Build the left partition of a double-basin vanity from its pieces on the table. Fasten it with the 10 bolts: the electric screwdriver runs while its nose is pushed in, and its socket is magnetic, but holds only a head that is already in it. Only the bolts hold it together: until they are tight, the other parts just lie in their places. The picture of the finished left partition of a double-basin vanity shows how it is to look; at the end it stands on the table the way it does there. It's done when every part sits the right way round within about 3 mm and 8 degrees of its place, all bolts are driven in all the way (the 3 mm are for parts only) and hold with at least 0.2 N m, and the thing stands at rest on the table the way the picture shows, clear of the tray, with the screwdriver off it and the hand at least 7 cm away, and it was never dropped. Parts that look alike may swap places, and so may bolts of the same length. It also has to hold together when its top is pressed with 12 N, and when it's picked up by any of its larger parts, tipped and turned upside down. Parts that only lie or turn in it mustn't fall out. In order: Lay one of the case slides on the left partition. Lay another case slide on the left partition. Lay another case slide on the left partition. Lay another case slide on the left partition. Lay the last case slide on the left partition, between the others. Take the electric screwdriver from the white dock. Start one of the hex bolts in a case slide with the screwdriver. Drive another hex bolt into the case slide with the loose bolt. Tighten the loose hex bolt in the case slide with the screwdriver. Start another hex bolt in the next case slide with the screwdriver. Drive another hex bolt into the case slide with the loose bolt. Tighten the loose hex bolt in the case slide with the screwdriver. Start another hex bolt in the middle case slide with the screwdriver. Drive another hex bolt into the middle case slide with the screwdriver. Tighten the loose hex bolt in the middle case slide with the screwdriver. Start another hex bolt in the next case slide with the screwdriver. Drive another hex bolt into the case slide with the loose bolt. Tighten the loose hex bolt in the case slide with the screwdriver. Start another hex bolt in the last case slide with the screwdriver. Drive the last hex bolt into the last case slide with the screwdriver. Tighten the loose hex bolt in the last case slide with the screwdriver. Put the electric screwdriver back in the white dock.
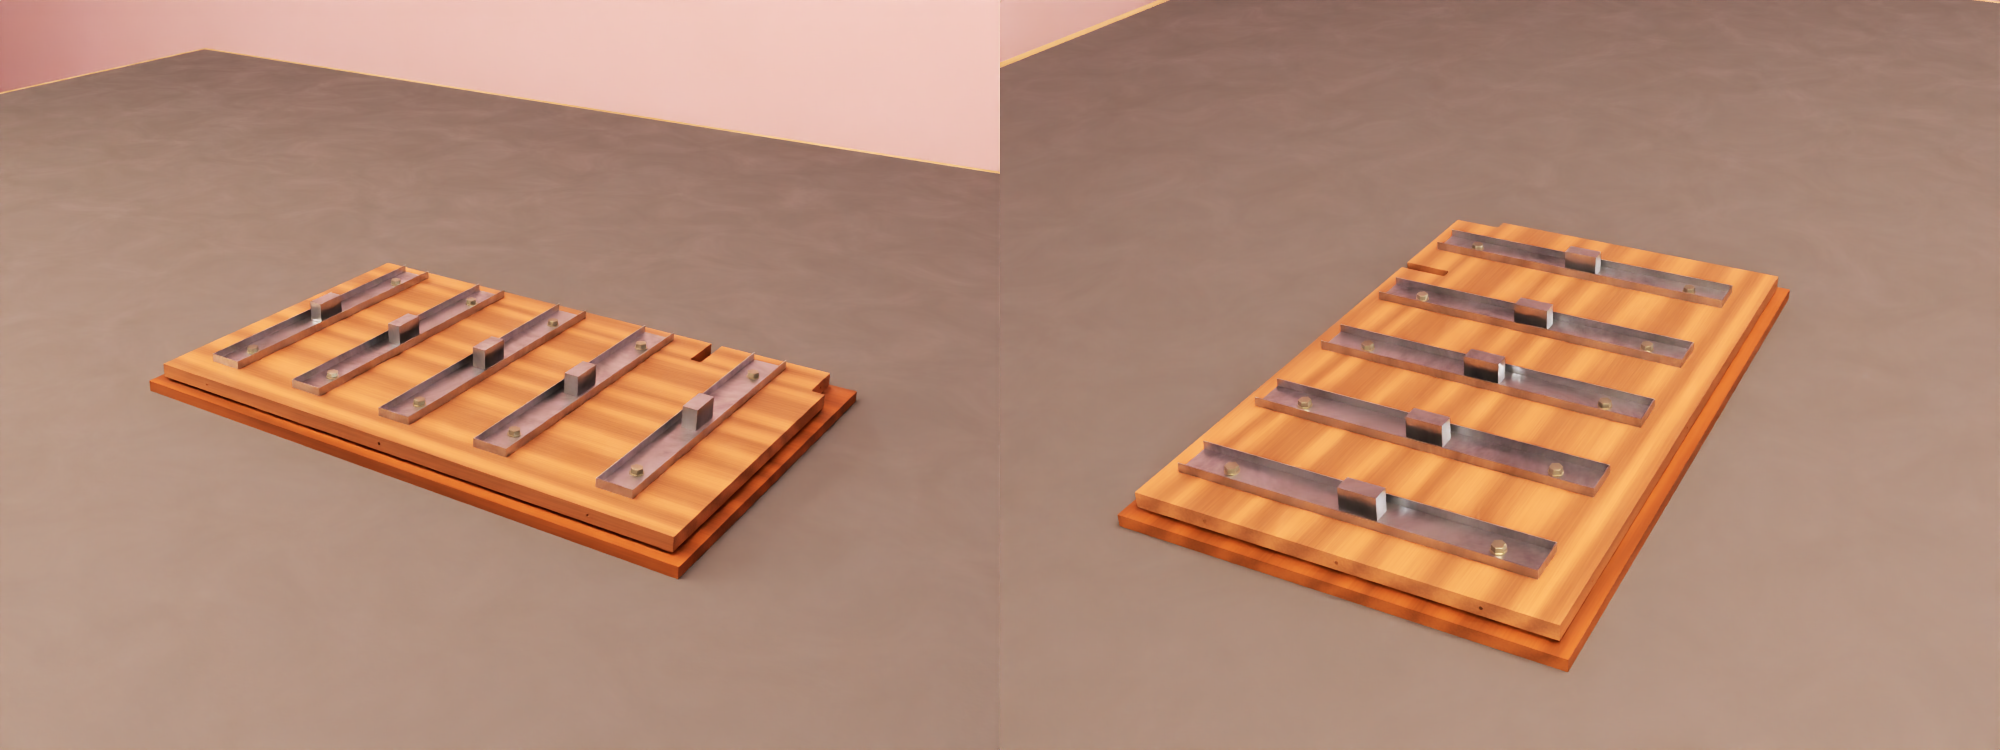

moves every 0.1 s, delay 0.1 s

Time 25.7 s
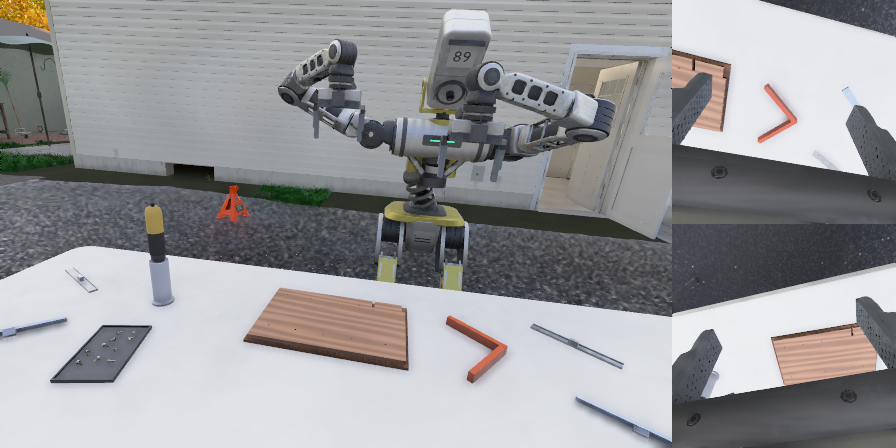C519 R501520495500600500599500487110e462486553 L578534449500600500599500487110e647497459

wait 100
B501500500
B507500500
B518500500
B532500500
B545500500
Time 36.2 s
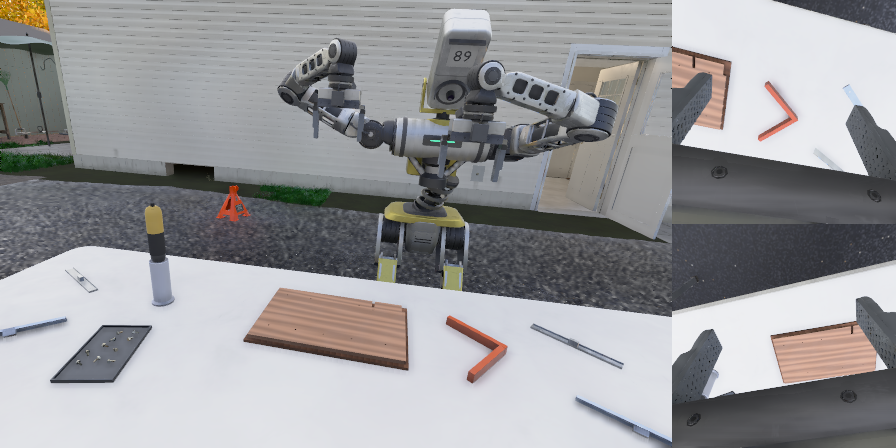C519 R500520489500600500599500487110e461486546 L577533443500600499599500487110e646497452

B555500500
B561500500
B563500500
B563500500
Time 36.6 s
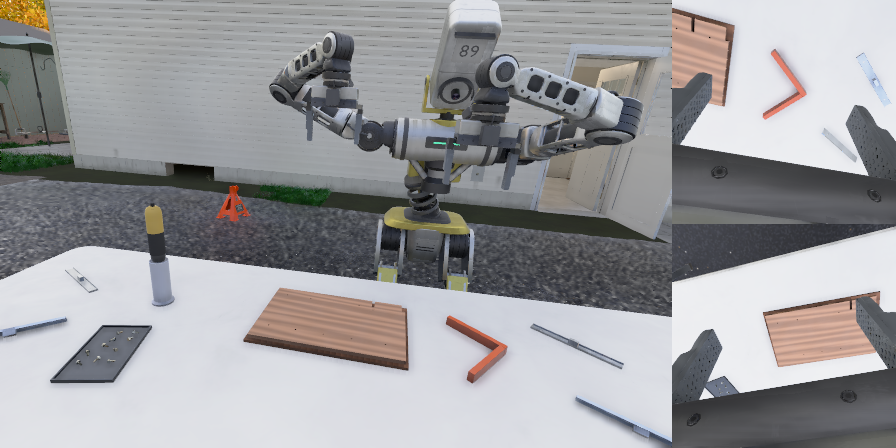C519 R497520467500600500599500487110e458486521 L574534421500600500599500487110e643497427

B560500500
B554500501
B545500501
B534500500
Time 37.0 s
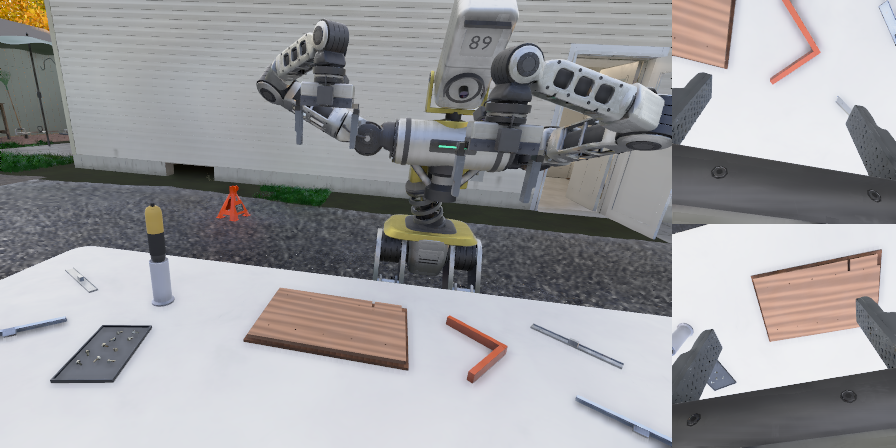C519 R494520440500600500599500487110e455485497 L571534394500600500599500487110e640497404

B521500500
hold
hold
hold
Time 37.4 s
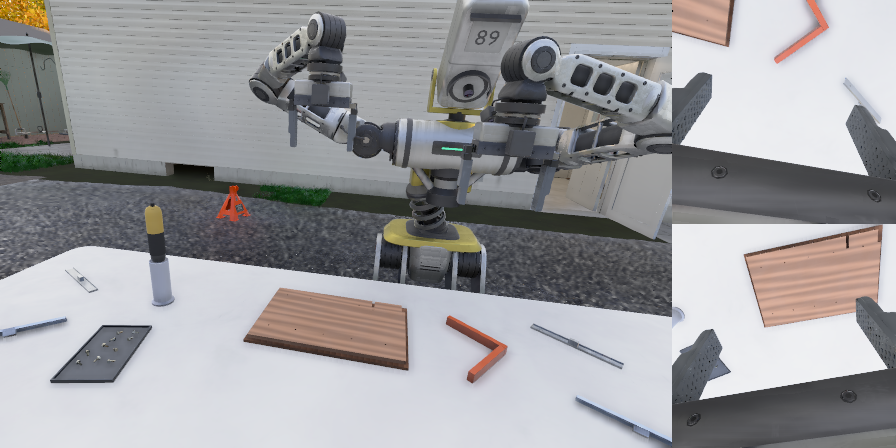C519 R493520435500600500599500487110e454485492 L570534389500600500599500487110e639497399

hold
hold
hold
hold
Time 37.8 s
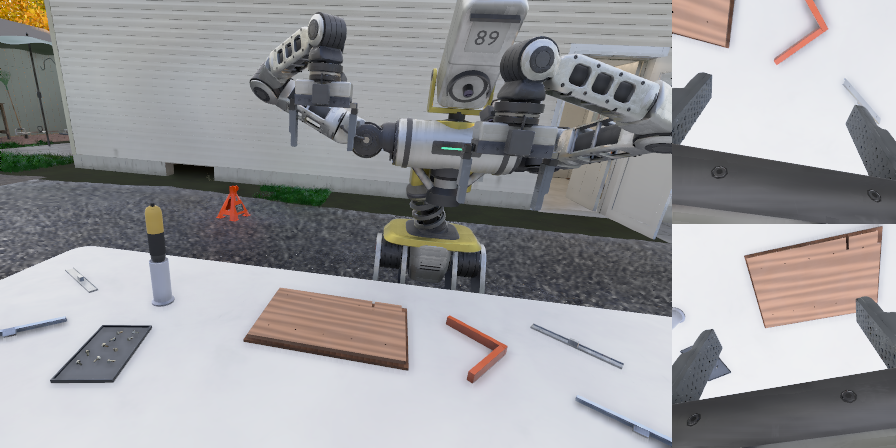C519 R493520435500600500599500487110e454485492 L570534389500600500599500487110e639497399

hold
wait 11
L501500499500499500460
L505502497500496500460
L511504493500492500460e512495503
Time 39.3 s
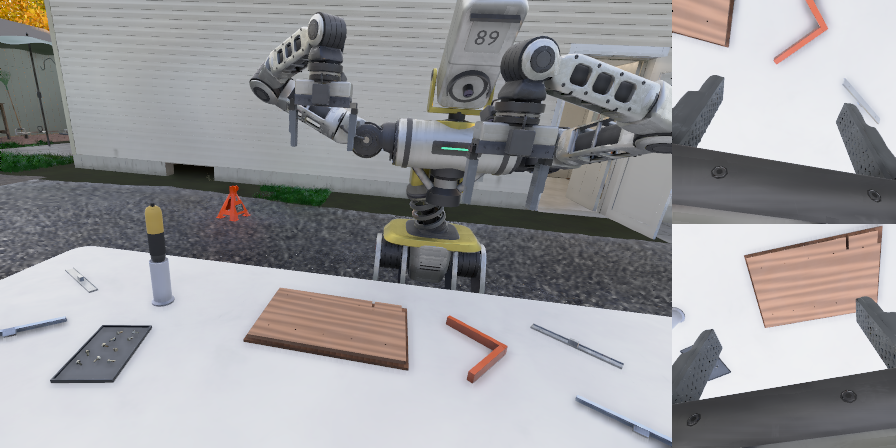C519 R493520435500600500599500487110e454486492 L571534389500600500599500489070e640497399

L518507490500486500480e518492505
L524508486500480500500
L531510482500475500500
L536512478500472500500
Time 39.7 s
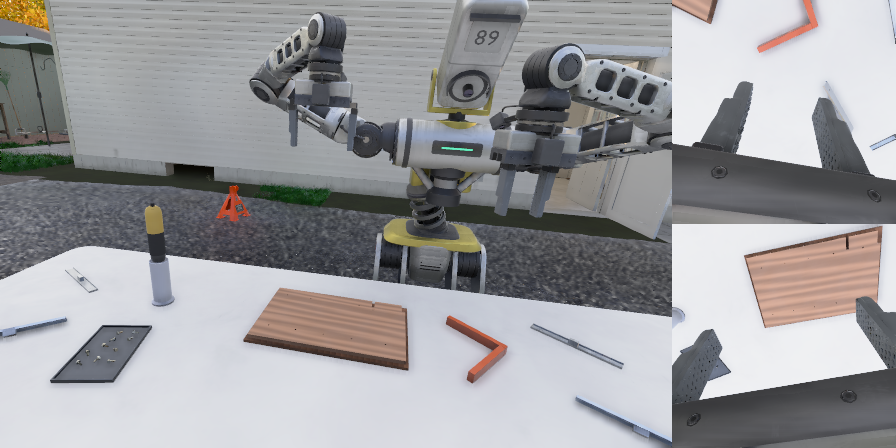C519 R493520435500600500599500487110e454486492 L583538382500600500598500522050e649496401

L539513476500471500500
L539513476500470500500
L539515476500470500500
L538518476500470499500
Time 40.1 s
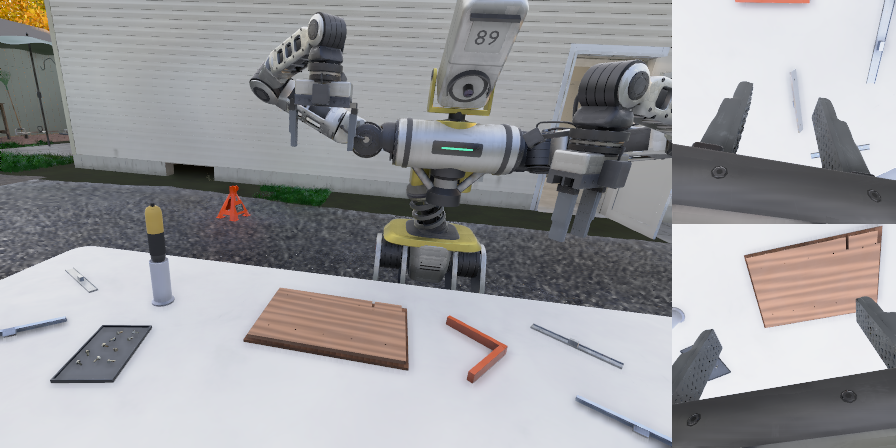C519 R493520435500600500599500487110e454486492 L598543373500600500582500557050e662500404

L538520477500470499500e521507509
L537521477500470500500
L537520476500471500500
L537521476500471500500
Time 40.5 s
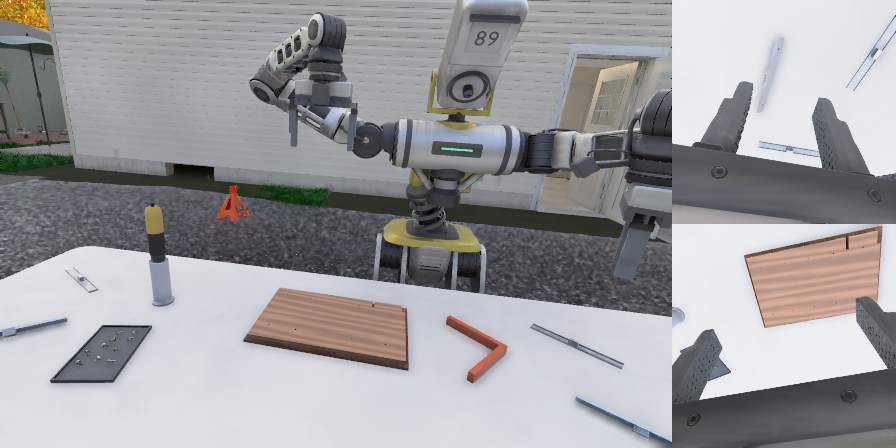C519 R493520435500600500599500487110e454486492 L616553362500600500545500589050e670504408

L538522476499470500500
L539524476499470499500
L538524477500471499500
L537524477500471500500
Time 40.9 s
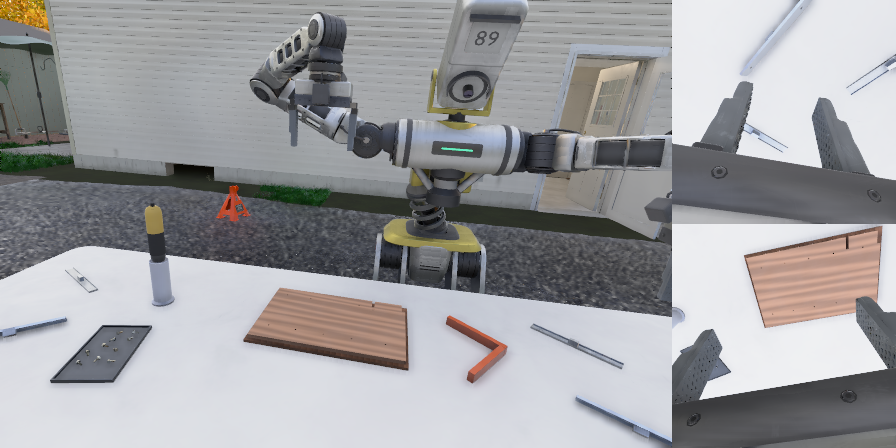C519 R493520435500600500599500487110e454486492 L632563352500600500502500600050e674509410

L539526477499470500500
L540529477499470500500
L540530476500471500500
L539531476500471500500
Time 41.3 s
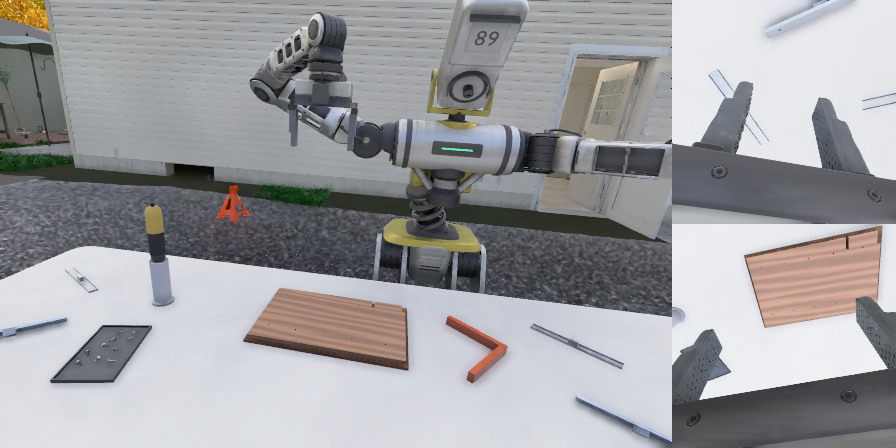C519 R493520435500600500599500487110e454486492 L647574343500600500464500593050e675515410

L537533477499471499500
L535534478499471499500
L531530481499474500500
L526524484499479500500
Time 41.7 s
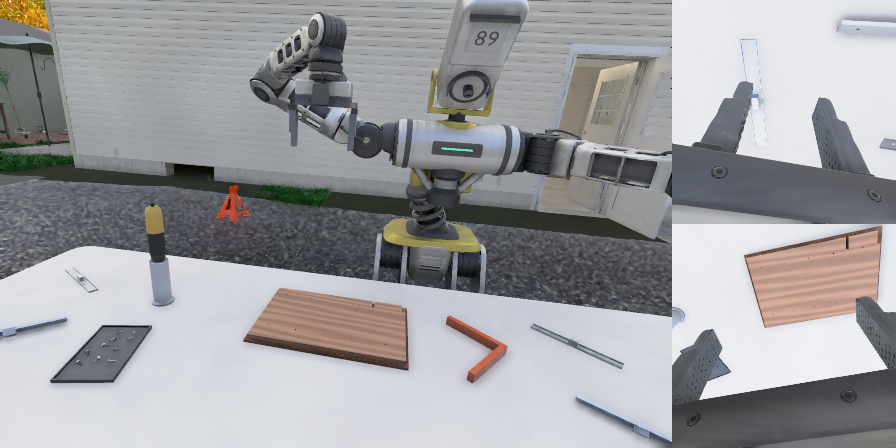C519 R493520435500600500599500487110e454486492 L663588335500600500429500571050e669522406

L519517487499485500500
L512512491500490500500
L506506495
hold
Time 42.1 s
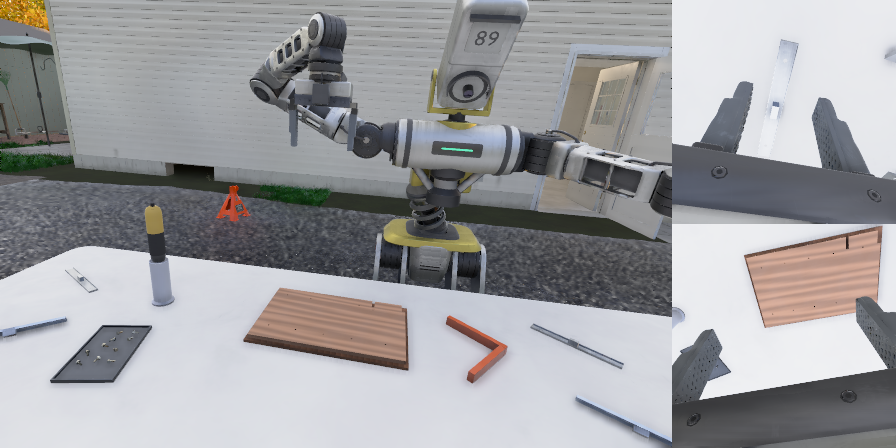C519 R493520435500600500599500487110e454486492 L669593331500600500418500558050e659527401

hold
hold
hold
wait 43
L500501501500500500472
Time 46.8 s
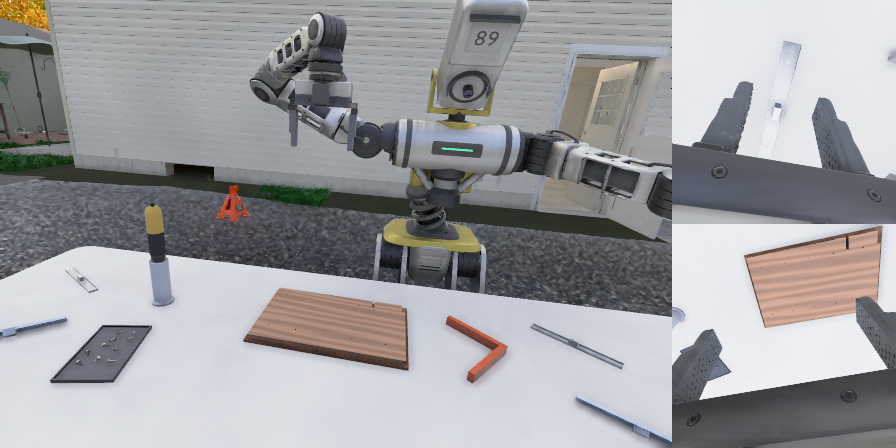C519 R493520435500600500599500487110e454486492 L669593331500600500419500558050e659527401

L502503503
L505505506
L507508510
L509512514
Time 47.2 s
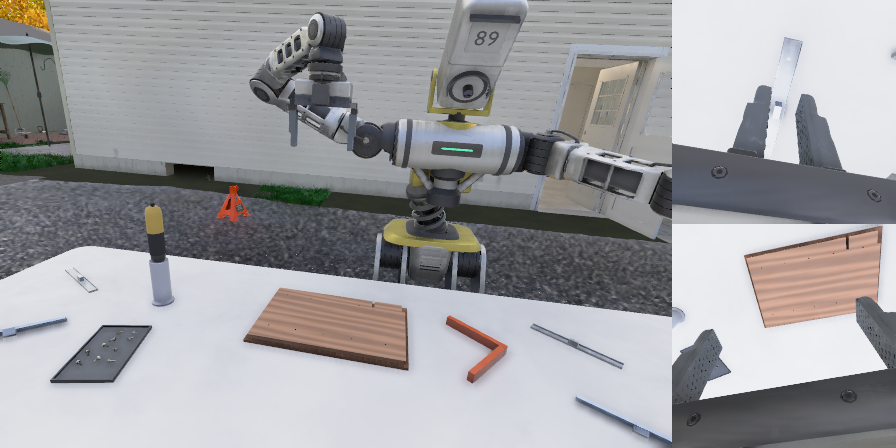C519 R493520435500600500599500487110e454486492 L670595333500600500419500558022e665527404

L510516517500499500500
L510518517
L509519514
L507518510
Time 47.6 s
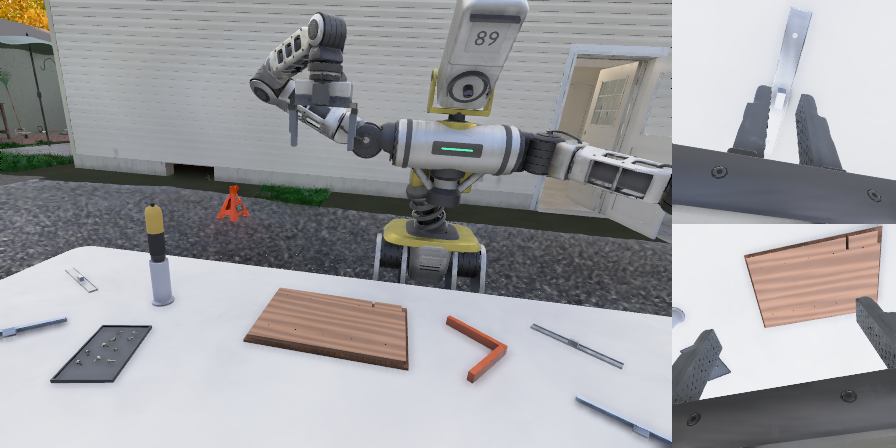C519 R493520435500600500599500487110e454486492 L675603340500600500418500558022e674529410

L503516506
L502513503
L500509501
L500506500
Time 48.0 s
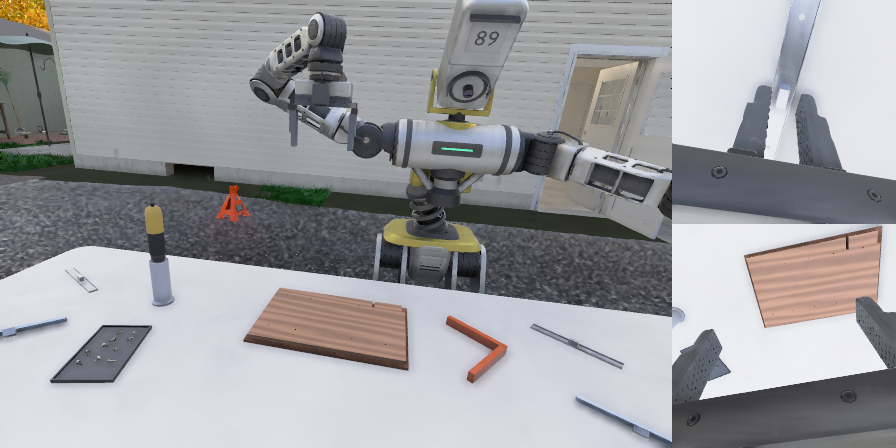C519 R493520435500600500599500487110e454486492 L676608342500600500418500558022e674531410

hold
hold
L500500500500500500478
hold
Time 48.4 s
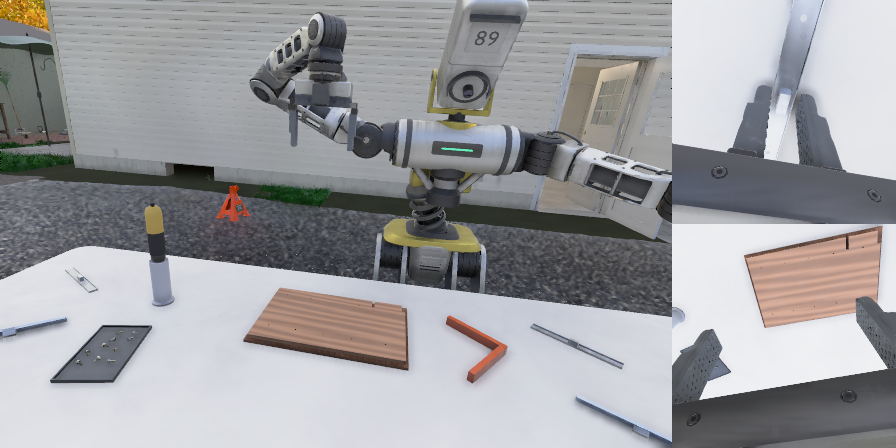C519 R493520435500600500599500487110e454486492 L675609342500600500418500558020e674532410

hold
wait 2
L500499500
L500497501
L500492501
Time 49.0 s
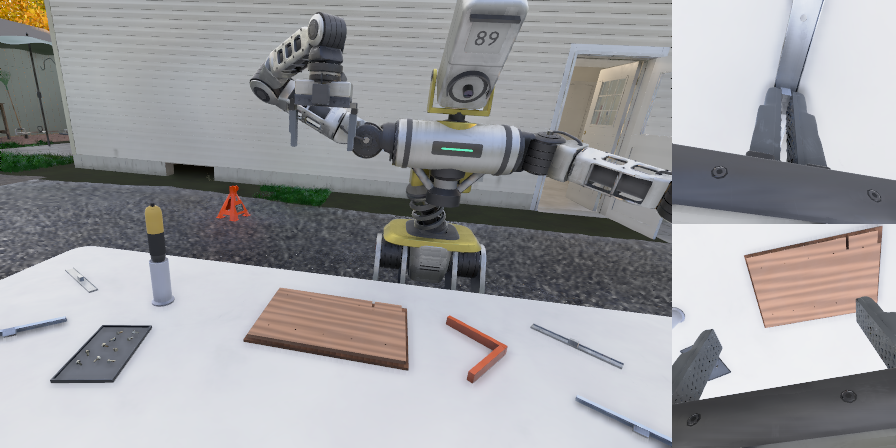C519 R493520435500600500599500487110e454486492 L675608342500600500418500558007e674531410

L500487501
L500486500
L500487501
L495485502
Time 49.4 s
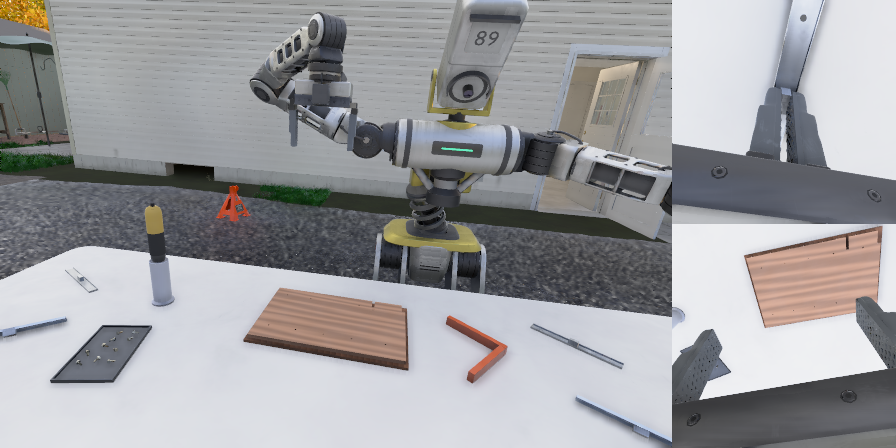C519 R493520435500600500599500487110e454486492 L675602342500600500418500558007e676528412

L488482505500499500500
L478481509500498500500
L470482512500497500500
L462485517500496500500
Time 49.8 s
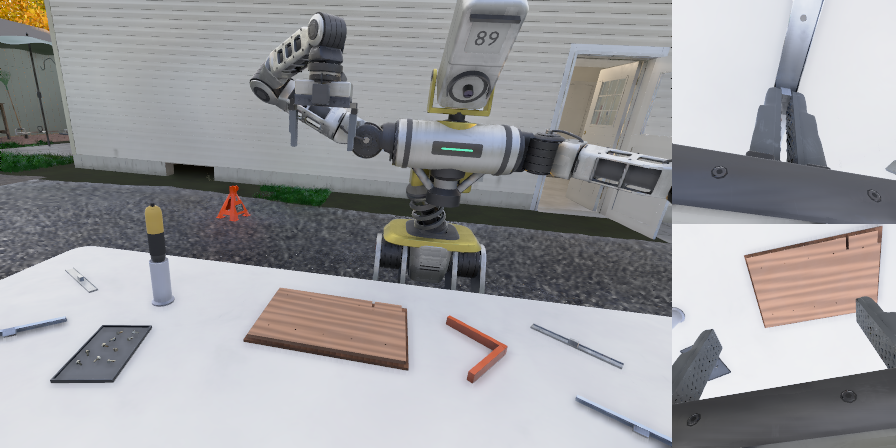C519 R493520435500600500599500487110e454486492 L665595346501600499416501555007e681524415

L456489522500496500500
L453490525500496500500e504491503
L451490524501496500500
L450492522501495501500
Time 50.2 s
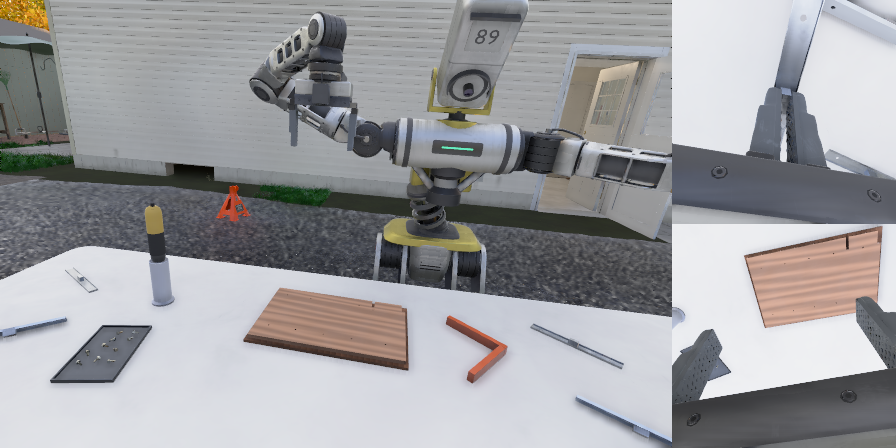C519 R493520435500600500599500487110e454485492 L645590356501600500413501550007e682520416

L450495522501495501500
L450496522500496500500
L451496522500496500500
L451498522500496500500e482497486
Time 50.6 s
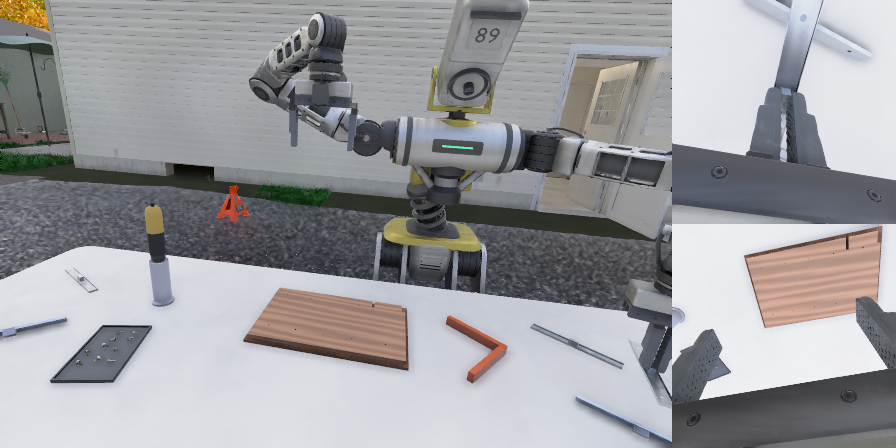C519 R493520435500600500599500487110e454485492 L626589364501600499411501545007e678520412

L450499522500495501500
L450500522500495501500
L452500524501496500500
L453498523501496500500
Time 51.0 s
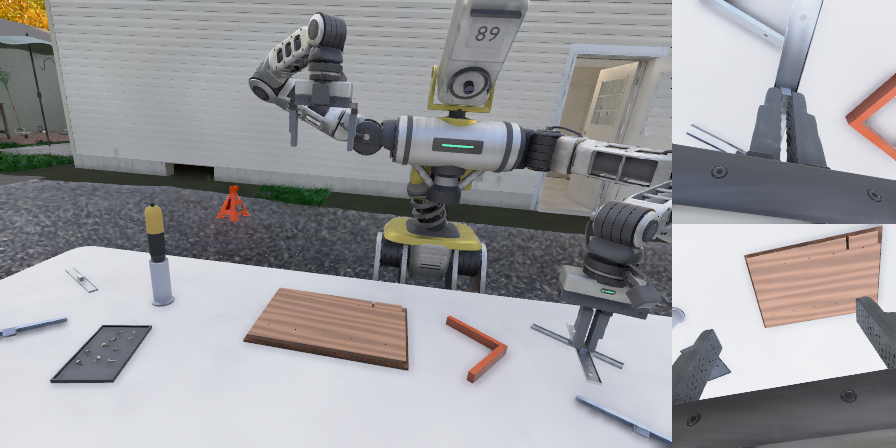C519 R493520435500600500599500487110e454485492 L602588375501600500407501538007e668520405

L452497522500496500500e468498484
L452499521500495500500
L453501520500495500500
L454503519500496501500
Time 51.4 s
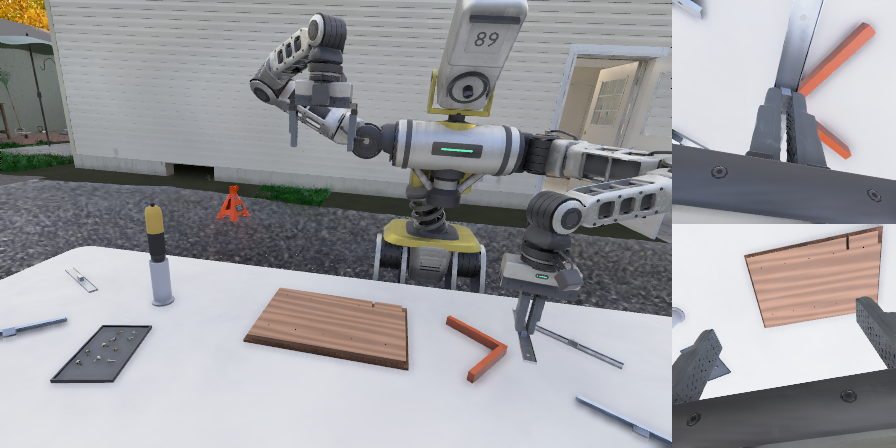C519 R493520435500600500599500487110e454486492 L584588382501600500405501532007e653520399

L454506520500496501500
L453507522500496500500
L451506522500496500500
L451506522500495500500
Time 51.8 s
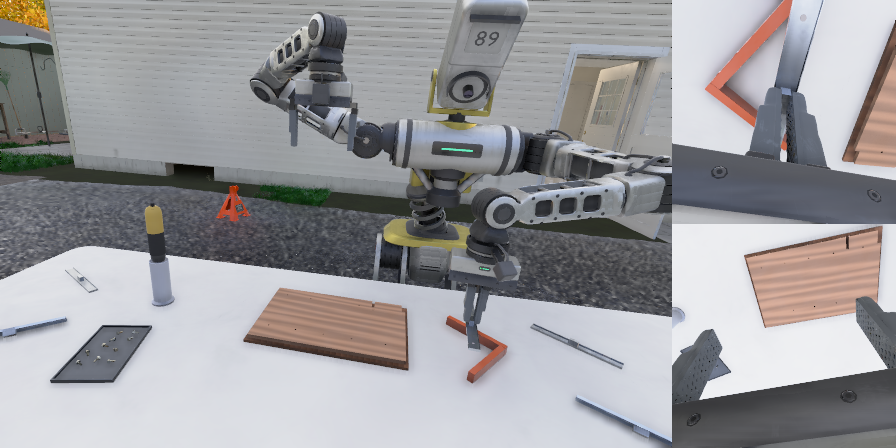C519 R493520435500600500599500487110e454486492 L564591391501600500404501526007e635523396

L451507523500495501500
L451510523499496501500
L452512522499496501500
L460515519500497500500
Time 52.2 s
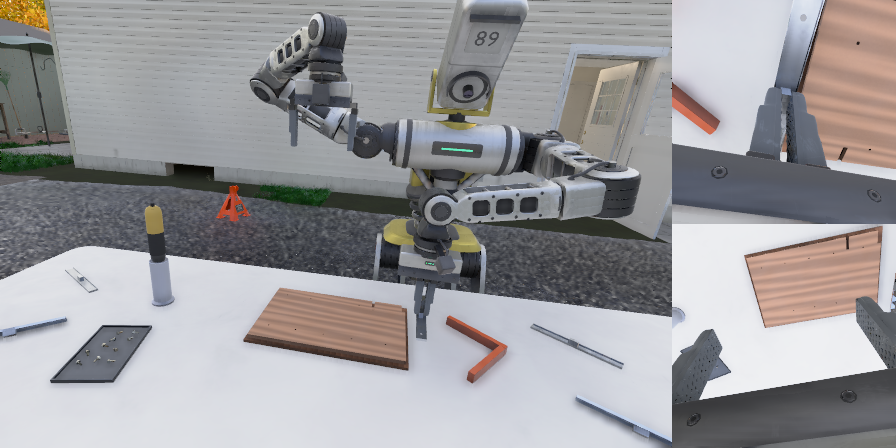C519 R493520435500600500599500487110e454486492 L541595402500600500402501519007e614527398

L469517514500497500500
L480517510
L488516507
L495512503
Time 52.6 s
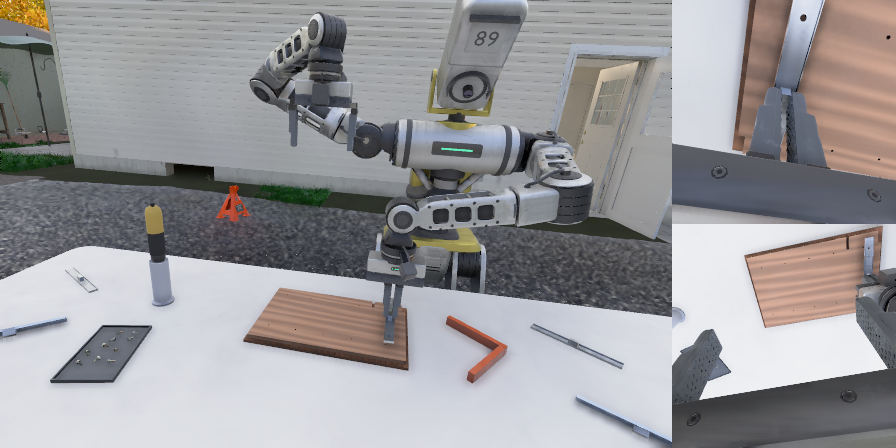C519 R493520435500600500599500487110e454486492 L533603405501600500401501517007e604532402

L499508500
L500504499
L500502500
hold
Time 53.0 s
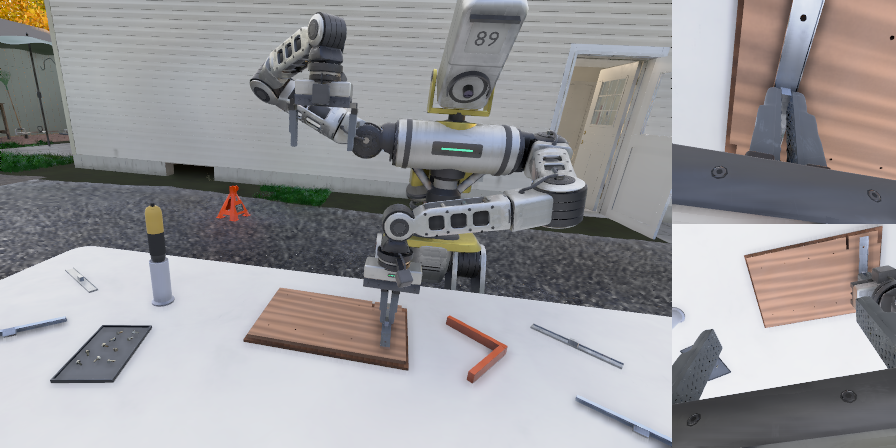C519 R493520435500600500599500487110e454486492 L533604405501600500401501517007e603533403

hold
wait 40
L501500499
L501501499
L501502499
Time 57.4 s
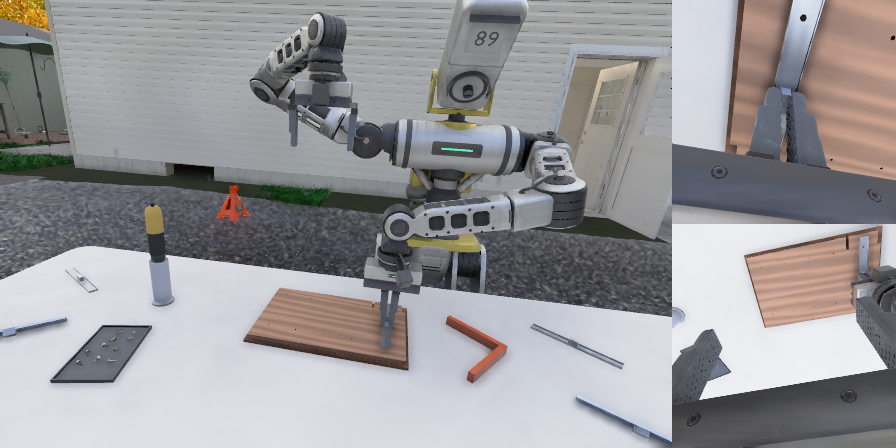C519 R493520435500600500599500487110e454486492 L533604405500600500401501517007e603533402

hold
L500502500
L500502501
hold
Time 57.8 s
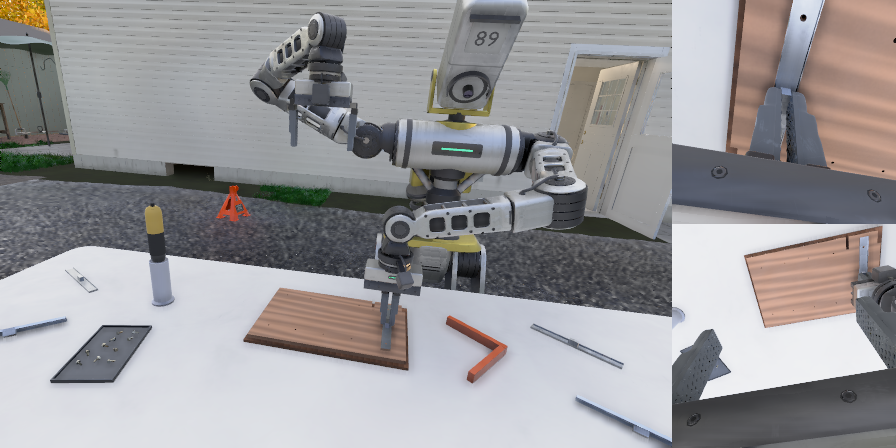C519 R493520435500600500599500487110e454486492 L533605405500600500401500517007e603534403

hold
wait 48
R500500500500501500500
R499500500500502499500
R498501500499504499500
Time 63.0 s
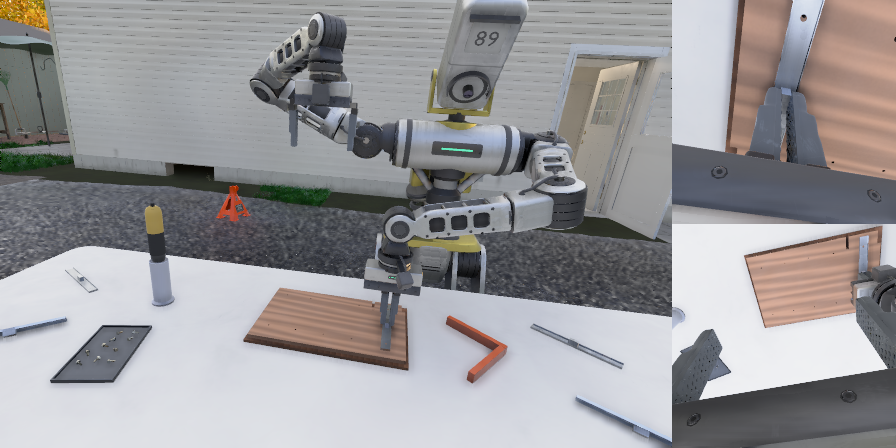C519 R493520435500600500599500485110e454486492 L533605405500600500401500517007e604534403

R496501501499506498500e498504505
R496501501499508497500
R495502501499510497500e498506507
R495503501499512496500
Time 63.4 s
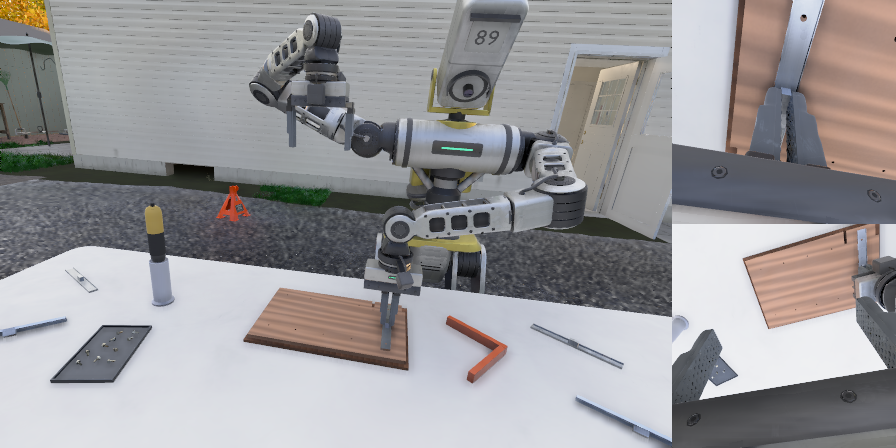C519 R492520435504600499597496476110e453488495 L533605405500600500401500517007e603534403

R495503501499513495500e497510507
R494503500499515495500
R494504500500516494500e497513507
R495506500500516493500e497514507
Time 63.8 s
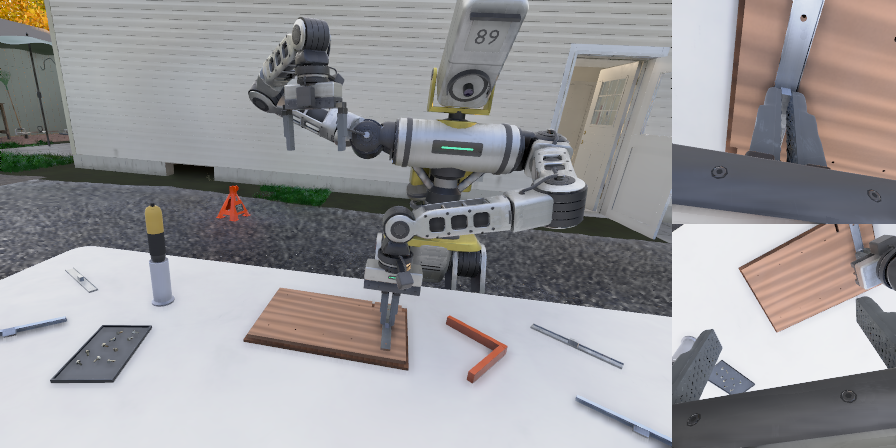C519 R489522436511599496588488454110e451494497 L533605405500600500401500517007e603534403

R496506499500517493500
R497506498501517492500e496517503
R499507497502518491500
R500508496502518491500
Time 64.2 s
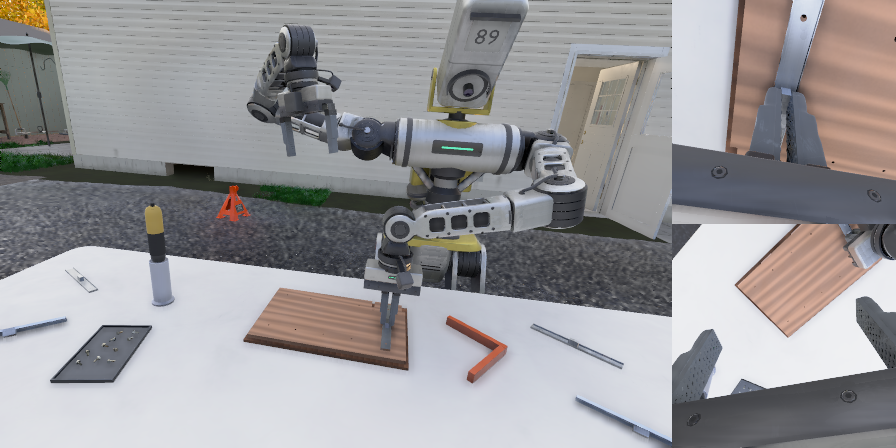C519 R488524435520598493574480436110e450501499 L533605405500600500402501517007e603534403

R502508495503517491500e495520497
R504508494504517491500e495519494
R505508492505517491500e496519491
R507507491505516492500e496518488
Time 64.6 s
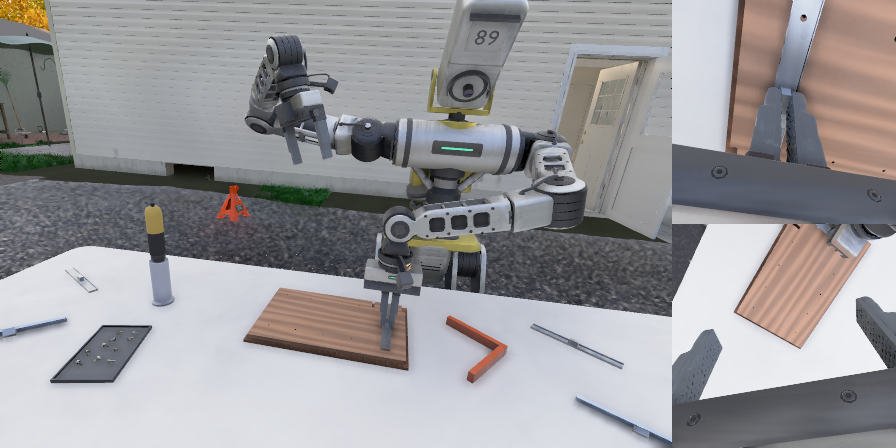C519 R489527433531595491552475418110e448509497 L533605405500600500402501517007e603534403

R509507490506515492500
R511505489507514493500
R513505489508514494500e497511480
R514504488508514495500e498506481
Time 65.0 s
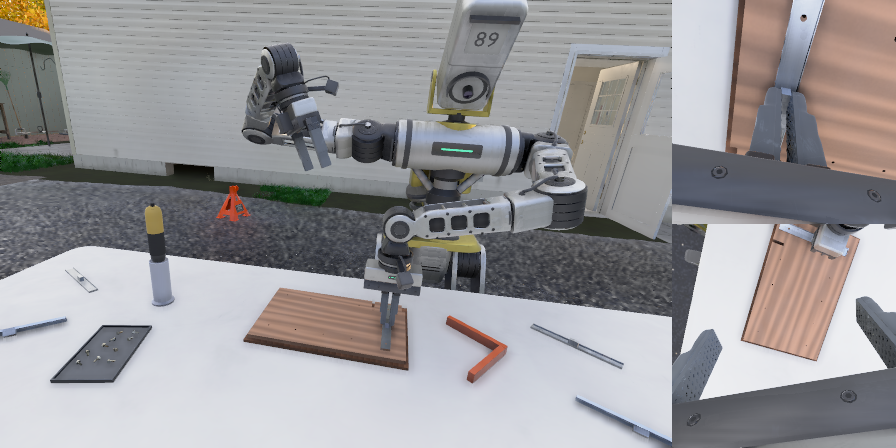C519 R493530428540591492530479407110e447516489 L533605405500600500401500517007e603534403

R514504488509513497500e499501481
R515503489509513499500e500500478 Le501501499
R515502489509513500500e500496479
R515497489510515502500e501492475
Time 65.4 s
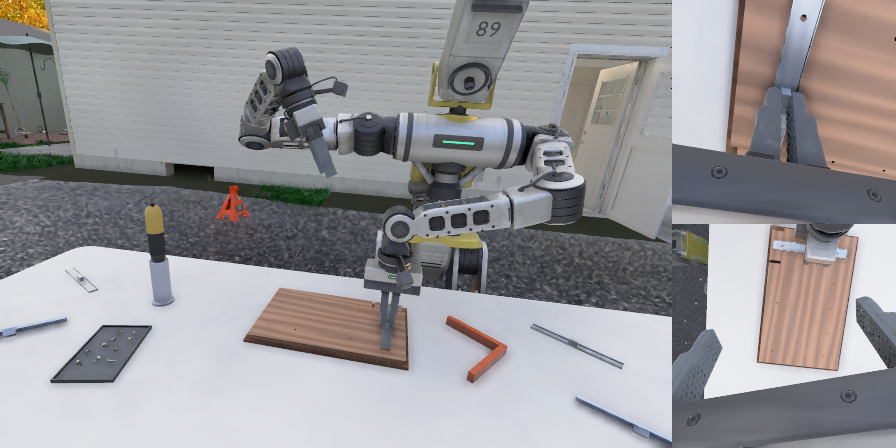C519 R499533424542591497509492401110e447517481 L533605405501600500402501517007e603533403

R515496488509514503500e502486476 Le501502498
R513501491508513504500e503487482
R510497491508515506500e504483482
R508497492508515507500e505480484
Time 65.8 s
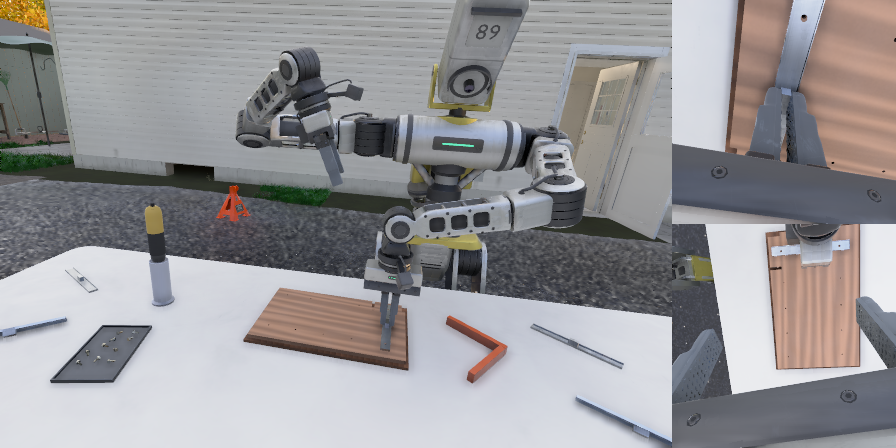C519 R505531419536593501488505401110e448511472 L533605405500600500402501517007e603533403

R506499494507514508500e505482487 Le501499498
R504498494505514508500e505480489
R502498495504515508500e505480493
R500498496504515508500e506480495
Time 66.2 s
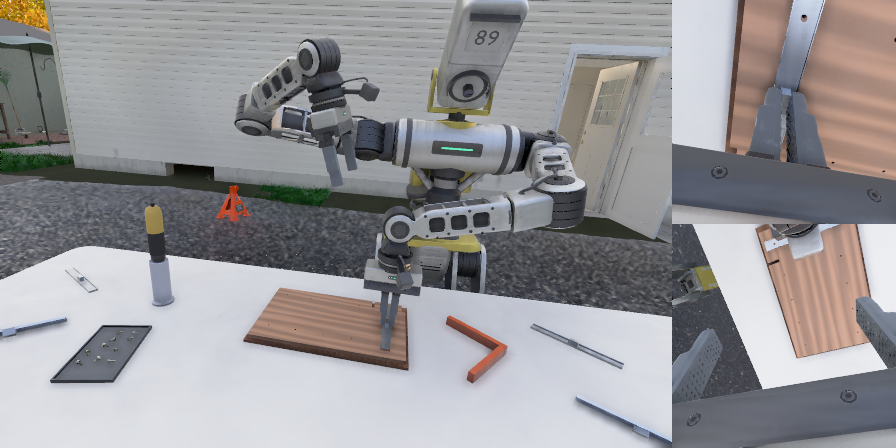C519 R507531417526597502469510405110e450503467 L533605405501600500401501517007e603533403

R498497496503514509500e507480496
R497497496502514509500e506481497
R496497497501514508500e505482499
R495497497501513507500e505483501
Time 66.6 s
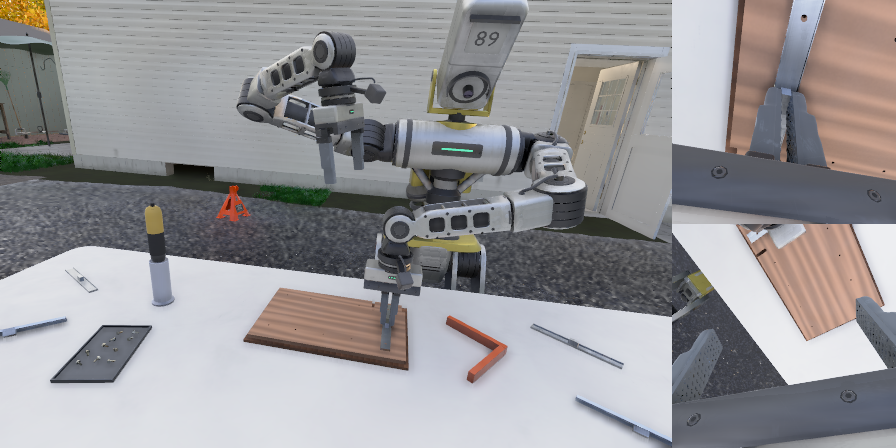C519 R506530415514599502448509415110e453494466 L533605405500600500401501517007e603533403

R495497498501512506500e506485502
R495497498500511506500
R495497499500509505500e504488502
R495497499500508504500
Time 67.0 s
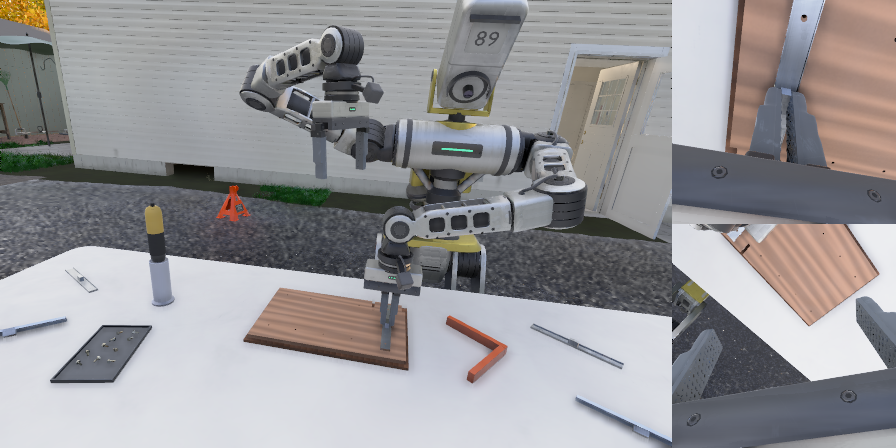C519 R504528414504600501433504426110e455489467 L533605405500600500401501517007e603533403

R496497499500507504500e503491503
R496499500500505503500
R498499500500503502500
hold
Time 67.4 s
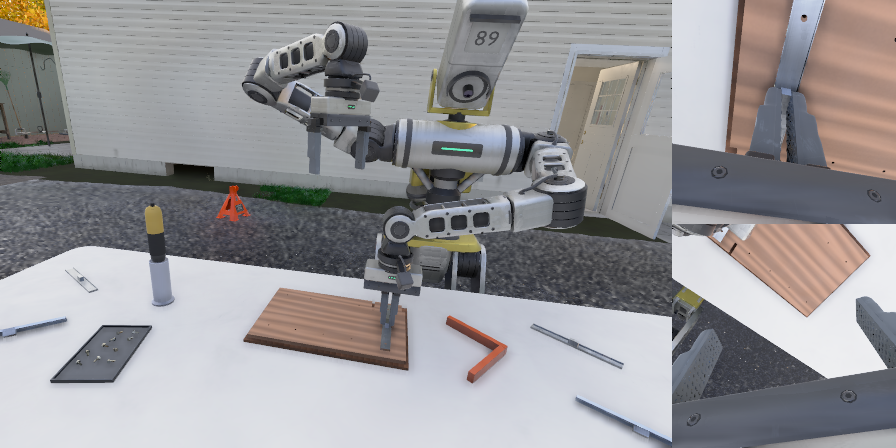C519 R502528414500600501427500432110e456487467 L533605405500600500402501517007e603533403

hold
hold
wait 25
L500500500500500500515
L500500500500500500513
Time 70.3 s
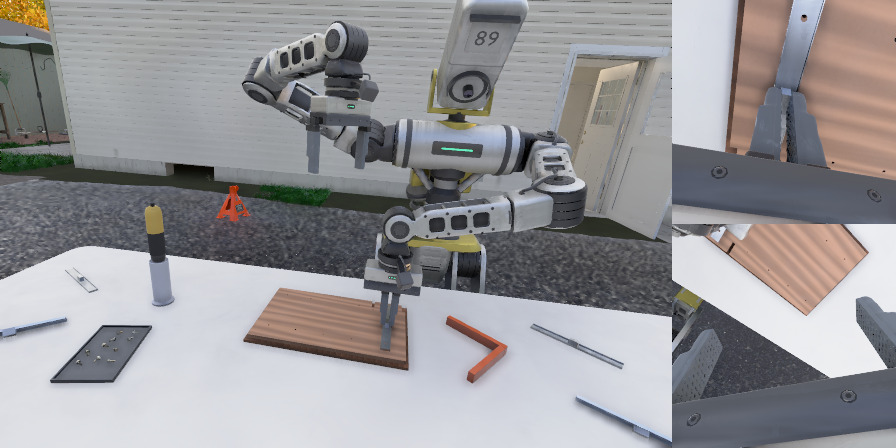C519 R502528414500600501427500432110e456486467 L533605405500600500401501517007e603533403

hold
hold
hold
L500499500
L500496501
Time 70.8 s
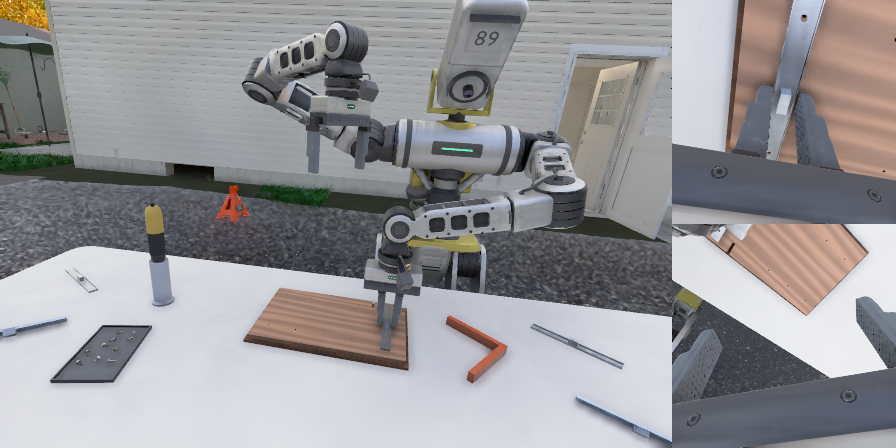C519 R502528414500600501427500432110e456486467 L533605405500600500401501517020e603533403

L500492501
L500490500
L500488499
L501487499500500500530
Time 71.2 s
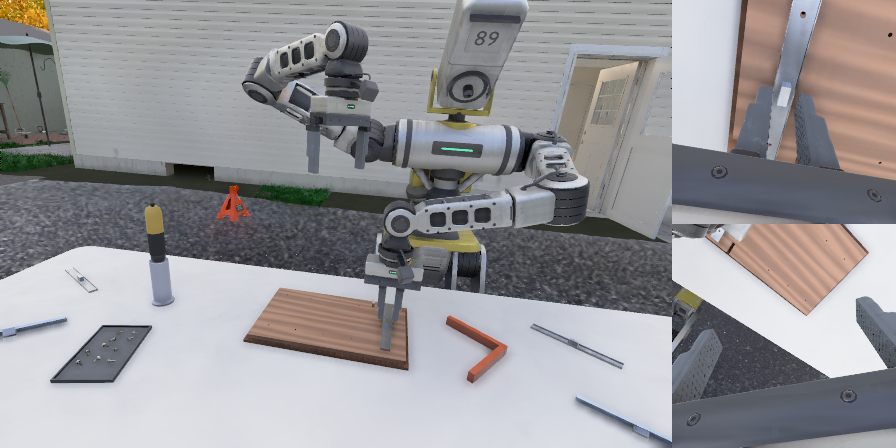C519 R502528414500600501427500432110e456486467 L533600405500600500401500517020e604531402

L505484497500503500500
L512482494501508500500
L521481488501515500500
L530481483500522500500
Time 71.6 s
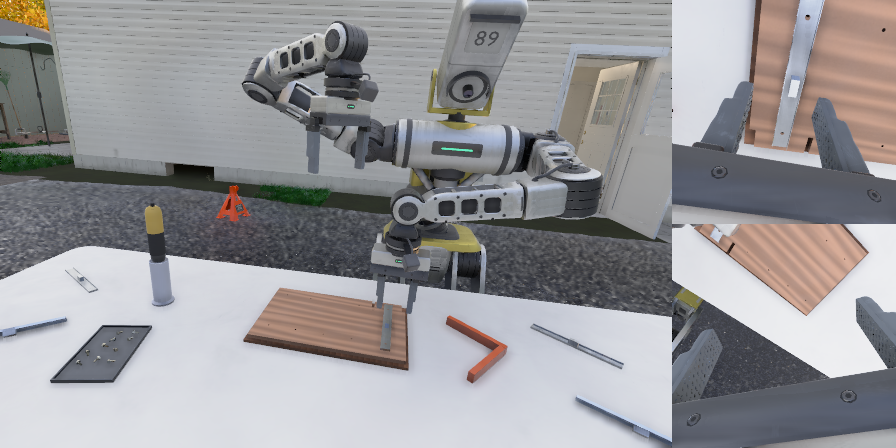C519 R502528414500600501427500432110e456486467 L538594403500600500404500529050e610527399

L537484479500528500500
L542487475500532500500
L544491474500534500500
L544494475500534500500
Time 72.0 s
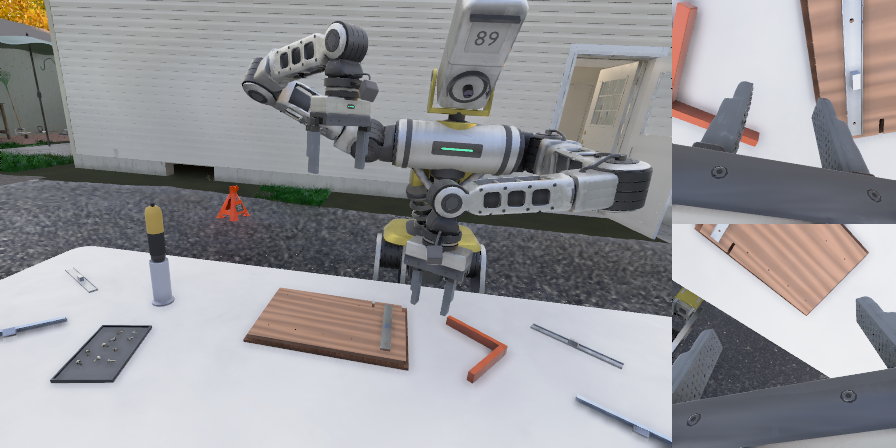C519 R502528414500600501427500432110e456486467 L556588393500600499426500568050e627522396

L544497475501534500500
L544499474500535499500
L545501473500535499500
L546501474500535499500
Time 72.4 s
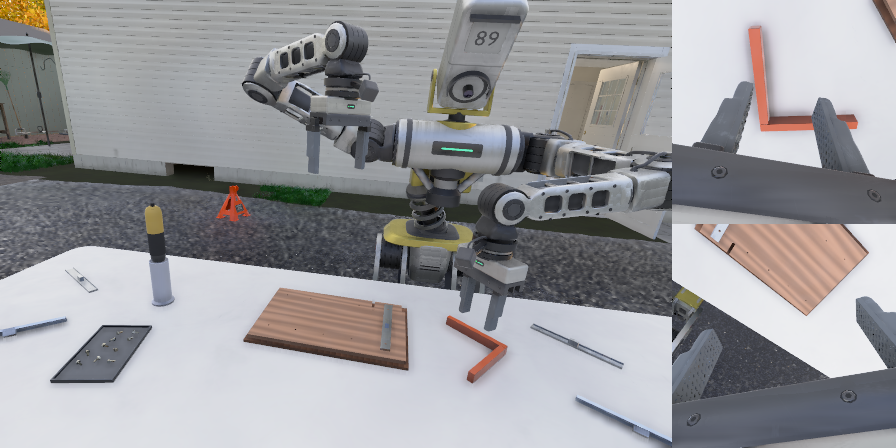C519 R502528414500600501427500432110e456486467 L575587382500600500468500595050e645521397

L546503474500535500500
L545506474500535500500
L545508473500535500500
L546509472500535500500
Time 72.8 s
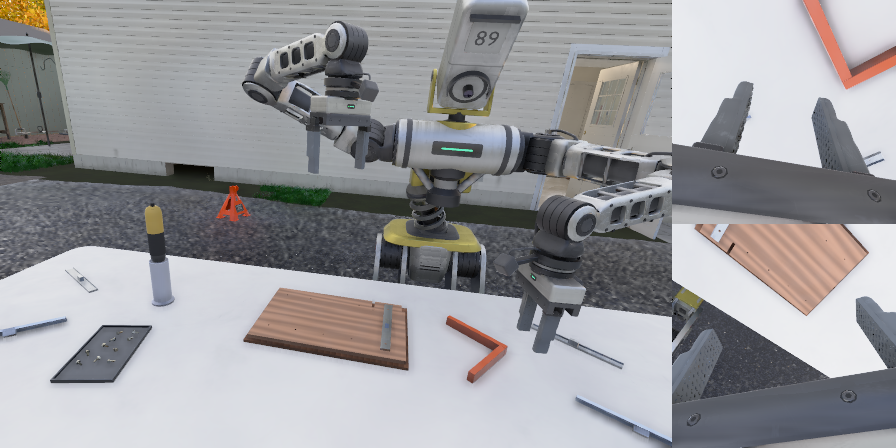C519 R502528414500600501427500432110e456486467 L597590370499600500525500597050e659521401

L544509474500532499500
L540510478500529499500e517499508
L531508483500523500500
L522505487500517500500
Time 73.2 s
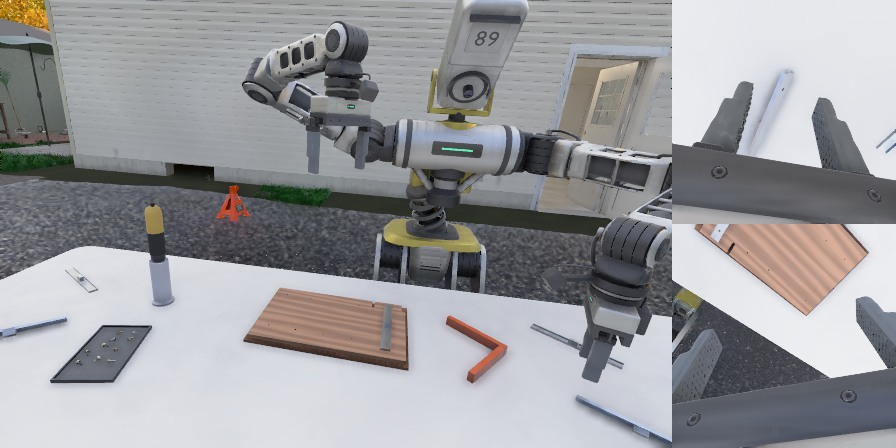C519 R502528414500600501427500432110e456487467 L612593361500600500559500580050e667522405

L513503493500510500500
L505501497
hold
hold
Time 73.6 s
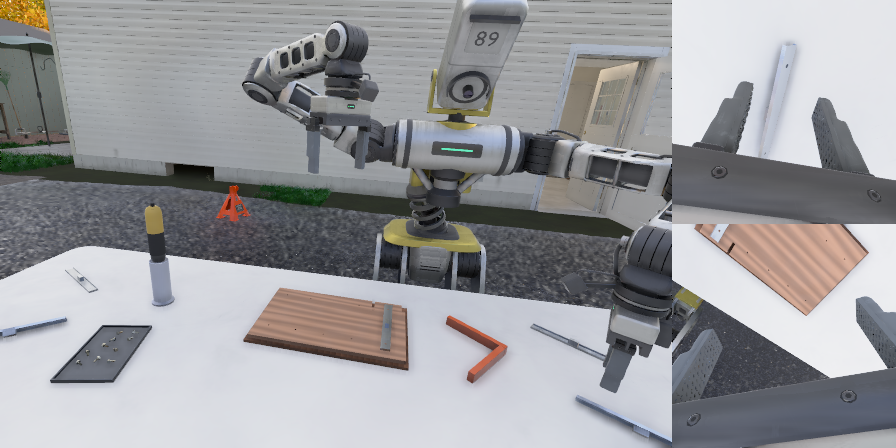C519 R502528414500600500427500432110e456487467 L615594360500600500564500577050e668522405

hold
L500500500
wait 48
L500501500500500500484
L500504499
L500508499
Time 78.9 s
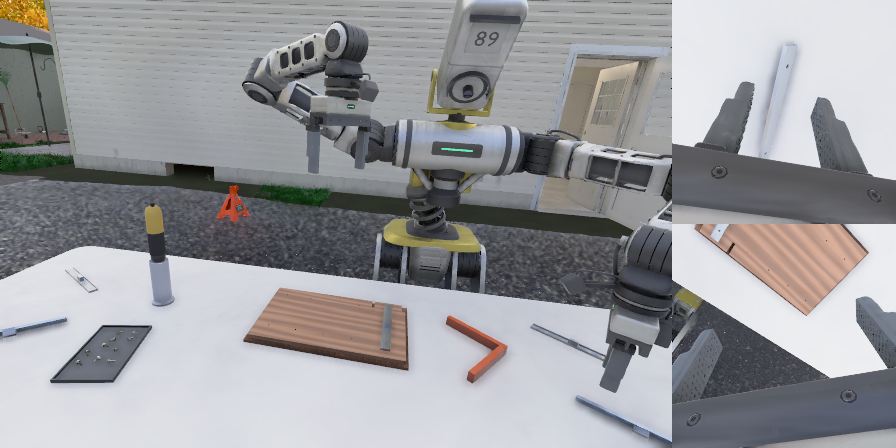C519 R502528414500600501427500432110e456487467 L615595360500600500564500577034e668522405

L502514498
L504520497
L504524497
L503525497
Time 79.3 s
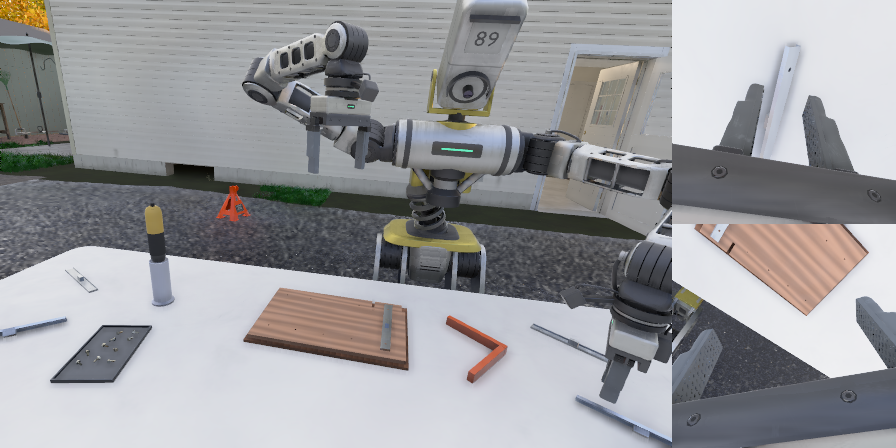C519 R502528414500600501427500432110e456487467 L616604359500600500564500577034e667526405

L502521498499500500500
L502517499
L501511500
L501507501
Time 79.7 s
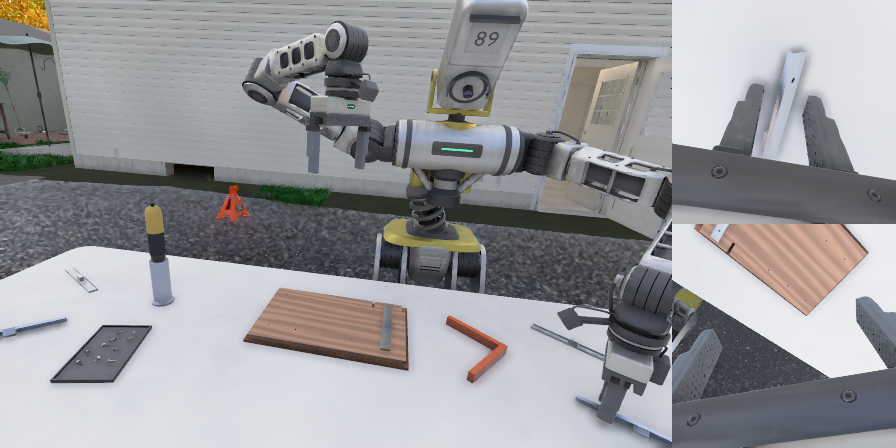C519 R502528414500600501427500432110e456487467 L617610358500600500564500577034e666530405

hold
L500501500500500500466
hold
hold
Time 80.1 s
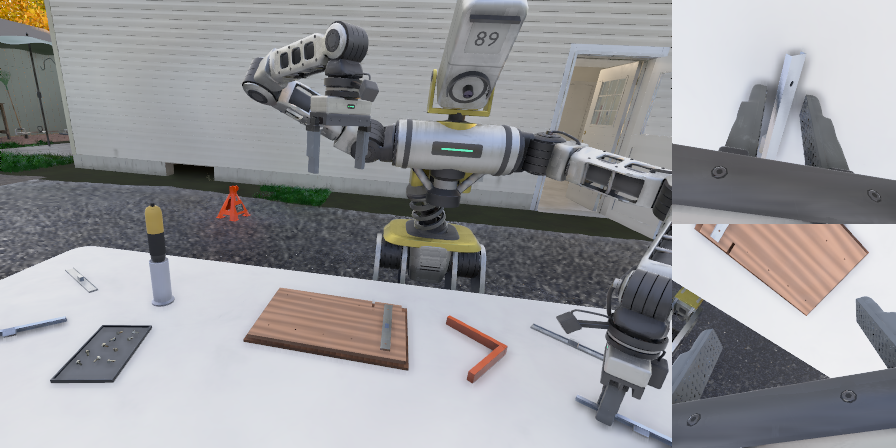C519 R502528414500600501427500432110e456487467 L617610358500600500564500577003e666530405

hold
L500499500
L500498500
L500495500
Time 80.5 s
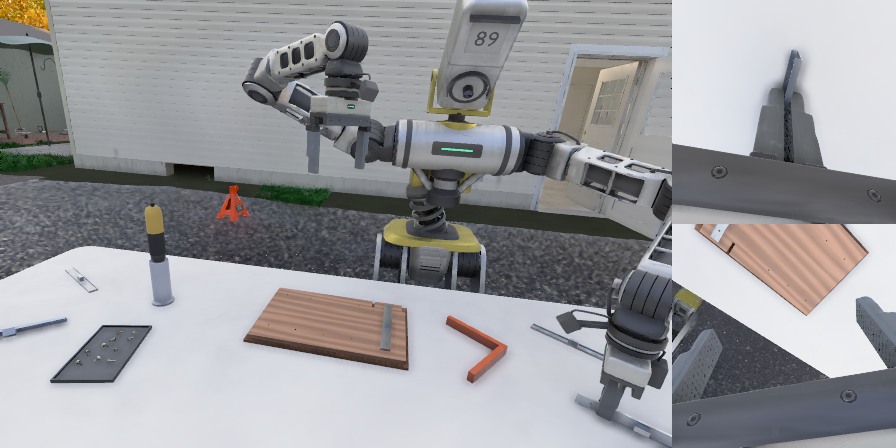C519 R502528414500600501427500432110e456487467 L617610358500600500564500577003e666530405

L500491501
R500500499500499500460 L501488501
R505503496499495498460 L501487500
R511507493499488496460e501498495 L498487501500501501500
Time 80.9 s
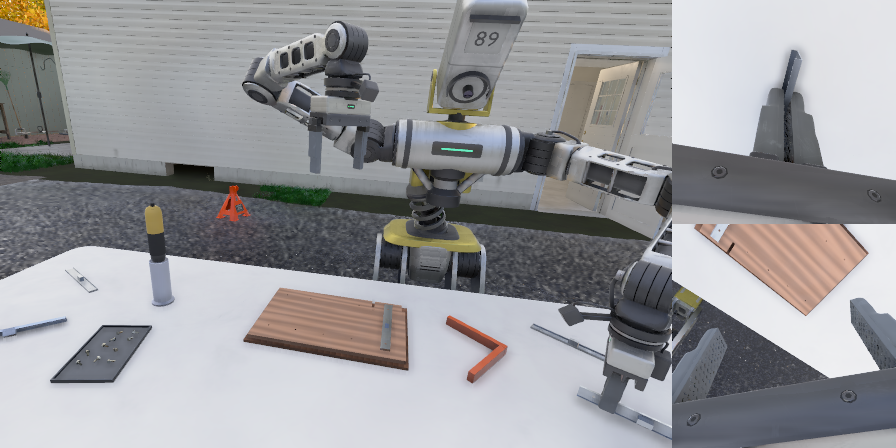C519 R503528413501600500429501430071e456487467 L617606359500600499564501577003e667528405

R518514488498479495473 L492483504501504504500
R526519483497471493500 L484478507501508508500
R532524477495464491500 L474477513500514513500
R535527473493460490500 L465478518499519518500
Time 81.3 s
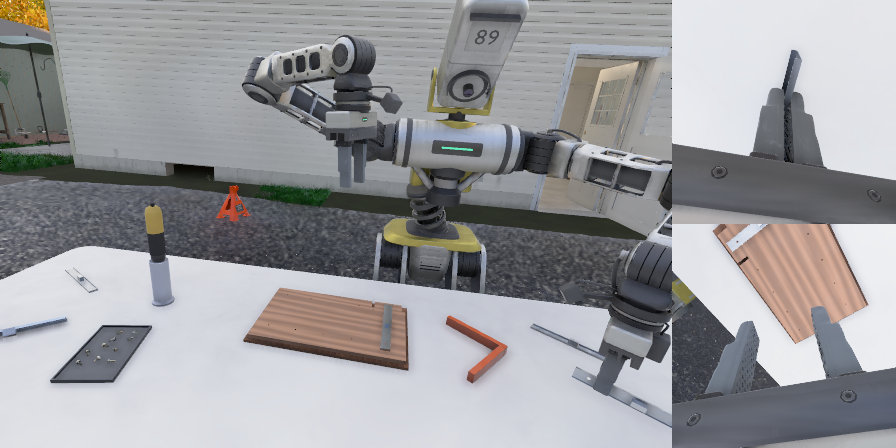C519 R515537405513599498469502405044e458488459 L608596363485599500574511566003e670525407

R536530472491458489500e507511473 L457481522498522522500
R536531472489458489500 L452484523497523524500
R536530472487459490500 L451485522495523525500
R536529472485459490500 L452486522493523525500
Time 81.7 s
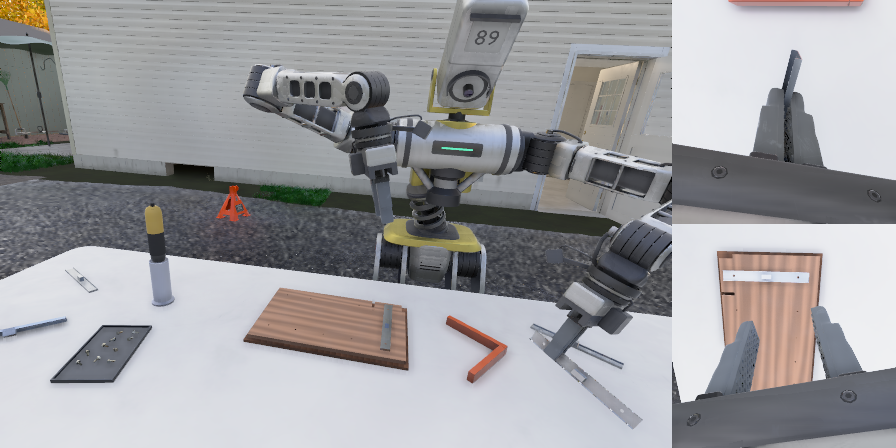C519 R531550394530595496529487405044e461494447 L588589372453588505583542537003e673529409

R536531473483459490500e511522472 L453487522490522526500
R536534473482460491500 L455489522489520526500
R536535472480461491500 L459490522488517525500
R536535473479462491500 L463492520488515522500
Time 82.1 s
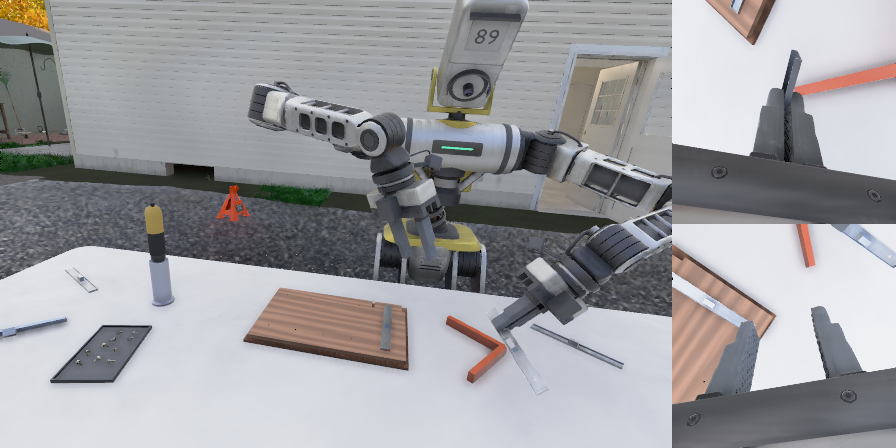C519 R544562384544590494568463437044e467504435 L572585380429570508571570508003e672537411

R532532476479466492500 L472494516491511517500
R528528479481472493500 L481496511494507511500
R520520484486479495500 L490498506496503506500e498504500
R514513489490486497500
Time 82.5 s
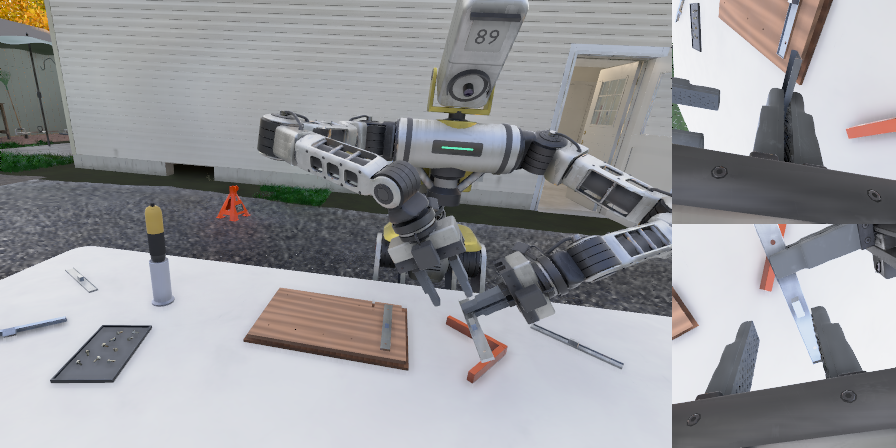C519 R557575375556583494581444484044e473517427 L562583385418557510557582492003e671543412

R507506494494493498500e505504496 L500500500500500500500
hold
hold
hold
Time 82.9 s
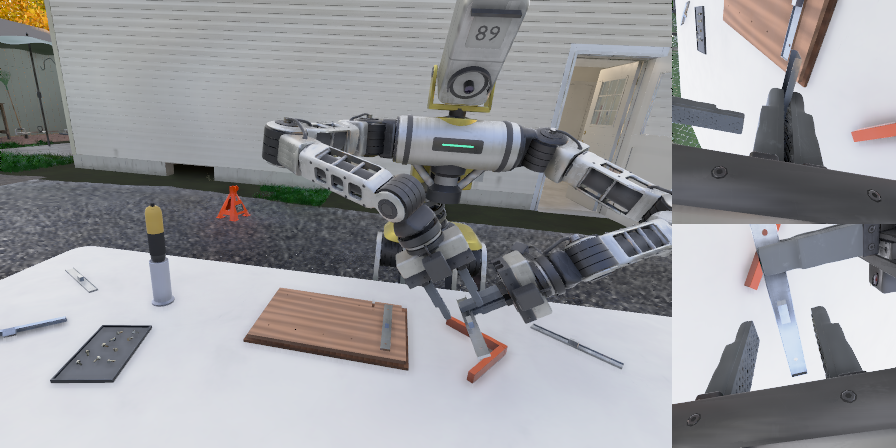C519 R558576374557582493581442490044e475518426 L562583385419557510557582493003e670542412

hold
hold
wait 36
R500500500500500500478
R501501500500500501500
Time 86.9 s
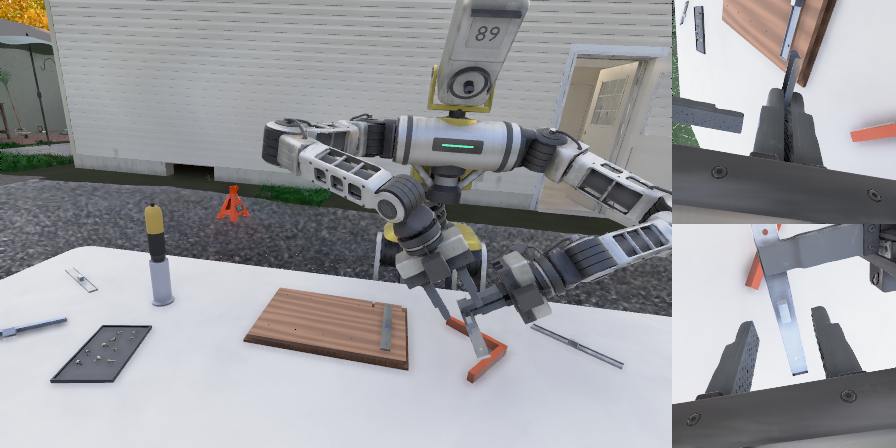C519 R558576374557582493581442489043e475518426 L562583385419557510557582493003e671542412

R503502500501500502500
R505505499501500504500
R506507499501500504500
R506508500501500503500
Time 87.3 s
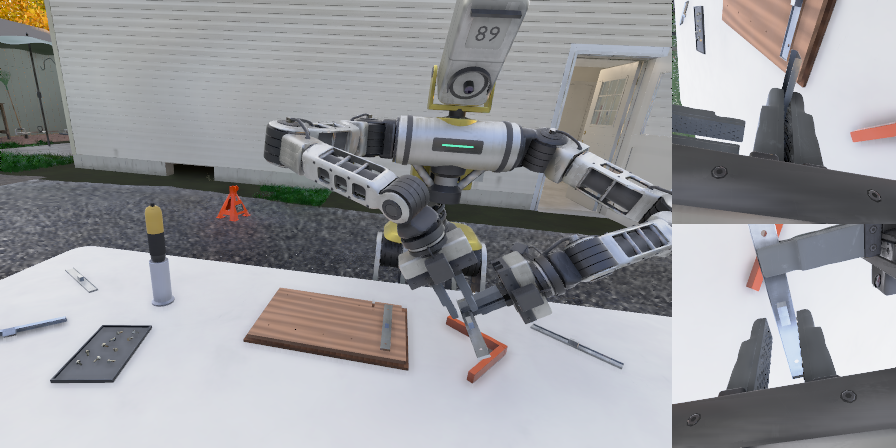C519 R560578374553584494584446489022e477517424 L563583385419557510557582493003e671542412

R505509500501500502500
R504507499
R503504499
hold
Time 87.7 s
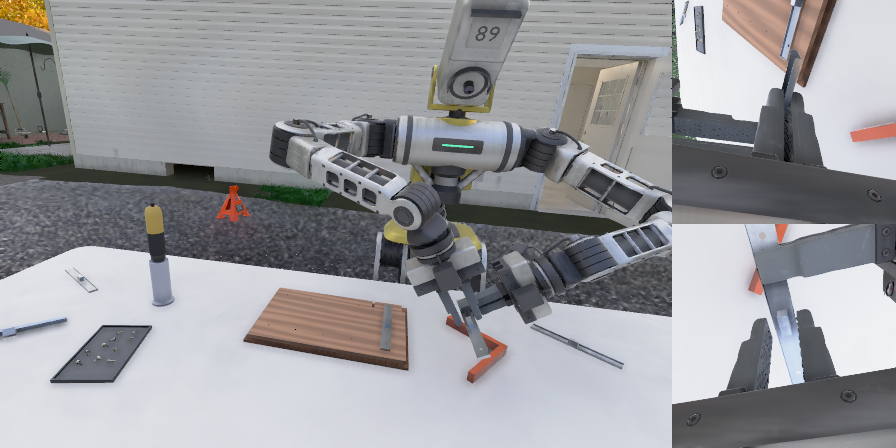C519 R562580374552585494584448488022e480518423 L563583385419557510557582493003e671542412

hold
R500500500499500500478
hold
hold
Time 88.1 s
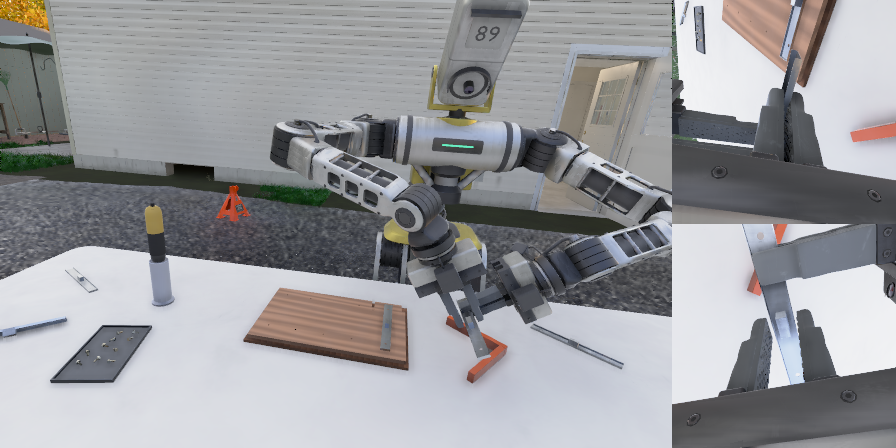C519 R562581374552585494585448489007e480518423 L563583385419557510557582493003e671542412

hold
hold
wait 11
L500500500500500500517
hold
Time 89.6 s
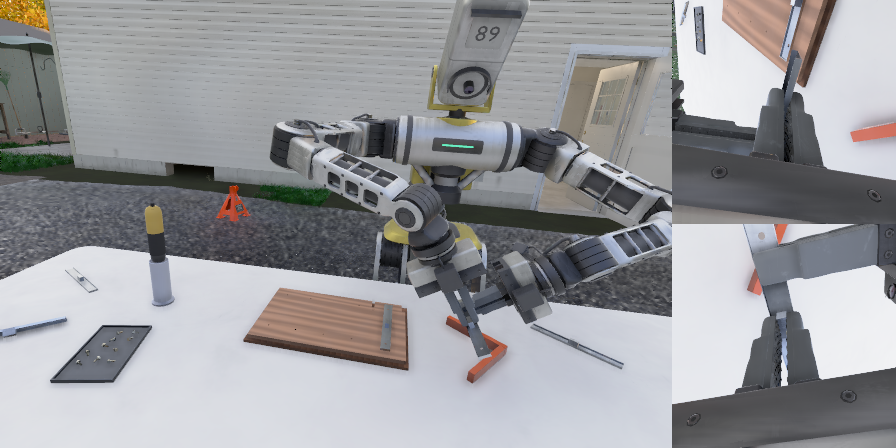C519 R562581374552585494585448489006e480518423 L563583385419557510557582492021e671542412

hold
L501499500
R499499500 L503497500
R499498500 L507494499
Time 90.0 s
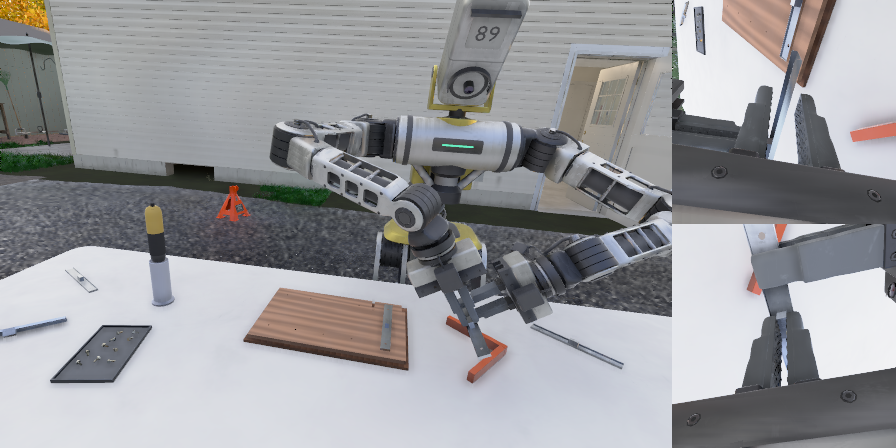C519 R561580374552585494584448489006e479518423 L563582385419557510557582493020e671542412

L511491499
R500498500 L513491499
R499497500 L511493499
R497495501 L511495498500500498500
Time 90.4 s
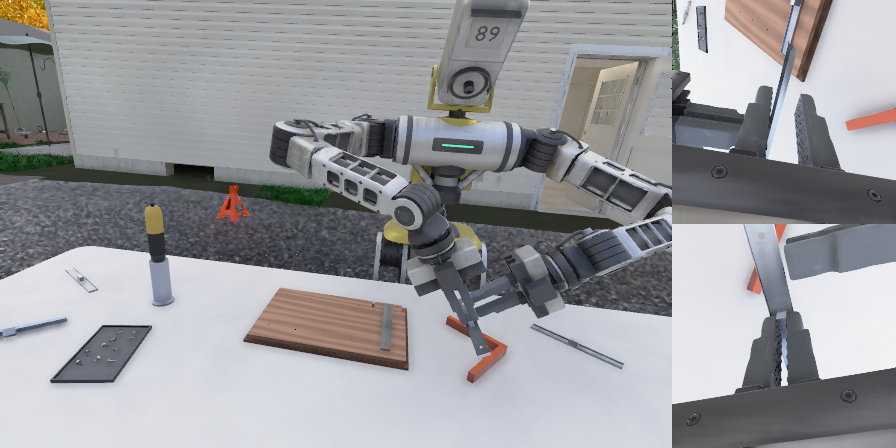C519 R561579374552585494584448489006e479518423 L568579384419558510557582493020e675540414

R495494502501500501500 L513495496499500494500
R490494505501500503500 L515496495498500489500
R483496510501500504500 L517499495498500485500
R475499517501501507500 L517503495498500480500
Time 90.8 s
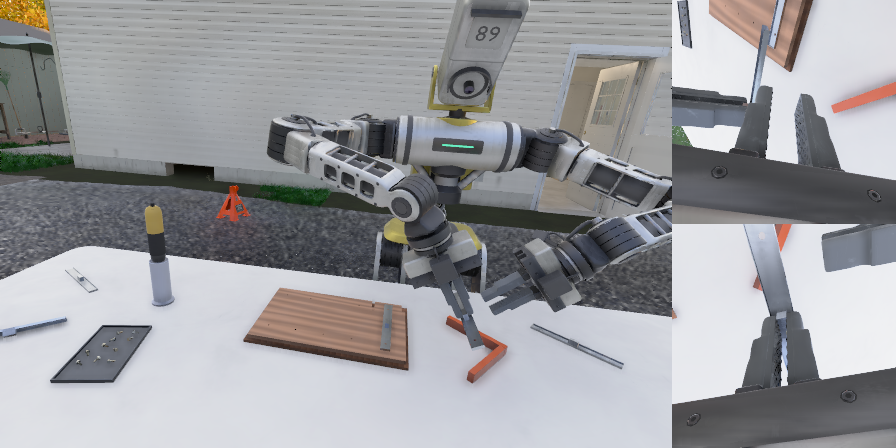C519 R556577377548588494587452488006e476515425 L575578382430571509571570491020e676534413

R468501524502501510500 L515507495497500477500
R464507529502500513500 L514508495496500475500
R463514532503500515500e485487516 L514508494496500474500
R463518533503501516500 L515507493496500474500e476479483
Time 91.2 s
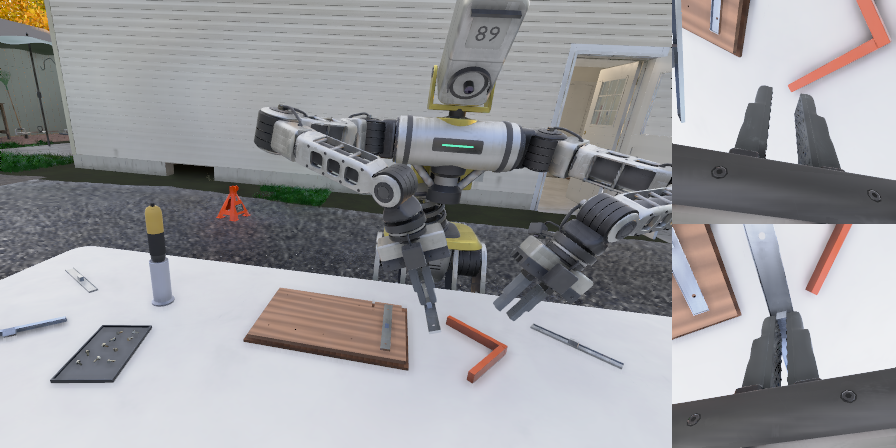C519 R542580387533594496593467486006e469510432 L581581380456590505589544489020e670526407

R462519533503501515500 L515507494497500474500
R462521533503501515500 L513505494497500476500
R462524532503501515500 L512505496497500480500
R467525527502501513500 L510502496497500485500
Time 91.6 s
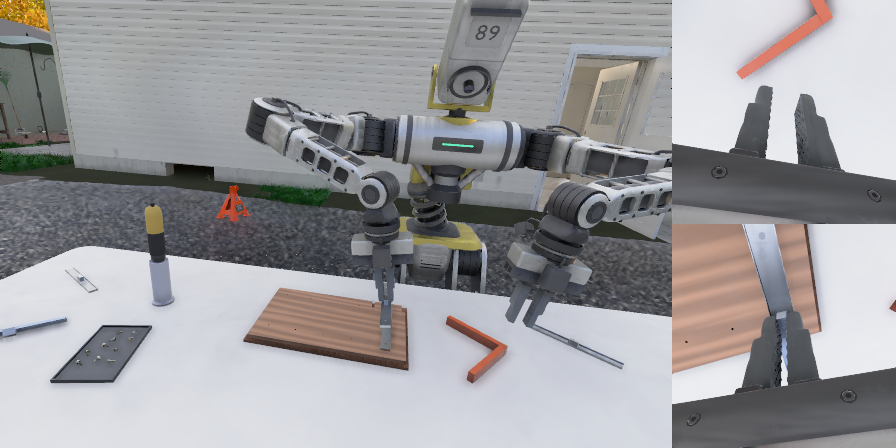C519 R526589401511599499598489484006e463508438 L586583378489599501599511488020e660519401

R473528522501501510500 L507501497498500489500
R481527515501500507500 L503501498499500494500
R489523508501500504500
R496516503 L501500500
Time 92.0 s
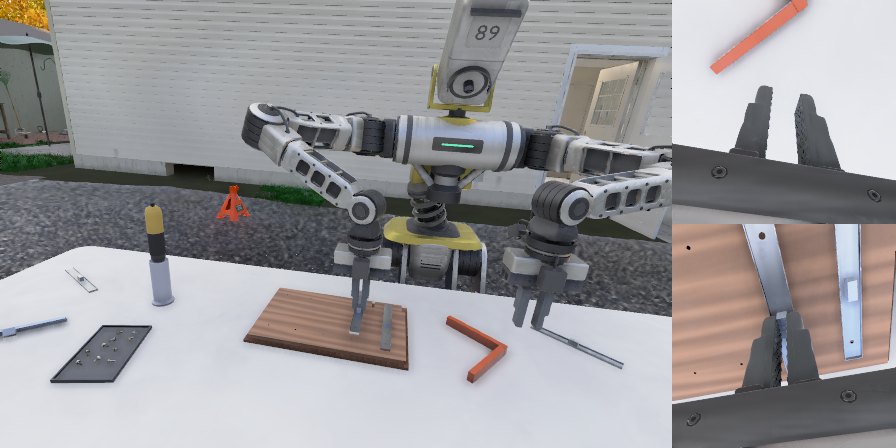C519 R517601408500600501599500483006e462512440 L588584377500600499599500488020e656518400

R499511502
R500505500
R500502500
hold
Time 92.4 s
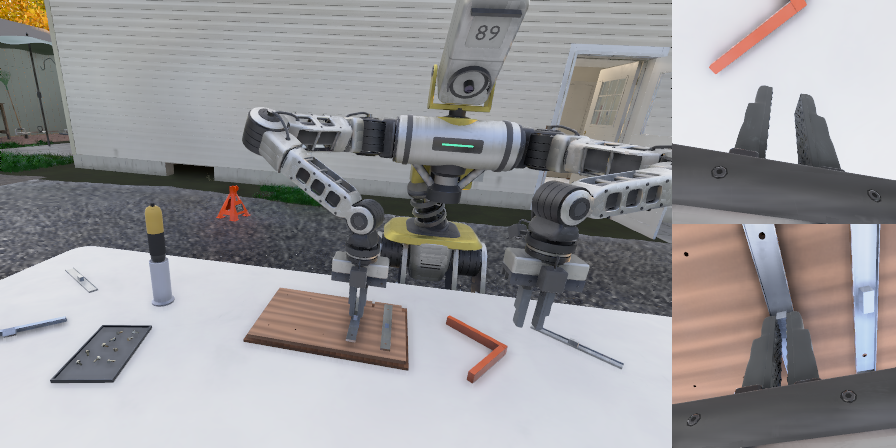C519 R517603408500600500599500483006e462514439 L588583377499600499599501487020e656518400

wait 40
R500501500
R500503501
R500504501
R500504500
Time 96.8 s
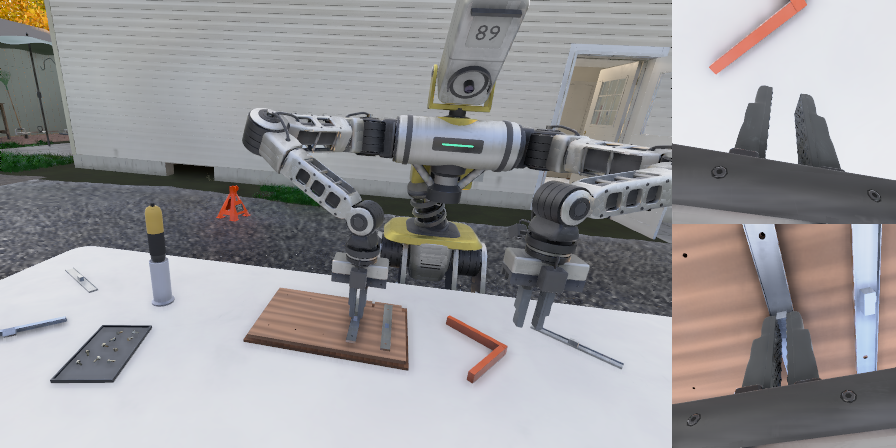C519 R517604408500600500599500483006e462514439 L588583377499600499599501487020e656518400

R500503500
R500502500
hold
R500501500
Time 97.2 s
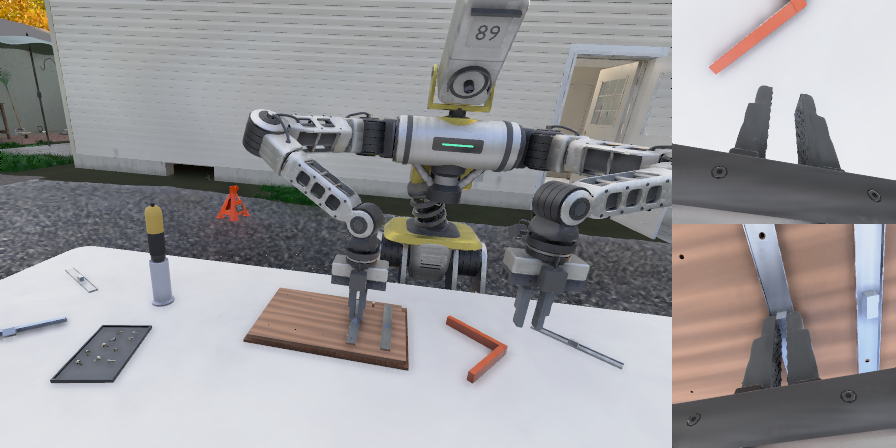C519 R517605408500600500599500483006e462515439 L588583377499600499599501487020e656518400

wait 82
R500500500500500500515
R500500500500500500513
hold
hold
hold
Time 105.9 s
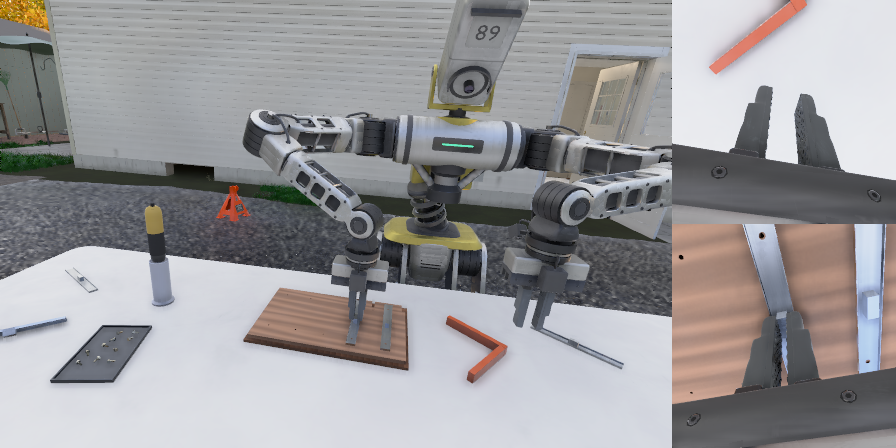C519 R517605408500600501599500483021e462515439 L588583377499600499599501487020e656518400

hold
R500499500
R501497499
R501493499
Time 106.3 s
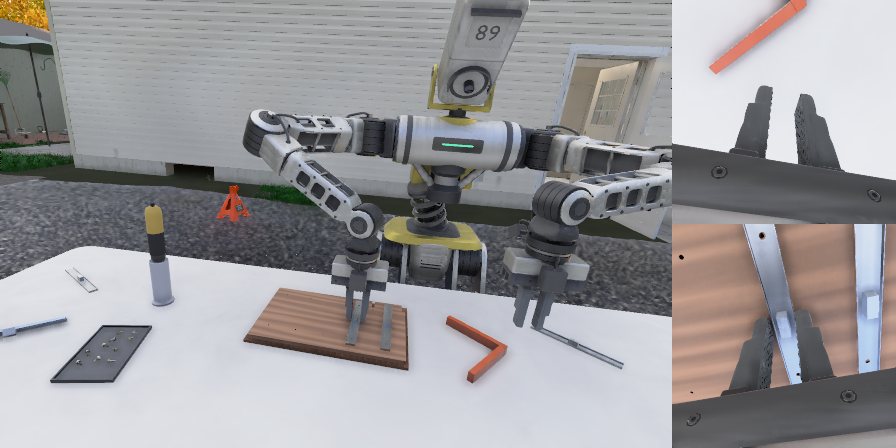C519 R517604408500600501599500483019e462514439 L588583377499600499599501487020e656518400

R501490500
R500488500
R500488500
R500487500
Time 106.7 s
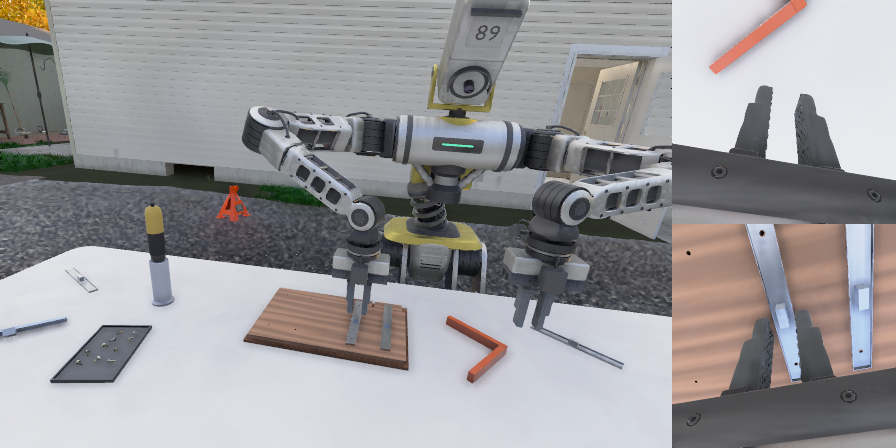C519 R517600408500600500599500483019e462512440 L588583377499600499599501487020e656518400

R500486500
R500486500
R500487500
R500491500
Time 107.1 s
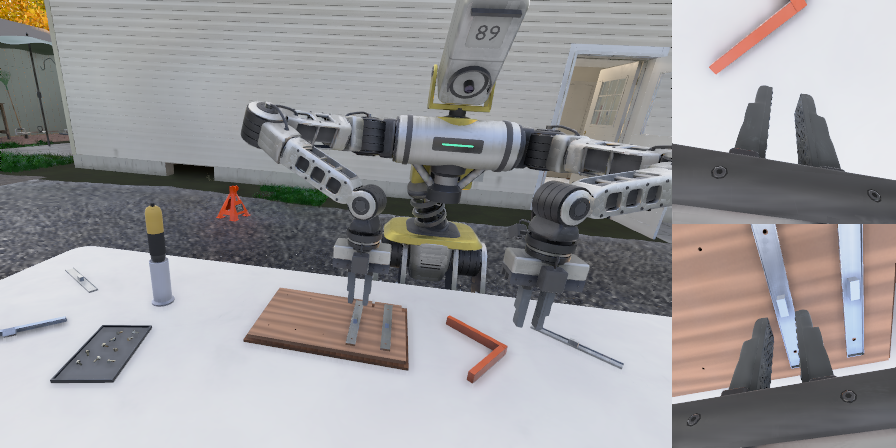C519 R517594408500600500599500483019e461510441 L588583377499600499599501487020e656518400

hold
R500499500
hold
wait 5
Re499505503 Le499505500
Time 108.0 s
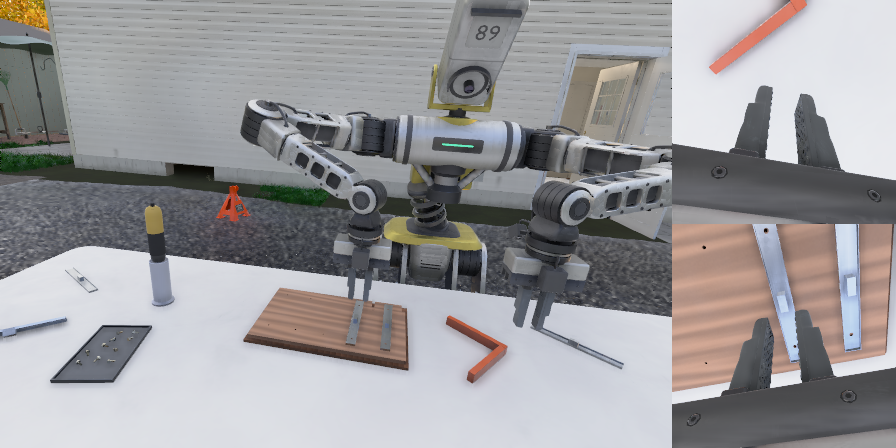C519 R517593408500600501599500483019e460509442 L588583377499600499599501487020e656518400

hold
Re499508504 L500500501e500508500
hold
L500501501501500499500
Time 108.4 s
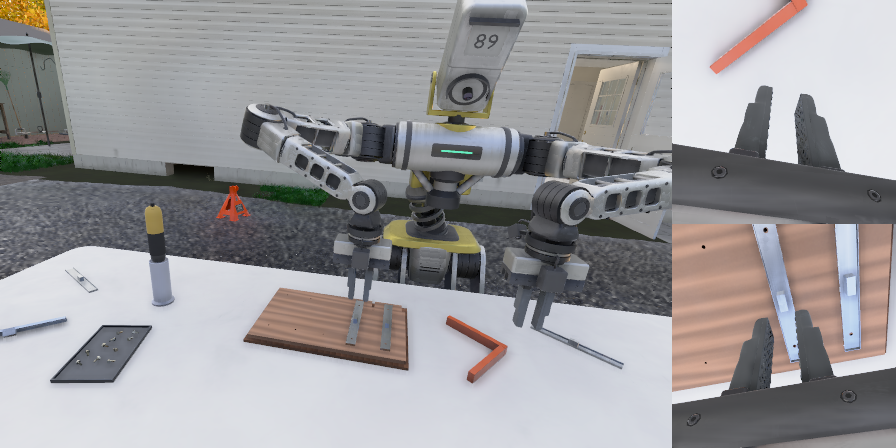C519 R517593408500600500599500483019e460512443 L588584377500600499599500488020e657521400

L500499499
hold
R500501500
hold
hold
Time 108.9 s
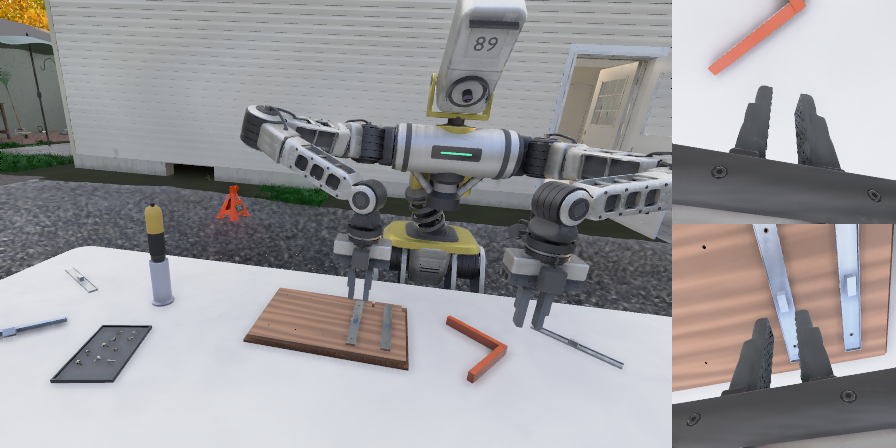C519 R517593408500600501599500483019e460512443 L588584377500600500599500487020e656520400

B500500501
R501500499 L502500500 B498500506
R504500497500498500500 L505500501500499500500 B496500514
R508500495500497500500 L510500501500498500500 B493500523
R511500493500497500500 L514500501500497500500 B491500532
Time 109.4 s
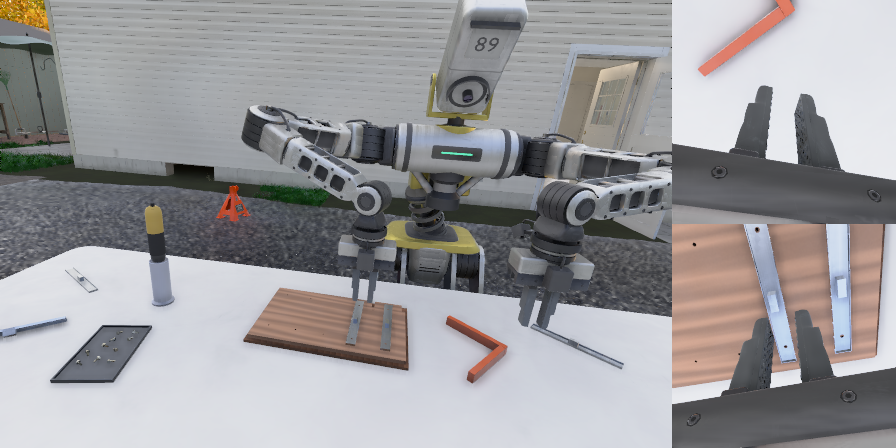C519 R522593406500600501599500489019e463512438 L595584380500600500600500493020e662521405

R512500492500497500500 L516500502500496500500 B488500540
R512499493500496500500 L515500504499496500500 B486499547
R511499494500496500500 L514500504500496500500 B484499554
R511500495499496500500 L513500504500496500500 B483499561
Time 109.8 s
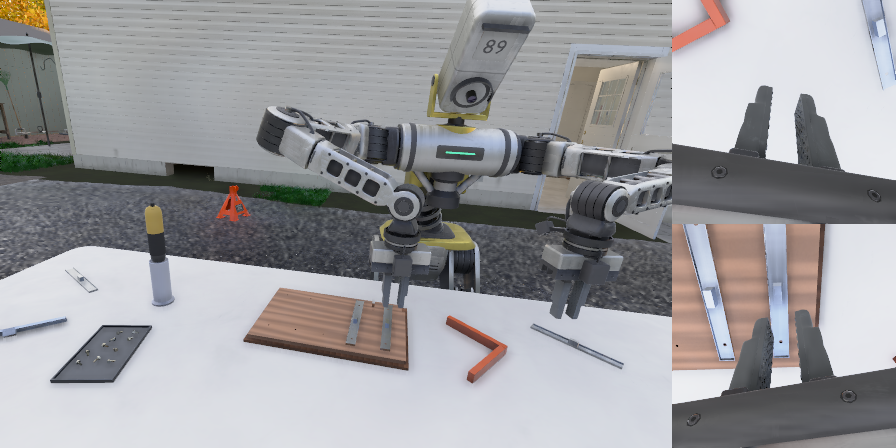C519 R540593403500600501600500508019e476512425 L616584391500600500599500512020e678520427

R511501496499497500500 L512500504500497500500 B481499566
R510500497500497500500 L511500505500497500500 B479499571
R509500498 L509499505 B478498576
R508500499500498500500 L508500505500498500500 B477498579
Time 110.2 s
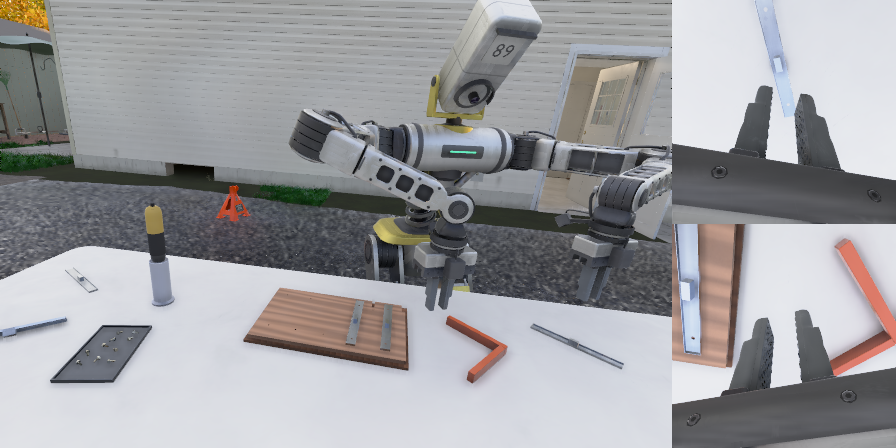C519 R563593405500600501595500532019e497512412 L641584412500600500593500536020e693520461

R507500499500498500500 L506500504500498500500 B477498582
R506499500500498500500 L505500504500498500500 B476498583
R505499500 L504500504 B476498584
L502500503 B476498584
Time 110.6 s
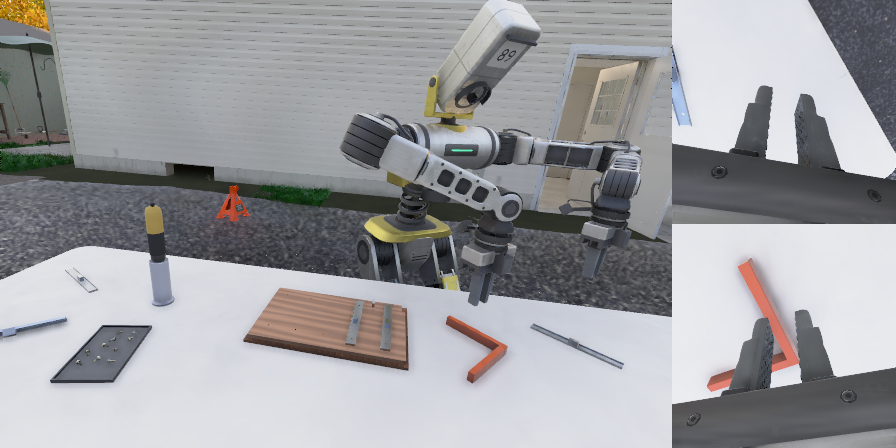C519 R587593414499600501582500557019e521512404 L659584442500600499580500560020e697521503

R501500500 B476498584
R500501500 B476498582
R498500500 L499500498 B477499579
R496500499 L498500496 B479499575
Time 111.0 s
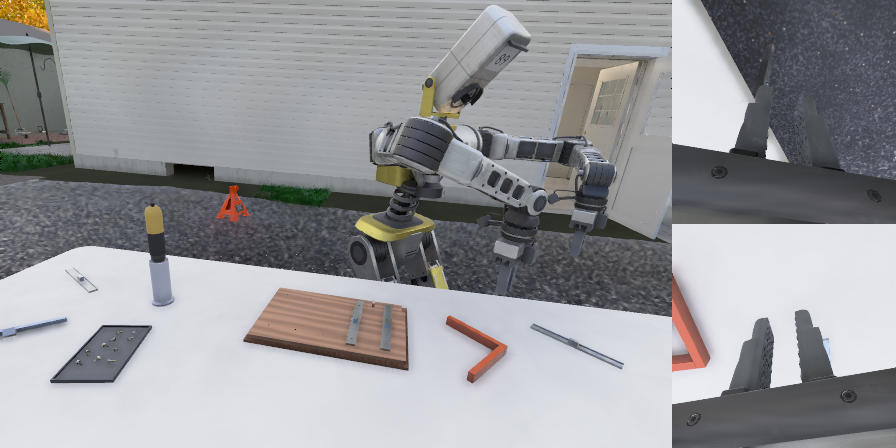C519 R607593431499600500564500577019e544512403 L669584477500600499561500579020e691521542

R495500497500501499500 L497500494500501500500 B480499570
R494500496500502499500 L496500493500502500500 B481499565
R492500496500502500500 L496500491500503500500 B483499560
R492500496500503500500 L497500490 B485499554
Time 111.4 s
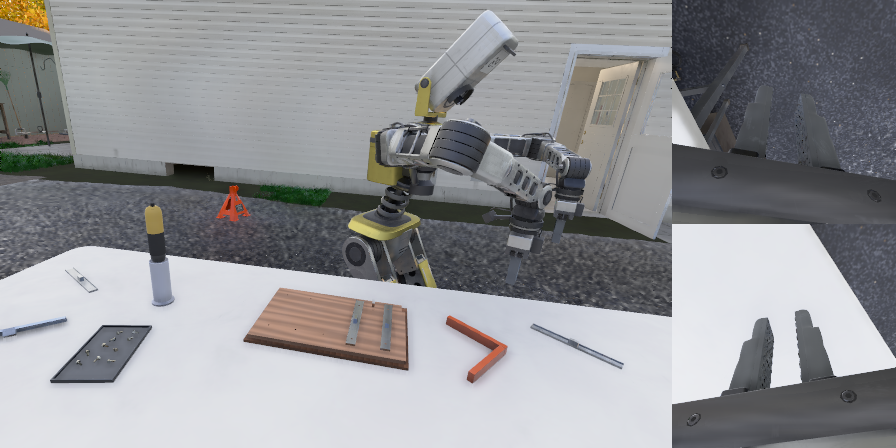C519 R615593444499600500551500586019e559512405 L669584499500600499548500588020e679521568

R492500494500503500500 L496500489500503500500 B487499546
R490500493500503500500 L496500488500503500500 B489500538
R489500493500503500500 L496500486500503500500 B491500530
R489501493500504500500 L497500486500504500500 B493500522
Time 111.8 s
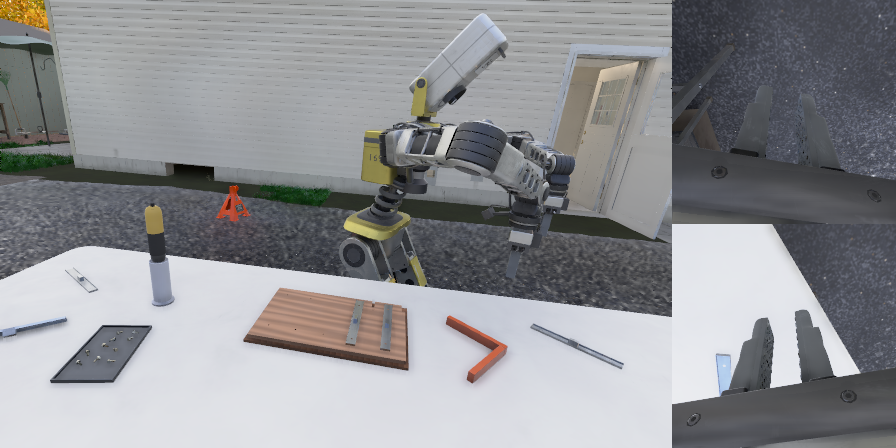C519 R617593449500600500546500589019e564513407 L667584508500600499542500591020e670521579

R489500492500504500500 L497500485500504500500 B496500513
R489500491500504500500e487497497 L496500485500504500500 B498500505
R490500492500504500500 L496500486500503500500 B495500501
R491500495 L497500489500503500500 B487500500
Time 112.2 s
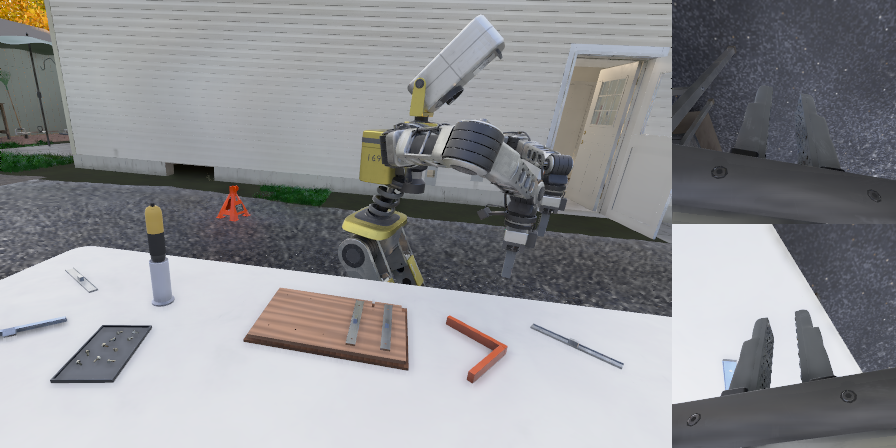C519 R612593448500600500549500587019e560512406 L664584504500600500545500589020e667521577

R494500497500501500500 L498499494 B477500500
R497500499 B468500500
R498500500500501500500 L499499499 B460500500
B452500501
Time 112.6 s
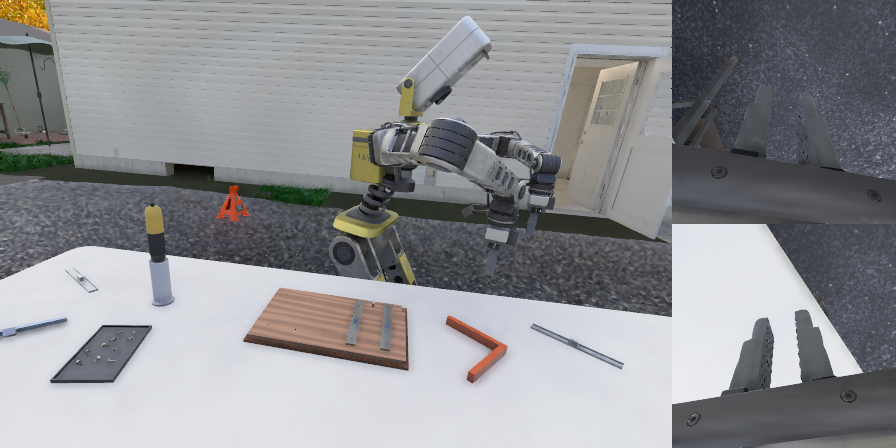C519 R598593454500600500550500586019e547512411 L651584510500600500546500589020e656521581

B445500501
L500500501 B440500500
B436500500
B433500500
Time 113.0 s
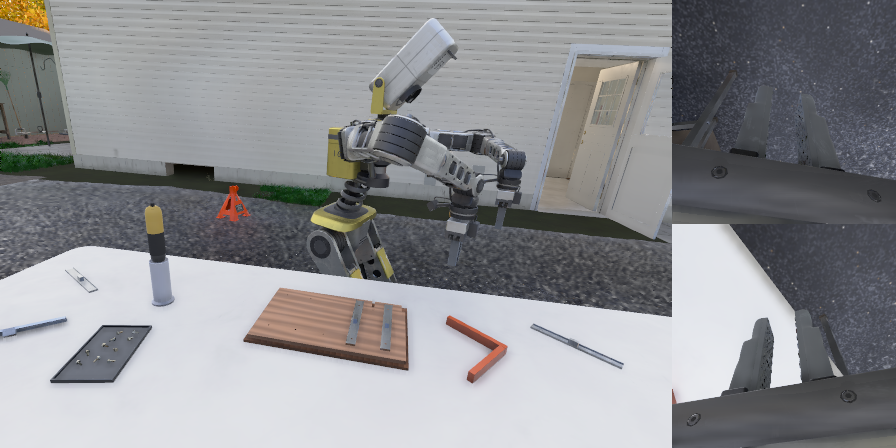C519 R575593466500600500550500586019e525512423 L628584522500600499546500589020e634521592

B430500501
B429500500
B429500500
B431500500
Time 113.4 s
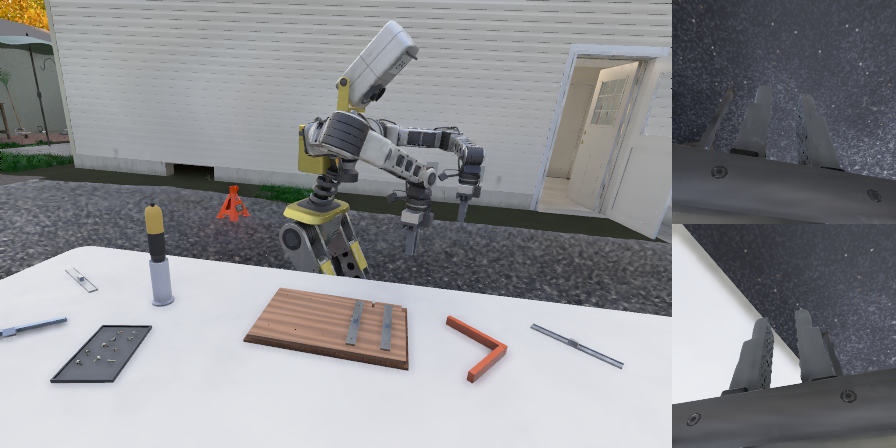C519 R548593480500600500550500586019e498512437 L602584537500600499546500589020e607522607

B433500501
R501500500 B437500501
B441500500
B447500500
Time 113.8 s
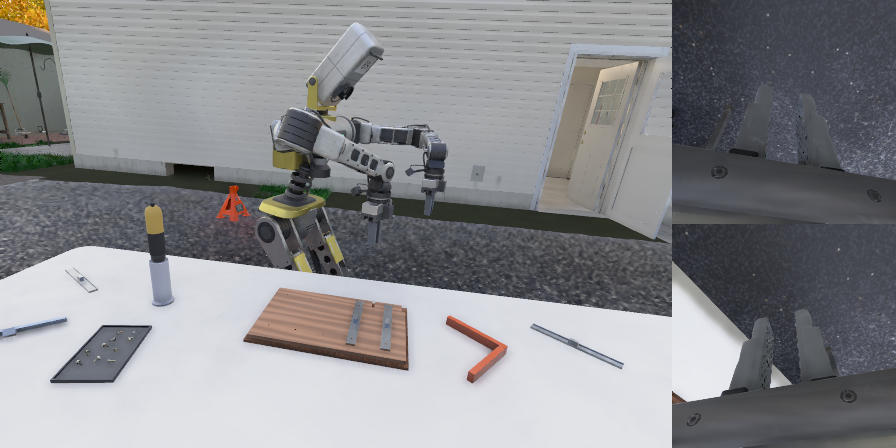C519 R525593493500600500550500587019e475512450 L578584549500600499546500589020e583522620

R500500500 B454500500
B462500500
B470500500
B479500500
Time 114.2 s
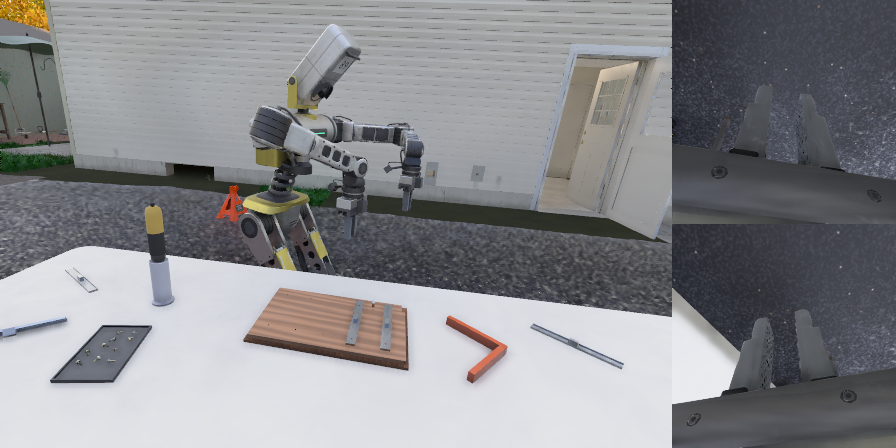C519 R511593500500600500550500587019e459512458 L564583556500600499546500589020e568522628

B488500500
hold
hold
hold
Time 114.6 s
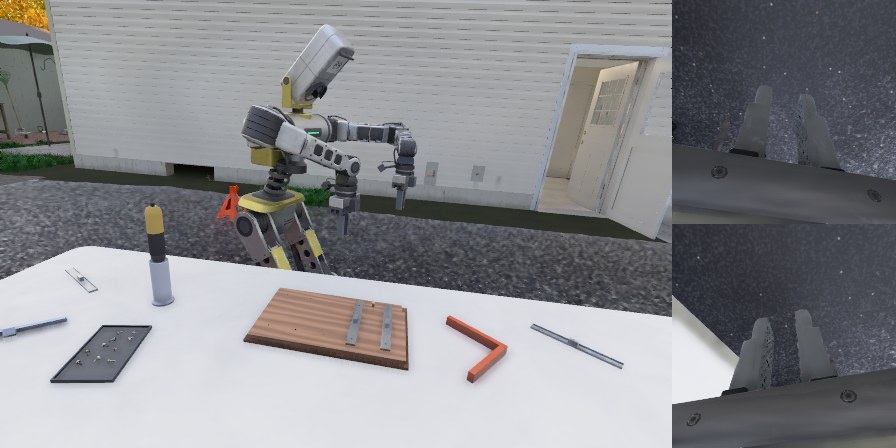C519 R510593501500600500550500587019e457512459 L563584557500600499546500589020e565522629

hold
hold
hold
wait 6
L500500499 B502500497
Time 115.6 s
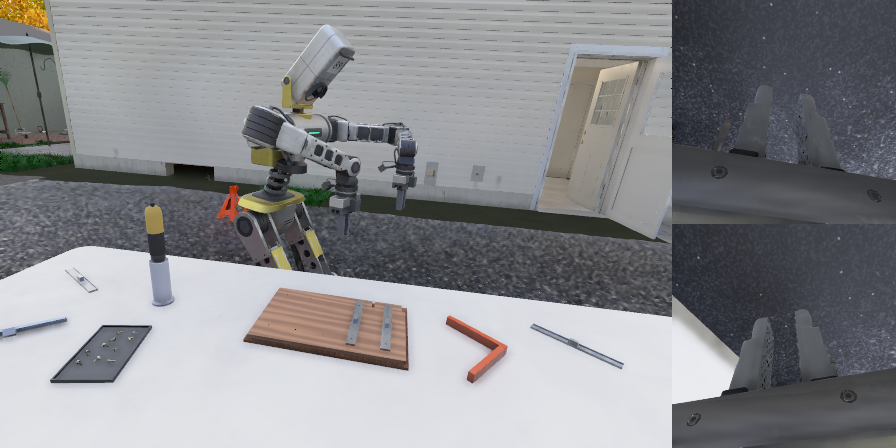C519 R510593501500600500550500587019e457512459 L563584557500600499546500589020e565522629

R497500498500501500500 L499500496500501500500 B508500489
R493500495500502500500 L498500491500502500500 B516500478
R490501493500504500500 L496501486500504500500 B523499468
R488501492500505500500 L495501484500504500500 B530499459
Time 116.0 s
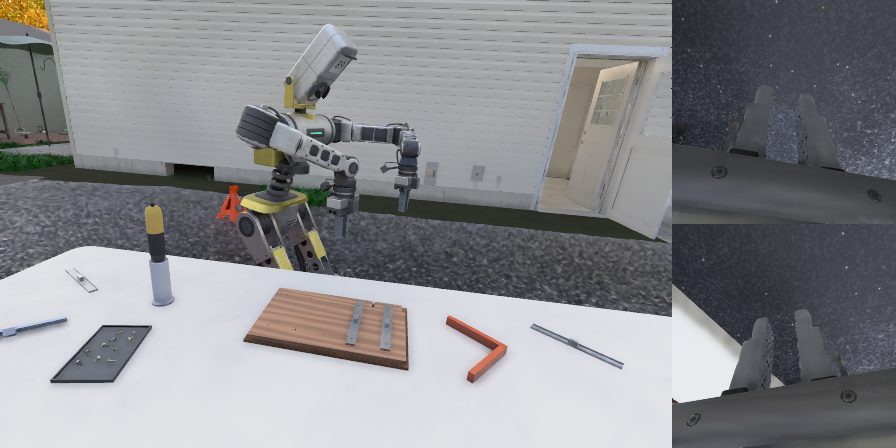C519 R506593492500600500560500580019e451512456 L565584542500600499556501583020e572522616

R486500493500504500500 L494500484500504500500 B536498450
R487500494500504500500 L494500485500504500500 B542498442
R487501496500504500500 L493500486500504500500 B547497435
R488501497500504500500 L494500488500504500500 B551497429
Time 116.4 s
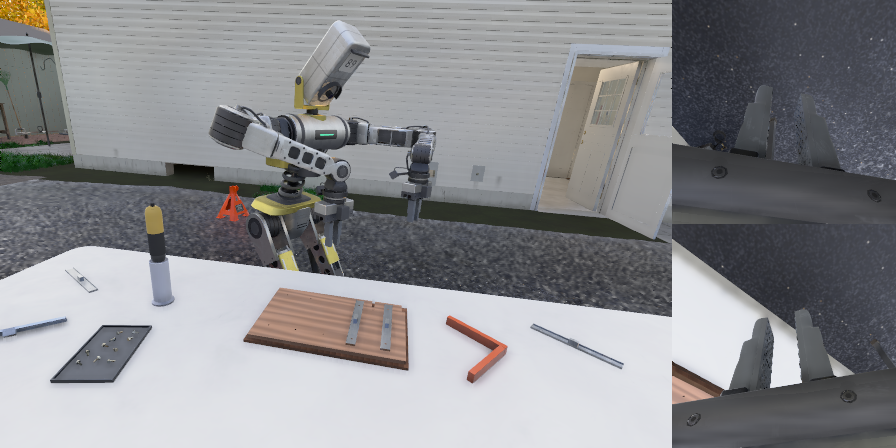C519 R500593475500600500575500567019e437513449 L568584512500600499571501570020e588522581

R490500498500503500500 L494500491500504500500 B554496424
R492500499500503501500 L494500493500503500500 B556496420
R493500499 L495500494500502500500 B558496418
R495500500501501500500 L496500496 B558496418
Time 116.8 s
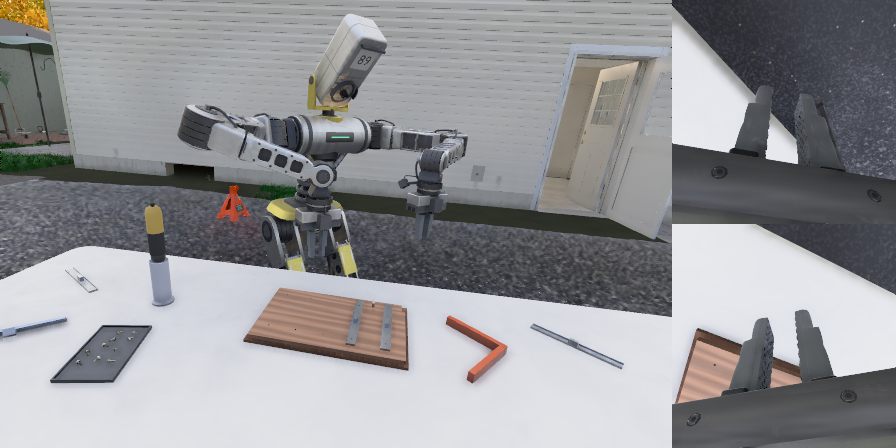C519 R487593452500600500591500541019e421514445 L563584466500600500589501545020e601522533

R497500500 L498500498 B558495419
B557495421
R501500500 L501500501 B554496424
R504500499500499500500 L503500502 B551497429
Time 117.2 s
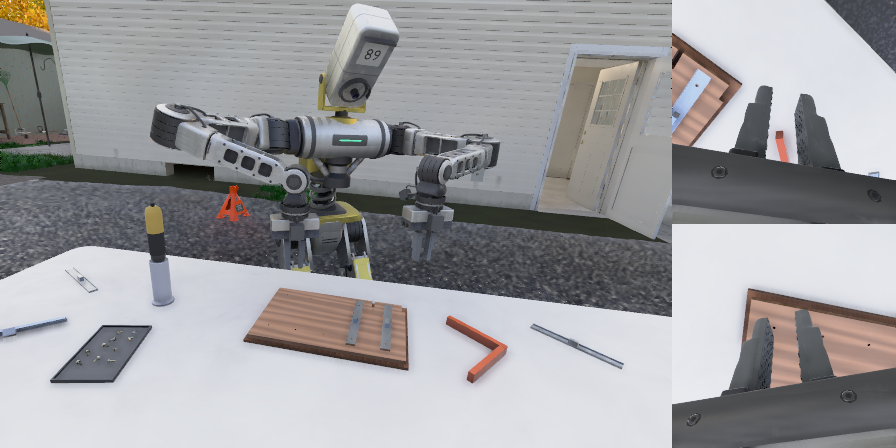C519 R475593434500600501598500519019e408514443 L552584430499600500597501523020e604522486

R506500499 L506499503500498500500 B546497435
R507500497500498500500 L508500503500497500500 B542498441
R508500497500497500500 L509500504500497500500 B536498449
R510500496499496500500 L510500505499497500500 B530499458
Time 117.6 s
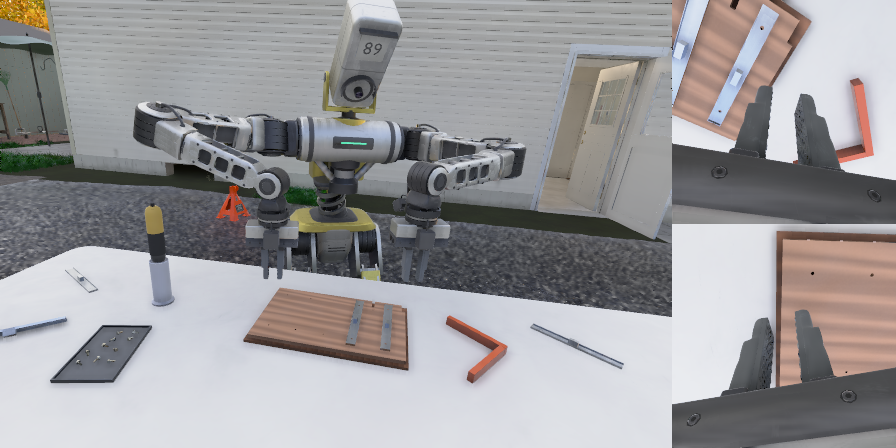C519 R467593423500600501600500506019e402514441 L544584410499600500599501511020e602522452

R511500495499496500500 L513499506499496500500 B523499468
R512499494500496500500 L515499506500496500500 B516500478
R514499494500496500500 L517500506500496500500 B508500488
R515500494500495500500 L517500506500496500500
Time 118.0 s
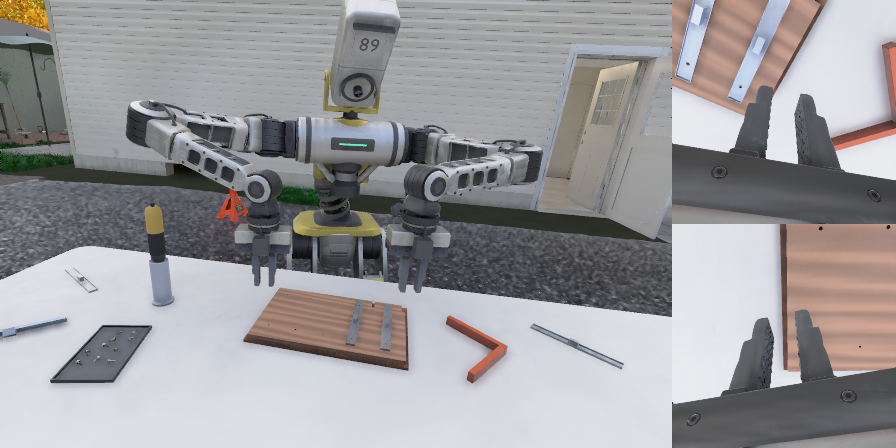C519 R467593416500600500600500505019e402513437 L543584402499600500600501510020e604522442

R513500495500496500500 L515499506500496500500
R509500497500497500500 L510500504500497500500
R505500498 L505500502500498500500
L502500501
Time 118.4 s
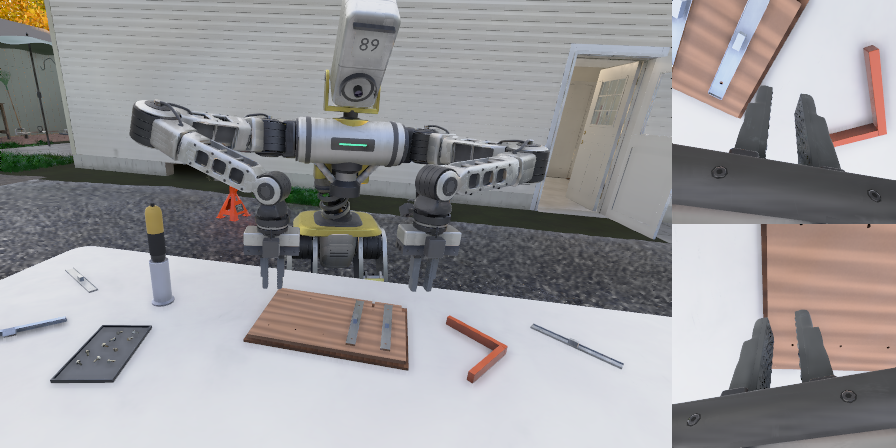C519 R471593415500600500600500510019e406513433 L548584404499600499599501515020e608522445

hold
hold
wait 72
R498499498500501500530
R493498495500502500500
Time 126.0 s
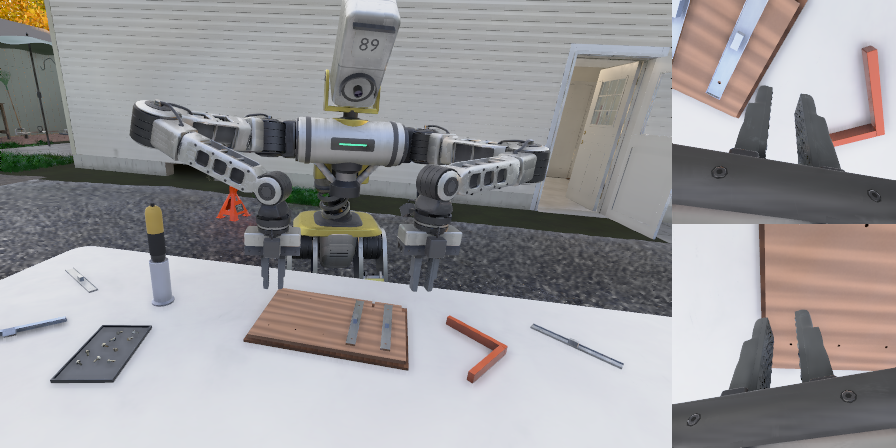C519 R471593414500600500600500509019e406513433 L548584404499600499599501515020e608522444

R485497489500504500500
R476495484500507500500
R467493479500509500500
R460491475500511500500
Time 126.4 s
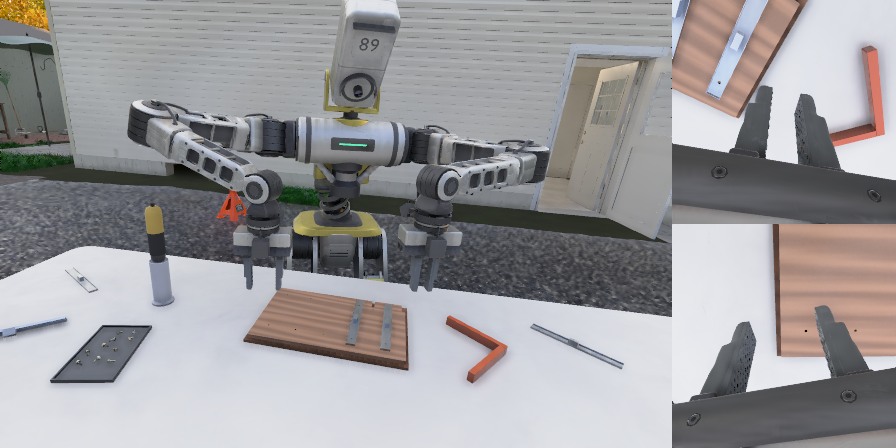C519 R462591408501600500600499500049e400513439 L548584404499600499599501515020e608522444

R457491474500512500500
R457492475500512500500
R456494479500512501500e489499516
R455495481500512501500
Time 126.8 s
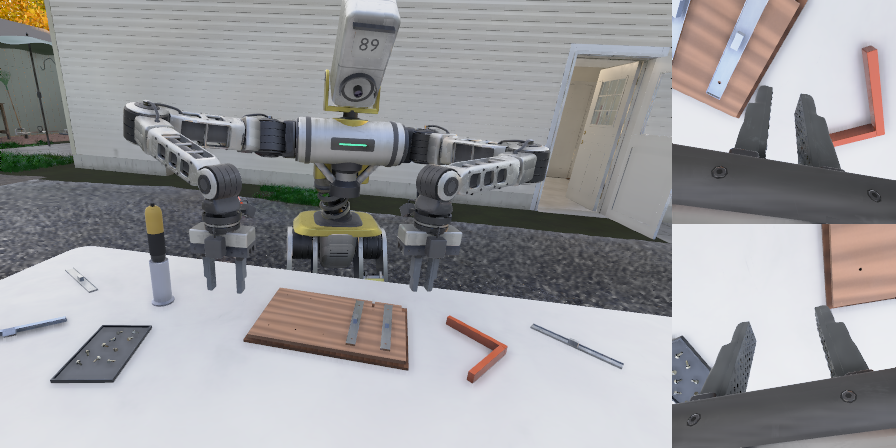C519 R443588398501600501598499483049e394514447 L548584404499600499599501515020e608522445

R455495484500512501500
R456497487500512500500
R456499489499512500500
R455499489499512501500
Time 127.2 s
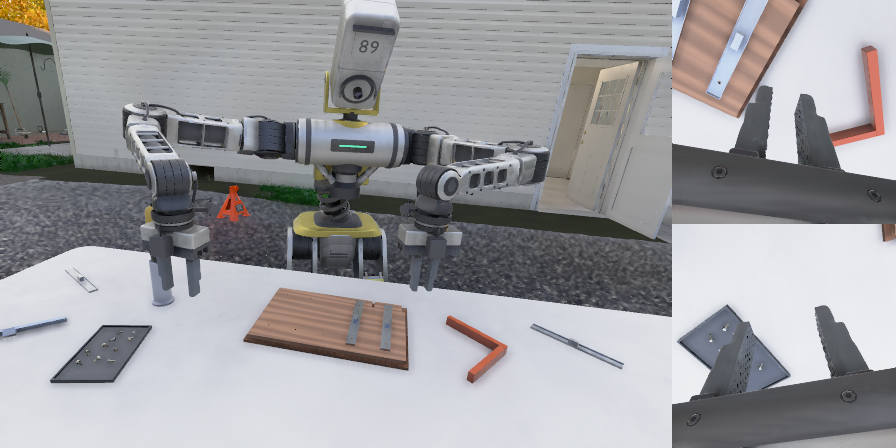C519 R427586392501600500595499467049e390516453 L548583404499600499599501515020e608522445

R455499490500513501500e495500508
R455501492500513501500
R454504494500512501500
R454507497500512500500
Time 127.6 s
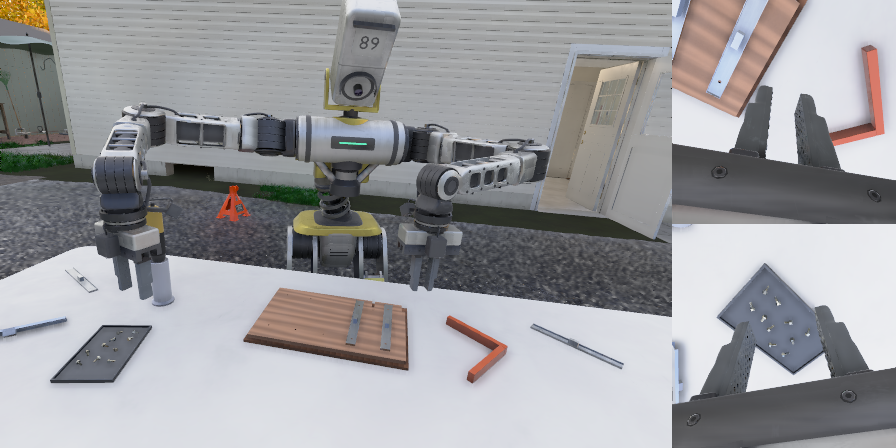C519 R407586388500600500587500450049e388516456 L548584404499600499599501515020e608521444

R454507499500512500500
R453506503500512500500
R452507505500512501500
R450509506499512501500
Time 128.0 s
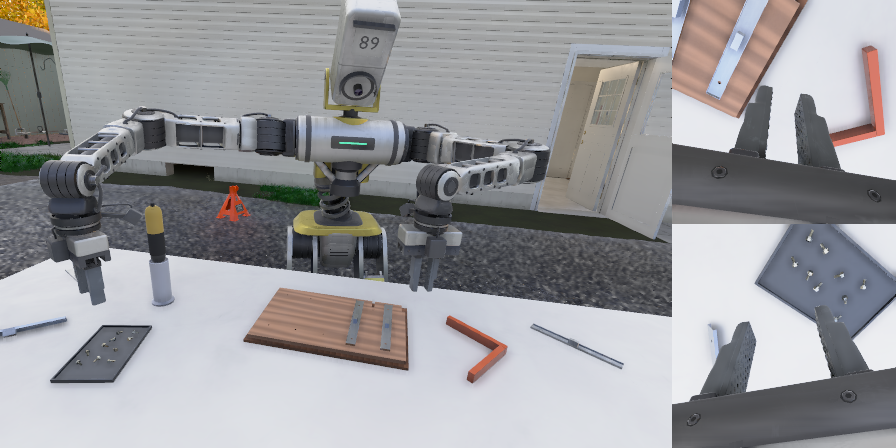C519 R385590388501600501575500434049e387518458 L548584404499600499599501515020e608522444

R452510507499511501500
R459509508500510500500
R469507507500508500500
R477505506500505501500
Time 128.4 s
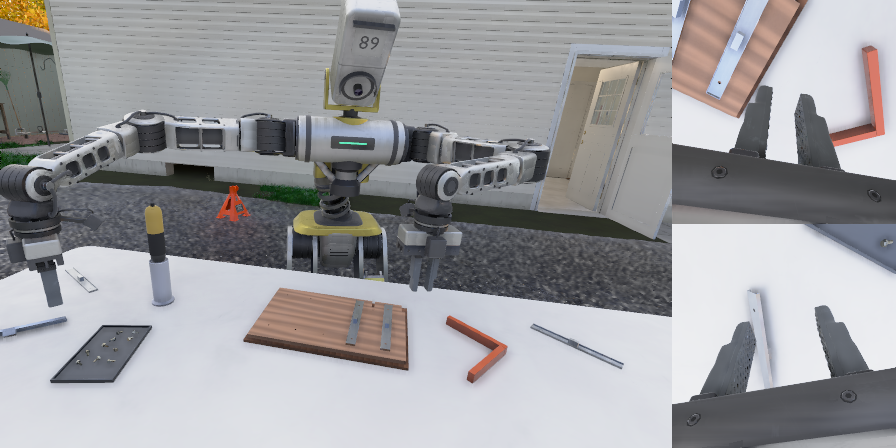C519 R367593391501600500565500424049e387520458 L548584404499600499599501515020e608521444

R485503504500503501500
hold
R499501500
hold
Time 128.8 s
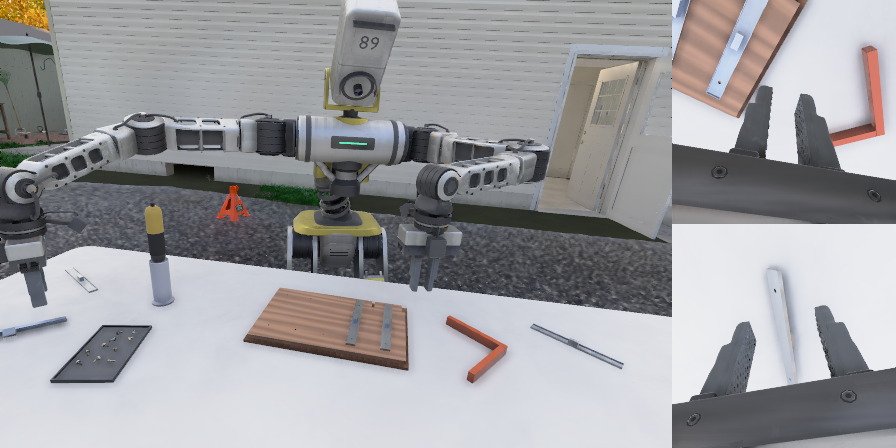C519 R363594392500600500563500422049e387521458 L548584404499600499599501515020e608521444

hold
hold
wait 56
R500500500500501500484
R500500500500507500500
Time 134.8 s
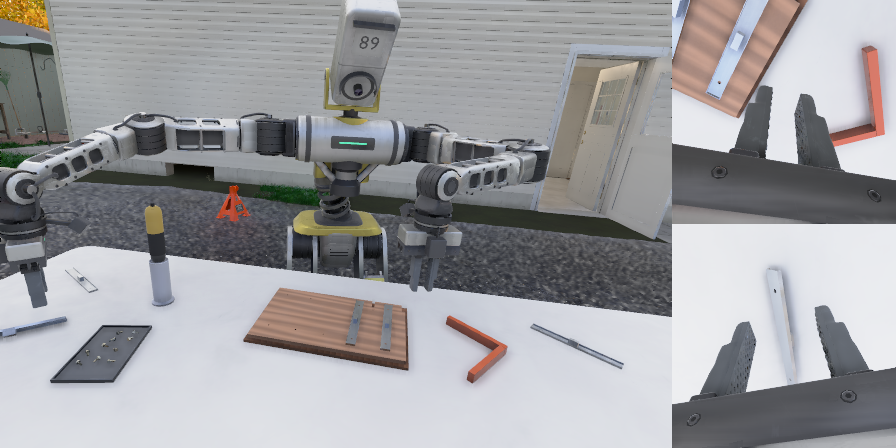C519 R363594392500600500562500422048e387521458 L548584404499600499599501515020e608521444

R499501501500515500500
R499502501500525500500
R498504501500535500500
R498505500500542500500
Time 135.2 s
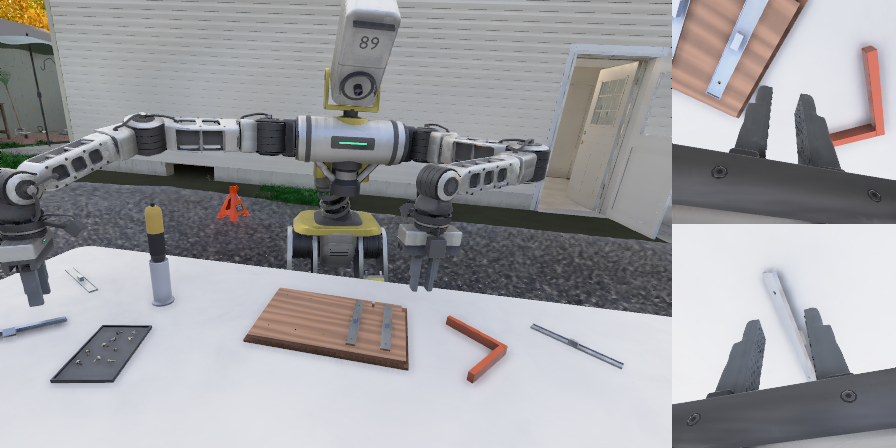C519 R363596392500600500524500403033e387521458 L548584404499600499599501515020e608521444

R498505500500547500500
R499505500499549500500
R499506500499550500500
R498506500500550500500
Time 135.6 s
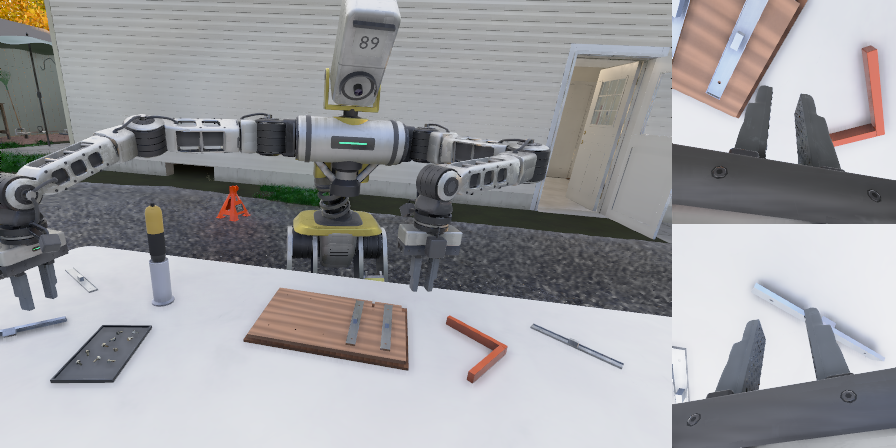C519 R362598392500600500463500407033e387522457 L548584404499600499599501515020e608521444

R498505500500550500500e502498495
R499505499500550500500
R499505499500550500500
R498506500500550500500
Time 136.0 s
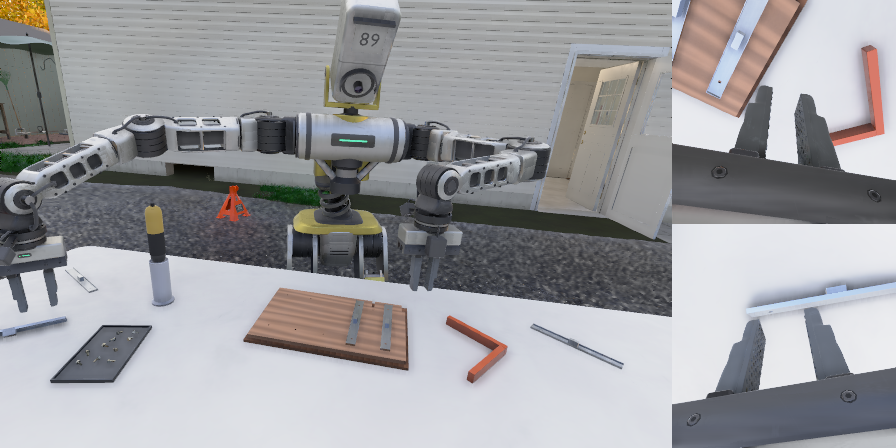C519 R362600392500600500406500465033e388522455 L548584404499600500599501515020e608521444

R499505500500550500500
R499505501500550500500
R499505501500549500500
R498505501500549500500
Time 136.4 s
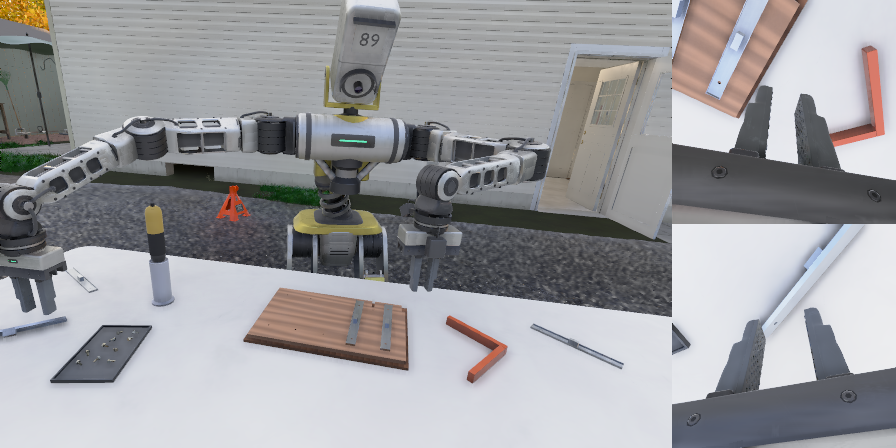C519 R361602393500600500407500536033e389523455 L548584404499600499599501515020e608521444

R498506500500547500500
R498509500500540500500
R498512500500532500500e503501494
R499514500500521501500
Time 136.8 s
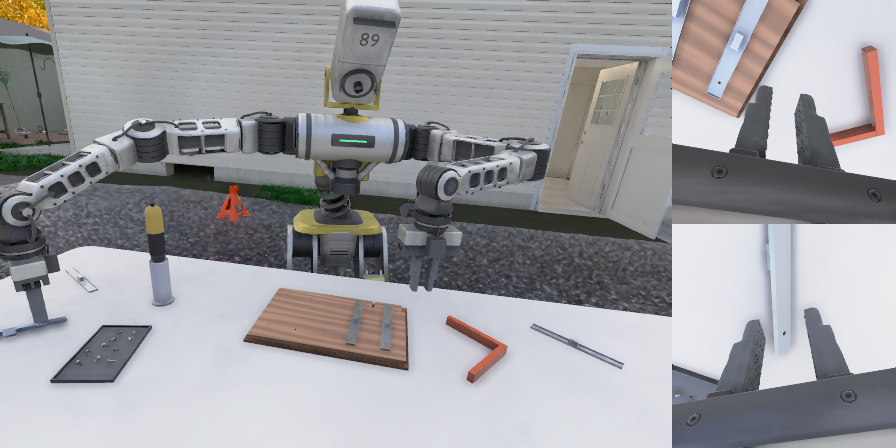C519 R360607393500600500439500579033e390524453 L548584404499600499599501515020e608521444

R500513499500511501500
R500510501500505500500
R500507501
hold
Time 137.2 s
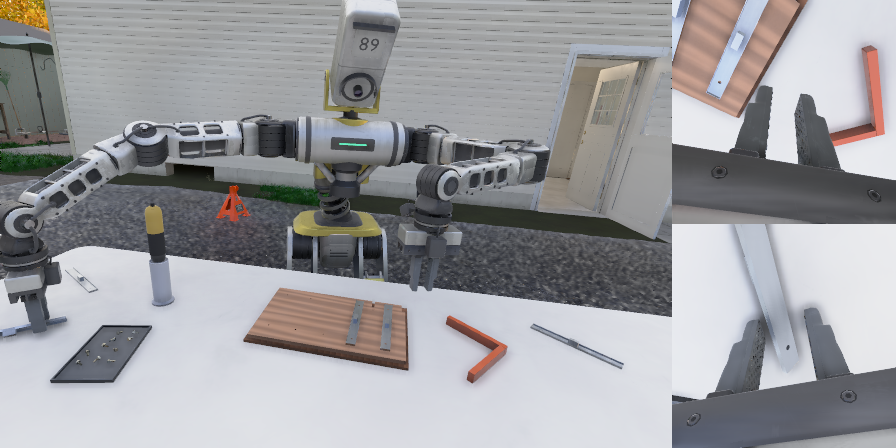C519 R360611393500600500445500584033e391526451 L548584404499600499599501515020e608522444

R500501500500499500466
hold
hold
hold
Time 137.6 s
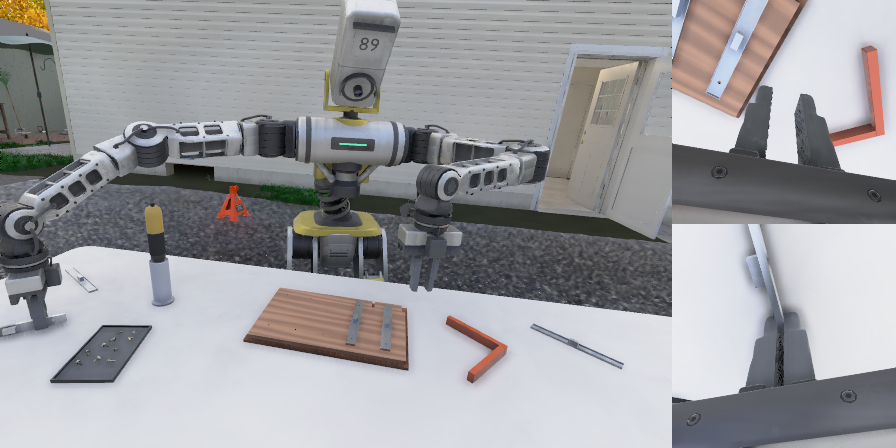C519 R360611393500600500444500583003e391526451 L548584404499600499599501515020e608522444

hold
R500498500
R500496500
R500492500
R501488501
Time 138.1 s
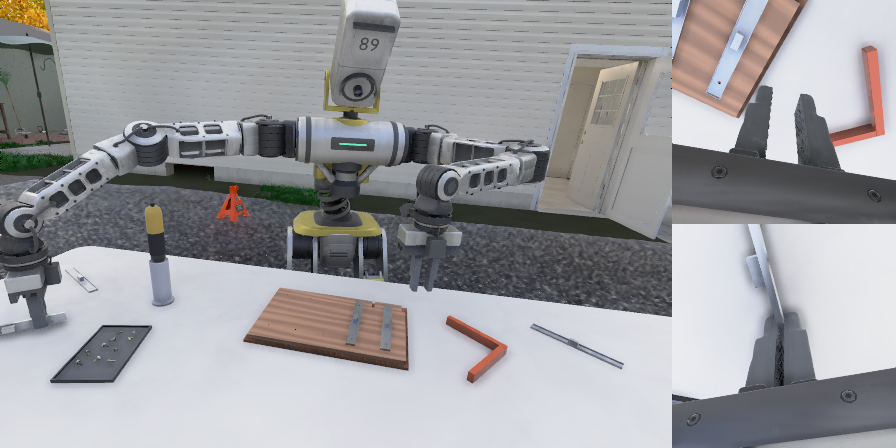C519 R360609393500600500444500583003e390525452 L548584404499600499599501515020e608522444

R501487500
R501487500
R507486499500498499500
R515484499501496499500
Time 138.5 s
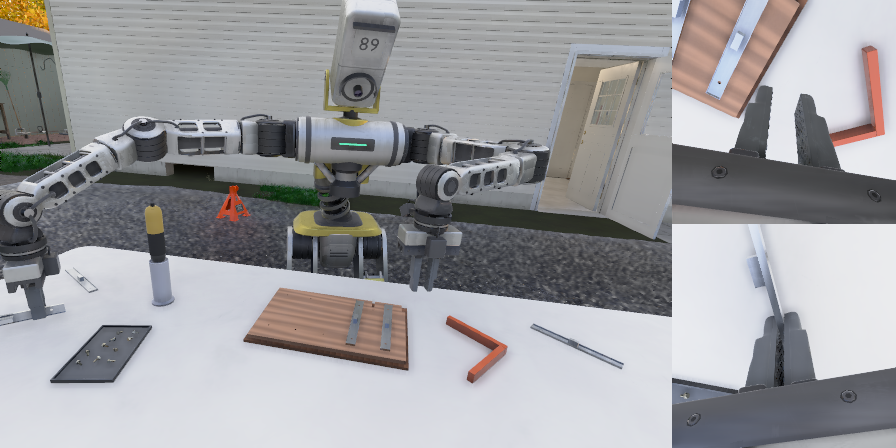C519 R362603393501600500443500582003e389522454 L548584404499600499599501515020e608522444

R526483500501493498500
R536484501502490496500
R545488503502488495500
R551492503503486495500
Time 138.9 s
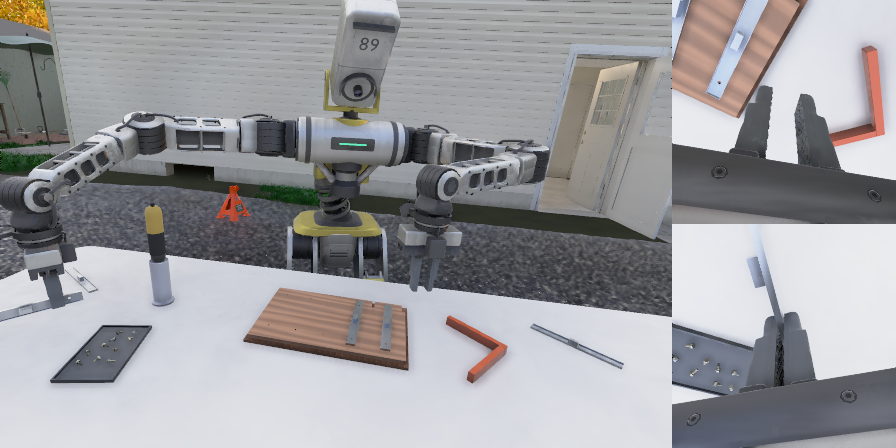C519 R379597394505600503431501572003e386520459 L548584404499600499599501515020e608522444

R553494503502485494500
R553494503502485493500
R553493503502485493500
R553492502502485494500e503494493
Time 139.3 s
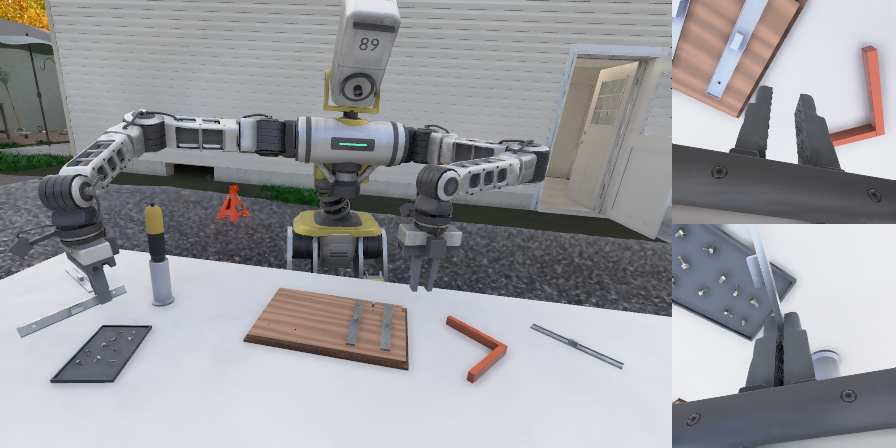C519 R401594395513599508417506555003e386519460 L548584404499600499599501515020e608522444

R553491503501486494500
R554492503501486493500
R553494504501486492500
R552494503500485492500
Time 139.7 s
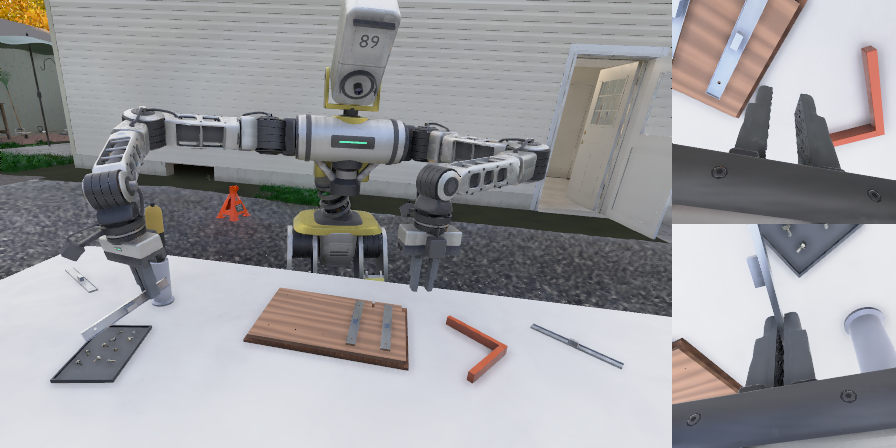C519 R424590397520597513408514537003e388517455 L548584404499600500599501515020e608521444

R552495504500485493500e509495484
R552495505500486493500
R551496503499486492500
R550497502499486492500
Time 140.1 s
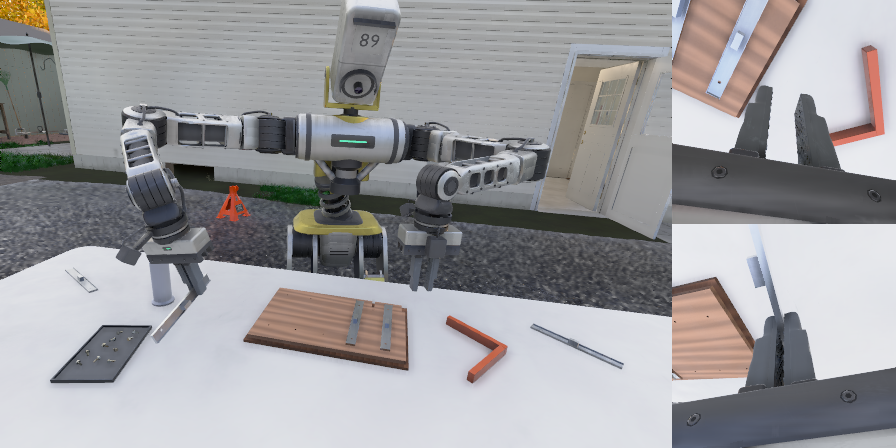C519 R443589398526595517404523519003e392516448 L548584404499600499599501515020e608521444

R552496501499486492500e517497477
R554495501498486492500 L500500500500500501524
R553495503498486492500 L498498499498499503500
R551497505498487492500 L495496499497497506500
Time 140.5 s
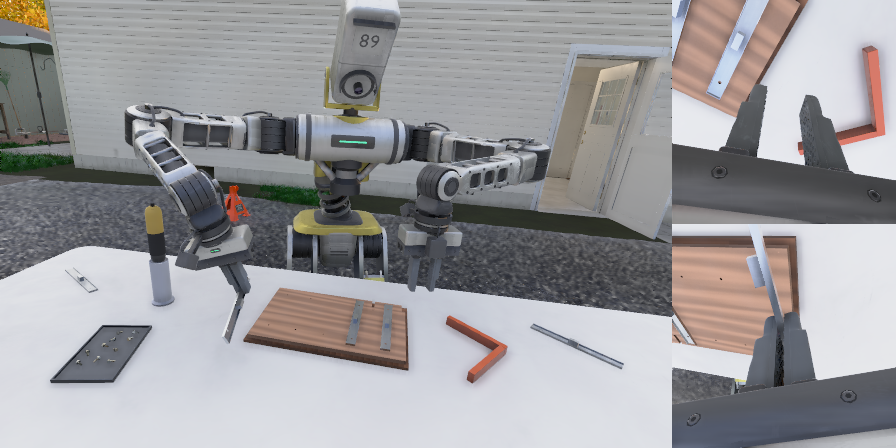C519 R468587400533592522406535496003e400516438 L547583404496600498599504516044e609521445

R551497504498487491500 L491495497495494510500
R551497503498487491500 L488494495492492514500
R552496502497487491500e527502478 L486493494490491519500
R554496503497487491500 L483491494490490522500
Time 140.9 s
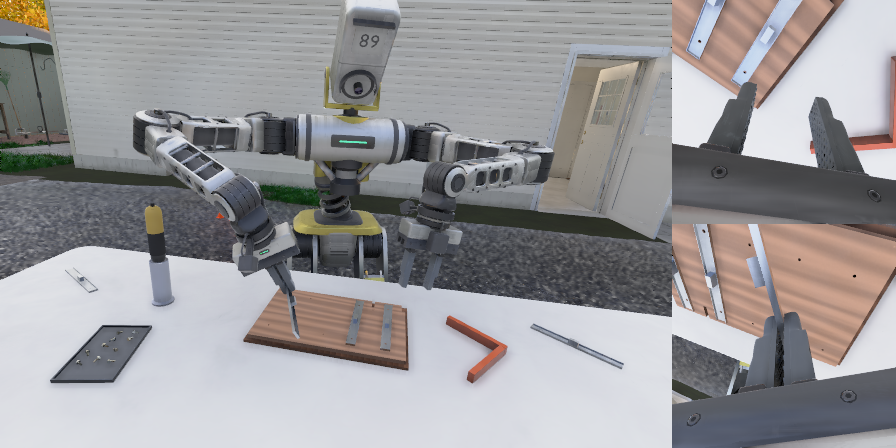C519 R487586401539588526413545479003e411518429 L543581402479597487594524524044e614524450

R554496504497487491500 L482492493490489524500
R552496504496488491500 L482494493490490525500
R547496503496489491500 L482495493491490525500
R540497502497491492500 L482496494492491525500
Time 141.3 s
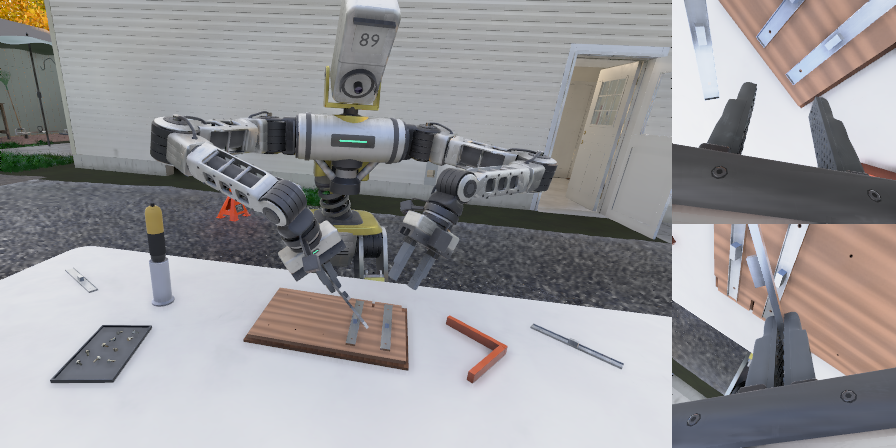C519 R512584403546584530427555460003e424520421 L534578399447578466572562531044e621531458

R529498501498494494500 L484497495493492523500
R518498501499496497500 L488497496495494520500
R509499501 L491499497496496515500
R503500500499499499500 L494500497497497510500
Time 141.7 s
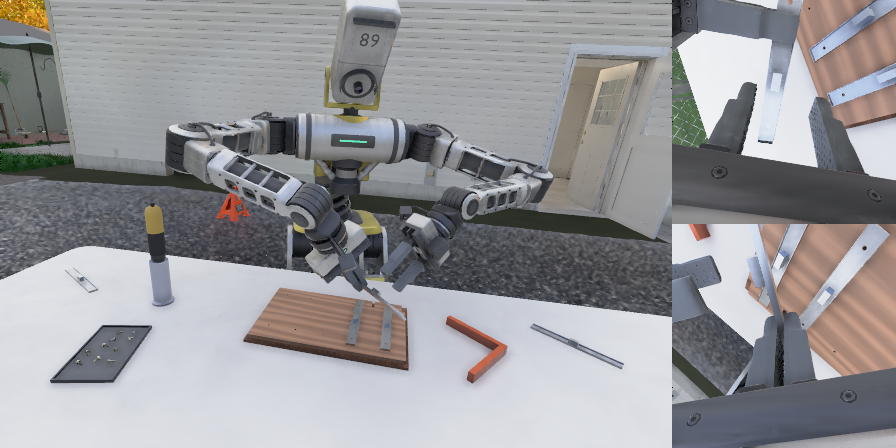C519 R518583404548582532431557456003e430522419 L530577397433561457552580531044e624538464

hold
R499500500500500500500
hold
hold
hold
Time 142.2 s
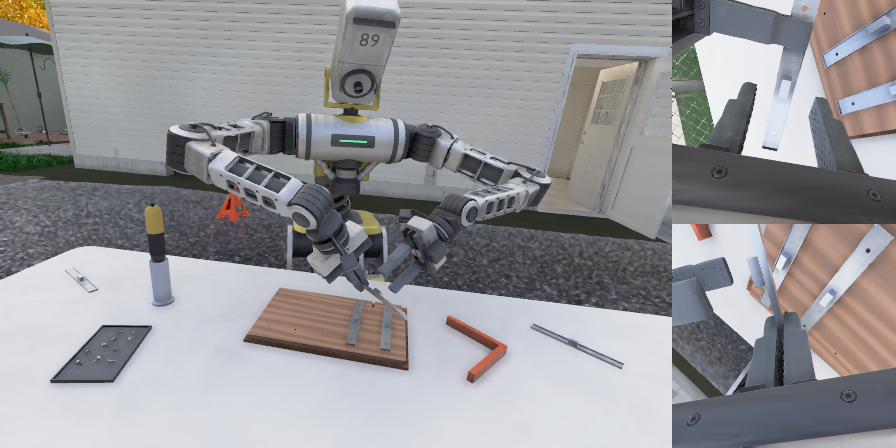C519 R518584404548582531431557455003e430523419 L529577397432557455548582531044e624539465

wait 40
L499501499501500500478
L496502498501500499500
L494504497502500498500
L493505496503500497500
L493506496502500497500
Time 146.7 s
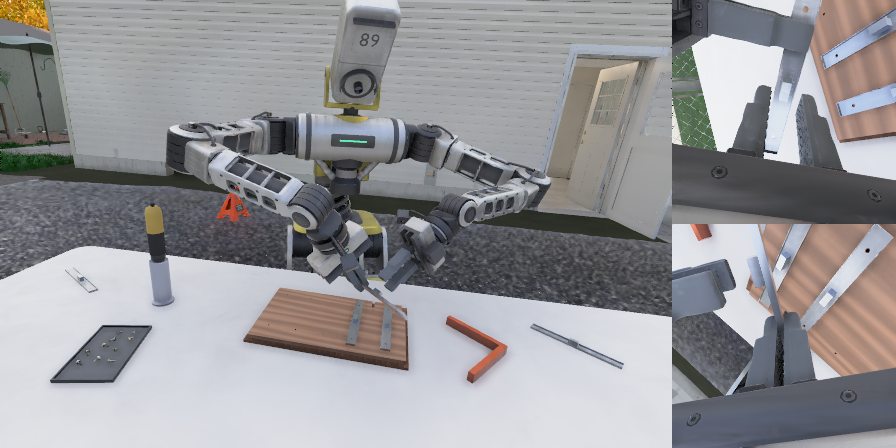C519 R518584404548582531431557455003e430523419 L527578396433560457550580533022e622539462

L494506495501500498500
L495506496501500499500
L496504497
hold
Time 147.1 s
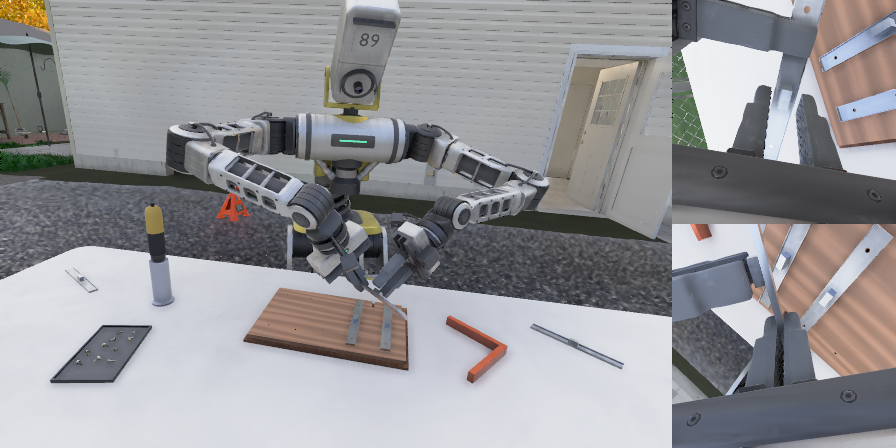C519 R518584404548582531431557455003e430523419 L525581394434562458552578534022e619540459

hold
L500500500500500500478
hold
hold
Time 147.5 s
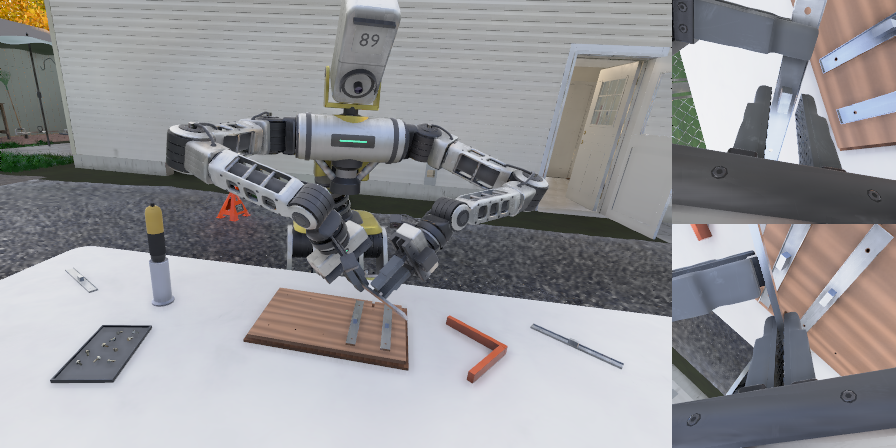C519 R518584404548582531431557455003e430523419 L525581394434562458552578534007e619540459

hold
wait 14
R500500500500500500517
hold
hold
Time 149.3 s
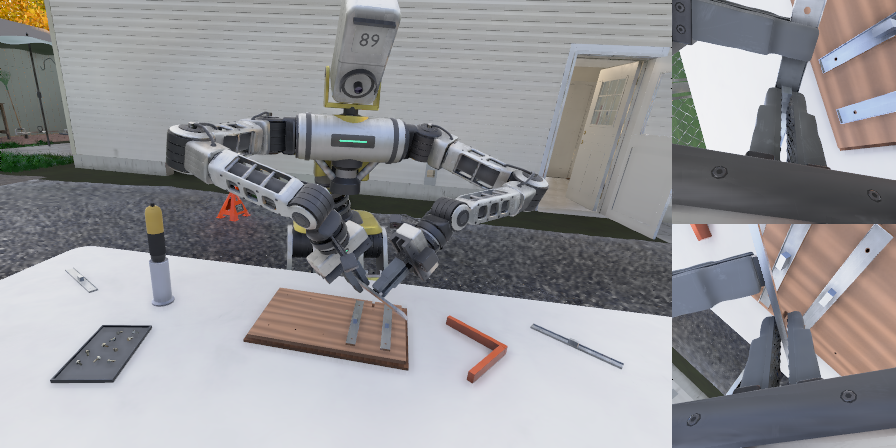C519 R518584404548582531431557455020e430523419 L525581394434562458552578534007e619540459

R499498499 L500500499
R498496498
R495492497 L500500499
R493489497
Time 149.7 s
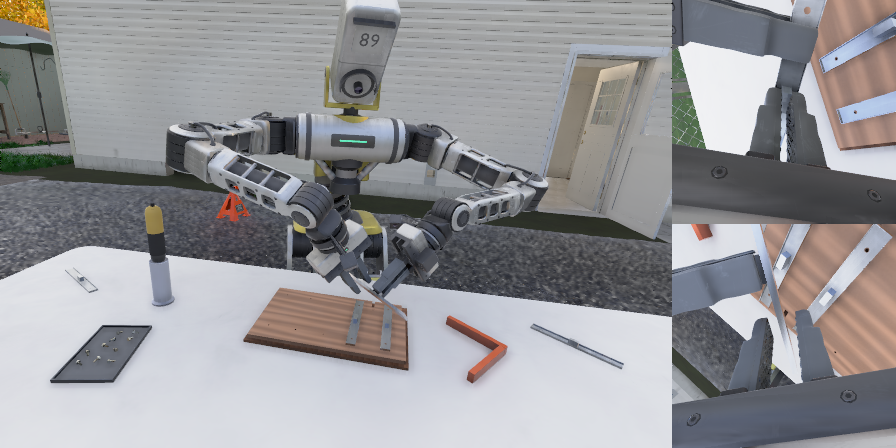C519 R518582403548582531431557455020e429522419 L525581394434562458552578535007e619540459

R492487496 L501499500
R492488497 L502498501
R486489499499500502500 L503496502
R477491502497500504500 L503496503500500499500
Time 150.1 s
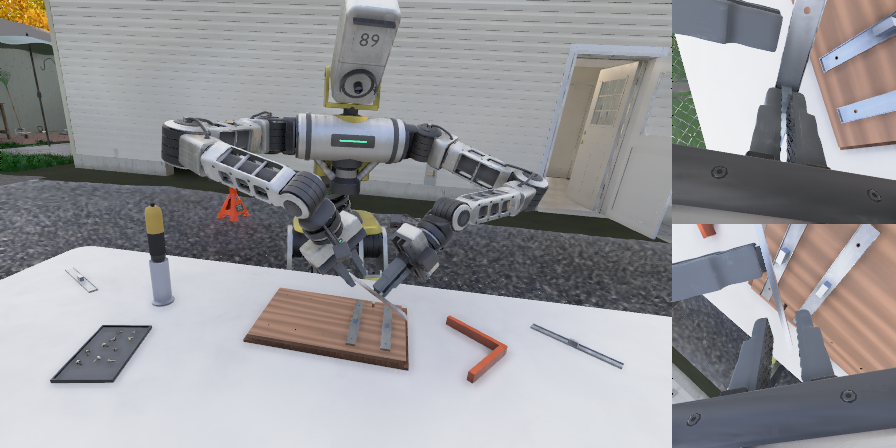C519 R514577402548582531431557455020e426519421 L525580394434562458552578534007e620540460

R465494508496500507500 L500496506500502495500
R456498513494500509500 L495496509500505491500
R451501519493500511500 L485499512501508486500
R450503523492500513500 L477503515501511480500
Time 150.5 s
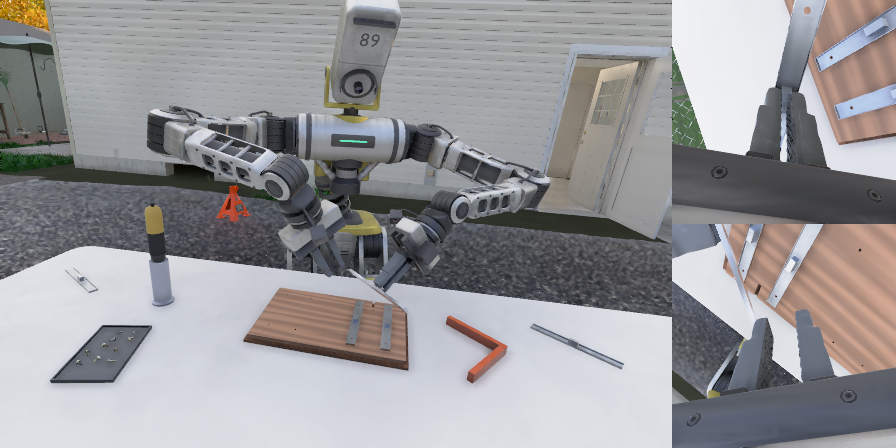C519 R498575406539589524425546451020e413514428 L524579397438568461560573532007e617537456

R449506524492500513500 L469508516502514476500
R449508525493500513500e470492528 L464512515503516474500
R448510525493500513500 L462517515505518473500
R449510524492499513500 L462519517506520474500
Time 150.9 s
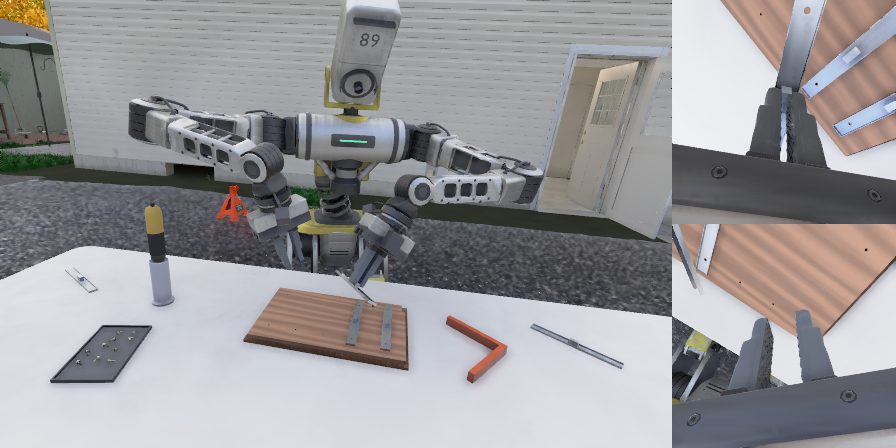C519 R477578416521597513419525448020e399511440 L510583403459588475587546518007e597531439

R452509523493499513500 L463522517507520476500
R457507520494500512500 L464524516508519477500
R466507515495500509500 L469527514507516481500
R476506510496500506500 L476527511506513486500
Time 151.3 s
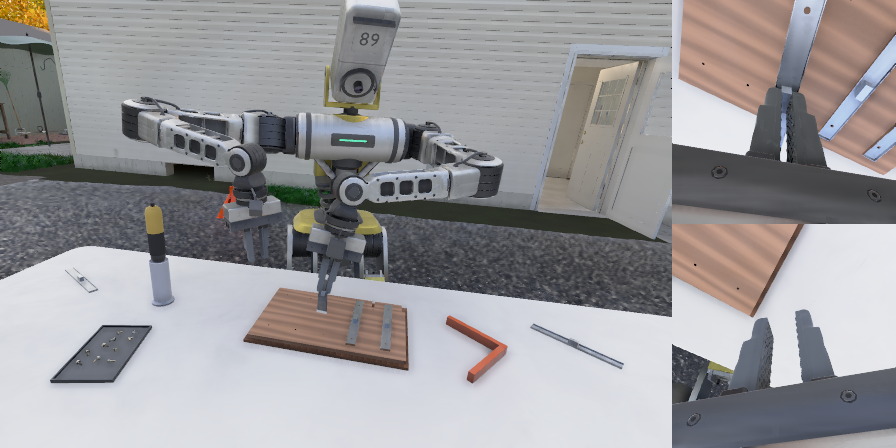C519 R457581424505600503416505446020e389513453 L495593409489599494599511494007e567529431

R488504505498500504500 L485525507504509492500
R496501502 L491520504503505496500
L496514501501502498500
L498509501
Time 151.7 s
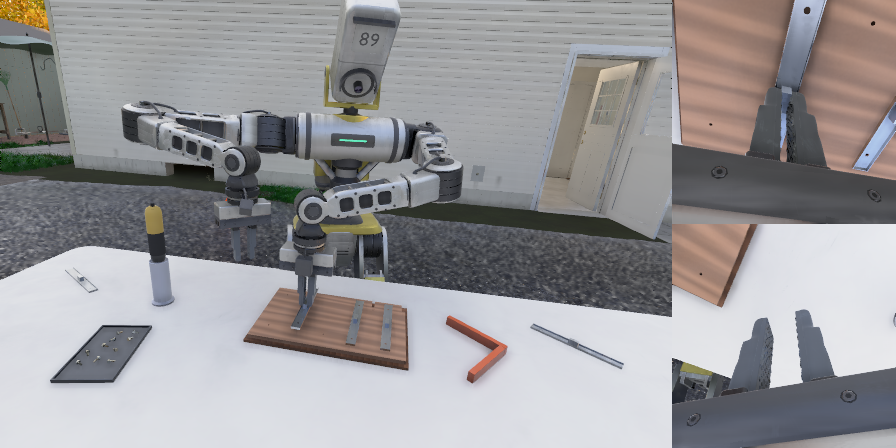C519 R452583426500600500416500445020e388514456 L489603412500600501599500483007e556533432

L500505500
hold
hold
hold
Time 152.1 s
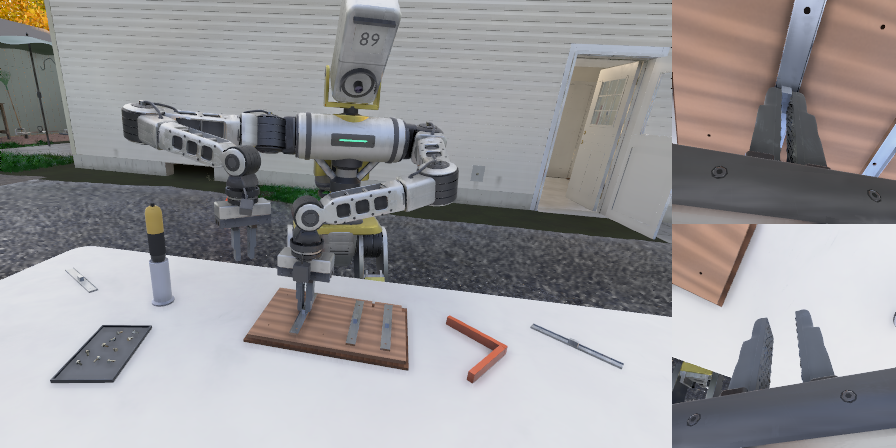C519 R452583426500600500416500446020e388514456 L489604412500600500599500483007e556534433

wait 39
L499500501
L498501503500500501500
L497502502
L499502500
L500502500
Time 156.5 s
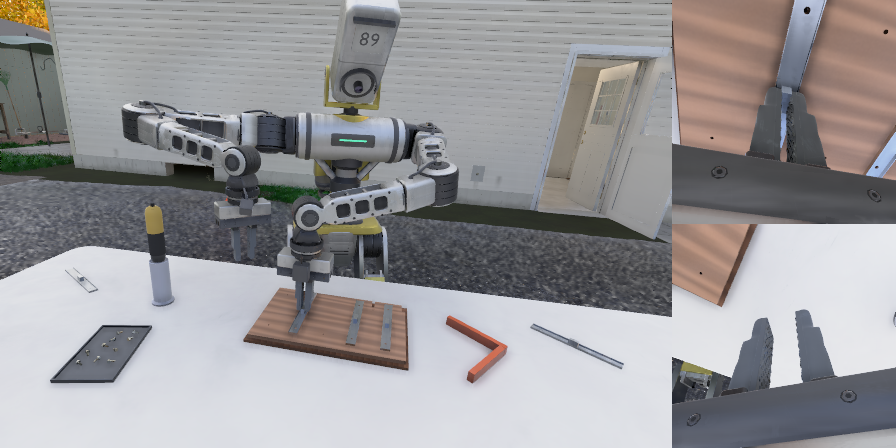C519 R452583426500600500416500446020e388514456 L488605413499600500599501483007e556534433

hold
L500501500
hold
hold
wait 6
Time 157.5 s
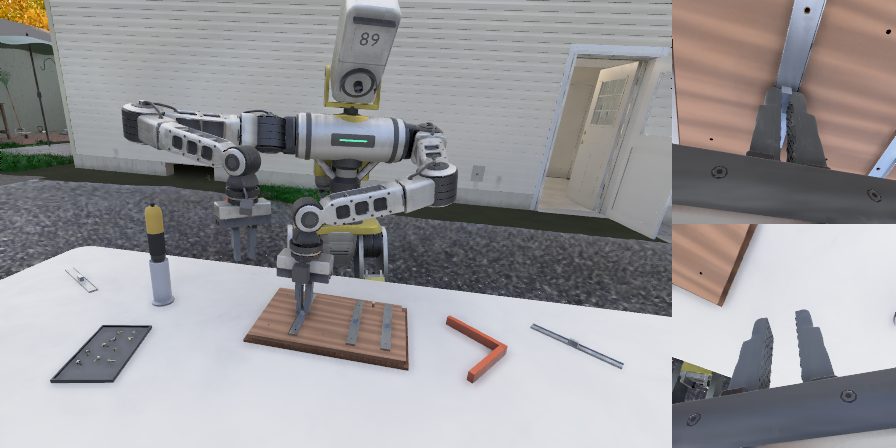C519 R452583426500600500416500446020e388514456 L488605413499600500599501483007e556535433

hold
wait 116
L500501500500500500514
hold
hold
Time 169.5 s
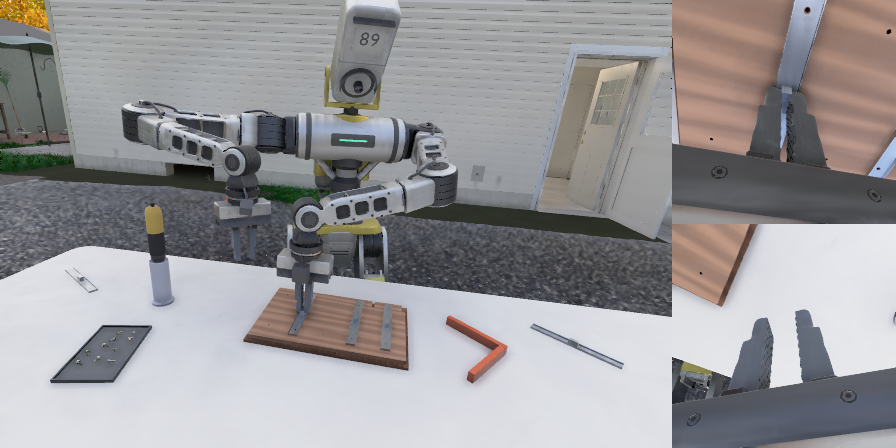C519 R452583426500600500416500446020e388514456 L488606413499600500599501483021e556535433

hold
R500500500500500500530
R496496497500503500500 L499497500
R490491493500506500500 L499495500
R481484488500511500500 L499491500
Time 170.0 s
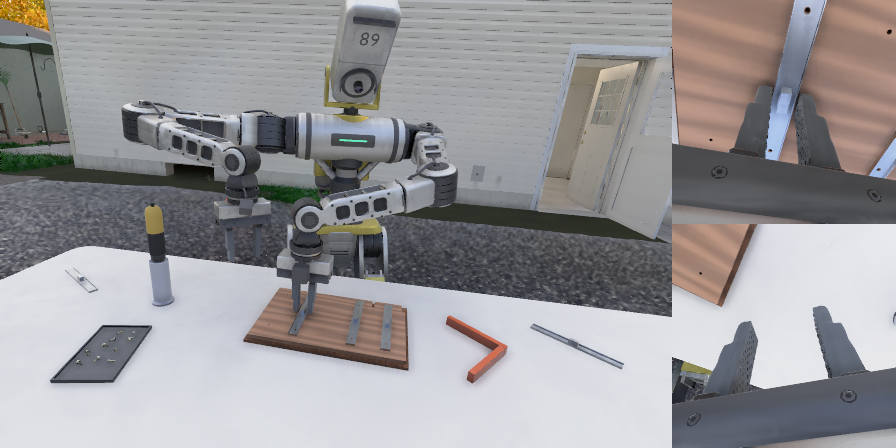C519 R451582426500600500415500448050e387514457 L488605413499600500599501483021e556534433

R474478483500515500500 L499487501
R467473479500519500500 L500485500
R461470477500521500500 L502486500
R460470477500523500500 L508484498
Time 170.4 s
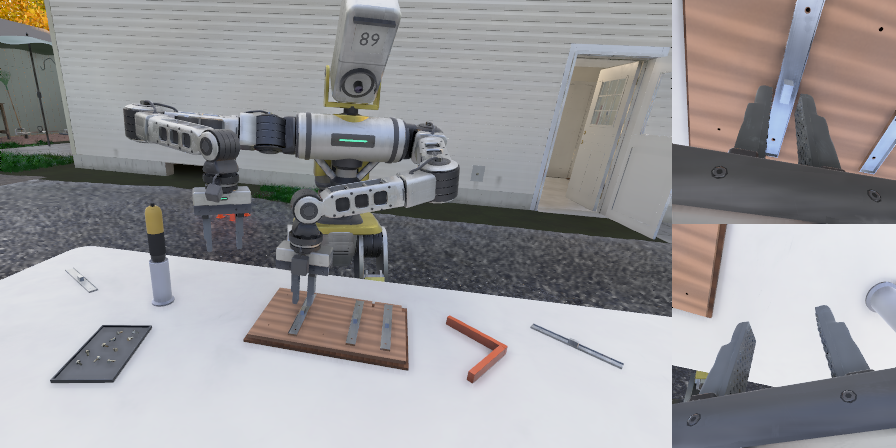C519 R437570417500600500404500473050e384515465 L488599413499600500599501483021e557531432

R462472479500523500500 L515482496
R462475482500523501500 L526482494
R460478486500523501500 L537483493
R460480489500524501500 L546486492
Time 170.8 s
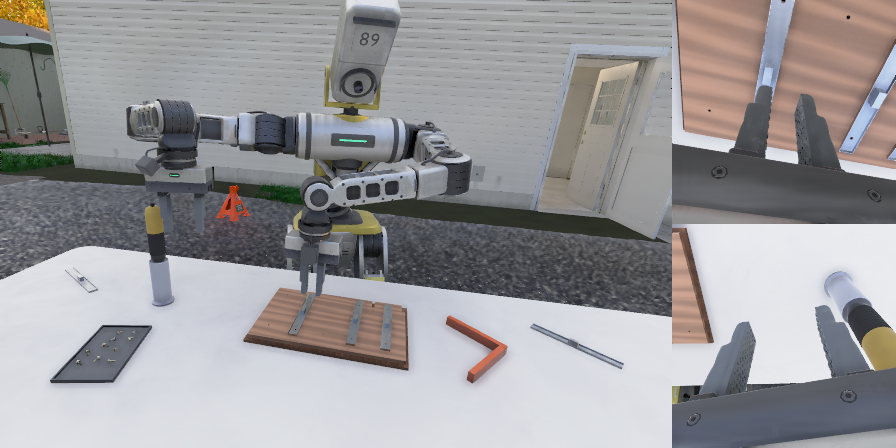C519 R423560409501600500400501503050e383515469 L496592411499600500599501483021e568527431

R461483491500524500500 L552489491
R463486492500523500500 L553492491
R465488493500523501500 L551494492
R466490496500523501500 L551494492
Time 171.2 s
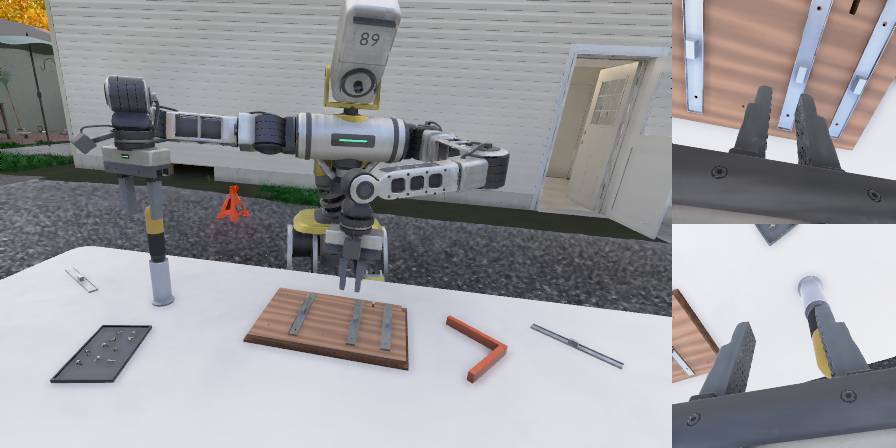C519 R406553406501600500407501537050e382516471 L518588408499600500599501483021e588524434

R466493498500523501500 L553493492
R466497501500523500500 L549492494500500499500
R466500503500523500500 L542492495
R466502506500523501500 L531493496
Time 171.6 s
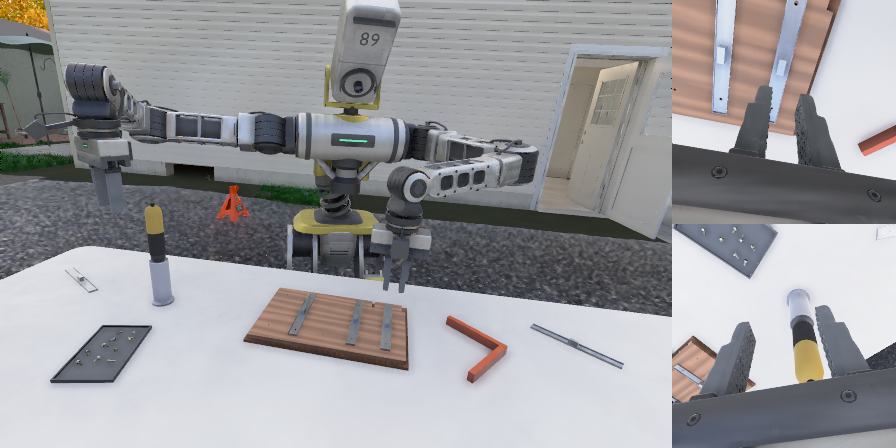C519 R392551405501600500425501566050e381517474 L539585405499600500599501483021e603521441

R465503509500523501500 L523495497
R465505512500523500500 L513498498
R466509514500523500500e498510512
R468514515500523501500
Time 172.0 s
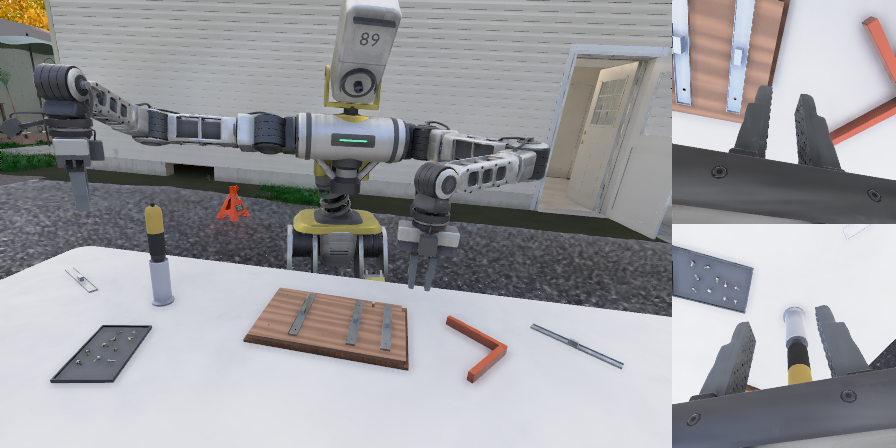C519 R377552409501600500452501588050e381519479 L547583404499600500599501483021e607521444

R469516516500523501500
R470519518500523500500e499511515
R470522521500523500500 Le499496499
R471524524500523500500e500514519
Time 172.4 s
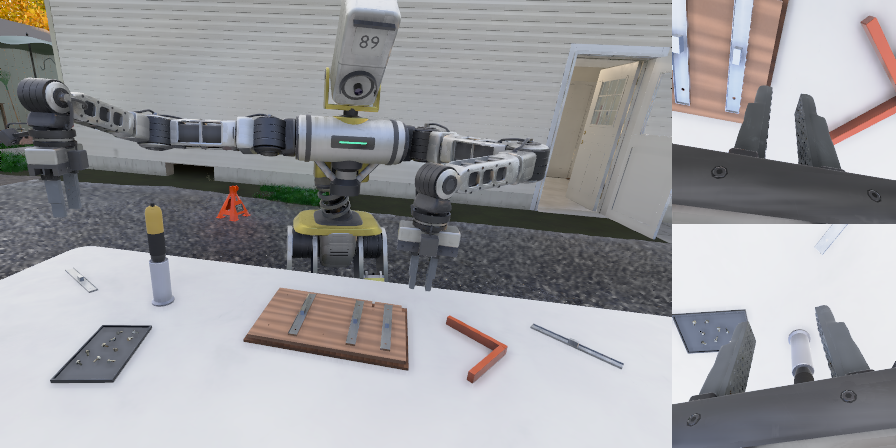C519 R364560416500600500485500599050e380524485 L547583404500600500599500483021e607521444

R471525527500523500500 L500499500
R470529530500523500500
R469531531500523501500e503512520
R470534533500523501500
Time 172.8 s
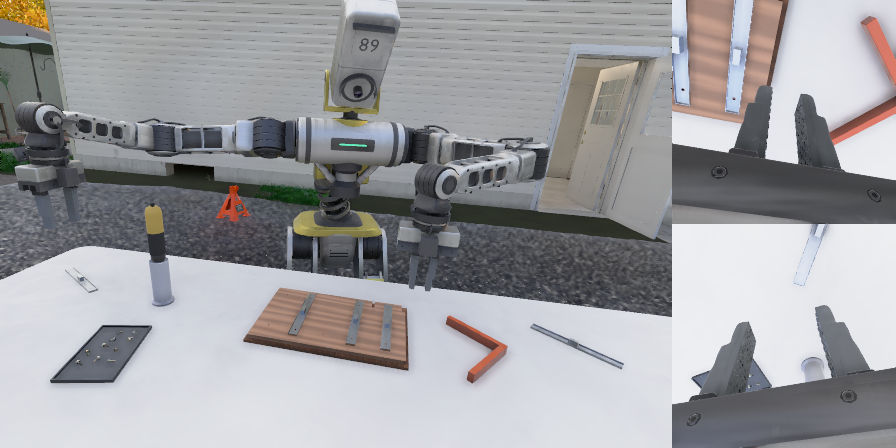C519 R351571428500600500519500598050e380529494 L547583404500600500599500483021e607520444

R472536532500523500500
R473537534500521500500e504512516
R476533532500519500500
R482527527500515500500
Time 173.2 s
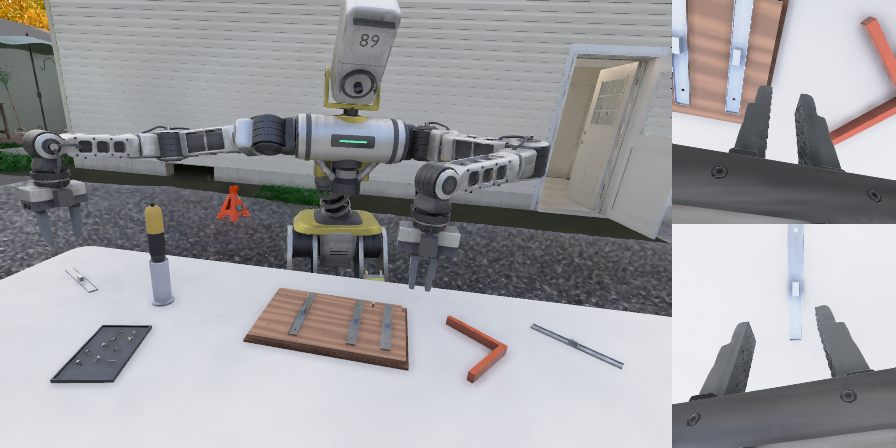C519 R338588443500600500552500585050e382534500 L547583404500600500599500483021e607519444

R488520519500510501500
R494511510500505501500
R497503504
hold
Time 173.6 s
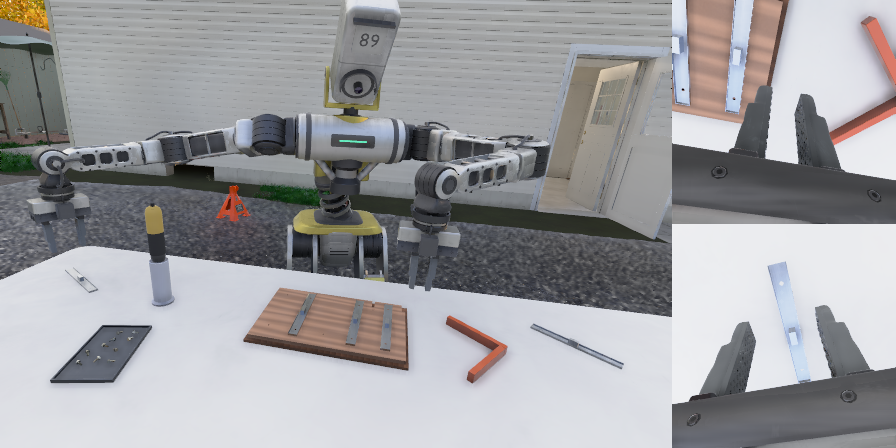C519 R334594449500600500560500580050e383535503 L547583404500600500599500483021e607519444

R500500500
hold
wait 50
R500500500500500500472
R502501498
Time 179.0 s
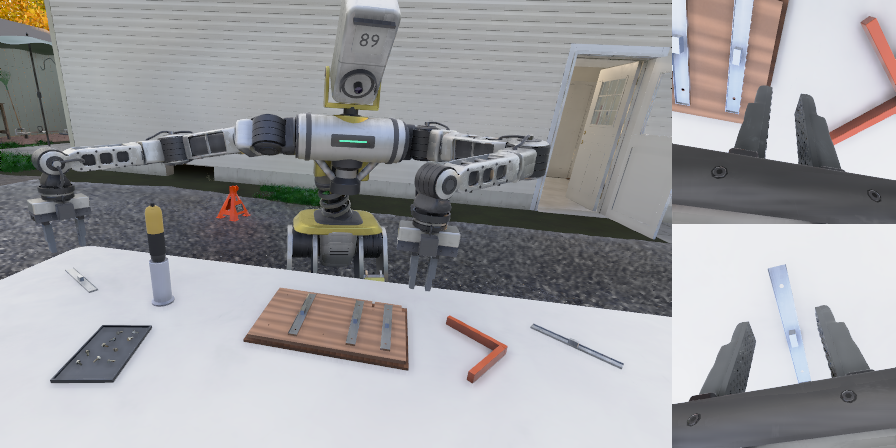C519 R334594449500600500560500580050e383535503 L547583404500600500599500483021e607519444

R505504496
R510508492e501505499
R514512490
R516515488
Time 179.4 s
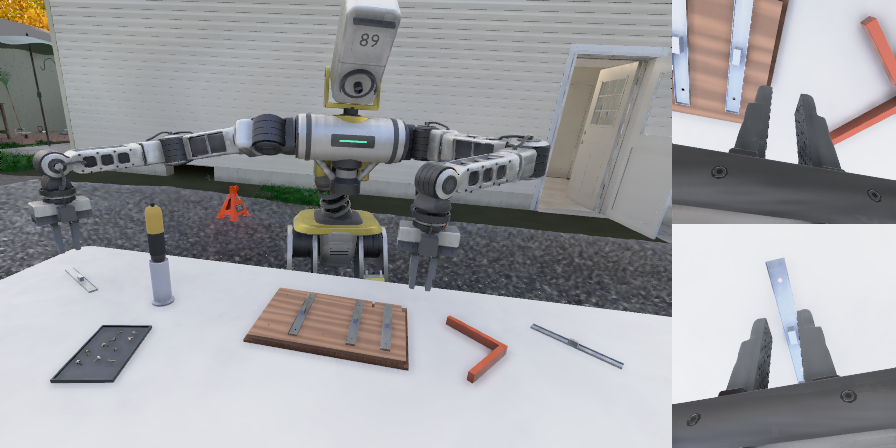C519 R338597446500600500560500580022e383536502 L547583404500600500599500483021e607519444

R517518488
R516519488
R513519490e501506496
R508517494 Le500504500
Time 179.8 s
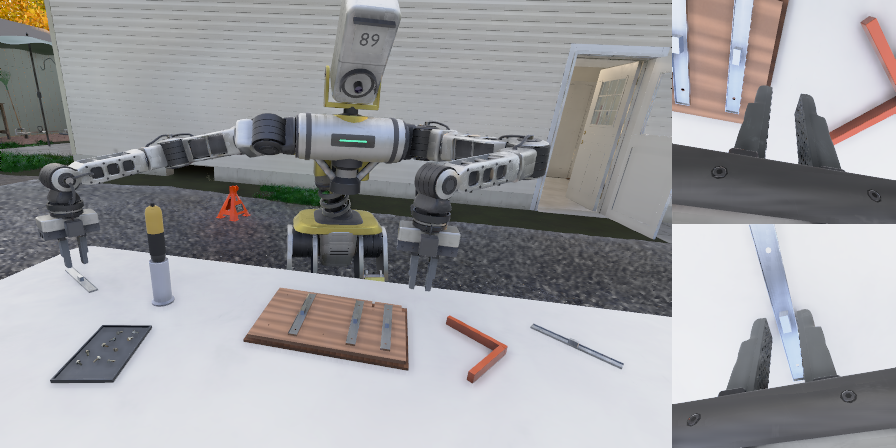C519 R345605441499600500560500580022e383538501 L547583404500600500599500483021e607519444

R503514497e500503497
R501509500
R500504500
R500503500
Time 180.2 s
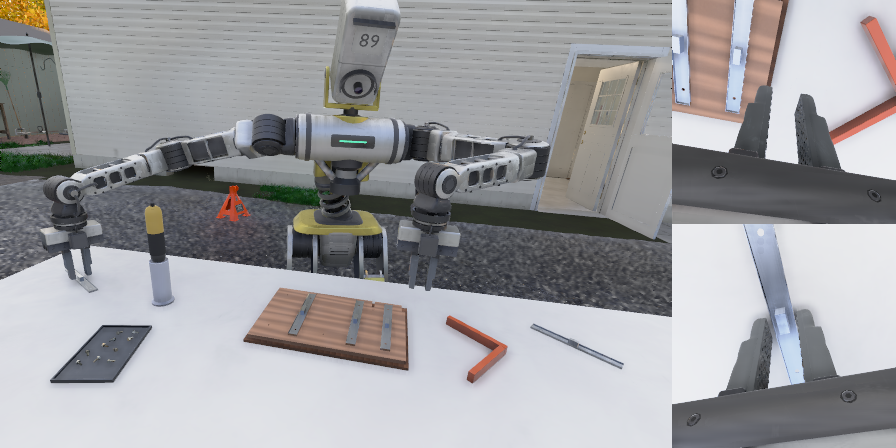C519 R346609441500600500560500580022e383538500 L547583404500600500599500483021e607520444

R500501499500500500478
hold
hold
hold
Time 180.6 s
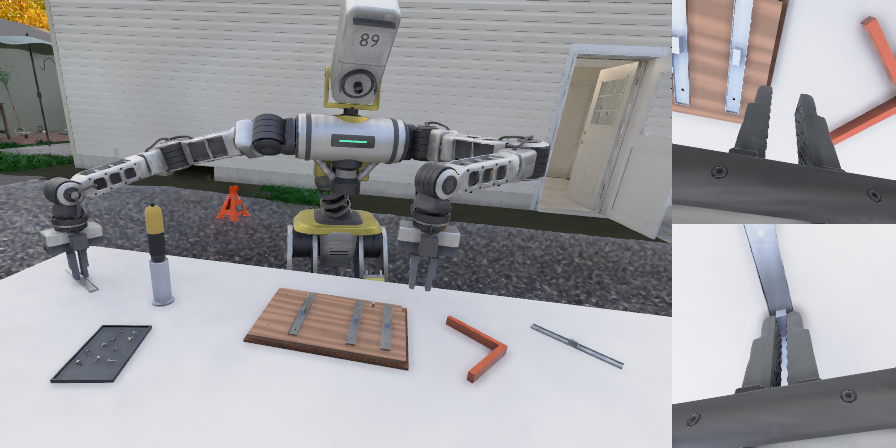C519 R346609440500600500560500580006e383538500 L547583404500600500599500483021e607520444

hold
R500498500
R499496500
R499492500
R499488500
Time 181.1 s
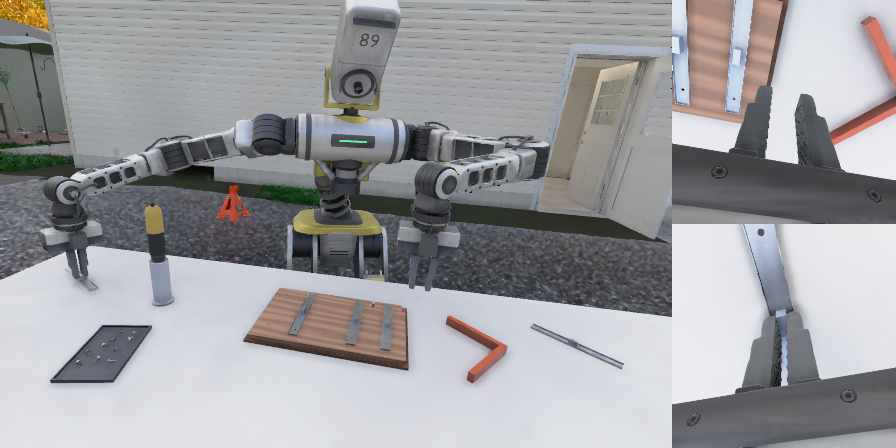C519 R346608440500600500560500580006e383538500 L547583404500600500599500483021e607520444

R500487500
R500488500500499500500
R503486495500494500500
R508483488500488500500
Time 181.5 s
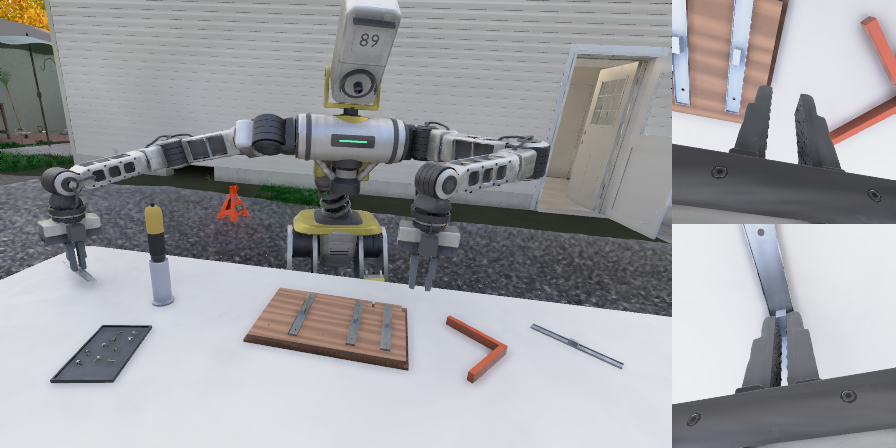C519 R346601439499600500555501583006e383536501 L547583404500600500599500483021e607520444

R516482478500479500500e497495490
R522484472500470499500
R528485465500461500500
R532487462500455500500
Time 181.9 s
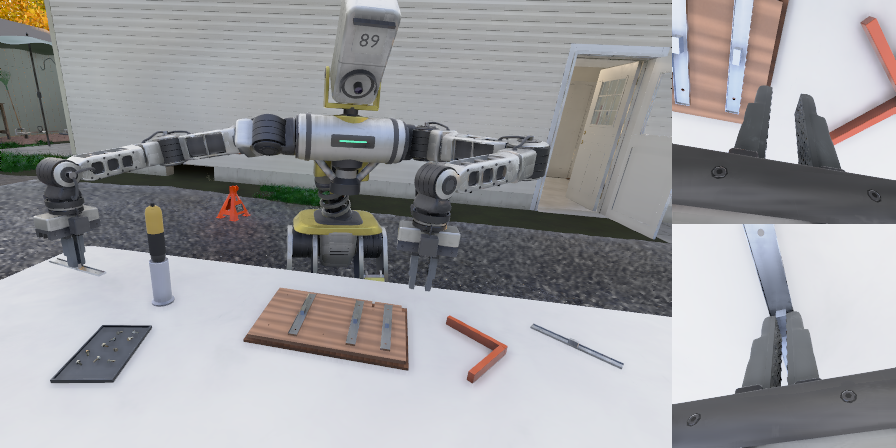C519 R357594426500600500510500599006e381533495 L547583404500600500599500483021e607520444

R534490463500452500500
R536492465500452500500
R537493467500452500500e499479472
R537493468500452499500
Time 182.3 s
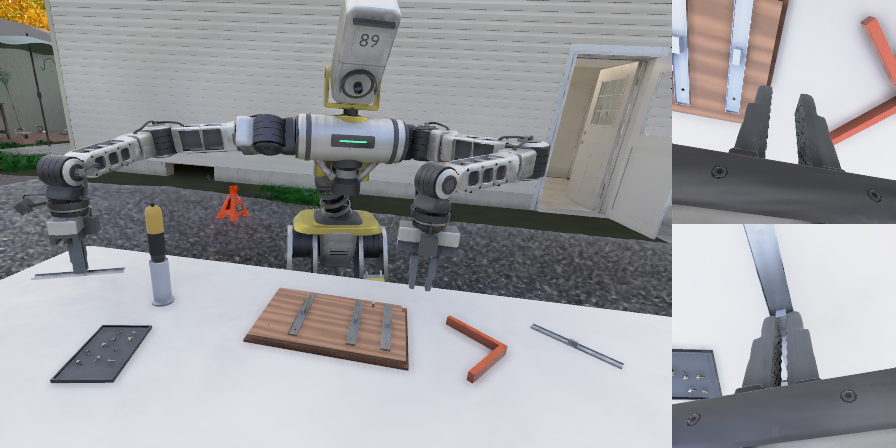C519 R370591413500600500450500587006e380524484 L547583404500600500599500483021e607519444

R538494471500452499500
R538495474500452500500
R538495476499452500500e504493477
R539496479499452500500
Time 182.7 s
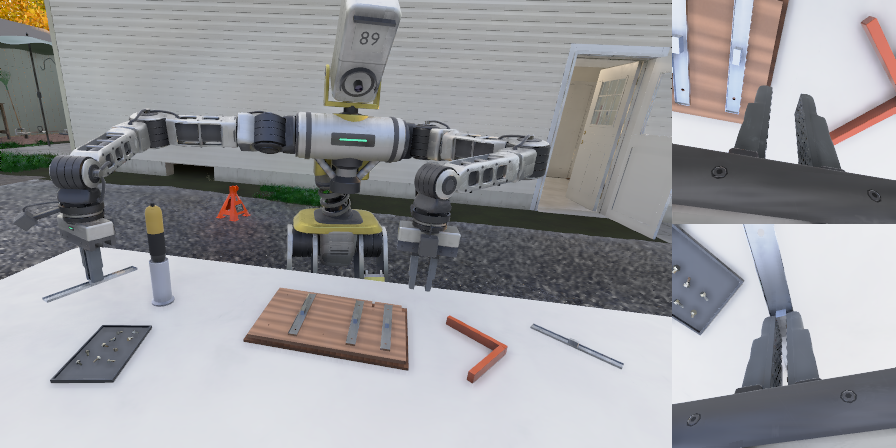C519 R388589401500600500403500525006e382519472 L547583404500600500599500483021e607520444

R539497484500452500500
R540498488500452500500
R541500492500452499500
R542500494500452499500
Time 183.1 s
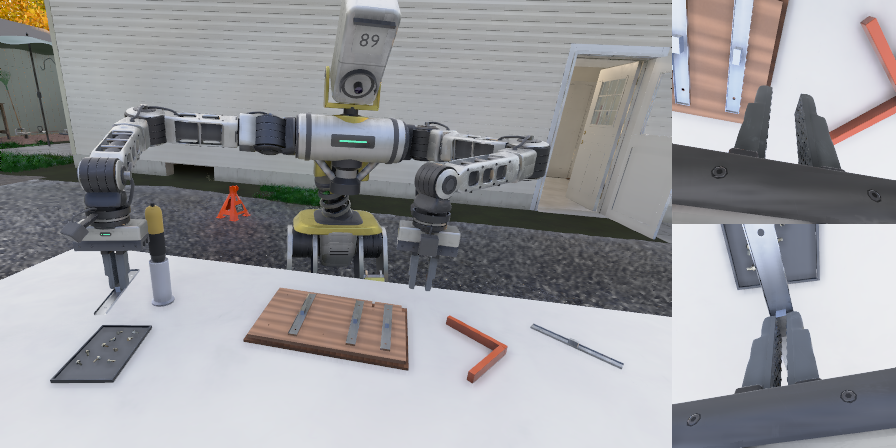C519 R404588397500600500407500463006e384516464 L547583404500600500599500483021e607520444

R542500497500452500500
R542501498500452500500
R543502500500452500500
R544503502500452500500
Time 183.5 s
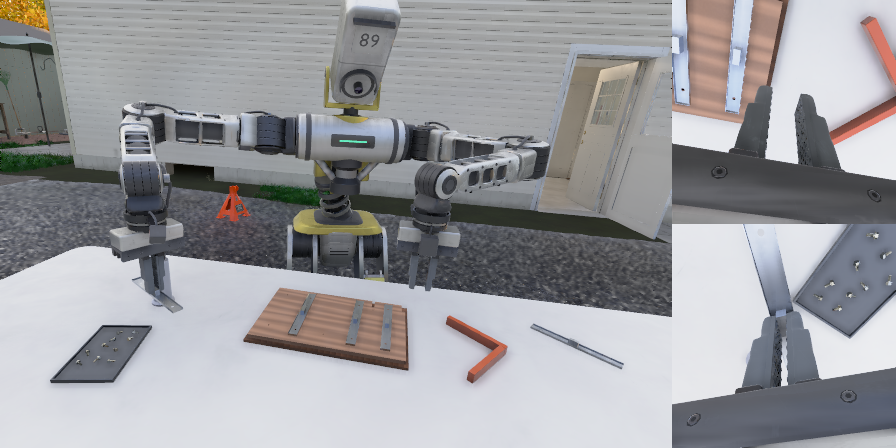C519 R422589396500600500454500411006e388514456 L547583404500600500599500483021e607520444

R546503503500452500500e512493479
R547504506500452500500
R547505509500452499500
R546508514501452499500
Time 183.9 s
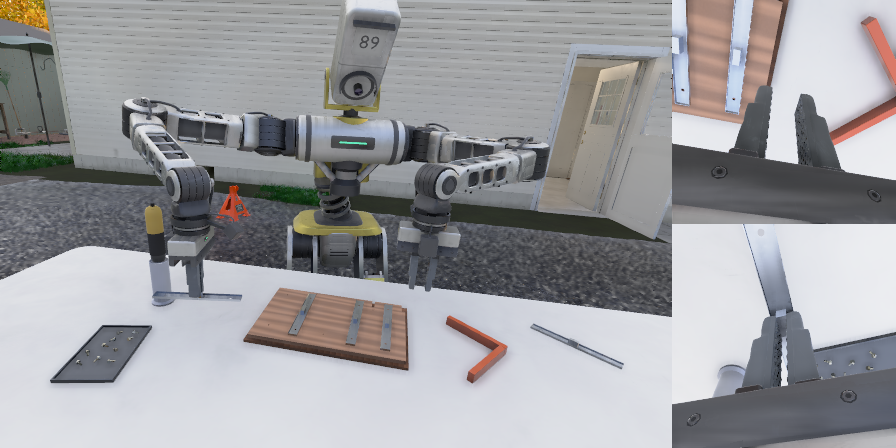C519 R442591399500600500523500403006e393512447 L547583404500600500599500483021e607520444

R547508518500452500500
R547508521500452500500e520496476
R545509523500453500500
R543511524500456500500
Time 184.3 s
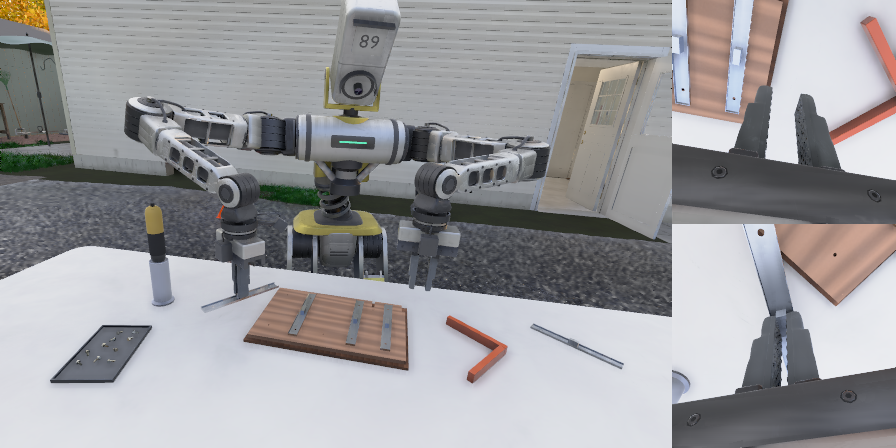C519 R463595409499600500585500448006e402511437 L547583404500600500599500483021e607520444

R536515521500464499500
R528517516500473499500
R517517510500483500500
R510514506500491500500
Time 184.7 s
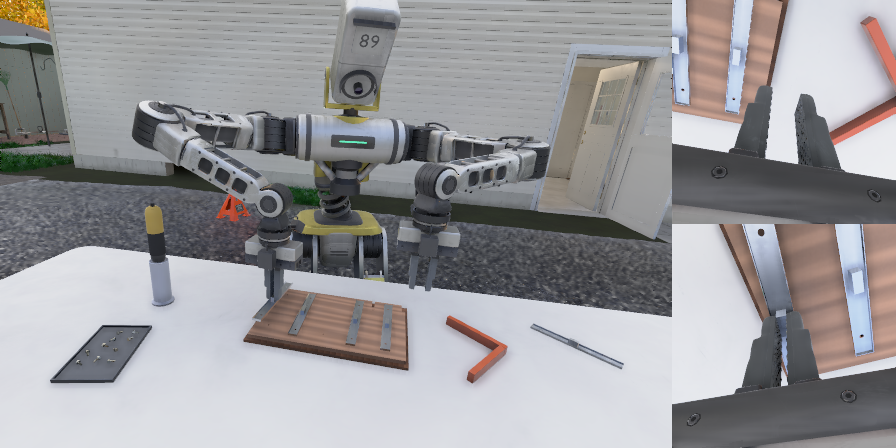C519 R474602415500600500598500481006e410514429 L547583404500600500599500483021e607520444

R504511502500496500500
R501508500
hold
hold
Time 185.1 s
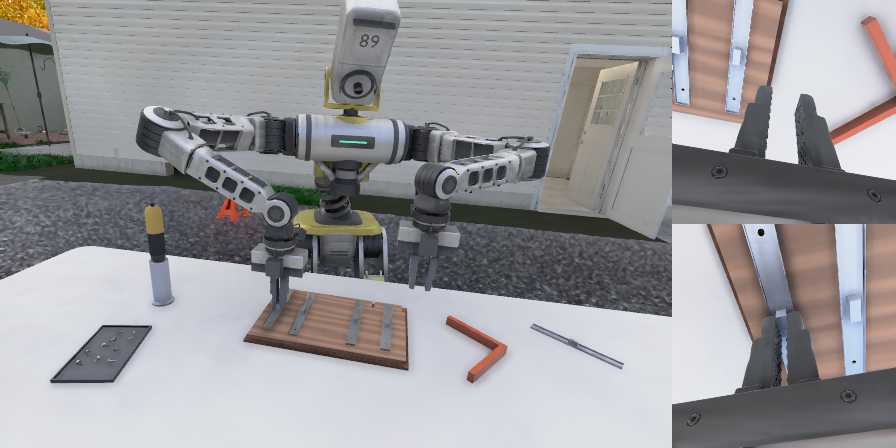C519 R474605415500600500599500483006e412516428 L547583404500600500599500483021e607520444

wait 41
R499500500
Re500497500
R499501501501500500500
hold
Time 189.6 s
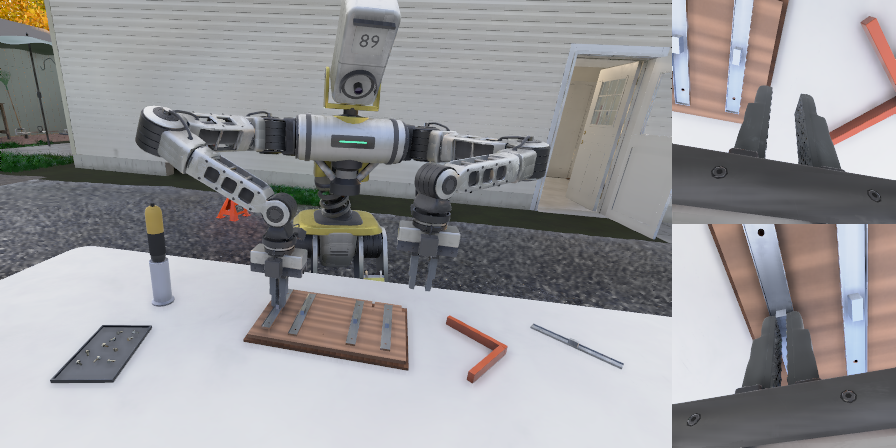C519 R474605415500600500599500483006e412515428 L547583404500600500599500483021e607520444

R500502500
R501502500
R501502501
hold
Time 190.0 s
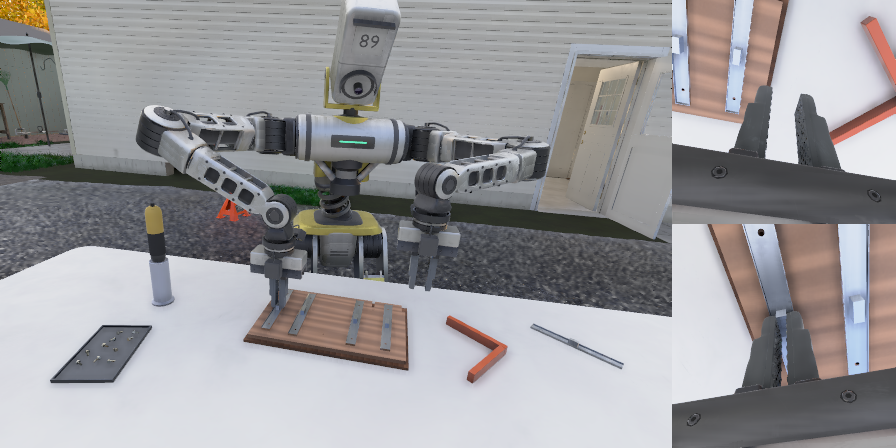C519 R474605415500600500599500483006e412516428 L547583404500600500599500483021e607520444

hold
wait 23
R499499499
R499498499
R499498499
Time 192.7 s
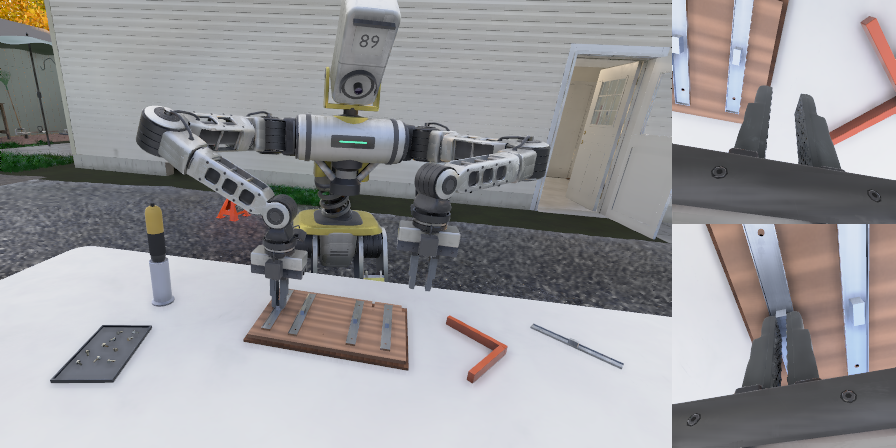C519 R474605415500600500599500483006e412516428 L547583404500600500599500483021e607520444

R499500499
hold
R500502500
R500502500
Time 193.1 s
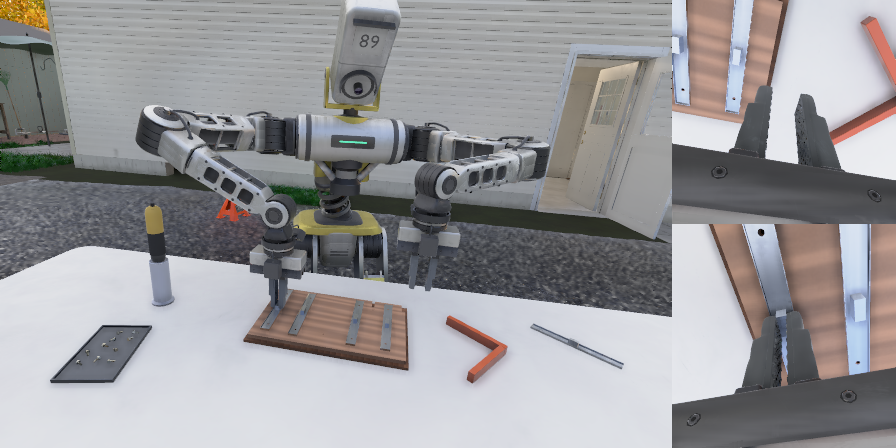C519 R474605415500600500599500483006e412516428 L547583404500600500599500483021e607520444

hold
hold
hold
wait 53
R500500500500500500514
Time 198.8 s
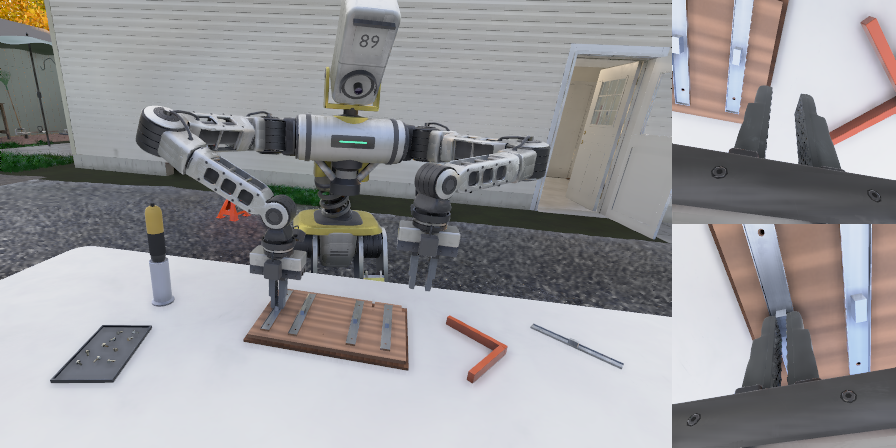C519 R474606415500600500599500483006e412516428 L547583404500600500599500483021e607520444

hold
hold
hold
L501500500500499500529
R500498500 L507499501500497500500
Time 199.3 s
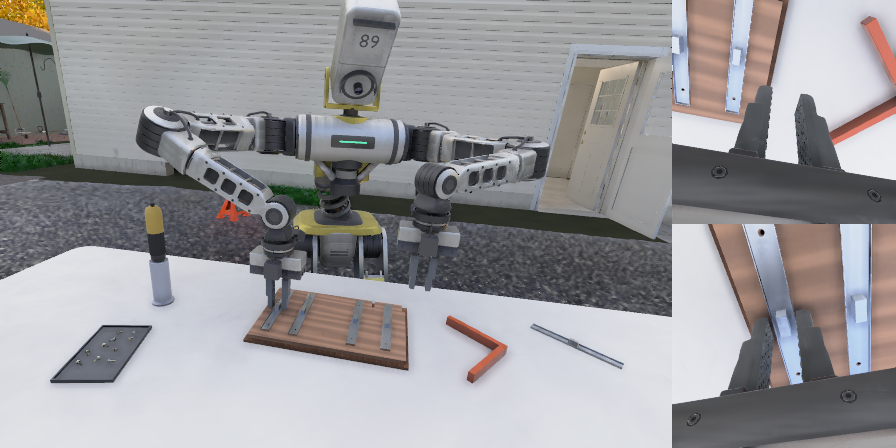C519 R474606415500600500599500483020e412516428 L547583404500600500599500483021e607520444

R499495501 L515499502500495500500
R499491500 L525498502500492500500
R500488500 L533498503500489500500
R501487500 L543498506500485500500
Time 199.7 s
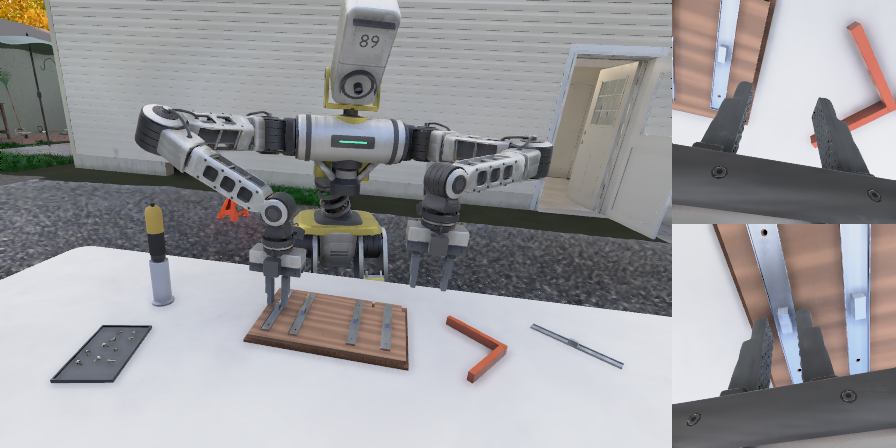C519 R474602415500600500599500483020e411514429 L557582405500600500600500495050e614520449

R500487499 L550498507500483500500
R498486494 L552501506500482500500
R495483489 L551504506501482500500
R489479483 L551507507501482499500
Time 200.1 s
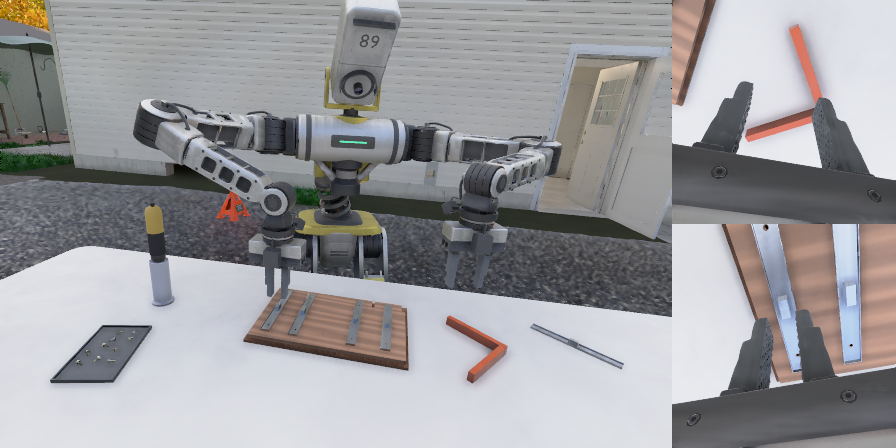C519 R473596413500600500599500483020e409512431 L579582408499600500598501521050e626520463

R484477478 L552507507500482499500
R479480471e491490509 L552509506500483500500
R477485466 L552511505500483500500
R477489467 L552514504500482499500
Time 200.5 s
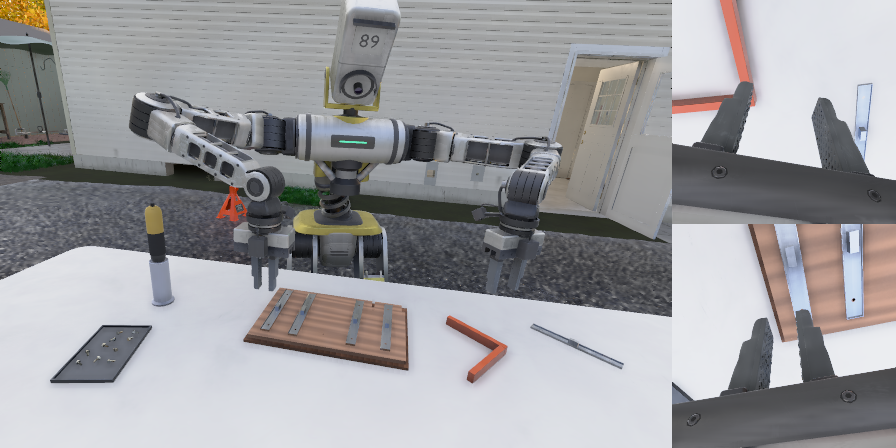C519 R466588403500600500599500483020e405508434 L598585411499600500591501542050e633521475

R480490473 L550515504500483499500
R486491481 L544514504500485500500
R492494487 L536511503500487500500
R496497493 L526508501500491500500
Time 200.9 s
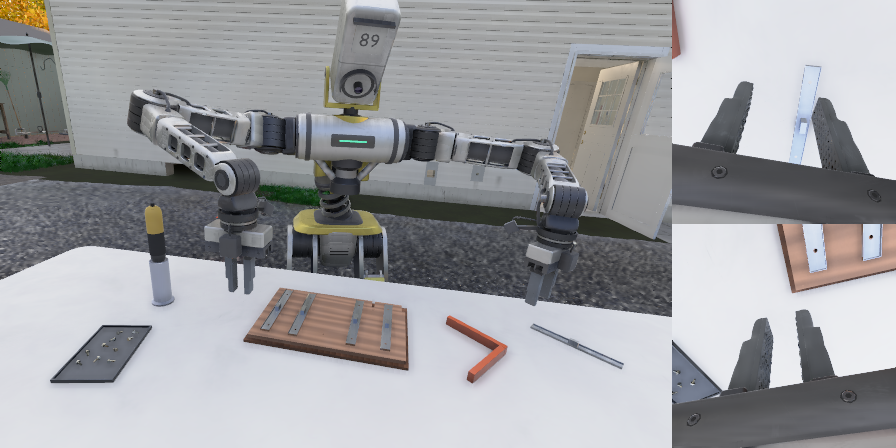C519 R459584393500600500599500483020e404508435 L618592413500600500578500563050e635523482

L517506500500494499500
L509503500
L503501501500499500500
hold
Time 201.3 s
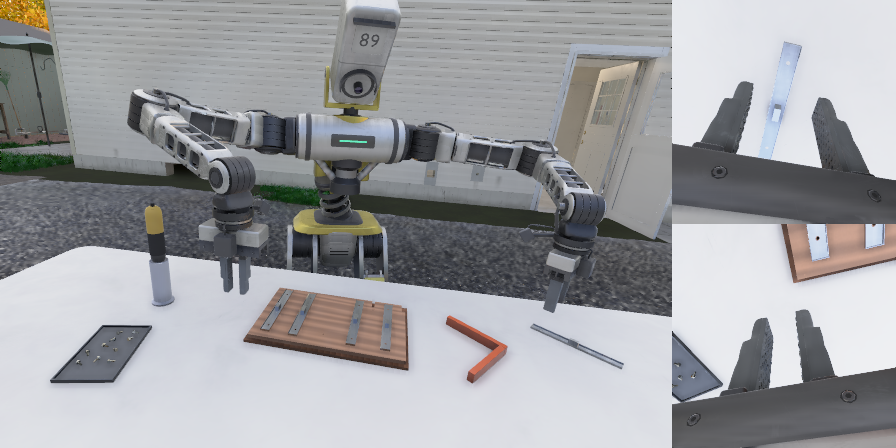C519 R458583392500600500599500483020e405508435 L624594413500600500573500568050e635523483

hold
hold
hold
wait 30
L500500500500500500472
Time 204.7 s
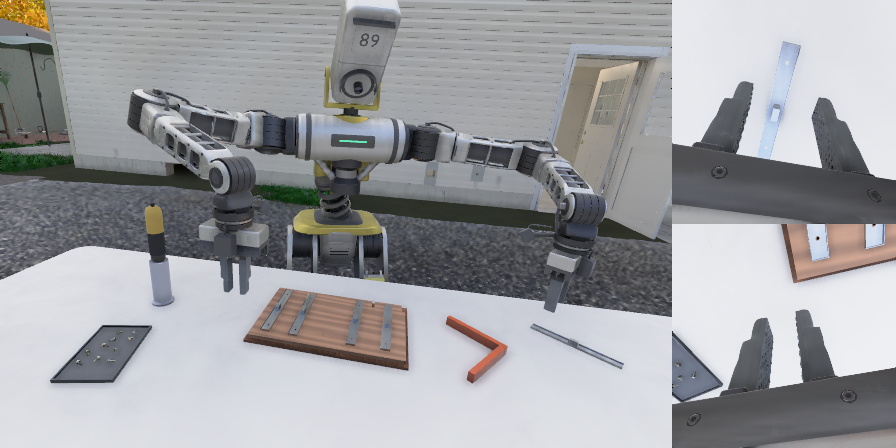C519 R458583392500600500599500483020e405508435 L624594413500600500573500568050e635523483

L501502498
L503504496
L506507493e498499493
Re500499500 L509509490
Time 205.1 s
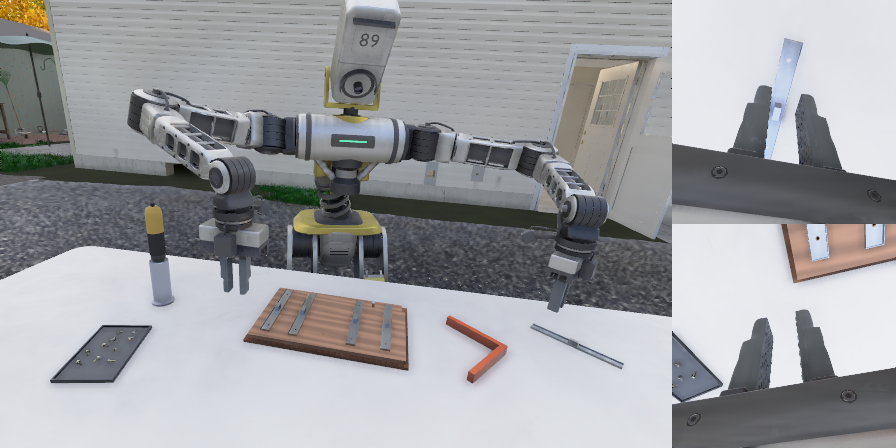C519 R458584392500600500599500483020e405508435 L626595412500600500573500568022e635523481

L512512487
L514517485
L513521486
L510519488
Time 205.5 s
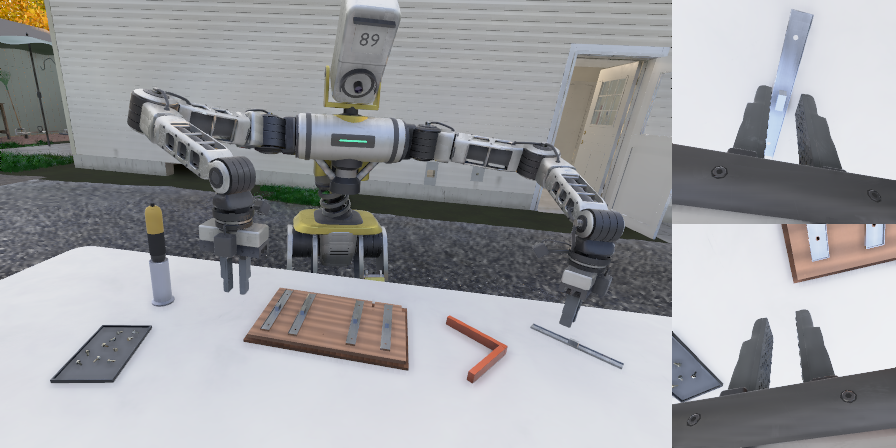C519 R458584392500600500599500483020e405508435 L632603405500600500573500568022e632525474

L507517492
L505514496
L503510498
L502507500
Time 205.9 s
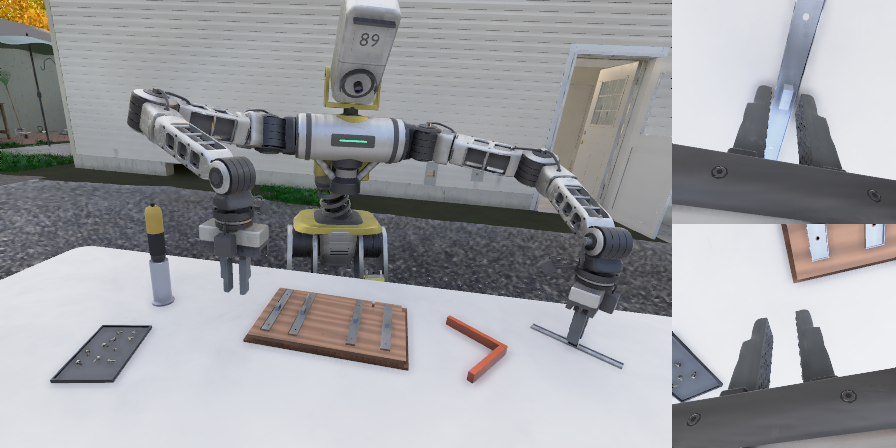C519 R458583392500600500599500483020e405507435 L633609404500600500573500568022e630528471

hold
L500501499500500500478
hold
hold
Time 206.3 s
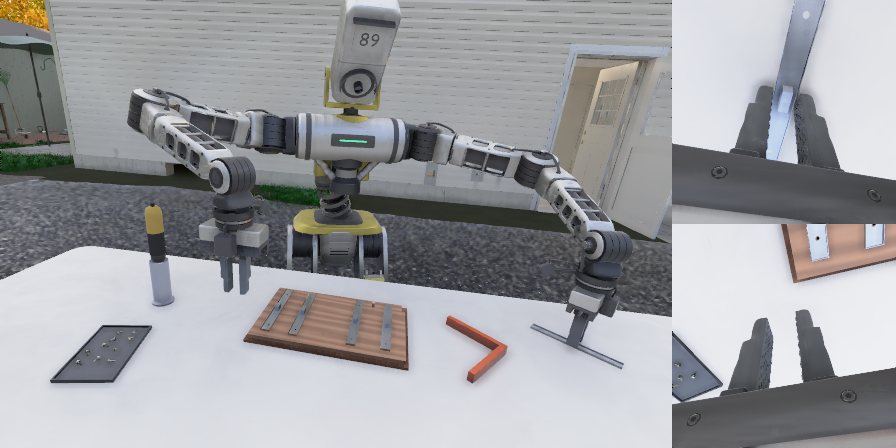C519 R458583392500600500599500483020e405507435 L634609403500600500573500568007e630528471

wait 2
L500499500
L500497501
L500493501
L499489500
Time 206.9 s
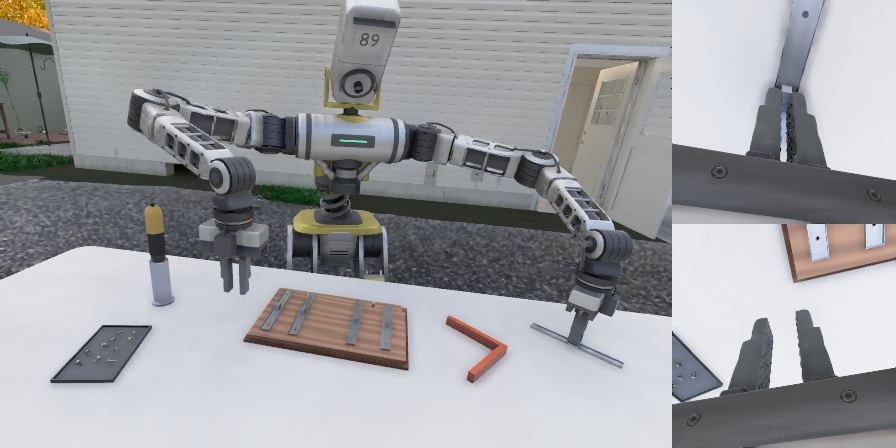C519 R458584392500600500599500483020e405507435 L634608404500600500573500568007e630528471

L499487499
L500487500
L496486500500498500500
L489483501500494500500
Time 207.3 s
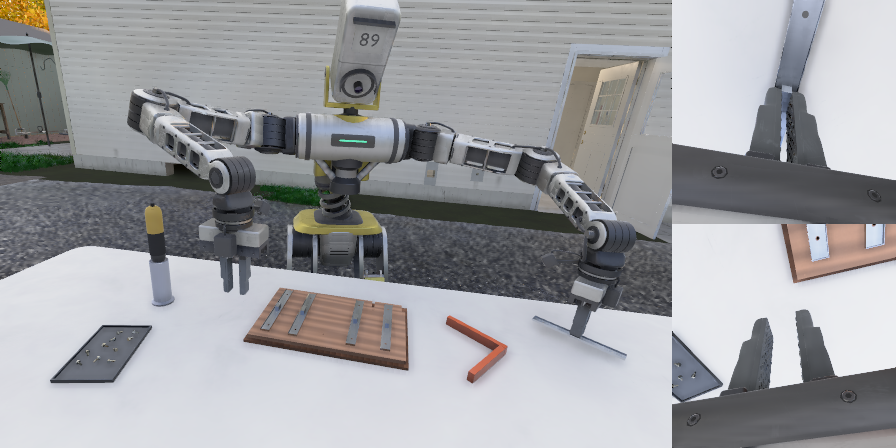C519 R458583392500600500599500483020e405507435 L633602404500600500572500569007e631526472

L479480501500489500500
L470479502500485500500
L460482503500481500500
L452486504500477500500
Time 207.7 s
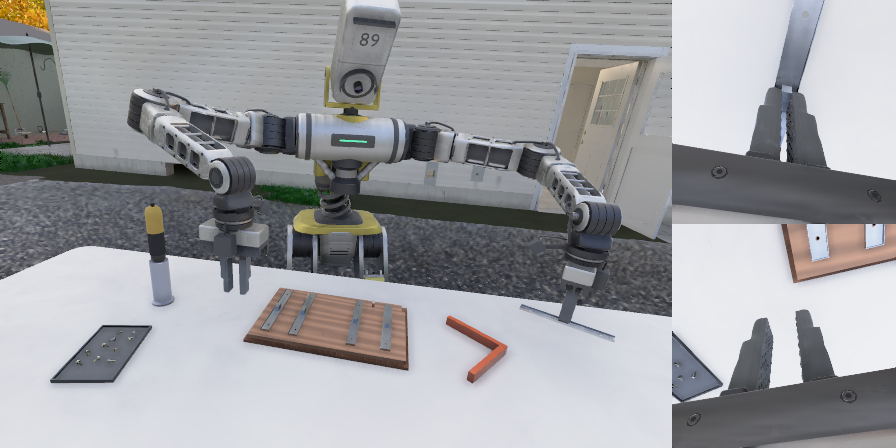C519 R458583392500600500599500483020e405507435 L618593404500600499553500585007e632523474

L447490504500475500500
L446492504501474500500
L447493503500473501500
L448493503500473501500
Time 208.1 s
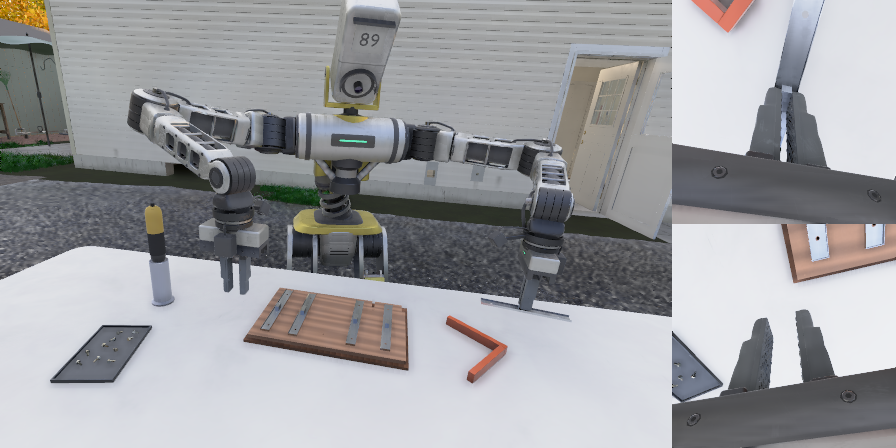C519 R458584392500600500599500483020e405507435 L598590406501600500522500598007e630522469

L448493503500474500500
L448495503500474500500
L447497504500474500500
L447499505500474501500e479499474
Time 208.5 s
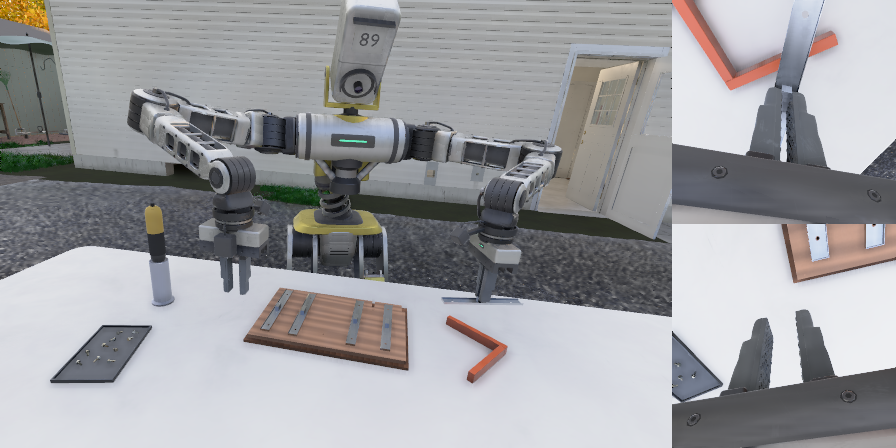C519 R458583392500600500599500483020e405507435 L573588407501600500479500598007e623523460

L447500505500474501500
L447501505500473500500
L448503505500473500500
L449505504500474500500
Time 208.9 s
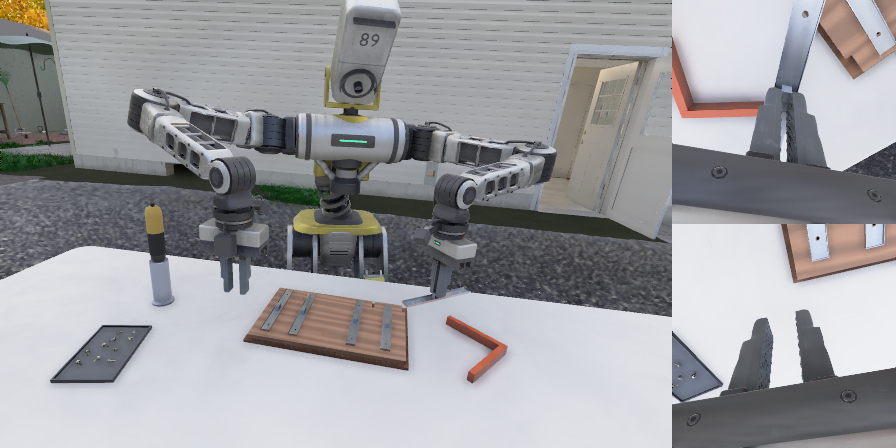C519 R458583392500600500599500483020e405507435 L553588409501600500448500585007e612523448

L450505504500474501500
L449505504500474500500
L447506505500474500500
L446508505500474500500
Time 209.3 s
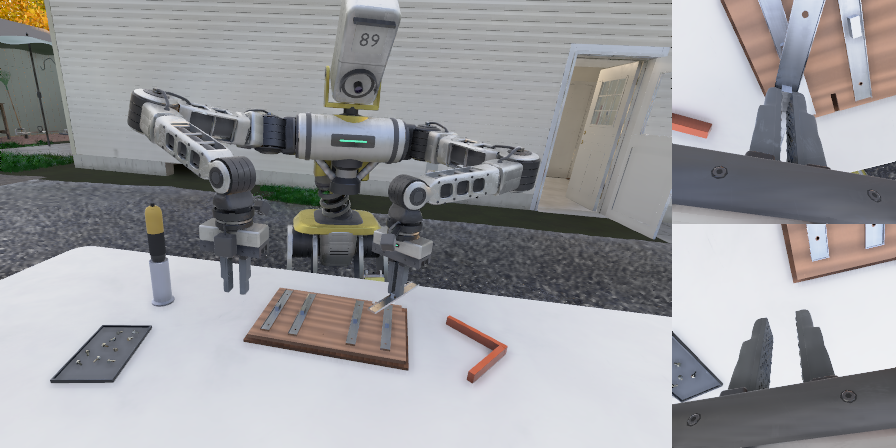C519 R458583392500600500599500483020e405507435 L528591411501600501417500556007e596527438

L448510503499474500500
L451511503499475500500
L458513502499479501500
L466516502500483501500
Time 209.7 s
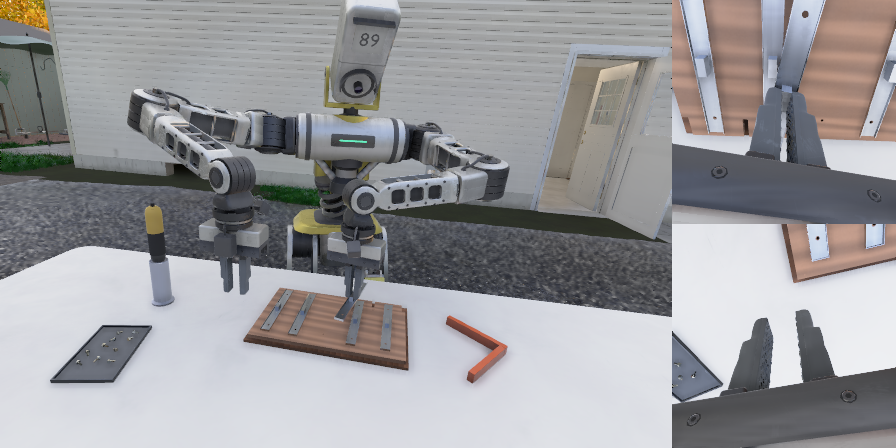C519 R458583392500600500599500483020e405507435 L508596411500600500403500526007e578531433

L476517502500488500500
L486517501500494500500
L493513500
L497509499500499501500
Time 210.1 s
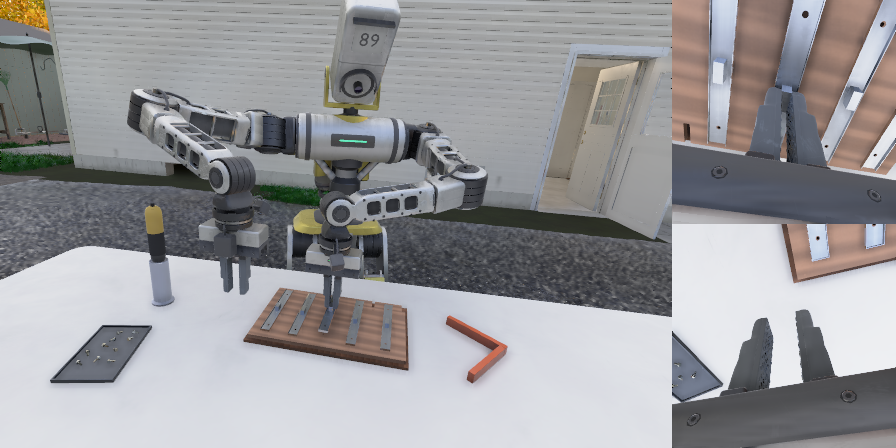C519 R458583392500600500599500483020e405508435 L503602412500600501402500518007e571536433

hold
L500501499
L500500500
hold
hold
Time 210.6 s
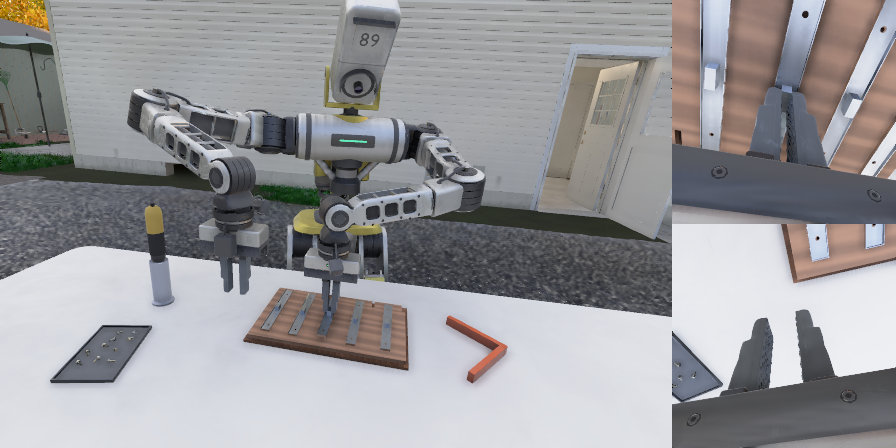C519 R458584392500600500599500483020e405508435 L503604411500600500401500517007e571536433

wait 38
L500501499
L500503498
L500504498
L500504499499500499500
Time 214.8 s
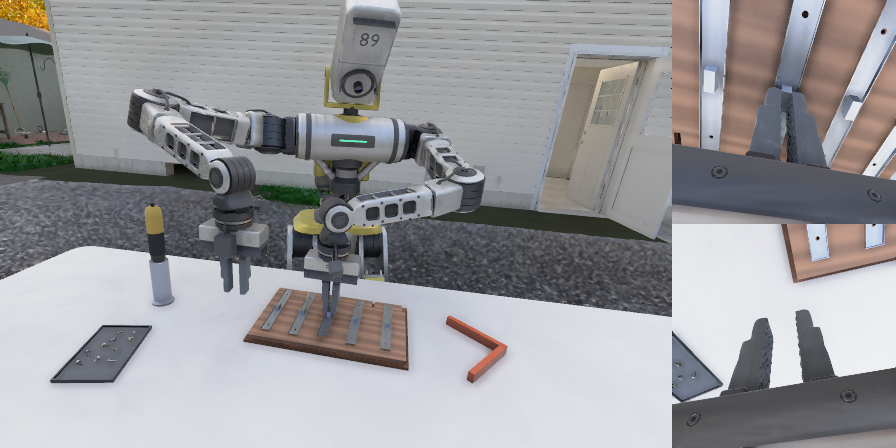C519 R458584392500600500599500483020e405508435 L503604411500600501401500517007e570537433

L500503500
L499503500500500500500
L499502500
hold
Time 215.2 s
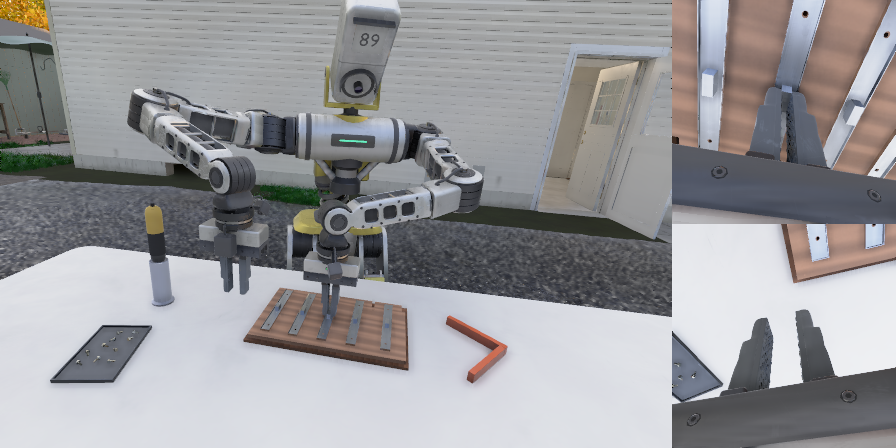C519 R458583392500600500599500483020e405507435 L503605411501600500401501517007e570537433

hold
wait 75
L500502500500500500514
hold
hold
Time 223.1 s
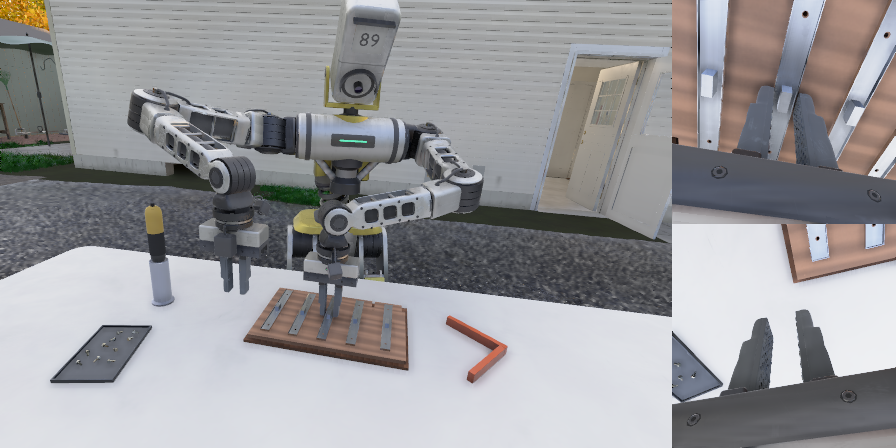C519 R458583392500600500599500483020e405508435 L503606411501600500401501517021e570537433

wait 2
L500497500
L500494500
L500491500
L500489500
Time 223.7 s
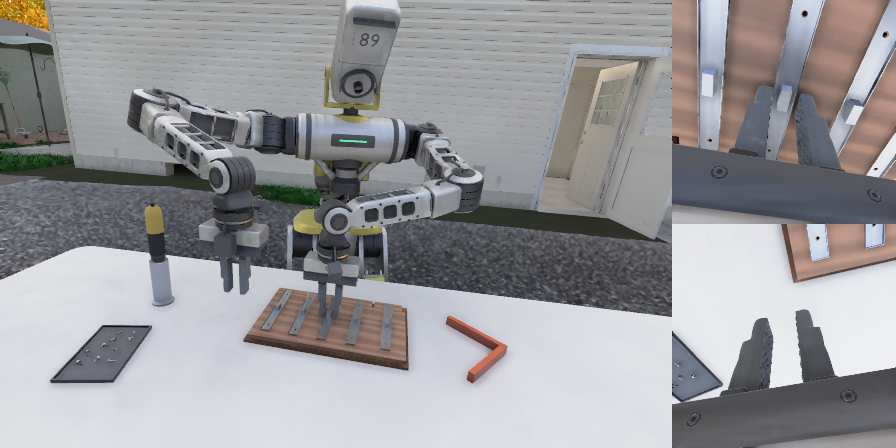C519 R458583392500600500599500483020e405508435 L502604411500600500401500517021e570536433

L500487500
L499487500
L499487500
L499486500
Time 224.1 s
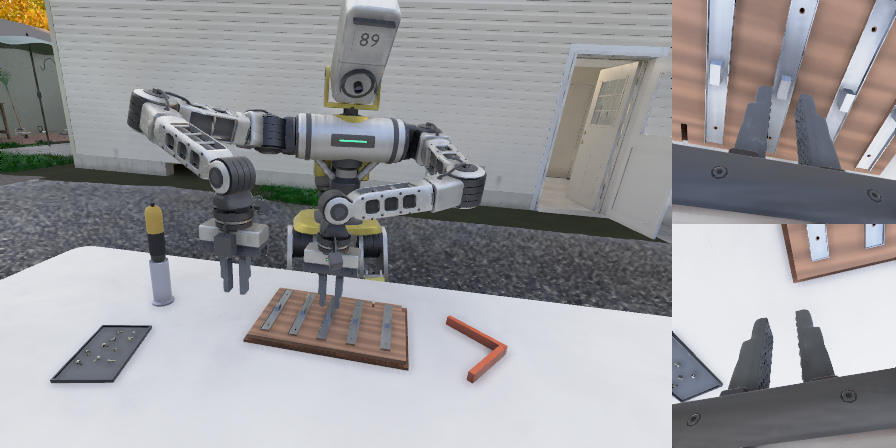C519 R458583392500600500599500483020e405508435 L502599411500600500401500517021e570533432

L499486499
L499489499
L500494500
L500498500
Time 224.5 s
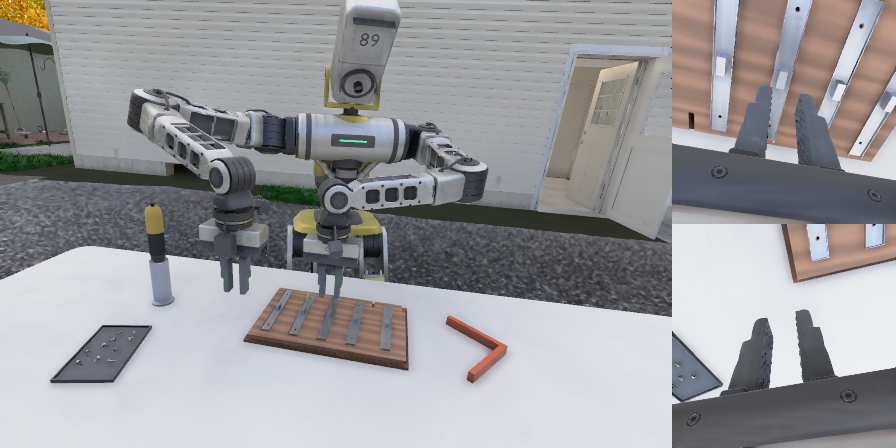C519 R458583392500600500599500483020e405508435 L502594411500600500401500517021e570531432

hold
hold
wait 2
B497500498
R498500501500501500500 L498500500500501500500 B488500494
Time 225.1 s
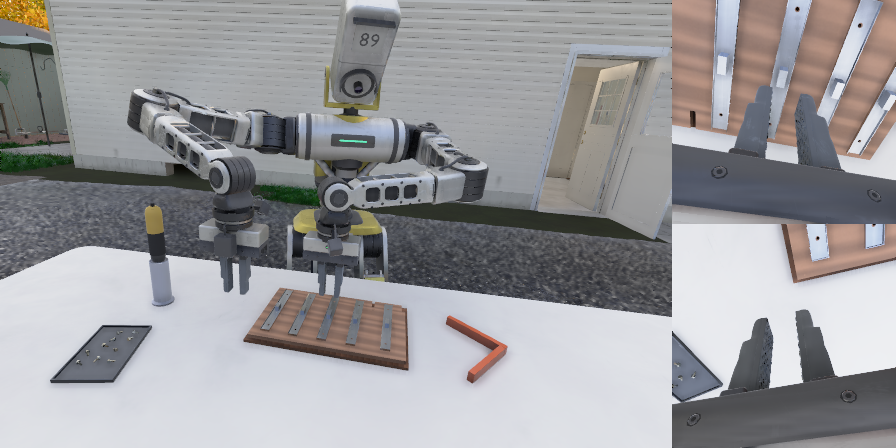C519 R458584392500600500599500483020e404508436 L502594411500600500401500517021e570531432

R494500503 L495500501 B476500487
R490499506499502500500 L491499503500502500500 B463501480
R488499507499503500500 L489499503500503500500 B452501473
R488499507500503500500 L489499502500503500500 B444502469
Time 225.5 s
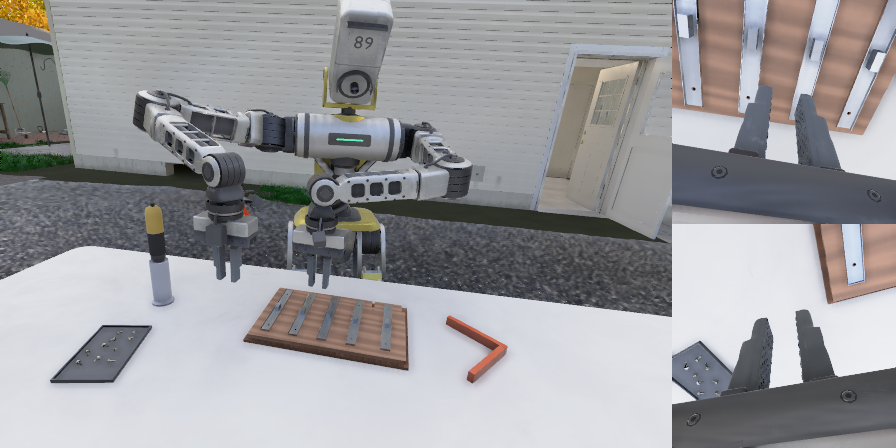C519 R447584410500600500597500475020e396508458 L492594426500600500403500525021e561531443

R489499507500503500500 L490499502499503500500 B438502466
R491500505 L493500502 B435502464
R494500504500501500500 L495500501500501500500 B435502463
B437502465
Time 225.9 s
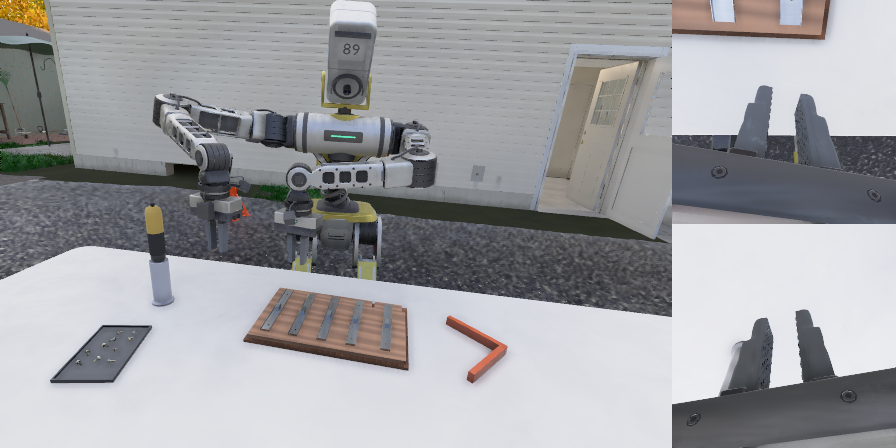C519 R430584447500600500592500462020e386509501 L477593456501600500408501538021e548531465

R501500499 L501500499 B442502468
R504500497 L504500499 B450502472
R506500495500499500500 L506500498500499501500 B459501477
R508501493500498500500 L507501496500498501500 B470500483
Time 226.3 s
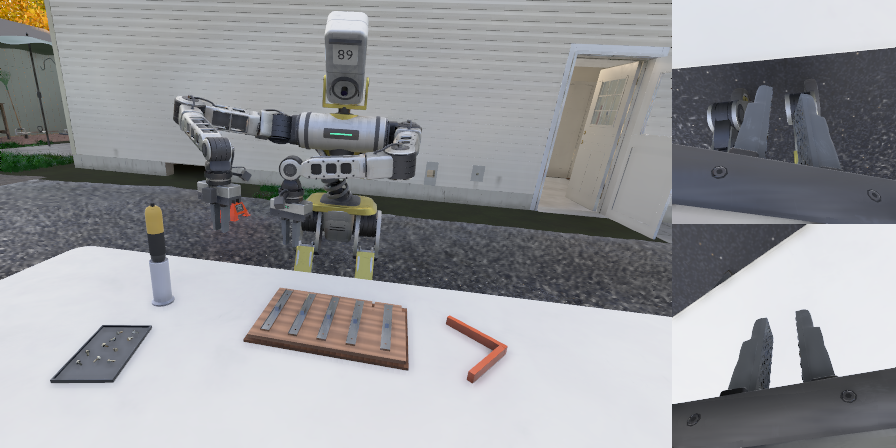C519 R424583475500600500589500455020e385509532 L472593481500600500411500545021e544531483

R509501492500497500500 L508501496500497500500 B483500490
R510501491501497500500 L509501496500497500500 B494500494
R507501493 L507501496 B500500487
R498500501500501500500 L499500500500501500500 B501500472
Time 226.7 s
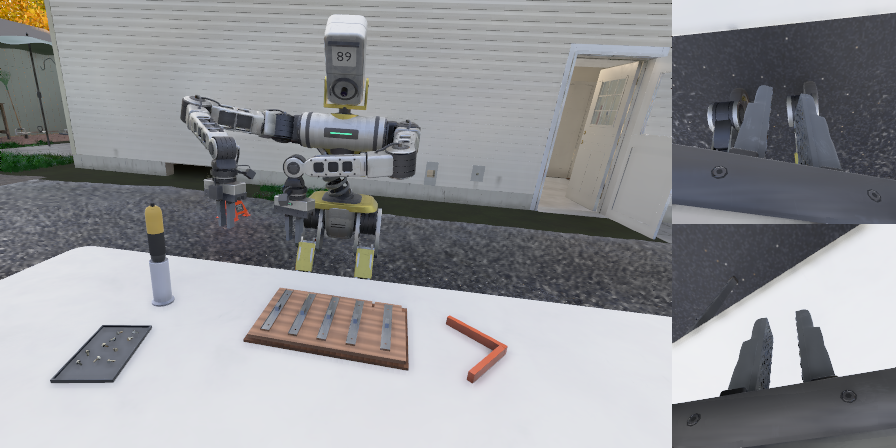C519 R426584479500600500589500455020e386508536 L473594485500600500411500545021e545531486

R487500512500504500500 L488499505500504499500 B500500456
R481500519500505500500 L481499509500506499500 B500500443
R481500520500506500500 L481500510500506500500 B500500434
R485500517500505500500 L485501510500505500500 B500500430
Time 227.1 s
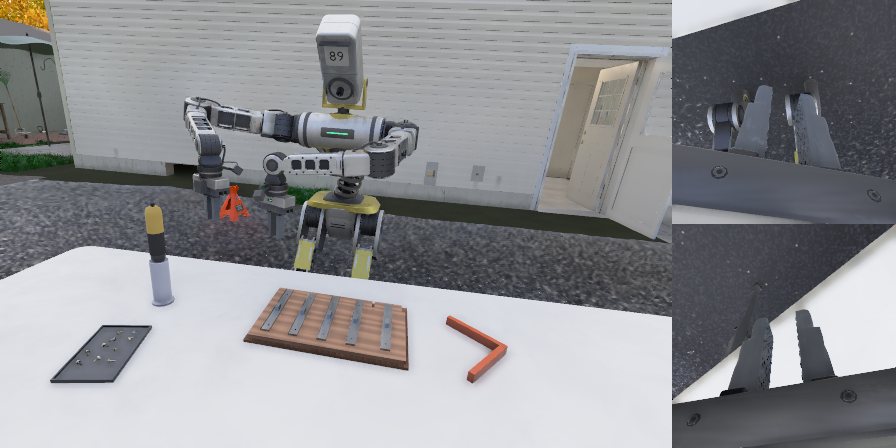C519 R403584504500600500574500433020e378509564 L450594496500600500426500567021e524531484

R491500512500503500500 L490500507500503500500 B499500431
R497500505 B499500437
R502500497500499500500 L502500498500499501500 B500500446
R507500488500497500500 L508500493500497501500 B500500459
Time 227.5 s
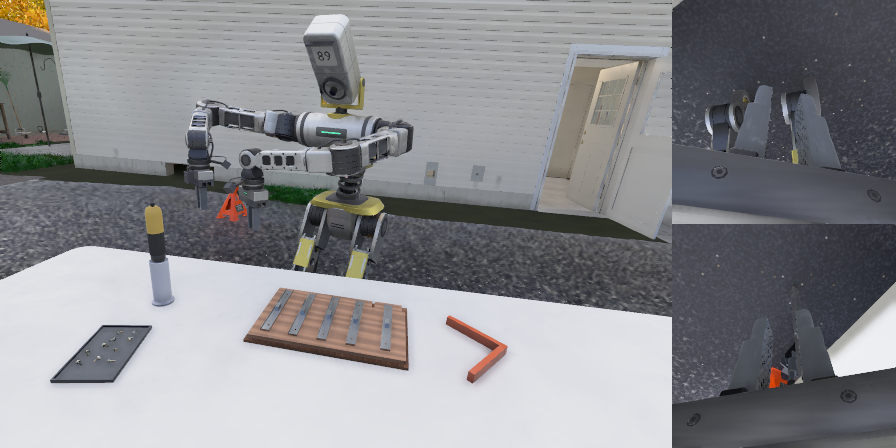C519 R391584525500600500561500421020e378510592 L436593509500600500439500579021e504531484

R509500481500496500500e502493478 L512500488500495500500 B500500475
R512499475500494500500 L515500485500494500500e515497487 B501500490
R512499474500494500500 L515500484500494500500 B508500497
R510500480500495500500 L512500487500495500500 B520500496
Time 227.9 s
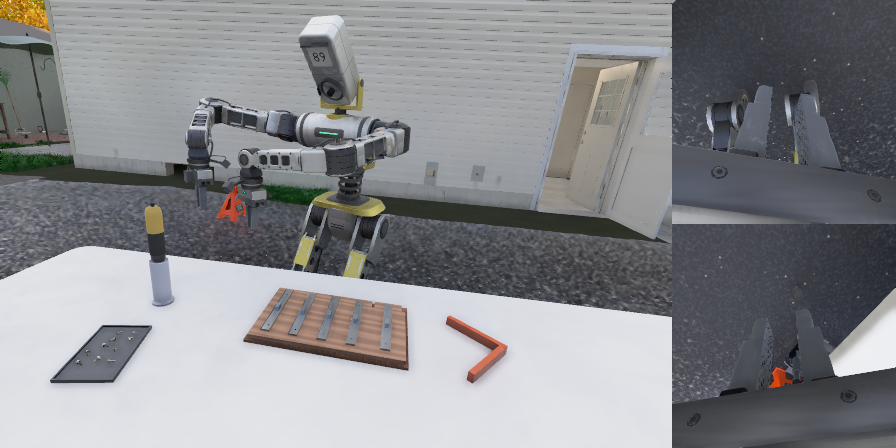C519 R393583517500600500565500424020e379508587 L438593504500600499435500576021e505530478

B534500492
R499501498500500500500 B545499489
R497501502 L497501501501501500500 B554499486
R498501504500501500500 L497501502 B560499485
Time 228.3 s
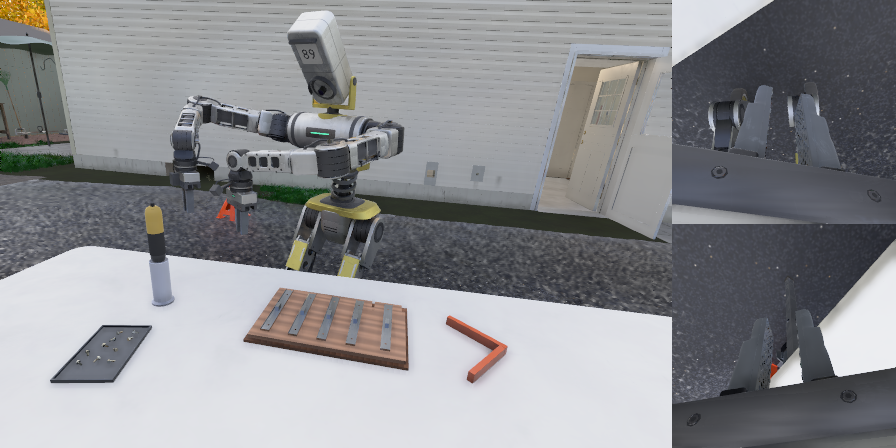C519 R383583505500600500563500422020e370508573 L428593491500600500437500578021e494530462

R498500504 L498501502500501500500 B564499484
R499500502500501500500 L499500501 B566499484
L499500501500501499500 B565499483
B560499484
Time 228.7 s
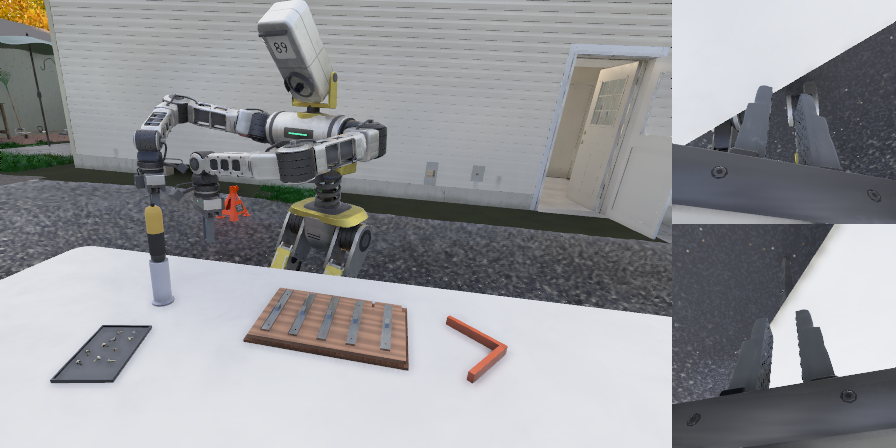C519 R364584489500600500558500419020e356508558 L409594472500600500442500581021e473530440

L501500500500500500500 B553499486
R501499499 L502499500 B544500489
R502499497500499500500 L502499498500499500500 B533500492
R503500496 L503499497 B521500495
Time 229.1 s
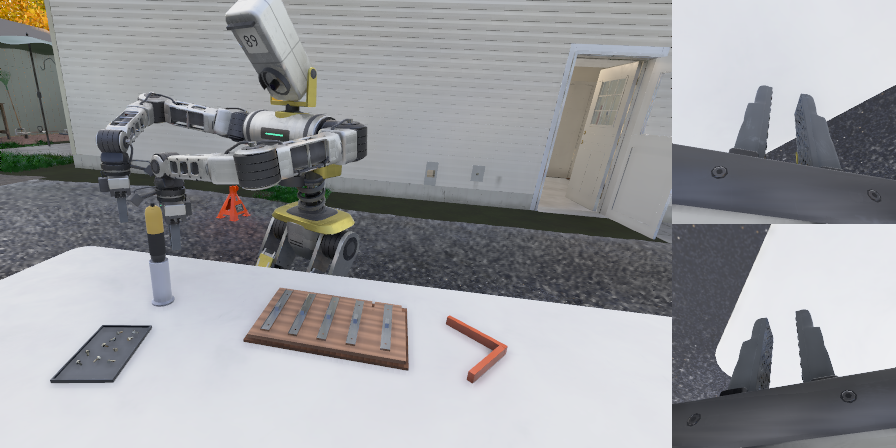C519 R351584475500600500556500417020e345508545 L394594457501600500444500583021e458530424

R502499496500498500500 L503499498500498500500
R502499496 L503500498
R502499496 L503500498
R501500497
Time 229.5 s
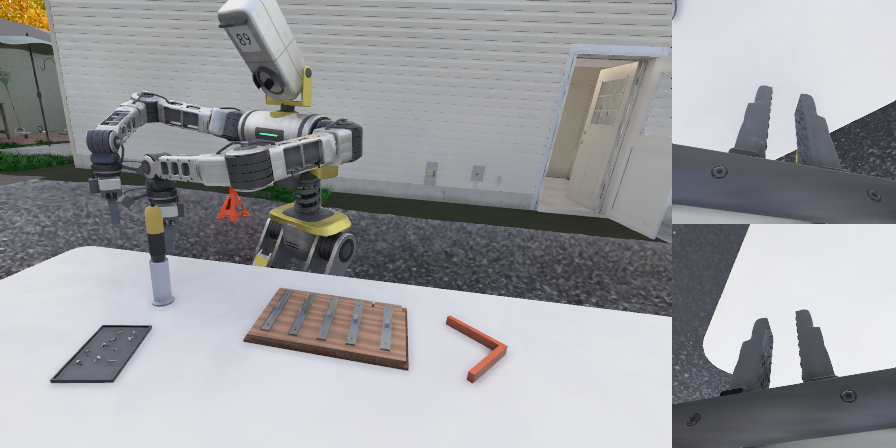C519 R351583473500600500557500418020e344508542 L395593456500600500443500582021e458531422

R500501498 L500500499500499500500
hold
hold
hold
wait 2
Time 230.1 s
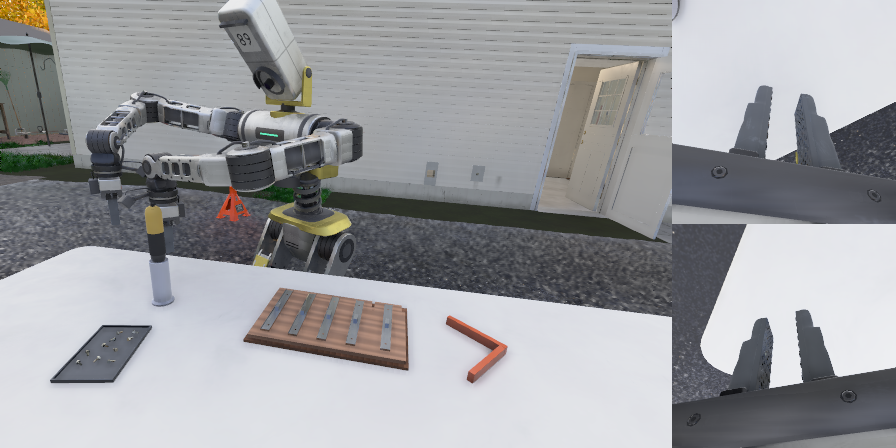C519 R351584473500600500557500418020e344508542 L395593455500600500442500582021e458530421

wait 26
L499499499500500500540
L496495497500502500540
L492489494500506500539
L487481489500510500500
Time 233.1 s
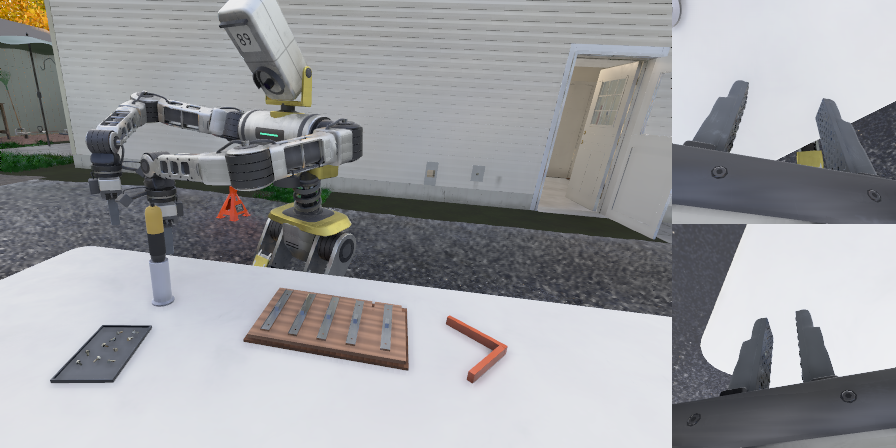C519 R351584473500600500557500418020e344508542 L393590453501600500447500585064e457529422

L484474484500513500500
L482467479500516500500
L482462477500518500500
L486460477500520500500
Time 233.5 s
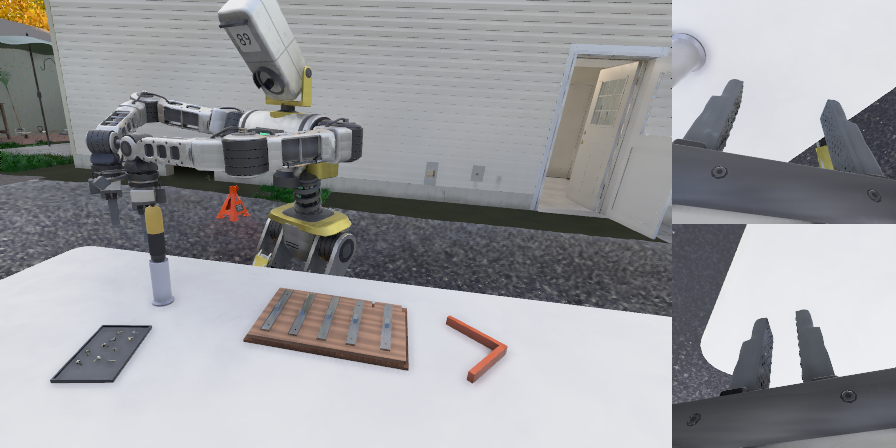C519 R351584473500600500557500418020e344508542 L385576445501600500469500595064e455522424

L491461477500520500500
L496463478500520501500
L501464479500521501500
L507465480500521500500
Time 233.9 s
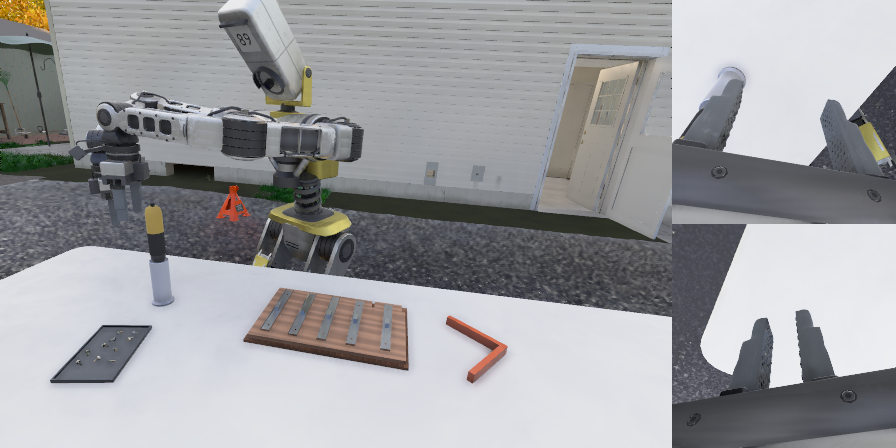C519 R351584473500600500557500418020e344508542 L384562436500600500495500600064e455513423

L512468481500520500500
L518471482500520500500
L524474484500520500500
L526477486500517500500
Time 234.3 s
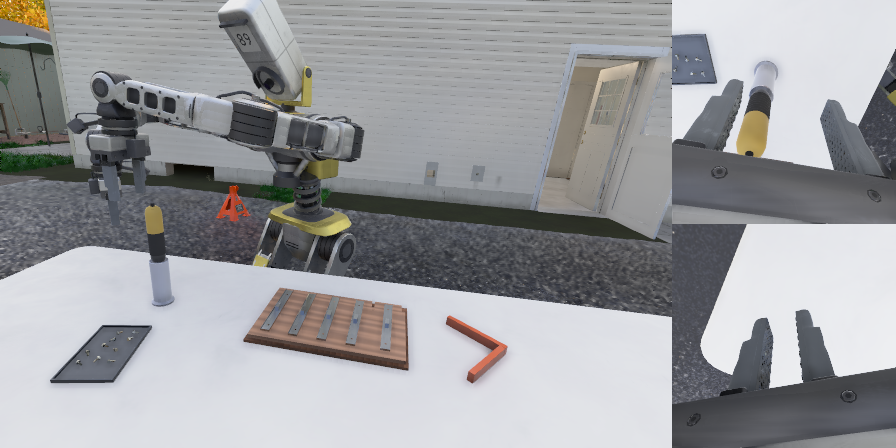C519 R351584473500600500557500418020e344508542 L392549429500600500525500597064e462507418

L524482487500514500500
L519487491500511499500
L514492495500508499500e512493494
L507496498
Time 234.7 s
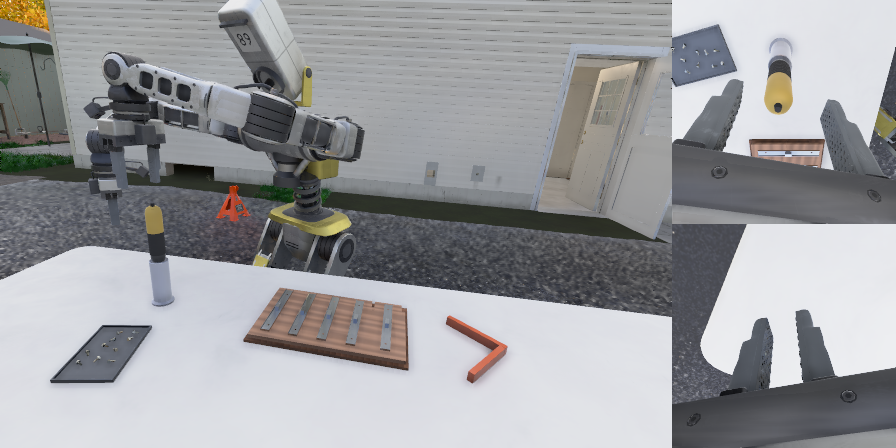C519 R351583473500600500557500418020e344507542 L401543425500600500542500591064e469505414

hold
L500500500
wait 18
L501501499
L503503498
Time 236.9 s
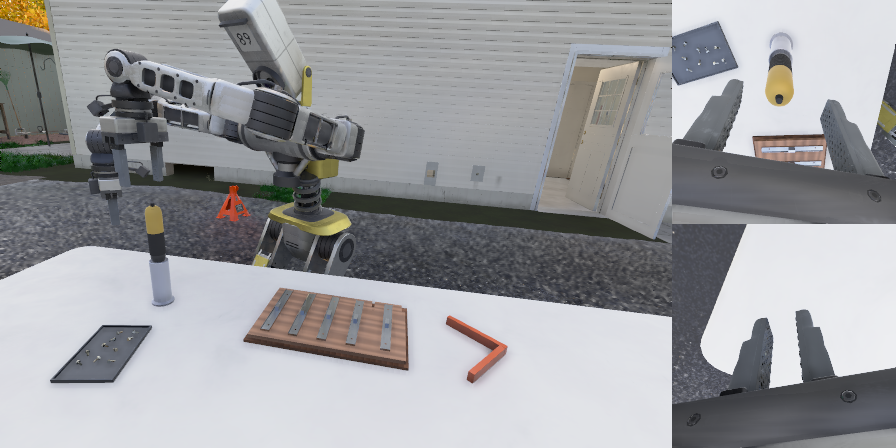C519 R351584473500600500557500418020e344507542 L401542425500600500542500591064e470504414

L506507497
L509512496
L510517496
L508524497
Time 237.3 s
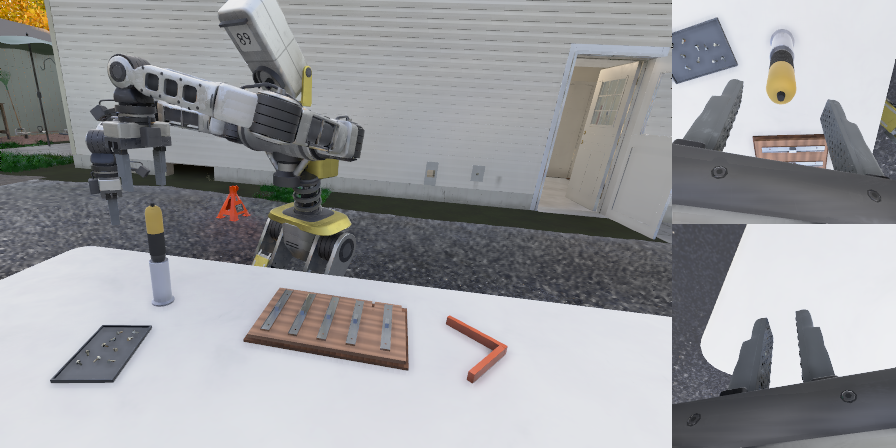C519 R351584473500600500557500418020e344507542 L404547423500600500542500591064e474507411

L506529499
L503532499
L501531500
L500527499
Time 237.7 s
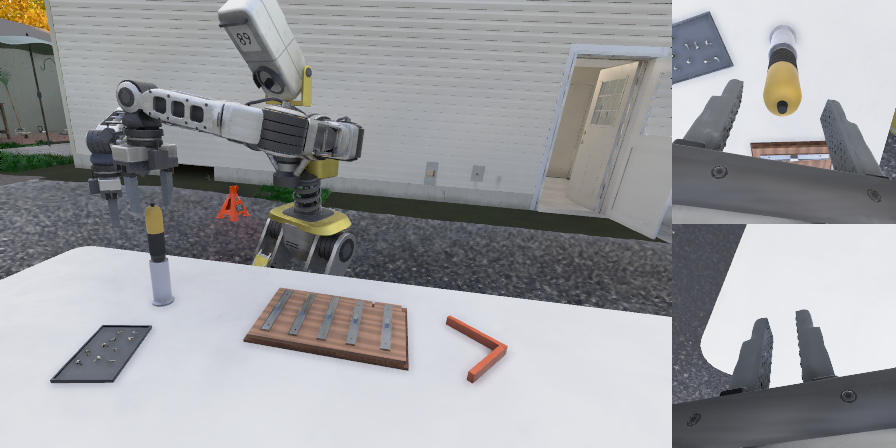C519 R351584473500600500557500418020e344507542 L406560423500600500542500591064e476513409

L501520499
L501512499
L500506500
hold
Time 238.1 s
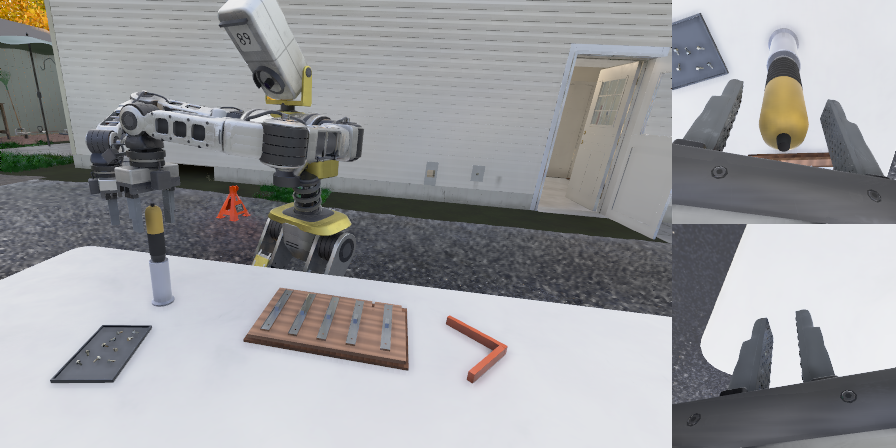C519 R351584473500600500557500418020e344507542 L406566423500600500542500591064e476516409

hold
L500500500500500500460
L500500500500500500460
L500500500500500500460
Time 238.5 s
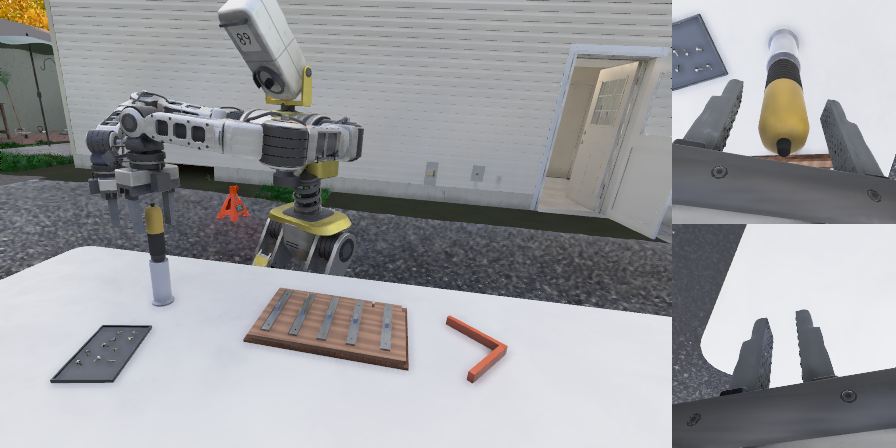C519 R351584473500600500557500418020e344507542 L406566423500600500542500591035e476516409

L500500500500500500465
hold
L500498501
L500496500
L500490501
L500482501
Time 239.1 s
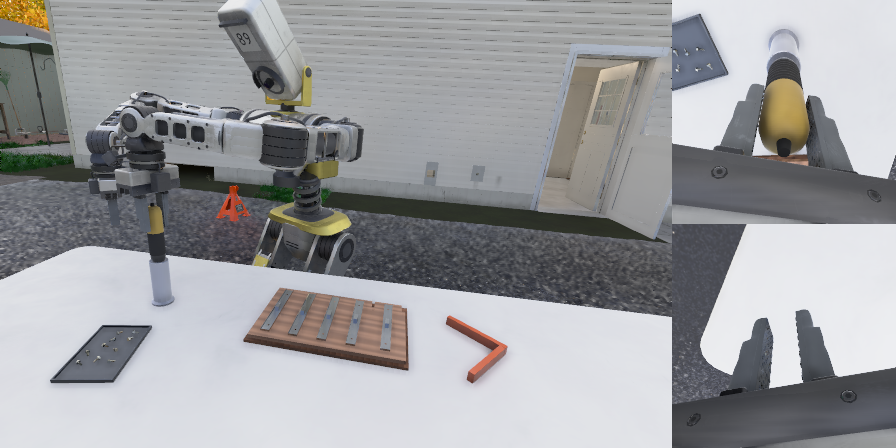C519 R351584473500600500557500418020e344507542 L406565423500600500542500591033e476516409

L500474501
L500468500
L500463499
L500462499
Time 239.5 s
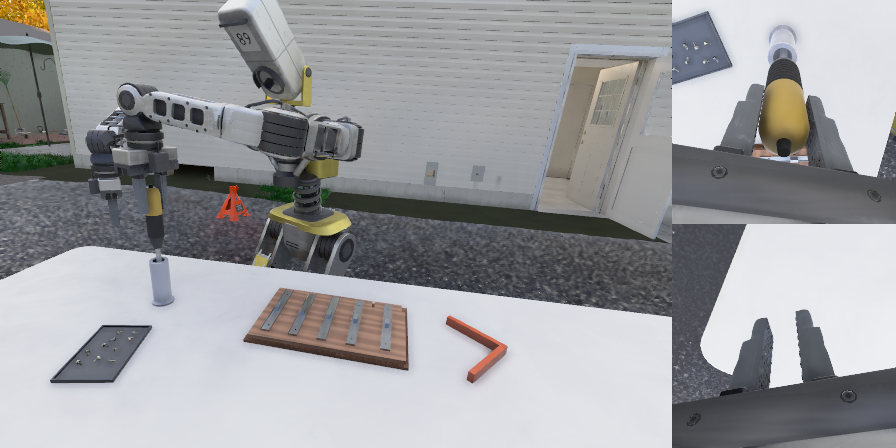C519 R351584473500600500557500418020e344507542 L406550423500600500542500591033e476510410

L500464500e499477505
L500468501e500474506
L500474500
L500482499
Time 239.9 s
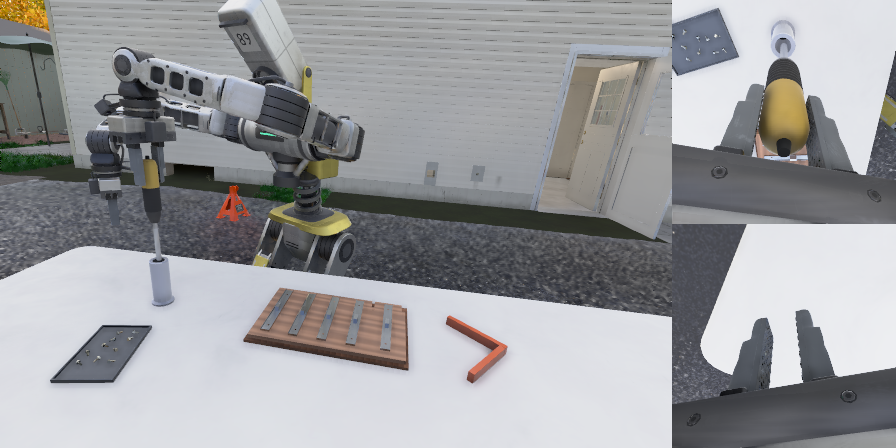C519 R351584473500600500557500418020e344507542 L406538423500600500542500591033e475500412

L500491499
hold
hold
L500499500
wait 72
L500498500
L501495500
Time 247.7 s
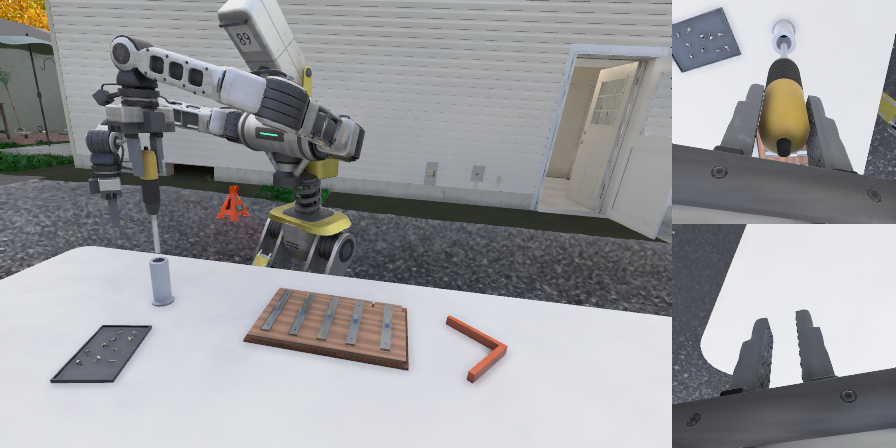C519 R351584473500600500557500418020e344507542 L406537422500600500542500591033e475499413

L501492500
L500490500e501490503
L499489500
L499490501e501488504
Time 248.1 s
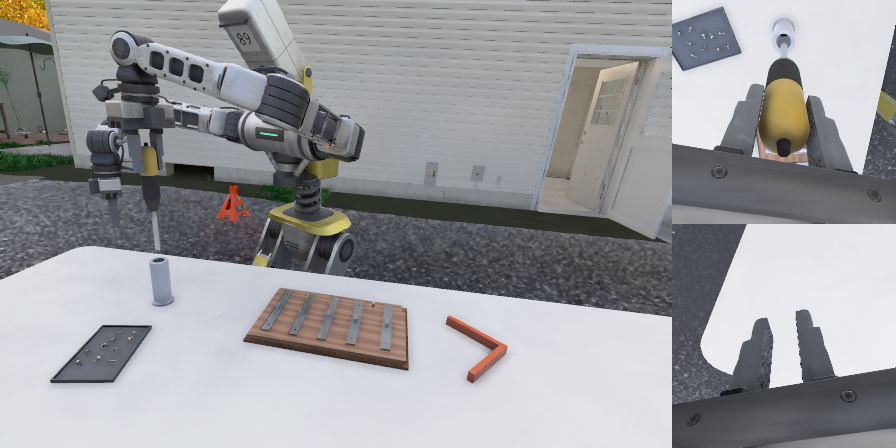C519 R351584473500600500557500418020e344507542 L406534422500600500542500591033e475496414

L500492501
L500495500
L500497500
hold
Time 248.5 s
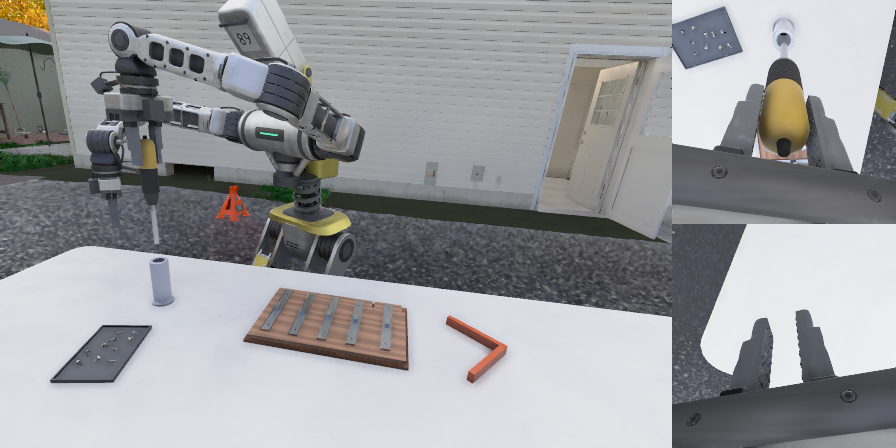C519 R351584473500600500557500418020e344507542 L406532422500600500542500591033e475494414

hold
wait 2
B500500502
R501500497500499500500 L503499499500499500500 B500500510
R504500491500498500500 L508499495500498500500 B501500521
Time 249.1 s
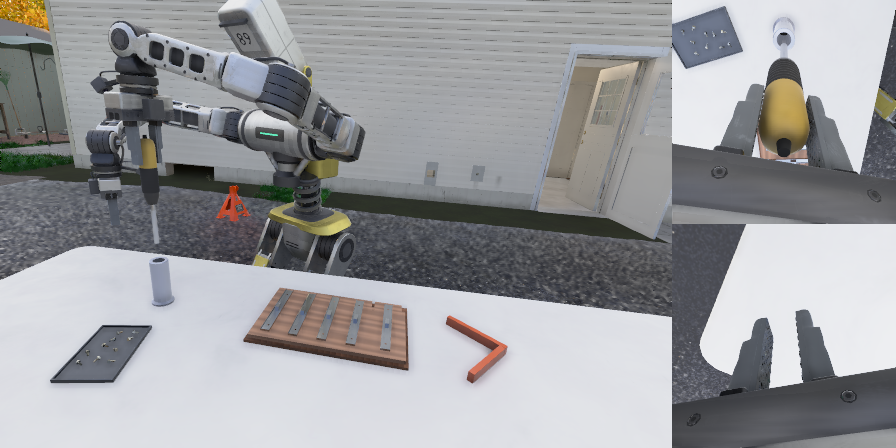C519 R352584470500600500559500419020e344507540 L408531421500600500539500592033e477494414

R508500484500496500500 L514499491500496501500 B502500533
R510500480500495500500 L517499489500495501500 B503500544
R511499480500495500500 L518499490500495500500 B504500554
R511499482500495500500 L518499492500495499500 B504500562
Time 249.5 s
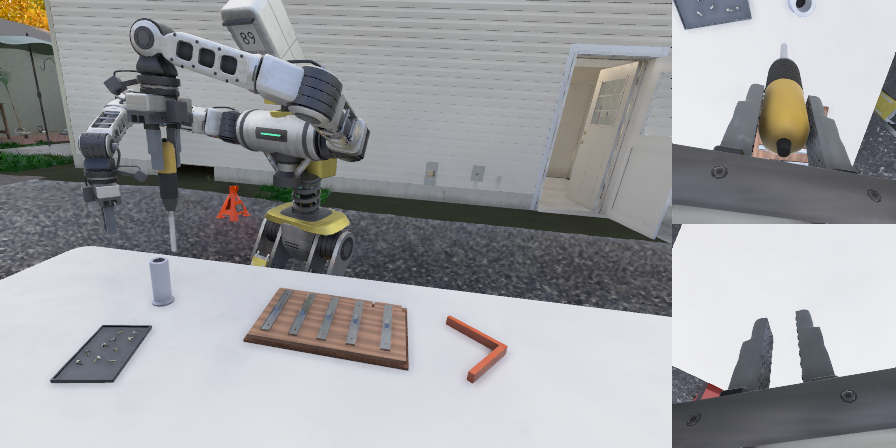C519 R362584449500600500572500431020e343507516 L426531411500600500523500597033e496495413

R511500484500496500500 L517499494500496499500 B504500569
R510500487500497500500 L515499496500497500500 B504501575
R509499490499497500500 L513499498500497500500 B505501578
R508500493 L510499499500497500500 B505500579
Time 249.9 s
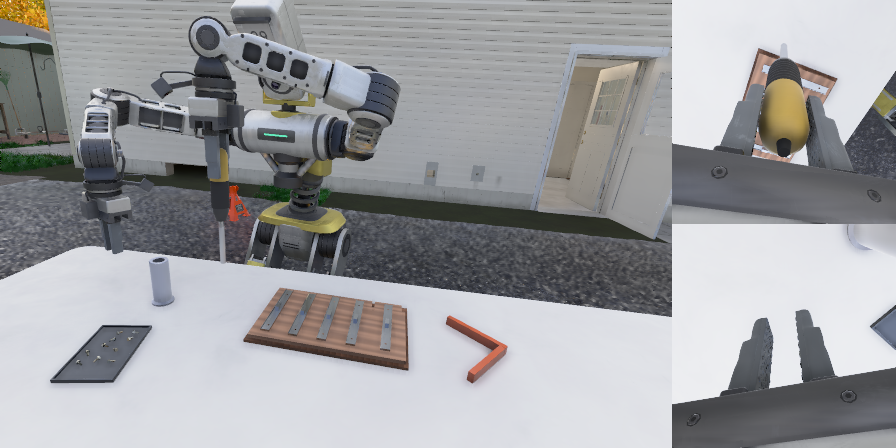C519 R385584421500600500588500453020e350508481 L457532402500600500496500600033e524495420

R504500496500498500500 Le505497502 B505500579
R501500499 B505500577
R499500501500500500500 L499498500 B504500573
R496500503499502500500 L496499500500501500500 B504500567
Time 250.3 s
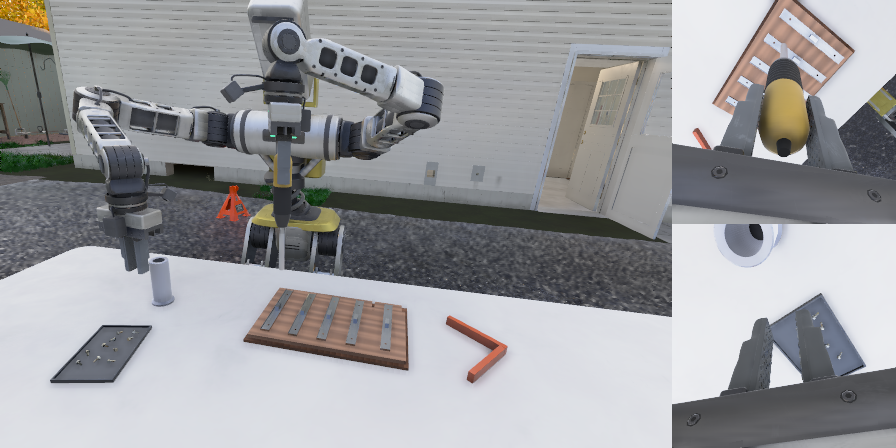C519 R410584402500600501597500476020e362508453 L484532400500600500472500596033e545494434

R491500505499503500500 L491499500500503500500 B504501559
R488499506500503500500 L488499498500503500500 B503501550
R485500506500503500500 L485499497500503500500 B502500540
R482500508500504500500 L483499497500504500500 B502500530
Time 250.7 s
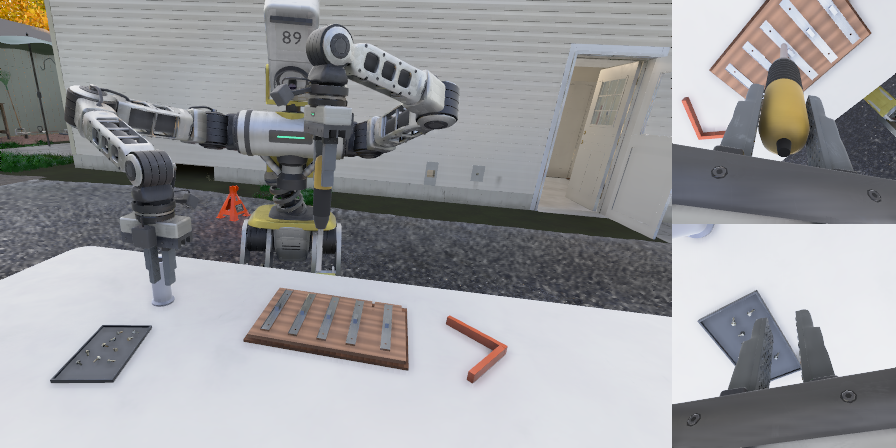C519 R423584395500600500599500487020e369508439 L498532402500600500461500592033e553494443

R479500508500505500500 L480499496499505500500 B501500518
R479500508500505500500 L479499495500505500500
R480500509500505500500e485498514 L480498496500505500500
R483500508500504500500 L484498498500504500500
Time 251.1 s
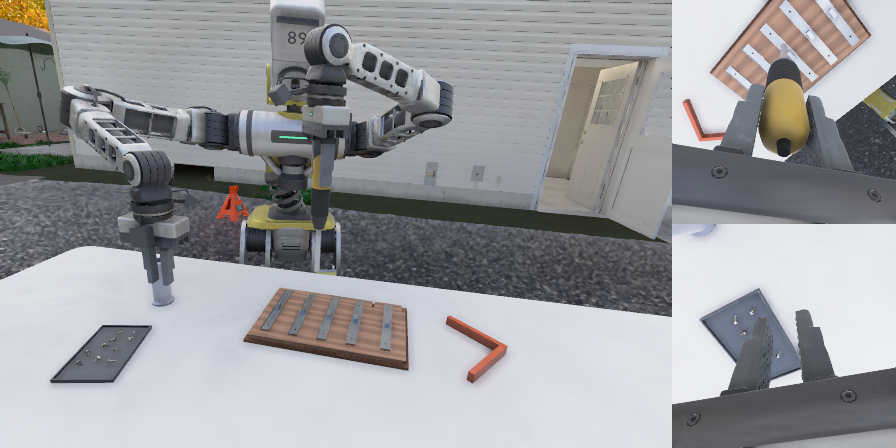C519 R418584397500600500598500483020e365508441 L493531400500600500465500594033e548494443

R491499504 L491499498499502500500
R497499502 L497499499
L499499500500501500500
R499500500500501500500
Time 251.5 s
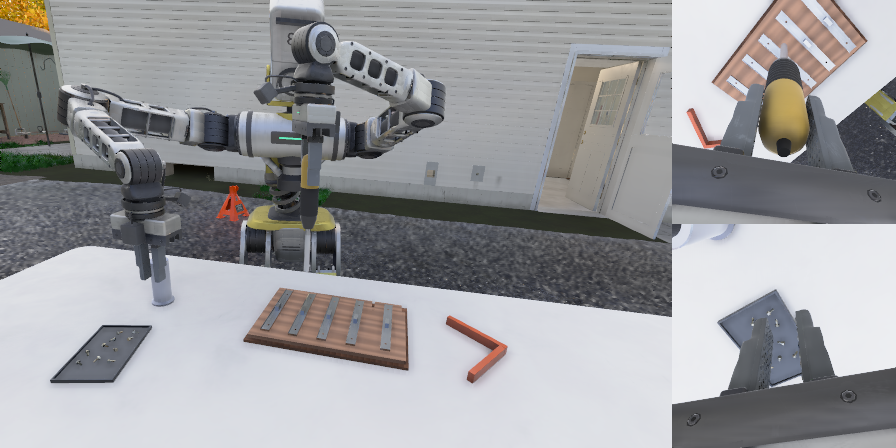C519 R416583398500600500598500481020e363508443 L490531400500600500467500595033e546494442

hold
R500500500
hold
R500500500
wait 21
R500500500500500500540
R498499498500502500540 L499500500500498502500
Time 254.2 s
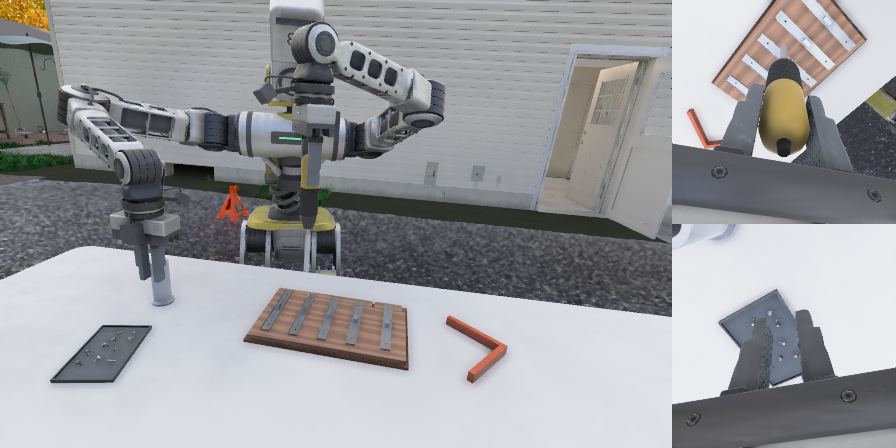C519 R416584398500600500598500480029e363508443 L490531400500600500467500595033e546494442

R496498494500506500540 L498503500500496505500
R492499487500511500540 L498507500501492509500
R489501482500516500540 L497510500502487513500
R486502478500520500514 L495513500503483517500
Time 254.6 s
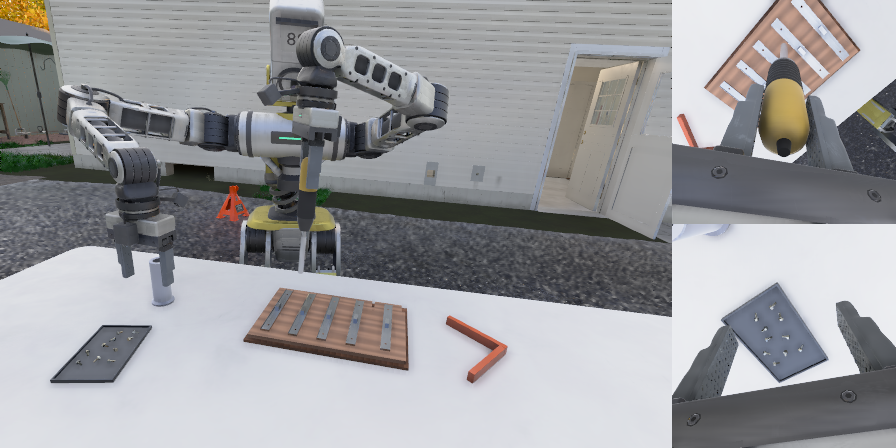C519 R412583393500600500594500465105e364508442 L489534400488599500457495590033e551498443

R485503477500520500500 L493516500504480521500
R487503480500517500500 L493518501506479523500
R491503485499513500500 L493518501508479524500
R495502492499507501500 L491519500509481522500
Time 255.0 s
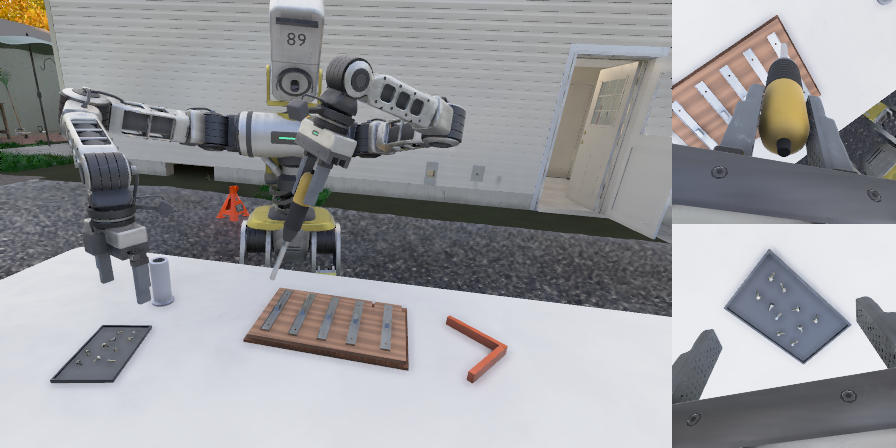C519 R408584385500600500583500445110e365510440 L486541400460592499439474575033e563510446

R498501497 L491520499509484520500
R499500499500501500500 L491518499508487517500
L493514499506490512500
L494510500504494507500
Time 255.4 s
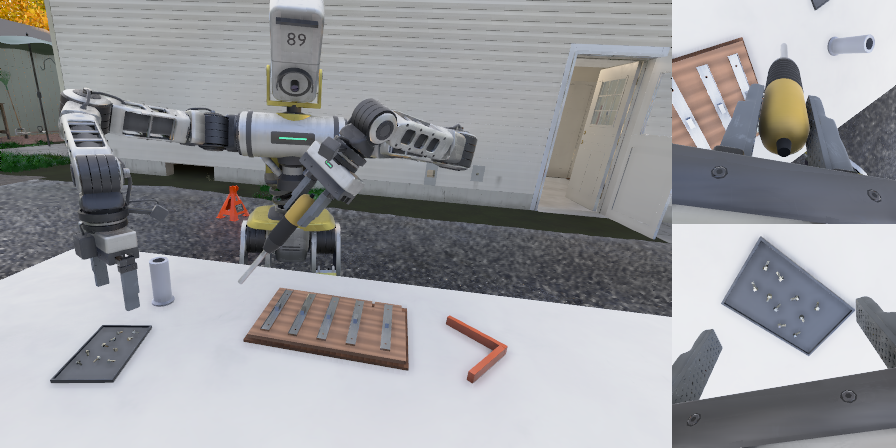C519 R407585384500600500580500441110e366510440 L483549399437578498435449556033e569520449

L495507500502498504500
hold
L499500501
hold
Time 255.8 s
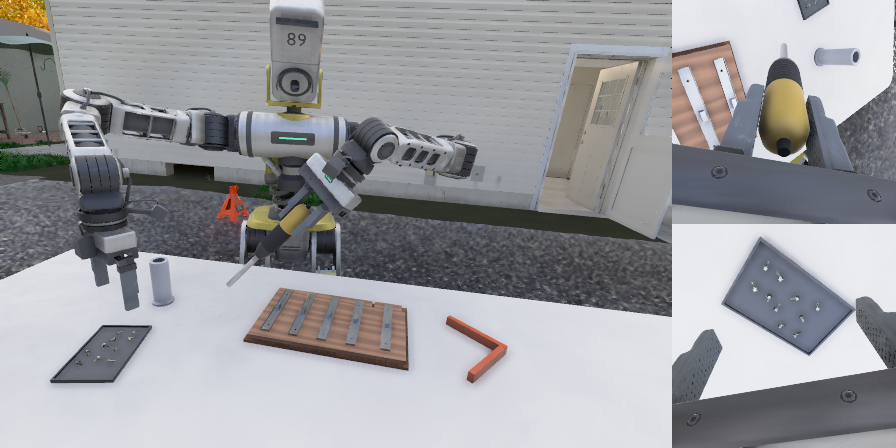C519 R407585384500600500580500441110e366510440 L481552399433575498436444552033e569522450

hold
L500499500
hold
L500499500500500501500
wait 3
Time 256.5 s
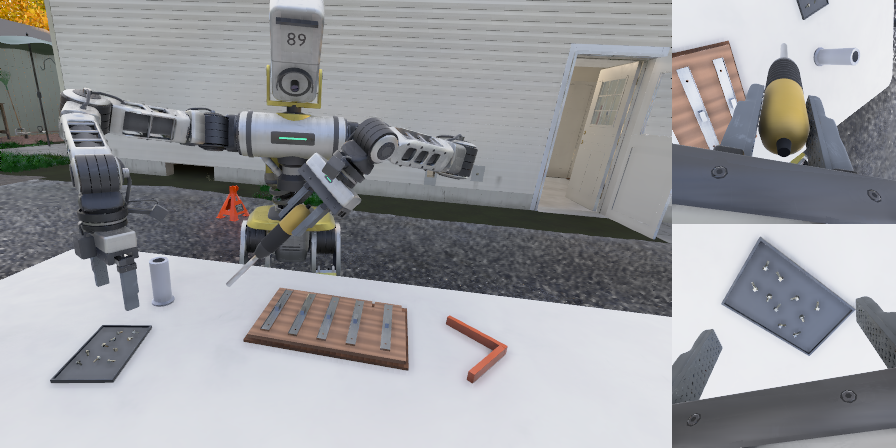C519 R407585384500600500580500441110e366510440 L481552399433574498436444552033e569523450

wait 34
R500500500500503500460
R501501499500510500460
R501503497500520500460
R501505496500531500460e505498496
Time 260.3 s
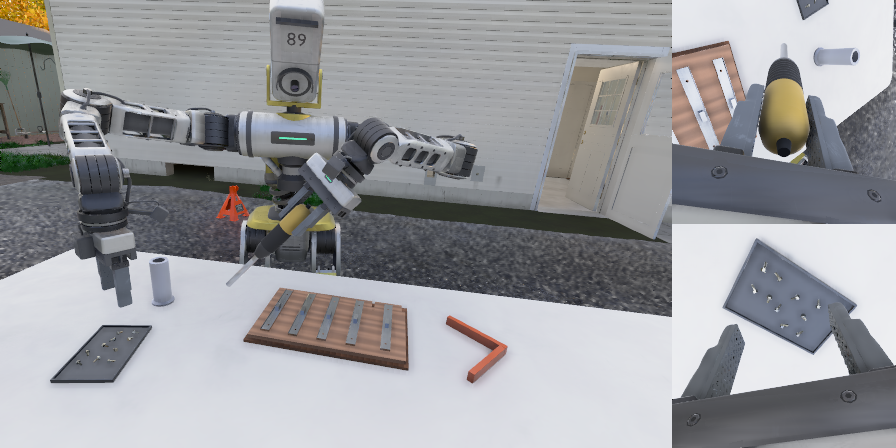C519 R407586383500600500566500425044e366510439 L481552399433574498436444552033e569523450

R501505496500539500460
R501505495500545500482
R500507494500549500500
R500507494500550500500
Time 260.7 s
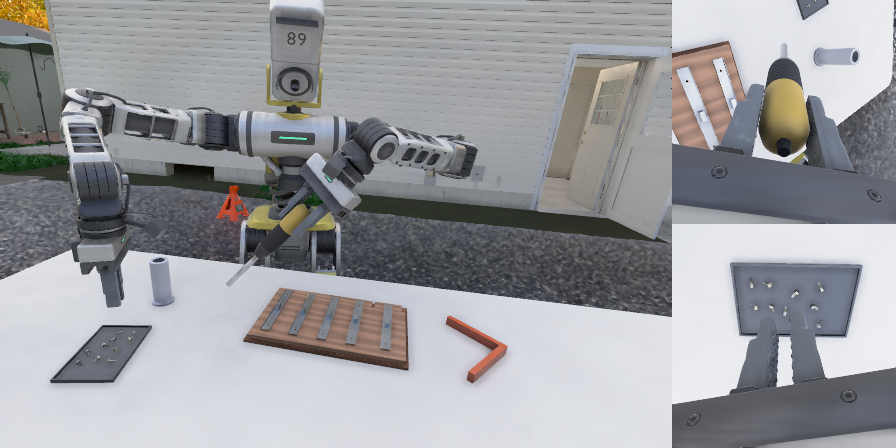C519 R407588381500600500514500401012e369510437 L481552399433574498436444552033e569522450

R501507494500550500500e507499495
R502508494499550500500
R501508494499550500500 L500499500
R500509494500550500500
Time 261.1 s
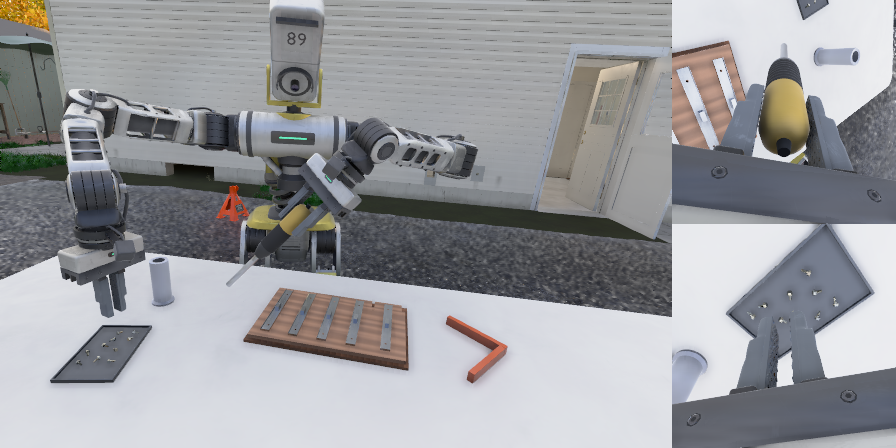C519 R408591378500600500444500417012e372510435 L481552399433574498436444552033e569522450

R501508494500550500500
R502508494500550500500
R502508494500549500500
R501509494500549500500
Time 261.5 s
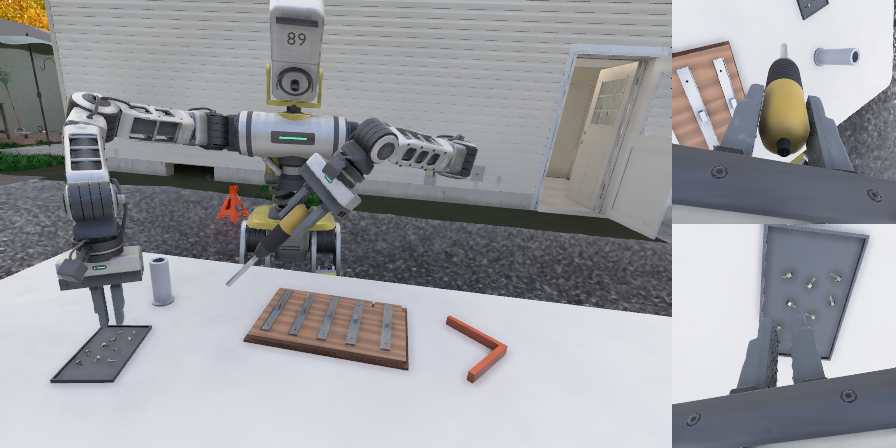C519 R408595376500600501403500475012e375512433 L481552399433574498436444552033e569522450

R501509493499550500500
R501509493499550500500
R500511494500548500500
R501512495500546500500
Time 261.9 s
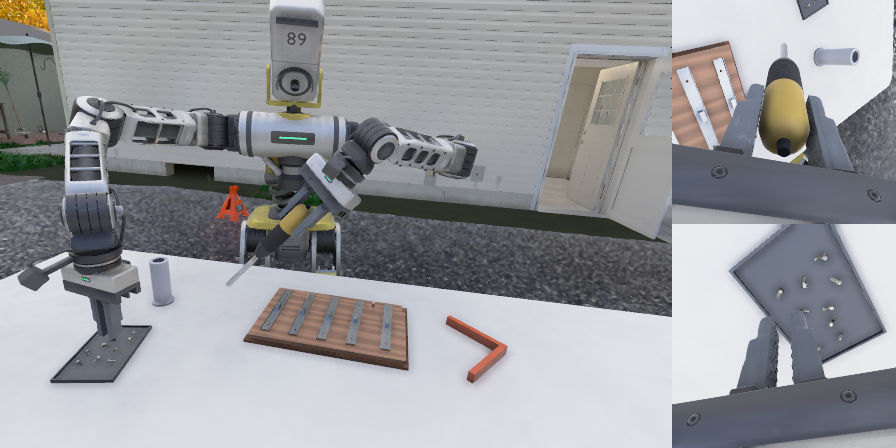C519 R409600373500600500415500553012e378514431 L481552399433574498436444552033e569522450

R501513495500539500500e504513497
R501515496500529500500
R499515498500518500500
R501511499499509500500
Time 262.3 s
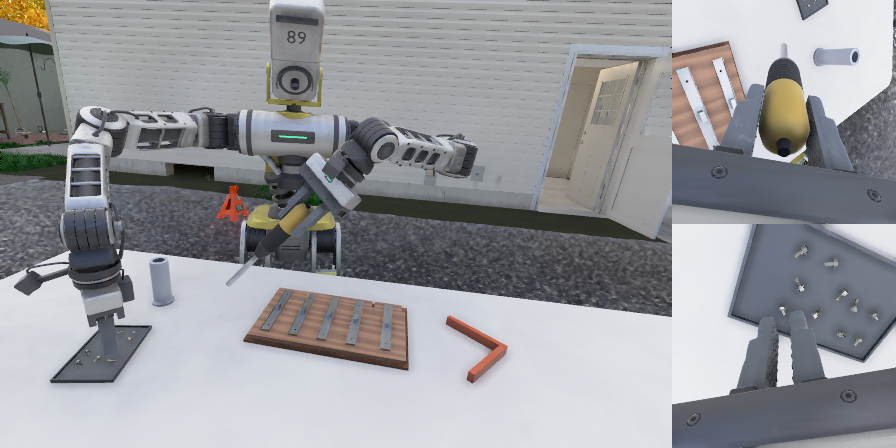C519 R409606371500600500441500581012e380519429 L481552399433574498436444552033e569522450

R501506500
hold
hold
hold
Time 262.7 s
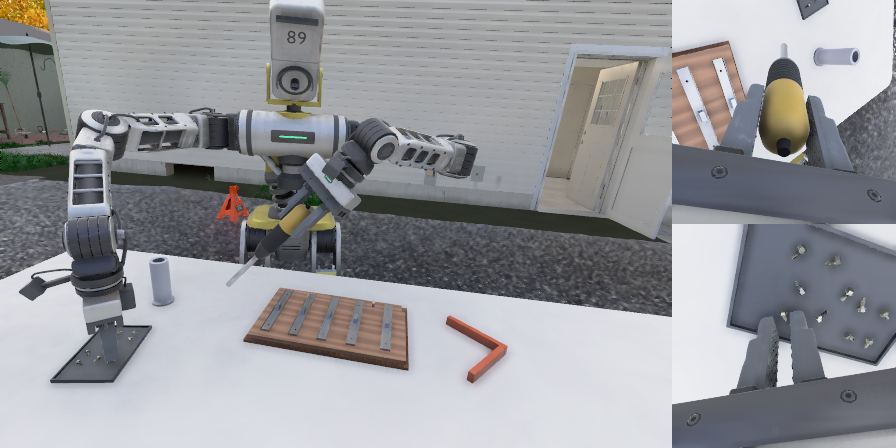C519 R409607371500600499442500581012e380520429 L481552399433574498436444552033e569522450

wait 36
R500502500500501500500
R499505499500502500500
R499506499
R499504499
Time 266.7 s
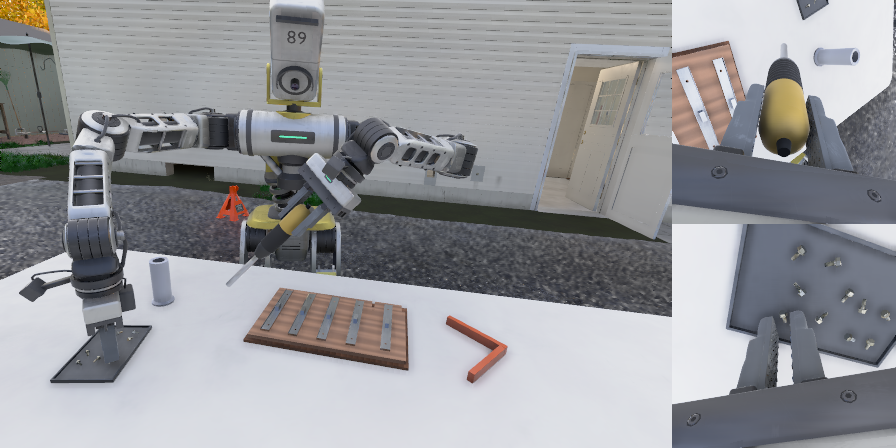C519 R409608371500600500443500582012e381521429 L481552399433574498436444552033e569522450

R500503500
R500504500
R500504500
R500503500
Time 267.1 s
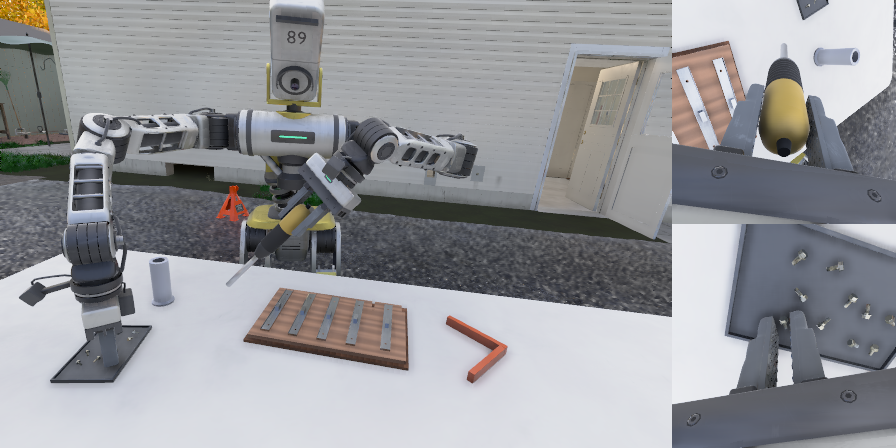C519 R409610371500600500443500582012e381522429 L481552399433574498436444552033e569522450

hold
hold
R500500501500500500488
hold
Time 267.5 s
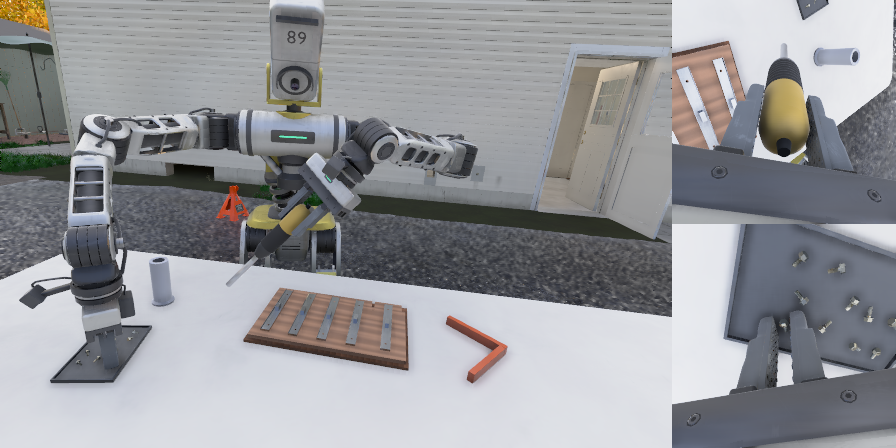C519 R409610371500600500443500582006e381522429 L481552399433574498436444552033e569522450

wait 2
R500499500
R500497500
R500495499
R500494499
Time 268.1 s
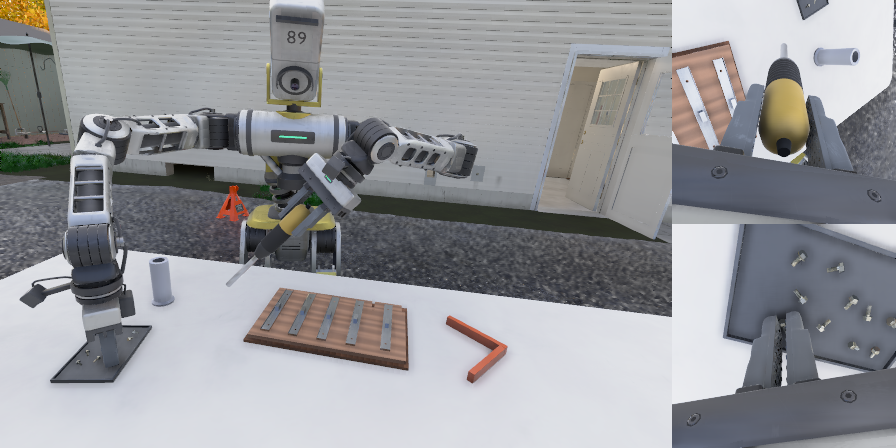C519 R409610371500600500443500582006e381521429 L481552399433574498436444552033e569522450

R499494498
R497497494
R496500491
R496501490
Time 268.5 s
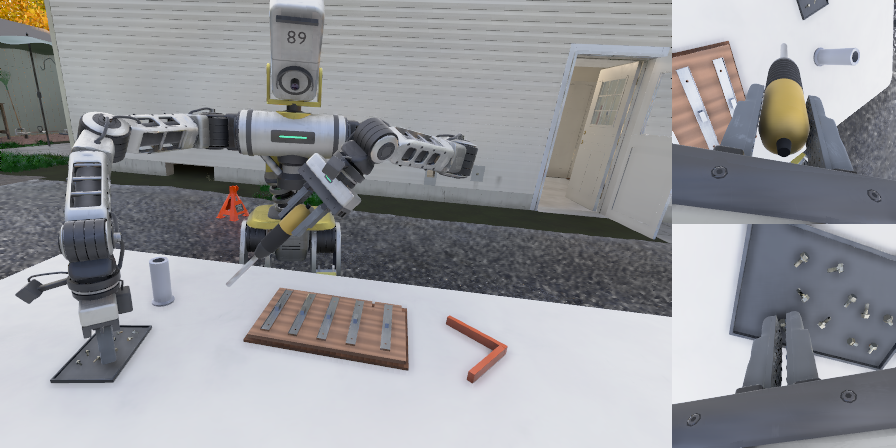C519 R408608369500600500443500582006e382522429 L481552399433574498436444552033e569522450

R496501491
R497503495
R500505499
R501505500
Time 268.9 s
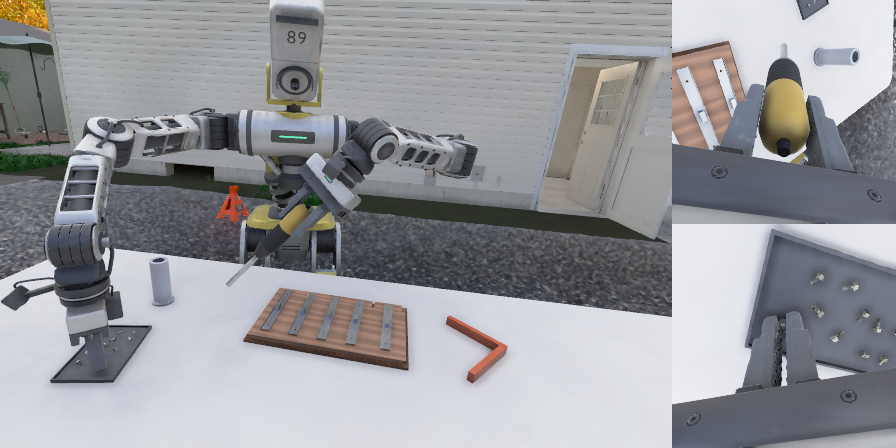C519 R407609366500600500443500582006e384524428 L481552399433574498436444552033e569522450

R500503500500500500514
R500501500500500500505
hold
hold
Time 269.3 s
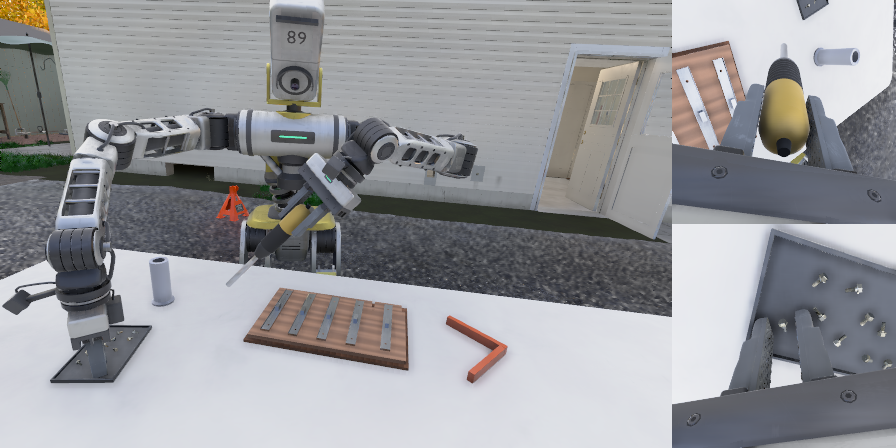C519 R407610366500600500443500582011e384524428 L481552399433574498436444552033e569522450

hold
R500499501
hold
R501499502
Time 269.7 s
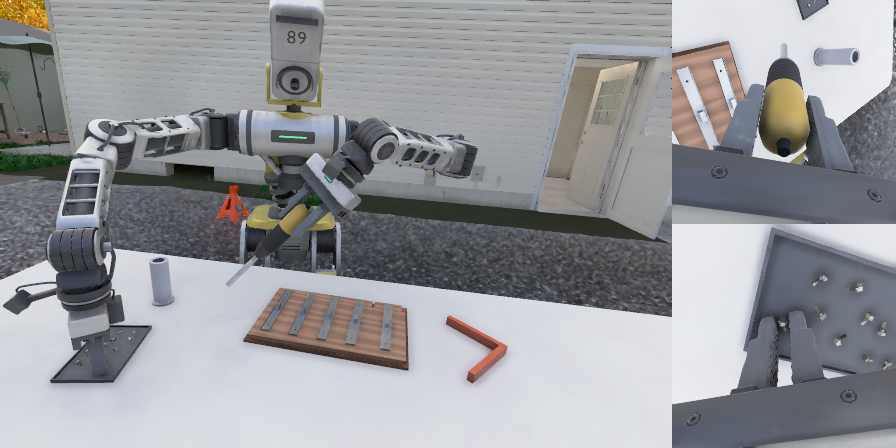C519 R407610366500600500443500582011e384524428 L481552399433574498436444552033e569522450

R503499502
R504499503
R504500503
R502501501
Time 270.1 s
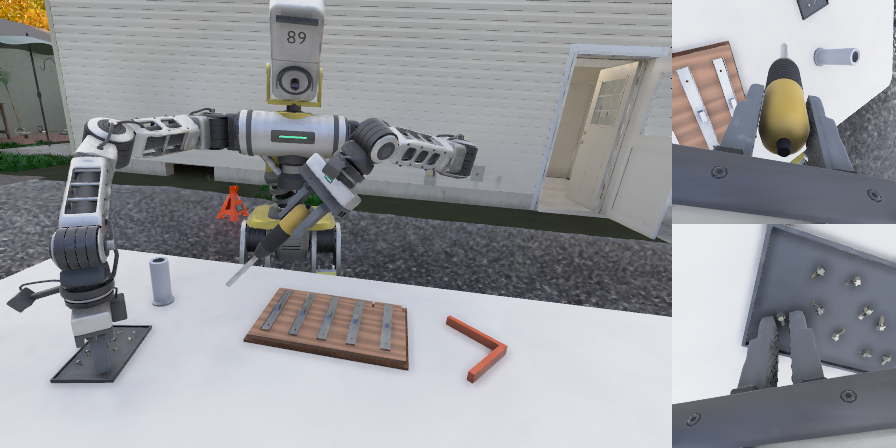C519 R408610367500600500443500582011e384523428 L481552399433574498436444552033e569522450

R500502500
hold
hold
hold
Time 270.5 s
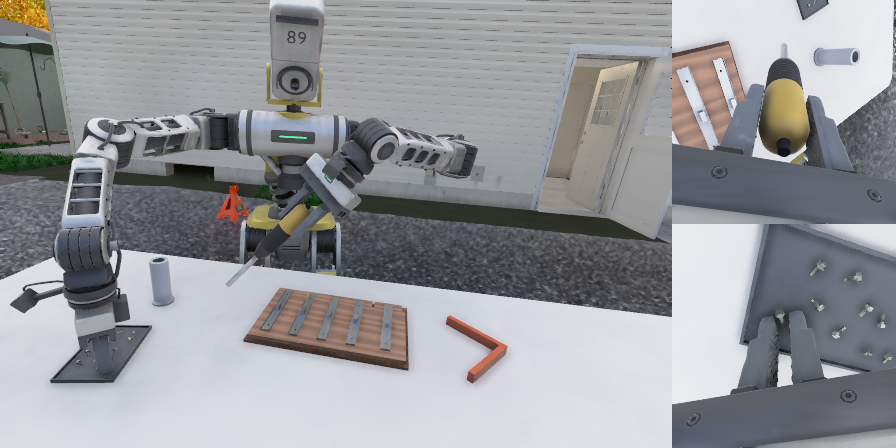C519 R408610367500600500443500582011e384523428 L481552399433574498436444552033e569522450

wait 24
R501499500
hold
R501500500
R500501500
R500501500
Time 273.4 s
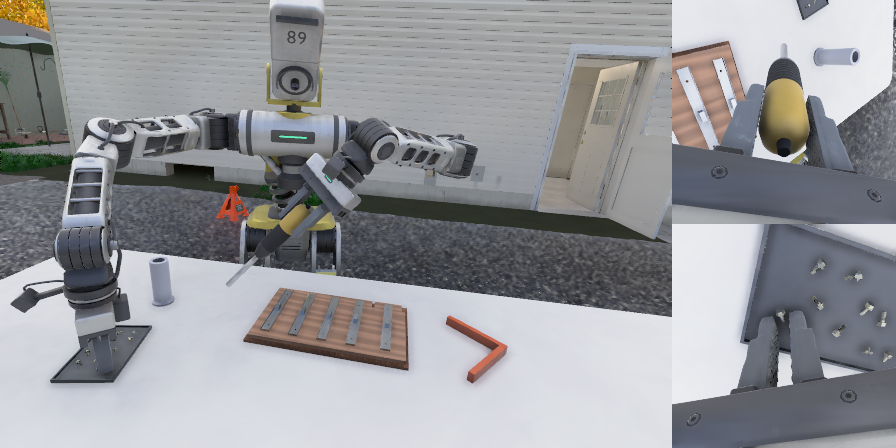C519 R409610367500600500443500582011e384524428 L481552399433574498436444552033e569522450

hold
hold
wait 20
R500500500500500500496
hold
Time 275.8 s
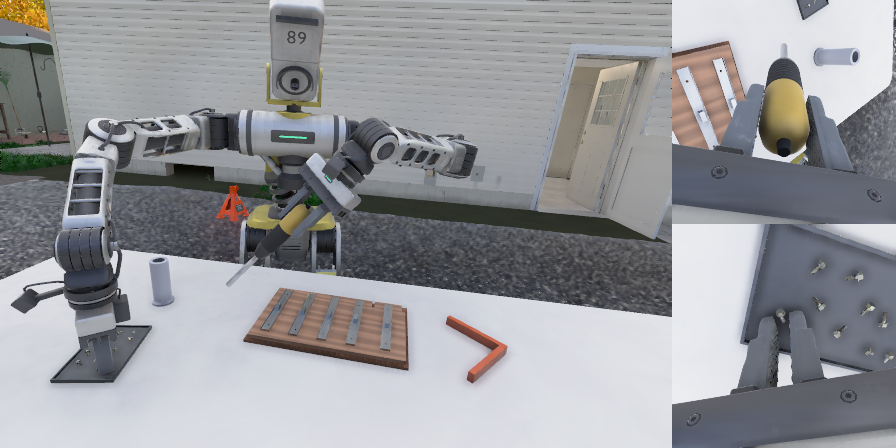C519 R409610367500600500443500582004e384524428 L481552399433574498436444552033e569522450

hold
hold
R500500500500500500495
hold
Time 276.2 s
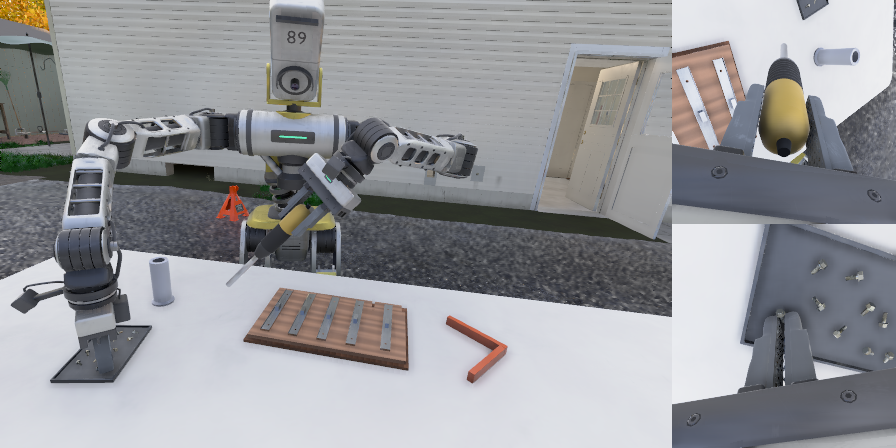C519 R409610367500600500443500582002e384524428 L481552399433574498436444552033e569522450

R500499500
R500497501
R500494501
R499491500
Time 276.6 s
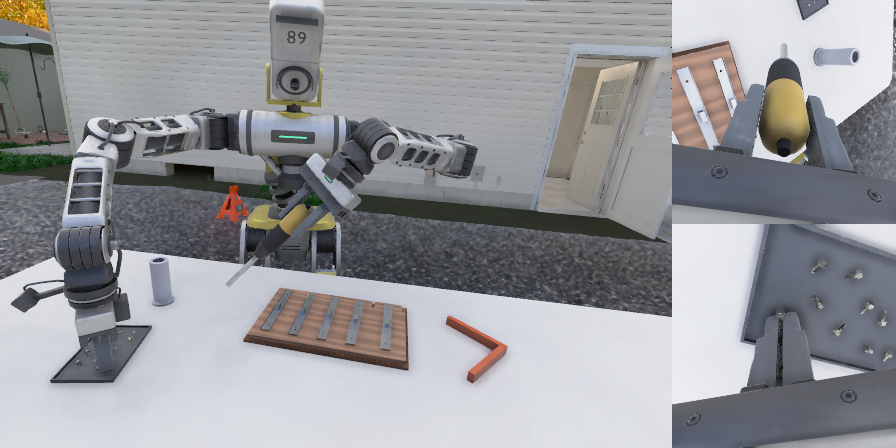C519 R409609368500600500443500582001e384523428 L481552399433574498436444552033e569522450

R499491500
R500494500
hold
hold
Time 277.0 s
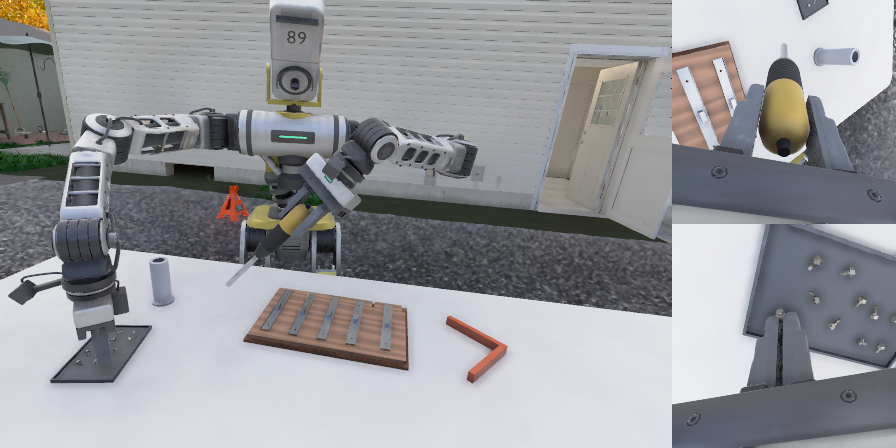C519 R408607367500600500443500582001e383521428 L481552399433574498436444552033e569522450

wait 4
R500499501500499500500
R501496501500497499500
R503493503500494498500
R507491506500487496500
R511490508499479494500
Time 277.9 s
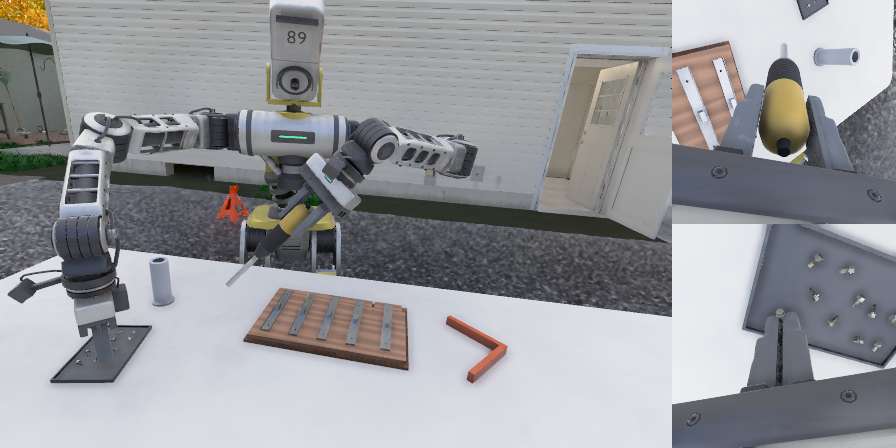C519 R410604369503600500435502576001e381520429 L481552399433574498436444552033e569522450

R515490511498471491500
R518491514496465489500
R520491516494462488500
R521492517493461488500
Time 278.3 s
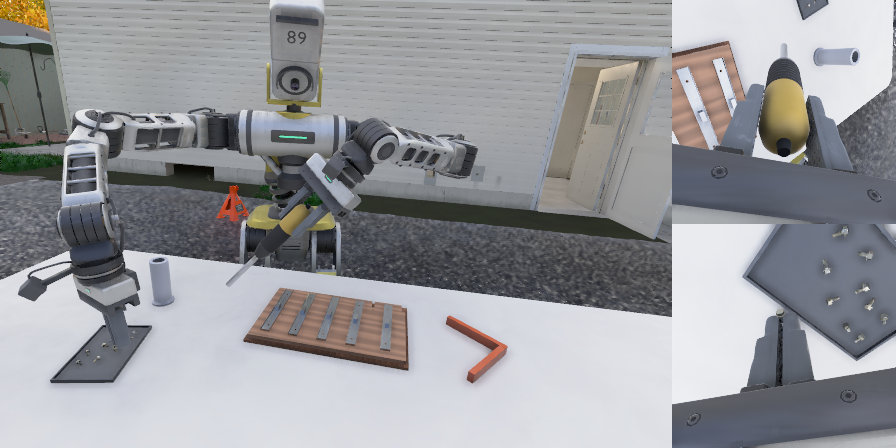C519 R416601374516599499411515543001e374520433 L481552399433574498436444552033e569522450

R521493517491460488500
R521495517489460488500
R521495518488461488500
R522495517486462488500
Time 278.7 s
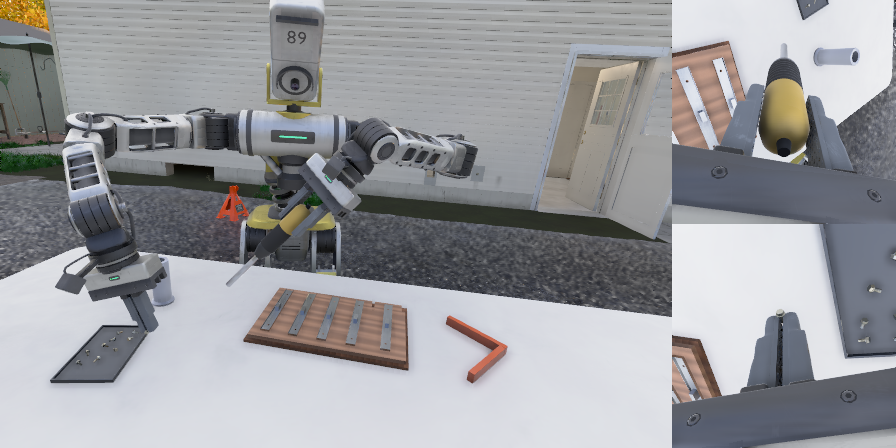C519 R426598382535594500409534477001e368523438 L481552399433574498436444552033e569522450

R521495517484463487500
R520495517482463487500e489507510
R520495517480464488500
R521495518479465488500
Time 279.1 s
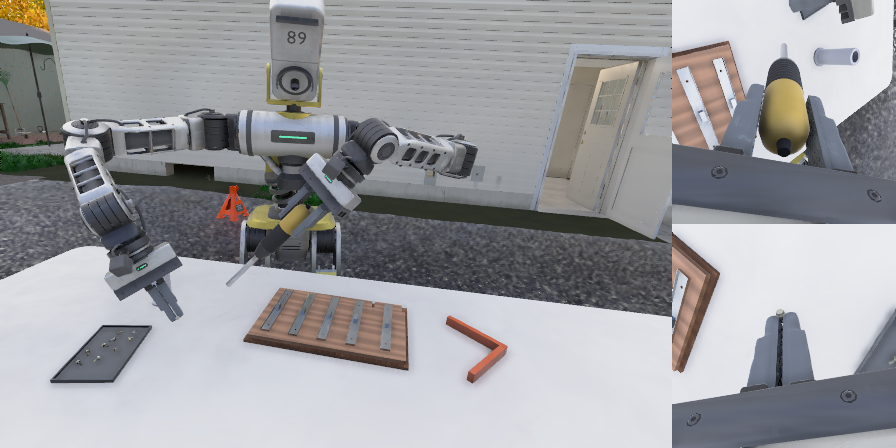C519 R434596388550587501437536431001e363526442 L481552399433574498436444552033e569523450

R521497518478466487500
R520498516477469488500
R518498513479473489500
R515497511483478491500
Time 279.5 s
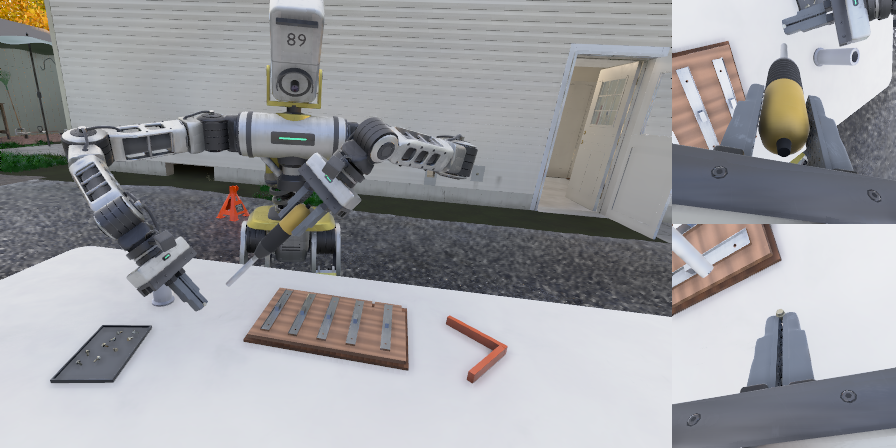C519 R442594395564577501482516403001e360532446 L481552399433574498436444552033e569523450

R510499508487485494500
R506499505491491496500
R503500503496495498500
R501500501
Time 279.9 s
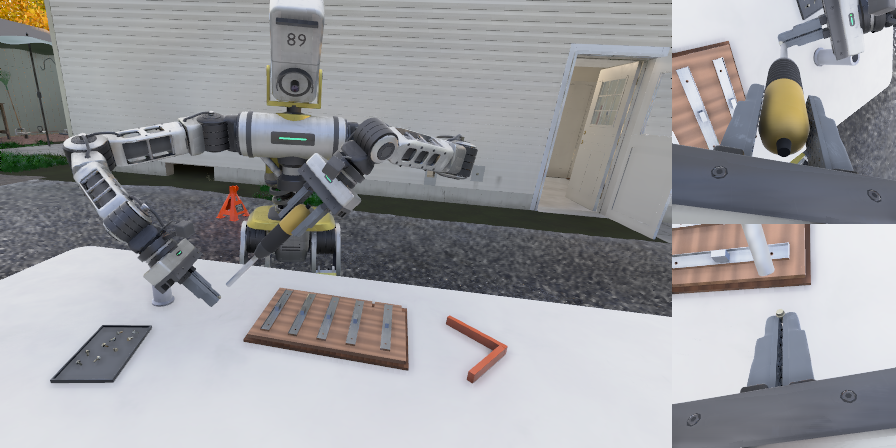C519 R446594398570571502504500400001e359534447 L481552399433574498436444552033e569523450

hold
hold
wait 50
L499500500
L498505501
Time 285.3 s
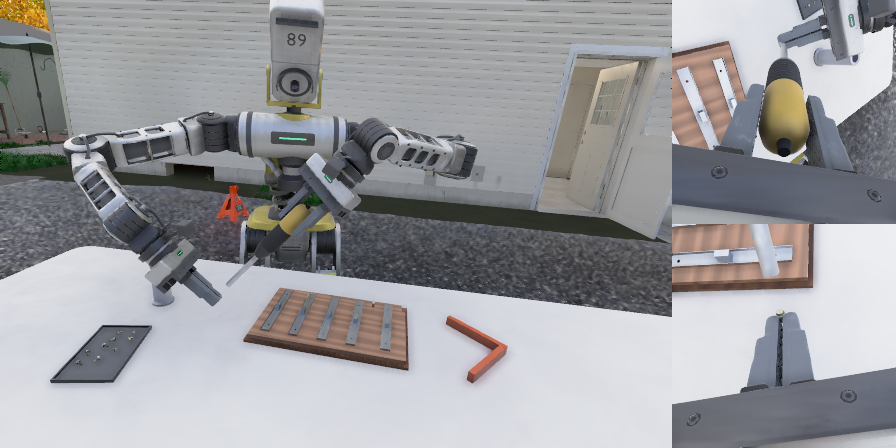C519 R446594398570571503504500400001e360534447 L481552399433574498436444552033e569523450

L496510501
L495512501500500501500
L494511500
L496507500500500501500
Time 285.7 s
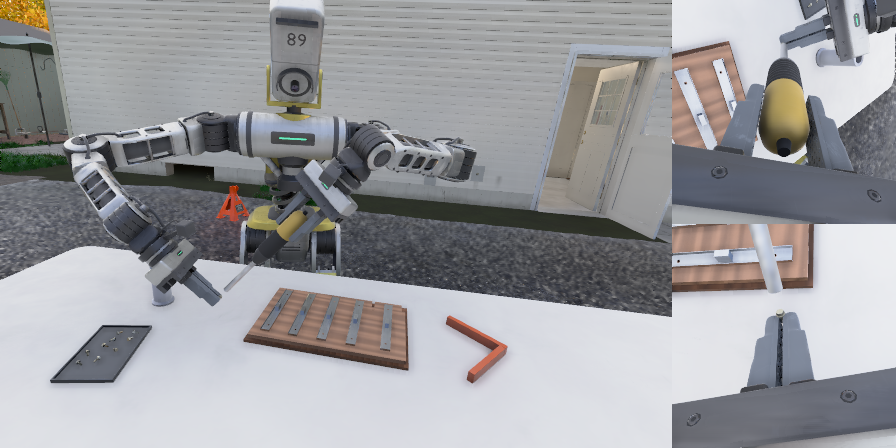C519 R446594398570571503504500400001e360534447 L479557399433574498436444552033e569525449

R499499500 L499503500
L500501501
R500499500 L499501501
L499501500
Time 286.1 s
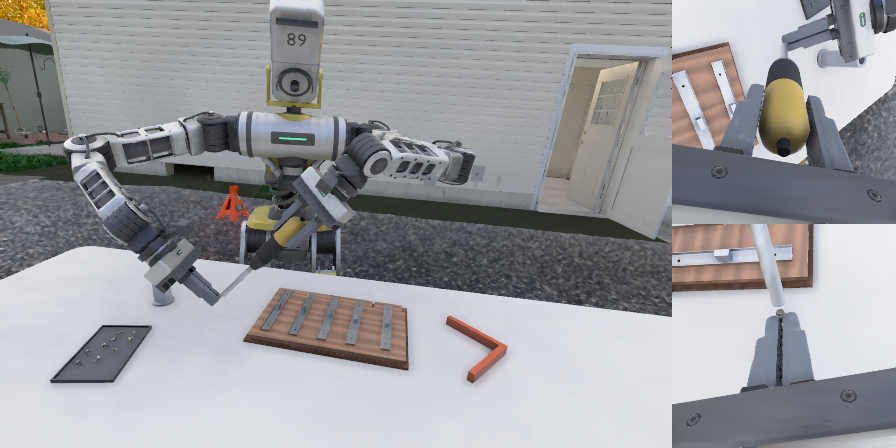C519 R446594398570571503504500400001e359534447 L478558400433574498436443552033e568526449

L499501500
L499501500
L498500500
L498499500
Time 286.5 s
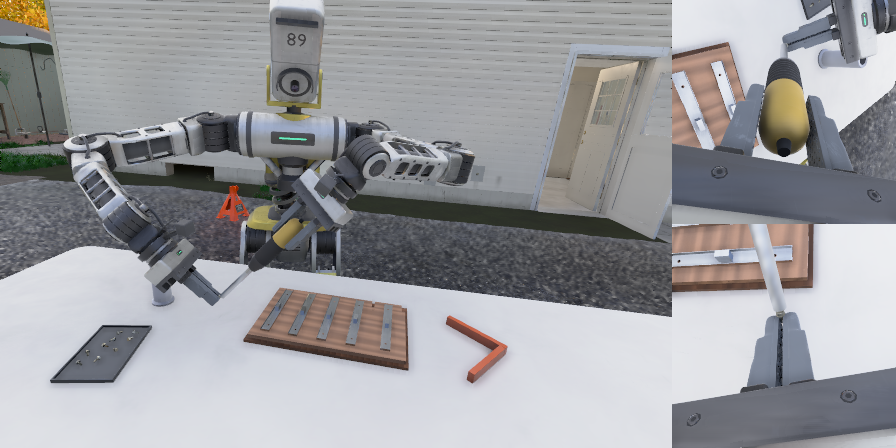C519 R446594398570571503504500400001e359534447 L478559400433574498436443552033e568526449

L498499500
hold
L498499500
L496498500500500498500
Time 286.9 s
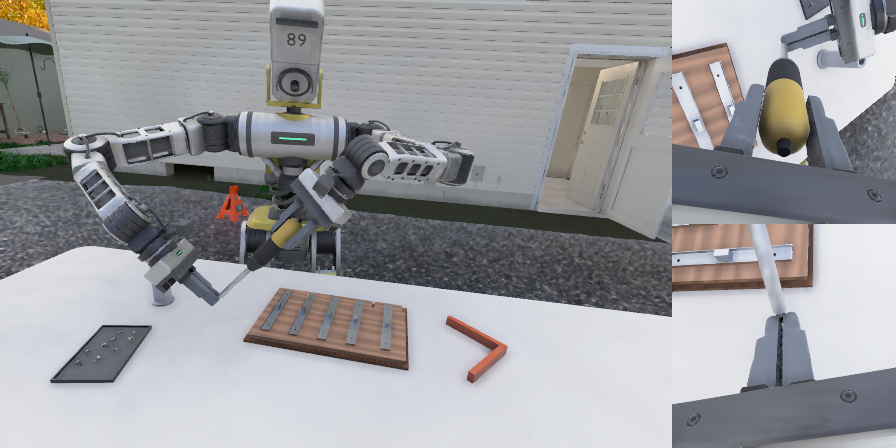C519 R446594398570571503504500400001e360534447 L477559399432574498436443552033e568526449

L494496499500500496500
L491493499500500493500
L489491498500499491500
L486490498499499489500
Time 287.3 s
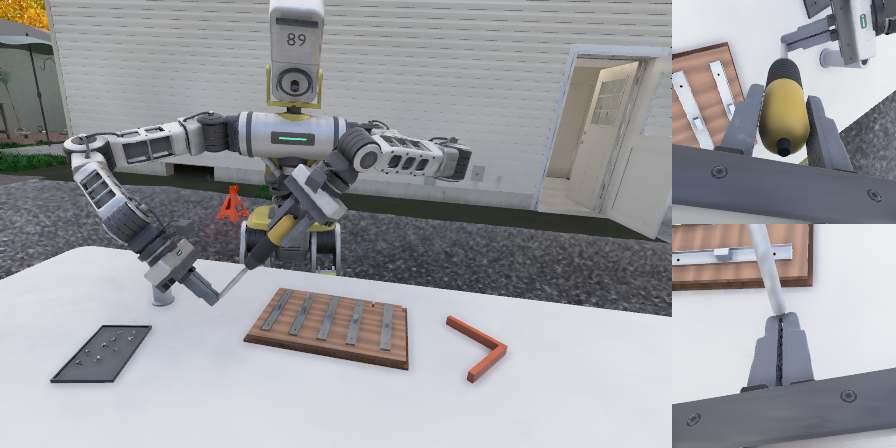C519 R446594398570572503504500400001e360534447 L474557399439579499432448552033e562521445

L487491499498501489500
L492495499494507493500
L498498500491513498500
L501500500490516500500
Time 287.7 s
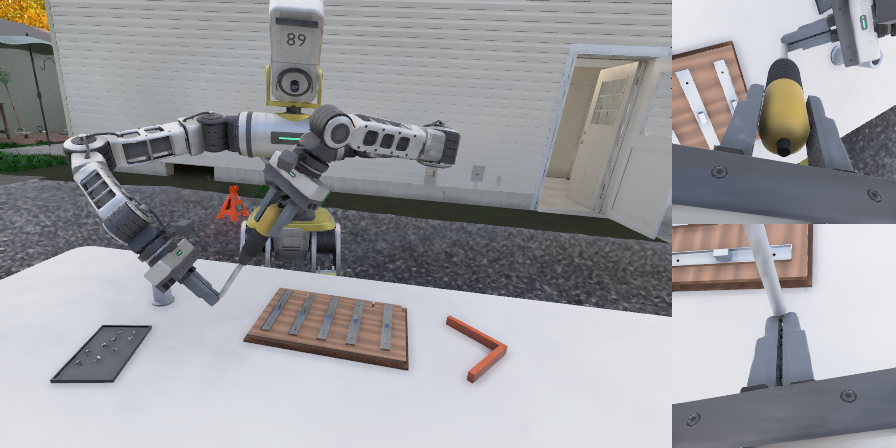C519 R446594398570572502504500400001e360534447 L470554399449586499430459559033e556516442

L500500500489516500500
L499501500489516500500
L500501500489517500500
L500500500490517500500e500499500
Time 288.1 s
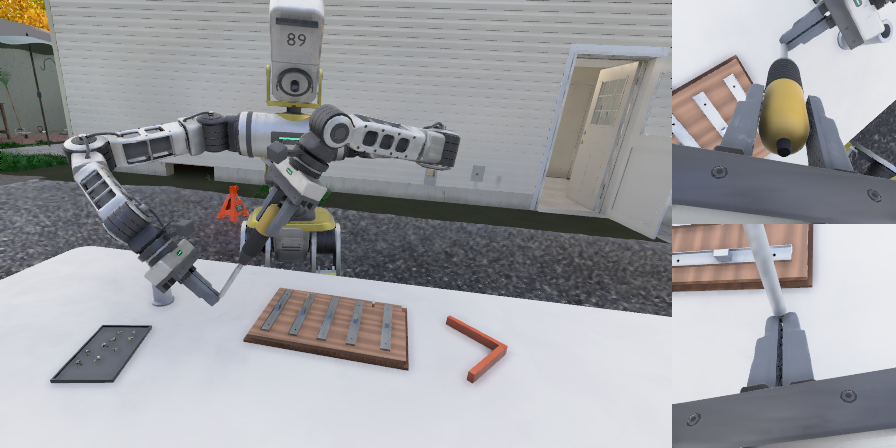C519 R446594398570571503504500400001e360534447 L470554399449586499447470580033e556518442

L500499500490516499500
L500499500489516499500
L500500500489517500500
L500499500490517500500
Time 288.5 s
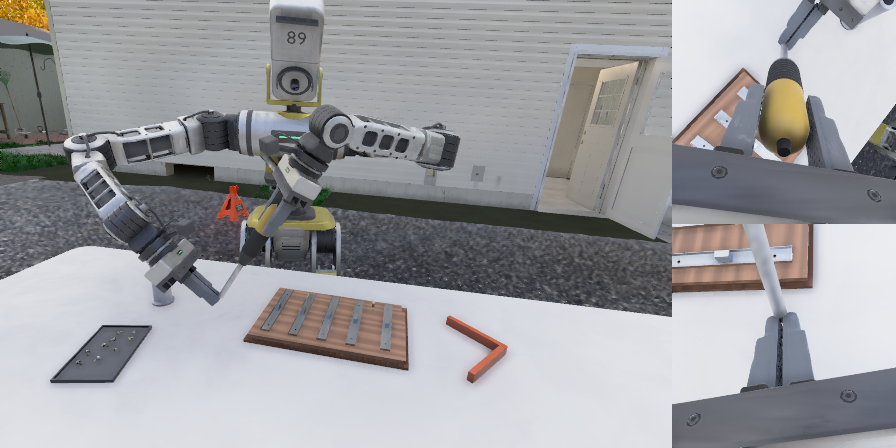C519 R446594398570571503504500400001e360533447 L470554399449586498472485595033e556518442

L500499500490516500500
L500499500490516500500
L500499500490516500500
L500499500490517500500
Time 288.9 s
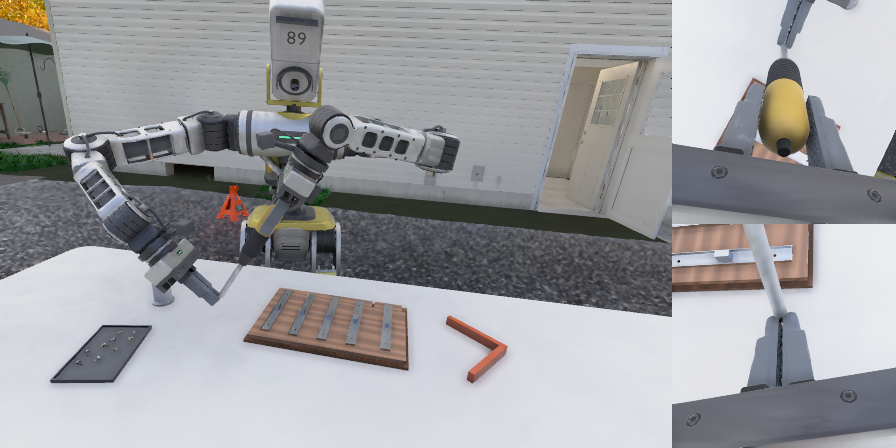C519 R446594398570571503504500400001e360533447 L470554399449586498493498600033e556519441

L500498500491514500500
L499499500497504500500
L499500500503494500500
L499500499507487500500
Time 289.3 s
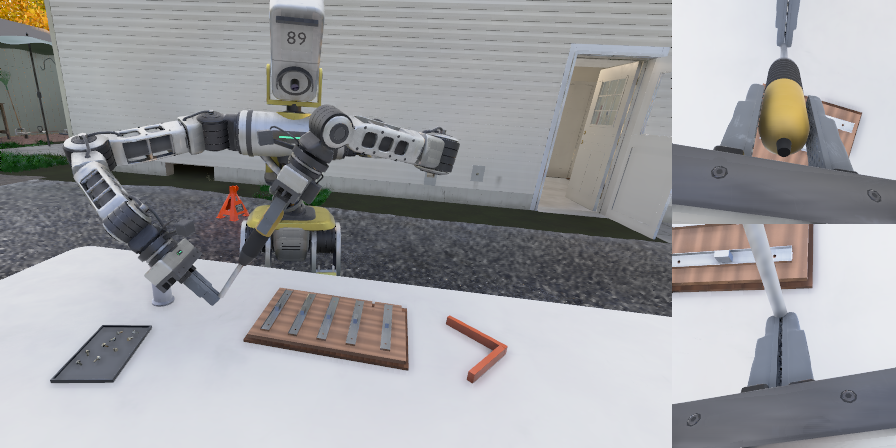C519 R446594398570571503504500400001e360533447 L470554399449586498506505600033e556519441

L499500499509484500500
L499499500509483500500
L500499500508485500500
L500499500503494501500
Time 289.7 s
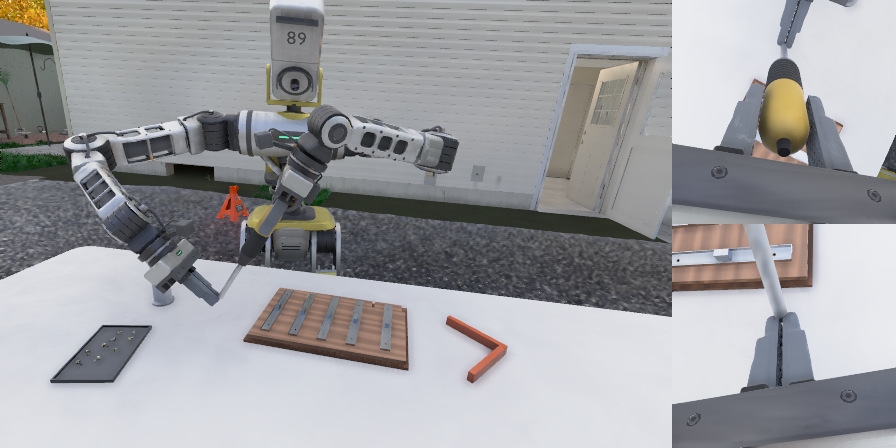C519 R446594398570571503504500400001e360533447 L470554399450586498484492598033e555518441

L500500500498502501500
L499499500497504500500
hold
hold
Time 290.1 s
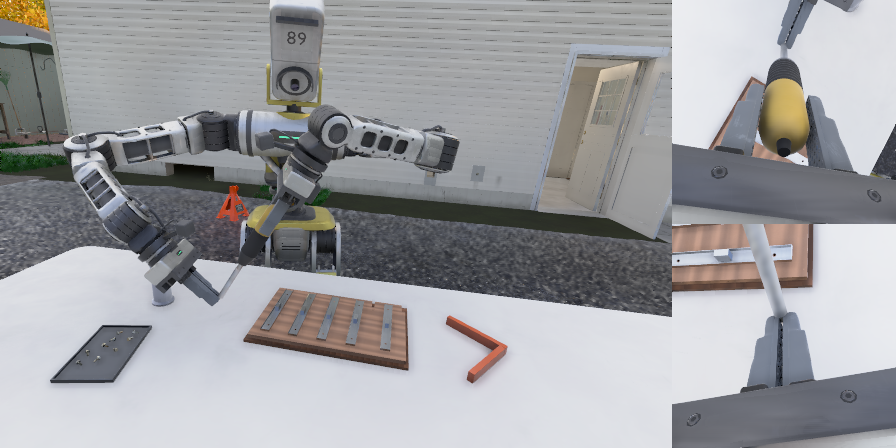C519 R446594398570571503504500400001e360533447 L470554399450586499484492598033e555518441

L500500500499500501500
hold
hold
hold
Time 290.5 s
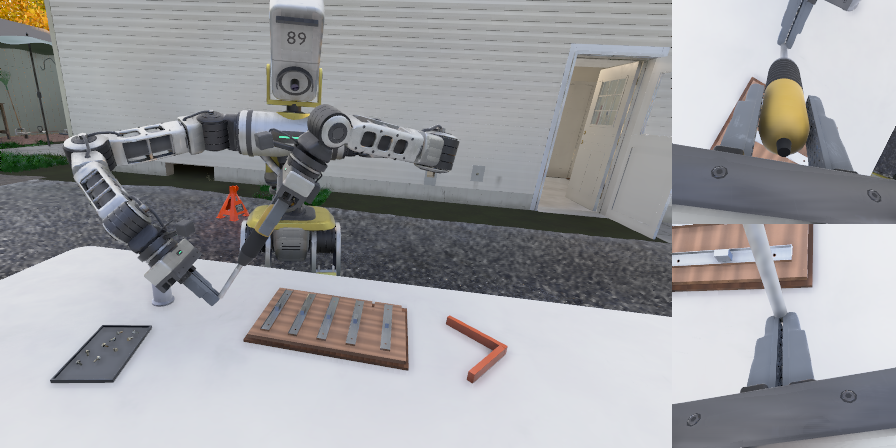C519 R446594398570571503504500400001e360533447 L470554399449586499485493599033e556518441

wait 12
R501500500500500500515
R501500500500500500508
hold
R499501501
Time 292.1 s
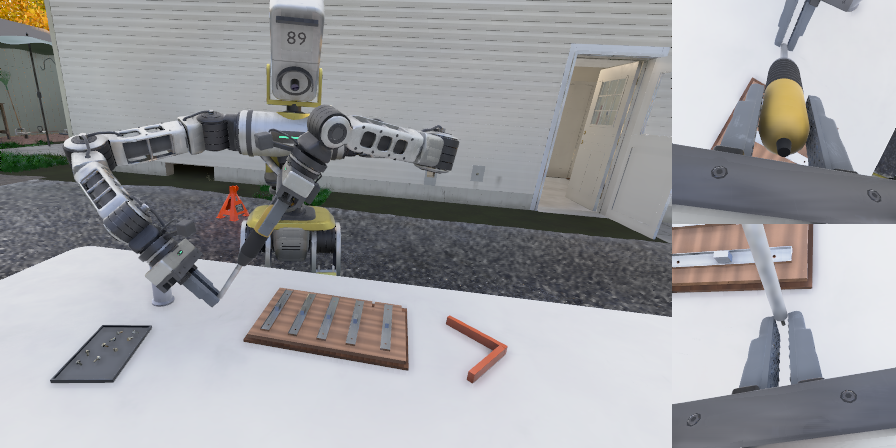C519 R446594398570571503504500400009e360533446 L469554399449586498485493599033e555519441

hold
R499500501500500500497
hold
R499499500500500500506 L501498500
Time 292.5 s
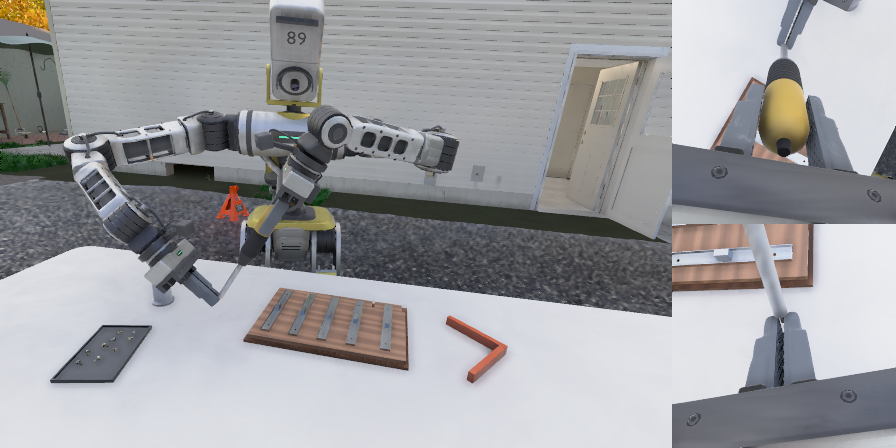C519 R446594399570571503504500400003e360533447 L470554399449586499485492599033e555519441

R497498499 L502496500
R495497498 L504493500
R493497498500500500504 L506491500
R493498499502503501500 L511493499500500499500
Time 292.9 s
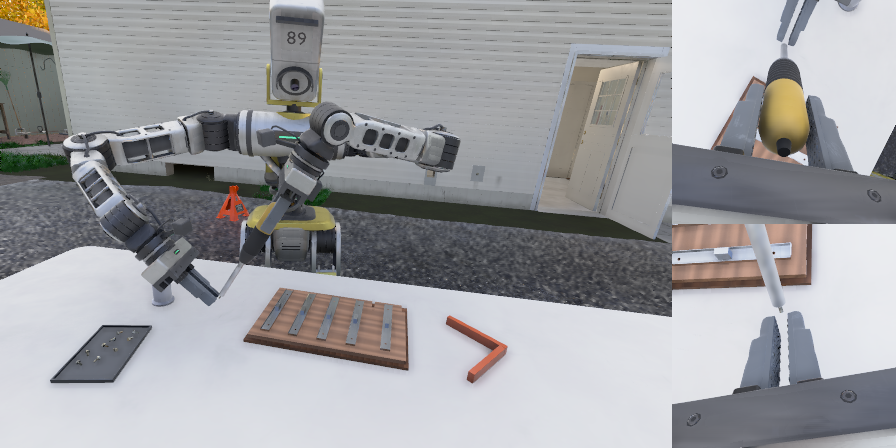C519 R444593398570571503504500400012e359533447 L471552399449586498484493599033e557518442

R492499499506507504500 L518496498500500496500
R488501498511513507500 L528500496500500493500
R483502497515519509500 L537502495500500491500
R478503496518525512500 L548501494501500489500
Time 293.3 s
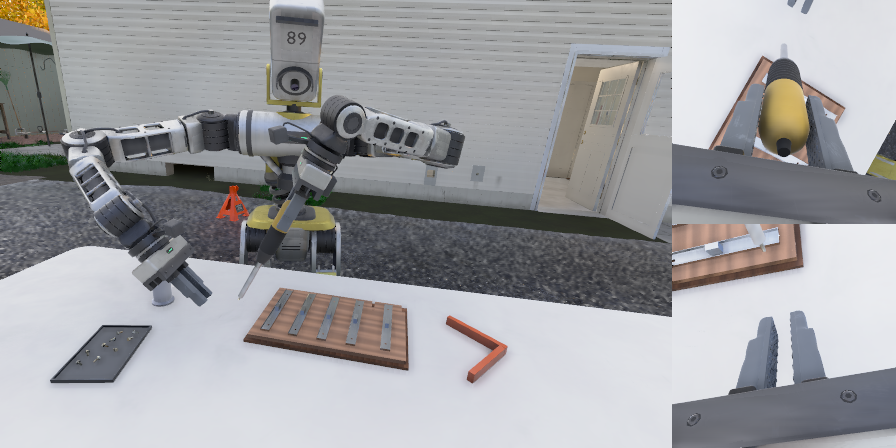C519 R438593397562578501480517403012e358530448 L485552397459591498484495599033e560515444

R474503496520529514500 L555500492501500487500
R472503495521532515500 L558501490500500486500
R471504495520534515500 L558503490500500485500
R471505495517535515500e501487497 L557504491500500485500
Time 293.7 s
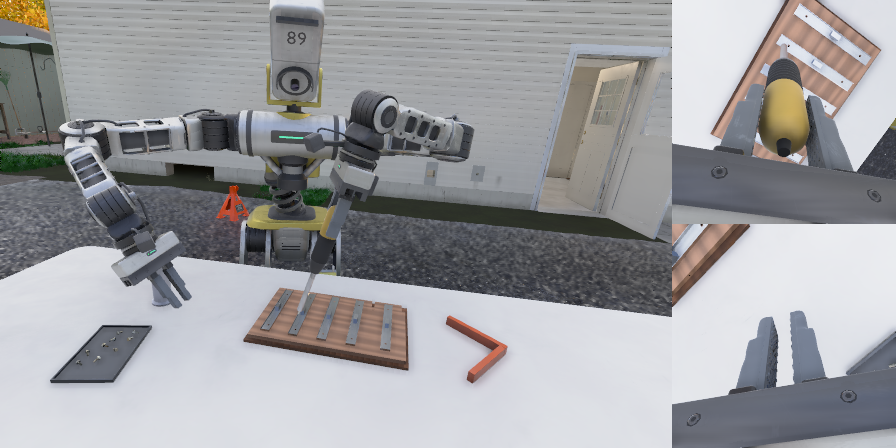C519 R426595395543590501434532432012e358525447 L509553394480598499483497598033e566512448

R471506495515535515500 L554505492500500486500e509491508
R471506494513536514500 L548507492500500488500
R470507494511537514500 L539508493500500490500
R470508495509538515500 L527510496500500493500
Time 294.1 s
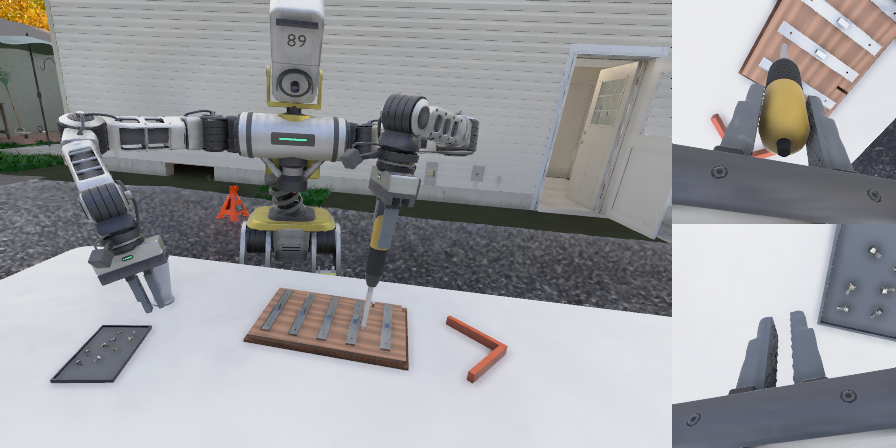C519 R413598392523597500404523481012e358521446 L528557391496600499483500598033e570510451

R471508496508538515500e504492495 L516511498500500495500
R474510497505535513500 L508510498
R477512498503531511500 L502507498
R483514499502524509500 L500504499
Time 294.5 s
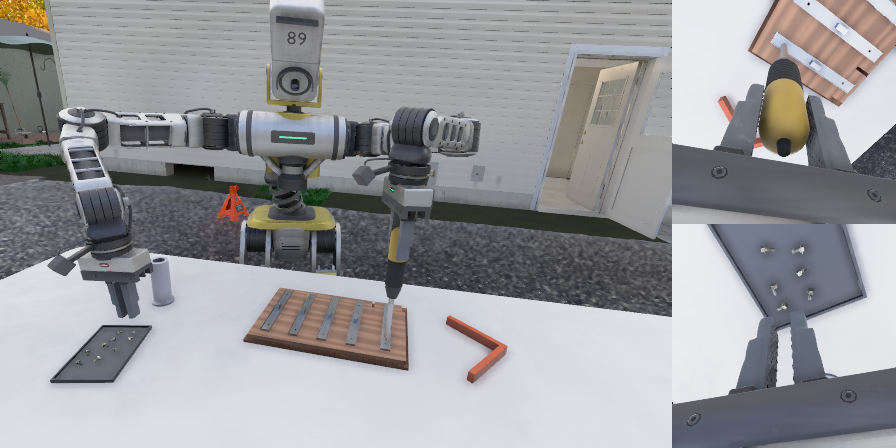C519 R403602391505600500405505530012e360520445 L531561390500600499483500598033e570511451

R488512499501516506500
R493510499501509504500
R497508499
R500505500
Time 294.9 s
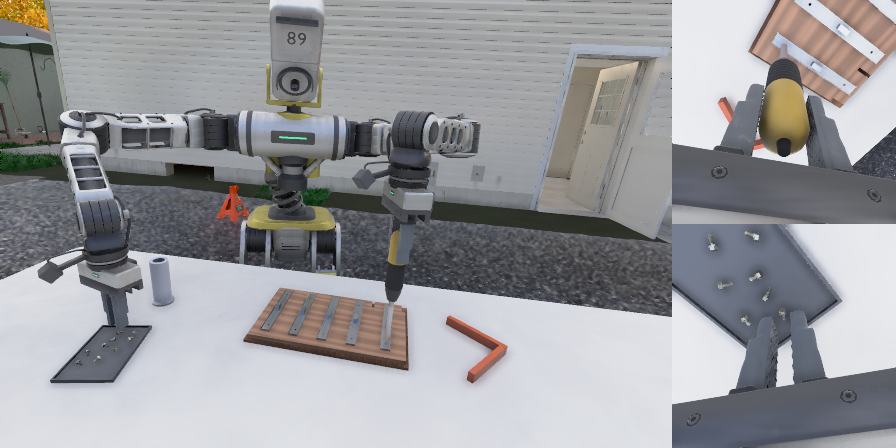C519 R400606390500600501409500541012e361521443 L531561390499600499483500598033e570511451

R500502500
hold
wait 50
L500499501
L500500502
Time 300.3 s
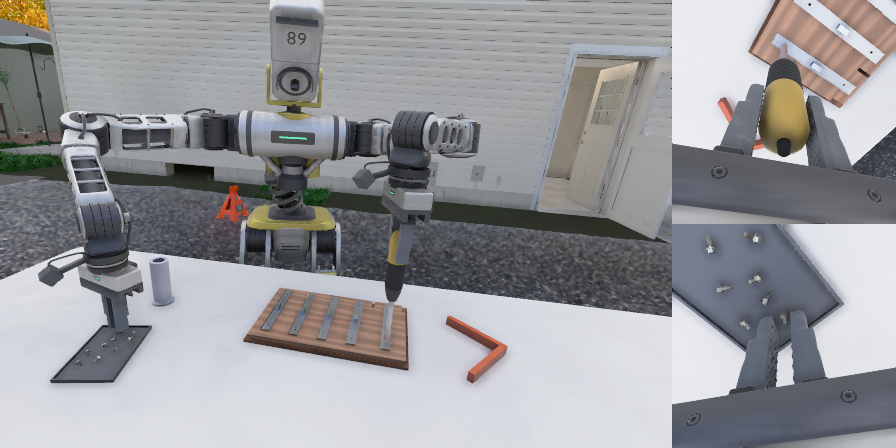C519 R400607390500600500409500541012e362521443 L531561390499600499483500598033e570511451

L501500502
L501500502
L500501501
hold
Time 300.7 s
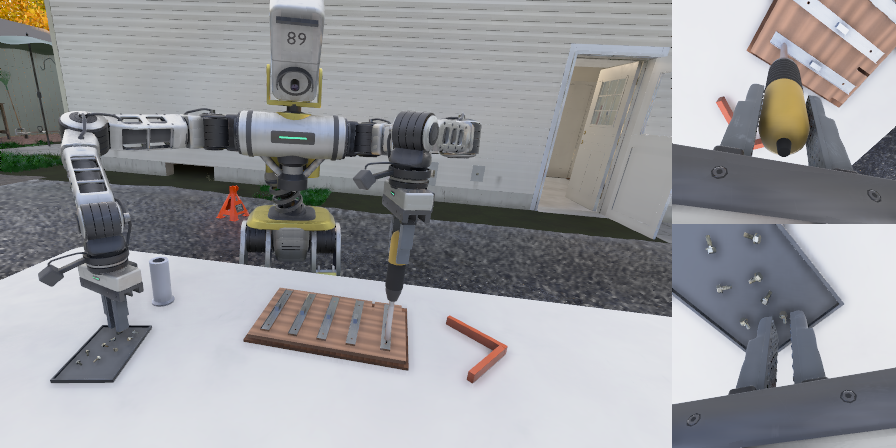C519 R400607390500600500409500541012e362521443 L532561391499600499482500598033e571511451

L500501500
hold
L499501500
L499501499
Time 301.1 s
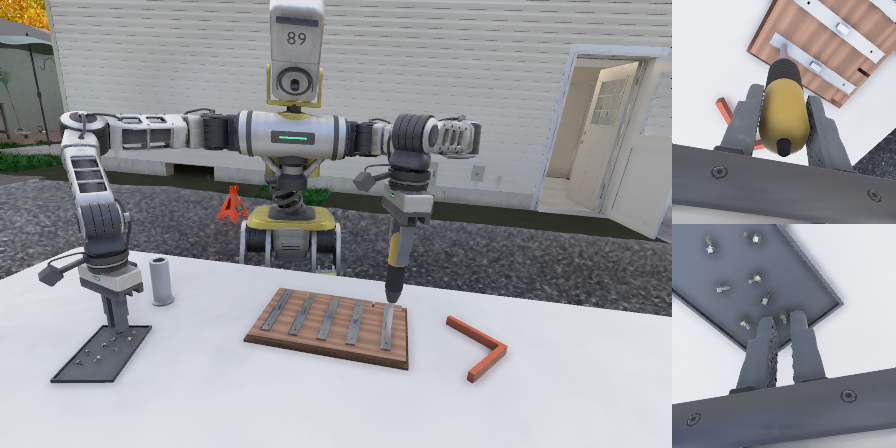C519 R400607390500600500409500541012e362521443 L531562391499600499482500598033e571512451

hold
hold
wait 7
R500502500500498500500 L500500500
R500505500499496500500 L499501499
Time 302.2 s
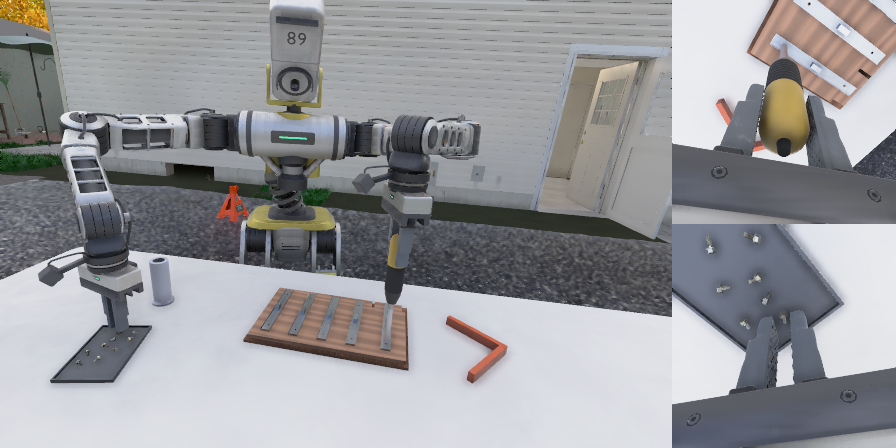C519 R400607390500600500408500540012e362521443 L531563390499600499483500598033e571512451

R500506500 L500501499
R500506501500499500500 L501499499
R500505500 L501498501
R500504500 L499498502
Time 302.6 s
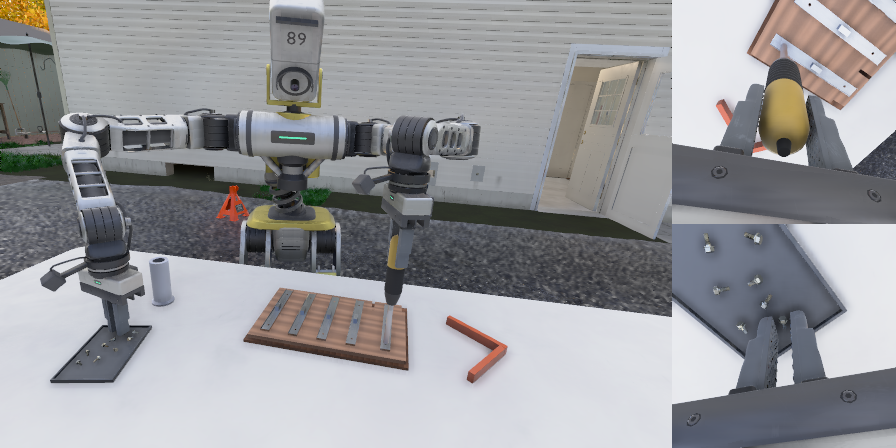C519 R400610390500600500407500537012e362522442 L531563390499600499483500598033e571512451

R500503500 L498499501500500499500
R500502500 L497499499
L499499498
R500500500500500500488 L501499498
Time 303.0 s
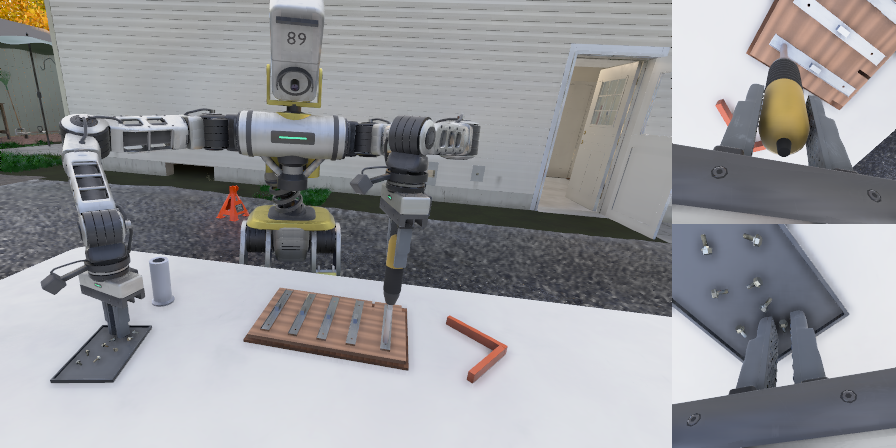C519 R400610390500600500407500537012e362523442 L531563390500600500483500598033e570512450

L502499500
L502499501
R500498500 L501499502
R500496500 L500499503
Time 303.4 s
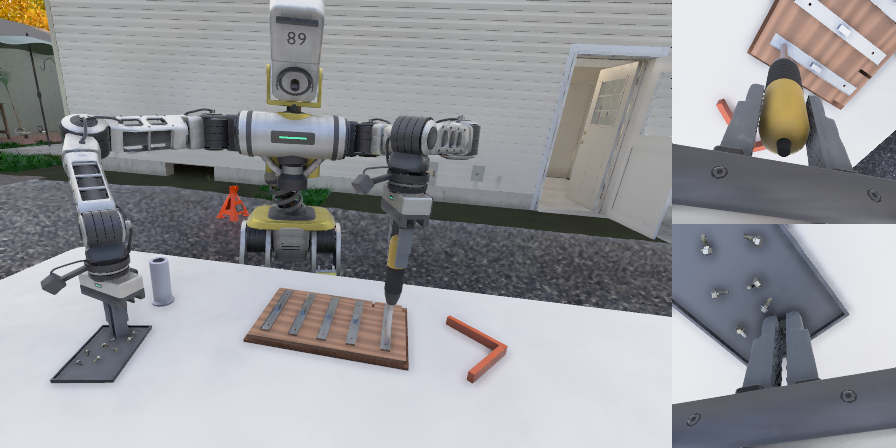C519 R400610390500600500407500537006e362523442 L531563390500600500483500598033e571512451

R500495501 L498499501
R501495501500499500500 L498499499
R501496499500493500500
R500498498500486500500 L501500499
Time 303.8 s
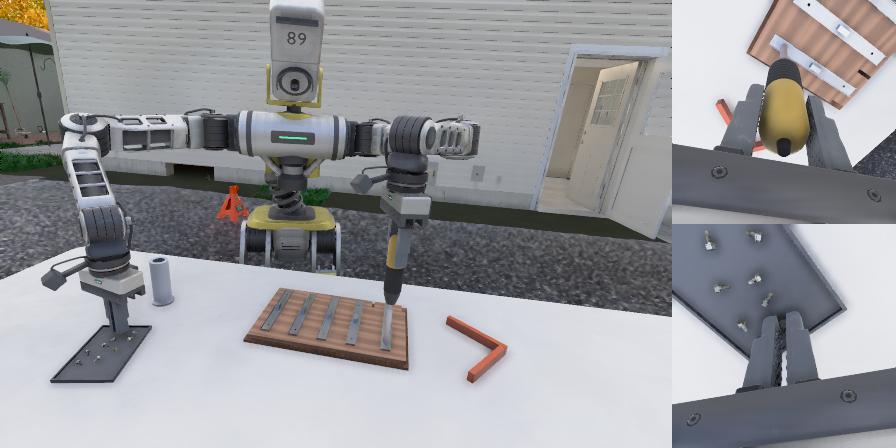C519 R401608390500600500406500534006e362522443 L531563390500600500483500598033e570512451

R499499498500477500500
R499500498500470500500e502498498
R499500498500472500500
R500501498500479500500
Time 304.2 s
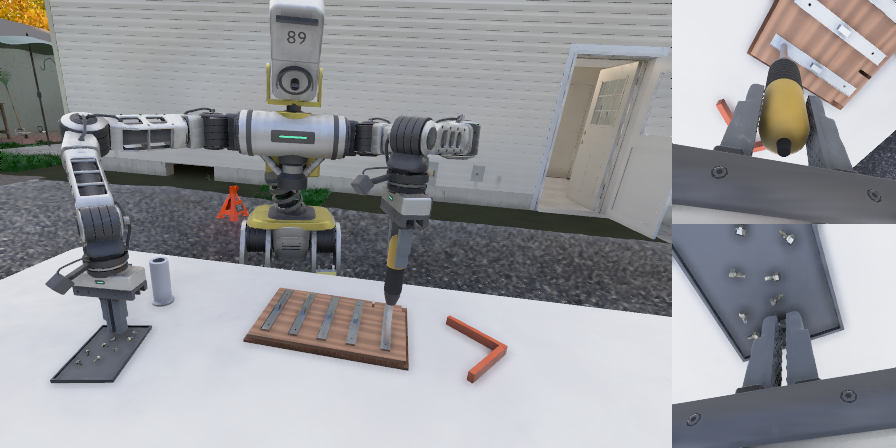C519 R400608389500600500400500493006e362521442 L531563390500600500483500598033e570511451

R500503499500488500500
R500505499
R500505500
R500504500500500500514
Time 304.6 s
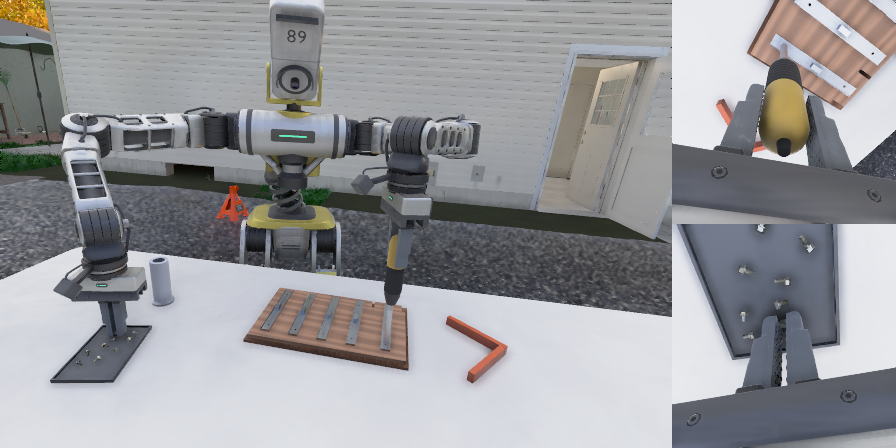C519 R400610389500600500401500486006e363522442 L531563390500600500483500598033e570511451

R499502500500500500505
hold
hold
hold
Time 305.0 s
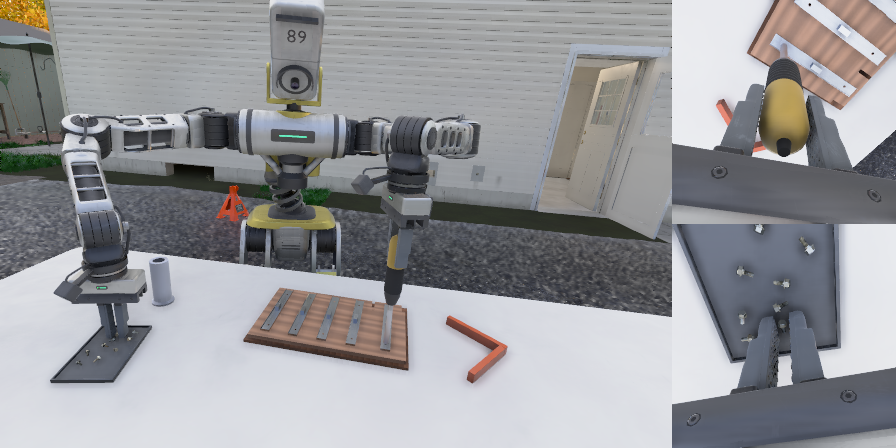C519 R400610389500600500401500486011e363523442 L531563390500600500483500598033e570512451

hold
R501500501500501500500
R501500502500503500500
R500499504500504500500
R500499505500505500500
R500500504500505500500
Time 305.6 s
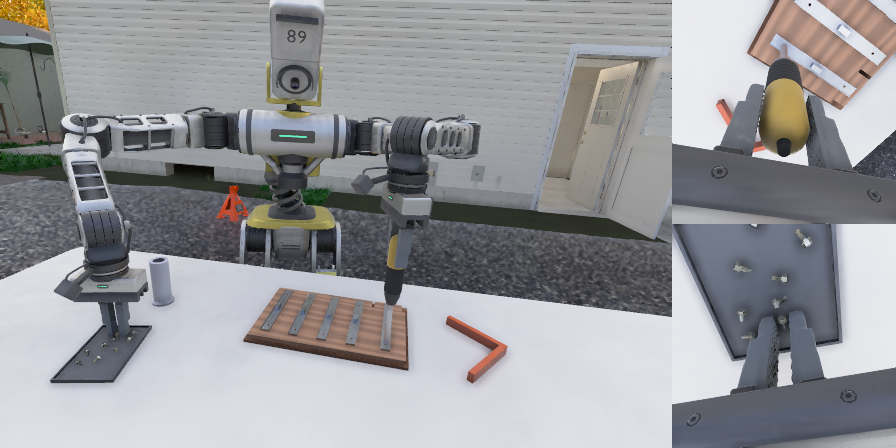C519 R400610391500600500400500492011e362523442 L531563390500600500483500598033e570512451

R500501502
R500501501500501500500
hold
hold
hold
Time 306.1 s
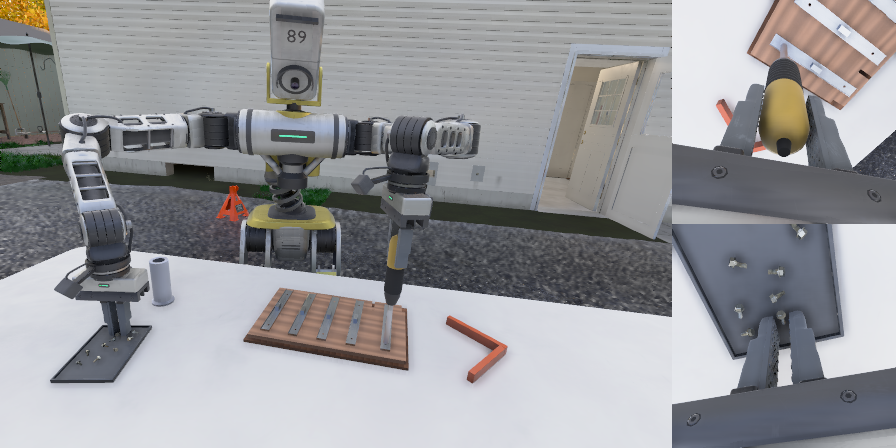C519 R400610391500600500400500494011e362523443 L531563390500600500483500598033e570512451

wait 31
R500500501
L500501500
R500499502 L500502501
R500500501 L500504501
R500501500 L500505500
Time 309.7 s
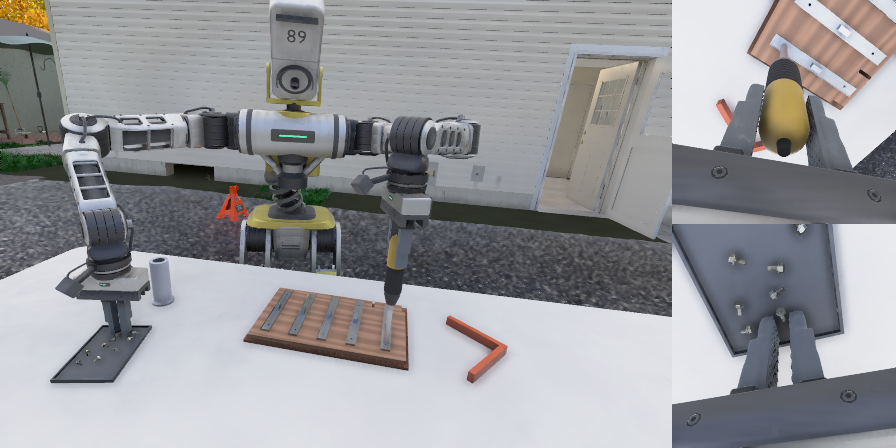C519 R400610392500600500400500494011e362522443 L531563390500600499483501598033e571512451

L500505500
L500505500
hold
hold
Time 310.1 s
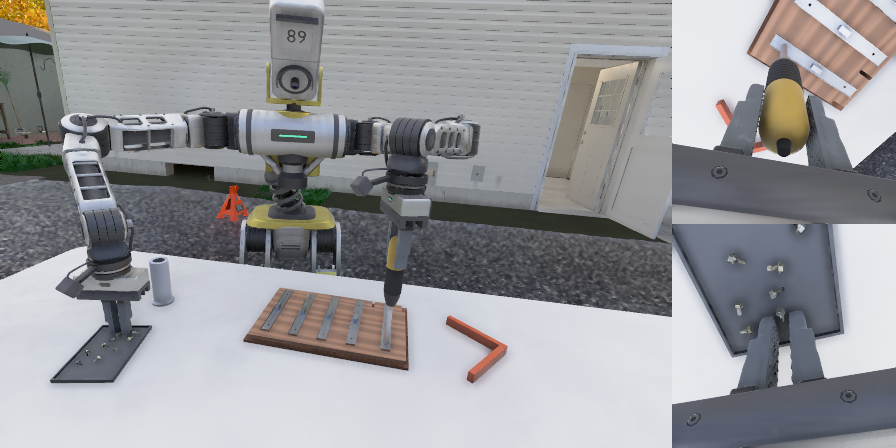C519 R400610392500600500400500494011e362523443 L531564390500600500483500598033e570512451

hold
L501504500
hold
L502504500
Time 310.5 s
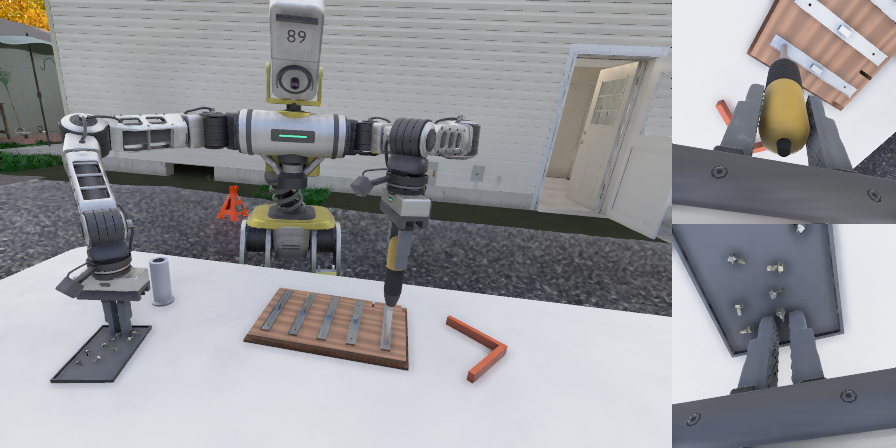C519 R400610392500600500400500494011e362523443 L531564390500600500483500598033e571512451

L501503501
hold
L499503501
hold
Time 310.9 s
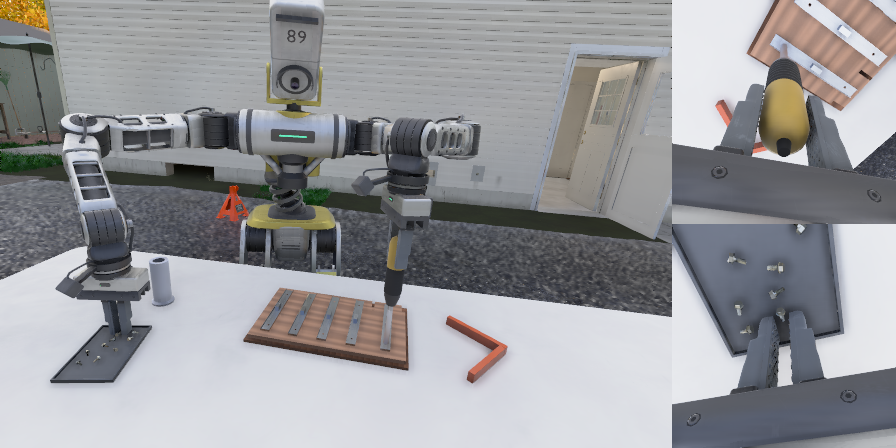C519 R400610392500600500400500494011e362523443 L531564390500600499482501598033e571512451

L500502500501497500500
L500501500501494500500
L500500500500495500500
hold
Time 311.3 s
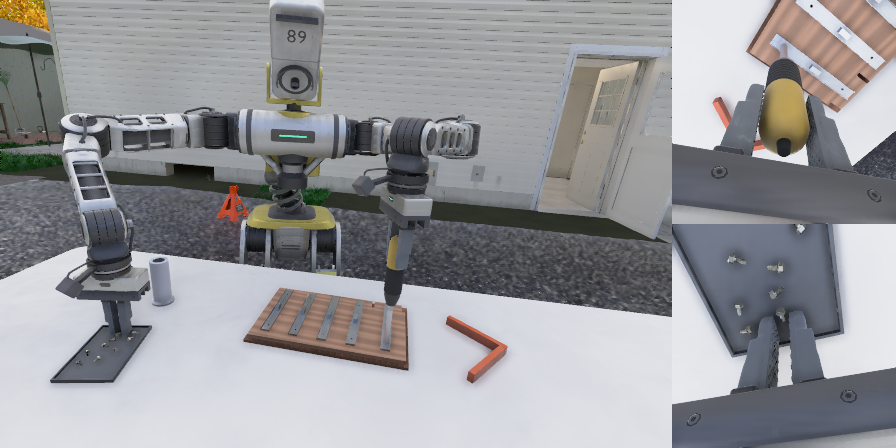C519 R400610392500600500400500494011e362523443 L531563390500600499477501597033e571512451

hold
hold
hold
R500501500
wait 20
R500501500500500500496
L500499500
R500501500500500500489 L499497500
L499494500
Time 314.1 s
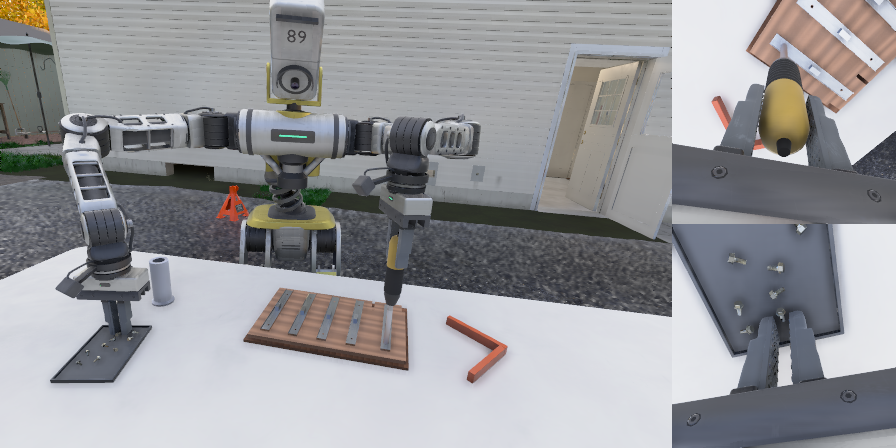C519 R400610392500600500400500494010e362523443 L531563390500600499477501597033e571512451

L500491500
R499499500 L500491500
R499497500
R500493500
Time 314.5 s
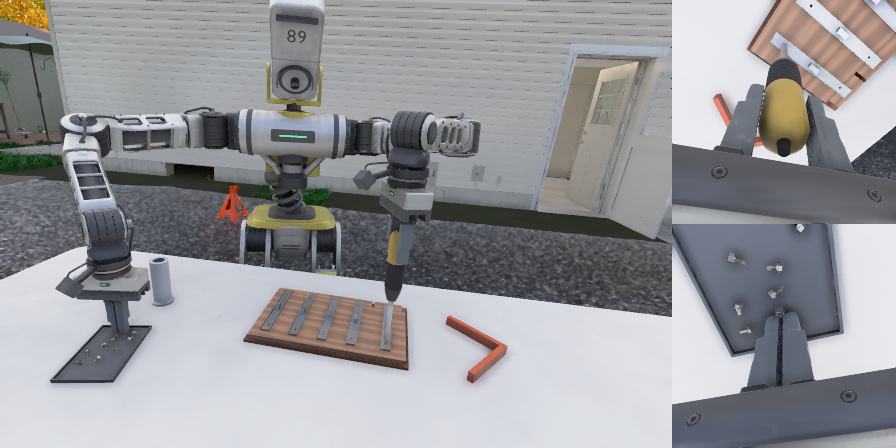C519 R400610392500600500400500494001e361522443 L531561390500600499477501597033e571511451

R500490500
R500492500
hold
hold
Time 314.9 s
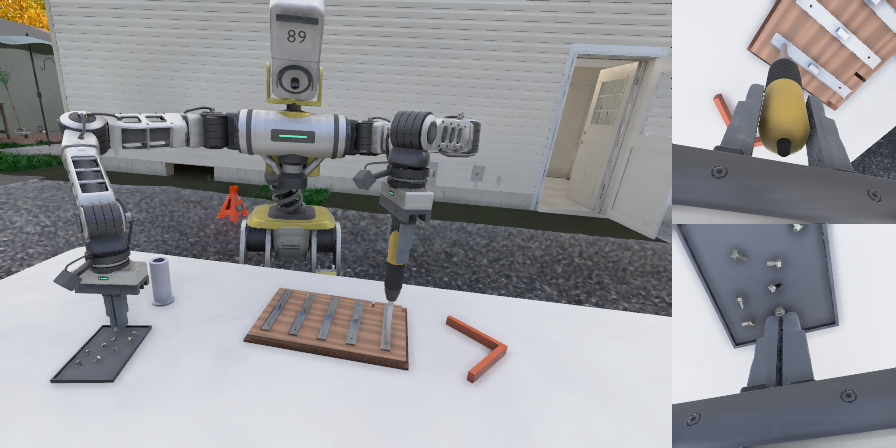C519 R400607392500600500400500494001e361521444 L531561390500600499477501597033e571511451

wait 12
R500499500
R502497500500498499500 L500500500
R505494500500496497500 L500502500
R511491500499490495500 L500503500
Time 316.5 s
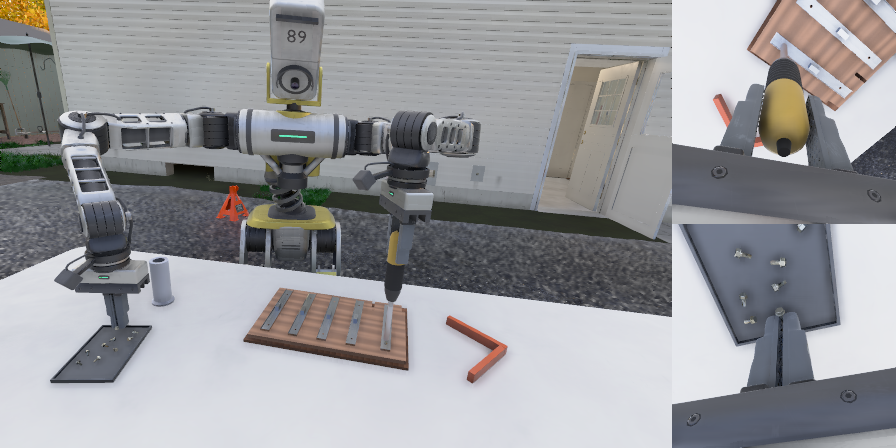C519 R401606392502600500400502491001e360521444 L531561390500600499477501597033e571511451

R518489501498483492500 L500502500
R526488503497475488500 L500501500
R532487506496469484500 L500501500
R536488506493466482500 L500501500
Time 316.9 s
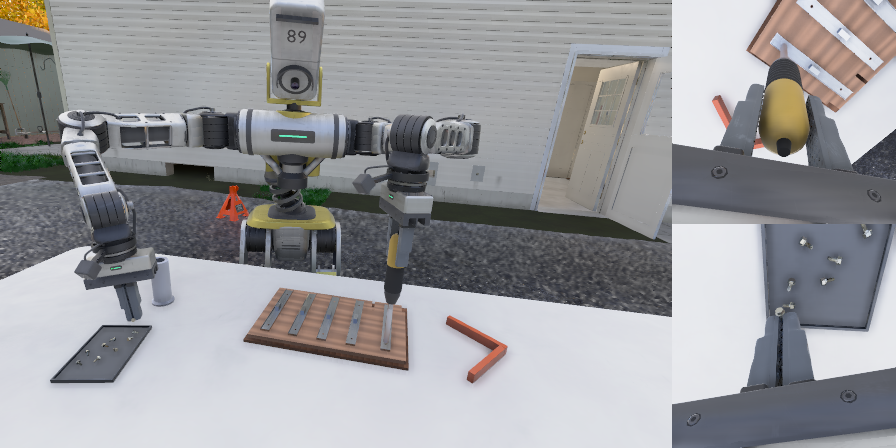C519 R411601393518598499411517458001e359521446 L531563390500600499477501597033e571511451

R538489505491465481500 L500501500
R538490504488465482500
R538490504486466482500
R539492504483467481500
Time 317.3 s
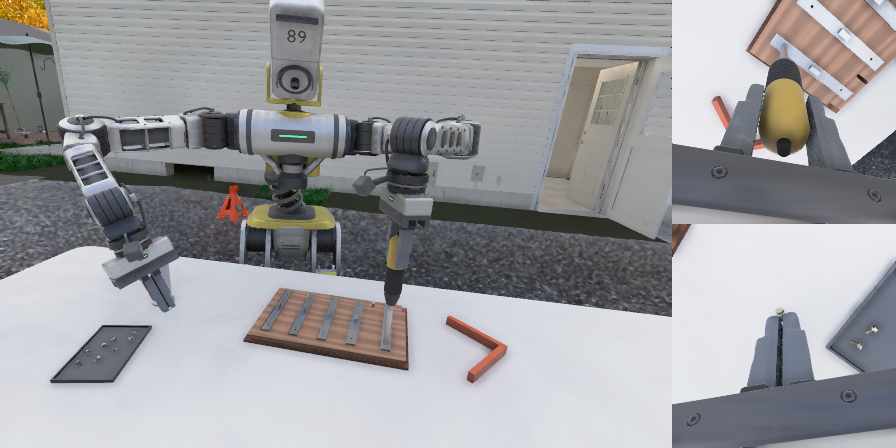C519 R430596395547588500455524414001e358525447 L531563390500600499477500597033e571512451

R539495504481468481500e503512498
R534496504482472483500
R529496504483477486500
R522497503487483489500
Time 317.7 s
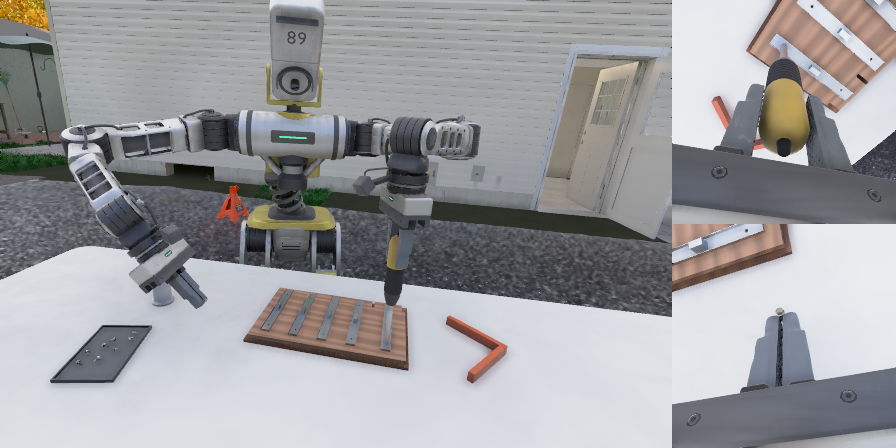C519 R442594397565576501492509401001e360530446 L531563390500600500477500597033e571512451

R516498503491488492500
R508499501495494496500
hold
hold
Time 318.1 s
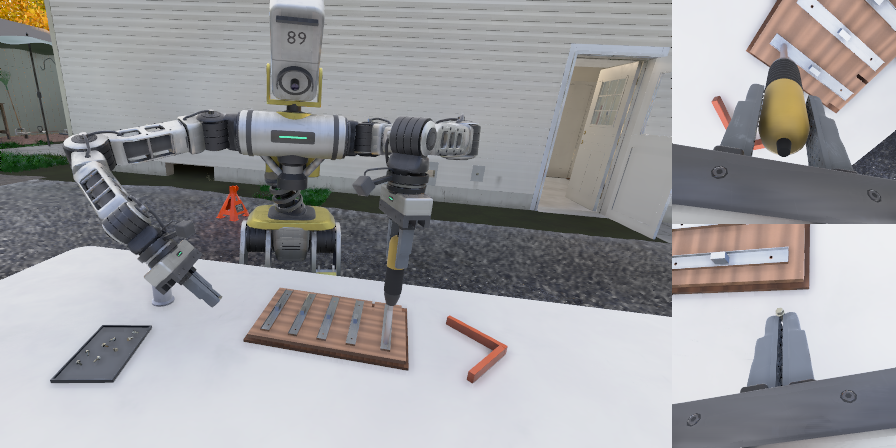C519 R447594397570571502503500400001e360533446 L531563390500600499477500597033e571512451

R500500501500500500500
hold
hold
hold
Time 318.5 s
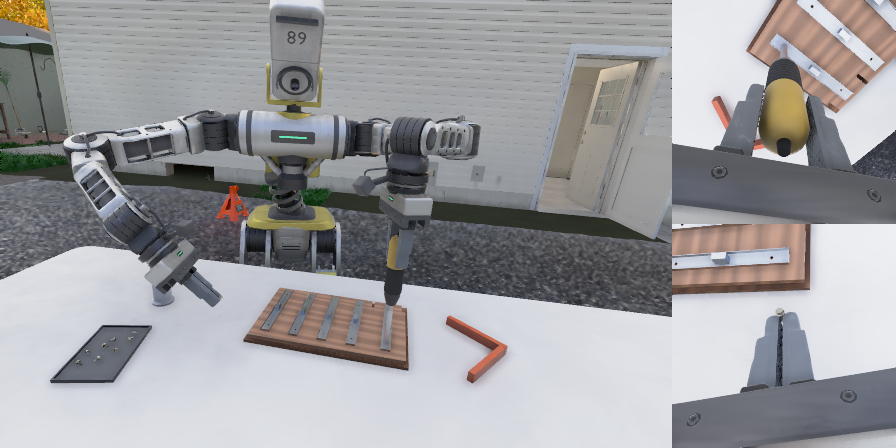C519 R447594398570571502503500400001e360533446 L531563390500600499477500597033e571512451

hold
hold
hold
hold
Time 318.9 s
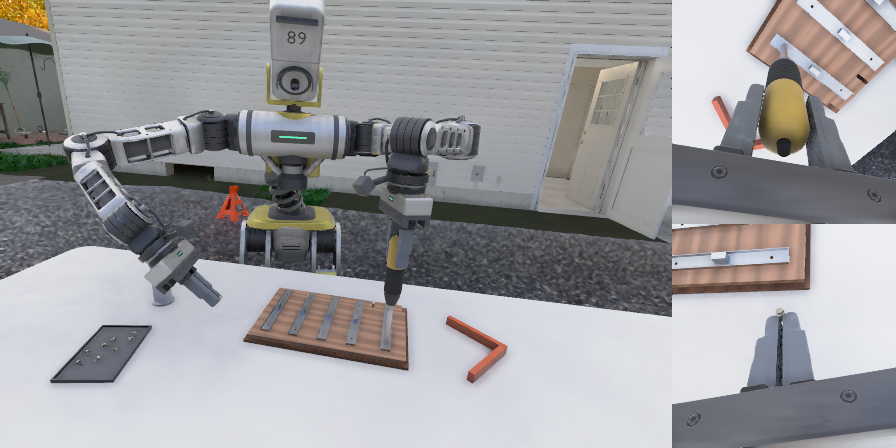C519 R447594398570571503503500400001e360533446 L531563390500600499477500597033e571512451

hold
hold
hold
hold
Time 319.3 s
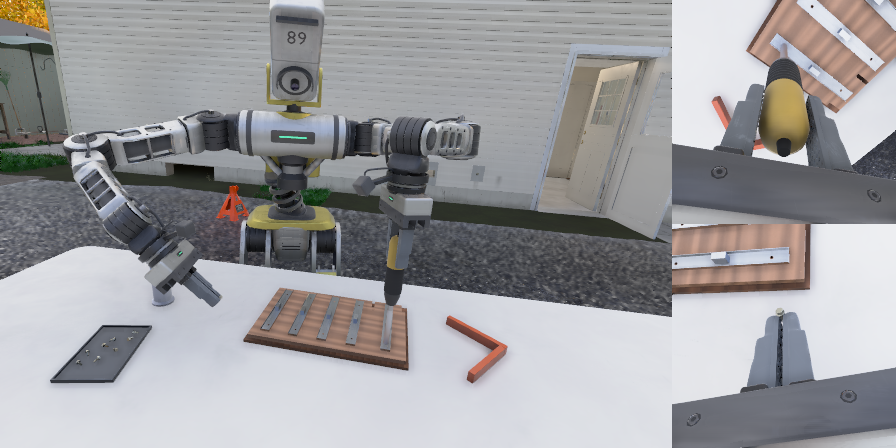C519 R447594398570571502503500400001e360533446 L531563390500600499477500597033e571512451

hold
hold
L500499500500498500500
L500499500500495500500
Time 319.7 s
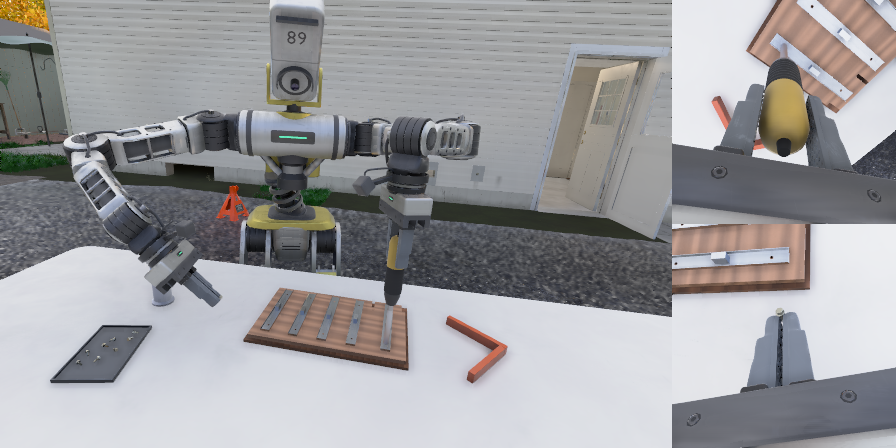C519 R447594398570571502503500400001e360533446 L531563390500600500476500597033e571512451

L500498500500495500500
L499497500
L499495500
L499492500
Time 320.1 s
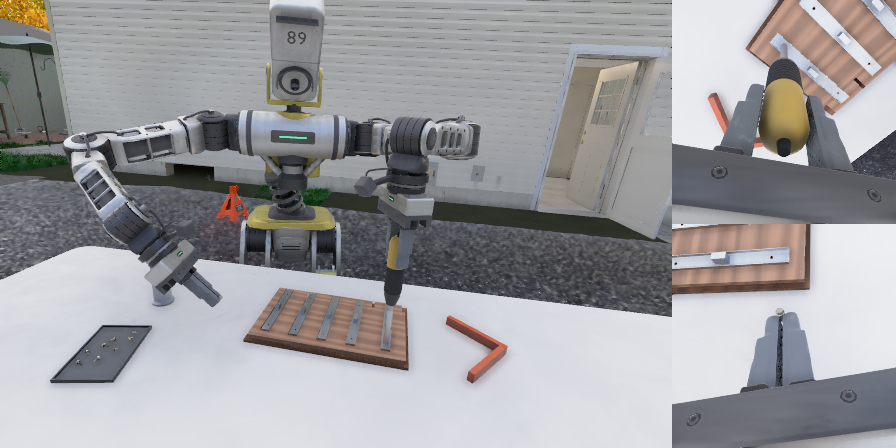C519 R447594397570571503503500400001e360533446 L531562390500600500471500596033e570512451

L500491500
hold
hold
hold
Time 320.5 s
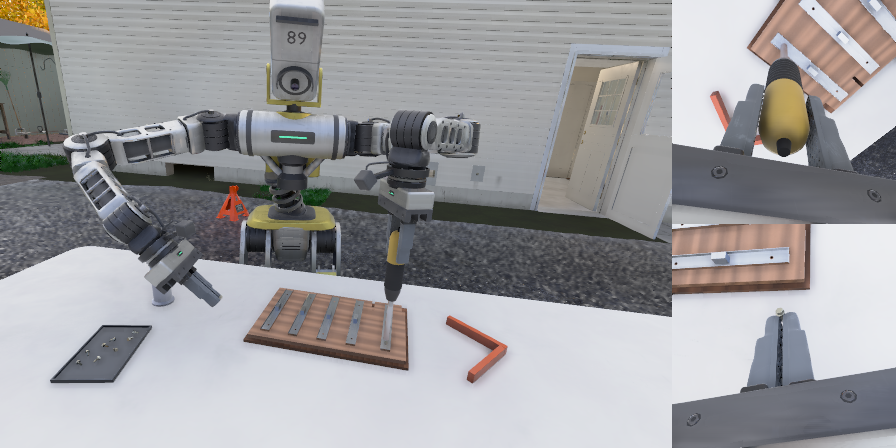C519 R447594398570571502503500400001e360533446 L531561390500600500471500596033e570511451

hold
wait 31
L498497501500499501500
L494493501500497502500
L485490503501494506500
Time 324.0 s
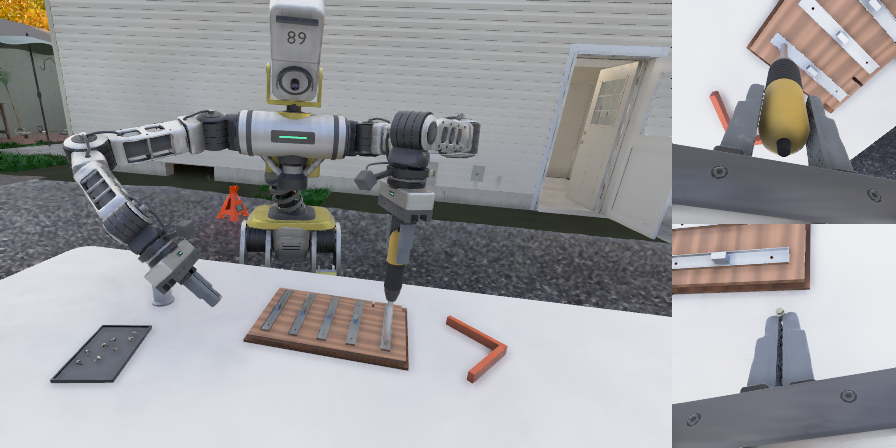C519 R447594398570571503503500400001e360533446 L530560390498600500469500595033e570511451

L473489505501490511500
L461490508502484516500
L452489509504479520500
L447491510506477523500e501507500
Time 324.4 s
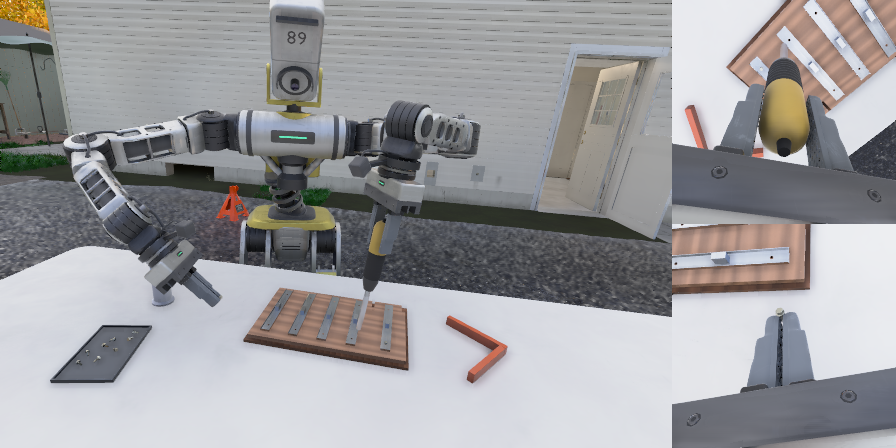C519 R447594398570571502503500400001e360533446 L517556393481598500454491588033e570513450

L444494511508477524500
L445497510510478524500
L448499509511480523500
L455501508510484519500
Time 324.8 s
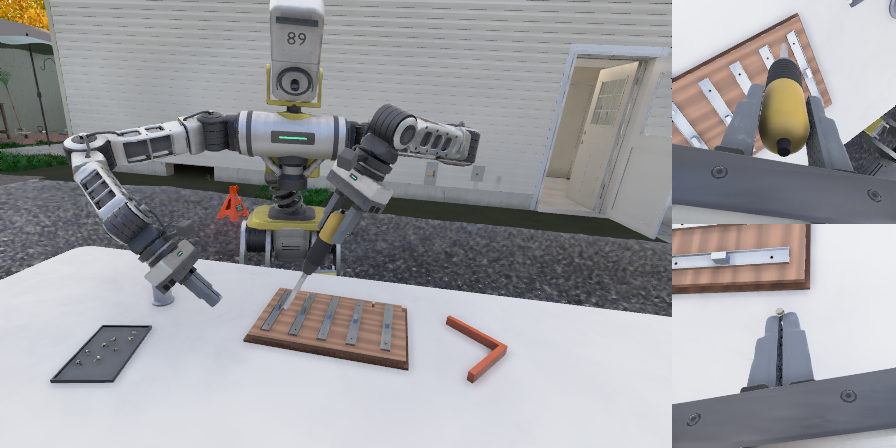C519 R447594398570571503503500400001e360533446 L494554396449586499436462567033e570518450

L463503507508488514500
L474504505505493509500
L485504502502497505500
L493502500
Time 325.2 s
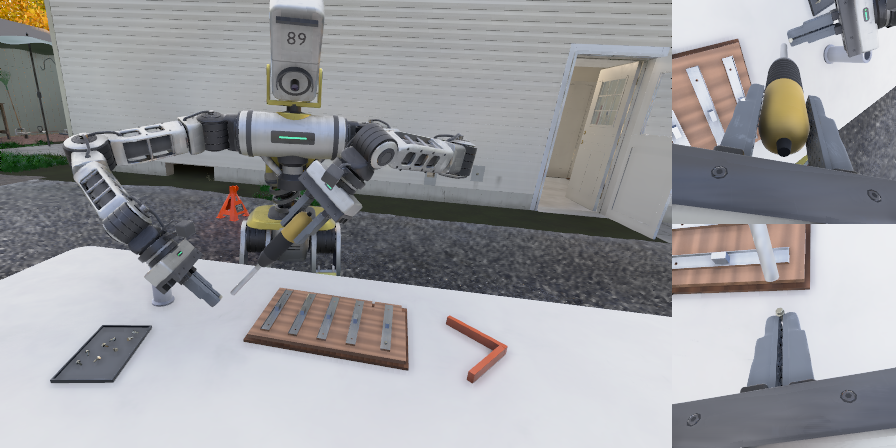C519 R447594398570571502503500400001e360533446 L480556399434575499435444552033e568523449

L498501500
hold
hold
hold
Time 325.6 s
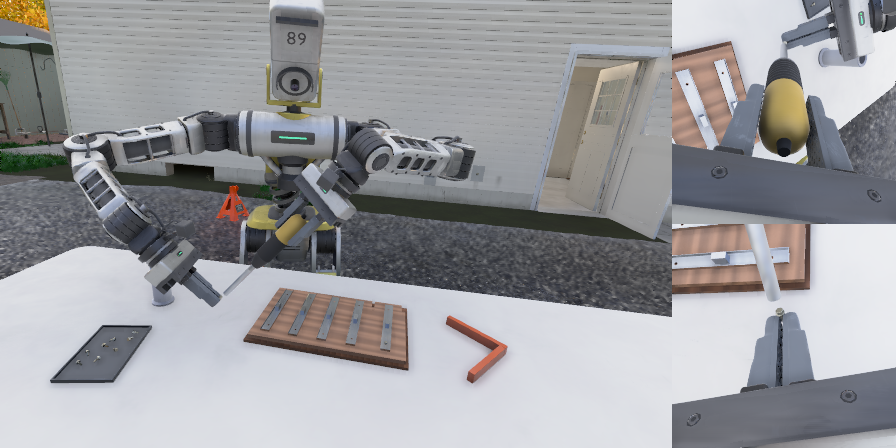C519 R447594398570571502503500400001e360533446 L479557399433575498436444552033e568523449

L500499500500500501500
hold
R500500500
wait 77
L498501500
L497502499
R500499500 L497503499
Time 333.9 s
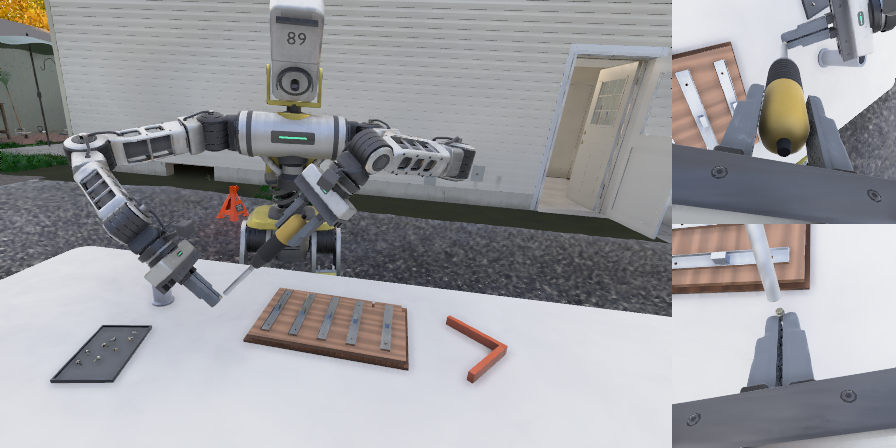C519 R447594397570571502503500400001e360533446 L479558399433575498436444552033e568524448

L498502500
hold
L499501501
L498501500
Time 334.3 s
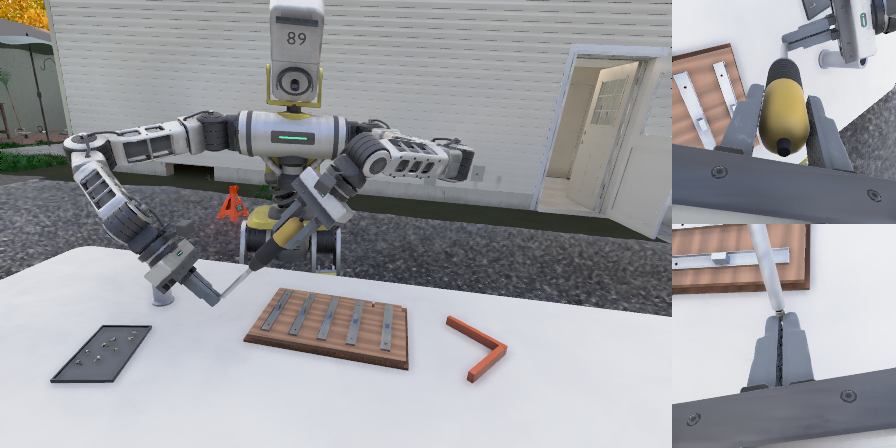C519 R447594397570571503503500400001e360533446 L478558398433575498436444552033e567524448

L498500500
L498499500
L498498500
L498499500
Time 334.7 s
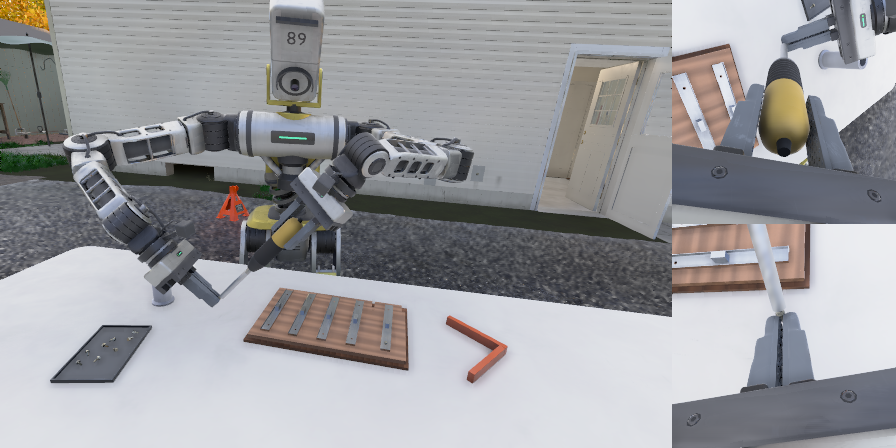C519 R447594397570572502503500400001e360533446 L477558398433575498436444552033e567524448

L497499500
L496497500500500499500
L494495500500500496500
L490492500500500493500
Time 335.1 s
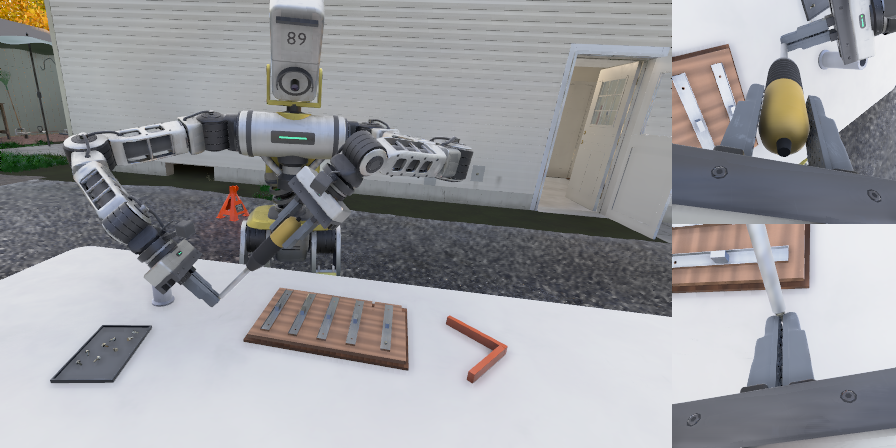C519 R446594397570572502503500400001e360533446 L476557398436577499434446552033e565522446

L487490500500500491500
L485489500500500489500
L486490500499502490500
L492495500495508495500
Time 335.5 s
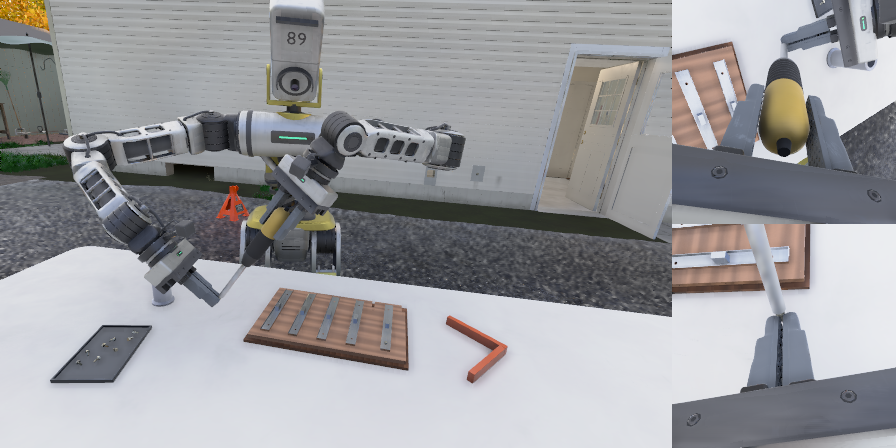C519 R447594397570572503503500400001e360533446 L470553398449586499426458553033e556514442

L497499500492514499500
L500500500491516501500
L500500500490517501500
L500500500490517501500
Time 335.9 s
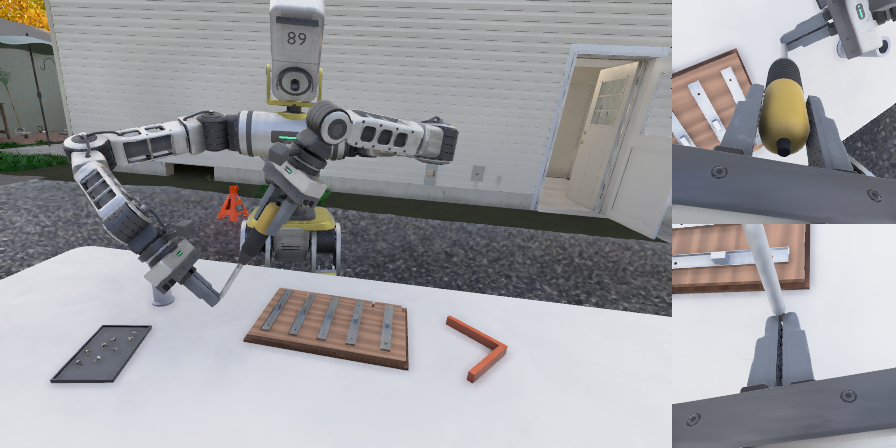C519 R447594397570572502503500400001e360533446 L470553398451587499437465570033e555515441

L500500500490517501500
L499500500490517500500
L499500500490517500500
L499500500490517501500
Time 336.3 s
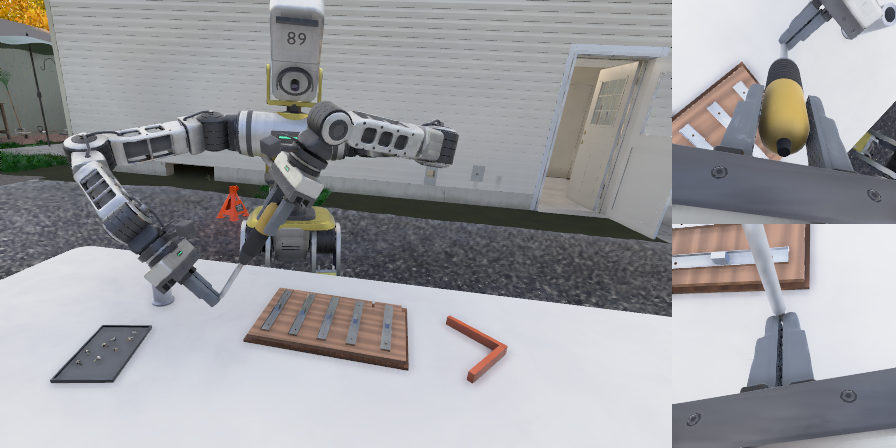C519 R447594397570572502503500400001e360533446 L470553398451587499458477588033e555516441

L499500500490517501500
L499499500491516501500
L499499500491516501500
L500499500490517501500
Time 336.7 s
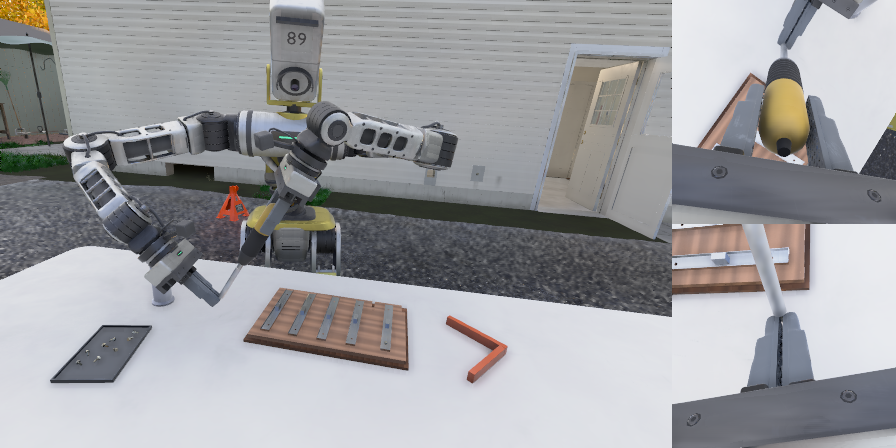C519 R447594397570571502503500400001e360533446 L470553398450587499484492598033e554517441

L500499500490517501500
L500499500490517501500
L500499499492513501500
L499499500498503501500
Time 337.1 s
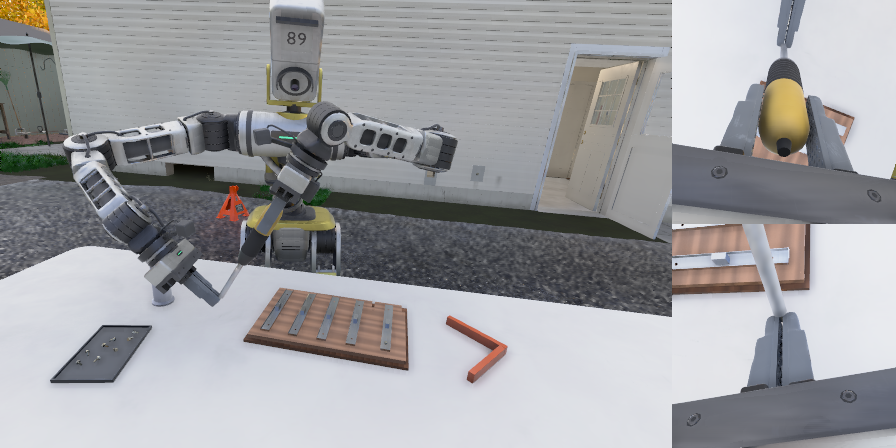C519 R447594397570571502503500400001e360533446 L470553398450587499506505600033e554518441

L499500500504493501500
L499500500508487501500
L499500500509484501500
L499500501509483500500
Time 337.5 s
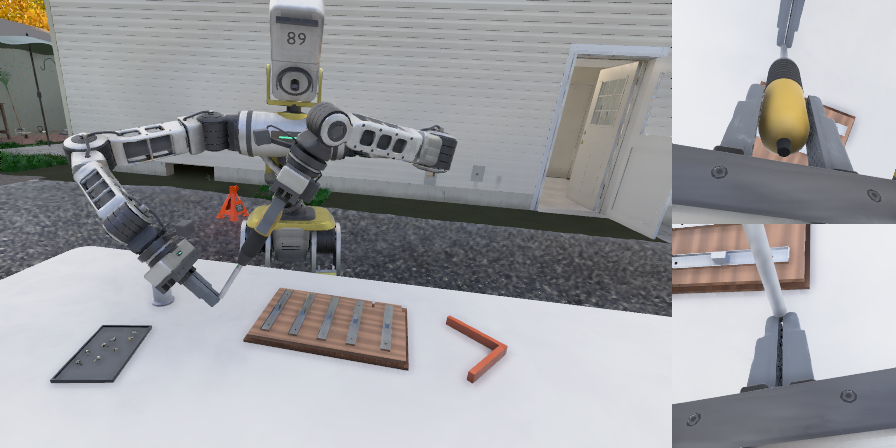C519 R446594397570572503503500400002e360533446 L470553398450587499492496600033e554518441

L499500501508486501500
L500500500503495501500
L500500500498503501500
hold
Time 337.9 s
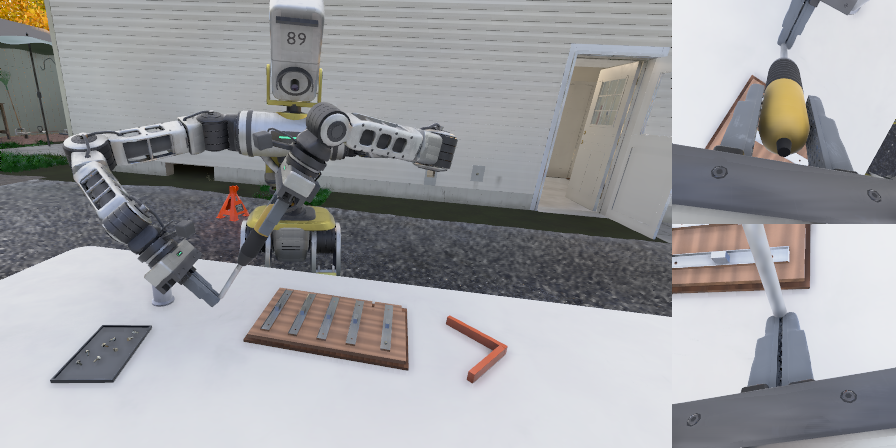C519 R447594397570572503503500400001e360533446 L470554398450587499483491598033e554518441

L500500500499502501500
hold
hold
L499499500
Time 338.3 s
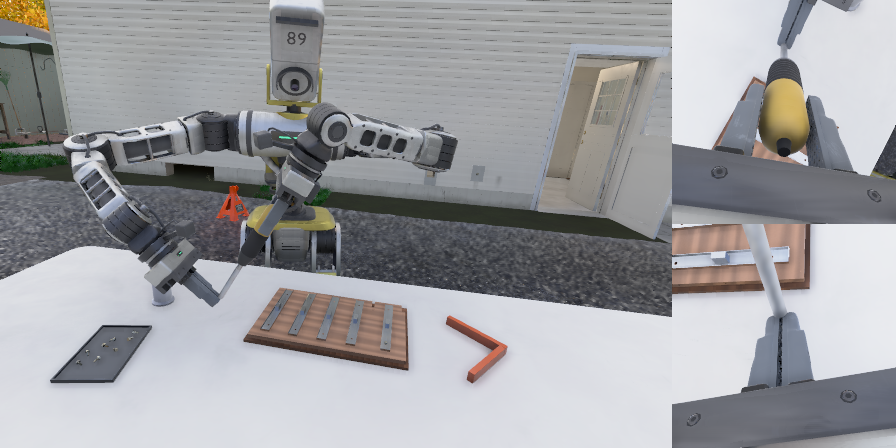C519 R447594397570572503503500400001e360533446 L470554398450587499484492598033e554518441

hold
hold
hold
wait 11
R500501500500500500514
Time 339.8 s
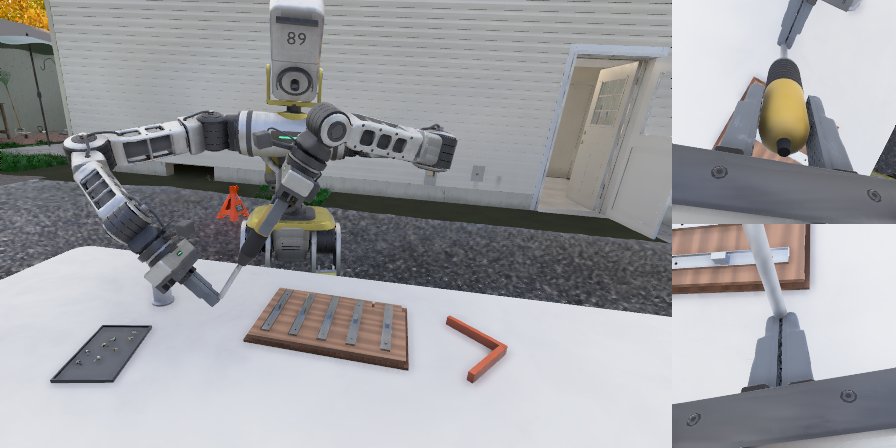C519 R447594397570571502503500400001e360533446 L470554398450587499484492598033e554518441

R500501500500500500509
hold
R499500500 L501498500500500500500
R498499500 L503496500
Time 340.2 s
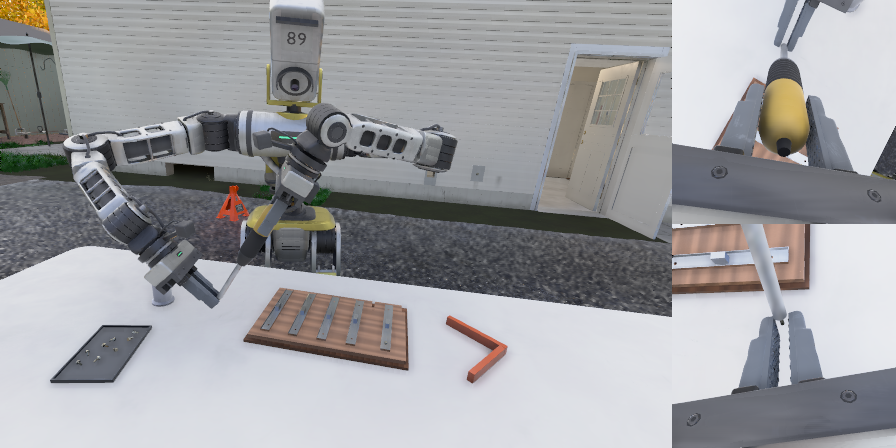C519 R447594397570571503503500400010e360533446 L470554398450587499485492598033e554518441

R495498500 L504493499
R493498500500500500505 L505491499
R492499499502502501500 L508493501500500499500
R491500498505506503500 L513496504500500498500
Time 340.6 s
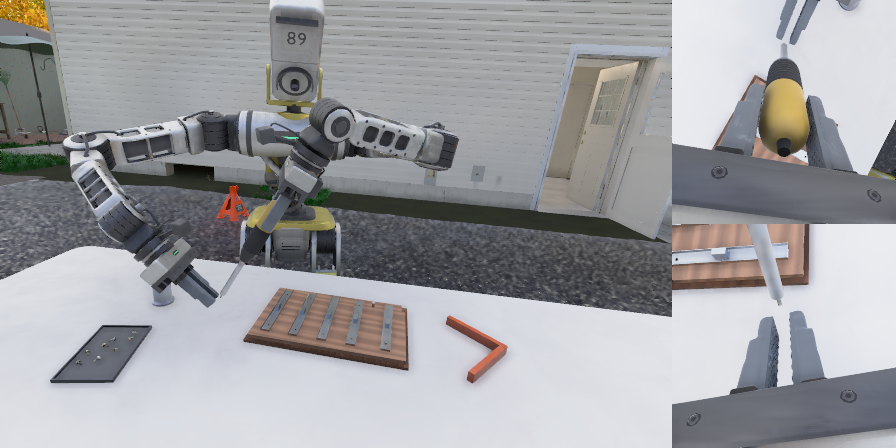C519 R444593397569572502501502400015e359533447 L473551398451587499484492598033e555517441

R488501497509511507497 L521499508500500495500
R484502497513516510500 L531500510500500493500e519491510
R479503495516522514500 L540501514500500491500
R474505493518527516500 L548501518500500490500
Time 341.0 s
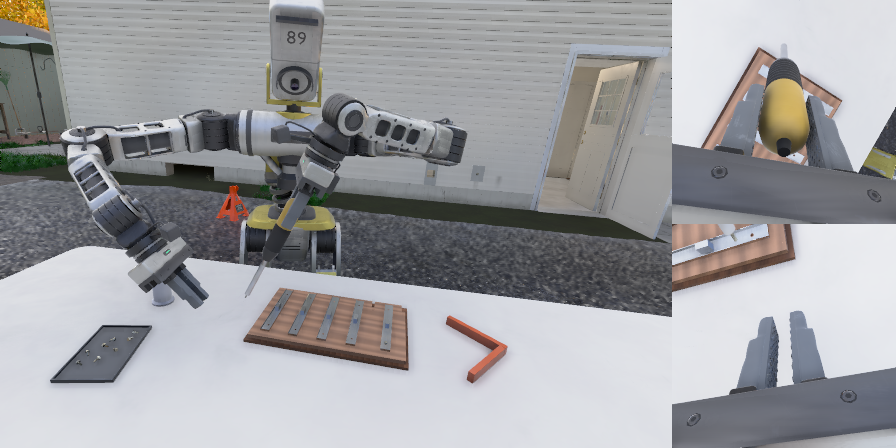C519 R437594395559581501478517404012e359528446 L484551402460591499484494598033e563514445

R473506493518530517500 L553500520500500488500
R472506494517532517500 L554497520500500488500
R471506493515533517500 L553498519501500488500
R470506492513534517500 L552503518501500488500
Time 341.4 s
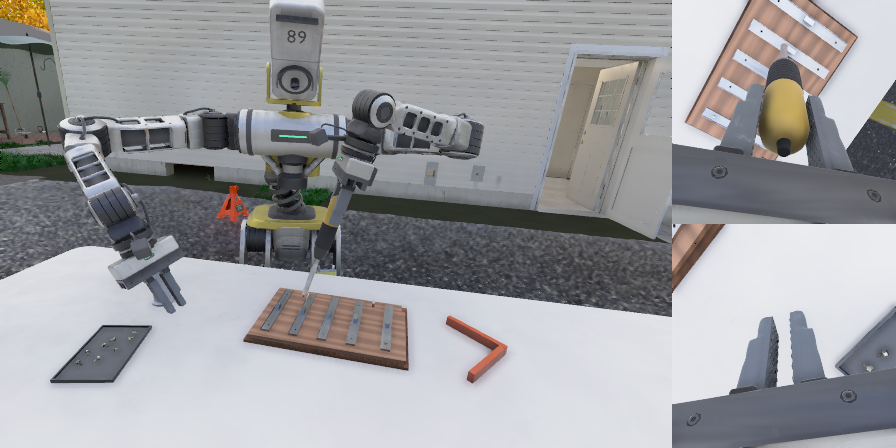C519 R425597392538593500433527431012e360523444 L506551411476597499483496598033e575511455

R472507491510534517500 L552506517500500488500
R473508491508535517500 L551507517500500488500
R475510492506533516500 L546508515501500490500e518498524
R476511492504529514500e510495491 L538509512501500491500
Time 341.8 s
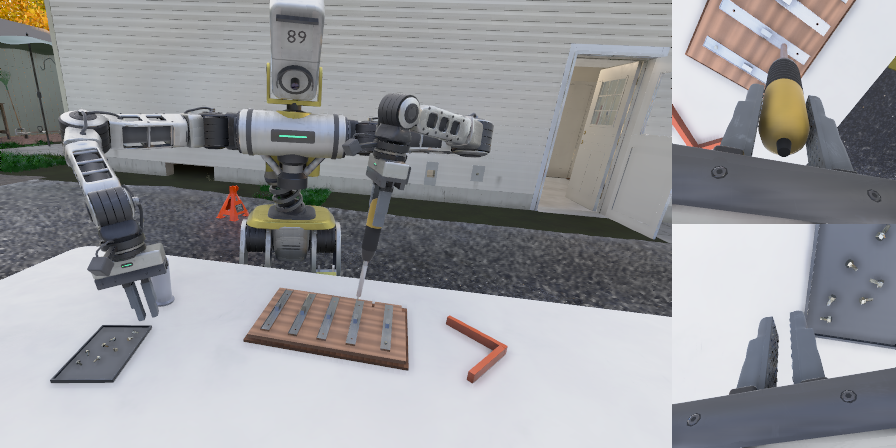C519 R414600389514599499404513475012e363521441 L527555418492600500482499598033e585511466

R481512495503523511500 L527510509500500494500e510503515
R486512498501517508500e507499494 L518511506500500496500
R492514500501510505500 L510511504e504508505
R497509498500504502500 L504505501
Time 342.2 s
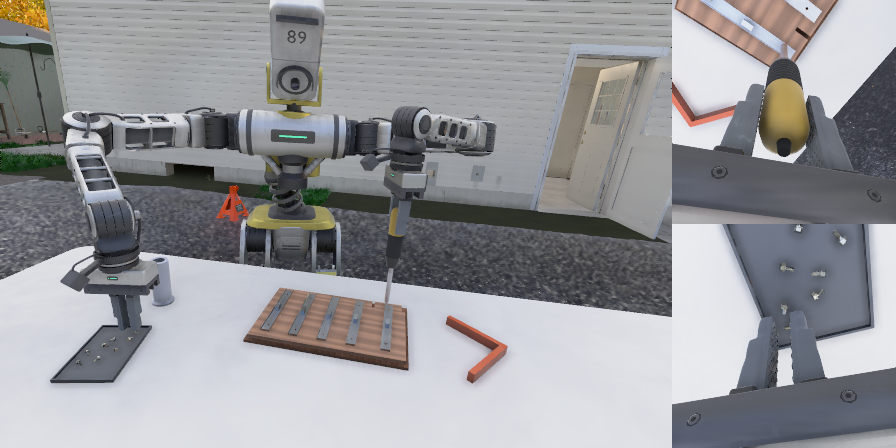C519 R407606387501600500400501502012e366520439 L536560421499600500482500598033e588511471

R499508501500501501500 L501505501
hold
hold
R500500500
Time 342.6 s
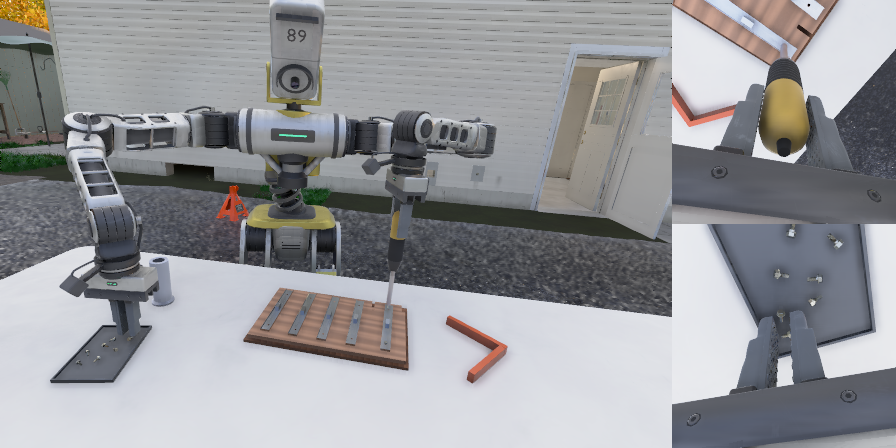C519 R407607387500600500400500502012e366521438 L536560421499600500482500598033e588513471

L500499500500500499500
hold
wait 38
L501500500
L502501500
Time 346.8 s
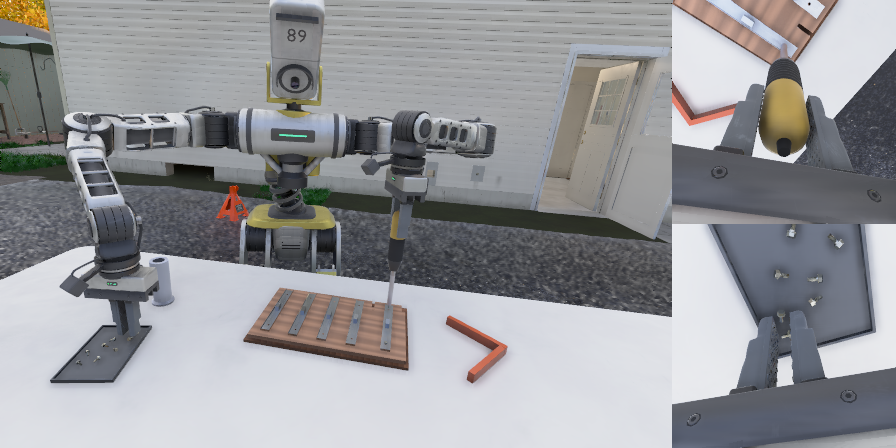C519 R407607387500600500400500502012e367521438 L537560421500600500482500598033e588513471

L503501501
L502501501
L500501501
L500501500
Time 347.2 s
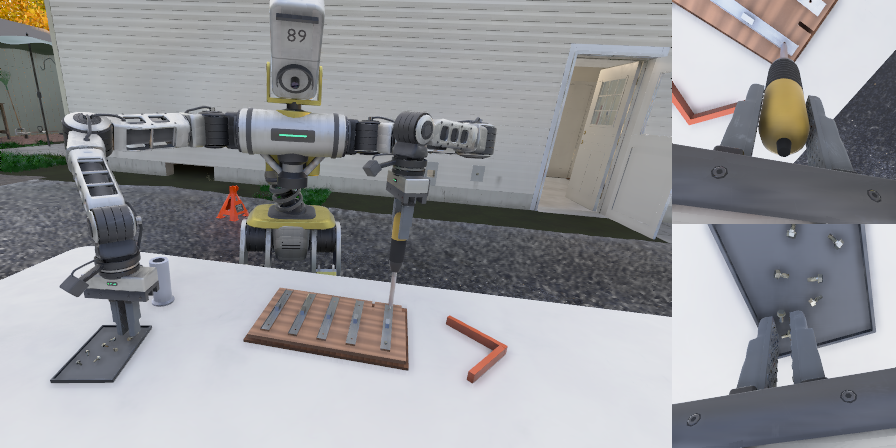C519 R407607387500600500400500502012e367521438 L537561421500600500482500598033e589513472

L500501500
L500501500
L499501500
hold
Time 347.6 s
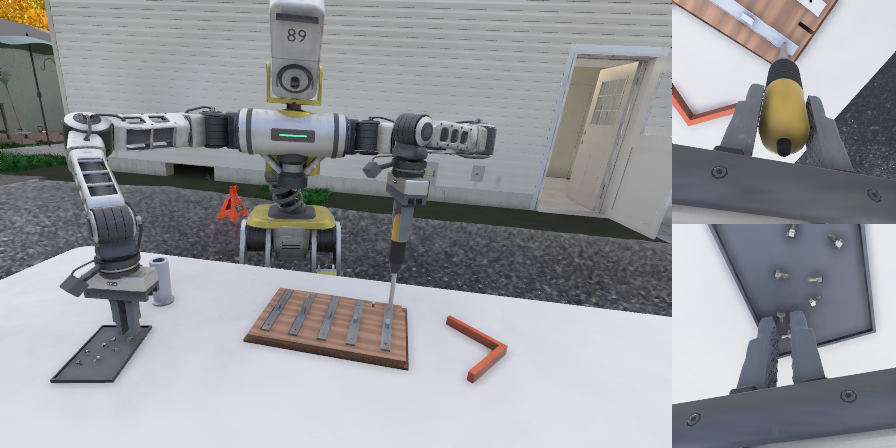C519 R407607387500600500400500502012e367521438 L537562421500600500482500598033e589513471

L498501500
L499501500
hold
hold
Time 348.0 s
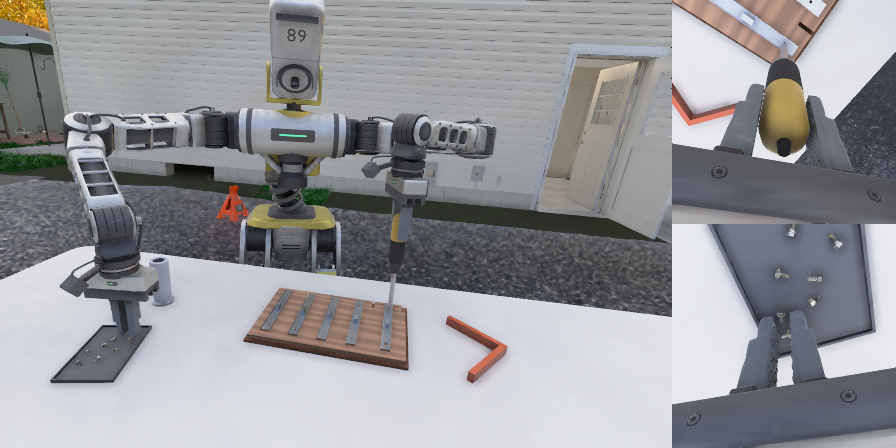C519 R407607387500600500400500502012e367521438 L537562421500600500482500598033e588513471

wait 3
L500499500
L501498500
hold
hold
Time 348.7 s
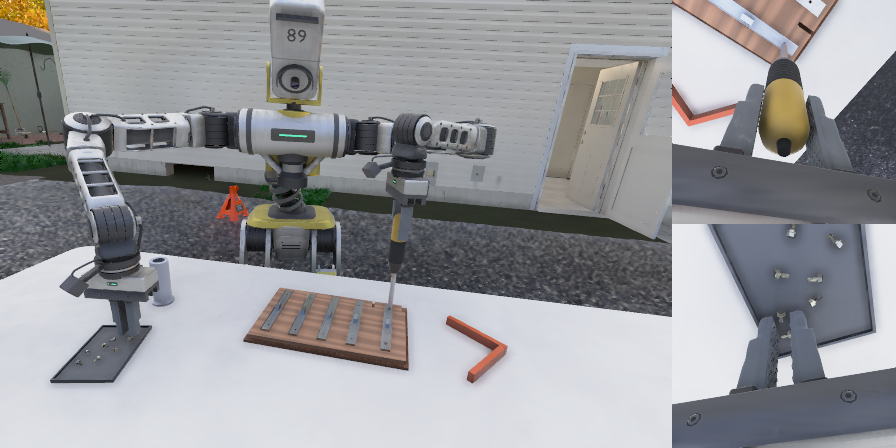C519 R407607387500600500400500502012e367521438 L537562421500600500482500598033e589513471

L500499500
L500500500
L500501500
L499501500
hold
L499502500
hold
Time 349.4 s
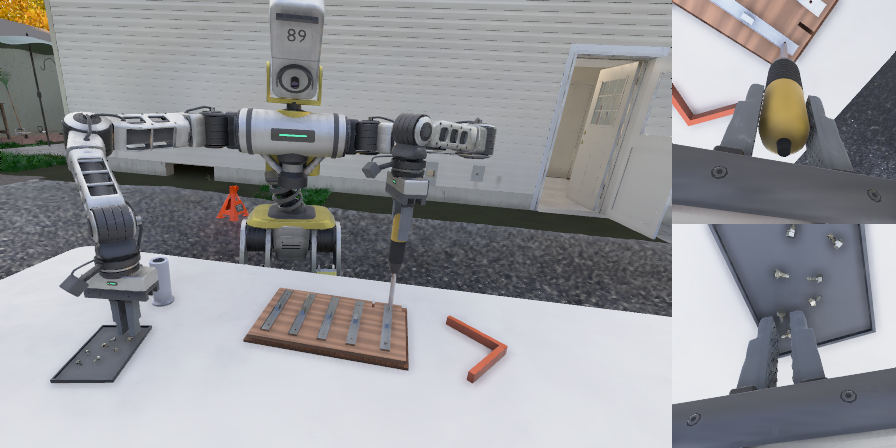C519 R407607387500600500400500502012e367521438 L537562421500600500482500598033e588513471

hold
hold
hold
hold
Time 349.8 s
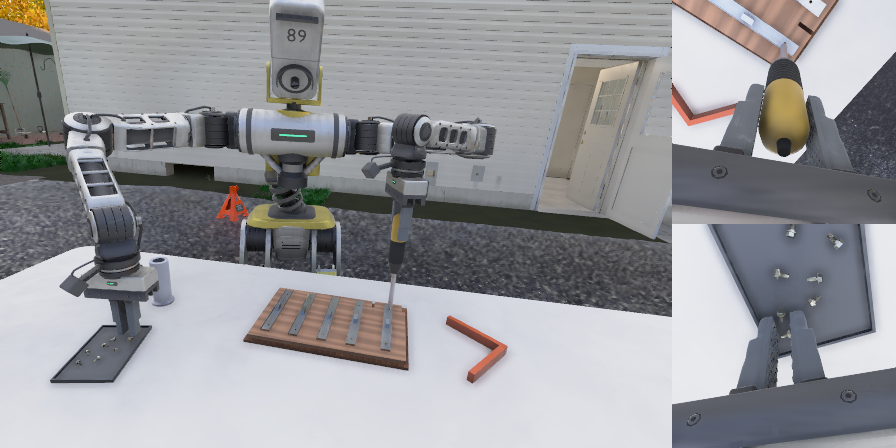C519 R407607387500600500400500502012e367521438 L537562421500600500482500598033e588513471

hold
L500500500
L500498501
L500497501
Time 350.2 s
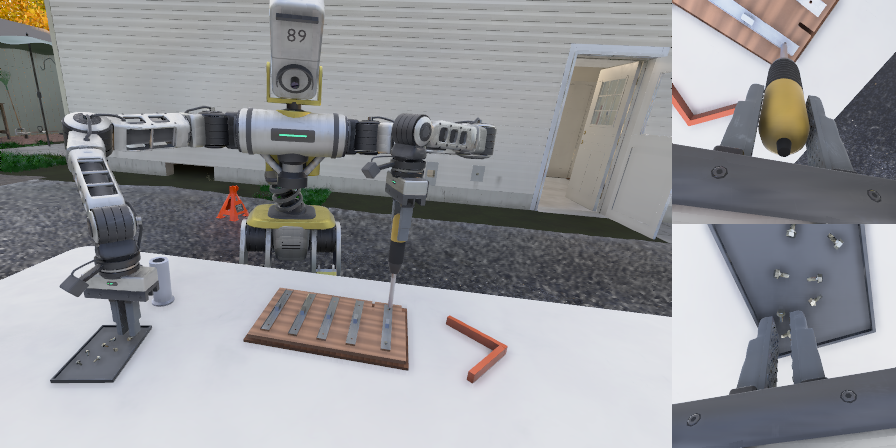C519 R407607387500600500400500502012e367521438 L537562421500600500482500598033e588513471

L500495501
hold
hold
hold
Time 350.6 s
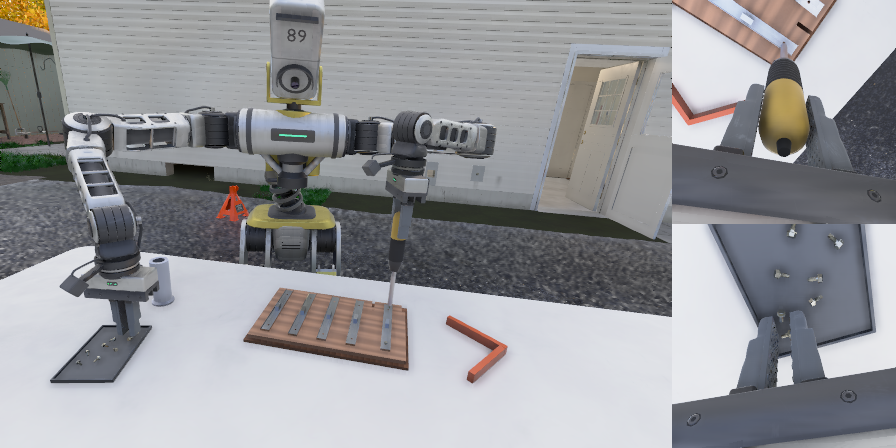C519 R407607387500600500400500502012e367521438 L537561421500600500482500598033e589513471

hold
hold
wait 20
L499500500
L499501500
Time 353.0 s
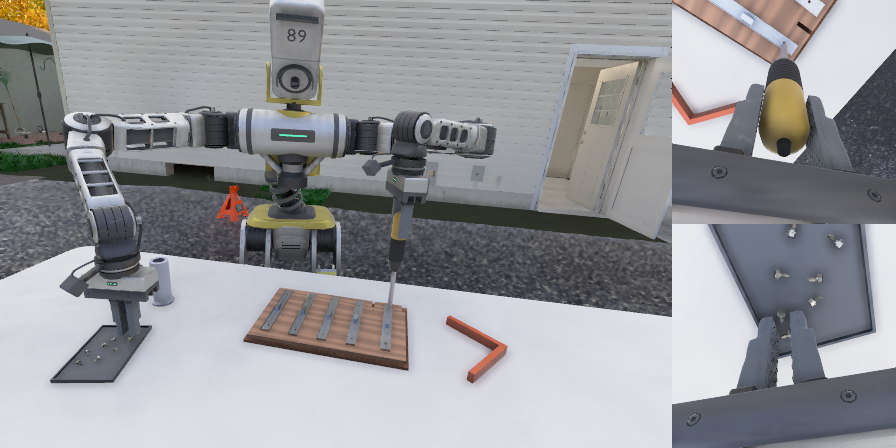C519 R407607387500600500400500502012e367521438 L537561421500600500482500598033e588513471

L499501500
L500501500
L500501500
L500502499
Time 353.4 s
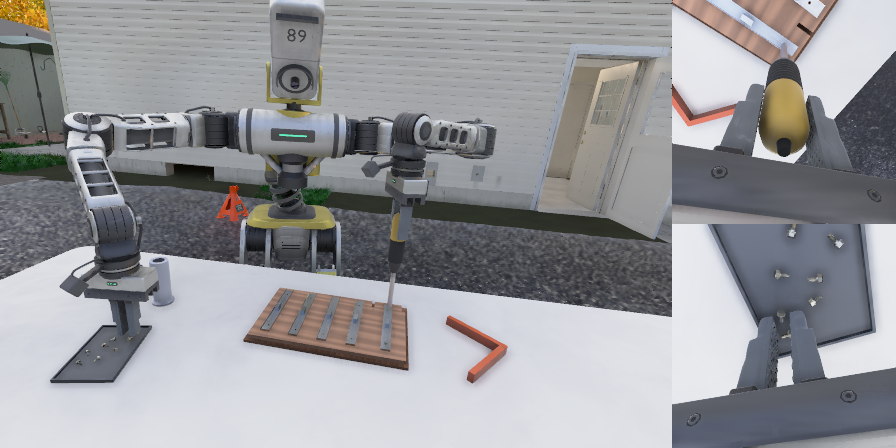C519 R407607387500600500400500502012e367521438 L537562421500600500482500598033e588513471

L499502499
hold
hold
hold
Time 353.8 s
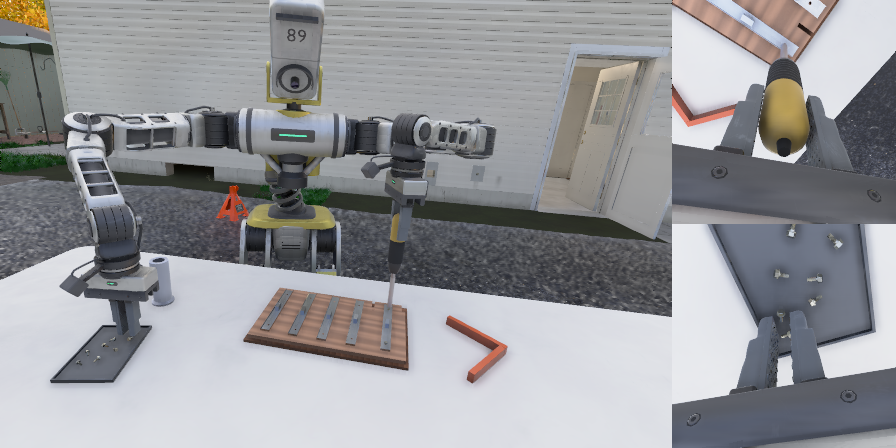C519 R407607387500600500400500502012e367521438 L537562421500600500482500598033e588513471

hold
L500502500
hold
hold
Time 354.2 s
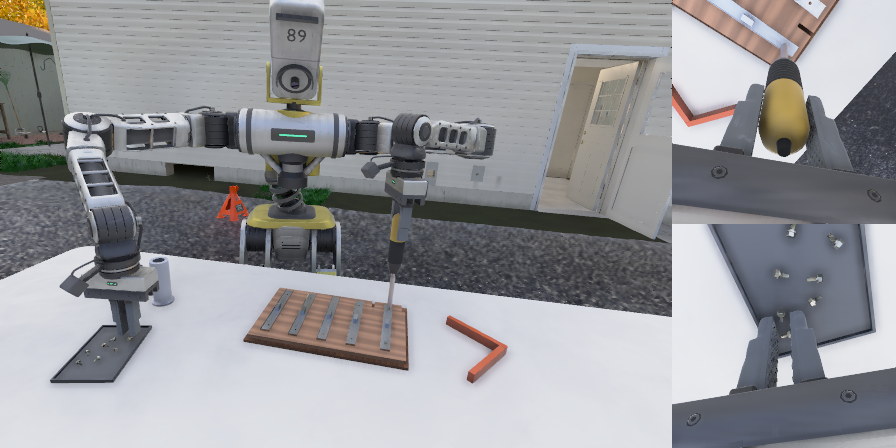C519 R407607387500600500400500502012e367521438 L537562421500600500482500598033e588513471

hold
L500500500
L500498501
L500498501
L499498501
hold
L499500500
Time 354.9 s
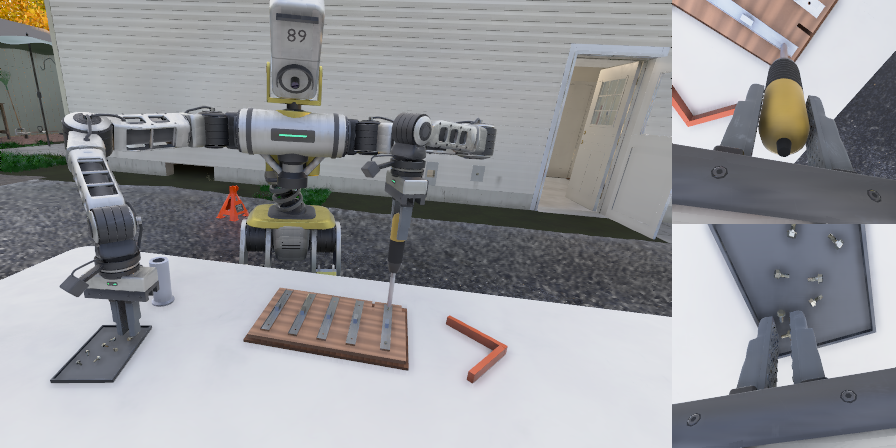C519 R407607387500600500400500502012e367521438 L537562421500600500482500598033e588513471

hold
L500501500
L500501499
L500501499
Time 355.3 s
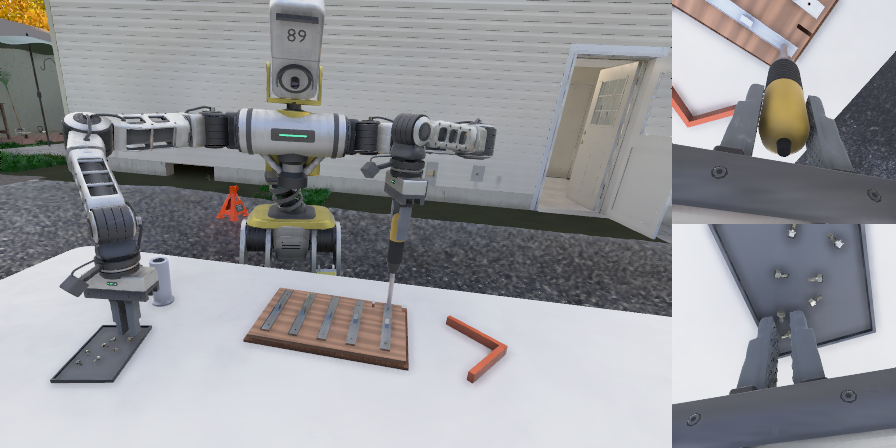C519 R407607387500600500400500502012e367521438 L536562421500600500482500598033e588514471

L500500499
hold
hold
hold
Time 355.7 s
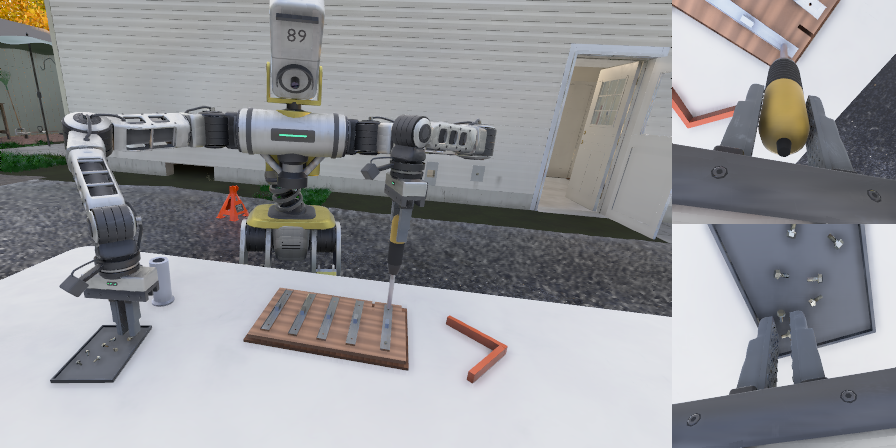C519 R407607387500600500400500502012e366521438 L537563421500600500482500598033e588514471

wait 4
R500502500500499500500 L499500500
R501505499500497500500 L499502500
R501506499 L500501500
R501505499 L501499500
R500503499 L501499501
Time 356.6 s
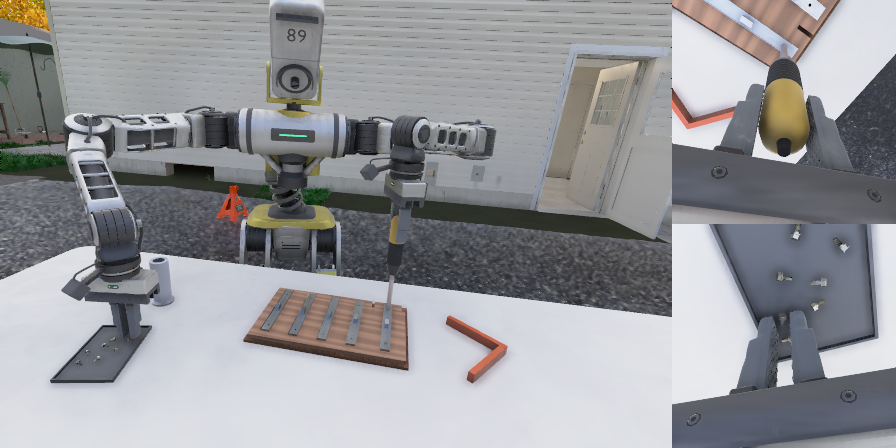C519 R408609387500600500400500499012e367523438 L536563421500600500482500598033e588514471

R500503500 L500499502
R500502500 L499499501
R500502499 L498499499
L499499498
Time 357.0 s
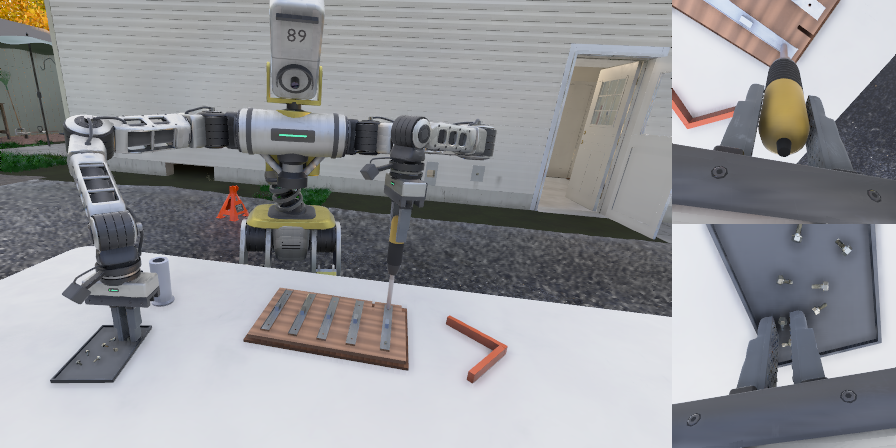C519 R408610386500600500400500499012e368523438 L536563421500600500482500598033e588514471

R500501500500500500488 L500499498
L502499499
R500500500 L502499500
R500498500 L501499501499500500500
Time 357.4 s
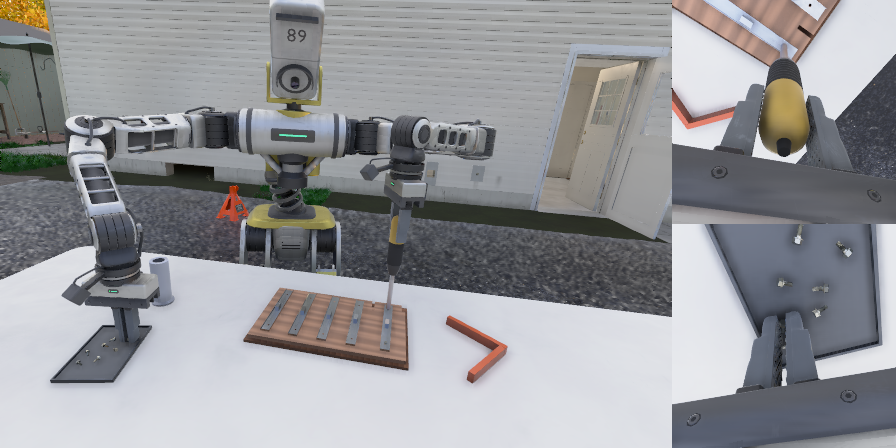C519 R408610386500600500400500499006e368523437 L537563421499600501482499598033e588514471

R500496500 L499499502
R500495500 L498499501
R499495500500499500500 L498499499
R495496501500493500500
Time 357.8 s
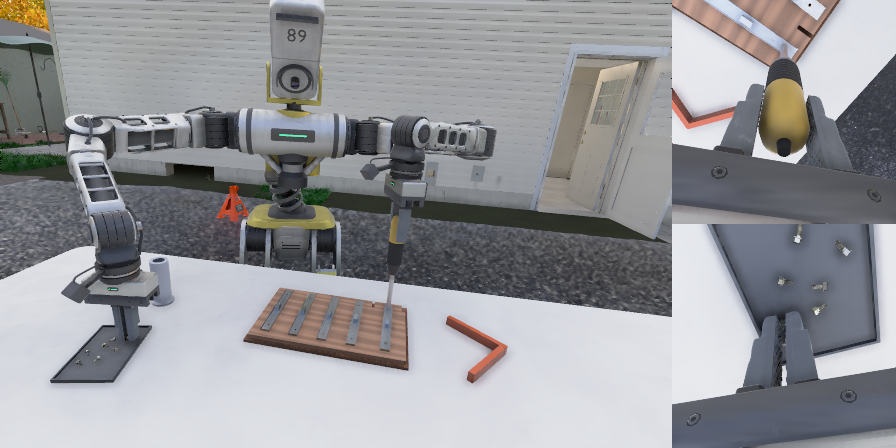C519 R407609386500600500400500499006e367522438 L536563421500600500482500598033e588514471

R489498501500485500500 L501499499
R483500501500476500500
R479501502500471500500
R480501502500473500500
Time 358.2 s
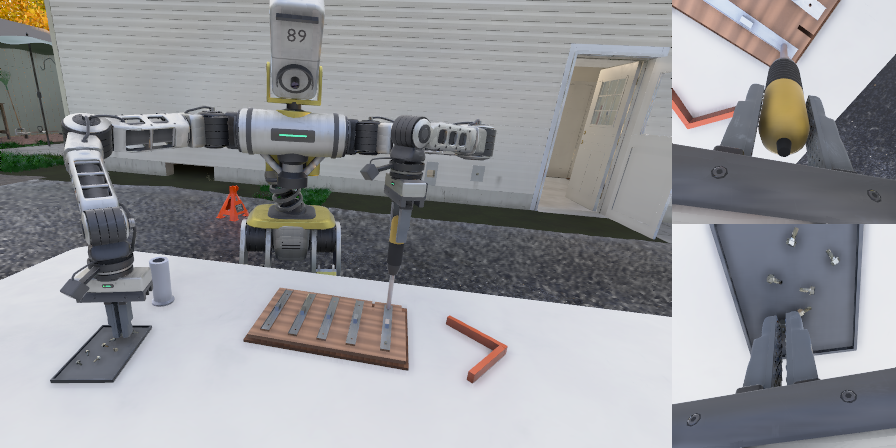C519 R402608387500600500404500473006e364522441 L536563421500600500482500598033e588514471

R484501502500479500500
R491503502500488500500
R497505502500495500500
R500505501
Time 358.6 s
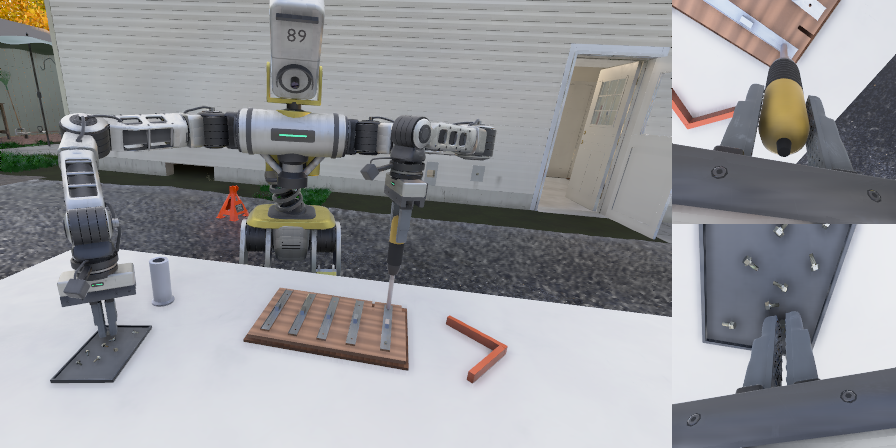C519 R397609388501600500414500449006e362523443 L536563421500600500482500598033e588514471

R500504500500500500514
R500502500500500500505
R500501500
hold
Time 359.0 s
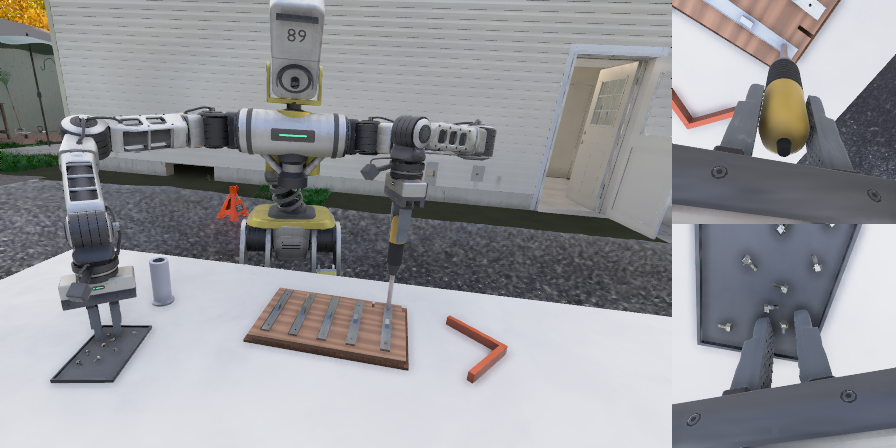C519 R397610388500600500414500449011e362523442 L536563421500600500482500598033e588514471

hold
R500500500500502500500
R499499501500504500500
R499499503500508500500
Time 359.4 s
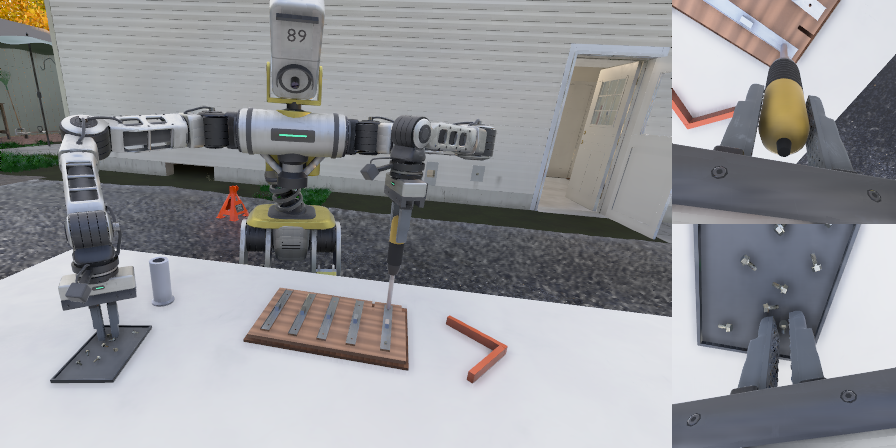C519 R396610388500600500412500452011e362523443 L536563421500600500482500598033e588514471

R499500504500513500500
R500500504500515500500
R500500504500515500500
R500500502500510500500
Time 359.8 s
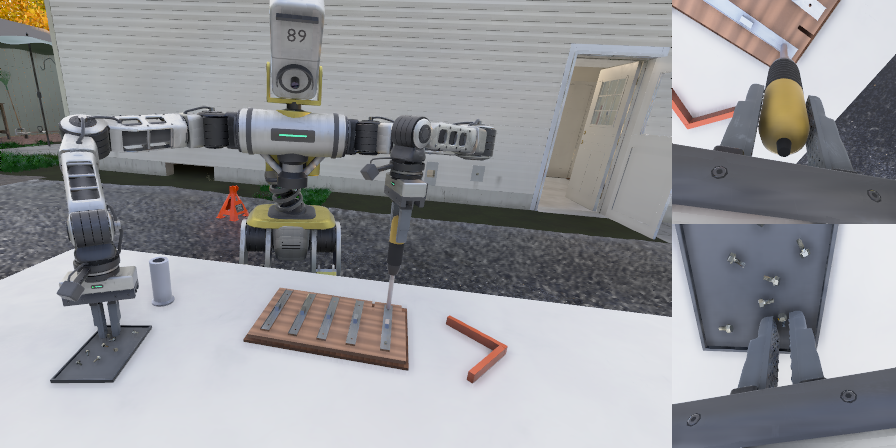C519 R396610390500600500404500472011e361523444 L536563421500600500482500598033e588514471

hold
R500501500
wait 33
R499499501 L500498500
hold
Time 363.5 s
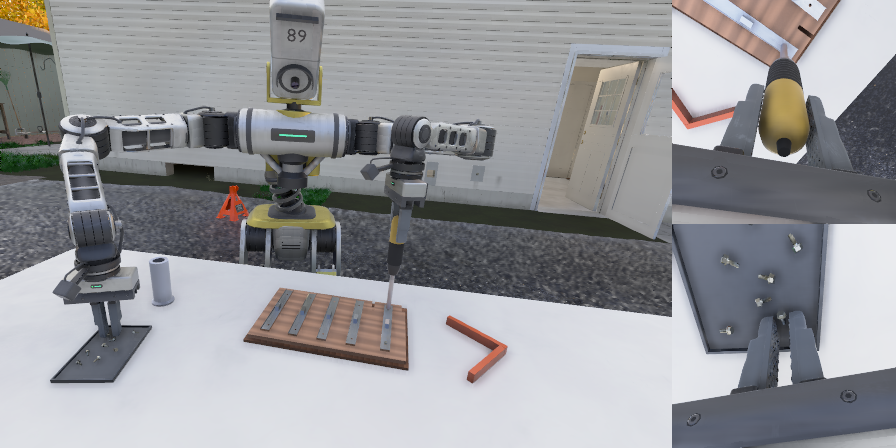C519 R396610390500600500404500473011e361523444 L536563421500600500482500598033e588514471

R499500500 L500500500
R499501500
L500500501
L499499501
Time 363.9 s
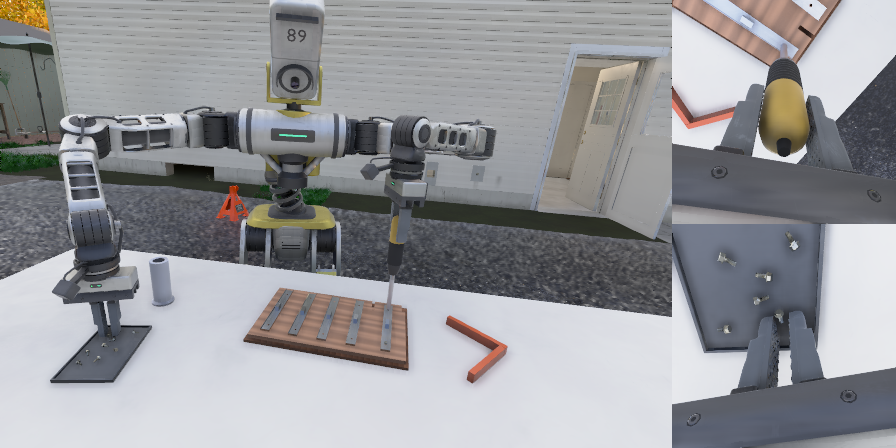C519 R396610390500600500404500473010e360523444 L536563421500600500482500598033e588514471

L498499500
L498499498
L500499498
L502499499
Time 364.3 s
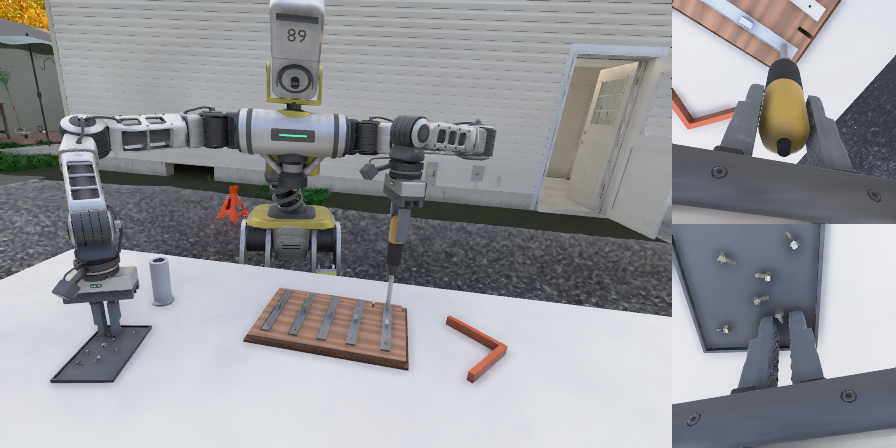C519 R396610390500600500404500473010e360523444 L536563421500600500482500598033e588514470

L502500501
L501500502
L500500503
L499500502
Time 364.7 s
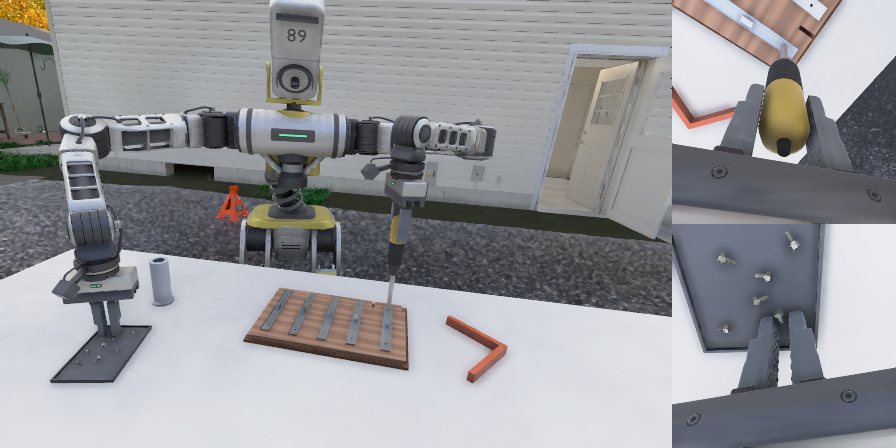C519 R396610390500600500404500473010e360523444 L536563421500600500482500598033e588514471

L498500500
L498499498
L500500497
hold
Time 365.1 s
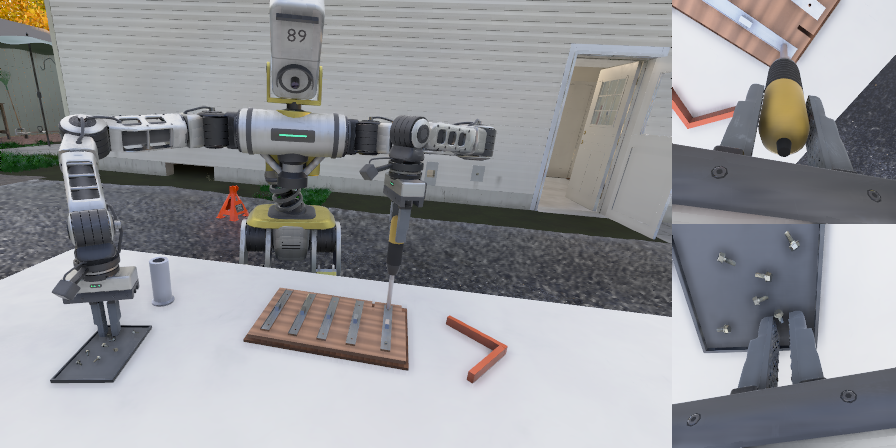C519 R396610390500600500404500473011e360523444 L536563421500600501482499598033e588514470

hold
L500500501
hold
hold
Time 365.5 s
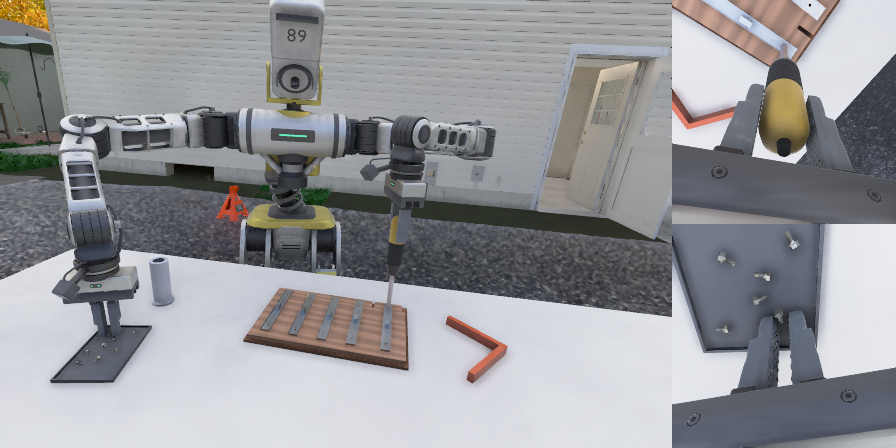C519 R396610390500600500404500473011e360523444 L536563421500600500482500598033e588514471

hold
hold
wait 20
R500501500500500500489
L500501499
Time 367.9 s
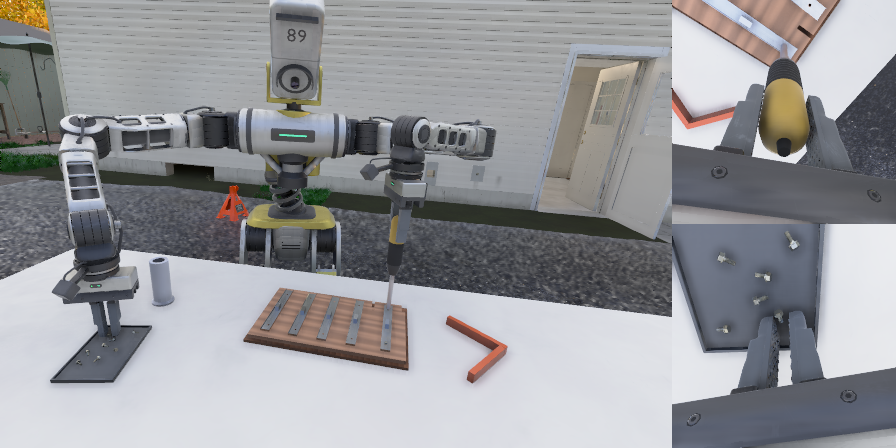C519 R396610390500600500404500473002e360523444 L536563421500600500482500598033e588514471

R501500500 L500502499
R500499500 L499503500
R500496500e500495499 L499504500
R500492500 L499505500e500500501
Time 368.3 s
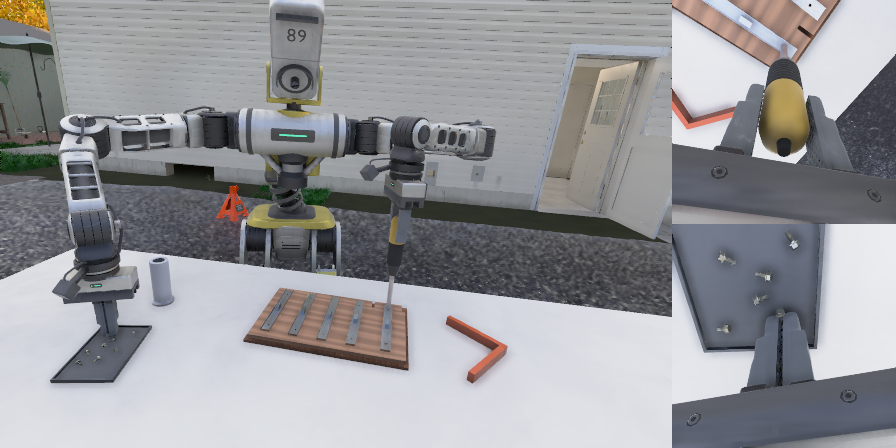C519 R396609390500600500404500473001e360522444 L536564421500600500482500598033e588515470

R501490501
R500492501
hold
L500504500
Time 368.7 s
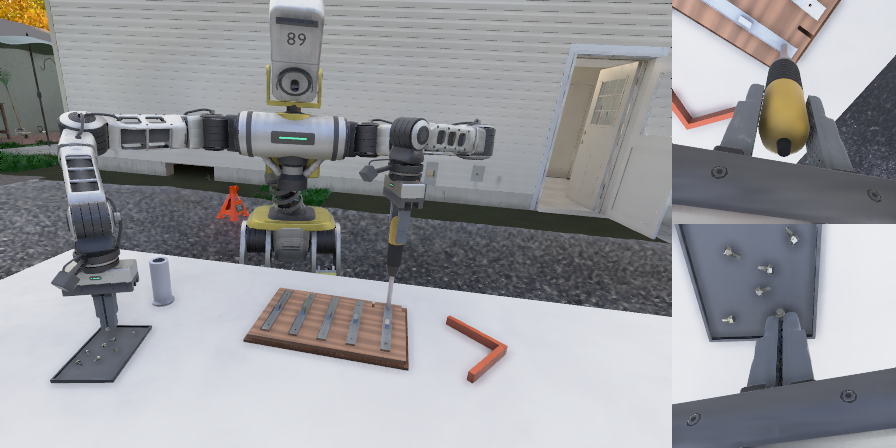C519 R396607390500600500404500473001e360521445 L536564421500600500482500598033e588514470

hold
L500504500
hold
L500504500
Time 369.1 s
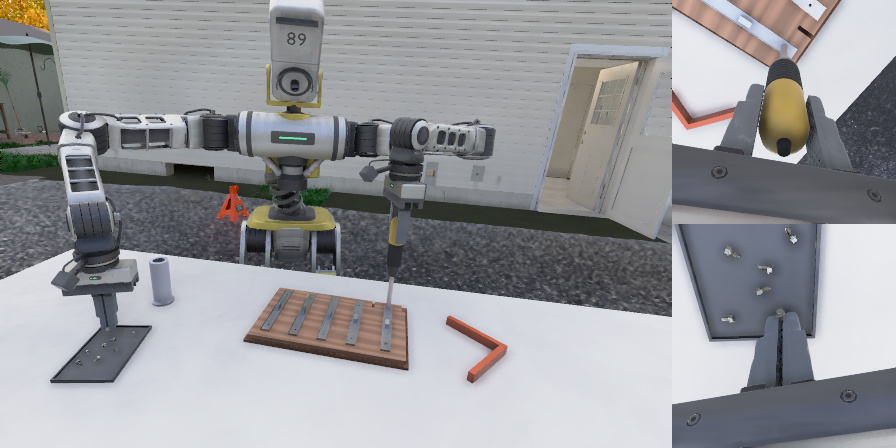C519 R396607390500600500404500473001e360521445 L536564421500600500482500598033e588514471

hold
L500504500
hold
L500504500
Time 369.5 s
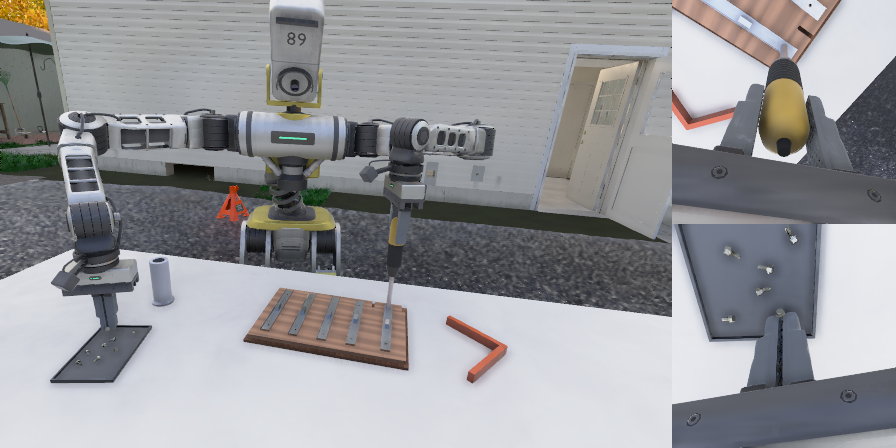C519 R396607390500600500404500473001e360521445 L536564421500600500482500598033e588514471

hold
L501504500
L501505500
hold
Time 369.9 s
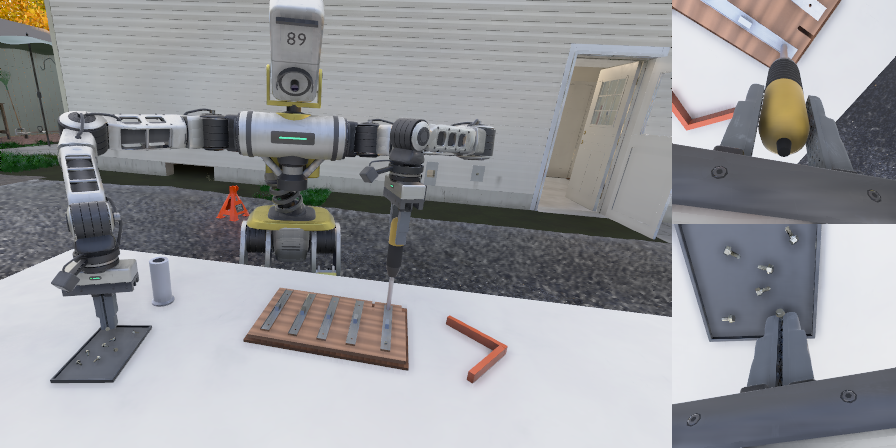C519 R396607390500600500404500473001e360521445 L536564421500600500482500598033e588514471

L500504500
hold
hold
hold
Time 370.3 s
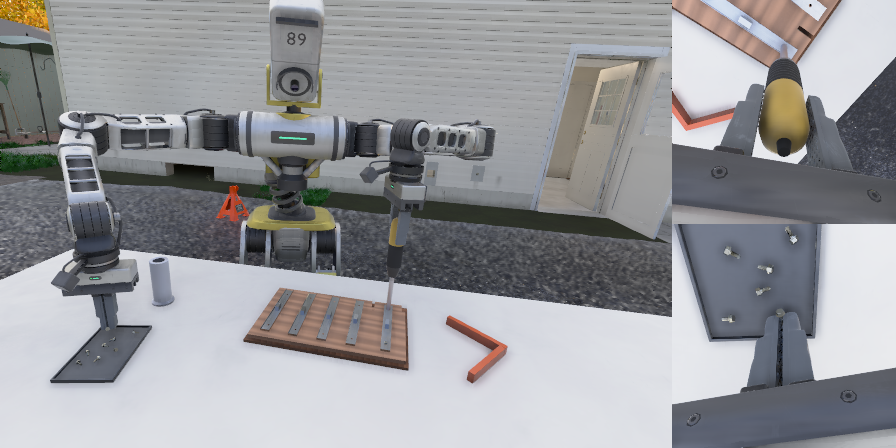C519 R396607390500600500404500473001e360521445 L536564421500600500482500598033e588514471

hold
hold
hold
hold
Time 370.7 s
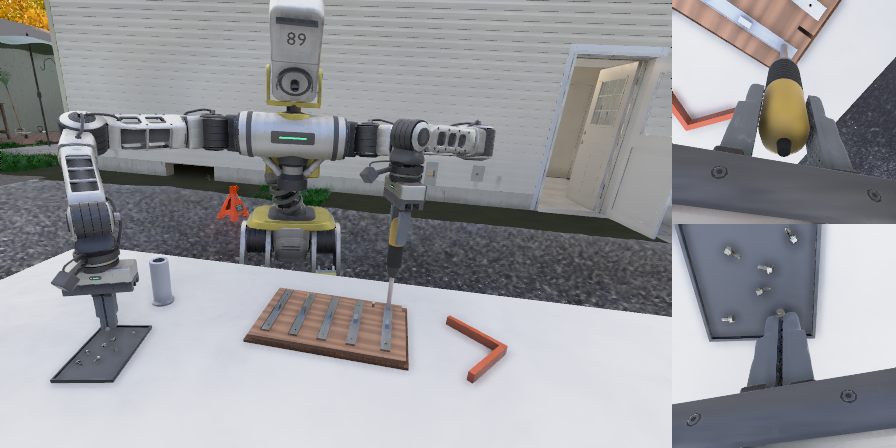C519 R396607390500600500404500473001e360521445 L536564421500600500482500598033e588514471

hold
hold
L500503500
L499501500500497500500
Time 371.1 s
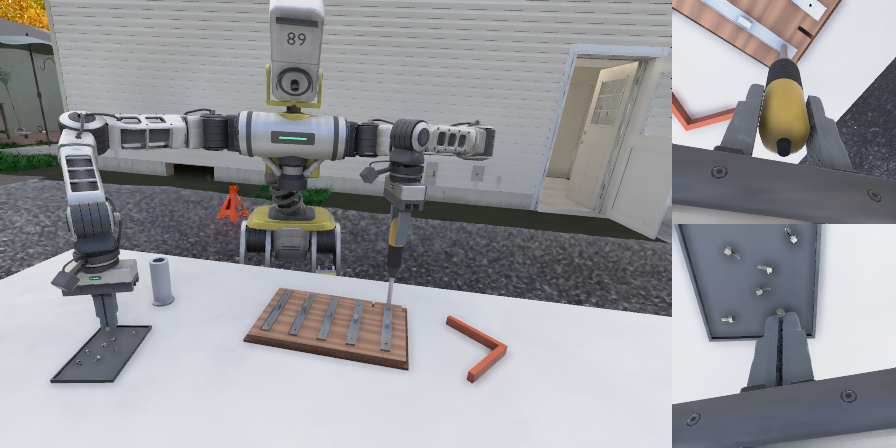C519 R396607390500600500404500473001e360521445 L536564421500600500481500598033e588514471

L499500500500494500500
L499499500
L499498501
hold
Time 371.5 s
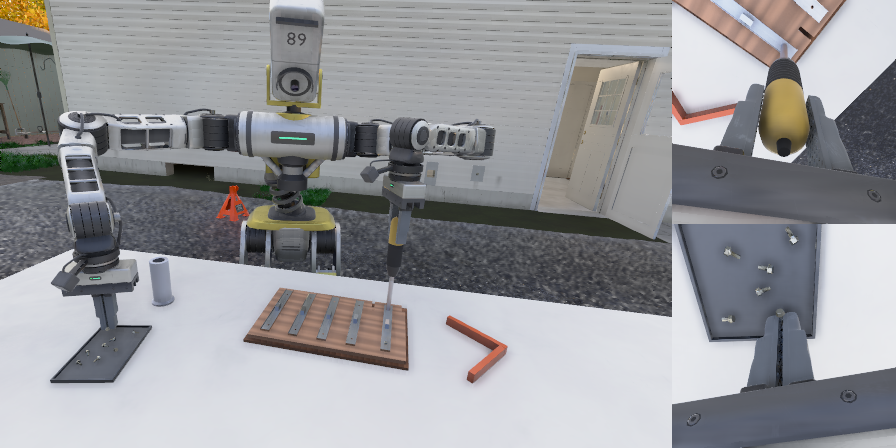C519 R396607390500600500404500473001e360521445 L536564421501600500476500597033e588514471

hold
hold
hold
hold
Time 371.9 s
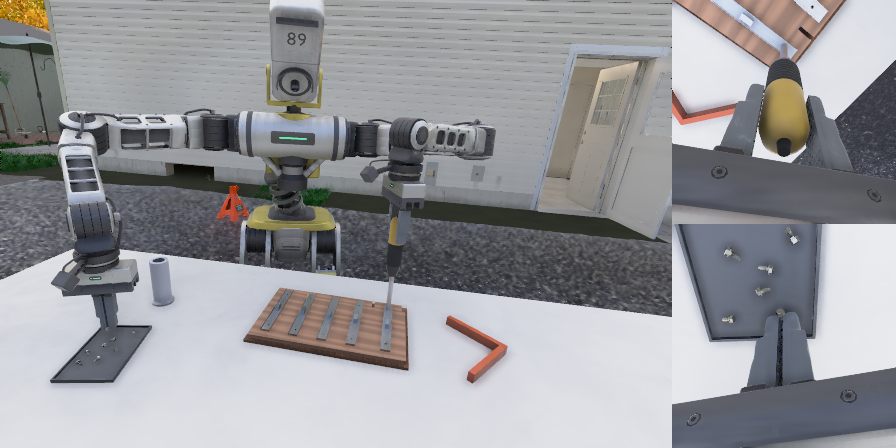C519 R396607390500600500404500473001e360521445 L536564421501600500476500597033e588514471

hold
R500500500 L500498500
R503498500500499499500 L500497500
R507495501500496497500 L500495500
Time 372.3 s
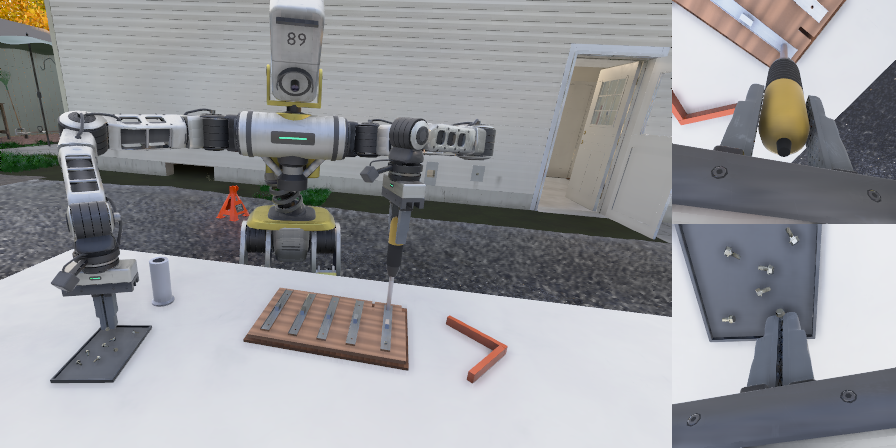C519 R397606390501600500404501472001e360521445 L536564421500600500476500597033e588514471

R513491502499490494500 L500493500
R519489503498484491500 L500492500
R528487504497478487500
R535487505496473484500
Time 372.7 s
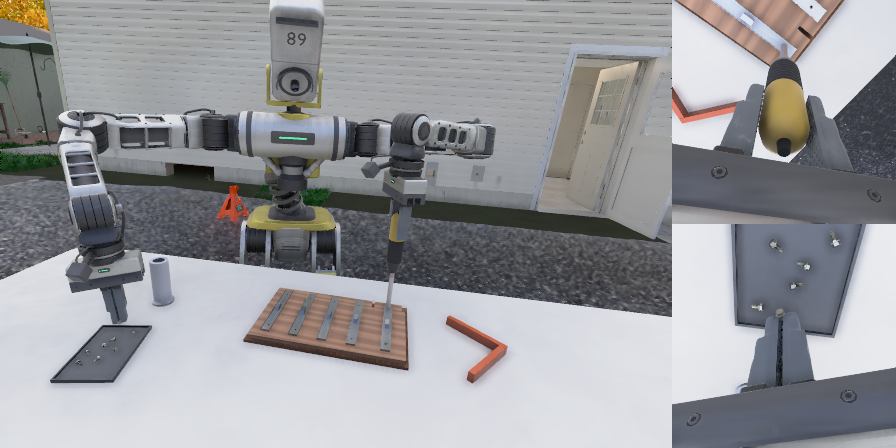C519 R404602392513599499413511452001e358521447 L536561421500600500476500597033e588513471

R540488506494470482500
R543490507492470482500
R543490507489470481500
R542490506487470481500
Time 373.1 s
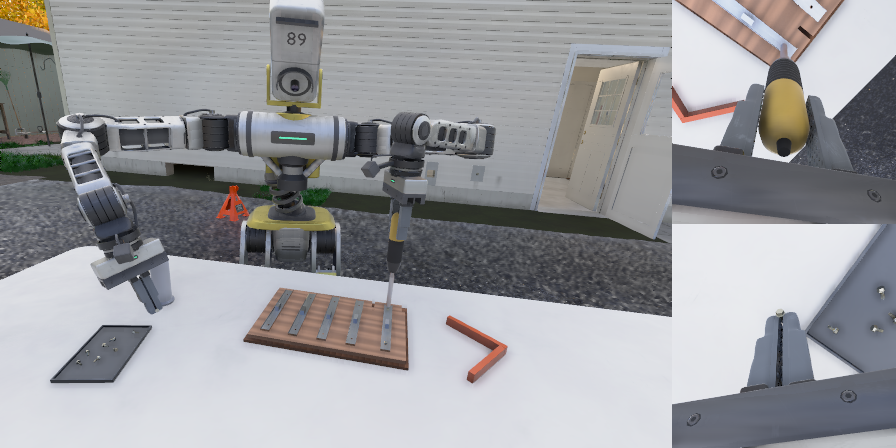C519 R424597395542591500453522415001e357524448 L536561421500600500476500597033e588513471

R541492505485471481500 L500499500
R540494505484473481500
R536495505485477483500e504512497
R530496505486481486500
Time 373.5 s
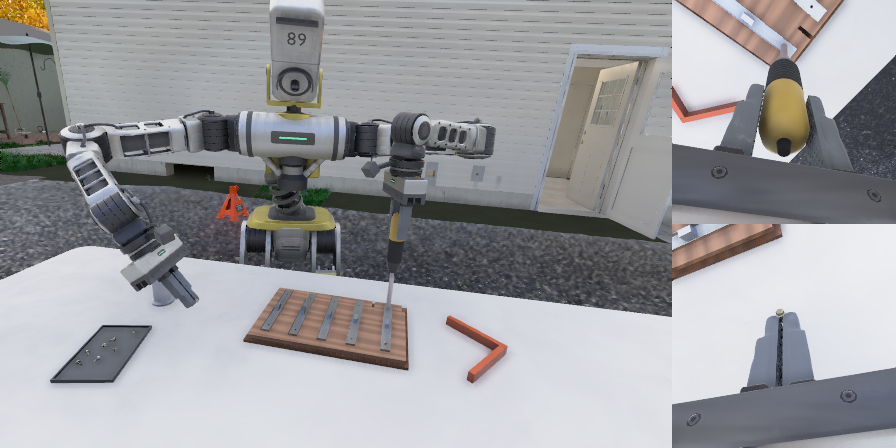C519 R439594397562578501488511401001e358529447 L536562421500600500476500597033e588513471

R523498504489486490500
R515499503493491493500
R507500501
R502500500499499499500
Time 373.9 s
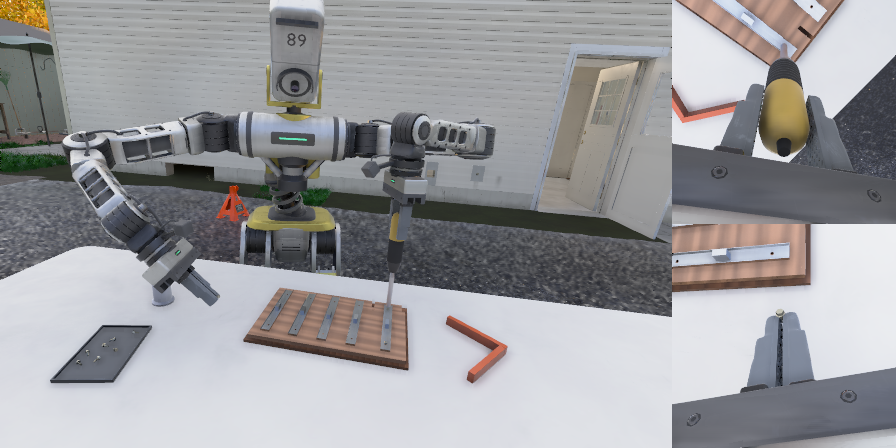C519 R446594398570571503503501400001e360533446 L536561421500600500476500597033e588514471

R500500500
hold
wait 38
L500498499
L499495498499500500500
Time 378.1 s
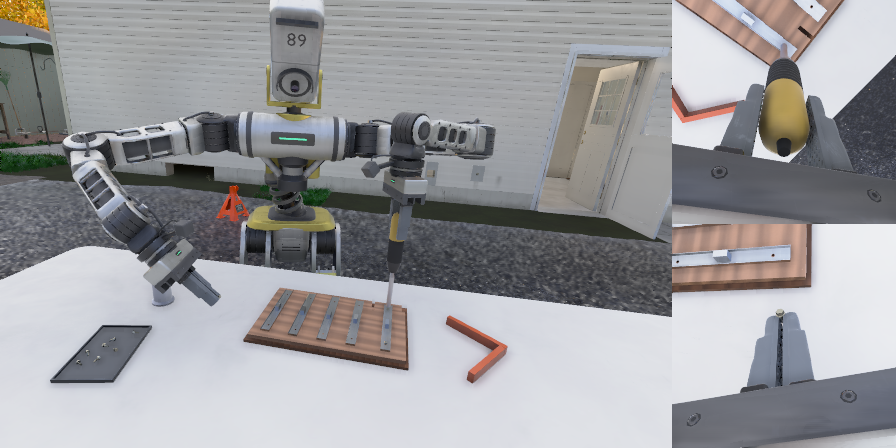C519 R446594398570571502503500400001e360533446 L536561421500600500476500597033e588513471

L497492493498500500500
L494491484496500499500
L492494473493500498500
L489498465490500498500
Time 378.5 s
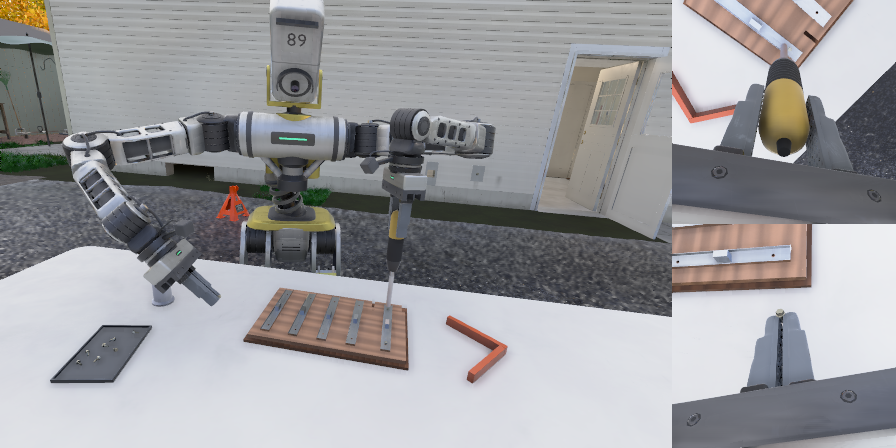C519 R446594398570571502503500400001e360533446 L534559414501600494476506597033e585512467

L489503464489500498500
L490506469490500498500
L491507477493500498500
L494507486496500499500
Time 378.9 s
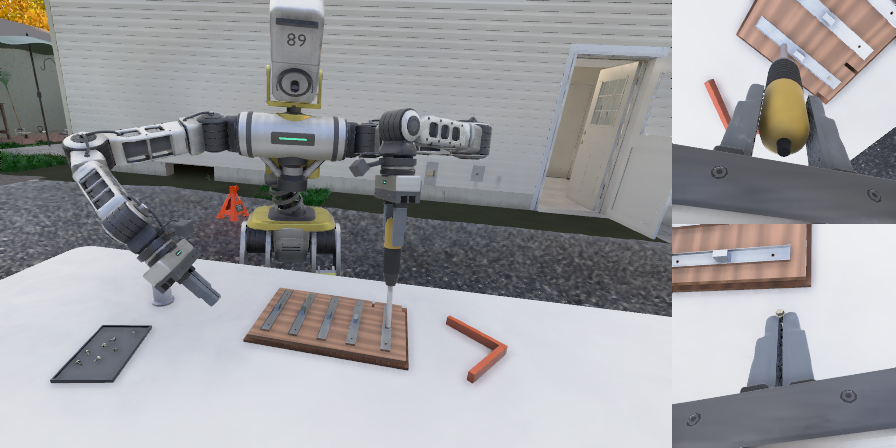C519 R446594398570571502503500400001e360533446 L530561402504598482477519595033e580513460

L497506494
L498504498
hold
L499501501
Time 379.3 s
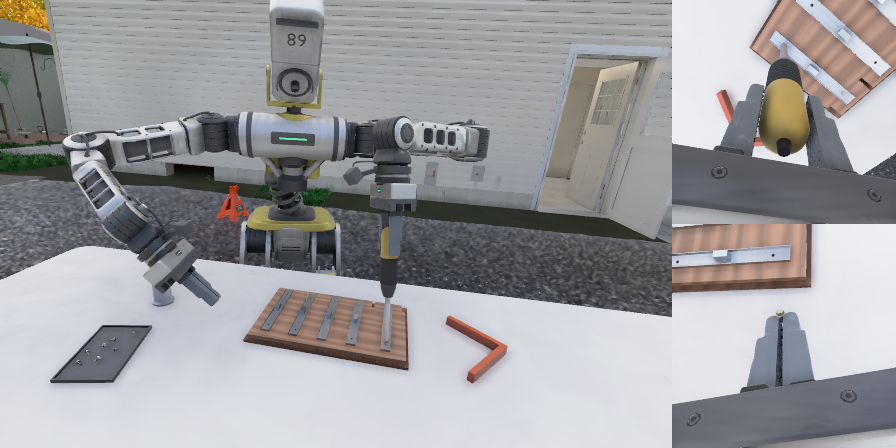C519 R446594398570571502503500400001e360533446 L529563399505598480477521595033e579514459

L500501501
L500501500
L500500499
L500500498
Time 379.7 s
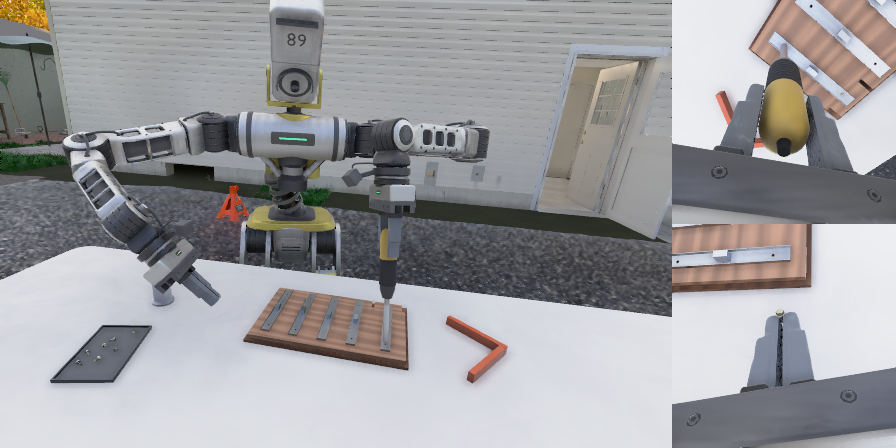C519 R446594398570571502503500400001e360533446 L529564399505598480477521595033e579514459

L501500498e500497500
L501500498
L501500497
L501499495501500500500
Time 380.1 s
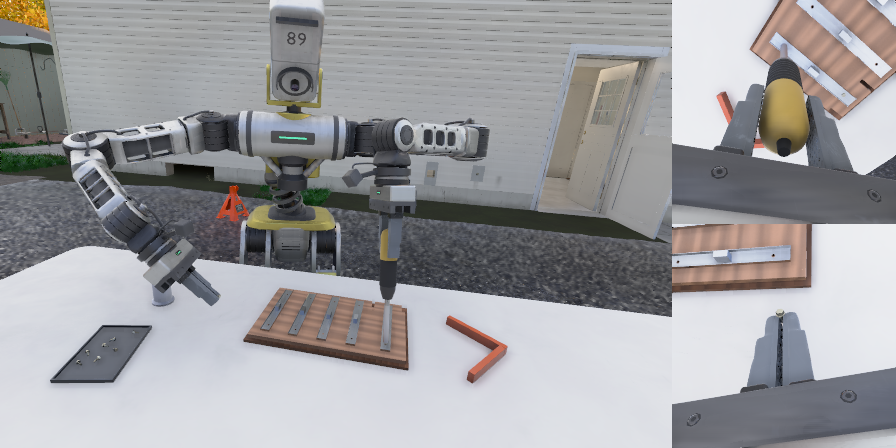C519 R446594398570571502503500400001e360532446 L529564399504598481477520595033e579513459

L501498491504500501500
L503497487507500502500
L504497484509500502500
L504497484510500502500
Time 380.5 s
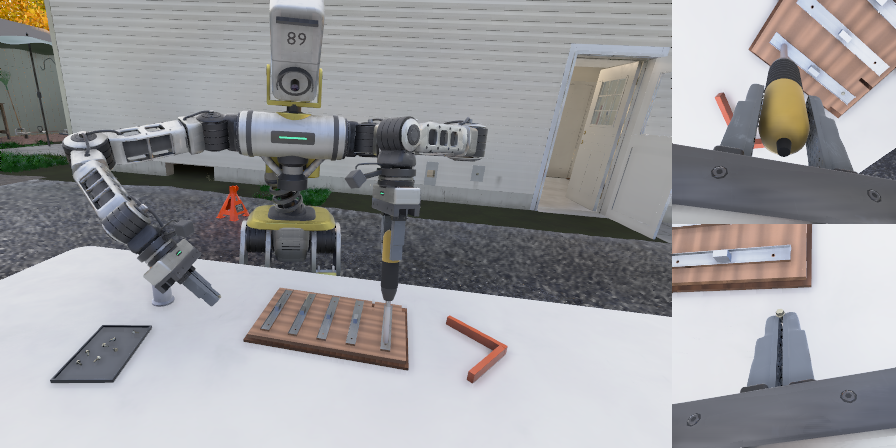C519 R446594398570571502503500400001e360532446 L530563394502600492477509597033e575513454

L503498487509500502500
L501500493
L500502498
L500504501
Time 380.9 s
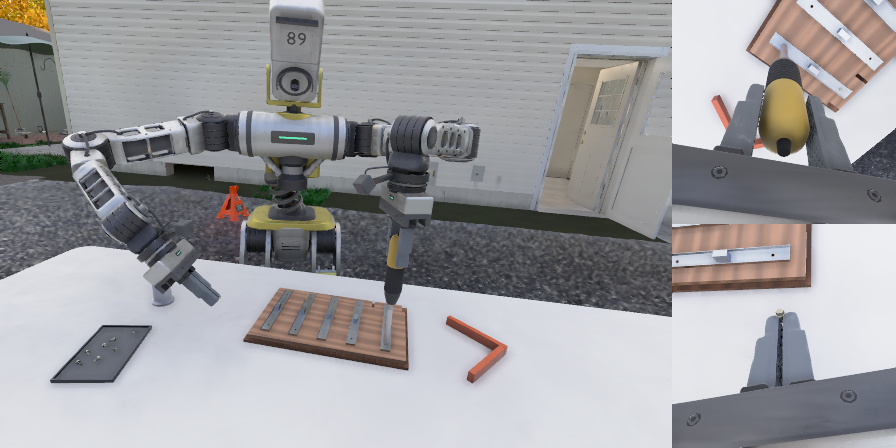C519 R446594398570571502503500400001e360532446 L531563390500600500477500597033e570513451

L501505500
L501506500
hold
L500505500
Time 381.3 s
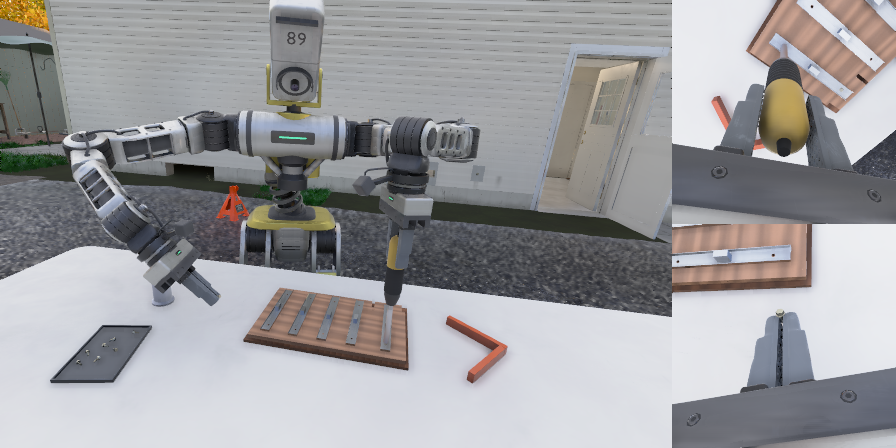C519 R446594398570571502503500400001e360532446 L531563390500600500477500597033e570514451

hold
L500504499
hold
hold
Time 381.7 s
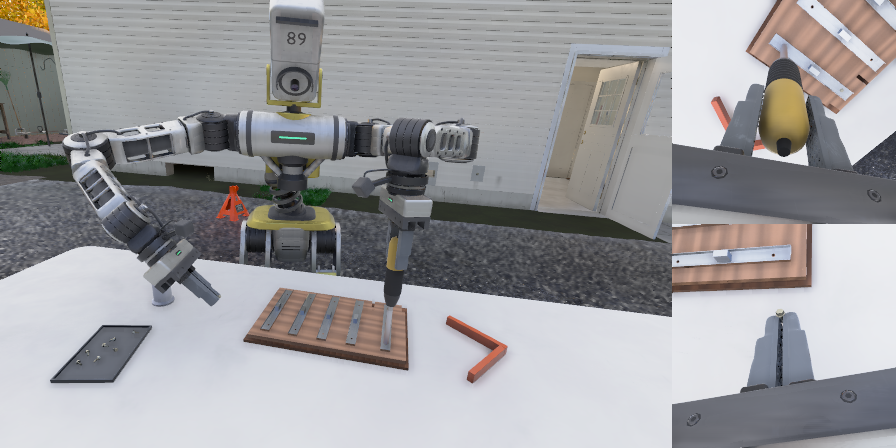C519 R446594398570571502503500400001e360532446 L531564390500600500477500597033e570514450

hold
hold
L500504500
hold
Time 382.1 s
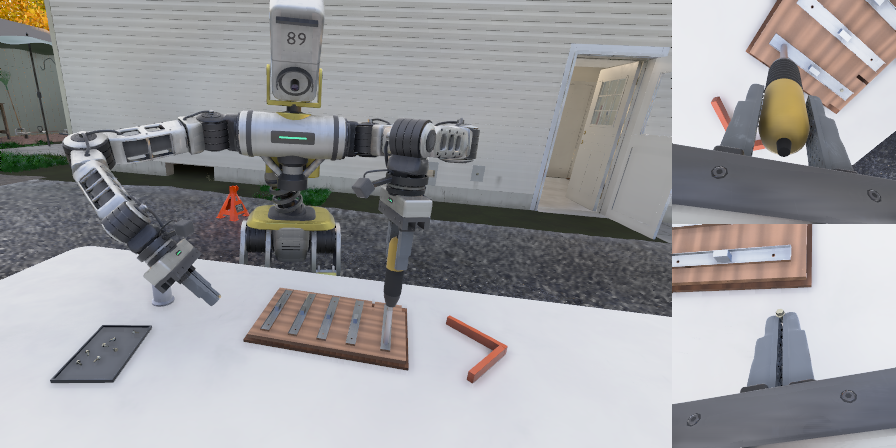C519 R446594398570571502503500400001e360532446 L531564390500600500477500597033e570514450

hold
hold
L500504499
hold
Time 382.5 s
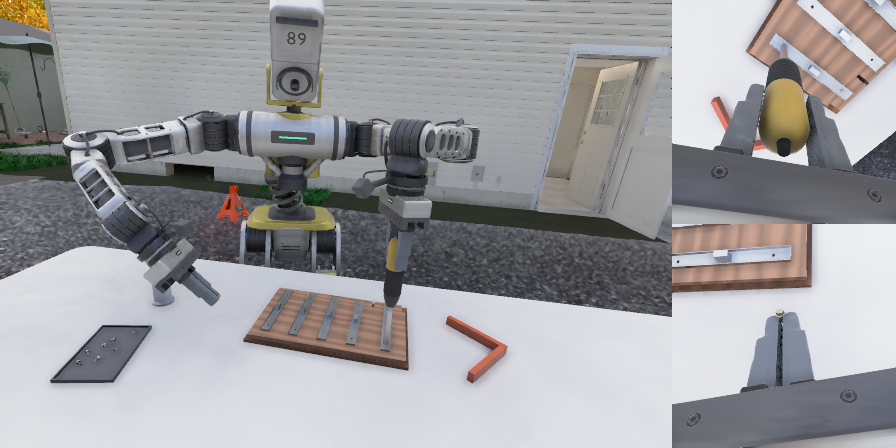C519 R446594398570571502503500400001e360532446 L531564390500600500477500597033e570514450

L500505499
L500505500
hold
hold
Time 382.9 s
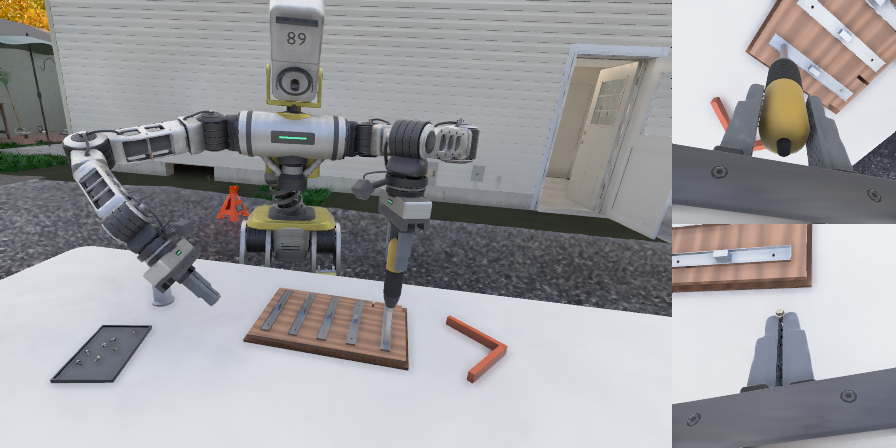C519 R446594398570571502503500400001e360532446 L531564390500600500476500597033e570514450

hold
hold
hold
hold
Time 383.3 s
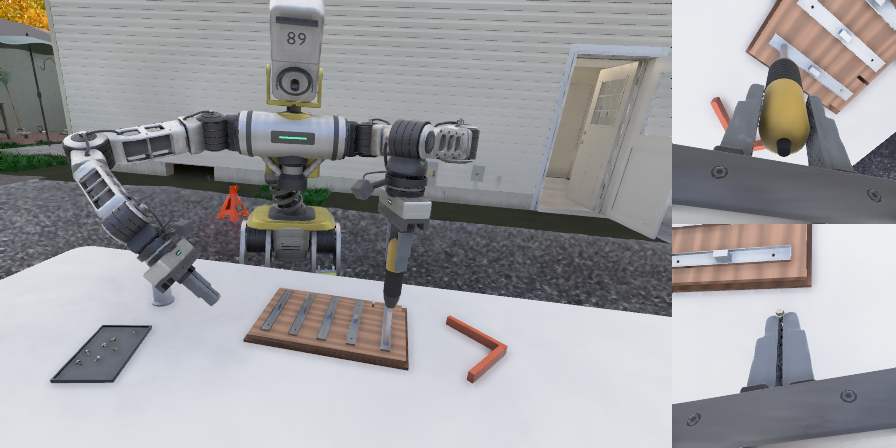C519 R446594398570571502503500400001e360532446 L531564390500600500475500597033e570514450

hold
hold
L500503499500499500500
L500501499500495500500
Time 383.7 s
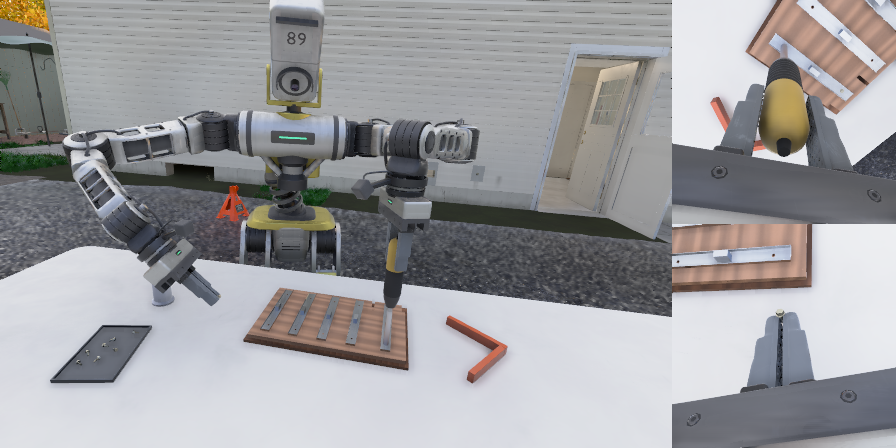C519 R446594398570571502503500400001e360532446 L531564390500600500476500597033e570514450

L501500500499494500500
L501499501499496501500
L501498500
L500499500
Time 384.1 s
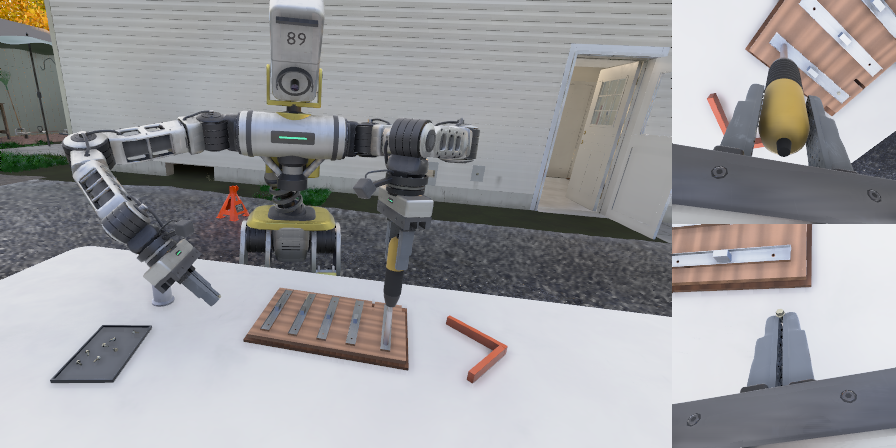C519 R446594398570571502503500400001e360532446 L531564390500600500470500596033e570514451

hold
hold
L500499500500500500500
hold
hold
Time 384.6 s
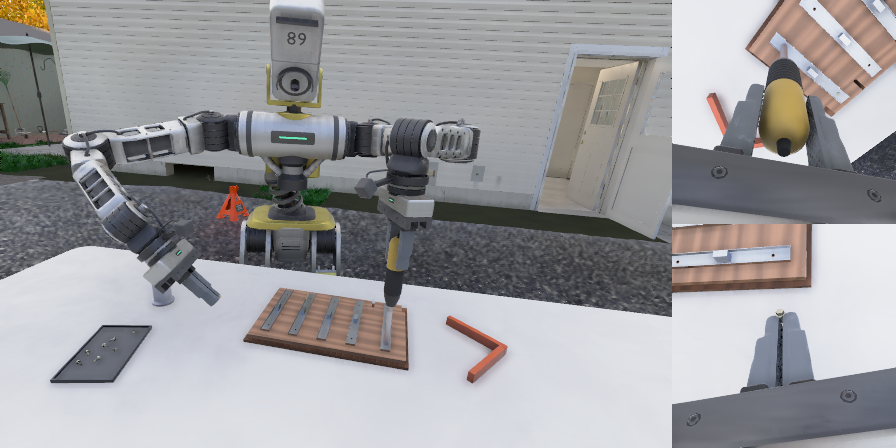C519 R446594398570571502503500400001e360532446 L531564390500600500470500595033e570514451

L500498500
L499497500
L499494500
L499491500
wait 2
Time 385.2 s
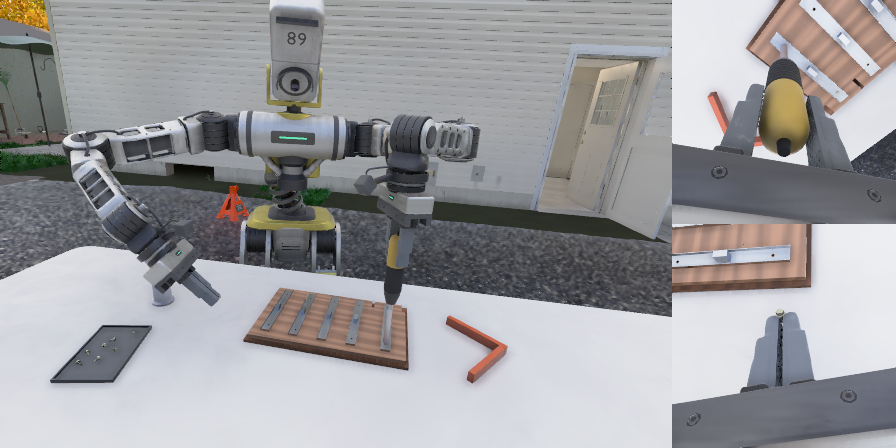C519 R446594398570571502503500400001e360532446 L531561390500600500470500595033e570513450

hold
L500499500
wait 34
L497496501500499501500
L494492502500498503500
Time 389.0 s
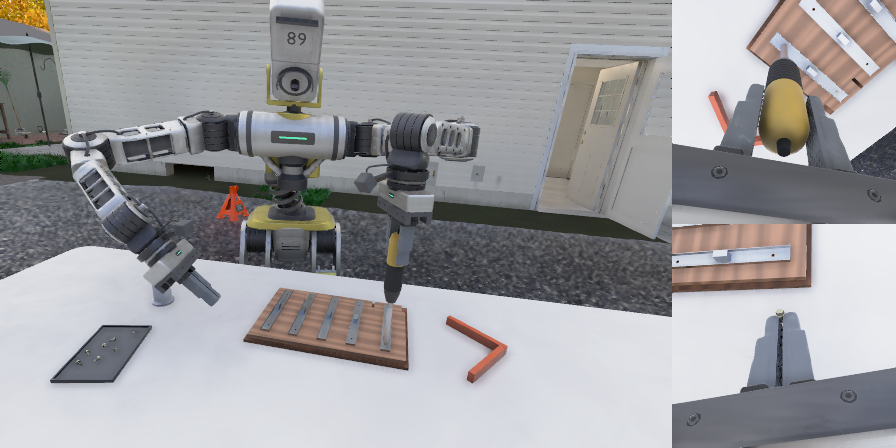C519 R446594398570571502503500400001e360532446 L530561390499600500469500595033e570513450

L484489502500495507500
L472488503501490511500
L458489506502486516500
L449490509503483521500
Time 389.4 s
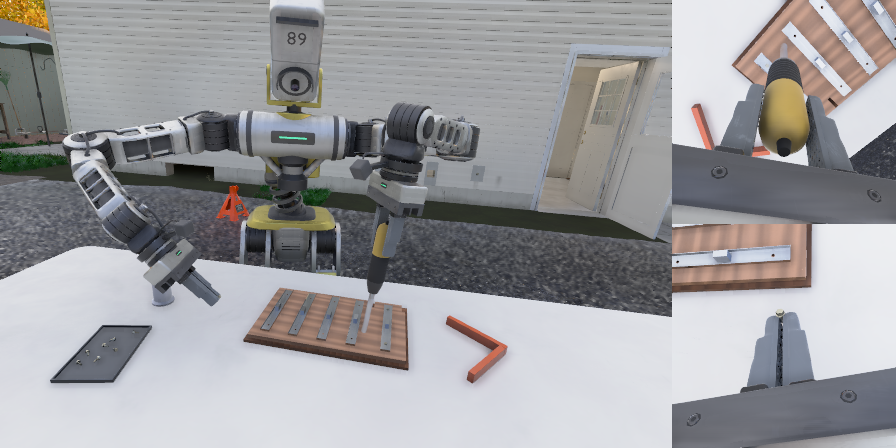C519 R446594398570571502503500400001e360532446 L516557392480598500455491589033e569513450

L444492512505482524500
L442495513507482525500e501513500
L443498513508482524500
L447500513509484522500
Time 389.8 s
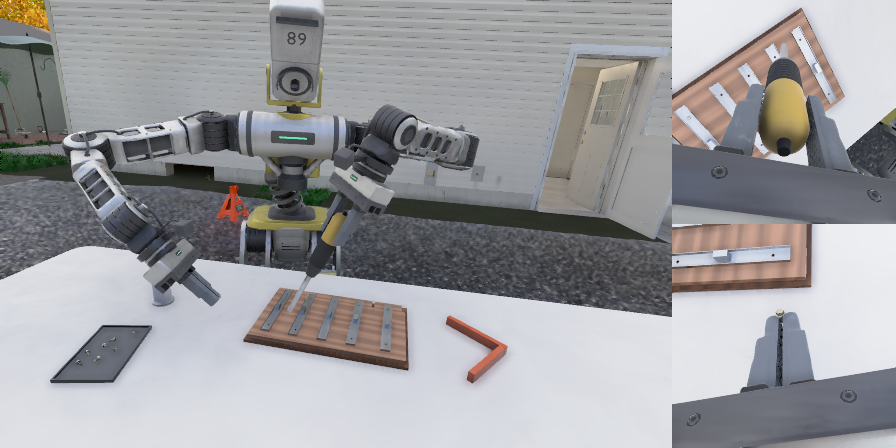C519 R446594398570571502503500400001e360532446 L492555397447585499441465573033e570519450

L455502510508487519500
L464504506506491514500
L477504503504495509500
L487503502502497505500
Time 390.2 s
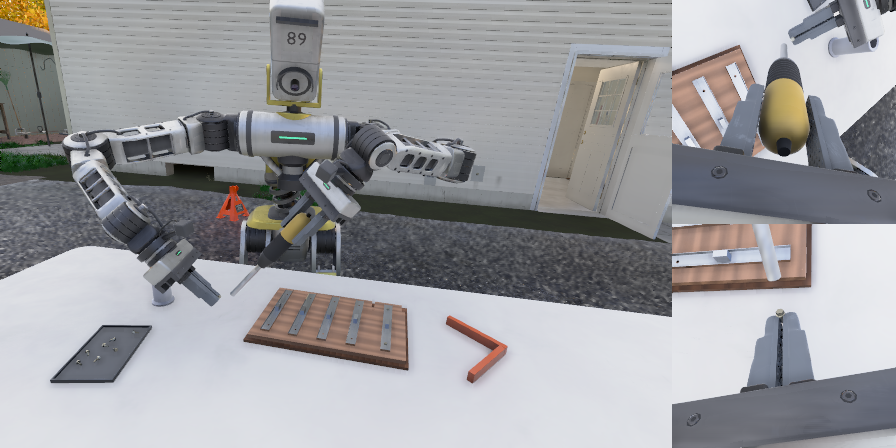C519 R446594398570571502503500400001e360532446 L480557399434575498441449563033e568526449

L495501501
R500499500 L498501501
L500500500
hold
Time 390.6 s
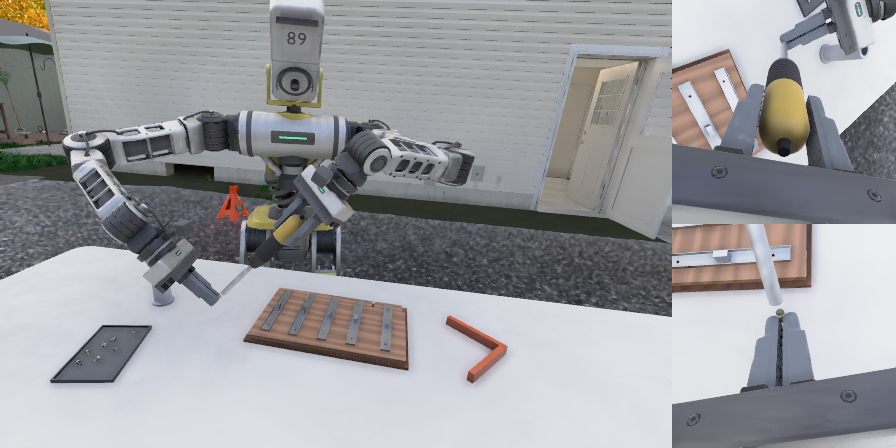C519 R446594398570571502503500400001e360532446 L478558399433574498441448562033e568526449

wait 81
L499500499
hold
L499501500
L499501500
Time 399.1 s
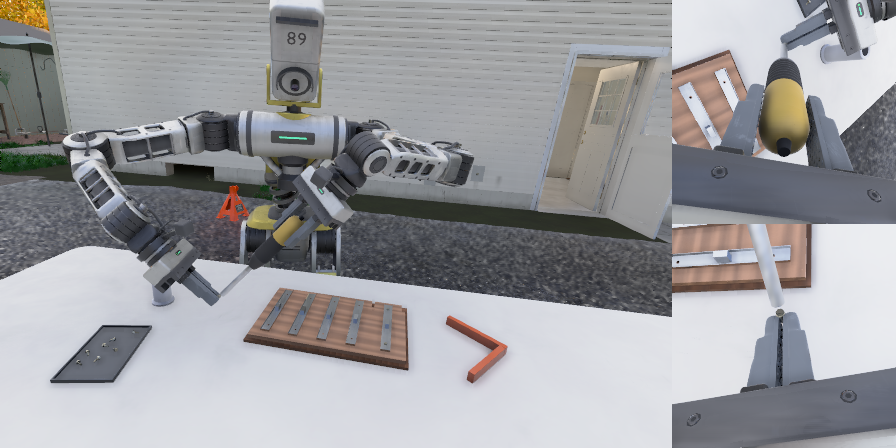C519 R446594398570571502503500400001e360532446 L478558399433574498441448562033e568527449

L499501500
L499501499
L499500499
L498499500
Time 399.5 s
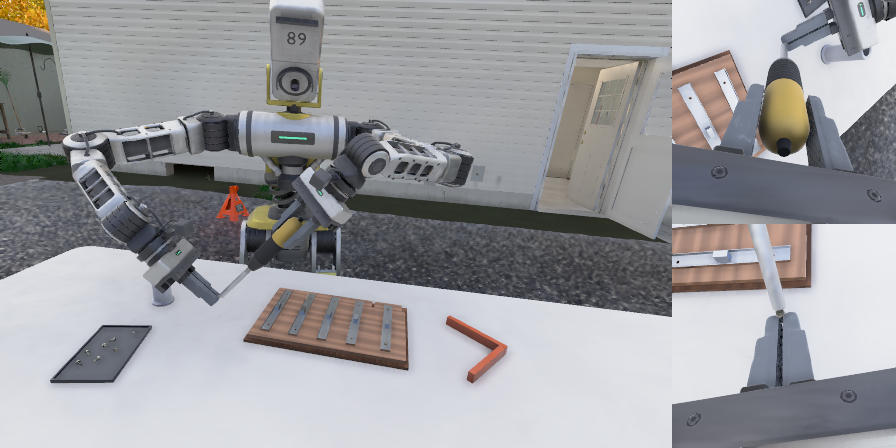C519 R446594398570571502503500400001e360532446 L477559399433574498441448562033e567527448

hold
L499498500
L499498500
L497497500500500500500
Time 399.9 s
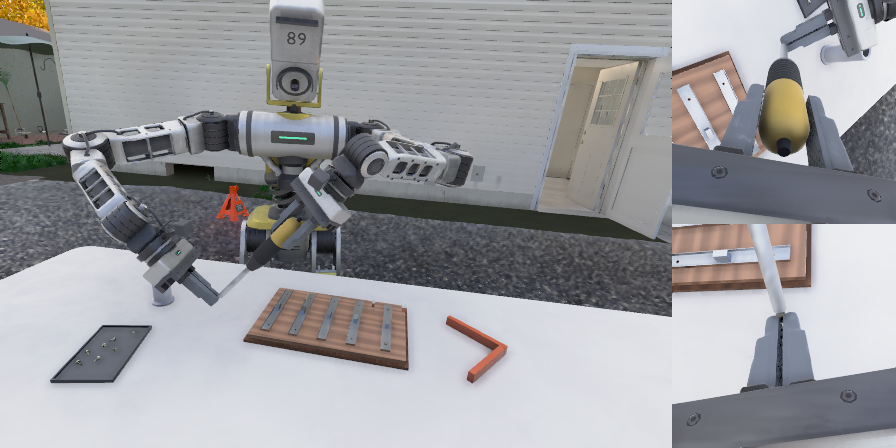C519 R446594398570571502503500400001e360532446 L477558399433574498441448562033e567527448

L496496500500500498500
L494494500499500496500
L491491499499500493500
L488489499500500490500
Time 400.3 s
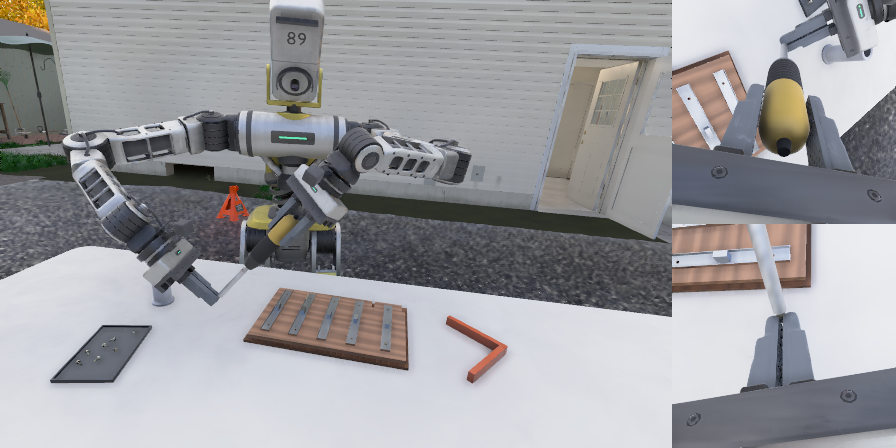C519 R446594398570571502503500400001e360532446 L475557399437578498439452562033e563523445

L486488499500500488500
L489491500498503491500
L495495500494510496500
L499499500
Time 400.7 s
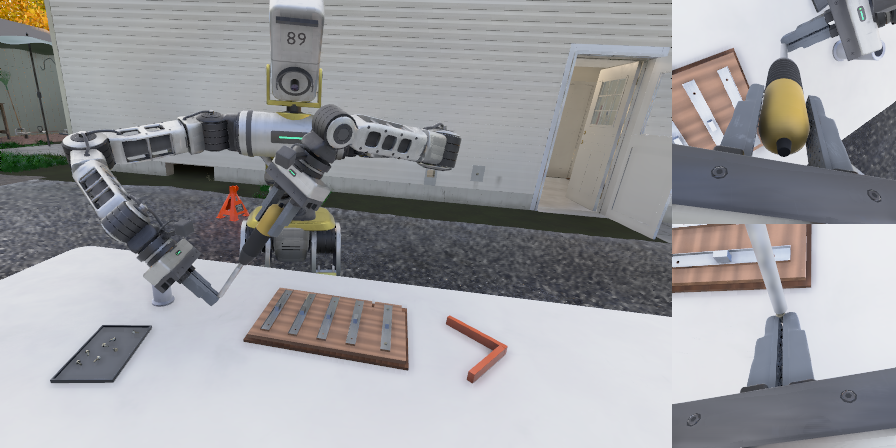C519 R446594398570571502503500400001e360532446 L470553398449586499434462565033e556517441

L500499500502496501500
L499499500507487500500
L499499500509484500500
hold
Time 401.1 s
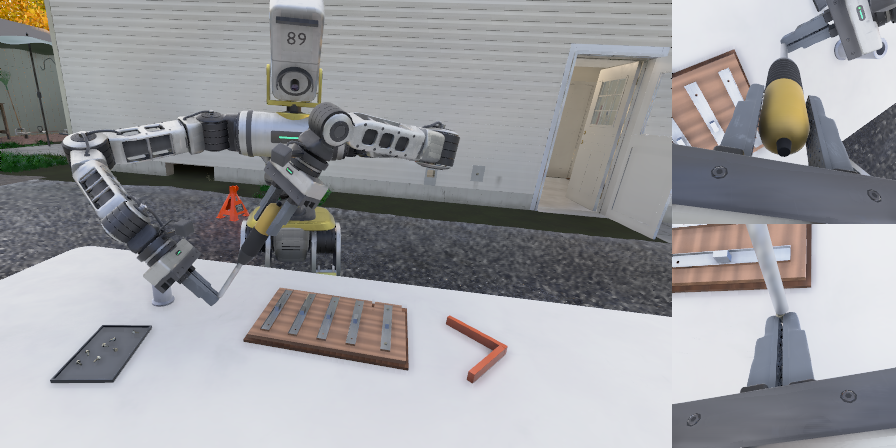C519 R446594398570571502503500400001e360532446 L470553398449586498428459556033e555516441

L500500501498503500500
L500500501495510500500
hold
hold
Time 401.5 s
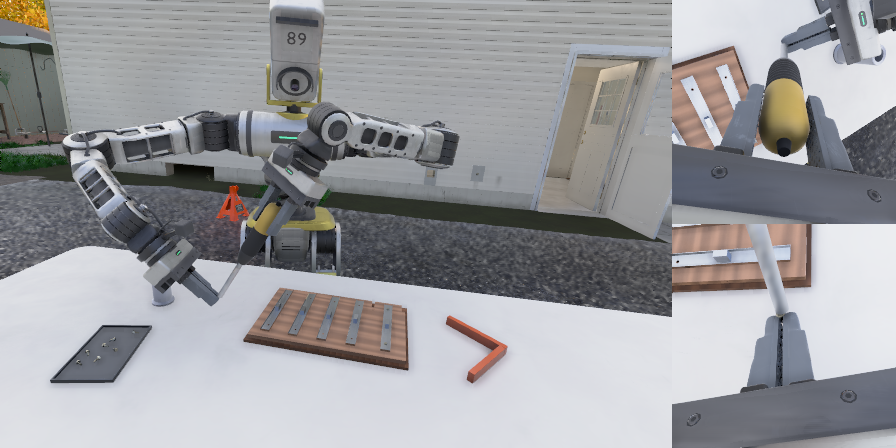C519 R446594398570571502503500400001e360532446 L470553398450586499432461562033e555516441

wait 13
L500499500
L500498500498503501500
L501499500494510501500
L501499500491515500500
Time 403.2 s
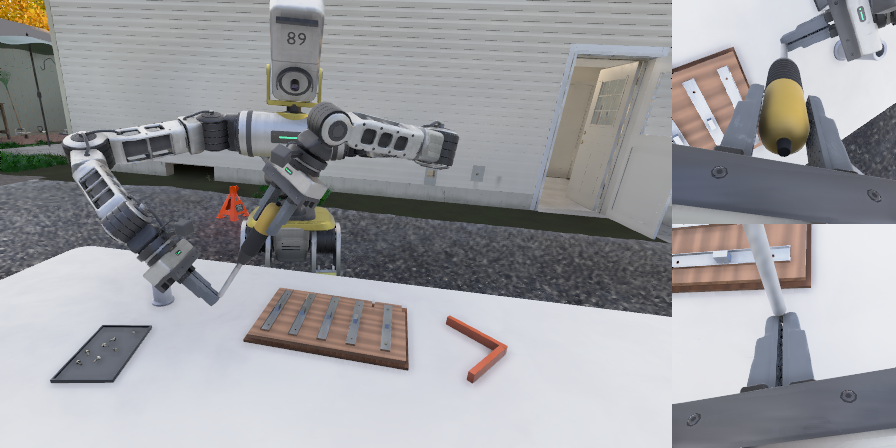C519 R446593398570571502503500400001e360532446 L470553398449586499436463568033e555517441

L500499500490517500500
L500498500490517500500
L500499500490516500500
L500499500490516500500
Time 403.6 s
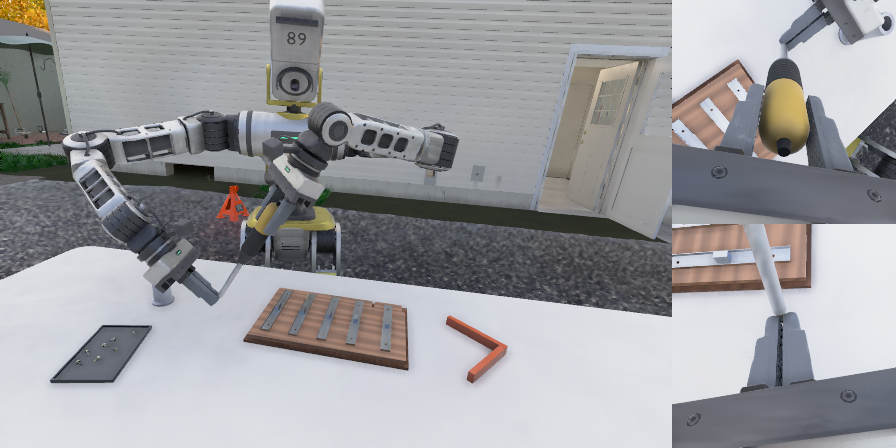C519 R446594398570571502503500400001e360532446 L470553398450586499455475586033e555518441

L500499500490517501500
L500498500490517501500
L501499500490517500500
L500499500490517500500
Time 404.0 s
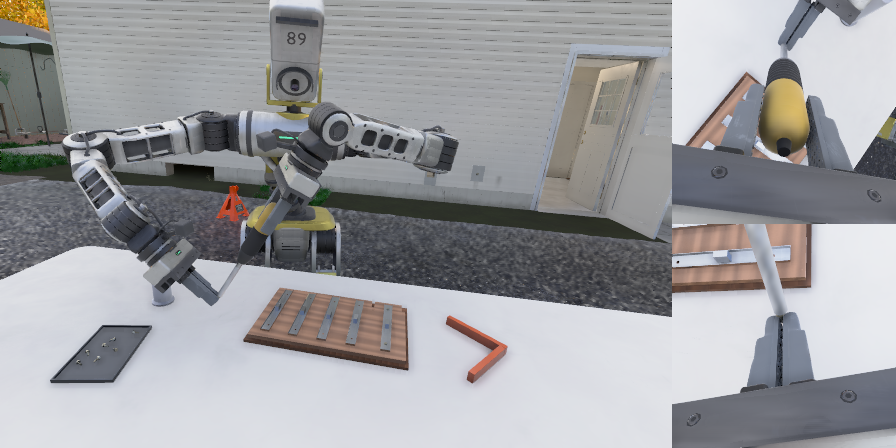C519 R446594398570571502503500400001e360532446 L470553398449586498475487596033e555519441

L499499500490516500500
L500499500490516500500
L500499500491517500500
L500499500491517501500
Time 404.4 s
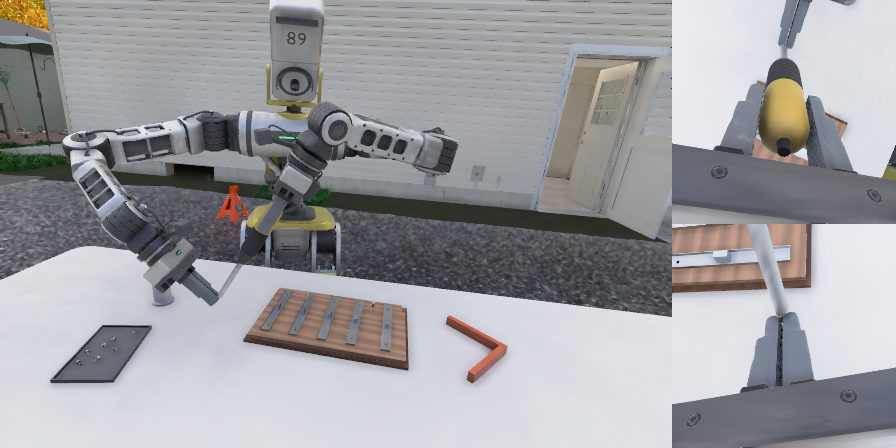C519 R446594398570571502503500400001e360532446 L470553398450586498499502600033e555520441

L500499500490517501500
L500499500493511500500e501498500
L500499500500501500500
L500500500505491500500
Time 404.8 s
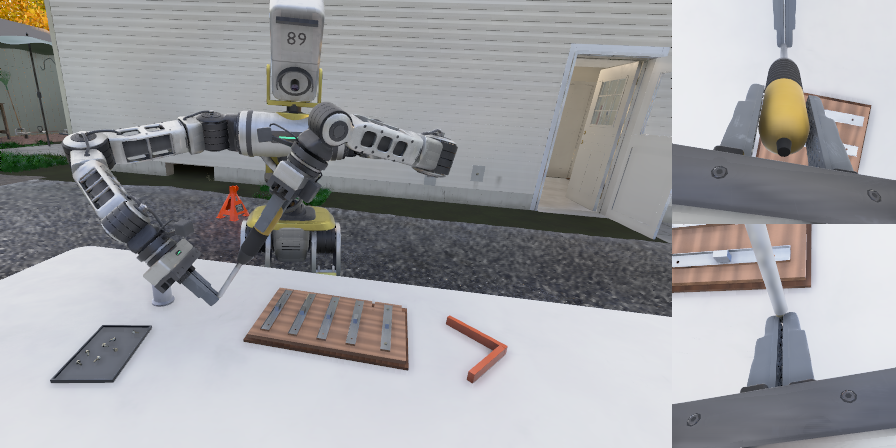C519 R446594398570571502503500400001e360532446 L470553398449586499519512597033e554520441

L500501501508486500500
L500500501509484500500
L500499500509484500500
L500499500507488500500
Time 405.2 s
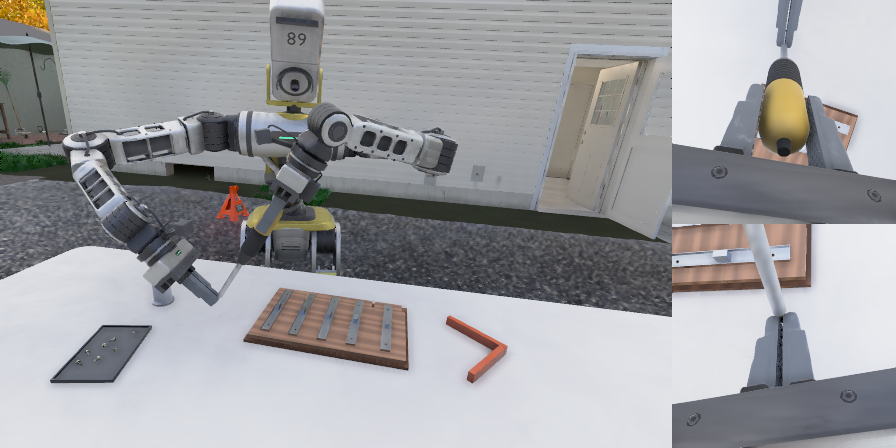C519 R446594398570571502503500400001e360532446 L470553399449586499499500600033e555519441

L500499500501497501500
L500499500497503500500
L500499499498503500500
hold
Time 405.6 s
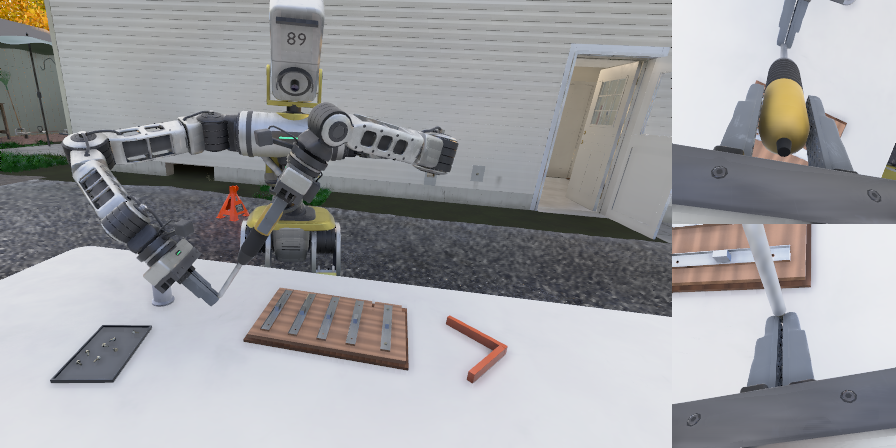C519 R446594398570571502503500400001e360532446 L470553398449586499495498600033e555519441

hold
hold
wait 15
L501498500
L501498500501498500500
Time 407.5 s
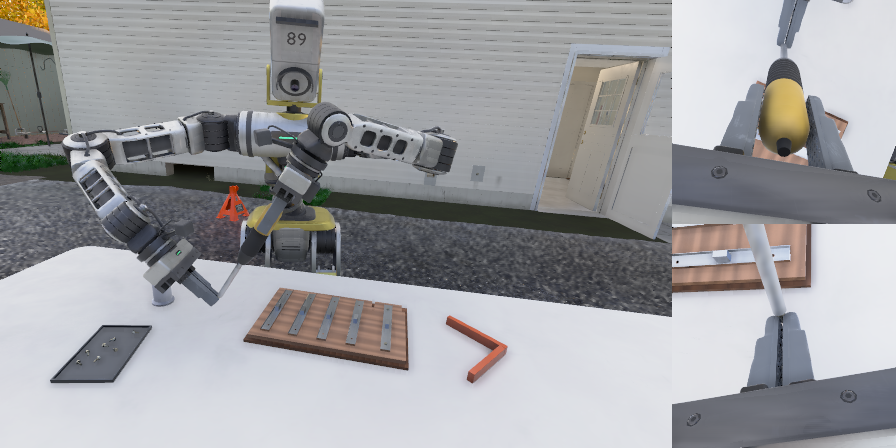C519 R446594398570571502503500400001e360532446 L470553398449586499495498600033e555519441

L501498500504491500500
L500498500508485501500
L500499500510483501500
L500499500510484501500
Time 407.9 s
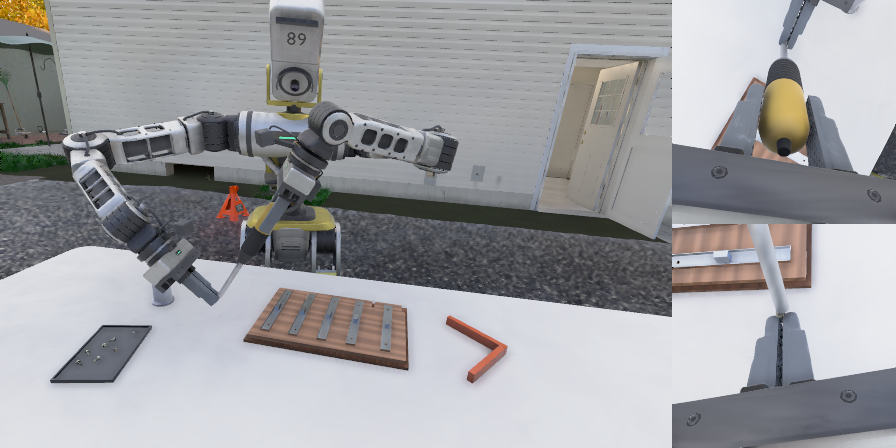C519 R446594398570571502503500400001e360532446 L470553398449586498477488597033e555518441

L500499500510484500500
L500499500510483500500
L500499501510483500500
L500499501509483501500
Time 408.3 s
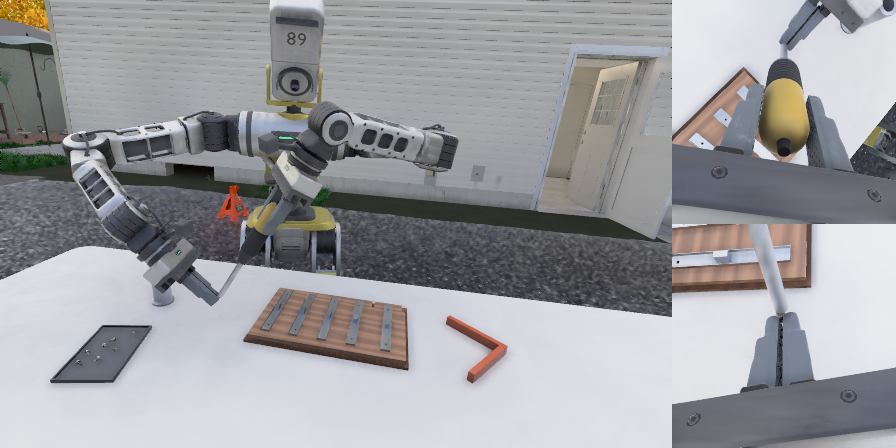C519 R446594398570571502503500400001e360532446 L470553398450586499455475585033e555518441

L500499500509483501500
L500499500510483500500
L500499500510484500500
L500499500510484501500
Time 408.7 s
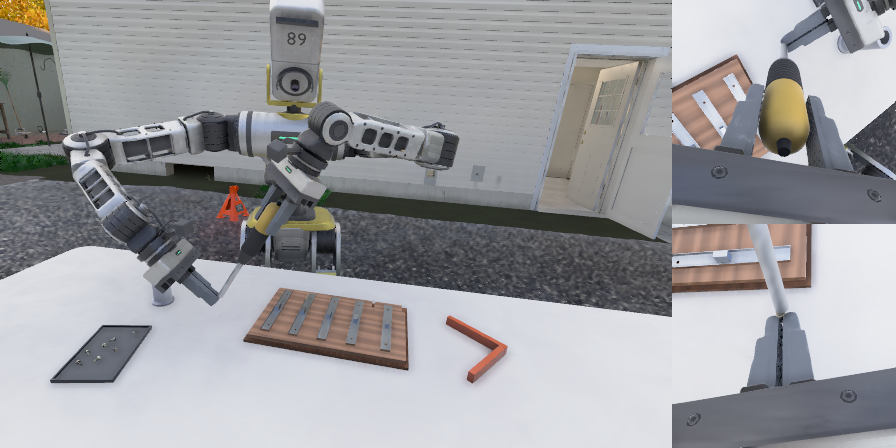C519 R446594398570571502503500400001e360532446 L470553398450586499434462565033e555517441

L500499500510483501500
L500499500510483500500
L500499500510483500500
L500499500507488500500
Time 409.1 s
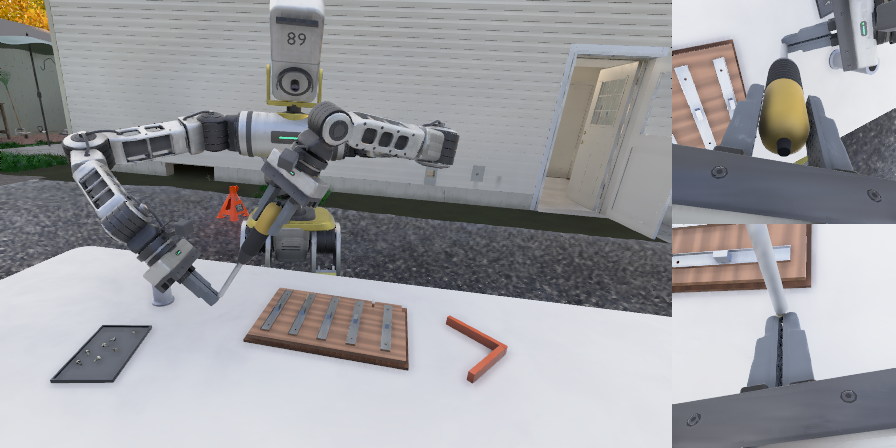C519 R446594398570571502503500400001e360532446 L470553398450586499421454540033e555516441

L500499500501498500500
L499499501495508500500
L498500501492514501500
L499500500491516501500
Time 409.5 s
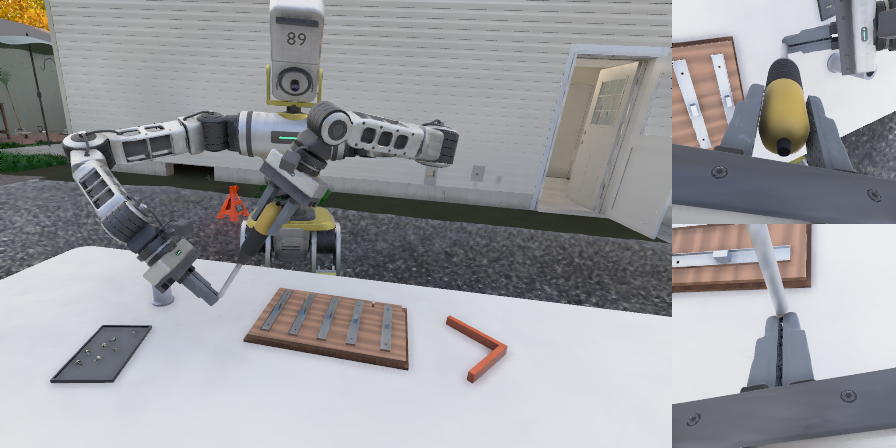C519 R446594398570571502503500400001e360532446 L469553398449586499426458553033e555516441

L500500500490516500500e500499500
L500500500492512500500
L500500500498503500500
L501499500502497500500
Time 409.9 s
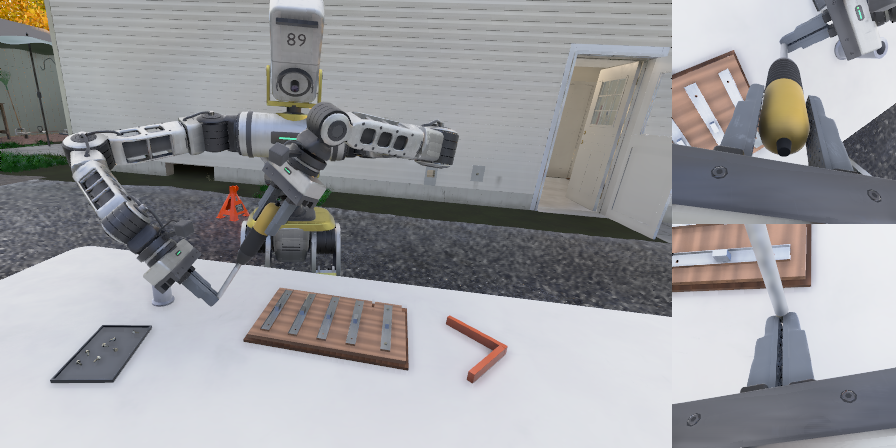C519 R446594398570571502503500400001e360532446 L469553398449586499433462564033e555516441

L501500500502497500500
hold
L500500500
hold
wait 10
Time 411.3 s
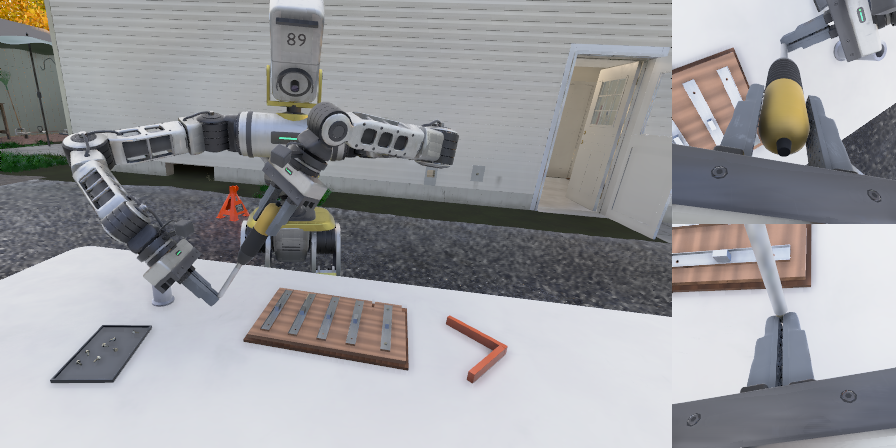C519 R446594398570571502503500400001e360532446 L470553398449586499432461562033e555516441

hold
L501497500
L503495499
L504493499
L504494499
L503496500500499502500
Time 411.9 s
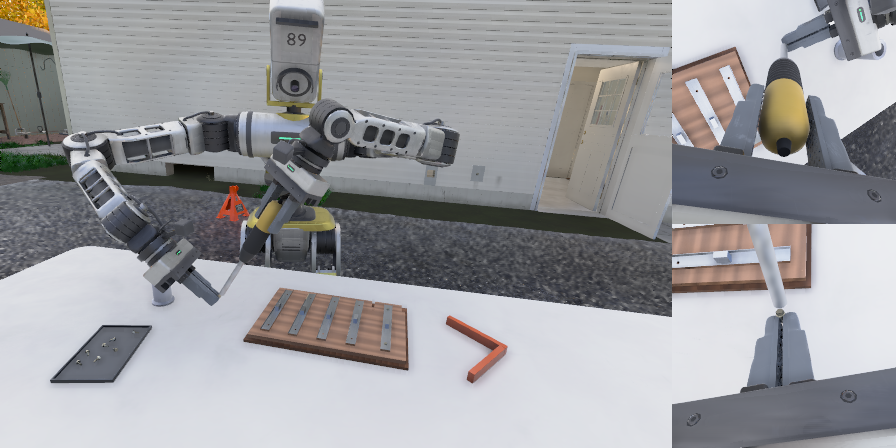C519 R446593398570571502503500400001e360532446 L471551398450586499432461562033e556515441

L504500501500499503500
L506503501500500504500
L507505500500500505500
L508506501500500507500
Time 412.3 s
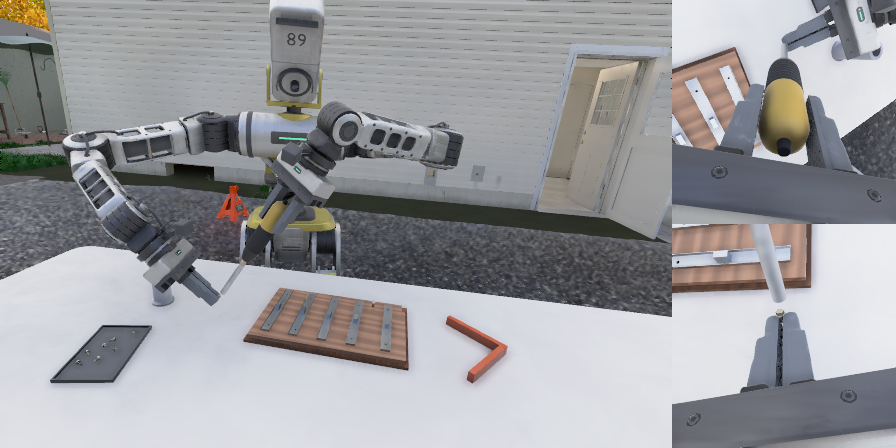C519 R446594398570571502503500400001e360532446 L473553398445584498434458562033e559518443

L510507502500500509500
L511507502500500509500
L511506501500500508500
L508504500500500506500
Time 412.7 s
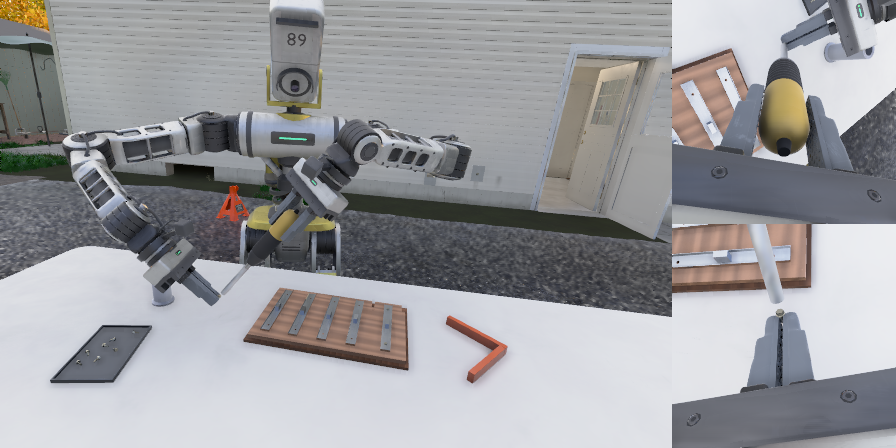C519 R446594398570571502503500400001e360532446 L477556399435576498439450562033e566524447

L505503500500500504500
L502501500500500503500
R500501500
R500500500
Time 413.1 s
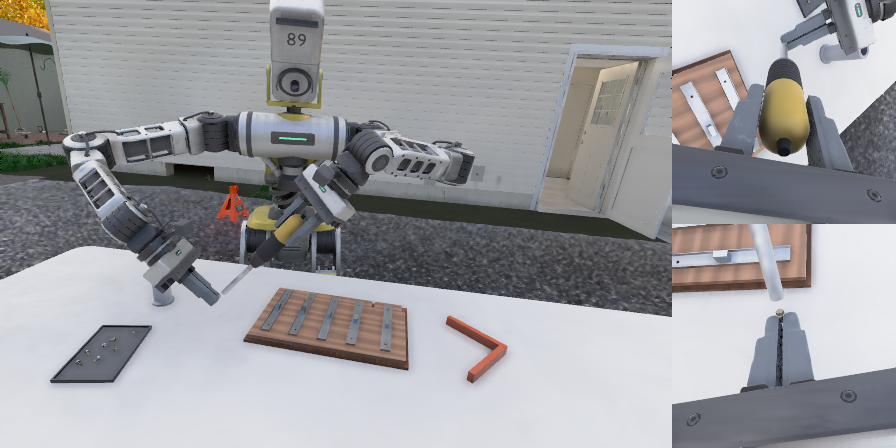C519 R446594398570571502503500400001e360533446 L479557399432574498441448562033e568526449

hold
R500500500
R500500500
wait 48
L499501500499501501500
L498504500
L498504500
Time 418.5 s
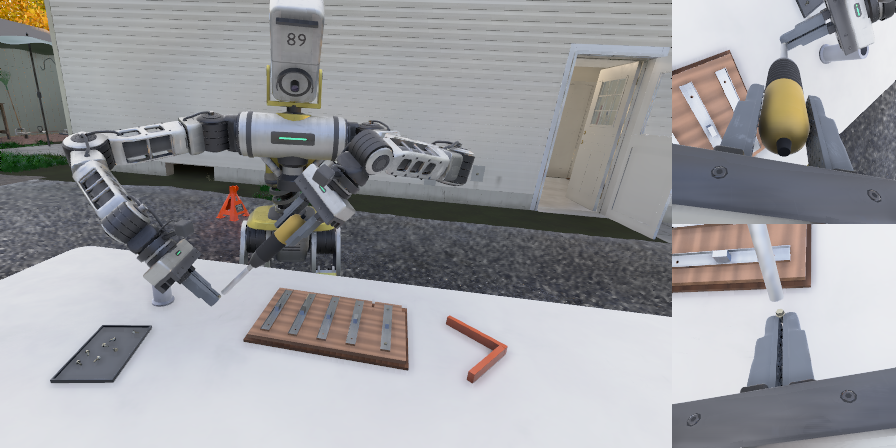C519 R446594398570571502503500400001e360533446 L478558399432573498442448563033e568527449

L499503500
L499502501
L498501501
L498500500
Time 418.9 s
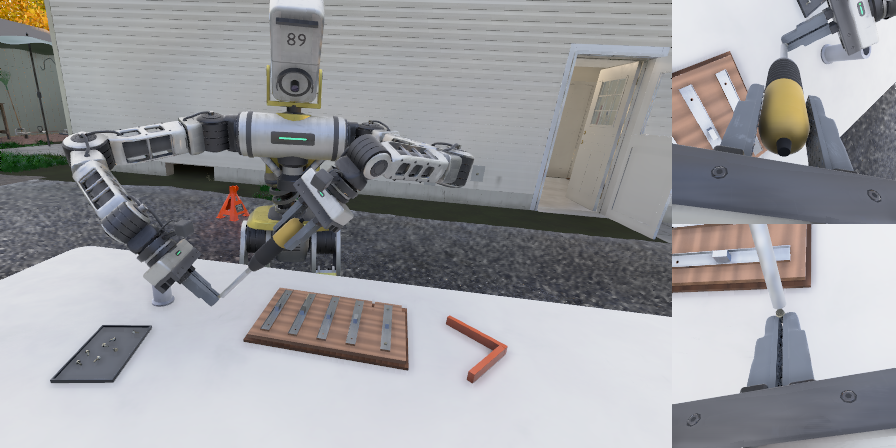C519 R446594398570571502503500400001e360533446 L478559399432573498442448563033e568527449

hold
L499499500
L498499500
L497499500
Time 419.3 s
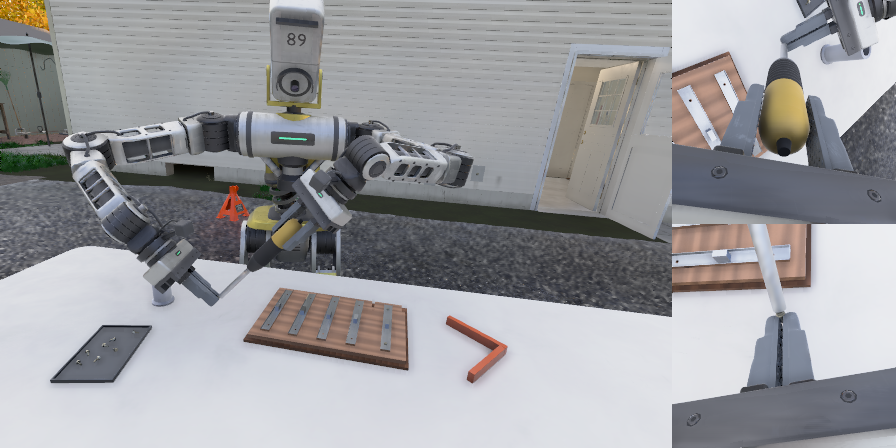C519 R446594398570571502503500400001e360533446 L477559399432573498442448563033e567527448

L498499499
L497497499500500499500
L495495499500500497500
L491492500500499494500
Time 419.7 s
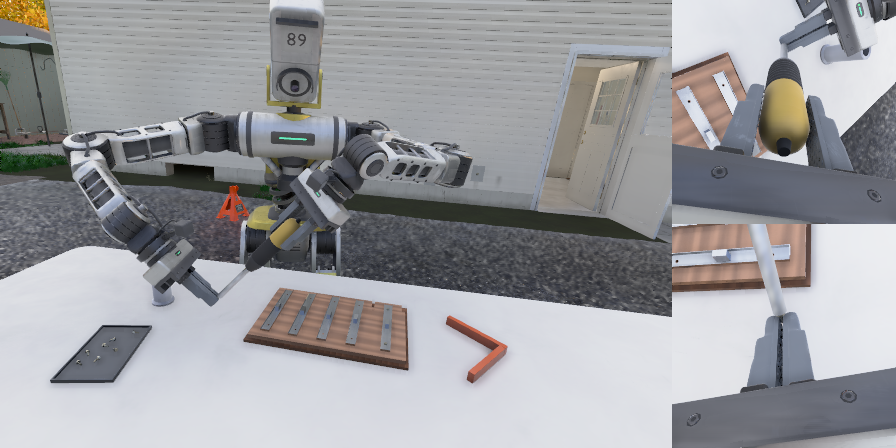C519 R446594398570571502503500400001e360533446 L476558398434575499441449563033e565526447

L488490500500499491500
L486489499500500490500
L486490499499501490500
L491494500495506494500
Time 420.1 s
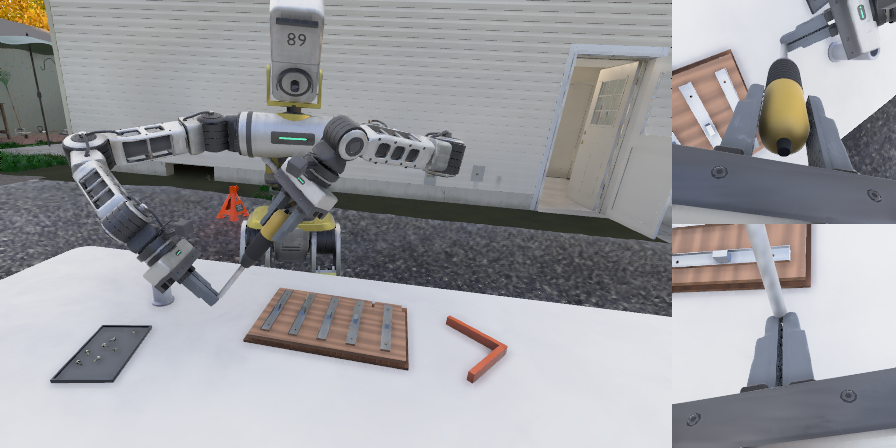C519 R446594398570571502503500400001e360533446 L470554398447585499434459563033e557518442

L496497500493510499500
L500499500498502501500
L500498500505491501500
L499498500508485501500
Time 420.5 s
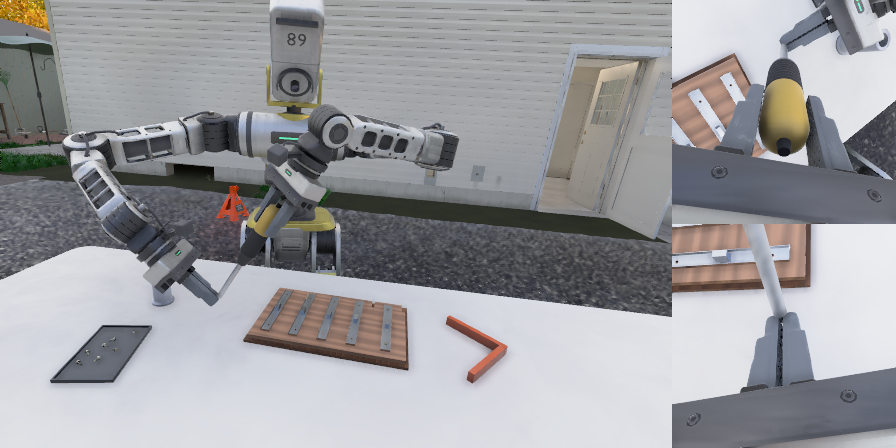C519 R446594398570571502503500400001e360533446 L469554398449586499436463567033e555517441

L500499500508486501500
R500500501 L500499500501497501500
L500499500495507501500
L500500500494508501500
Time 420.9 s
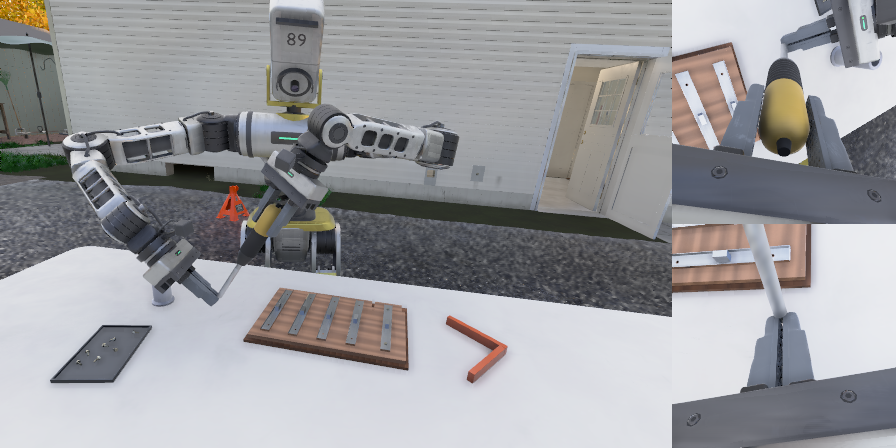C519 R446594398570571502503500400001e360532446 L469554398449586499429459558033e555517441

hold
hold
hold
L499499499
hold
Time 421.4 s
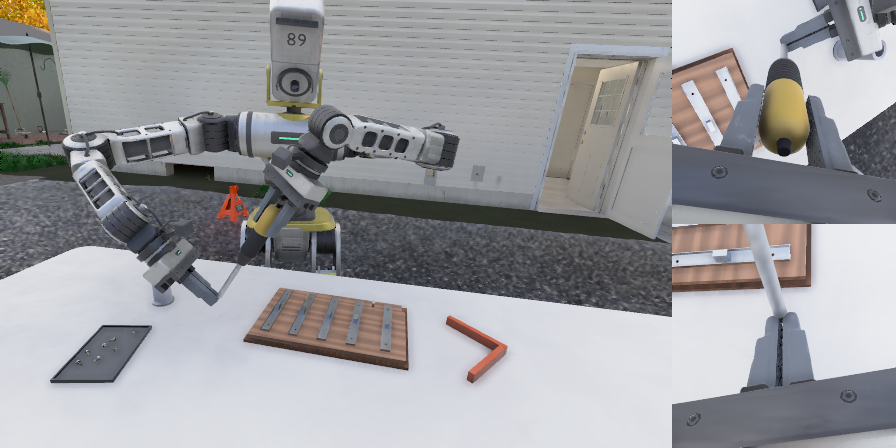C519 R446594398570571502503500400001e360532446 L469554399449586499433460563033e556517441

hold
hold
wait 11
R501500500500500500514
R501500500500500500508
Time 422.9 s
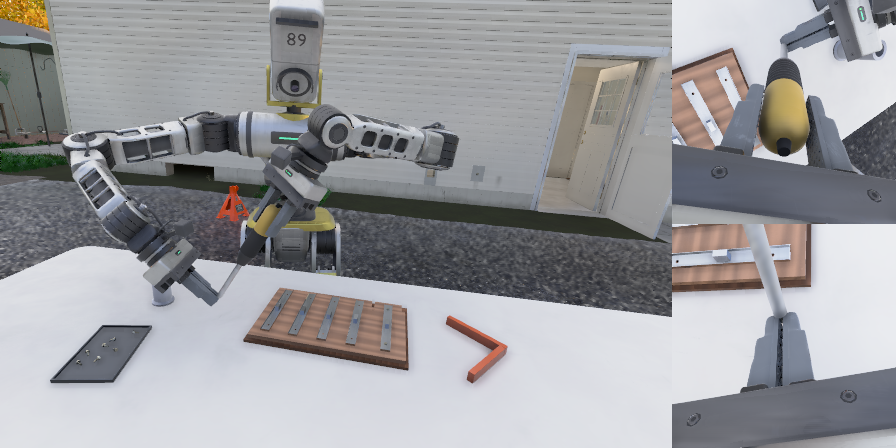C519 R446594398570571502503500400016e360532446 L469554398448586498433461563033e555517441

hold
R498500500 L502497499
R496500500 L503495499
R493499500 L505492499
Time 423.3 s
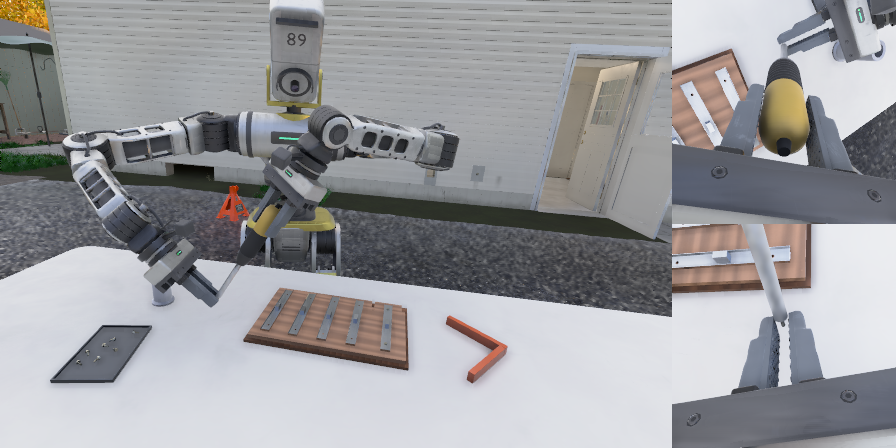C519 R446594398570571502503500400009e359532446 L470553398448586498433460563033e556517441

R493498499501500500503 L505491500
R494499499504504501500 L510493499501500498500
R494500499508509503500 L516497498501500495500
R492501499513516506500 L525500497500500491500
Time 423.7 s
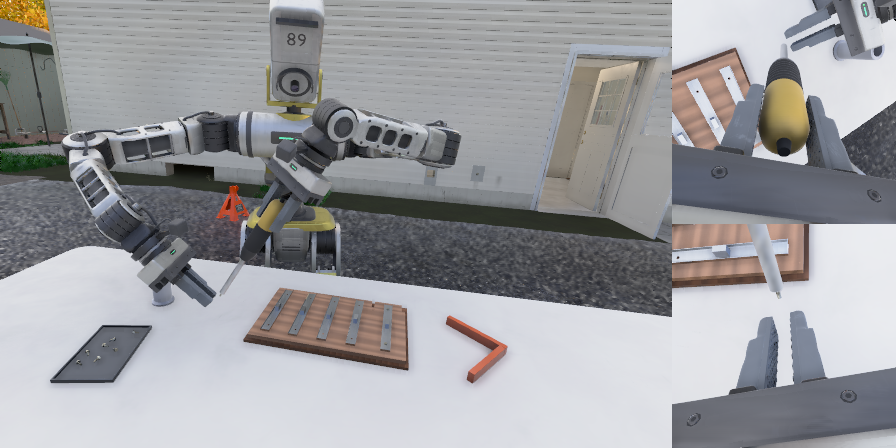C519 R443593398569572502499504400012e359532447 L473551398450587499432462562033e557515442

R489502498518522508500 L533501497500500488500
R486502497523529509500 L542502495500500484500
R483502496526534511500 L549502493500500482500
R482503496526537512500e502484496 L552503493500500481500
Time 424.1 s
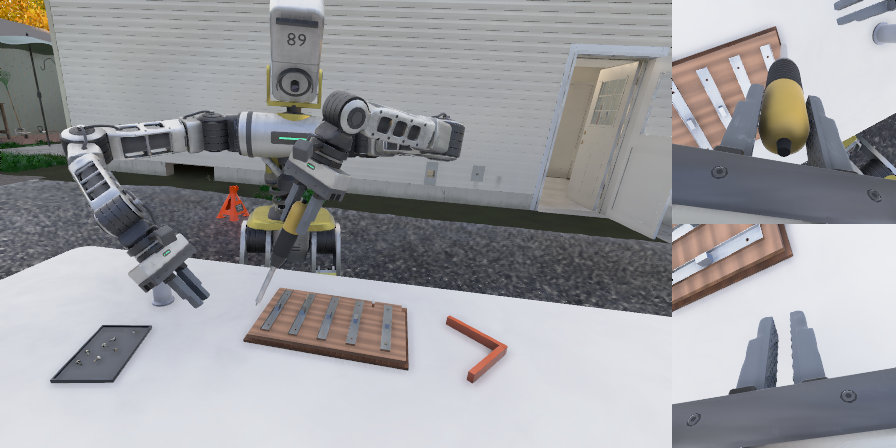C519 R438594396561580501463529412012e358527446 L488552396469595499425477562033e560510444

R482504497525538511500 L552504494500501482500
R481504497523540511500 L545507494500501485500
R481505497522541512500 L536512495500500488500
R482504497520541511500e503487496 L523513496500500492500
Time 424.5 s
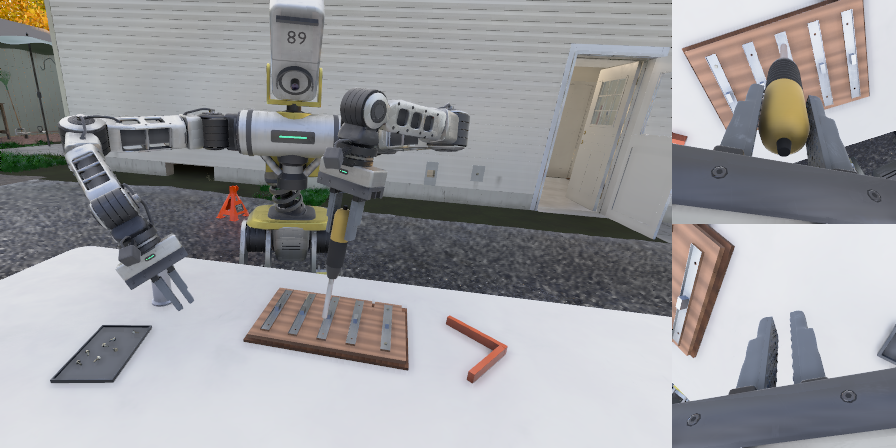C519 R430596395546589500419543460012e359522445 L509555394493600499422495563033e563507446

R481505498518542511500 L512512497500500495500
R481504498516543511500 L505509499
R482505497514543512500 L502506500
R483504496512544511500 L501502500
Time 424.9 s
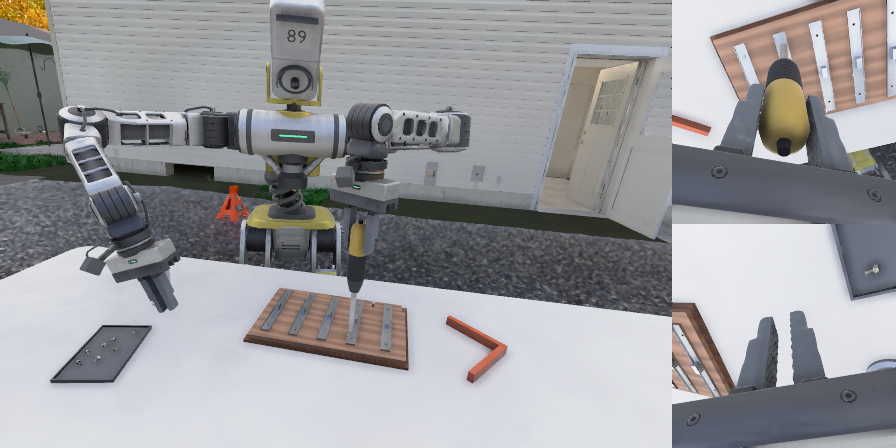C519 R422598394531595500408530526012e361517443 L514560393499600500422500563033e563508446

R482505496511544511500e507490494
R481505497509545511500
R482505497507545511500 L500498500500500499500
R484507498505541510500
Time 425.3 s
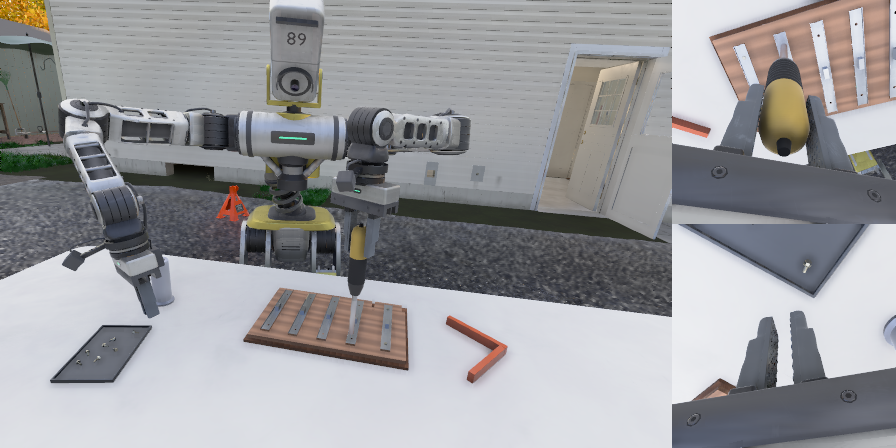C519 R414600392514599499441509580012e364514441 L514560393499600500422500563033e563509446

R485511497503536509500e505505495
R488512498502529507500 Le500497500
R491512498501521505500e504506496
R495510499500511503500
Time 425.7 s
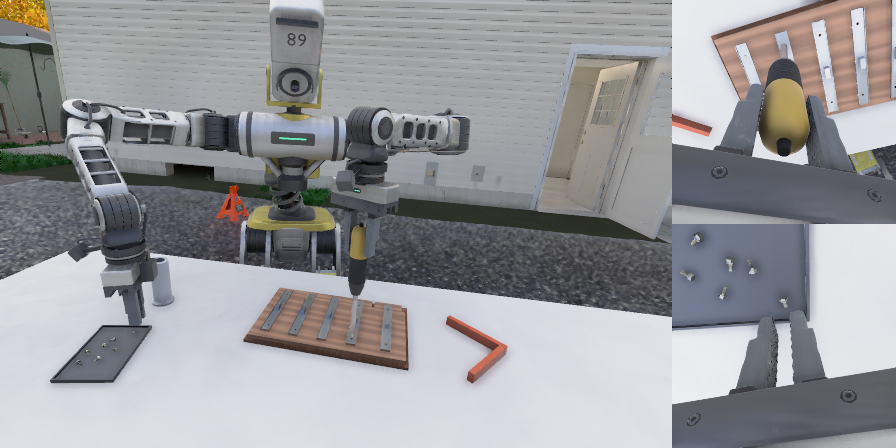C519 R408605391501600499488501599012e366515439 L514560393500600499422501563033e563508446

R499509501500504501500
R500504501500501500500
R500502501
hold
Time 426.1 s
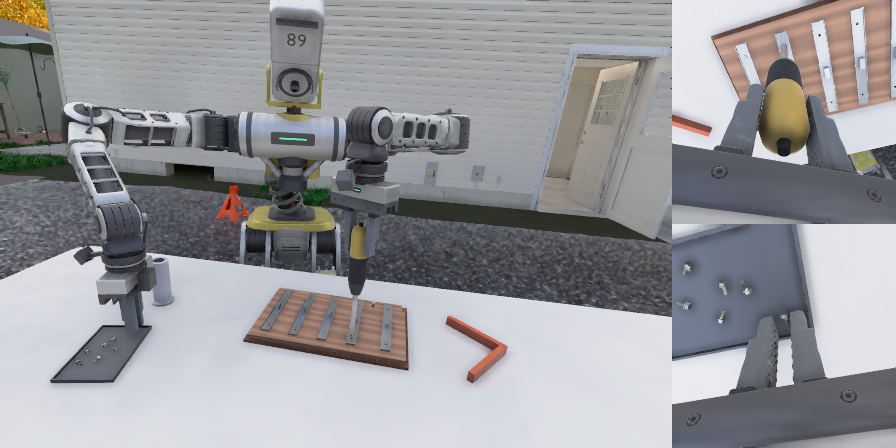C519 R408607391500600500492500600012e366517439 L514560393500600500422500563033e563509446

hold
hold
hold
hold
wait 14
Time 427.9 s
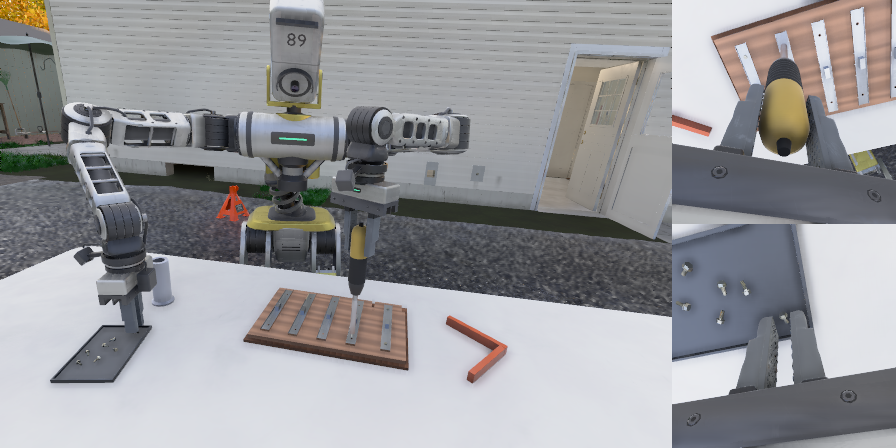C519 R408607391500600500492500600012e366517439 L514560393500600500422500563033e563509446

hold
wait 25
L500500501
L500502501
L500503500
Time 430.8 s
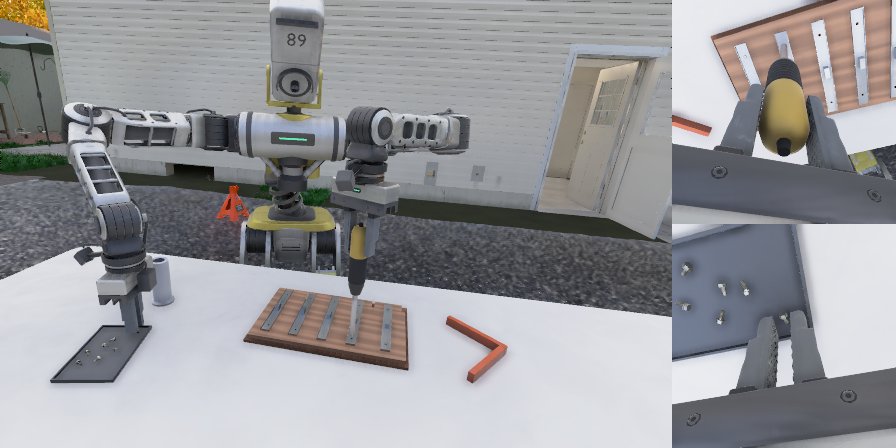C519 R408607391500600500492500600012e366517439 L514561393500600499422501563033e563509446

hold
L500501500
L500501501
L500501501
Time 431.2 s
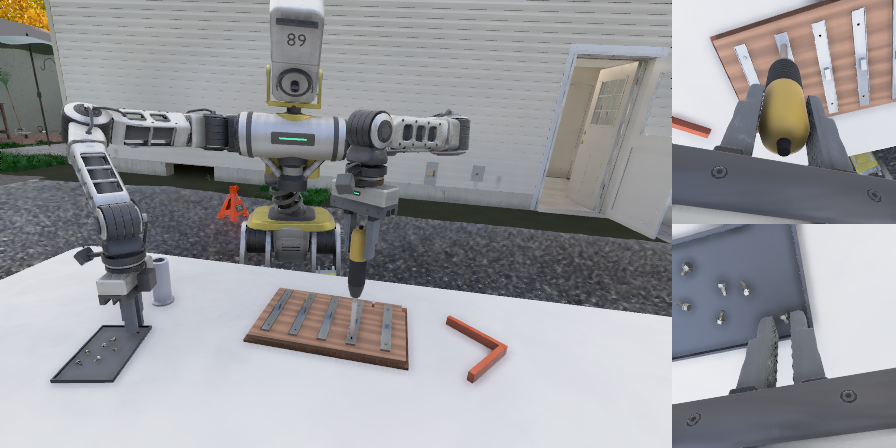C519 R408607391500600500492500600012e366517439 L514562393500600499422501563033e563510446

L500501500
hold
L500502501
hold
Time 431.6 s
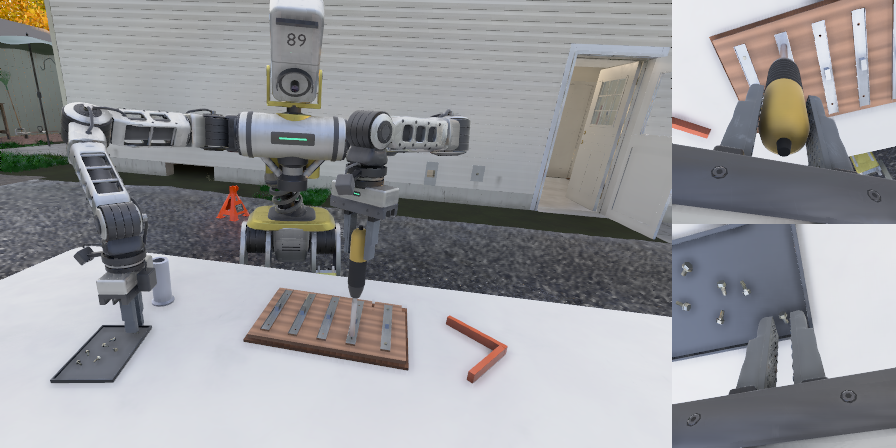C519 R408607391500600500492501600012e366517439 L514562393500600499422501563033e563510446

hold
L500502500
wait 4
L500499500
L501498500
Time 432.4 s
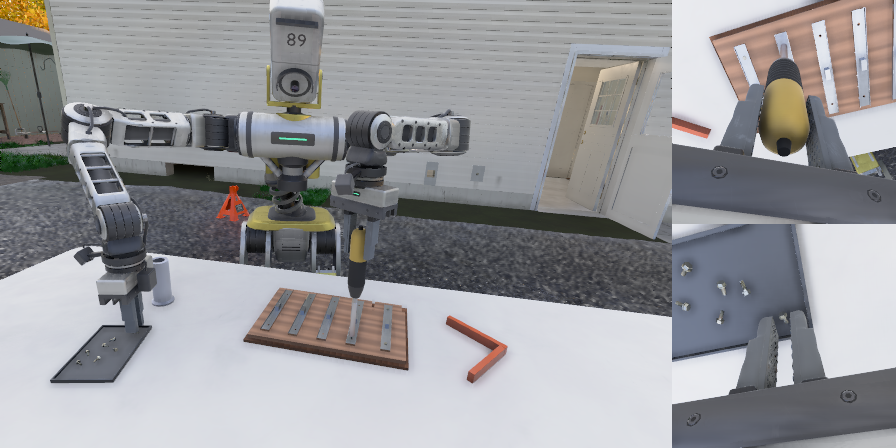C519 R408607391500600500492500600012e366517439 L514562393500600500422501563033e563510446

hold
hold
L500499500
L500500500
L500501500
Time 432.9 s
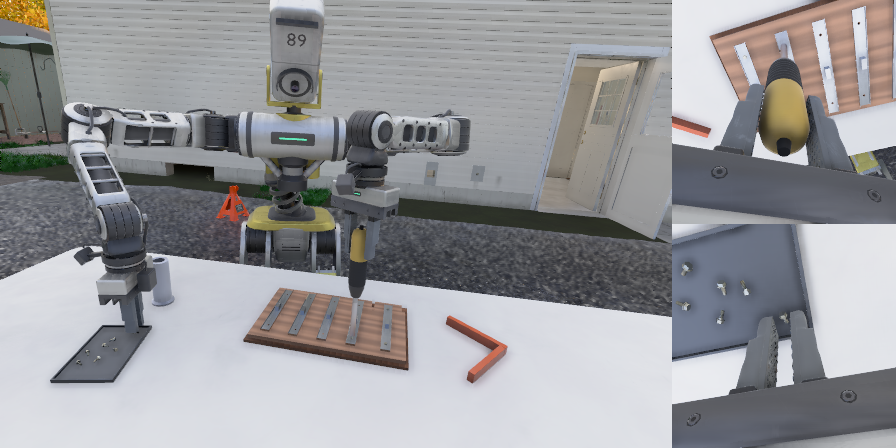C519 R408607391500600500492500600012e366517439 L514562393500600500422500563033e563510446

hold
L499500501
hold
hold
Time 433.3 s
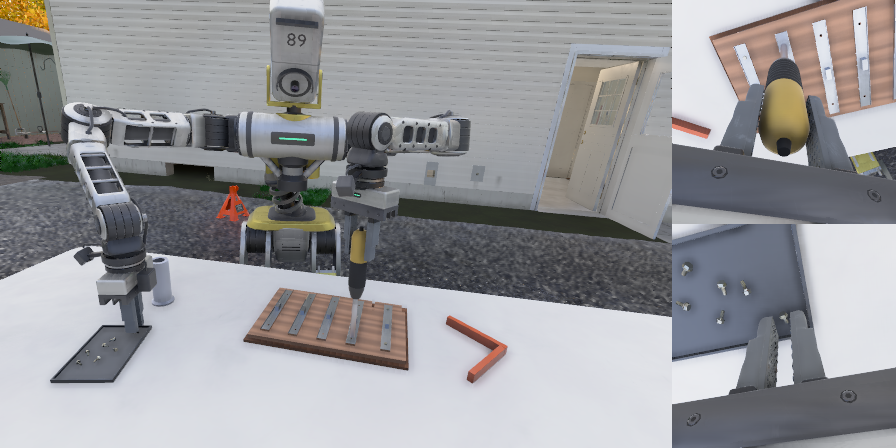C519 R408607391500600500492500600012e366517439 L514562393500600500422500563033e563510446

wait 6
R500501500 L500500500e500497500
R501503500500499500500 L500501500
R501504499 L500502500
R500505500 L501501500
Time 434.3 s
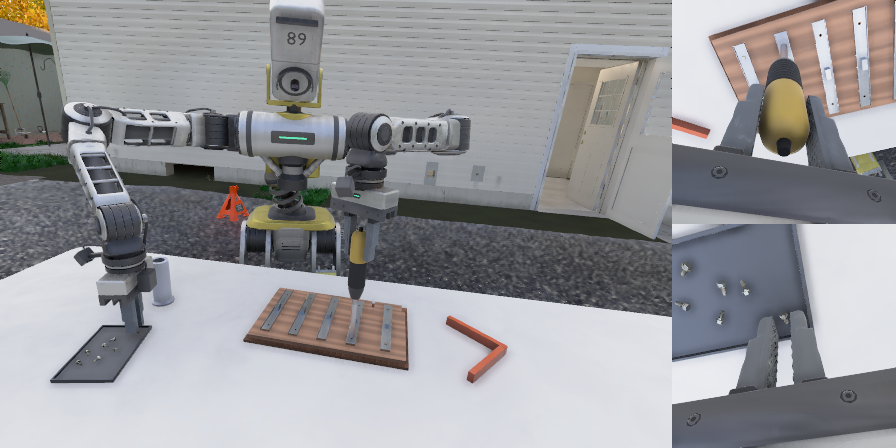C519 R408608391500600500491500600012e367517438 L514563393500600500422501563033e563509446

R500505500 L501500499
R501504500 L500499500
R501503500 L499499501
R500503500 L498499500
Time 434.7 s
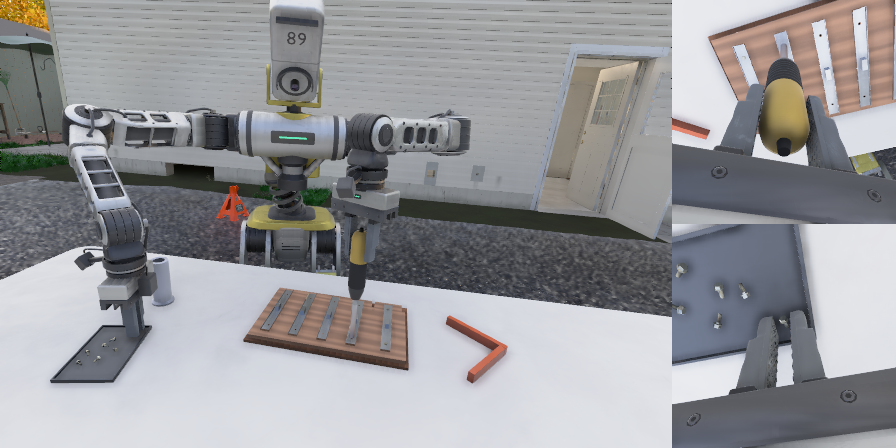C519 R408610391500600500491500600012e367518438 L514563393500600499422501563033e563510446

hold
R500501500 L499499498
R500500500500500500488 L501499498
L502499499
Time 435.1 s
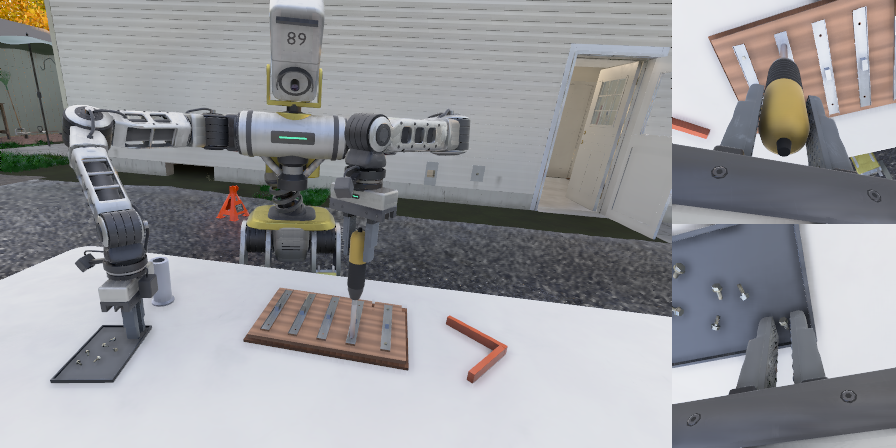C519 R408610391500600500491500600005e367518438 L514563393501600500422500563033e563510446

L502499500
R500498500 L501500501
R501496500 L499500501
R501494500 L498500500
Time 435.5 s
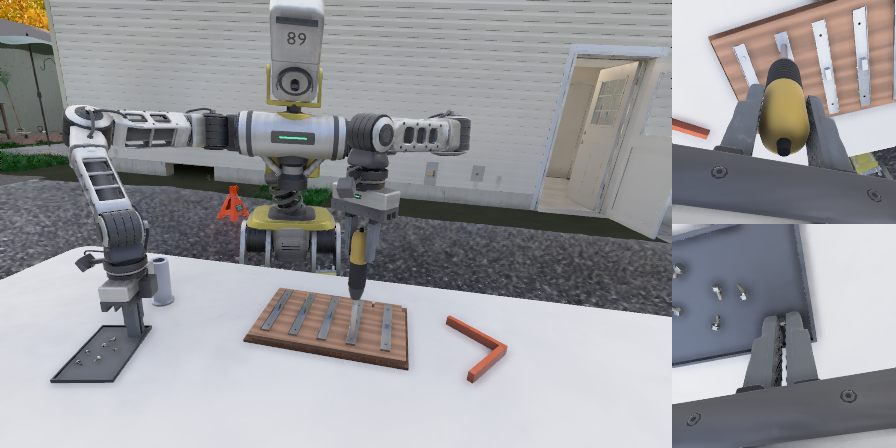C519 R408610391500600500491500600006e367518438 L514563393500600500422500563033e563510446

R499495499500497500500
R497497497500491500500 L500500499
R495499495500485500500 L502500499
R493501493500483501500
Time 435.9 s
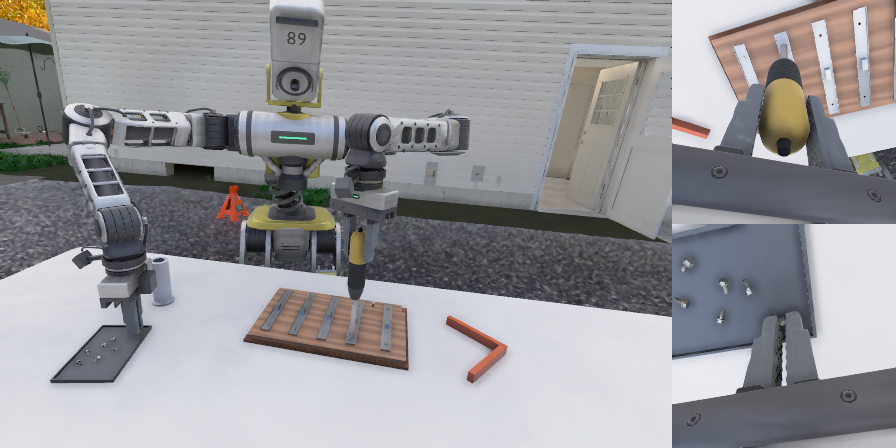C519 R408608390500600500482500598006e367518438 L514563393500600500422500563033e563510446

R493502493500485501500
R497504497500491500500
R499505500
R499505500
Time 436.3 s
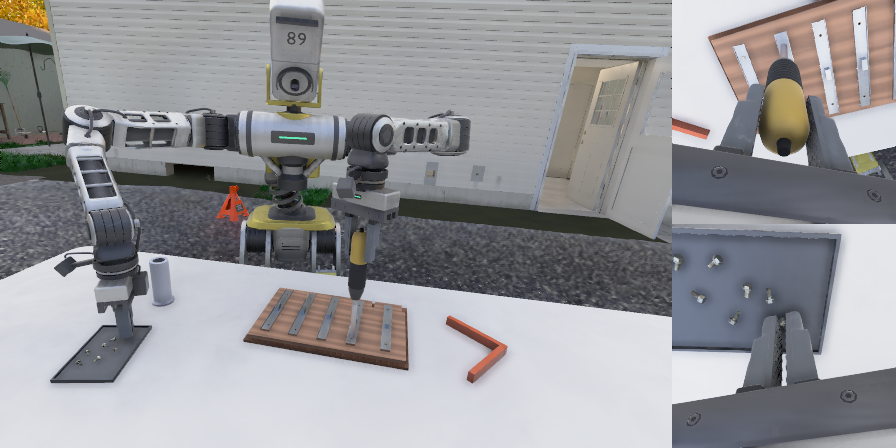C519 R406610388500600500465500594006e367519438 L514563393500600500422500563033e563510446

R499503499500500500514
R500502499500500500505
hold
hold
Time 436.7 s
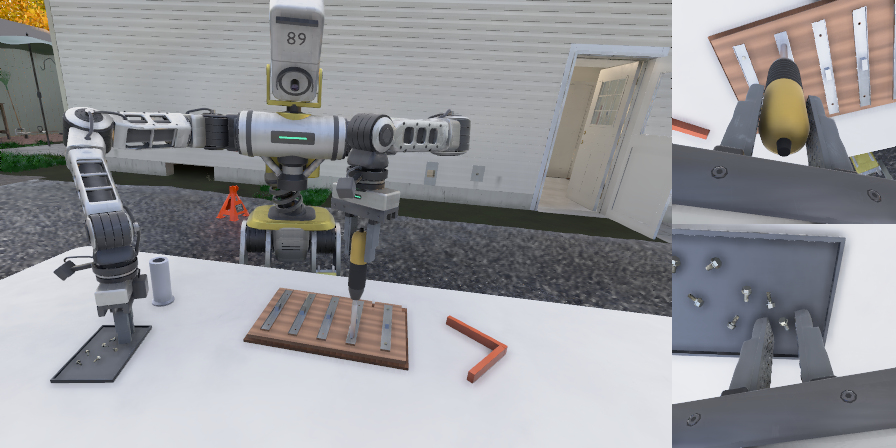C519 R405610388500600500465500594011e367519438 L514563393500600500422500563033e563510446

R500500500
R500500500500499500500
R501499501500497500500
R503499502500494500500
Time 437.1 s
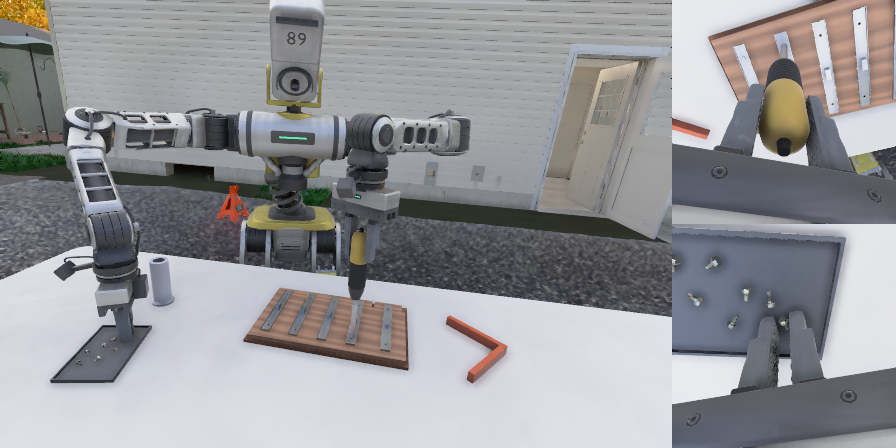C519 R406610388500600500462500593011e367519438 L514563393500600500422500563033e563510446

R504499502500491500500
R504500502500489500500
R503501502500490500500
R501502501
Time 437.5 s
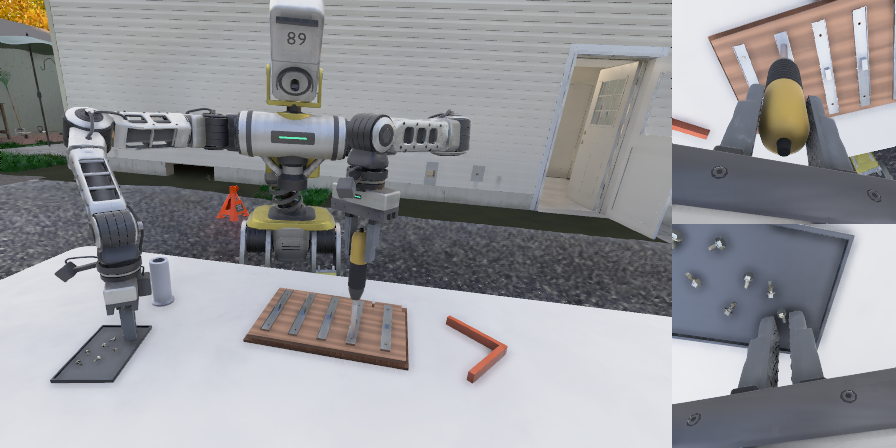C519 R407610389500600500450500587011e367519437 L514563393500600500422500563033e563510446

hold
R500501500500500500500
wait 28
R500501500500500500489 L500501499
L500502499
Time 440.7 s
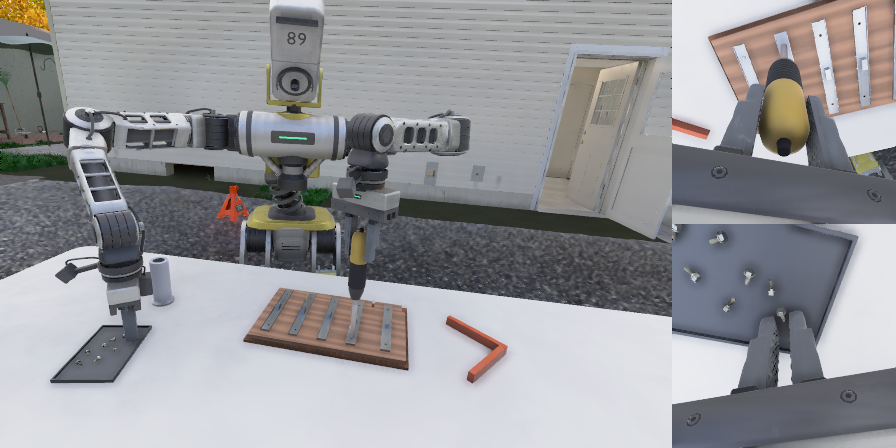C519 R407610389500600500449500586011e368519437 L514563393500600500422500563033e563510446

R500500500 L500503500
R500498500 L501504500
R500495500 L501505499
R500492499
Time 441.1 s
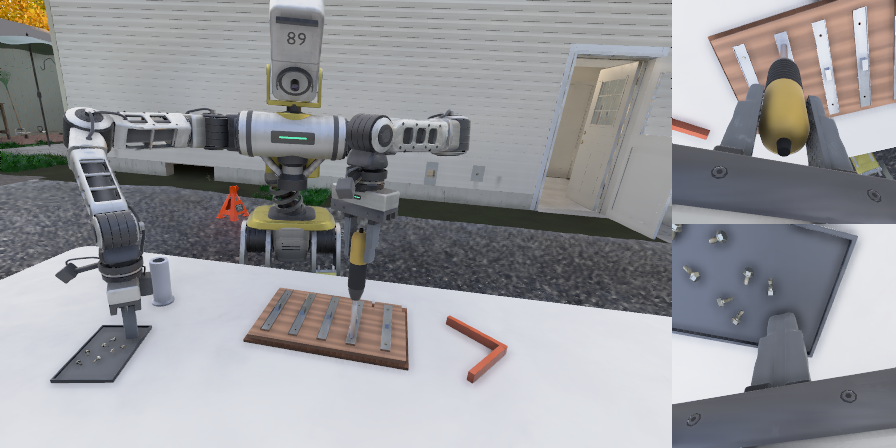C519 R407610389500600500449500586000e367519438 L514563393500600500422500563033e563510446

R500492499 L500505500
R500495500
hold
L501504499
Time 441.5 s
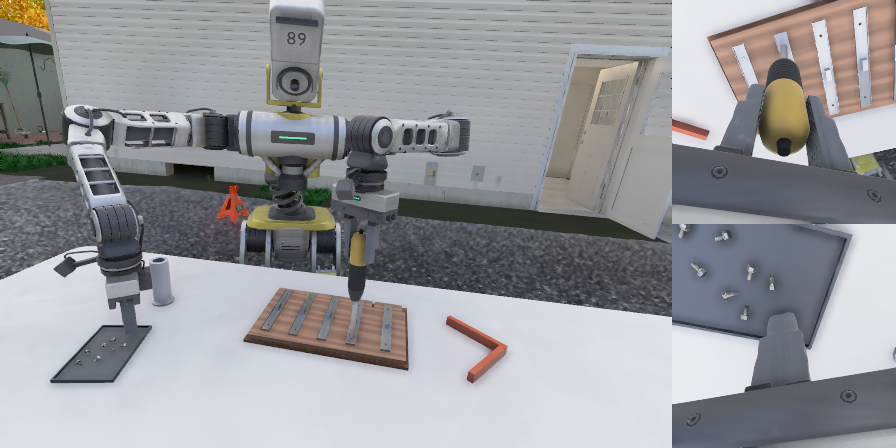C519 R407607389500600500449500586000e367518438 L514564393500600500422500563033e563510446

hold
hold
hold
hold
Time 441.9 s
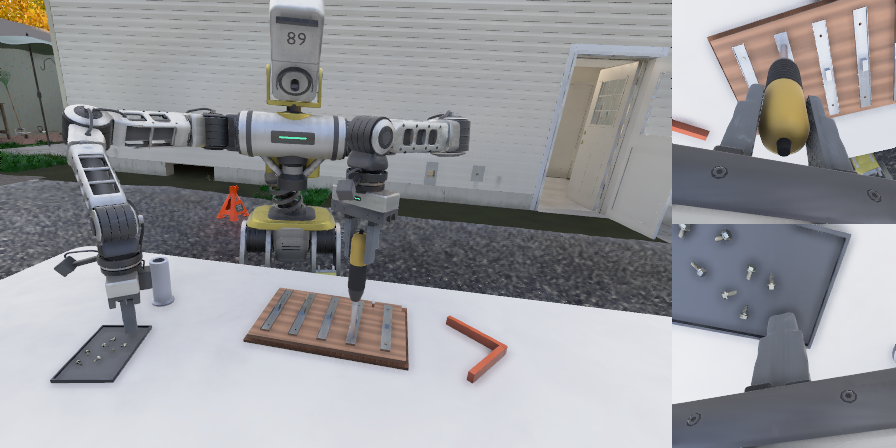C519 R407607389500600500449500586000e367518438 L514564393500600500422500563033e563510446

hold
hold
L500503500500498500500
L500502500500495500500
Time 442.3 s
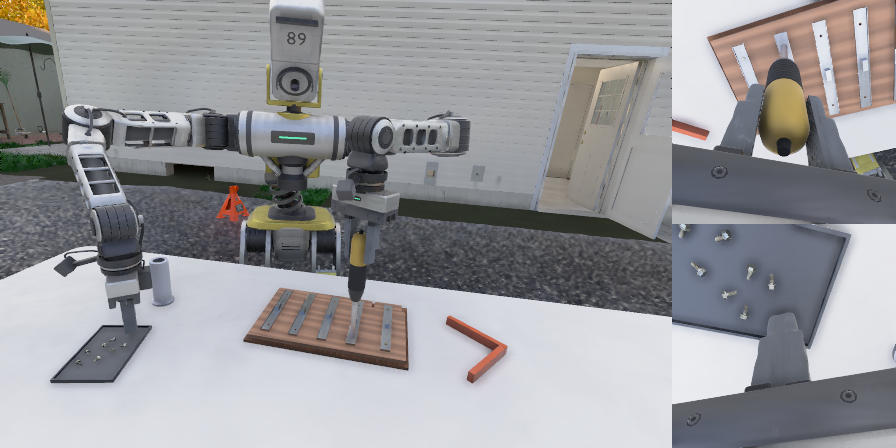C519 R407607389500600500449500586000e367518438 L514564393500600500421500562033e563510446

L500501500499495500500
L500500500499497500500
L500500499
hold
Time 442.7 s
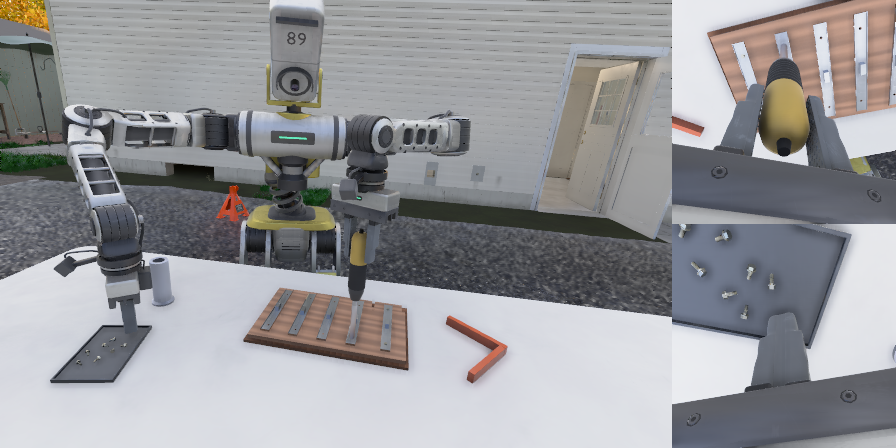C519 R407607389500600500449500586000e367518438 L514563393500600500418500558033e563510446

hold
hold
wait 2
R500501500500500500514
R500500500500500500512 L500499499
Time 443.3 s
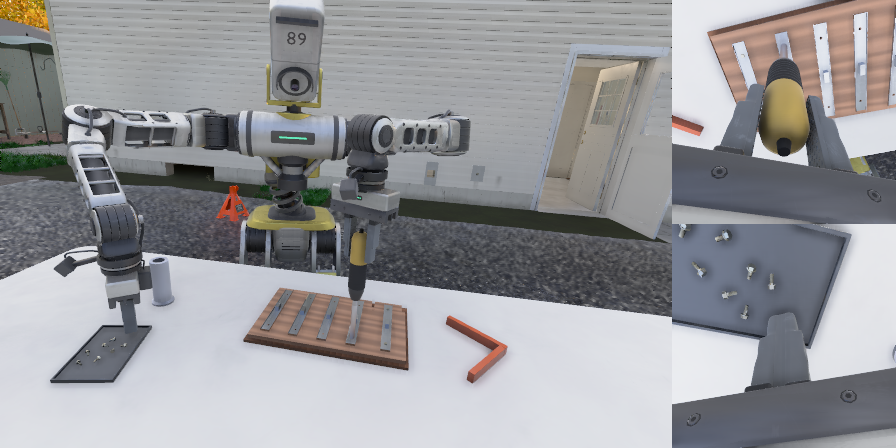C519 R407607389500600500449500586013e367518438 L514563393500600500418500558033e563510446

L500497499
L500494500
L499491500
L499491500
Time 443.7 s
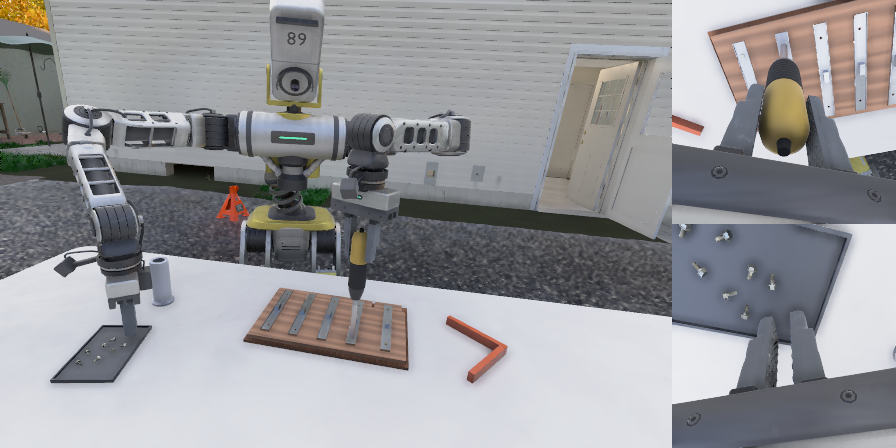C519 R407607389500600500449500586012e367518438 L514561393500600499418500558033e563509446

R499500500
hold
hold
L500499501
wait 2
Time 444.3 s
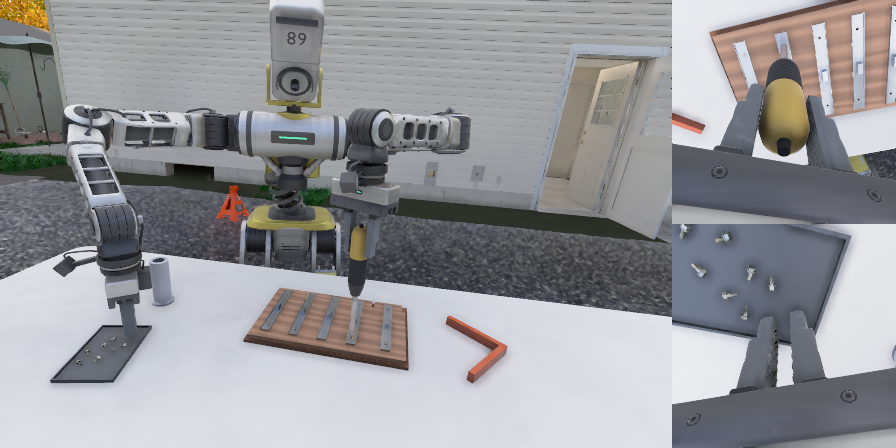C519 R407607389500600500449500586012e367518438 L514561393500600499418500558033e563509446

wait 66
R501499498500502500500 L498496501500500501500
R502498495500504500500 L495493502500500503500
R503498491500507500500 L489490504500499508500
R503499488500509500500 L482488505500498513500
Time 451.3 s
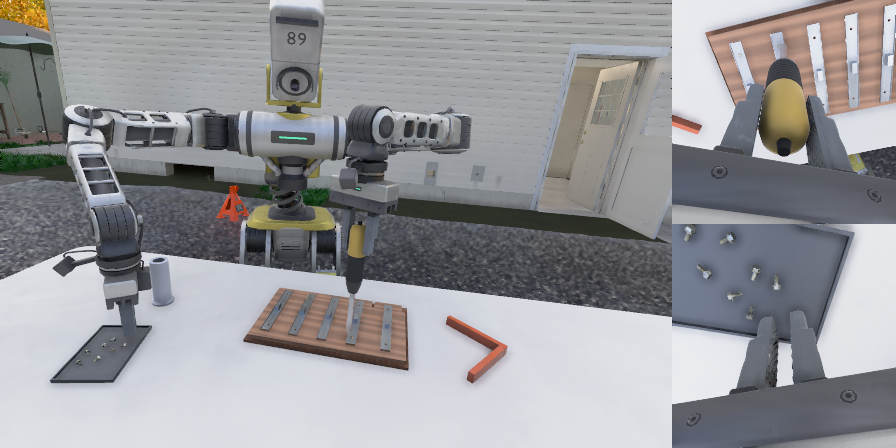C519 R407607387500600500454500589012e368518437 L512559394494600499418496557033e564509447

R504500487500510500500 L472486506500498518500
R503501488500510500500 L465485507500498522500
R502501491500509500500 L461486508500498525500
R502501494500506500500 L462489509501497525500
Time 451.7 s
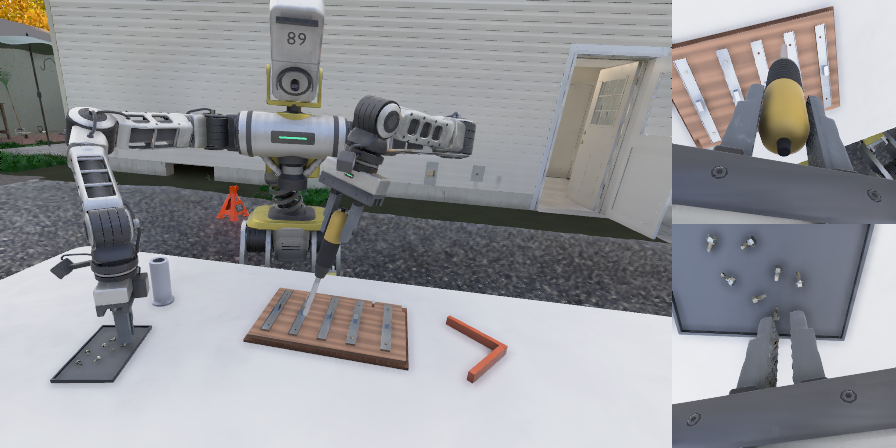C519 R409607382500600500468500595012e372519434 L498553396464593498422471555033e567513448

L465493508501498524500
L469496507501498521500
L476499505500499517500
L481501504500499512500e503510502
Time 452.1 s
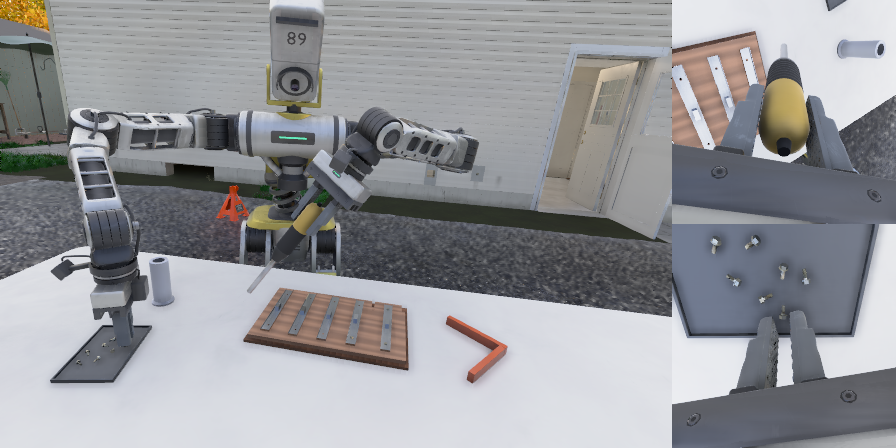C519 R409607381500600500469500595012e372519434 L484552399436577497434447553033e570521450

Re501498500 L488503502500499507500
L493502502
L497500501
R500500500500501500500
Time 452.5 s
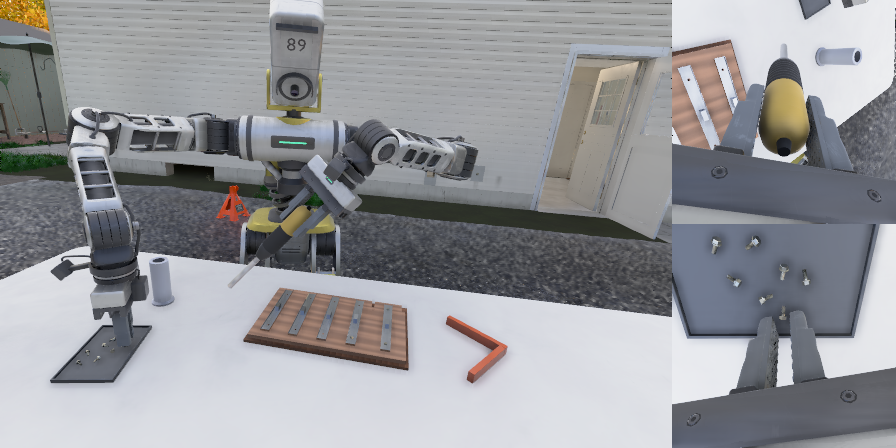C519 R409607381500600500469500595012e372519434 L481553400433575497435444552033e570523450

hold
hold
L500499500
L500499500500500501500
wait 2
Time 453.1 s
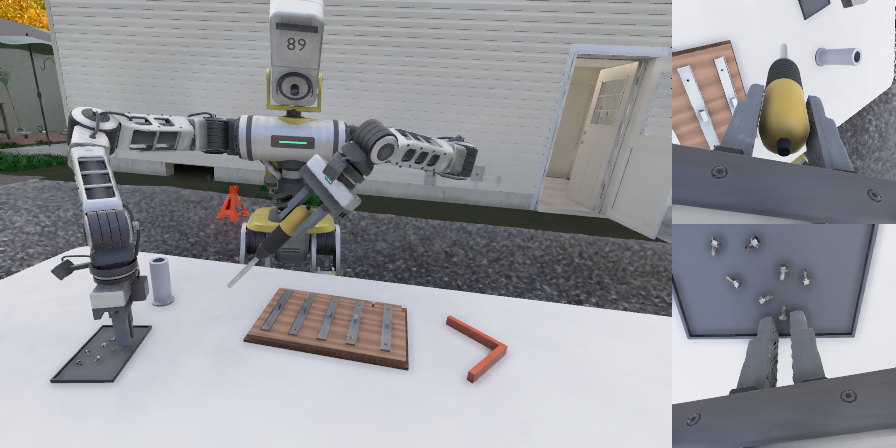C519 R409607381500600500470500595012e373519434 L481553400433574497435444552033e570523450

hold
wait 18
R500499500500506500500
R500499499500515500500
R500501500500516500500
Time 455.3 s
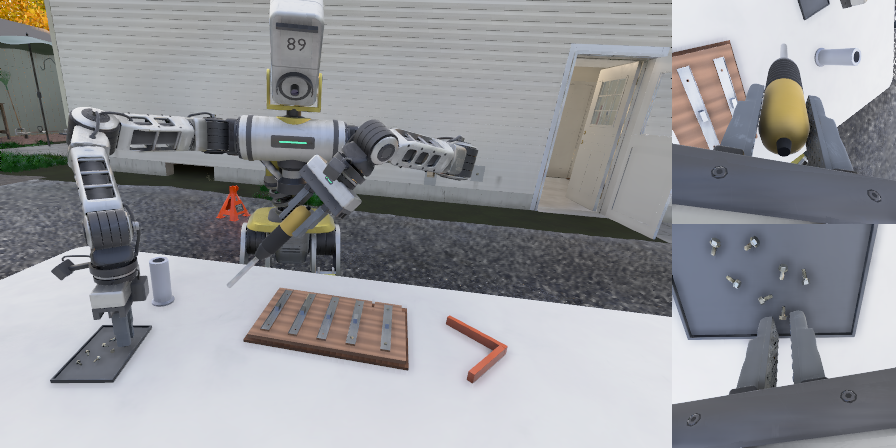C519 R409607381500600500476500597012e373519434 L481553400433574497436444552033e570523450

R500504500
R500505501
R500505500
R500505501
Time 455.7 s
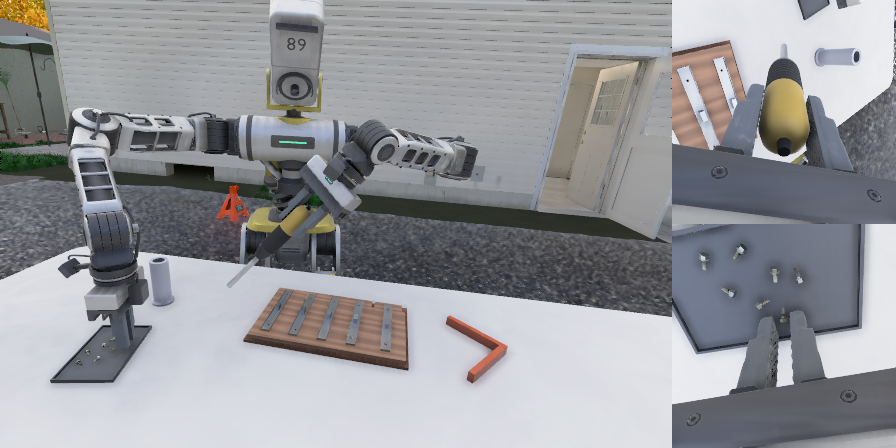C519 R409609381500600500487500599012e373520433 L481553400433574497436444552033e570523450

R500504501
R500503500
R500502500
R500501500
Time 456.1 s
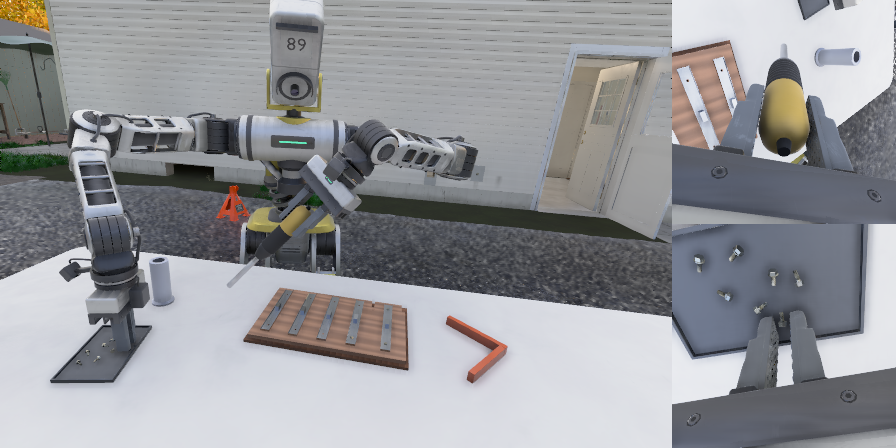C519 R409610381500600500487500599012e373520433 L481553400433574497436444552033e570523450

R500500500499500500488
hold
R500500500
hold
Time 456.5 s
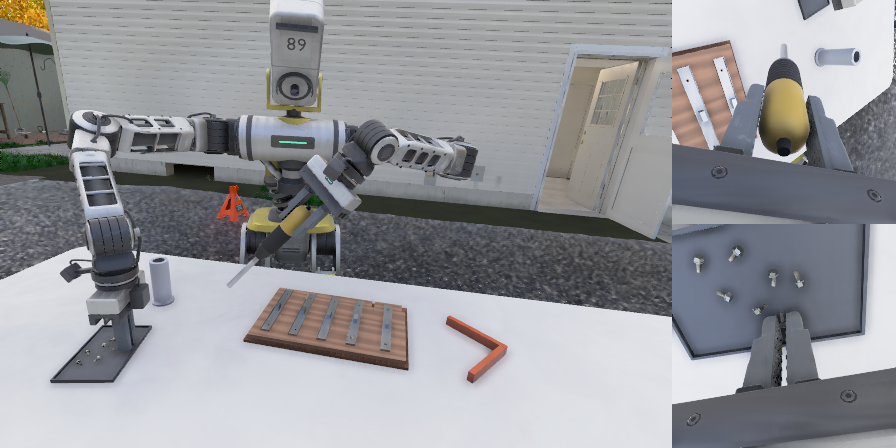C519 R409610381500600499487501599006e373520433 L481553400433574497436444552033e570523450

hold
R500499500
R500497500
R500494500
R500493500
R500495497
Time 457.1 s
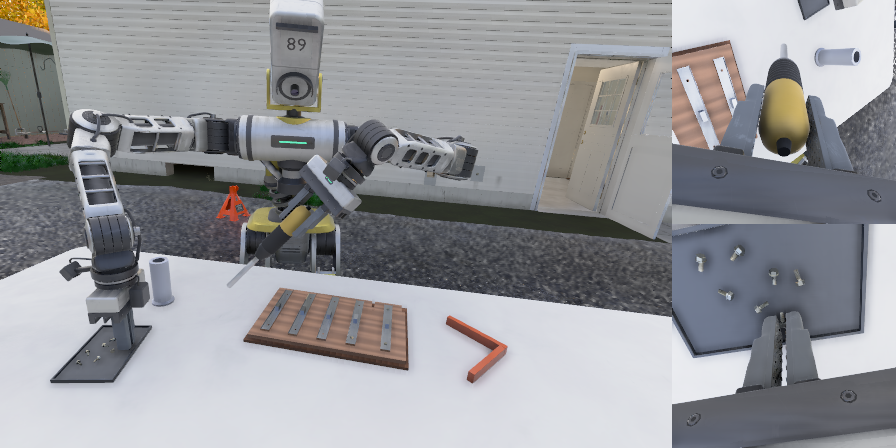C519 R409609381500600499487501599006e373519434 L481553400433574497436444552033e570523450

R500498493
R500500487
R501501481
R501501477
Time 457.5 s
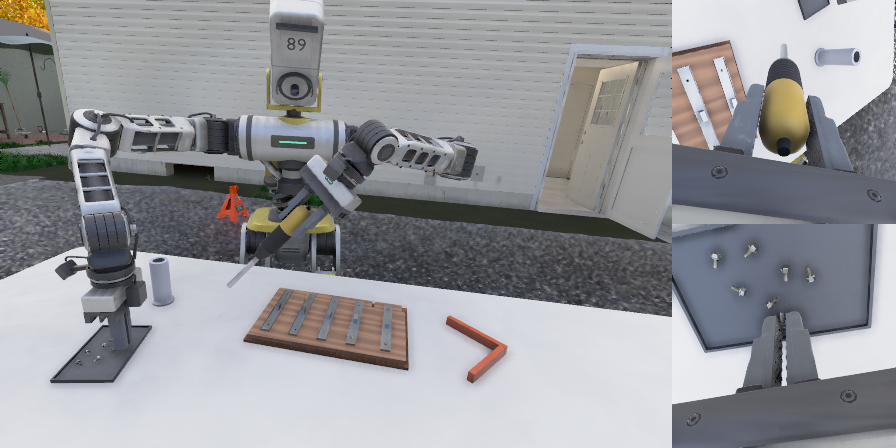C519 R409608377500600500487500599006e376521432 L481553400433574497435444552033e570523450

R502500477
R502500480
R501500485
R500502491
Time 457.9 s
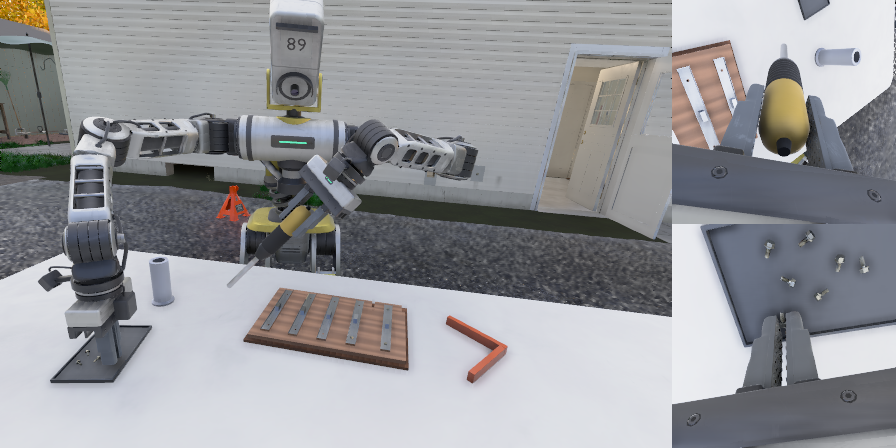C519 R410608368500600500487500599006e383524428 L481553400433574497435444552033e570523450

R500505496
R500506499
R499504500500500500514
R499502500500500500505
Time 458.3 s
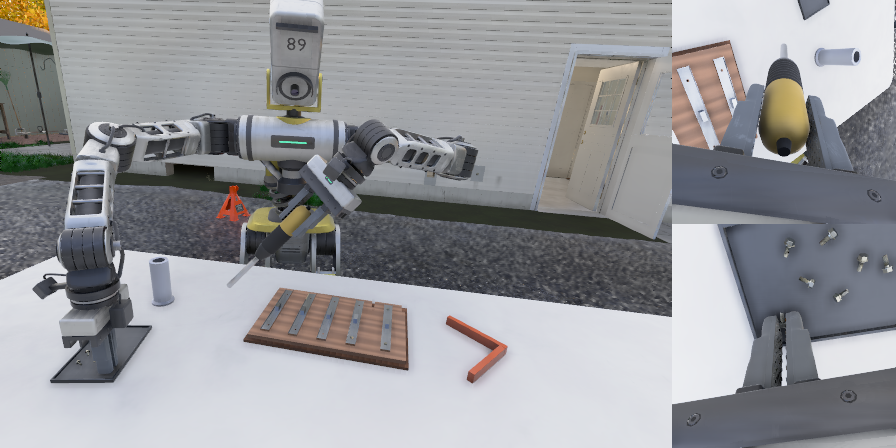C519 R410610367500600499487501599014e384526427 L481553400433574497436444552033e570523450

hold
R500499500
R500497500
R500495500
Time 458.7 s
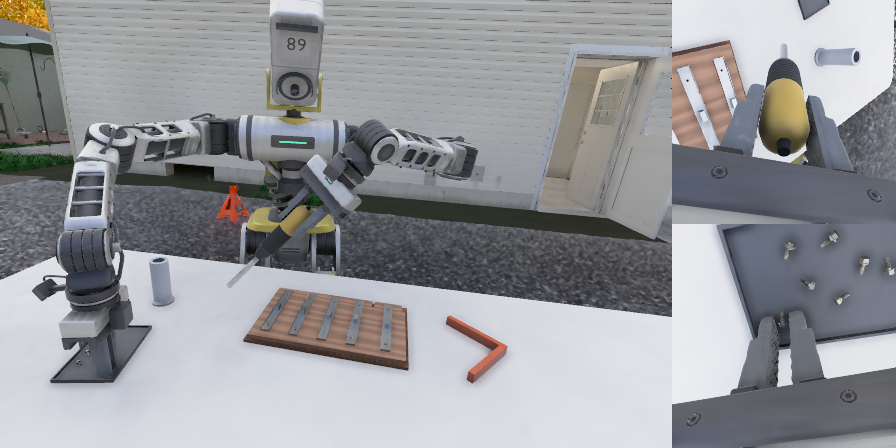C519 R410610367500600499487501599011e384526428 L481553400433574497436444552033e570523450

R500493500
R499494500500496500500
R499496500500488500500
R499498500500477500500
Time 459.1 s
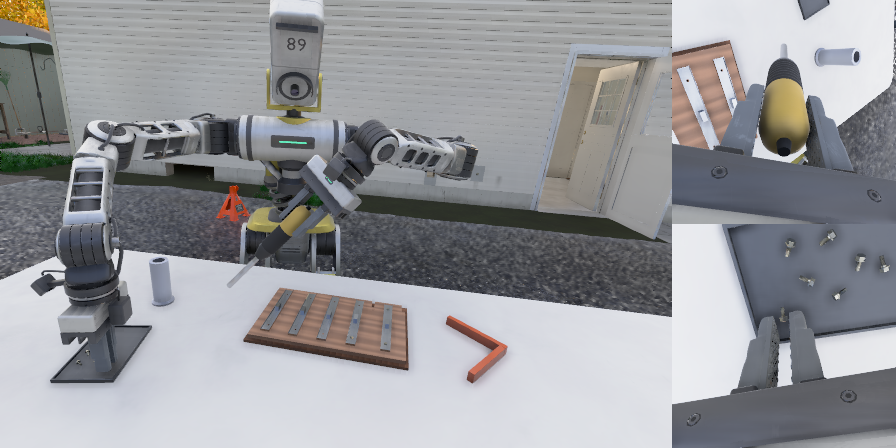C519 R410608366500600499479501598011e383524428 L481553400433574497436444552033e570523450

R499498500500466500500
R499498500500458500500
R498498500500454500500
R497499500500452500500
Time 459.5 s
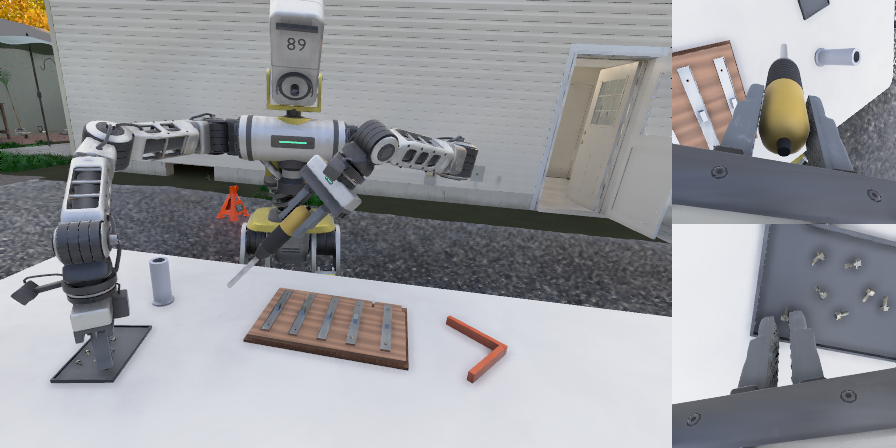C519 R409607366500600500436501577011e382525428 L481553400433574497436444552033e570523450

R498499500500451500500
R498499500500451501500e500499500
R498499499500451500500
R499499499500451500500
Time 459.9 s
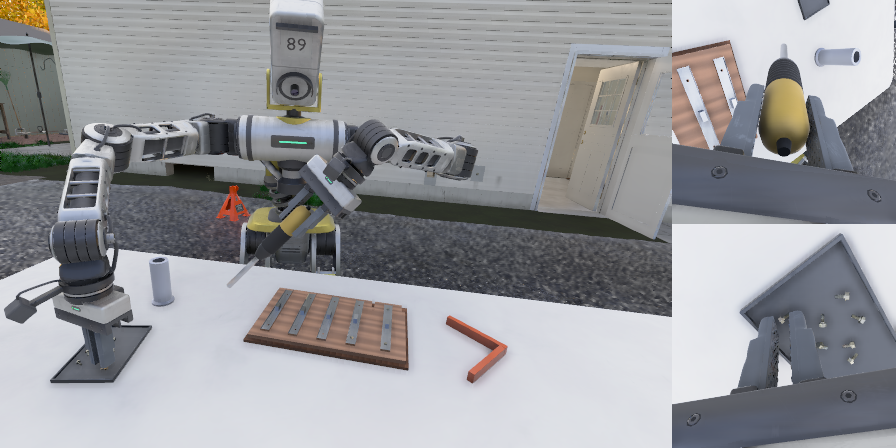C519 R408606366500600500401500516011e382526428 L481553400433574497436444552033e570523450

R498499500500451500500
R498499501500451500500
R498500501500451500500
R498500500500451500500
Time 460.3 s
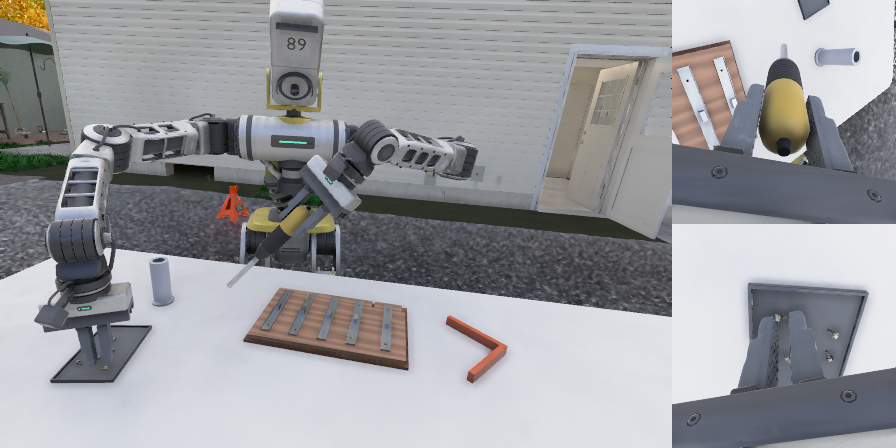C519 R407606366500600500415500447011e381527429 L481553400433574497436444552033e570523450

R498500500500451500500
R498500500500453500500
R498500500500455500500
R498501500500463500500e499498500
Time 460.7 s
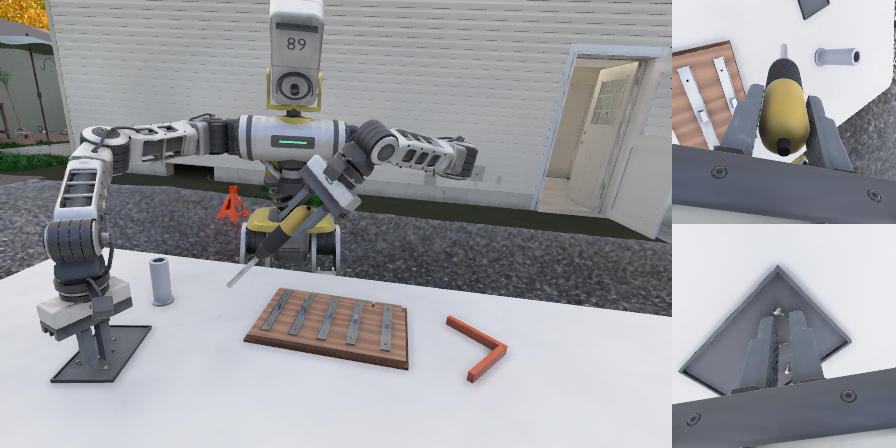C519 R407606366500600500478500403011e381528429 L481553400433574497436444552033e570523450

R499501500500473500500 Le499500500
R500500500500484500500e500500500
Le500497500
hold
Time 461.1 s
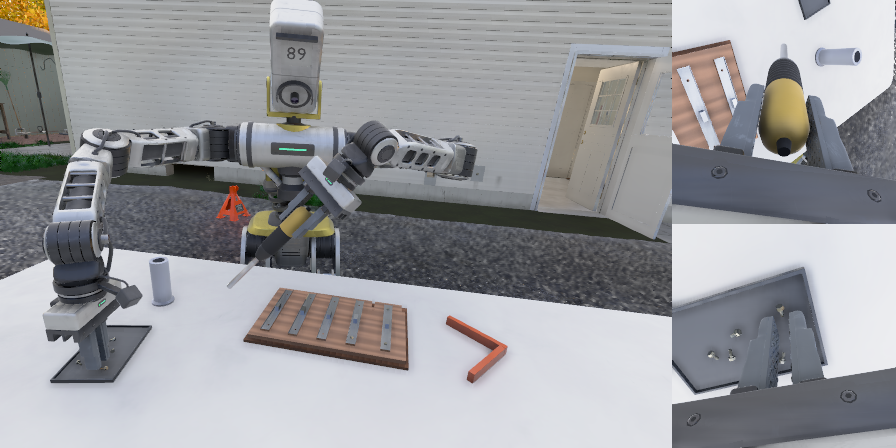C519 R406606366500600500504500400011e380527429 L481552399433574497436444552033e570522450

L500502501
hold
hold
hold
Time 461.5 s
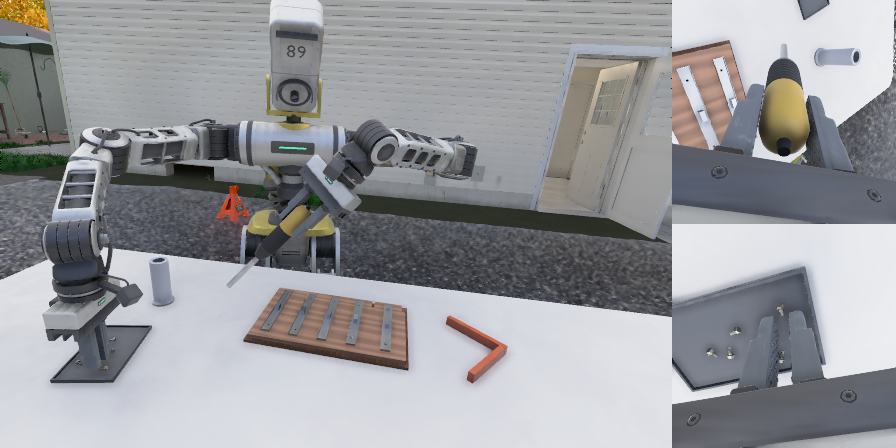C519 R406606366500600500504500400011e380528429 L481553400433574497435444552033e570523450

hold
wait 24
R500500500500500500503
R499502500500499500500
R498504501500498500496
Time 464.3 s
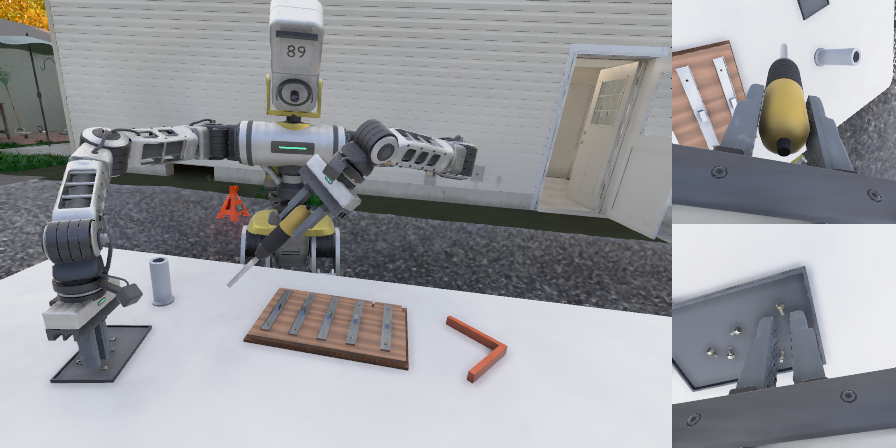C519 R406607366500600500504500400014e380528429 L481553400433574497436444552033e570523450

R498506501500498500500
R499506500
R501505499500499500505
R501503499
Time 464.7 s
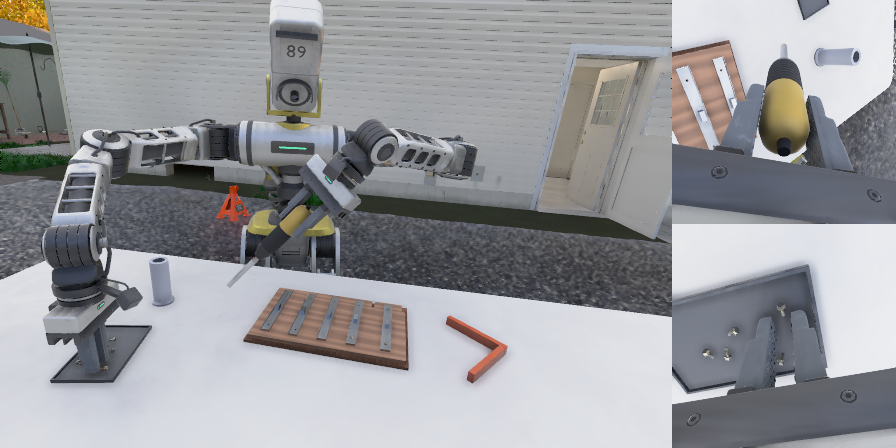C519 R406609366500600500506500400014e381530429 L481553400433574497435444552033e570523450

R501503500
R500502501
R500502501
hold
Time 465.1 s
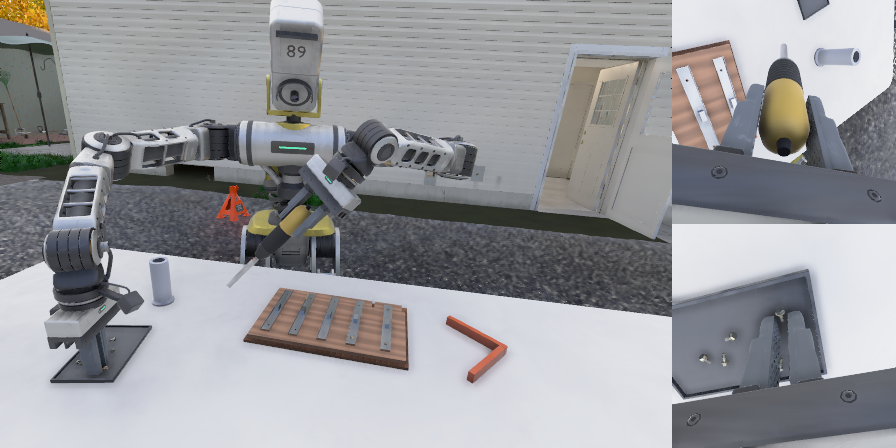C519 R406610366500600500507500400009e381530429 L481553400433574497436444552033e570523450

hold
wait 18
R500499500500500500503
R500499500500500500503
R500500500500500500495
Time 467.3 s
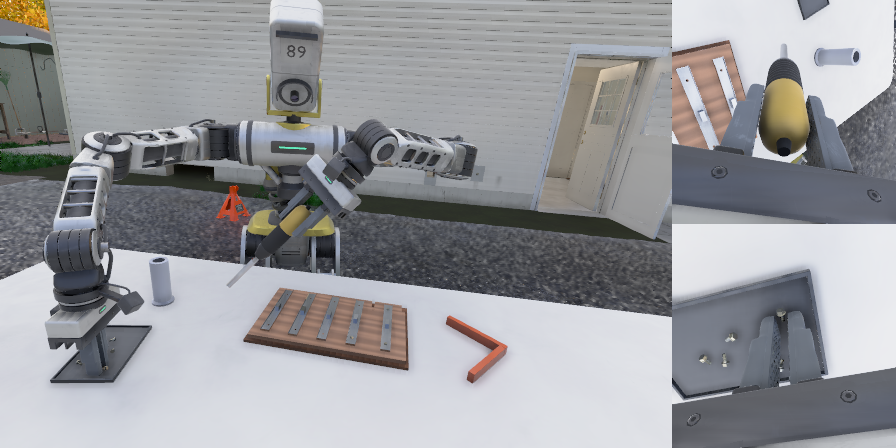C519 R406610366500600500507500400012e381530429 L481553400433574497436444552033e570523450

hold
R500500500500500500495
hold
hold
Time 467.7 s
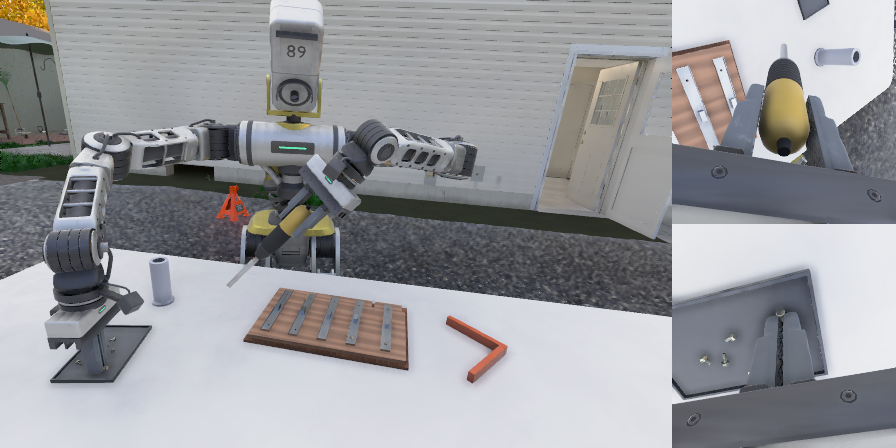C519 R406610366500600500507500400002e381530429 L481553400433574497436444552033e570523450

R500498500
R500496500
R500493500
R499490500
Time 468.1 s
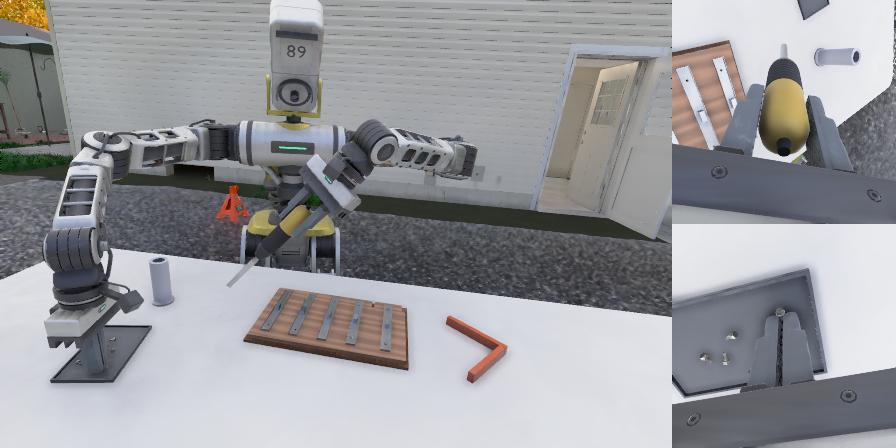C519 R406609366500600500507500400001e381529429 L481553400433574497436444552033e570523450

R499491500
hold
hold
hold
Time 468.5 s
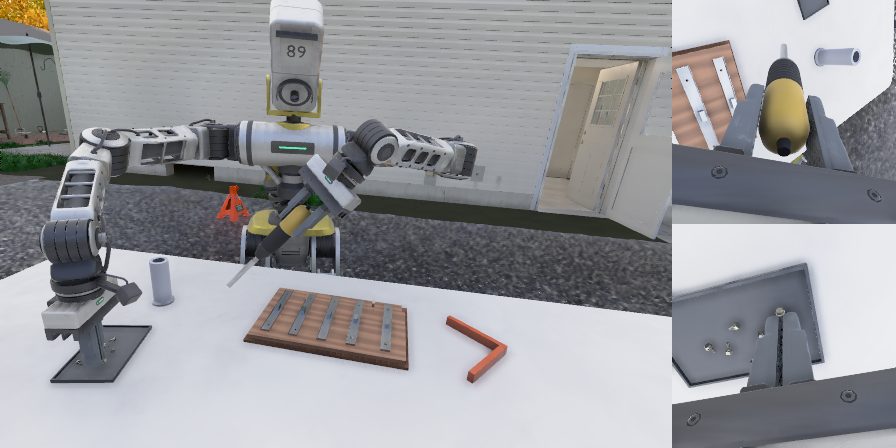C519 R406606366500600500507500400001e380528429 L481553400433574497436444552033e570523450

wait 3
R502498501500500499500
R505495503500500498500
R511490509500501494500
R519487515500501490500
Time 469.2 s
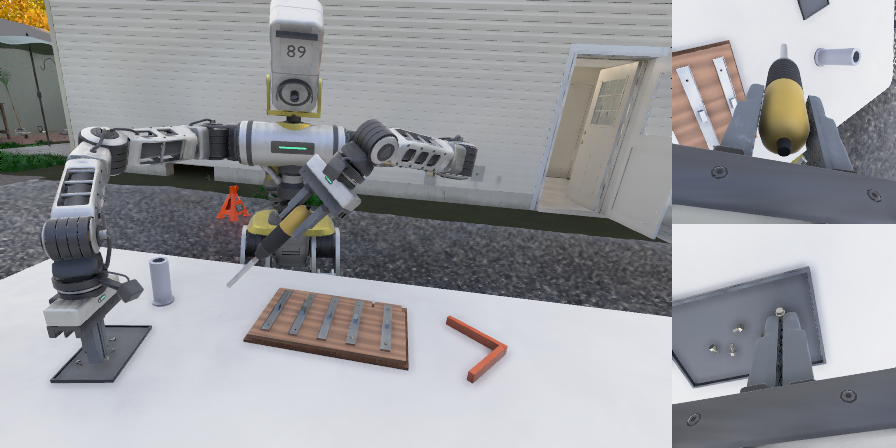C519 R409604369506600500506500400001e378527431 L481553400433574497436444552033e570523450

R527485521500501485500
R534485526501501481500
R539488530501500478500
R542491533501500477500
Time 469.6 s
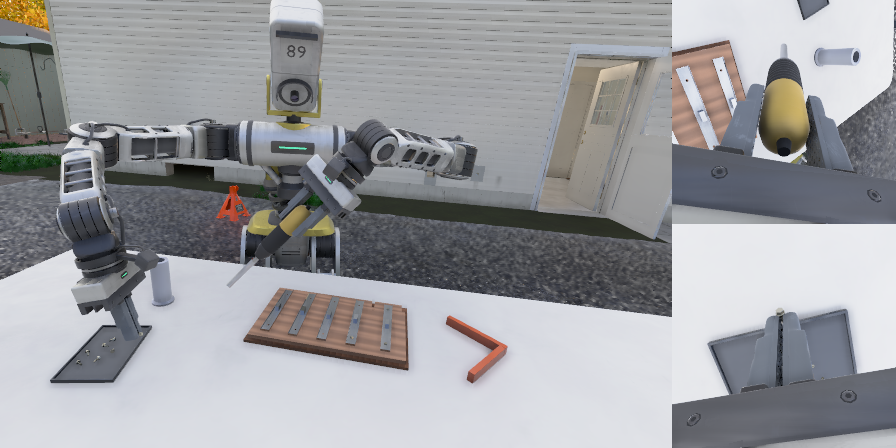C519 R424598380533594501505499400001e368527437 L481553400433574497436444552033e570523450

R544492534501501476500
R544492534501501476500e484509516
R539493530501501478500 Le500500500
R533494524501500482500e491510510
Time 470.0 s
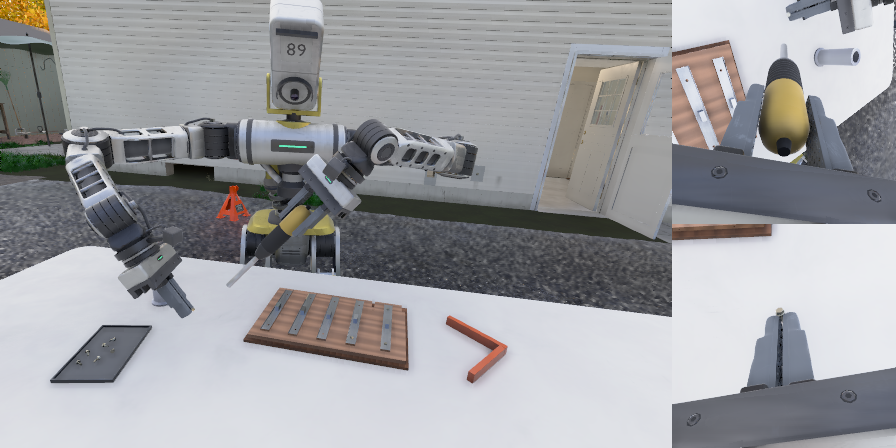C519 R441595394561579502503499400001e361531444 L481553400433574497435444552033e570522450

R524498518501500487500
R516497511501500491500
R508500507501500495500
hold
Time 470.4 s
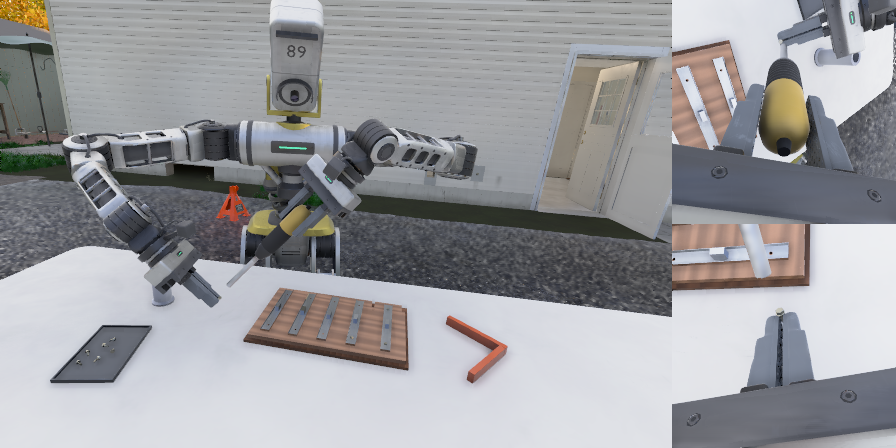C519 R447594398570572503503500400001e359534445 L481553400433574497435444552033e570523450

hold
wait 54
L497505499
L493513498
L493515498
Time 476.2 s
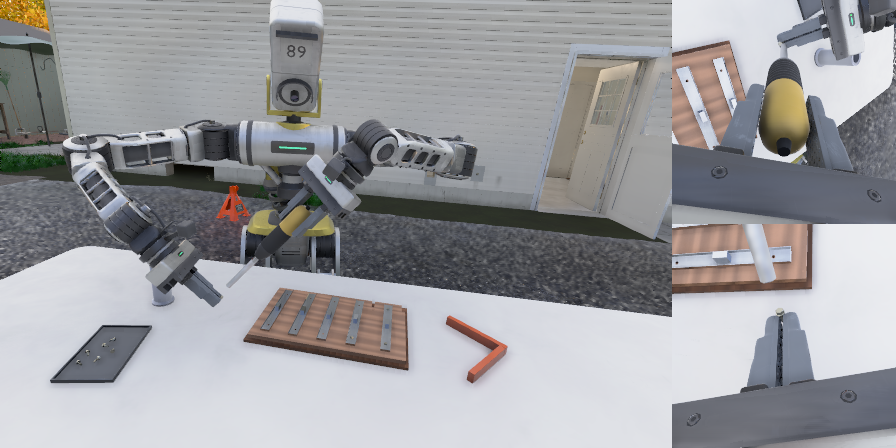C519 R447594398570572503504500400001e359534445 L480554399433574497435444552033e569524449

L496508499
L499502500
L500501500
L499502500
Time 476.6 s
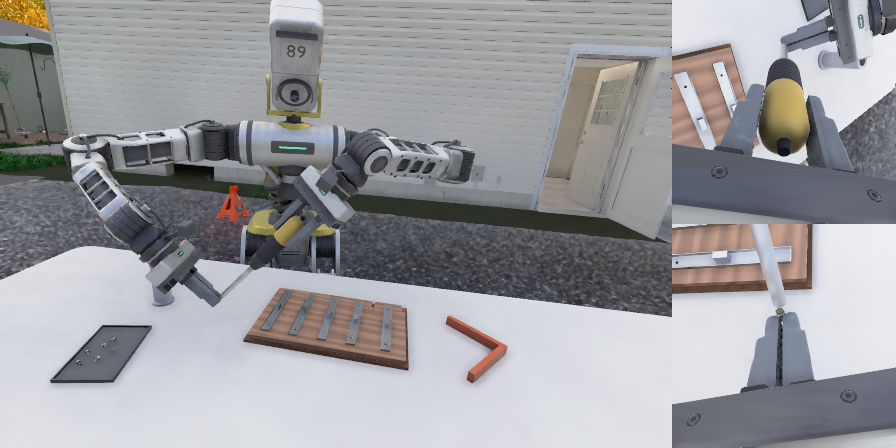C519 R447594398570572503504500400001e359534445 L478558399433574497436444552033e568525449

L499502500
L499500500
L498499500
L498499500
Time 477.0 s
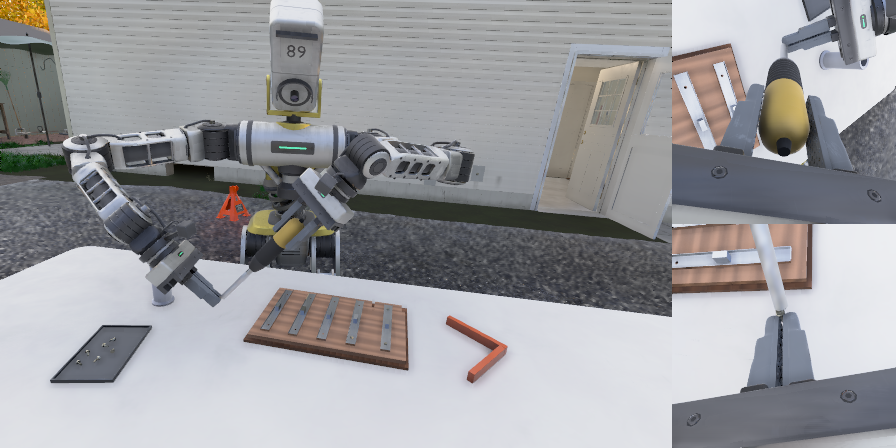C519 R447594398570572503504500400001e359534445 L478559399433574497436444552033e568526449

R500499500 L498499500
L498499500500500501500
L498498500
L497497500500500500500
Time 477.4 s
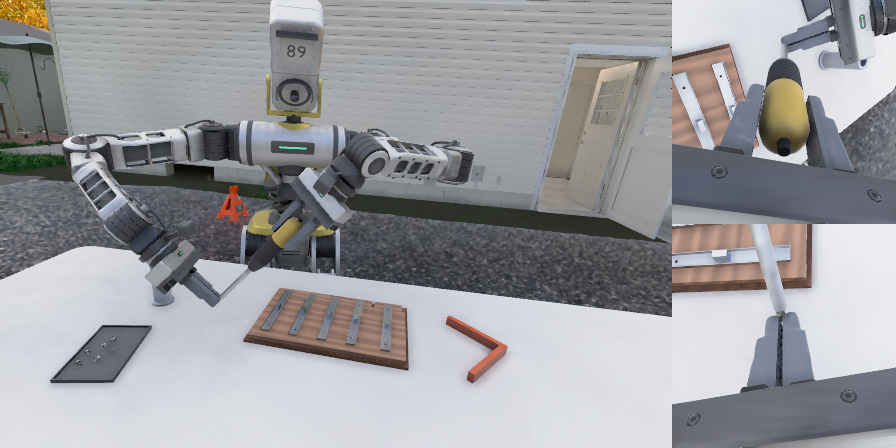C519 R447594398570572503504500400001e359534446 L477559399433574498436444552033e568526448

L495496500500500498500
L492494500500500495500
L490492500500500492500
L487491500500500490500
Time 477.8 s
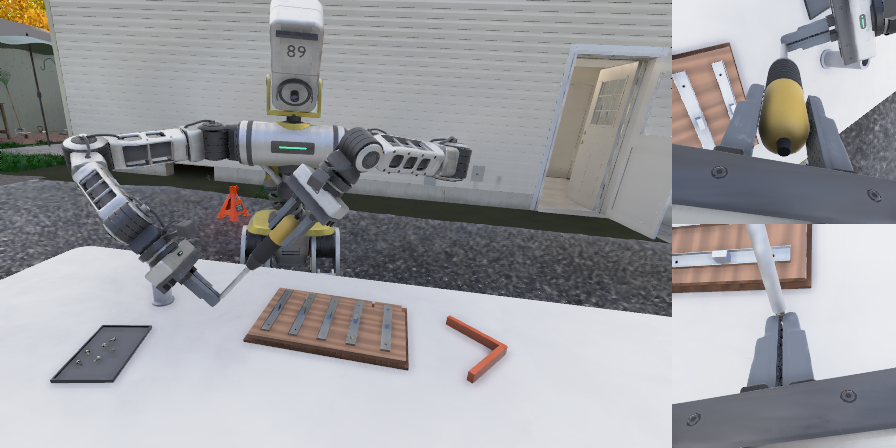C519 R447594398570572503504500400001e359534446 L475557399438579498432448552033e563521445

L486490499500500489500
L490492499497504492500
L495496500493511496500
L500499500491515500500
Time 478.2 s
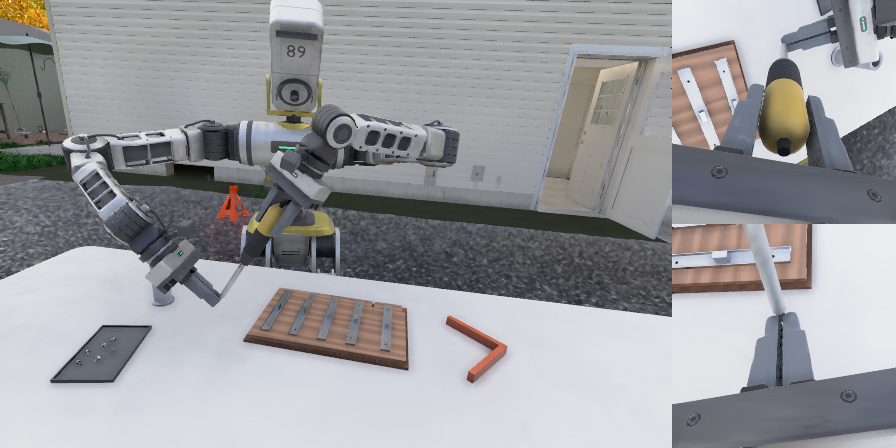C519 R447594398570572503504500400001e359534445 L470553399450586498428459556033e556516442

L500499500490517500500
L500499501490517500500
L500499501490517500500
L500500501490517500500
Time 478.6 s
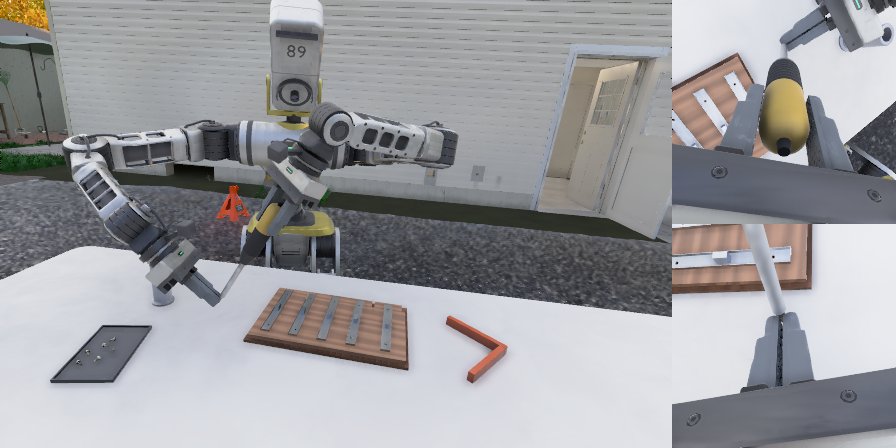C519 R447594398570572503504500400001e359534445 L470553399450587498444469577033e556517442

L500499500490517500500
L500499500491517500500
L500499500491517500500
L500500500490516500500
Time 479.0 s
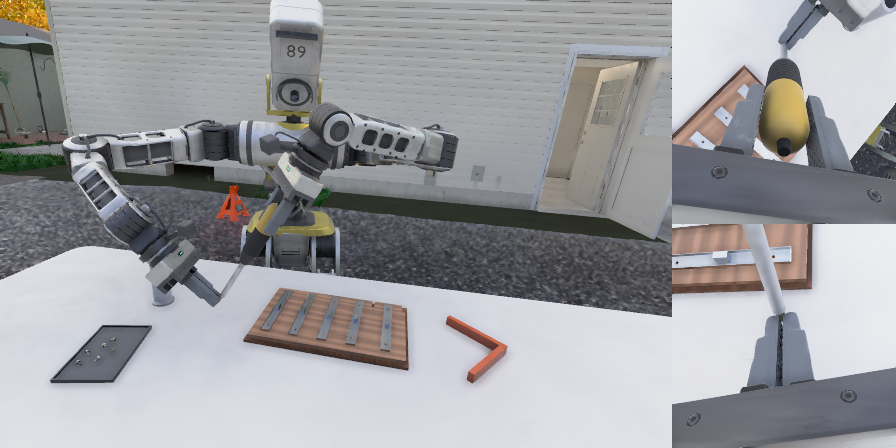C519 R447594398570572503504500400001e359534445 L470553399450587499466482592033e555518442

L499500501490516500500
L500499500491517500500
L500499500491517500500
L500499500490517500500
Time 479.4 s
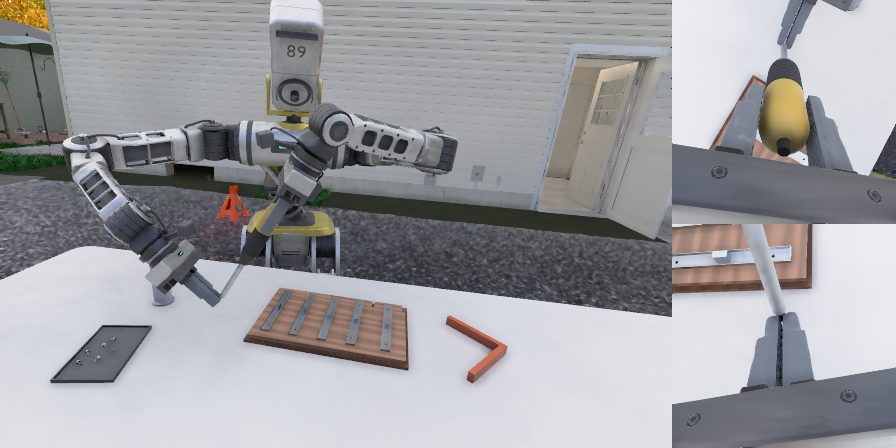C519 R447594398570572503504500400001e359534446 L470553399450586499490496599033e555520441

L500499501490517500500
hold
L500500500501498500500
L500501500506490500500
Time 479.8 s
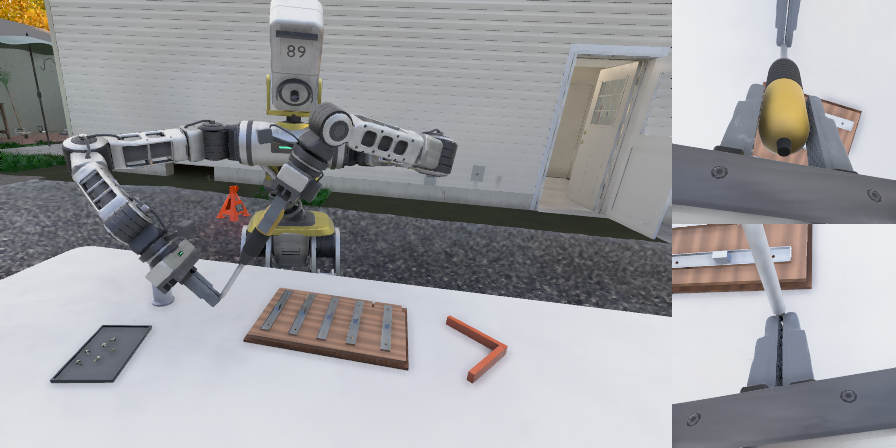C519 R447594398570572503504500400001e359534445 L470553399450587498507506600033e555521441

L500501499509486500500
L500501499510484500500
L499501500509483500500
R500499500500500499500 L500501501505489500500
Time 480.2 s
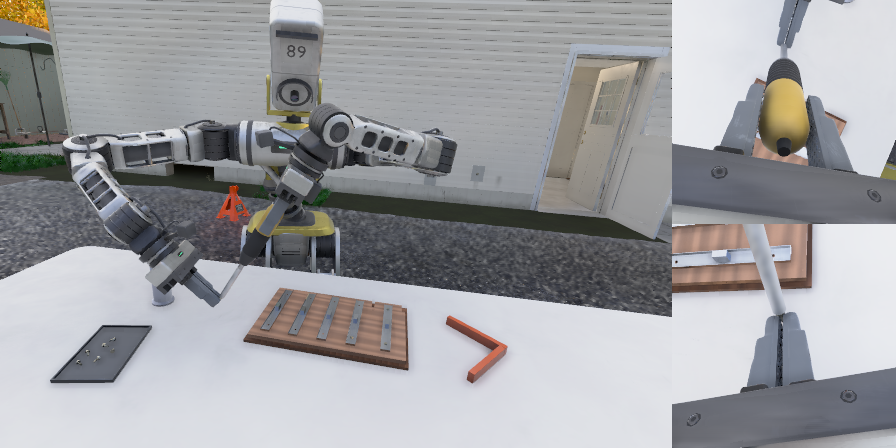C519 R447594398570572503504500400001e359534445 L470554399450586499487493599033e555520441

L500500500500500500500
L500500499498504500500
L500500500
L500500500499501500500
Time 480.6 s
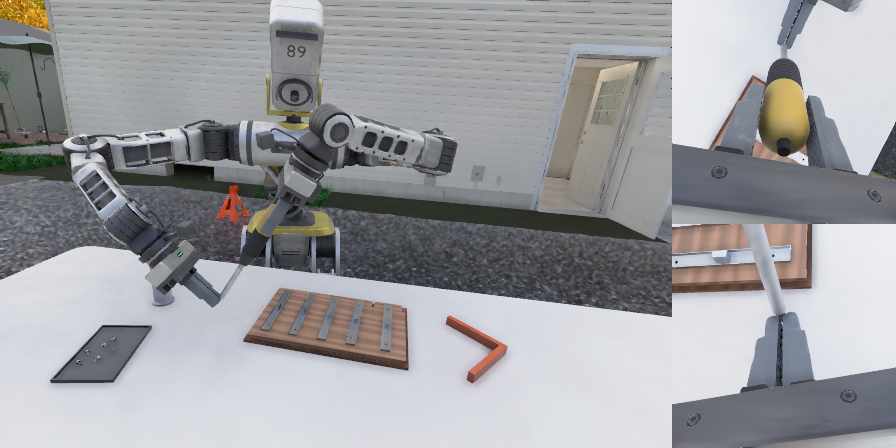C519 R447594398570571503504500400001e359534446 L470554399450586499484492598033e555520441

hold
L500500500
hold
hold
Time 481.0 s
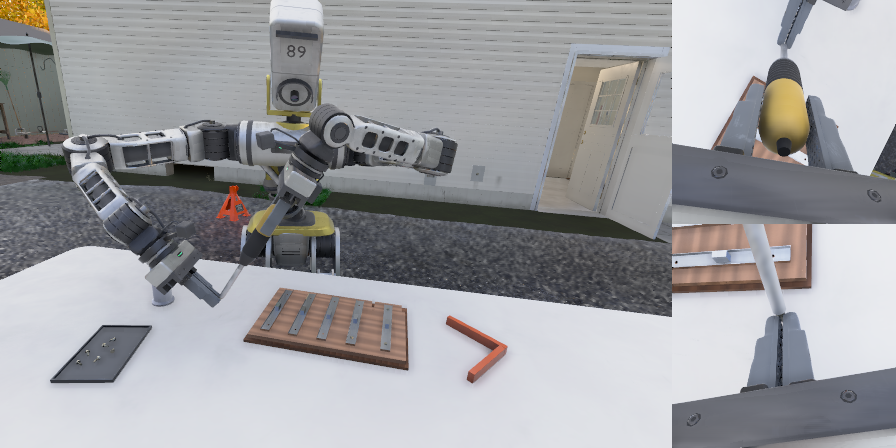C519 R447594398570571503504500400001e359534446 L470554399449586499485492599033e555520441

hold
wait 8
L500499500500499500500
L501499501503494500500
L501499501507487500500e501493501
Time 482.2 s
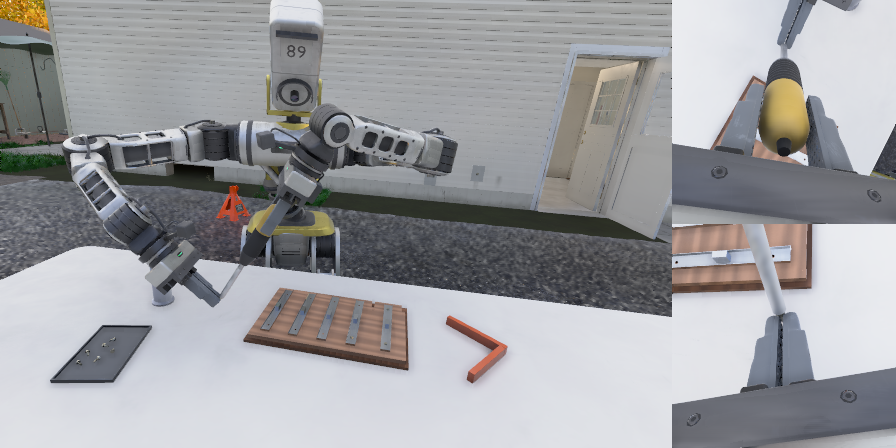C519 R447594398570571503504500400001e359534446 L471554399449586498479489597033e555520441

L500499500510483500500
L500498500510483499500
L500499500510483499500
L500500500510483500500
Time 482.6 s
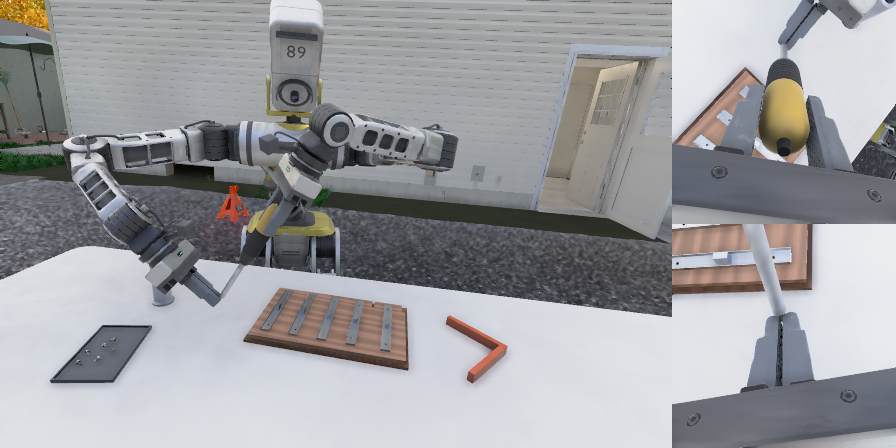C519 R447594398570571503504500400002e359534446 L470554399450586499458477588033e555518442

L501500500510483500500
L501499500509484500500
L500498500509484500500
L500498500510483499500
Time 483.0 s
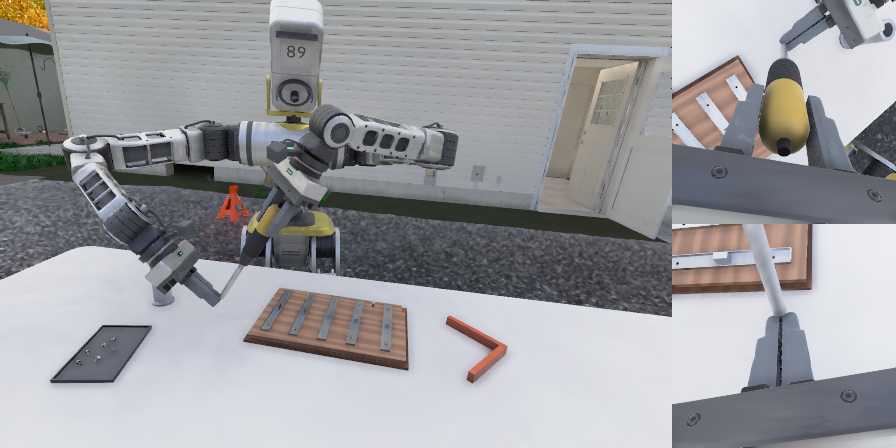C519 R447594398570571503504500400001e359534446 L470554399450586499436464568033e556517442

L500498500510483500500
L500498500510483500500
L500498500510483500500
L500498500509483500500
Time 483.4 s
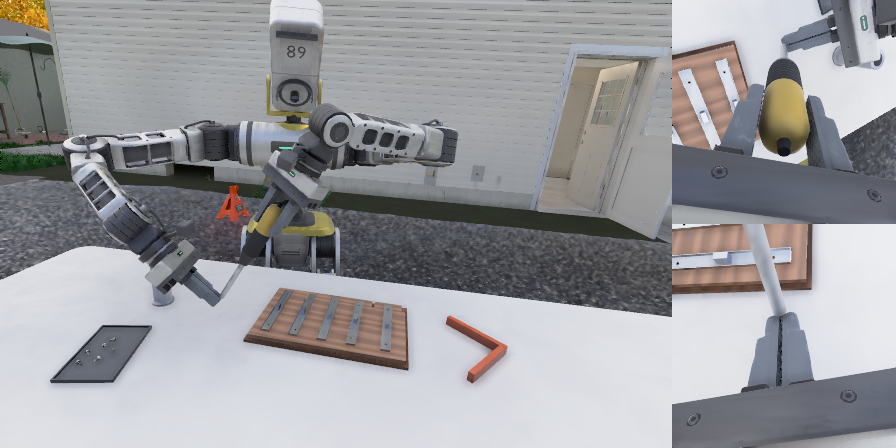C519 R447594398570571503504500400001e359534446 L470554399450587499422455544033e555515442

L501498501509483500500
L501498500509485500500
L501499500504494500500
L500499500497504500500
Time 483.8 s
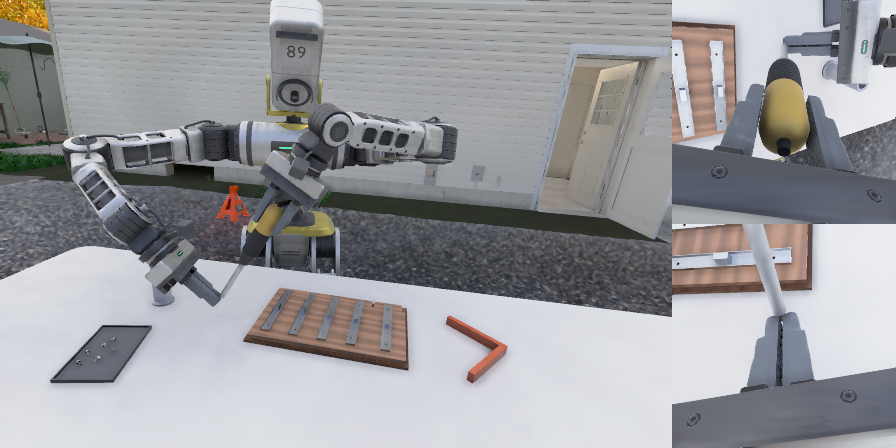C519 R447594398570571503504500400001e359534446 L470554399450587499417452528033e555514442

L500500501493512500500
L500500500491515500500
L500500500491516500500
L500499501491515500500
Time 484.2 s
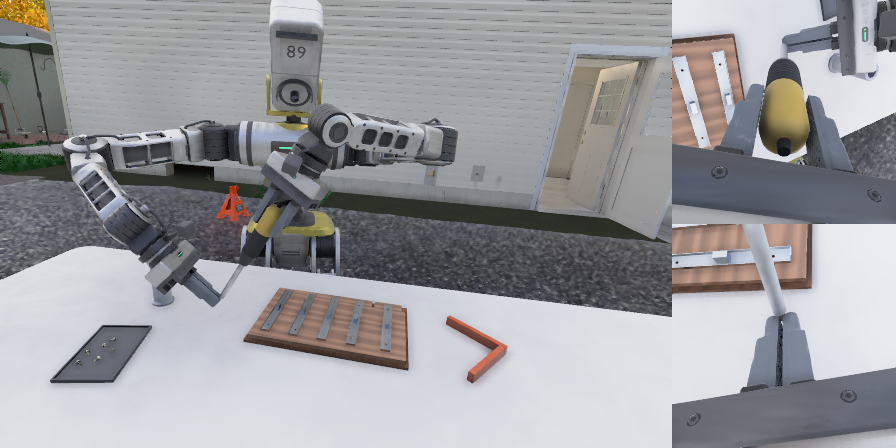C519 R447594398570571503503500400002e359534446 L470554399450587498424457548033e555516442

L500499501495508500500
L500498500501499500500
L500499500503496500500
L500499500
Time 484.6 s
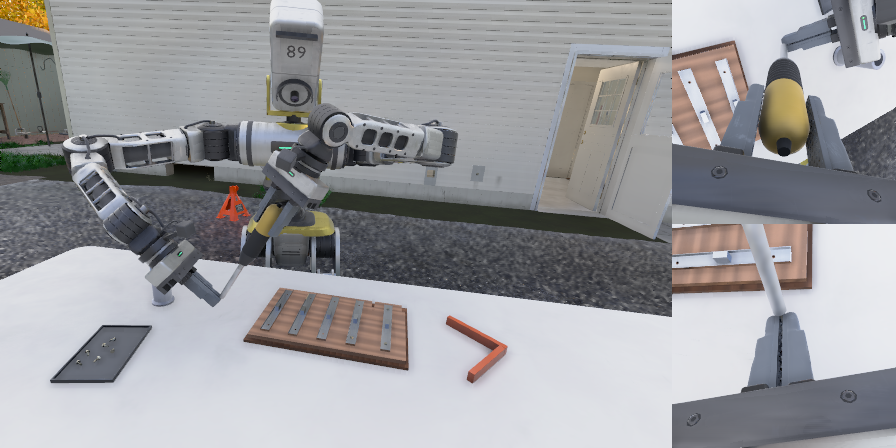C519 R447594398570571503504500400001e359534446 L470554399450587498426458552033e555516442

hold
hold
hold
hold
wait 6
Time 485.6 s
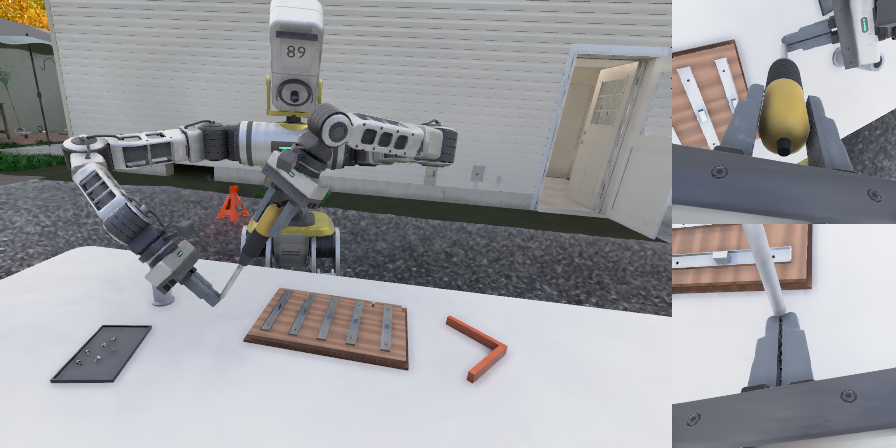C519 R447594398570571503504500400001e359534446 L470554399450587498425458552033e555516442

hold
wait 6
R500500500500500500514
R500500500500500500509
hold
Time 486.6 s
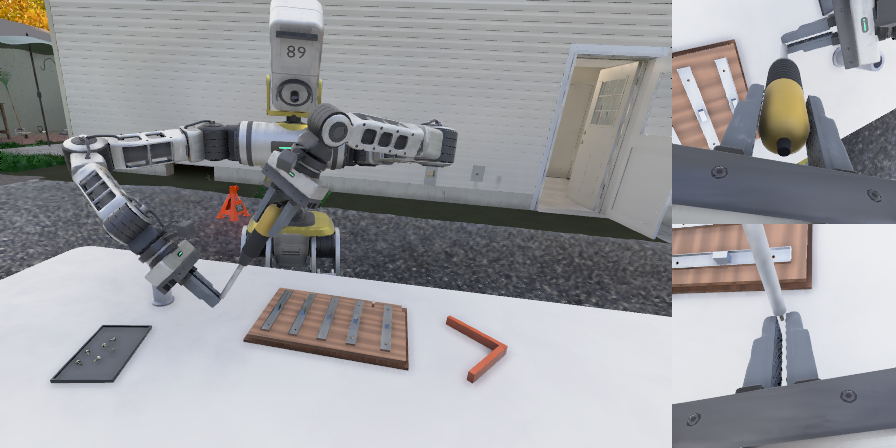C519 R447594398570571503504500400011e359534446 L470554399450587499425458552033e555516442

hold
hold
L501497500
R498501500 L502495500
R495500500 L503492500
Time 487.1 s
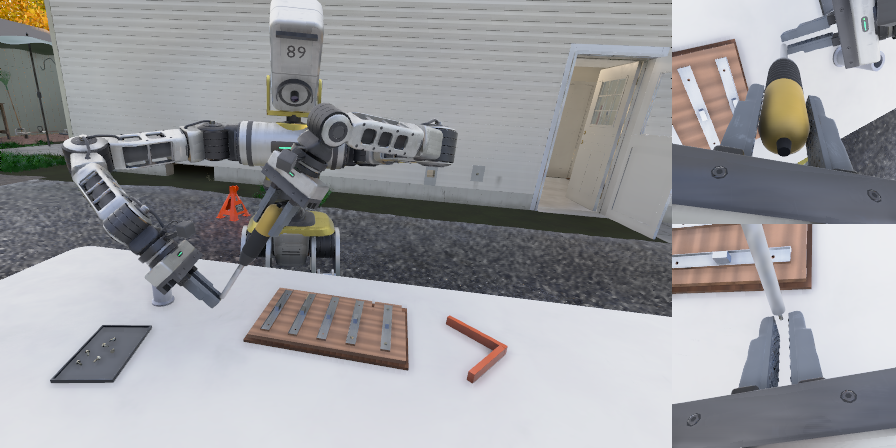C519 R447594398570571503504500400010e359534446 L470553399450587499425458552033e555515442

R493498500499500500505 L504491499
R491498499498498502500 L508492501500500500500
R489499496496496504497 L512495505500500498500
R484500490493492507500 L519498511500500495500
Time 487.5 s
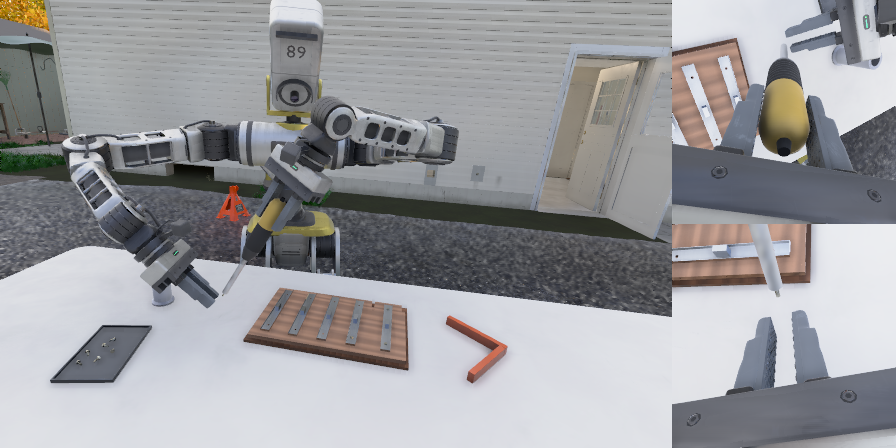C519 R443594397568573502506497400012e358534447 L474550399452587499425459552033e557514443

R478501486490487511500 L527499516500500492500
R471502482487482515500 L536500520500500489500e521487515
R465504478485478518500 L544501522500500487500
R461506476486475520500e510489488 L548502523501500486500
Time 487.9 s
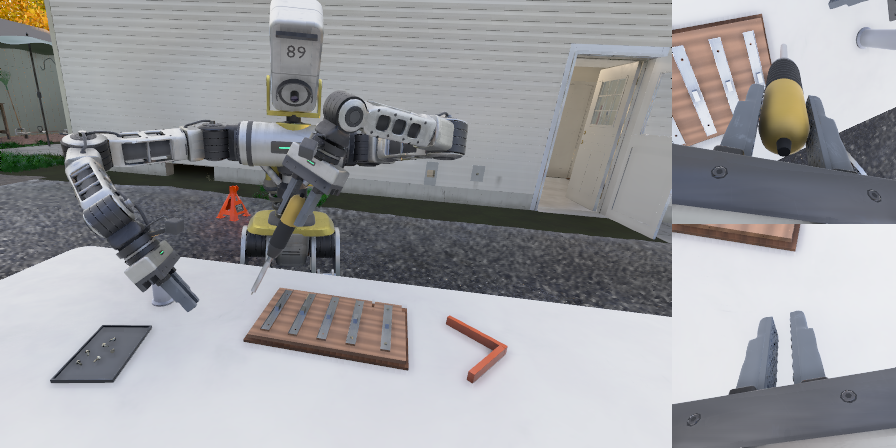C519 R433594391555584503528485405012e360531444 L485551406463593498420469552033e566509449

R460508476487474521500 L549505523501500485500e523492519
R459508476489473520500e513493488 L547505523501500485500
R459510477491472520500 L545502524500500486500e520491520
R461515479493474519500 L540506523501500487500
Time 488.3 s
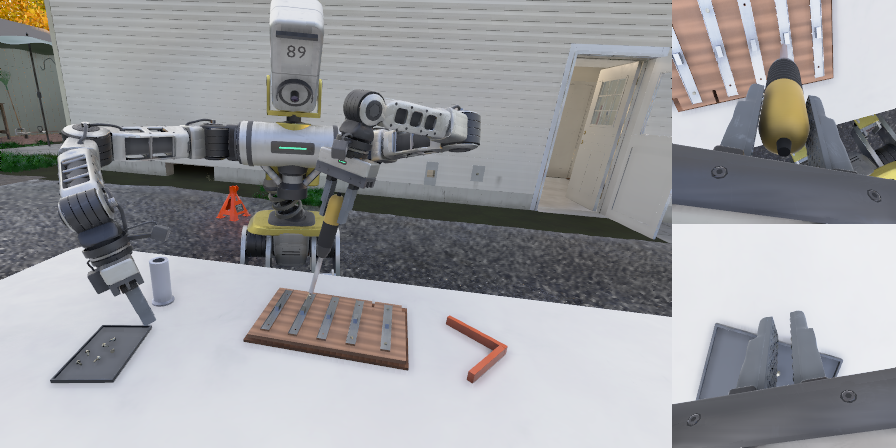C519 R416598380527596502566483427012e366528439 L506553416484599499415487551033e575507458

R467514479494477517500 L533508519500500489500
R473516484497481514500 L524512514501500492500
R481515488498486511500 L515512508501500495500
R490512492499492507500 L508510504
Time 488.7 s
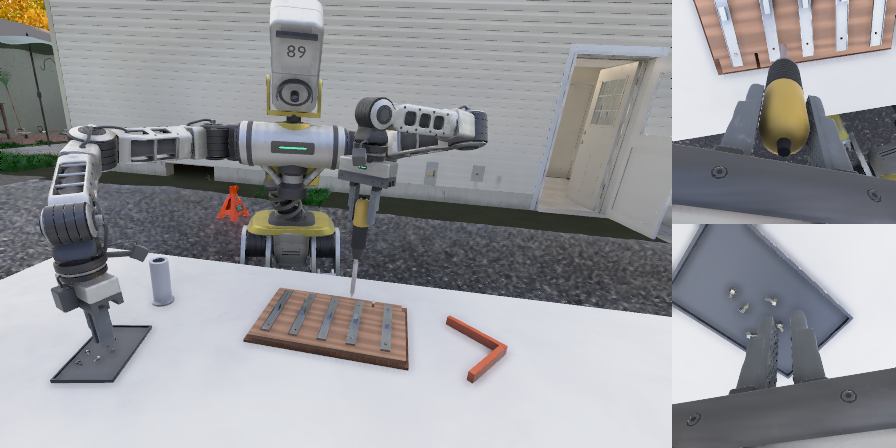C519 R403604373504600501588497453012e372529434 L518557424498600500414499551033e580508463

R497509496499496503500 L503508501
R500505499 L501505500
R500503500
hold
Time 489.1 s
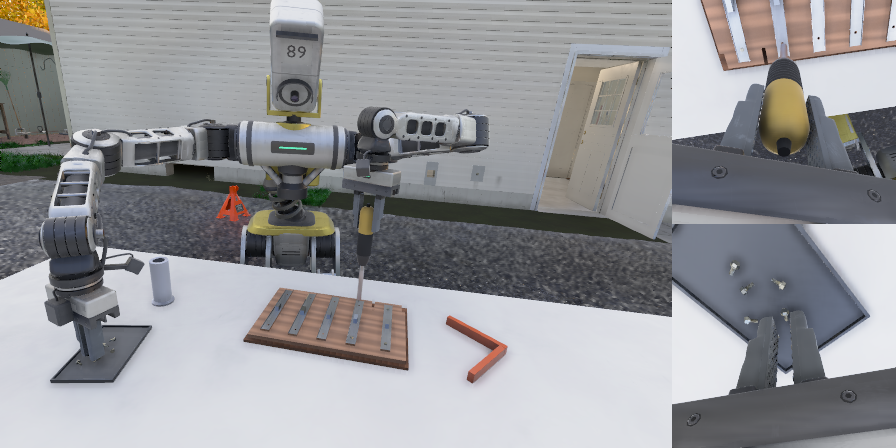C519 R401607371500600500591500458012e373530434 L520560424499600500414499551033e581509463

hold
hold
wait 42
L501501499
L501503498
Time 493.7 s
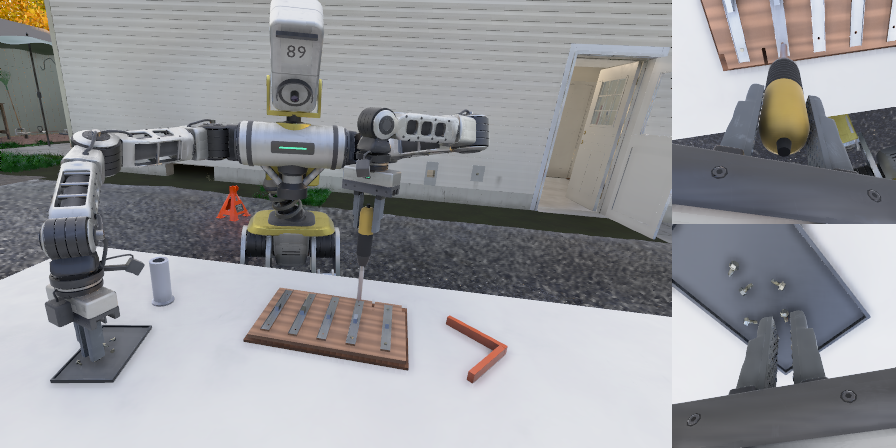C519 R401607371500600500591500458012e373530434 L520561424499600500414499551033e581509463

L501503498
L500502499
L500501500
L500501500
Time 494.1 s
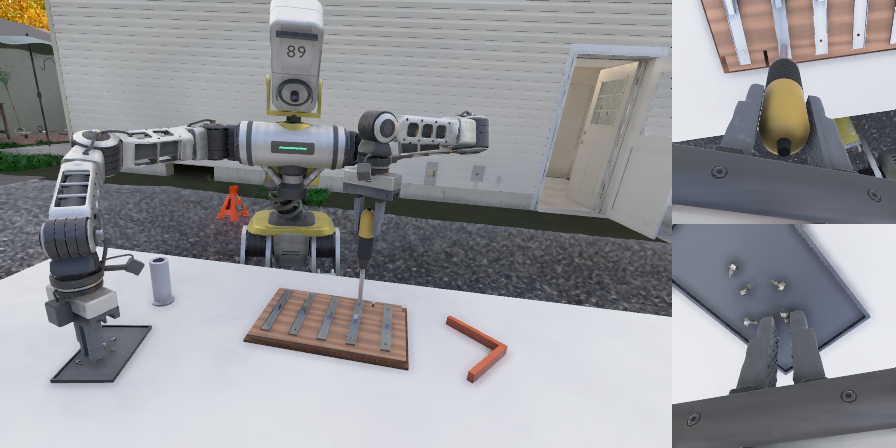C519 R401607371500600500591500458012e373530434 L520562423499600500414499551033e581510463

hold
L500500499
L500500499
L500501500
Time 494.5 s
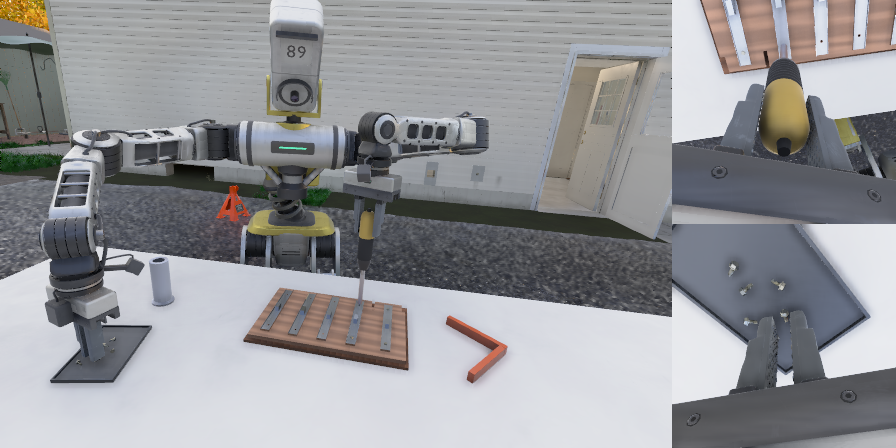C519 R401607371500600500591500458012e373530434 L520562423499600500414499551033e581510463

hold
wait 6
R500500501500501500500
R501502501500503500500 L499500501
R501504501500504500500 L499501501
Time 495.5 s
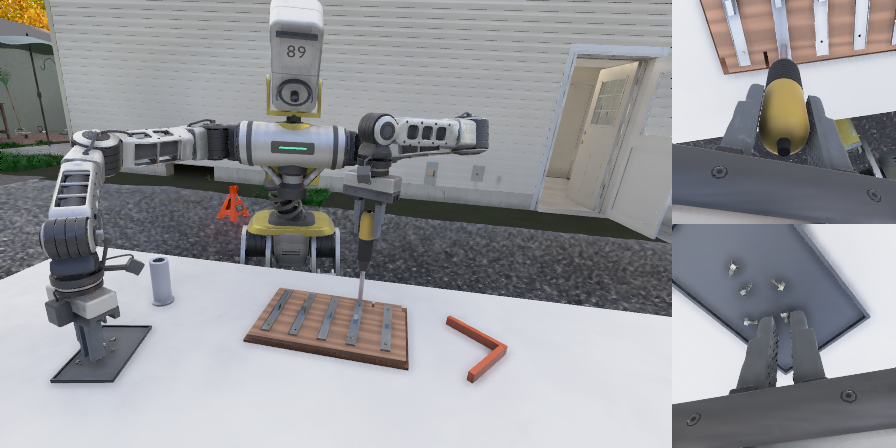C519 R401608371500600500590500456012e373530434 L520563423499600500414499551033e581510463

R501505501 L500500501
R500505500
R500504500 L500499502
R501503500 L499499502500500499500
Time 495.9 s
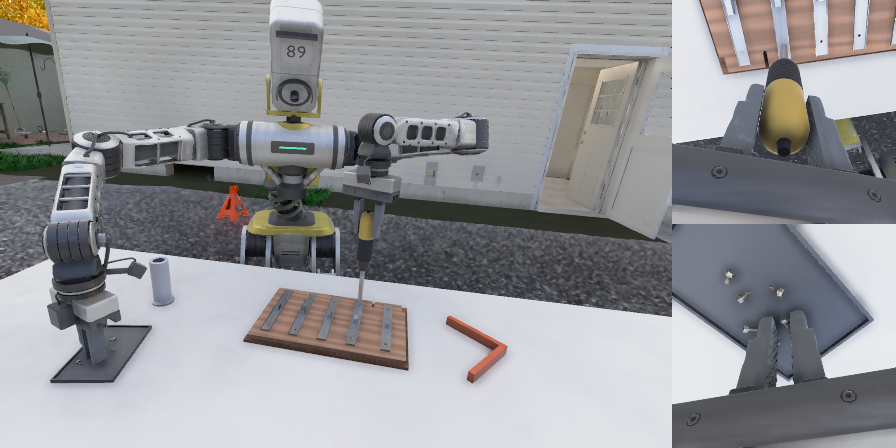C519 R402610371500600500589500454012e373531433 L520563424499600500414499551033e581510463

R501502500 L498500501
L498500499
R500501500 L500500498
R500501500500500500488 L502500498
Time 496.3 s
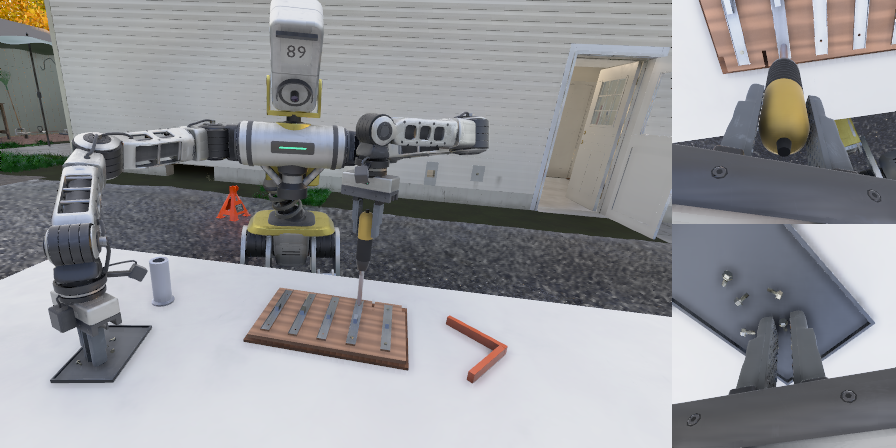C519 R402610371500600500589500454012e374531433 L519563424500600500414500551033e580510462

hold
R500500500 L502501500
R500498500 L501500501
R500496500 L500500502
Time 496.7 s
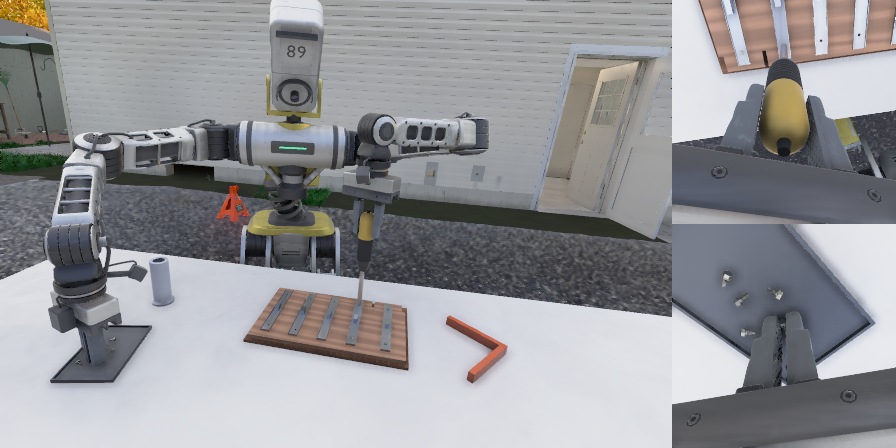C519 R402610371500600500589500454006e374531433 L520563424499600500414499551033e581510463

R500494500 L499500501
R501494500 L498501500
R502497500 L500501499
R504500501
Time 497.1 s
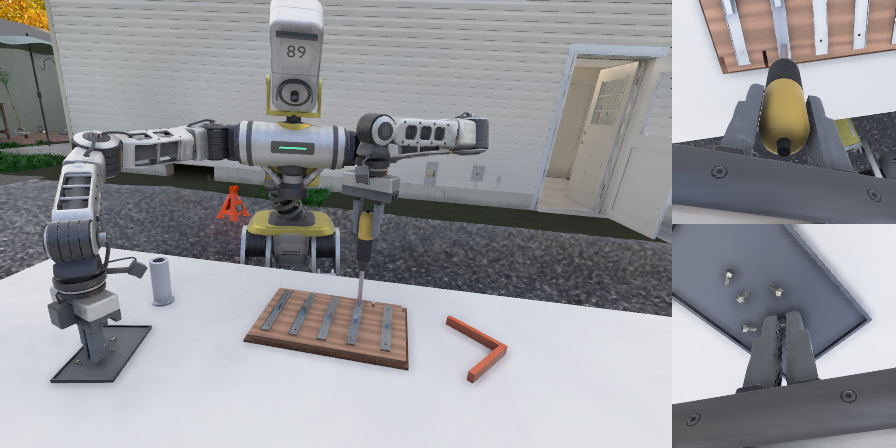C519 R402608371500600500589500454006e373530433 L519563424500600500414500551033e580510462

R504500502
R504501502 L501501500
R502503501
R501505500
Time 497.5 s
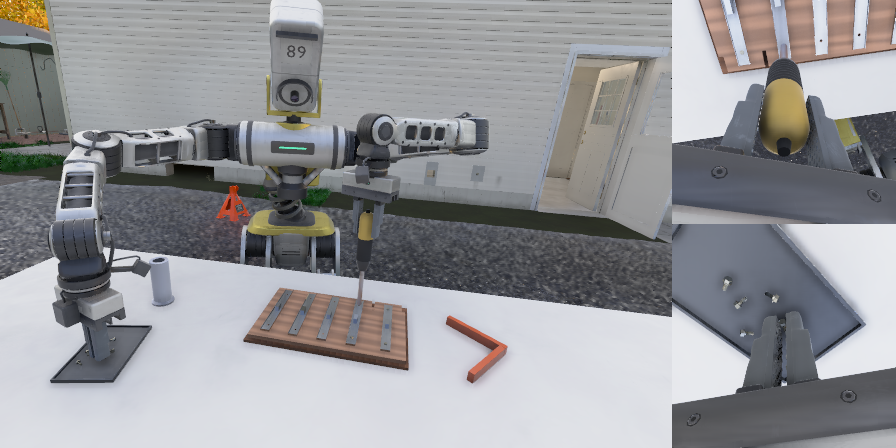C519 R404609372500600500589500454006e373530433 L520563424500600500414500551033e581510463

R500504500
R500503500500500500514
R500501500500500500505
hold
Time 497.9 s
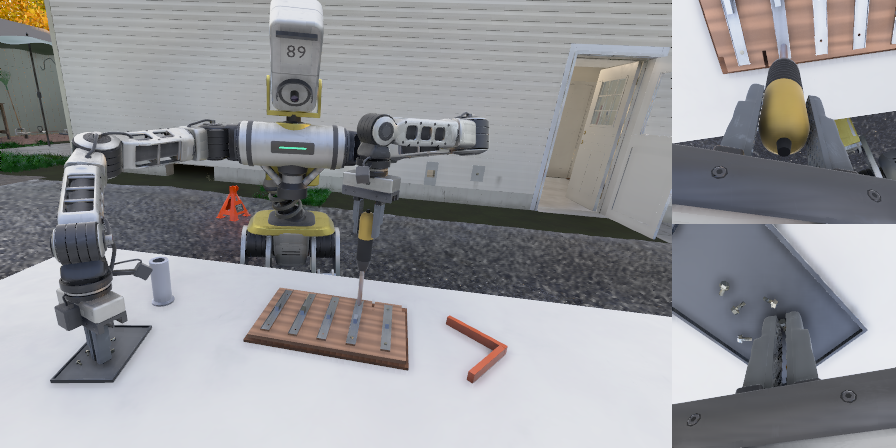C519 R404610372500600500589500454017e374531433 L520563424500600500414500551033e581510463

R500500500
hold
hold
R499500499
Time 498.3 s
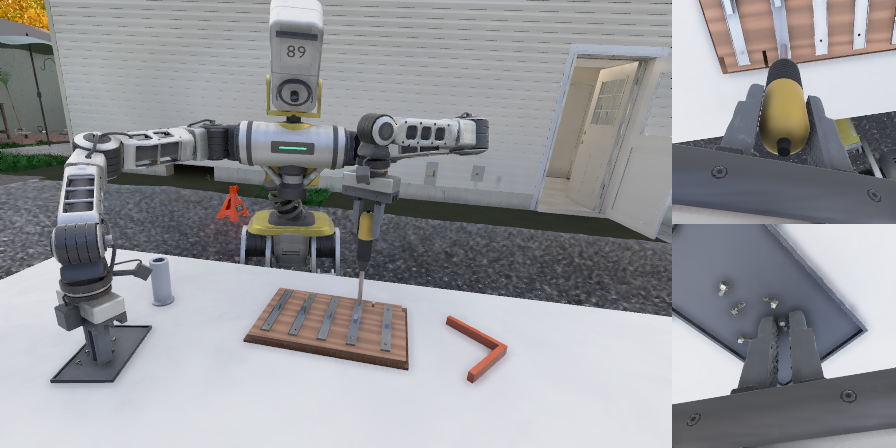C519 R404610372500600500589500454011e374531433 L520563424500600500414500551033e581510463

R498500498
R498501496
R498501495
R498501496
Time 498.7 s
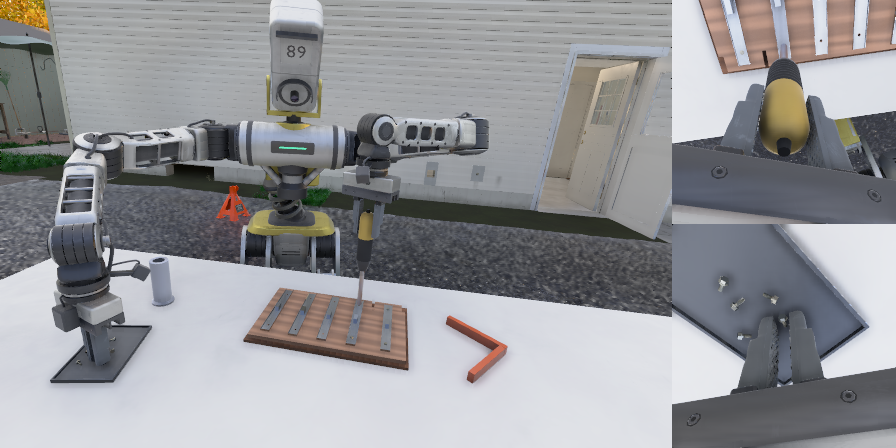C519 R403610371500600500589500454011e375531433 L520563424500600500414500551033e581510463

R499501498
hold
R500501500
hold
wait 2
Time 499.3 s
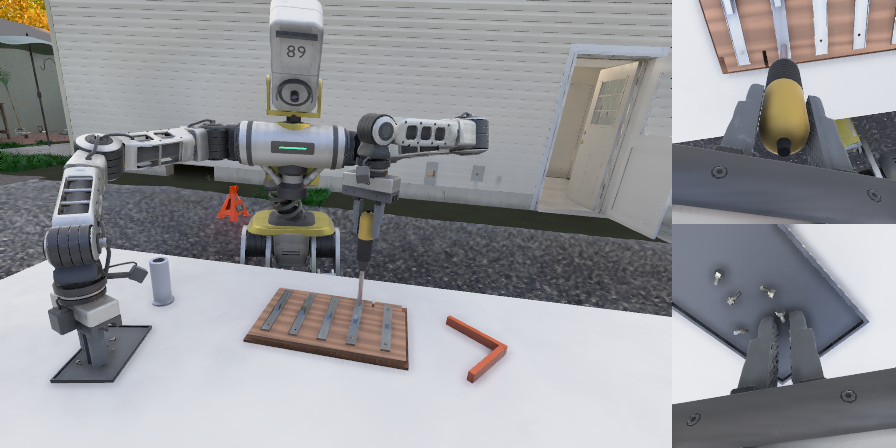C519 R403610370500600500589500454011e375532433 L520563424500600500414500551033e581510463

hold
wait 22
R500501500500500500496
L500502500
R500501500500500500495 L500503499
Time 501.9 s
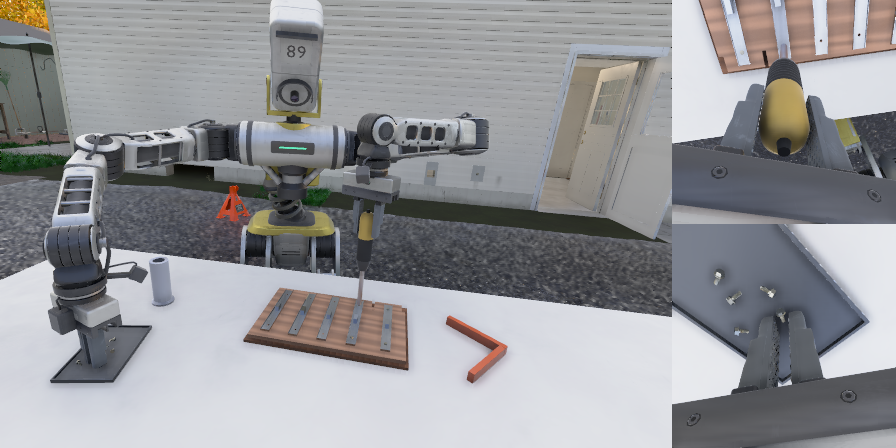C519 R403610370500600500589500454004e375532433 L520563424500600500414500551033e581510463

L500504499
L501505499
R500500499 L501505500
R500497499 L501505500
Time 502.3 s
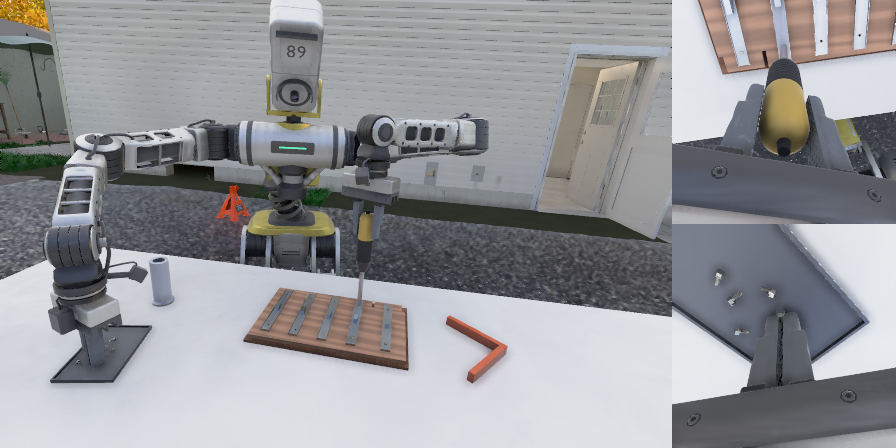C519 R403610370500600500589500454001e375532433 L520564424500600500414499551033e581511463

R500493499
R500489499
R499492500 L500505500
R500496500
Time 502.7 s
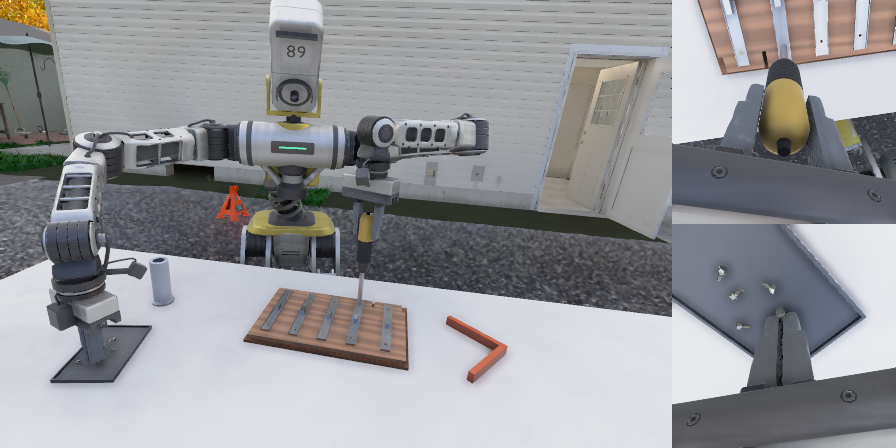C519 R402607370500600500589500454001e374530433 L520564424500600500414500551033e581511463

L501505499
hold
hold
hold
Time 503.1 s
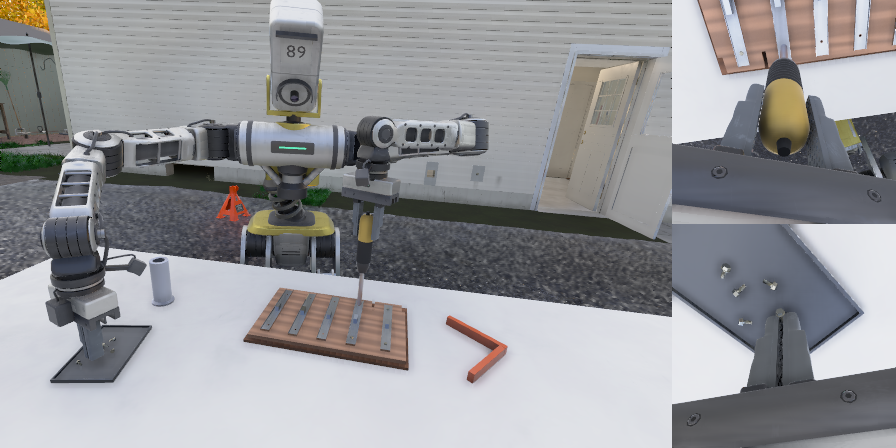C519 R402607370500600500589500454001e374530433 L520564424500600500414499551033e581511463

hold
hold
L500505500
hold
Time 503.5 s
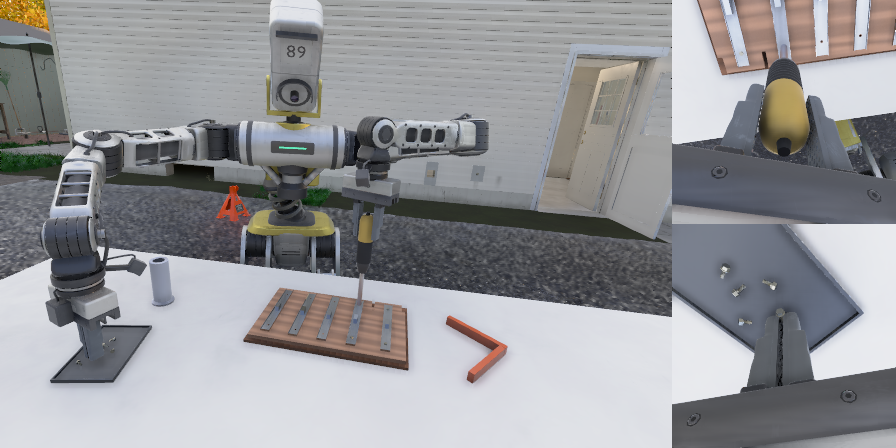C519 R402607370500600500589500454001e374530433 L520564424500600500414499551033e581511463

hold
L501505500
hold
hold
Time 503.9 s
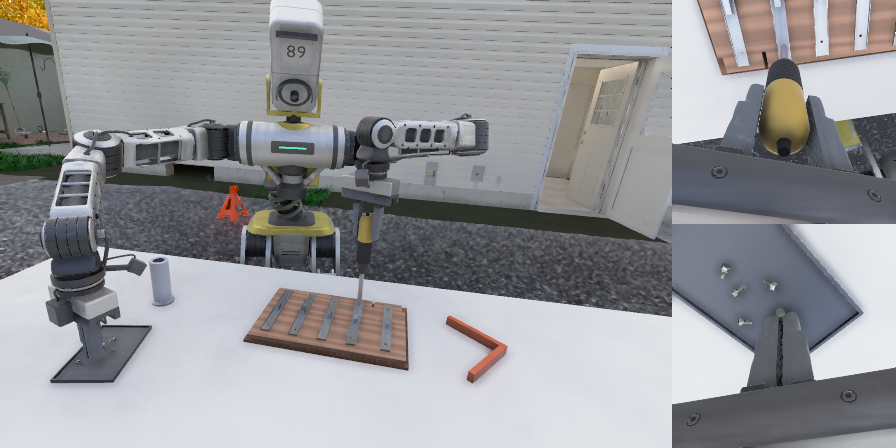C519 R402607370500600500589500454001e374530433 L520564424500600500414500551033e581511463

hold
hold
hold
hold
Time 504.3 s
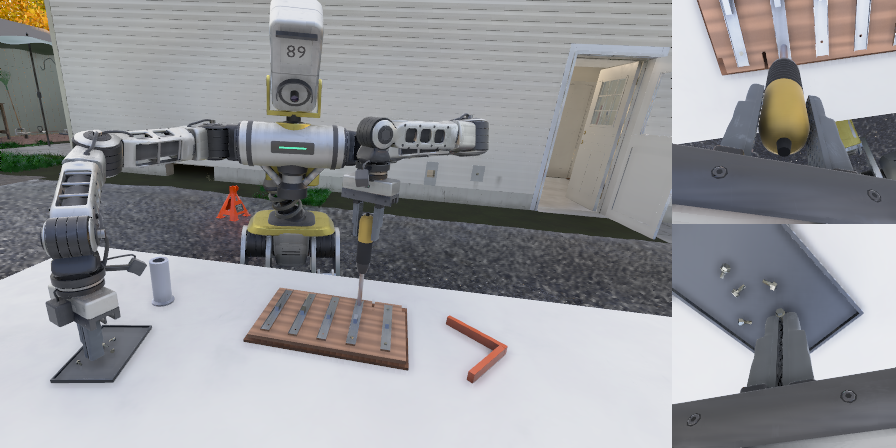C519 R402607370500600500589500454001e374530433 L520565424500600500414500551033e581511463

L501504500
hold
hold
hold
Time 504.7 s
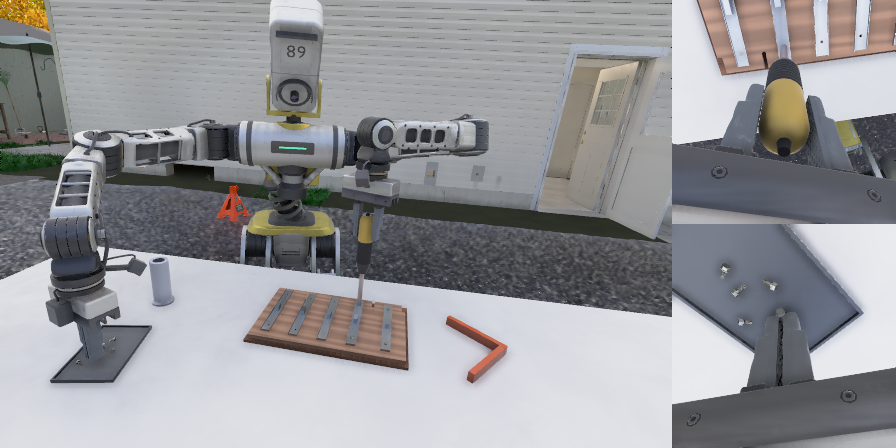C519 R402607370500600500589500454001e374530433 L520565424500600500414500551033e581511463

hold
hold
L501502501500499500500
L501500501500495500500
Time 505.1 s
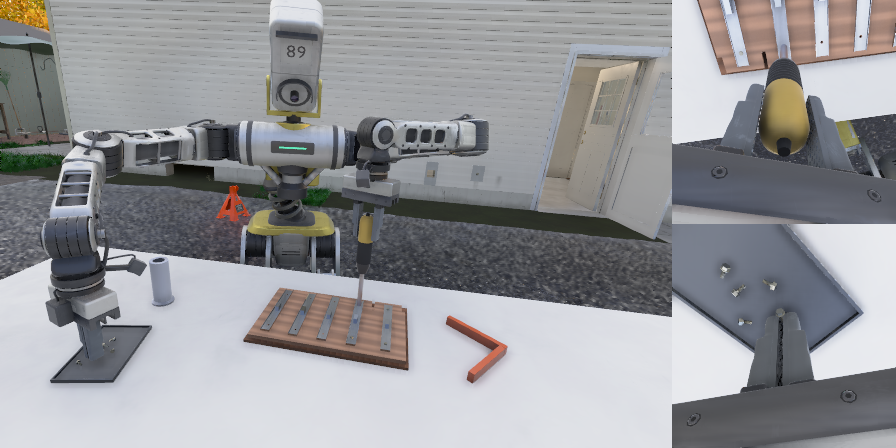C519 R402607370500600500589500454001e374530433 L520565424499600500414500551033e581511463

L501499500500495499500
L500499500
L500499500
hold
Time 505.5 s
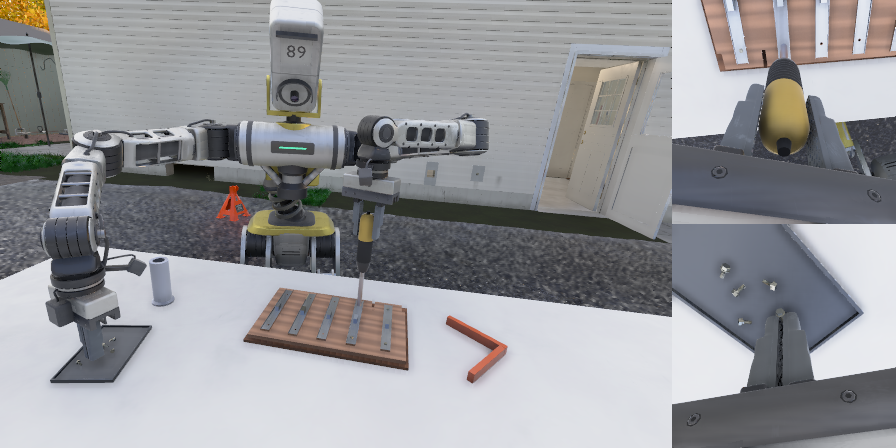C519 R402607370500600500589500454001e374530433 L520564424499600500411500546033e581511463

hold
hold
hold
hold
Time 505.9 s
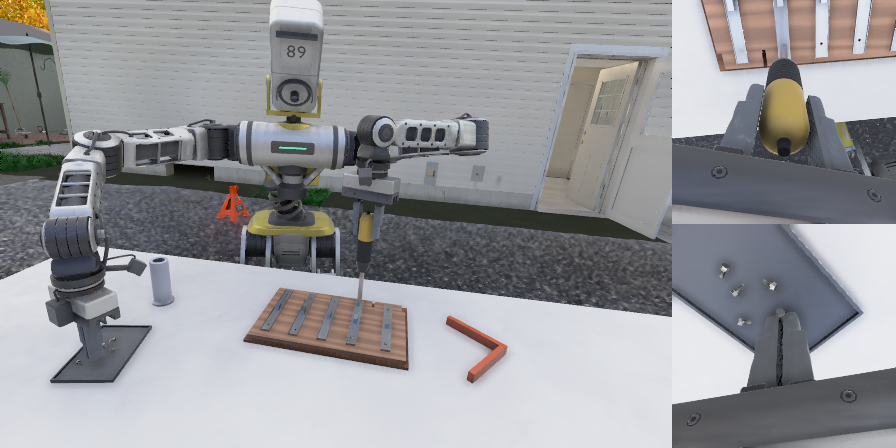C519 R402607370500600500589500454001e374530433 L520564424500600500411500546033e581511463

L501499500
R502497502500502499500 L501498500
R507493505501505496500 L501496500
R515488510501510492500 L501494500
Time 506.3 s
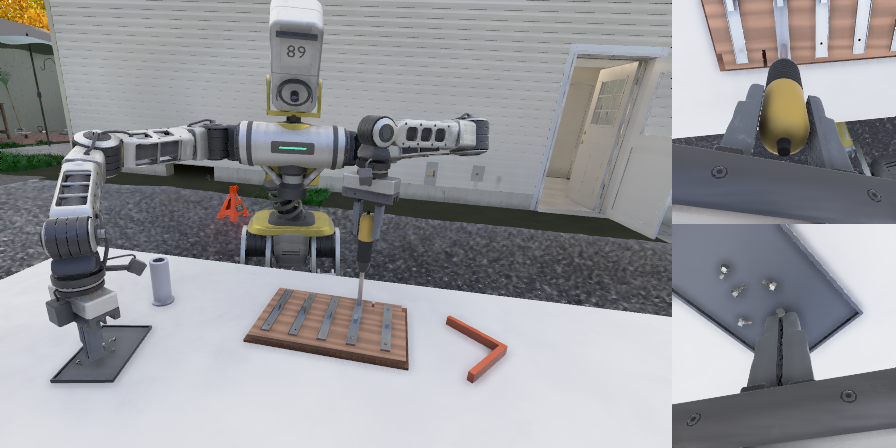C519 R403606371501600500588499452001e373529434 L520564424499600500411499546033e581511463

R524486515502515489500 L501492500
R533486520504521484500 Le499494501
R540487524506526480500
R543487527509528479500
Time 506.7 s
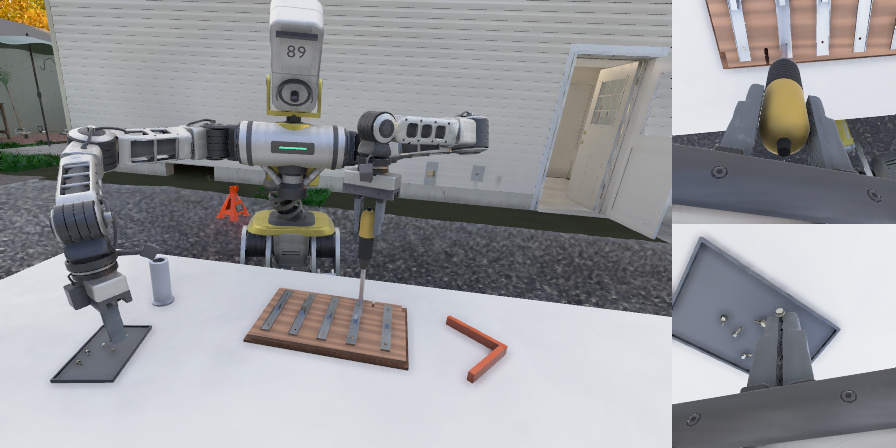C519 R414600378520598501572486431001e367529438 L520562424500600500411500546033e581509463

R544487528511528478500
R543488528514528478500 L500499500
R541490527515527478500e488505512
R538494523515523480500
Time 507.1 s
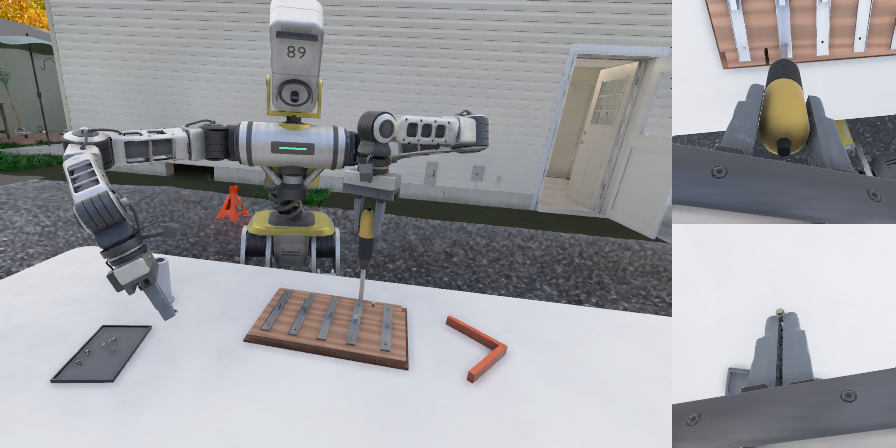C519 R433595390550586503532485407001e361531444 L520562424500600500411500546033e581509463

R533497519514519483500
R524499514511513487500
R515500510507509491500
R507500505
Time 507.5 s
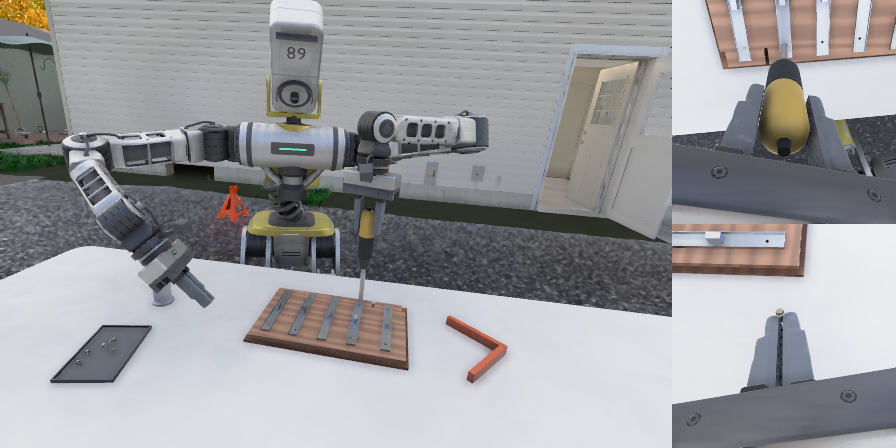C519 R445594397569573503506498400001e359534446 L520562424500600500411500546033e580509463

R502500501501501499500
hold
hold
hold
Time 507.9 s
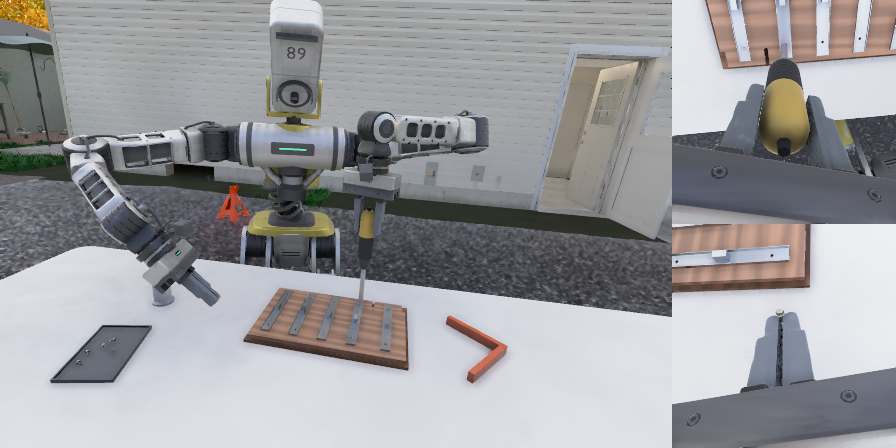C519 R446594398570571503504500400001e359534446 L520562424500600500411500546033e580509463

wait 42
L499497500
L498495498
L496493494499500499500
L494492487498500497500
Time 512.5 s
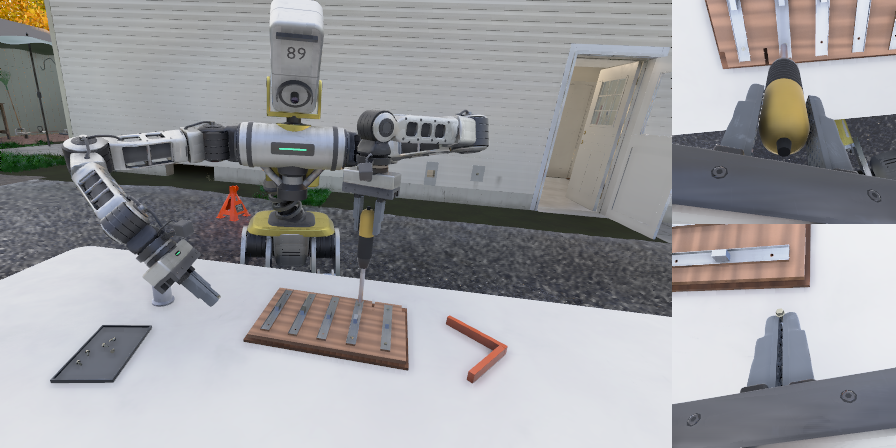C519 R446594398570571503504500400001e359534446 L519560423501600500411501546033e579508462

L489493478497500496500
L483496469497500494500
L478499463496500493500
L477503461495500492500
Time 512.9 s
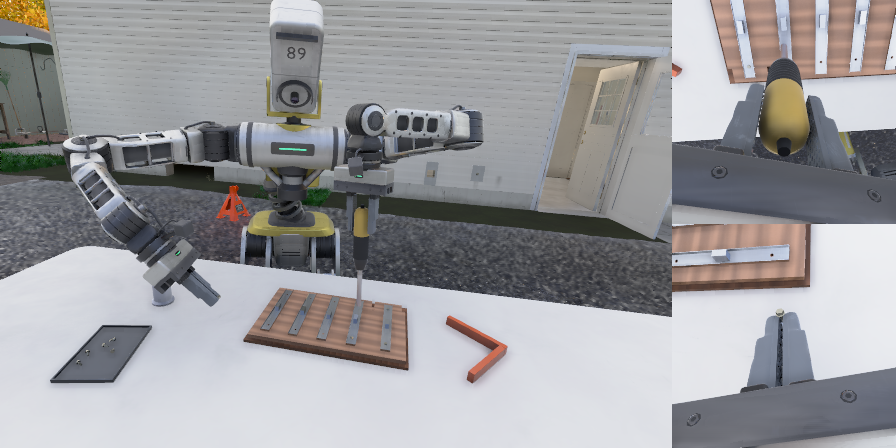C519 R446594398570571503504500400001e359534446 L513559410509599495412510546033e568506453

L480506465495500493500
L484507472496500494500
L490506481498500496500e480498489
L495506490499500498500
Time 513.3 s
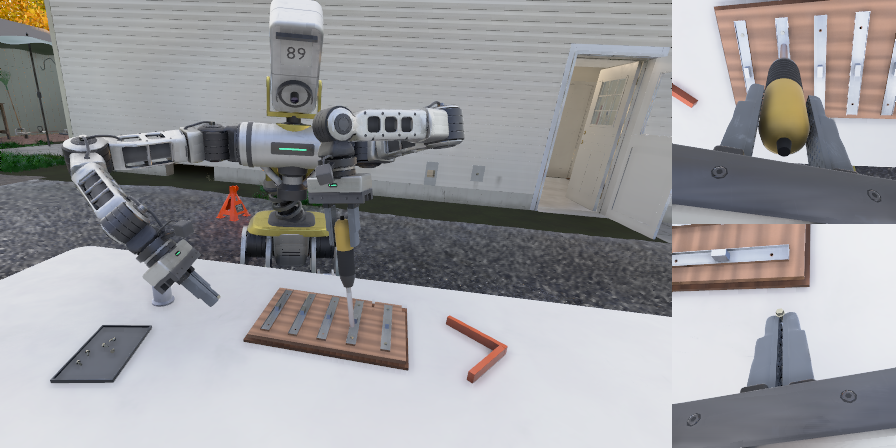C519 R446594398570571503504500400001e359534446 L506561399517598491413520545033e556505445

L498504496
L499503499
L499501500
L500502501
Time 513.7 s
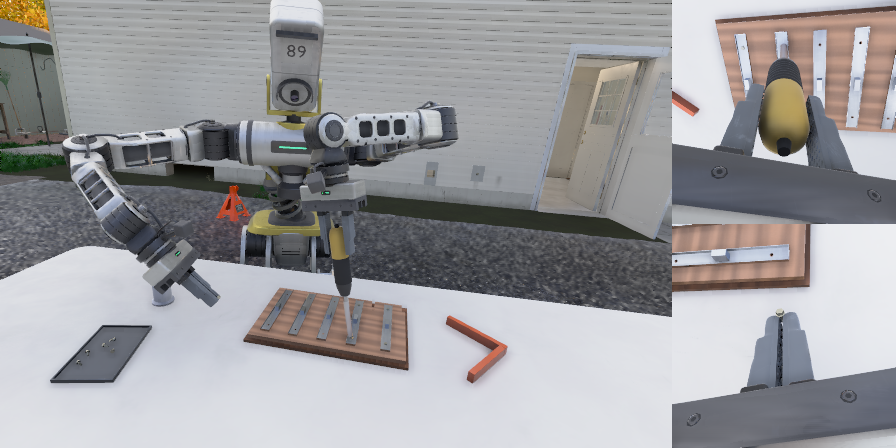C519 R446594398570571503504500400001e359534446 L505563397518598490413520545033e555506444

hold
L501502500
L502502499
hold
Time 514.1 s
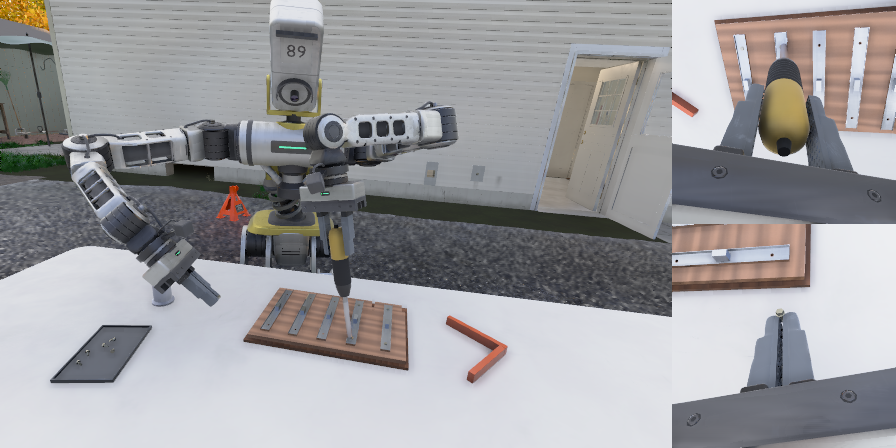C519 R446594398570571503504500400001e359534446 L505564397518598490413521545033e555506444

L503501499
L503502499
L504502499
L505501498501500501500
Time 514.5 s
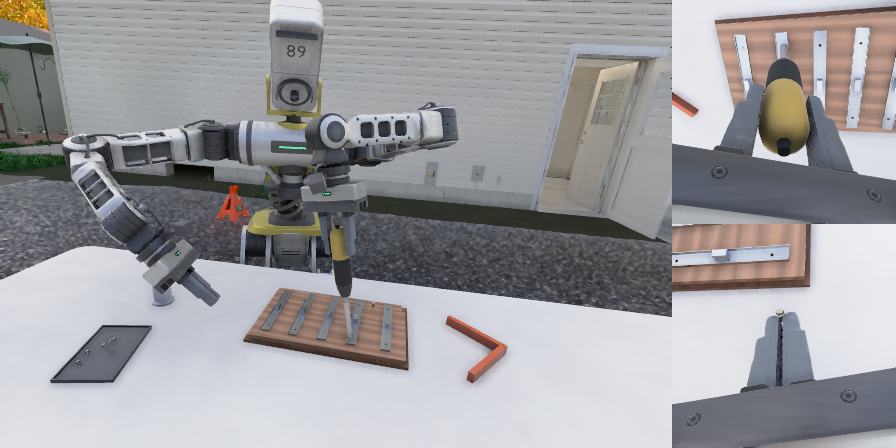C519 R446594398570571503504500400001e359534446 L506564397517598490413520545033e555506444

L508499495502500504500
L512498494503500507500
L514498493504500509500
L515498493505500510500
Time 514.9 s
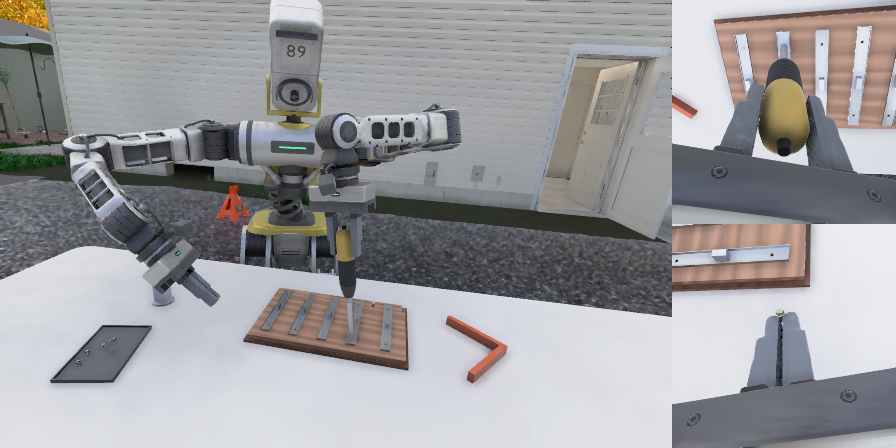C519 R446594398570571503504500400001e359534446 L510563395510599495412511546033e560508446

L513499494504500509500
L507500496
L501502499501500501500
L499503499
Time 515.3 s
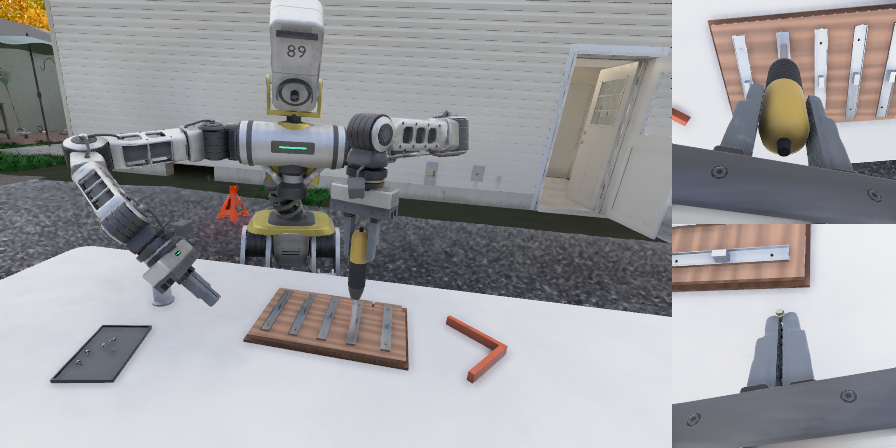C519 R446594398570571503504500400001e359534446 L514563393500600500411500546033e563510447

L499503500
L500504500
L500505500
hold
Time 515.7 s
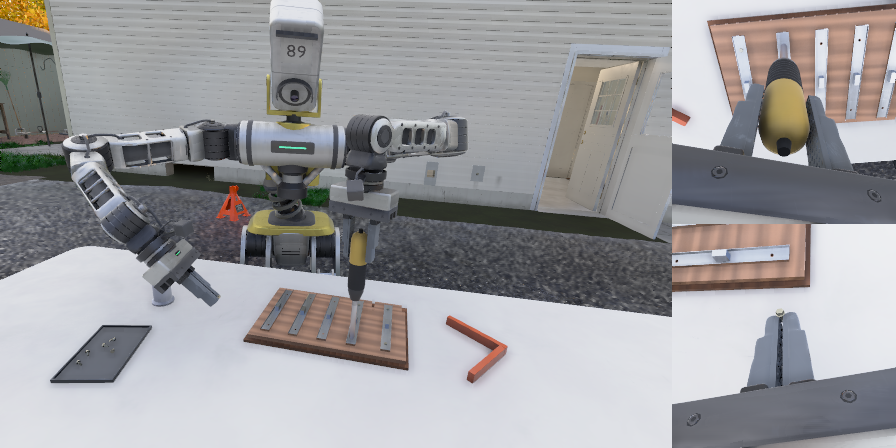C519 R446594398570571503504500400001e359534446 L514564393500600500411500546033e562511447

L499504500
L499504500
hold
L500504500
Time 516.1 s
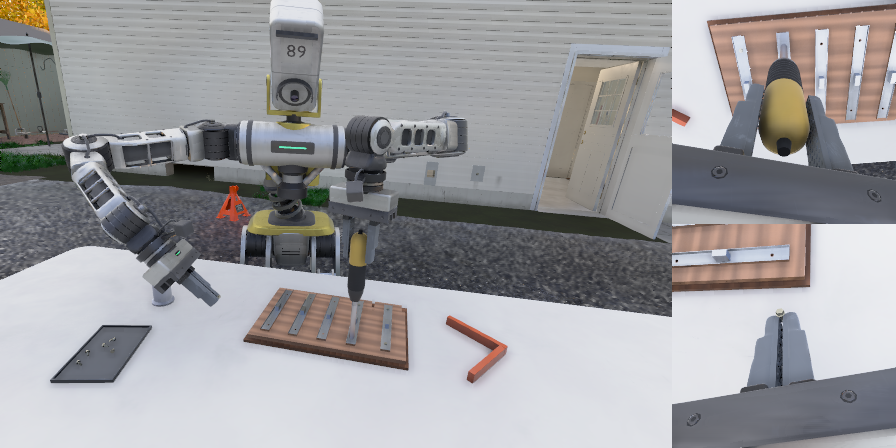C519 R446594398570571503504500400001e359534446 L514564393501600500411501546033e562511447

hold
L500505499
hold
R500500500 L499505499
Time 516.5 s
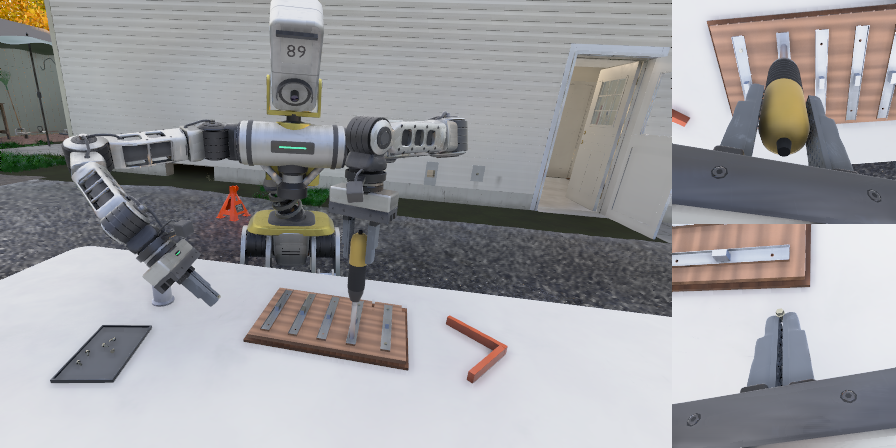C519 R446594398570571503504500400001e359534446 L514564393500600500411500546033e562511446

hold
hold
hold
hold
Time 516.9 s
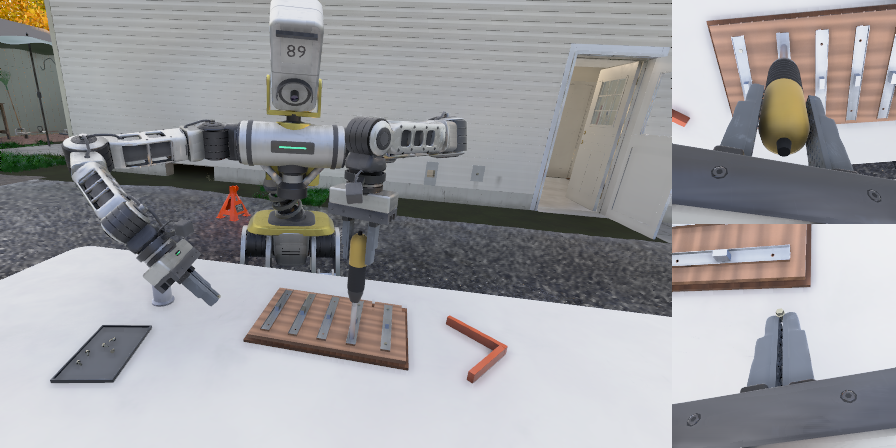C519 R446594398570571503504500400001e359534446 L514564393501600500411501546033e562511446

hold
hold
hold
hold
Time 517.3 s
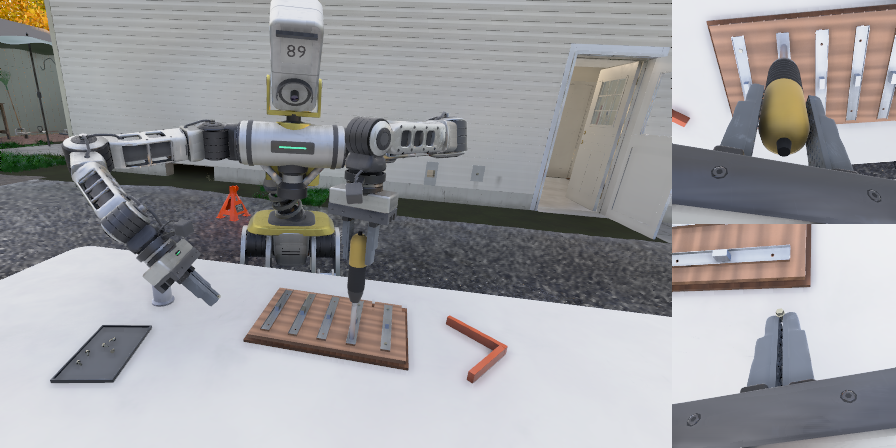C519 R446594398570571503504500400001e359534446 L514564393500600500411500545033e562511446

hold
hold
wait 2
L500504499499499501500
L499502500499496501500
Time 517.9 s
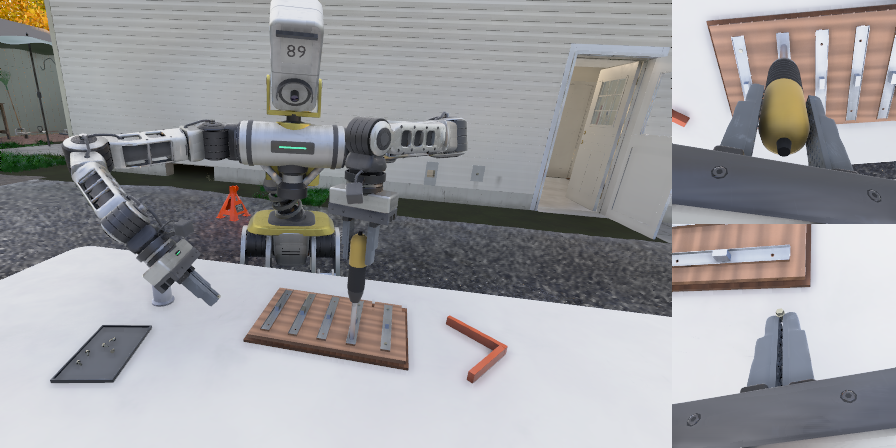C519 R446594398570571503504500400001e359534446 L514564393501600500411500546033e562511446

L499500500499494501500
L500499500
L500499500
hold
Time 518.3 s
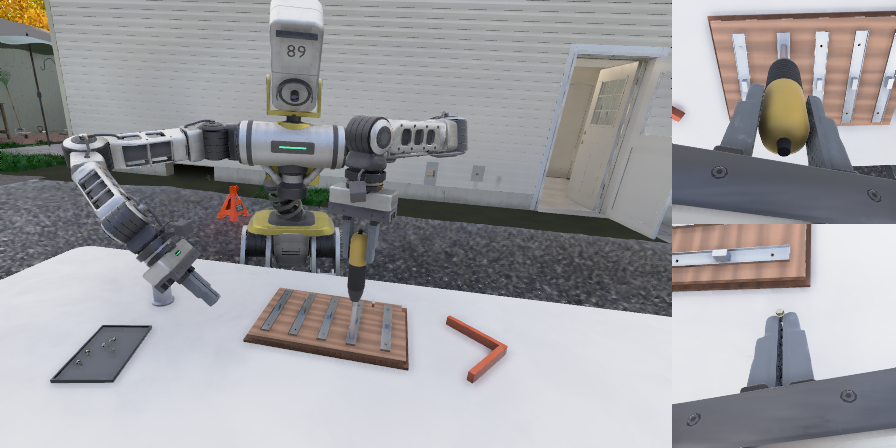C519 R446594398570571503504500400001e359534446 L514564393500600500409500541033e562511447

L499500500500500500500
hold
L500500500
hold
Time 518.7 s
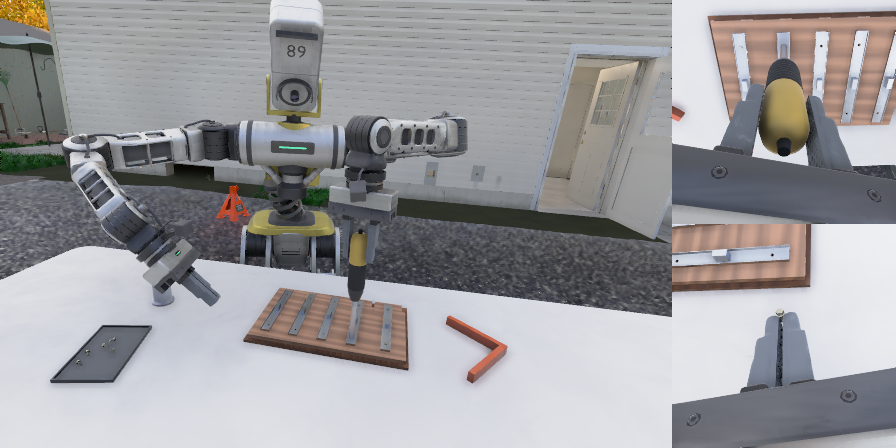C519 R446594398570571503504500400001e359534446 L514564393500600500409501541033e562511447

hold
L500499500
L499498500
L499495499
L499492499
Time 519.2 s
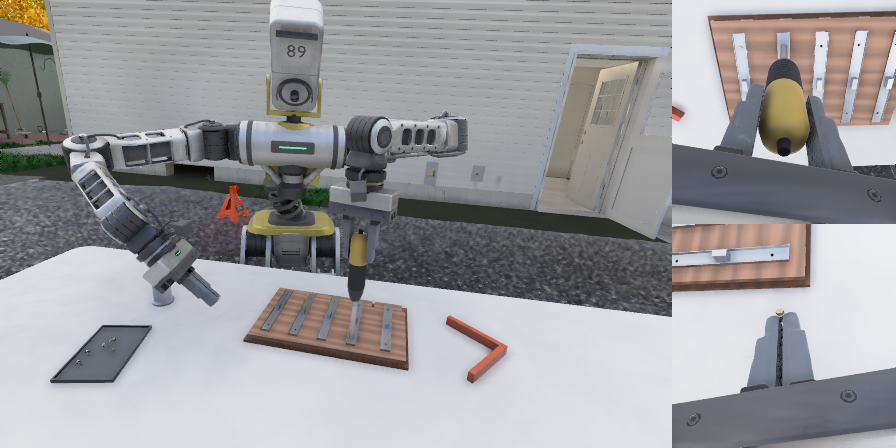C519 R446594398570571503504500400001e359534446 L514564393500600500409500541033e562510447

L499492499
L500496500
hold
hold
hold
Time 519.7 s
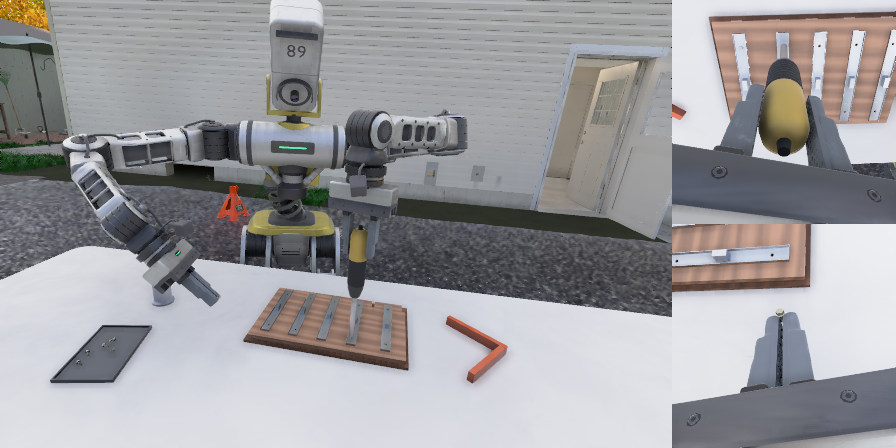C519 R446594398570571503504500400001e359534446 L514562393500600500409500541033e562510447

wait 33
L499497501500500501500
L497495501500501502500
L491492502499504506500
L484489502499507510500
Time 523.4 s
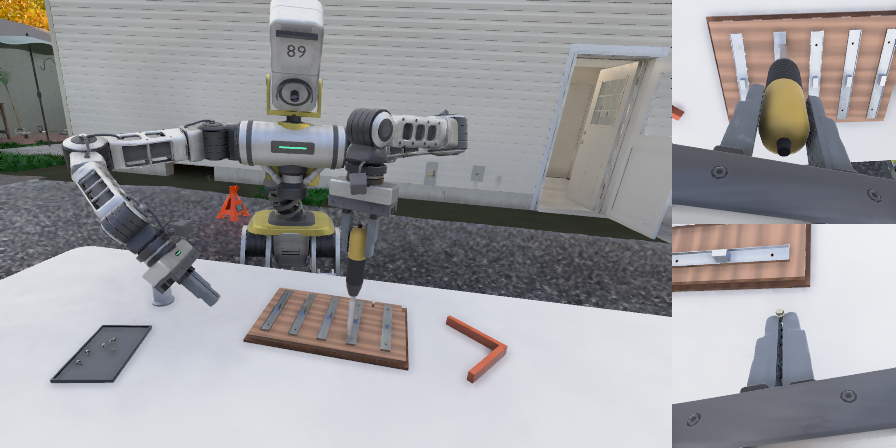C519 R446594398570571503504500400001e359534446 L511560393494600499411495544033e563510447

L476488504498510515500
L468488507497513520500
L463490509495515523500
L460491509494515525500
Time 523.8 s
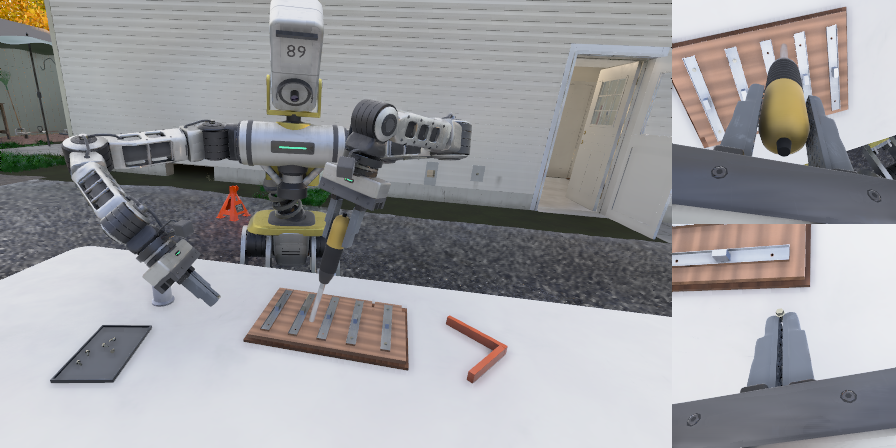C519 R446594398570571503504500400001e359534446 L499556395469595498423476559033e566514448

L460493509493514525500
L463497508493513523500
L468500507493511519500
L475503505495508514500
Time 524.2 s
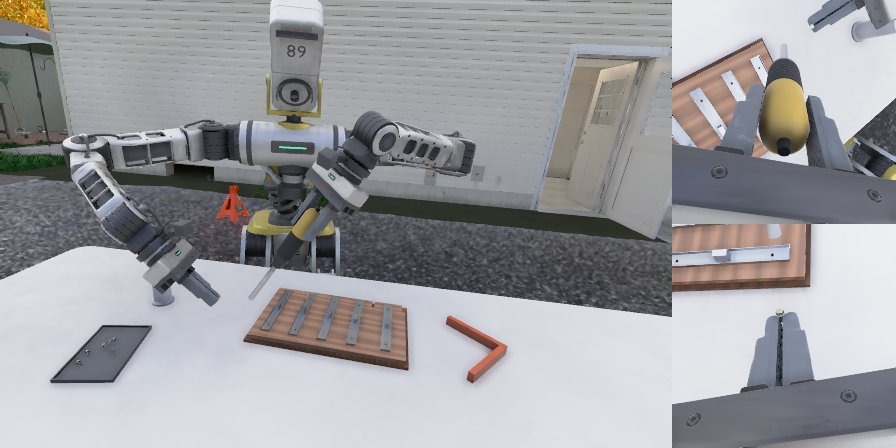C519 R446594398570571503504500400001e359534446 L484554399440580497446462575033e569524449

L482504504497505509500e500510500
L489504502498502505500
L494503500
hold
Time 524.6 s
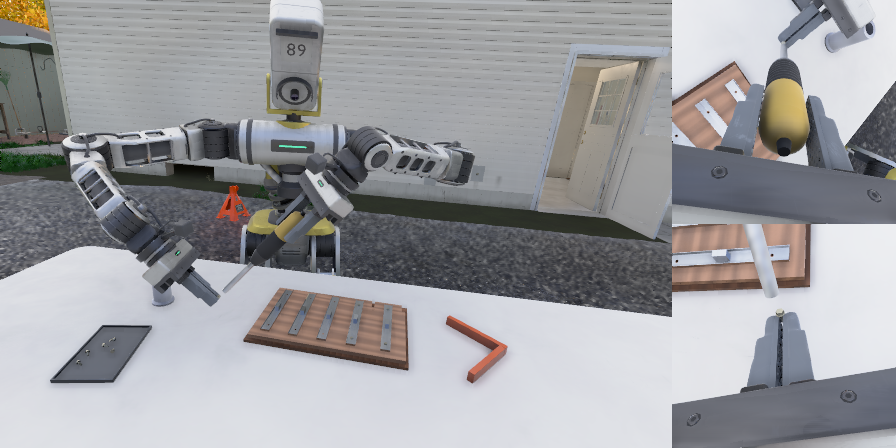C519 R446594398570571503504500400001e359533446 L478556399433574497453460579033e568527449

hold
R500499500
hold
R500499500
L500499500500501501500
hold
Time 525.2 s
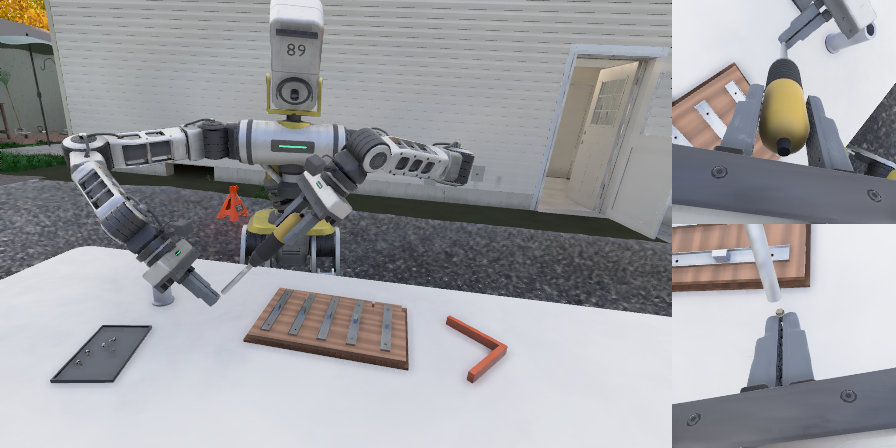C519 R446594398570571503504500400001e359533446 L478556399433574497453460579033e568527449

hold
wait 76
L500500500
L499502500
L498503499
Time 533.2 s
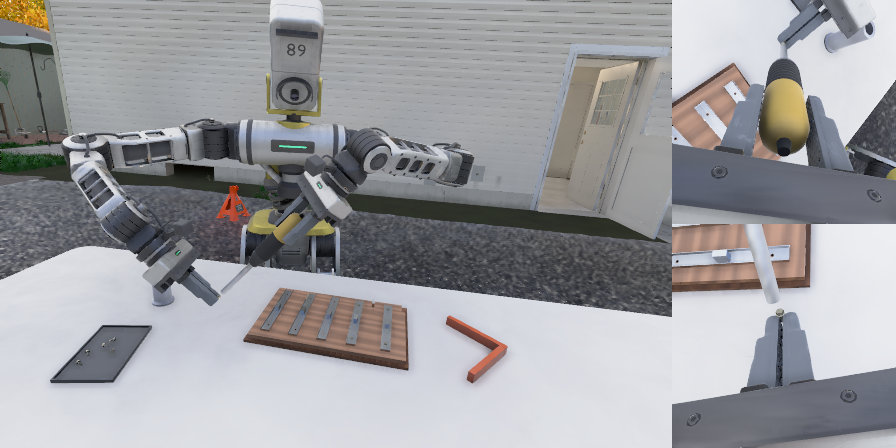C519 R446593398570571503504500400001e359533446 L478557399433574498453460579033e568527448

L498502499
L499502499
hold
L499501500
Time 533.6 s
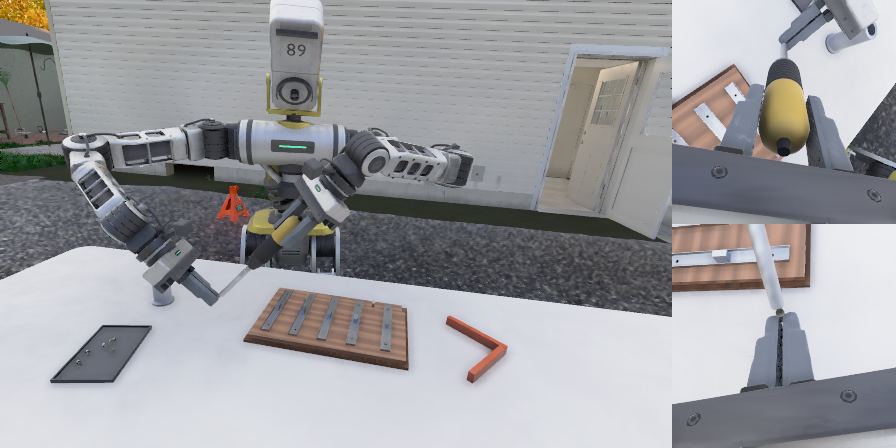C519 R446593398570571503504500400001e359533446 L477558399433574498453460579033e567528448

L498500500
L498500500
L498499500
L498498500
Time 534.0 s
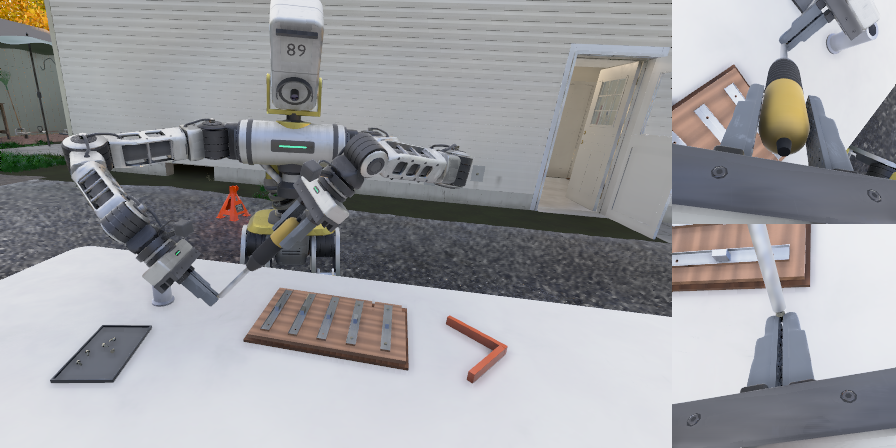C519 R446594398570571503504500400001e359533446 L477558399433574498453460579033e567528448

L498498500
L497497500500500500500
L496496501500500498500
L493493501500500496500
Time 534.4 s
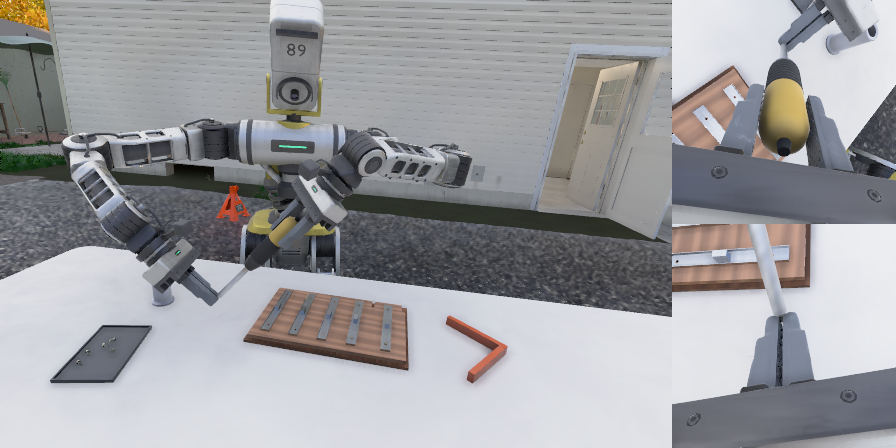C519 R446593398570571503504500400001e359533446 L476558399435576498452461579033e565526447

L489491500500500493500
L486489500500500491500
L485489500500500489500
L489491500498503492500
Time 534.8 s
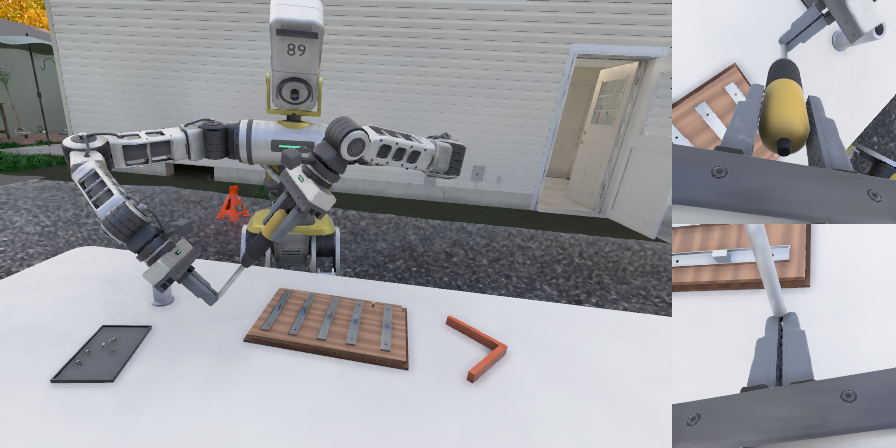C519 R446593398570571503504500400001e359533446 L471554399445583498448467579033e557519442

L495496500494510497500
L500498499
L501499500502496501500
L500498500508487501500
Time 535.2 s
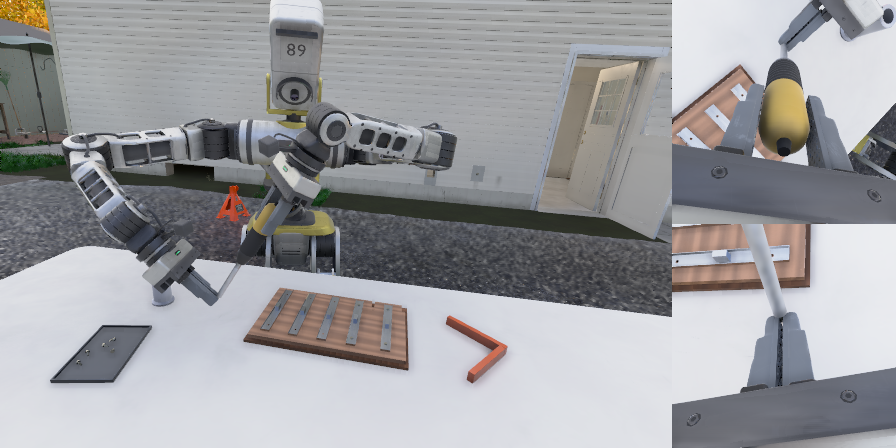C519 R446593398570571503504500400001e359533446 L469553398449586498450473582033e555517441

L500498500509484501500
hold
L500499500498503501500
L499499499494509501500
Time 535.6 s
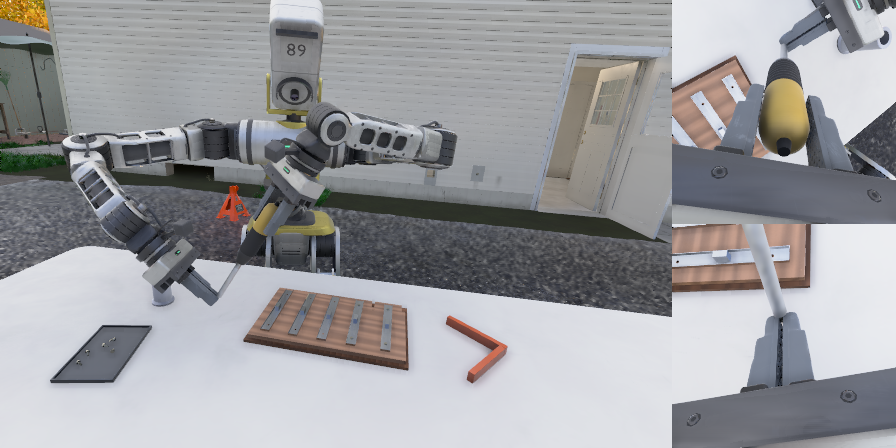C519 R446593398570571503504500400001e359533446 L469553398449586498442467574033e555517441

L499500499496506500500
hold
L500499500
hold
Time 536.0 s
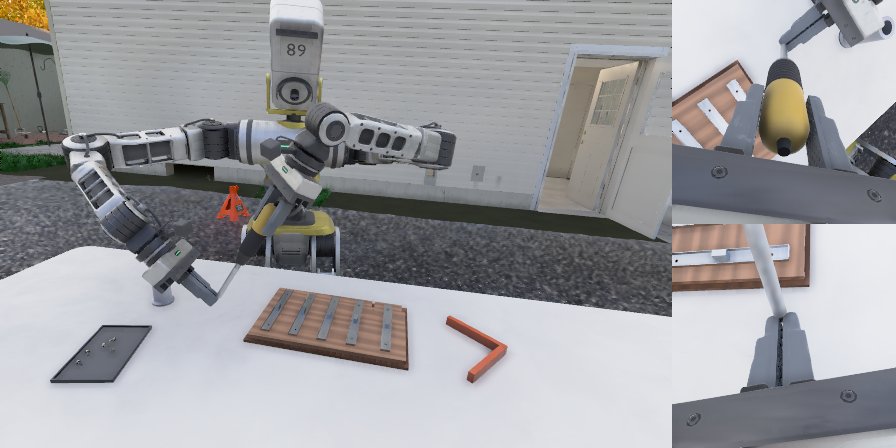C519 R446594398570571503504500400001e359533446 L469553398450586498446470578033e554517441

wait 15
R500501500500500500514
R500501500500500500508
hold
hold
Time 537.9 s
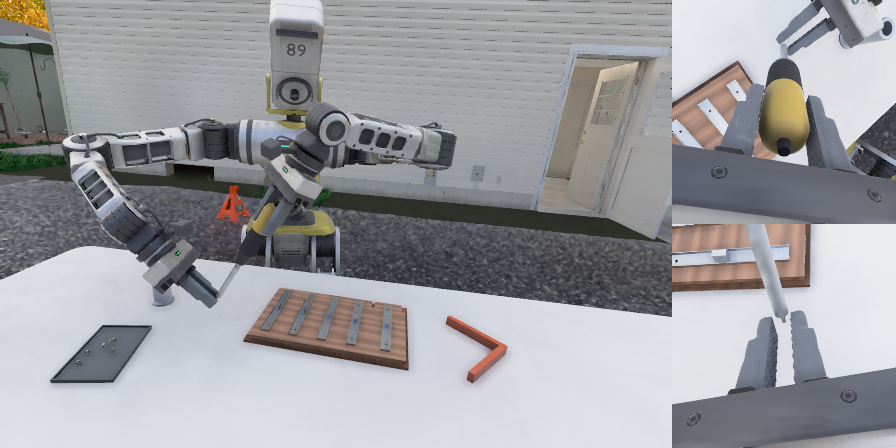C519 R446594398570571503504500400009e359533446 L469553398450586498446470578033e554517441

L501499500
R499499500 L502497500
R497498500 L503494499
R494497501 L504491499
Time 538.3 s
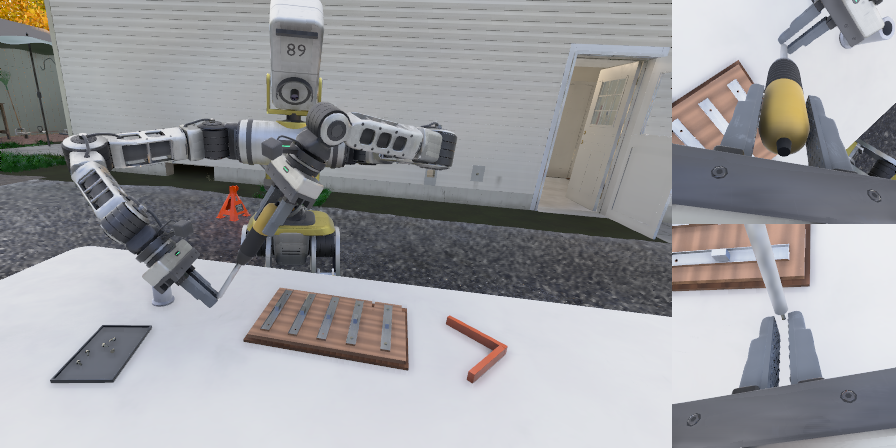C519 R445593398570571503504500400009e359533446 L470552398450586498446470578033e555517441

R492497501502502500500 L506491499500500499500
R489498501506507502500 L511495499500500496500
R485499502512513504500 L518499498500500491500
R479500503518521506500 L527502497500500486500
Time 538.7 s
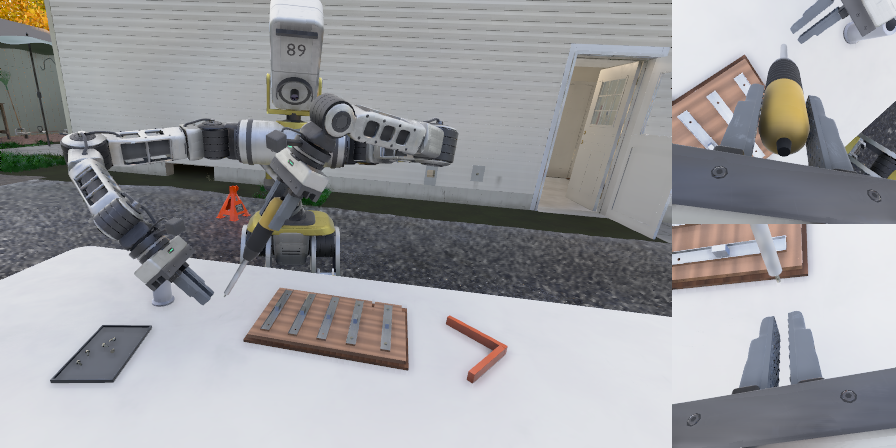C519 R440593398567574502490512401009e357532448 L476551397458591498443475578033e555514442

R473500503523528508500 L536503496500500482500
R471500503526533510500 L544506497501500479500
R471501502527536510500 L545509497501500479500
R471502500527538510500 L539512498500500481500
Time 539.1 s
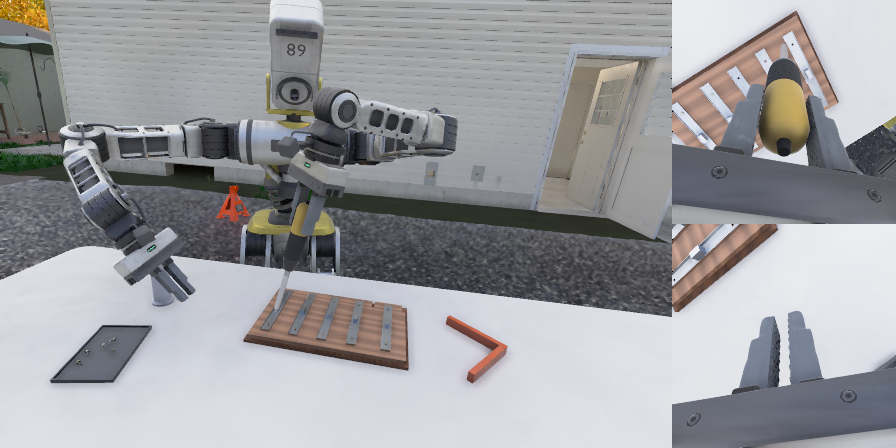C519 R429593399558581501448538423009e353527453 L491553396483599499438490578033e555509443

R472503499526539510500 L528514498500500486500e499494502
R473503496524540510500 L517513497500500491500
R475504493522541510500e501491498 L509510498500500495500
R477504490521542511500 L503507499e499502498
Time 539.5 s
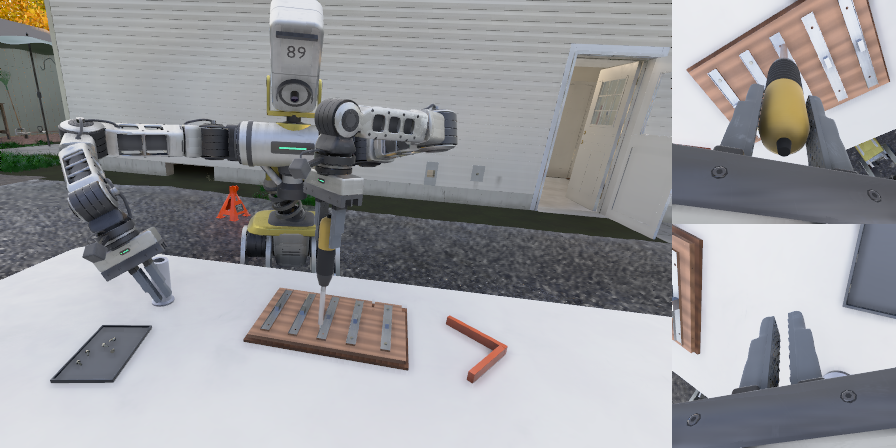C519 R417594397546589500413545481009e352524454 L500559395499600499438500578033e555507443

R479505489519542510500e506491492 L500505500
R480506486518543510500
R481504483516544510500 L499498500500500500500
R482505483514544510500 L500500500
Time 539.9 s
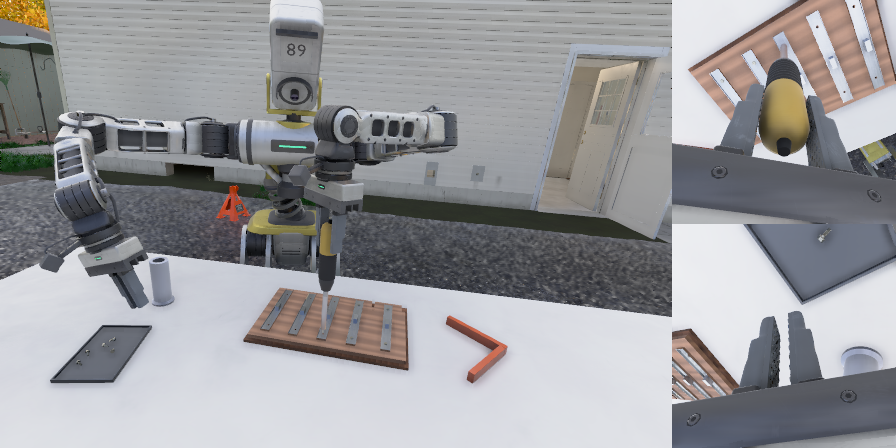C519 R409596392532595500417528548009e355521450 L500561395499600499438500578033e555508443

R484504481512545510500
R486505480511545510500e516492483 L500499500
R488506478509545510500
R489507475507546510500
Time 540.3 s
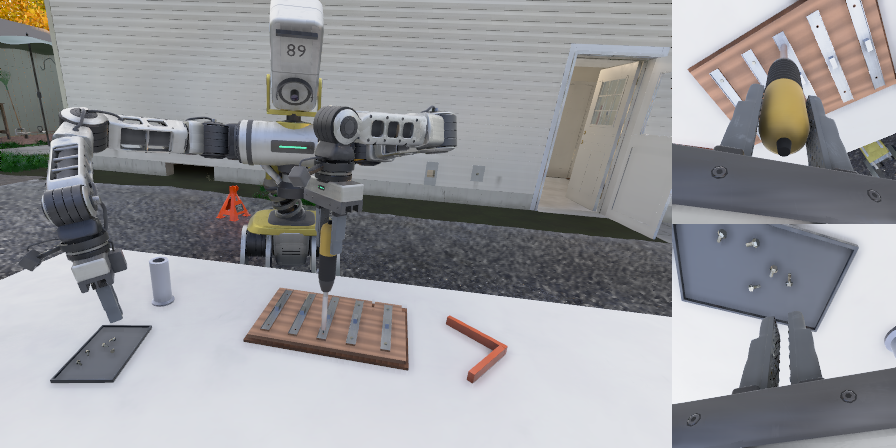C519 R402599381516599500470505595009e362519443 L500561395499600500438500578033e555509443

R491508473506545510500
R493509472504543509500e526507478
R495510475502537508500
R496512480501529506500
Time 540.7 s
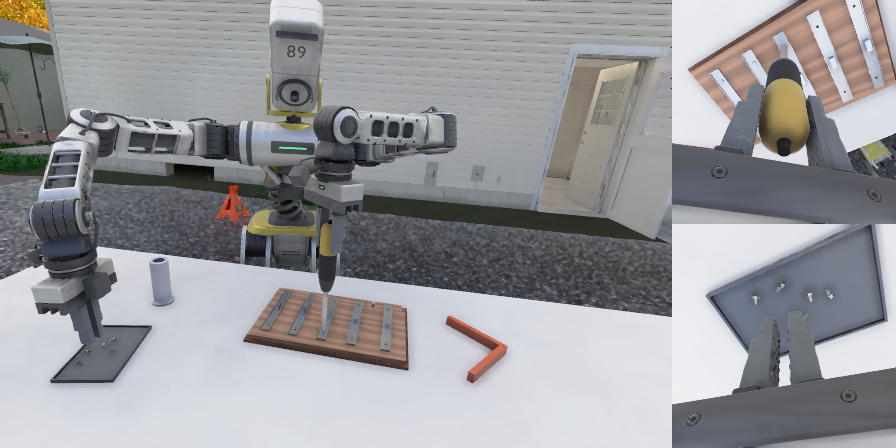C519 R399602371504600500522499597009e373521434 L500561395499600500438500578033e555509443

R497512487500519504500
R498511494500509502500
R499508498
hold
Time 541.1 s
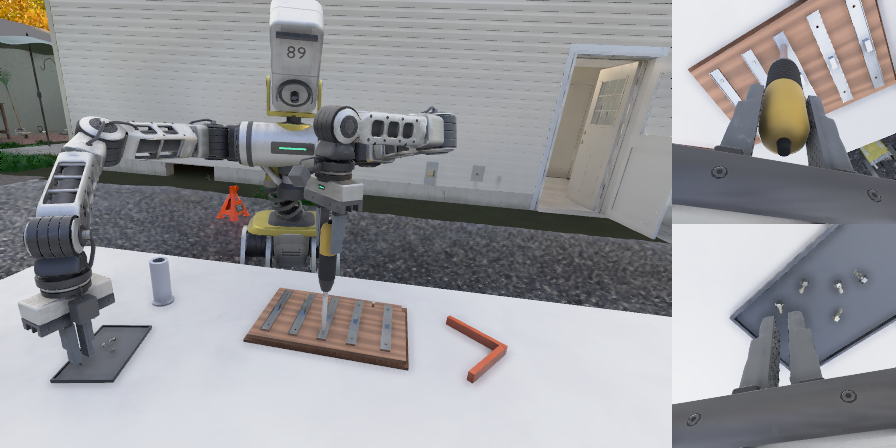C519 R399607368500600500539500592009e377524431 L500561395499600500438500578033e555509443

R500501500
hold
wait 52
R500501500500501500500
R499503499500502500500 L501500501
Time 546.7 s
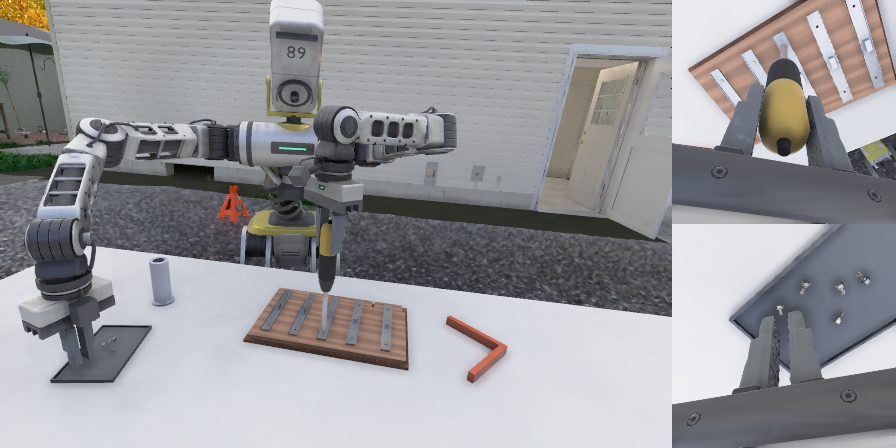C519 R399607368500600500539500592009e377524431 L500561395499600500438500578033e555509443

R499504499500502500500 L501501501
R500504499
R500504500 L500501500
R500504501 L500501500
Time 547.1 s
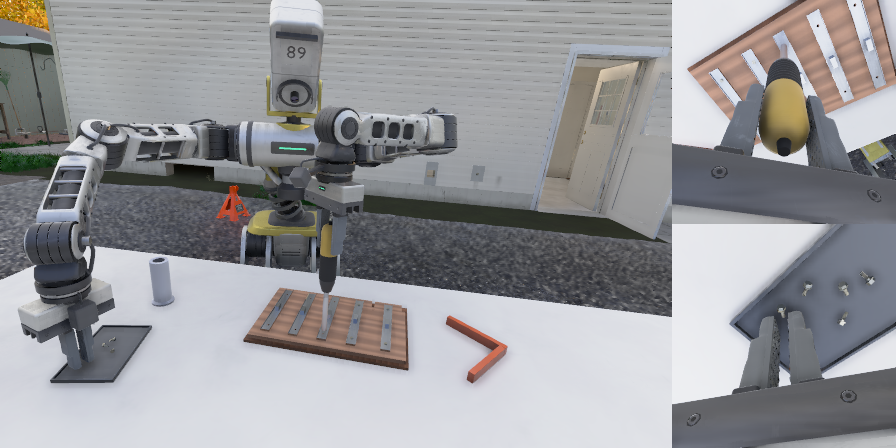C519 R399609367500600500541500591009e378525430 L500561395499600500438500578033e555509443

R500504501 L499501500
L499501500
R501501500
L500500500
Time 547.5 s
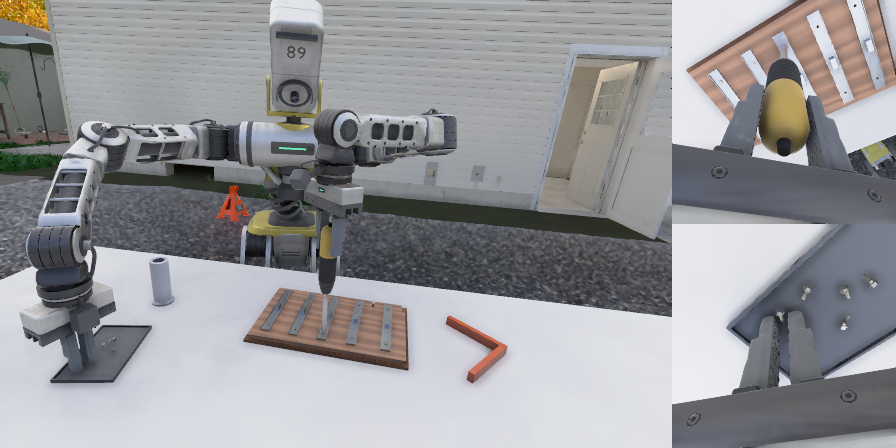C519 R399610368500600500541500591009e378526430 L500562395499600500438500578033e555510443

L500500500
hold
hold
hold
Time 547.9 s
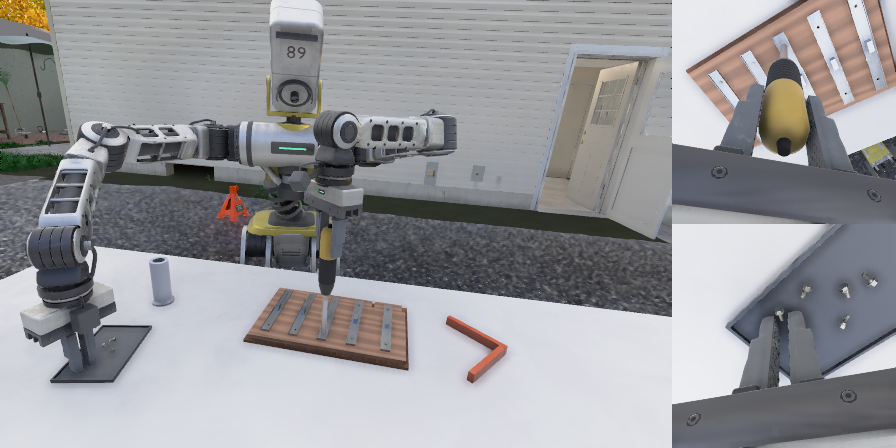C519 R399610368500600500541500591009e378526430 L500563395499600500438500578033e555510443

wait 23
L500500501
R499499501 L500501501
R499500501 L501501500
L501500500
R500502500 L500500501
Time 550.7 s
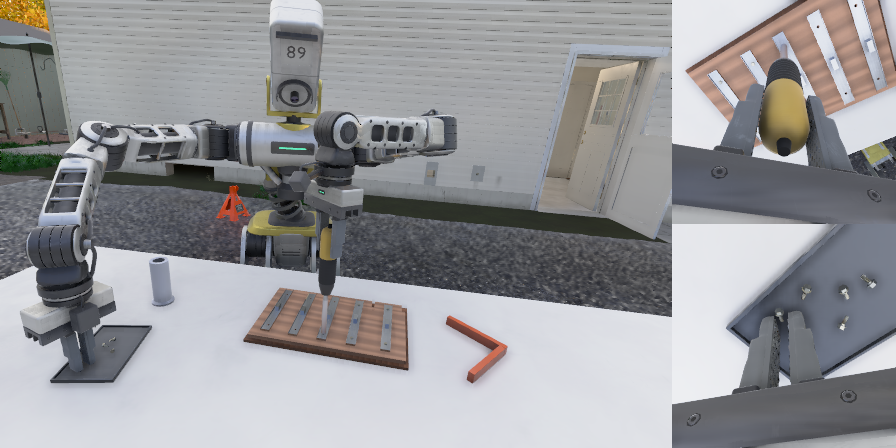C519 R398610368500600500541500591009e378526430 L500563395499600500438500578033e555510443

L498500502
L497500501
L497499499
L499499498
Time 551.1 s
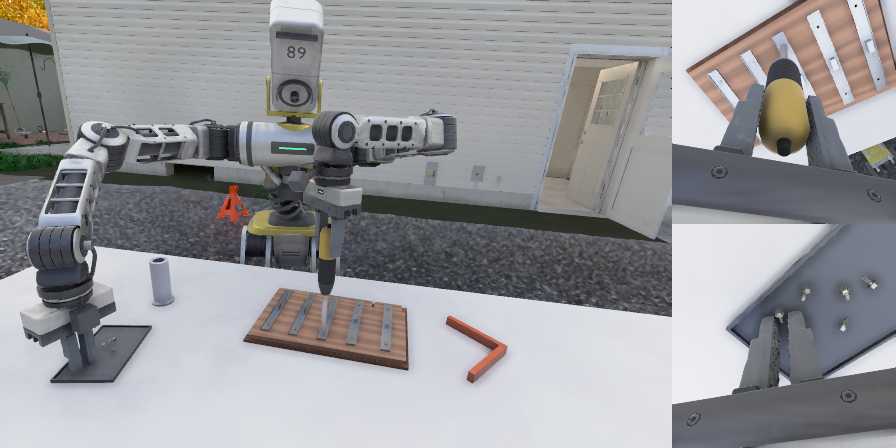C519 R398610368500600500541500591009e378526430 L500563395500600500438501578033e554510443

hold
L501500499
L502500500
L501500501
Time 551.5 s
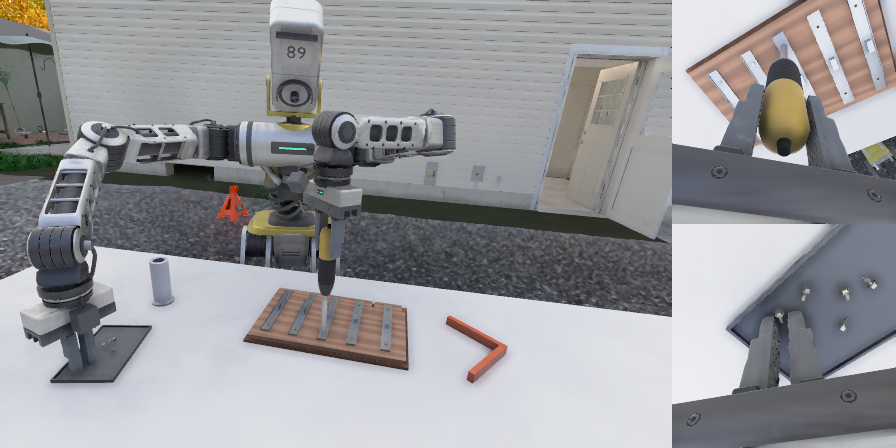C519 R398610368500600500541500591009e378526430 L500563395499600500438500578033e555510443

L499499502
R500500500 L498499501
L498499499
L499500499
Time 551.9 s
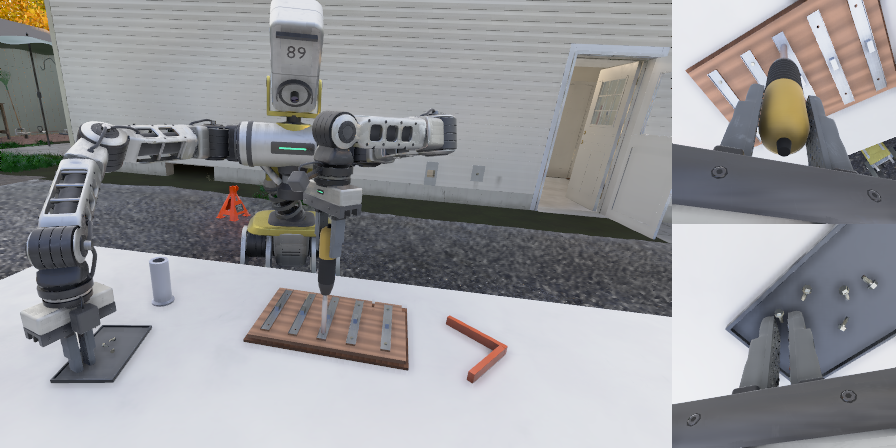C519 R399610368500600500541500591009e378526430 L500563395500600500438500578033e555510443

L500500499
L501500500
hold
hold
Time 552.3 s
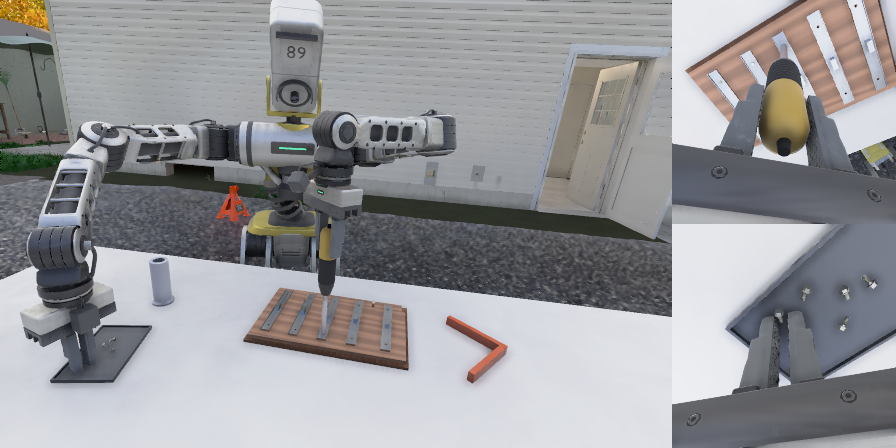C519 R399610368500600500541500591009e378526430 L500563395499600500438500578033e555510443

hold
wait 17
R500500500500500500491
L499498500
hold
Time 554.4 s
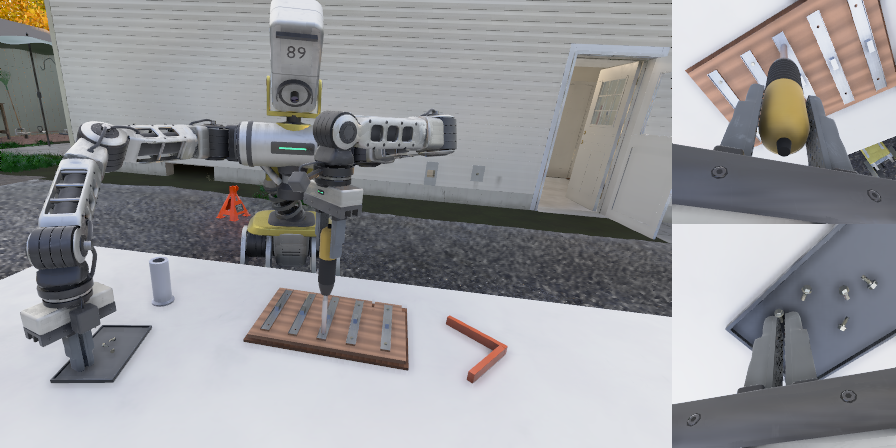C519 R399610368500600500541500591001e378526430 L500563395500600500438500578033e555510443

R500498500 L499500501
R500494500 L500501501
R500490500 L500500502
R500490500 L500499501
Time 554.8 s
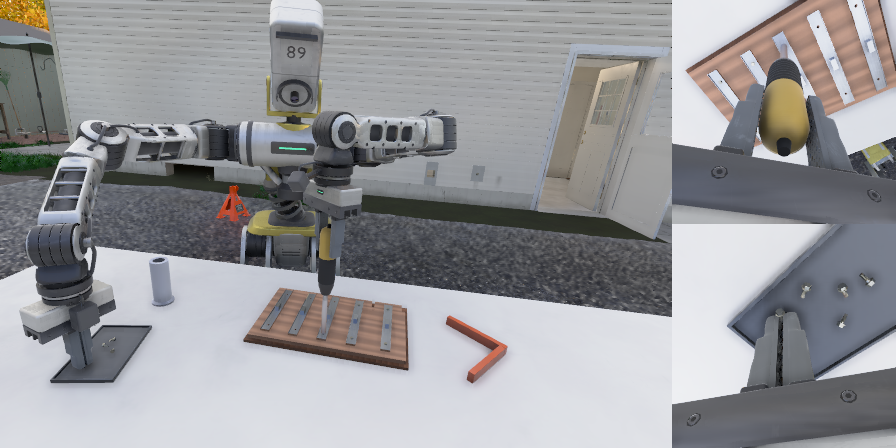C519 R399608368500600500541500591001e378524431 L500563396500600499438501578033e555510443

L499499500
L499499499
R500500500 L499499498
L501499498
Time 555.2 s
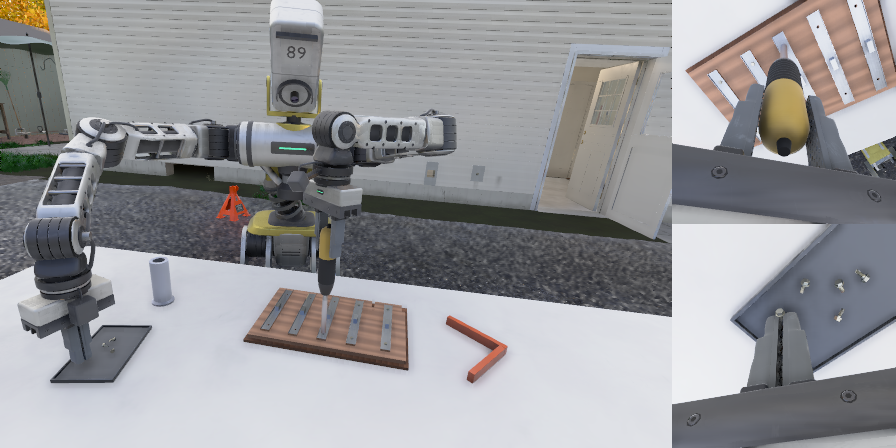C519 R398607368500600500541500591001e377524431 L500563395500600500438500578033e554510443

L502499500
hold
L500499502
L498500502
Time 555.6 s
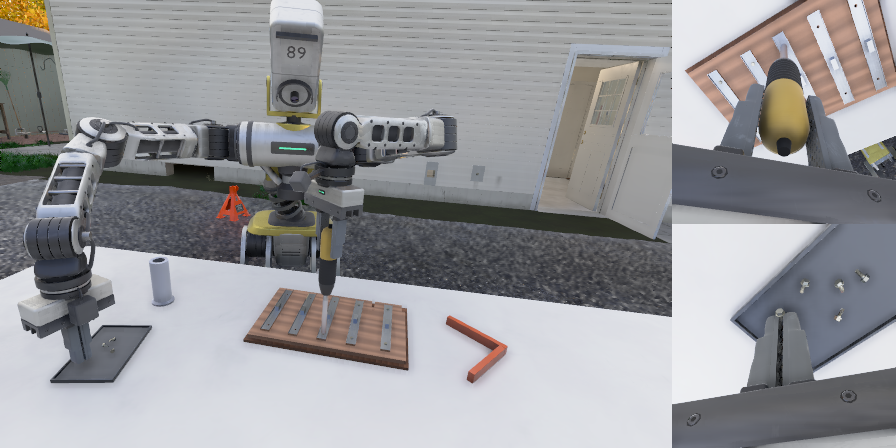C519 R399607368500600500541500591001e377524431 L500563395499600500438500578033e555510443

L498499500
L498499499
L499499498
hold
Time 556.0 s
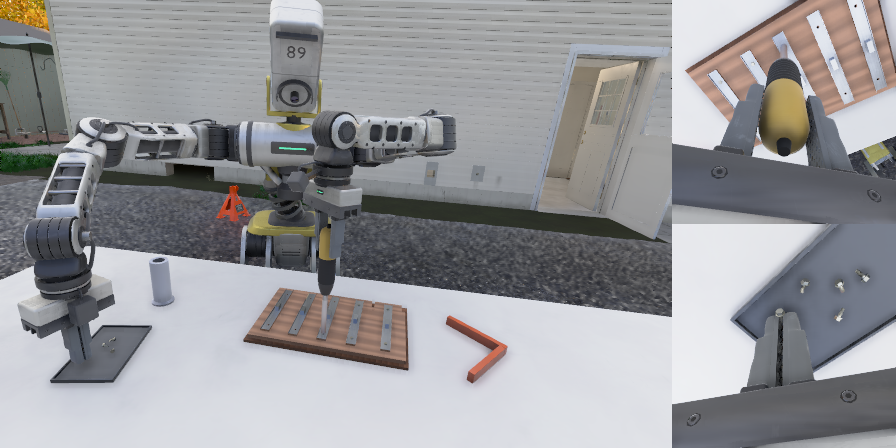C519 R399607368500600500541500591001e377524431 L500563395500600500438500578033e554510443

L500500500
hold
hold
hold
hold
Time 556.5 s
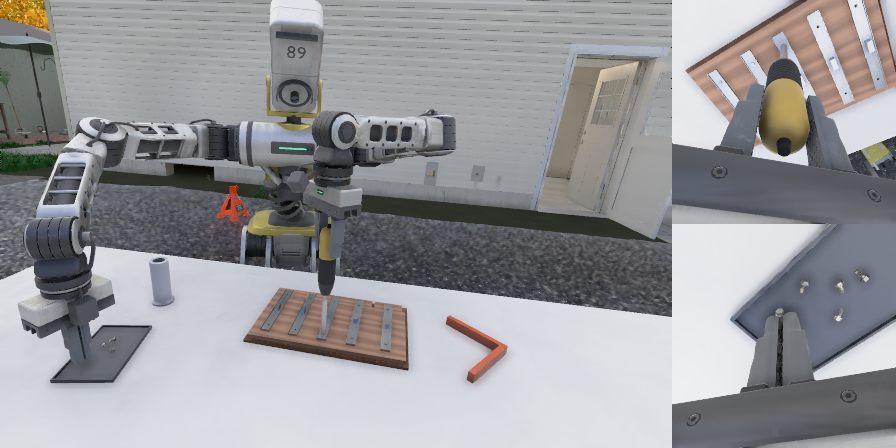C519 R399607368500600500541500591001e377524431 L500563395500600500438500578033e554510443

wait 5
R500498500500498500500 L500499501
R502495501500496499500 L500498501
R505493504500489497500 L500499501
R509493506499480496500 L499501500
R513491508498471494500
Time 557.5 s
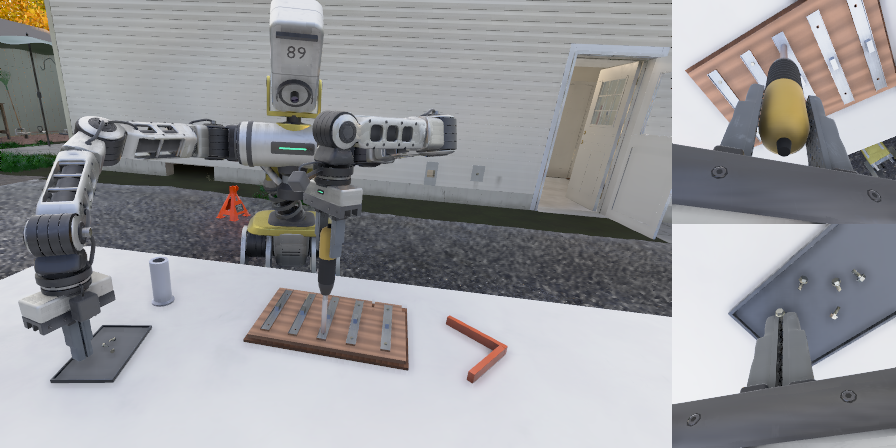C519 R401604369503600499525500597001e375523432 L500563396500600499438500578033e555510443

R518490510497463492500 L498500499
R520491512496458491500 L499499499
R521492513494456491500 L500499499
R521493514493455490500 L501499500
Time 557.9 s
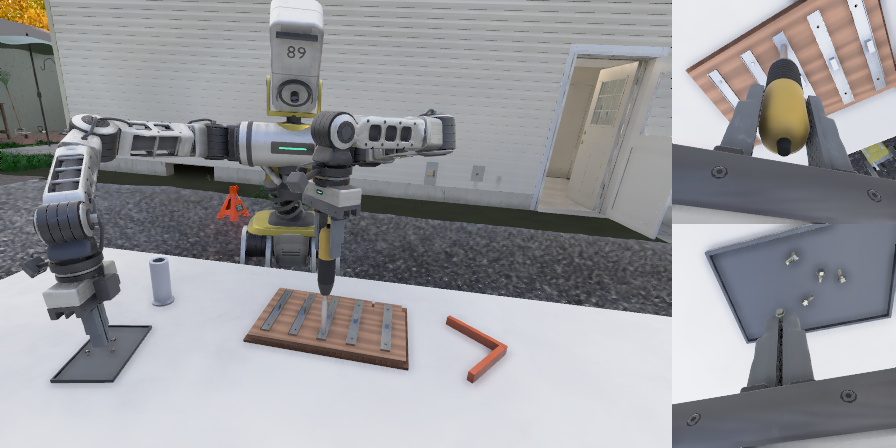C519 R407601373514599499475504597001e370523436 L500563395500600500438500578033e554510443

R521492514491454490500 L502499501
R521494513489455490500e490503508 L501499501
R521495512487456490500 L499499502
R522496512486456490500 L498499500
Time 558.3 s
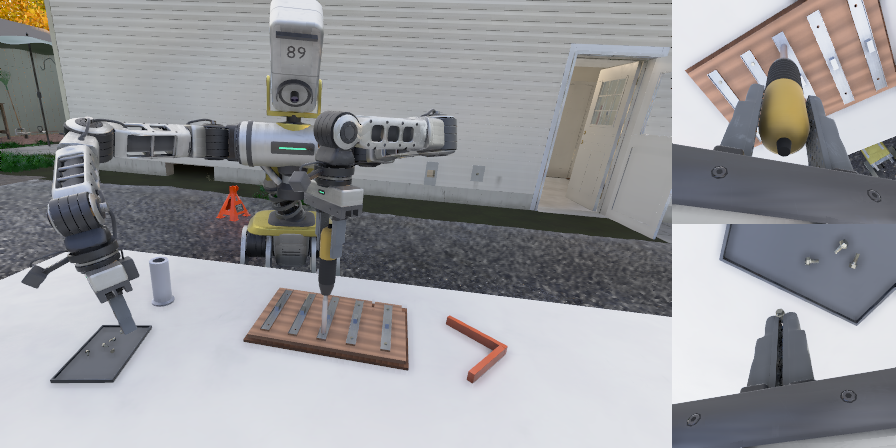C519 R417598380531595500419526553001e365524439 L500563396499600499438500578033e555510443

R522497514484456490500 L498500499
R521497513482457490500 L499500498
R521497513481458490500 L500500498
R521497513480459490500 L501500499
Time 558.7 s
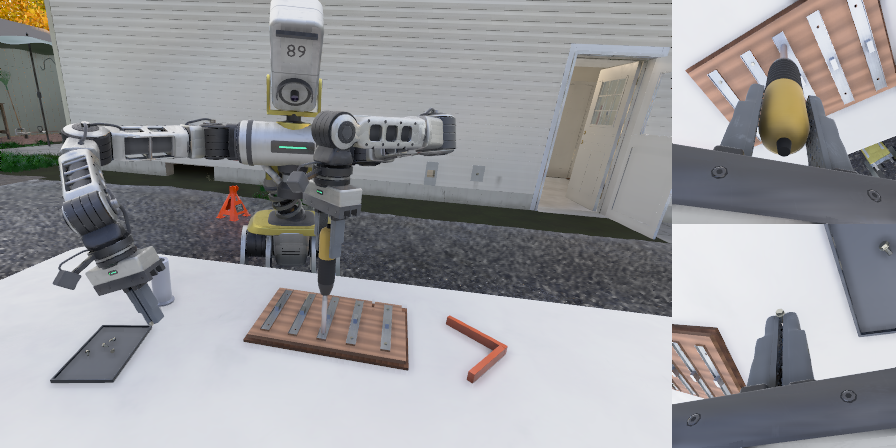C519 R426596385543590500410543496001e362529442 L500563395500600500438500578033e554510443

R522497512478459490500 L502500501
R522497512476460490500e496507505
R523497512475461490500 L499500501
R522497513473462490500
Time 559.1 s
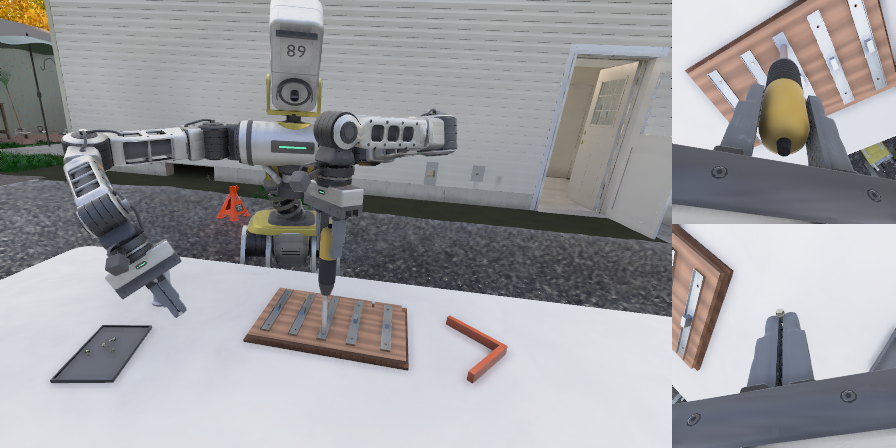C519 R435595390556583501438542434001e360532444 L500563395499600500438500578033e555510443

R521498514472463490500
R519498513474468490500
R516499512478473492500
R512499509483479494500
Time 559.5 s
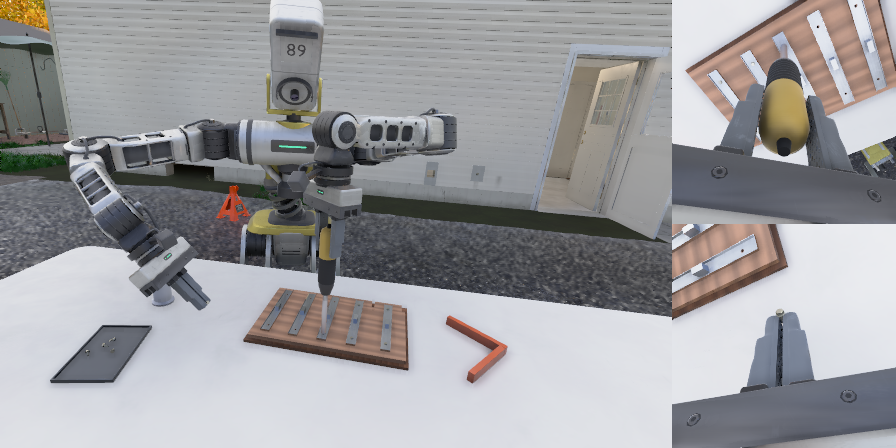C519 R444594396567574502490512401001e359537447 L500563396500600499438500578033e555509443

R508500505487486496500
R505500503493492497500
hold
hold
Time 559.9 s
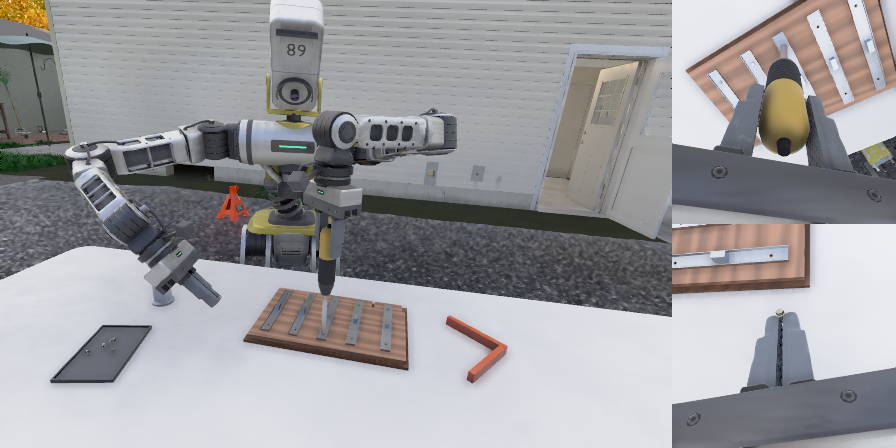C519 R446594398571571503504500400001e359539447 L500563396500600499438500578033e555509443

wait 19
L500501500
L500502500
L500503499
L500504499
L500505499
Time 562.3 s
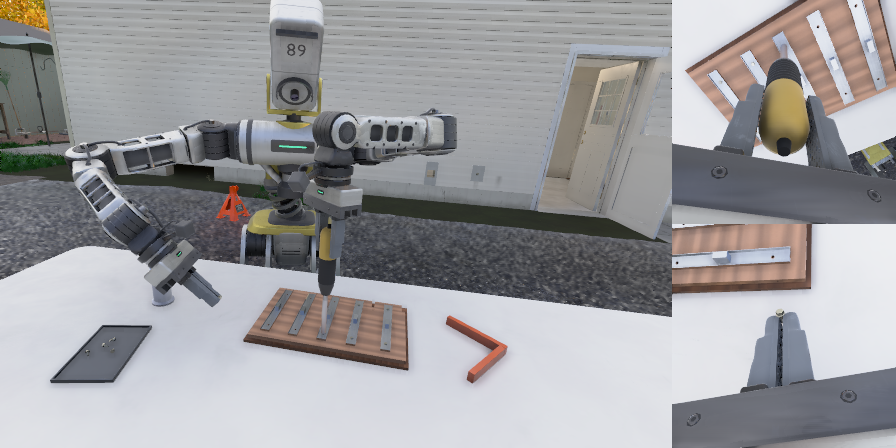C519 R446594398570571503504500400001e359539447 L500563395500600500438500578033e555510443

L499506500
hold
hold
hold
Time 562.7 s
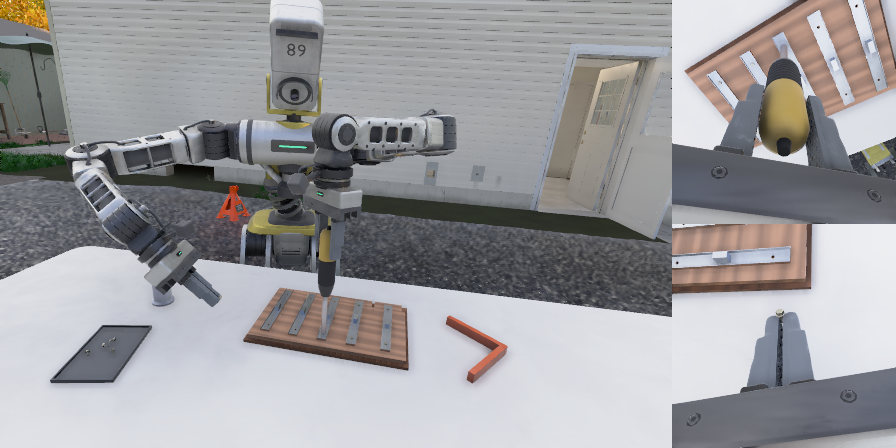C519 R446594398570571503504500400001e359539447 L500564395500600500438500578033e555510443

hold
L500504500
hold
hold
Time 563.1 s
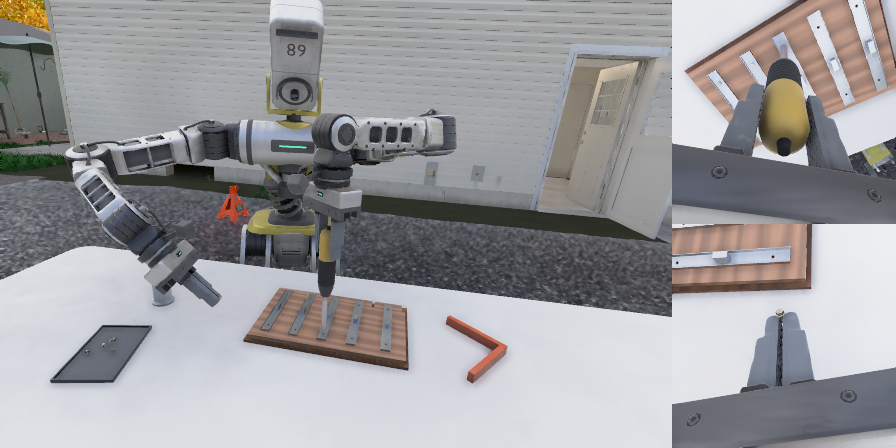C519 R446594398571571503504500400001e359539447 L500564395500600500438500578033e555510443

L500504501
hold
hold
L499503500501499501500
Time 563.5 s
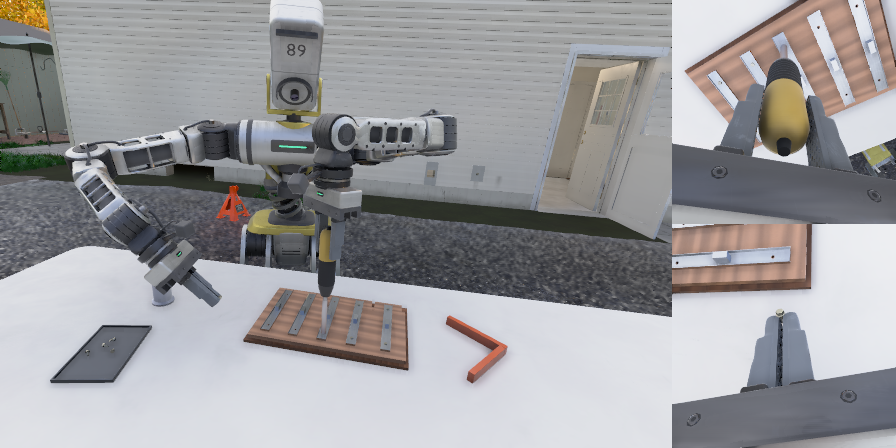C519 R446594398571571503504500400001e359539447 L500564396500600499438501578033e555510443

L499502500501496501500
L499501500501494500500
L500500500
L500500500500499501500
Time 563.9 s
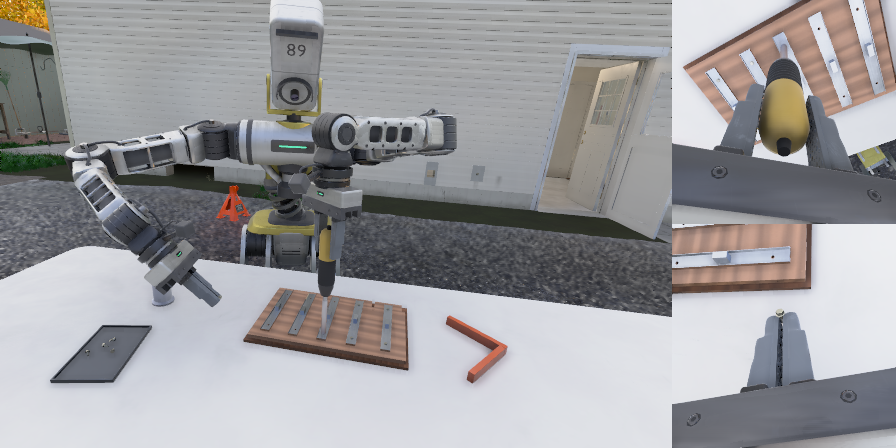C519 R446594398571571503504500400001e359539447 L500563395500600500433501574033e554510443

hold
hold
hold
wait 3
L500498500
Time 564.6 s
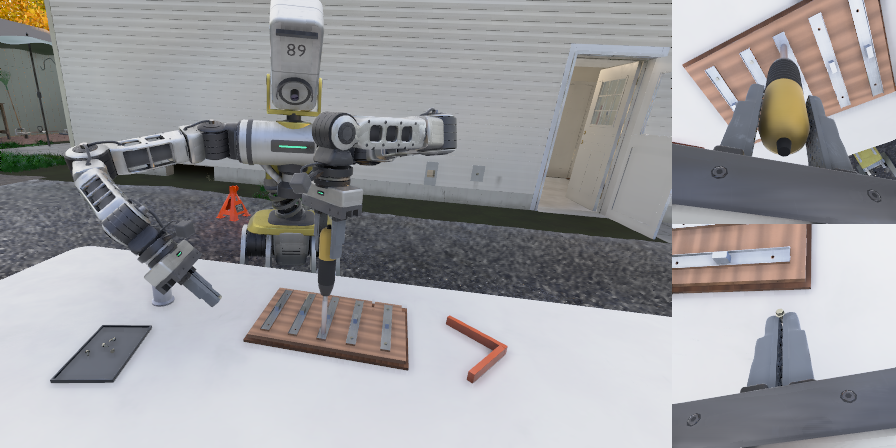C519 R446594398570571503504500400001e359539447 L500563396500600499433500574033e555510443

L500496500
L500493500
R500500501 L500490501
hold
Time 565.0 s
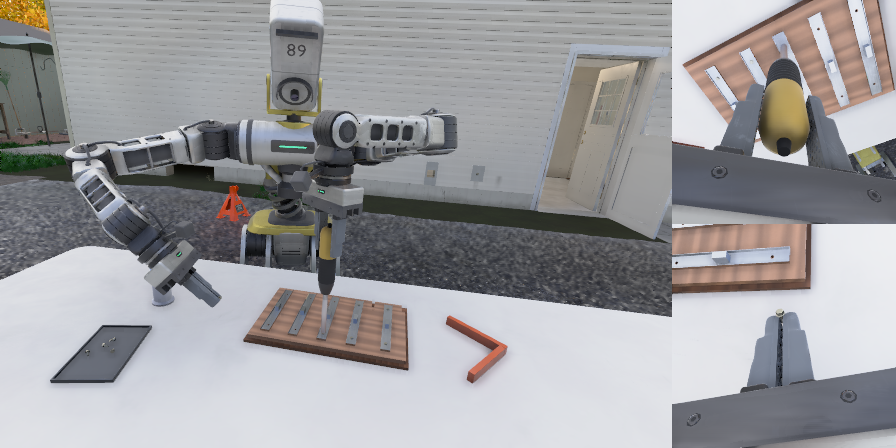C519 R446594398571571503504500400001e359539447 L500561396499600499433500574033e555509443

L500497500
hold
hold
hold
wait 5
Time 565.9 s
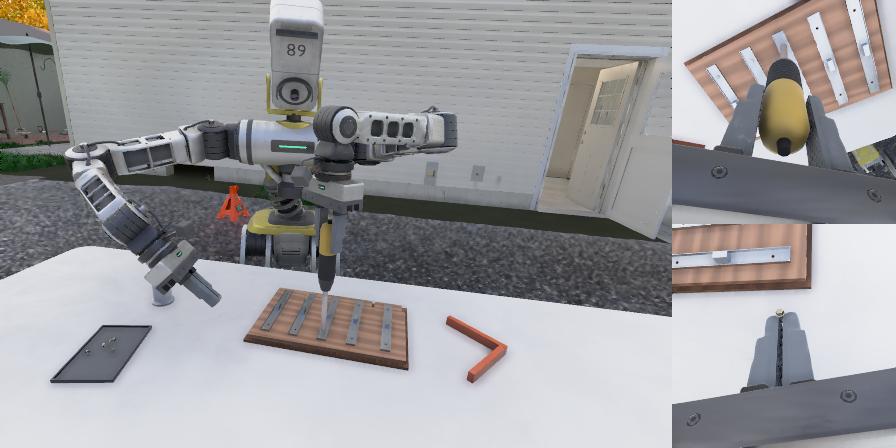C519 R446594398570571503504500400001e359539447 L500561396499600499433500574033e555509443

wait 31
L498496501500499501500
L496493501500498504500
L492491502500497509500
L488492503501495514500
L482493503502492519500
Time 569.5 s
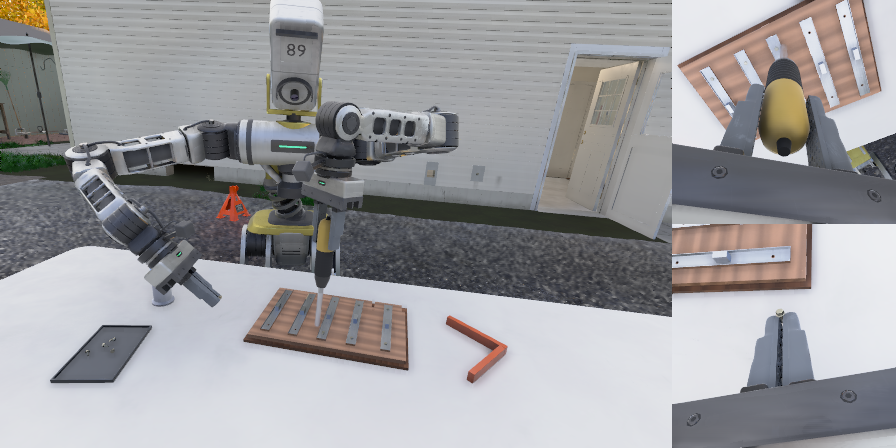C519 R446594398571571503504500400001e359539447 L497558396487599499430491571033e558510444

L478493504502491522500
L477494505503490525500
L478495505503490525500
L480497503504491523500
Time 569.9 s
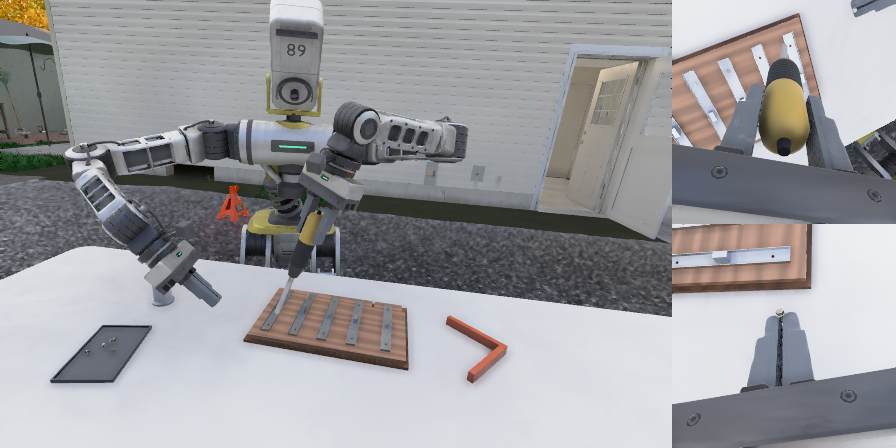C519 R446594398571571503504500400001e359539447 L488556398458591499428467561033e565517447

L481499503504493520500
L484502502503495516500
L488503501502497511500
L491503501501499506500
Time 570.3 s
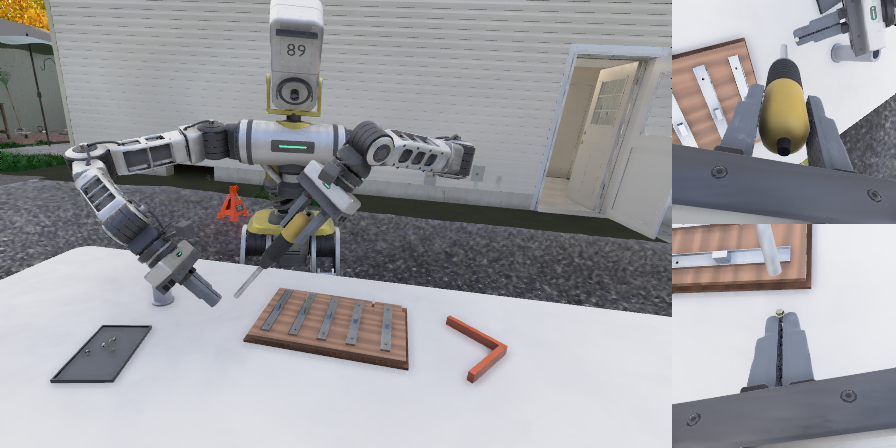C519 R446594398570571503504500400001e359539447 L481556399436576498434446553033e568525449

L494502500
L497500500500500501500
R500499500
hold
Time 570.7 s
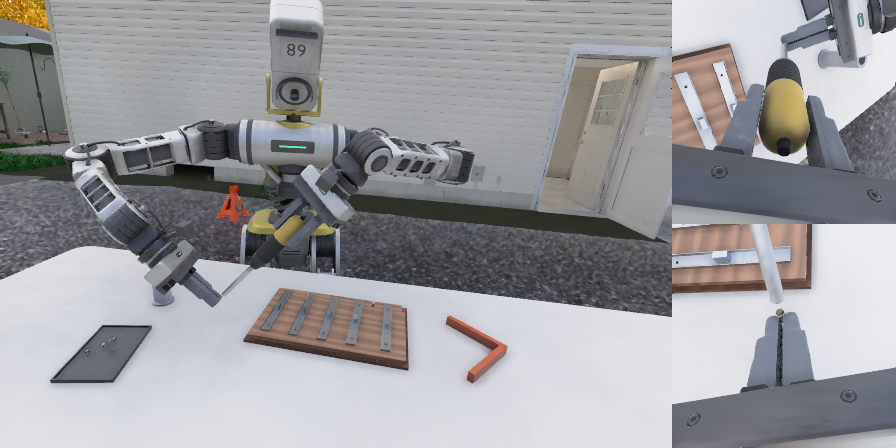C519 R446594398570571503504500400001e359539447 L479557399433574498436444552033e568526449

hold
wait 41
L500500500
L500501500
L500501501
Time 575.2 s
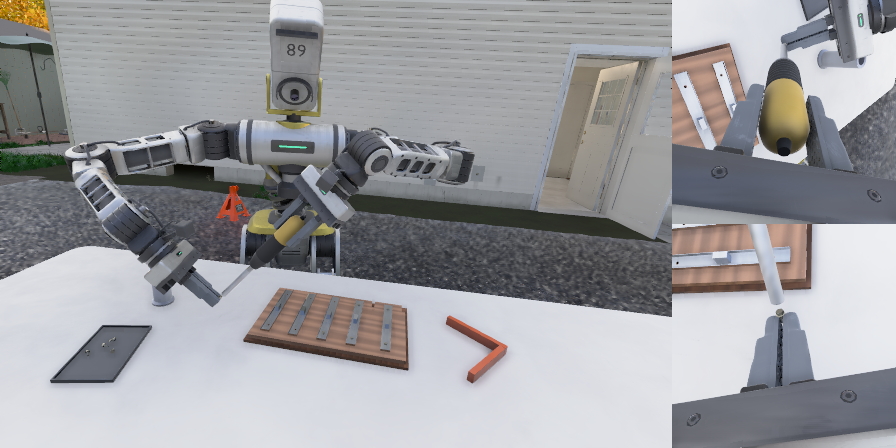C519 R446594398570571503504500400001e359539447 L479558399433574498436444552033e568526449

L499501501
L499501501
R500501500 L499502500
L499501500
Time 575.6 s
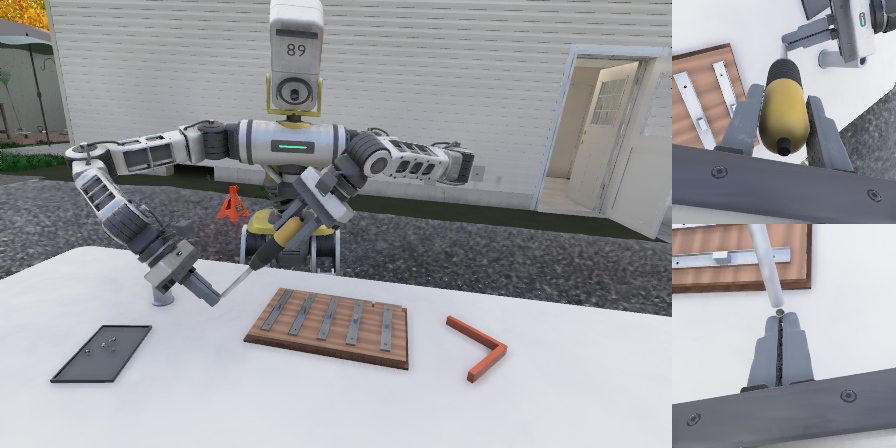C519 R446594398570571503504500400001e359539447 L478559399433574498436444552033e568526449

L498501499
L498500500
R500499500 L498499500
L498498501500500501500
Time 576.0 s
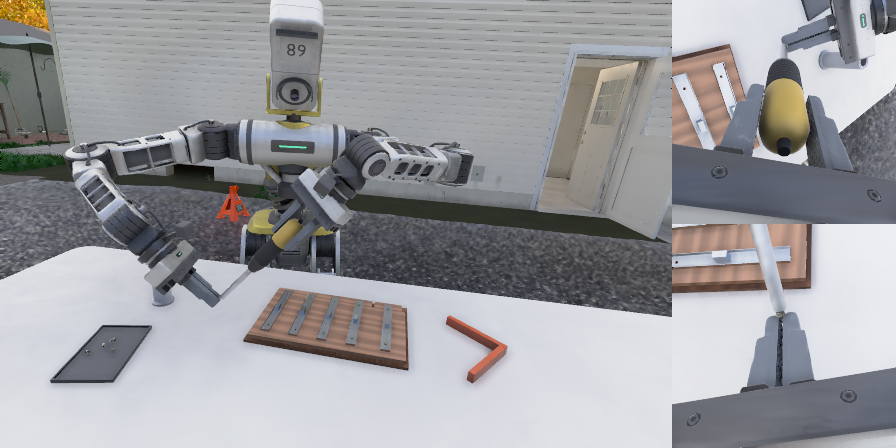C519 R446594398570571503504500400001e359539447 L478559399433574498436444552033e568527448

L498499500
L497499500500500500500
L496497501500500498500
L493495501500500496500
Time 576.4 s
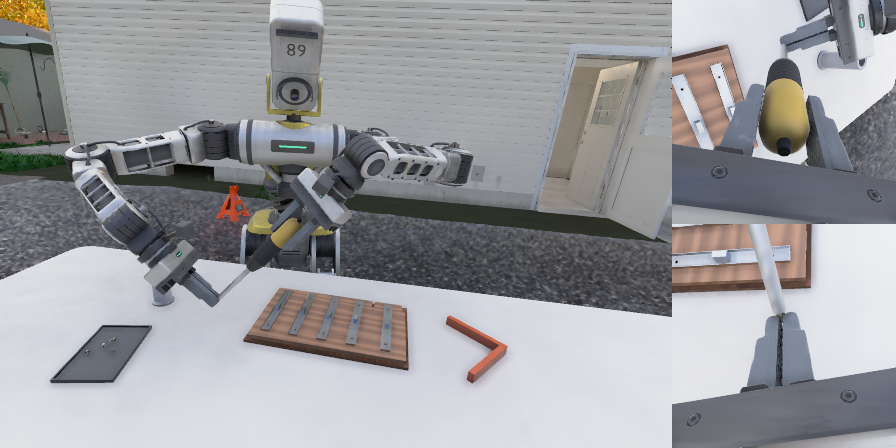C519 R446594398570571503504500400001e359539447 L476558399434575498435445552033e566526447

L490492500500500493500
L487490499500500490500
L486490499500500489500e475475489
Re500498499 L488492499499502490500
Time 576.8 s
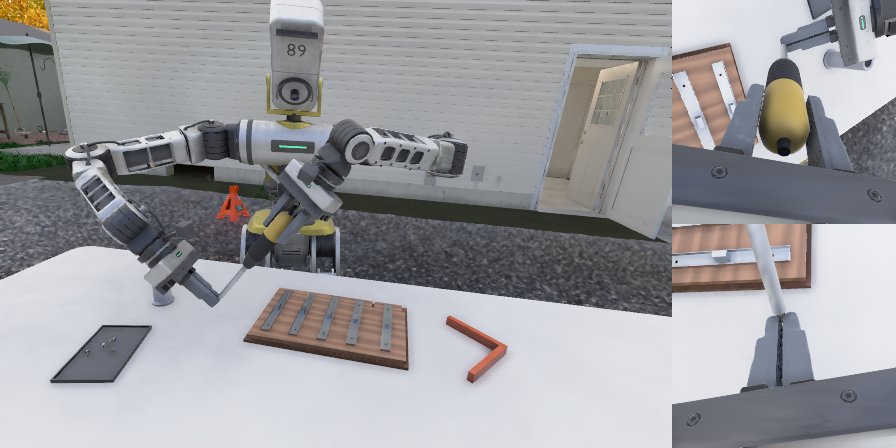C519 R446594398570571503504500400001e359539447 L472555398444583498429453552033e558517443

L493495500494508495500
L498497500491514499500
L501500500490517500500
L500499500490517500500
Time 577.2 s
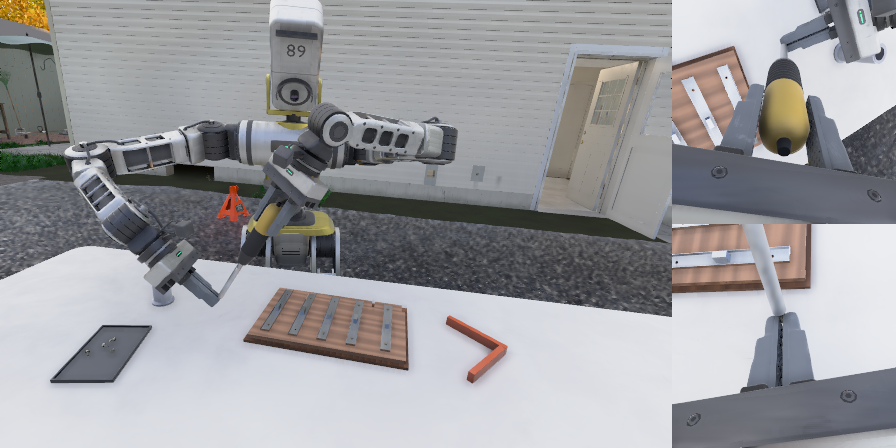C519 R447594398570571503504500400001e359538447 L470553398449586499436464568033e555515442

L500499501490517500500
L500499501490517500500
L501500500490517500500
L500499500490517500500
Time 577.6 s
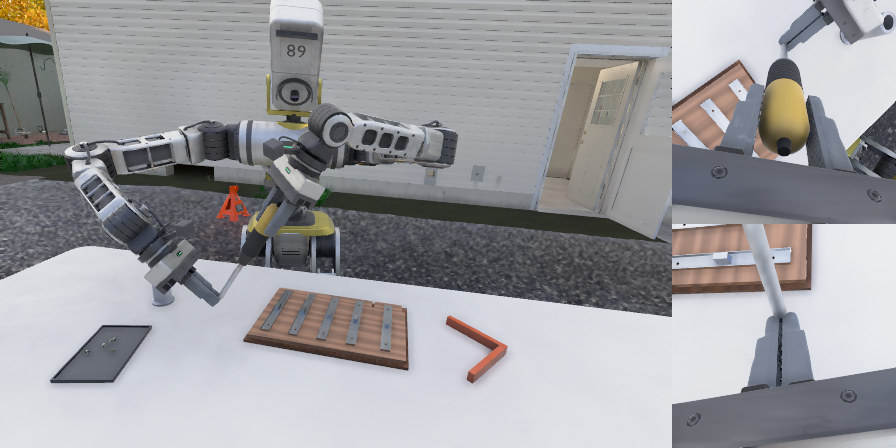C519 R447594398571571503504500400001e359538447 L470554399449586498456476586033e555517442

L500499500490517500500
L500498500490517500500
L500498500491516500500
L500498500491516500500
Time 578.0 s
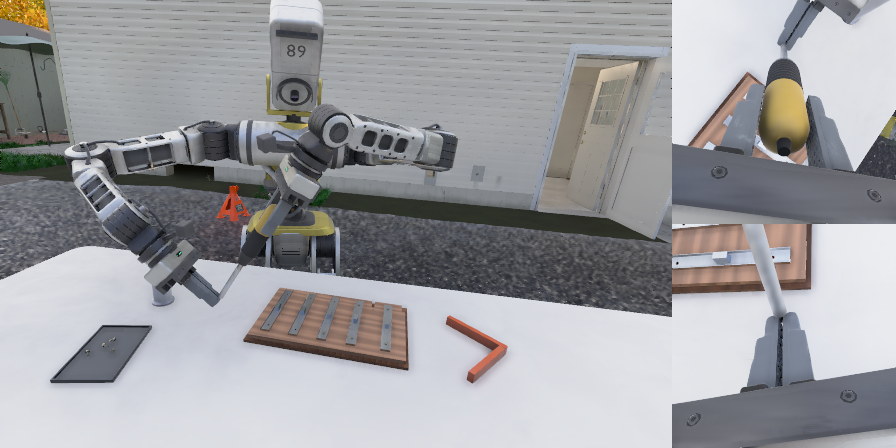C519 R447594398571571503504500400001e359538447 L470554398449586499479489597033e555518441

L501499500490517500500
L501499500490517500500
L501499500490517500500
L500498500493512500500
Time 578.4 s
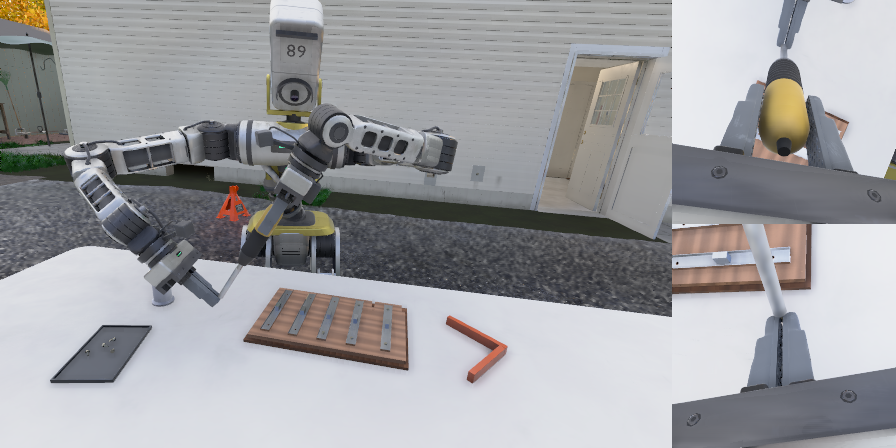C519 R447594398571571503504500400001e359538447 L470554398449586499504504600033e555520441

L499499500499502500500
L499500500504492500500
L500500500508486500500
L501500500509484501500
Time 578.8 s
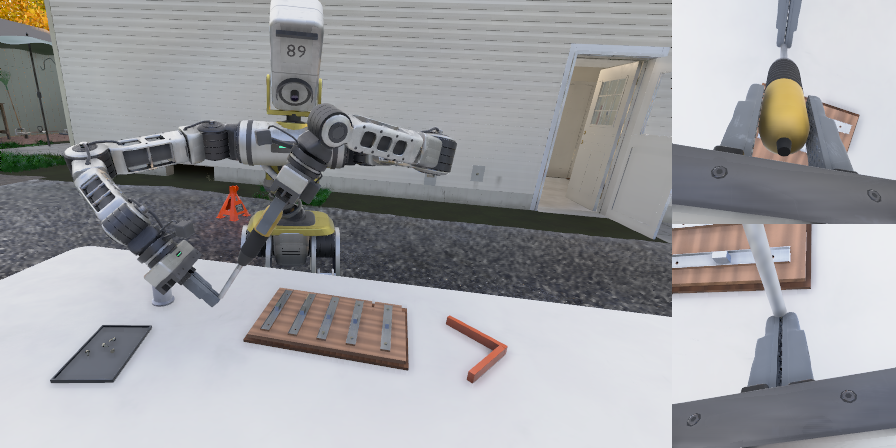C519 R446594398570571503504500400001e359538447 L470554398450586499500502600033e555520441

L501500500509484500500
L500499501507487500500
L500498501502496500500
L500499501498503500500
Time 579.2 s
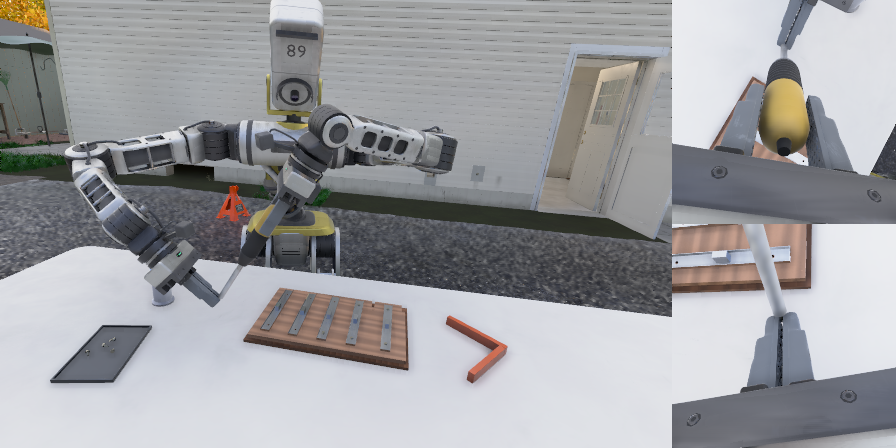C519 R446594398570571503504500400001e359538447 L470554399449586498480490598033e555519441

L500499500498504500500
hold
hold
hold
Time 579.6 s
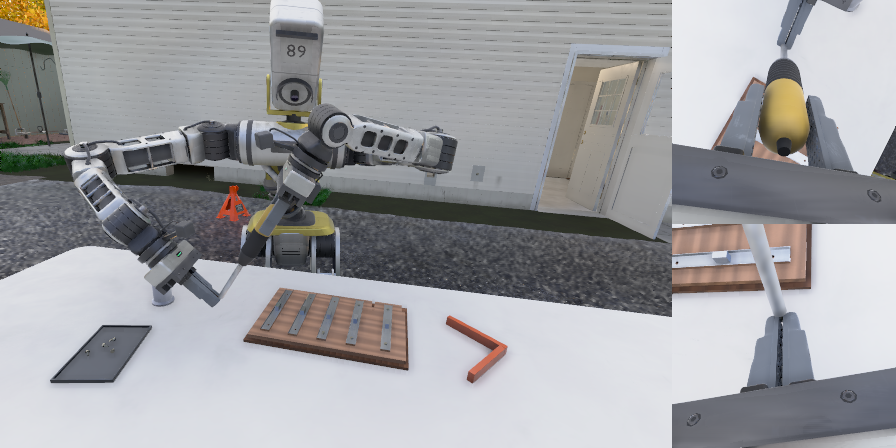C519 R446594398570571503504500400001e359538447 L470554399449586498484493598033e555519441

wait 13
R500500500500500500514
R500500500500500500508
hold
hold
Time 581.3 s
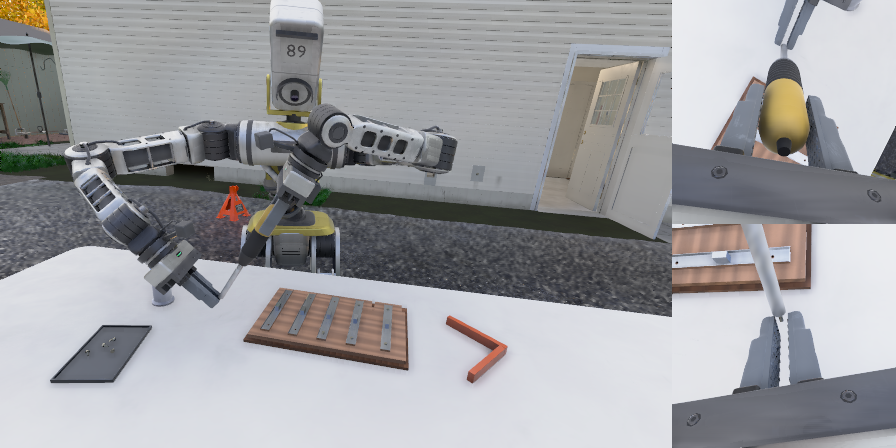C519 R446594398570571503504500400009e359538447 L470554399450586499484492598033e555519441

R499500501 L501498500
R498500501 L502495500
R496499500 L503493500
R494498499 L504491500
R492498498501502501504 L507492502500500500500
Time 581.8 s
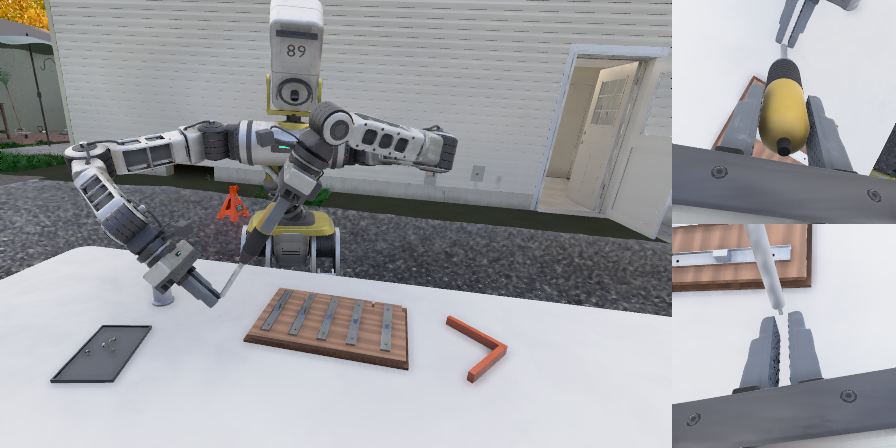C519 R445594398570571503504500400009e358538448 L471552399450586499484492598033e555518442

R493499498505506502500 L509496506500500498500
R492500497510511504500 L515500513500500494500
R490501495516517505500 L523501520500500490500
R486501493520524507500 L531501526500500487500
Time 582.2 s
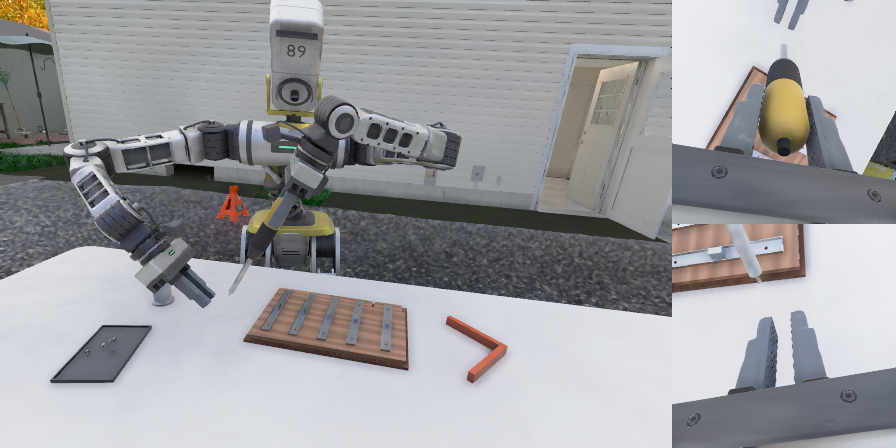C519 R441594396567574502488514402013e358536448 L477551404457590499484494599033e560515444

R483501492524530509500 L537502530501500484500
R480501491526534509500 L540503532501500482500
R479501491526536509500 L540505534500500481500
R479502491525537510500 L538509533500500483500e516488515
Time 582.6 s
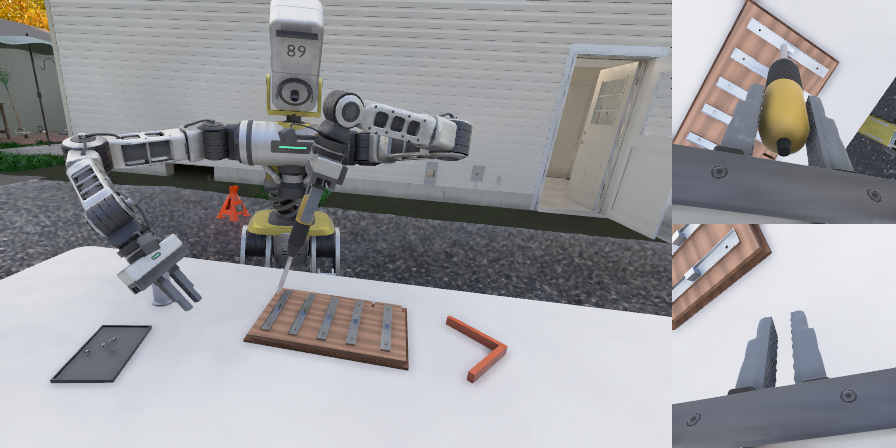C519 R433594392557582501442541429013e358532447 L493553417482598499483498598033e567510450

R480503491524538510500 L533512528501500486500
R481503491523539510500e504488494 L526513520501500489500
R481503491521540509500 L517512513501500493500
R480502491520540509500 L509510507500500496500
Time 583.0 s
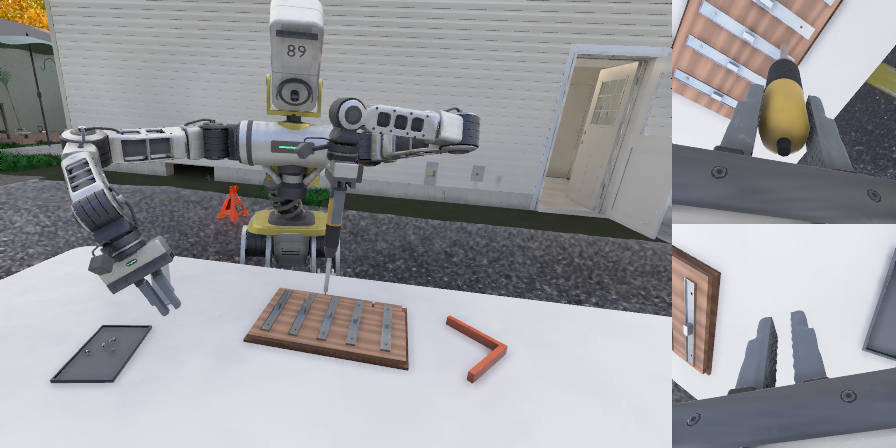C519 R425595388545589501411545488013e359528445 L504558427498600500483500598033e572509454

R480503491518541510500 L503507502
R481504490517541510500 L501505500
R481504490515542509500
R480503490514543509500e506490494
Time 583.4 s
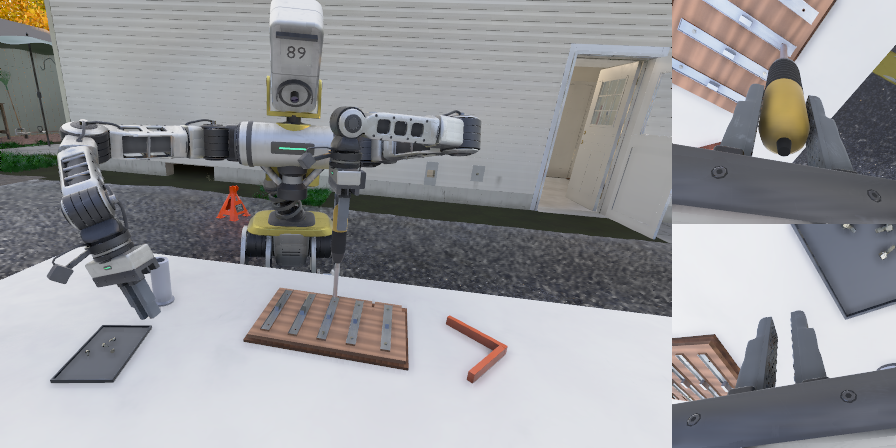C519 R417597384532595500418528551013e361525443 L506561427499600499483500598033e573510455

R479503490512543509500
R479504490511543509500
R478506491510544510500
R478505490508544510500
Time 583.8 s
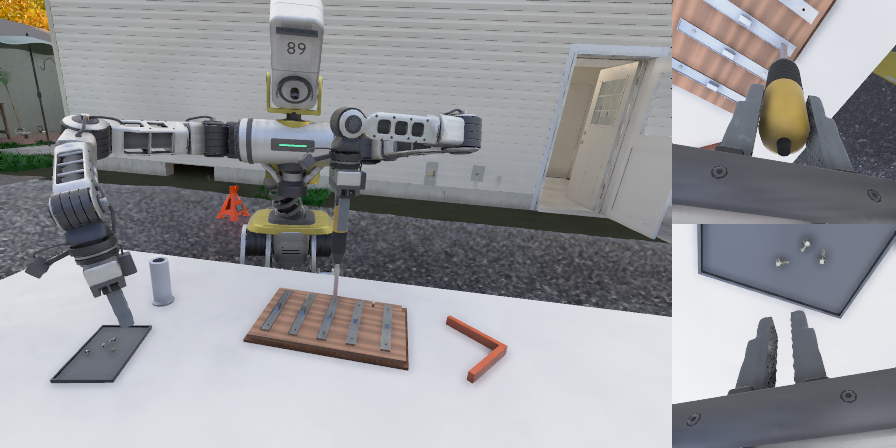C519 R409598381521598500456509589013e364522440 L506561427499600500483500598033e573509454

R479505490506544509500
R480506491504543509500e509495493
R483508492503539508500
R486509494502532506500
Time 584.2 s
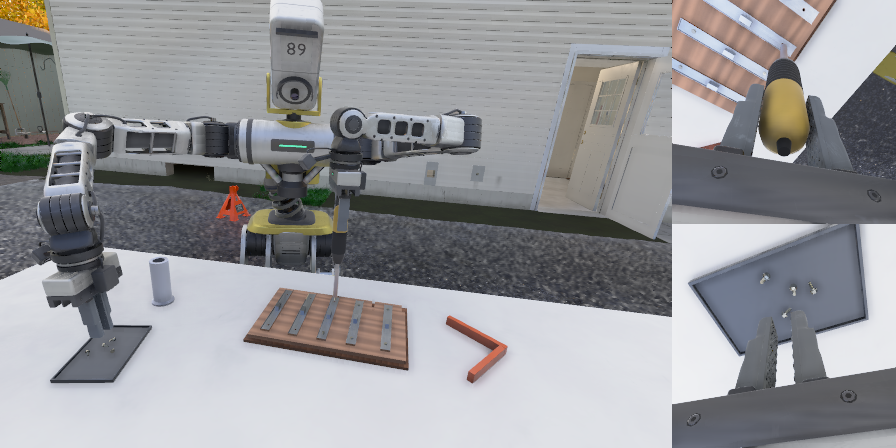C519 R399601376505600499524499597013e368521438 L506561427499600500483500598033e573510455

R489510496501523505500 L499498500500500500500
R493511498501515504500
R497510499500507502500
R500507500500502500500
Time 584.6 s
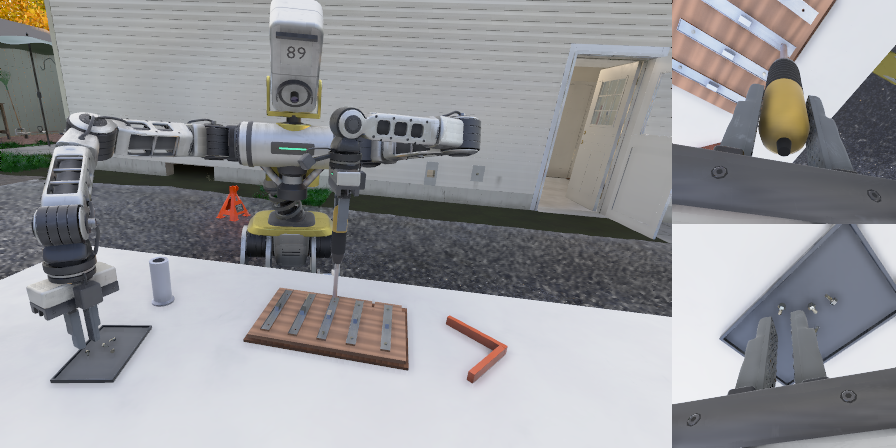C519 R396605375500600500547500588013e370522436 L505561427499600500483500598033e572510454

R500504500
hold
hold
hold
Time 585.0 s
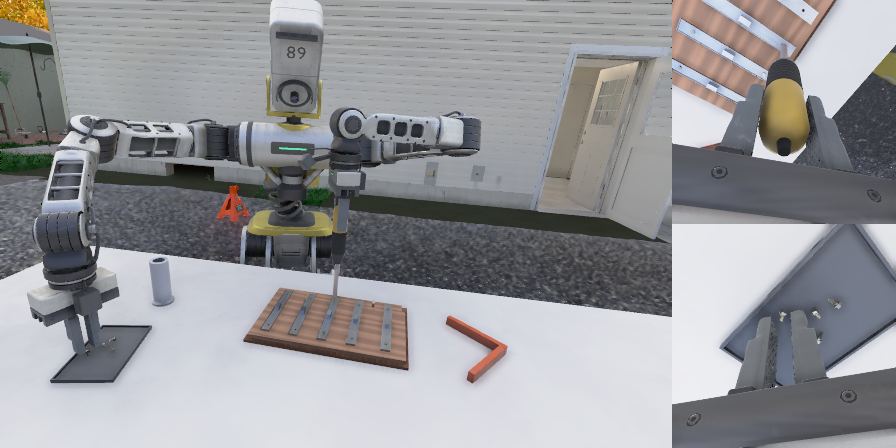C519 R396607375500600500547500588013e370523436 L505561427499600500482500598033e572510454

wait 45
L500499499
L501499498
L501499497
L501500498
L500501499
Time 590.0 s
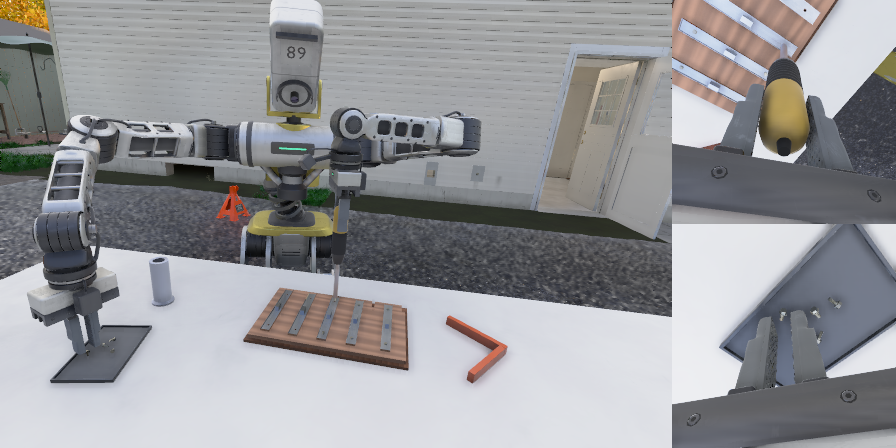C519 R396607375500600500547500588013e370523436 L506561426499600500483500598033e572510454

hold
L499500500
L500501500
L500501500
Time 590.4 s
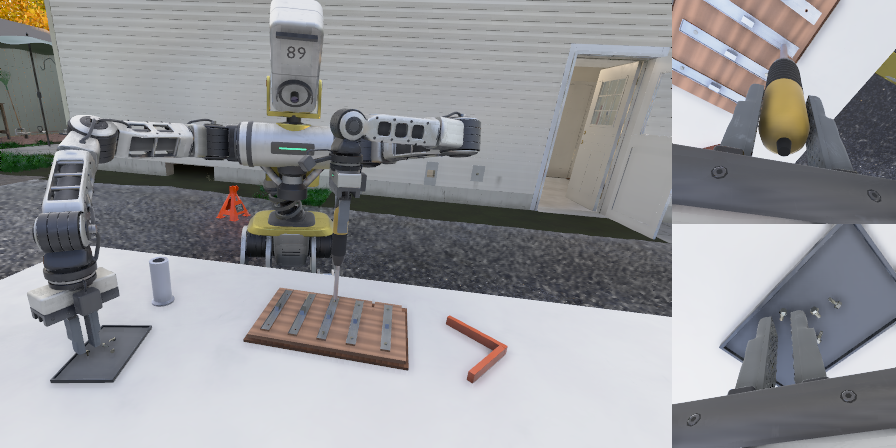C519 R396607375500600500547500588013e370523436 L505562426499600500483500598033e572511454

L501501500
hold
L500502500
hold
hold
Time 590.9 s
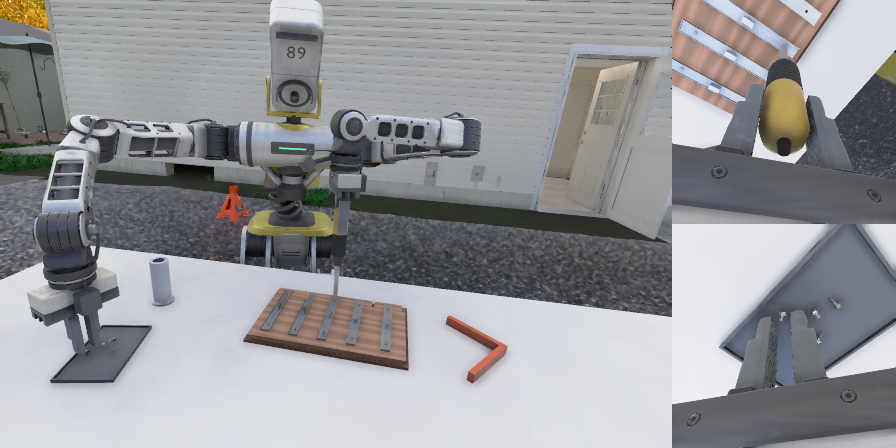C519 R396607375500600500547500588013e370523436 L506562426499600500482500598033e572511454

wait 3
L501500500
L501498500
hold
L500498500
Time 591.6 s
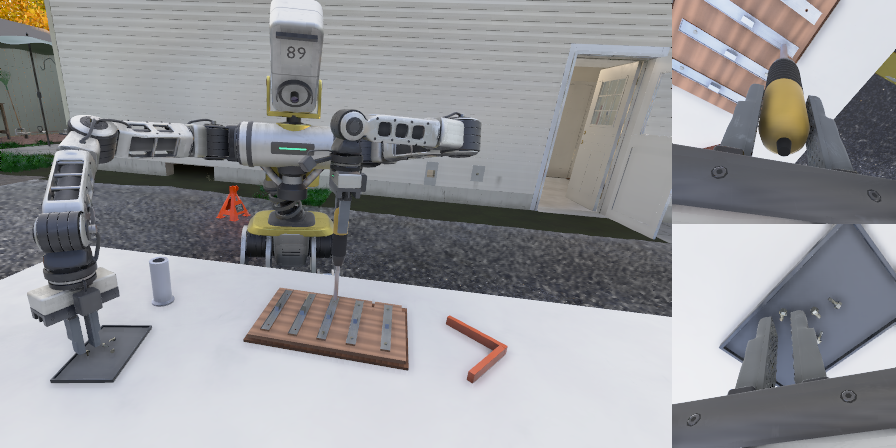C519 R396607375500600500547500588013e370523436 L506562426499600500482500598033e573511454

hold
L499499500
L499500500
L499501500
hold
L500501500
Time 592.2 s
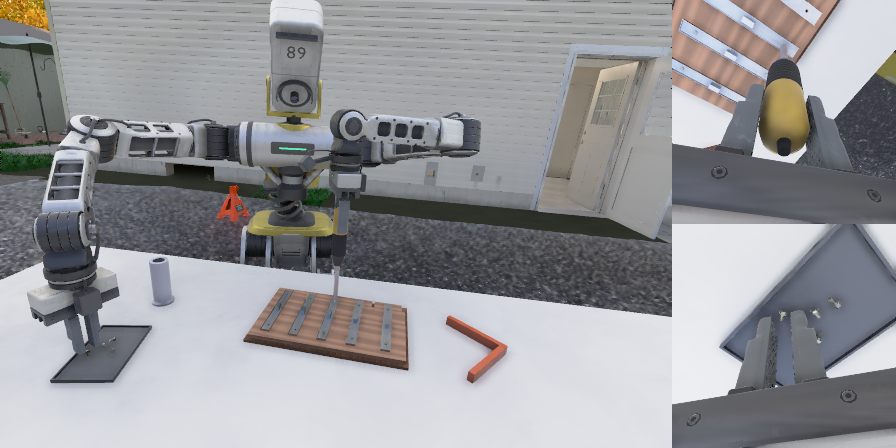C519 R396607375500600500547500588013e370523436 L506562426499600500483500598033e572511454

R500500500
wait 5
L500500500
L500498499
L500496498
L500494498
hold
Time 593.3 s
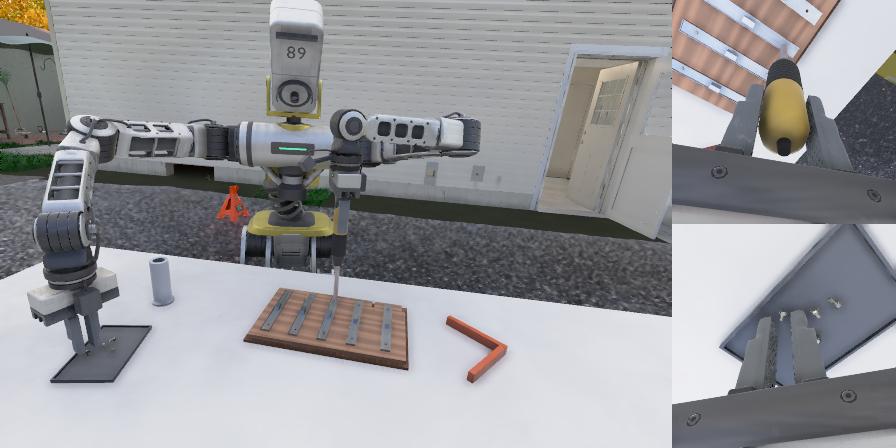C519 R396607375500600500547500588013e370523436 L506561426499600500483500598033e572510454

hold
hold
hold
hold
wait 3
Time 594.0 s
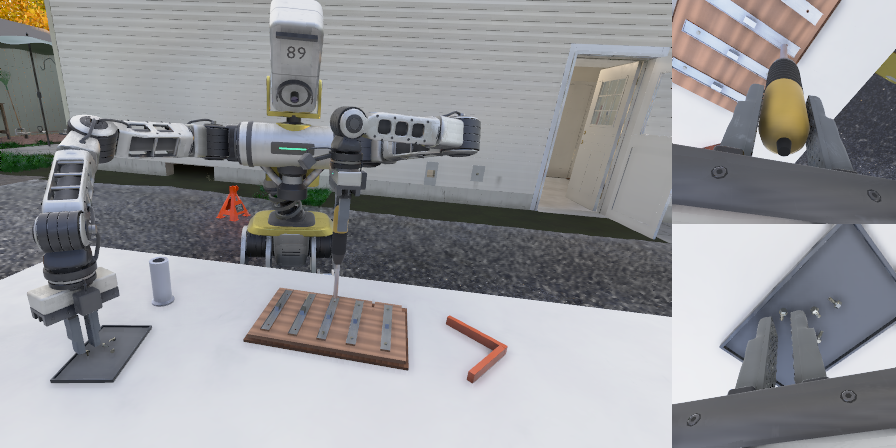C519 R396607375500600500547500588013e370523436 L506560426499600500483500598033e572510454

hold
hold
hold
hold
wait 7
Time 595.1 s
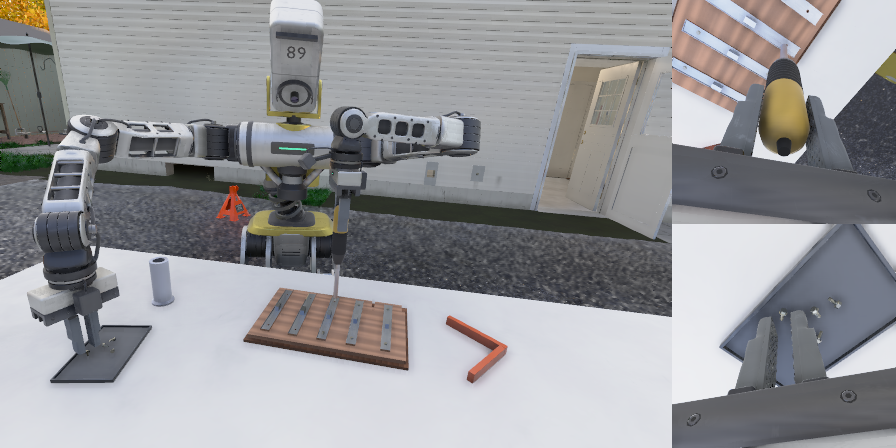C519 R396607375500600500547500588013e370523436 L506560425499600500483500598033e572510454

hold
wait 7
L500498500
L500495500
L499492500
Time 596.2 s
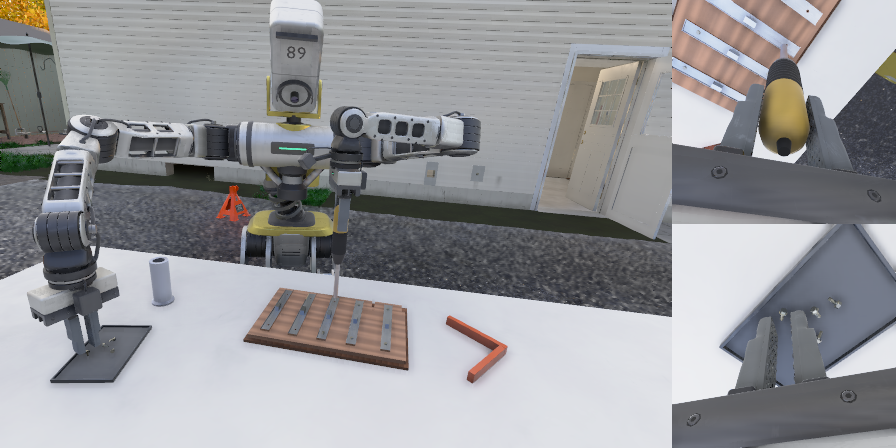C519 R396607375500600500547500588013e370523436 L506559425499600500482500598033e572510454

L499489500e499492501
L500489500
L500492501
L500497502
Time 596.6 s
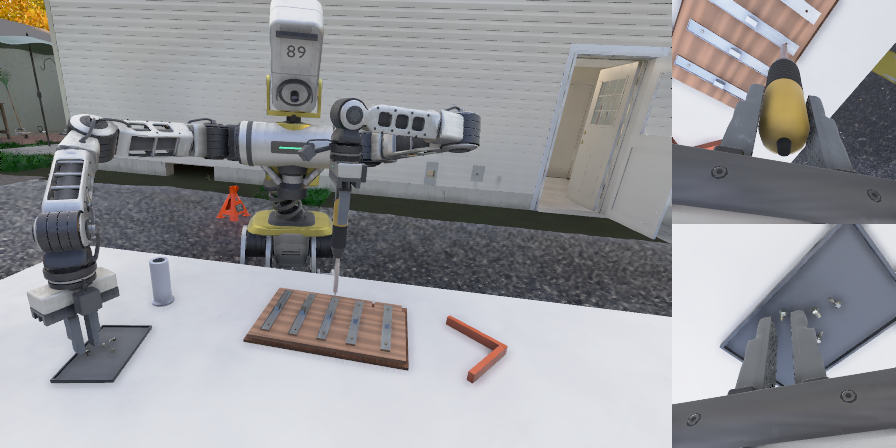C519 R396607375500600500547500588013e370523436 L505556426499600500483500598033e572508454

L500501502
L500505502
L500507502
L500508502
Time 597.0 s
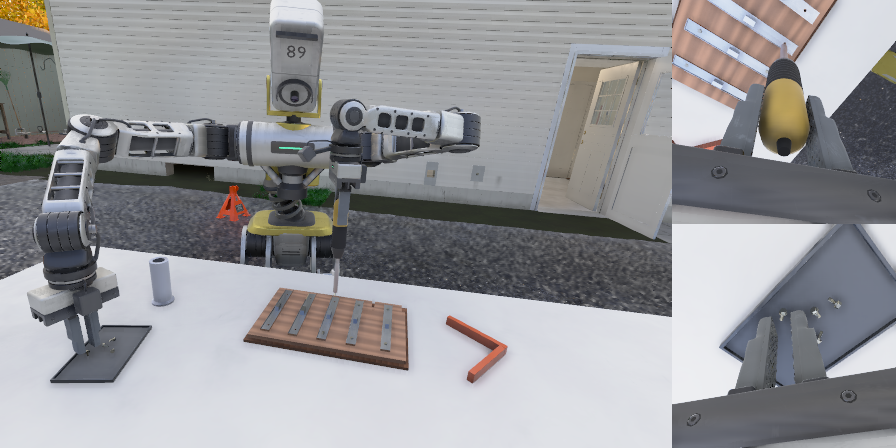C519 R396607375500600500547500588013e370523436 L505558427499600500483500598033e572508455

L500506501
L500504500
hold
L500500500
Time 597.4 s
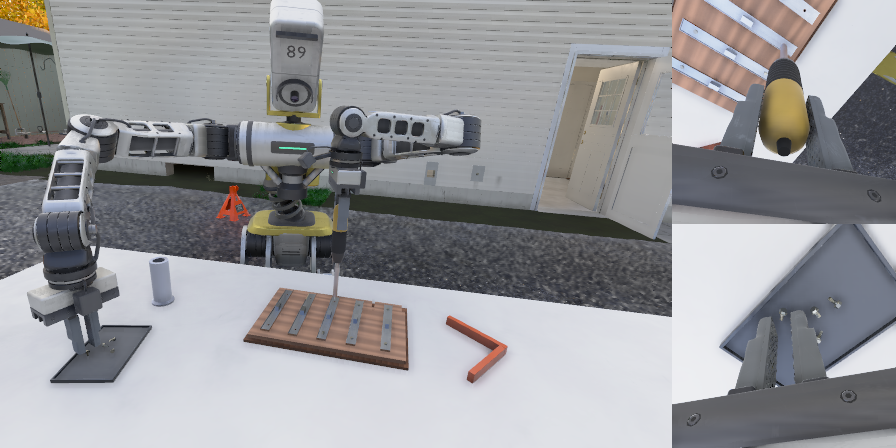C519 R396607375500600500547500588013e370523436 L505560427499600500482500598033e572510454

hold
hold
hold
hold
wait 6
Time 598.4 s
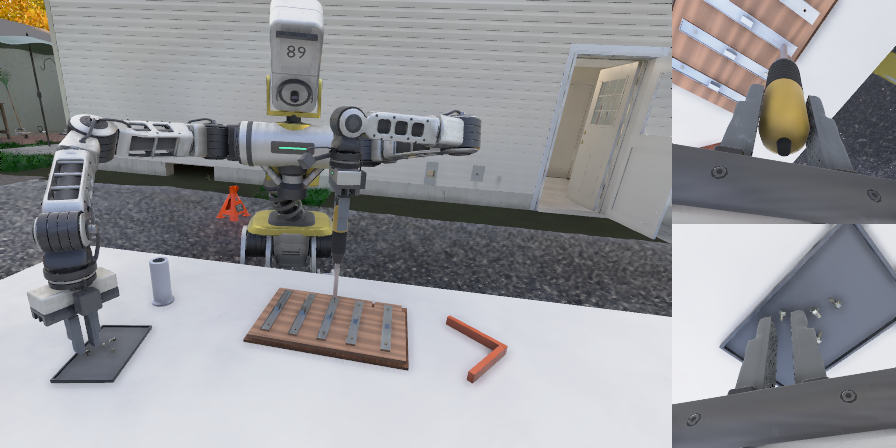C519 R396607375500600500547500588013e370523436 L505560427499600500482500598033e572510454

hold
hold
hold
hold
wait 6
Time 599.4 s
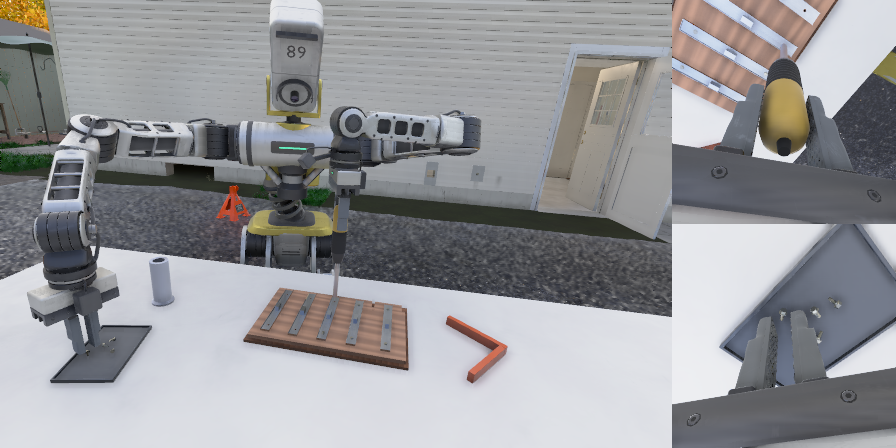C519 R396607375500600500547500588013e370523436 L505560427499600500483500598033e572510454

hold
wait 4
L500500500
L501501500
L501502500
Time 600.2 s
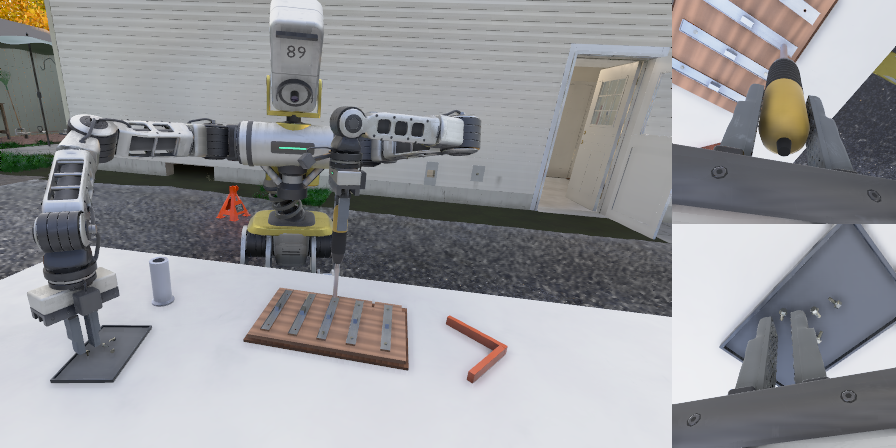C519 R396607375500600500547500588013e370523436 L506561427499600500482500598033e572510454

hold
L500501500
L501501500
L501501500
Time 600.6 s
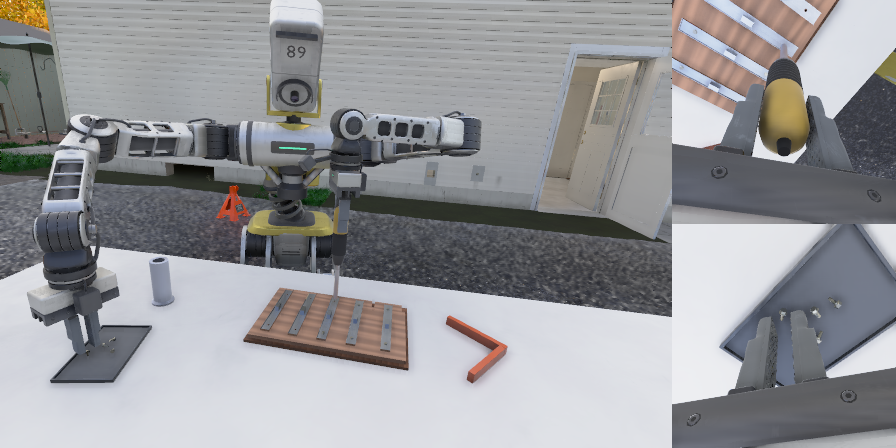C519 R396607375500600500547500588013e370523436 L506562426499600500482500598033e573510455

L500501500
L499501500
hold
hold
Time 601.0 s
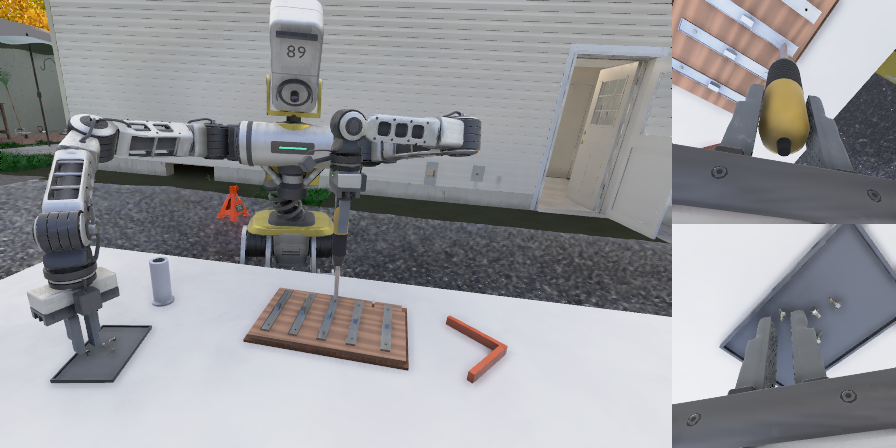C519 R396607375500600500547500588013e370523436 L506562426500600500482500598033e572510454

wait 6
L499500501
L499498501
L499498501
hold
L500499500
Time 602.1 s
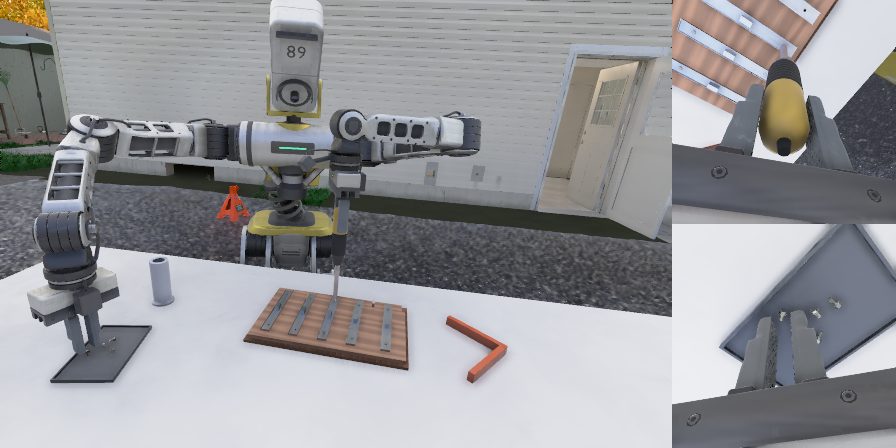C519 R396607375500600500547500588013e370523436 L505562427499600500483500598033e572510454

L500500500
L500501500
hold
L500500499
L500500499
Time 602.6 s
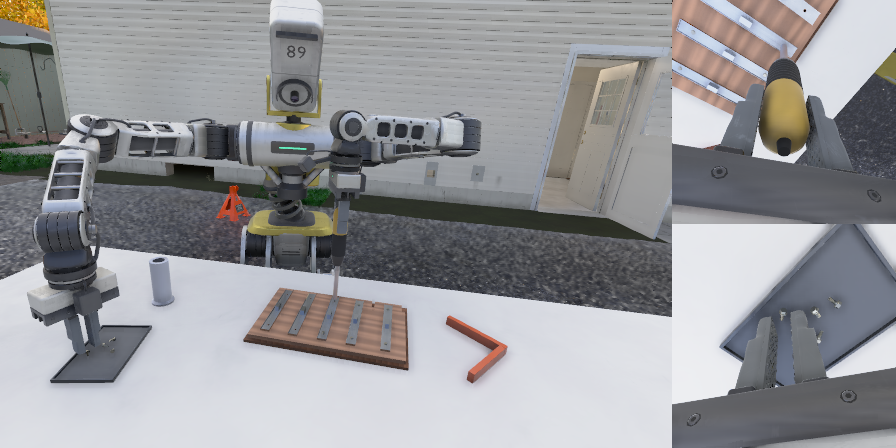C519 R396607375500600500547500588013e370523436 L505562427499600500483500598033e573511454

L500500499
hold
hold
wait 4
R500500500500501500500
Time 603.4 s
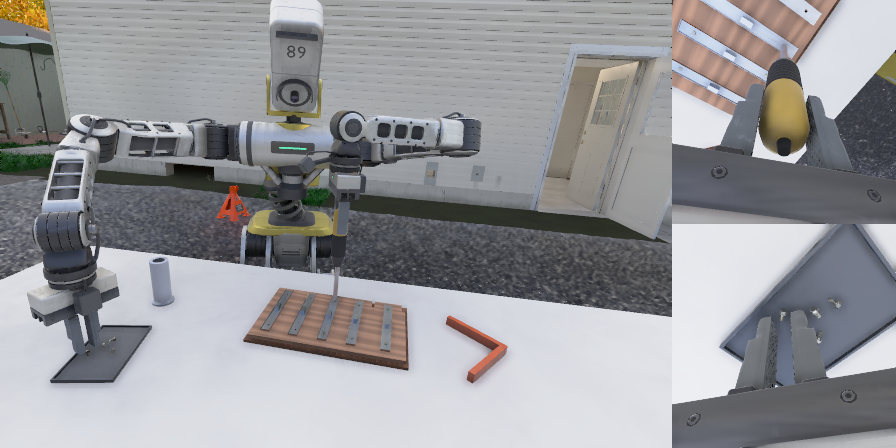C519 R396607375500600500547500588013e370523436 L505562426499600500483500598033e572511454

R501503500500504500500 L500500500
R501506500500507500500 L500501501
R501507500
R500506500 L501499500
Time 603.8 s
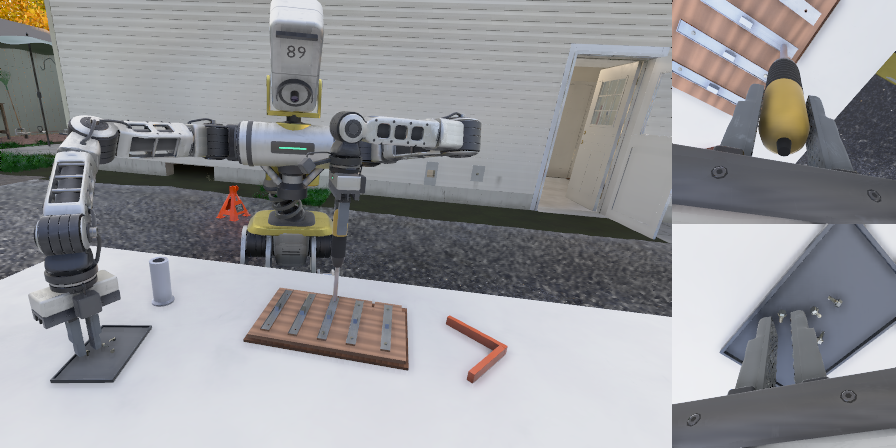C519 R396608375500600500553500585013e371523435 L505563427499600500483500598033e573511454

R500505500 L501498501
R500504500 L500498502
L498499501500500499500
R500501500 L497499499
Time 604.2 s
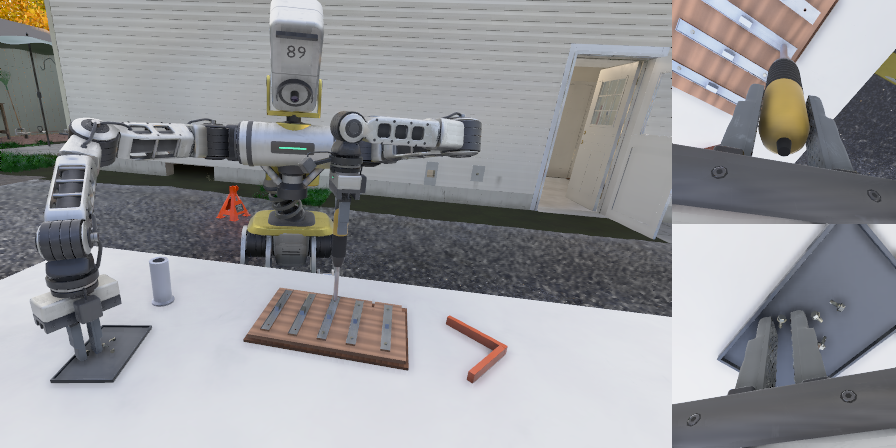C519 R396610375500600500553500585013e371524435 L505563427500600500483500598033e572511454

L499499498
R500500500500500500487 L502499498
L503499499
L502500501
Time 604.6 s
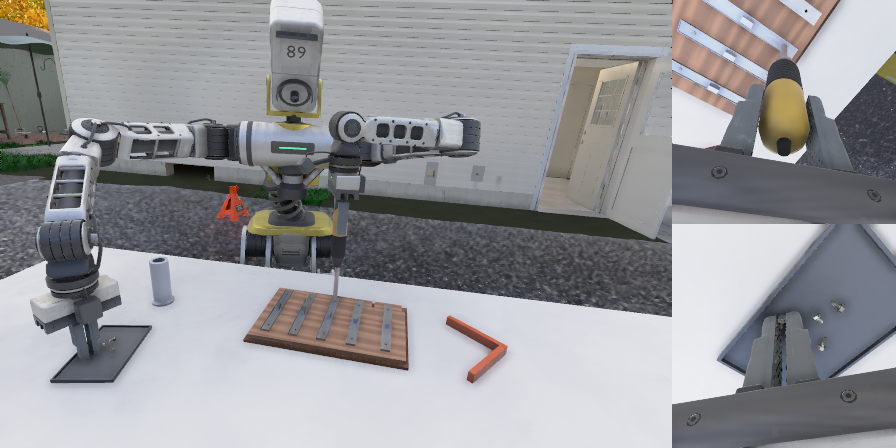C519 R396610375500600500553500585006e371524435 L506563426500600500482500598033e572511454

R500498500 L501500503
R500497500 L499500503
R499495499 L498500501
R499494500500499500500 L497500499
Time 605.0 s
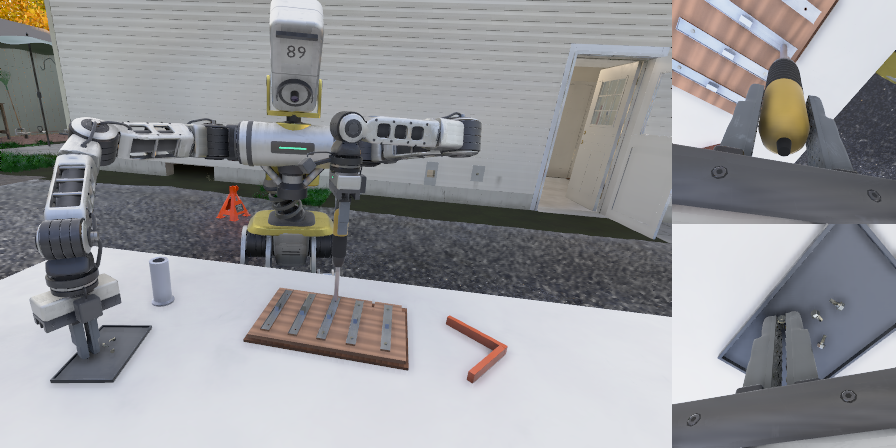C519 R396609374500600500553500585006e371524435 L505563427500600500483500598033e572511454

R500496500500493500500 L499500499
R501499501500485501500 L501500499
R501500500500476501500
R501500500500470500500
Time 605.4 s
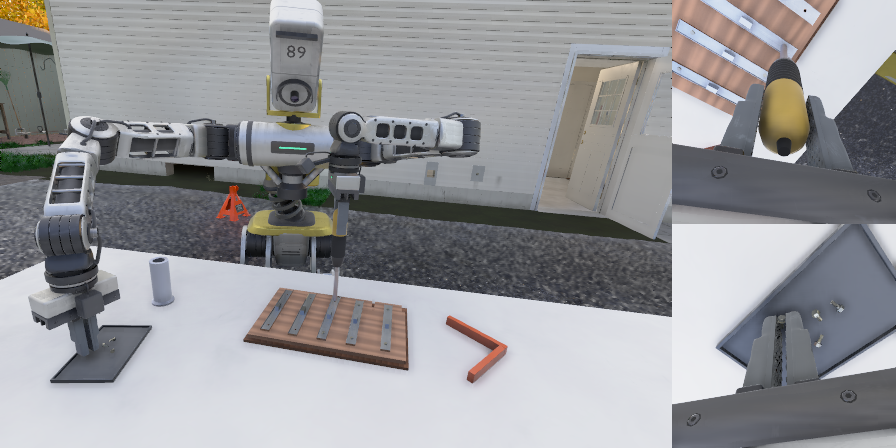C519 R397608374500600500529500596006e371524435 L505563427500600500482500598033e572511454

R501501499500473500500
R501501499500480500500
R501503499500489500500
R500504500
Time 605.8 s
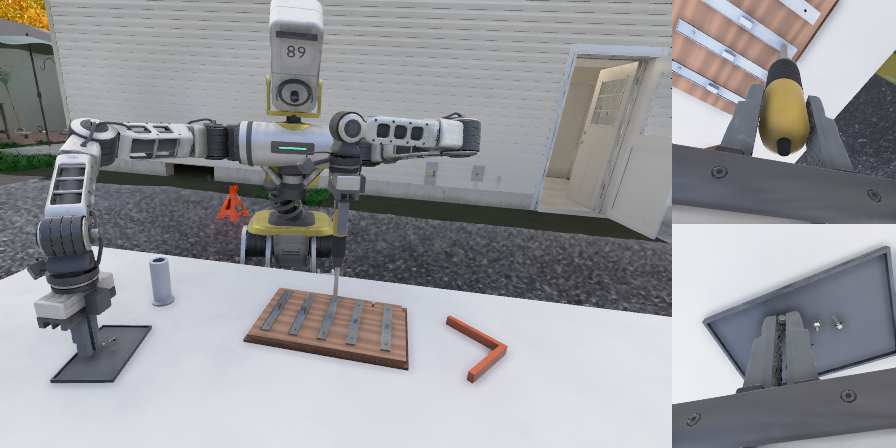C519 R397609374500600500504500600006e371525435 L505563427500600500482500598033e572511454

R500505500
R500504500500500500514
R500502500500500500505
hold
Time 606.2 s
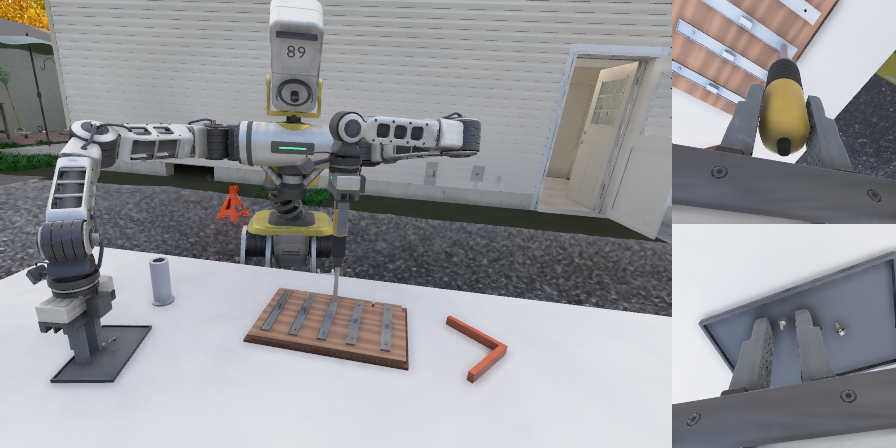C519 R397610374500600500504500600011e371526435 L505563427500600500482500598033e572511454

R501499500500501500500
R501499500500503500500
R502499500500506500500
R502500499500509500500
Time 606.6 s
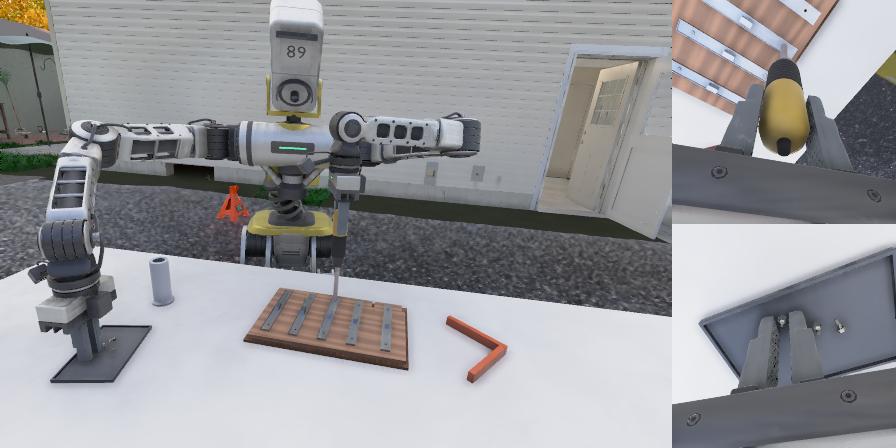C519 R397610374500600500510500599011e371525435 L505563427500600500482500598033e572511454

R502500498500511500500
R502501499500511500500
R502502499500507500500
hold
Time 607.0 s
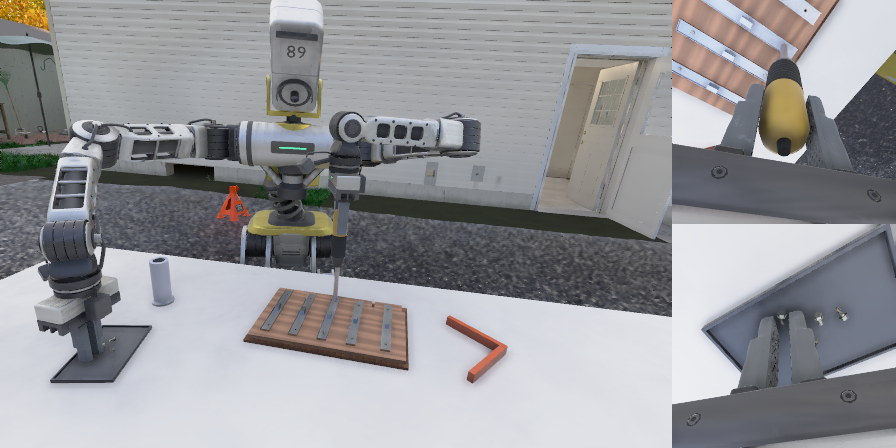C519 R398610374500600500522500598011e372526434 L505563427500600500482500598033e572511454

hold
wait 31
R500500500500502500500
R501500500500506500500 L500499500
R501500499500508500500
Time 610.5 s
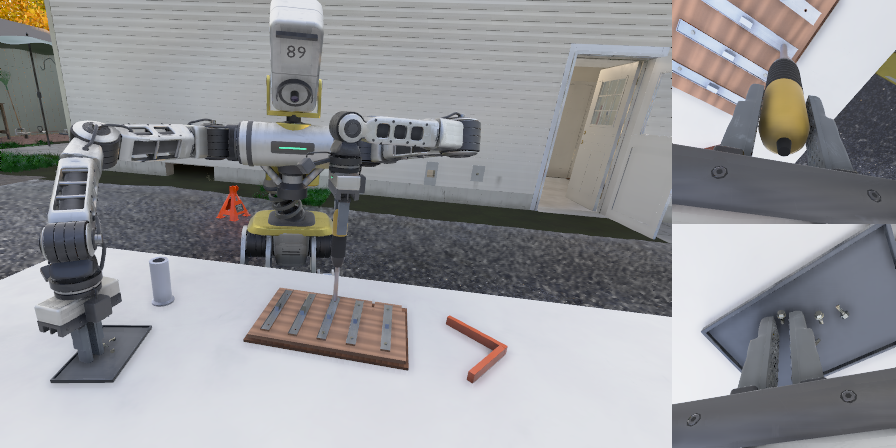C519 R398610374500600500526500597011e372526434 L505563427500600500482500598033e572511454

L499500500
R500501500 L499501501
R500501500
L499500501
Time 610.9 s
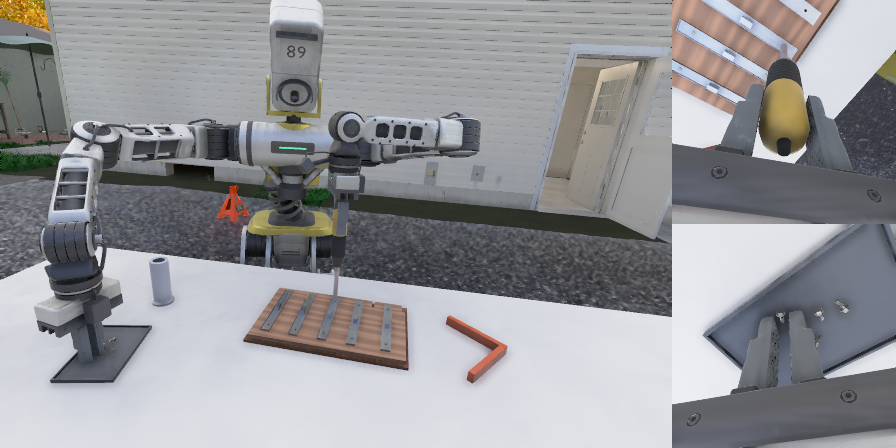C519 R399610373500600500530500595011e373526434 L505563427500600499483501598033e572511454

L499500500
L498499499
L500499498
L502499498
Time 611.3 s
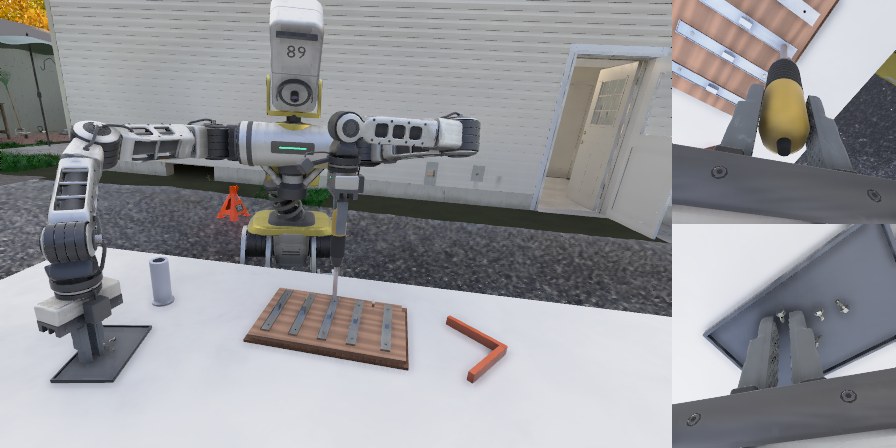C519 R399610373500600500530500595011e373526434 L505563427500600500483500598033e572511454

L503499499
L502499501
L500499502
hold
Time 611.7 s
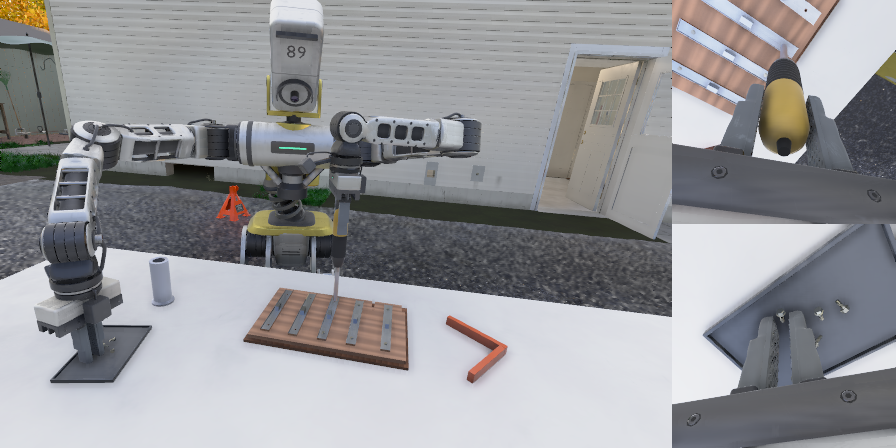C519 R399610373500600500530500595011e373526434 L506563427500600500482500598033e573511454

L498499500
L498499499
L499500498
L501500498
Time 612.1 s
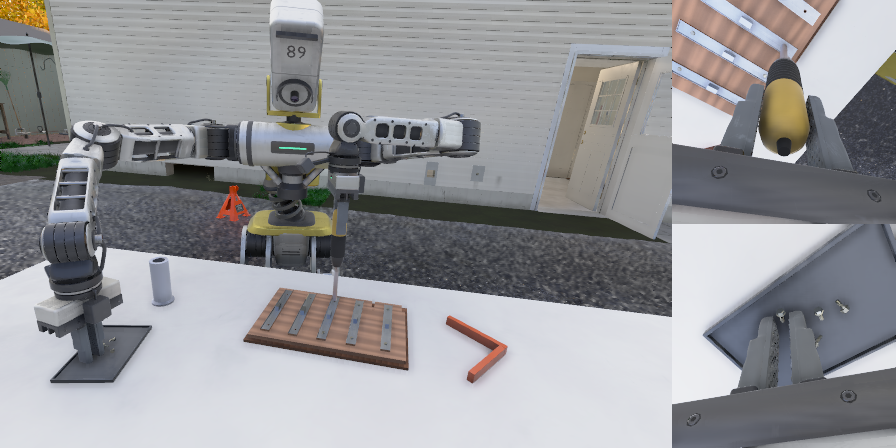C519 R399610373500600500530500595011e373526434 L505563426500600500482500598033e572511454

hold
L501499501
hold
hold
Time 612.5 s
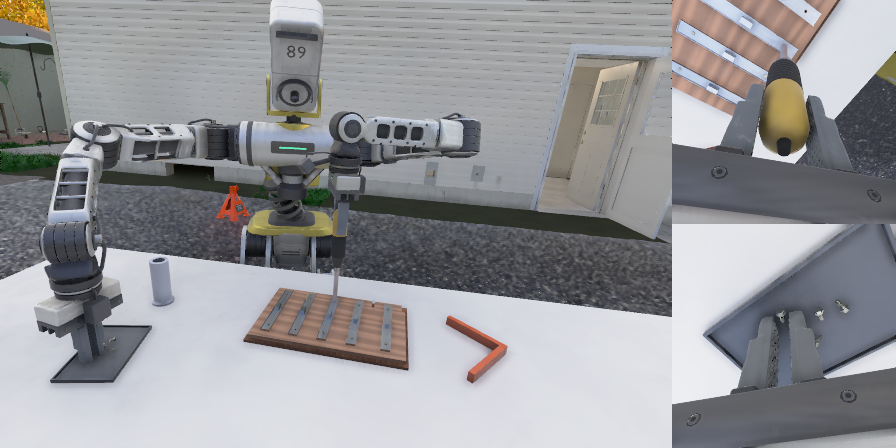C519 R399610373500600500530500595011e373526434 L505563427500600500482500598033e572511454

hold
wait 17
R500501500500500500496
L500498500
R500501500500500500495 L499497500
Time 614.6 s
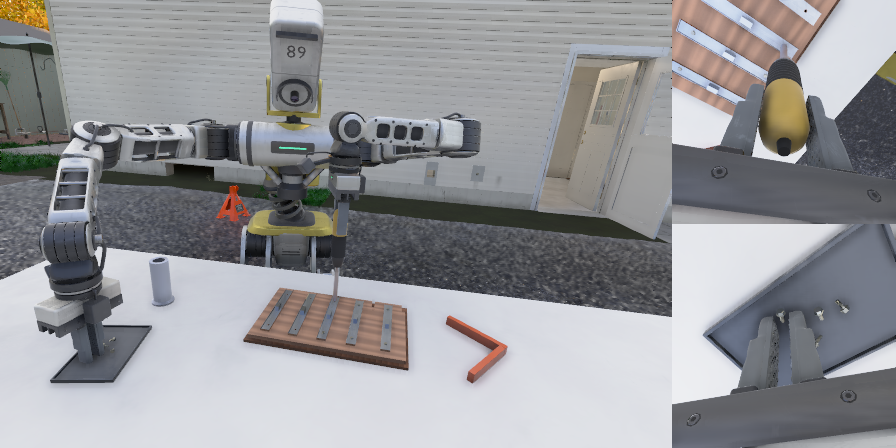C519 R399610373500600500530500595003e373526434 L505563427500600500482500598033e572511454

L499499500
L499501500
R500499500
R500497500 L499500500
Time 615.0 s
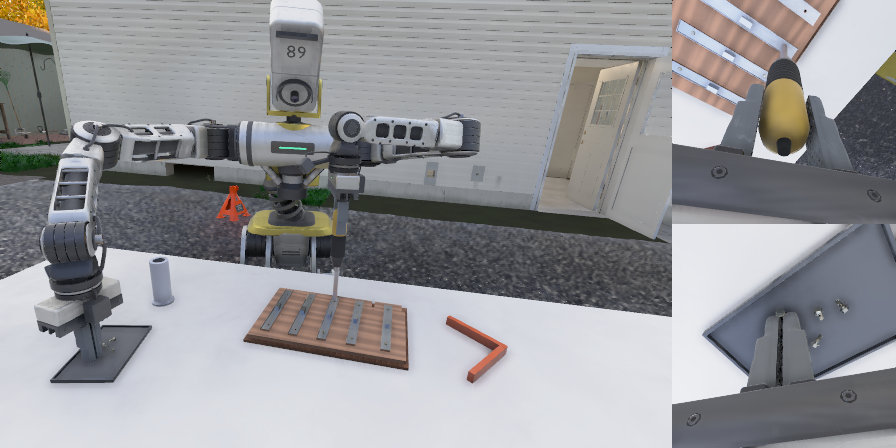C519 R399610373500600500530500595001e373526434 L505563427500600500482500598033e572511454

R500493500 L500499499
R500490500 L501499499
R500492500 L502499500
L502499502
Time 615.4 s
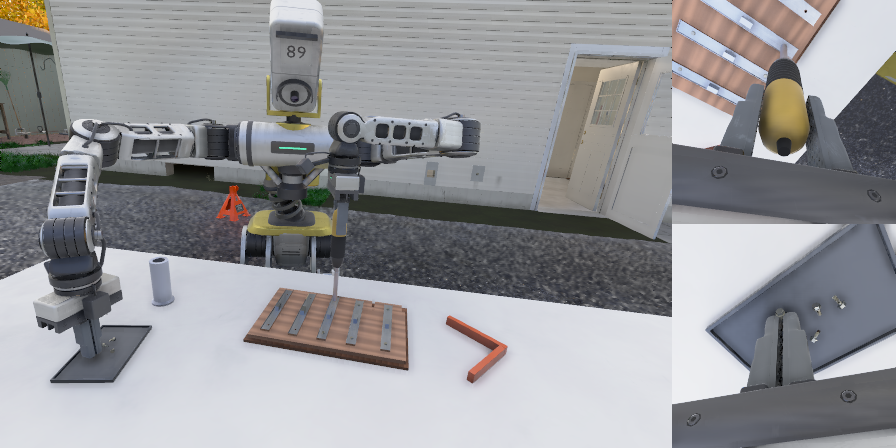C519 R399607373500600500530500595001e372524434 L505563426500600500482500598033e572511454

L501499502
L499499502
L498499501
L498499500
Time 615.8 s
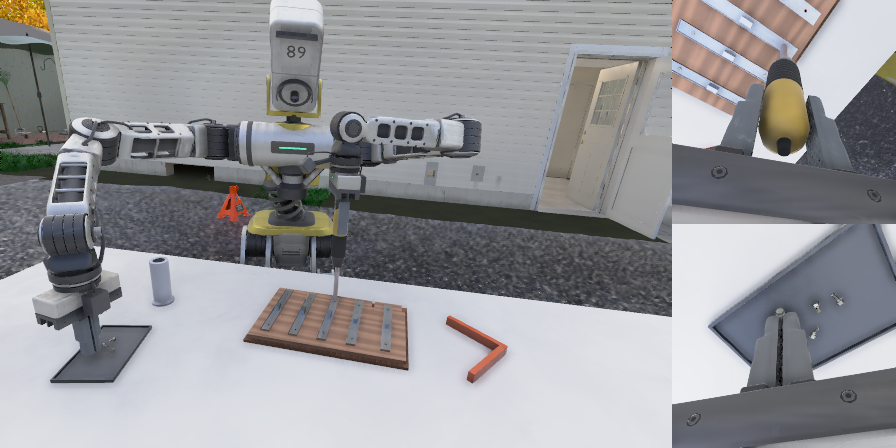C519 R399607373500600500530500595001e372524434 L505563427500600499483501598033e572511454

L499499498
L501500498
L502500499
L502500501
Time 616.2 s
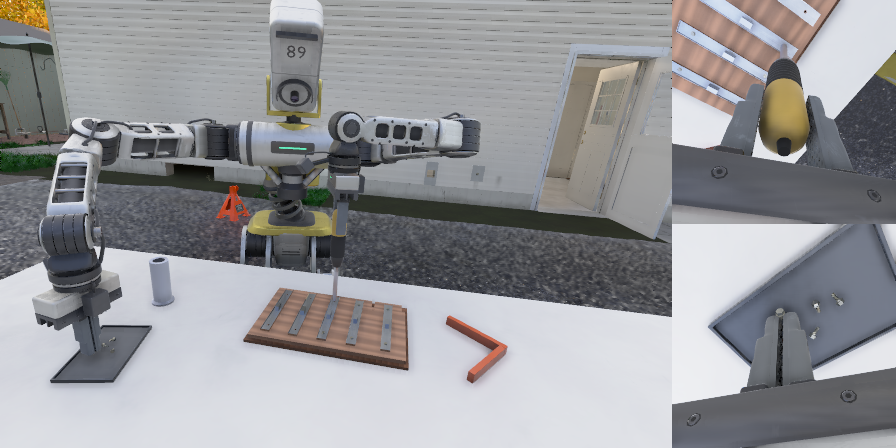C519 R399607373500600500530500595001e372524434 L505563426500600500482500598033e572511454

hold
L499499501
hold
hold
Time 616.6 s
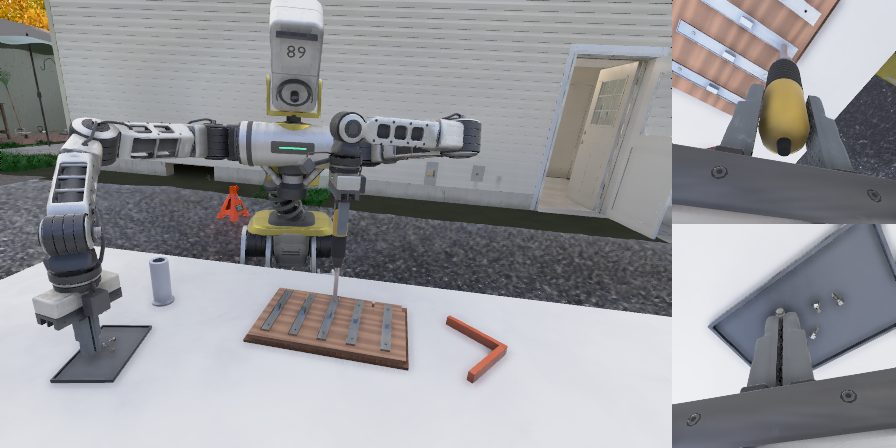C519 R399607373500600500530500595001e372524434 L505563427500600499483501598033e572511454

hold
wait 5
R500499500500499500500 L500500500
R501497501500497499500 L500501500
R504494502499492498500 L501503500e501498501
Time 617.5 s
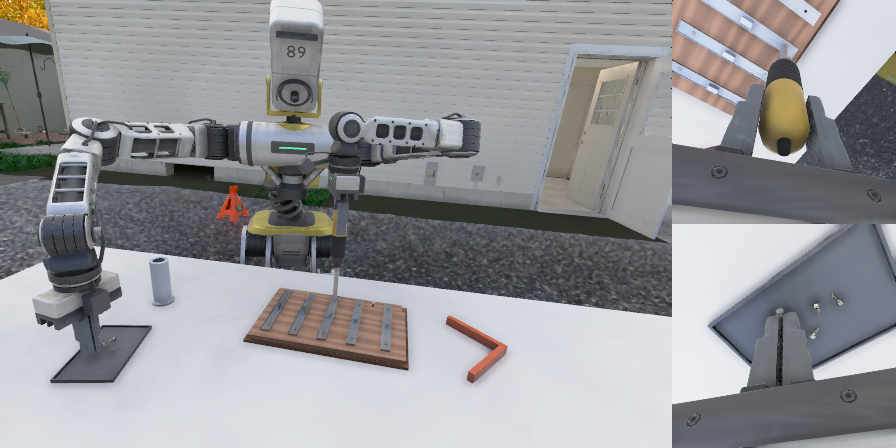C519 R399607373500600500528500596001e372524434 L505563427500600500482500598033e572511454

R508492504499484496500 L501504500
R513492505499475495500 L500504500
R517491507498467493500e494497505 L500505500501500500500
R520491509497461491500
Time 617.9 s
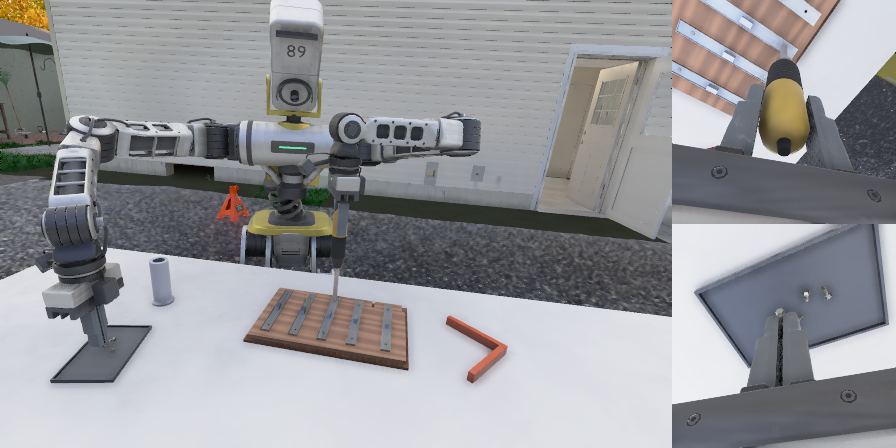C519 R405603376510600499487502599001e369523436 L505564426500600500482500598033e572511454

R522491510495458491500
R523493511493457491500
R522494511492456490500
R520494511490456490500
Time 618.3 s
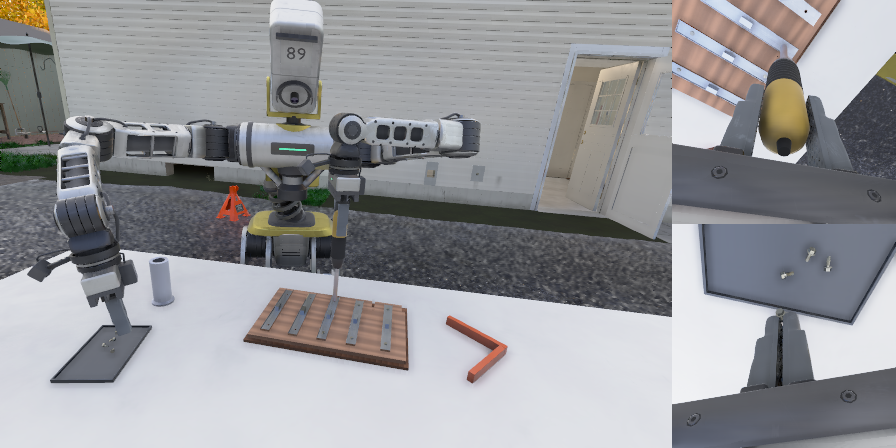C519 R413600380522598500438515577001e365524439 L505564426500600500482500598033e572511454

R521494511489457490500 L501504501
R522495510487457490500e495504505
R523496509485458490500 L501505501
R522496510484459490500
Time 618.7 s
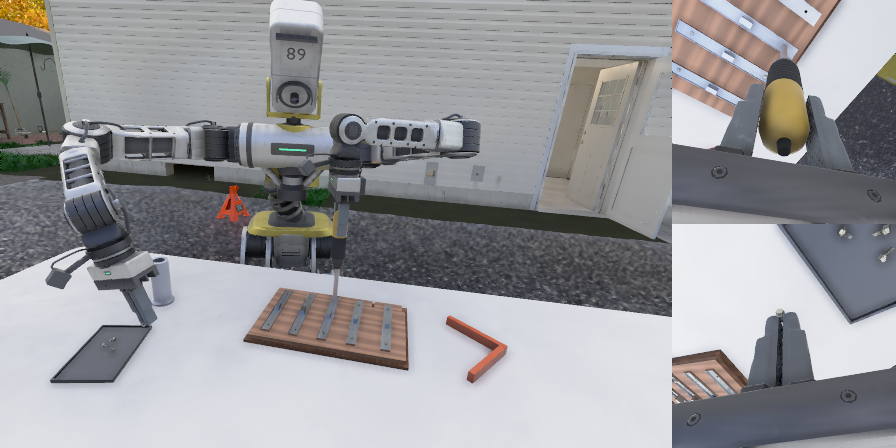C519 R422598385537593500409536521001e363526442 L505564427499600500482500598033e573512454

R521496511482459490500
R521496511480459490500
R521497511479460490500
R521497511478461490500 L501505500
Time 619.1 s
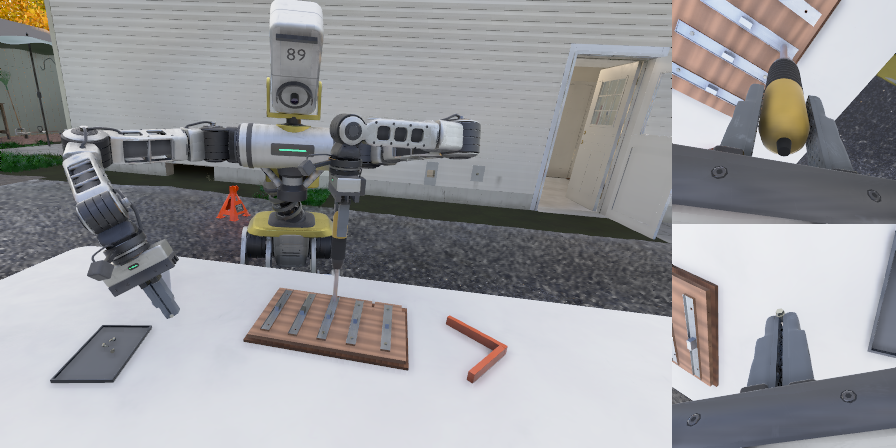C519 R432596390551586501426545450001e360531444 L505564427499600500482500598033e573512454

R520497511477463490500e497507505 Le501498499
R520497511475463490500 L501505501
R520497511473464490500
R519499510474467490500 L500505501
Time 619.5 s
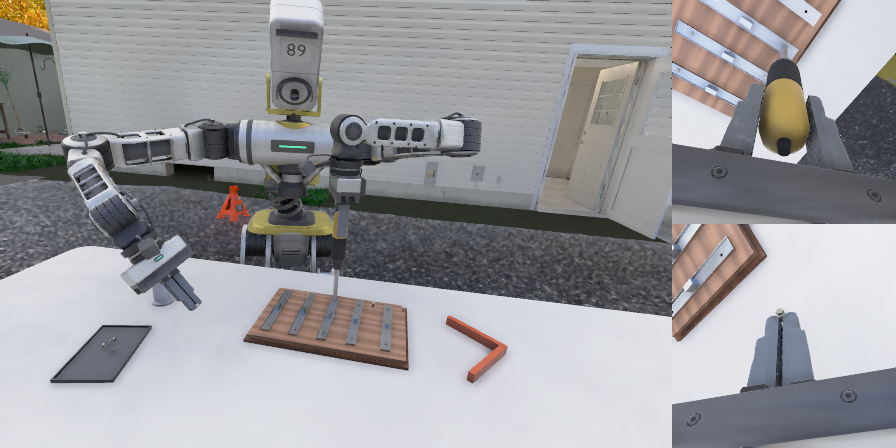C519 R441594395563577501471525408001e359534446 L506564427499600500482500598033e573511454

R517497509477471491500 L500504500
R513498507481477493500
R510499504486484495500
R506499502491491497500
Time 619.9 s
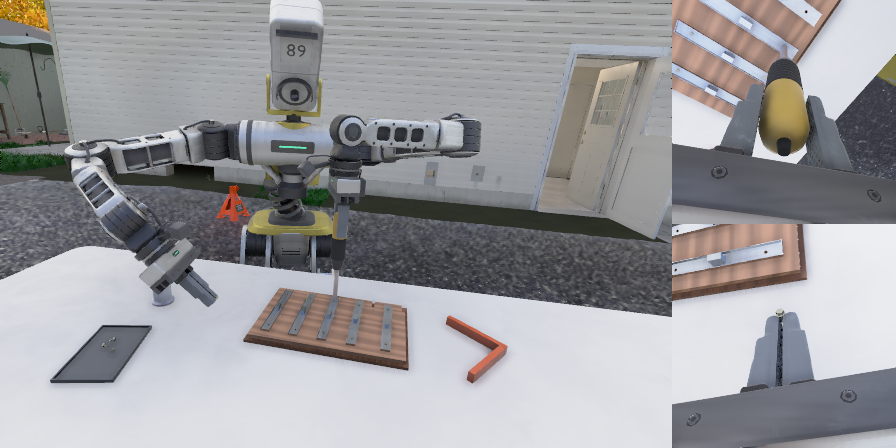C519 R446594398570571502501502400001e359538447 L505564426499600500482500598033e573511454

R503499501496496499500
hold
hold
hold
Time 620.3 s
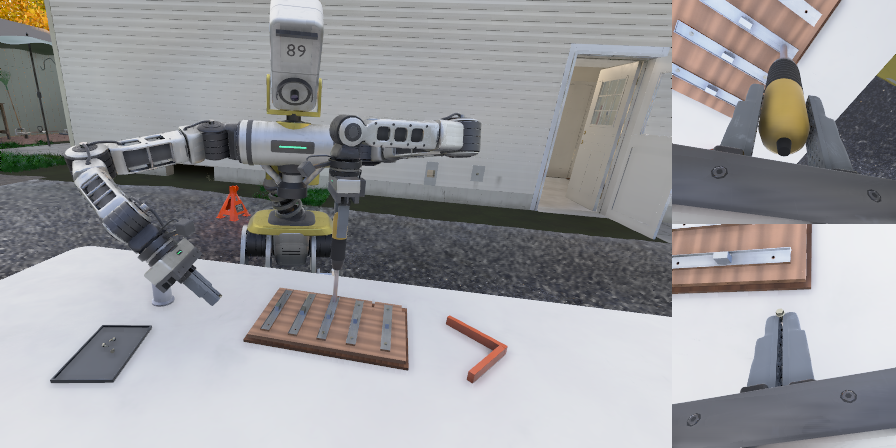C519 R446593398570571502503500400001e359539447 L505564426499600500482500598033e573511454

hold
L500503501500499500500
L500501501500496500500
L500500501500495500500
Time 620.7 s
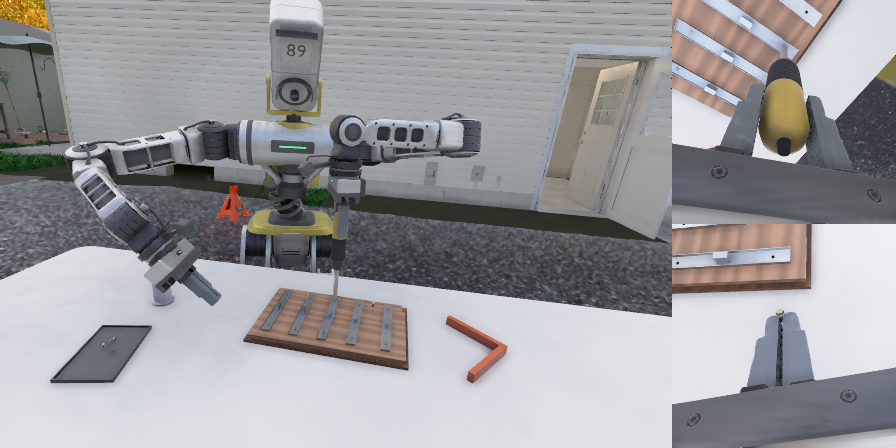C519 R446593398570571502503500400001e359539447 L505564427499600500479500598033e573511454

L500499500
L500499500
hold
hold
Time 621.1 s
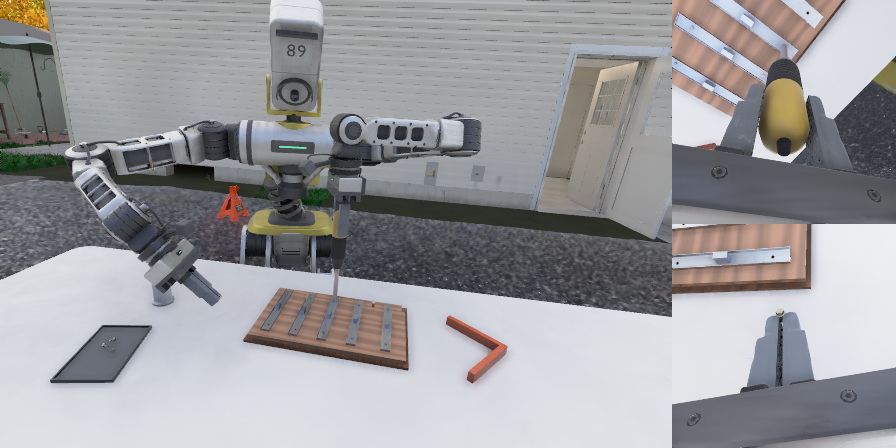C519 R446593398570571502503500400001e359539447 L505564427499600500477500597033e573511454

hold
hold
hold
hold
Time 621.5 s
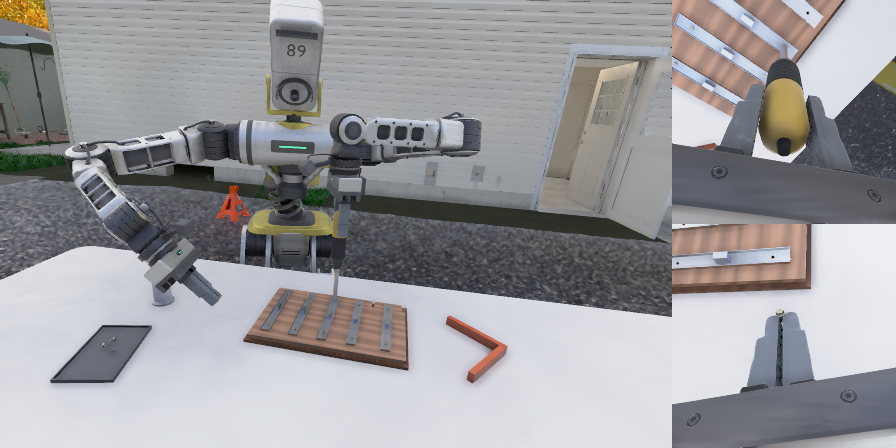C519 R446593398570571502503500400001e359539447 L505564427499600500477500597033e573511454

hold
hold
hold
hold
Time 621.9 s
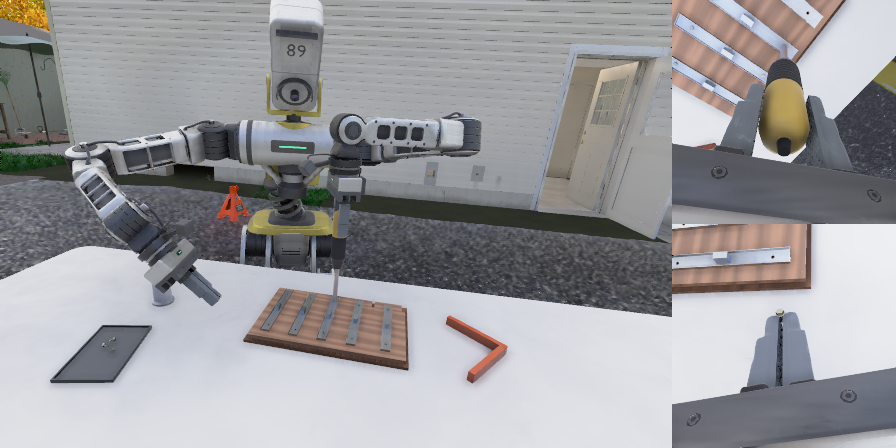C519 R446593398570571502503500400001e359539447 L505564427499600500477500597033e573511454

hold
hold
hold
hold
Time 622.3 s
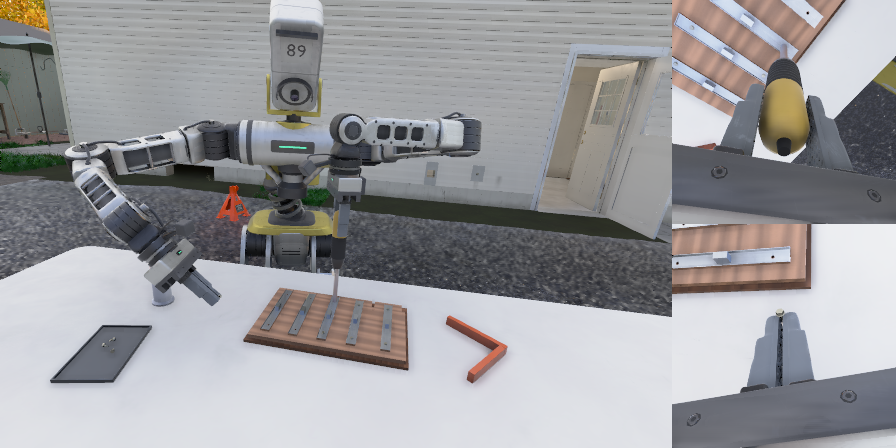C519 R446594398570571502503500400001e359539447 L505564427499600500477500597033e573511454

hold
hold
hold
hold
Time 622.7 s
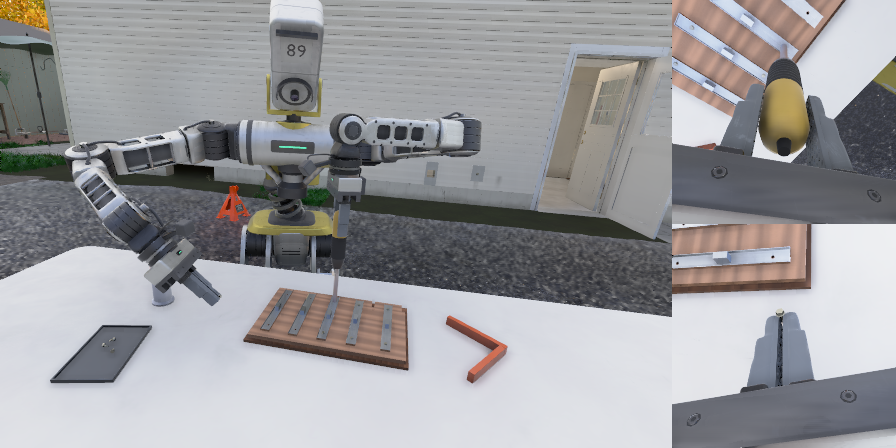C519 R446594398570571502503500400001e359539447 L505564427499600500477500597033e573511454

L500499500
L500498500
L500497500
L500494500
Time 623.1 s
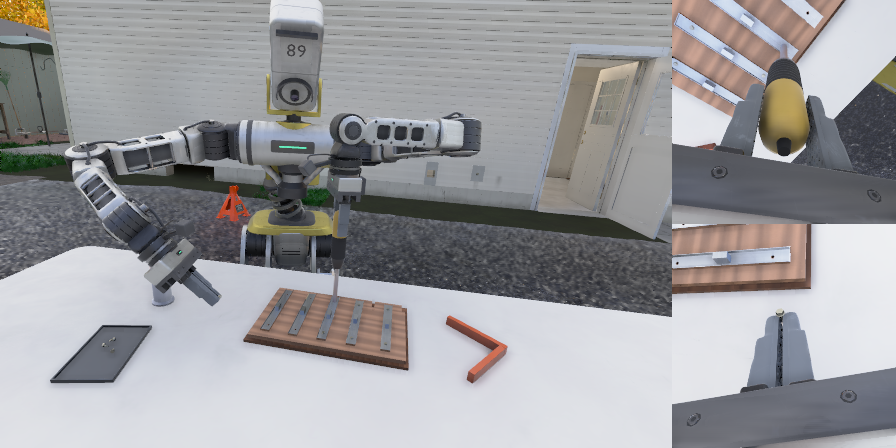C519 R446594398570571502503500400001e359539447 L505564427499600500477500597033e573511454

L500491500
L500492500
hold
hold
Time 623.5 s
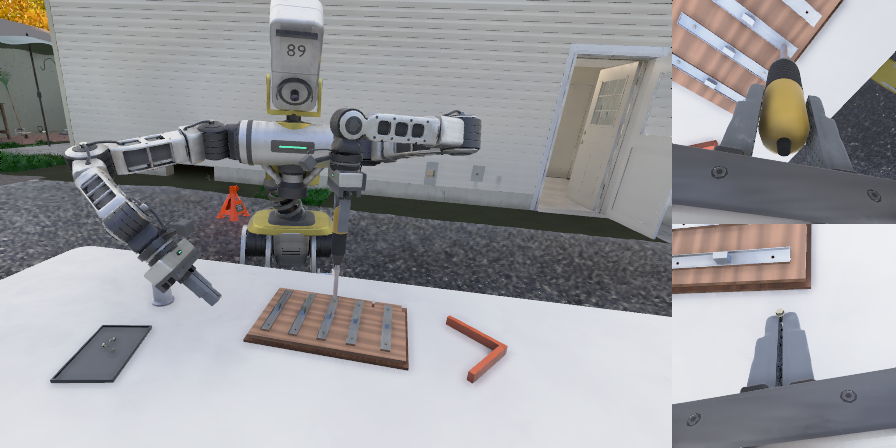C519 R446594398570571502503500400001e359539447 L505561426499600500477500597033e573510454

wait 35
L499496498
L498494494498500499500
L494492486496500499500
L491493477493500498500
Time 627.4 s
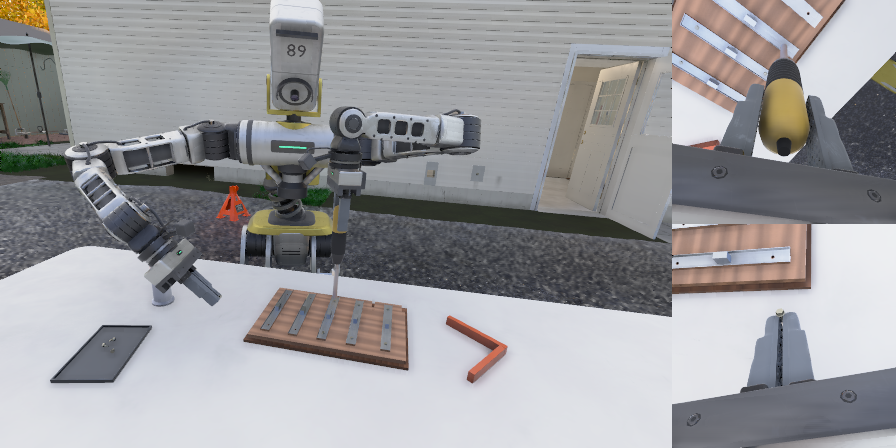C519 R446594398570571502503500400001e359539447 L504560424500600497477503597033e571509453

L488495467491500498500
L487499462490500498500
L488504465491500498500
L491508472492500498500
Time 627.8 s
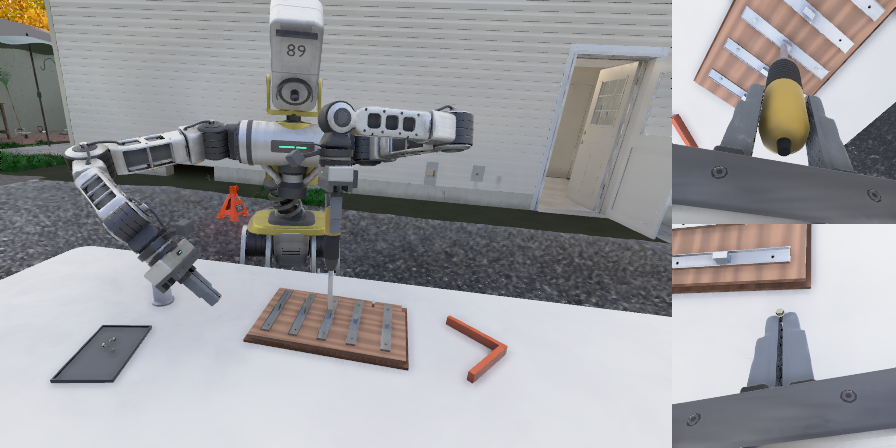C519 R446594398570571502503500400001e359539447 L499559409504599484477516596033e563508448

L495508484495500499500
L497506493
L499504499499500500500
L500503500
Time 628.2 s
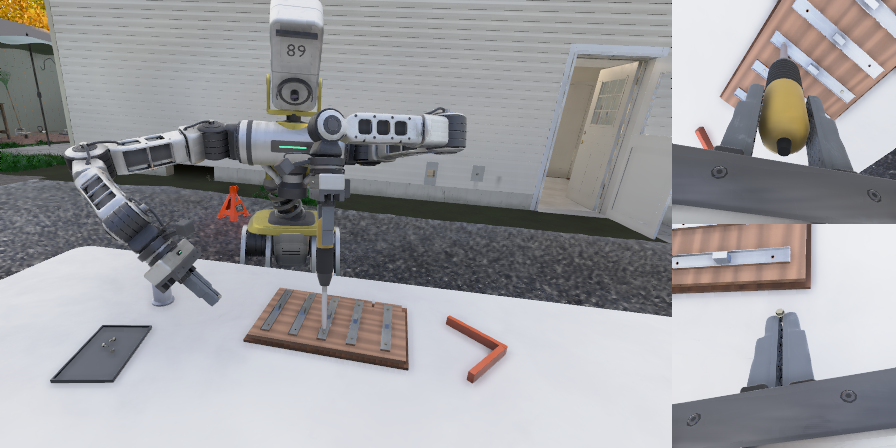C519 R446594398570571502503500400001e359539447 L498562405505598480477521595033e561509446

L500502500
L500502500
L499501500
L499501500
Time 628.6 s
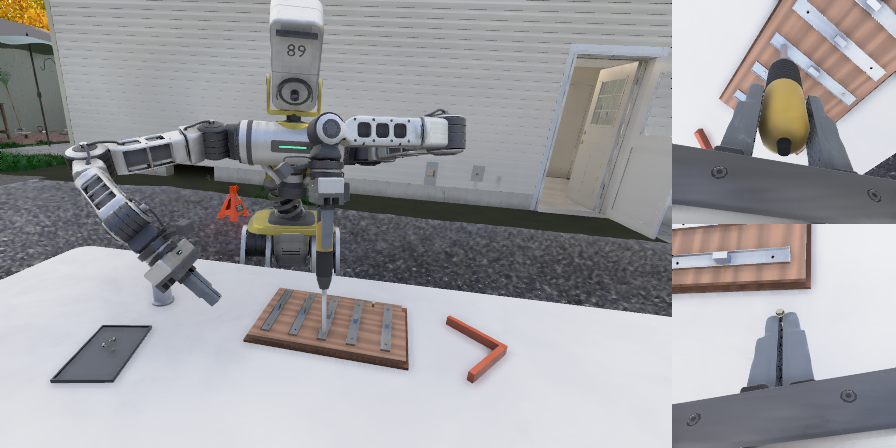C519 R446594398570571502503500400001e359539447 L498564404505598480477521595033e561510446

L499500499
L500500498
L500500498
L500500497
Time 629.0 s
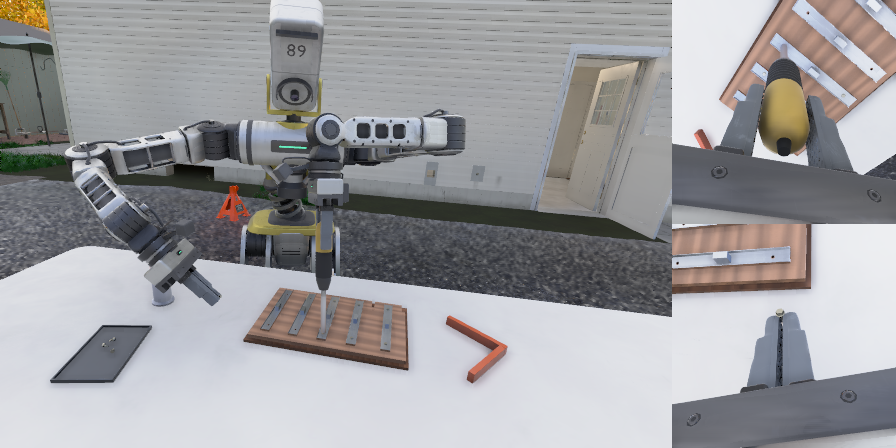C519 R446594398570571502503500400001e359539447 L498564404505598480477520595033e560510446

L501500495501500501500
L502499492503500501500
L503498489506500502500
L504497486508500502500
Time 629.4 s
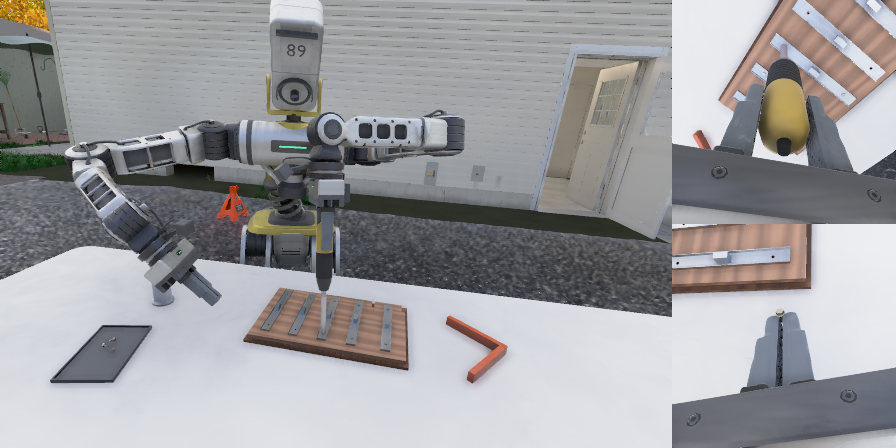C519 R446594398570571502503500400001e359539447 L499563401503599487477514596033e559511445

L505498484510500503500
L504499485510500502500
L502500491506500501500
L500502497
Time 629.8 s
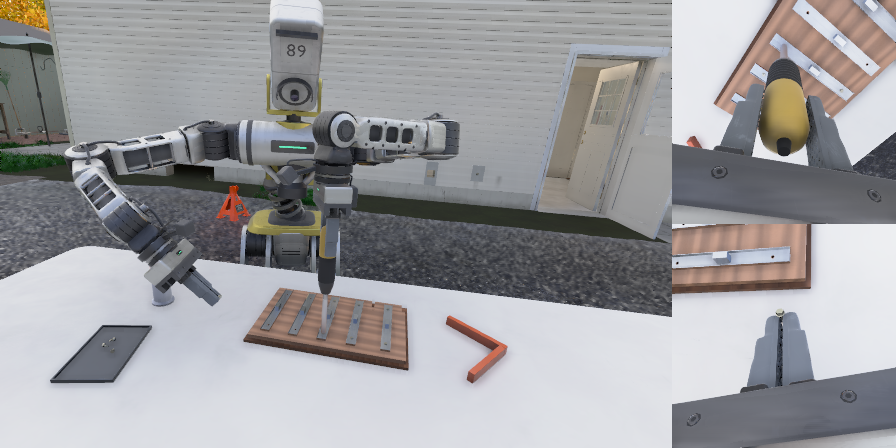C519 R446594398570571502503500400001e359539447 L500563395499600500476500597033e555512442

L500503500
L500505500
L500505500
L500505500
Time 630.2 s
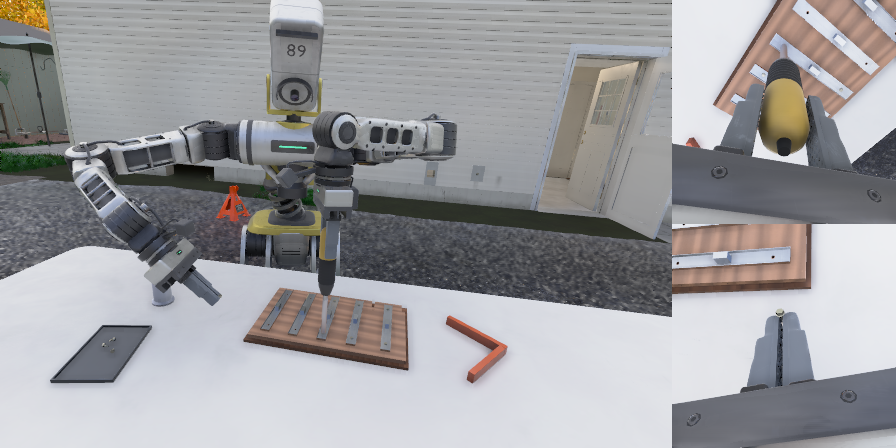C519 R446593398570571502503500400001e359539447 L500563395500600500477500597033e555513442

L500505500
hold
L500504500
hold
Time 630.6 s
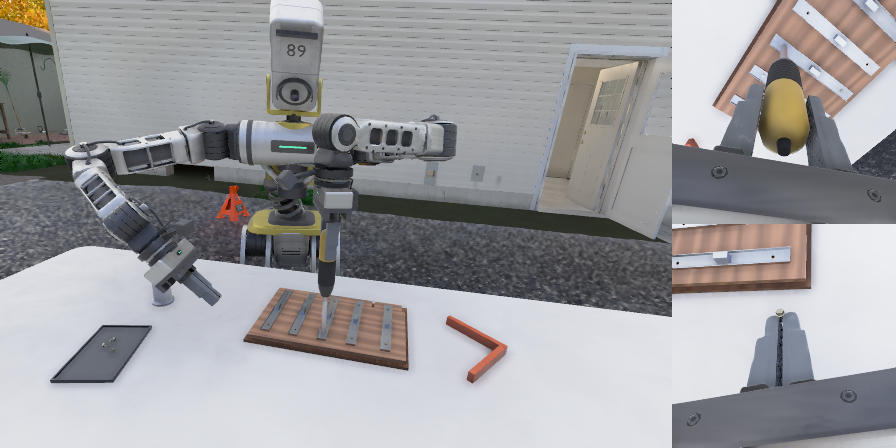C519 R446593398570571502503500400001e359539447 L500564395500600500476500597033e555513442

hold
L499504499
hold
L500504500
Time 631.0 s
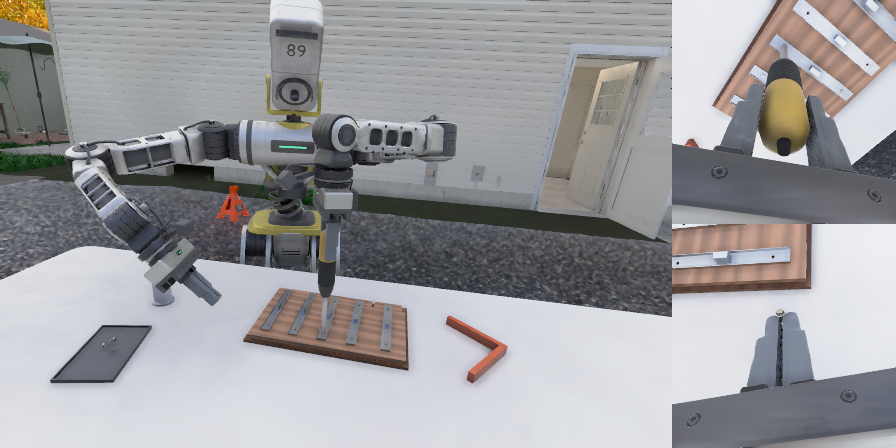C519 R446593398570571502503500400001e359539447 L500564395500600500476500597033e555513442

hold
L500504500
hold
L500504500
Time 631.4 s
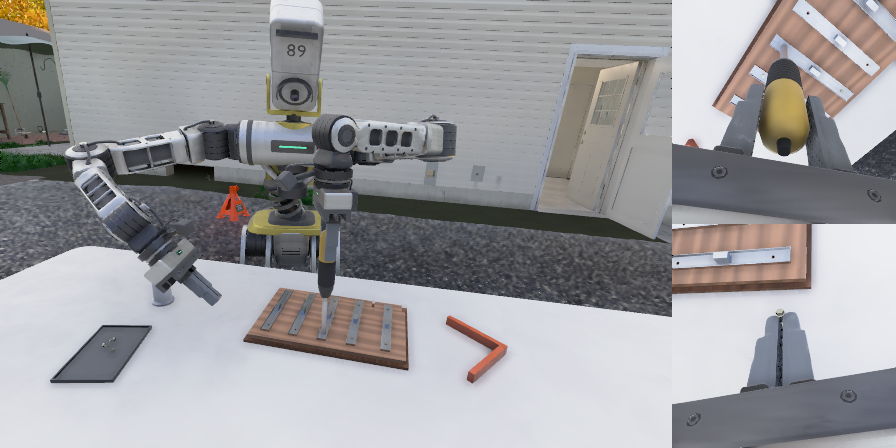C519 R446593398570571502503500400001e359539447 L500564395500600500477500597033e555513442

L500505500
hold
hold
hold
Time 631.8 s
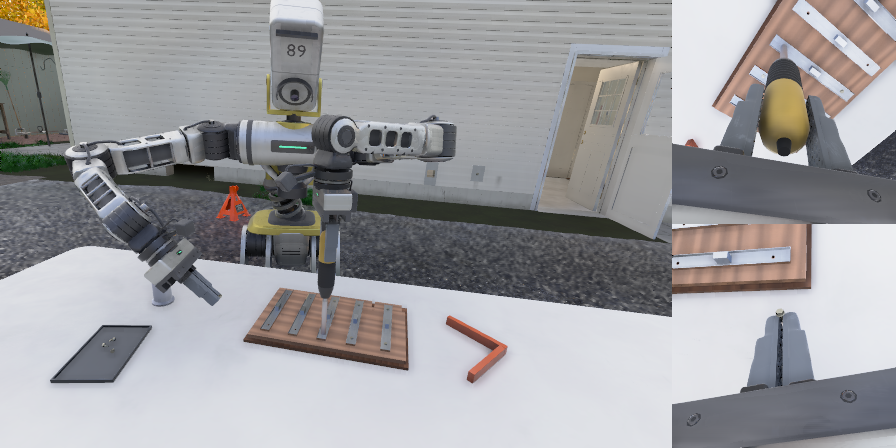C519 R446593398570571502503500400001e359539447 L500565395500600500476500597033e555513442

hold
hold
hold
hold
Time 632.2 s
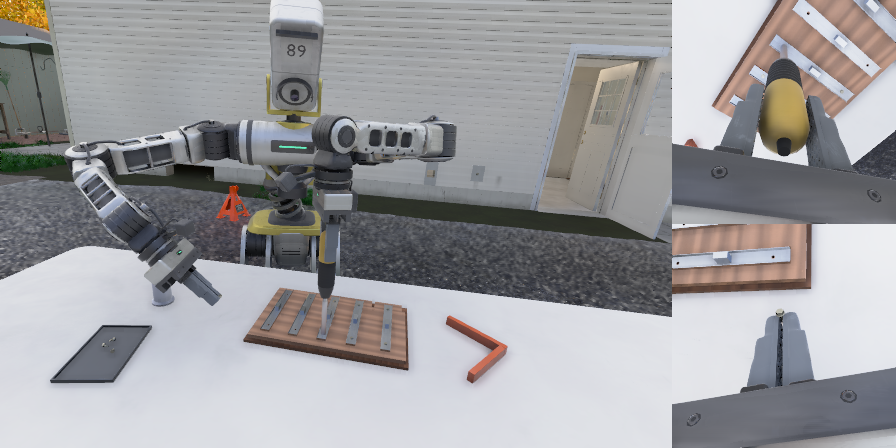C519 R446593398570571502503500400001e359539447 L500565395500600500476500597033e555513442

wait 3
L500503500500499500500
L500502500500496500500
L500500500500494500500
L499498500
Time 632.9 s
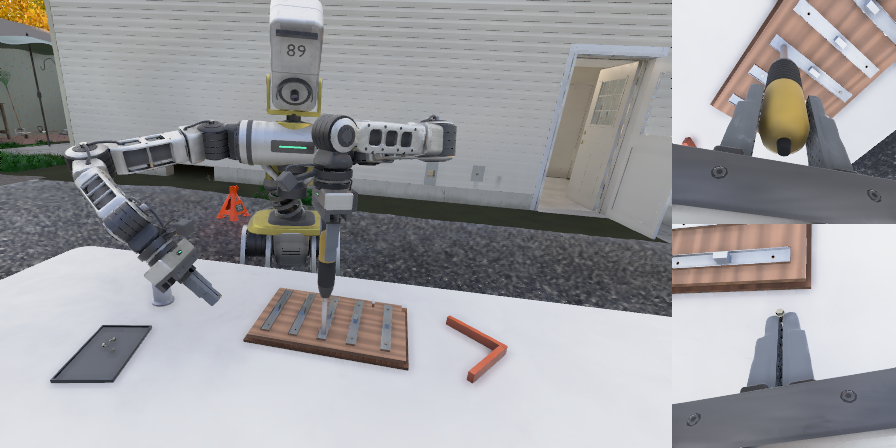C519 R446593398570571502503500400001e359539447 L500564395500600500471500596033e555513442

L499498500
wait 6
L500498500
L500497500
L500494500
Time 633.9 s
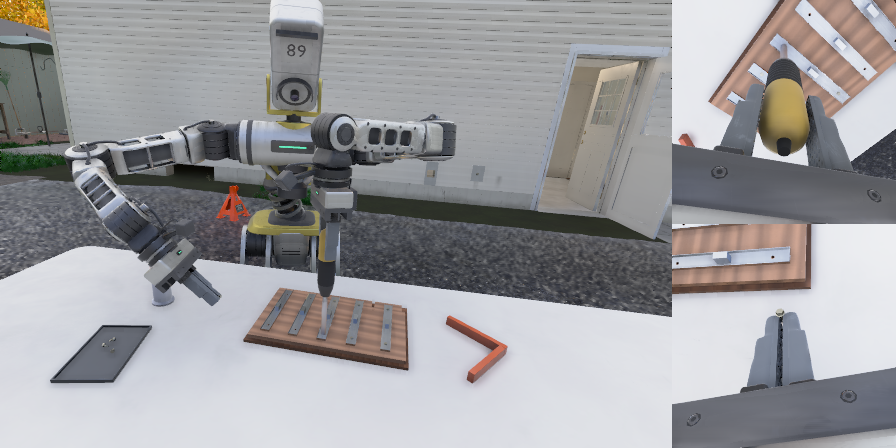C519 R446594398570571502503500400001e359539447 L500564395500600500471500596033e555513442

L499491500
L499492501
hold
hold
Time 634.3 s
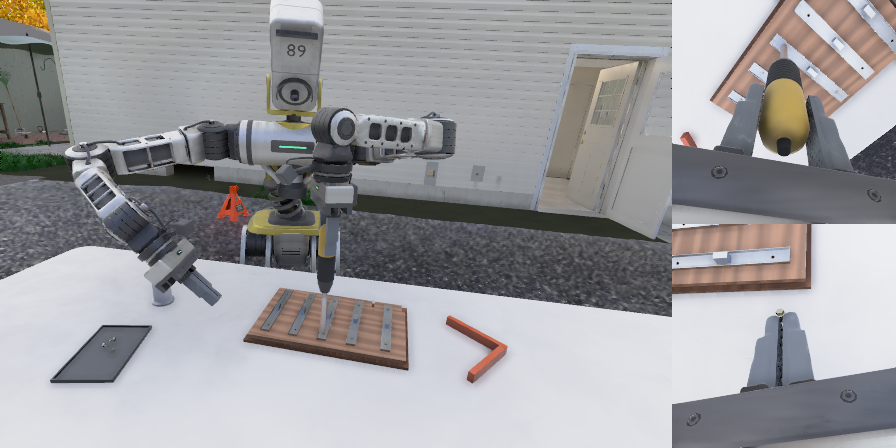C519 R446593398570571502503500400001e359539447 L499561396500600500471500596033e554512442

hold
hold
hold
hold
L500499500
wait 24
L499498500500499501500
L498495500500498502500
L495493501500496505500
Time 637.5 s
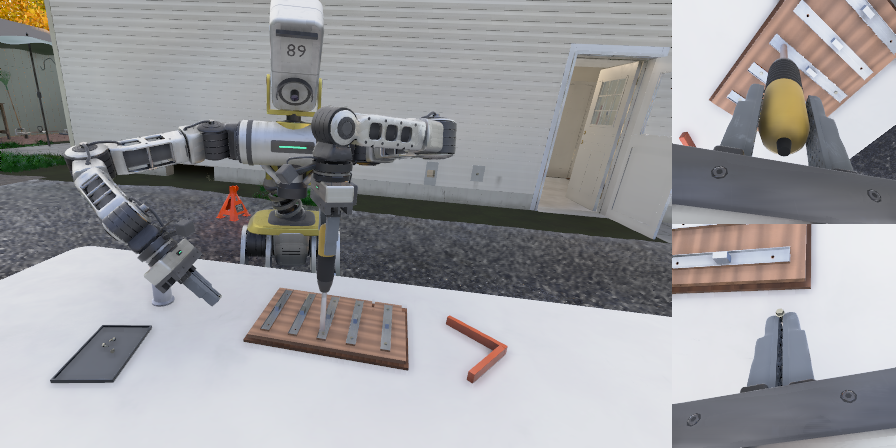C519 R446594398570571502503500400001e359539447 L499561395499600500470500595033e555512442

L491491502501493510500
L486492504502489515500e511503505
L483492505503485519500
L480492506504483523500
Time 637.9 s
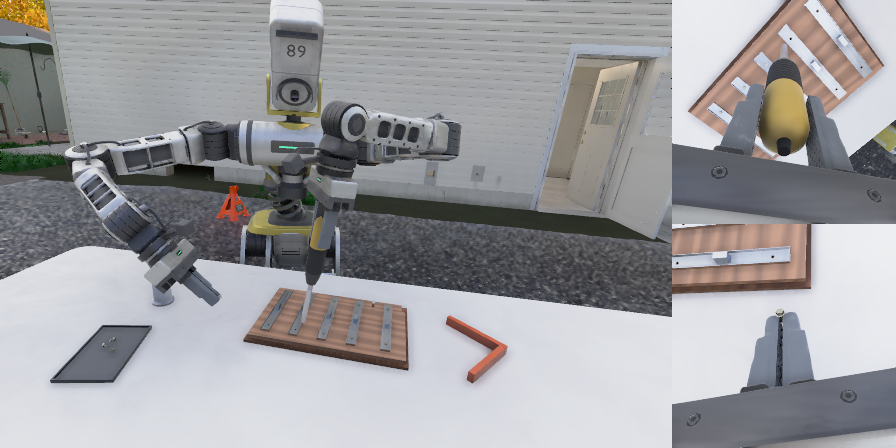C519 R446594398570571502503500400001e359539447 L493557397474597500454487588033e559513444

L478492505506482525500
L477494504507483525500
L478496503508485523500
L482498503507487519500
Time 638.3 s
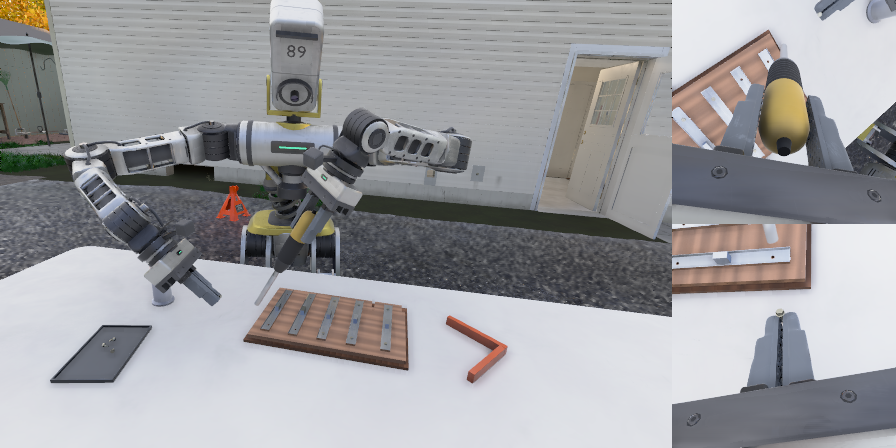C519 R446594398570571502503500400001e359539447 L483556399442582499443461573033e566521447

L485499502506490514500
L489501501504494510500
L492502501502498506500
L496502500
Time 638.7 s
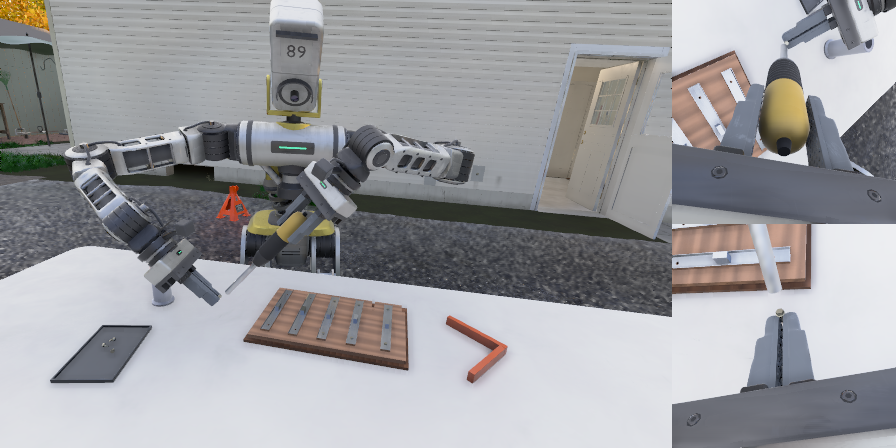C519 R446594398570571502503500400001e359539447 L479556399433574498444451566033e568526449

L498500500
hold
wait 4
L500499500500499501500
hold
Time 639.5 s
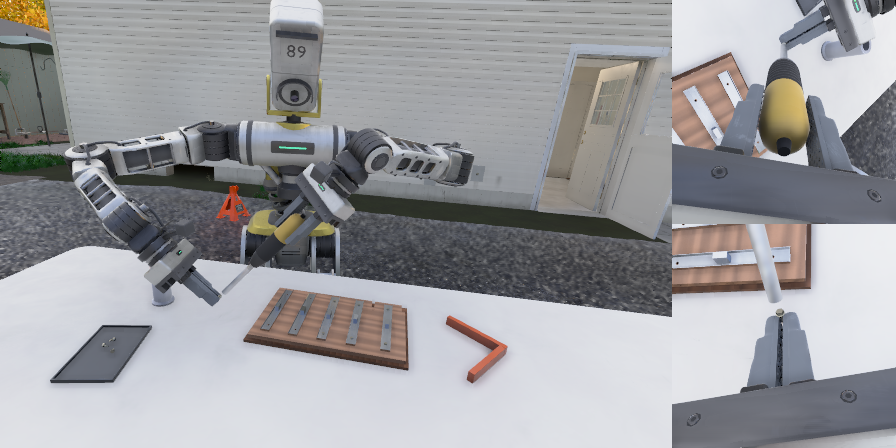C519 R446594398570571502503500400001e359539447 L479557399433574498444451566033e568527449

hold
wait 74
L500500500
L500501500
L499503500
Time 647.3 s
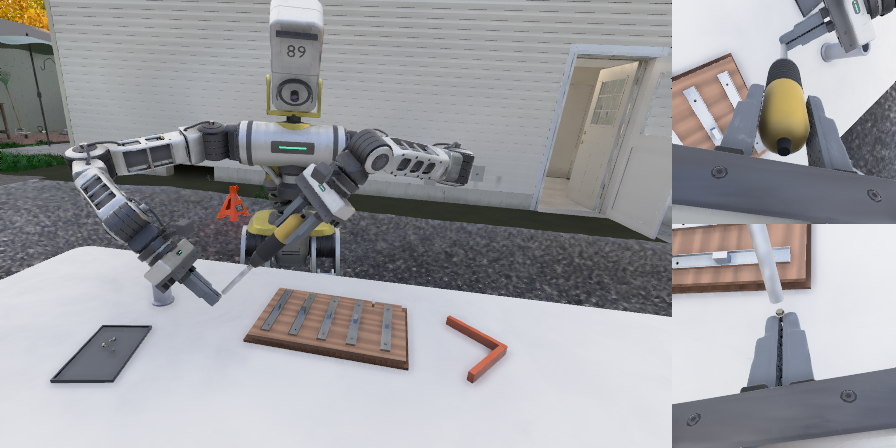C519 R446594398570571502503500400001e359539447 L479557399433574498443450566033e568527449

L499503500
L499502500
L499501500
L498501500
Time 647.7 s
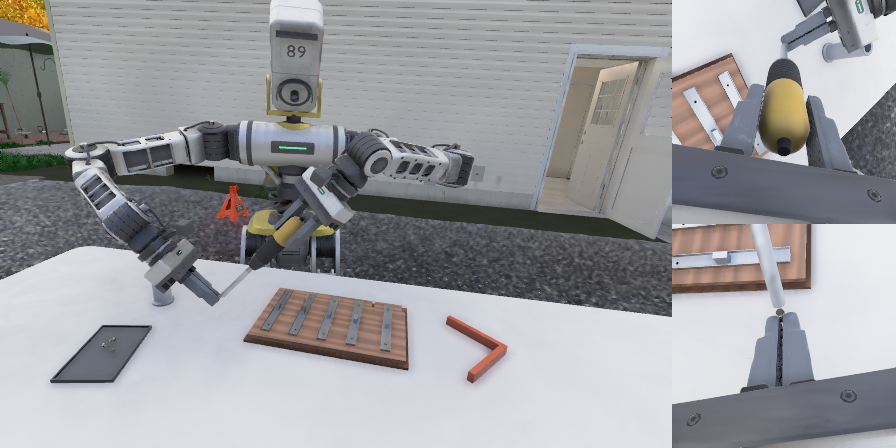C519 R446594398570571502503500400001e359539447 L478558399433574498443450566033e568528448

hold
hold
L499499500
L498499500
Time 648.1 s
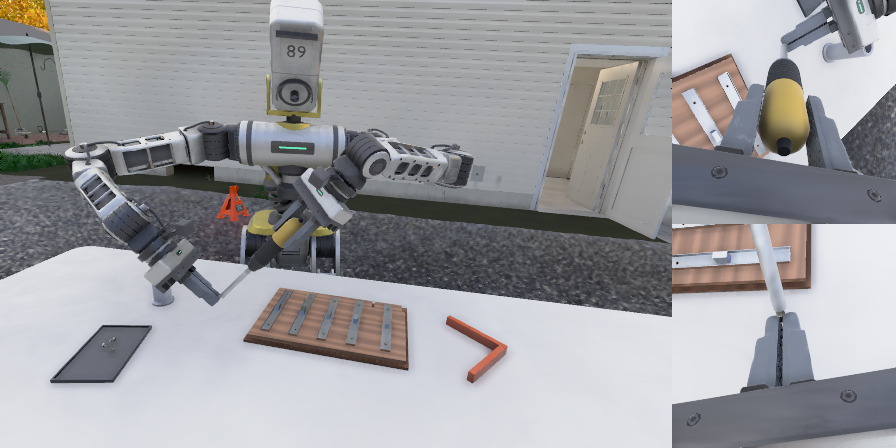C519 R446594398570571502503500400001e359539447 L478559399433574498443450566033e568528448

R500499500 L497498500
R500499500
L497497500500500499500
L495495500500500497500
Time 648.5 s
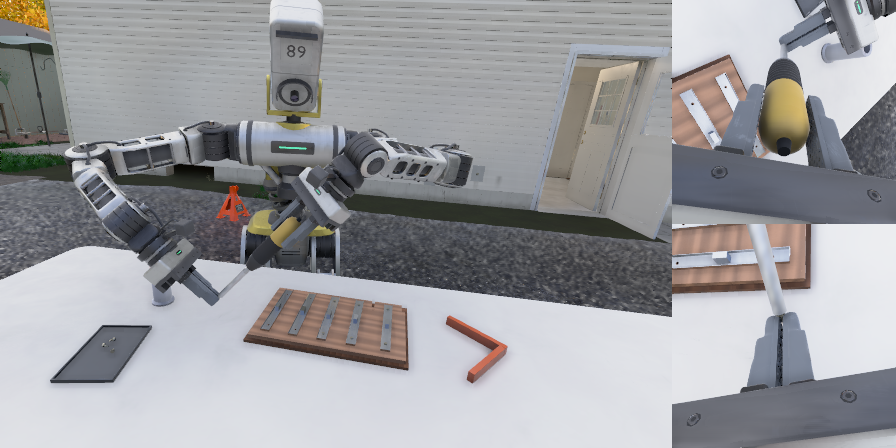C519 R446593398570571502503500400001e359539447 L476558399434575498442451566033e567527448

L492492500500500493500
L489491501500500491500
L487490500500500489500
L487490500499501489500
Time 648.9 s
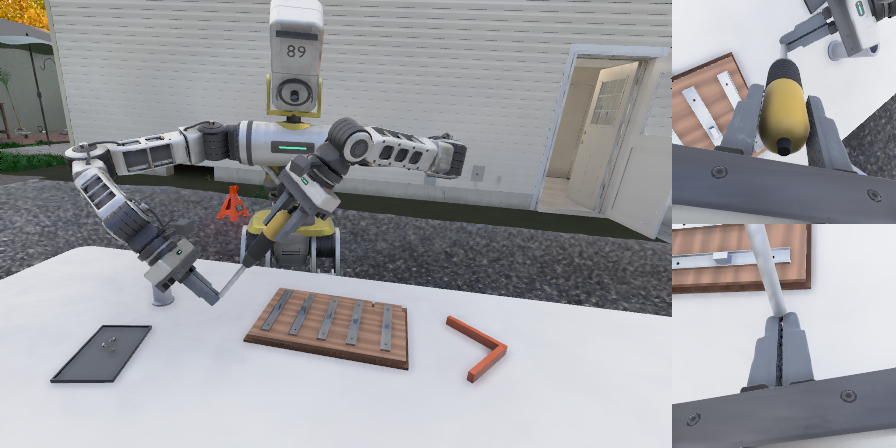C519 R446593398570571502503500400001e359539447 L471554399446584498436460566033e559520443

L492493500496507493500
L497497500494511498500
L500499499499502500500
L500499500505491500500
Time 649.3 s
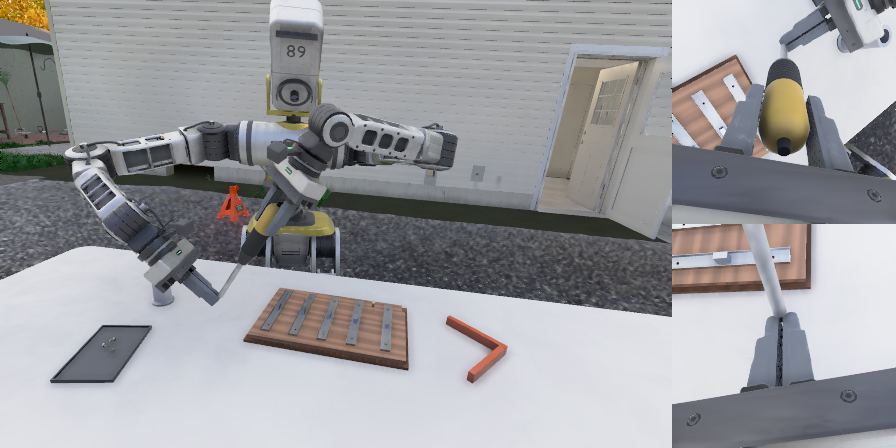C519 R446593398570571502503500400001e359539447 L470553398449586499438465570033e555518442

L499498500508485500500
L500499500508486500500
L500499500502497500500
L500500500495508500500e500498500
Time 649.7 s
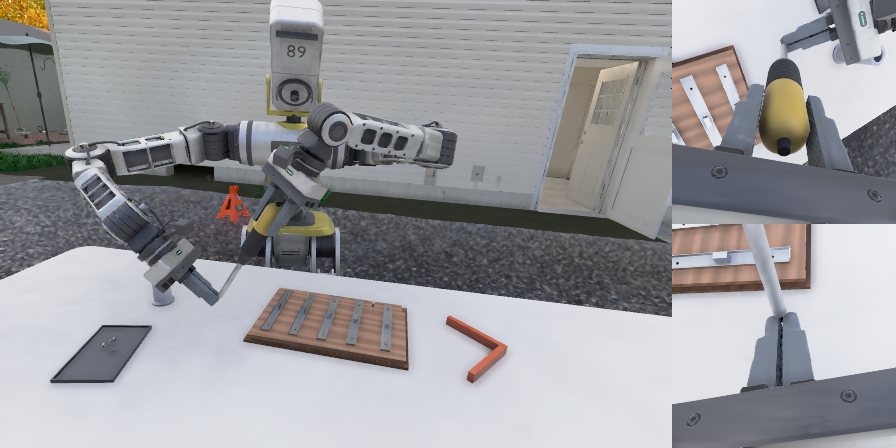C519 R446593398570571502503500400001e359539447 L470553398449586499430460559033e555517442

L500500500495508500500
hold
L500501500499501500500
hold
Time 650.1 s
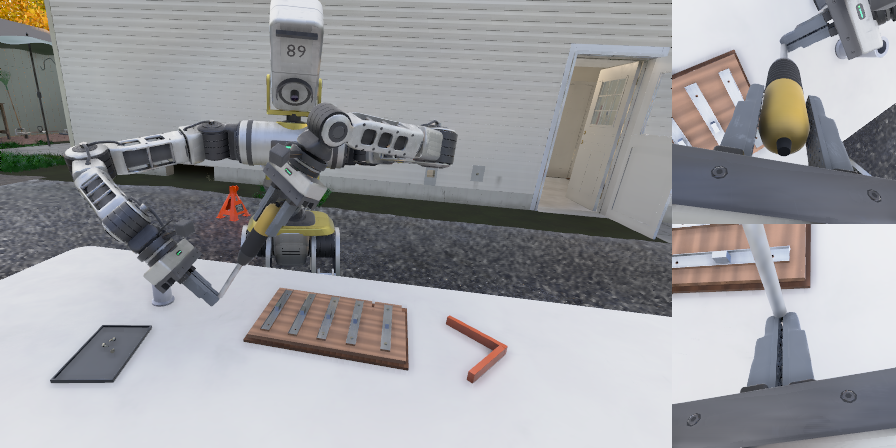C519 R446594398570571502503500400001e359539447 L470554398449586499435463566033e555516442

hold
hold
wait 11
R500500500500500499514
R500500500500500499508
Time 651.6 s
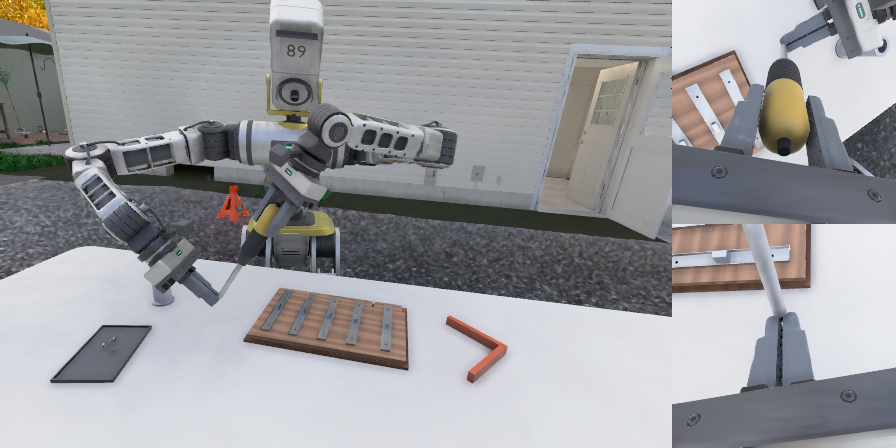C519 R446593398570571502503500400015e359539447 L470554398450586498434463566033e555516442

hold
R498500500 L501496500
R497500501 L503495500
R494499501 L504493500
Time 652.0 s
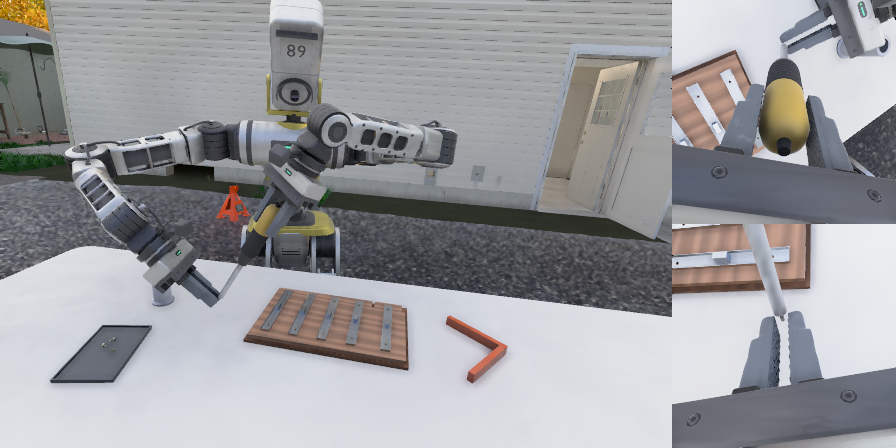C519 R446594398570571502503500400009e358539448 L470553398450586498434463566033e555516442

R492498501500500501503 L505491500
R491498498502502503500 L506493500500500498500
R490500495505505505500 L508497500500500494500
R485502491508510509500 L511501499500500488500
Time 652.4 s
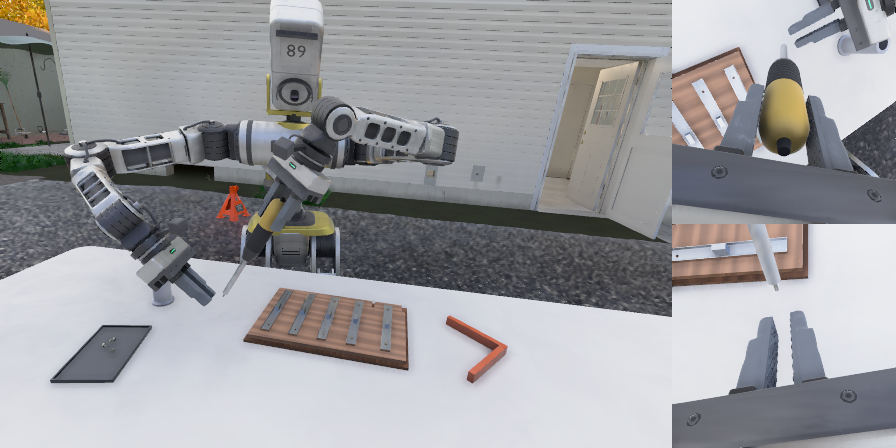C519 R441593396567575502498505400012e358538448 L473551398455589499432467566033e555514442

R479504488510515513500 L515502499500500484500
R473505485512519517500e504485492 L519505499500500480500
R468506484514523519500 L522508498500500478500
R464506482513526520500 L520510498500499480500
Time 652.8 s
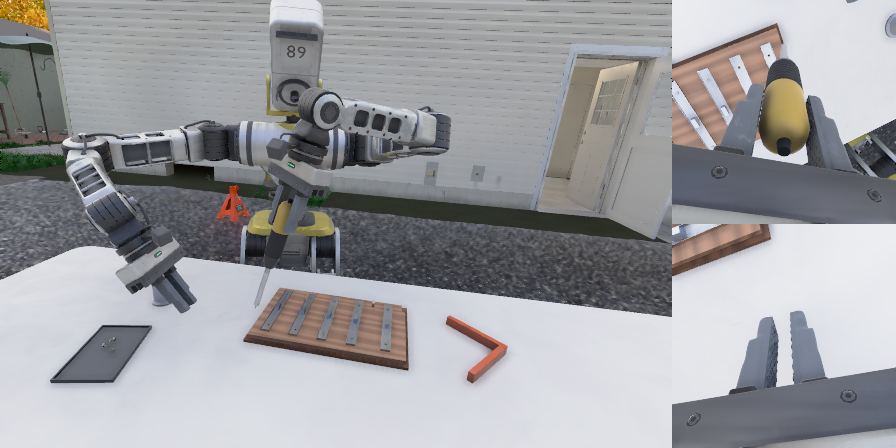C519 R429595390546589500466518408012e359532445 L482554398484599499426489566033e549508441

R462508483512527521500 L517510499500499484500
R462509483510527521500 L512512500500500489500
R463510483508528520500 L507512499500501493500
R467512484505526518500 L502510500
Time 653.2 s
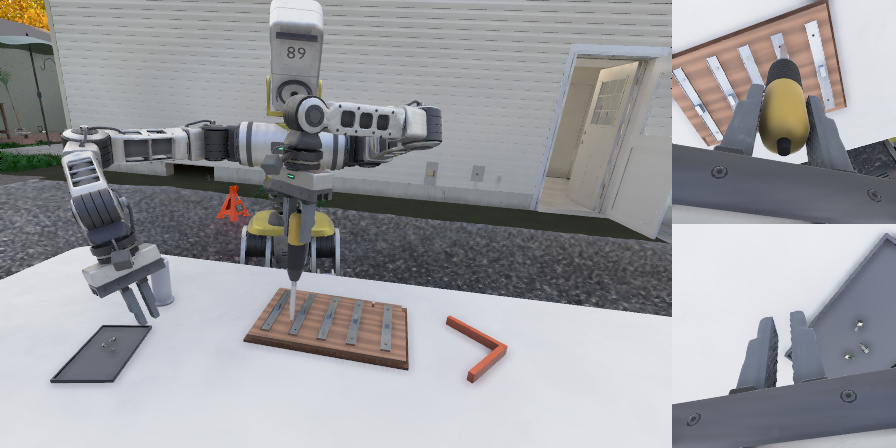C519 R413600382518598500428513432012e363529441 L486559397499600499425500566033e545507440

R472513485503523516500 L500506500500500499500
R479514489502517513500 L500502500
R486513493501512510500 L500500500
R492511496500507505500
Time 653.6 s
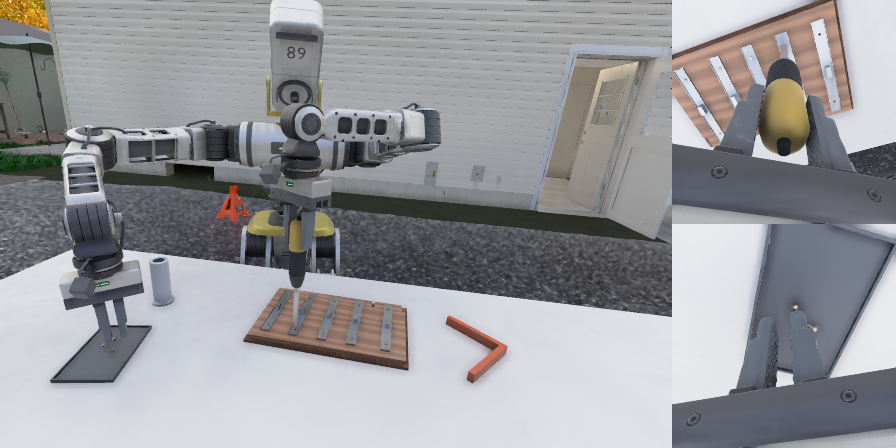C519 R405605378501600500413501451012e368529437 L486561397499600499425500566033e545508440

R497508497
R499505499
R500502500500500501500
hold
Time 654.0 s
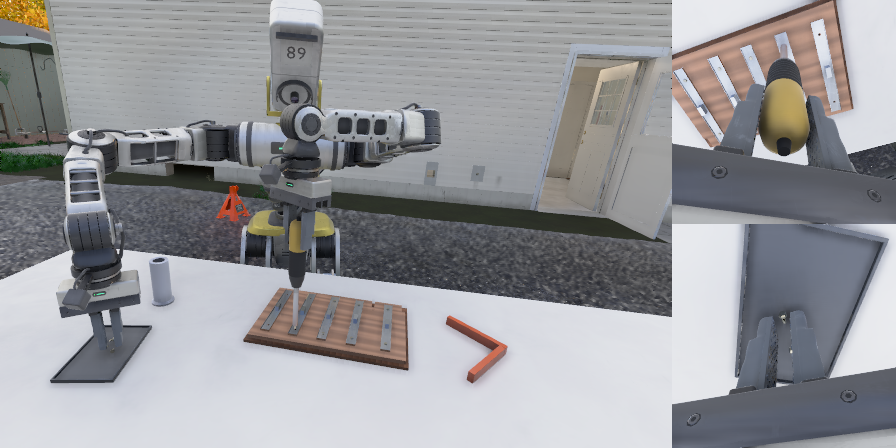C519 R405607378500600500412500452012e369530436 L486561397499600499425500566033e545508440

R500500500500500500500
hold
hold
hold
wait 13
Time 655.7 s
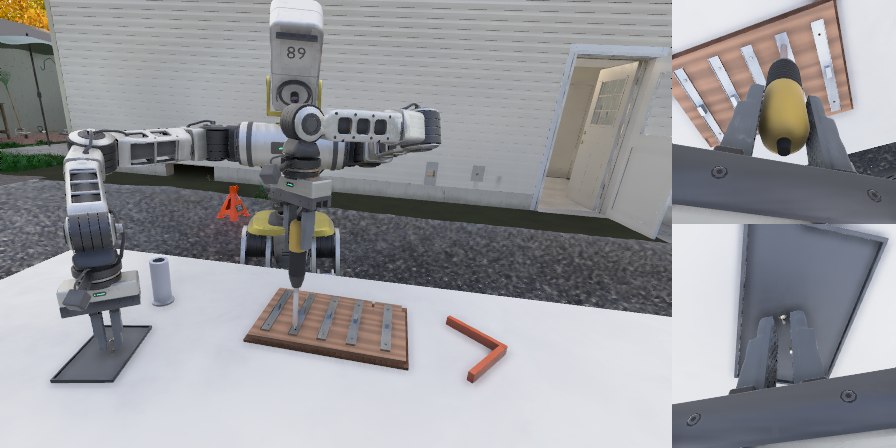C519 R405607377500600500412500452012e369530436 L486561397499600499425500566033e545508440

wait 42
L501500501
L501500502
hold
L500500500
L499501500
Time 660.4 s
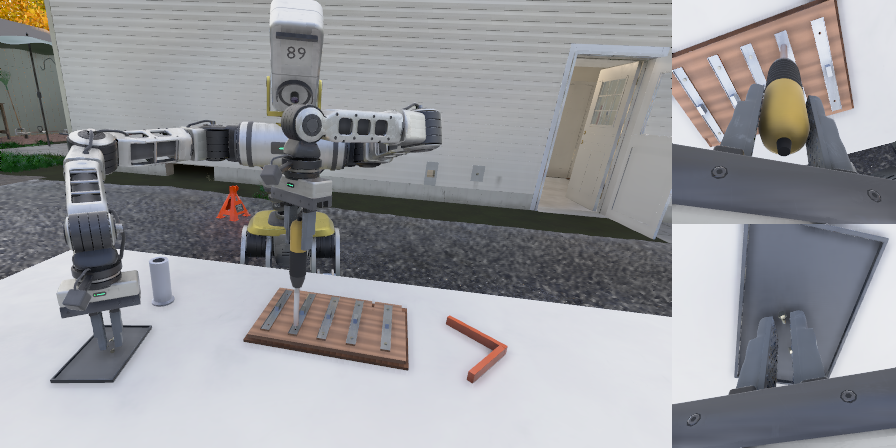C519 R405607378500600500412500452012e369530436 L486561398499600499425500566033e545508440

L499502500
hold
L500501500
L501500501
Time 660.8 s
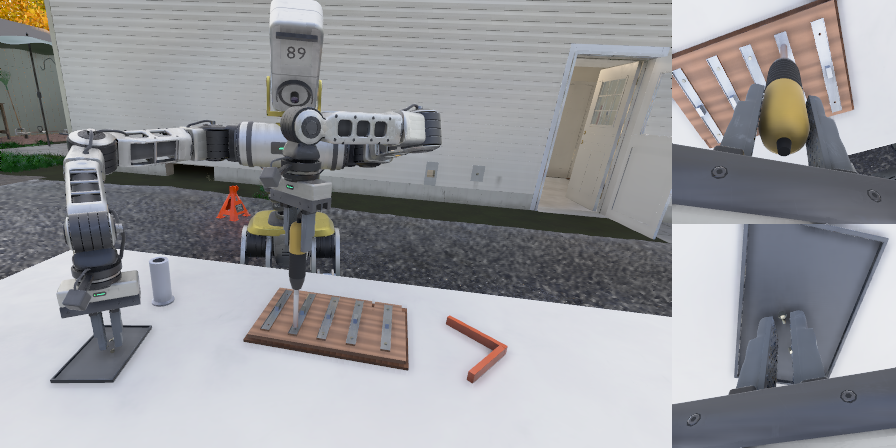C519 R405607378500600500412500452012e369530436 L486562398499600499425500566033e545508440

L501500501
hold
hold
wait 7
R501501500500503500500 L500500500
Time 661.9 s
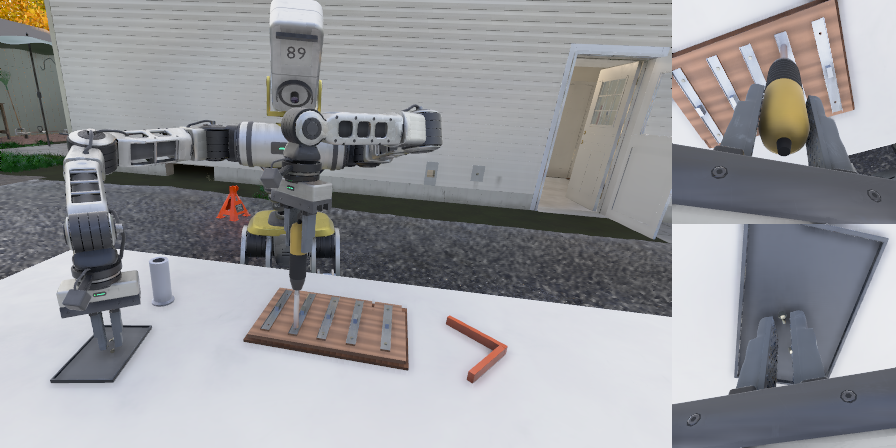C519 R405607377500600500412500452012e369530436 L486562398499600499425500566033e546508440

R501504500500508500500e502498499 L499501500
R500506500500508500500 L500501500
R500506500
R500505500 L501499501
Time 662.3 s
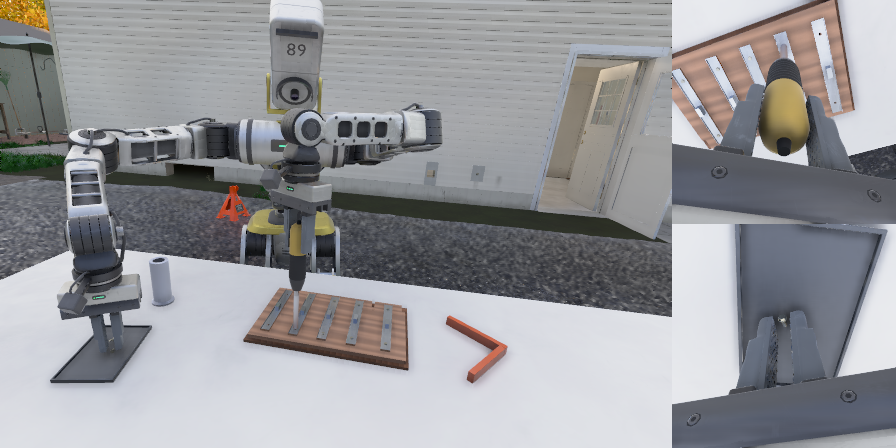C519 R405609378500600500408500460012e370530436 L486563398499600499425500566033e546508440

R500503500 L500498502
R500502500 L499498502
R500502500 L498499500501500499500
L498499498
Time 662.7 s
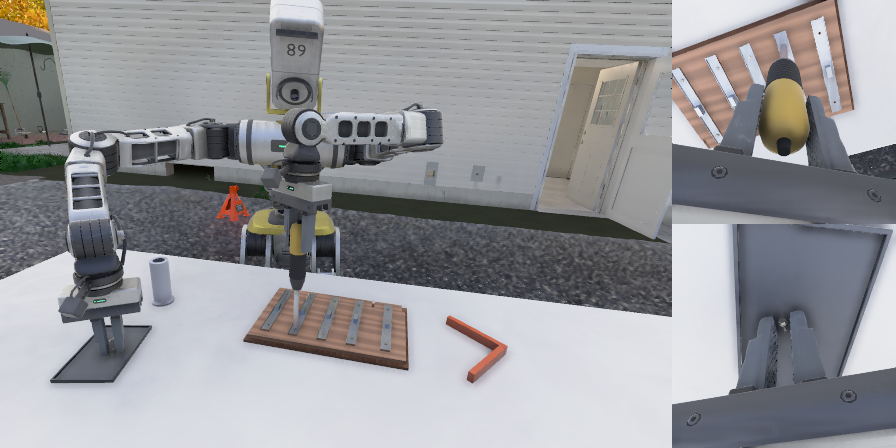C519 R405610377500600500408500460012e370531436 L486563398500600500425500566033e545508440

R500500500500500500488 L500500498
L502499499
L503499500
R500499500 L501499502
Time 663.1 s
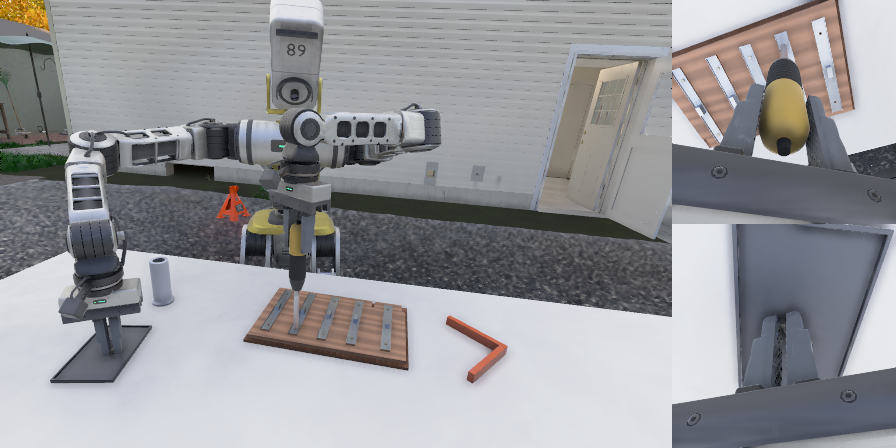C519 R405610377500600500408500460006e370531436 L486563398499600500425500566033e545508440

R499497500 L499500502
R499495500 L498500501
R499494500 L497500499
R501495499
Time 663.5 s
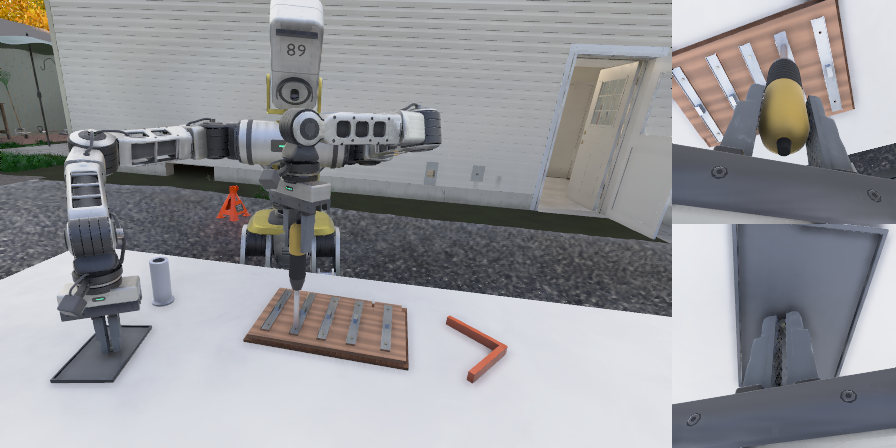C519 R405608377500600500408500460006e370530436 L485563398500600500425500566033e545508439

R502497497 L500501499
R504499496 L501501499
R503500495
R502503497
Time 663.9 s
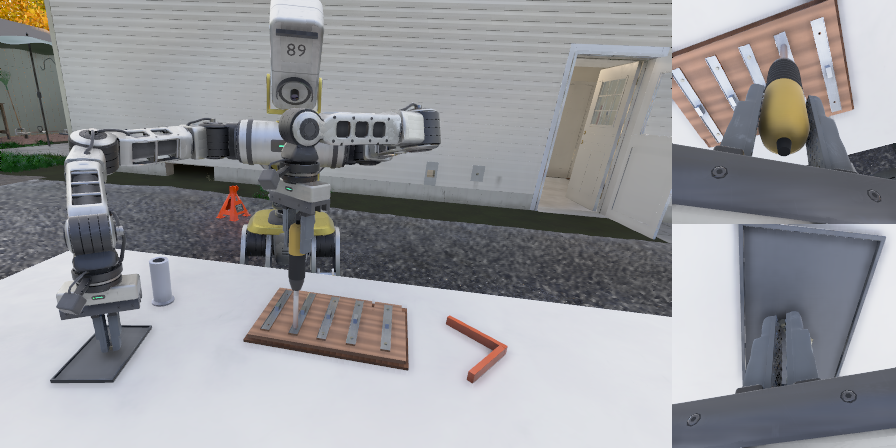C519 R406608376500600500408500460006e371530435 L486563398500600500425500566033e545508439

R501506499
R500507499
R500505499500500500514
R500502499500500500505
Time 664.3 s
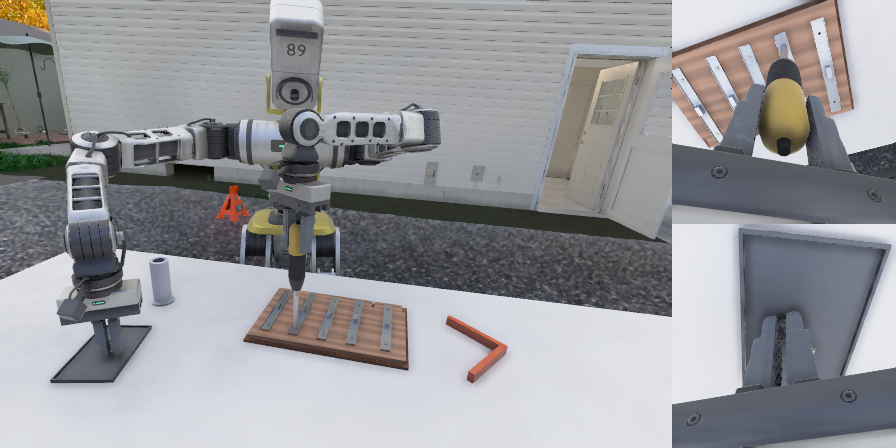C519 R406610375500600500408500460020e372531434 L486563398500600500425500566033e545508439

R500501500 L501501500
hold
hold
hold
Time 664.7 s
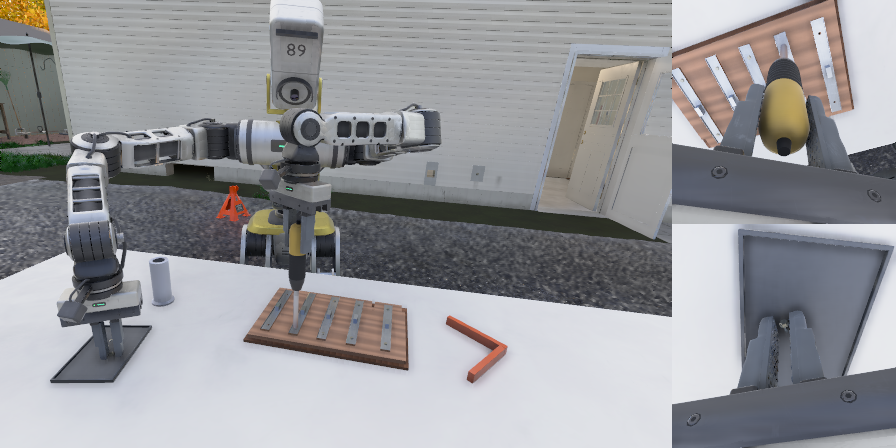C519 R406610376500600500408500460011e372531434 L486563398499600500425500566033e545508439

R500499501
R499499502
R499499503
R499500504
R499500504
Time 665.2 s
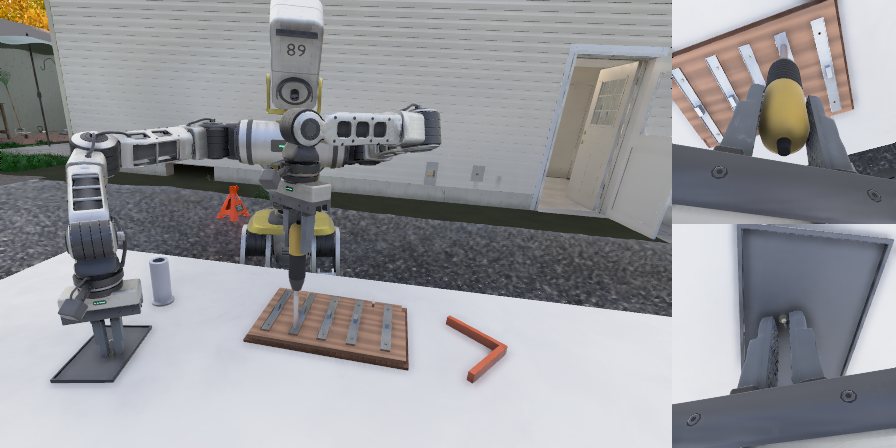C519 R406610377500600500408500460011e371531435 L486563398499600500425500566033e545508439

R499501503
R499501501
hold
hold
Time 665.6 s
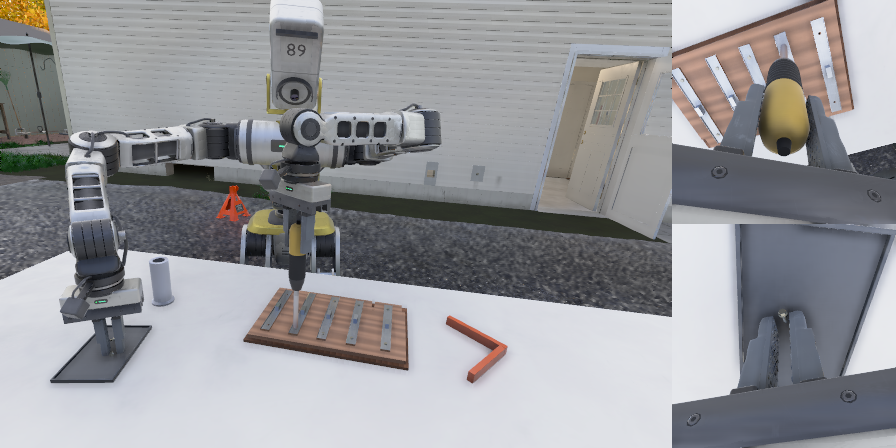C519 R405610378500600500408500460011e370531436 L486563398499600500425500566033e545508439

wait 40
R499500500 L500500499
R498499501 L499499499
L500500500
R500500500 L500501501
R500501500 L501501501
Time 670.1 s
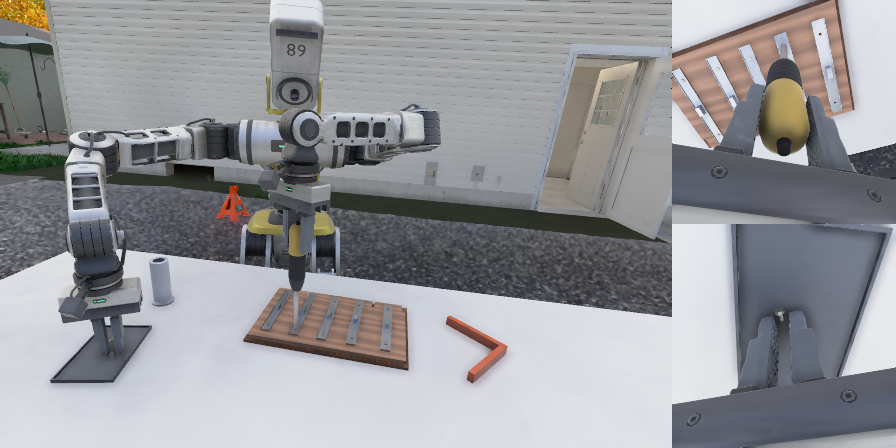C519 R405610378500600500408500460011e370531436 L486563398500600500425500566033e545508439

L500500501
R500501500
L499499500
L500499499
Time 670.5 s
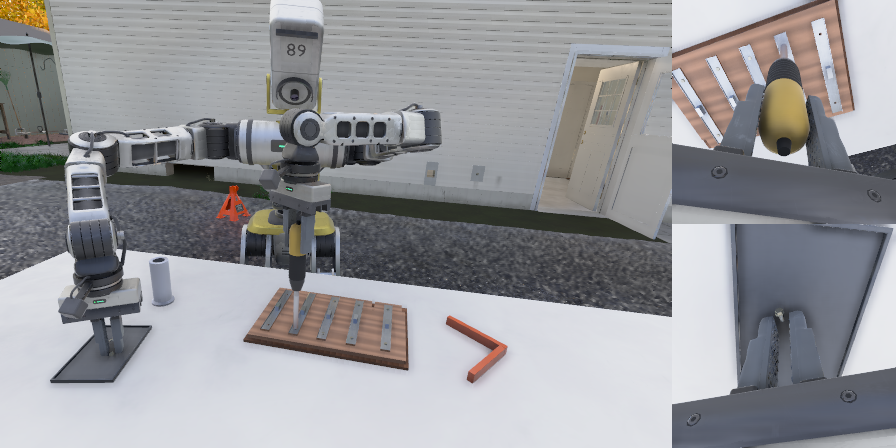C519 R405610378500600500408500460011e370531436 L486563398500600499425500566033e545508439

L501499498
L502499499
L502499501
L501499502
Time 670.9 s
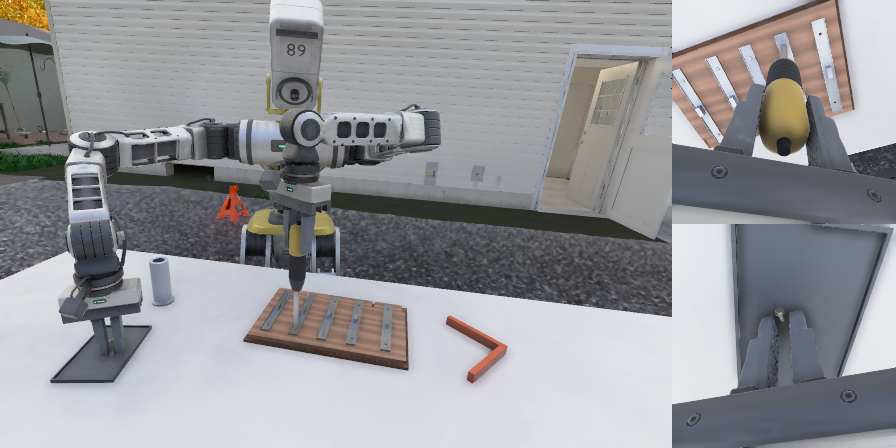C519 R405610378500600500408500460011e370531436 L486563398499600500425499566033e545508440

L499499503
L498499501
L498500500
L499500499
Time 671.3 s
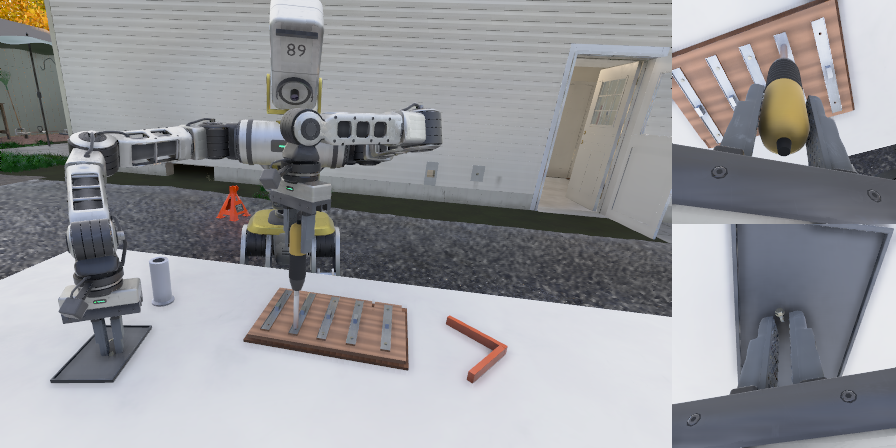C519 R405610378500600500408500460011e370531436 L486563398500600499425500566033e545508439

L500500499
hold
L500500501
hold
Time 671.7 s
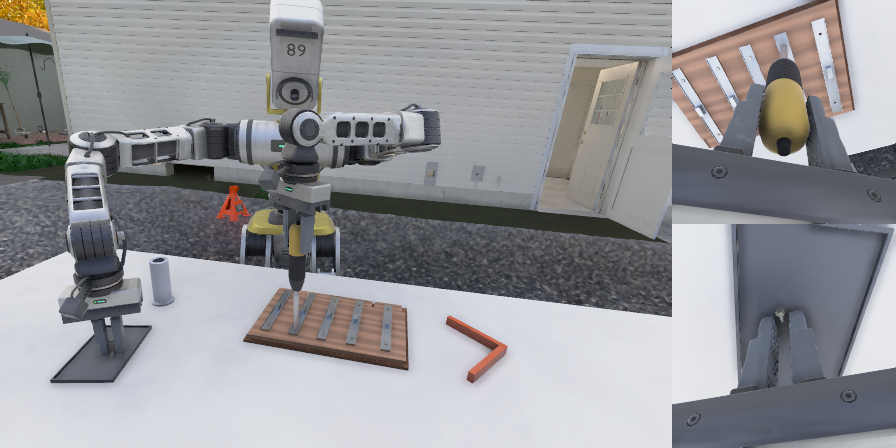C519 R405610378500600500408500460011e370531436 L486563398500600500425500566033e545508439

hold
hold
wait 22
R500500500500500500496
hold
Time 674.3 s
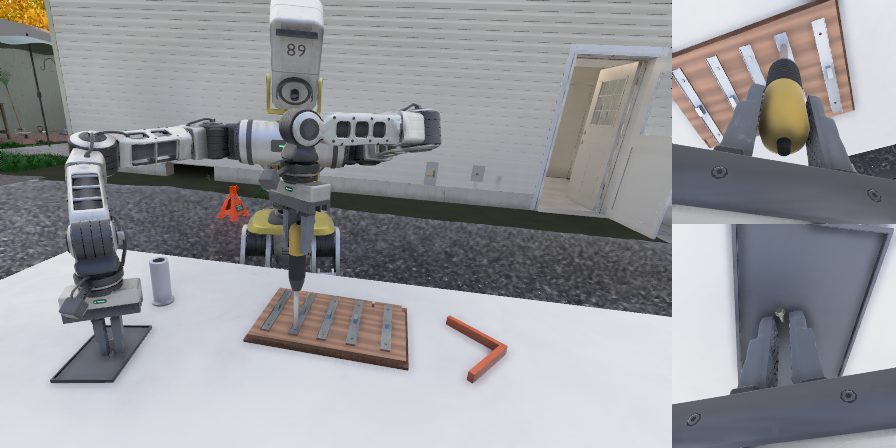C519 R405610378500600500408500460011e370531436 L486563398500600499425500566033e545508439

R500500500500500500495 L500502501
L500503501
L501504501
R500499500 L501504500
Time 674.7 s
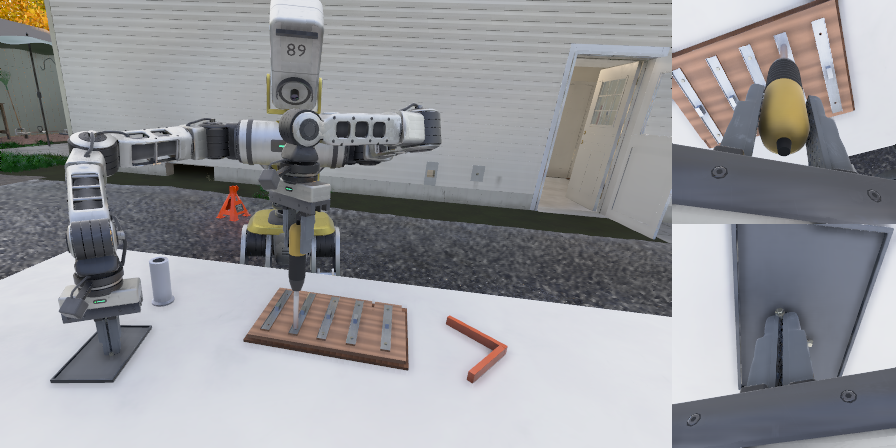C519 R405610378500600500408500460002e370531436 L486563398500600499425501566033e545508439

R500497499 L501505500
R499493499
R499491500
R500493500
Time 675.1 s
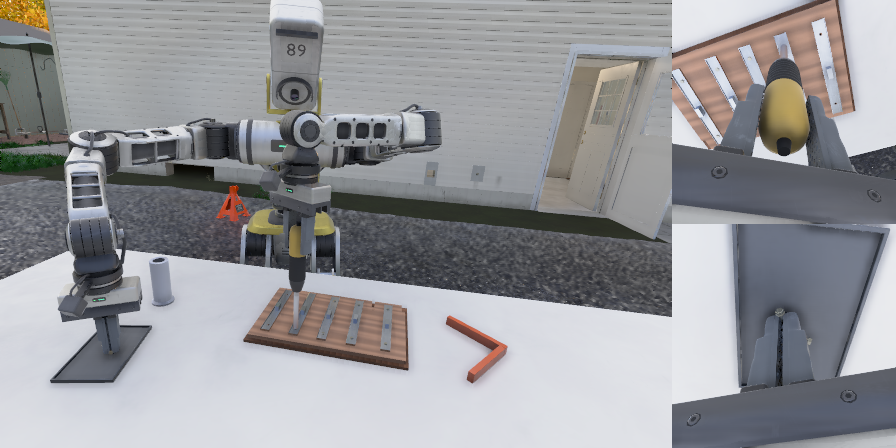C519 R404608378500600500408500460001e369530436 L486564398500600499425500566033e545508439

hold
hold
hold
hold
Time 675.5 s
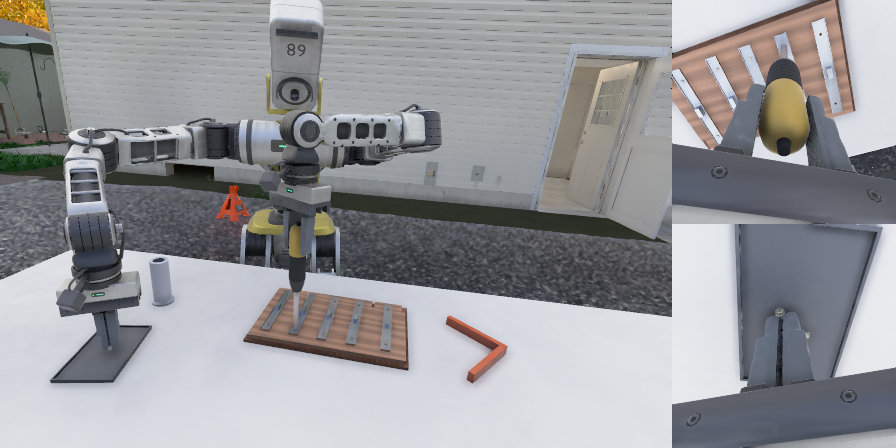C519 R405607378500600500408500460001e369529436 L486564398500600499425500566033e545508439

hold
hold
hold
L501503500500497500500
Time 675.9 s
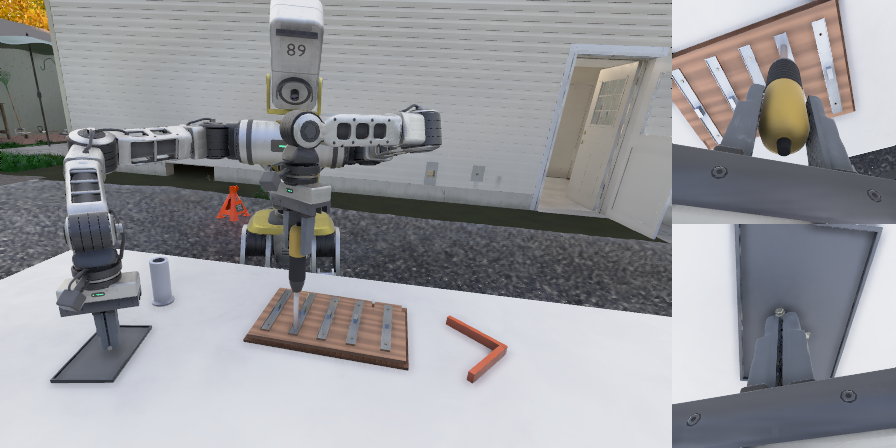C519 R405607378500600500408500460001e369529436 L486564398500600499425500566033e545508439

L500502500500494500500
L501500500501495500500
L501499500
hold
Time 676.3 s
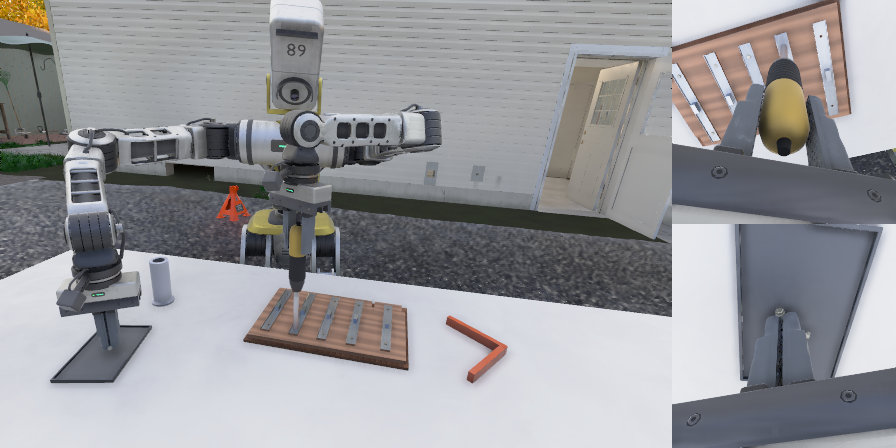C519 R405607378500600500408500460001e369529436 L486563398500600499421500561033e545508440

hold
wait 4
R500499500
R502497502500499499500 L500498500
R505495503500496497500 L501496500
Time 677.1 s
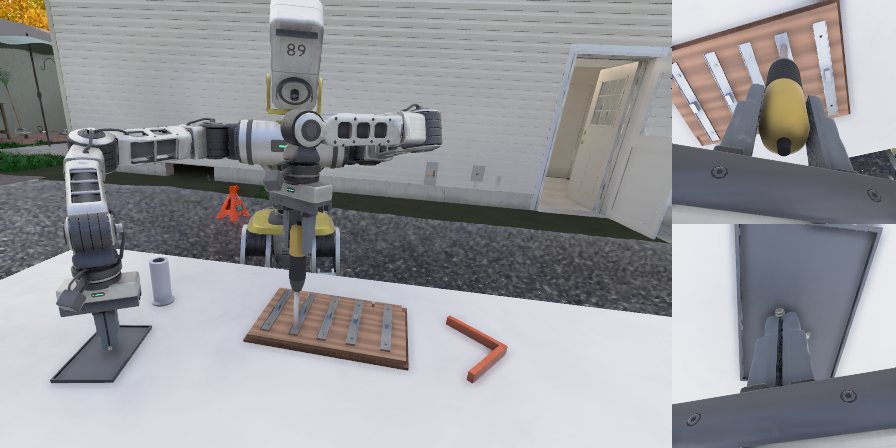C519 R405607378501600500409501459001e369529436 L486563398499600499421500561033e546508440

R511492505499491494500 L501493501
R517489507498486491500 L501490501
R525486511498480487500
R530487513497476484500
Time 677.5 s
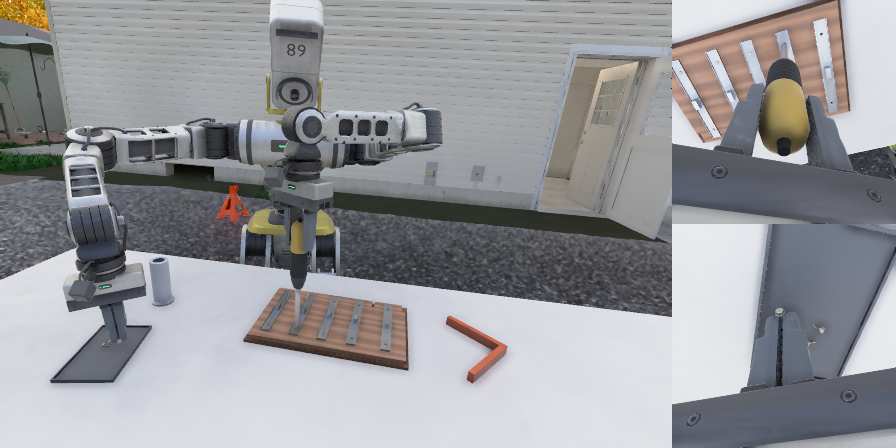C519 R412602381513599499419511442001e366529439 L486561398500600500421500561033e545507440

R534488515495473482500
R534489516492473481500
R535489516490473481500
R536490517489473481500
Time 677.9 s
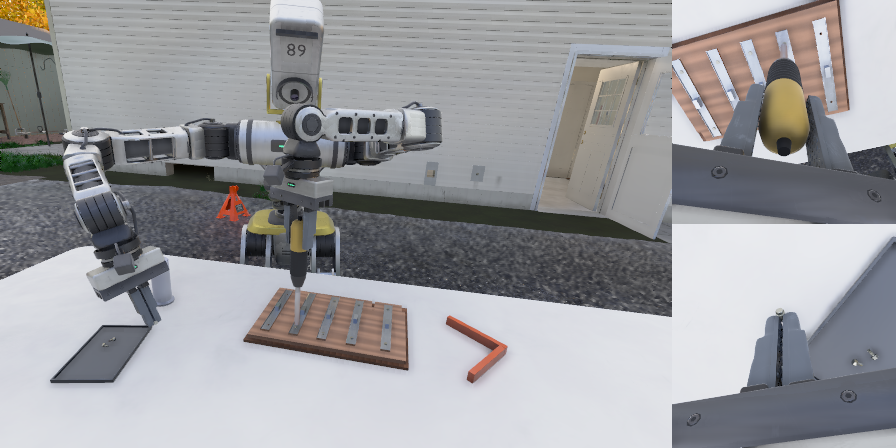C519 R424598387536593500448520417001e361531443 L486561398500600500421500561033e545507440

R536492517487474481500
R534494517486476481500
R529496515487479483500e496510506
R524497513488483486500
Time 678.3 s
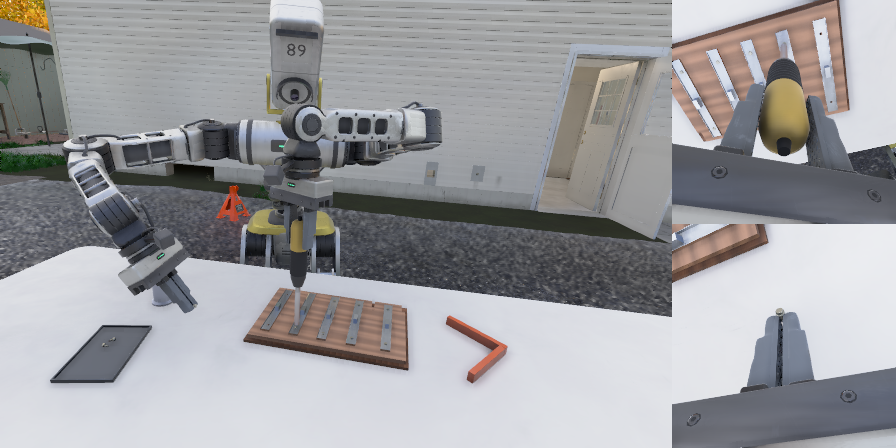C519 R439595394560580501486512402001e359536446 L486561398500600500421500561033e545507440

R518498509490488490500
R511498506493492493500
R505499503
hold
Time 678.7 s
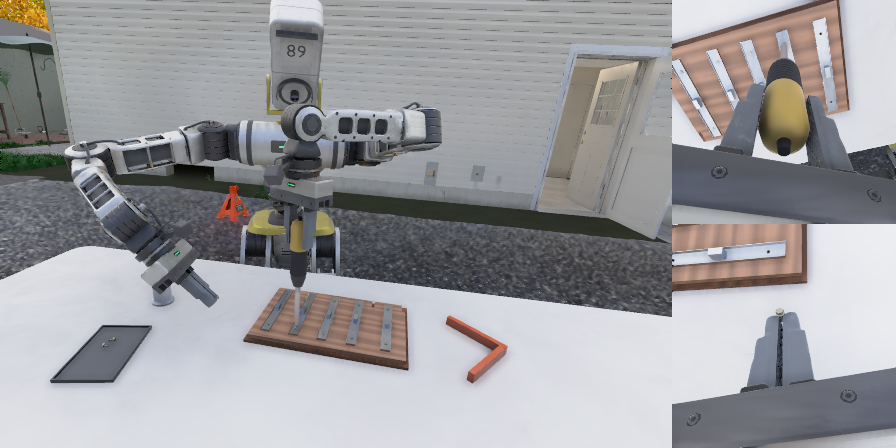C519 R446594398570571502504500400001e359539447 L486561398500600500421500561033e545507440

hold
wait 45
L500498500
L499496500500499502500
L498493501499499504500
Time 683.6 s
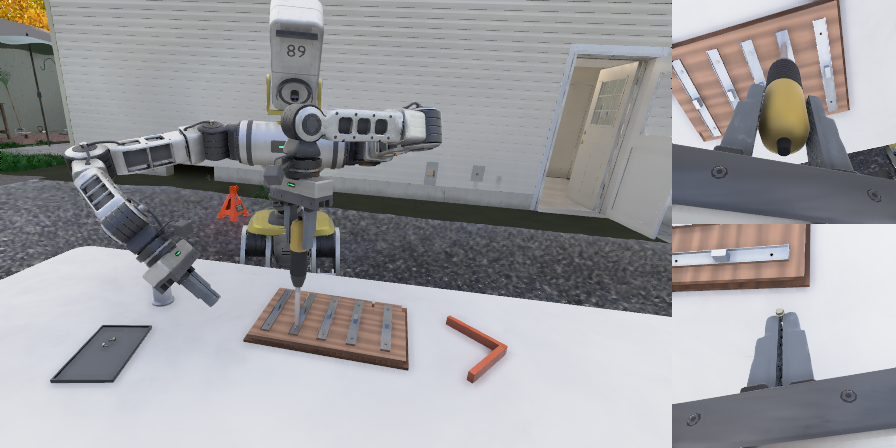C519 R446594398570571503503500400001e359539447 L486560398499600500421499561033e546507440

L497492501499499509500
L496492501500498514500
R501500500 L495493501501497519500
L493493502501496522500
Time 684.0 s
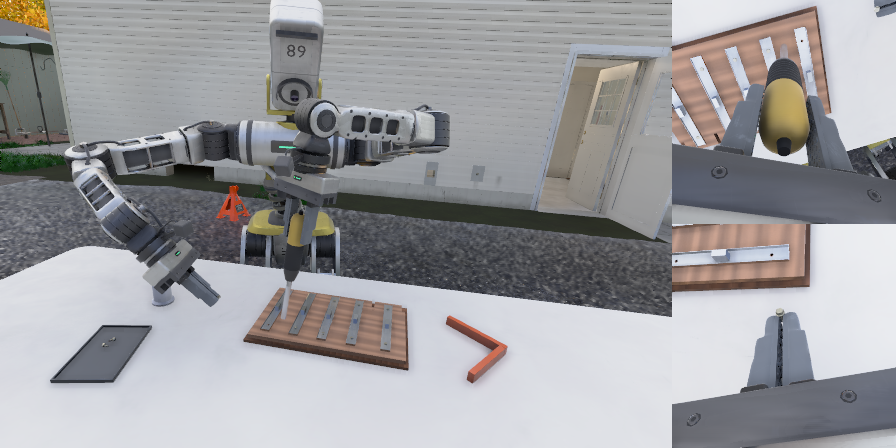C519 R446594398570571503503500400001e359539447 L484557398475597499421481558033e553510442

L493493502501496525500e530517511
L493494501501496525500
L492495500501497524500
L492497500501497520500
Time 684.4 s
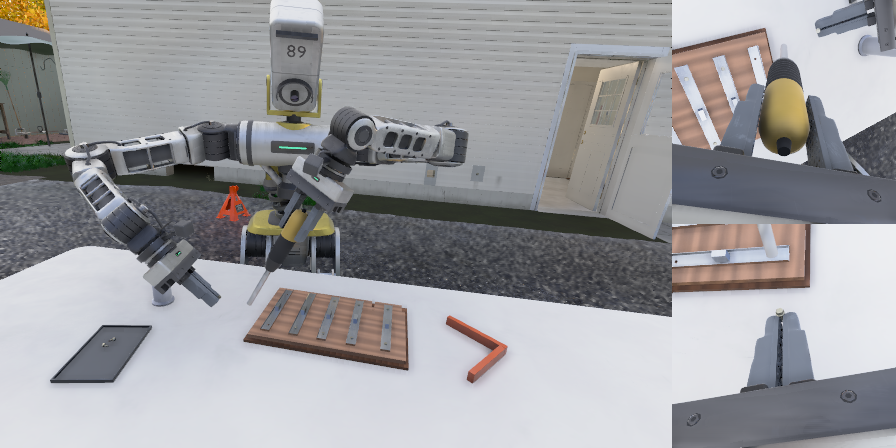C519 R446594398570571503503500400001e359539447 L481555399443582498430453553033e565518447

L493499501501498515500
L494501501500499510500
L495502500500499506500
L496503500
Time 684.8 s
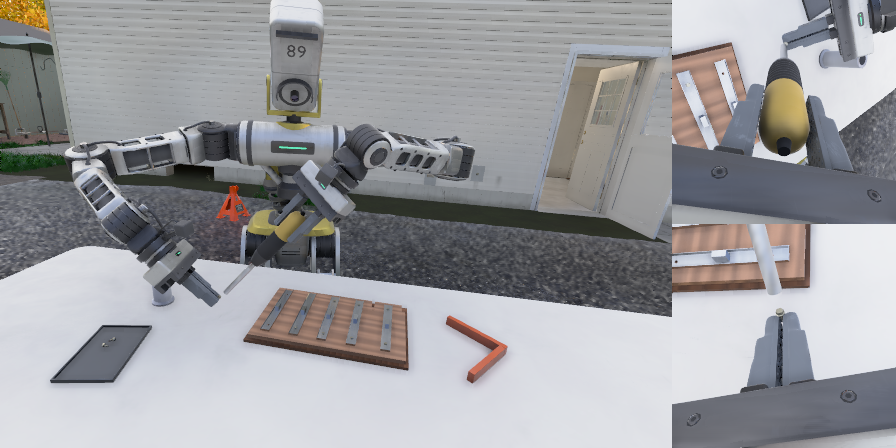C519 R446594398570571503503500400001e359539447 L478556399433574497435444552033e568524449

L498501500500500501500
R499499501
hold
R500499500
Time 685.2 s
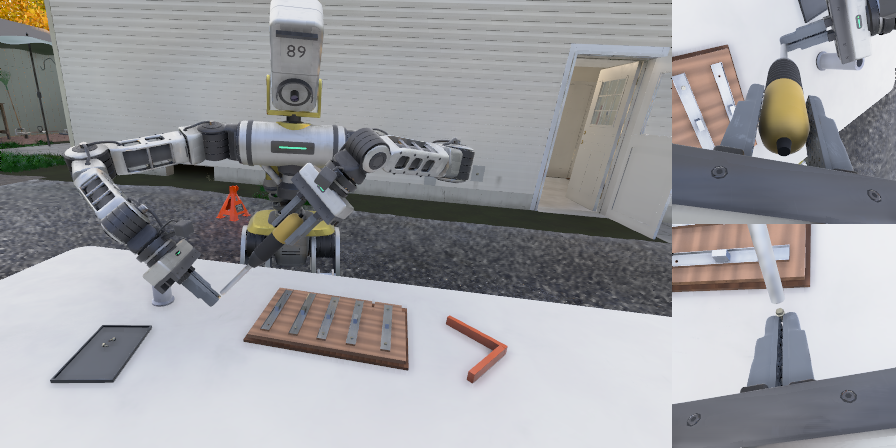C519 R446594398570571503504500400001e359539447 L478556399433574497435444552033e568525448

hold
hold
hold
L500499500500500501500
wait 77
L500500500
L500501500
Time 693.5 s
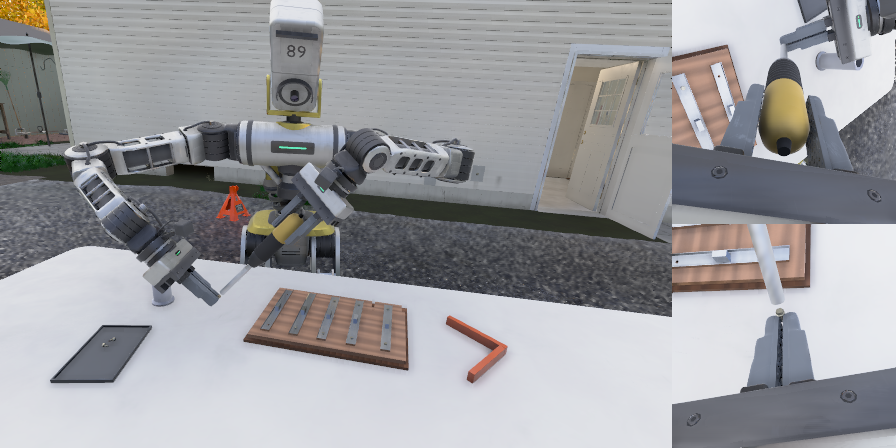C519 R446594398570571503503500400001e359539447 L478557399433574497436444552033e568525449

L499502500501500500500
L498502500
L498502500
L499502500
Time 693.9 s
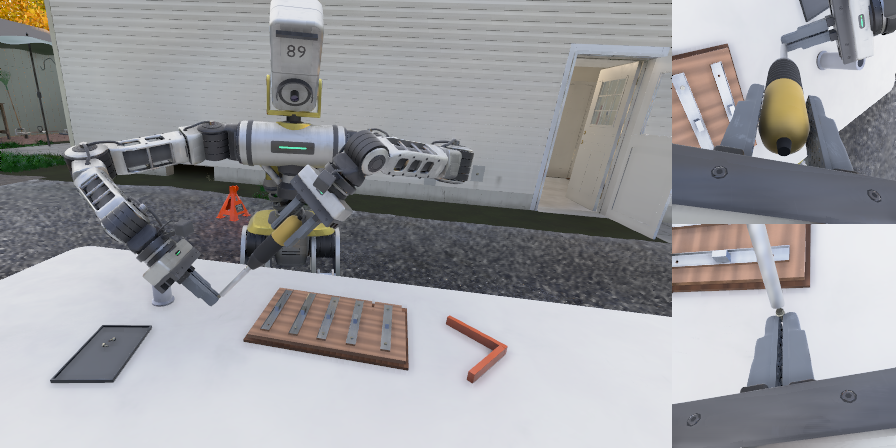C519 R446594398570571503503500400001e359539447 L477558399433574498435444551033e567525448

L499501500
L498500500
L497499500
L498499501
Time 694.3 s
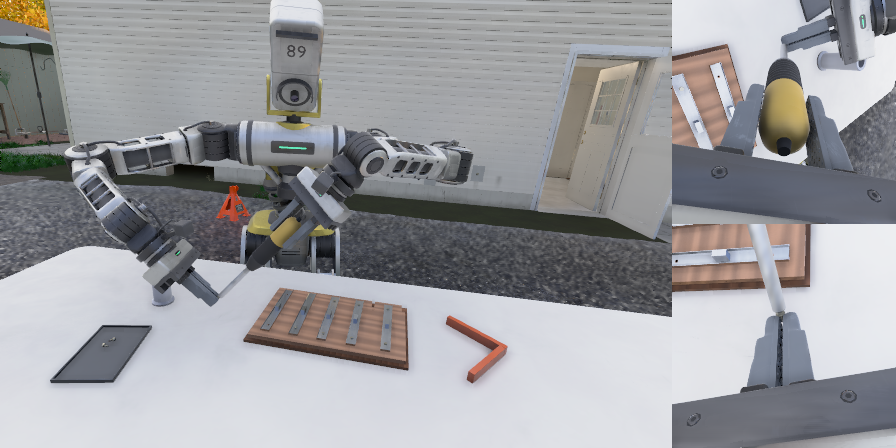C519 R446594398570572503503500400001e359539447 L476558399433574498435444551033e567526448

L498499501
hold
L497499500500500500500
L495497500500500498500
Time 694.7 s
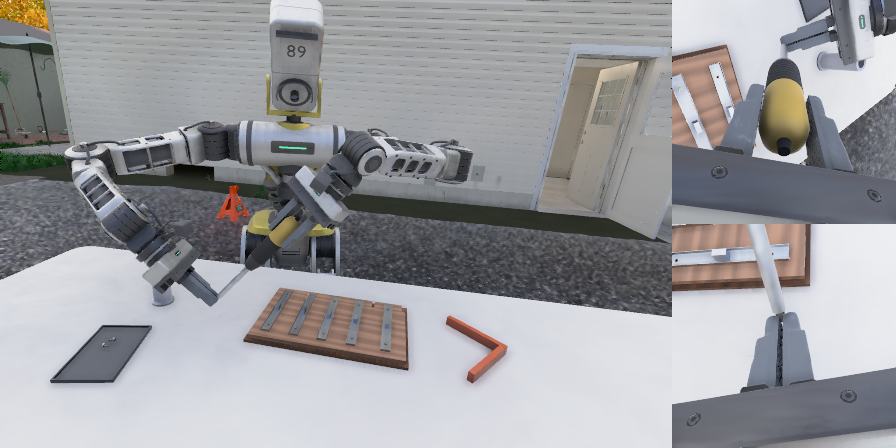C519 R446594398570572503503500400001e359539447 L476558399434575497435444551033e566525447

L493495499500500496500
L490492499500500493500
L487491499500500490500
L485490500500500489500
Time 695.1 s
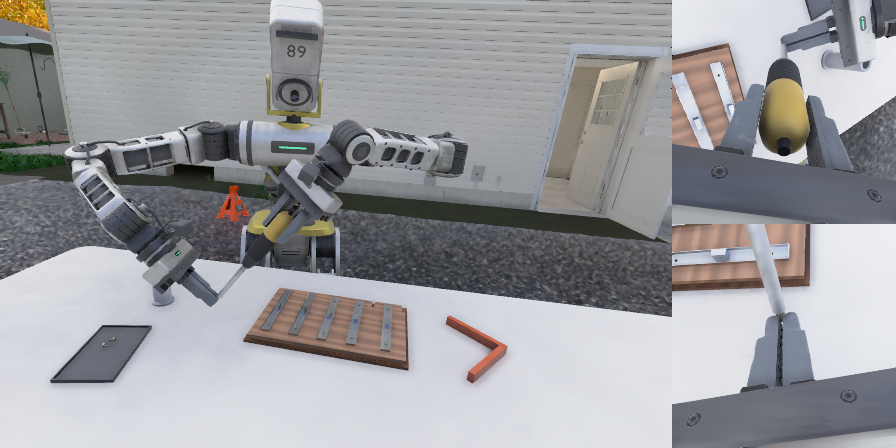C519 R446594398570572502503500400001e359539447 L472555398443582498429452551033e560519444

L488492501498503491500
L493495501494510495500
L498498500491515499500
L500500500490517501500
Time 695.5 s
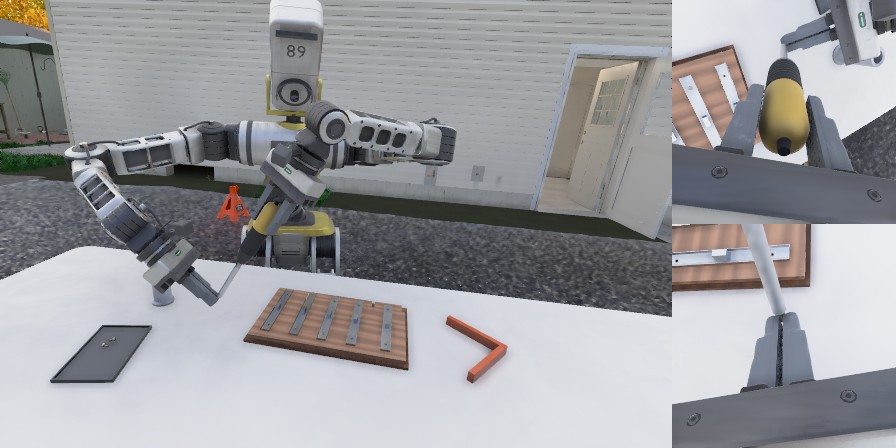C519 R446594398570572503504500400001e359539447 L469553398450587498432463563033e554515441

L500500500490517501500
L499500501490517500500
L499500500490517500500
L499500500491517501500
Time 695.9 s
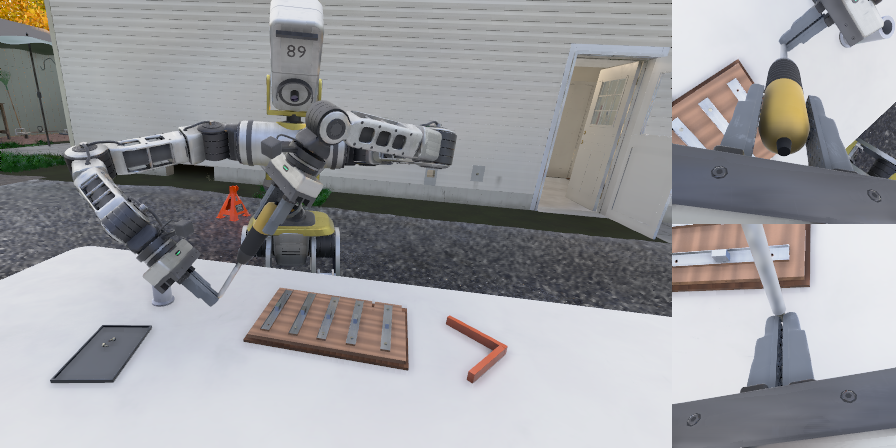C519 R446594398570572502503500400001e359539447 L469553399450587498453475585033e554517441

L500500500491517501500
L499500500490517500500
L499499500490517500500
L500500500491517501500
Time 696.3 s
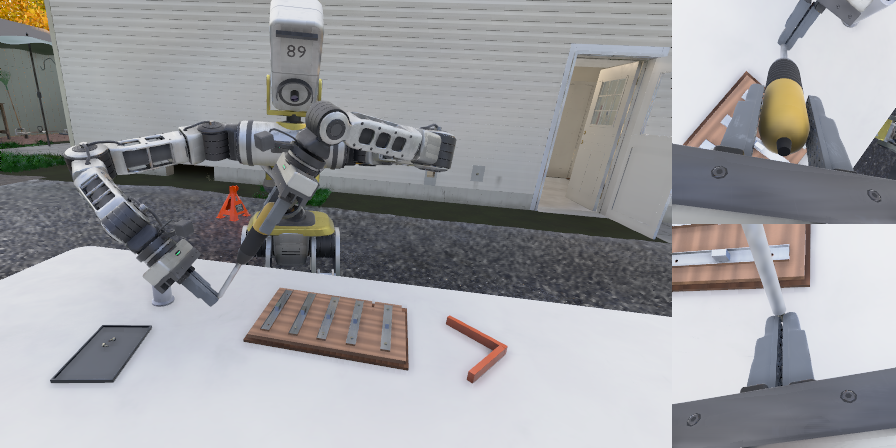C519 R446593398570571502503500400001e359539447 L469553398450587498473487595033e554518441

L500499500491517501500
L499499500490517500500
L499499501490517500500
L500499501491516501500
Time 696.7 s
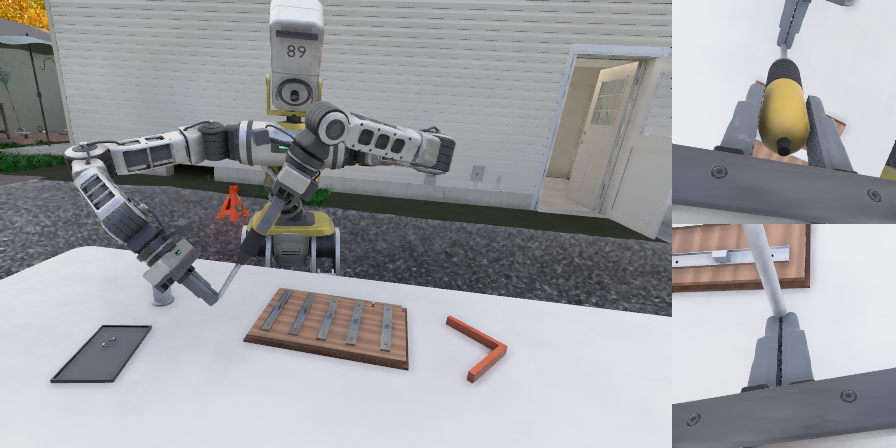C519 R446594398570571502503500400001e359539447 L469553398450587498498501600033e554520441

L500499500494511501500
L500499500500501501500
L499500500505492501500
L499501501508486501500
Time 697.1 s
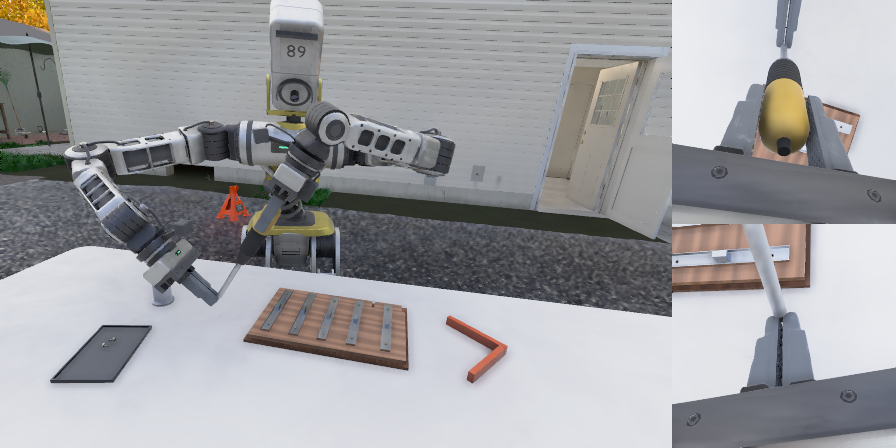C519 R446594398570571503504500400001e359539447 L469553398450586499500501600033e554520441

L499501501509484501500e501494501
L500500501510484501500
L500499500507488501500
L500499500502497501500
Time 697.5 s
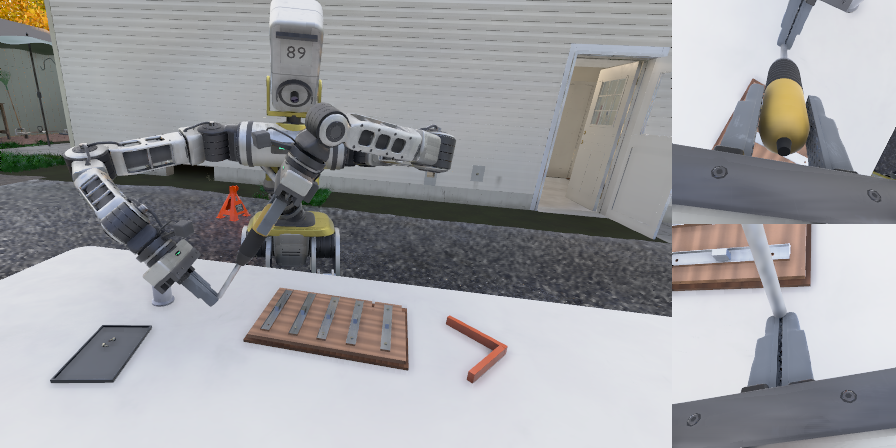C519 R446594398570571503504500400001e359539447 L469553399450586498481491598033e554518441

L501500500498504500500
hold
hold
hold
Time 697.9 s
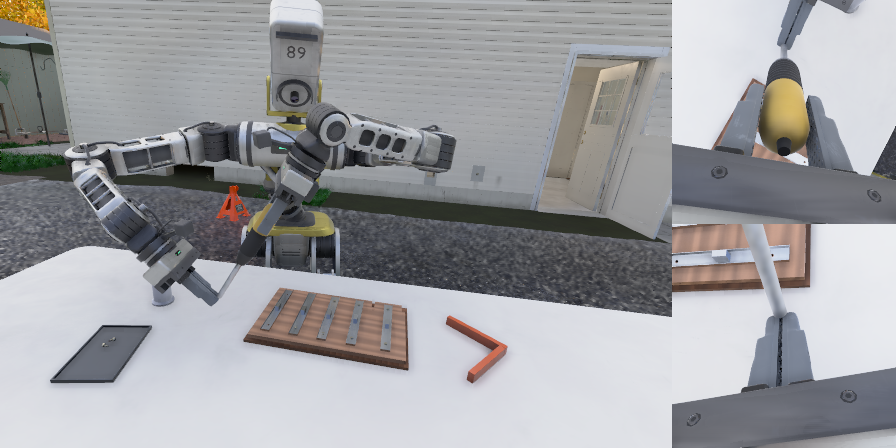C519 R446594398570571503504500400001e359539447 L469553398450586498484492598033e554519441

hold
hold
hold
hold
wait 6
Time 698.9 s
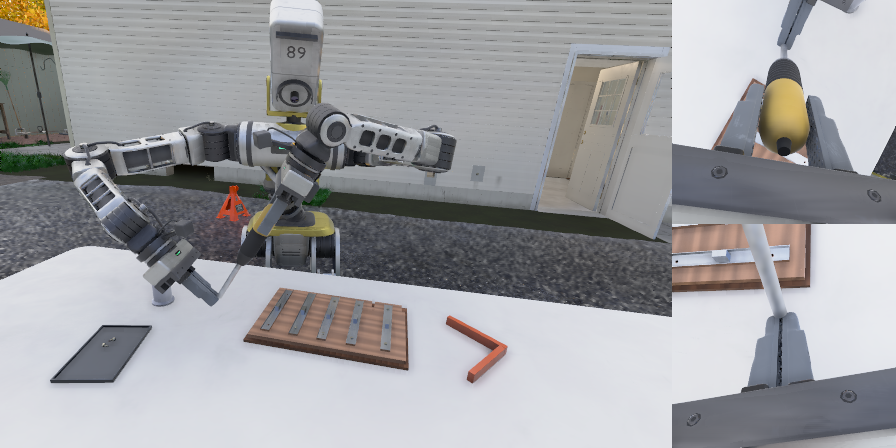C519 R446594398570571503504500400001e359539447 L469554398450586498484492598033e554519441

hold
hold
hold
hold
hold
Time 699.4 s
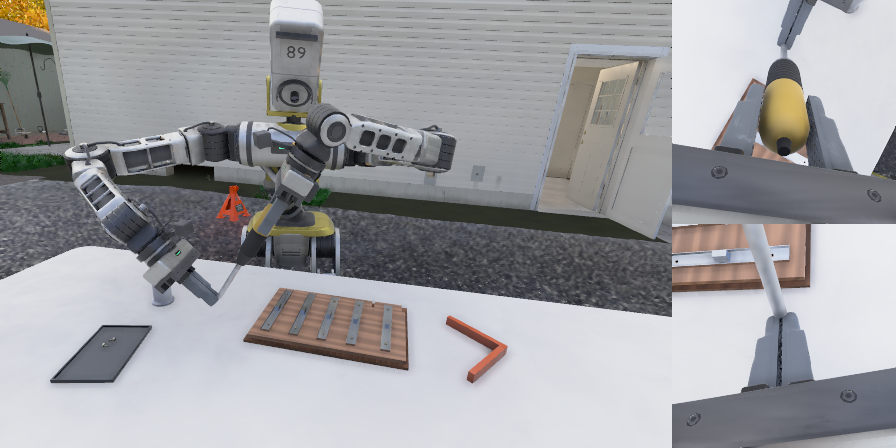C519 R446594398570571503504500400001e359539447 L469554398450586498484492598033e554519441

hold
hold
R500500500500500500514
R500500500500500500509
hold
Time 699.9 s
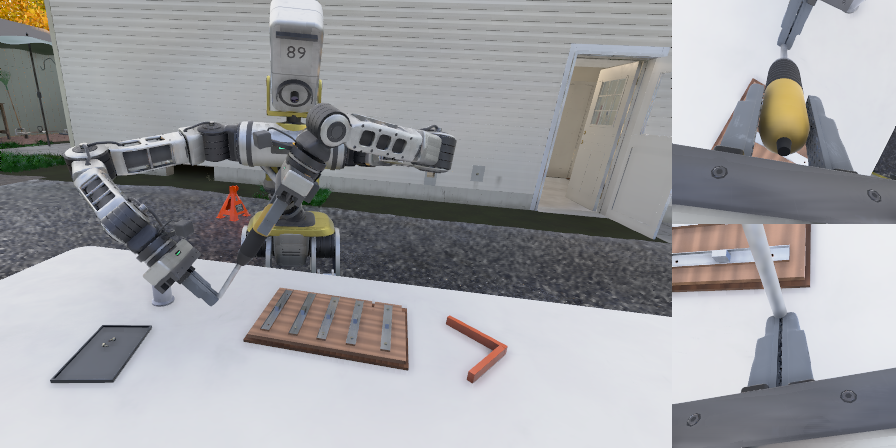C519 R446594398570571502503500400009e359539447 L469554399450587499484492598033e554519441

hold
L500498500
R499500500 L501496500
R497499500 L502494500
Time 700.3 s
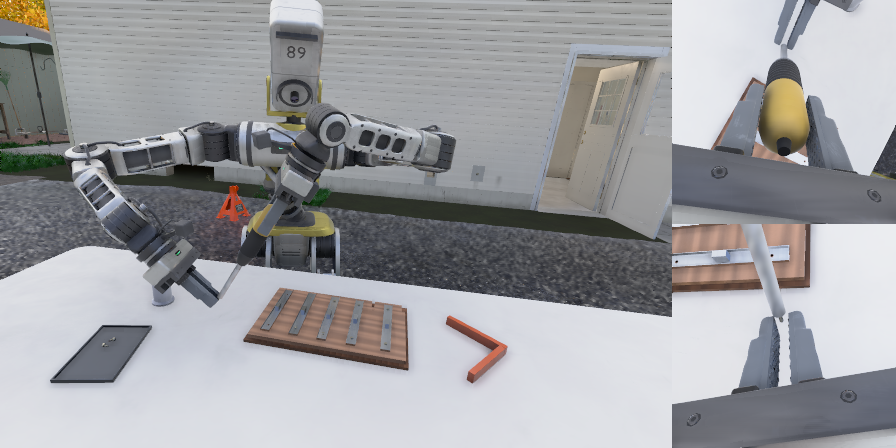C519 R446594398570571503504500400010e359539447 L469553399450587499484492598033e554518441

R494498500 L503492500
R492498500500499500505 L505491502
R490499499498498503500 L508493507500500497500
R486501498497497507500 L512496515500500493500
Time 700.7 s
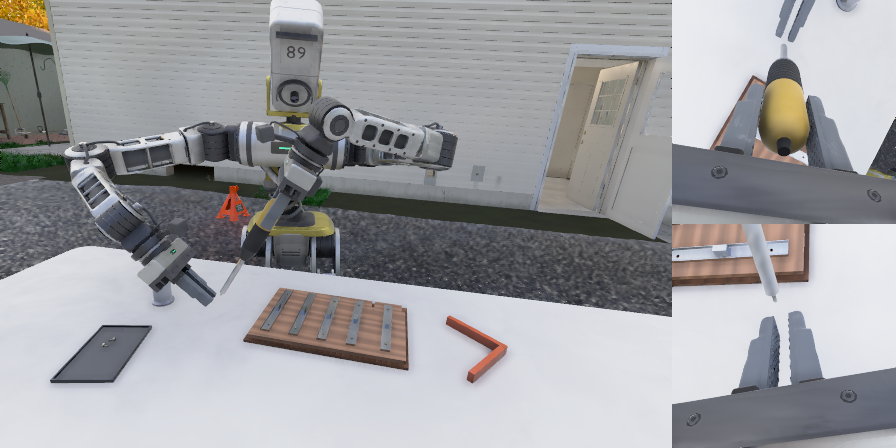C519 R442593397568573503505498400015e357538449 L472550401453588499484493598033e556517442

R478503495495494512497 L517500527500500488500
R469506492494491517500e501488496 L523502535500500483500
R462506489492488521500 L528503541501500480500
R456507487492486524500 L530505543501500479500
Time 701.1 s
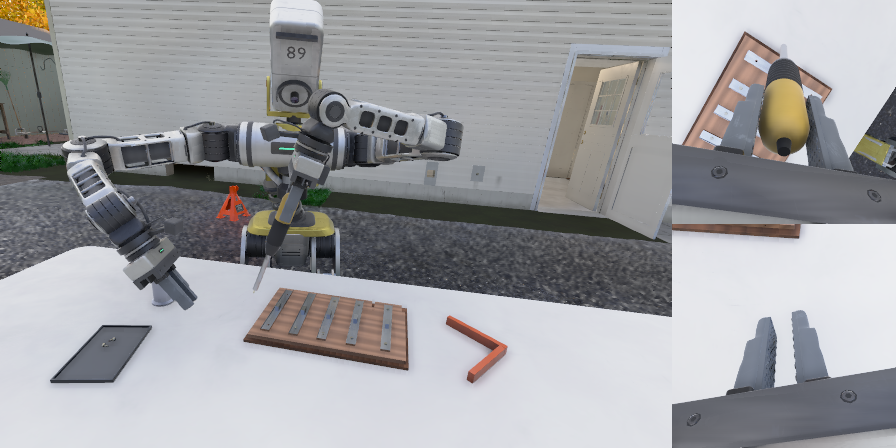C519 R430595394550586503518492402015e358534447 L480551414473596499482496598033e559510445

R454510486493485525500 L528509539501500481500
R455512486494485525500 L523512532500500484500
R459514488496486523500 L516514523500500489500
R464514490497487520500 L509514515501500493500
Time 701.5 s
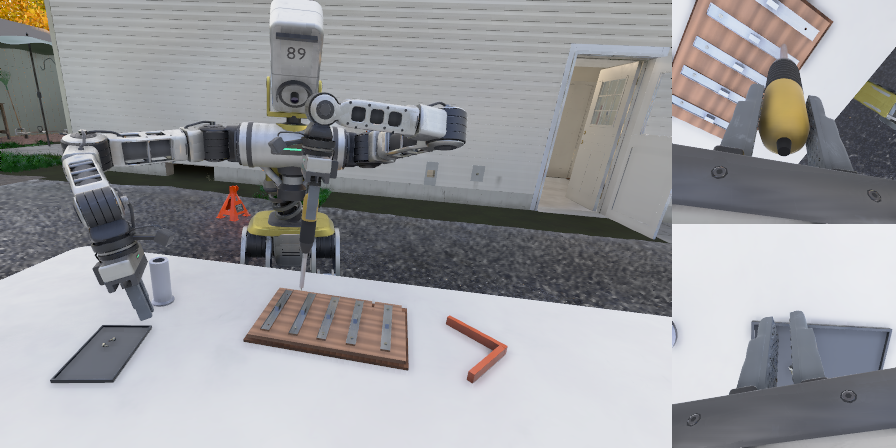C519 R410601388514599501544495410012e360532444 L490557428497600499482500598033e561506448

R472514492498490515500 L504512507
R481513494499494511500 L501508502
R490511497499497506500e504499496 L500503500
R496509499
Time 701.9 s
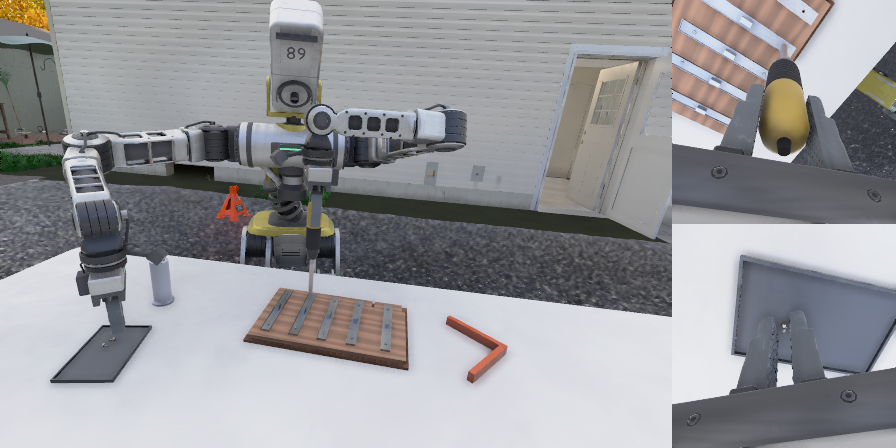C519 R403605385500600500551500414012e362532442 L491560429499600500482500598033e562507447

R499505500 L499499501500500499500
R500502500500500500500
R500500500 L500499500
hold
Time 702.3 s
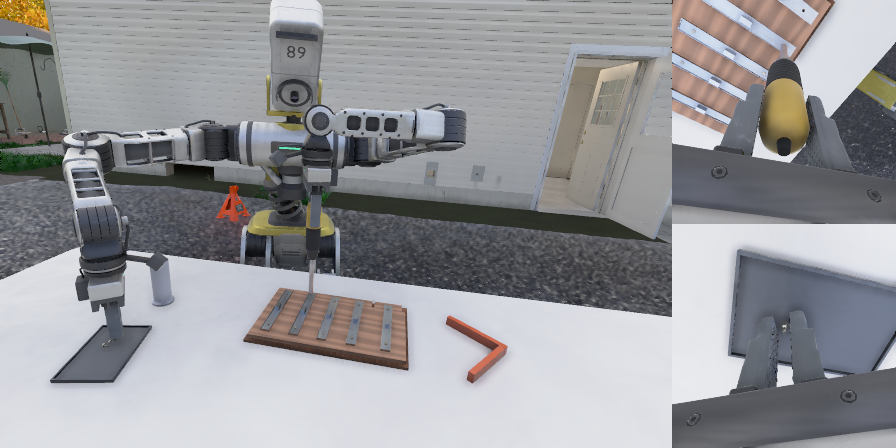C519 R402606385500600500551500414012e362532442 L491560429500600500482500598033e561507447

hold
hold
hold
hold
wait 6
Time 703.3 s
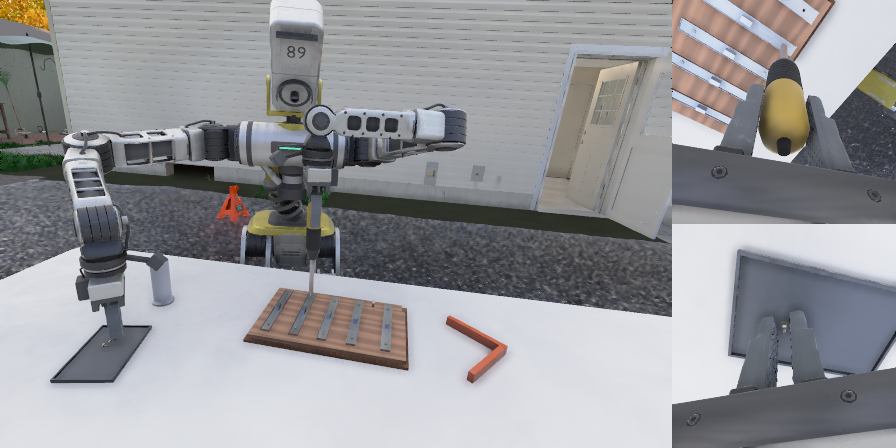C519 R402607385500600500551500414012e362532442 L491560429500600500482500598033e561507447

hold
hold
hold
hold
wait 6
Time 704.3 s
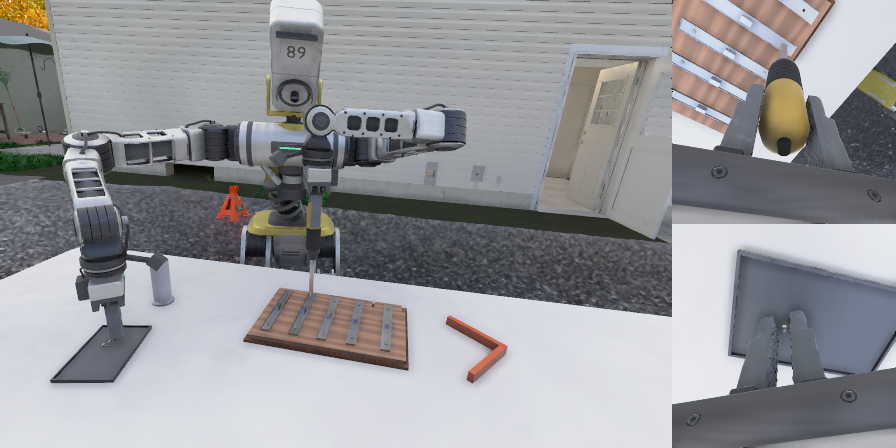C519 R402607385500600500551500414012e362532442 L491560429500600500482500598033e561507447

hold
hold
hold
hold
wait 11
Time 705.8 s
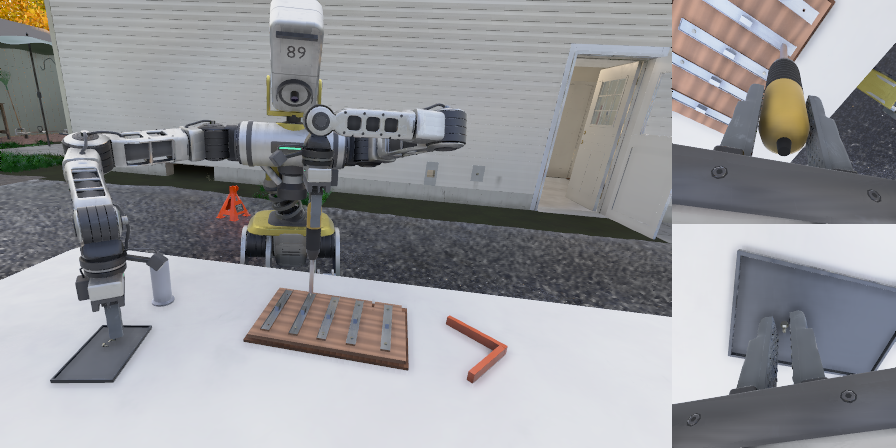C519 R402607385500600500551500414012e362532442 L491560429500600500482500598033e561507447

hold
hold
hold
hold
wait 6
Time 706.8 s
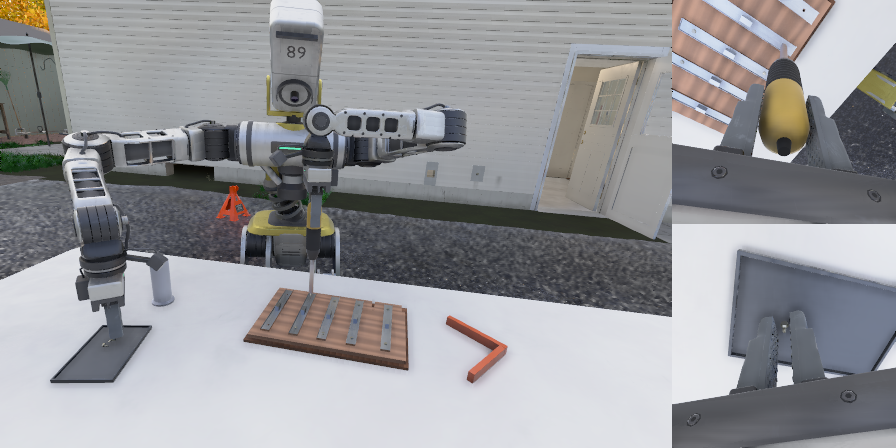C519 R402607385500600500551500414012e362532442 L491560429500600500482500598033e561507447

hold
hold
hold
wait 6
L501500500
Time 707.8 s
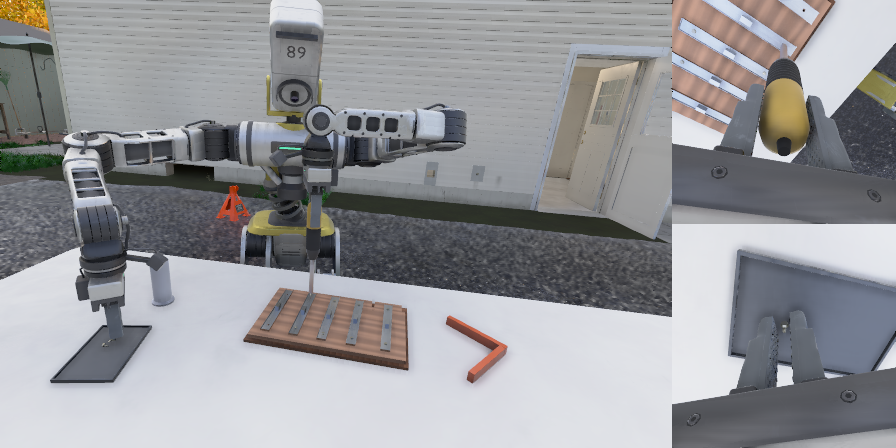C519 R402607385500600500551500414012e362532442 L491560429500600500482500598033e561507447

L501502499
L501503499
L500502499
L500501500
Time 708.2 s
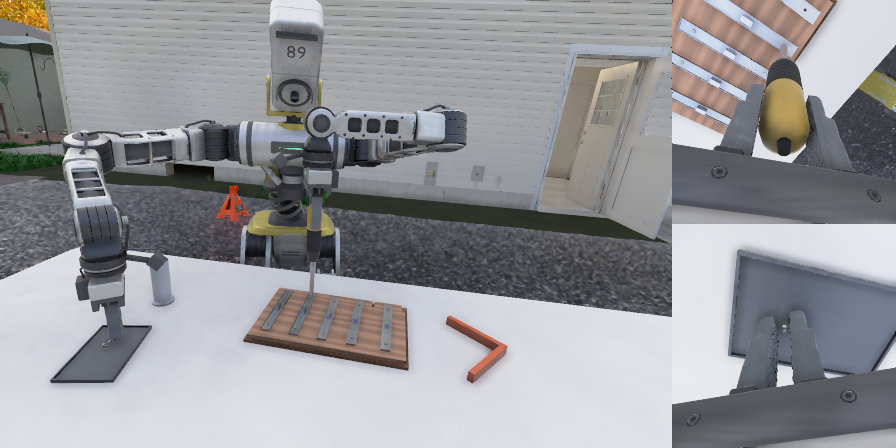C519 R402607385500600500551500414012e362532442 L491562429500600500482500598033e561507447

L500501500
hold
L500500499
L499500499
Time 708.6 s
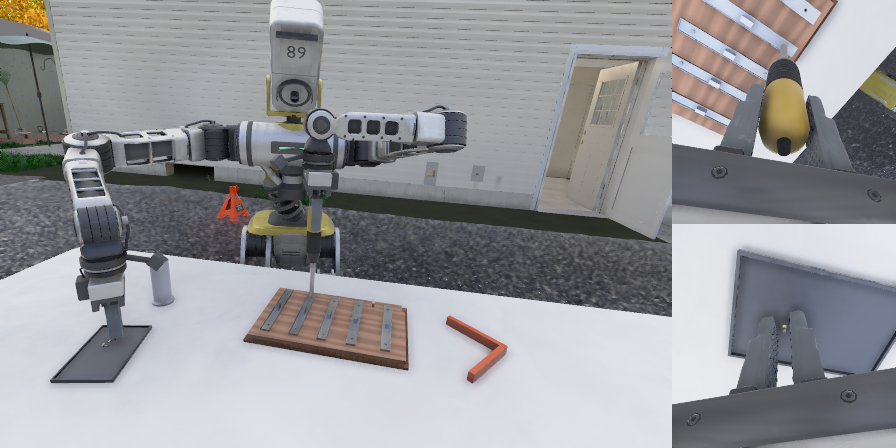C519 R402607385500600500551500414012e362532442 L491562429500600500482500598033e561508447

hold
L499500500
hold
hold
hold
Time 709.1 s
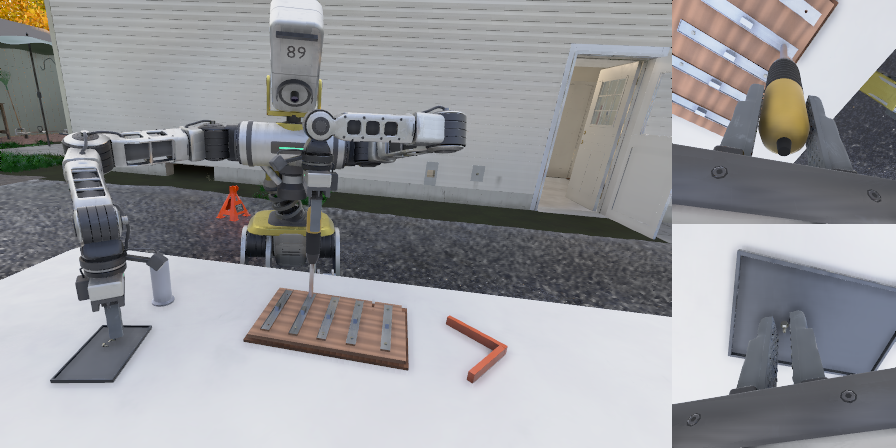C519 R402607385500600500551500414012e362532442 L491563429500600500482500598033e561508447

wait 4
R499502501 L500500500
R499506501500501500500 L501502500
R499508501
R499507501 L501500501
R500504500
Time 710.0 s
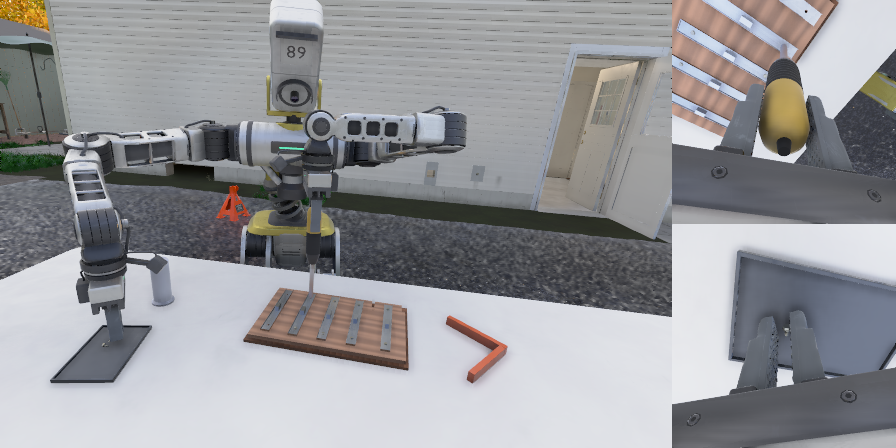C519 R402609386500600500551500414012e362533442 L491563429499600500482500598033e561508447

R500502499 L500500502
R501502499 L499499502
R501503500 L498499500
L499499499
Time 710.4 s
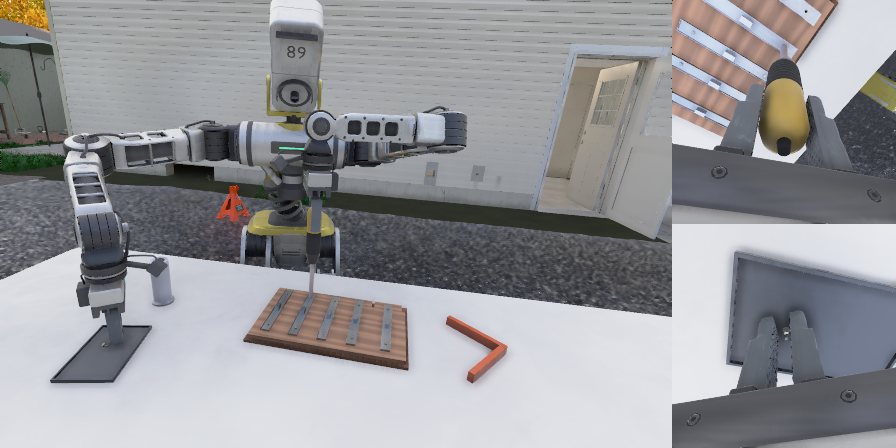C519 R402610386500600500551500414012e363533442 L491563429500600500482500598033e561508447

R500501500500500500488 L501500499
L502500499
L502500500
R500499500 L501500501
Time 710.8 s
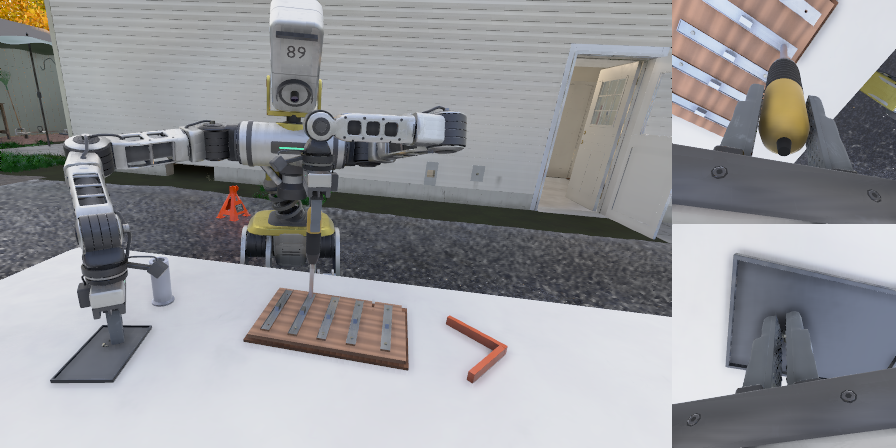C519 R402610386500600500551500414006e363533442 L491563429499600500482500598033e562508447

R500498500 L500500503
R500495500 L499500502
R500493500 L498500500
R499495501
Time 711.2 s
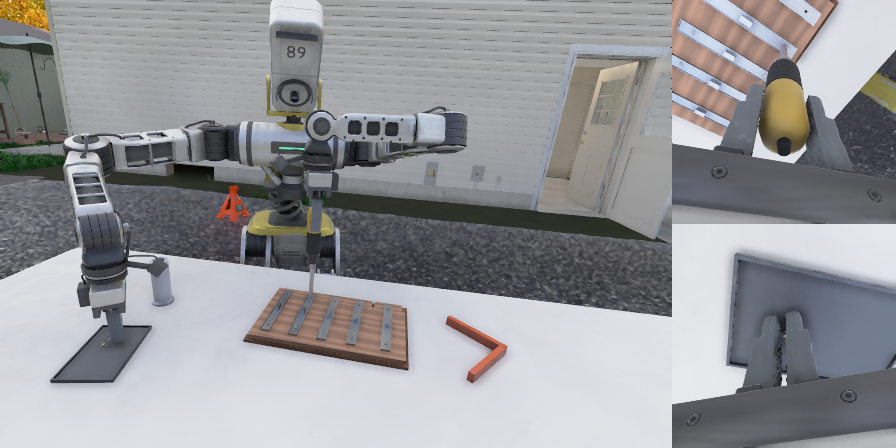C519 R402609386500600500551500414006e362533442 L491563429499600499482501598033e561508447

R499498504 L500501500
R499500507
R498501507
R498503505
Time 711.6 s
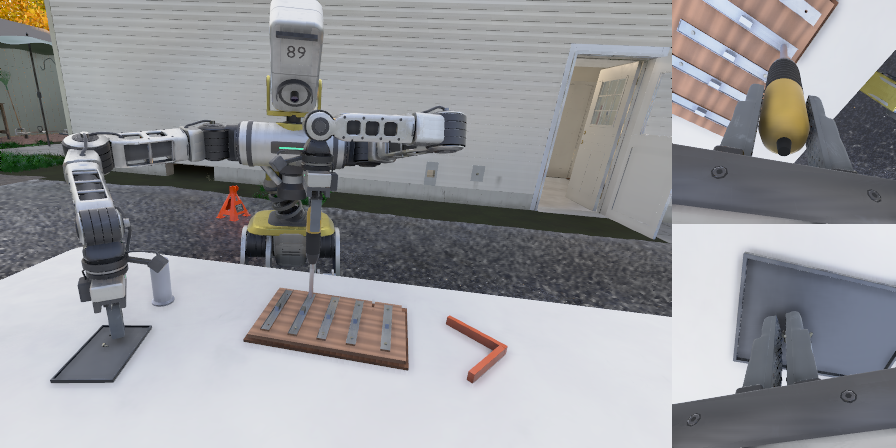C519 R402608388500600500551500414006e361532444 L491563429500600500482500598033e561508447

R499504503
R500505501
R501504500500500500514
R501503500500500500505
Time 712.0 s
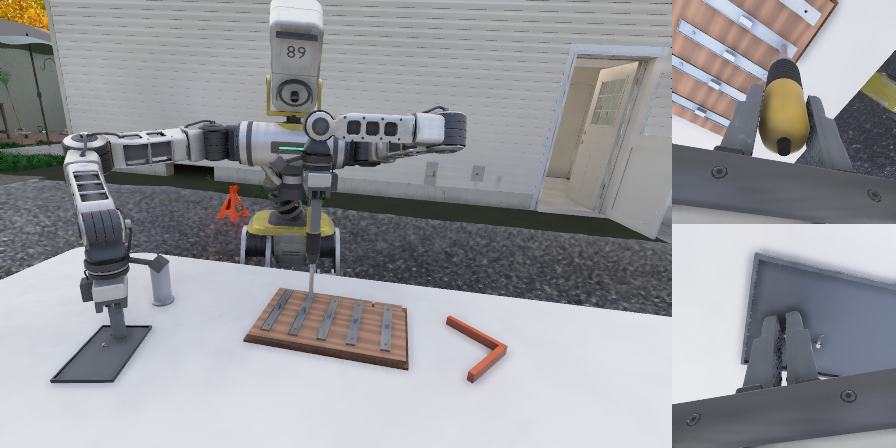C519 R402610389500600500551500414011e361533444 L491563429500600500482500598033e561508447

hold
R500500500500501500500
R499500499500502500500
R497500498500505500500
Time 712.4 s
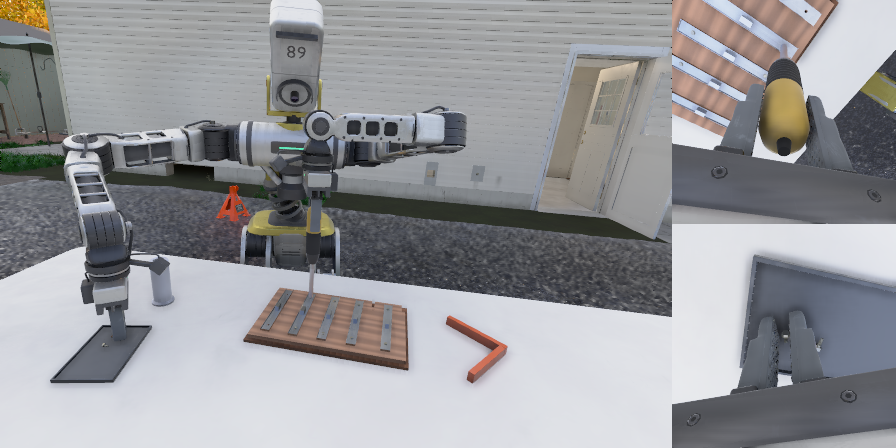C519 R401610389500600500549500413011e361533444 L491563429500600500482500598033e561508447

R494500497500509500500
R492500496500511500500
R491501496500512500500
R493501498500508500500
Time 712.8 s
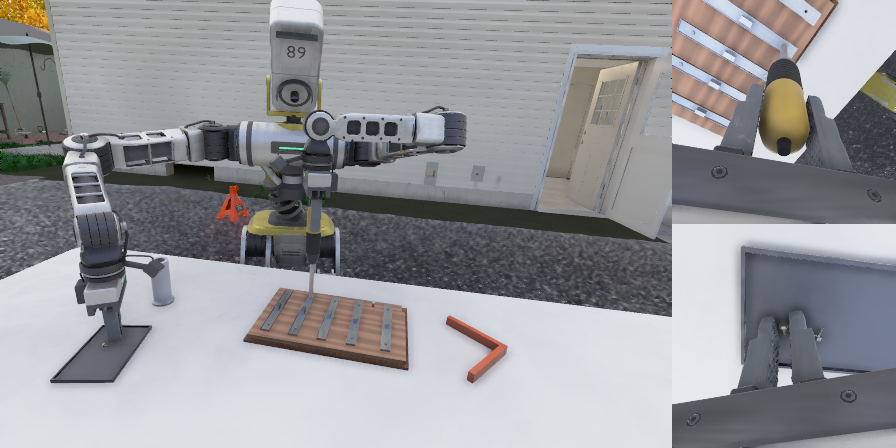C519 R399610387500600500536500407011e360533444 L491563429500600500482500598033e561508447

hold
R499502500500501501500
hold
hold
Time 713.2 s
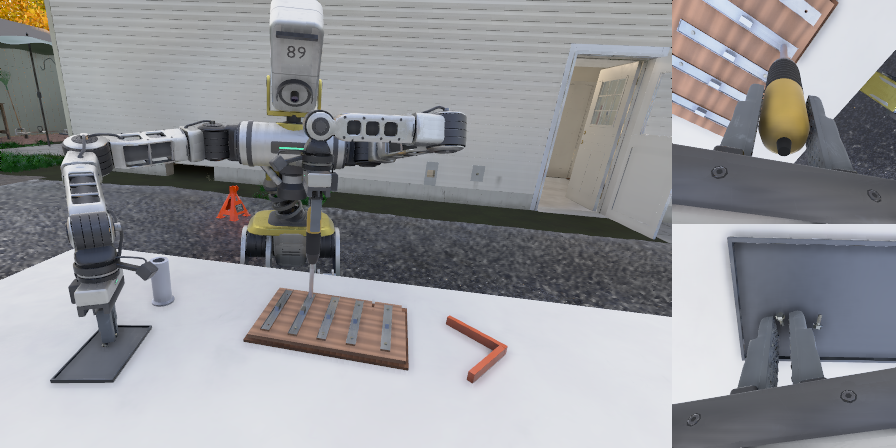C519 R398610387500600500533500405011e360533444 L491563429500600500482500598033e561508447

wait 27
R499501500
R498501500 L500503500
R497501500 L500504500
R498502500500500500500 L500504500
R499502500 L501504499
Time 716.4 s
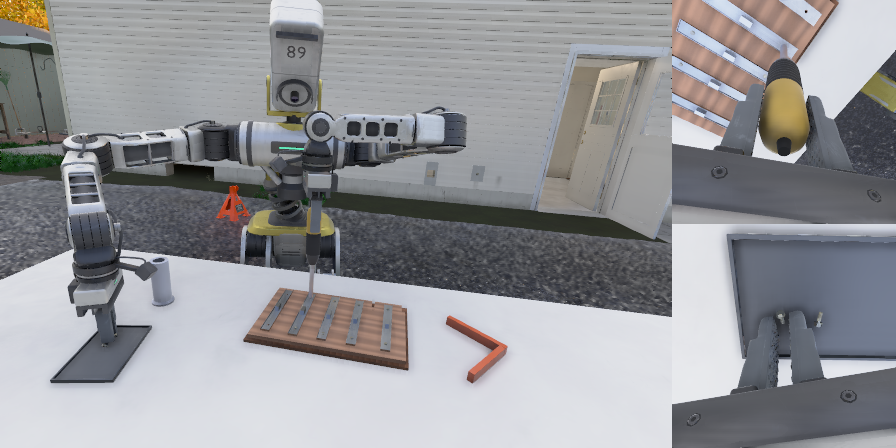C519 R397610387500600500533500405011e360533445 L491563429500600500482500598033e561508447

L500505499
hold
L500504500
L501504500
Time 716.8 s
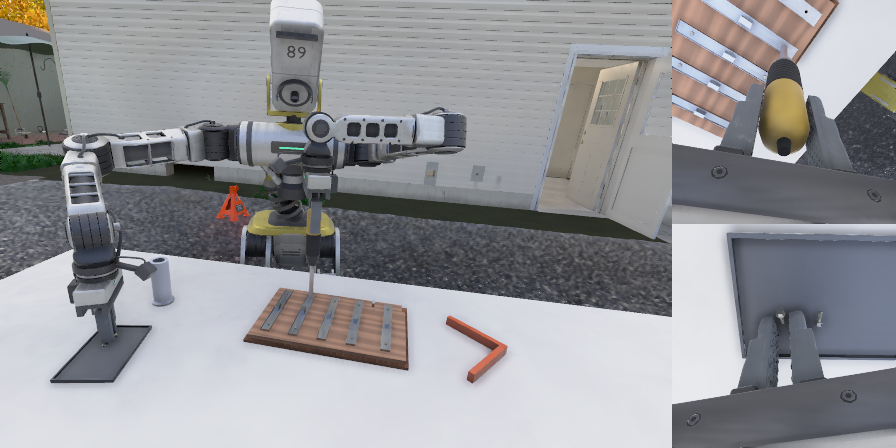C519 R397610387500600500533500405011e360533445 L491564429500600500482500598033e561509447

hold
hold
hold
L501504500
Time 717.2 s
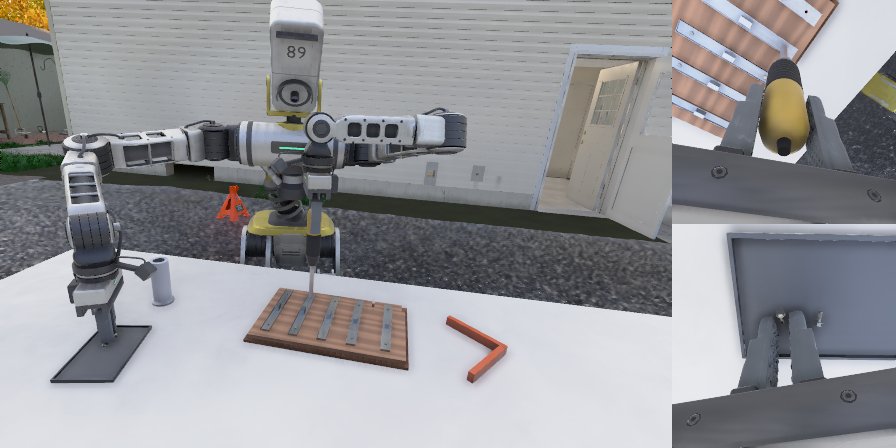C519 R397610387500600500533500405011e360533445 L491564429499600500482500598033e561509447

L501505500
hold
hold
hold
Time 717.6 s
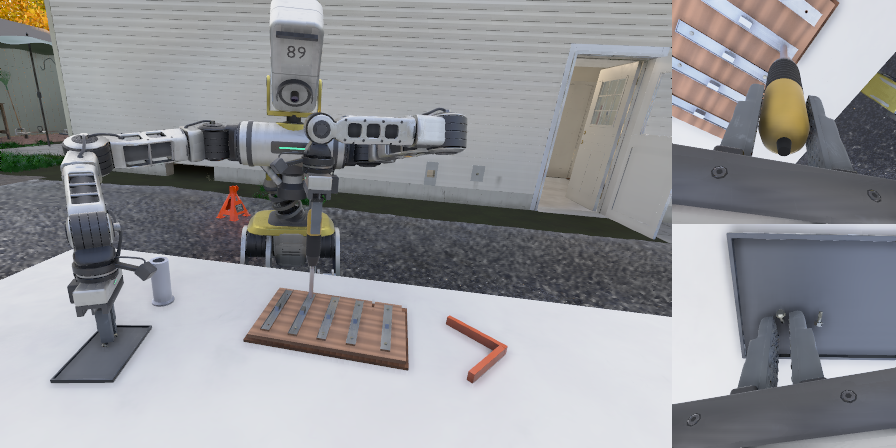C519 R397610387500600500533500405011e360533445 L491564429499600500482500598033e562509447

hold
L500504500
hold
hold
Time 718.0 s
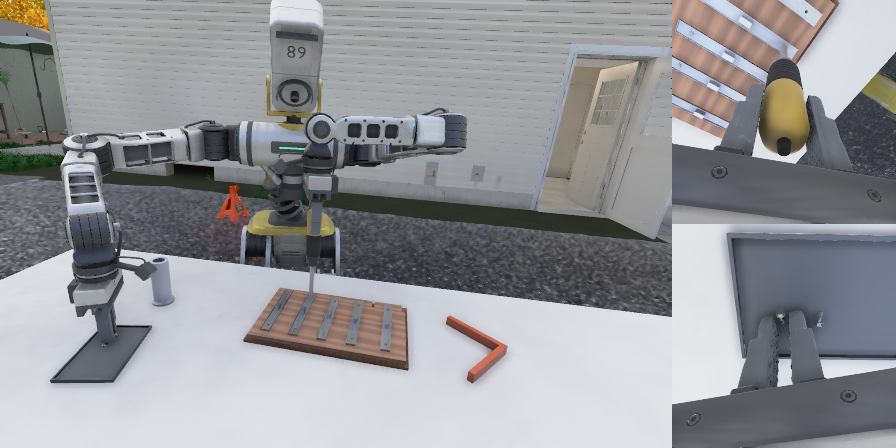C519 R397610387500600500533500405011e360533445 L491564429499600500482500598033e561509447

L501505500
hold
hold
hold
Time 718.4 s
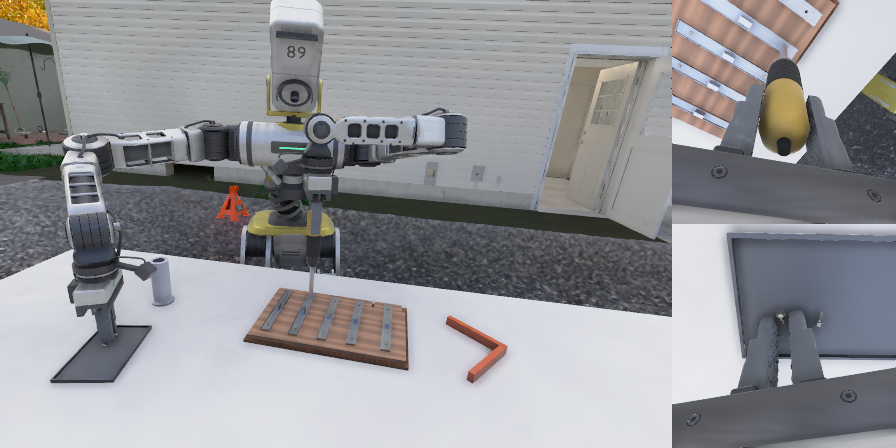C519 R397610387500600500533500405011e360533445 L491564429499600500482500598033e562509447

hold
hold
hold
hold
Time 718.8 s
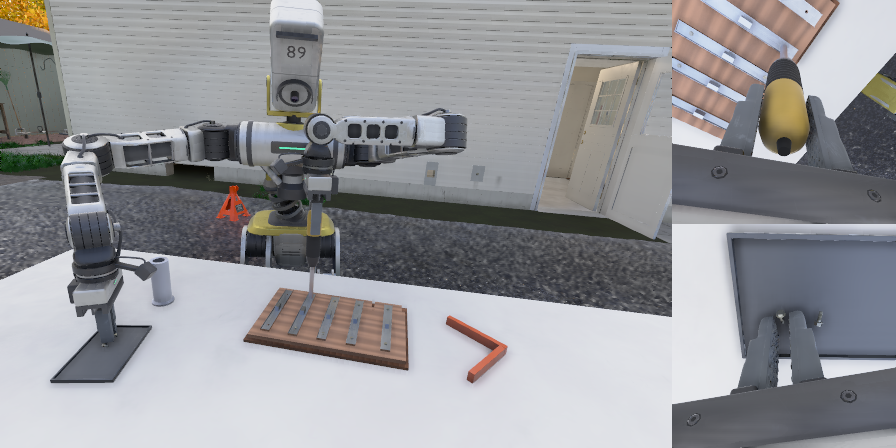C519 R397610387500600500533500405011e360533445 L491565429499600500482500598033e562509447

hold
hold
hold
L501503500500499500500
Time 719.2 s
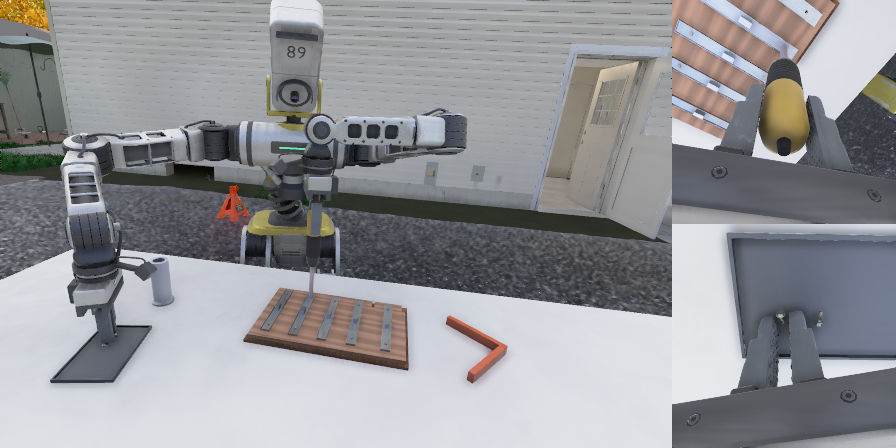C519 R397610387500600500533500405011e360533445 L491565429499600500481500598033e562509447

L501501500500497500500
L500499500501495500500
L500498499501496499500
L500498500
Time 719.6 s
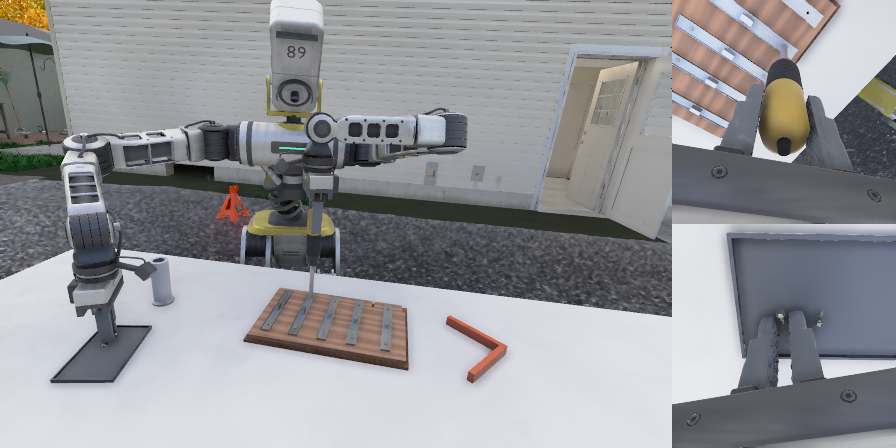C519 R397610387500600500533500405011e360533445 L491564429499600500476500597033e562509447

hold
hold
hold
hold
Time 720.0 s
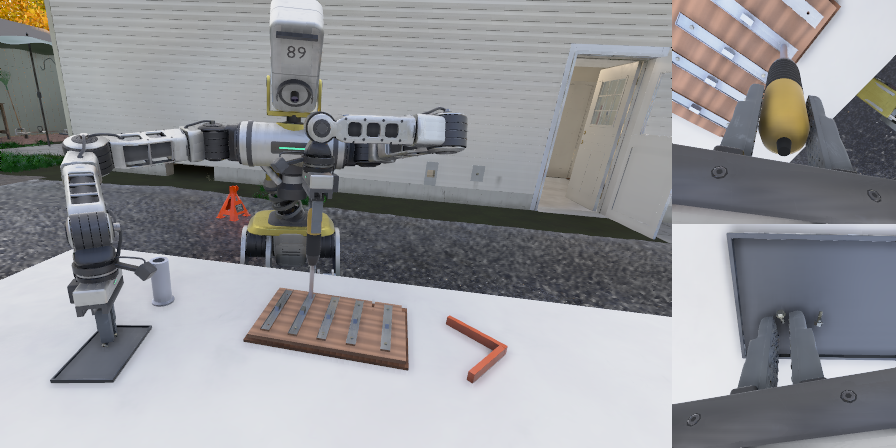C519 R397610387500600500533500405011e360533445 L491564429499600500476500597033e562509447

hold
hold
hold
hold
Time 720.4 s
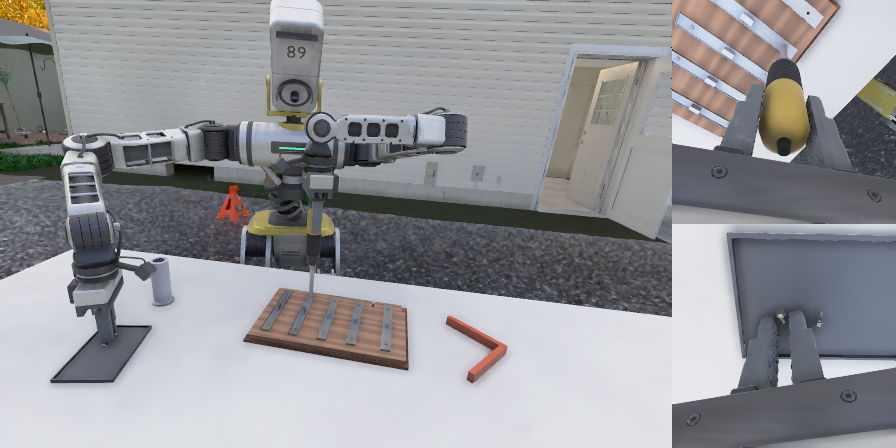C519 R397610387500600500533500405011e360533445 L491564429499600500476500597033e562509447

hold
hold
hold
hold
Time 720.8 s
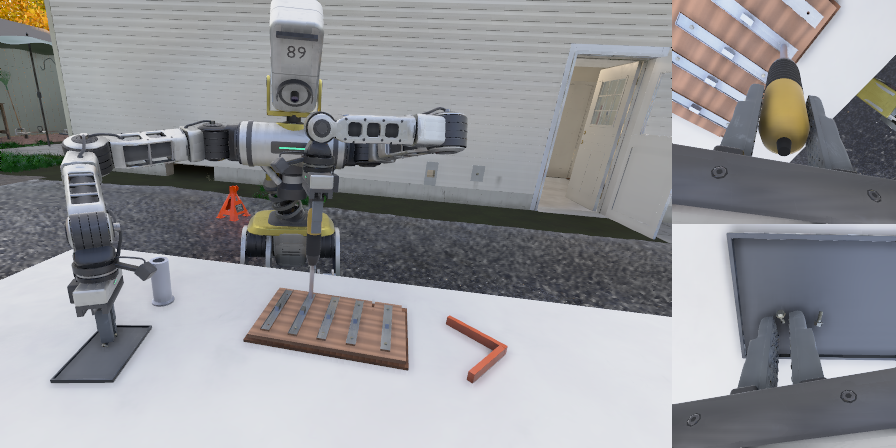C519 R397610387500600500533500405011e360533445 L491564429499600500476500597033e562509447

hold
hold
hold
hold
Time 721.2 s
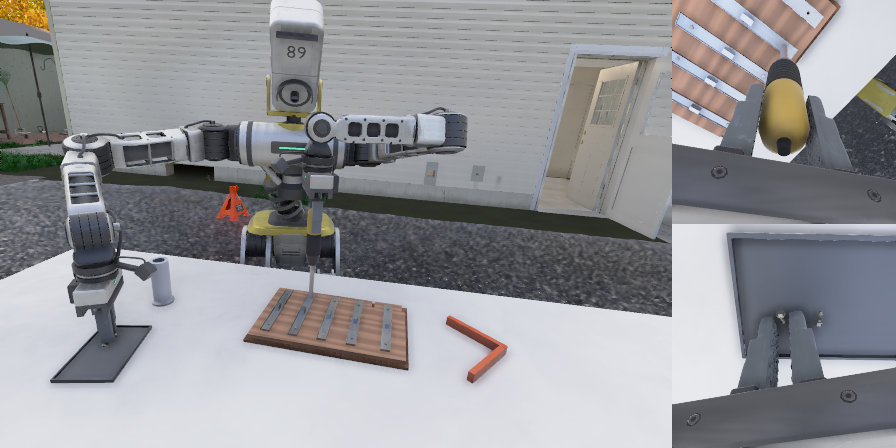C519 R397610387500600500533500405011e360533445 L491564429499600500476500597033e562509447

hold
hold
hold
hold
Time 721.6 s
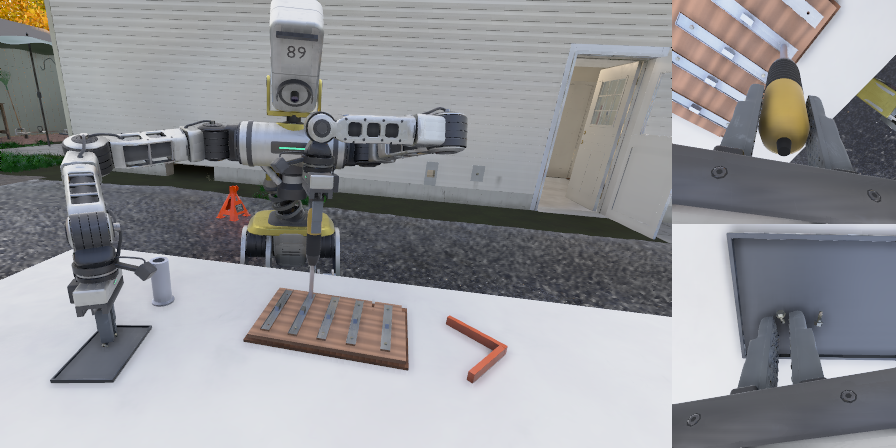C519 R397610387500600500533500405011e360533445 L491564429499600500476500597033e562509447

L500499500
R499501500 L500498500
R498500500 L500496500
R498501499 L500493501
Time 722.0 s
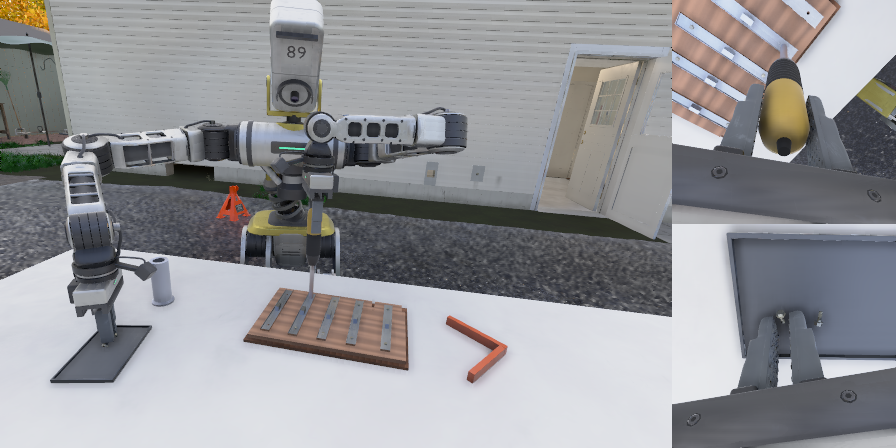C519 R397610387500600500533500406011e360533445 L491563429499600500476500597033e562509447

L500492501
hold
hold
hold
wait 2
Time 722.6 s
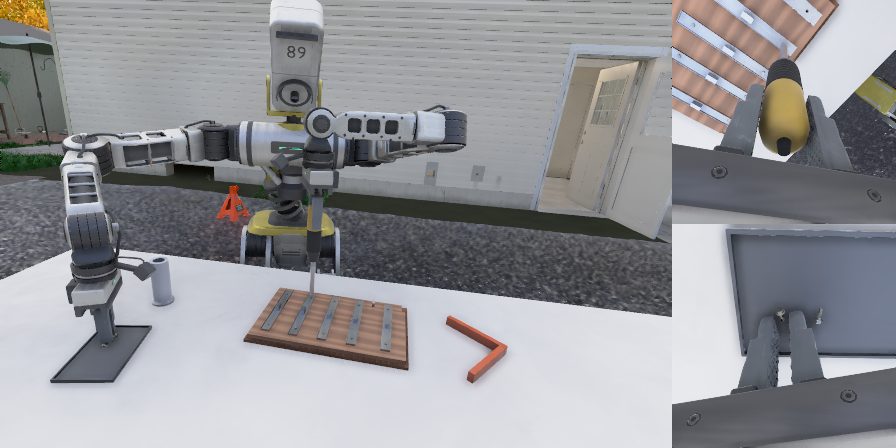C519 R397610387500600500533500406011e360533445 L491562429500600500476500597033e561508447

hold
hold
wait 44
R500502500500500500489 L499498499
L499495498499500500500
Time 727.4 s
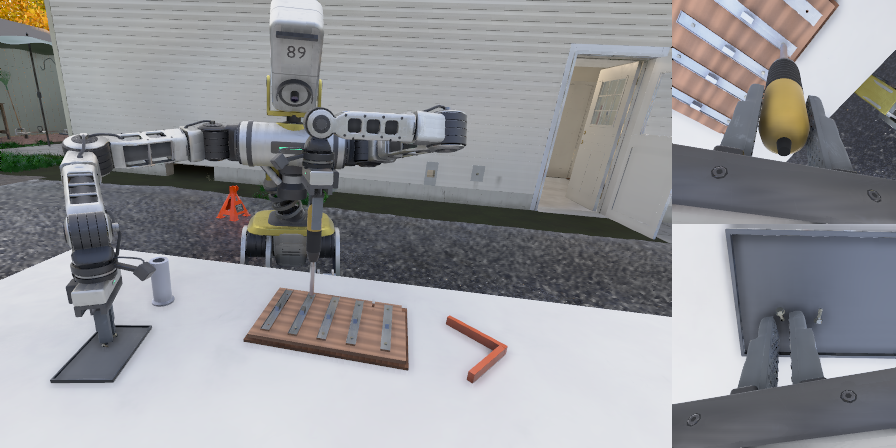C519 R397610387500600500533500406006e360533445 L491562429500600500476500597033e561508447

R500501500 L498493494498500500500
R500499500 L495492485496500499500
R500497500 L491494475493500499500e486492495
R501492500 L486497464490500498500
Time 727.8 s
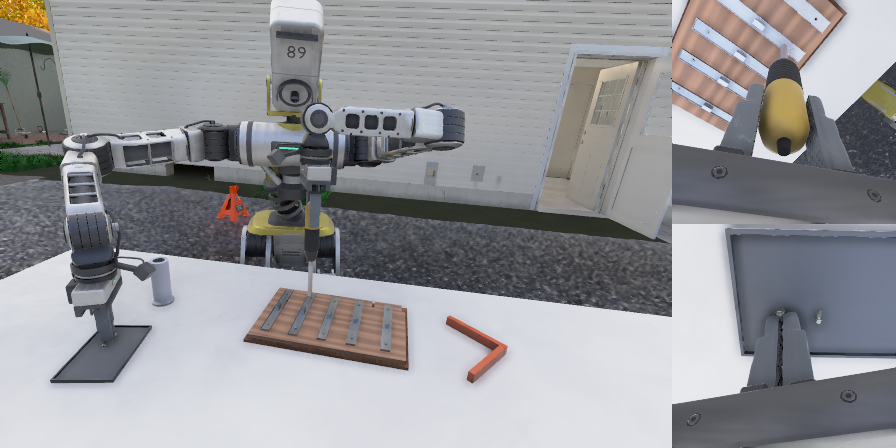C519 R397610387500600500533500406001e360533445 L488559421501600492476508597033e558505446

R501491500 L485500460489500498500
R501494500 L487504465491500498500
L491507475493500498500
L496508486495500499500
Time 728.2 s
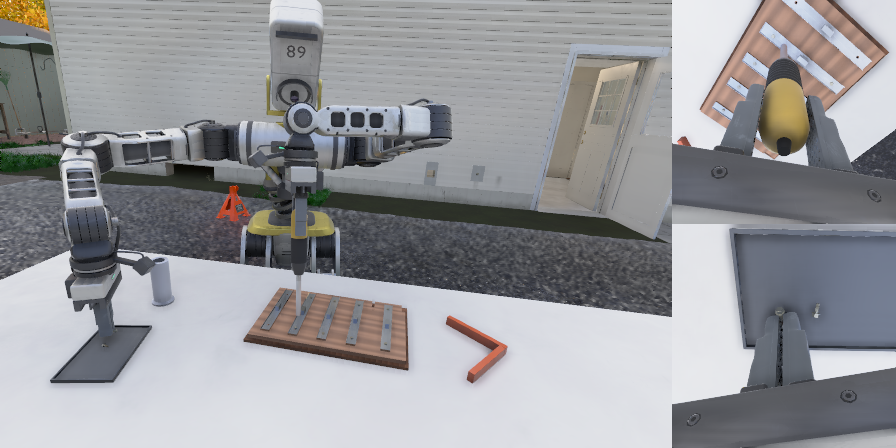C519 R397607387500600500533500405001e360532445 L484561409504598481477519595033e550505442

R500500500 L498506494
L500504498
L500503499
L500502500
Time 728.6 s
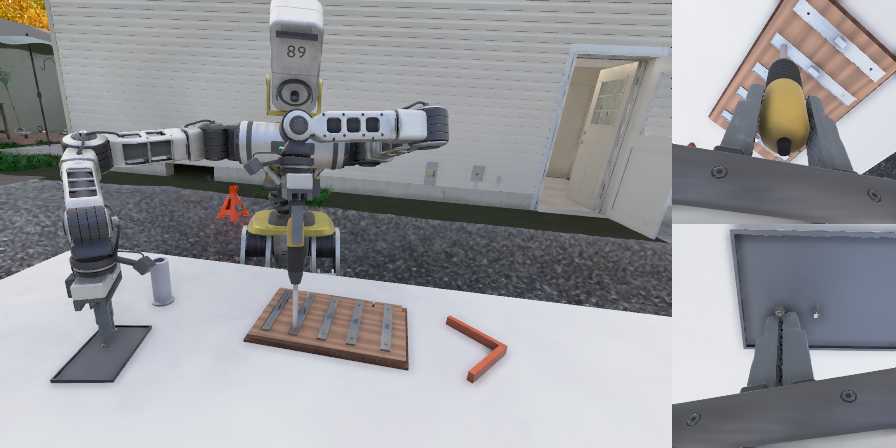C519 R397607387500600500533500406001e360532445 L484563407504598479477521595033e549506442

L500502500
L500501500
L500501499
hold
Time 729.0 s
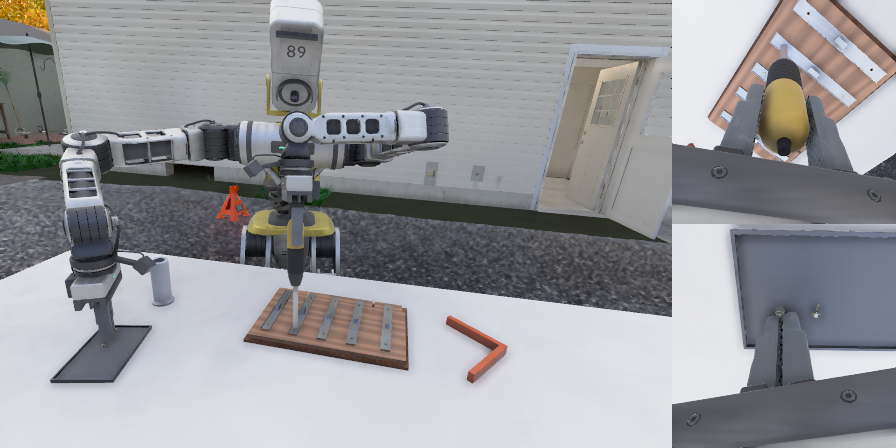C519 R397607387500600500533500406001e360532445 L484564407504598480477521595033e549507441

L500501498
L500501498
L500501496
L501501494501500501500
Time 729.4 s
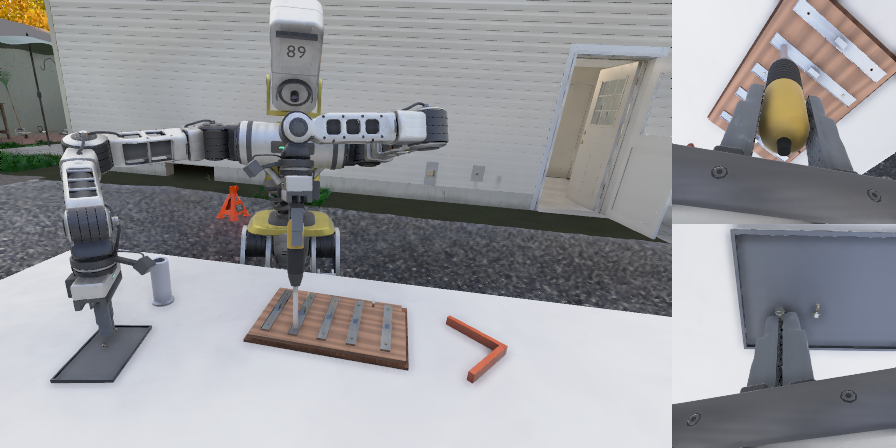C519 R397607387500600500533500406001e360532445 L484564406504598481477520595033e549507441

L502500491503500501500
L503499487506500502500
L504498484508500503500
L504499483510500503500
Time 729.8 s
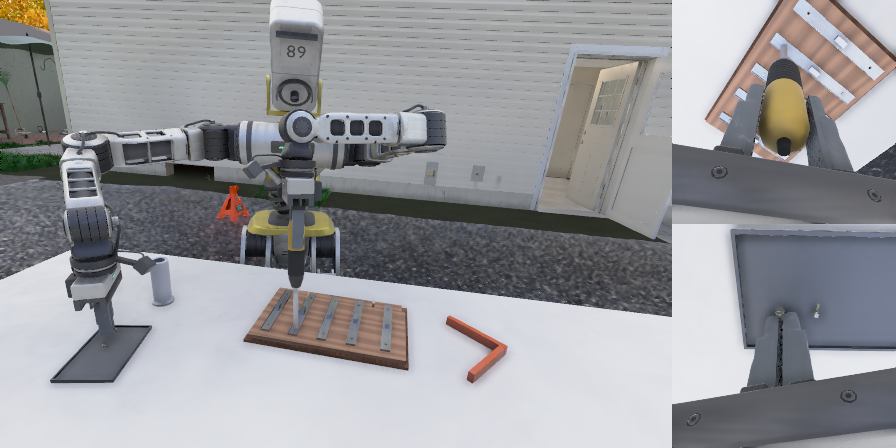C519 R397607387500600500533500406001e360532445 L485563401501600493476507597033e548509440

L503499485509500503500
L501500491
L500501497501500500500
L500502499
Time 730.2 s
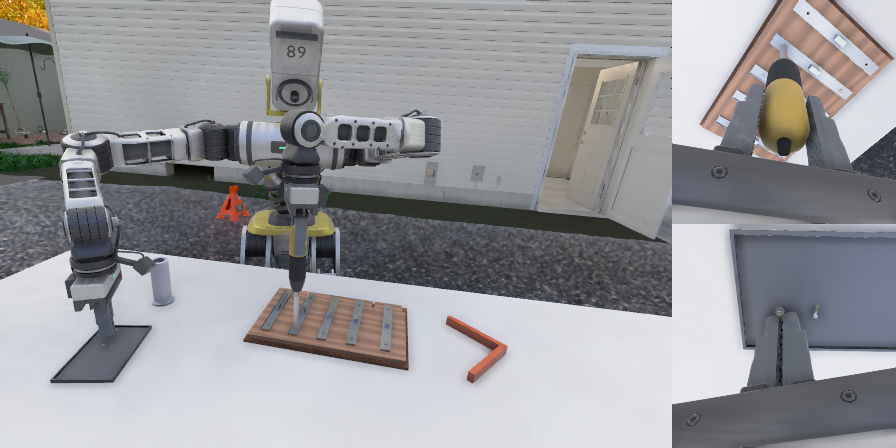C519 R397607387500600500533500406001e360532445 L486563398500600500476500597033e545511439

L500504499
L501505500
L501505500
hold
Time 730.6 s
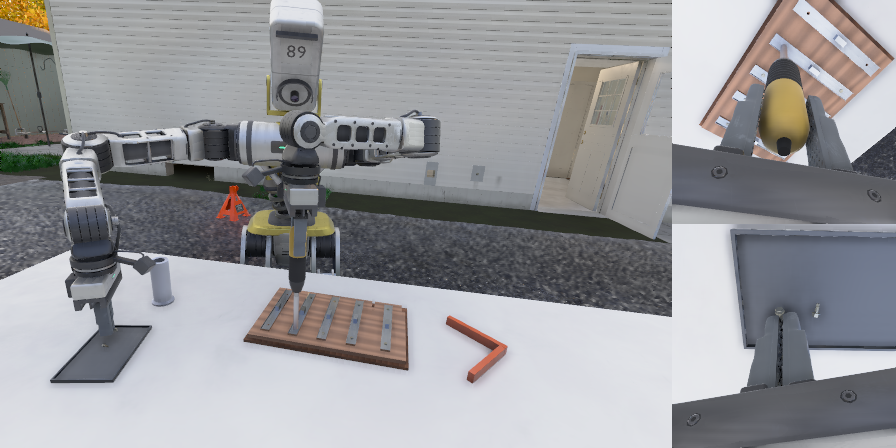C519 R397607387500600500533500406001e360532445 L486564398499600500476500597033e545511439

L500504500
hold
hold
L500504499
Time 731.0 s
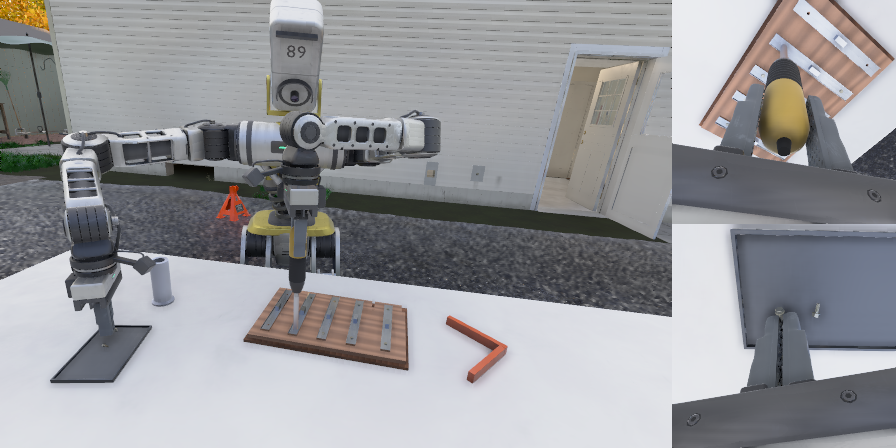C519 R397607387500600500533500406001e360532445 L486564398500600500476500597033e545511439

hold
hold
L500504499
hold
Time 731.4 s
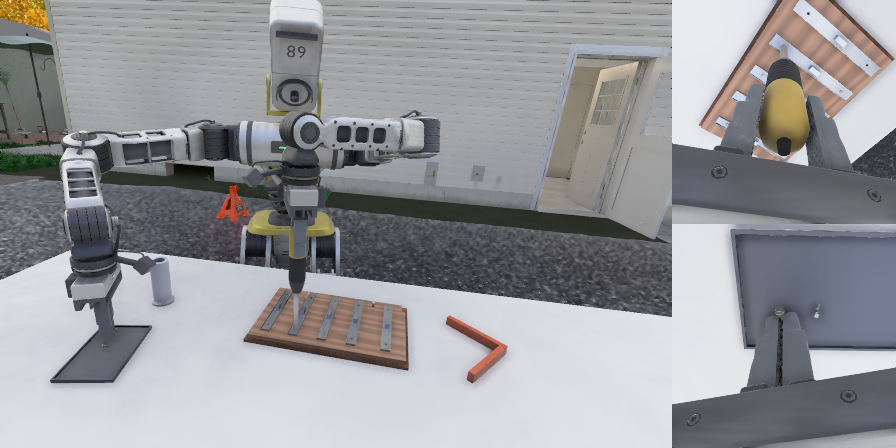C519 R397607387500600500533500406001e360532445 L486564398500600500476500597033e545511439

L500505499
hold
hold
hold
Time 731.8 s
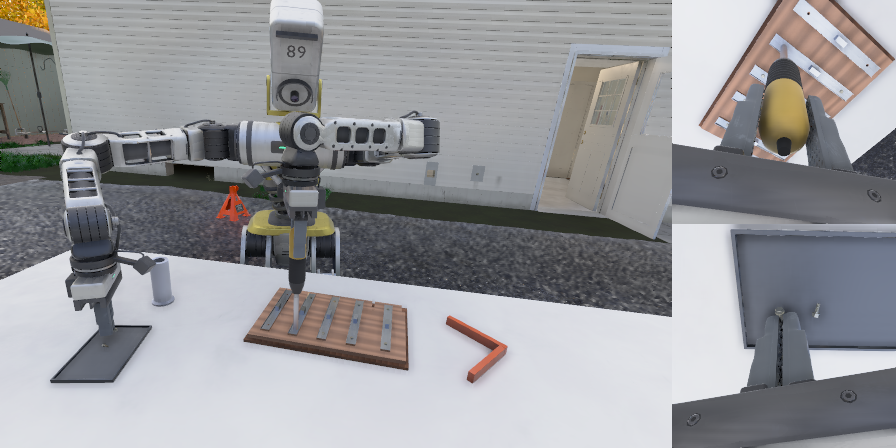C519 R397607387500600500533500406001e360532445 L486564398500600500476500597033e545512439

hold
hold
hold
hold
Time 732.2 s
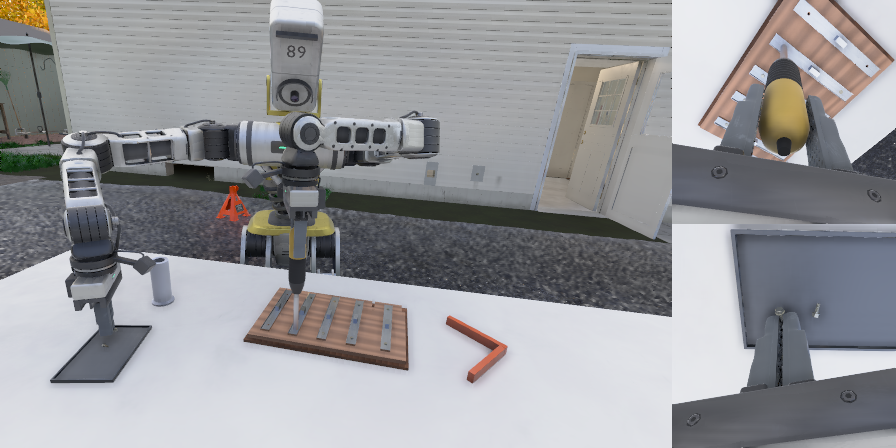C519 R397607387500600500533500406001e360532445 L486564398500600500476500597033e545512439

hold
hold
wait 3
L500502500499496500500
L500500500499494500500
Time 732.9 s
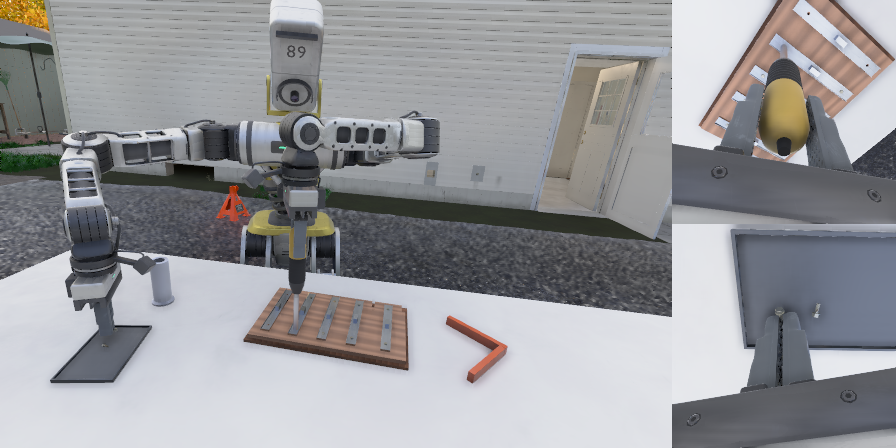C519 R397607387500600500533500406001e360532445 L486564398500600500474500597033e545511439

L500499499
L500499499
hold
hold
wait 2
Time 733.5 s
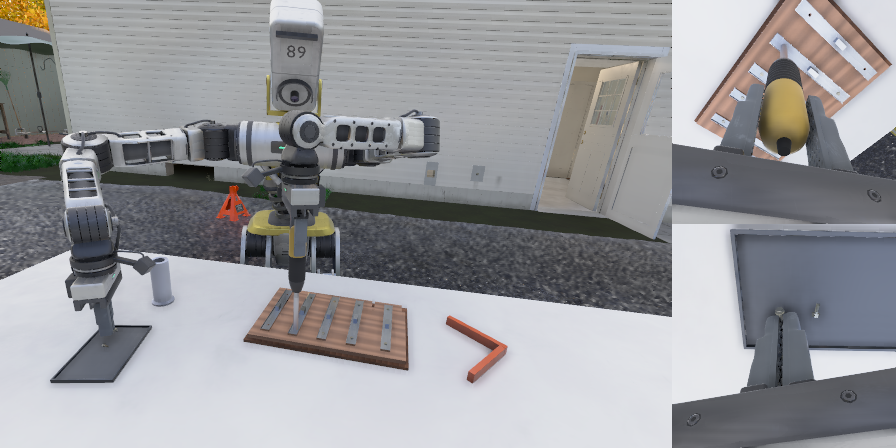C519 R397607387500600500533500406001e360532445 L486564398500600500471500596033e545511439

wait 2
L500499499
R502497501500501499500
R506494502500501497500 L500497500
R514489503501502493500 L500494500
R523487505501504489500 L501492500
R533486507501506485500 L501493500
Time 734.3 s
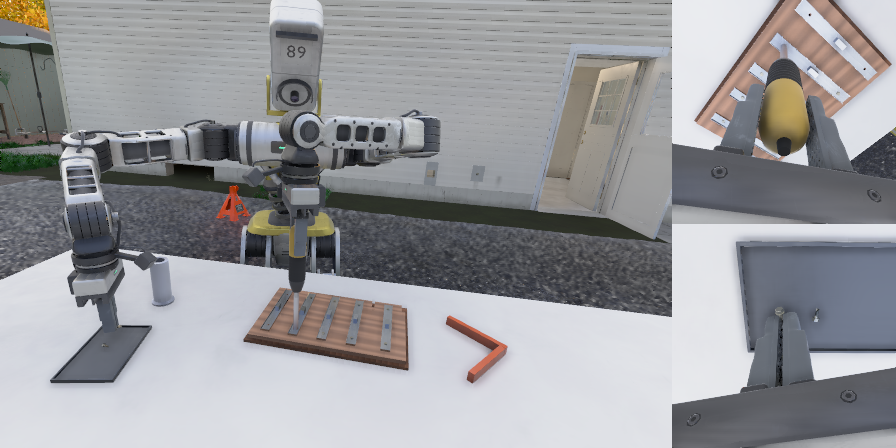C519 R403603388509600501529498404001e359532446 L486562397500600500471500596033e545510439

R542487508502507481500
R547487509503508478500
R549487510504508477500e498503503
R550488511504508477500
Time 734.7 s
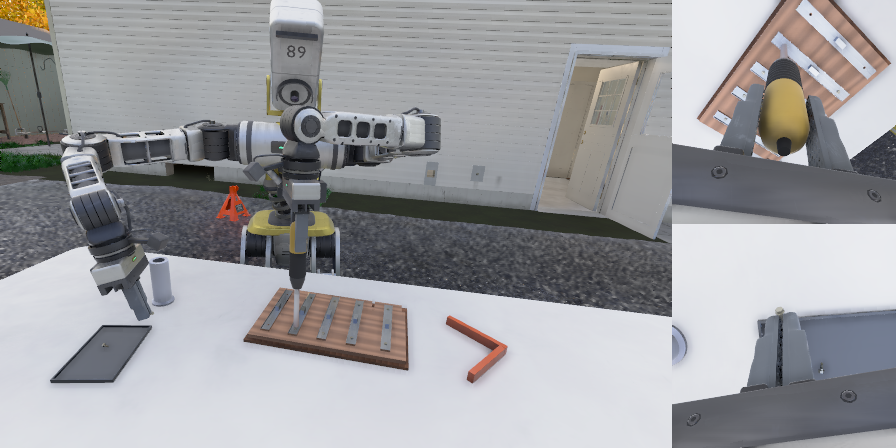C519 R419598391534594502519495402001e358533447 L486562398500600499471500596033e545510439

R549490511504508477500
R544492511504507479500
R538494510504505482500
R528497507504504487500
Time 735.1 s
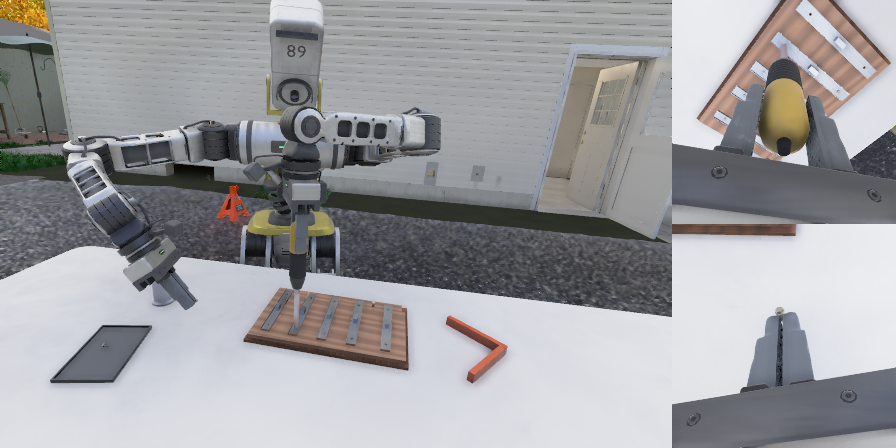C519 R440594397564577503506498400001e358537448 L486562398500600500471500596033e545510439

R519498504502503491500
R509499502
hold
hold
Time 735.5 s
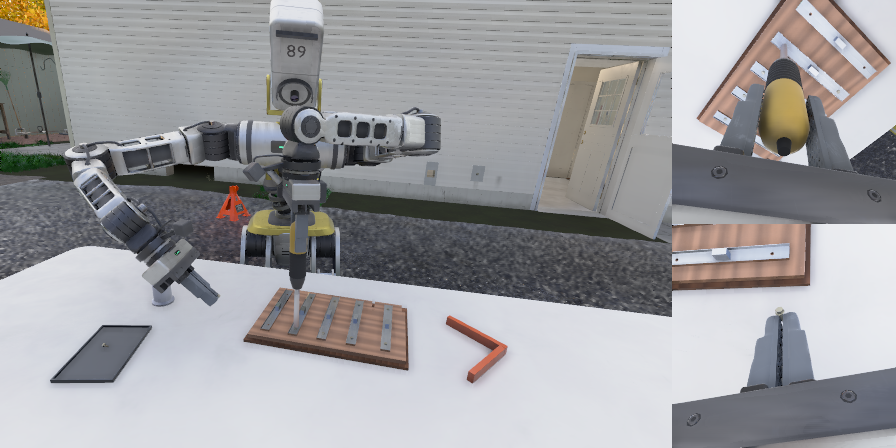C519 R445594398570572502503500400001e358539448 L486562398500600500471500596033e545510439

hold
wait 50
L499497501500499501500
L499495500500497503500
L498492500500495507500
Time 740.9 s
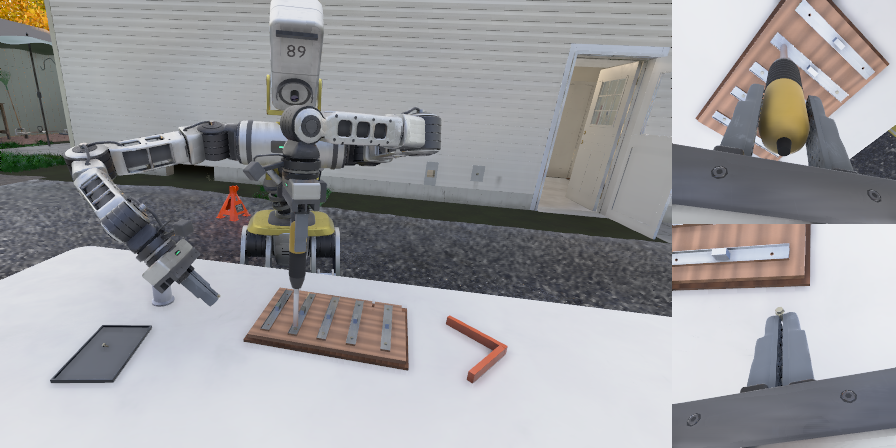C519 R445594398570572502503500400001e358539448 L486561398497600499468499595033e546510439

L497491501501492511500
L495491502502488516500
L495491502503484520500
L494491503505482523500
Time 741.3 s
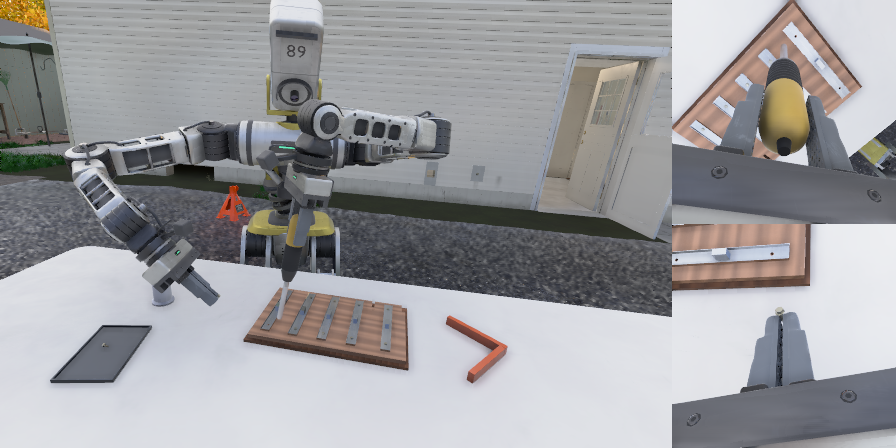C519 R445594398570571502503500400001e358539448 L484558398476597499454489588033e554513442

L494492503506481525500
L493494502507482524500
L493495501508485522500e522518512
Re500498499 L493497501507488518500
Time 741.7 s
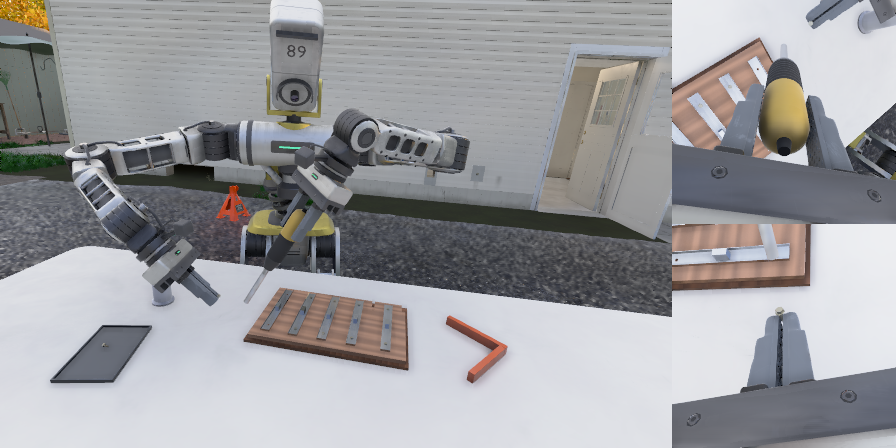C519 R446594398570572502503500400001e358540448 L481555399444583498442463572033e565521447

L494500500506491514500
L494501501504495509500
L495503501502498504500
L496501500500499502500
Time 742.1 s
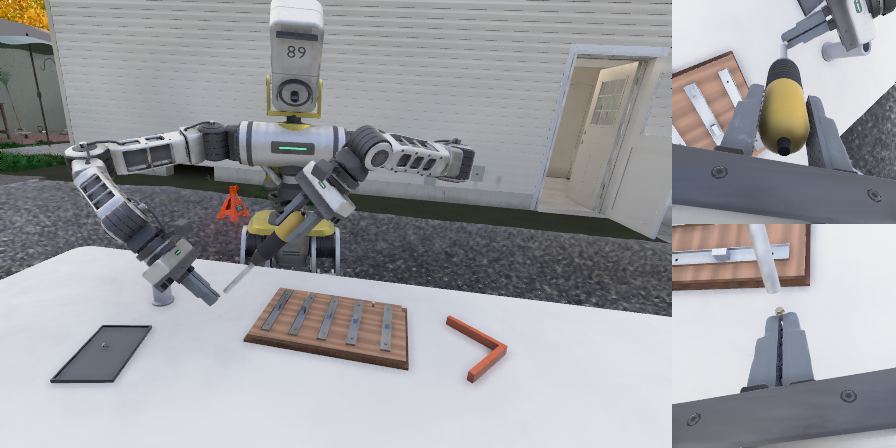C519 R445594398570572502503500400001e358539448 L478556399433574497442450564033e568525449

hold
hold
hold
hold
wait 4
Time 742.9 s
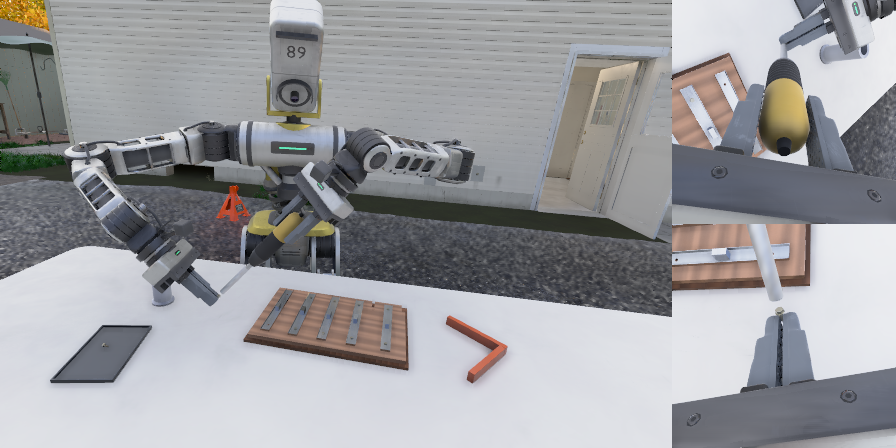C519 R445594398570572502503500400001e358539448 L478556399433574497442450564033e568525449

hold
hold
hold
L500499500500500501500
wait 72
L500501500
L501504500499502501500
L501505500
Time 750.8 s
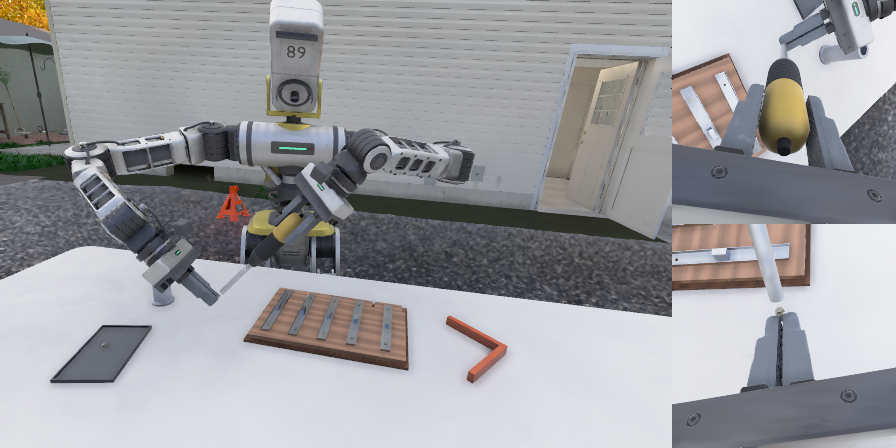C519 R445594398570572502503500400001e358539448 L478558399432573497443450566033e568526449

L500503499499501501500
L499501500
L498501500
L498501500
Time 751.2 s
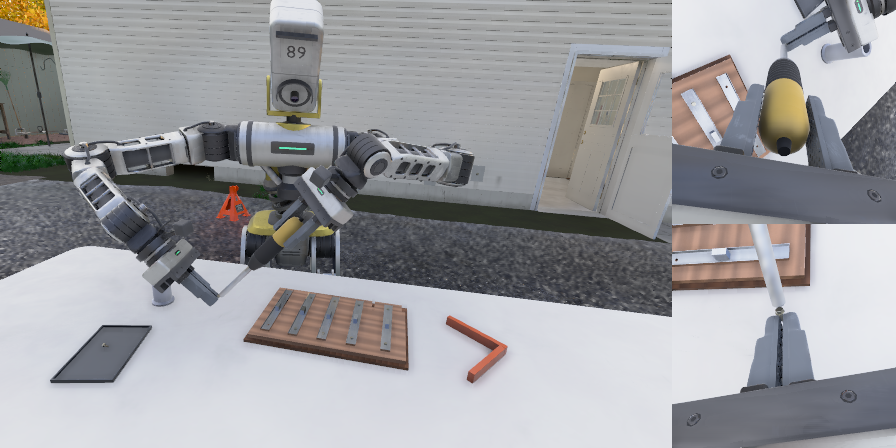C519 R445594398570572502503500400001e358539448 L478558399432573497444450566033e568527449

L498501500
hold
R500499500 L499499500
L498498500
L498497501
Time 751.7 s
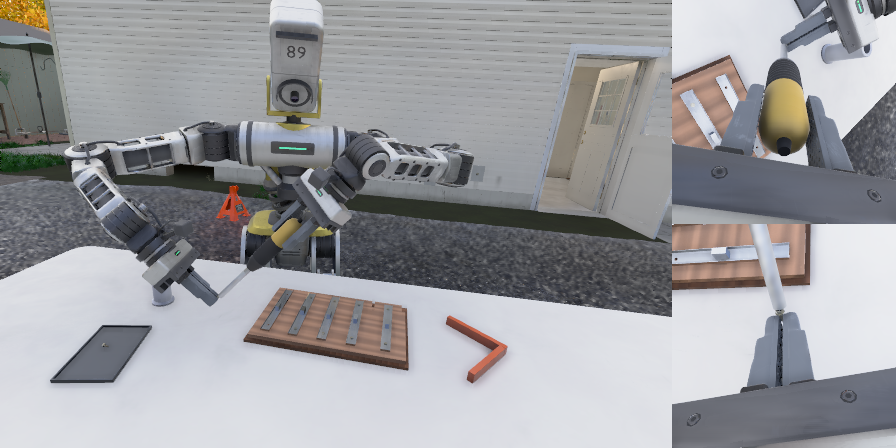C519 R445594398570572502503500400001e358539448 L477559399432573497444450566033e568527448

L497497501500500500500
L496496500500500498500
L492494499500500495500
L489491499500500492500
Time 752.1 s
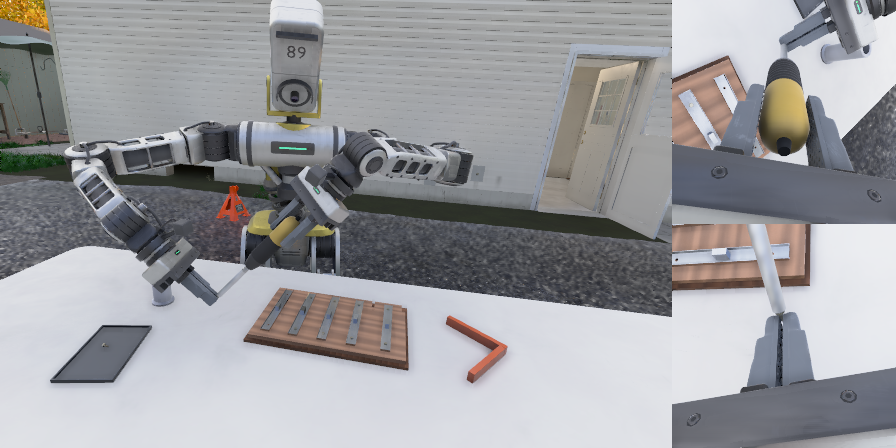C519 R445594398570572502504500400001e358539448 L476557399434575497442452566033e565524447

L487490500500499490500
L486490500500499489500
L489493500497504492500
L495496500493510496500
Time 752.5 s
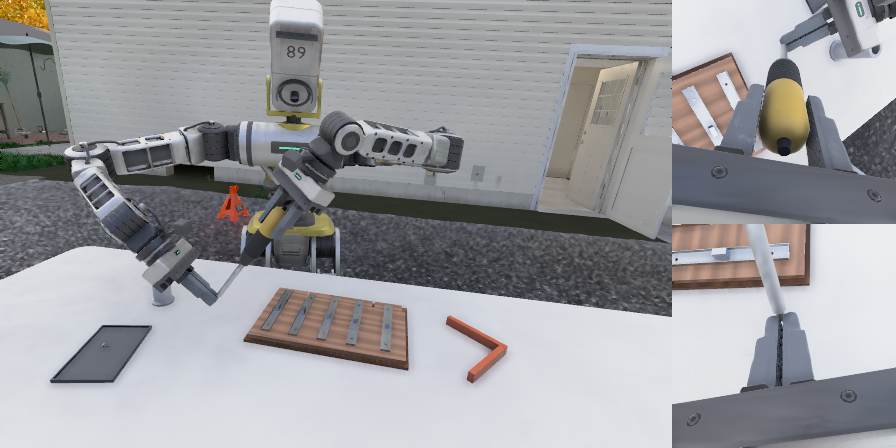C519 R445594398570572502503500400001e358539448 L470554399447585498436461566033e556517442

L500498500496506500500
L501499500503495501500
L500499500508487500500
L500499500509484500500
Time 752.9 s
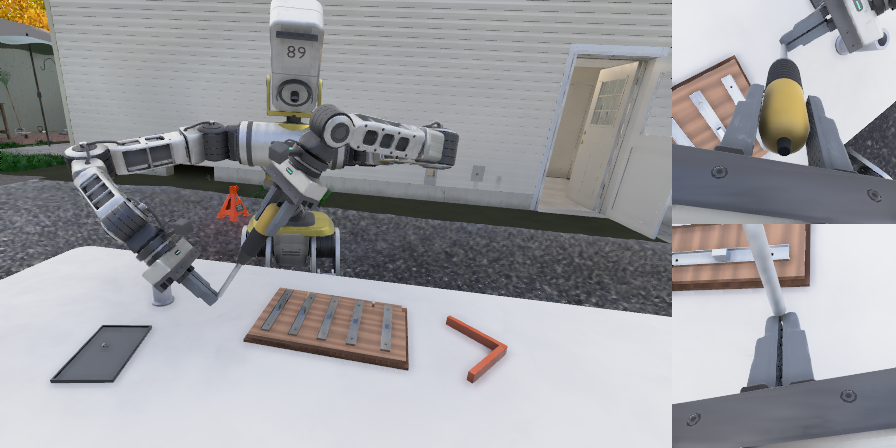C519 R445594398570571502503500400001e358539448 L470553399448585498436463567033e556516442

L501499500505492500500
L501499500497505500500
L500500500494509500500
hold
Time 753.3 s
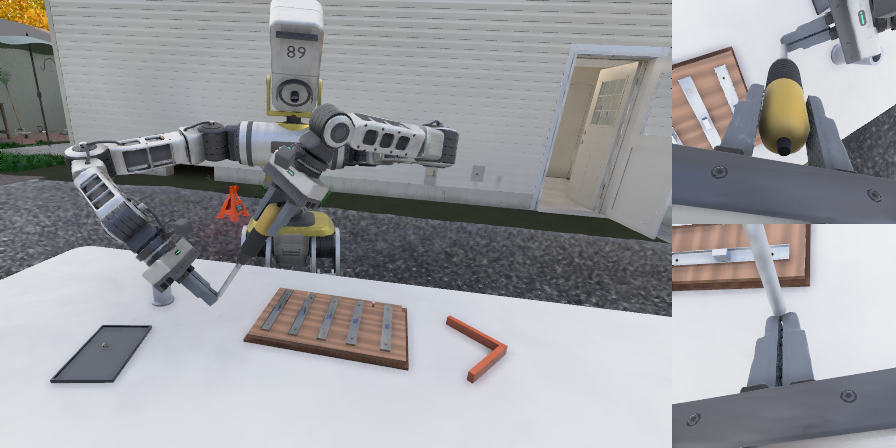C519 R446594398570571502503500400001e358539448 L470553399448586498433461563033e556516442

hold
hold
hold
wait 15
R500500501501500500514
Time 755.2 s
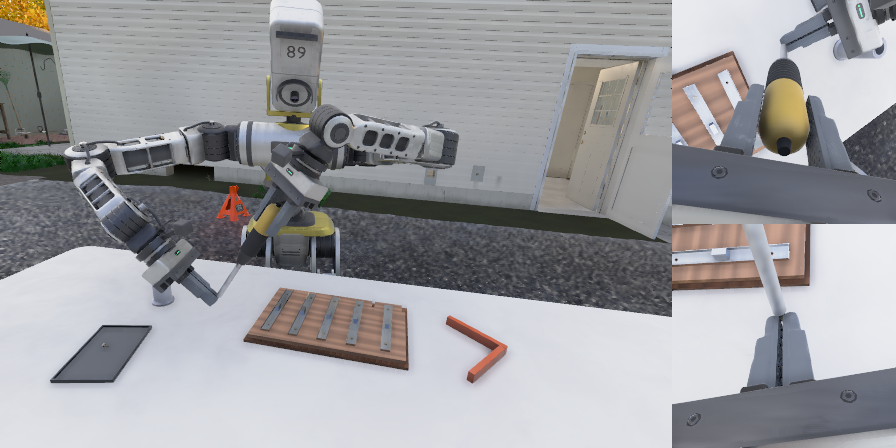C519 R445594398570572502503500400002e358539448 L470553399448585498434462565033e556517442

R500500501501500500508
R500500500
hold
L500498500
R498500499 L501496500
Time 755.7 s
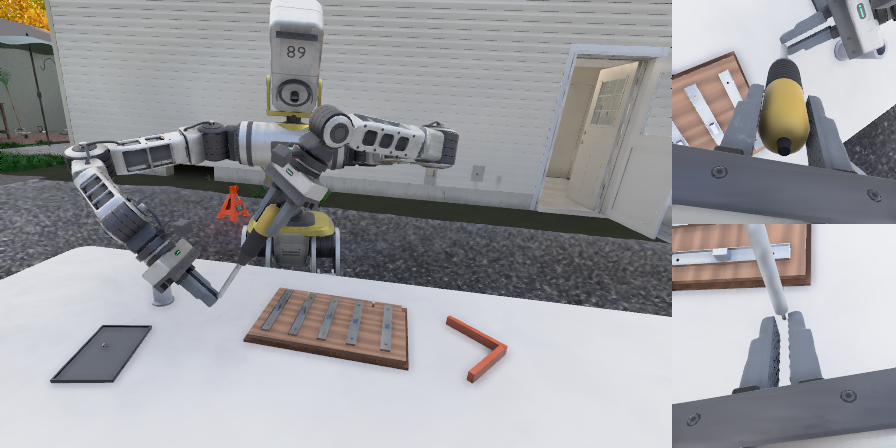C519 R445594398570572503503501400009e358539447 L470554399448586497434462565033e556516442

R496500499 L503494500
R494498500 L504492500
R493497501500501500500 L504492500500501499500
R493498500504504501500 L503494500500500496500
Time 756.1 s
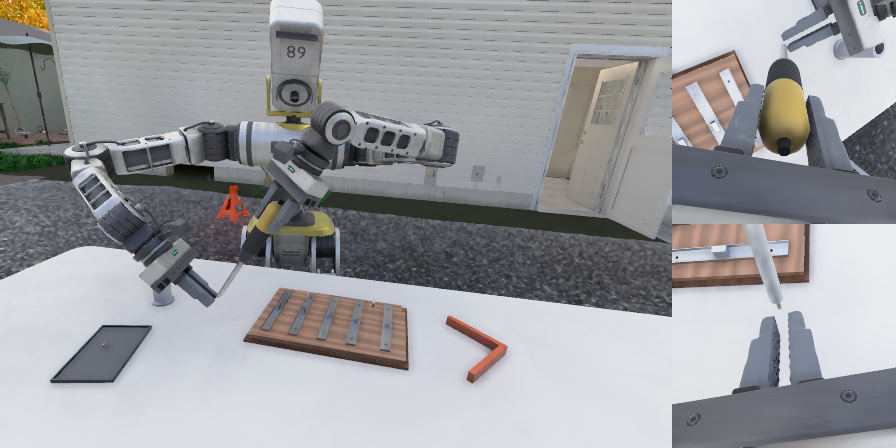C519 R443593398570572502503501400009e357538449 L471551399449586498434463565033e556515442

R493500498509509503500 L501498501500500493500
R491501496514516505500 L499502502500500488500
R488501494518522507500 L499503502500500482500
R483501493522528509500 L500504502501500478500
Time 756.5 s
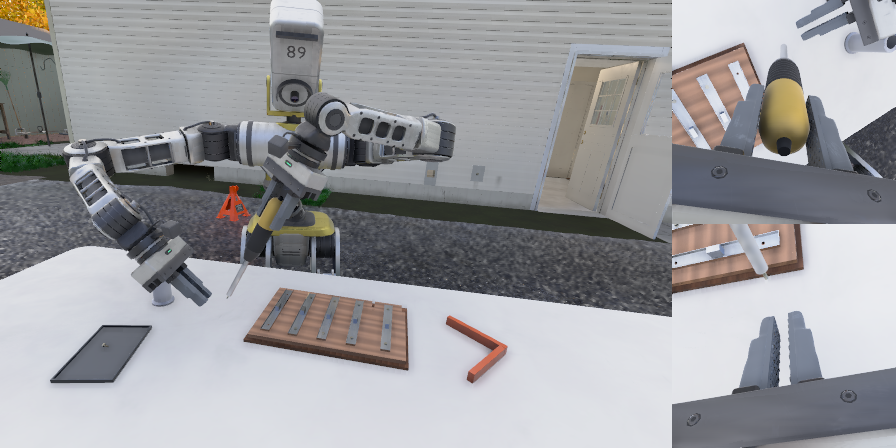C519 R440593397566575502485516402009e357536448 L471551399462592498430472565033e549510441

R481502493525532510500 L501507503501500478500
R481503493525535511500 L501510503500499480500
R483503493524537511500 L501511502500500484500
R483503493523537511500e504488494 L500512501500500490500
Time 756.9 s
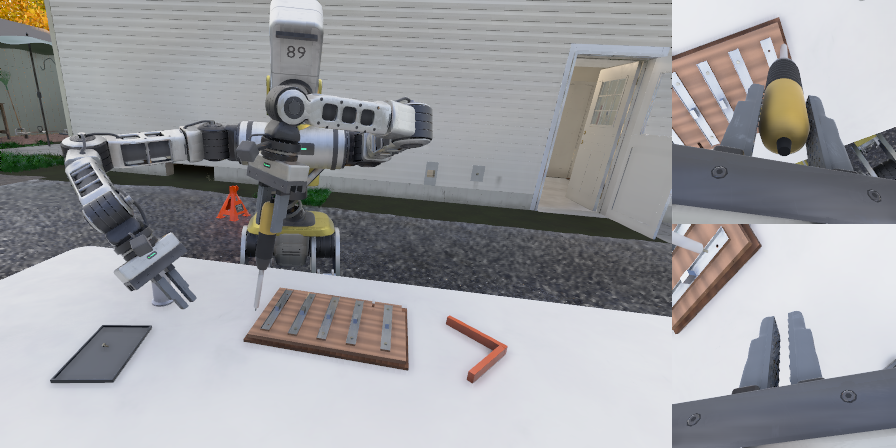C519 R432594393555584501440540431009e358532447 L471555400492600499424494565033e536505439

R483504492521538510500 L499512500500500495500
R482505491519539510500 L500510500500500498500
R480505492518540510500 L500507500
R480504492517540510500
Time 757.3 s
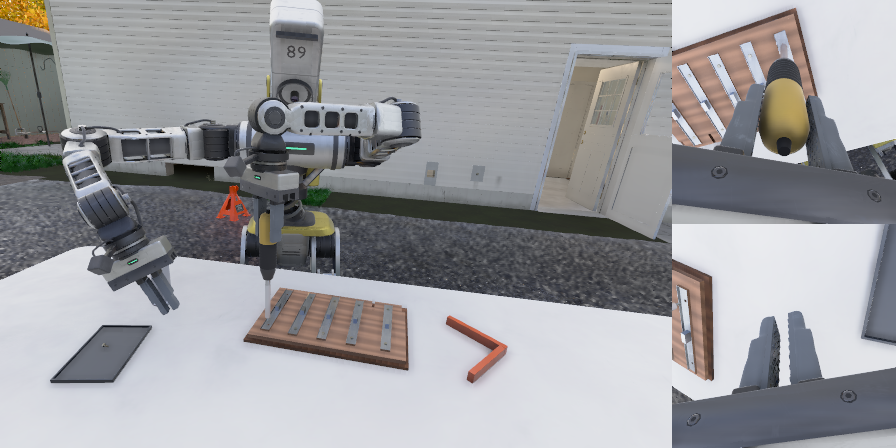C519 R425596390542591500410541488009e359528445 L471560400499600499424500565033e534506438

R481504493515540511500
R481505492513541511500e506490494
R480505492512542510500
R480505491510542510500
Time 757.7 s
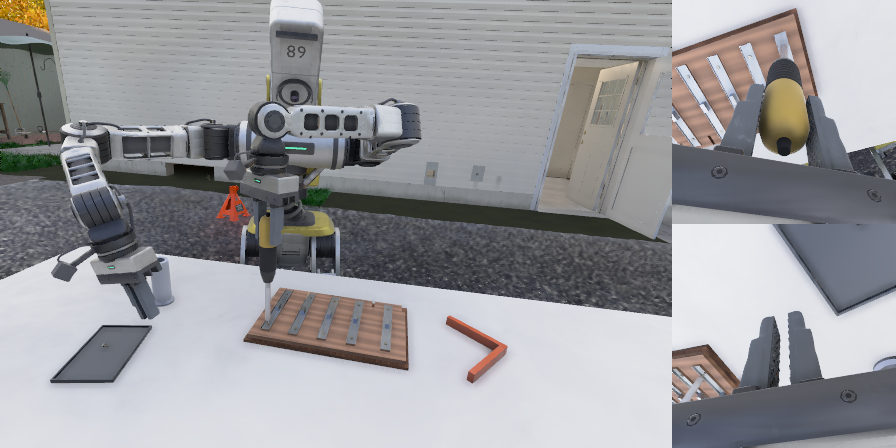C519 R416598386527596500416524549009e361525443 L471560400499600499424500565033e534505438

R480506491509543510500
R481505490507543510500
R481506492505542510500
R482509493503538509500e508496493 L500499500
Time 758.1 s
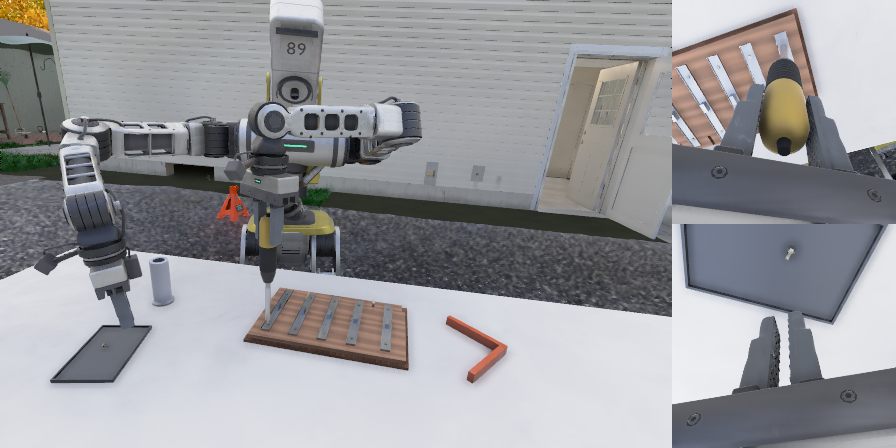C519 R407601382510600499466504594009e364524440 L471561400499600499424500565033e534505438

R485511494502532508500
R490511495501524506500
R494510498501516504500
R497509500500508502500
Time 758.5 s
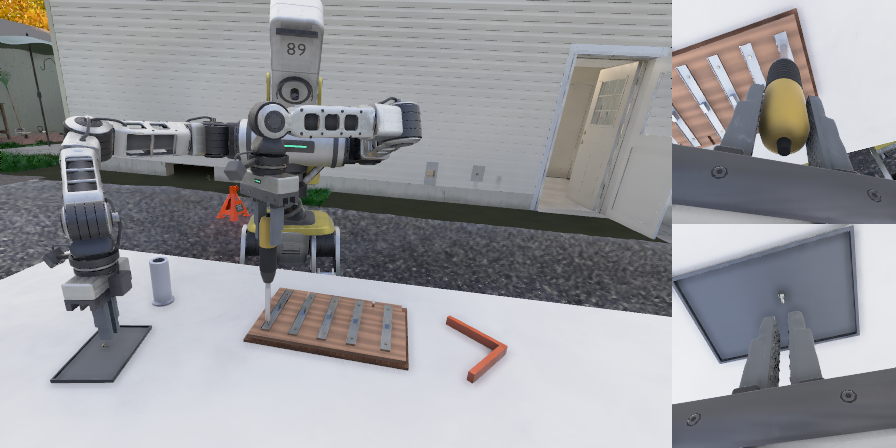C519 R402605380500600499503501600009e367524438 L471561400499600499424500565033e534505438

R499507501500503501500
R500504500
hold
hold
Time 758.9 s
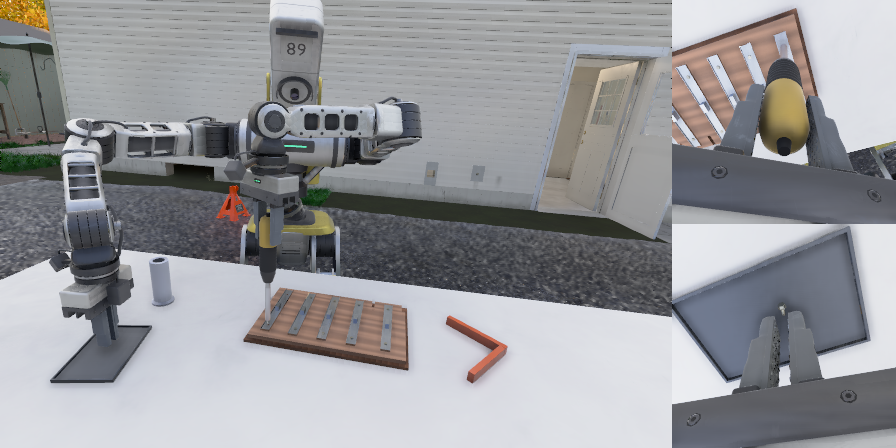C519 R402607380500600500506501600009e368525437 L471561400499600499424500565033e534505438

hold
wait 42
R500500501500501500500
R501503501500503499500 L501500500
R501505501500504499500
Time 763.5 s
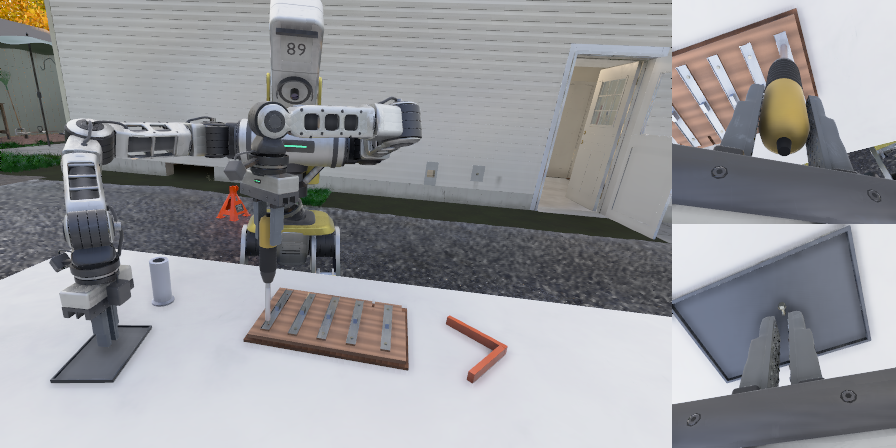C519 R402608380500600499508501600009e368525437 L472561400499600499424500565033e534505438

R500506500 L501501500
R500505499 L500501501
R500504499 L500501501
R501503500 L500501500
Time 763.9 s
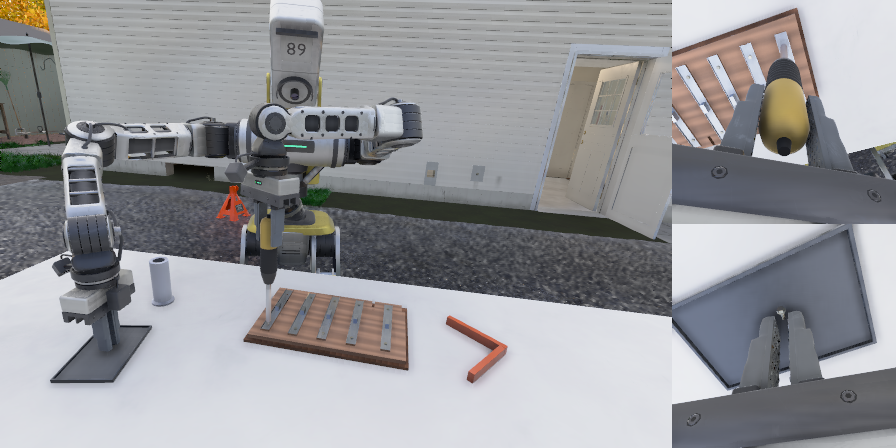C519 R402610380500600500510500600009e368526437 L472562400499600499424500565033e534506438

R500503501
R500502501 L500500500
L500500500
R500501500
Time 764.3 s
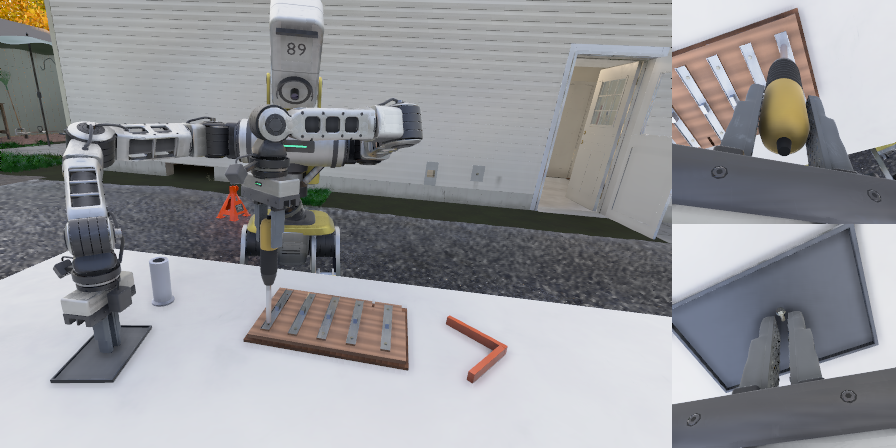C519 R402610380500600499509501600009e368526437 L472562400499600499424500565033e534506437

L500500500
hold
hold
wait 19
R500501500500500500503
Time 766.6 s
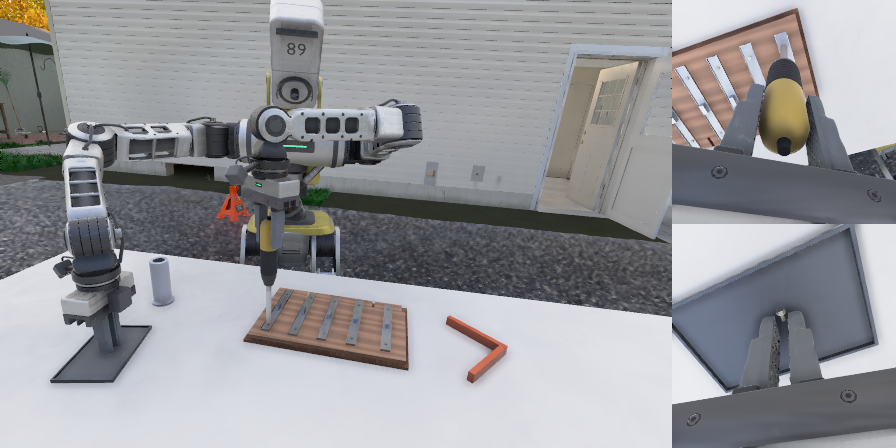C519 R402610380500600500510500600009e368526437 L472562400499600499424500565033e534506437

R500501500500500500503 L500500500
R500501500500500500488 L500501500
hold
R500501500 L501499500
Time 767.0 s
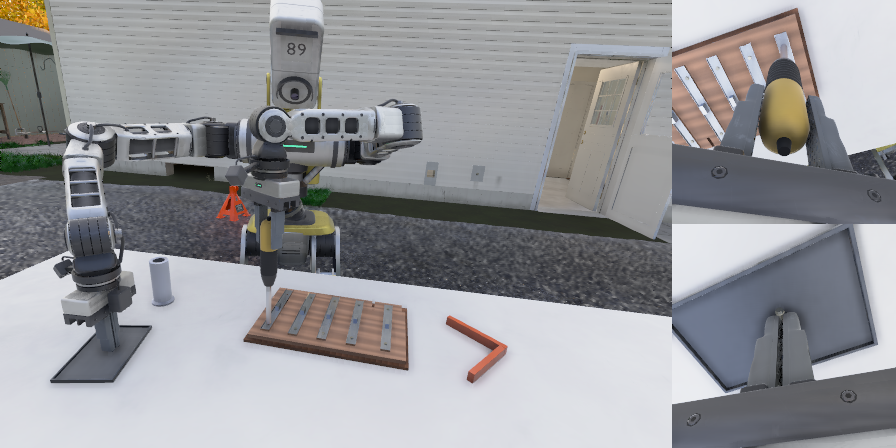C519 R402610380500600500510500600001e368526437 L472563400499600499424500565033e534506437

R500499500 L500498501
R500496501
R499492501 L498498501500500499500
R499489501 L498499500
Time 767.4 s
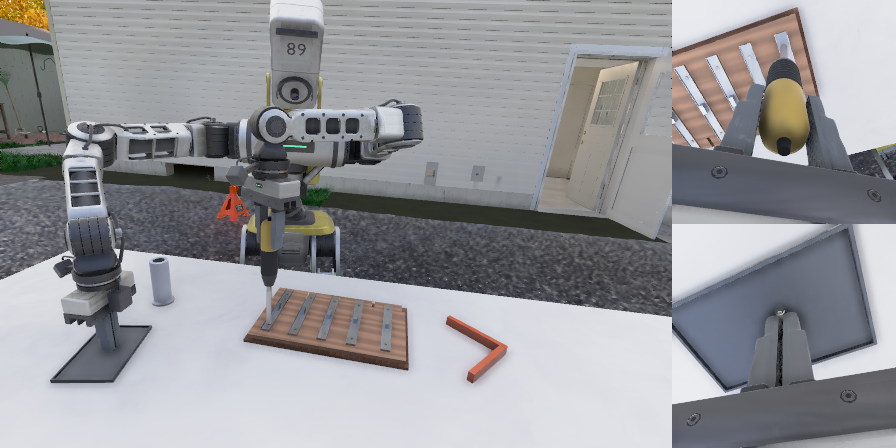C519 R402609380500600500510500600001e368526437 L472563401500600499424500565033e534506437

R499492501 L500499498
L502500498
hold
L502500501
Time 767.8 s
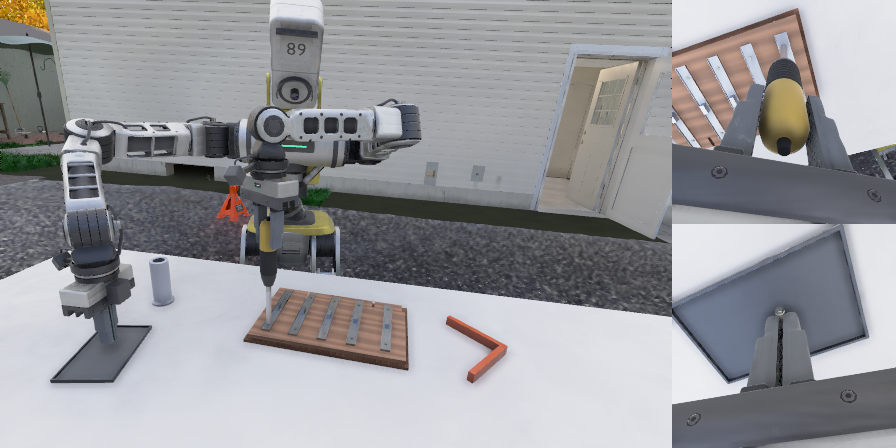C519 R402607381500600500510500600001e367525438 L472563400500600500424500565033e534506437

L501500502
L500500502
L498500501
L498500500
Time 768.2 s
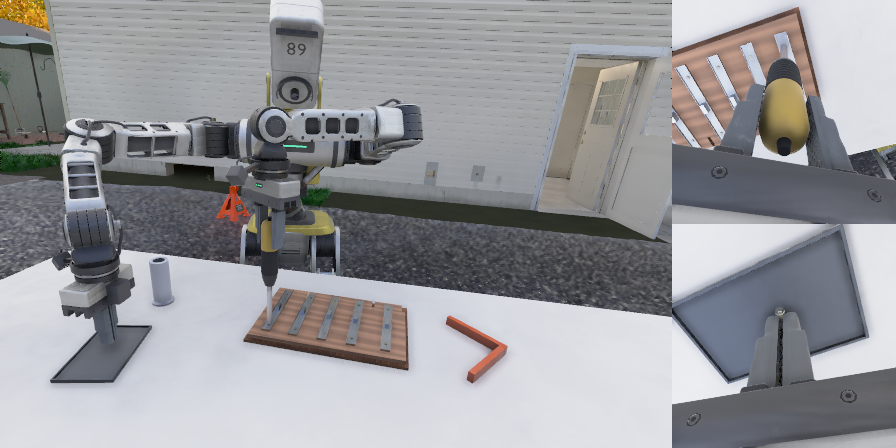C519 R402607381500600500510500600001e367525438 L472563401500600499424500565033e534506437

L500500500
hold
L502500500
hold
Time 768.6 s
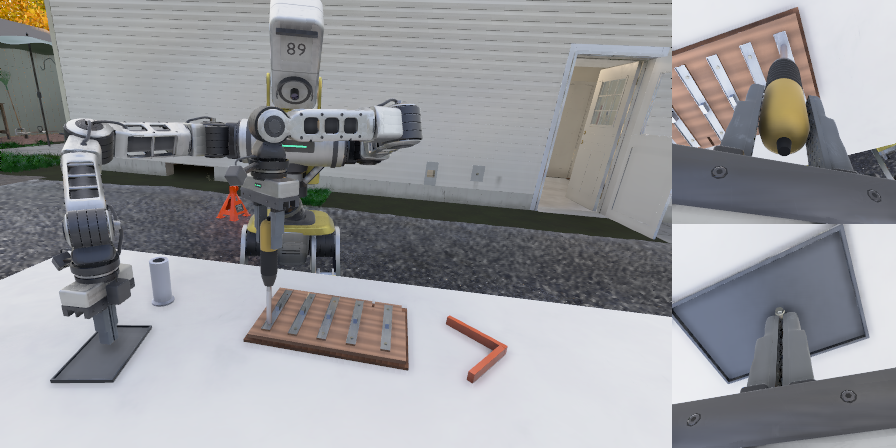C519 R402607381500600500510500600001e367525438 L472563401500600499424500565033e534506437

hold
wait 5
R501499500500499500500
R502497501500496499500 L499499499
R505494502500490498500
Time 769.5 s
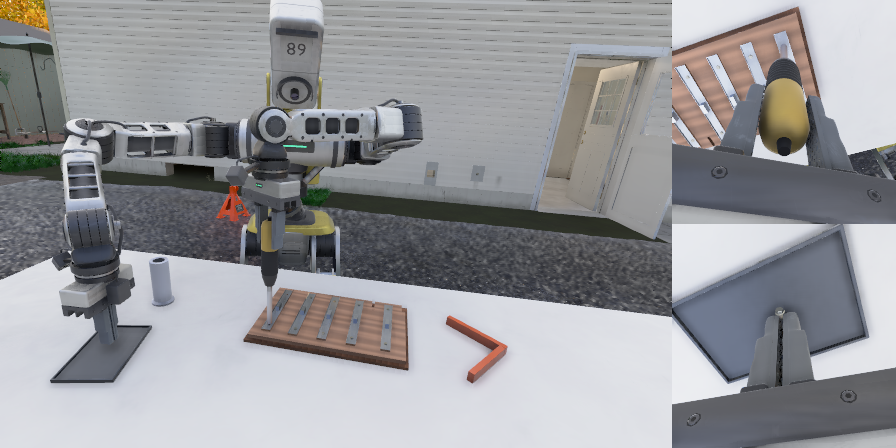C519 R402606381501600500507500600001e367525438 L472563400500600500424500565033e534506437

R508492504499482496500 L500500500
R513491505498473494500
R517490506497465491500 L500500502
R519491507496459490500
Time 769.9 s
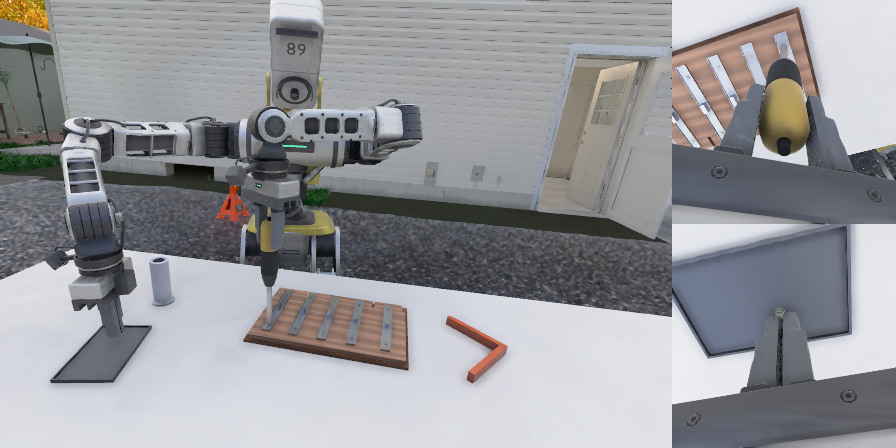C519 R408603383510600499470504595001e364524440 L472563401500600499424500565033e534506437

R520493506494456490500 L499500500
R522494507492455490500 L499500498
R522493508490455489500e495502505 L500500497
R522493508488455489500 L501500498
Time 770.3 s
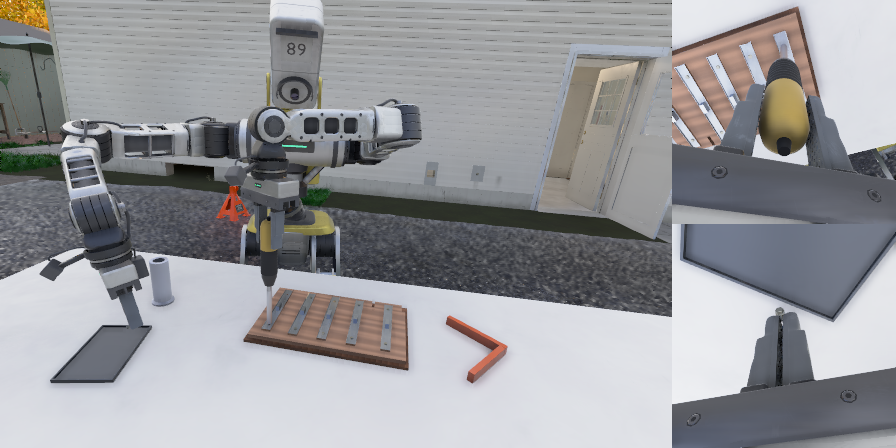C519 R416599386525597500420521557001e362526442 L472563400500600500424500565033e534506437

R522495508487456489500 L502499500
R523496509485457489500 L501499502
R522496508483457489500 L499500502
R522495508481458489500 L498500502
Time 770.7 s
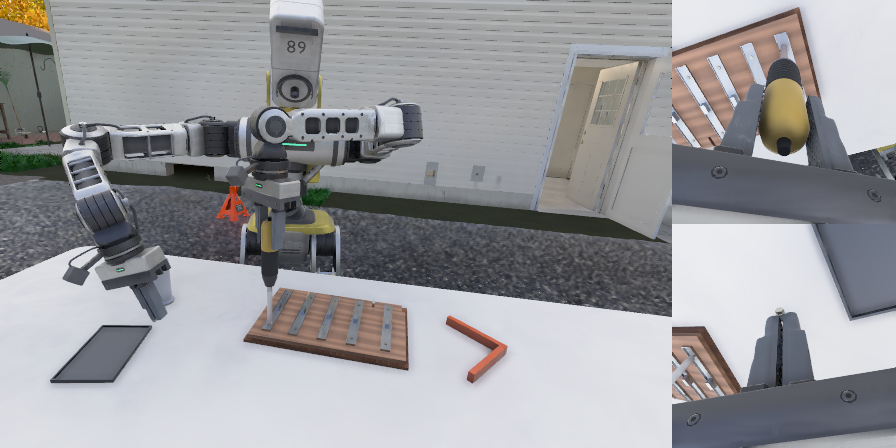C519 R425598389539592500408539501001e360529444 L472563400500600499424500565033e534506437

R521495508480459489500 L497500500
R521495508478460489500 L498500498
R521495508476461489500 L500500498
R522496508475462489500 L502499499
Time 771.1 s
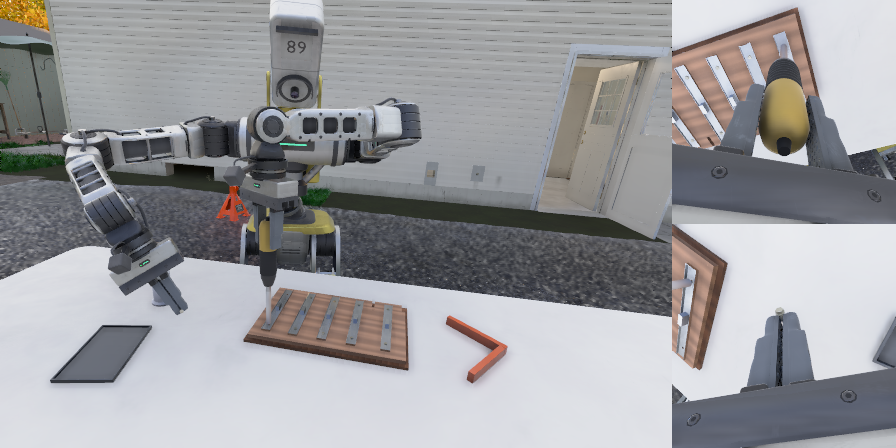C519 R434596393553585501433543439001e359533446 L471563400500600500424500565033e533506437

R522497508473462489500e499508502 L502499500
R521498508473465490500
R518497507476470491500
R514498506481477492500
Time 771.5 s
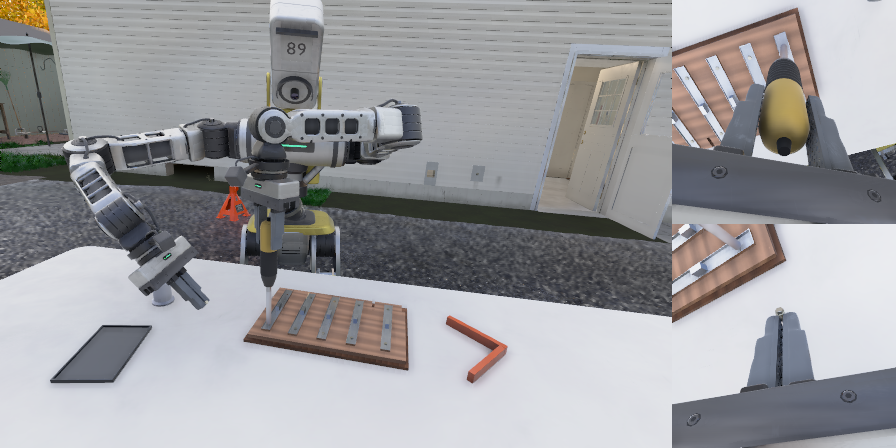C519 R443594396565576502481518403001e359537447 L472563400499600500424500565033e534506437

R510500504485483494500
R506501503491490497500
R502500501496496499500
hold
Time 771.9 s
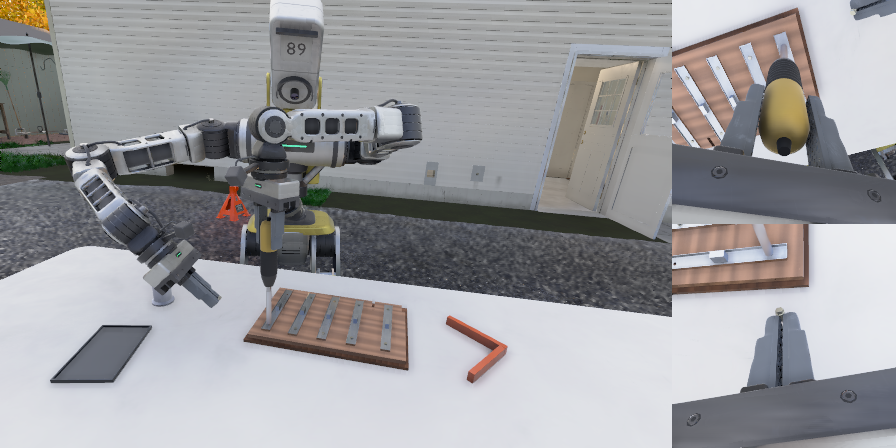C519 R447594398570571503504500400001e359539447 L472563400499600500424500565033e534506437

hold
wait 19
L500498500
hold
L500500501
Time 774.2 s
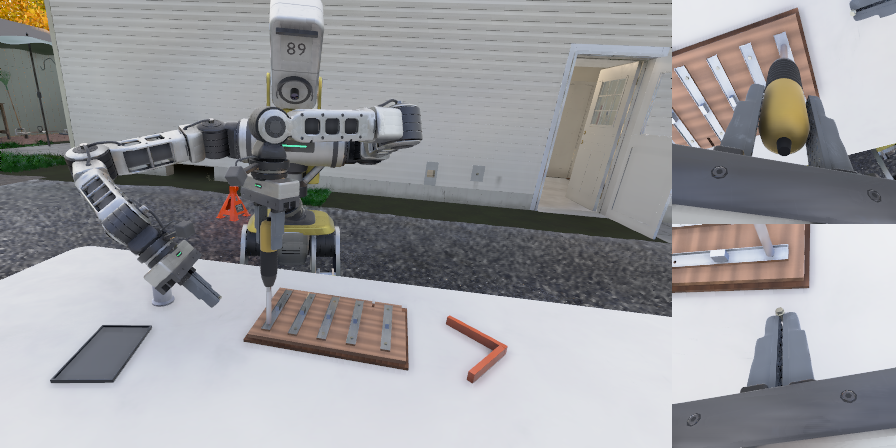C519 R446594397570571502503500400001e359539447 L472563400500600500424500565033e534506437

L499501501
L498499501
L498499500
L500499499
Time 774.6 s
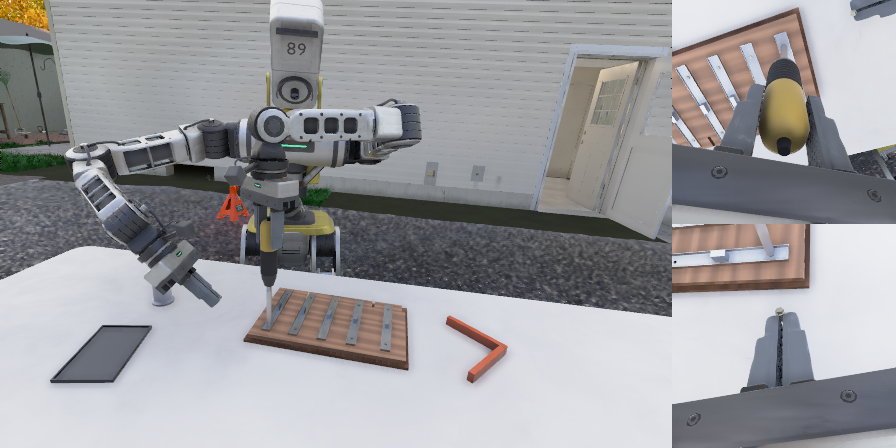C519 R446594397570571502503500400001e359539447 L471563400500600499424500565033e533506437

L502499499
L502498500
L501499501
L500499502
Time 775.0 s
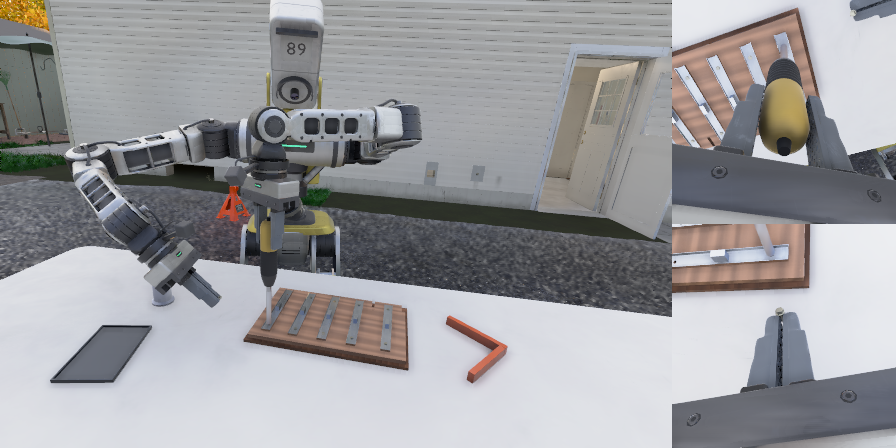C519 R446594397570571502503500400001e359539447 L472563400500600500424500565033e534506437

L498499502
L498499500
L499499498
L500500497
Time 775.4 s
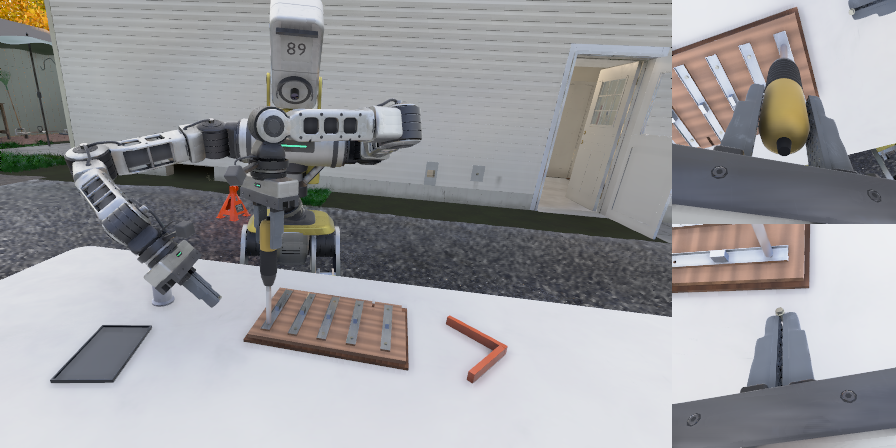C519 R446594397570571502503500400001e359539447 L471563400500600499424500565033e534506437

L501500499
L502499501
L502500502
L500500501
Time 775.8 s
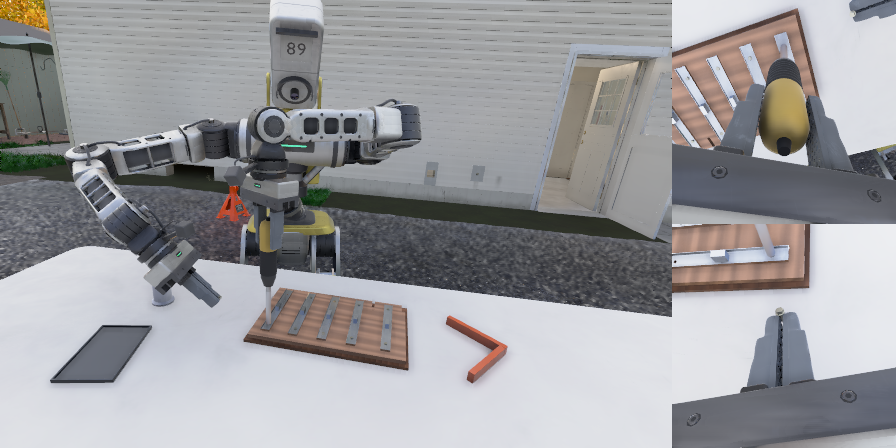C519 R446594397570571502503500400001e359539447 L472563400500600499424500565033e534506437

L498500500
L498500500
hold
hold
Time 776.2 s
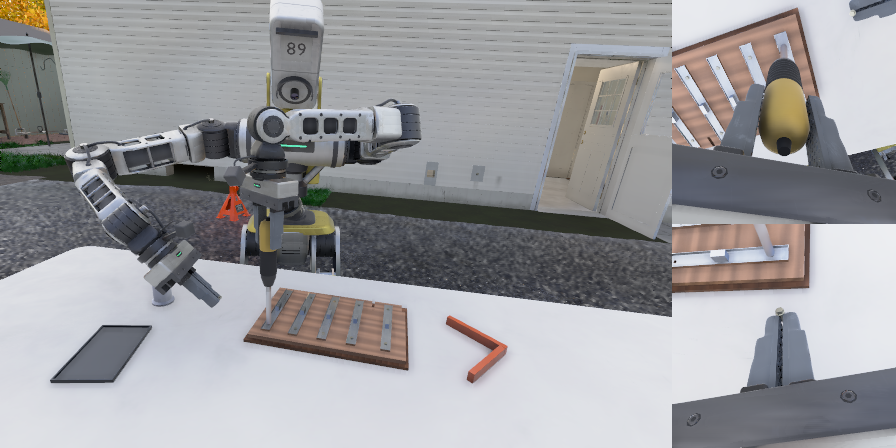C519 R446594397570571502503500400001e359539447 L471563400500600499424500565033e533506437

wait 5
L500501500
L500502500
L500503500
L500505500
hold
L500504500
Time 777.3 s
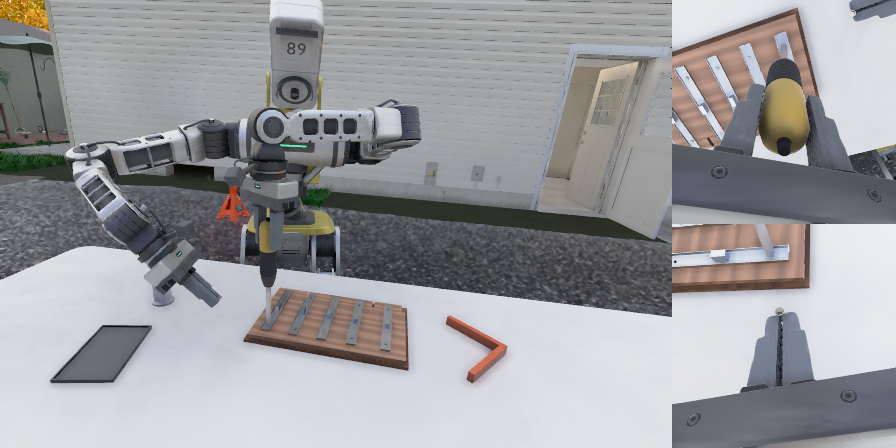C519 R446594398570571502503500400001e359539447 L471563400500600499424500565033e534507437

hold
hold
L501504500
hold
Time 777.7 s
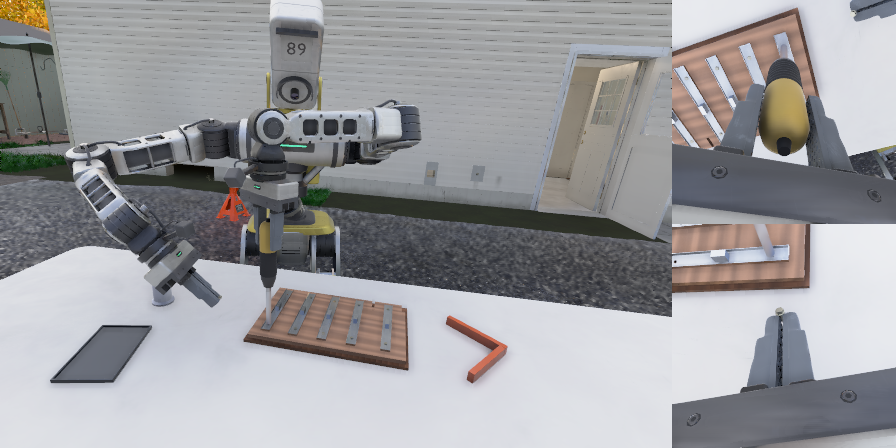C519 R446594398570571502503500400001e359539447 L471563400500600499424500565033e534507437

L502503500
hold
L501504500
L500504500
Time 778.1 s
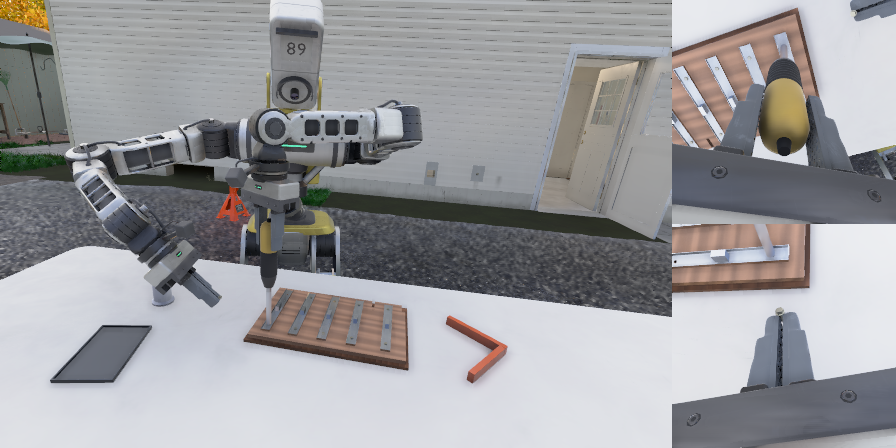C519 R446594398570571502503500400001e359539447 L472564400499600499424500565033e534507437

L499503501
L499502500500499500500
L500502500500496500500
L500501500500494500500
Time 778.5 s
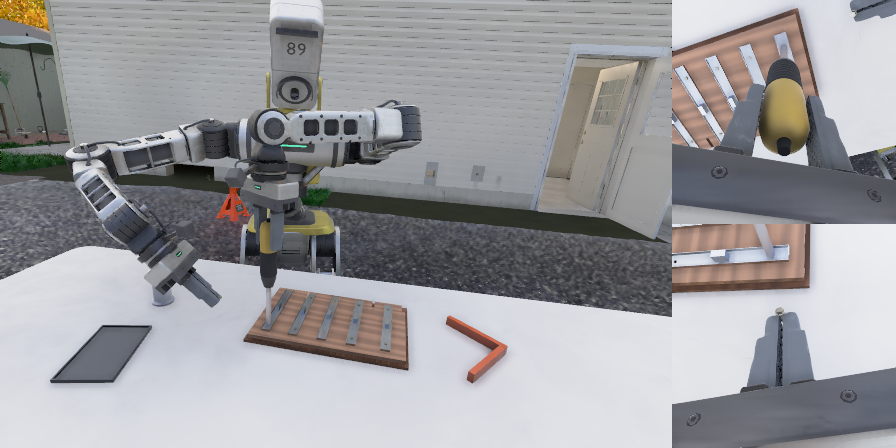C519 R446594398570571502503500400001e359539447 L471563400500600499423500564033e534507437

L500500500500496500500
L500500500
L500500500
hold
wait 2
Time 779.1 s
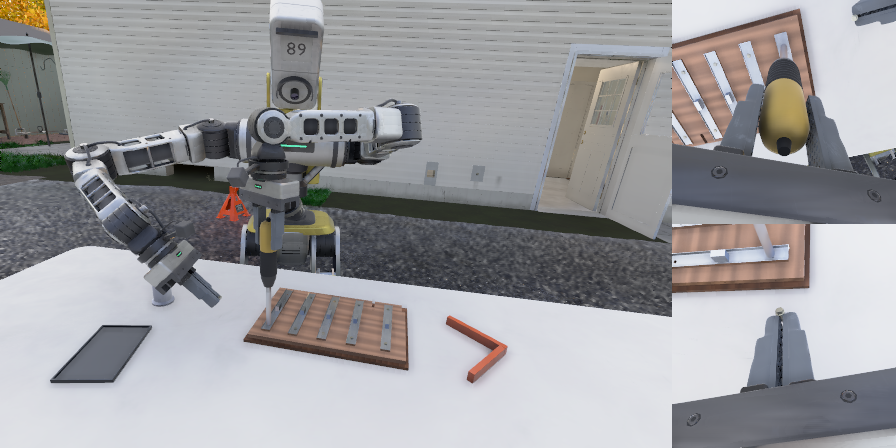C519 R446594397570571502503500400001e359539447 L471563400500600499420500560033e534506437

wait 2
L500498500
L500496500
L500493500
L500490500
L500493501
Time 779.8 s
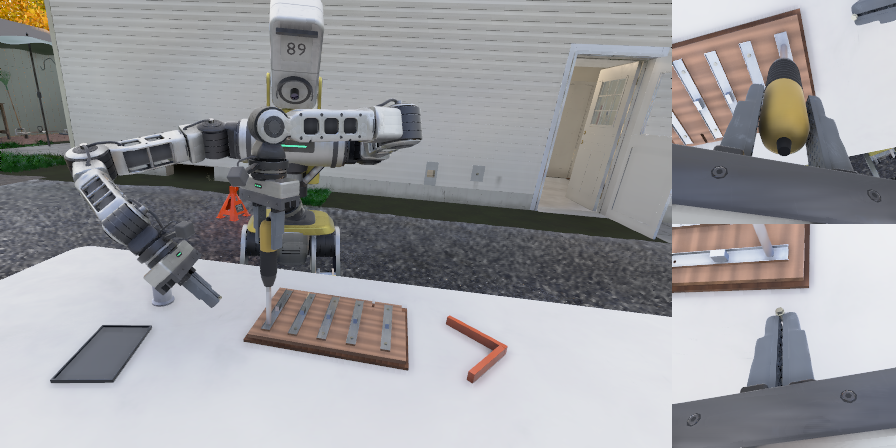C519 R446594397570571502503500400001e359539447 L471561400500600499420500560033e534505438

hold
hold
hold
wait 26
L500497500500500501500
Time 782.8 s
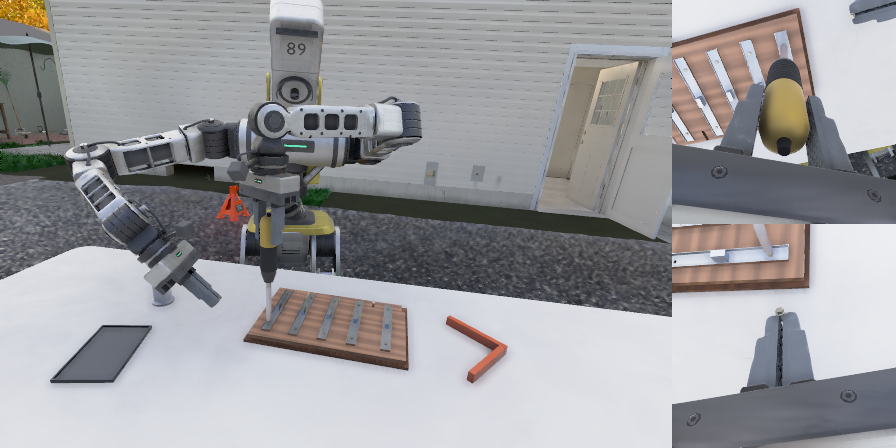C519 R446594397570571502503500400001e359539447 L471561401500600499420500560033e534505438

L501495500500500502500
L502493499500499505500
L504492499500498509500
L506491498500498515500
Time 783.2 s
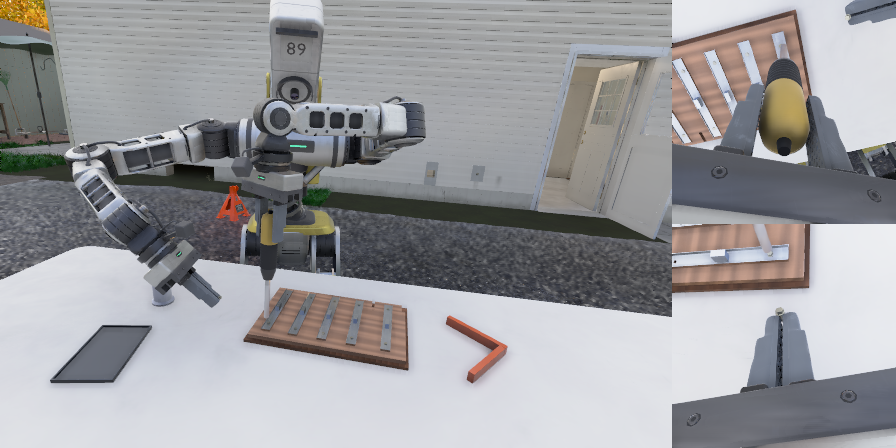C519 R446594397570571502503500400001e359539447 L472558400492600499419494559033e538505438

L509492498500497520500
L511493499501497524500
L513494499501497525500
L513495498501497525500
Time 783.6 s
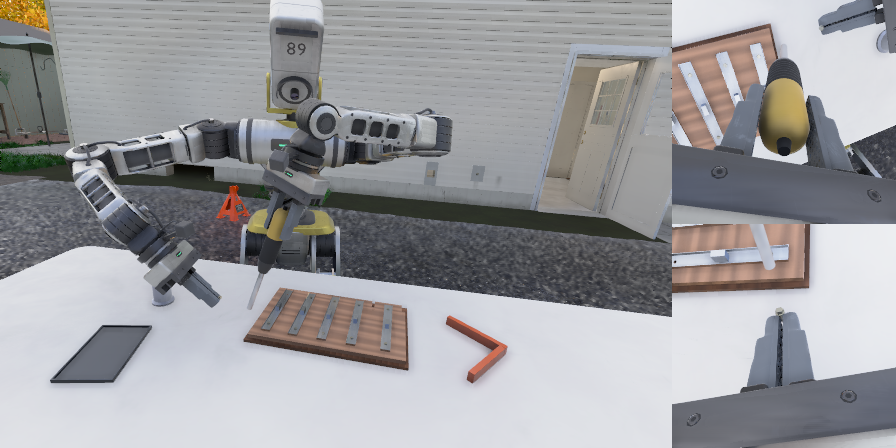C519 R446594397570571502503500400001e359539447 L477556399456590498424464555033e557513443

L511498498501497523500
L507500498501497519500
L503502499501498514500
L499503499500499510500
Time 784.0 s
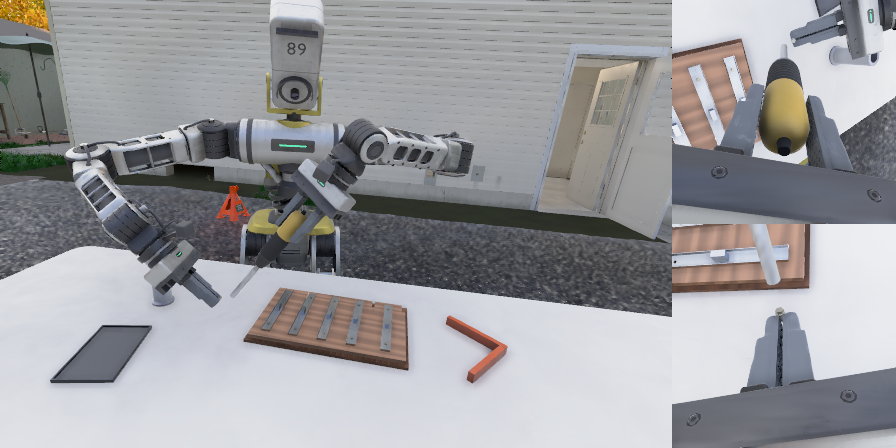C519 R446594397570571502503500400001e359539447 L480556399436577497433447552033e568523449

L498503499500500505500
L498502500
L499501500500500501500
hold
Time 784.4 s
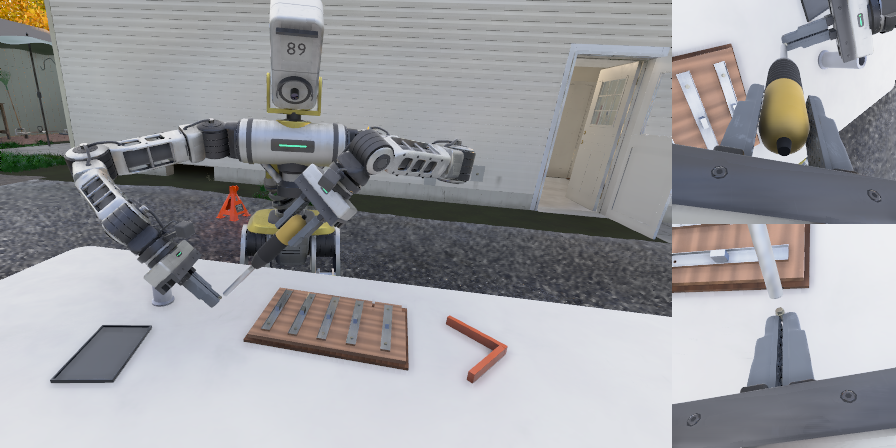C519 R446594397570571502503500400001e359539447 L479557399433574497436444552033e569525449

hold
hold
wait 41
L498500500
L497501500
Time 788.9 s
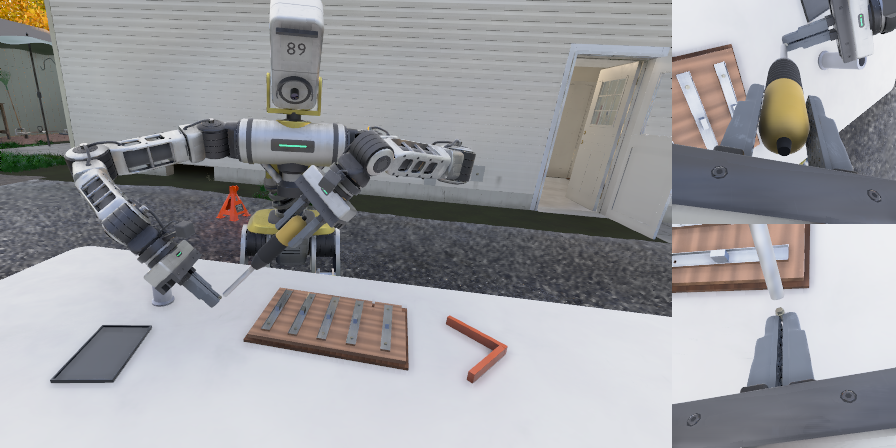C519 R446594397570571502503500400001e359539447 L479557399433574497436444552033e569526449

R500499500 L497502501
hold
L499501501
L498501500
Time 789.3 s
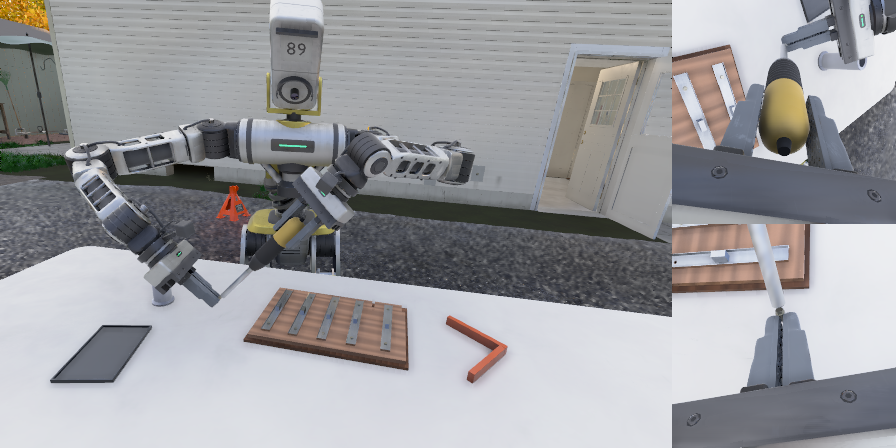C519 R446594397570571502503500400001e359539447 L478558399433574497436444552033e568526449

L497501500
L498500500
L498499500
L498499499
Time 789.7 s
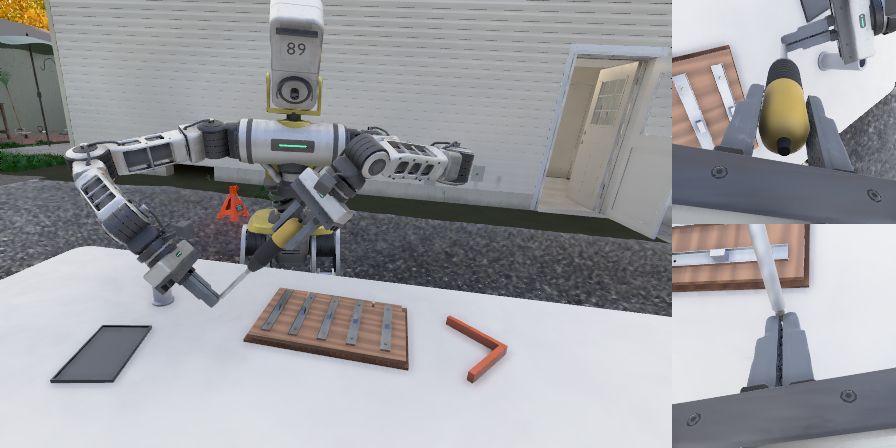C519 R446594397570572502503500400001e359539447 L477559399433574497436444552033e568526448

L498499499
L497499499
L496498500500500499500
L494496500500500498500
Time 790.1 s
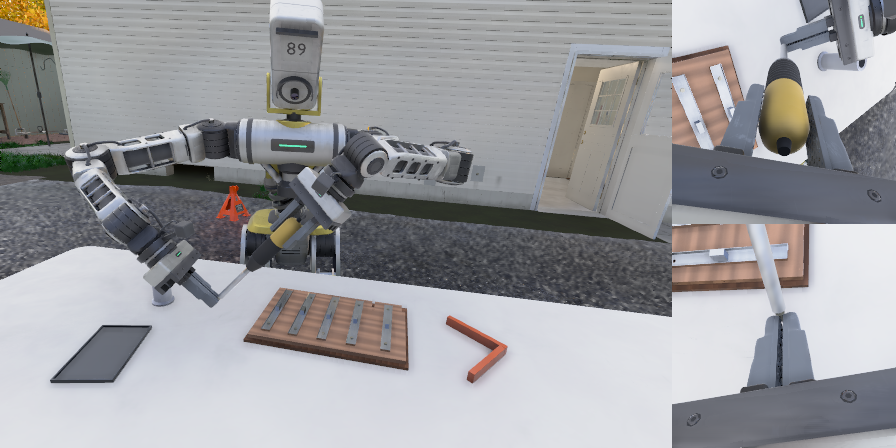C519 R446594397570572502503500400001e359539447 L476558398434575498435445552033e567525447

L491493500500500495500
L487491500500500491500
L485490500500500489500
L486491501499500489500
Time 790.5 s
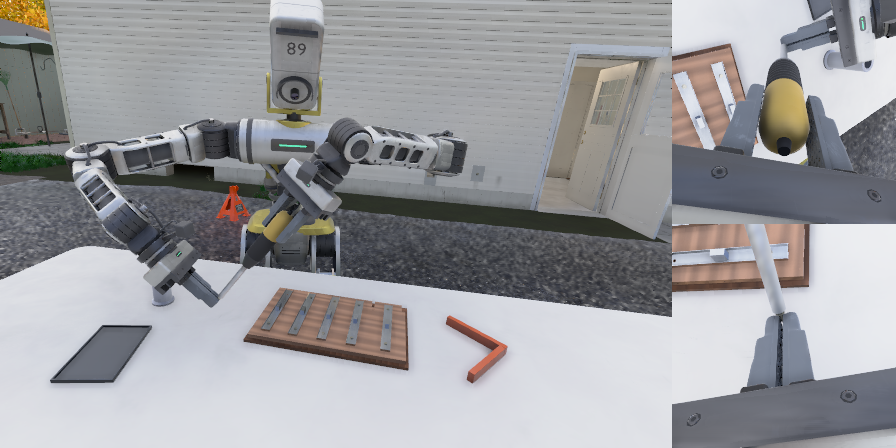C519 R446594397570572502503500400001e359539447 L472555398444583498428453552033e559518443

L491494501496506493500
L496498500492513498500
L499500499491516500500
L499500500490517501500
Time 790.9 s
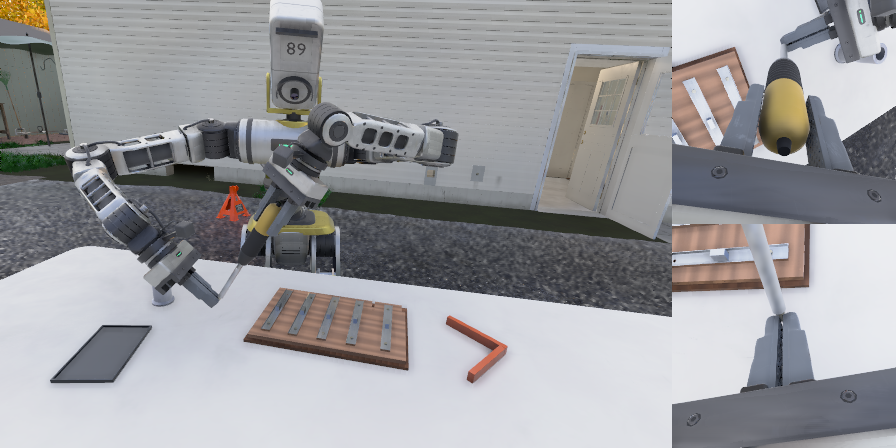C519 R446594397570572502503500400001e359539447 L470553398450586498434463566033e555516442

L499499500490517501500
L500499500490517501500e500500500
L500500500490517500500
L499499501490517500500
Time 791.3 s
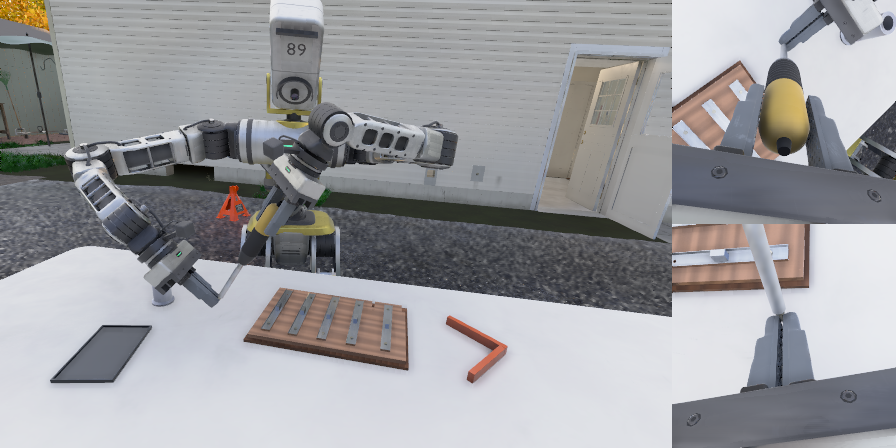C519 R446594397570572502503500400001e359539447 L470553398449586498453474585033e555517442

L499499501490517501500
L499500501490517501500
L499500501490517501500
L499500501490517501500
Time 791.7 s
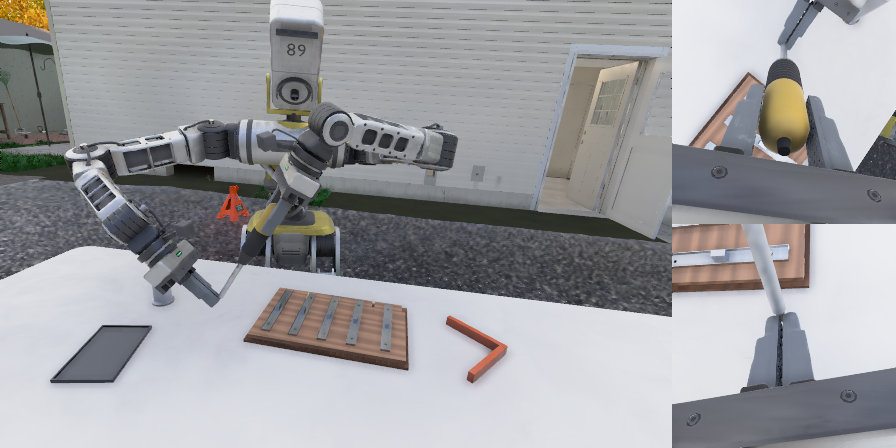C519 R446594397570572503504500400001e359539447 L470553398449586498479490597033e555518441

L499500501490517501500
L500499500491517501500
L500499499491517500500
L499500500491515500500
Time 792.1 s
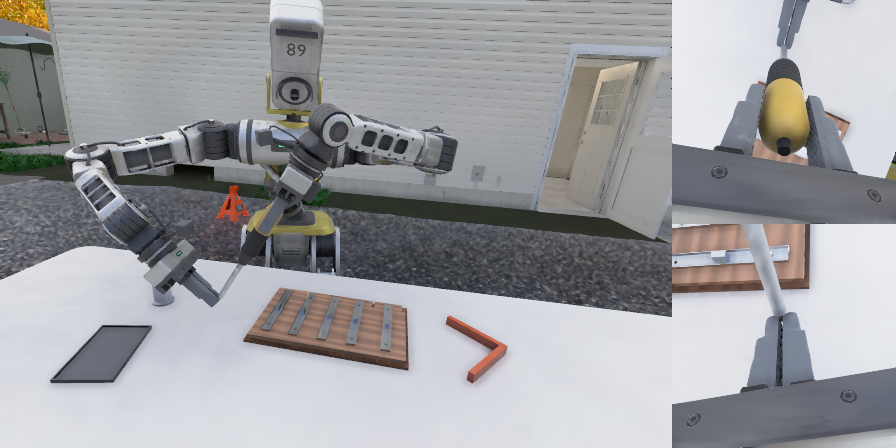C519 R446594397570571502503500400001e359539447 L470553398449586498501503600033e555519441

L499500500496506501500
L500500500503496501500
L500500500507488501500
L499500501509485501500
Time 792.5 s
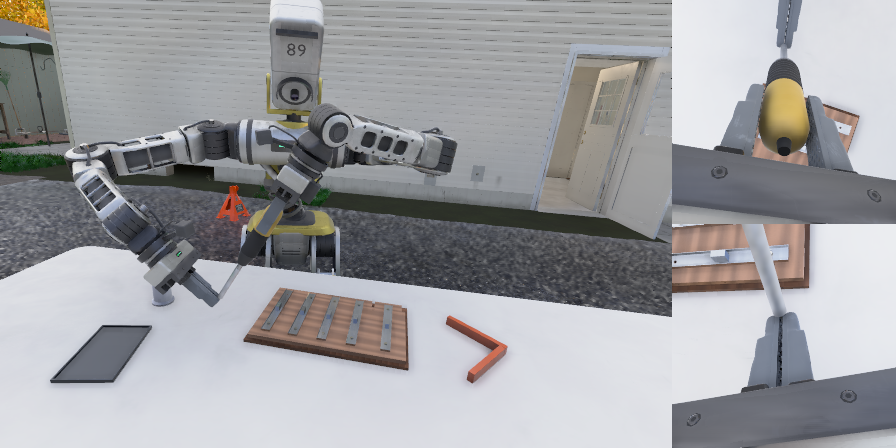C519 R446594397570572502503500400001e359539447 L470554398449586498496500600033e555520441

L499500501510484501500
L500500500509485501500
L500499501
L500499500499501500500
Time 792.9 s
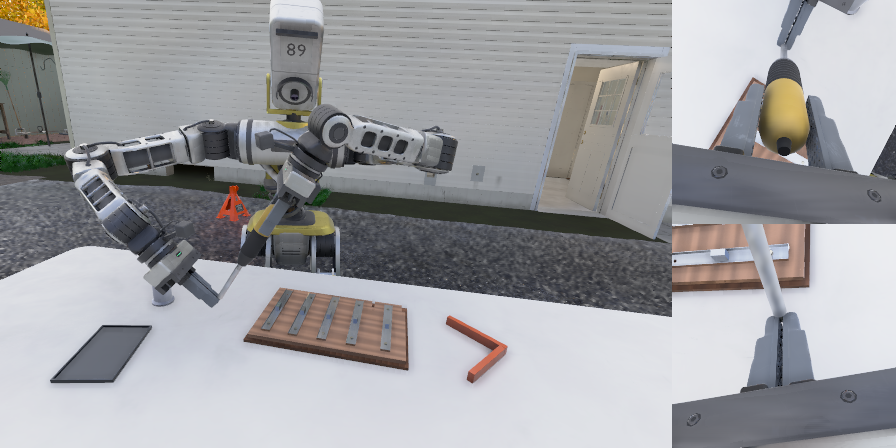C519 R446594398570572503504500400001e359539447 L470554398449586498480491598033e555519441

L499499500498504500500
L499499500499503500500
hold
hold
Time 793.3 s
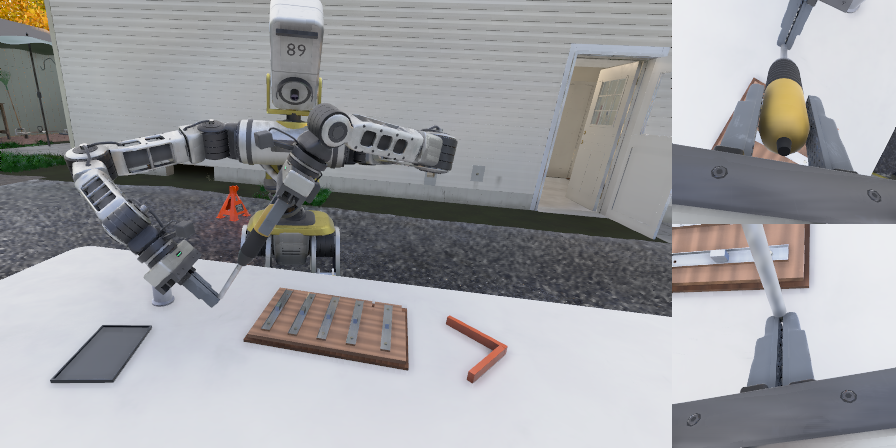C519 R446594397570571502503500400001e359539447 L470553398450586498484493598033e555519441

hold
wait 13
R501500500500500500514
R500500500500500500508
L500499500500500501500
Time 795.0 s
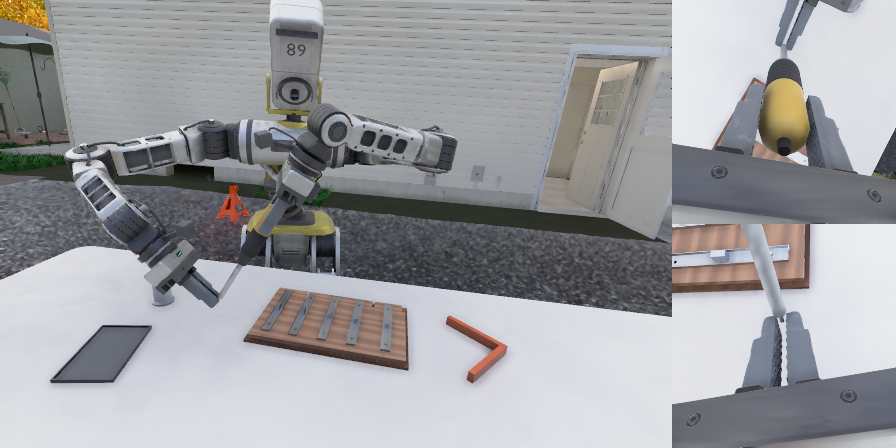C519 R447594397570571503504500400009e359539447 L469554399449586498484493598033e555519441

hold
L501498500
R499499500 L501495500
R497498500 L502492500
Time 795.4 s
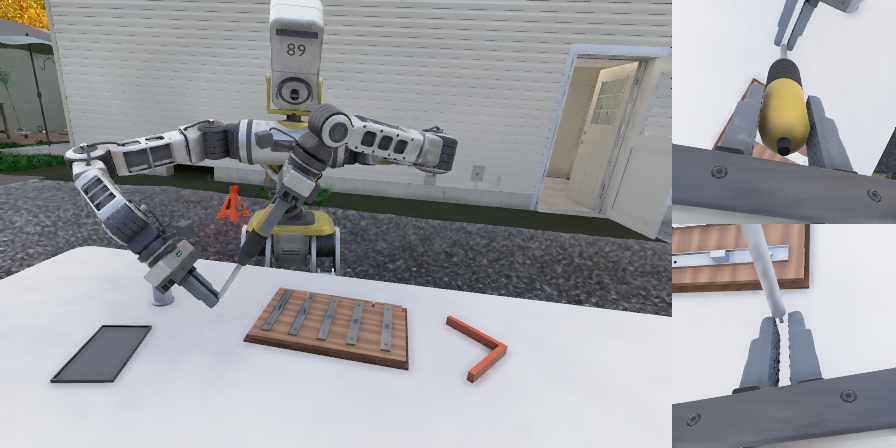C519 R446594397570571503503500400009e359539447 L470553398449586498484493598033e555519441

R495497500 L504490500
R492498502500500501500 L505492503500500499500
R491498505500500504500 L504496509500500496500
R487498511500500509500 L503500519500500491500
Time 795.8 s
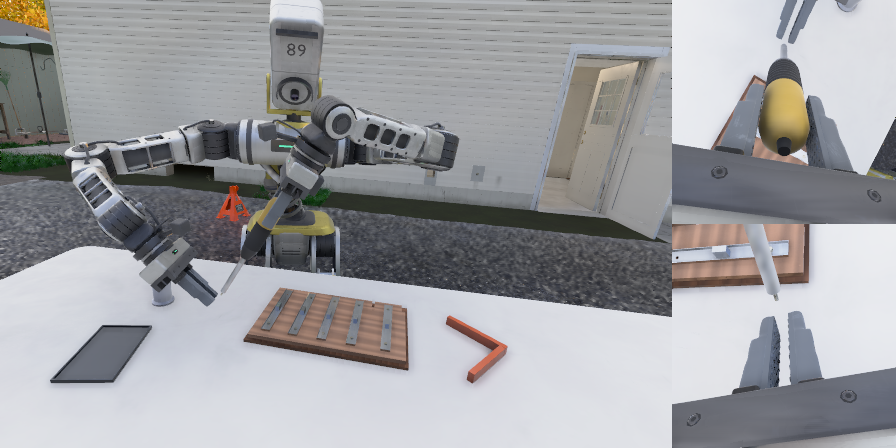C519 R443593399567574502503500400009e358538449 L472551401453588498484493598033e556517442

R481496516500500514500 L504501530500500486500
R474493521499500519500 L506501539501500483500
R469491525499500523500 L508504548501500479500e492473502
R466489528500500525500 L509507549501500479500
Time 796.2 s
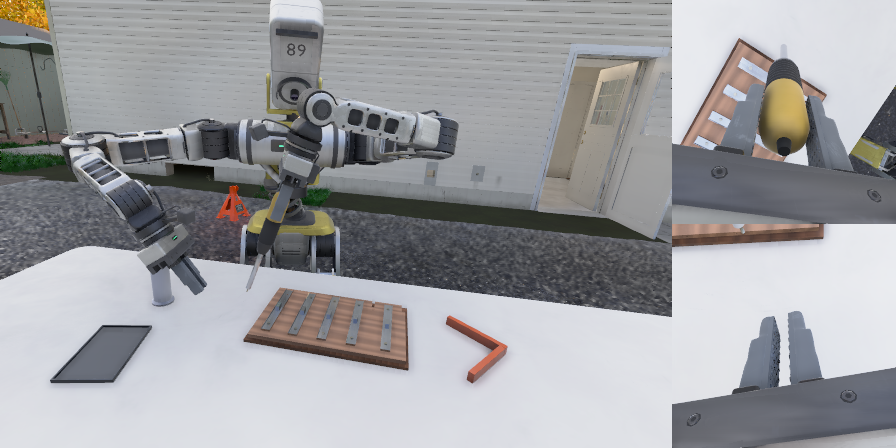C519 R431590408543590501503500400009e353531453 L474552419479598499482497598033e554508443

R464488531500500526500 L508510543500500481500
R465488530500500526500 L507513533501500485500
R469489525500500523500 L504514522501500490500
R476491520500500518500 L502512512500500495500
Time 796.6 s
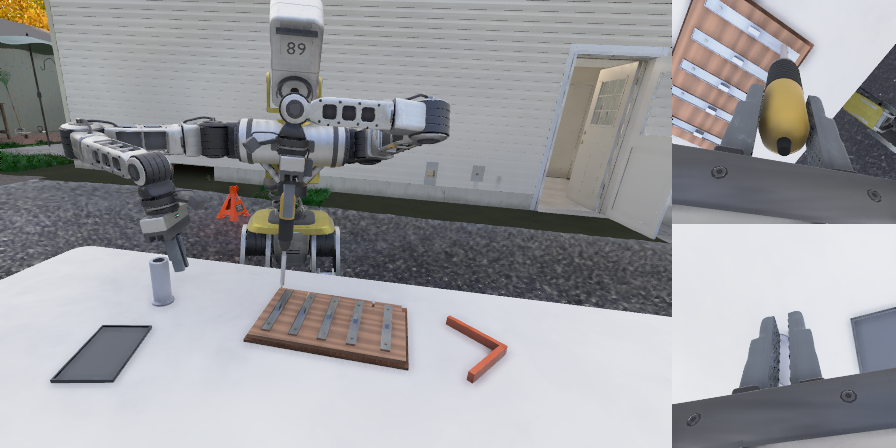C519 R417585419510599500503499400009e350526457 L476558431498600500482500598033e549503442

R483494515500500513500 L501510504
R489496510501500508500 L500506501
R495498505501500504500 L500502500501500500500
hold
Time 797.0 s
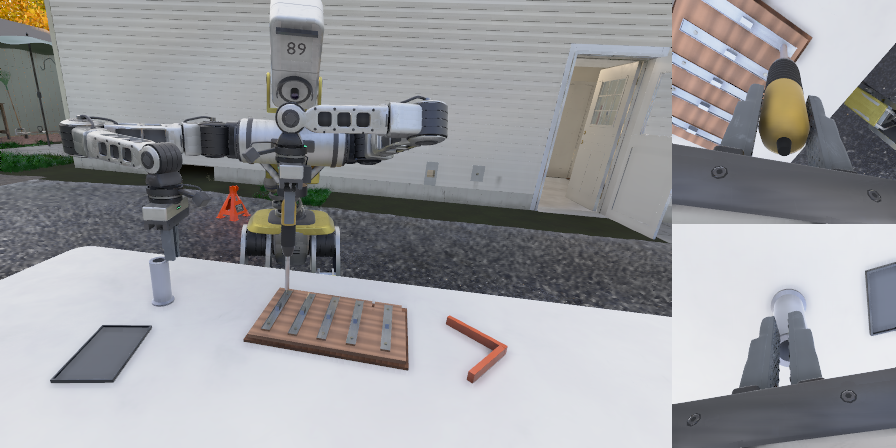C519 R413583423500600500503500400009e350525458 L477560432499600500482500598033e549504442

hold
hold
hold
hold
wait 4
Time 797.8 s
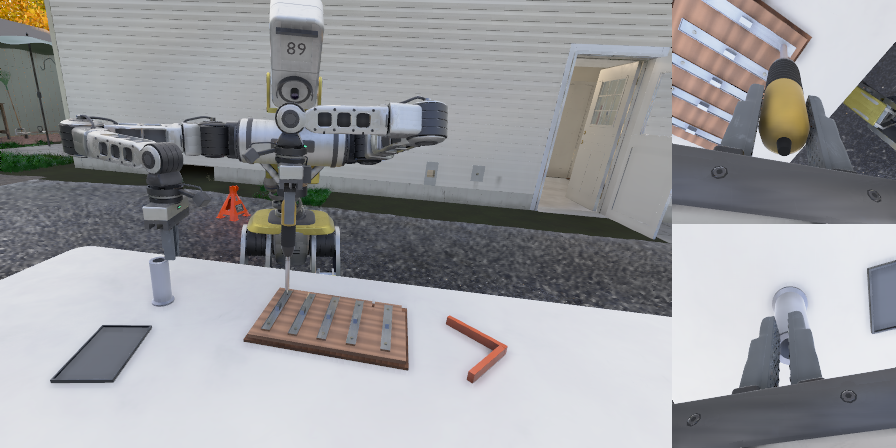C519 R413583423500600500503500400009e350525457 L477560432499600500482500598033e549504442

hold
hold
hold
hold
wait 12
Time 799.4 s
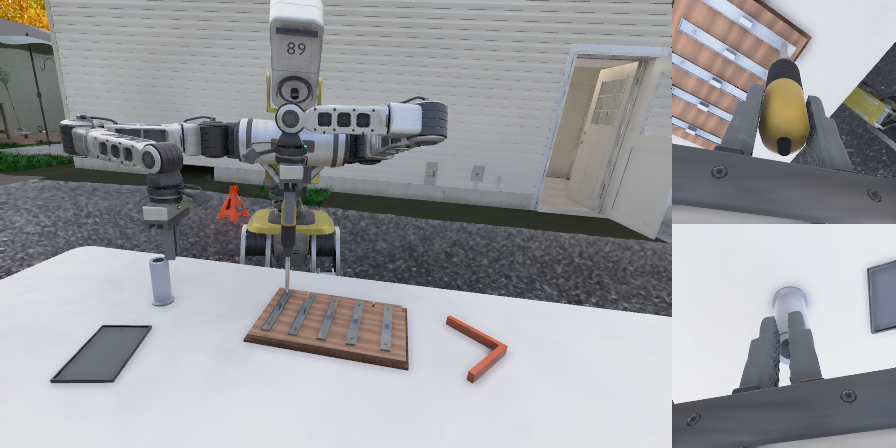C519 R413583423500600500503500400009e350525457 L477560432499600500482500598033e549504442

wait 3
L500500500
L500502499
L501502499
L501501499
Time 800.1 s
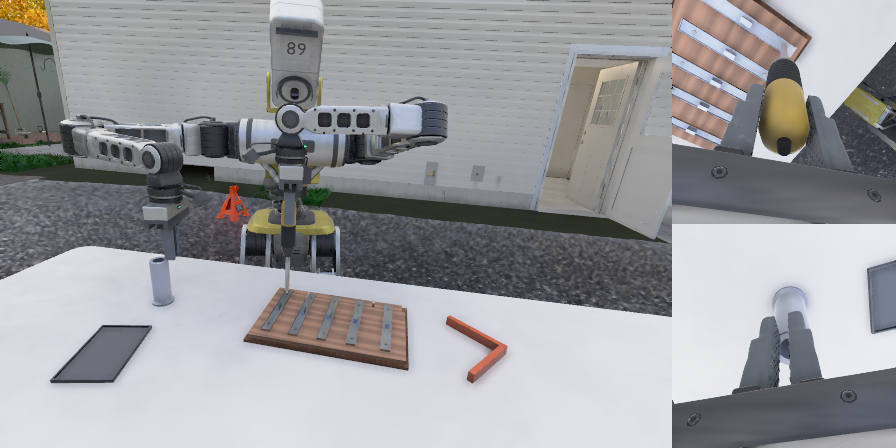C519 R413583423500600500503500400009e350525457 L477561431499600500482500598033e549504441

hold
L500500499
L500501499
L500501500
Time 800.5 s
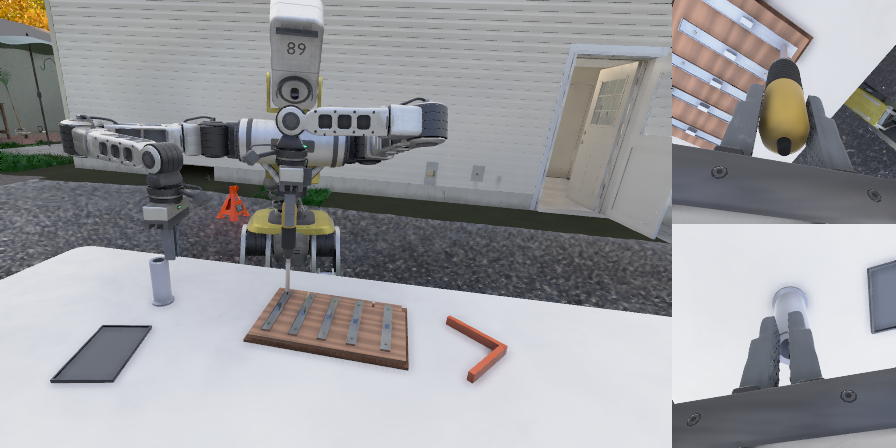C519 R413583423500600500503500400009e350525457 L477562431499600500482500598033e549505441

L500501501
L500501501
hold
hold
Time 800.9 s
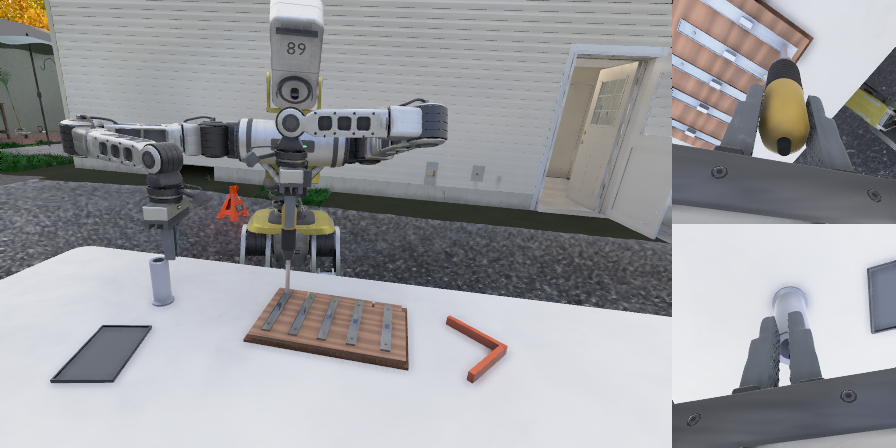C519 R413583423500600500503500400009e350525457 L477562431499600500482500598033e549505441

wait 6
L500500500
L500501500
L500501500
L501500500
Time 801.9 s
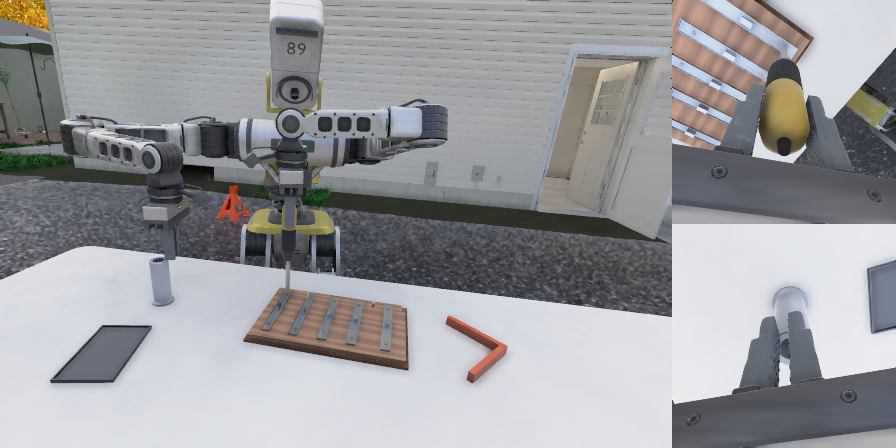C519 R413583423500600500503500400009e350525457 L477563431499600500482500598033e549505441

hold
L500499501
L498499500
hold
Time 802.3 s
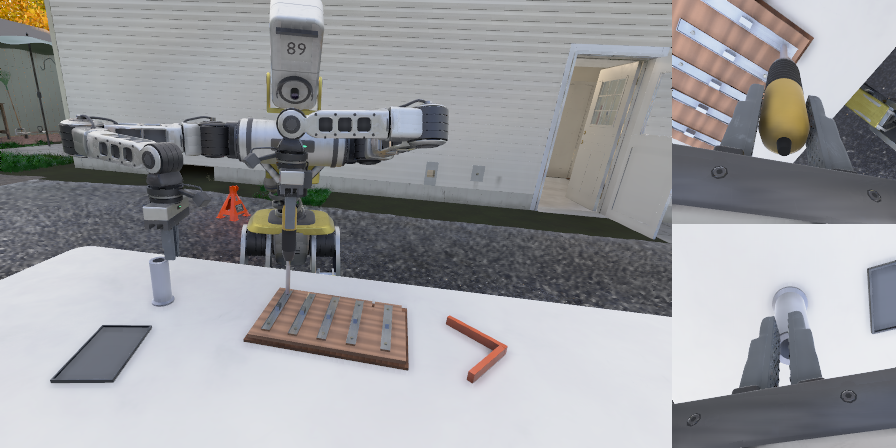C519 R413583423500600500503500400009e350525457 L477563431499600500482500598033e549505441

L498500498
L500500498
L501500498
L502499499
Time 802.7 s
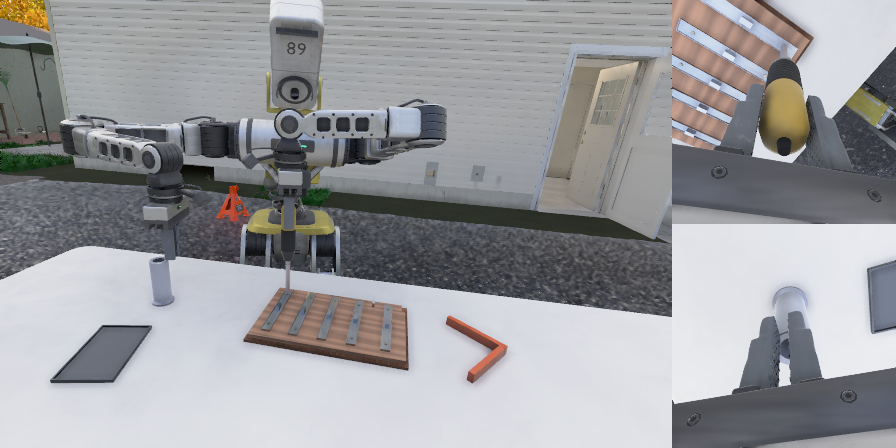C519 R413583423500600500503500400009e350525457 L477563431499600501482499598033e548505441

L502499501
L500499502
L499499500
L498499499
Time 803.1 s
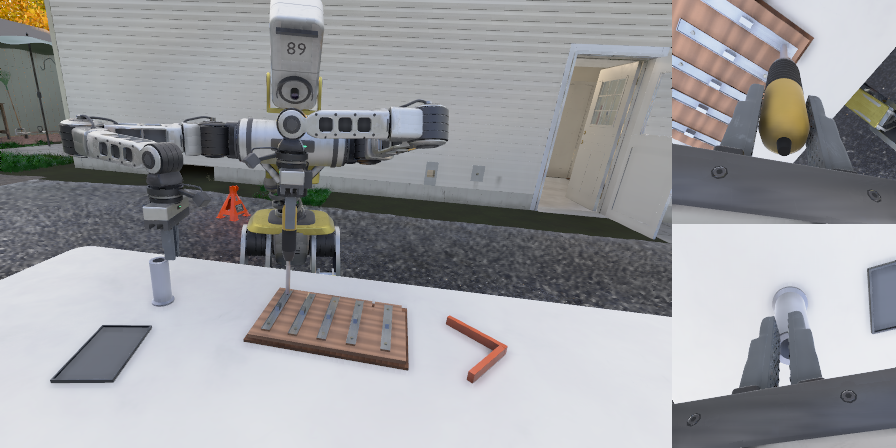C519 R413583423500600500503500400009e350525457 L477563431499600500482499598033e549505441

hold
L500500499
hold
hold
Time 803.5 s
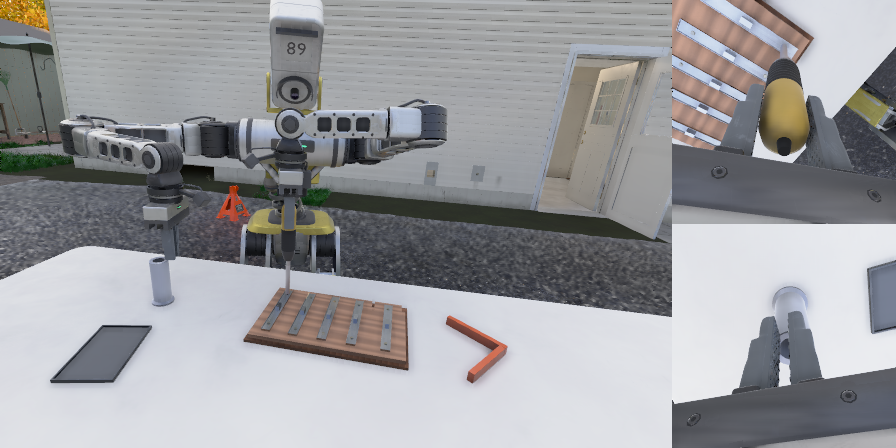C519 R413583423500600500503500400009e350525457 L477563431499600501482499598033e549505441

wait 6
L500500500
L500501500
L500502499
L500503499
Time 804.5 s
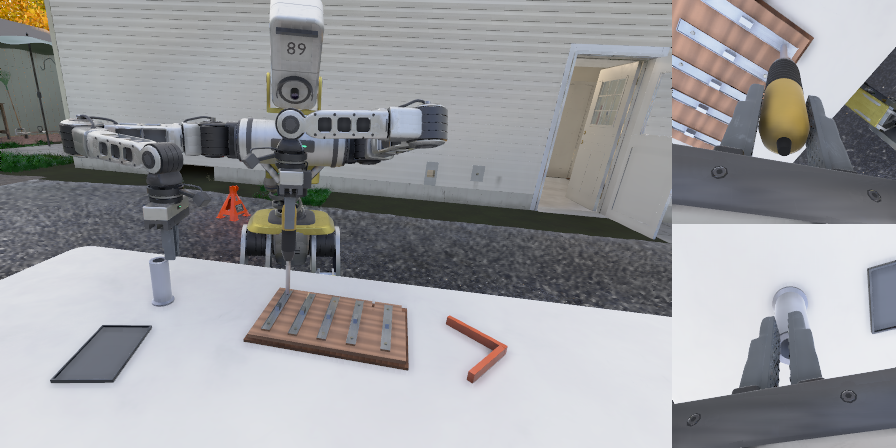C519 R413583423500600500503500400009e350525457 L477563431499600501482499598033e549505441

L500504499
L500504500
L500504500
hold
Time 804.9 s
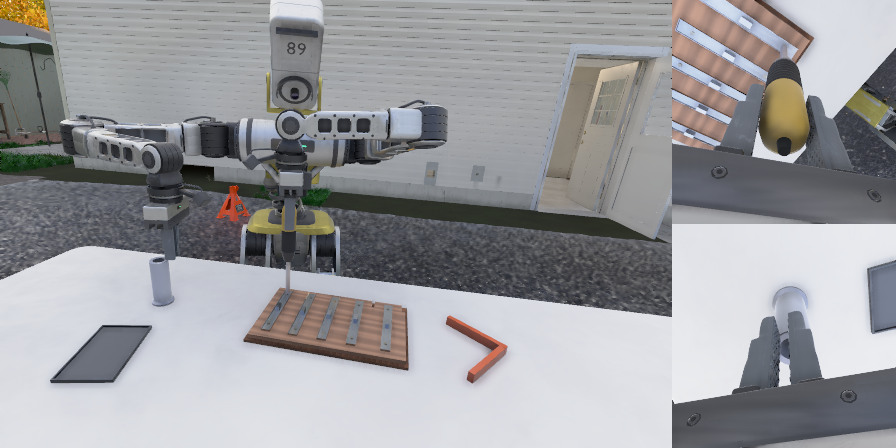C519 R413583423500600500503500400009e350525457 L477563431499600501482499598033e549506441

hold
L500504500
hold
L501504500
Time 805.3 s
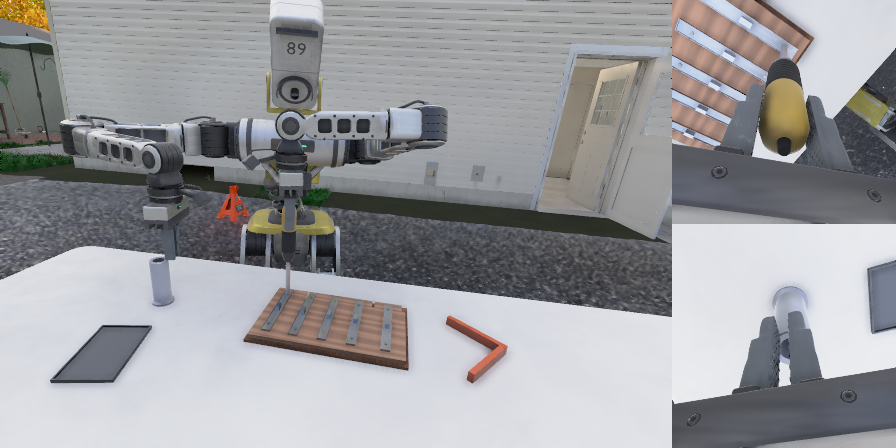C519 R413583423500600500503500400009e350525457 L477564431499600500482499598033e549506441

L501504500499500500500
hold
hold
hold
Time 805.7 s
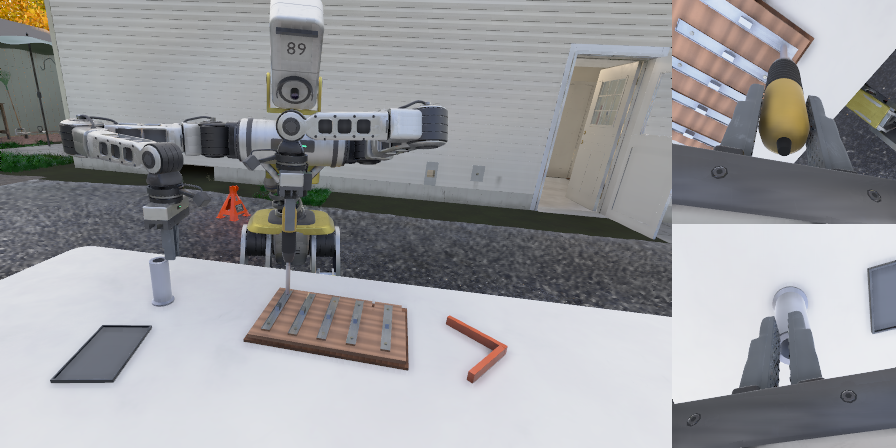C519 R413583423500600500503500400009e350525457 L477564431499600500482500598033e549506441

L501504499
hold
L500504499
L500505500
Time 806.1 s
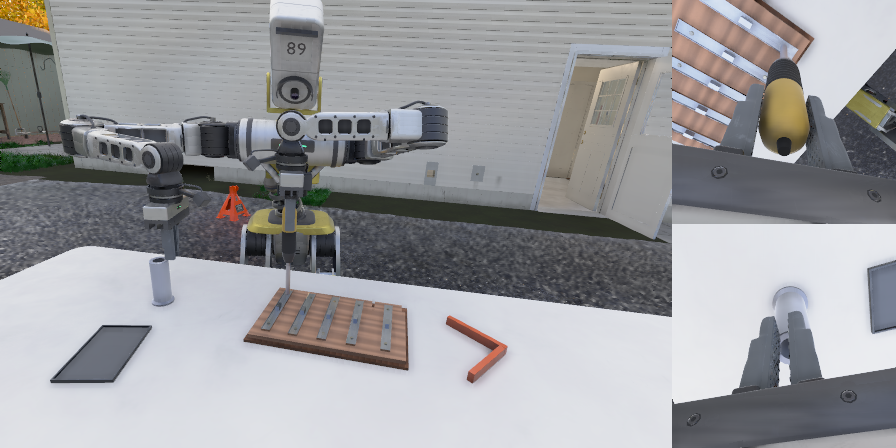C519 R413583423500600500503500400009e350525457 L477564431499600500482499598033e549506441

hold
hold
hold
hold
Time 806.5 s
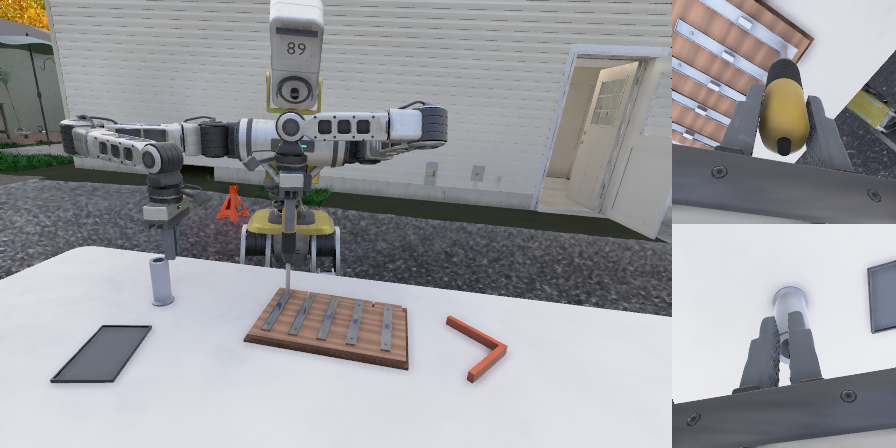C519 R413583423500600500503500400009e350525457 L477564431499600500482500598033e549506441

hold
hold
hold
hold
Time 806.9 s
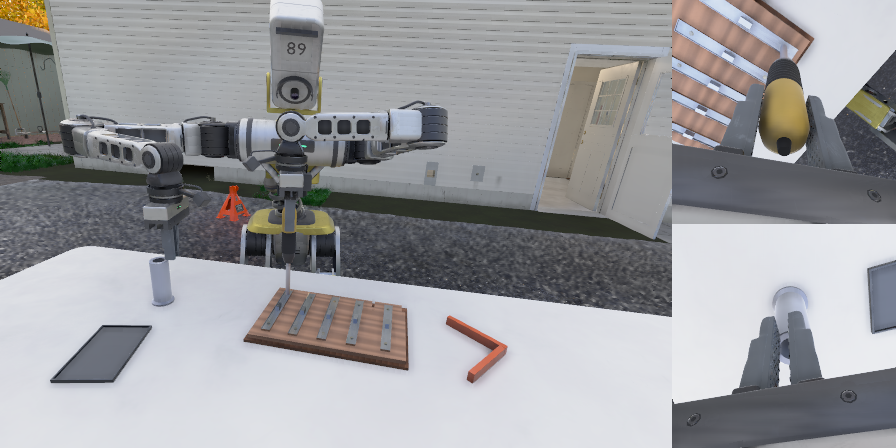C519 R413583423500600500503500400009e350525457 L477564431499600500482500598033e549506441

hold
hold
hold
hold
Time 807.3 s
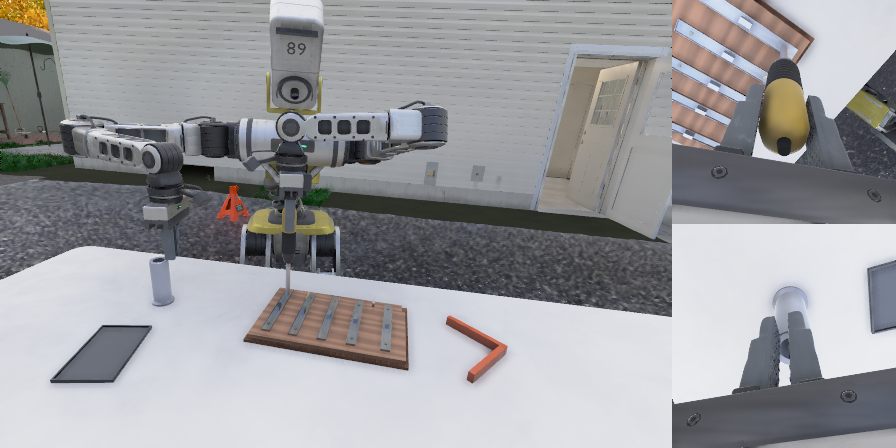C519 R413583423500600500503500400009e350525457 L477564431499600500482500598033e549506441

L500503499499499500500
L501501499499495500500
L501499499499494500500
L501498499
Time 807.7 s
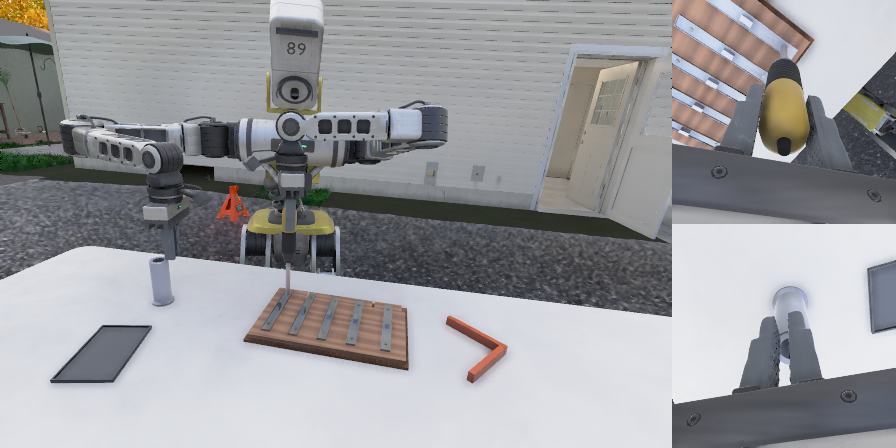C519 R413583423500600500503500400009e350525457 L477564431499600500476499597033e549506441

L500498499
hold
hold
hold
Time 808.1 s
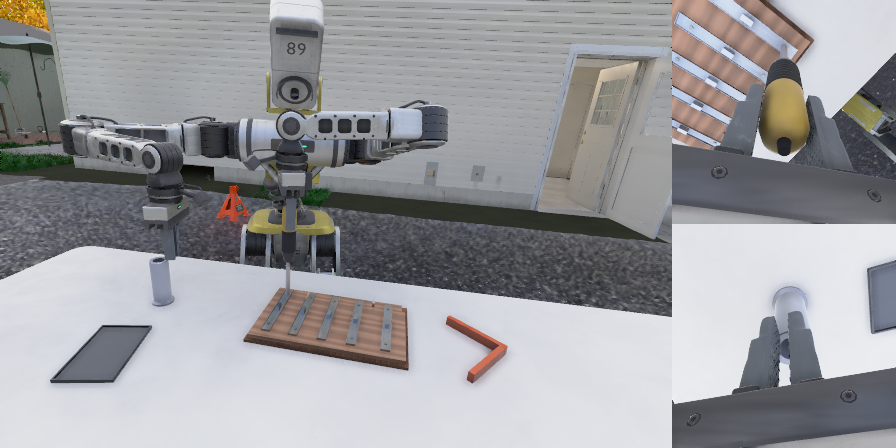C519 R413583423500600500503500400009e350525457 L477564431499600500476499597033e549506441

hold
hold
hold
R500501500 L500498499
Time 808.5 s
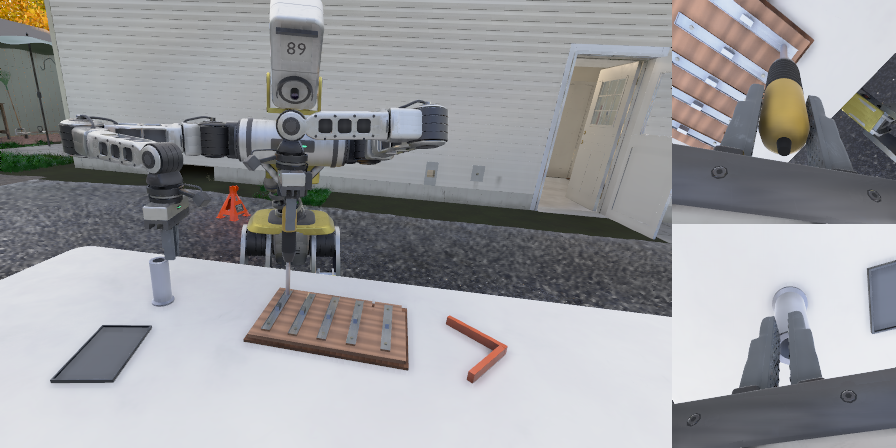C519 R413583423500600500503500400009e350525457 L477564431499600500476499597033e549506441

L500497499
L500494499
L500492500
L500494500
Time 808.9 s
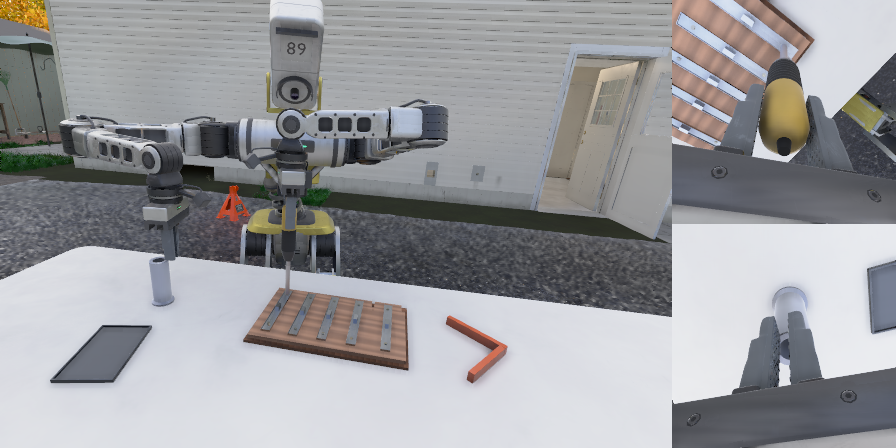C519 R413583423500600500503500400009e350525457 L477562431499600499476500597033e549505441

R500500500
hold
hold
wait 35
L500497500
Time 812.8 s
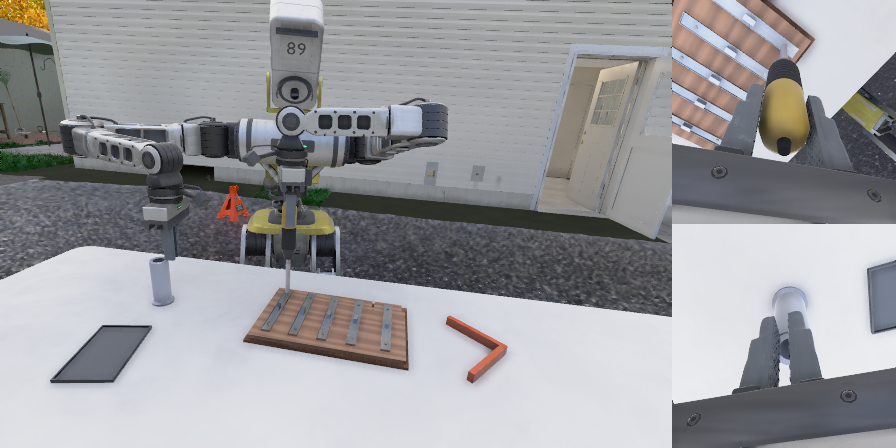C519 R413583423500600500503500400009e350525457 L477562431499600499476500597033e549505441

L499494498
L497492492498500499500
L493492484496500499500
L490494474493500499500
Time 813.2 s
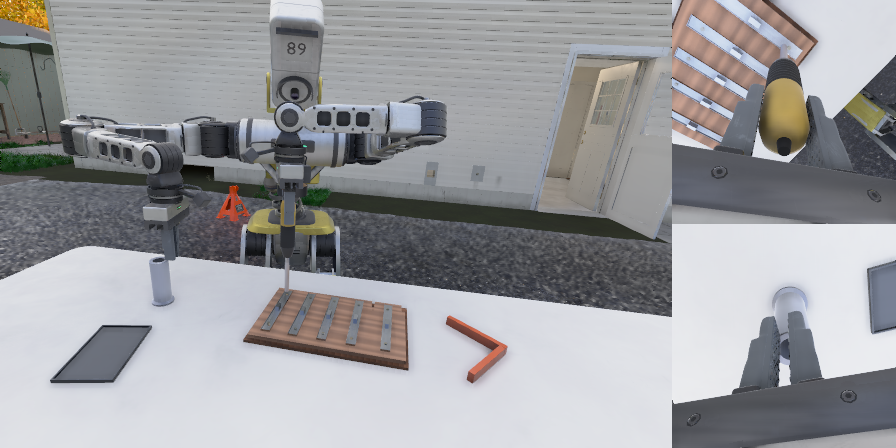C519 R413583423500600500503500400009e350525457 L476559427500600497476503597033e547503441

L488498464490500498500e481493497
L488503462489500497500
L489506468491500498500
L492507478493500499500
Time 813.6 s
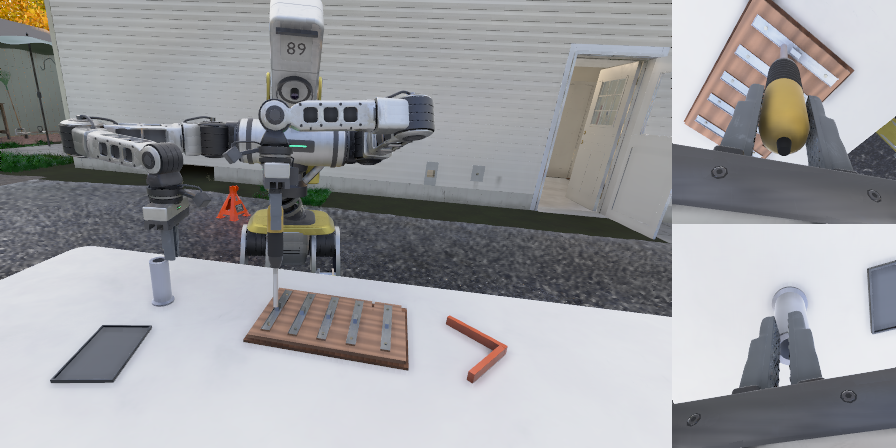C519 R413583423500600500503500400009e350525457 L470561412504598482477518595033e539502439

L494506488
L496504495498500500500
L498502499
L500501500
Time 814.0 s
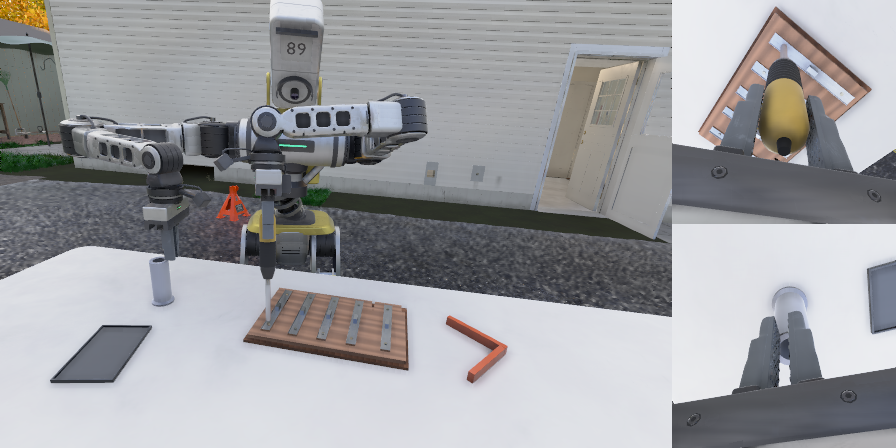C519 R413583423500600500503500400009e350525457 L469563409504598480477521595033e537503439

L500502500
L500502500
L500502500
L501501499
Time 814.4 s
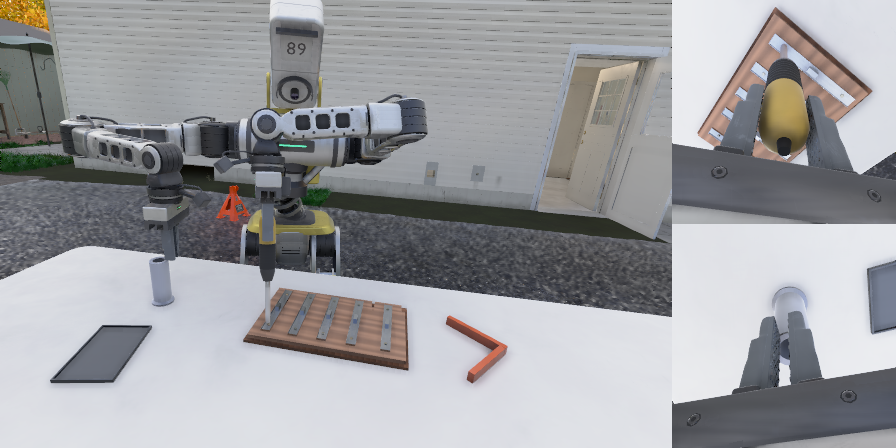C519 R413583423500600500503500400009e350525457 L469564409504598480477521595033e537503438

hold
L501500498
hold
L500499497501500500500
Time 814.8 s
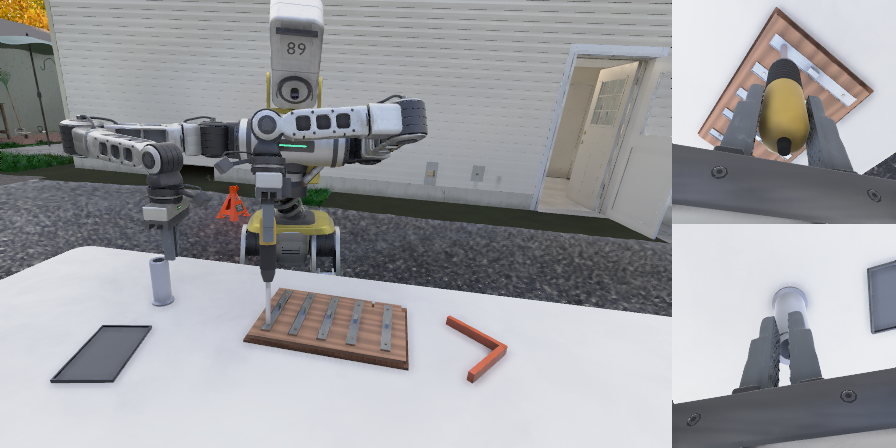C519 R413583423500600500503500400009e350525457 L469564409504598480477520595033e537504438

L501499495502500501500
L502499492504500501500
L503498489507500502500
L503498485510500502500
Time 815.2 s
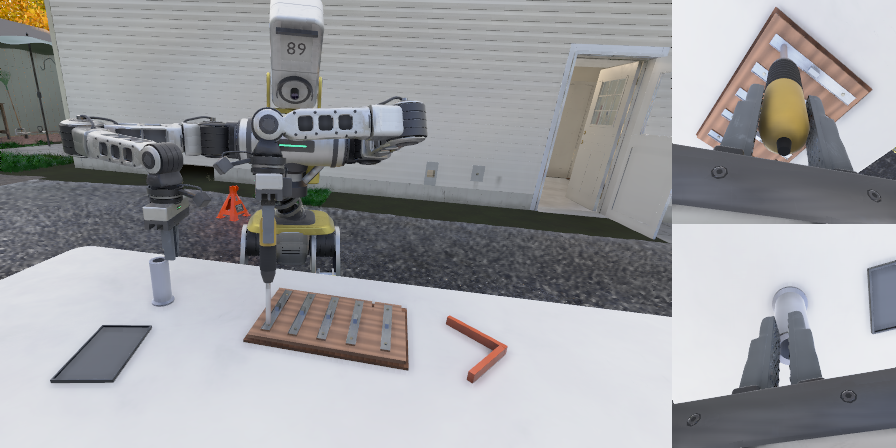C519 R413583423500600500503500400009e350525457 L470563405502599489476511596033e537505438

L502497484511500503500
L501498487509500502500
L501500494
L500502499501500501500
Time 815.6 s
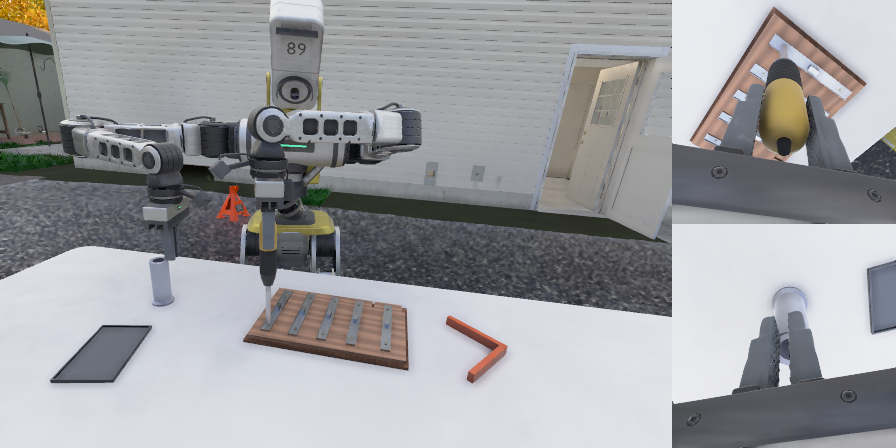C519 R413583423500600500503500400009e350525457 L471563400500600499476501597033e534508437

L500504500
L500505500
L500505500
hold
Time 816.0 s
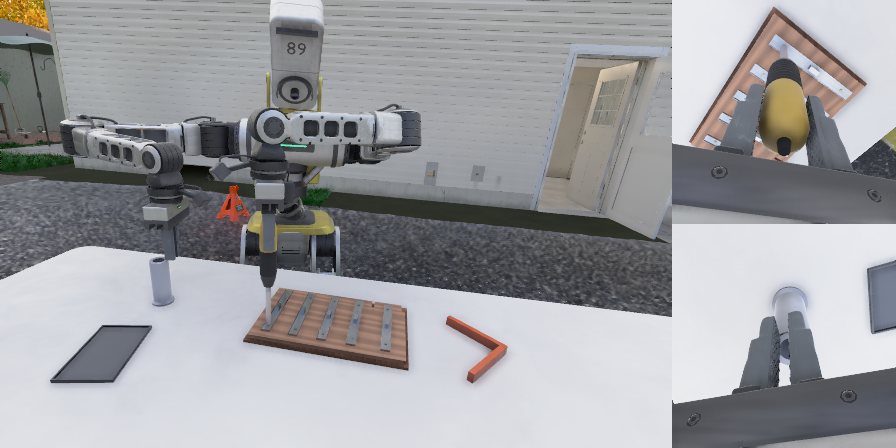C519 R413583423500600500503500400009e350525457 L471563400500600499476501597033e534509437

L500504500
L500504500
hold
L500503500
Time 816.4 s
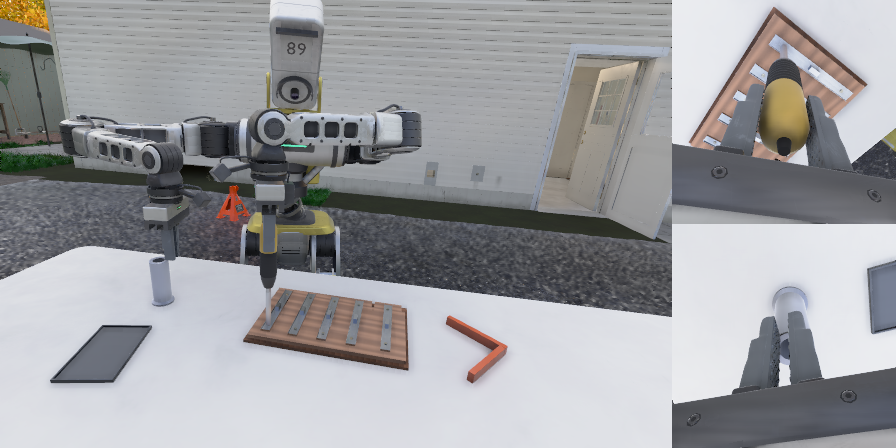C519 R413583423500600500503500400009e350525457 L471564400499600499476500597033e534509437

hold
L500504500
hold
hold
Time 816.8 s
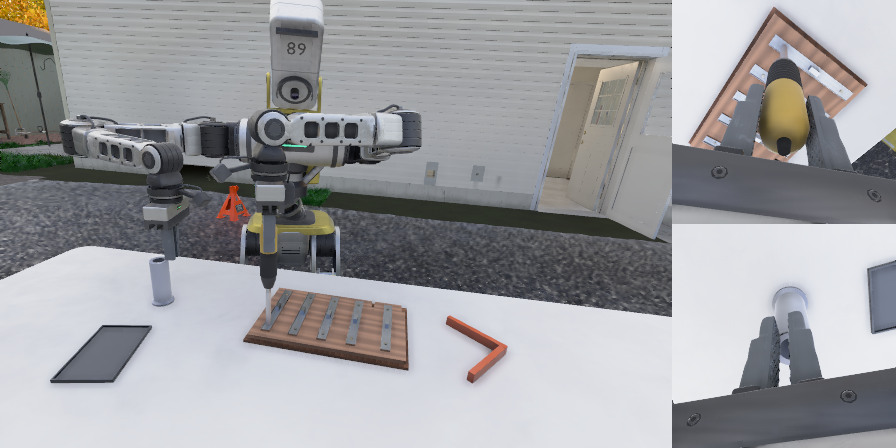C519 R413583423500600500503500400009e350525457 L471564400499600499476500597033e534509437

hold
hold
L500504500
hold
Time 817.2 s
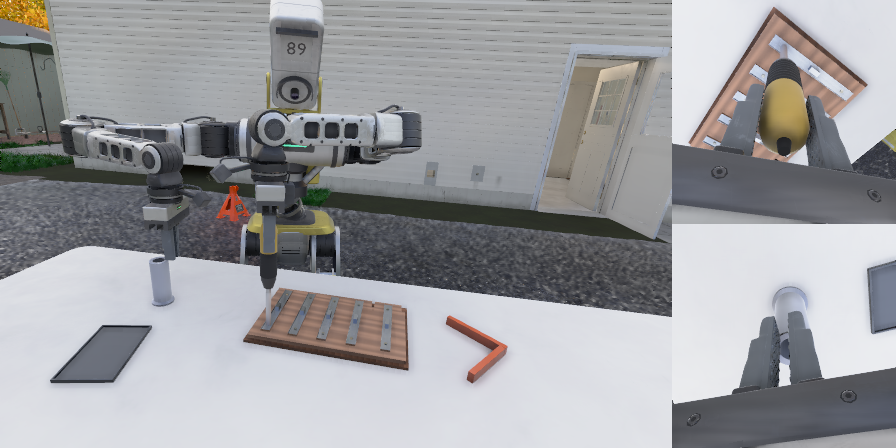C519 R413583423500600500503500400009e350525457 L471564400499600499476500597033e534509437

L500504500
L500504500
hold
hold
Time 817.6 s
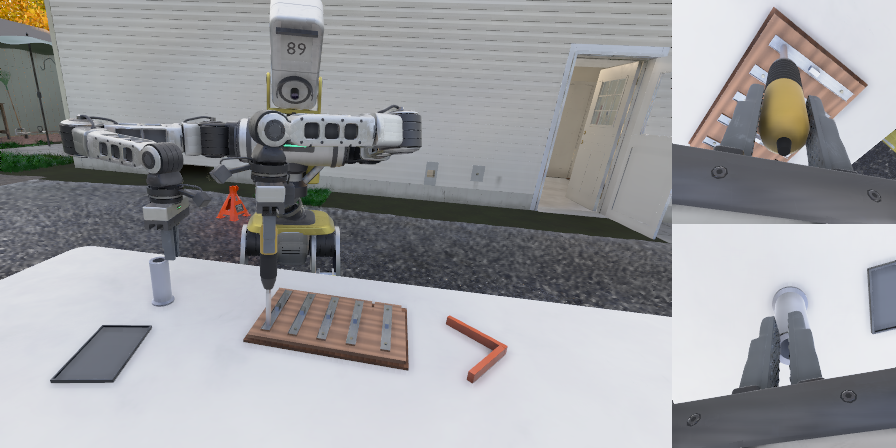C519 R413583423500600500503500400009e350525457 L472564400499600499476500597033e534509437

L500504500
hold
hold
hold
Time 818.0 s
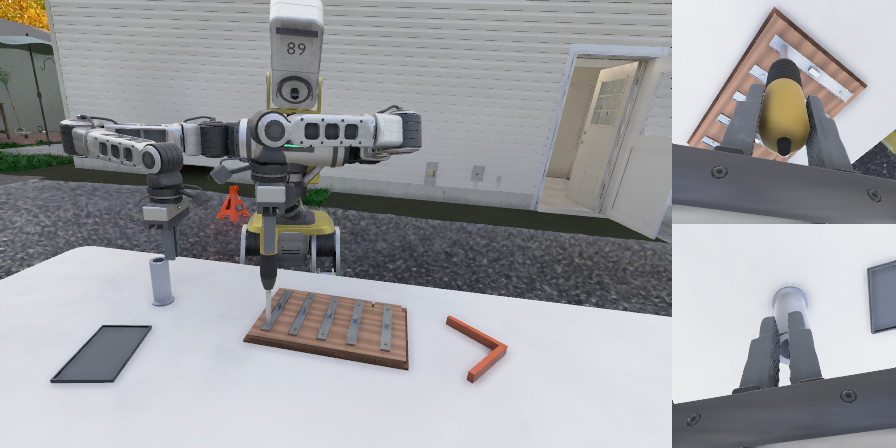C519 R413583423500600500503500400009e350525457 L472564400499600499475500597033e534509437

hold
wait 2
L500503500500499500500
L501501500500496500500
L501499500500494500500
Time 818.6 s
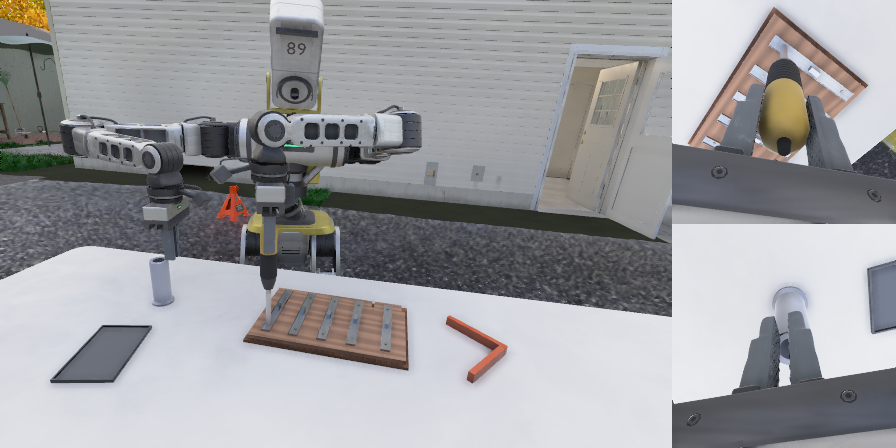C519 R413583423500600500503500400009e350525457 L472564400499600499475500597033e534509437

L500498500
hold
L500499501
hold
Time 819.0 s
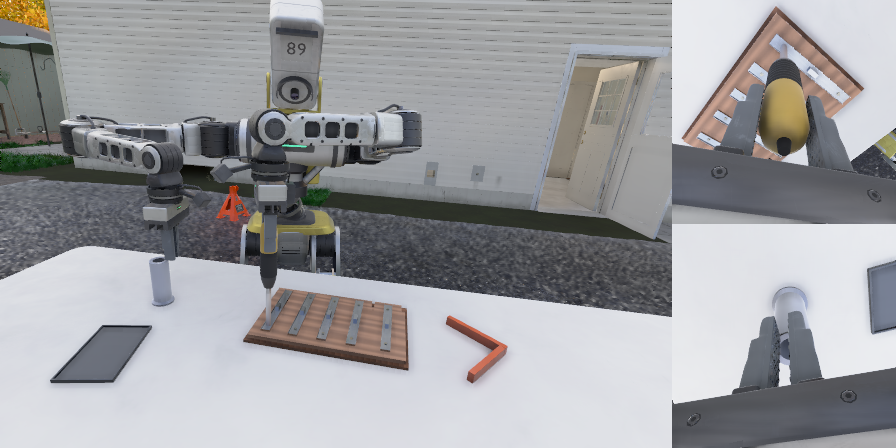C519 R413583423500600500503500400009e350525457 L472564400499600499470500595033e535509437

hold
L500499500
hold
hold
L500498500
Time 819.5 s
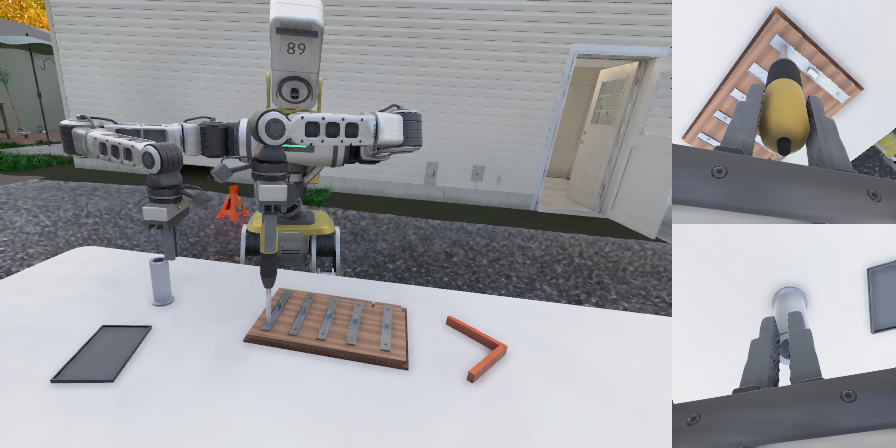C519 R413583423500600500503500400009e350525457 L472564400499600499470500595033e535509437

L500497500
L500494500
L500491500
L500492500
hold
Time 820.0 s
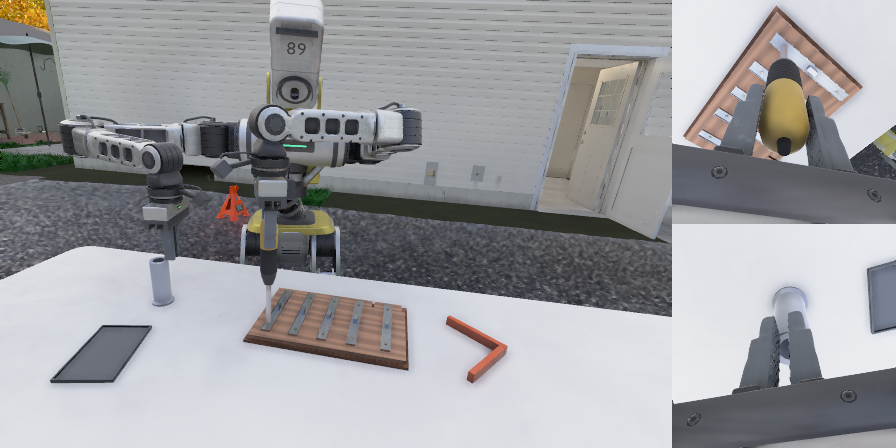C519 R413583423500600500503500400009e350525457 L472561400499600499470500595033e534508437

hold
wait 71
R500498500 L500497500
R500494500 L500491500
R500488500 L499484500
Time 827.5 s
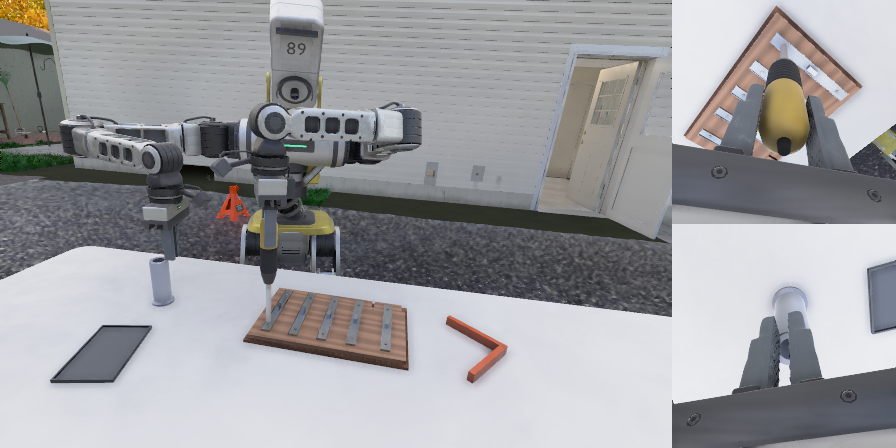C519 R413583423500600500503500400009e350525457 L472561400499600500470500595033e534507437

R500481500 L500476500
R500476501 L500468500
R500473501e500489501 L501461501
R500474501 L501458501
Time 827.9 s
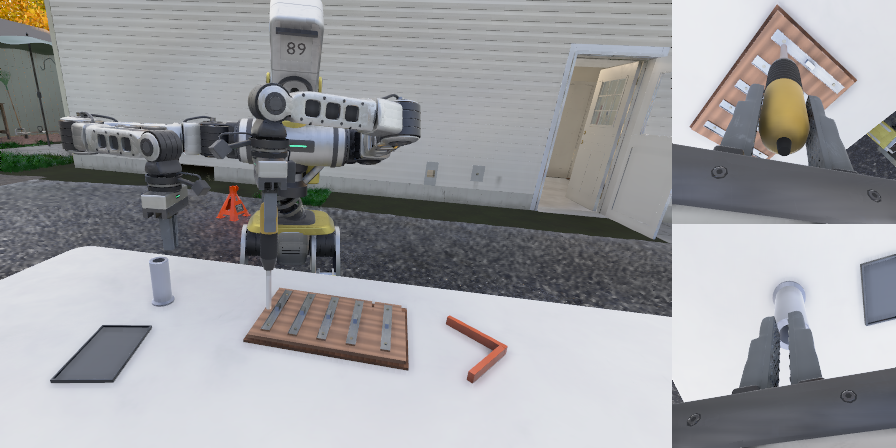C519 R413574423500600500503500400009e350522458 L472550400499600500470500595033e533502439

R499481500 L500461500
R499489499 L499468499
R499495499 L499477500
L500486501
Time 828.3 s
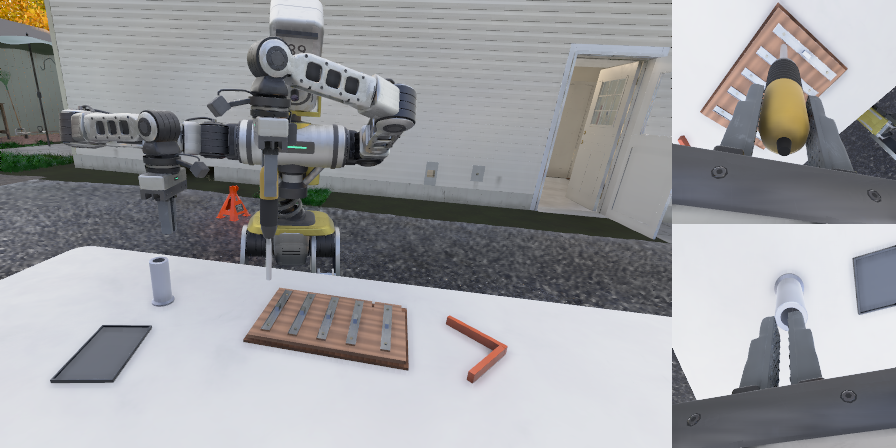C519 R413567423500600500503500400009e350520457 L472535400499600500470500595033e529496441

L500493500
hold
L500499500
hold
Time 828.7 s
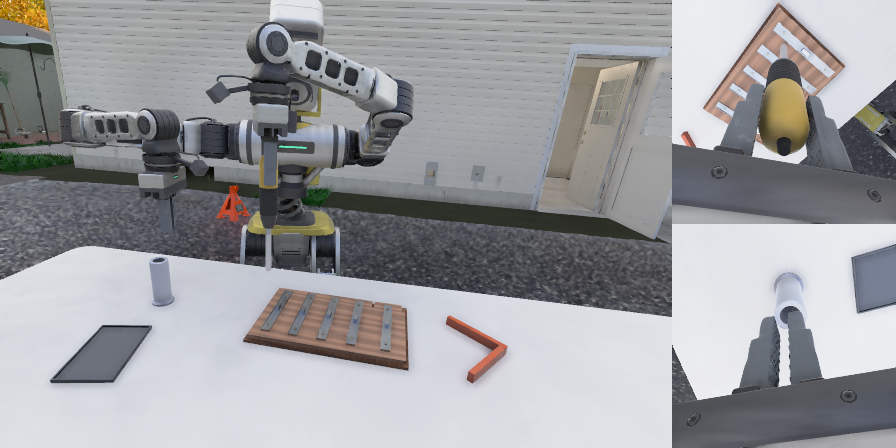C519 R413567423500600500503500400009e350520457 L472532400499600499470500595033e529495441

hold
B500500499
R498500501 L498499500 B500500492
R494500504500501500500 L492499500500502500500 B500500480
R487500508500504500500 L483499501500504500500 B500500465
R483500512500506500500 L477499502500506500500 B500500451
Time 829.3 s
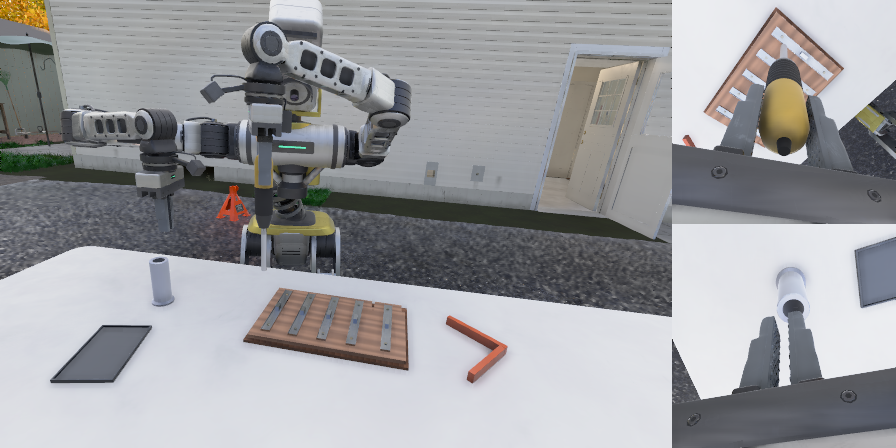C519 R406567428500600500495500400009e346520467 L462532400499600500478500598033e522495438

R482500514500506500500 L475499503500506500500 B500500440
R484500514500505500500 L478499504500505500500 B500500432
R488500512500504500500 L482499504500504500500 B500500428
R492500509500503500500 L488499503500504500500 B500500426
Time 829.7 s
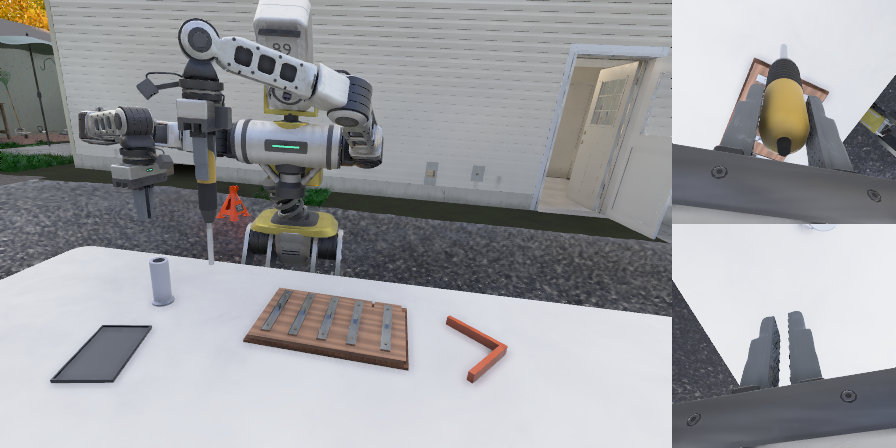C519 R384567448500600500468500405009e337522501 L431532406499600500505500600033e497496431

R496500506500502500500 L493499502 B500500428
R500500501 L499499501 B500500433
R503499496500499500500 L505499498499499500500 B500500441
R505499491500497500500 L510499495500497500500 B500500452
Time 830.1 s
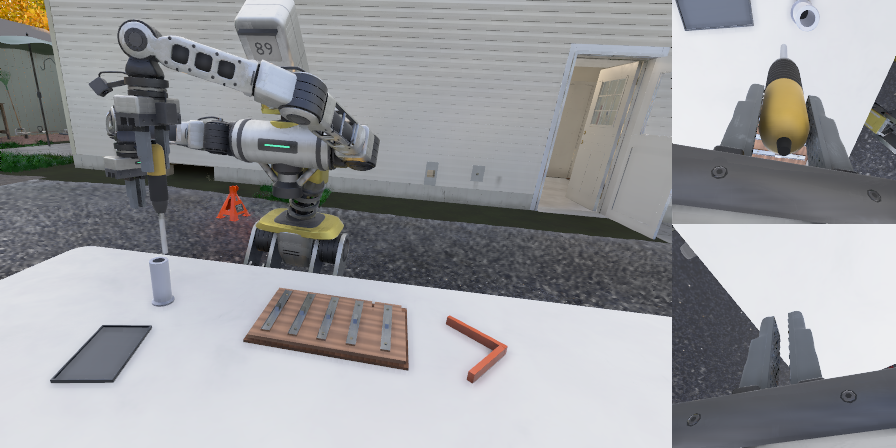C519 R373567465500600500450500413009e337522529 L411533415500600500525500597033e478496428

R507500487500496500500 L514499492500496501500e516495491 B500500465
R509500483500495500500 L518499489500495501500 B500500479
R510500480500494500500 L521499487500494500500
R510500480500494500500 L521499487501494500500
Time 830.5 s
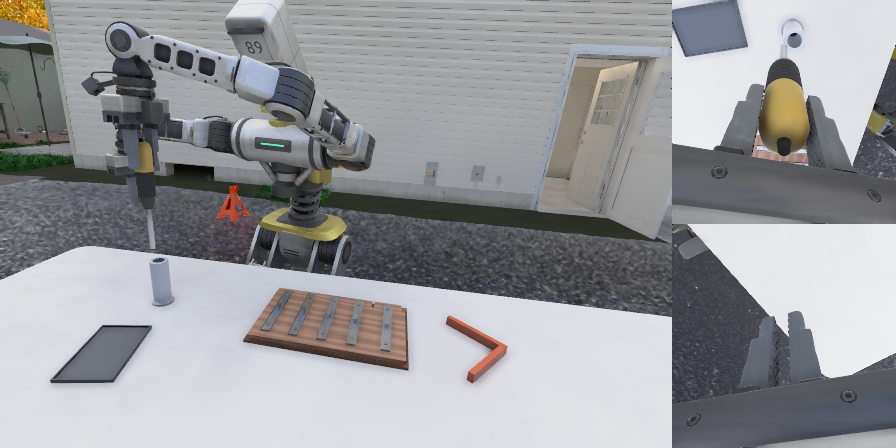C519 R371567468500600500448500415009e337521530 L408532417499600500528501596033e480495423

R508500484500496500500 L516499490501495500500
R505500491500498500500 L509499495500497500500
R502500497500499500500 L504499499
hold
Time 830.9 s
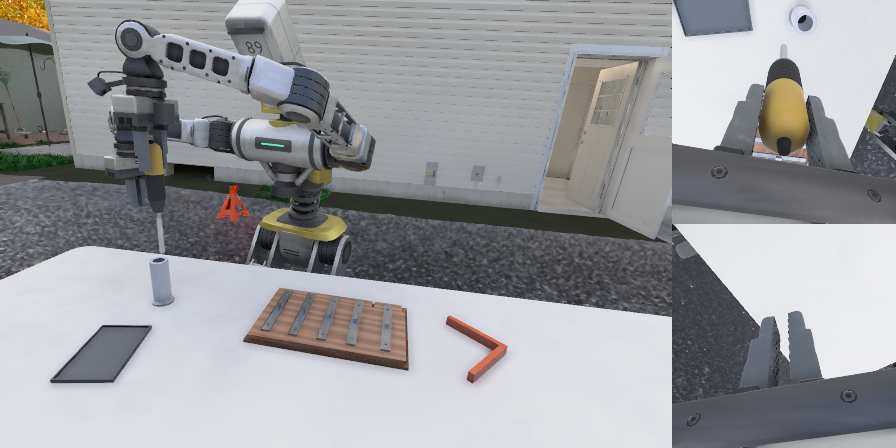C519 R375567462500600500453500412009e337520523 L414533413499600500522500598033e484495420

hold
hold
hold
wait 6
L496502503
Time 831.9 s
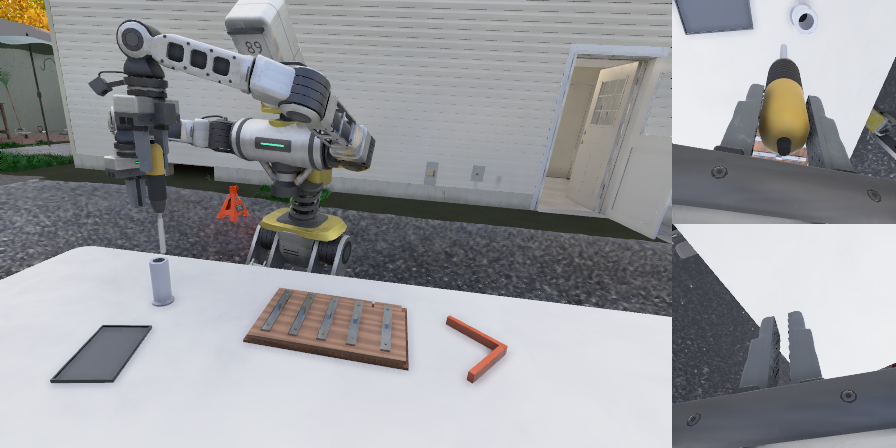C519 R375567462500600500453500412009e337520523 L414532413499600500522500598033e484495420

L492506507
L488508513
L486508518
L486505518
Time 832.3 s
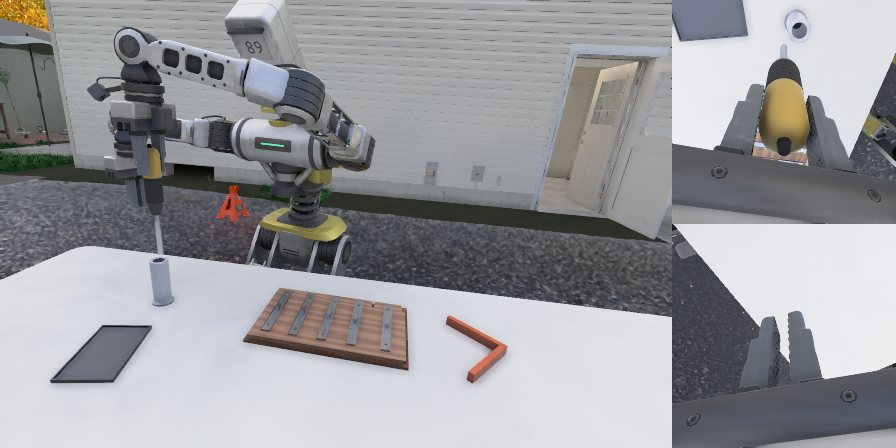C519 R375567462500600500453500412009e337520523 L409536419499600500522500598033e481496422

L488502514
L493500508
hold
hold
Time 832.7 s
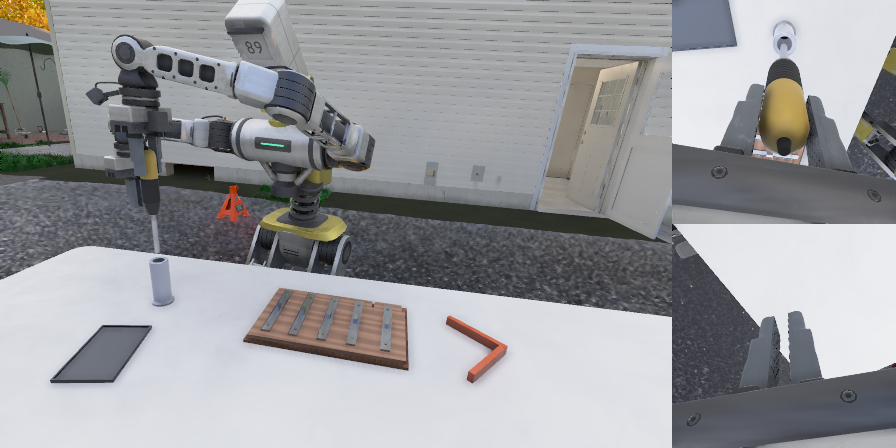C519 R375567462500600500453500412009e337520523 L406537422499600500522500598033e477496423

hold
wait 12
L500501501
L500504502
L500508501
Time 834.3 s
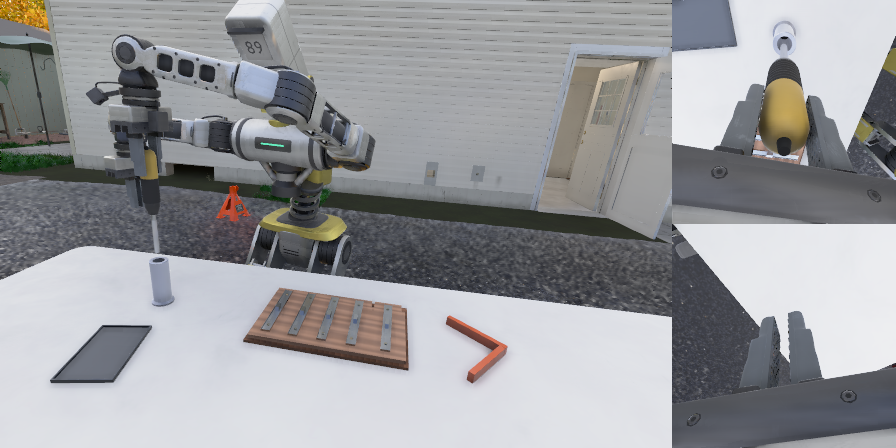C519 R375567462500600500453500412009e337520523 L406537422499600500522500598033e478496423

L500512501
L500518500
L500523500
L500528500
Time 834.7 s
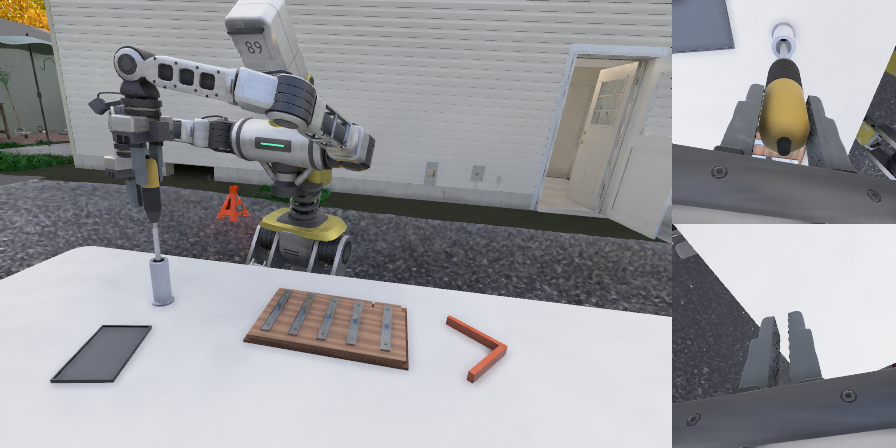C519 R375567462500600500453500412009e337520523 L406544422499600500522500598033e478500421

L500532501
L500532501
L501529500
L502525500
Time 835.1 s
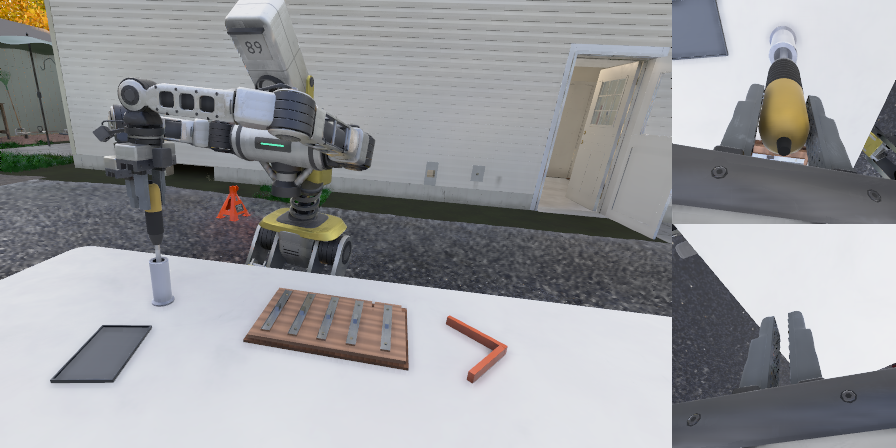C519 R375567462500600500453500412009e337520523 L406559423499600500522500598033e479506418

L501520500
L500513501
L500507502
L500504501
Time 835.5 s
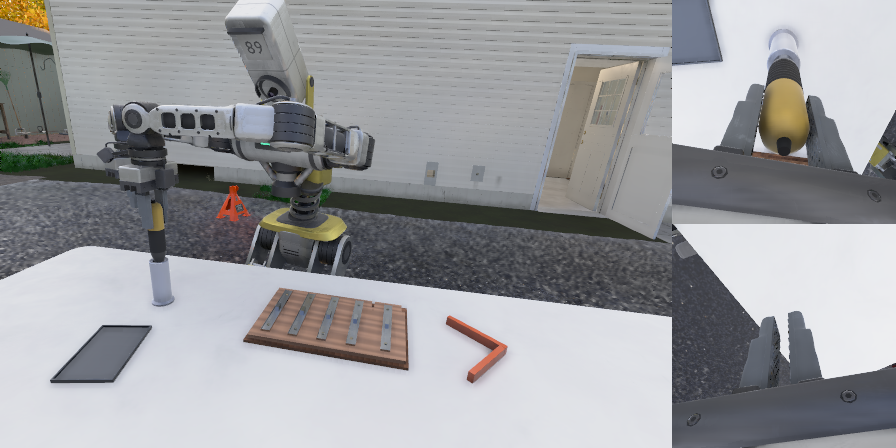C519 R375567462500600500453500412009e337520523 L406565423499600500522500598033e479509417

L501502501500500499500
hold
L501500501
hold
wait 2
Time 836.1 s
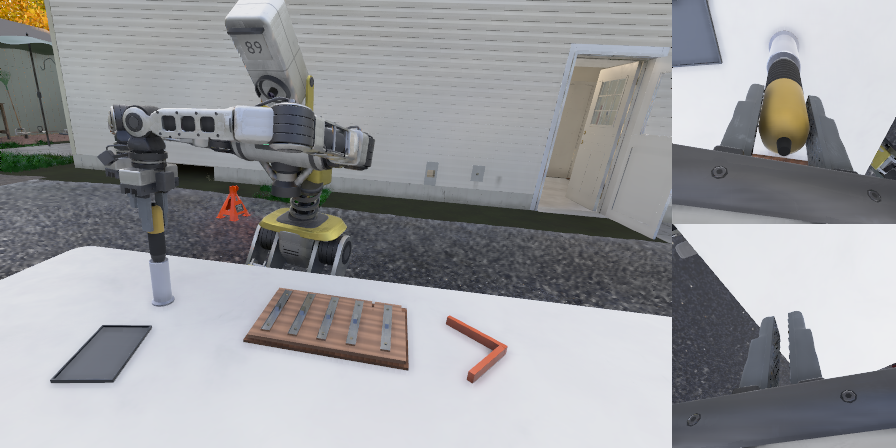C519 R375567462500600500453500412009e337520523 L406566423499600500522501598033e479509418

hold
hold
L501501501500500499527
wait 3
L500498500
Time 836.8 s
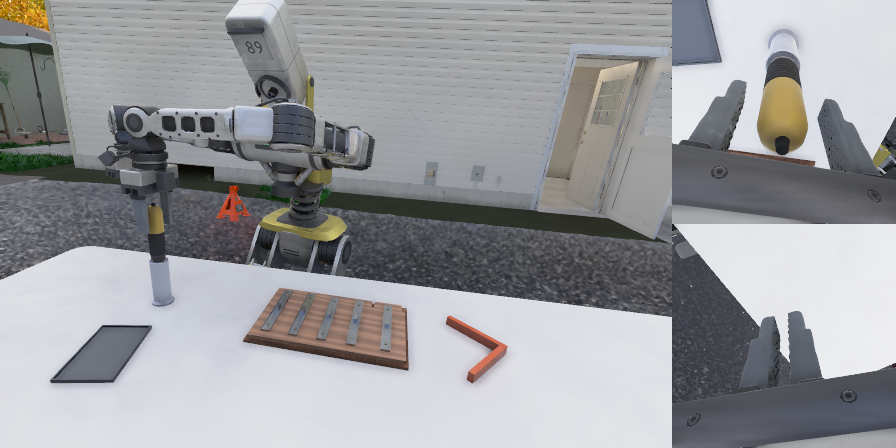C519 R375567462500600500453500412009e337520523 L406566423499600499522501598060e479510418

L499494500
L499486500
L499478499
L500470499
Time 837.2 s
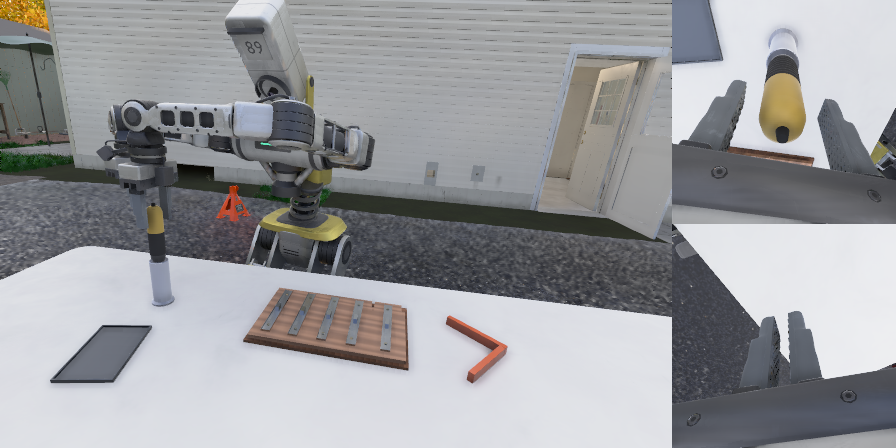C519 R375567462500600500453500412009e337520523 L406561423499600499522501598060e478507418

L501463500
L501466501
L500476502
L499484500
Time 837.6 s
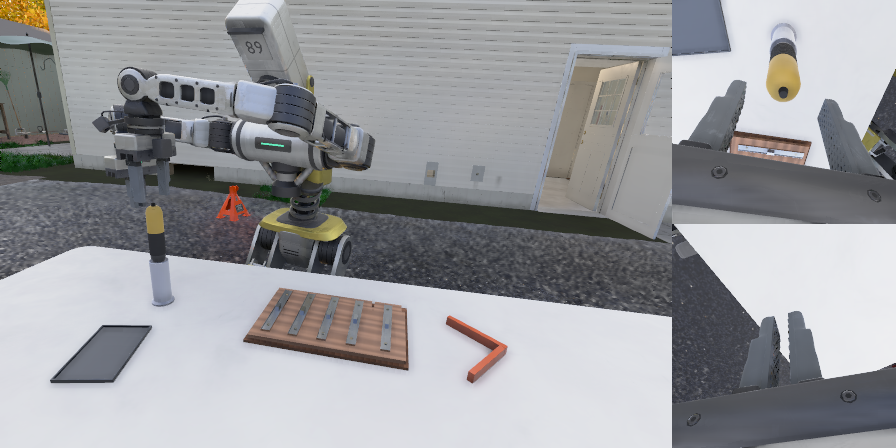C519 R375567462500600500453500412009e337520523 L406547423499600500522501598060e478501421

L499484499
L500484499
L500485500
L500489501
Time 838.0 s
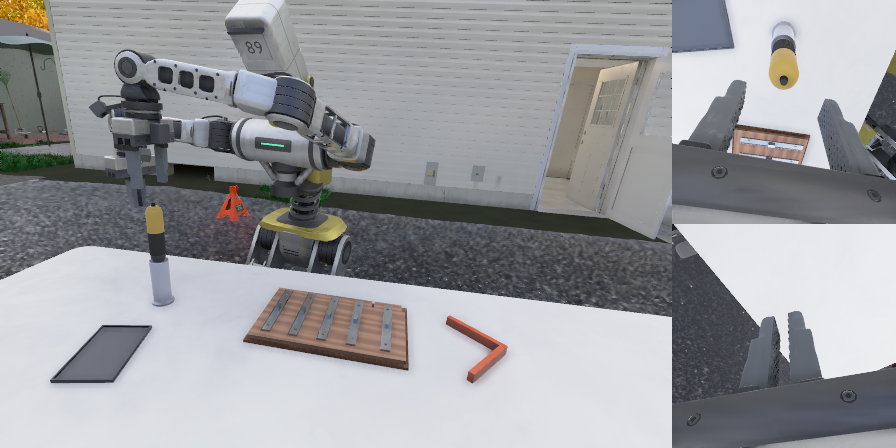C519 R375567462500600500453500412009e337520523 L406541423499600500522501598060e477498422

hold
hold
hold
hold
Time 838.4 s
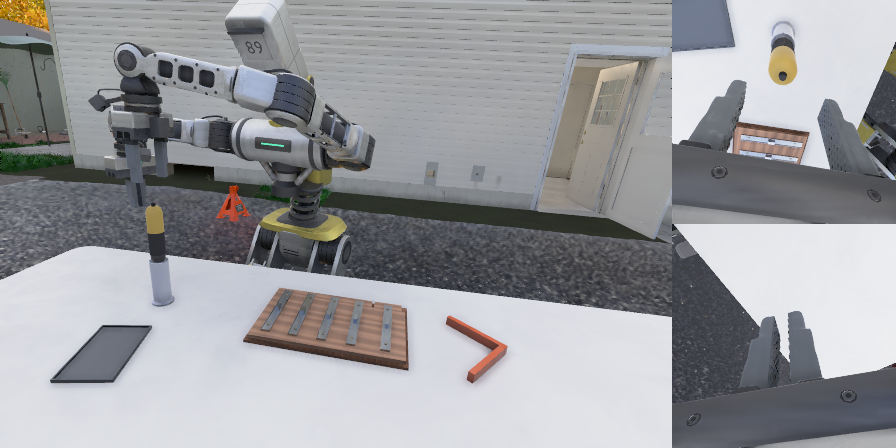C519 R375567462500600500453500412009e337520523 L406540423499600500522501598060e477497423

hold
hold
hold
hold
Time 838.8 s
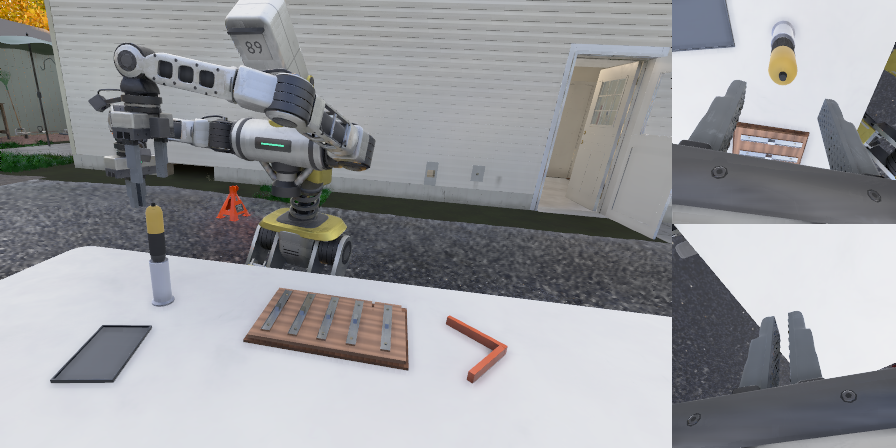C519 R375567462500600500453500412009e337520523 L406540423499600500522501598060e477497423

hold
hold
hold
hold
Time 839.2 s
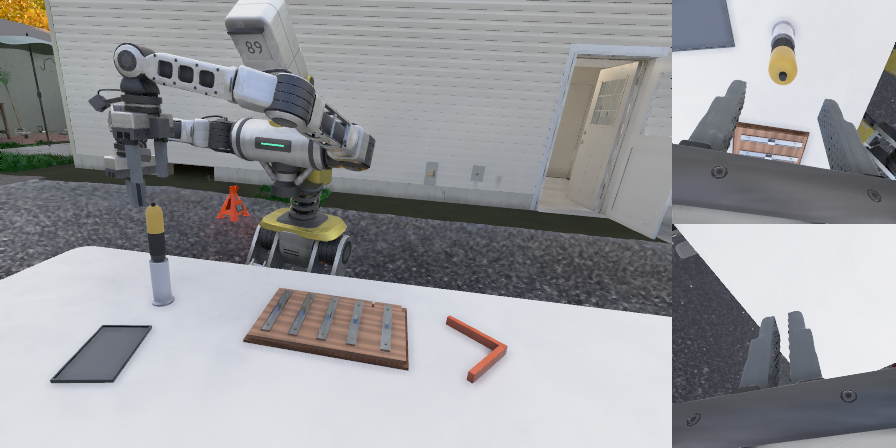C519 R375567462500600500453500412009e337520523 L406540423499600500522501598060e477497423

done
